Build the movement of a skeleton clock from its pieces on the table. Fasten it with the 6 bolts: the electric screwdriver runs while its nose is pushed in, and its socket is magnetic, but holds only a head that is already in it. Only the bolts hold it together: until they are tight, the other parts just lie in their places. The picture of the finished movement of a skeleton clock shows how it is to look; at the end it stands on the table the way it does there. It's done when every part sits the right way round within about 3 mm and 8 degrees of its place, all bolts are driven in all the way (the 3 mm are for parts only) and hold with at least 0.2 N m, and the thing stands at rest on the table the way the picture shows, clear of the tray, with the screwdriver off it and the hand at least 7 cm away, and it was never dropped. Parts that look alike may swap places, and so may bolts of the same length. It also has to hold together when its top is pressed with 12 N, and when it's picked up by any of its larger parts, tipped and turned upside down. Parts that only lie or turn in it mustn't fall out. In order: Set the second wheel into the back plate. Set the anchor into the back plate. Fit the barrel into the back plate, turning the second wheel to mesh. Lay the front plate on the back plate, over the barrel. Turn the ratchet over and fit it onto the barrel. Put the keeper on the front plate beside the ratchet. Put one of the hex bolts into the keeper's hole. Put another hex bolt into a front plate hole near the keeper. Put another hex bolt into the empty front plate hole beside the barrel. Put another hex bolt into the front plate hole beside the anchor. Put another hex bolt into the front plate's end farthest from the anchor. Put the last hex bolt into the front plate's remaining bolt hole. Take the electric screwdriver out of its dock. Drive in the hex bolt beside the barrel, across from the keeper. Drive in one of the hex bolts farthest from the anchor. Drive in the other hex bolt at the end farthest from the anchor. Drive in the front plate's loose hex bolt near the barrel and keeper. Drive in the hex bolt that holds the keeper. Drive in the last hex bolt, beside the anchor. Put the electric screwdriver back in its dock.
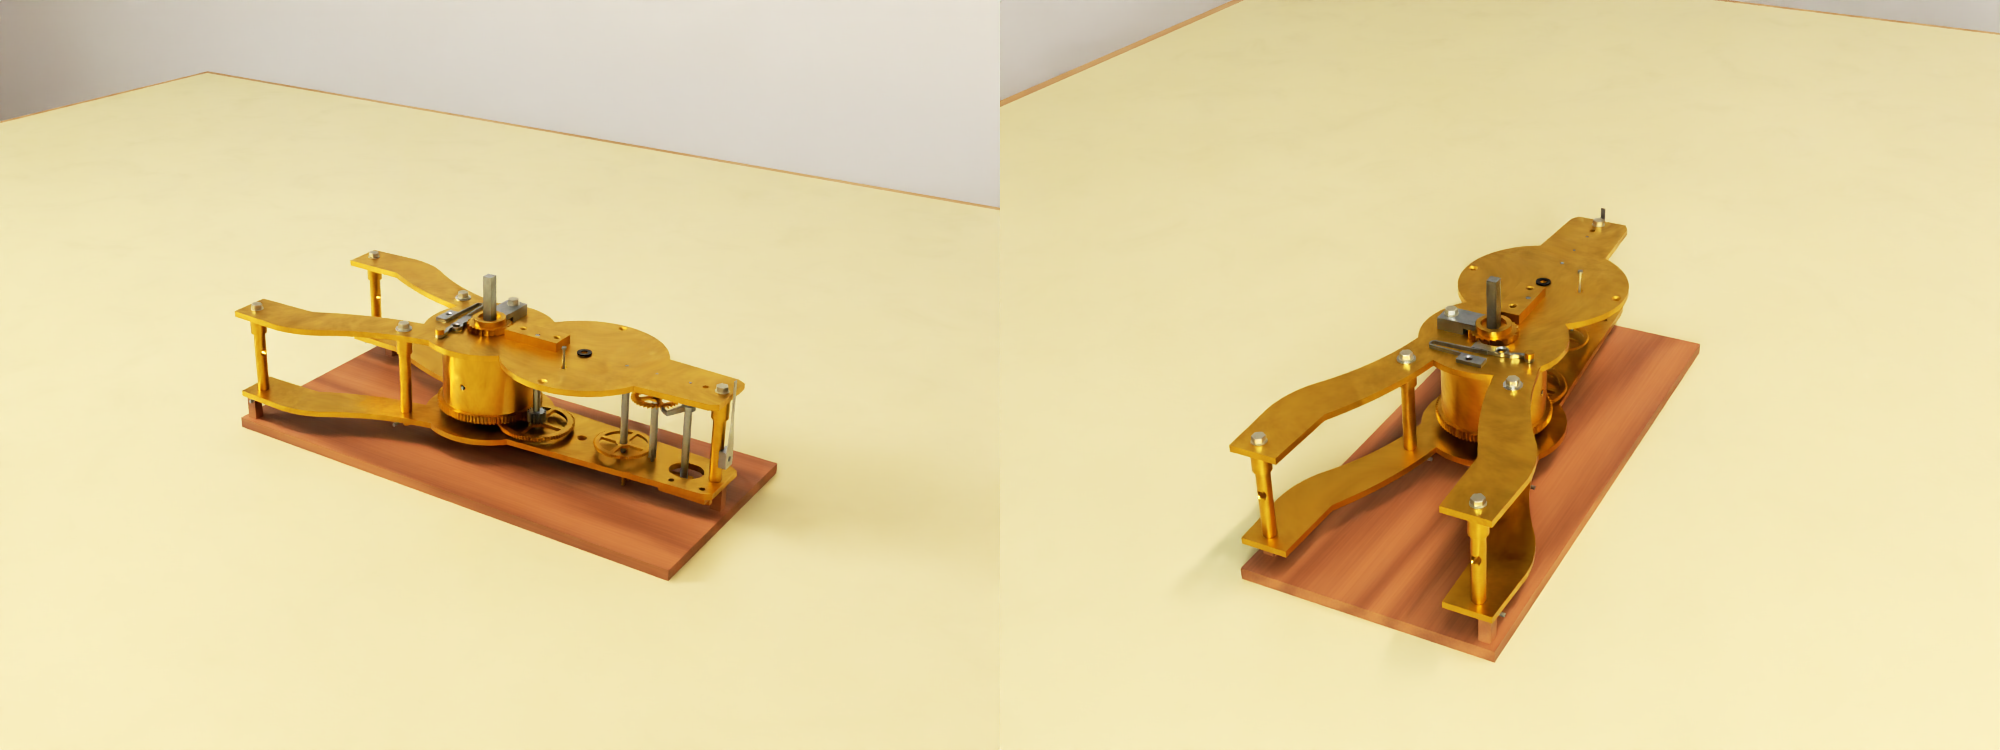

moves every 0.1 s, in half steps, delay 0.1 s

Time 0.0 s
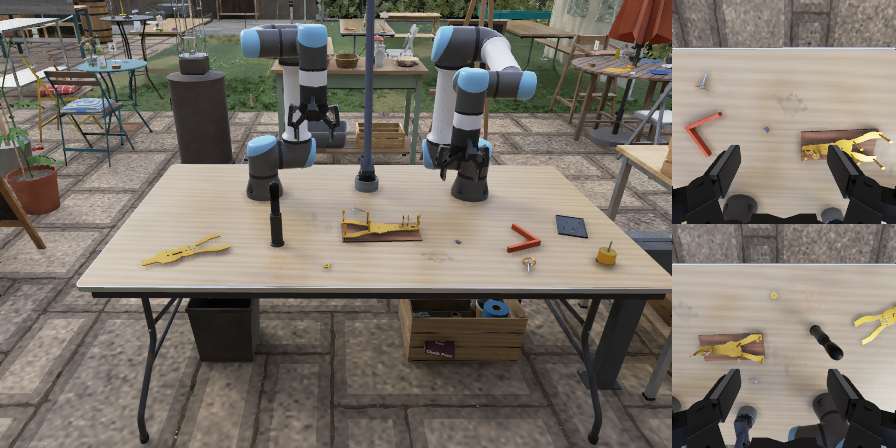C528 R484611586500600500400500500085 L589637574500600500400500500085

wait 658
L504504498500500500460
L510508492502500498460
L519520483506500496460
L529532475510502496462
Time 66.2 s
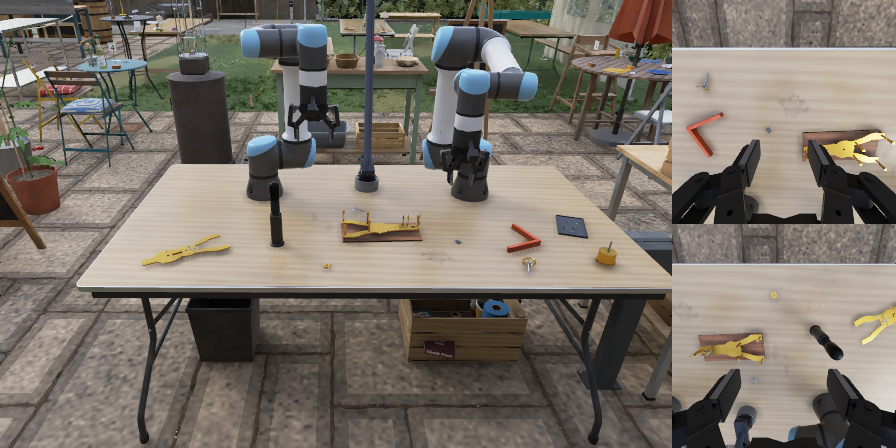C528 R484611586500600500400500500085 L591639573501600502400501500045

L543544464516502495500
L554550456522504491500
L560560450528506487500
L562564448532506487500
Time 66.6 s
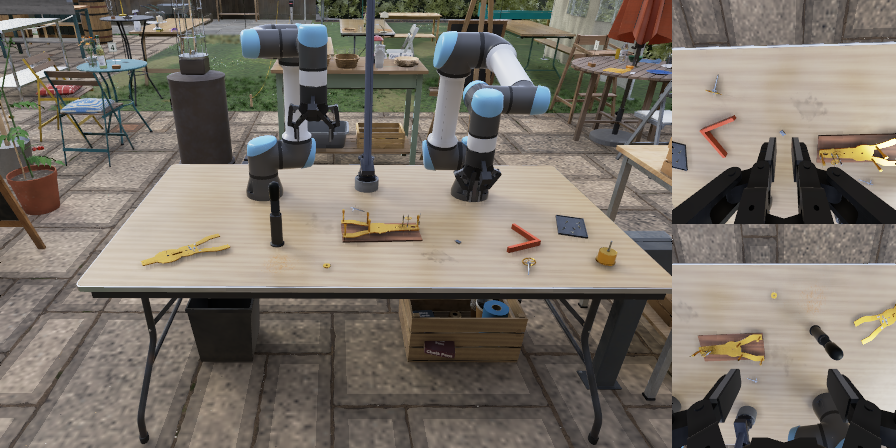C528 R484611586500600500400500500085 L603650563508598518400507504016

L564566450536506487500
L562562452538508489500
L560562454540510491500
L558562458542510491500
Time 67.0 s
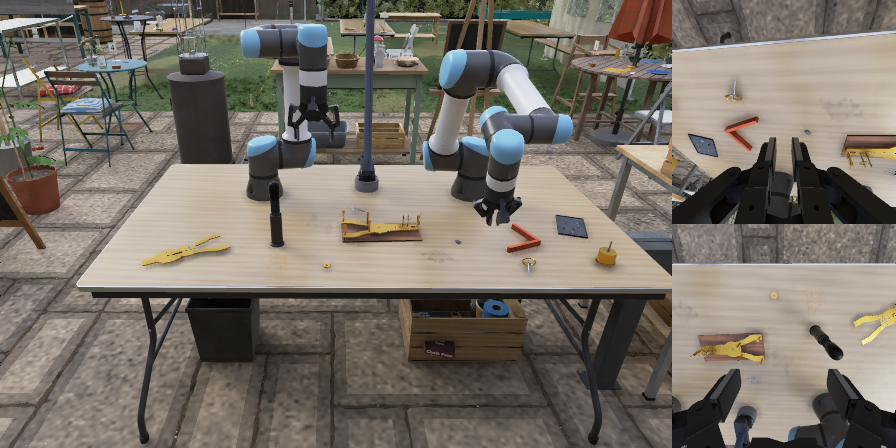C528 R484611586500600500400500500085 L616663553516588544402512513016

L557562462542510493500
L561560466540510497500
L567562466540510497500
L565564470538510499500
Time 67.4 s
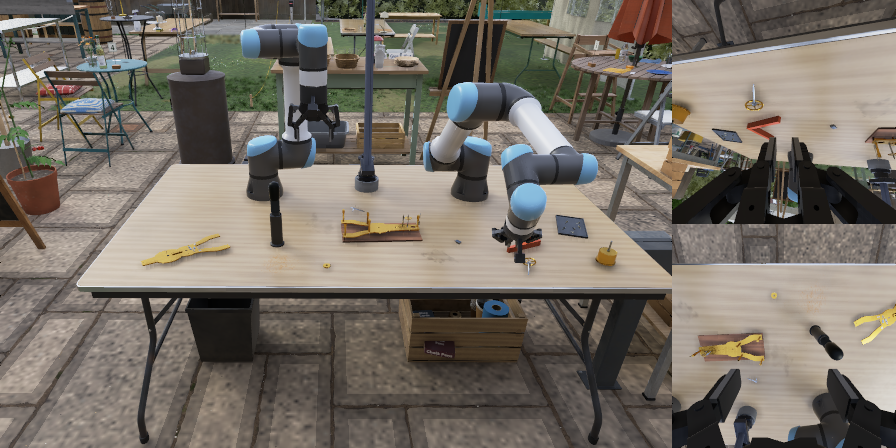C528 R484611586500600500400500500085 L630676545523571566403509523016

L563570482534508501500
L556570498530506501500
L545564516524506501500
L535550531518504501500
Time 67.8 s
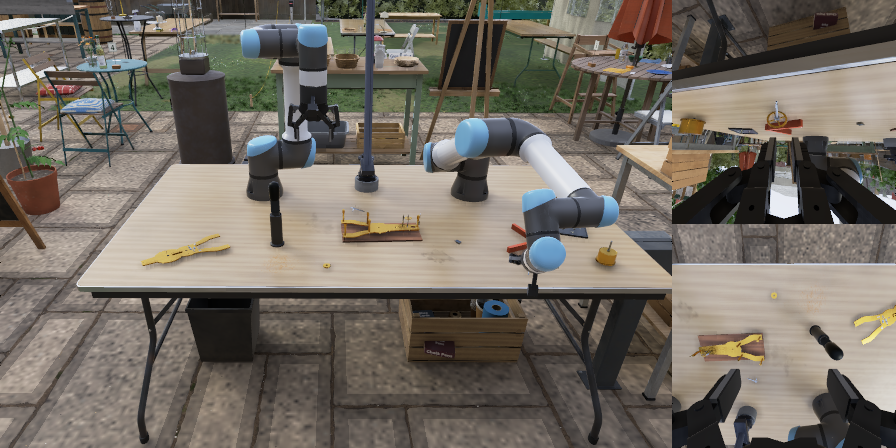C528 R484611586500600500400500500085 L642691544525555579404501529016

L523532535510504500500
L513522532
L507514528
L505510518
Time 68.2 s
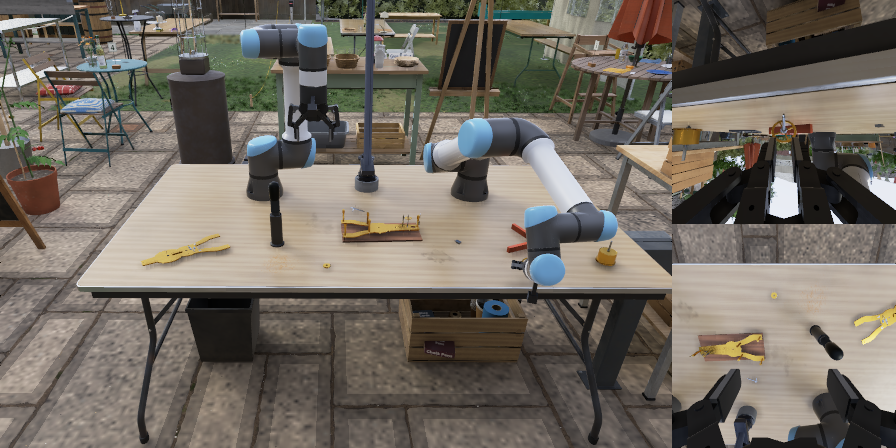C528 R484611586500600500400500500085 L645697551526551582405500531016

L504506510
L502502504
hold
hold
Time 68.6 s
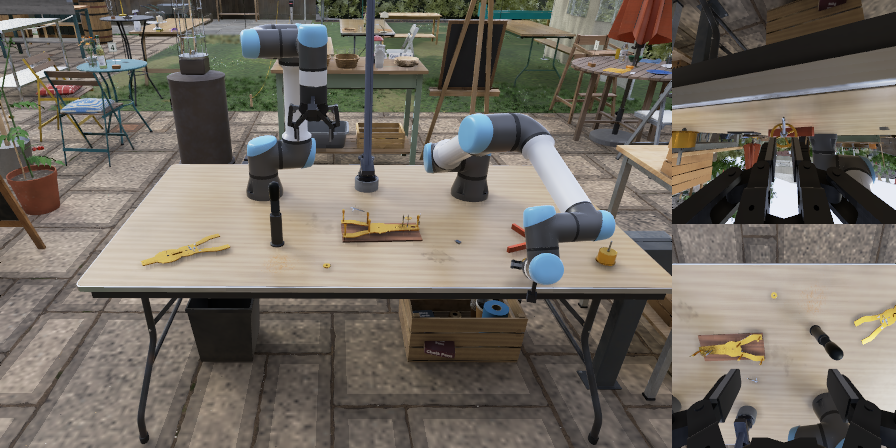C528 R484611586500600500400500500085 L646698553526552581405500531016

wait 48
L502500502
L504506508
L507510514
L509516522500498500500
L509518526
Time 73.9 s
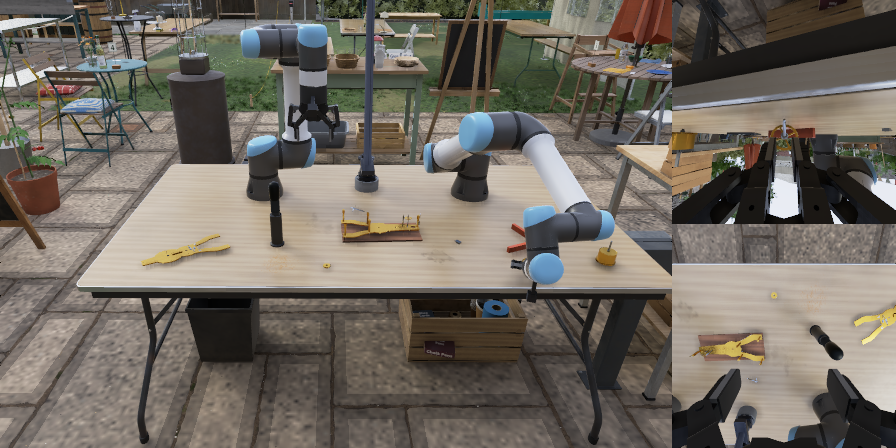C528 R484611586500600500400500500085 L647699555526552581405500531016

L509516526
L507510520
L506508514
L502504508
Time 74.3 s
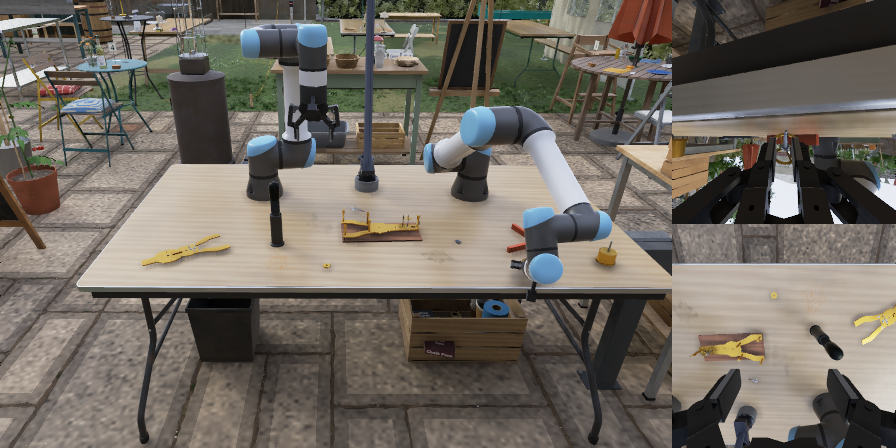C528 R484611586500600500400500500085 L649703560526552582405500530016

hold
hold
L500500500500500502484
hold
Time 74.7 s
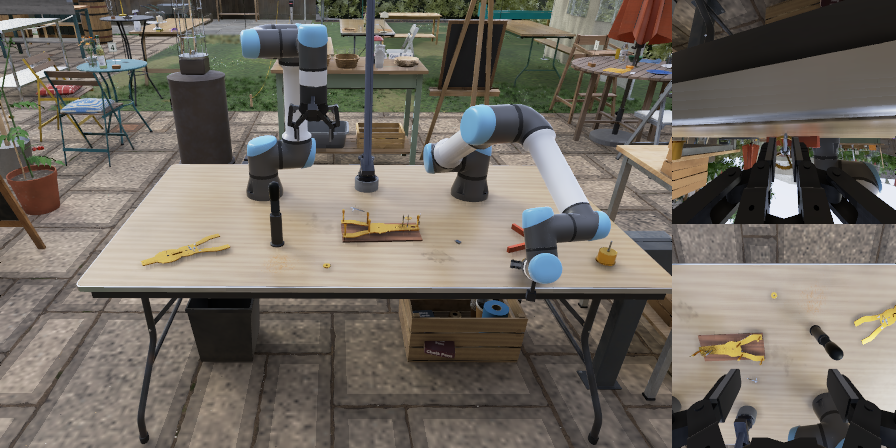C528 R484611586500600500400500500085 L649703561526552582405500530016

L500500500500500500500
hold
hold
hold
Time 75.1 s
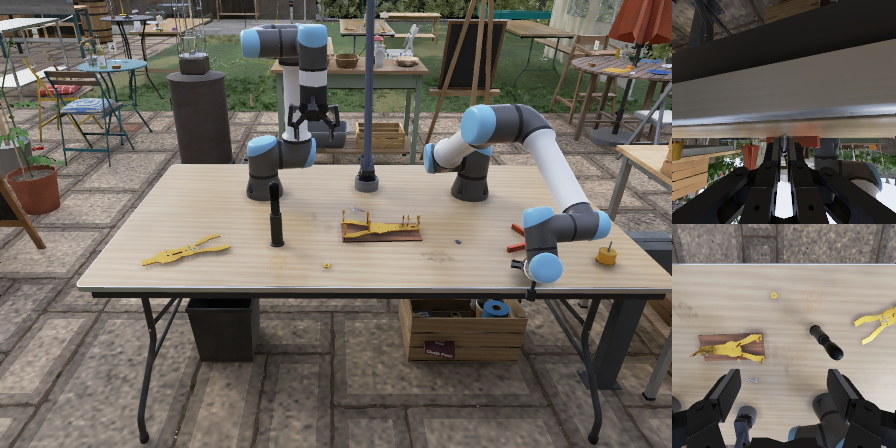C528 R484611586500600500400500500085 L649703561525552582405499530006

hold
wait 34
L500498500
L500490500
L500480500
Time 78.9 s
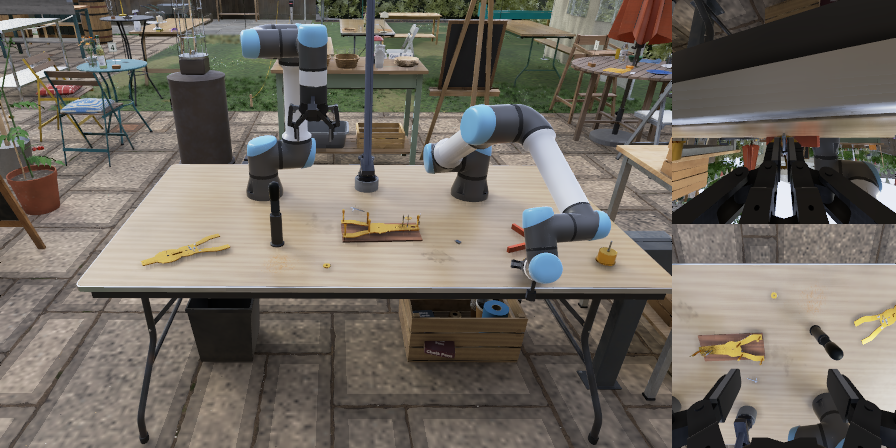C528 R484611586500600500400500500085 L649702561525552582405499530006

L500468500500500498500
L496456502498500496500
L486444509494498488500
L471438519491496478500
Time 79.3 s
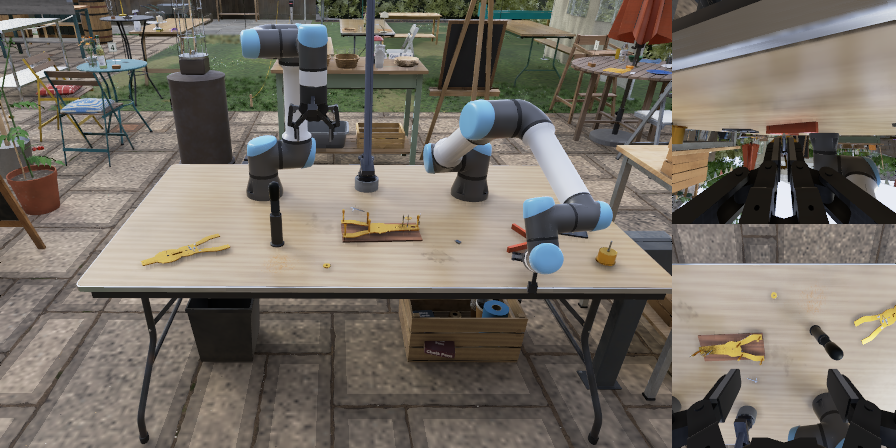C528 R484611586500600500400500500085 L648693562527553581404505529006

L451444528487496470500
L435454536483494463500
L427462539479494461500
L427470539477492461500
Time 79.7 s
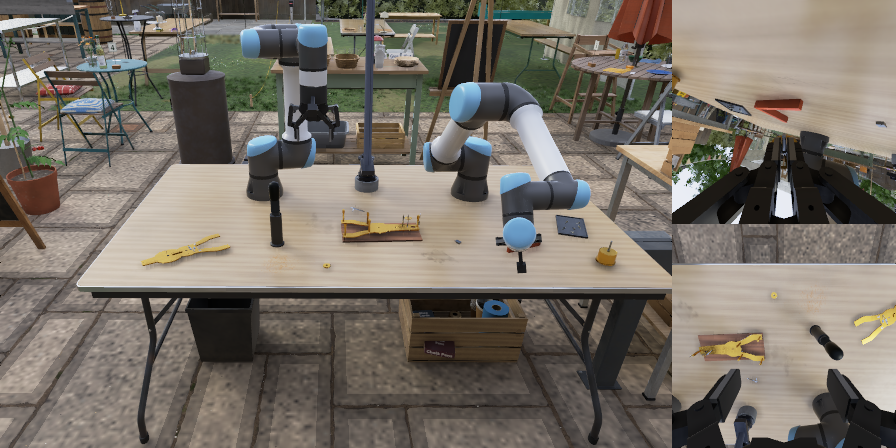C528 R484611586500600500400500500085 L635682569538554575408533523006

L428474541475492459500
L430478542471492459500
L435482540467490461500
L433484540465490461500
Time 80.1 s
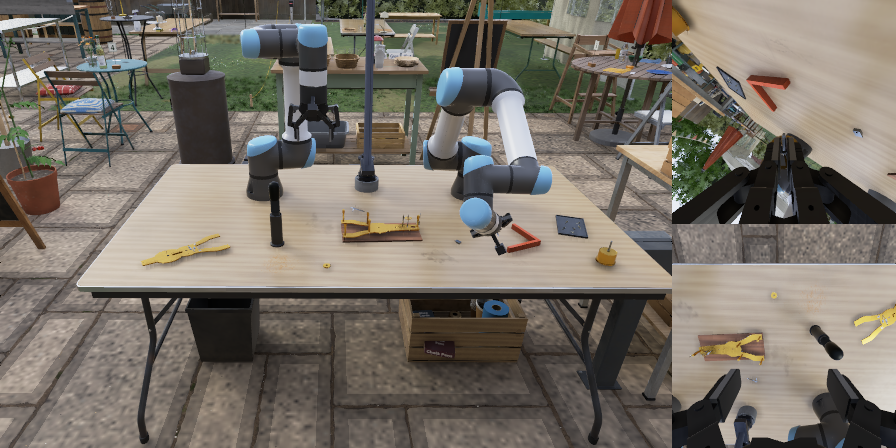C528 R484611586500600500400500500085 L620678578550555566422563507006

L431486538463490463500
L431488536463490465500
L435488536461490467500
L437488538457490466500
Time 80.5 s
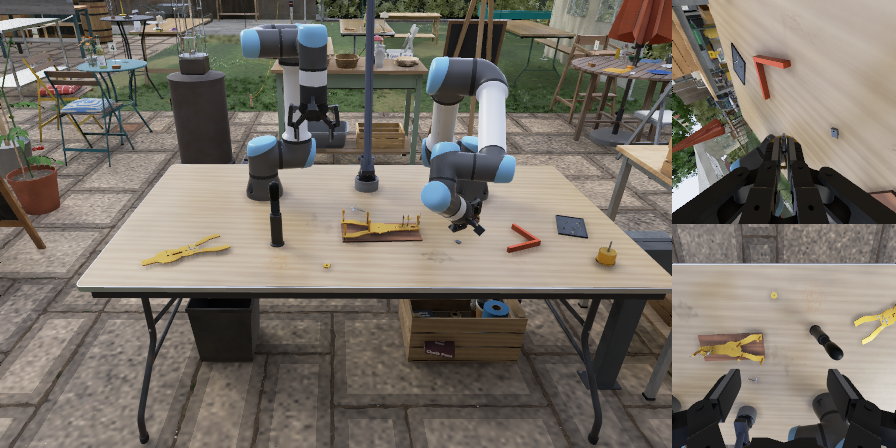C528 R484611586500600500400500500085 L605675586562556555443580481006

L437488538455488470500
L435490538457488472500
L429492537455488474500
L429492536453488476500
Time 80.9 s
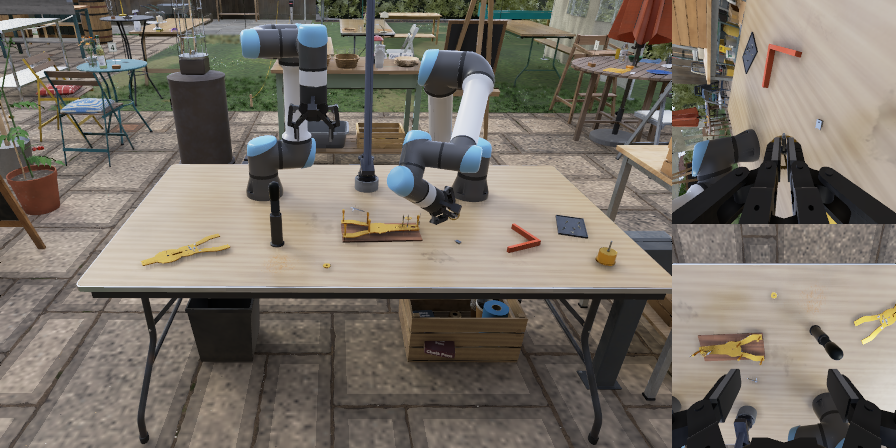C528 R484611586500600500400500500085 L590673595571558541464579450006

L427494537451488478500
L429496539453488482500
L431496540453488484500
L429494539450488486500
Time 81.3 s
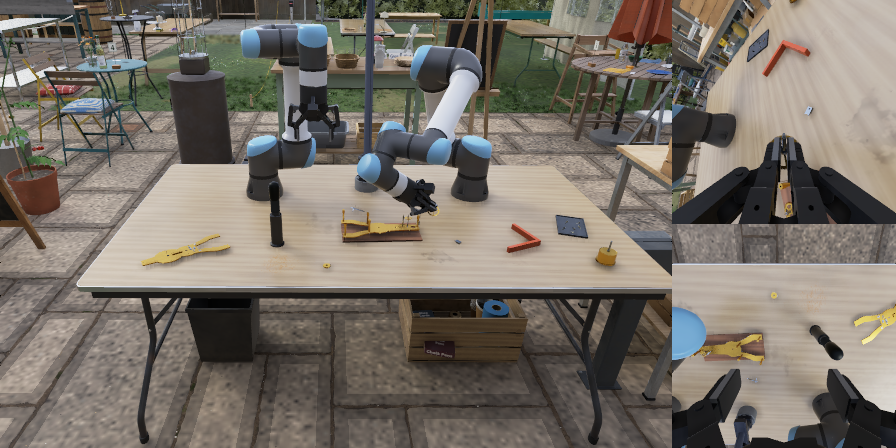C528 R484611586500600500400500500085 L574671603577559525481559421006

L431498540452488488500
L430502542454488492500
L426508543456488494500
L426514541458490497500
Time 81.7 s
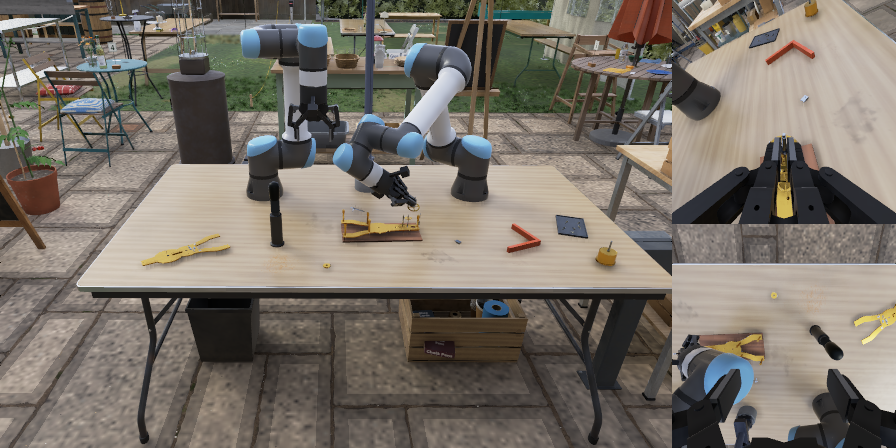C528 R484611586500600500400500500085 L559672612579560511492529405006

L433526538464490497500
L443536530470492499500
L461546519476494501500
L478550511482496501500
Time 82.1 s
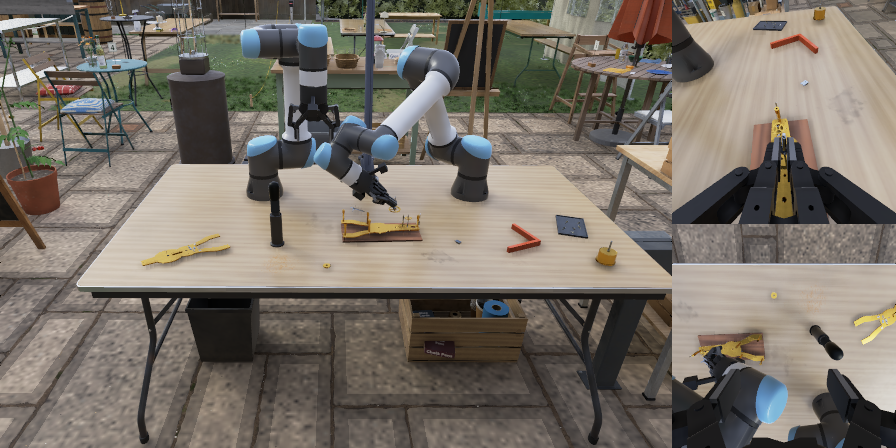C528 R484611586500600500400500500085 L546679619580560501498505400006

L492546506
L496538502496500502500
L500526500
L500516500
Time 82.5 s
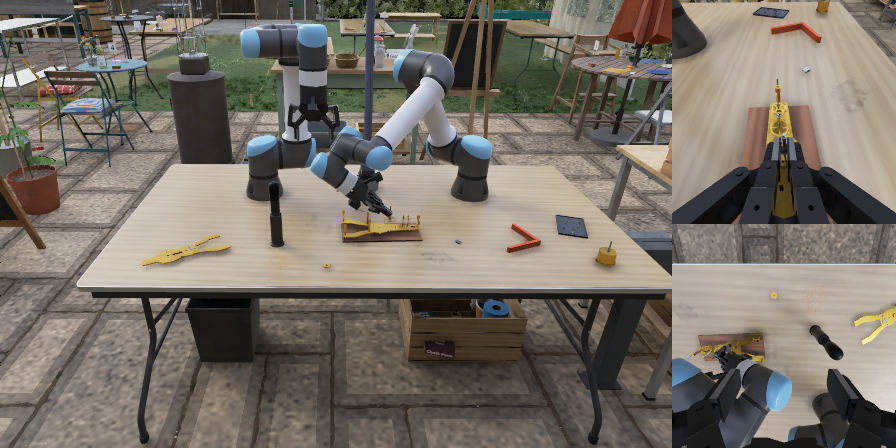C528 R484611586500600500400500500085 L545688620580560499499500400006

hold
hold
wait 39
L500502500
L500506500
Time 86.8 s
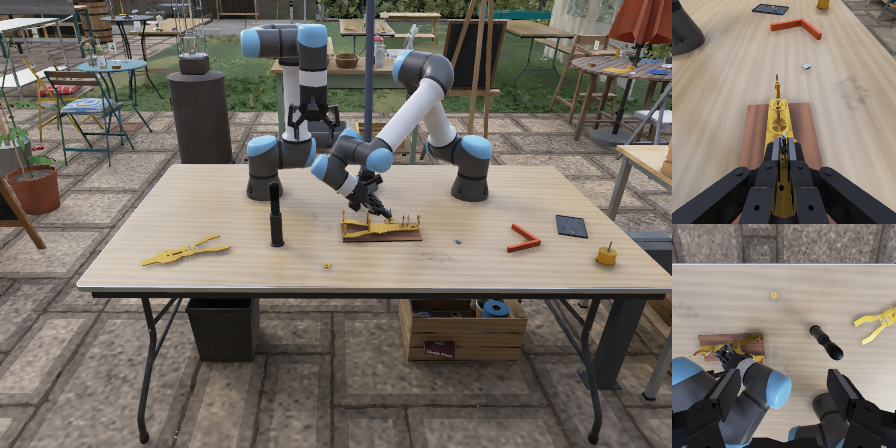C528 R484611586500600500400500500085 L545688619580561499499500400006

L498510502
L496514502
L496518502
L498514502502500502500
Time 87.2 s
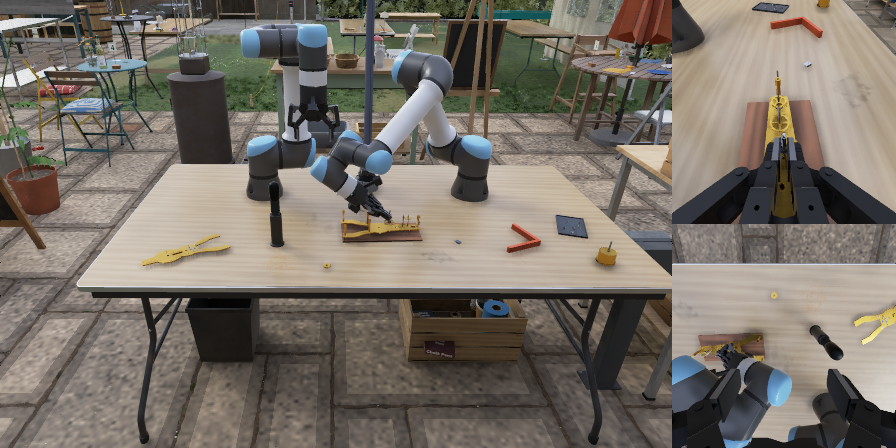C528 R484611586500600500400500500085 L544691620580560499499500400006

L498508500
hold
L500502500
hold
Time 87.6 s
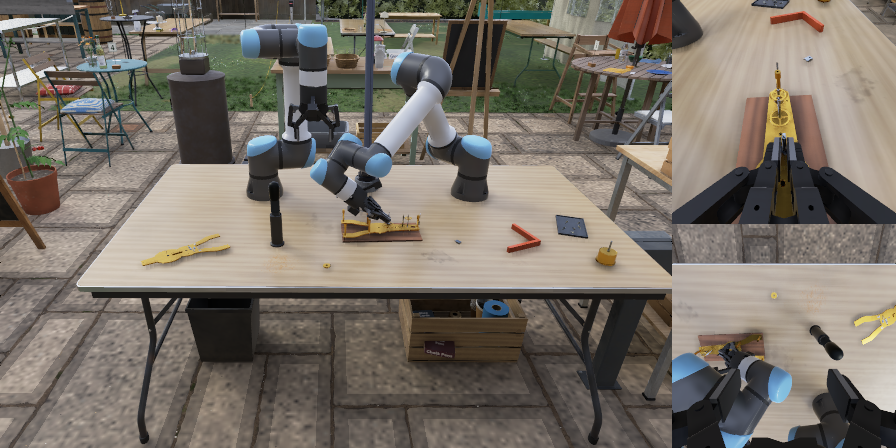C528 R484611586500600500400500500085 L544693620579561499499501400006

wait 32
L500500500500500498500
L500500500498500494500
L500500500498500490500
L500502500500500488500
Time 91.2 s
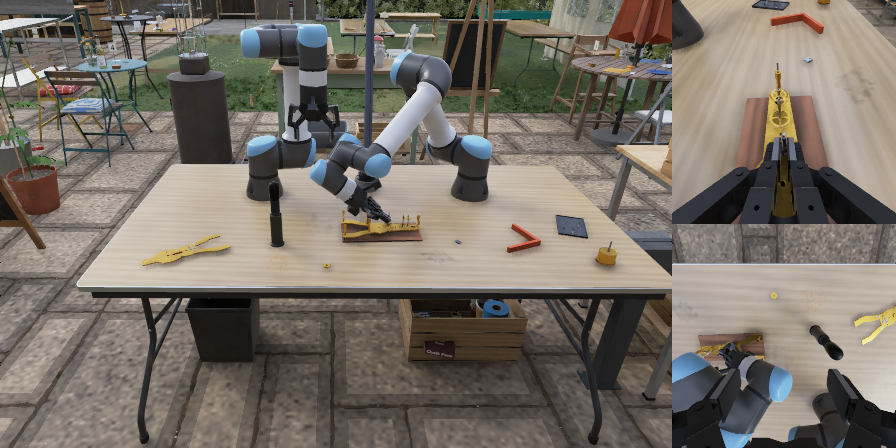C528 R484611586500600500400500500085 L544693620581559499499500400006

L500502502500500488500
L500500500500500490500
L500500500500500494500
hold
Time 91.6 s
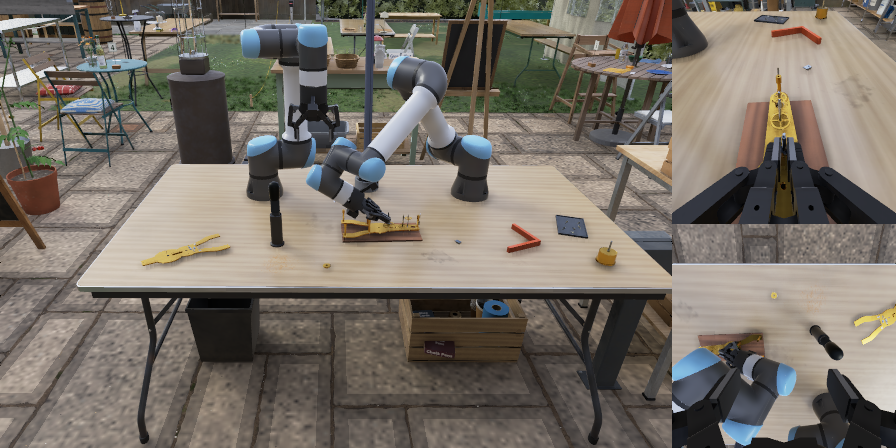C528 R484611586500600500400500500085 L544693620585552499499501400006

L500500500
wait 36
L500502500
hold
L500504500
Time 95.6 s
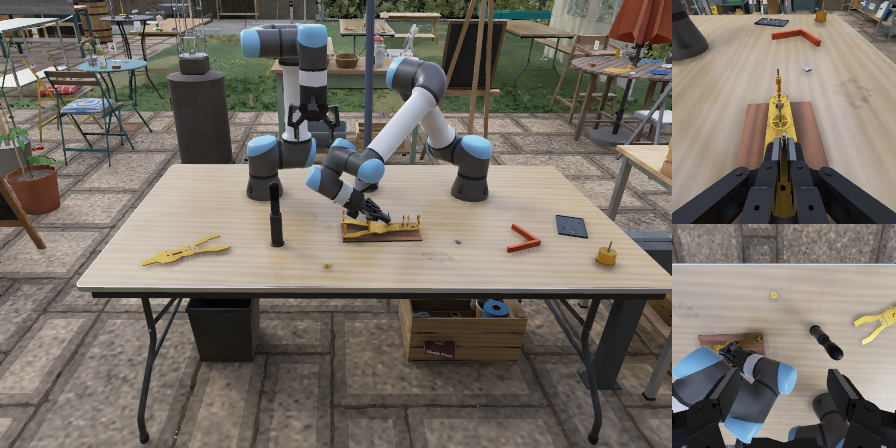C528 R484611586500600500400500500085 L544693620585552499499501400006

hold
L500504500
hold
L500502500
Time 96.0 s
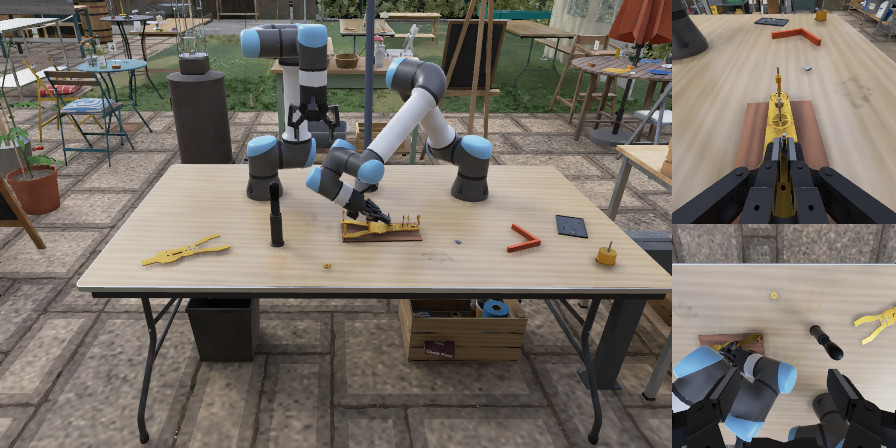C528 R484611586500600500400500500085 L544694620585552499499501400006

L500502500
hold
L500504500
hold
hold
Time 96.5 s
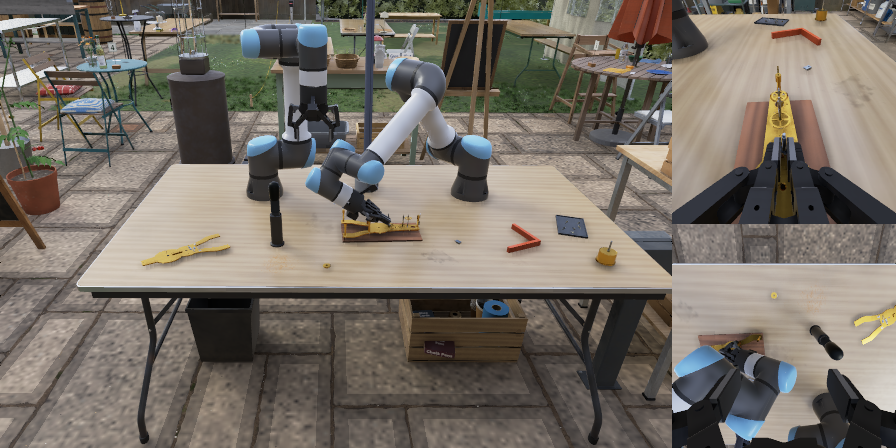C528 R484611586500600500400500500085 L544694620585552499499500400006

hold
hold
hold
L500502500
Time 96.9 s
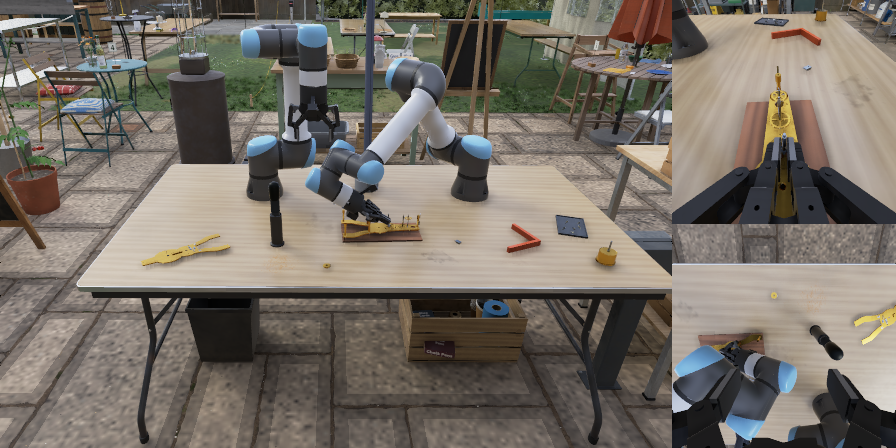C528 R484611586500600500400500500085 L544694620585552499499500400006

hold
hold
hold
hold
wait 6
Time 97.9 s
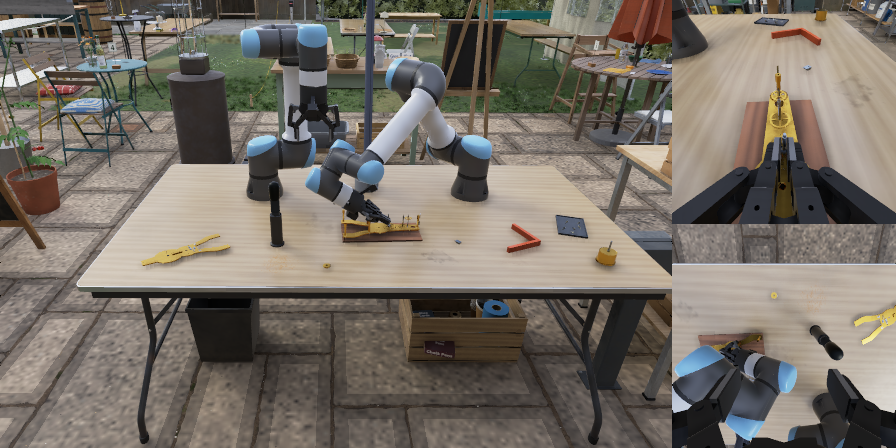C528 R484611586500600500400500500085 L544694620585552499499500400006

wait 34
L502502500
L504500498
hold
hold
L502498500
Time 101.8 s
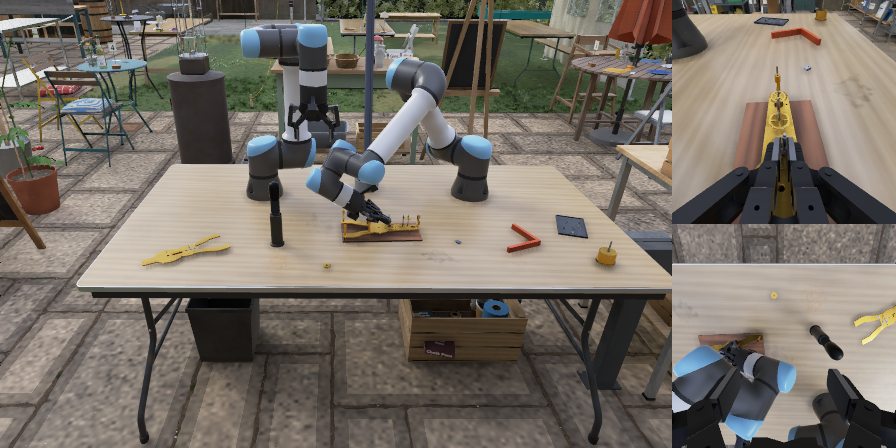C528 R484611586500600500400500500085 L544694620585552499499501400006

hold
hold
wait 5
L500502500
hold
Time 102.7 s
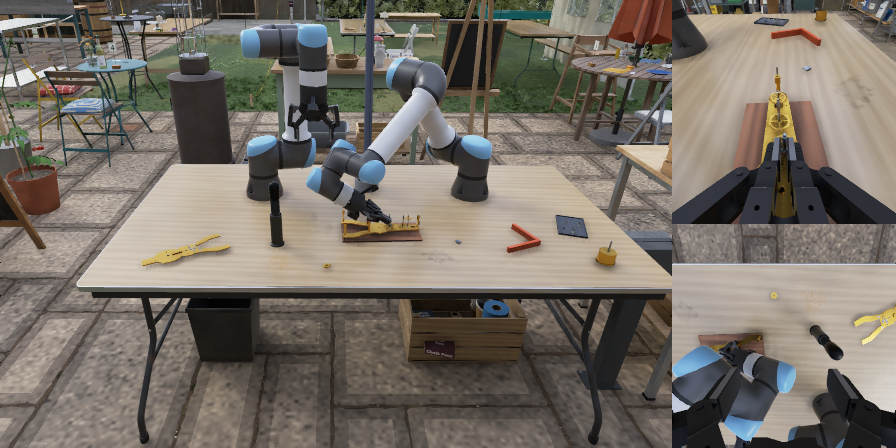C528 R484611586500600500400500500085 L545694620585552499499500400006

L500502500
L500504500
hold
hold
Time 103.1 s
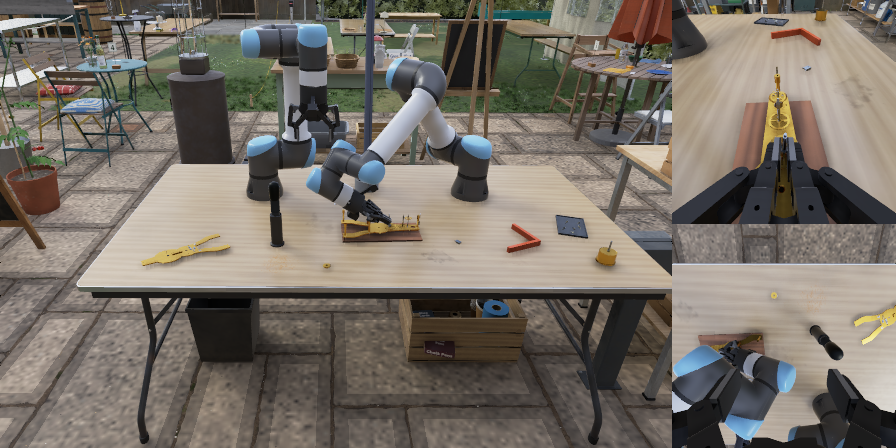C528 R484611586500600500400500500085 L545694620586552499499500400006

L502504500500500500500
hold
hold
hold
hold
hold
L500502500
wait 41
L500500502
L500496502
L500494502
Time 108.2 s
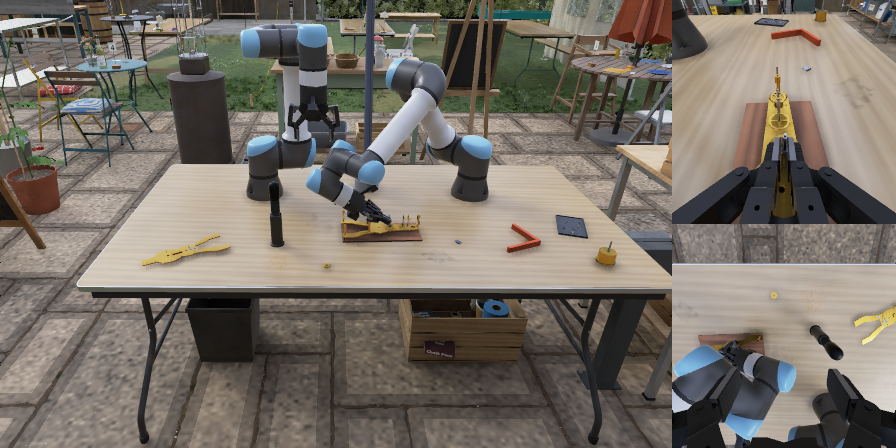C528 R484611586500600500400500500085 L545694620585552499499500400006

L500494502500500498500
hold
hold
hold
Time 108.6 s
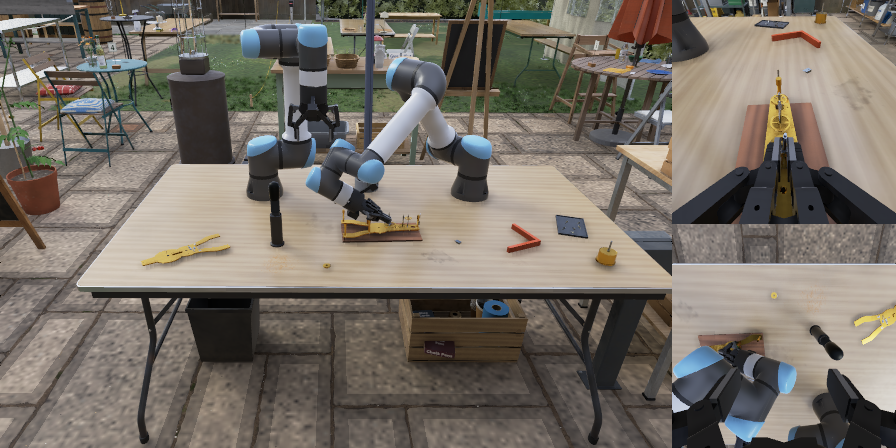C528 R484611586500600500400500500085 L545693620586551499499500400006

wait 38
L500502500
hold
L500502498
L498502498
hold
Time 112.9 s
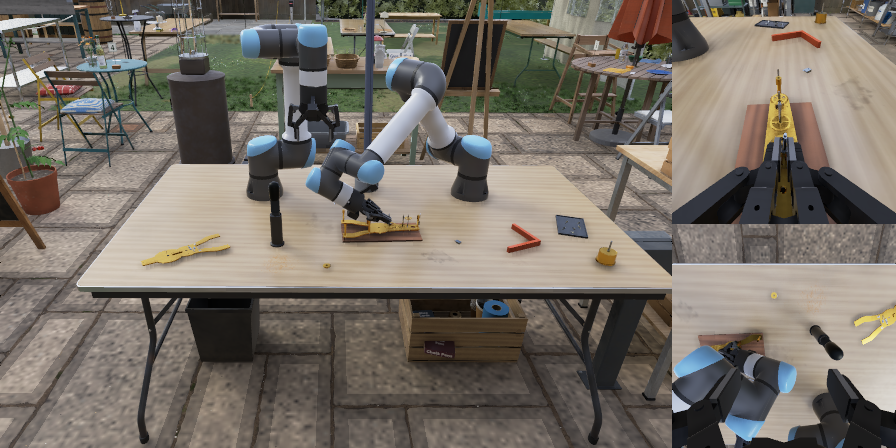C528 R484611586500600500400500500085 L544694620586551499499500400006

hold
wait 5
L500502500
L500504500
hold
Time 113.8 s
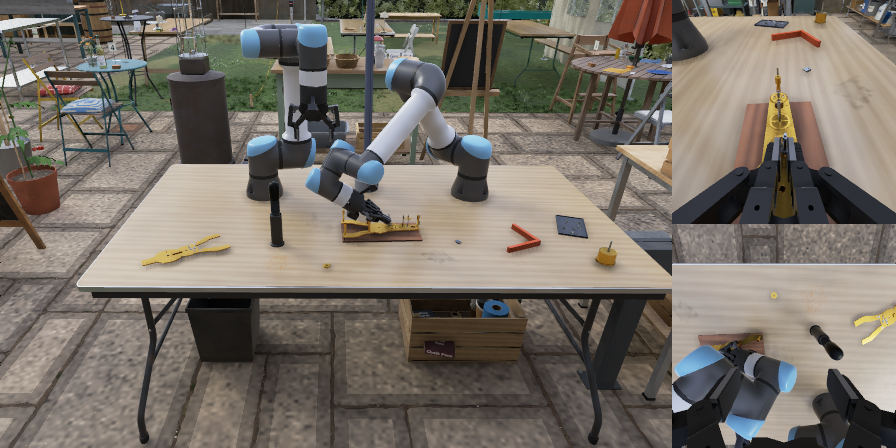C528 R484611586500600500400500500085 L544694620586551499499500400006

L500502500
L500504500
hold
hold
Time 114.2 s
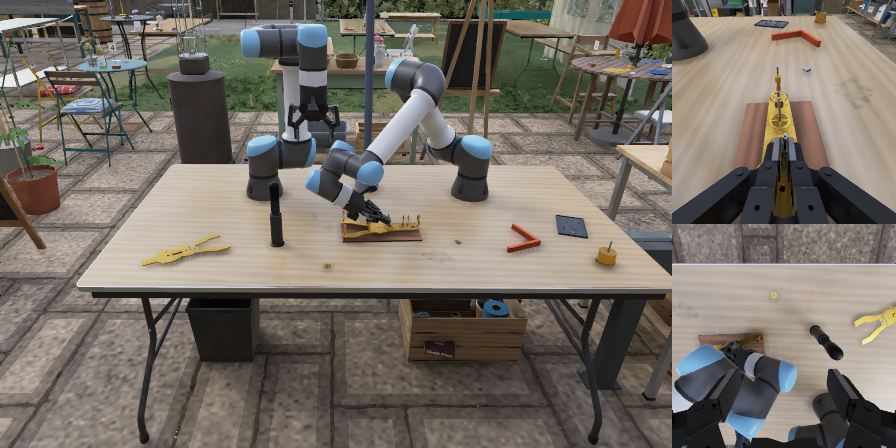C528 R484611586500600500400500500085 L544694620586551499499500400006

hold
hold
hold
hold
L500502500
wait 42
L502502500
L502500500
L504498498
hold
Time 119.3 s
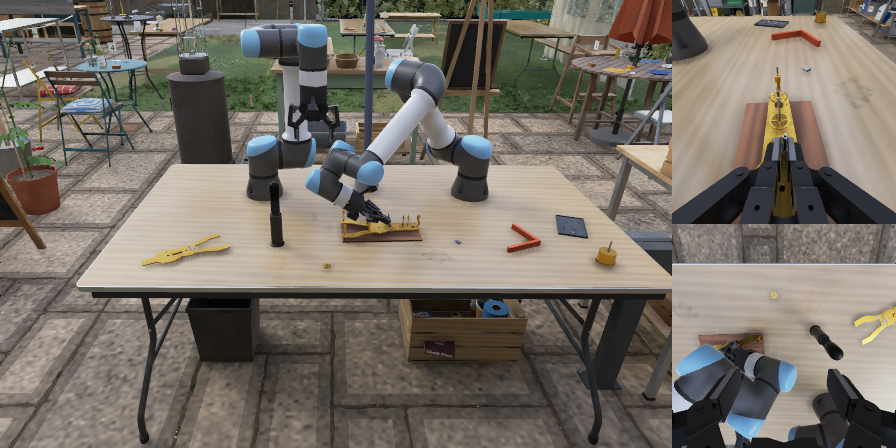C528 R484611586500600500400500500085 L544694620586551499499500400006

hold
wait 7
L500502500
L500504500
L500504500
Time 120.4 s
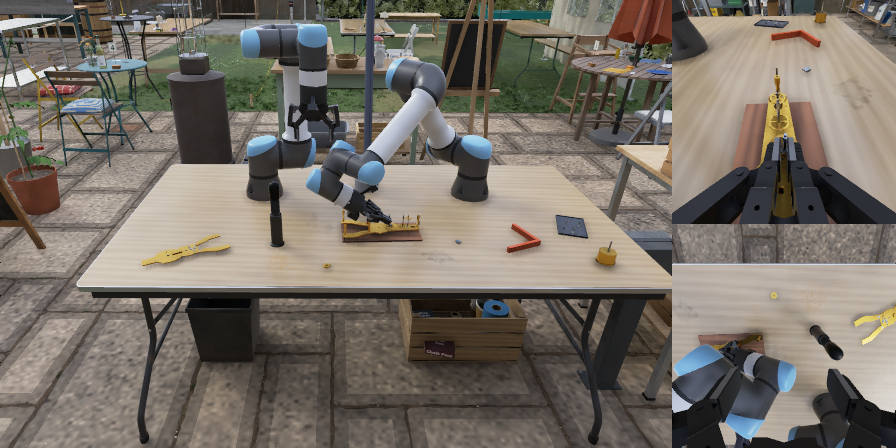C528 R484611586500600500400500500085 L545694620586551499499500400006

L500504500
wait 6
L500502500
hold
hold
hold
hold
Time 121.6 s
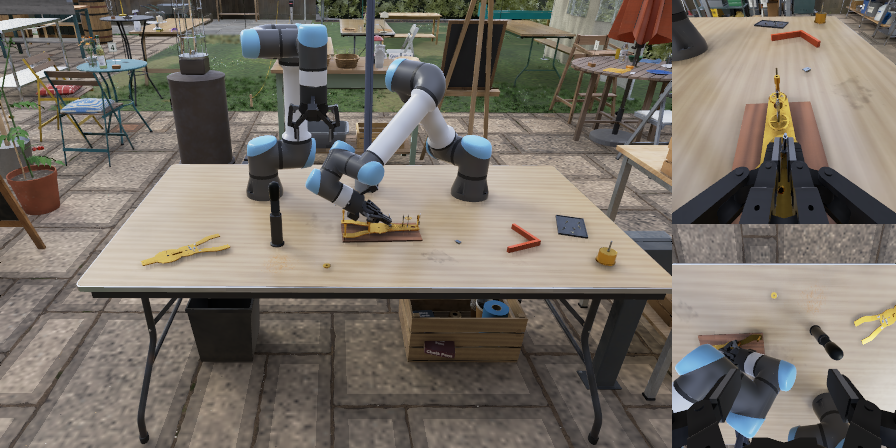C528 R484611586500600500400500500085 L545694619586551499499500400006

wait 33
L500500500
L502496502
L502494502
L500494500
L500496500500500498500
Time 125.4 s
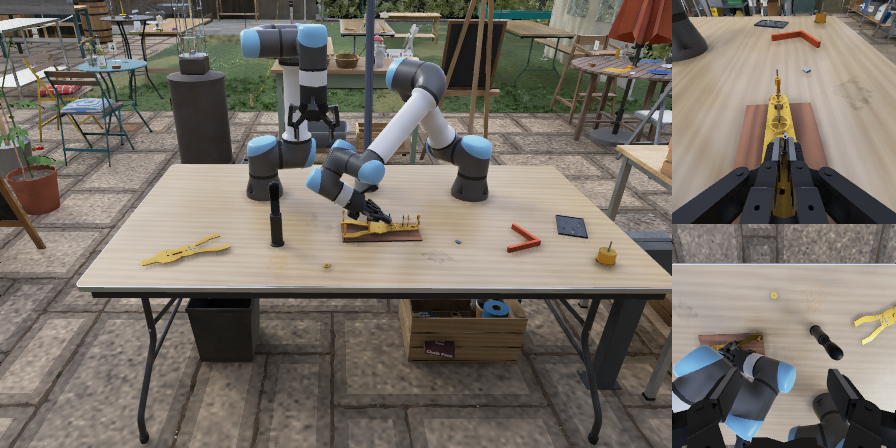C528 R484611586500600500400500500085 L545693620586551499499500400006

L500498500
hold
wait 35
L498502500
hold
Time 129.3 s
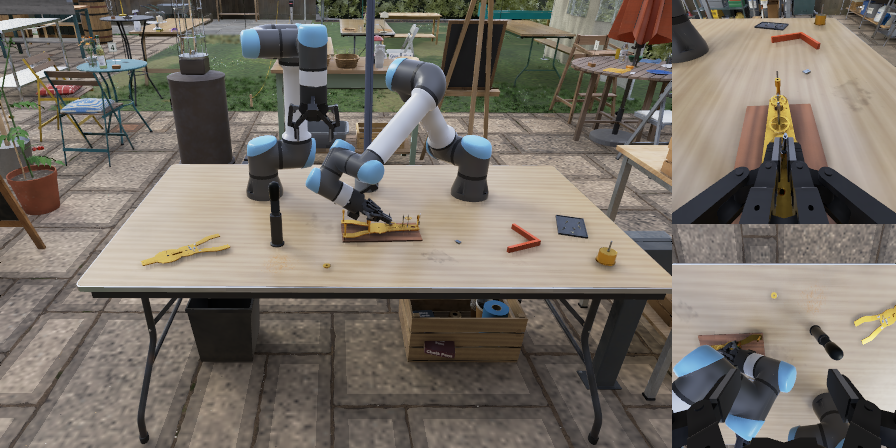C528 R484611586500600500400500500085 L545693620586550499499500400006

L498502500
L498502500
hold
hold
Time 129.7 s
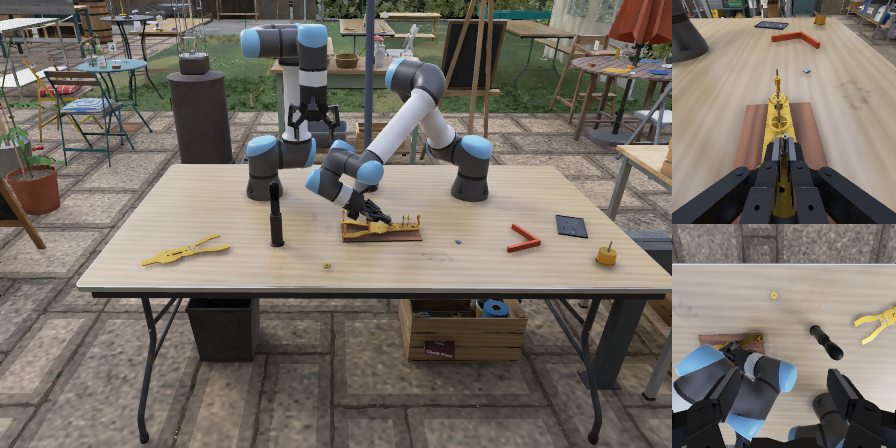C528 R484611586500600500400500500085 L544694620586550499499500400006

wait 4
L500502500
hold
L500502500
L500502500
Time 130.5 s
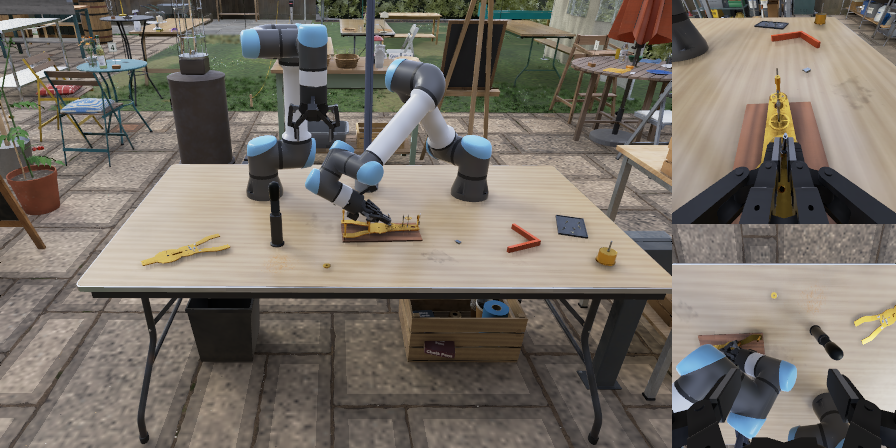C528 R484611586500600500400500500085 L544694620586550499499500400006

L500504500
L500504500
L500504500
hold
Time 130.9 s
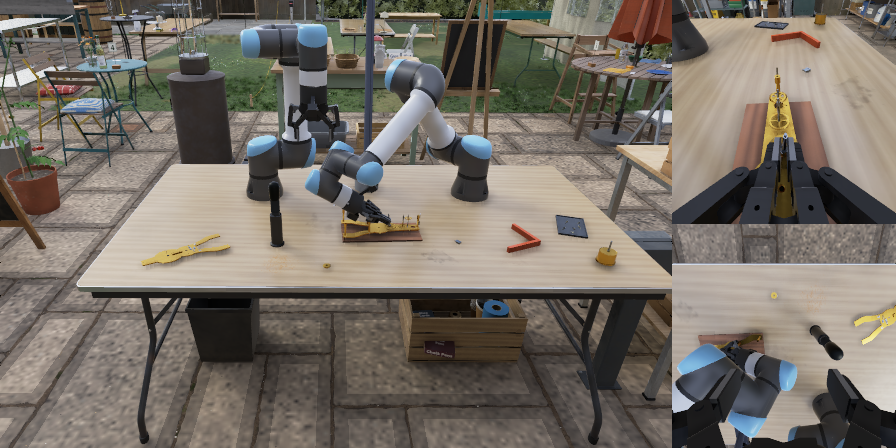C528 R484611586500600500400500500085 L544694620586550499499500400006

hold
hold
hold
L500502500
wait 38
L500500502
hold
L500498502
L500496502
hold
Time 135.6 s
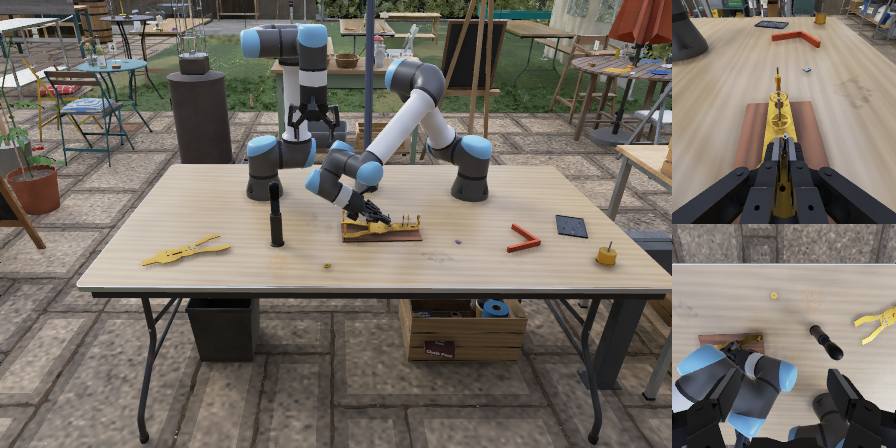C528 R484611586500600500400500500085 L544694620586550499499500400006

hold
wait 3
L500502500
hold
L500502500
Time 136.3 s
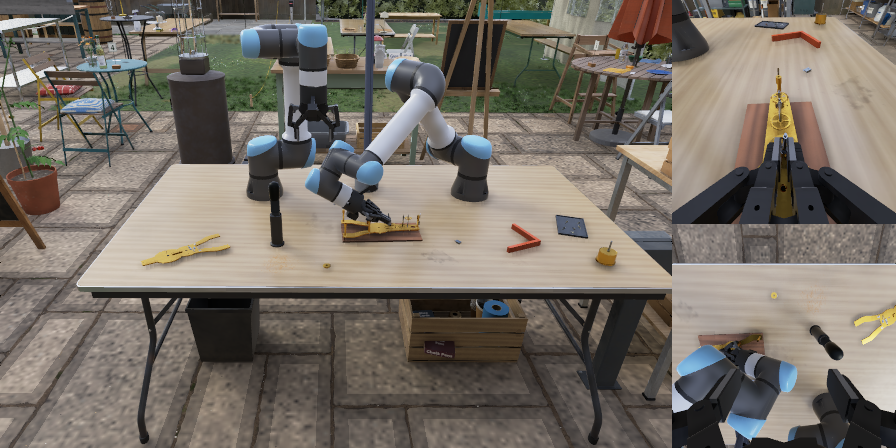C528 R484611586500600500400500500085 L544694620586550499499500400006

L500502500
L500504500
L500504500
hold
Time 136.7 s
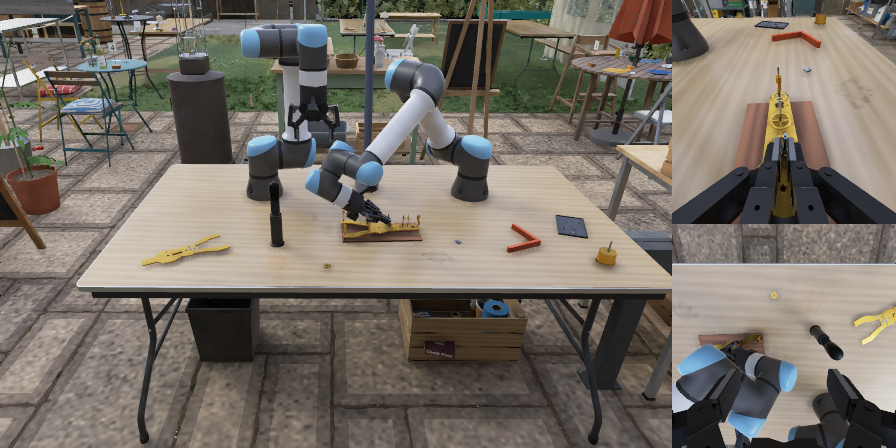C528 R484611586500600500400500500085 L544694620587550499499500400006

hold
hold
hold
hold
hold
hold
hold
L500502500
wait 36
L502502500
L502500500
L504496498
L504494498
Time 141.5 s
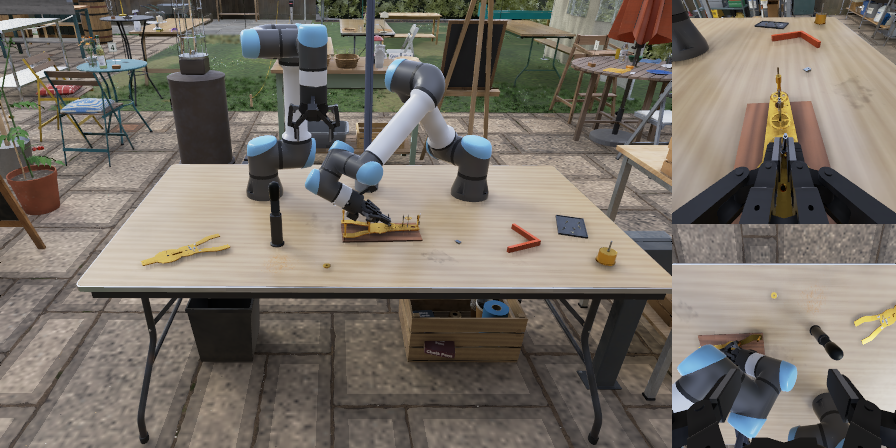C528 R484611586500600500400500500085 L544694620586550499499500400006

L502496498
hold
hold
L500498500
hold
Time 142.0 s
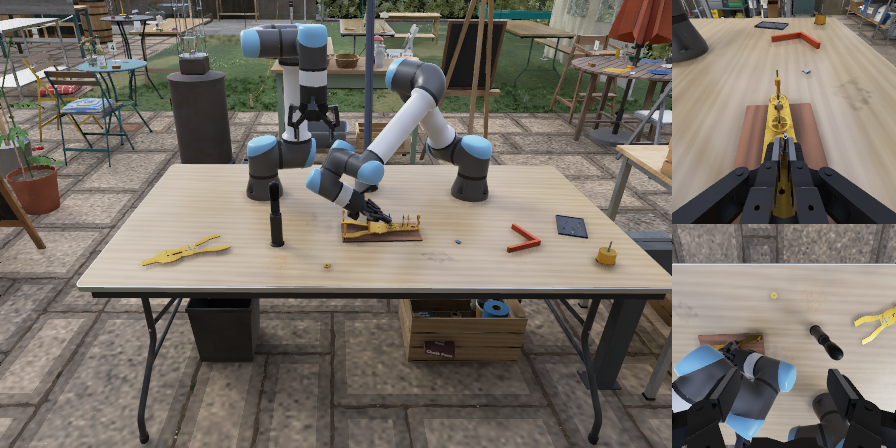C528 R484611586500600500400500500085 L545694620586550499499500400006

hold
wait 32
L498502498
hold
L498502500
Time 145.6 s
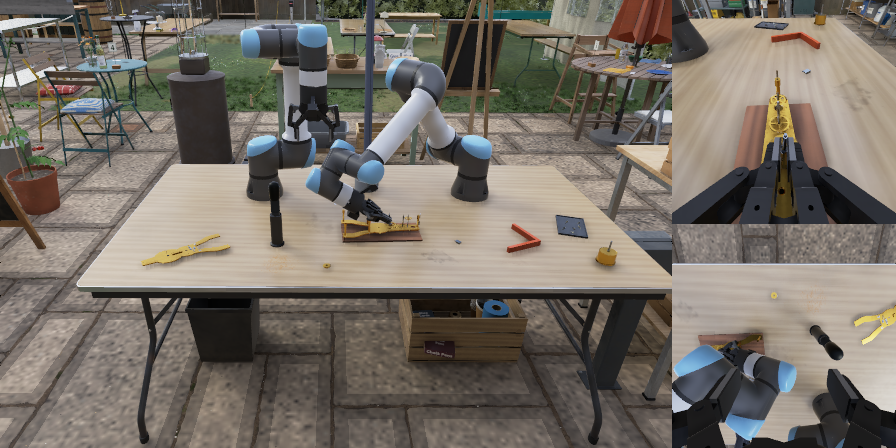C528 R484611586500600500400500500085 L545694619586551499499500400006

L498500500
hold
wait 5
L500502502
hold
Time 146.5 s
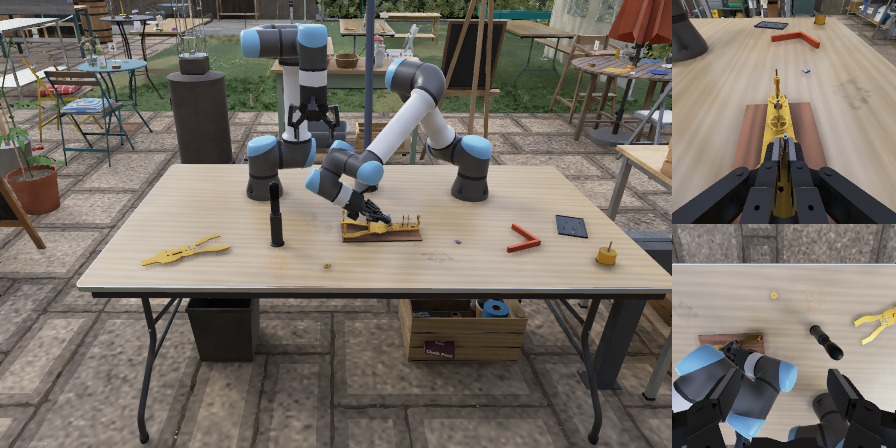C528 R484611586500600500400500500085 L544694619586550499499500400006

hold
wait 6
L500502500
hold
L500504500
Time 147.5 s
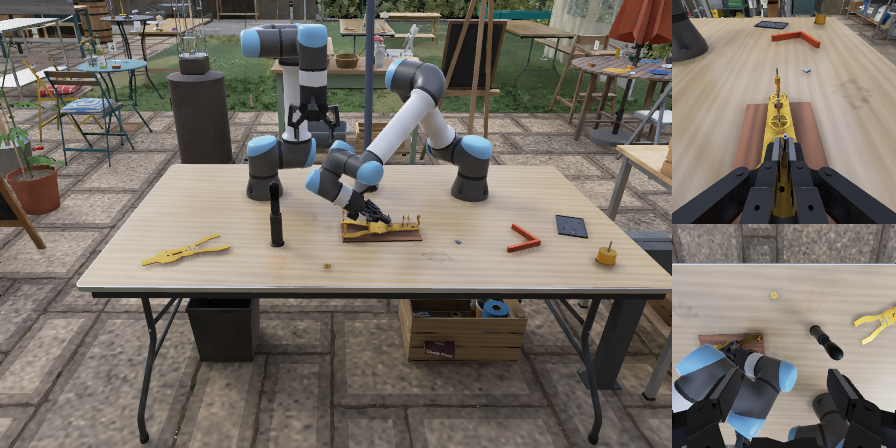C528 R484611586500600500400500500085 L544694620586550499499500400006

hold
L500504500
L500504500500500500500
hold
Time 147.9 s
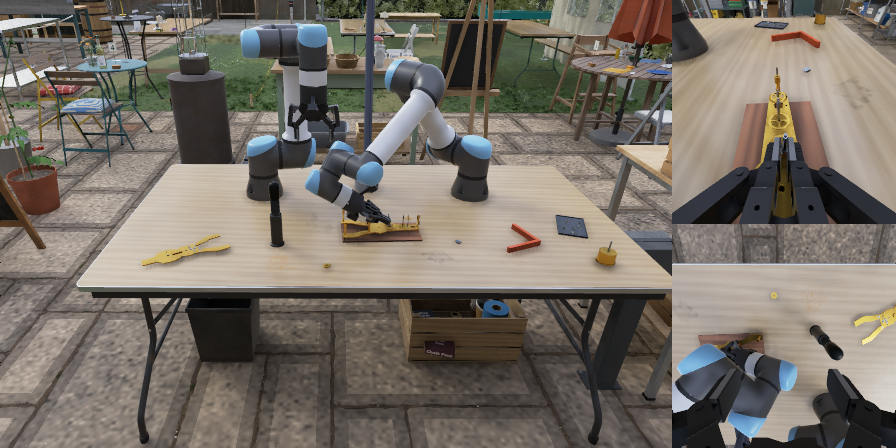C528 R484611586500600500400500500085 L544694620587550499499500400006

hold
hold
L502502500
hold
hold
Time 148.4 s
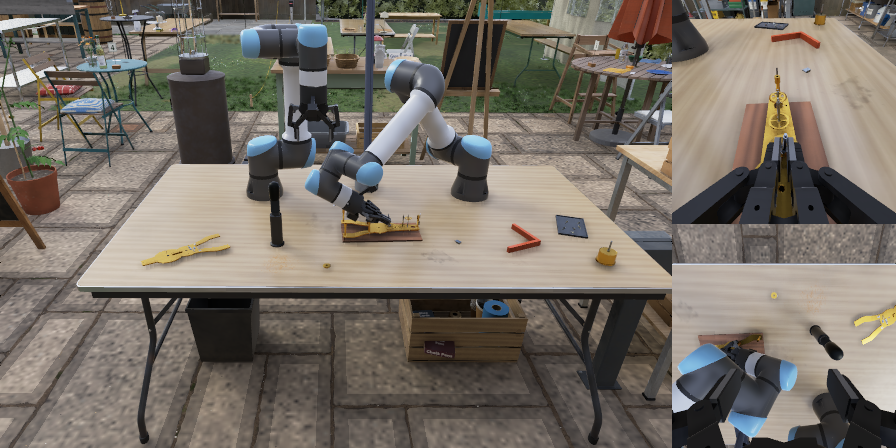C528 R484611586500600500400500500085 L544694620587550499499500400006

hold
hold
L500504500
hold
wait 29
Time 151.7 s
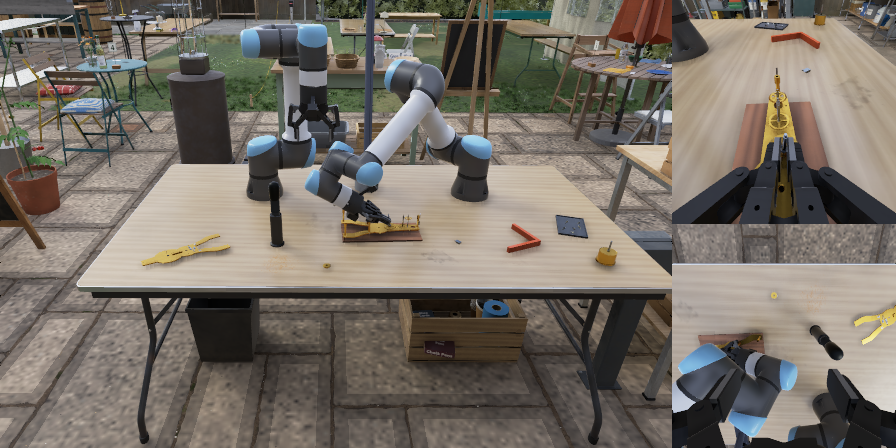C528 R484611586500600500400500500085 L544694620587550499499500400006

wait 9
L502502502
hold
L504500502
L504498502
L502496502
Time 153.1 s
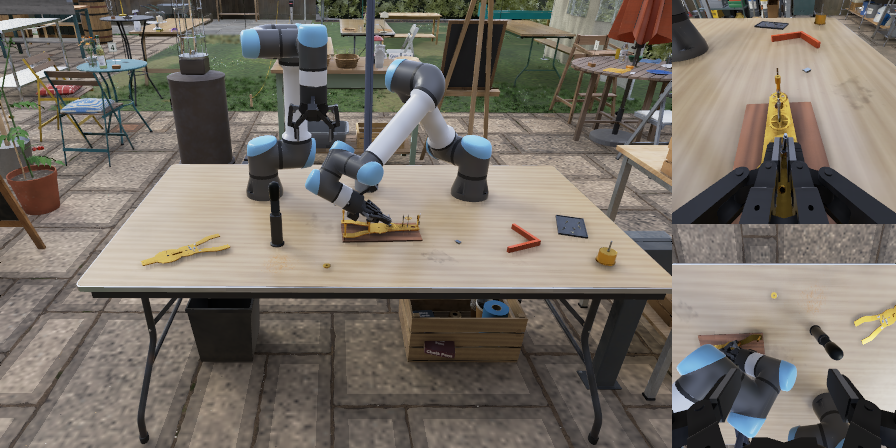C528 R484611586500600500400500500085 L545694620586550499499500400006

hold
hold
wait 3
L500502500
hold
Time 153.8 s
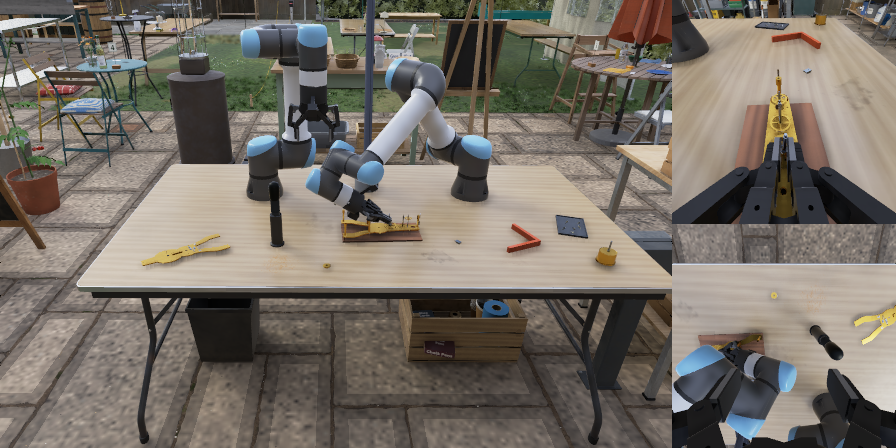C528 R484611586500600500400500500085 L545694620586550499499500400006

L500502500
L500502500
L500504500
hold
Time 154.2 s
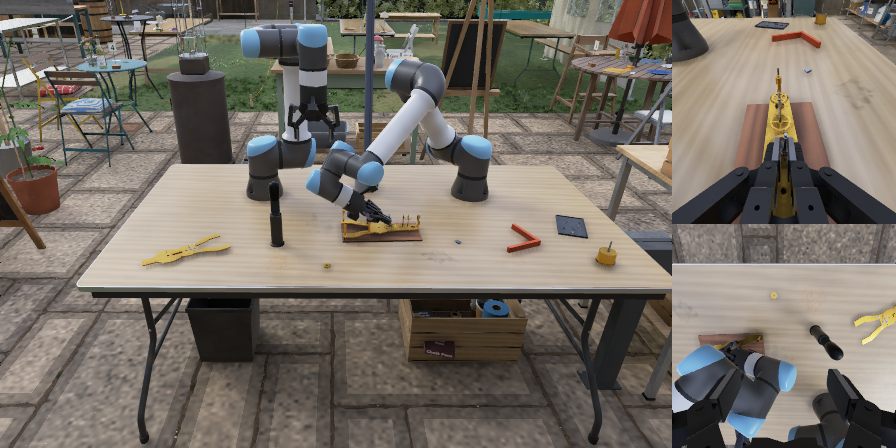C528 R484611586500600500400500500085 L545694620587550499499500400006

L500504500
hold
hold
hold
L500502500
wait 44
L500498500
L500496500
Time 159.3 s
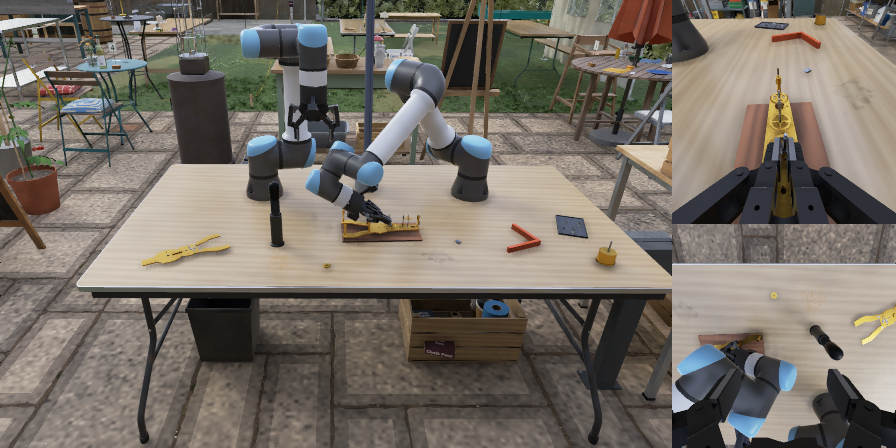C528 R484611586500600500400500500085 L545694620587550499499500400006

L500496500
L500498500
L500498500
hold
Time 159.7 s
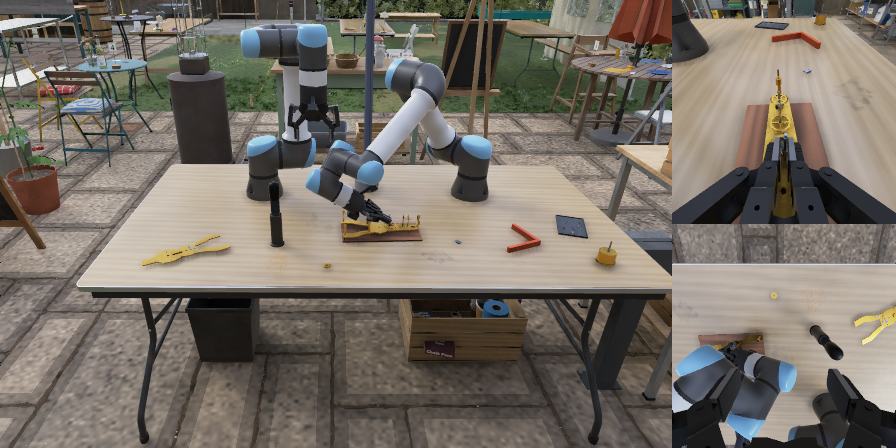C528 R484611586500600500400500500085 L545694620586550499499500400006

hold
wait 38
L500502498
hold
L498500498
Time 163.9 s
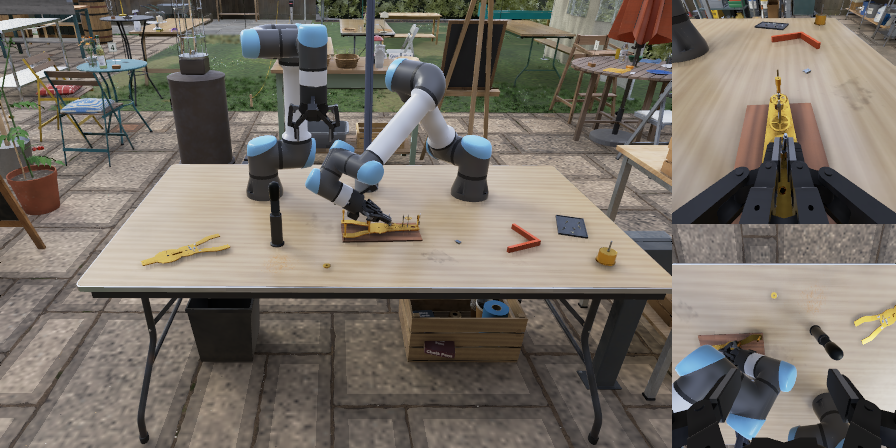C528 R484611586500600500400500500085 L545694620586550499499500400006

L498500498
hold
hold
hold
hold
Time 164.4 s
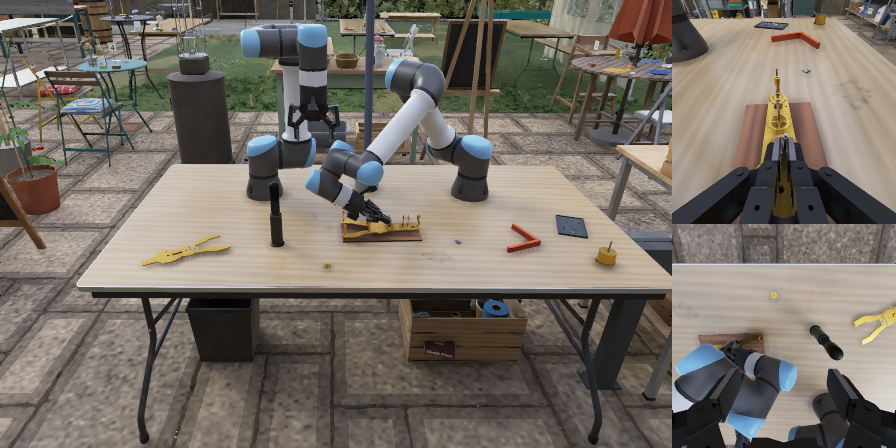C528 R484611586500600500400500500085 L544694619586550499499500400006

hold
hold
L500500502
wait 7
L500502500
hold
L500502502
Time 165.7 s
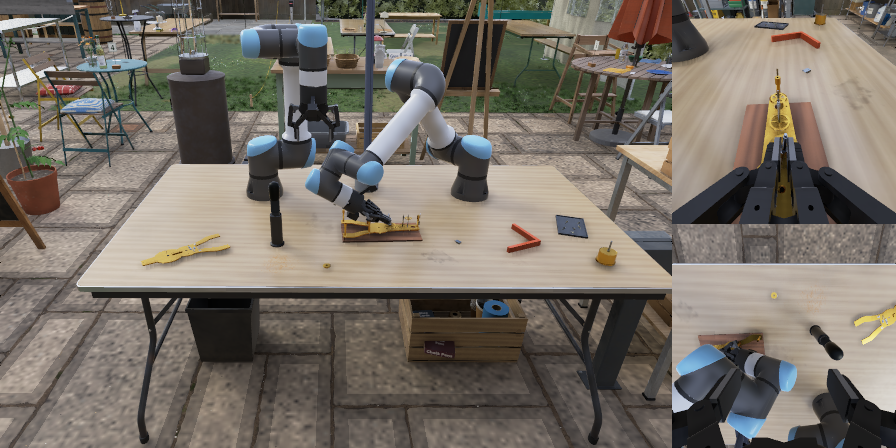C528 R484611586500600500400500500085 L544694620586550499499500400006

L500502500
L500504500
hold
hold
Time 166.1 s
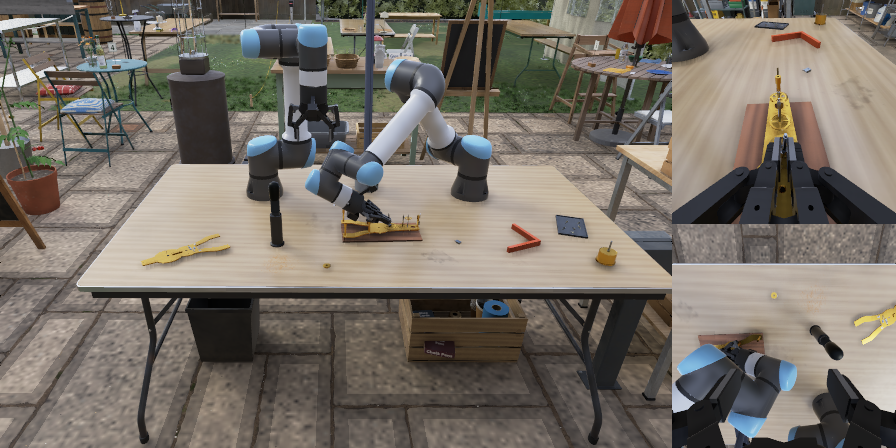C528 R484611586500600500400500500085 L544694620587550499499501400006

L500504500500500500500
hold
hold
L502502500
hold
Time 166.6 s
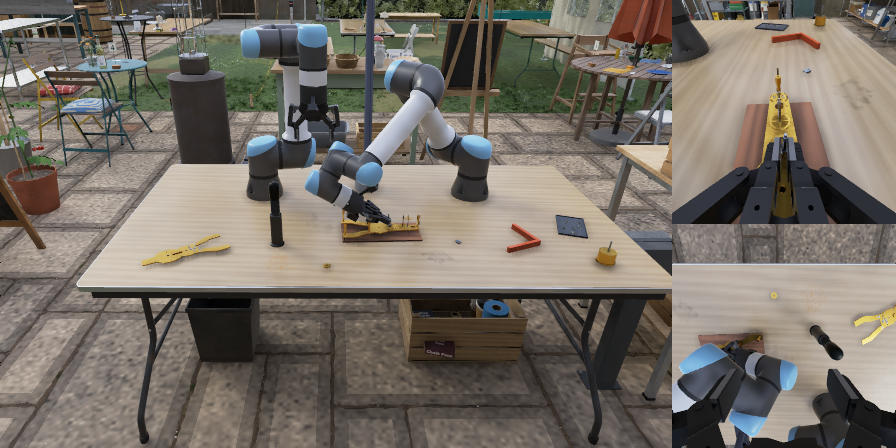C528 R484611586500600500400500500085 L544694620587549499499501400006

hold
hold
L500504500
hold
hold
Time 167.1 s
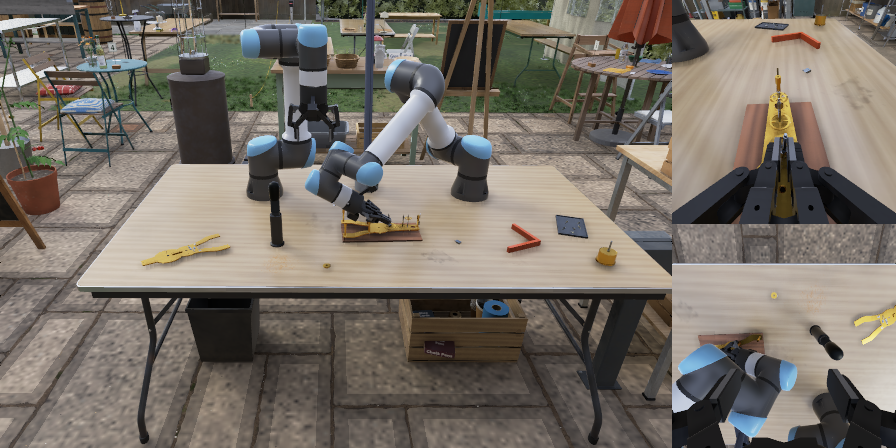C528 R484611586500600500400500500085 L544694620587549499499501400006

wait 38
L500502500
L500500498
L498498498
L498496498
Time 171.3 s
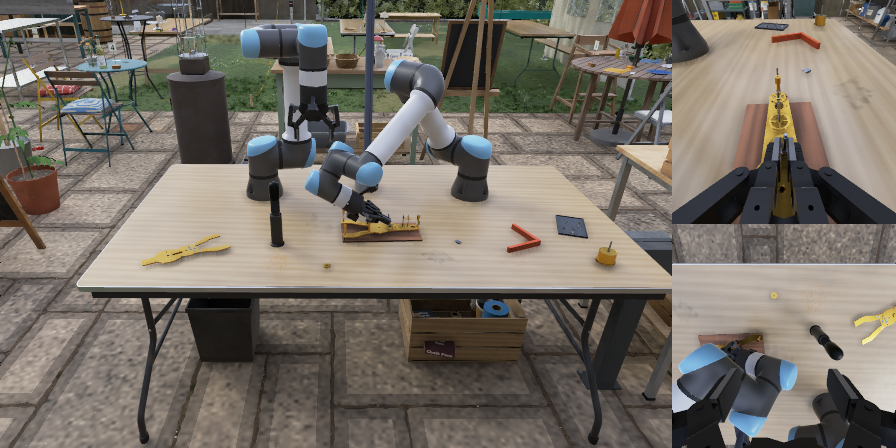C528 R484611586500600500400500500085 L544694620587550499499501400006

hold
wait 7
L500502500
L500504500
L500504500
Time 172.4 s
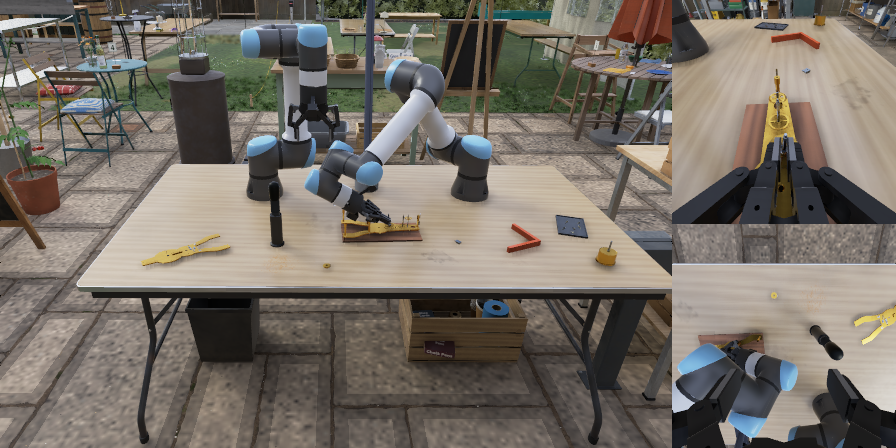C528 R484611586500600500400500500085 L544694619587550499499501400006

hold
L500504500
hold
hold
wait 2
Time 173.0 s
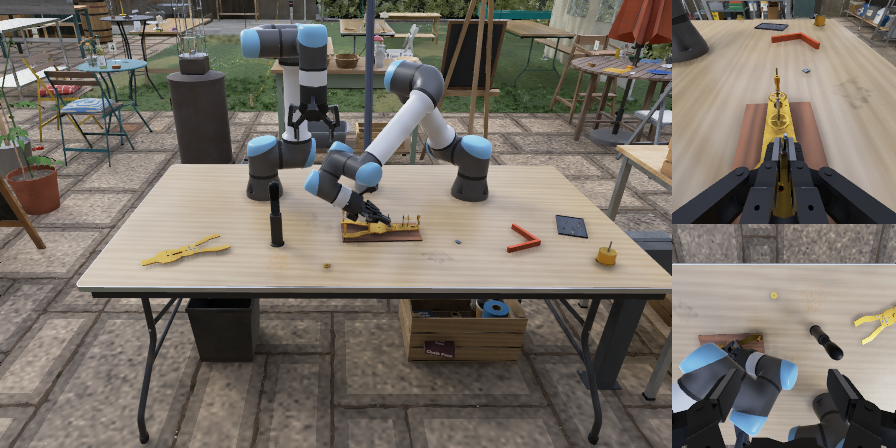C528 R484611586500600500400500500085 L544694619587550499499500400006

hold
hold
L500502500
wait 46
L502500500
L502498502500500500500
L502496502
hold
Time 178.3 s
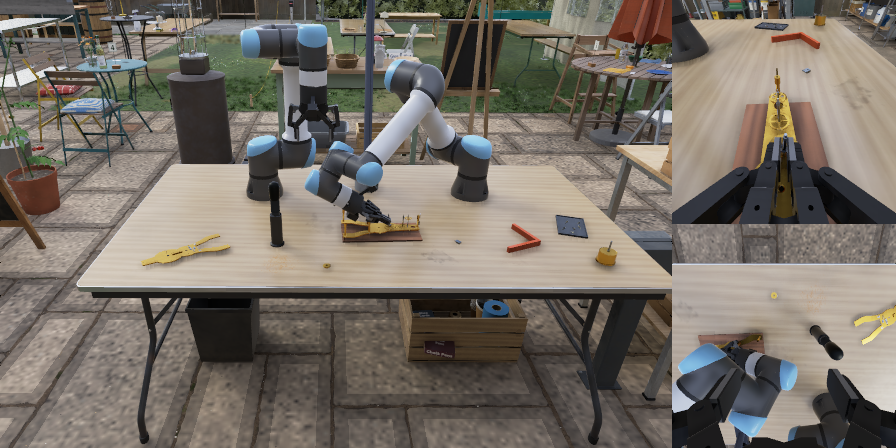C528 R484611586500600500400500500085 L544694620587550499499500400006

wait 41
L500500498
hold
hold
hold
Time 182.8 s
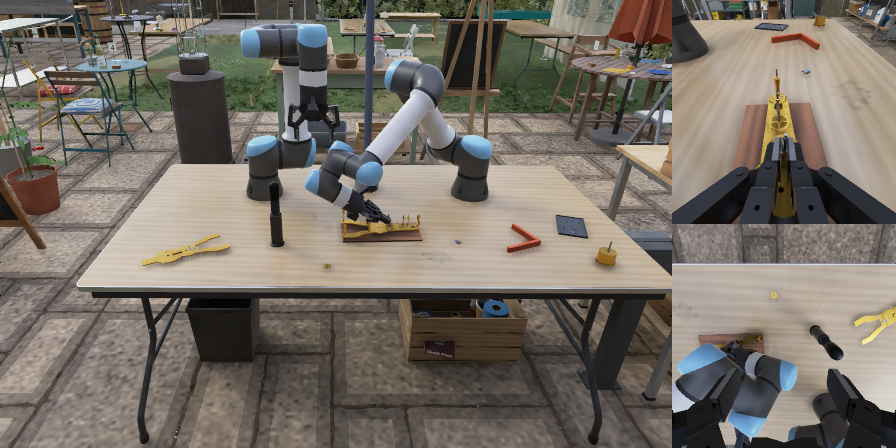C528 R484611586500600500400500500085 L544694619587550499499500400006

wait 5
L500502500
hold
L500504500
hold
L500502500
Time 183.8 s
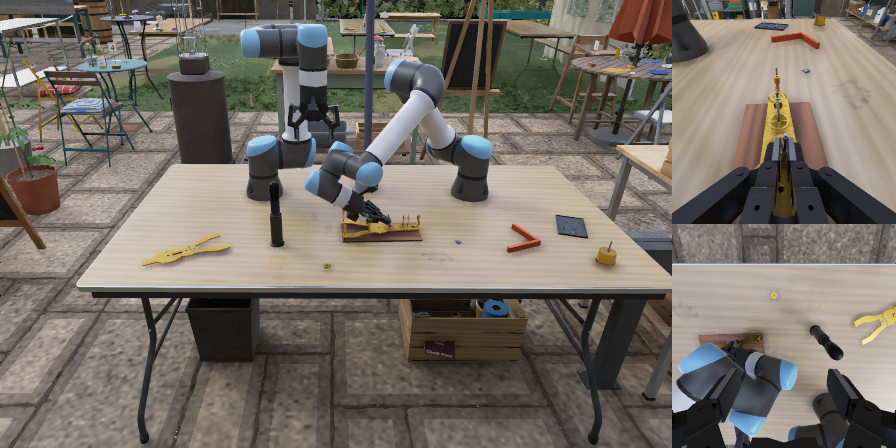C528 R484611586500600500400500500085 L544694619587549499499501400006

L500504500
hold
hold
hold
hold
hold
L500502500
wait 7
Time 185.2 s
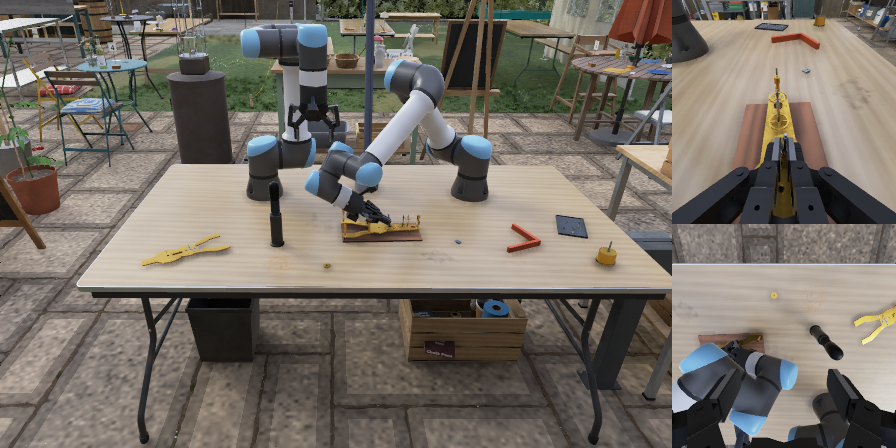C528 R484611586500600500400500500085 L544694619587549499499501400006

hold
hold
hold
hold
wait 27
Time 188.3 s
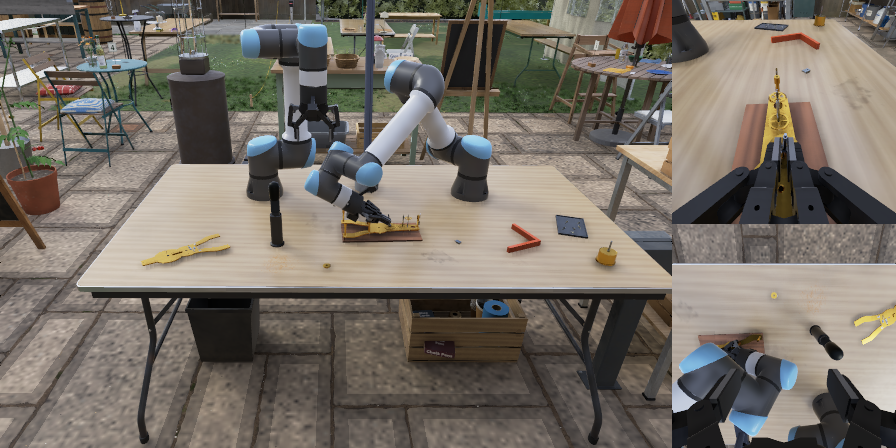C528 R484611586500600500400500500085 L544694619587549499499500400006

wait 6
L502500500
L502500502
L504498502
L502496502
hold
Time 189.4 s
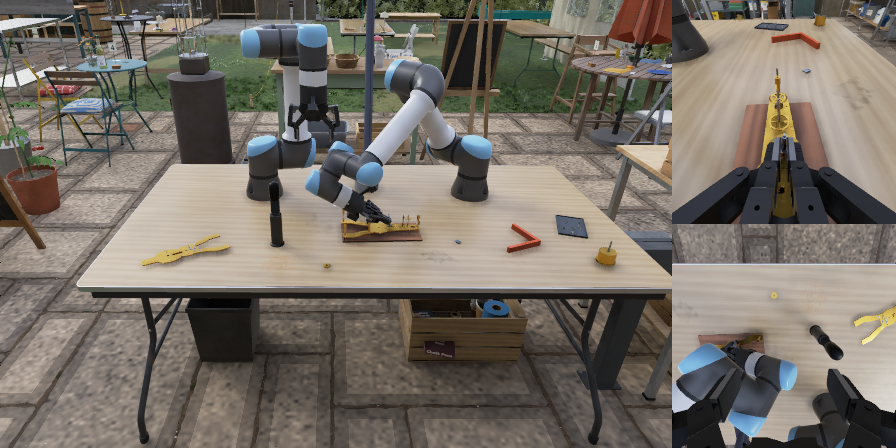C528 R484611586500600500400500500085 L545694620587550499499500400006

hold
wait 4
L500502500
hold
L500504500
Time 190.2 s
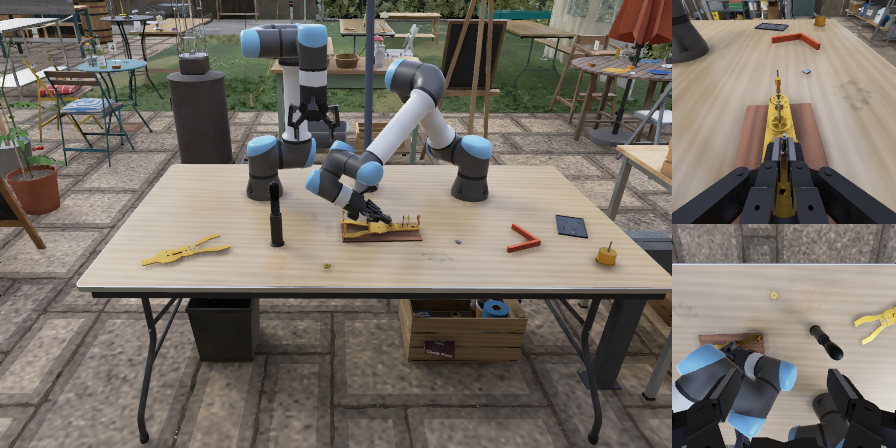C528 R484611586500600500400500500085 L545694620587550499499501400006

L500504500
hold
L500504500
hold
hold
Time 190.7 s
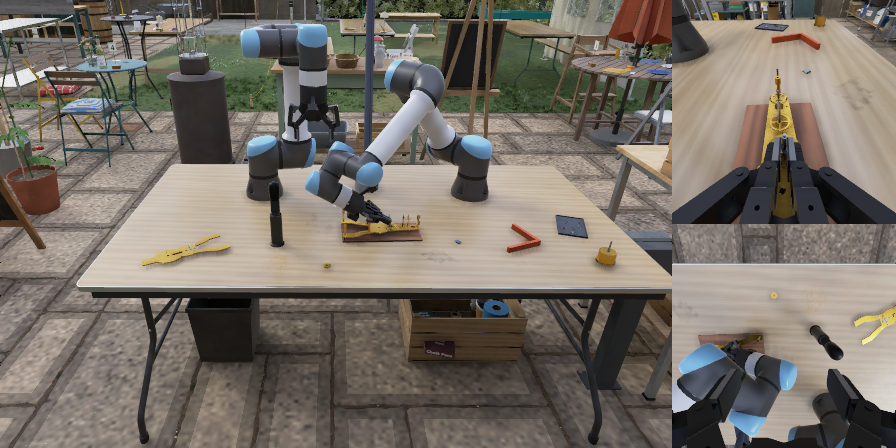C528 R484611586500600500400500500085 L545694620587549499499501400006

hold
hold
hold
L502502500
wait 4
L500504500
hold
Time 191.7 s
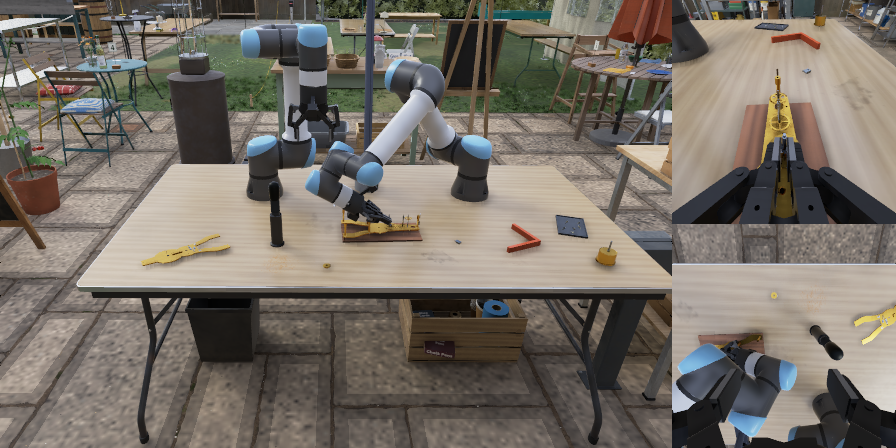C528 R484611586500600500400500500085 L545694620587549499499500400006

hold
hold
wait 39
L500500502
L498498502500500500500
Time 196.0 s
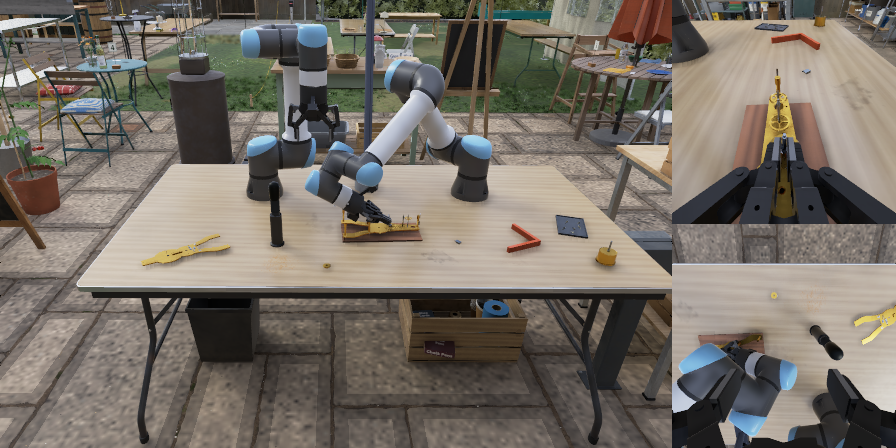C528 R484611586500600500400500500085 L545694620587549499499500400006

L498496500
L498494500
hold
L500498500
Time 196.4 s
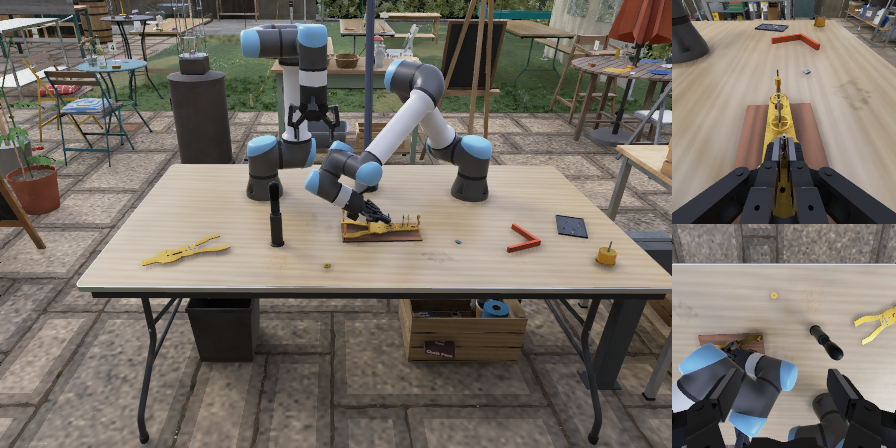C528 R484611586500600500400500500085 L544693620587549499499500400006

hold
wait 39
L498502500
hold
hold
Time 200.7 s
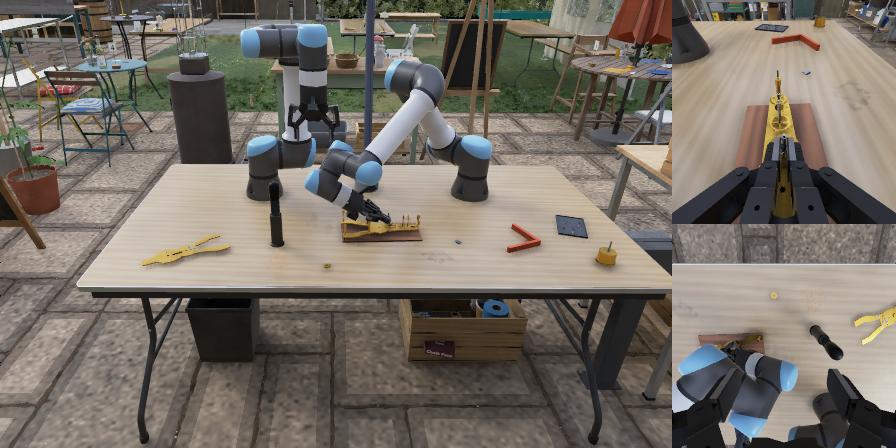C528 R484611586500600500400500500085 L544694620587549499499500400006

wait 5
L500502500
hold
L500504500
hold
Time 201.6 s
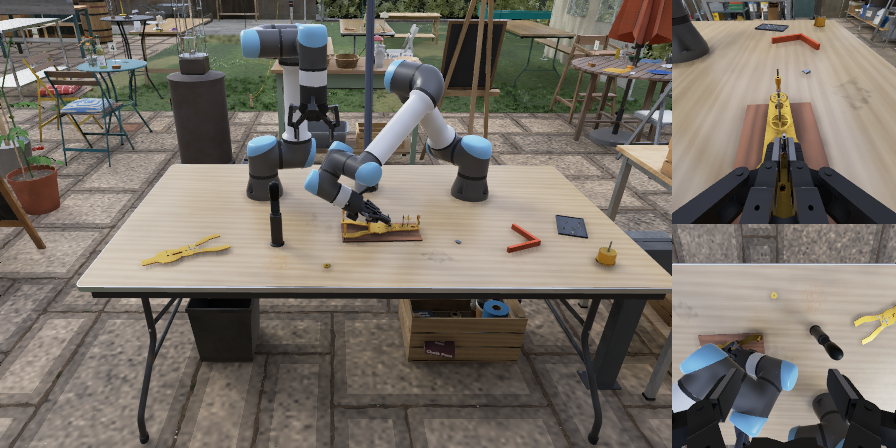C528 R484611586500600500400500500085 L544694620587549499499500400006

L500504500
hold
L500504500
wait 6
L500502500
hold
hold
hold
hold
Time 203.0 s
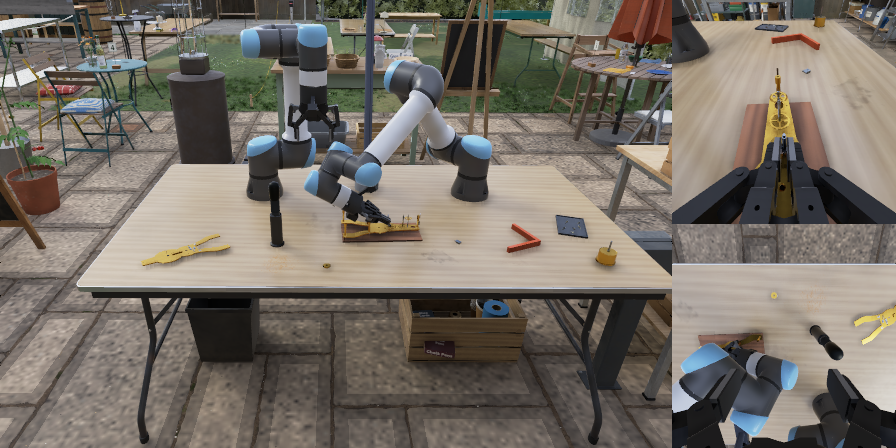C528 R484611586500600500400500500085 L544694620587549499498500400006

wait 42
L502502502
hold
L502500502
L502498502
L502498502
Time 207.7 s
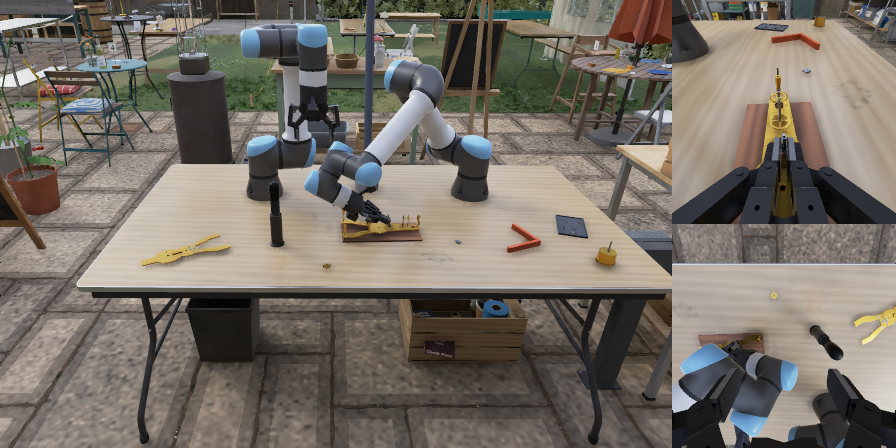C528 R484611586500600500400500500085 L544694620587549499498500400006

hold
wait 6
L500502500
L500504500
hold
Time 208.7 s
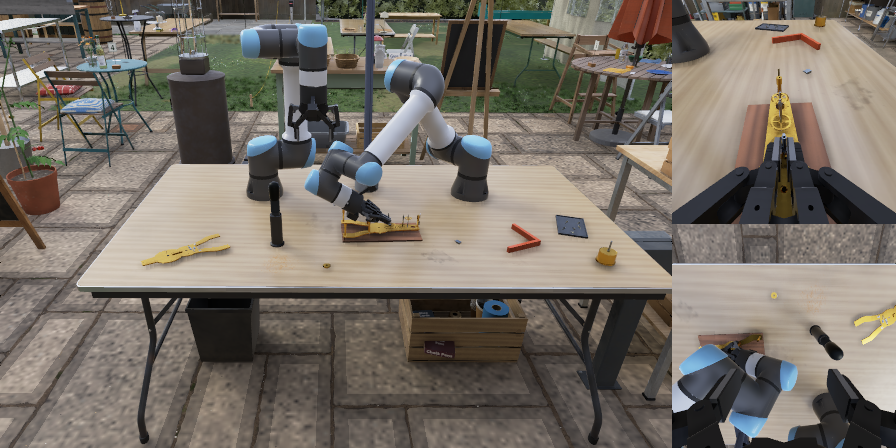C528 R484611586500600500400500500085 L544694620587549499499500400006

L500504500
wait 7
L502502500
hold
hold
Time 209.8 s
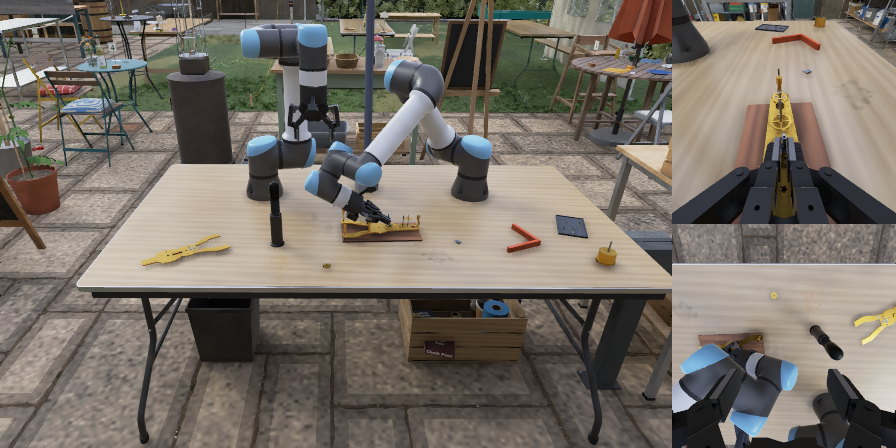C528 R484611586500600500400500500085 L544694620587549499498500400006

hold
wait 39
L500498500
L500496500
L500494500
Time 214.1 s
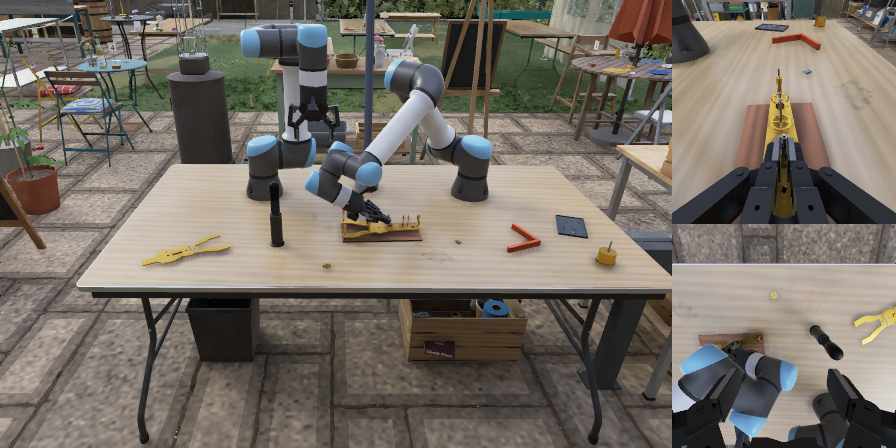C528 R484611586500600500400500500085 L544694620587549499498500400006

L500496500
hold
hold
hold
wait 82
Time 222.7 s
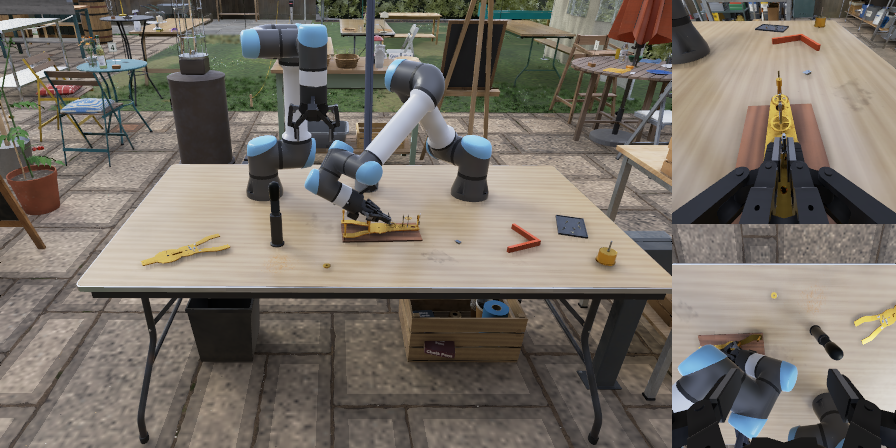C528 R484611586500600500400500500085 L544693620587549499499500400006

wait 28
L500500500500500502500
L500500500500500506500
L498498498500500512500
L498498498502500514500
L498498500502500514500
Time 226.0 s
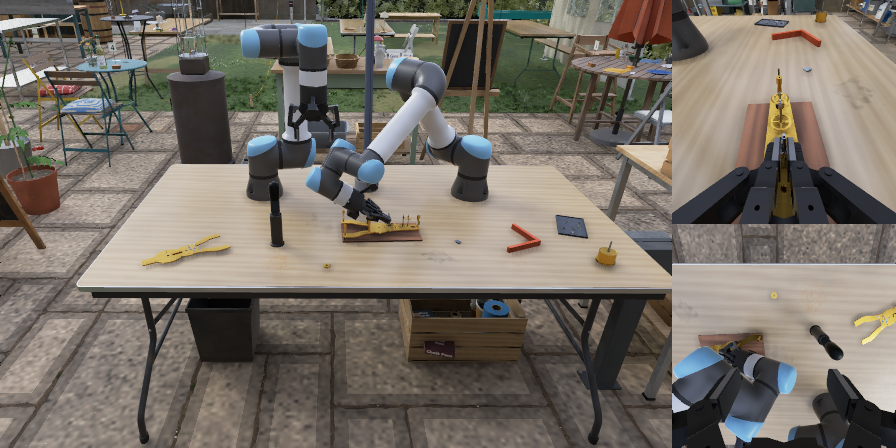C528 R484611586500600500400500500085 L544693620584554499498500400006

L498500502500500514500
L498498500500500512500
L500498500500500510500
L500500500500500506500
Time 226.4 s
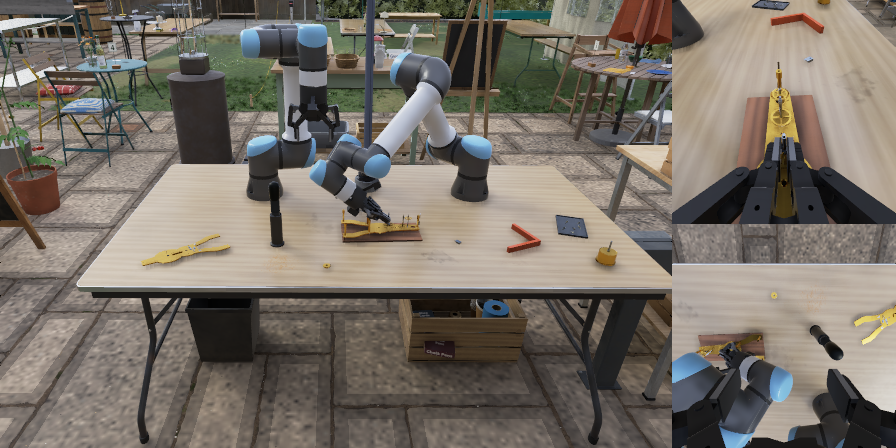C528 R484611586500600500400500500085 L544693620579561499498501400006

L498500500500500504500
hold
hold
hold
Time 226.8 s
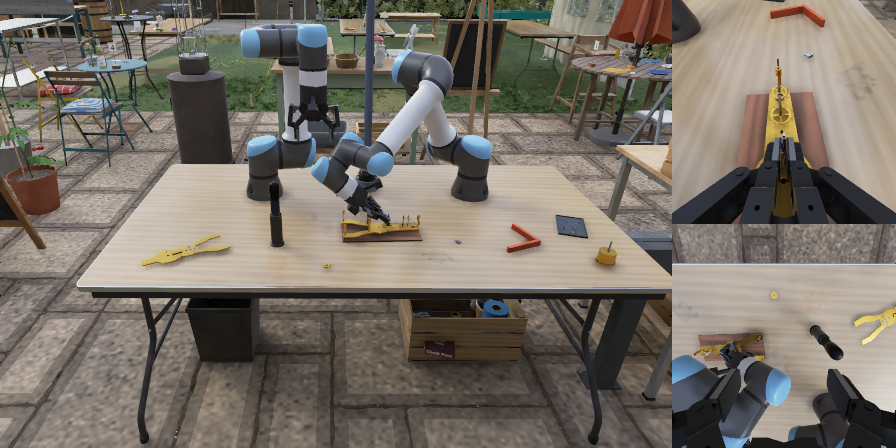C528 R484611586500600500400500500085 L544693620577563499498501400006

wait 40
L502500500
hold
hold
L500502498
hold
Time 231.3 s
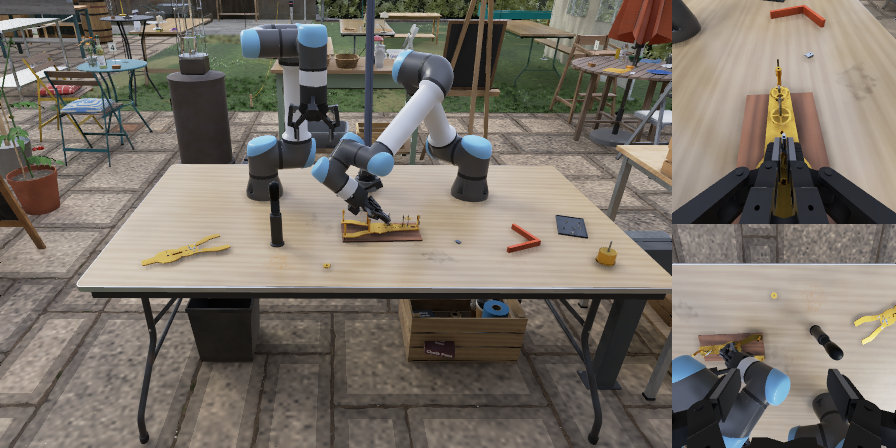C528 R484611586500600500400500500085 L544693620577564499498501400006

hold
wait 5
L500502500
hold
hold
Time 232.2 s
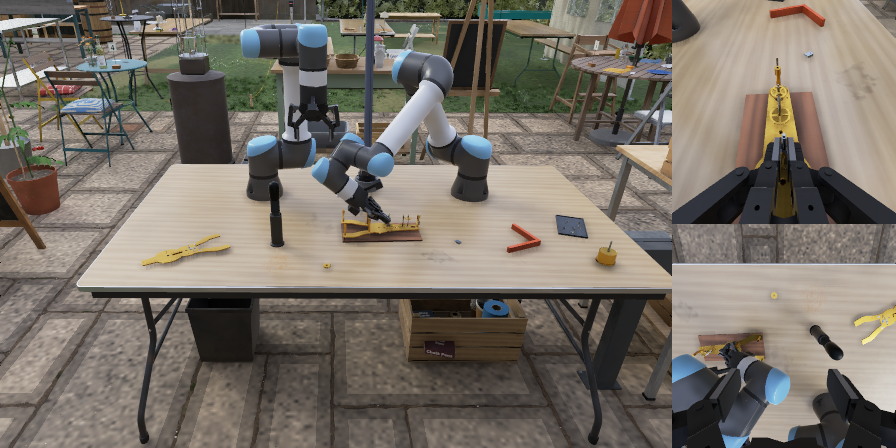C528 R484611586500600500400500500085 L544694620577563499498501400006

hold
L500500500
L500502500
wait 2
L500500500
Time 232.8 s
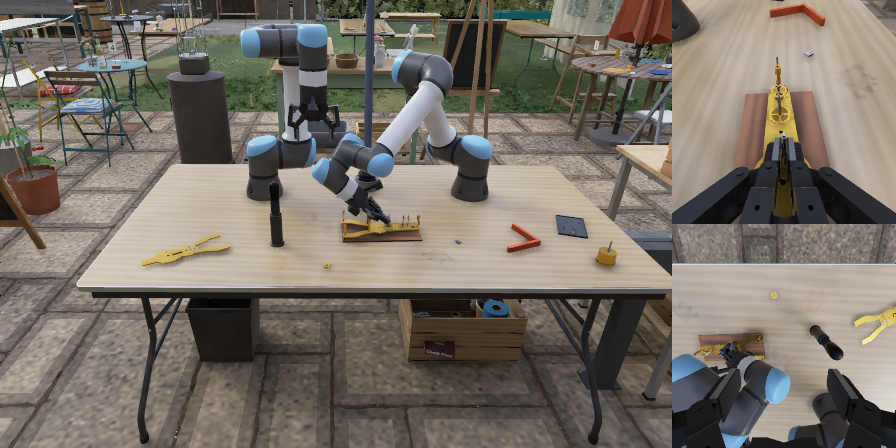C528 R484611586500600500400500500085 L544694620577563499498501400006

L500502500
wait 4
L500502500
hold
hold
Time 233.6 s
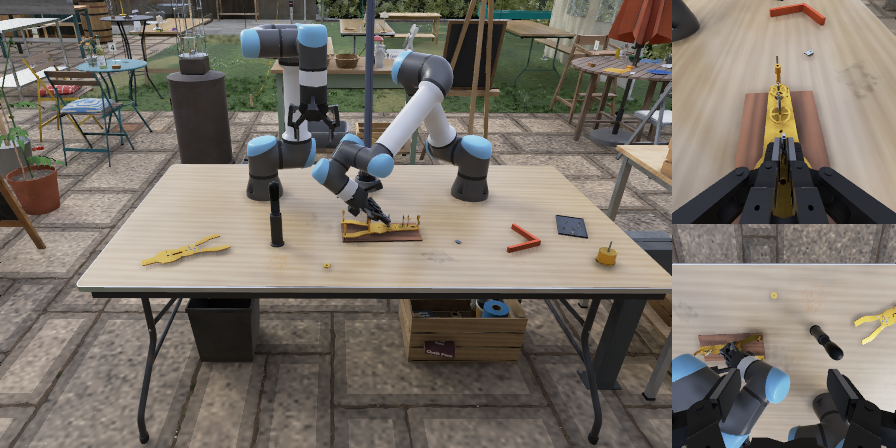C528 R484611586500600500400500500085 L544694620577563499499501400006

hold
hold
L500502500
hold
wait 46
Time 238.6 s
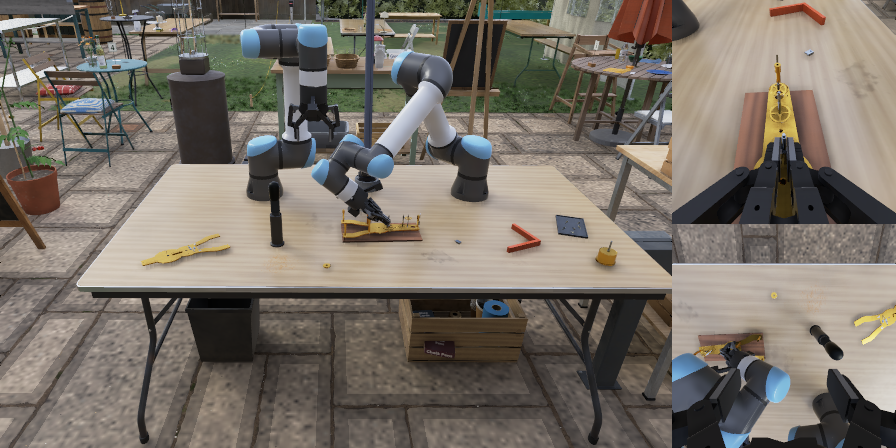C528 R484611586500600500400500500085 L544695620577563499498501400006

hold
L500502500500500500514
L500502500500500500510
hold
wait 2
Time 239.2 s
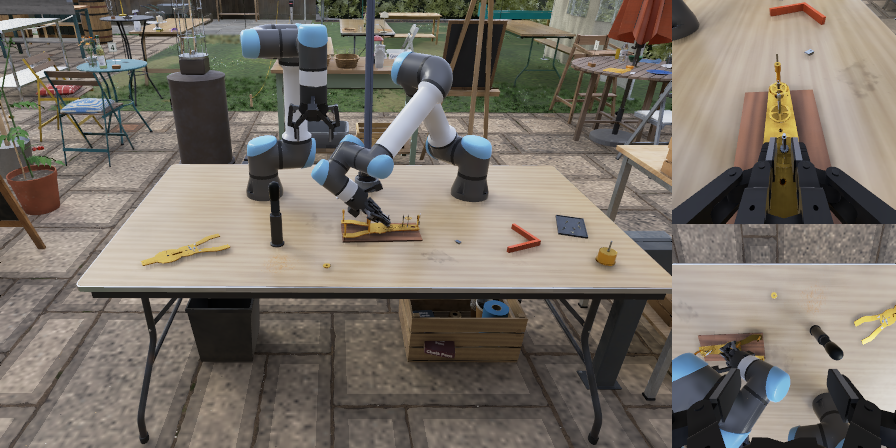C528 R484611586500600500400500500085 L544695620577563499498501400016

hold
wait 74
L498496500
L494492502
L484488501
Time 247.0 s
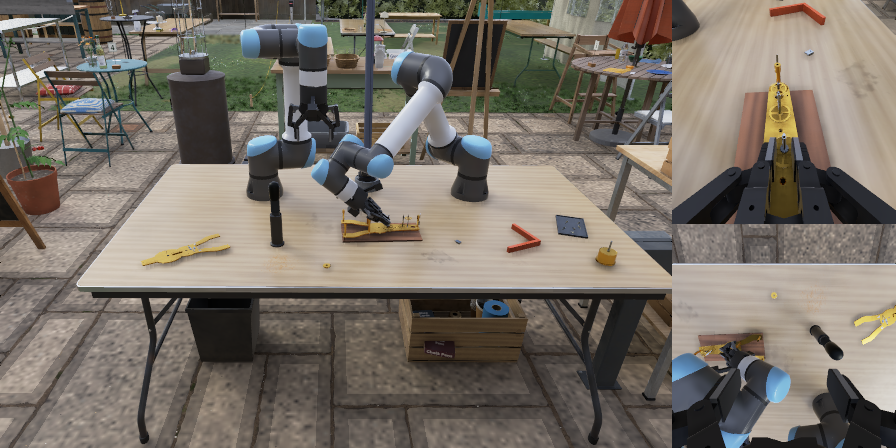C528 R484611586500600500400500500085 L543694620577563499498501400016

L474484499
L468476501500498502500
L466470503500496506500
L478468501499490516500
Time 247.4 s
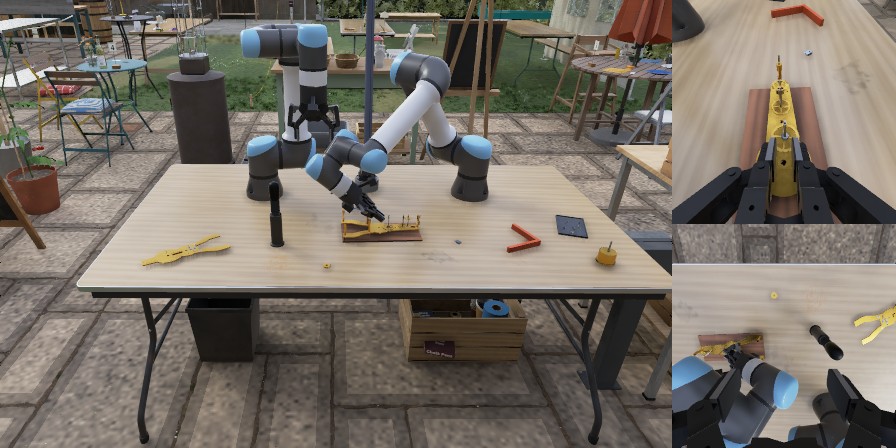C528 R484611586500600500400500500085 L537689620576565500500500400016

L496470500499482530500
L510470498497476542500
L518472501494474548500
L522474501492476552500
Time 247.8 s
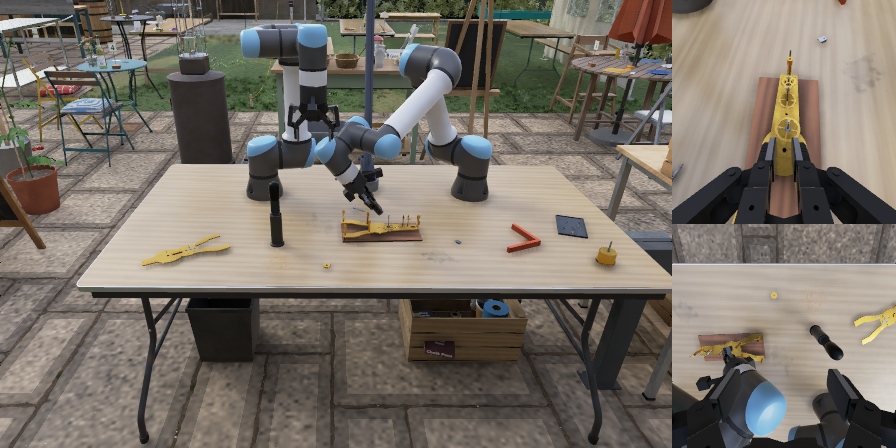C528 R484611586500600500400500500085 L538683620555583508516500401016

L524476501490478556500
L524478501488480552500
L524478499486484548500
L524488499487490542500
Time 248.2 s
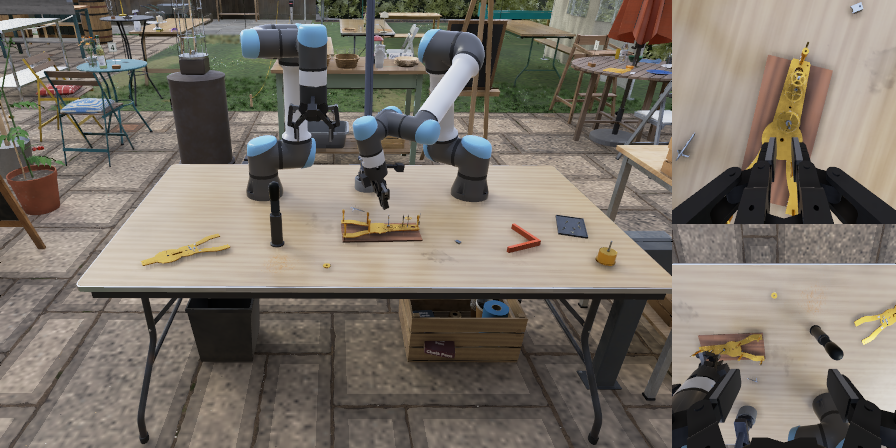C528 R484611586500600500400500500085 L543678620519598506530500405016

L524498499489492534500
L516512501493494522500
L504524500496498510500
L500524500498500504500
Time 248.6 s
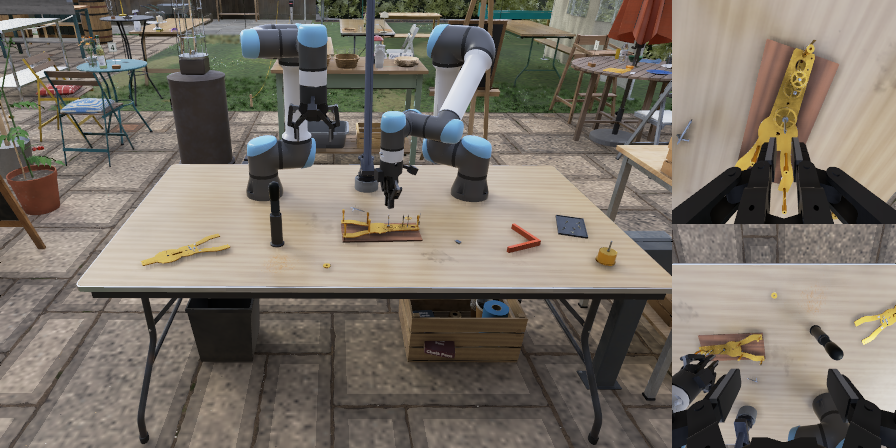C528 R484611586500600500400500500085 L546680620501600500534500406016

L500518500
L500510500
hold
hold
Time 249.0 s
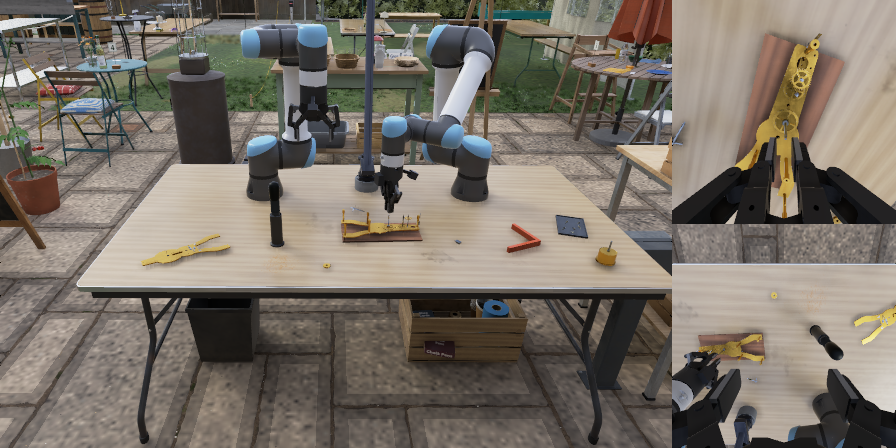C528 R484611586500600500400500500085 L546682620500600500534500406016

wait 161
L500504500
L502508498
L502512498
L500518500
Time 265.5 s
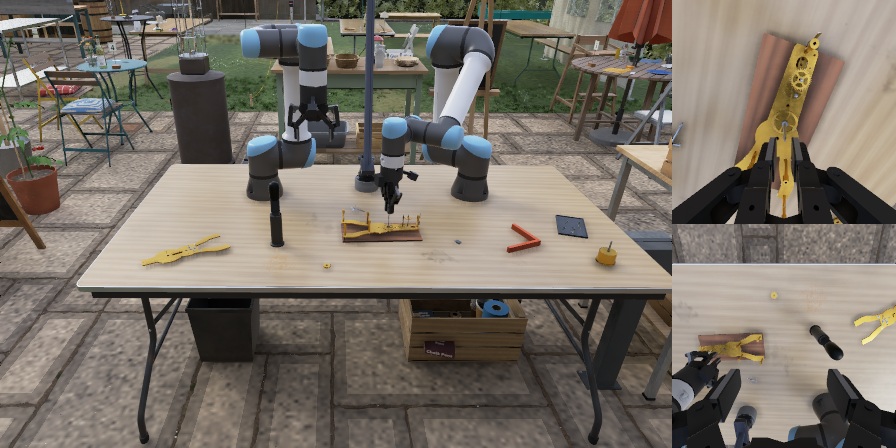C528 R484611586500600500400500500085 L546684620500600500534500406016

L500522500
L500520498
L500514498
L500510500
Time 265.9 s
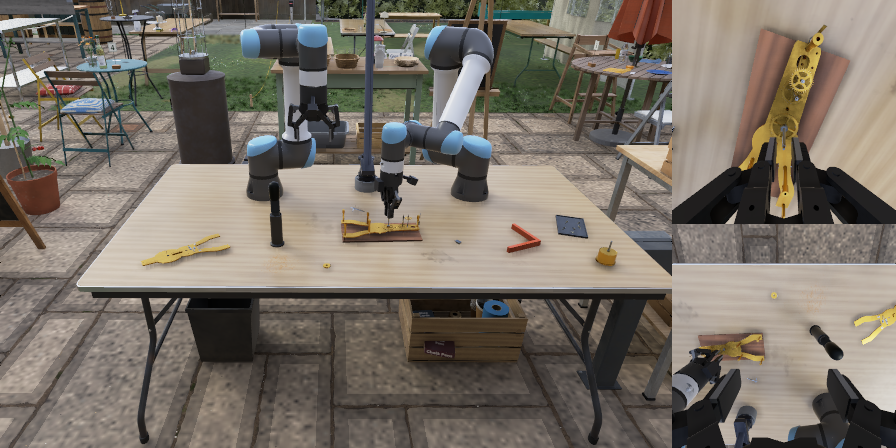C528 R484611586500600500400500500085 L546688620500600500534500406016

hold
hold
L500500500500500500484
hold
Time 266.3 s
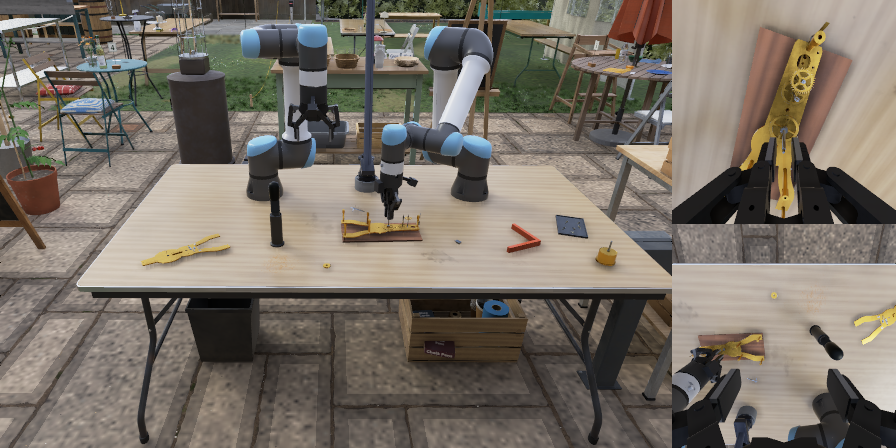C528 R484611586500600500400500500085 L546689620500600500534500406008

hold
hold
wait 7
L500500500500496500500
L500498500500492500500
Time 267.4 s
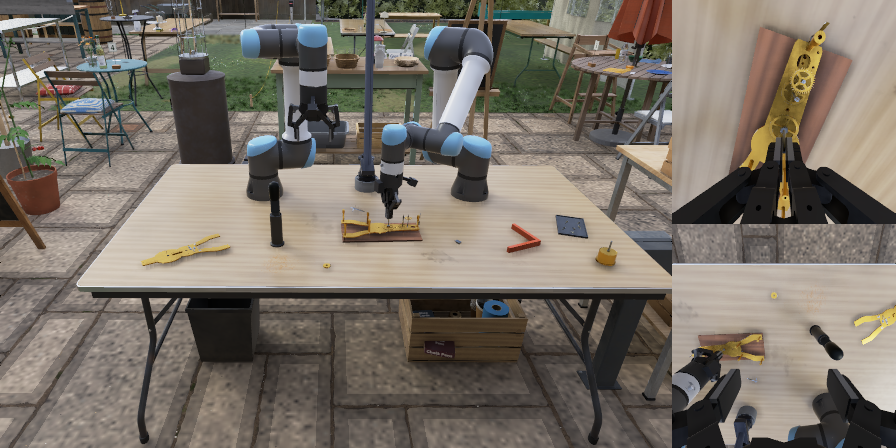C528 R484611586500600500400500500085 L546689620500600500535500406003

L502498500500486500500
L502498500500478500500
L502500500500480500500
L500500498500486500500
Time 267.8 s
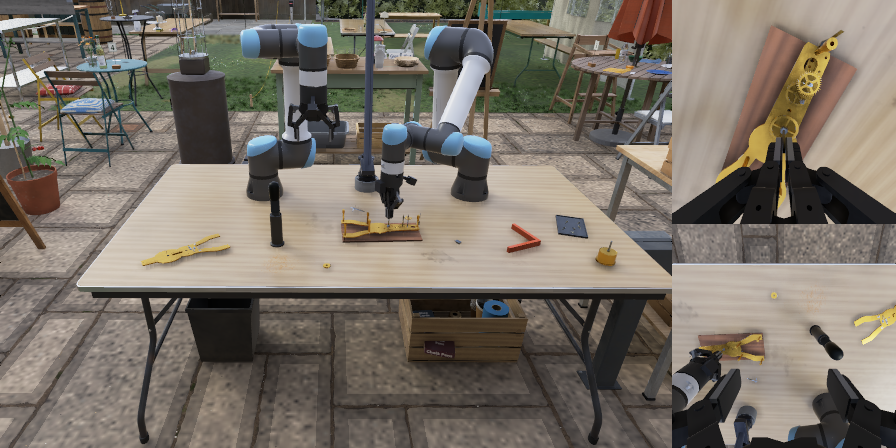C528 R484611586500600500400500500085 L546688620500600500547500412003

L500500498500492500500
hold
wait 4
L500502500
L500504500
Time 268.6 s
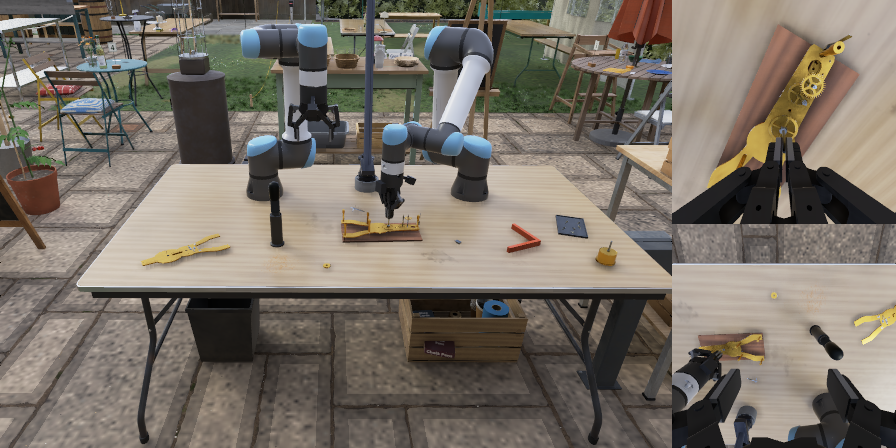C528 R484611586500600500400500500085 L546688619500600500550500413003

L500506500
L500500500
hold
hold
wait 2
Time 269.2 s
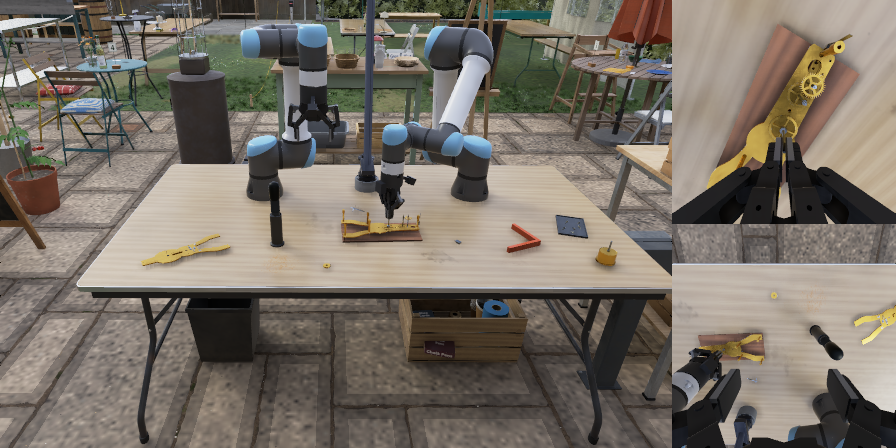C528 R484611586500600500400500500085 L546689619500600500550500413003

hold
hold
L500500502
L500500504
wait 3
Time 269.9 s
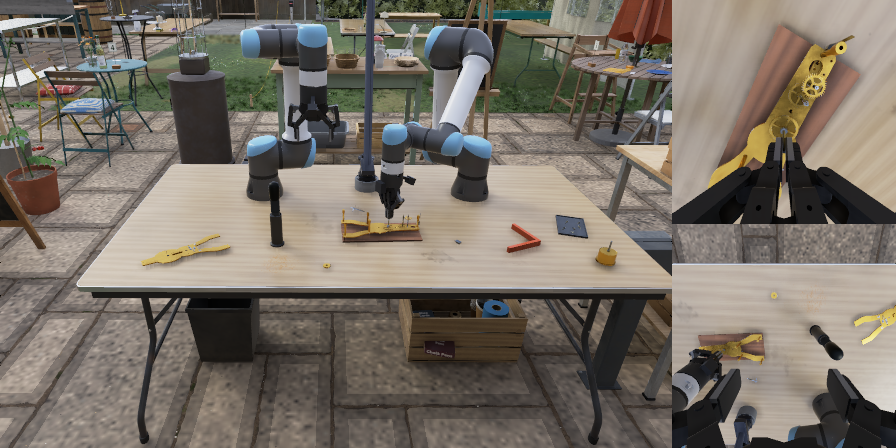C528 R484611586500600500400500500085 L546689620500600500550500413003

hold
hold
L500500500500500500514
L500500500500500500508
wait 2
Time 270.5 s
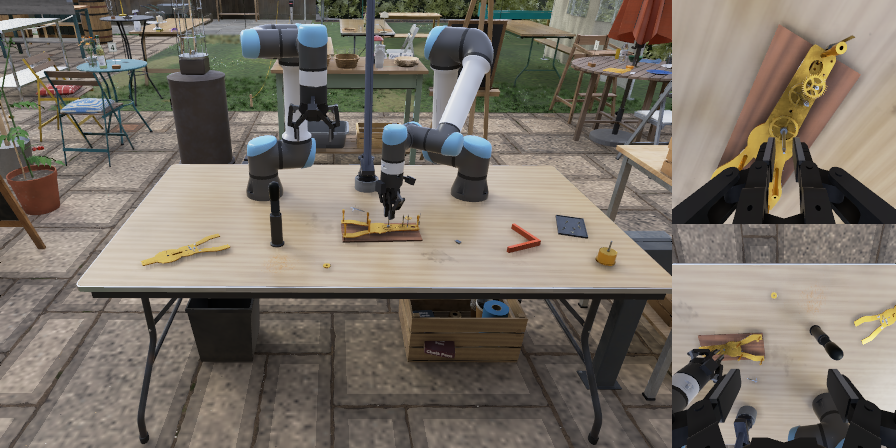C528 R484611586500600500400500500085 L546689620500600500550500413020

hold
hold
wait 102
L500498502
L502492502
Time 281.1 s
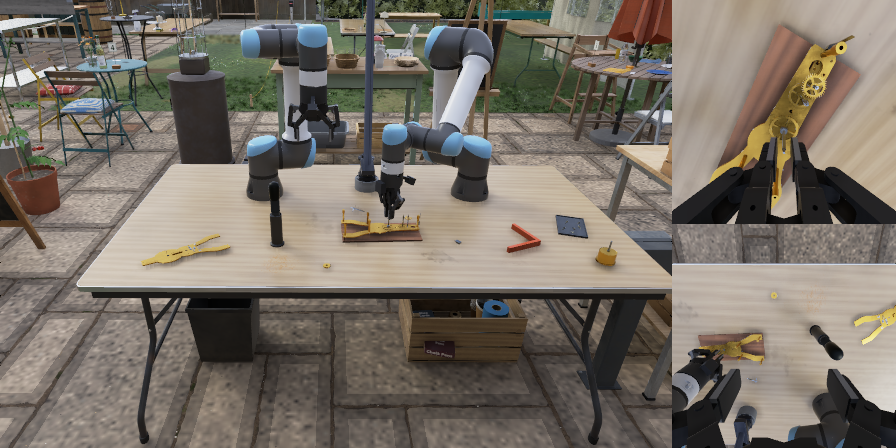C528 R484611586500600500400500500085 L546689620500600500550500413014

L502482500
L502472500
L500462500
L498452502502502498500
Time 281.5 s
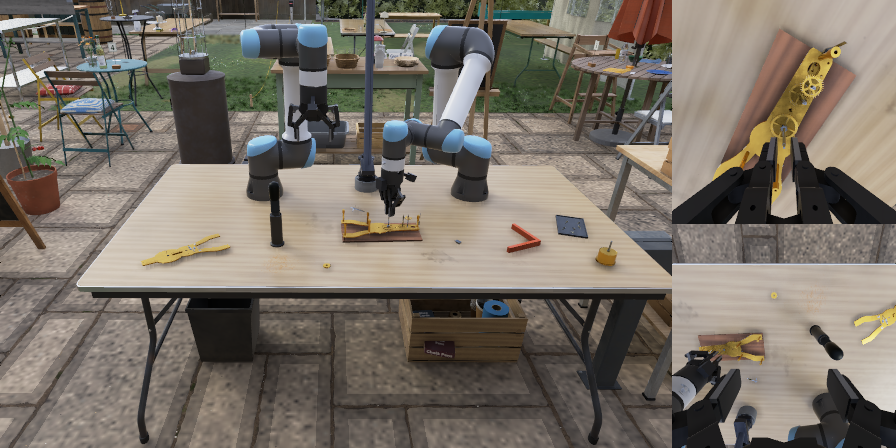C528 R484611586500600500400500500085 L546684620500600500550500413014

L494446510502506496522
L485446521502512492500
L473454541504518488500
L458472561507526484500
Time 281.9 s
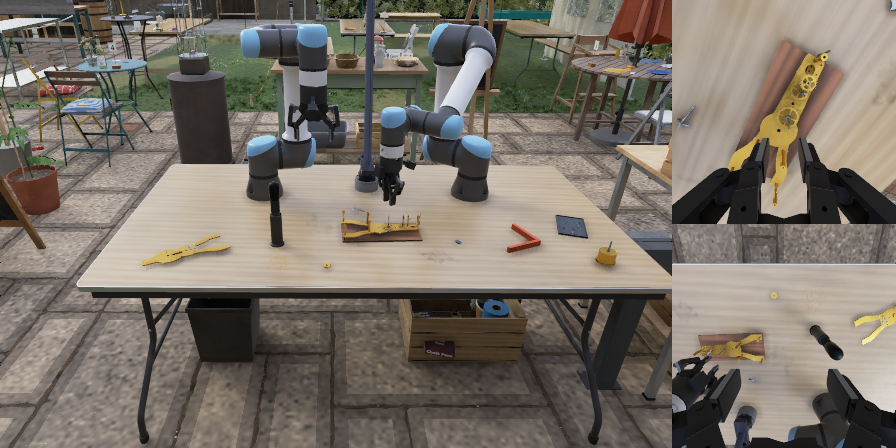C528 R484611586500600500400500500085 L544672624504600501544499410036

L451492572507530480500
L447504580505536476500
L447514580505538476500
L445520580505538476500
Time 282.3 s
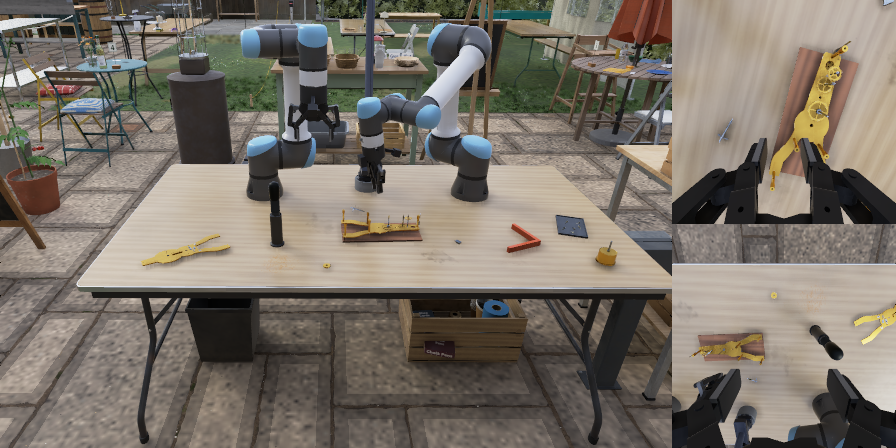C528 R484611586500600500400500500085 L533671640519598501521497402036

L447526578505538476500
L451528574503536478500
L458534567503532482500
L464544557503528484500
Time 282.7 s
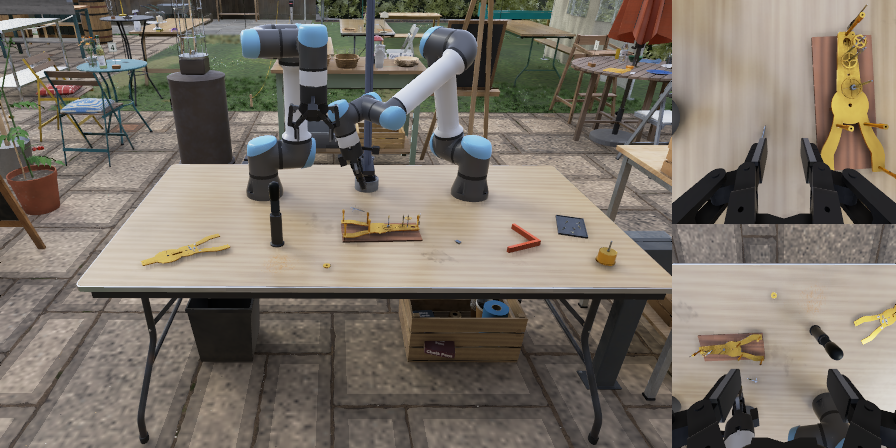C528 R484611586500600500400500500085 L522677657536593496492498400036

L477552539500522488500
L489556522500516492500
L498554510500508496500
L500546502
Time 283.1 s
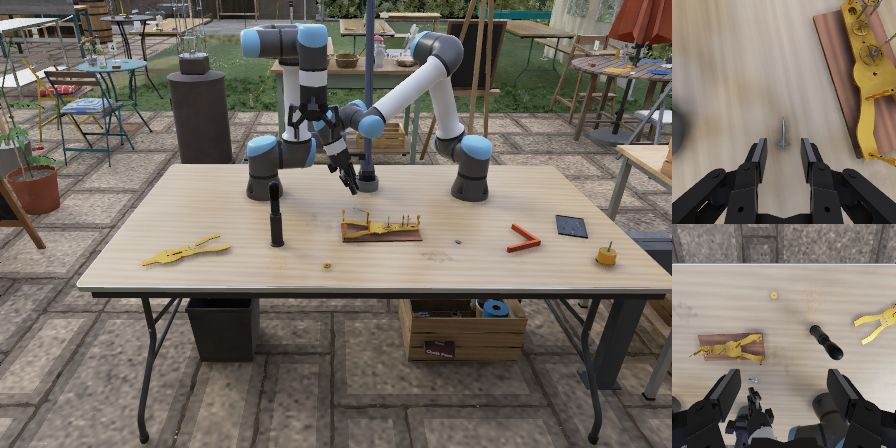C528 R484611586500600500400500500085 L518688664543590490477500403036

L500534496
L500520496
L500512498
L500504498500502500500
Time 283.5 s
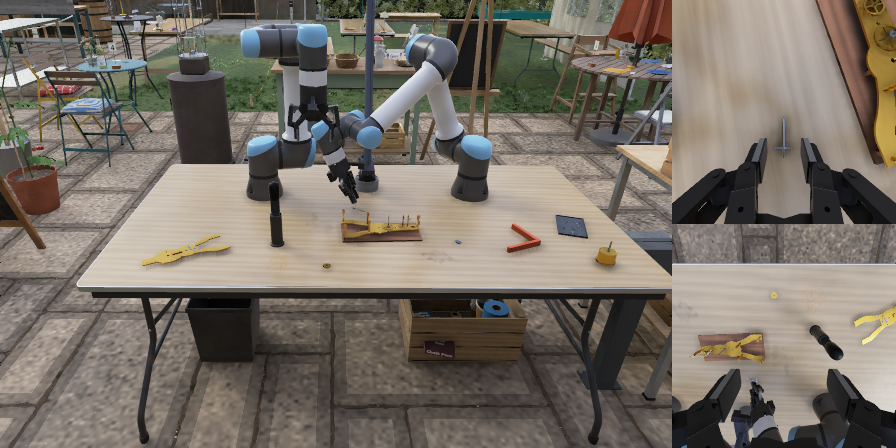C528 R484611586500600500400500500085 L518694664543590490477500403036

hold
hold
hold
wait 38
L502504502
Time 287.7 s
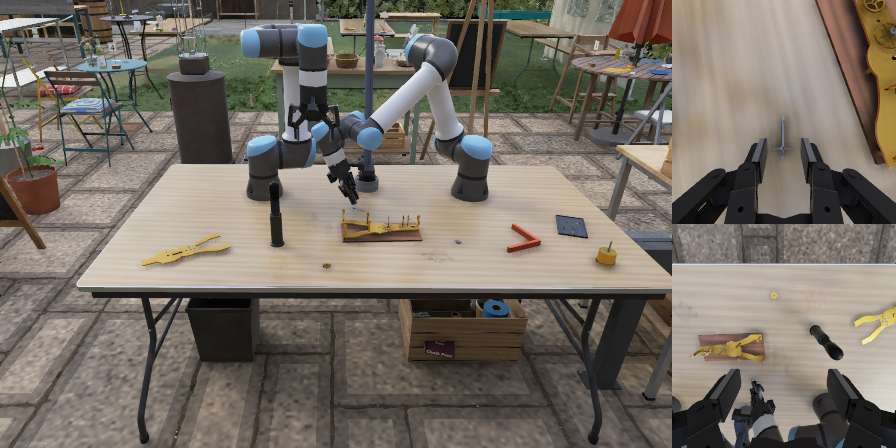C528 R484611586500600500400500500085 L518695663543590490476500403036

L502510502
L502512502
L502510500500498500500
L500508500
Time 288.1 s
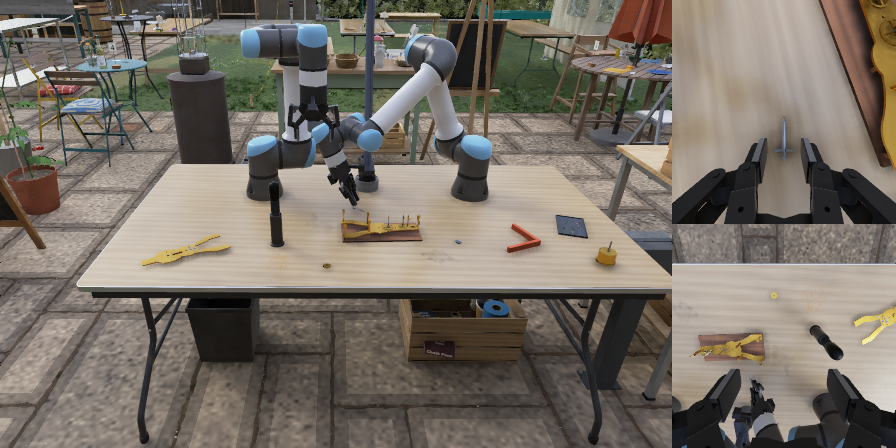C528 R484611586500600500400500500085 L519697664543590490477500403036

L500510500
L500512500
L500512500
L500510498498500500500
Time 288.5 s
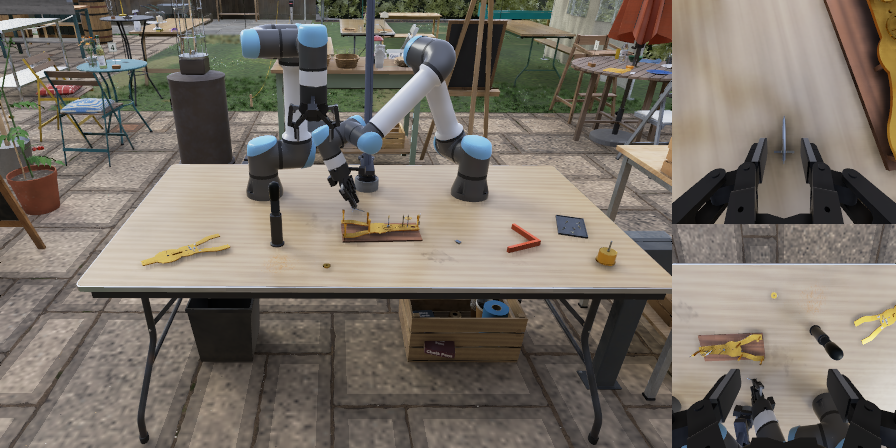C528 R484611586500600500400500500085 L519699664543590490477500403036

L500510498
L500510500
L500510502
L500510502
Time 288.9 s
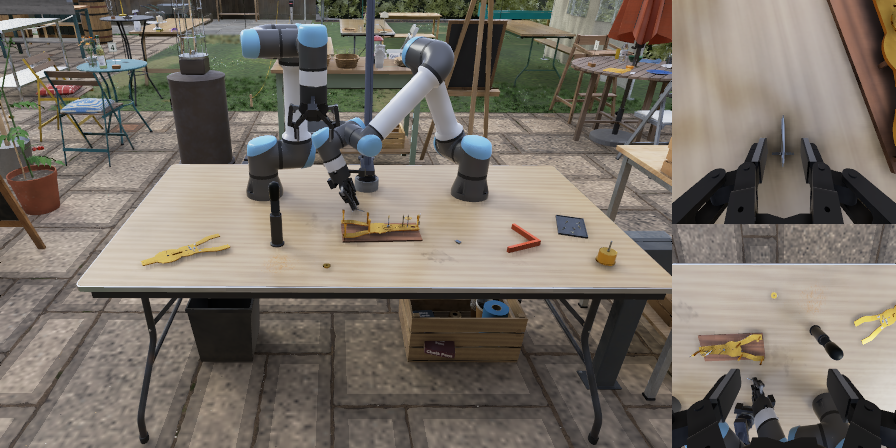C528 R484611586500600500400500500085 L519701664543589489477499403036

L500510502
L500508500
hold
L500502498
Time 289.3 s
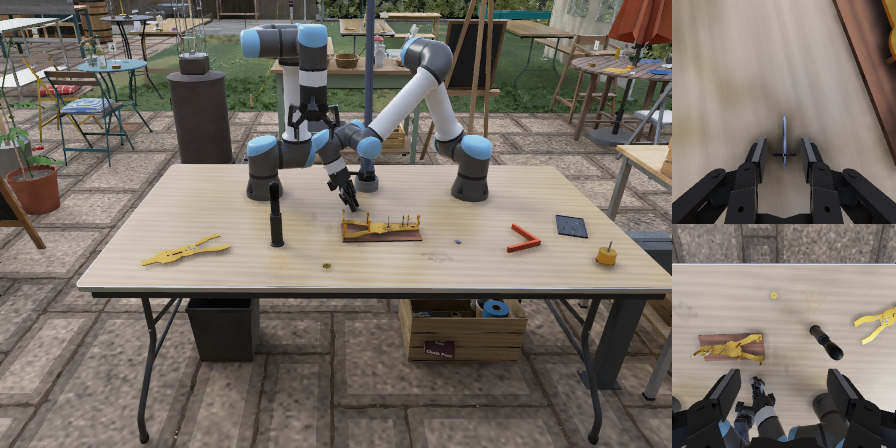C528 R484611586500600500400500500085 L519703664543589489477499403036

L500504500
hold
L500504500
L500500500
hold
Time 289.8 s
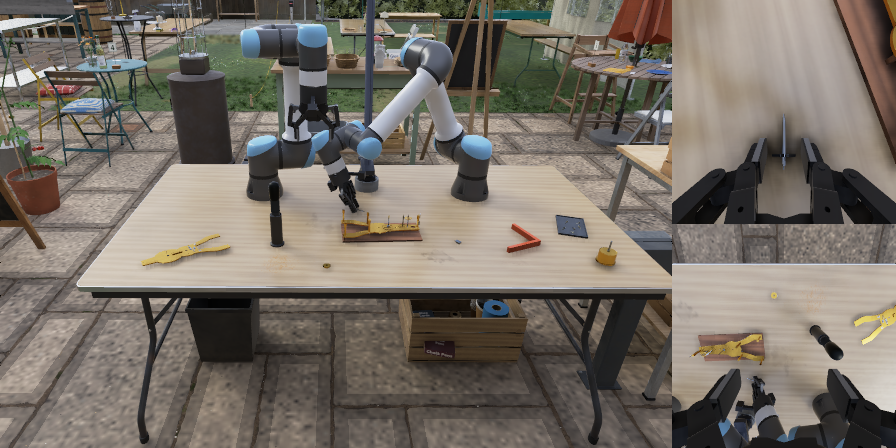C528 R484611586500600500400500500085 L519703664543589490477500403036

hold
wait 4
L500500500500500500478
L502498500
hold
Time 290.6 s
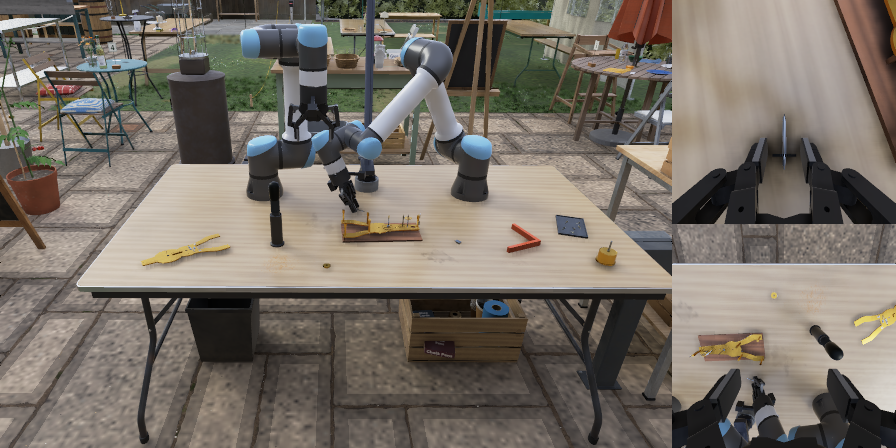C528 R484611586500600500400500500085 L519703664543590489477499403023

hold
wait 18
L500498500
L500492500
L500480500
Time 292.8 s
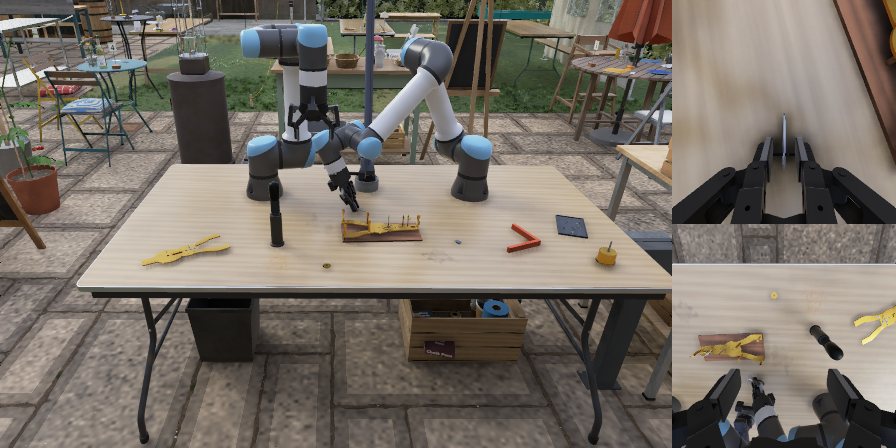C528 R484611586500600500400500500085 L519703664543589489477499403023

L500466500502498500500
L502454498506496502500
L508442492514492506500
L516434487522490511500
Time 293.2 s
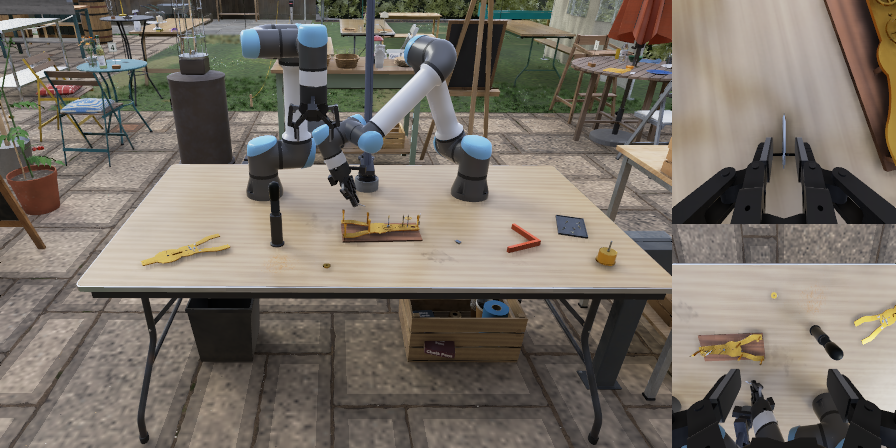C528 R484611586500600500400500500085 L519695663542590493479502402023

L533434475527486517500
L547438468531482523500
L555444462533480529500
L558450458531480535500
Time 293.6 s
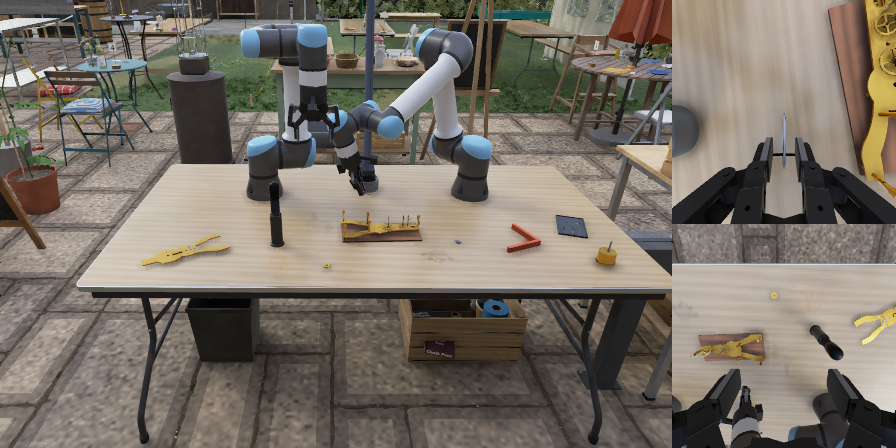C528 R484611586500600500400500500085 L527681658527595516488519403023

L556460456525482539500
L554466452520482543500
L554468450514482547500
L554470450506482548500
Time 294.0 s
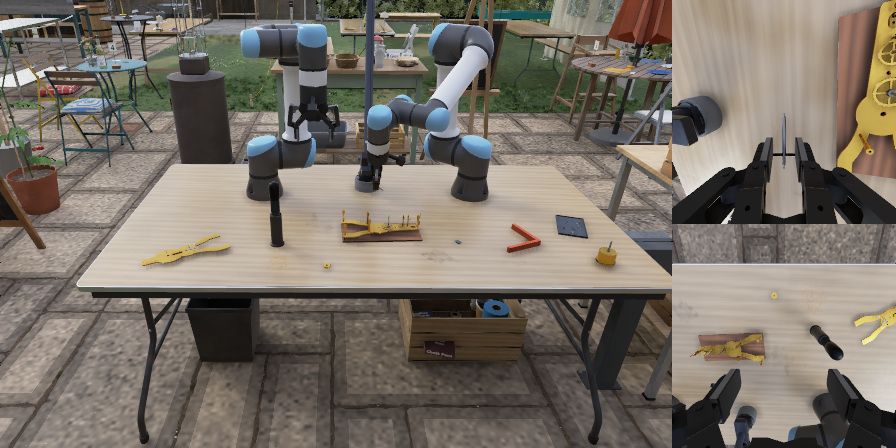C528 R484611586500600500400500500085 L539672647493594534493534406023

L556472450498482550500
L556474452492482548500
L556478452486482546500
L558482450482480543500
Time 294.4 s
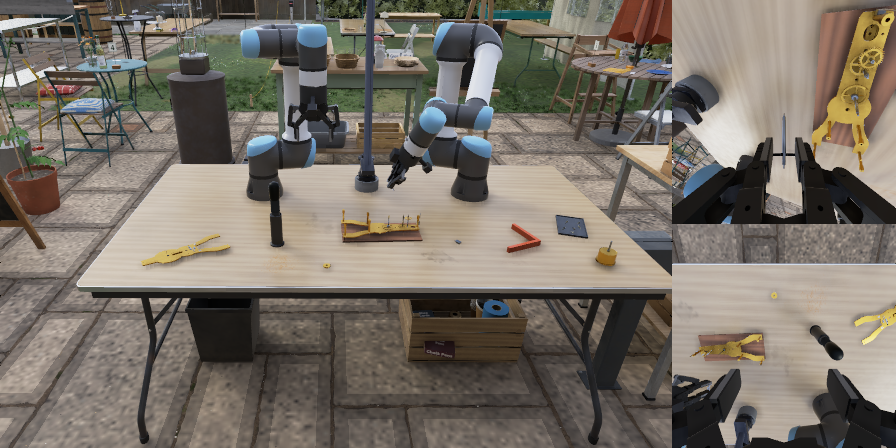C528 R484611586500600500400500500085 L551665637455585528494529404023

L560488448479480539500
L558498448477482535500
L554516454475484529500
L545532464477486523500
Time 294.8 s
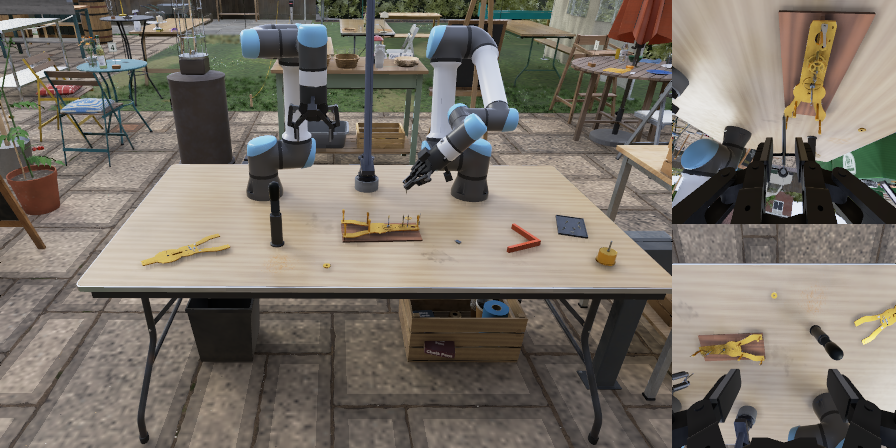C528 R484611586500600500400500500085 L564664625429570507502512401023

L527544479483490515500
L512548490488492510500
L502542498
L500536502498498500500
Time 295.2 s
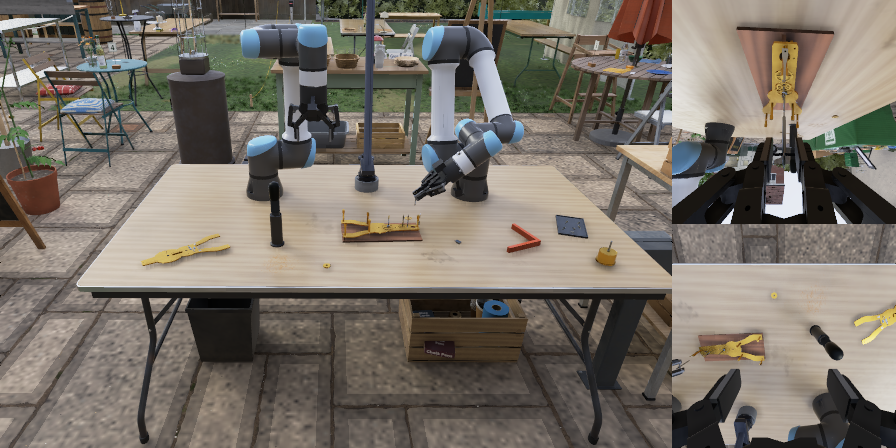C528 R484611586500600500400500500085 L570673621422562494508501400023

L500526502
L500516502
hold
hold
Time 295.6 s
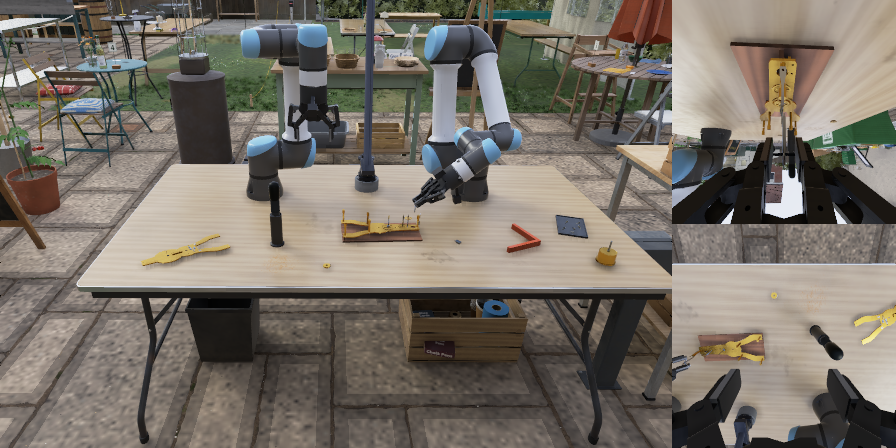C528 R484611586500600500400500500085 L570677621422562494509501400023

hold
hold
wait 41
L500502500
L498506500
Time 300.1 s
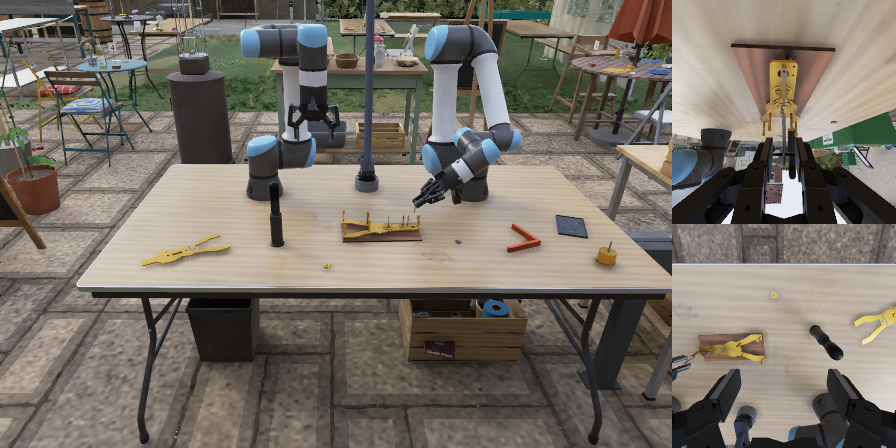C528 R484611586500600500400500500085 L570678621422562494509501400023

L496514500
L498526502
L500536504
L498540502500498498500
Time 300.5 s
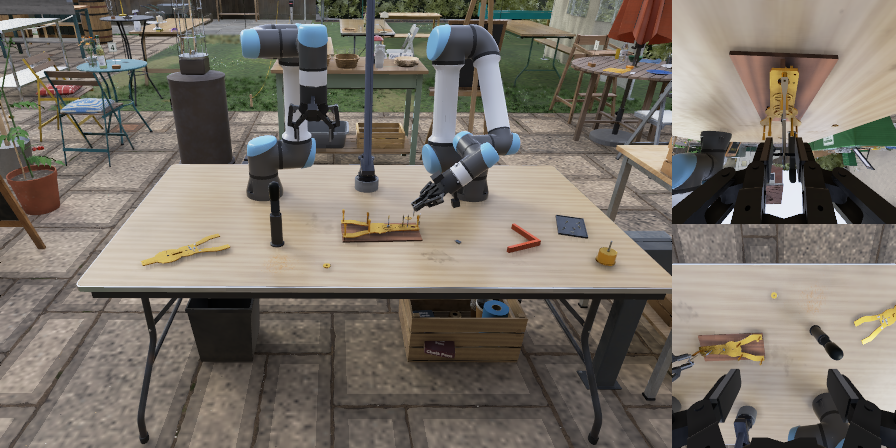C528 R484611586500600500400500500085 L569683622422562494508501400023

L496538502
L498532502
L500524502
L502516500500500498500
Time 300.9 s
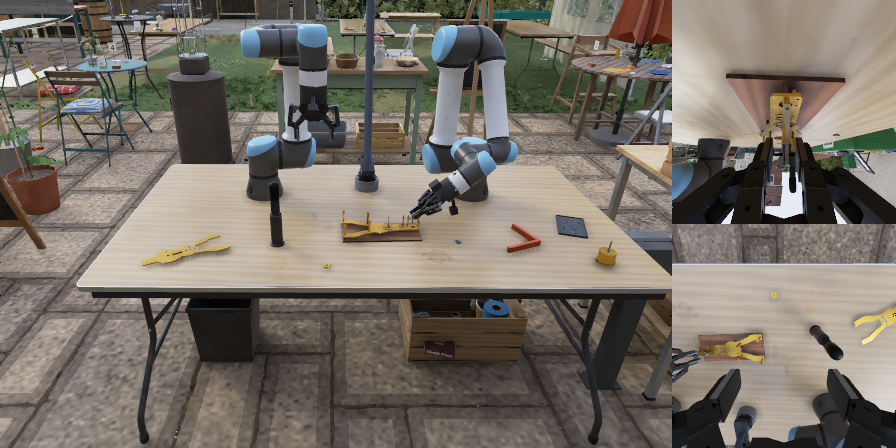C528 R484611586500600500400500500085 L569690622422563494509501400023

L502508498
L500504498
hold
hold
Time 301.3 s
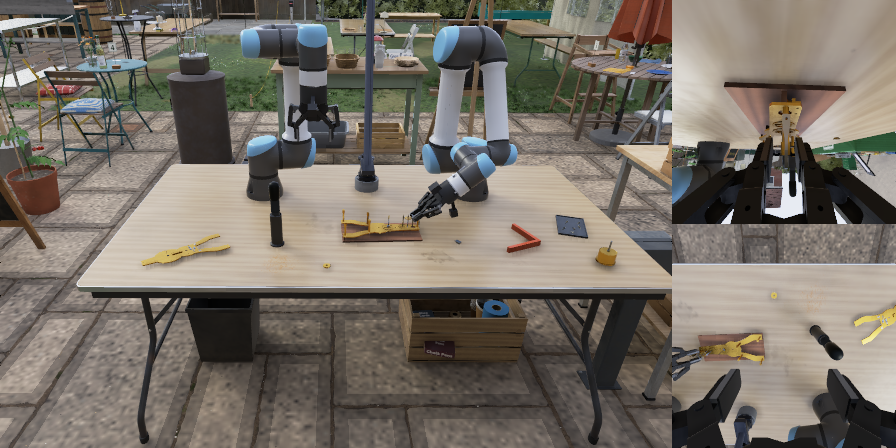C528 R484611586500600500400500500085 L569691622423564494509501400023

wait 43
L502502500
hold
L504502500
hold
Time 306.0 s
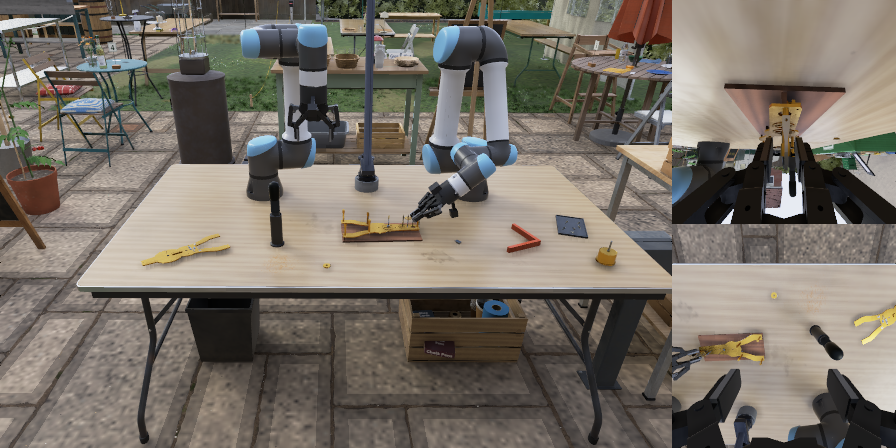C528 R484611586500600500400500500085 L569691622423564494509501400023

hold
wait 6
L500502500
L498502500
hold
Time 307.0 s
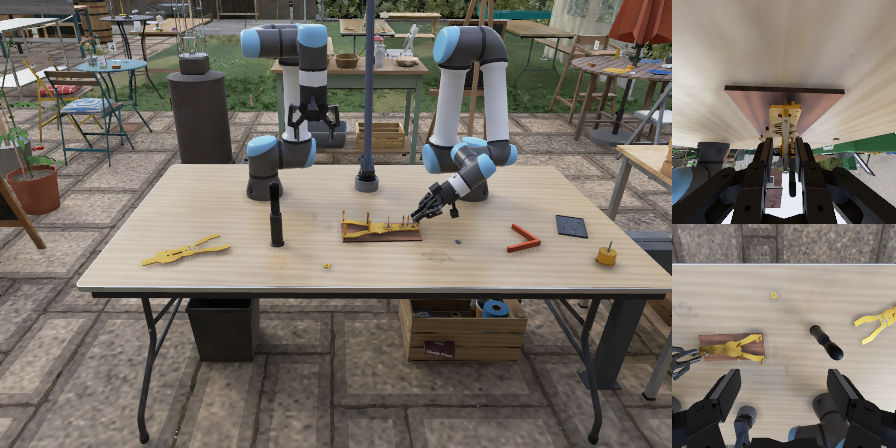C528 R484611586500600500400500500085 L569692622423564494509501400023

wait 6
L500500498
hold
L500500498
hold
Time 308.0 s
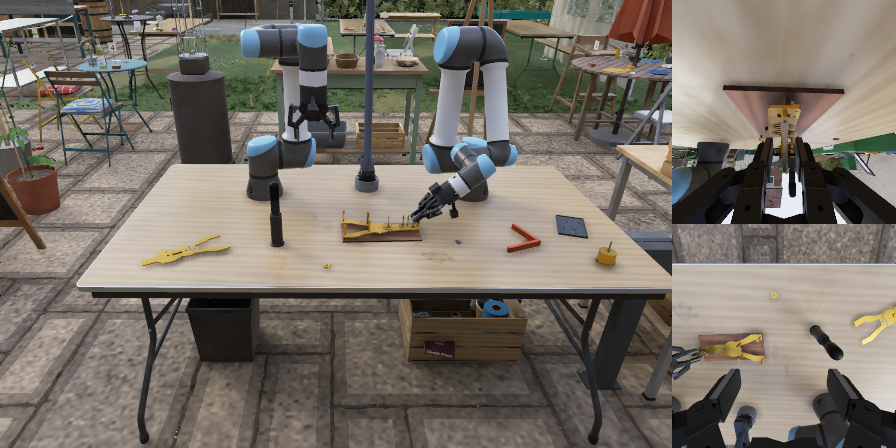C528 R484611586500600500400500500085 L569692621423564494509501400023

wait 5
L500500502
hold
hold
hold
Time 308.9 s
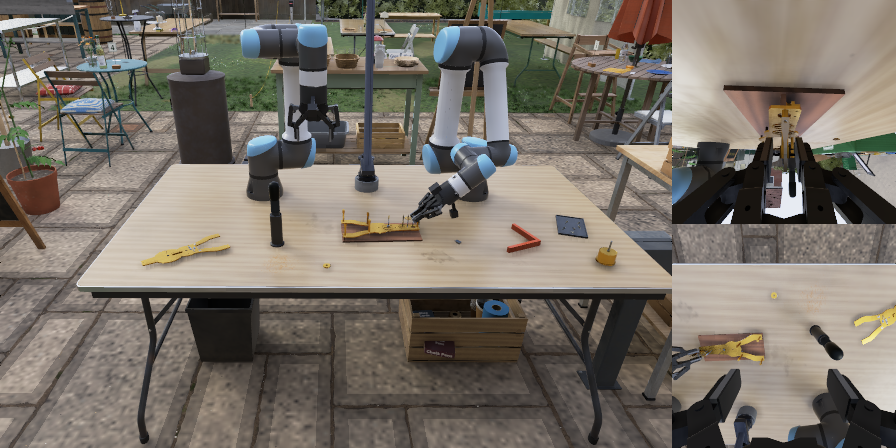C528 R484611586500600500400500500085 L569692622423564494509501400023

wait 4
L500502500
hold
L500502500
L500502500
L500504500
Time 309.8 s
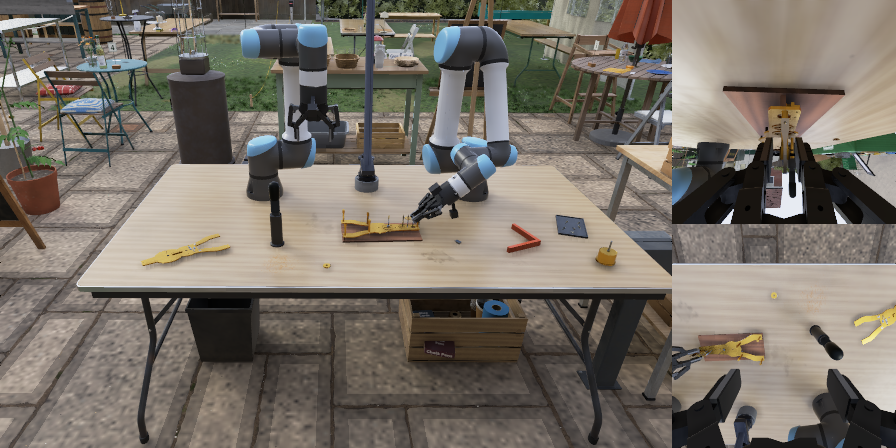C528 R484611586500600500400500500085 L569692622423564494509501400023

hold
L500502500
L500502500
L500502500
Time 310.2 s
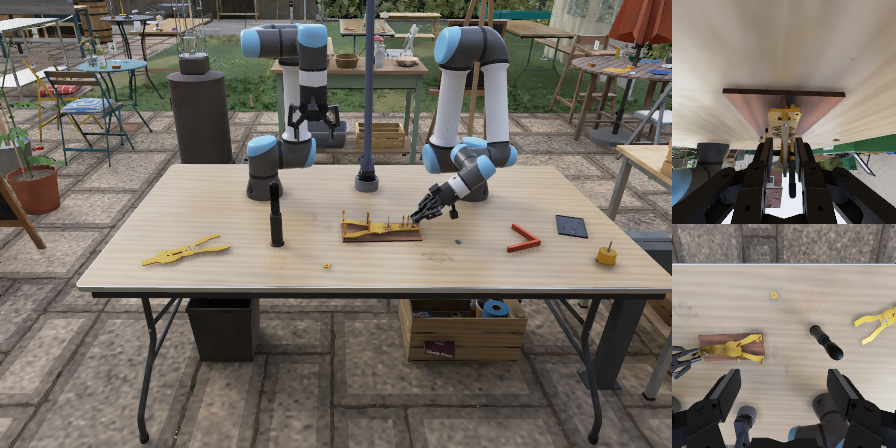C528 R484611586500600500400500500085 L569693622423564494509501400023

L500502500
L500502500
L500502500
L500502500
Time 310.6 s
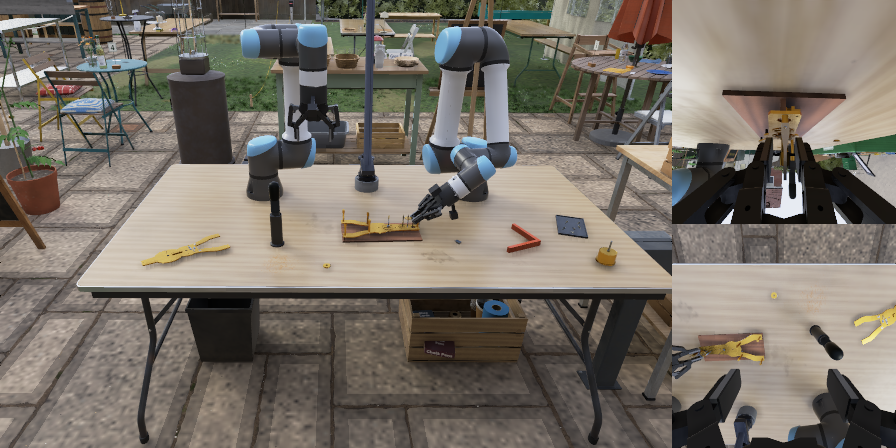C528 R484611586500600500400500500085 L569693622423564494509501400023

L500502500
L500504500
hold
L500502500
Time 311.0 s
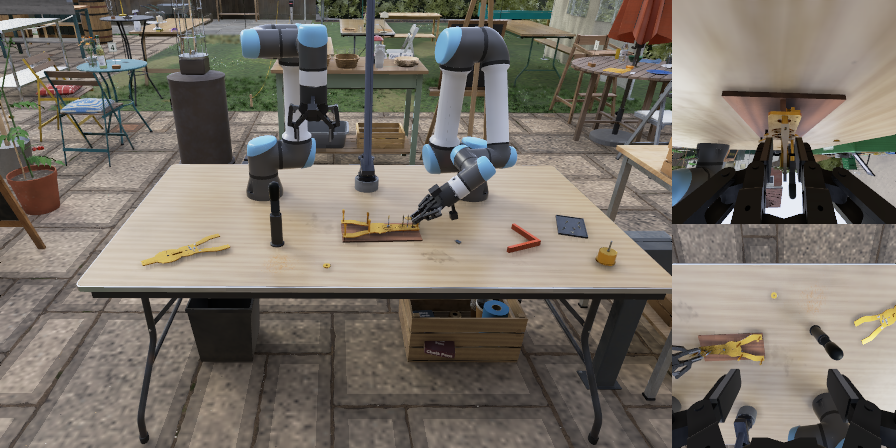C528 R484611586500600500400500500085 L569693622423563494509501400024

hold
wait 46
L502502500500500500515
L502502500500500500513
hold
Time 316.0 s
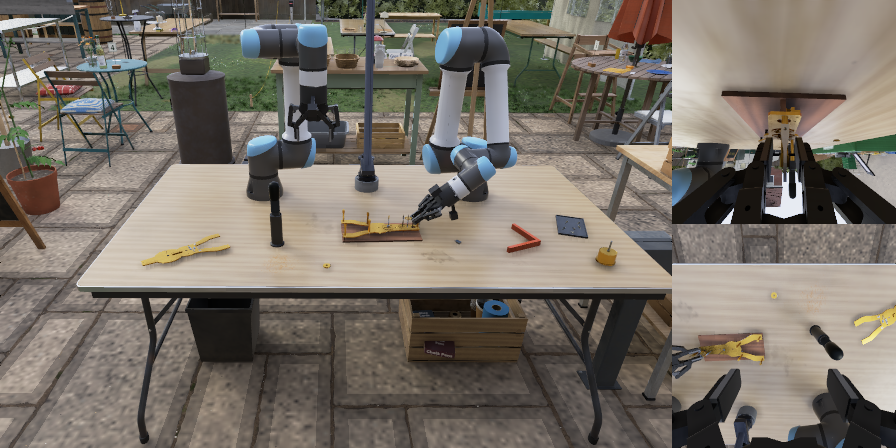C528 R484611586500600500400500500085 L569694622423563494509501400040

hold
hold
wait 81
L500498500
L500494500
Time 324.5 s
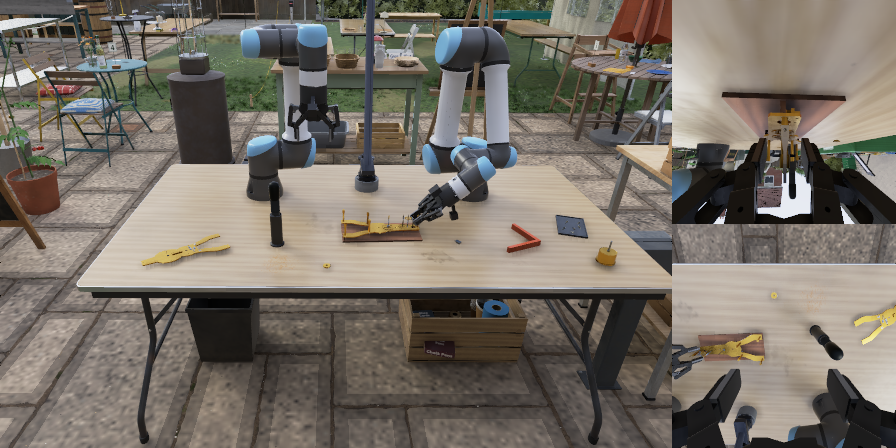C528 R484611586500600500400500500085 L569694622423563494509501400037

L500488500
L500476500
L500466500
L500454498
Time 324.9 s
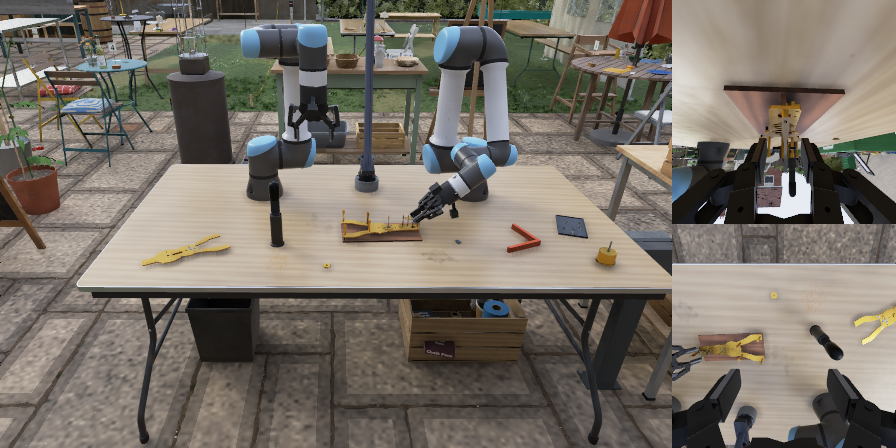C528 R484611586500600500400500500085 L569690622423563493509501400037

L502444498498500498500
L514440494496502496500
L530442489496502494532
L553450482494502490500
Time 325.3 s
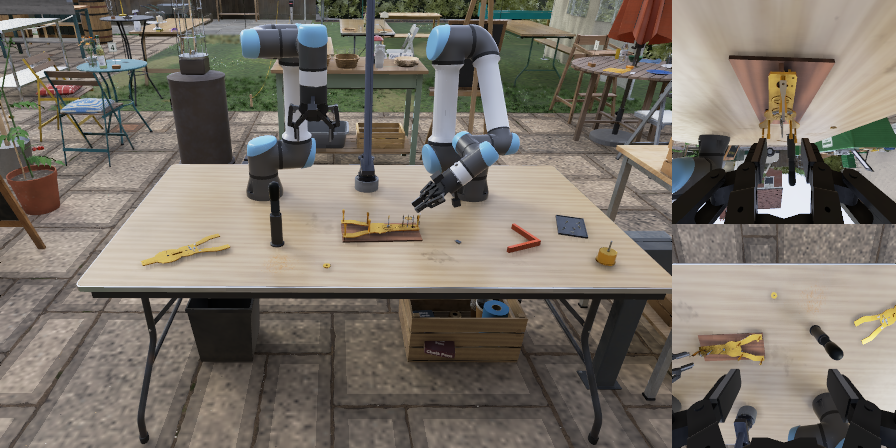C528 R484611586500600500400500500085 L571678621424565492509498400037

L575458473492504488500
L587466471491506486500
L595472471489506484500
L599476469489506482500
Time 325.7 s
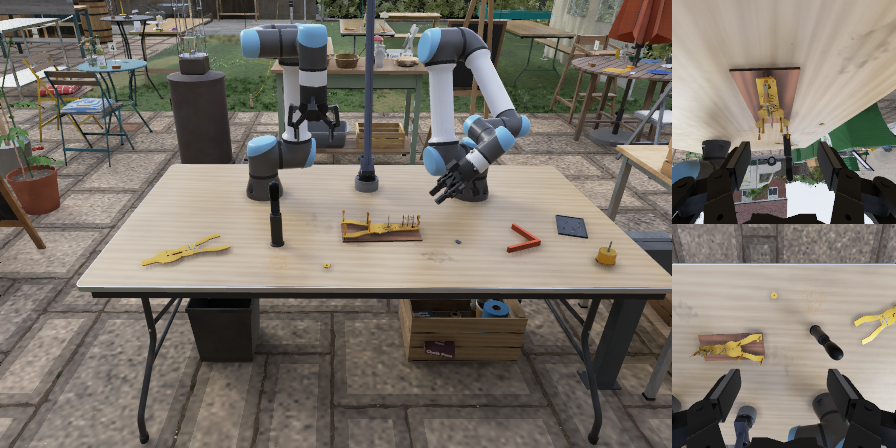C528 R484611586500600500400500500085 L588669615430570489506491401069

L599482467491508480500
L601488464491510478500
L608492458491510476500
L608494456491508476500
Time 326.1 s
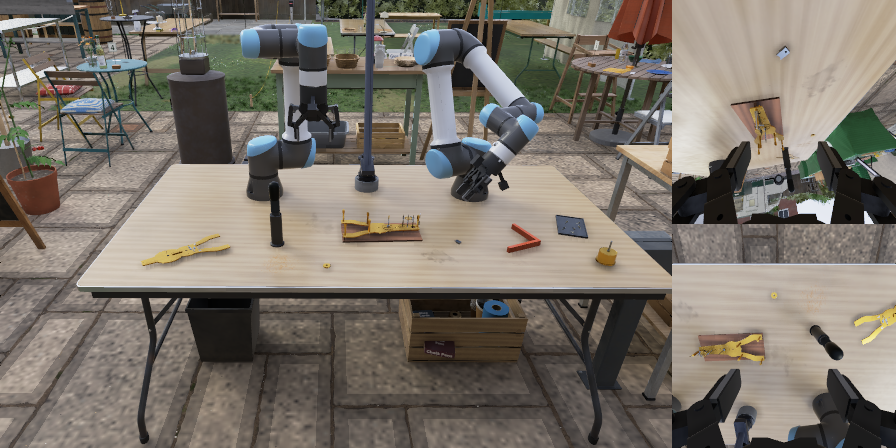C528 R484611586500600500400500500085 L610665608440579487498482402069

L605494460491510476500
L603496464493510476500
L603498464493510474500
L603500464495512474500
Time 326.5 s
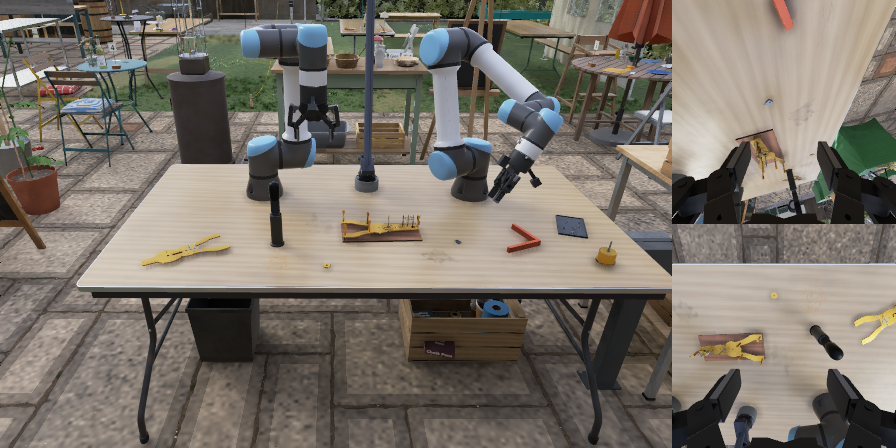C528 R484611586500600500400500500085 L632664600453587485488477403069

L605500462497512474500
L605500462499512476500
L605500464499512476500
L605502464501512476500
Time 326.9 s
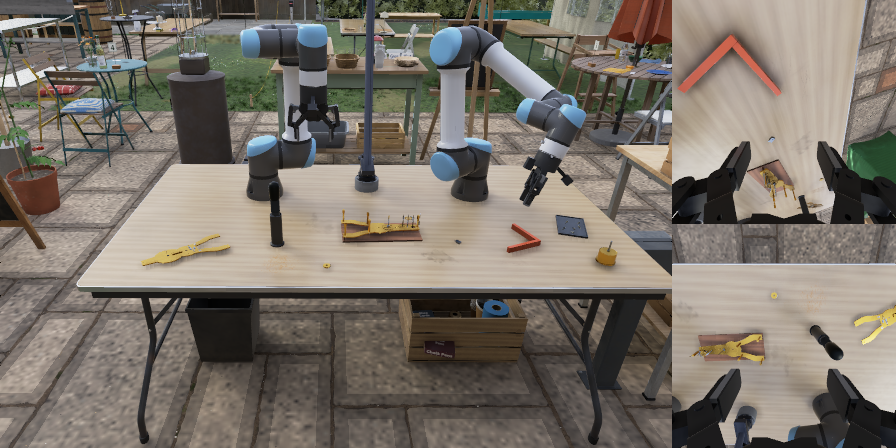C528 R484611586500600500400500500085 L655663592467594487475478406069

L607504464501512476500
L603506466503512478500
L599506466505512480500
L599504465505510480500
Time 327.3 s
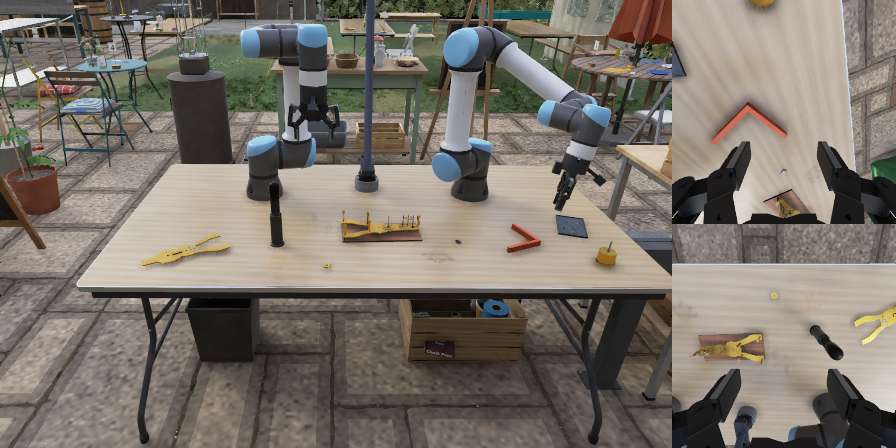C528 R484611586500600500400500500085 L677663585481598491463484409069

L601504466505510482500
L603510466505510484500
L601522466506510486500
L589532471506508488500
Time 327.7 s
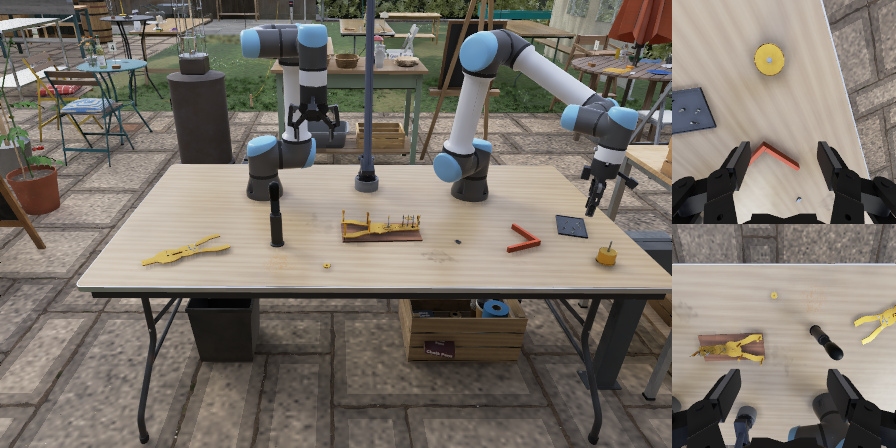C528 R484611586500600500400500500085 L699665578492600496454493411069

L573540477504506490500
L551550484502504490500
L528556489502502492500
L510554494
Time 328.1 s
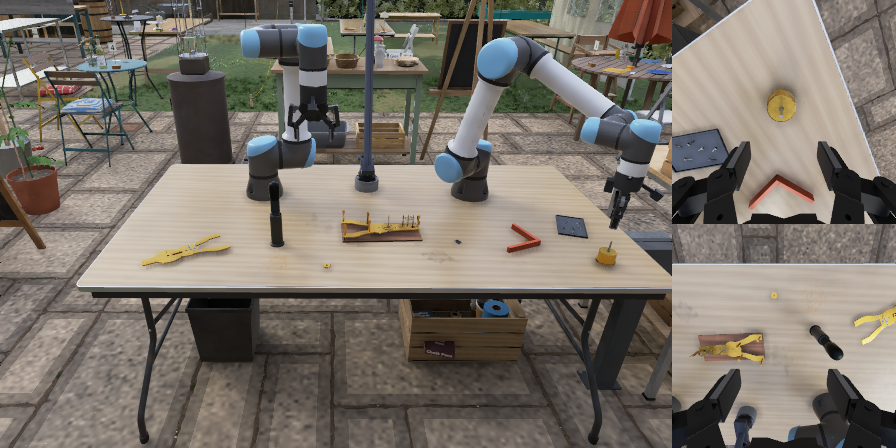C528 R484611586500600500400500500085 L713674573498600500450499413069

L502546498500502498500
L498532498
L498518498
L500508498
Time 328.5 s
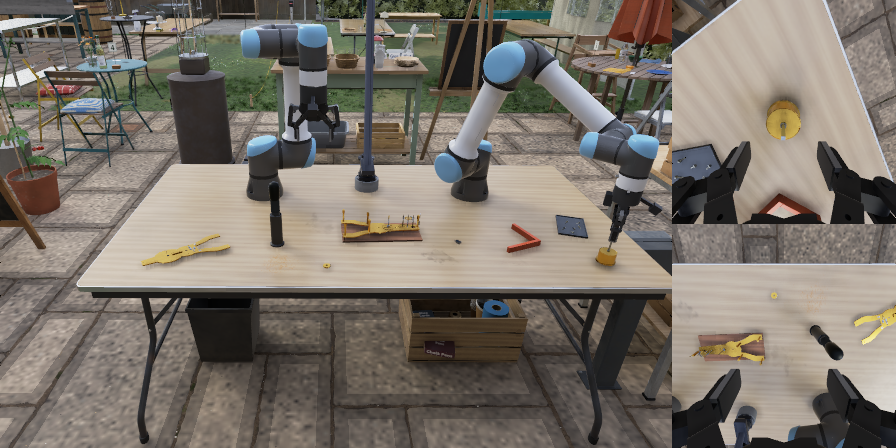C528 R484611586500600500400500500085 L713682573499600500449500414069

L500504500
hold
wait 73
L500502500
L500506500
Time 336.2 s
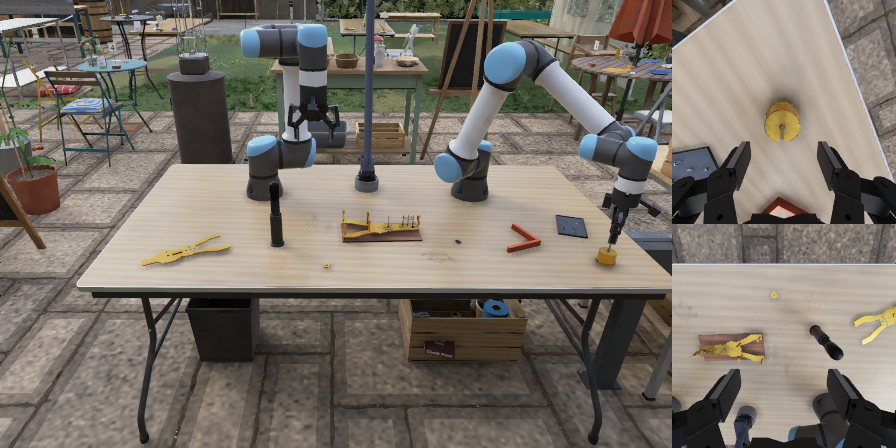C528 R484611586500600500400500500085 L713683572500600500450500414069

L502512500500502500500
L502522502500504500500
L502534504500504502500
L502542504500504502500
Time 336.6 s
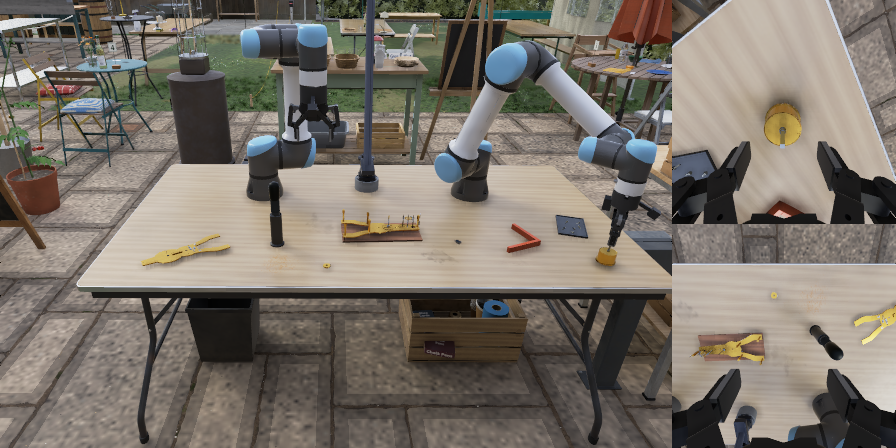C528 R484611586500600500400500500085 L714687573499600500448500415069

L502544502500504500500
L500542502
L500536502
L500528500
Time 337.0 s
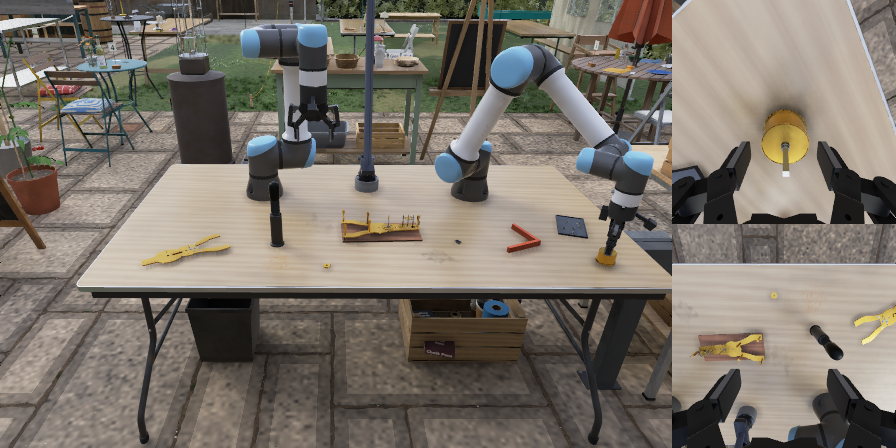C528 R484611586500600500400500500085 L714696573499600500446500416069

L500522498
L500516498
L500512500
hold
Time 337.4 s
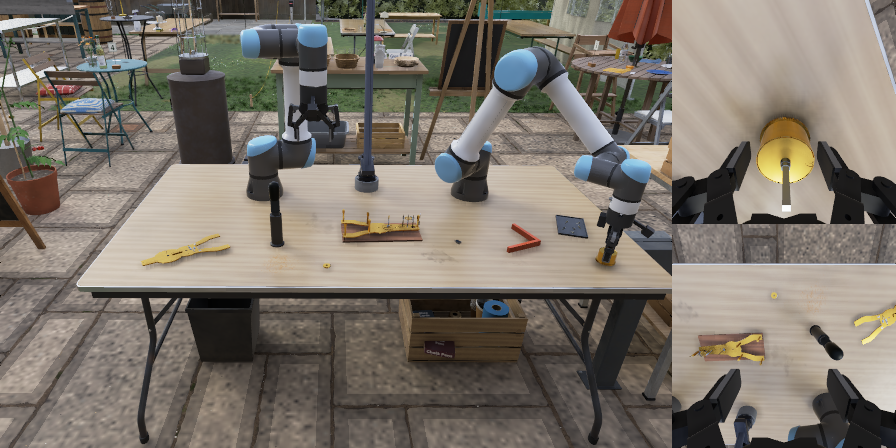C528 R484611586500600500400500500085 L714700573499600500446500416069

hold
L500498500500500500472
hold
hold
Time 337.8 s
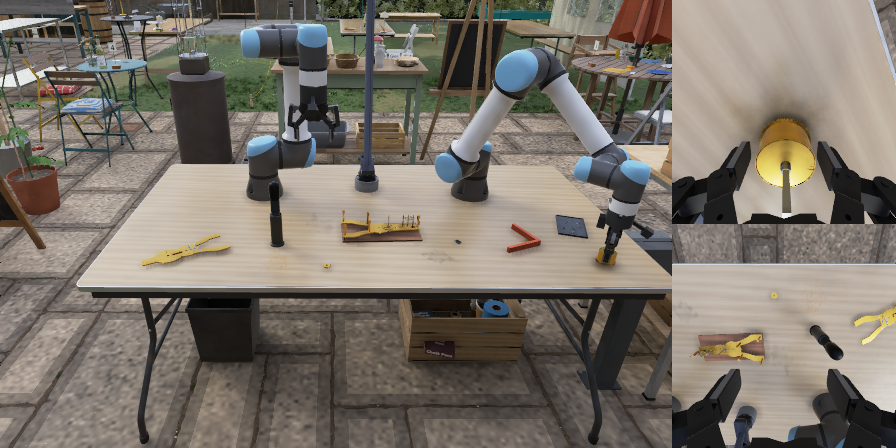C528 R484611586500600500400500500085 L714701573499600500446500416058

hold
hold
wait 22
L500496500
L500488500
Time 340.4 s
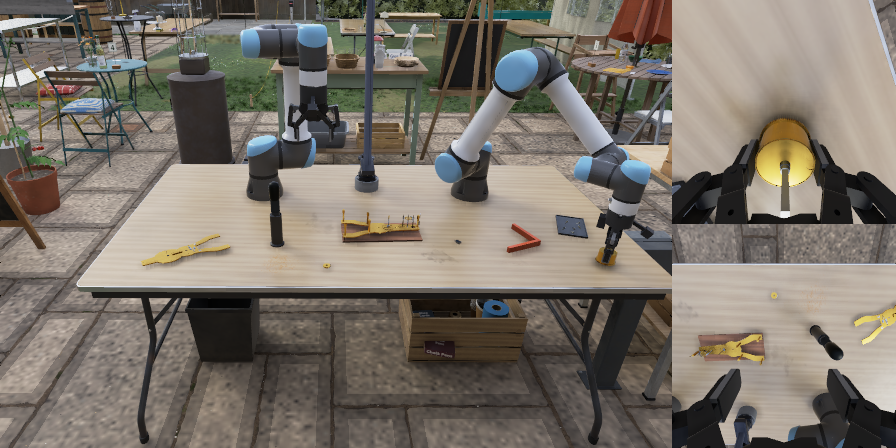C528 R484611586500600500400500500085 L714700573499600500446500416053

L500472500500502500500
L498456498
L488442502500506500500
L468434509500514500500
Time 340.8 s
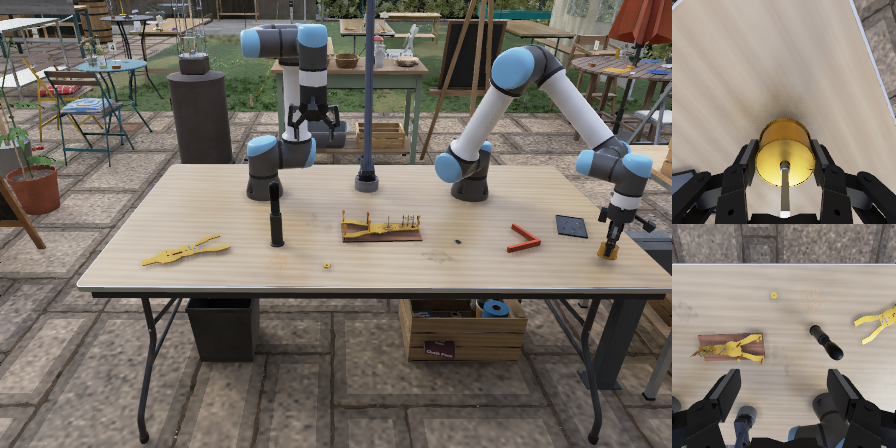C528 R484611586500600500400500500085 L713692573499600500444499417053

L443438516500520500500
L423450521500524500500
L411462523500528500500
L405468525502532500500
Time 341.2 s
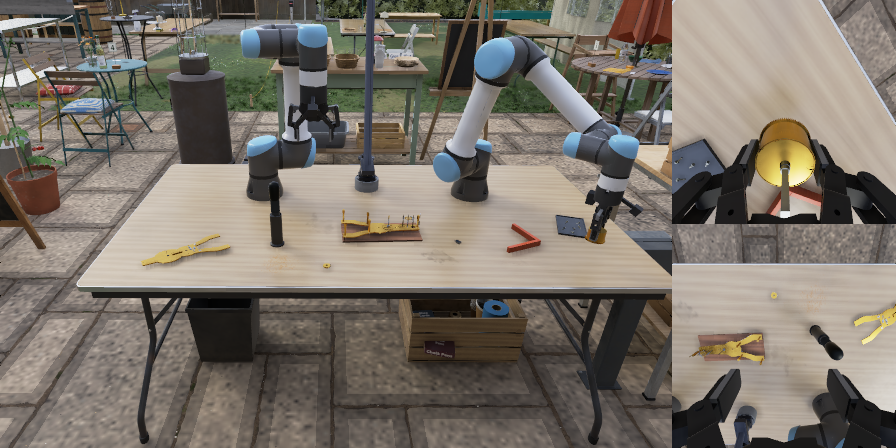C528 R484611586500600500400500500085 L697681577500600499430499428053

L405476525502534502500
L407480523500536502500
L405484523500538500500
L401484525502540500500
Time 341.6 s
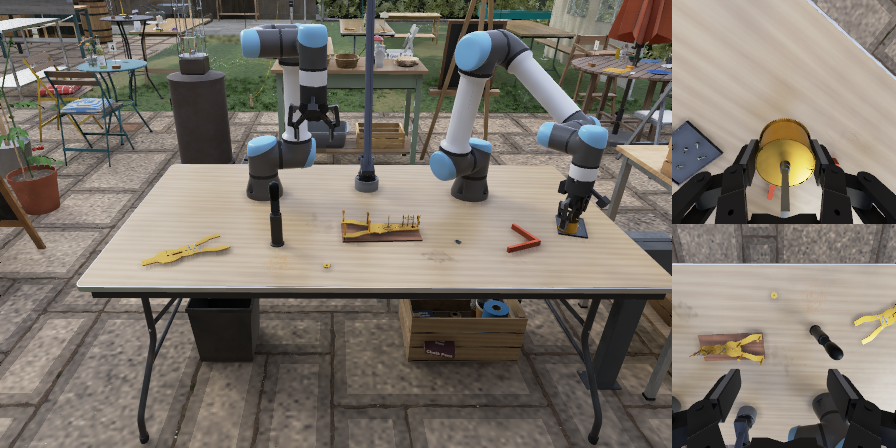C528 R484611586500600500400500500085 L676676583500600500413499450053

L403484525502540502500
L405482523500542502500
L405480523500544500500
L405480523500544500500
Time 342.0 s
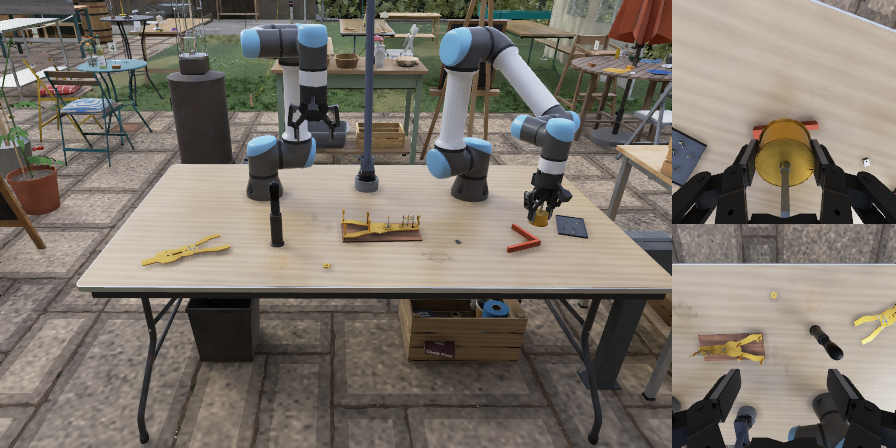C528 R484611586500600500400500500085 L655673588500600500402500480053

L405484527500544502500
L405488529502544502500
L401490529500544502500
L405490527500544502500
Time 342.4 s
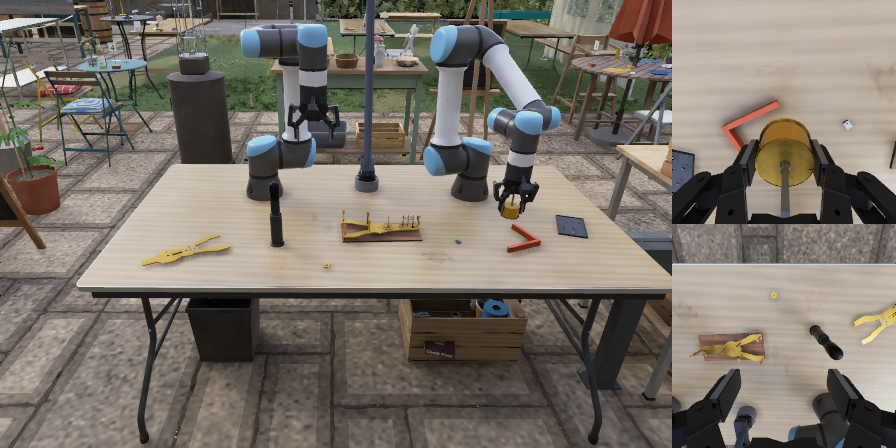C528 R484611586500600500400500500085 L634670594500600500401500514053

L405490525500546502500
L405490523500546500500
L403490525500546500500
L403488529502544502500
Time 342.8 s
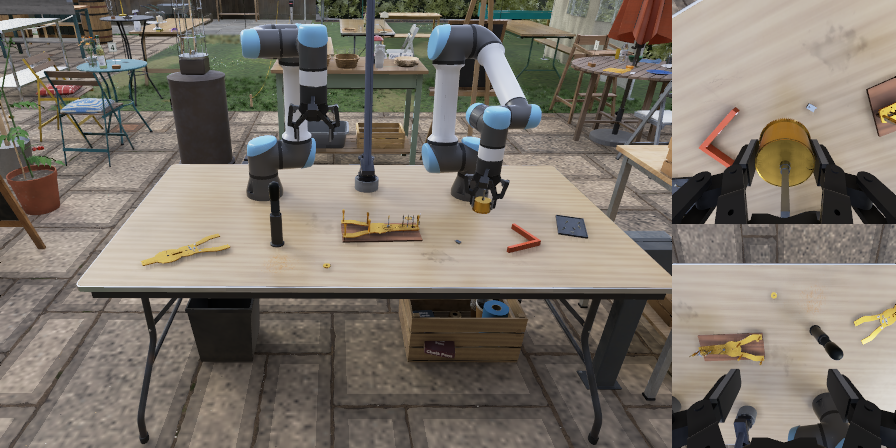C528 R484611586500600500400500500085 L613668600501600500412501547053

L399488530502544502500
L399490530500544502500
L405492527500542502500
L407494523500542502500
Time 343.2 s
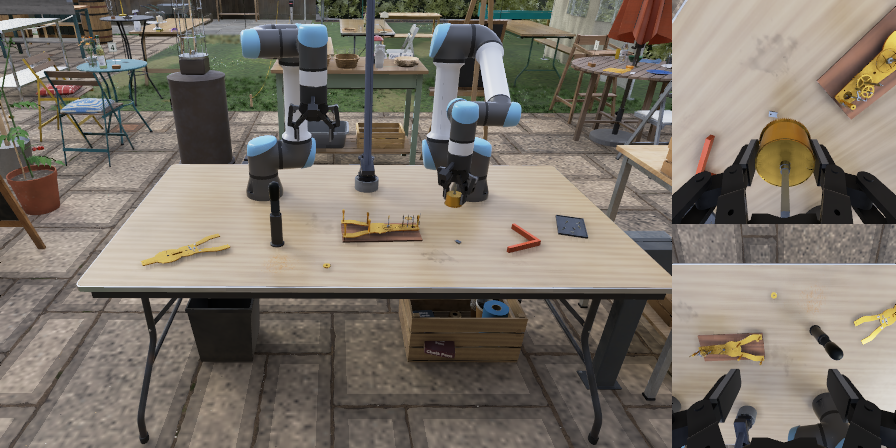C528 R484611586500600500400500500085 L591666606501600500432500574053

L407496521500542502500
L405498521500540502500
L403500523500538502500
L403504525500538502500
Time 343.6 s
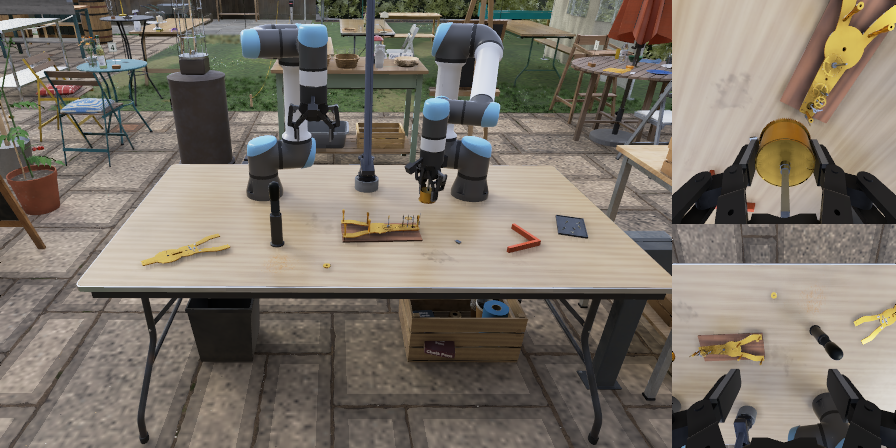C528 R484611586500600500400500500085 L570666611501600500458500591053

L401506525500536502500
L401508525502532502500
L407512523502528502500
L417518523500524502500
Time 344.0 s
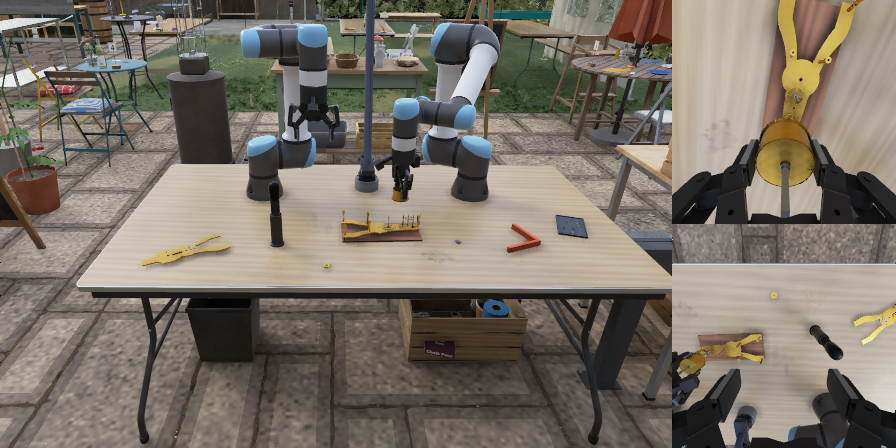C528 R484611586500600500400500500085 L549668617501600501482499598053

L433526520500520504500
L452536512500516502500
L470544507500510502500
L488544502500504502500
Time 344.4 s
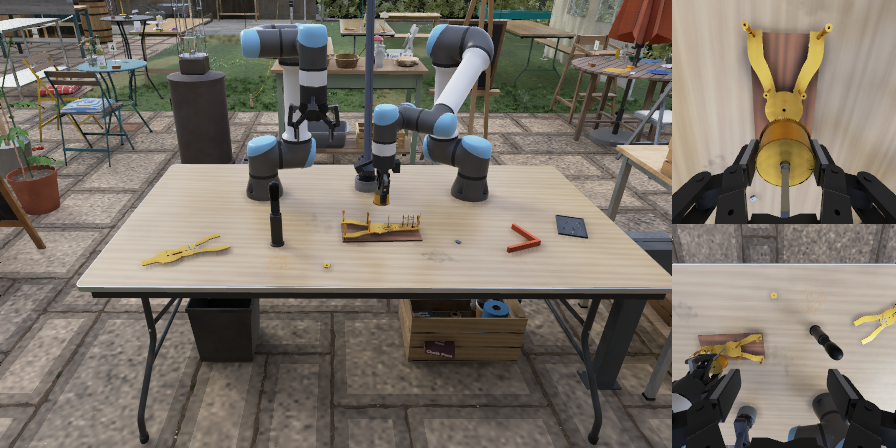C528 R484611586500600500400500500085 L538675621501600501495499600053

L498534500
L500524498
L500512498
L500504498
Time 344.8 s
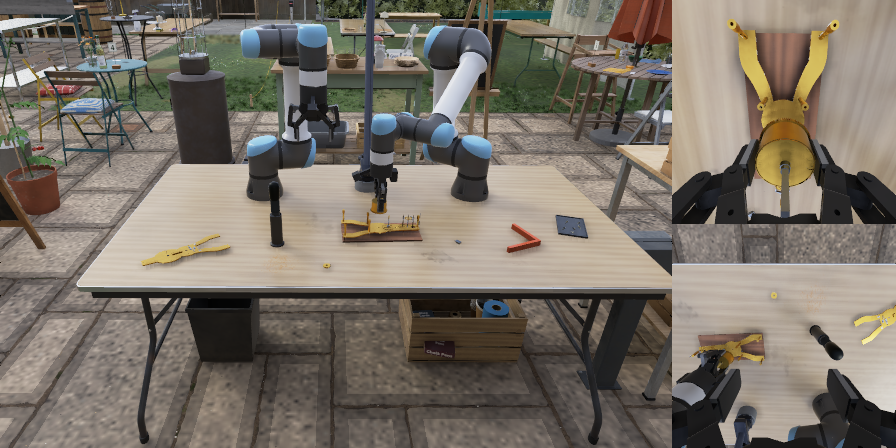C528 R484611586500600500400500500085 L537681621500600501495499600053

hold
hold
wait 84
L500502500
L500508500500500498500
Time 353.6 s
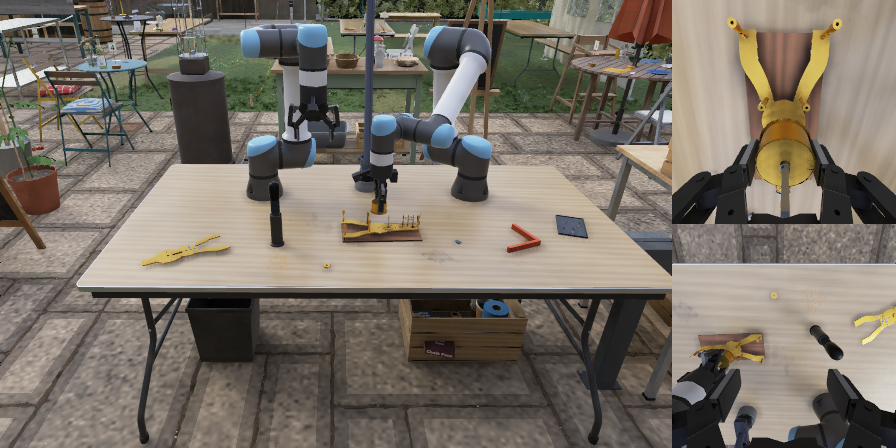C528 R484611586500600500400500500085 L537681620500600501495499600053

L500516500
L500526498498500496500
L502536498498500494500
L502538498498500492500
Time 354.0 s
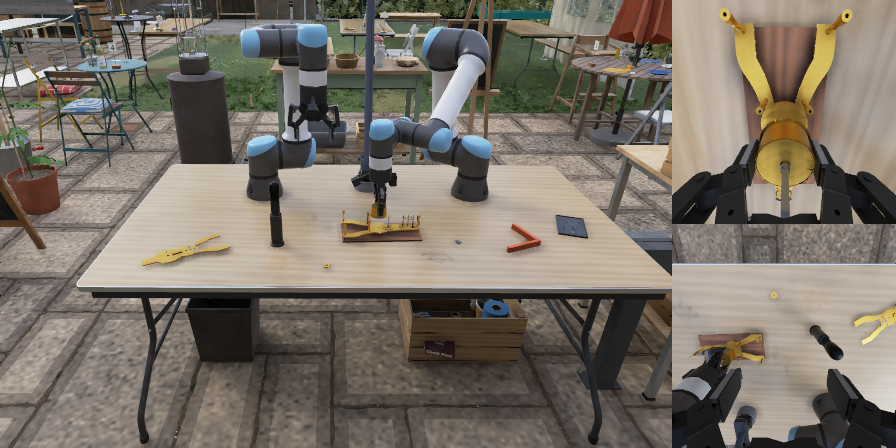C528 R484611586500600500400500500085 L538687620503600500495500600053

L502532498498500494500
L500524500498500496500
L500518500
L500512500500500498500
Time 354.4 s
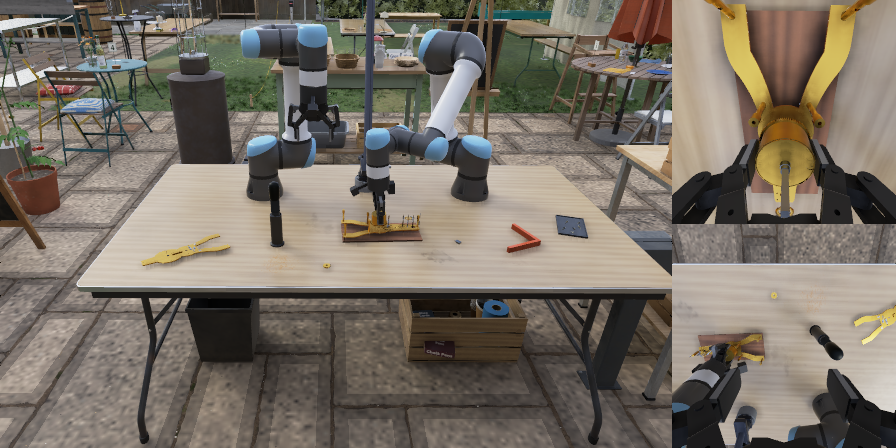C528 R484611586500600500400500500085 L538693620507600499495501600053

L500506500
hold
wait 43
L498500500
hold
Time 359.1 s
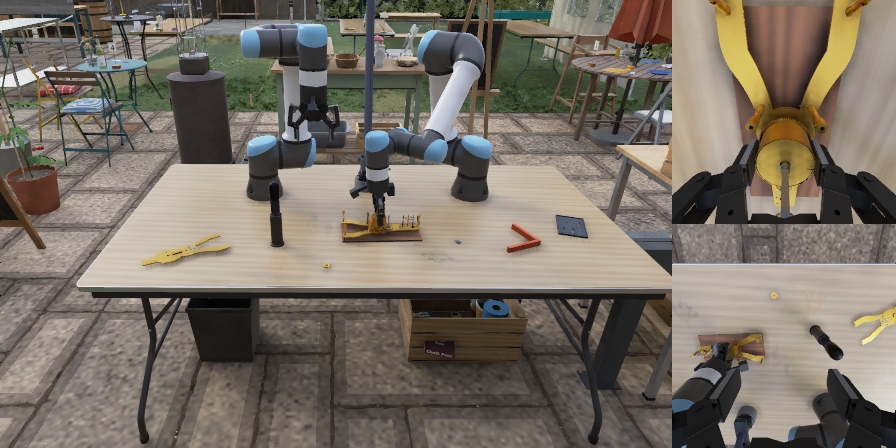C528 R484611586500600500400500500085 L538694620507600499495501600053

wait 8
L500500500
hold
L500502500
hold
L500502500
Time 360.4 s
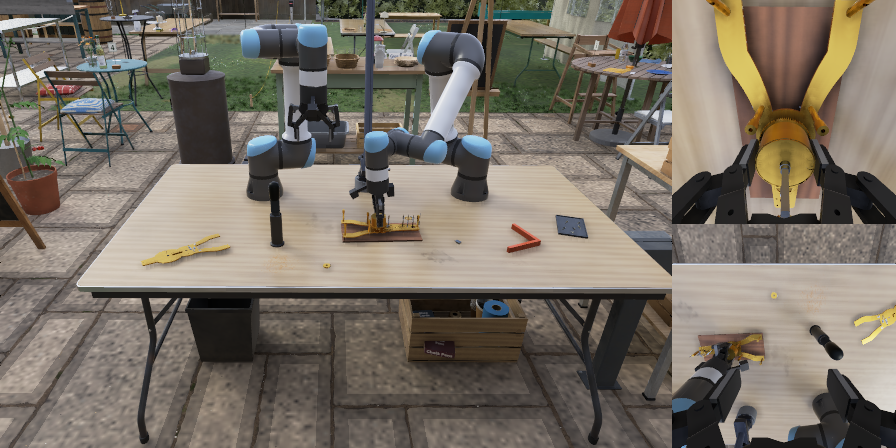C528 R484611586500600500400500500085 L538695620507600499495501600053

hold
hold
L500500500
L500502500
hold
L500502500
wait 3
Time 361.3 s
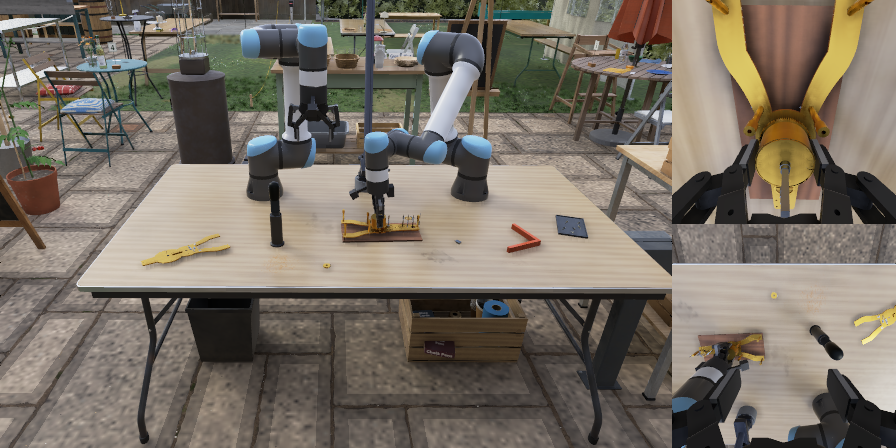C528 R484611586500600500400500500085 L538695620508600500495501600053

hold
L500502500
hold
hold
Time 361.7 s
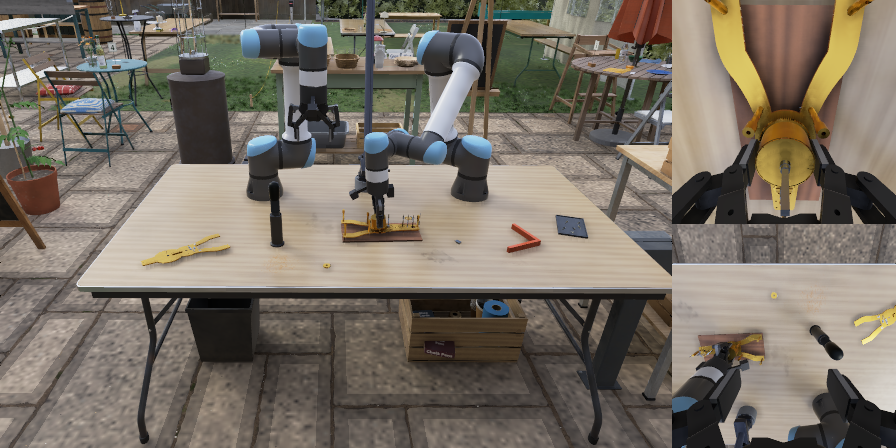C528 R484611586500600500400500500085 L537696620507600499495501600053

hold
L500502498
hold
hold
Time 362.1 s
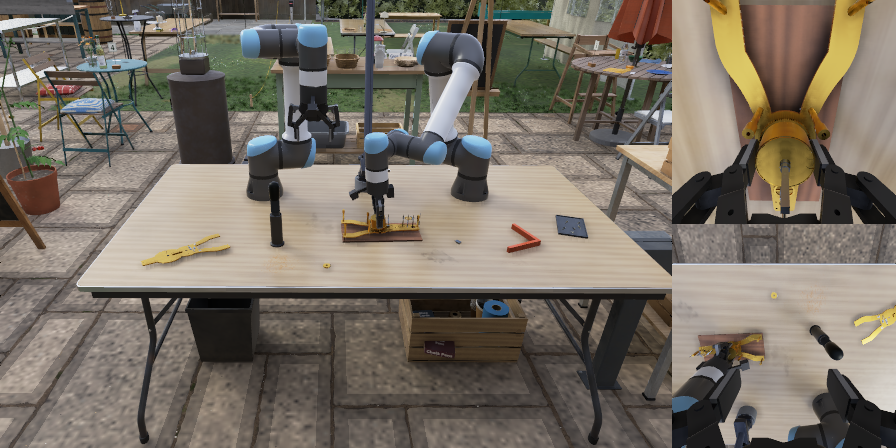C528 R484611586500600500400500500085 L537696620507600500495501600053

hold
hold
hold
hold
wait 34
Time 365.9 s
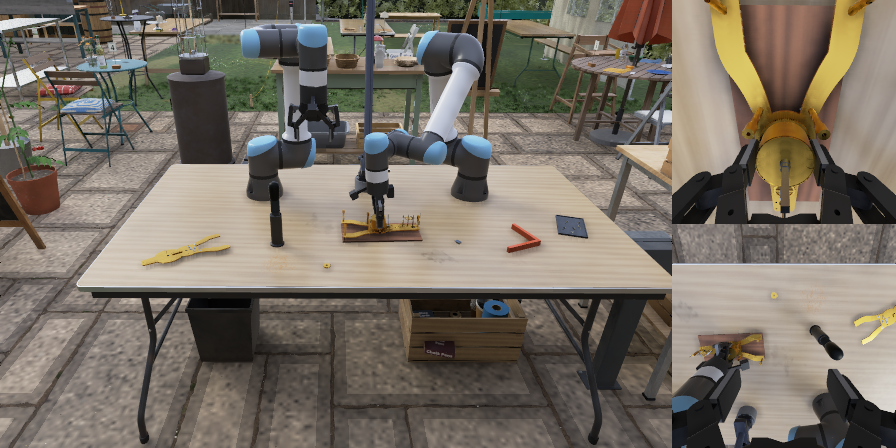C528 R484611586500600500400500500085 L537696620507600500495501600053

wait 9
L500500500
L500494500
L500490498500500502500
L500490500500500508500
L500494502500500514500
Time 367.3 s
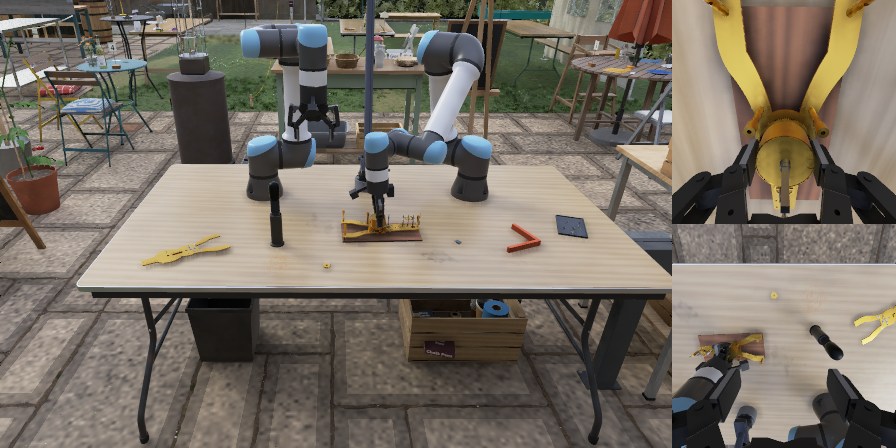C528 R484611586500600500400500500085 L537695620506600500495501600053

L502496502500500514500
L502498500500500512500
L502500500500500510500
hold
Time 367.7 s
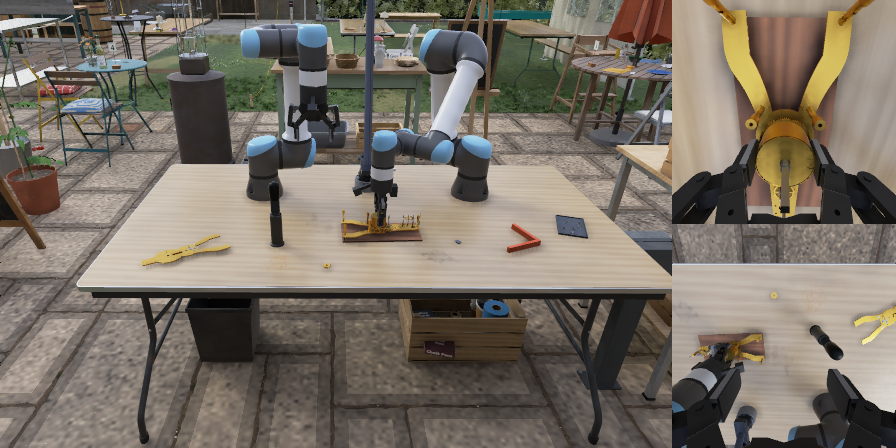C528 R484611586500600500400500500085 L538694620496600499495501600053

L500498500500500502500
L500498500
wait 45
L500500500
hold
L500502500
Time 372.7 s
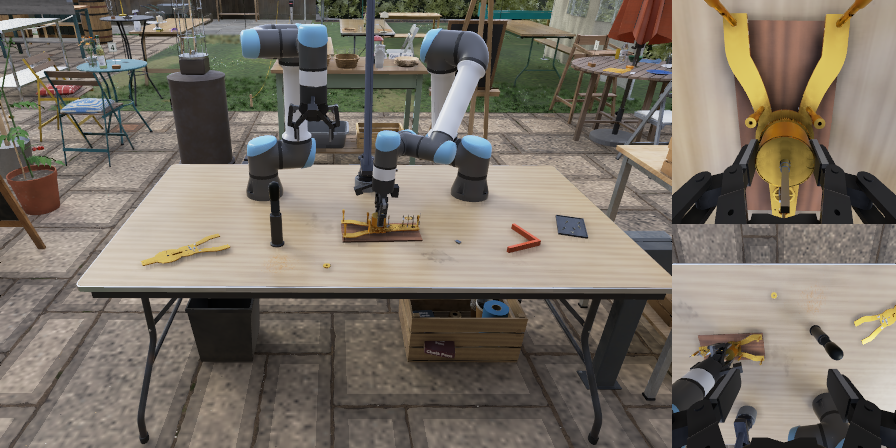C528 R484611586500600500400500500085 L538694620495600499495501600053

hold
hold
L500500500
L500502500
hold
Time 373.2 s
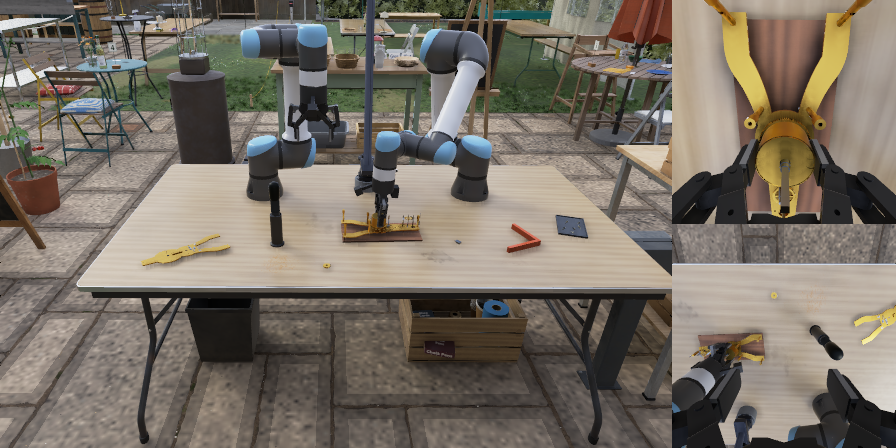C528 R484611586500600500400500500085 L538695620495600499495501600053

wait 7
L500498500
L502498498
hold
hold
L500496500
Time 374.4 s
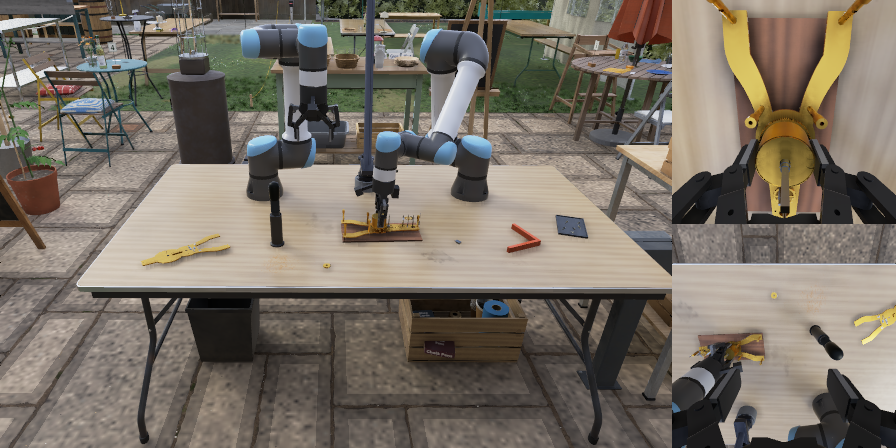C528 R484611586500600500400500500085 L538695620495600499495501600053

hold
hold
hold
hold
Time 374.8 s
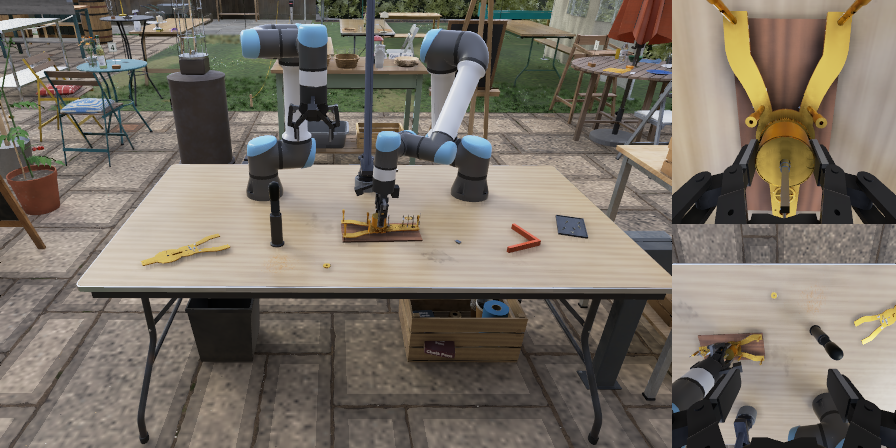C528 R484611586500600500400500500085 L538695620495600499495501600053

hold
hold
L500500500
L500502500
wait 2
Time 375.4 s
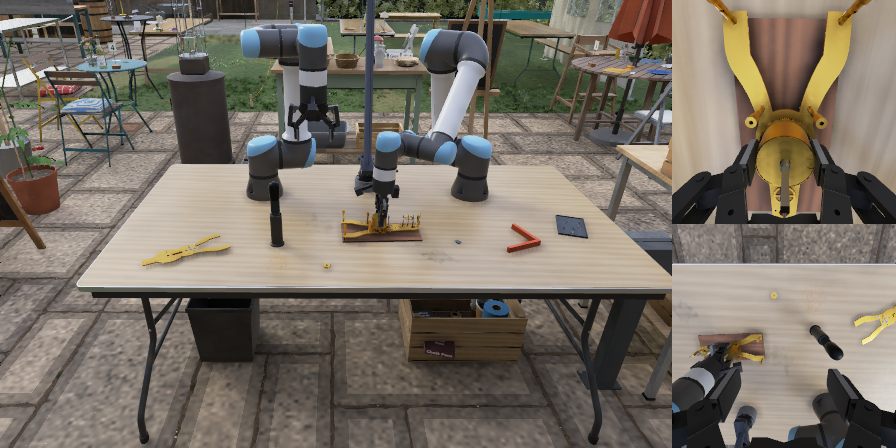C528 R484611586500600500400500500085 L538695620495600499495501600053

hold
L500502500
hold
hold
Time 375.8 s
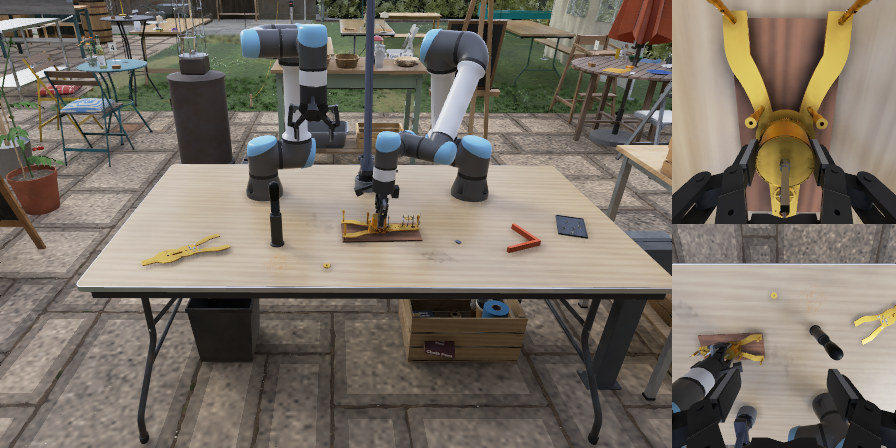C528 R484611586500600500400500500085 L538695620495600499495501600053

hold
hold
L502502500
hold
hold
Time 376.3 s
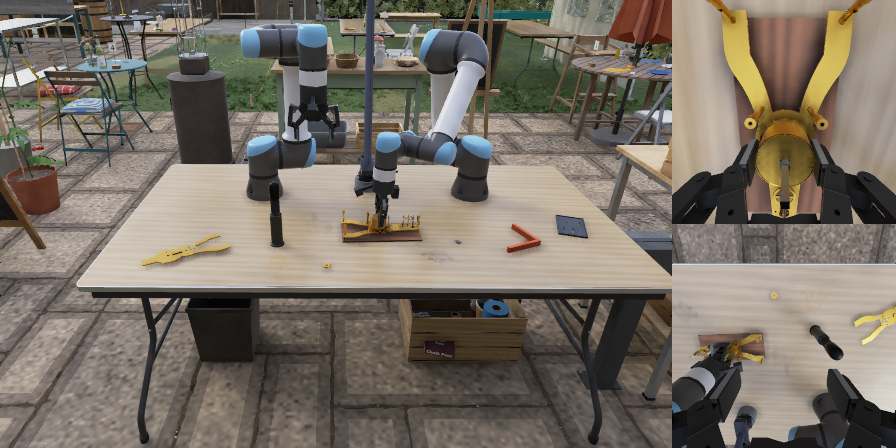C528 R484611586500600500400500500085 L538695620495600499495501600053

hold
hold
hold
hold
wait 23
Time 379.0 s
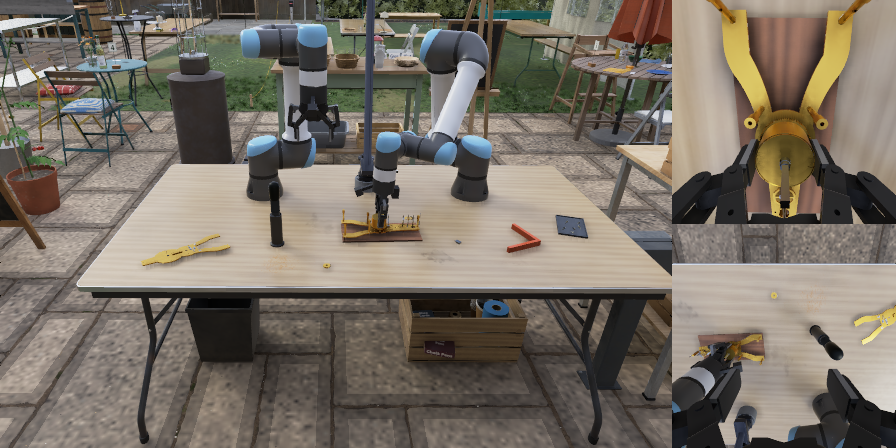C528 R484611586500600500400500500085 L538695620494600499495501600053

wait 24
L500500498
L500496500
L500492500
L500490500500500502500
L498492498500500508500
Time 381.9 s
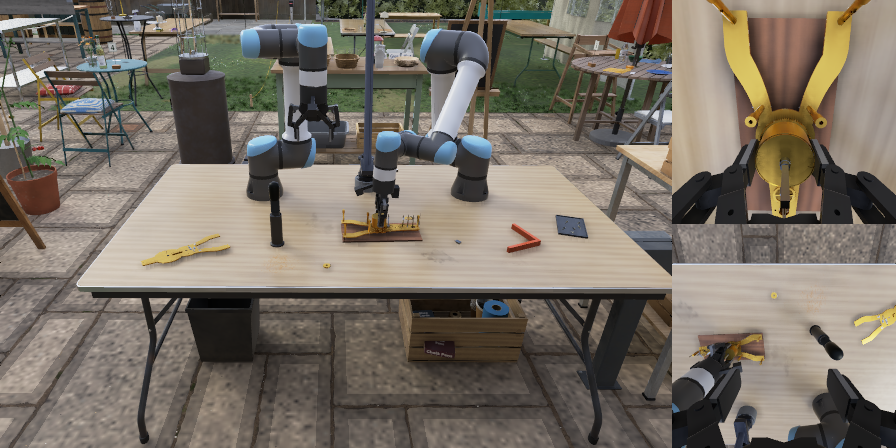C528 R484611586500600500400500500085 L538694620494600499495501600053

L498496500500500510500
L498500502500500508500
L498502502
L498500500
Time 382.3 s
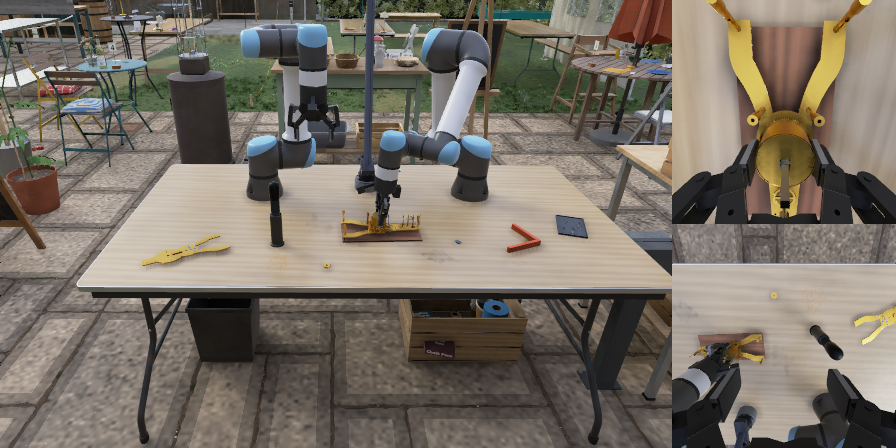C528 R484611586500600500400500500085 L538694620489599499495501600053

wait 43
L500500500
L500502500
L500502500
hold
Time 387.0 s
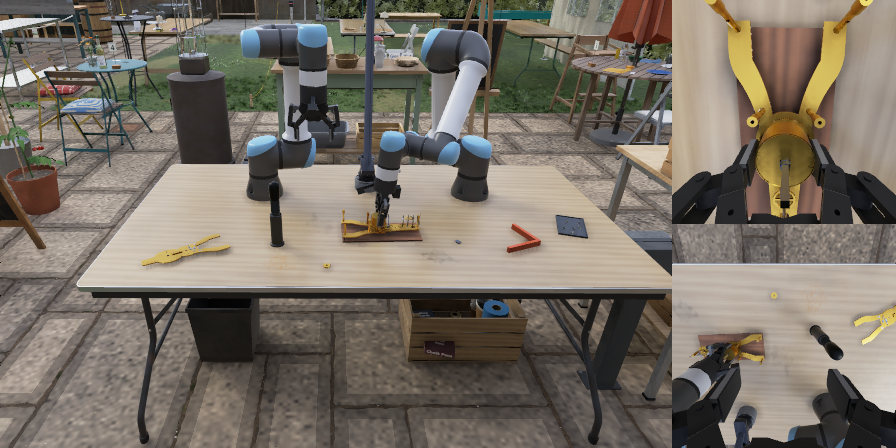C528 R484611586500600500400500500085 L538694620489599499495501600053

L500500500
L500502500
L500502500
hold
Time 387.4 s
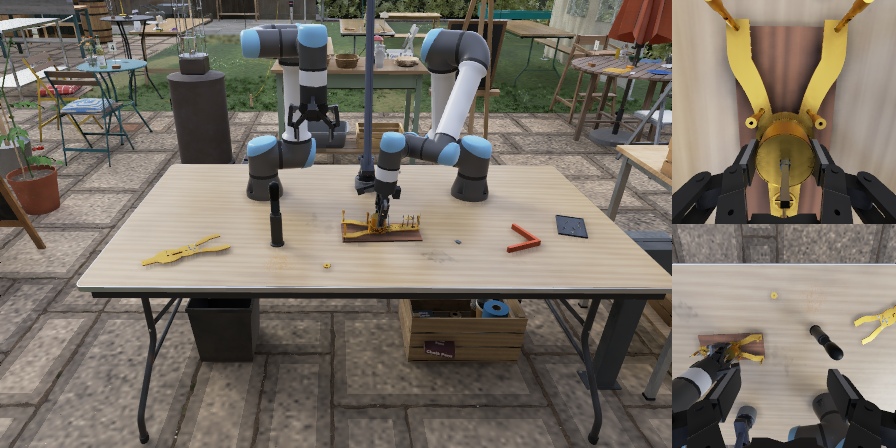C528 R484611586500600500400500500085 L538695620489599499495501600053

L500502500
hold
L500498500
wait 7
L502500498
hold
L504498498
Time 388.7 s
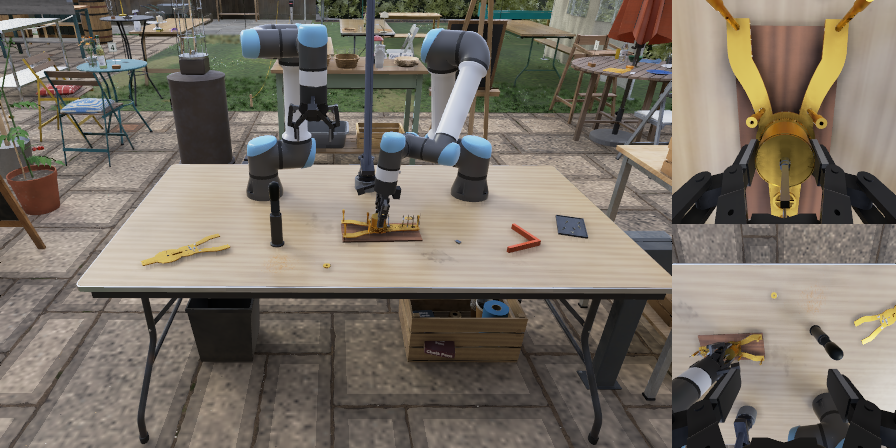C528 R484611586500600500400500500085 L538695620489599499495501600053

hold
hold
hold
hold
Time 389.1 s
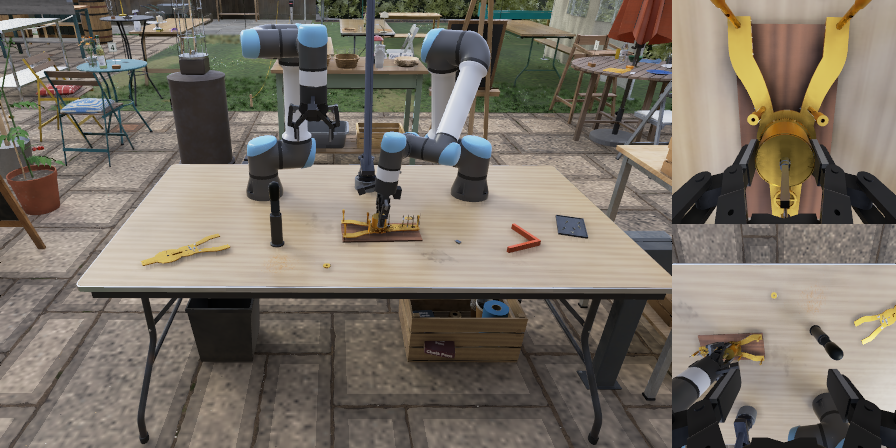C528 R484611586500600500400500500085 L538695620489599499495501600053

hold
L500500500
hold
L500502500
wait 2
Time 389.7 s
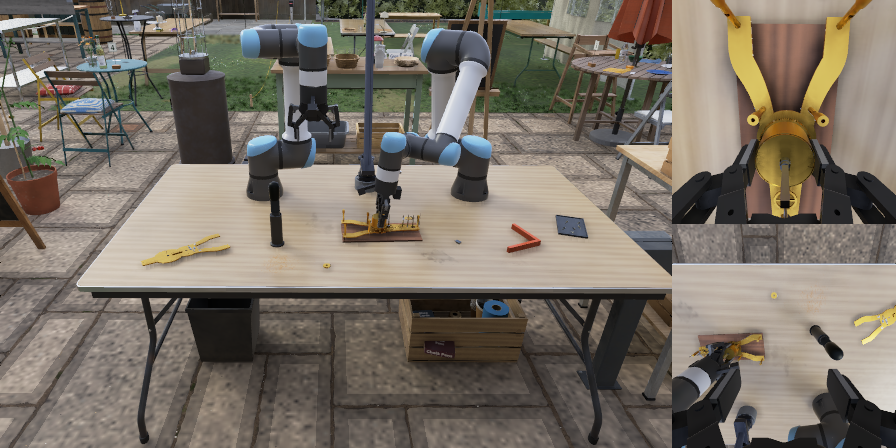C528 R484611586500600500400500500085 L538695620489599499495501600053

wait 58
L500502502
hold
L500500504
hold
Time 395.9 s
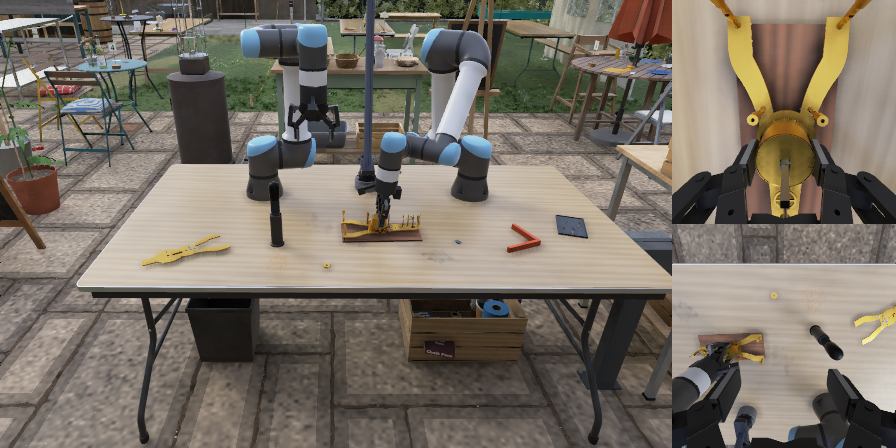C528 R484611586500600500400500500085 L538695620489599498495501600053

hold
hold
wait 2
L500500500
hold
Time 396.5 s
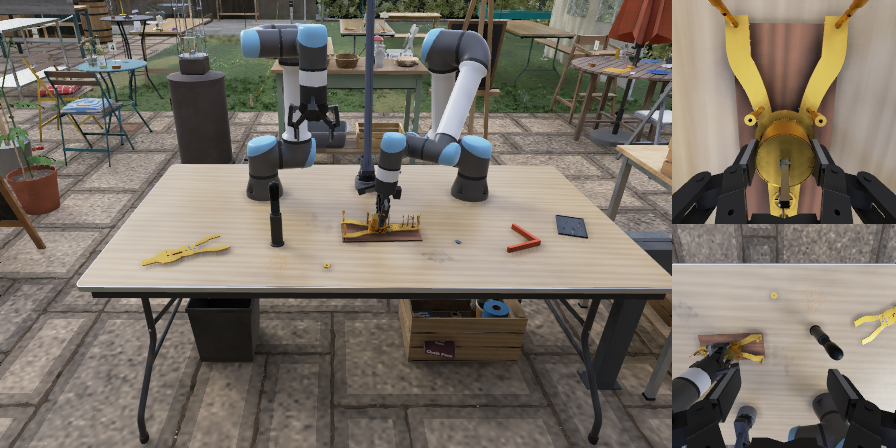C528 R484611586500600500400500500085 L538695620489599499495501600053

L500502500
hold
hold
L498500500
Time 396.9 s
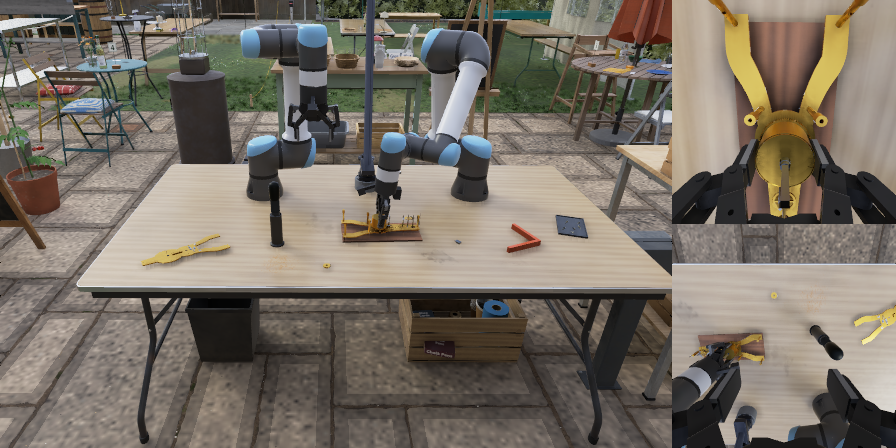C528 R484611586500600500400500500085 L538696620489599499495501600053

L498500500
L500502500
hold
hold
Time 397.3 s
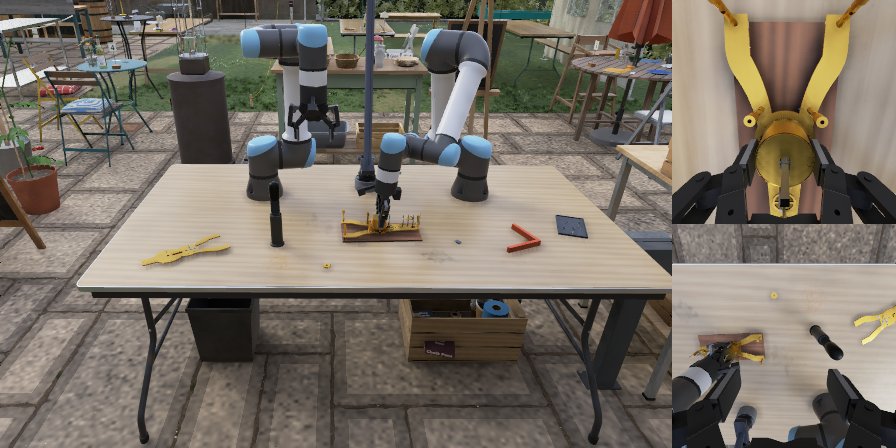C528 R484611586500600500400500500085 L538696620489599499495501600053

hold
L500502500
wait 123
L500502500500500502500
hold
L500502498500500502500
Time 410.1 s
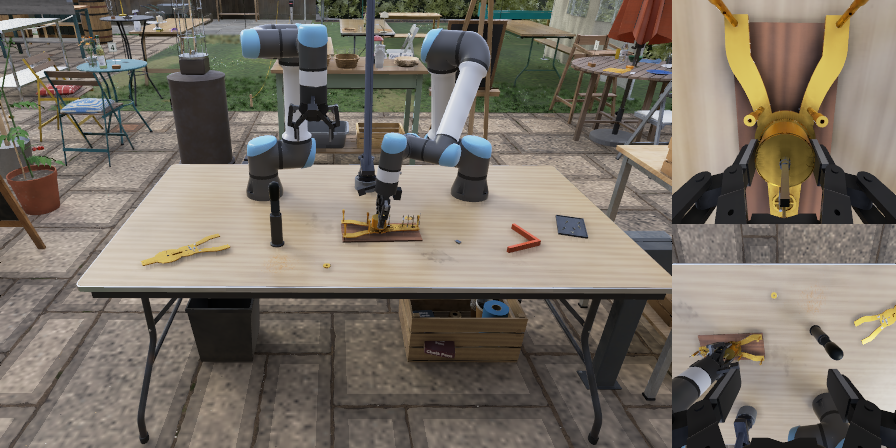C528 R484611586500600500400500500085 L538696620488599499495501600053

L500502498498500502500
L500502500498500502500
hold
hold
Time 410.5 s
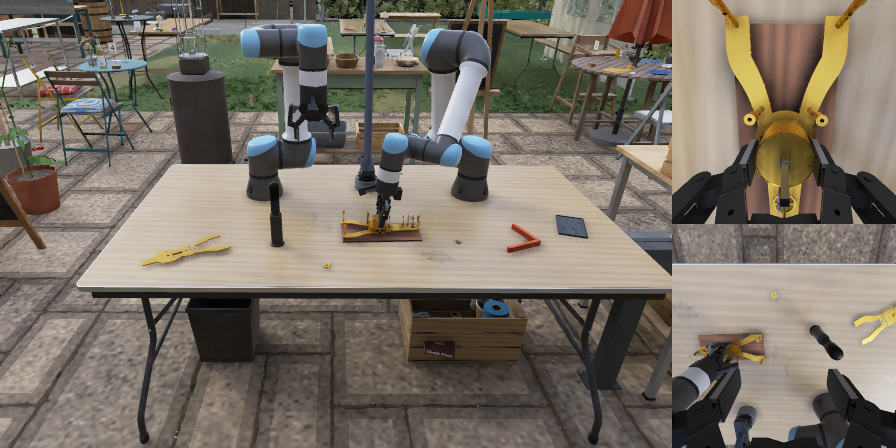C528 R484611586500600500400500500085 L538696620487599498495501600053

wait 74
L500498500
L500496500
L500494498
hold
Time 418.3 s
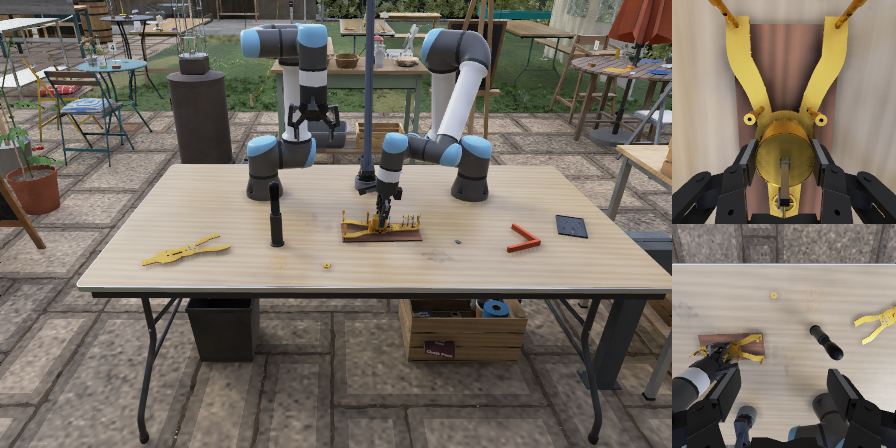C528 R484611586500600500400500500085 L538695620487599498495501600053

L500496500
hold
hold
hold
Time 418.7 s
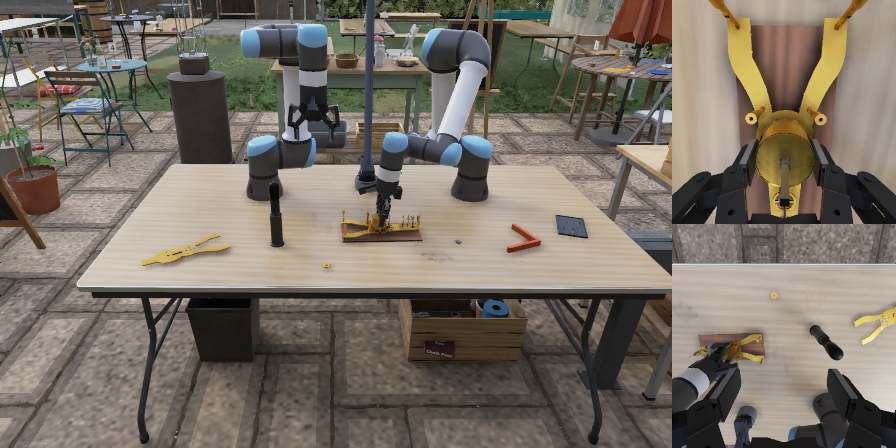C528 R484611586500600500400500500085 L538695620487599498495501600053

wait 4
L500498500
L498494500
L494486502
L494478502
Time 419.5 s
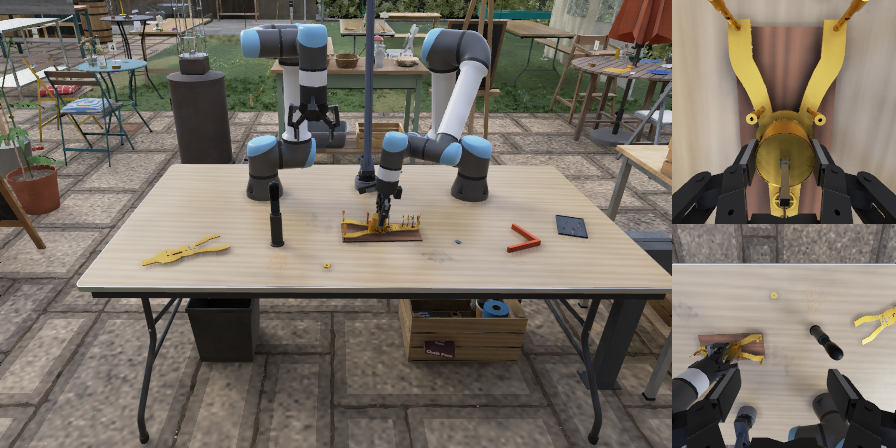C528 R484611586500600500400500500085 L538694620487599498495501600053

L498470502
L498462500
L498454500
L500446500
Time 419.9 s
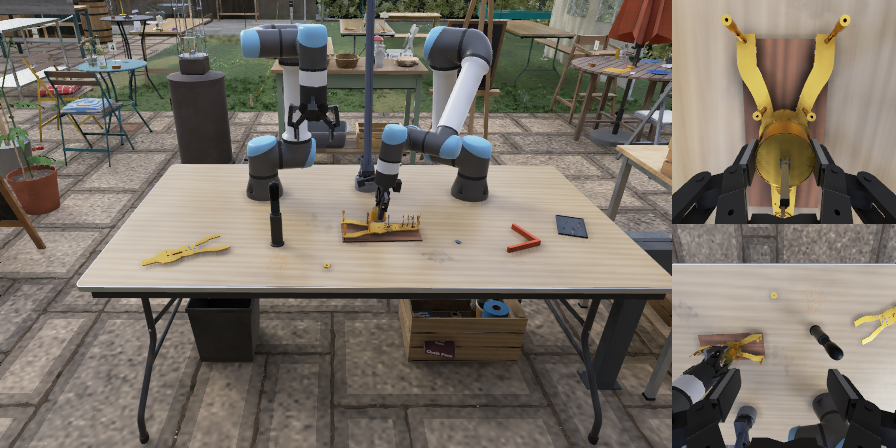C528 R484611586500600500400500500085 L537686620487599498495502600053

L506440500502502500500
L518432497
L534432493504504500500
L554436488506506500500
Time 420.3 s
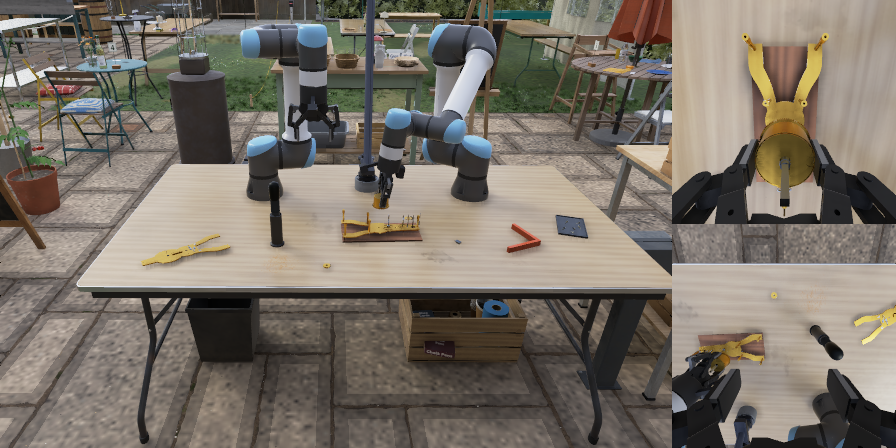C528 R484611586500600500400500500085 L541672620486599499497501600053

L571446484506508500500
L587446483506508502500
L593450483506508504500
L593456485506508504500
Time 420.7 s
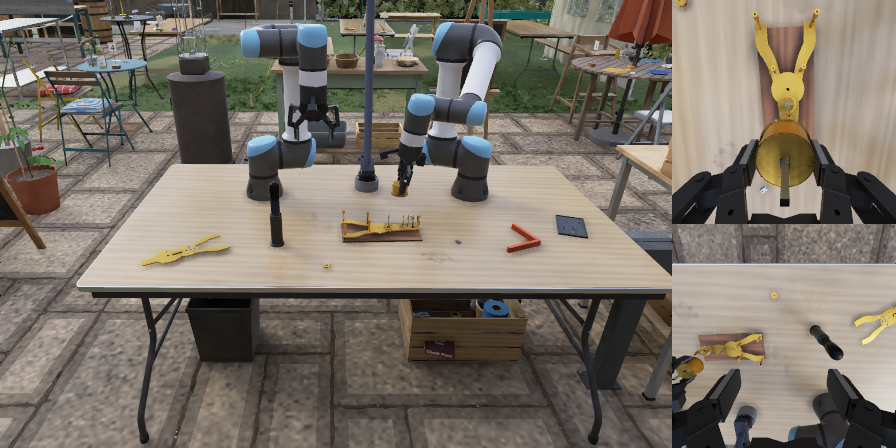C528 R484611586500600500400500500085 L559660616483599504503497600053

L591466487506508504500
L591470485504510506500
L595474481504510508500
L597474477502508508500
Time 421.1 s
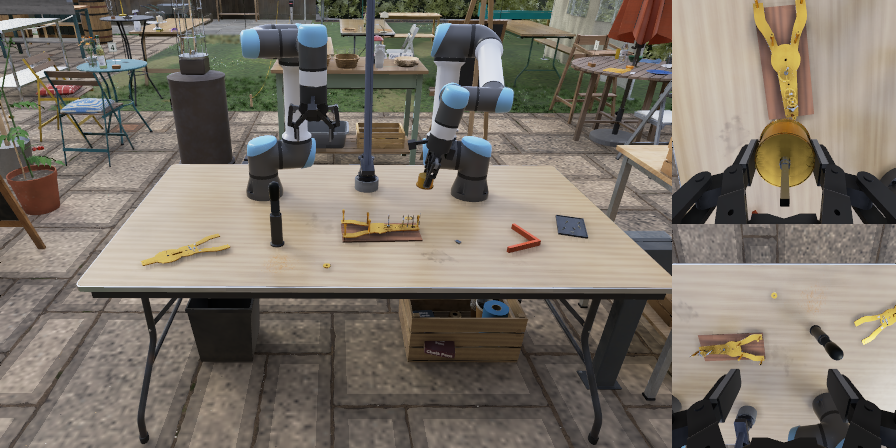C528 R484611586500600500400500500085 L579653613478597508510495599053

L599474477500506510500
L593474479500506510500
L587474481500506508500
L581476483498506506500
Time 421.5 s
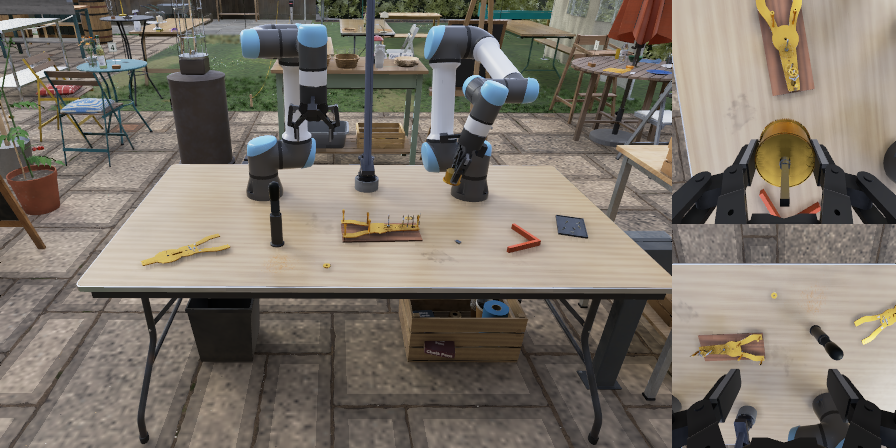C528 R484611586500600500400500500085 L599647609470595508515496599053

L571480486498504504500
L562484490498502504500
L550488492500502504500
L540488493500502502500
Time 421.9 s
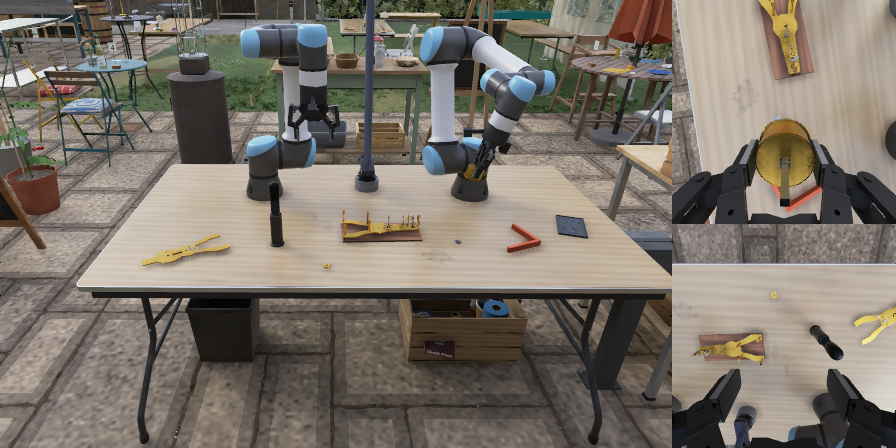C528 R484611586500600500400500500085 L613644606467594507517499599053

L530492495500502502500
L518494499
L512496500
hold
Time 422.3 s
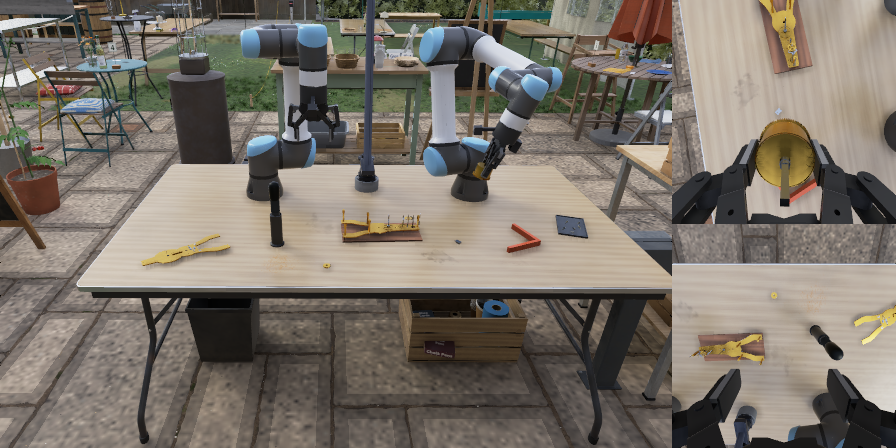C528 R484611586500600500400500500085 L618642606466594507518499598053

hold
L500500500
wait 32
R502502500500500500460
R506506504500500500460
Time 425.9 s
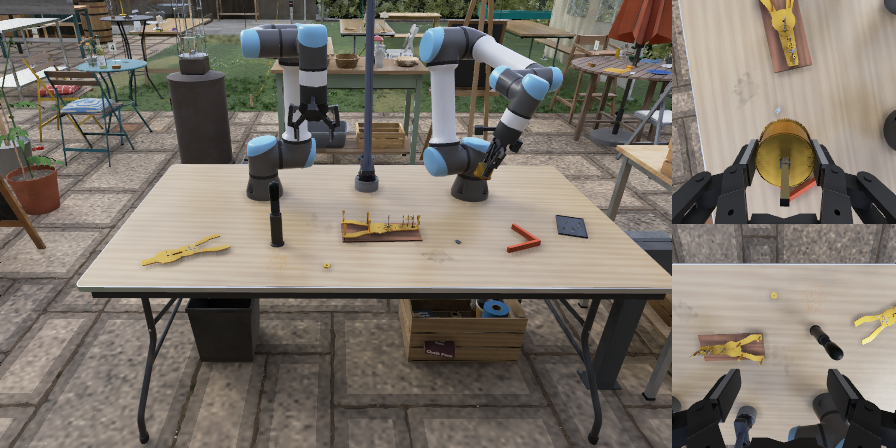C528 R484611586500600500400500500081 L618642606466594507518499598053

R514512510500500500460
R527520519500502500465
R541528525
R555538530500502500500
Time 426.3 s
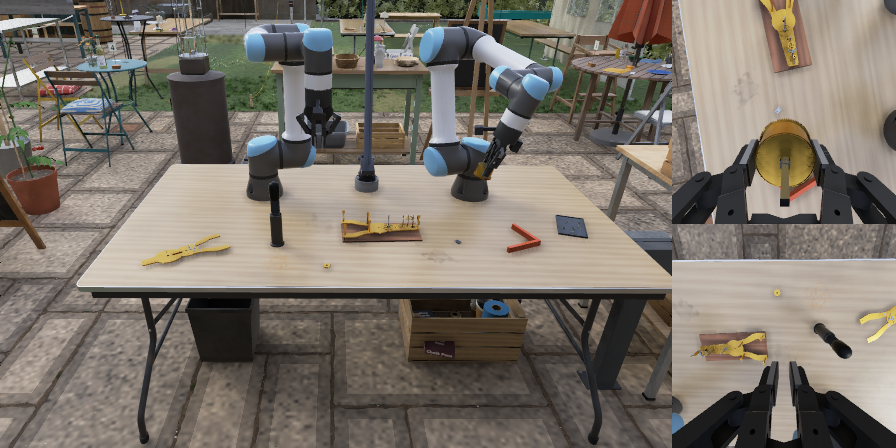C528 R490616589500600500400500501016 L618642606466594507518499598053

R567546534500504500500
R571554535500504500500
R573558537500504498500
R569558538498506498500
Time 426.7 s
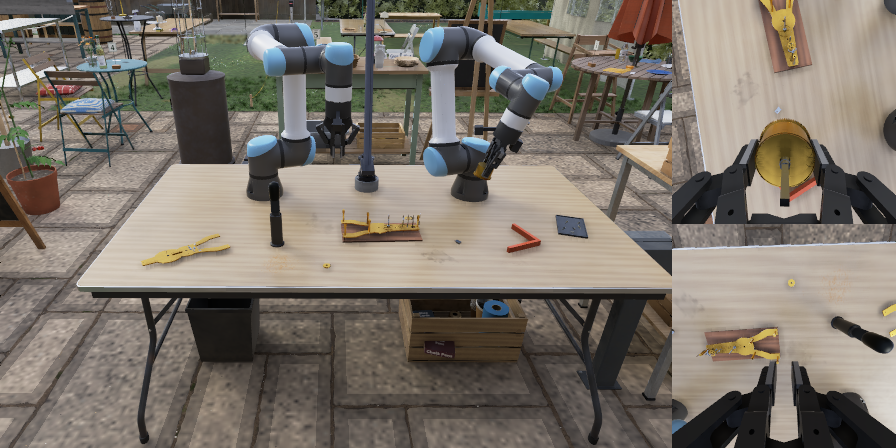C528 R505627597499600500400499504016 L618642606466594507518499598053

R567556540498506498500
R569558540500506498500
R571560537500506498500
R573566537500506500500
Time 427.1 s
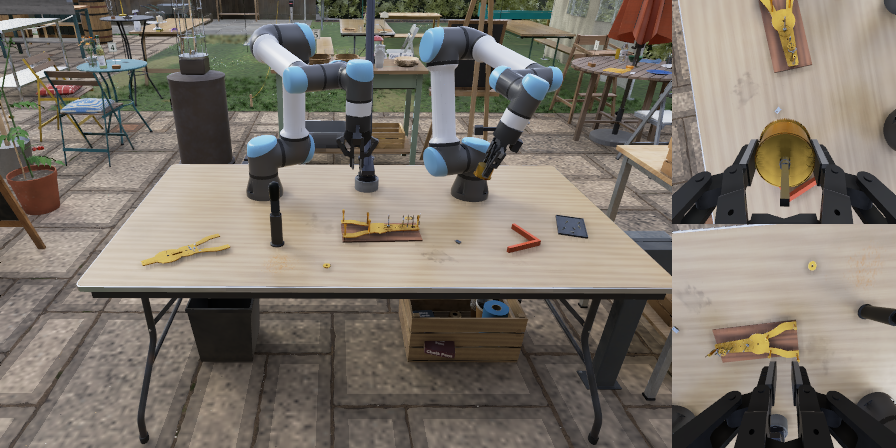C528 R520640605499600500400499509016 L618642606466594507518499598053

R577570537500506500500
R573572539500506498500
R567572538498506498500
R559570536498506498500
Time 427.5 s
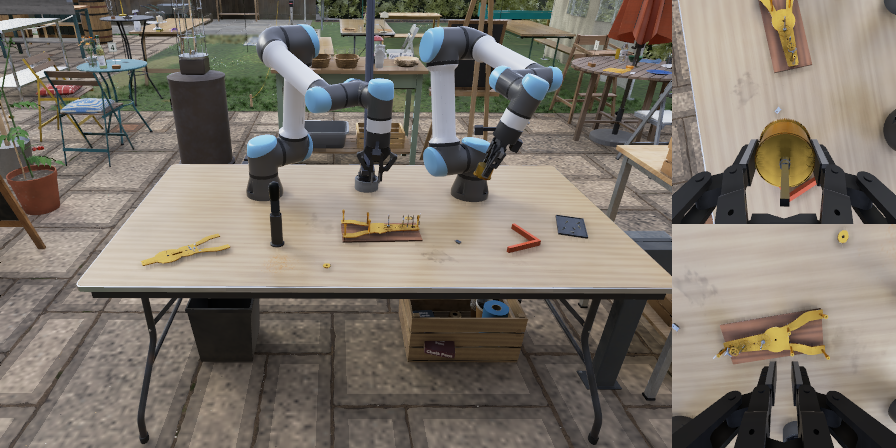C528 R535655614499600500401499513016 L618642606466594507518499598053

R555570534500506498500
R543568526
R531566515500502498500
R520558507
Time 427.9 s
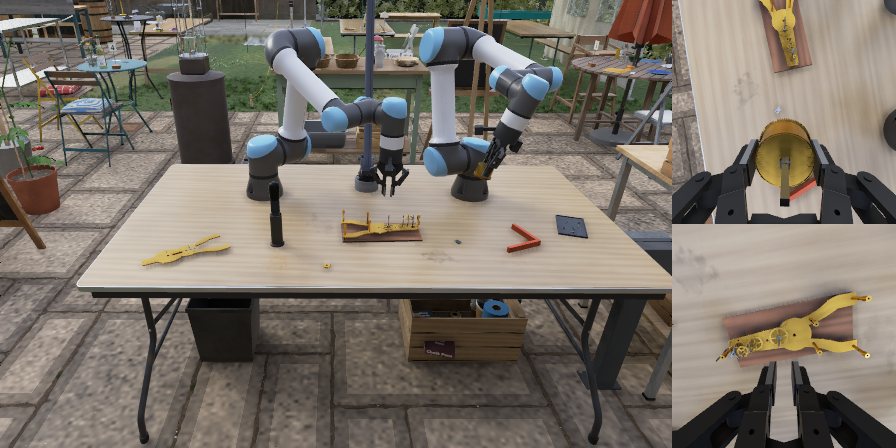C528 R545671619499600500401499517016 L618642606466594507518499598053

R510552502500502498500
R504544500
R500534500
R498524500
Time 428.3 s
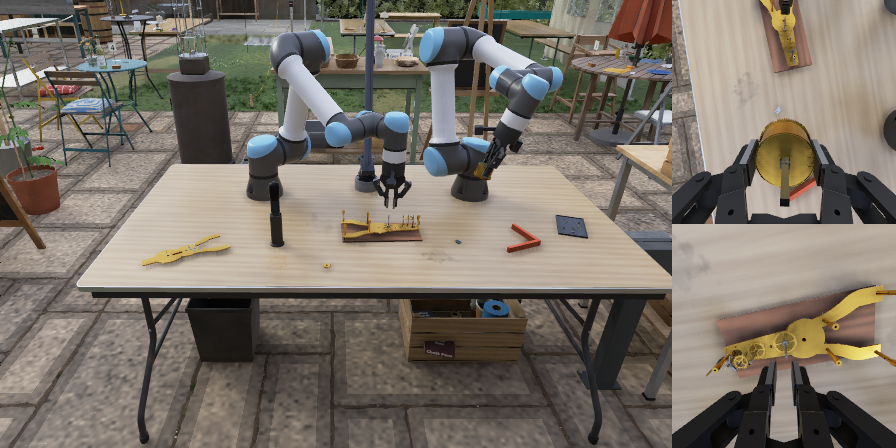C528 R547680620499600500402499517016 L618642606466594507518499598053

R500512498
R500504498
hold
hold
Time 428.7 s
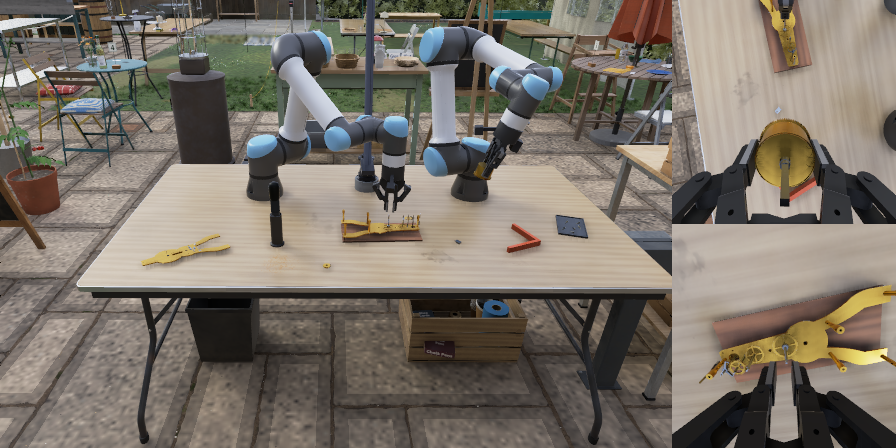C528 R547682620500600500402500517016 L618642606466594507518499598053

R500500500
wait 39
R500504500
R498508500
R496514500
R496522500
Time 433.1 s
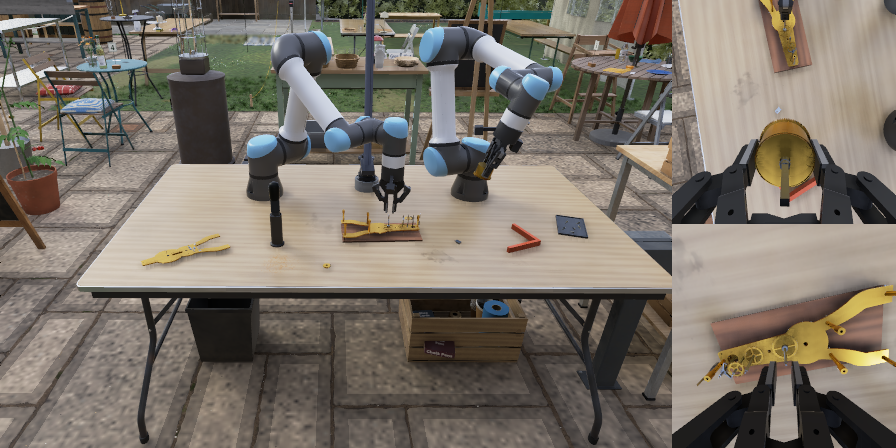C528 R546684620500600500402500517016 L618642606466594507518499598053

R498524502
R498518502500500498500
R500510500
R500508498
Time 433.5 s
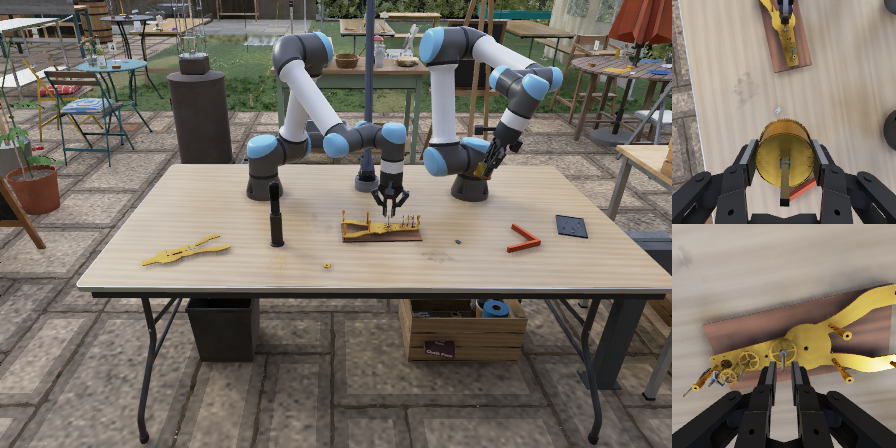C528 R546688620500600500402500517016 L618642606466594507518499598053

hold
R498502500
R498500500500500500484
hold
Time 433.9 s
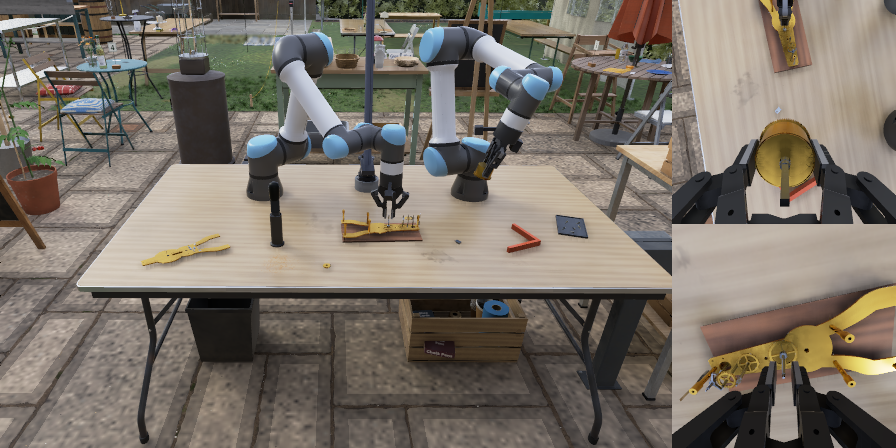C528 R546689620500600500402500517015 L618642606466594507518499598053

hold
hold
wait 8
R502500500500496500500
R502498500500488500500
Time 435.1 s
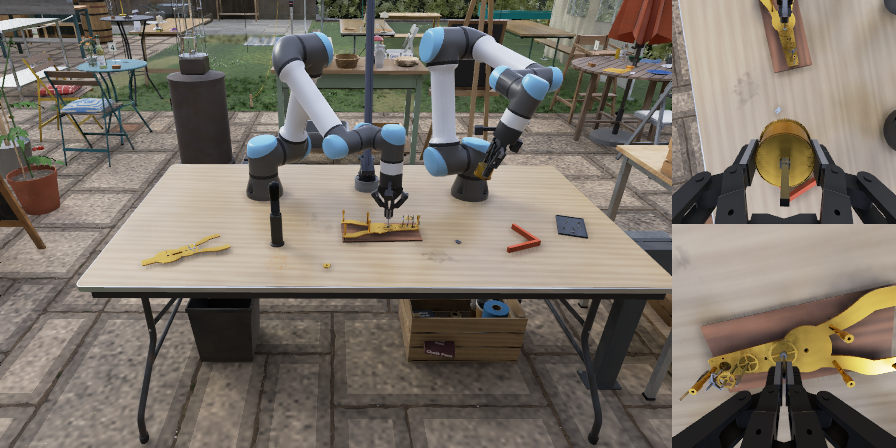C528 R546689620500600500401500517003 L618642606466594507518499598053

R500498500500478500500
R500498500500470500500
R502498500500460500500
R502500500500452500500
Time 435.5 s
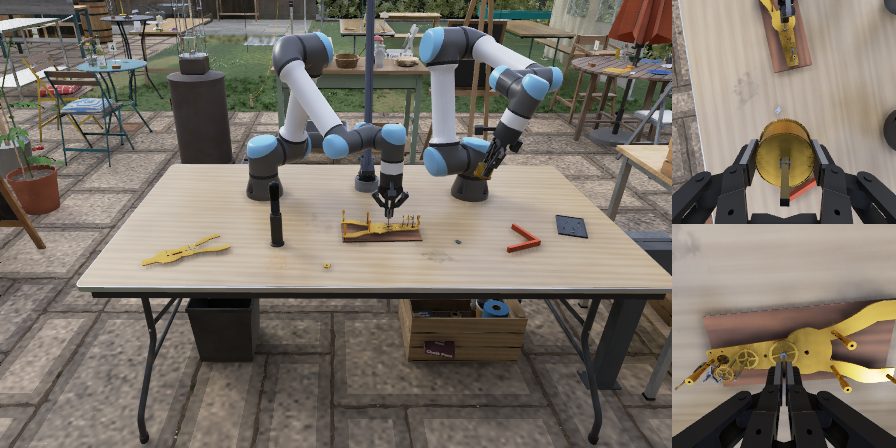C528 R546688620500600500400500498003 L618642606466594507518499598053

R500500500500446500500
R500500500500442500500
R500500500500440500500
R500500500500440500500
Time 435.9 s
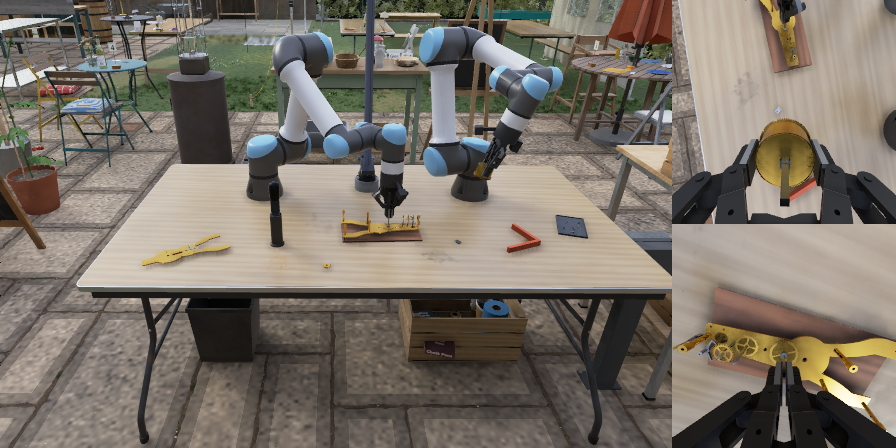C528 R546688620500600500409500458003 L618642606466594507518499598053

R502500500500440500500
R502500500500442500500
R500500500500440500500
R500500502500440498500
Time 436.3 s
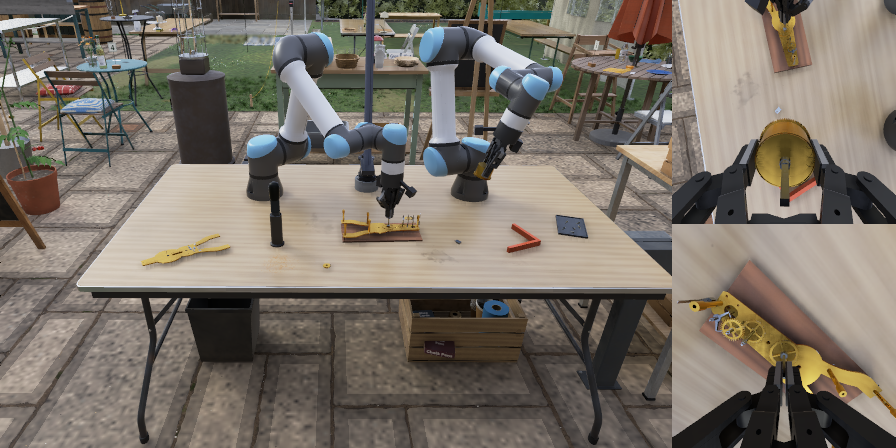C528 R546688620500600500437500422003 L618642606466594507518499598053

R500500502500440500500
R500500502498440500500
R500500502500440500500
R500500500500442500500
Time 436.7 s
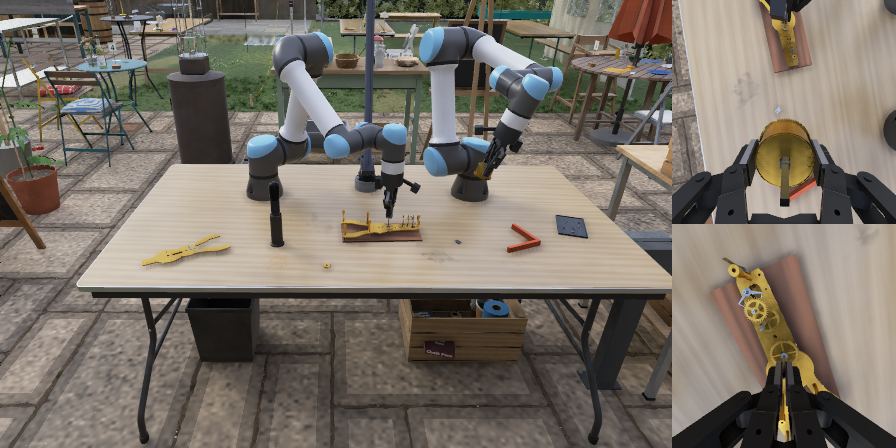C528 R546688620500600500478500402003 L618642606466594507518499598053

R500500500500440500500
R500500502500440500500
R500500502500440500500
R500500502500440500500
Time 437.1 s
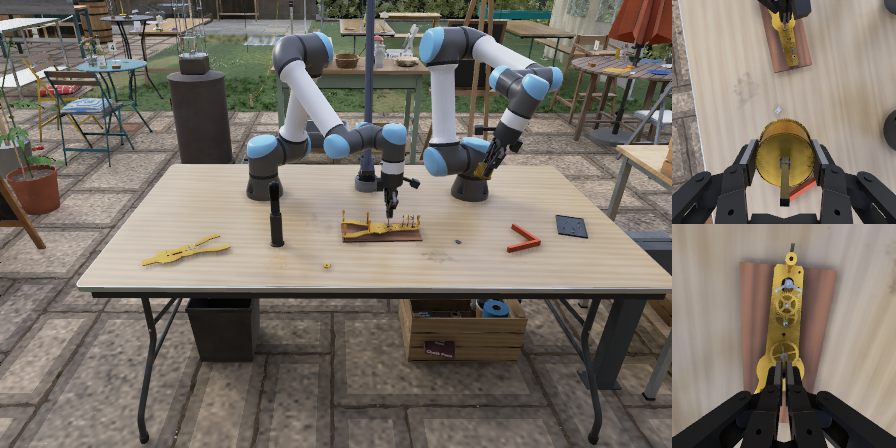C528 R546688620500600500524500403003 L618642606466594507518499598053

R500500502500440500500
R500500500500442500500
R500500500500442498500
R498500500500440498500
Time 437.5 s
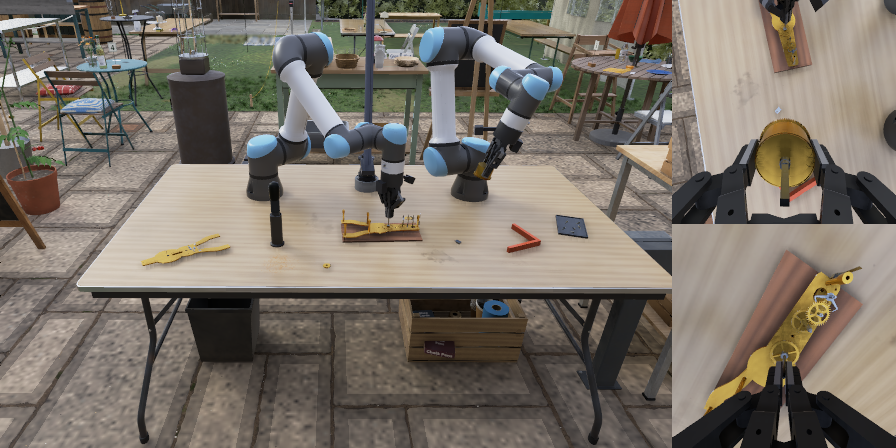C528 R546688620500600500564500423003 L618642606466594507518499598053

R498500500500444500500
R500500500500448500500
R500498500500454500500
R500498500500460500500
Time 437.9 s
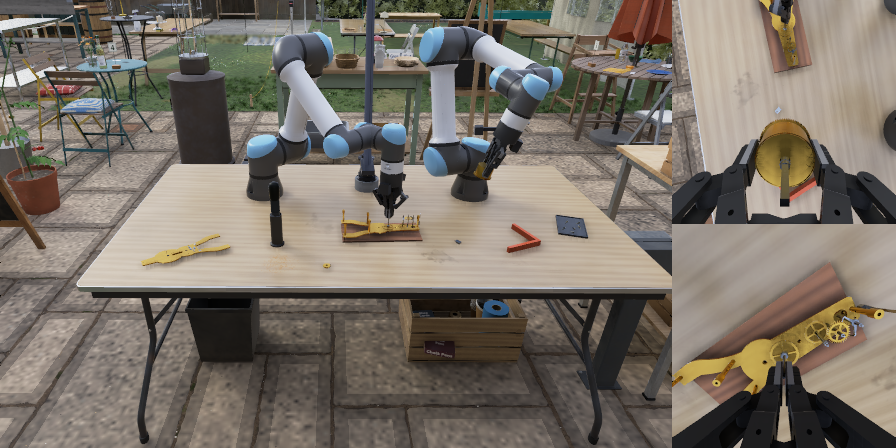C528 R546688620500600500589500455003 L618642606466594507518499598053

R500500500500468500500
R500500500500476500500
R500500500500484500500
R500500500500490500500
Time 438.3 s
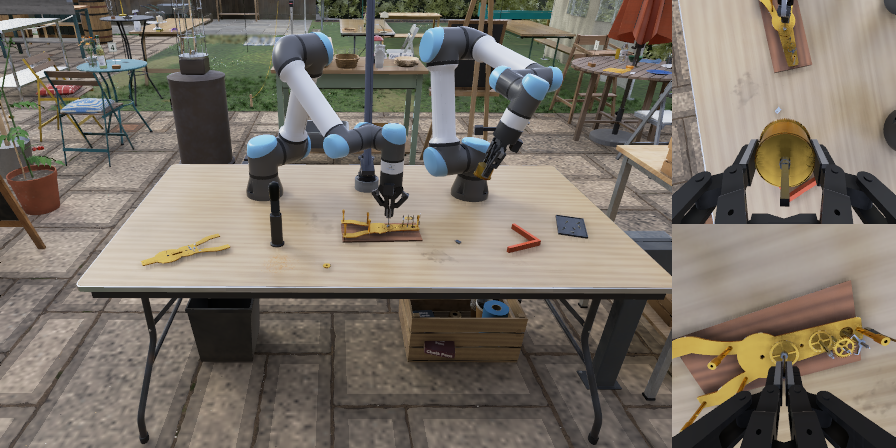C528 R546688620500600500597500477003 L618642606466594507518499598053

hold
hold
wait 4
R500502500
R500504500
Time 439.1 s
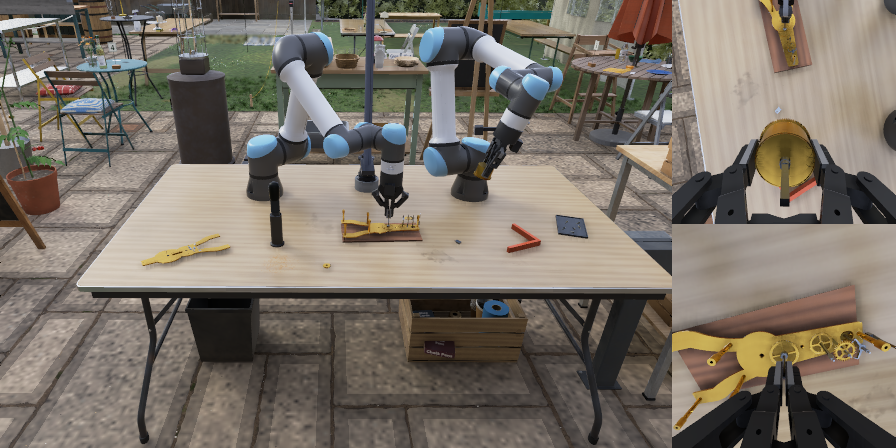C528 R546688620500600500598500479003 L618642606466594507518499598053

R500504500
R500500500
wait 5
R500500500500500500514
R500500500500500500508
hold
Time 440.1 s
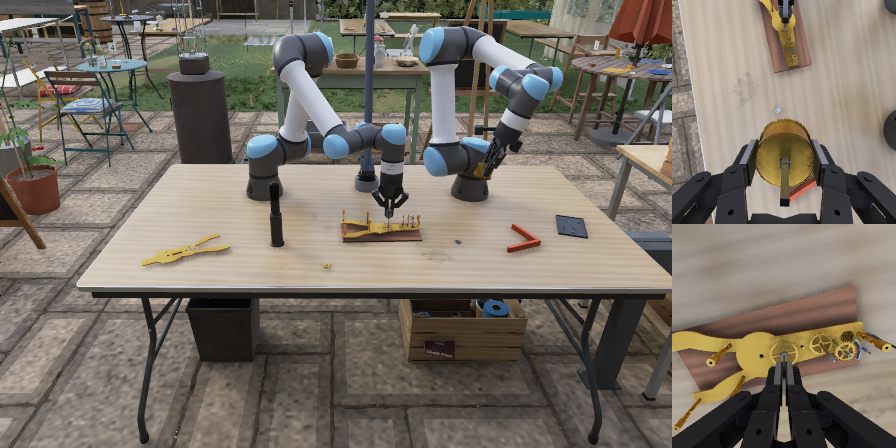C528 R546689620500600500598500479021 L618642606466594507518499598053

hold
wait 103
R500498500 L500496500
R500492500 L500490500
R500484500 L498482500
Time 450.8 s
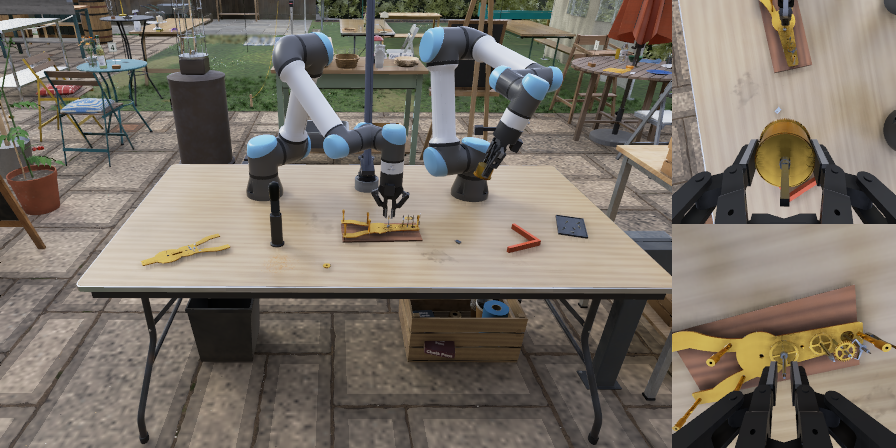C528 R546688620500600500598500479014 L618642606466594507518499598053

R500476502 L492468500502500498500
R500466502 L482460501
R500454500500502500500 L464466507502498496500
R496442498502504500540 L442478510502496494500
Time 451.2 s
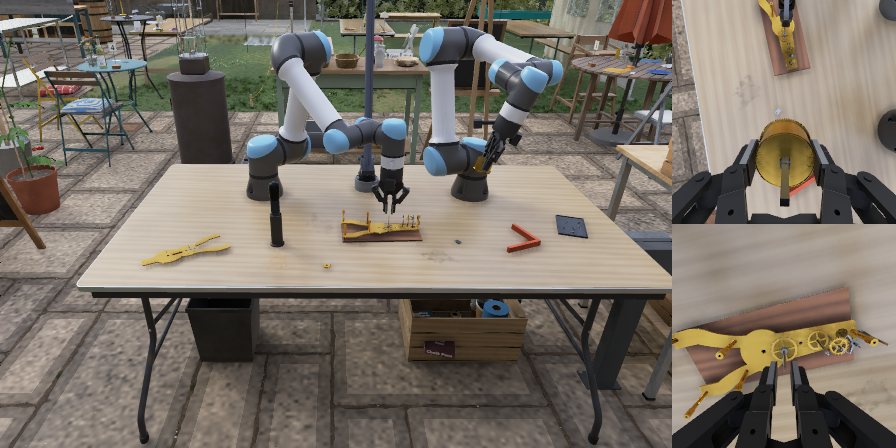C528 R546682621500600500598500479014 L615635606467594507517498598053

R482434493504510498540 L421494513502496492500
R464434491506518498540 L413508515502496494500
R444434488506526496540 L407522517502496492500
R426442487508532496531 L409528517502494492500
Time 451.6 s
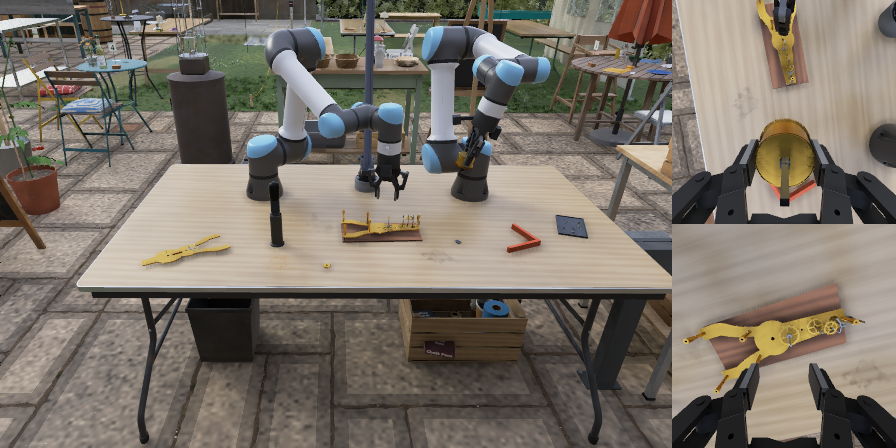C528 R540668619502600503595499469061 L597635609473596509514495599053

R414450485510536494500 L411530515500494492500
R408458487510538494500 L409532515498494492500
R406466489512540494500 L409536513498494492500
R408470489512542492500 L414536511496492494500
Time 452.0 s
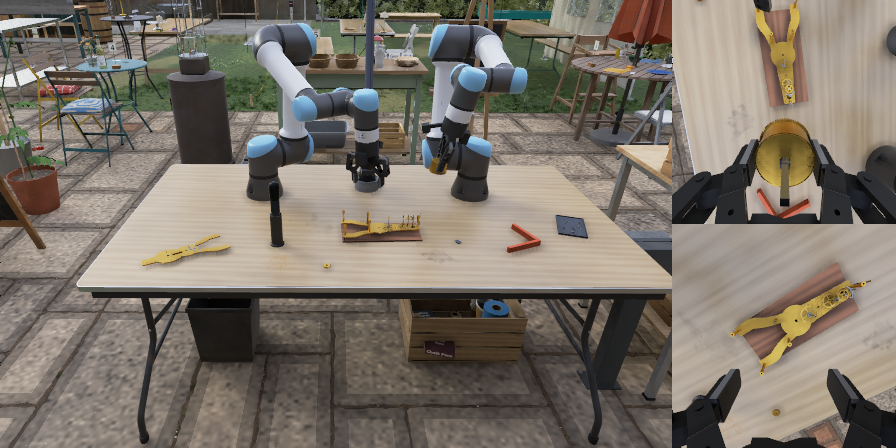C528 R522657616508599507583497445085 L578643613480598509510493599053

R406472487510542492500 L414540511496492496500
R404474487510542492500 L413544513494492496500
R406478487510542492500 L415552515494492496500
R408478485508542492500 L417556517494492498500
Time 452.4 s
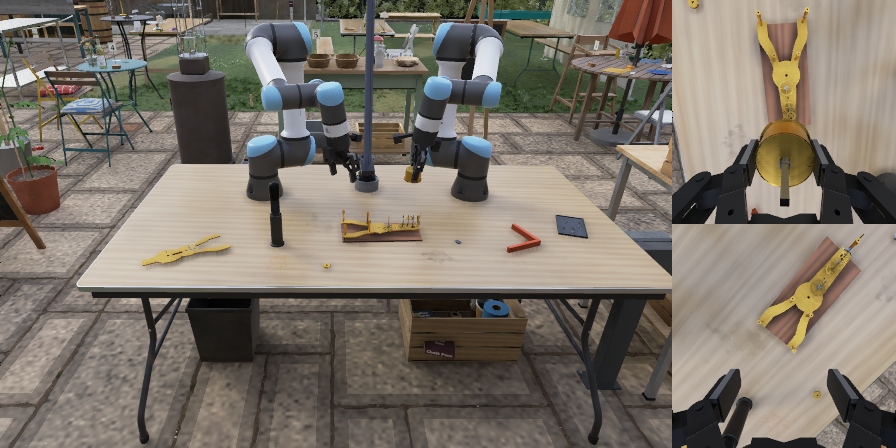C528 R501651614518598511561497421085 L559652615485599505503495600053

R407480483508542492500 L421558515494494500500
R407482483506536492500 L430556512494494500500
R410482485506532494500 L442562508496494500500
R424482485504526494500 L460562505496496502500
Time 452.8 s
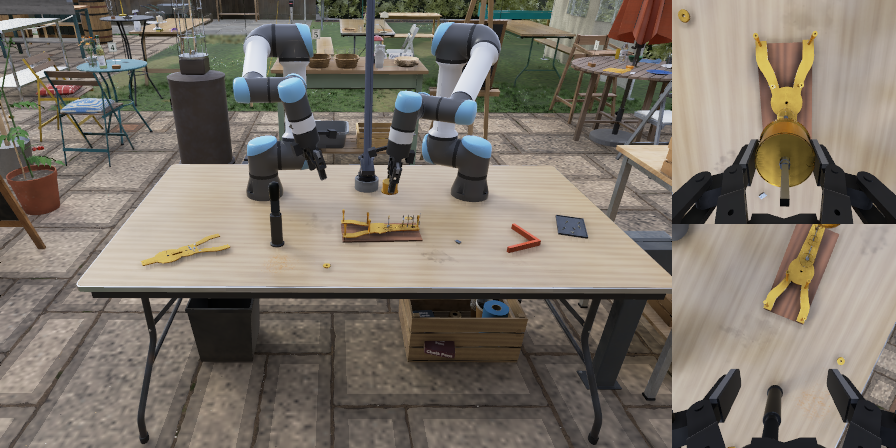C528 R481647610528596509535498406085 L542665619487599501498499600053

R432484486504522496500 L476560503
R442486490504516498500 L488552502498498502500
R452490492502510498500 L496542502
R462492493500508500500 L500534502
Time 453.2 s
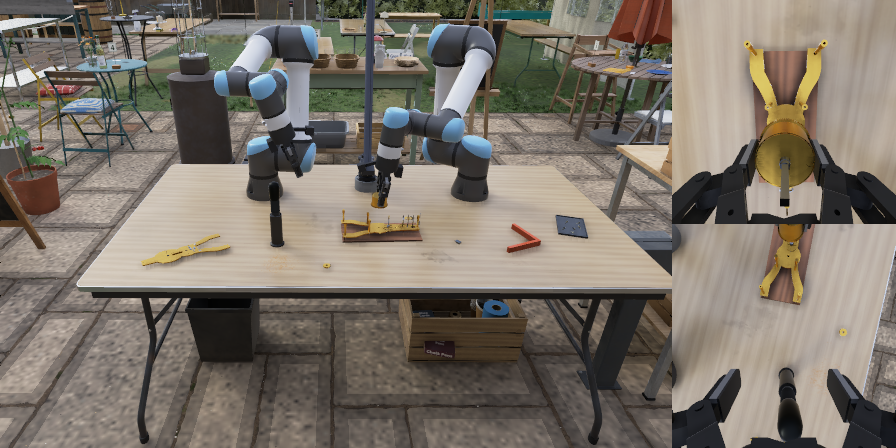C528 R467644608533594507521500402085 L537677619487599499497500600053

R474494495500506500500 L500522502
R482496497 L500512502
L500504500
hold
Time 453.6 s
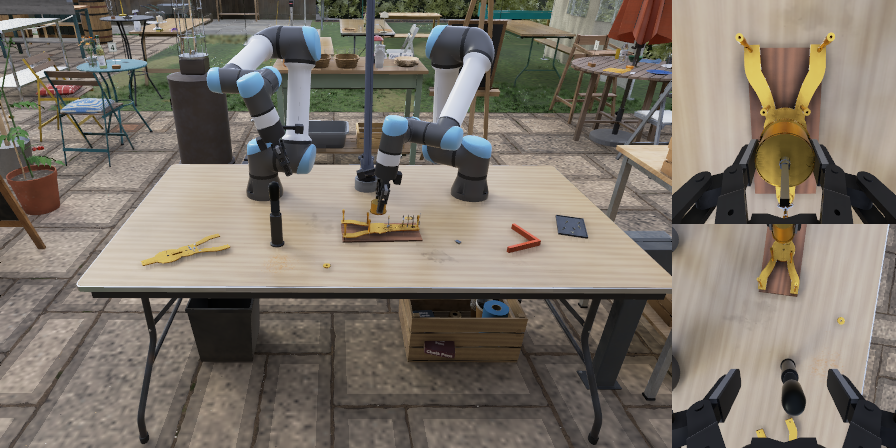C528 R462642607534594505517500401085 L537681620486599499497500600053

hold
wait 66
L500500500
L502506500
L502514498500498498500
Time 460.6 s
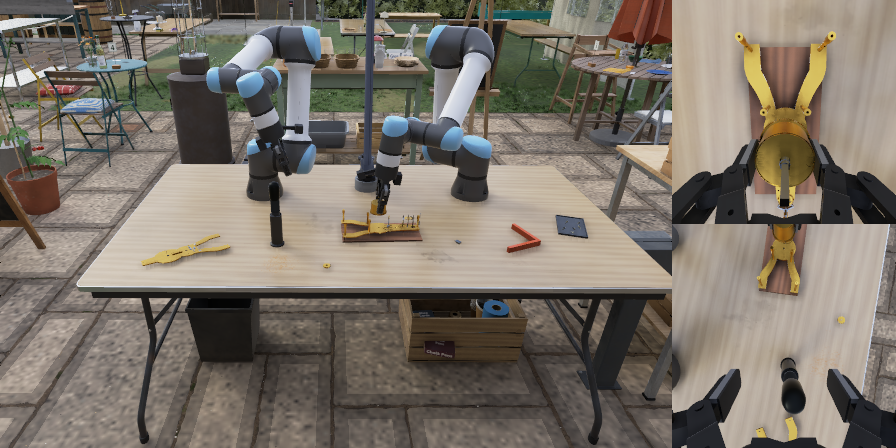C528 R462642607533594506517500402085 L537682620487599499497500600053

L502524500500498494500
L500532502498498492500
L502536502498498494500
L504534502498498494500
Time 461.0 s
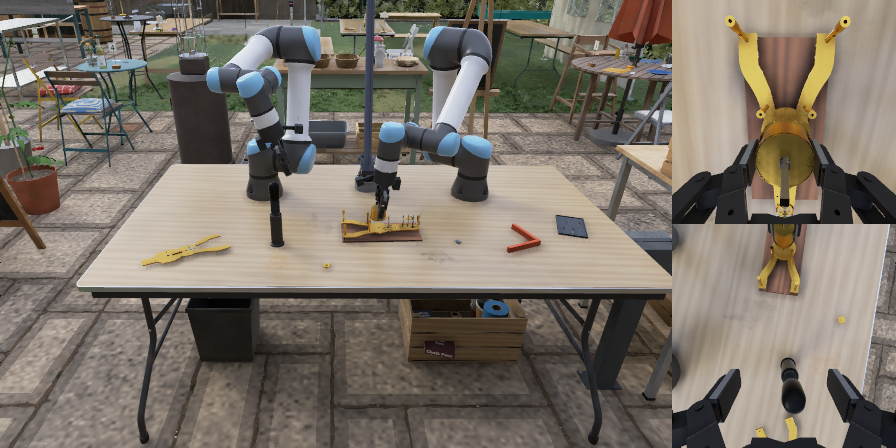C528 R462642607533594506517500402085 L538689620491600499495501600053

L502526500
L502520500500500496500
L502512500
L500506500500498498500
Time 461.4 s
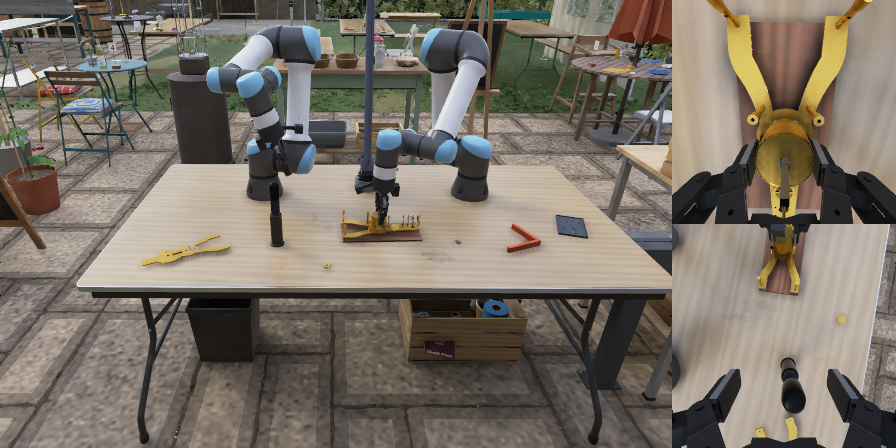C528 R462642607533594506517500402085 L538694620494600499495501600053

L500500500
hold
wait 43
L498500500
hold
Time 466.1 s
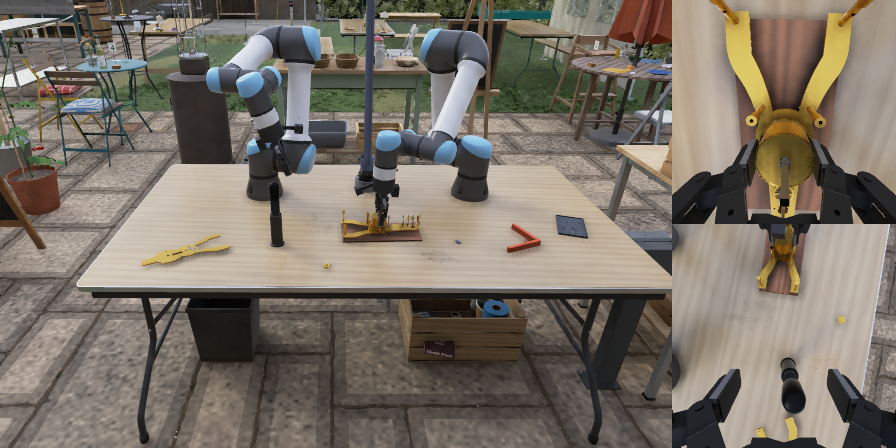C528 R462642607533594506517500402085 L538694620495600498494501600053

L498500500
hold
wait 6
L500500500
L500502500
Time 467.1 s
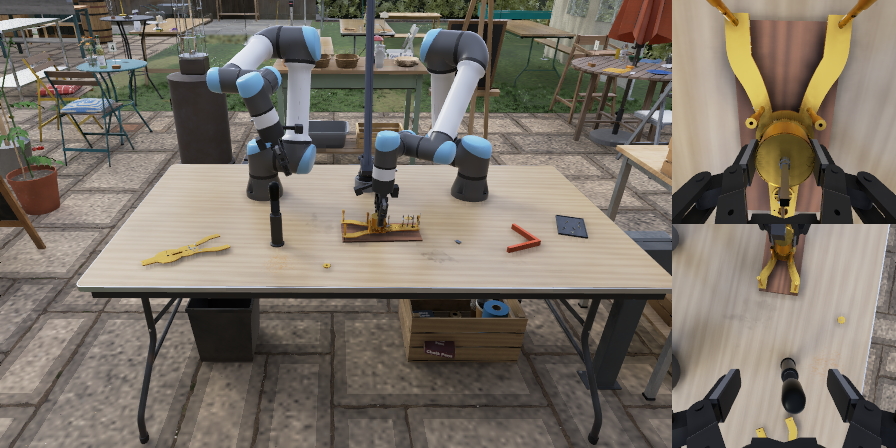C528 R462642607533594506517500402085 L538694620495600498494501600053

L500502500
hold
L500500500
L500502500
hold
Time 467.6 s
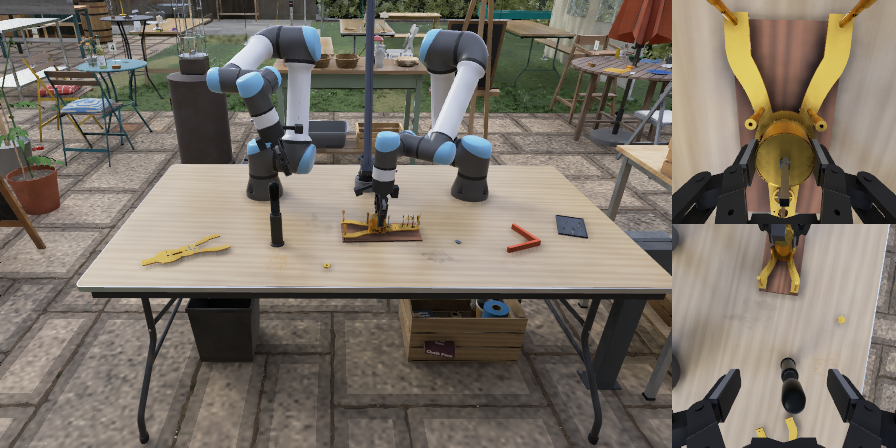C528 R462642607533594506517500402085 L538695620495600498494501600053

hold
L500502500
hold
hold
hold
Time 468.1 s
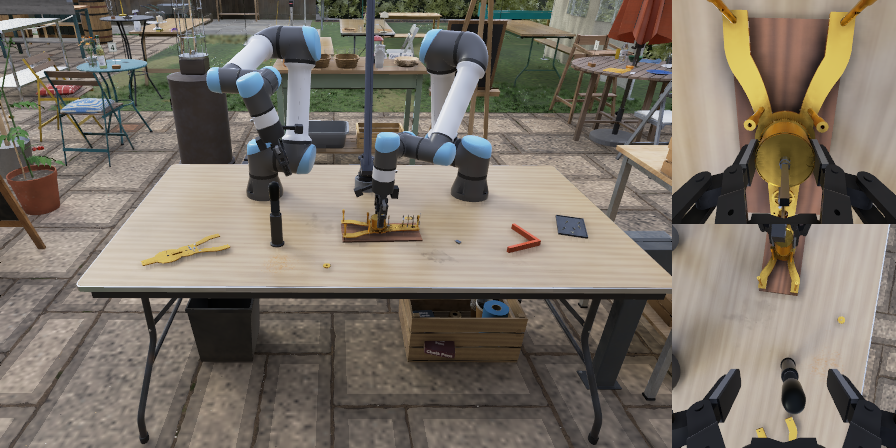C528 R462642607533594506517500402085 L538696620495600498494501600053

L500500500
L500502500
hold
hold
hold
L500502500
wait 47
L500502500500500502500
L500502500500500506500
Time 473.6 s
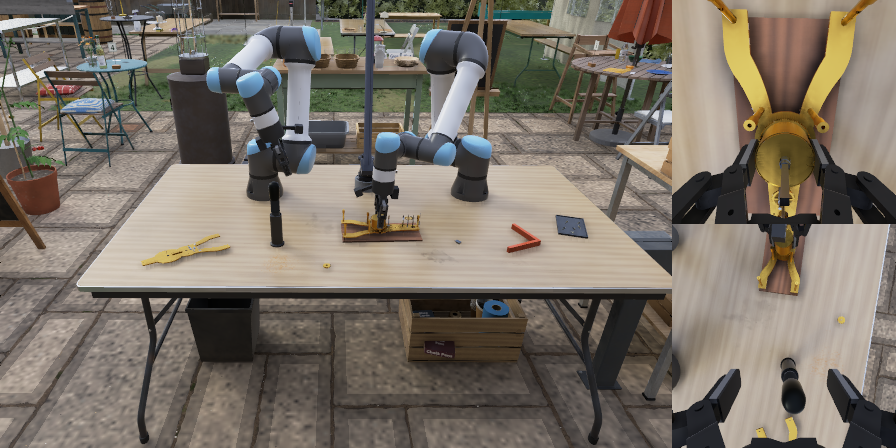C528 R462642607533594506517500402085 L538696620494600498494501600053

L502502500500500510500
L502502500498500510500
L502500500498500508500
L500500500500500506500
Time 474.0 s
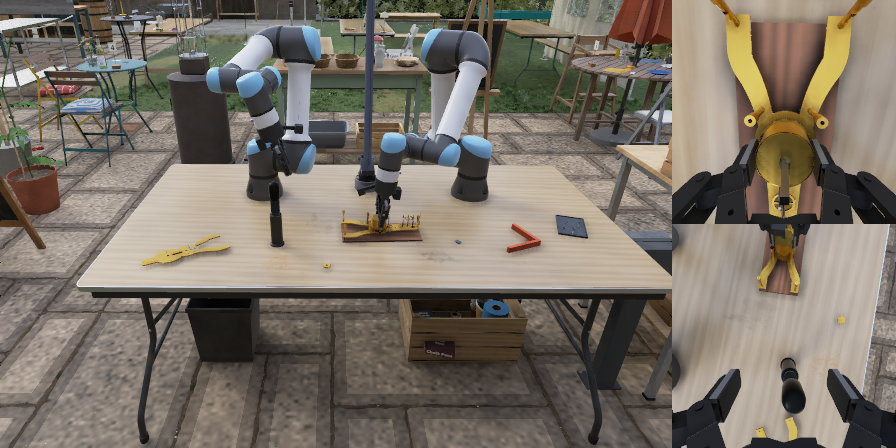C528 R462642607533594506517500402085 L538696620487599497494502600053

hold
hold
hold
hold
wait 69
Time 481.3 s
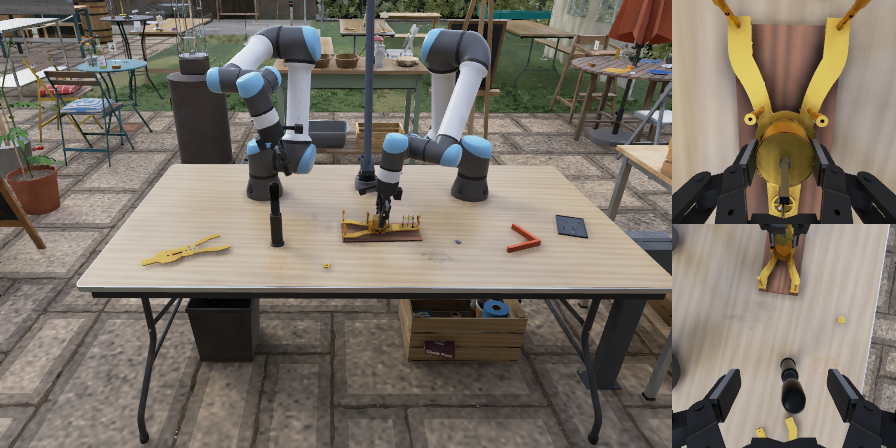C528 R462642607533594506517500402085 L538696620486599498494502600053

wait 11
L500502500500500500515
L500502500500500500511
hold
L500500500
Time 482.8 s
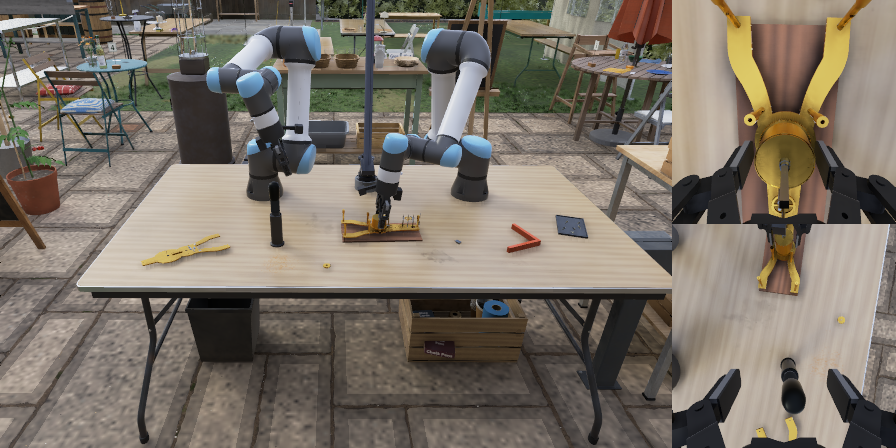C528 R462642607533594506517500402085 L538696620486599498494502600064

hold
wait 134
R496502500502502500491 L500496500
R488504498502506500500 L500490500
R476508493502512502500 L500482500
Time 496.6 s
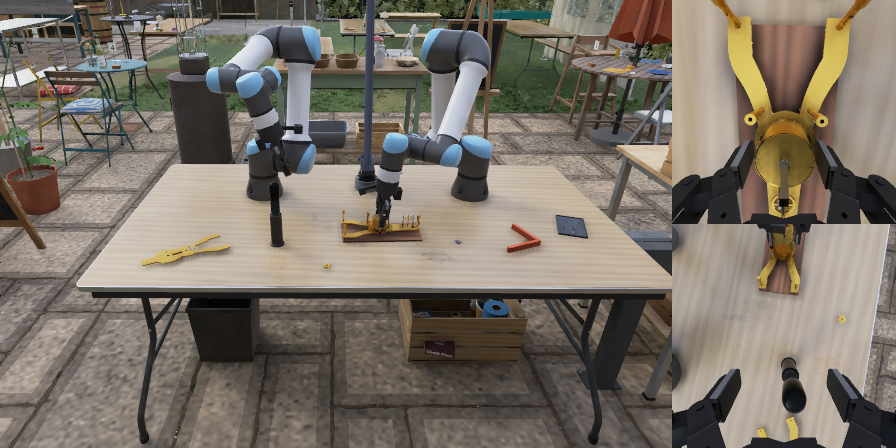C528 R461643607533594506515501401076 L538695620486599498494502600064

R460512491504518504500 L500470500
R446518486508528504500 L500456500
R437524482510540504500 L500444502
R433526480512546506500 L504434502502502500522
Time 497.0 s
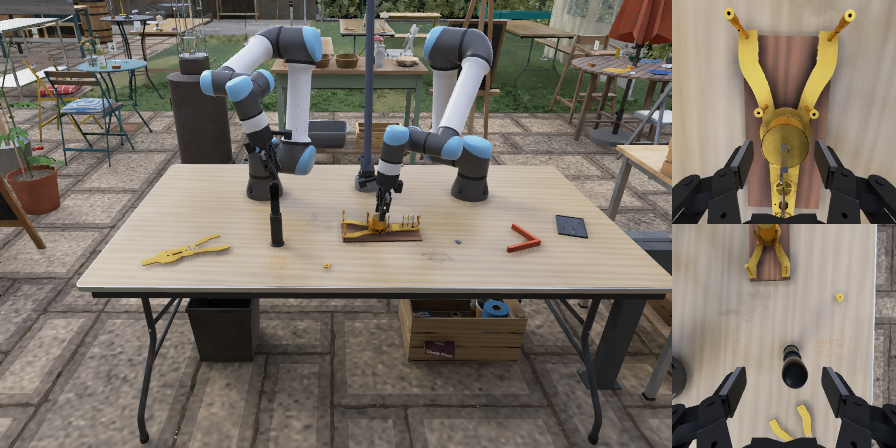C528 R450647604532595504494506400076 L538686620486599497494502600064

R429528477512550508500 L510422496502504500500
R429526479512554508500 L528420491504504500500
R433524484512556508500 L553428486504506500500
R433524484512556508500 L573436481506508502500
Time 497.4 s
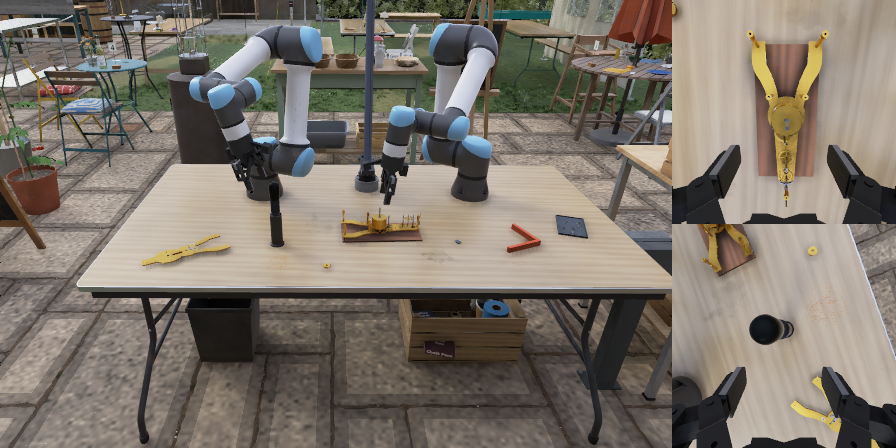C528 R434652599528596501455514412076 L545669619485599499497500600085

R437524484512556506500 L583450479506508502500
R437524484512558506500 L589456479506508502500
R440524486512558506500 L593460483506510504500
R442522488510558508500 L593462485506510504500
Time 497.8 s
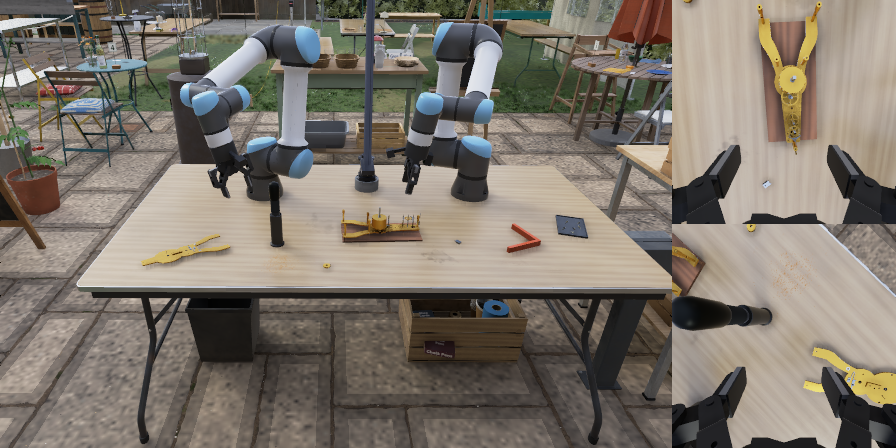C528 R421658596524597499422518441076 L563659614482598504504497600085

R444522488510558508500 L593466487506510506500
R444524488510558506500 L595466485504508508500
R444524488508556506500 L595470485502508508500
R444524486508556506500 L595472485500508508500
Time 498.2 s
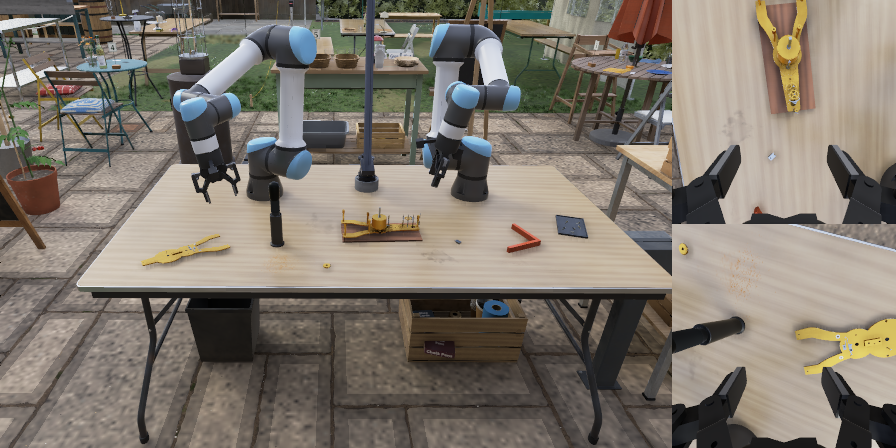C528 R408663594518598497403517481076 L584652612475597507511495599085

R443524484508558506500 L595476485500508508500
R442526486506558504500 L589478485500506508500
R442528490506558504500 L581478485500504506500
R440532490506558504500 L575478487498504504500
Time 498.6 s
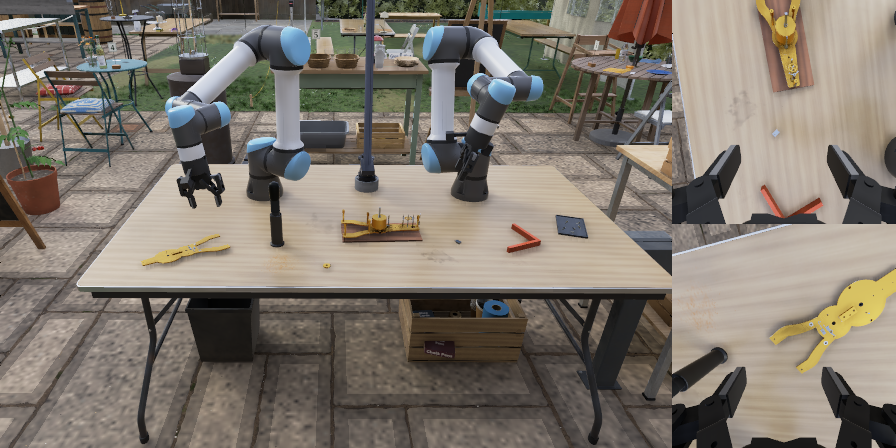C528 R396668591513599495404514525076 L603646608469595507515498599085

R440532486506556506500 L564482488498504504500
R442534486506554506500 L550486492500502504500
R442542486504554504500 L540492493500502502500
R446550488504550504500 L530494495
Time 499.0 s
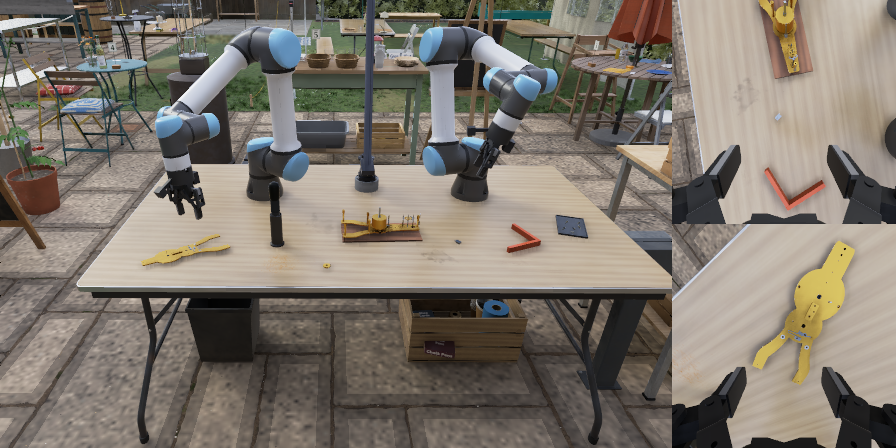C528 R382676588508600495423510563076 L614643607466594506517500599085

R454554488502544504500 L520496497
R466556491502538504500 L512498496500500500500
R480558495502530504500
R492552498500518502500
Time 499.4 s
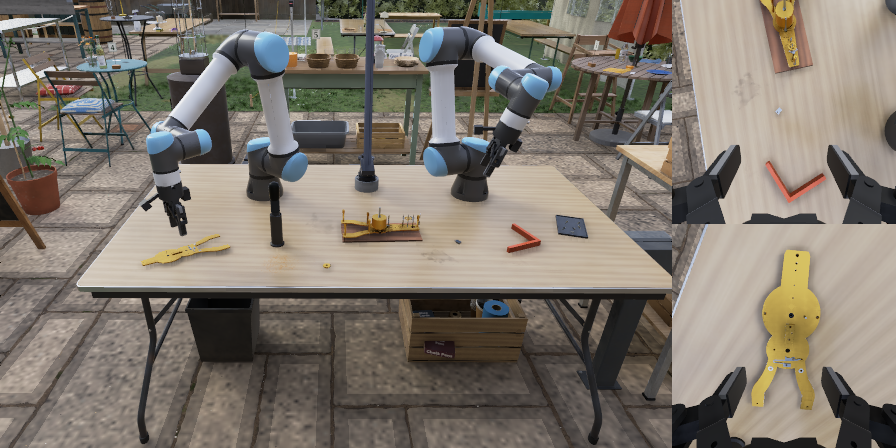C528 R375689586505600495445506583076 L618642606466594506517500598085

R498544498
R500532500
R500524500500500502500
R500514500
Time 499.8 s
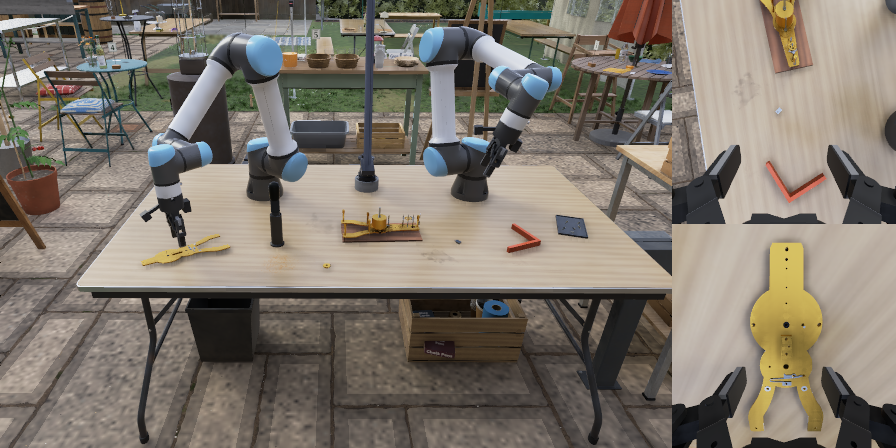C528 R374696586504600495448506585076 L617642606466594506517500598085

hold
R500500500
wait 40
R500504500
R498510500
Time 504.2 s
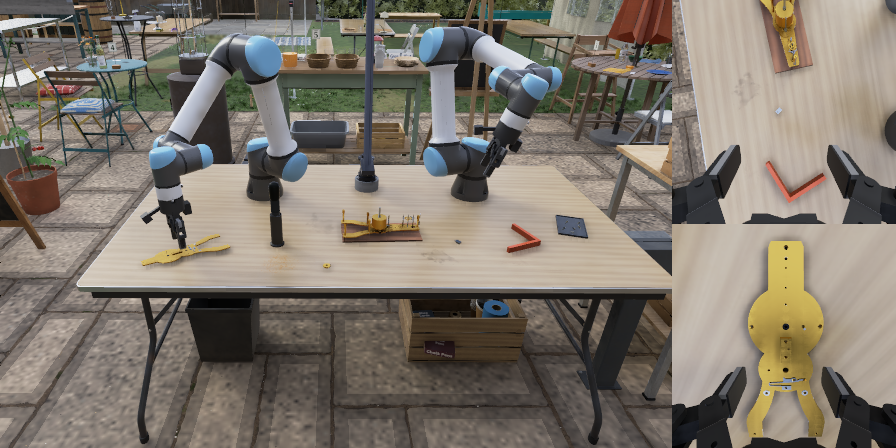C528 R374697585504600495448506585076 L617642606466594506517500598085

R498512500
R498510498
R496508496
R496510498
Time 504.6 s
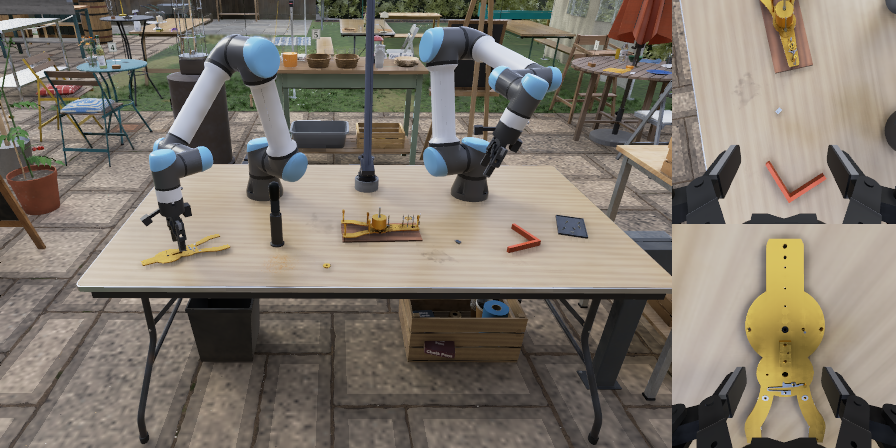C528 R374699585504600495448506585076 L617642606466594506517500598085

R498512500
R498512500
R498510498
R498510498
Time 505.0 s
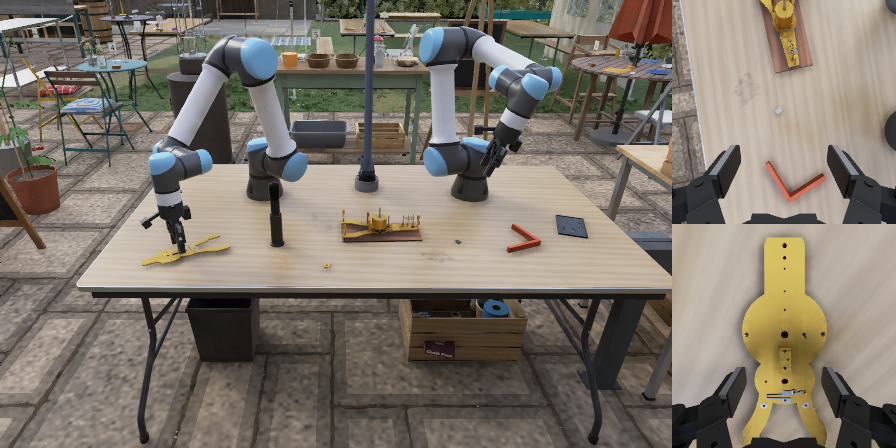C528 R373702585504600495448506585076 L617642606466594506517500598085

R498512498498498500500
R498512500
R498510500500500500500
R500510500
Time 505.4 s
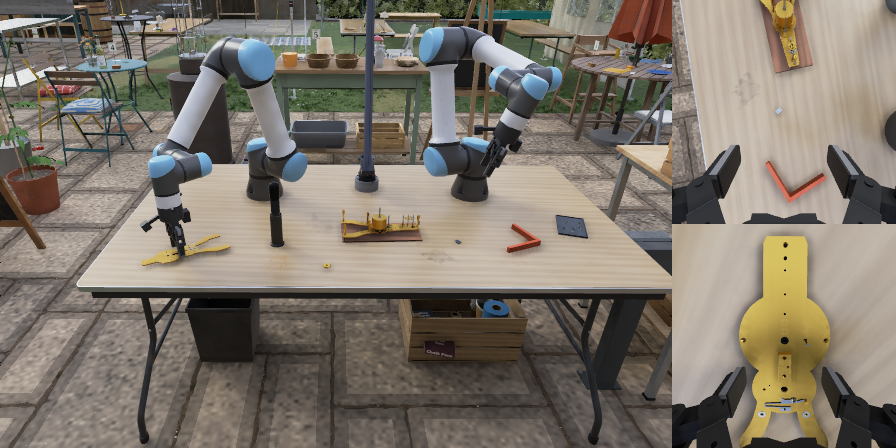C528 R373704585504600494447507585076 L617642606466594506517500598085

hold
R502504500
hold
R500504502
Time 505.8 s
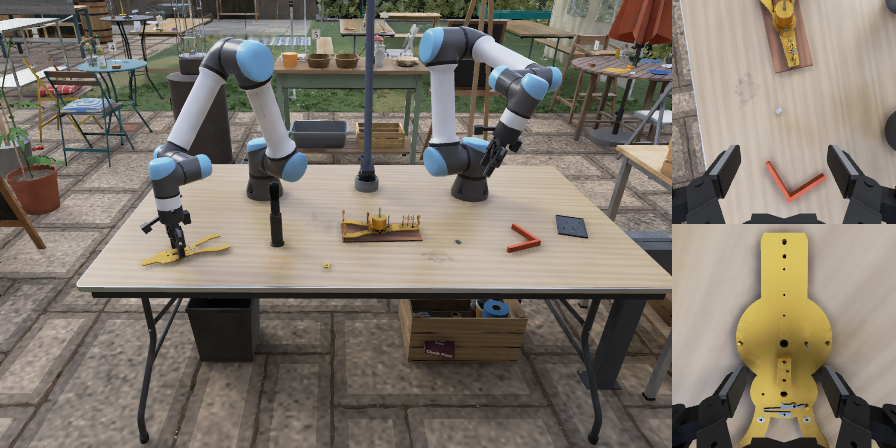C528 R373705585504600495447507585076 L617642606466594506517500598085

R500504502
R502504500
hold
R500504498
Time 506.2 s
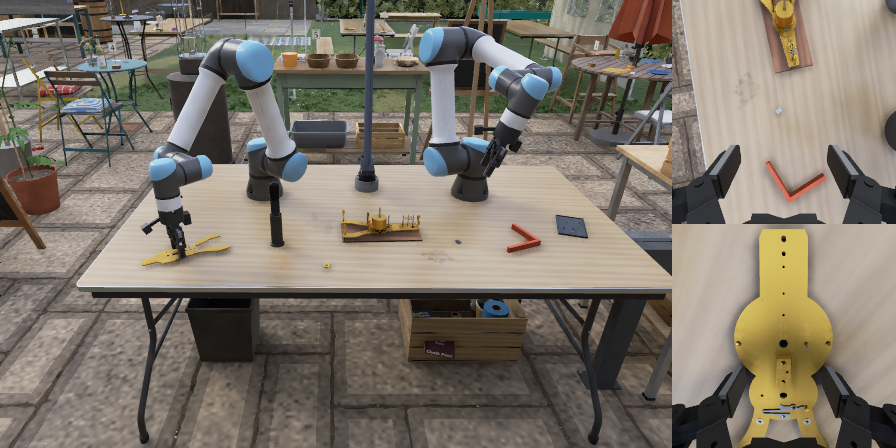C528 R373706585504600495447506585077 L617642606466594506517500598085

R500500500
hold
hold
hold
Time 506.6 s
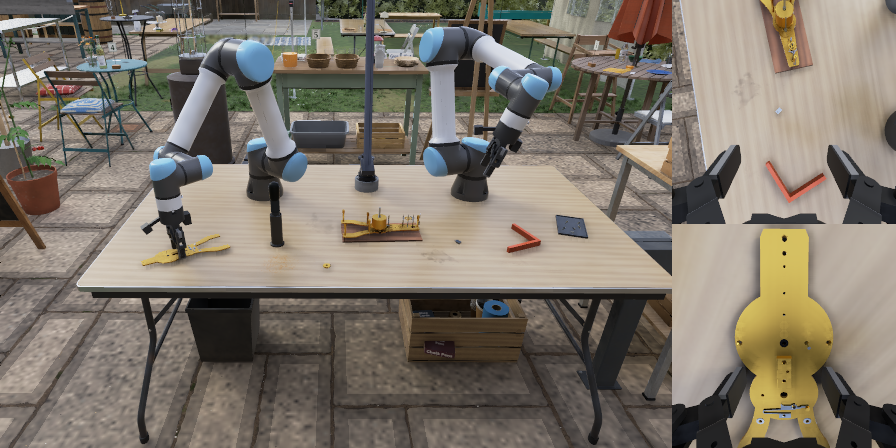C528 R373706585504600495447506585077 L617642606466594506517500598085

hold
hold
R500500500500500500480
R500498498
hold
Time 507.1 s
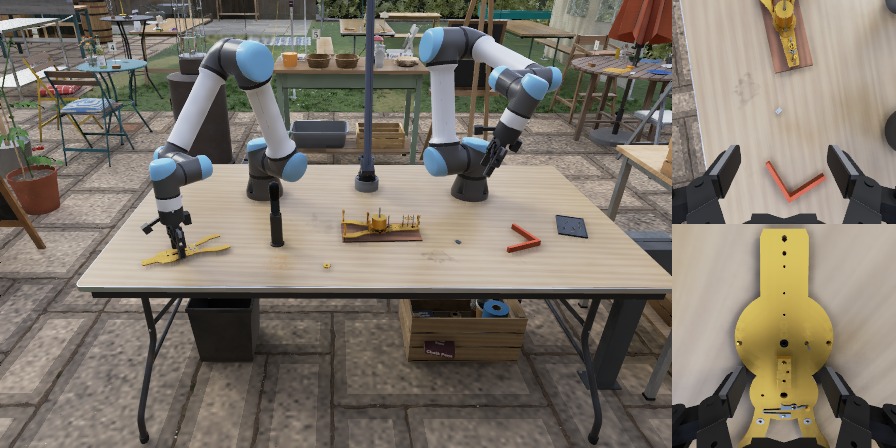C528 R373705585504600495447506585071 L617642606466594506517500598085

R500500498
hold
R500500498
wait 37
R500498498
R500490498
R500478498
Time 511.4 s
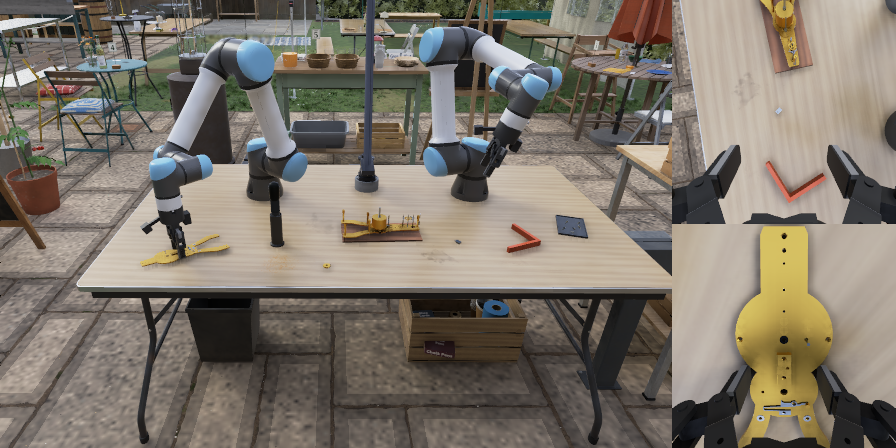C528 R373705584504600495447506585068 L617642606466594506517500598085

R500460500
R502444502500498498500
R510430510500492498500
R523422519500484500500
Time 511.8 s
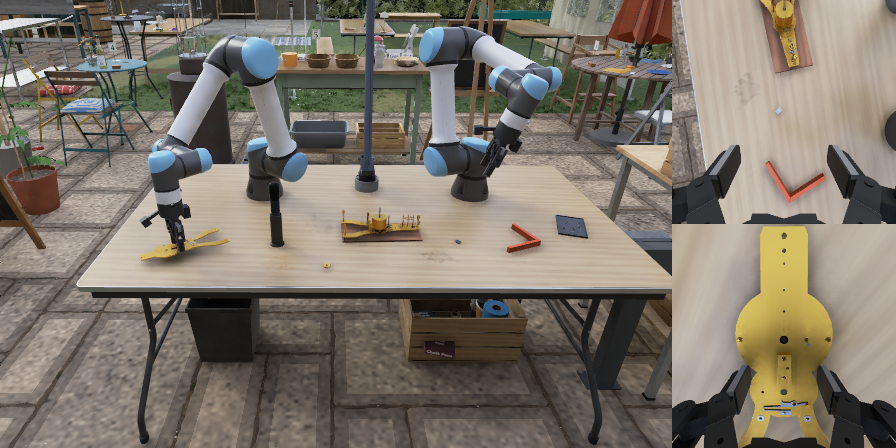C528 R374696585504600495446507584068 L617642606466594506517500598085

R539416527500480502500
R549414532502476500500
R553418534502472500500
R557424536502470500500
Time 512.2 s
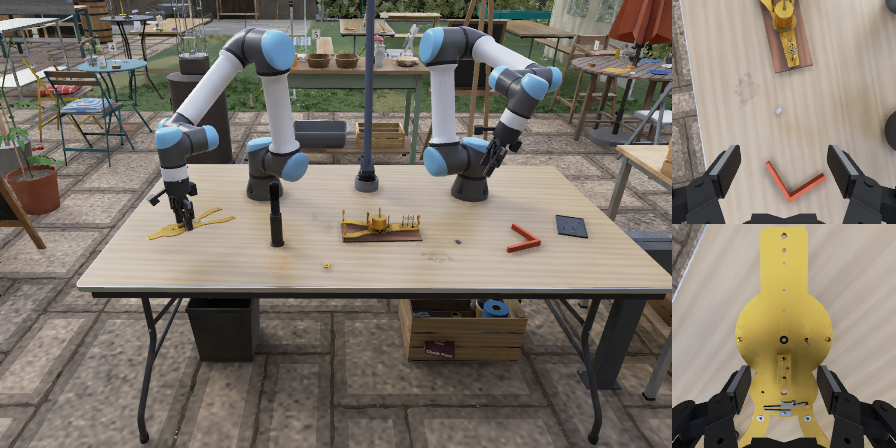C528 R382679591504600495433507574068 L617642606466594506517500598085

R565428538502468500500
R573432541502466500500
R577438539502466500500
R579442537502464500500
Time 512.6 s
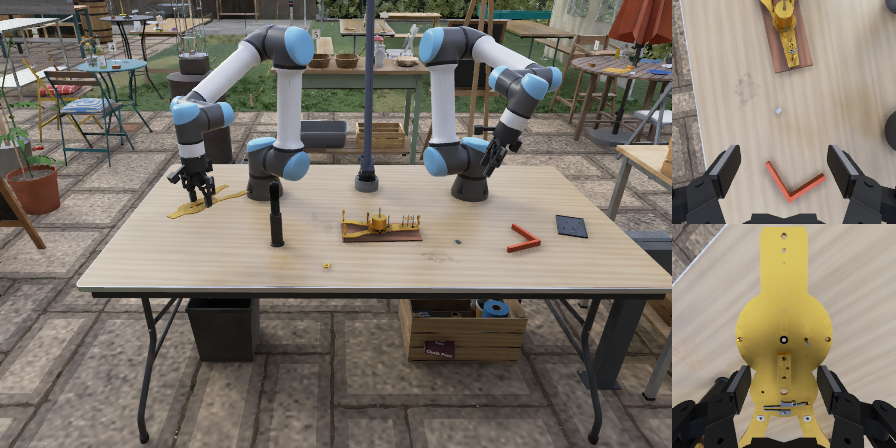C528 R397663600504600496417505555068 L617642606466594506517500598085

R581446535500462500500
R585448537500460500500
R583454537502460500500
R581458537502458500500
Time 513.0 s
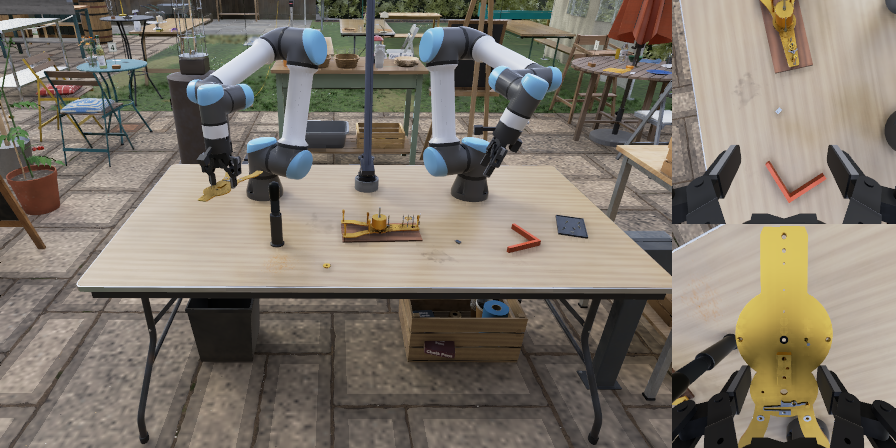C528 R415653608504600497404504529068 L617642606466594506517500598085

R585462535500458500500
R591464531500458500500
R591466527502456500500
R589470521502458498500
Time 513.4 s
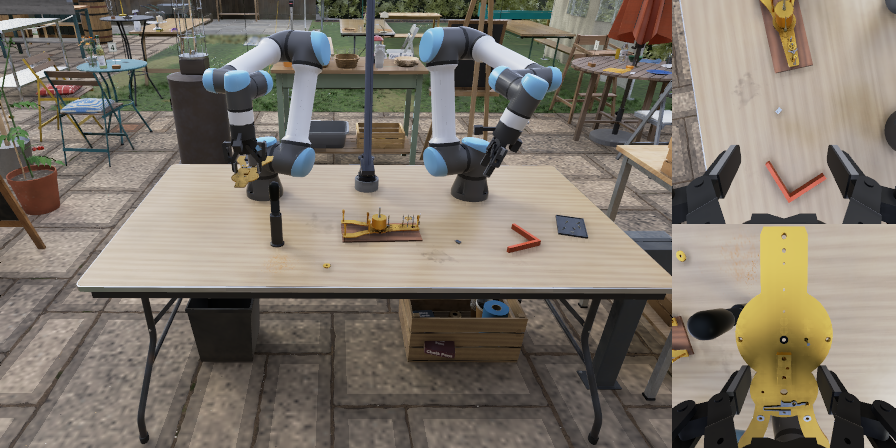C528 R434645615503600498400503497068 L617642606466594506517500598085

R593476519500456498500
R593484519500456500500
R595488519500456500500
R593490519500458500500
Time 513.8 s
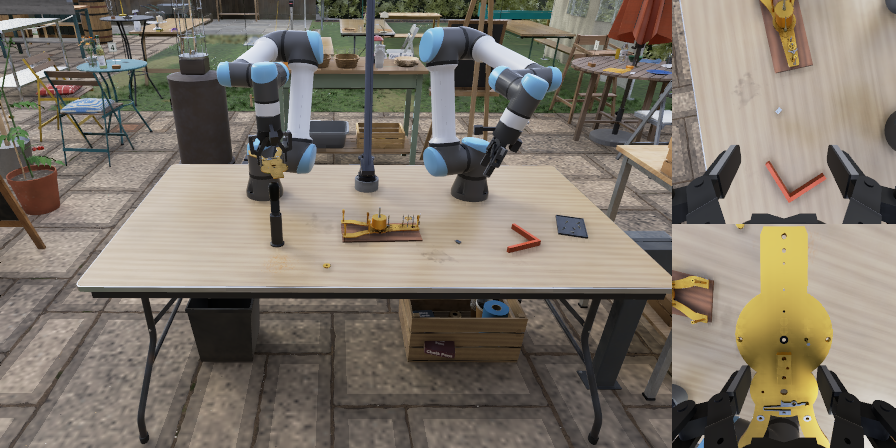C528 R454641619502600499407502465068 L617642606466594506518500598085

R595492517500458500500
R598494513500456500500
R598498511500456498500
R598502509500458498500
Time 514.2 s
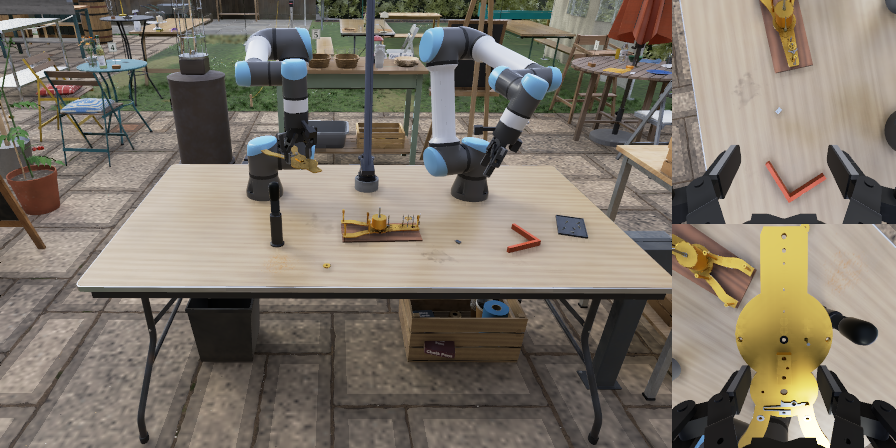C528 R475640623501600500423501436068 L617642606466594506517500598085

R602508508500460500500
R604516506500460500500
R602518504500462498500
R600522502500462498500
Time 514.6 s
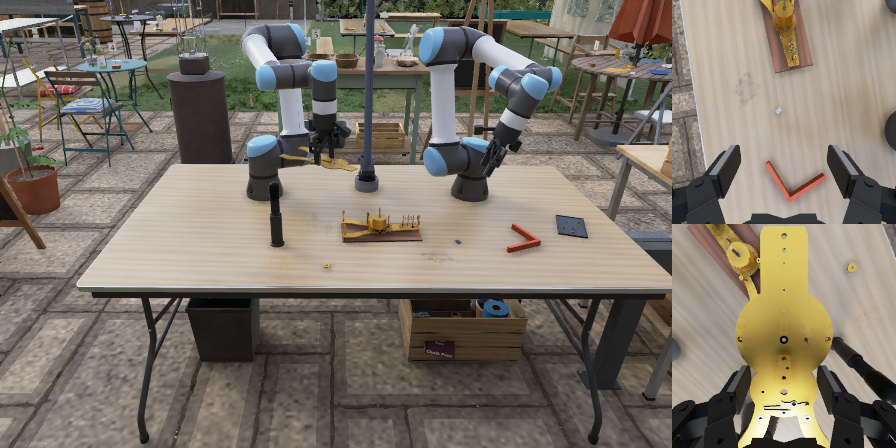C528 R496642625500600500446501416068 L617642606466594506517500598085

R600530500500462498500
R598538495500464500500
R596542493500466500500
R592546491500468498500
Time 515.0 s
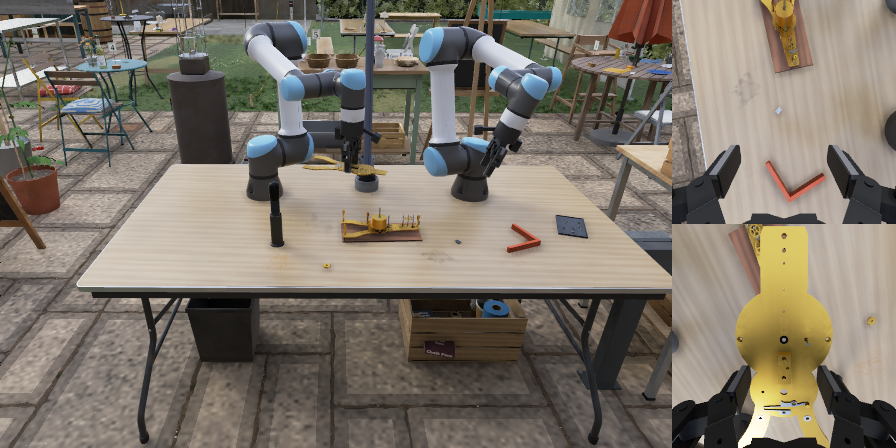C528 R518649624499600501471501404068 L617642606466594506517500598085

R586554489498470498500
R578562489498472498500
R567562486498478498500
R555562486500482500500
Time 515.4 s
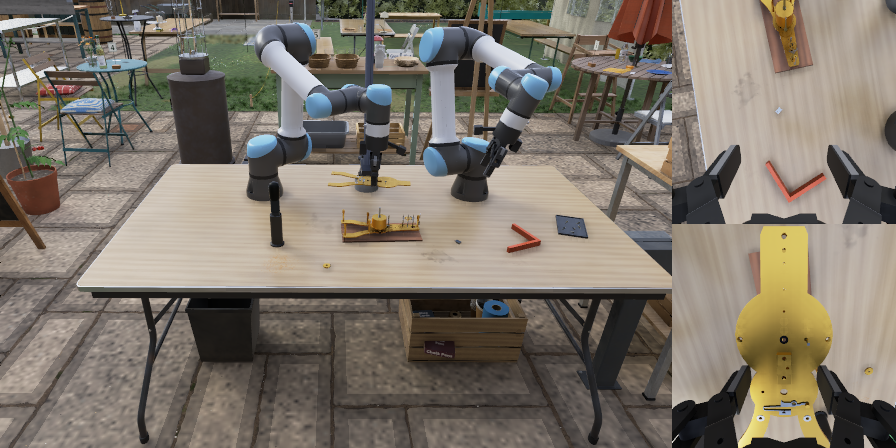C528 R536662622500600500493500400068 L617642606466594506517500598085

R536560487500484500500
R522554489498488498500
R512546494498494498500
R504534498
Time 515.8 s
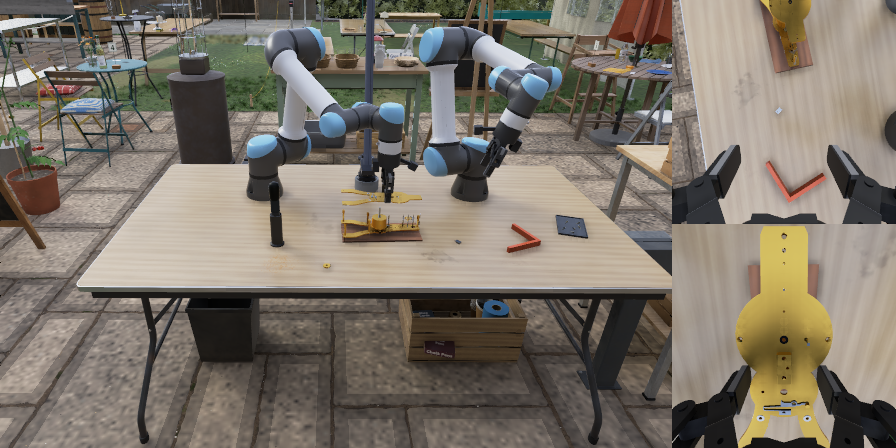C528 R543674620500600500504500400068 L617642606466594506517500598085

R500524500500500500500
R498516500
hold
hold
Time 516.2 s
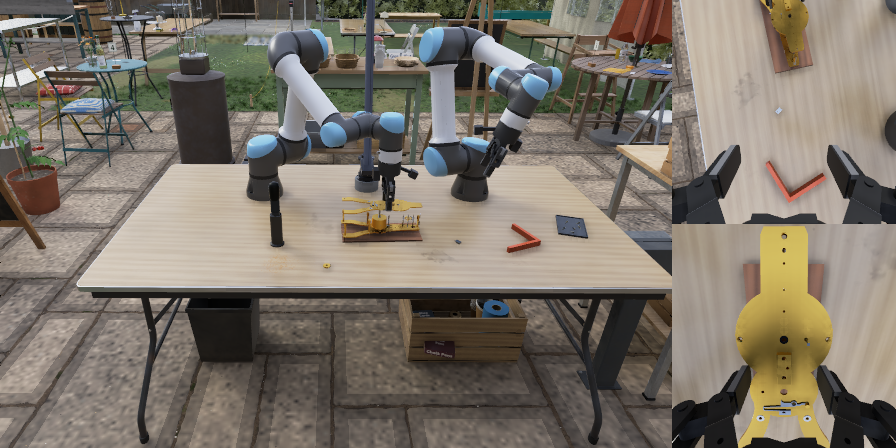C528 R544680620500600500504500400068 L617642606466594506517500598085

hold
hold
hold
hold
hold
R500498500
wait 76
R498498500
R498500502
R498502502
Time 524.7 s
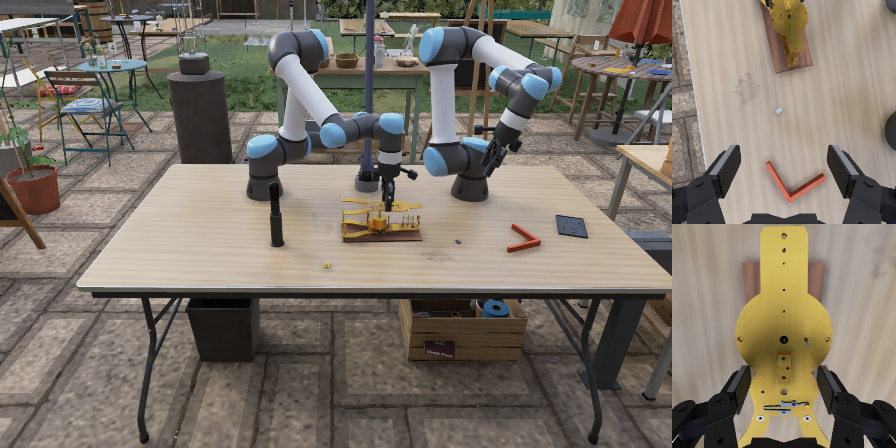C528 R543680620500600500504500400068 L617642606466594506517500598085

R498500502
hold
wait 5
R500498500
R500500500
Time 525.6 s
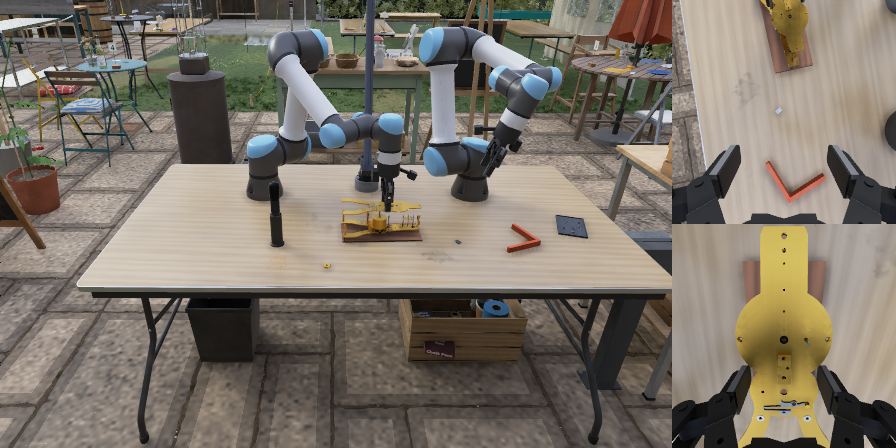C528 R543680621500600500504500400068 L617642606466594506517500598085

hold
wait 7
R500500500
R500504500
R500506500
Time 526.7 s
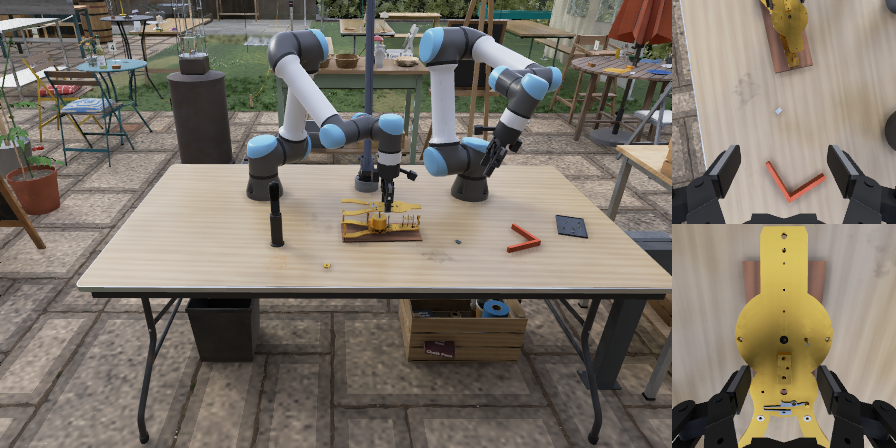C528 R543681620500600500504500400068 L617642606466594506517500598085

R500504500
R500504500
R500504500
R500506500
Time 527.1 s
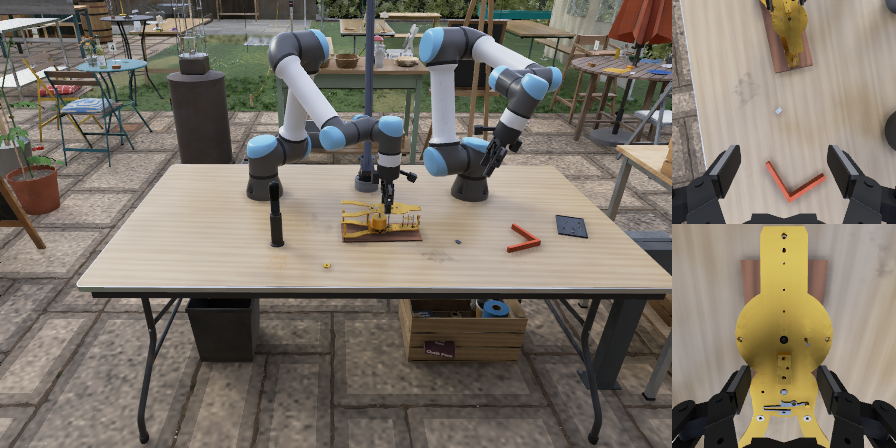C528 R543683620500600500504500400068 L617642606466594506517500598085

R500504500
R500504500
R500504500
R500506500
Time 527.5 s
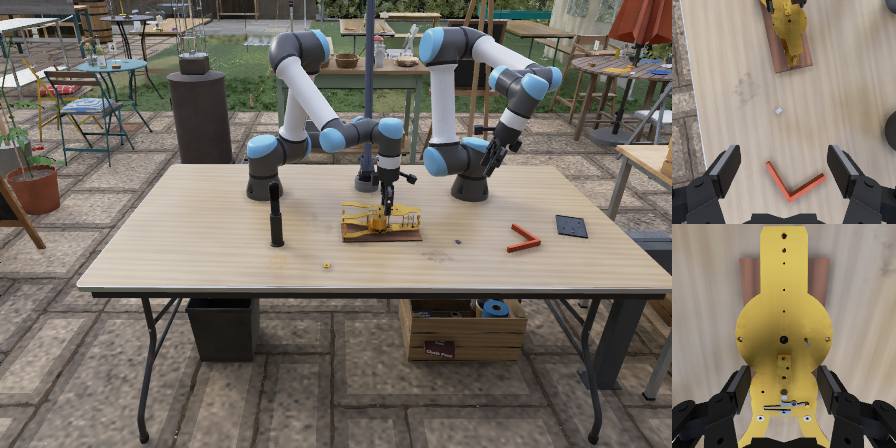C528 R543684621500600500504500400068 L617642606466594506517500598085

R500506500
R500504500
R500504500
R500504500
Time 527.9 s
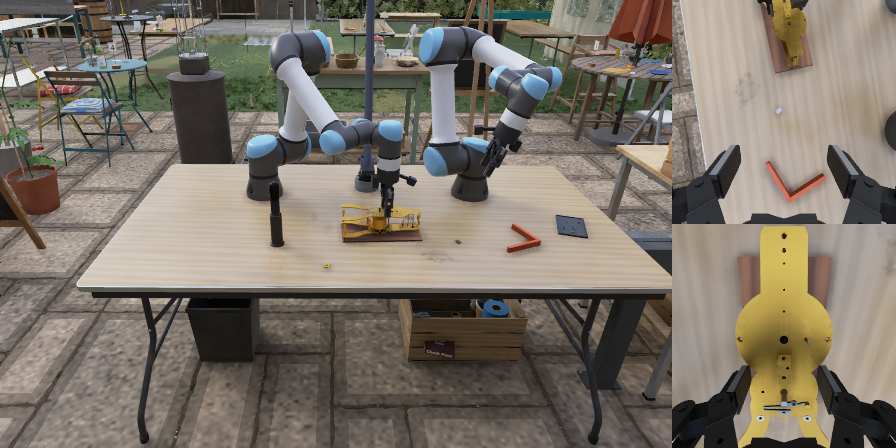C528 R543686620500600500504500400068 L617642606466594506517500598085

R500504500
R500504500
R500506500
R500504500
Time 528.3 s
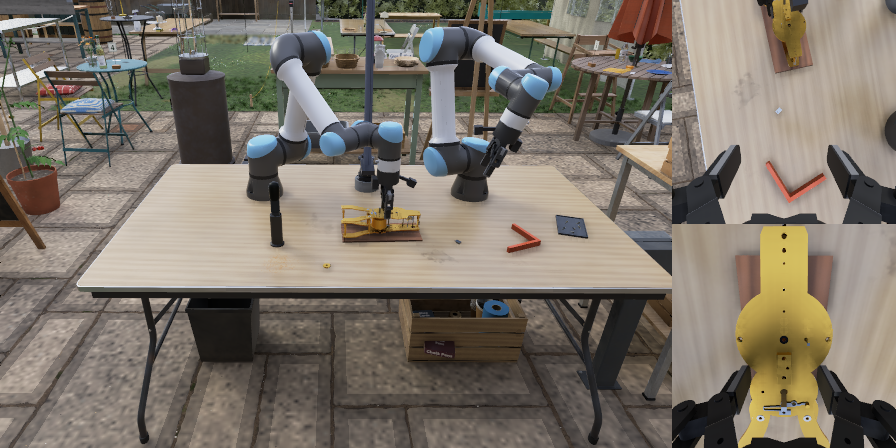C528 R543687620500600500504500400068 L617642606466594506517500598085

hold
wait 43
R500500500
hold
R500500500
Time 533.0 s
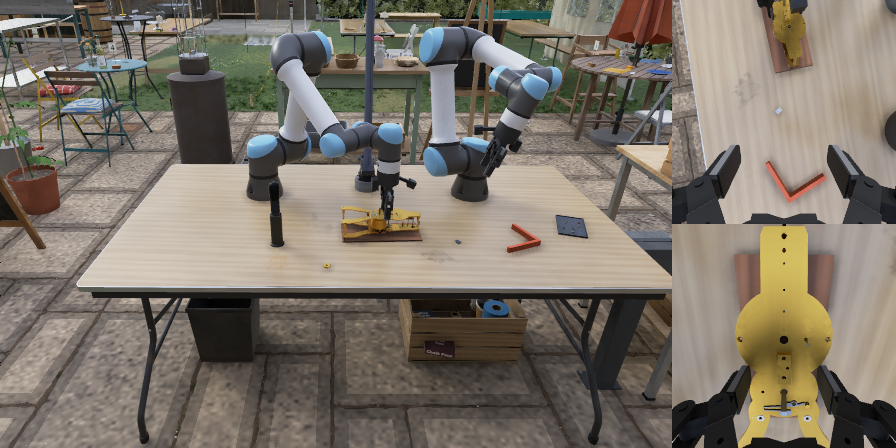C528 R543688620500600500504500400068 L617642606466594506517500598085

R500500500
hold
R500500500
R500502500
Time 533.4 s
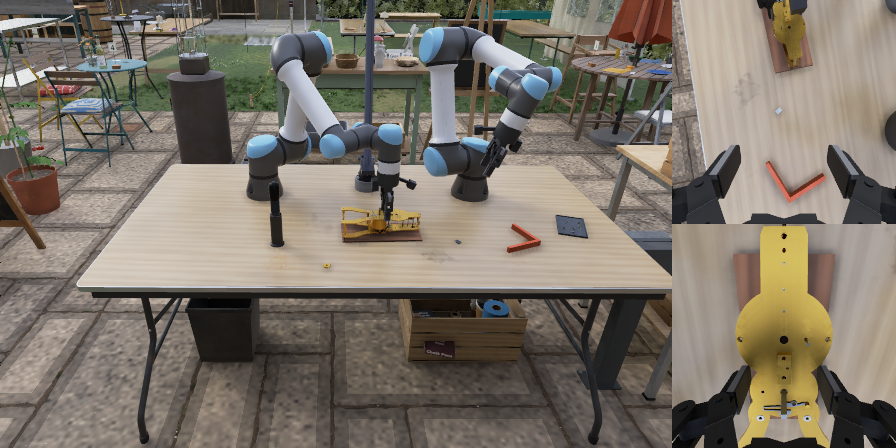C528 R543689620500600500504500400068 L617642606466594506517500598085

hold
hold
R500500500
R500502500
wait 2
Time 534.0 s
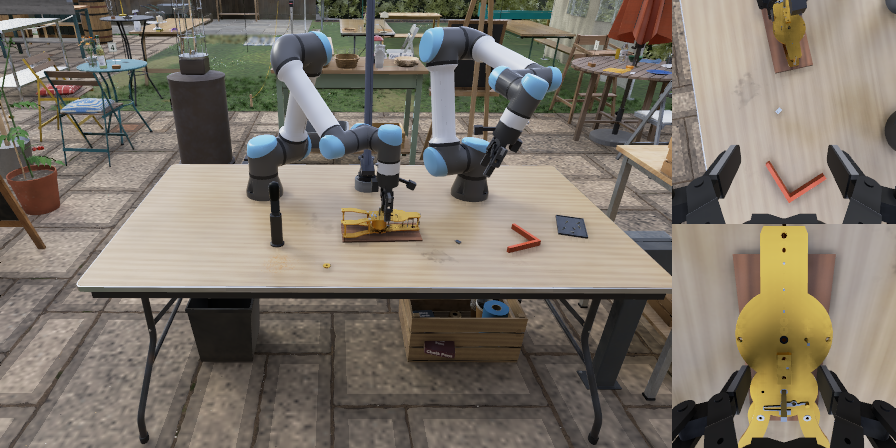C528 R543689620500600500504500400068 L617642606466594506517500598085

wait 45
R500502500500500502517
R500504500
hold
hold
hold
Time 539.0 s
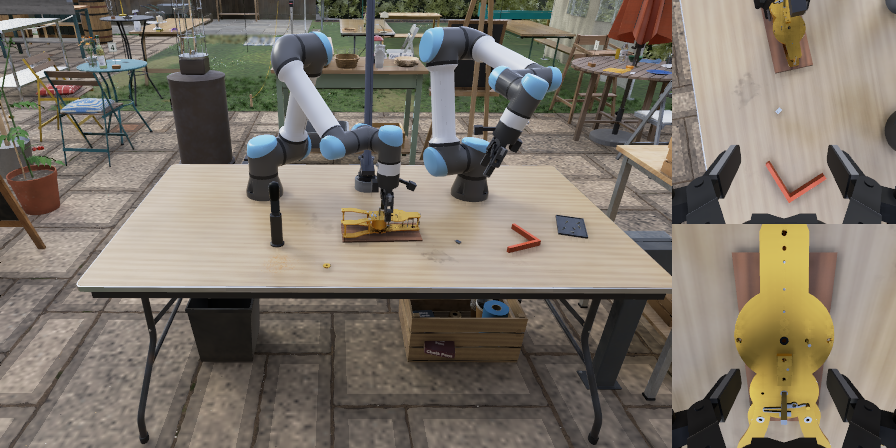C528 R543690620500600500504501400085 L617642606466594506517500598085

hold
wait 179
L500500500500500500460
R500496500 L494500498500500500460
R500490500 L486502496500500500460
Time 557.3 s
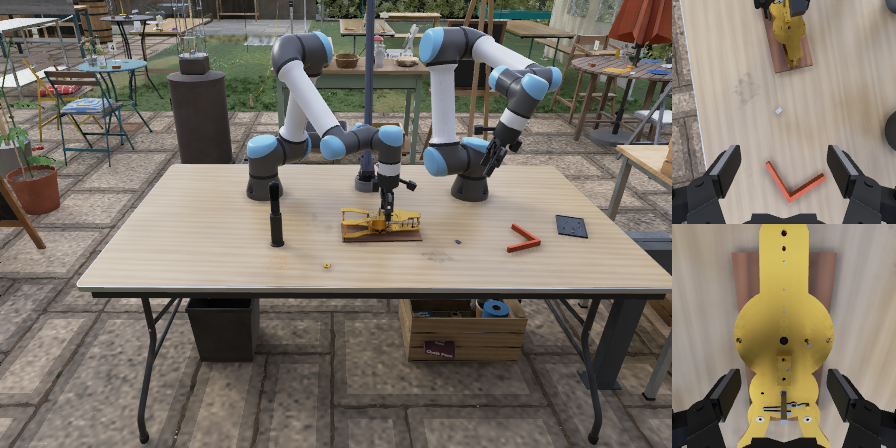C528 R543689620500600500504500400085 L617642606466594506517500598060

R500480500 L474508491502500498472
R500468498 L458516487502498498500
R500454498 L439520480502496496500
R500442496 L425520473504496494500
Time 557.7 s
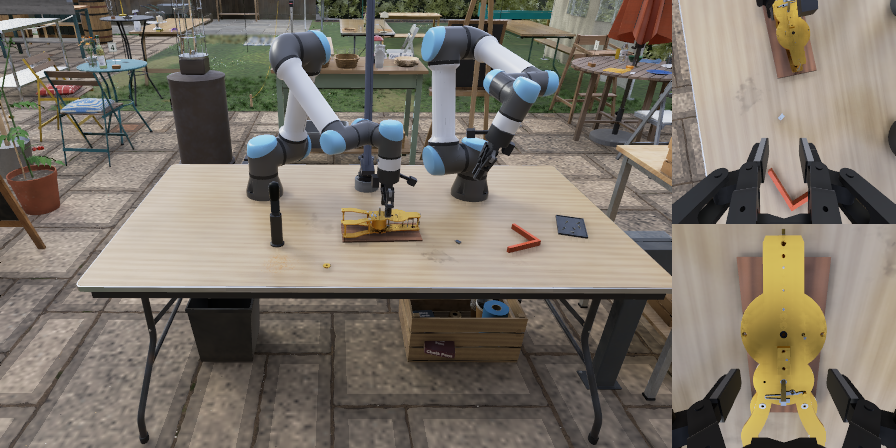C528 R543683620500600500504500400085 L608645603468594507516498599033

R492430494502498498500 L415520469504496494500
R476426493504498498500 L413518469504496494500
R454426492506496496500 L407518473504494492500
R432438492508496494500 L409520475502492492500
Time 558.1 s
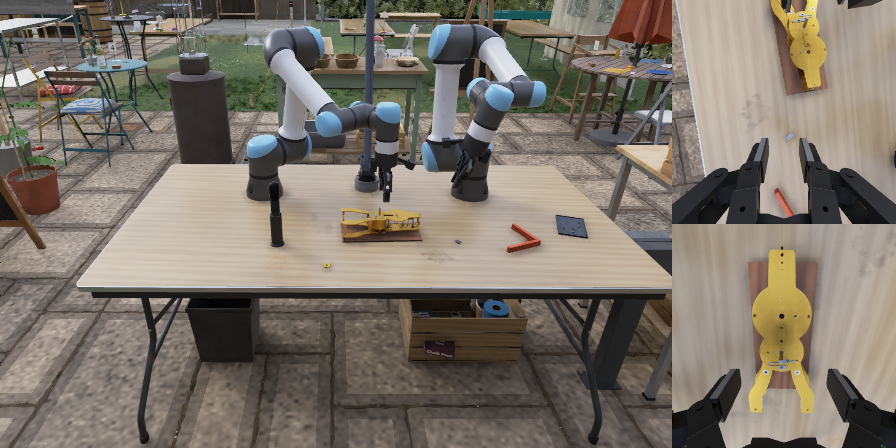C528 R538667619502600502506502400085 L589650596473596511513492599033

R420450491508496492500 L411522473502492492500
R414462491508496492500 L411524469502494490500
R410466487508496492500 L407524467502492490500
R408470485506496490500 L403526467502492490500
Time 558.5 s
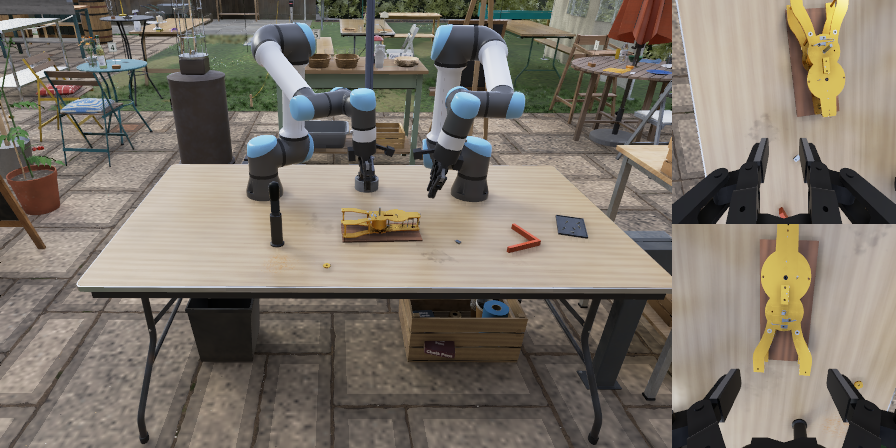C528 R520657617508599508509507401085 L569655590481597512507489599033

R409472483504496488500 L407526469500492490500
R407472481504496486500 L411524473498490490500
R405472481502496486500 L411524473496490492500
R401472480500496486500 L407528473496490492500
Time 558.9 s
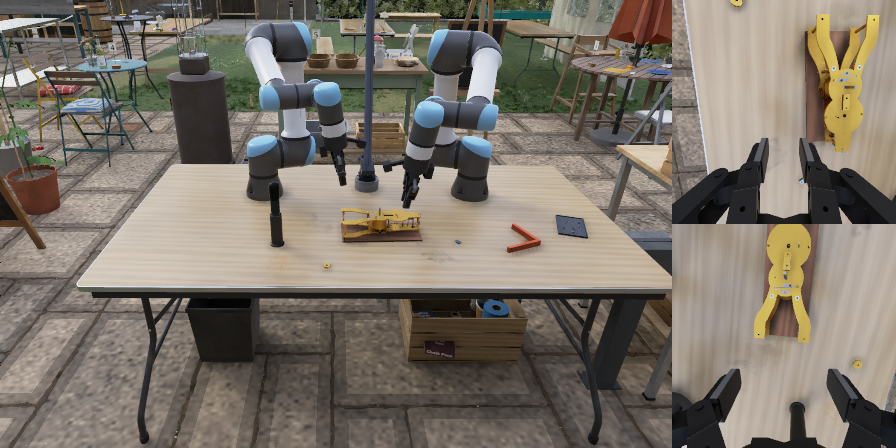C528 R499651613519598510513508401085 L549660584488599511499489599033

R401474482498496488500 L407532473496492492500
R404476485496496488500 L409532473496492492500
R410480487496498490500 L407532471496490492500
R420486489496498492500 L407532469494490494500
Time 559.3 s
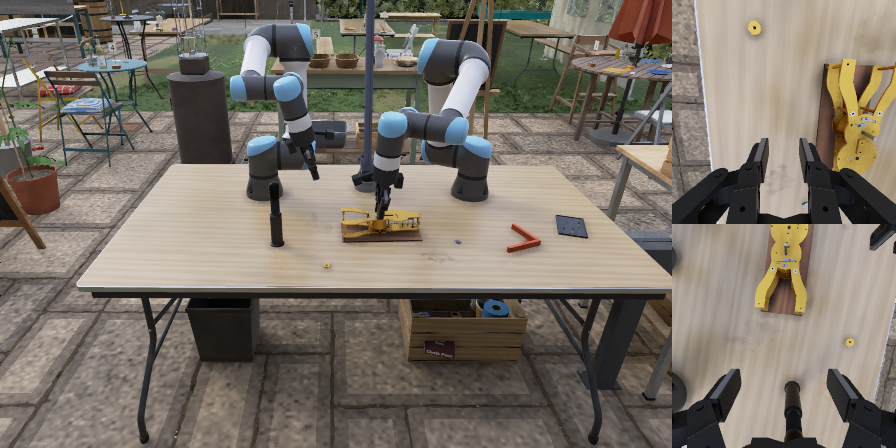C528 R479646610528596509517504401085 L528667578494599509492491599033

R430488492496498494500 L407534469492492496500
R444490494498500496500 L413536469494492496500
R454492492498500498500 L415540469494492496500
R462492489498500498500 L417544471494494498500
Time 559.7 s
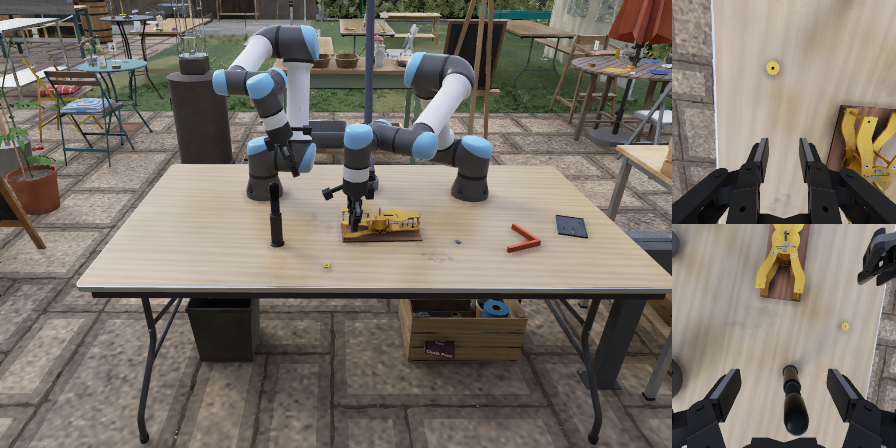C528 R466643608532594506517501402085 L508676571499600505485495599033

R474494491 L427546475494494500500
R484496495 L439554480494494500500
R492498500 L459556485
R496500500 L478558493496498500500
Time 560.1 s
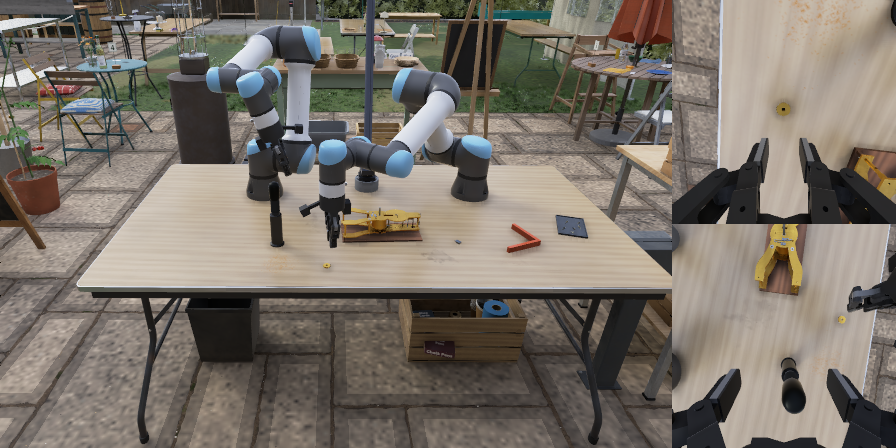C528 R462642607533594506517500402085 L495687567500600502481498598033

L494550496
L498544500
L498530498
L498522500
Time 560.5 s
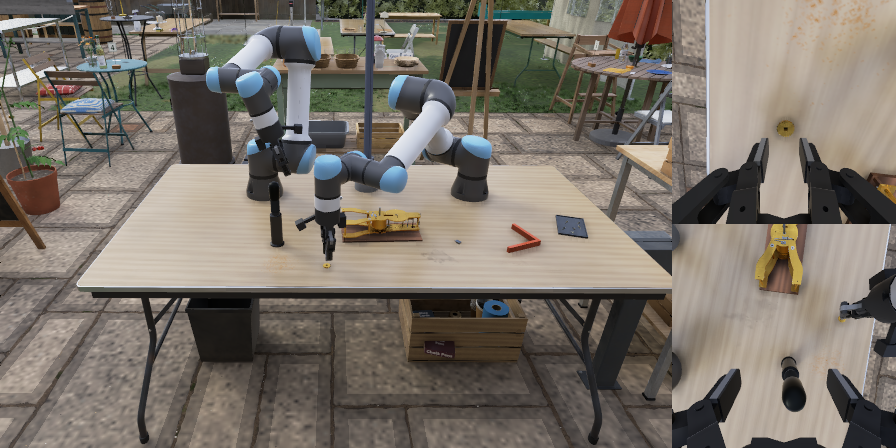C528 R461642607533594506517500401085 L494697566500600501481499598033

L500508500
L500502500
hold
hold
hold
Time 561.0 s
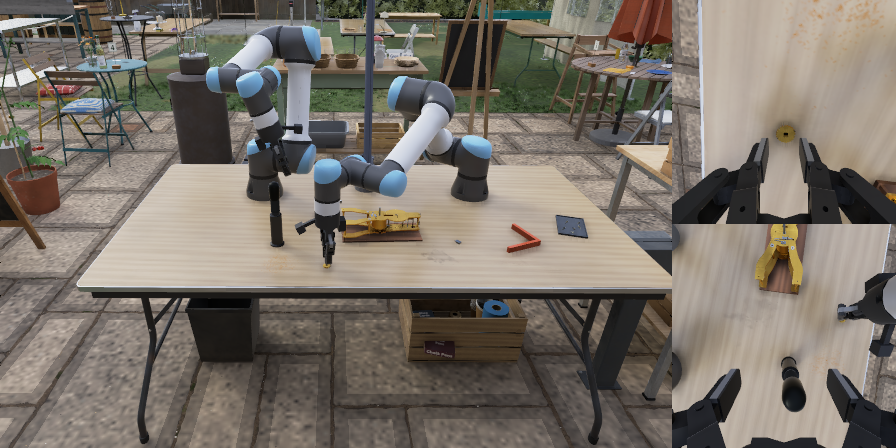C528 R461642607533594506517500401085 L494698566500600500481500598033

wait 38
L500502500
L500506502
L498510502
L498510502500498500500
L498510502
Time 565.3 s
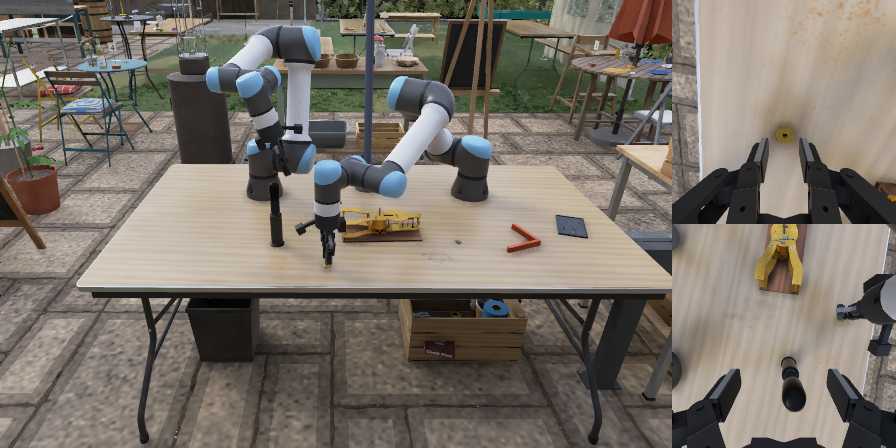C528 R461642607533594506517500401085 L493699567500600500481500598033

L496510500
L498512500
L500510498
L500510500
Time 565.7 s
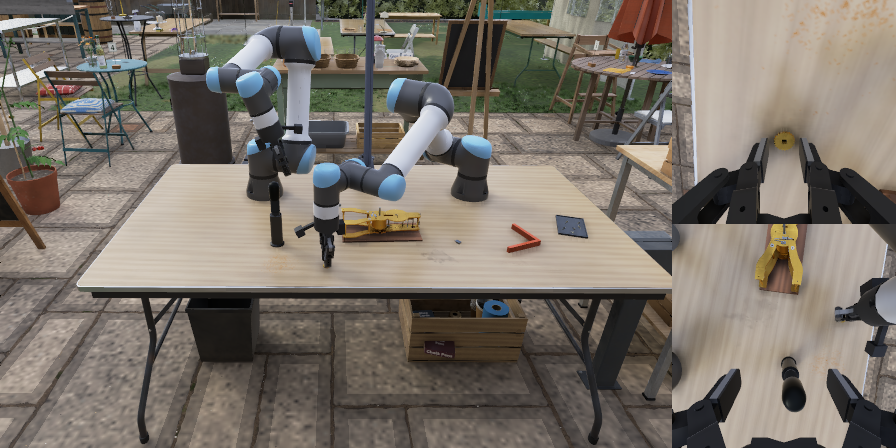C528 R461642607533594506517500401085 L493702567500600500480500598033

L500512500
L500510500
L502506500
L500502500
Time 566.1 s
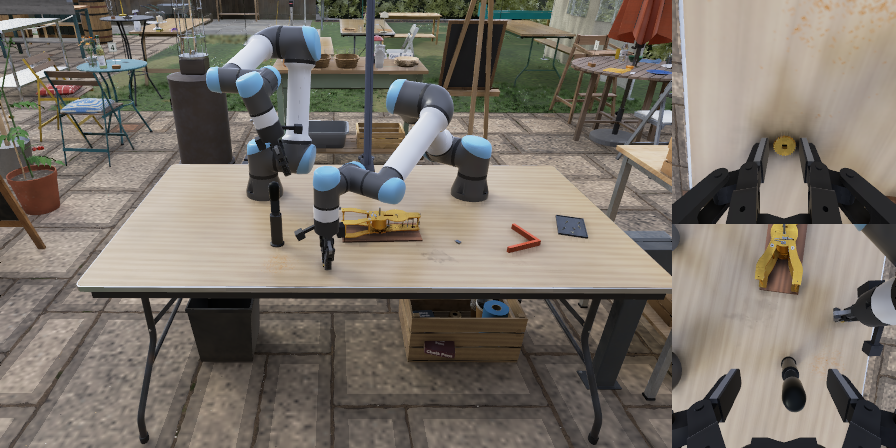C528 R461642607533594506517500401085 L493704566500600500480500598033

L498502500
L498504502
L500504502
hold
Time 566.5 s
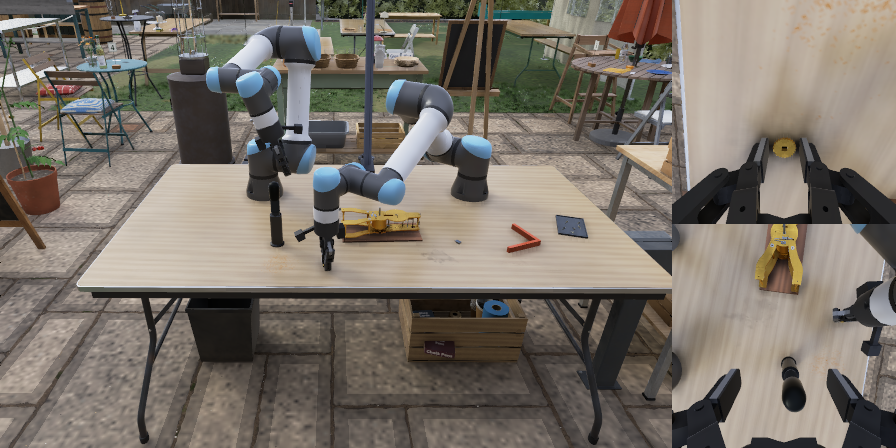C528 R461642607533594506517500401085 L493704567500600500480500598033

L500504500
L500500500
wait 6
L500498500
L500496500498500500480
hold
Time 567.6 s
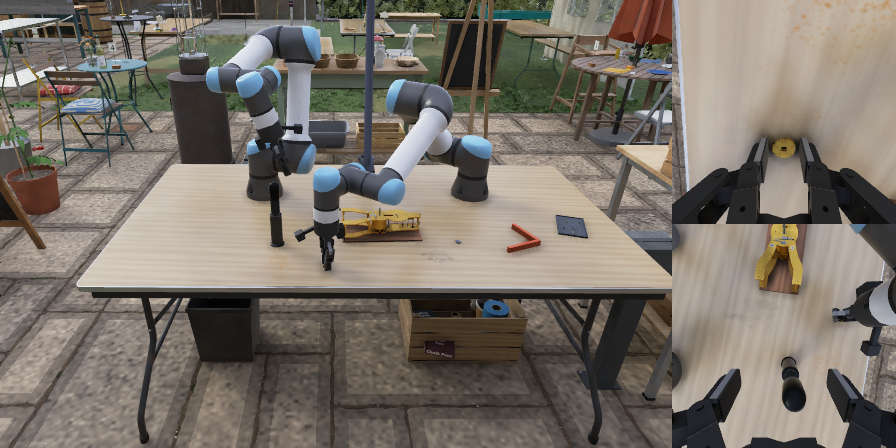C528 R461642607533594506517500401085 L493704567500600500480500598033

hold
hold
L500500500
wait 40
L500496500
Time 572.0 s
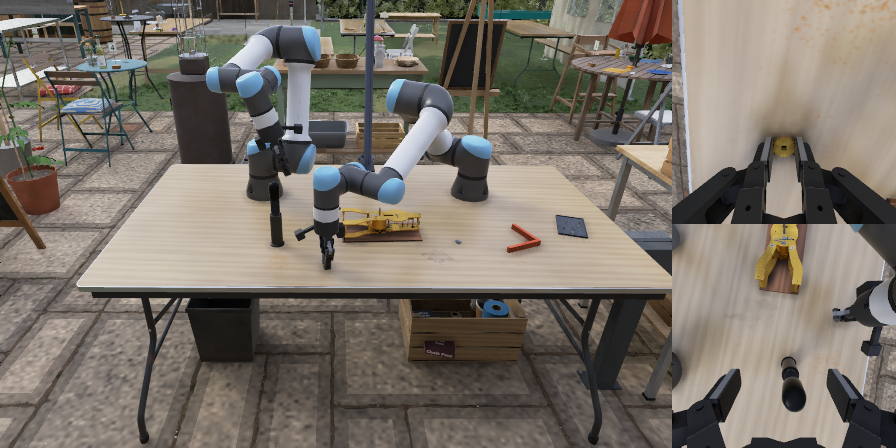C528 R461642607533594506517500401085 L493704567500600499480500598023

L500490500
L500480500502500500500
L502468500504500500500
L504458504508504498500
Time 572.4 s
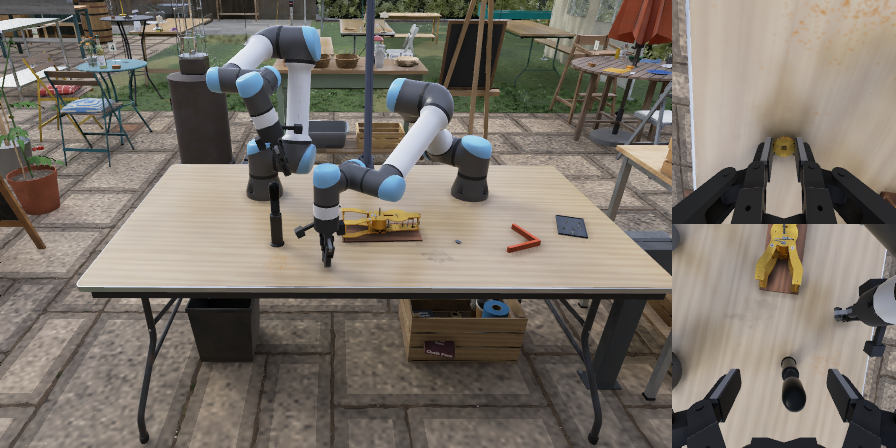C528 R461642607533594506517500401085 L493700567500600501480499598023

L510454512516508495500
L517454519526510491500
L525456525536512491500
L533458531544514492500
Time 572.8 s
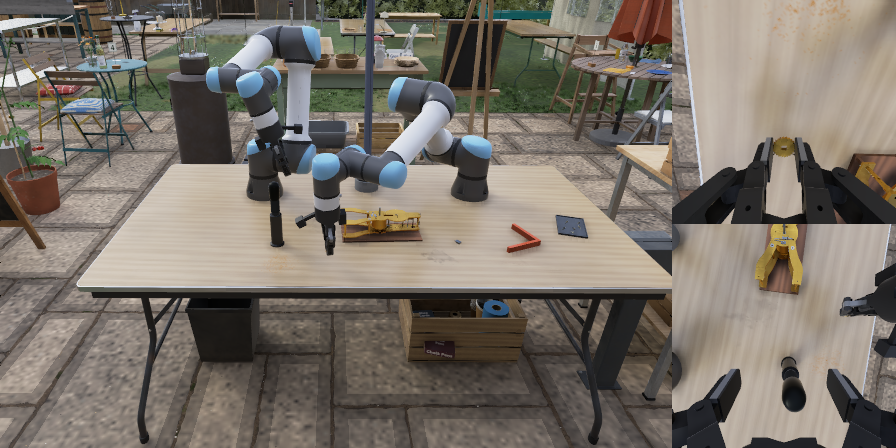C528 R461642607533594506517500401085 L496690571505598518487483598023

L537462535550514494500
L539466537554514496500
L541468537556512498500
R502498502500500500460 L541470539558508502500
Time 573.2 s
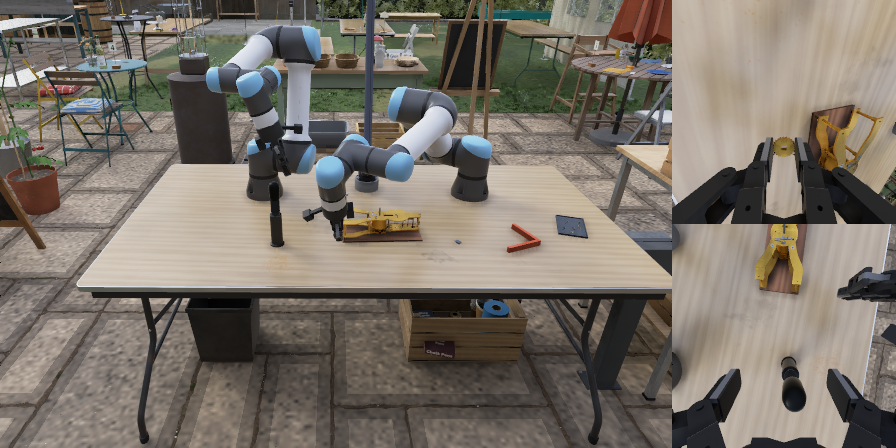C528 R461642607533594506517500401085 L505681578511586551496450586023

R510496504500502500460 L539472541560506504500
R520492509498506500460 L538472543562502506500
R533486515496510500465 L538472543562498510500
R549478520492516500500 L535472537562494512500
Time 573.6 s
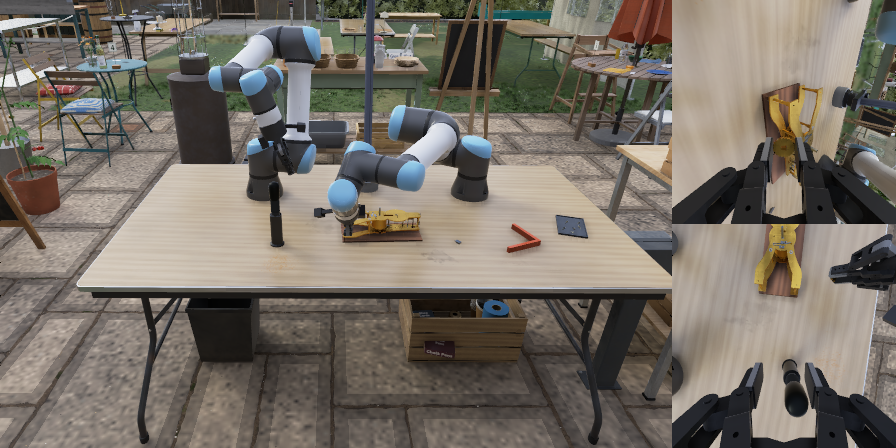C528 R466641609533594503513499401021 L513675588508558581501418558023

R563472526490522498500 L533472535560492514500
R571470531488528496500 L535474533559486516500
R573468533488532492500 L537472531557482516500
R575470533489532486500 L537472531553478516500
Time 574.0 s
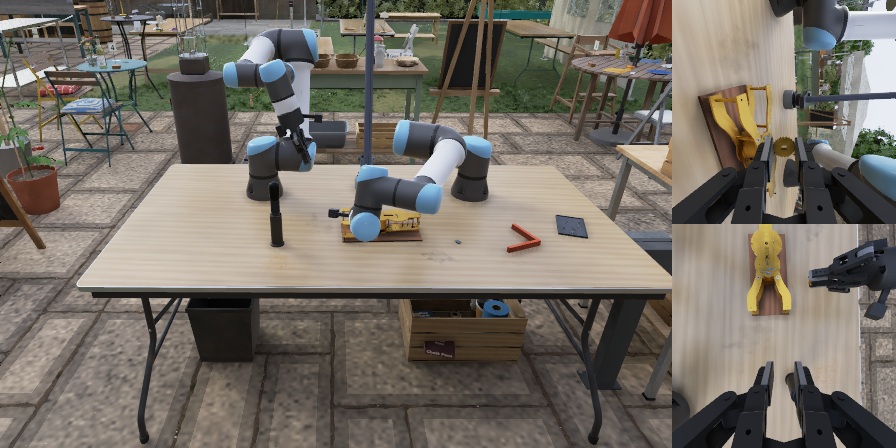C528 R481634615535593489492491401022 L520669595495519598509402519023

R575472533487532480500 L535472533551474516500
R575474535489532476500 L537470533549470516500
R577476535491532472500 L537470533547468516500
R579478533493530468500 L537468533544464514500
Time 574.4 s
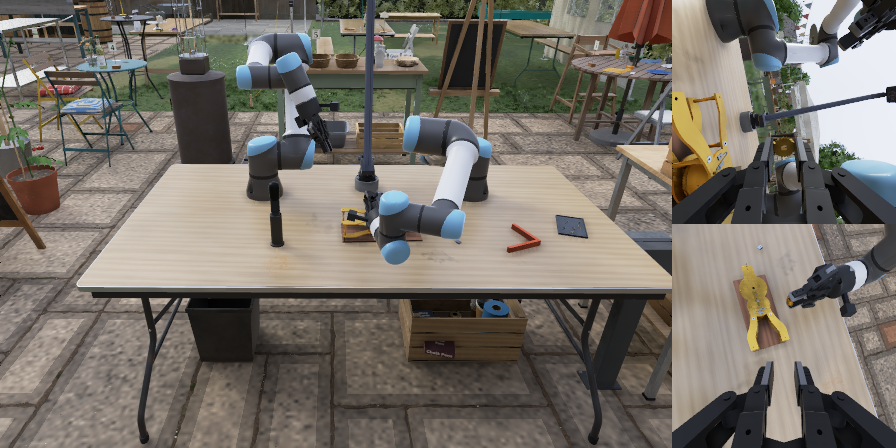C528 R497628622545585472467487407022 L528662603473481595520403486023

R577480527497526464500 L539470533542462511500
R579480523499522464500 L541468535540460507500
R583486517501516464500 L541464535536460505500
R582494511503512466500 L541460533532462503500
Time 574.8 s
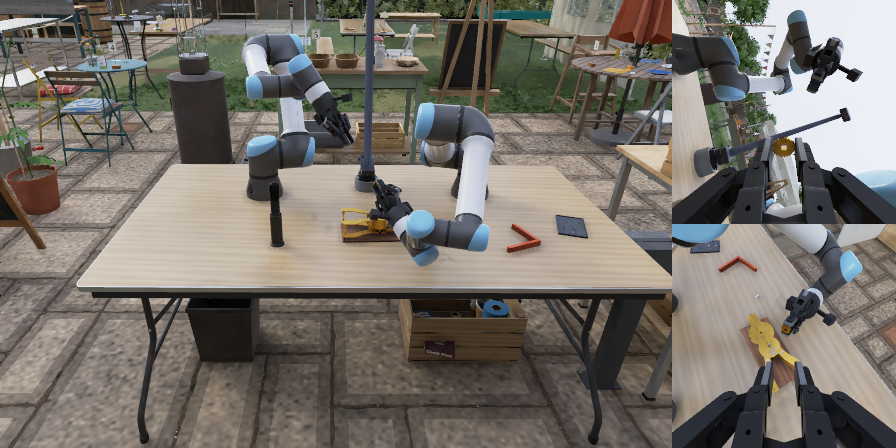C528 R515624627559572463449497414022 L536655610450453572534412466023

R574504503505510470500 L539460531528464501500
R562514494505506476500 L533462527524470499500
R548520488503504482500 L525464523518476497500
R539524485502502486500 L519464519514480496500
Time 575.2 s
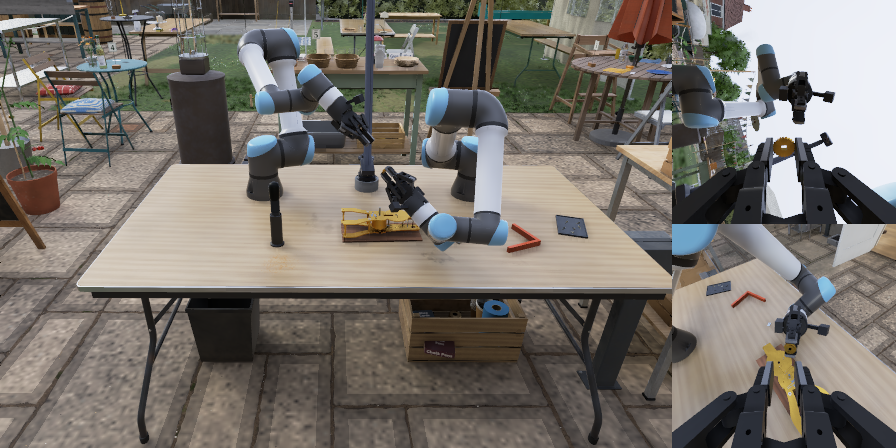C528 R528626627568562461445509417022 L543646616434442548542419460023

R533524483 L513466514510486498500
R527520485 L508472508508490498500
R516514489 L500480502504494498500
R510508492 L498488496502496500500
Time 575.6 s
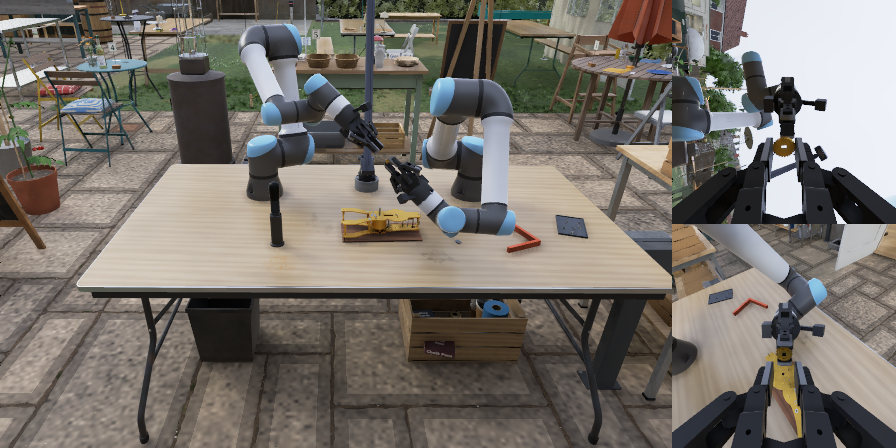C528 R534631624570560462445512417022 L544640618429441539544420459023

R504504496
hold
hold
hold
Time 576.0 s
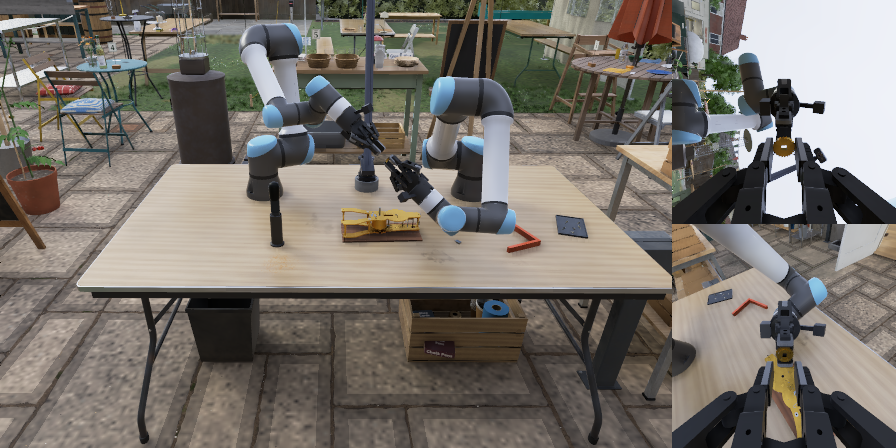C528 R535631623570560462445512417022 L544639618429440538545421459023

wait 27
R504502498
R506504496500502498500
R508506496
R508506496
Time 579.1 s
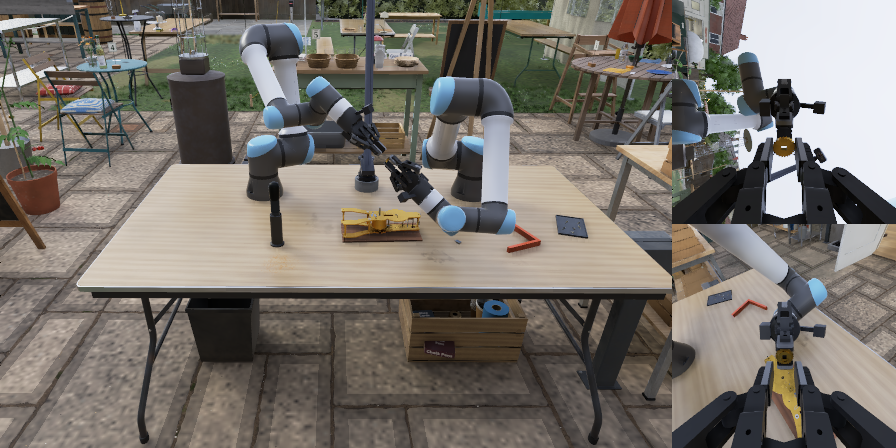C528 R536632623570559461444512418022 L544639618429440538545421459023

R508506494498500500500
R508508496498500498500
R508506496
R506506496
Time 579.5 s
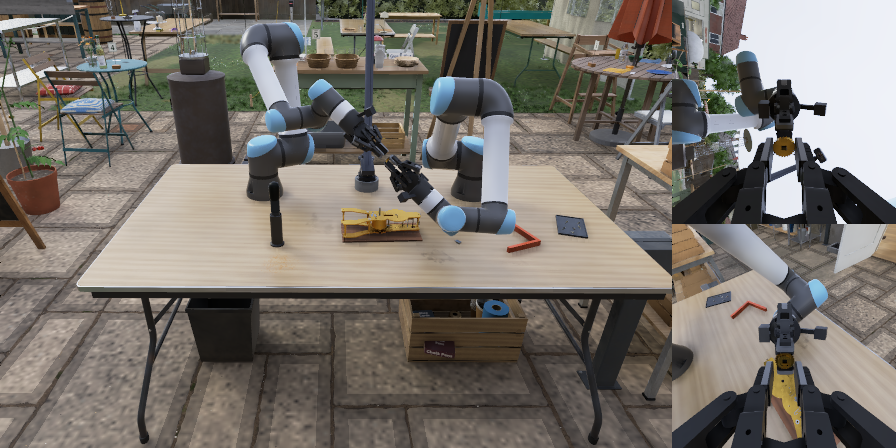C528 R538633622571559461444512418022 L544639618429440538545421459023

R506506496
R508508496498502498500
R508506496
R508506496500500500500
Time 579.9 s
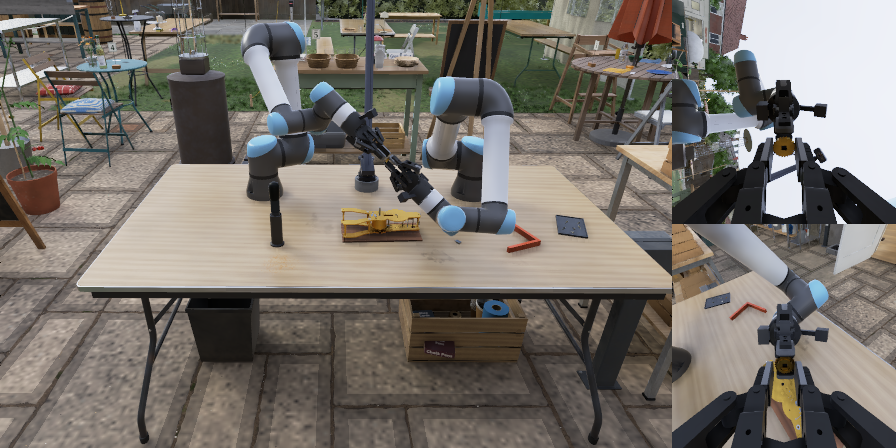C528 R539635621571558459444512418022 L544639618429440538545421459023

R506504496
hold
R500502498
R502502498
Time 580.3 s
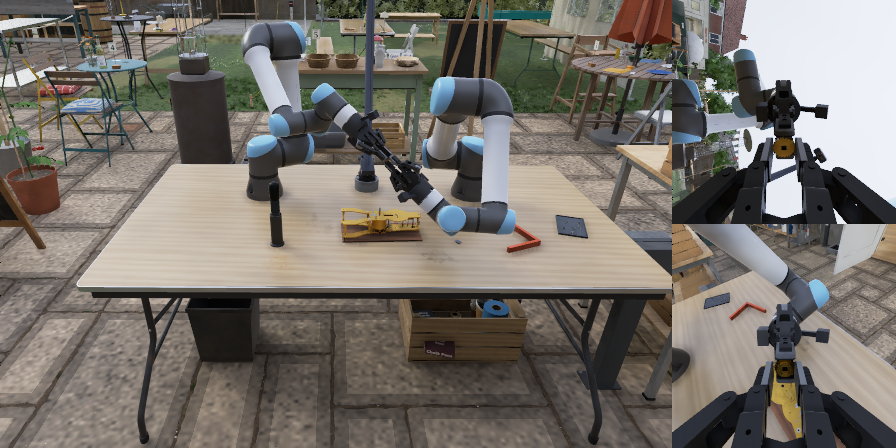C528 R540635621571558460444512418022 L544639618429440538545421459023

hold
R502502500
R502504500
R504502500
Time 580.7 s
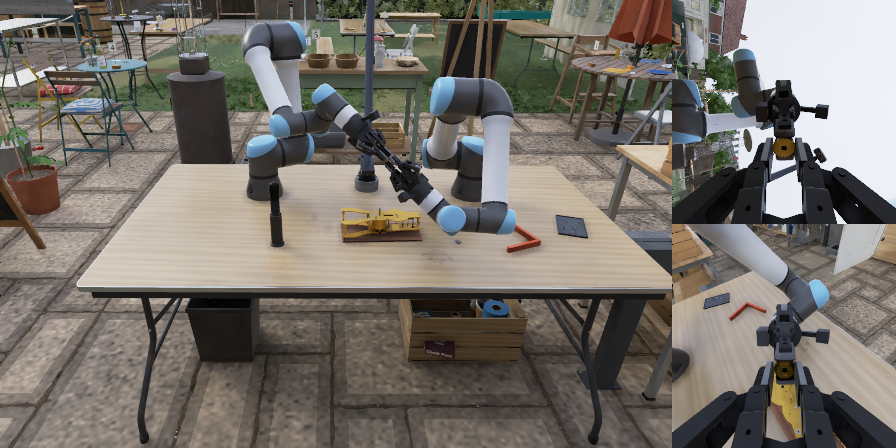C528 R540636620571558460444512418022 L544640618429440538545421459023

hold
R500500500 L500500500
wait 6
R500500500500500500486
hold
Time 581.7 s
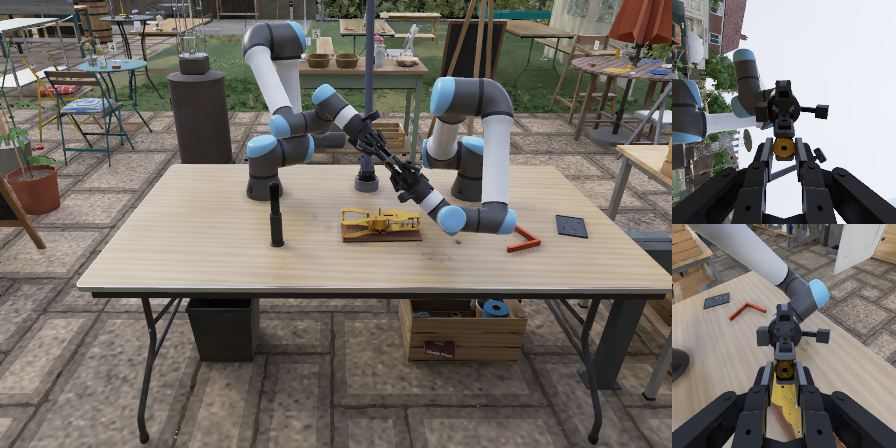C528 R541636620571558460444512418022 L544640618429440538545421459023

hold
hold
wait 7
L500500500500500500514
L500500500500500500510
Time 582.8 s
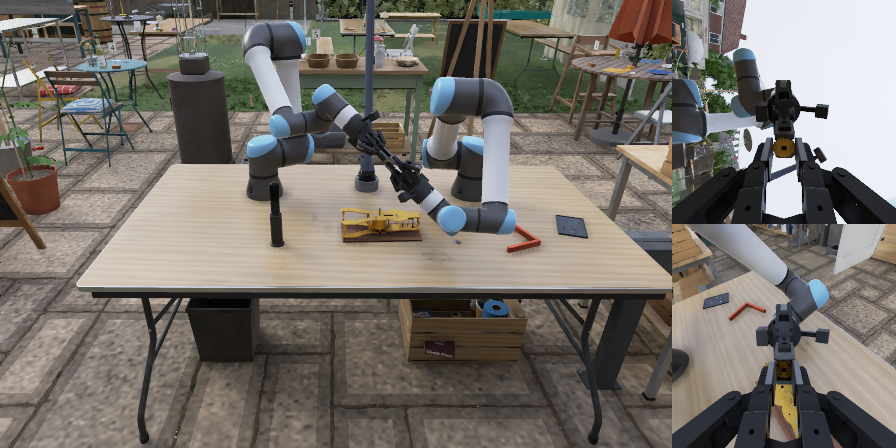C528 R540636620571558460444512418016 L545640618430440538545421459023

hold
hold
R500500500
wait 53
L500500498
R494496504 L506506496
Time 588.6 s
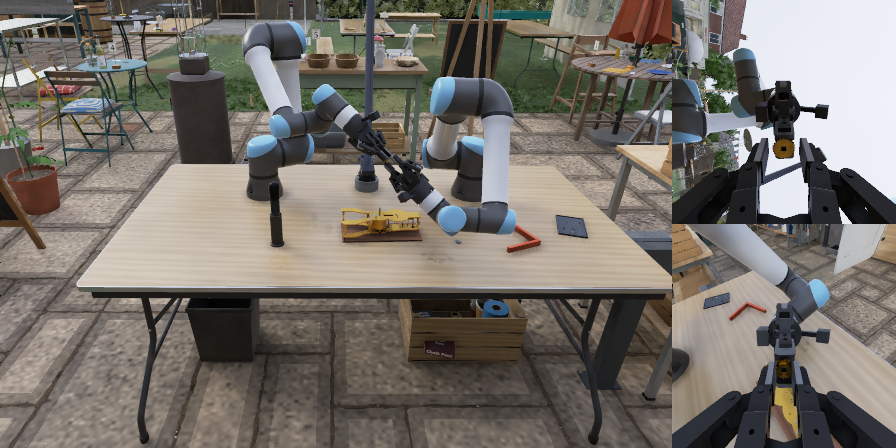C528 R541636620571558460444512418016 L545640618430440538545421459033

R488492508 L514514493
R480484511 L525522485
R474480513500500504500 L537528479496500500500
R472490513502496512500 L547530480480500503500
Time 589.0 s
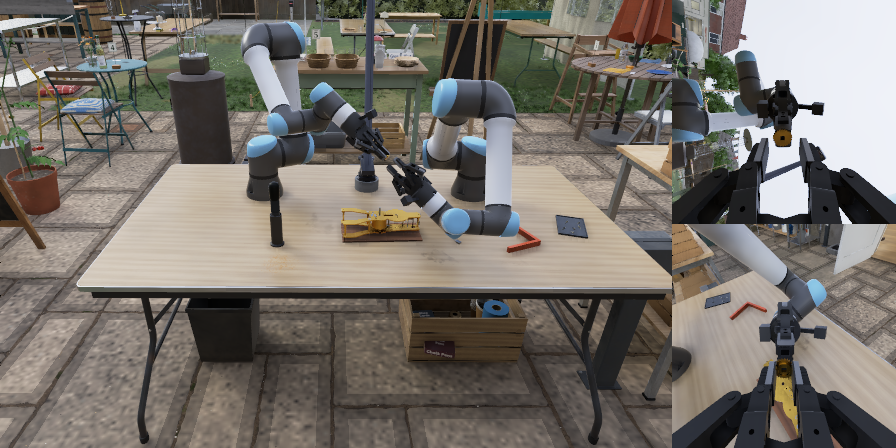C528 R537633622571558460444512418016 L549643615430440538545421459033

R474510513503492522500 L555532480464500509540
R488540504505488534500 L561526482450500508540
R502564494506482544500 L565518484444502508540
R510568488508476548500 L562506490440504506520
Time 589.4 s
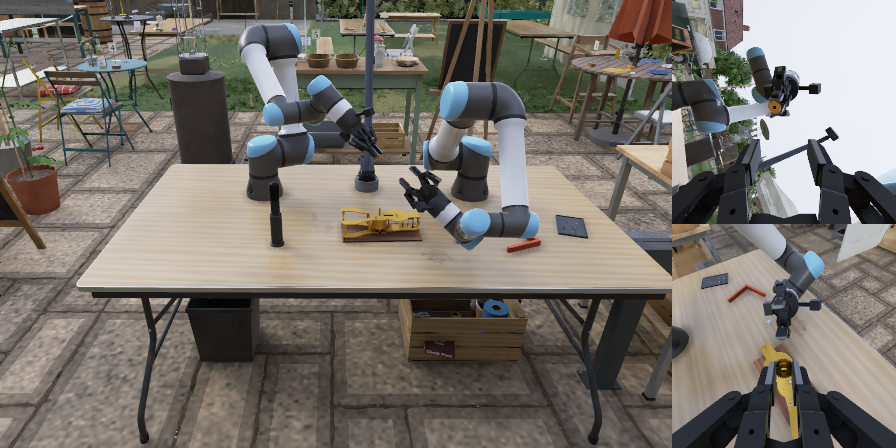C528 R533639624561572467449503414016 L561649611432450554549415483077

R512564490508474550500 L558502494438504502500
R510558492508470548500 L554500496438504498500
R510552494508468546500 L550500496440504496500
R510550494510468544500 L548496496438504494500
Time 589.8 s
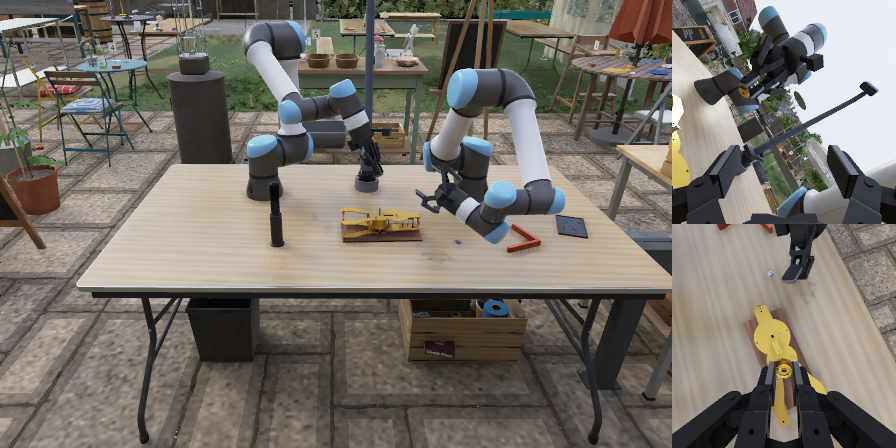C528 R536652622536592483470494405016 L574650609435478572550416520085

R508550492511468540500 L548492498438504490500
R506552492509470534500 L548490500438502486500
R504548496509474528500 L546492498441502484500
R502546498507478524500 L546492498443502480500
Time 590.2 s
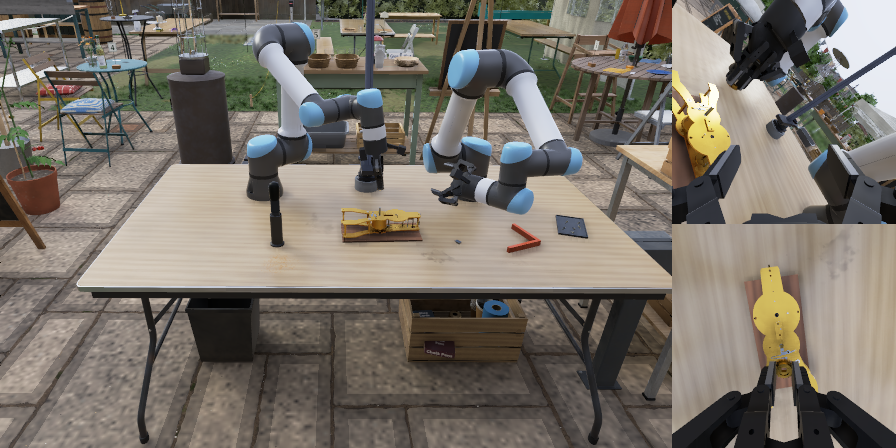C528 R537664620511599495495496400016 L585649609436517575545430555085

R500544498505482518500 L546492496443500478500
R500540498504490510500 L546492496443498476500
R500534502 L548492496443496474500
R502524502 L550490496445496472500
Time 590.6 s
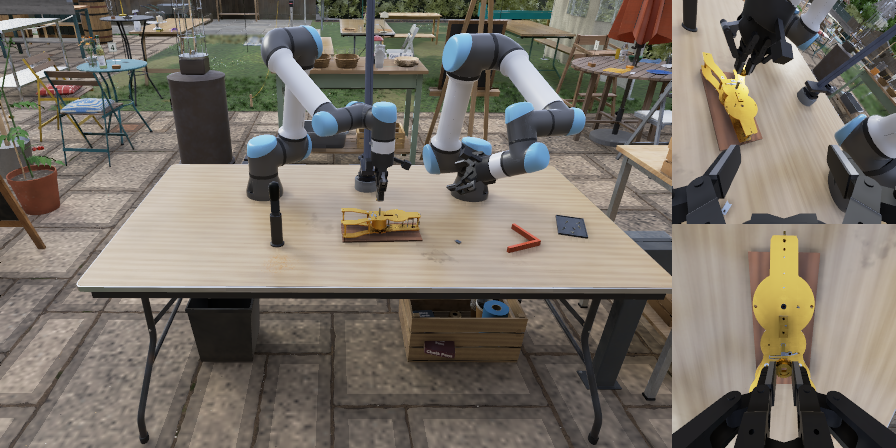C528 R538673620499600500506500400016 L596648608441556559535452581085

R502512498 L550490496447494472500
R500504498 L548490496451494472500
L544490496459494475500
L542488497465494477500
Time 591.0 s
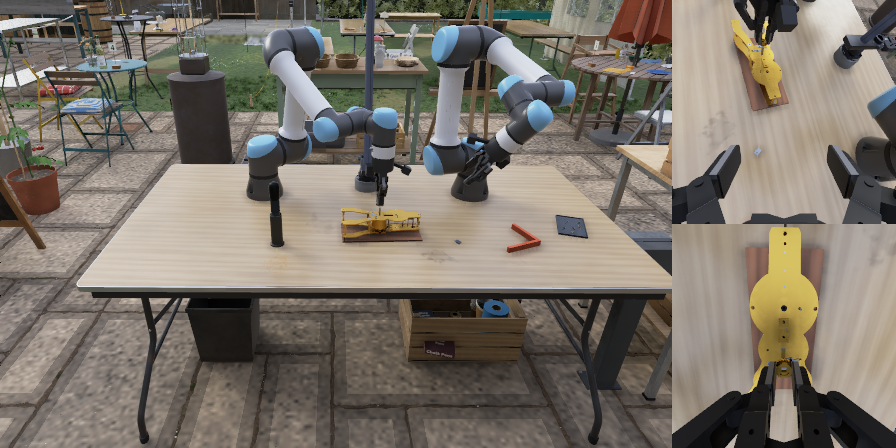C528 R538676620499600500506500400016 L606646606453583530524479595085

L540488499471494481500
L534490501477496485500
L528492501482496487500
L520494503488498492500
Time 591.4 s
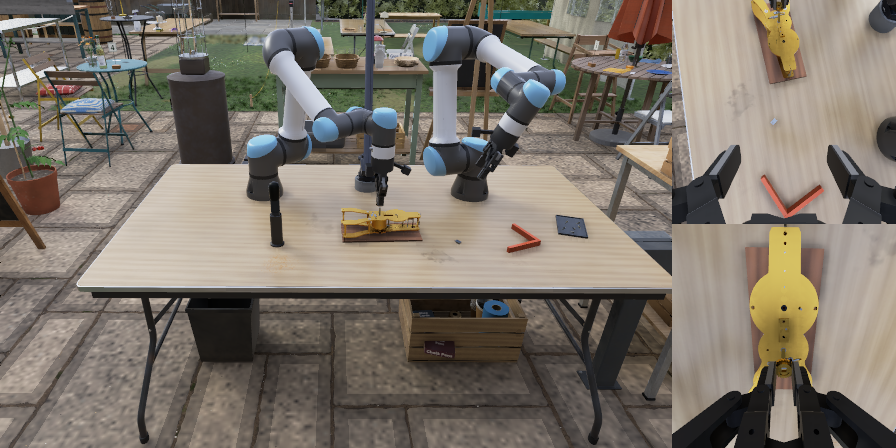C528 R538676620500600500506500400016 L615643606463592511519496598085

L514496502492498494500
hold
hold
hold
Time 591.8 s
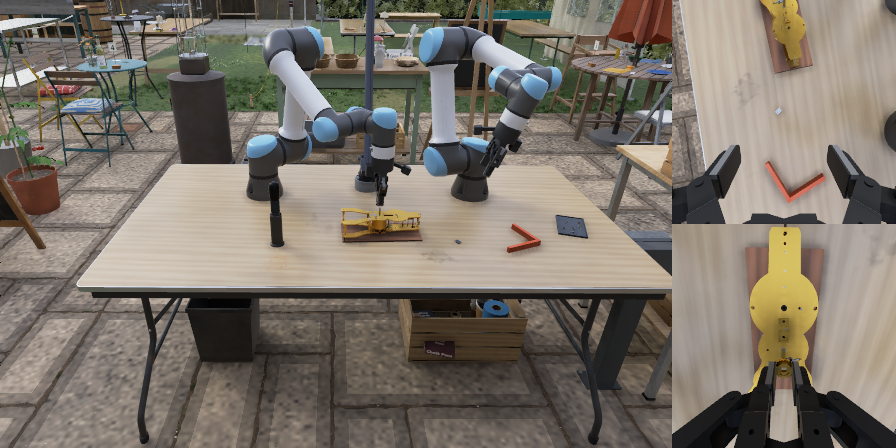C528 R538676620500600500506500400016 L617642606466594506517500598085

hold
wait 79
R502500500
R504502502498500502500
R504504502494500504500
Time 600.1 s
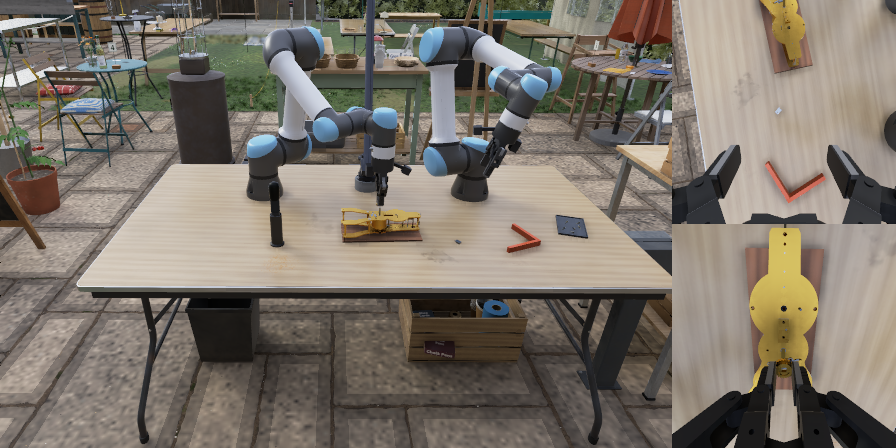C528 R538676620499600499506500400016 L617643606466594506517500598085

R504506504492498508500
R504506504492498508500
R504506504492500508500
R502504502494500506500
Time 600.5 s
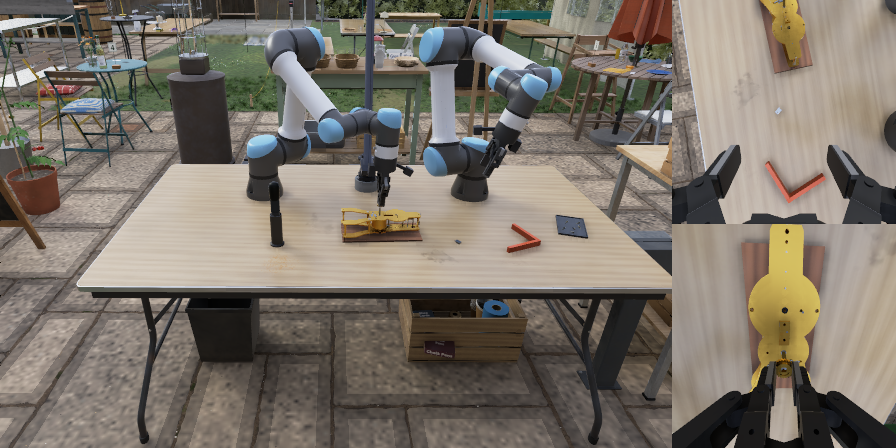C528 R539677621494600493506494400016 L617643606466594506517500598085

R502502502496500504500
R502500502498500502500
hold
hold
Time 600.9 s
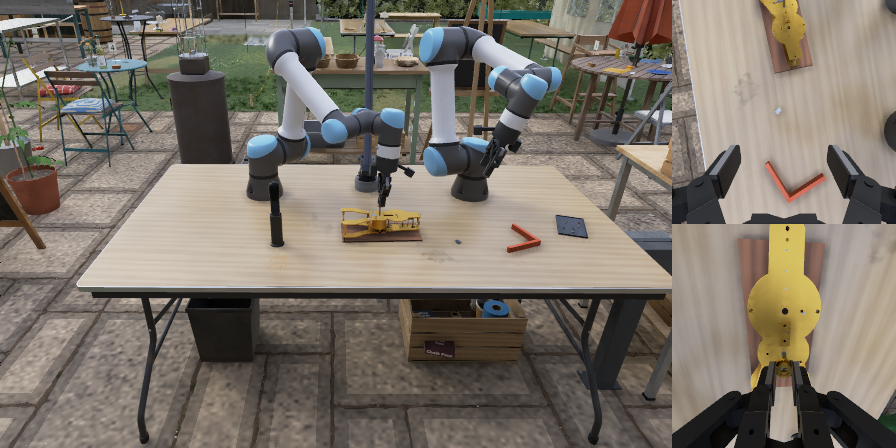C528 R539677621492599492507492401016 L617643606466594506517500598085

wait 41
R500502500
R500504498
R498504498
R498504498
R500504500
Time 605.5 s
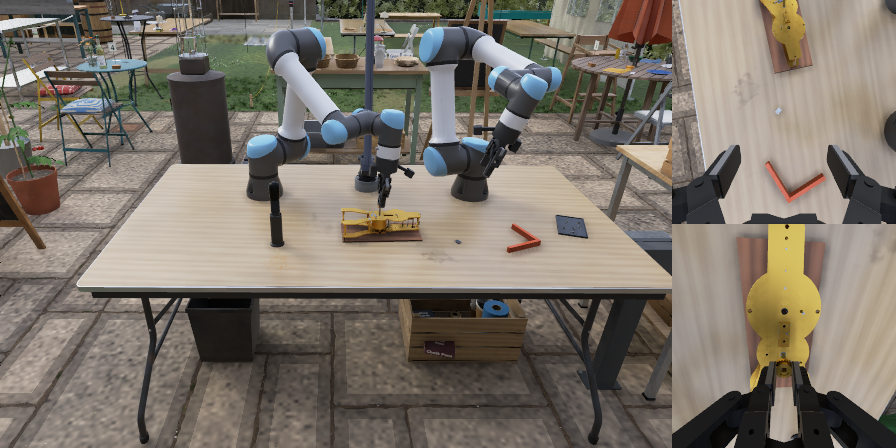C528 R539678621492599492507492401016 L617643606466594506517500598085

R500506500
R498506500
R500500500
hold
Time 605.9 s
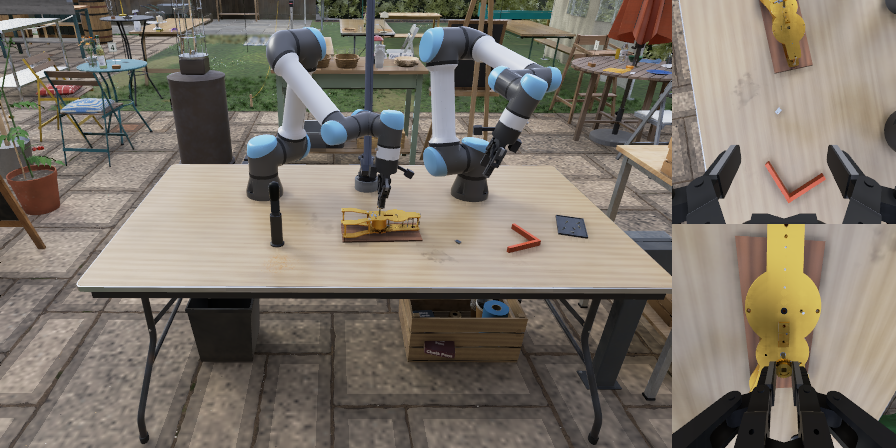C528 R539678621492599491507492401016 L617643606466594506517500598085

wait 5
R498500500
hold
R498500498
hold
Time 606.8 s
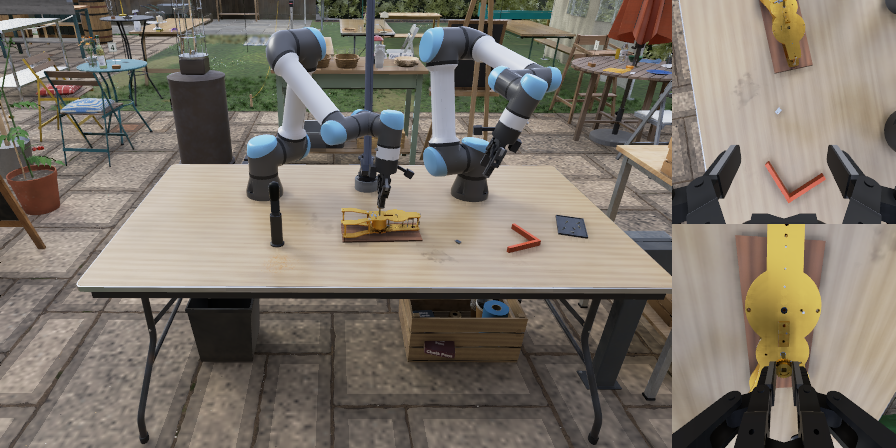C528 R539678621492599492507492401016 L617643606466594506517500598085

hold
hold
R500502498
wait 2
R498502500
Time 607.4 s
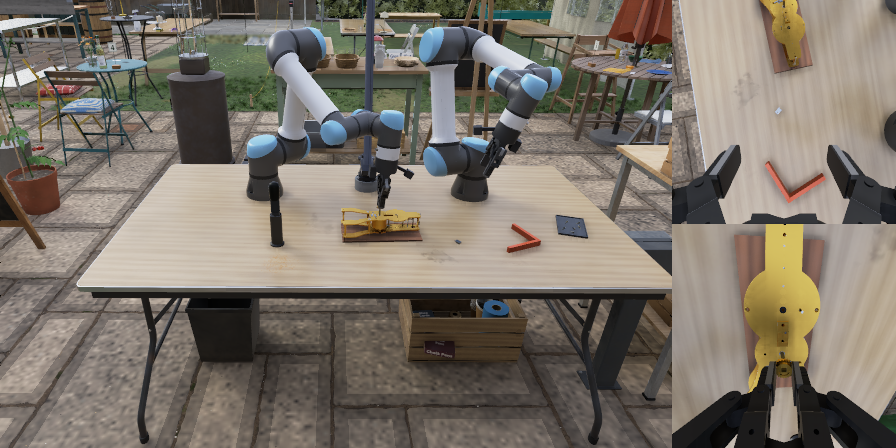C528 R539678620492599492507492401016 L617643606466594506517500598085

hold
hold
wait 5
R500502498
R500504498
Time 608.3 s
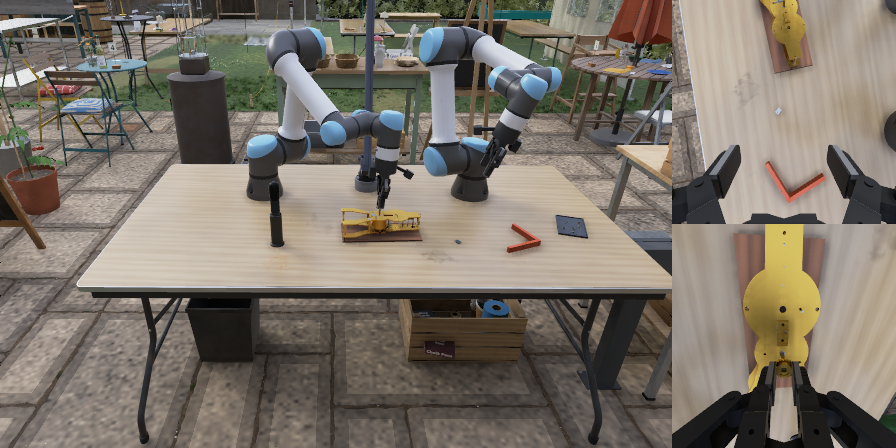C528 R538679620492599491507492401016 L617643606466594506517500598085

R500506500
R500506500
hold
R500504500
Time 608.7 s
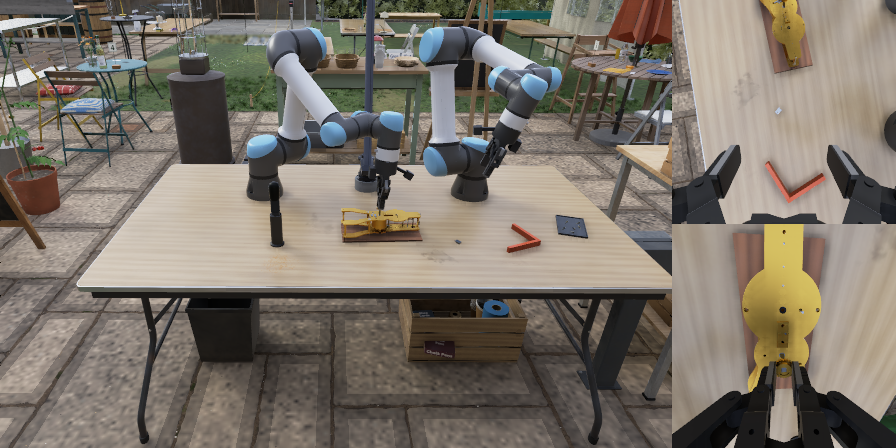C528 R538680620492599492507492401016 L617643606466594506517500598085

hold
hold
hold
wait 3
R500500500502500498500
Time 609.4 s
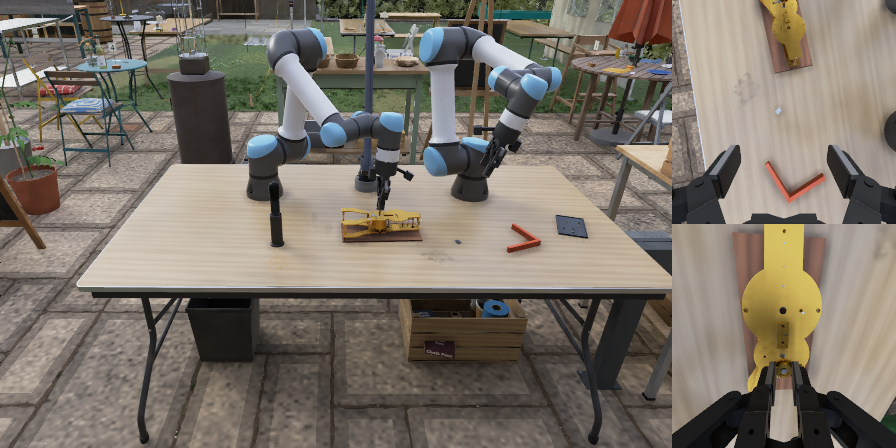C528 R538680620492599492507492401016 L617643606466594506517500598085

R500502498504502496500
R500502498506504494500
R500502500508506492500
R500504500510506490500
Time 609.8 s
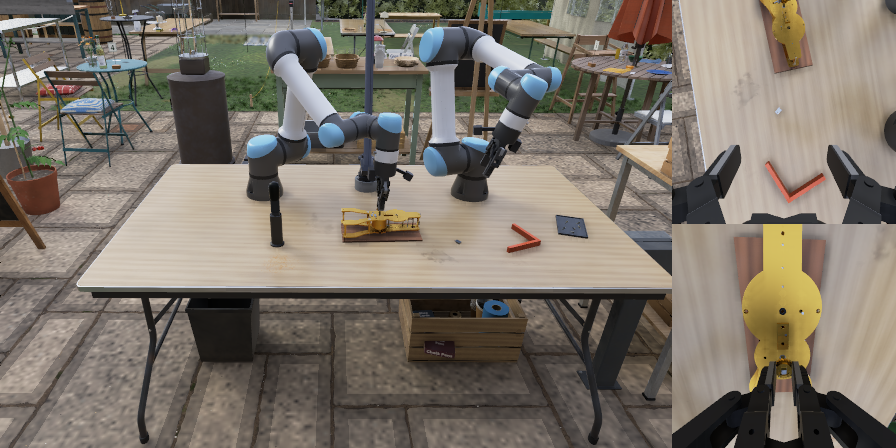C528 R538680620496600496504496400016 L617643606466594506517500598085

R500506500510504490500
R502510500506504492500
R502516500
R502518500
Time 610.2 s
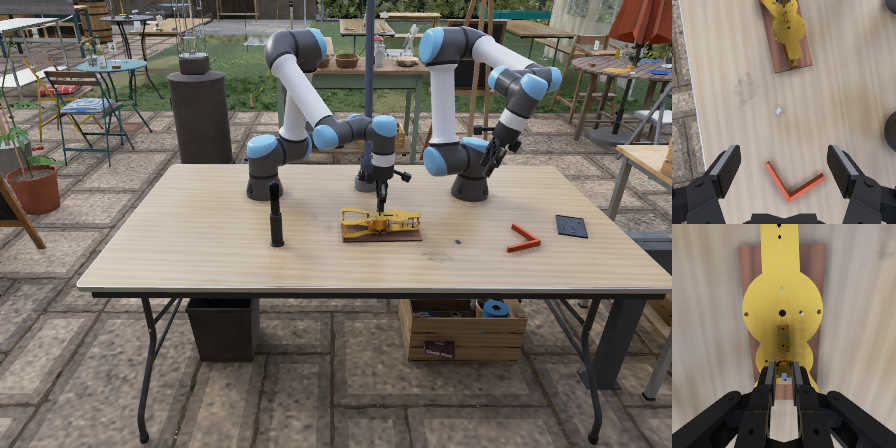C528 R538683620501600501501501400016 L617643606466594506517500598085

R502514500
hold
hold
hold
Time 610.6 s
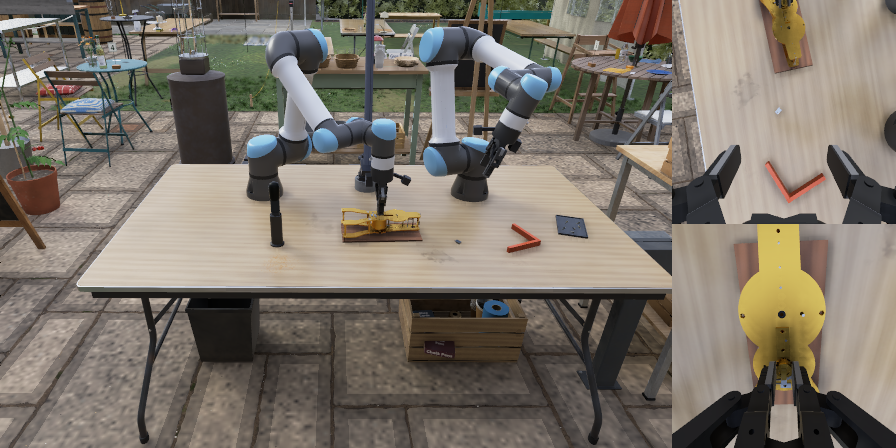C528 R538684620501600501501501400016 L617643606466594506517500598085

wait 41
R502502500
R502504500
R502506500
hold
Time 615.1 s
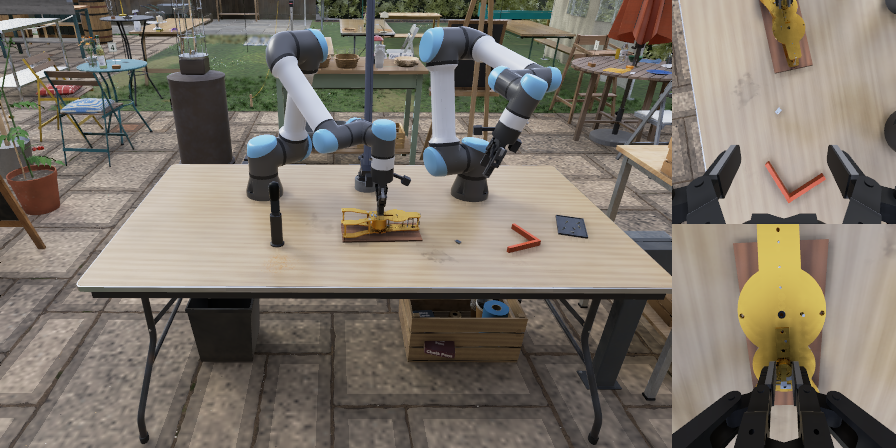C528 R538685620501600501501501400016 L617643606466594506517500598085

hold
hold
R502502500
R502504500
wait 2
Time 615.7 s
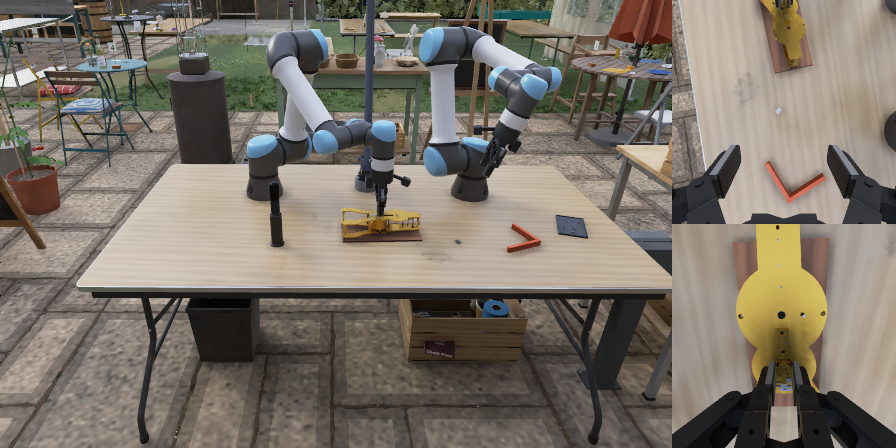C528 R538686620501600501501501400016 L617643606466594506517500598085

R502502500
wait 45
R502498500
hold
hold
R502498500
hold
hold
hold
R502498500500498500514
R502498500500498500506
R500498500500500500500
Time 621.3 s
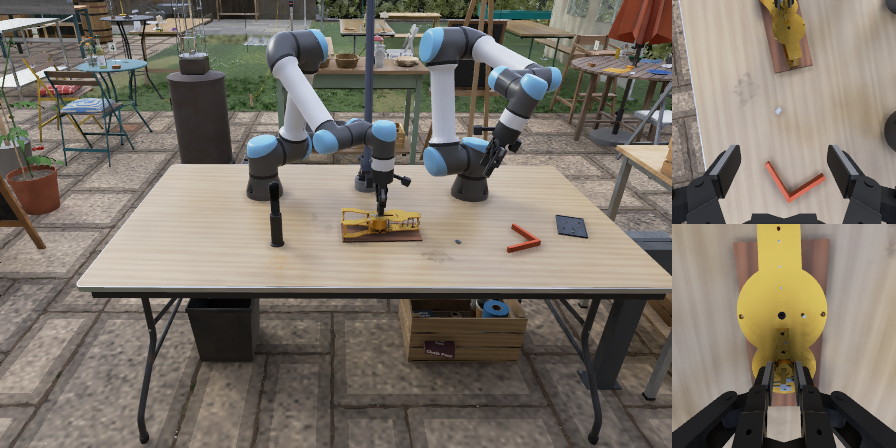C528 R539685620501600501502501400021 L617643606466594506517500598085

hold
R500500500
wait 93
R500496500 L504498500
R500490500 L510496502
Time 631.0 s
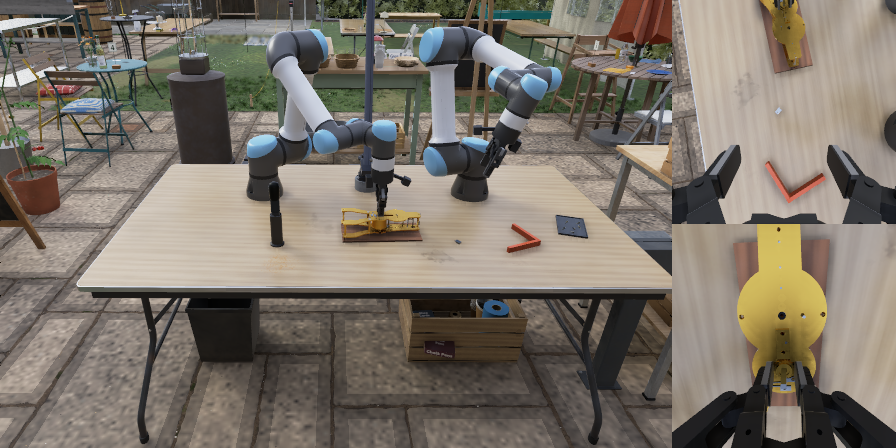C528 R538685620501600501501501400022 L617643606466594506517500598085

R500480500 L522494505500498500500
R500468500 L534490507500496500500
R502454500500502500500 L546484510500494500500
R506442498500506500500 L552480512500494500500
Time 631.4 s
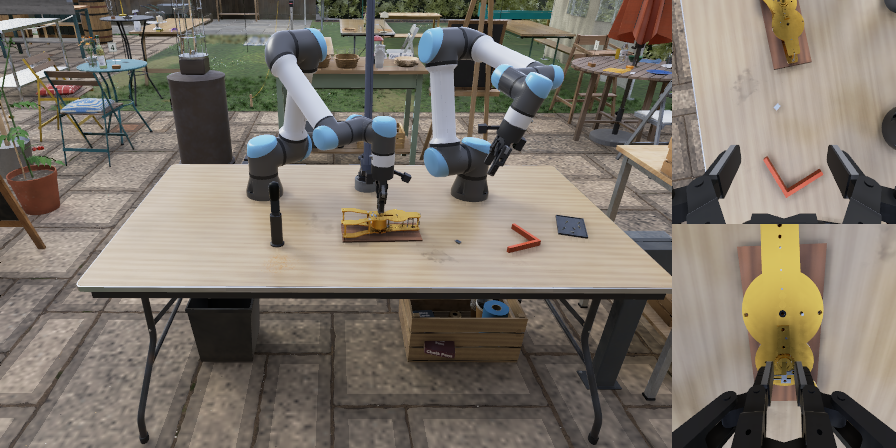C528 R538680620501600501501501400022 L623641607466594505515500599085

R522438495500512500500 L552480514500494500500
R548444488502518502500 L548482514500494500500
R573458481502524502500 L542486511502494498500
R587480475500530502500 L532490509
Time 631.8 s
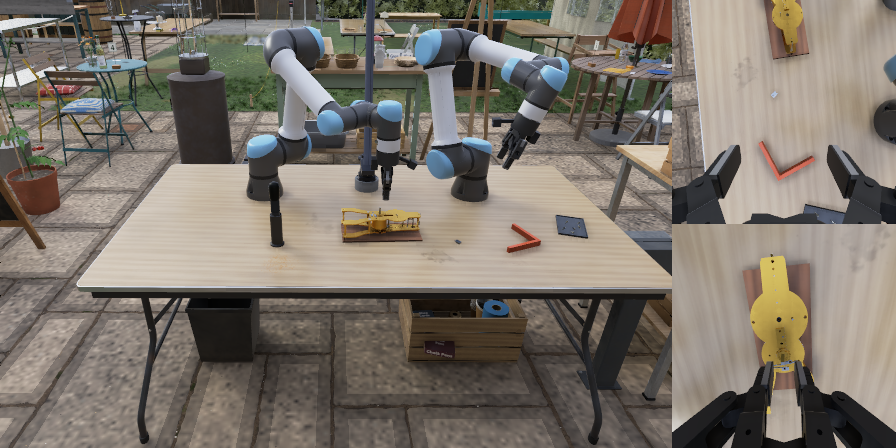C528 R546667618501600501490501400022 L634636610465594503510501599085

R595496473500534500500 L524494507500498500500
R593506475500536500500 L514496502
R593512475500538500500 L506498500
R595518473498538500500 L502498500
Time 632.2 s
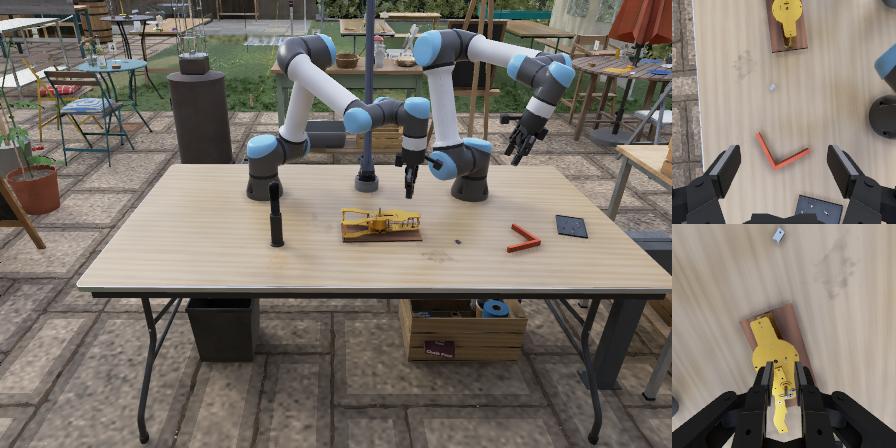C528 R566666613500600501465501407022 L638635611466594503509500600085

R597526469498538498500
R599532469498538498500 L500500500
R595538471500538498500
R587540479500534498500
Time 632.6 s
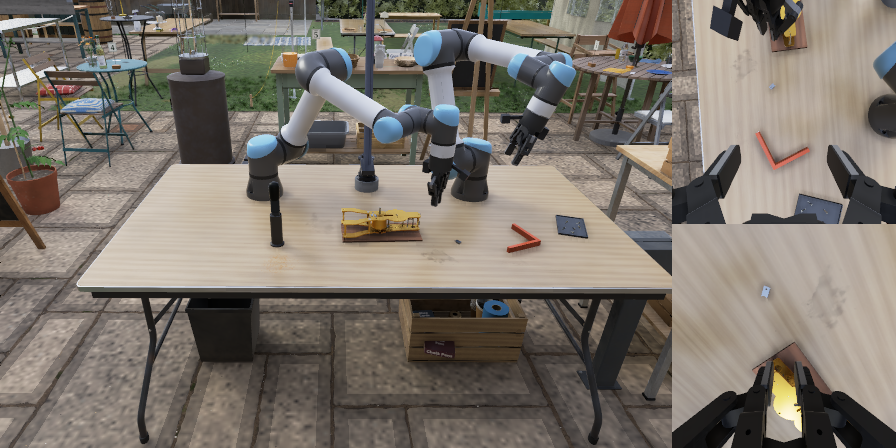C528 R588672607499600500439500421022 L638635611466594503509500600085

R577548481498530498500
R565558484498524498500
R544562490498520498500
R522562495498514498500
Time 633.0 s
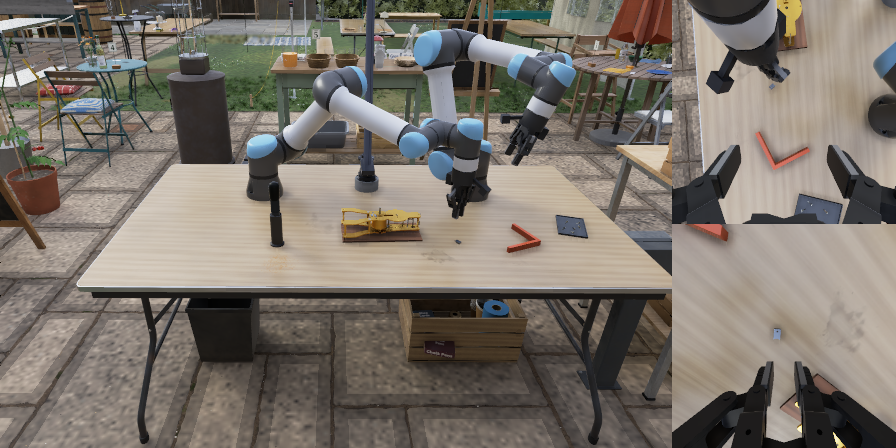C528 R603683603499600500424500435022 L638635611466594503509500600085

R508556496498508498500
R500548496
R498534498
R500520500
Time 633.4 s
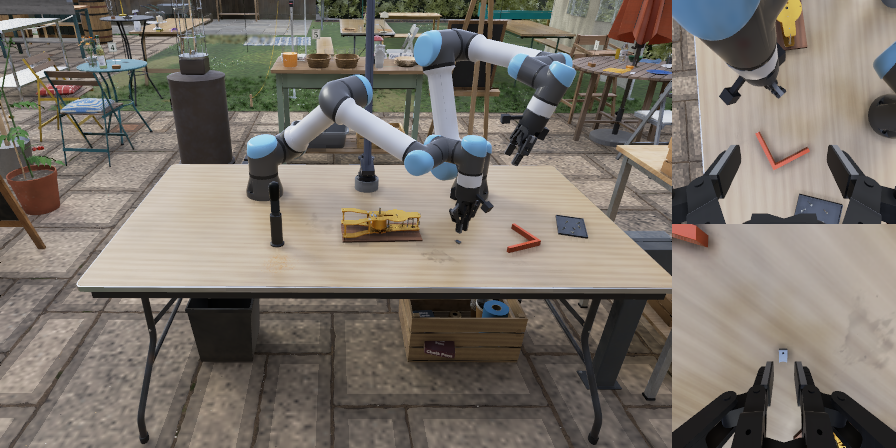C528 R605694602500600500420500440022 L638635611466594503509500600085

R500512502500500500500
hold
hold
hold
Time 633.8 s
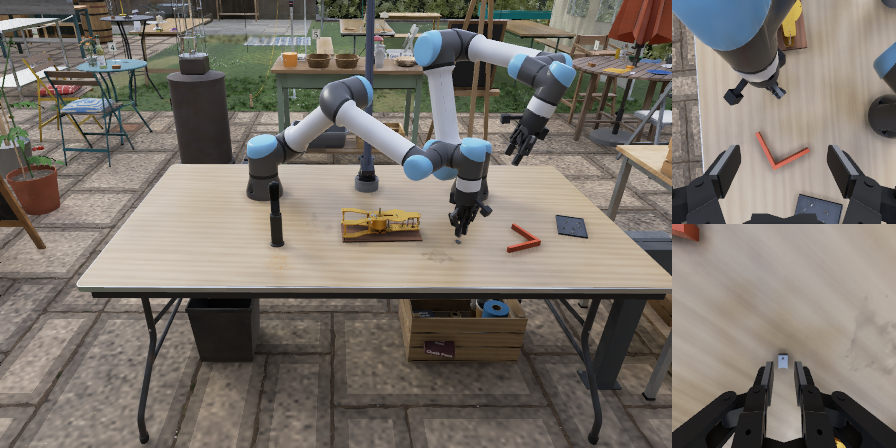C528 R605696602500600499420500440022 L638635611466594503509500600085

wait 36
R500502500
R500508500
R500512500
R500512500
R502508500
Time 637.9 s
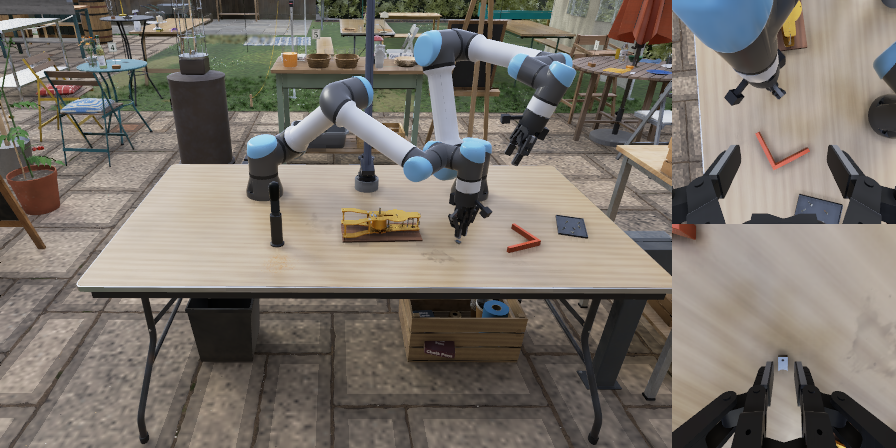C528 R605698602500600499420500440022 L638635611466594503509500600085

R502508500
R500508500
R500510502
R500510502
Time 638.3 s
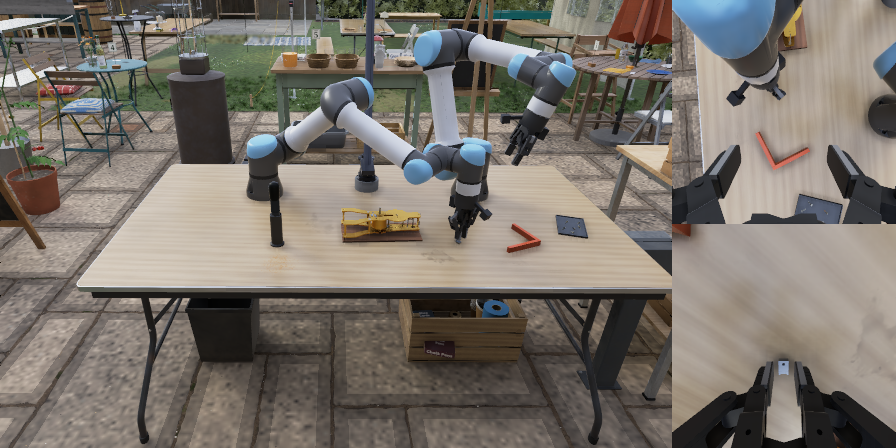C528 R605700602500600499420500440022 L638635611466594503509500600085

R500510502502500500500
R500508500
R502510500
R502510500
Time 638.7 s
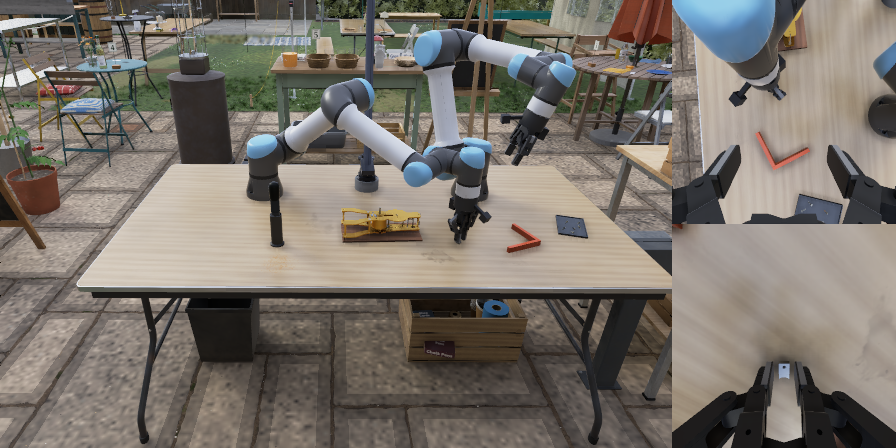C528 R605702603500600500420500440022 L638635611466594503509500600085

R502510500
R500508498
R500506500
R500504500
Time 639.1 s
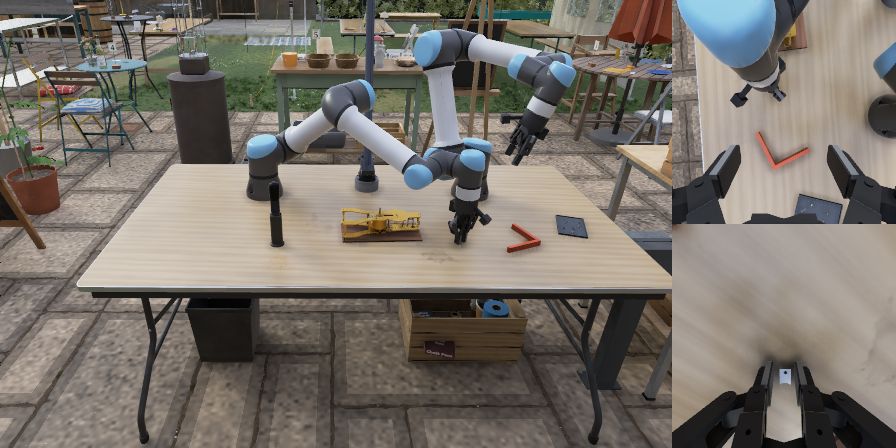C528 R606704603500600500420500440022 L638635611466594503509500600085

R500504502
hold
R500502500
R500504500
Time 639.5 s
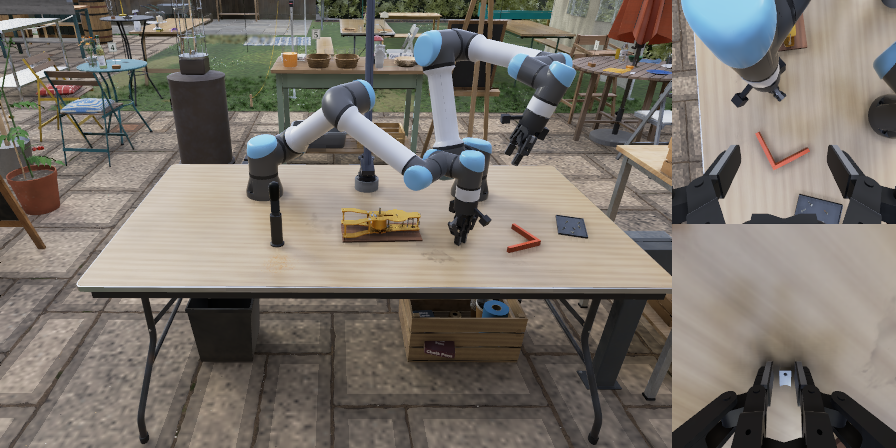C528 R606704603500600500420500440022 L638635611466594503509500600085

R500500500
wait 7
R498496500
R496494500498500500478
R498494498
hold
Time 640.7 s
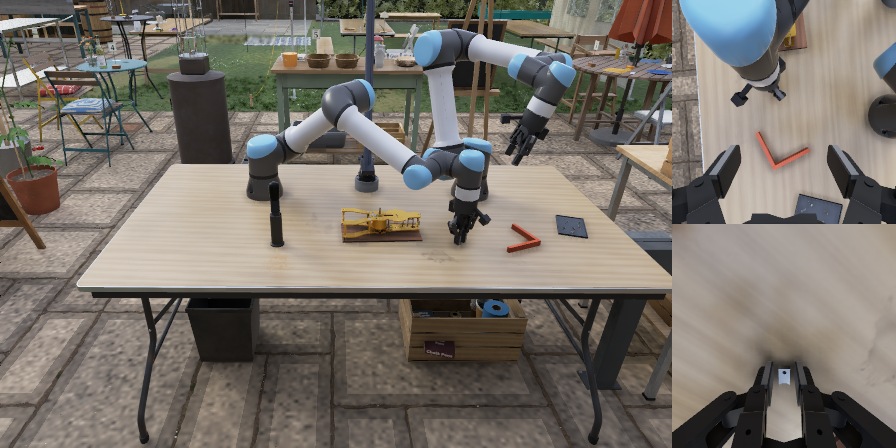C528 R605703603500600499420500440011 L638635611466594503509500600085

hold
hold
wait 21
R500496500
R500488502
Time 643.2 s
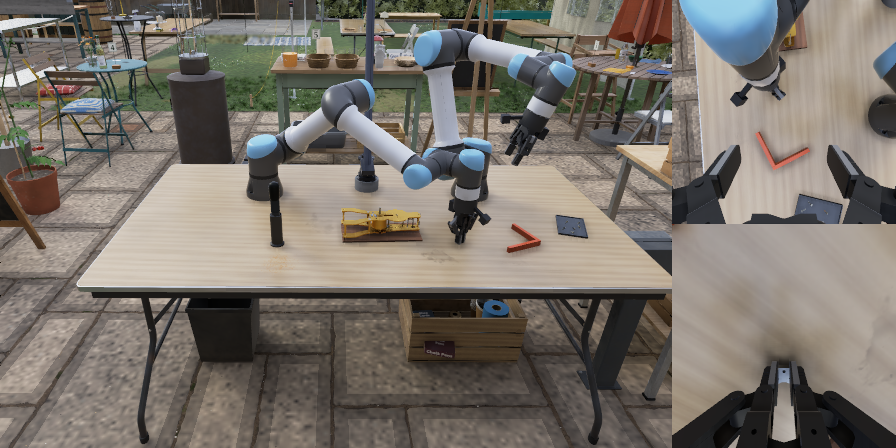C528 R605703603500600499420500440012 L638635611466594503509500600085

R502476502500496500500
R502466500500490500500
R494452500500482500500
R482442505502470502500
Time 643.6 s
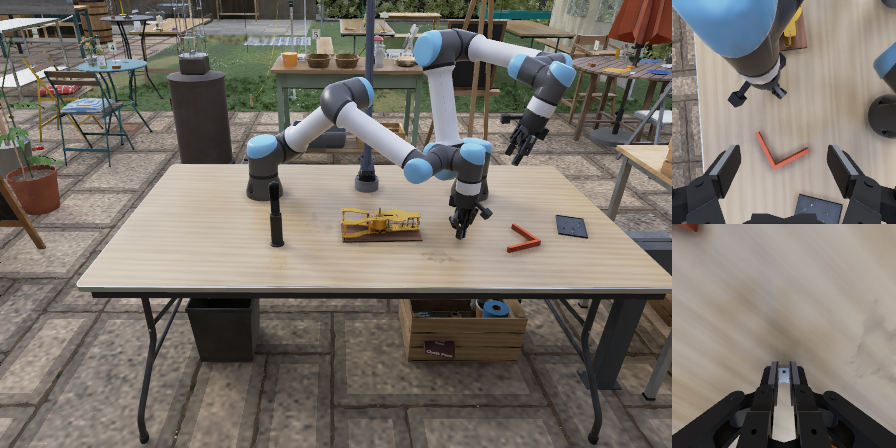C528 R605696603500600499425500434012 L638635611466594503509500600085

R472440511502460502500
R459444517500450500500
R449450518500444500500
R445456516500442502500
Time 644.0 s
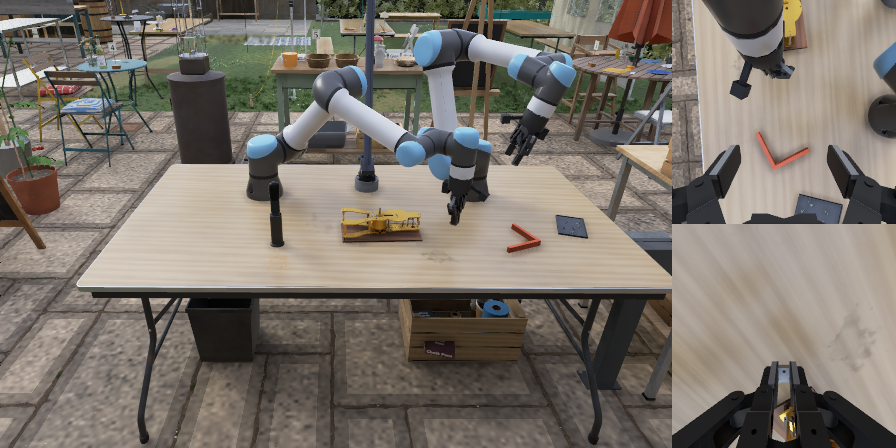C528 R597683606500600499454500411012 L638635611465594503509500600085

R443464516502442502500
R441470518502440502500
R443472518500440502500
R445470516500440502500
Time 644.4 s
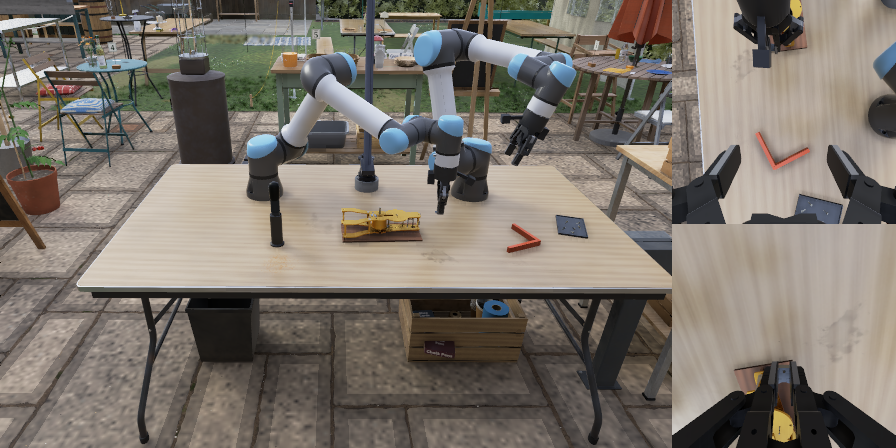C528 R584676610500600500497500400012 L638635611465594503509500600085

R447472516500440502500
R445478518500440500500
R445480520502440500500
R445478520502440502500
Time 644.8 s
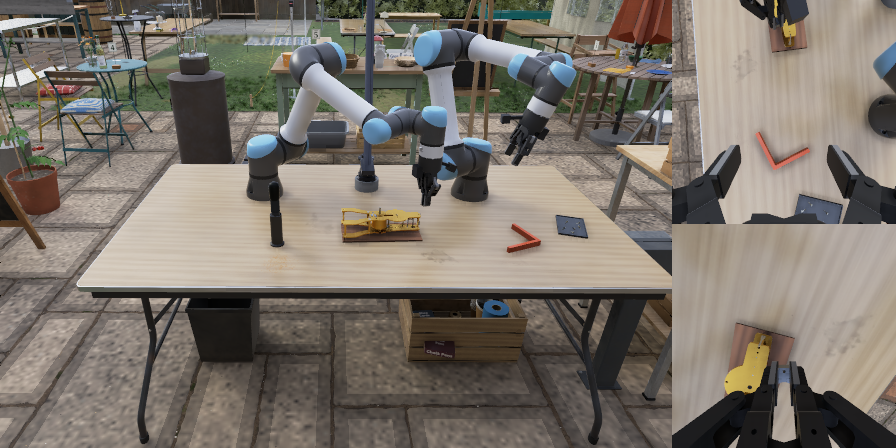C528 R572671614500600500542500409012 L638635611465594503509500600085

R445478520500438502500
R445482522500440500500
R443484522500442500500
R439484522500440502500
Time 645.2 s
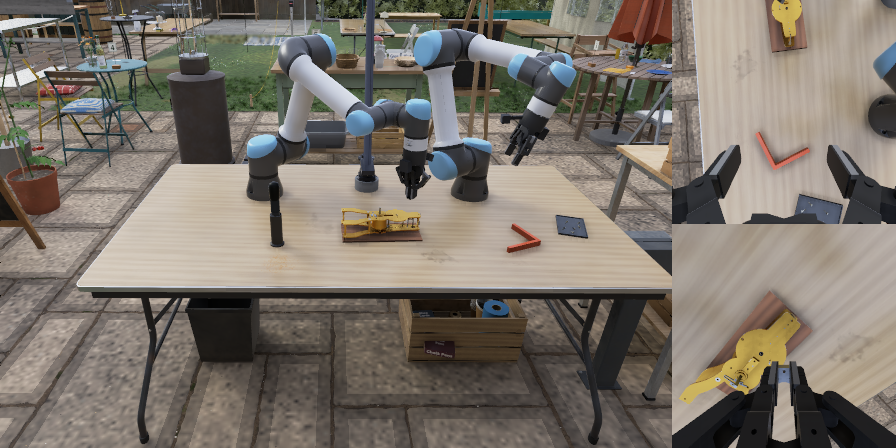C528 R560667619500600500578500437012 L638635611465594503509500600085

R435488520500440502500
R431490522502440502500
R435498524502446502500
R441514524500452500500
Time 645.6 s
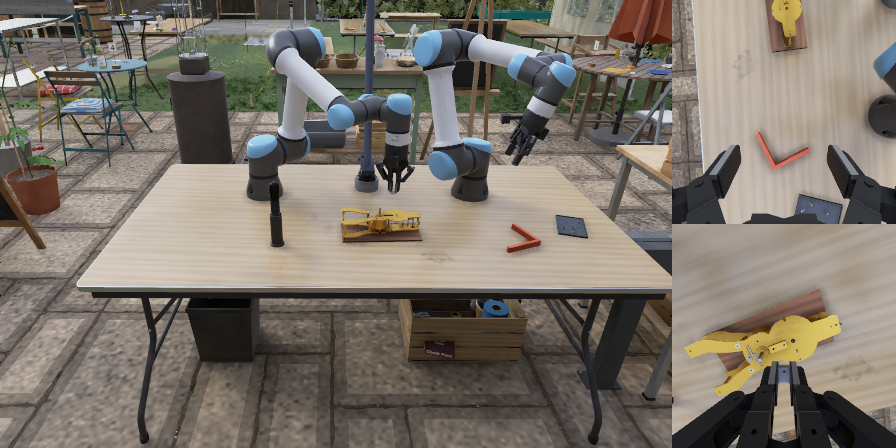C528 R545665623500600500597500477012 L638635611465594503509500600085

R451532520500460500500
R466544513500466502500
R480546505500476502500
R492544502500488500500
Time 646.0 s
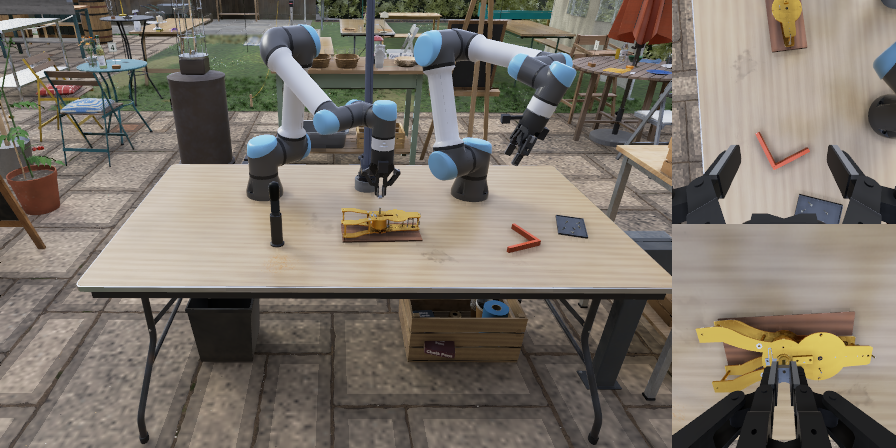C528 R537674627499600500600501502012 L638635611465594503509500600085

R498536500
R500524498
R500514498
hold
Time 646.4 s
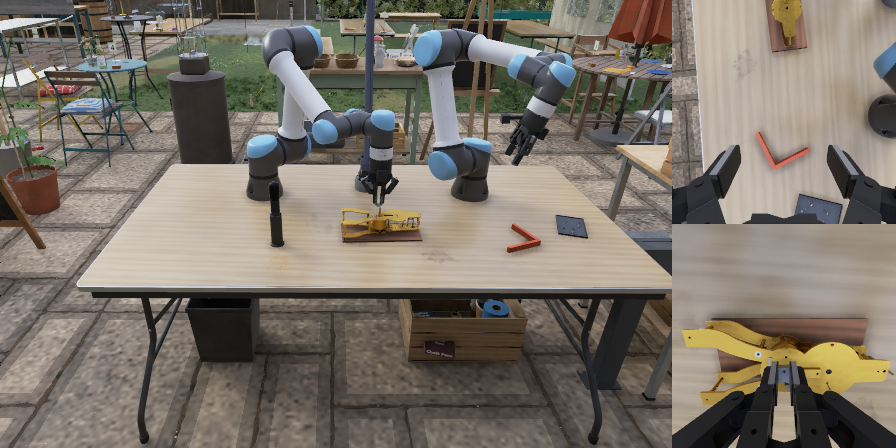C528 R537680626500600500600500504012 L638635611466594503509500600085

hold
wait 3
R500500500500498500500
hold
hold
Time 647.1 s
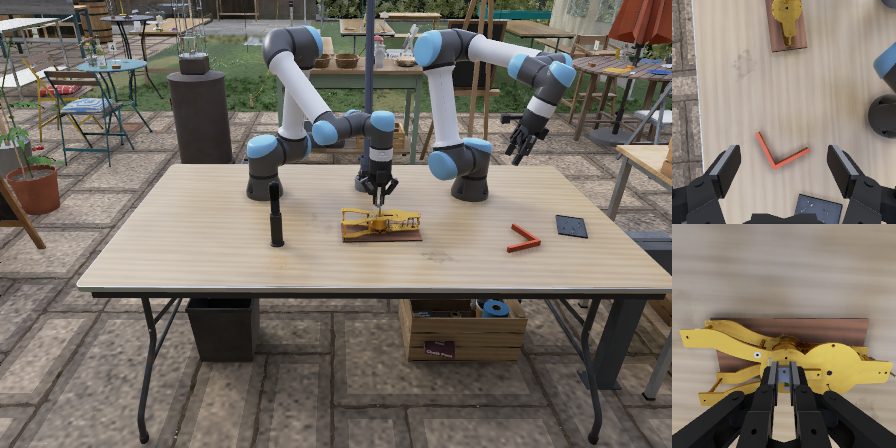C528 R537680626500600500600500505012 L638635611466594503509500600085

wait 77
R502504500
R502510500
R502516500
R502516502500500498500
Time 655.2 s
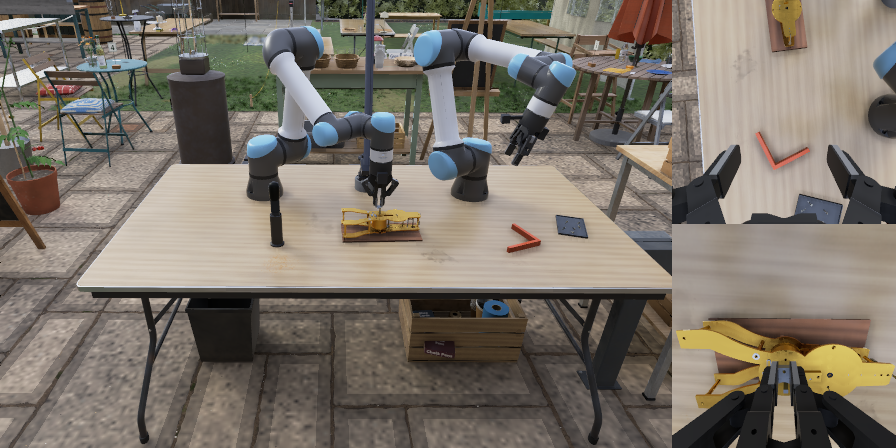C528 R537682626500600500600500505012 L638635611466594503509500600085

R502514502
R502508502
R502504500
hold
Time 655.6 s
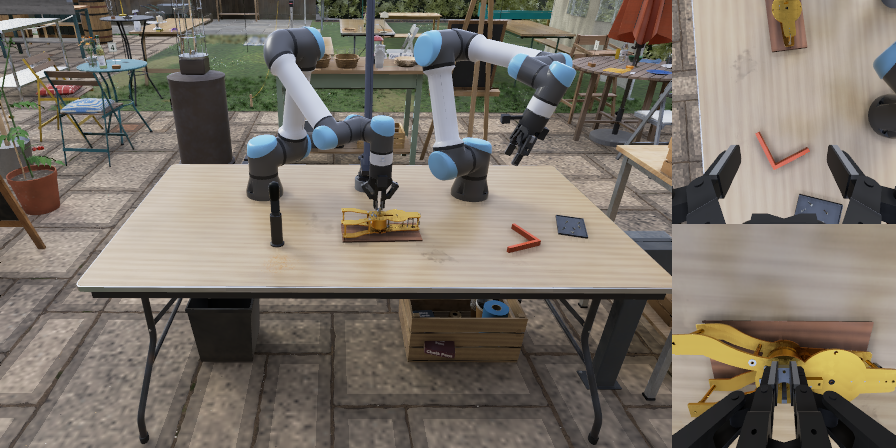C528 R538684627500600500600500505012 L638635611466594503509500600085

hold
hold
R500500500502500500500
hold
hold
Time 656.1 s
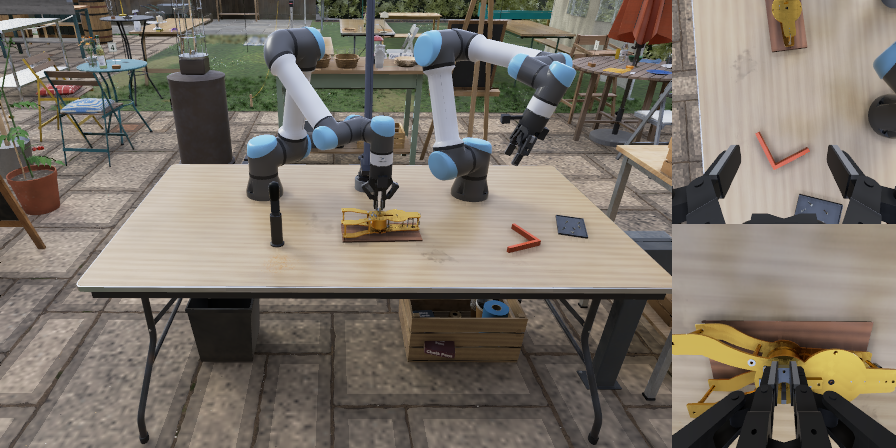C528 R538684627500600501600500505012 L638635611466594503509500600085

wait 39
R502502500502500502500
hold
R500500500
hold
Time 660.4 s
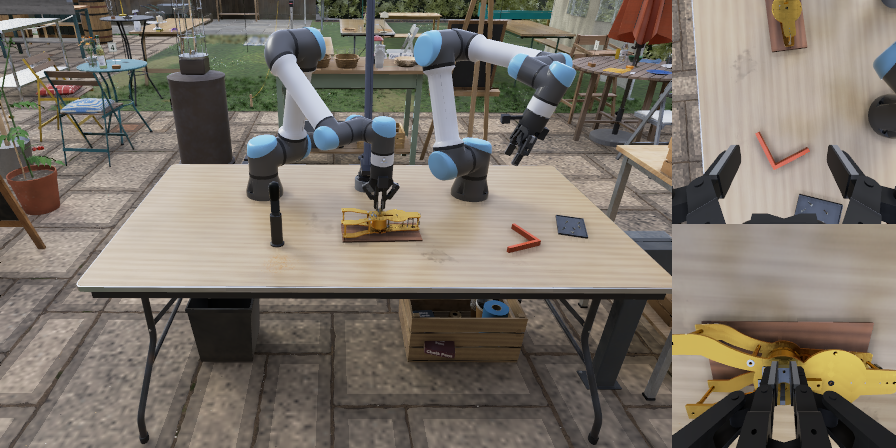C528 R538684627499600502600501505012 L638635611466594503509500600085

hold
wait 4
R498500500
R498502498
hold
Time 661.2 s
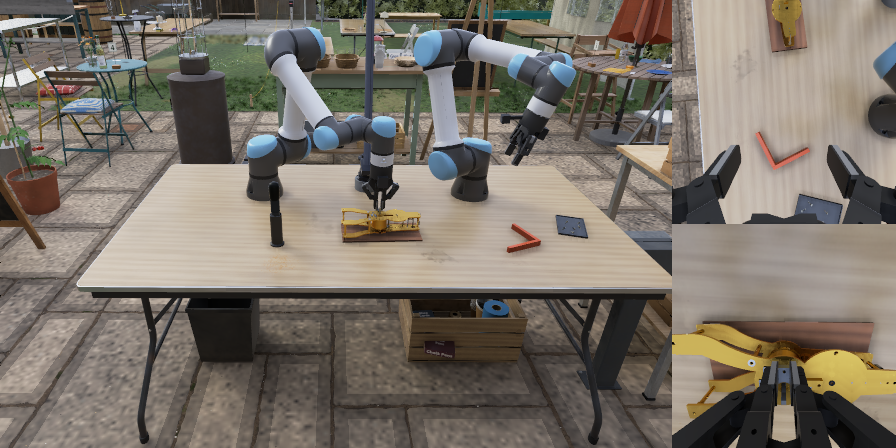C528 R538684626500600502600500505012 L638635611466594503509500600085

hold
R498500500
hold
hold
hold
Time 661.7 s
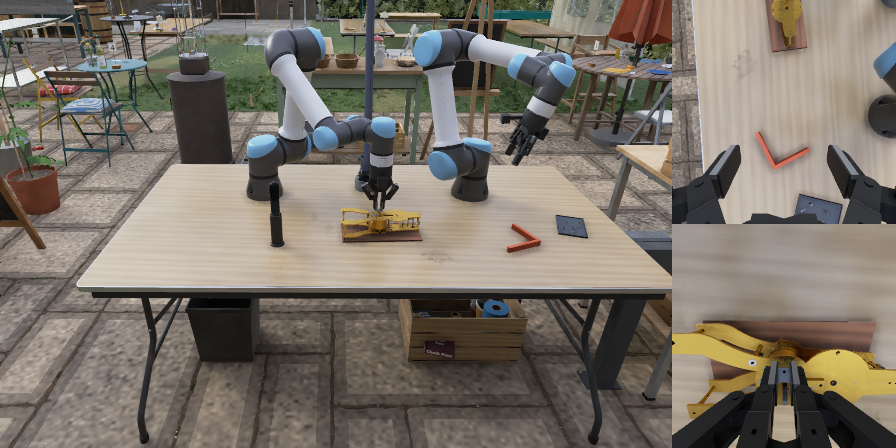C528 R537684626499600502600500505012 L638635611466594503509500600085

hold
hold
R502500500
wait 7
R500502500
hold
R500504500
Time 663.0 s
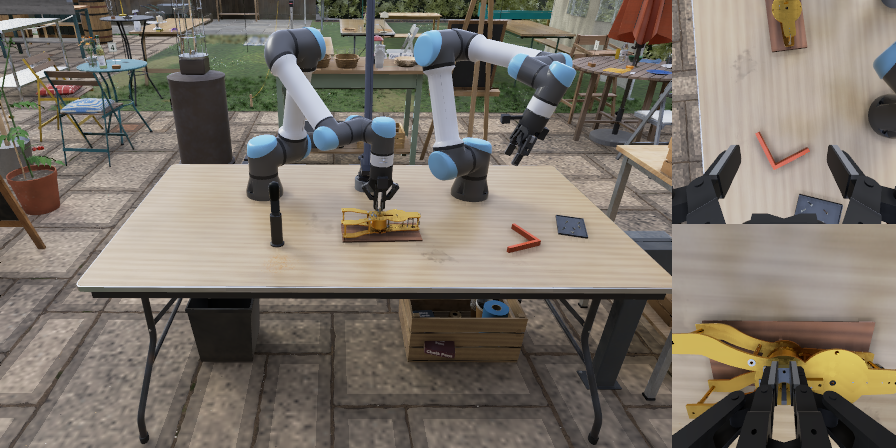C528 R538685626499600502600500505012 L638635611466594503509500600085

R500504500
R500504500
R500504500
R500504500
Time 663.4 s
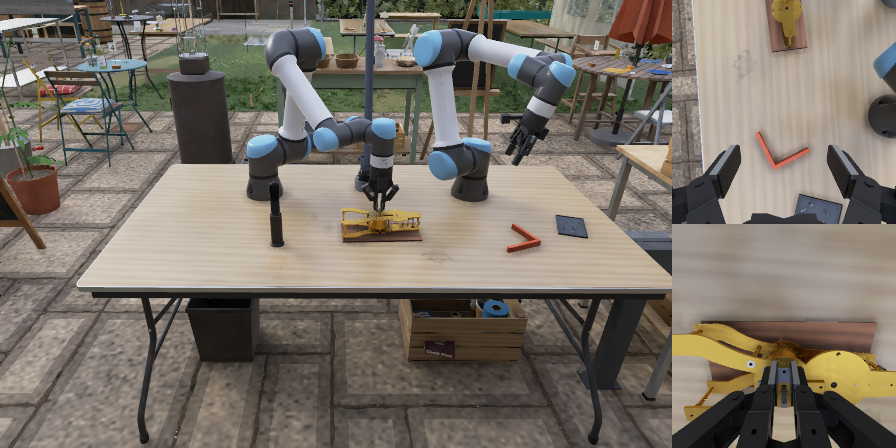C528 R538685626499600502600500505012 L638635611466594503509500600085

R500504500
hold
hold
R500502500
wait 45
R500502500502500500515
R500502500502500500504
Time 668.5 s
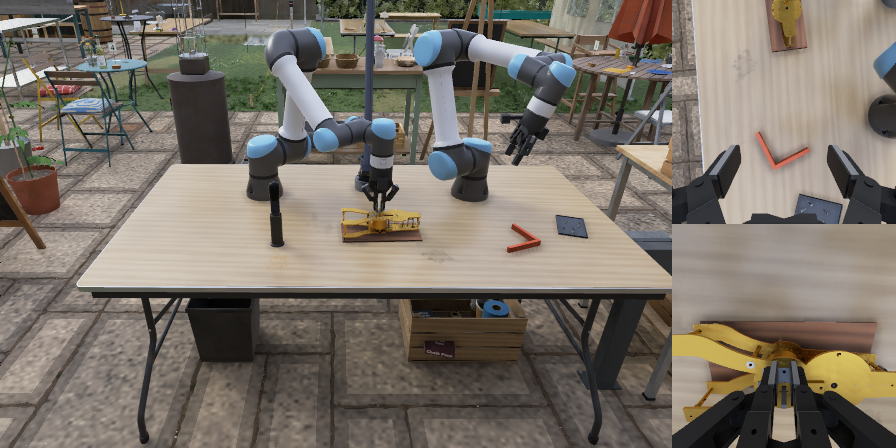C528 R538686626500600502600500505023 L638635611466594503509500600085

hold
hold
hold
hold
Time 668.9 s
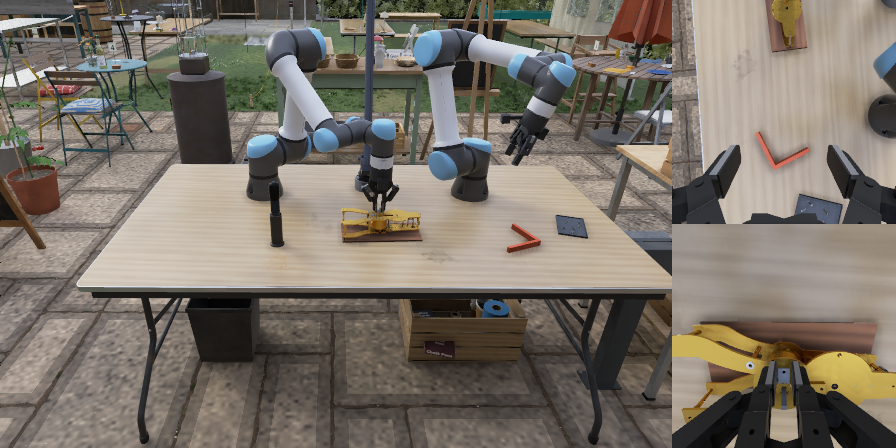C528 R538686626500600503600500505016 L638635611466594503509500600085

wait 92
R500498500 L504500500500498500460
R500492500 L512502502502494500460
R500482500 L526508507504488498460
R500470502 L540514513506478496467
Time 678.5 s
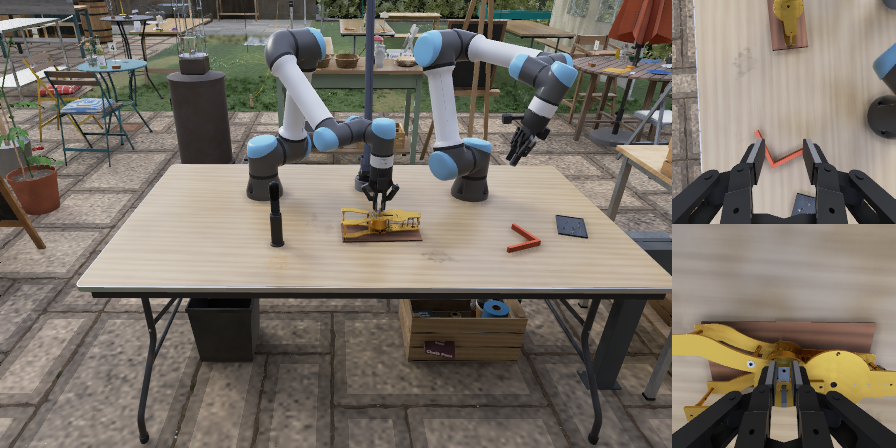C528 R538684626500600503600500505016 L641636612466594503504499600035

R500458502 L549518518508468494500
R498446500500506500500 L559522520510458492500
R488438496502514498540 L565524518512450492500
R468432491506522498540 L568522514514446493500
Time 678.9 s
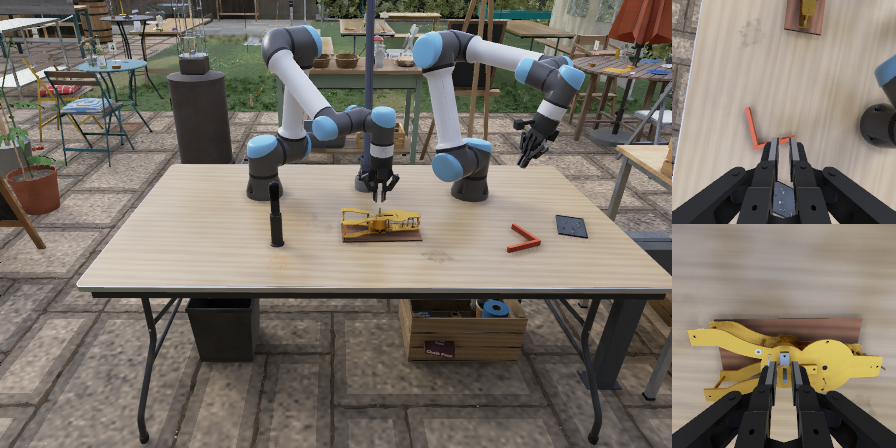C528 R536673626501600503600499500024 L654640616469595500474492596011

R449432484506530498540 L566522514514442491500
R433442484508536496531 L563522516514442490500
R423454481510542494500 L561522518512440490500
R423466479510546496500 L557520516512442492500
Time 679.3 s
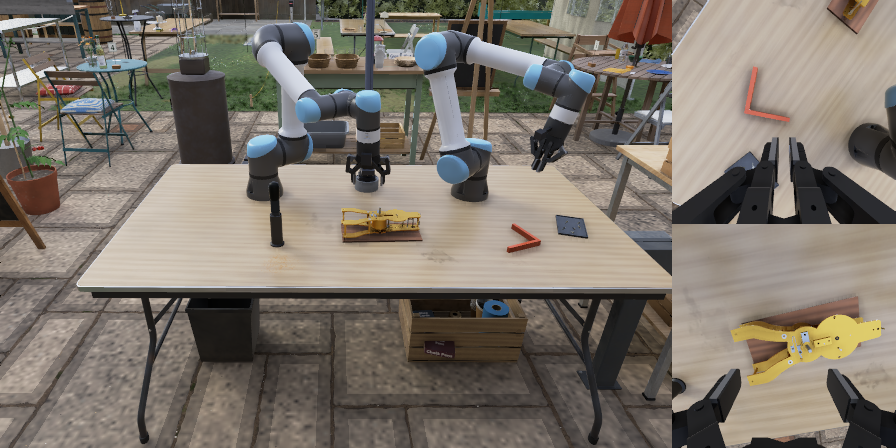C528 R523660623506600508596497474085 L668645620475597498435485574011

R423472479510546496500 L554520514512442492500
R421474479510546494500 L552524514512440492500
R421474477510548494500 L550524514510440492500
R421478475510548494500 L548524512510442492500
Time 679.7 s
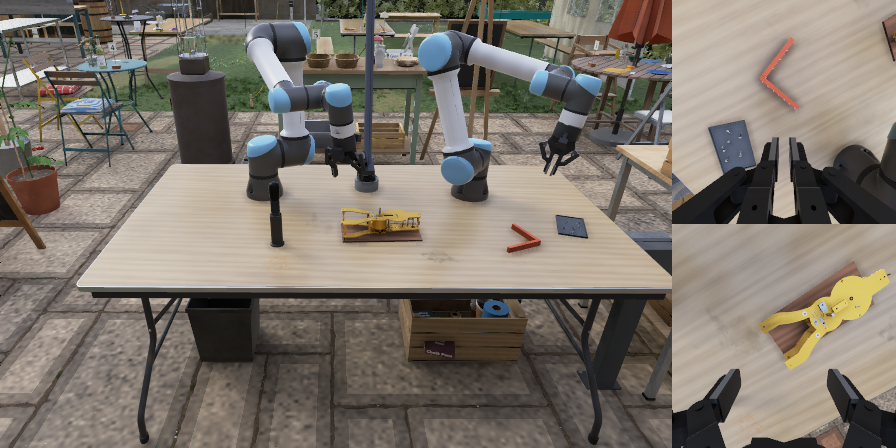C528 R506654618514598511581495441085 L679650623481598496408483537011

R423482475508548494500 L548522512510442492500
R421480475508548494500 L552522514510440492500
R419480477508546494500 L554522514508440492500
R415482477508544494500 L554526512508440492500
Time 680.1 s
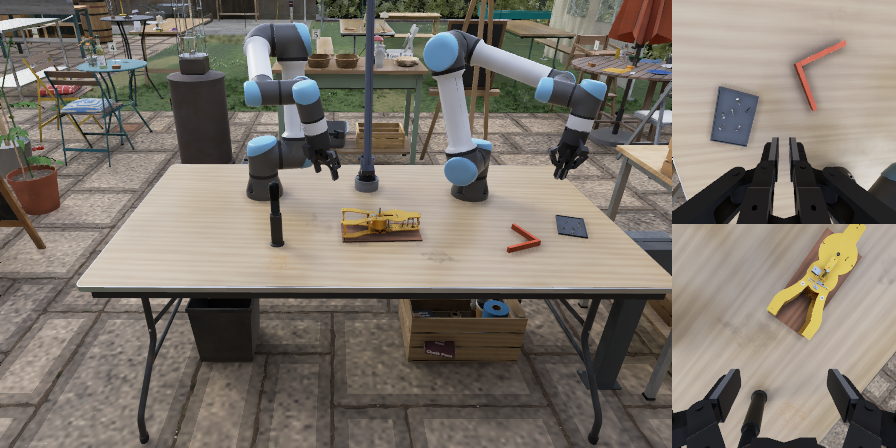C528 R488649613524597511554496416085 L691655626487599496401487491011

R419484479508540494500 L554528512508442492500
R425482481508536494500 L556530512506440492500
R433484484506530496500 L556532512506440492500
R444486486504522498500 L556536512506442492500
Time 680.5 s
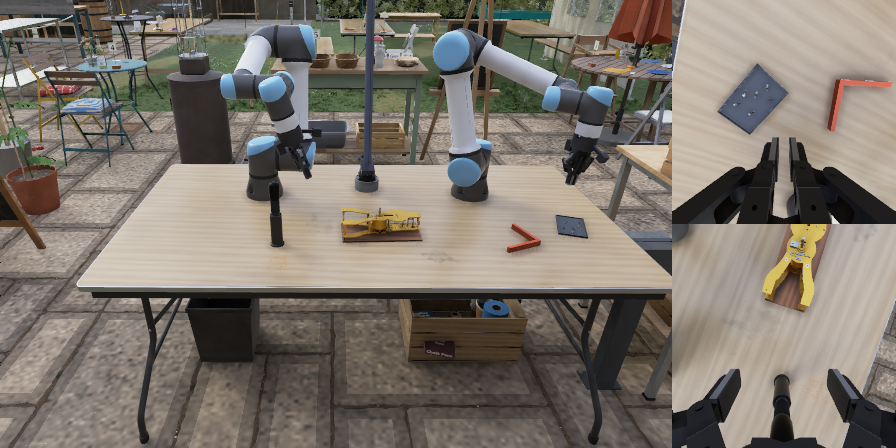C528 R472645609531595508529499404085 L703662628493600497415492448011

R454490488502516498500 L552544512504446492500
R460490491502512500500 L546550512504450492500
R470492495502508500500 L534552509504458494500
R482494497502506500500 L520554507502466494500
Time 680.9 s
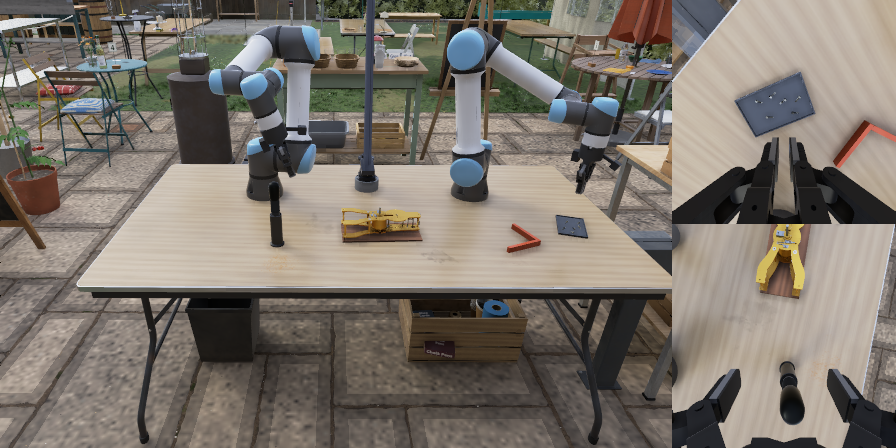C528 R463643607533594506519500402085 L712672631497600499440498420011

R490498498 L510548502500476494500
L504542502500488498500
L502534502500496498500
L498526502
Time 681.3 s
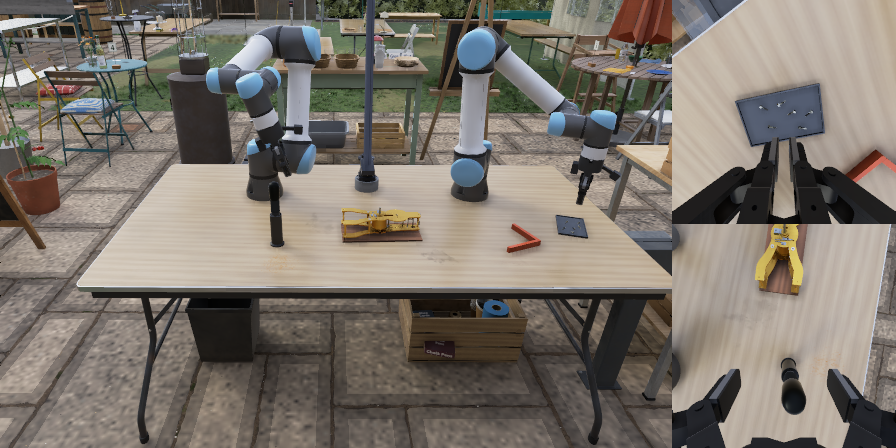C528 R462643607533594506518500402085 L714682631499600500450499414011

L498514500
L498506500500500500500
hold
L500500500
hold
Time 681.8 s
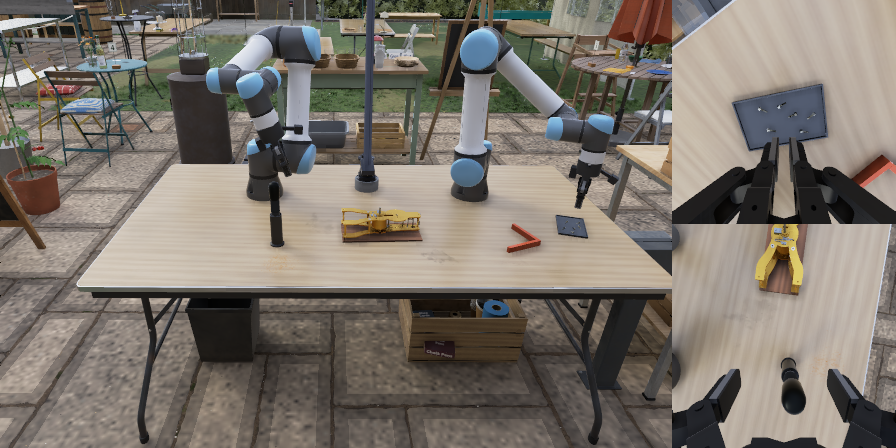C528 R462643607533594506518500402085 L714683631500600500450499414011

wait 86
L502502500500504500500
L504504500500508500500
L506506502500518500500
L508508502498528500500
L510510502498538500500
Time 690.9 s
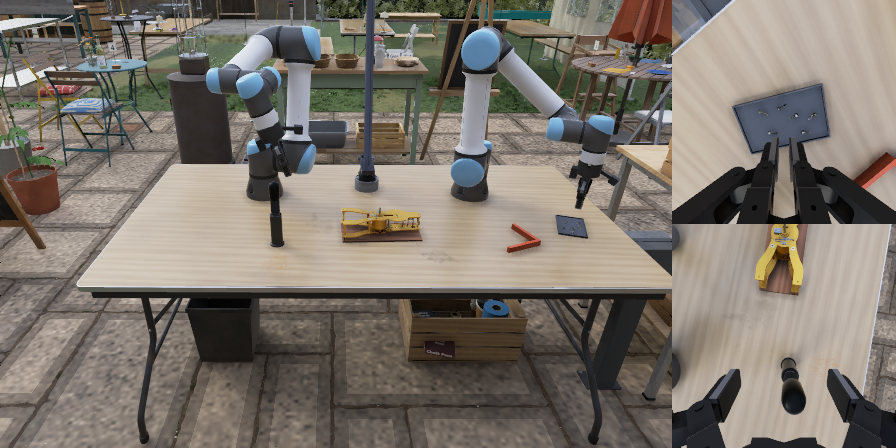C528 R462643607533594506518500402085 L715684632500600499441499419011

L510512502498548500500
L510512502496554498500
L510512502496556498500
L510512502496556498500
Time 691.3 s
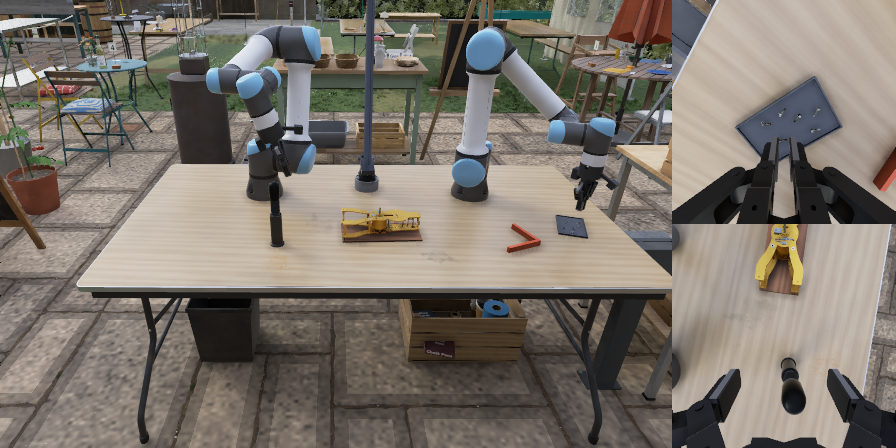C528 R462643607533594506518500402085 L717687632500600497416498446011

L510512500496556498500
L508512500498550498500
L506512502498546498500
L504514502496540498500
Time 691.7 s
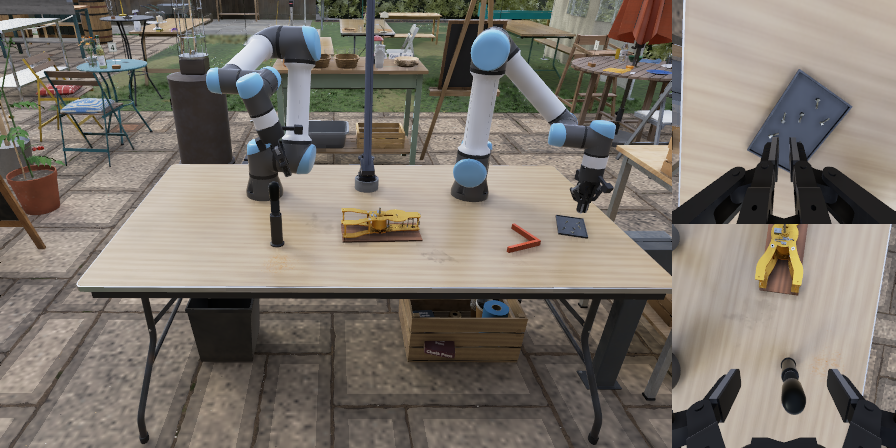C528 R462643607533594506518500402085 L719690632499600495401498484011

L502516502498530498500
L502522502500518498500
L502528500
L500526498
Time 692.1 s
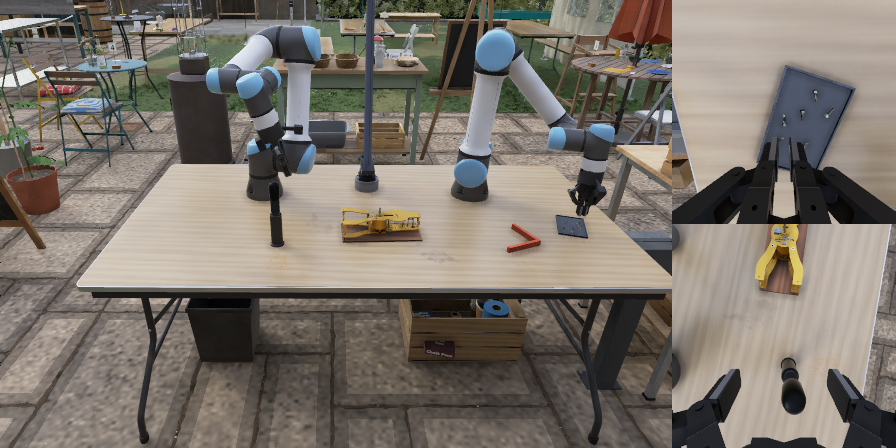C528 R462643607533594506518500402085 L720694633499600494400500503011

L498518498
L500510500
hold
L500500500
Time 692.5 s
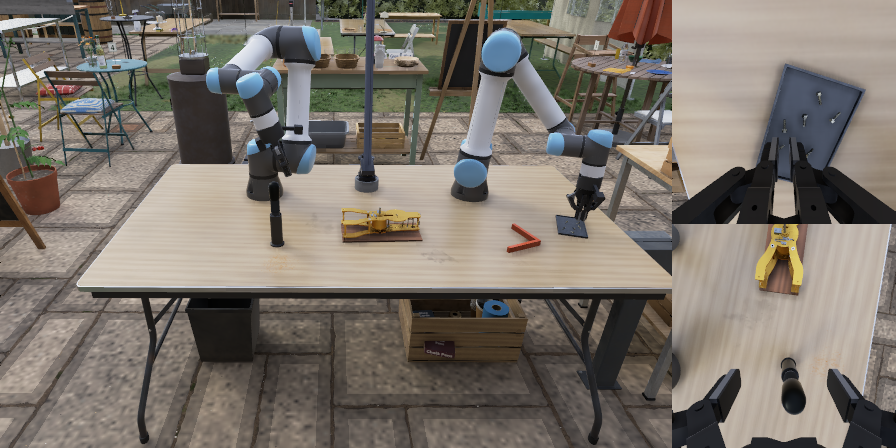C528 R462643607533594506518500402085 L720698633499600494400500503011

hold
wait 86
L500502500
L498504500
L498508498
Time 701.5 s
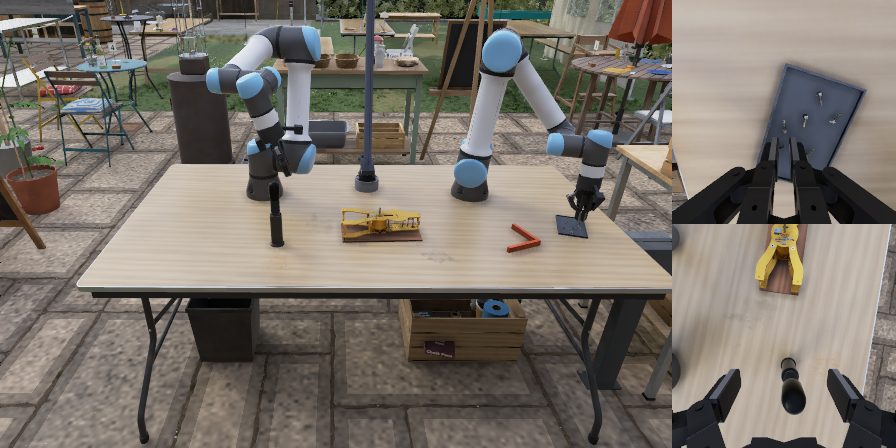C528 R462643607533594506518500402085 L719698633500600494400500503011

L498508498498498500500
L500508498
L500508498500498500500
L500510498
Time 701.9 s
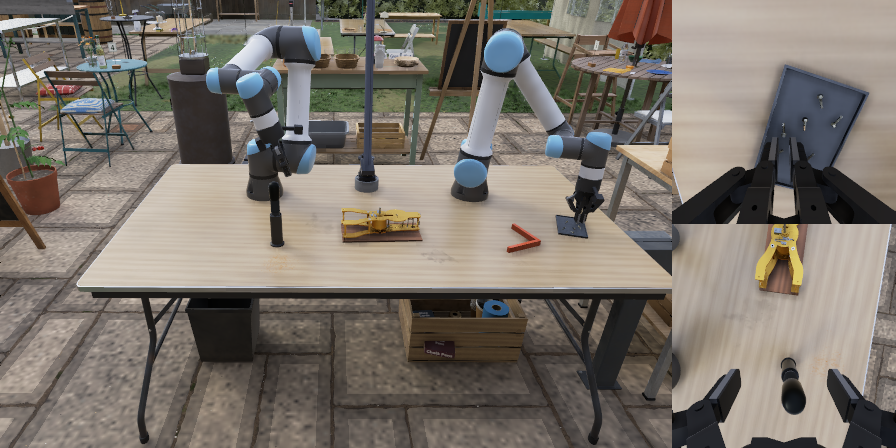C528 R462643607533594506518500402085 L719700632500600493400500502011

L500510498500498500500
L500510500
L500508500
L500508500
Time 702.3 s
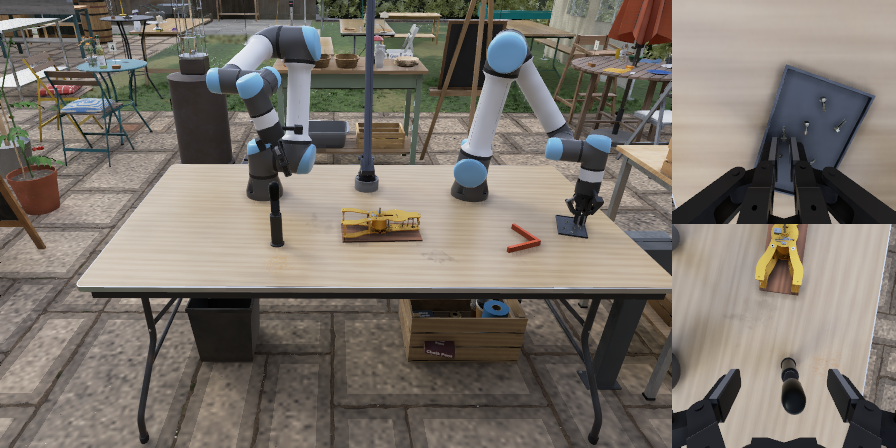C528 R462643607533594506518500402085 L719702632499600493400500501011

L502506500
L502506500
L500504500
L498504502
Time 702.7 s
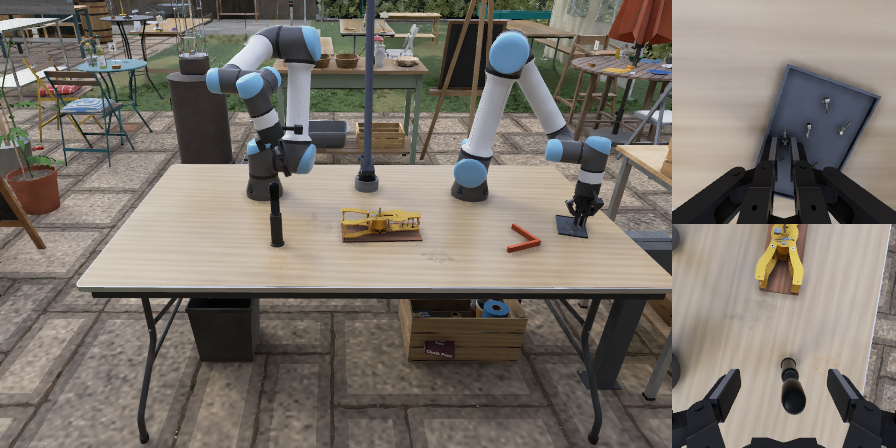C528 R462643607533594506518500402085 L719703632500600493400500501011

L500504502
L500500500
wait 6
L500500502500500500489
hold
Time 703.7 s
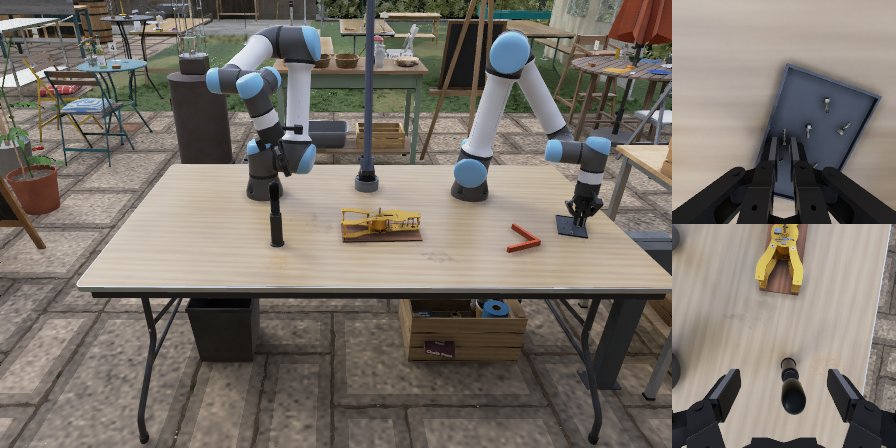C528 R462643607533594506518500402085 L719703632500600493400500501011

hold
hold
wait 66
R498498500 L500498500
R490496504 L500490500
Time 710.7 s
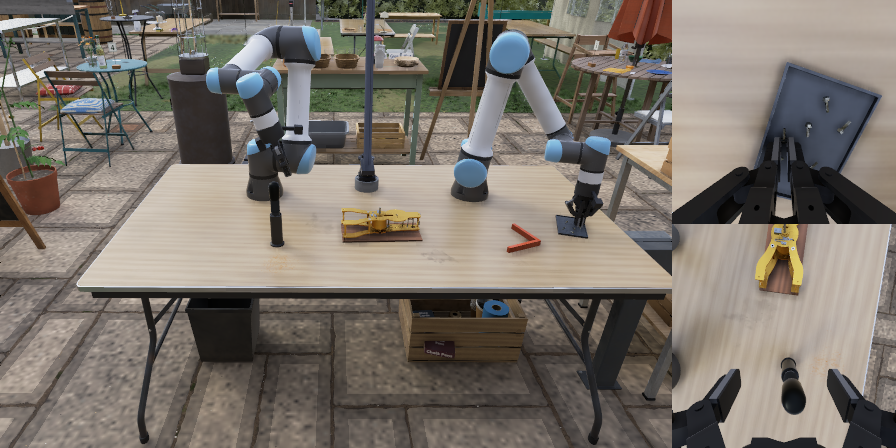C528 R462643607533594506518500402085 L719703632500600493400500501006

R478492509 L500478500
R459488515500502500500 L498466500502502500500
R441484520500504502500 L490456498504504502500
R425478529500504502500 L474448497506506504500
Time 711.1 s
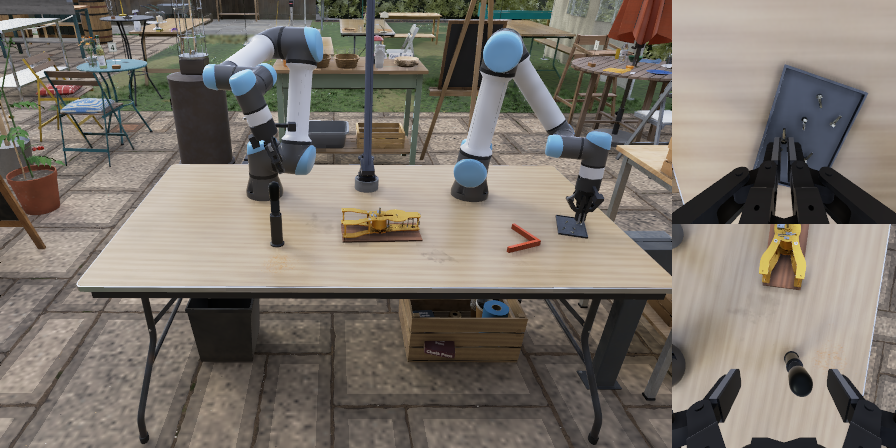C528 R453640610533594505516500401085 L718696632499600494400499502006

R415474535500504502500 L452446498510510504500
R411474535500506502500 L428452497514514504500
R405474537502508502500 L412458497518516507500
R403476537502508504500 L404464497520518507500
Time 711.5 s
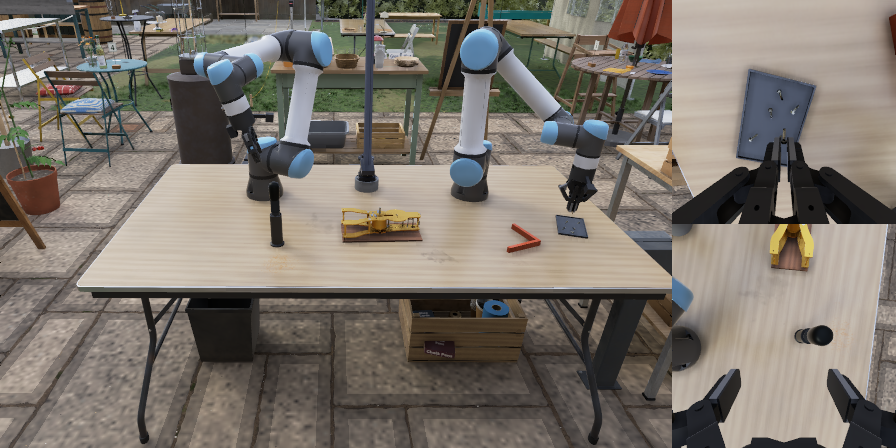C528 R433635618533595503511499401085 L704686632496600504401496511006

R403478537502506504500 L402468499522522505500
R403478535502506502500 L400474500524524503500
R403478533502508502500 L398476500524524503500
R403478531502508502500 L398480500526526501500
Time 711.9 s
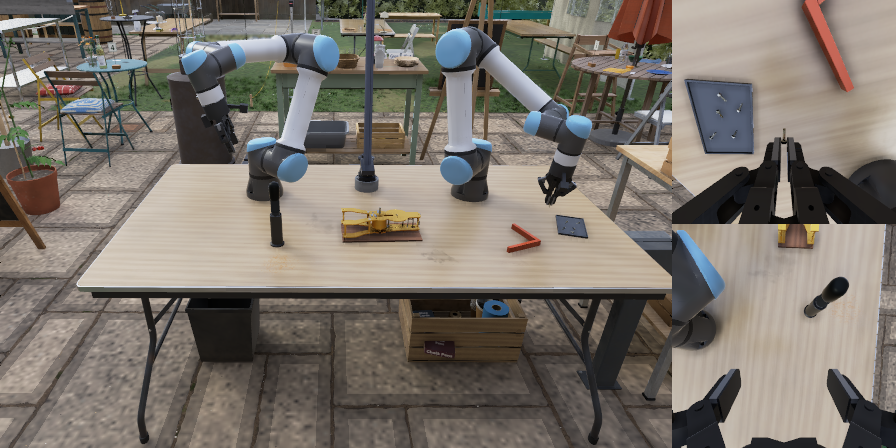C528 R412630625531595501505499400085 L682679632497598521404492527006

R403476529502508502500 L400482500526528499500
R403476533504508502500 L400484500526528495500
R403474537504508500500 L400484502526530493500
R403474539502508500500 L400484504524532491500
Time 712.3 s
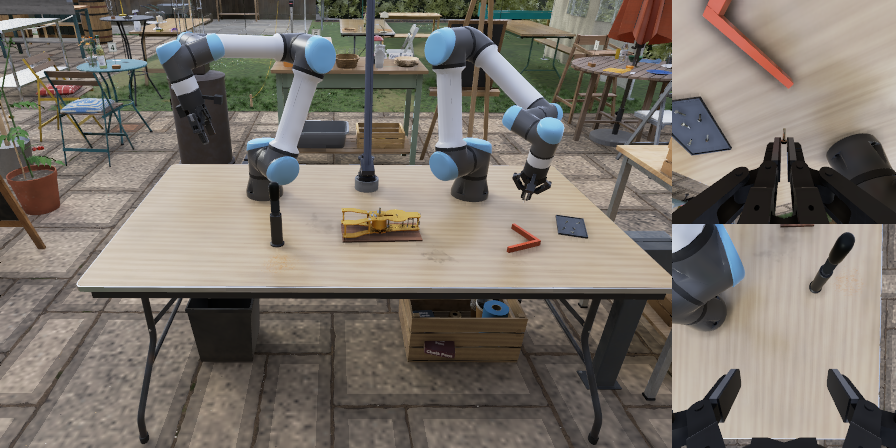C528 R392624633531595500499500400085 L660676632508592539412489545006

R405474537502508500500 L402486505522534489500
R403470537502510500500 L402490503523536485500
R403470535502508498500 L406492501523536485500
R405470535502506498500 L410490499521534483500
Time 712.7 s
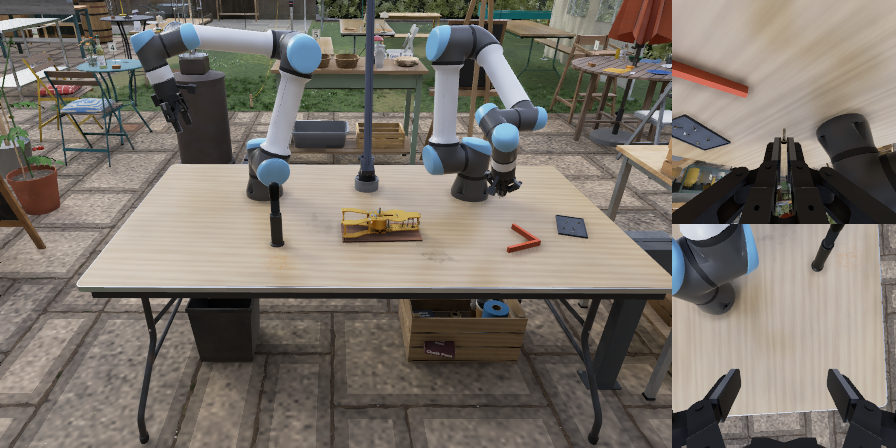C528 R371618641531595498493500400085 L640673633530582548425489565006

R403472535500508498500 L410488497519536481500
R407472533500508498500 L412492495515538481500
R407474533500506498500 L410492495513540478500
R417476533500504498500 L414490495511538478500
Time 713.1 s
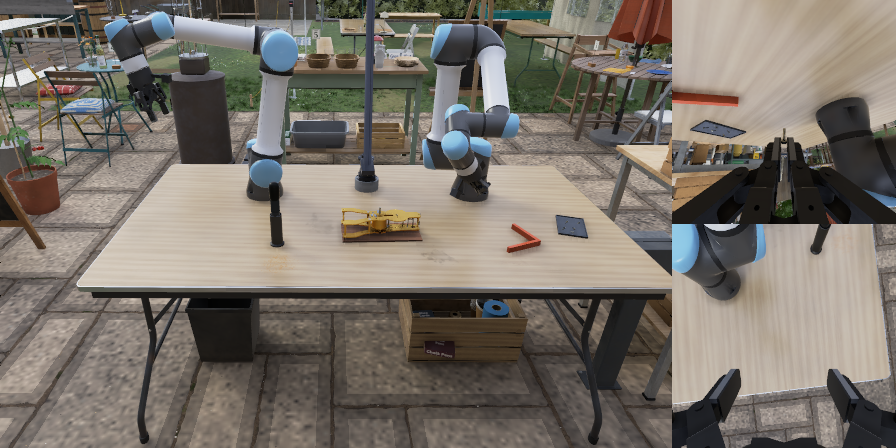C528 R350611648532594496487500401085 L620670632556570544446491583006

R425480531500504498500 L416488495509538478500
R433482524500504498500 L412488495507542478500
R445484516 L410492493505542478500
R455488514 L408494491501542478500
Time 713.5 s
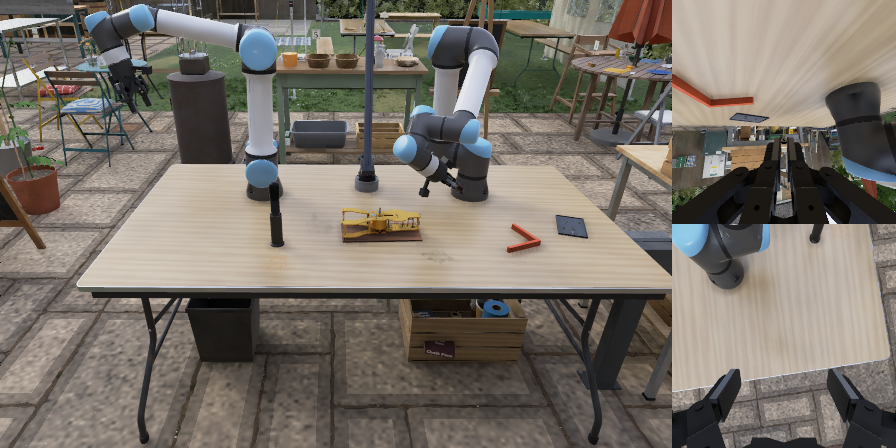C528 R336607654533594495485500401085 L601667631578557526472494596006

R464490511500502500500 L406496491501542478500
R474494507 L406496491499542480500
R484496503 L406498491497540480500
L404498493497540482500
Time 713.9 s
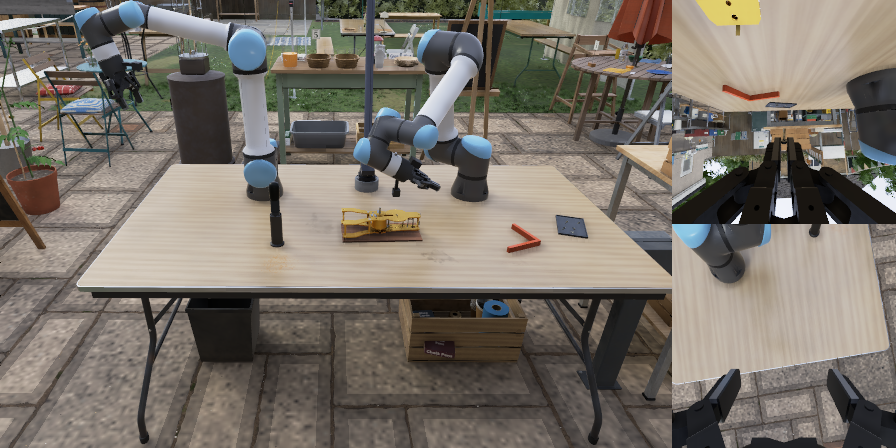C528 R329605656533594495484500401085 L581666629590544499503497600006

L404500493497542484500
L404500493495540486500
R500500500 L404502493493538486500
L404504495492536486500
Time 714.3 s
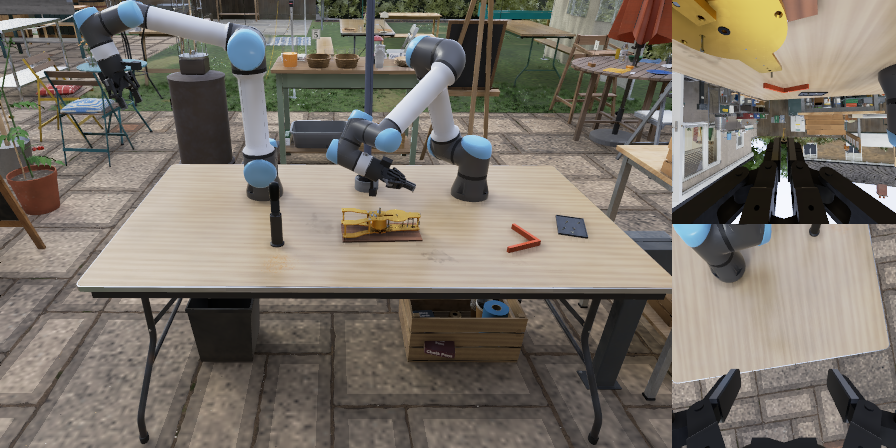C528 R329605656533594495484500401085 L559666628590533470532499595006

L406508495494534488500
L416516495494530492500
L426528495496526494500
L448536496496520494500
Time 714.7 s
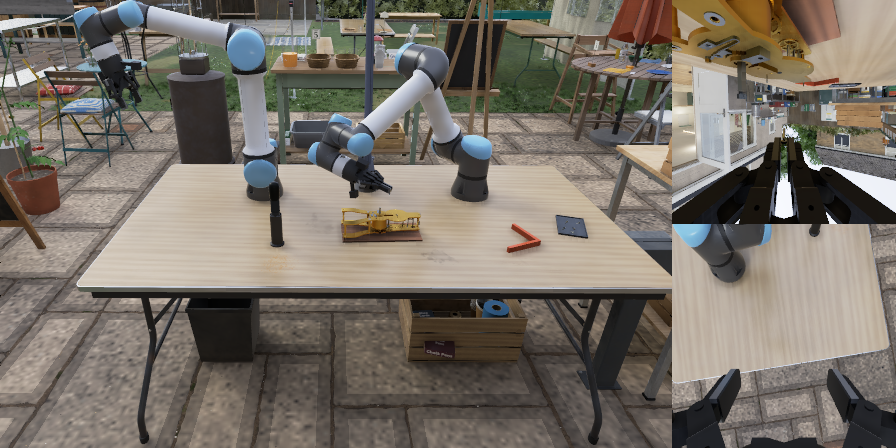C528 R329605656533594495484500401085 L541669627583525450552499585006

L466542497496516496500
L484542497498510498500
L496538500500506500500
L500528500
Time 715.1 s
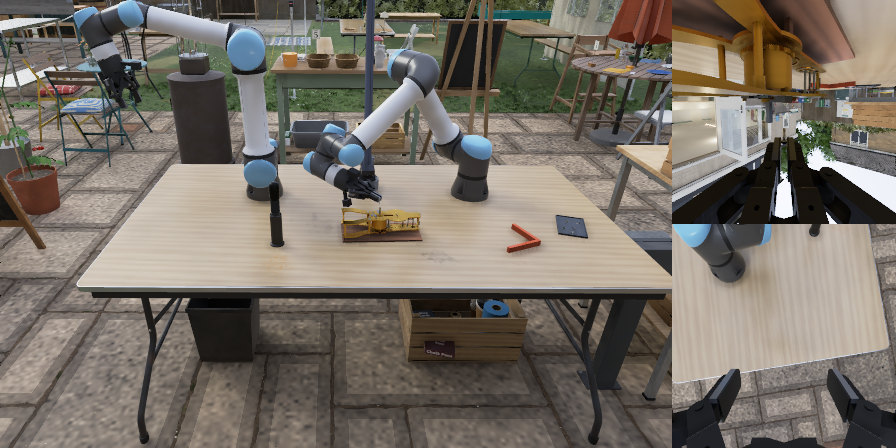C528 R329605656533594495484500401085 L536678627579522443559499581006

L500518502
hold
L500502500
hold
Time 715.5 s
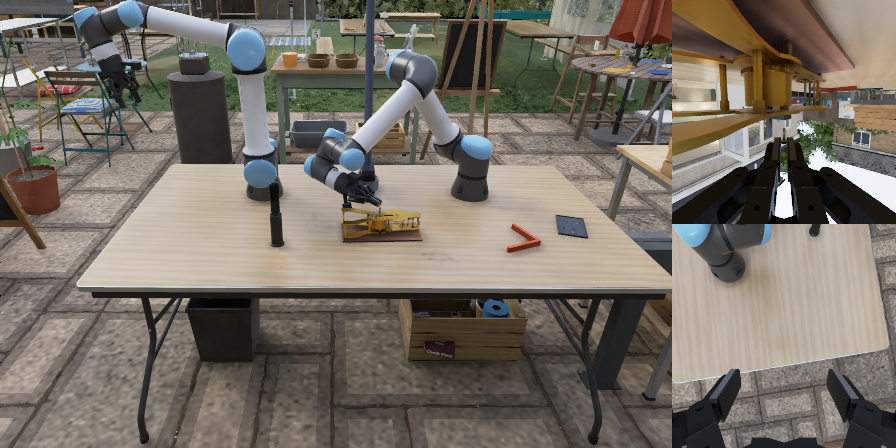C528 R329605656533594495484500401085 L536680627579523443559499581006

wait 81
L502502500
L500504500
L500504500
hold
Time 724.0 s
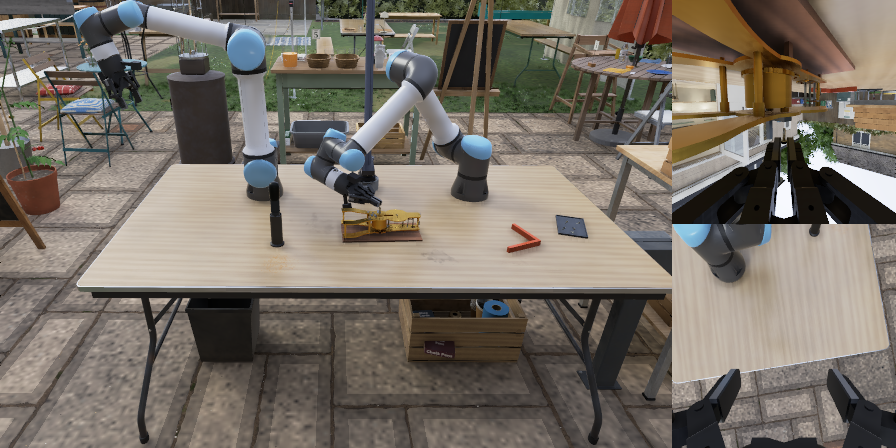C528 R329605656533594495484500401085 L536681627579523443559499581006

L500502500
L500504500
hold
L500502502
L500502502
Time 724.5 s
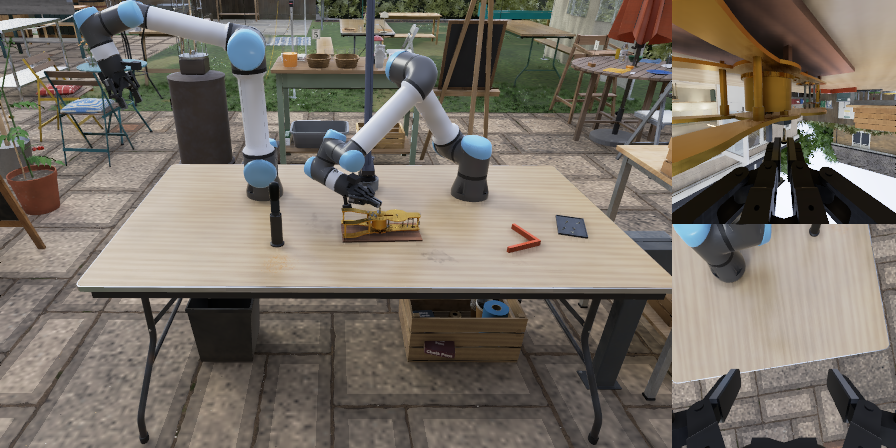C528 R329605656533594495484500401085 L536681627579523443559499581006

L500504500
hold
hold
hold
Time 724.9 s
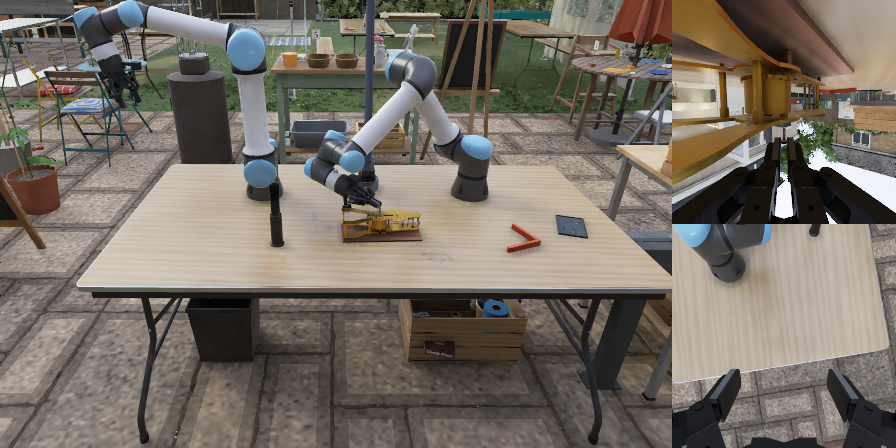C528 R329605656533594495484500401085 L536682627579523443559499581006

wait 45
L500502500
hold
L500502500
L500502500
hold
L500502500
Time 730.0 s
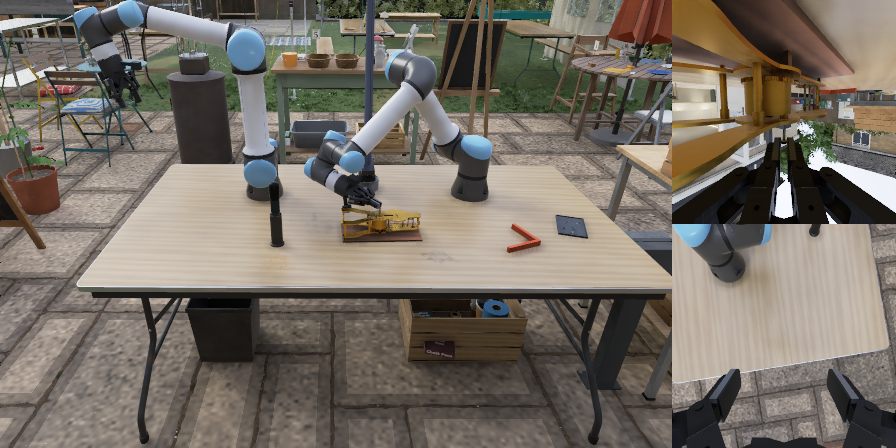C528 R329605656533594495484500401085 L536683627579523443559499581006

L500502500
L500502500
L500502500
L500502500
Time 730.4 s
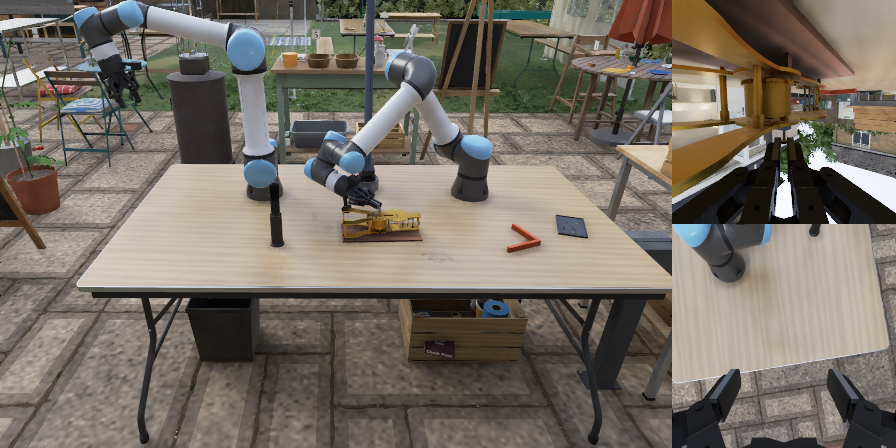C528 R329605656533594495484500401085 L536683627579523443559499581006

L500502500
L500502500
L500502500
L500502500
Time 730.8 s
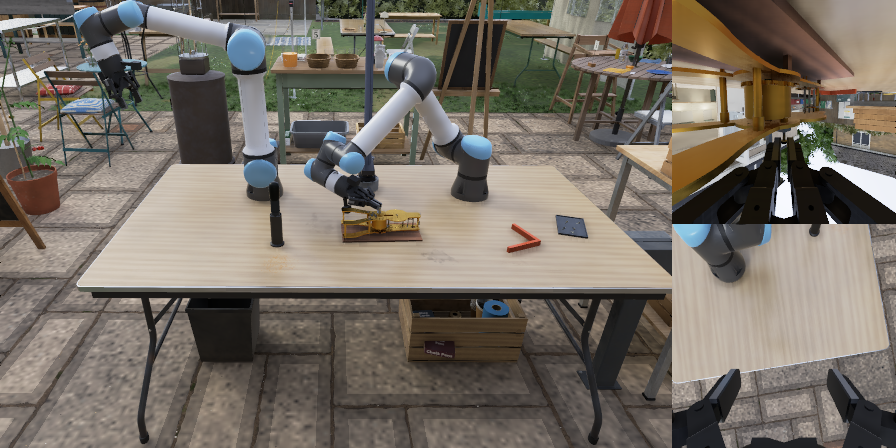C528 R329605656533594495484500401085 L536683627579523443559499581006

L500502500
L500502500
L500502500
hold
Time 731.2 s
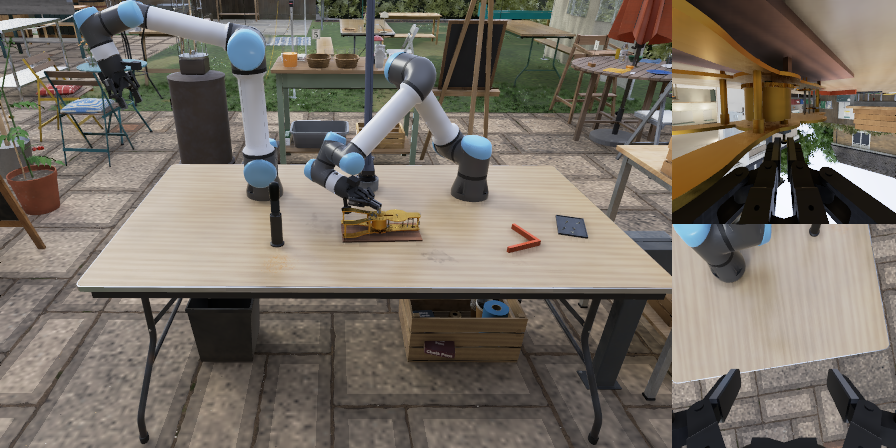C528 R329605656533594495484500401085 L536684627579523443559499581006

L500502500
hold
hold
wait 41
L500500500500500500515
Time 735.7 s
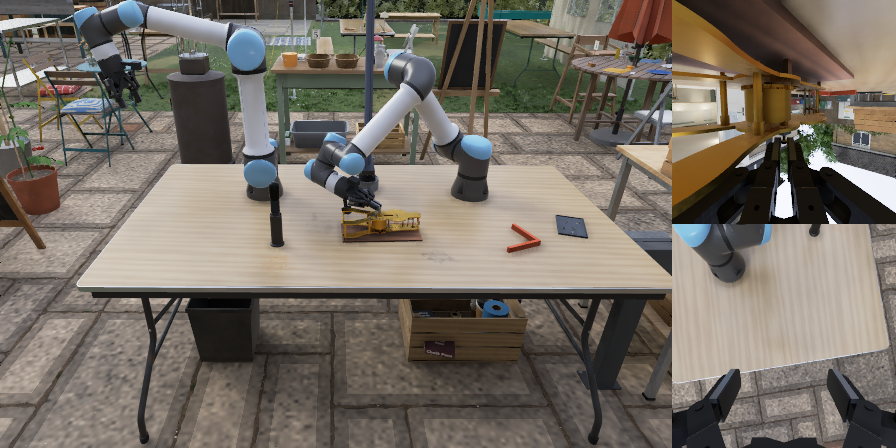C528 R329605656533594495484500401085 L536684627579523443559499581006

L500500500500500500506
hold
hold
hold
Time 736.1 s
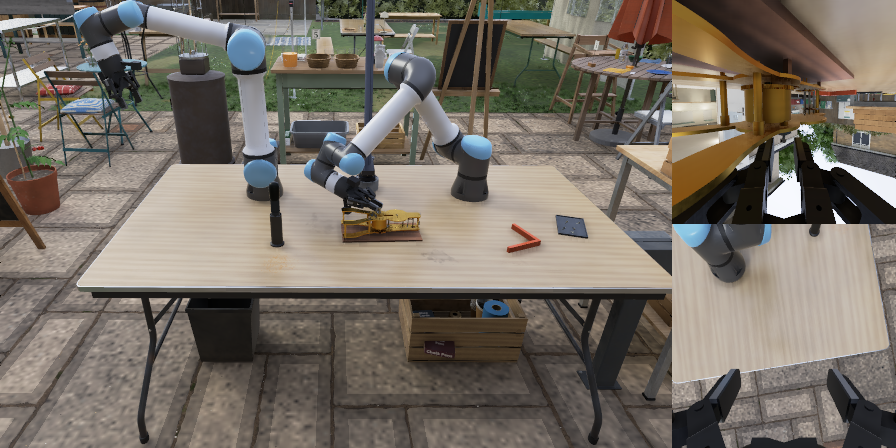C528 R329605656533594495484500401085 L536684627579523443559499581021

hold
hold
hold
hold
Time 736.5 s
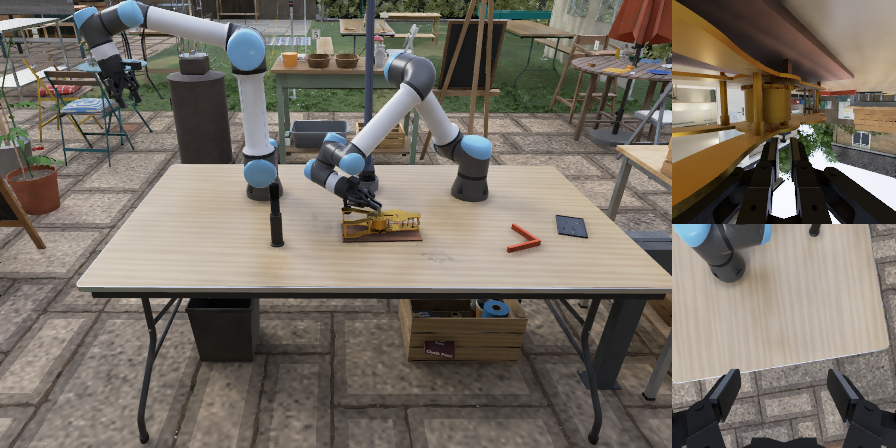C528 R329605656533594495484500401085 L536684627579523443559499581012

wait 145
L500496500
L500490502
L500480502
L500470500500498500500
L506460498502494500500
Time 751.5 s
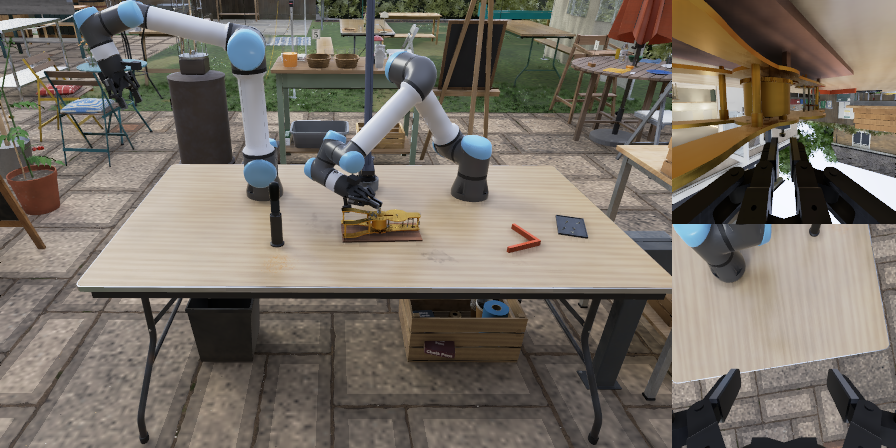C528 R329605656533594495484500401085 L536681627579523443559499581012

L518454499504490500503
L538458499506484502500
L560464500508478504500
L580472501512474504496
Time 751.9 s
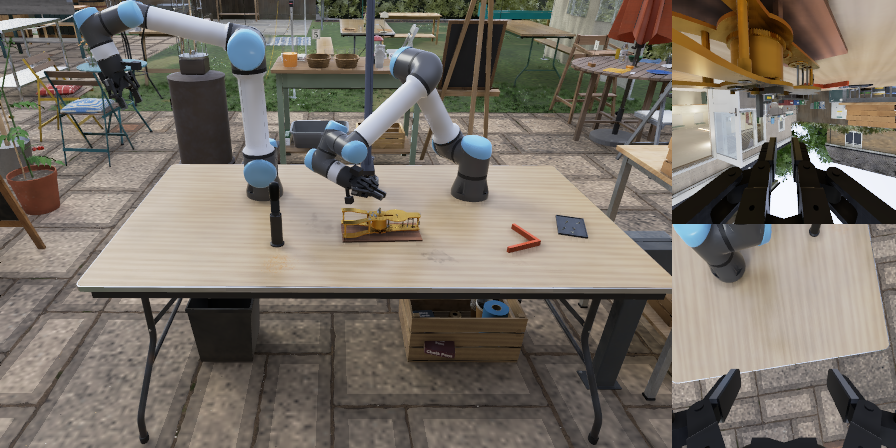C528 R329605656533594495484500401085 L542672627583526451551497586015

L592480501514468506500
L600486502516464509500
L602490506516462511500
L602494506516462513500
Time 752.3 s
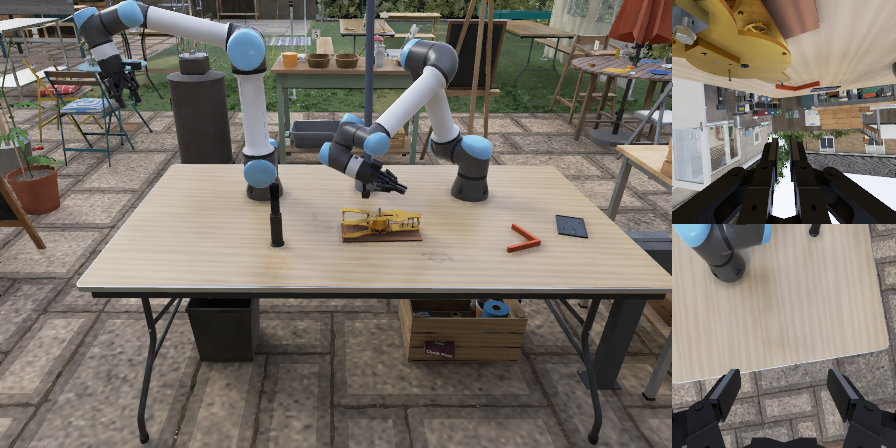C528 R329605656533594495484500401085 L563668628590535475530490595011

L596498503515462517500
L594500501515460519500
L592502501515458521500
L588506503513460524500
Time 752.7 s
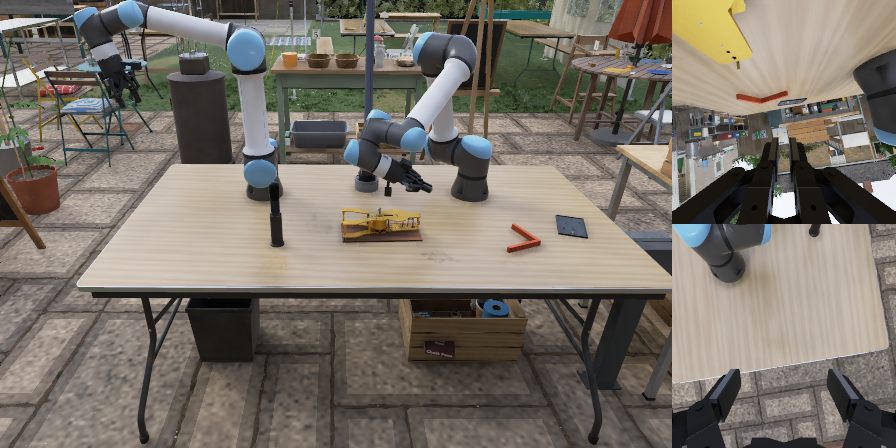C528 R329605656533594495484500401085 L584667628588547507503481598011

L588506503511462526500
L592504505509462528500
L594504509505464528500
L594502507501464530500
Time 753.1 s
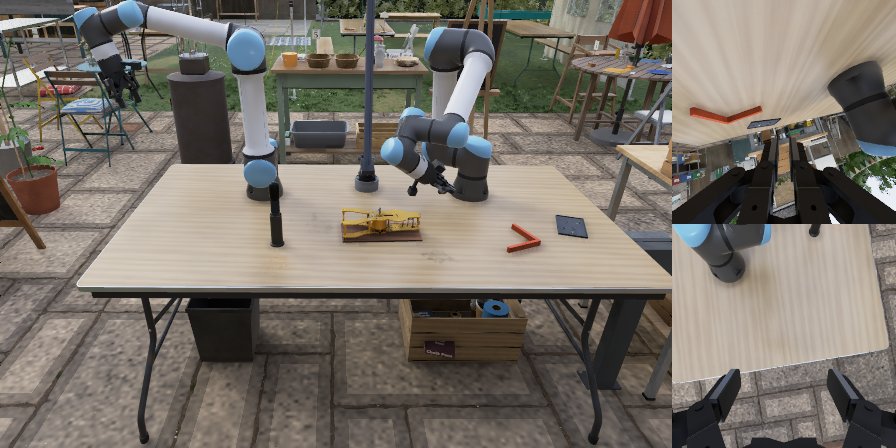C528 R329605656533594495484500401085 L604669629571562535479471593011

L592502505499466532500
L590504503495468532500
L588506501493470530500
L590506499489470528500
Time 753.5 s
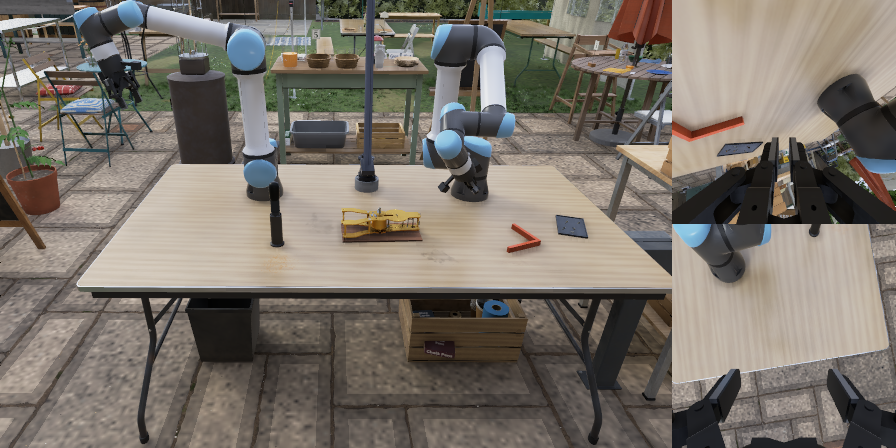C528 R329605656533594495484500401085 L624670630542576549463465586011

L592502497485472527500
L594502497481474525500
L594506499479476521500
L596510497477478519500
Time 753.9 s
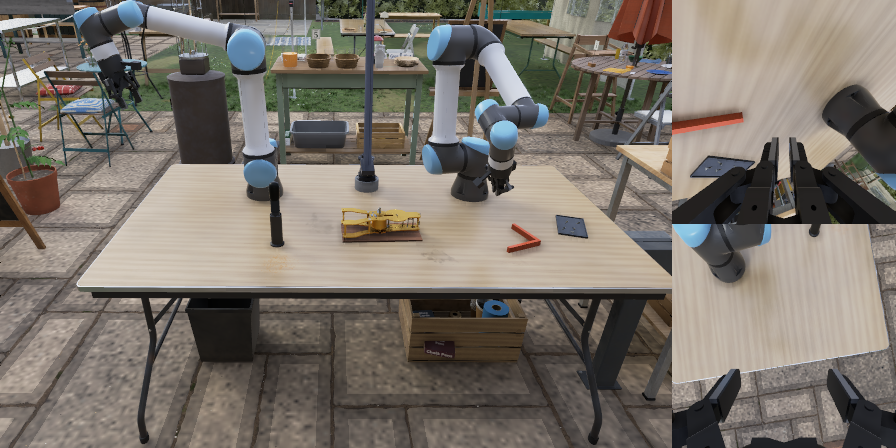C528 R329605656533594495484500401085 L645671630515588545452466581011

L594514495475480515500
L600514496474480513500
L606512498474482509500
L610516498474484505500
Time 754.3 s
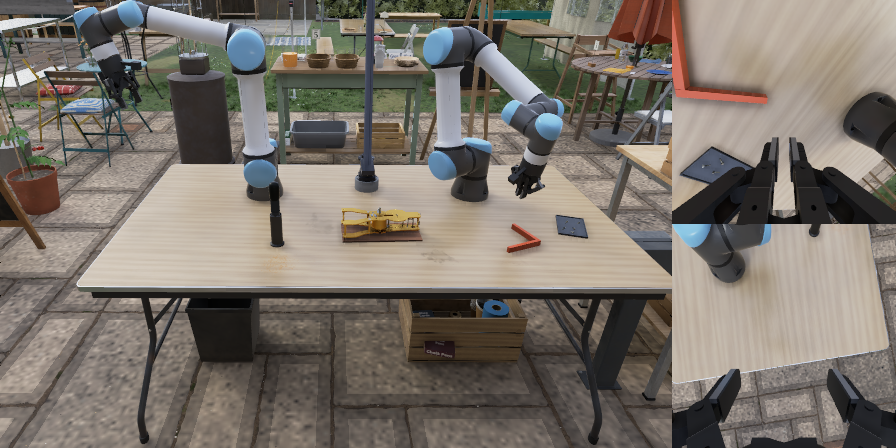C528 R329605656533594495484500401085 L666674629496596529443474578011

L604520496474486501500
L600524498476488499500
L596526499478490497500
L590532497480490495500
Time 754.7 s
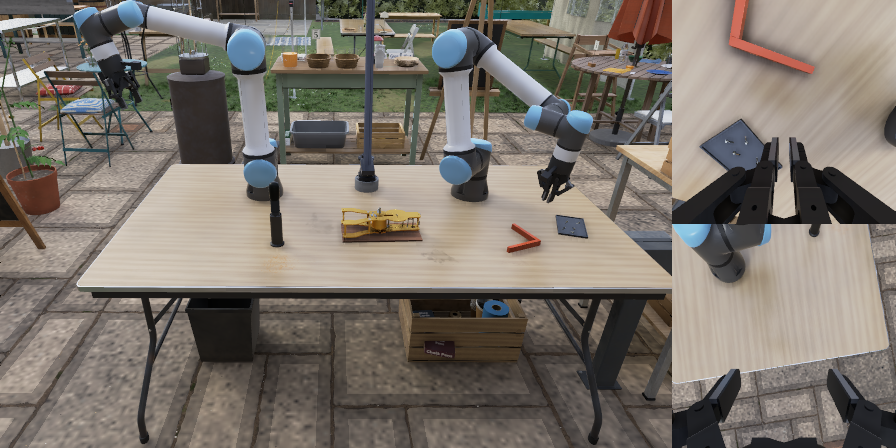C528 R329605656533594495484500401085 L689678629492599510435487575011

L580542497484492495500
L558550496486494496500
L536552497490496496500
L518548499494498496500
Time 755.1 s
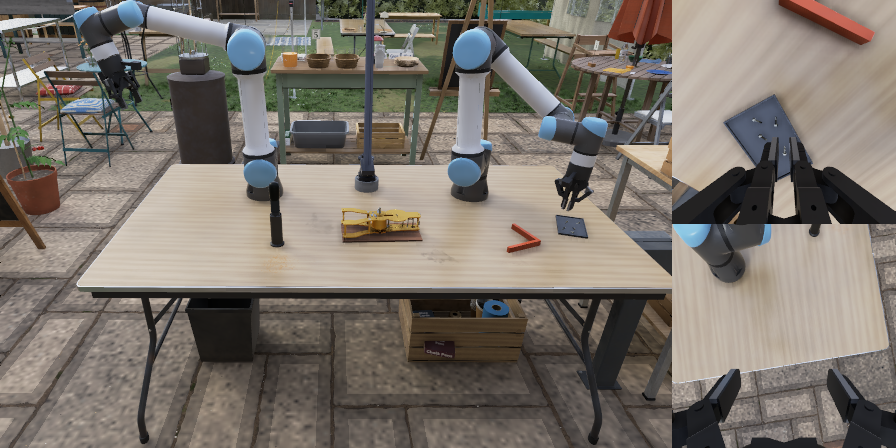C528 R329605656533594495484500401085 L704687629493600498431497572011

L506544496496498496500
L500536498
L498526500
L498514502
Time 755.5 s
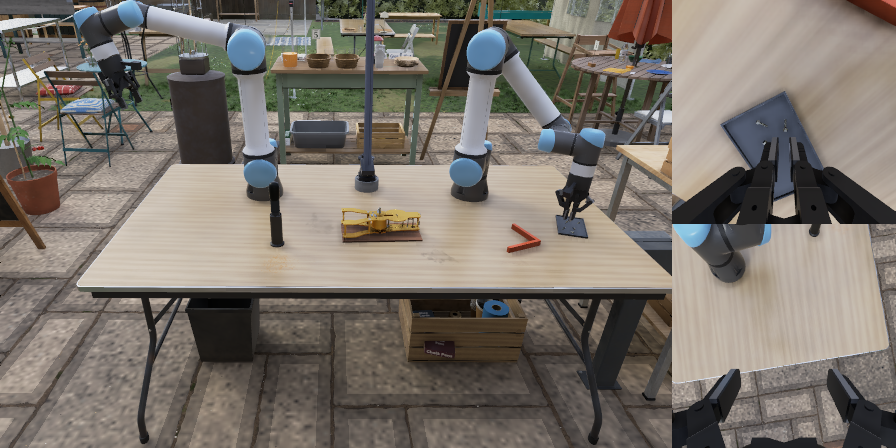C528 R329605656533594495484500401085 L706696628495600496430499572011

L498506500
hold
hold
hold
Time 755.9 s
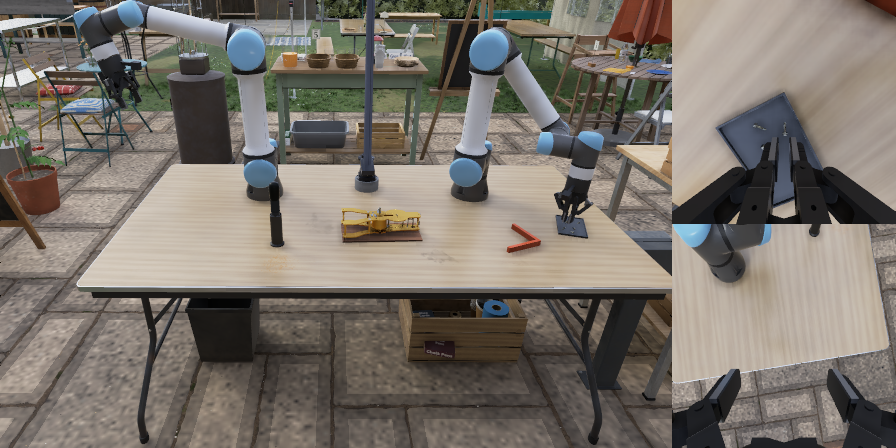C528 R329605656533594495484500401085 L706697628495600496430500572011

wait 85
L500504502
L502506504
L502508502
L502508500
L500510502
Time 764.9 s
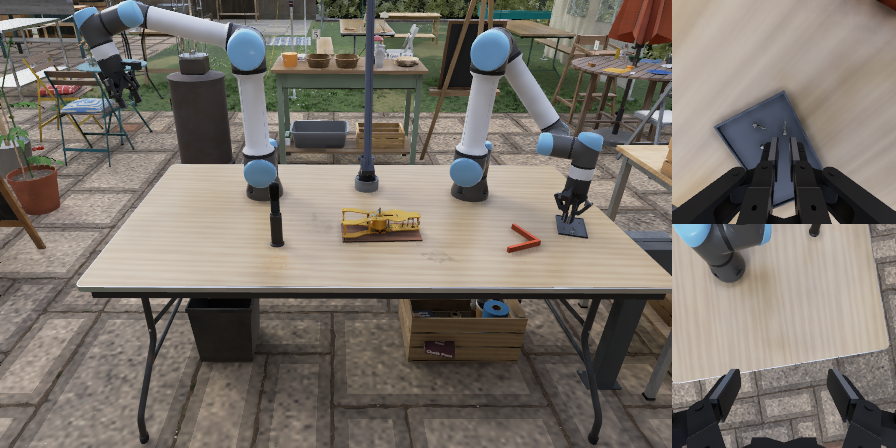C528 R329605656533594495484500401085 L706698629495600496430500571011

L500510504
L500508504
L500508502
L500510500
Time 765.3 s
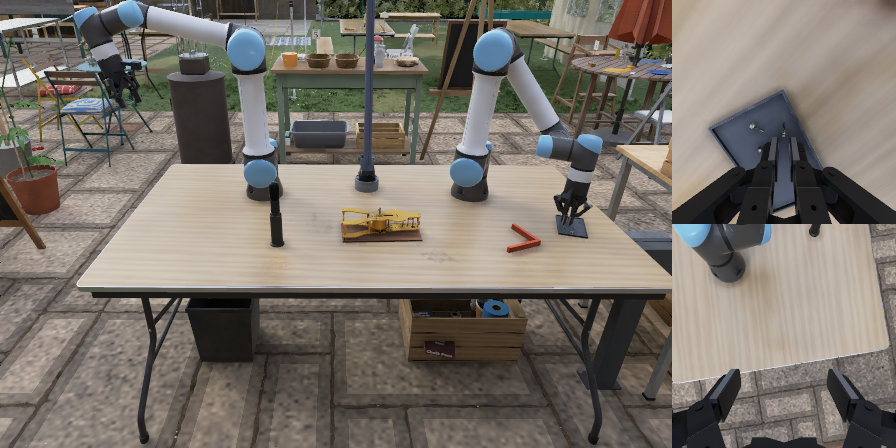C528 R329605656533594495484500401085 L706700629495600496430500572011

L500510500
L500506500
L500504500
L500504500
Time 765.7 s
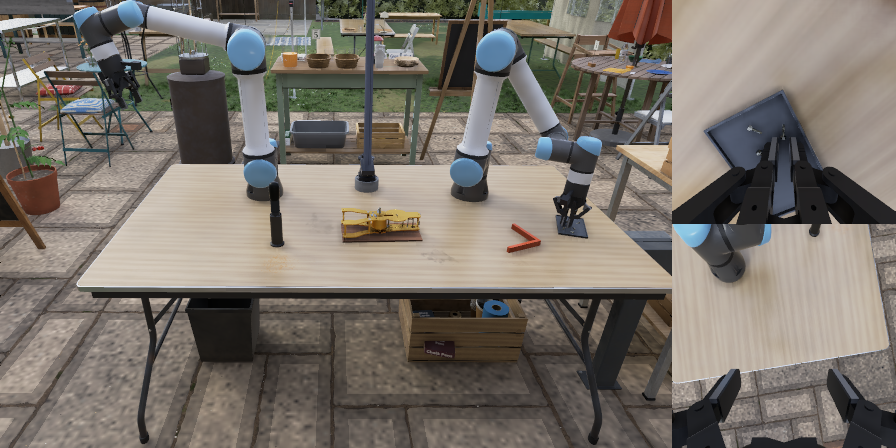C528 R329605656533594495484500401085 L706702629495600496430500572011

hold
L500502500
L502504500
L500504500
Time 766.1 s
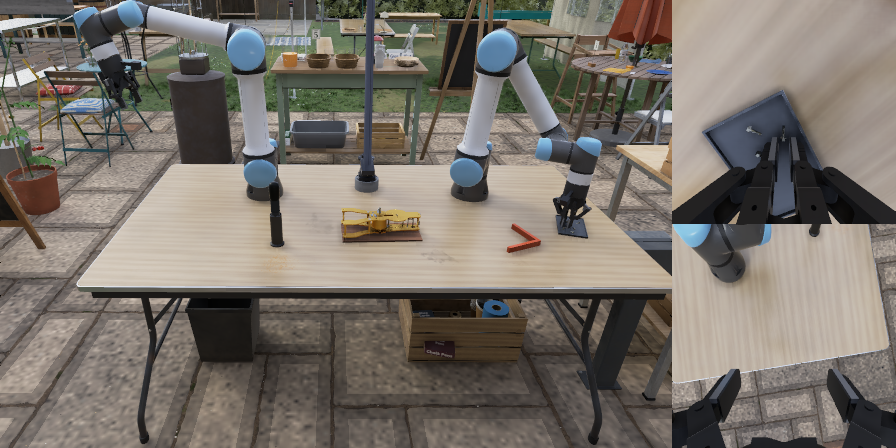C528 R329605656533594495484500401085 L706703629495600496430500572011

L500504500
L500504500
L500500500
hold
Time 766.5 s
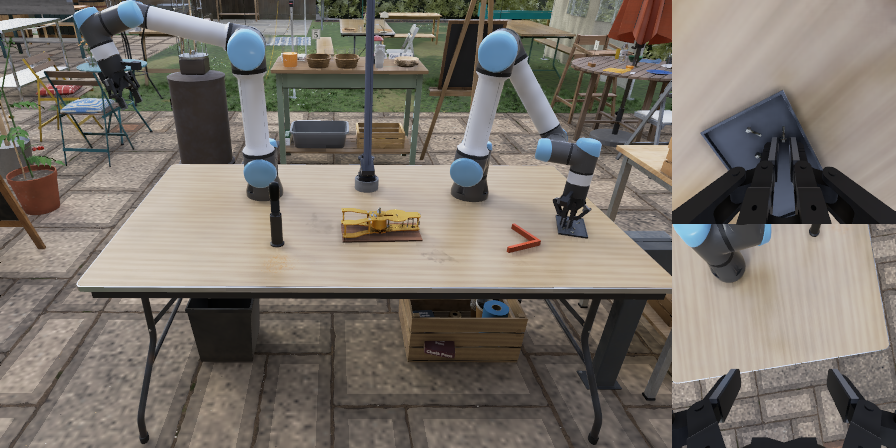C528 R329605656533594495484500401085 L706703629495600496430500572011

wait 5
L500500500500500500494
L500500500500500500494
L500500500500500500494
hold
hold
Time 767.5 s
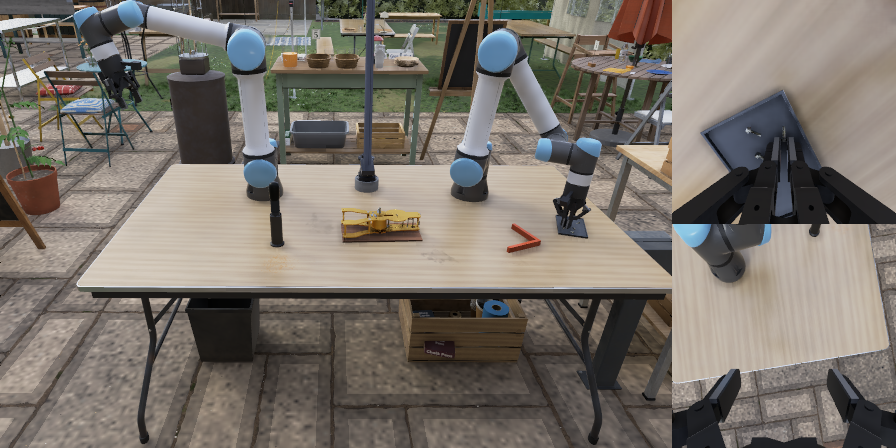C528 R329605656533594495484500401085 L706703629495600496430500572006

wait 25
L500498500
L500490500
L500480498
L498468500500500502500
L488458500502500504500
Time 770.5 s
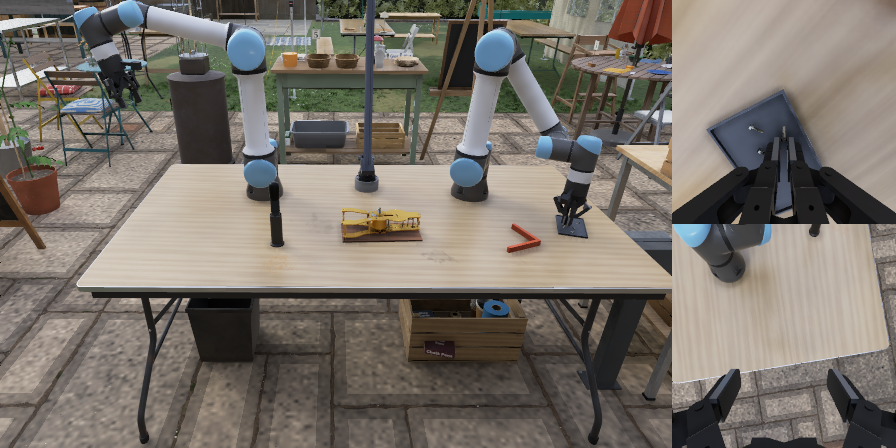C528 R329605656533594495484500401085 L706699629495600496430500572006

L472450501502498506500
L454450500504496508500
L432452498506496512500
L414458497507496516500
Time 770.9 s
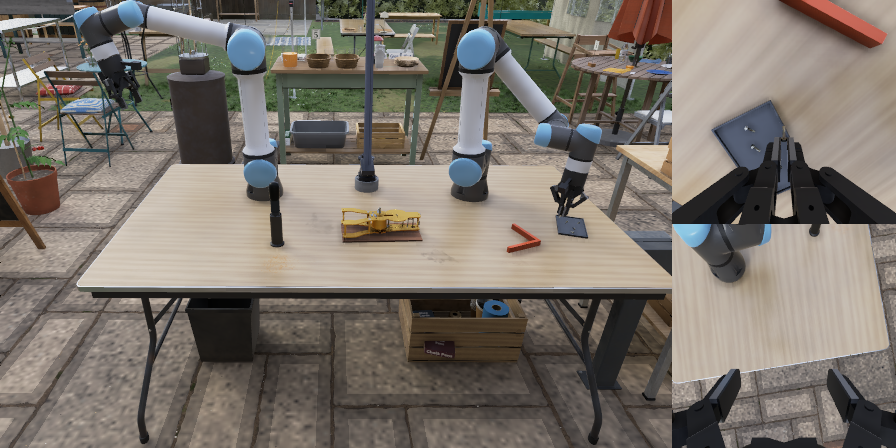C528 R329605656533594495484500401085 L696688629489599498429494570006

L404464497509496518500
L398468496511494518500
L400474496513494518500
L398478496517494521500
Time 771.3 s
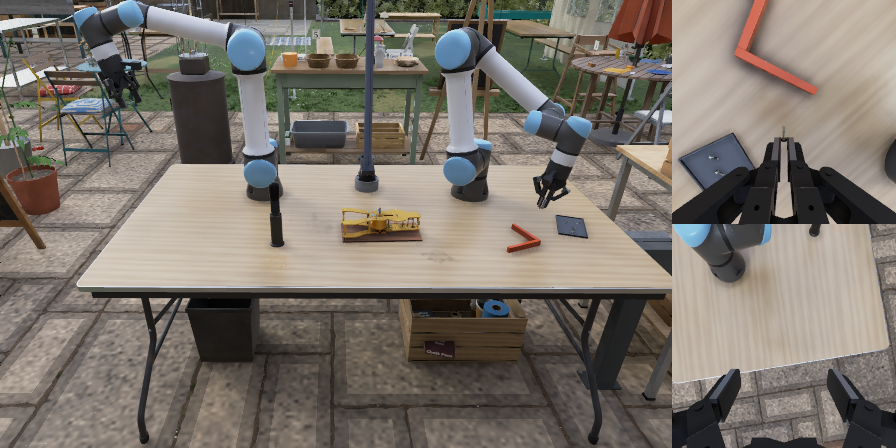C528 R329605656533594495484500401085 L675681629478597505427480566006

L396480494519494519500
L396482494521494517500
L396484496525494517500
L396486498527494515500
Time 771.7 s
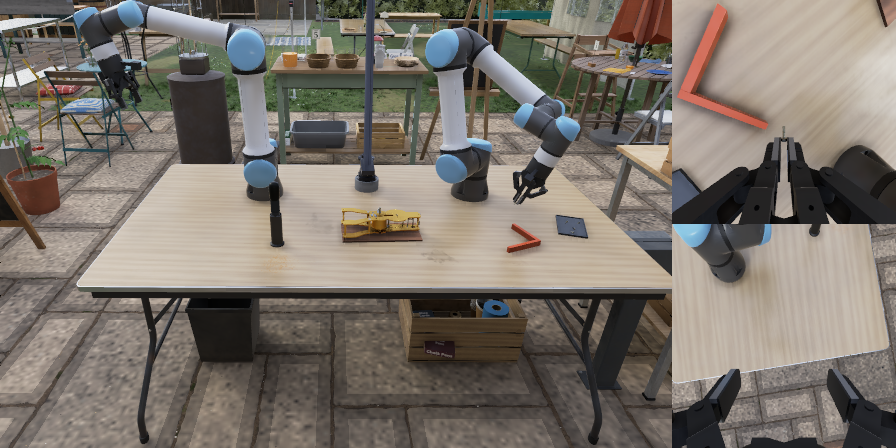C528 R329605656533594495484500401085 L653677628466592519428462558006

L396486498530494513500
L400486500534494511500
L402484501534494507500
L400484500536494503500
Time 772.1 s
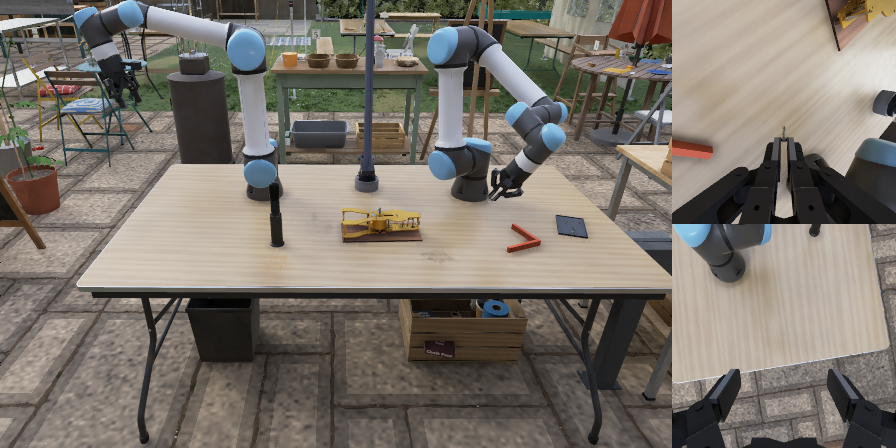C528 R329605656533594495484500401085 L630674628460583538428446544006

L402486499536496499500
L402488495538496497500
L402490497538496493500
L400492498538498489500
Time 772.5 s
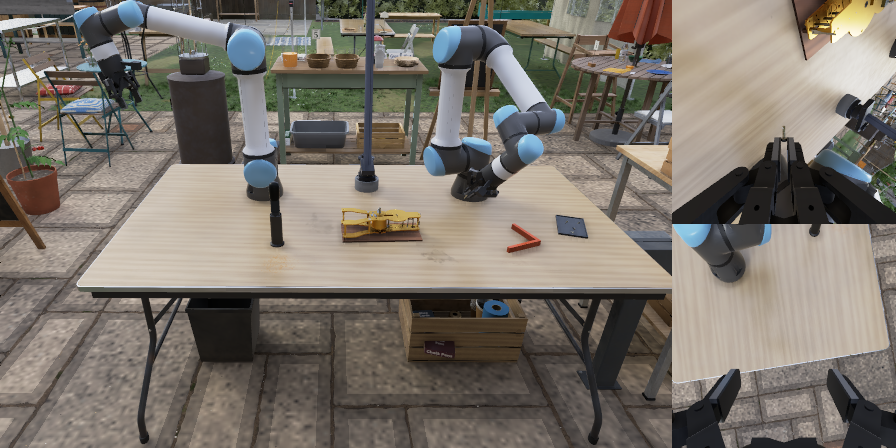C528 R329605656533594495484500401085 L609671627463572559425439526006

L400490494536500487500
L400490492537500483500
L400492494535500481500
L400494496535502479500
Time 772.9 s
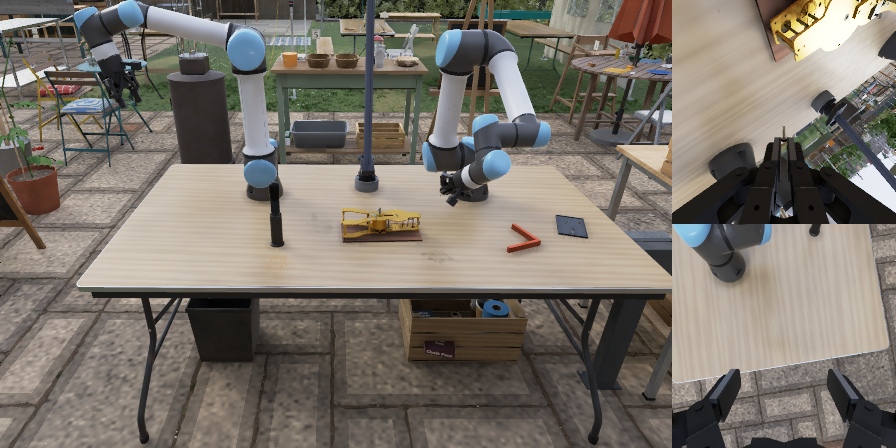C528 R329605656533594495484500401085 L587668626472558576417446512006

L402494499533502475500
L400496498531504473500
L400496496527504473500
L400500496527506473500
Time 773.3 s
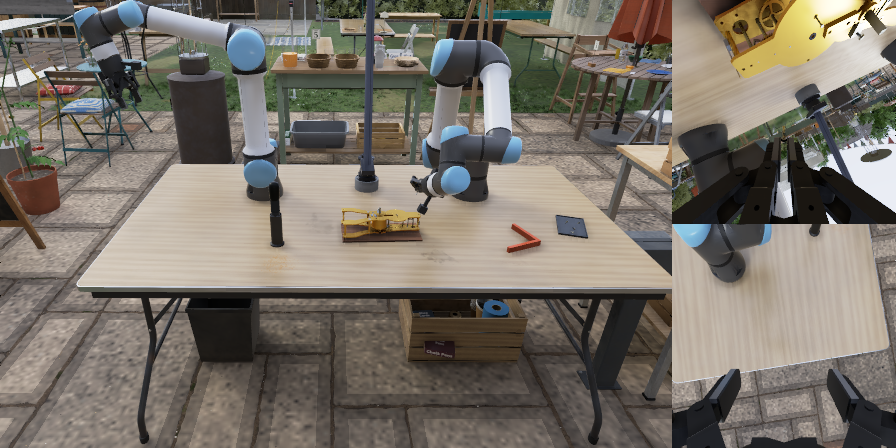C528 R329605656533594495484500401085 L566667626486545588408462505006

L400504496525506471500
L400510496523506471500
L406512497519506473500
L408516497517506475500
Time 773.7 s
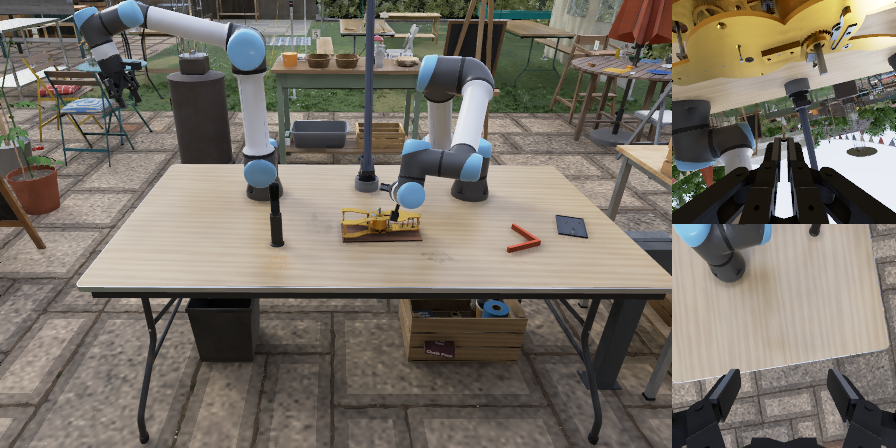C528 R329605656533594495484500401085 L545668625500532595402482506006

L418520499515506477500
L430528502513504480500
L450538502509504484500
L468544499506502488500
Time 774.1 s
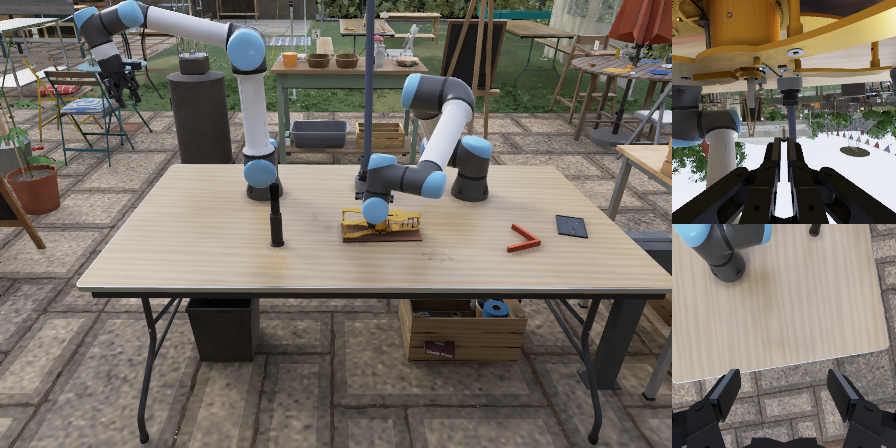C528 R329605656533594495484500401085 L530673625509524597401497510006

R500500500 L484544497504500492500
L492538496
L496528500
L500514500
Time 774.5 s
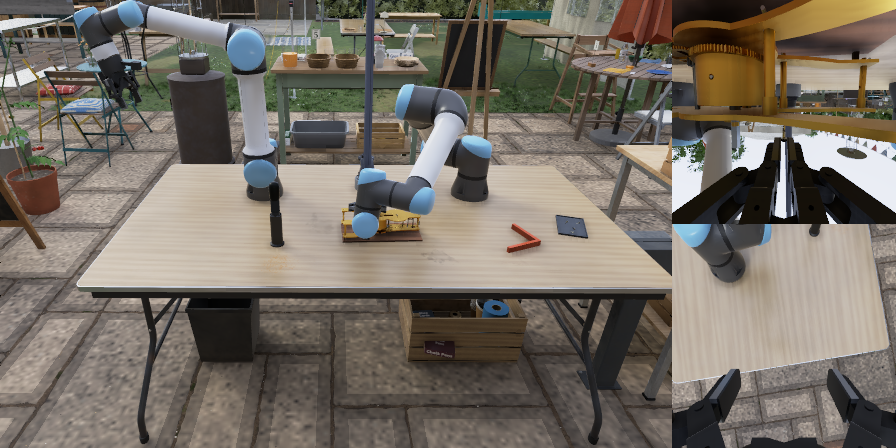C528 R329605656533594495484500401085 L528681624510522597400500510006

L502506500
hold
hold
hold
hold
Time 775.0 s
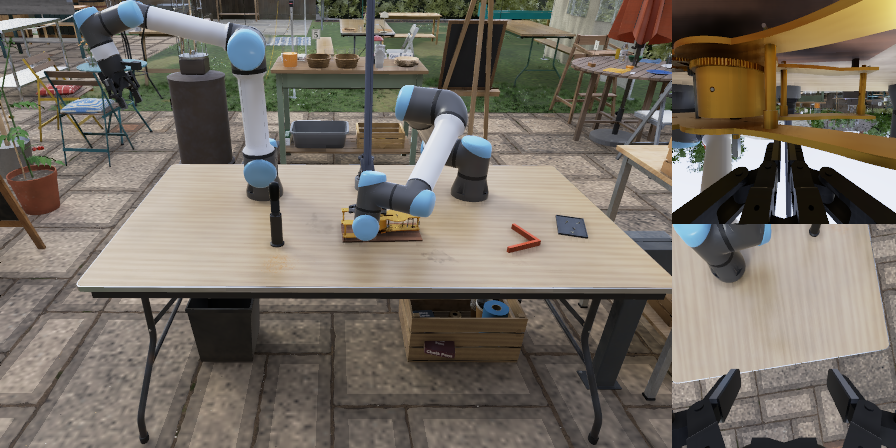C528 R329605656533594495484500401085 L528682624509522597400500510006

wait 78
L500502500
L500504500
L500504500
L500504500
L500504500
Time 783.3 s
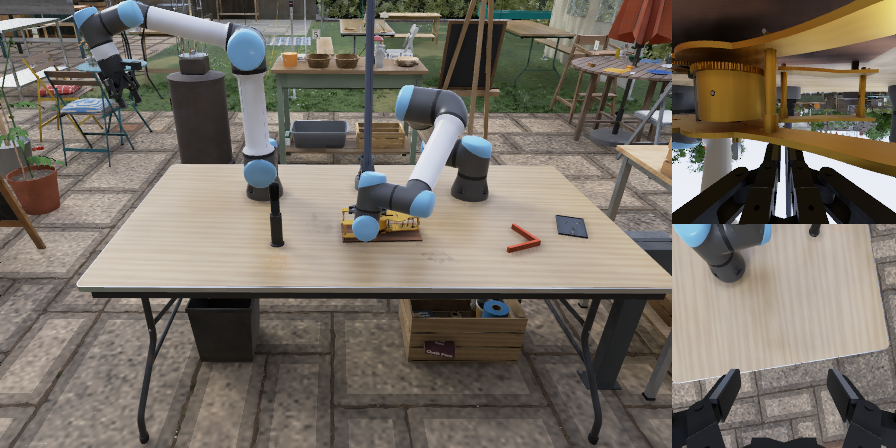C528 R329605656533594495484500401085 L528682624509522597400500510006

L500504500
L500504500
L500504500
hold
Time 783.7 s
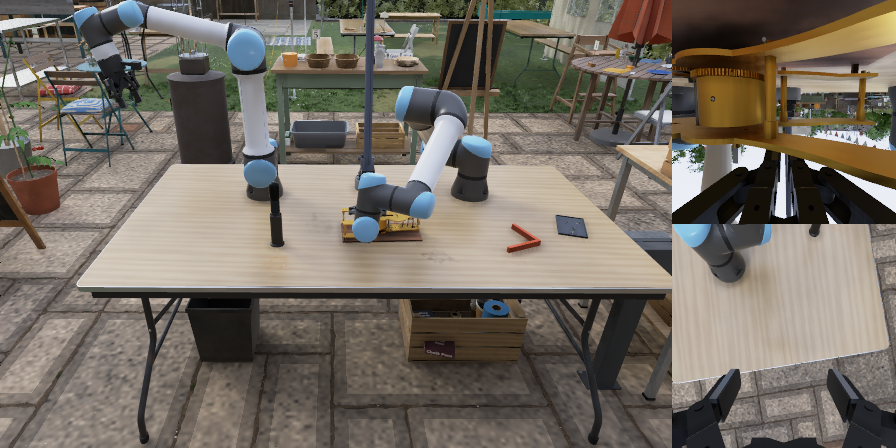C528 R329605656533594495484500401085 L528683624509522597400500510006

L500502500
L500504500
hold
L500502500
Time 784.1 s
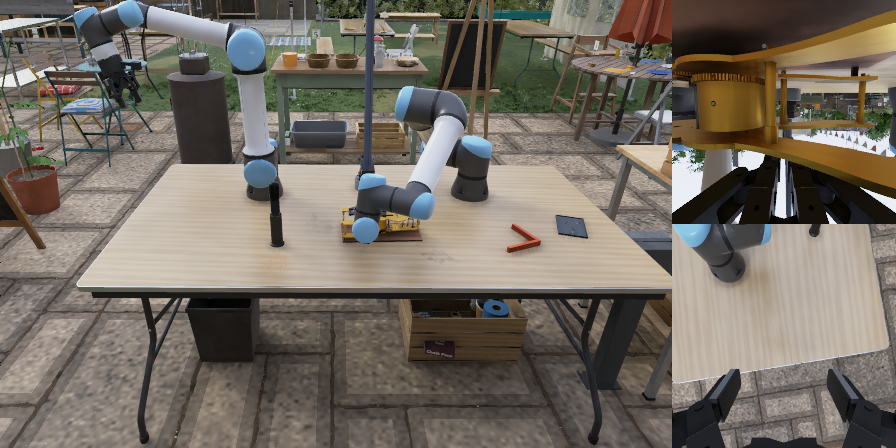C528 R329605656533594495484500401085 L528684624509522597400500510006

L500502500
L500504500
hold
hold
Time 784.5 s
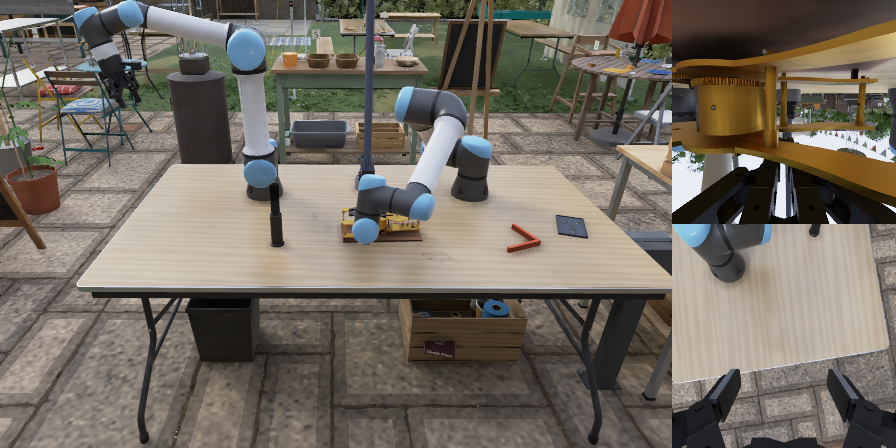C528 R329605656533594495484500401085 L528685624509522597400500510006

hold
L500502500
hold
hold
hold
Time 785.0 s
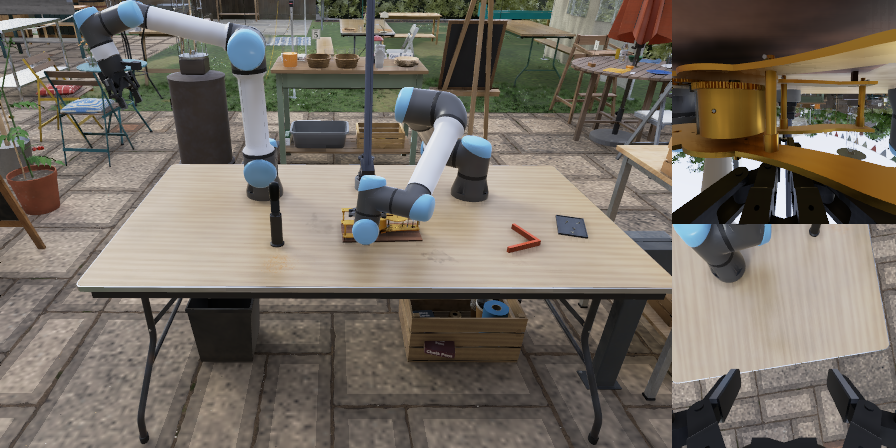C528 R329605656533594495484500401085 L528685624509522597400500510006

hold
hold
hold
hold
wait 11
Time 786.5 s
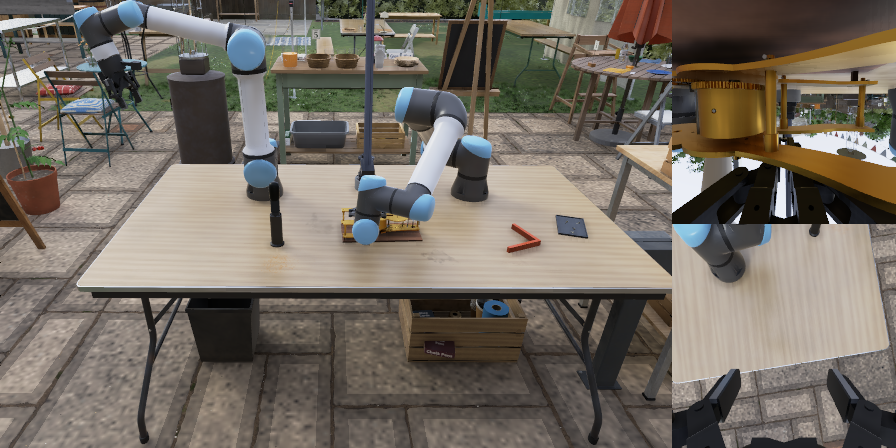C528 R329605656533594495484500401085 L528685624509522597400500510006

hold
hold
hold
hold
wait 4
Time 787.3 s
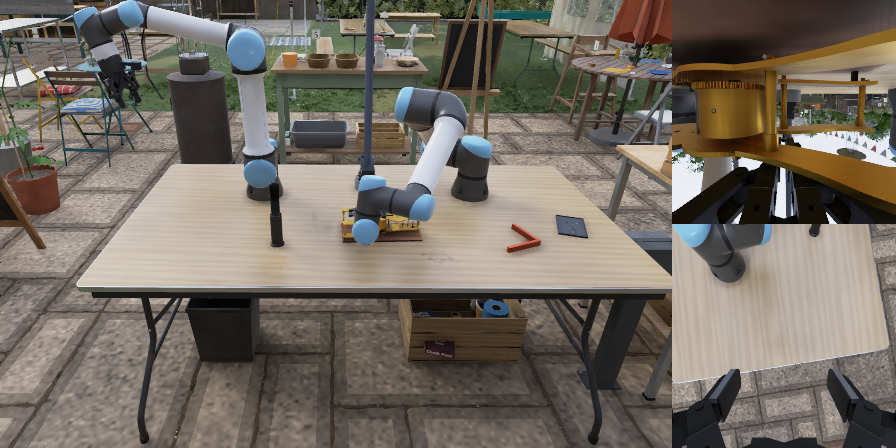C528 R329605656533594495484500401085 L528685624509522597400500510006

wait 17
L500500500500500500506
hold
hold
hold
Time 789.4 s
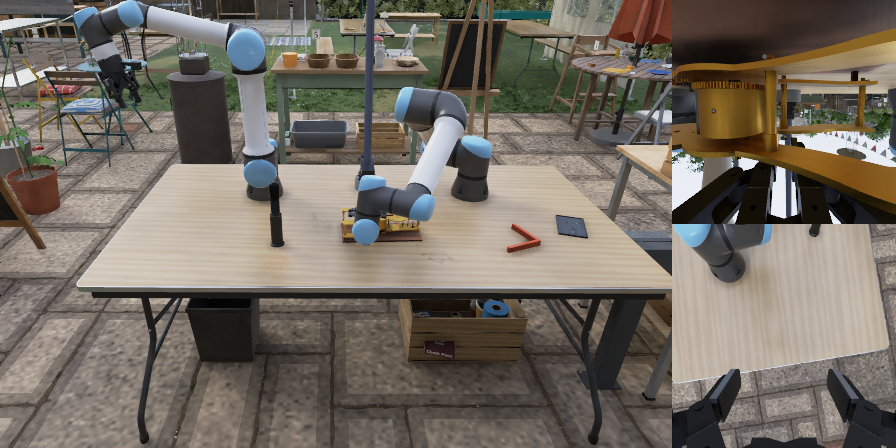C528 R329605656533594495484500401085 L528685624509522597400500510013

hold
hold
hold
hold
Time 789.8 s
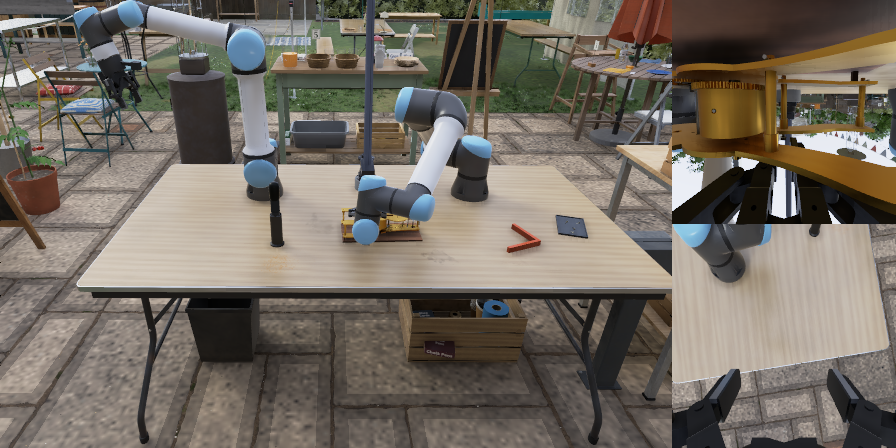C528 R329605656533594495484500401085 L528685624509522597400500510012

hold
hold
hold
hold
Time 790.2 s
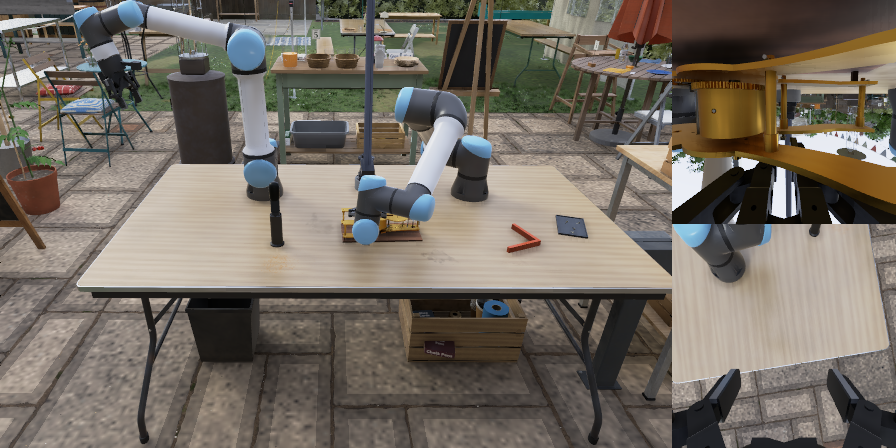C528 R329605656533594495484500401085 L528685624509522597400500510012

hold
hold
hold
hold
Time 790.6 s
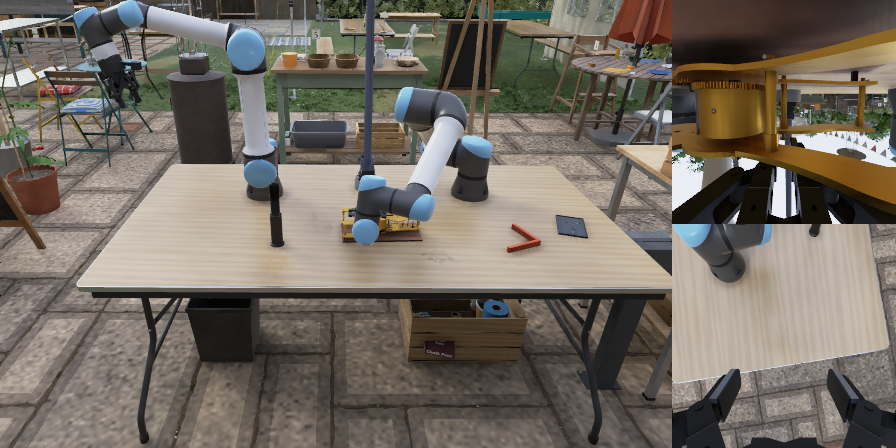C528 R329605656533594495484500401085 L528685624509522597400500510012

hold
hold
hold
hold
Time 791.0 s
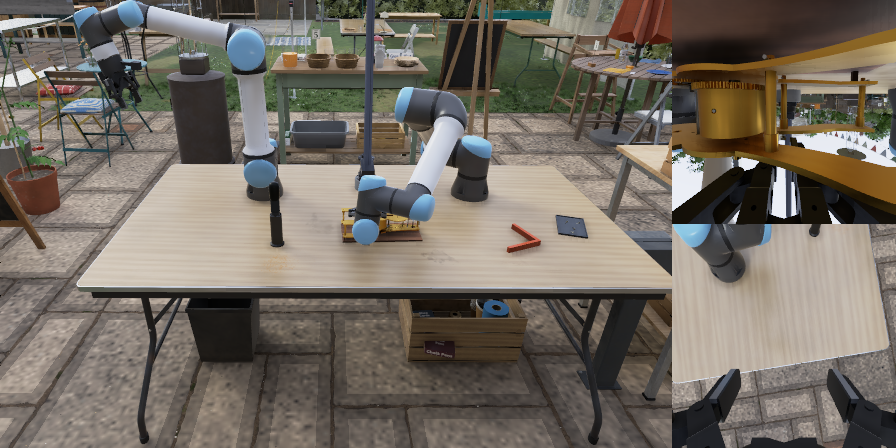C528 R329605656533594495484500401085 L528685624509522597400500510012

hold
hold
hold
hold
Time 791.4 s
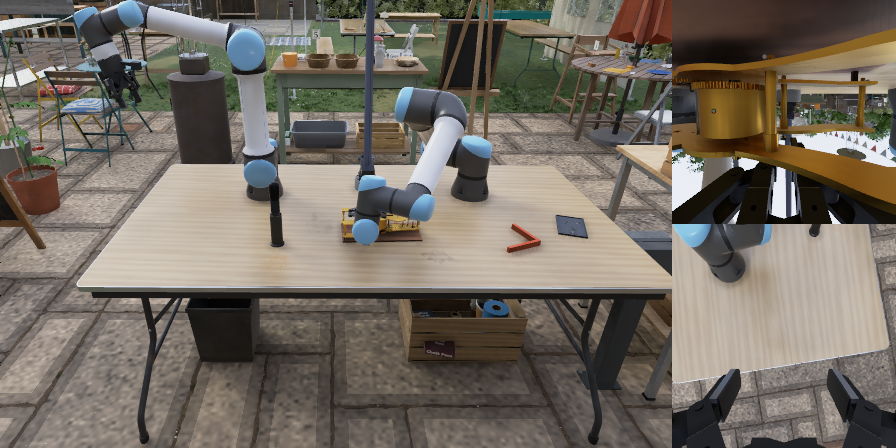C528 R329605656533594495484500401085 L528685624509522597400500510012

hold
hold
hold
hold
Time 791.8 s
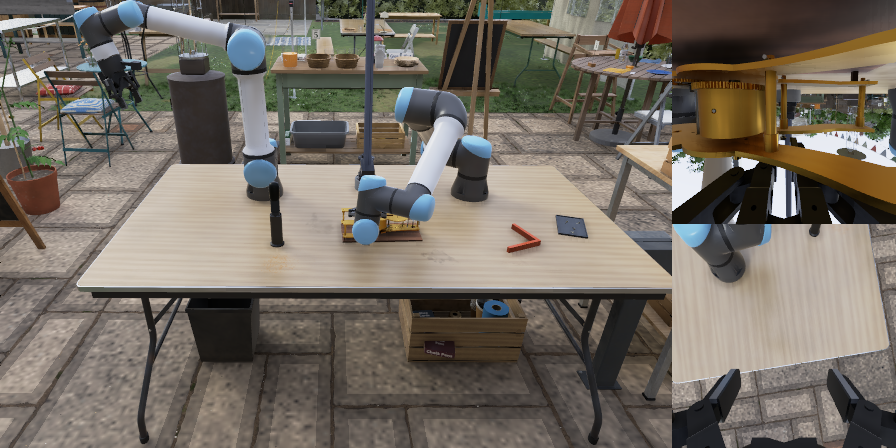C528 R329605656533594495484500401085 L528685624509522597400500510012

hold
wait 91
L500496500
L500490500
L500480500
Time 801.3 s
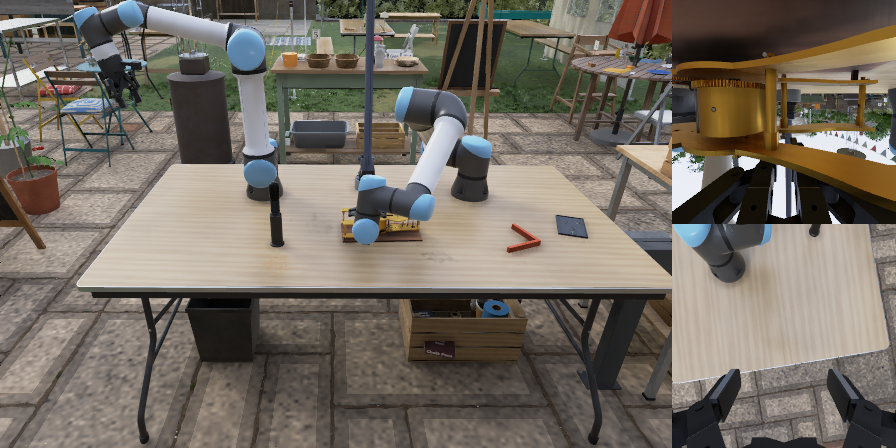C528 R329605656533594495484500401085 L528684624509522597400500510012

L500470498
L508460500498500504500
L520456503498498510503
L538458503496494514503
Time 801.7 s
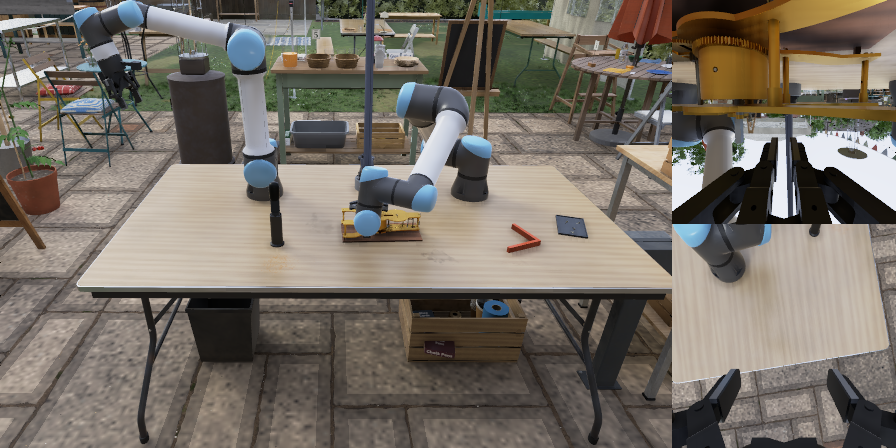C528 R329605656533594495484500401085 L530676625508524597400497509016

L556462504493494518495
L574468507489492522500
L586478509487492526500
L596484511483492527500
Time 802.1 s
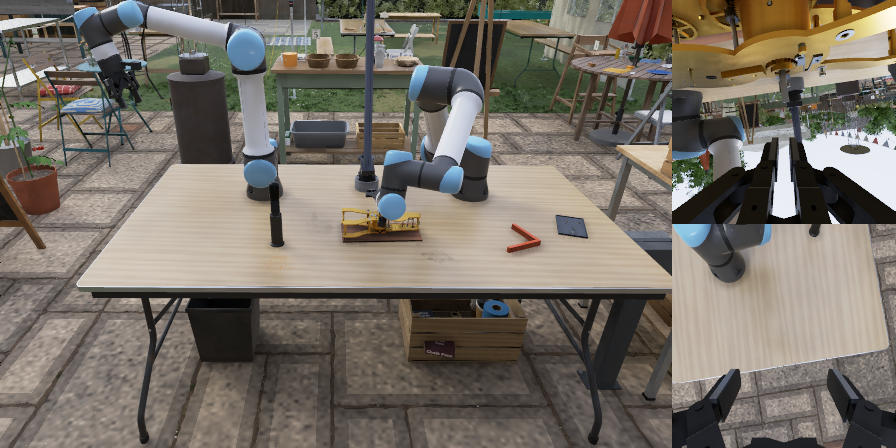C528 R329605656533594495484500401085 L546669626497531595402481504011

L596490511481492529500
L600496512477492531500
L598502513475492529500
L598502511473494529500
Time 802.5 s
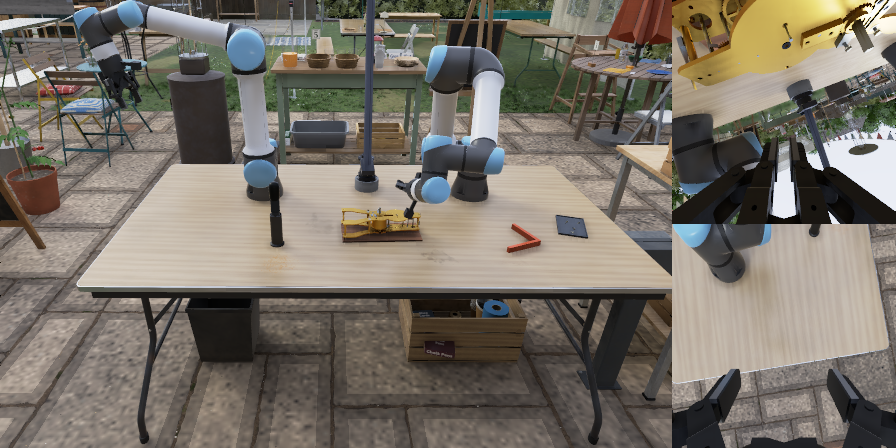C528 R329605656533594495484500401085 L567668629482543589409459501011

L596502507471494529500
L594502505467496527500
L596500505465496523500
L598502505465498521500
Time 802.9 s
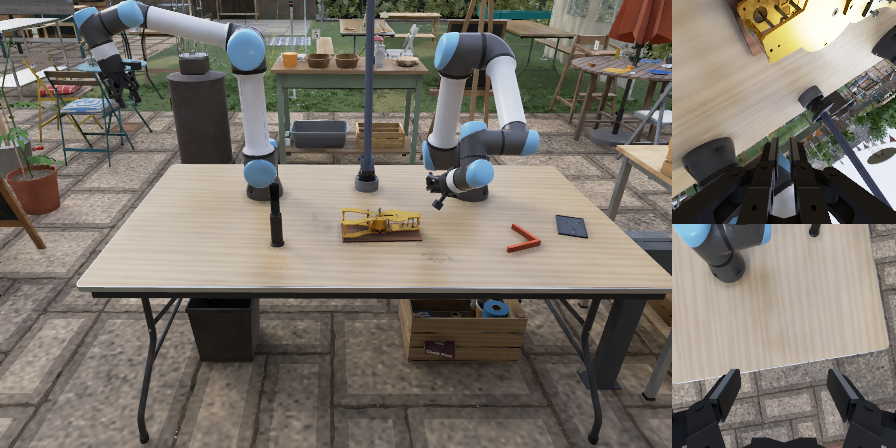C528 R329605656533594495484500401085 L588669630468556576419442508011

L600506506463498519500
L600506506463500515500
L602504506462500513500
L602502508462502511500
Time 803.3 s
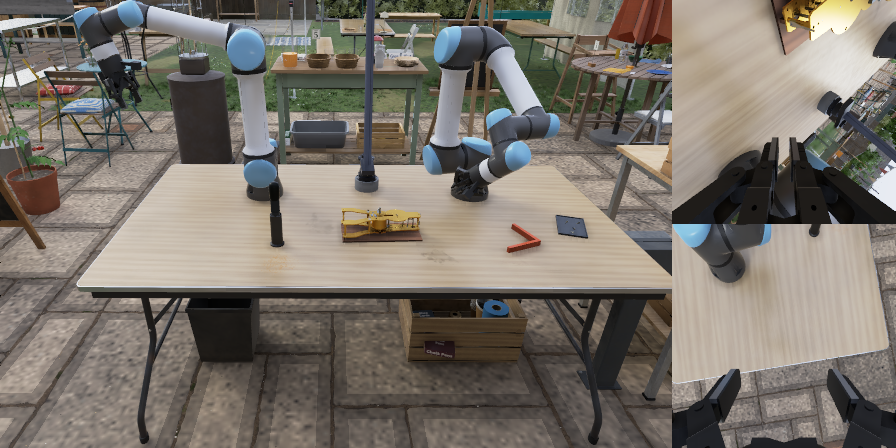C528 R329605656533594495484500401085 L610670632457570558427436524011

L602498508462502507500
L602498506462504501500
L602500508464504497500
L600506508466506495500
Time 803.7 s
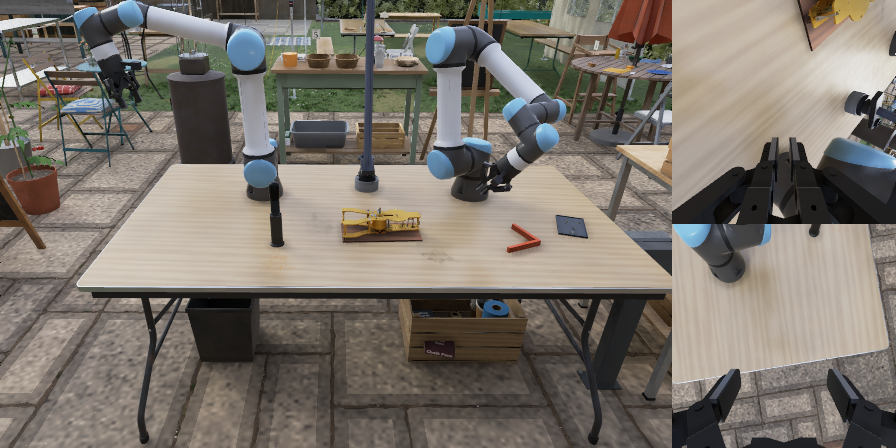C528 R329605656533594495484500401085 L632670634455582536430442542011

L600510508466506493500
L602512508468506489500
L604510508473506485500
L604510508475508483500
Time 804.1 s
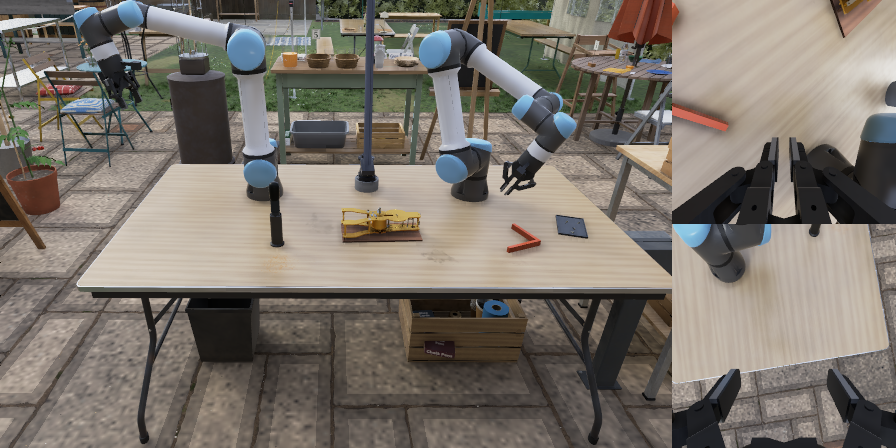C528 R329605656533594495484500401085 L654673636461590517429459557011

L604510508477508483500
L606510508479506481500
L606512508483506479500
L606514510487506480500
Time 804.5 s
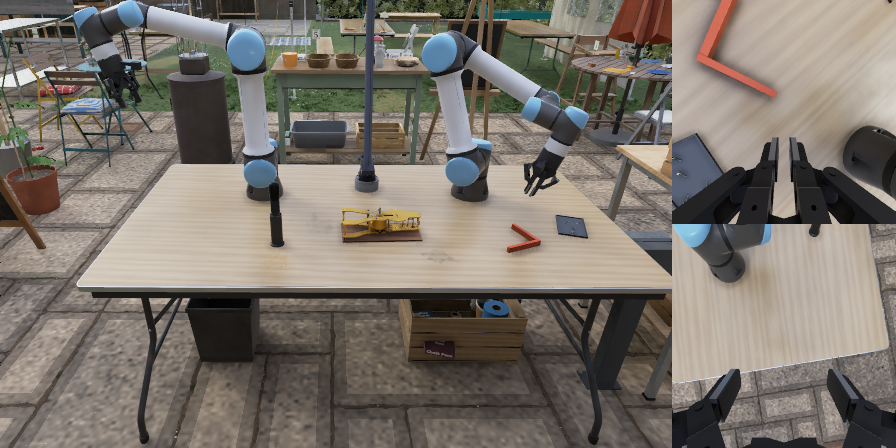C528 R329605656533594495484500401085 L677675638473596503428477566011

L604516514489506480500
L602520514491506480500
L596526509493506480500
L588534505495504482500
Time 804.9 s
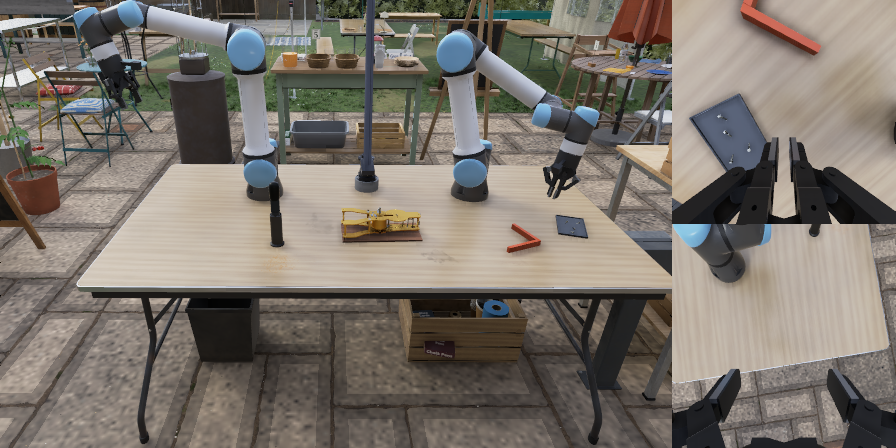C528 R329605656533594495484500401085 L698680640486599497429492570011

L582542503496504486500
L566546502498504488500
L544548502498502490500
L524546501498500492500
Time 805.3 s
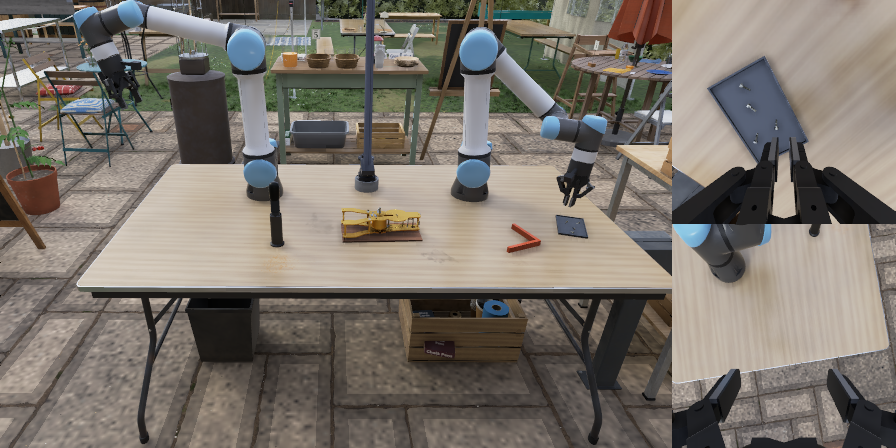C528 R329605656533594495484500401085 L712690641493600495431499572011

L510544500
L504534498
L500522498
L500512498
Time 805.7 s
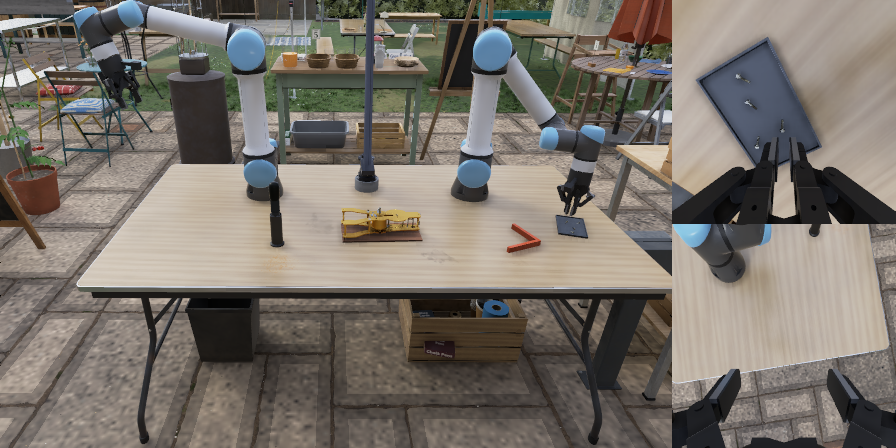C528 R329605656533594495484500401085 L713697641495600495431500572011

hold
hold
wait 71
L500504500
L502506500
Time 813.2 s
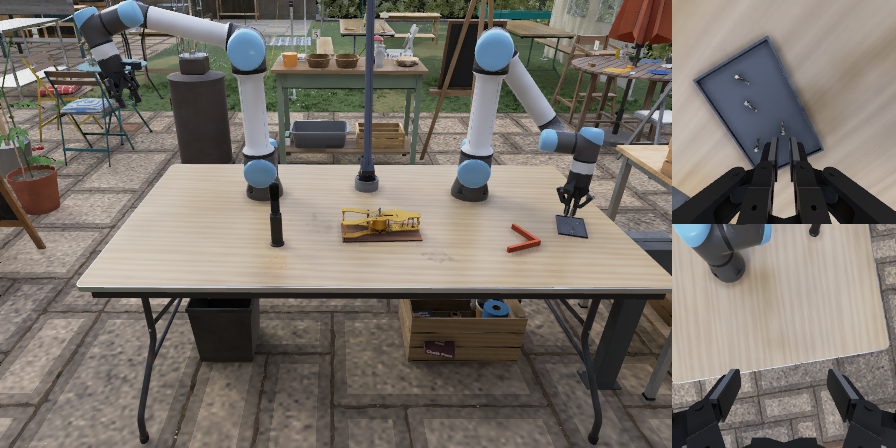C528 R329605656533594495484500401085 L713698641495600495431500572011

L502508500502500500500
L502510500
L500510500
L502508500
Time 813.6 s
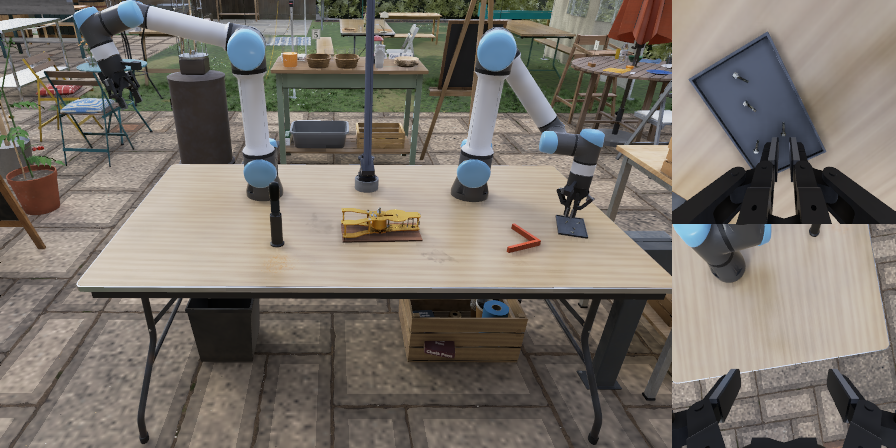C528 R329605656533594495484500401085 L714700641495600496431499572011

L502508498
L502510500
L500510500
L500508500
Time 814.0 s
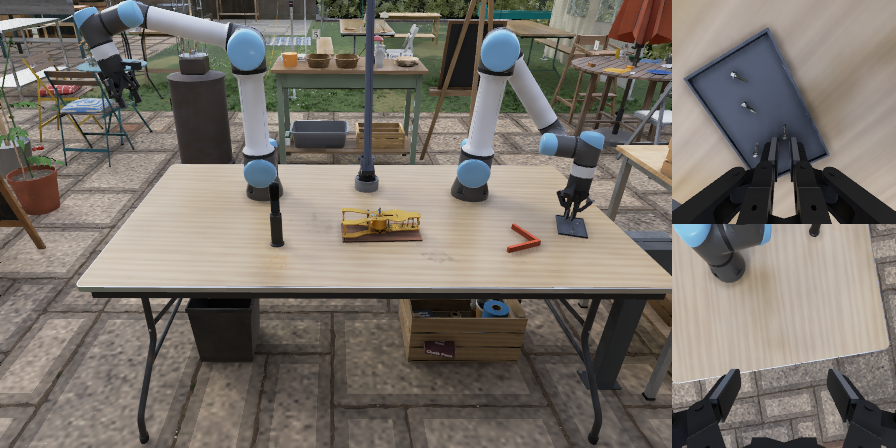C528 R329605656533594495484500401085 L714702641495600496431500572011

hold
L498504500
hold
L498504500
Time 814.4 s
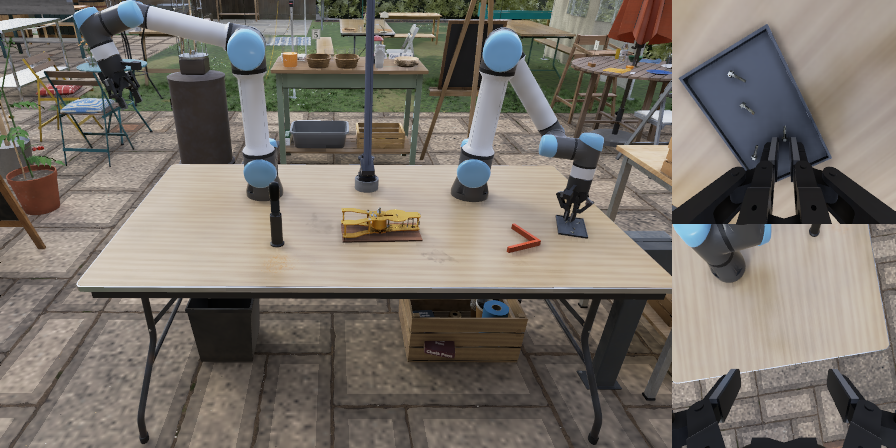C528 R329605656533594495484500401085 L714703641495600496431500572011

hold
L500502500
L502502500
L502504500
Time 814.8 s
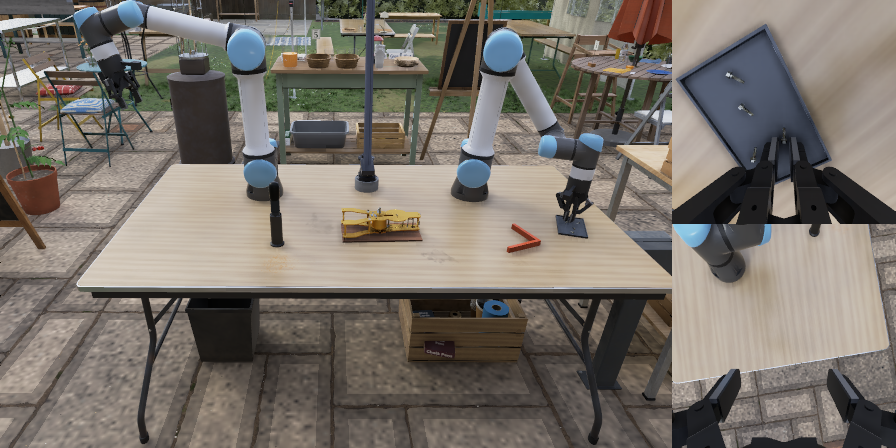C528 R329605656533594495484500401085 L714703641495600496431500572011

L500500500
hold
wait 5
L500500500500500500489
hold
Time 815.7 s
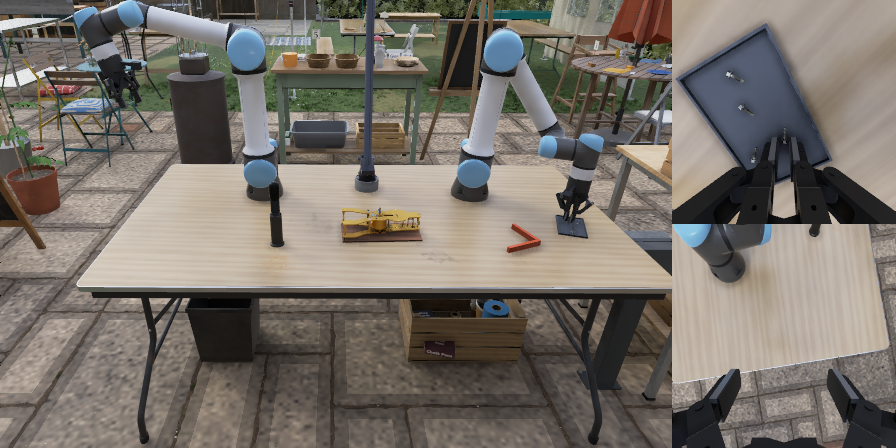C528 R329605656533594495484500401085 L714703641495600496431500572011

L502500500
hold
hold
hold
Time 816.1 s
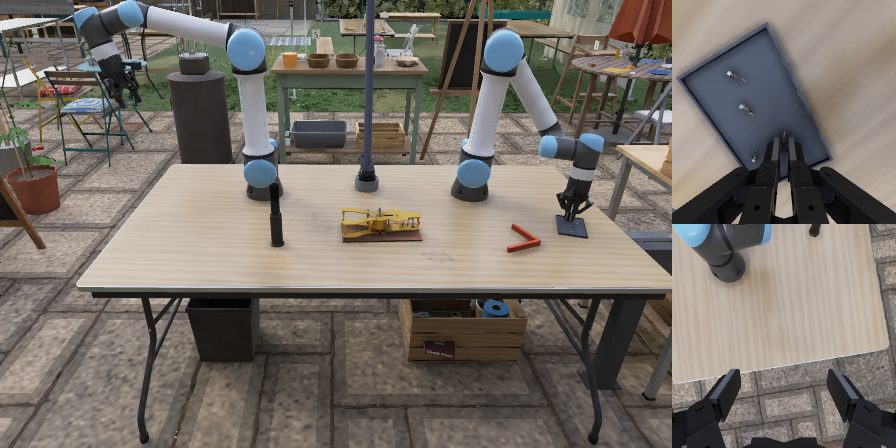C528 R329605656533594495484500401085 L714703641495600496431500572006

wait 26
L500496500
L498488500
L498474500
L496460498500500502500
L484450495500498506500
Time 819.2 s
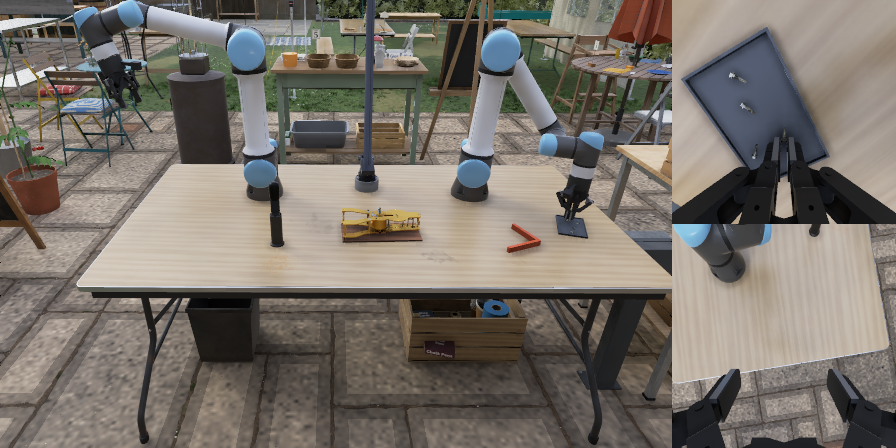C528 R329605656533594495484500401085 L714699641495600496431500572006

L464446493498496508500
L442450490498492512500
L422456487499490516500
L408462485501490520500
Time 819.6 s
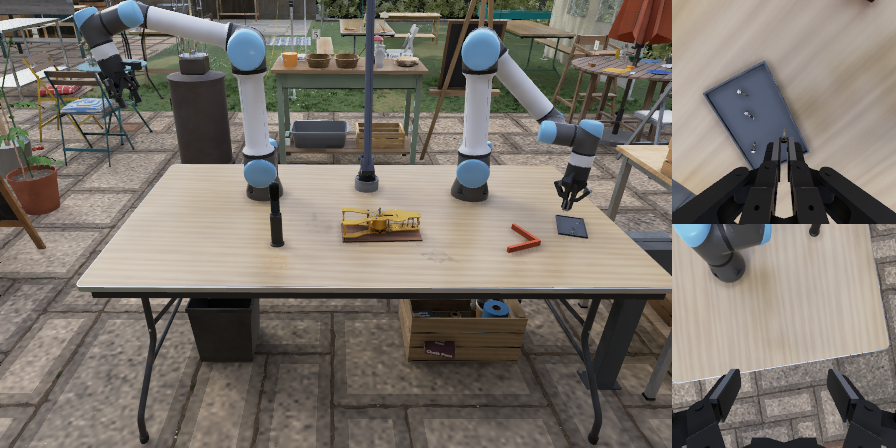C528 R329605656533594495484500401085 L704688639489599494428496569006

L399468480501488522500
L395474480503486526500
L393478482507486526500
L393480482509486528500
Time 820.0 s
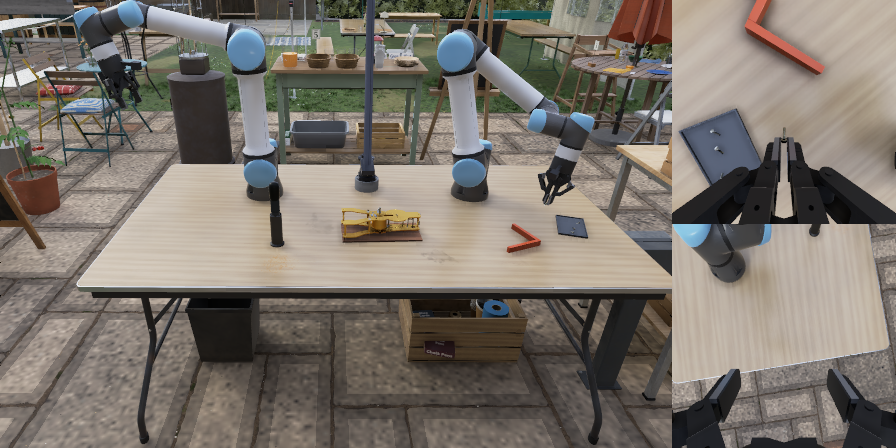C528 R329605656533594495484500401085 L682682635475597494423484561006

L394480486511484528500
L396480486515482529500
L399482482519482529500
L399484480523484529500
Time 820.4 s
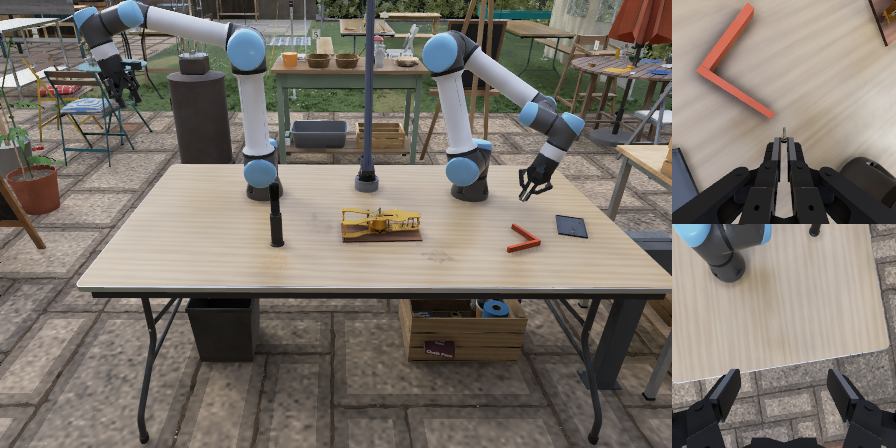C528 R329605656533594495484500401085 L659677632457590499421463549006

L397484482525484527500
L394484484529484525500
L394482484533484523500
L396484484537484521500
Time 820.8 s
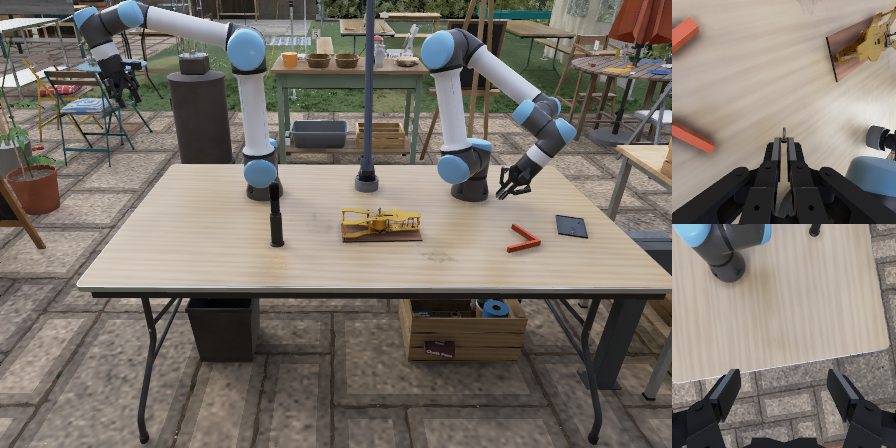C528 R329605656533594495484500401085 L636674628442581511425441530006

L398486484537484517500
L402490485539486515500
L404492487542486513500
L404492485546486510500
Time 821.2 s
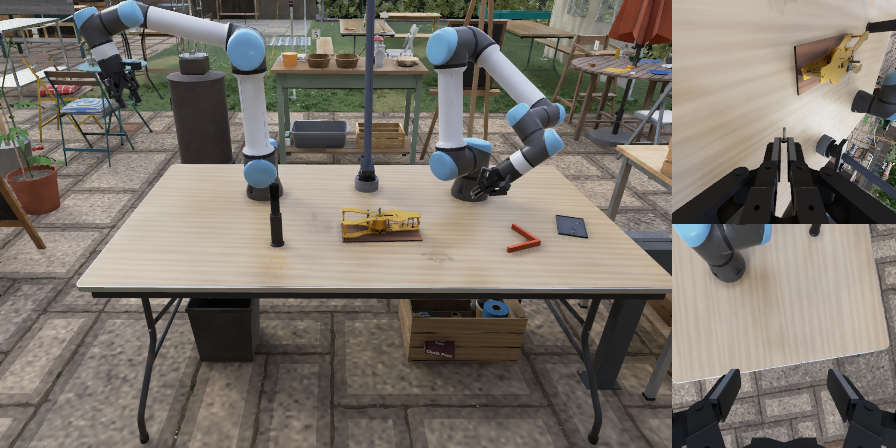C528 R329605656533594495484500401085 L615671625432568526430429502006

L406490485546488508500
L405488483546490506500
L403488481546490502500
L403492481546492498500
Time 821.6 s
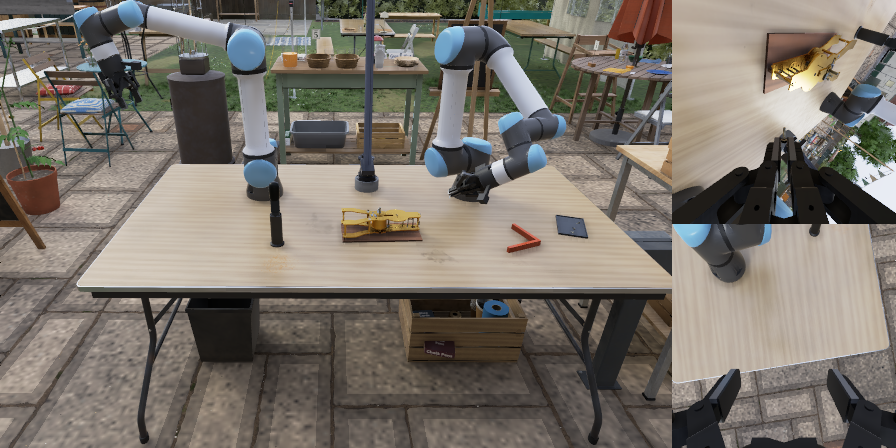C528 R329605656533594495484500401085 L594668622427554542433431473006

L403496481546492496500
L401496480546494494500
L399498480544494492500
L401500482542494489500
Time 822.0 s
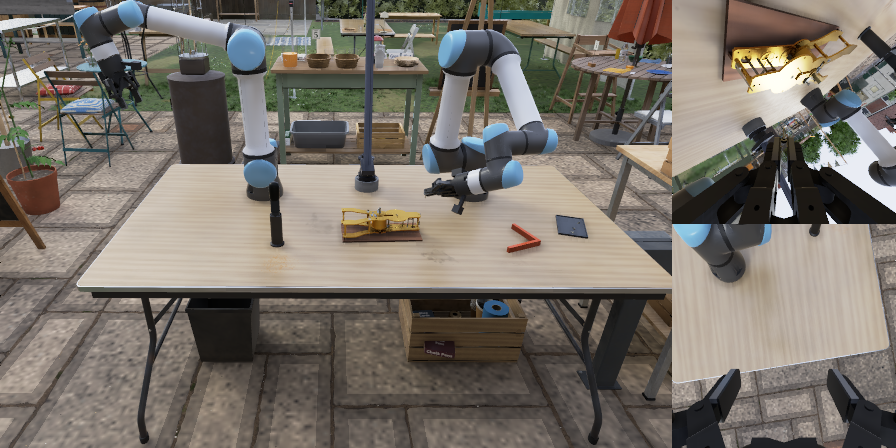C528 R329605656533594495484500401085 L572667618428542556431449449006

L401502482542496488500
L401506482540498487500
L398508484537498485500
L404514487533498485500
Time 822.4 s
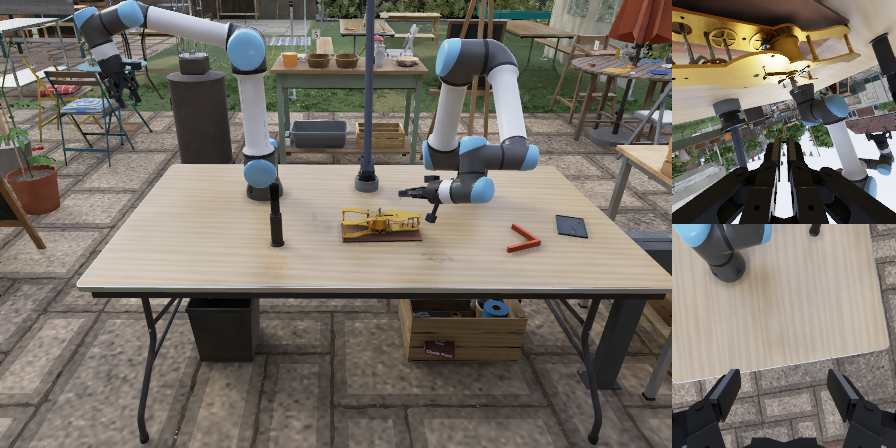C528 R329605656533594495484500401085 L551667614431531566427474436006

L416520489528498487500
L430532492524498489500
L446542492520498491500
L466548495514498495500
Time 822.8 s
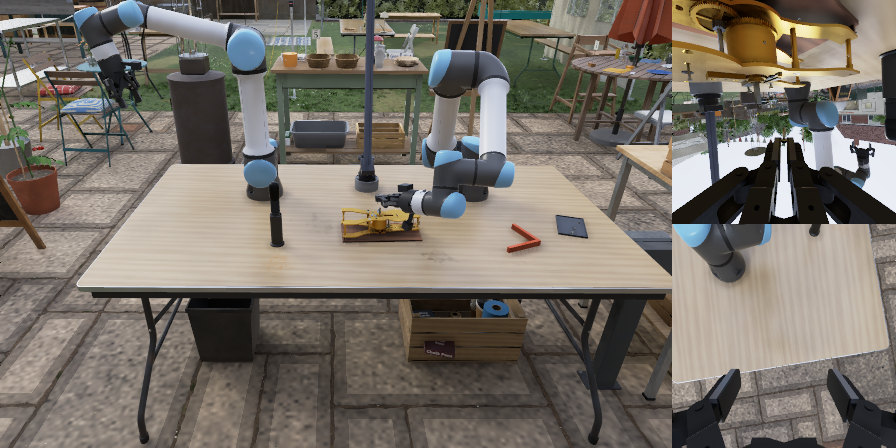C528 R329605656533594495484500401085 L534672612434524571426495433006

L484546497508500496500
L494536498
L498524498
L500514500
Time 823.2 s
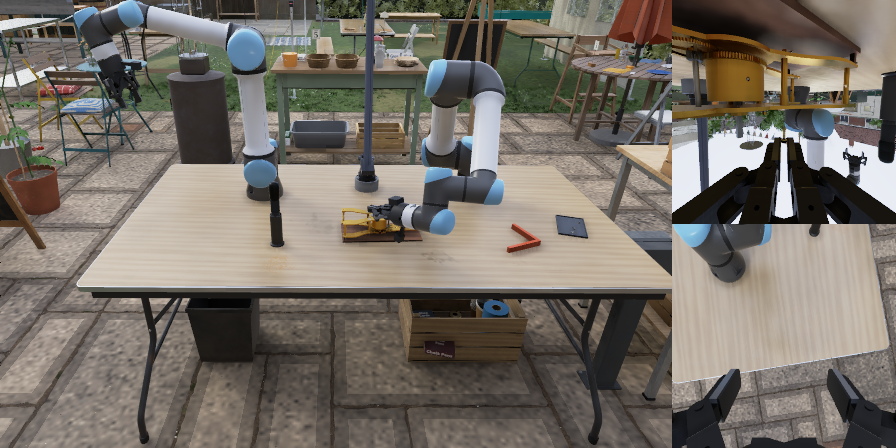C528 R329605656533594495484500401085 L530680611435521573426500433006

hold
hold
hold
L500502500
hold
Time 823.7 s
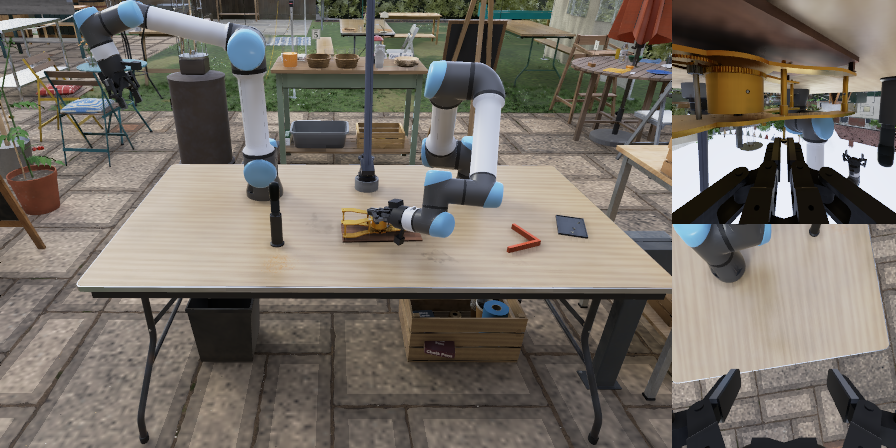C528 R329605656533594495484500401085 L530682611435522572426500433006

hold
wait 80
L500502500
L500504500
L500504500
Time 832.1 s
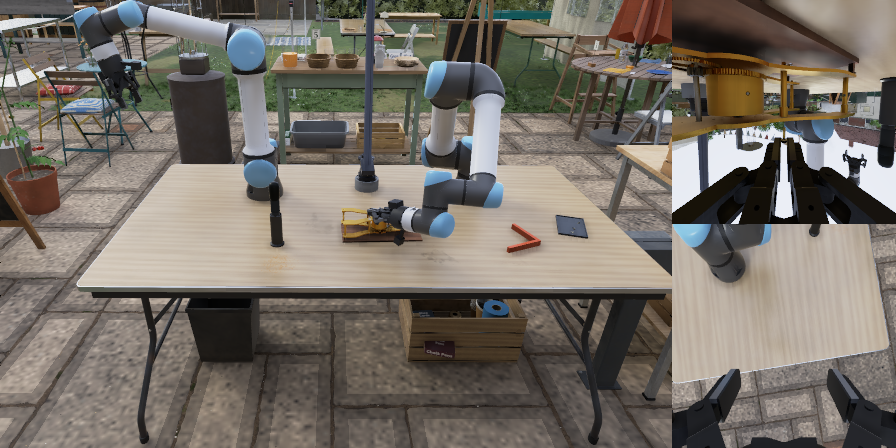C528 R329605656533594495484500401085 L530682611435522572426500433006

L500504500
L500504500
L500504500
L500504500
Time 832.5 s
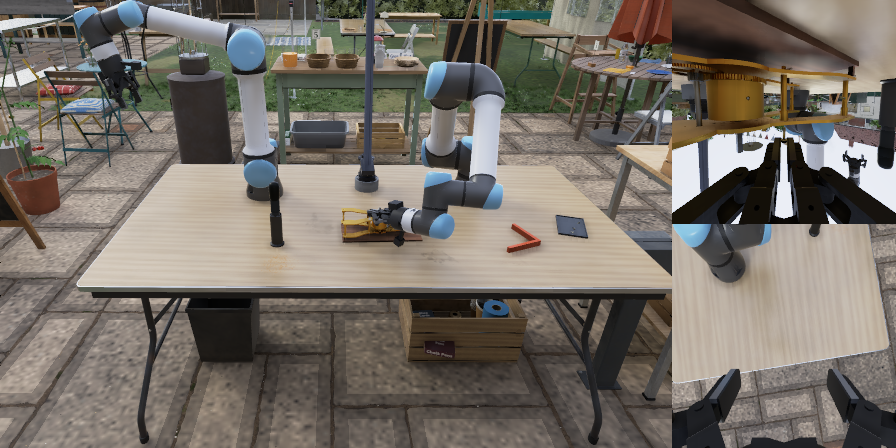C528 R329605656533594495484500401085 L530683611435522572426500433006

hold
L500502500
L500504500
L500504500
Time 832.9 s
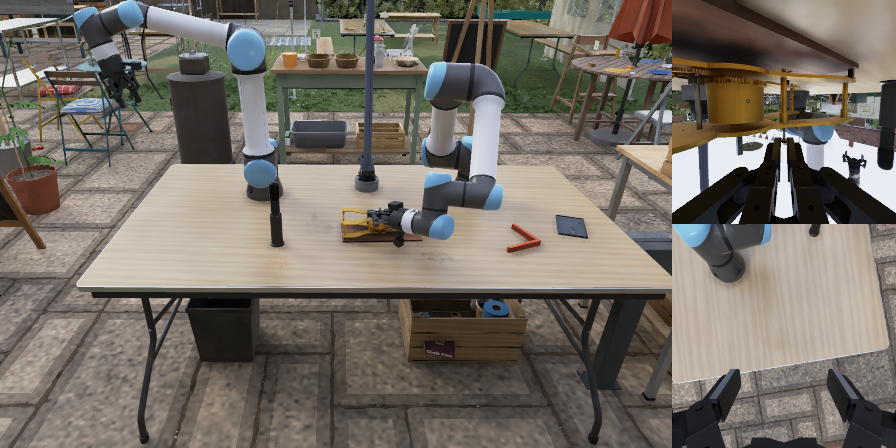C528 R329605656533594495484500401085 L530684611435522572426500433006

L500504500
hold
L500504500
hold
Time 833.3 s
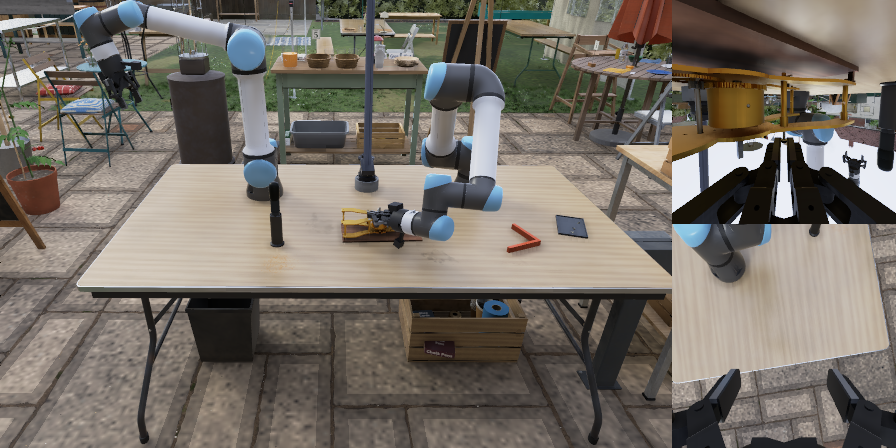C528 R329605656533594495484500401085 L530685611435522572426500433006

L500504500
hold
L500502500
hold
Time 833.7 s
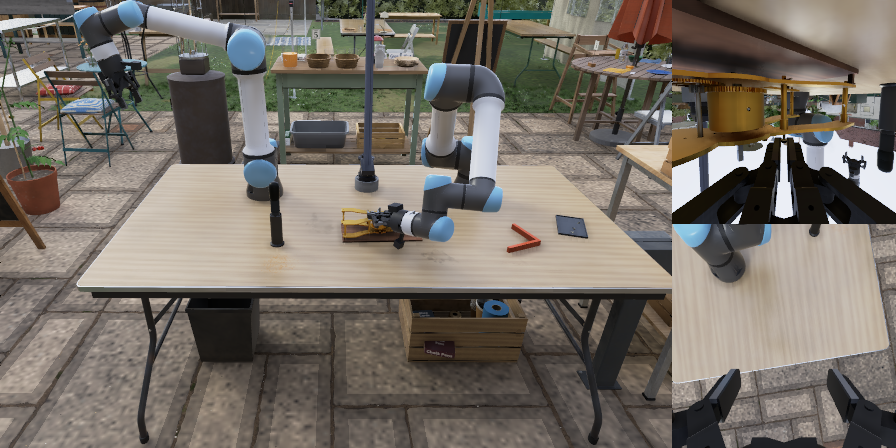C528 R329605656533594495484500401085 L530685611435522572426500433006

hold
hold
hold
hold
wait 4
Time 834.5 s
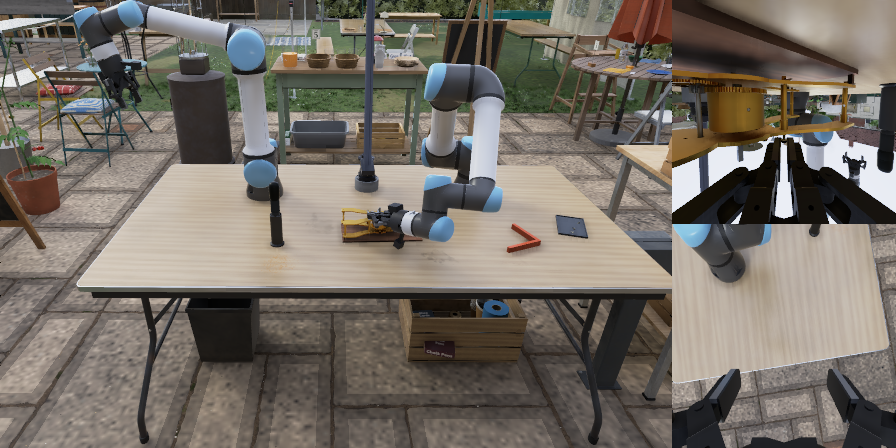C528 R329605656533594495484500401085 L530685611435522572426500433006

hold
hold
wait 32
L500500500500500500515
L500500500500500500506
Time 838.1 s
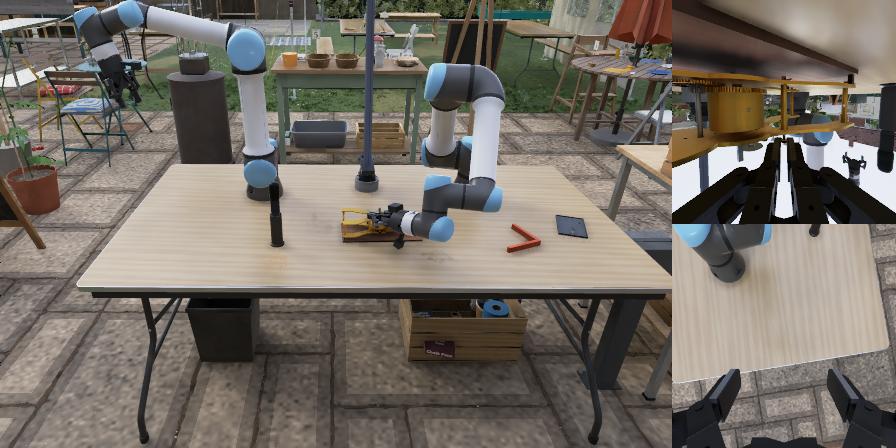C528 R329605656533594495484500401085 L530685611435522572426500433011

hold
hold
hold
hold
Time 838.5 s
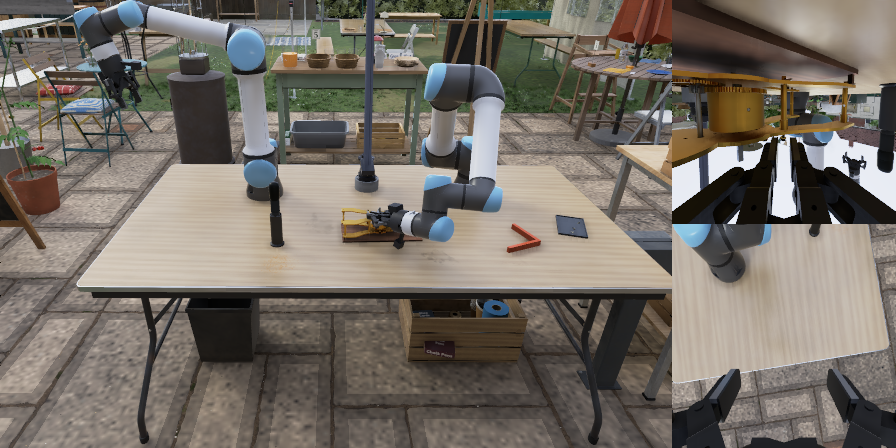C528 R329605656533594495484500401085 L530685611435522572426500433012

hold
hold
hold
hold
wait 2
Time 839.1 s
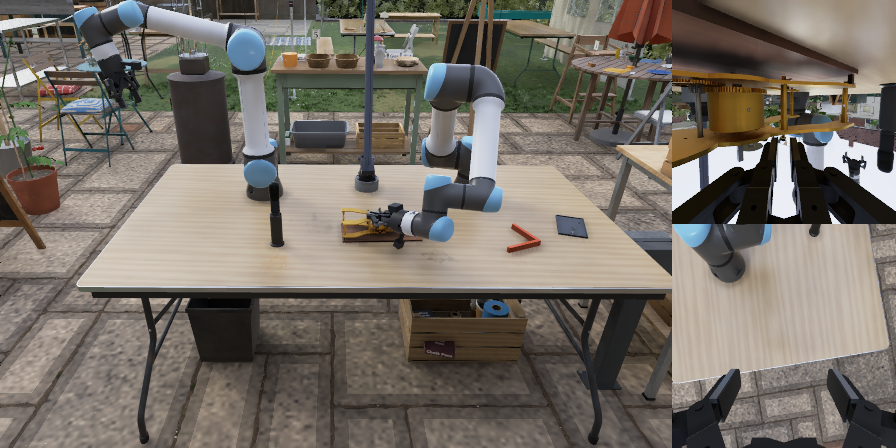C528 R329605656533594495484500401085 L530685611435522572426500433012

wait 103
L500496500
L500490500
L500482500
L498472500
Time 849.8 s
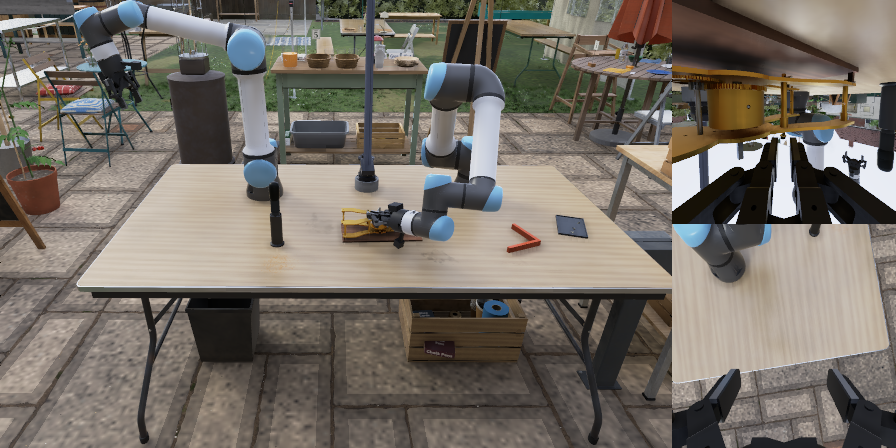C528 R329605656533594495484500401085 L530684611435522572426500433012

L504462500500498498500
L516456499500496494500
L536456501500496492503
L558464508502494490503
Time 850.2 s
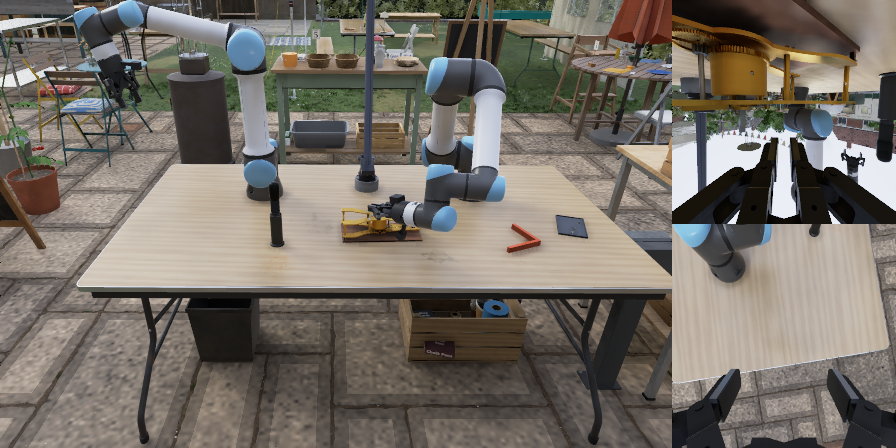C528 R329605656533594495484500401085 L533675611434524571427502431012

L578472511502492486503
L590480511503490482496
L600484512501488478500
L604488512501486476500
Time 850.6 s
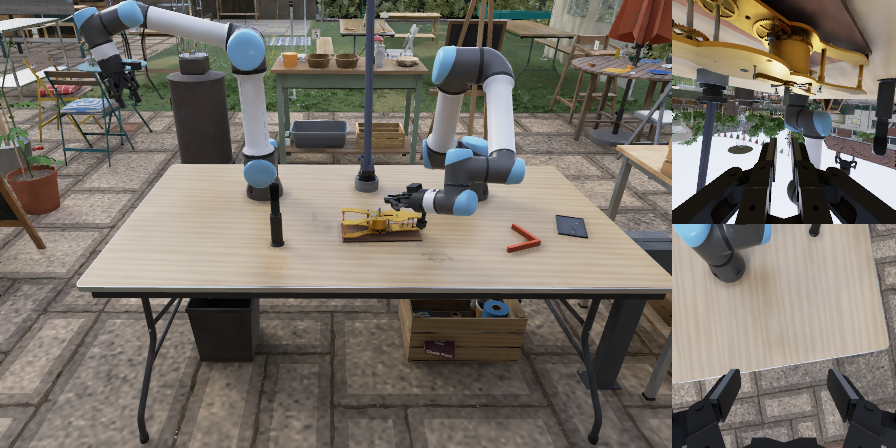C528 R329605656533594495484500401085 L550670614432530567433511426011

L604492510503484474500
L600496506503482470500
L598498505503482470500
L602500508505478468500
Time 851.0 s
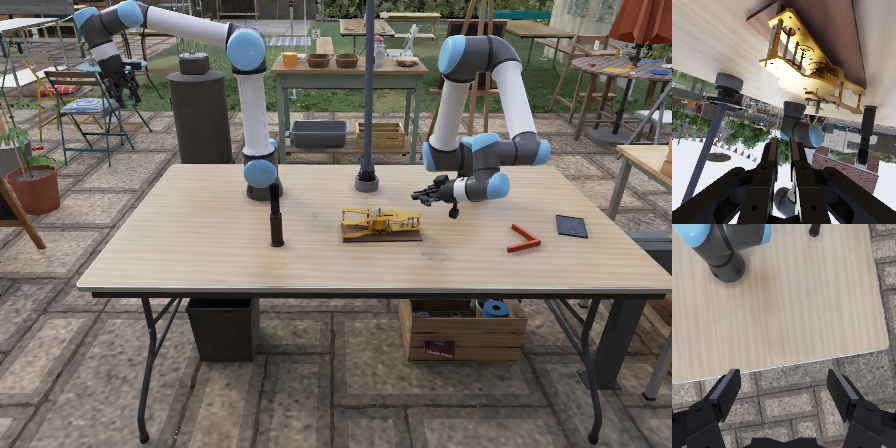C528 R329605656533594495484500401085 L573668615430543558448524418011

L600504506505476468500
L602506504505474466500
L604508504505472464500
L604506506507470464500
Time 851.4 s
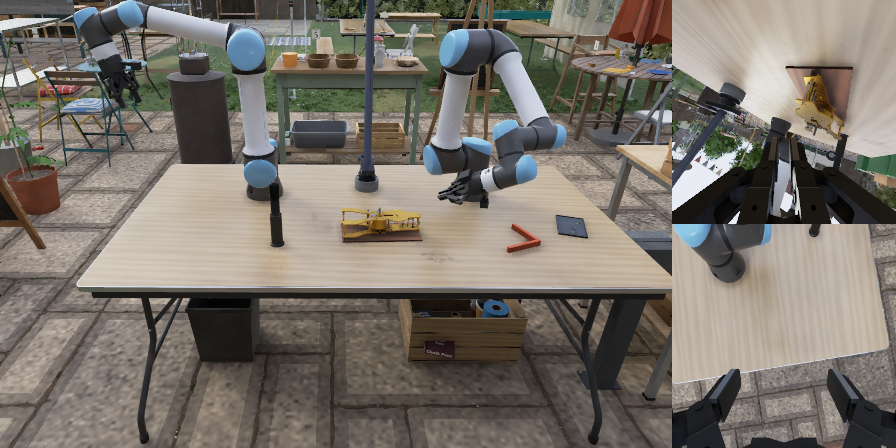C528 R329605656533594495484500401085 L595669617431556546472538412011

L602506508507468466500
L600508506507466466500
L598508503509466464500
L598508505509464464500
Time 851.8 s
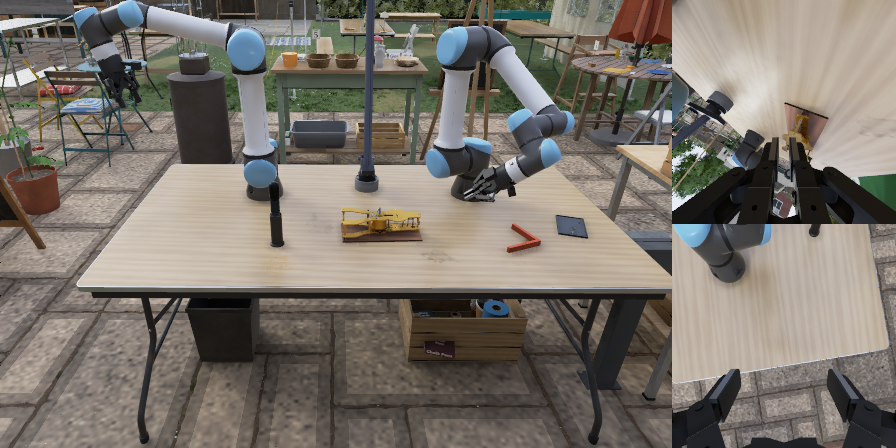C528 R329605656533594495484500401085 L617670618437570533505546411011

L596510507507462466500
L594512507509460468500
L592510505509460468500
L592508505509460468500
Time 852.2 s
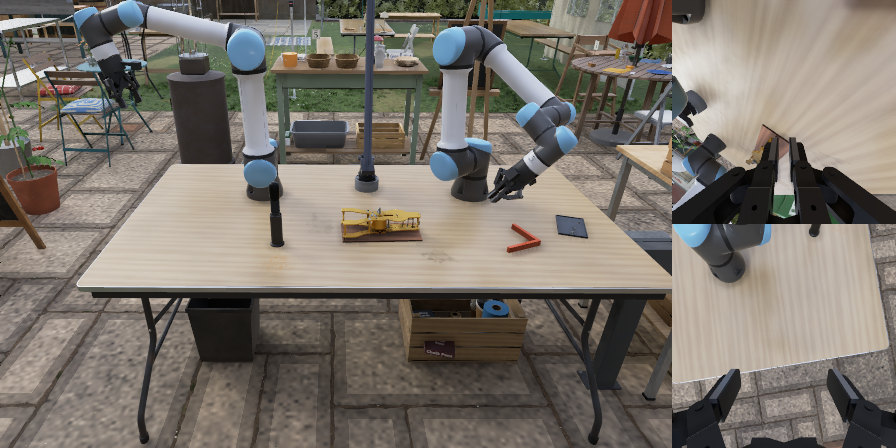C528 R329605656533594495484500401085 L638672619446582521541547422011

L594508503509458468500
L592510503509458470500
L592510505507458470500
L594506507507458470500
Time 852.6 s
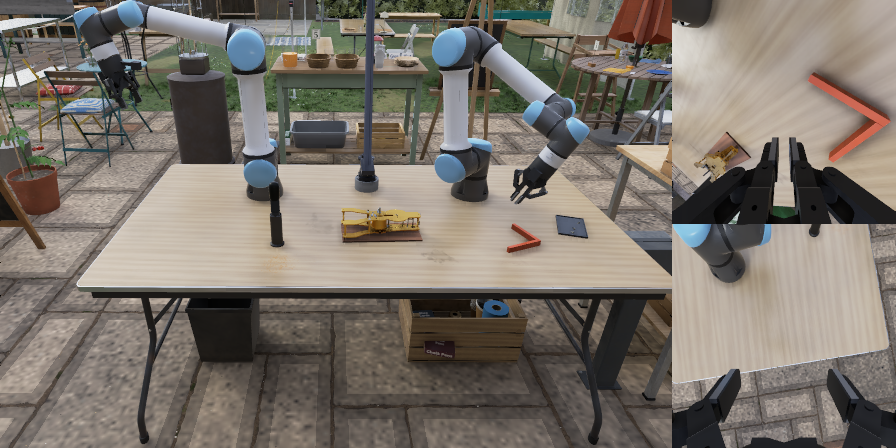C528 R329605656533594495484500401085 L658674621460591511572539443011

L592504507507458472500
L594508507507456474500
L594512507507458474500
L596514509507460474500
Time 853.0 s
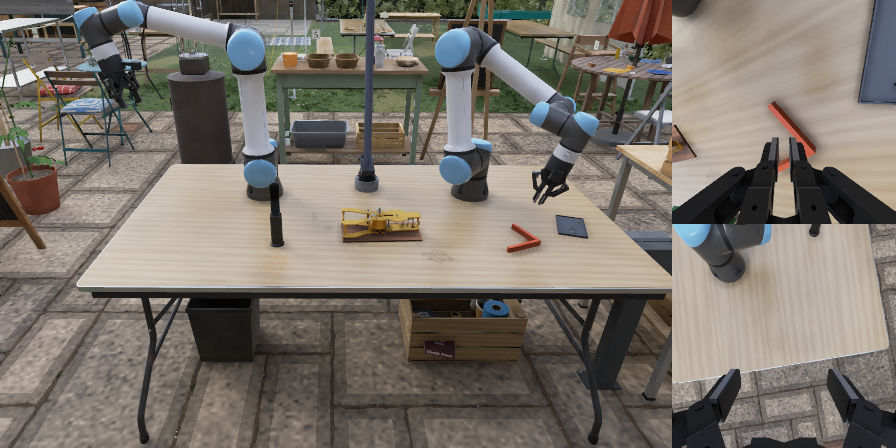C528 R329605656533594495484500401085 L678676622475597506593526473011

L598518507507460476500
L602526508505460478500
L594532505503466480500
L586538505503470482500
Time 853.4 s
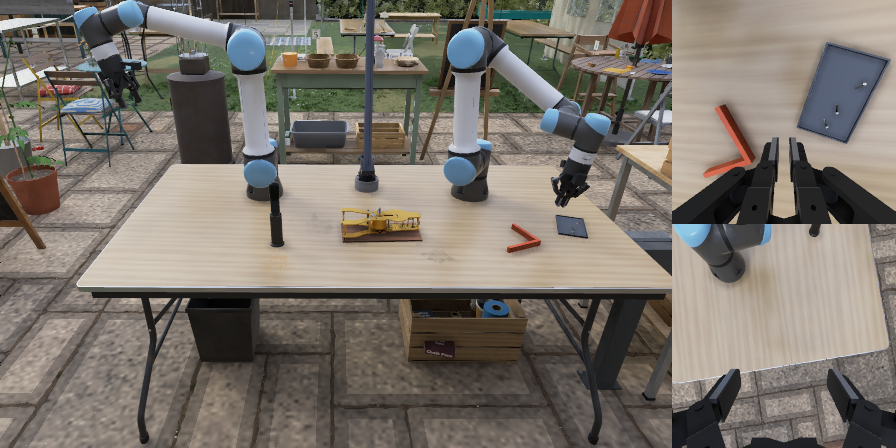C528 R329605656533594495484500401085 L699681624488599505599511502011

L570544502503476484500
L548550500502480486500
L526550497502486490500
L510544498
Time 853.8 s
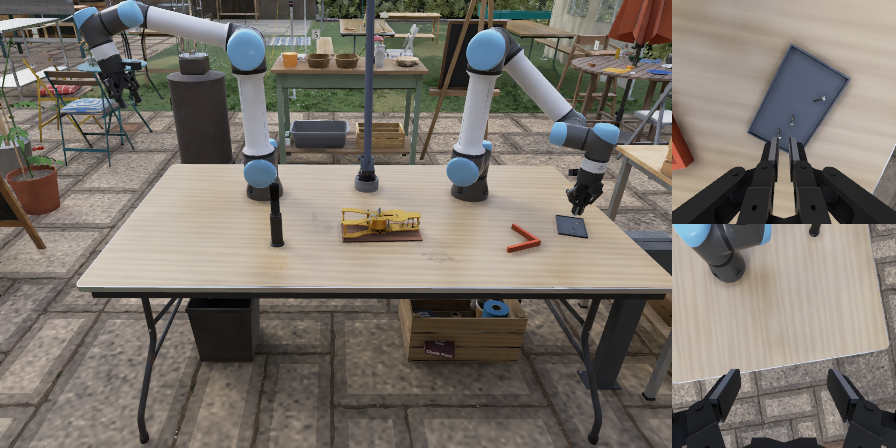C528 R329605656533594495484500401085 L712690625497600506598502520011

L504536498500498498500
L502524498
L502514498
hold
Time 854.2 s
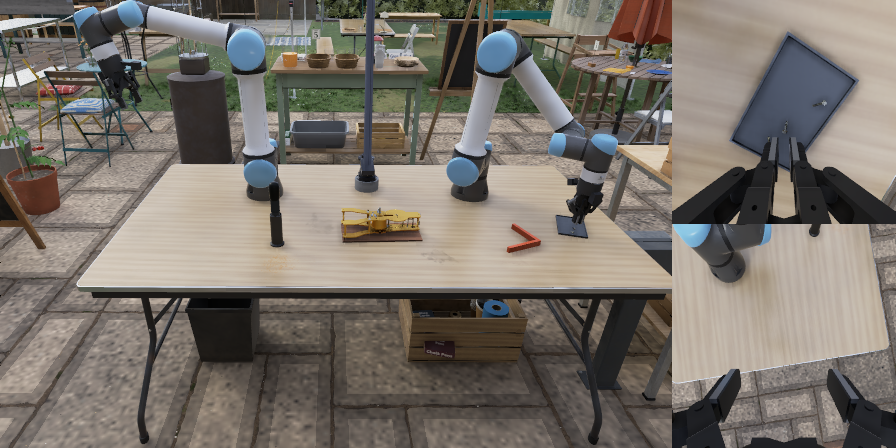C528 R329605656533594495484500401085 L713697625498600506598501522011

hold
hold
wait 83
L500502500
L500504498500504500500
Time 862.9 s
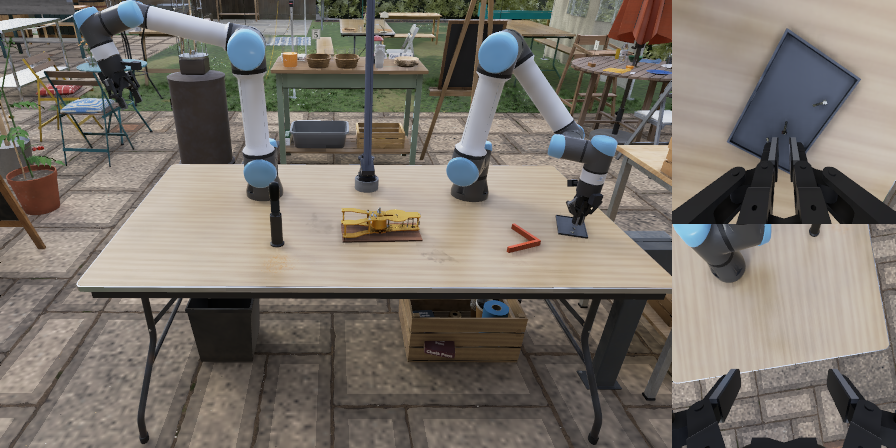C528 R329605656533594495484500401085 L713697625498600506598501521011

L500508498500506500500
L500510498500506498500
L498510500500508500500
L498508500500508500500
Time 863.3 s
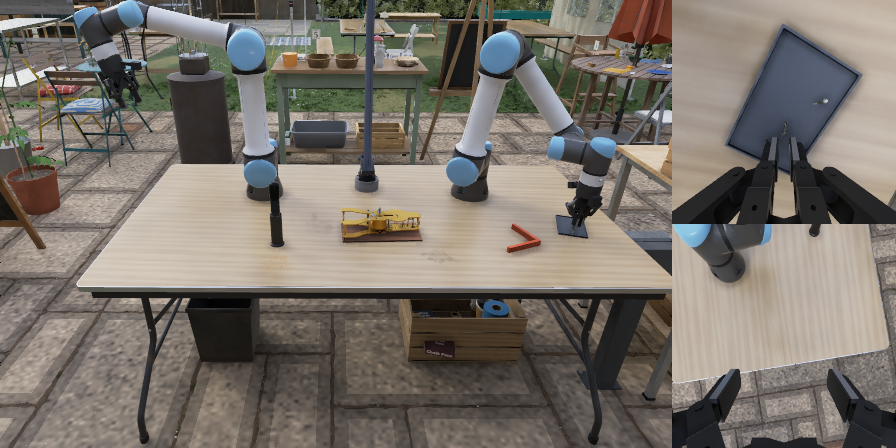C528 R329605656533594495484500401085 L713699624499600506599500516011

L498510500500506500500
L500510500500504500500
L500510500498504500500
L500510502
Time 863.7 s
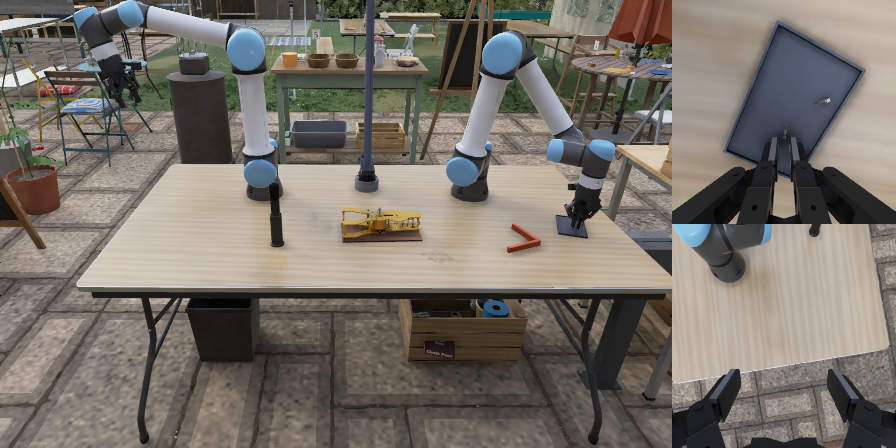C528 R329605656533594495484500401085 L713701624499600506599500512011

L502510502
L502506502
L500504500
hold
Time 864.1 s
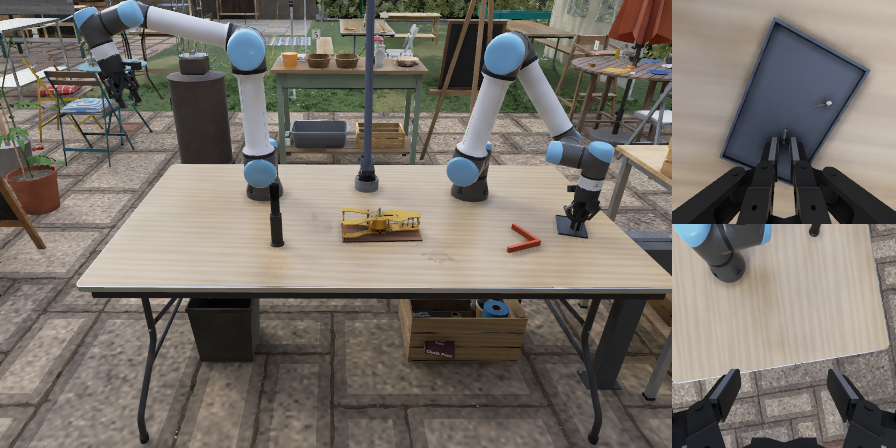C528 R329605656533594495484500401085 L713703625499600505599500512011

L500504498
hold
L500500500
hold
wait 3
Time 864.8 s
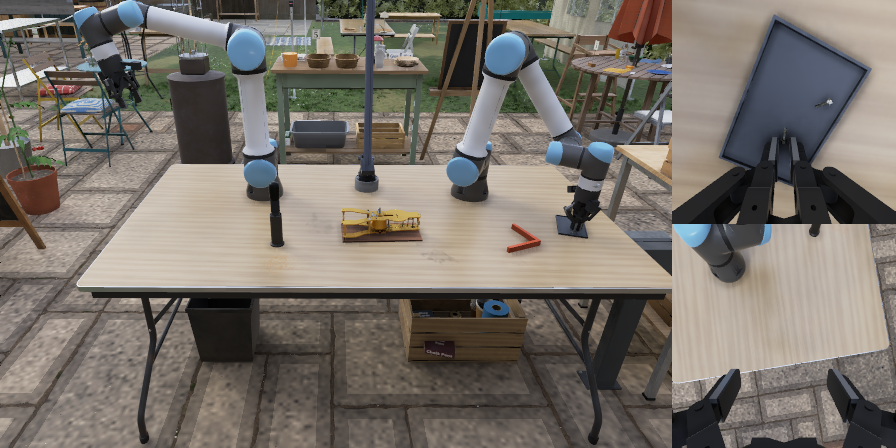C528 R329605656533594495484500401085 L713703624499600505599500512011

hold
hold
L500500500500500500489
hold
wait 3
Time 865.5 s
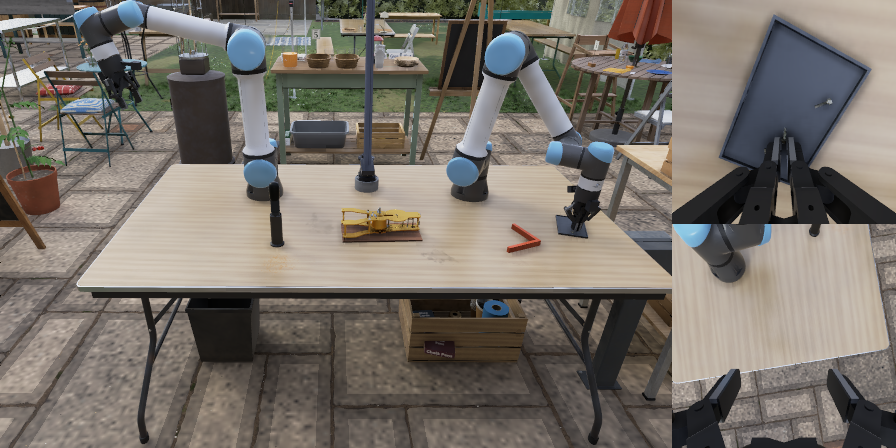C528 R329605656533594495484500401085 L713703624499600505599500512006

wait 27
L498496500
L498488500
L498474498500502500500
L498462500500504502500
L486450500500510506500
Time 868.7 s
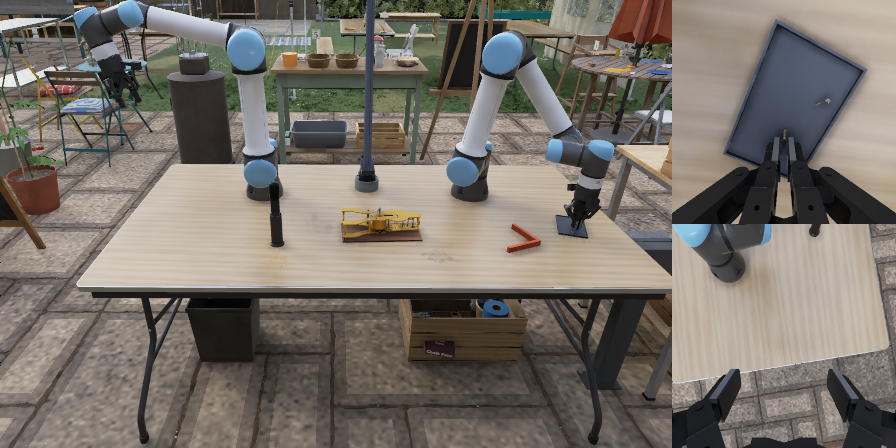C528 R329605656533594495484500401085 L713699624499600505599500511006

L470444501498516512500
L450446498497524518500
L428450495495530522500
L414458495493534524500
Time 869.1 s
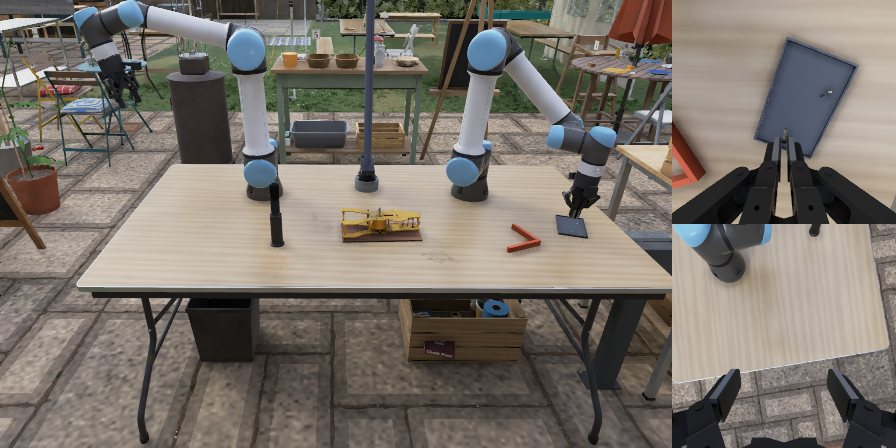C528 R329605656533594495484500401085 L704688624491599504599510496006

L412466497493536528500
L410470499493538530500
L414474501491538532500
L412474501489540532500
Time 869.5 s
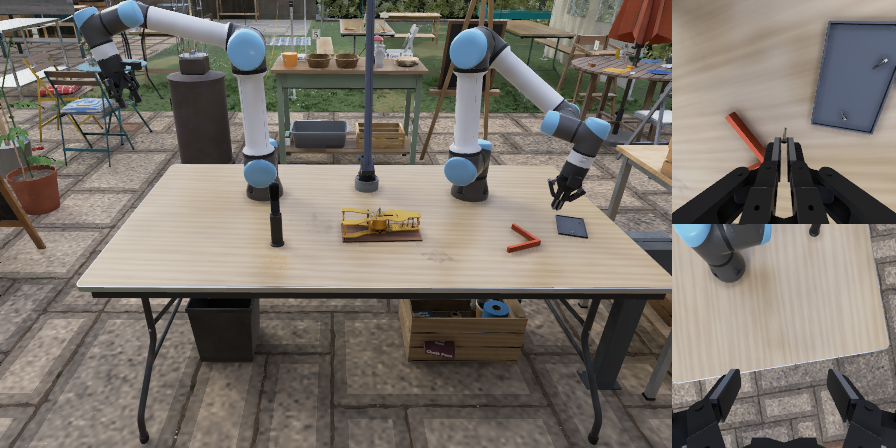C528 R329605656533594495484500401085 L685680624473596503591526469006

L414476499487540534500
L414480497487538534500
L410484497487538534500
L410488499485536533500
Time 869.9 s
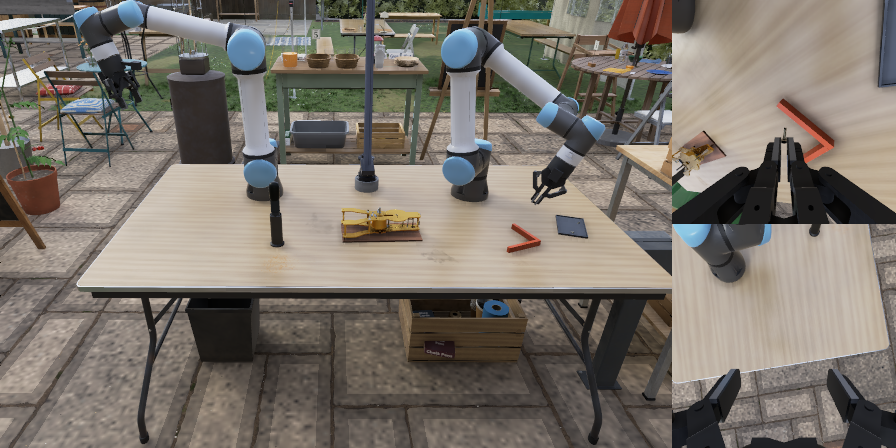C528 R329605656533594495484500401085 L667675623453588505570540442006

L410488499483536535500
L408486497483534537500
L408484497483532537500
L404484501483530537500
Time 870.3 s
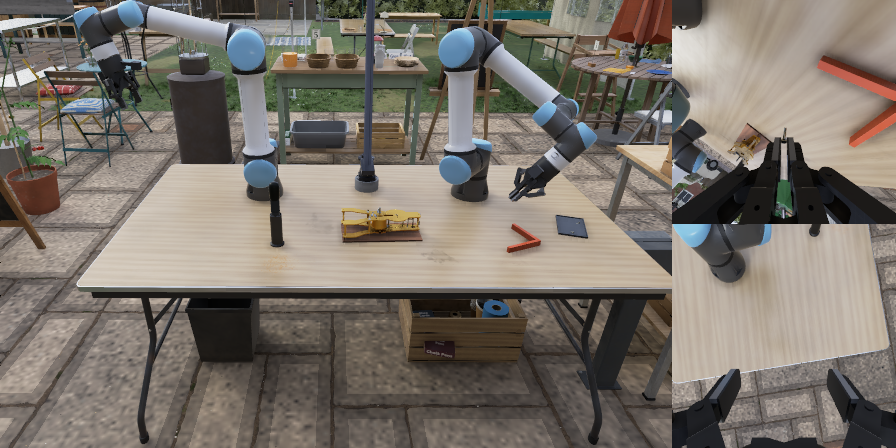C528 R329605656533594495484500401085 L647672623435575509541546421006

L404488503481528535500
L402490499481526535500
L402488495481522535500
L402490495483518535500
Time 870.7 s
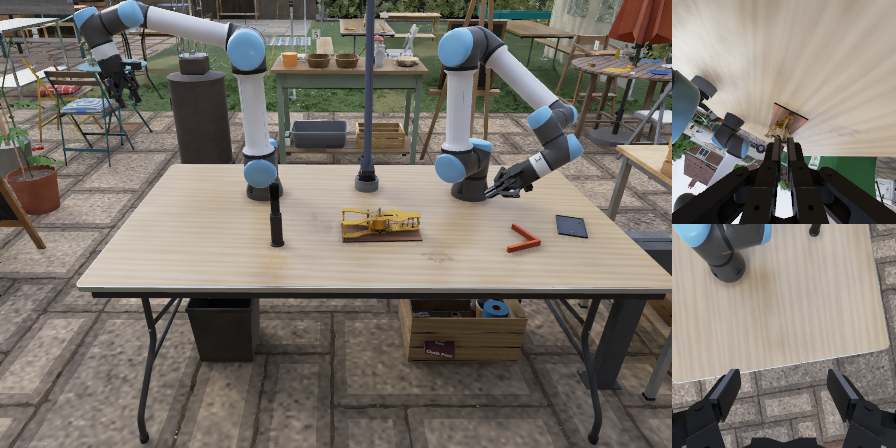C528 R329605656533594495484500401085 L626669623420558515512540409006

L400492496483516533500
L398494498483514533500
L398494500483512531500
L400500498485508527500
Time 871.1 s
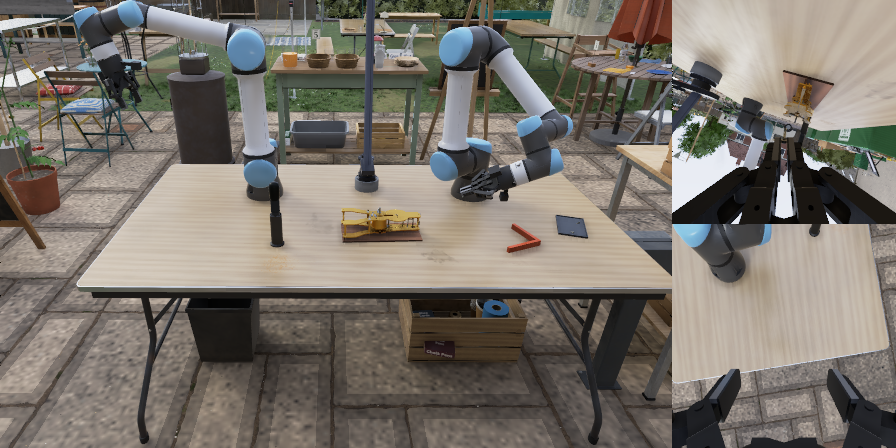C528 R329605656533594495484500401085 L604667622411540520492529405006

L400506498485506523500
L406514497487504522500
L420522497489502518500
L440532498494500514500
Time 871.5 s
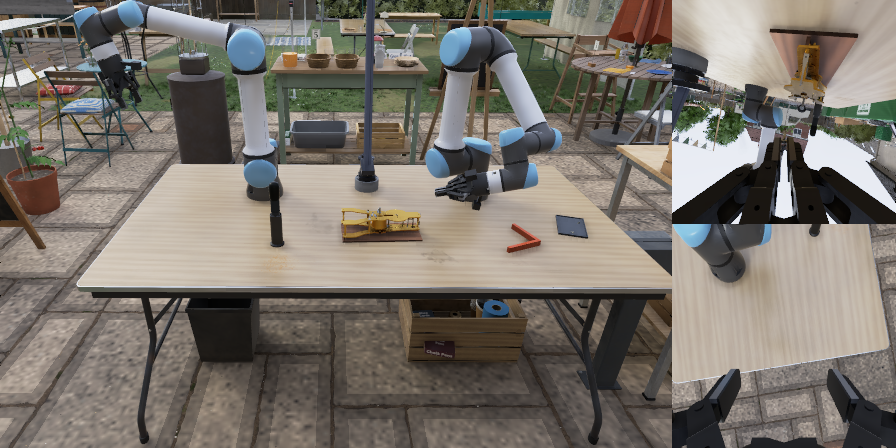C528 R329605656533594495484500401085 L583669621406527522483517403006

L456542498494500510500
L474544497496500506500
L488540498
L496532498498498500500
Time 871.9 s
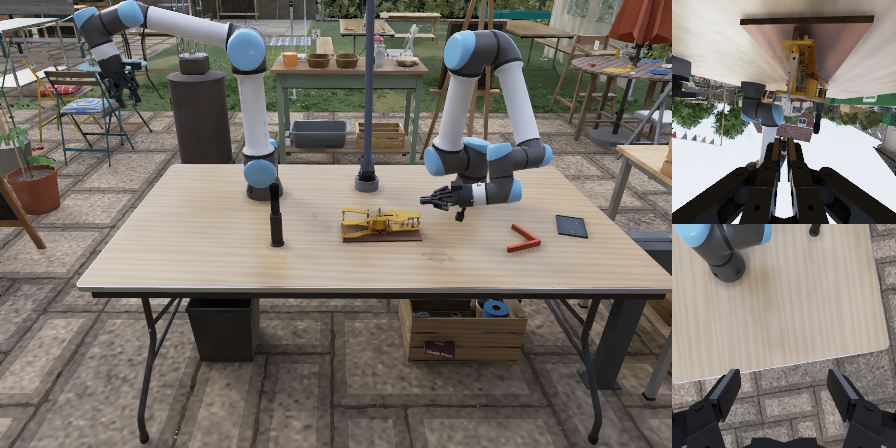C528 R329605656533594495484500401085 L575678621405522522481513403006

L498524498
L500514500500500500500
hold
hold
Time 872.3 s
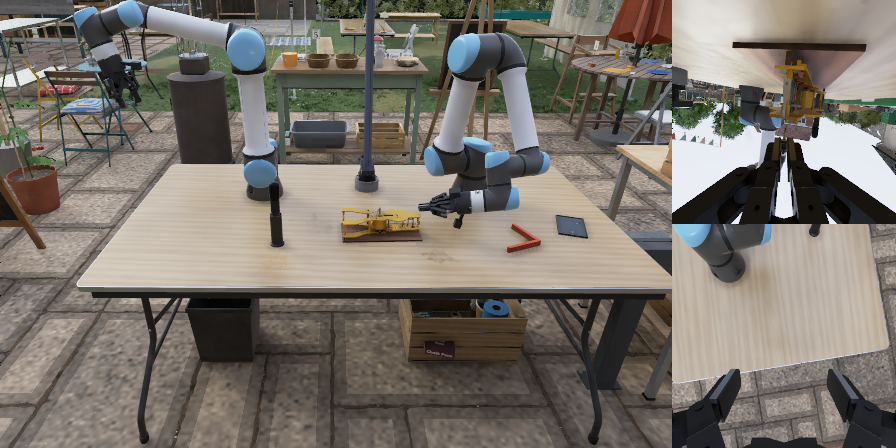C528 R329605656533594495484500401085 L574682620405521521481512403006

L500500500
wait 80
L500502500
L500504500
L500504502
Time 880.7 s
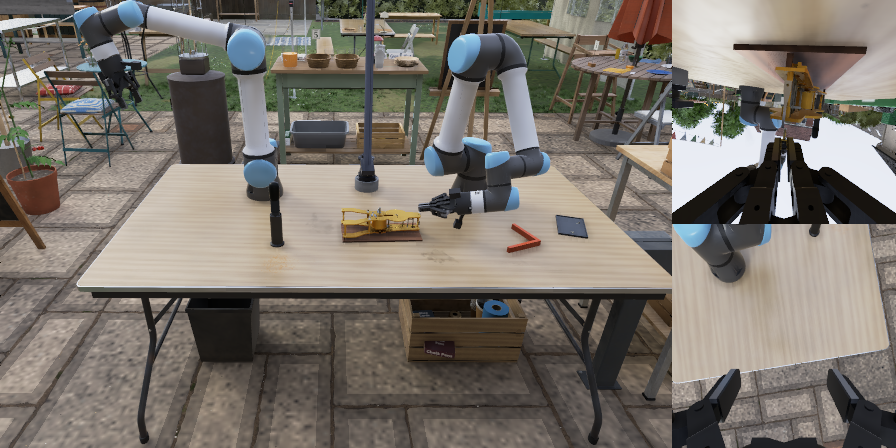C528 R329605656533594495484500401085 L574682620405522521481512403006

hold
L500502500
L500502500
L498504502
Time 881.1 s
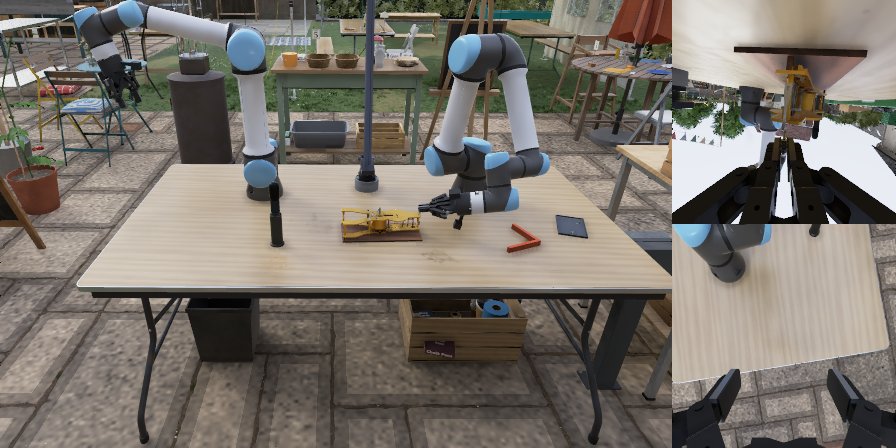C528 R329605656533594495484500401085 L574683621405522521481512403006

hold
hold
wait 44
L500500500500500498500
L500502500
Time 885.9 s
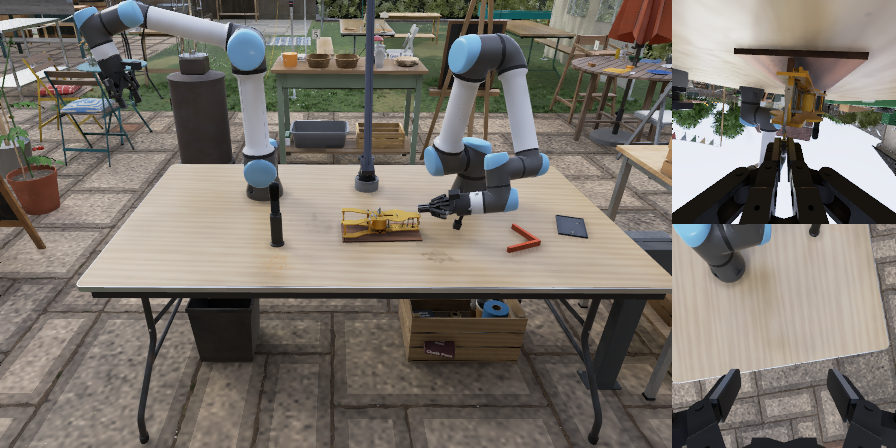C528 R329605656533594495484500401085 L574683621405522521481512403006

L498502500500502498500
hold
hold
hold
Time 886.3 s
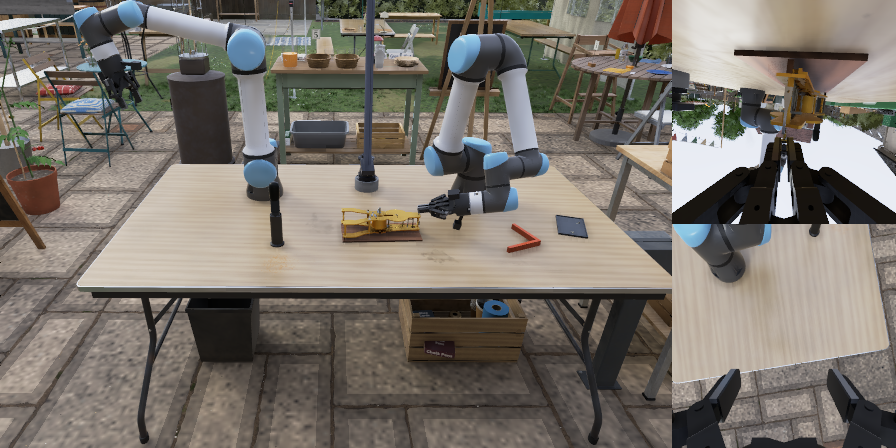C528 R329605656533594495484500401085 L574683621405523522481512403006

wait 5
L500502502
hold
hold
L500502498
hold
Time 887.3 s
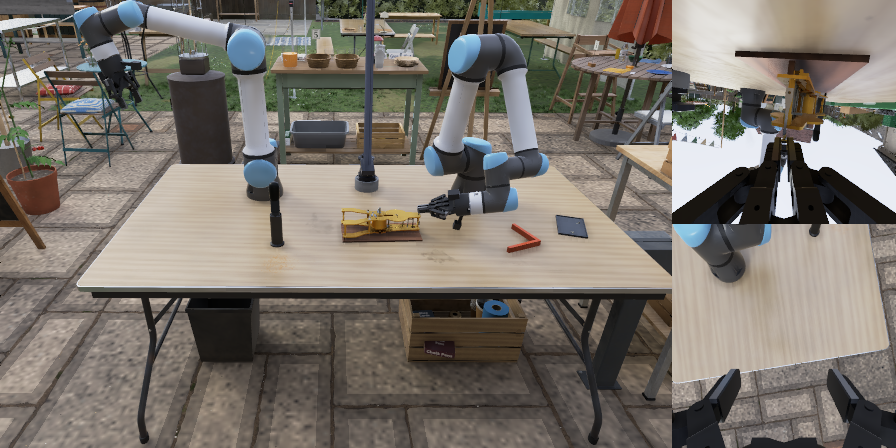C528 R329605656533594495484500401085 L574684621405523522481512403006

hold
hold
L500502500
hold
hold
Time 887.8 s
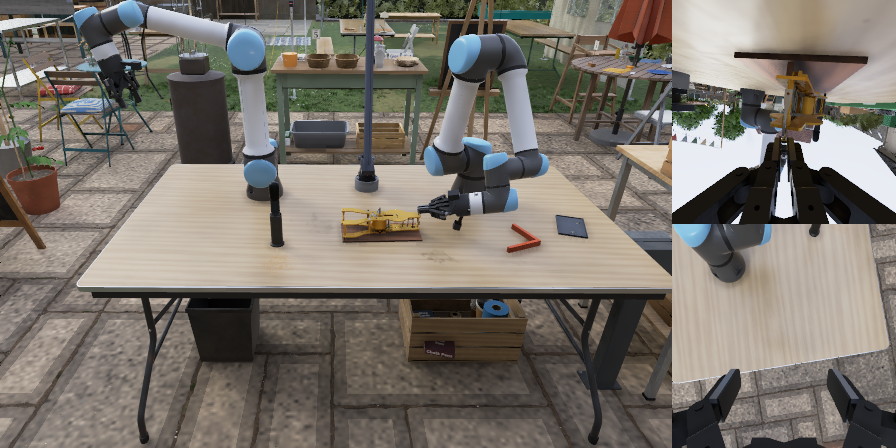C528 R329605656533594495484500401085 L574684621405523522481512403006

L500502500
hold
hold
hold
L500502500
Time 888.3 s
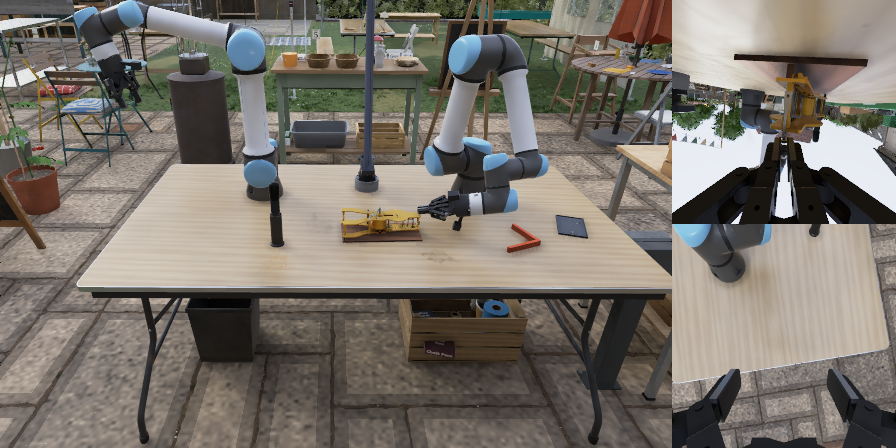C528 R329605656533594495484500401085 L574685621405523522481512403006

hold
hold
L500502500
hold
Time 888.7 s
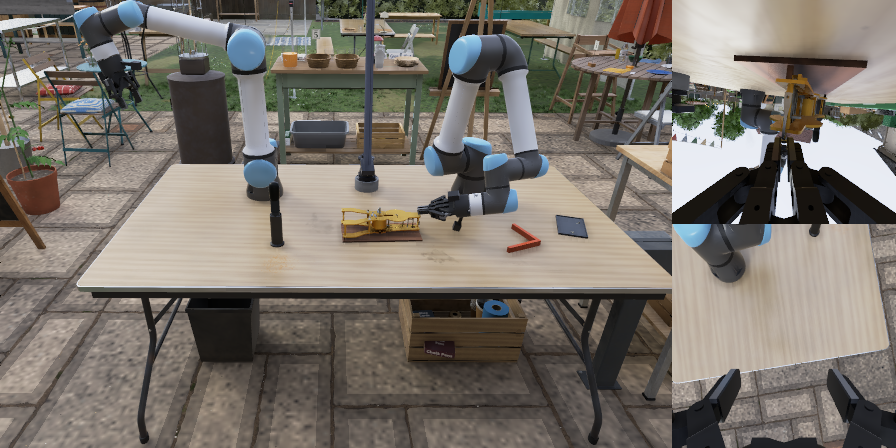C528 R329605656533594495484500401085 L574685621405523522481512403006

hold
hold
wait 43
L500500500500500500514
L500500500500500500506
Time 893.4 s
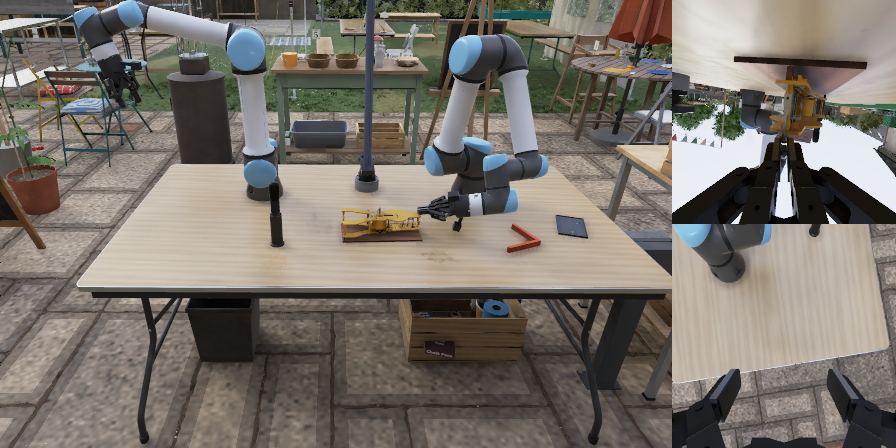C528 R329605656533594495484500401085 L574685621405523522481512403006

hold
hold
hold
hold
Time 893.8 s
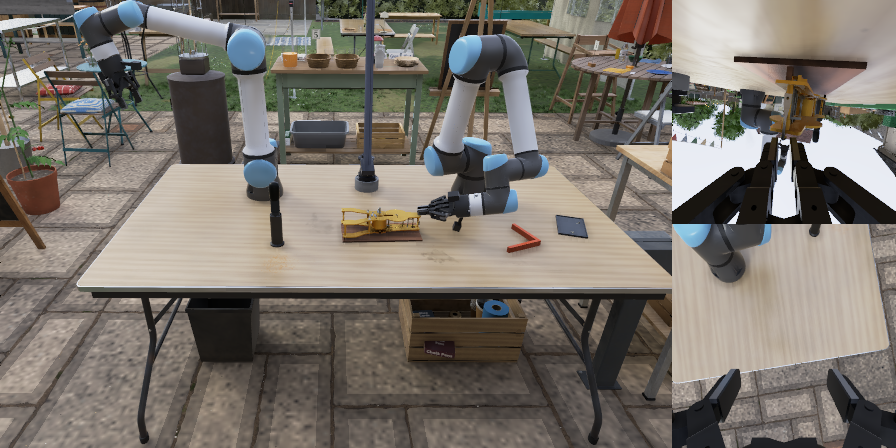C528 R329605656533594495484500401085 L574685621405523522481512403012

hold
hold
hold
hold
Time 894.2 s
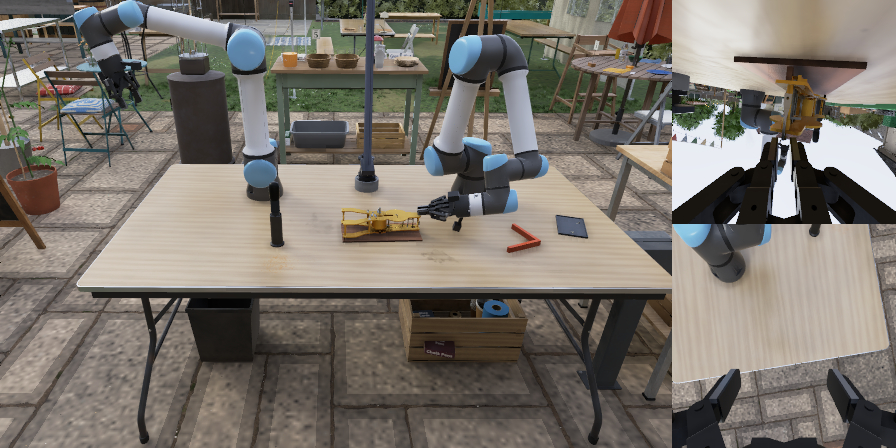C528 R329605656533594495484500401085 L574685621405523522481512403012

hold
hold
hold
hold
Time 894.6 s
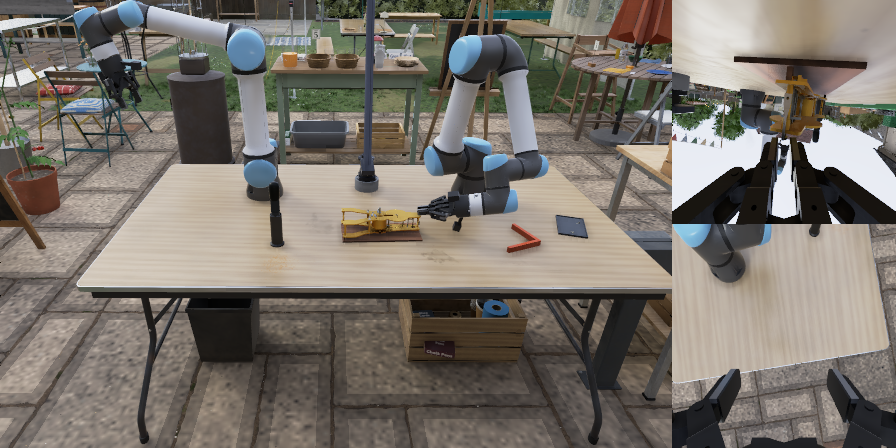C528 R329605656533594495484500401085 L574685621405523522481512403012

hold
hold
hold
hold
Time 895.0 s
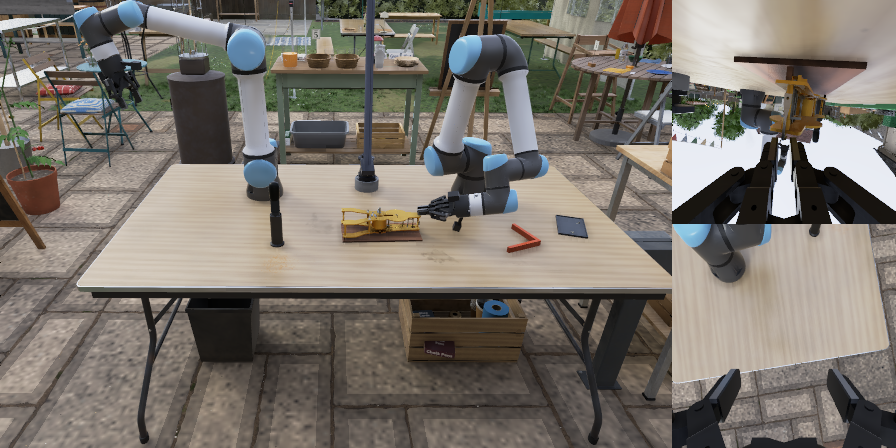C528 R329605656533594495484500401085 L574685621405523522481512403012

hold
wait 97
L502496502
L502492502
L500484500
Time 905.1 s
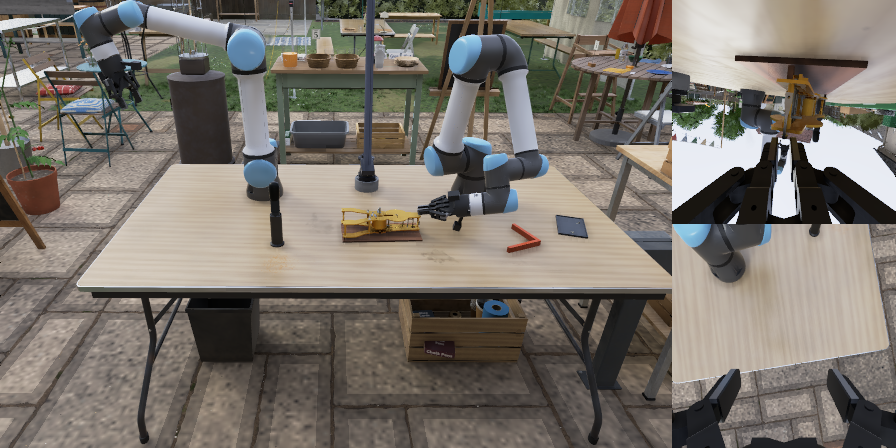C528 R329605656533594495484500401085 L574684621405523522481512403012

L500474498
L506462500494500500500
L516454503486502500500
L532454503478504499503
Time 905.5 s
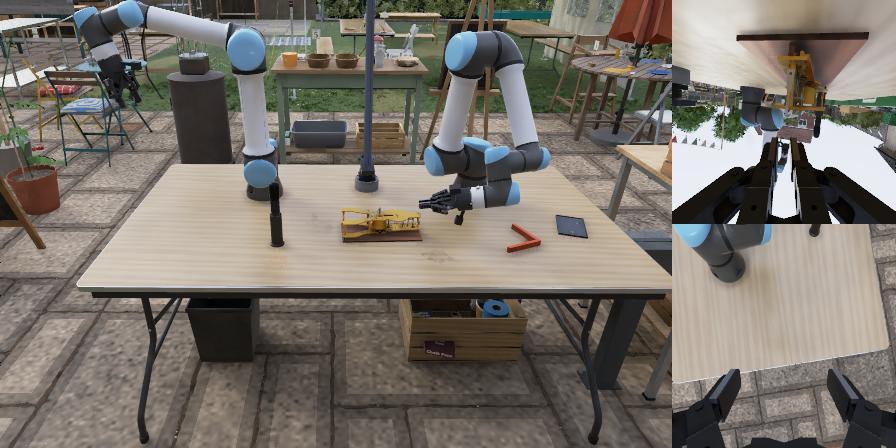C528 R329605656533594495484500401085 L576676621405525521480507402012

L550460502470504499503
L566470504464506497503
L578480509458508497496
L584486511452510494500
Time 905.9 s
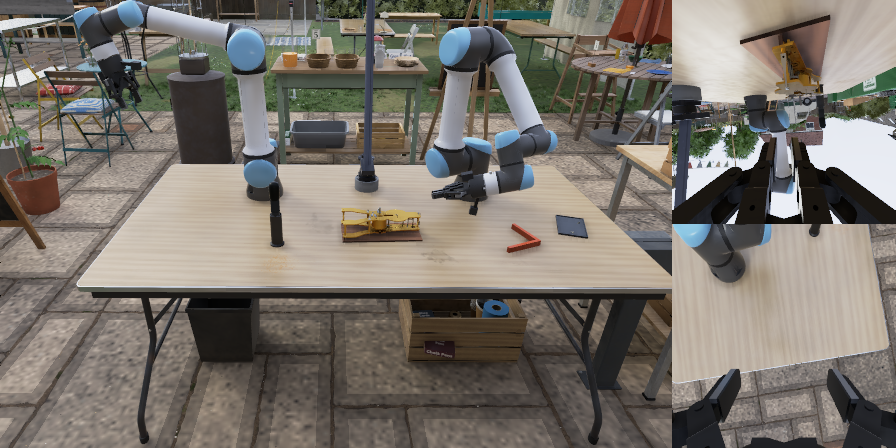C528 R329605656533594495484500401085 L589669622407532516477482404011

L584490511450512492500
L582492511450514492500
L584498511448516490500
L584502511446516486500
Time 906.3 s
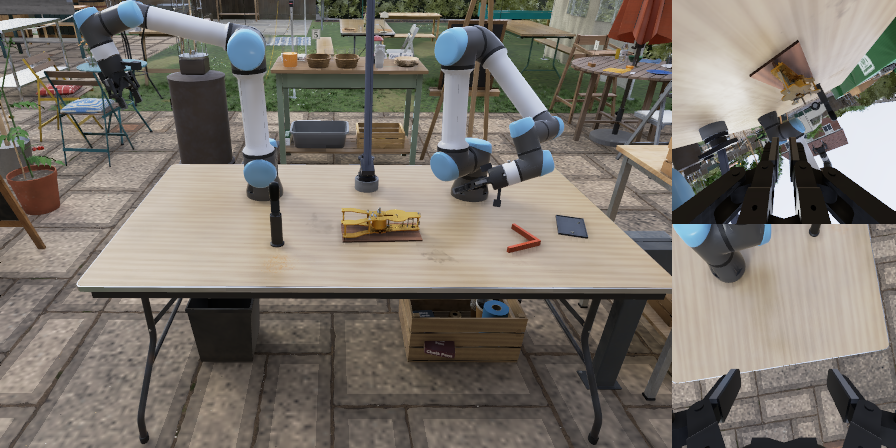C528 R329605656533594495484500401085 L608668625410543510467449420011

L580502511449516484500
L580502509449518482500
L580504509449520480500
L578504509453522478500
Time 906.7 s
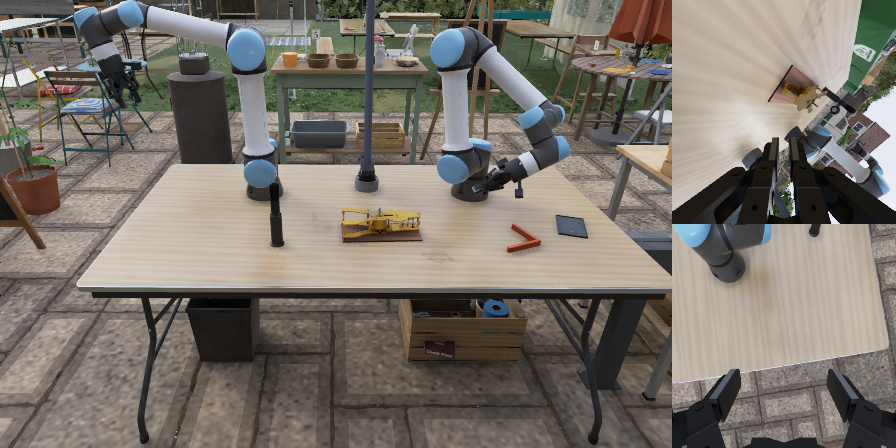C528 R329605656533594495484500401085 L625668627417555501452428450011

L582506507453524476500
L582508507455524474500
L582506509457524472500
L580504509459526469500
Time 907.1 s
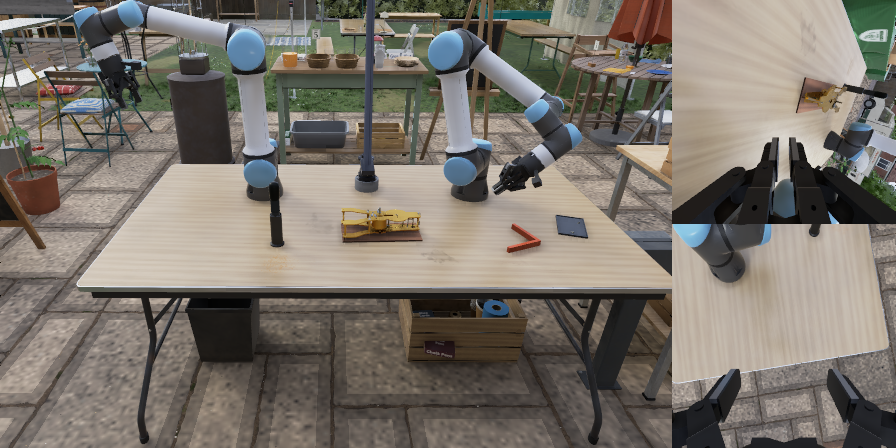C528 R329605656533594495484500401085 L643669629428568492433427486011

L580506507461528467500
L582506505461530467500
L580508507465530467500
L582510509469530463500
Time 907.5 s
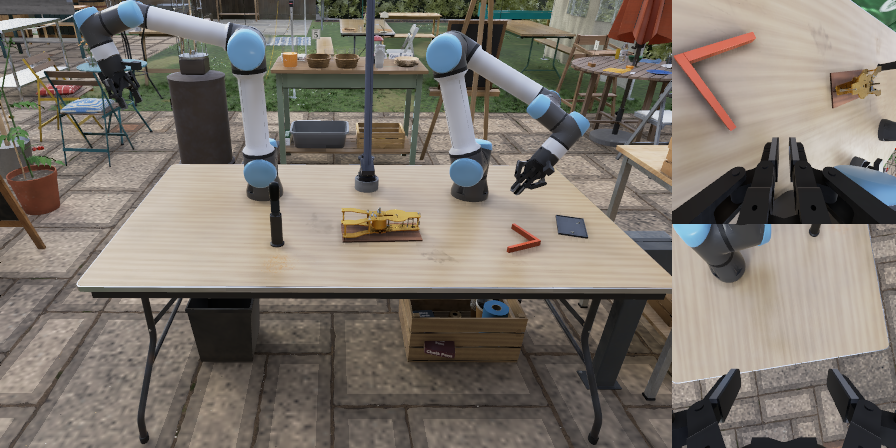C528 R329605656533594495484500401085 L660670631443580484418446520011

L584510509473530461500
L586510507477532461500
L588512511479532459500
L588514511483532459500
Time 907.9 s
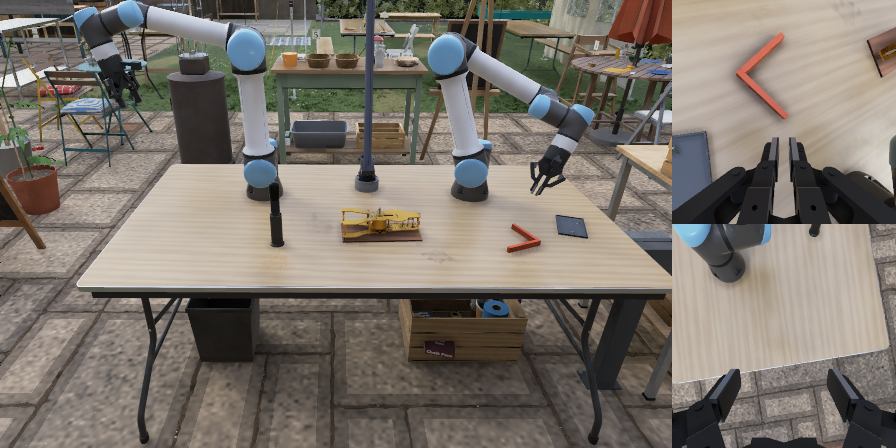C528 R329605656533594495484500401085 L678672633463590479415476548011

L594514511487532460500
L596516511491532460500
L596518511495530462500
L596524511499530464500
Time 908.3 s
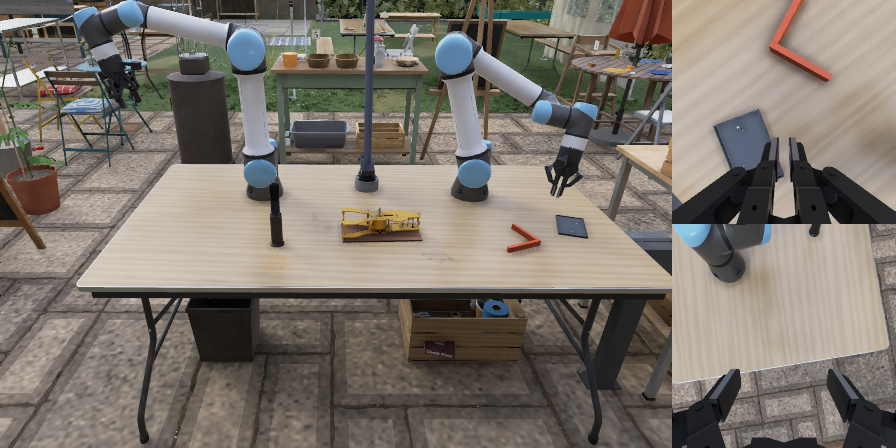C528 R329605656533594495484500401085 L698676635484596479426502568011

L598530515503528464500
L592536515503524468500
L580540515505520474500
L560546512505516480500
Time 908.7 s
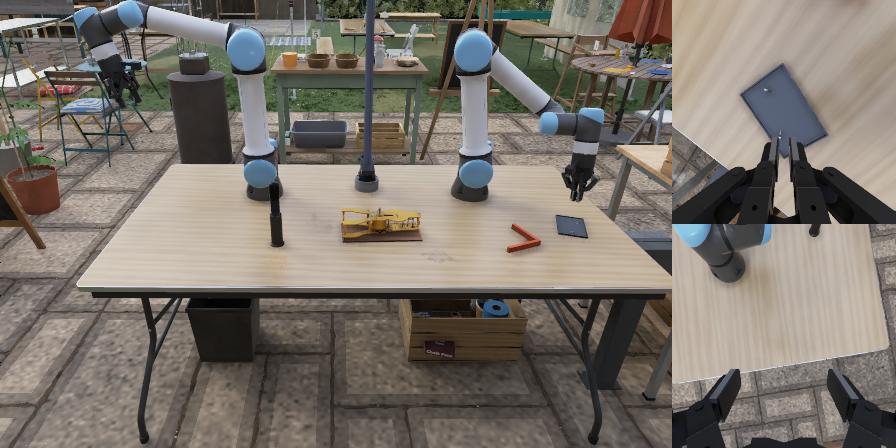C528 R329605656533594495484500401085 L718683639501599483443515581011

L538550507505512484500
L520552503502508488500
L506546498
L500538498500500496500
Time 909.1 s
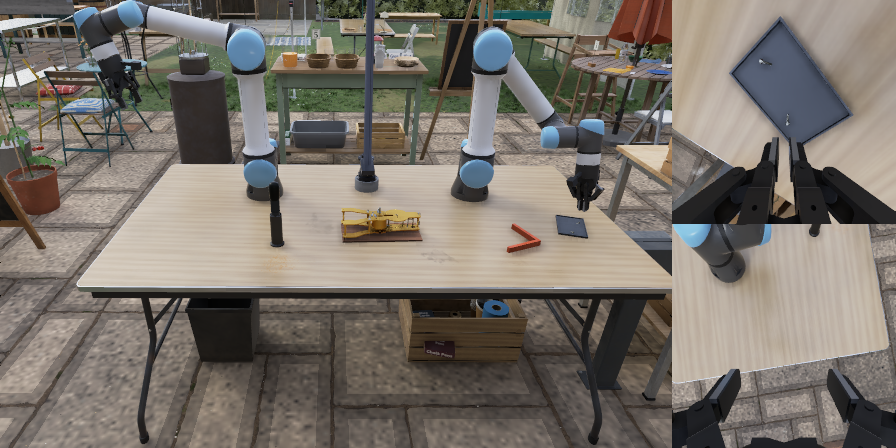C528 R329605656533594495484500401085 L723693640507599485449517584011

L500526498
L500514500
hold
hold
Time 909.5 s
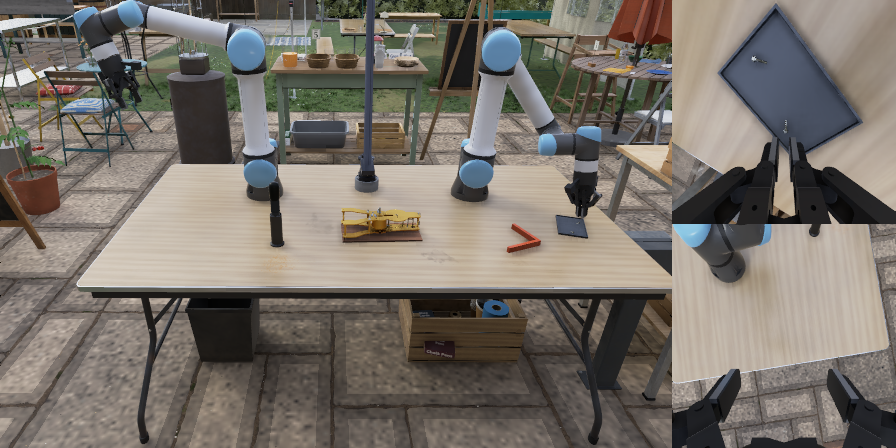C528 R329605656533594495484500401085 L723697639508598485449518584011

hold
hold
hold
L500502500
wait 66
L500500500500500500496
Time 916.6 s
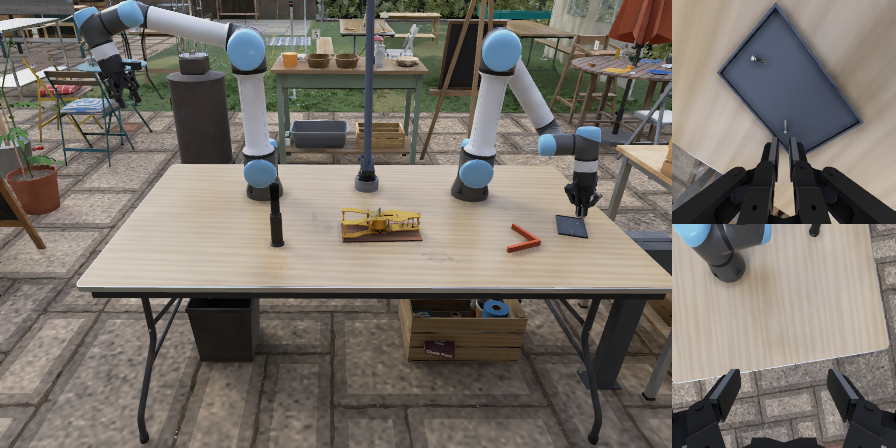C528 R329605656533594495484500401085 L723697639508598485449518584011

L500500498504500502500
L500504498506500504500
L498510496510502506500
L496514492514502508500
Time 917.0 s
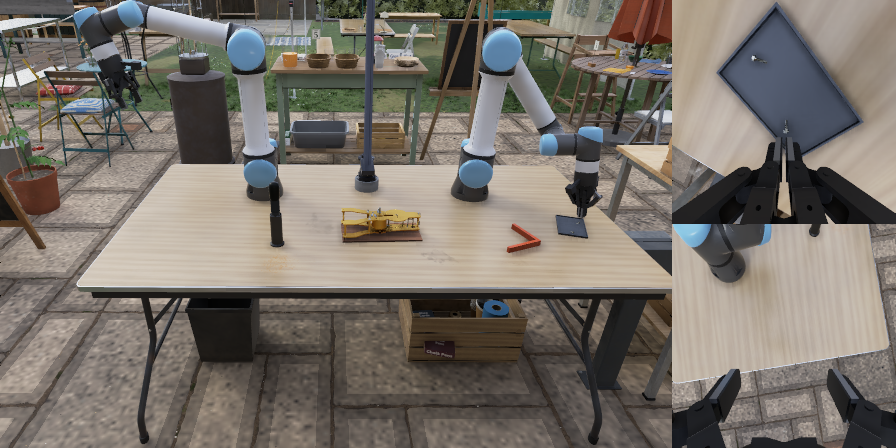C528 R329605656533594495484500401085 L723698639506599488449514585003

L498512492516502509500
L498512494514502506500
L498508494510500504500
L498506496506500504500
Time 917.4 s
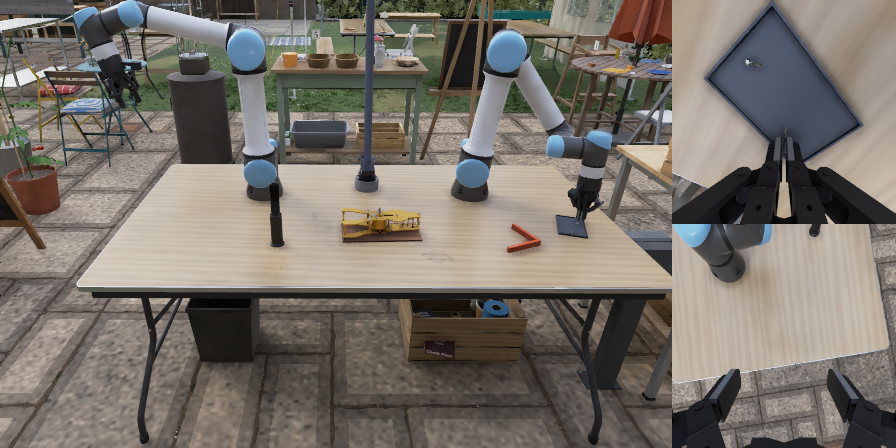C528 R329605656533594495484500401085 L722701638501600498450502586003

hold
hold
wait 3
L500500498
hold
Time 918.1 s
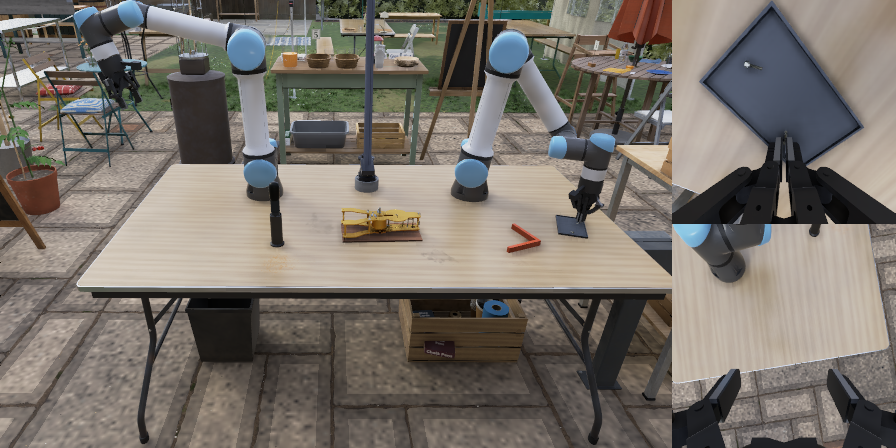C528 R329605656533594495484500401085 L722701637499600500450500586003

L500502500
L500504502
hold
L500502500
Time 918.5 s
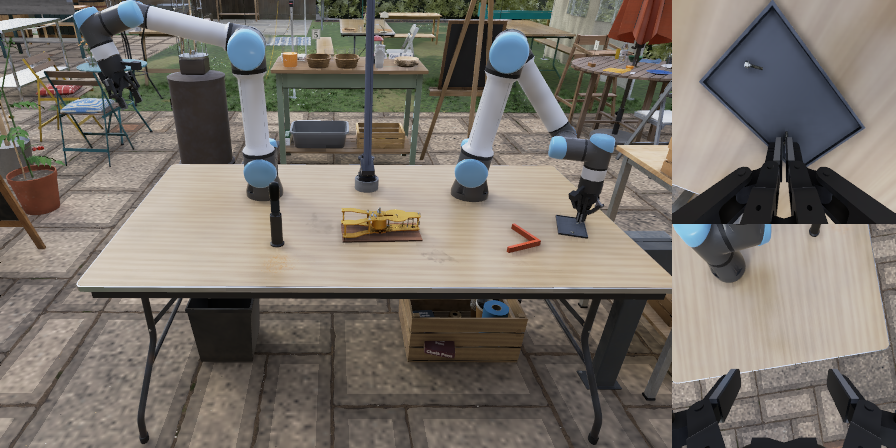C528 R329605656533594495484500401085 L722701637499600500450500586003

hold
L500502500
L500502500
L500500500
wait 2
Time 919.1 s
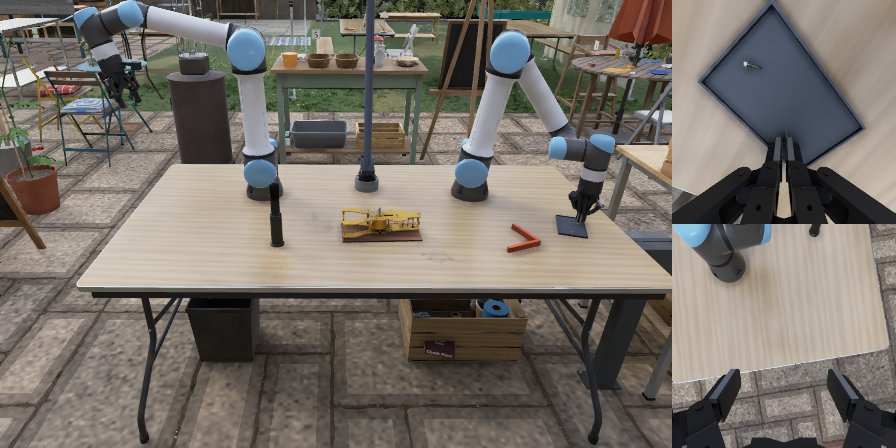C528 R329605656533594495484500401085 L722702637499600500450500586003

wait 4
L498500500
L496500502
L496500504
L496500504
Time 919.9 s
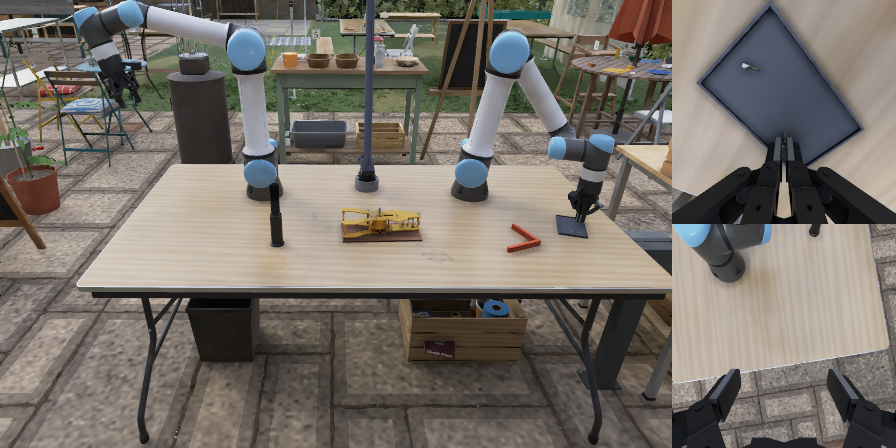C528 R329605656533594495484500401085 L722702638499600500450500586003

L496500502
L496500502
L496500504
L496500504
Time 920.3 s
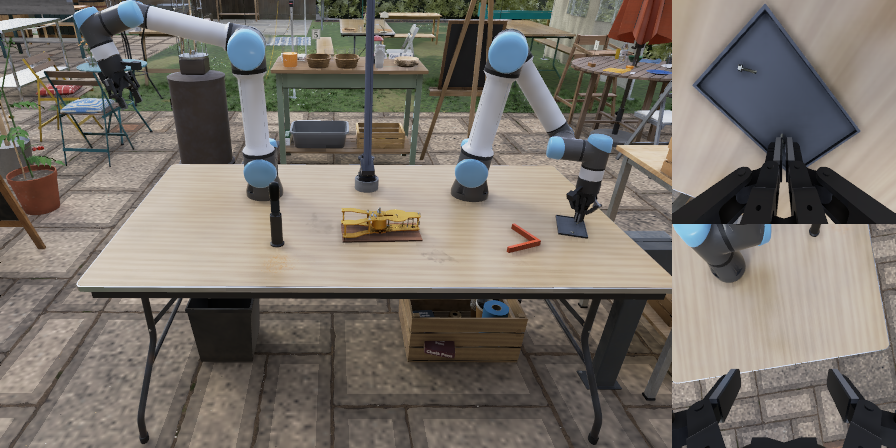C528 R329605656533594495484500401085 L721702638499600500450500586003

L496500502
L496500502
L496500502
hold
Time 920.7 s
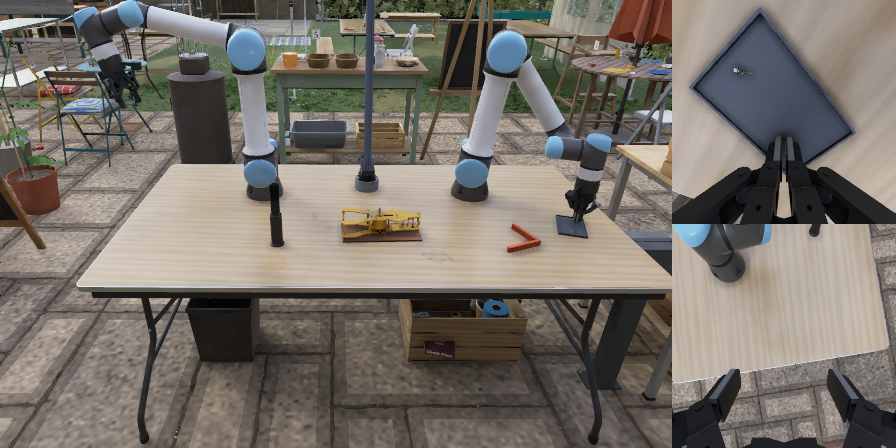C528 R329605656533594495484500401085 L720702639499600500450500586003

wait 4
L500498500
L500494500
L502492500
L500494500
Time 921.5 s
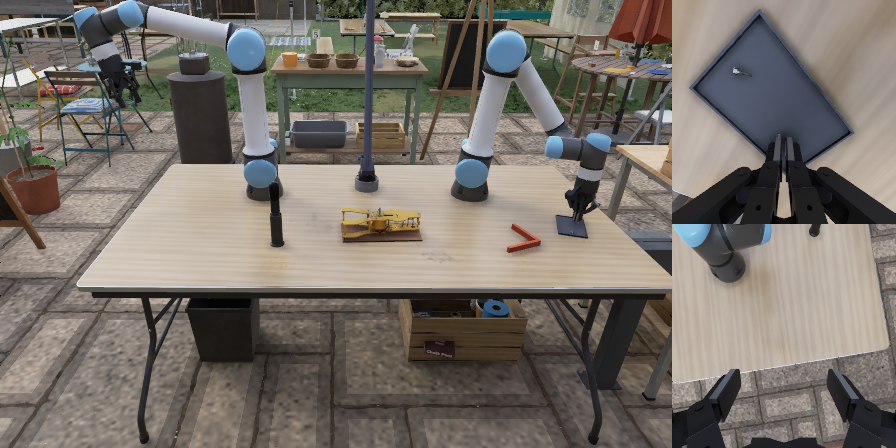C528 R329605656533594495484500401085 L720701639499600500450500586003

L500496500
hold
hold
hold
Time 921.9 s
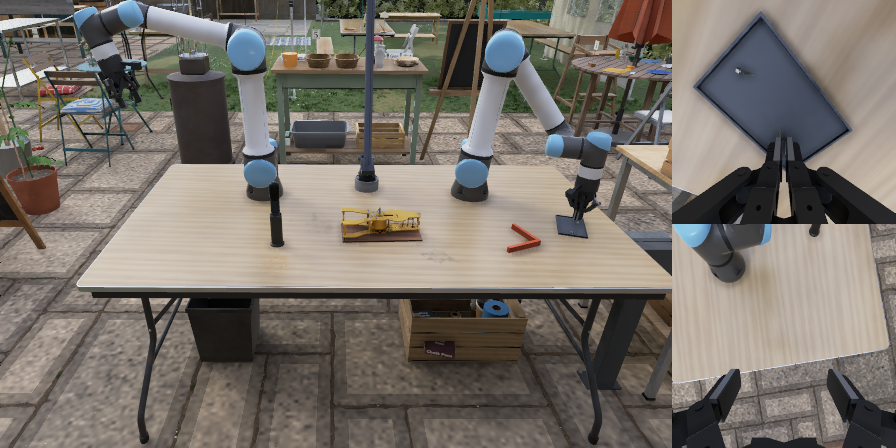C528 R329605656533594495484500401085 L720700639499600500450500586003

hold
L500500500500500500508
hold
hold
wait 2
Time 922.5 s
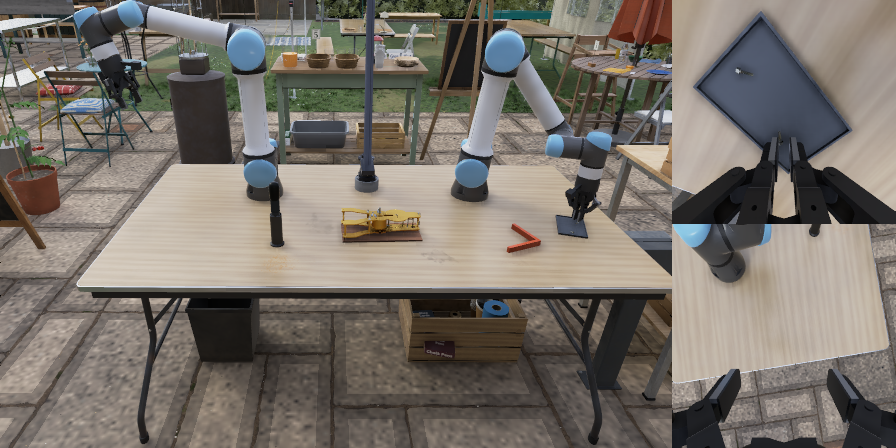C528 R329605656533594495484500401085 L720700639499600500450500586011

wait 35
L500496500
L500490500
L500480502498500502500
L502472504498500504500
L504470504496500506500
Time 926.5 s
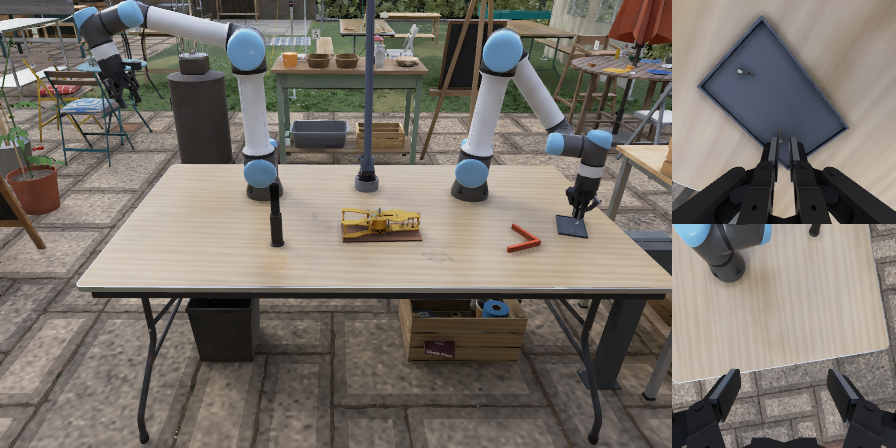C528 R329605656533594495484500401085 L720697639499600499450500586011

L506476506496500508500
L506496504498500506500
L504518500
L500526500
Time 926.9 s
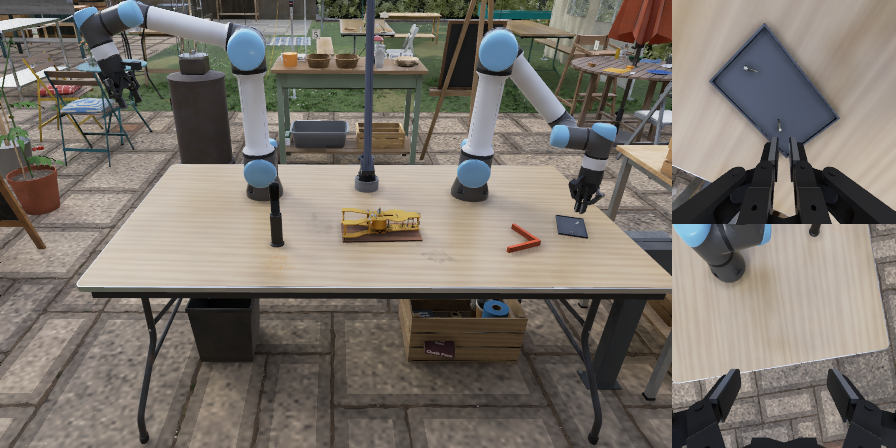C528 R329605656533594495484500401085 L721694640495600497450500586011

L500520500
hold
L500502500
L500500500
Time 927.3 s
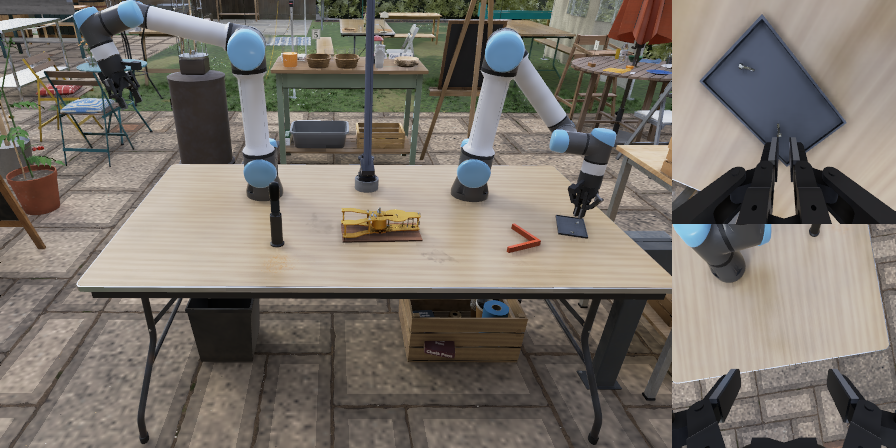C528 R329605656533594495484500401085 L721698640494600497450500586011

hold
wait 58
L500500500500498500500
L500498498500492500500
L498496496502482502500
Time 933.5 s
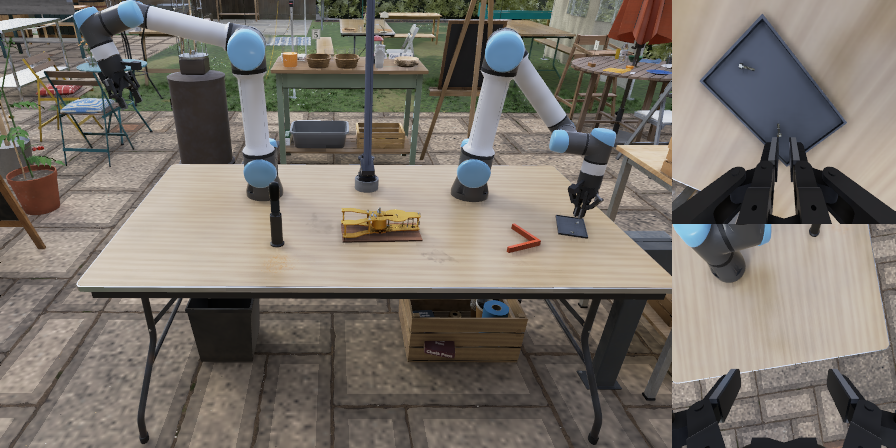C528 R329605656533594495484500401085 L721698640494600497448500586011

L494496492502474502500
L492496490502462500500
L492494492504452500500
L494494492504444502500
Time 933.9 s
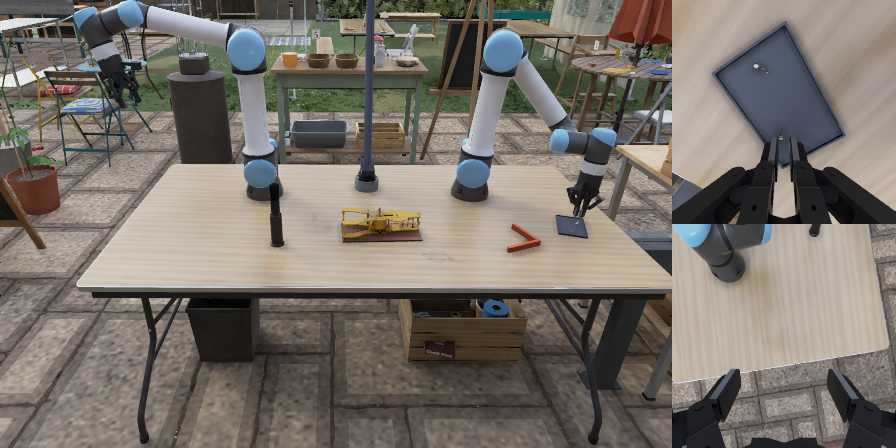C528 R329605656533594495484500401085 L720697638494600497429498571011

L494494490504440502500
L492494490504440500500
L492492492504440500500
L494492492504440500500
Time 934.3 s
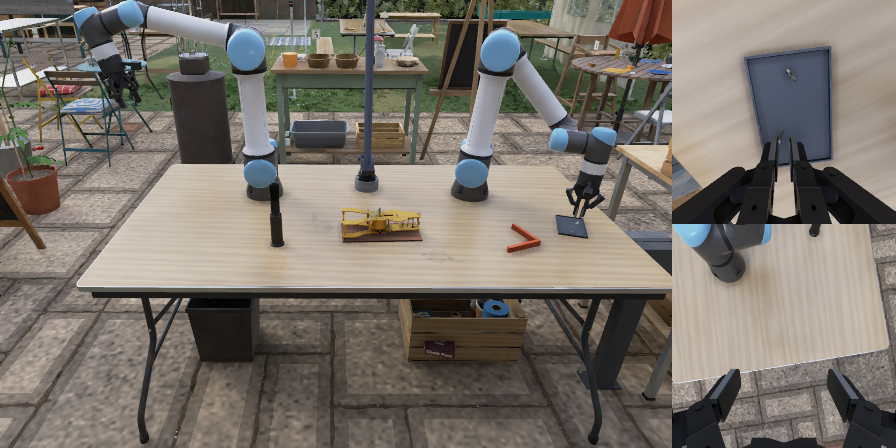C528 R329605656533594495484500401085 L718695636495600498406496533011

L494494490504438500500
L494498490504440502500
L494498490504440502500
L494496492504440500500
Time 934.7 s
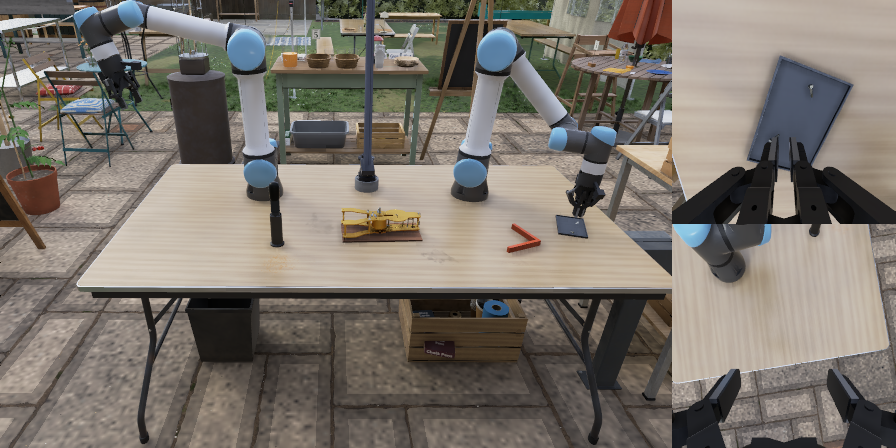C528 R329605656533594495484500401085 L717694634495600499401495487011

L494494492504438500500
L494494492504440500500
L494496492504440500500
L496496492504440498500
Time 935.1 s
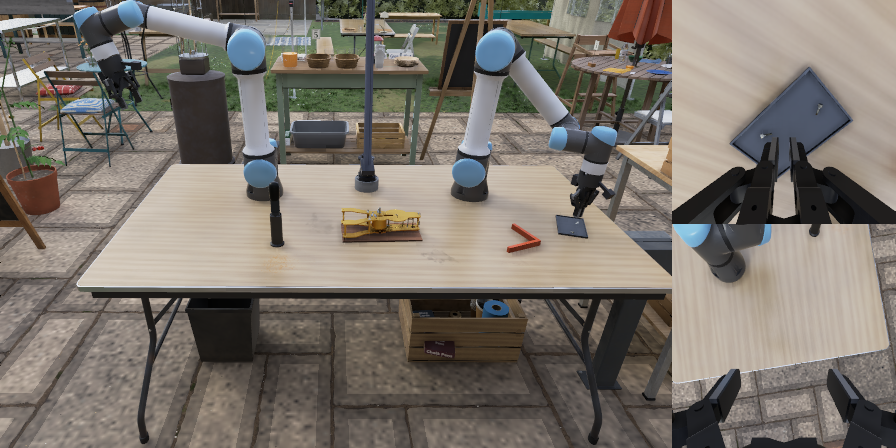C528 R329605656533594495484500401085 L716693632495600500418496443011

L496496492504440498500
L496494492504438498500
L496496494504438500500
L496498496502440500500
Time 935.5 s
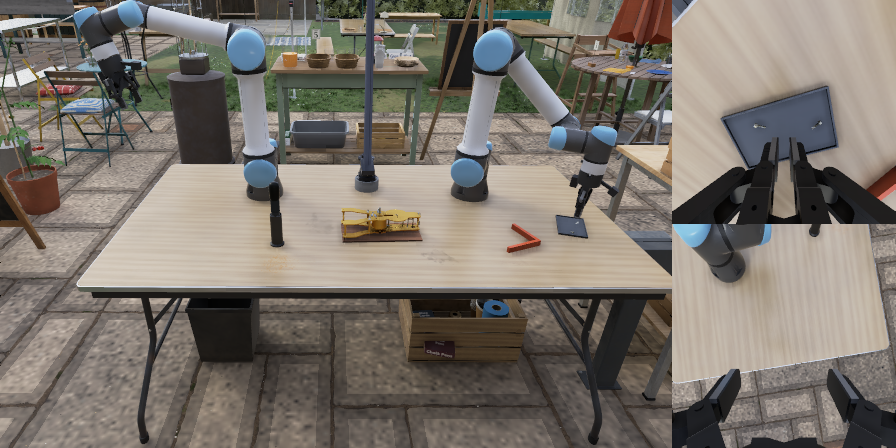C528 R329605656533594495484500401085 L715692630496600501452499412011

L494496494502440498500
L494494492504440498500
L494496492504440498500
L492498494504440498500
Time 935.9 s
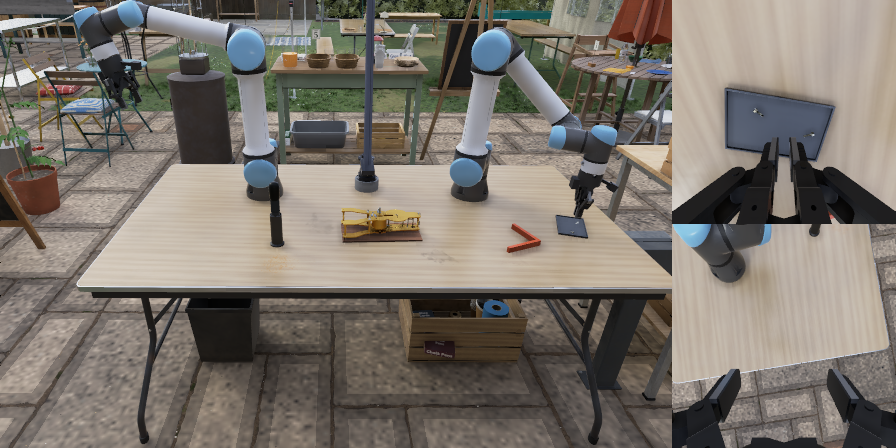C528 R329605656533594495484500401085 L714691629496600502496502400011

L494496492502440498500
L494496492502438498500
L494496492504440498500
L494494490504438498500
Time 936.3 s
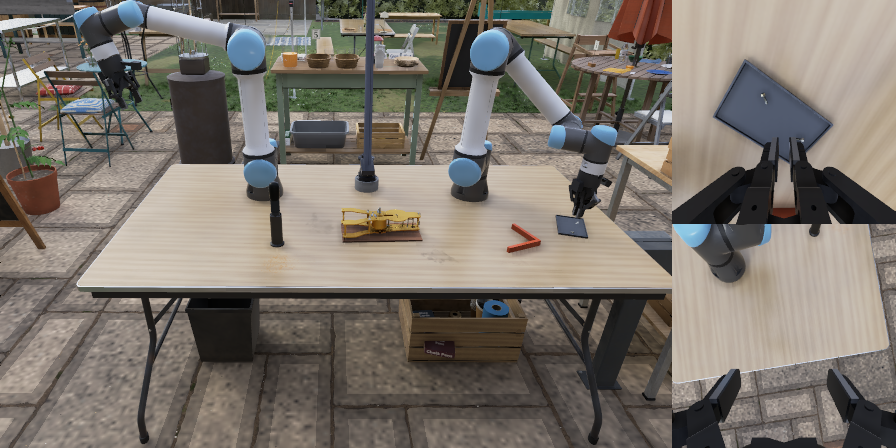C528 R329605656533594495484500401085 L712690627497600503541504409011

L494496490502440496500
L494498492502440496500
L494498492502440498500
L494496490502438498500
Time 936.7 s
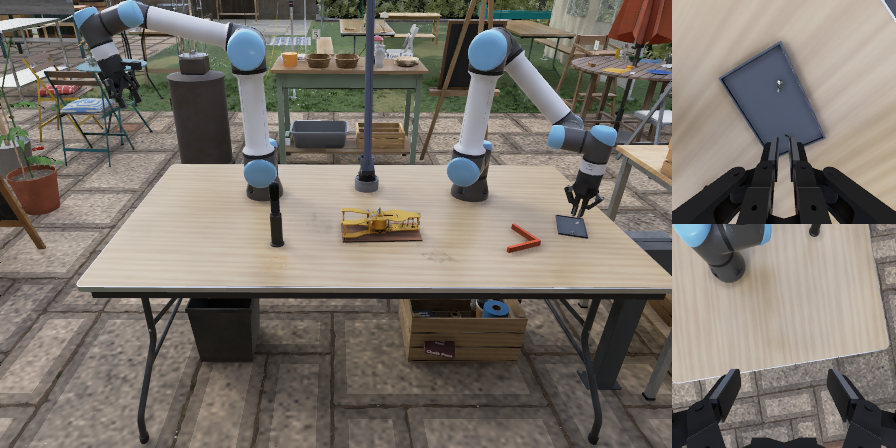C528 R329605656533594495484500401085 L711690625497600504578505437011

L494496492502440496500
L494498492502440496500
L492500490502442496500
L492504490502444496500
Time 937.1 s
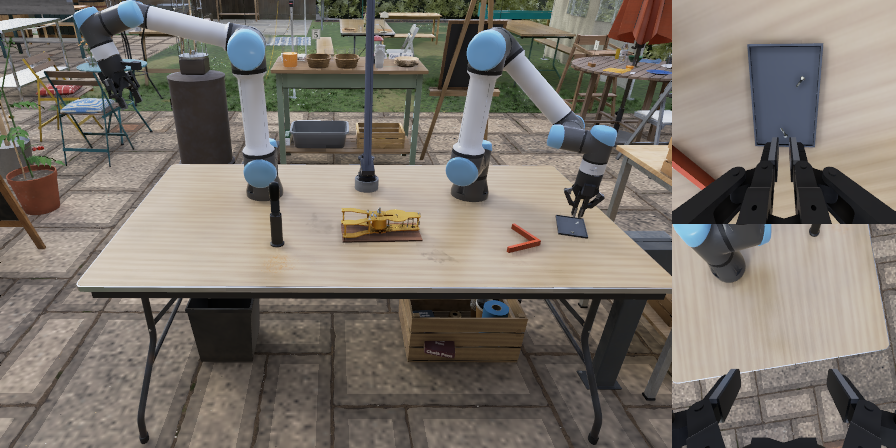C528 R329605656533594495484500401085 L710689623498600505598503478011

L496508492502448496500
L498512496502454498500
L498510498502460498500
L498516498500472498500
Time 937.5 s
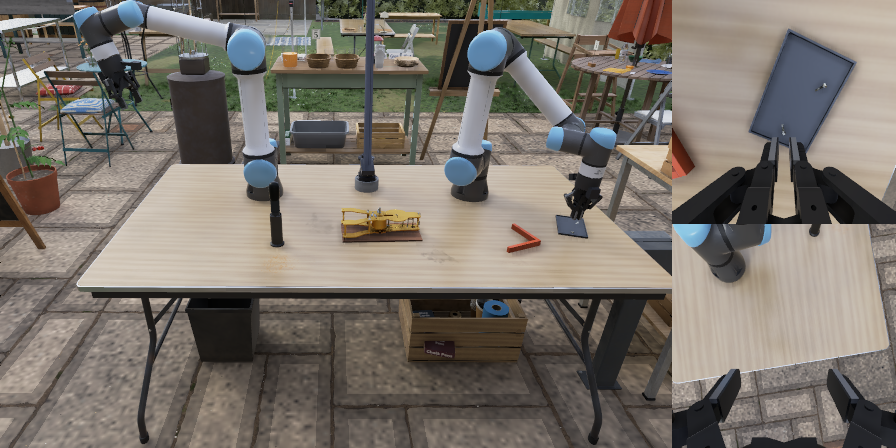C528 R329605656533594495484500401085 L709691622498600506599501517011

L498526498500488498500
L498530500
L500522500
L502512500
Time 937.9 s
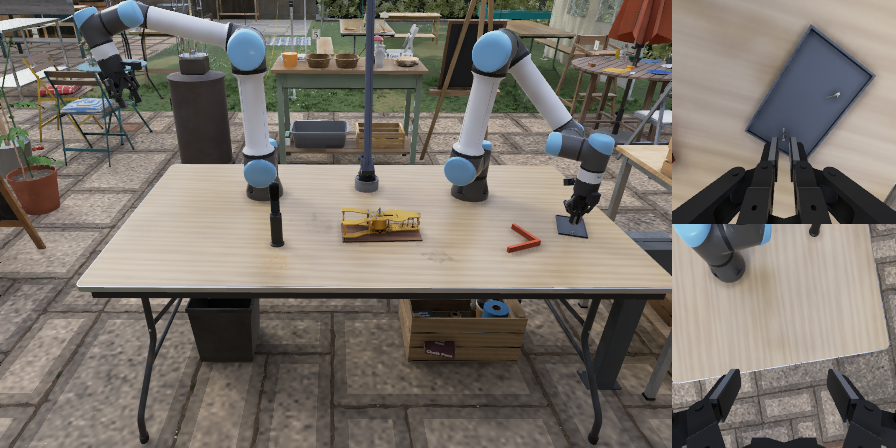C528 R329605656533594495484500401085 L709696621498600507597500525011

hold
L500500500
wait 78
L500502500
L500504498
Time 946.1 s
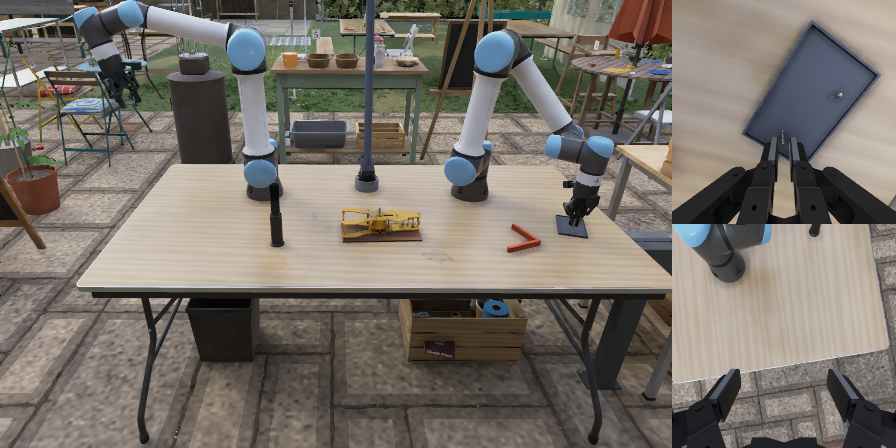C528 R329605656533594495484500401085 L709697621498600506597500525011

L500508498
L500508498
L500510496
L500510496
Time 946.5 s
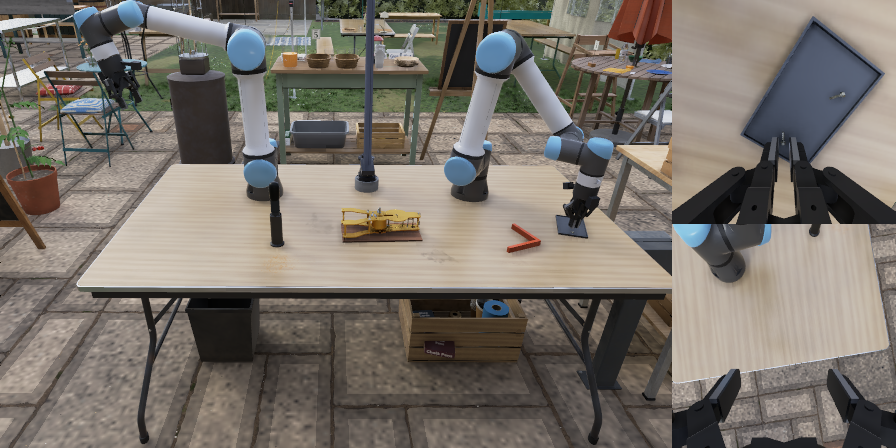C528 R329605656533594495484500401085 L709699621498600506597500525011

L500512498
L500510498
L500510498
L500510500
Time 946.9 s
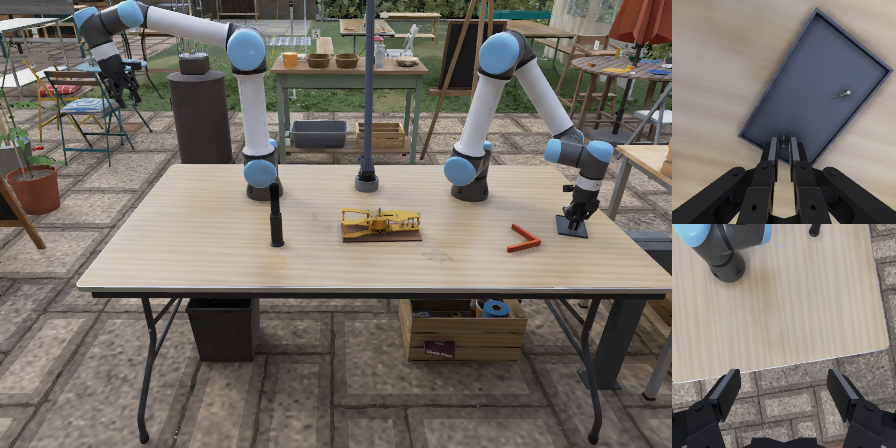C528 R329605656533594495484500401085 L709701620498600506597500525011

L500510502498502502500
L500506502
L500504500500500500500
L498502498
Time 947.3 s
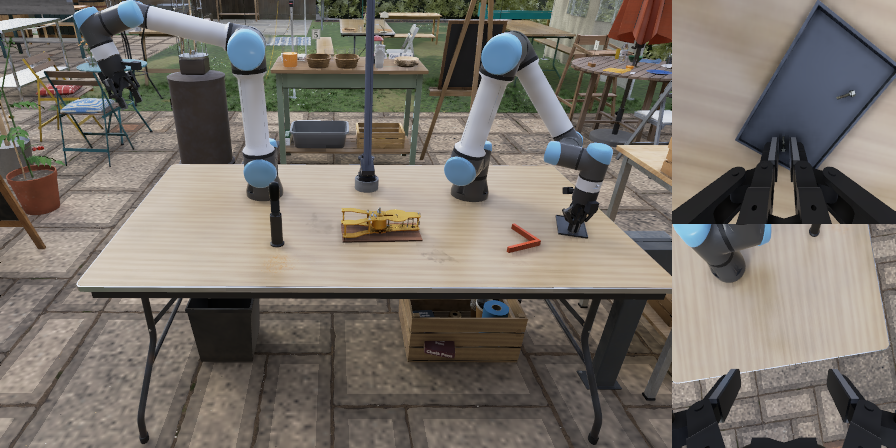C528 R329605656533594495484500401085 L709703621498600506597501524011

L498502498
L500502500
L500504500
L500500500
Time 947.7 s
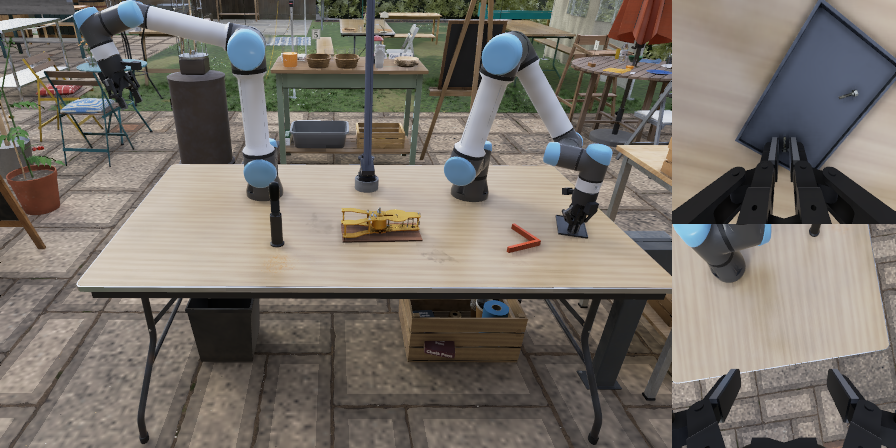C528 R329605656533594495484500401085 L709703620498600506597501525011

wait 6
L500500500500500500489
hold
hold
hold
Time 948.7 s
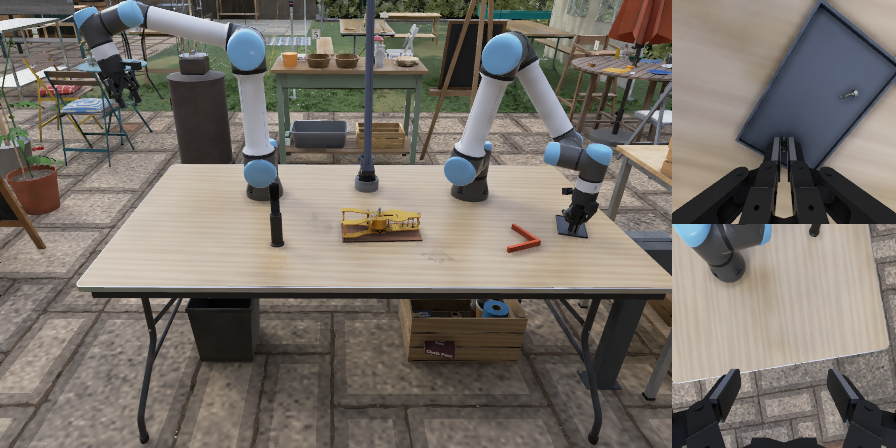C528 R329605656533594495484500401085 L709703620498600506597501525006

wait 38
L500498500
L498490500
L498478502
L494466502500504500500
L486458500500510500500
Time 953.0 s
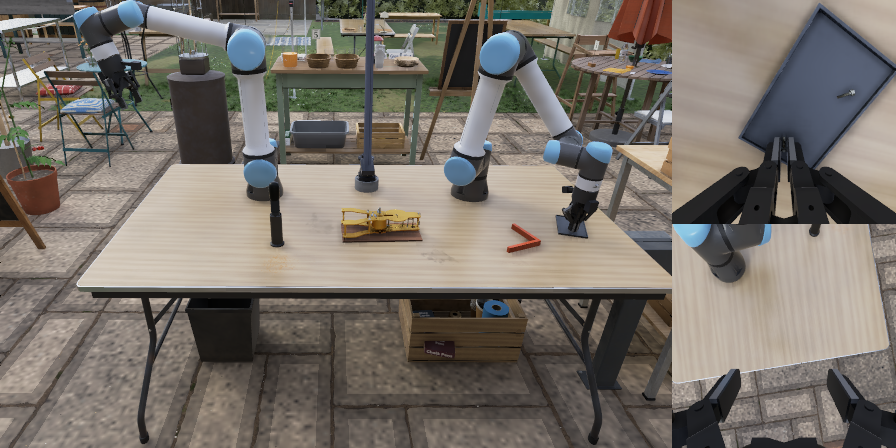C528 R329605656533594495484500401085 L708700621498600506597501524006

L466452497500516500500
L444452496502524500500
L424460497502530502500
L412468499500536502500
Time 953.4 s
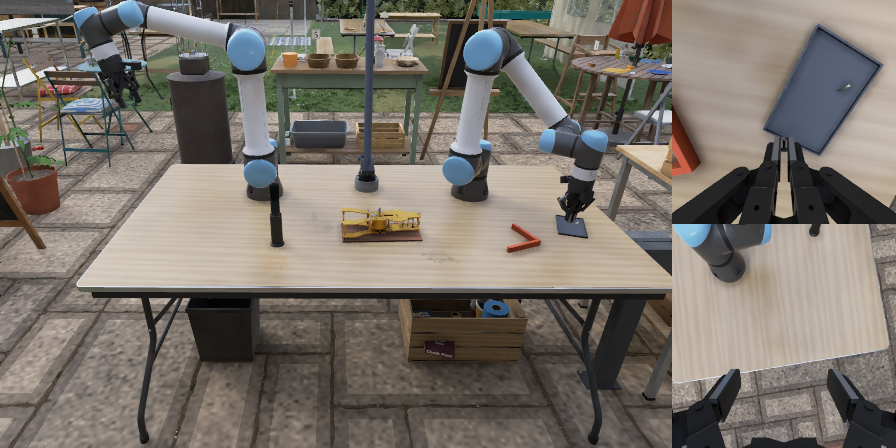C528 R329605656533594495484500401085 L699690620500600506600500510006

L406474499500540502500
L402478501500544502500
L402484503500544502500
L400486504500546502500
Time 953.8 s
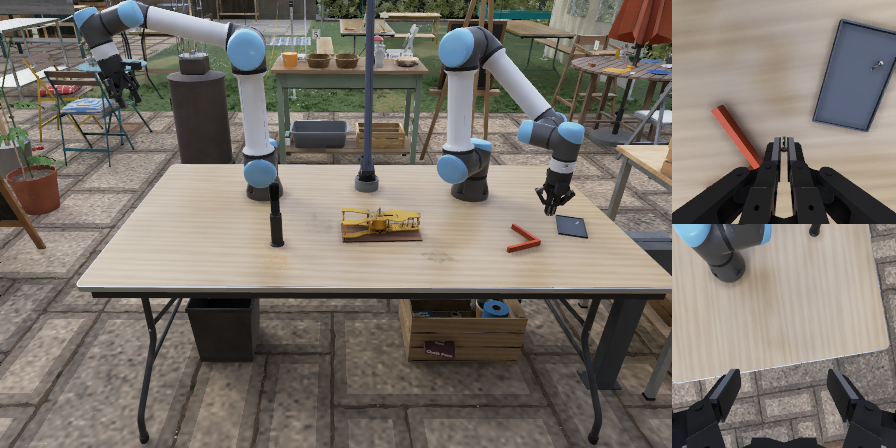C528 R329605656533594495484500401085 L678684620501600506598500478006

L402490503502548502500
L406492501500548502500
L408498503500548502500
L408498503500548502500
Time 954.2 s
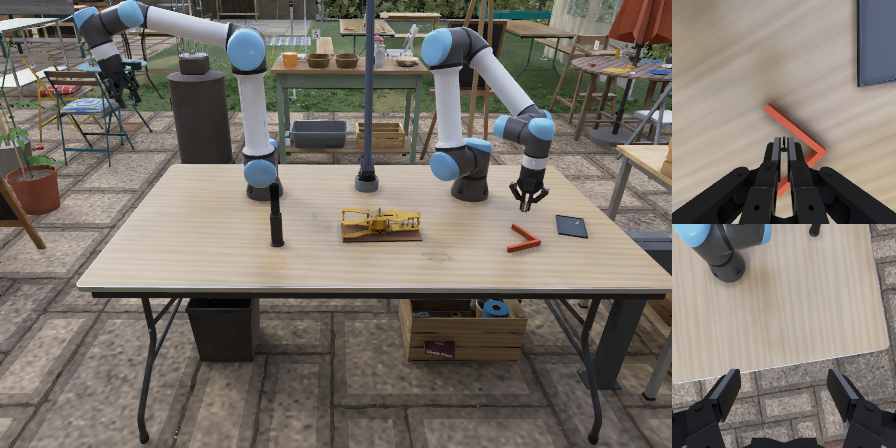C528 R329605656533594495484500401085 L657682621503600505584500445006

L408498501502548502500
L406498499500550502500
L404500501500548502500
L402504503500546502500
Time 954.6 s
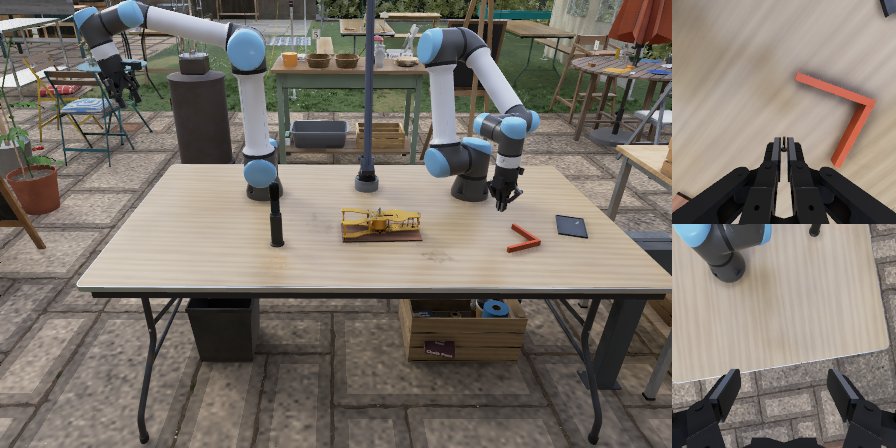C528 R329605656533594495484500401085 L637682621505600504558500419006

L402508503500546502500
L400512502500544502500
L398514500500542502500
L402522499500538502500
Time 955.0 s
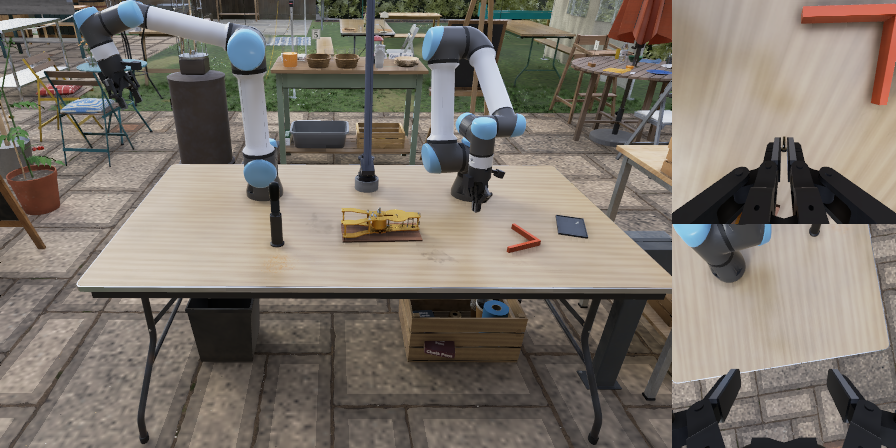C528 R329605656533594495484500401085 L615684622507600503528501404006

L412532499500532502500
L426542499500526504500
L450552498500522504500
L474554499500516502500
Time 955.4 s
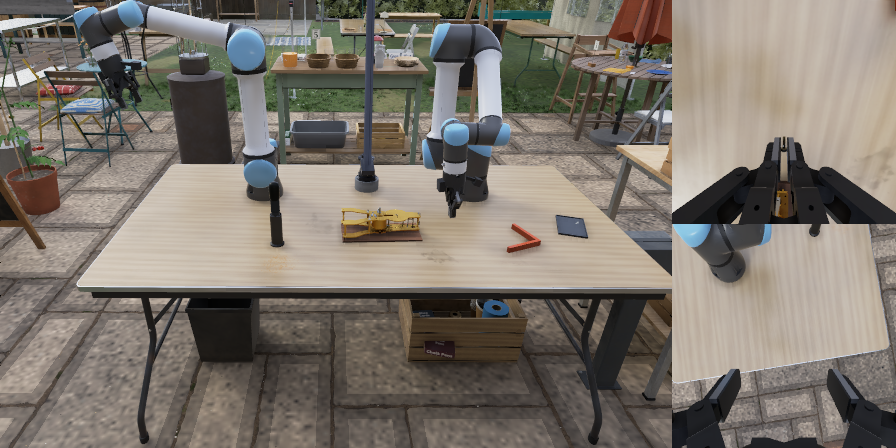C528 R329605656533594495484500401085 L598691622507600502505501400006

L490548500
L498538498498502502500
L502528498
L502516500
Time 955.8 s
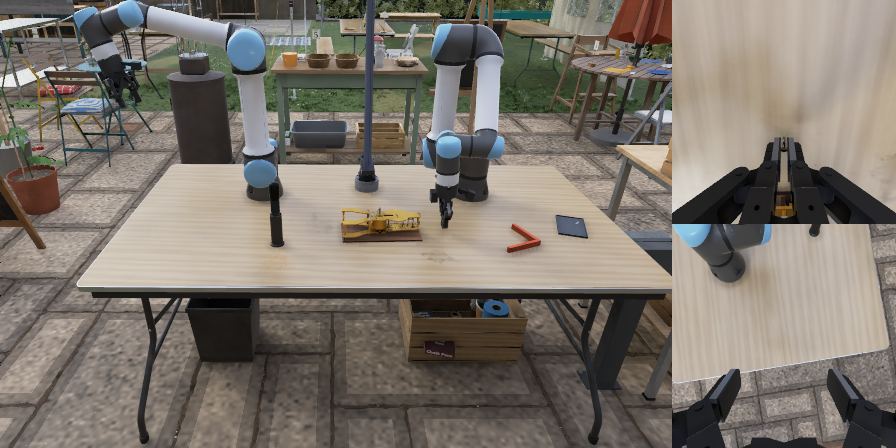C528 R329605656533594495484500401085 L595700622506600501500501400006

L502506500500500500500
hold
hold
hold
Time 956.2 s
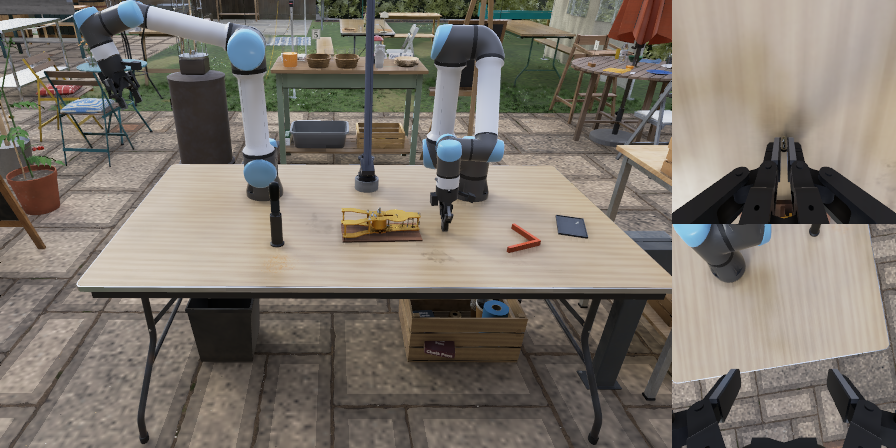C528 R329605656533594495484500401085 L596702622506600501500501400006

hold
L500502500
hold
L500502500
hold
L500502500
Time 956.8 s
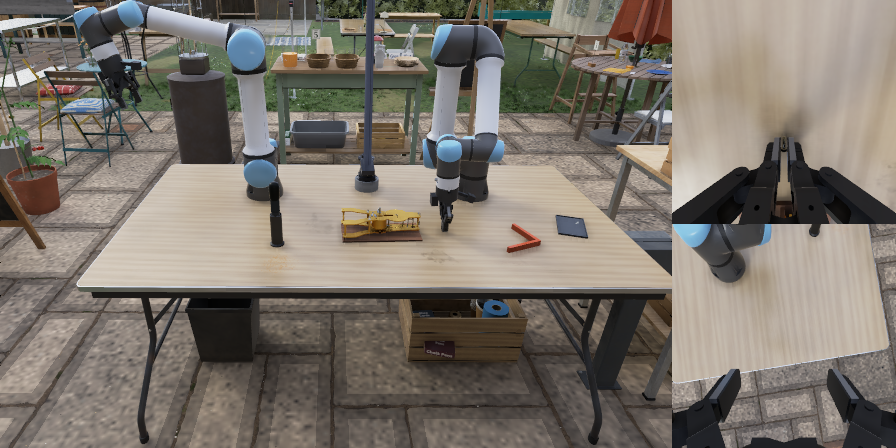C528 R329605656533594495484500401085 L596702622506600501500501400006

hold
hold
L500502500
hold
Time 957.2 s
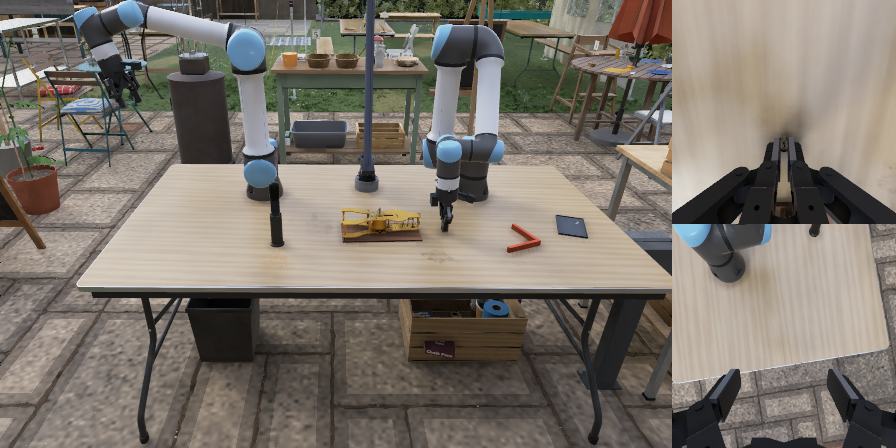C528 R329605656533594495484500401085 L596703622506600501500501400006

hold
L500502500
hold
hold
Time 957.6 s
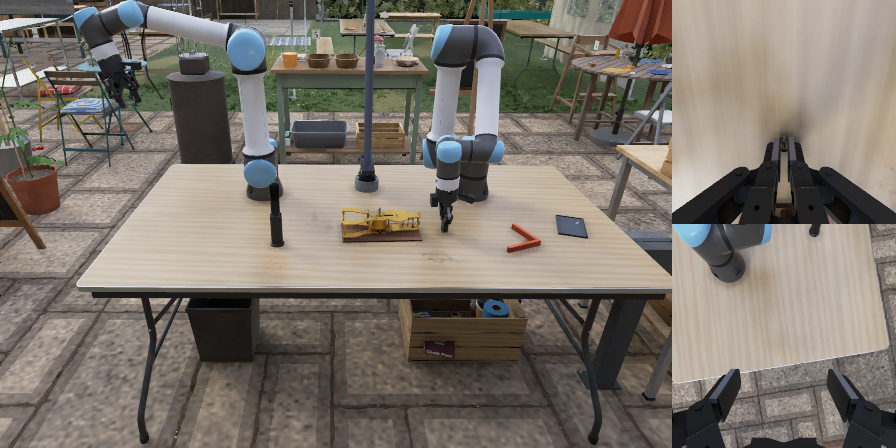C528 R329605656533594495484500401085 L596703622506600501500501400006

L500502500
hold
hold
L500502500
hold
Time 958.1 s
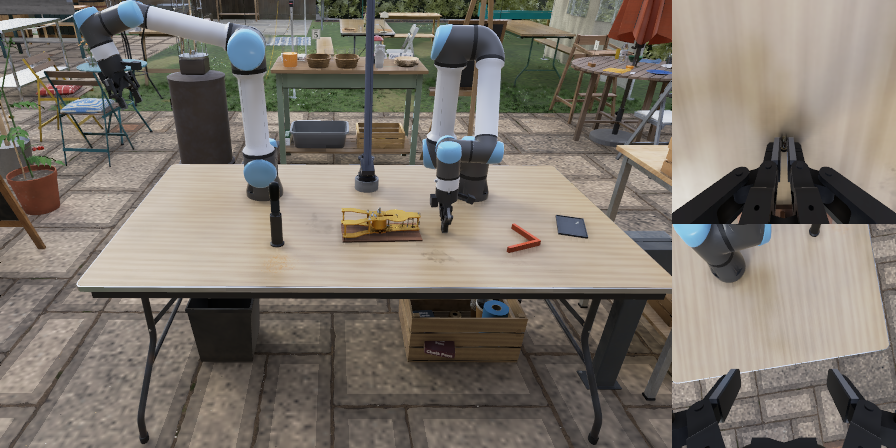C528 R329605656533594495484500401085 L596703622506600501500501400006

hold
L500502500
hold
L500502500
hold
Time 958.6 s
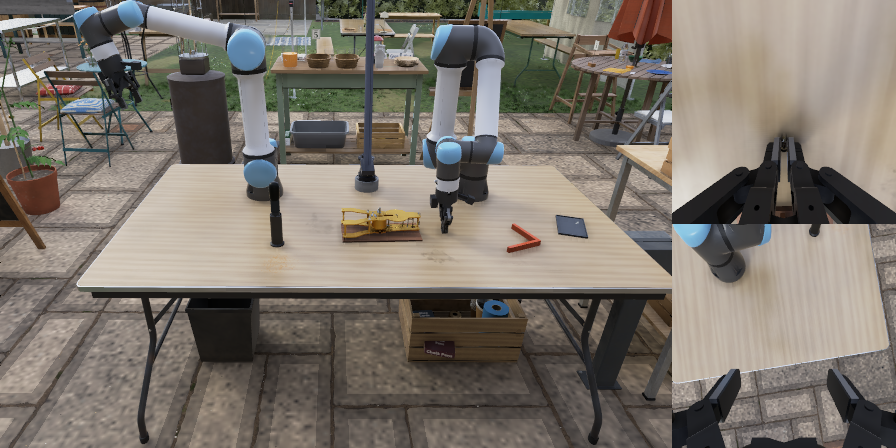C528 R329605656533594495484500401085 L596704622506600501500501400006

L500502500
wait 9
L500500500
L500498500
hold
hold
hold
hold
L500500500500500500515
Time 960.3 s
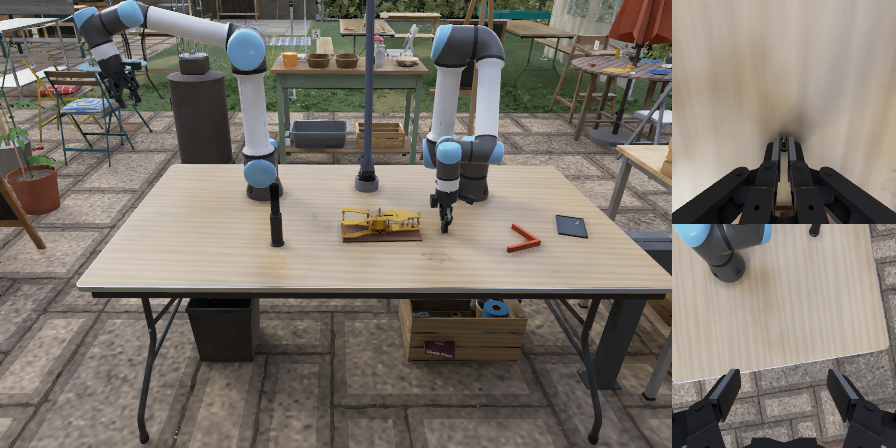C528 R329605656533594495484500401085 L596704622506600501500501400006

L500500500500500500505
hold
hold
hold
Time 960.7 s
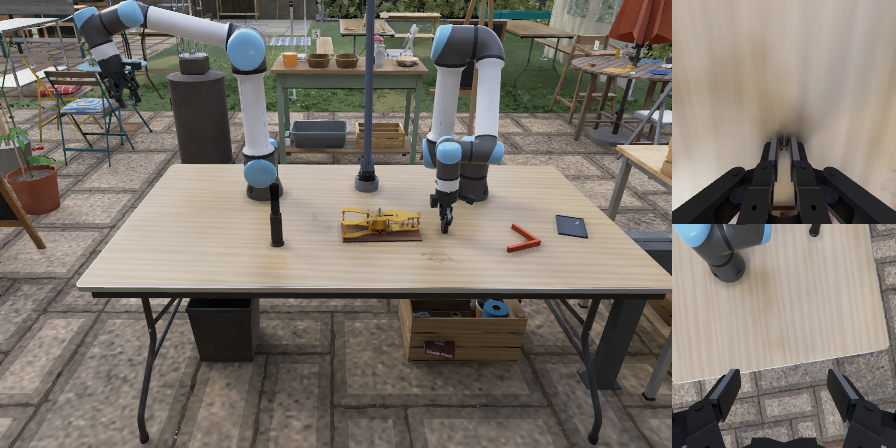C528 R329605656533594495484500401085 L596704622506600501500501400011

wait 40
L500496500
L498488500
L498476500
L500464500
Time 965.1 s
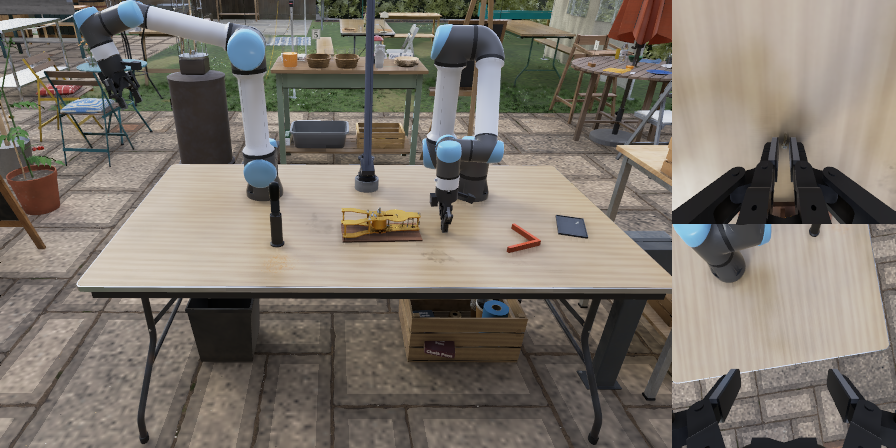C528 R329605656533594495484500401085 L596701622506600501500501400011

L496456500
L486454500498500500500
L486478500
L496516500
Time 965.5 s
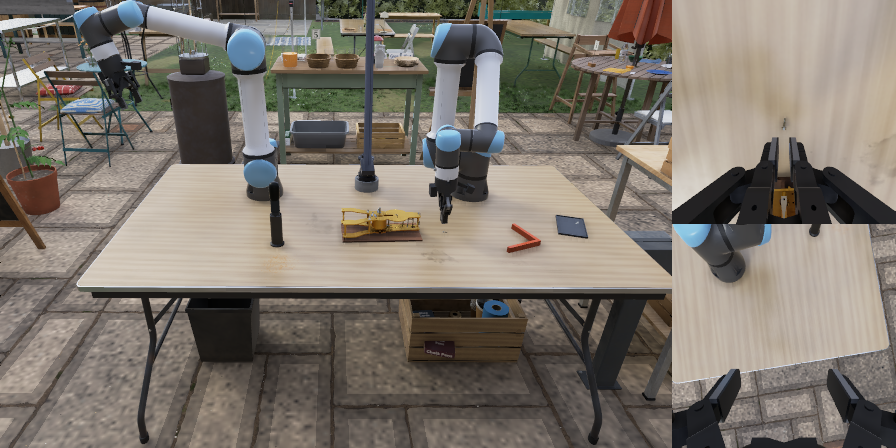C528 R329605656533594495484500401085 L594693622506600500500500400011

L500530500
L498522500
L498512500
hold
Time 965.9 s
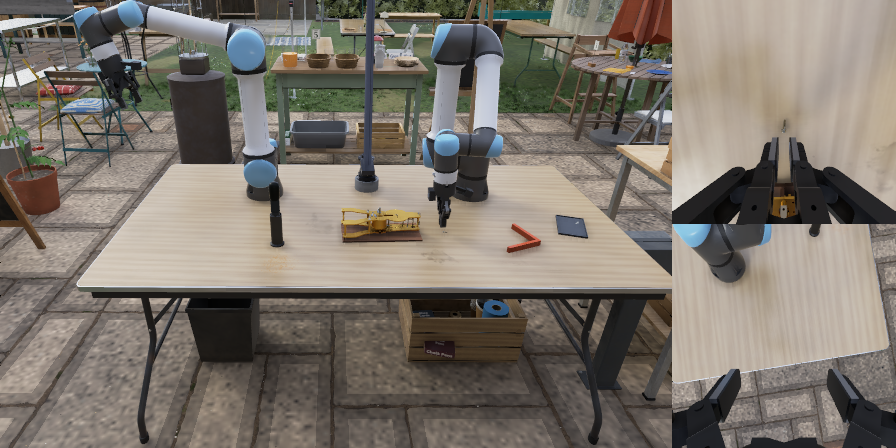C528 R329605656533594495484500401085 L593698622506600500500500400011

hold
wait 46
L500502500500502500500
L500506498500504500500
L500508498500506500500
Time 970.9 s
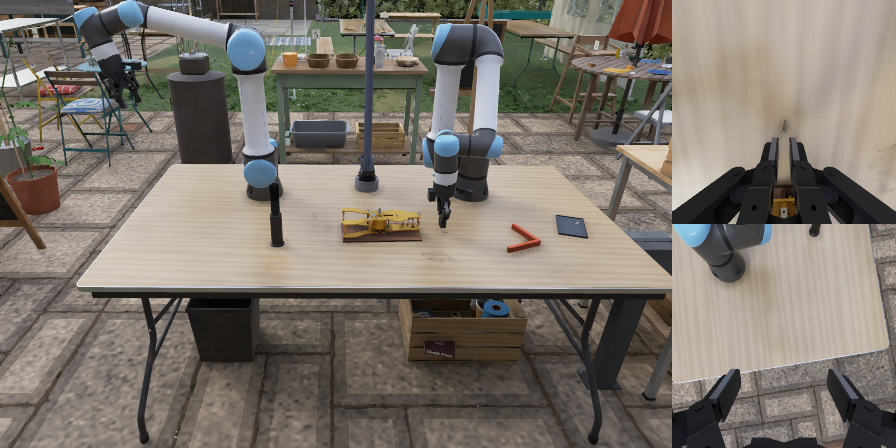C528 R329605656533594495484500401085 L593698622506600500499500400011

L502508500500508500500
L502508500500508500500
L500510500500508500500
L498512502500506500500
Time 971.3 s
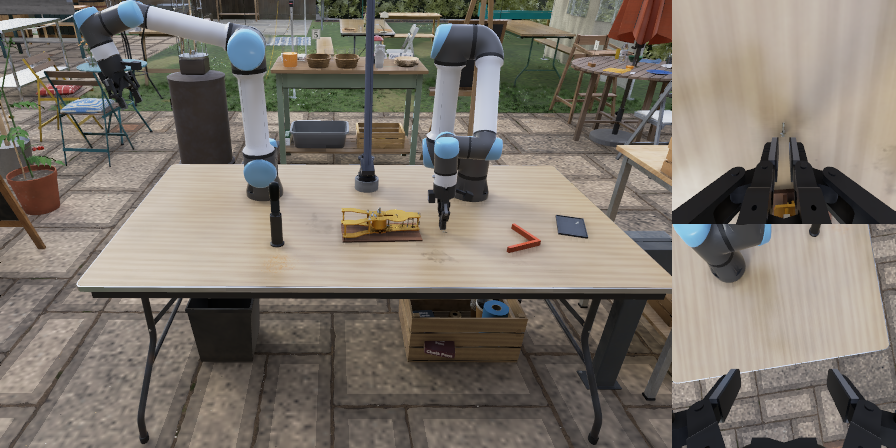C528 R329605656533594495484500401085 L594700621506600500493500400011

L498512502500506500500
L500510500
L500508500
L500508502
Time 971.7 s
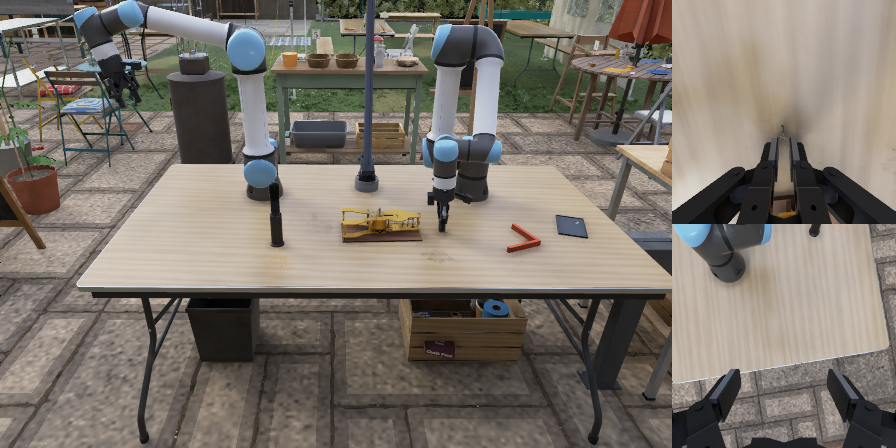C528 R329605656533594495484500401085 L593703621506600500490500401011

L500506500
L500504500
L502502500
L502502502
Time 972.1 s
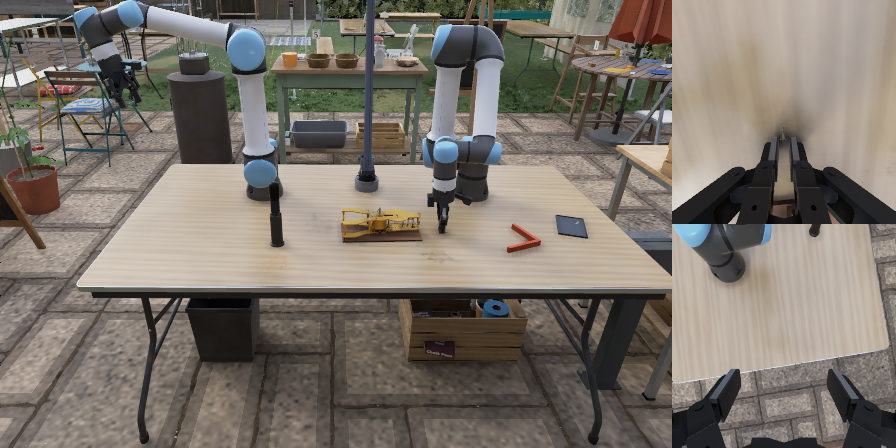C528 R329605656533594495484500401085 L593704622506600500490500401011

L500502502
L500504500
L500500500
hold
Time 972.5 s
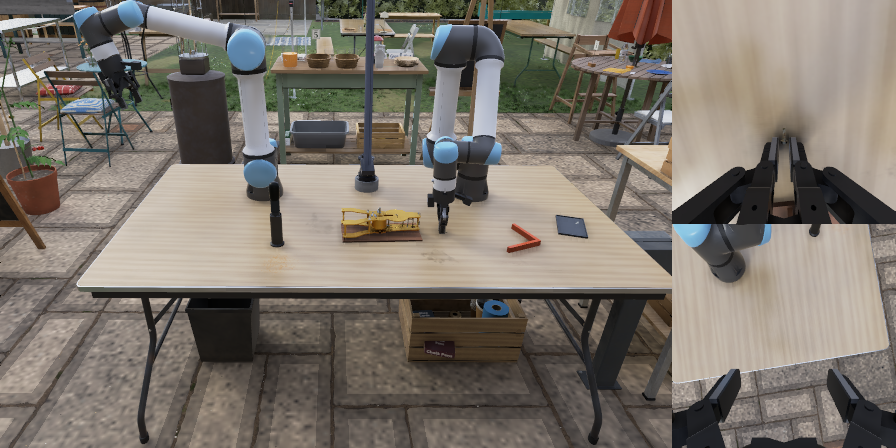C528 R329605656533594495484500401085 L594704622506600499490500401011

hold
hold
hold
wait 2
L500500500500500500489
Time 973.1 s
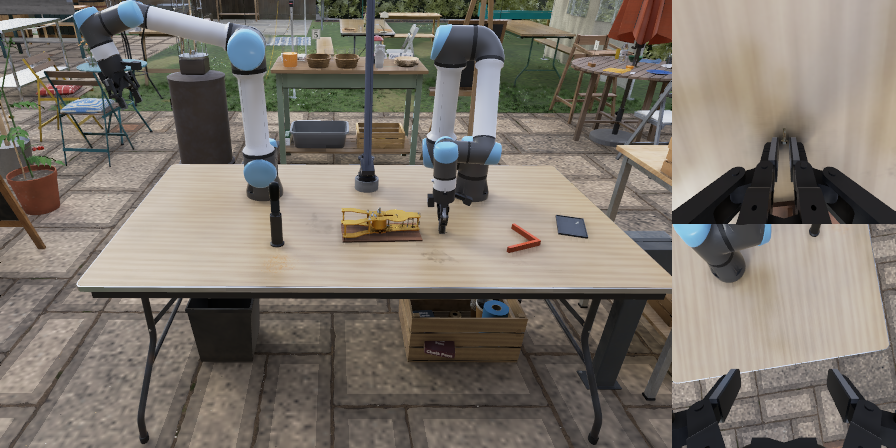C528 R329605656533594495484500401085 L594704622506600500490500401011

hold
L500500502
hold
hold
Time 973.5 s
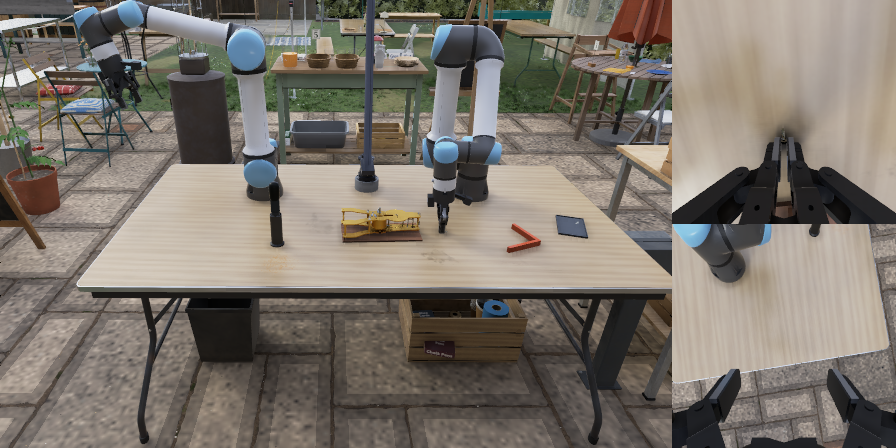C528 R329605656533594495484500401085 L594704622506600500490500401006

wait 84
R500500502500502500500 L500498500
R500500506502506500500 L500490500
R502498510504512500500 L500480500500502500500
R501496518508524498500 L498466498502506500500
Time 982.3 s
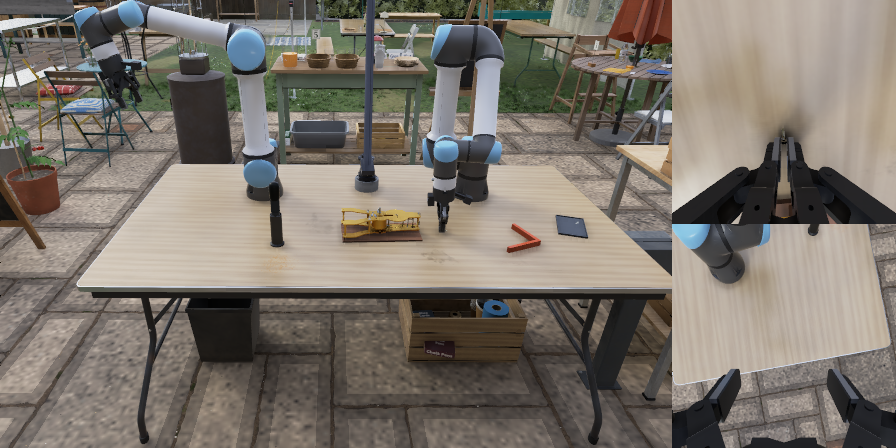C528 R330605657533594495479502402085 L594702622506600499489500401006

R501496528512534498500 L494454498506510498500
R503498534514542496500 L484446501510520492500
R505498538516552497500 L474440505514532491500
R505498536518554497500 L464442507518542489500
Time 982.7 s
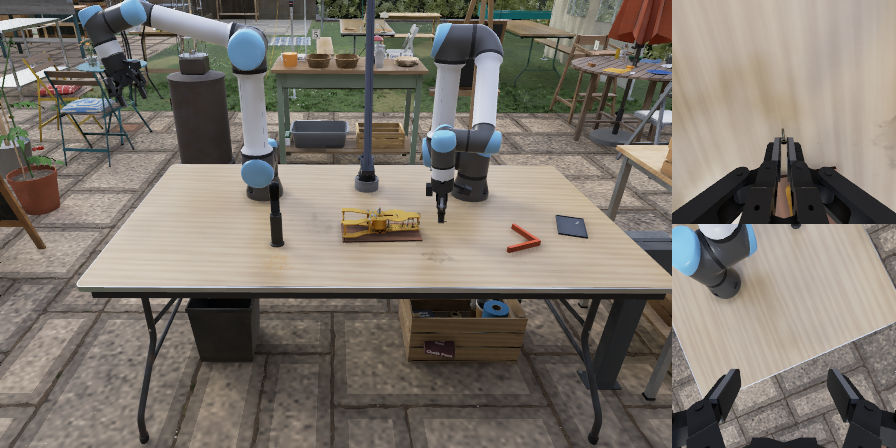C528 R330604664533594493449512415085 L590690623511599504474507404006

R505498534520556497500 L454444506522548487500
R503498534520558497500 L446450506527550485500
R501498532520556495500 L446460506526550487500
R503496528518556495500 L448468506528552487500
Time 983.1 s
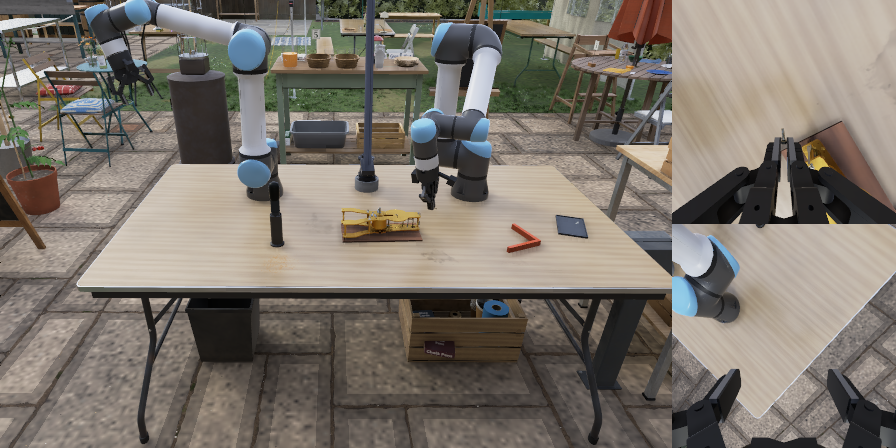C528 R331604671533594493419524446085 L580680624524596514443526422006

R505498528518556497500 L448472508528552487500
R505498526520558497500 L446476508530552487500
R501500526520556495500 L448480506530552489500
R501500526518556495500 L448482506530552487500
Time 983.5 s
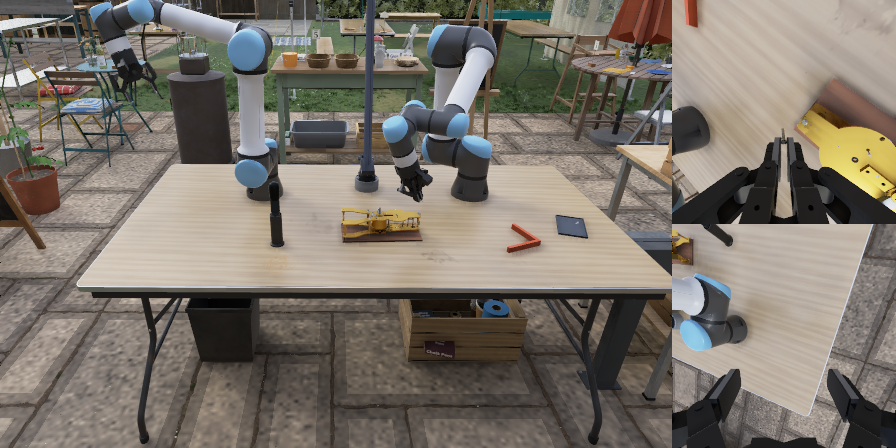C528 R332603677532594492406532490085 L568674626540589521422545457006

R503500528518558495500 L448482506530552487500
R503498526518558495500 L450484506532550487500
R501498524518556495500 L452486506532550487500
R501498524520556495500 L452486504533550485500
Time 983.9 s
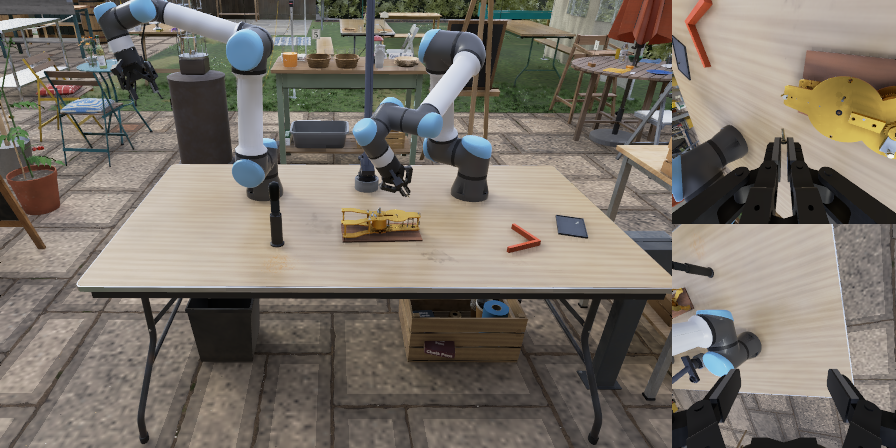C528 R332603683532594491413533535085 L557670627557579522418558501006

R503500524520556495500 L450486504535548485500
R503500524518556495500 L448488504535548485500
R503500524518558495500 L446488504537548483500
R503498522518558495500 L446490502537546483500
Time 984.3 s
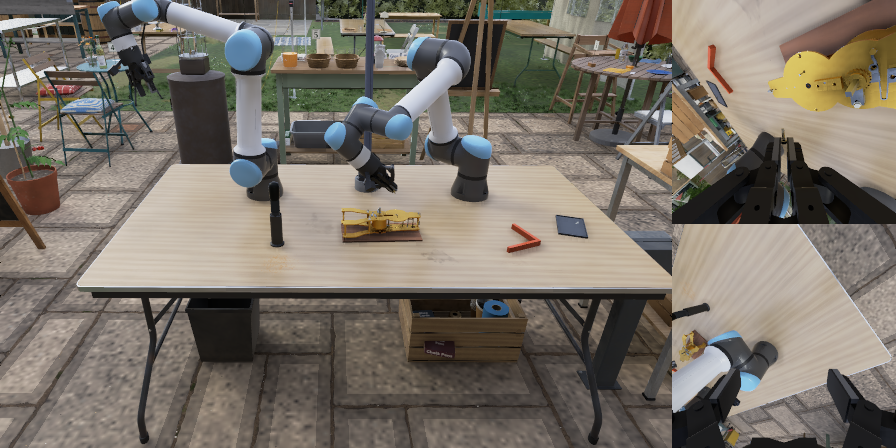C528 R333603688532594490438528573085 L546666628572567517433560545006

R503498524518556495500 L446494502537546483500
R503498524518556493500 L446496506537546481500
R503500522518556493500 L444498510537544479500
R501500522518556493500 L444498508537544479500
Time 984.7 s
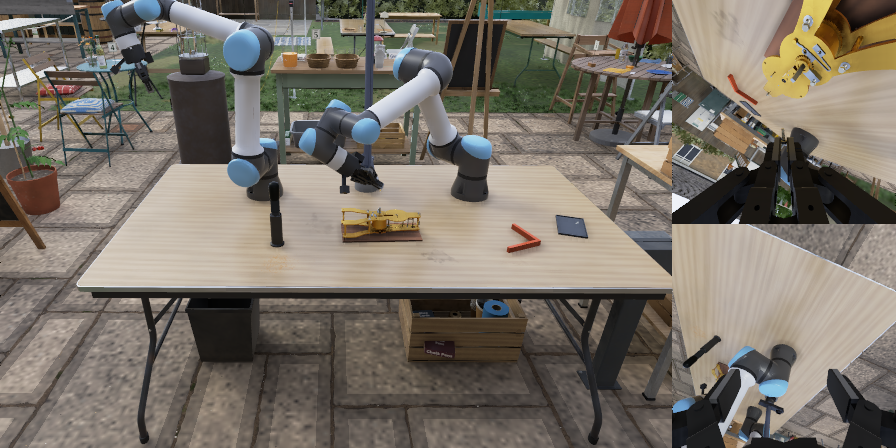C528 R334603694532594490477518596085 L534665629584554507462549579006

R501498522518558495500 L442500504537542477500
R501500522518556495500 L440502504537540477500
R503500522518556493500 L438506504537540475500
R501500524518556493500 L436510504537540473500
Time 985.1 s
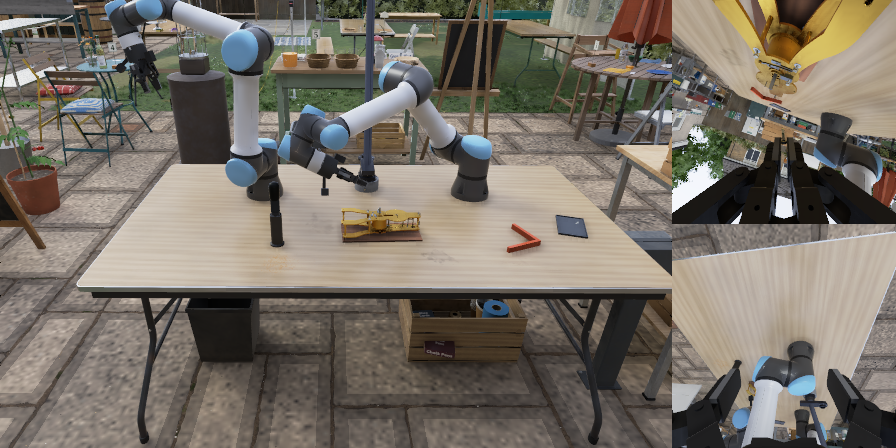C528 R334603699532594489521505598085 L521664631591540492496527596006

R501498524518558493500 L436520506537538473500
R501498522518558493500 L444532506533532475500
R501498520516552495500 L462532505521522481500
R500498510508530496500 L482518501508510490500
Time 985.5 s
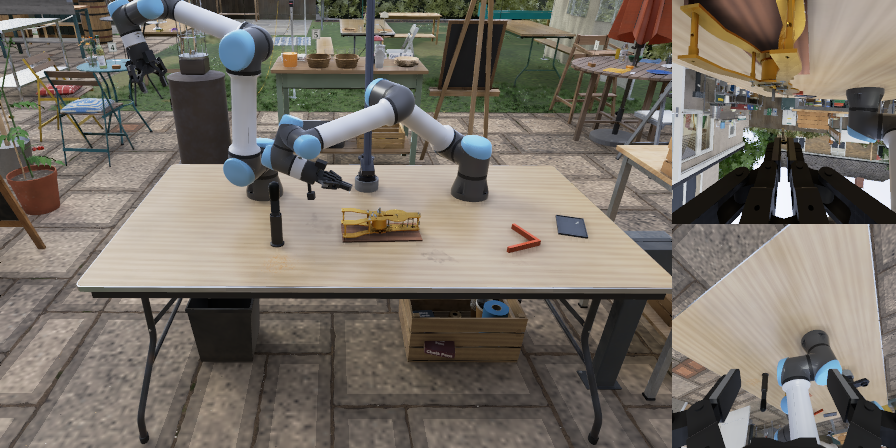C528 R334602703531594488560491580085 L509670632594528479521502598006

R500500504502508498500
L500502498
hold
hold
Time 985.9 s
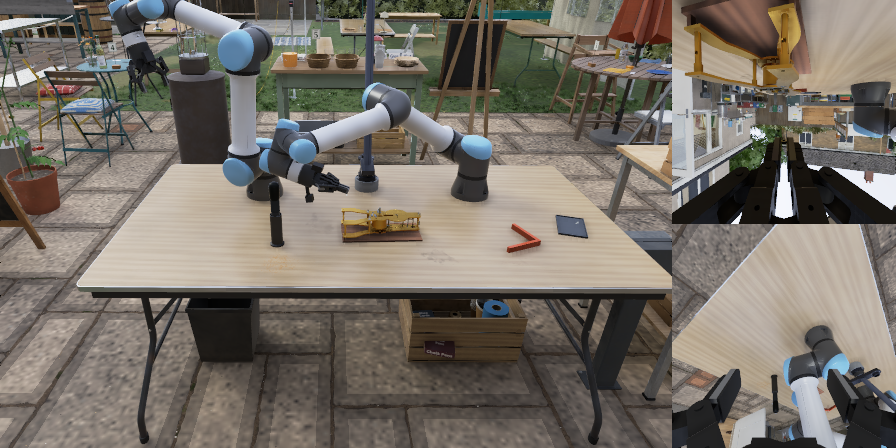C528 R334602704531594488563489577085 L508670632594527478523501597006

L500500500
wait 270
L502500502
L506498502502504500500
L514496506502508502500
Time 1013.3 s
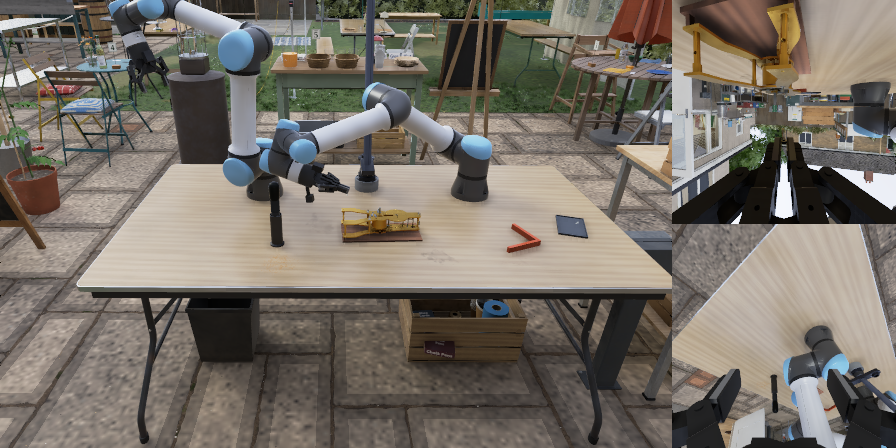C528 R334602704531594488562489577085 L509670632594527477524501597006

L522494513504512504500
L529492519506522504500
L539490525508532504500
L543492530508540502500
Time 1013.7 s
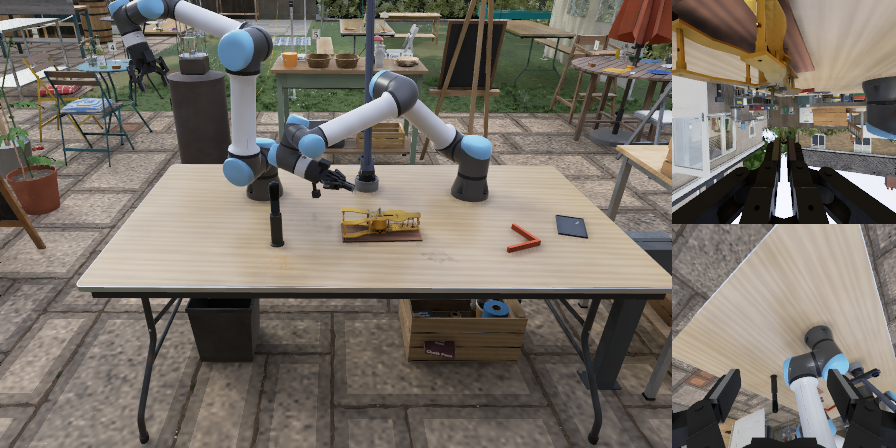C528 R334602704531594488562489577085 L515669636589529464538497592006

L545496532506548502500
L521506519506552500500
L482518497504554496500
L455526482500550492500
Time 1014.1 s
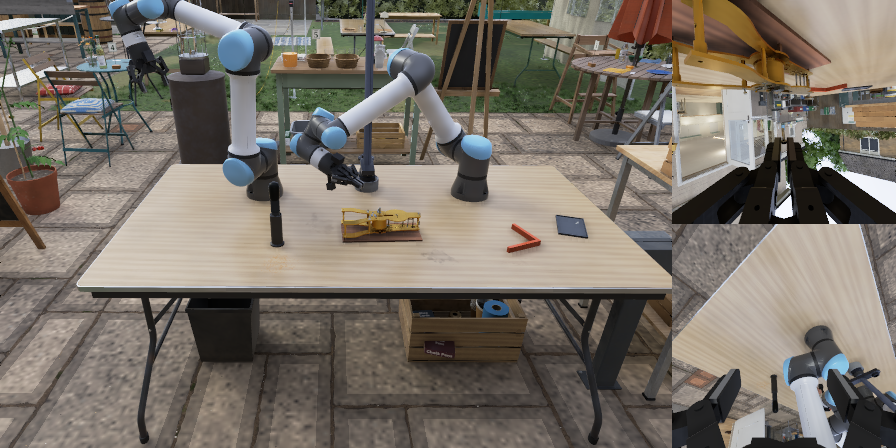C528 R334602704531594488562489577085 L519670639571530436568493573006

L447526476496544492500
L449522476496536492500
L453522480494530494500
L465524485496520496500
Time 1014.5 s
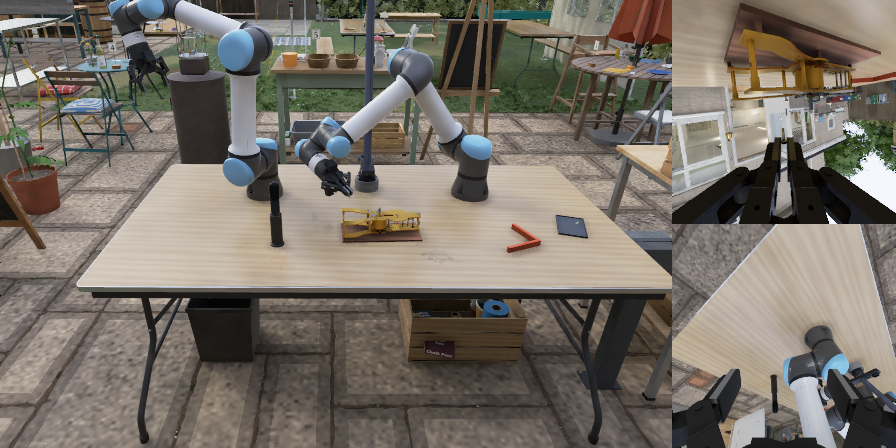C528 R334602704531594488562489577085 L509676634553524419585490552006

L482530491498510498500
L492528496
L498522500
L500510500
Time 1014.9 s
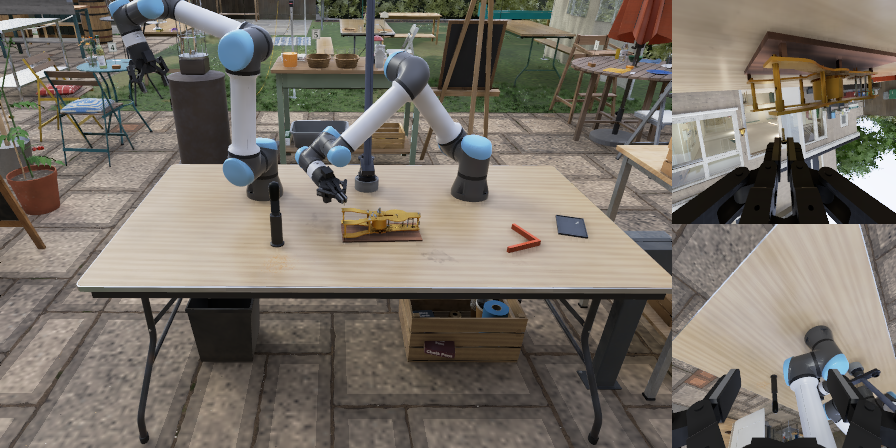C528 R334602704531594488562489577085 L506681633550523416587489549006

hold
L500502500
hold
hold
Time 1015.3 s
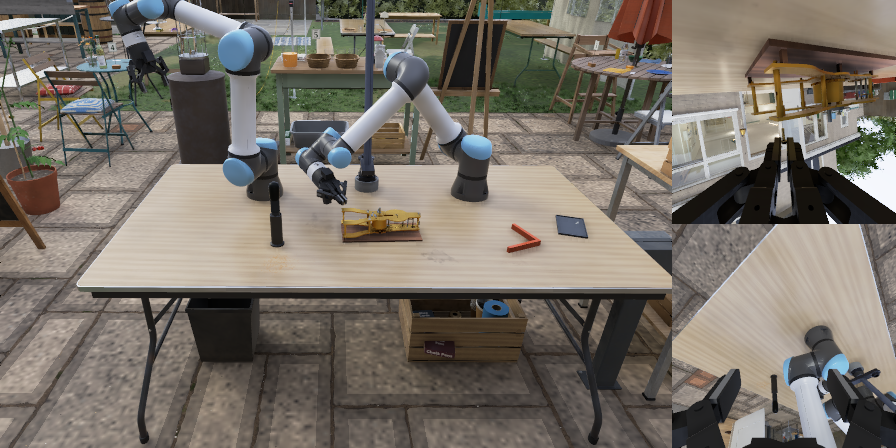C528 R334602704531594488562489577085 L506682633550523416587489549006

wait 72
L498504500
L498508500502500498500
L498508502502498498500
L498506502
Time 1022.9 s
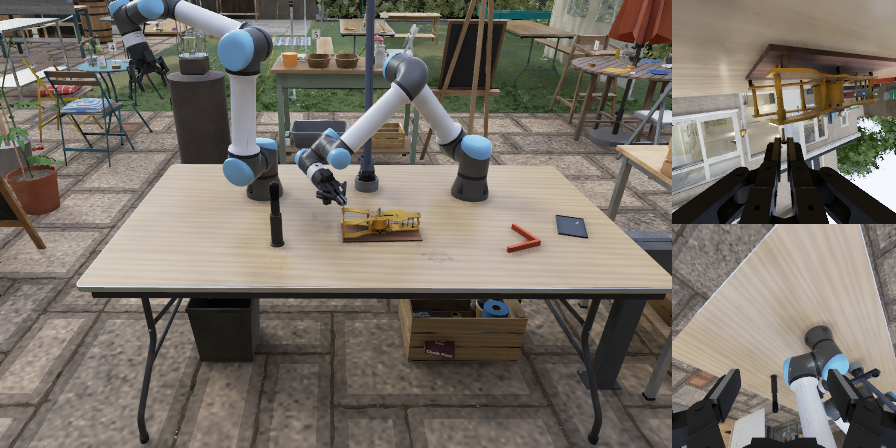C528 R334602704531594488562489577085 L506683633550523417586488549006

hold
hold
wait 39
L500502500
L500504500
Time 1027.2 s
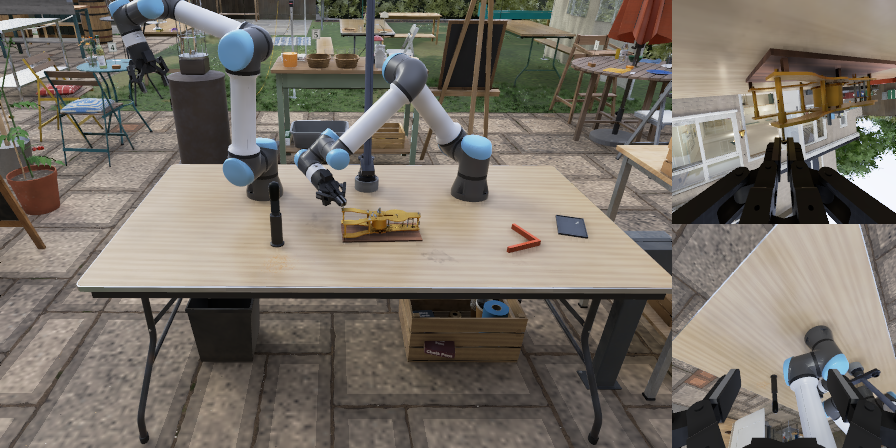C528 R334602704531594488562489577085 L506684633551524417586488549006

hold
hold
L500502500
hold
L500504500
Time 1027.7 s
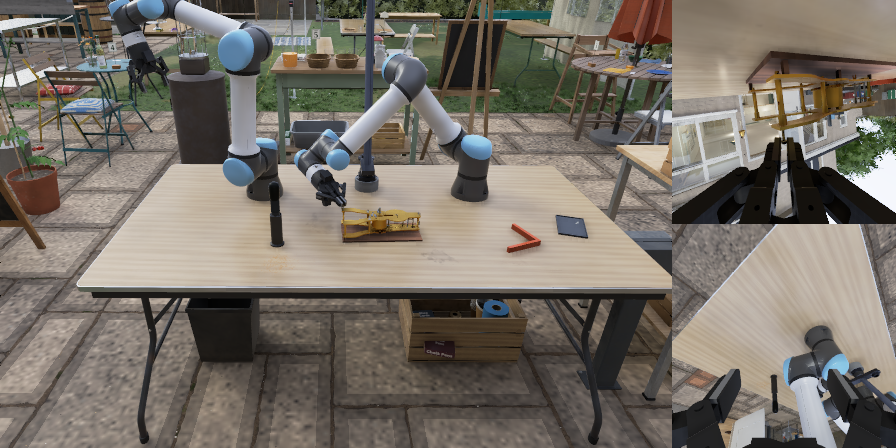C528 R334602704531594488562489577085 L506684633551524417586488549006

hold
L500502500
L500502500
hold
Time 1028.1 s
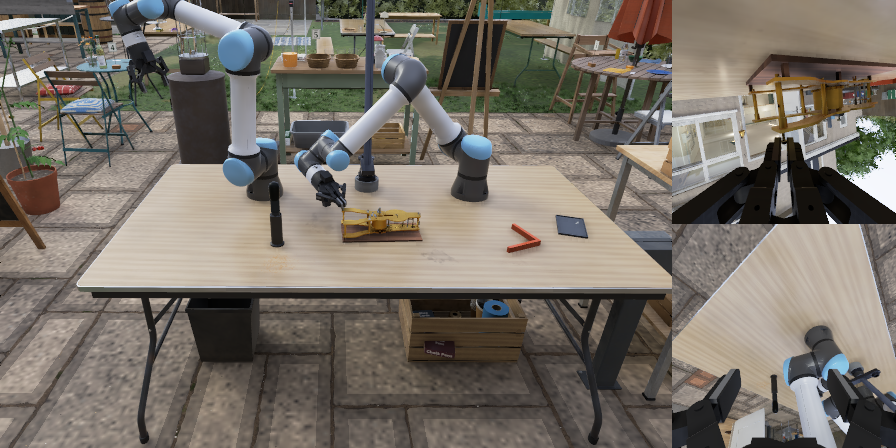C528 R334602704531594488562489577085 L506685633551524417586488549006

L500502500
L500502500
L500504500
hold
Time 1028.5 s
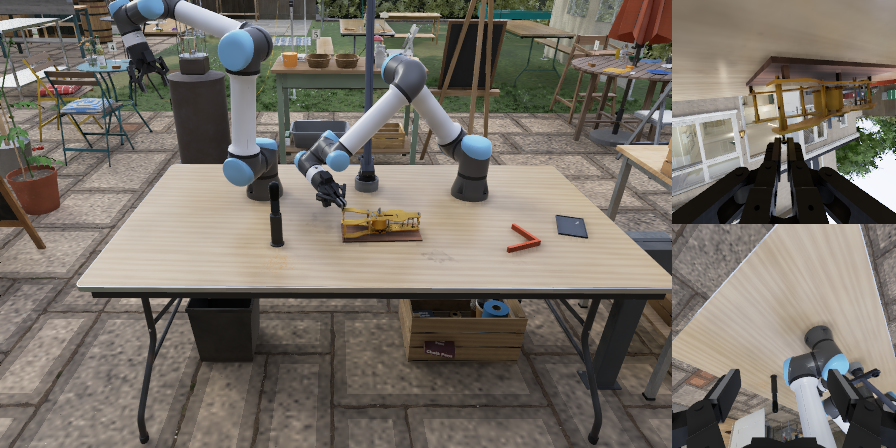C528 R334602704531594488562489577085 L506685633551524417586488549006

hold
L500502500
hold
L500502500
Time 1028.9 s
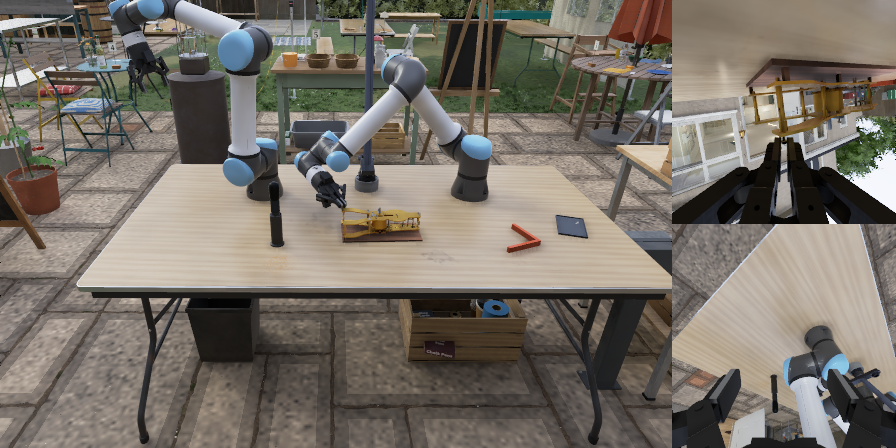C528 R334602704531594488562489577085 L506686633551524417586488549006

L500502500
hold
L500500500
hold
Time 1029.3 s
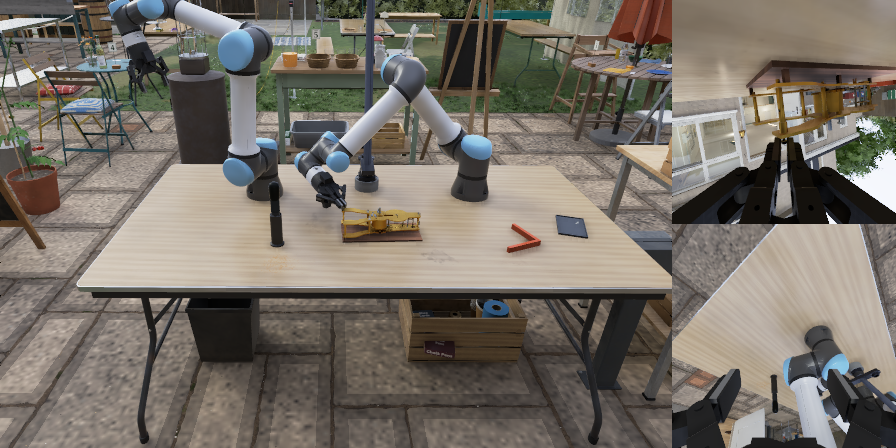C528 R334602704531594488562489577085 L506686633551523417586488549006

hold
hold
hold
hold
hold
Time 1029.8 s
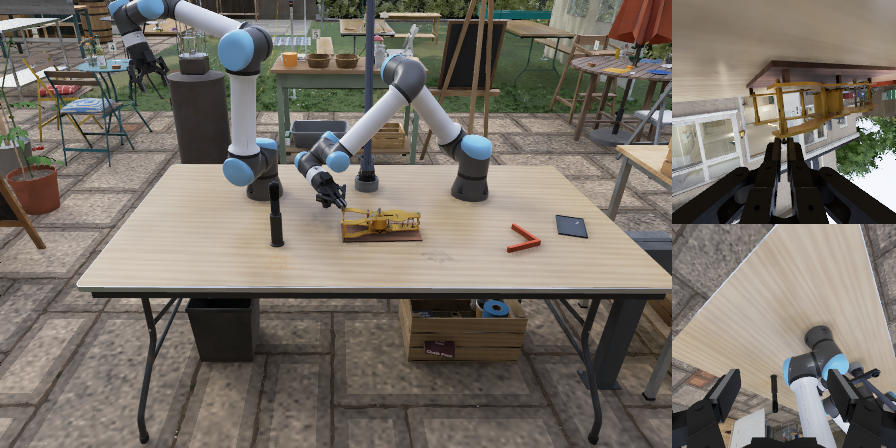C528 R334602704531594488562489577085 L506686633551524417586488549006

hold
hold
hold
hold
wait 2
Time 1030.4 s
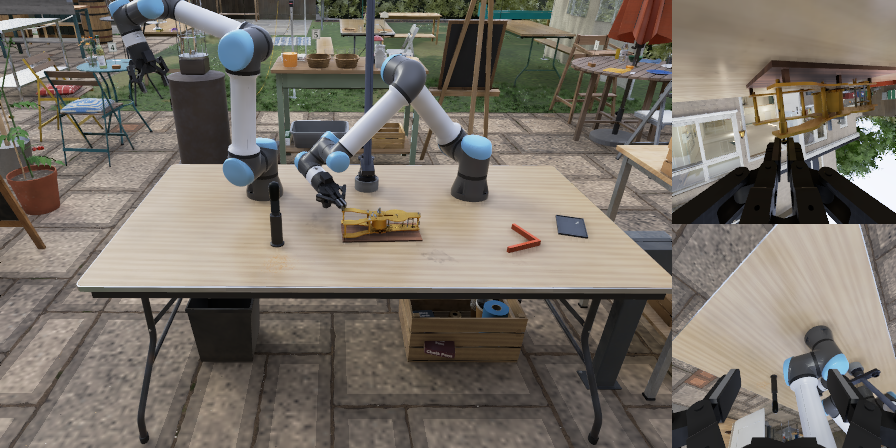C528 R334602704531594488562489577085 L506686633551524417586488549006

hold
hold
hold
hold
hold
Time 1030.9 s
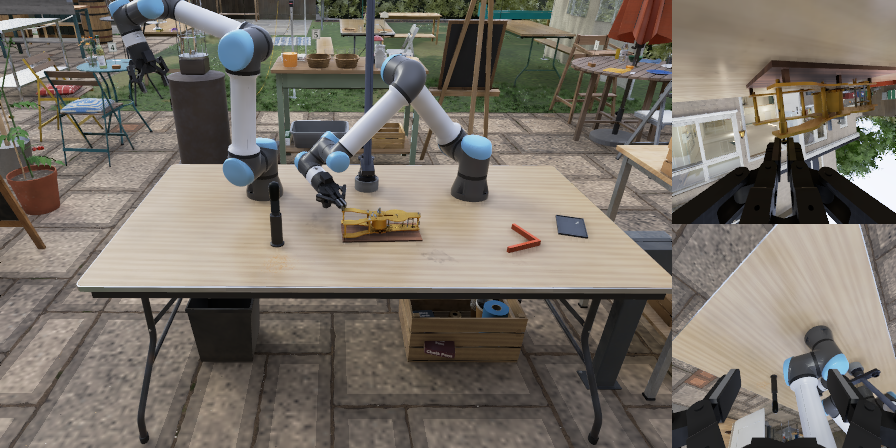C528 R334602704531594488562489577085 L506686633551524417586488549006

hold
hold
hold
hold
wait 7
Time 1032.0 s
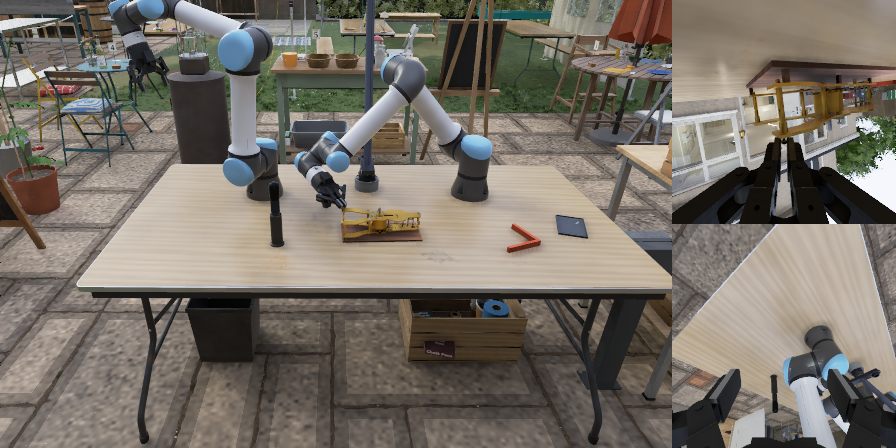C528 R334602704531594488562489577085 L506686633551524417586488549006

hold
hold
hold
hold
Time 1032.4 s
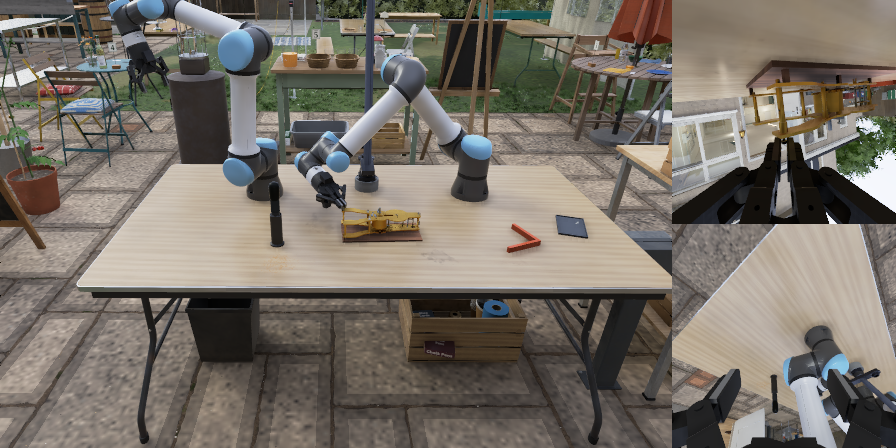C528 R334602704531594488562489577085 L506686633551524417586488549006

hold
hold
hold
hold
hold
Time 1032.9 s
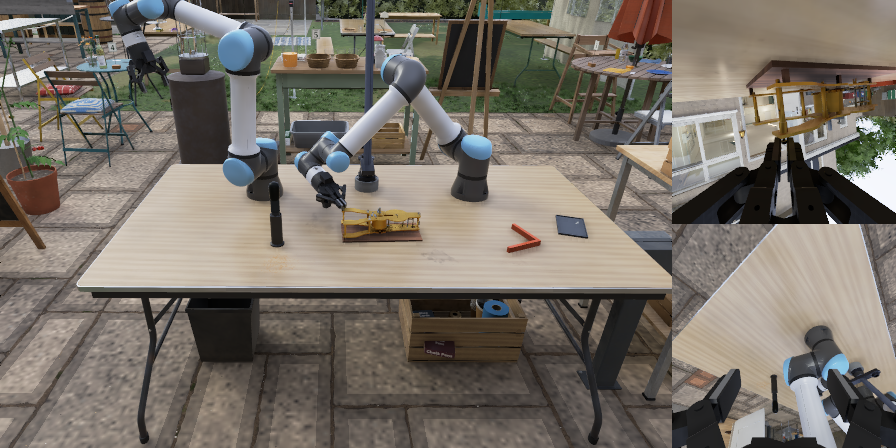C528 R334602704531594488562489577085 L506686633551524417586488549006

hold
hold
hold
L500500500500500500514
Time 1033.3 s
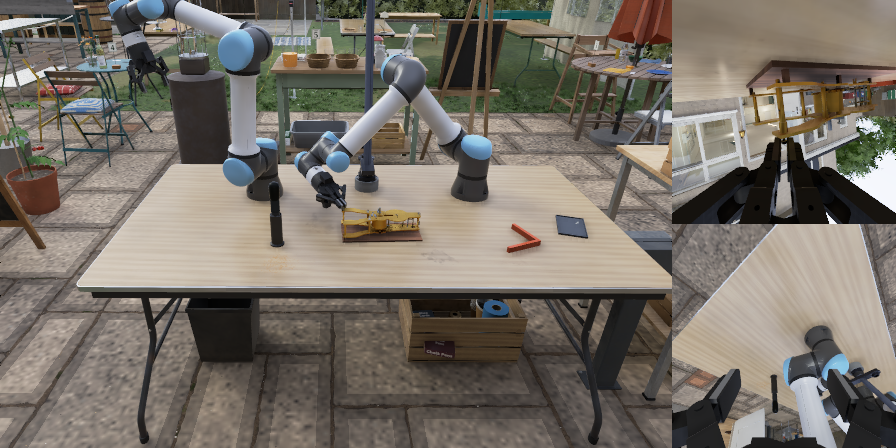C528 R334602704531594488562489577085 L506686633551524417586488549006

L500500500500500500506
hold
hold
hold
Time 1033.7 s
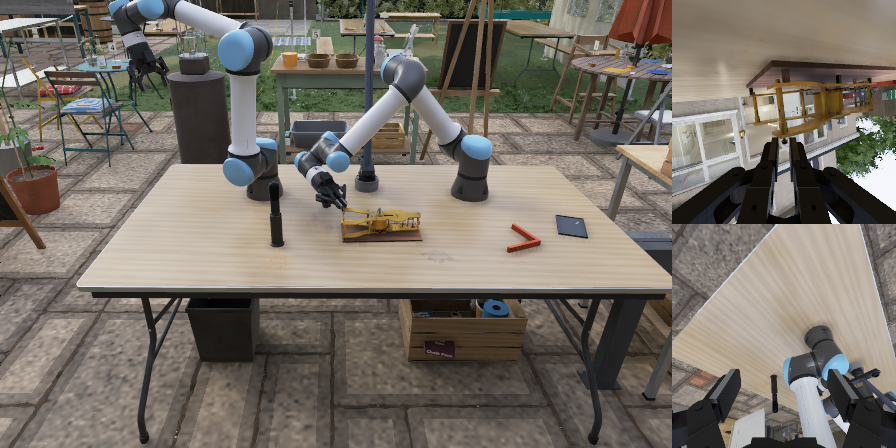C528 R334602704531594488562489577085 L506686633551524417586488549012

hold
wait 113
L500494500
L500488500
L500478500
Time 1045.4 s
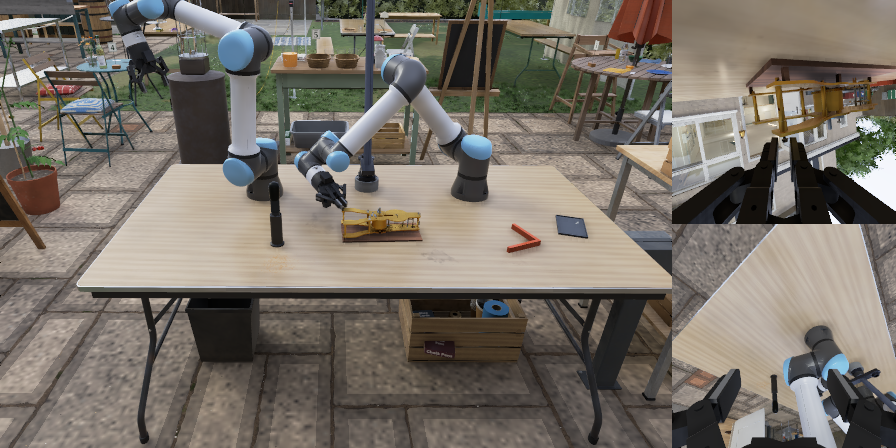C528 R334602704531594488562489577085 L506685633551524417586488549012

L502470500
L512462500502494500500
L528460499504490500503
L546462498504486500503
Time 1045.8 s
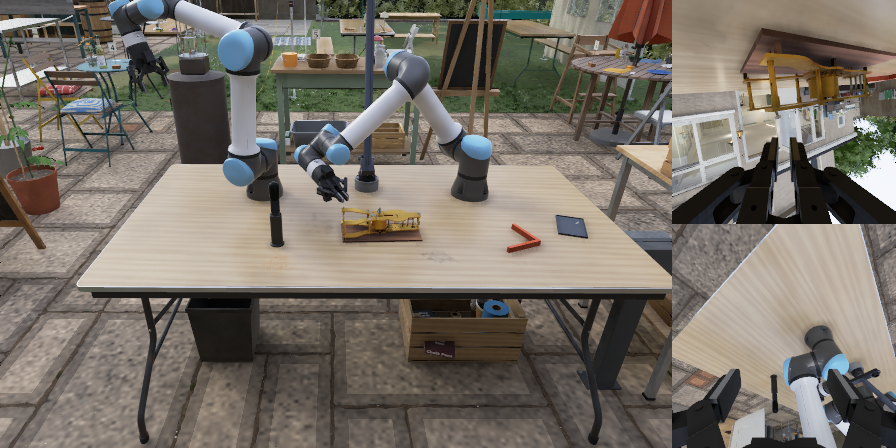C528 R334602704531594488562489577085 L509677633553525419584488552016

L566468500506482500495
L580476501508478502500
L588480503510474502500
L598482503512470502500
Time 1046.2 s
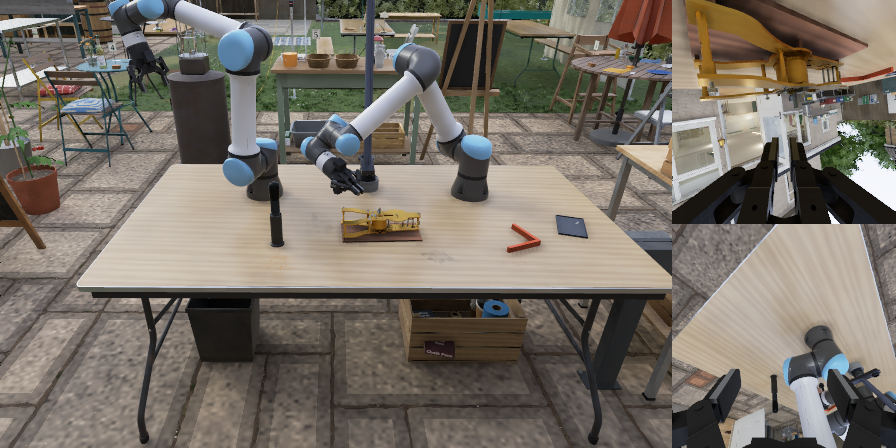C528 R334602704531594488562489577085 L525671633565530430576485564011

L600484502512468504500
L604490502512466506500
L604496506512466506500
L606498508514464508500
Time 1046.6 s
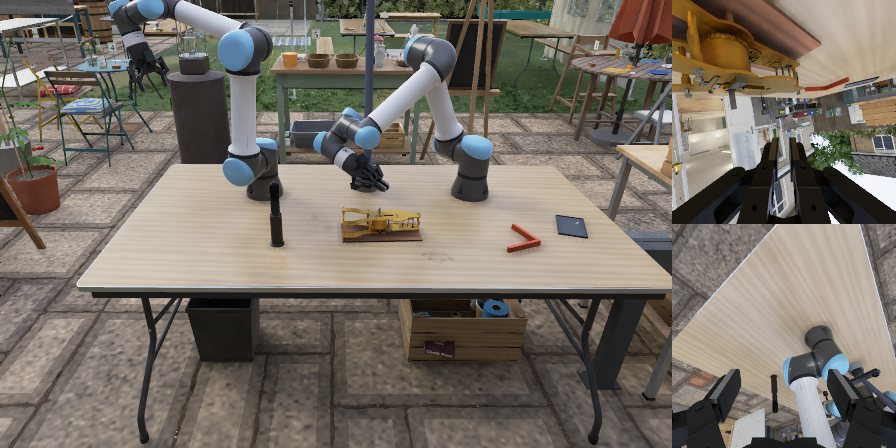C528 R334602704531594488562489577085 L548669634577538449560482578011

L604496506514464508500
L602498506514464510500
L600500508514464512500
L600502508511462514500
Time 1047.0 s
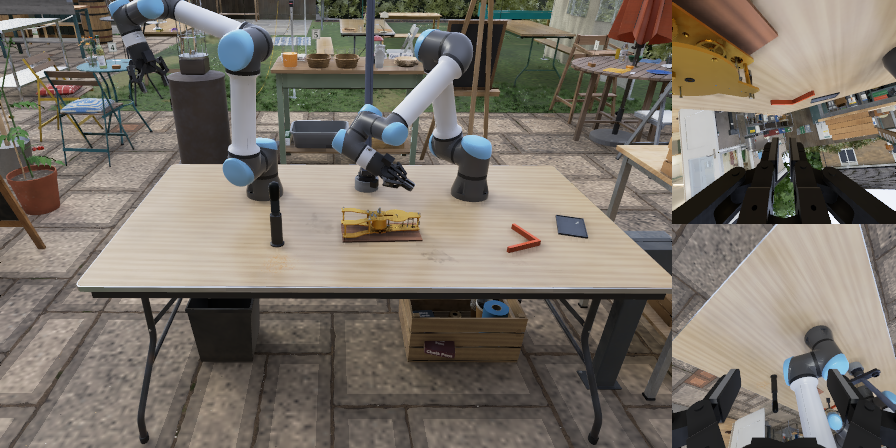C528 R334602704531594488562489577085 L570668635584549475539478589011

L602504506511462516500
L600504506509464516500
L594502507509466516500
L594502507507466518500
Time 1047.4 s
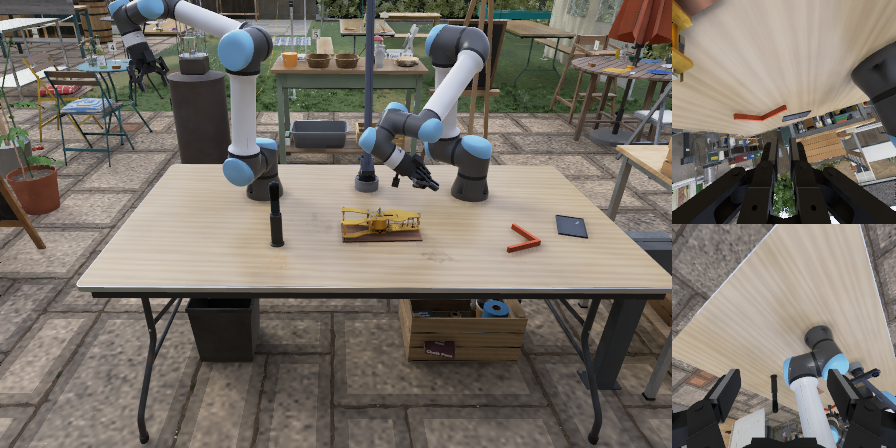C528 R334602704531594488562489577085 L592669637580560502517474595011

L592502507505466520500
L596504505503466520500
L600506502501466522500
L598506503499468520500
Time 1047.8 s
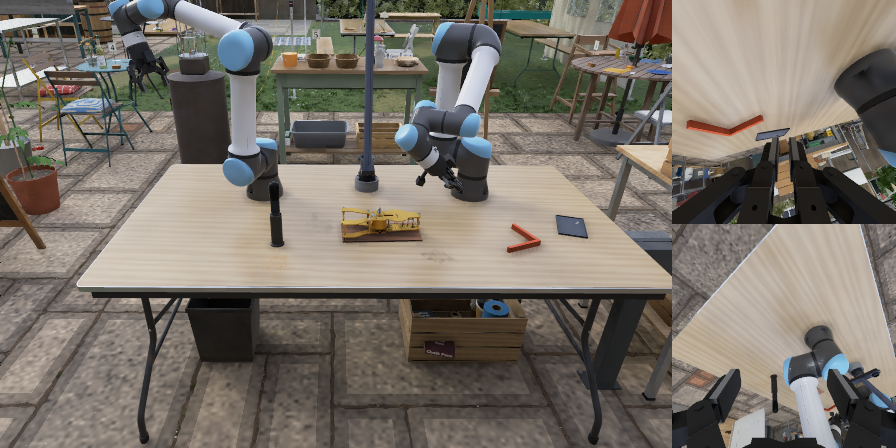C528 R334602704531594488562489577085 L613670638566571523496472596011

L596504507497470520500
L596504505493472520500
L596502499491472518500
L592500499491474516500
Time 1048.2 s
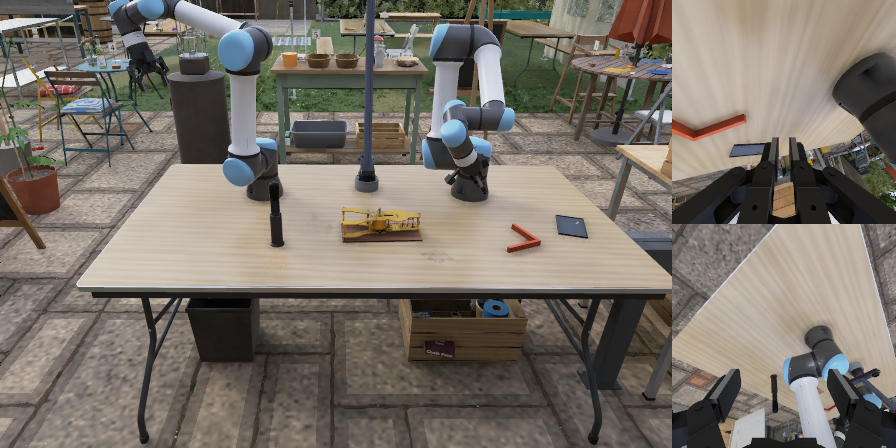C528 R334602704531594488562489577085 L634671638548581534479474594011

L590500499491476516500
L592504497490476514500
L596506499488476512500
L598506499486478511500
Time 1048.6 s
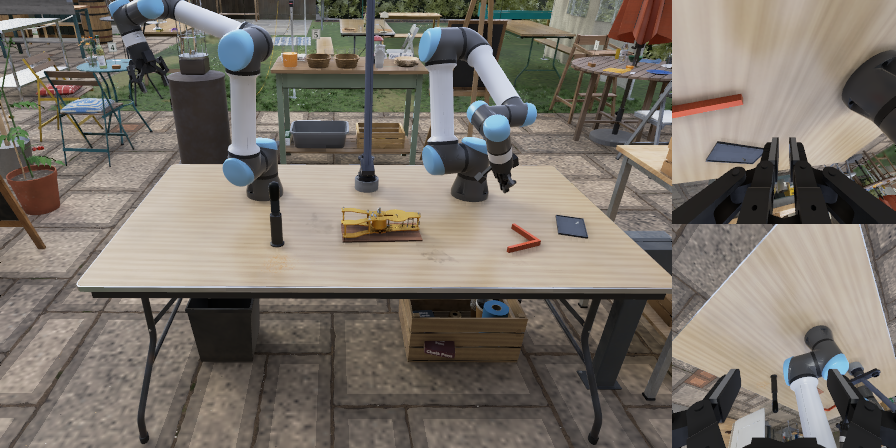C528 R334602704531594488562489577085 L654672638530589535464477590011

L596506499486480509500
L598510501486480507500
L602512500484480507500
L602514498484482505500
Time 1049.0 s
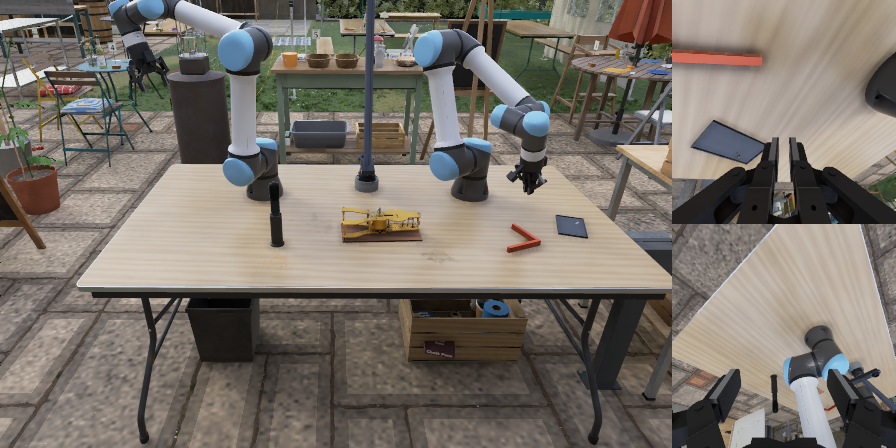C528 R334602704531594488562489577085 L675674638518594528451483586011

L604518498486482504500
L604520500486484502500
L604520502486486500500
L604524502486486498500
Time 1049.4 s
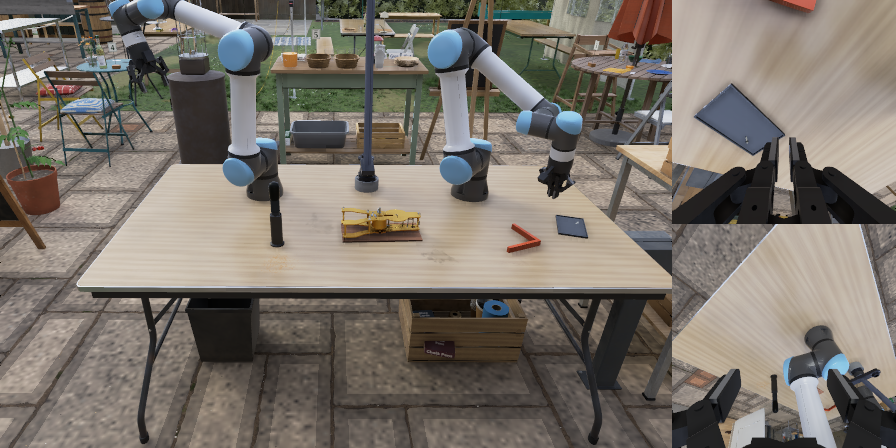C528 R334602704531594488562489577085 L698678638511597520441490580011

L600526500486488498500
L592532501488490498500
L576536501490492498500
L554542500492494496500
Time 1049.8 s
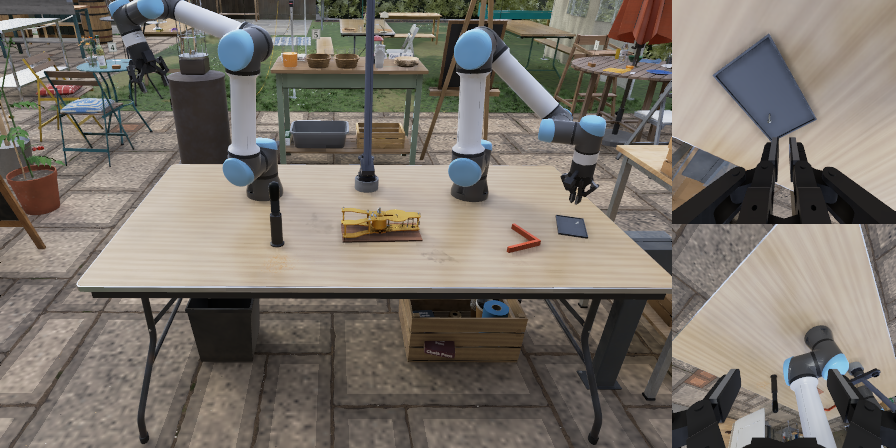C528 R334602704531594488562489577085 L717685639510599512434497575011

L536548499494494496500
L518546499
L506538500
L498528500
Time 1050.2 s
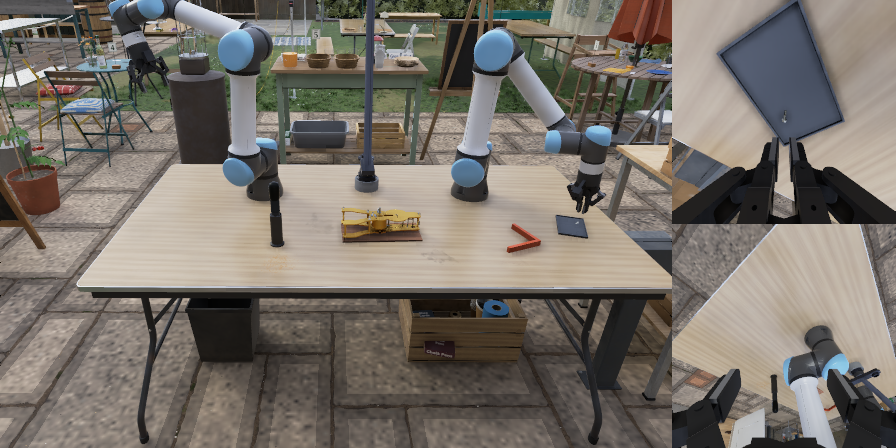C528 R334602704531594488562489577085 L722694639511599510432500574011

L496520500
hold
hold
L500500498
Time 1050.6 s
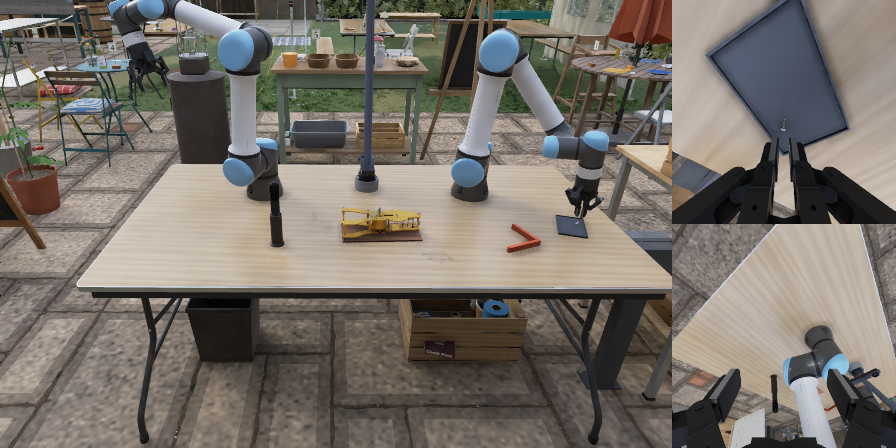C528 R334602704531594488562489577085 L722697639511599510432500574011

hold
hold
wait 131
L502504500
L502508500
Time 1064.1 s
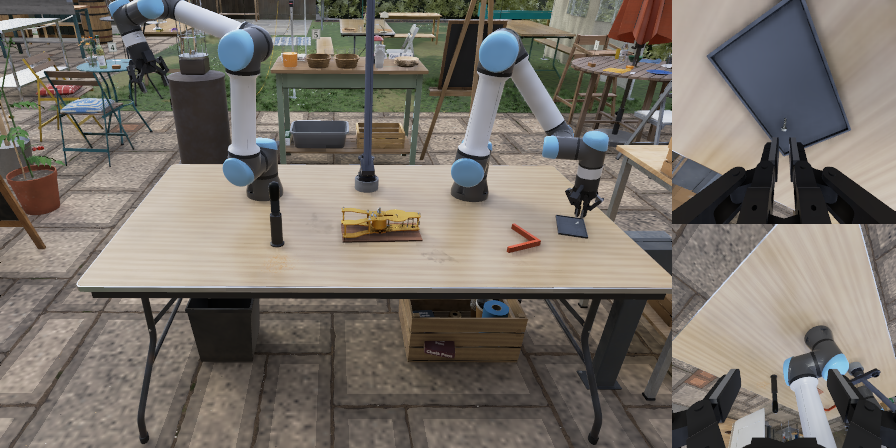C528 R334602704531594488562489577085 L722697639512599510432500574011

L500508500
L498508500500498500500
L498510500
L498510500
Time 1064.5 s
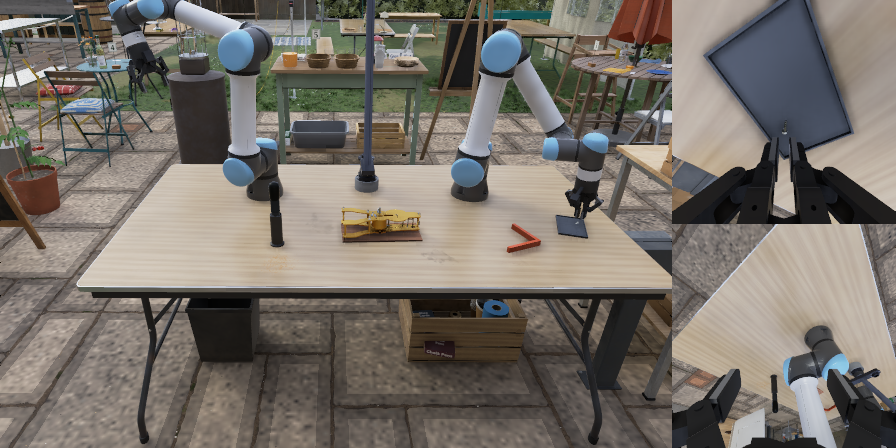C528 R334602704531594488562489577085 L722699639511599510432500573011

L498510500
L498512500
L498512500
L500510500
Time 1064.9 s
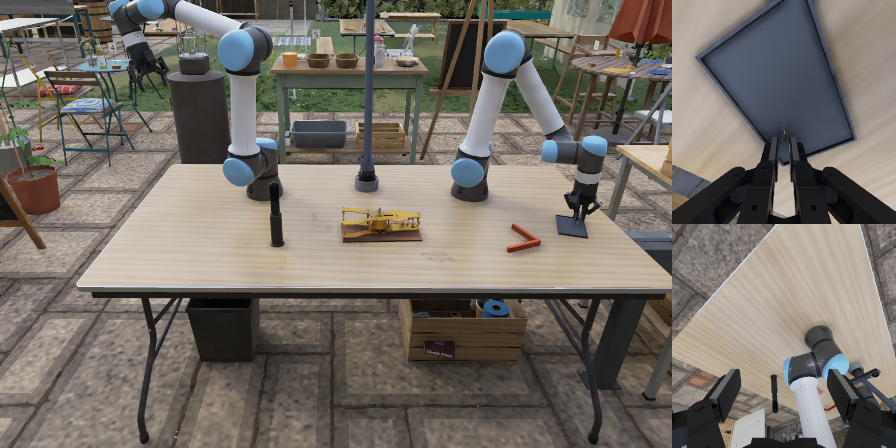C528 R334602704531594488562489577085 L721702639511599510432500573011

L502506500
hold
L502502500
hold
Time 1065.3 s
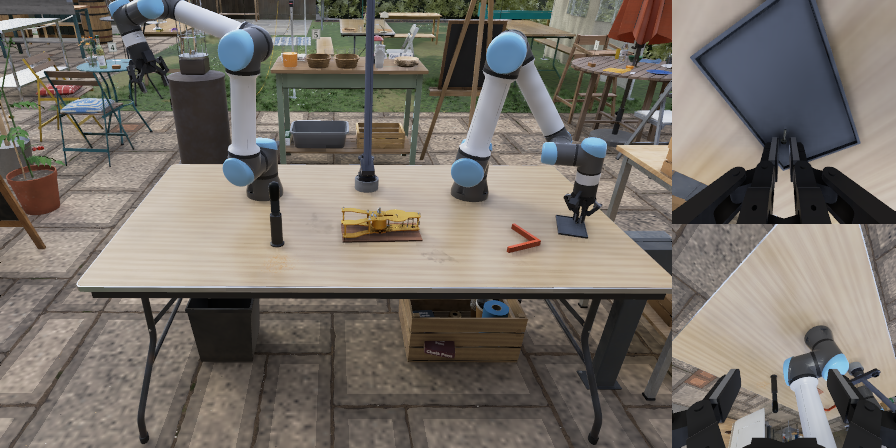C528 R334602704531594488562489577085 L722703639511599510432500573011

L500504498
L500504498
L500504500
L500500500
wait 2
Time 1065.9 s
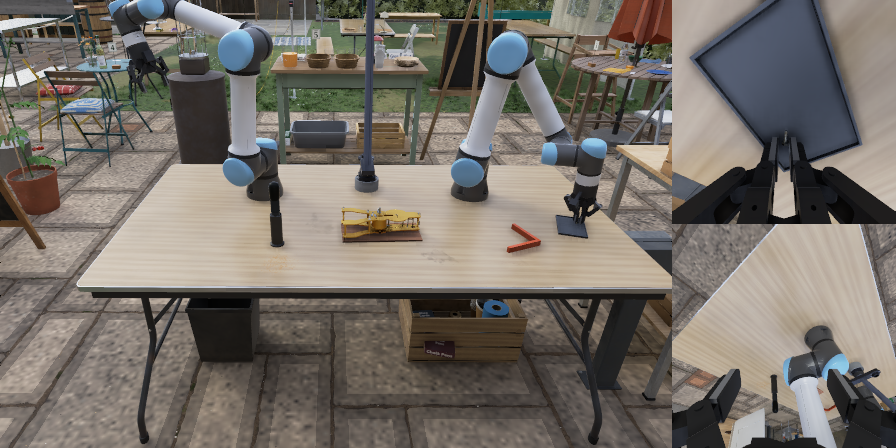C528 R334602704531594488562489577085 L722703638511599510432500573011

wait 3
L500500500500500500489
hold
L502500500
hold
hold
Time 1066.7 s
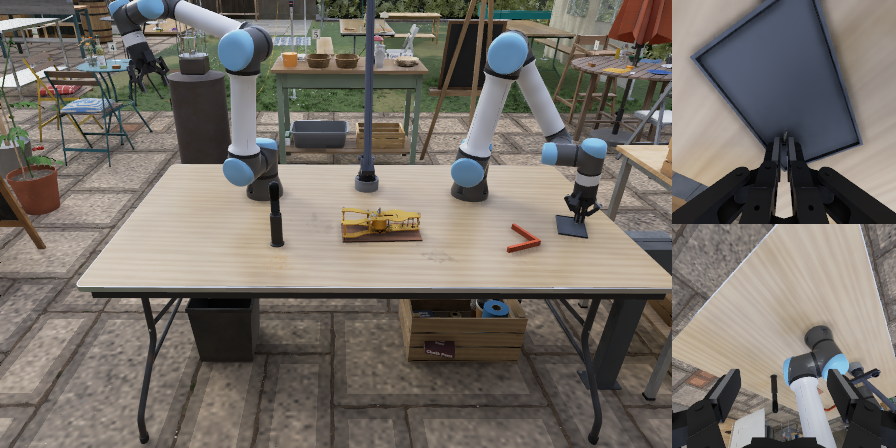C528 R334602704531594488562489577085 L722703638511599510432500573006

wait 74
L498494502
L498484502
L496468500500500502500
L492458500500498504500
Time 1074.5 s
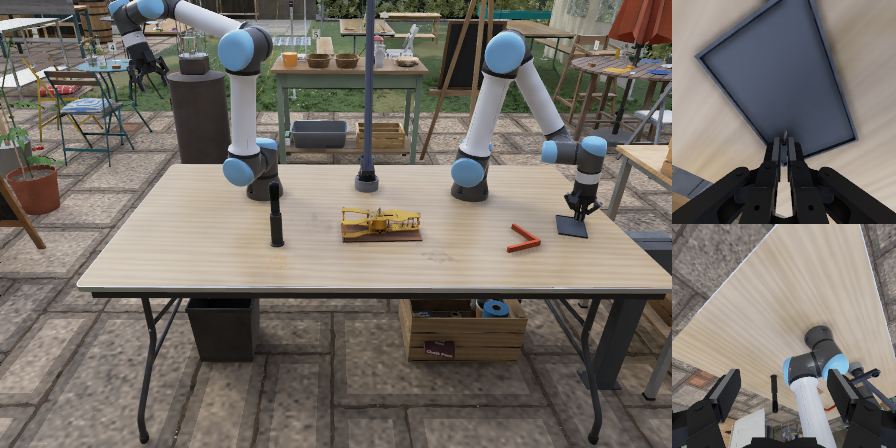C528 R334602704531594488562489577085 L722699639511599510432500573006

L478454497498498506500
L458456493498498510500
L432454488498496514500
L414456485499494516500
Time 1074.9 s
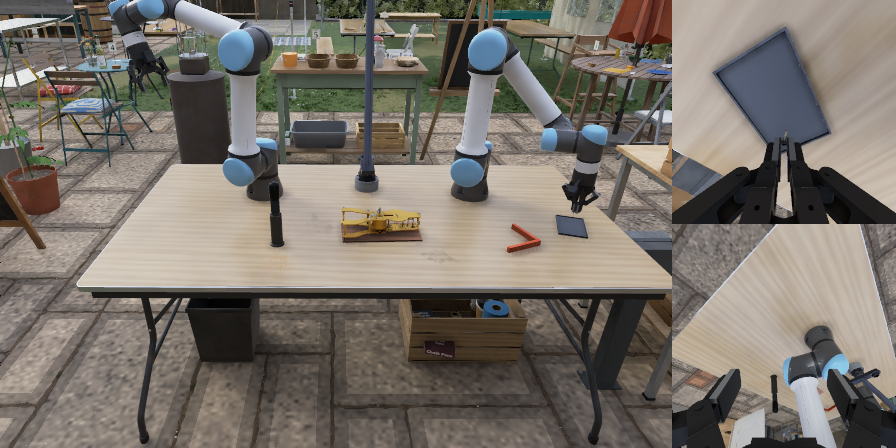C528 R334602704531594488562489577085 L712689637505600508430497571006

L405462483499494518500
L399468482499494522500
L397476480501492524500
L397484480503492524500
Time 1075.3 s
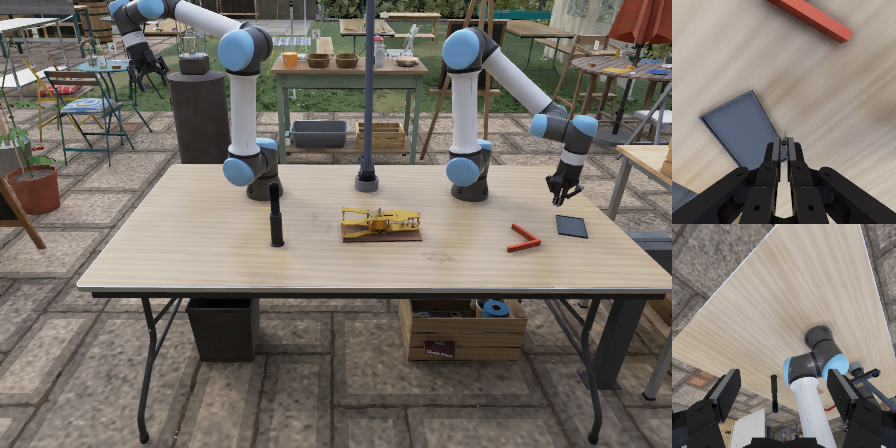C528 R334602704531594488562489577085 L691682633491599508428488568006

L395486482507492526500
L396484484509490526500
L398484484511488526500
L400486484513488526500
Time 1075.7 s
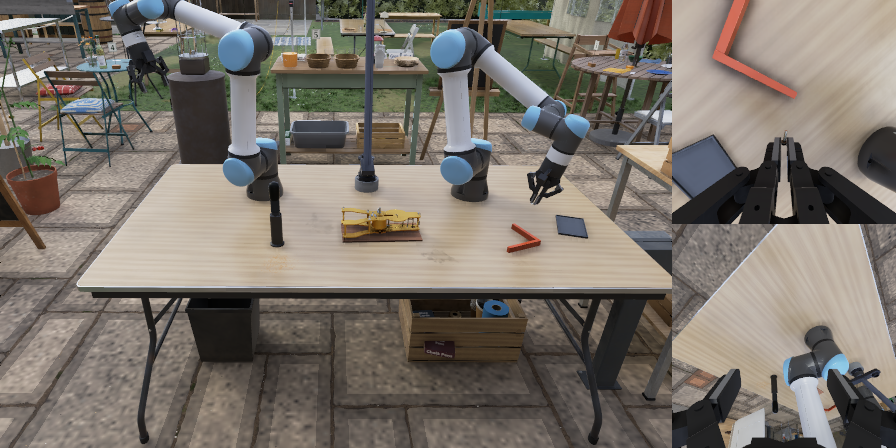C528 R334602704531594488562489577085 L668679630474596513426471561006

L402490485517488527500
L398492486519488525500
L396490486523488523500
L394486484525486523500
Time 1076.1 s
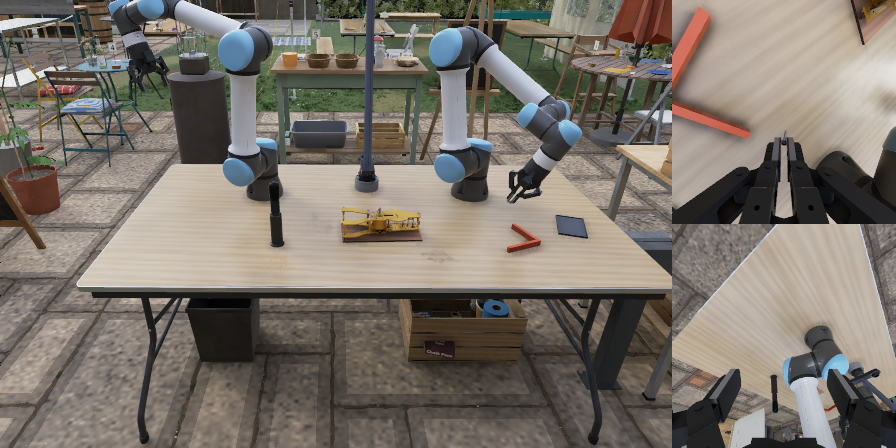C528 R334602704531594488562489577085 L646676627457587523428451549006

L399486480529486521500
L401488480531488519500
L403488481533488515500
L401488480538488513500
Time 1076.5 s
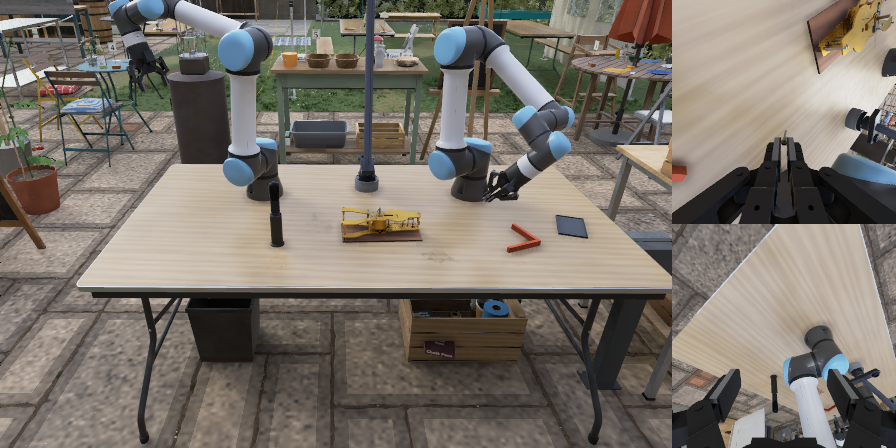C528 R334602704531594488562489577085 L624673623445574538431434529006

L401490482540488511500
L405494483540488509500
L403494483540490505500
L400492484542490501500
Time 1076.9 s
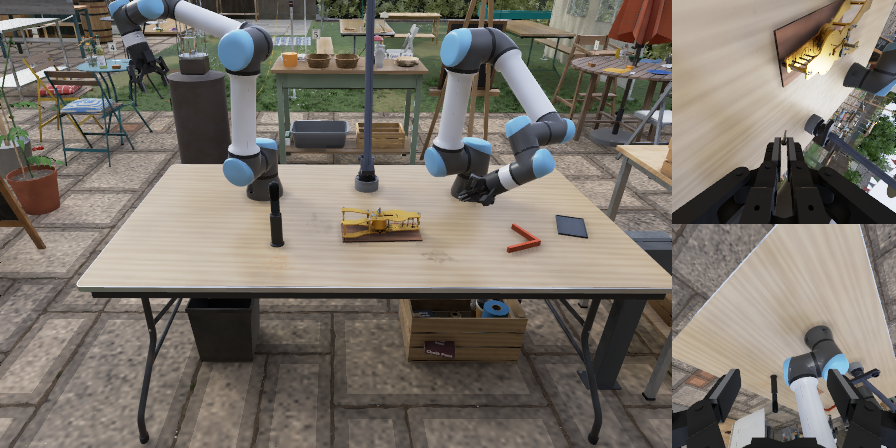C528 R334602704531594488562489577085 L603671619438558553433426503006

L400492484542492497500
L404494485542492497500
L401498482544492496500
L401500480544494492500
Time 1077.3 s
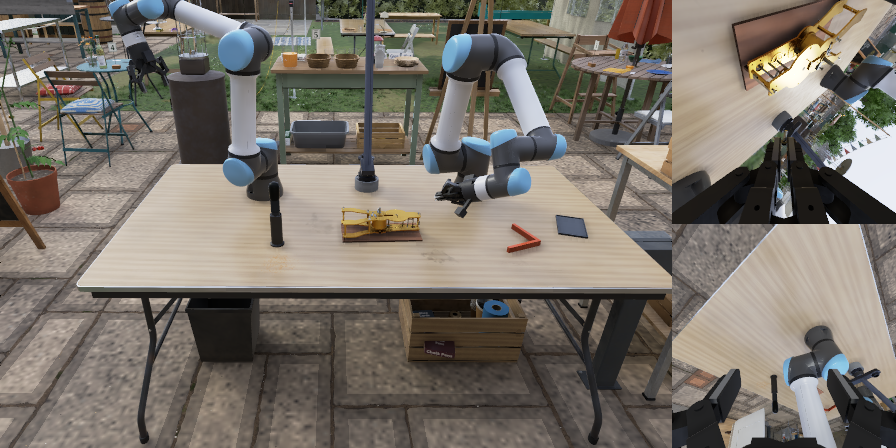C528 R334602704531594488562489577085 L582669616437542566430432476006

L403500481544496490500
L405500483542496487500
L402500487541498485500
L402500487541498483500
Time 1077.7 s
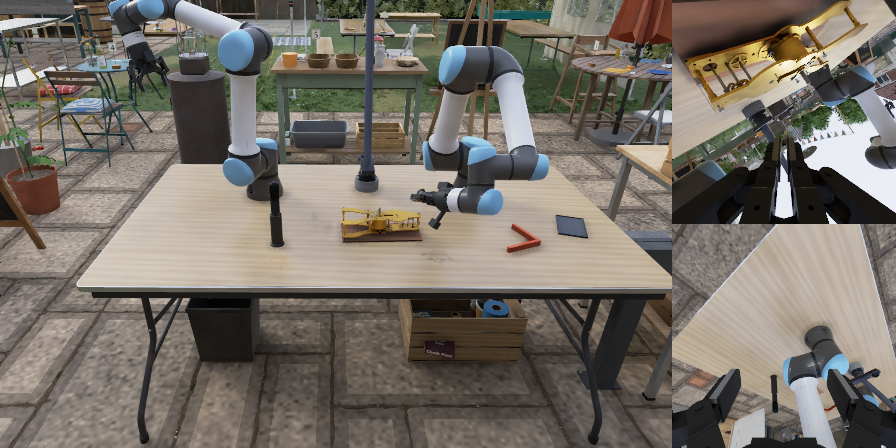C528 R334602704531594488562489577085 L561669612440526576424451457006

L400498486539498481500
L400500486537500481500
L400500486535500481500
L398502484535500481500
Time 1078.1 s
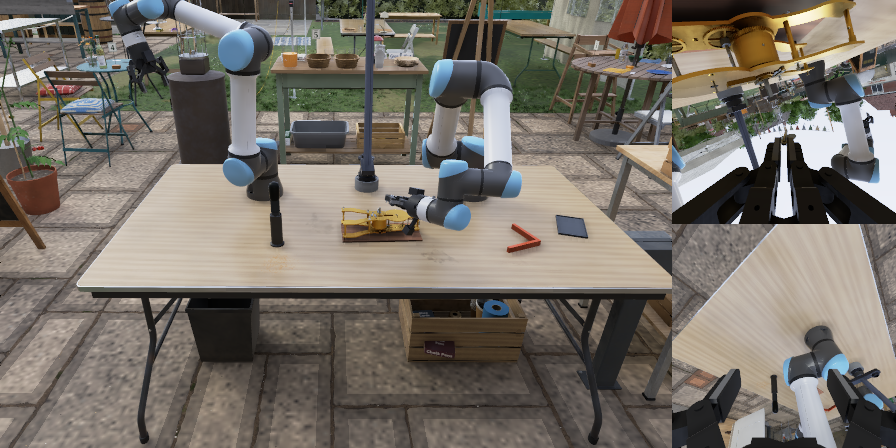C528 R334602704531594488562489577085 L539668609444514581418476448006

L400508484533500481500
L402514485531502479500
L412520485527502483500
L426524485523500485500
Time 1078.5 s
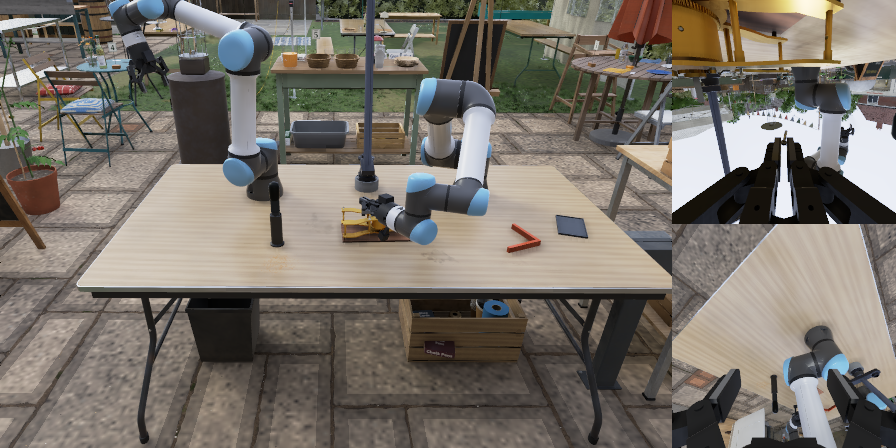C528 R334602704531594488562489577085 L519670606447505585415499447006

L442536488518500487500
L454544490514500491500
L476544495508500494500
L492540500
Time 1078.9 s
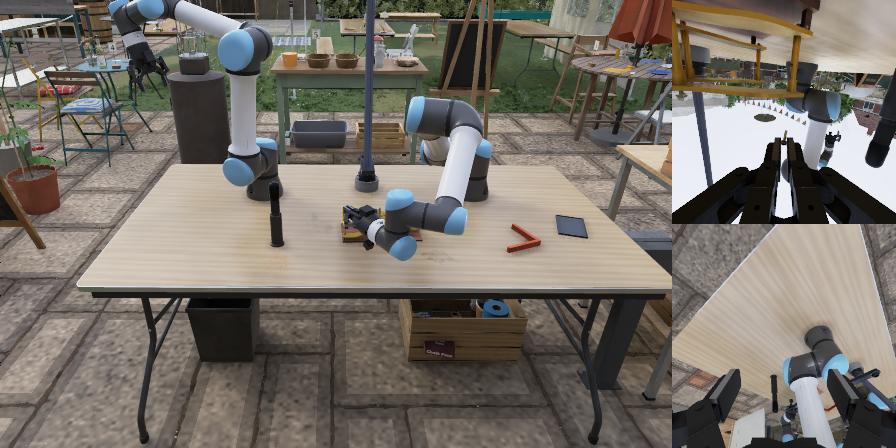C528 R334602704531594488562489577085 L509678604448500585415512448006

L498530500
L500520498
L500508498500500500500
hold
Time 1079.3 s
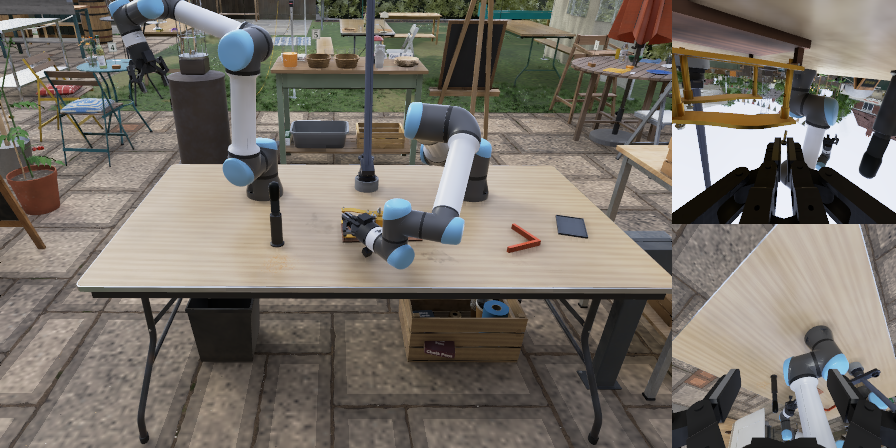C528 R334602704531594488562489577085 L509683603448500585415512448006

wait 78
L502502500
L502504502
L502504502
L502504502
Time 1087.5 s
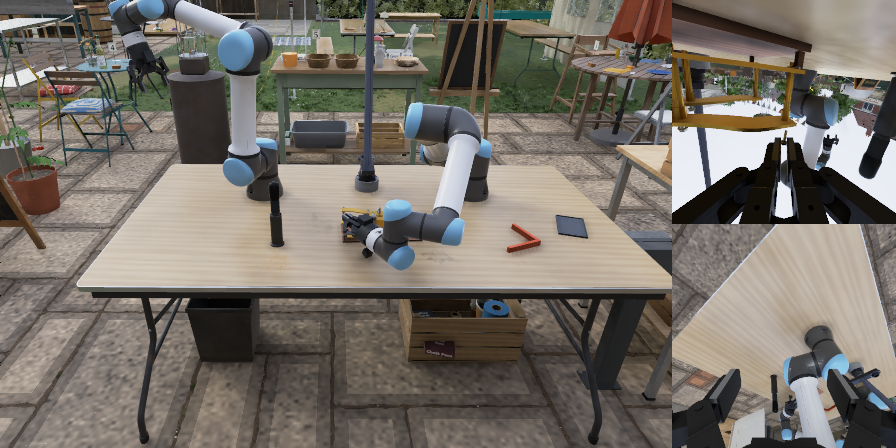C528 R334602704531594488562489577085 L509683604448500585415512448006

L502504500
L502504502
L502504502
L502502500
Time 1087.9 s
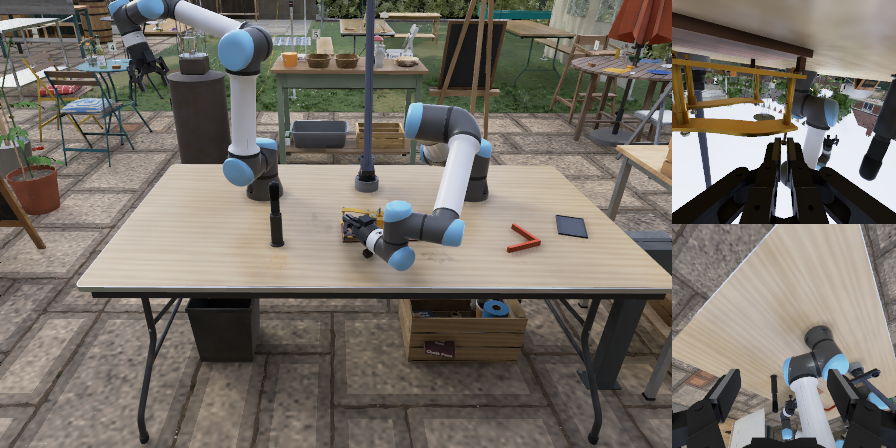C528 R334602704531594488562489577085 L510684604448500585415512448006

hold
hold
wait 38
L498500500
hold
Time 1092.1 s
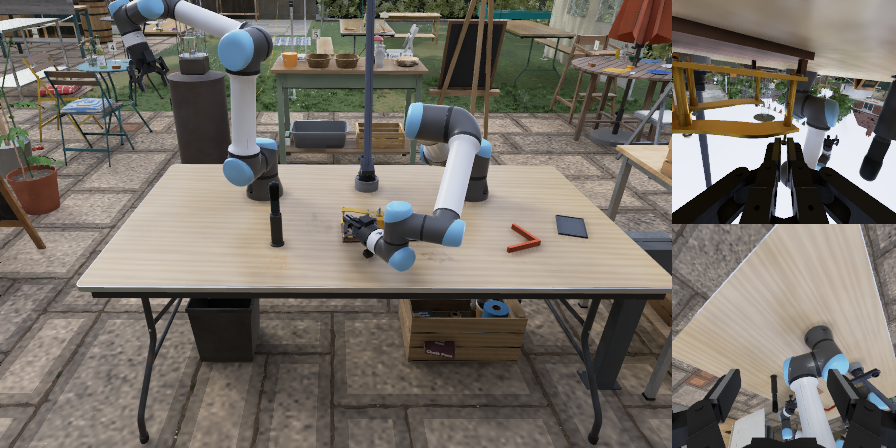C528 R334602704531594488562489577085 L510684604448500585415512448006

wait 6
L500502500
L500502498
hold
hold
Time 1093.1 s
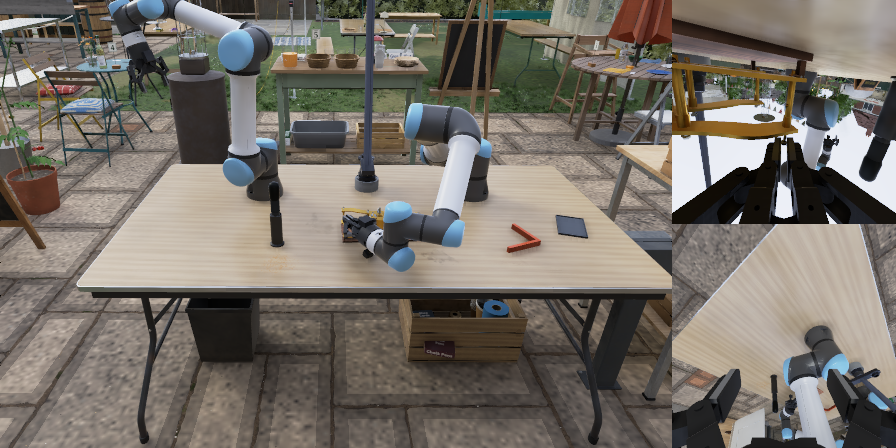C528 R334602704531594488562489577085 L510685604448500585415512448006

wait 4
L500500500504498502500
L500498500
L500498500504500502500
hold
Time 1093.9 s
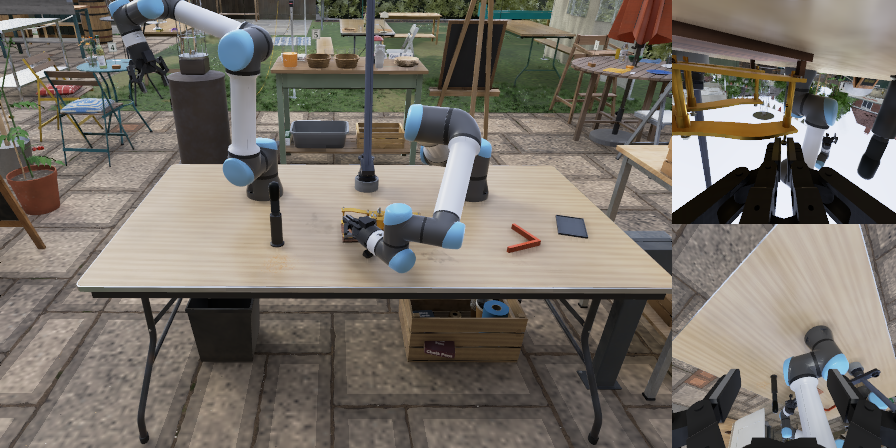C528 R334602704531594488562489577085 L510684604447498585416512448006

hold
hold
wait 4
L500502500
L500504500
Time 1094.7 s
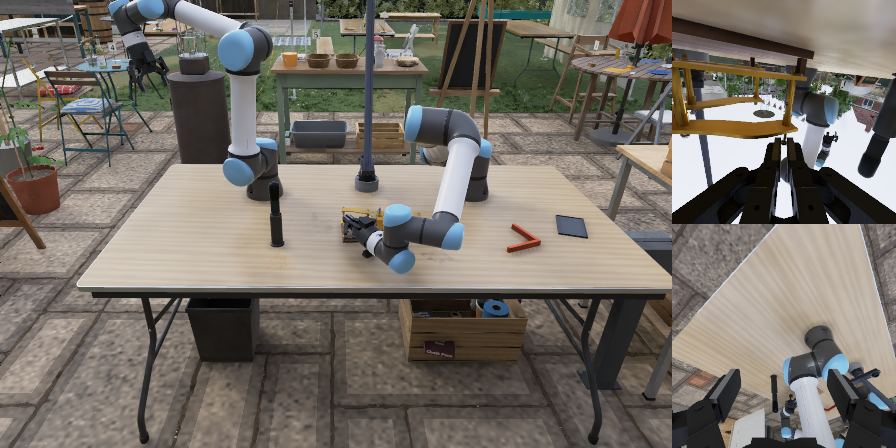C528 R334602704531594488562489577085 L510684604447497585416512448006

L500504500
L500504500
hold
L500504500
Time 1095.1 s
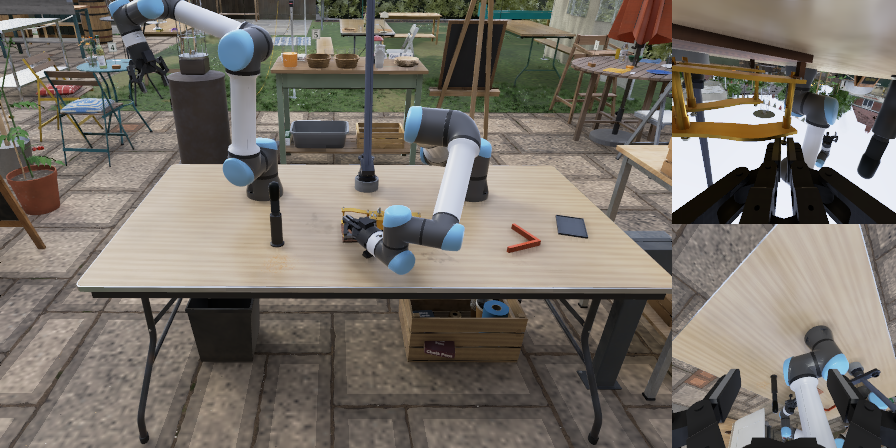C528 R334602704531594488562489577085 L510685604447497585415512448006

hold
L498504500
L498504500
L500500500
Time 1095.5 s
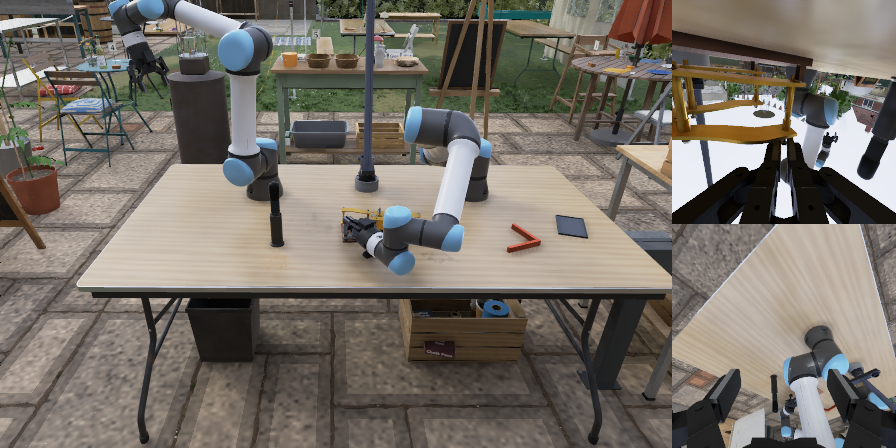C528 R334602704531594488562489577085 L510686604448497585415512448006

hold
hold
hold
hold
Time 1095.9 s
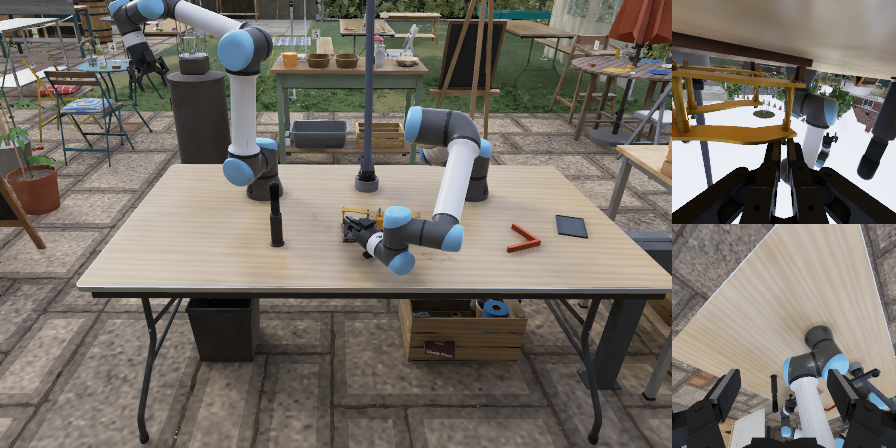C528 R334602704531594488562489577085 L510686604447497585415512448006

hold
hold
hold
hold
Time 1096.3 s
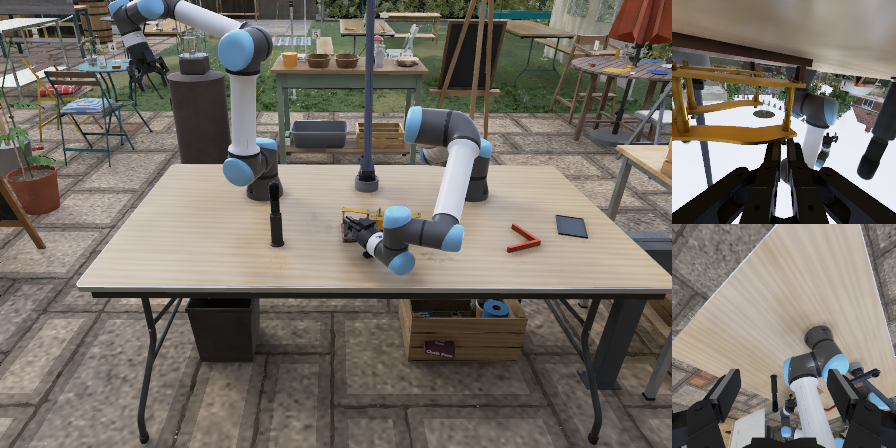C528 R334602704531594488562489577085 L510686604447497585415512448006

hold
hold
hold
hold
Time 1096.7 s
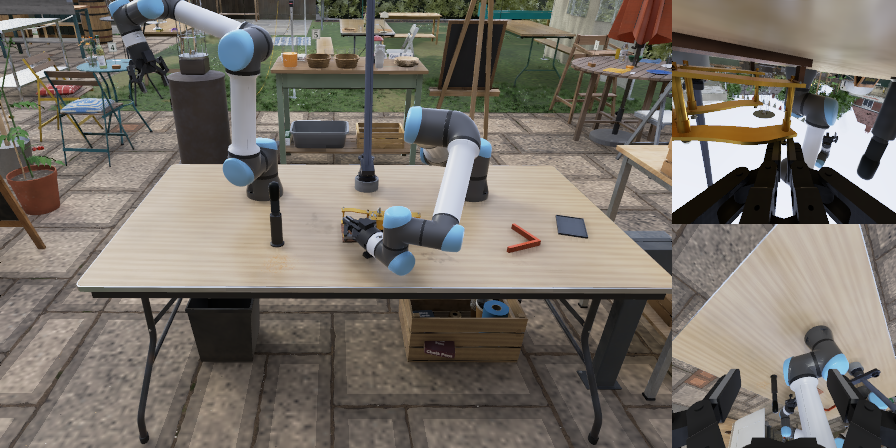C528 R334602704531594488562489577085 L510686604447497585415512448006

hold
hold
hold
hold
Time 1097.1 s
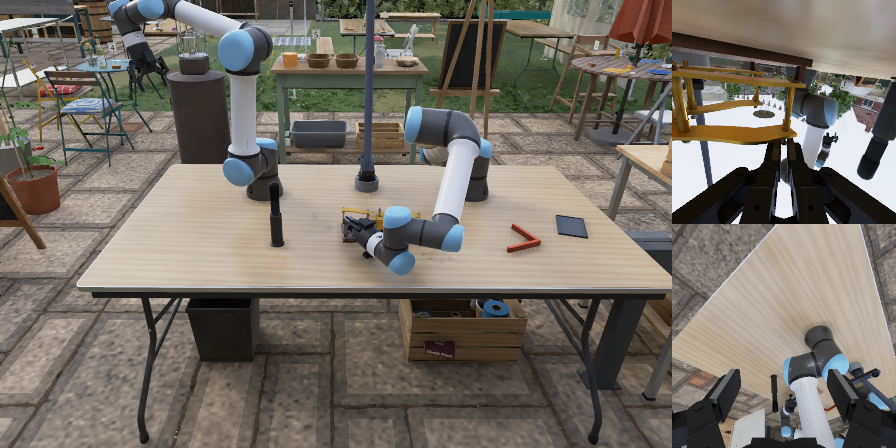C528 R334602704531594488562489577085 L510686604447497585415512448006

hold
hold
hold
hold
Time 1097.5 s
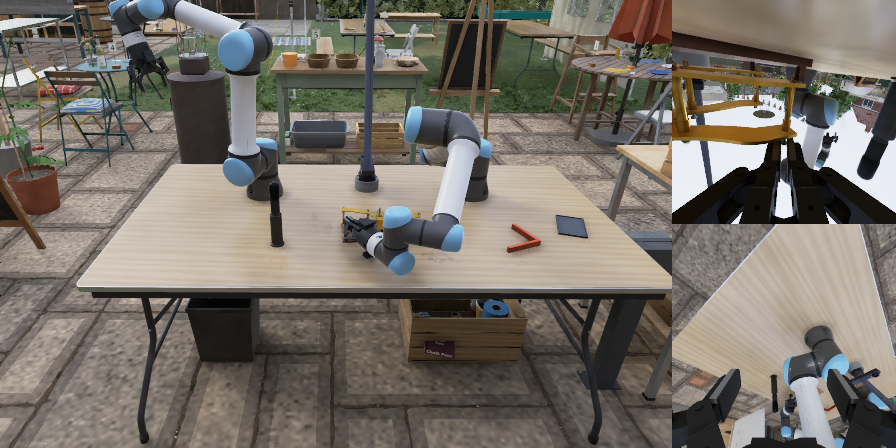C528 R334602704531594488562489577085 L510686604447497585415512448006

hold
hold
hold
hold
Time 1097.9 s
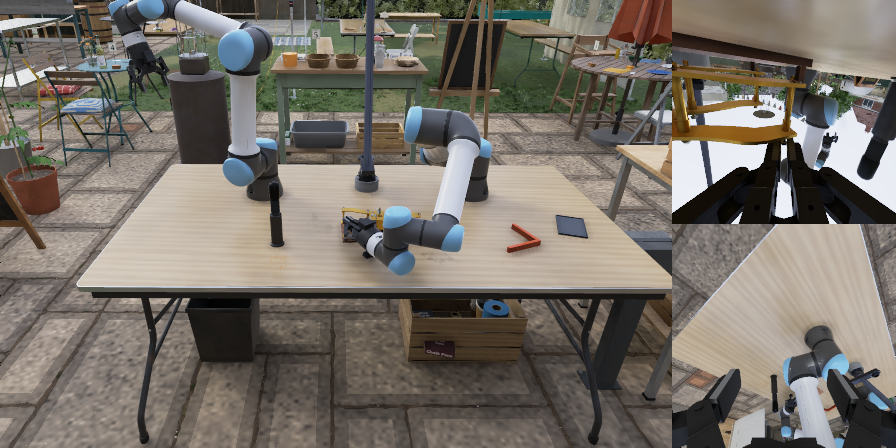C528 R334602704531594488562489577085 L510686604447497585415512448006

hold
hold
hold
hold
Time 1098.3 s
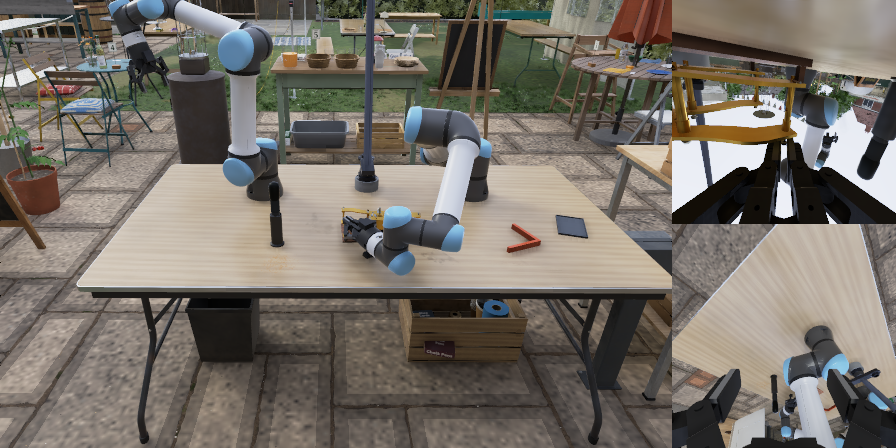C528 R334602704531594488562489577085 L510686604447497585415512448006

hold
hold
hold
hold
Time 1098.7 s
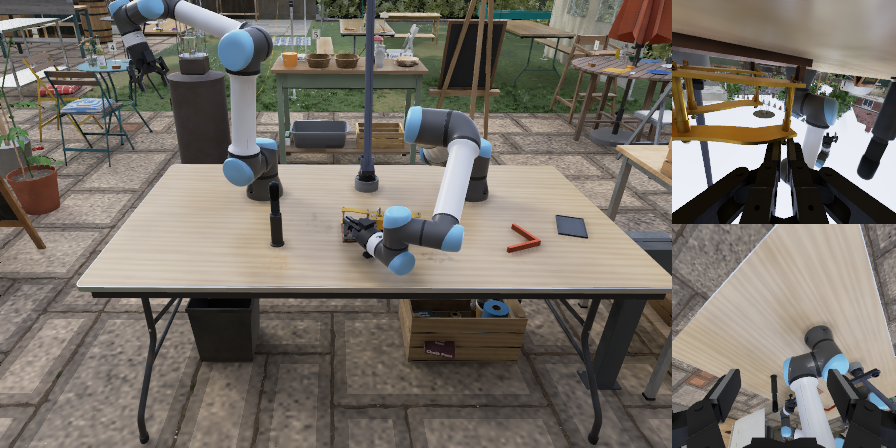C528 R334602704531594488562489577085 L510686604447497585415512448006

hold
hold
hold
hold
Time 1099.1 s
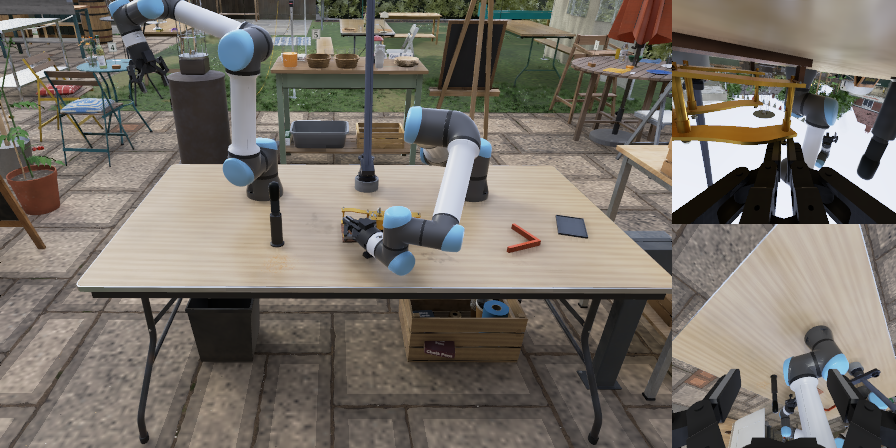C528 R334602704531594488562489577085 L510686604447497585415512448006

hold
hold
hold
hold
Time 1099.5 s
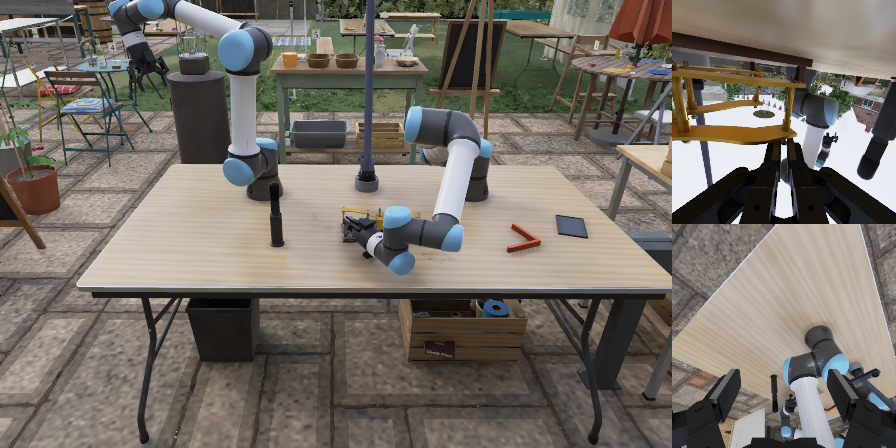C528 R334602704531594488562489577085 L510686604447497585415512448006

L500498500
L500496500
L498494500
L498494500
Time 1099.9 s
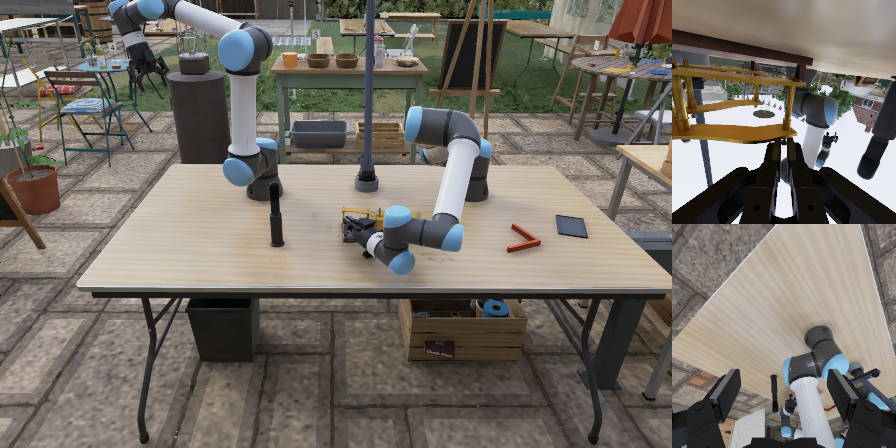C528 R334602704531594488562489577085 L510685604447497585416512448006

hold
hold
hold
hold
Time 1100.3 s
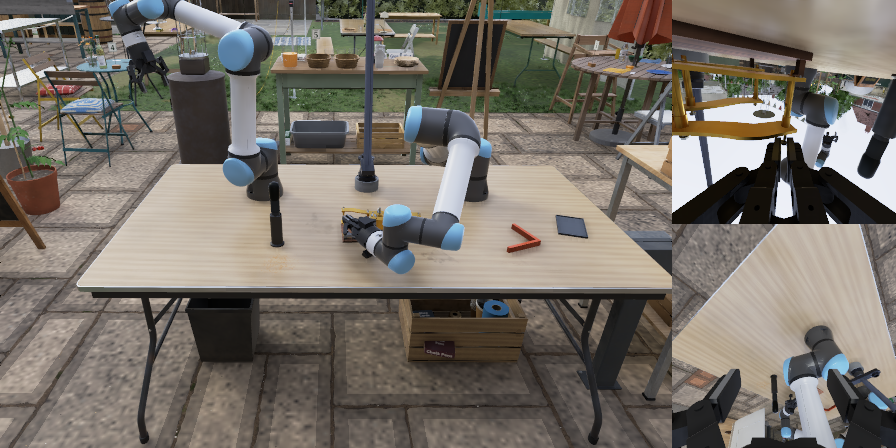C528 R334602704531594488562489577085 L509685604447497585416512448006

hold
hold
L500500500500500498500
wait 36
L502500500
L502498500502502500500
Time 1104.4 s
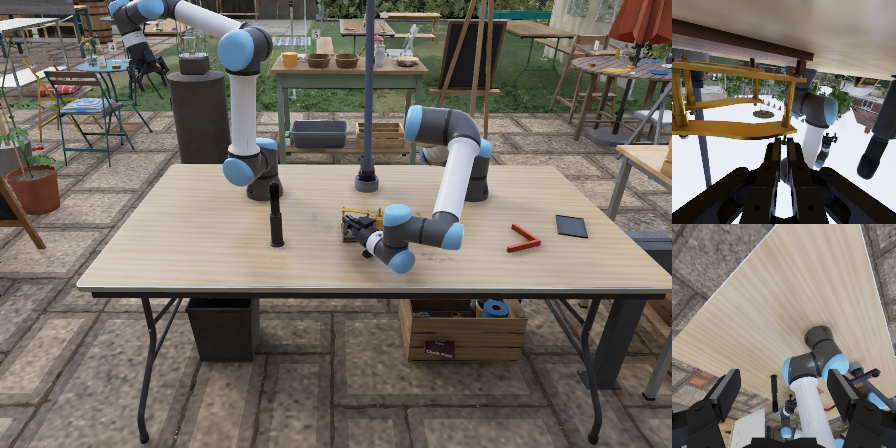C528 R334602704531594488562489577085 L510685604447498585416513448006

L502498498
L502500500502502500500
hold
L500500500
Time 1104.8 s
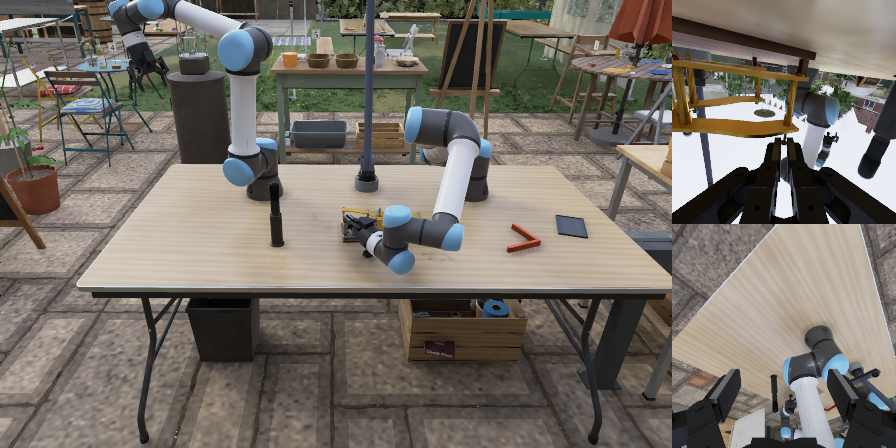C528 R334602704531594488562489577085 L510685604448497586415514449006

hold
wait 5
L498502502
hold
hold
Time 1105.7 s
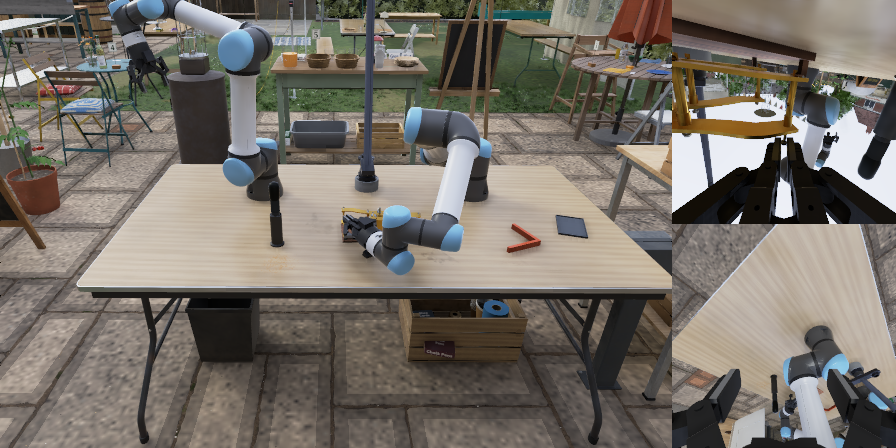C528 R334602704531594488562489577085 L510685604448496586415514449006

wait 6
L500502500
hold
L500504500
L500504500
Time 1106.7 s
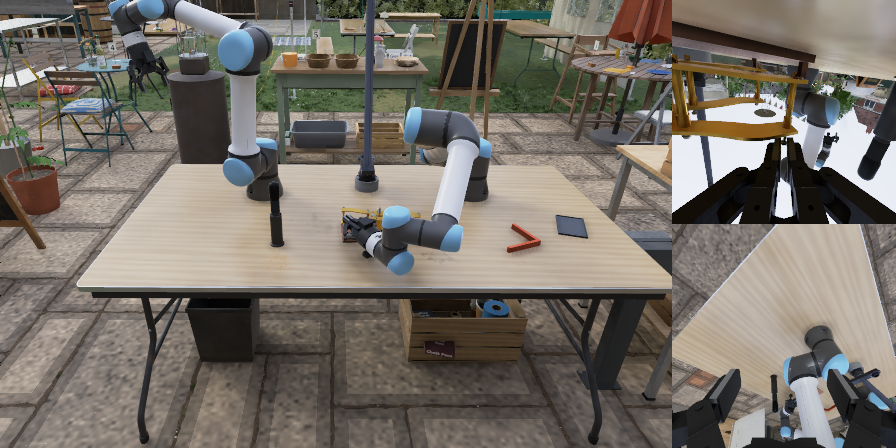C528 R334602704531594488562489577085 L510685604448496586415514449006

L500504500
hold
hold
hold
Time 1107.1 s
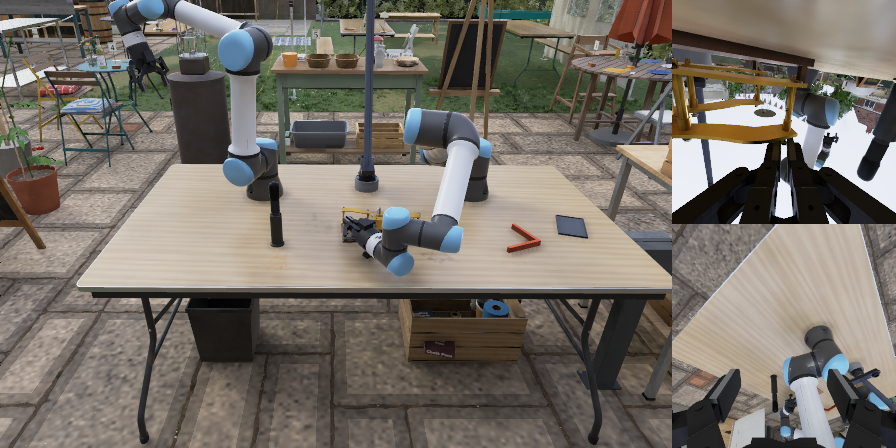C528 R334602704531594488562489577085 L510686604448496586415514449006

hold
hold
hold
hold
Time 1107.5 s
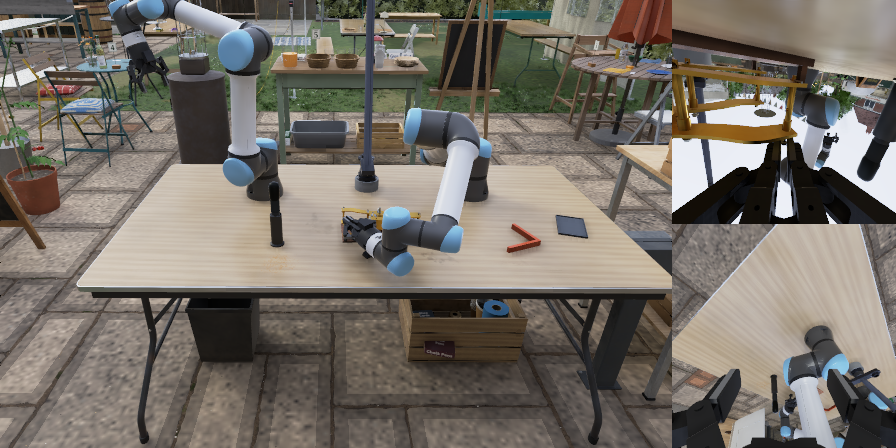C528 R334602704531594488562489577085 L510686604448496586415514449006

hold
hold
hold
hold
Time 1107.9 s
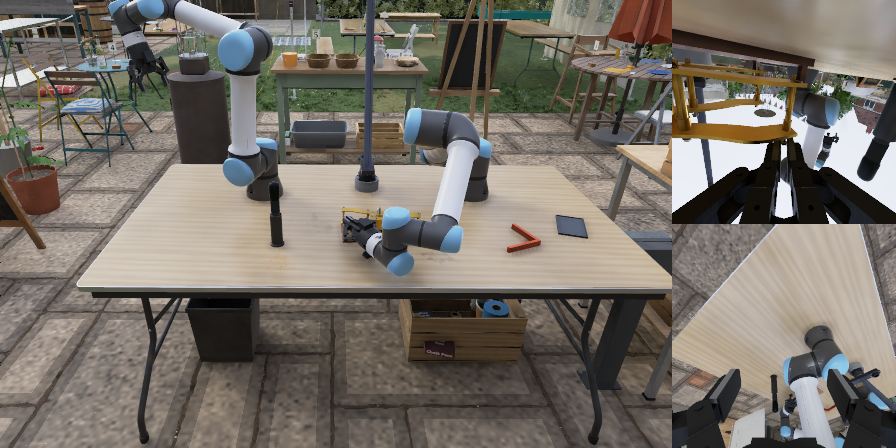C528 R334602704531594488562489577085 L510686604448496586415514449006

hold
hold
hold
hold
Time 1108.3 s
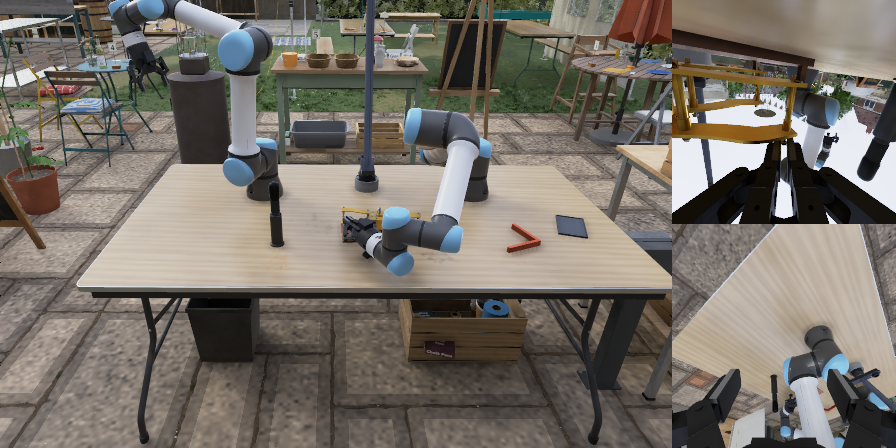C528 R334602704531594488562489577085 L510686604448496586415514449006

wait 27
L500500502
hold
hold
hold
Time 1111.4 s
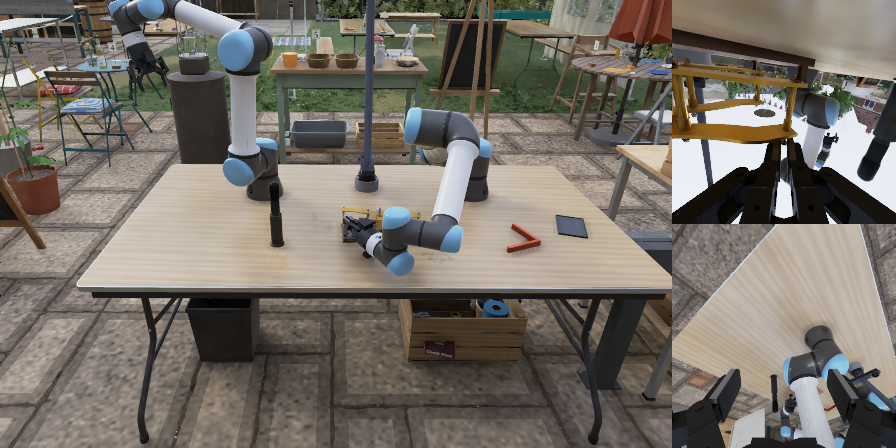C528 R334602704531594488562489577085 L510686604448497586415514449006

hold
hold
hold
hold
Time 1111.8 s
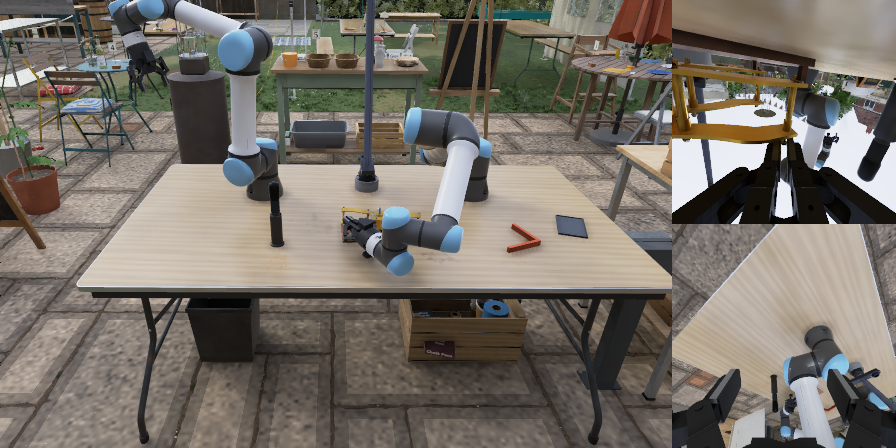C528 R334602704531594488562489577085 L510686604448496586415514449006

hold
hold
hold
hold
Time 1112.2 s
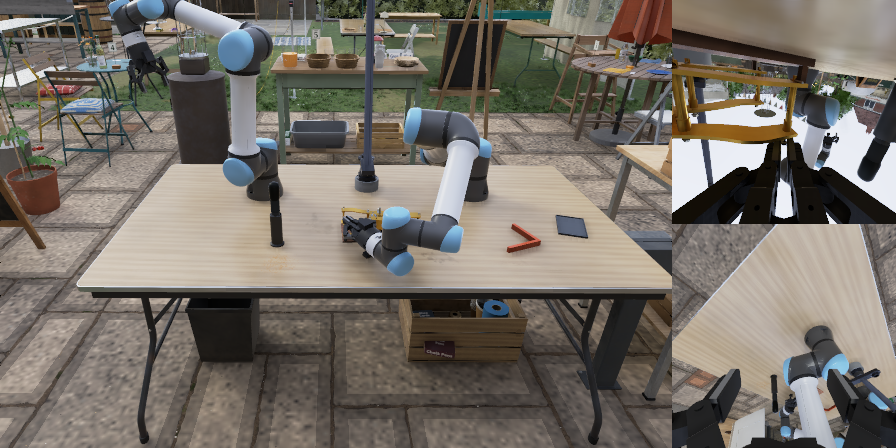C528 R334602704531594488562489577085 L510686604448496586415514449006

hold
hold
hold
hold
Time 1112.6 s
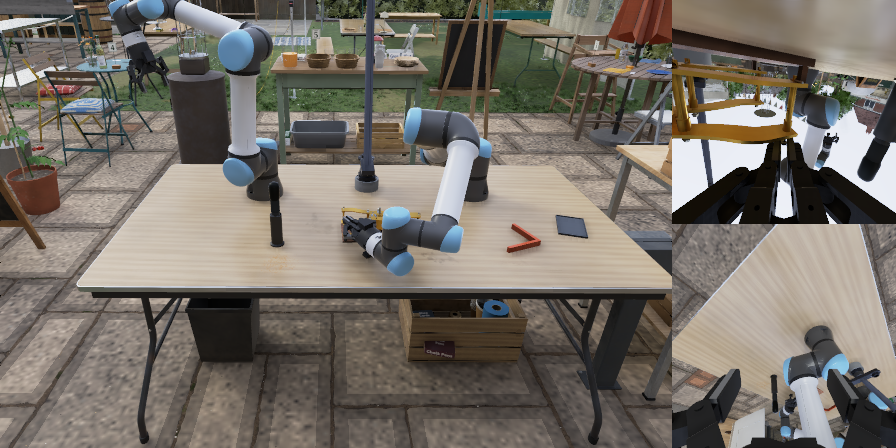C528 R334602704531594488562489577085 L510686604448496586415514449006

hold
hold
hold
hold
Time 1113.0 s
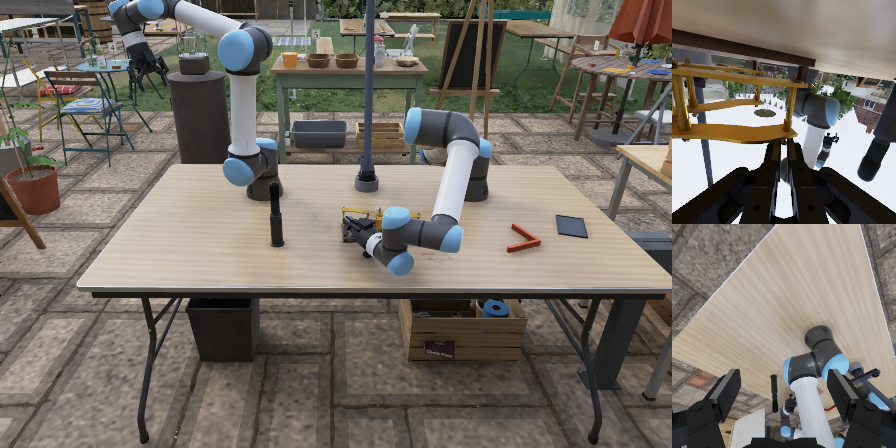C528 R334602704531594488562489577085 L510686604448496586415514449006

hold
hold
hold
hold
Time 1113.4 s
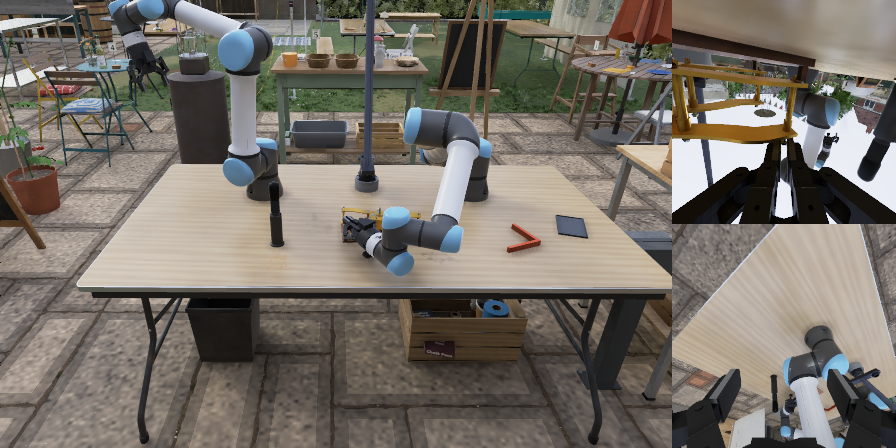C528 R334602704531594488562489577085 L510686604448496586415514449006

hold
hold
hold
hold
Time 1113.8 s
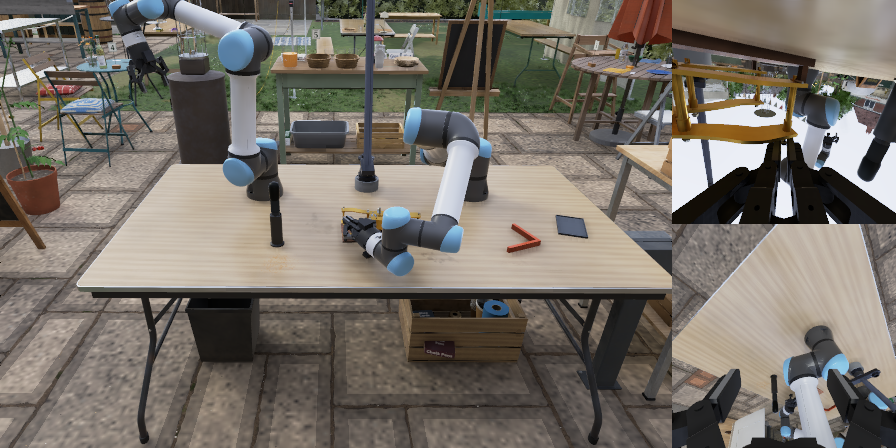C528 R334602704531594488562489577085 L510686604448496586415514449006

hold
hold
hold
hold
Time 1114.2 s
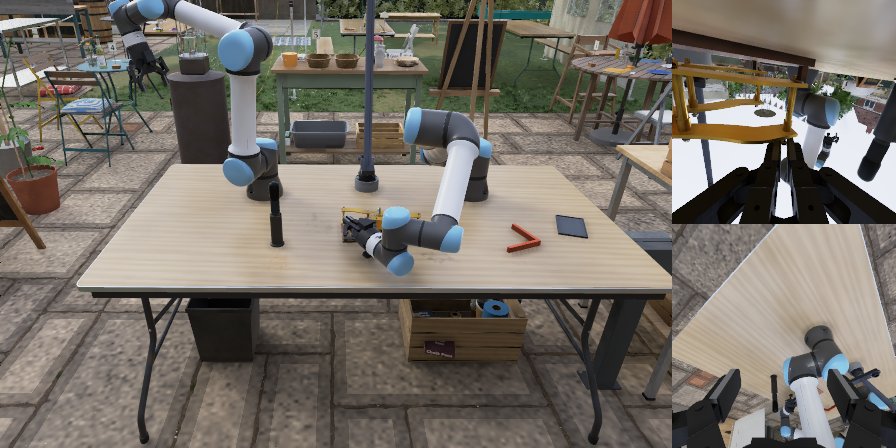C528 R334602704531594488562489577085 L510686604448496586415514449006

hold
hold
hold
hold
hold
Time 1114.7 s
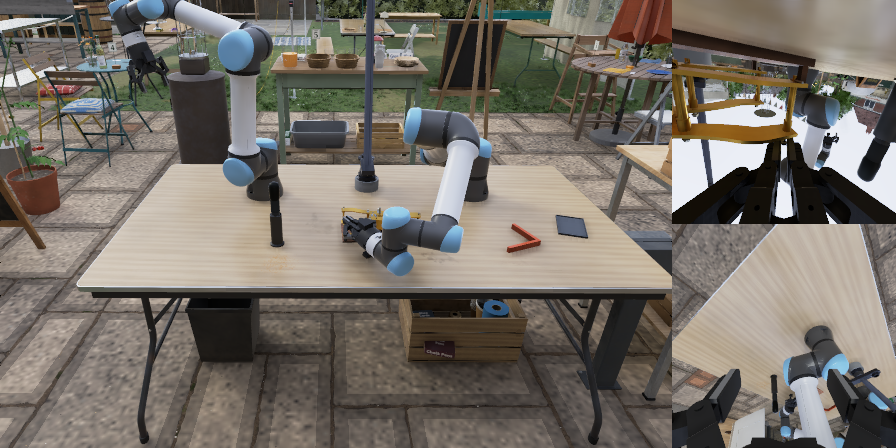C528 R334602704531594488562489577085 L510686604448496586415514449006

hold
hold
hold
hold
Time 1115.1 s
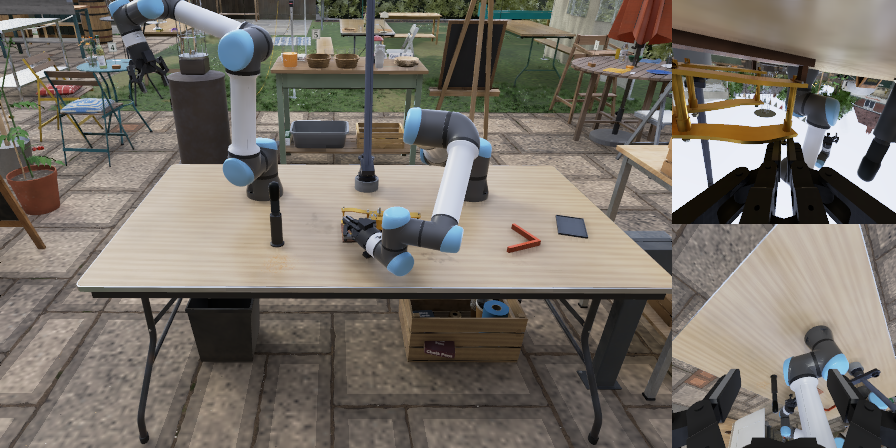C528 R334602704531594488562489577085 L510686604448496586415514449006

hold
L500502500
hold
L500504500
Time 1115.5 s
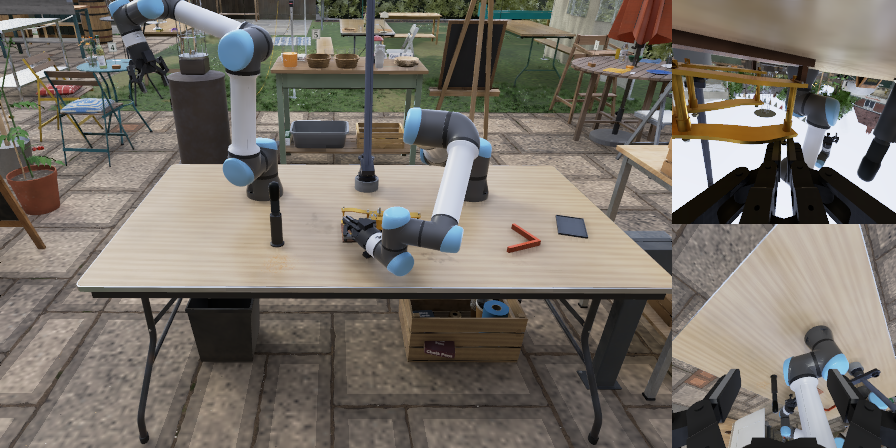C528 R334602704531594488562489577085 L510686604448496586415514449006

hold
L500502500
hold
hold
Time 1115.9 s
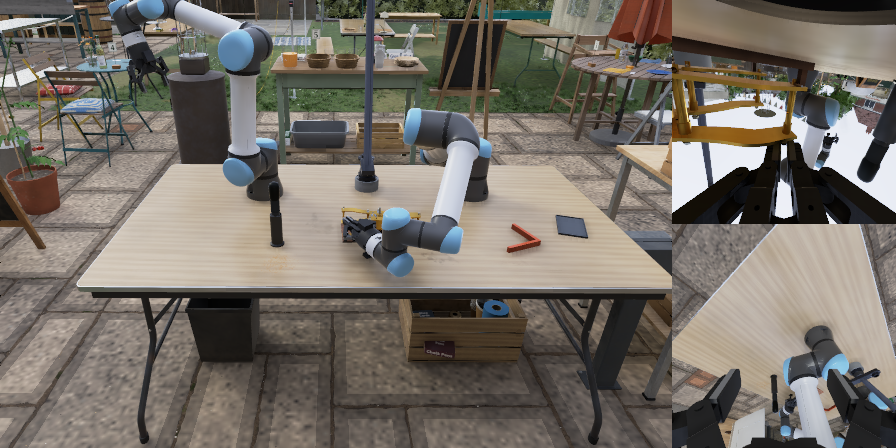C528 R334602704531594488562489577085 L510686604448496586415514449006

hold
hold
hold
hold
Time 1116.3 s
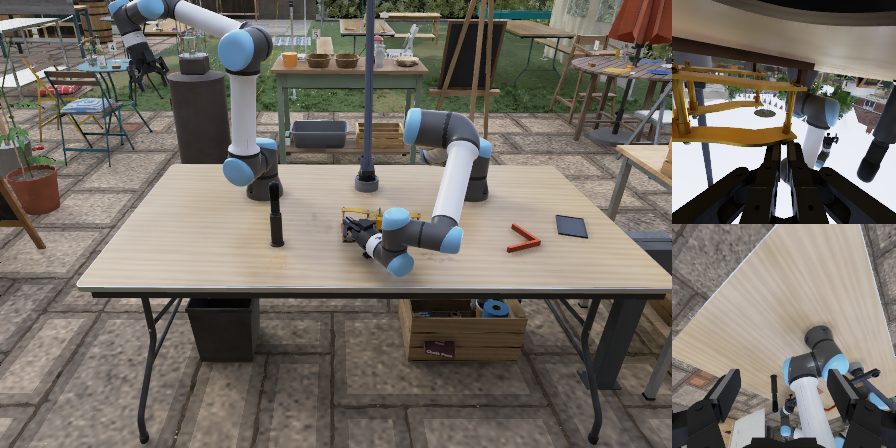C528 R334602704531594488562489577085 L510686604448496586415514449006

hold
hold
hold
hold
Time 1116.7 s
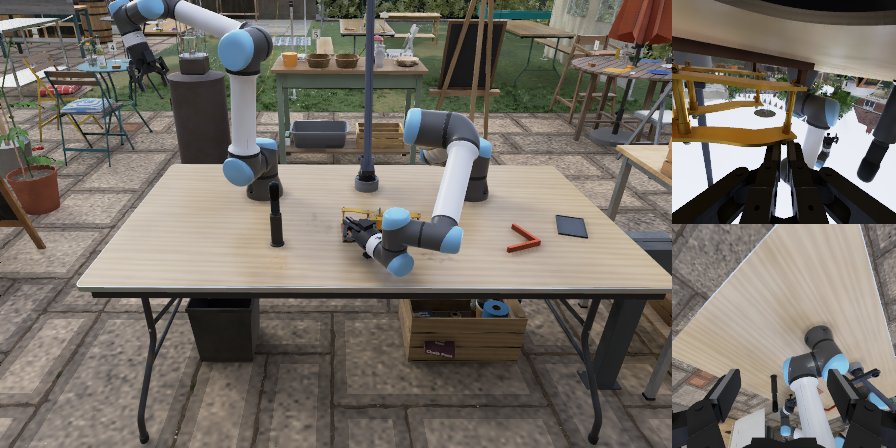C528 R334602704531594488562489577085 L510686604448496586415514449006

hold
hold
hold
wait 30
L500500500500500500514
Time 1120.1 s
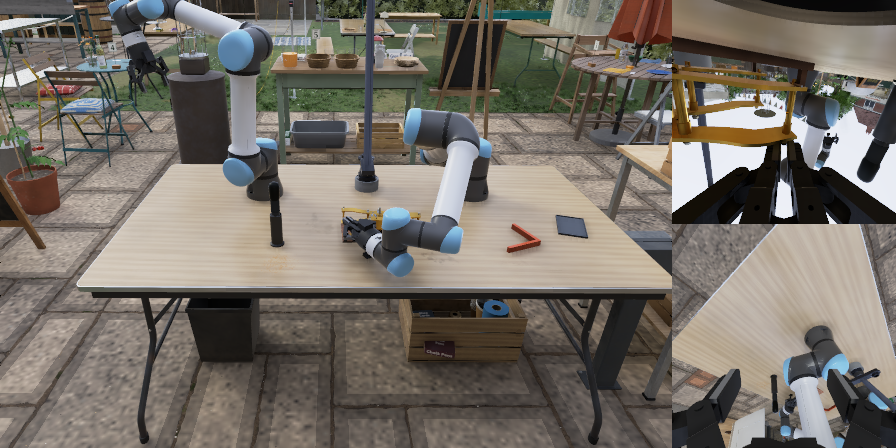C528 R334602704531594488562489577085 L510686604448496586415514449006

L500500500500500500506
hold
hold
hold
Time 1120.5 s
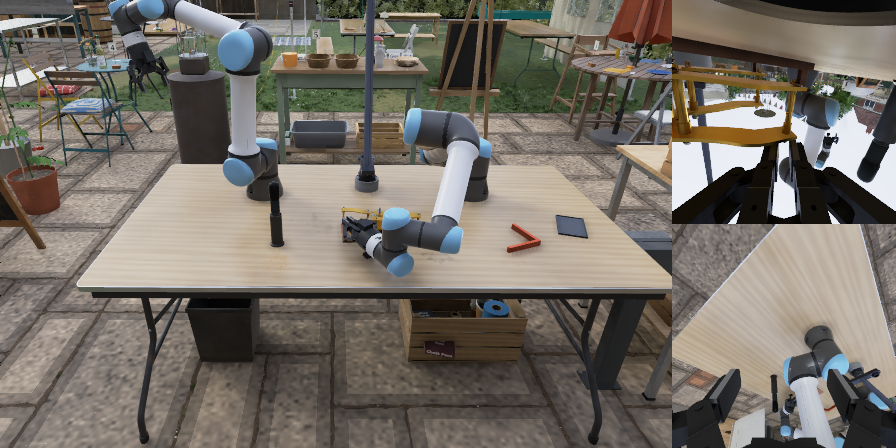C528 R334602704531594488562489577085 L510686604448496586415514449012

hold
hold
hold
hold
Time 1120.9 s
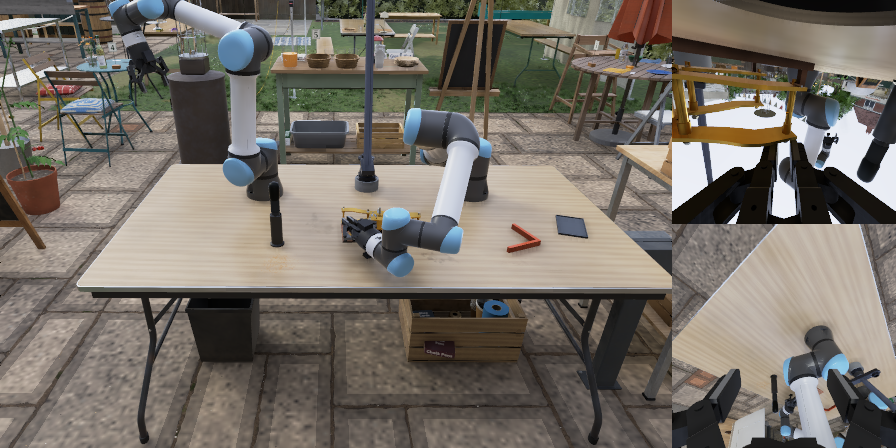C528 R334602704531594488562489577085 L510686604448496586415514449012

hold
hold
hold
hold
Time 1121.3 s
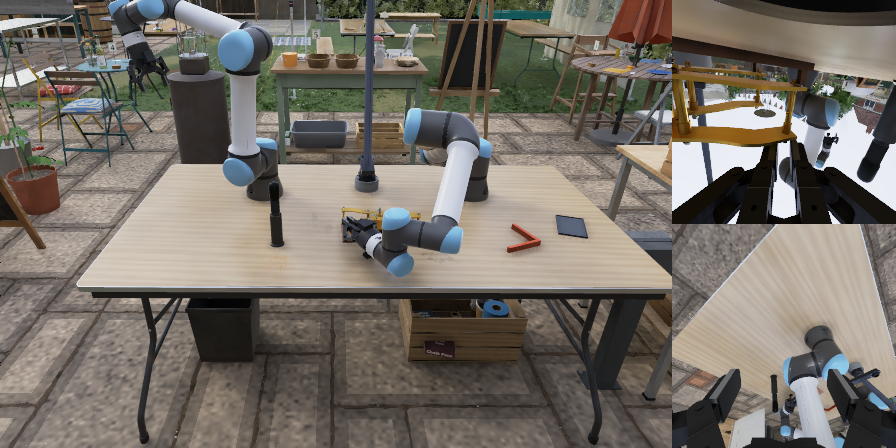C528 R334602704531594488562489577085 L510686604448496586415514449012

hold
hold
hold
hold
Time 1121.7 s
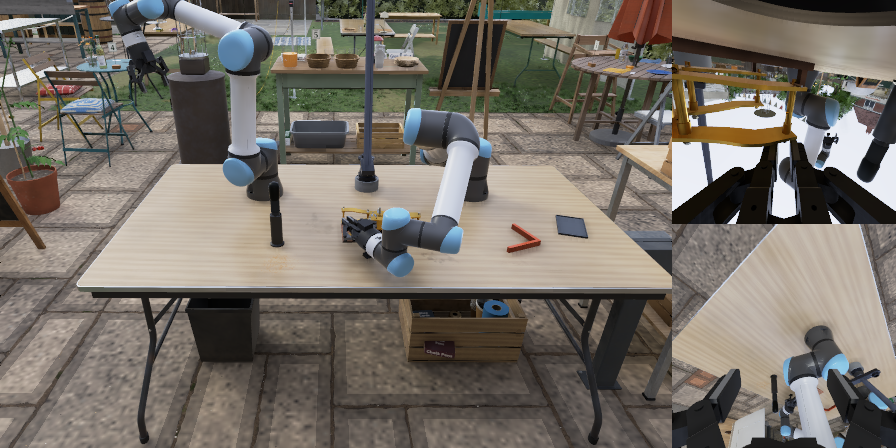C528 R334602704531594488562489577085 L510686604448496586415514449012

hold
hold
hold
hold
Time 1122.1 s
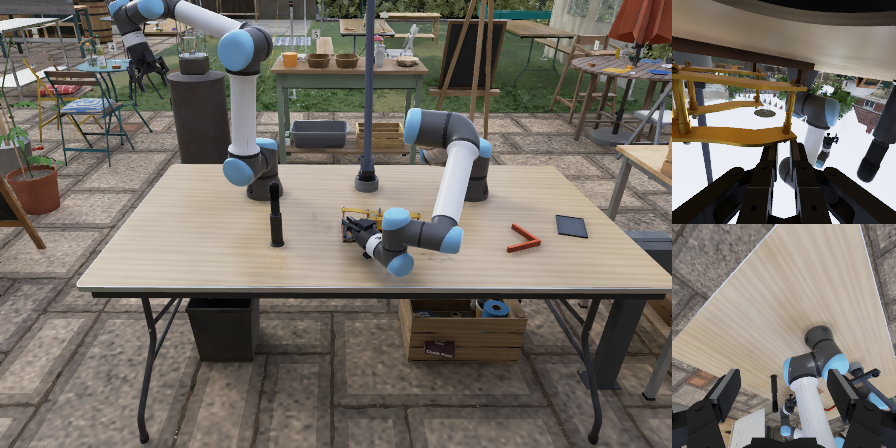C528 R334602704531594488562489577085 L510686604448496586415514449012

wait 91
R504500496500500500471 L500498500
R508502490 L502492500
R521504479502500500500 L502482500
R533506469504498500500 L500472500
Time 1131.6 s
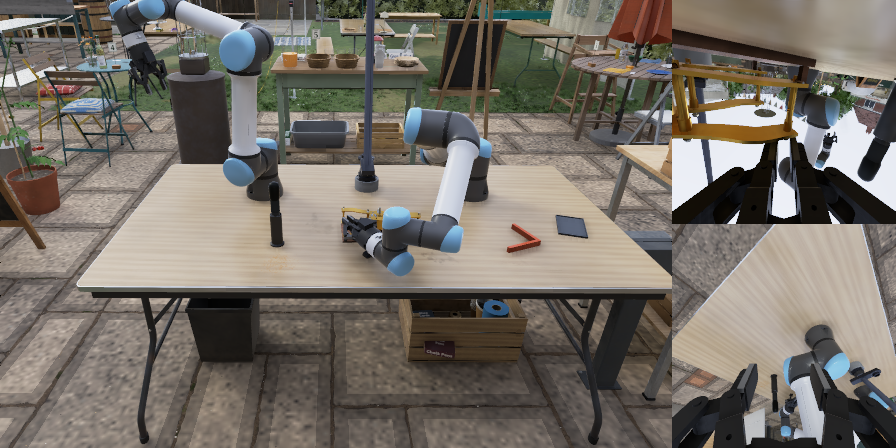C528 R336603701532594488562489577056 L510685604448496586415514449012

R548508456506498502500 L502462500494500506500
R562512444506498502500 L510452500486500513500
R570510438508496504500 L522448501479498519540
R570510438508496504500 L534454501475498523540
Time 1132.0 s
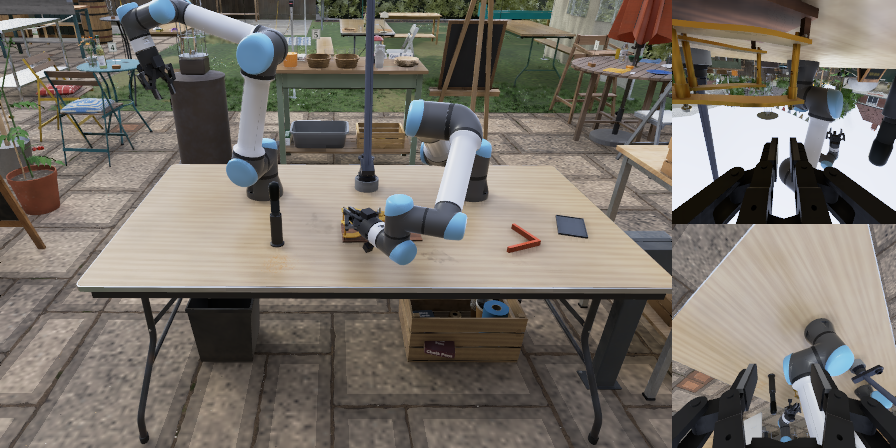C528 R349605690530595494561486578056 L512675604448500585415501448020

R574512437508496504500 L548456502469500529540
R576514435508496504500 L562456500463500535534
R576512433508496506500 L568460502459502537500
R579510431508496506500 L568468502455502534500
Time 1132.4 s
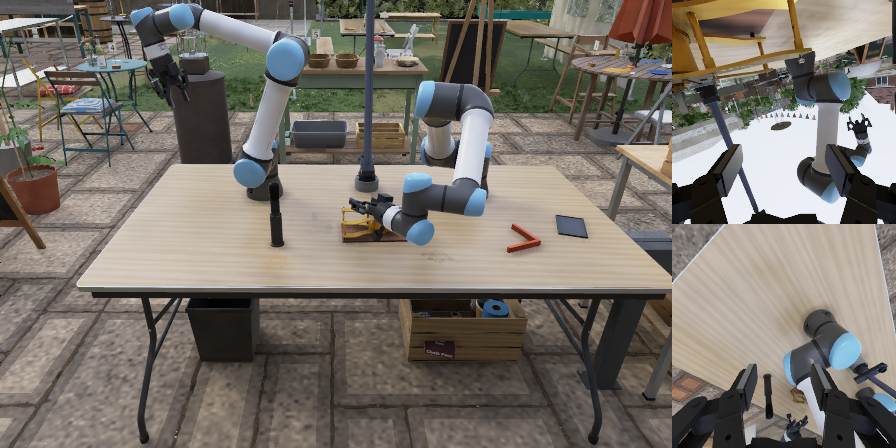C528 R366608676527596501559483579056 L525666604446509584419466452085

R578510435508494506500 L564476504453504534500
R580512439506494508500 L562476504453506534500
R578512439504496510500 L562478502451508532500
R574510439504496510500 L560480500449508530500
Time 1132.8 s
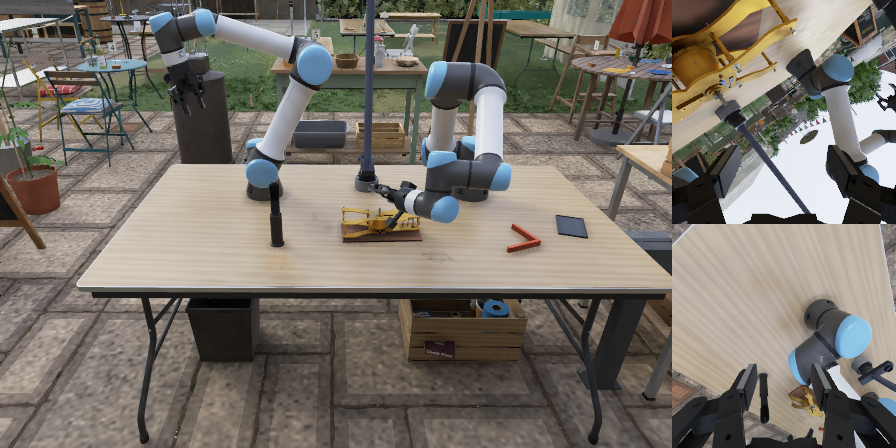C528 R383611662520598507557482580056 L539660605445524580432432473085

R572512439502496508500 L560480500449510530500
R574514441502496508500 L560478502447512528500
R572516441500496508500 L560482502447512526500
R572512437498496510500 L562486502447514524500
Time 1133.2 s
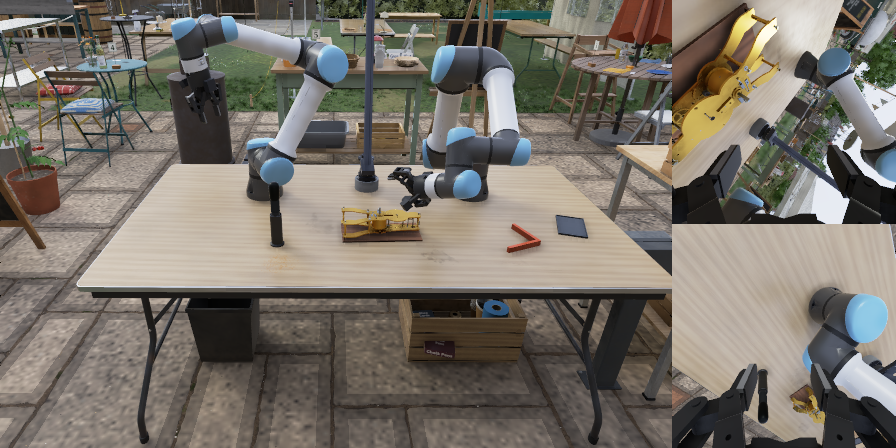C528 R399614649513599511555484582056 L552656606443541571449415509085

R568514436498496508500 L560488500449516522500
R570516434496496508500 L562484500447518520500
R571518430494496506500 L566482502445520516500
R566514432494496506500 L564482502446522512500
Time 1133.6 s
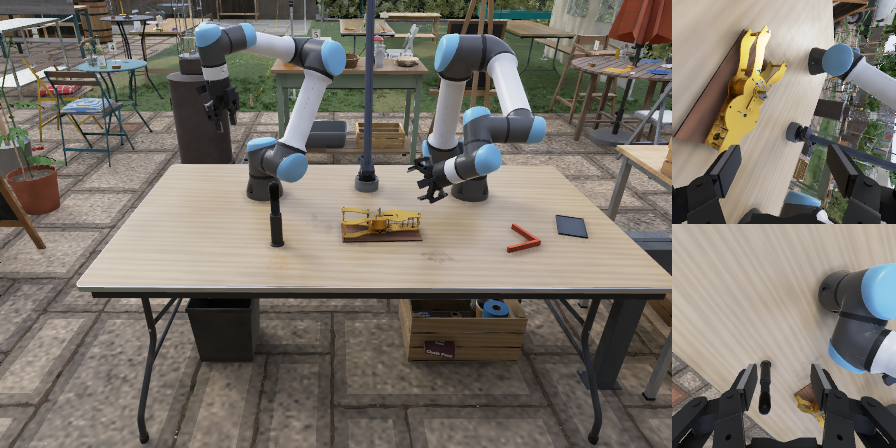C528 R414617634506599510554489584056 L566653606443558558466419548085

R566516432494498506500 L564484500446522510500
R572520433492498504500 L568488502446524508500
R576524435492496504500 L570488502448526504500
R578524435494496504500 L574486499448526502500
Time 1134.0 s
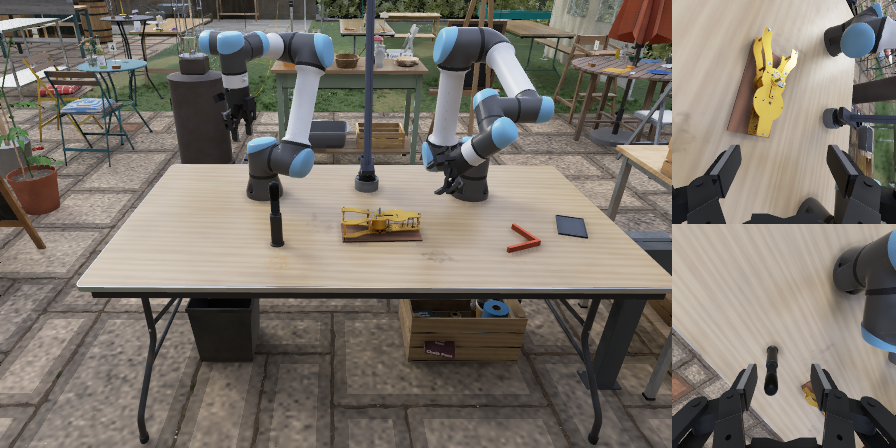C528 R430622620501600506552494585056 L581650606447574541484443581085

R576528435494498502500 L578484499450528498500
R572534437492498500500 L580484503452528494500
R564540442492498500500 L578482505456526492500
R554546450494498500500 L574484503464524491500
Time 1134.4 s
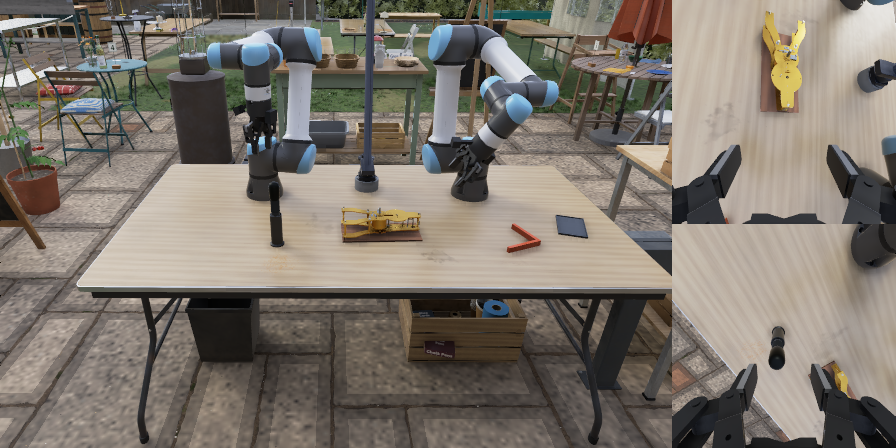C528 R446629607499600503551498586056 L598646606455587521502477597085

R539550463 L568488500470520489500
R521552479496498498500 L560488498476516489500
R508550488 L554486500482512491500
R500544494 L546488502486510494500
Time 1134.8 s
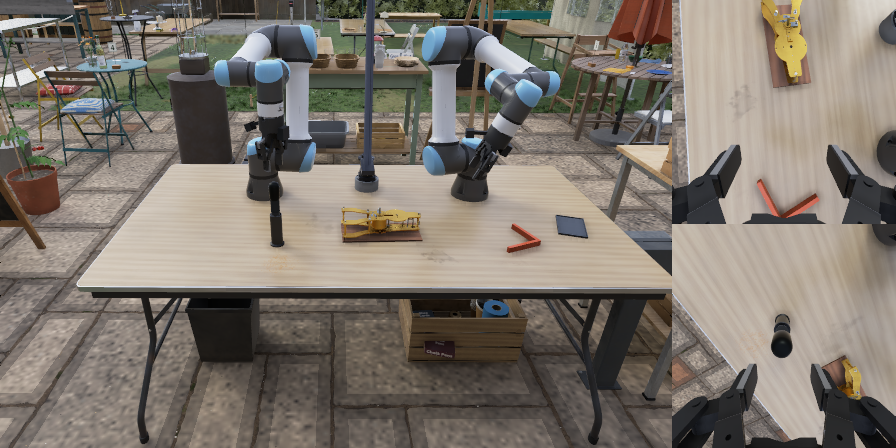C528 R452640602499600501550499587056 L612644606463592510513495599085

R498532498 L534492501490506494500
R498522500 L522496501496504496500
R498514500 L512498500498502498500
hold
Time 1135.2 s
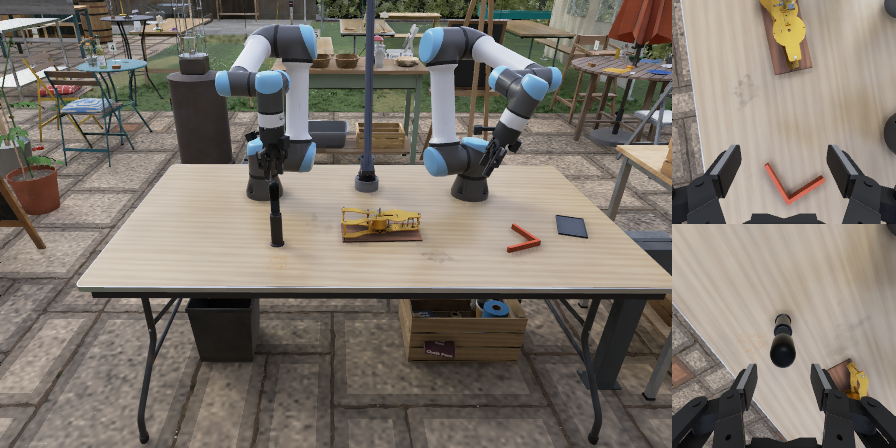C528 R452645601500600501550500587056 L617642606465593506517500599085

L500500500
R500500500
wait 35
R500502500
R498508500
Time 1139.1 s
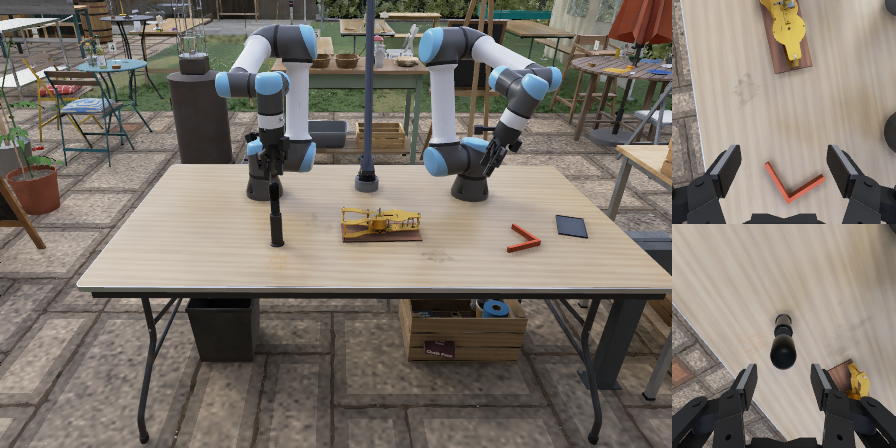C528 R452645601500600500550500587056 L617642606465594506517500599085

R498518500
R498530502498500500500
R498538502
R498542502
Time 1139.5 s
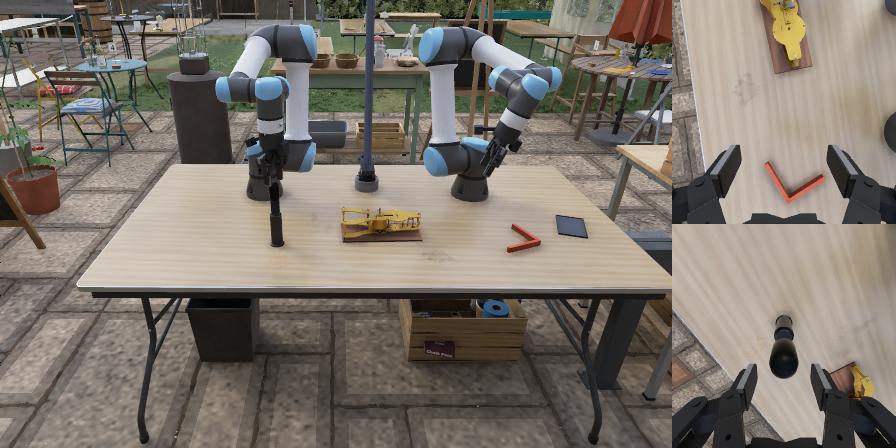C528 R451651602500600500550500587056 L617642606465594506517500599085

R498540502
R498530500
R500522500
R500516500
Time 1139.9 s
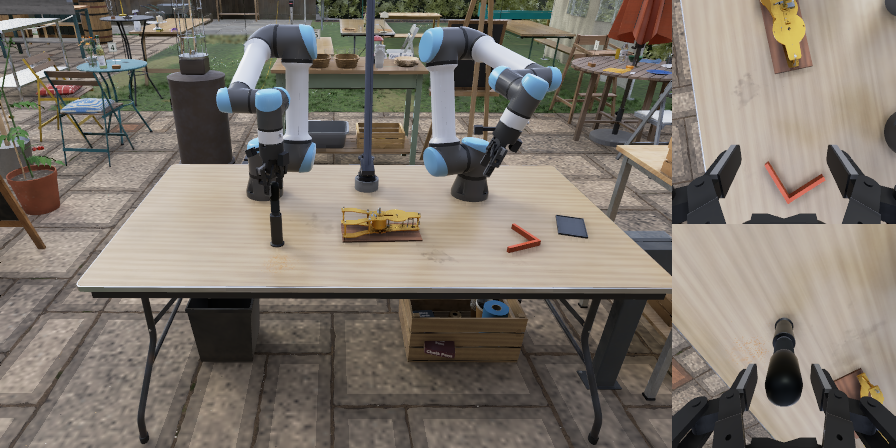C528 R451658602500600500550500587056 L617642606465594506517500599085

R500510500
R500506500
hold
R500500500
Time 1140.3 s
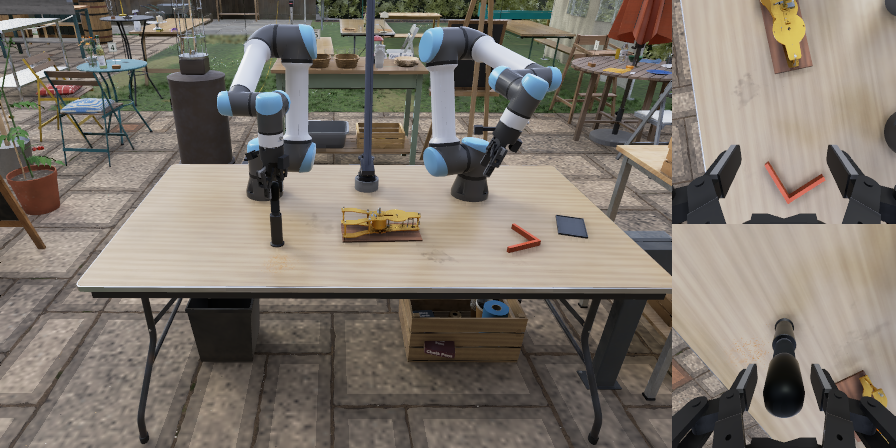C528 R451660602500600500550500587056 L617642606465594506517500599085

R500498500500500500467
hold
hold
hold
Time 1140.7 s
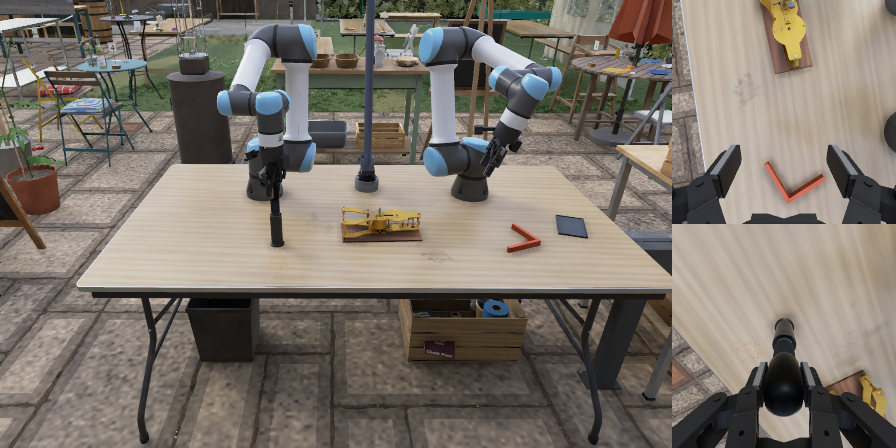C528 R451660602500600500550501587034 L617642606465594506517500599085

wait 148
R500494500
R500486498
R498470498
R498452498
R498436496
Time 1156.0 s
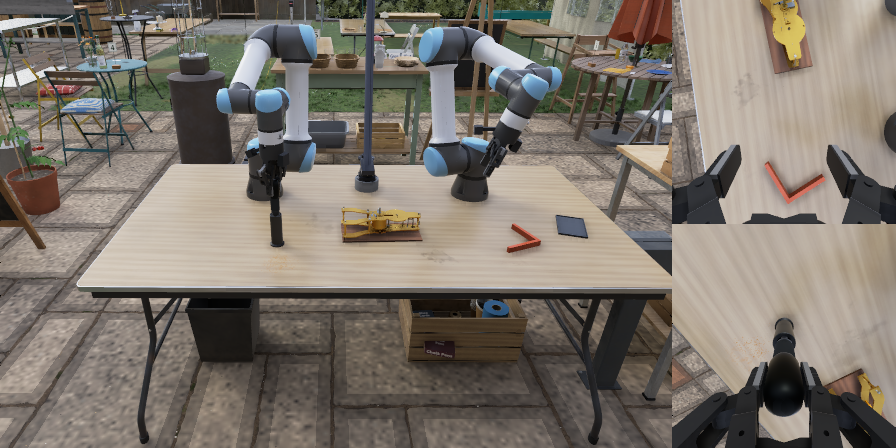C528 R451655602500600500550500587034 L617642606465594506517500599085

R498424496
R498410500
R500396502
R504394502
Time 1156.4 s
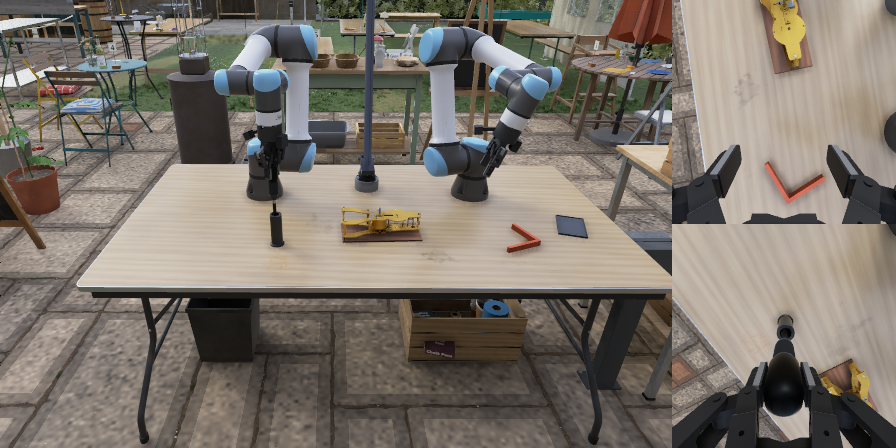C528 R450637601500600499550501587034 L617642606465594506517500599085

R510398504
R536414507
R568436510
R594460513
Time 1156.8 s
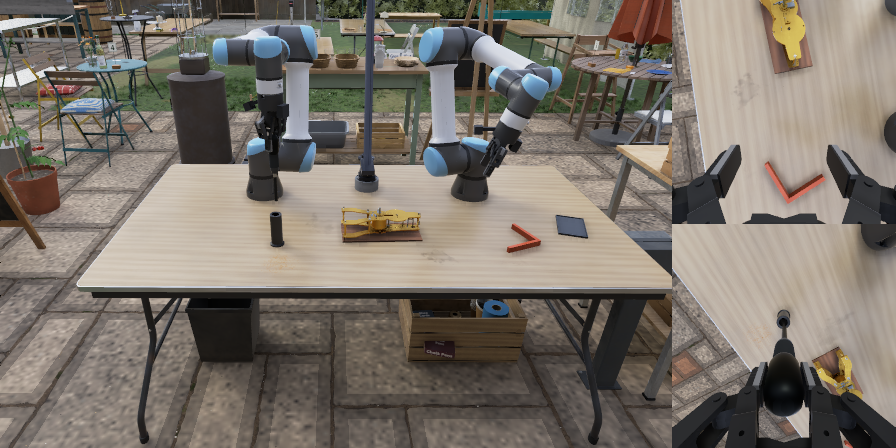C528 R456618603500600499550501587034 L617642606465594506517500599085

R606482514
R612496516
R614502516
R612510514
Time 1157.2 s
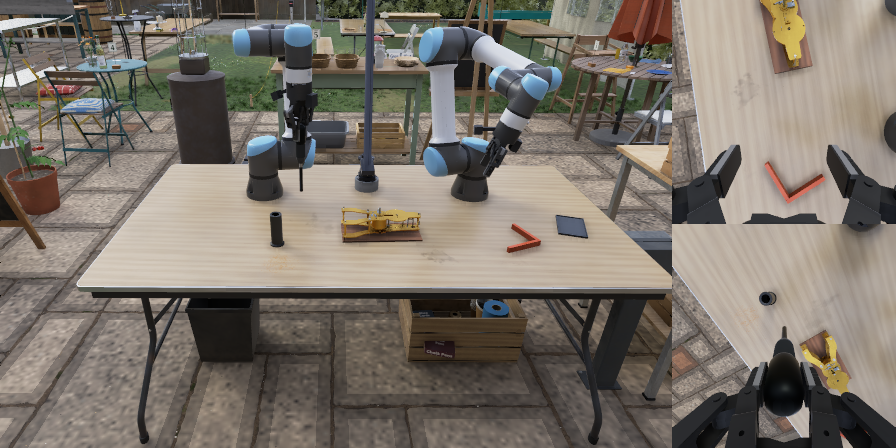C528 R479614606499600500550501587034 L617642606465594506517500599085

R610518512
R608520512
R604518514
R602522516
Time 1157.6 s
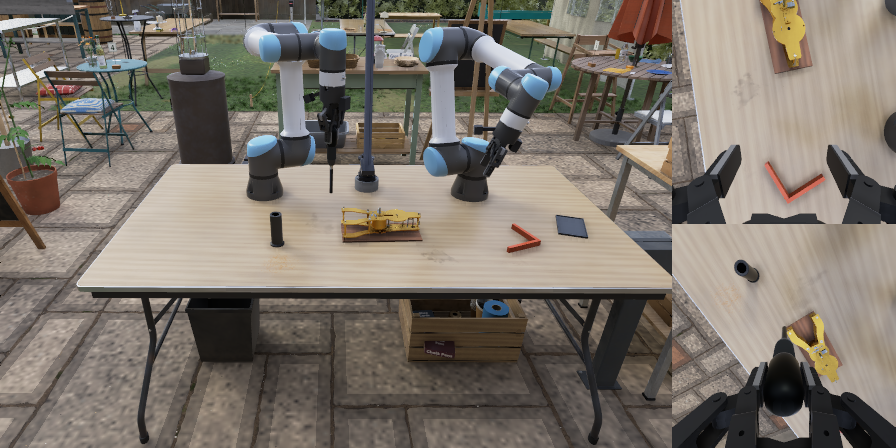C528 R502618609499600500550501587034 L617642606466594506517500599085

R601532520502500498500
R591542517
R576544513
R556550508
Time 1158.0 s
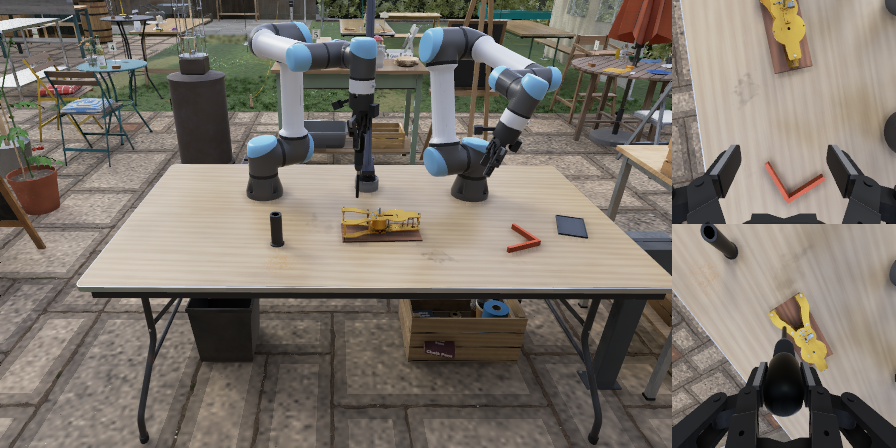C528 R522625613499600500550500587034 L617642606465594506517500599085

R534550505
R516546503
R504540502498500500500
R498528500
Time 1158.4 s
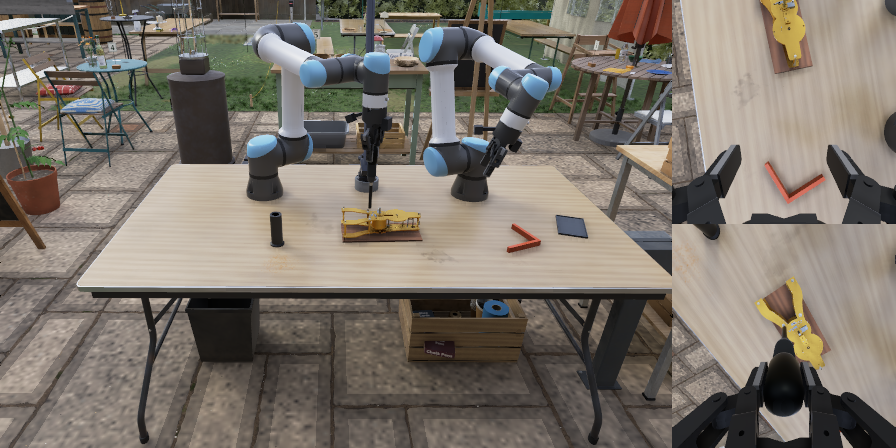C528 R529636614499600500550500587034 L617642606465594506517500599085

R498516500
R498508500
hold
hold
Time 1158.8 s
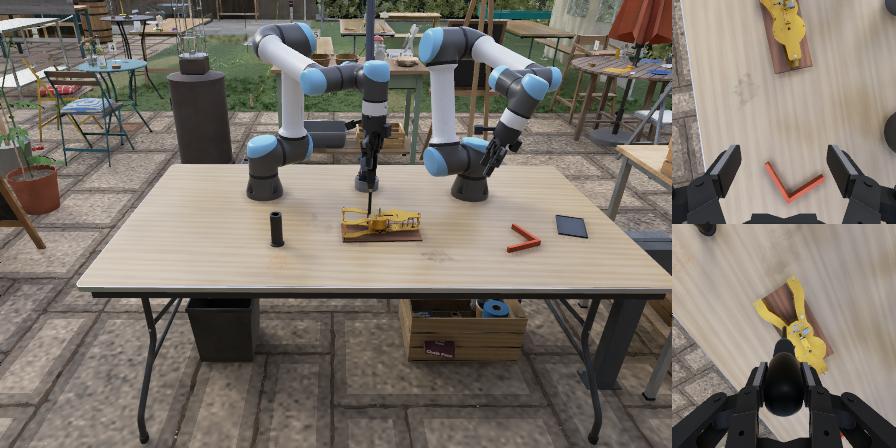C528 R529639614499600500550501587034 L617642606465594506517500599085

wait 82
R502500500
R502502498
R502504498
hold
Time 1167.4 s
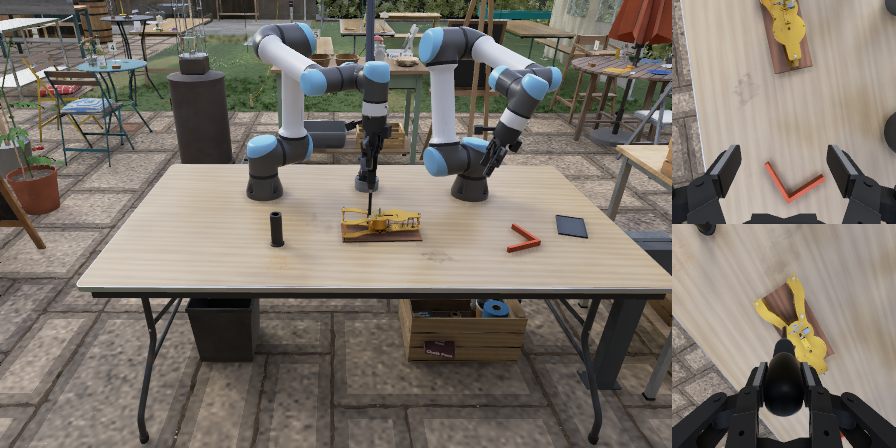C528 R529640614499600500550501587034 L617642606465594506517500599085

R502500500
hold
hold
hold
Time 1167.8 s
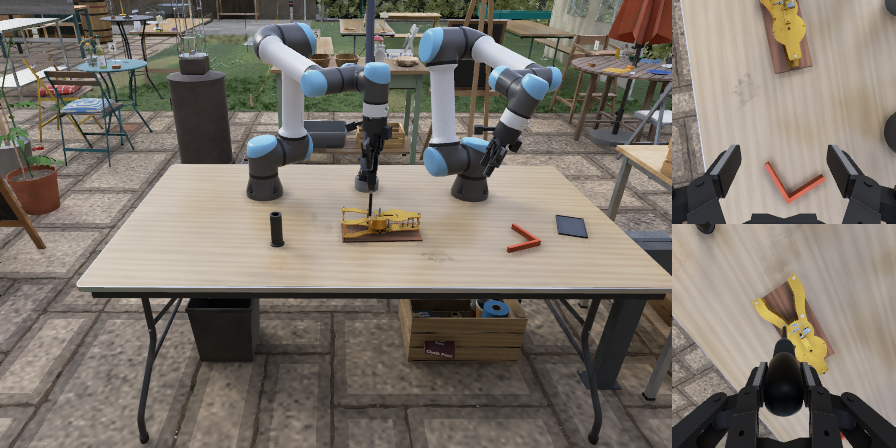C528 R529640614499600500550501587034 L617642606465594506517500599085

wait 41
R500500500
R500506500
R500510500
R498510500
R500510500
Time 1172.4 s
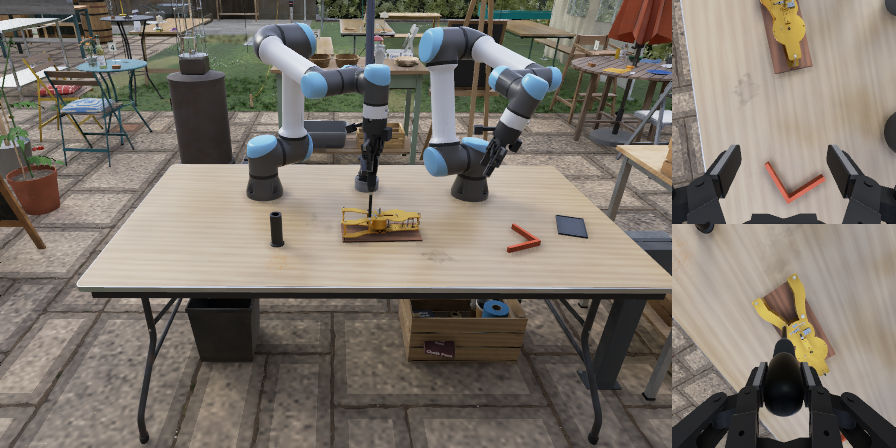C528 R529642613499600499550501587034 L617642606465594506517500599085

R500512502
hold
hold
R500508500
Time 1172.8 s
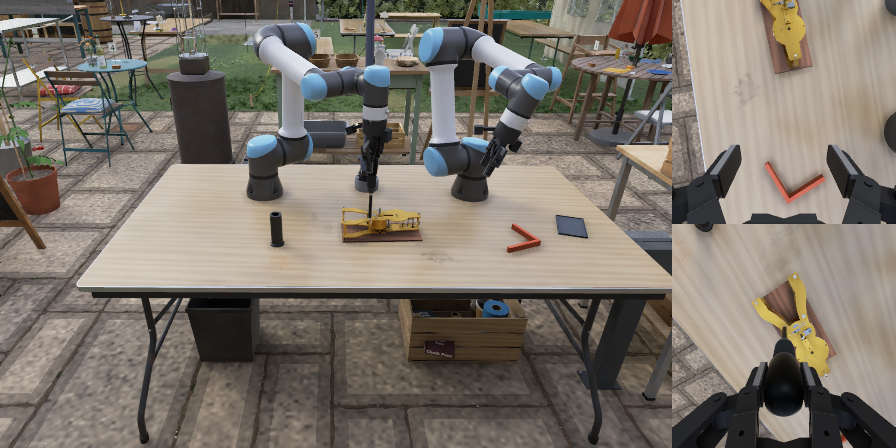C528 R529642613499600499550501587034 L617642606465594506517500599085

hold
R500510502
hold
hold
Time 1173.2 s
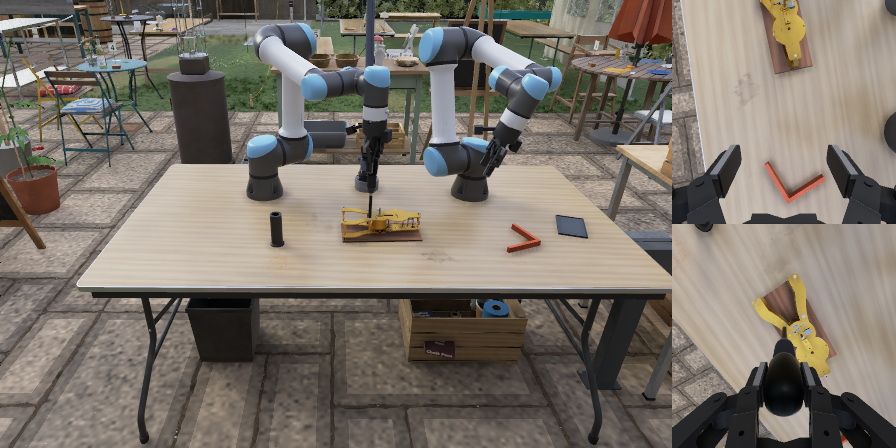C528 R529643613499600499550501587034 L617642606465594506517500599085

R500510500
hold
hold
hold
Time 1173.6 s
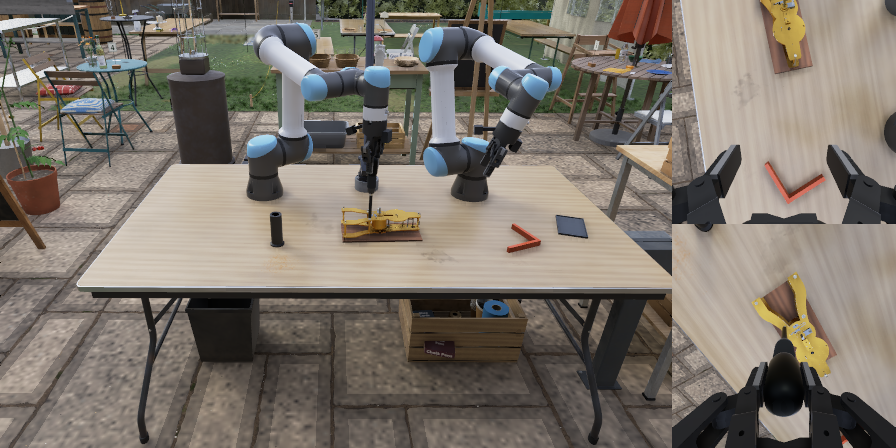C528 R529643613499600499550501587034 L617642606465594506517500599085

hold
R500510502
hold
hold
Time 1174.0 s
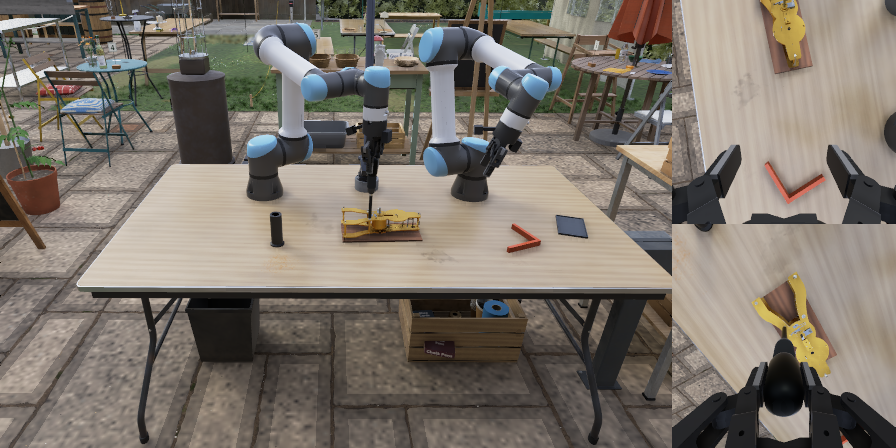C528 R529643613499600499550501587034 L617642606465594506517500599085

hold
hold
R498510500
hold
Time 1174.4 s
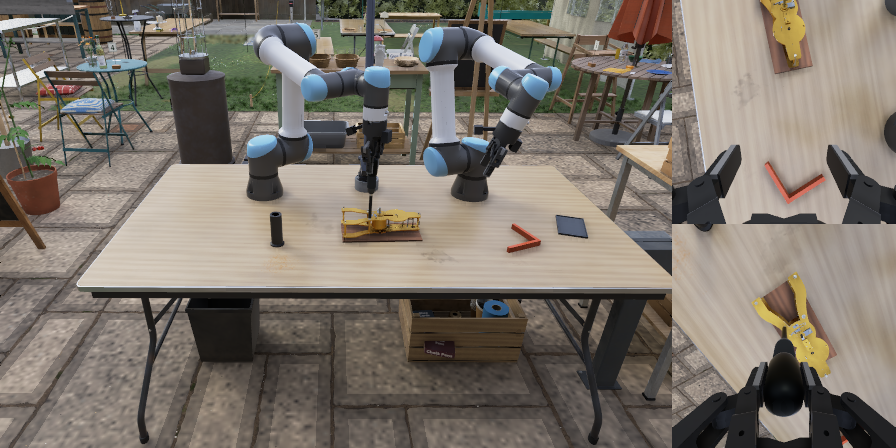C528 R529643613499600499550501587034 L617642606465594506517500599085

R500510502
hold
hold
hold
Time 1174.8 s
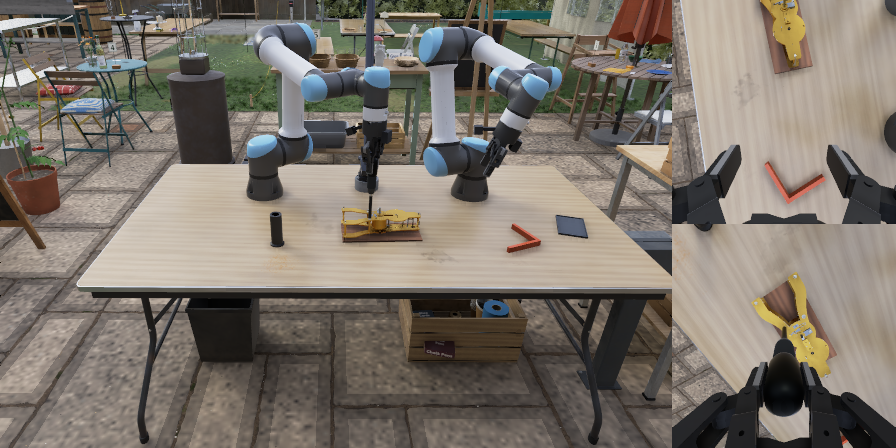C528 R529643613499600499550501587034 L617642606465594506517500599085

hold
hold
R500510500
hold
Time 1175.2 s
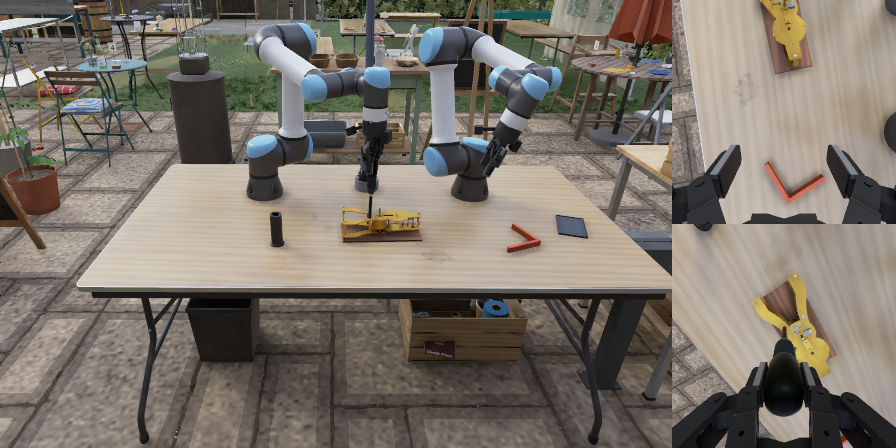C528 R529644613499600499550501587034 L617642606465594506517500599085

hold
hold
hold
R500510502
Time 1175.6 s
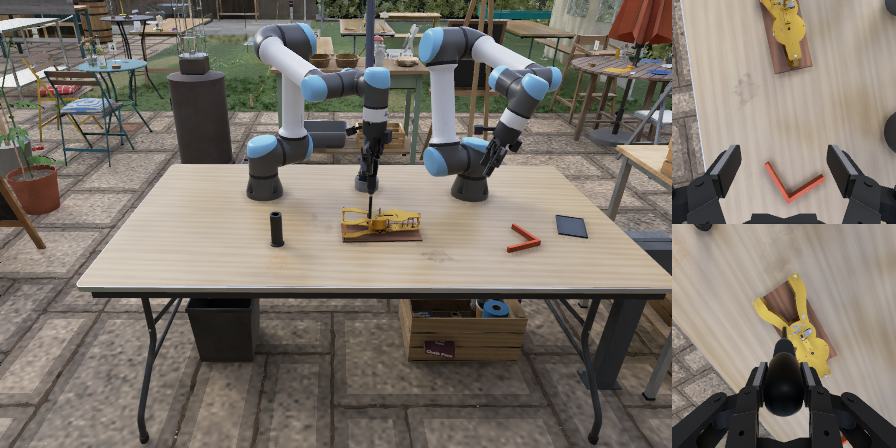C528 R529644613499600499550501587034 L617642606465594506517500599085

hold
hold
hold
hold
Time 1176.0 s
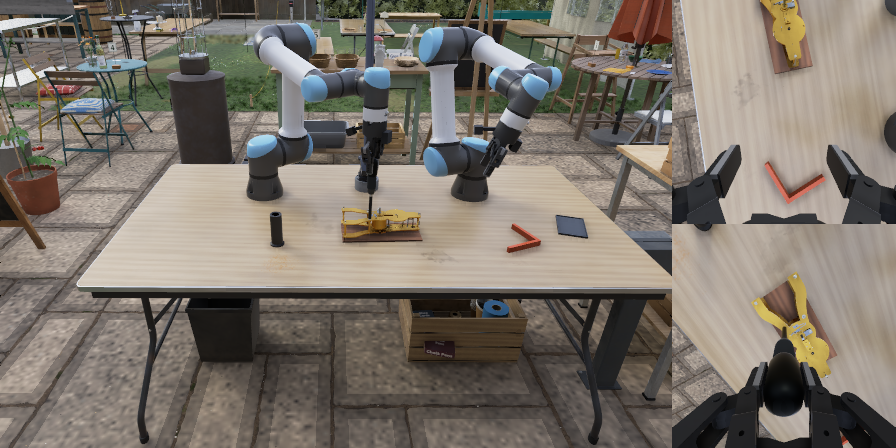C528 R529644613499600499550501587034 L617642606465594506517500599085

hold
hold
R498510502
hold
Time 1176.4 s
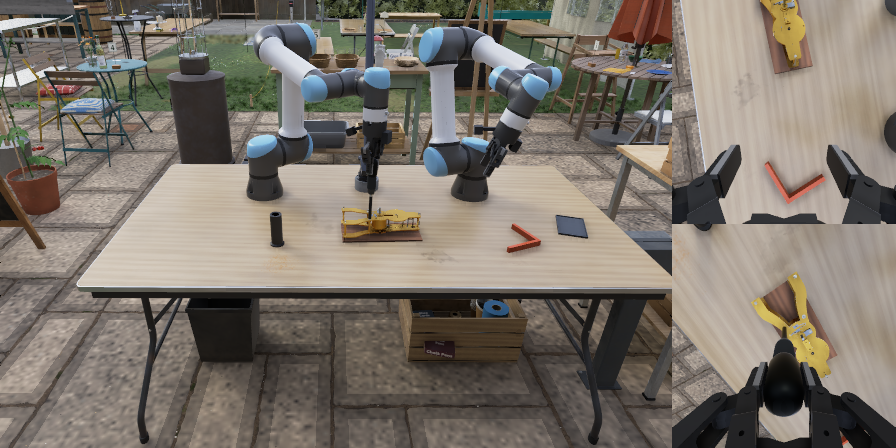C528 R529644613499600499550501587034 L617642606465594506517500599085

hold
hold
hold
R500510500
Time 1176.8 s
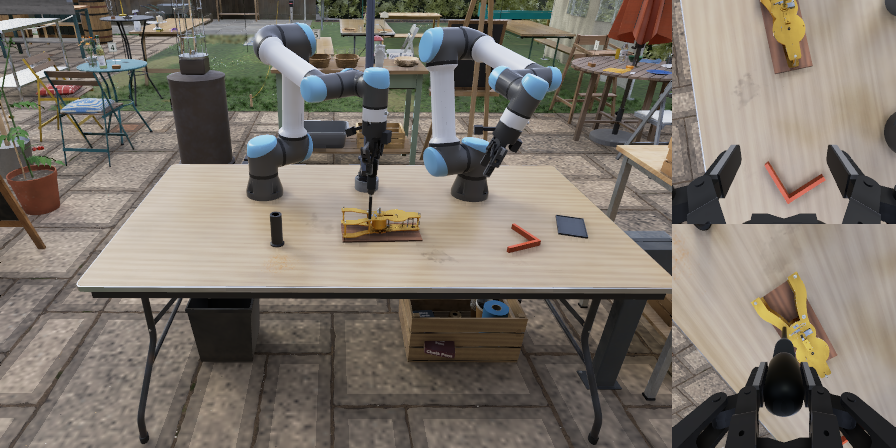C528 R529644613499600499550501587034 L617642606465594506517500599085

hold
hold
hold
hold
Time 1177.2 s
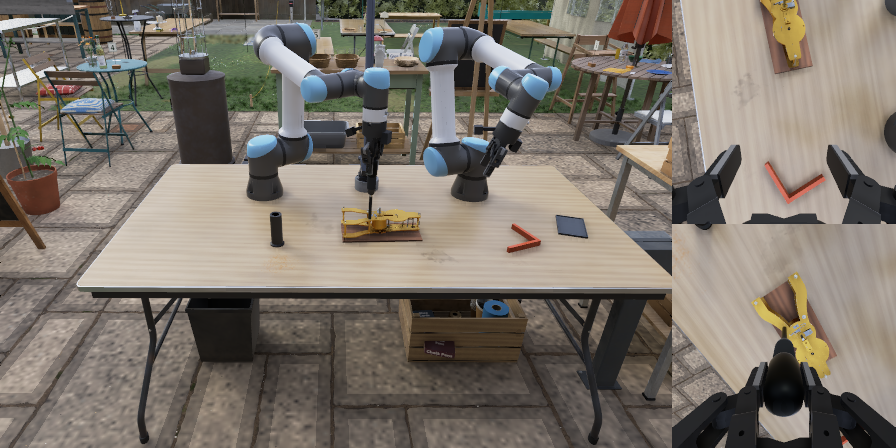C528 R529644613499600499549501587034 L617642606465594506517500599085

R500510502
hold
hold
hold
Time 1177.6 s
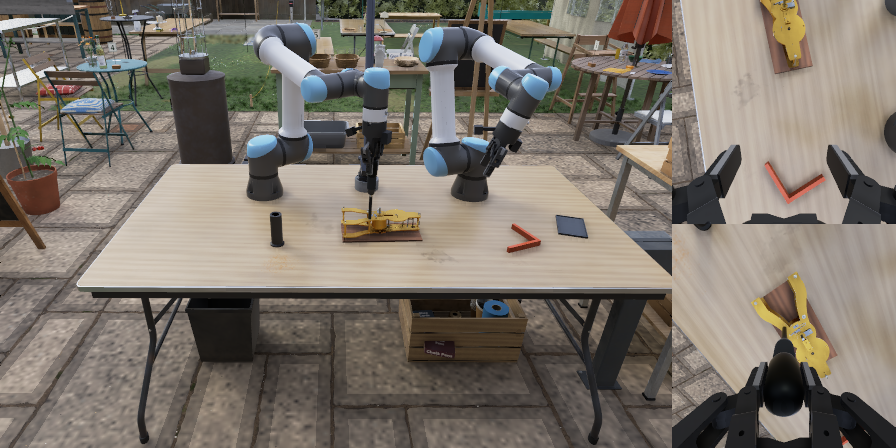C528 R529644613499600499550501587034 L617642606465594506517500599085

hold
hold
hold
hold
hold
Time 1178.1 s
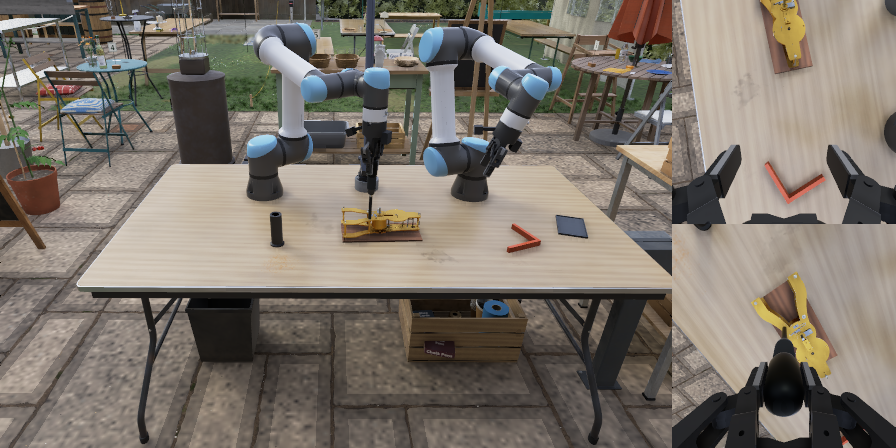C528 R529644613499600499550501587034 L617642606465594506517500599085

hold
hold
hold
hold
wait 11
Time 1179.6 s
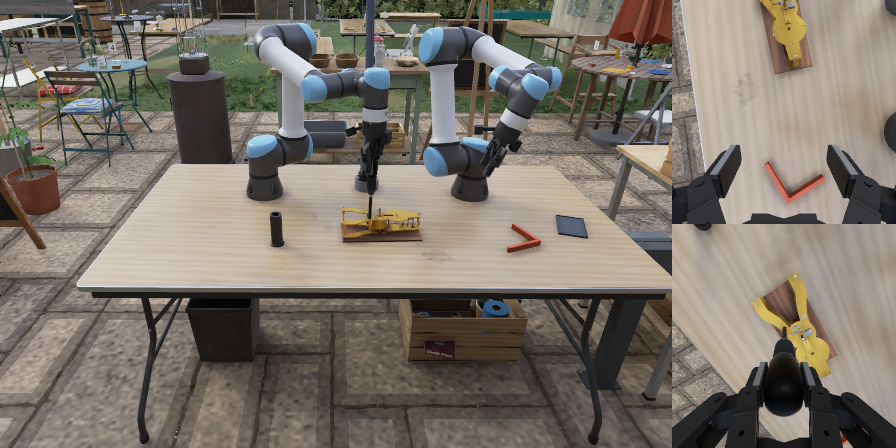C528 R529644613499600499550501587034 L617642606465594506517500599085

hold
hold
hold
hold
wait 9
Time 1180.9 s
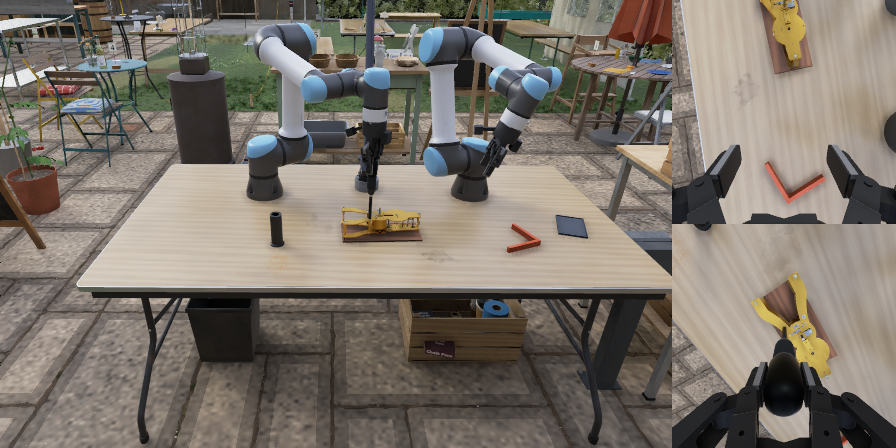C528 R529644613499600499550501587034 L617642606465594506517500599085

hold
hold
hold
hold
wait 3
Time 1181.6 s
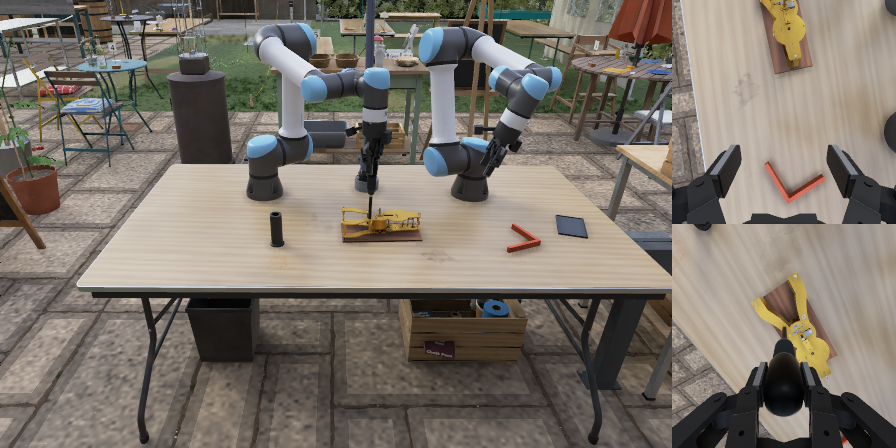C528 R529644613499600499550501587034 L617642606465594506517500599085

hold
hold
hold
hold
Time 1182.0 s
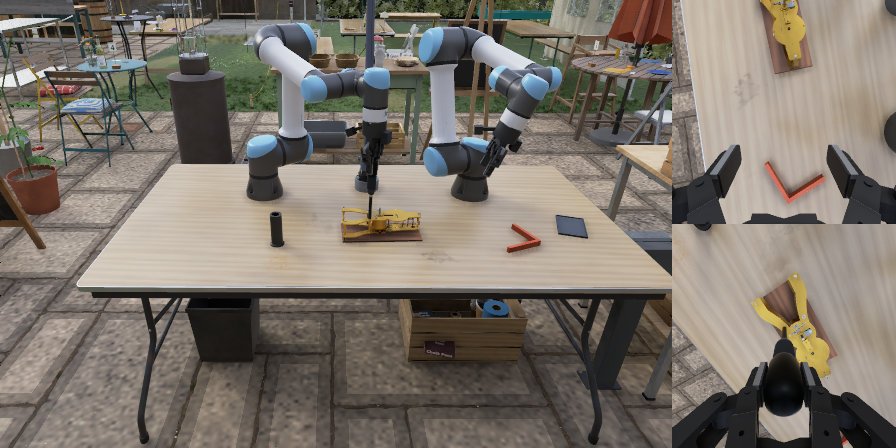C528 R529644613499600499550501587034 L617642606465594506517500599085

hold
hold
hold
hold
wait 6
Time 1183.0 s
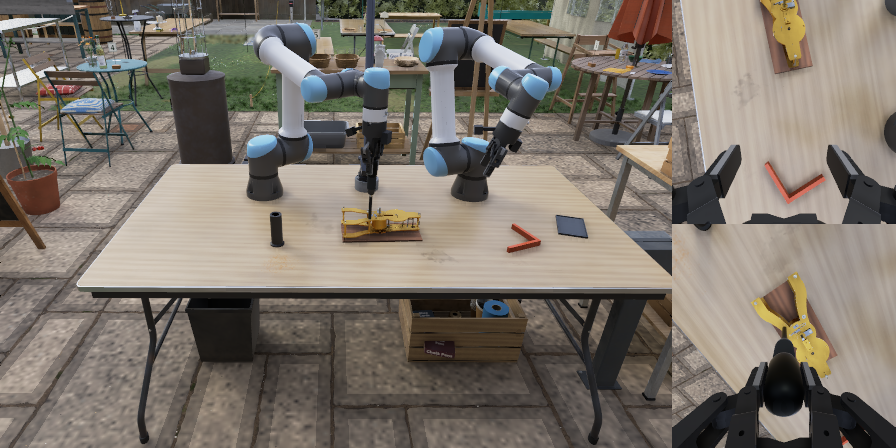C528 R529644613499600499550501587034 L617642606465594506517500599085

hold
hold
hold
hold
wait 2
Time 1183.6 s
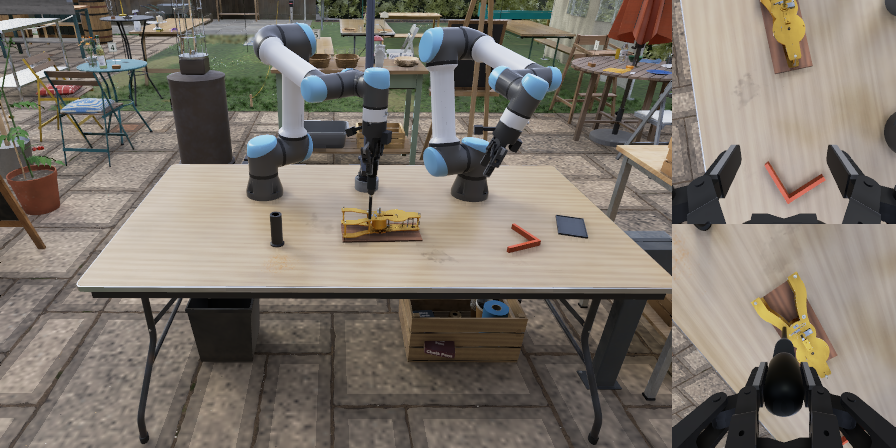C528 R529644613499600499550501587034 L617642606465594506517500599085

hold
hold
hold
hold
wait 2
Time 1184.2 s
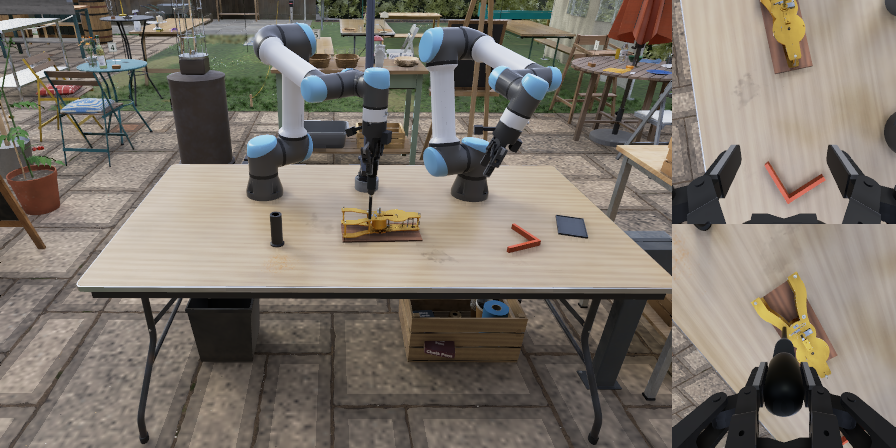C528 R529644613499600499550501587034 L617642606465594506517500599085

hold
hold
hold
hold
R500508500
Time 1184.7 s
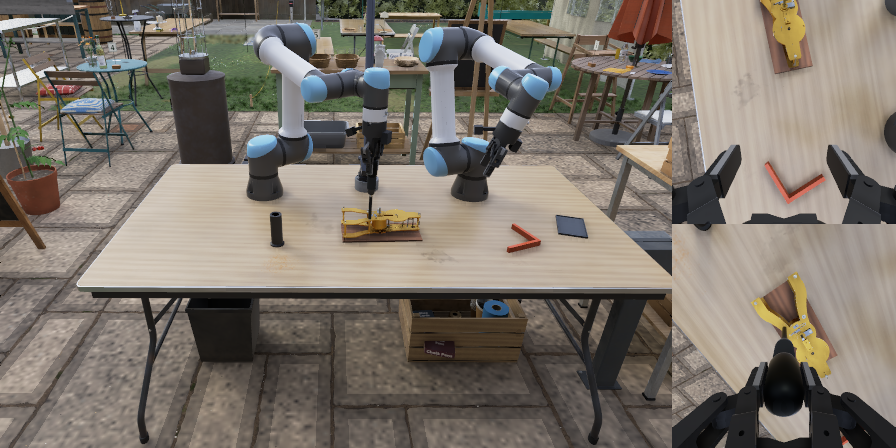C528 R529644613499600499550501587034 L617642606465594506517500599085

R500504500
R500498502
R500492502
R498486502
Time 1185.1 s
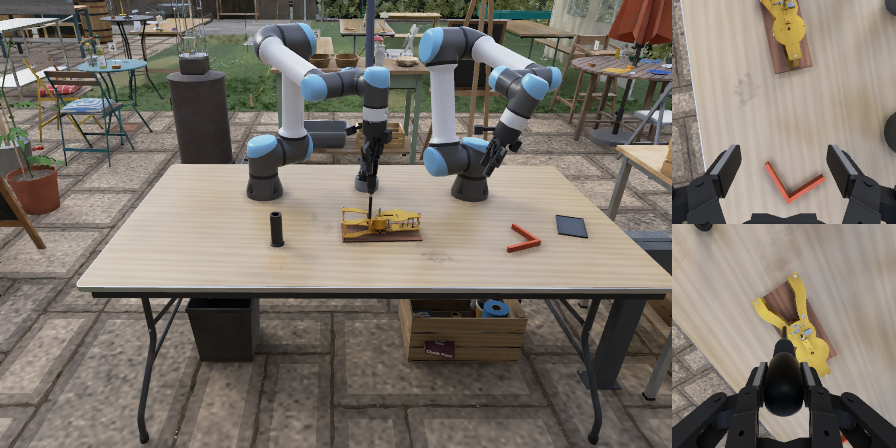C528 R529643613499600499550501587034 L617642606465594506517500599085

R496476500
R492468498
R486472496
R478476493
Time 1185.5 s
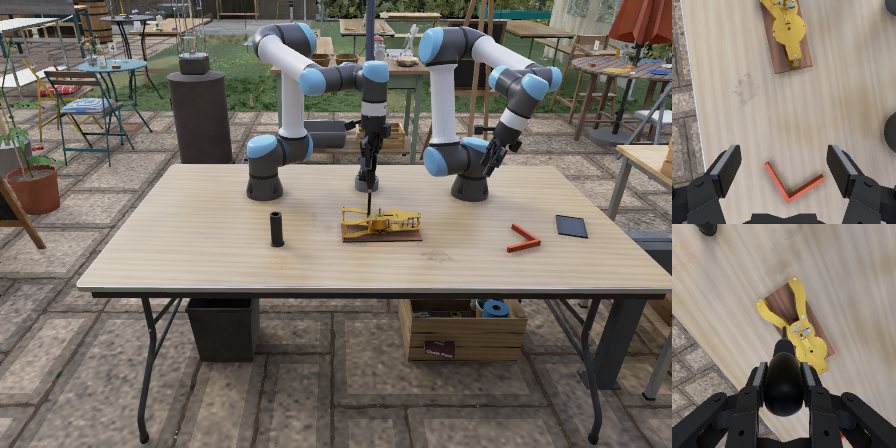C528 R527638613499600500550501587034 L617642606465594506517500599085

R468480493
R460482491
R454484486
R451488484500500500500
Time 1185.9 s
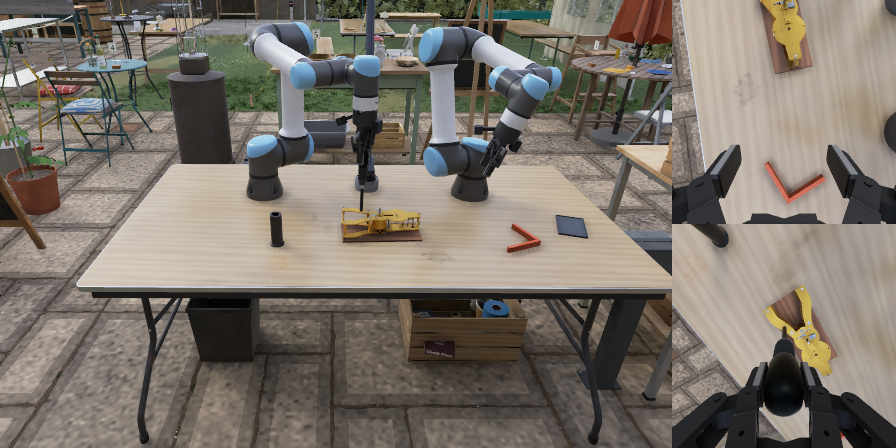C528 R519634611499600500550501587034 L617642606465594506517500599085

R449494482
R451506482
R460514487
R476522493498500500500
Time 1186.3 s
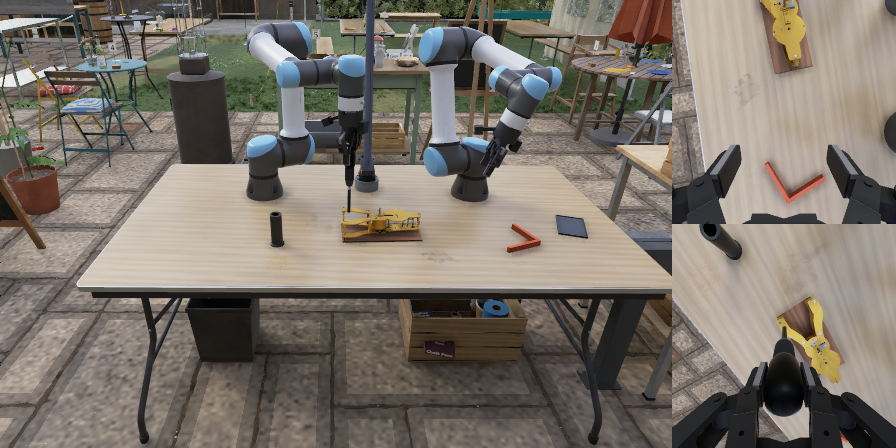C528 R509635607500600500550500587034 L617642606465594506517500599085

R490524498
R496518500
R500510498
hold
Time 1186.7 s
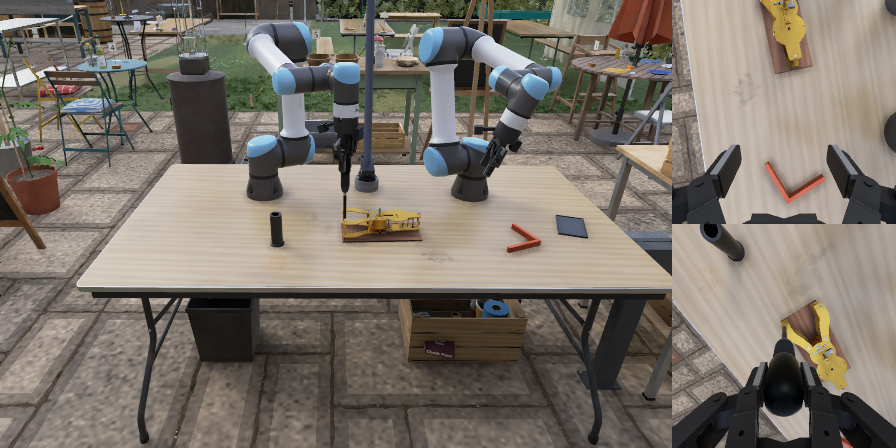C528 R507640607500600499550501587034 L617642606465594506517500599085

R500500500
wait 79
R502500500
R504502500
R504502500
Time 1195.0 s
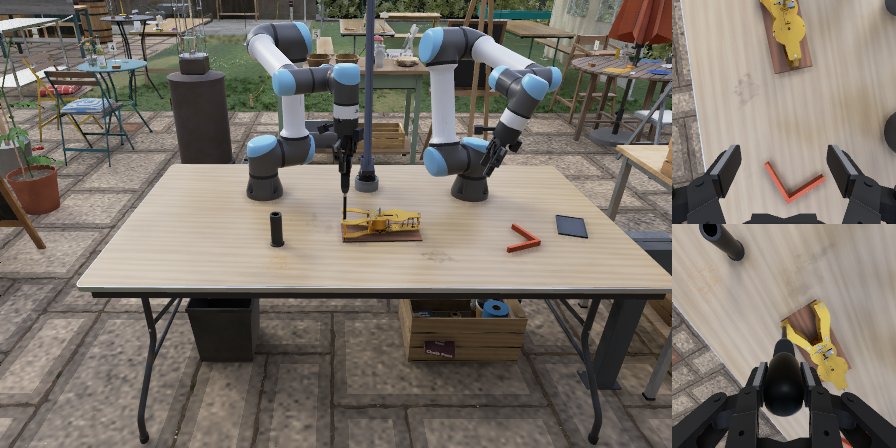C528 R508640607500600499550501587034 L617642606465594506517500599085

hold
R502500500
hold
hold
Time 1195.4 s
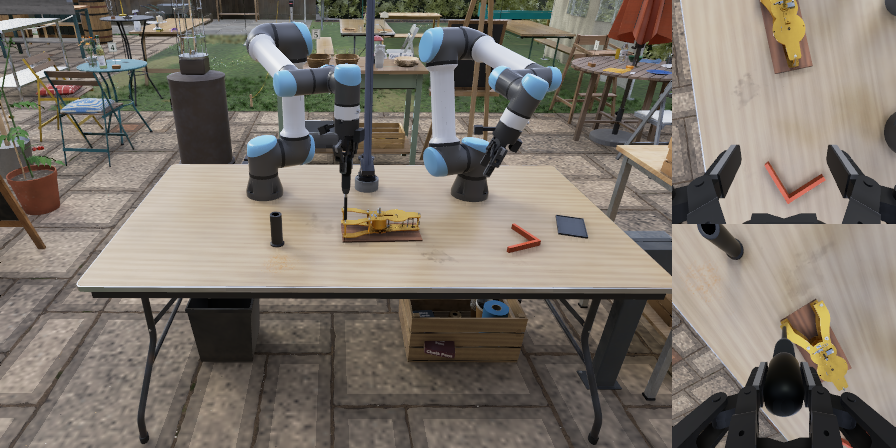C528 R508641607500600499550501587034 L617642606465594506517500599085

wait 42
R498498500
hold
hold
hold
hold
hold
hold
hold
hold
R500500500
R500504500
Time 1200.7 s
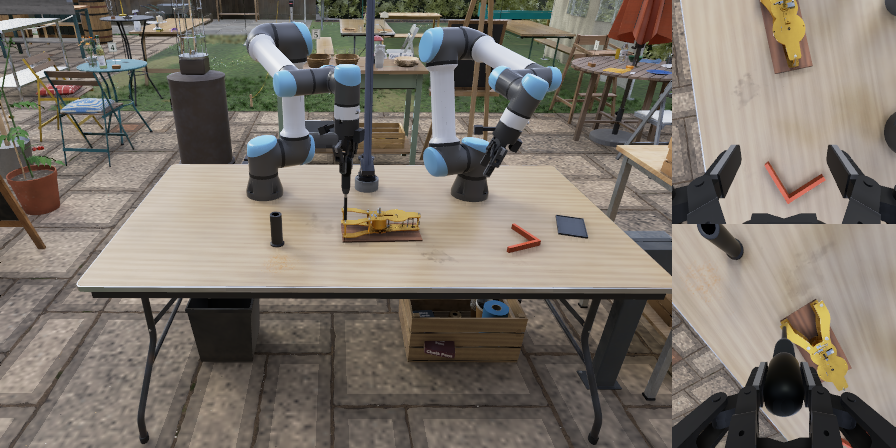C528 R508641607500600499550501587034 L617642606465594506517500599085

R500508500
R500510500
R500510500
R500510500
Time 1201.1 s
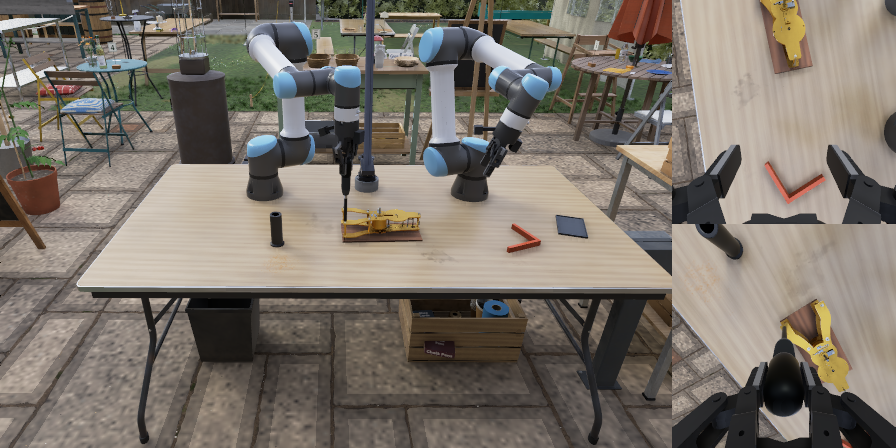C528 R508642607500600499550501587034 L617642606465594506517500599085

hold
R500506500
R500508500
hold
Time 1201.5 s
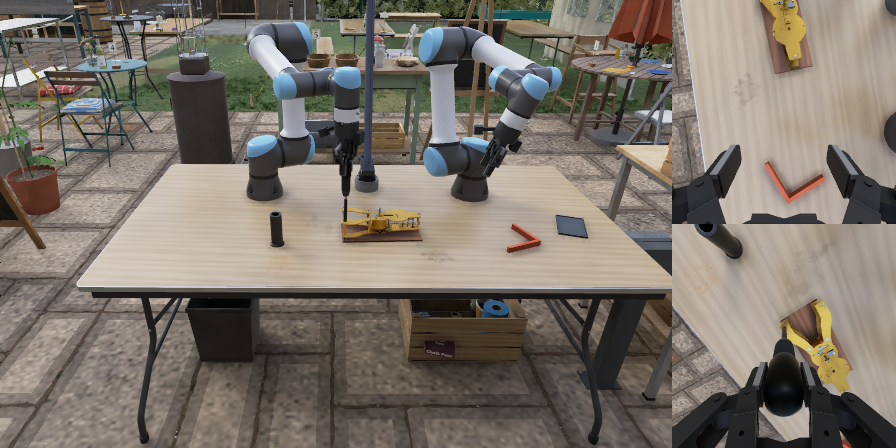C528 R508643607500600499550501587034 L617642606465594506517500599085

R500508502
hold
hold
R498510500
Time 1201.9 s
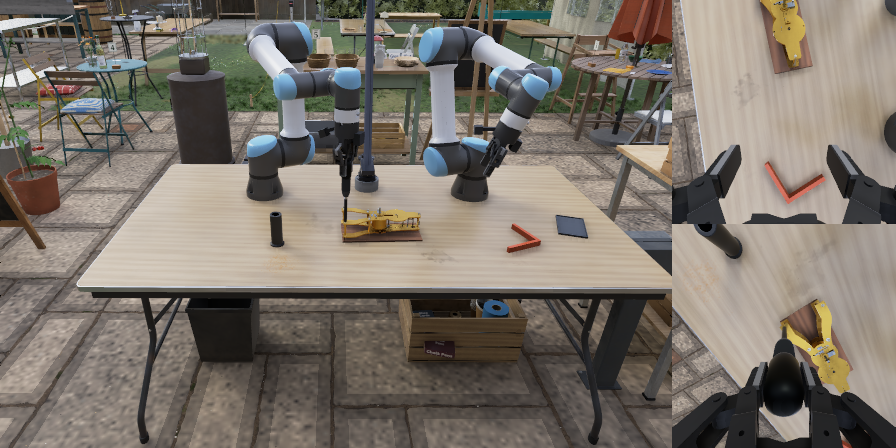C528 R508643607500600499550501587034 L617642606465594506517500599085

hold
hold
hold
hold
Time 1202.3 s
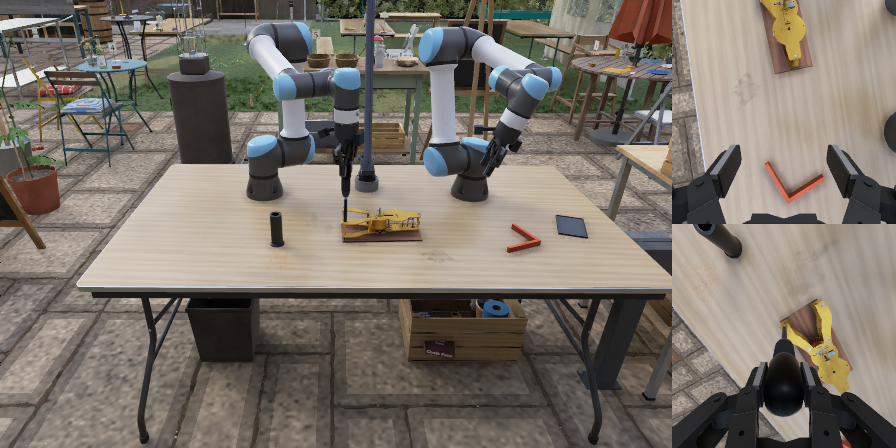C528 R508643607500600499550501587034 L617642606465594506517500599085

R500508500
R500510502
hold
hold
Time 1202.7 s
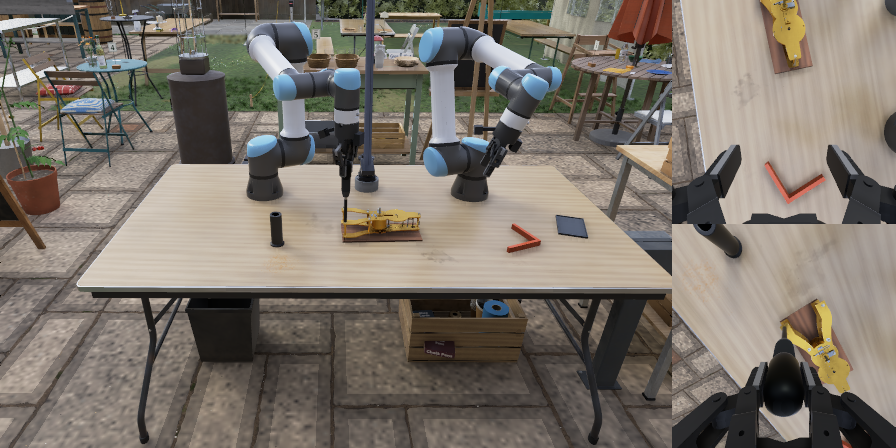C528 R508643607500600499550501587034 L617642606465594506517500599085

hold
hold
hold
R500510500
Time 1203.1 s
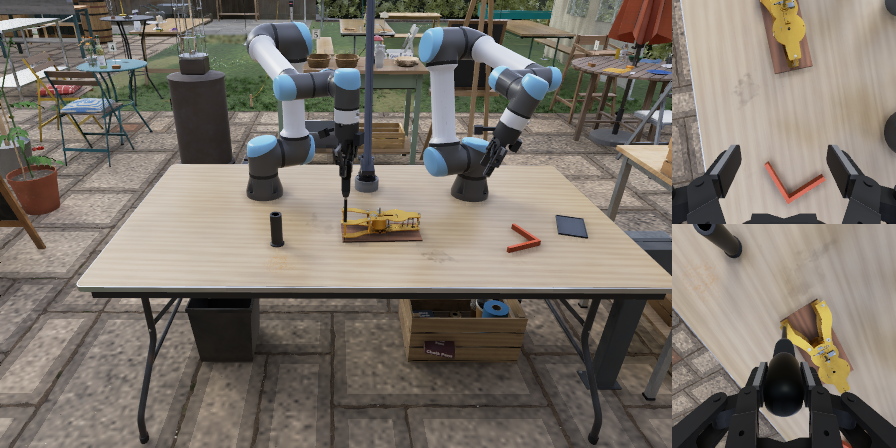C528 R508643607500600499550501587034 L617642606465594506517500599085

hold
hold
hold
hold
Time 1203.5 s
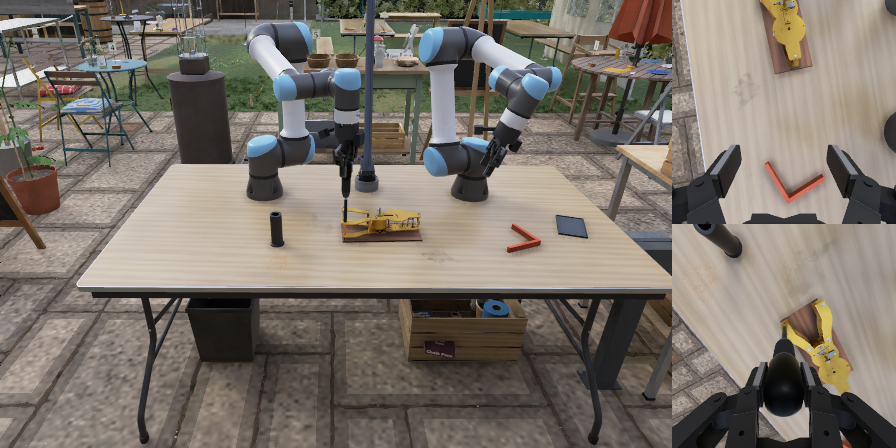C528 R508644607500600499550501587034 L617642606465594506517500599085

hold
hold
hold
R498510502
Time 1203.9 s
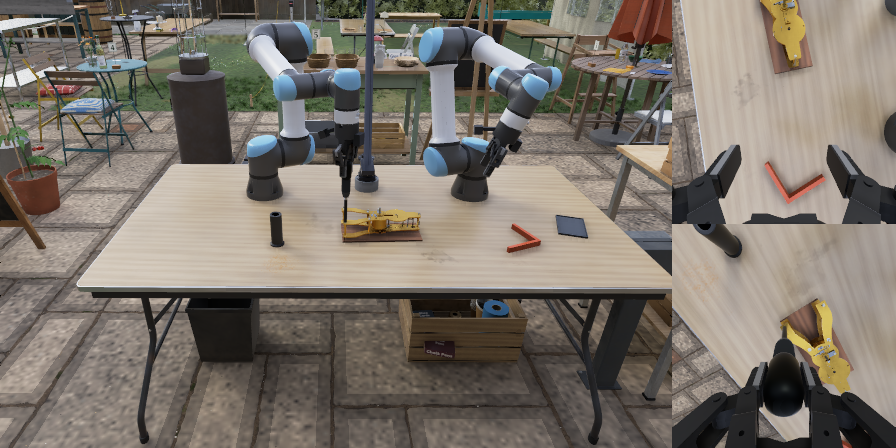C528 R508644607500600499550501587034 L617642606465594506517500599085

hold
hold
hold
hold
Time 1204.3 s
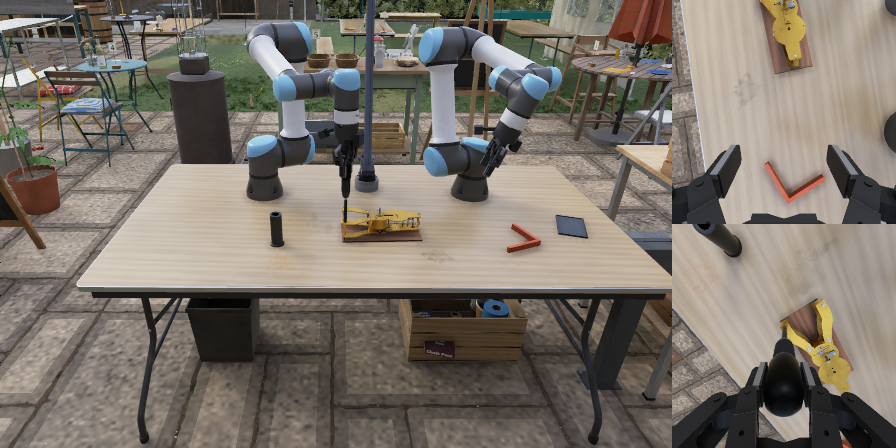C528 R508644607500600498550501587034 L617642606465594506517500599085

R500510500
hold
hold
hold
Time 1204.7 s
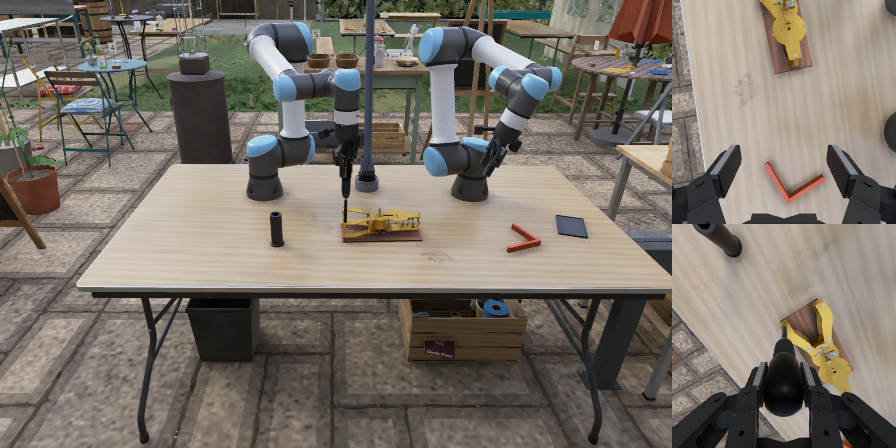C528 R508644607500600499550501587034 L617642606465594506517500599085

hold
hold
R498510502
hold
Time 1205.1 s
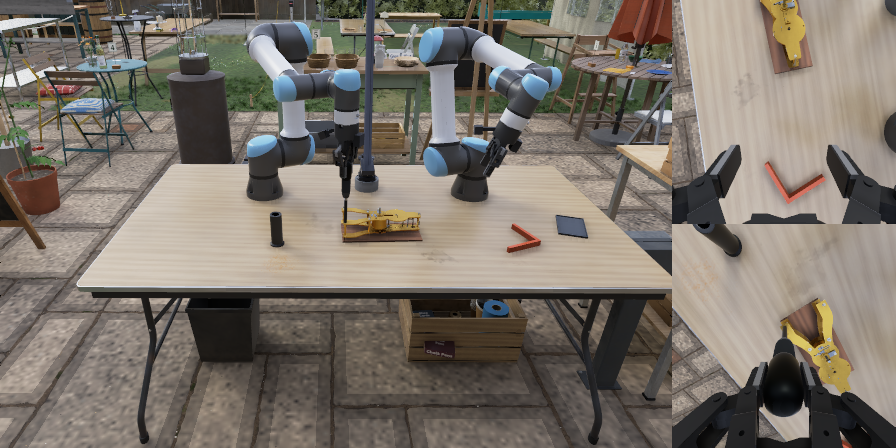C528 R508644607501600498550501587034 L617642606465594506517500599085

hold
hold
R500510502
hold
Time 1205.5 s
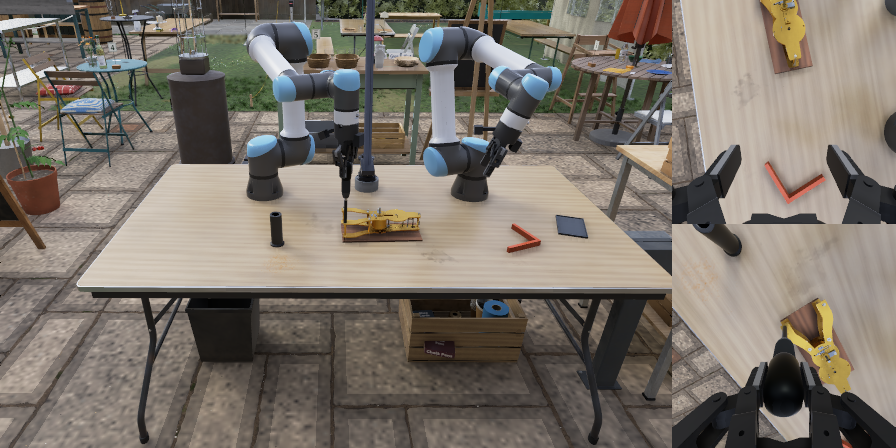C528 R508644607501600498550501587034 L617642606465594506517500599085

hold
hold
hold
hold
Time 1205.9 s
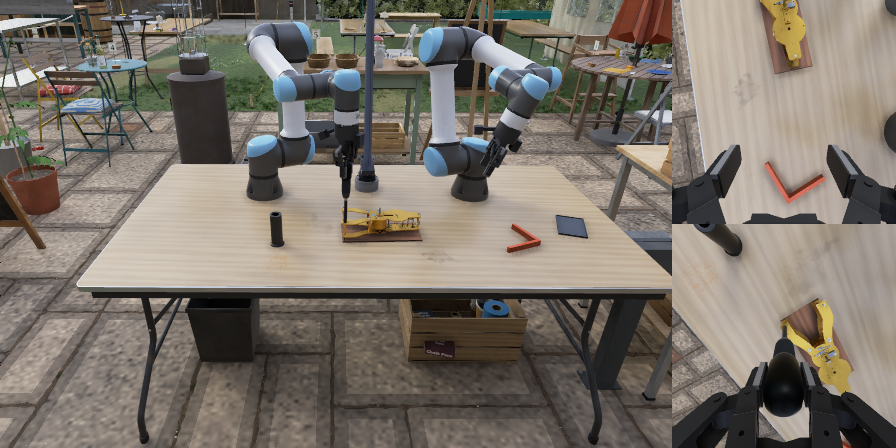C528 R508644607500600498549501587034 L617642606465594506517500599085

hold
hold
hold
R498510502
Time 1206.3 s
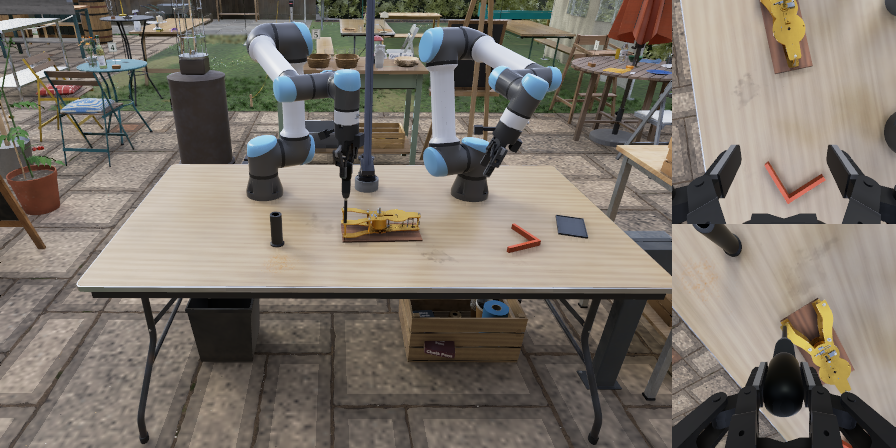C528 R508644607500600498550501587034 L617642606465594506517500599085

hold
hold
hold
hold
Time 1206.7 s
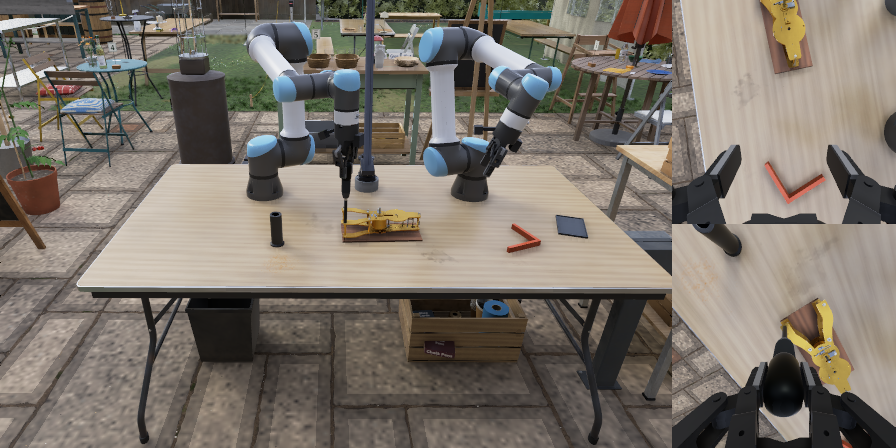C528 R508644607501600498550501587034 L617642606465594506517500599085

hold
hold
hold
hold
hold
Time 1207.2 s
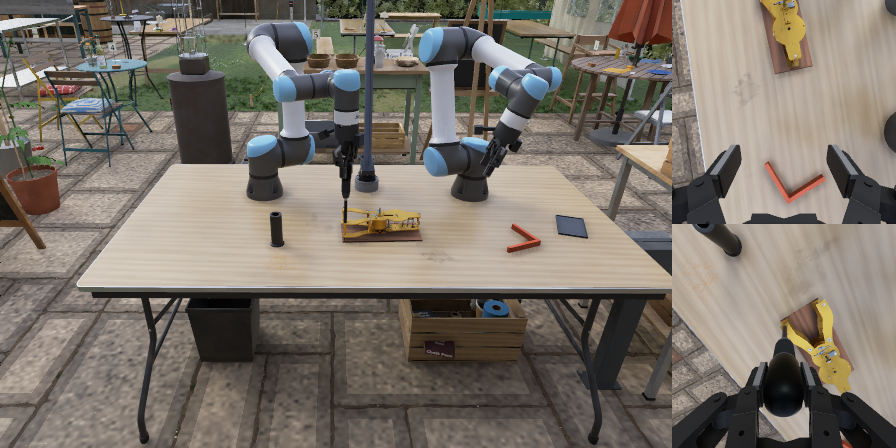C528 R508644607500600498550501587034 L617642606465594506517500599085

hold
hold
hold
hold
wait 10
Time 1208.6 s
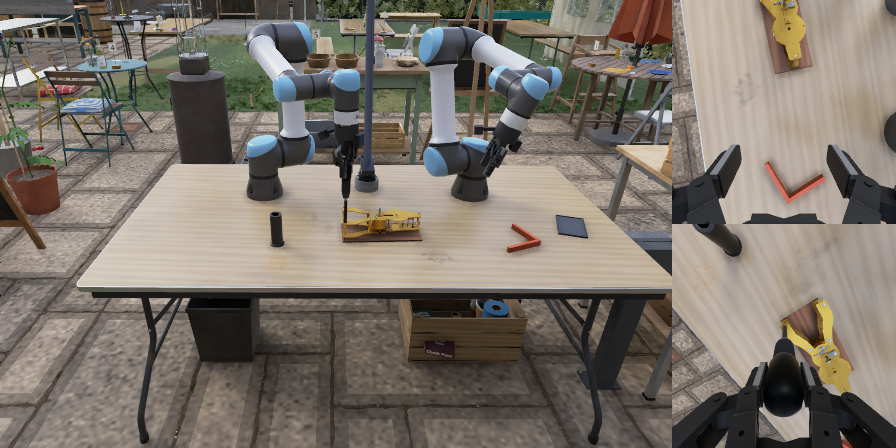C528 R508644607500600498550501587034 L617642606465594506517500599085

hold
hold
hold
hold
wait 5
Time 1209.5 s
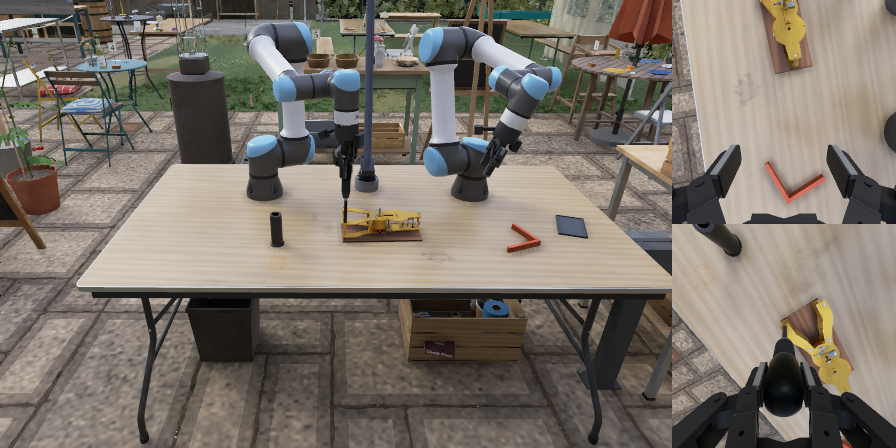C528 R508644607500600498550501587034 L617642606465594506517500599085

R500506502
R500502502
R498496504
R498490504
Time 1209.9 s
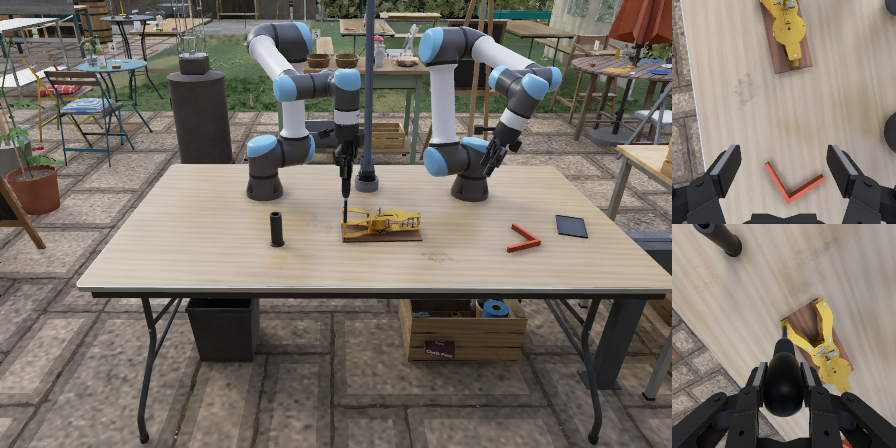C528 R508644607500600498550501587034 L617642606465594506517500599085

R498484502
R500472506
R500468510
R499468520
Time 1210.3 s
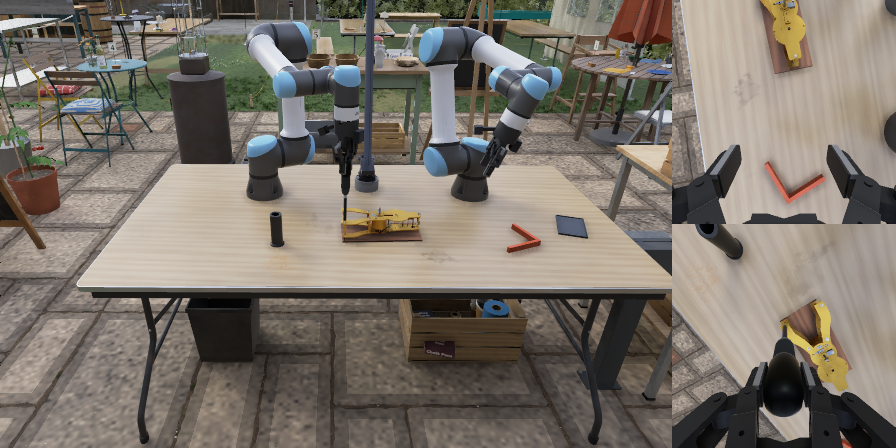C528 R508640608500600499550501587034 L617642606465594506517500599085

R497474530
R499478540
R498482548502500500500
R498484552
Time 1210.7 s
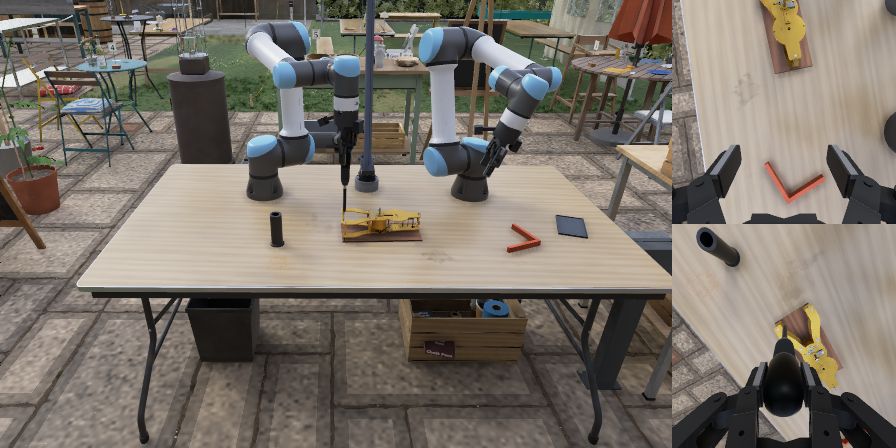C528 R507635615500600499550501587034 L617642606465594506517500599085

R500490556
R500500558
R496510554
R495518542
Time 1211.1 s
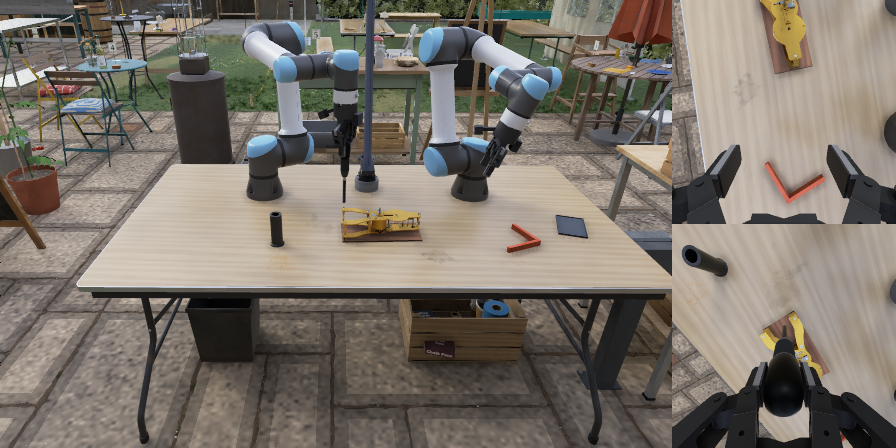C528 R507634627500600499550501587034 L617642606465594506517500599085

R497526522
R500526508
R502518502
R502510500
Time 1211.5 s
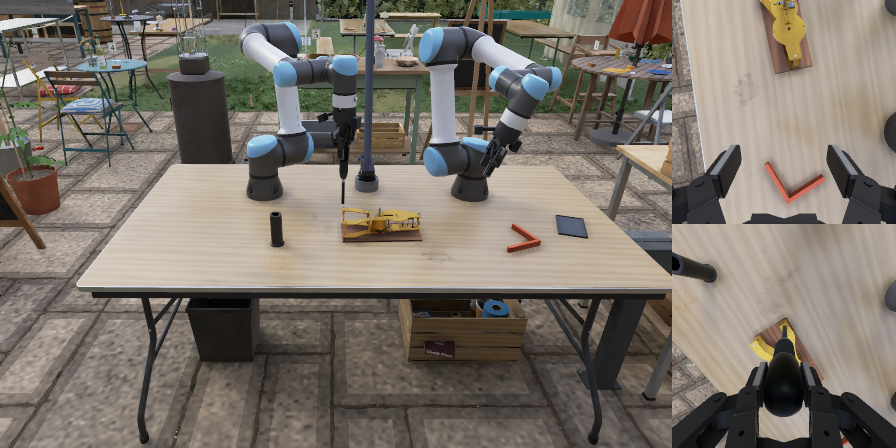C528 R507639632500600500550500587034 L617642606465594506517500599085

hold
hold
hold
hold
hold
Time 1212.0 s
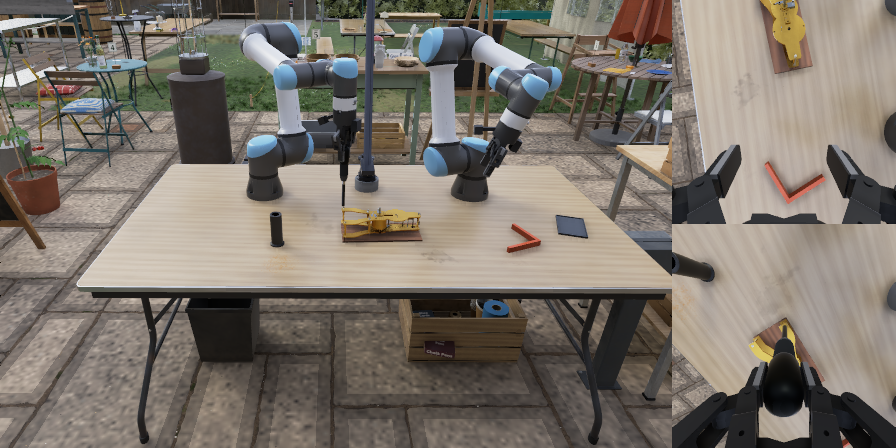C528 R507640632500600500550500587034 L617642606465594506517500599085

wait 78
R502500500
hold
R502500500
hold
R500500500
hold
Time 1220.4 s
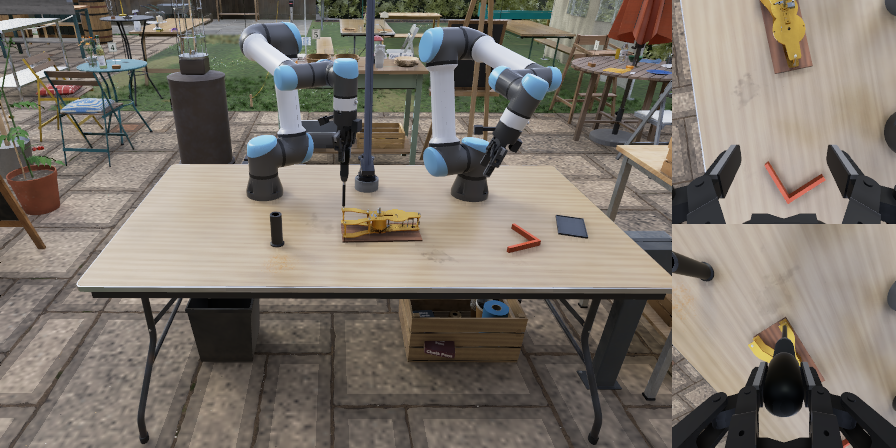C528 R507641632500600500550500587034 L617642606465594506517500599085

hold
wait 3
R500504500
R500508500
R500510500
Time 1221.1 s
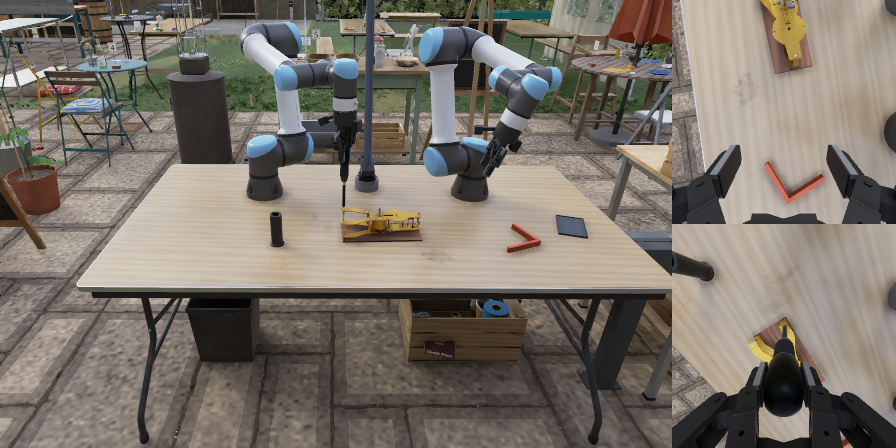C528 R507642632500600500550500587034 L617642606465594506517500599085

R500510502
R500510502
R500510502
hold
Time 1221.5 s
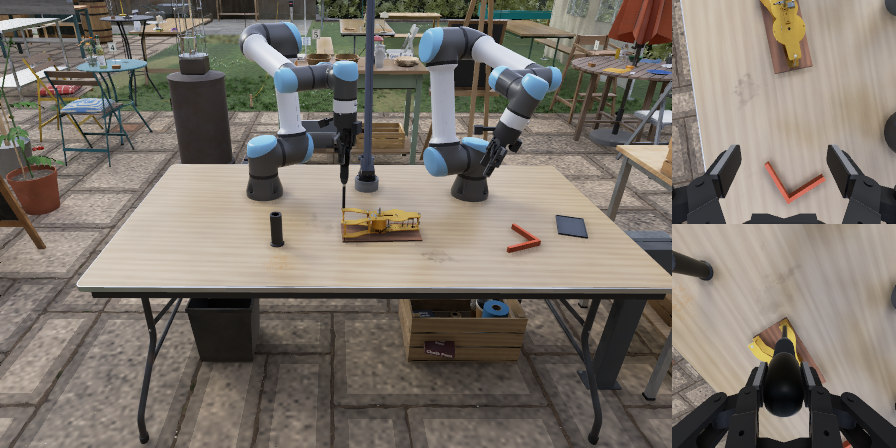C528 R507643632500600499550501587034 L617642606465594506517500599085

hold
R500508502
hold
R500510502
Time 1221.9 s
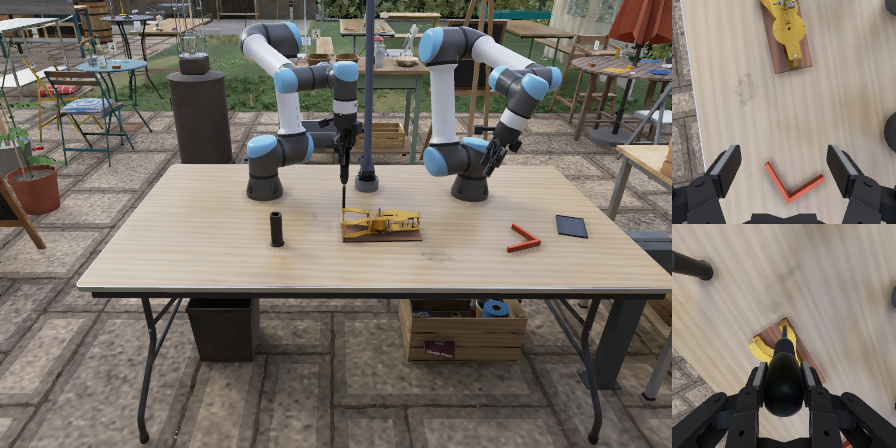C528 R507643632500600499550501587034 L617642606465594506517500599085

hold
hold
hold
R500510502
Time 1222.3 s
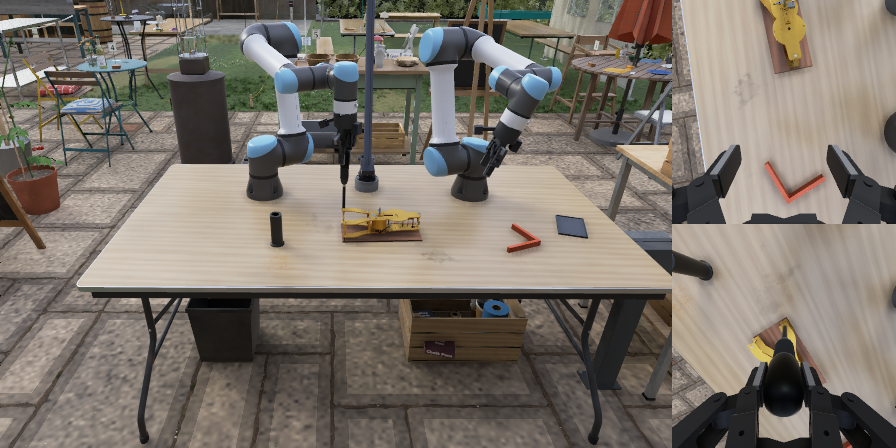C528 R507643632500600499550501587034 L617642606465594506517500599085

hold
hold
hold
R498510502
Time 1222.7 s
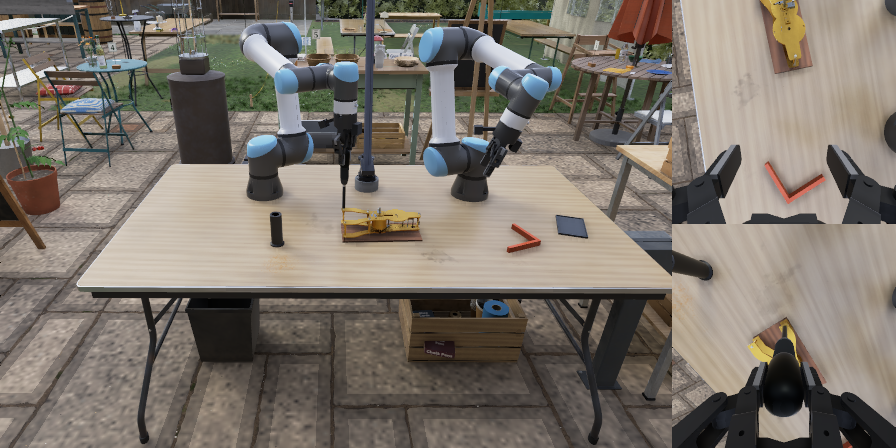C528 R507643632500600499550501587034 L617642606465594506517500599085

hold
hold
hold
hold
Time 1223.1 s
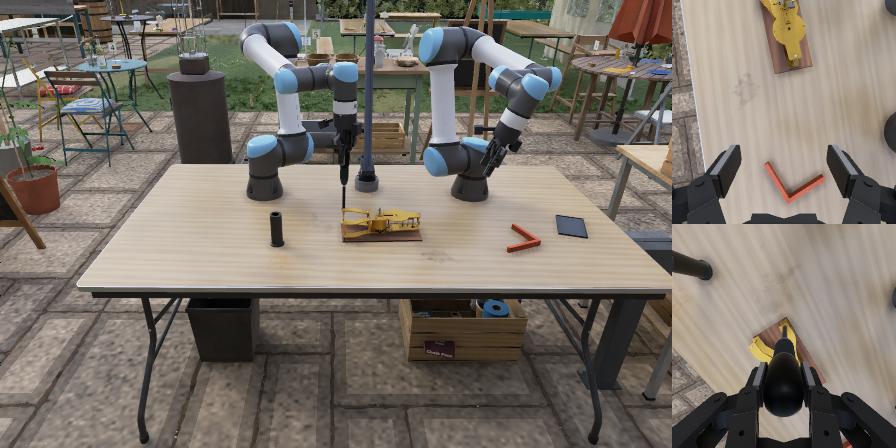C528 R507643632500600499550501587034 L617642606465594506517500599085

R500510502
hold
hold
hold
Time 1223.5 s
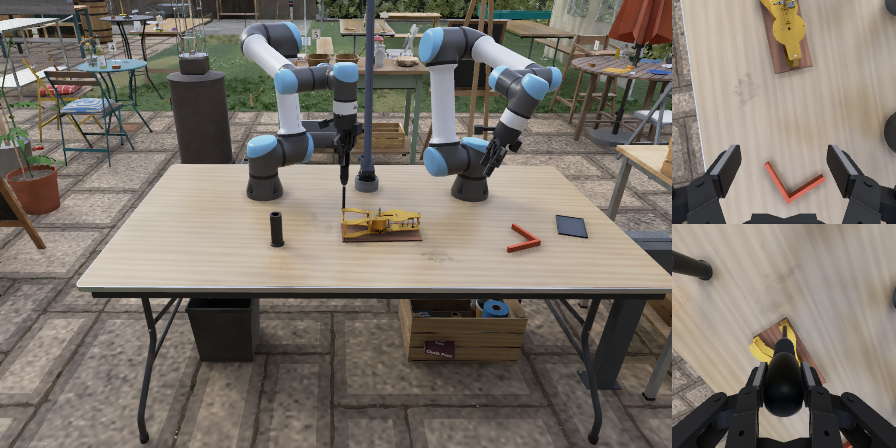C528 R507643632500600499550501587034 L617642606465594506517500599085

hold
R500510502
hold
hold
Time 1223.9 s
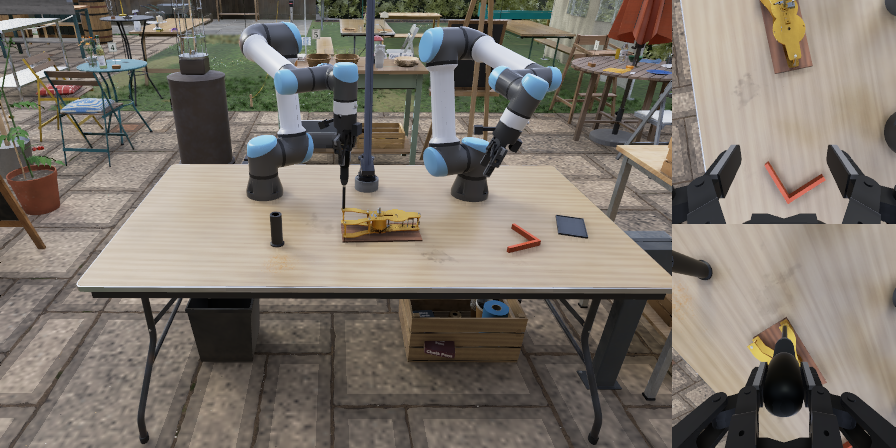C528 R507644632500600499550501587034 L617642606465594506517500599085

hold
R500510502
hold
hold
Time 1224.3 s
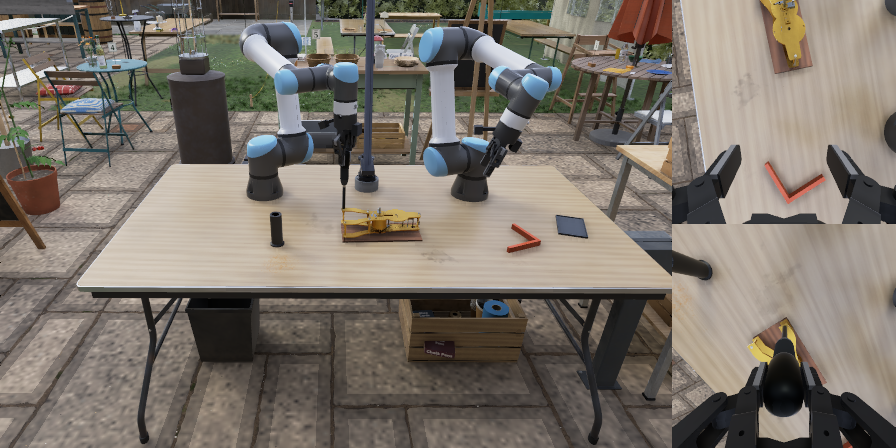C528 R507644632500600499550501587034 L617642606465594506517500599085

hold
hold
R498510502
hold
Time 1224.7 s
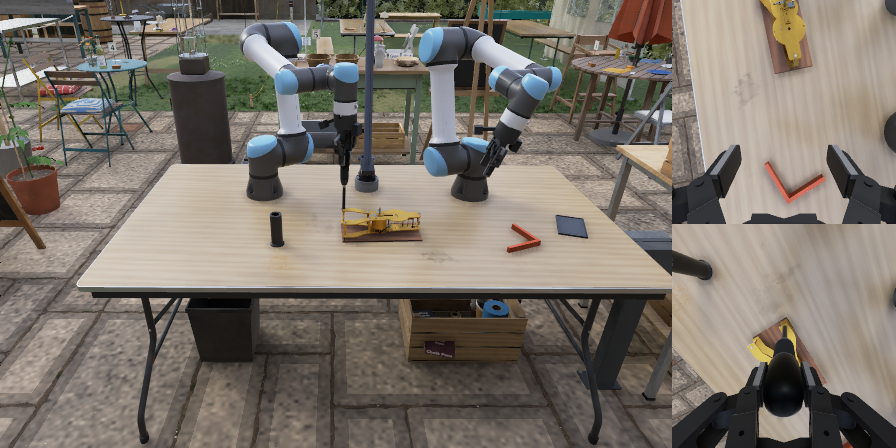C528 R507644632500600499549501587034 L617642606465594506517500599085

R500510502
hold
hold
hold
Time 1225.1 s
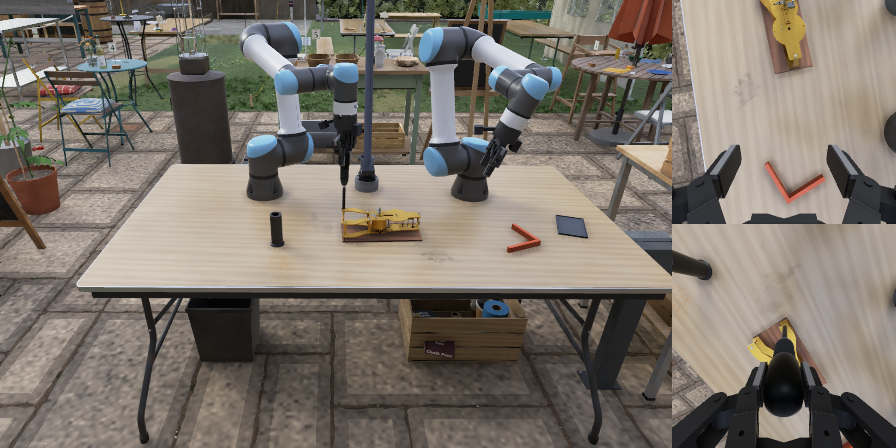C528 R507644632500600499549501587034 L617642606465594506517500599085

hold
hold
R498510502
hold
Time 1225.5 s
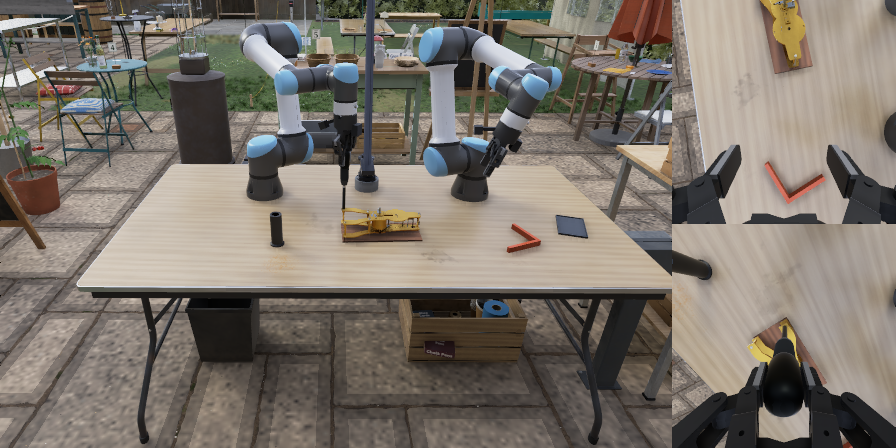C528 R507644632500600499550501587034 L617642606465594506517500599085

hold
hold
hold
hold
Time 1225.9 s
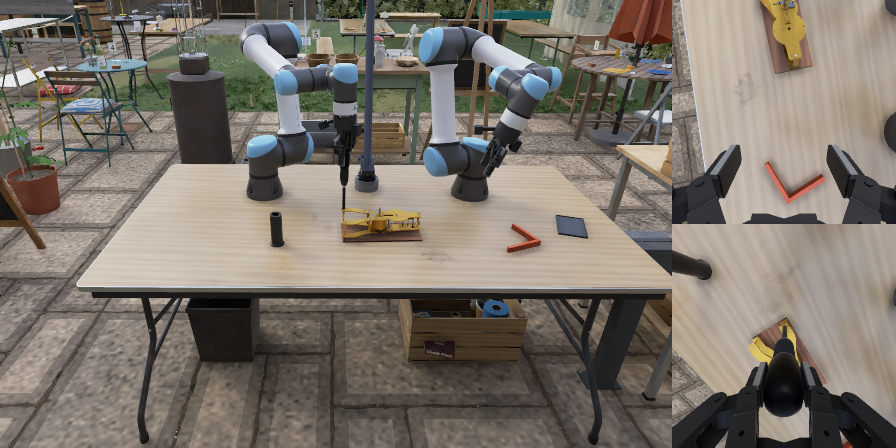C528 R507644632500600499550501587034 L617642606465594506517500599085

R500510502
hold
hold
hold
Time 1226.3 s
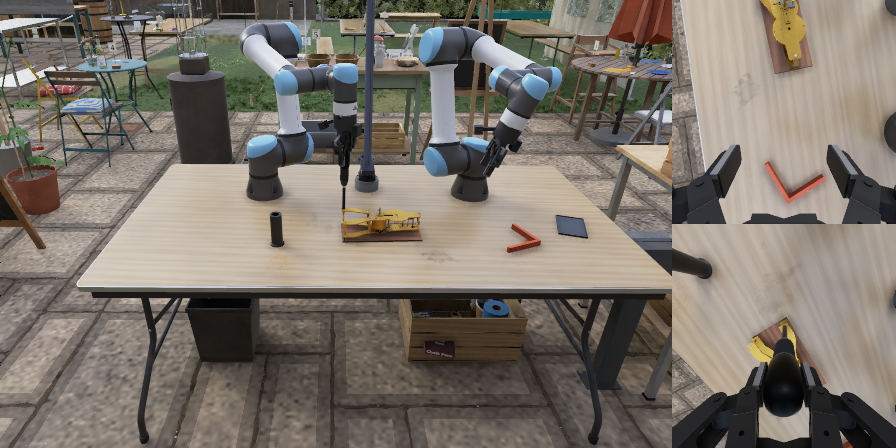C528 R507644632500600499549501587034 L617642606465594506517500599085

hold
R500508502
hold
hold
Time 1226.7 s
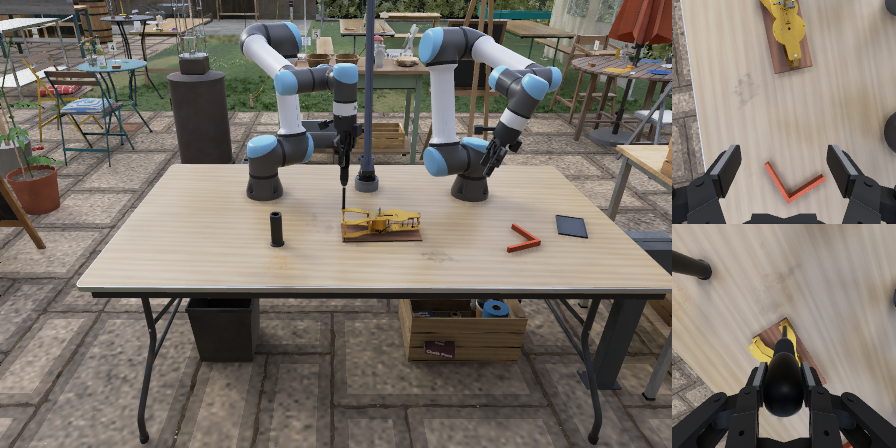C528 R507644632500600499549501587034 L617642606465594506517500599085

hold
hold
hold
hold
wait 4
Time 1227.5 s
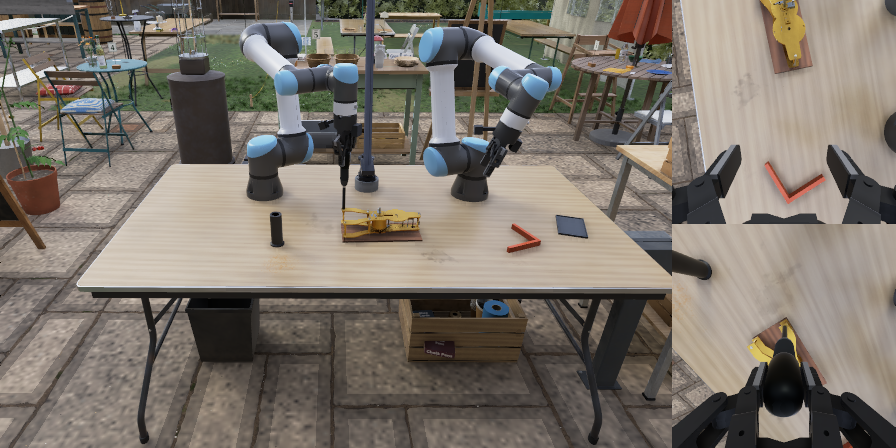C528 R507644632500600499550501587034 L617642606465594506517500599085

hold
hold
hold
hold
hold
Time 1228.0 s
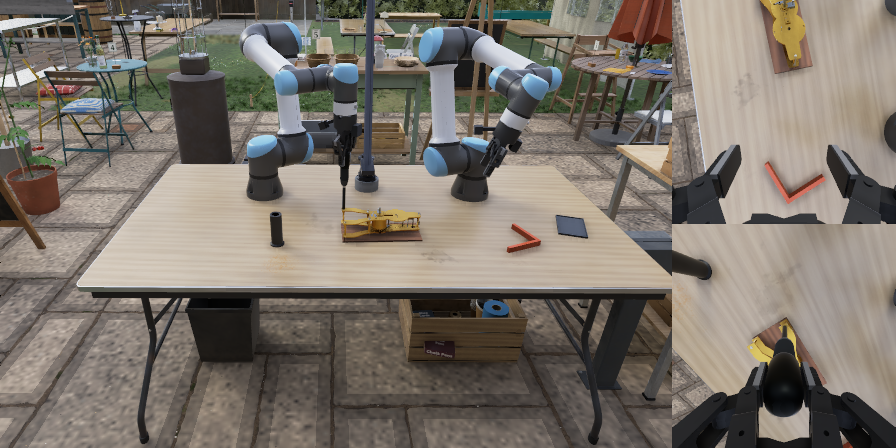C528 R507644632500600499550501587034 L617642606465594506517500599085

hold
hold
hold
hold
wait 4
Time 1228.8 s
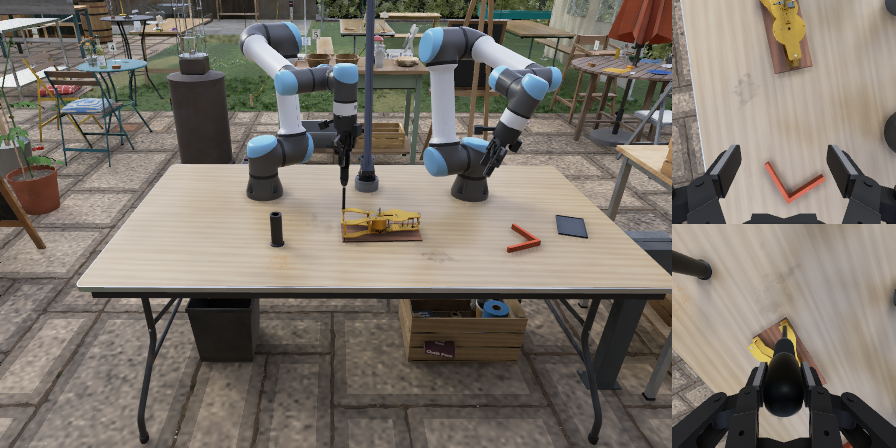C528 R507644632500600499550501587034 L617642606465594506517500599085

hold
hold
hold
hold
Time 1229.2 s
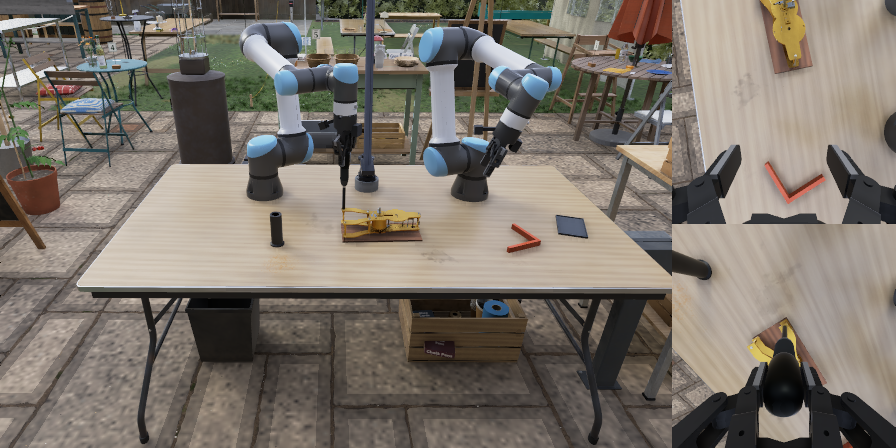C528 R507644632500600499550501587034 L617642606465594506517500599085

hold
hold
hold
hold
R498506502
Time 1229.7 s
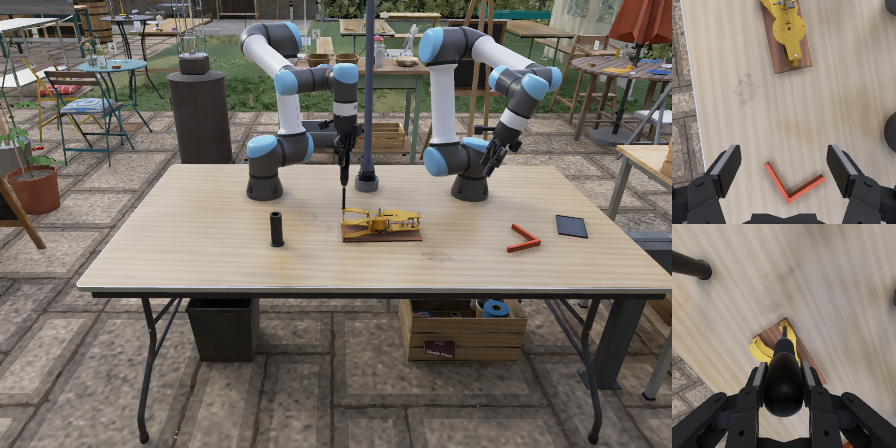C528 R507644632500600499550501587034 L617642606465594506517500599085

R498502504
R498498504
R500494502
R500486502
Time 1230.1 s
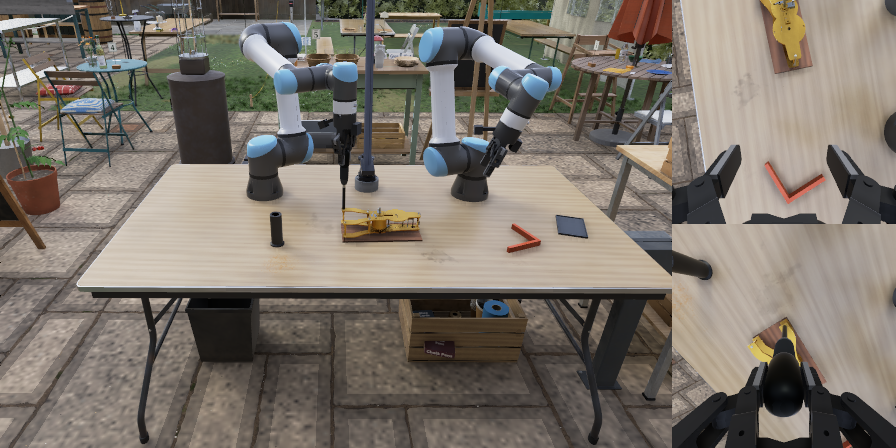C528 R507643632500600498550501587034 L617642606465594506517500599085

R502476502
R506472500
R512474496
R520476495
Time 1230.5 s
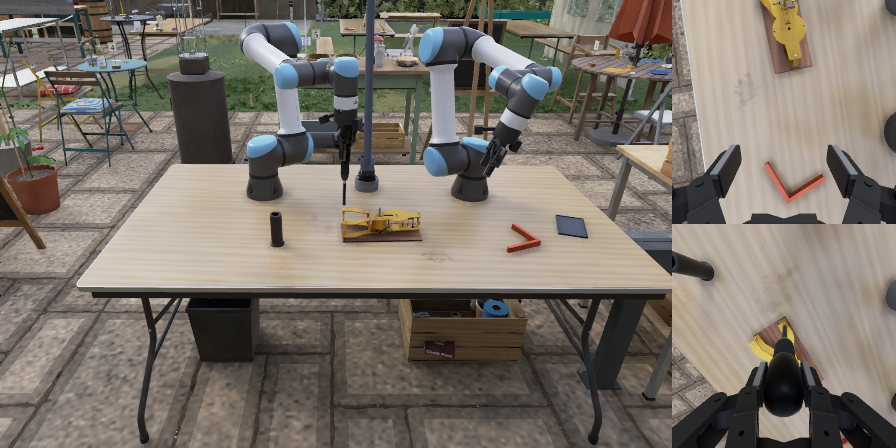C528 R509638632500600499549501587034 L617642606465594506517500599085

R530478491
R538482487498500500500
R544486488
R548488488
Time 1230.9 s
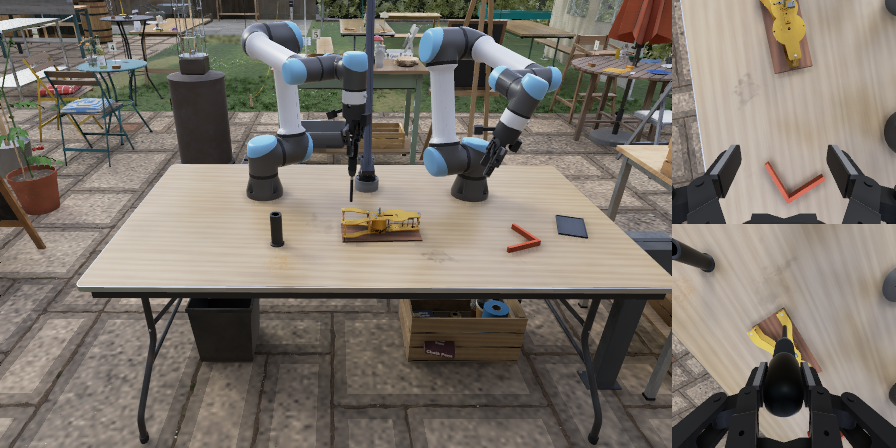C528 R517634630499600499550502587034 L617642606465594506517500599085

R552490488
R548500488500500498500
R542512489
R524524493
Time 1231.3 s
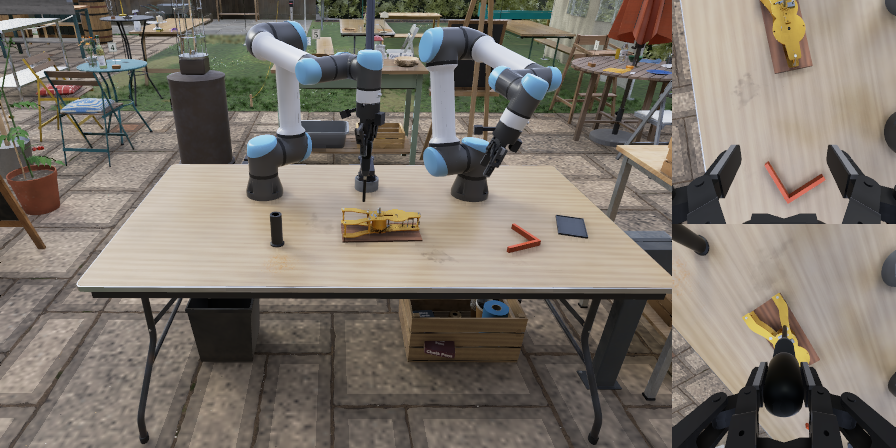C528 R527635627500600499550501587034 L617642606465594506517500599085

R510528496
R502522500
R500512500
hold
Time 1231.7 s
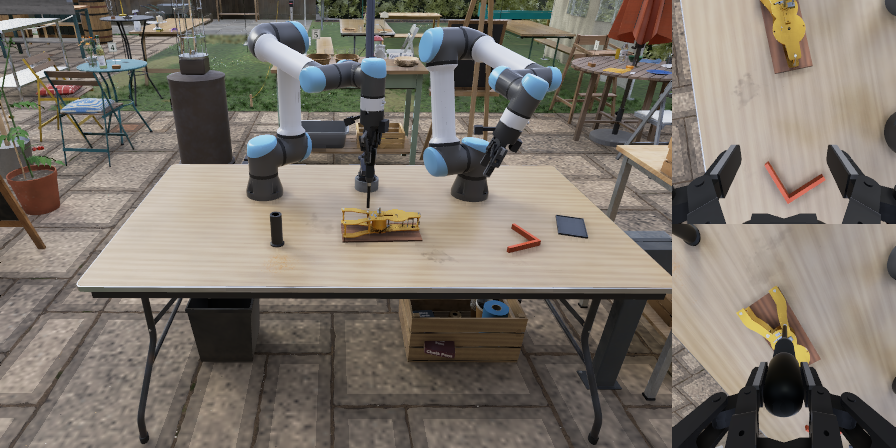C528 R528640627500600499549501587034 L617642606465594506517500599085

hold
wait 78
R500500500
hold
R500502502
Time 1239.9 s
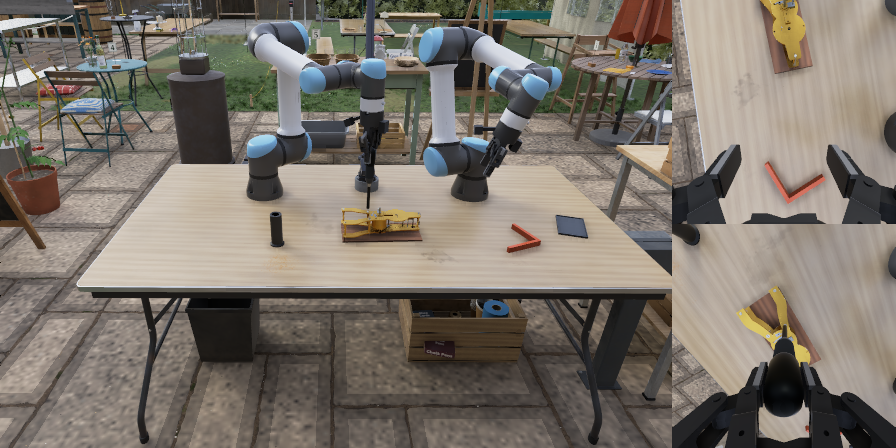C528 R528640627500600499549501587034 L617642606465594506517500599085

R500502502
R500502502
hold
hold
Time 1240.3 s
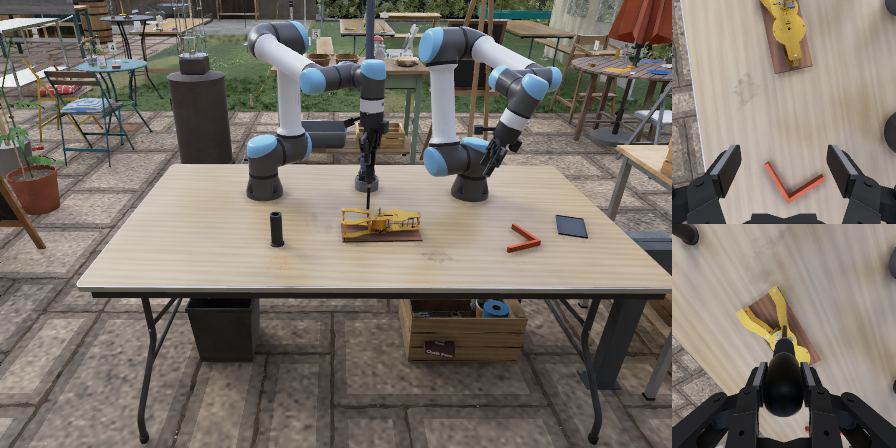C528 R528641627500600499549501587034 L617642606465594506517500599085

hold
hold
hold
hold
hold
R500498498
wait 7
R500500500
R500504500
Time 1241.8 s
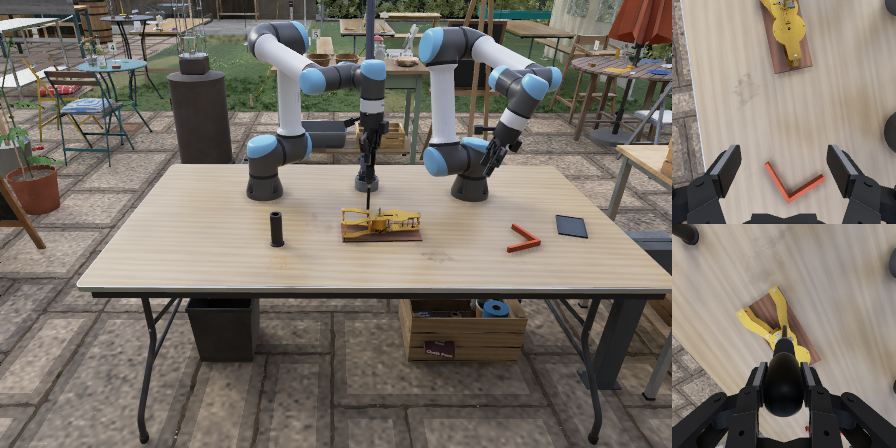C528 R528641627500600499549501587034 L617642606465594506517500599085

R500508500
R500508500
R498512500
hold
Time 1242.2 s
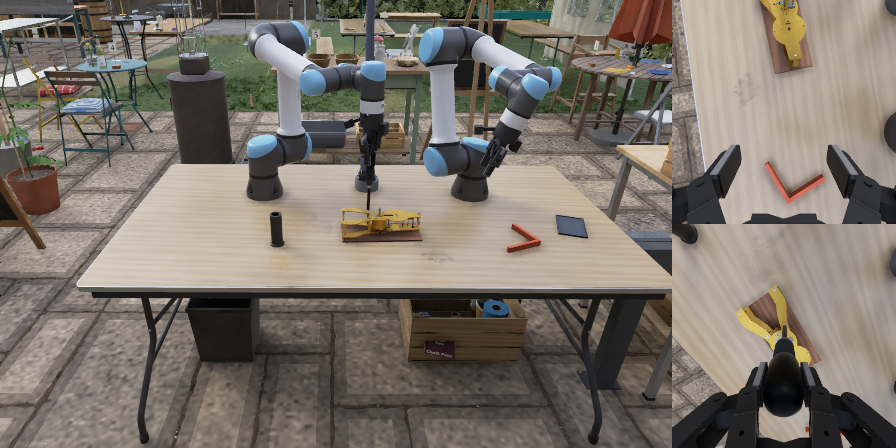C528 R528642627500600499549501587034 L617642606465594506517500599085

hold
hold
R500506500
R500508500
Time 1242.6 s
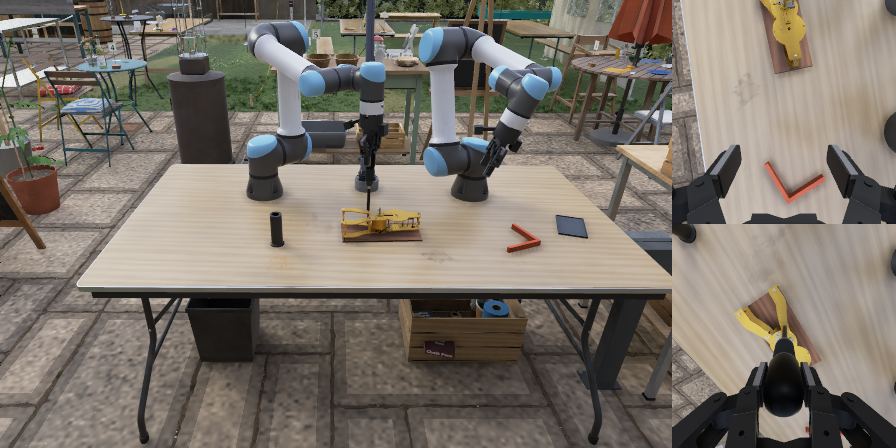C528 R528642627501600499550501587034 L617642606465594506517500599085

hold
R500508500
hold
R498508500
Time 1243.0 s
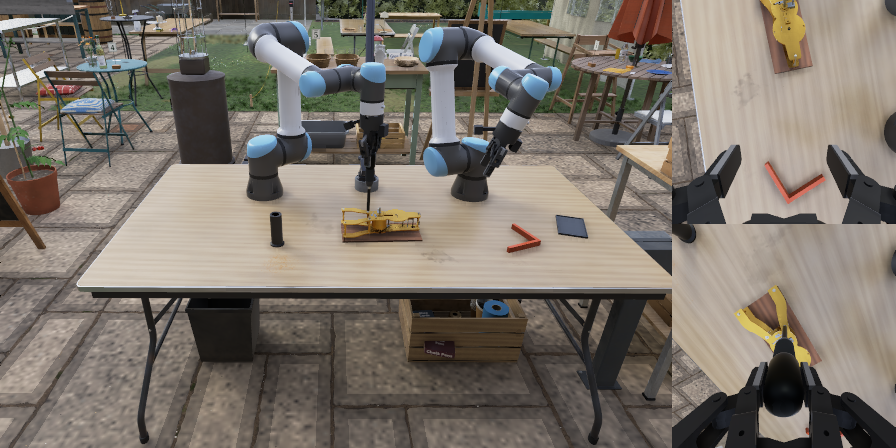C528 R528643627500600499550501587034 L617642606465594506517500599085

R498508500
hold
R500508500
R500510500
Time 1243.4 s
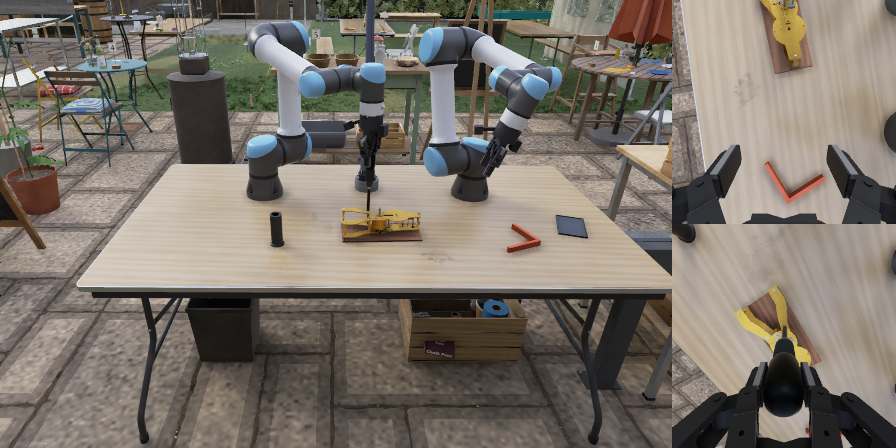C528 R528643627501600499550501587034 L617642606465594506517500599085

hold
hold
hold
hold
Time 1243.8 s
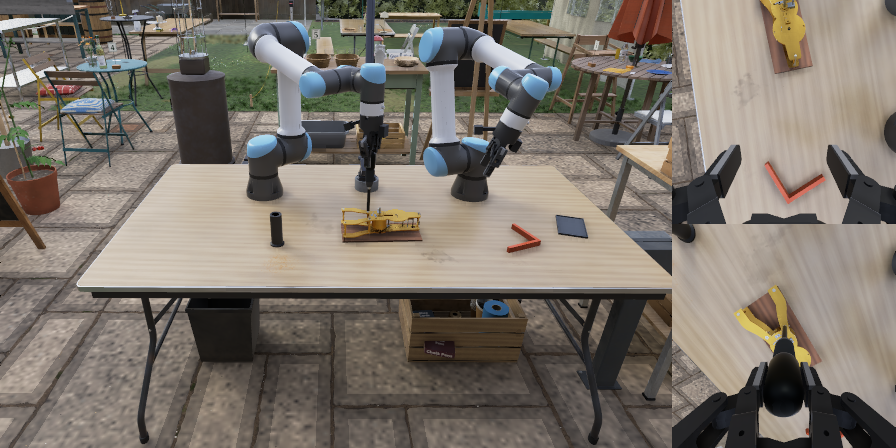C528 R528643627500600499549501587034 L617642606465594506517500599085

hold
hold
hold
R498510500
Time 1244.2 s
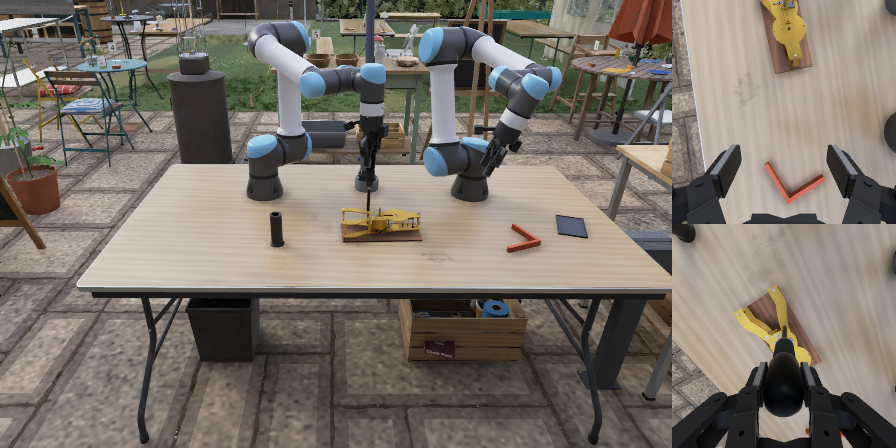C528 R528643627500600499549501587034 L617642606465594506517500599085

hold
R500508500
hold
hold
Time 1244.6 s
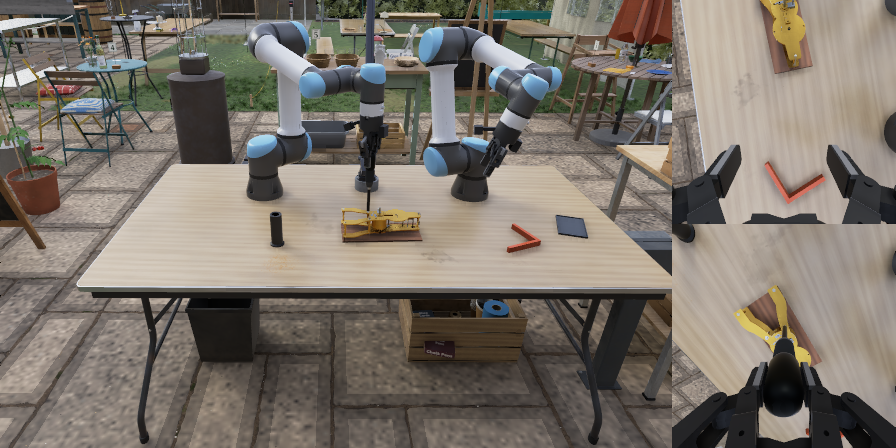C528 R528643627500600499549501587034 L617642606465594506517500599085

R498508500
hold
hold
R500510502
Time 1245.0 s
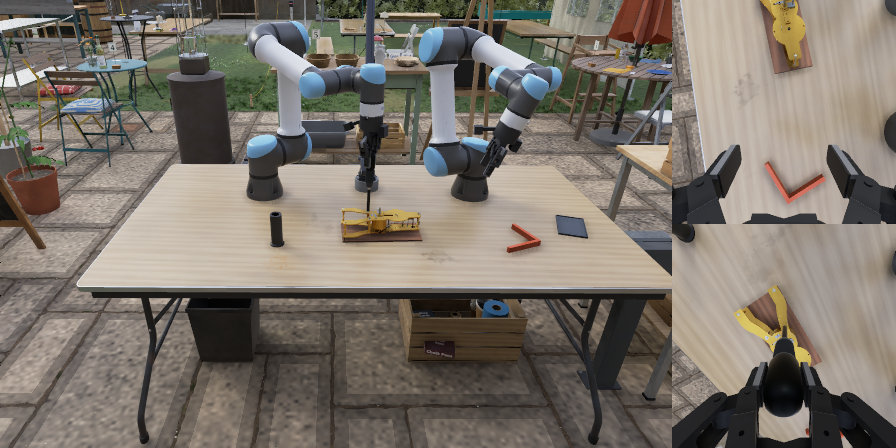C528 R528644627501600499550501587034 L617642606465594506517500599085

hold
R500508500
hold
R498508500
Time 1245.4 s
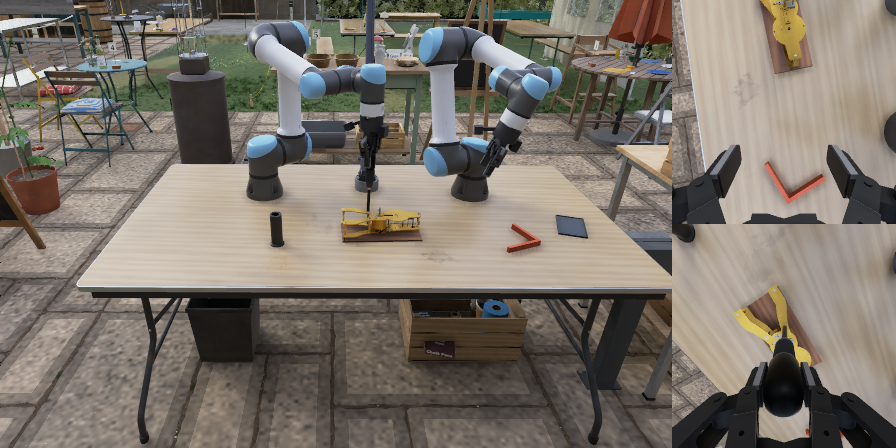C528 R528644627500600499549501587034 L617642606465594506517500599085

hold
hold
R500510500
hold
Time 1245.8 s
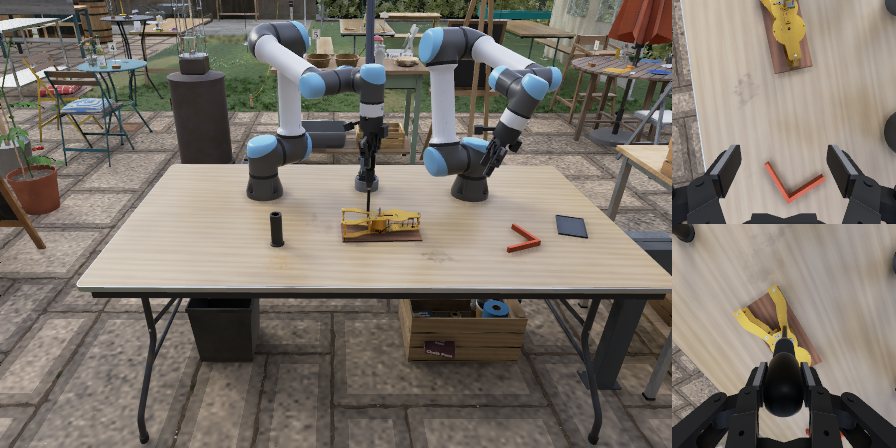C528 R528644627501600499550501587034 L617642606465594506517500599085

hold
R498508500
hold
hold
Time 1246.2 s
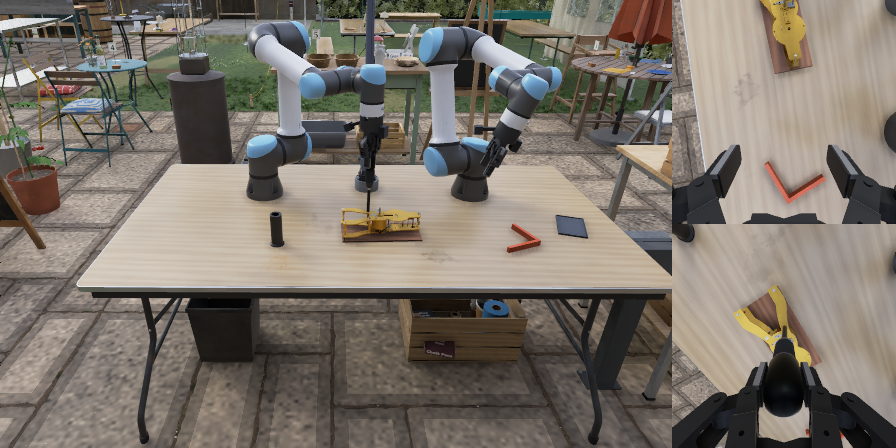C528 R528644627501600499549501587034 L617642606465594506517500599085

hold
hold
R500510502
hold
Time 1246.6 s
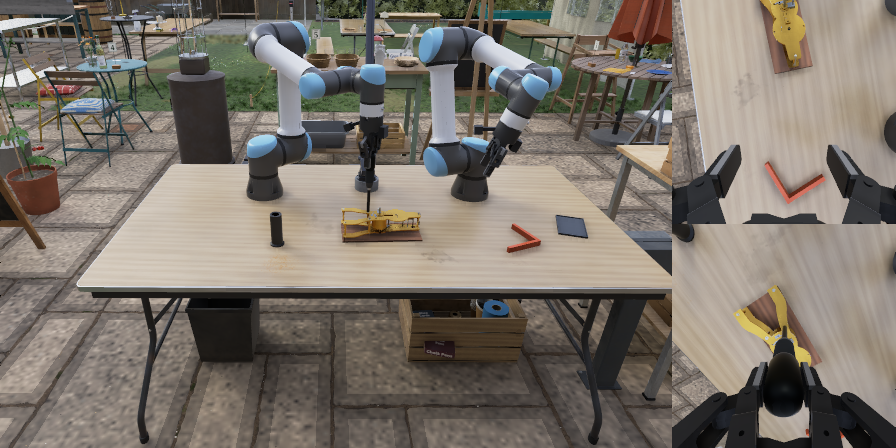C528 R528644627501600499550501587034 L617642606465594506517500599085

hold
R498508500
hold
hold
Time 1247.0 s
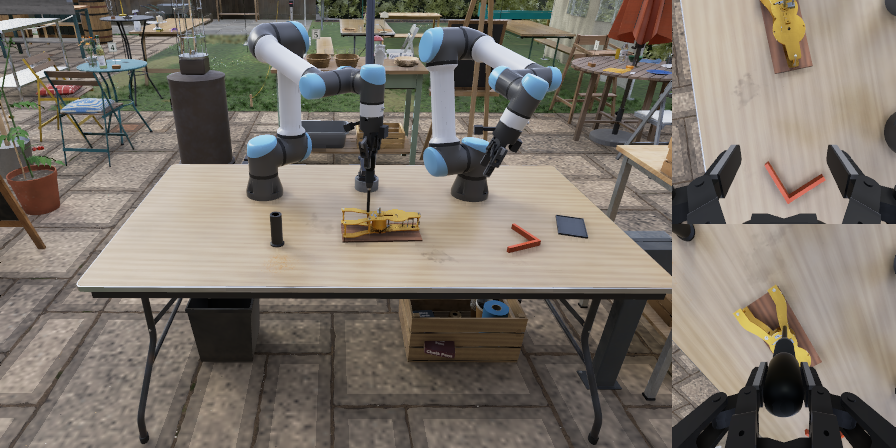C528 R528644627501600499549501587034 L617642606465594506517500599085

R500510500
hold
hold
hold
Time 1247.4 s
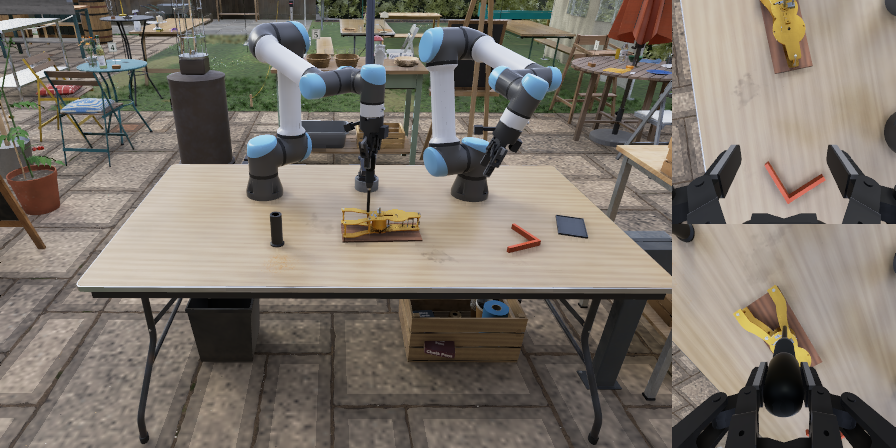C528 R528644627500600499549501587034 L617642606465594506517500599085

R498508500
hold
hold
hold
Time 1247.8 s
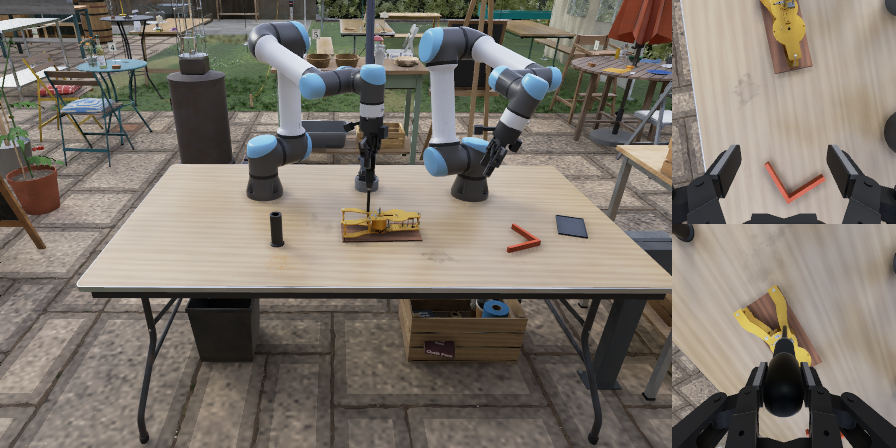C528 R528644627501600499549501587034 L617642606465594506517500599085

hold
hold
hold
hold
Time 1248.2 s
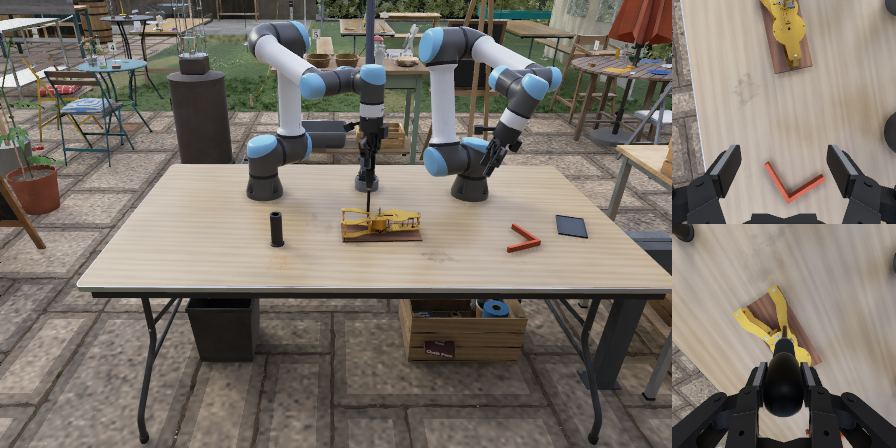C528 R528644627501600499549501587034 L617642606465594506517500599085

hold
hold
hold
hold
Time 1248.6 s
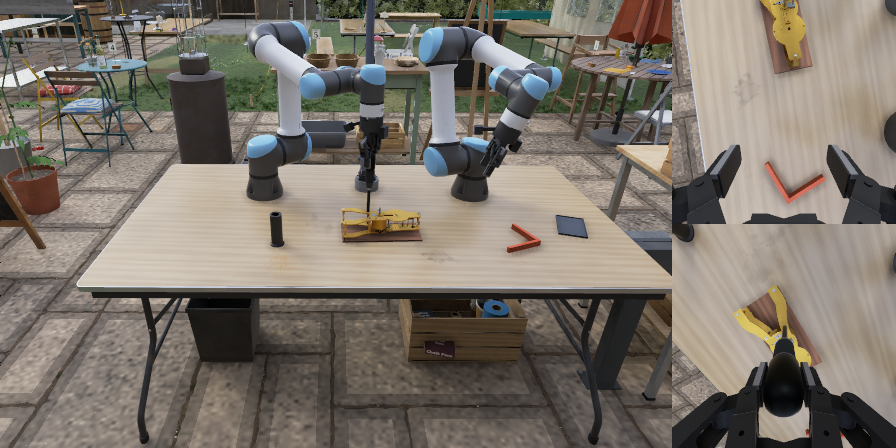C528 R528644627501600499549501587034 L617642606465594506517500599085

hold
hold
hold
hold
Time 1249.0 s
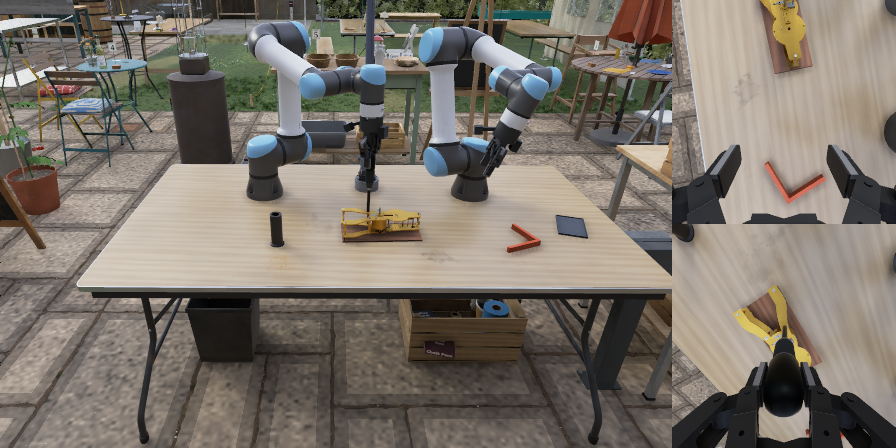C528 R528644627501600499549501587034 L617642606465594506517500599085

hold
hold
hold
hold
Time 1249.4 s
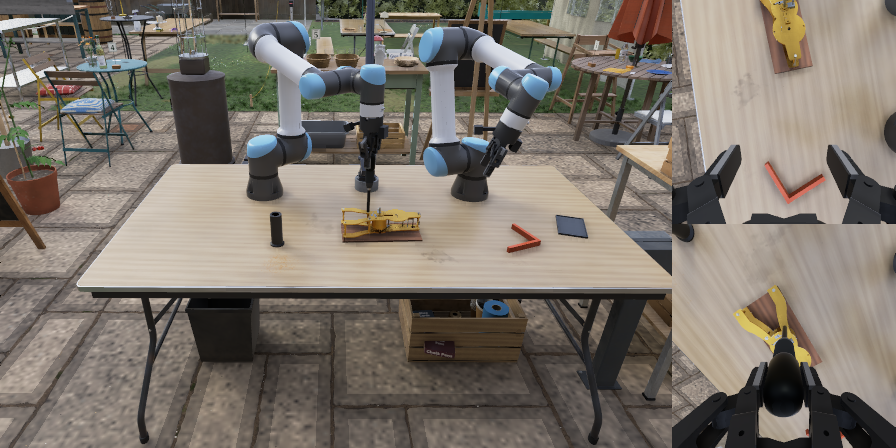C528 R528644627501600499549501587034 L617642606465594506517500599085

hold
hold
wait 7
R500506500
R500504500
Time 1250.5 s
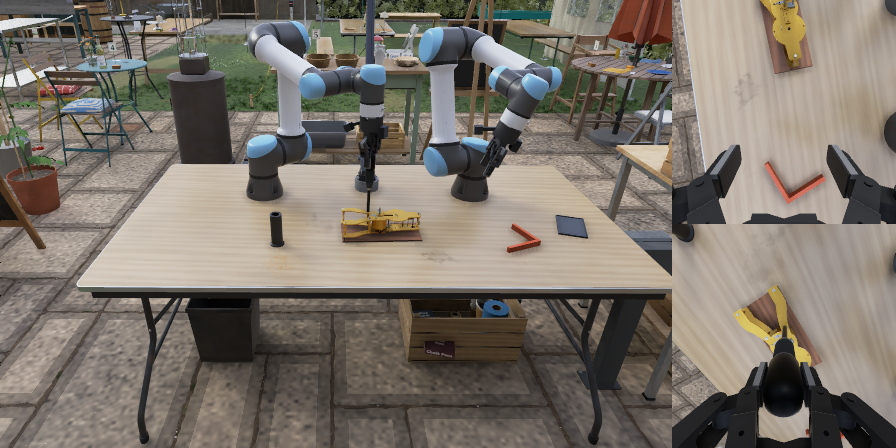C528 R528644627501600499550501587034 L617642606465594506517500599085

R498498502
R498492502
R500486500
R502476500
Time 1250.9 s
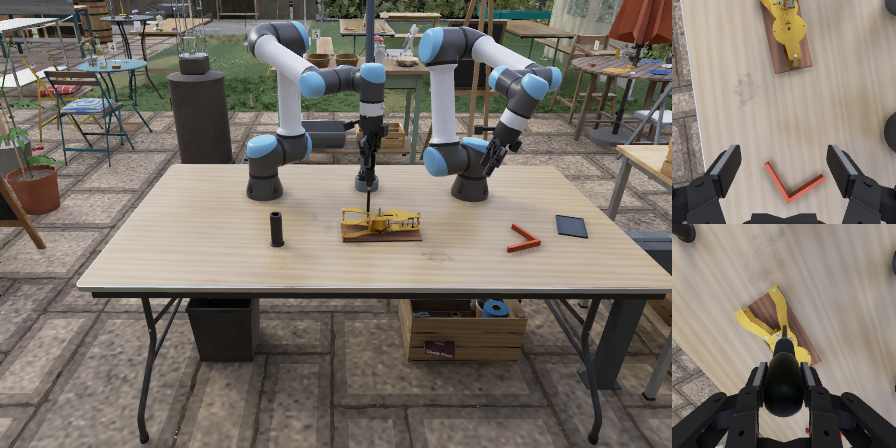C528 R528643627501600498550501587034 L617642606465594506517500599085

R512468498
R522468499
R530472499
R534476499
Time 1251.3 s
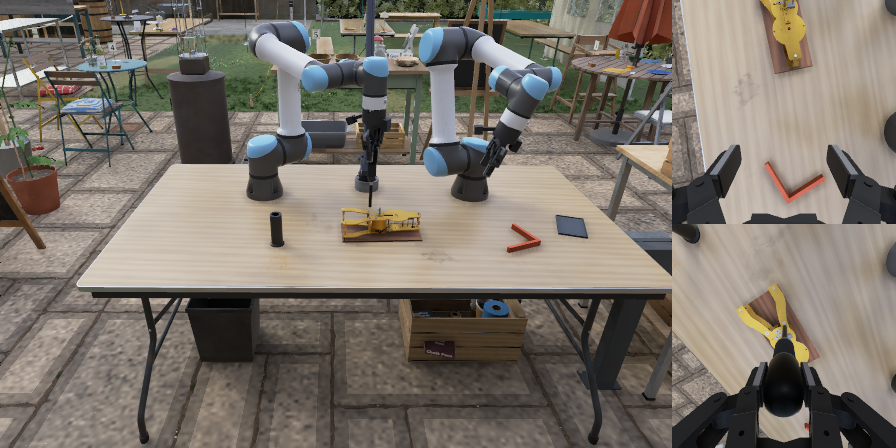C528 R532637627500600499550501587034 L617642606465594506517500599085

R528494499500500498500
R518510499
R510516500
R504514500
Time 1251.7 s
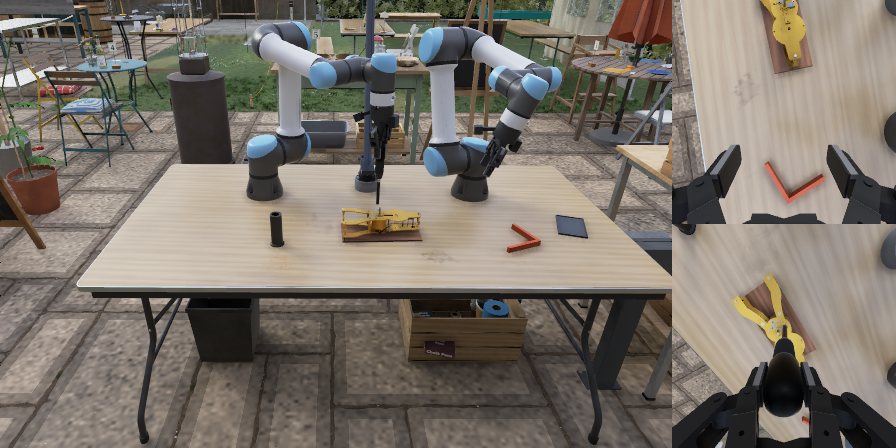C528 R537637626501600499550501587034 L617642606465594506517500599085

R500508500
hold
hold
hold
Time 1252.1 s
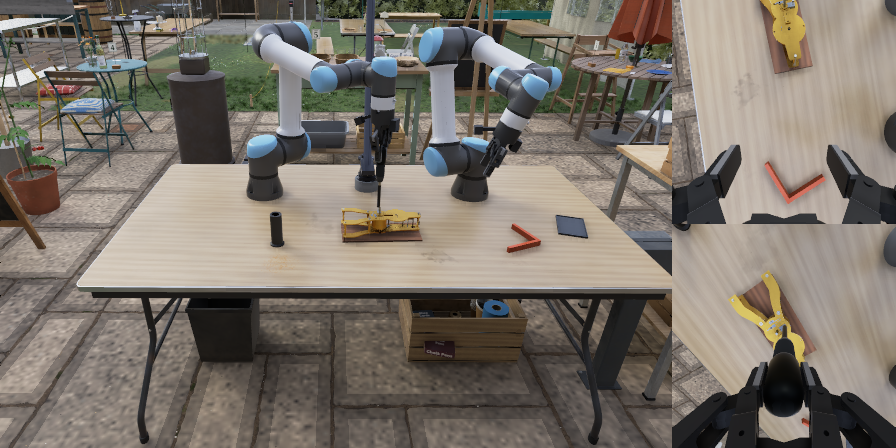C528 R537638626501600498550501587034 L617642606465594506517500599085

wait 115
R502500498
R502502498
R500502498
R500500498
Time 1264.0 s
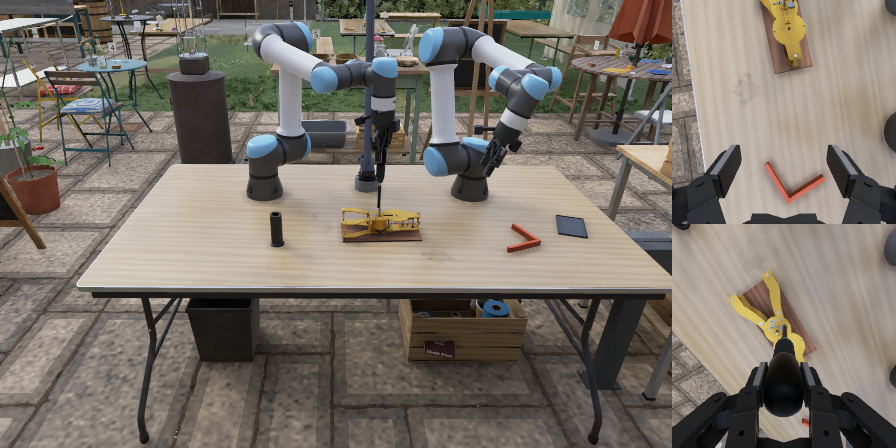C528 R537639626501600498550501587034 L617642606465594506517500599085

hold
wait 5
R500500500
R500506500
R500510500
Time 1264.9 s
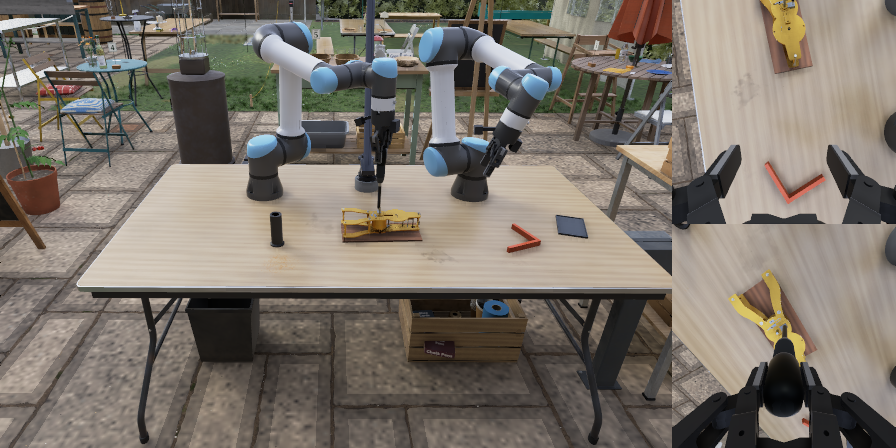C528 R537639626501600498550501587034 L617642606465594506517500599085

R500510500
R500510500
R500512500
hold
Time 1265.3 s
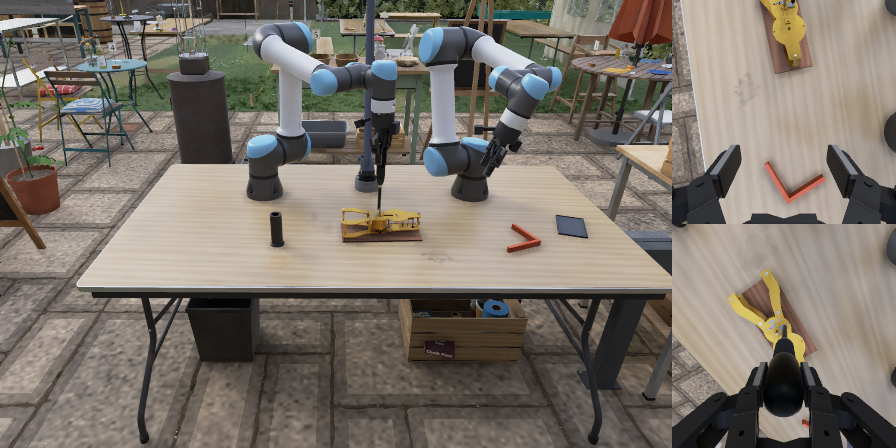C528 R537641626501600499550501587034 L617642606465594506517500599085

hold
hold
R498508500
R498510500
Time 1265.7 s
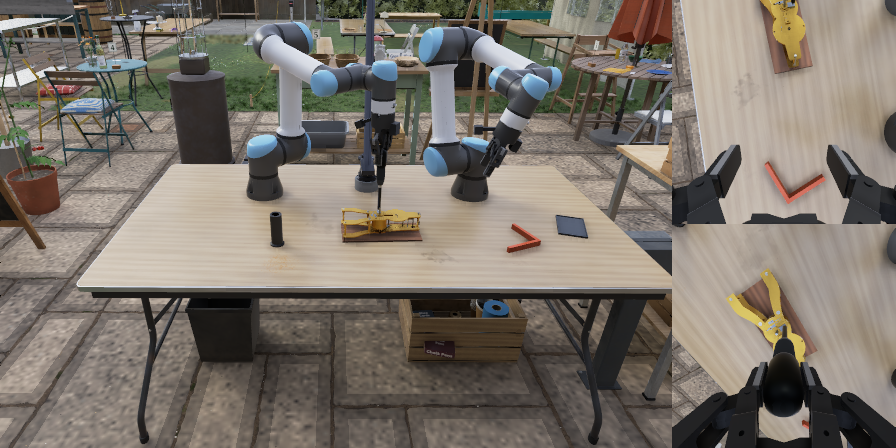C528 R537641626501600499550501587034 L617642606465594506517500599085

hold
hold
hold
R500510500
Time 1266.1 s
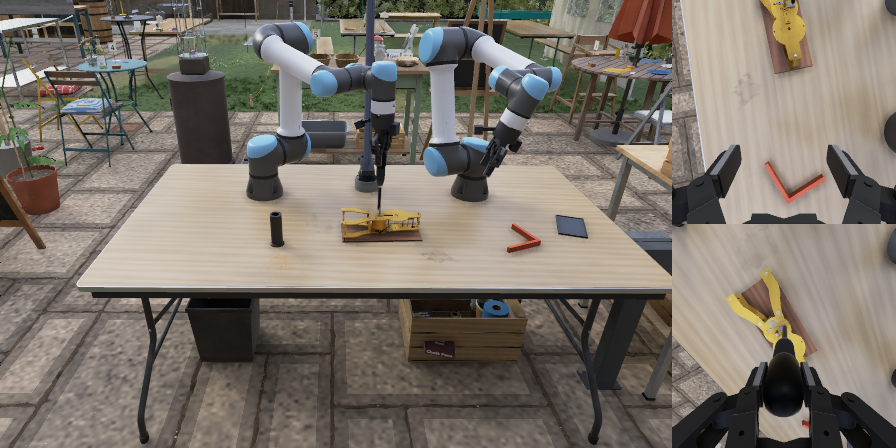C528 R537641626501600499550500587034 L617642606465594506517500599085

hold
hold
hold
hold
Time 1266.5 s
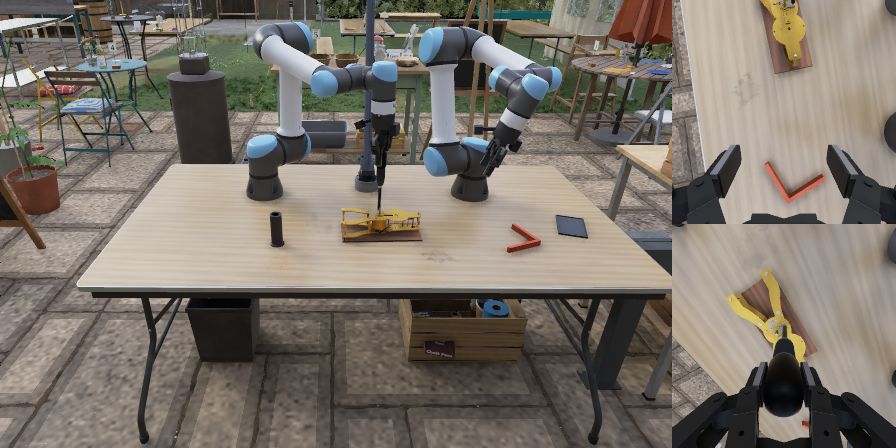C528 R537642626501600499550501587034 L617642606465594506517500599085

R498510500
hold
hold
hold
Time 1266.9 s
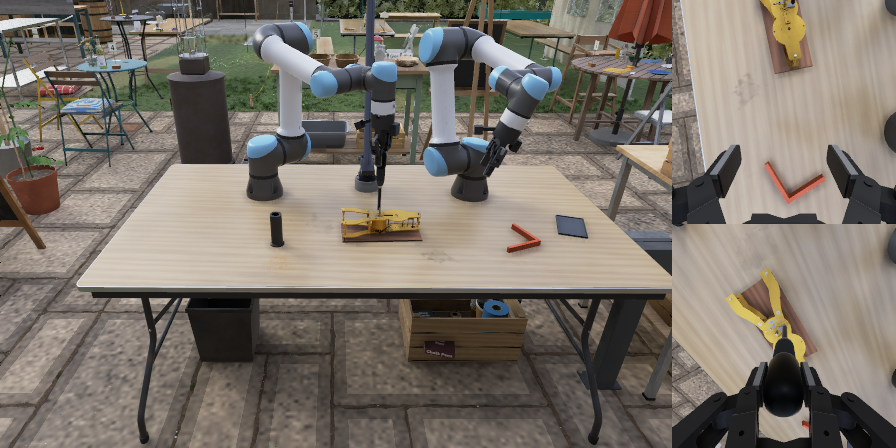C528 R537642626501600499550500587034 L617642606465594506517500599085

hold
R500510500
hold
hold
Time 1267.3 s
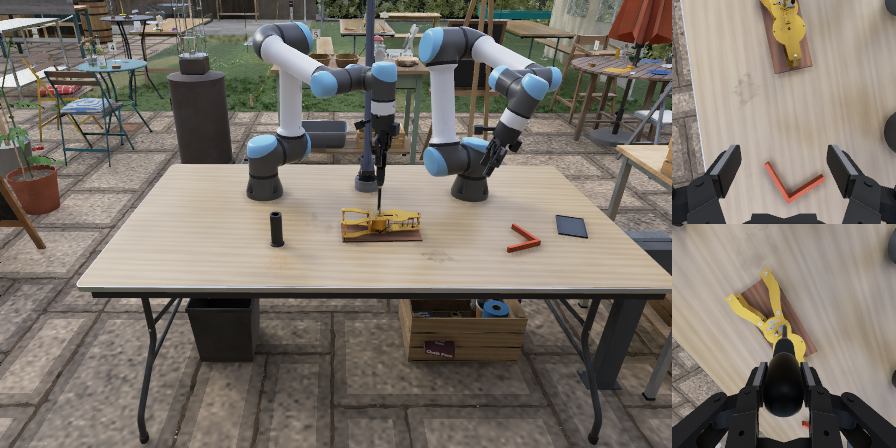C528 R537642626501600499550500587034 L617642606465594506517500599085

hold
hold
hold
hold
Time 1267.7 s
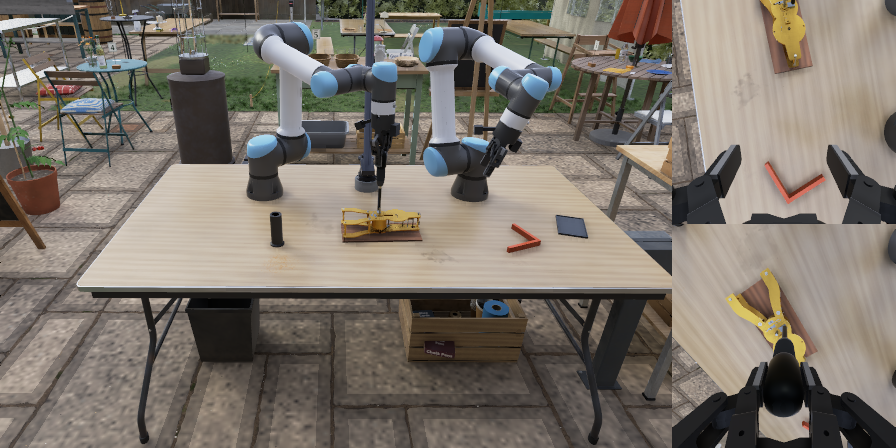C528 R537642626501600499550500587034 L617642606465594506517500599085

R498510500
hold
hold
hold
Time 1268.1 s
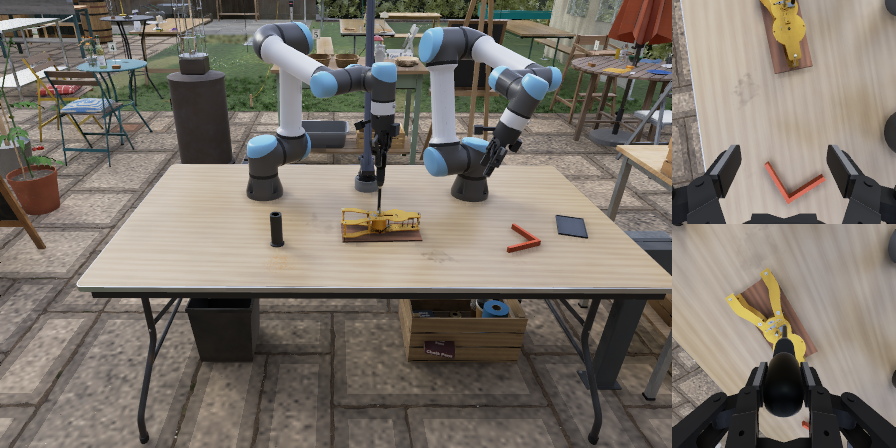C528 R537642626501600499550500587034 L617642606465594506517500599085

R500510500
hold
hold
hold
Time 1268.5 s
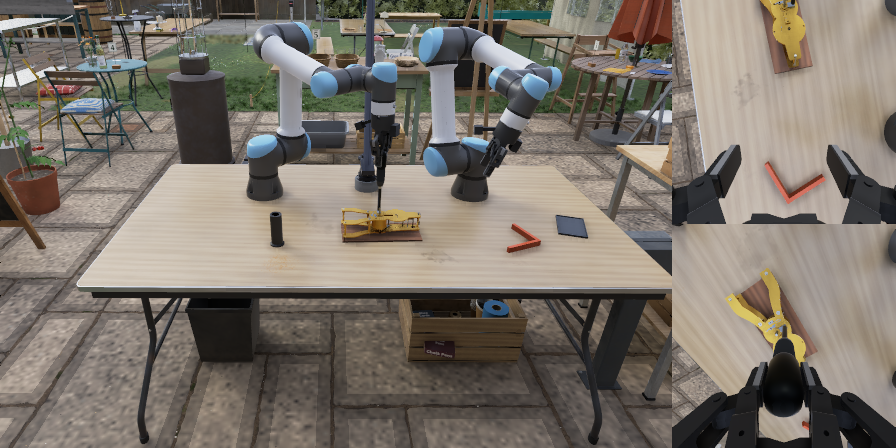C528 R537642626501600499550500587034 L617642606465594506517500599085

hold
hold
R498510500
hold
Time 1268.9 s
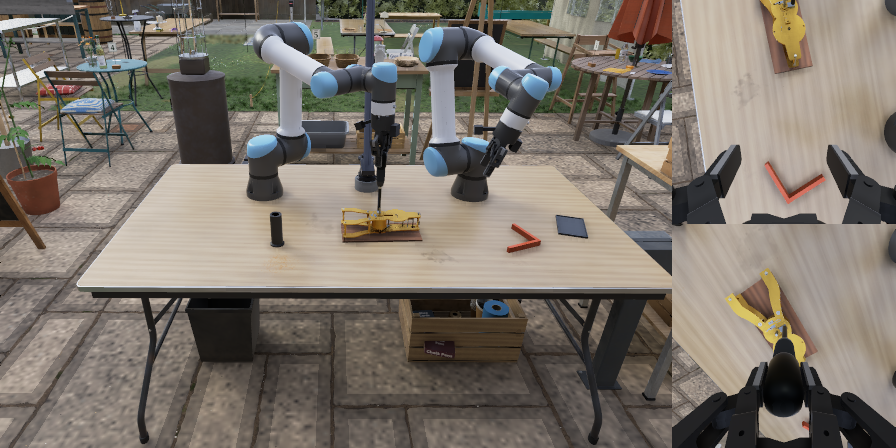C528 R537642626501600499550500587034 L617642606465594506517500599085

hold
R500510500
hold
hold
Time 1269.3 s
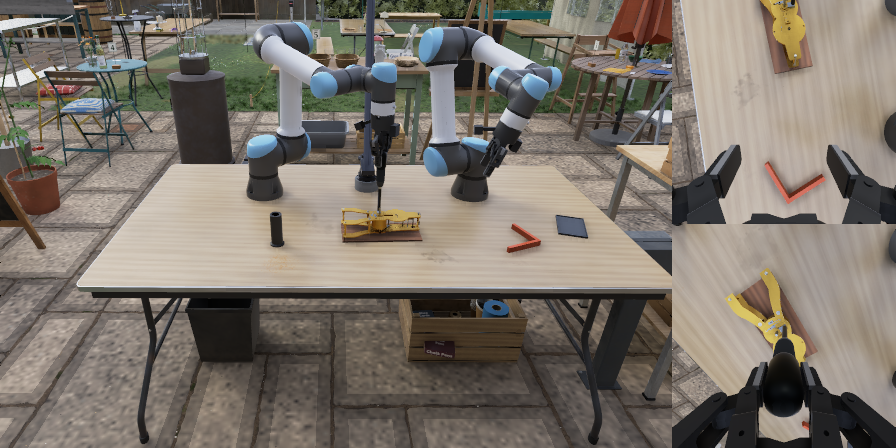C528 R537643626501600499550500587034 L617642606465594506517500599085

hold
hold
R498510500
hold
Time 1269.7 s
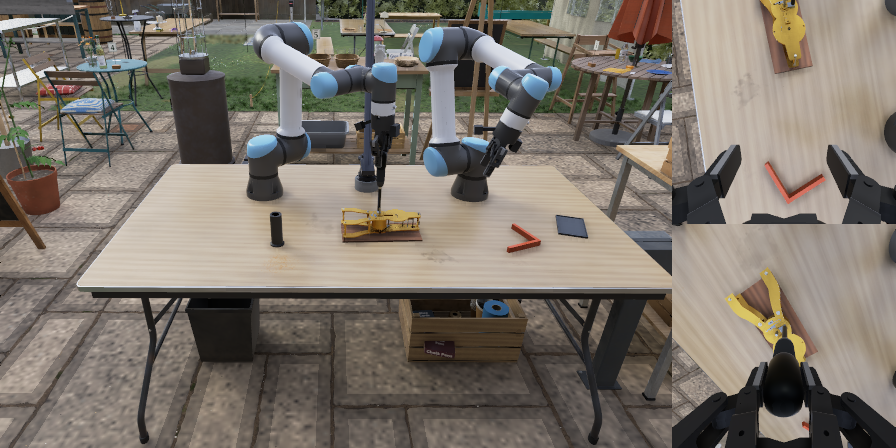C528 R537643626501600499550501587034 L617642606465594506517500599085

R500510500
hold
hold
hold
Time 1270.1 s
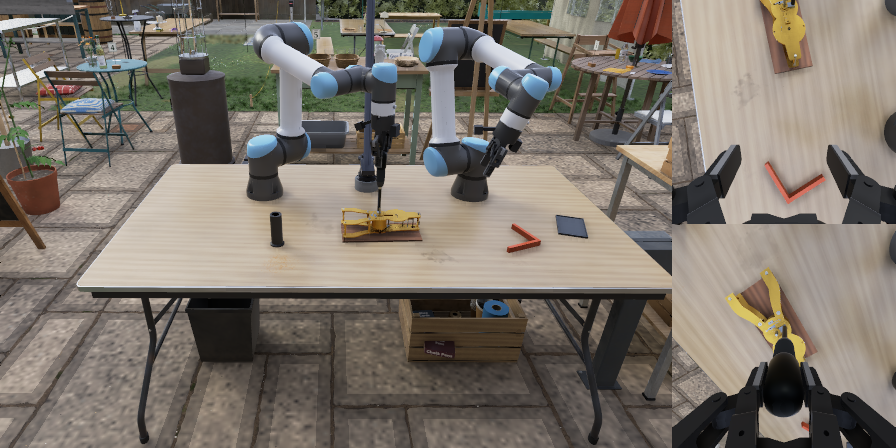C528 R537643626501600499549501587034 L617642606465594506517500599085

hold
hold
hold
hold
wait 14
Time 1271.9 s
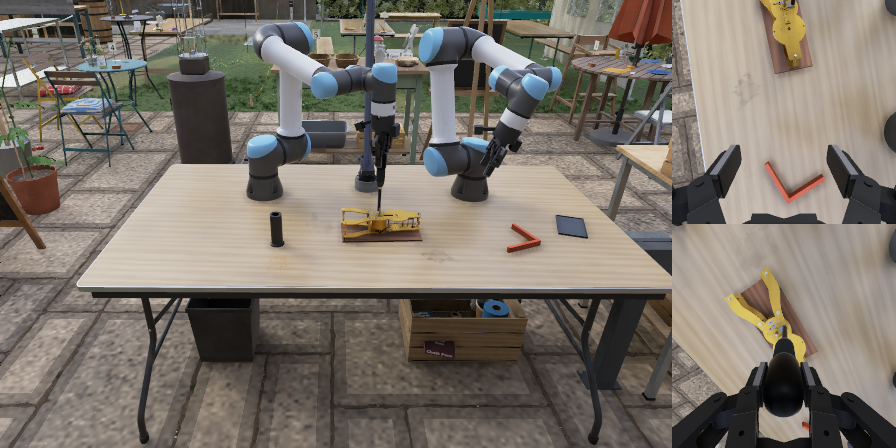C528 R537643626501600499550501587034 L617642606465594506517500599085

hold
hold
hold
hold
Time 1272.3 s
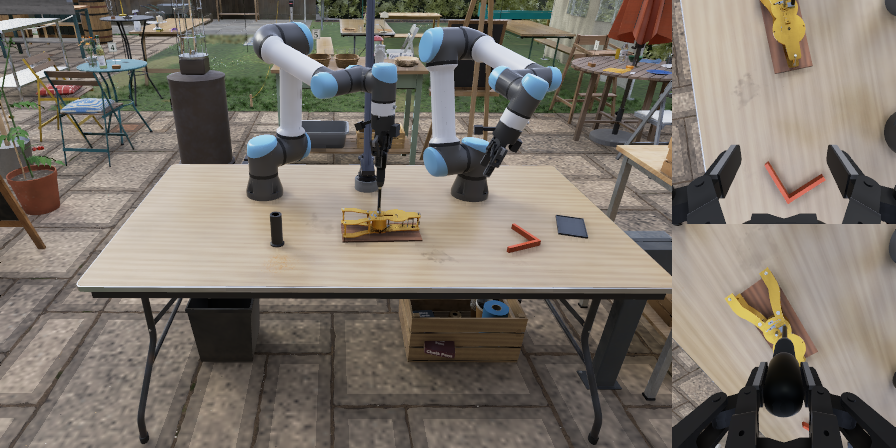C528 R537643626501600499550501587034 L617642606465594506517500599085

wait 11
R498508502
R500504502
R500498500
R500490498
R498486500
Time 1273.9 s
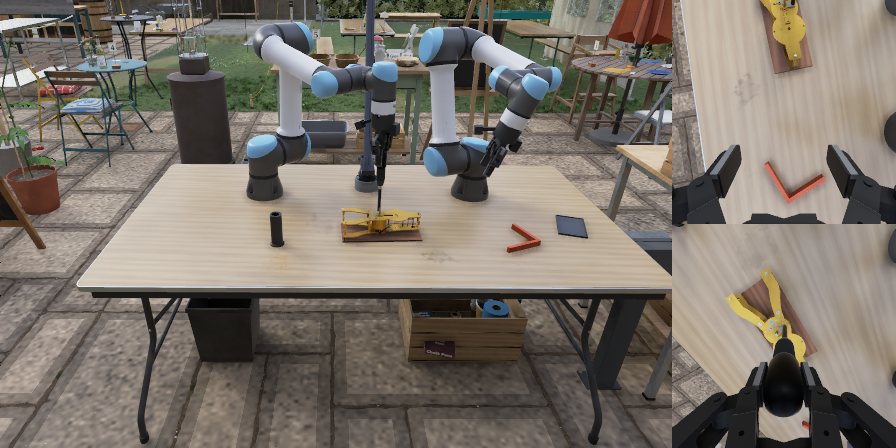C528 R537642626501600499550501587034 L617642606465594506517500599085

R500476500498498500500
R506468500
R514468498500498500500
R524470497500496502500
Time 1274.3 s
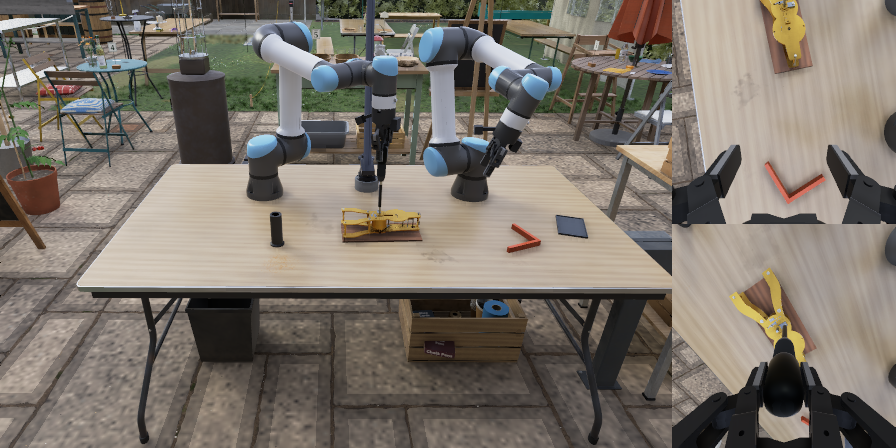C528 R539636626501600498548501587034 L617642606465594506517500599085

R532476495500494500500
R540482495500494500500
R548484494500494500500
R552486494500494500500
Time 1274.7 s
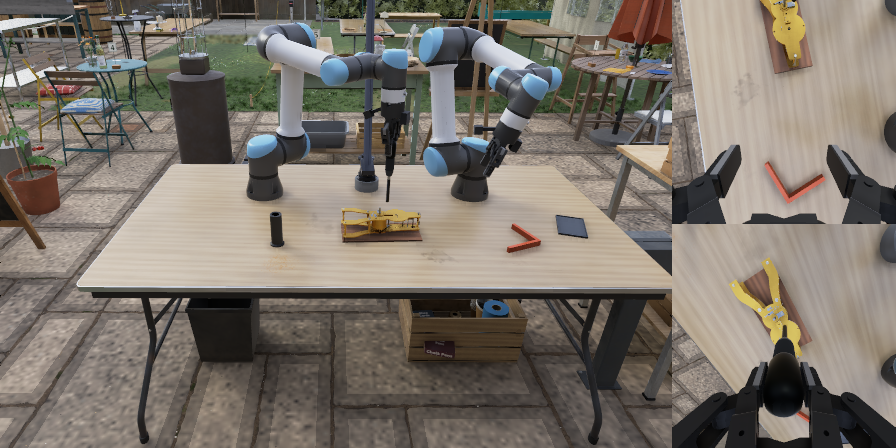C528 R547632625500600498544502590034 L617642606465594506517500599085

R556490492500492498500
R562494492500490498500
R564500492500490500500
R566506490500492500500
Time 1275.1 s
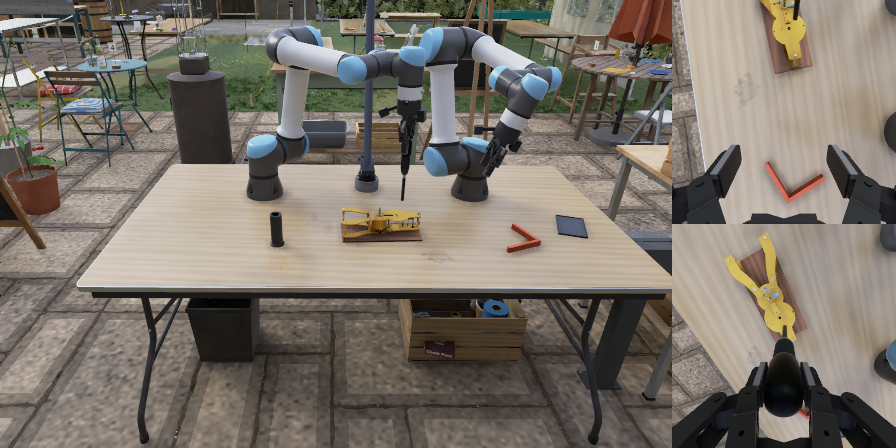C528 R561631623500600498538502592034 L617642606465594506517500599085

R558516490500492498500
R544528494500494498500
R528532499500496498500
R512530500
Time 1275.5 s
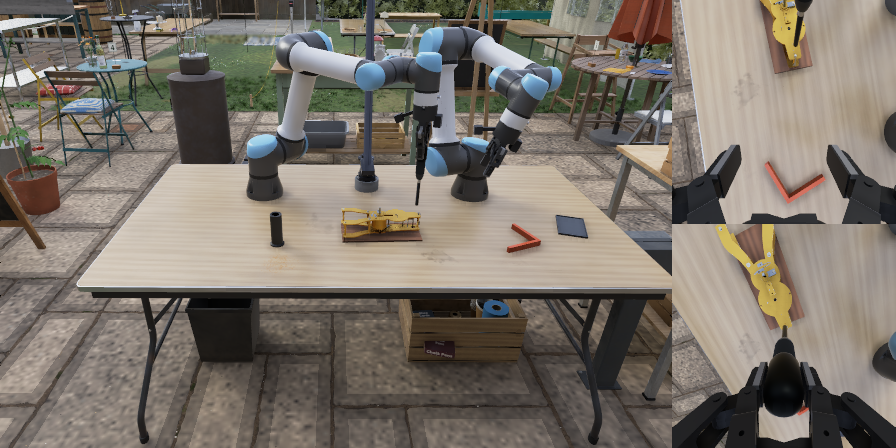C528 R571636622501600498534502594034 L617642606465594506517500599085

R504524500500498500500
R500516500
R498508500
hold
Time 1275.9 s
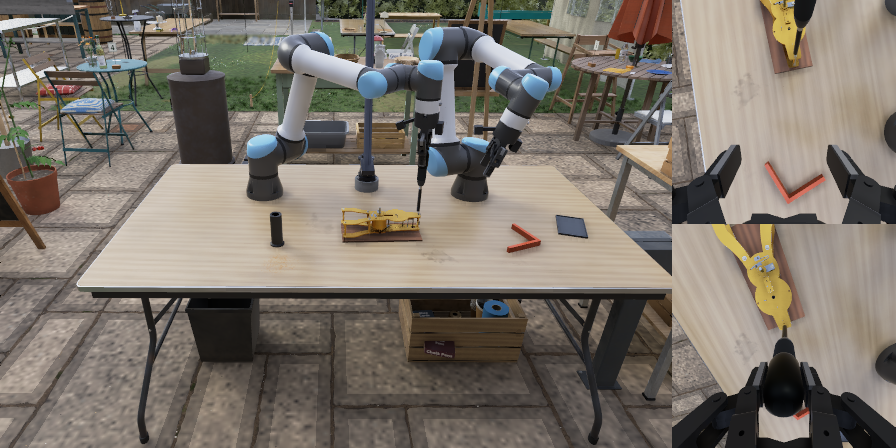C528 R571640622501600498533502594034 L617642606465594506517500599085

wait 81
R502500500
R504500500
R504500502
R504500502
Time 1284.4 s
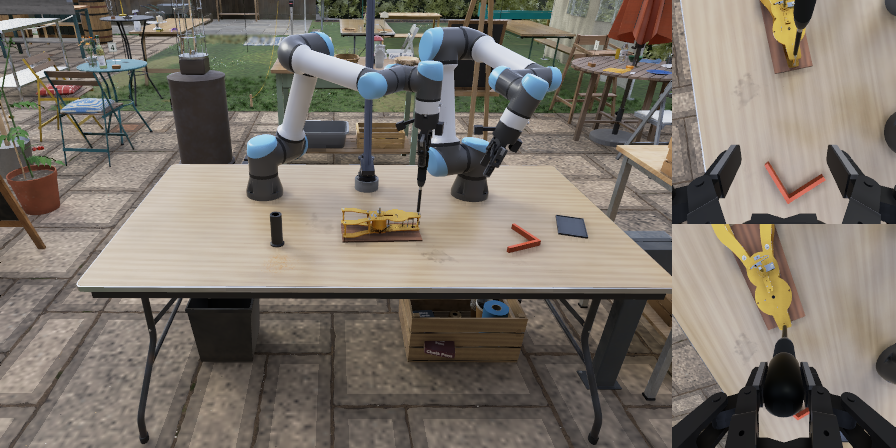C528 R571640622501600498533502594034 L617642606465594506517500599085

hold
hold
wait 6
R498498500
hold
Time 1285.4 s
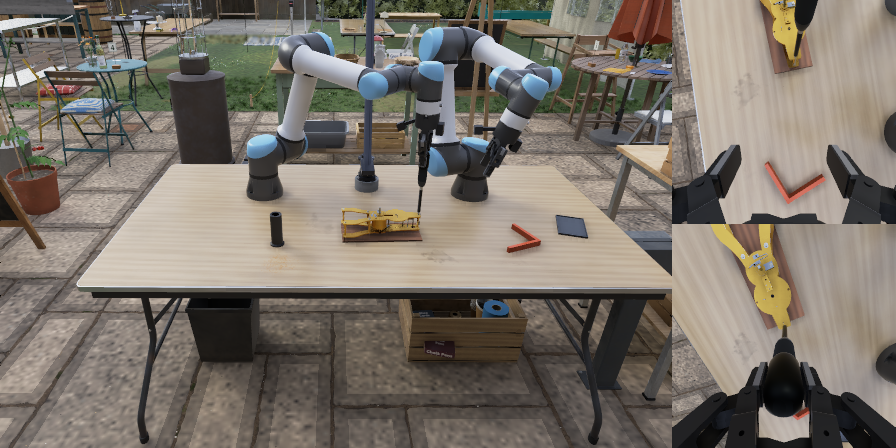C528 R572641622501600498533502594034 L617642606465594506517500599085

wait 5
R500500500
R500506500
R500510500
R500512500
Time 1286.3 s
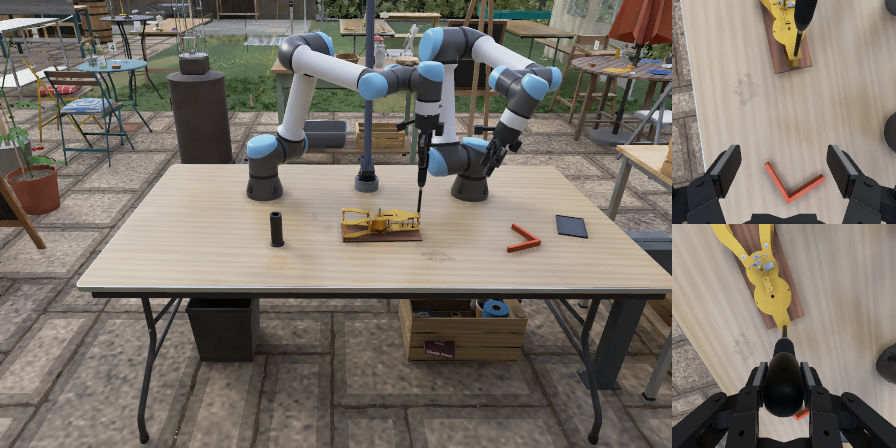C528 R572642622501600498533502594034 L617642606465594506517500599085

R500512500
R498514500
hold
hold
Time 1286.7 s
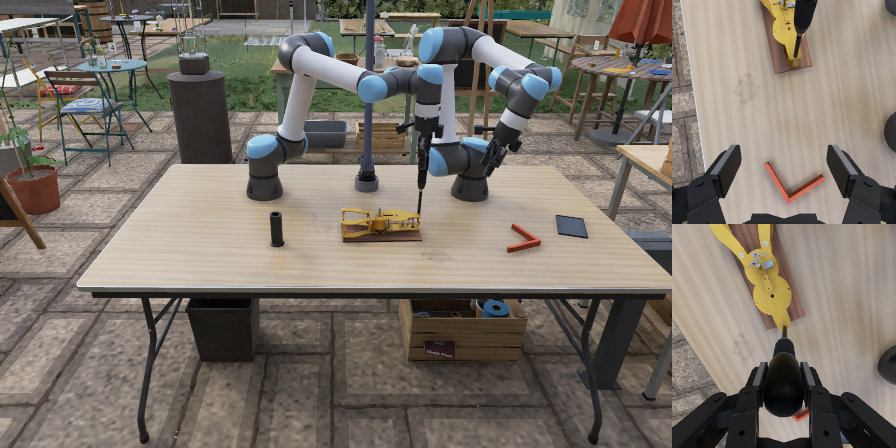C528 R572643622501600498533502594034 L617642606465594506517500599085

R500508500
R500510500
hold
hold
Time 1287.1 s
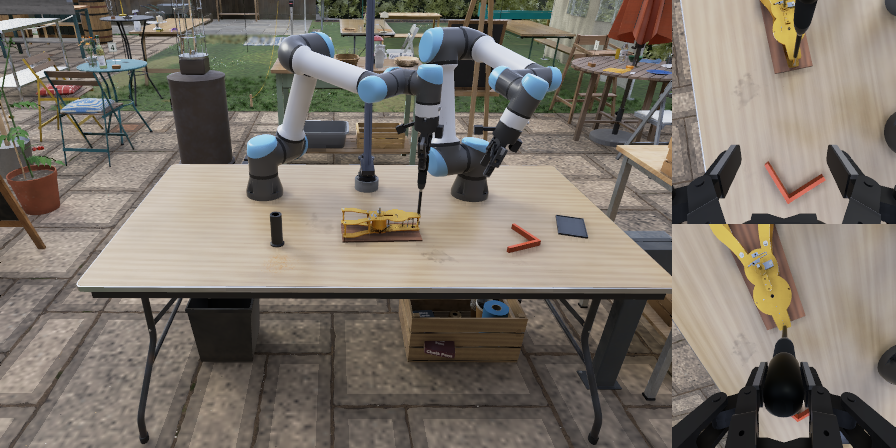C528 R572643622501600498533502594034 L617642606465594506517500599085

R500510500
hold
R500512500
hold
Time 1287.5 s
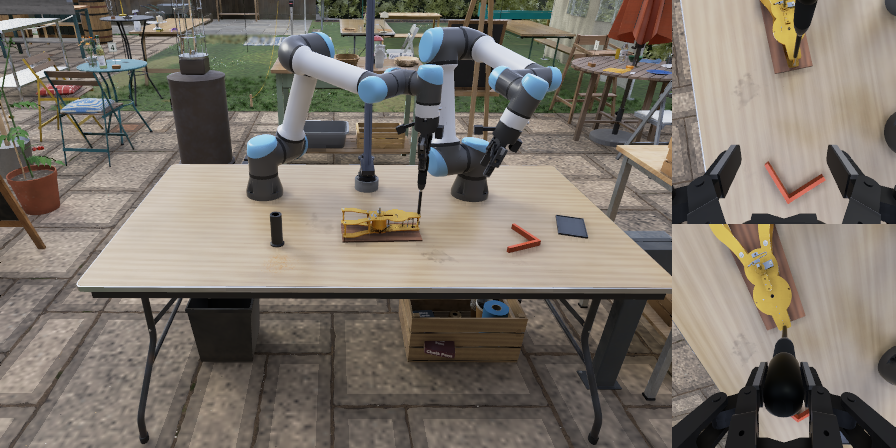C528 R572643622501600498533502594034 L617642606465594506517500599085

R498510500
hold
hold
R500510500
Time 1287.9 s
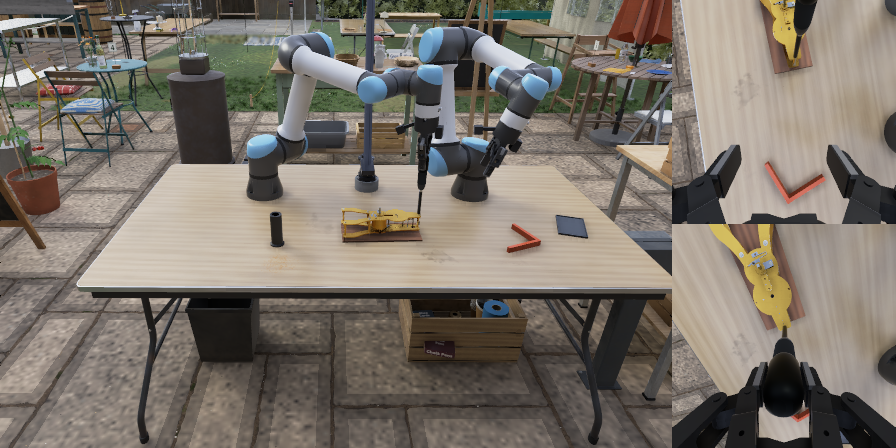C528 R572643622501600498533501594034 L617642606465594506517500599085

hold
hold
hold
R500512500
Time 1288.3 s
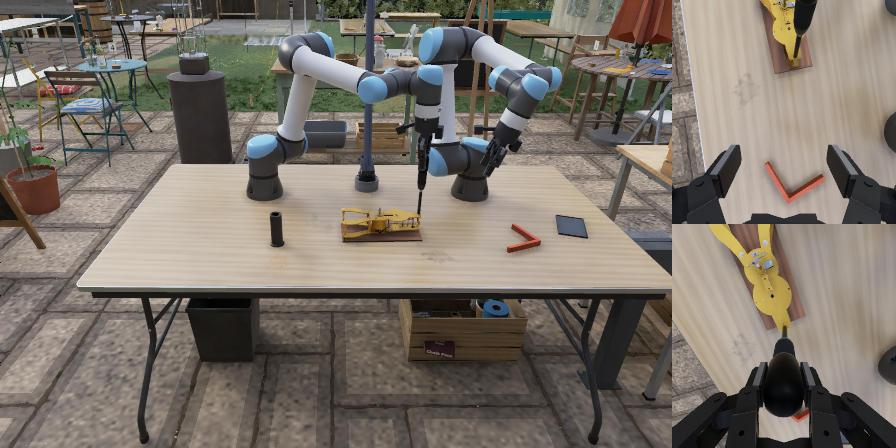C528 R572643622501600498533502594034 L617642606465594506517500599085

hold
R498510500
hold
hold
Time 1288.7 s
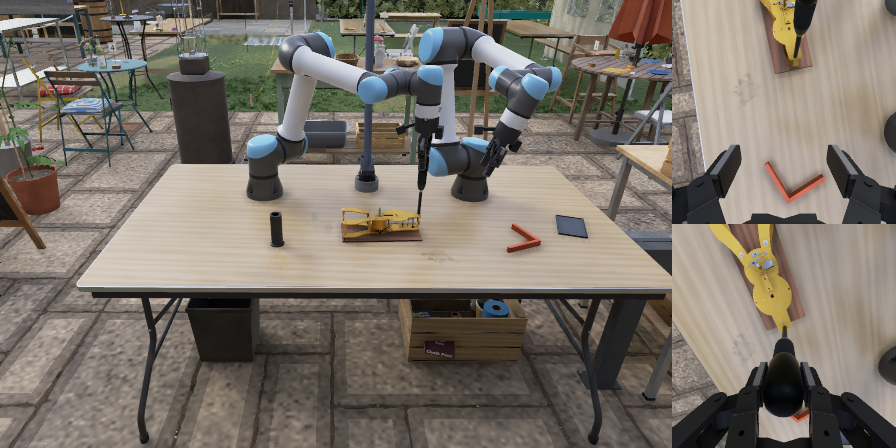C528 R572644622501600498533501594034 L617642606465594506517500599085

R500510500
hold
hold
R498512500
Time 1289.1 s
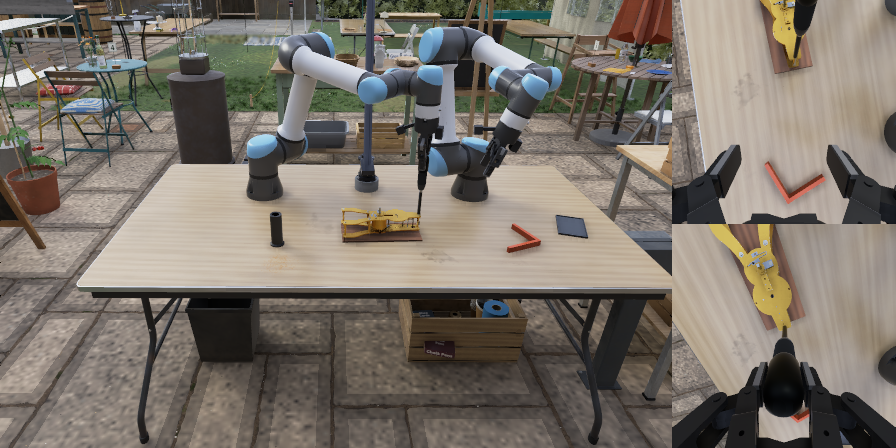C528 R572644622501600498533501594034 L617642606465594506517500599085

hold
R500510500
hold
hold
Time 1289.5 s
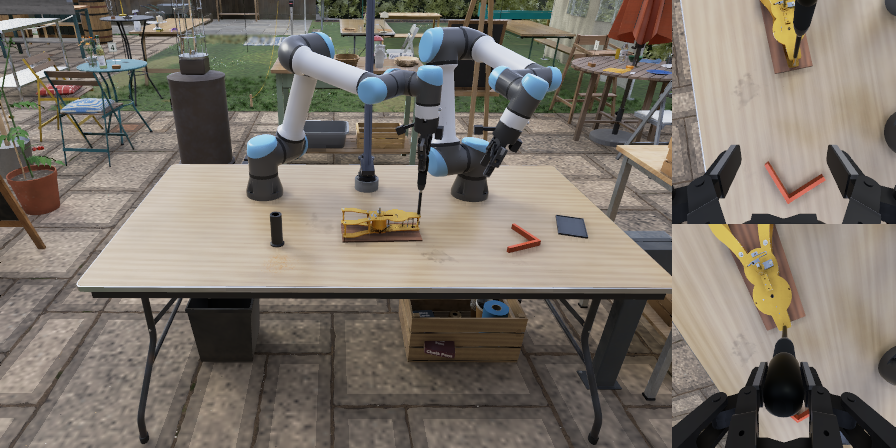C528 R572644622501600498533501594034 L617642606465594506517500599085

R498512500
hold
R500510500
hold
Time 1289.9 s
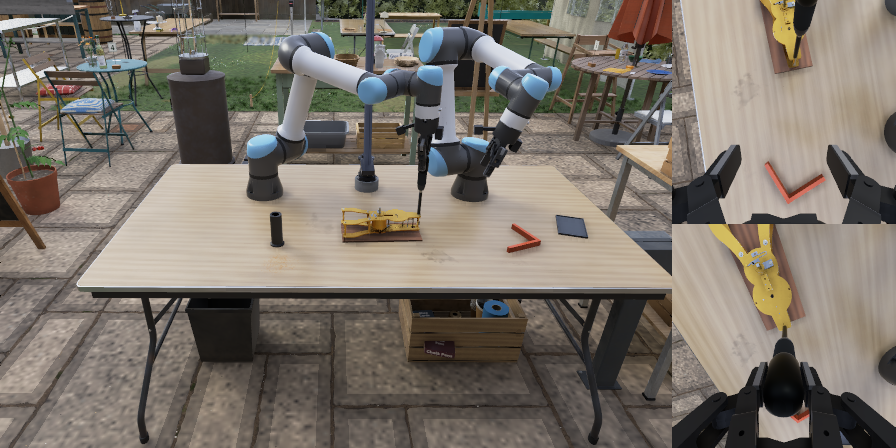C528 R572644622501600498533501594034 L617642606465594506517500599085

hold
R498510502
hold
hold
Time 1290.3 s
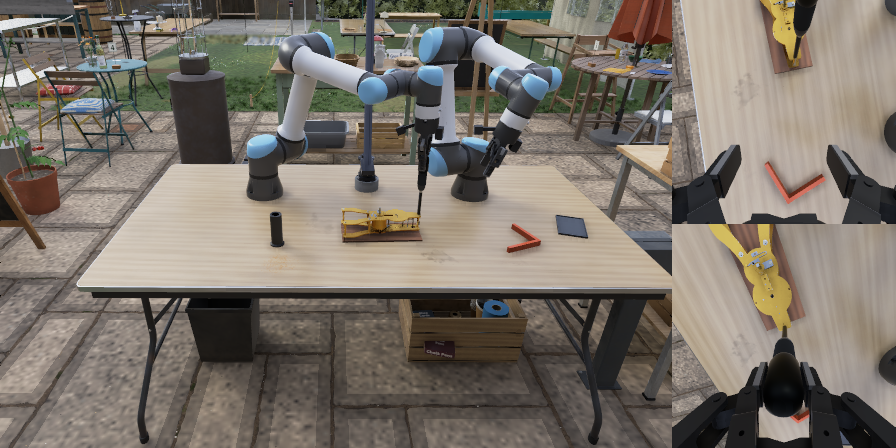C528 R572644622501600498533502594034 L617642606465594506517500599085

R500510500
R500512500
hold
R498510500
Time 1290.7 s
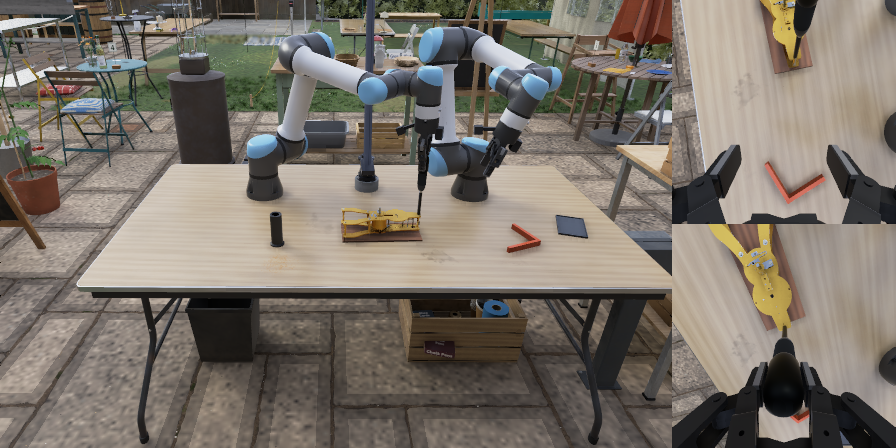C528 R572644622501600498533502594034 L617642606465594506517500599085

hold
hold
hold
R500510500
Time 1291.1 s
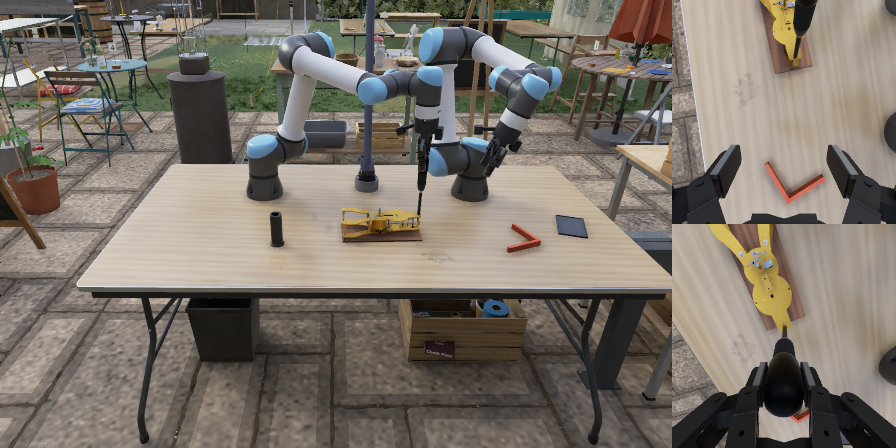C528 R572644622501600498532502595034 L617642606465594506517500599085

hold
hold
R498512502
hold
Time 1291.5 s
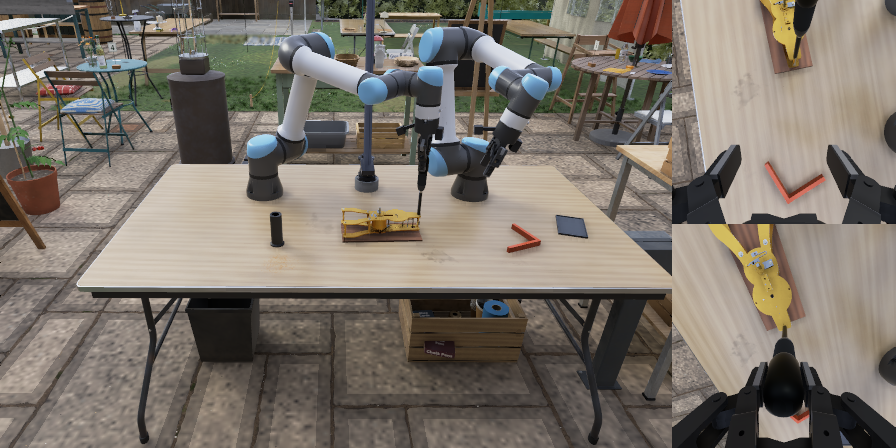C528 R572644622501600498533501594034 L617642606465594506517500599085

hold
R500510500
hold
hold
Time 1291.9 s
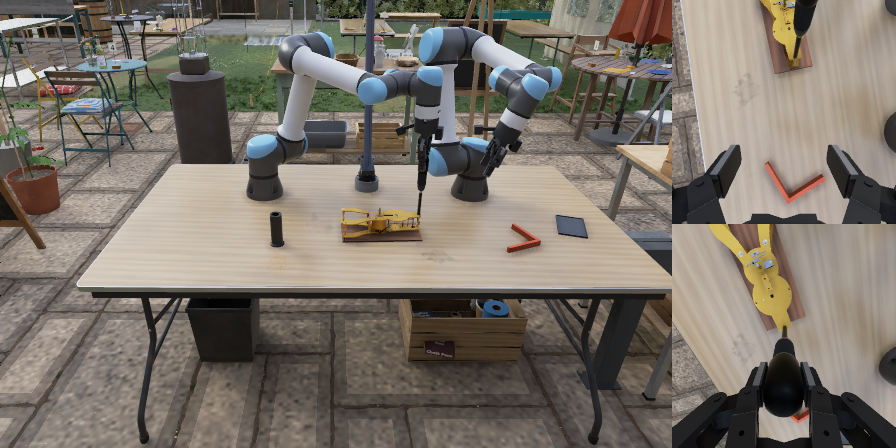C528 R572644622501600498533502594034 L617642606465594506517500599085

hold
hold
hold
hold
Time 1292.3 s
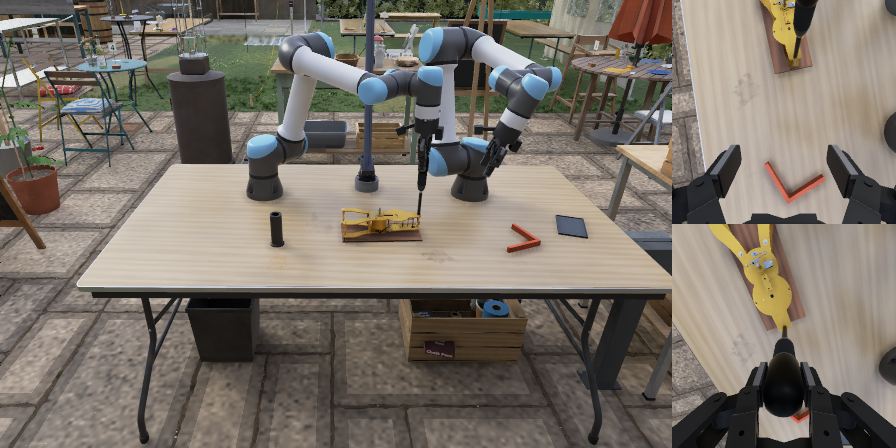C528 R572644622501600498533502594034 L617642606465594506517500599085

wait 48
R498508500
R498504500
R498498500
R500492502
R498486502
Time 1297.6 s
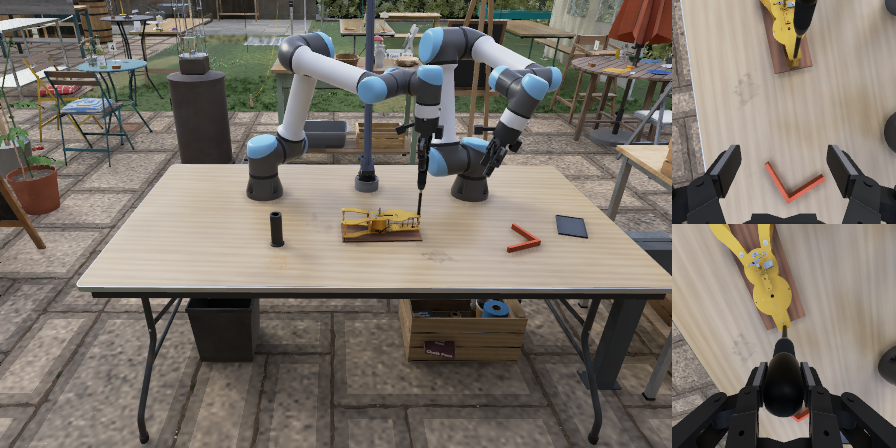C528 R572643622501600498533502594034 L617642606465594506517500599085

R498476500
R494466500
R488464498500502500500
R480464497
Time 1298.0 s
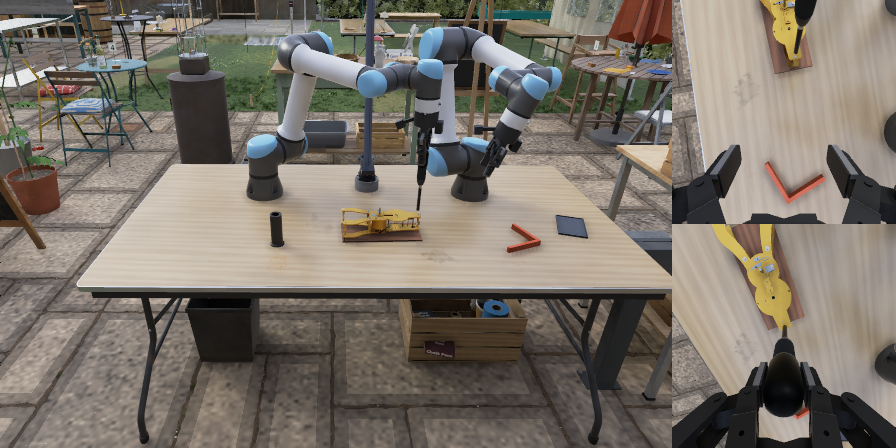C528 R570637622501600498534502594034 L617642606465594506517500599085

R474462495
R464462493
R456466492502502500500
R448468492
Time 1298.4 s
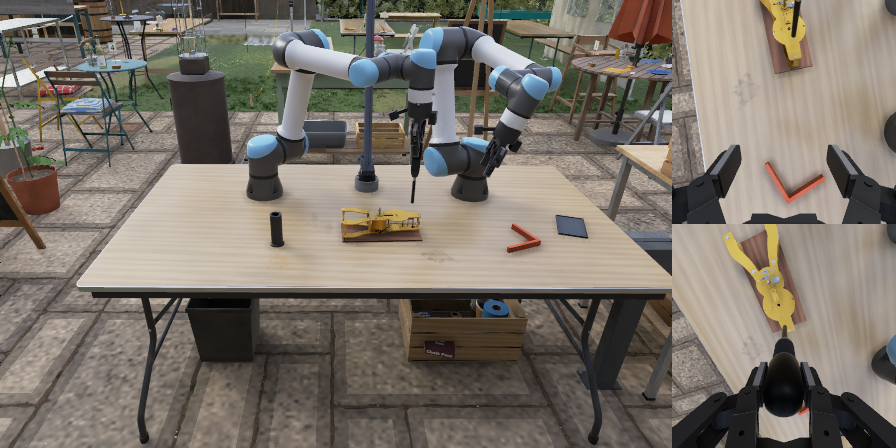C528 R563630621502600498535501594034 L617642606465594506517500599085

R442472492500502502500
R438474492500504502500
R434474490
R428476487500502500500
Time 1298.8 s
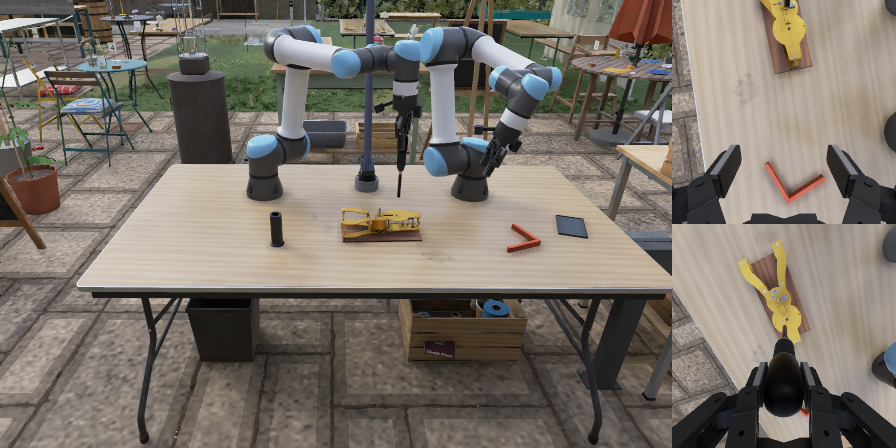C528 R549624619501600499536501593034 L617642606465594506517500599085

R422480487500504500500
R416480485
R412478485500504502500
R405480483500506502500
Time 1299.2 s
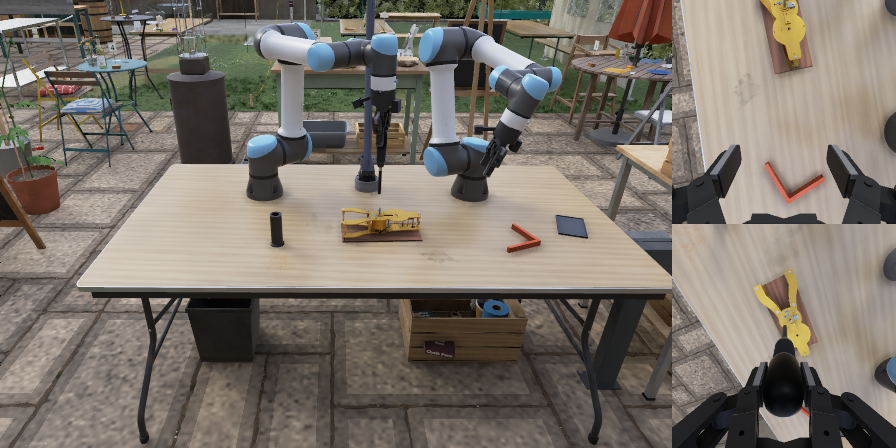C528 R531620616502600499539501592034 L617642606465594506517500599085

R395482478498506500500
R393482478498504500500
R393482482500504502500
R397484482500506502500
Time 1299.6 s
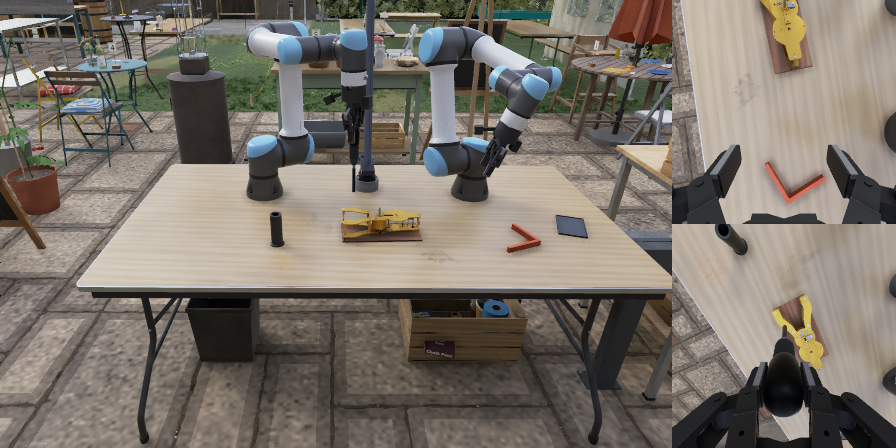C528 R508617611502600498542501591034 L617642606465594506517500599085

R399488482500506502500
R399490482500504502500
R395490482500504502500
R393492482500504502500
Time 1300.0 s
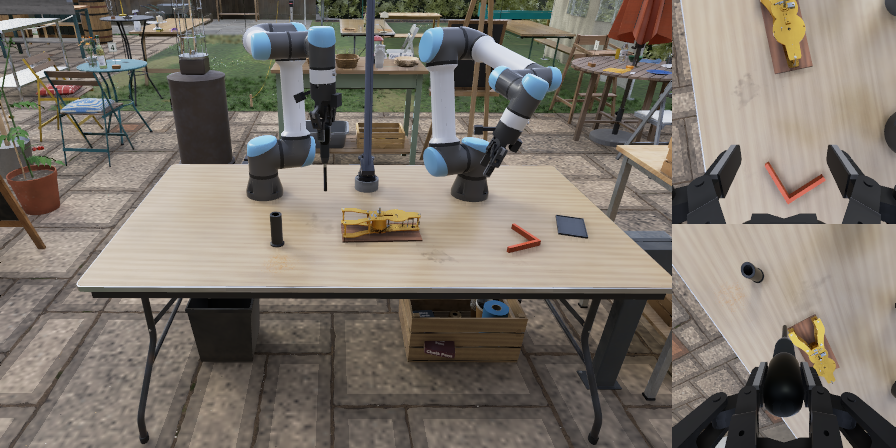C528 R485614608502600498546501589034 L617642606465594506517500599085

R395496480500504502500
R395502480500504502500
R395510482500504502500
R404532485498504502500
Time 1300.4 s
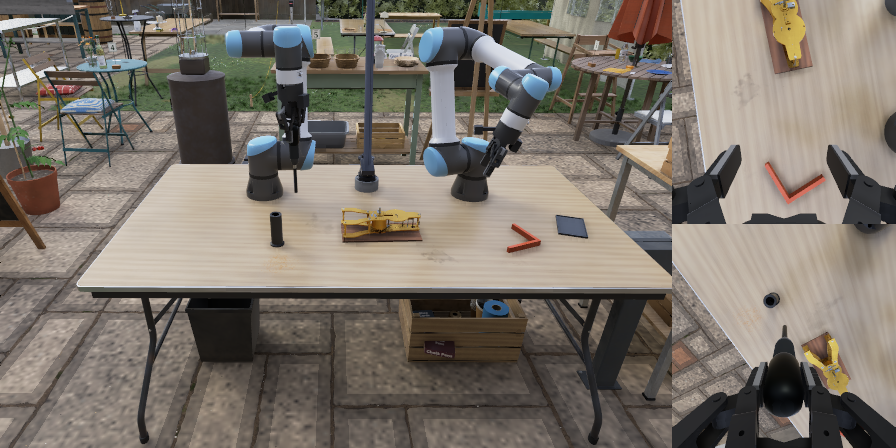C528 R462615604502600498548501588034 L617642606465594506517500599085

R416558487
R450582490500502502500
R484596493
R502598496
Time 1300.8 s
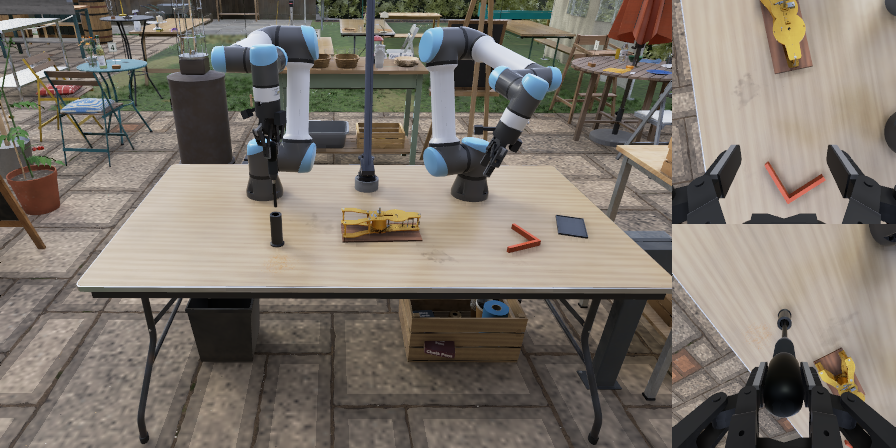C528 R450632602502600498550501587034 L617642606465594506517500599085

R504588498
R502578498
R502566500
R500550500
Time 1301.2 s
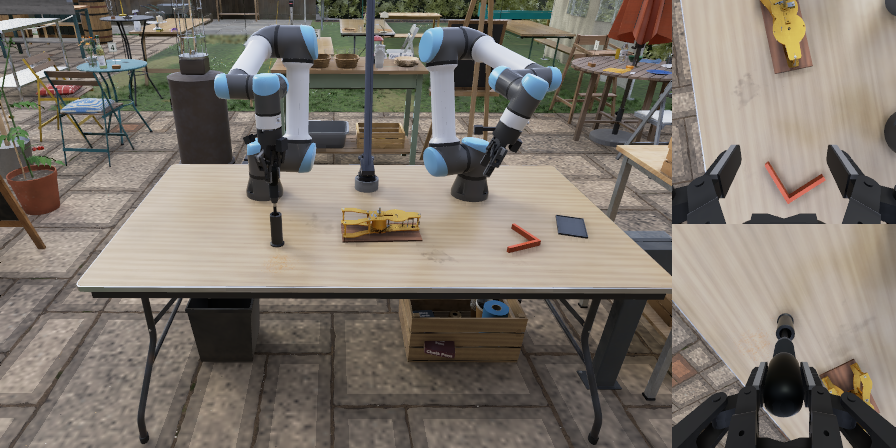C528 R450650602501600498550501587034 L617642606465594506517500599085

R500538500
R500526502
R500516502
hold
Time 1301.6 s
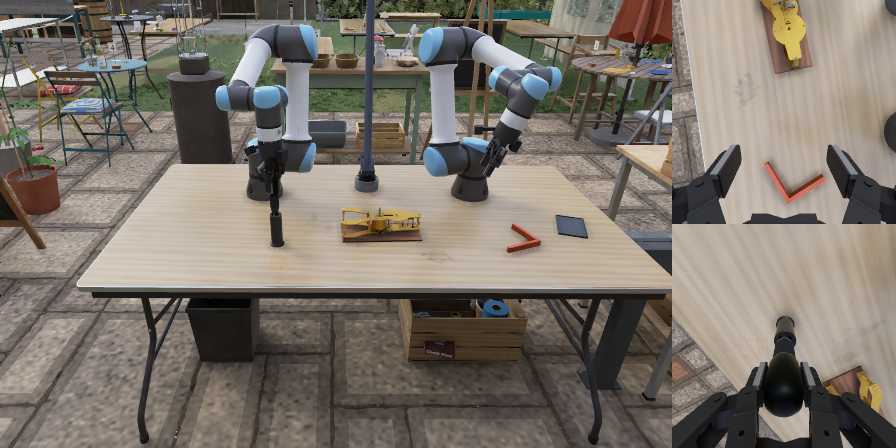C528 R450656602501600498550502587034 L617642606465594506517500599085

R500500500
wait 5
R502500500
hold
hold
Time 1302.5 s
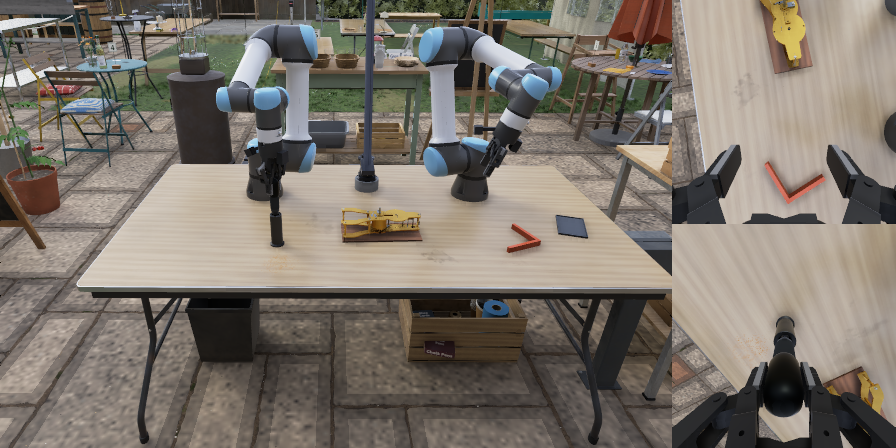C528 R451657602501600498550502587034 L617642606465594506517500599085

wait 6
R500500500
R500502500
R500504500
R500504500
R500504500
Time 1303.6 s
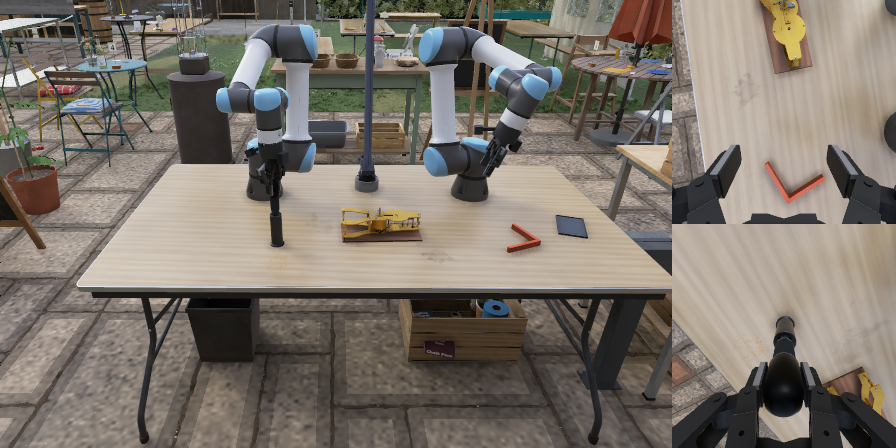C528 R451658602501600498550502587034 L617642606465594506517500599085

R500504500
R500504500
R500502500
R500502500
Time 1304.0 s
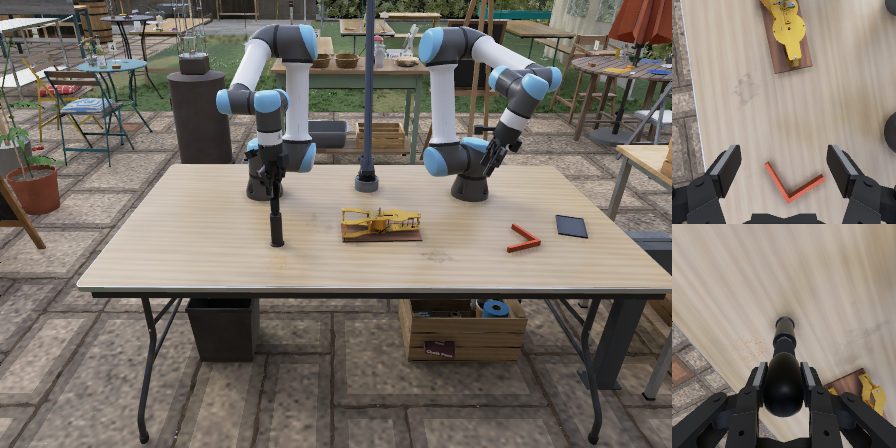C528 R451659602501600498550501587034 L617642606465594506517500599085

R500504500
R500504500
R500504500
R500504500
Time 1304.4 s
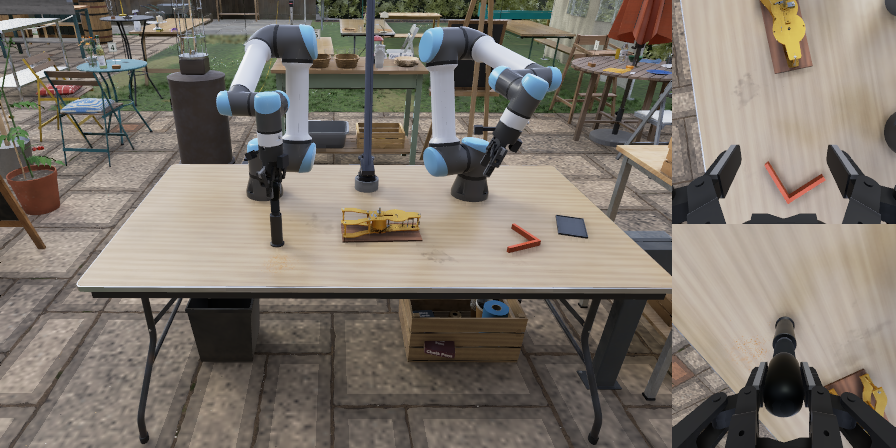C528 R451660602501600498550501587034 L617642606465594506517500599085

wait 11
R500504500500500500522
hold
hold
hold
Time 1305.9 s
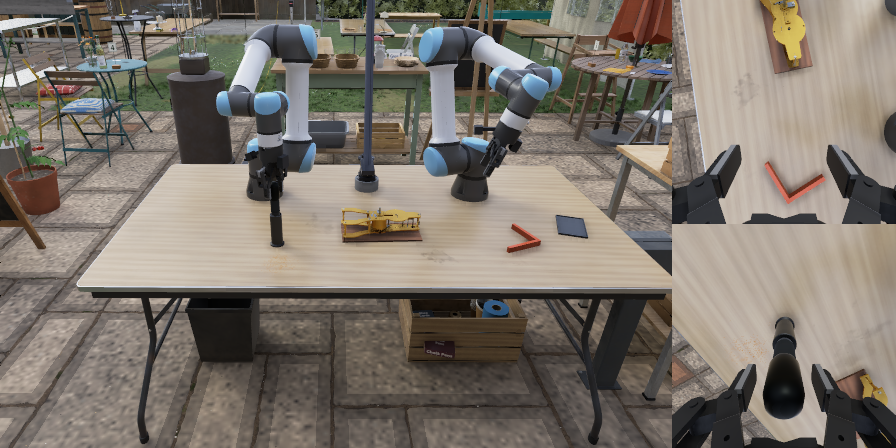C528 R451660602501600498550501587057 L617642606465594506517500599085

hold
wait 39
R500496500
R500488500
R502474498
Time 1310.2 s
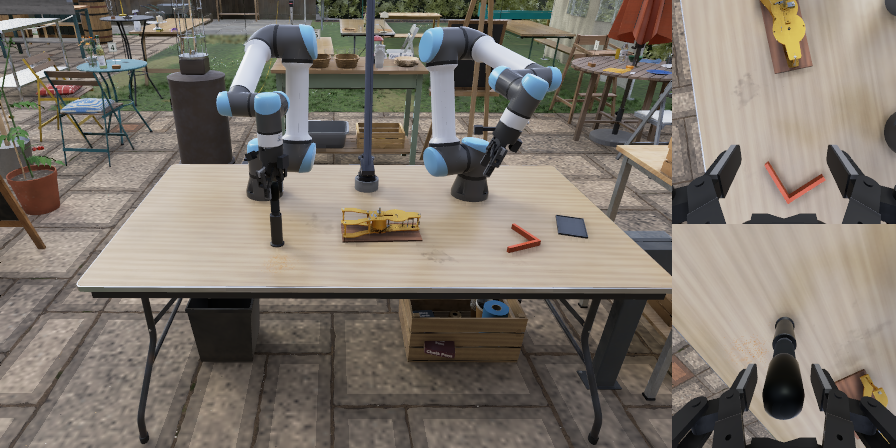C528 R451660602501600498550501587057 L617642606465594506517500599085

R502458498
R502448502
R500444500
R500446500
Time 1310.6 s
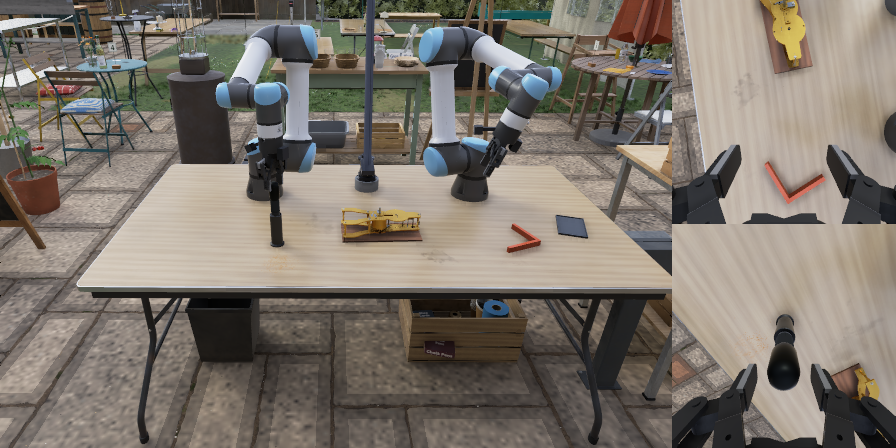C528 R451650602501600497550502587057 L617642606465594506517500599085

R498460500
R498472500
R500480500
R500488500
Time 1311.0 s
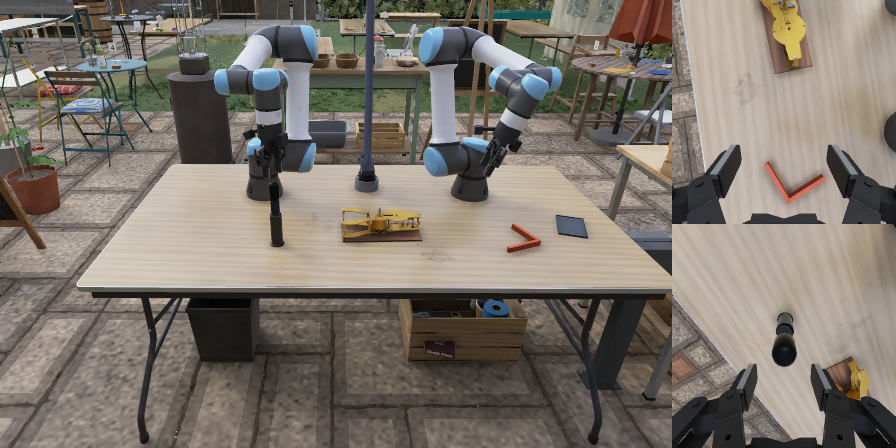C528 R451642602501600497550502587057 L617642606465594506517500599085

R500494500
hold
hold
hold
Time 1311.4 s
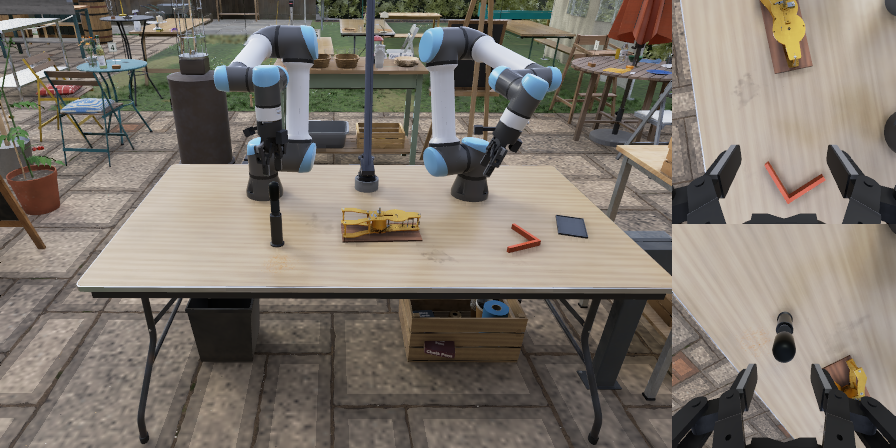C528 R451641602501600498550501587057 L617642606465594506517500599085

hold
hold
hold
hold
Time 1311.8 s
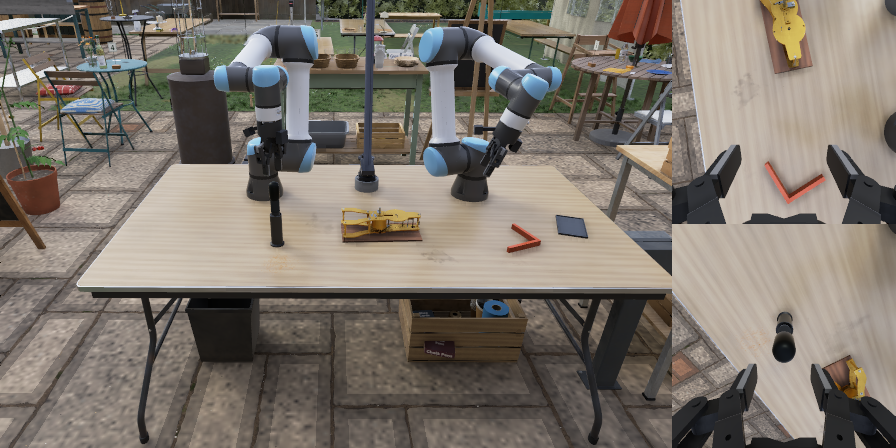C528 R451641602501600498550501587057 L617642606465594506517500599085

hold
hold
hold
hold
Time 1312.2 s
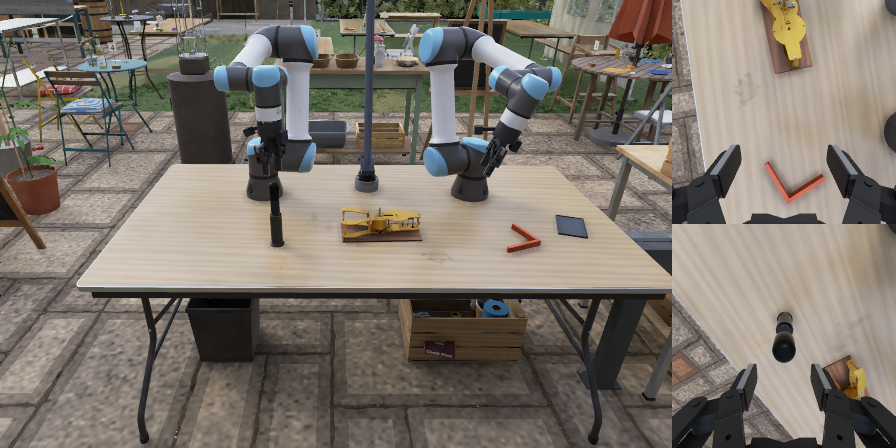C528 R451641602501600498550501587057 L617642606465594506517500599085

done
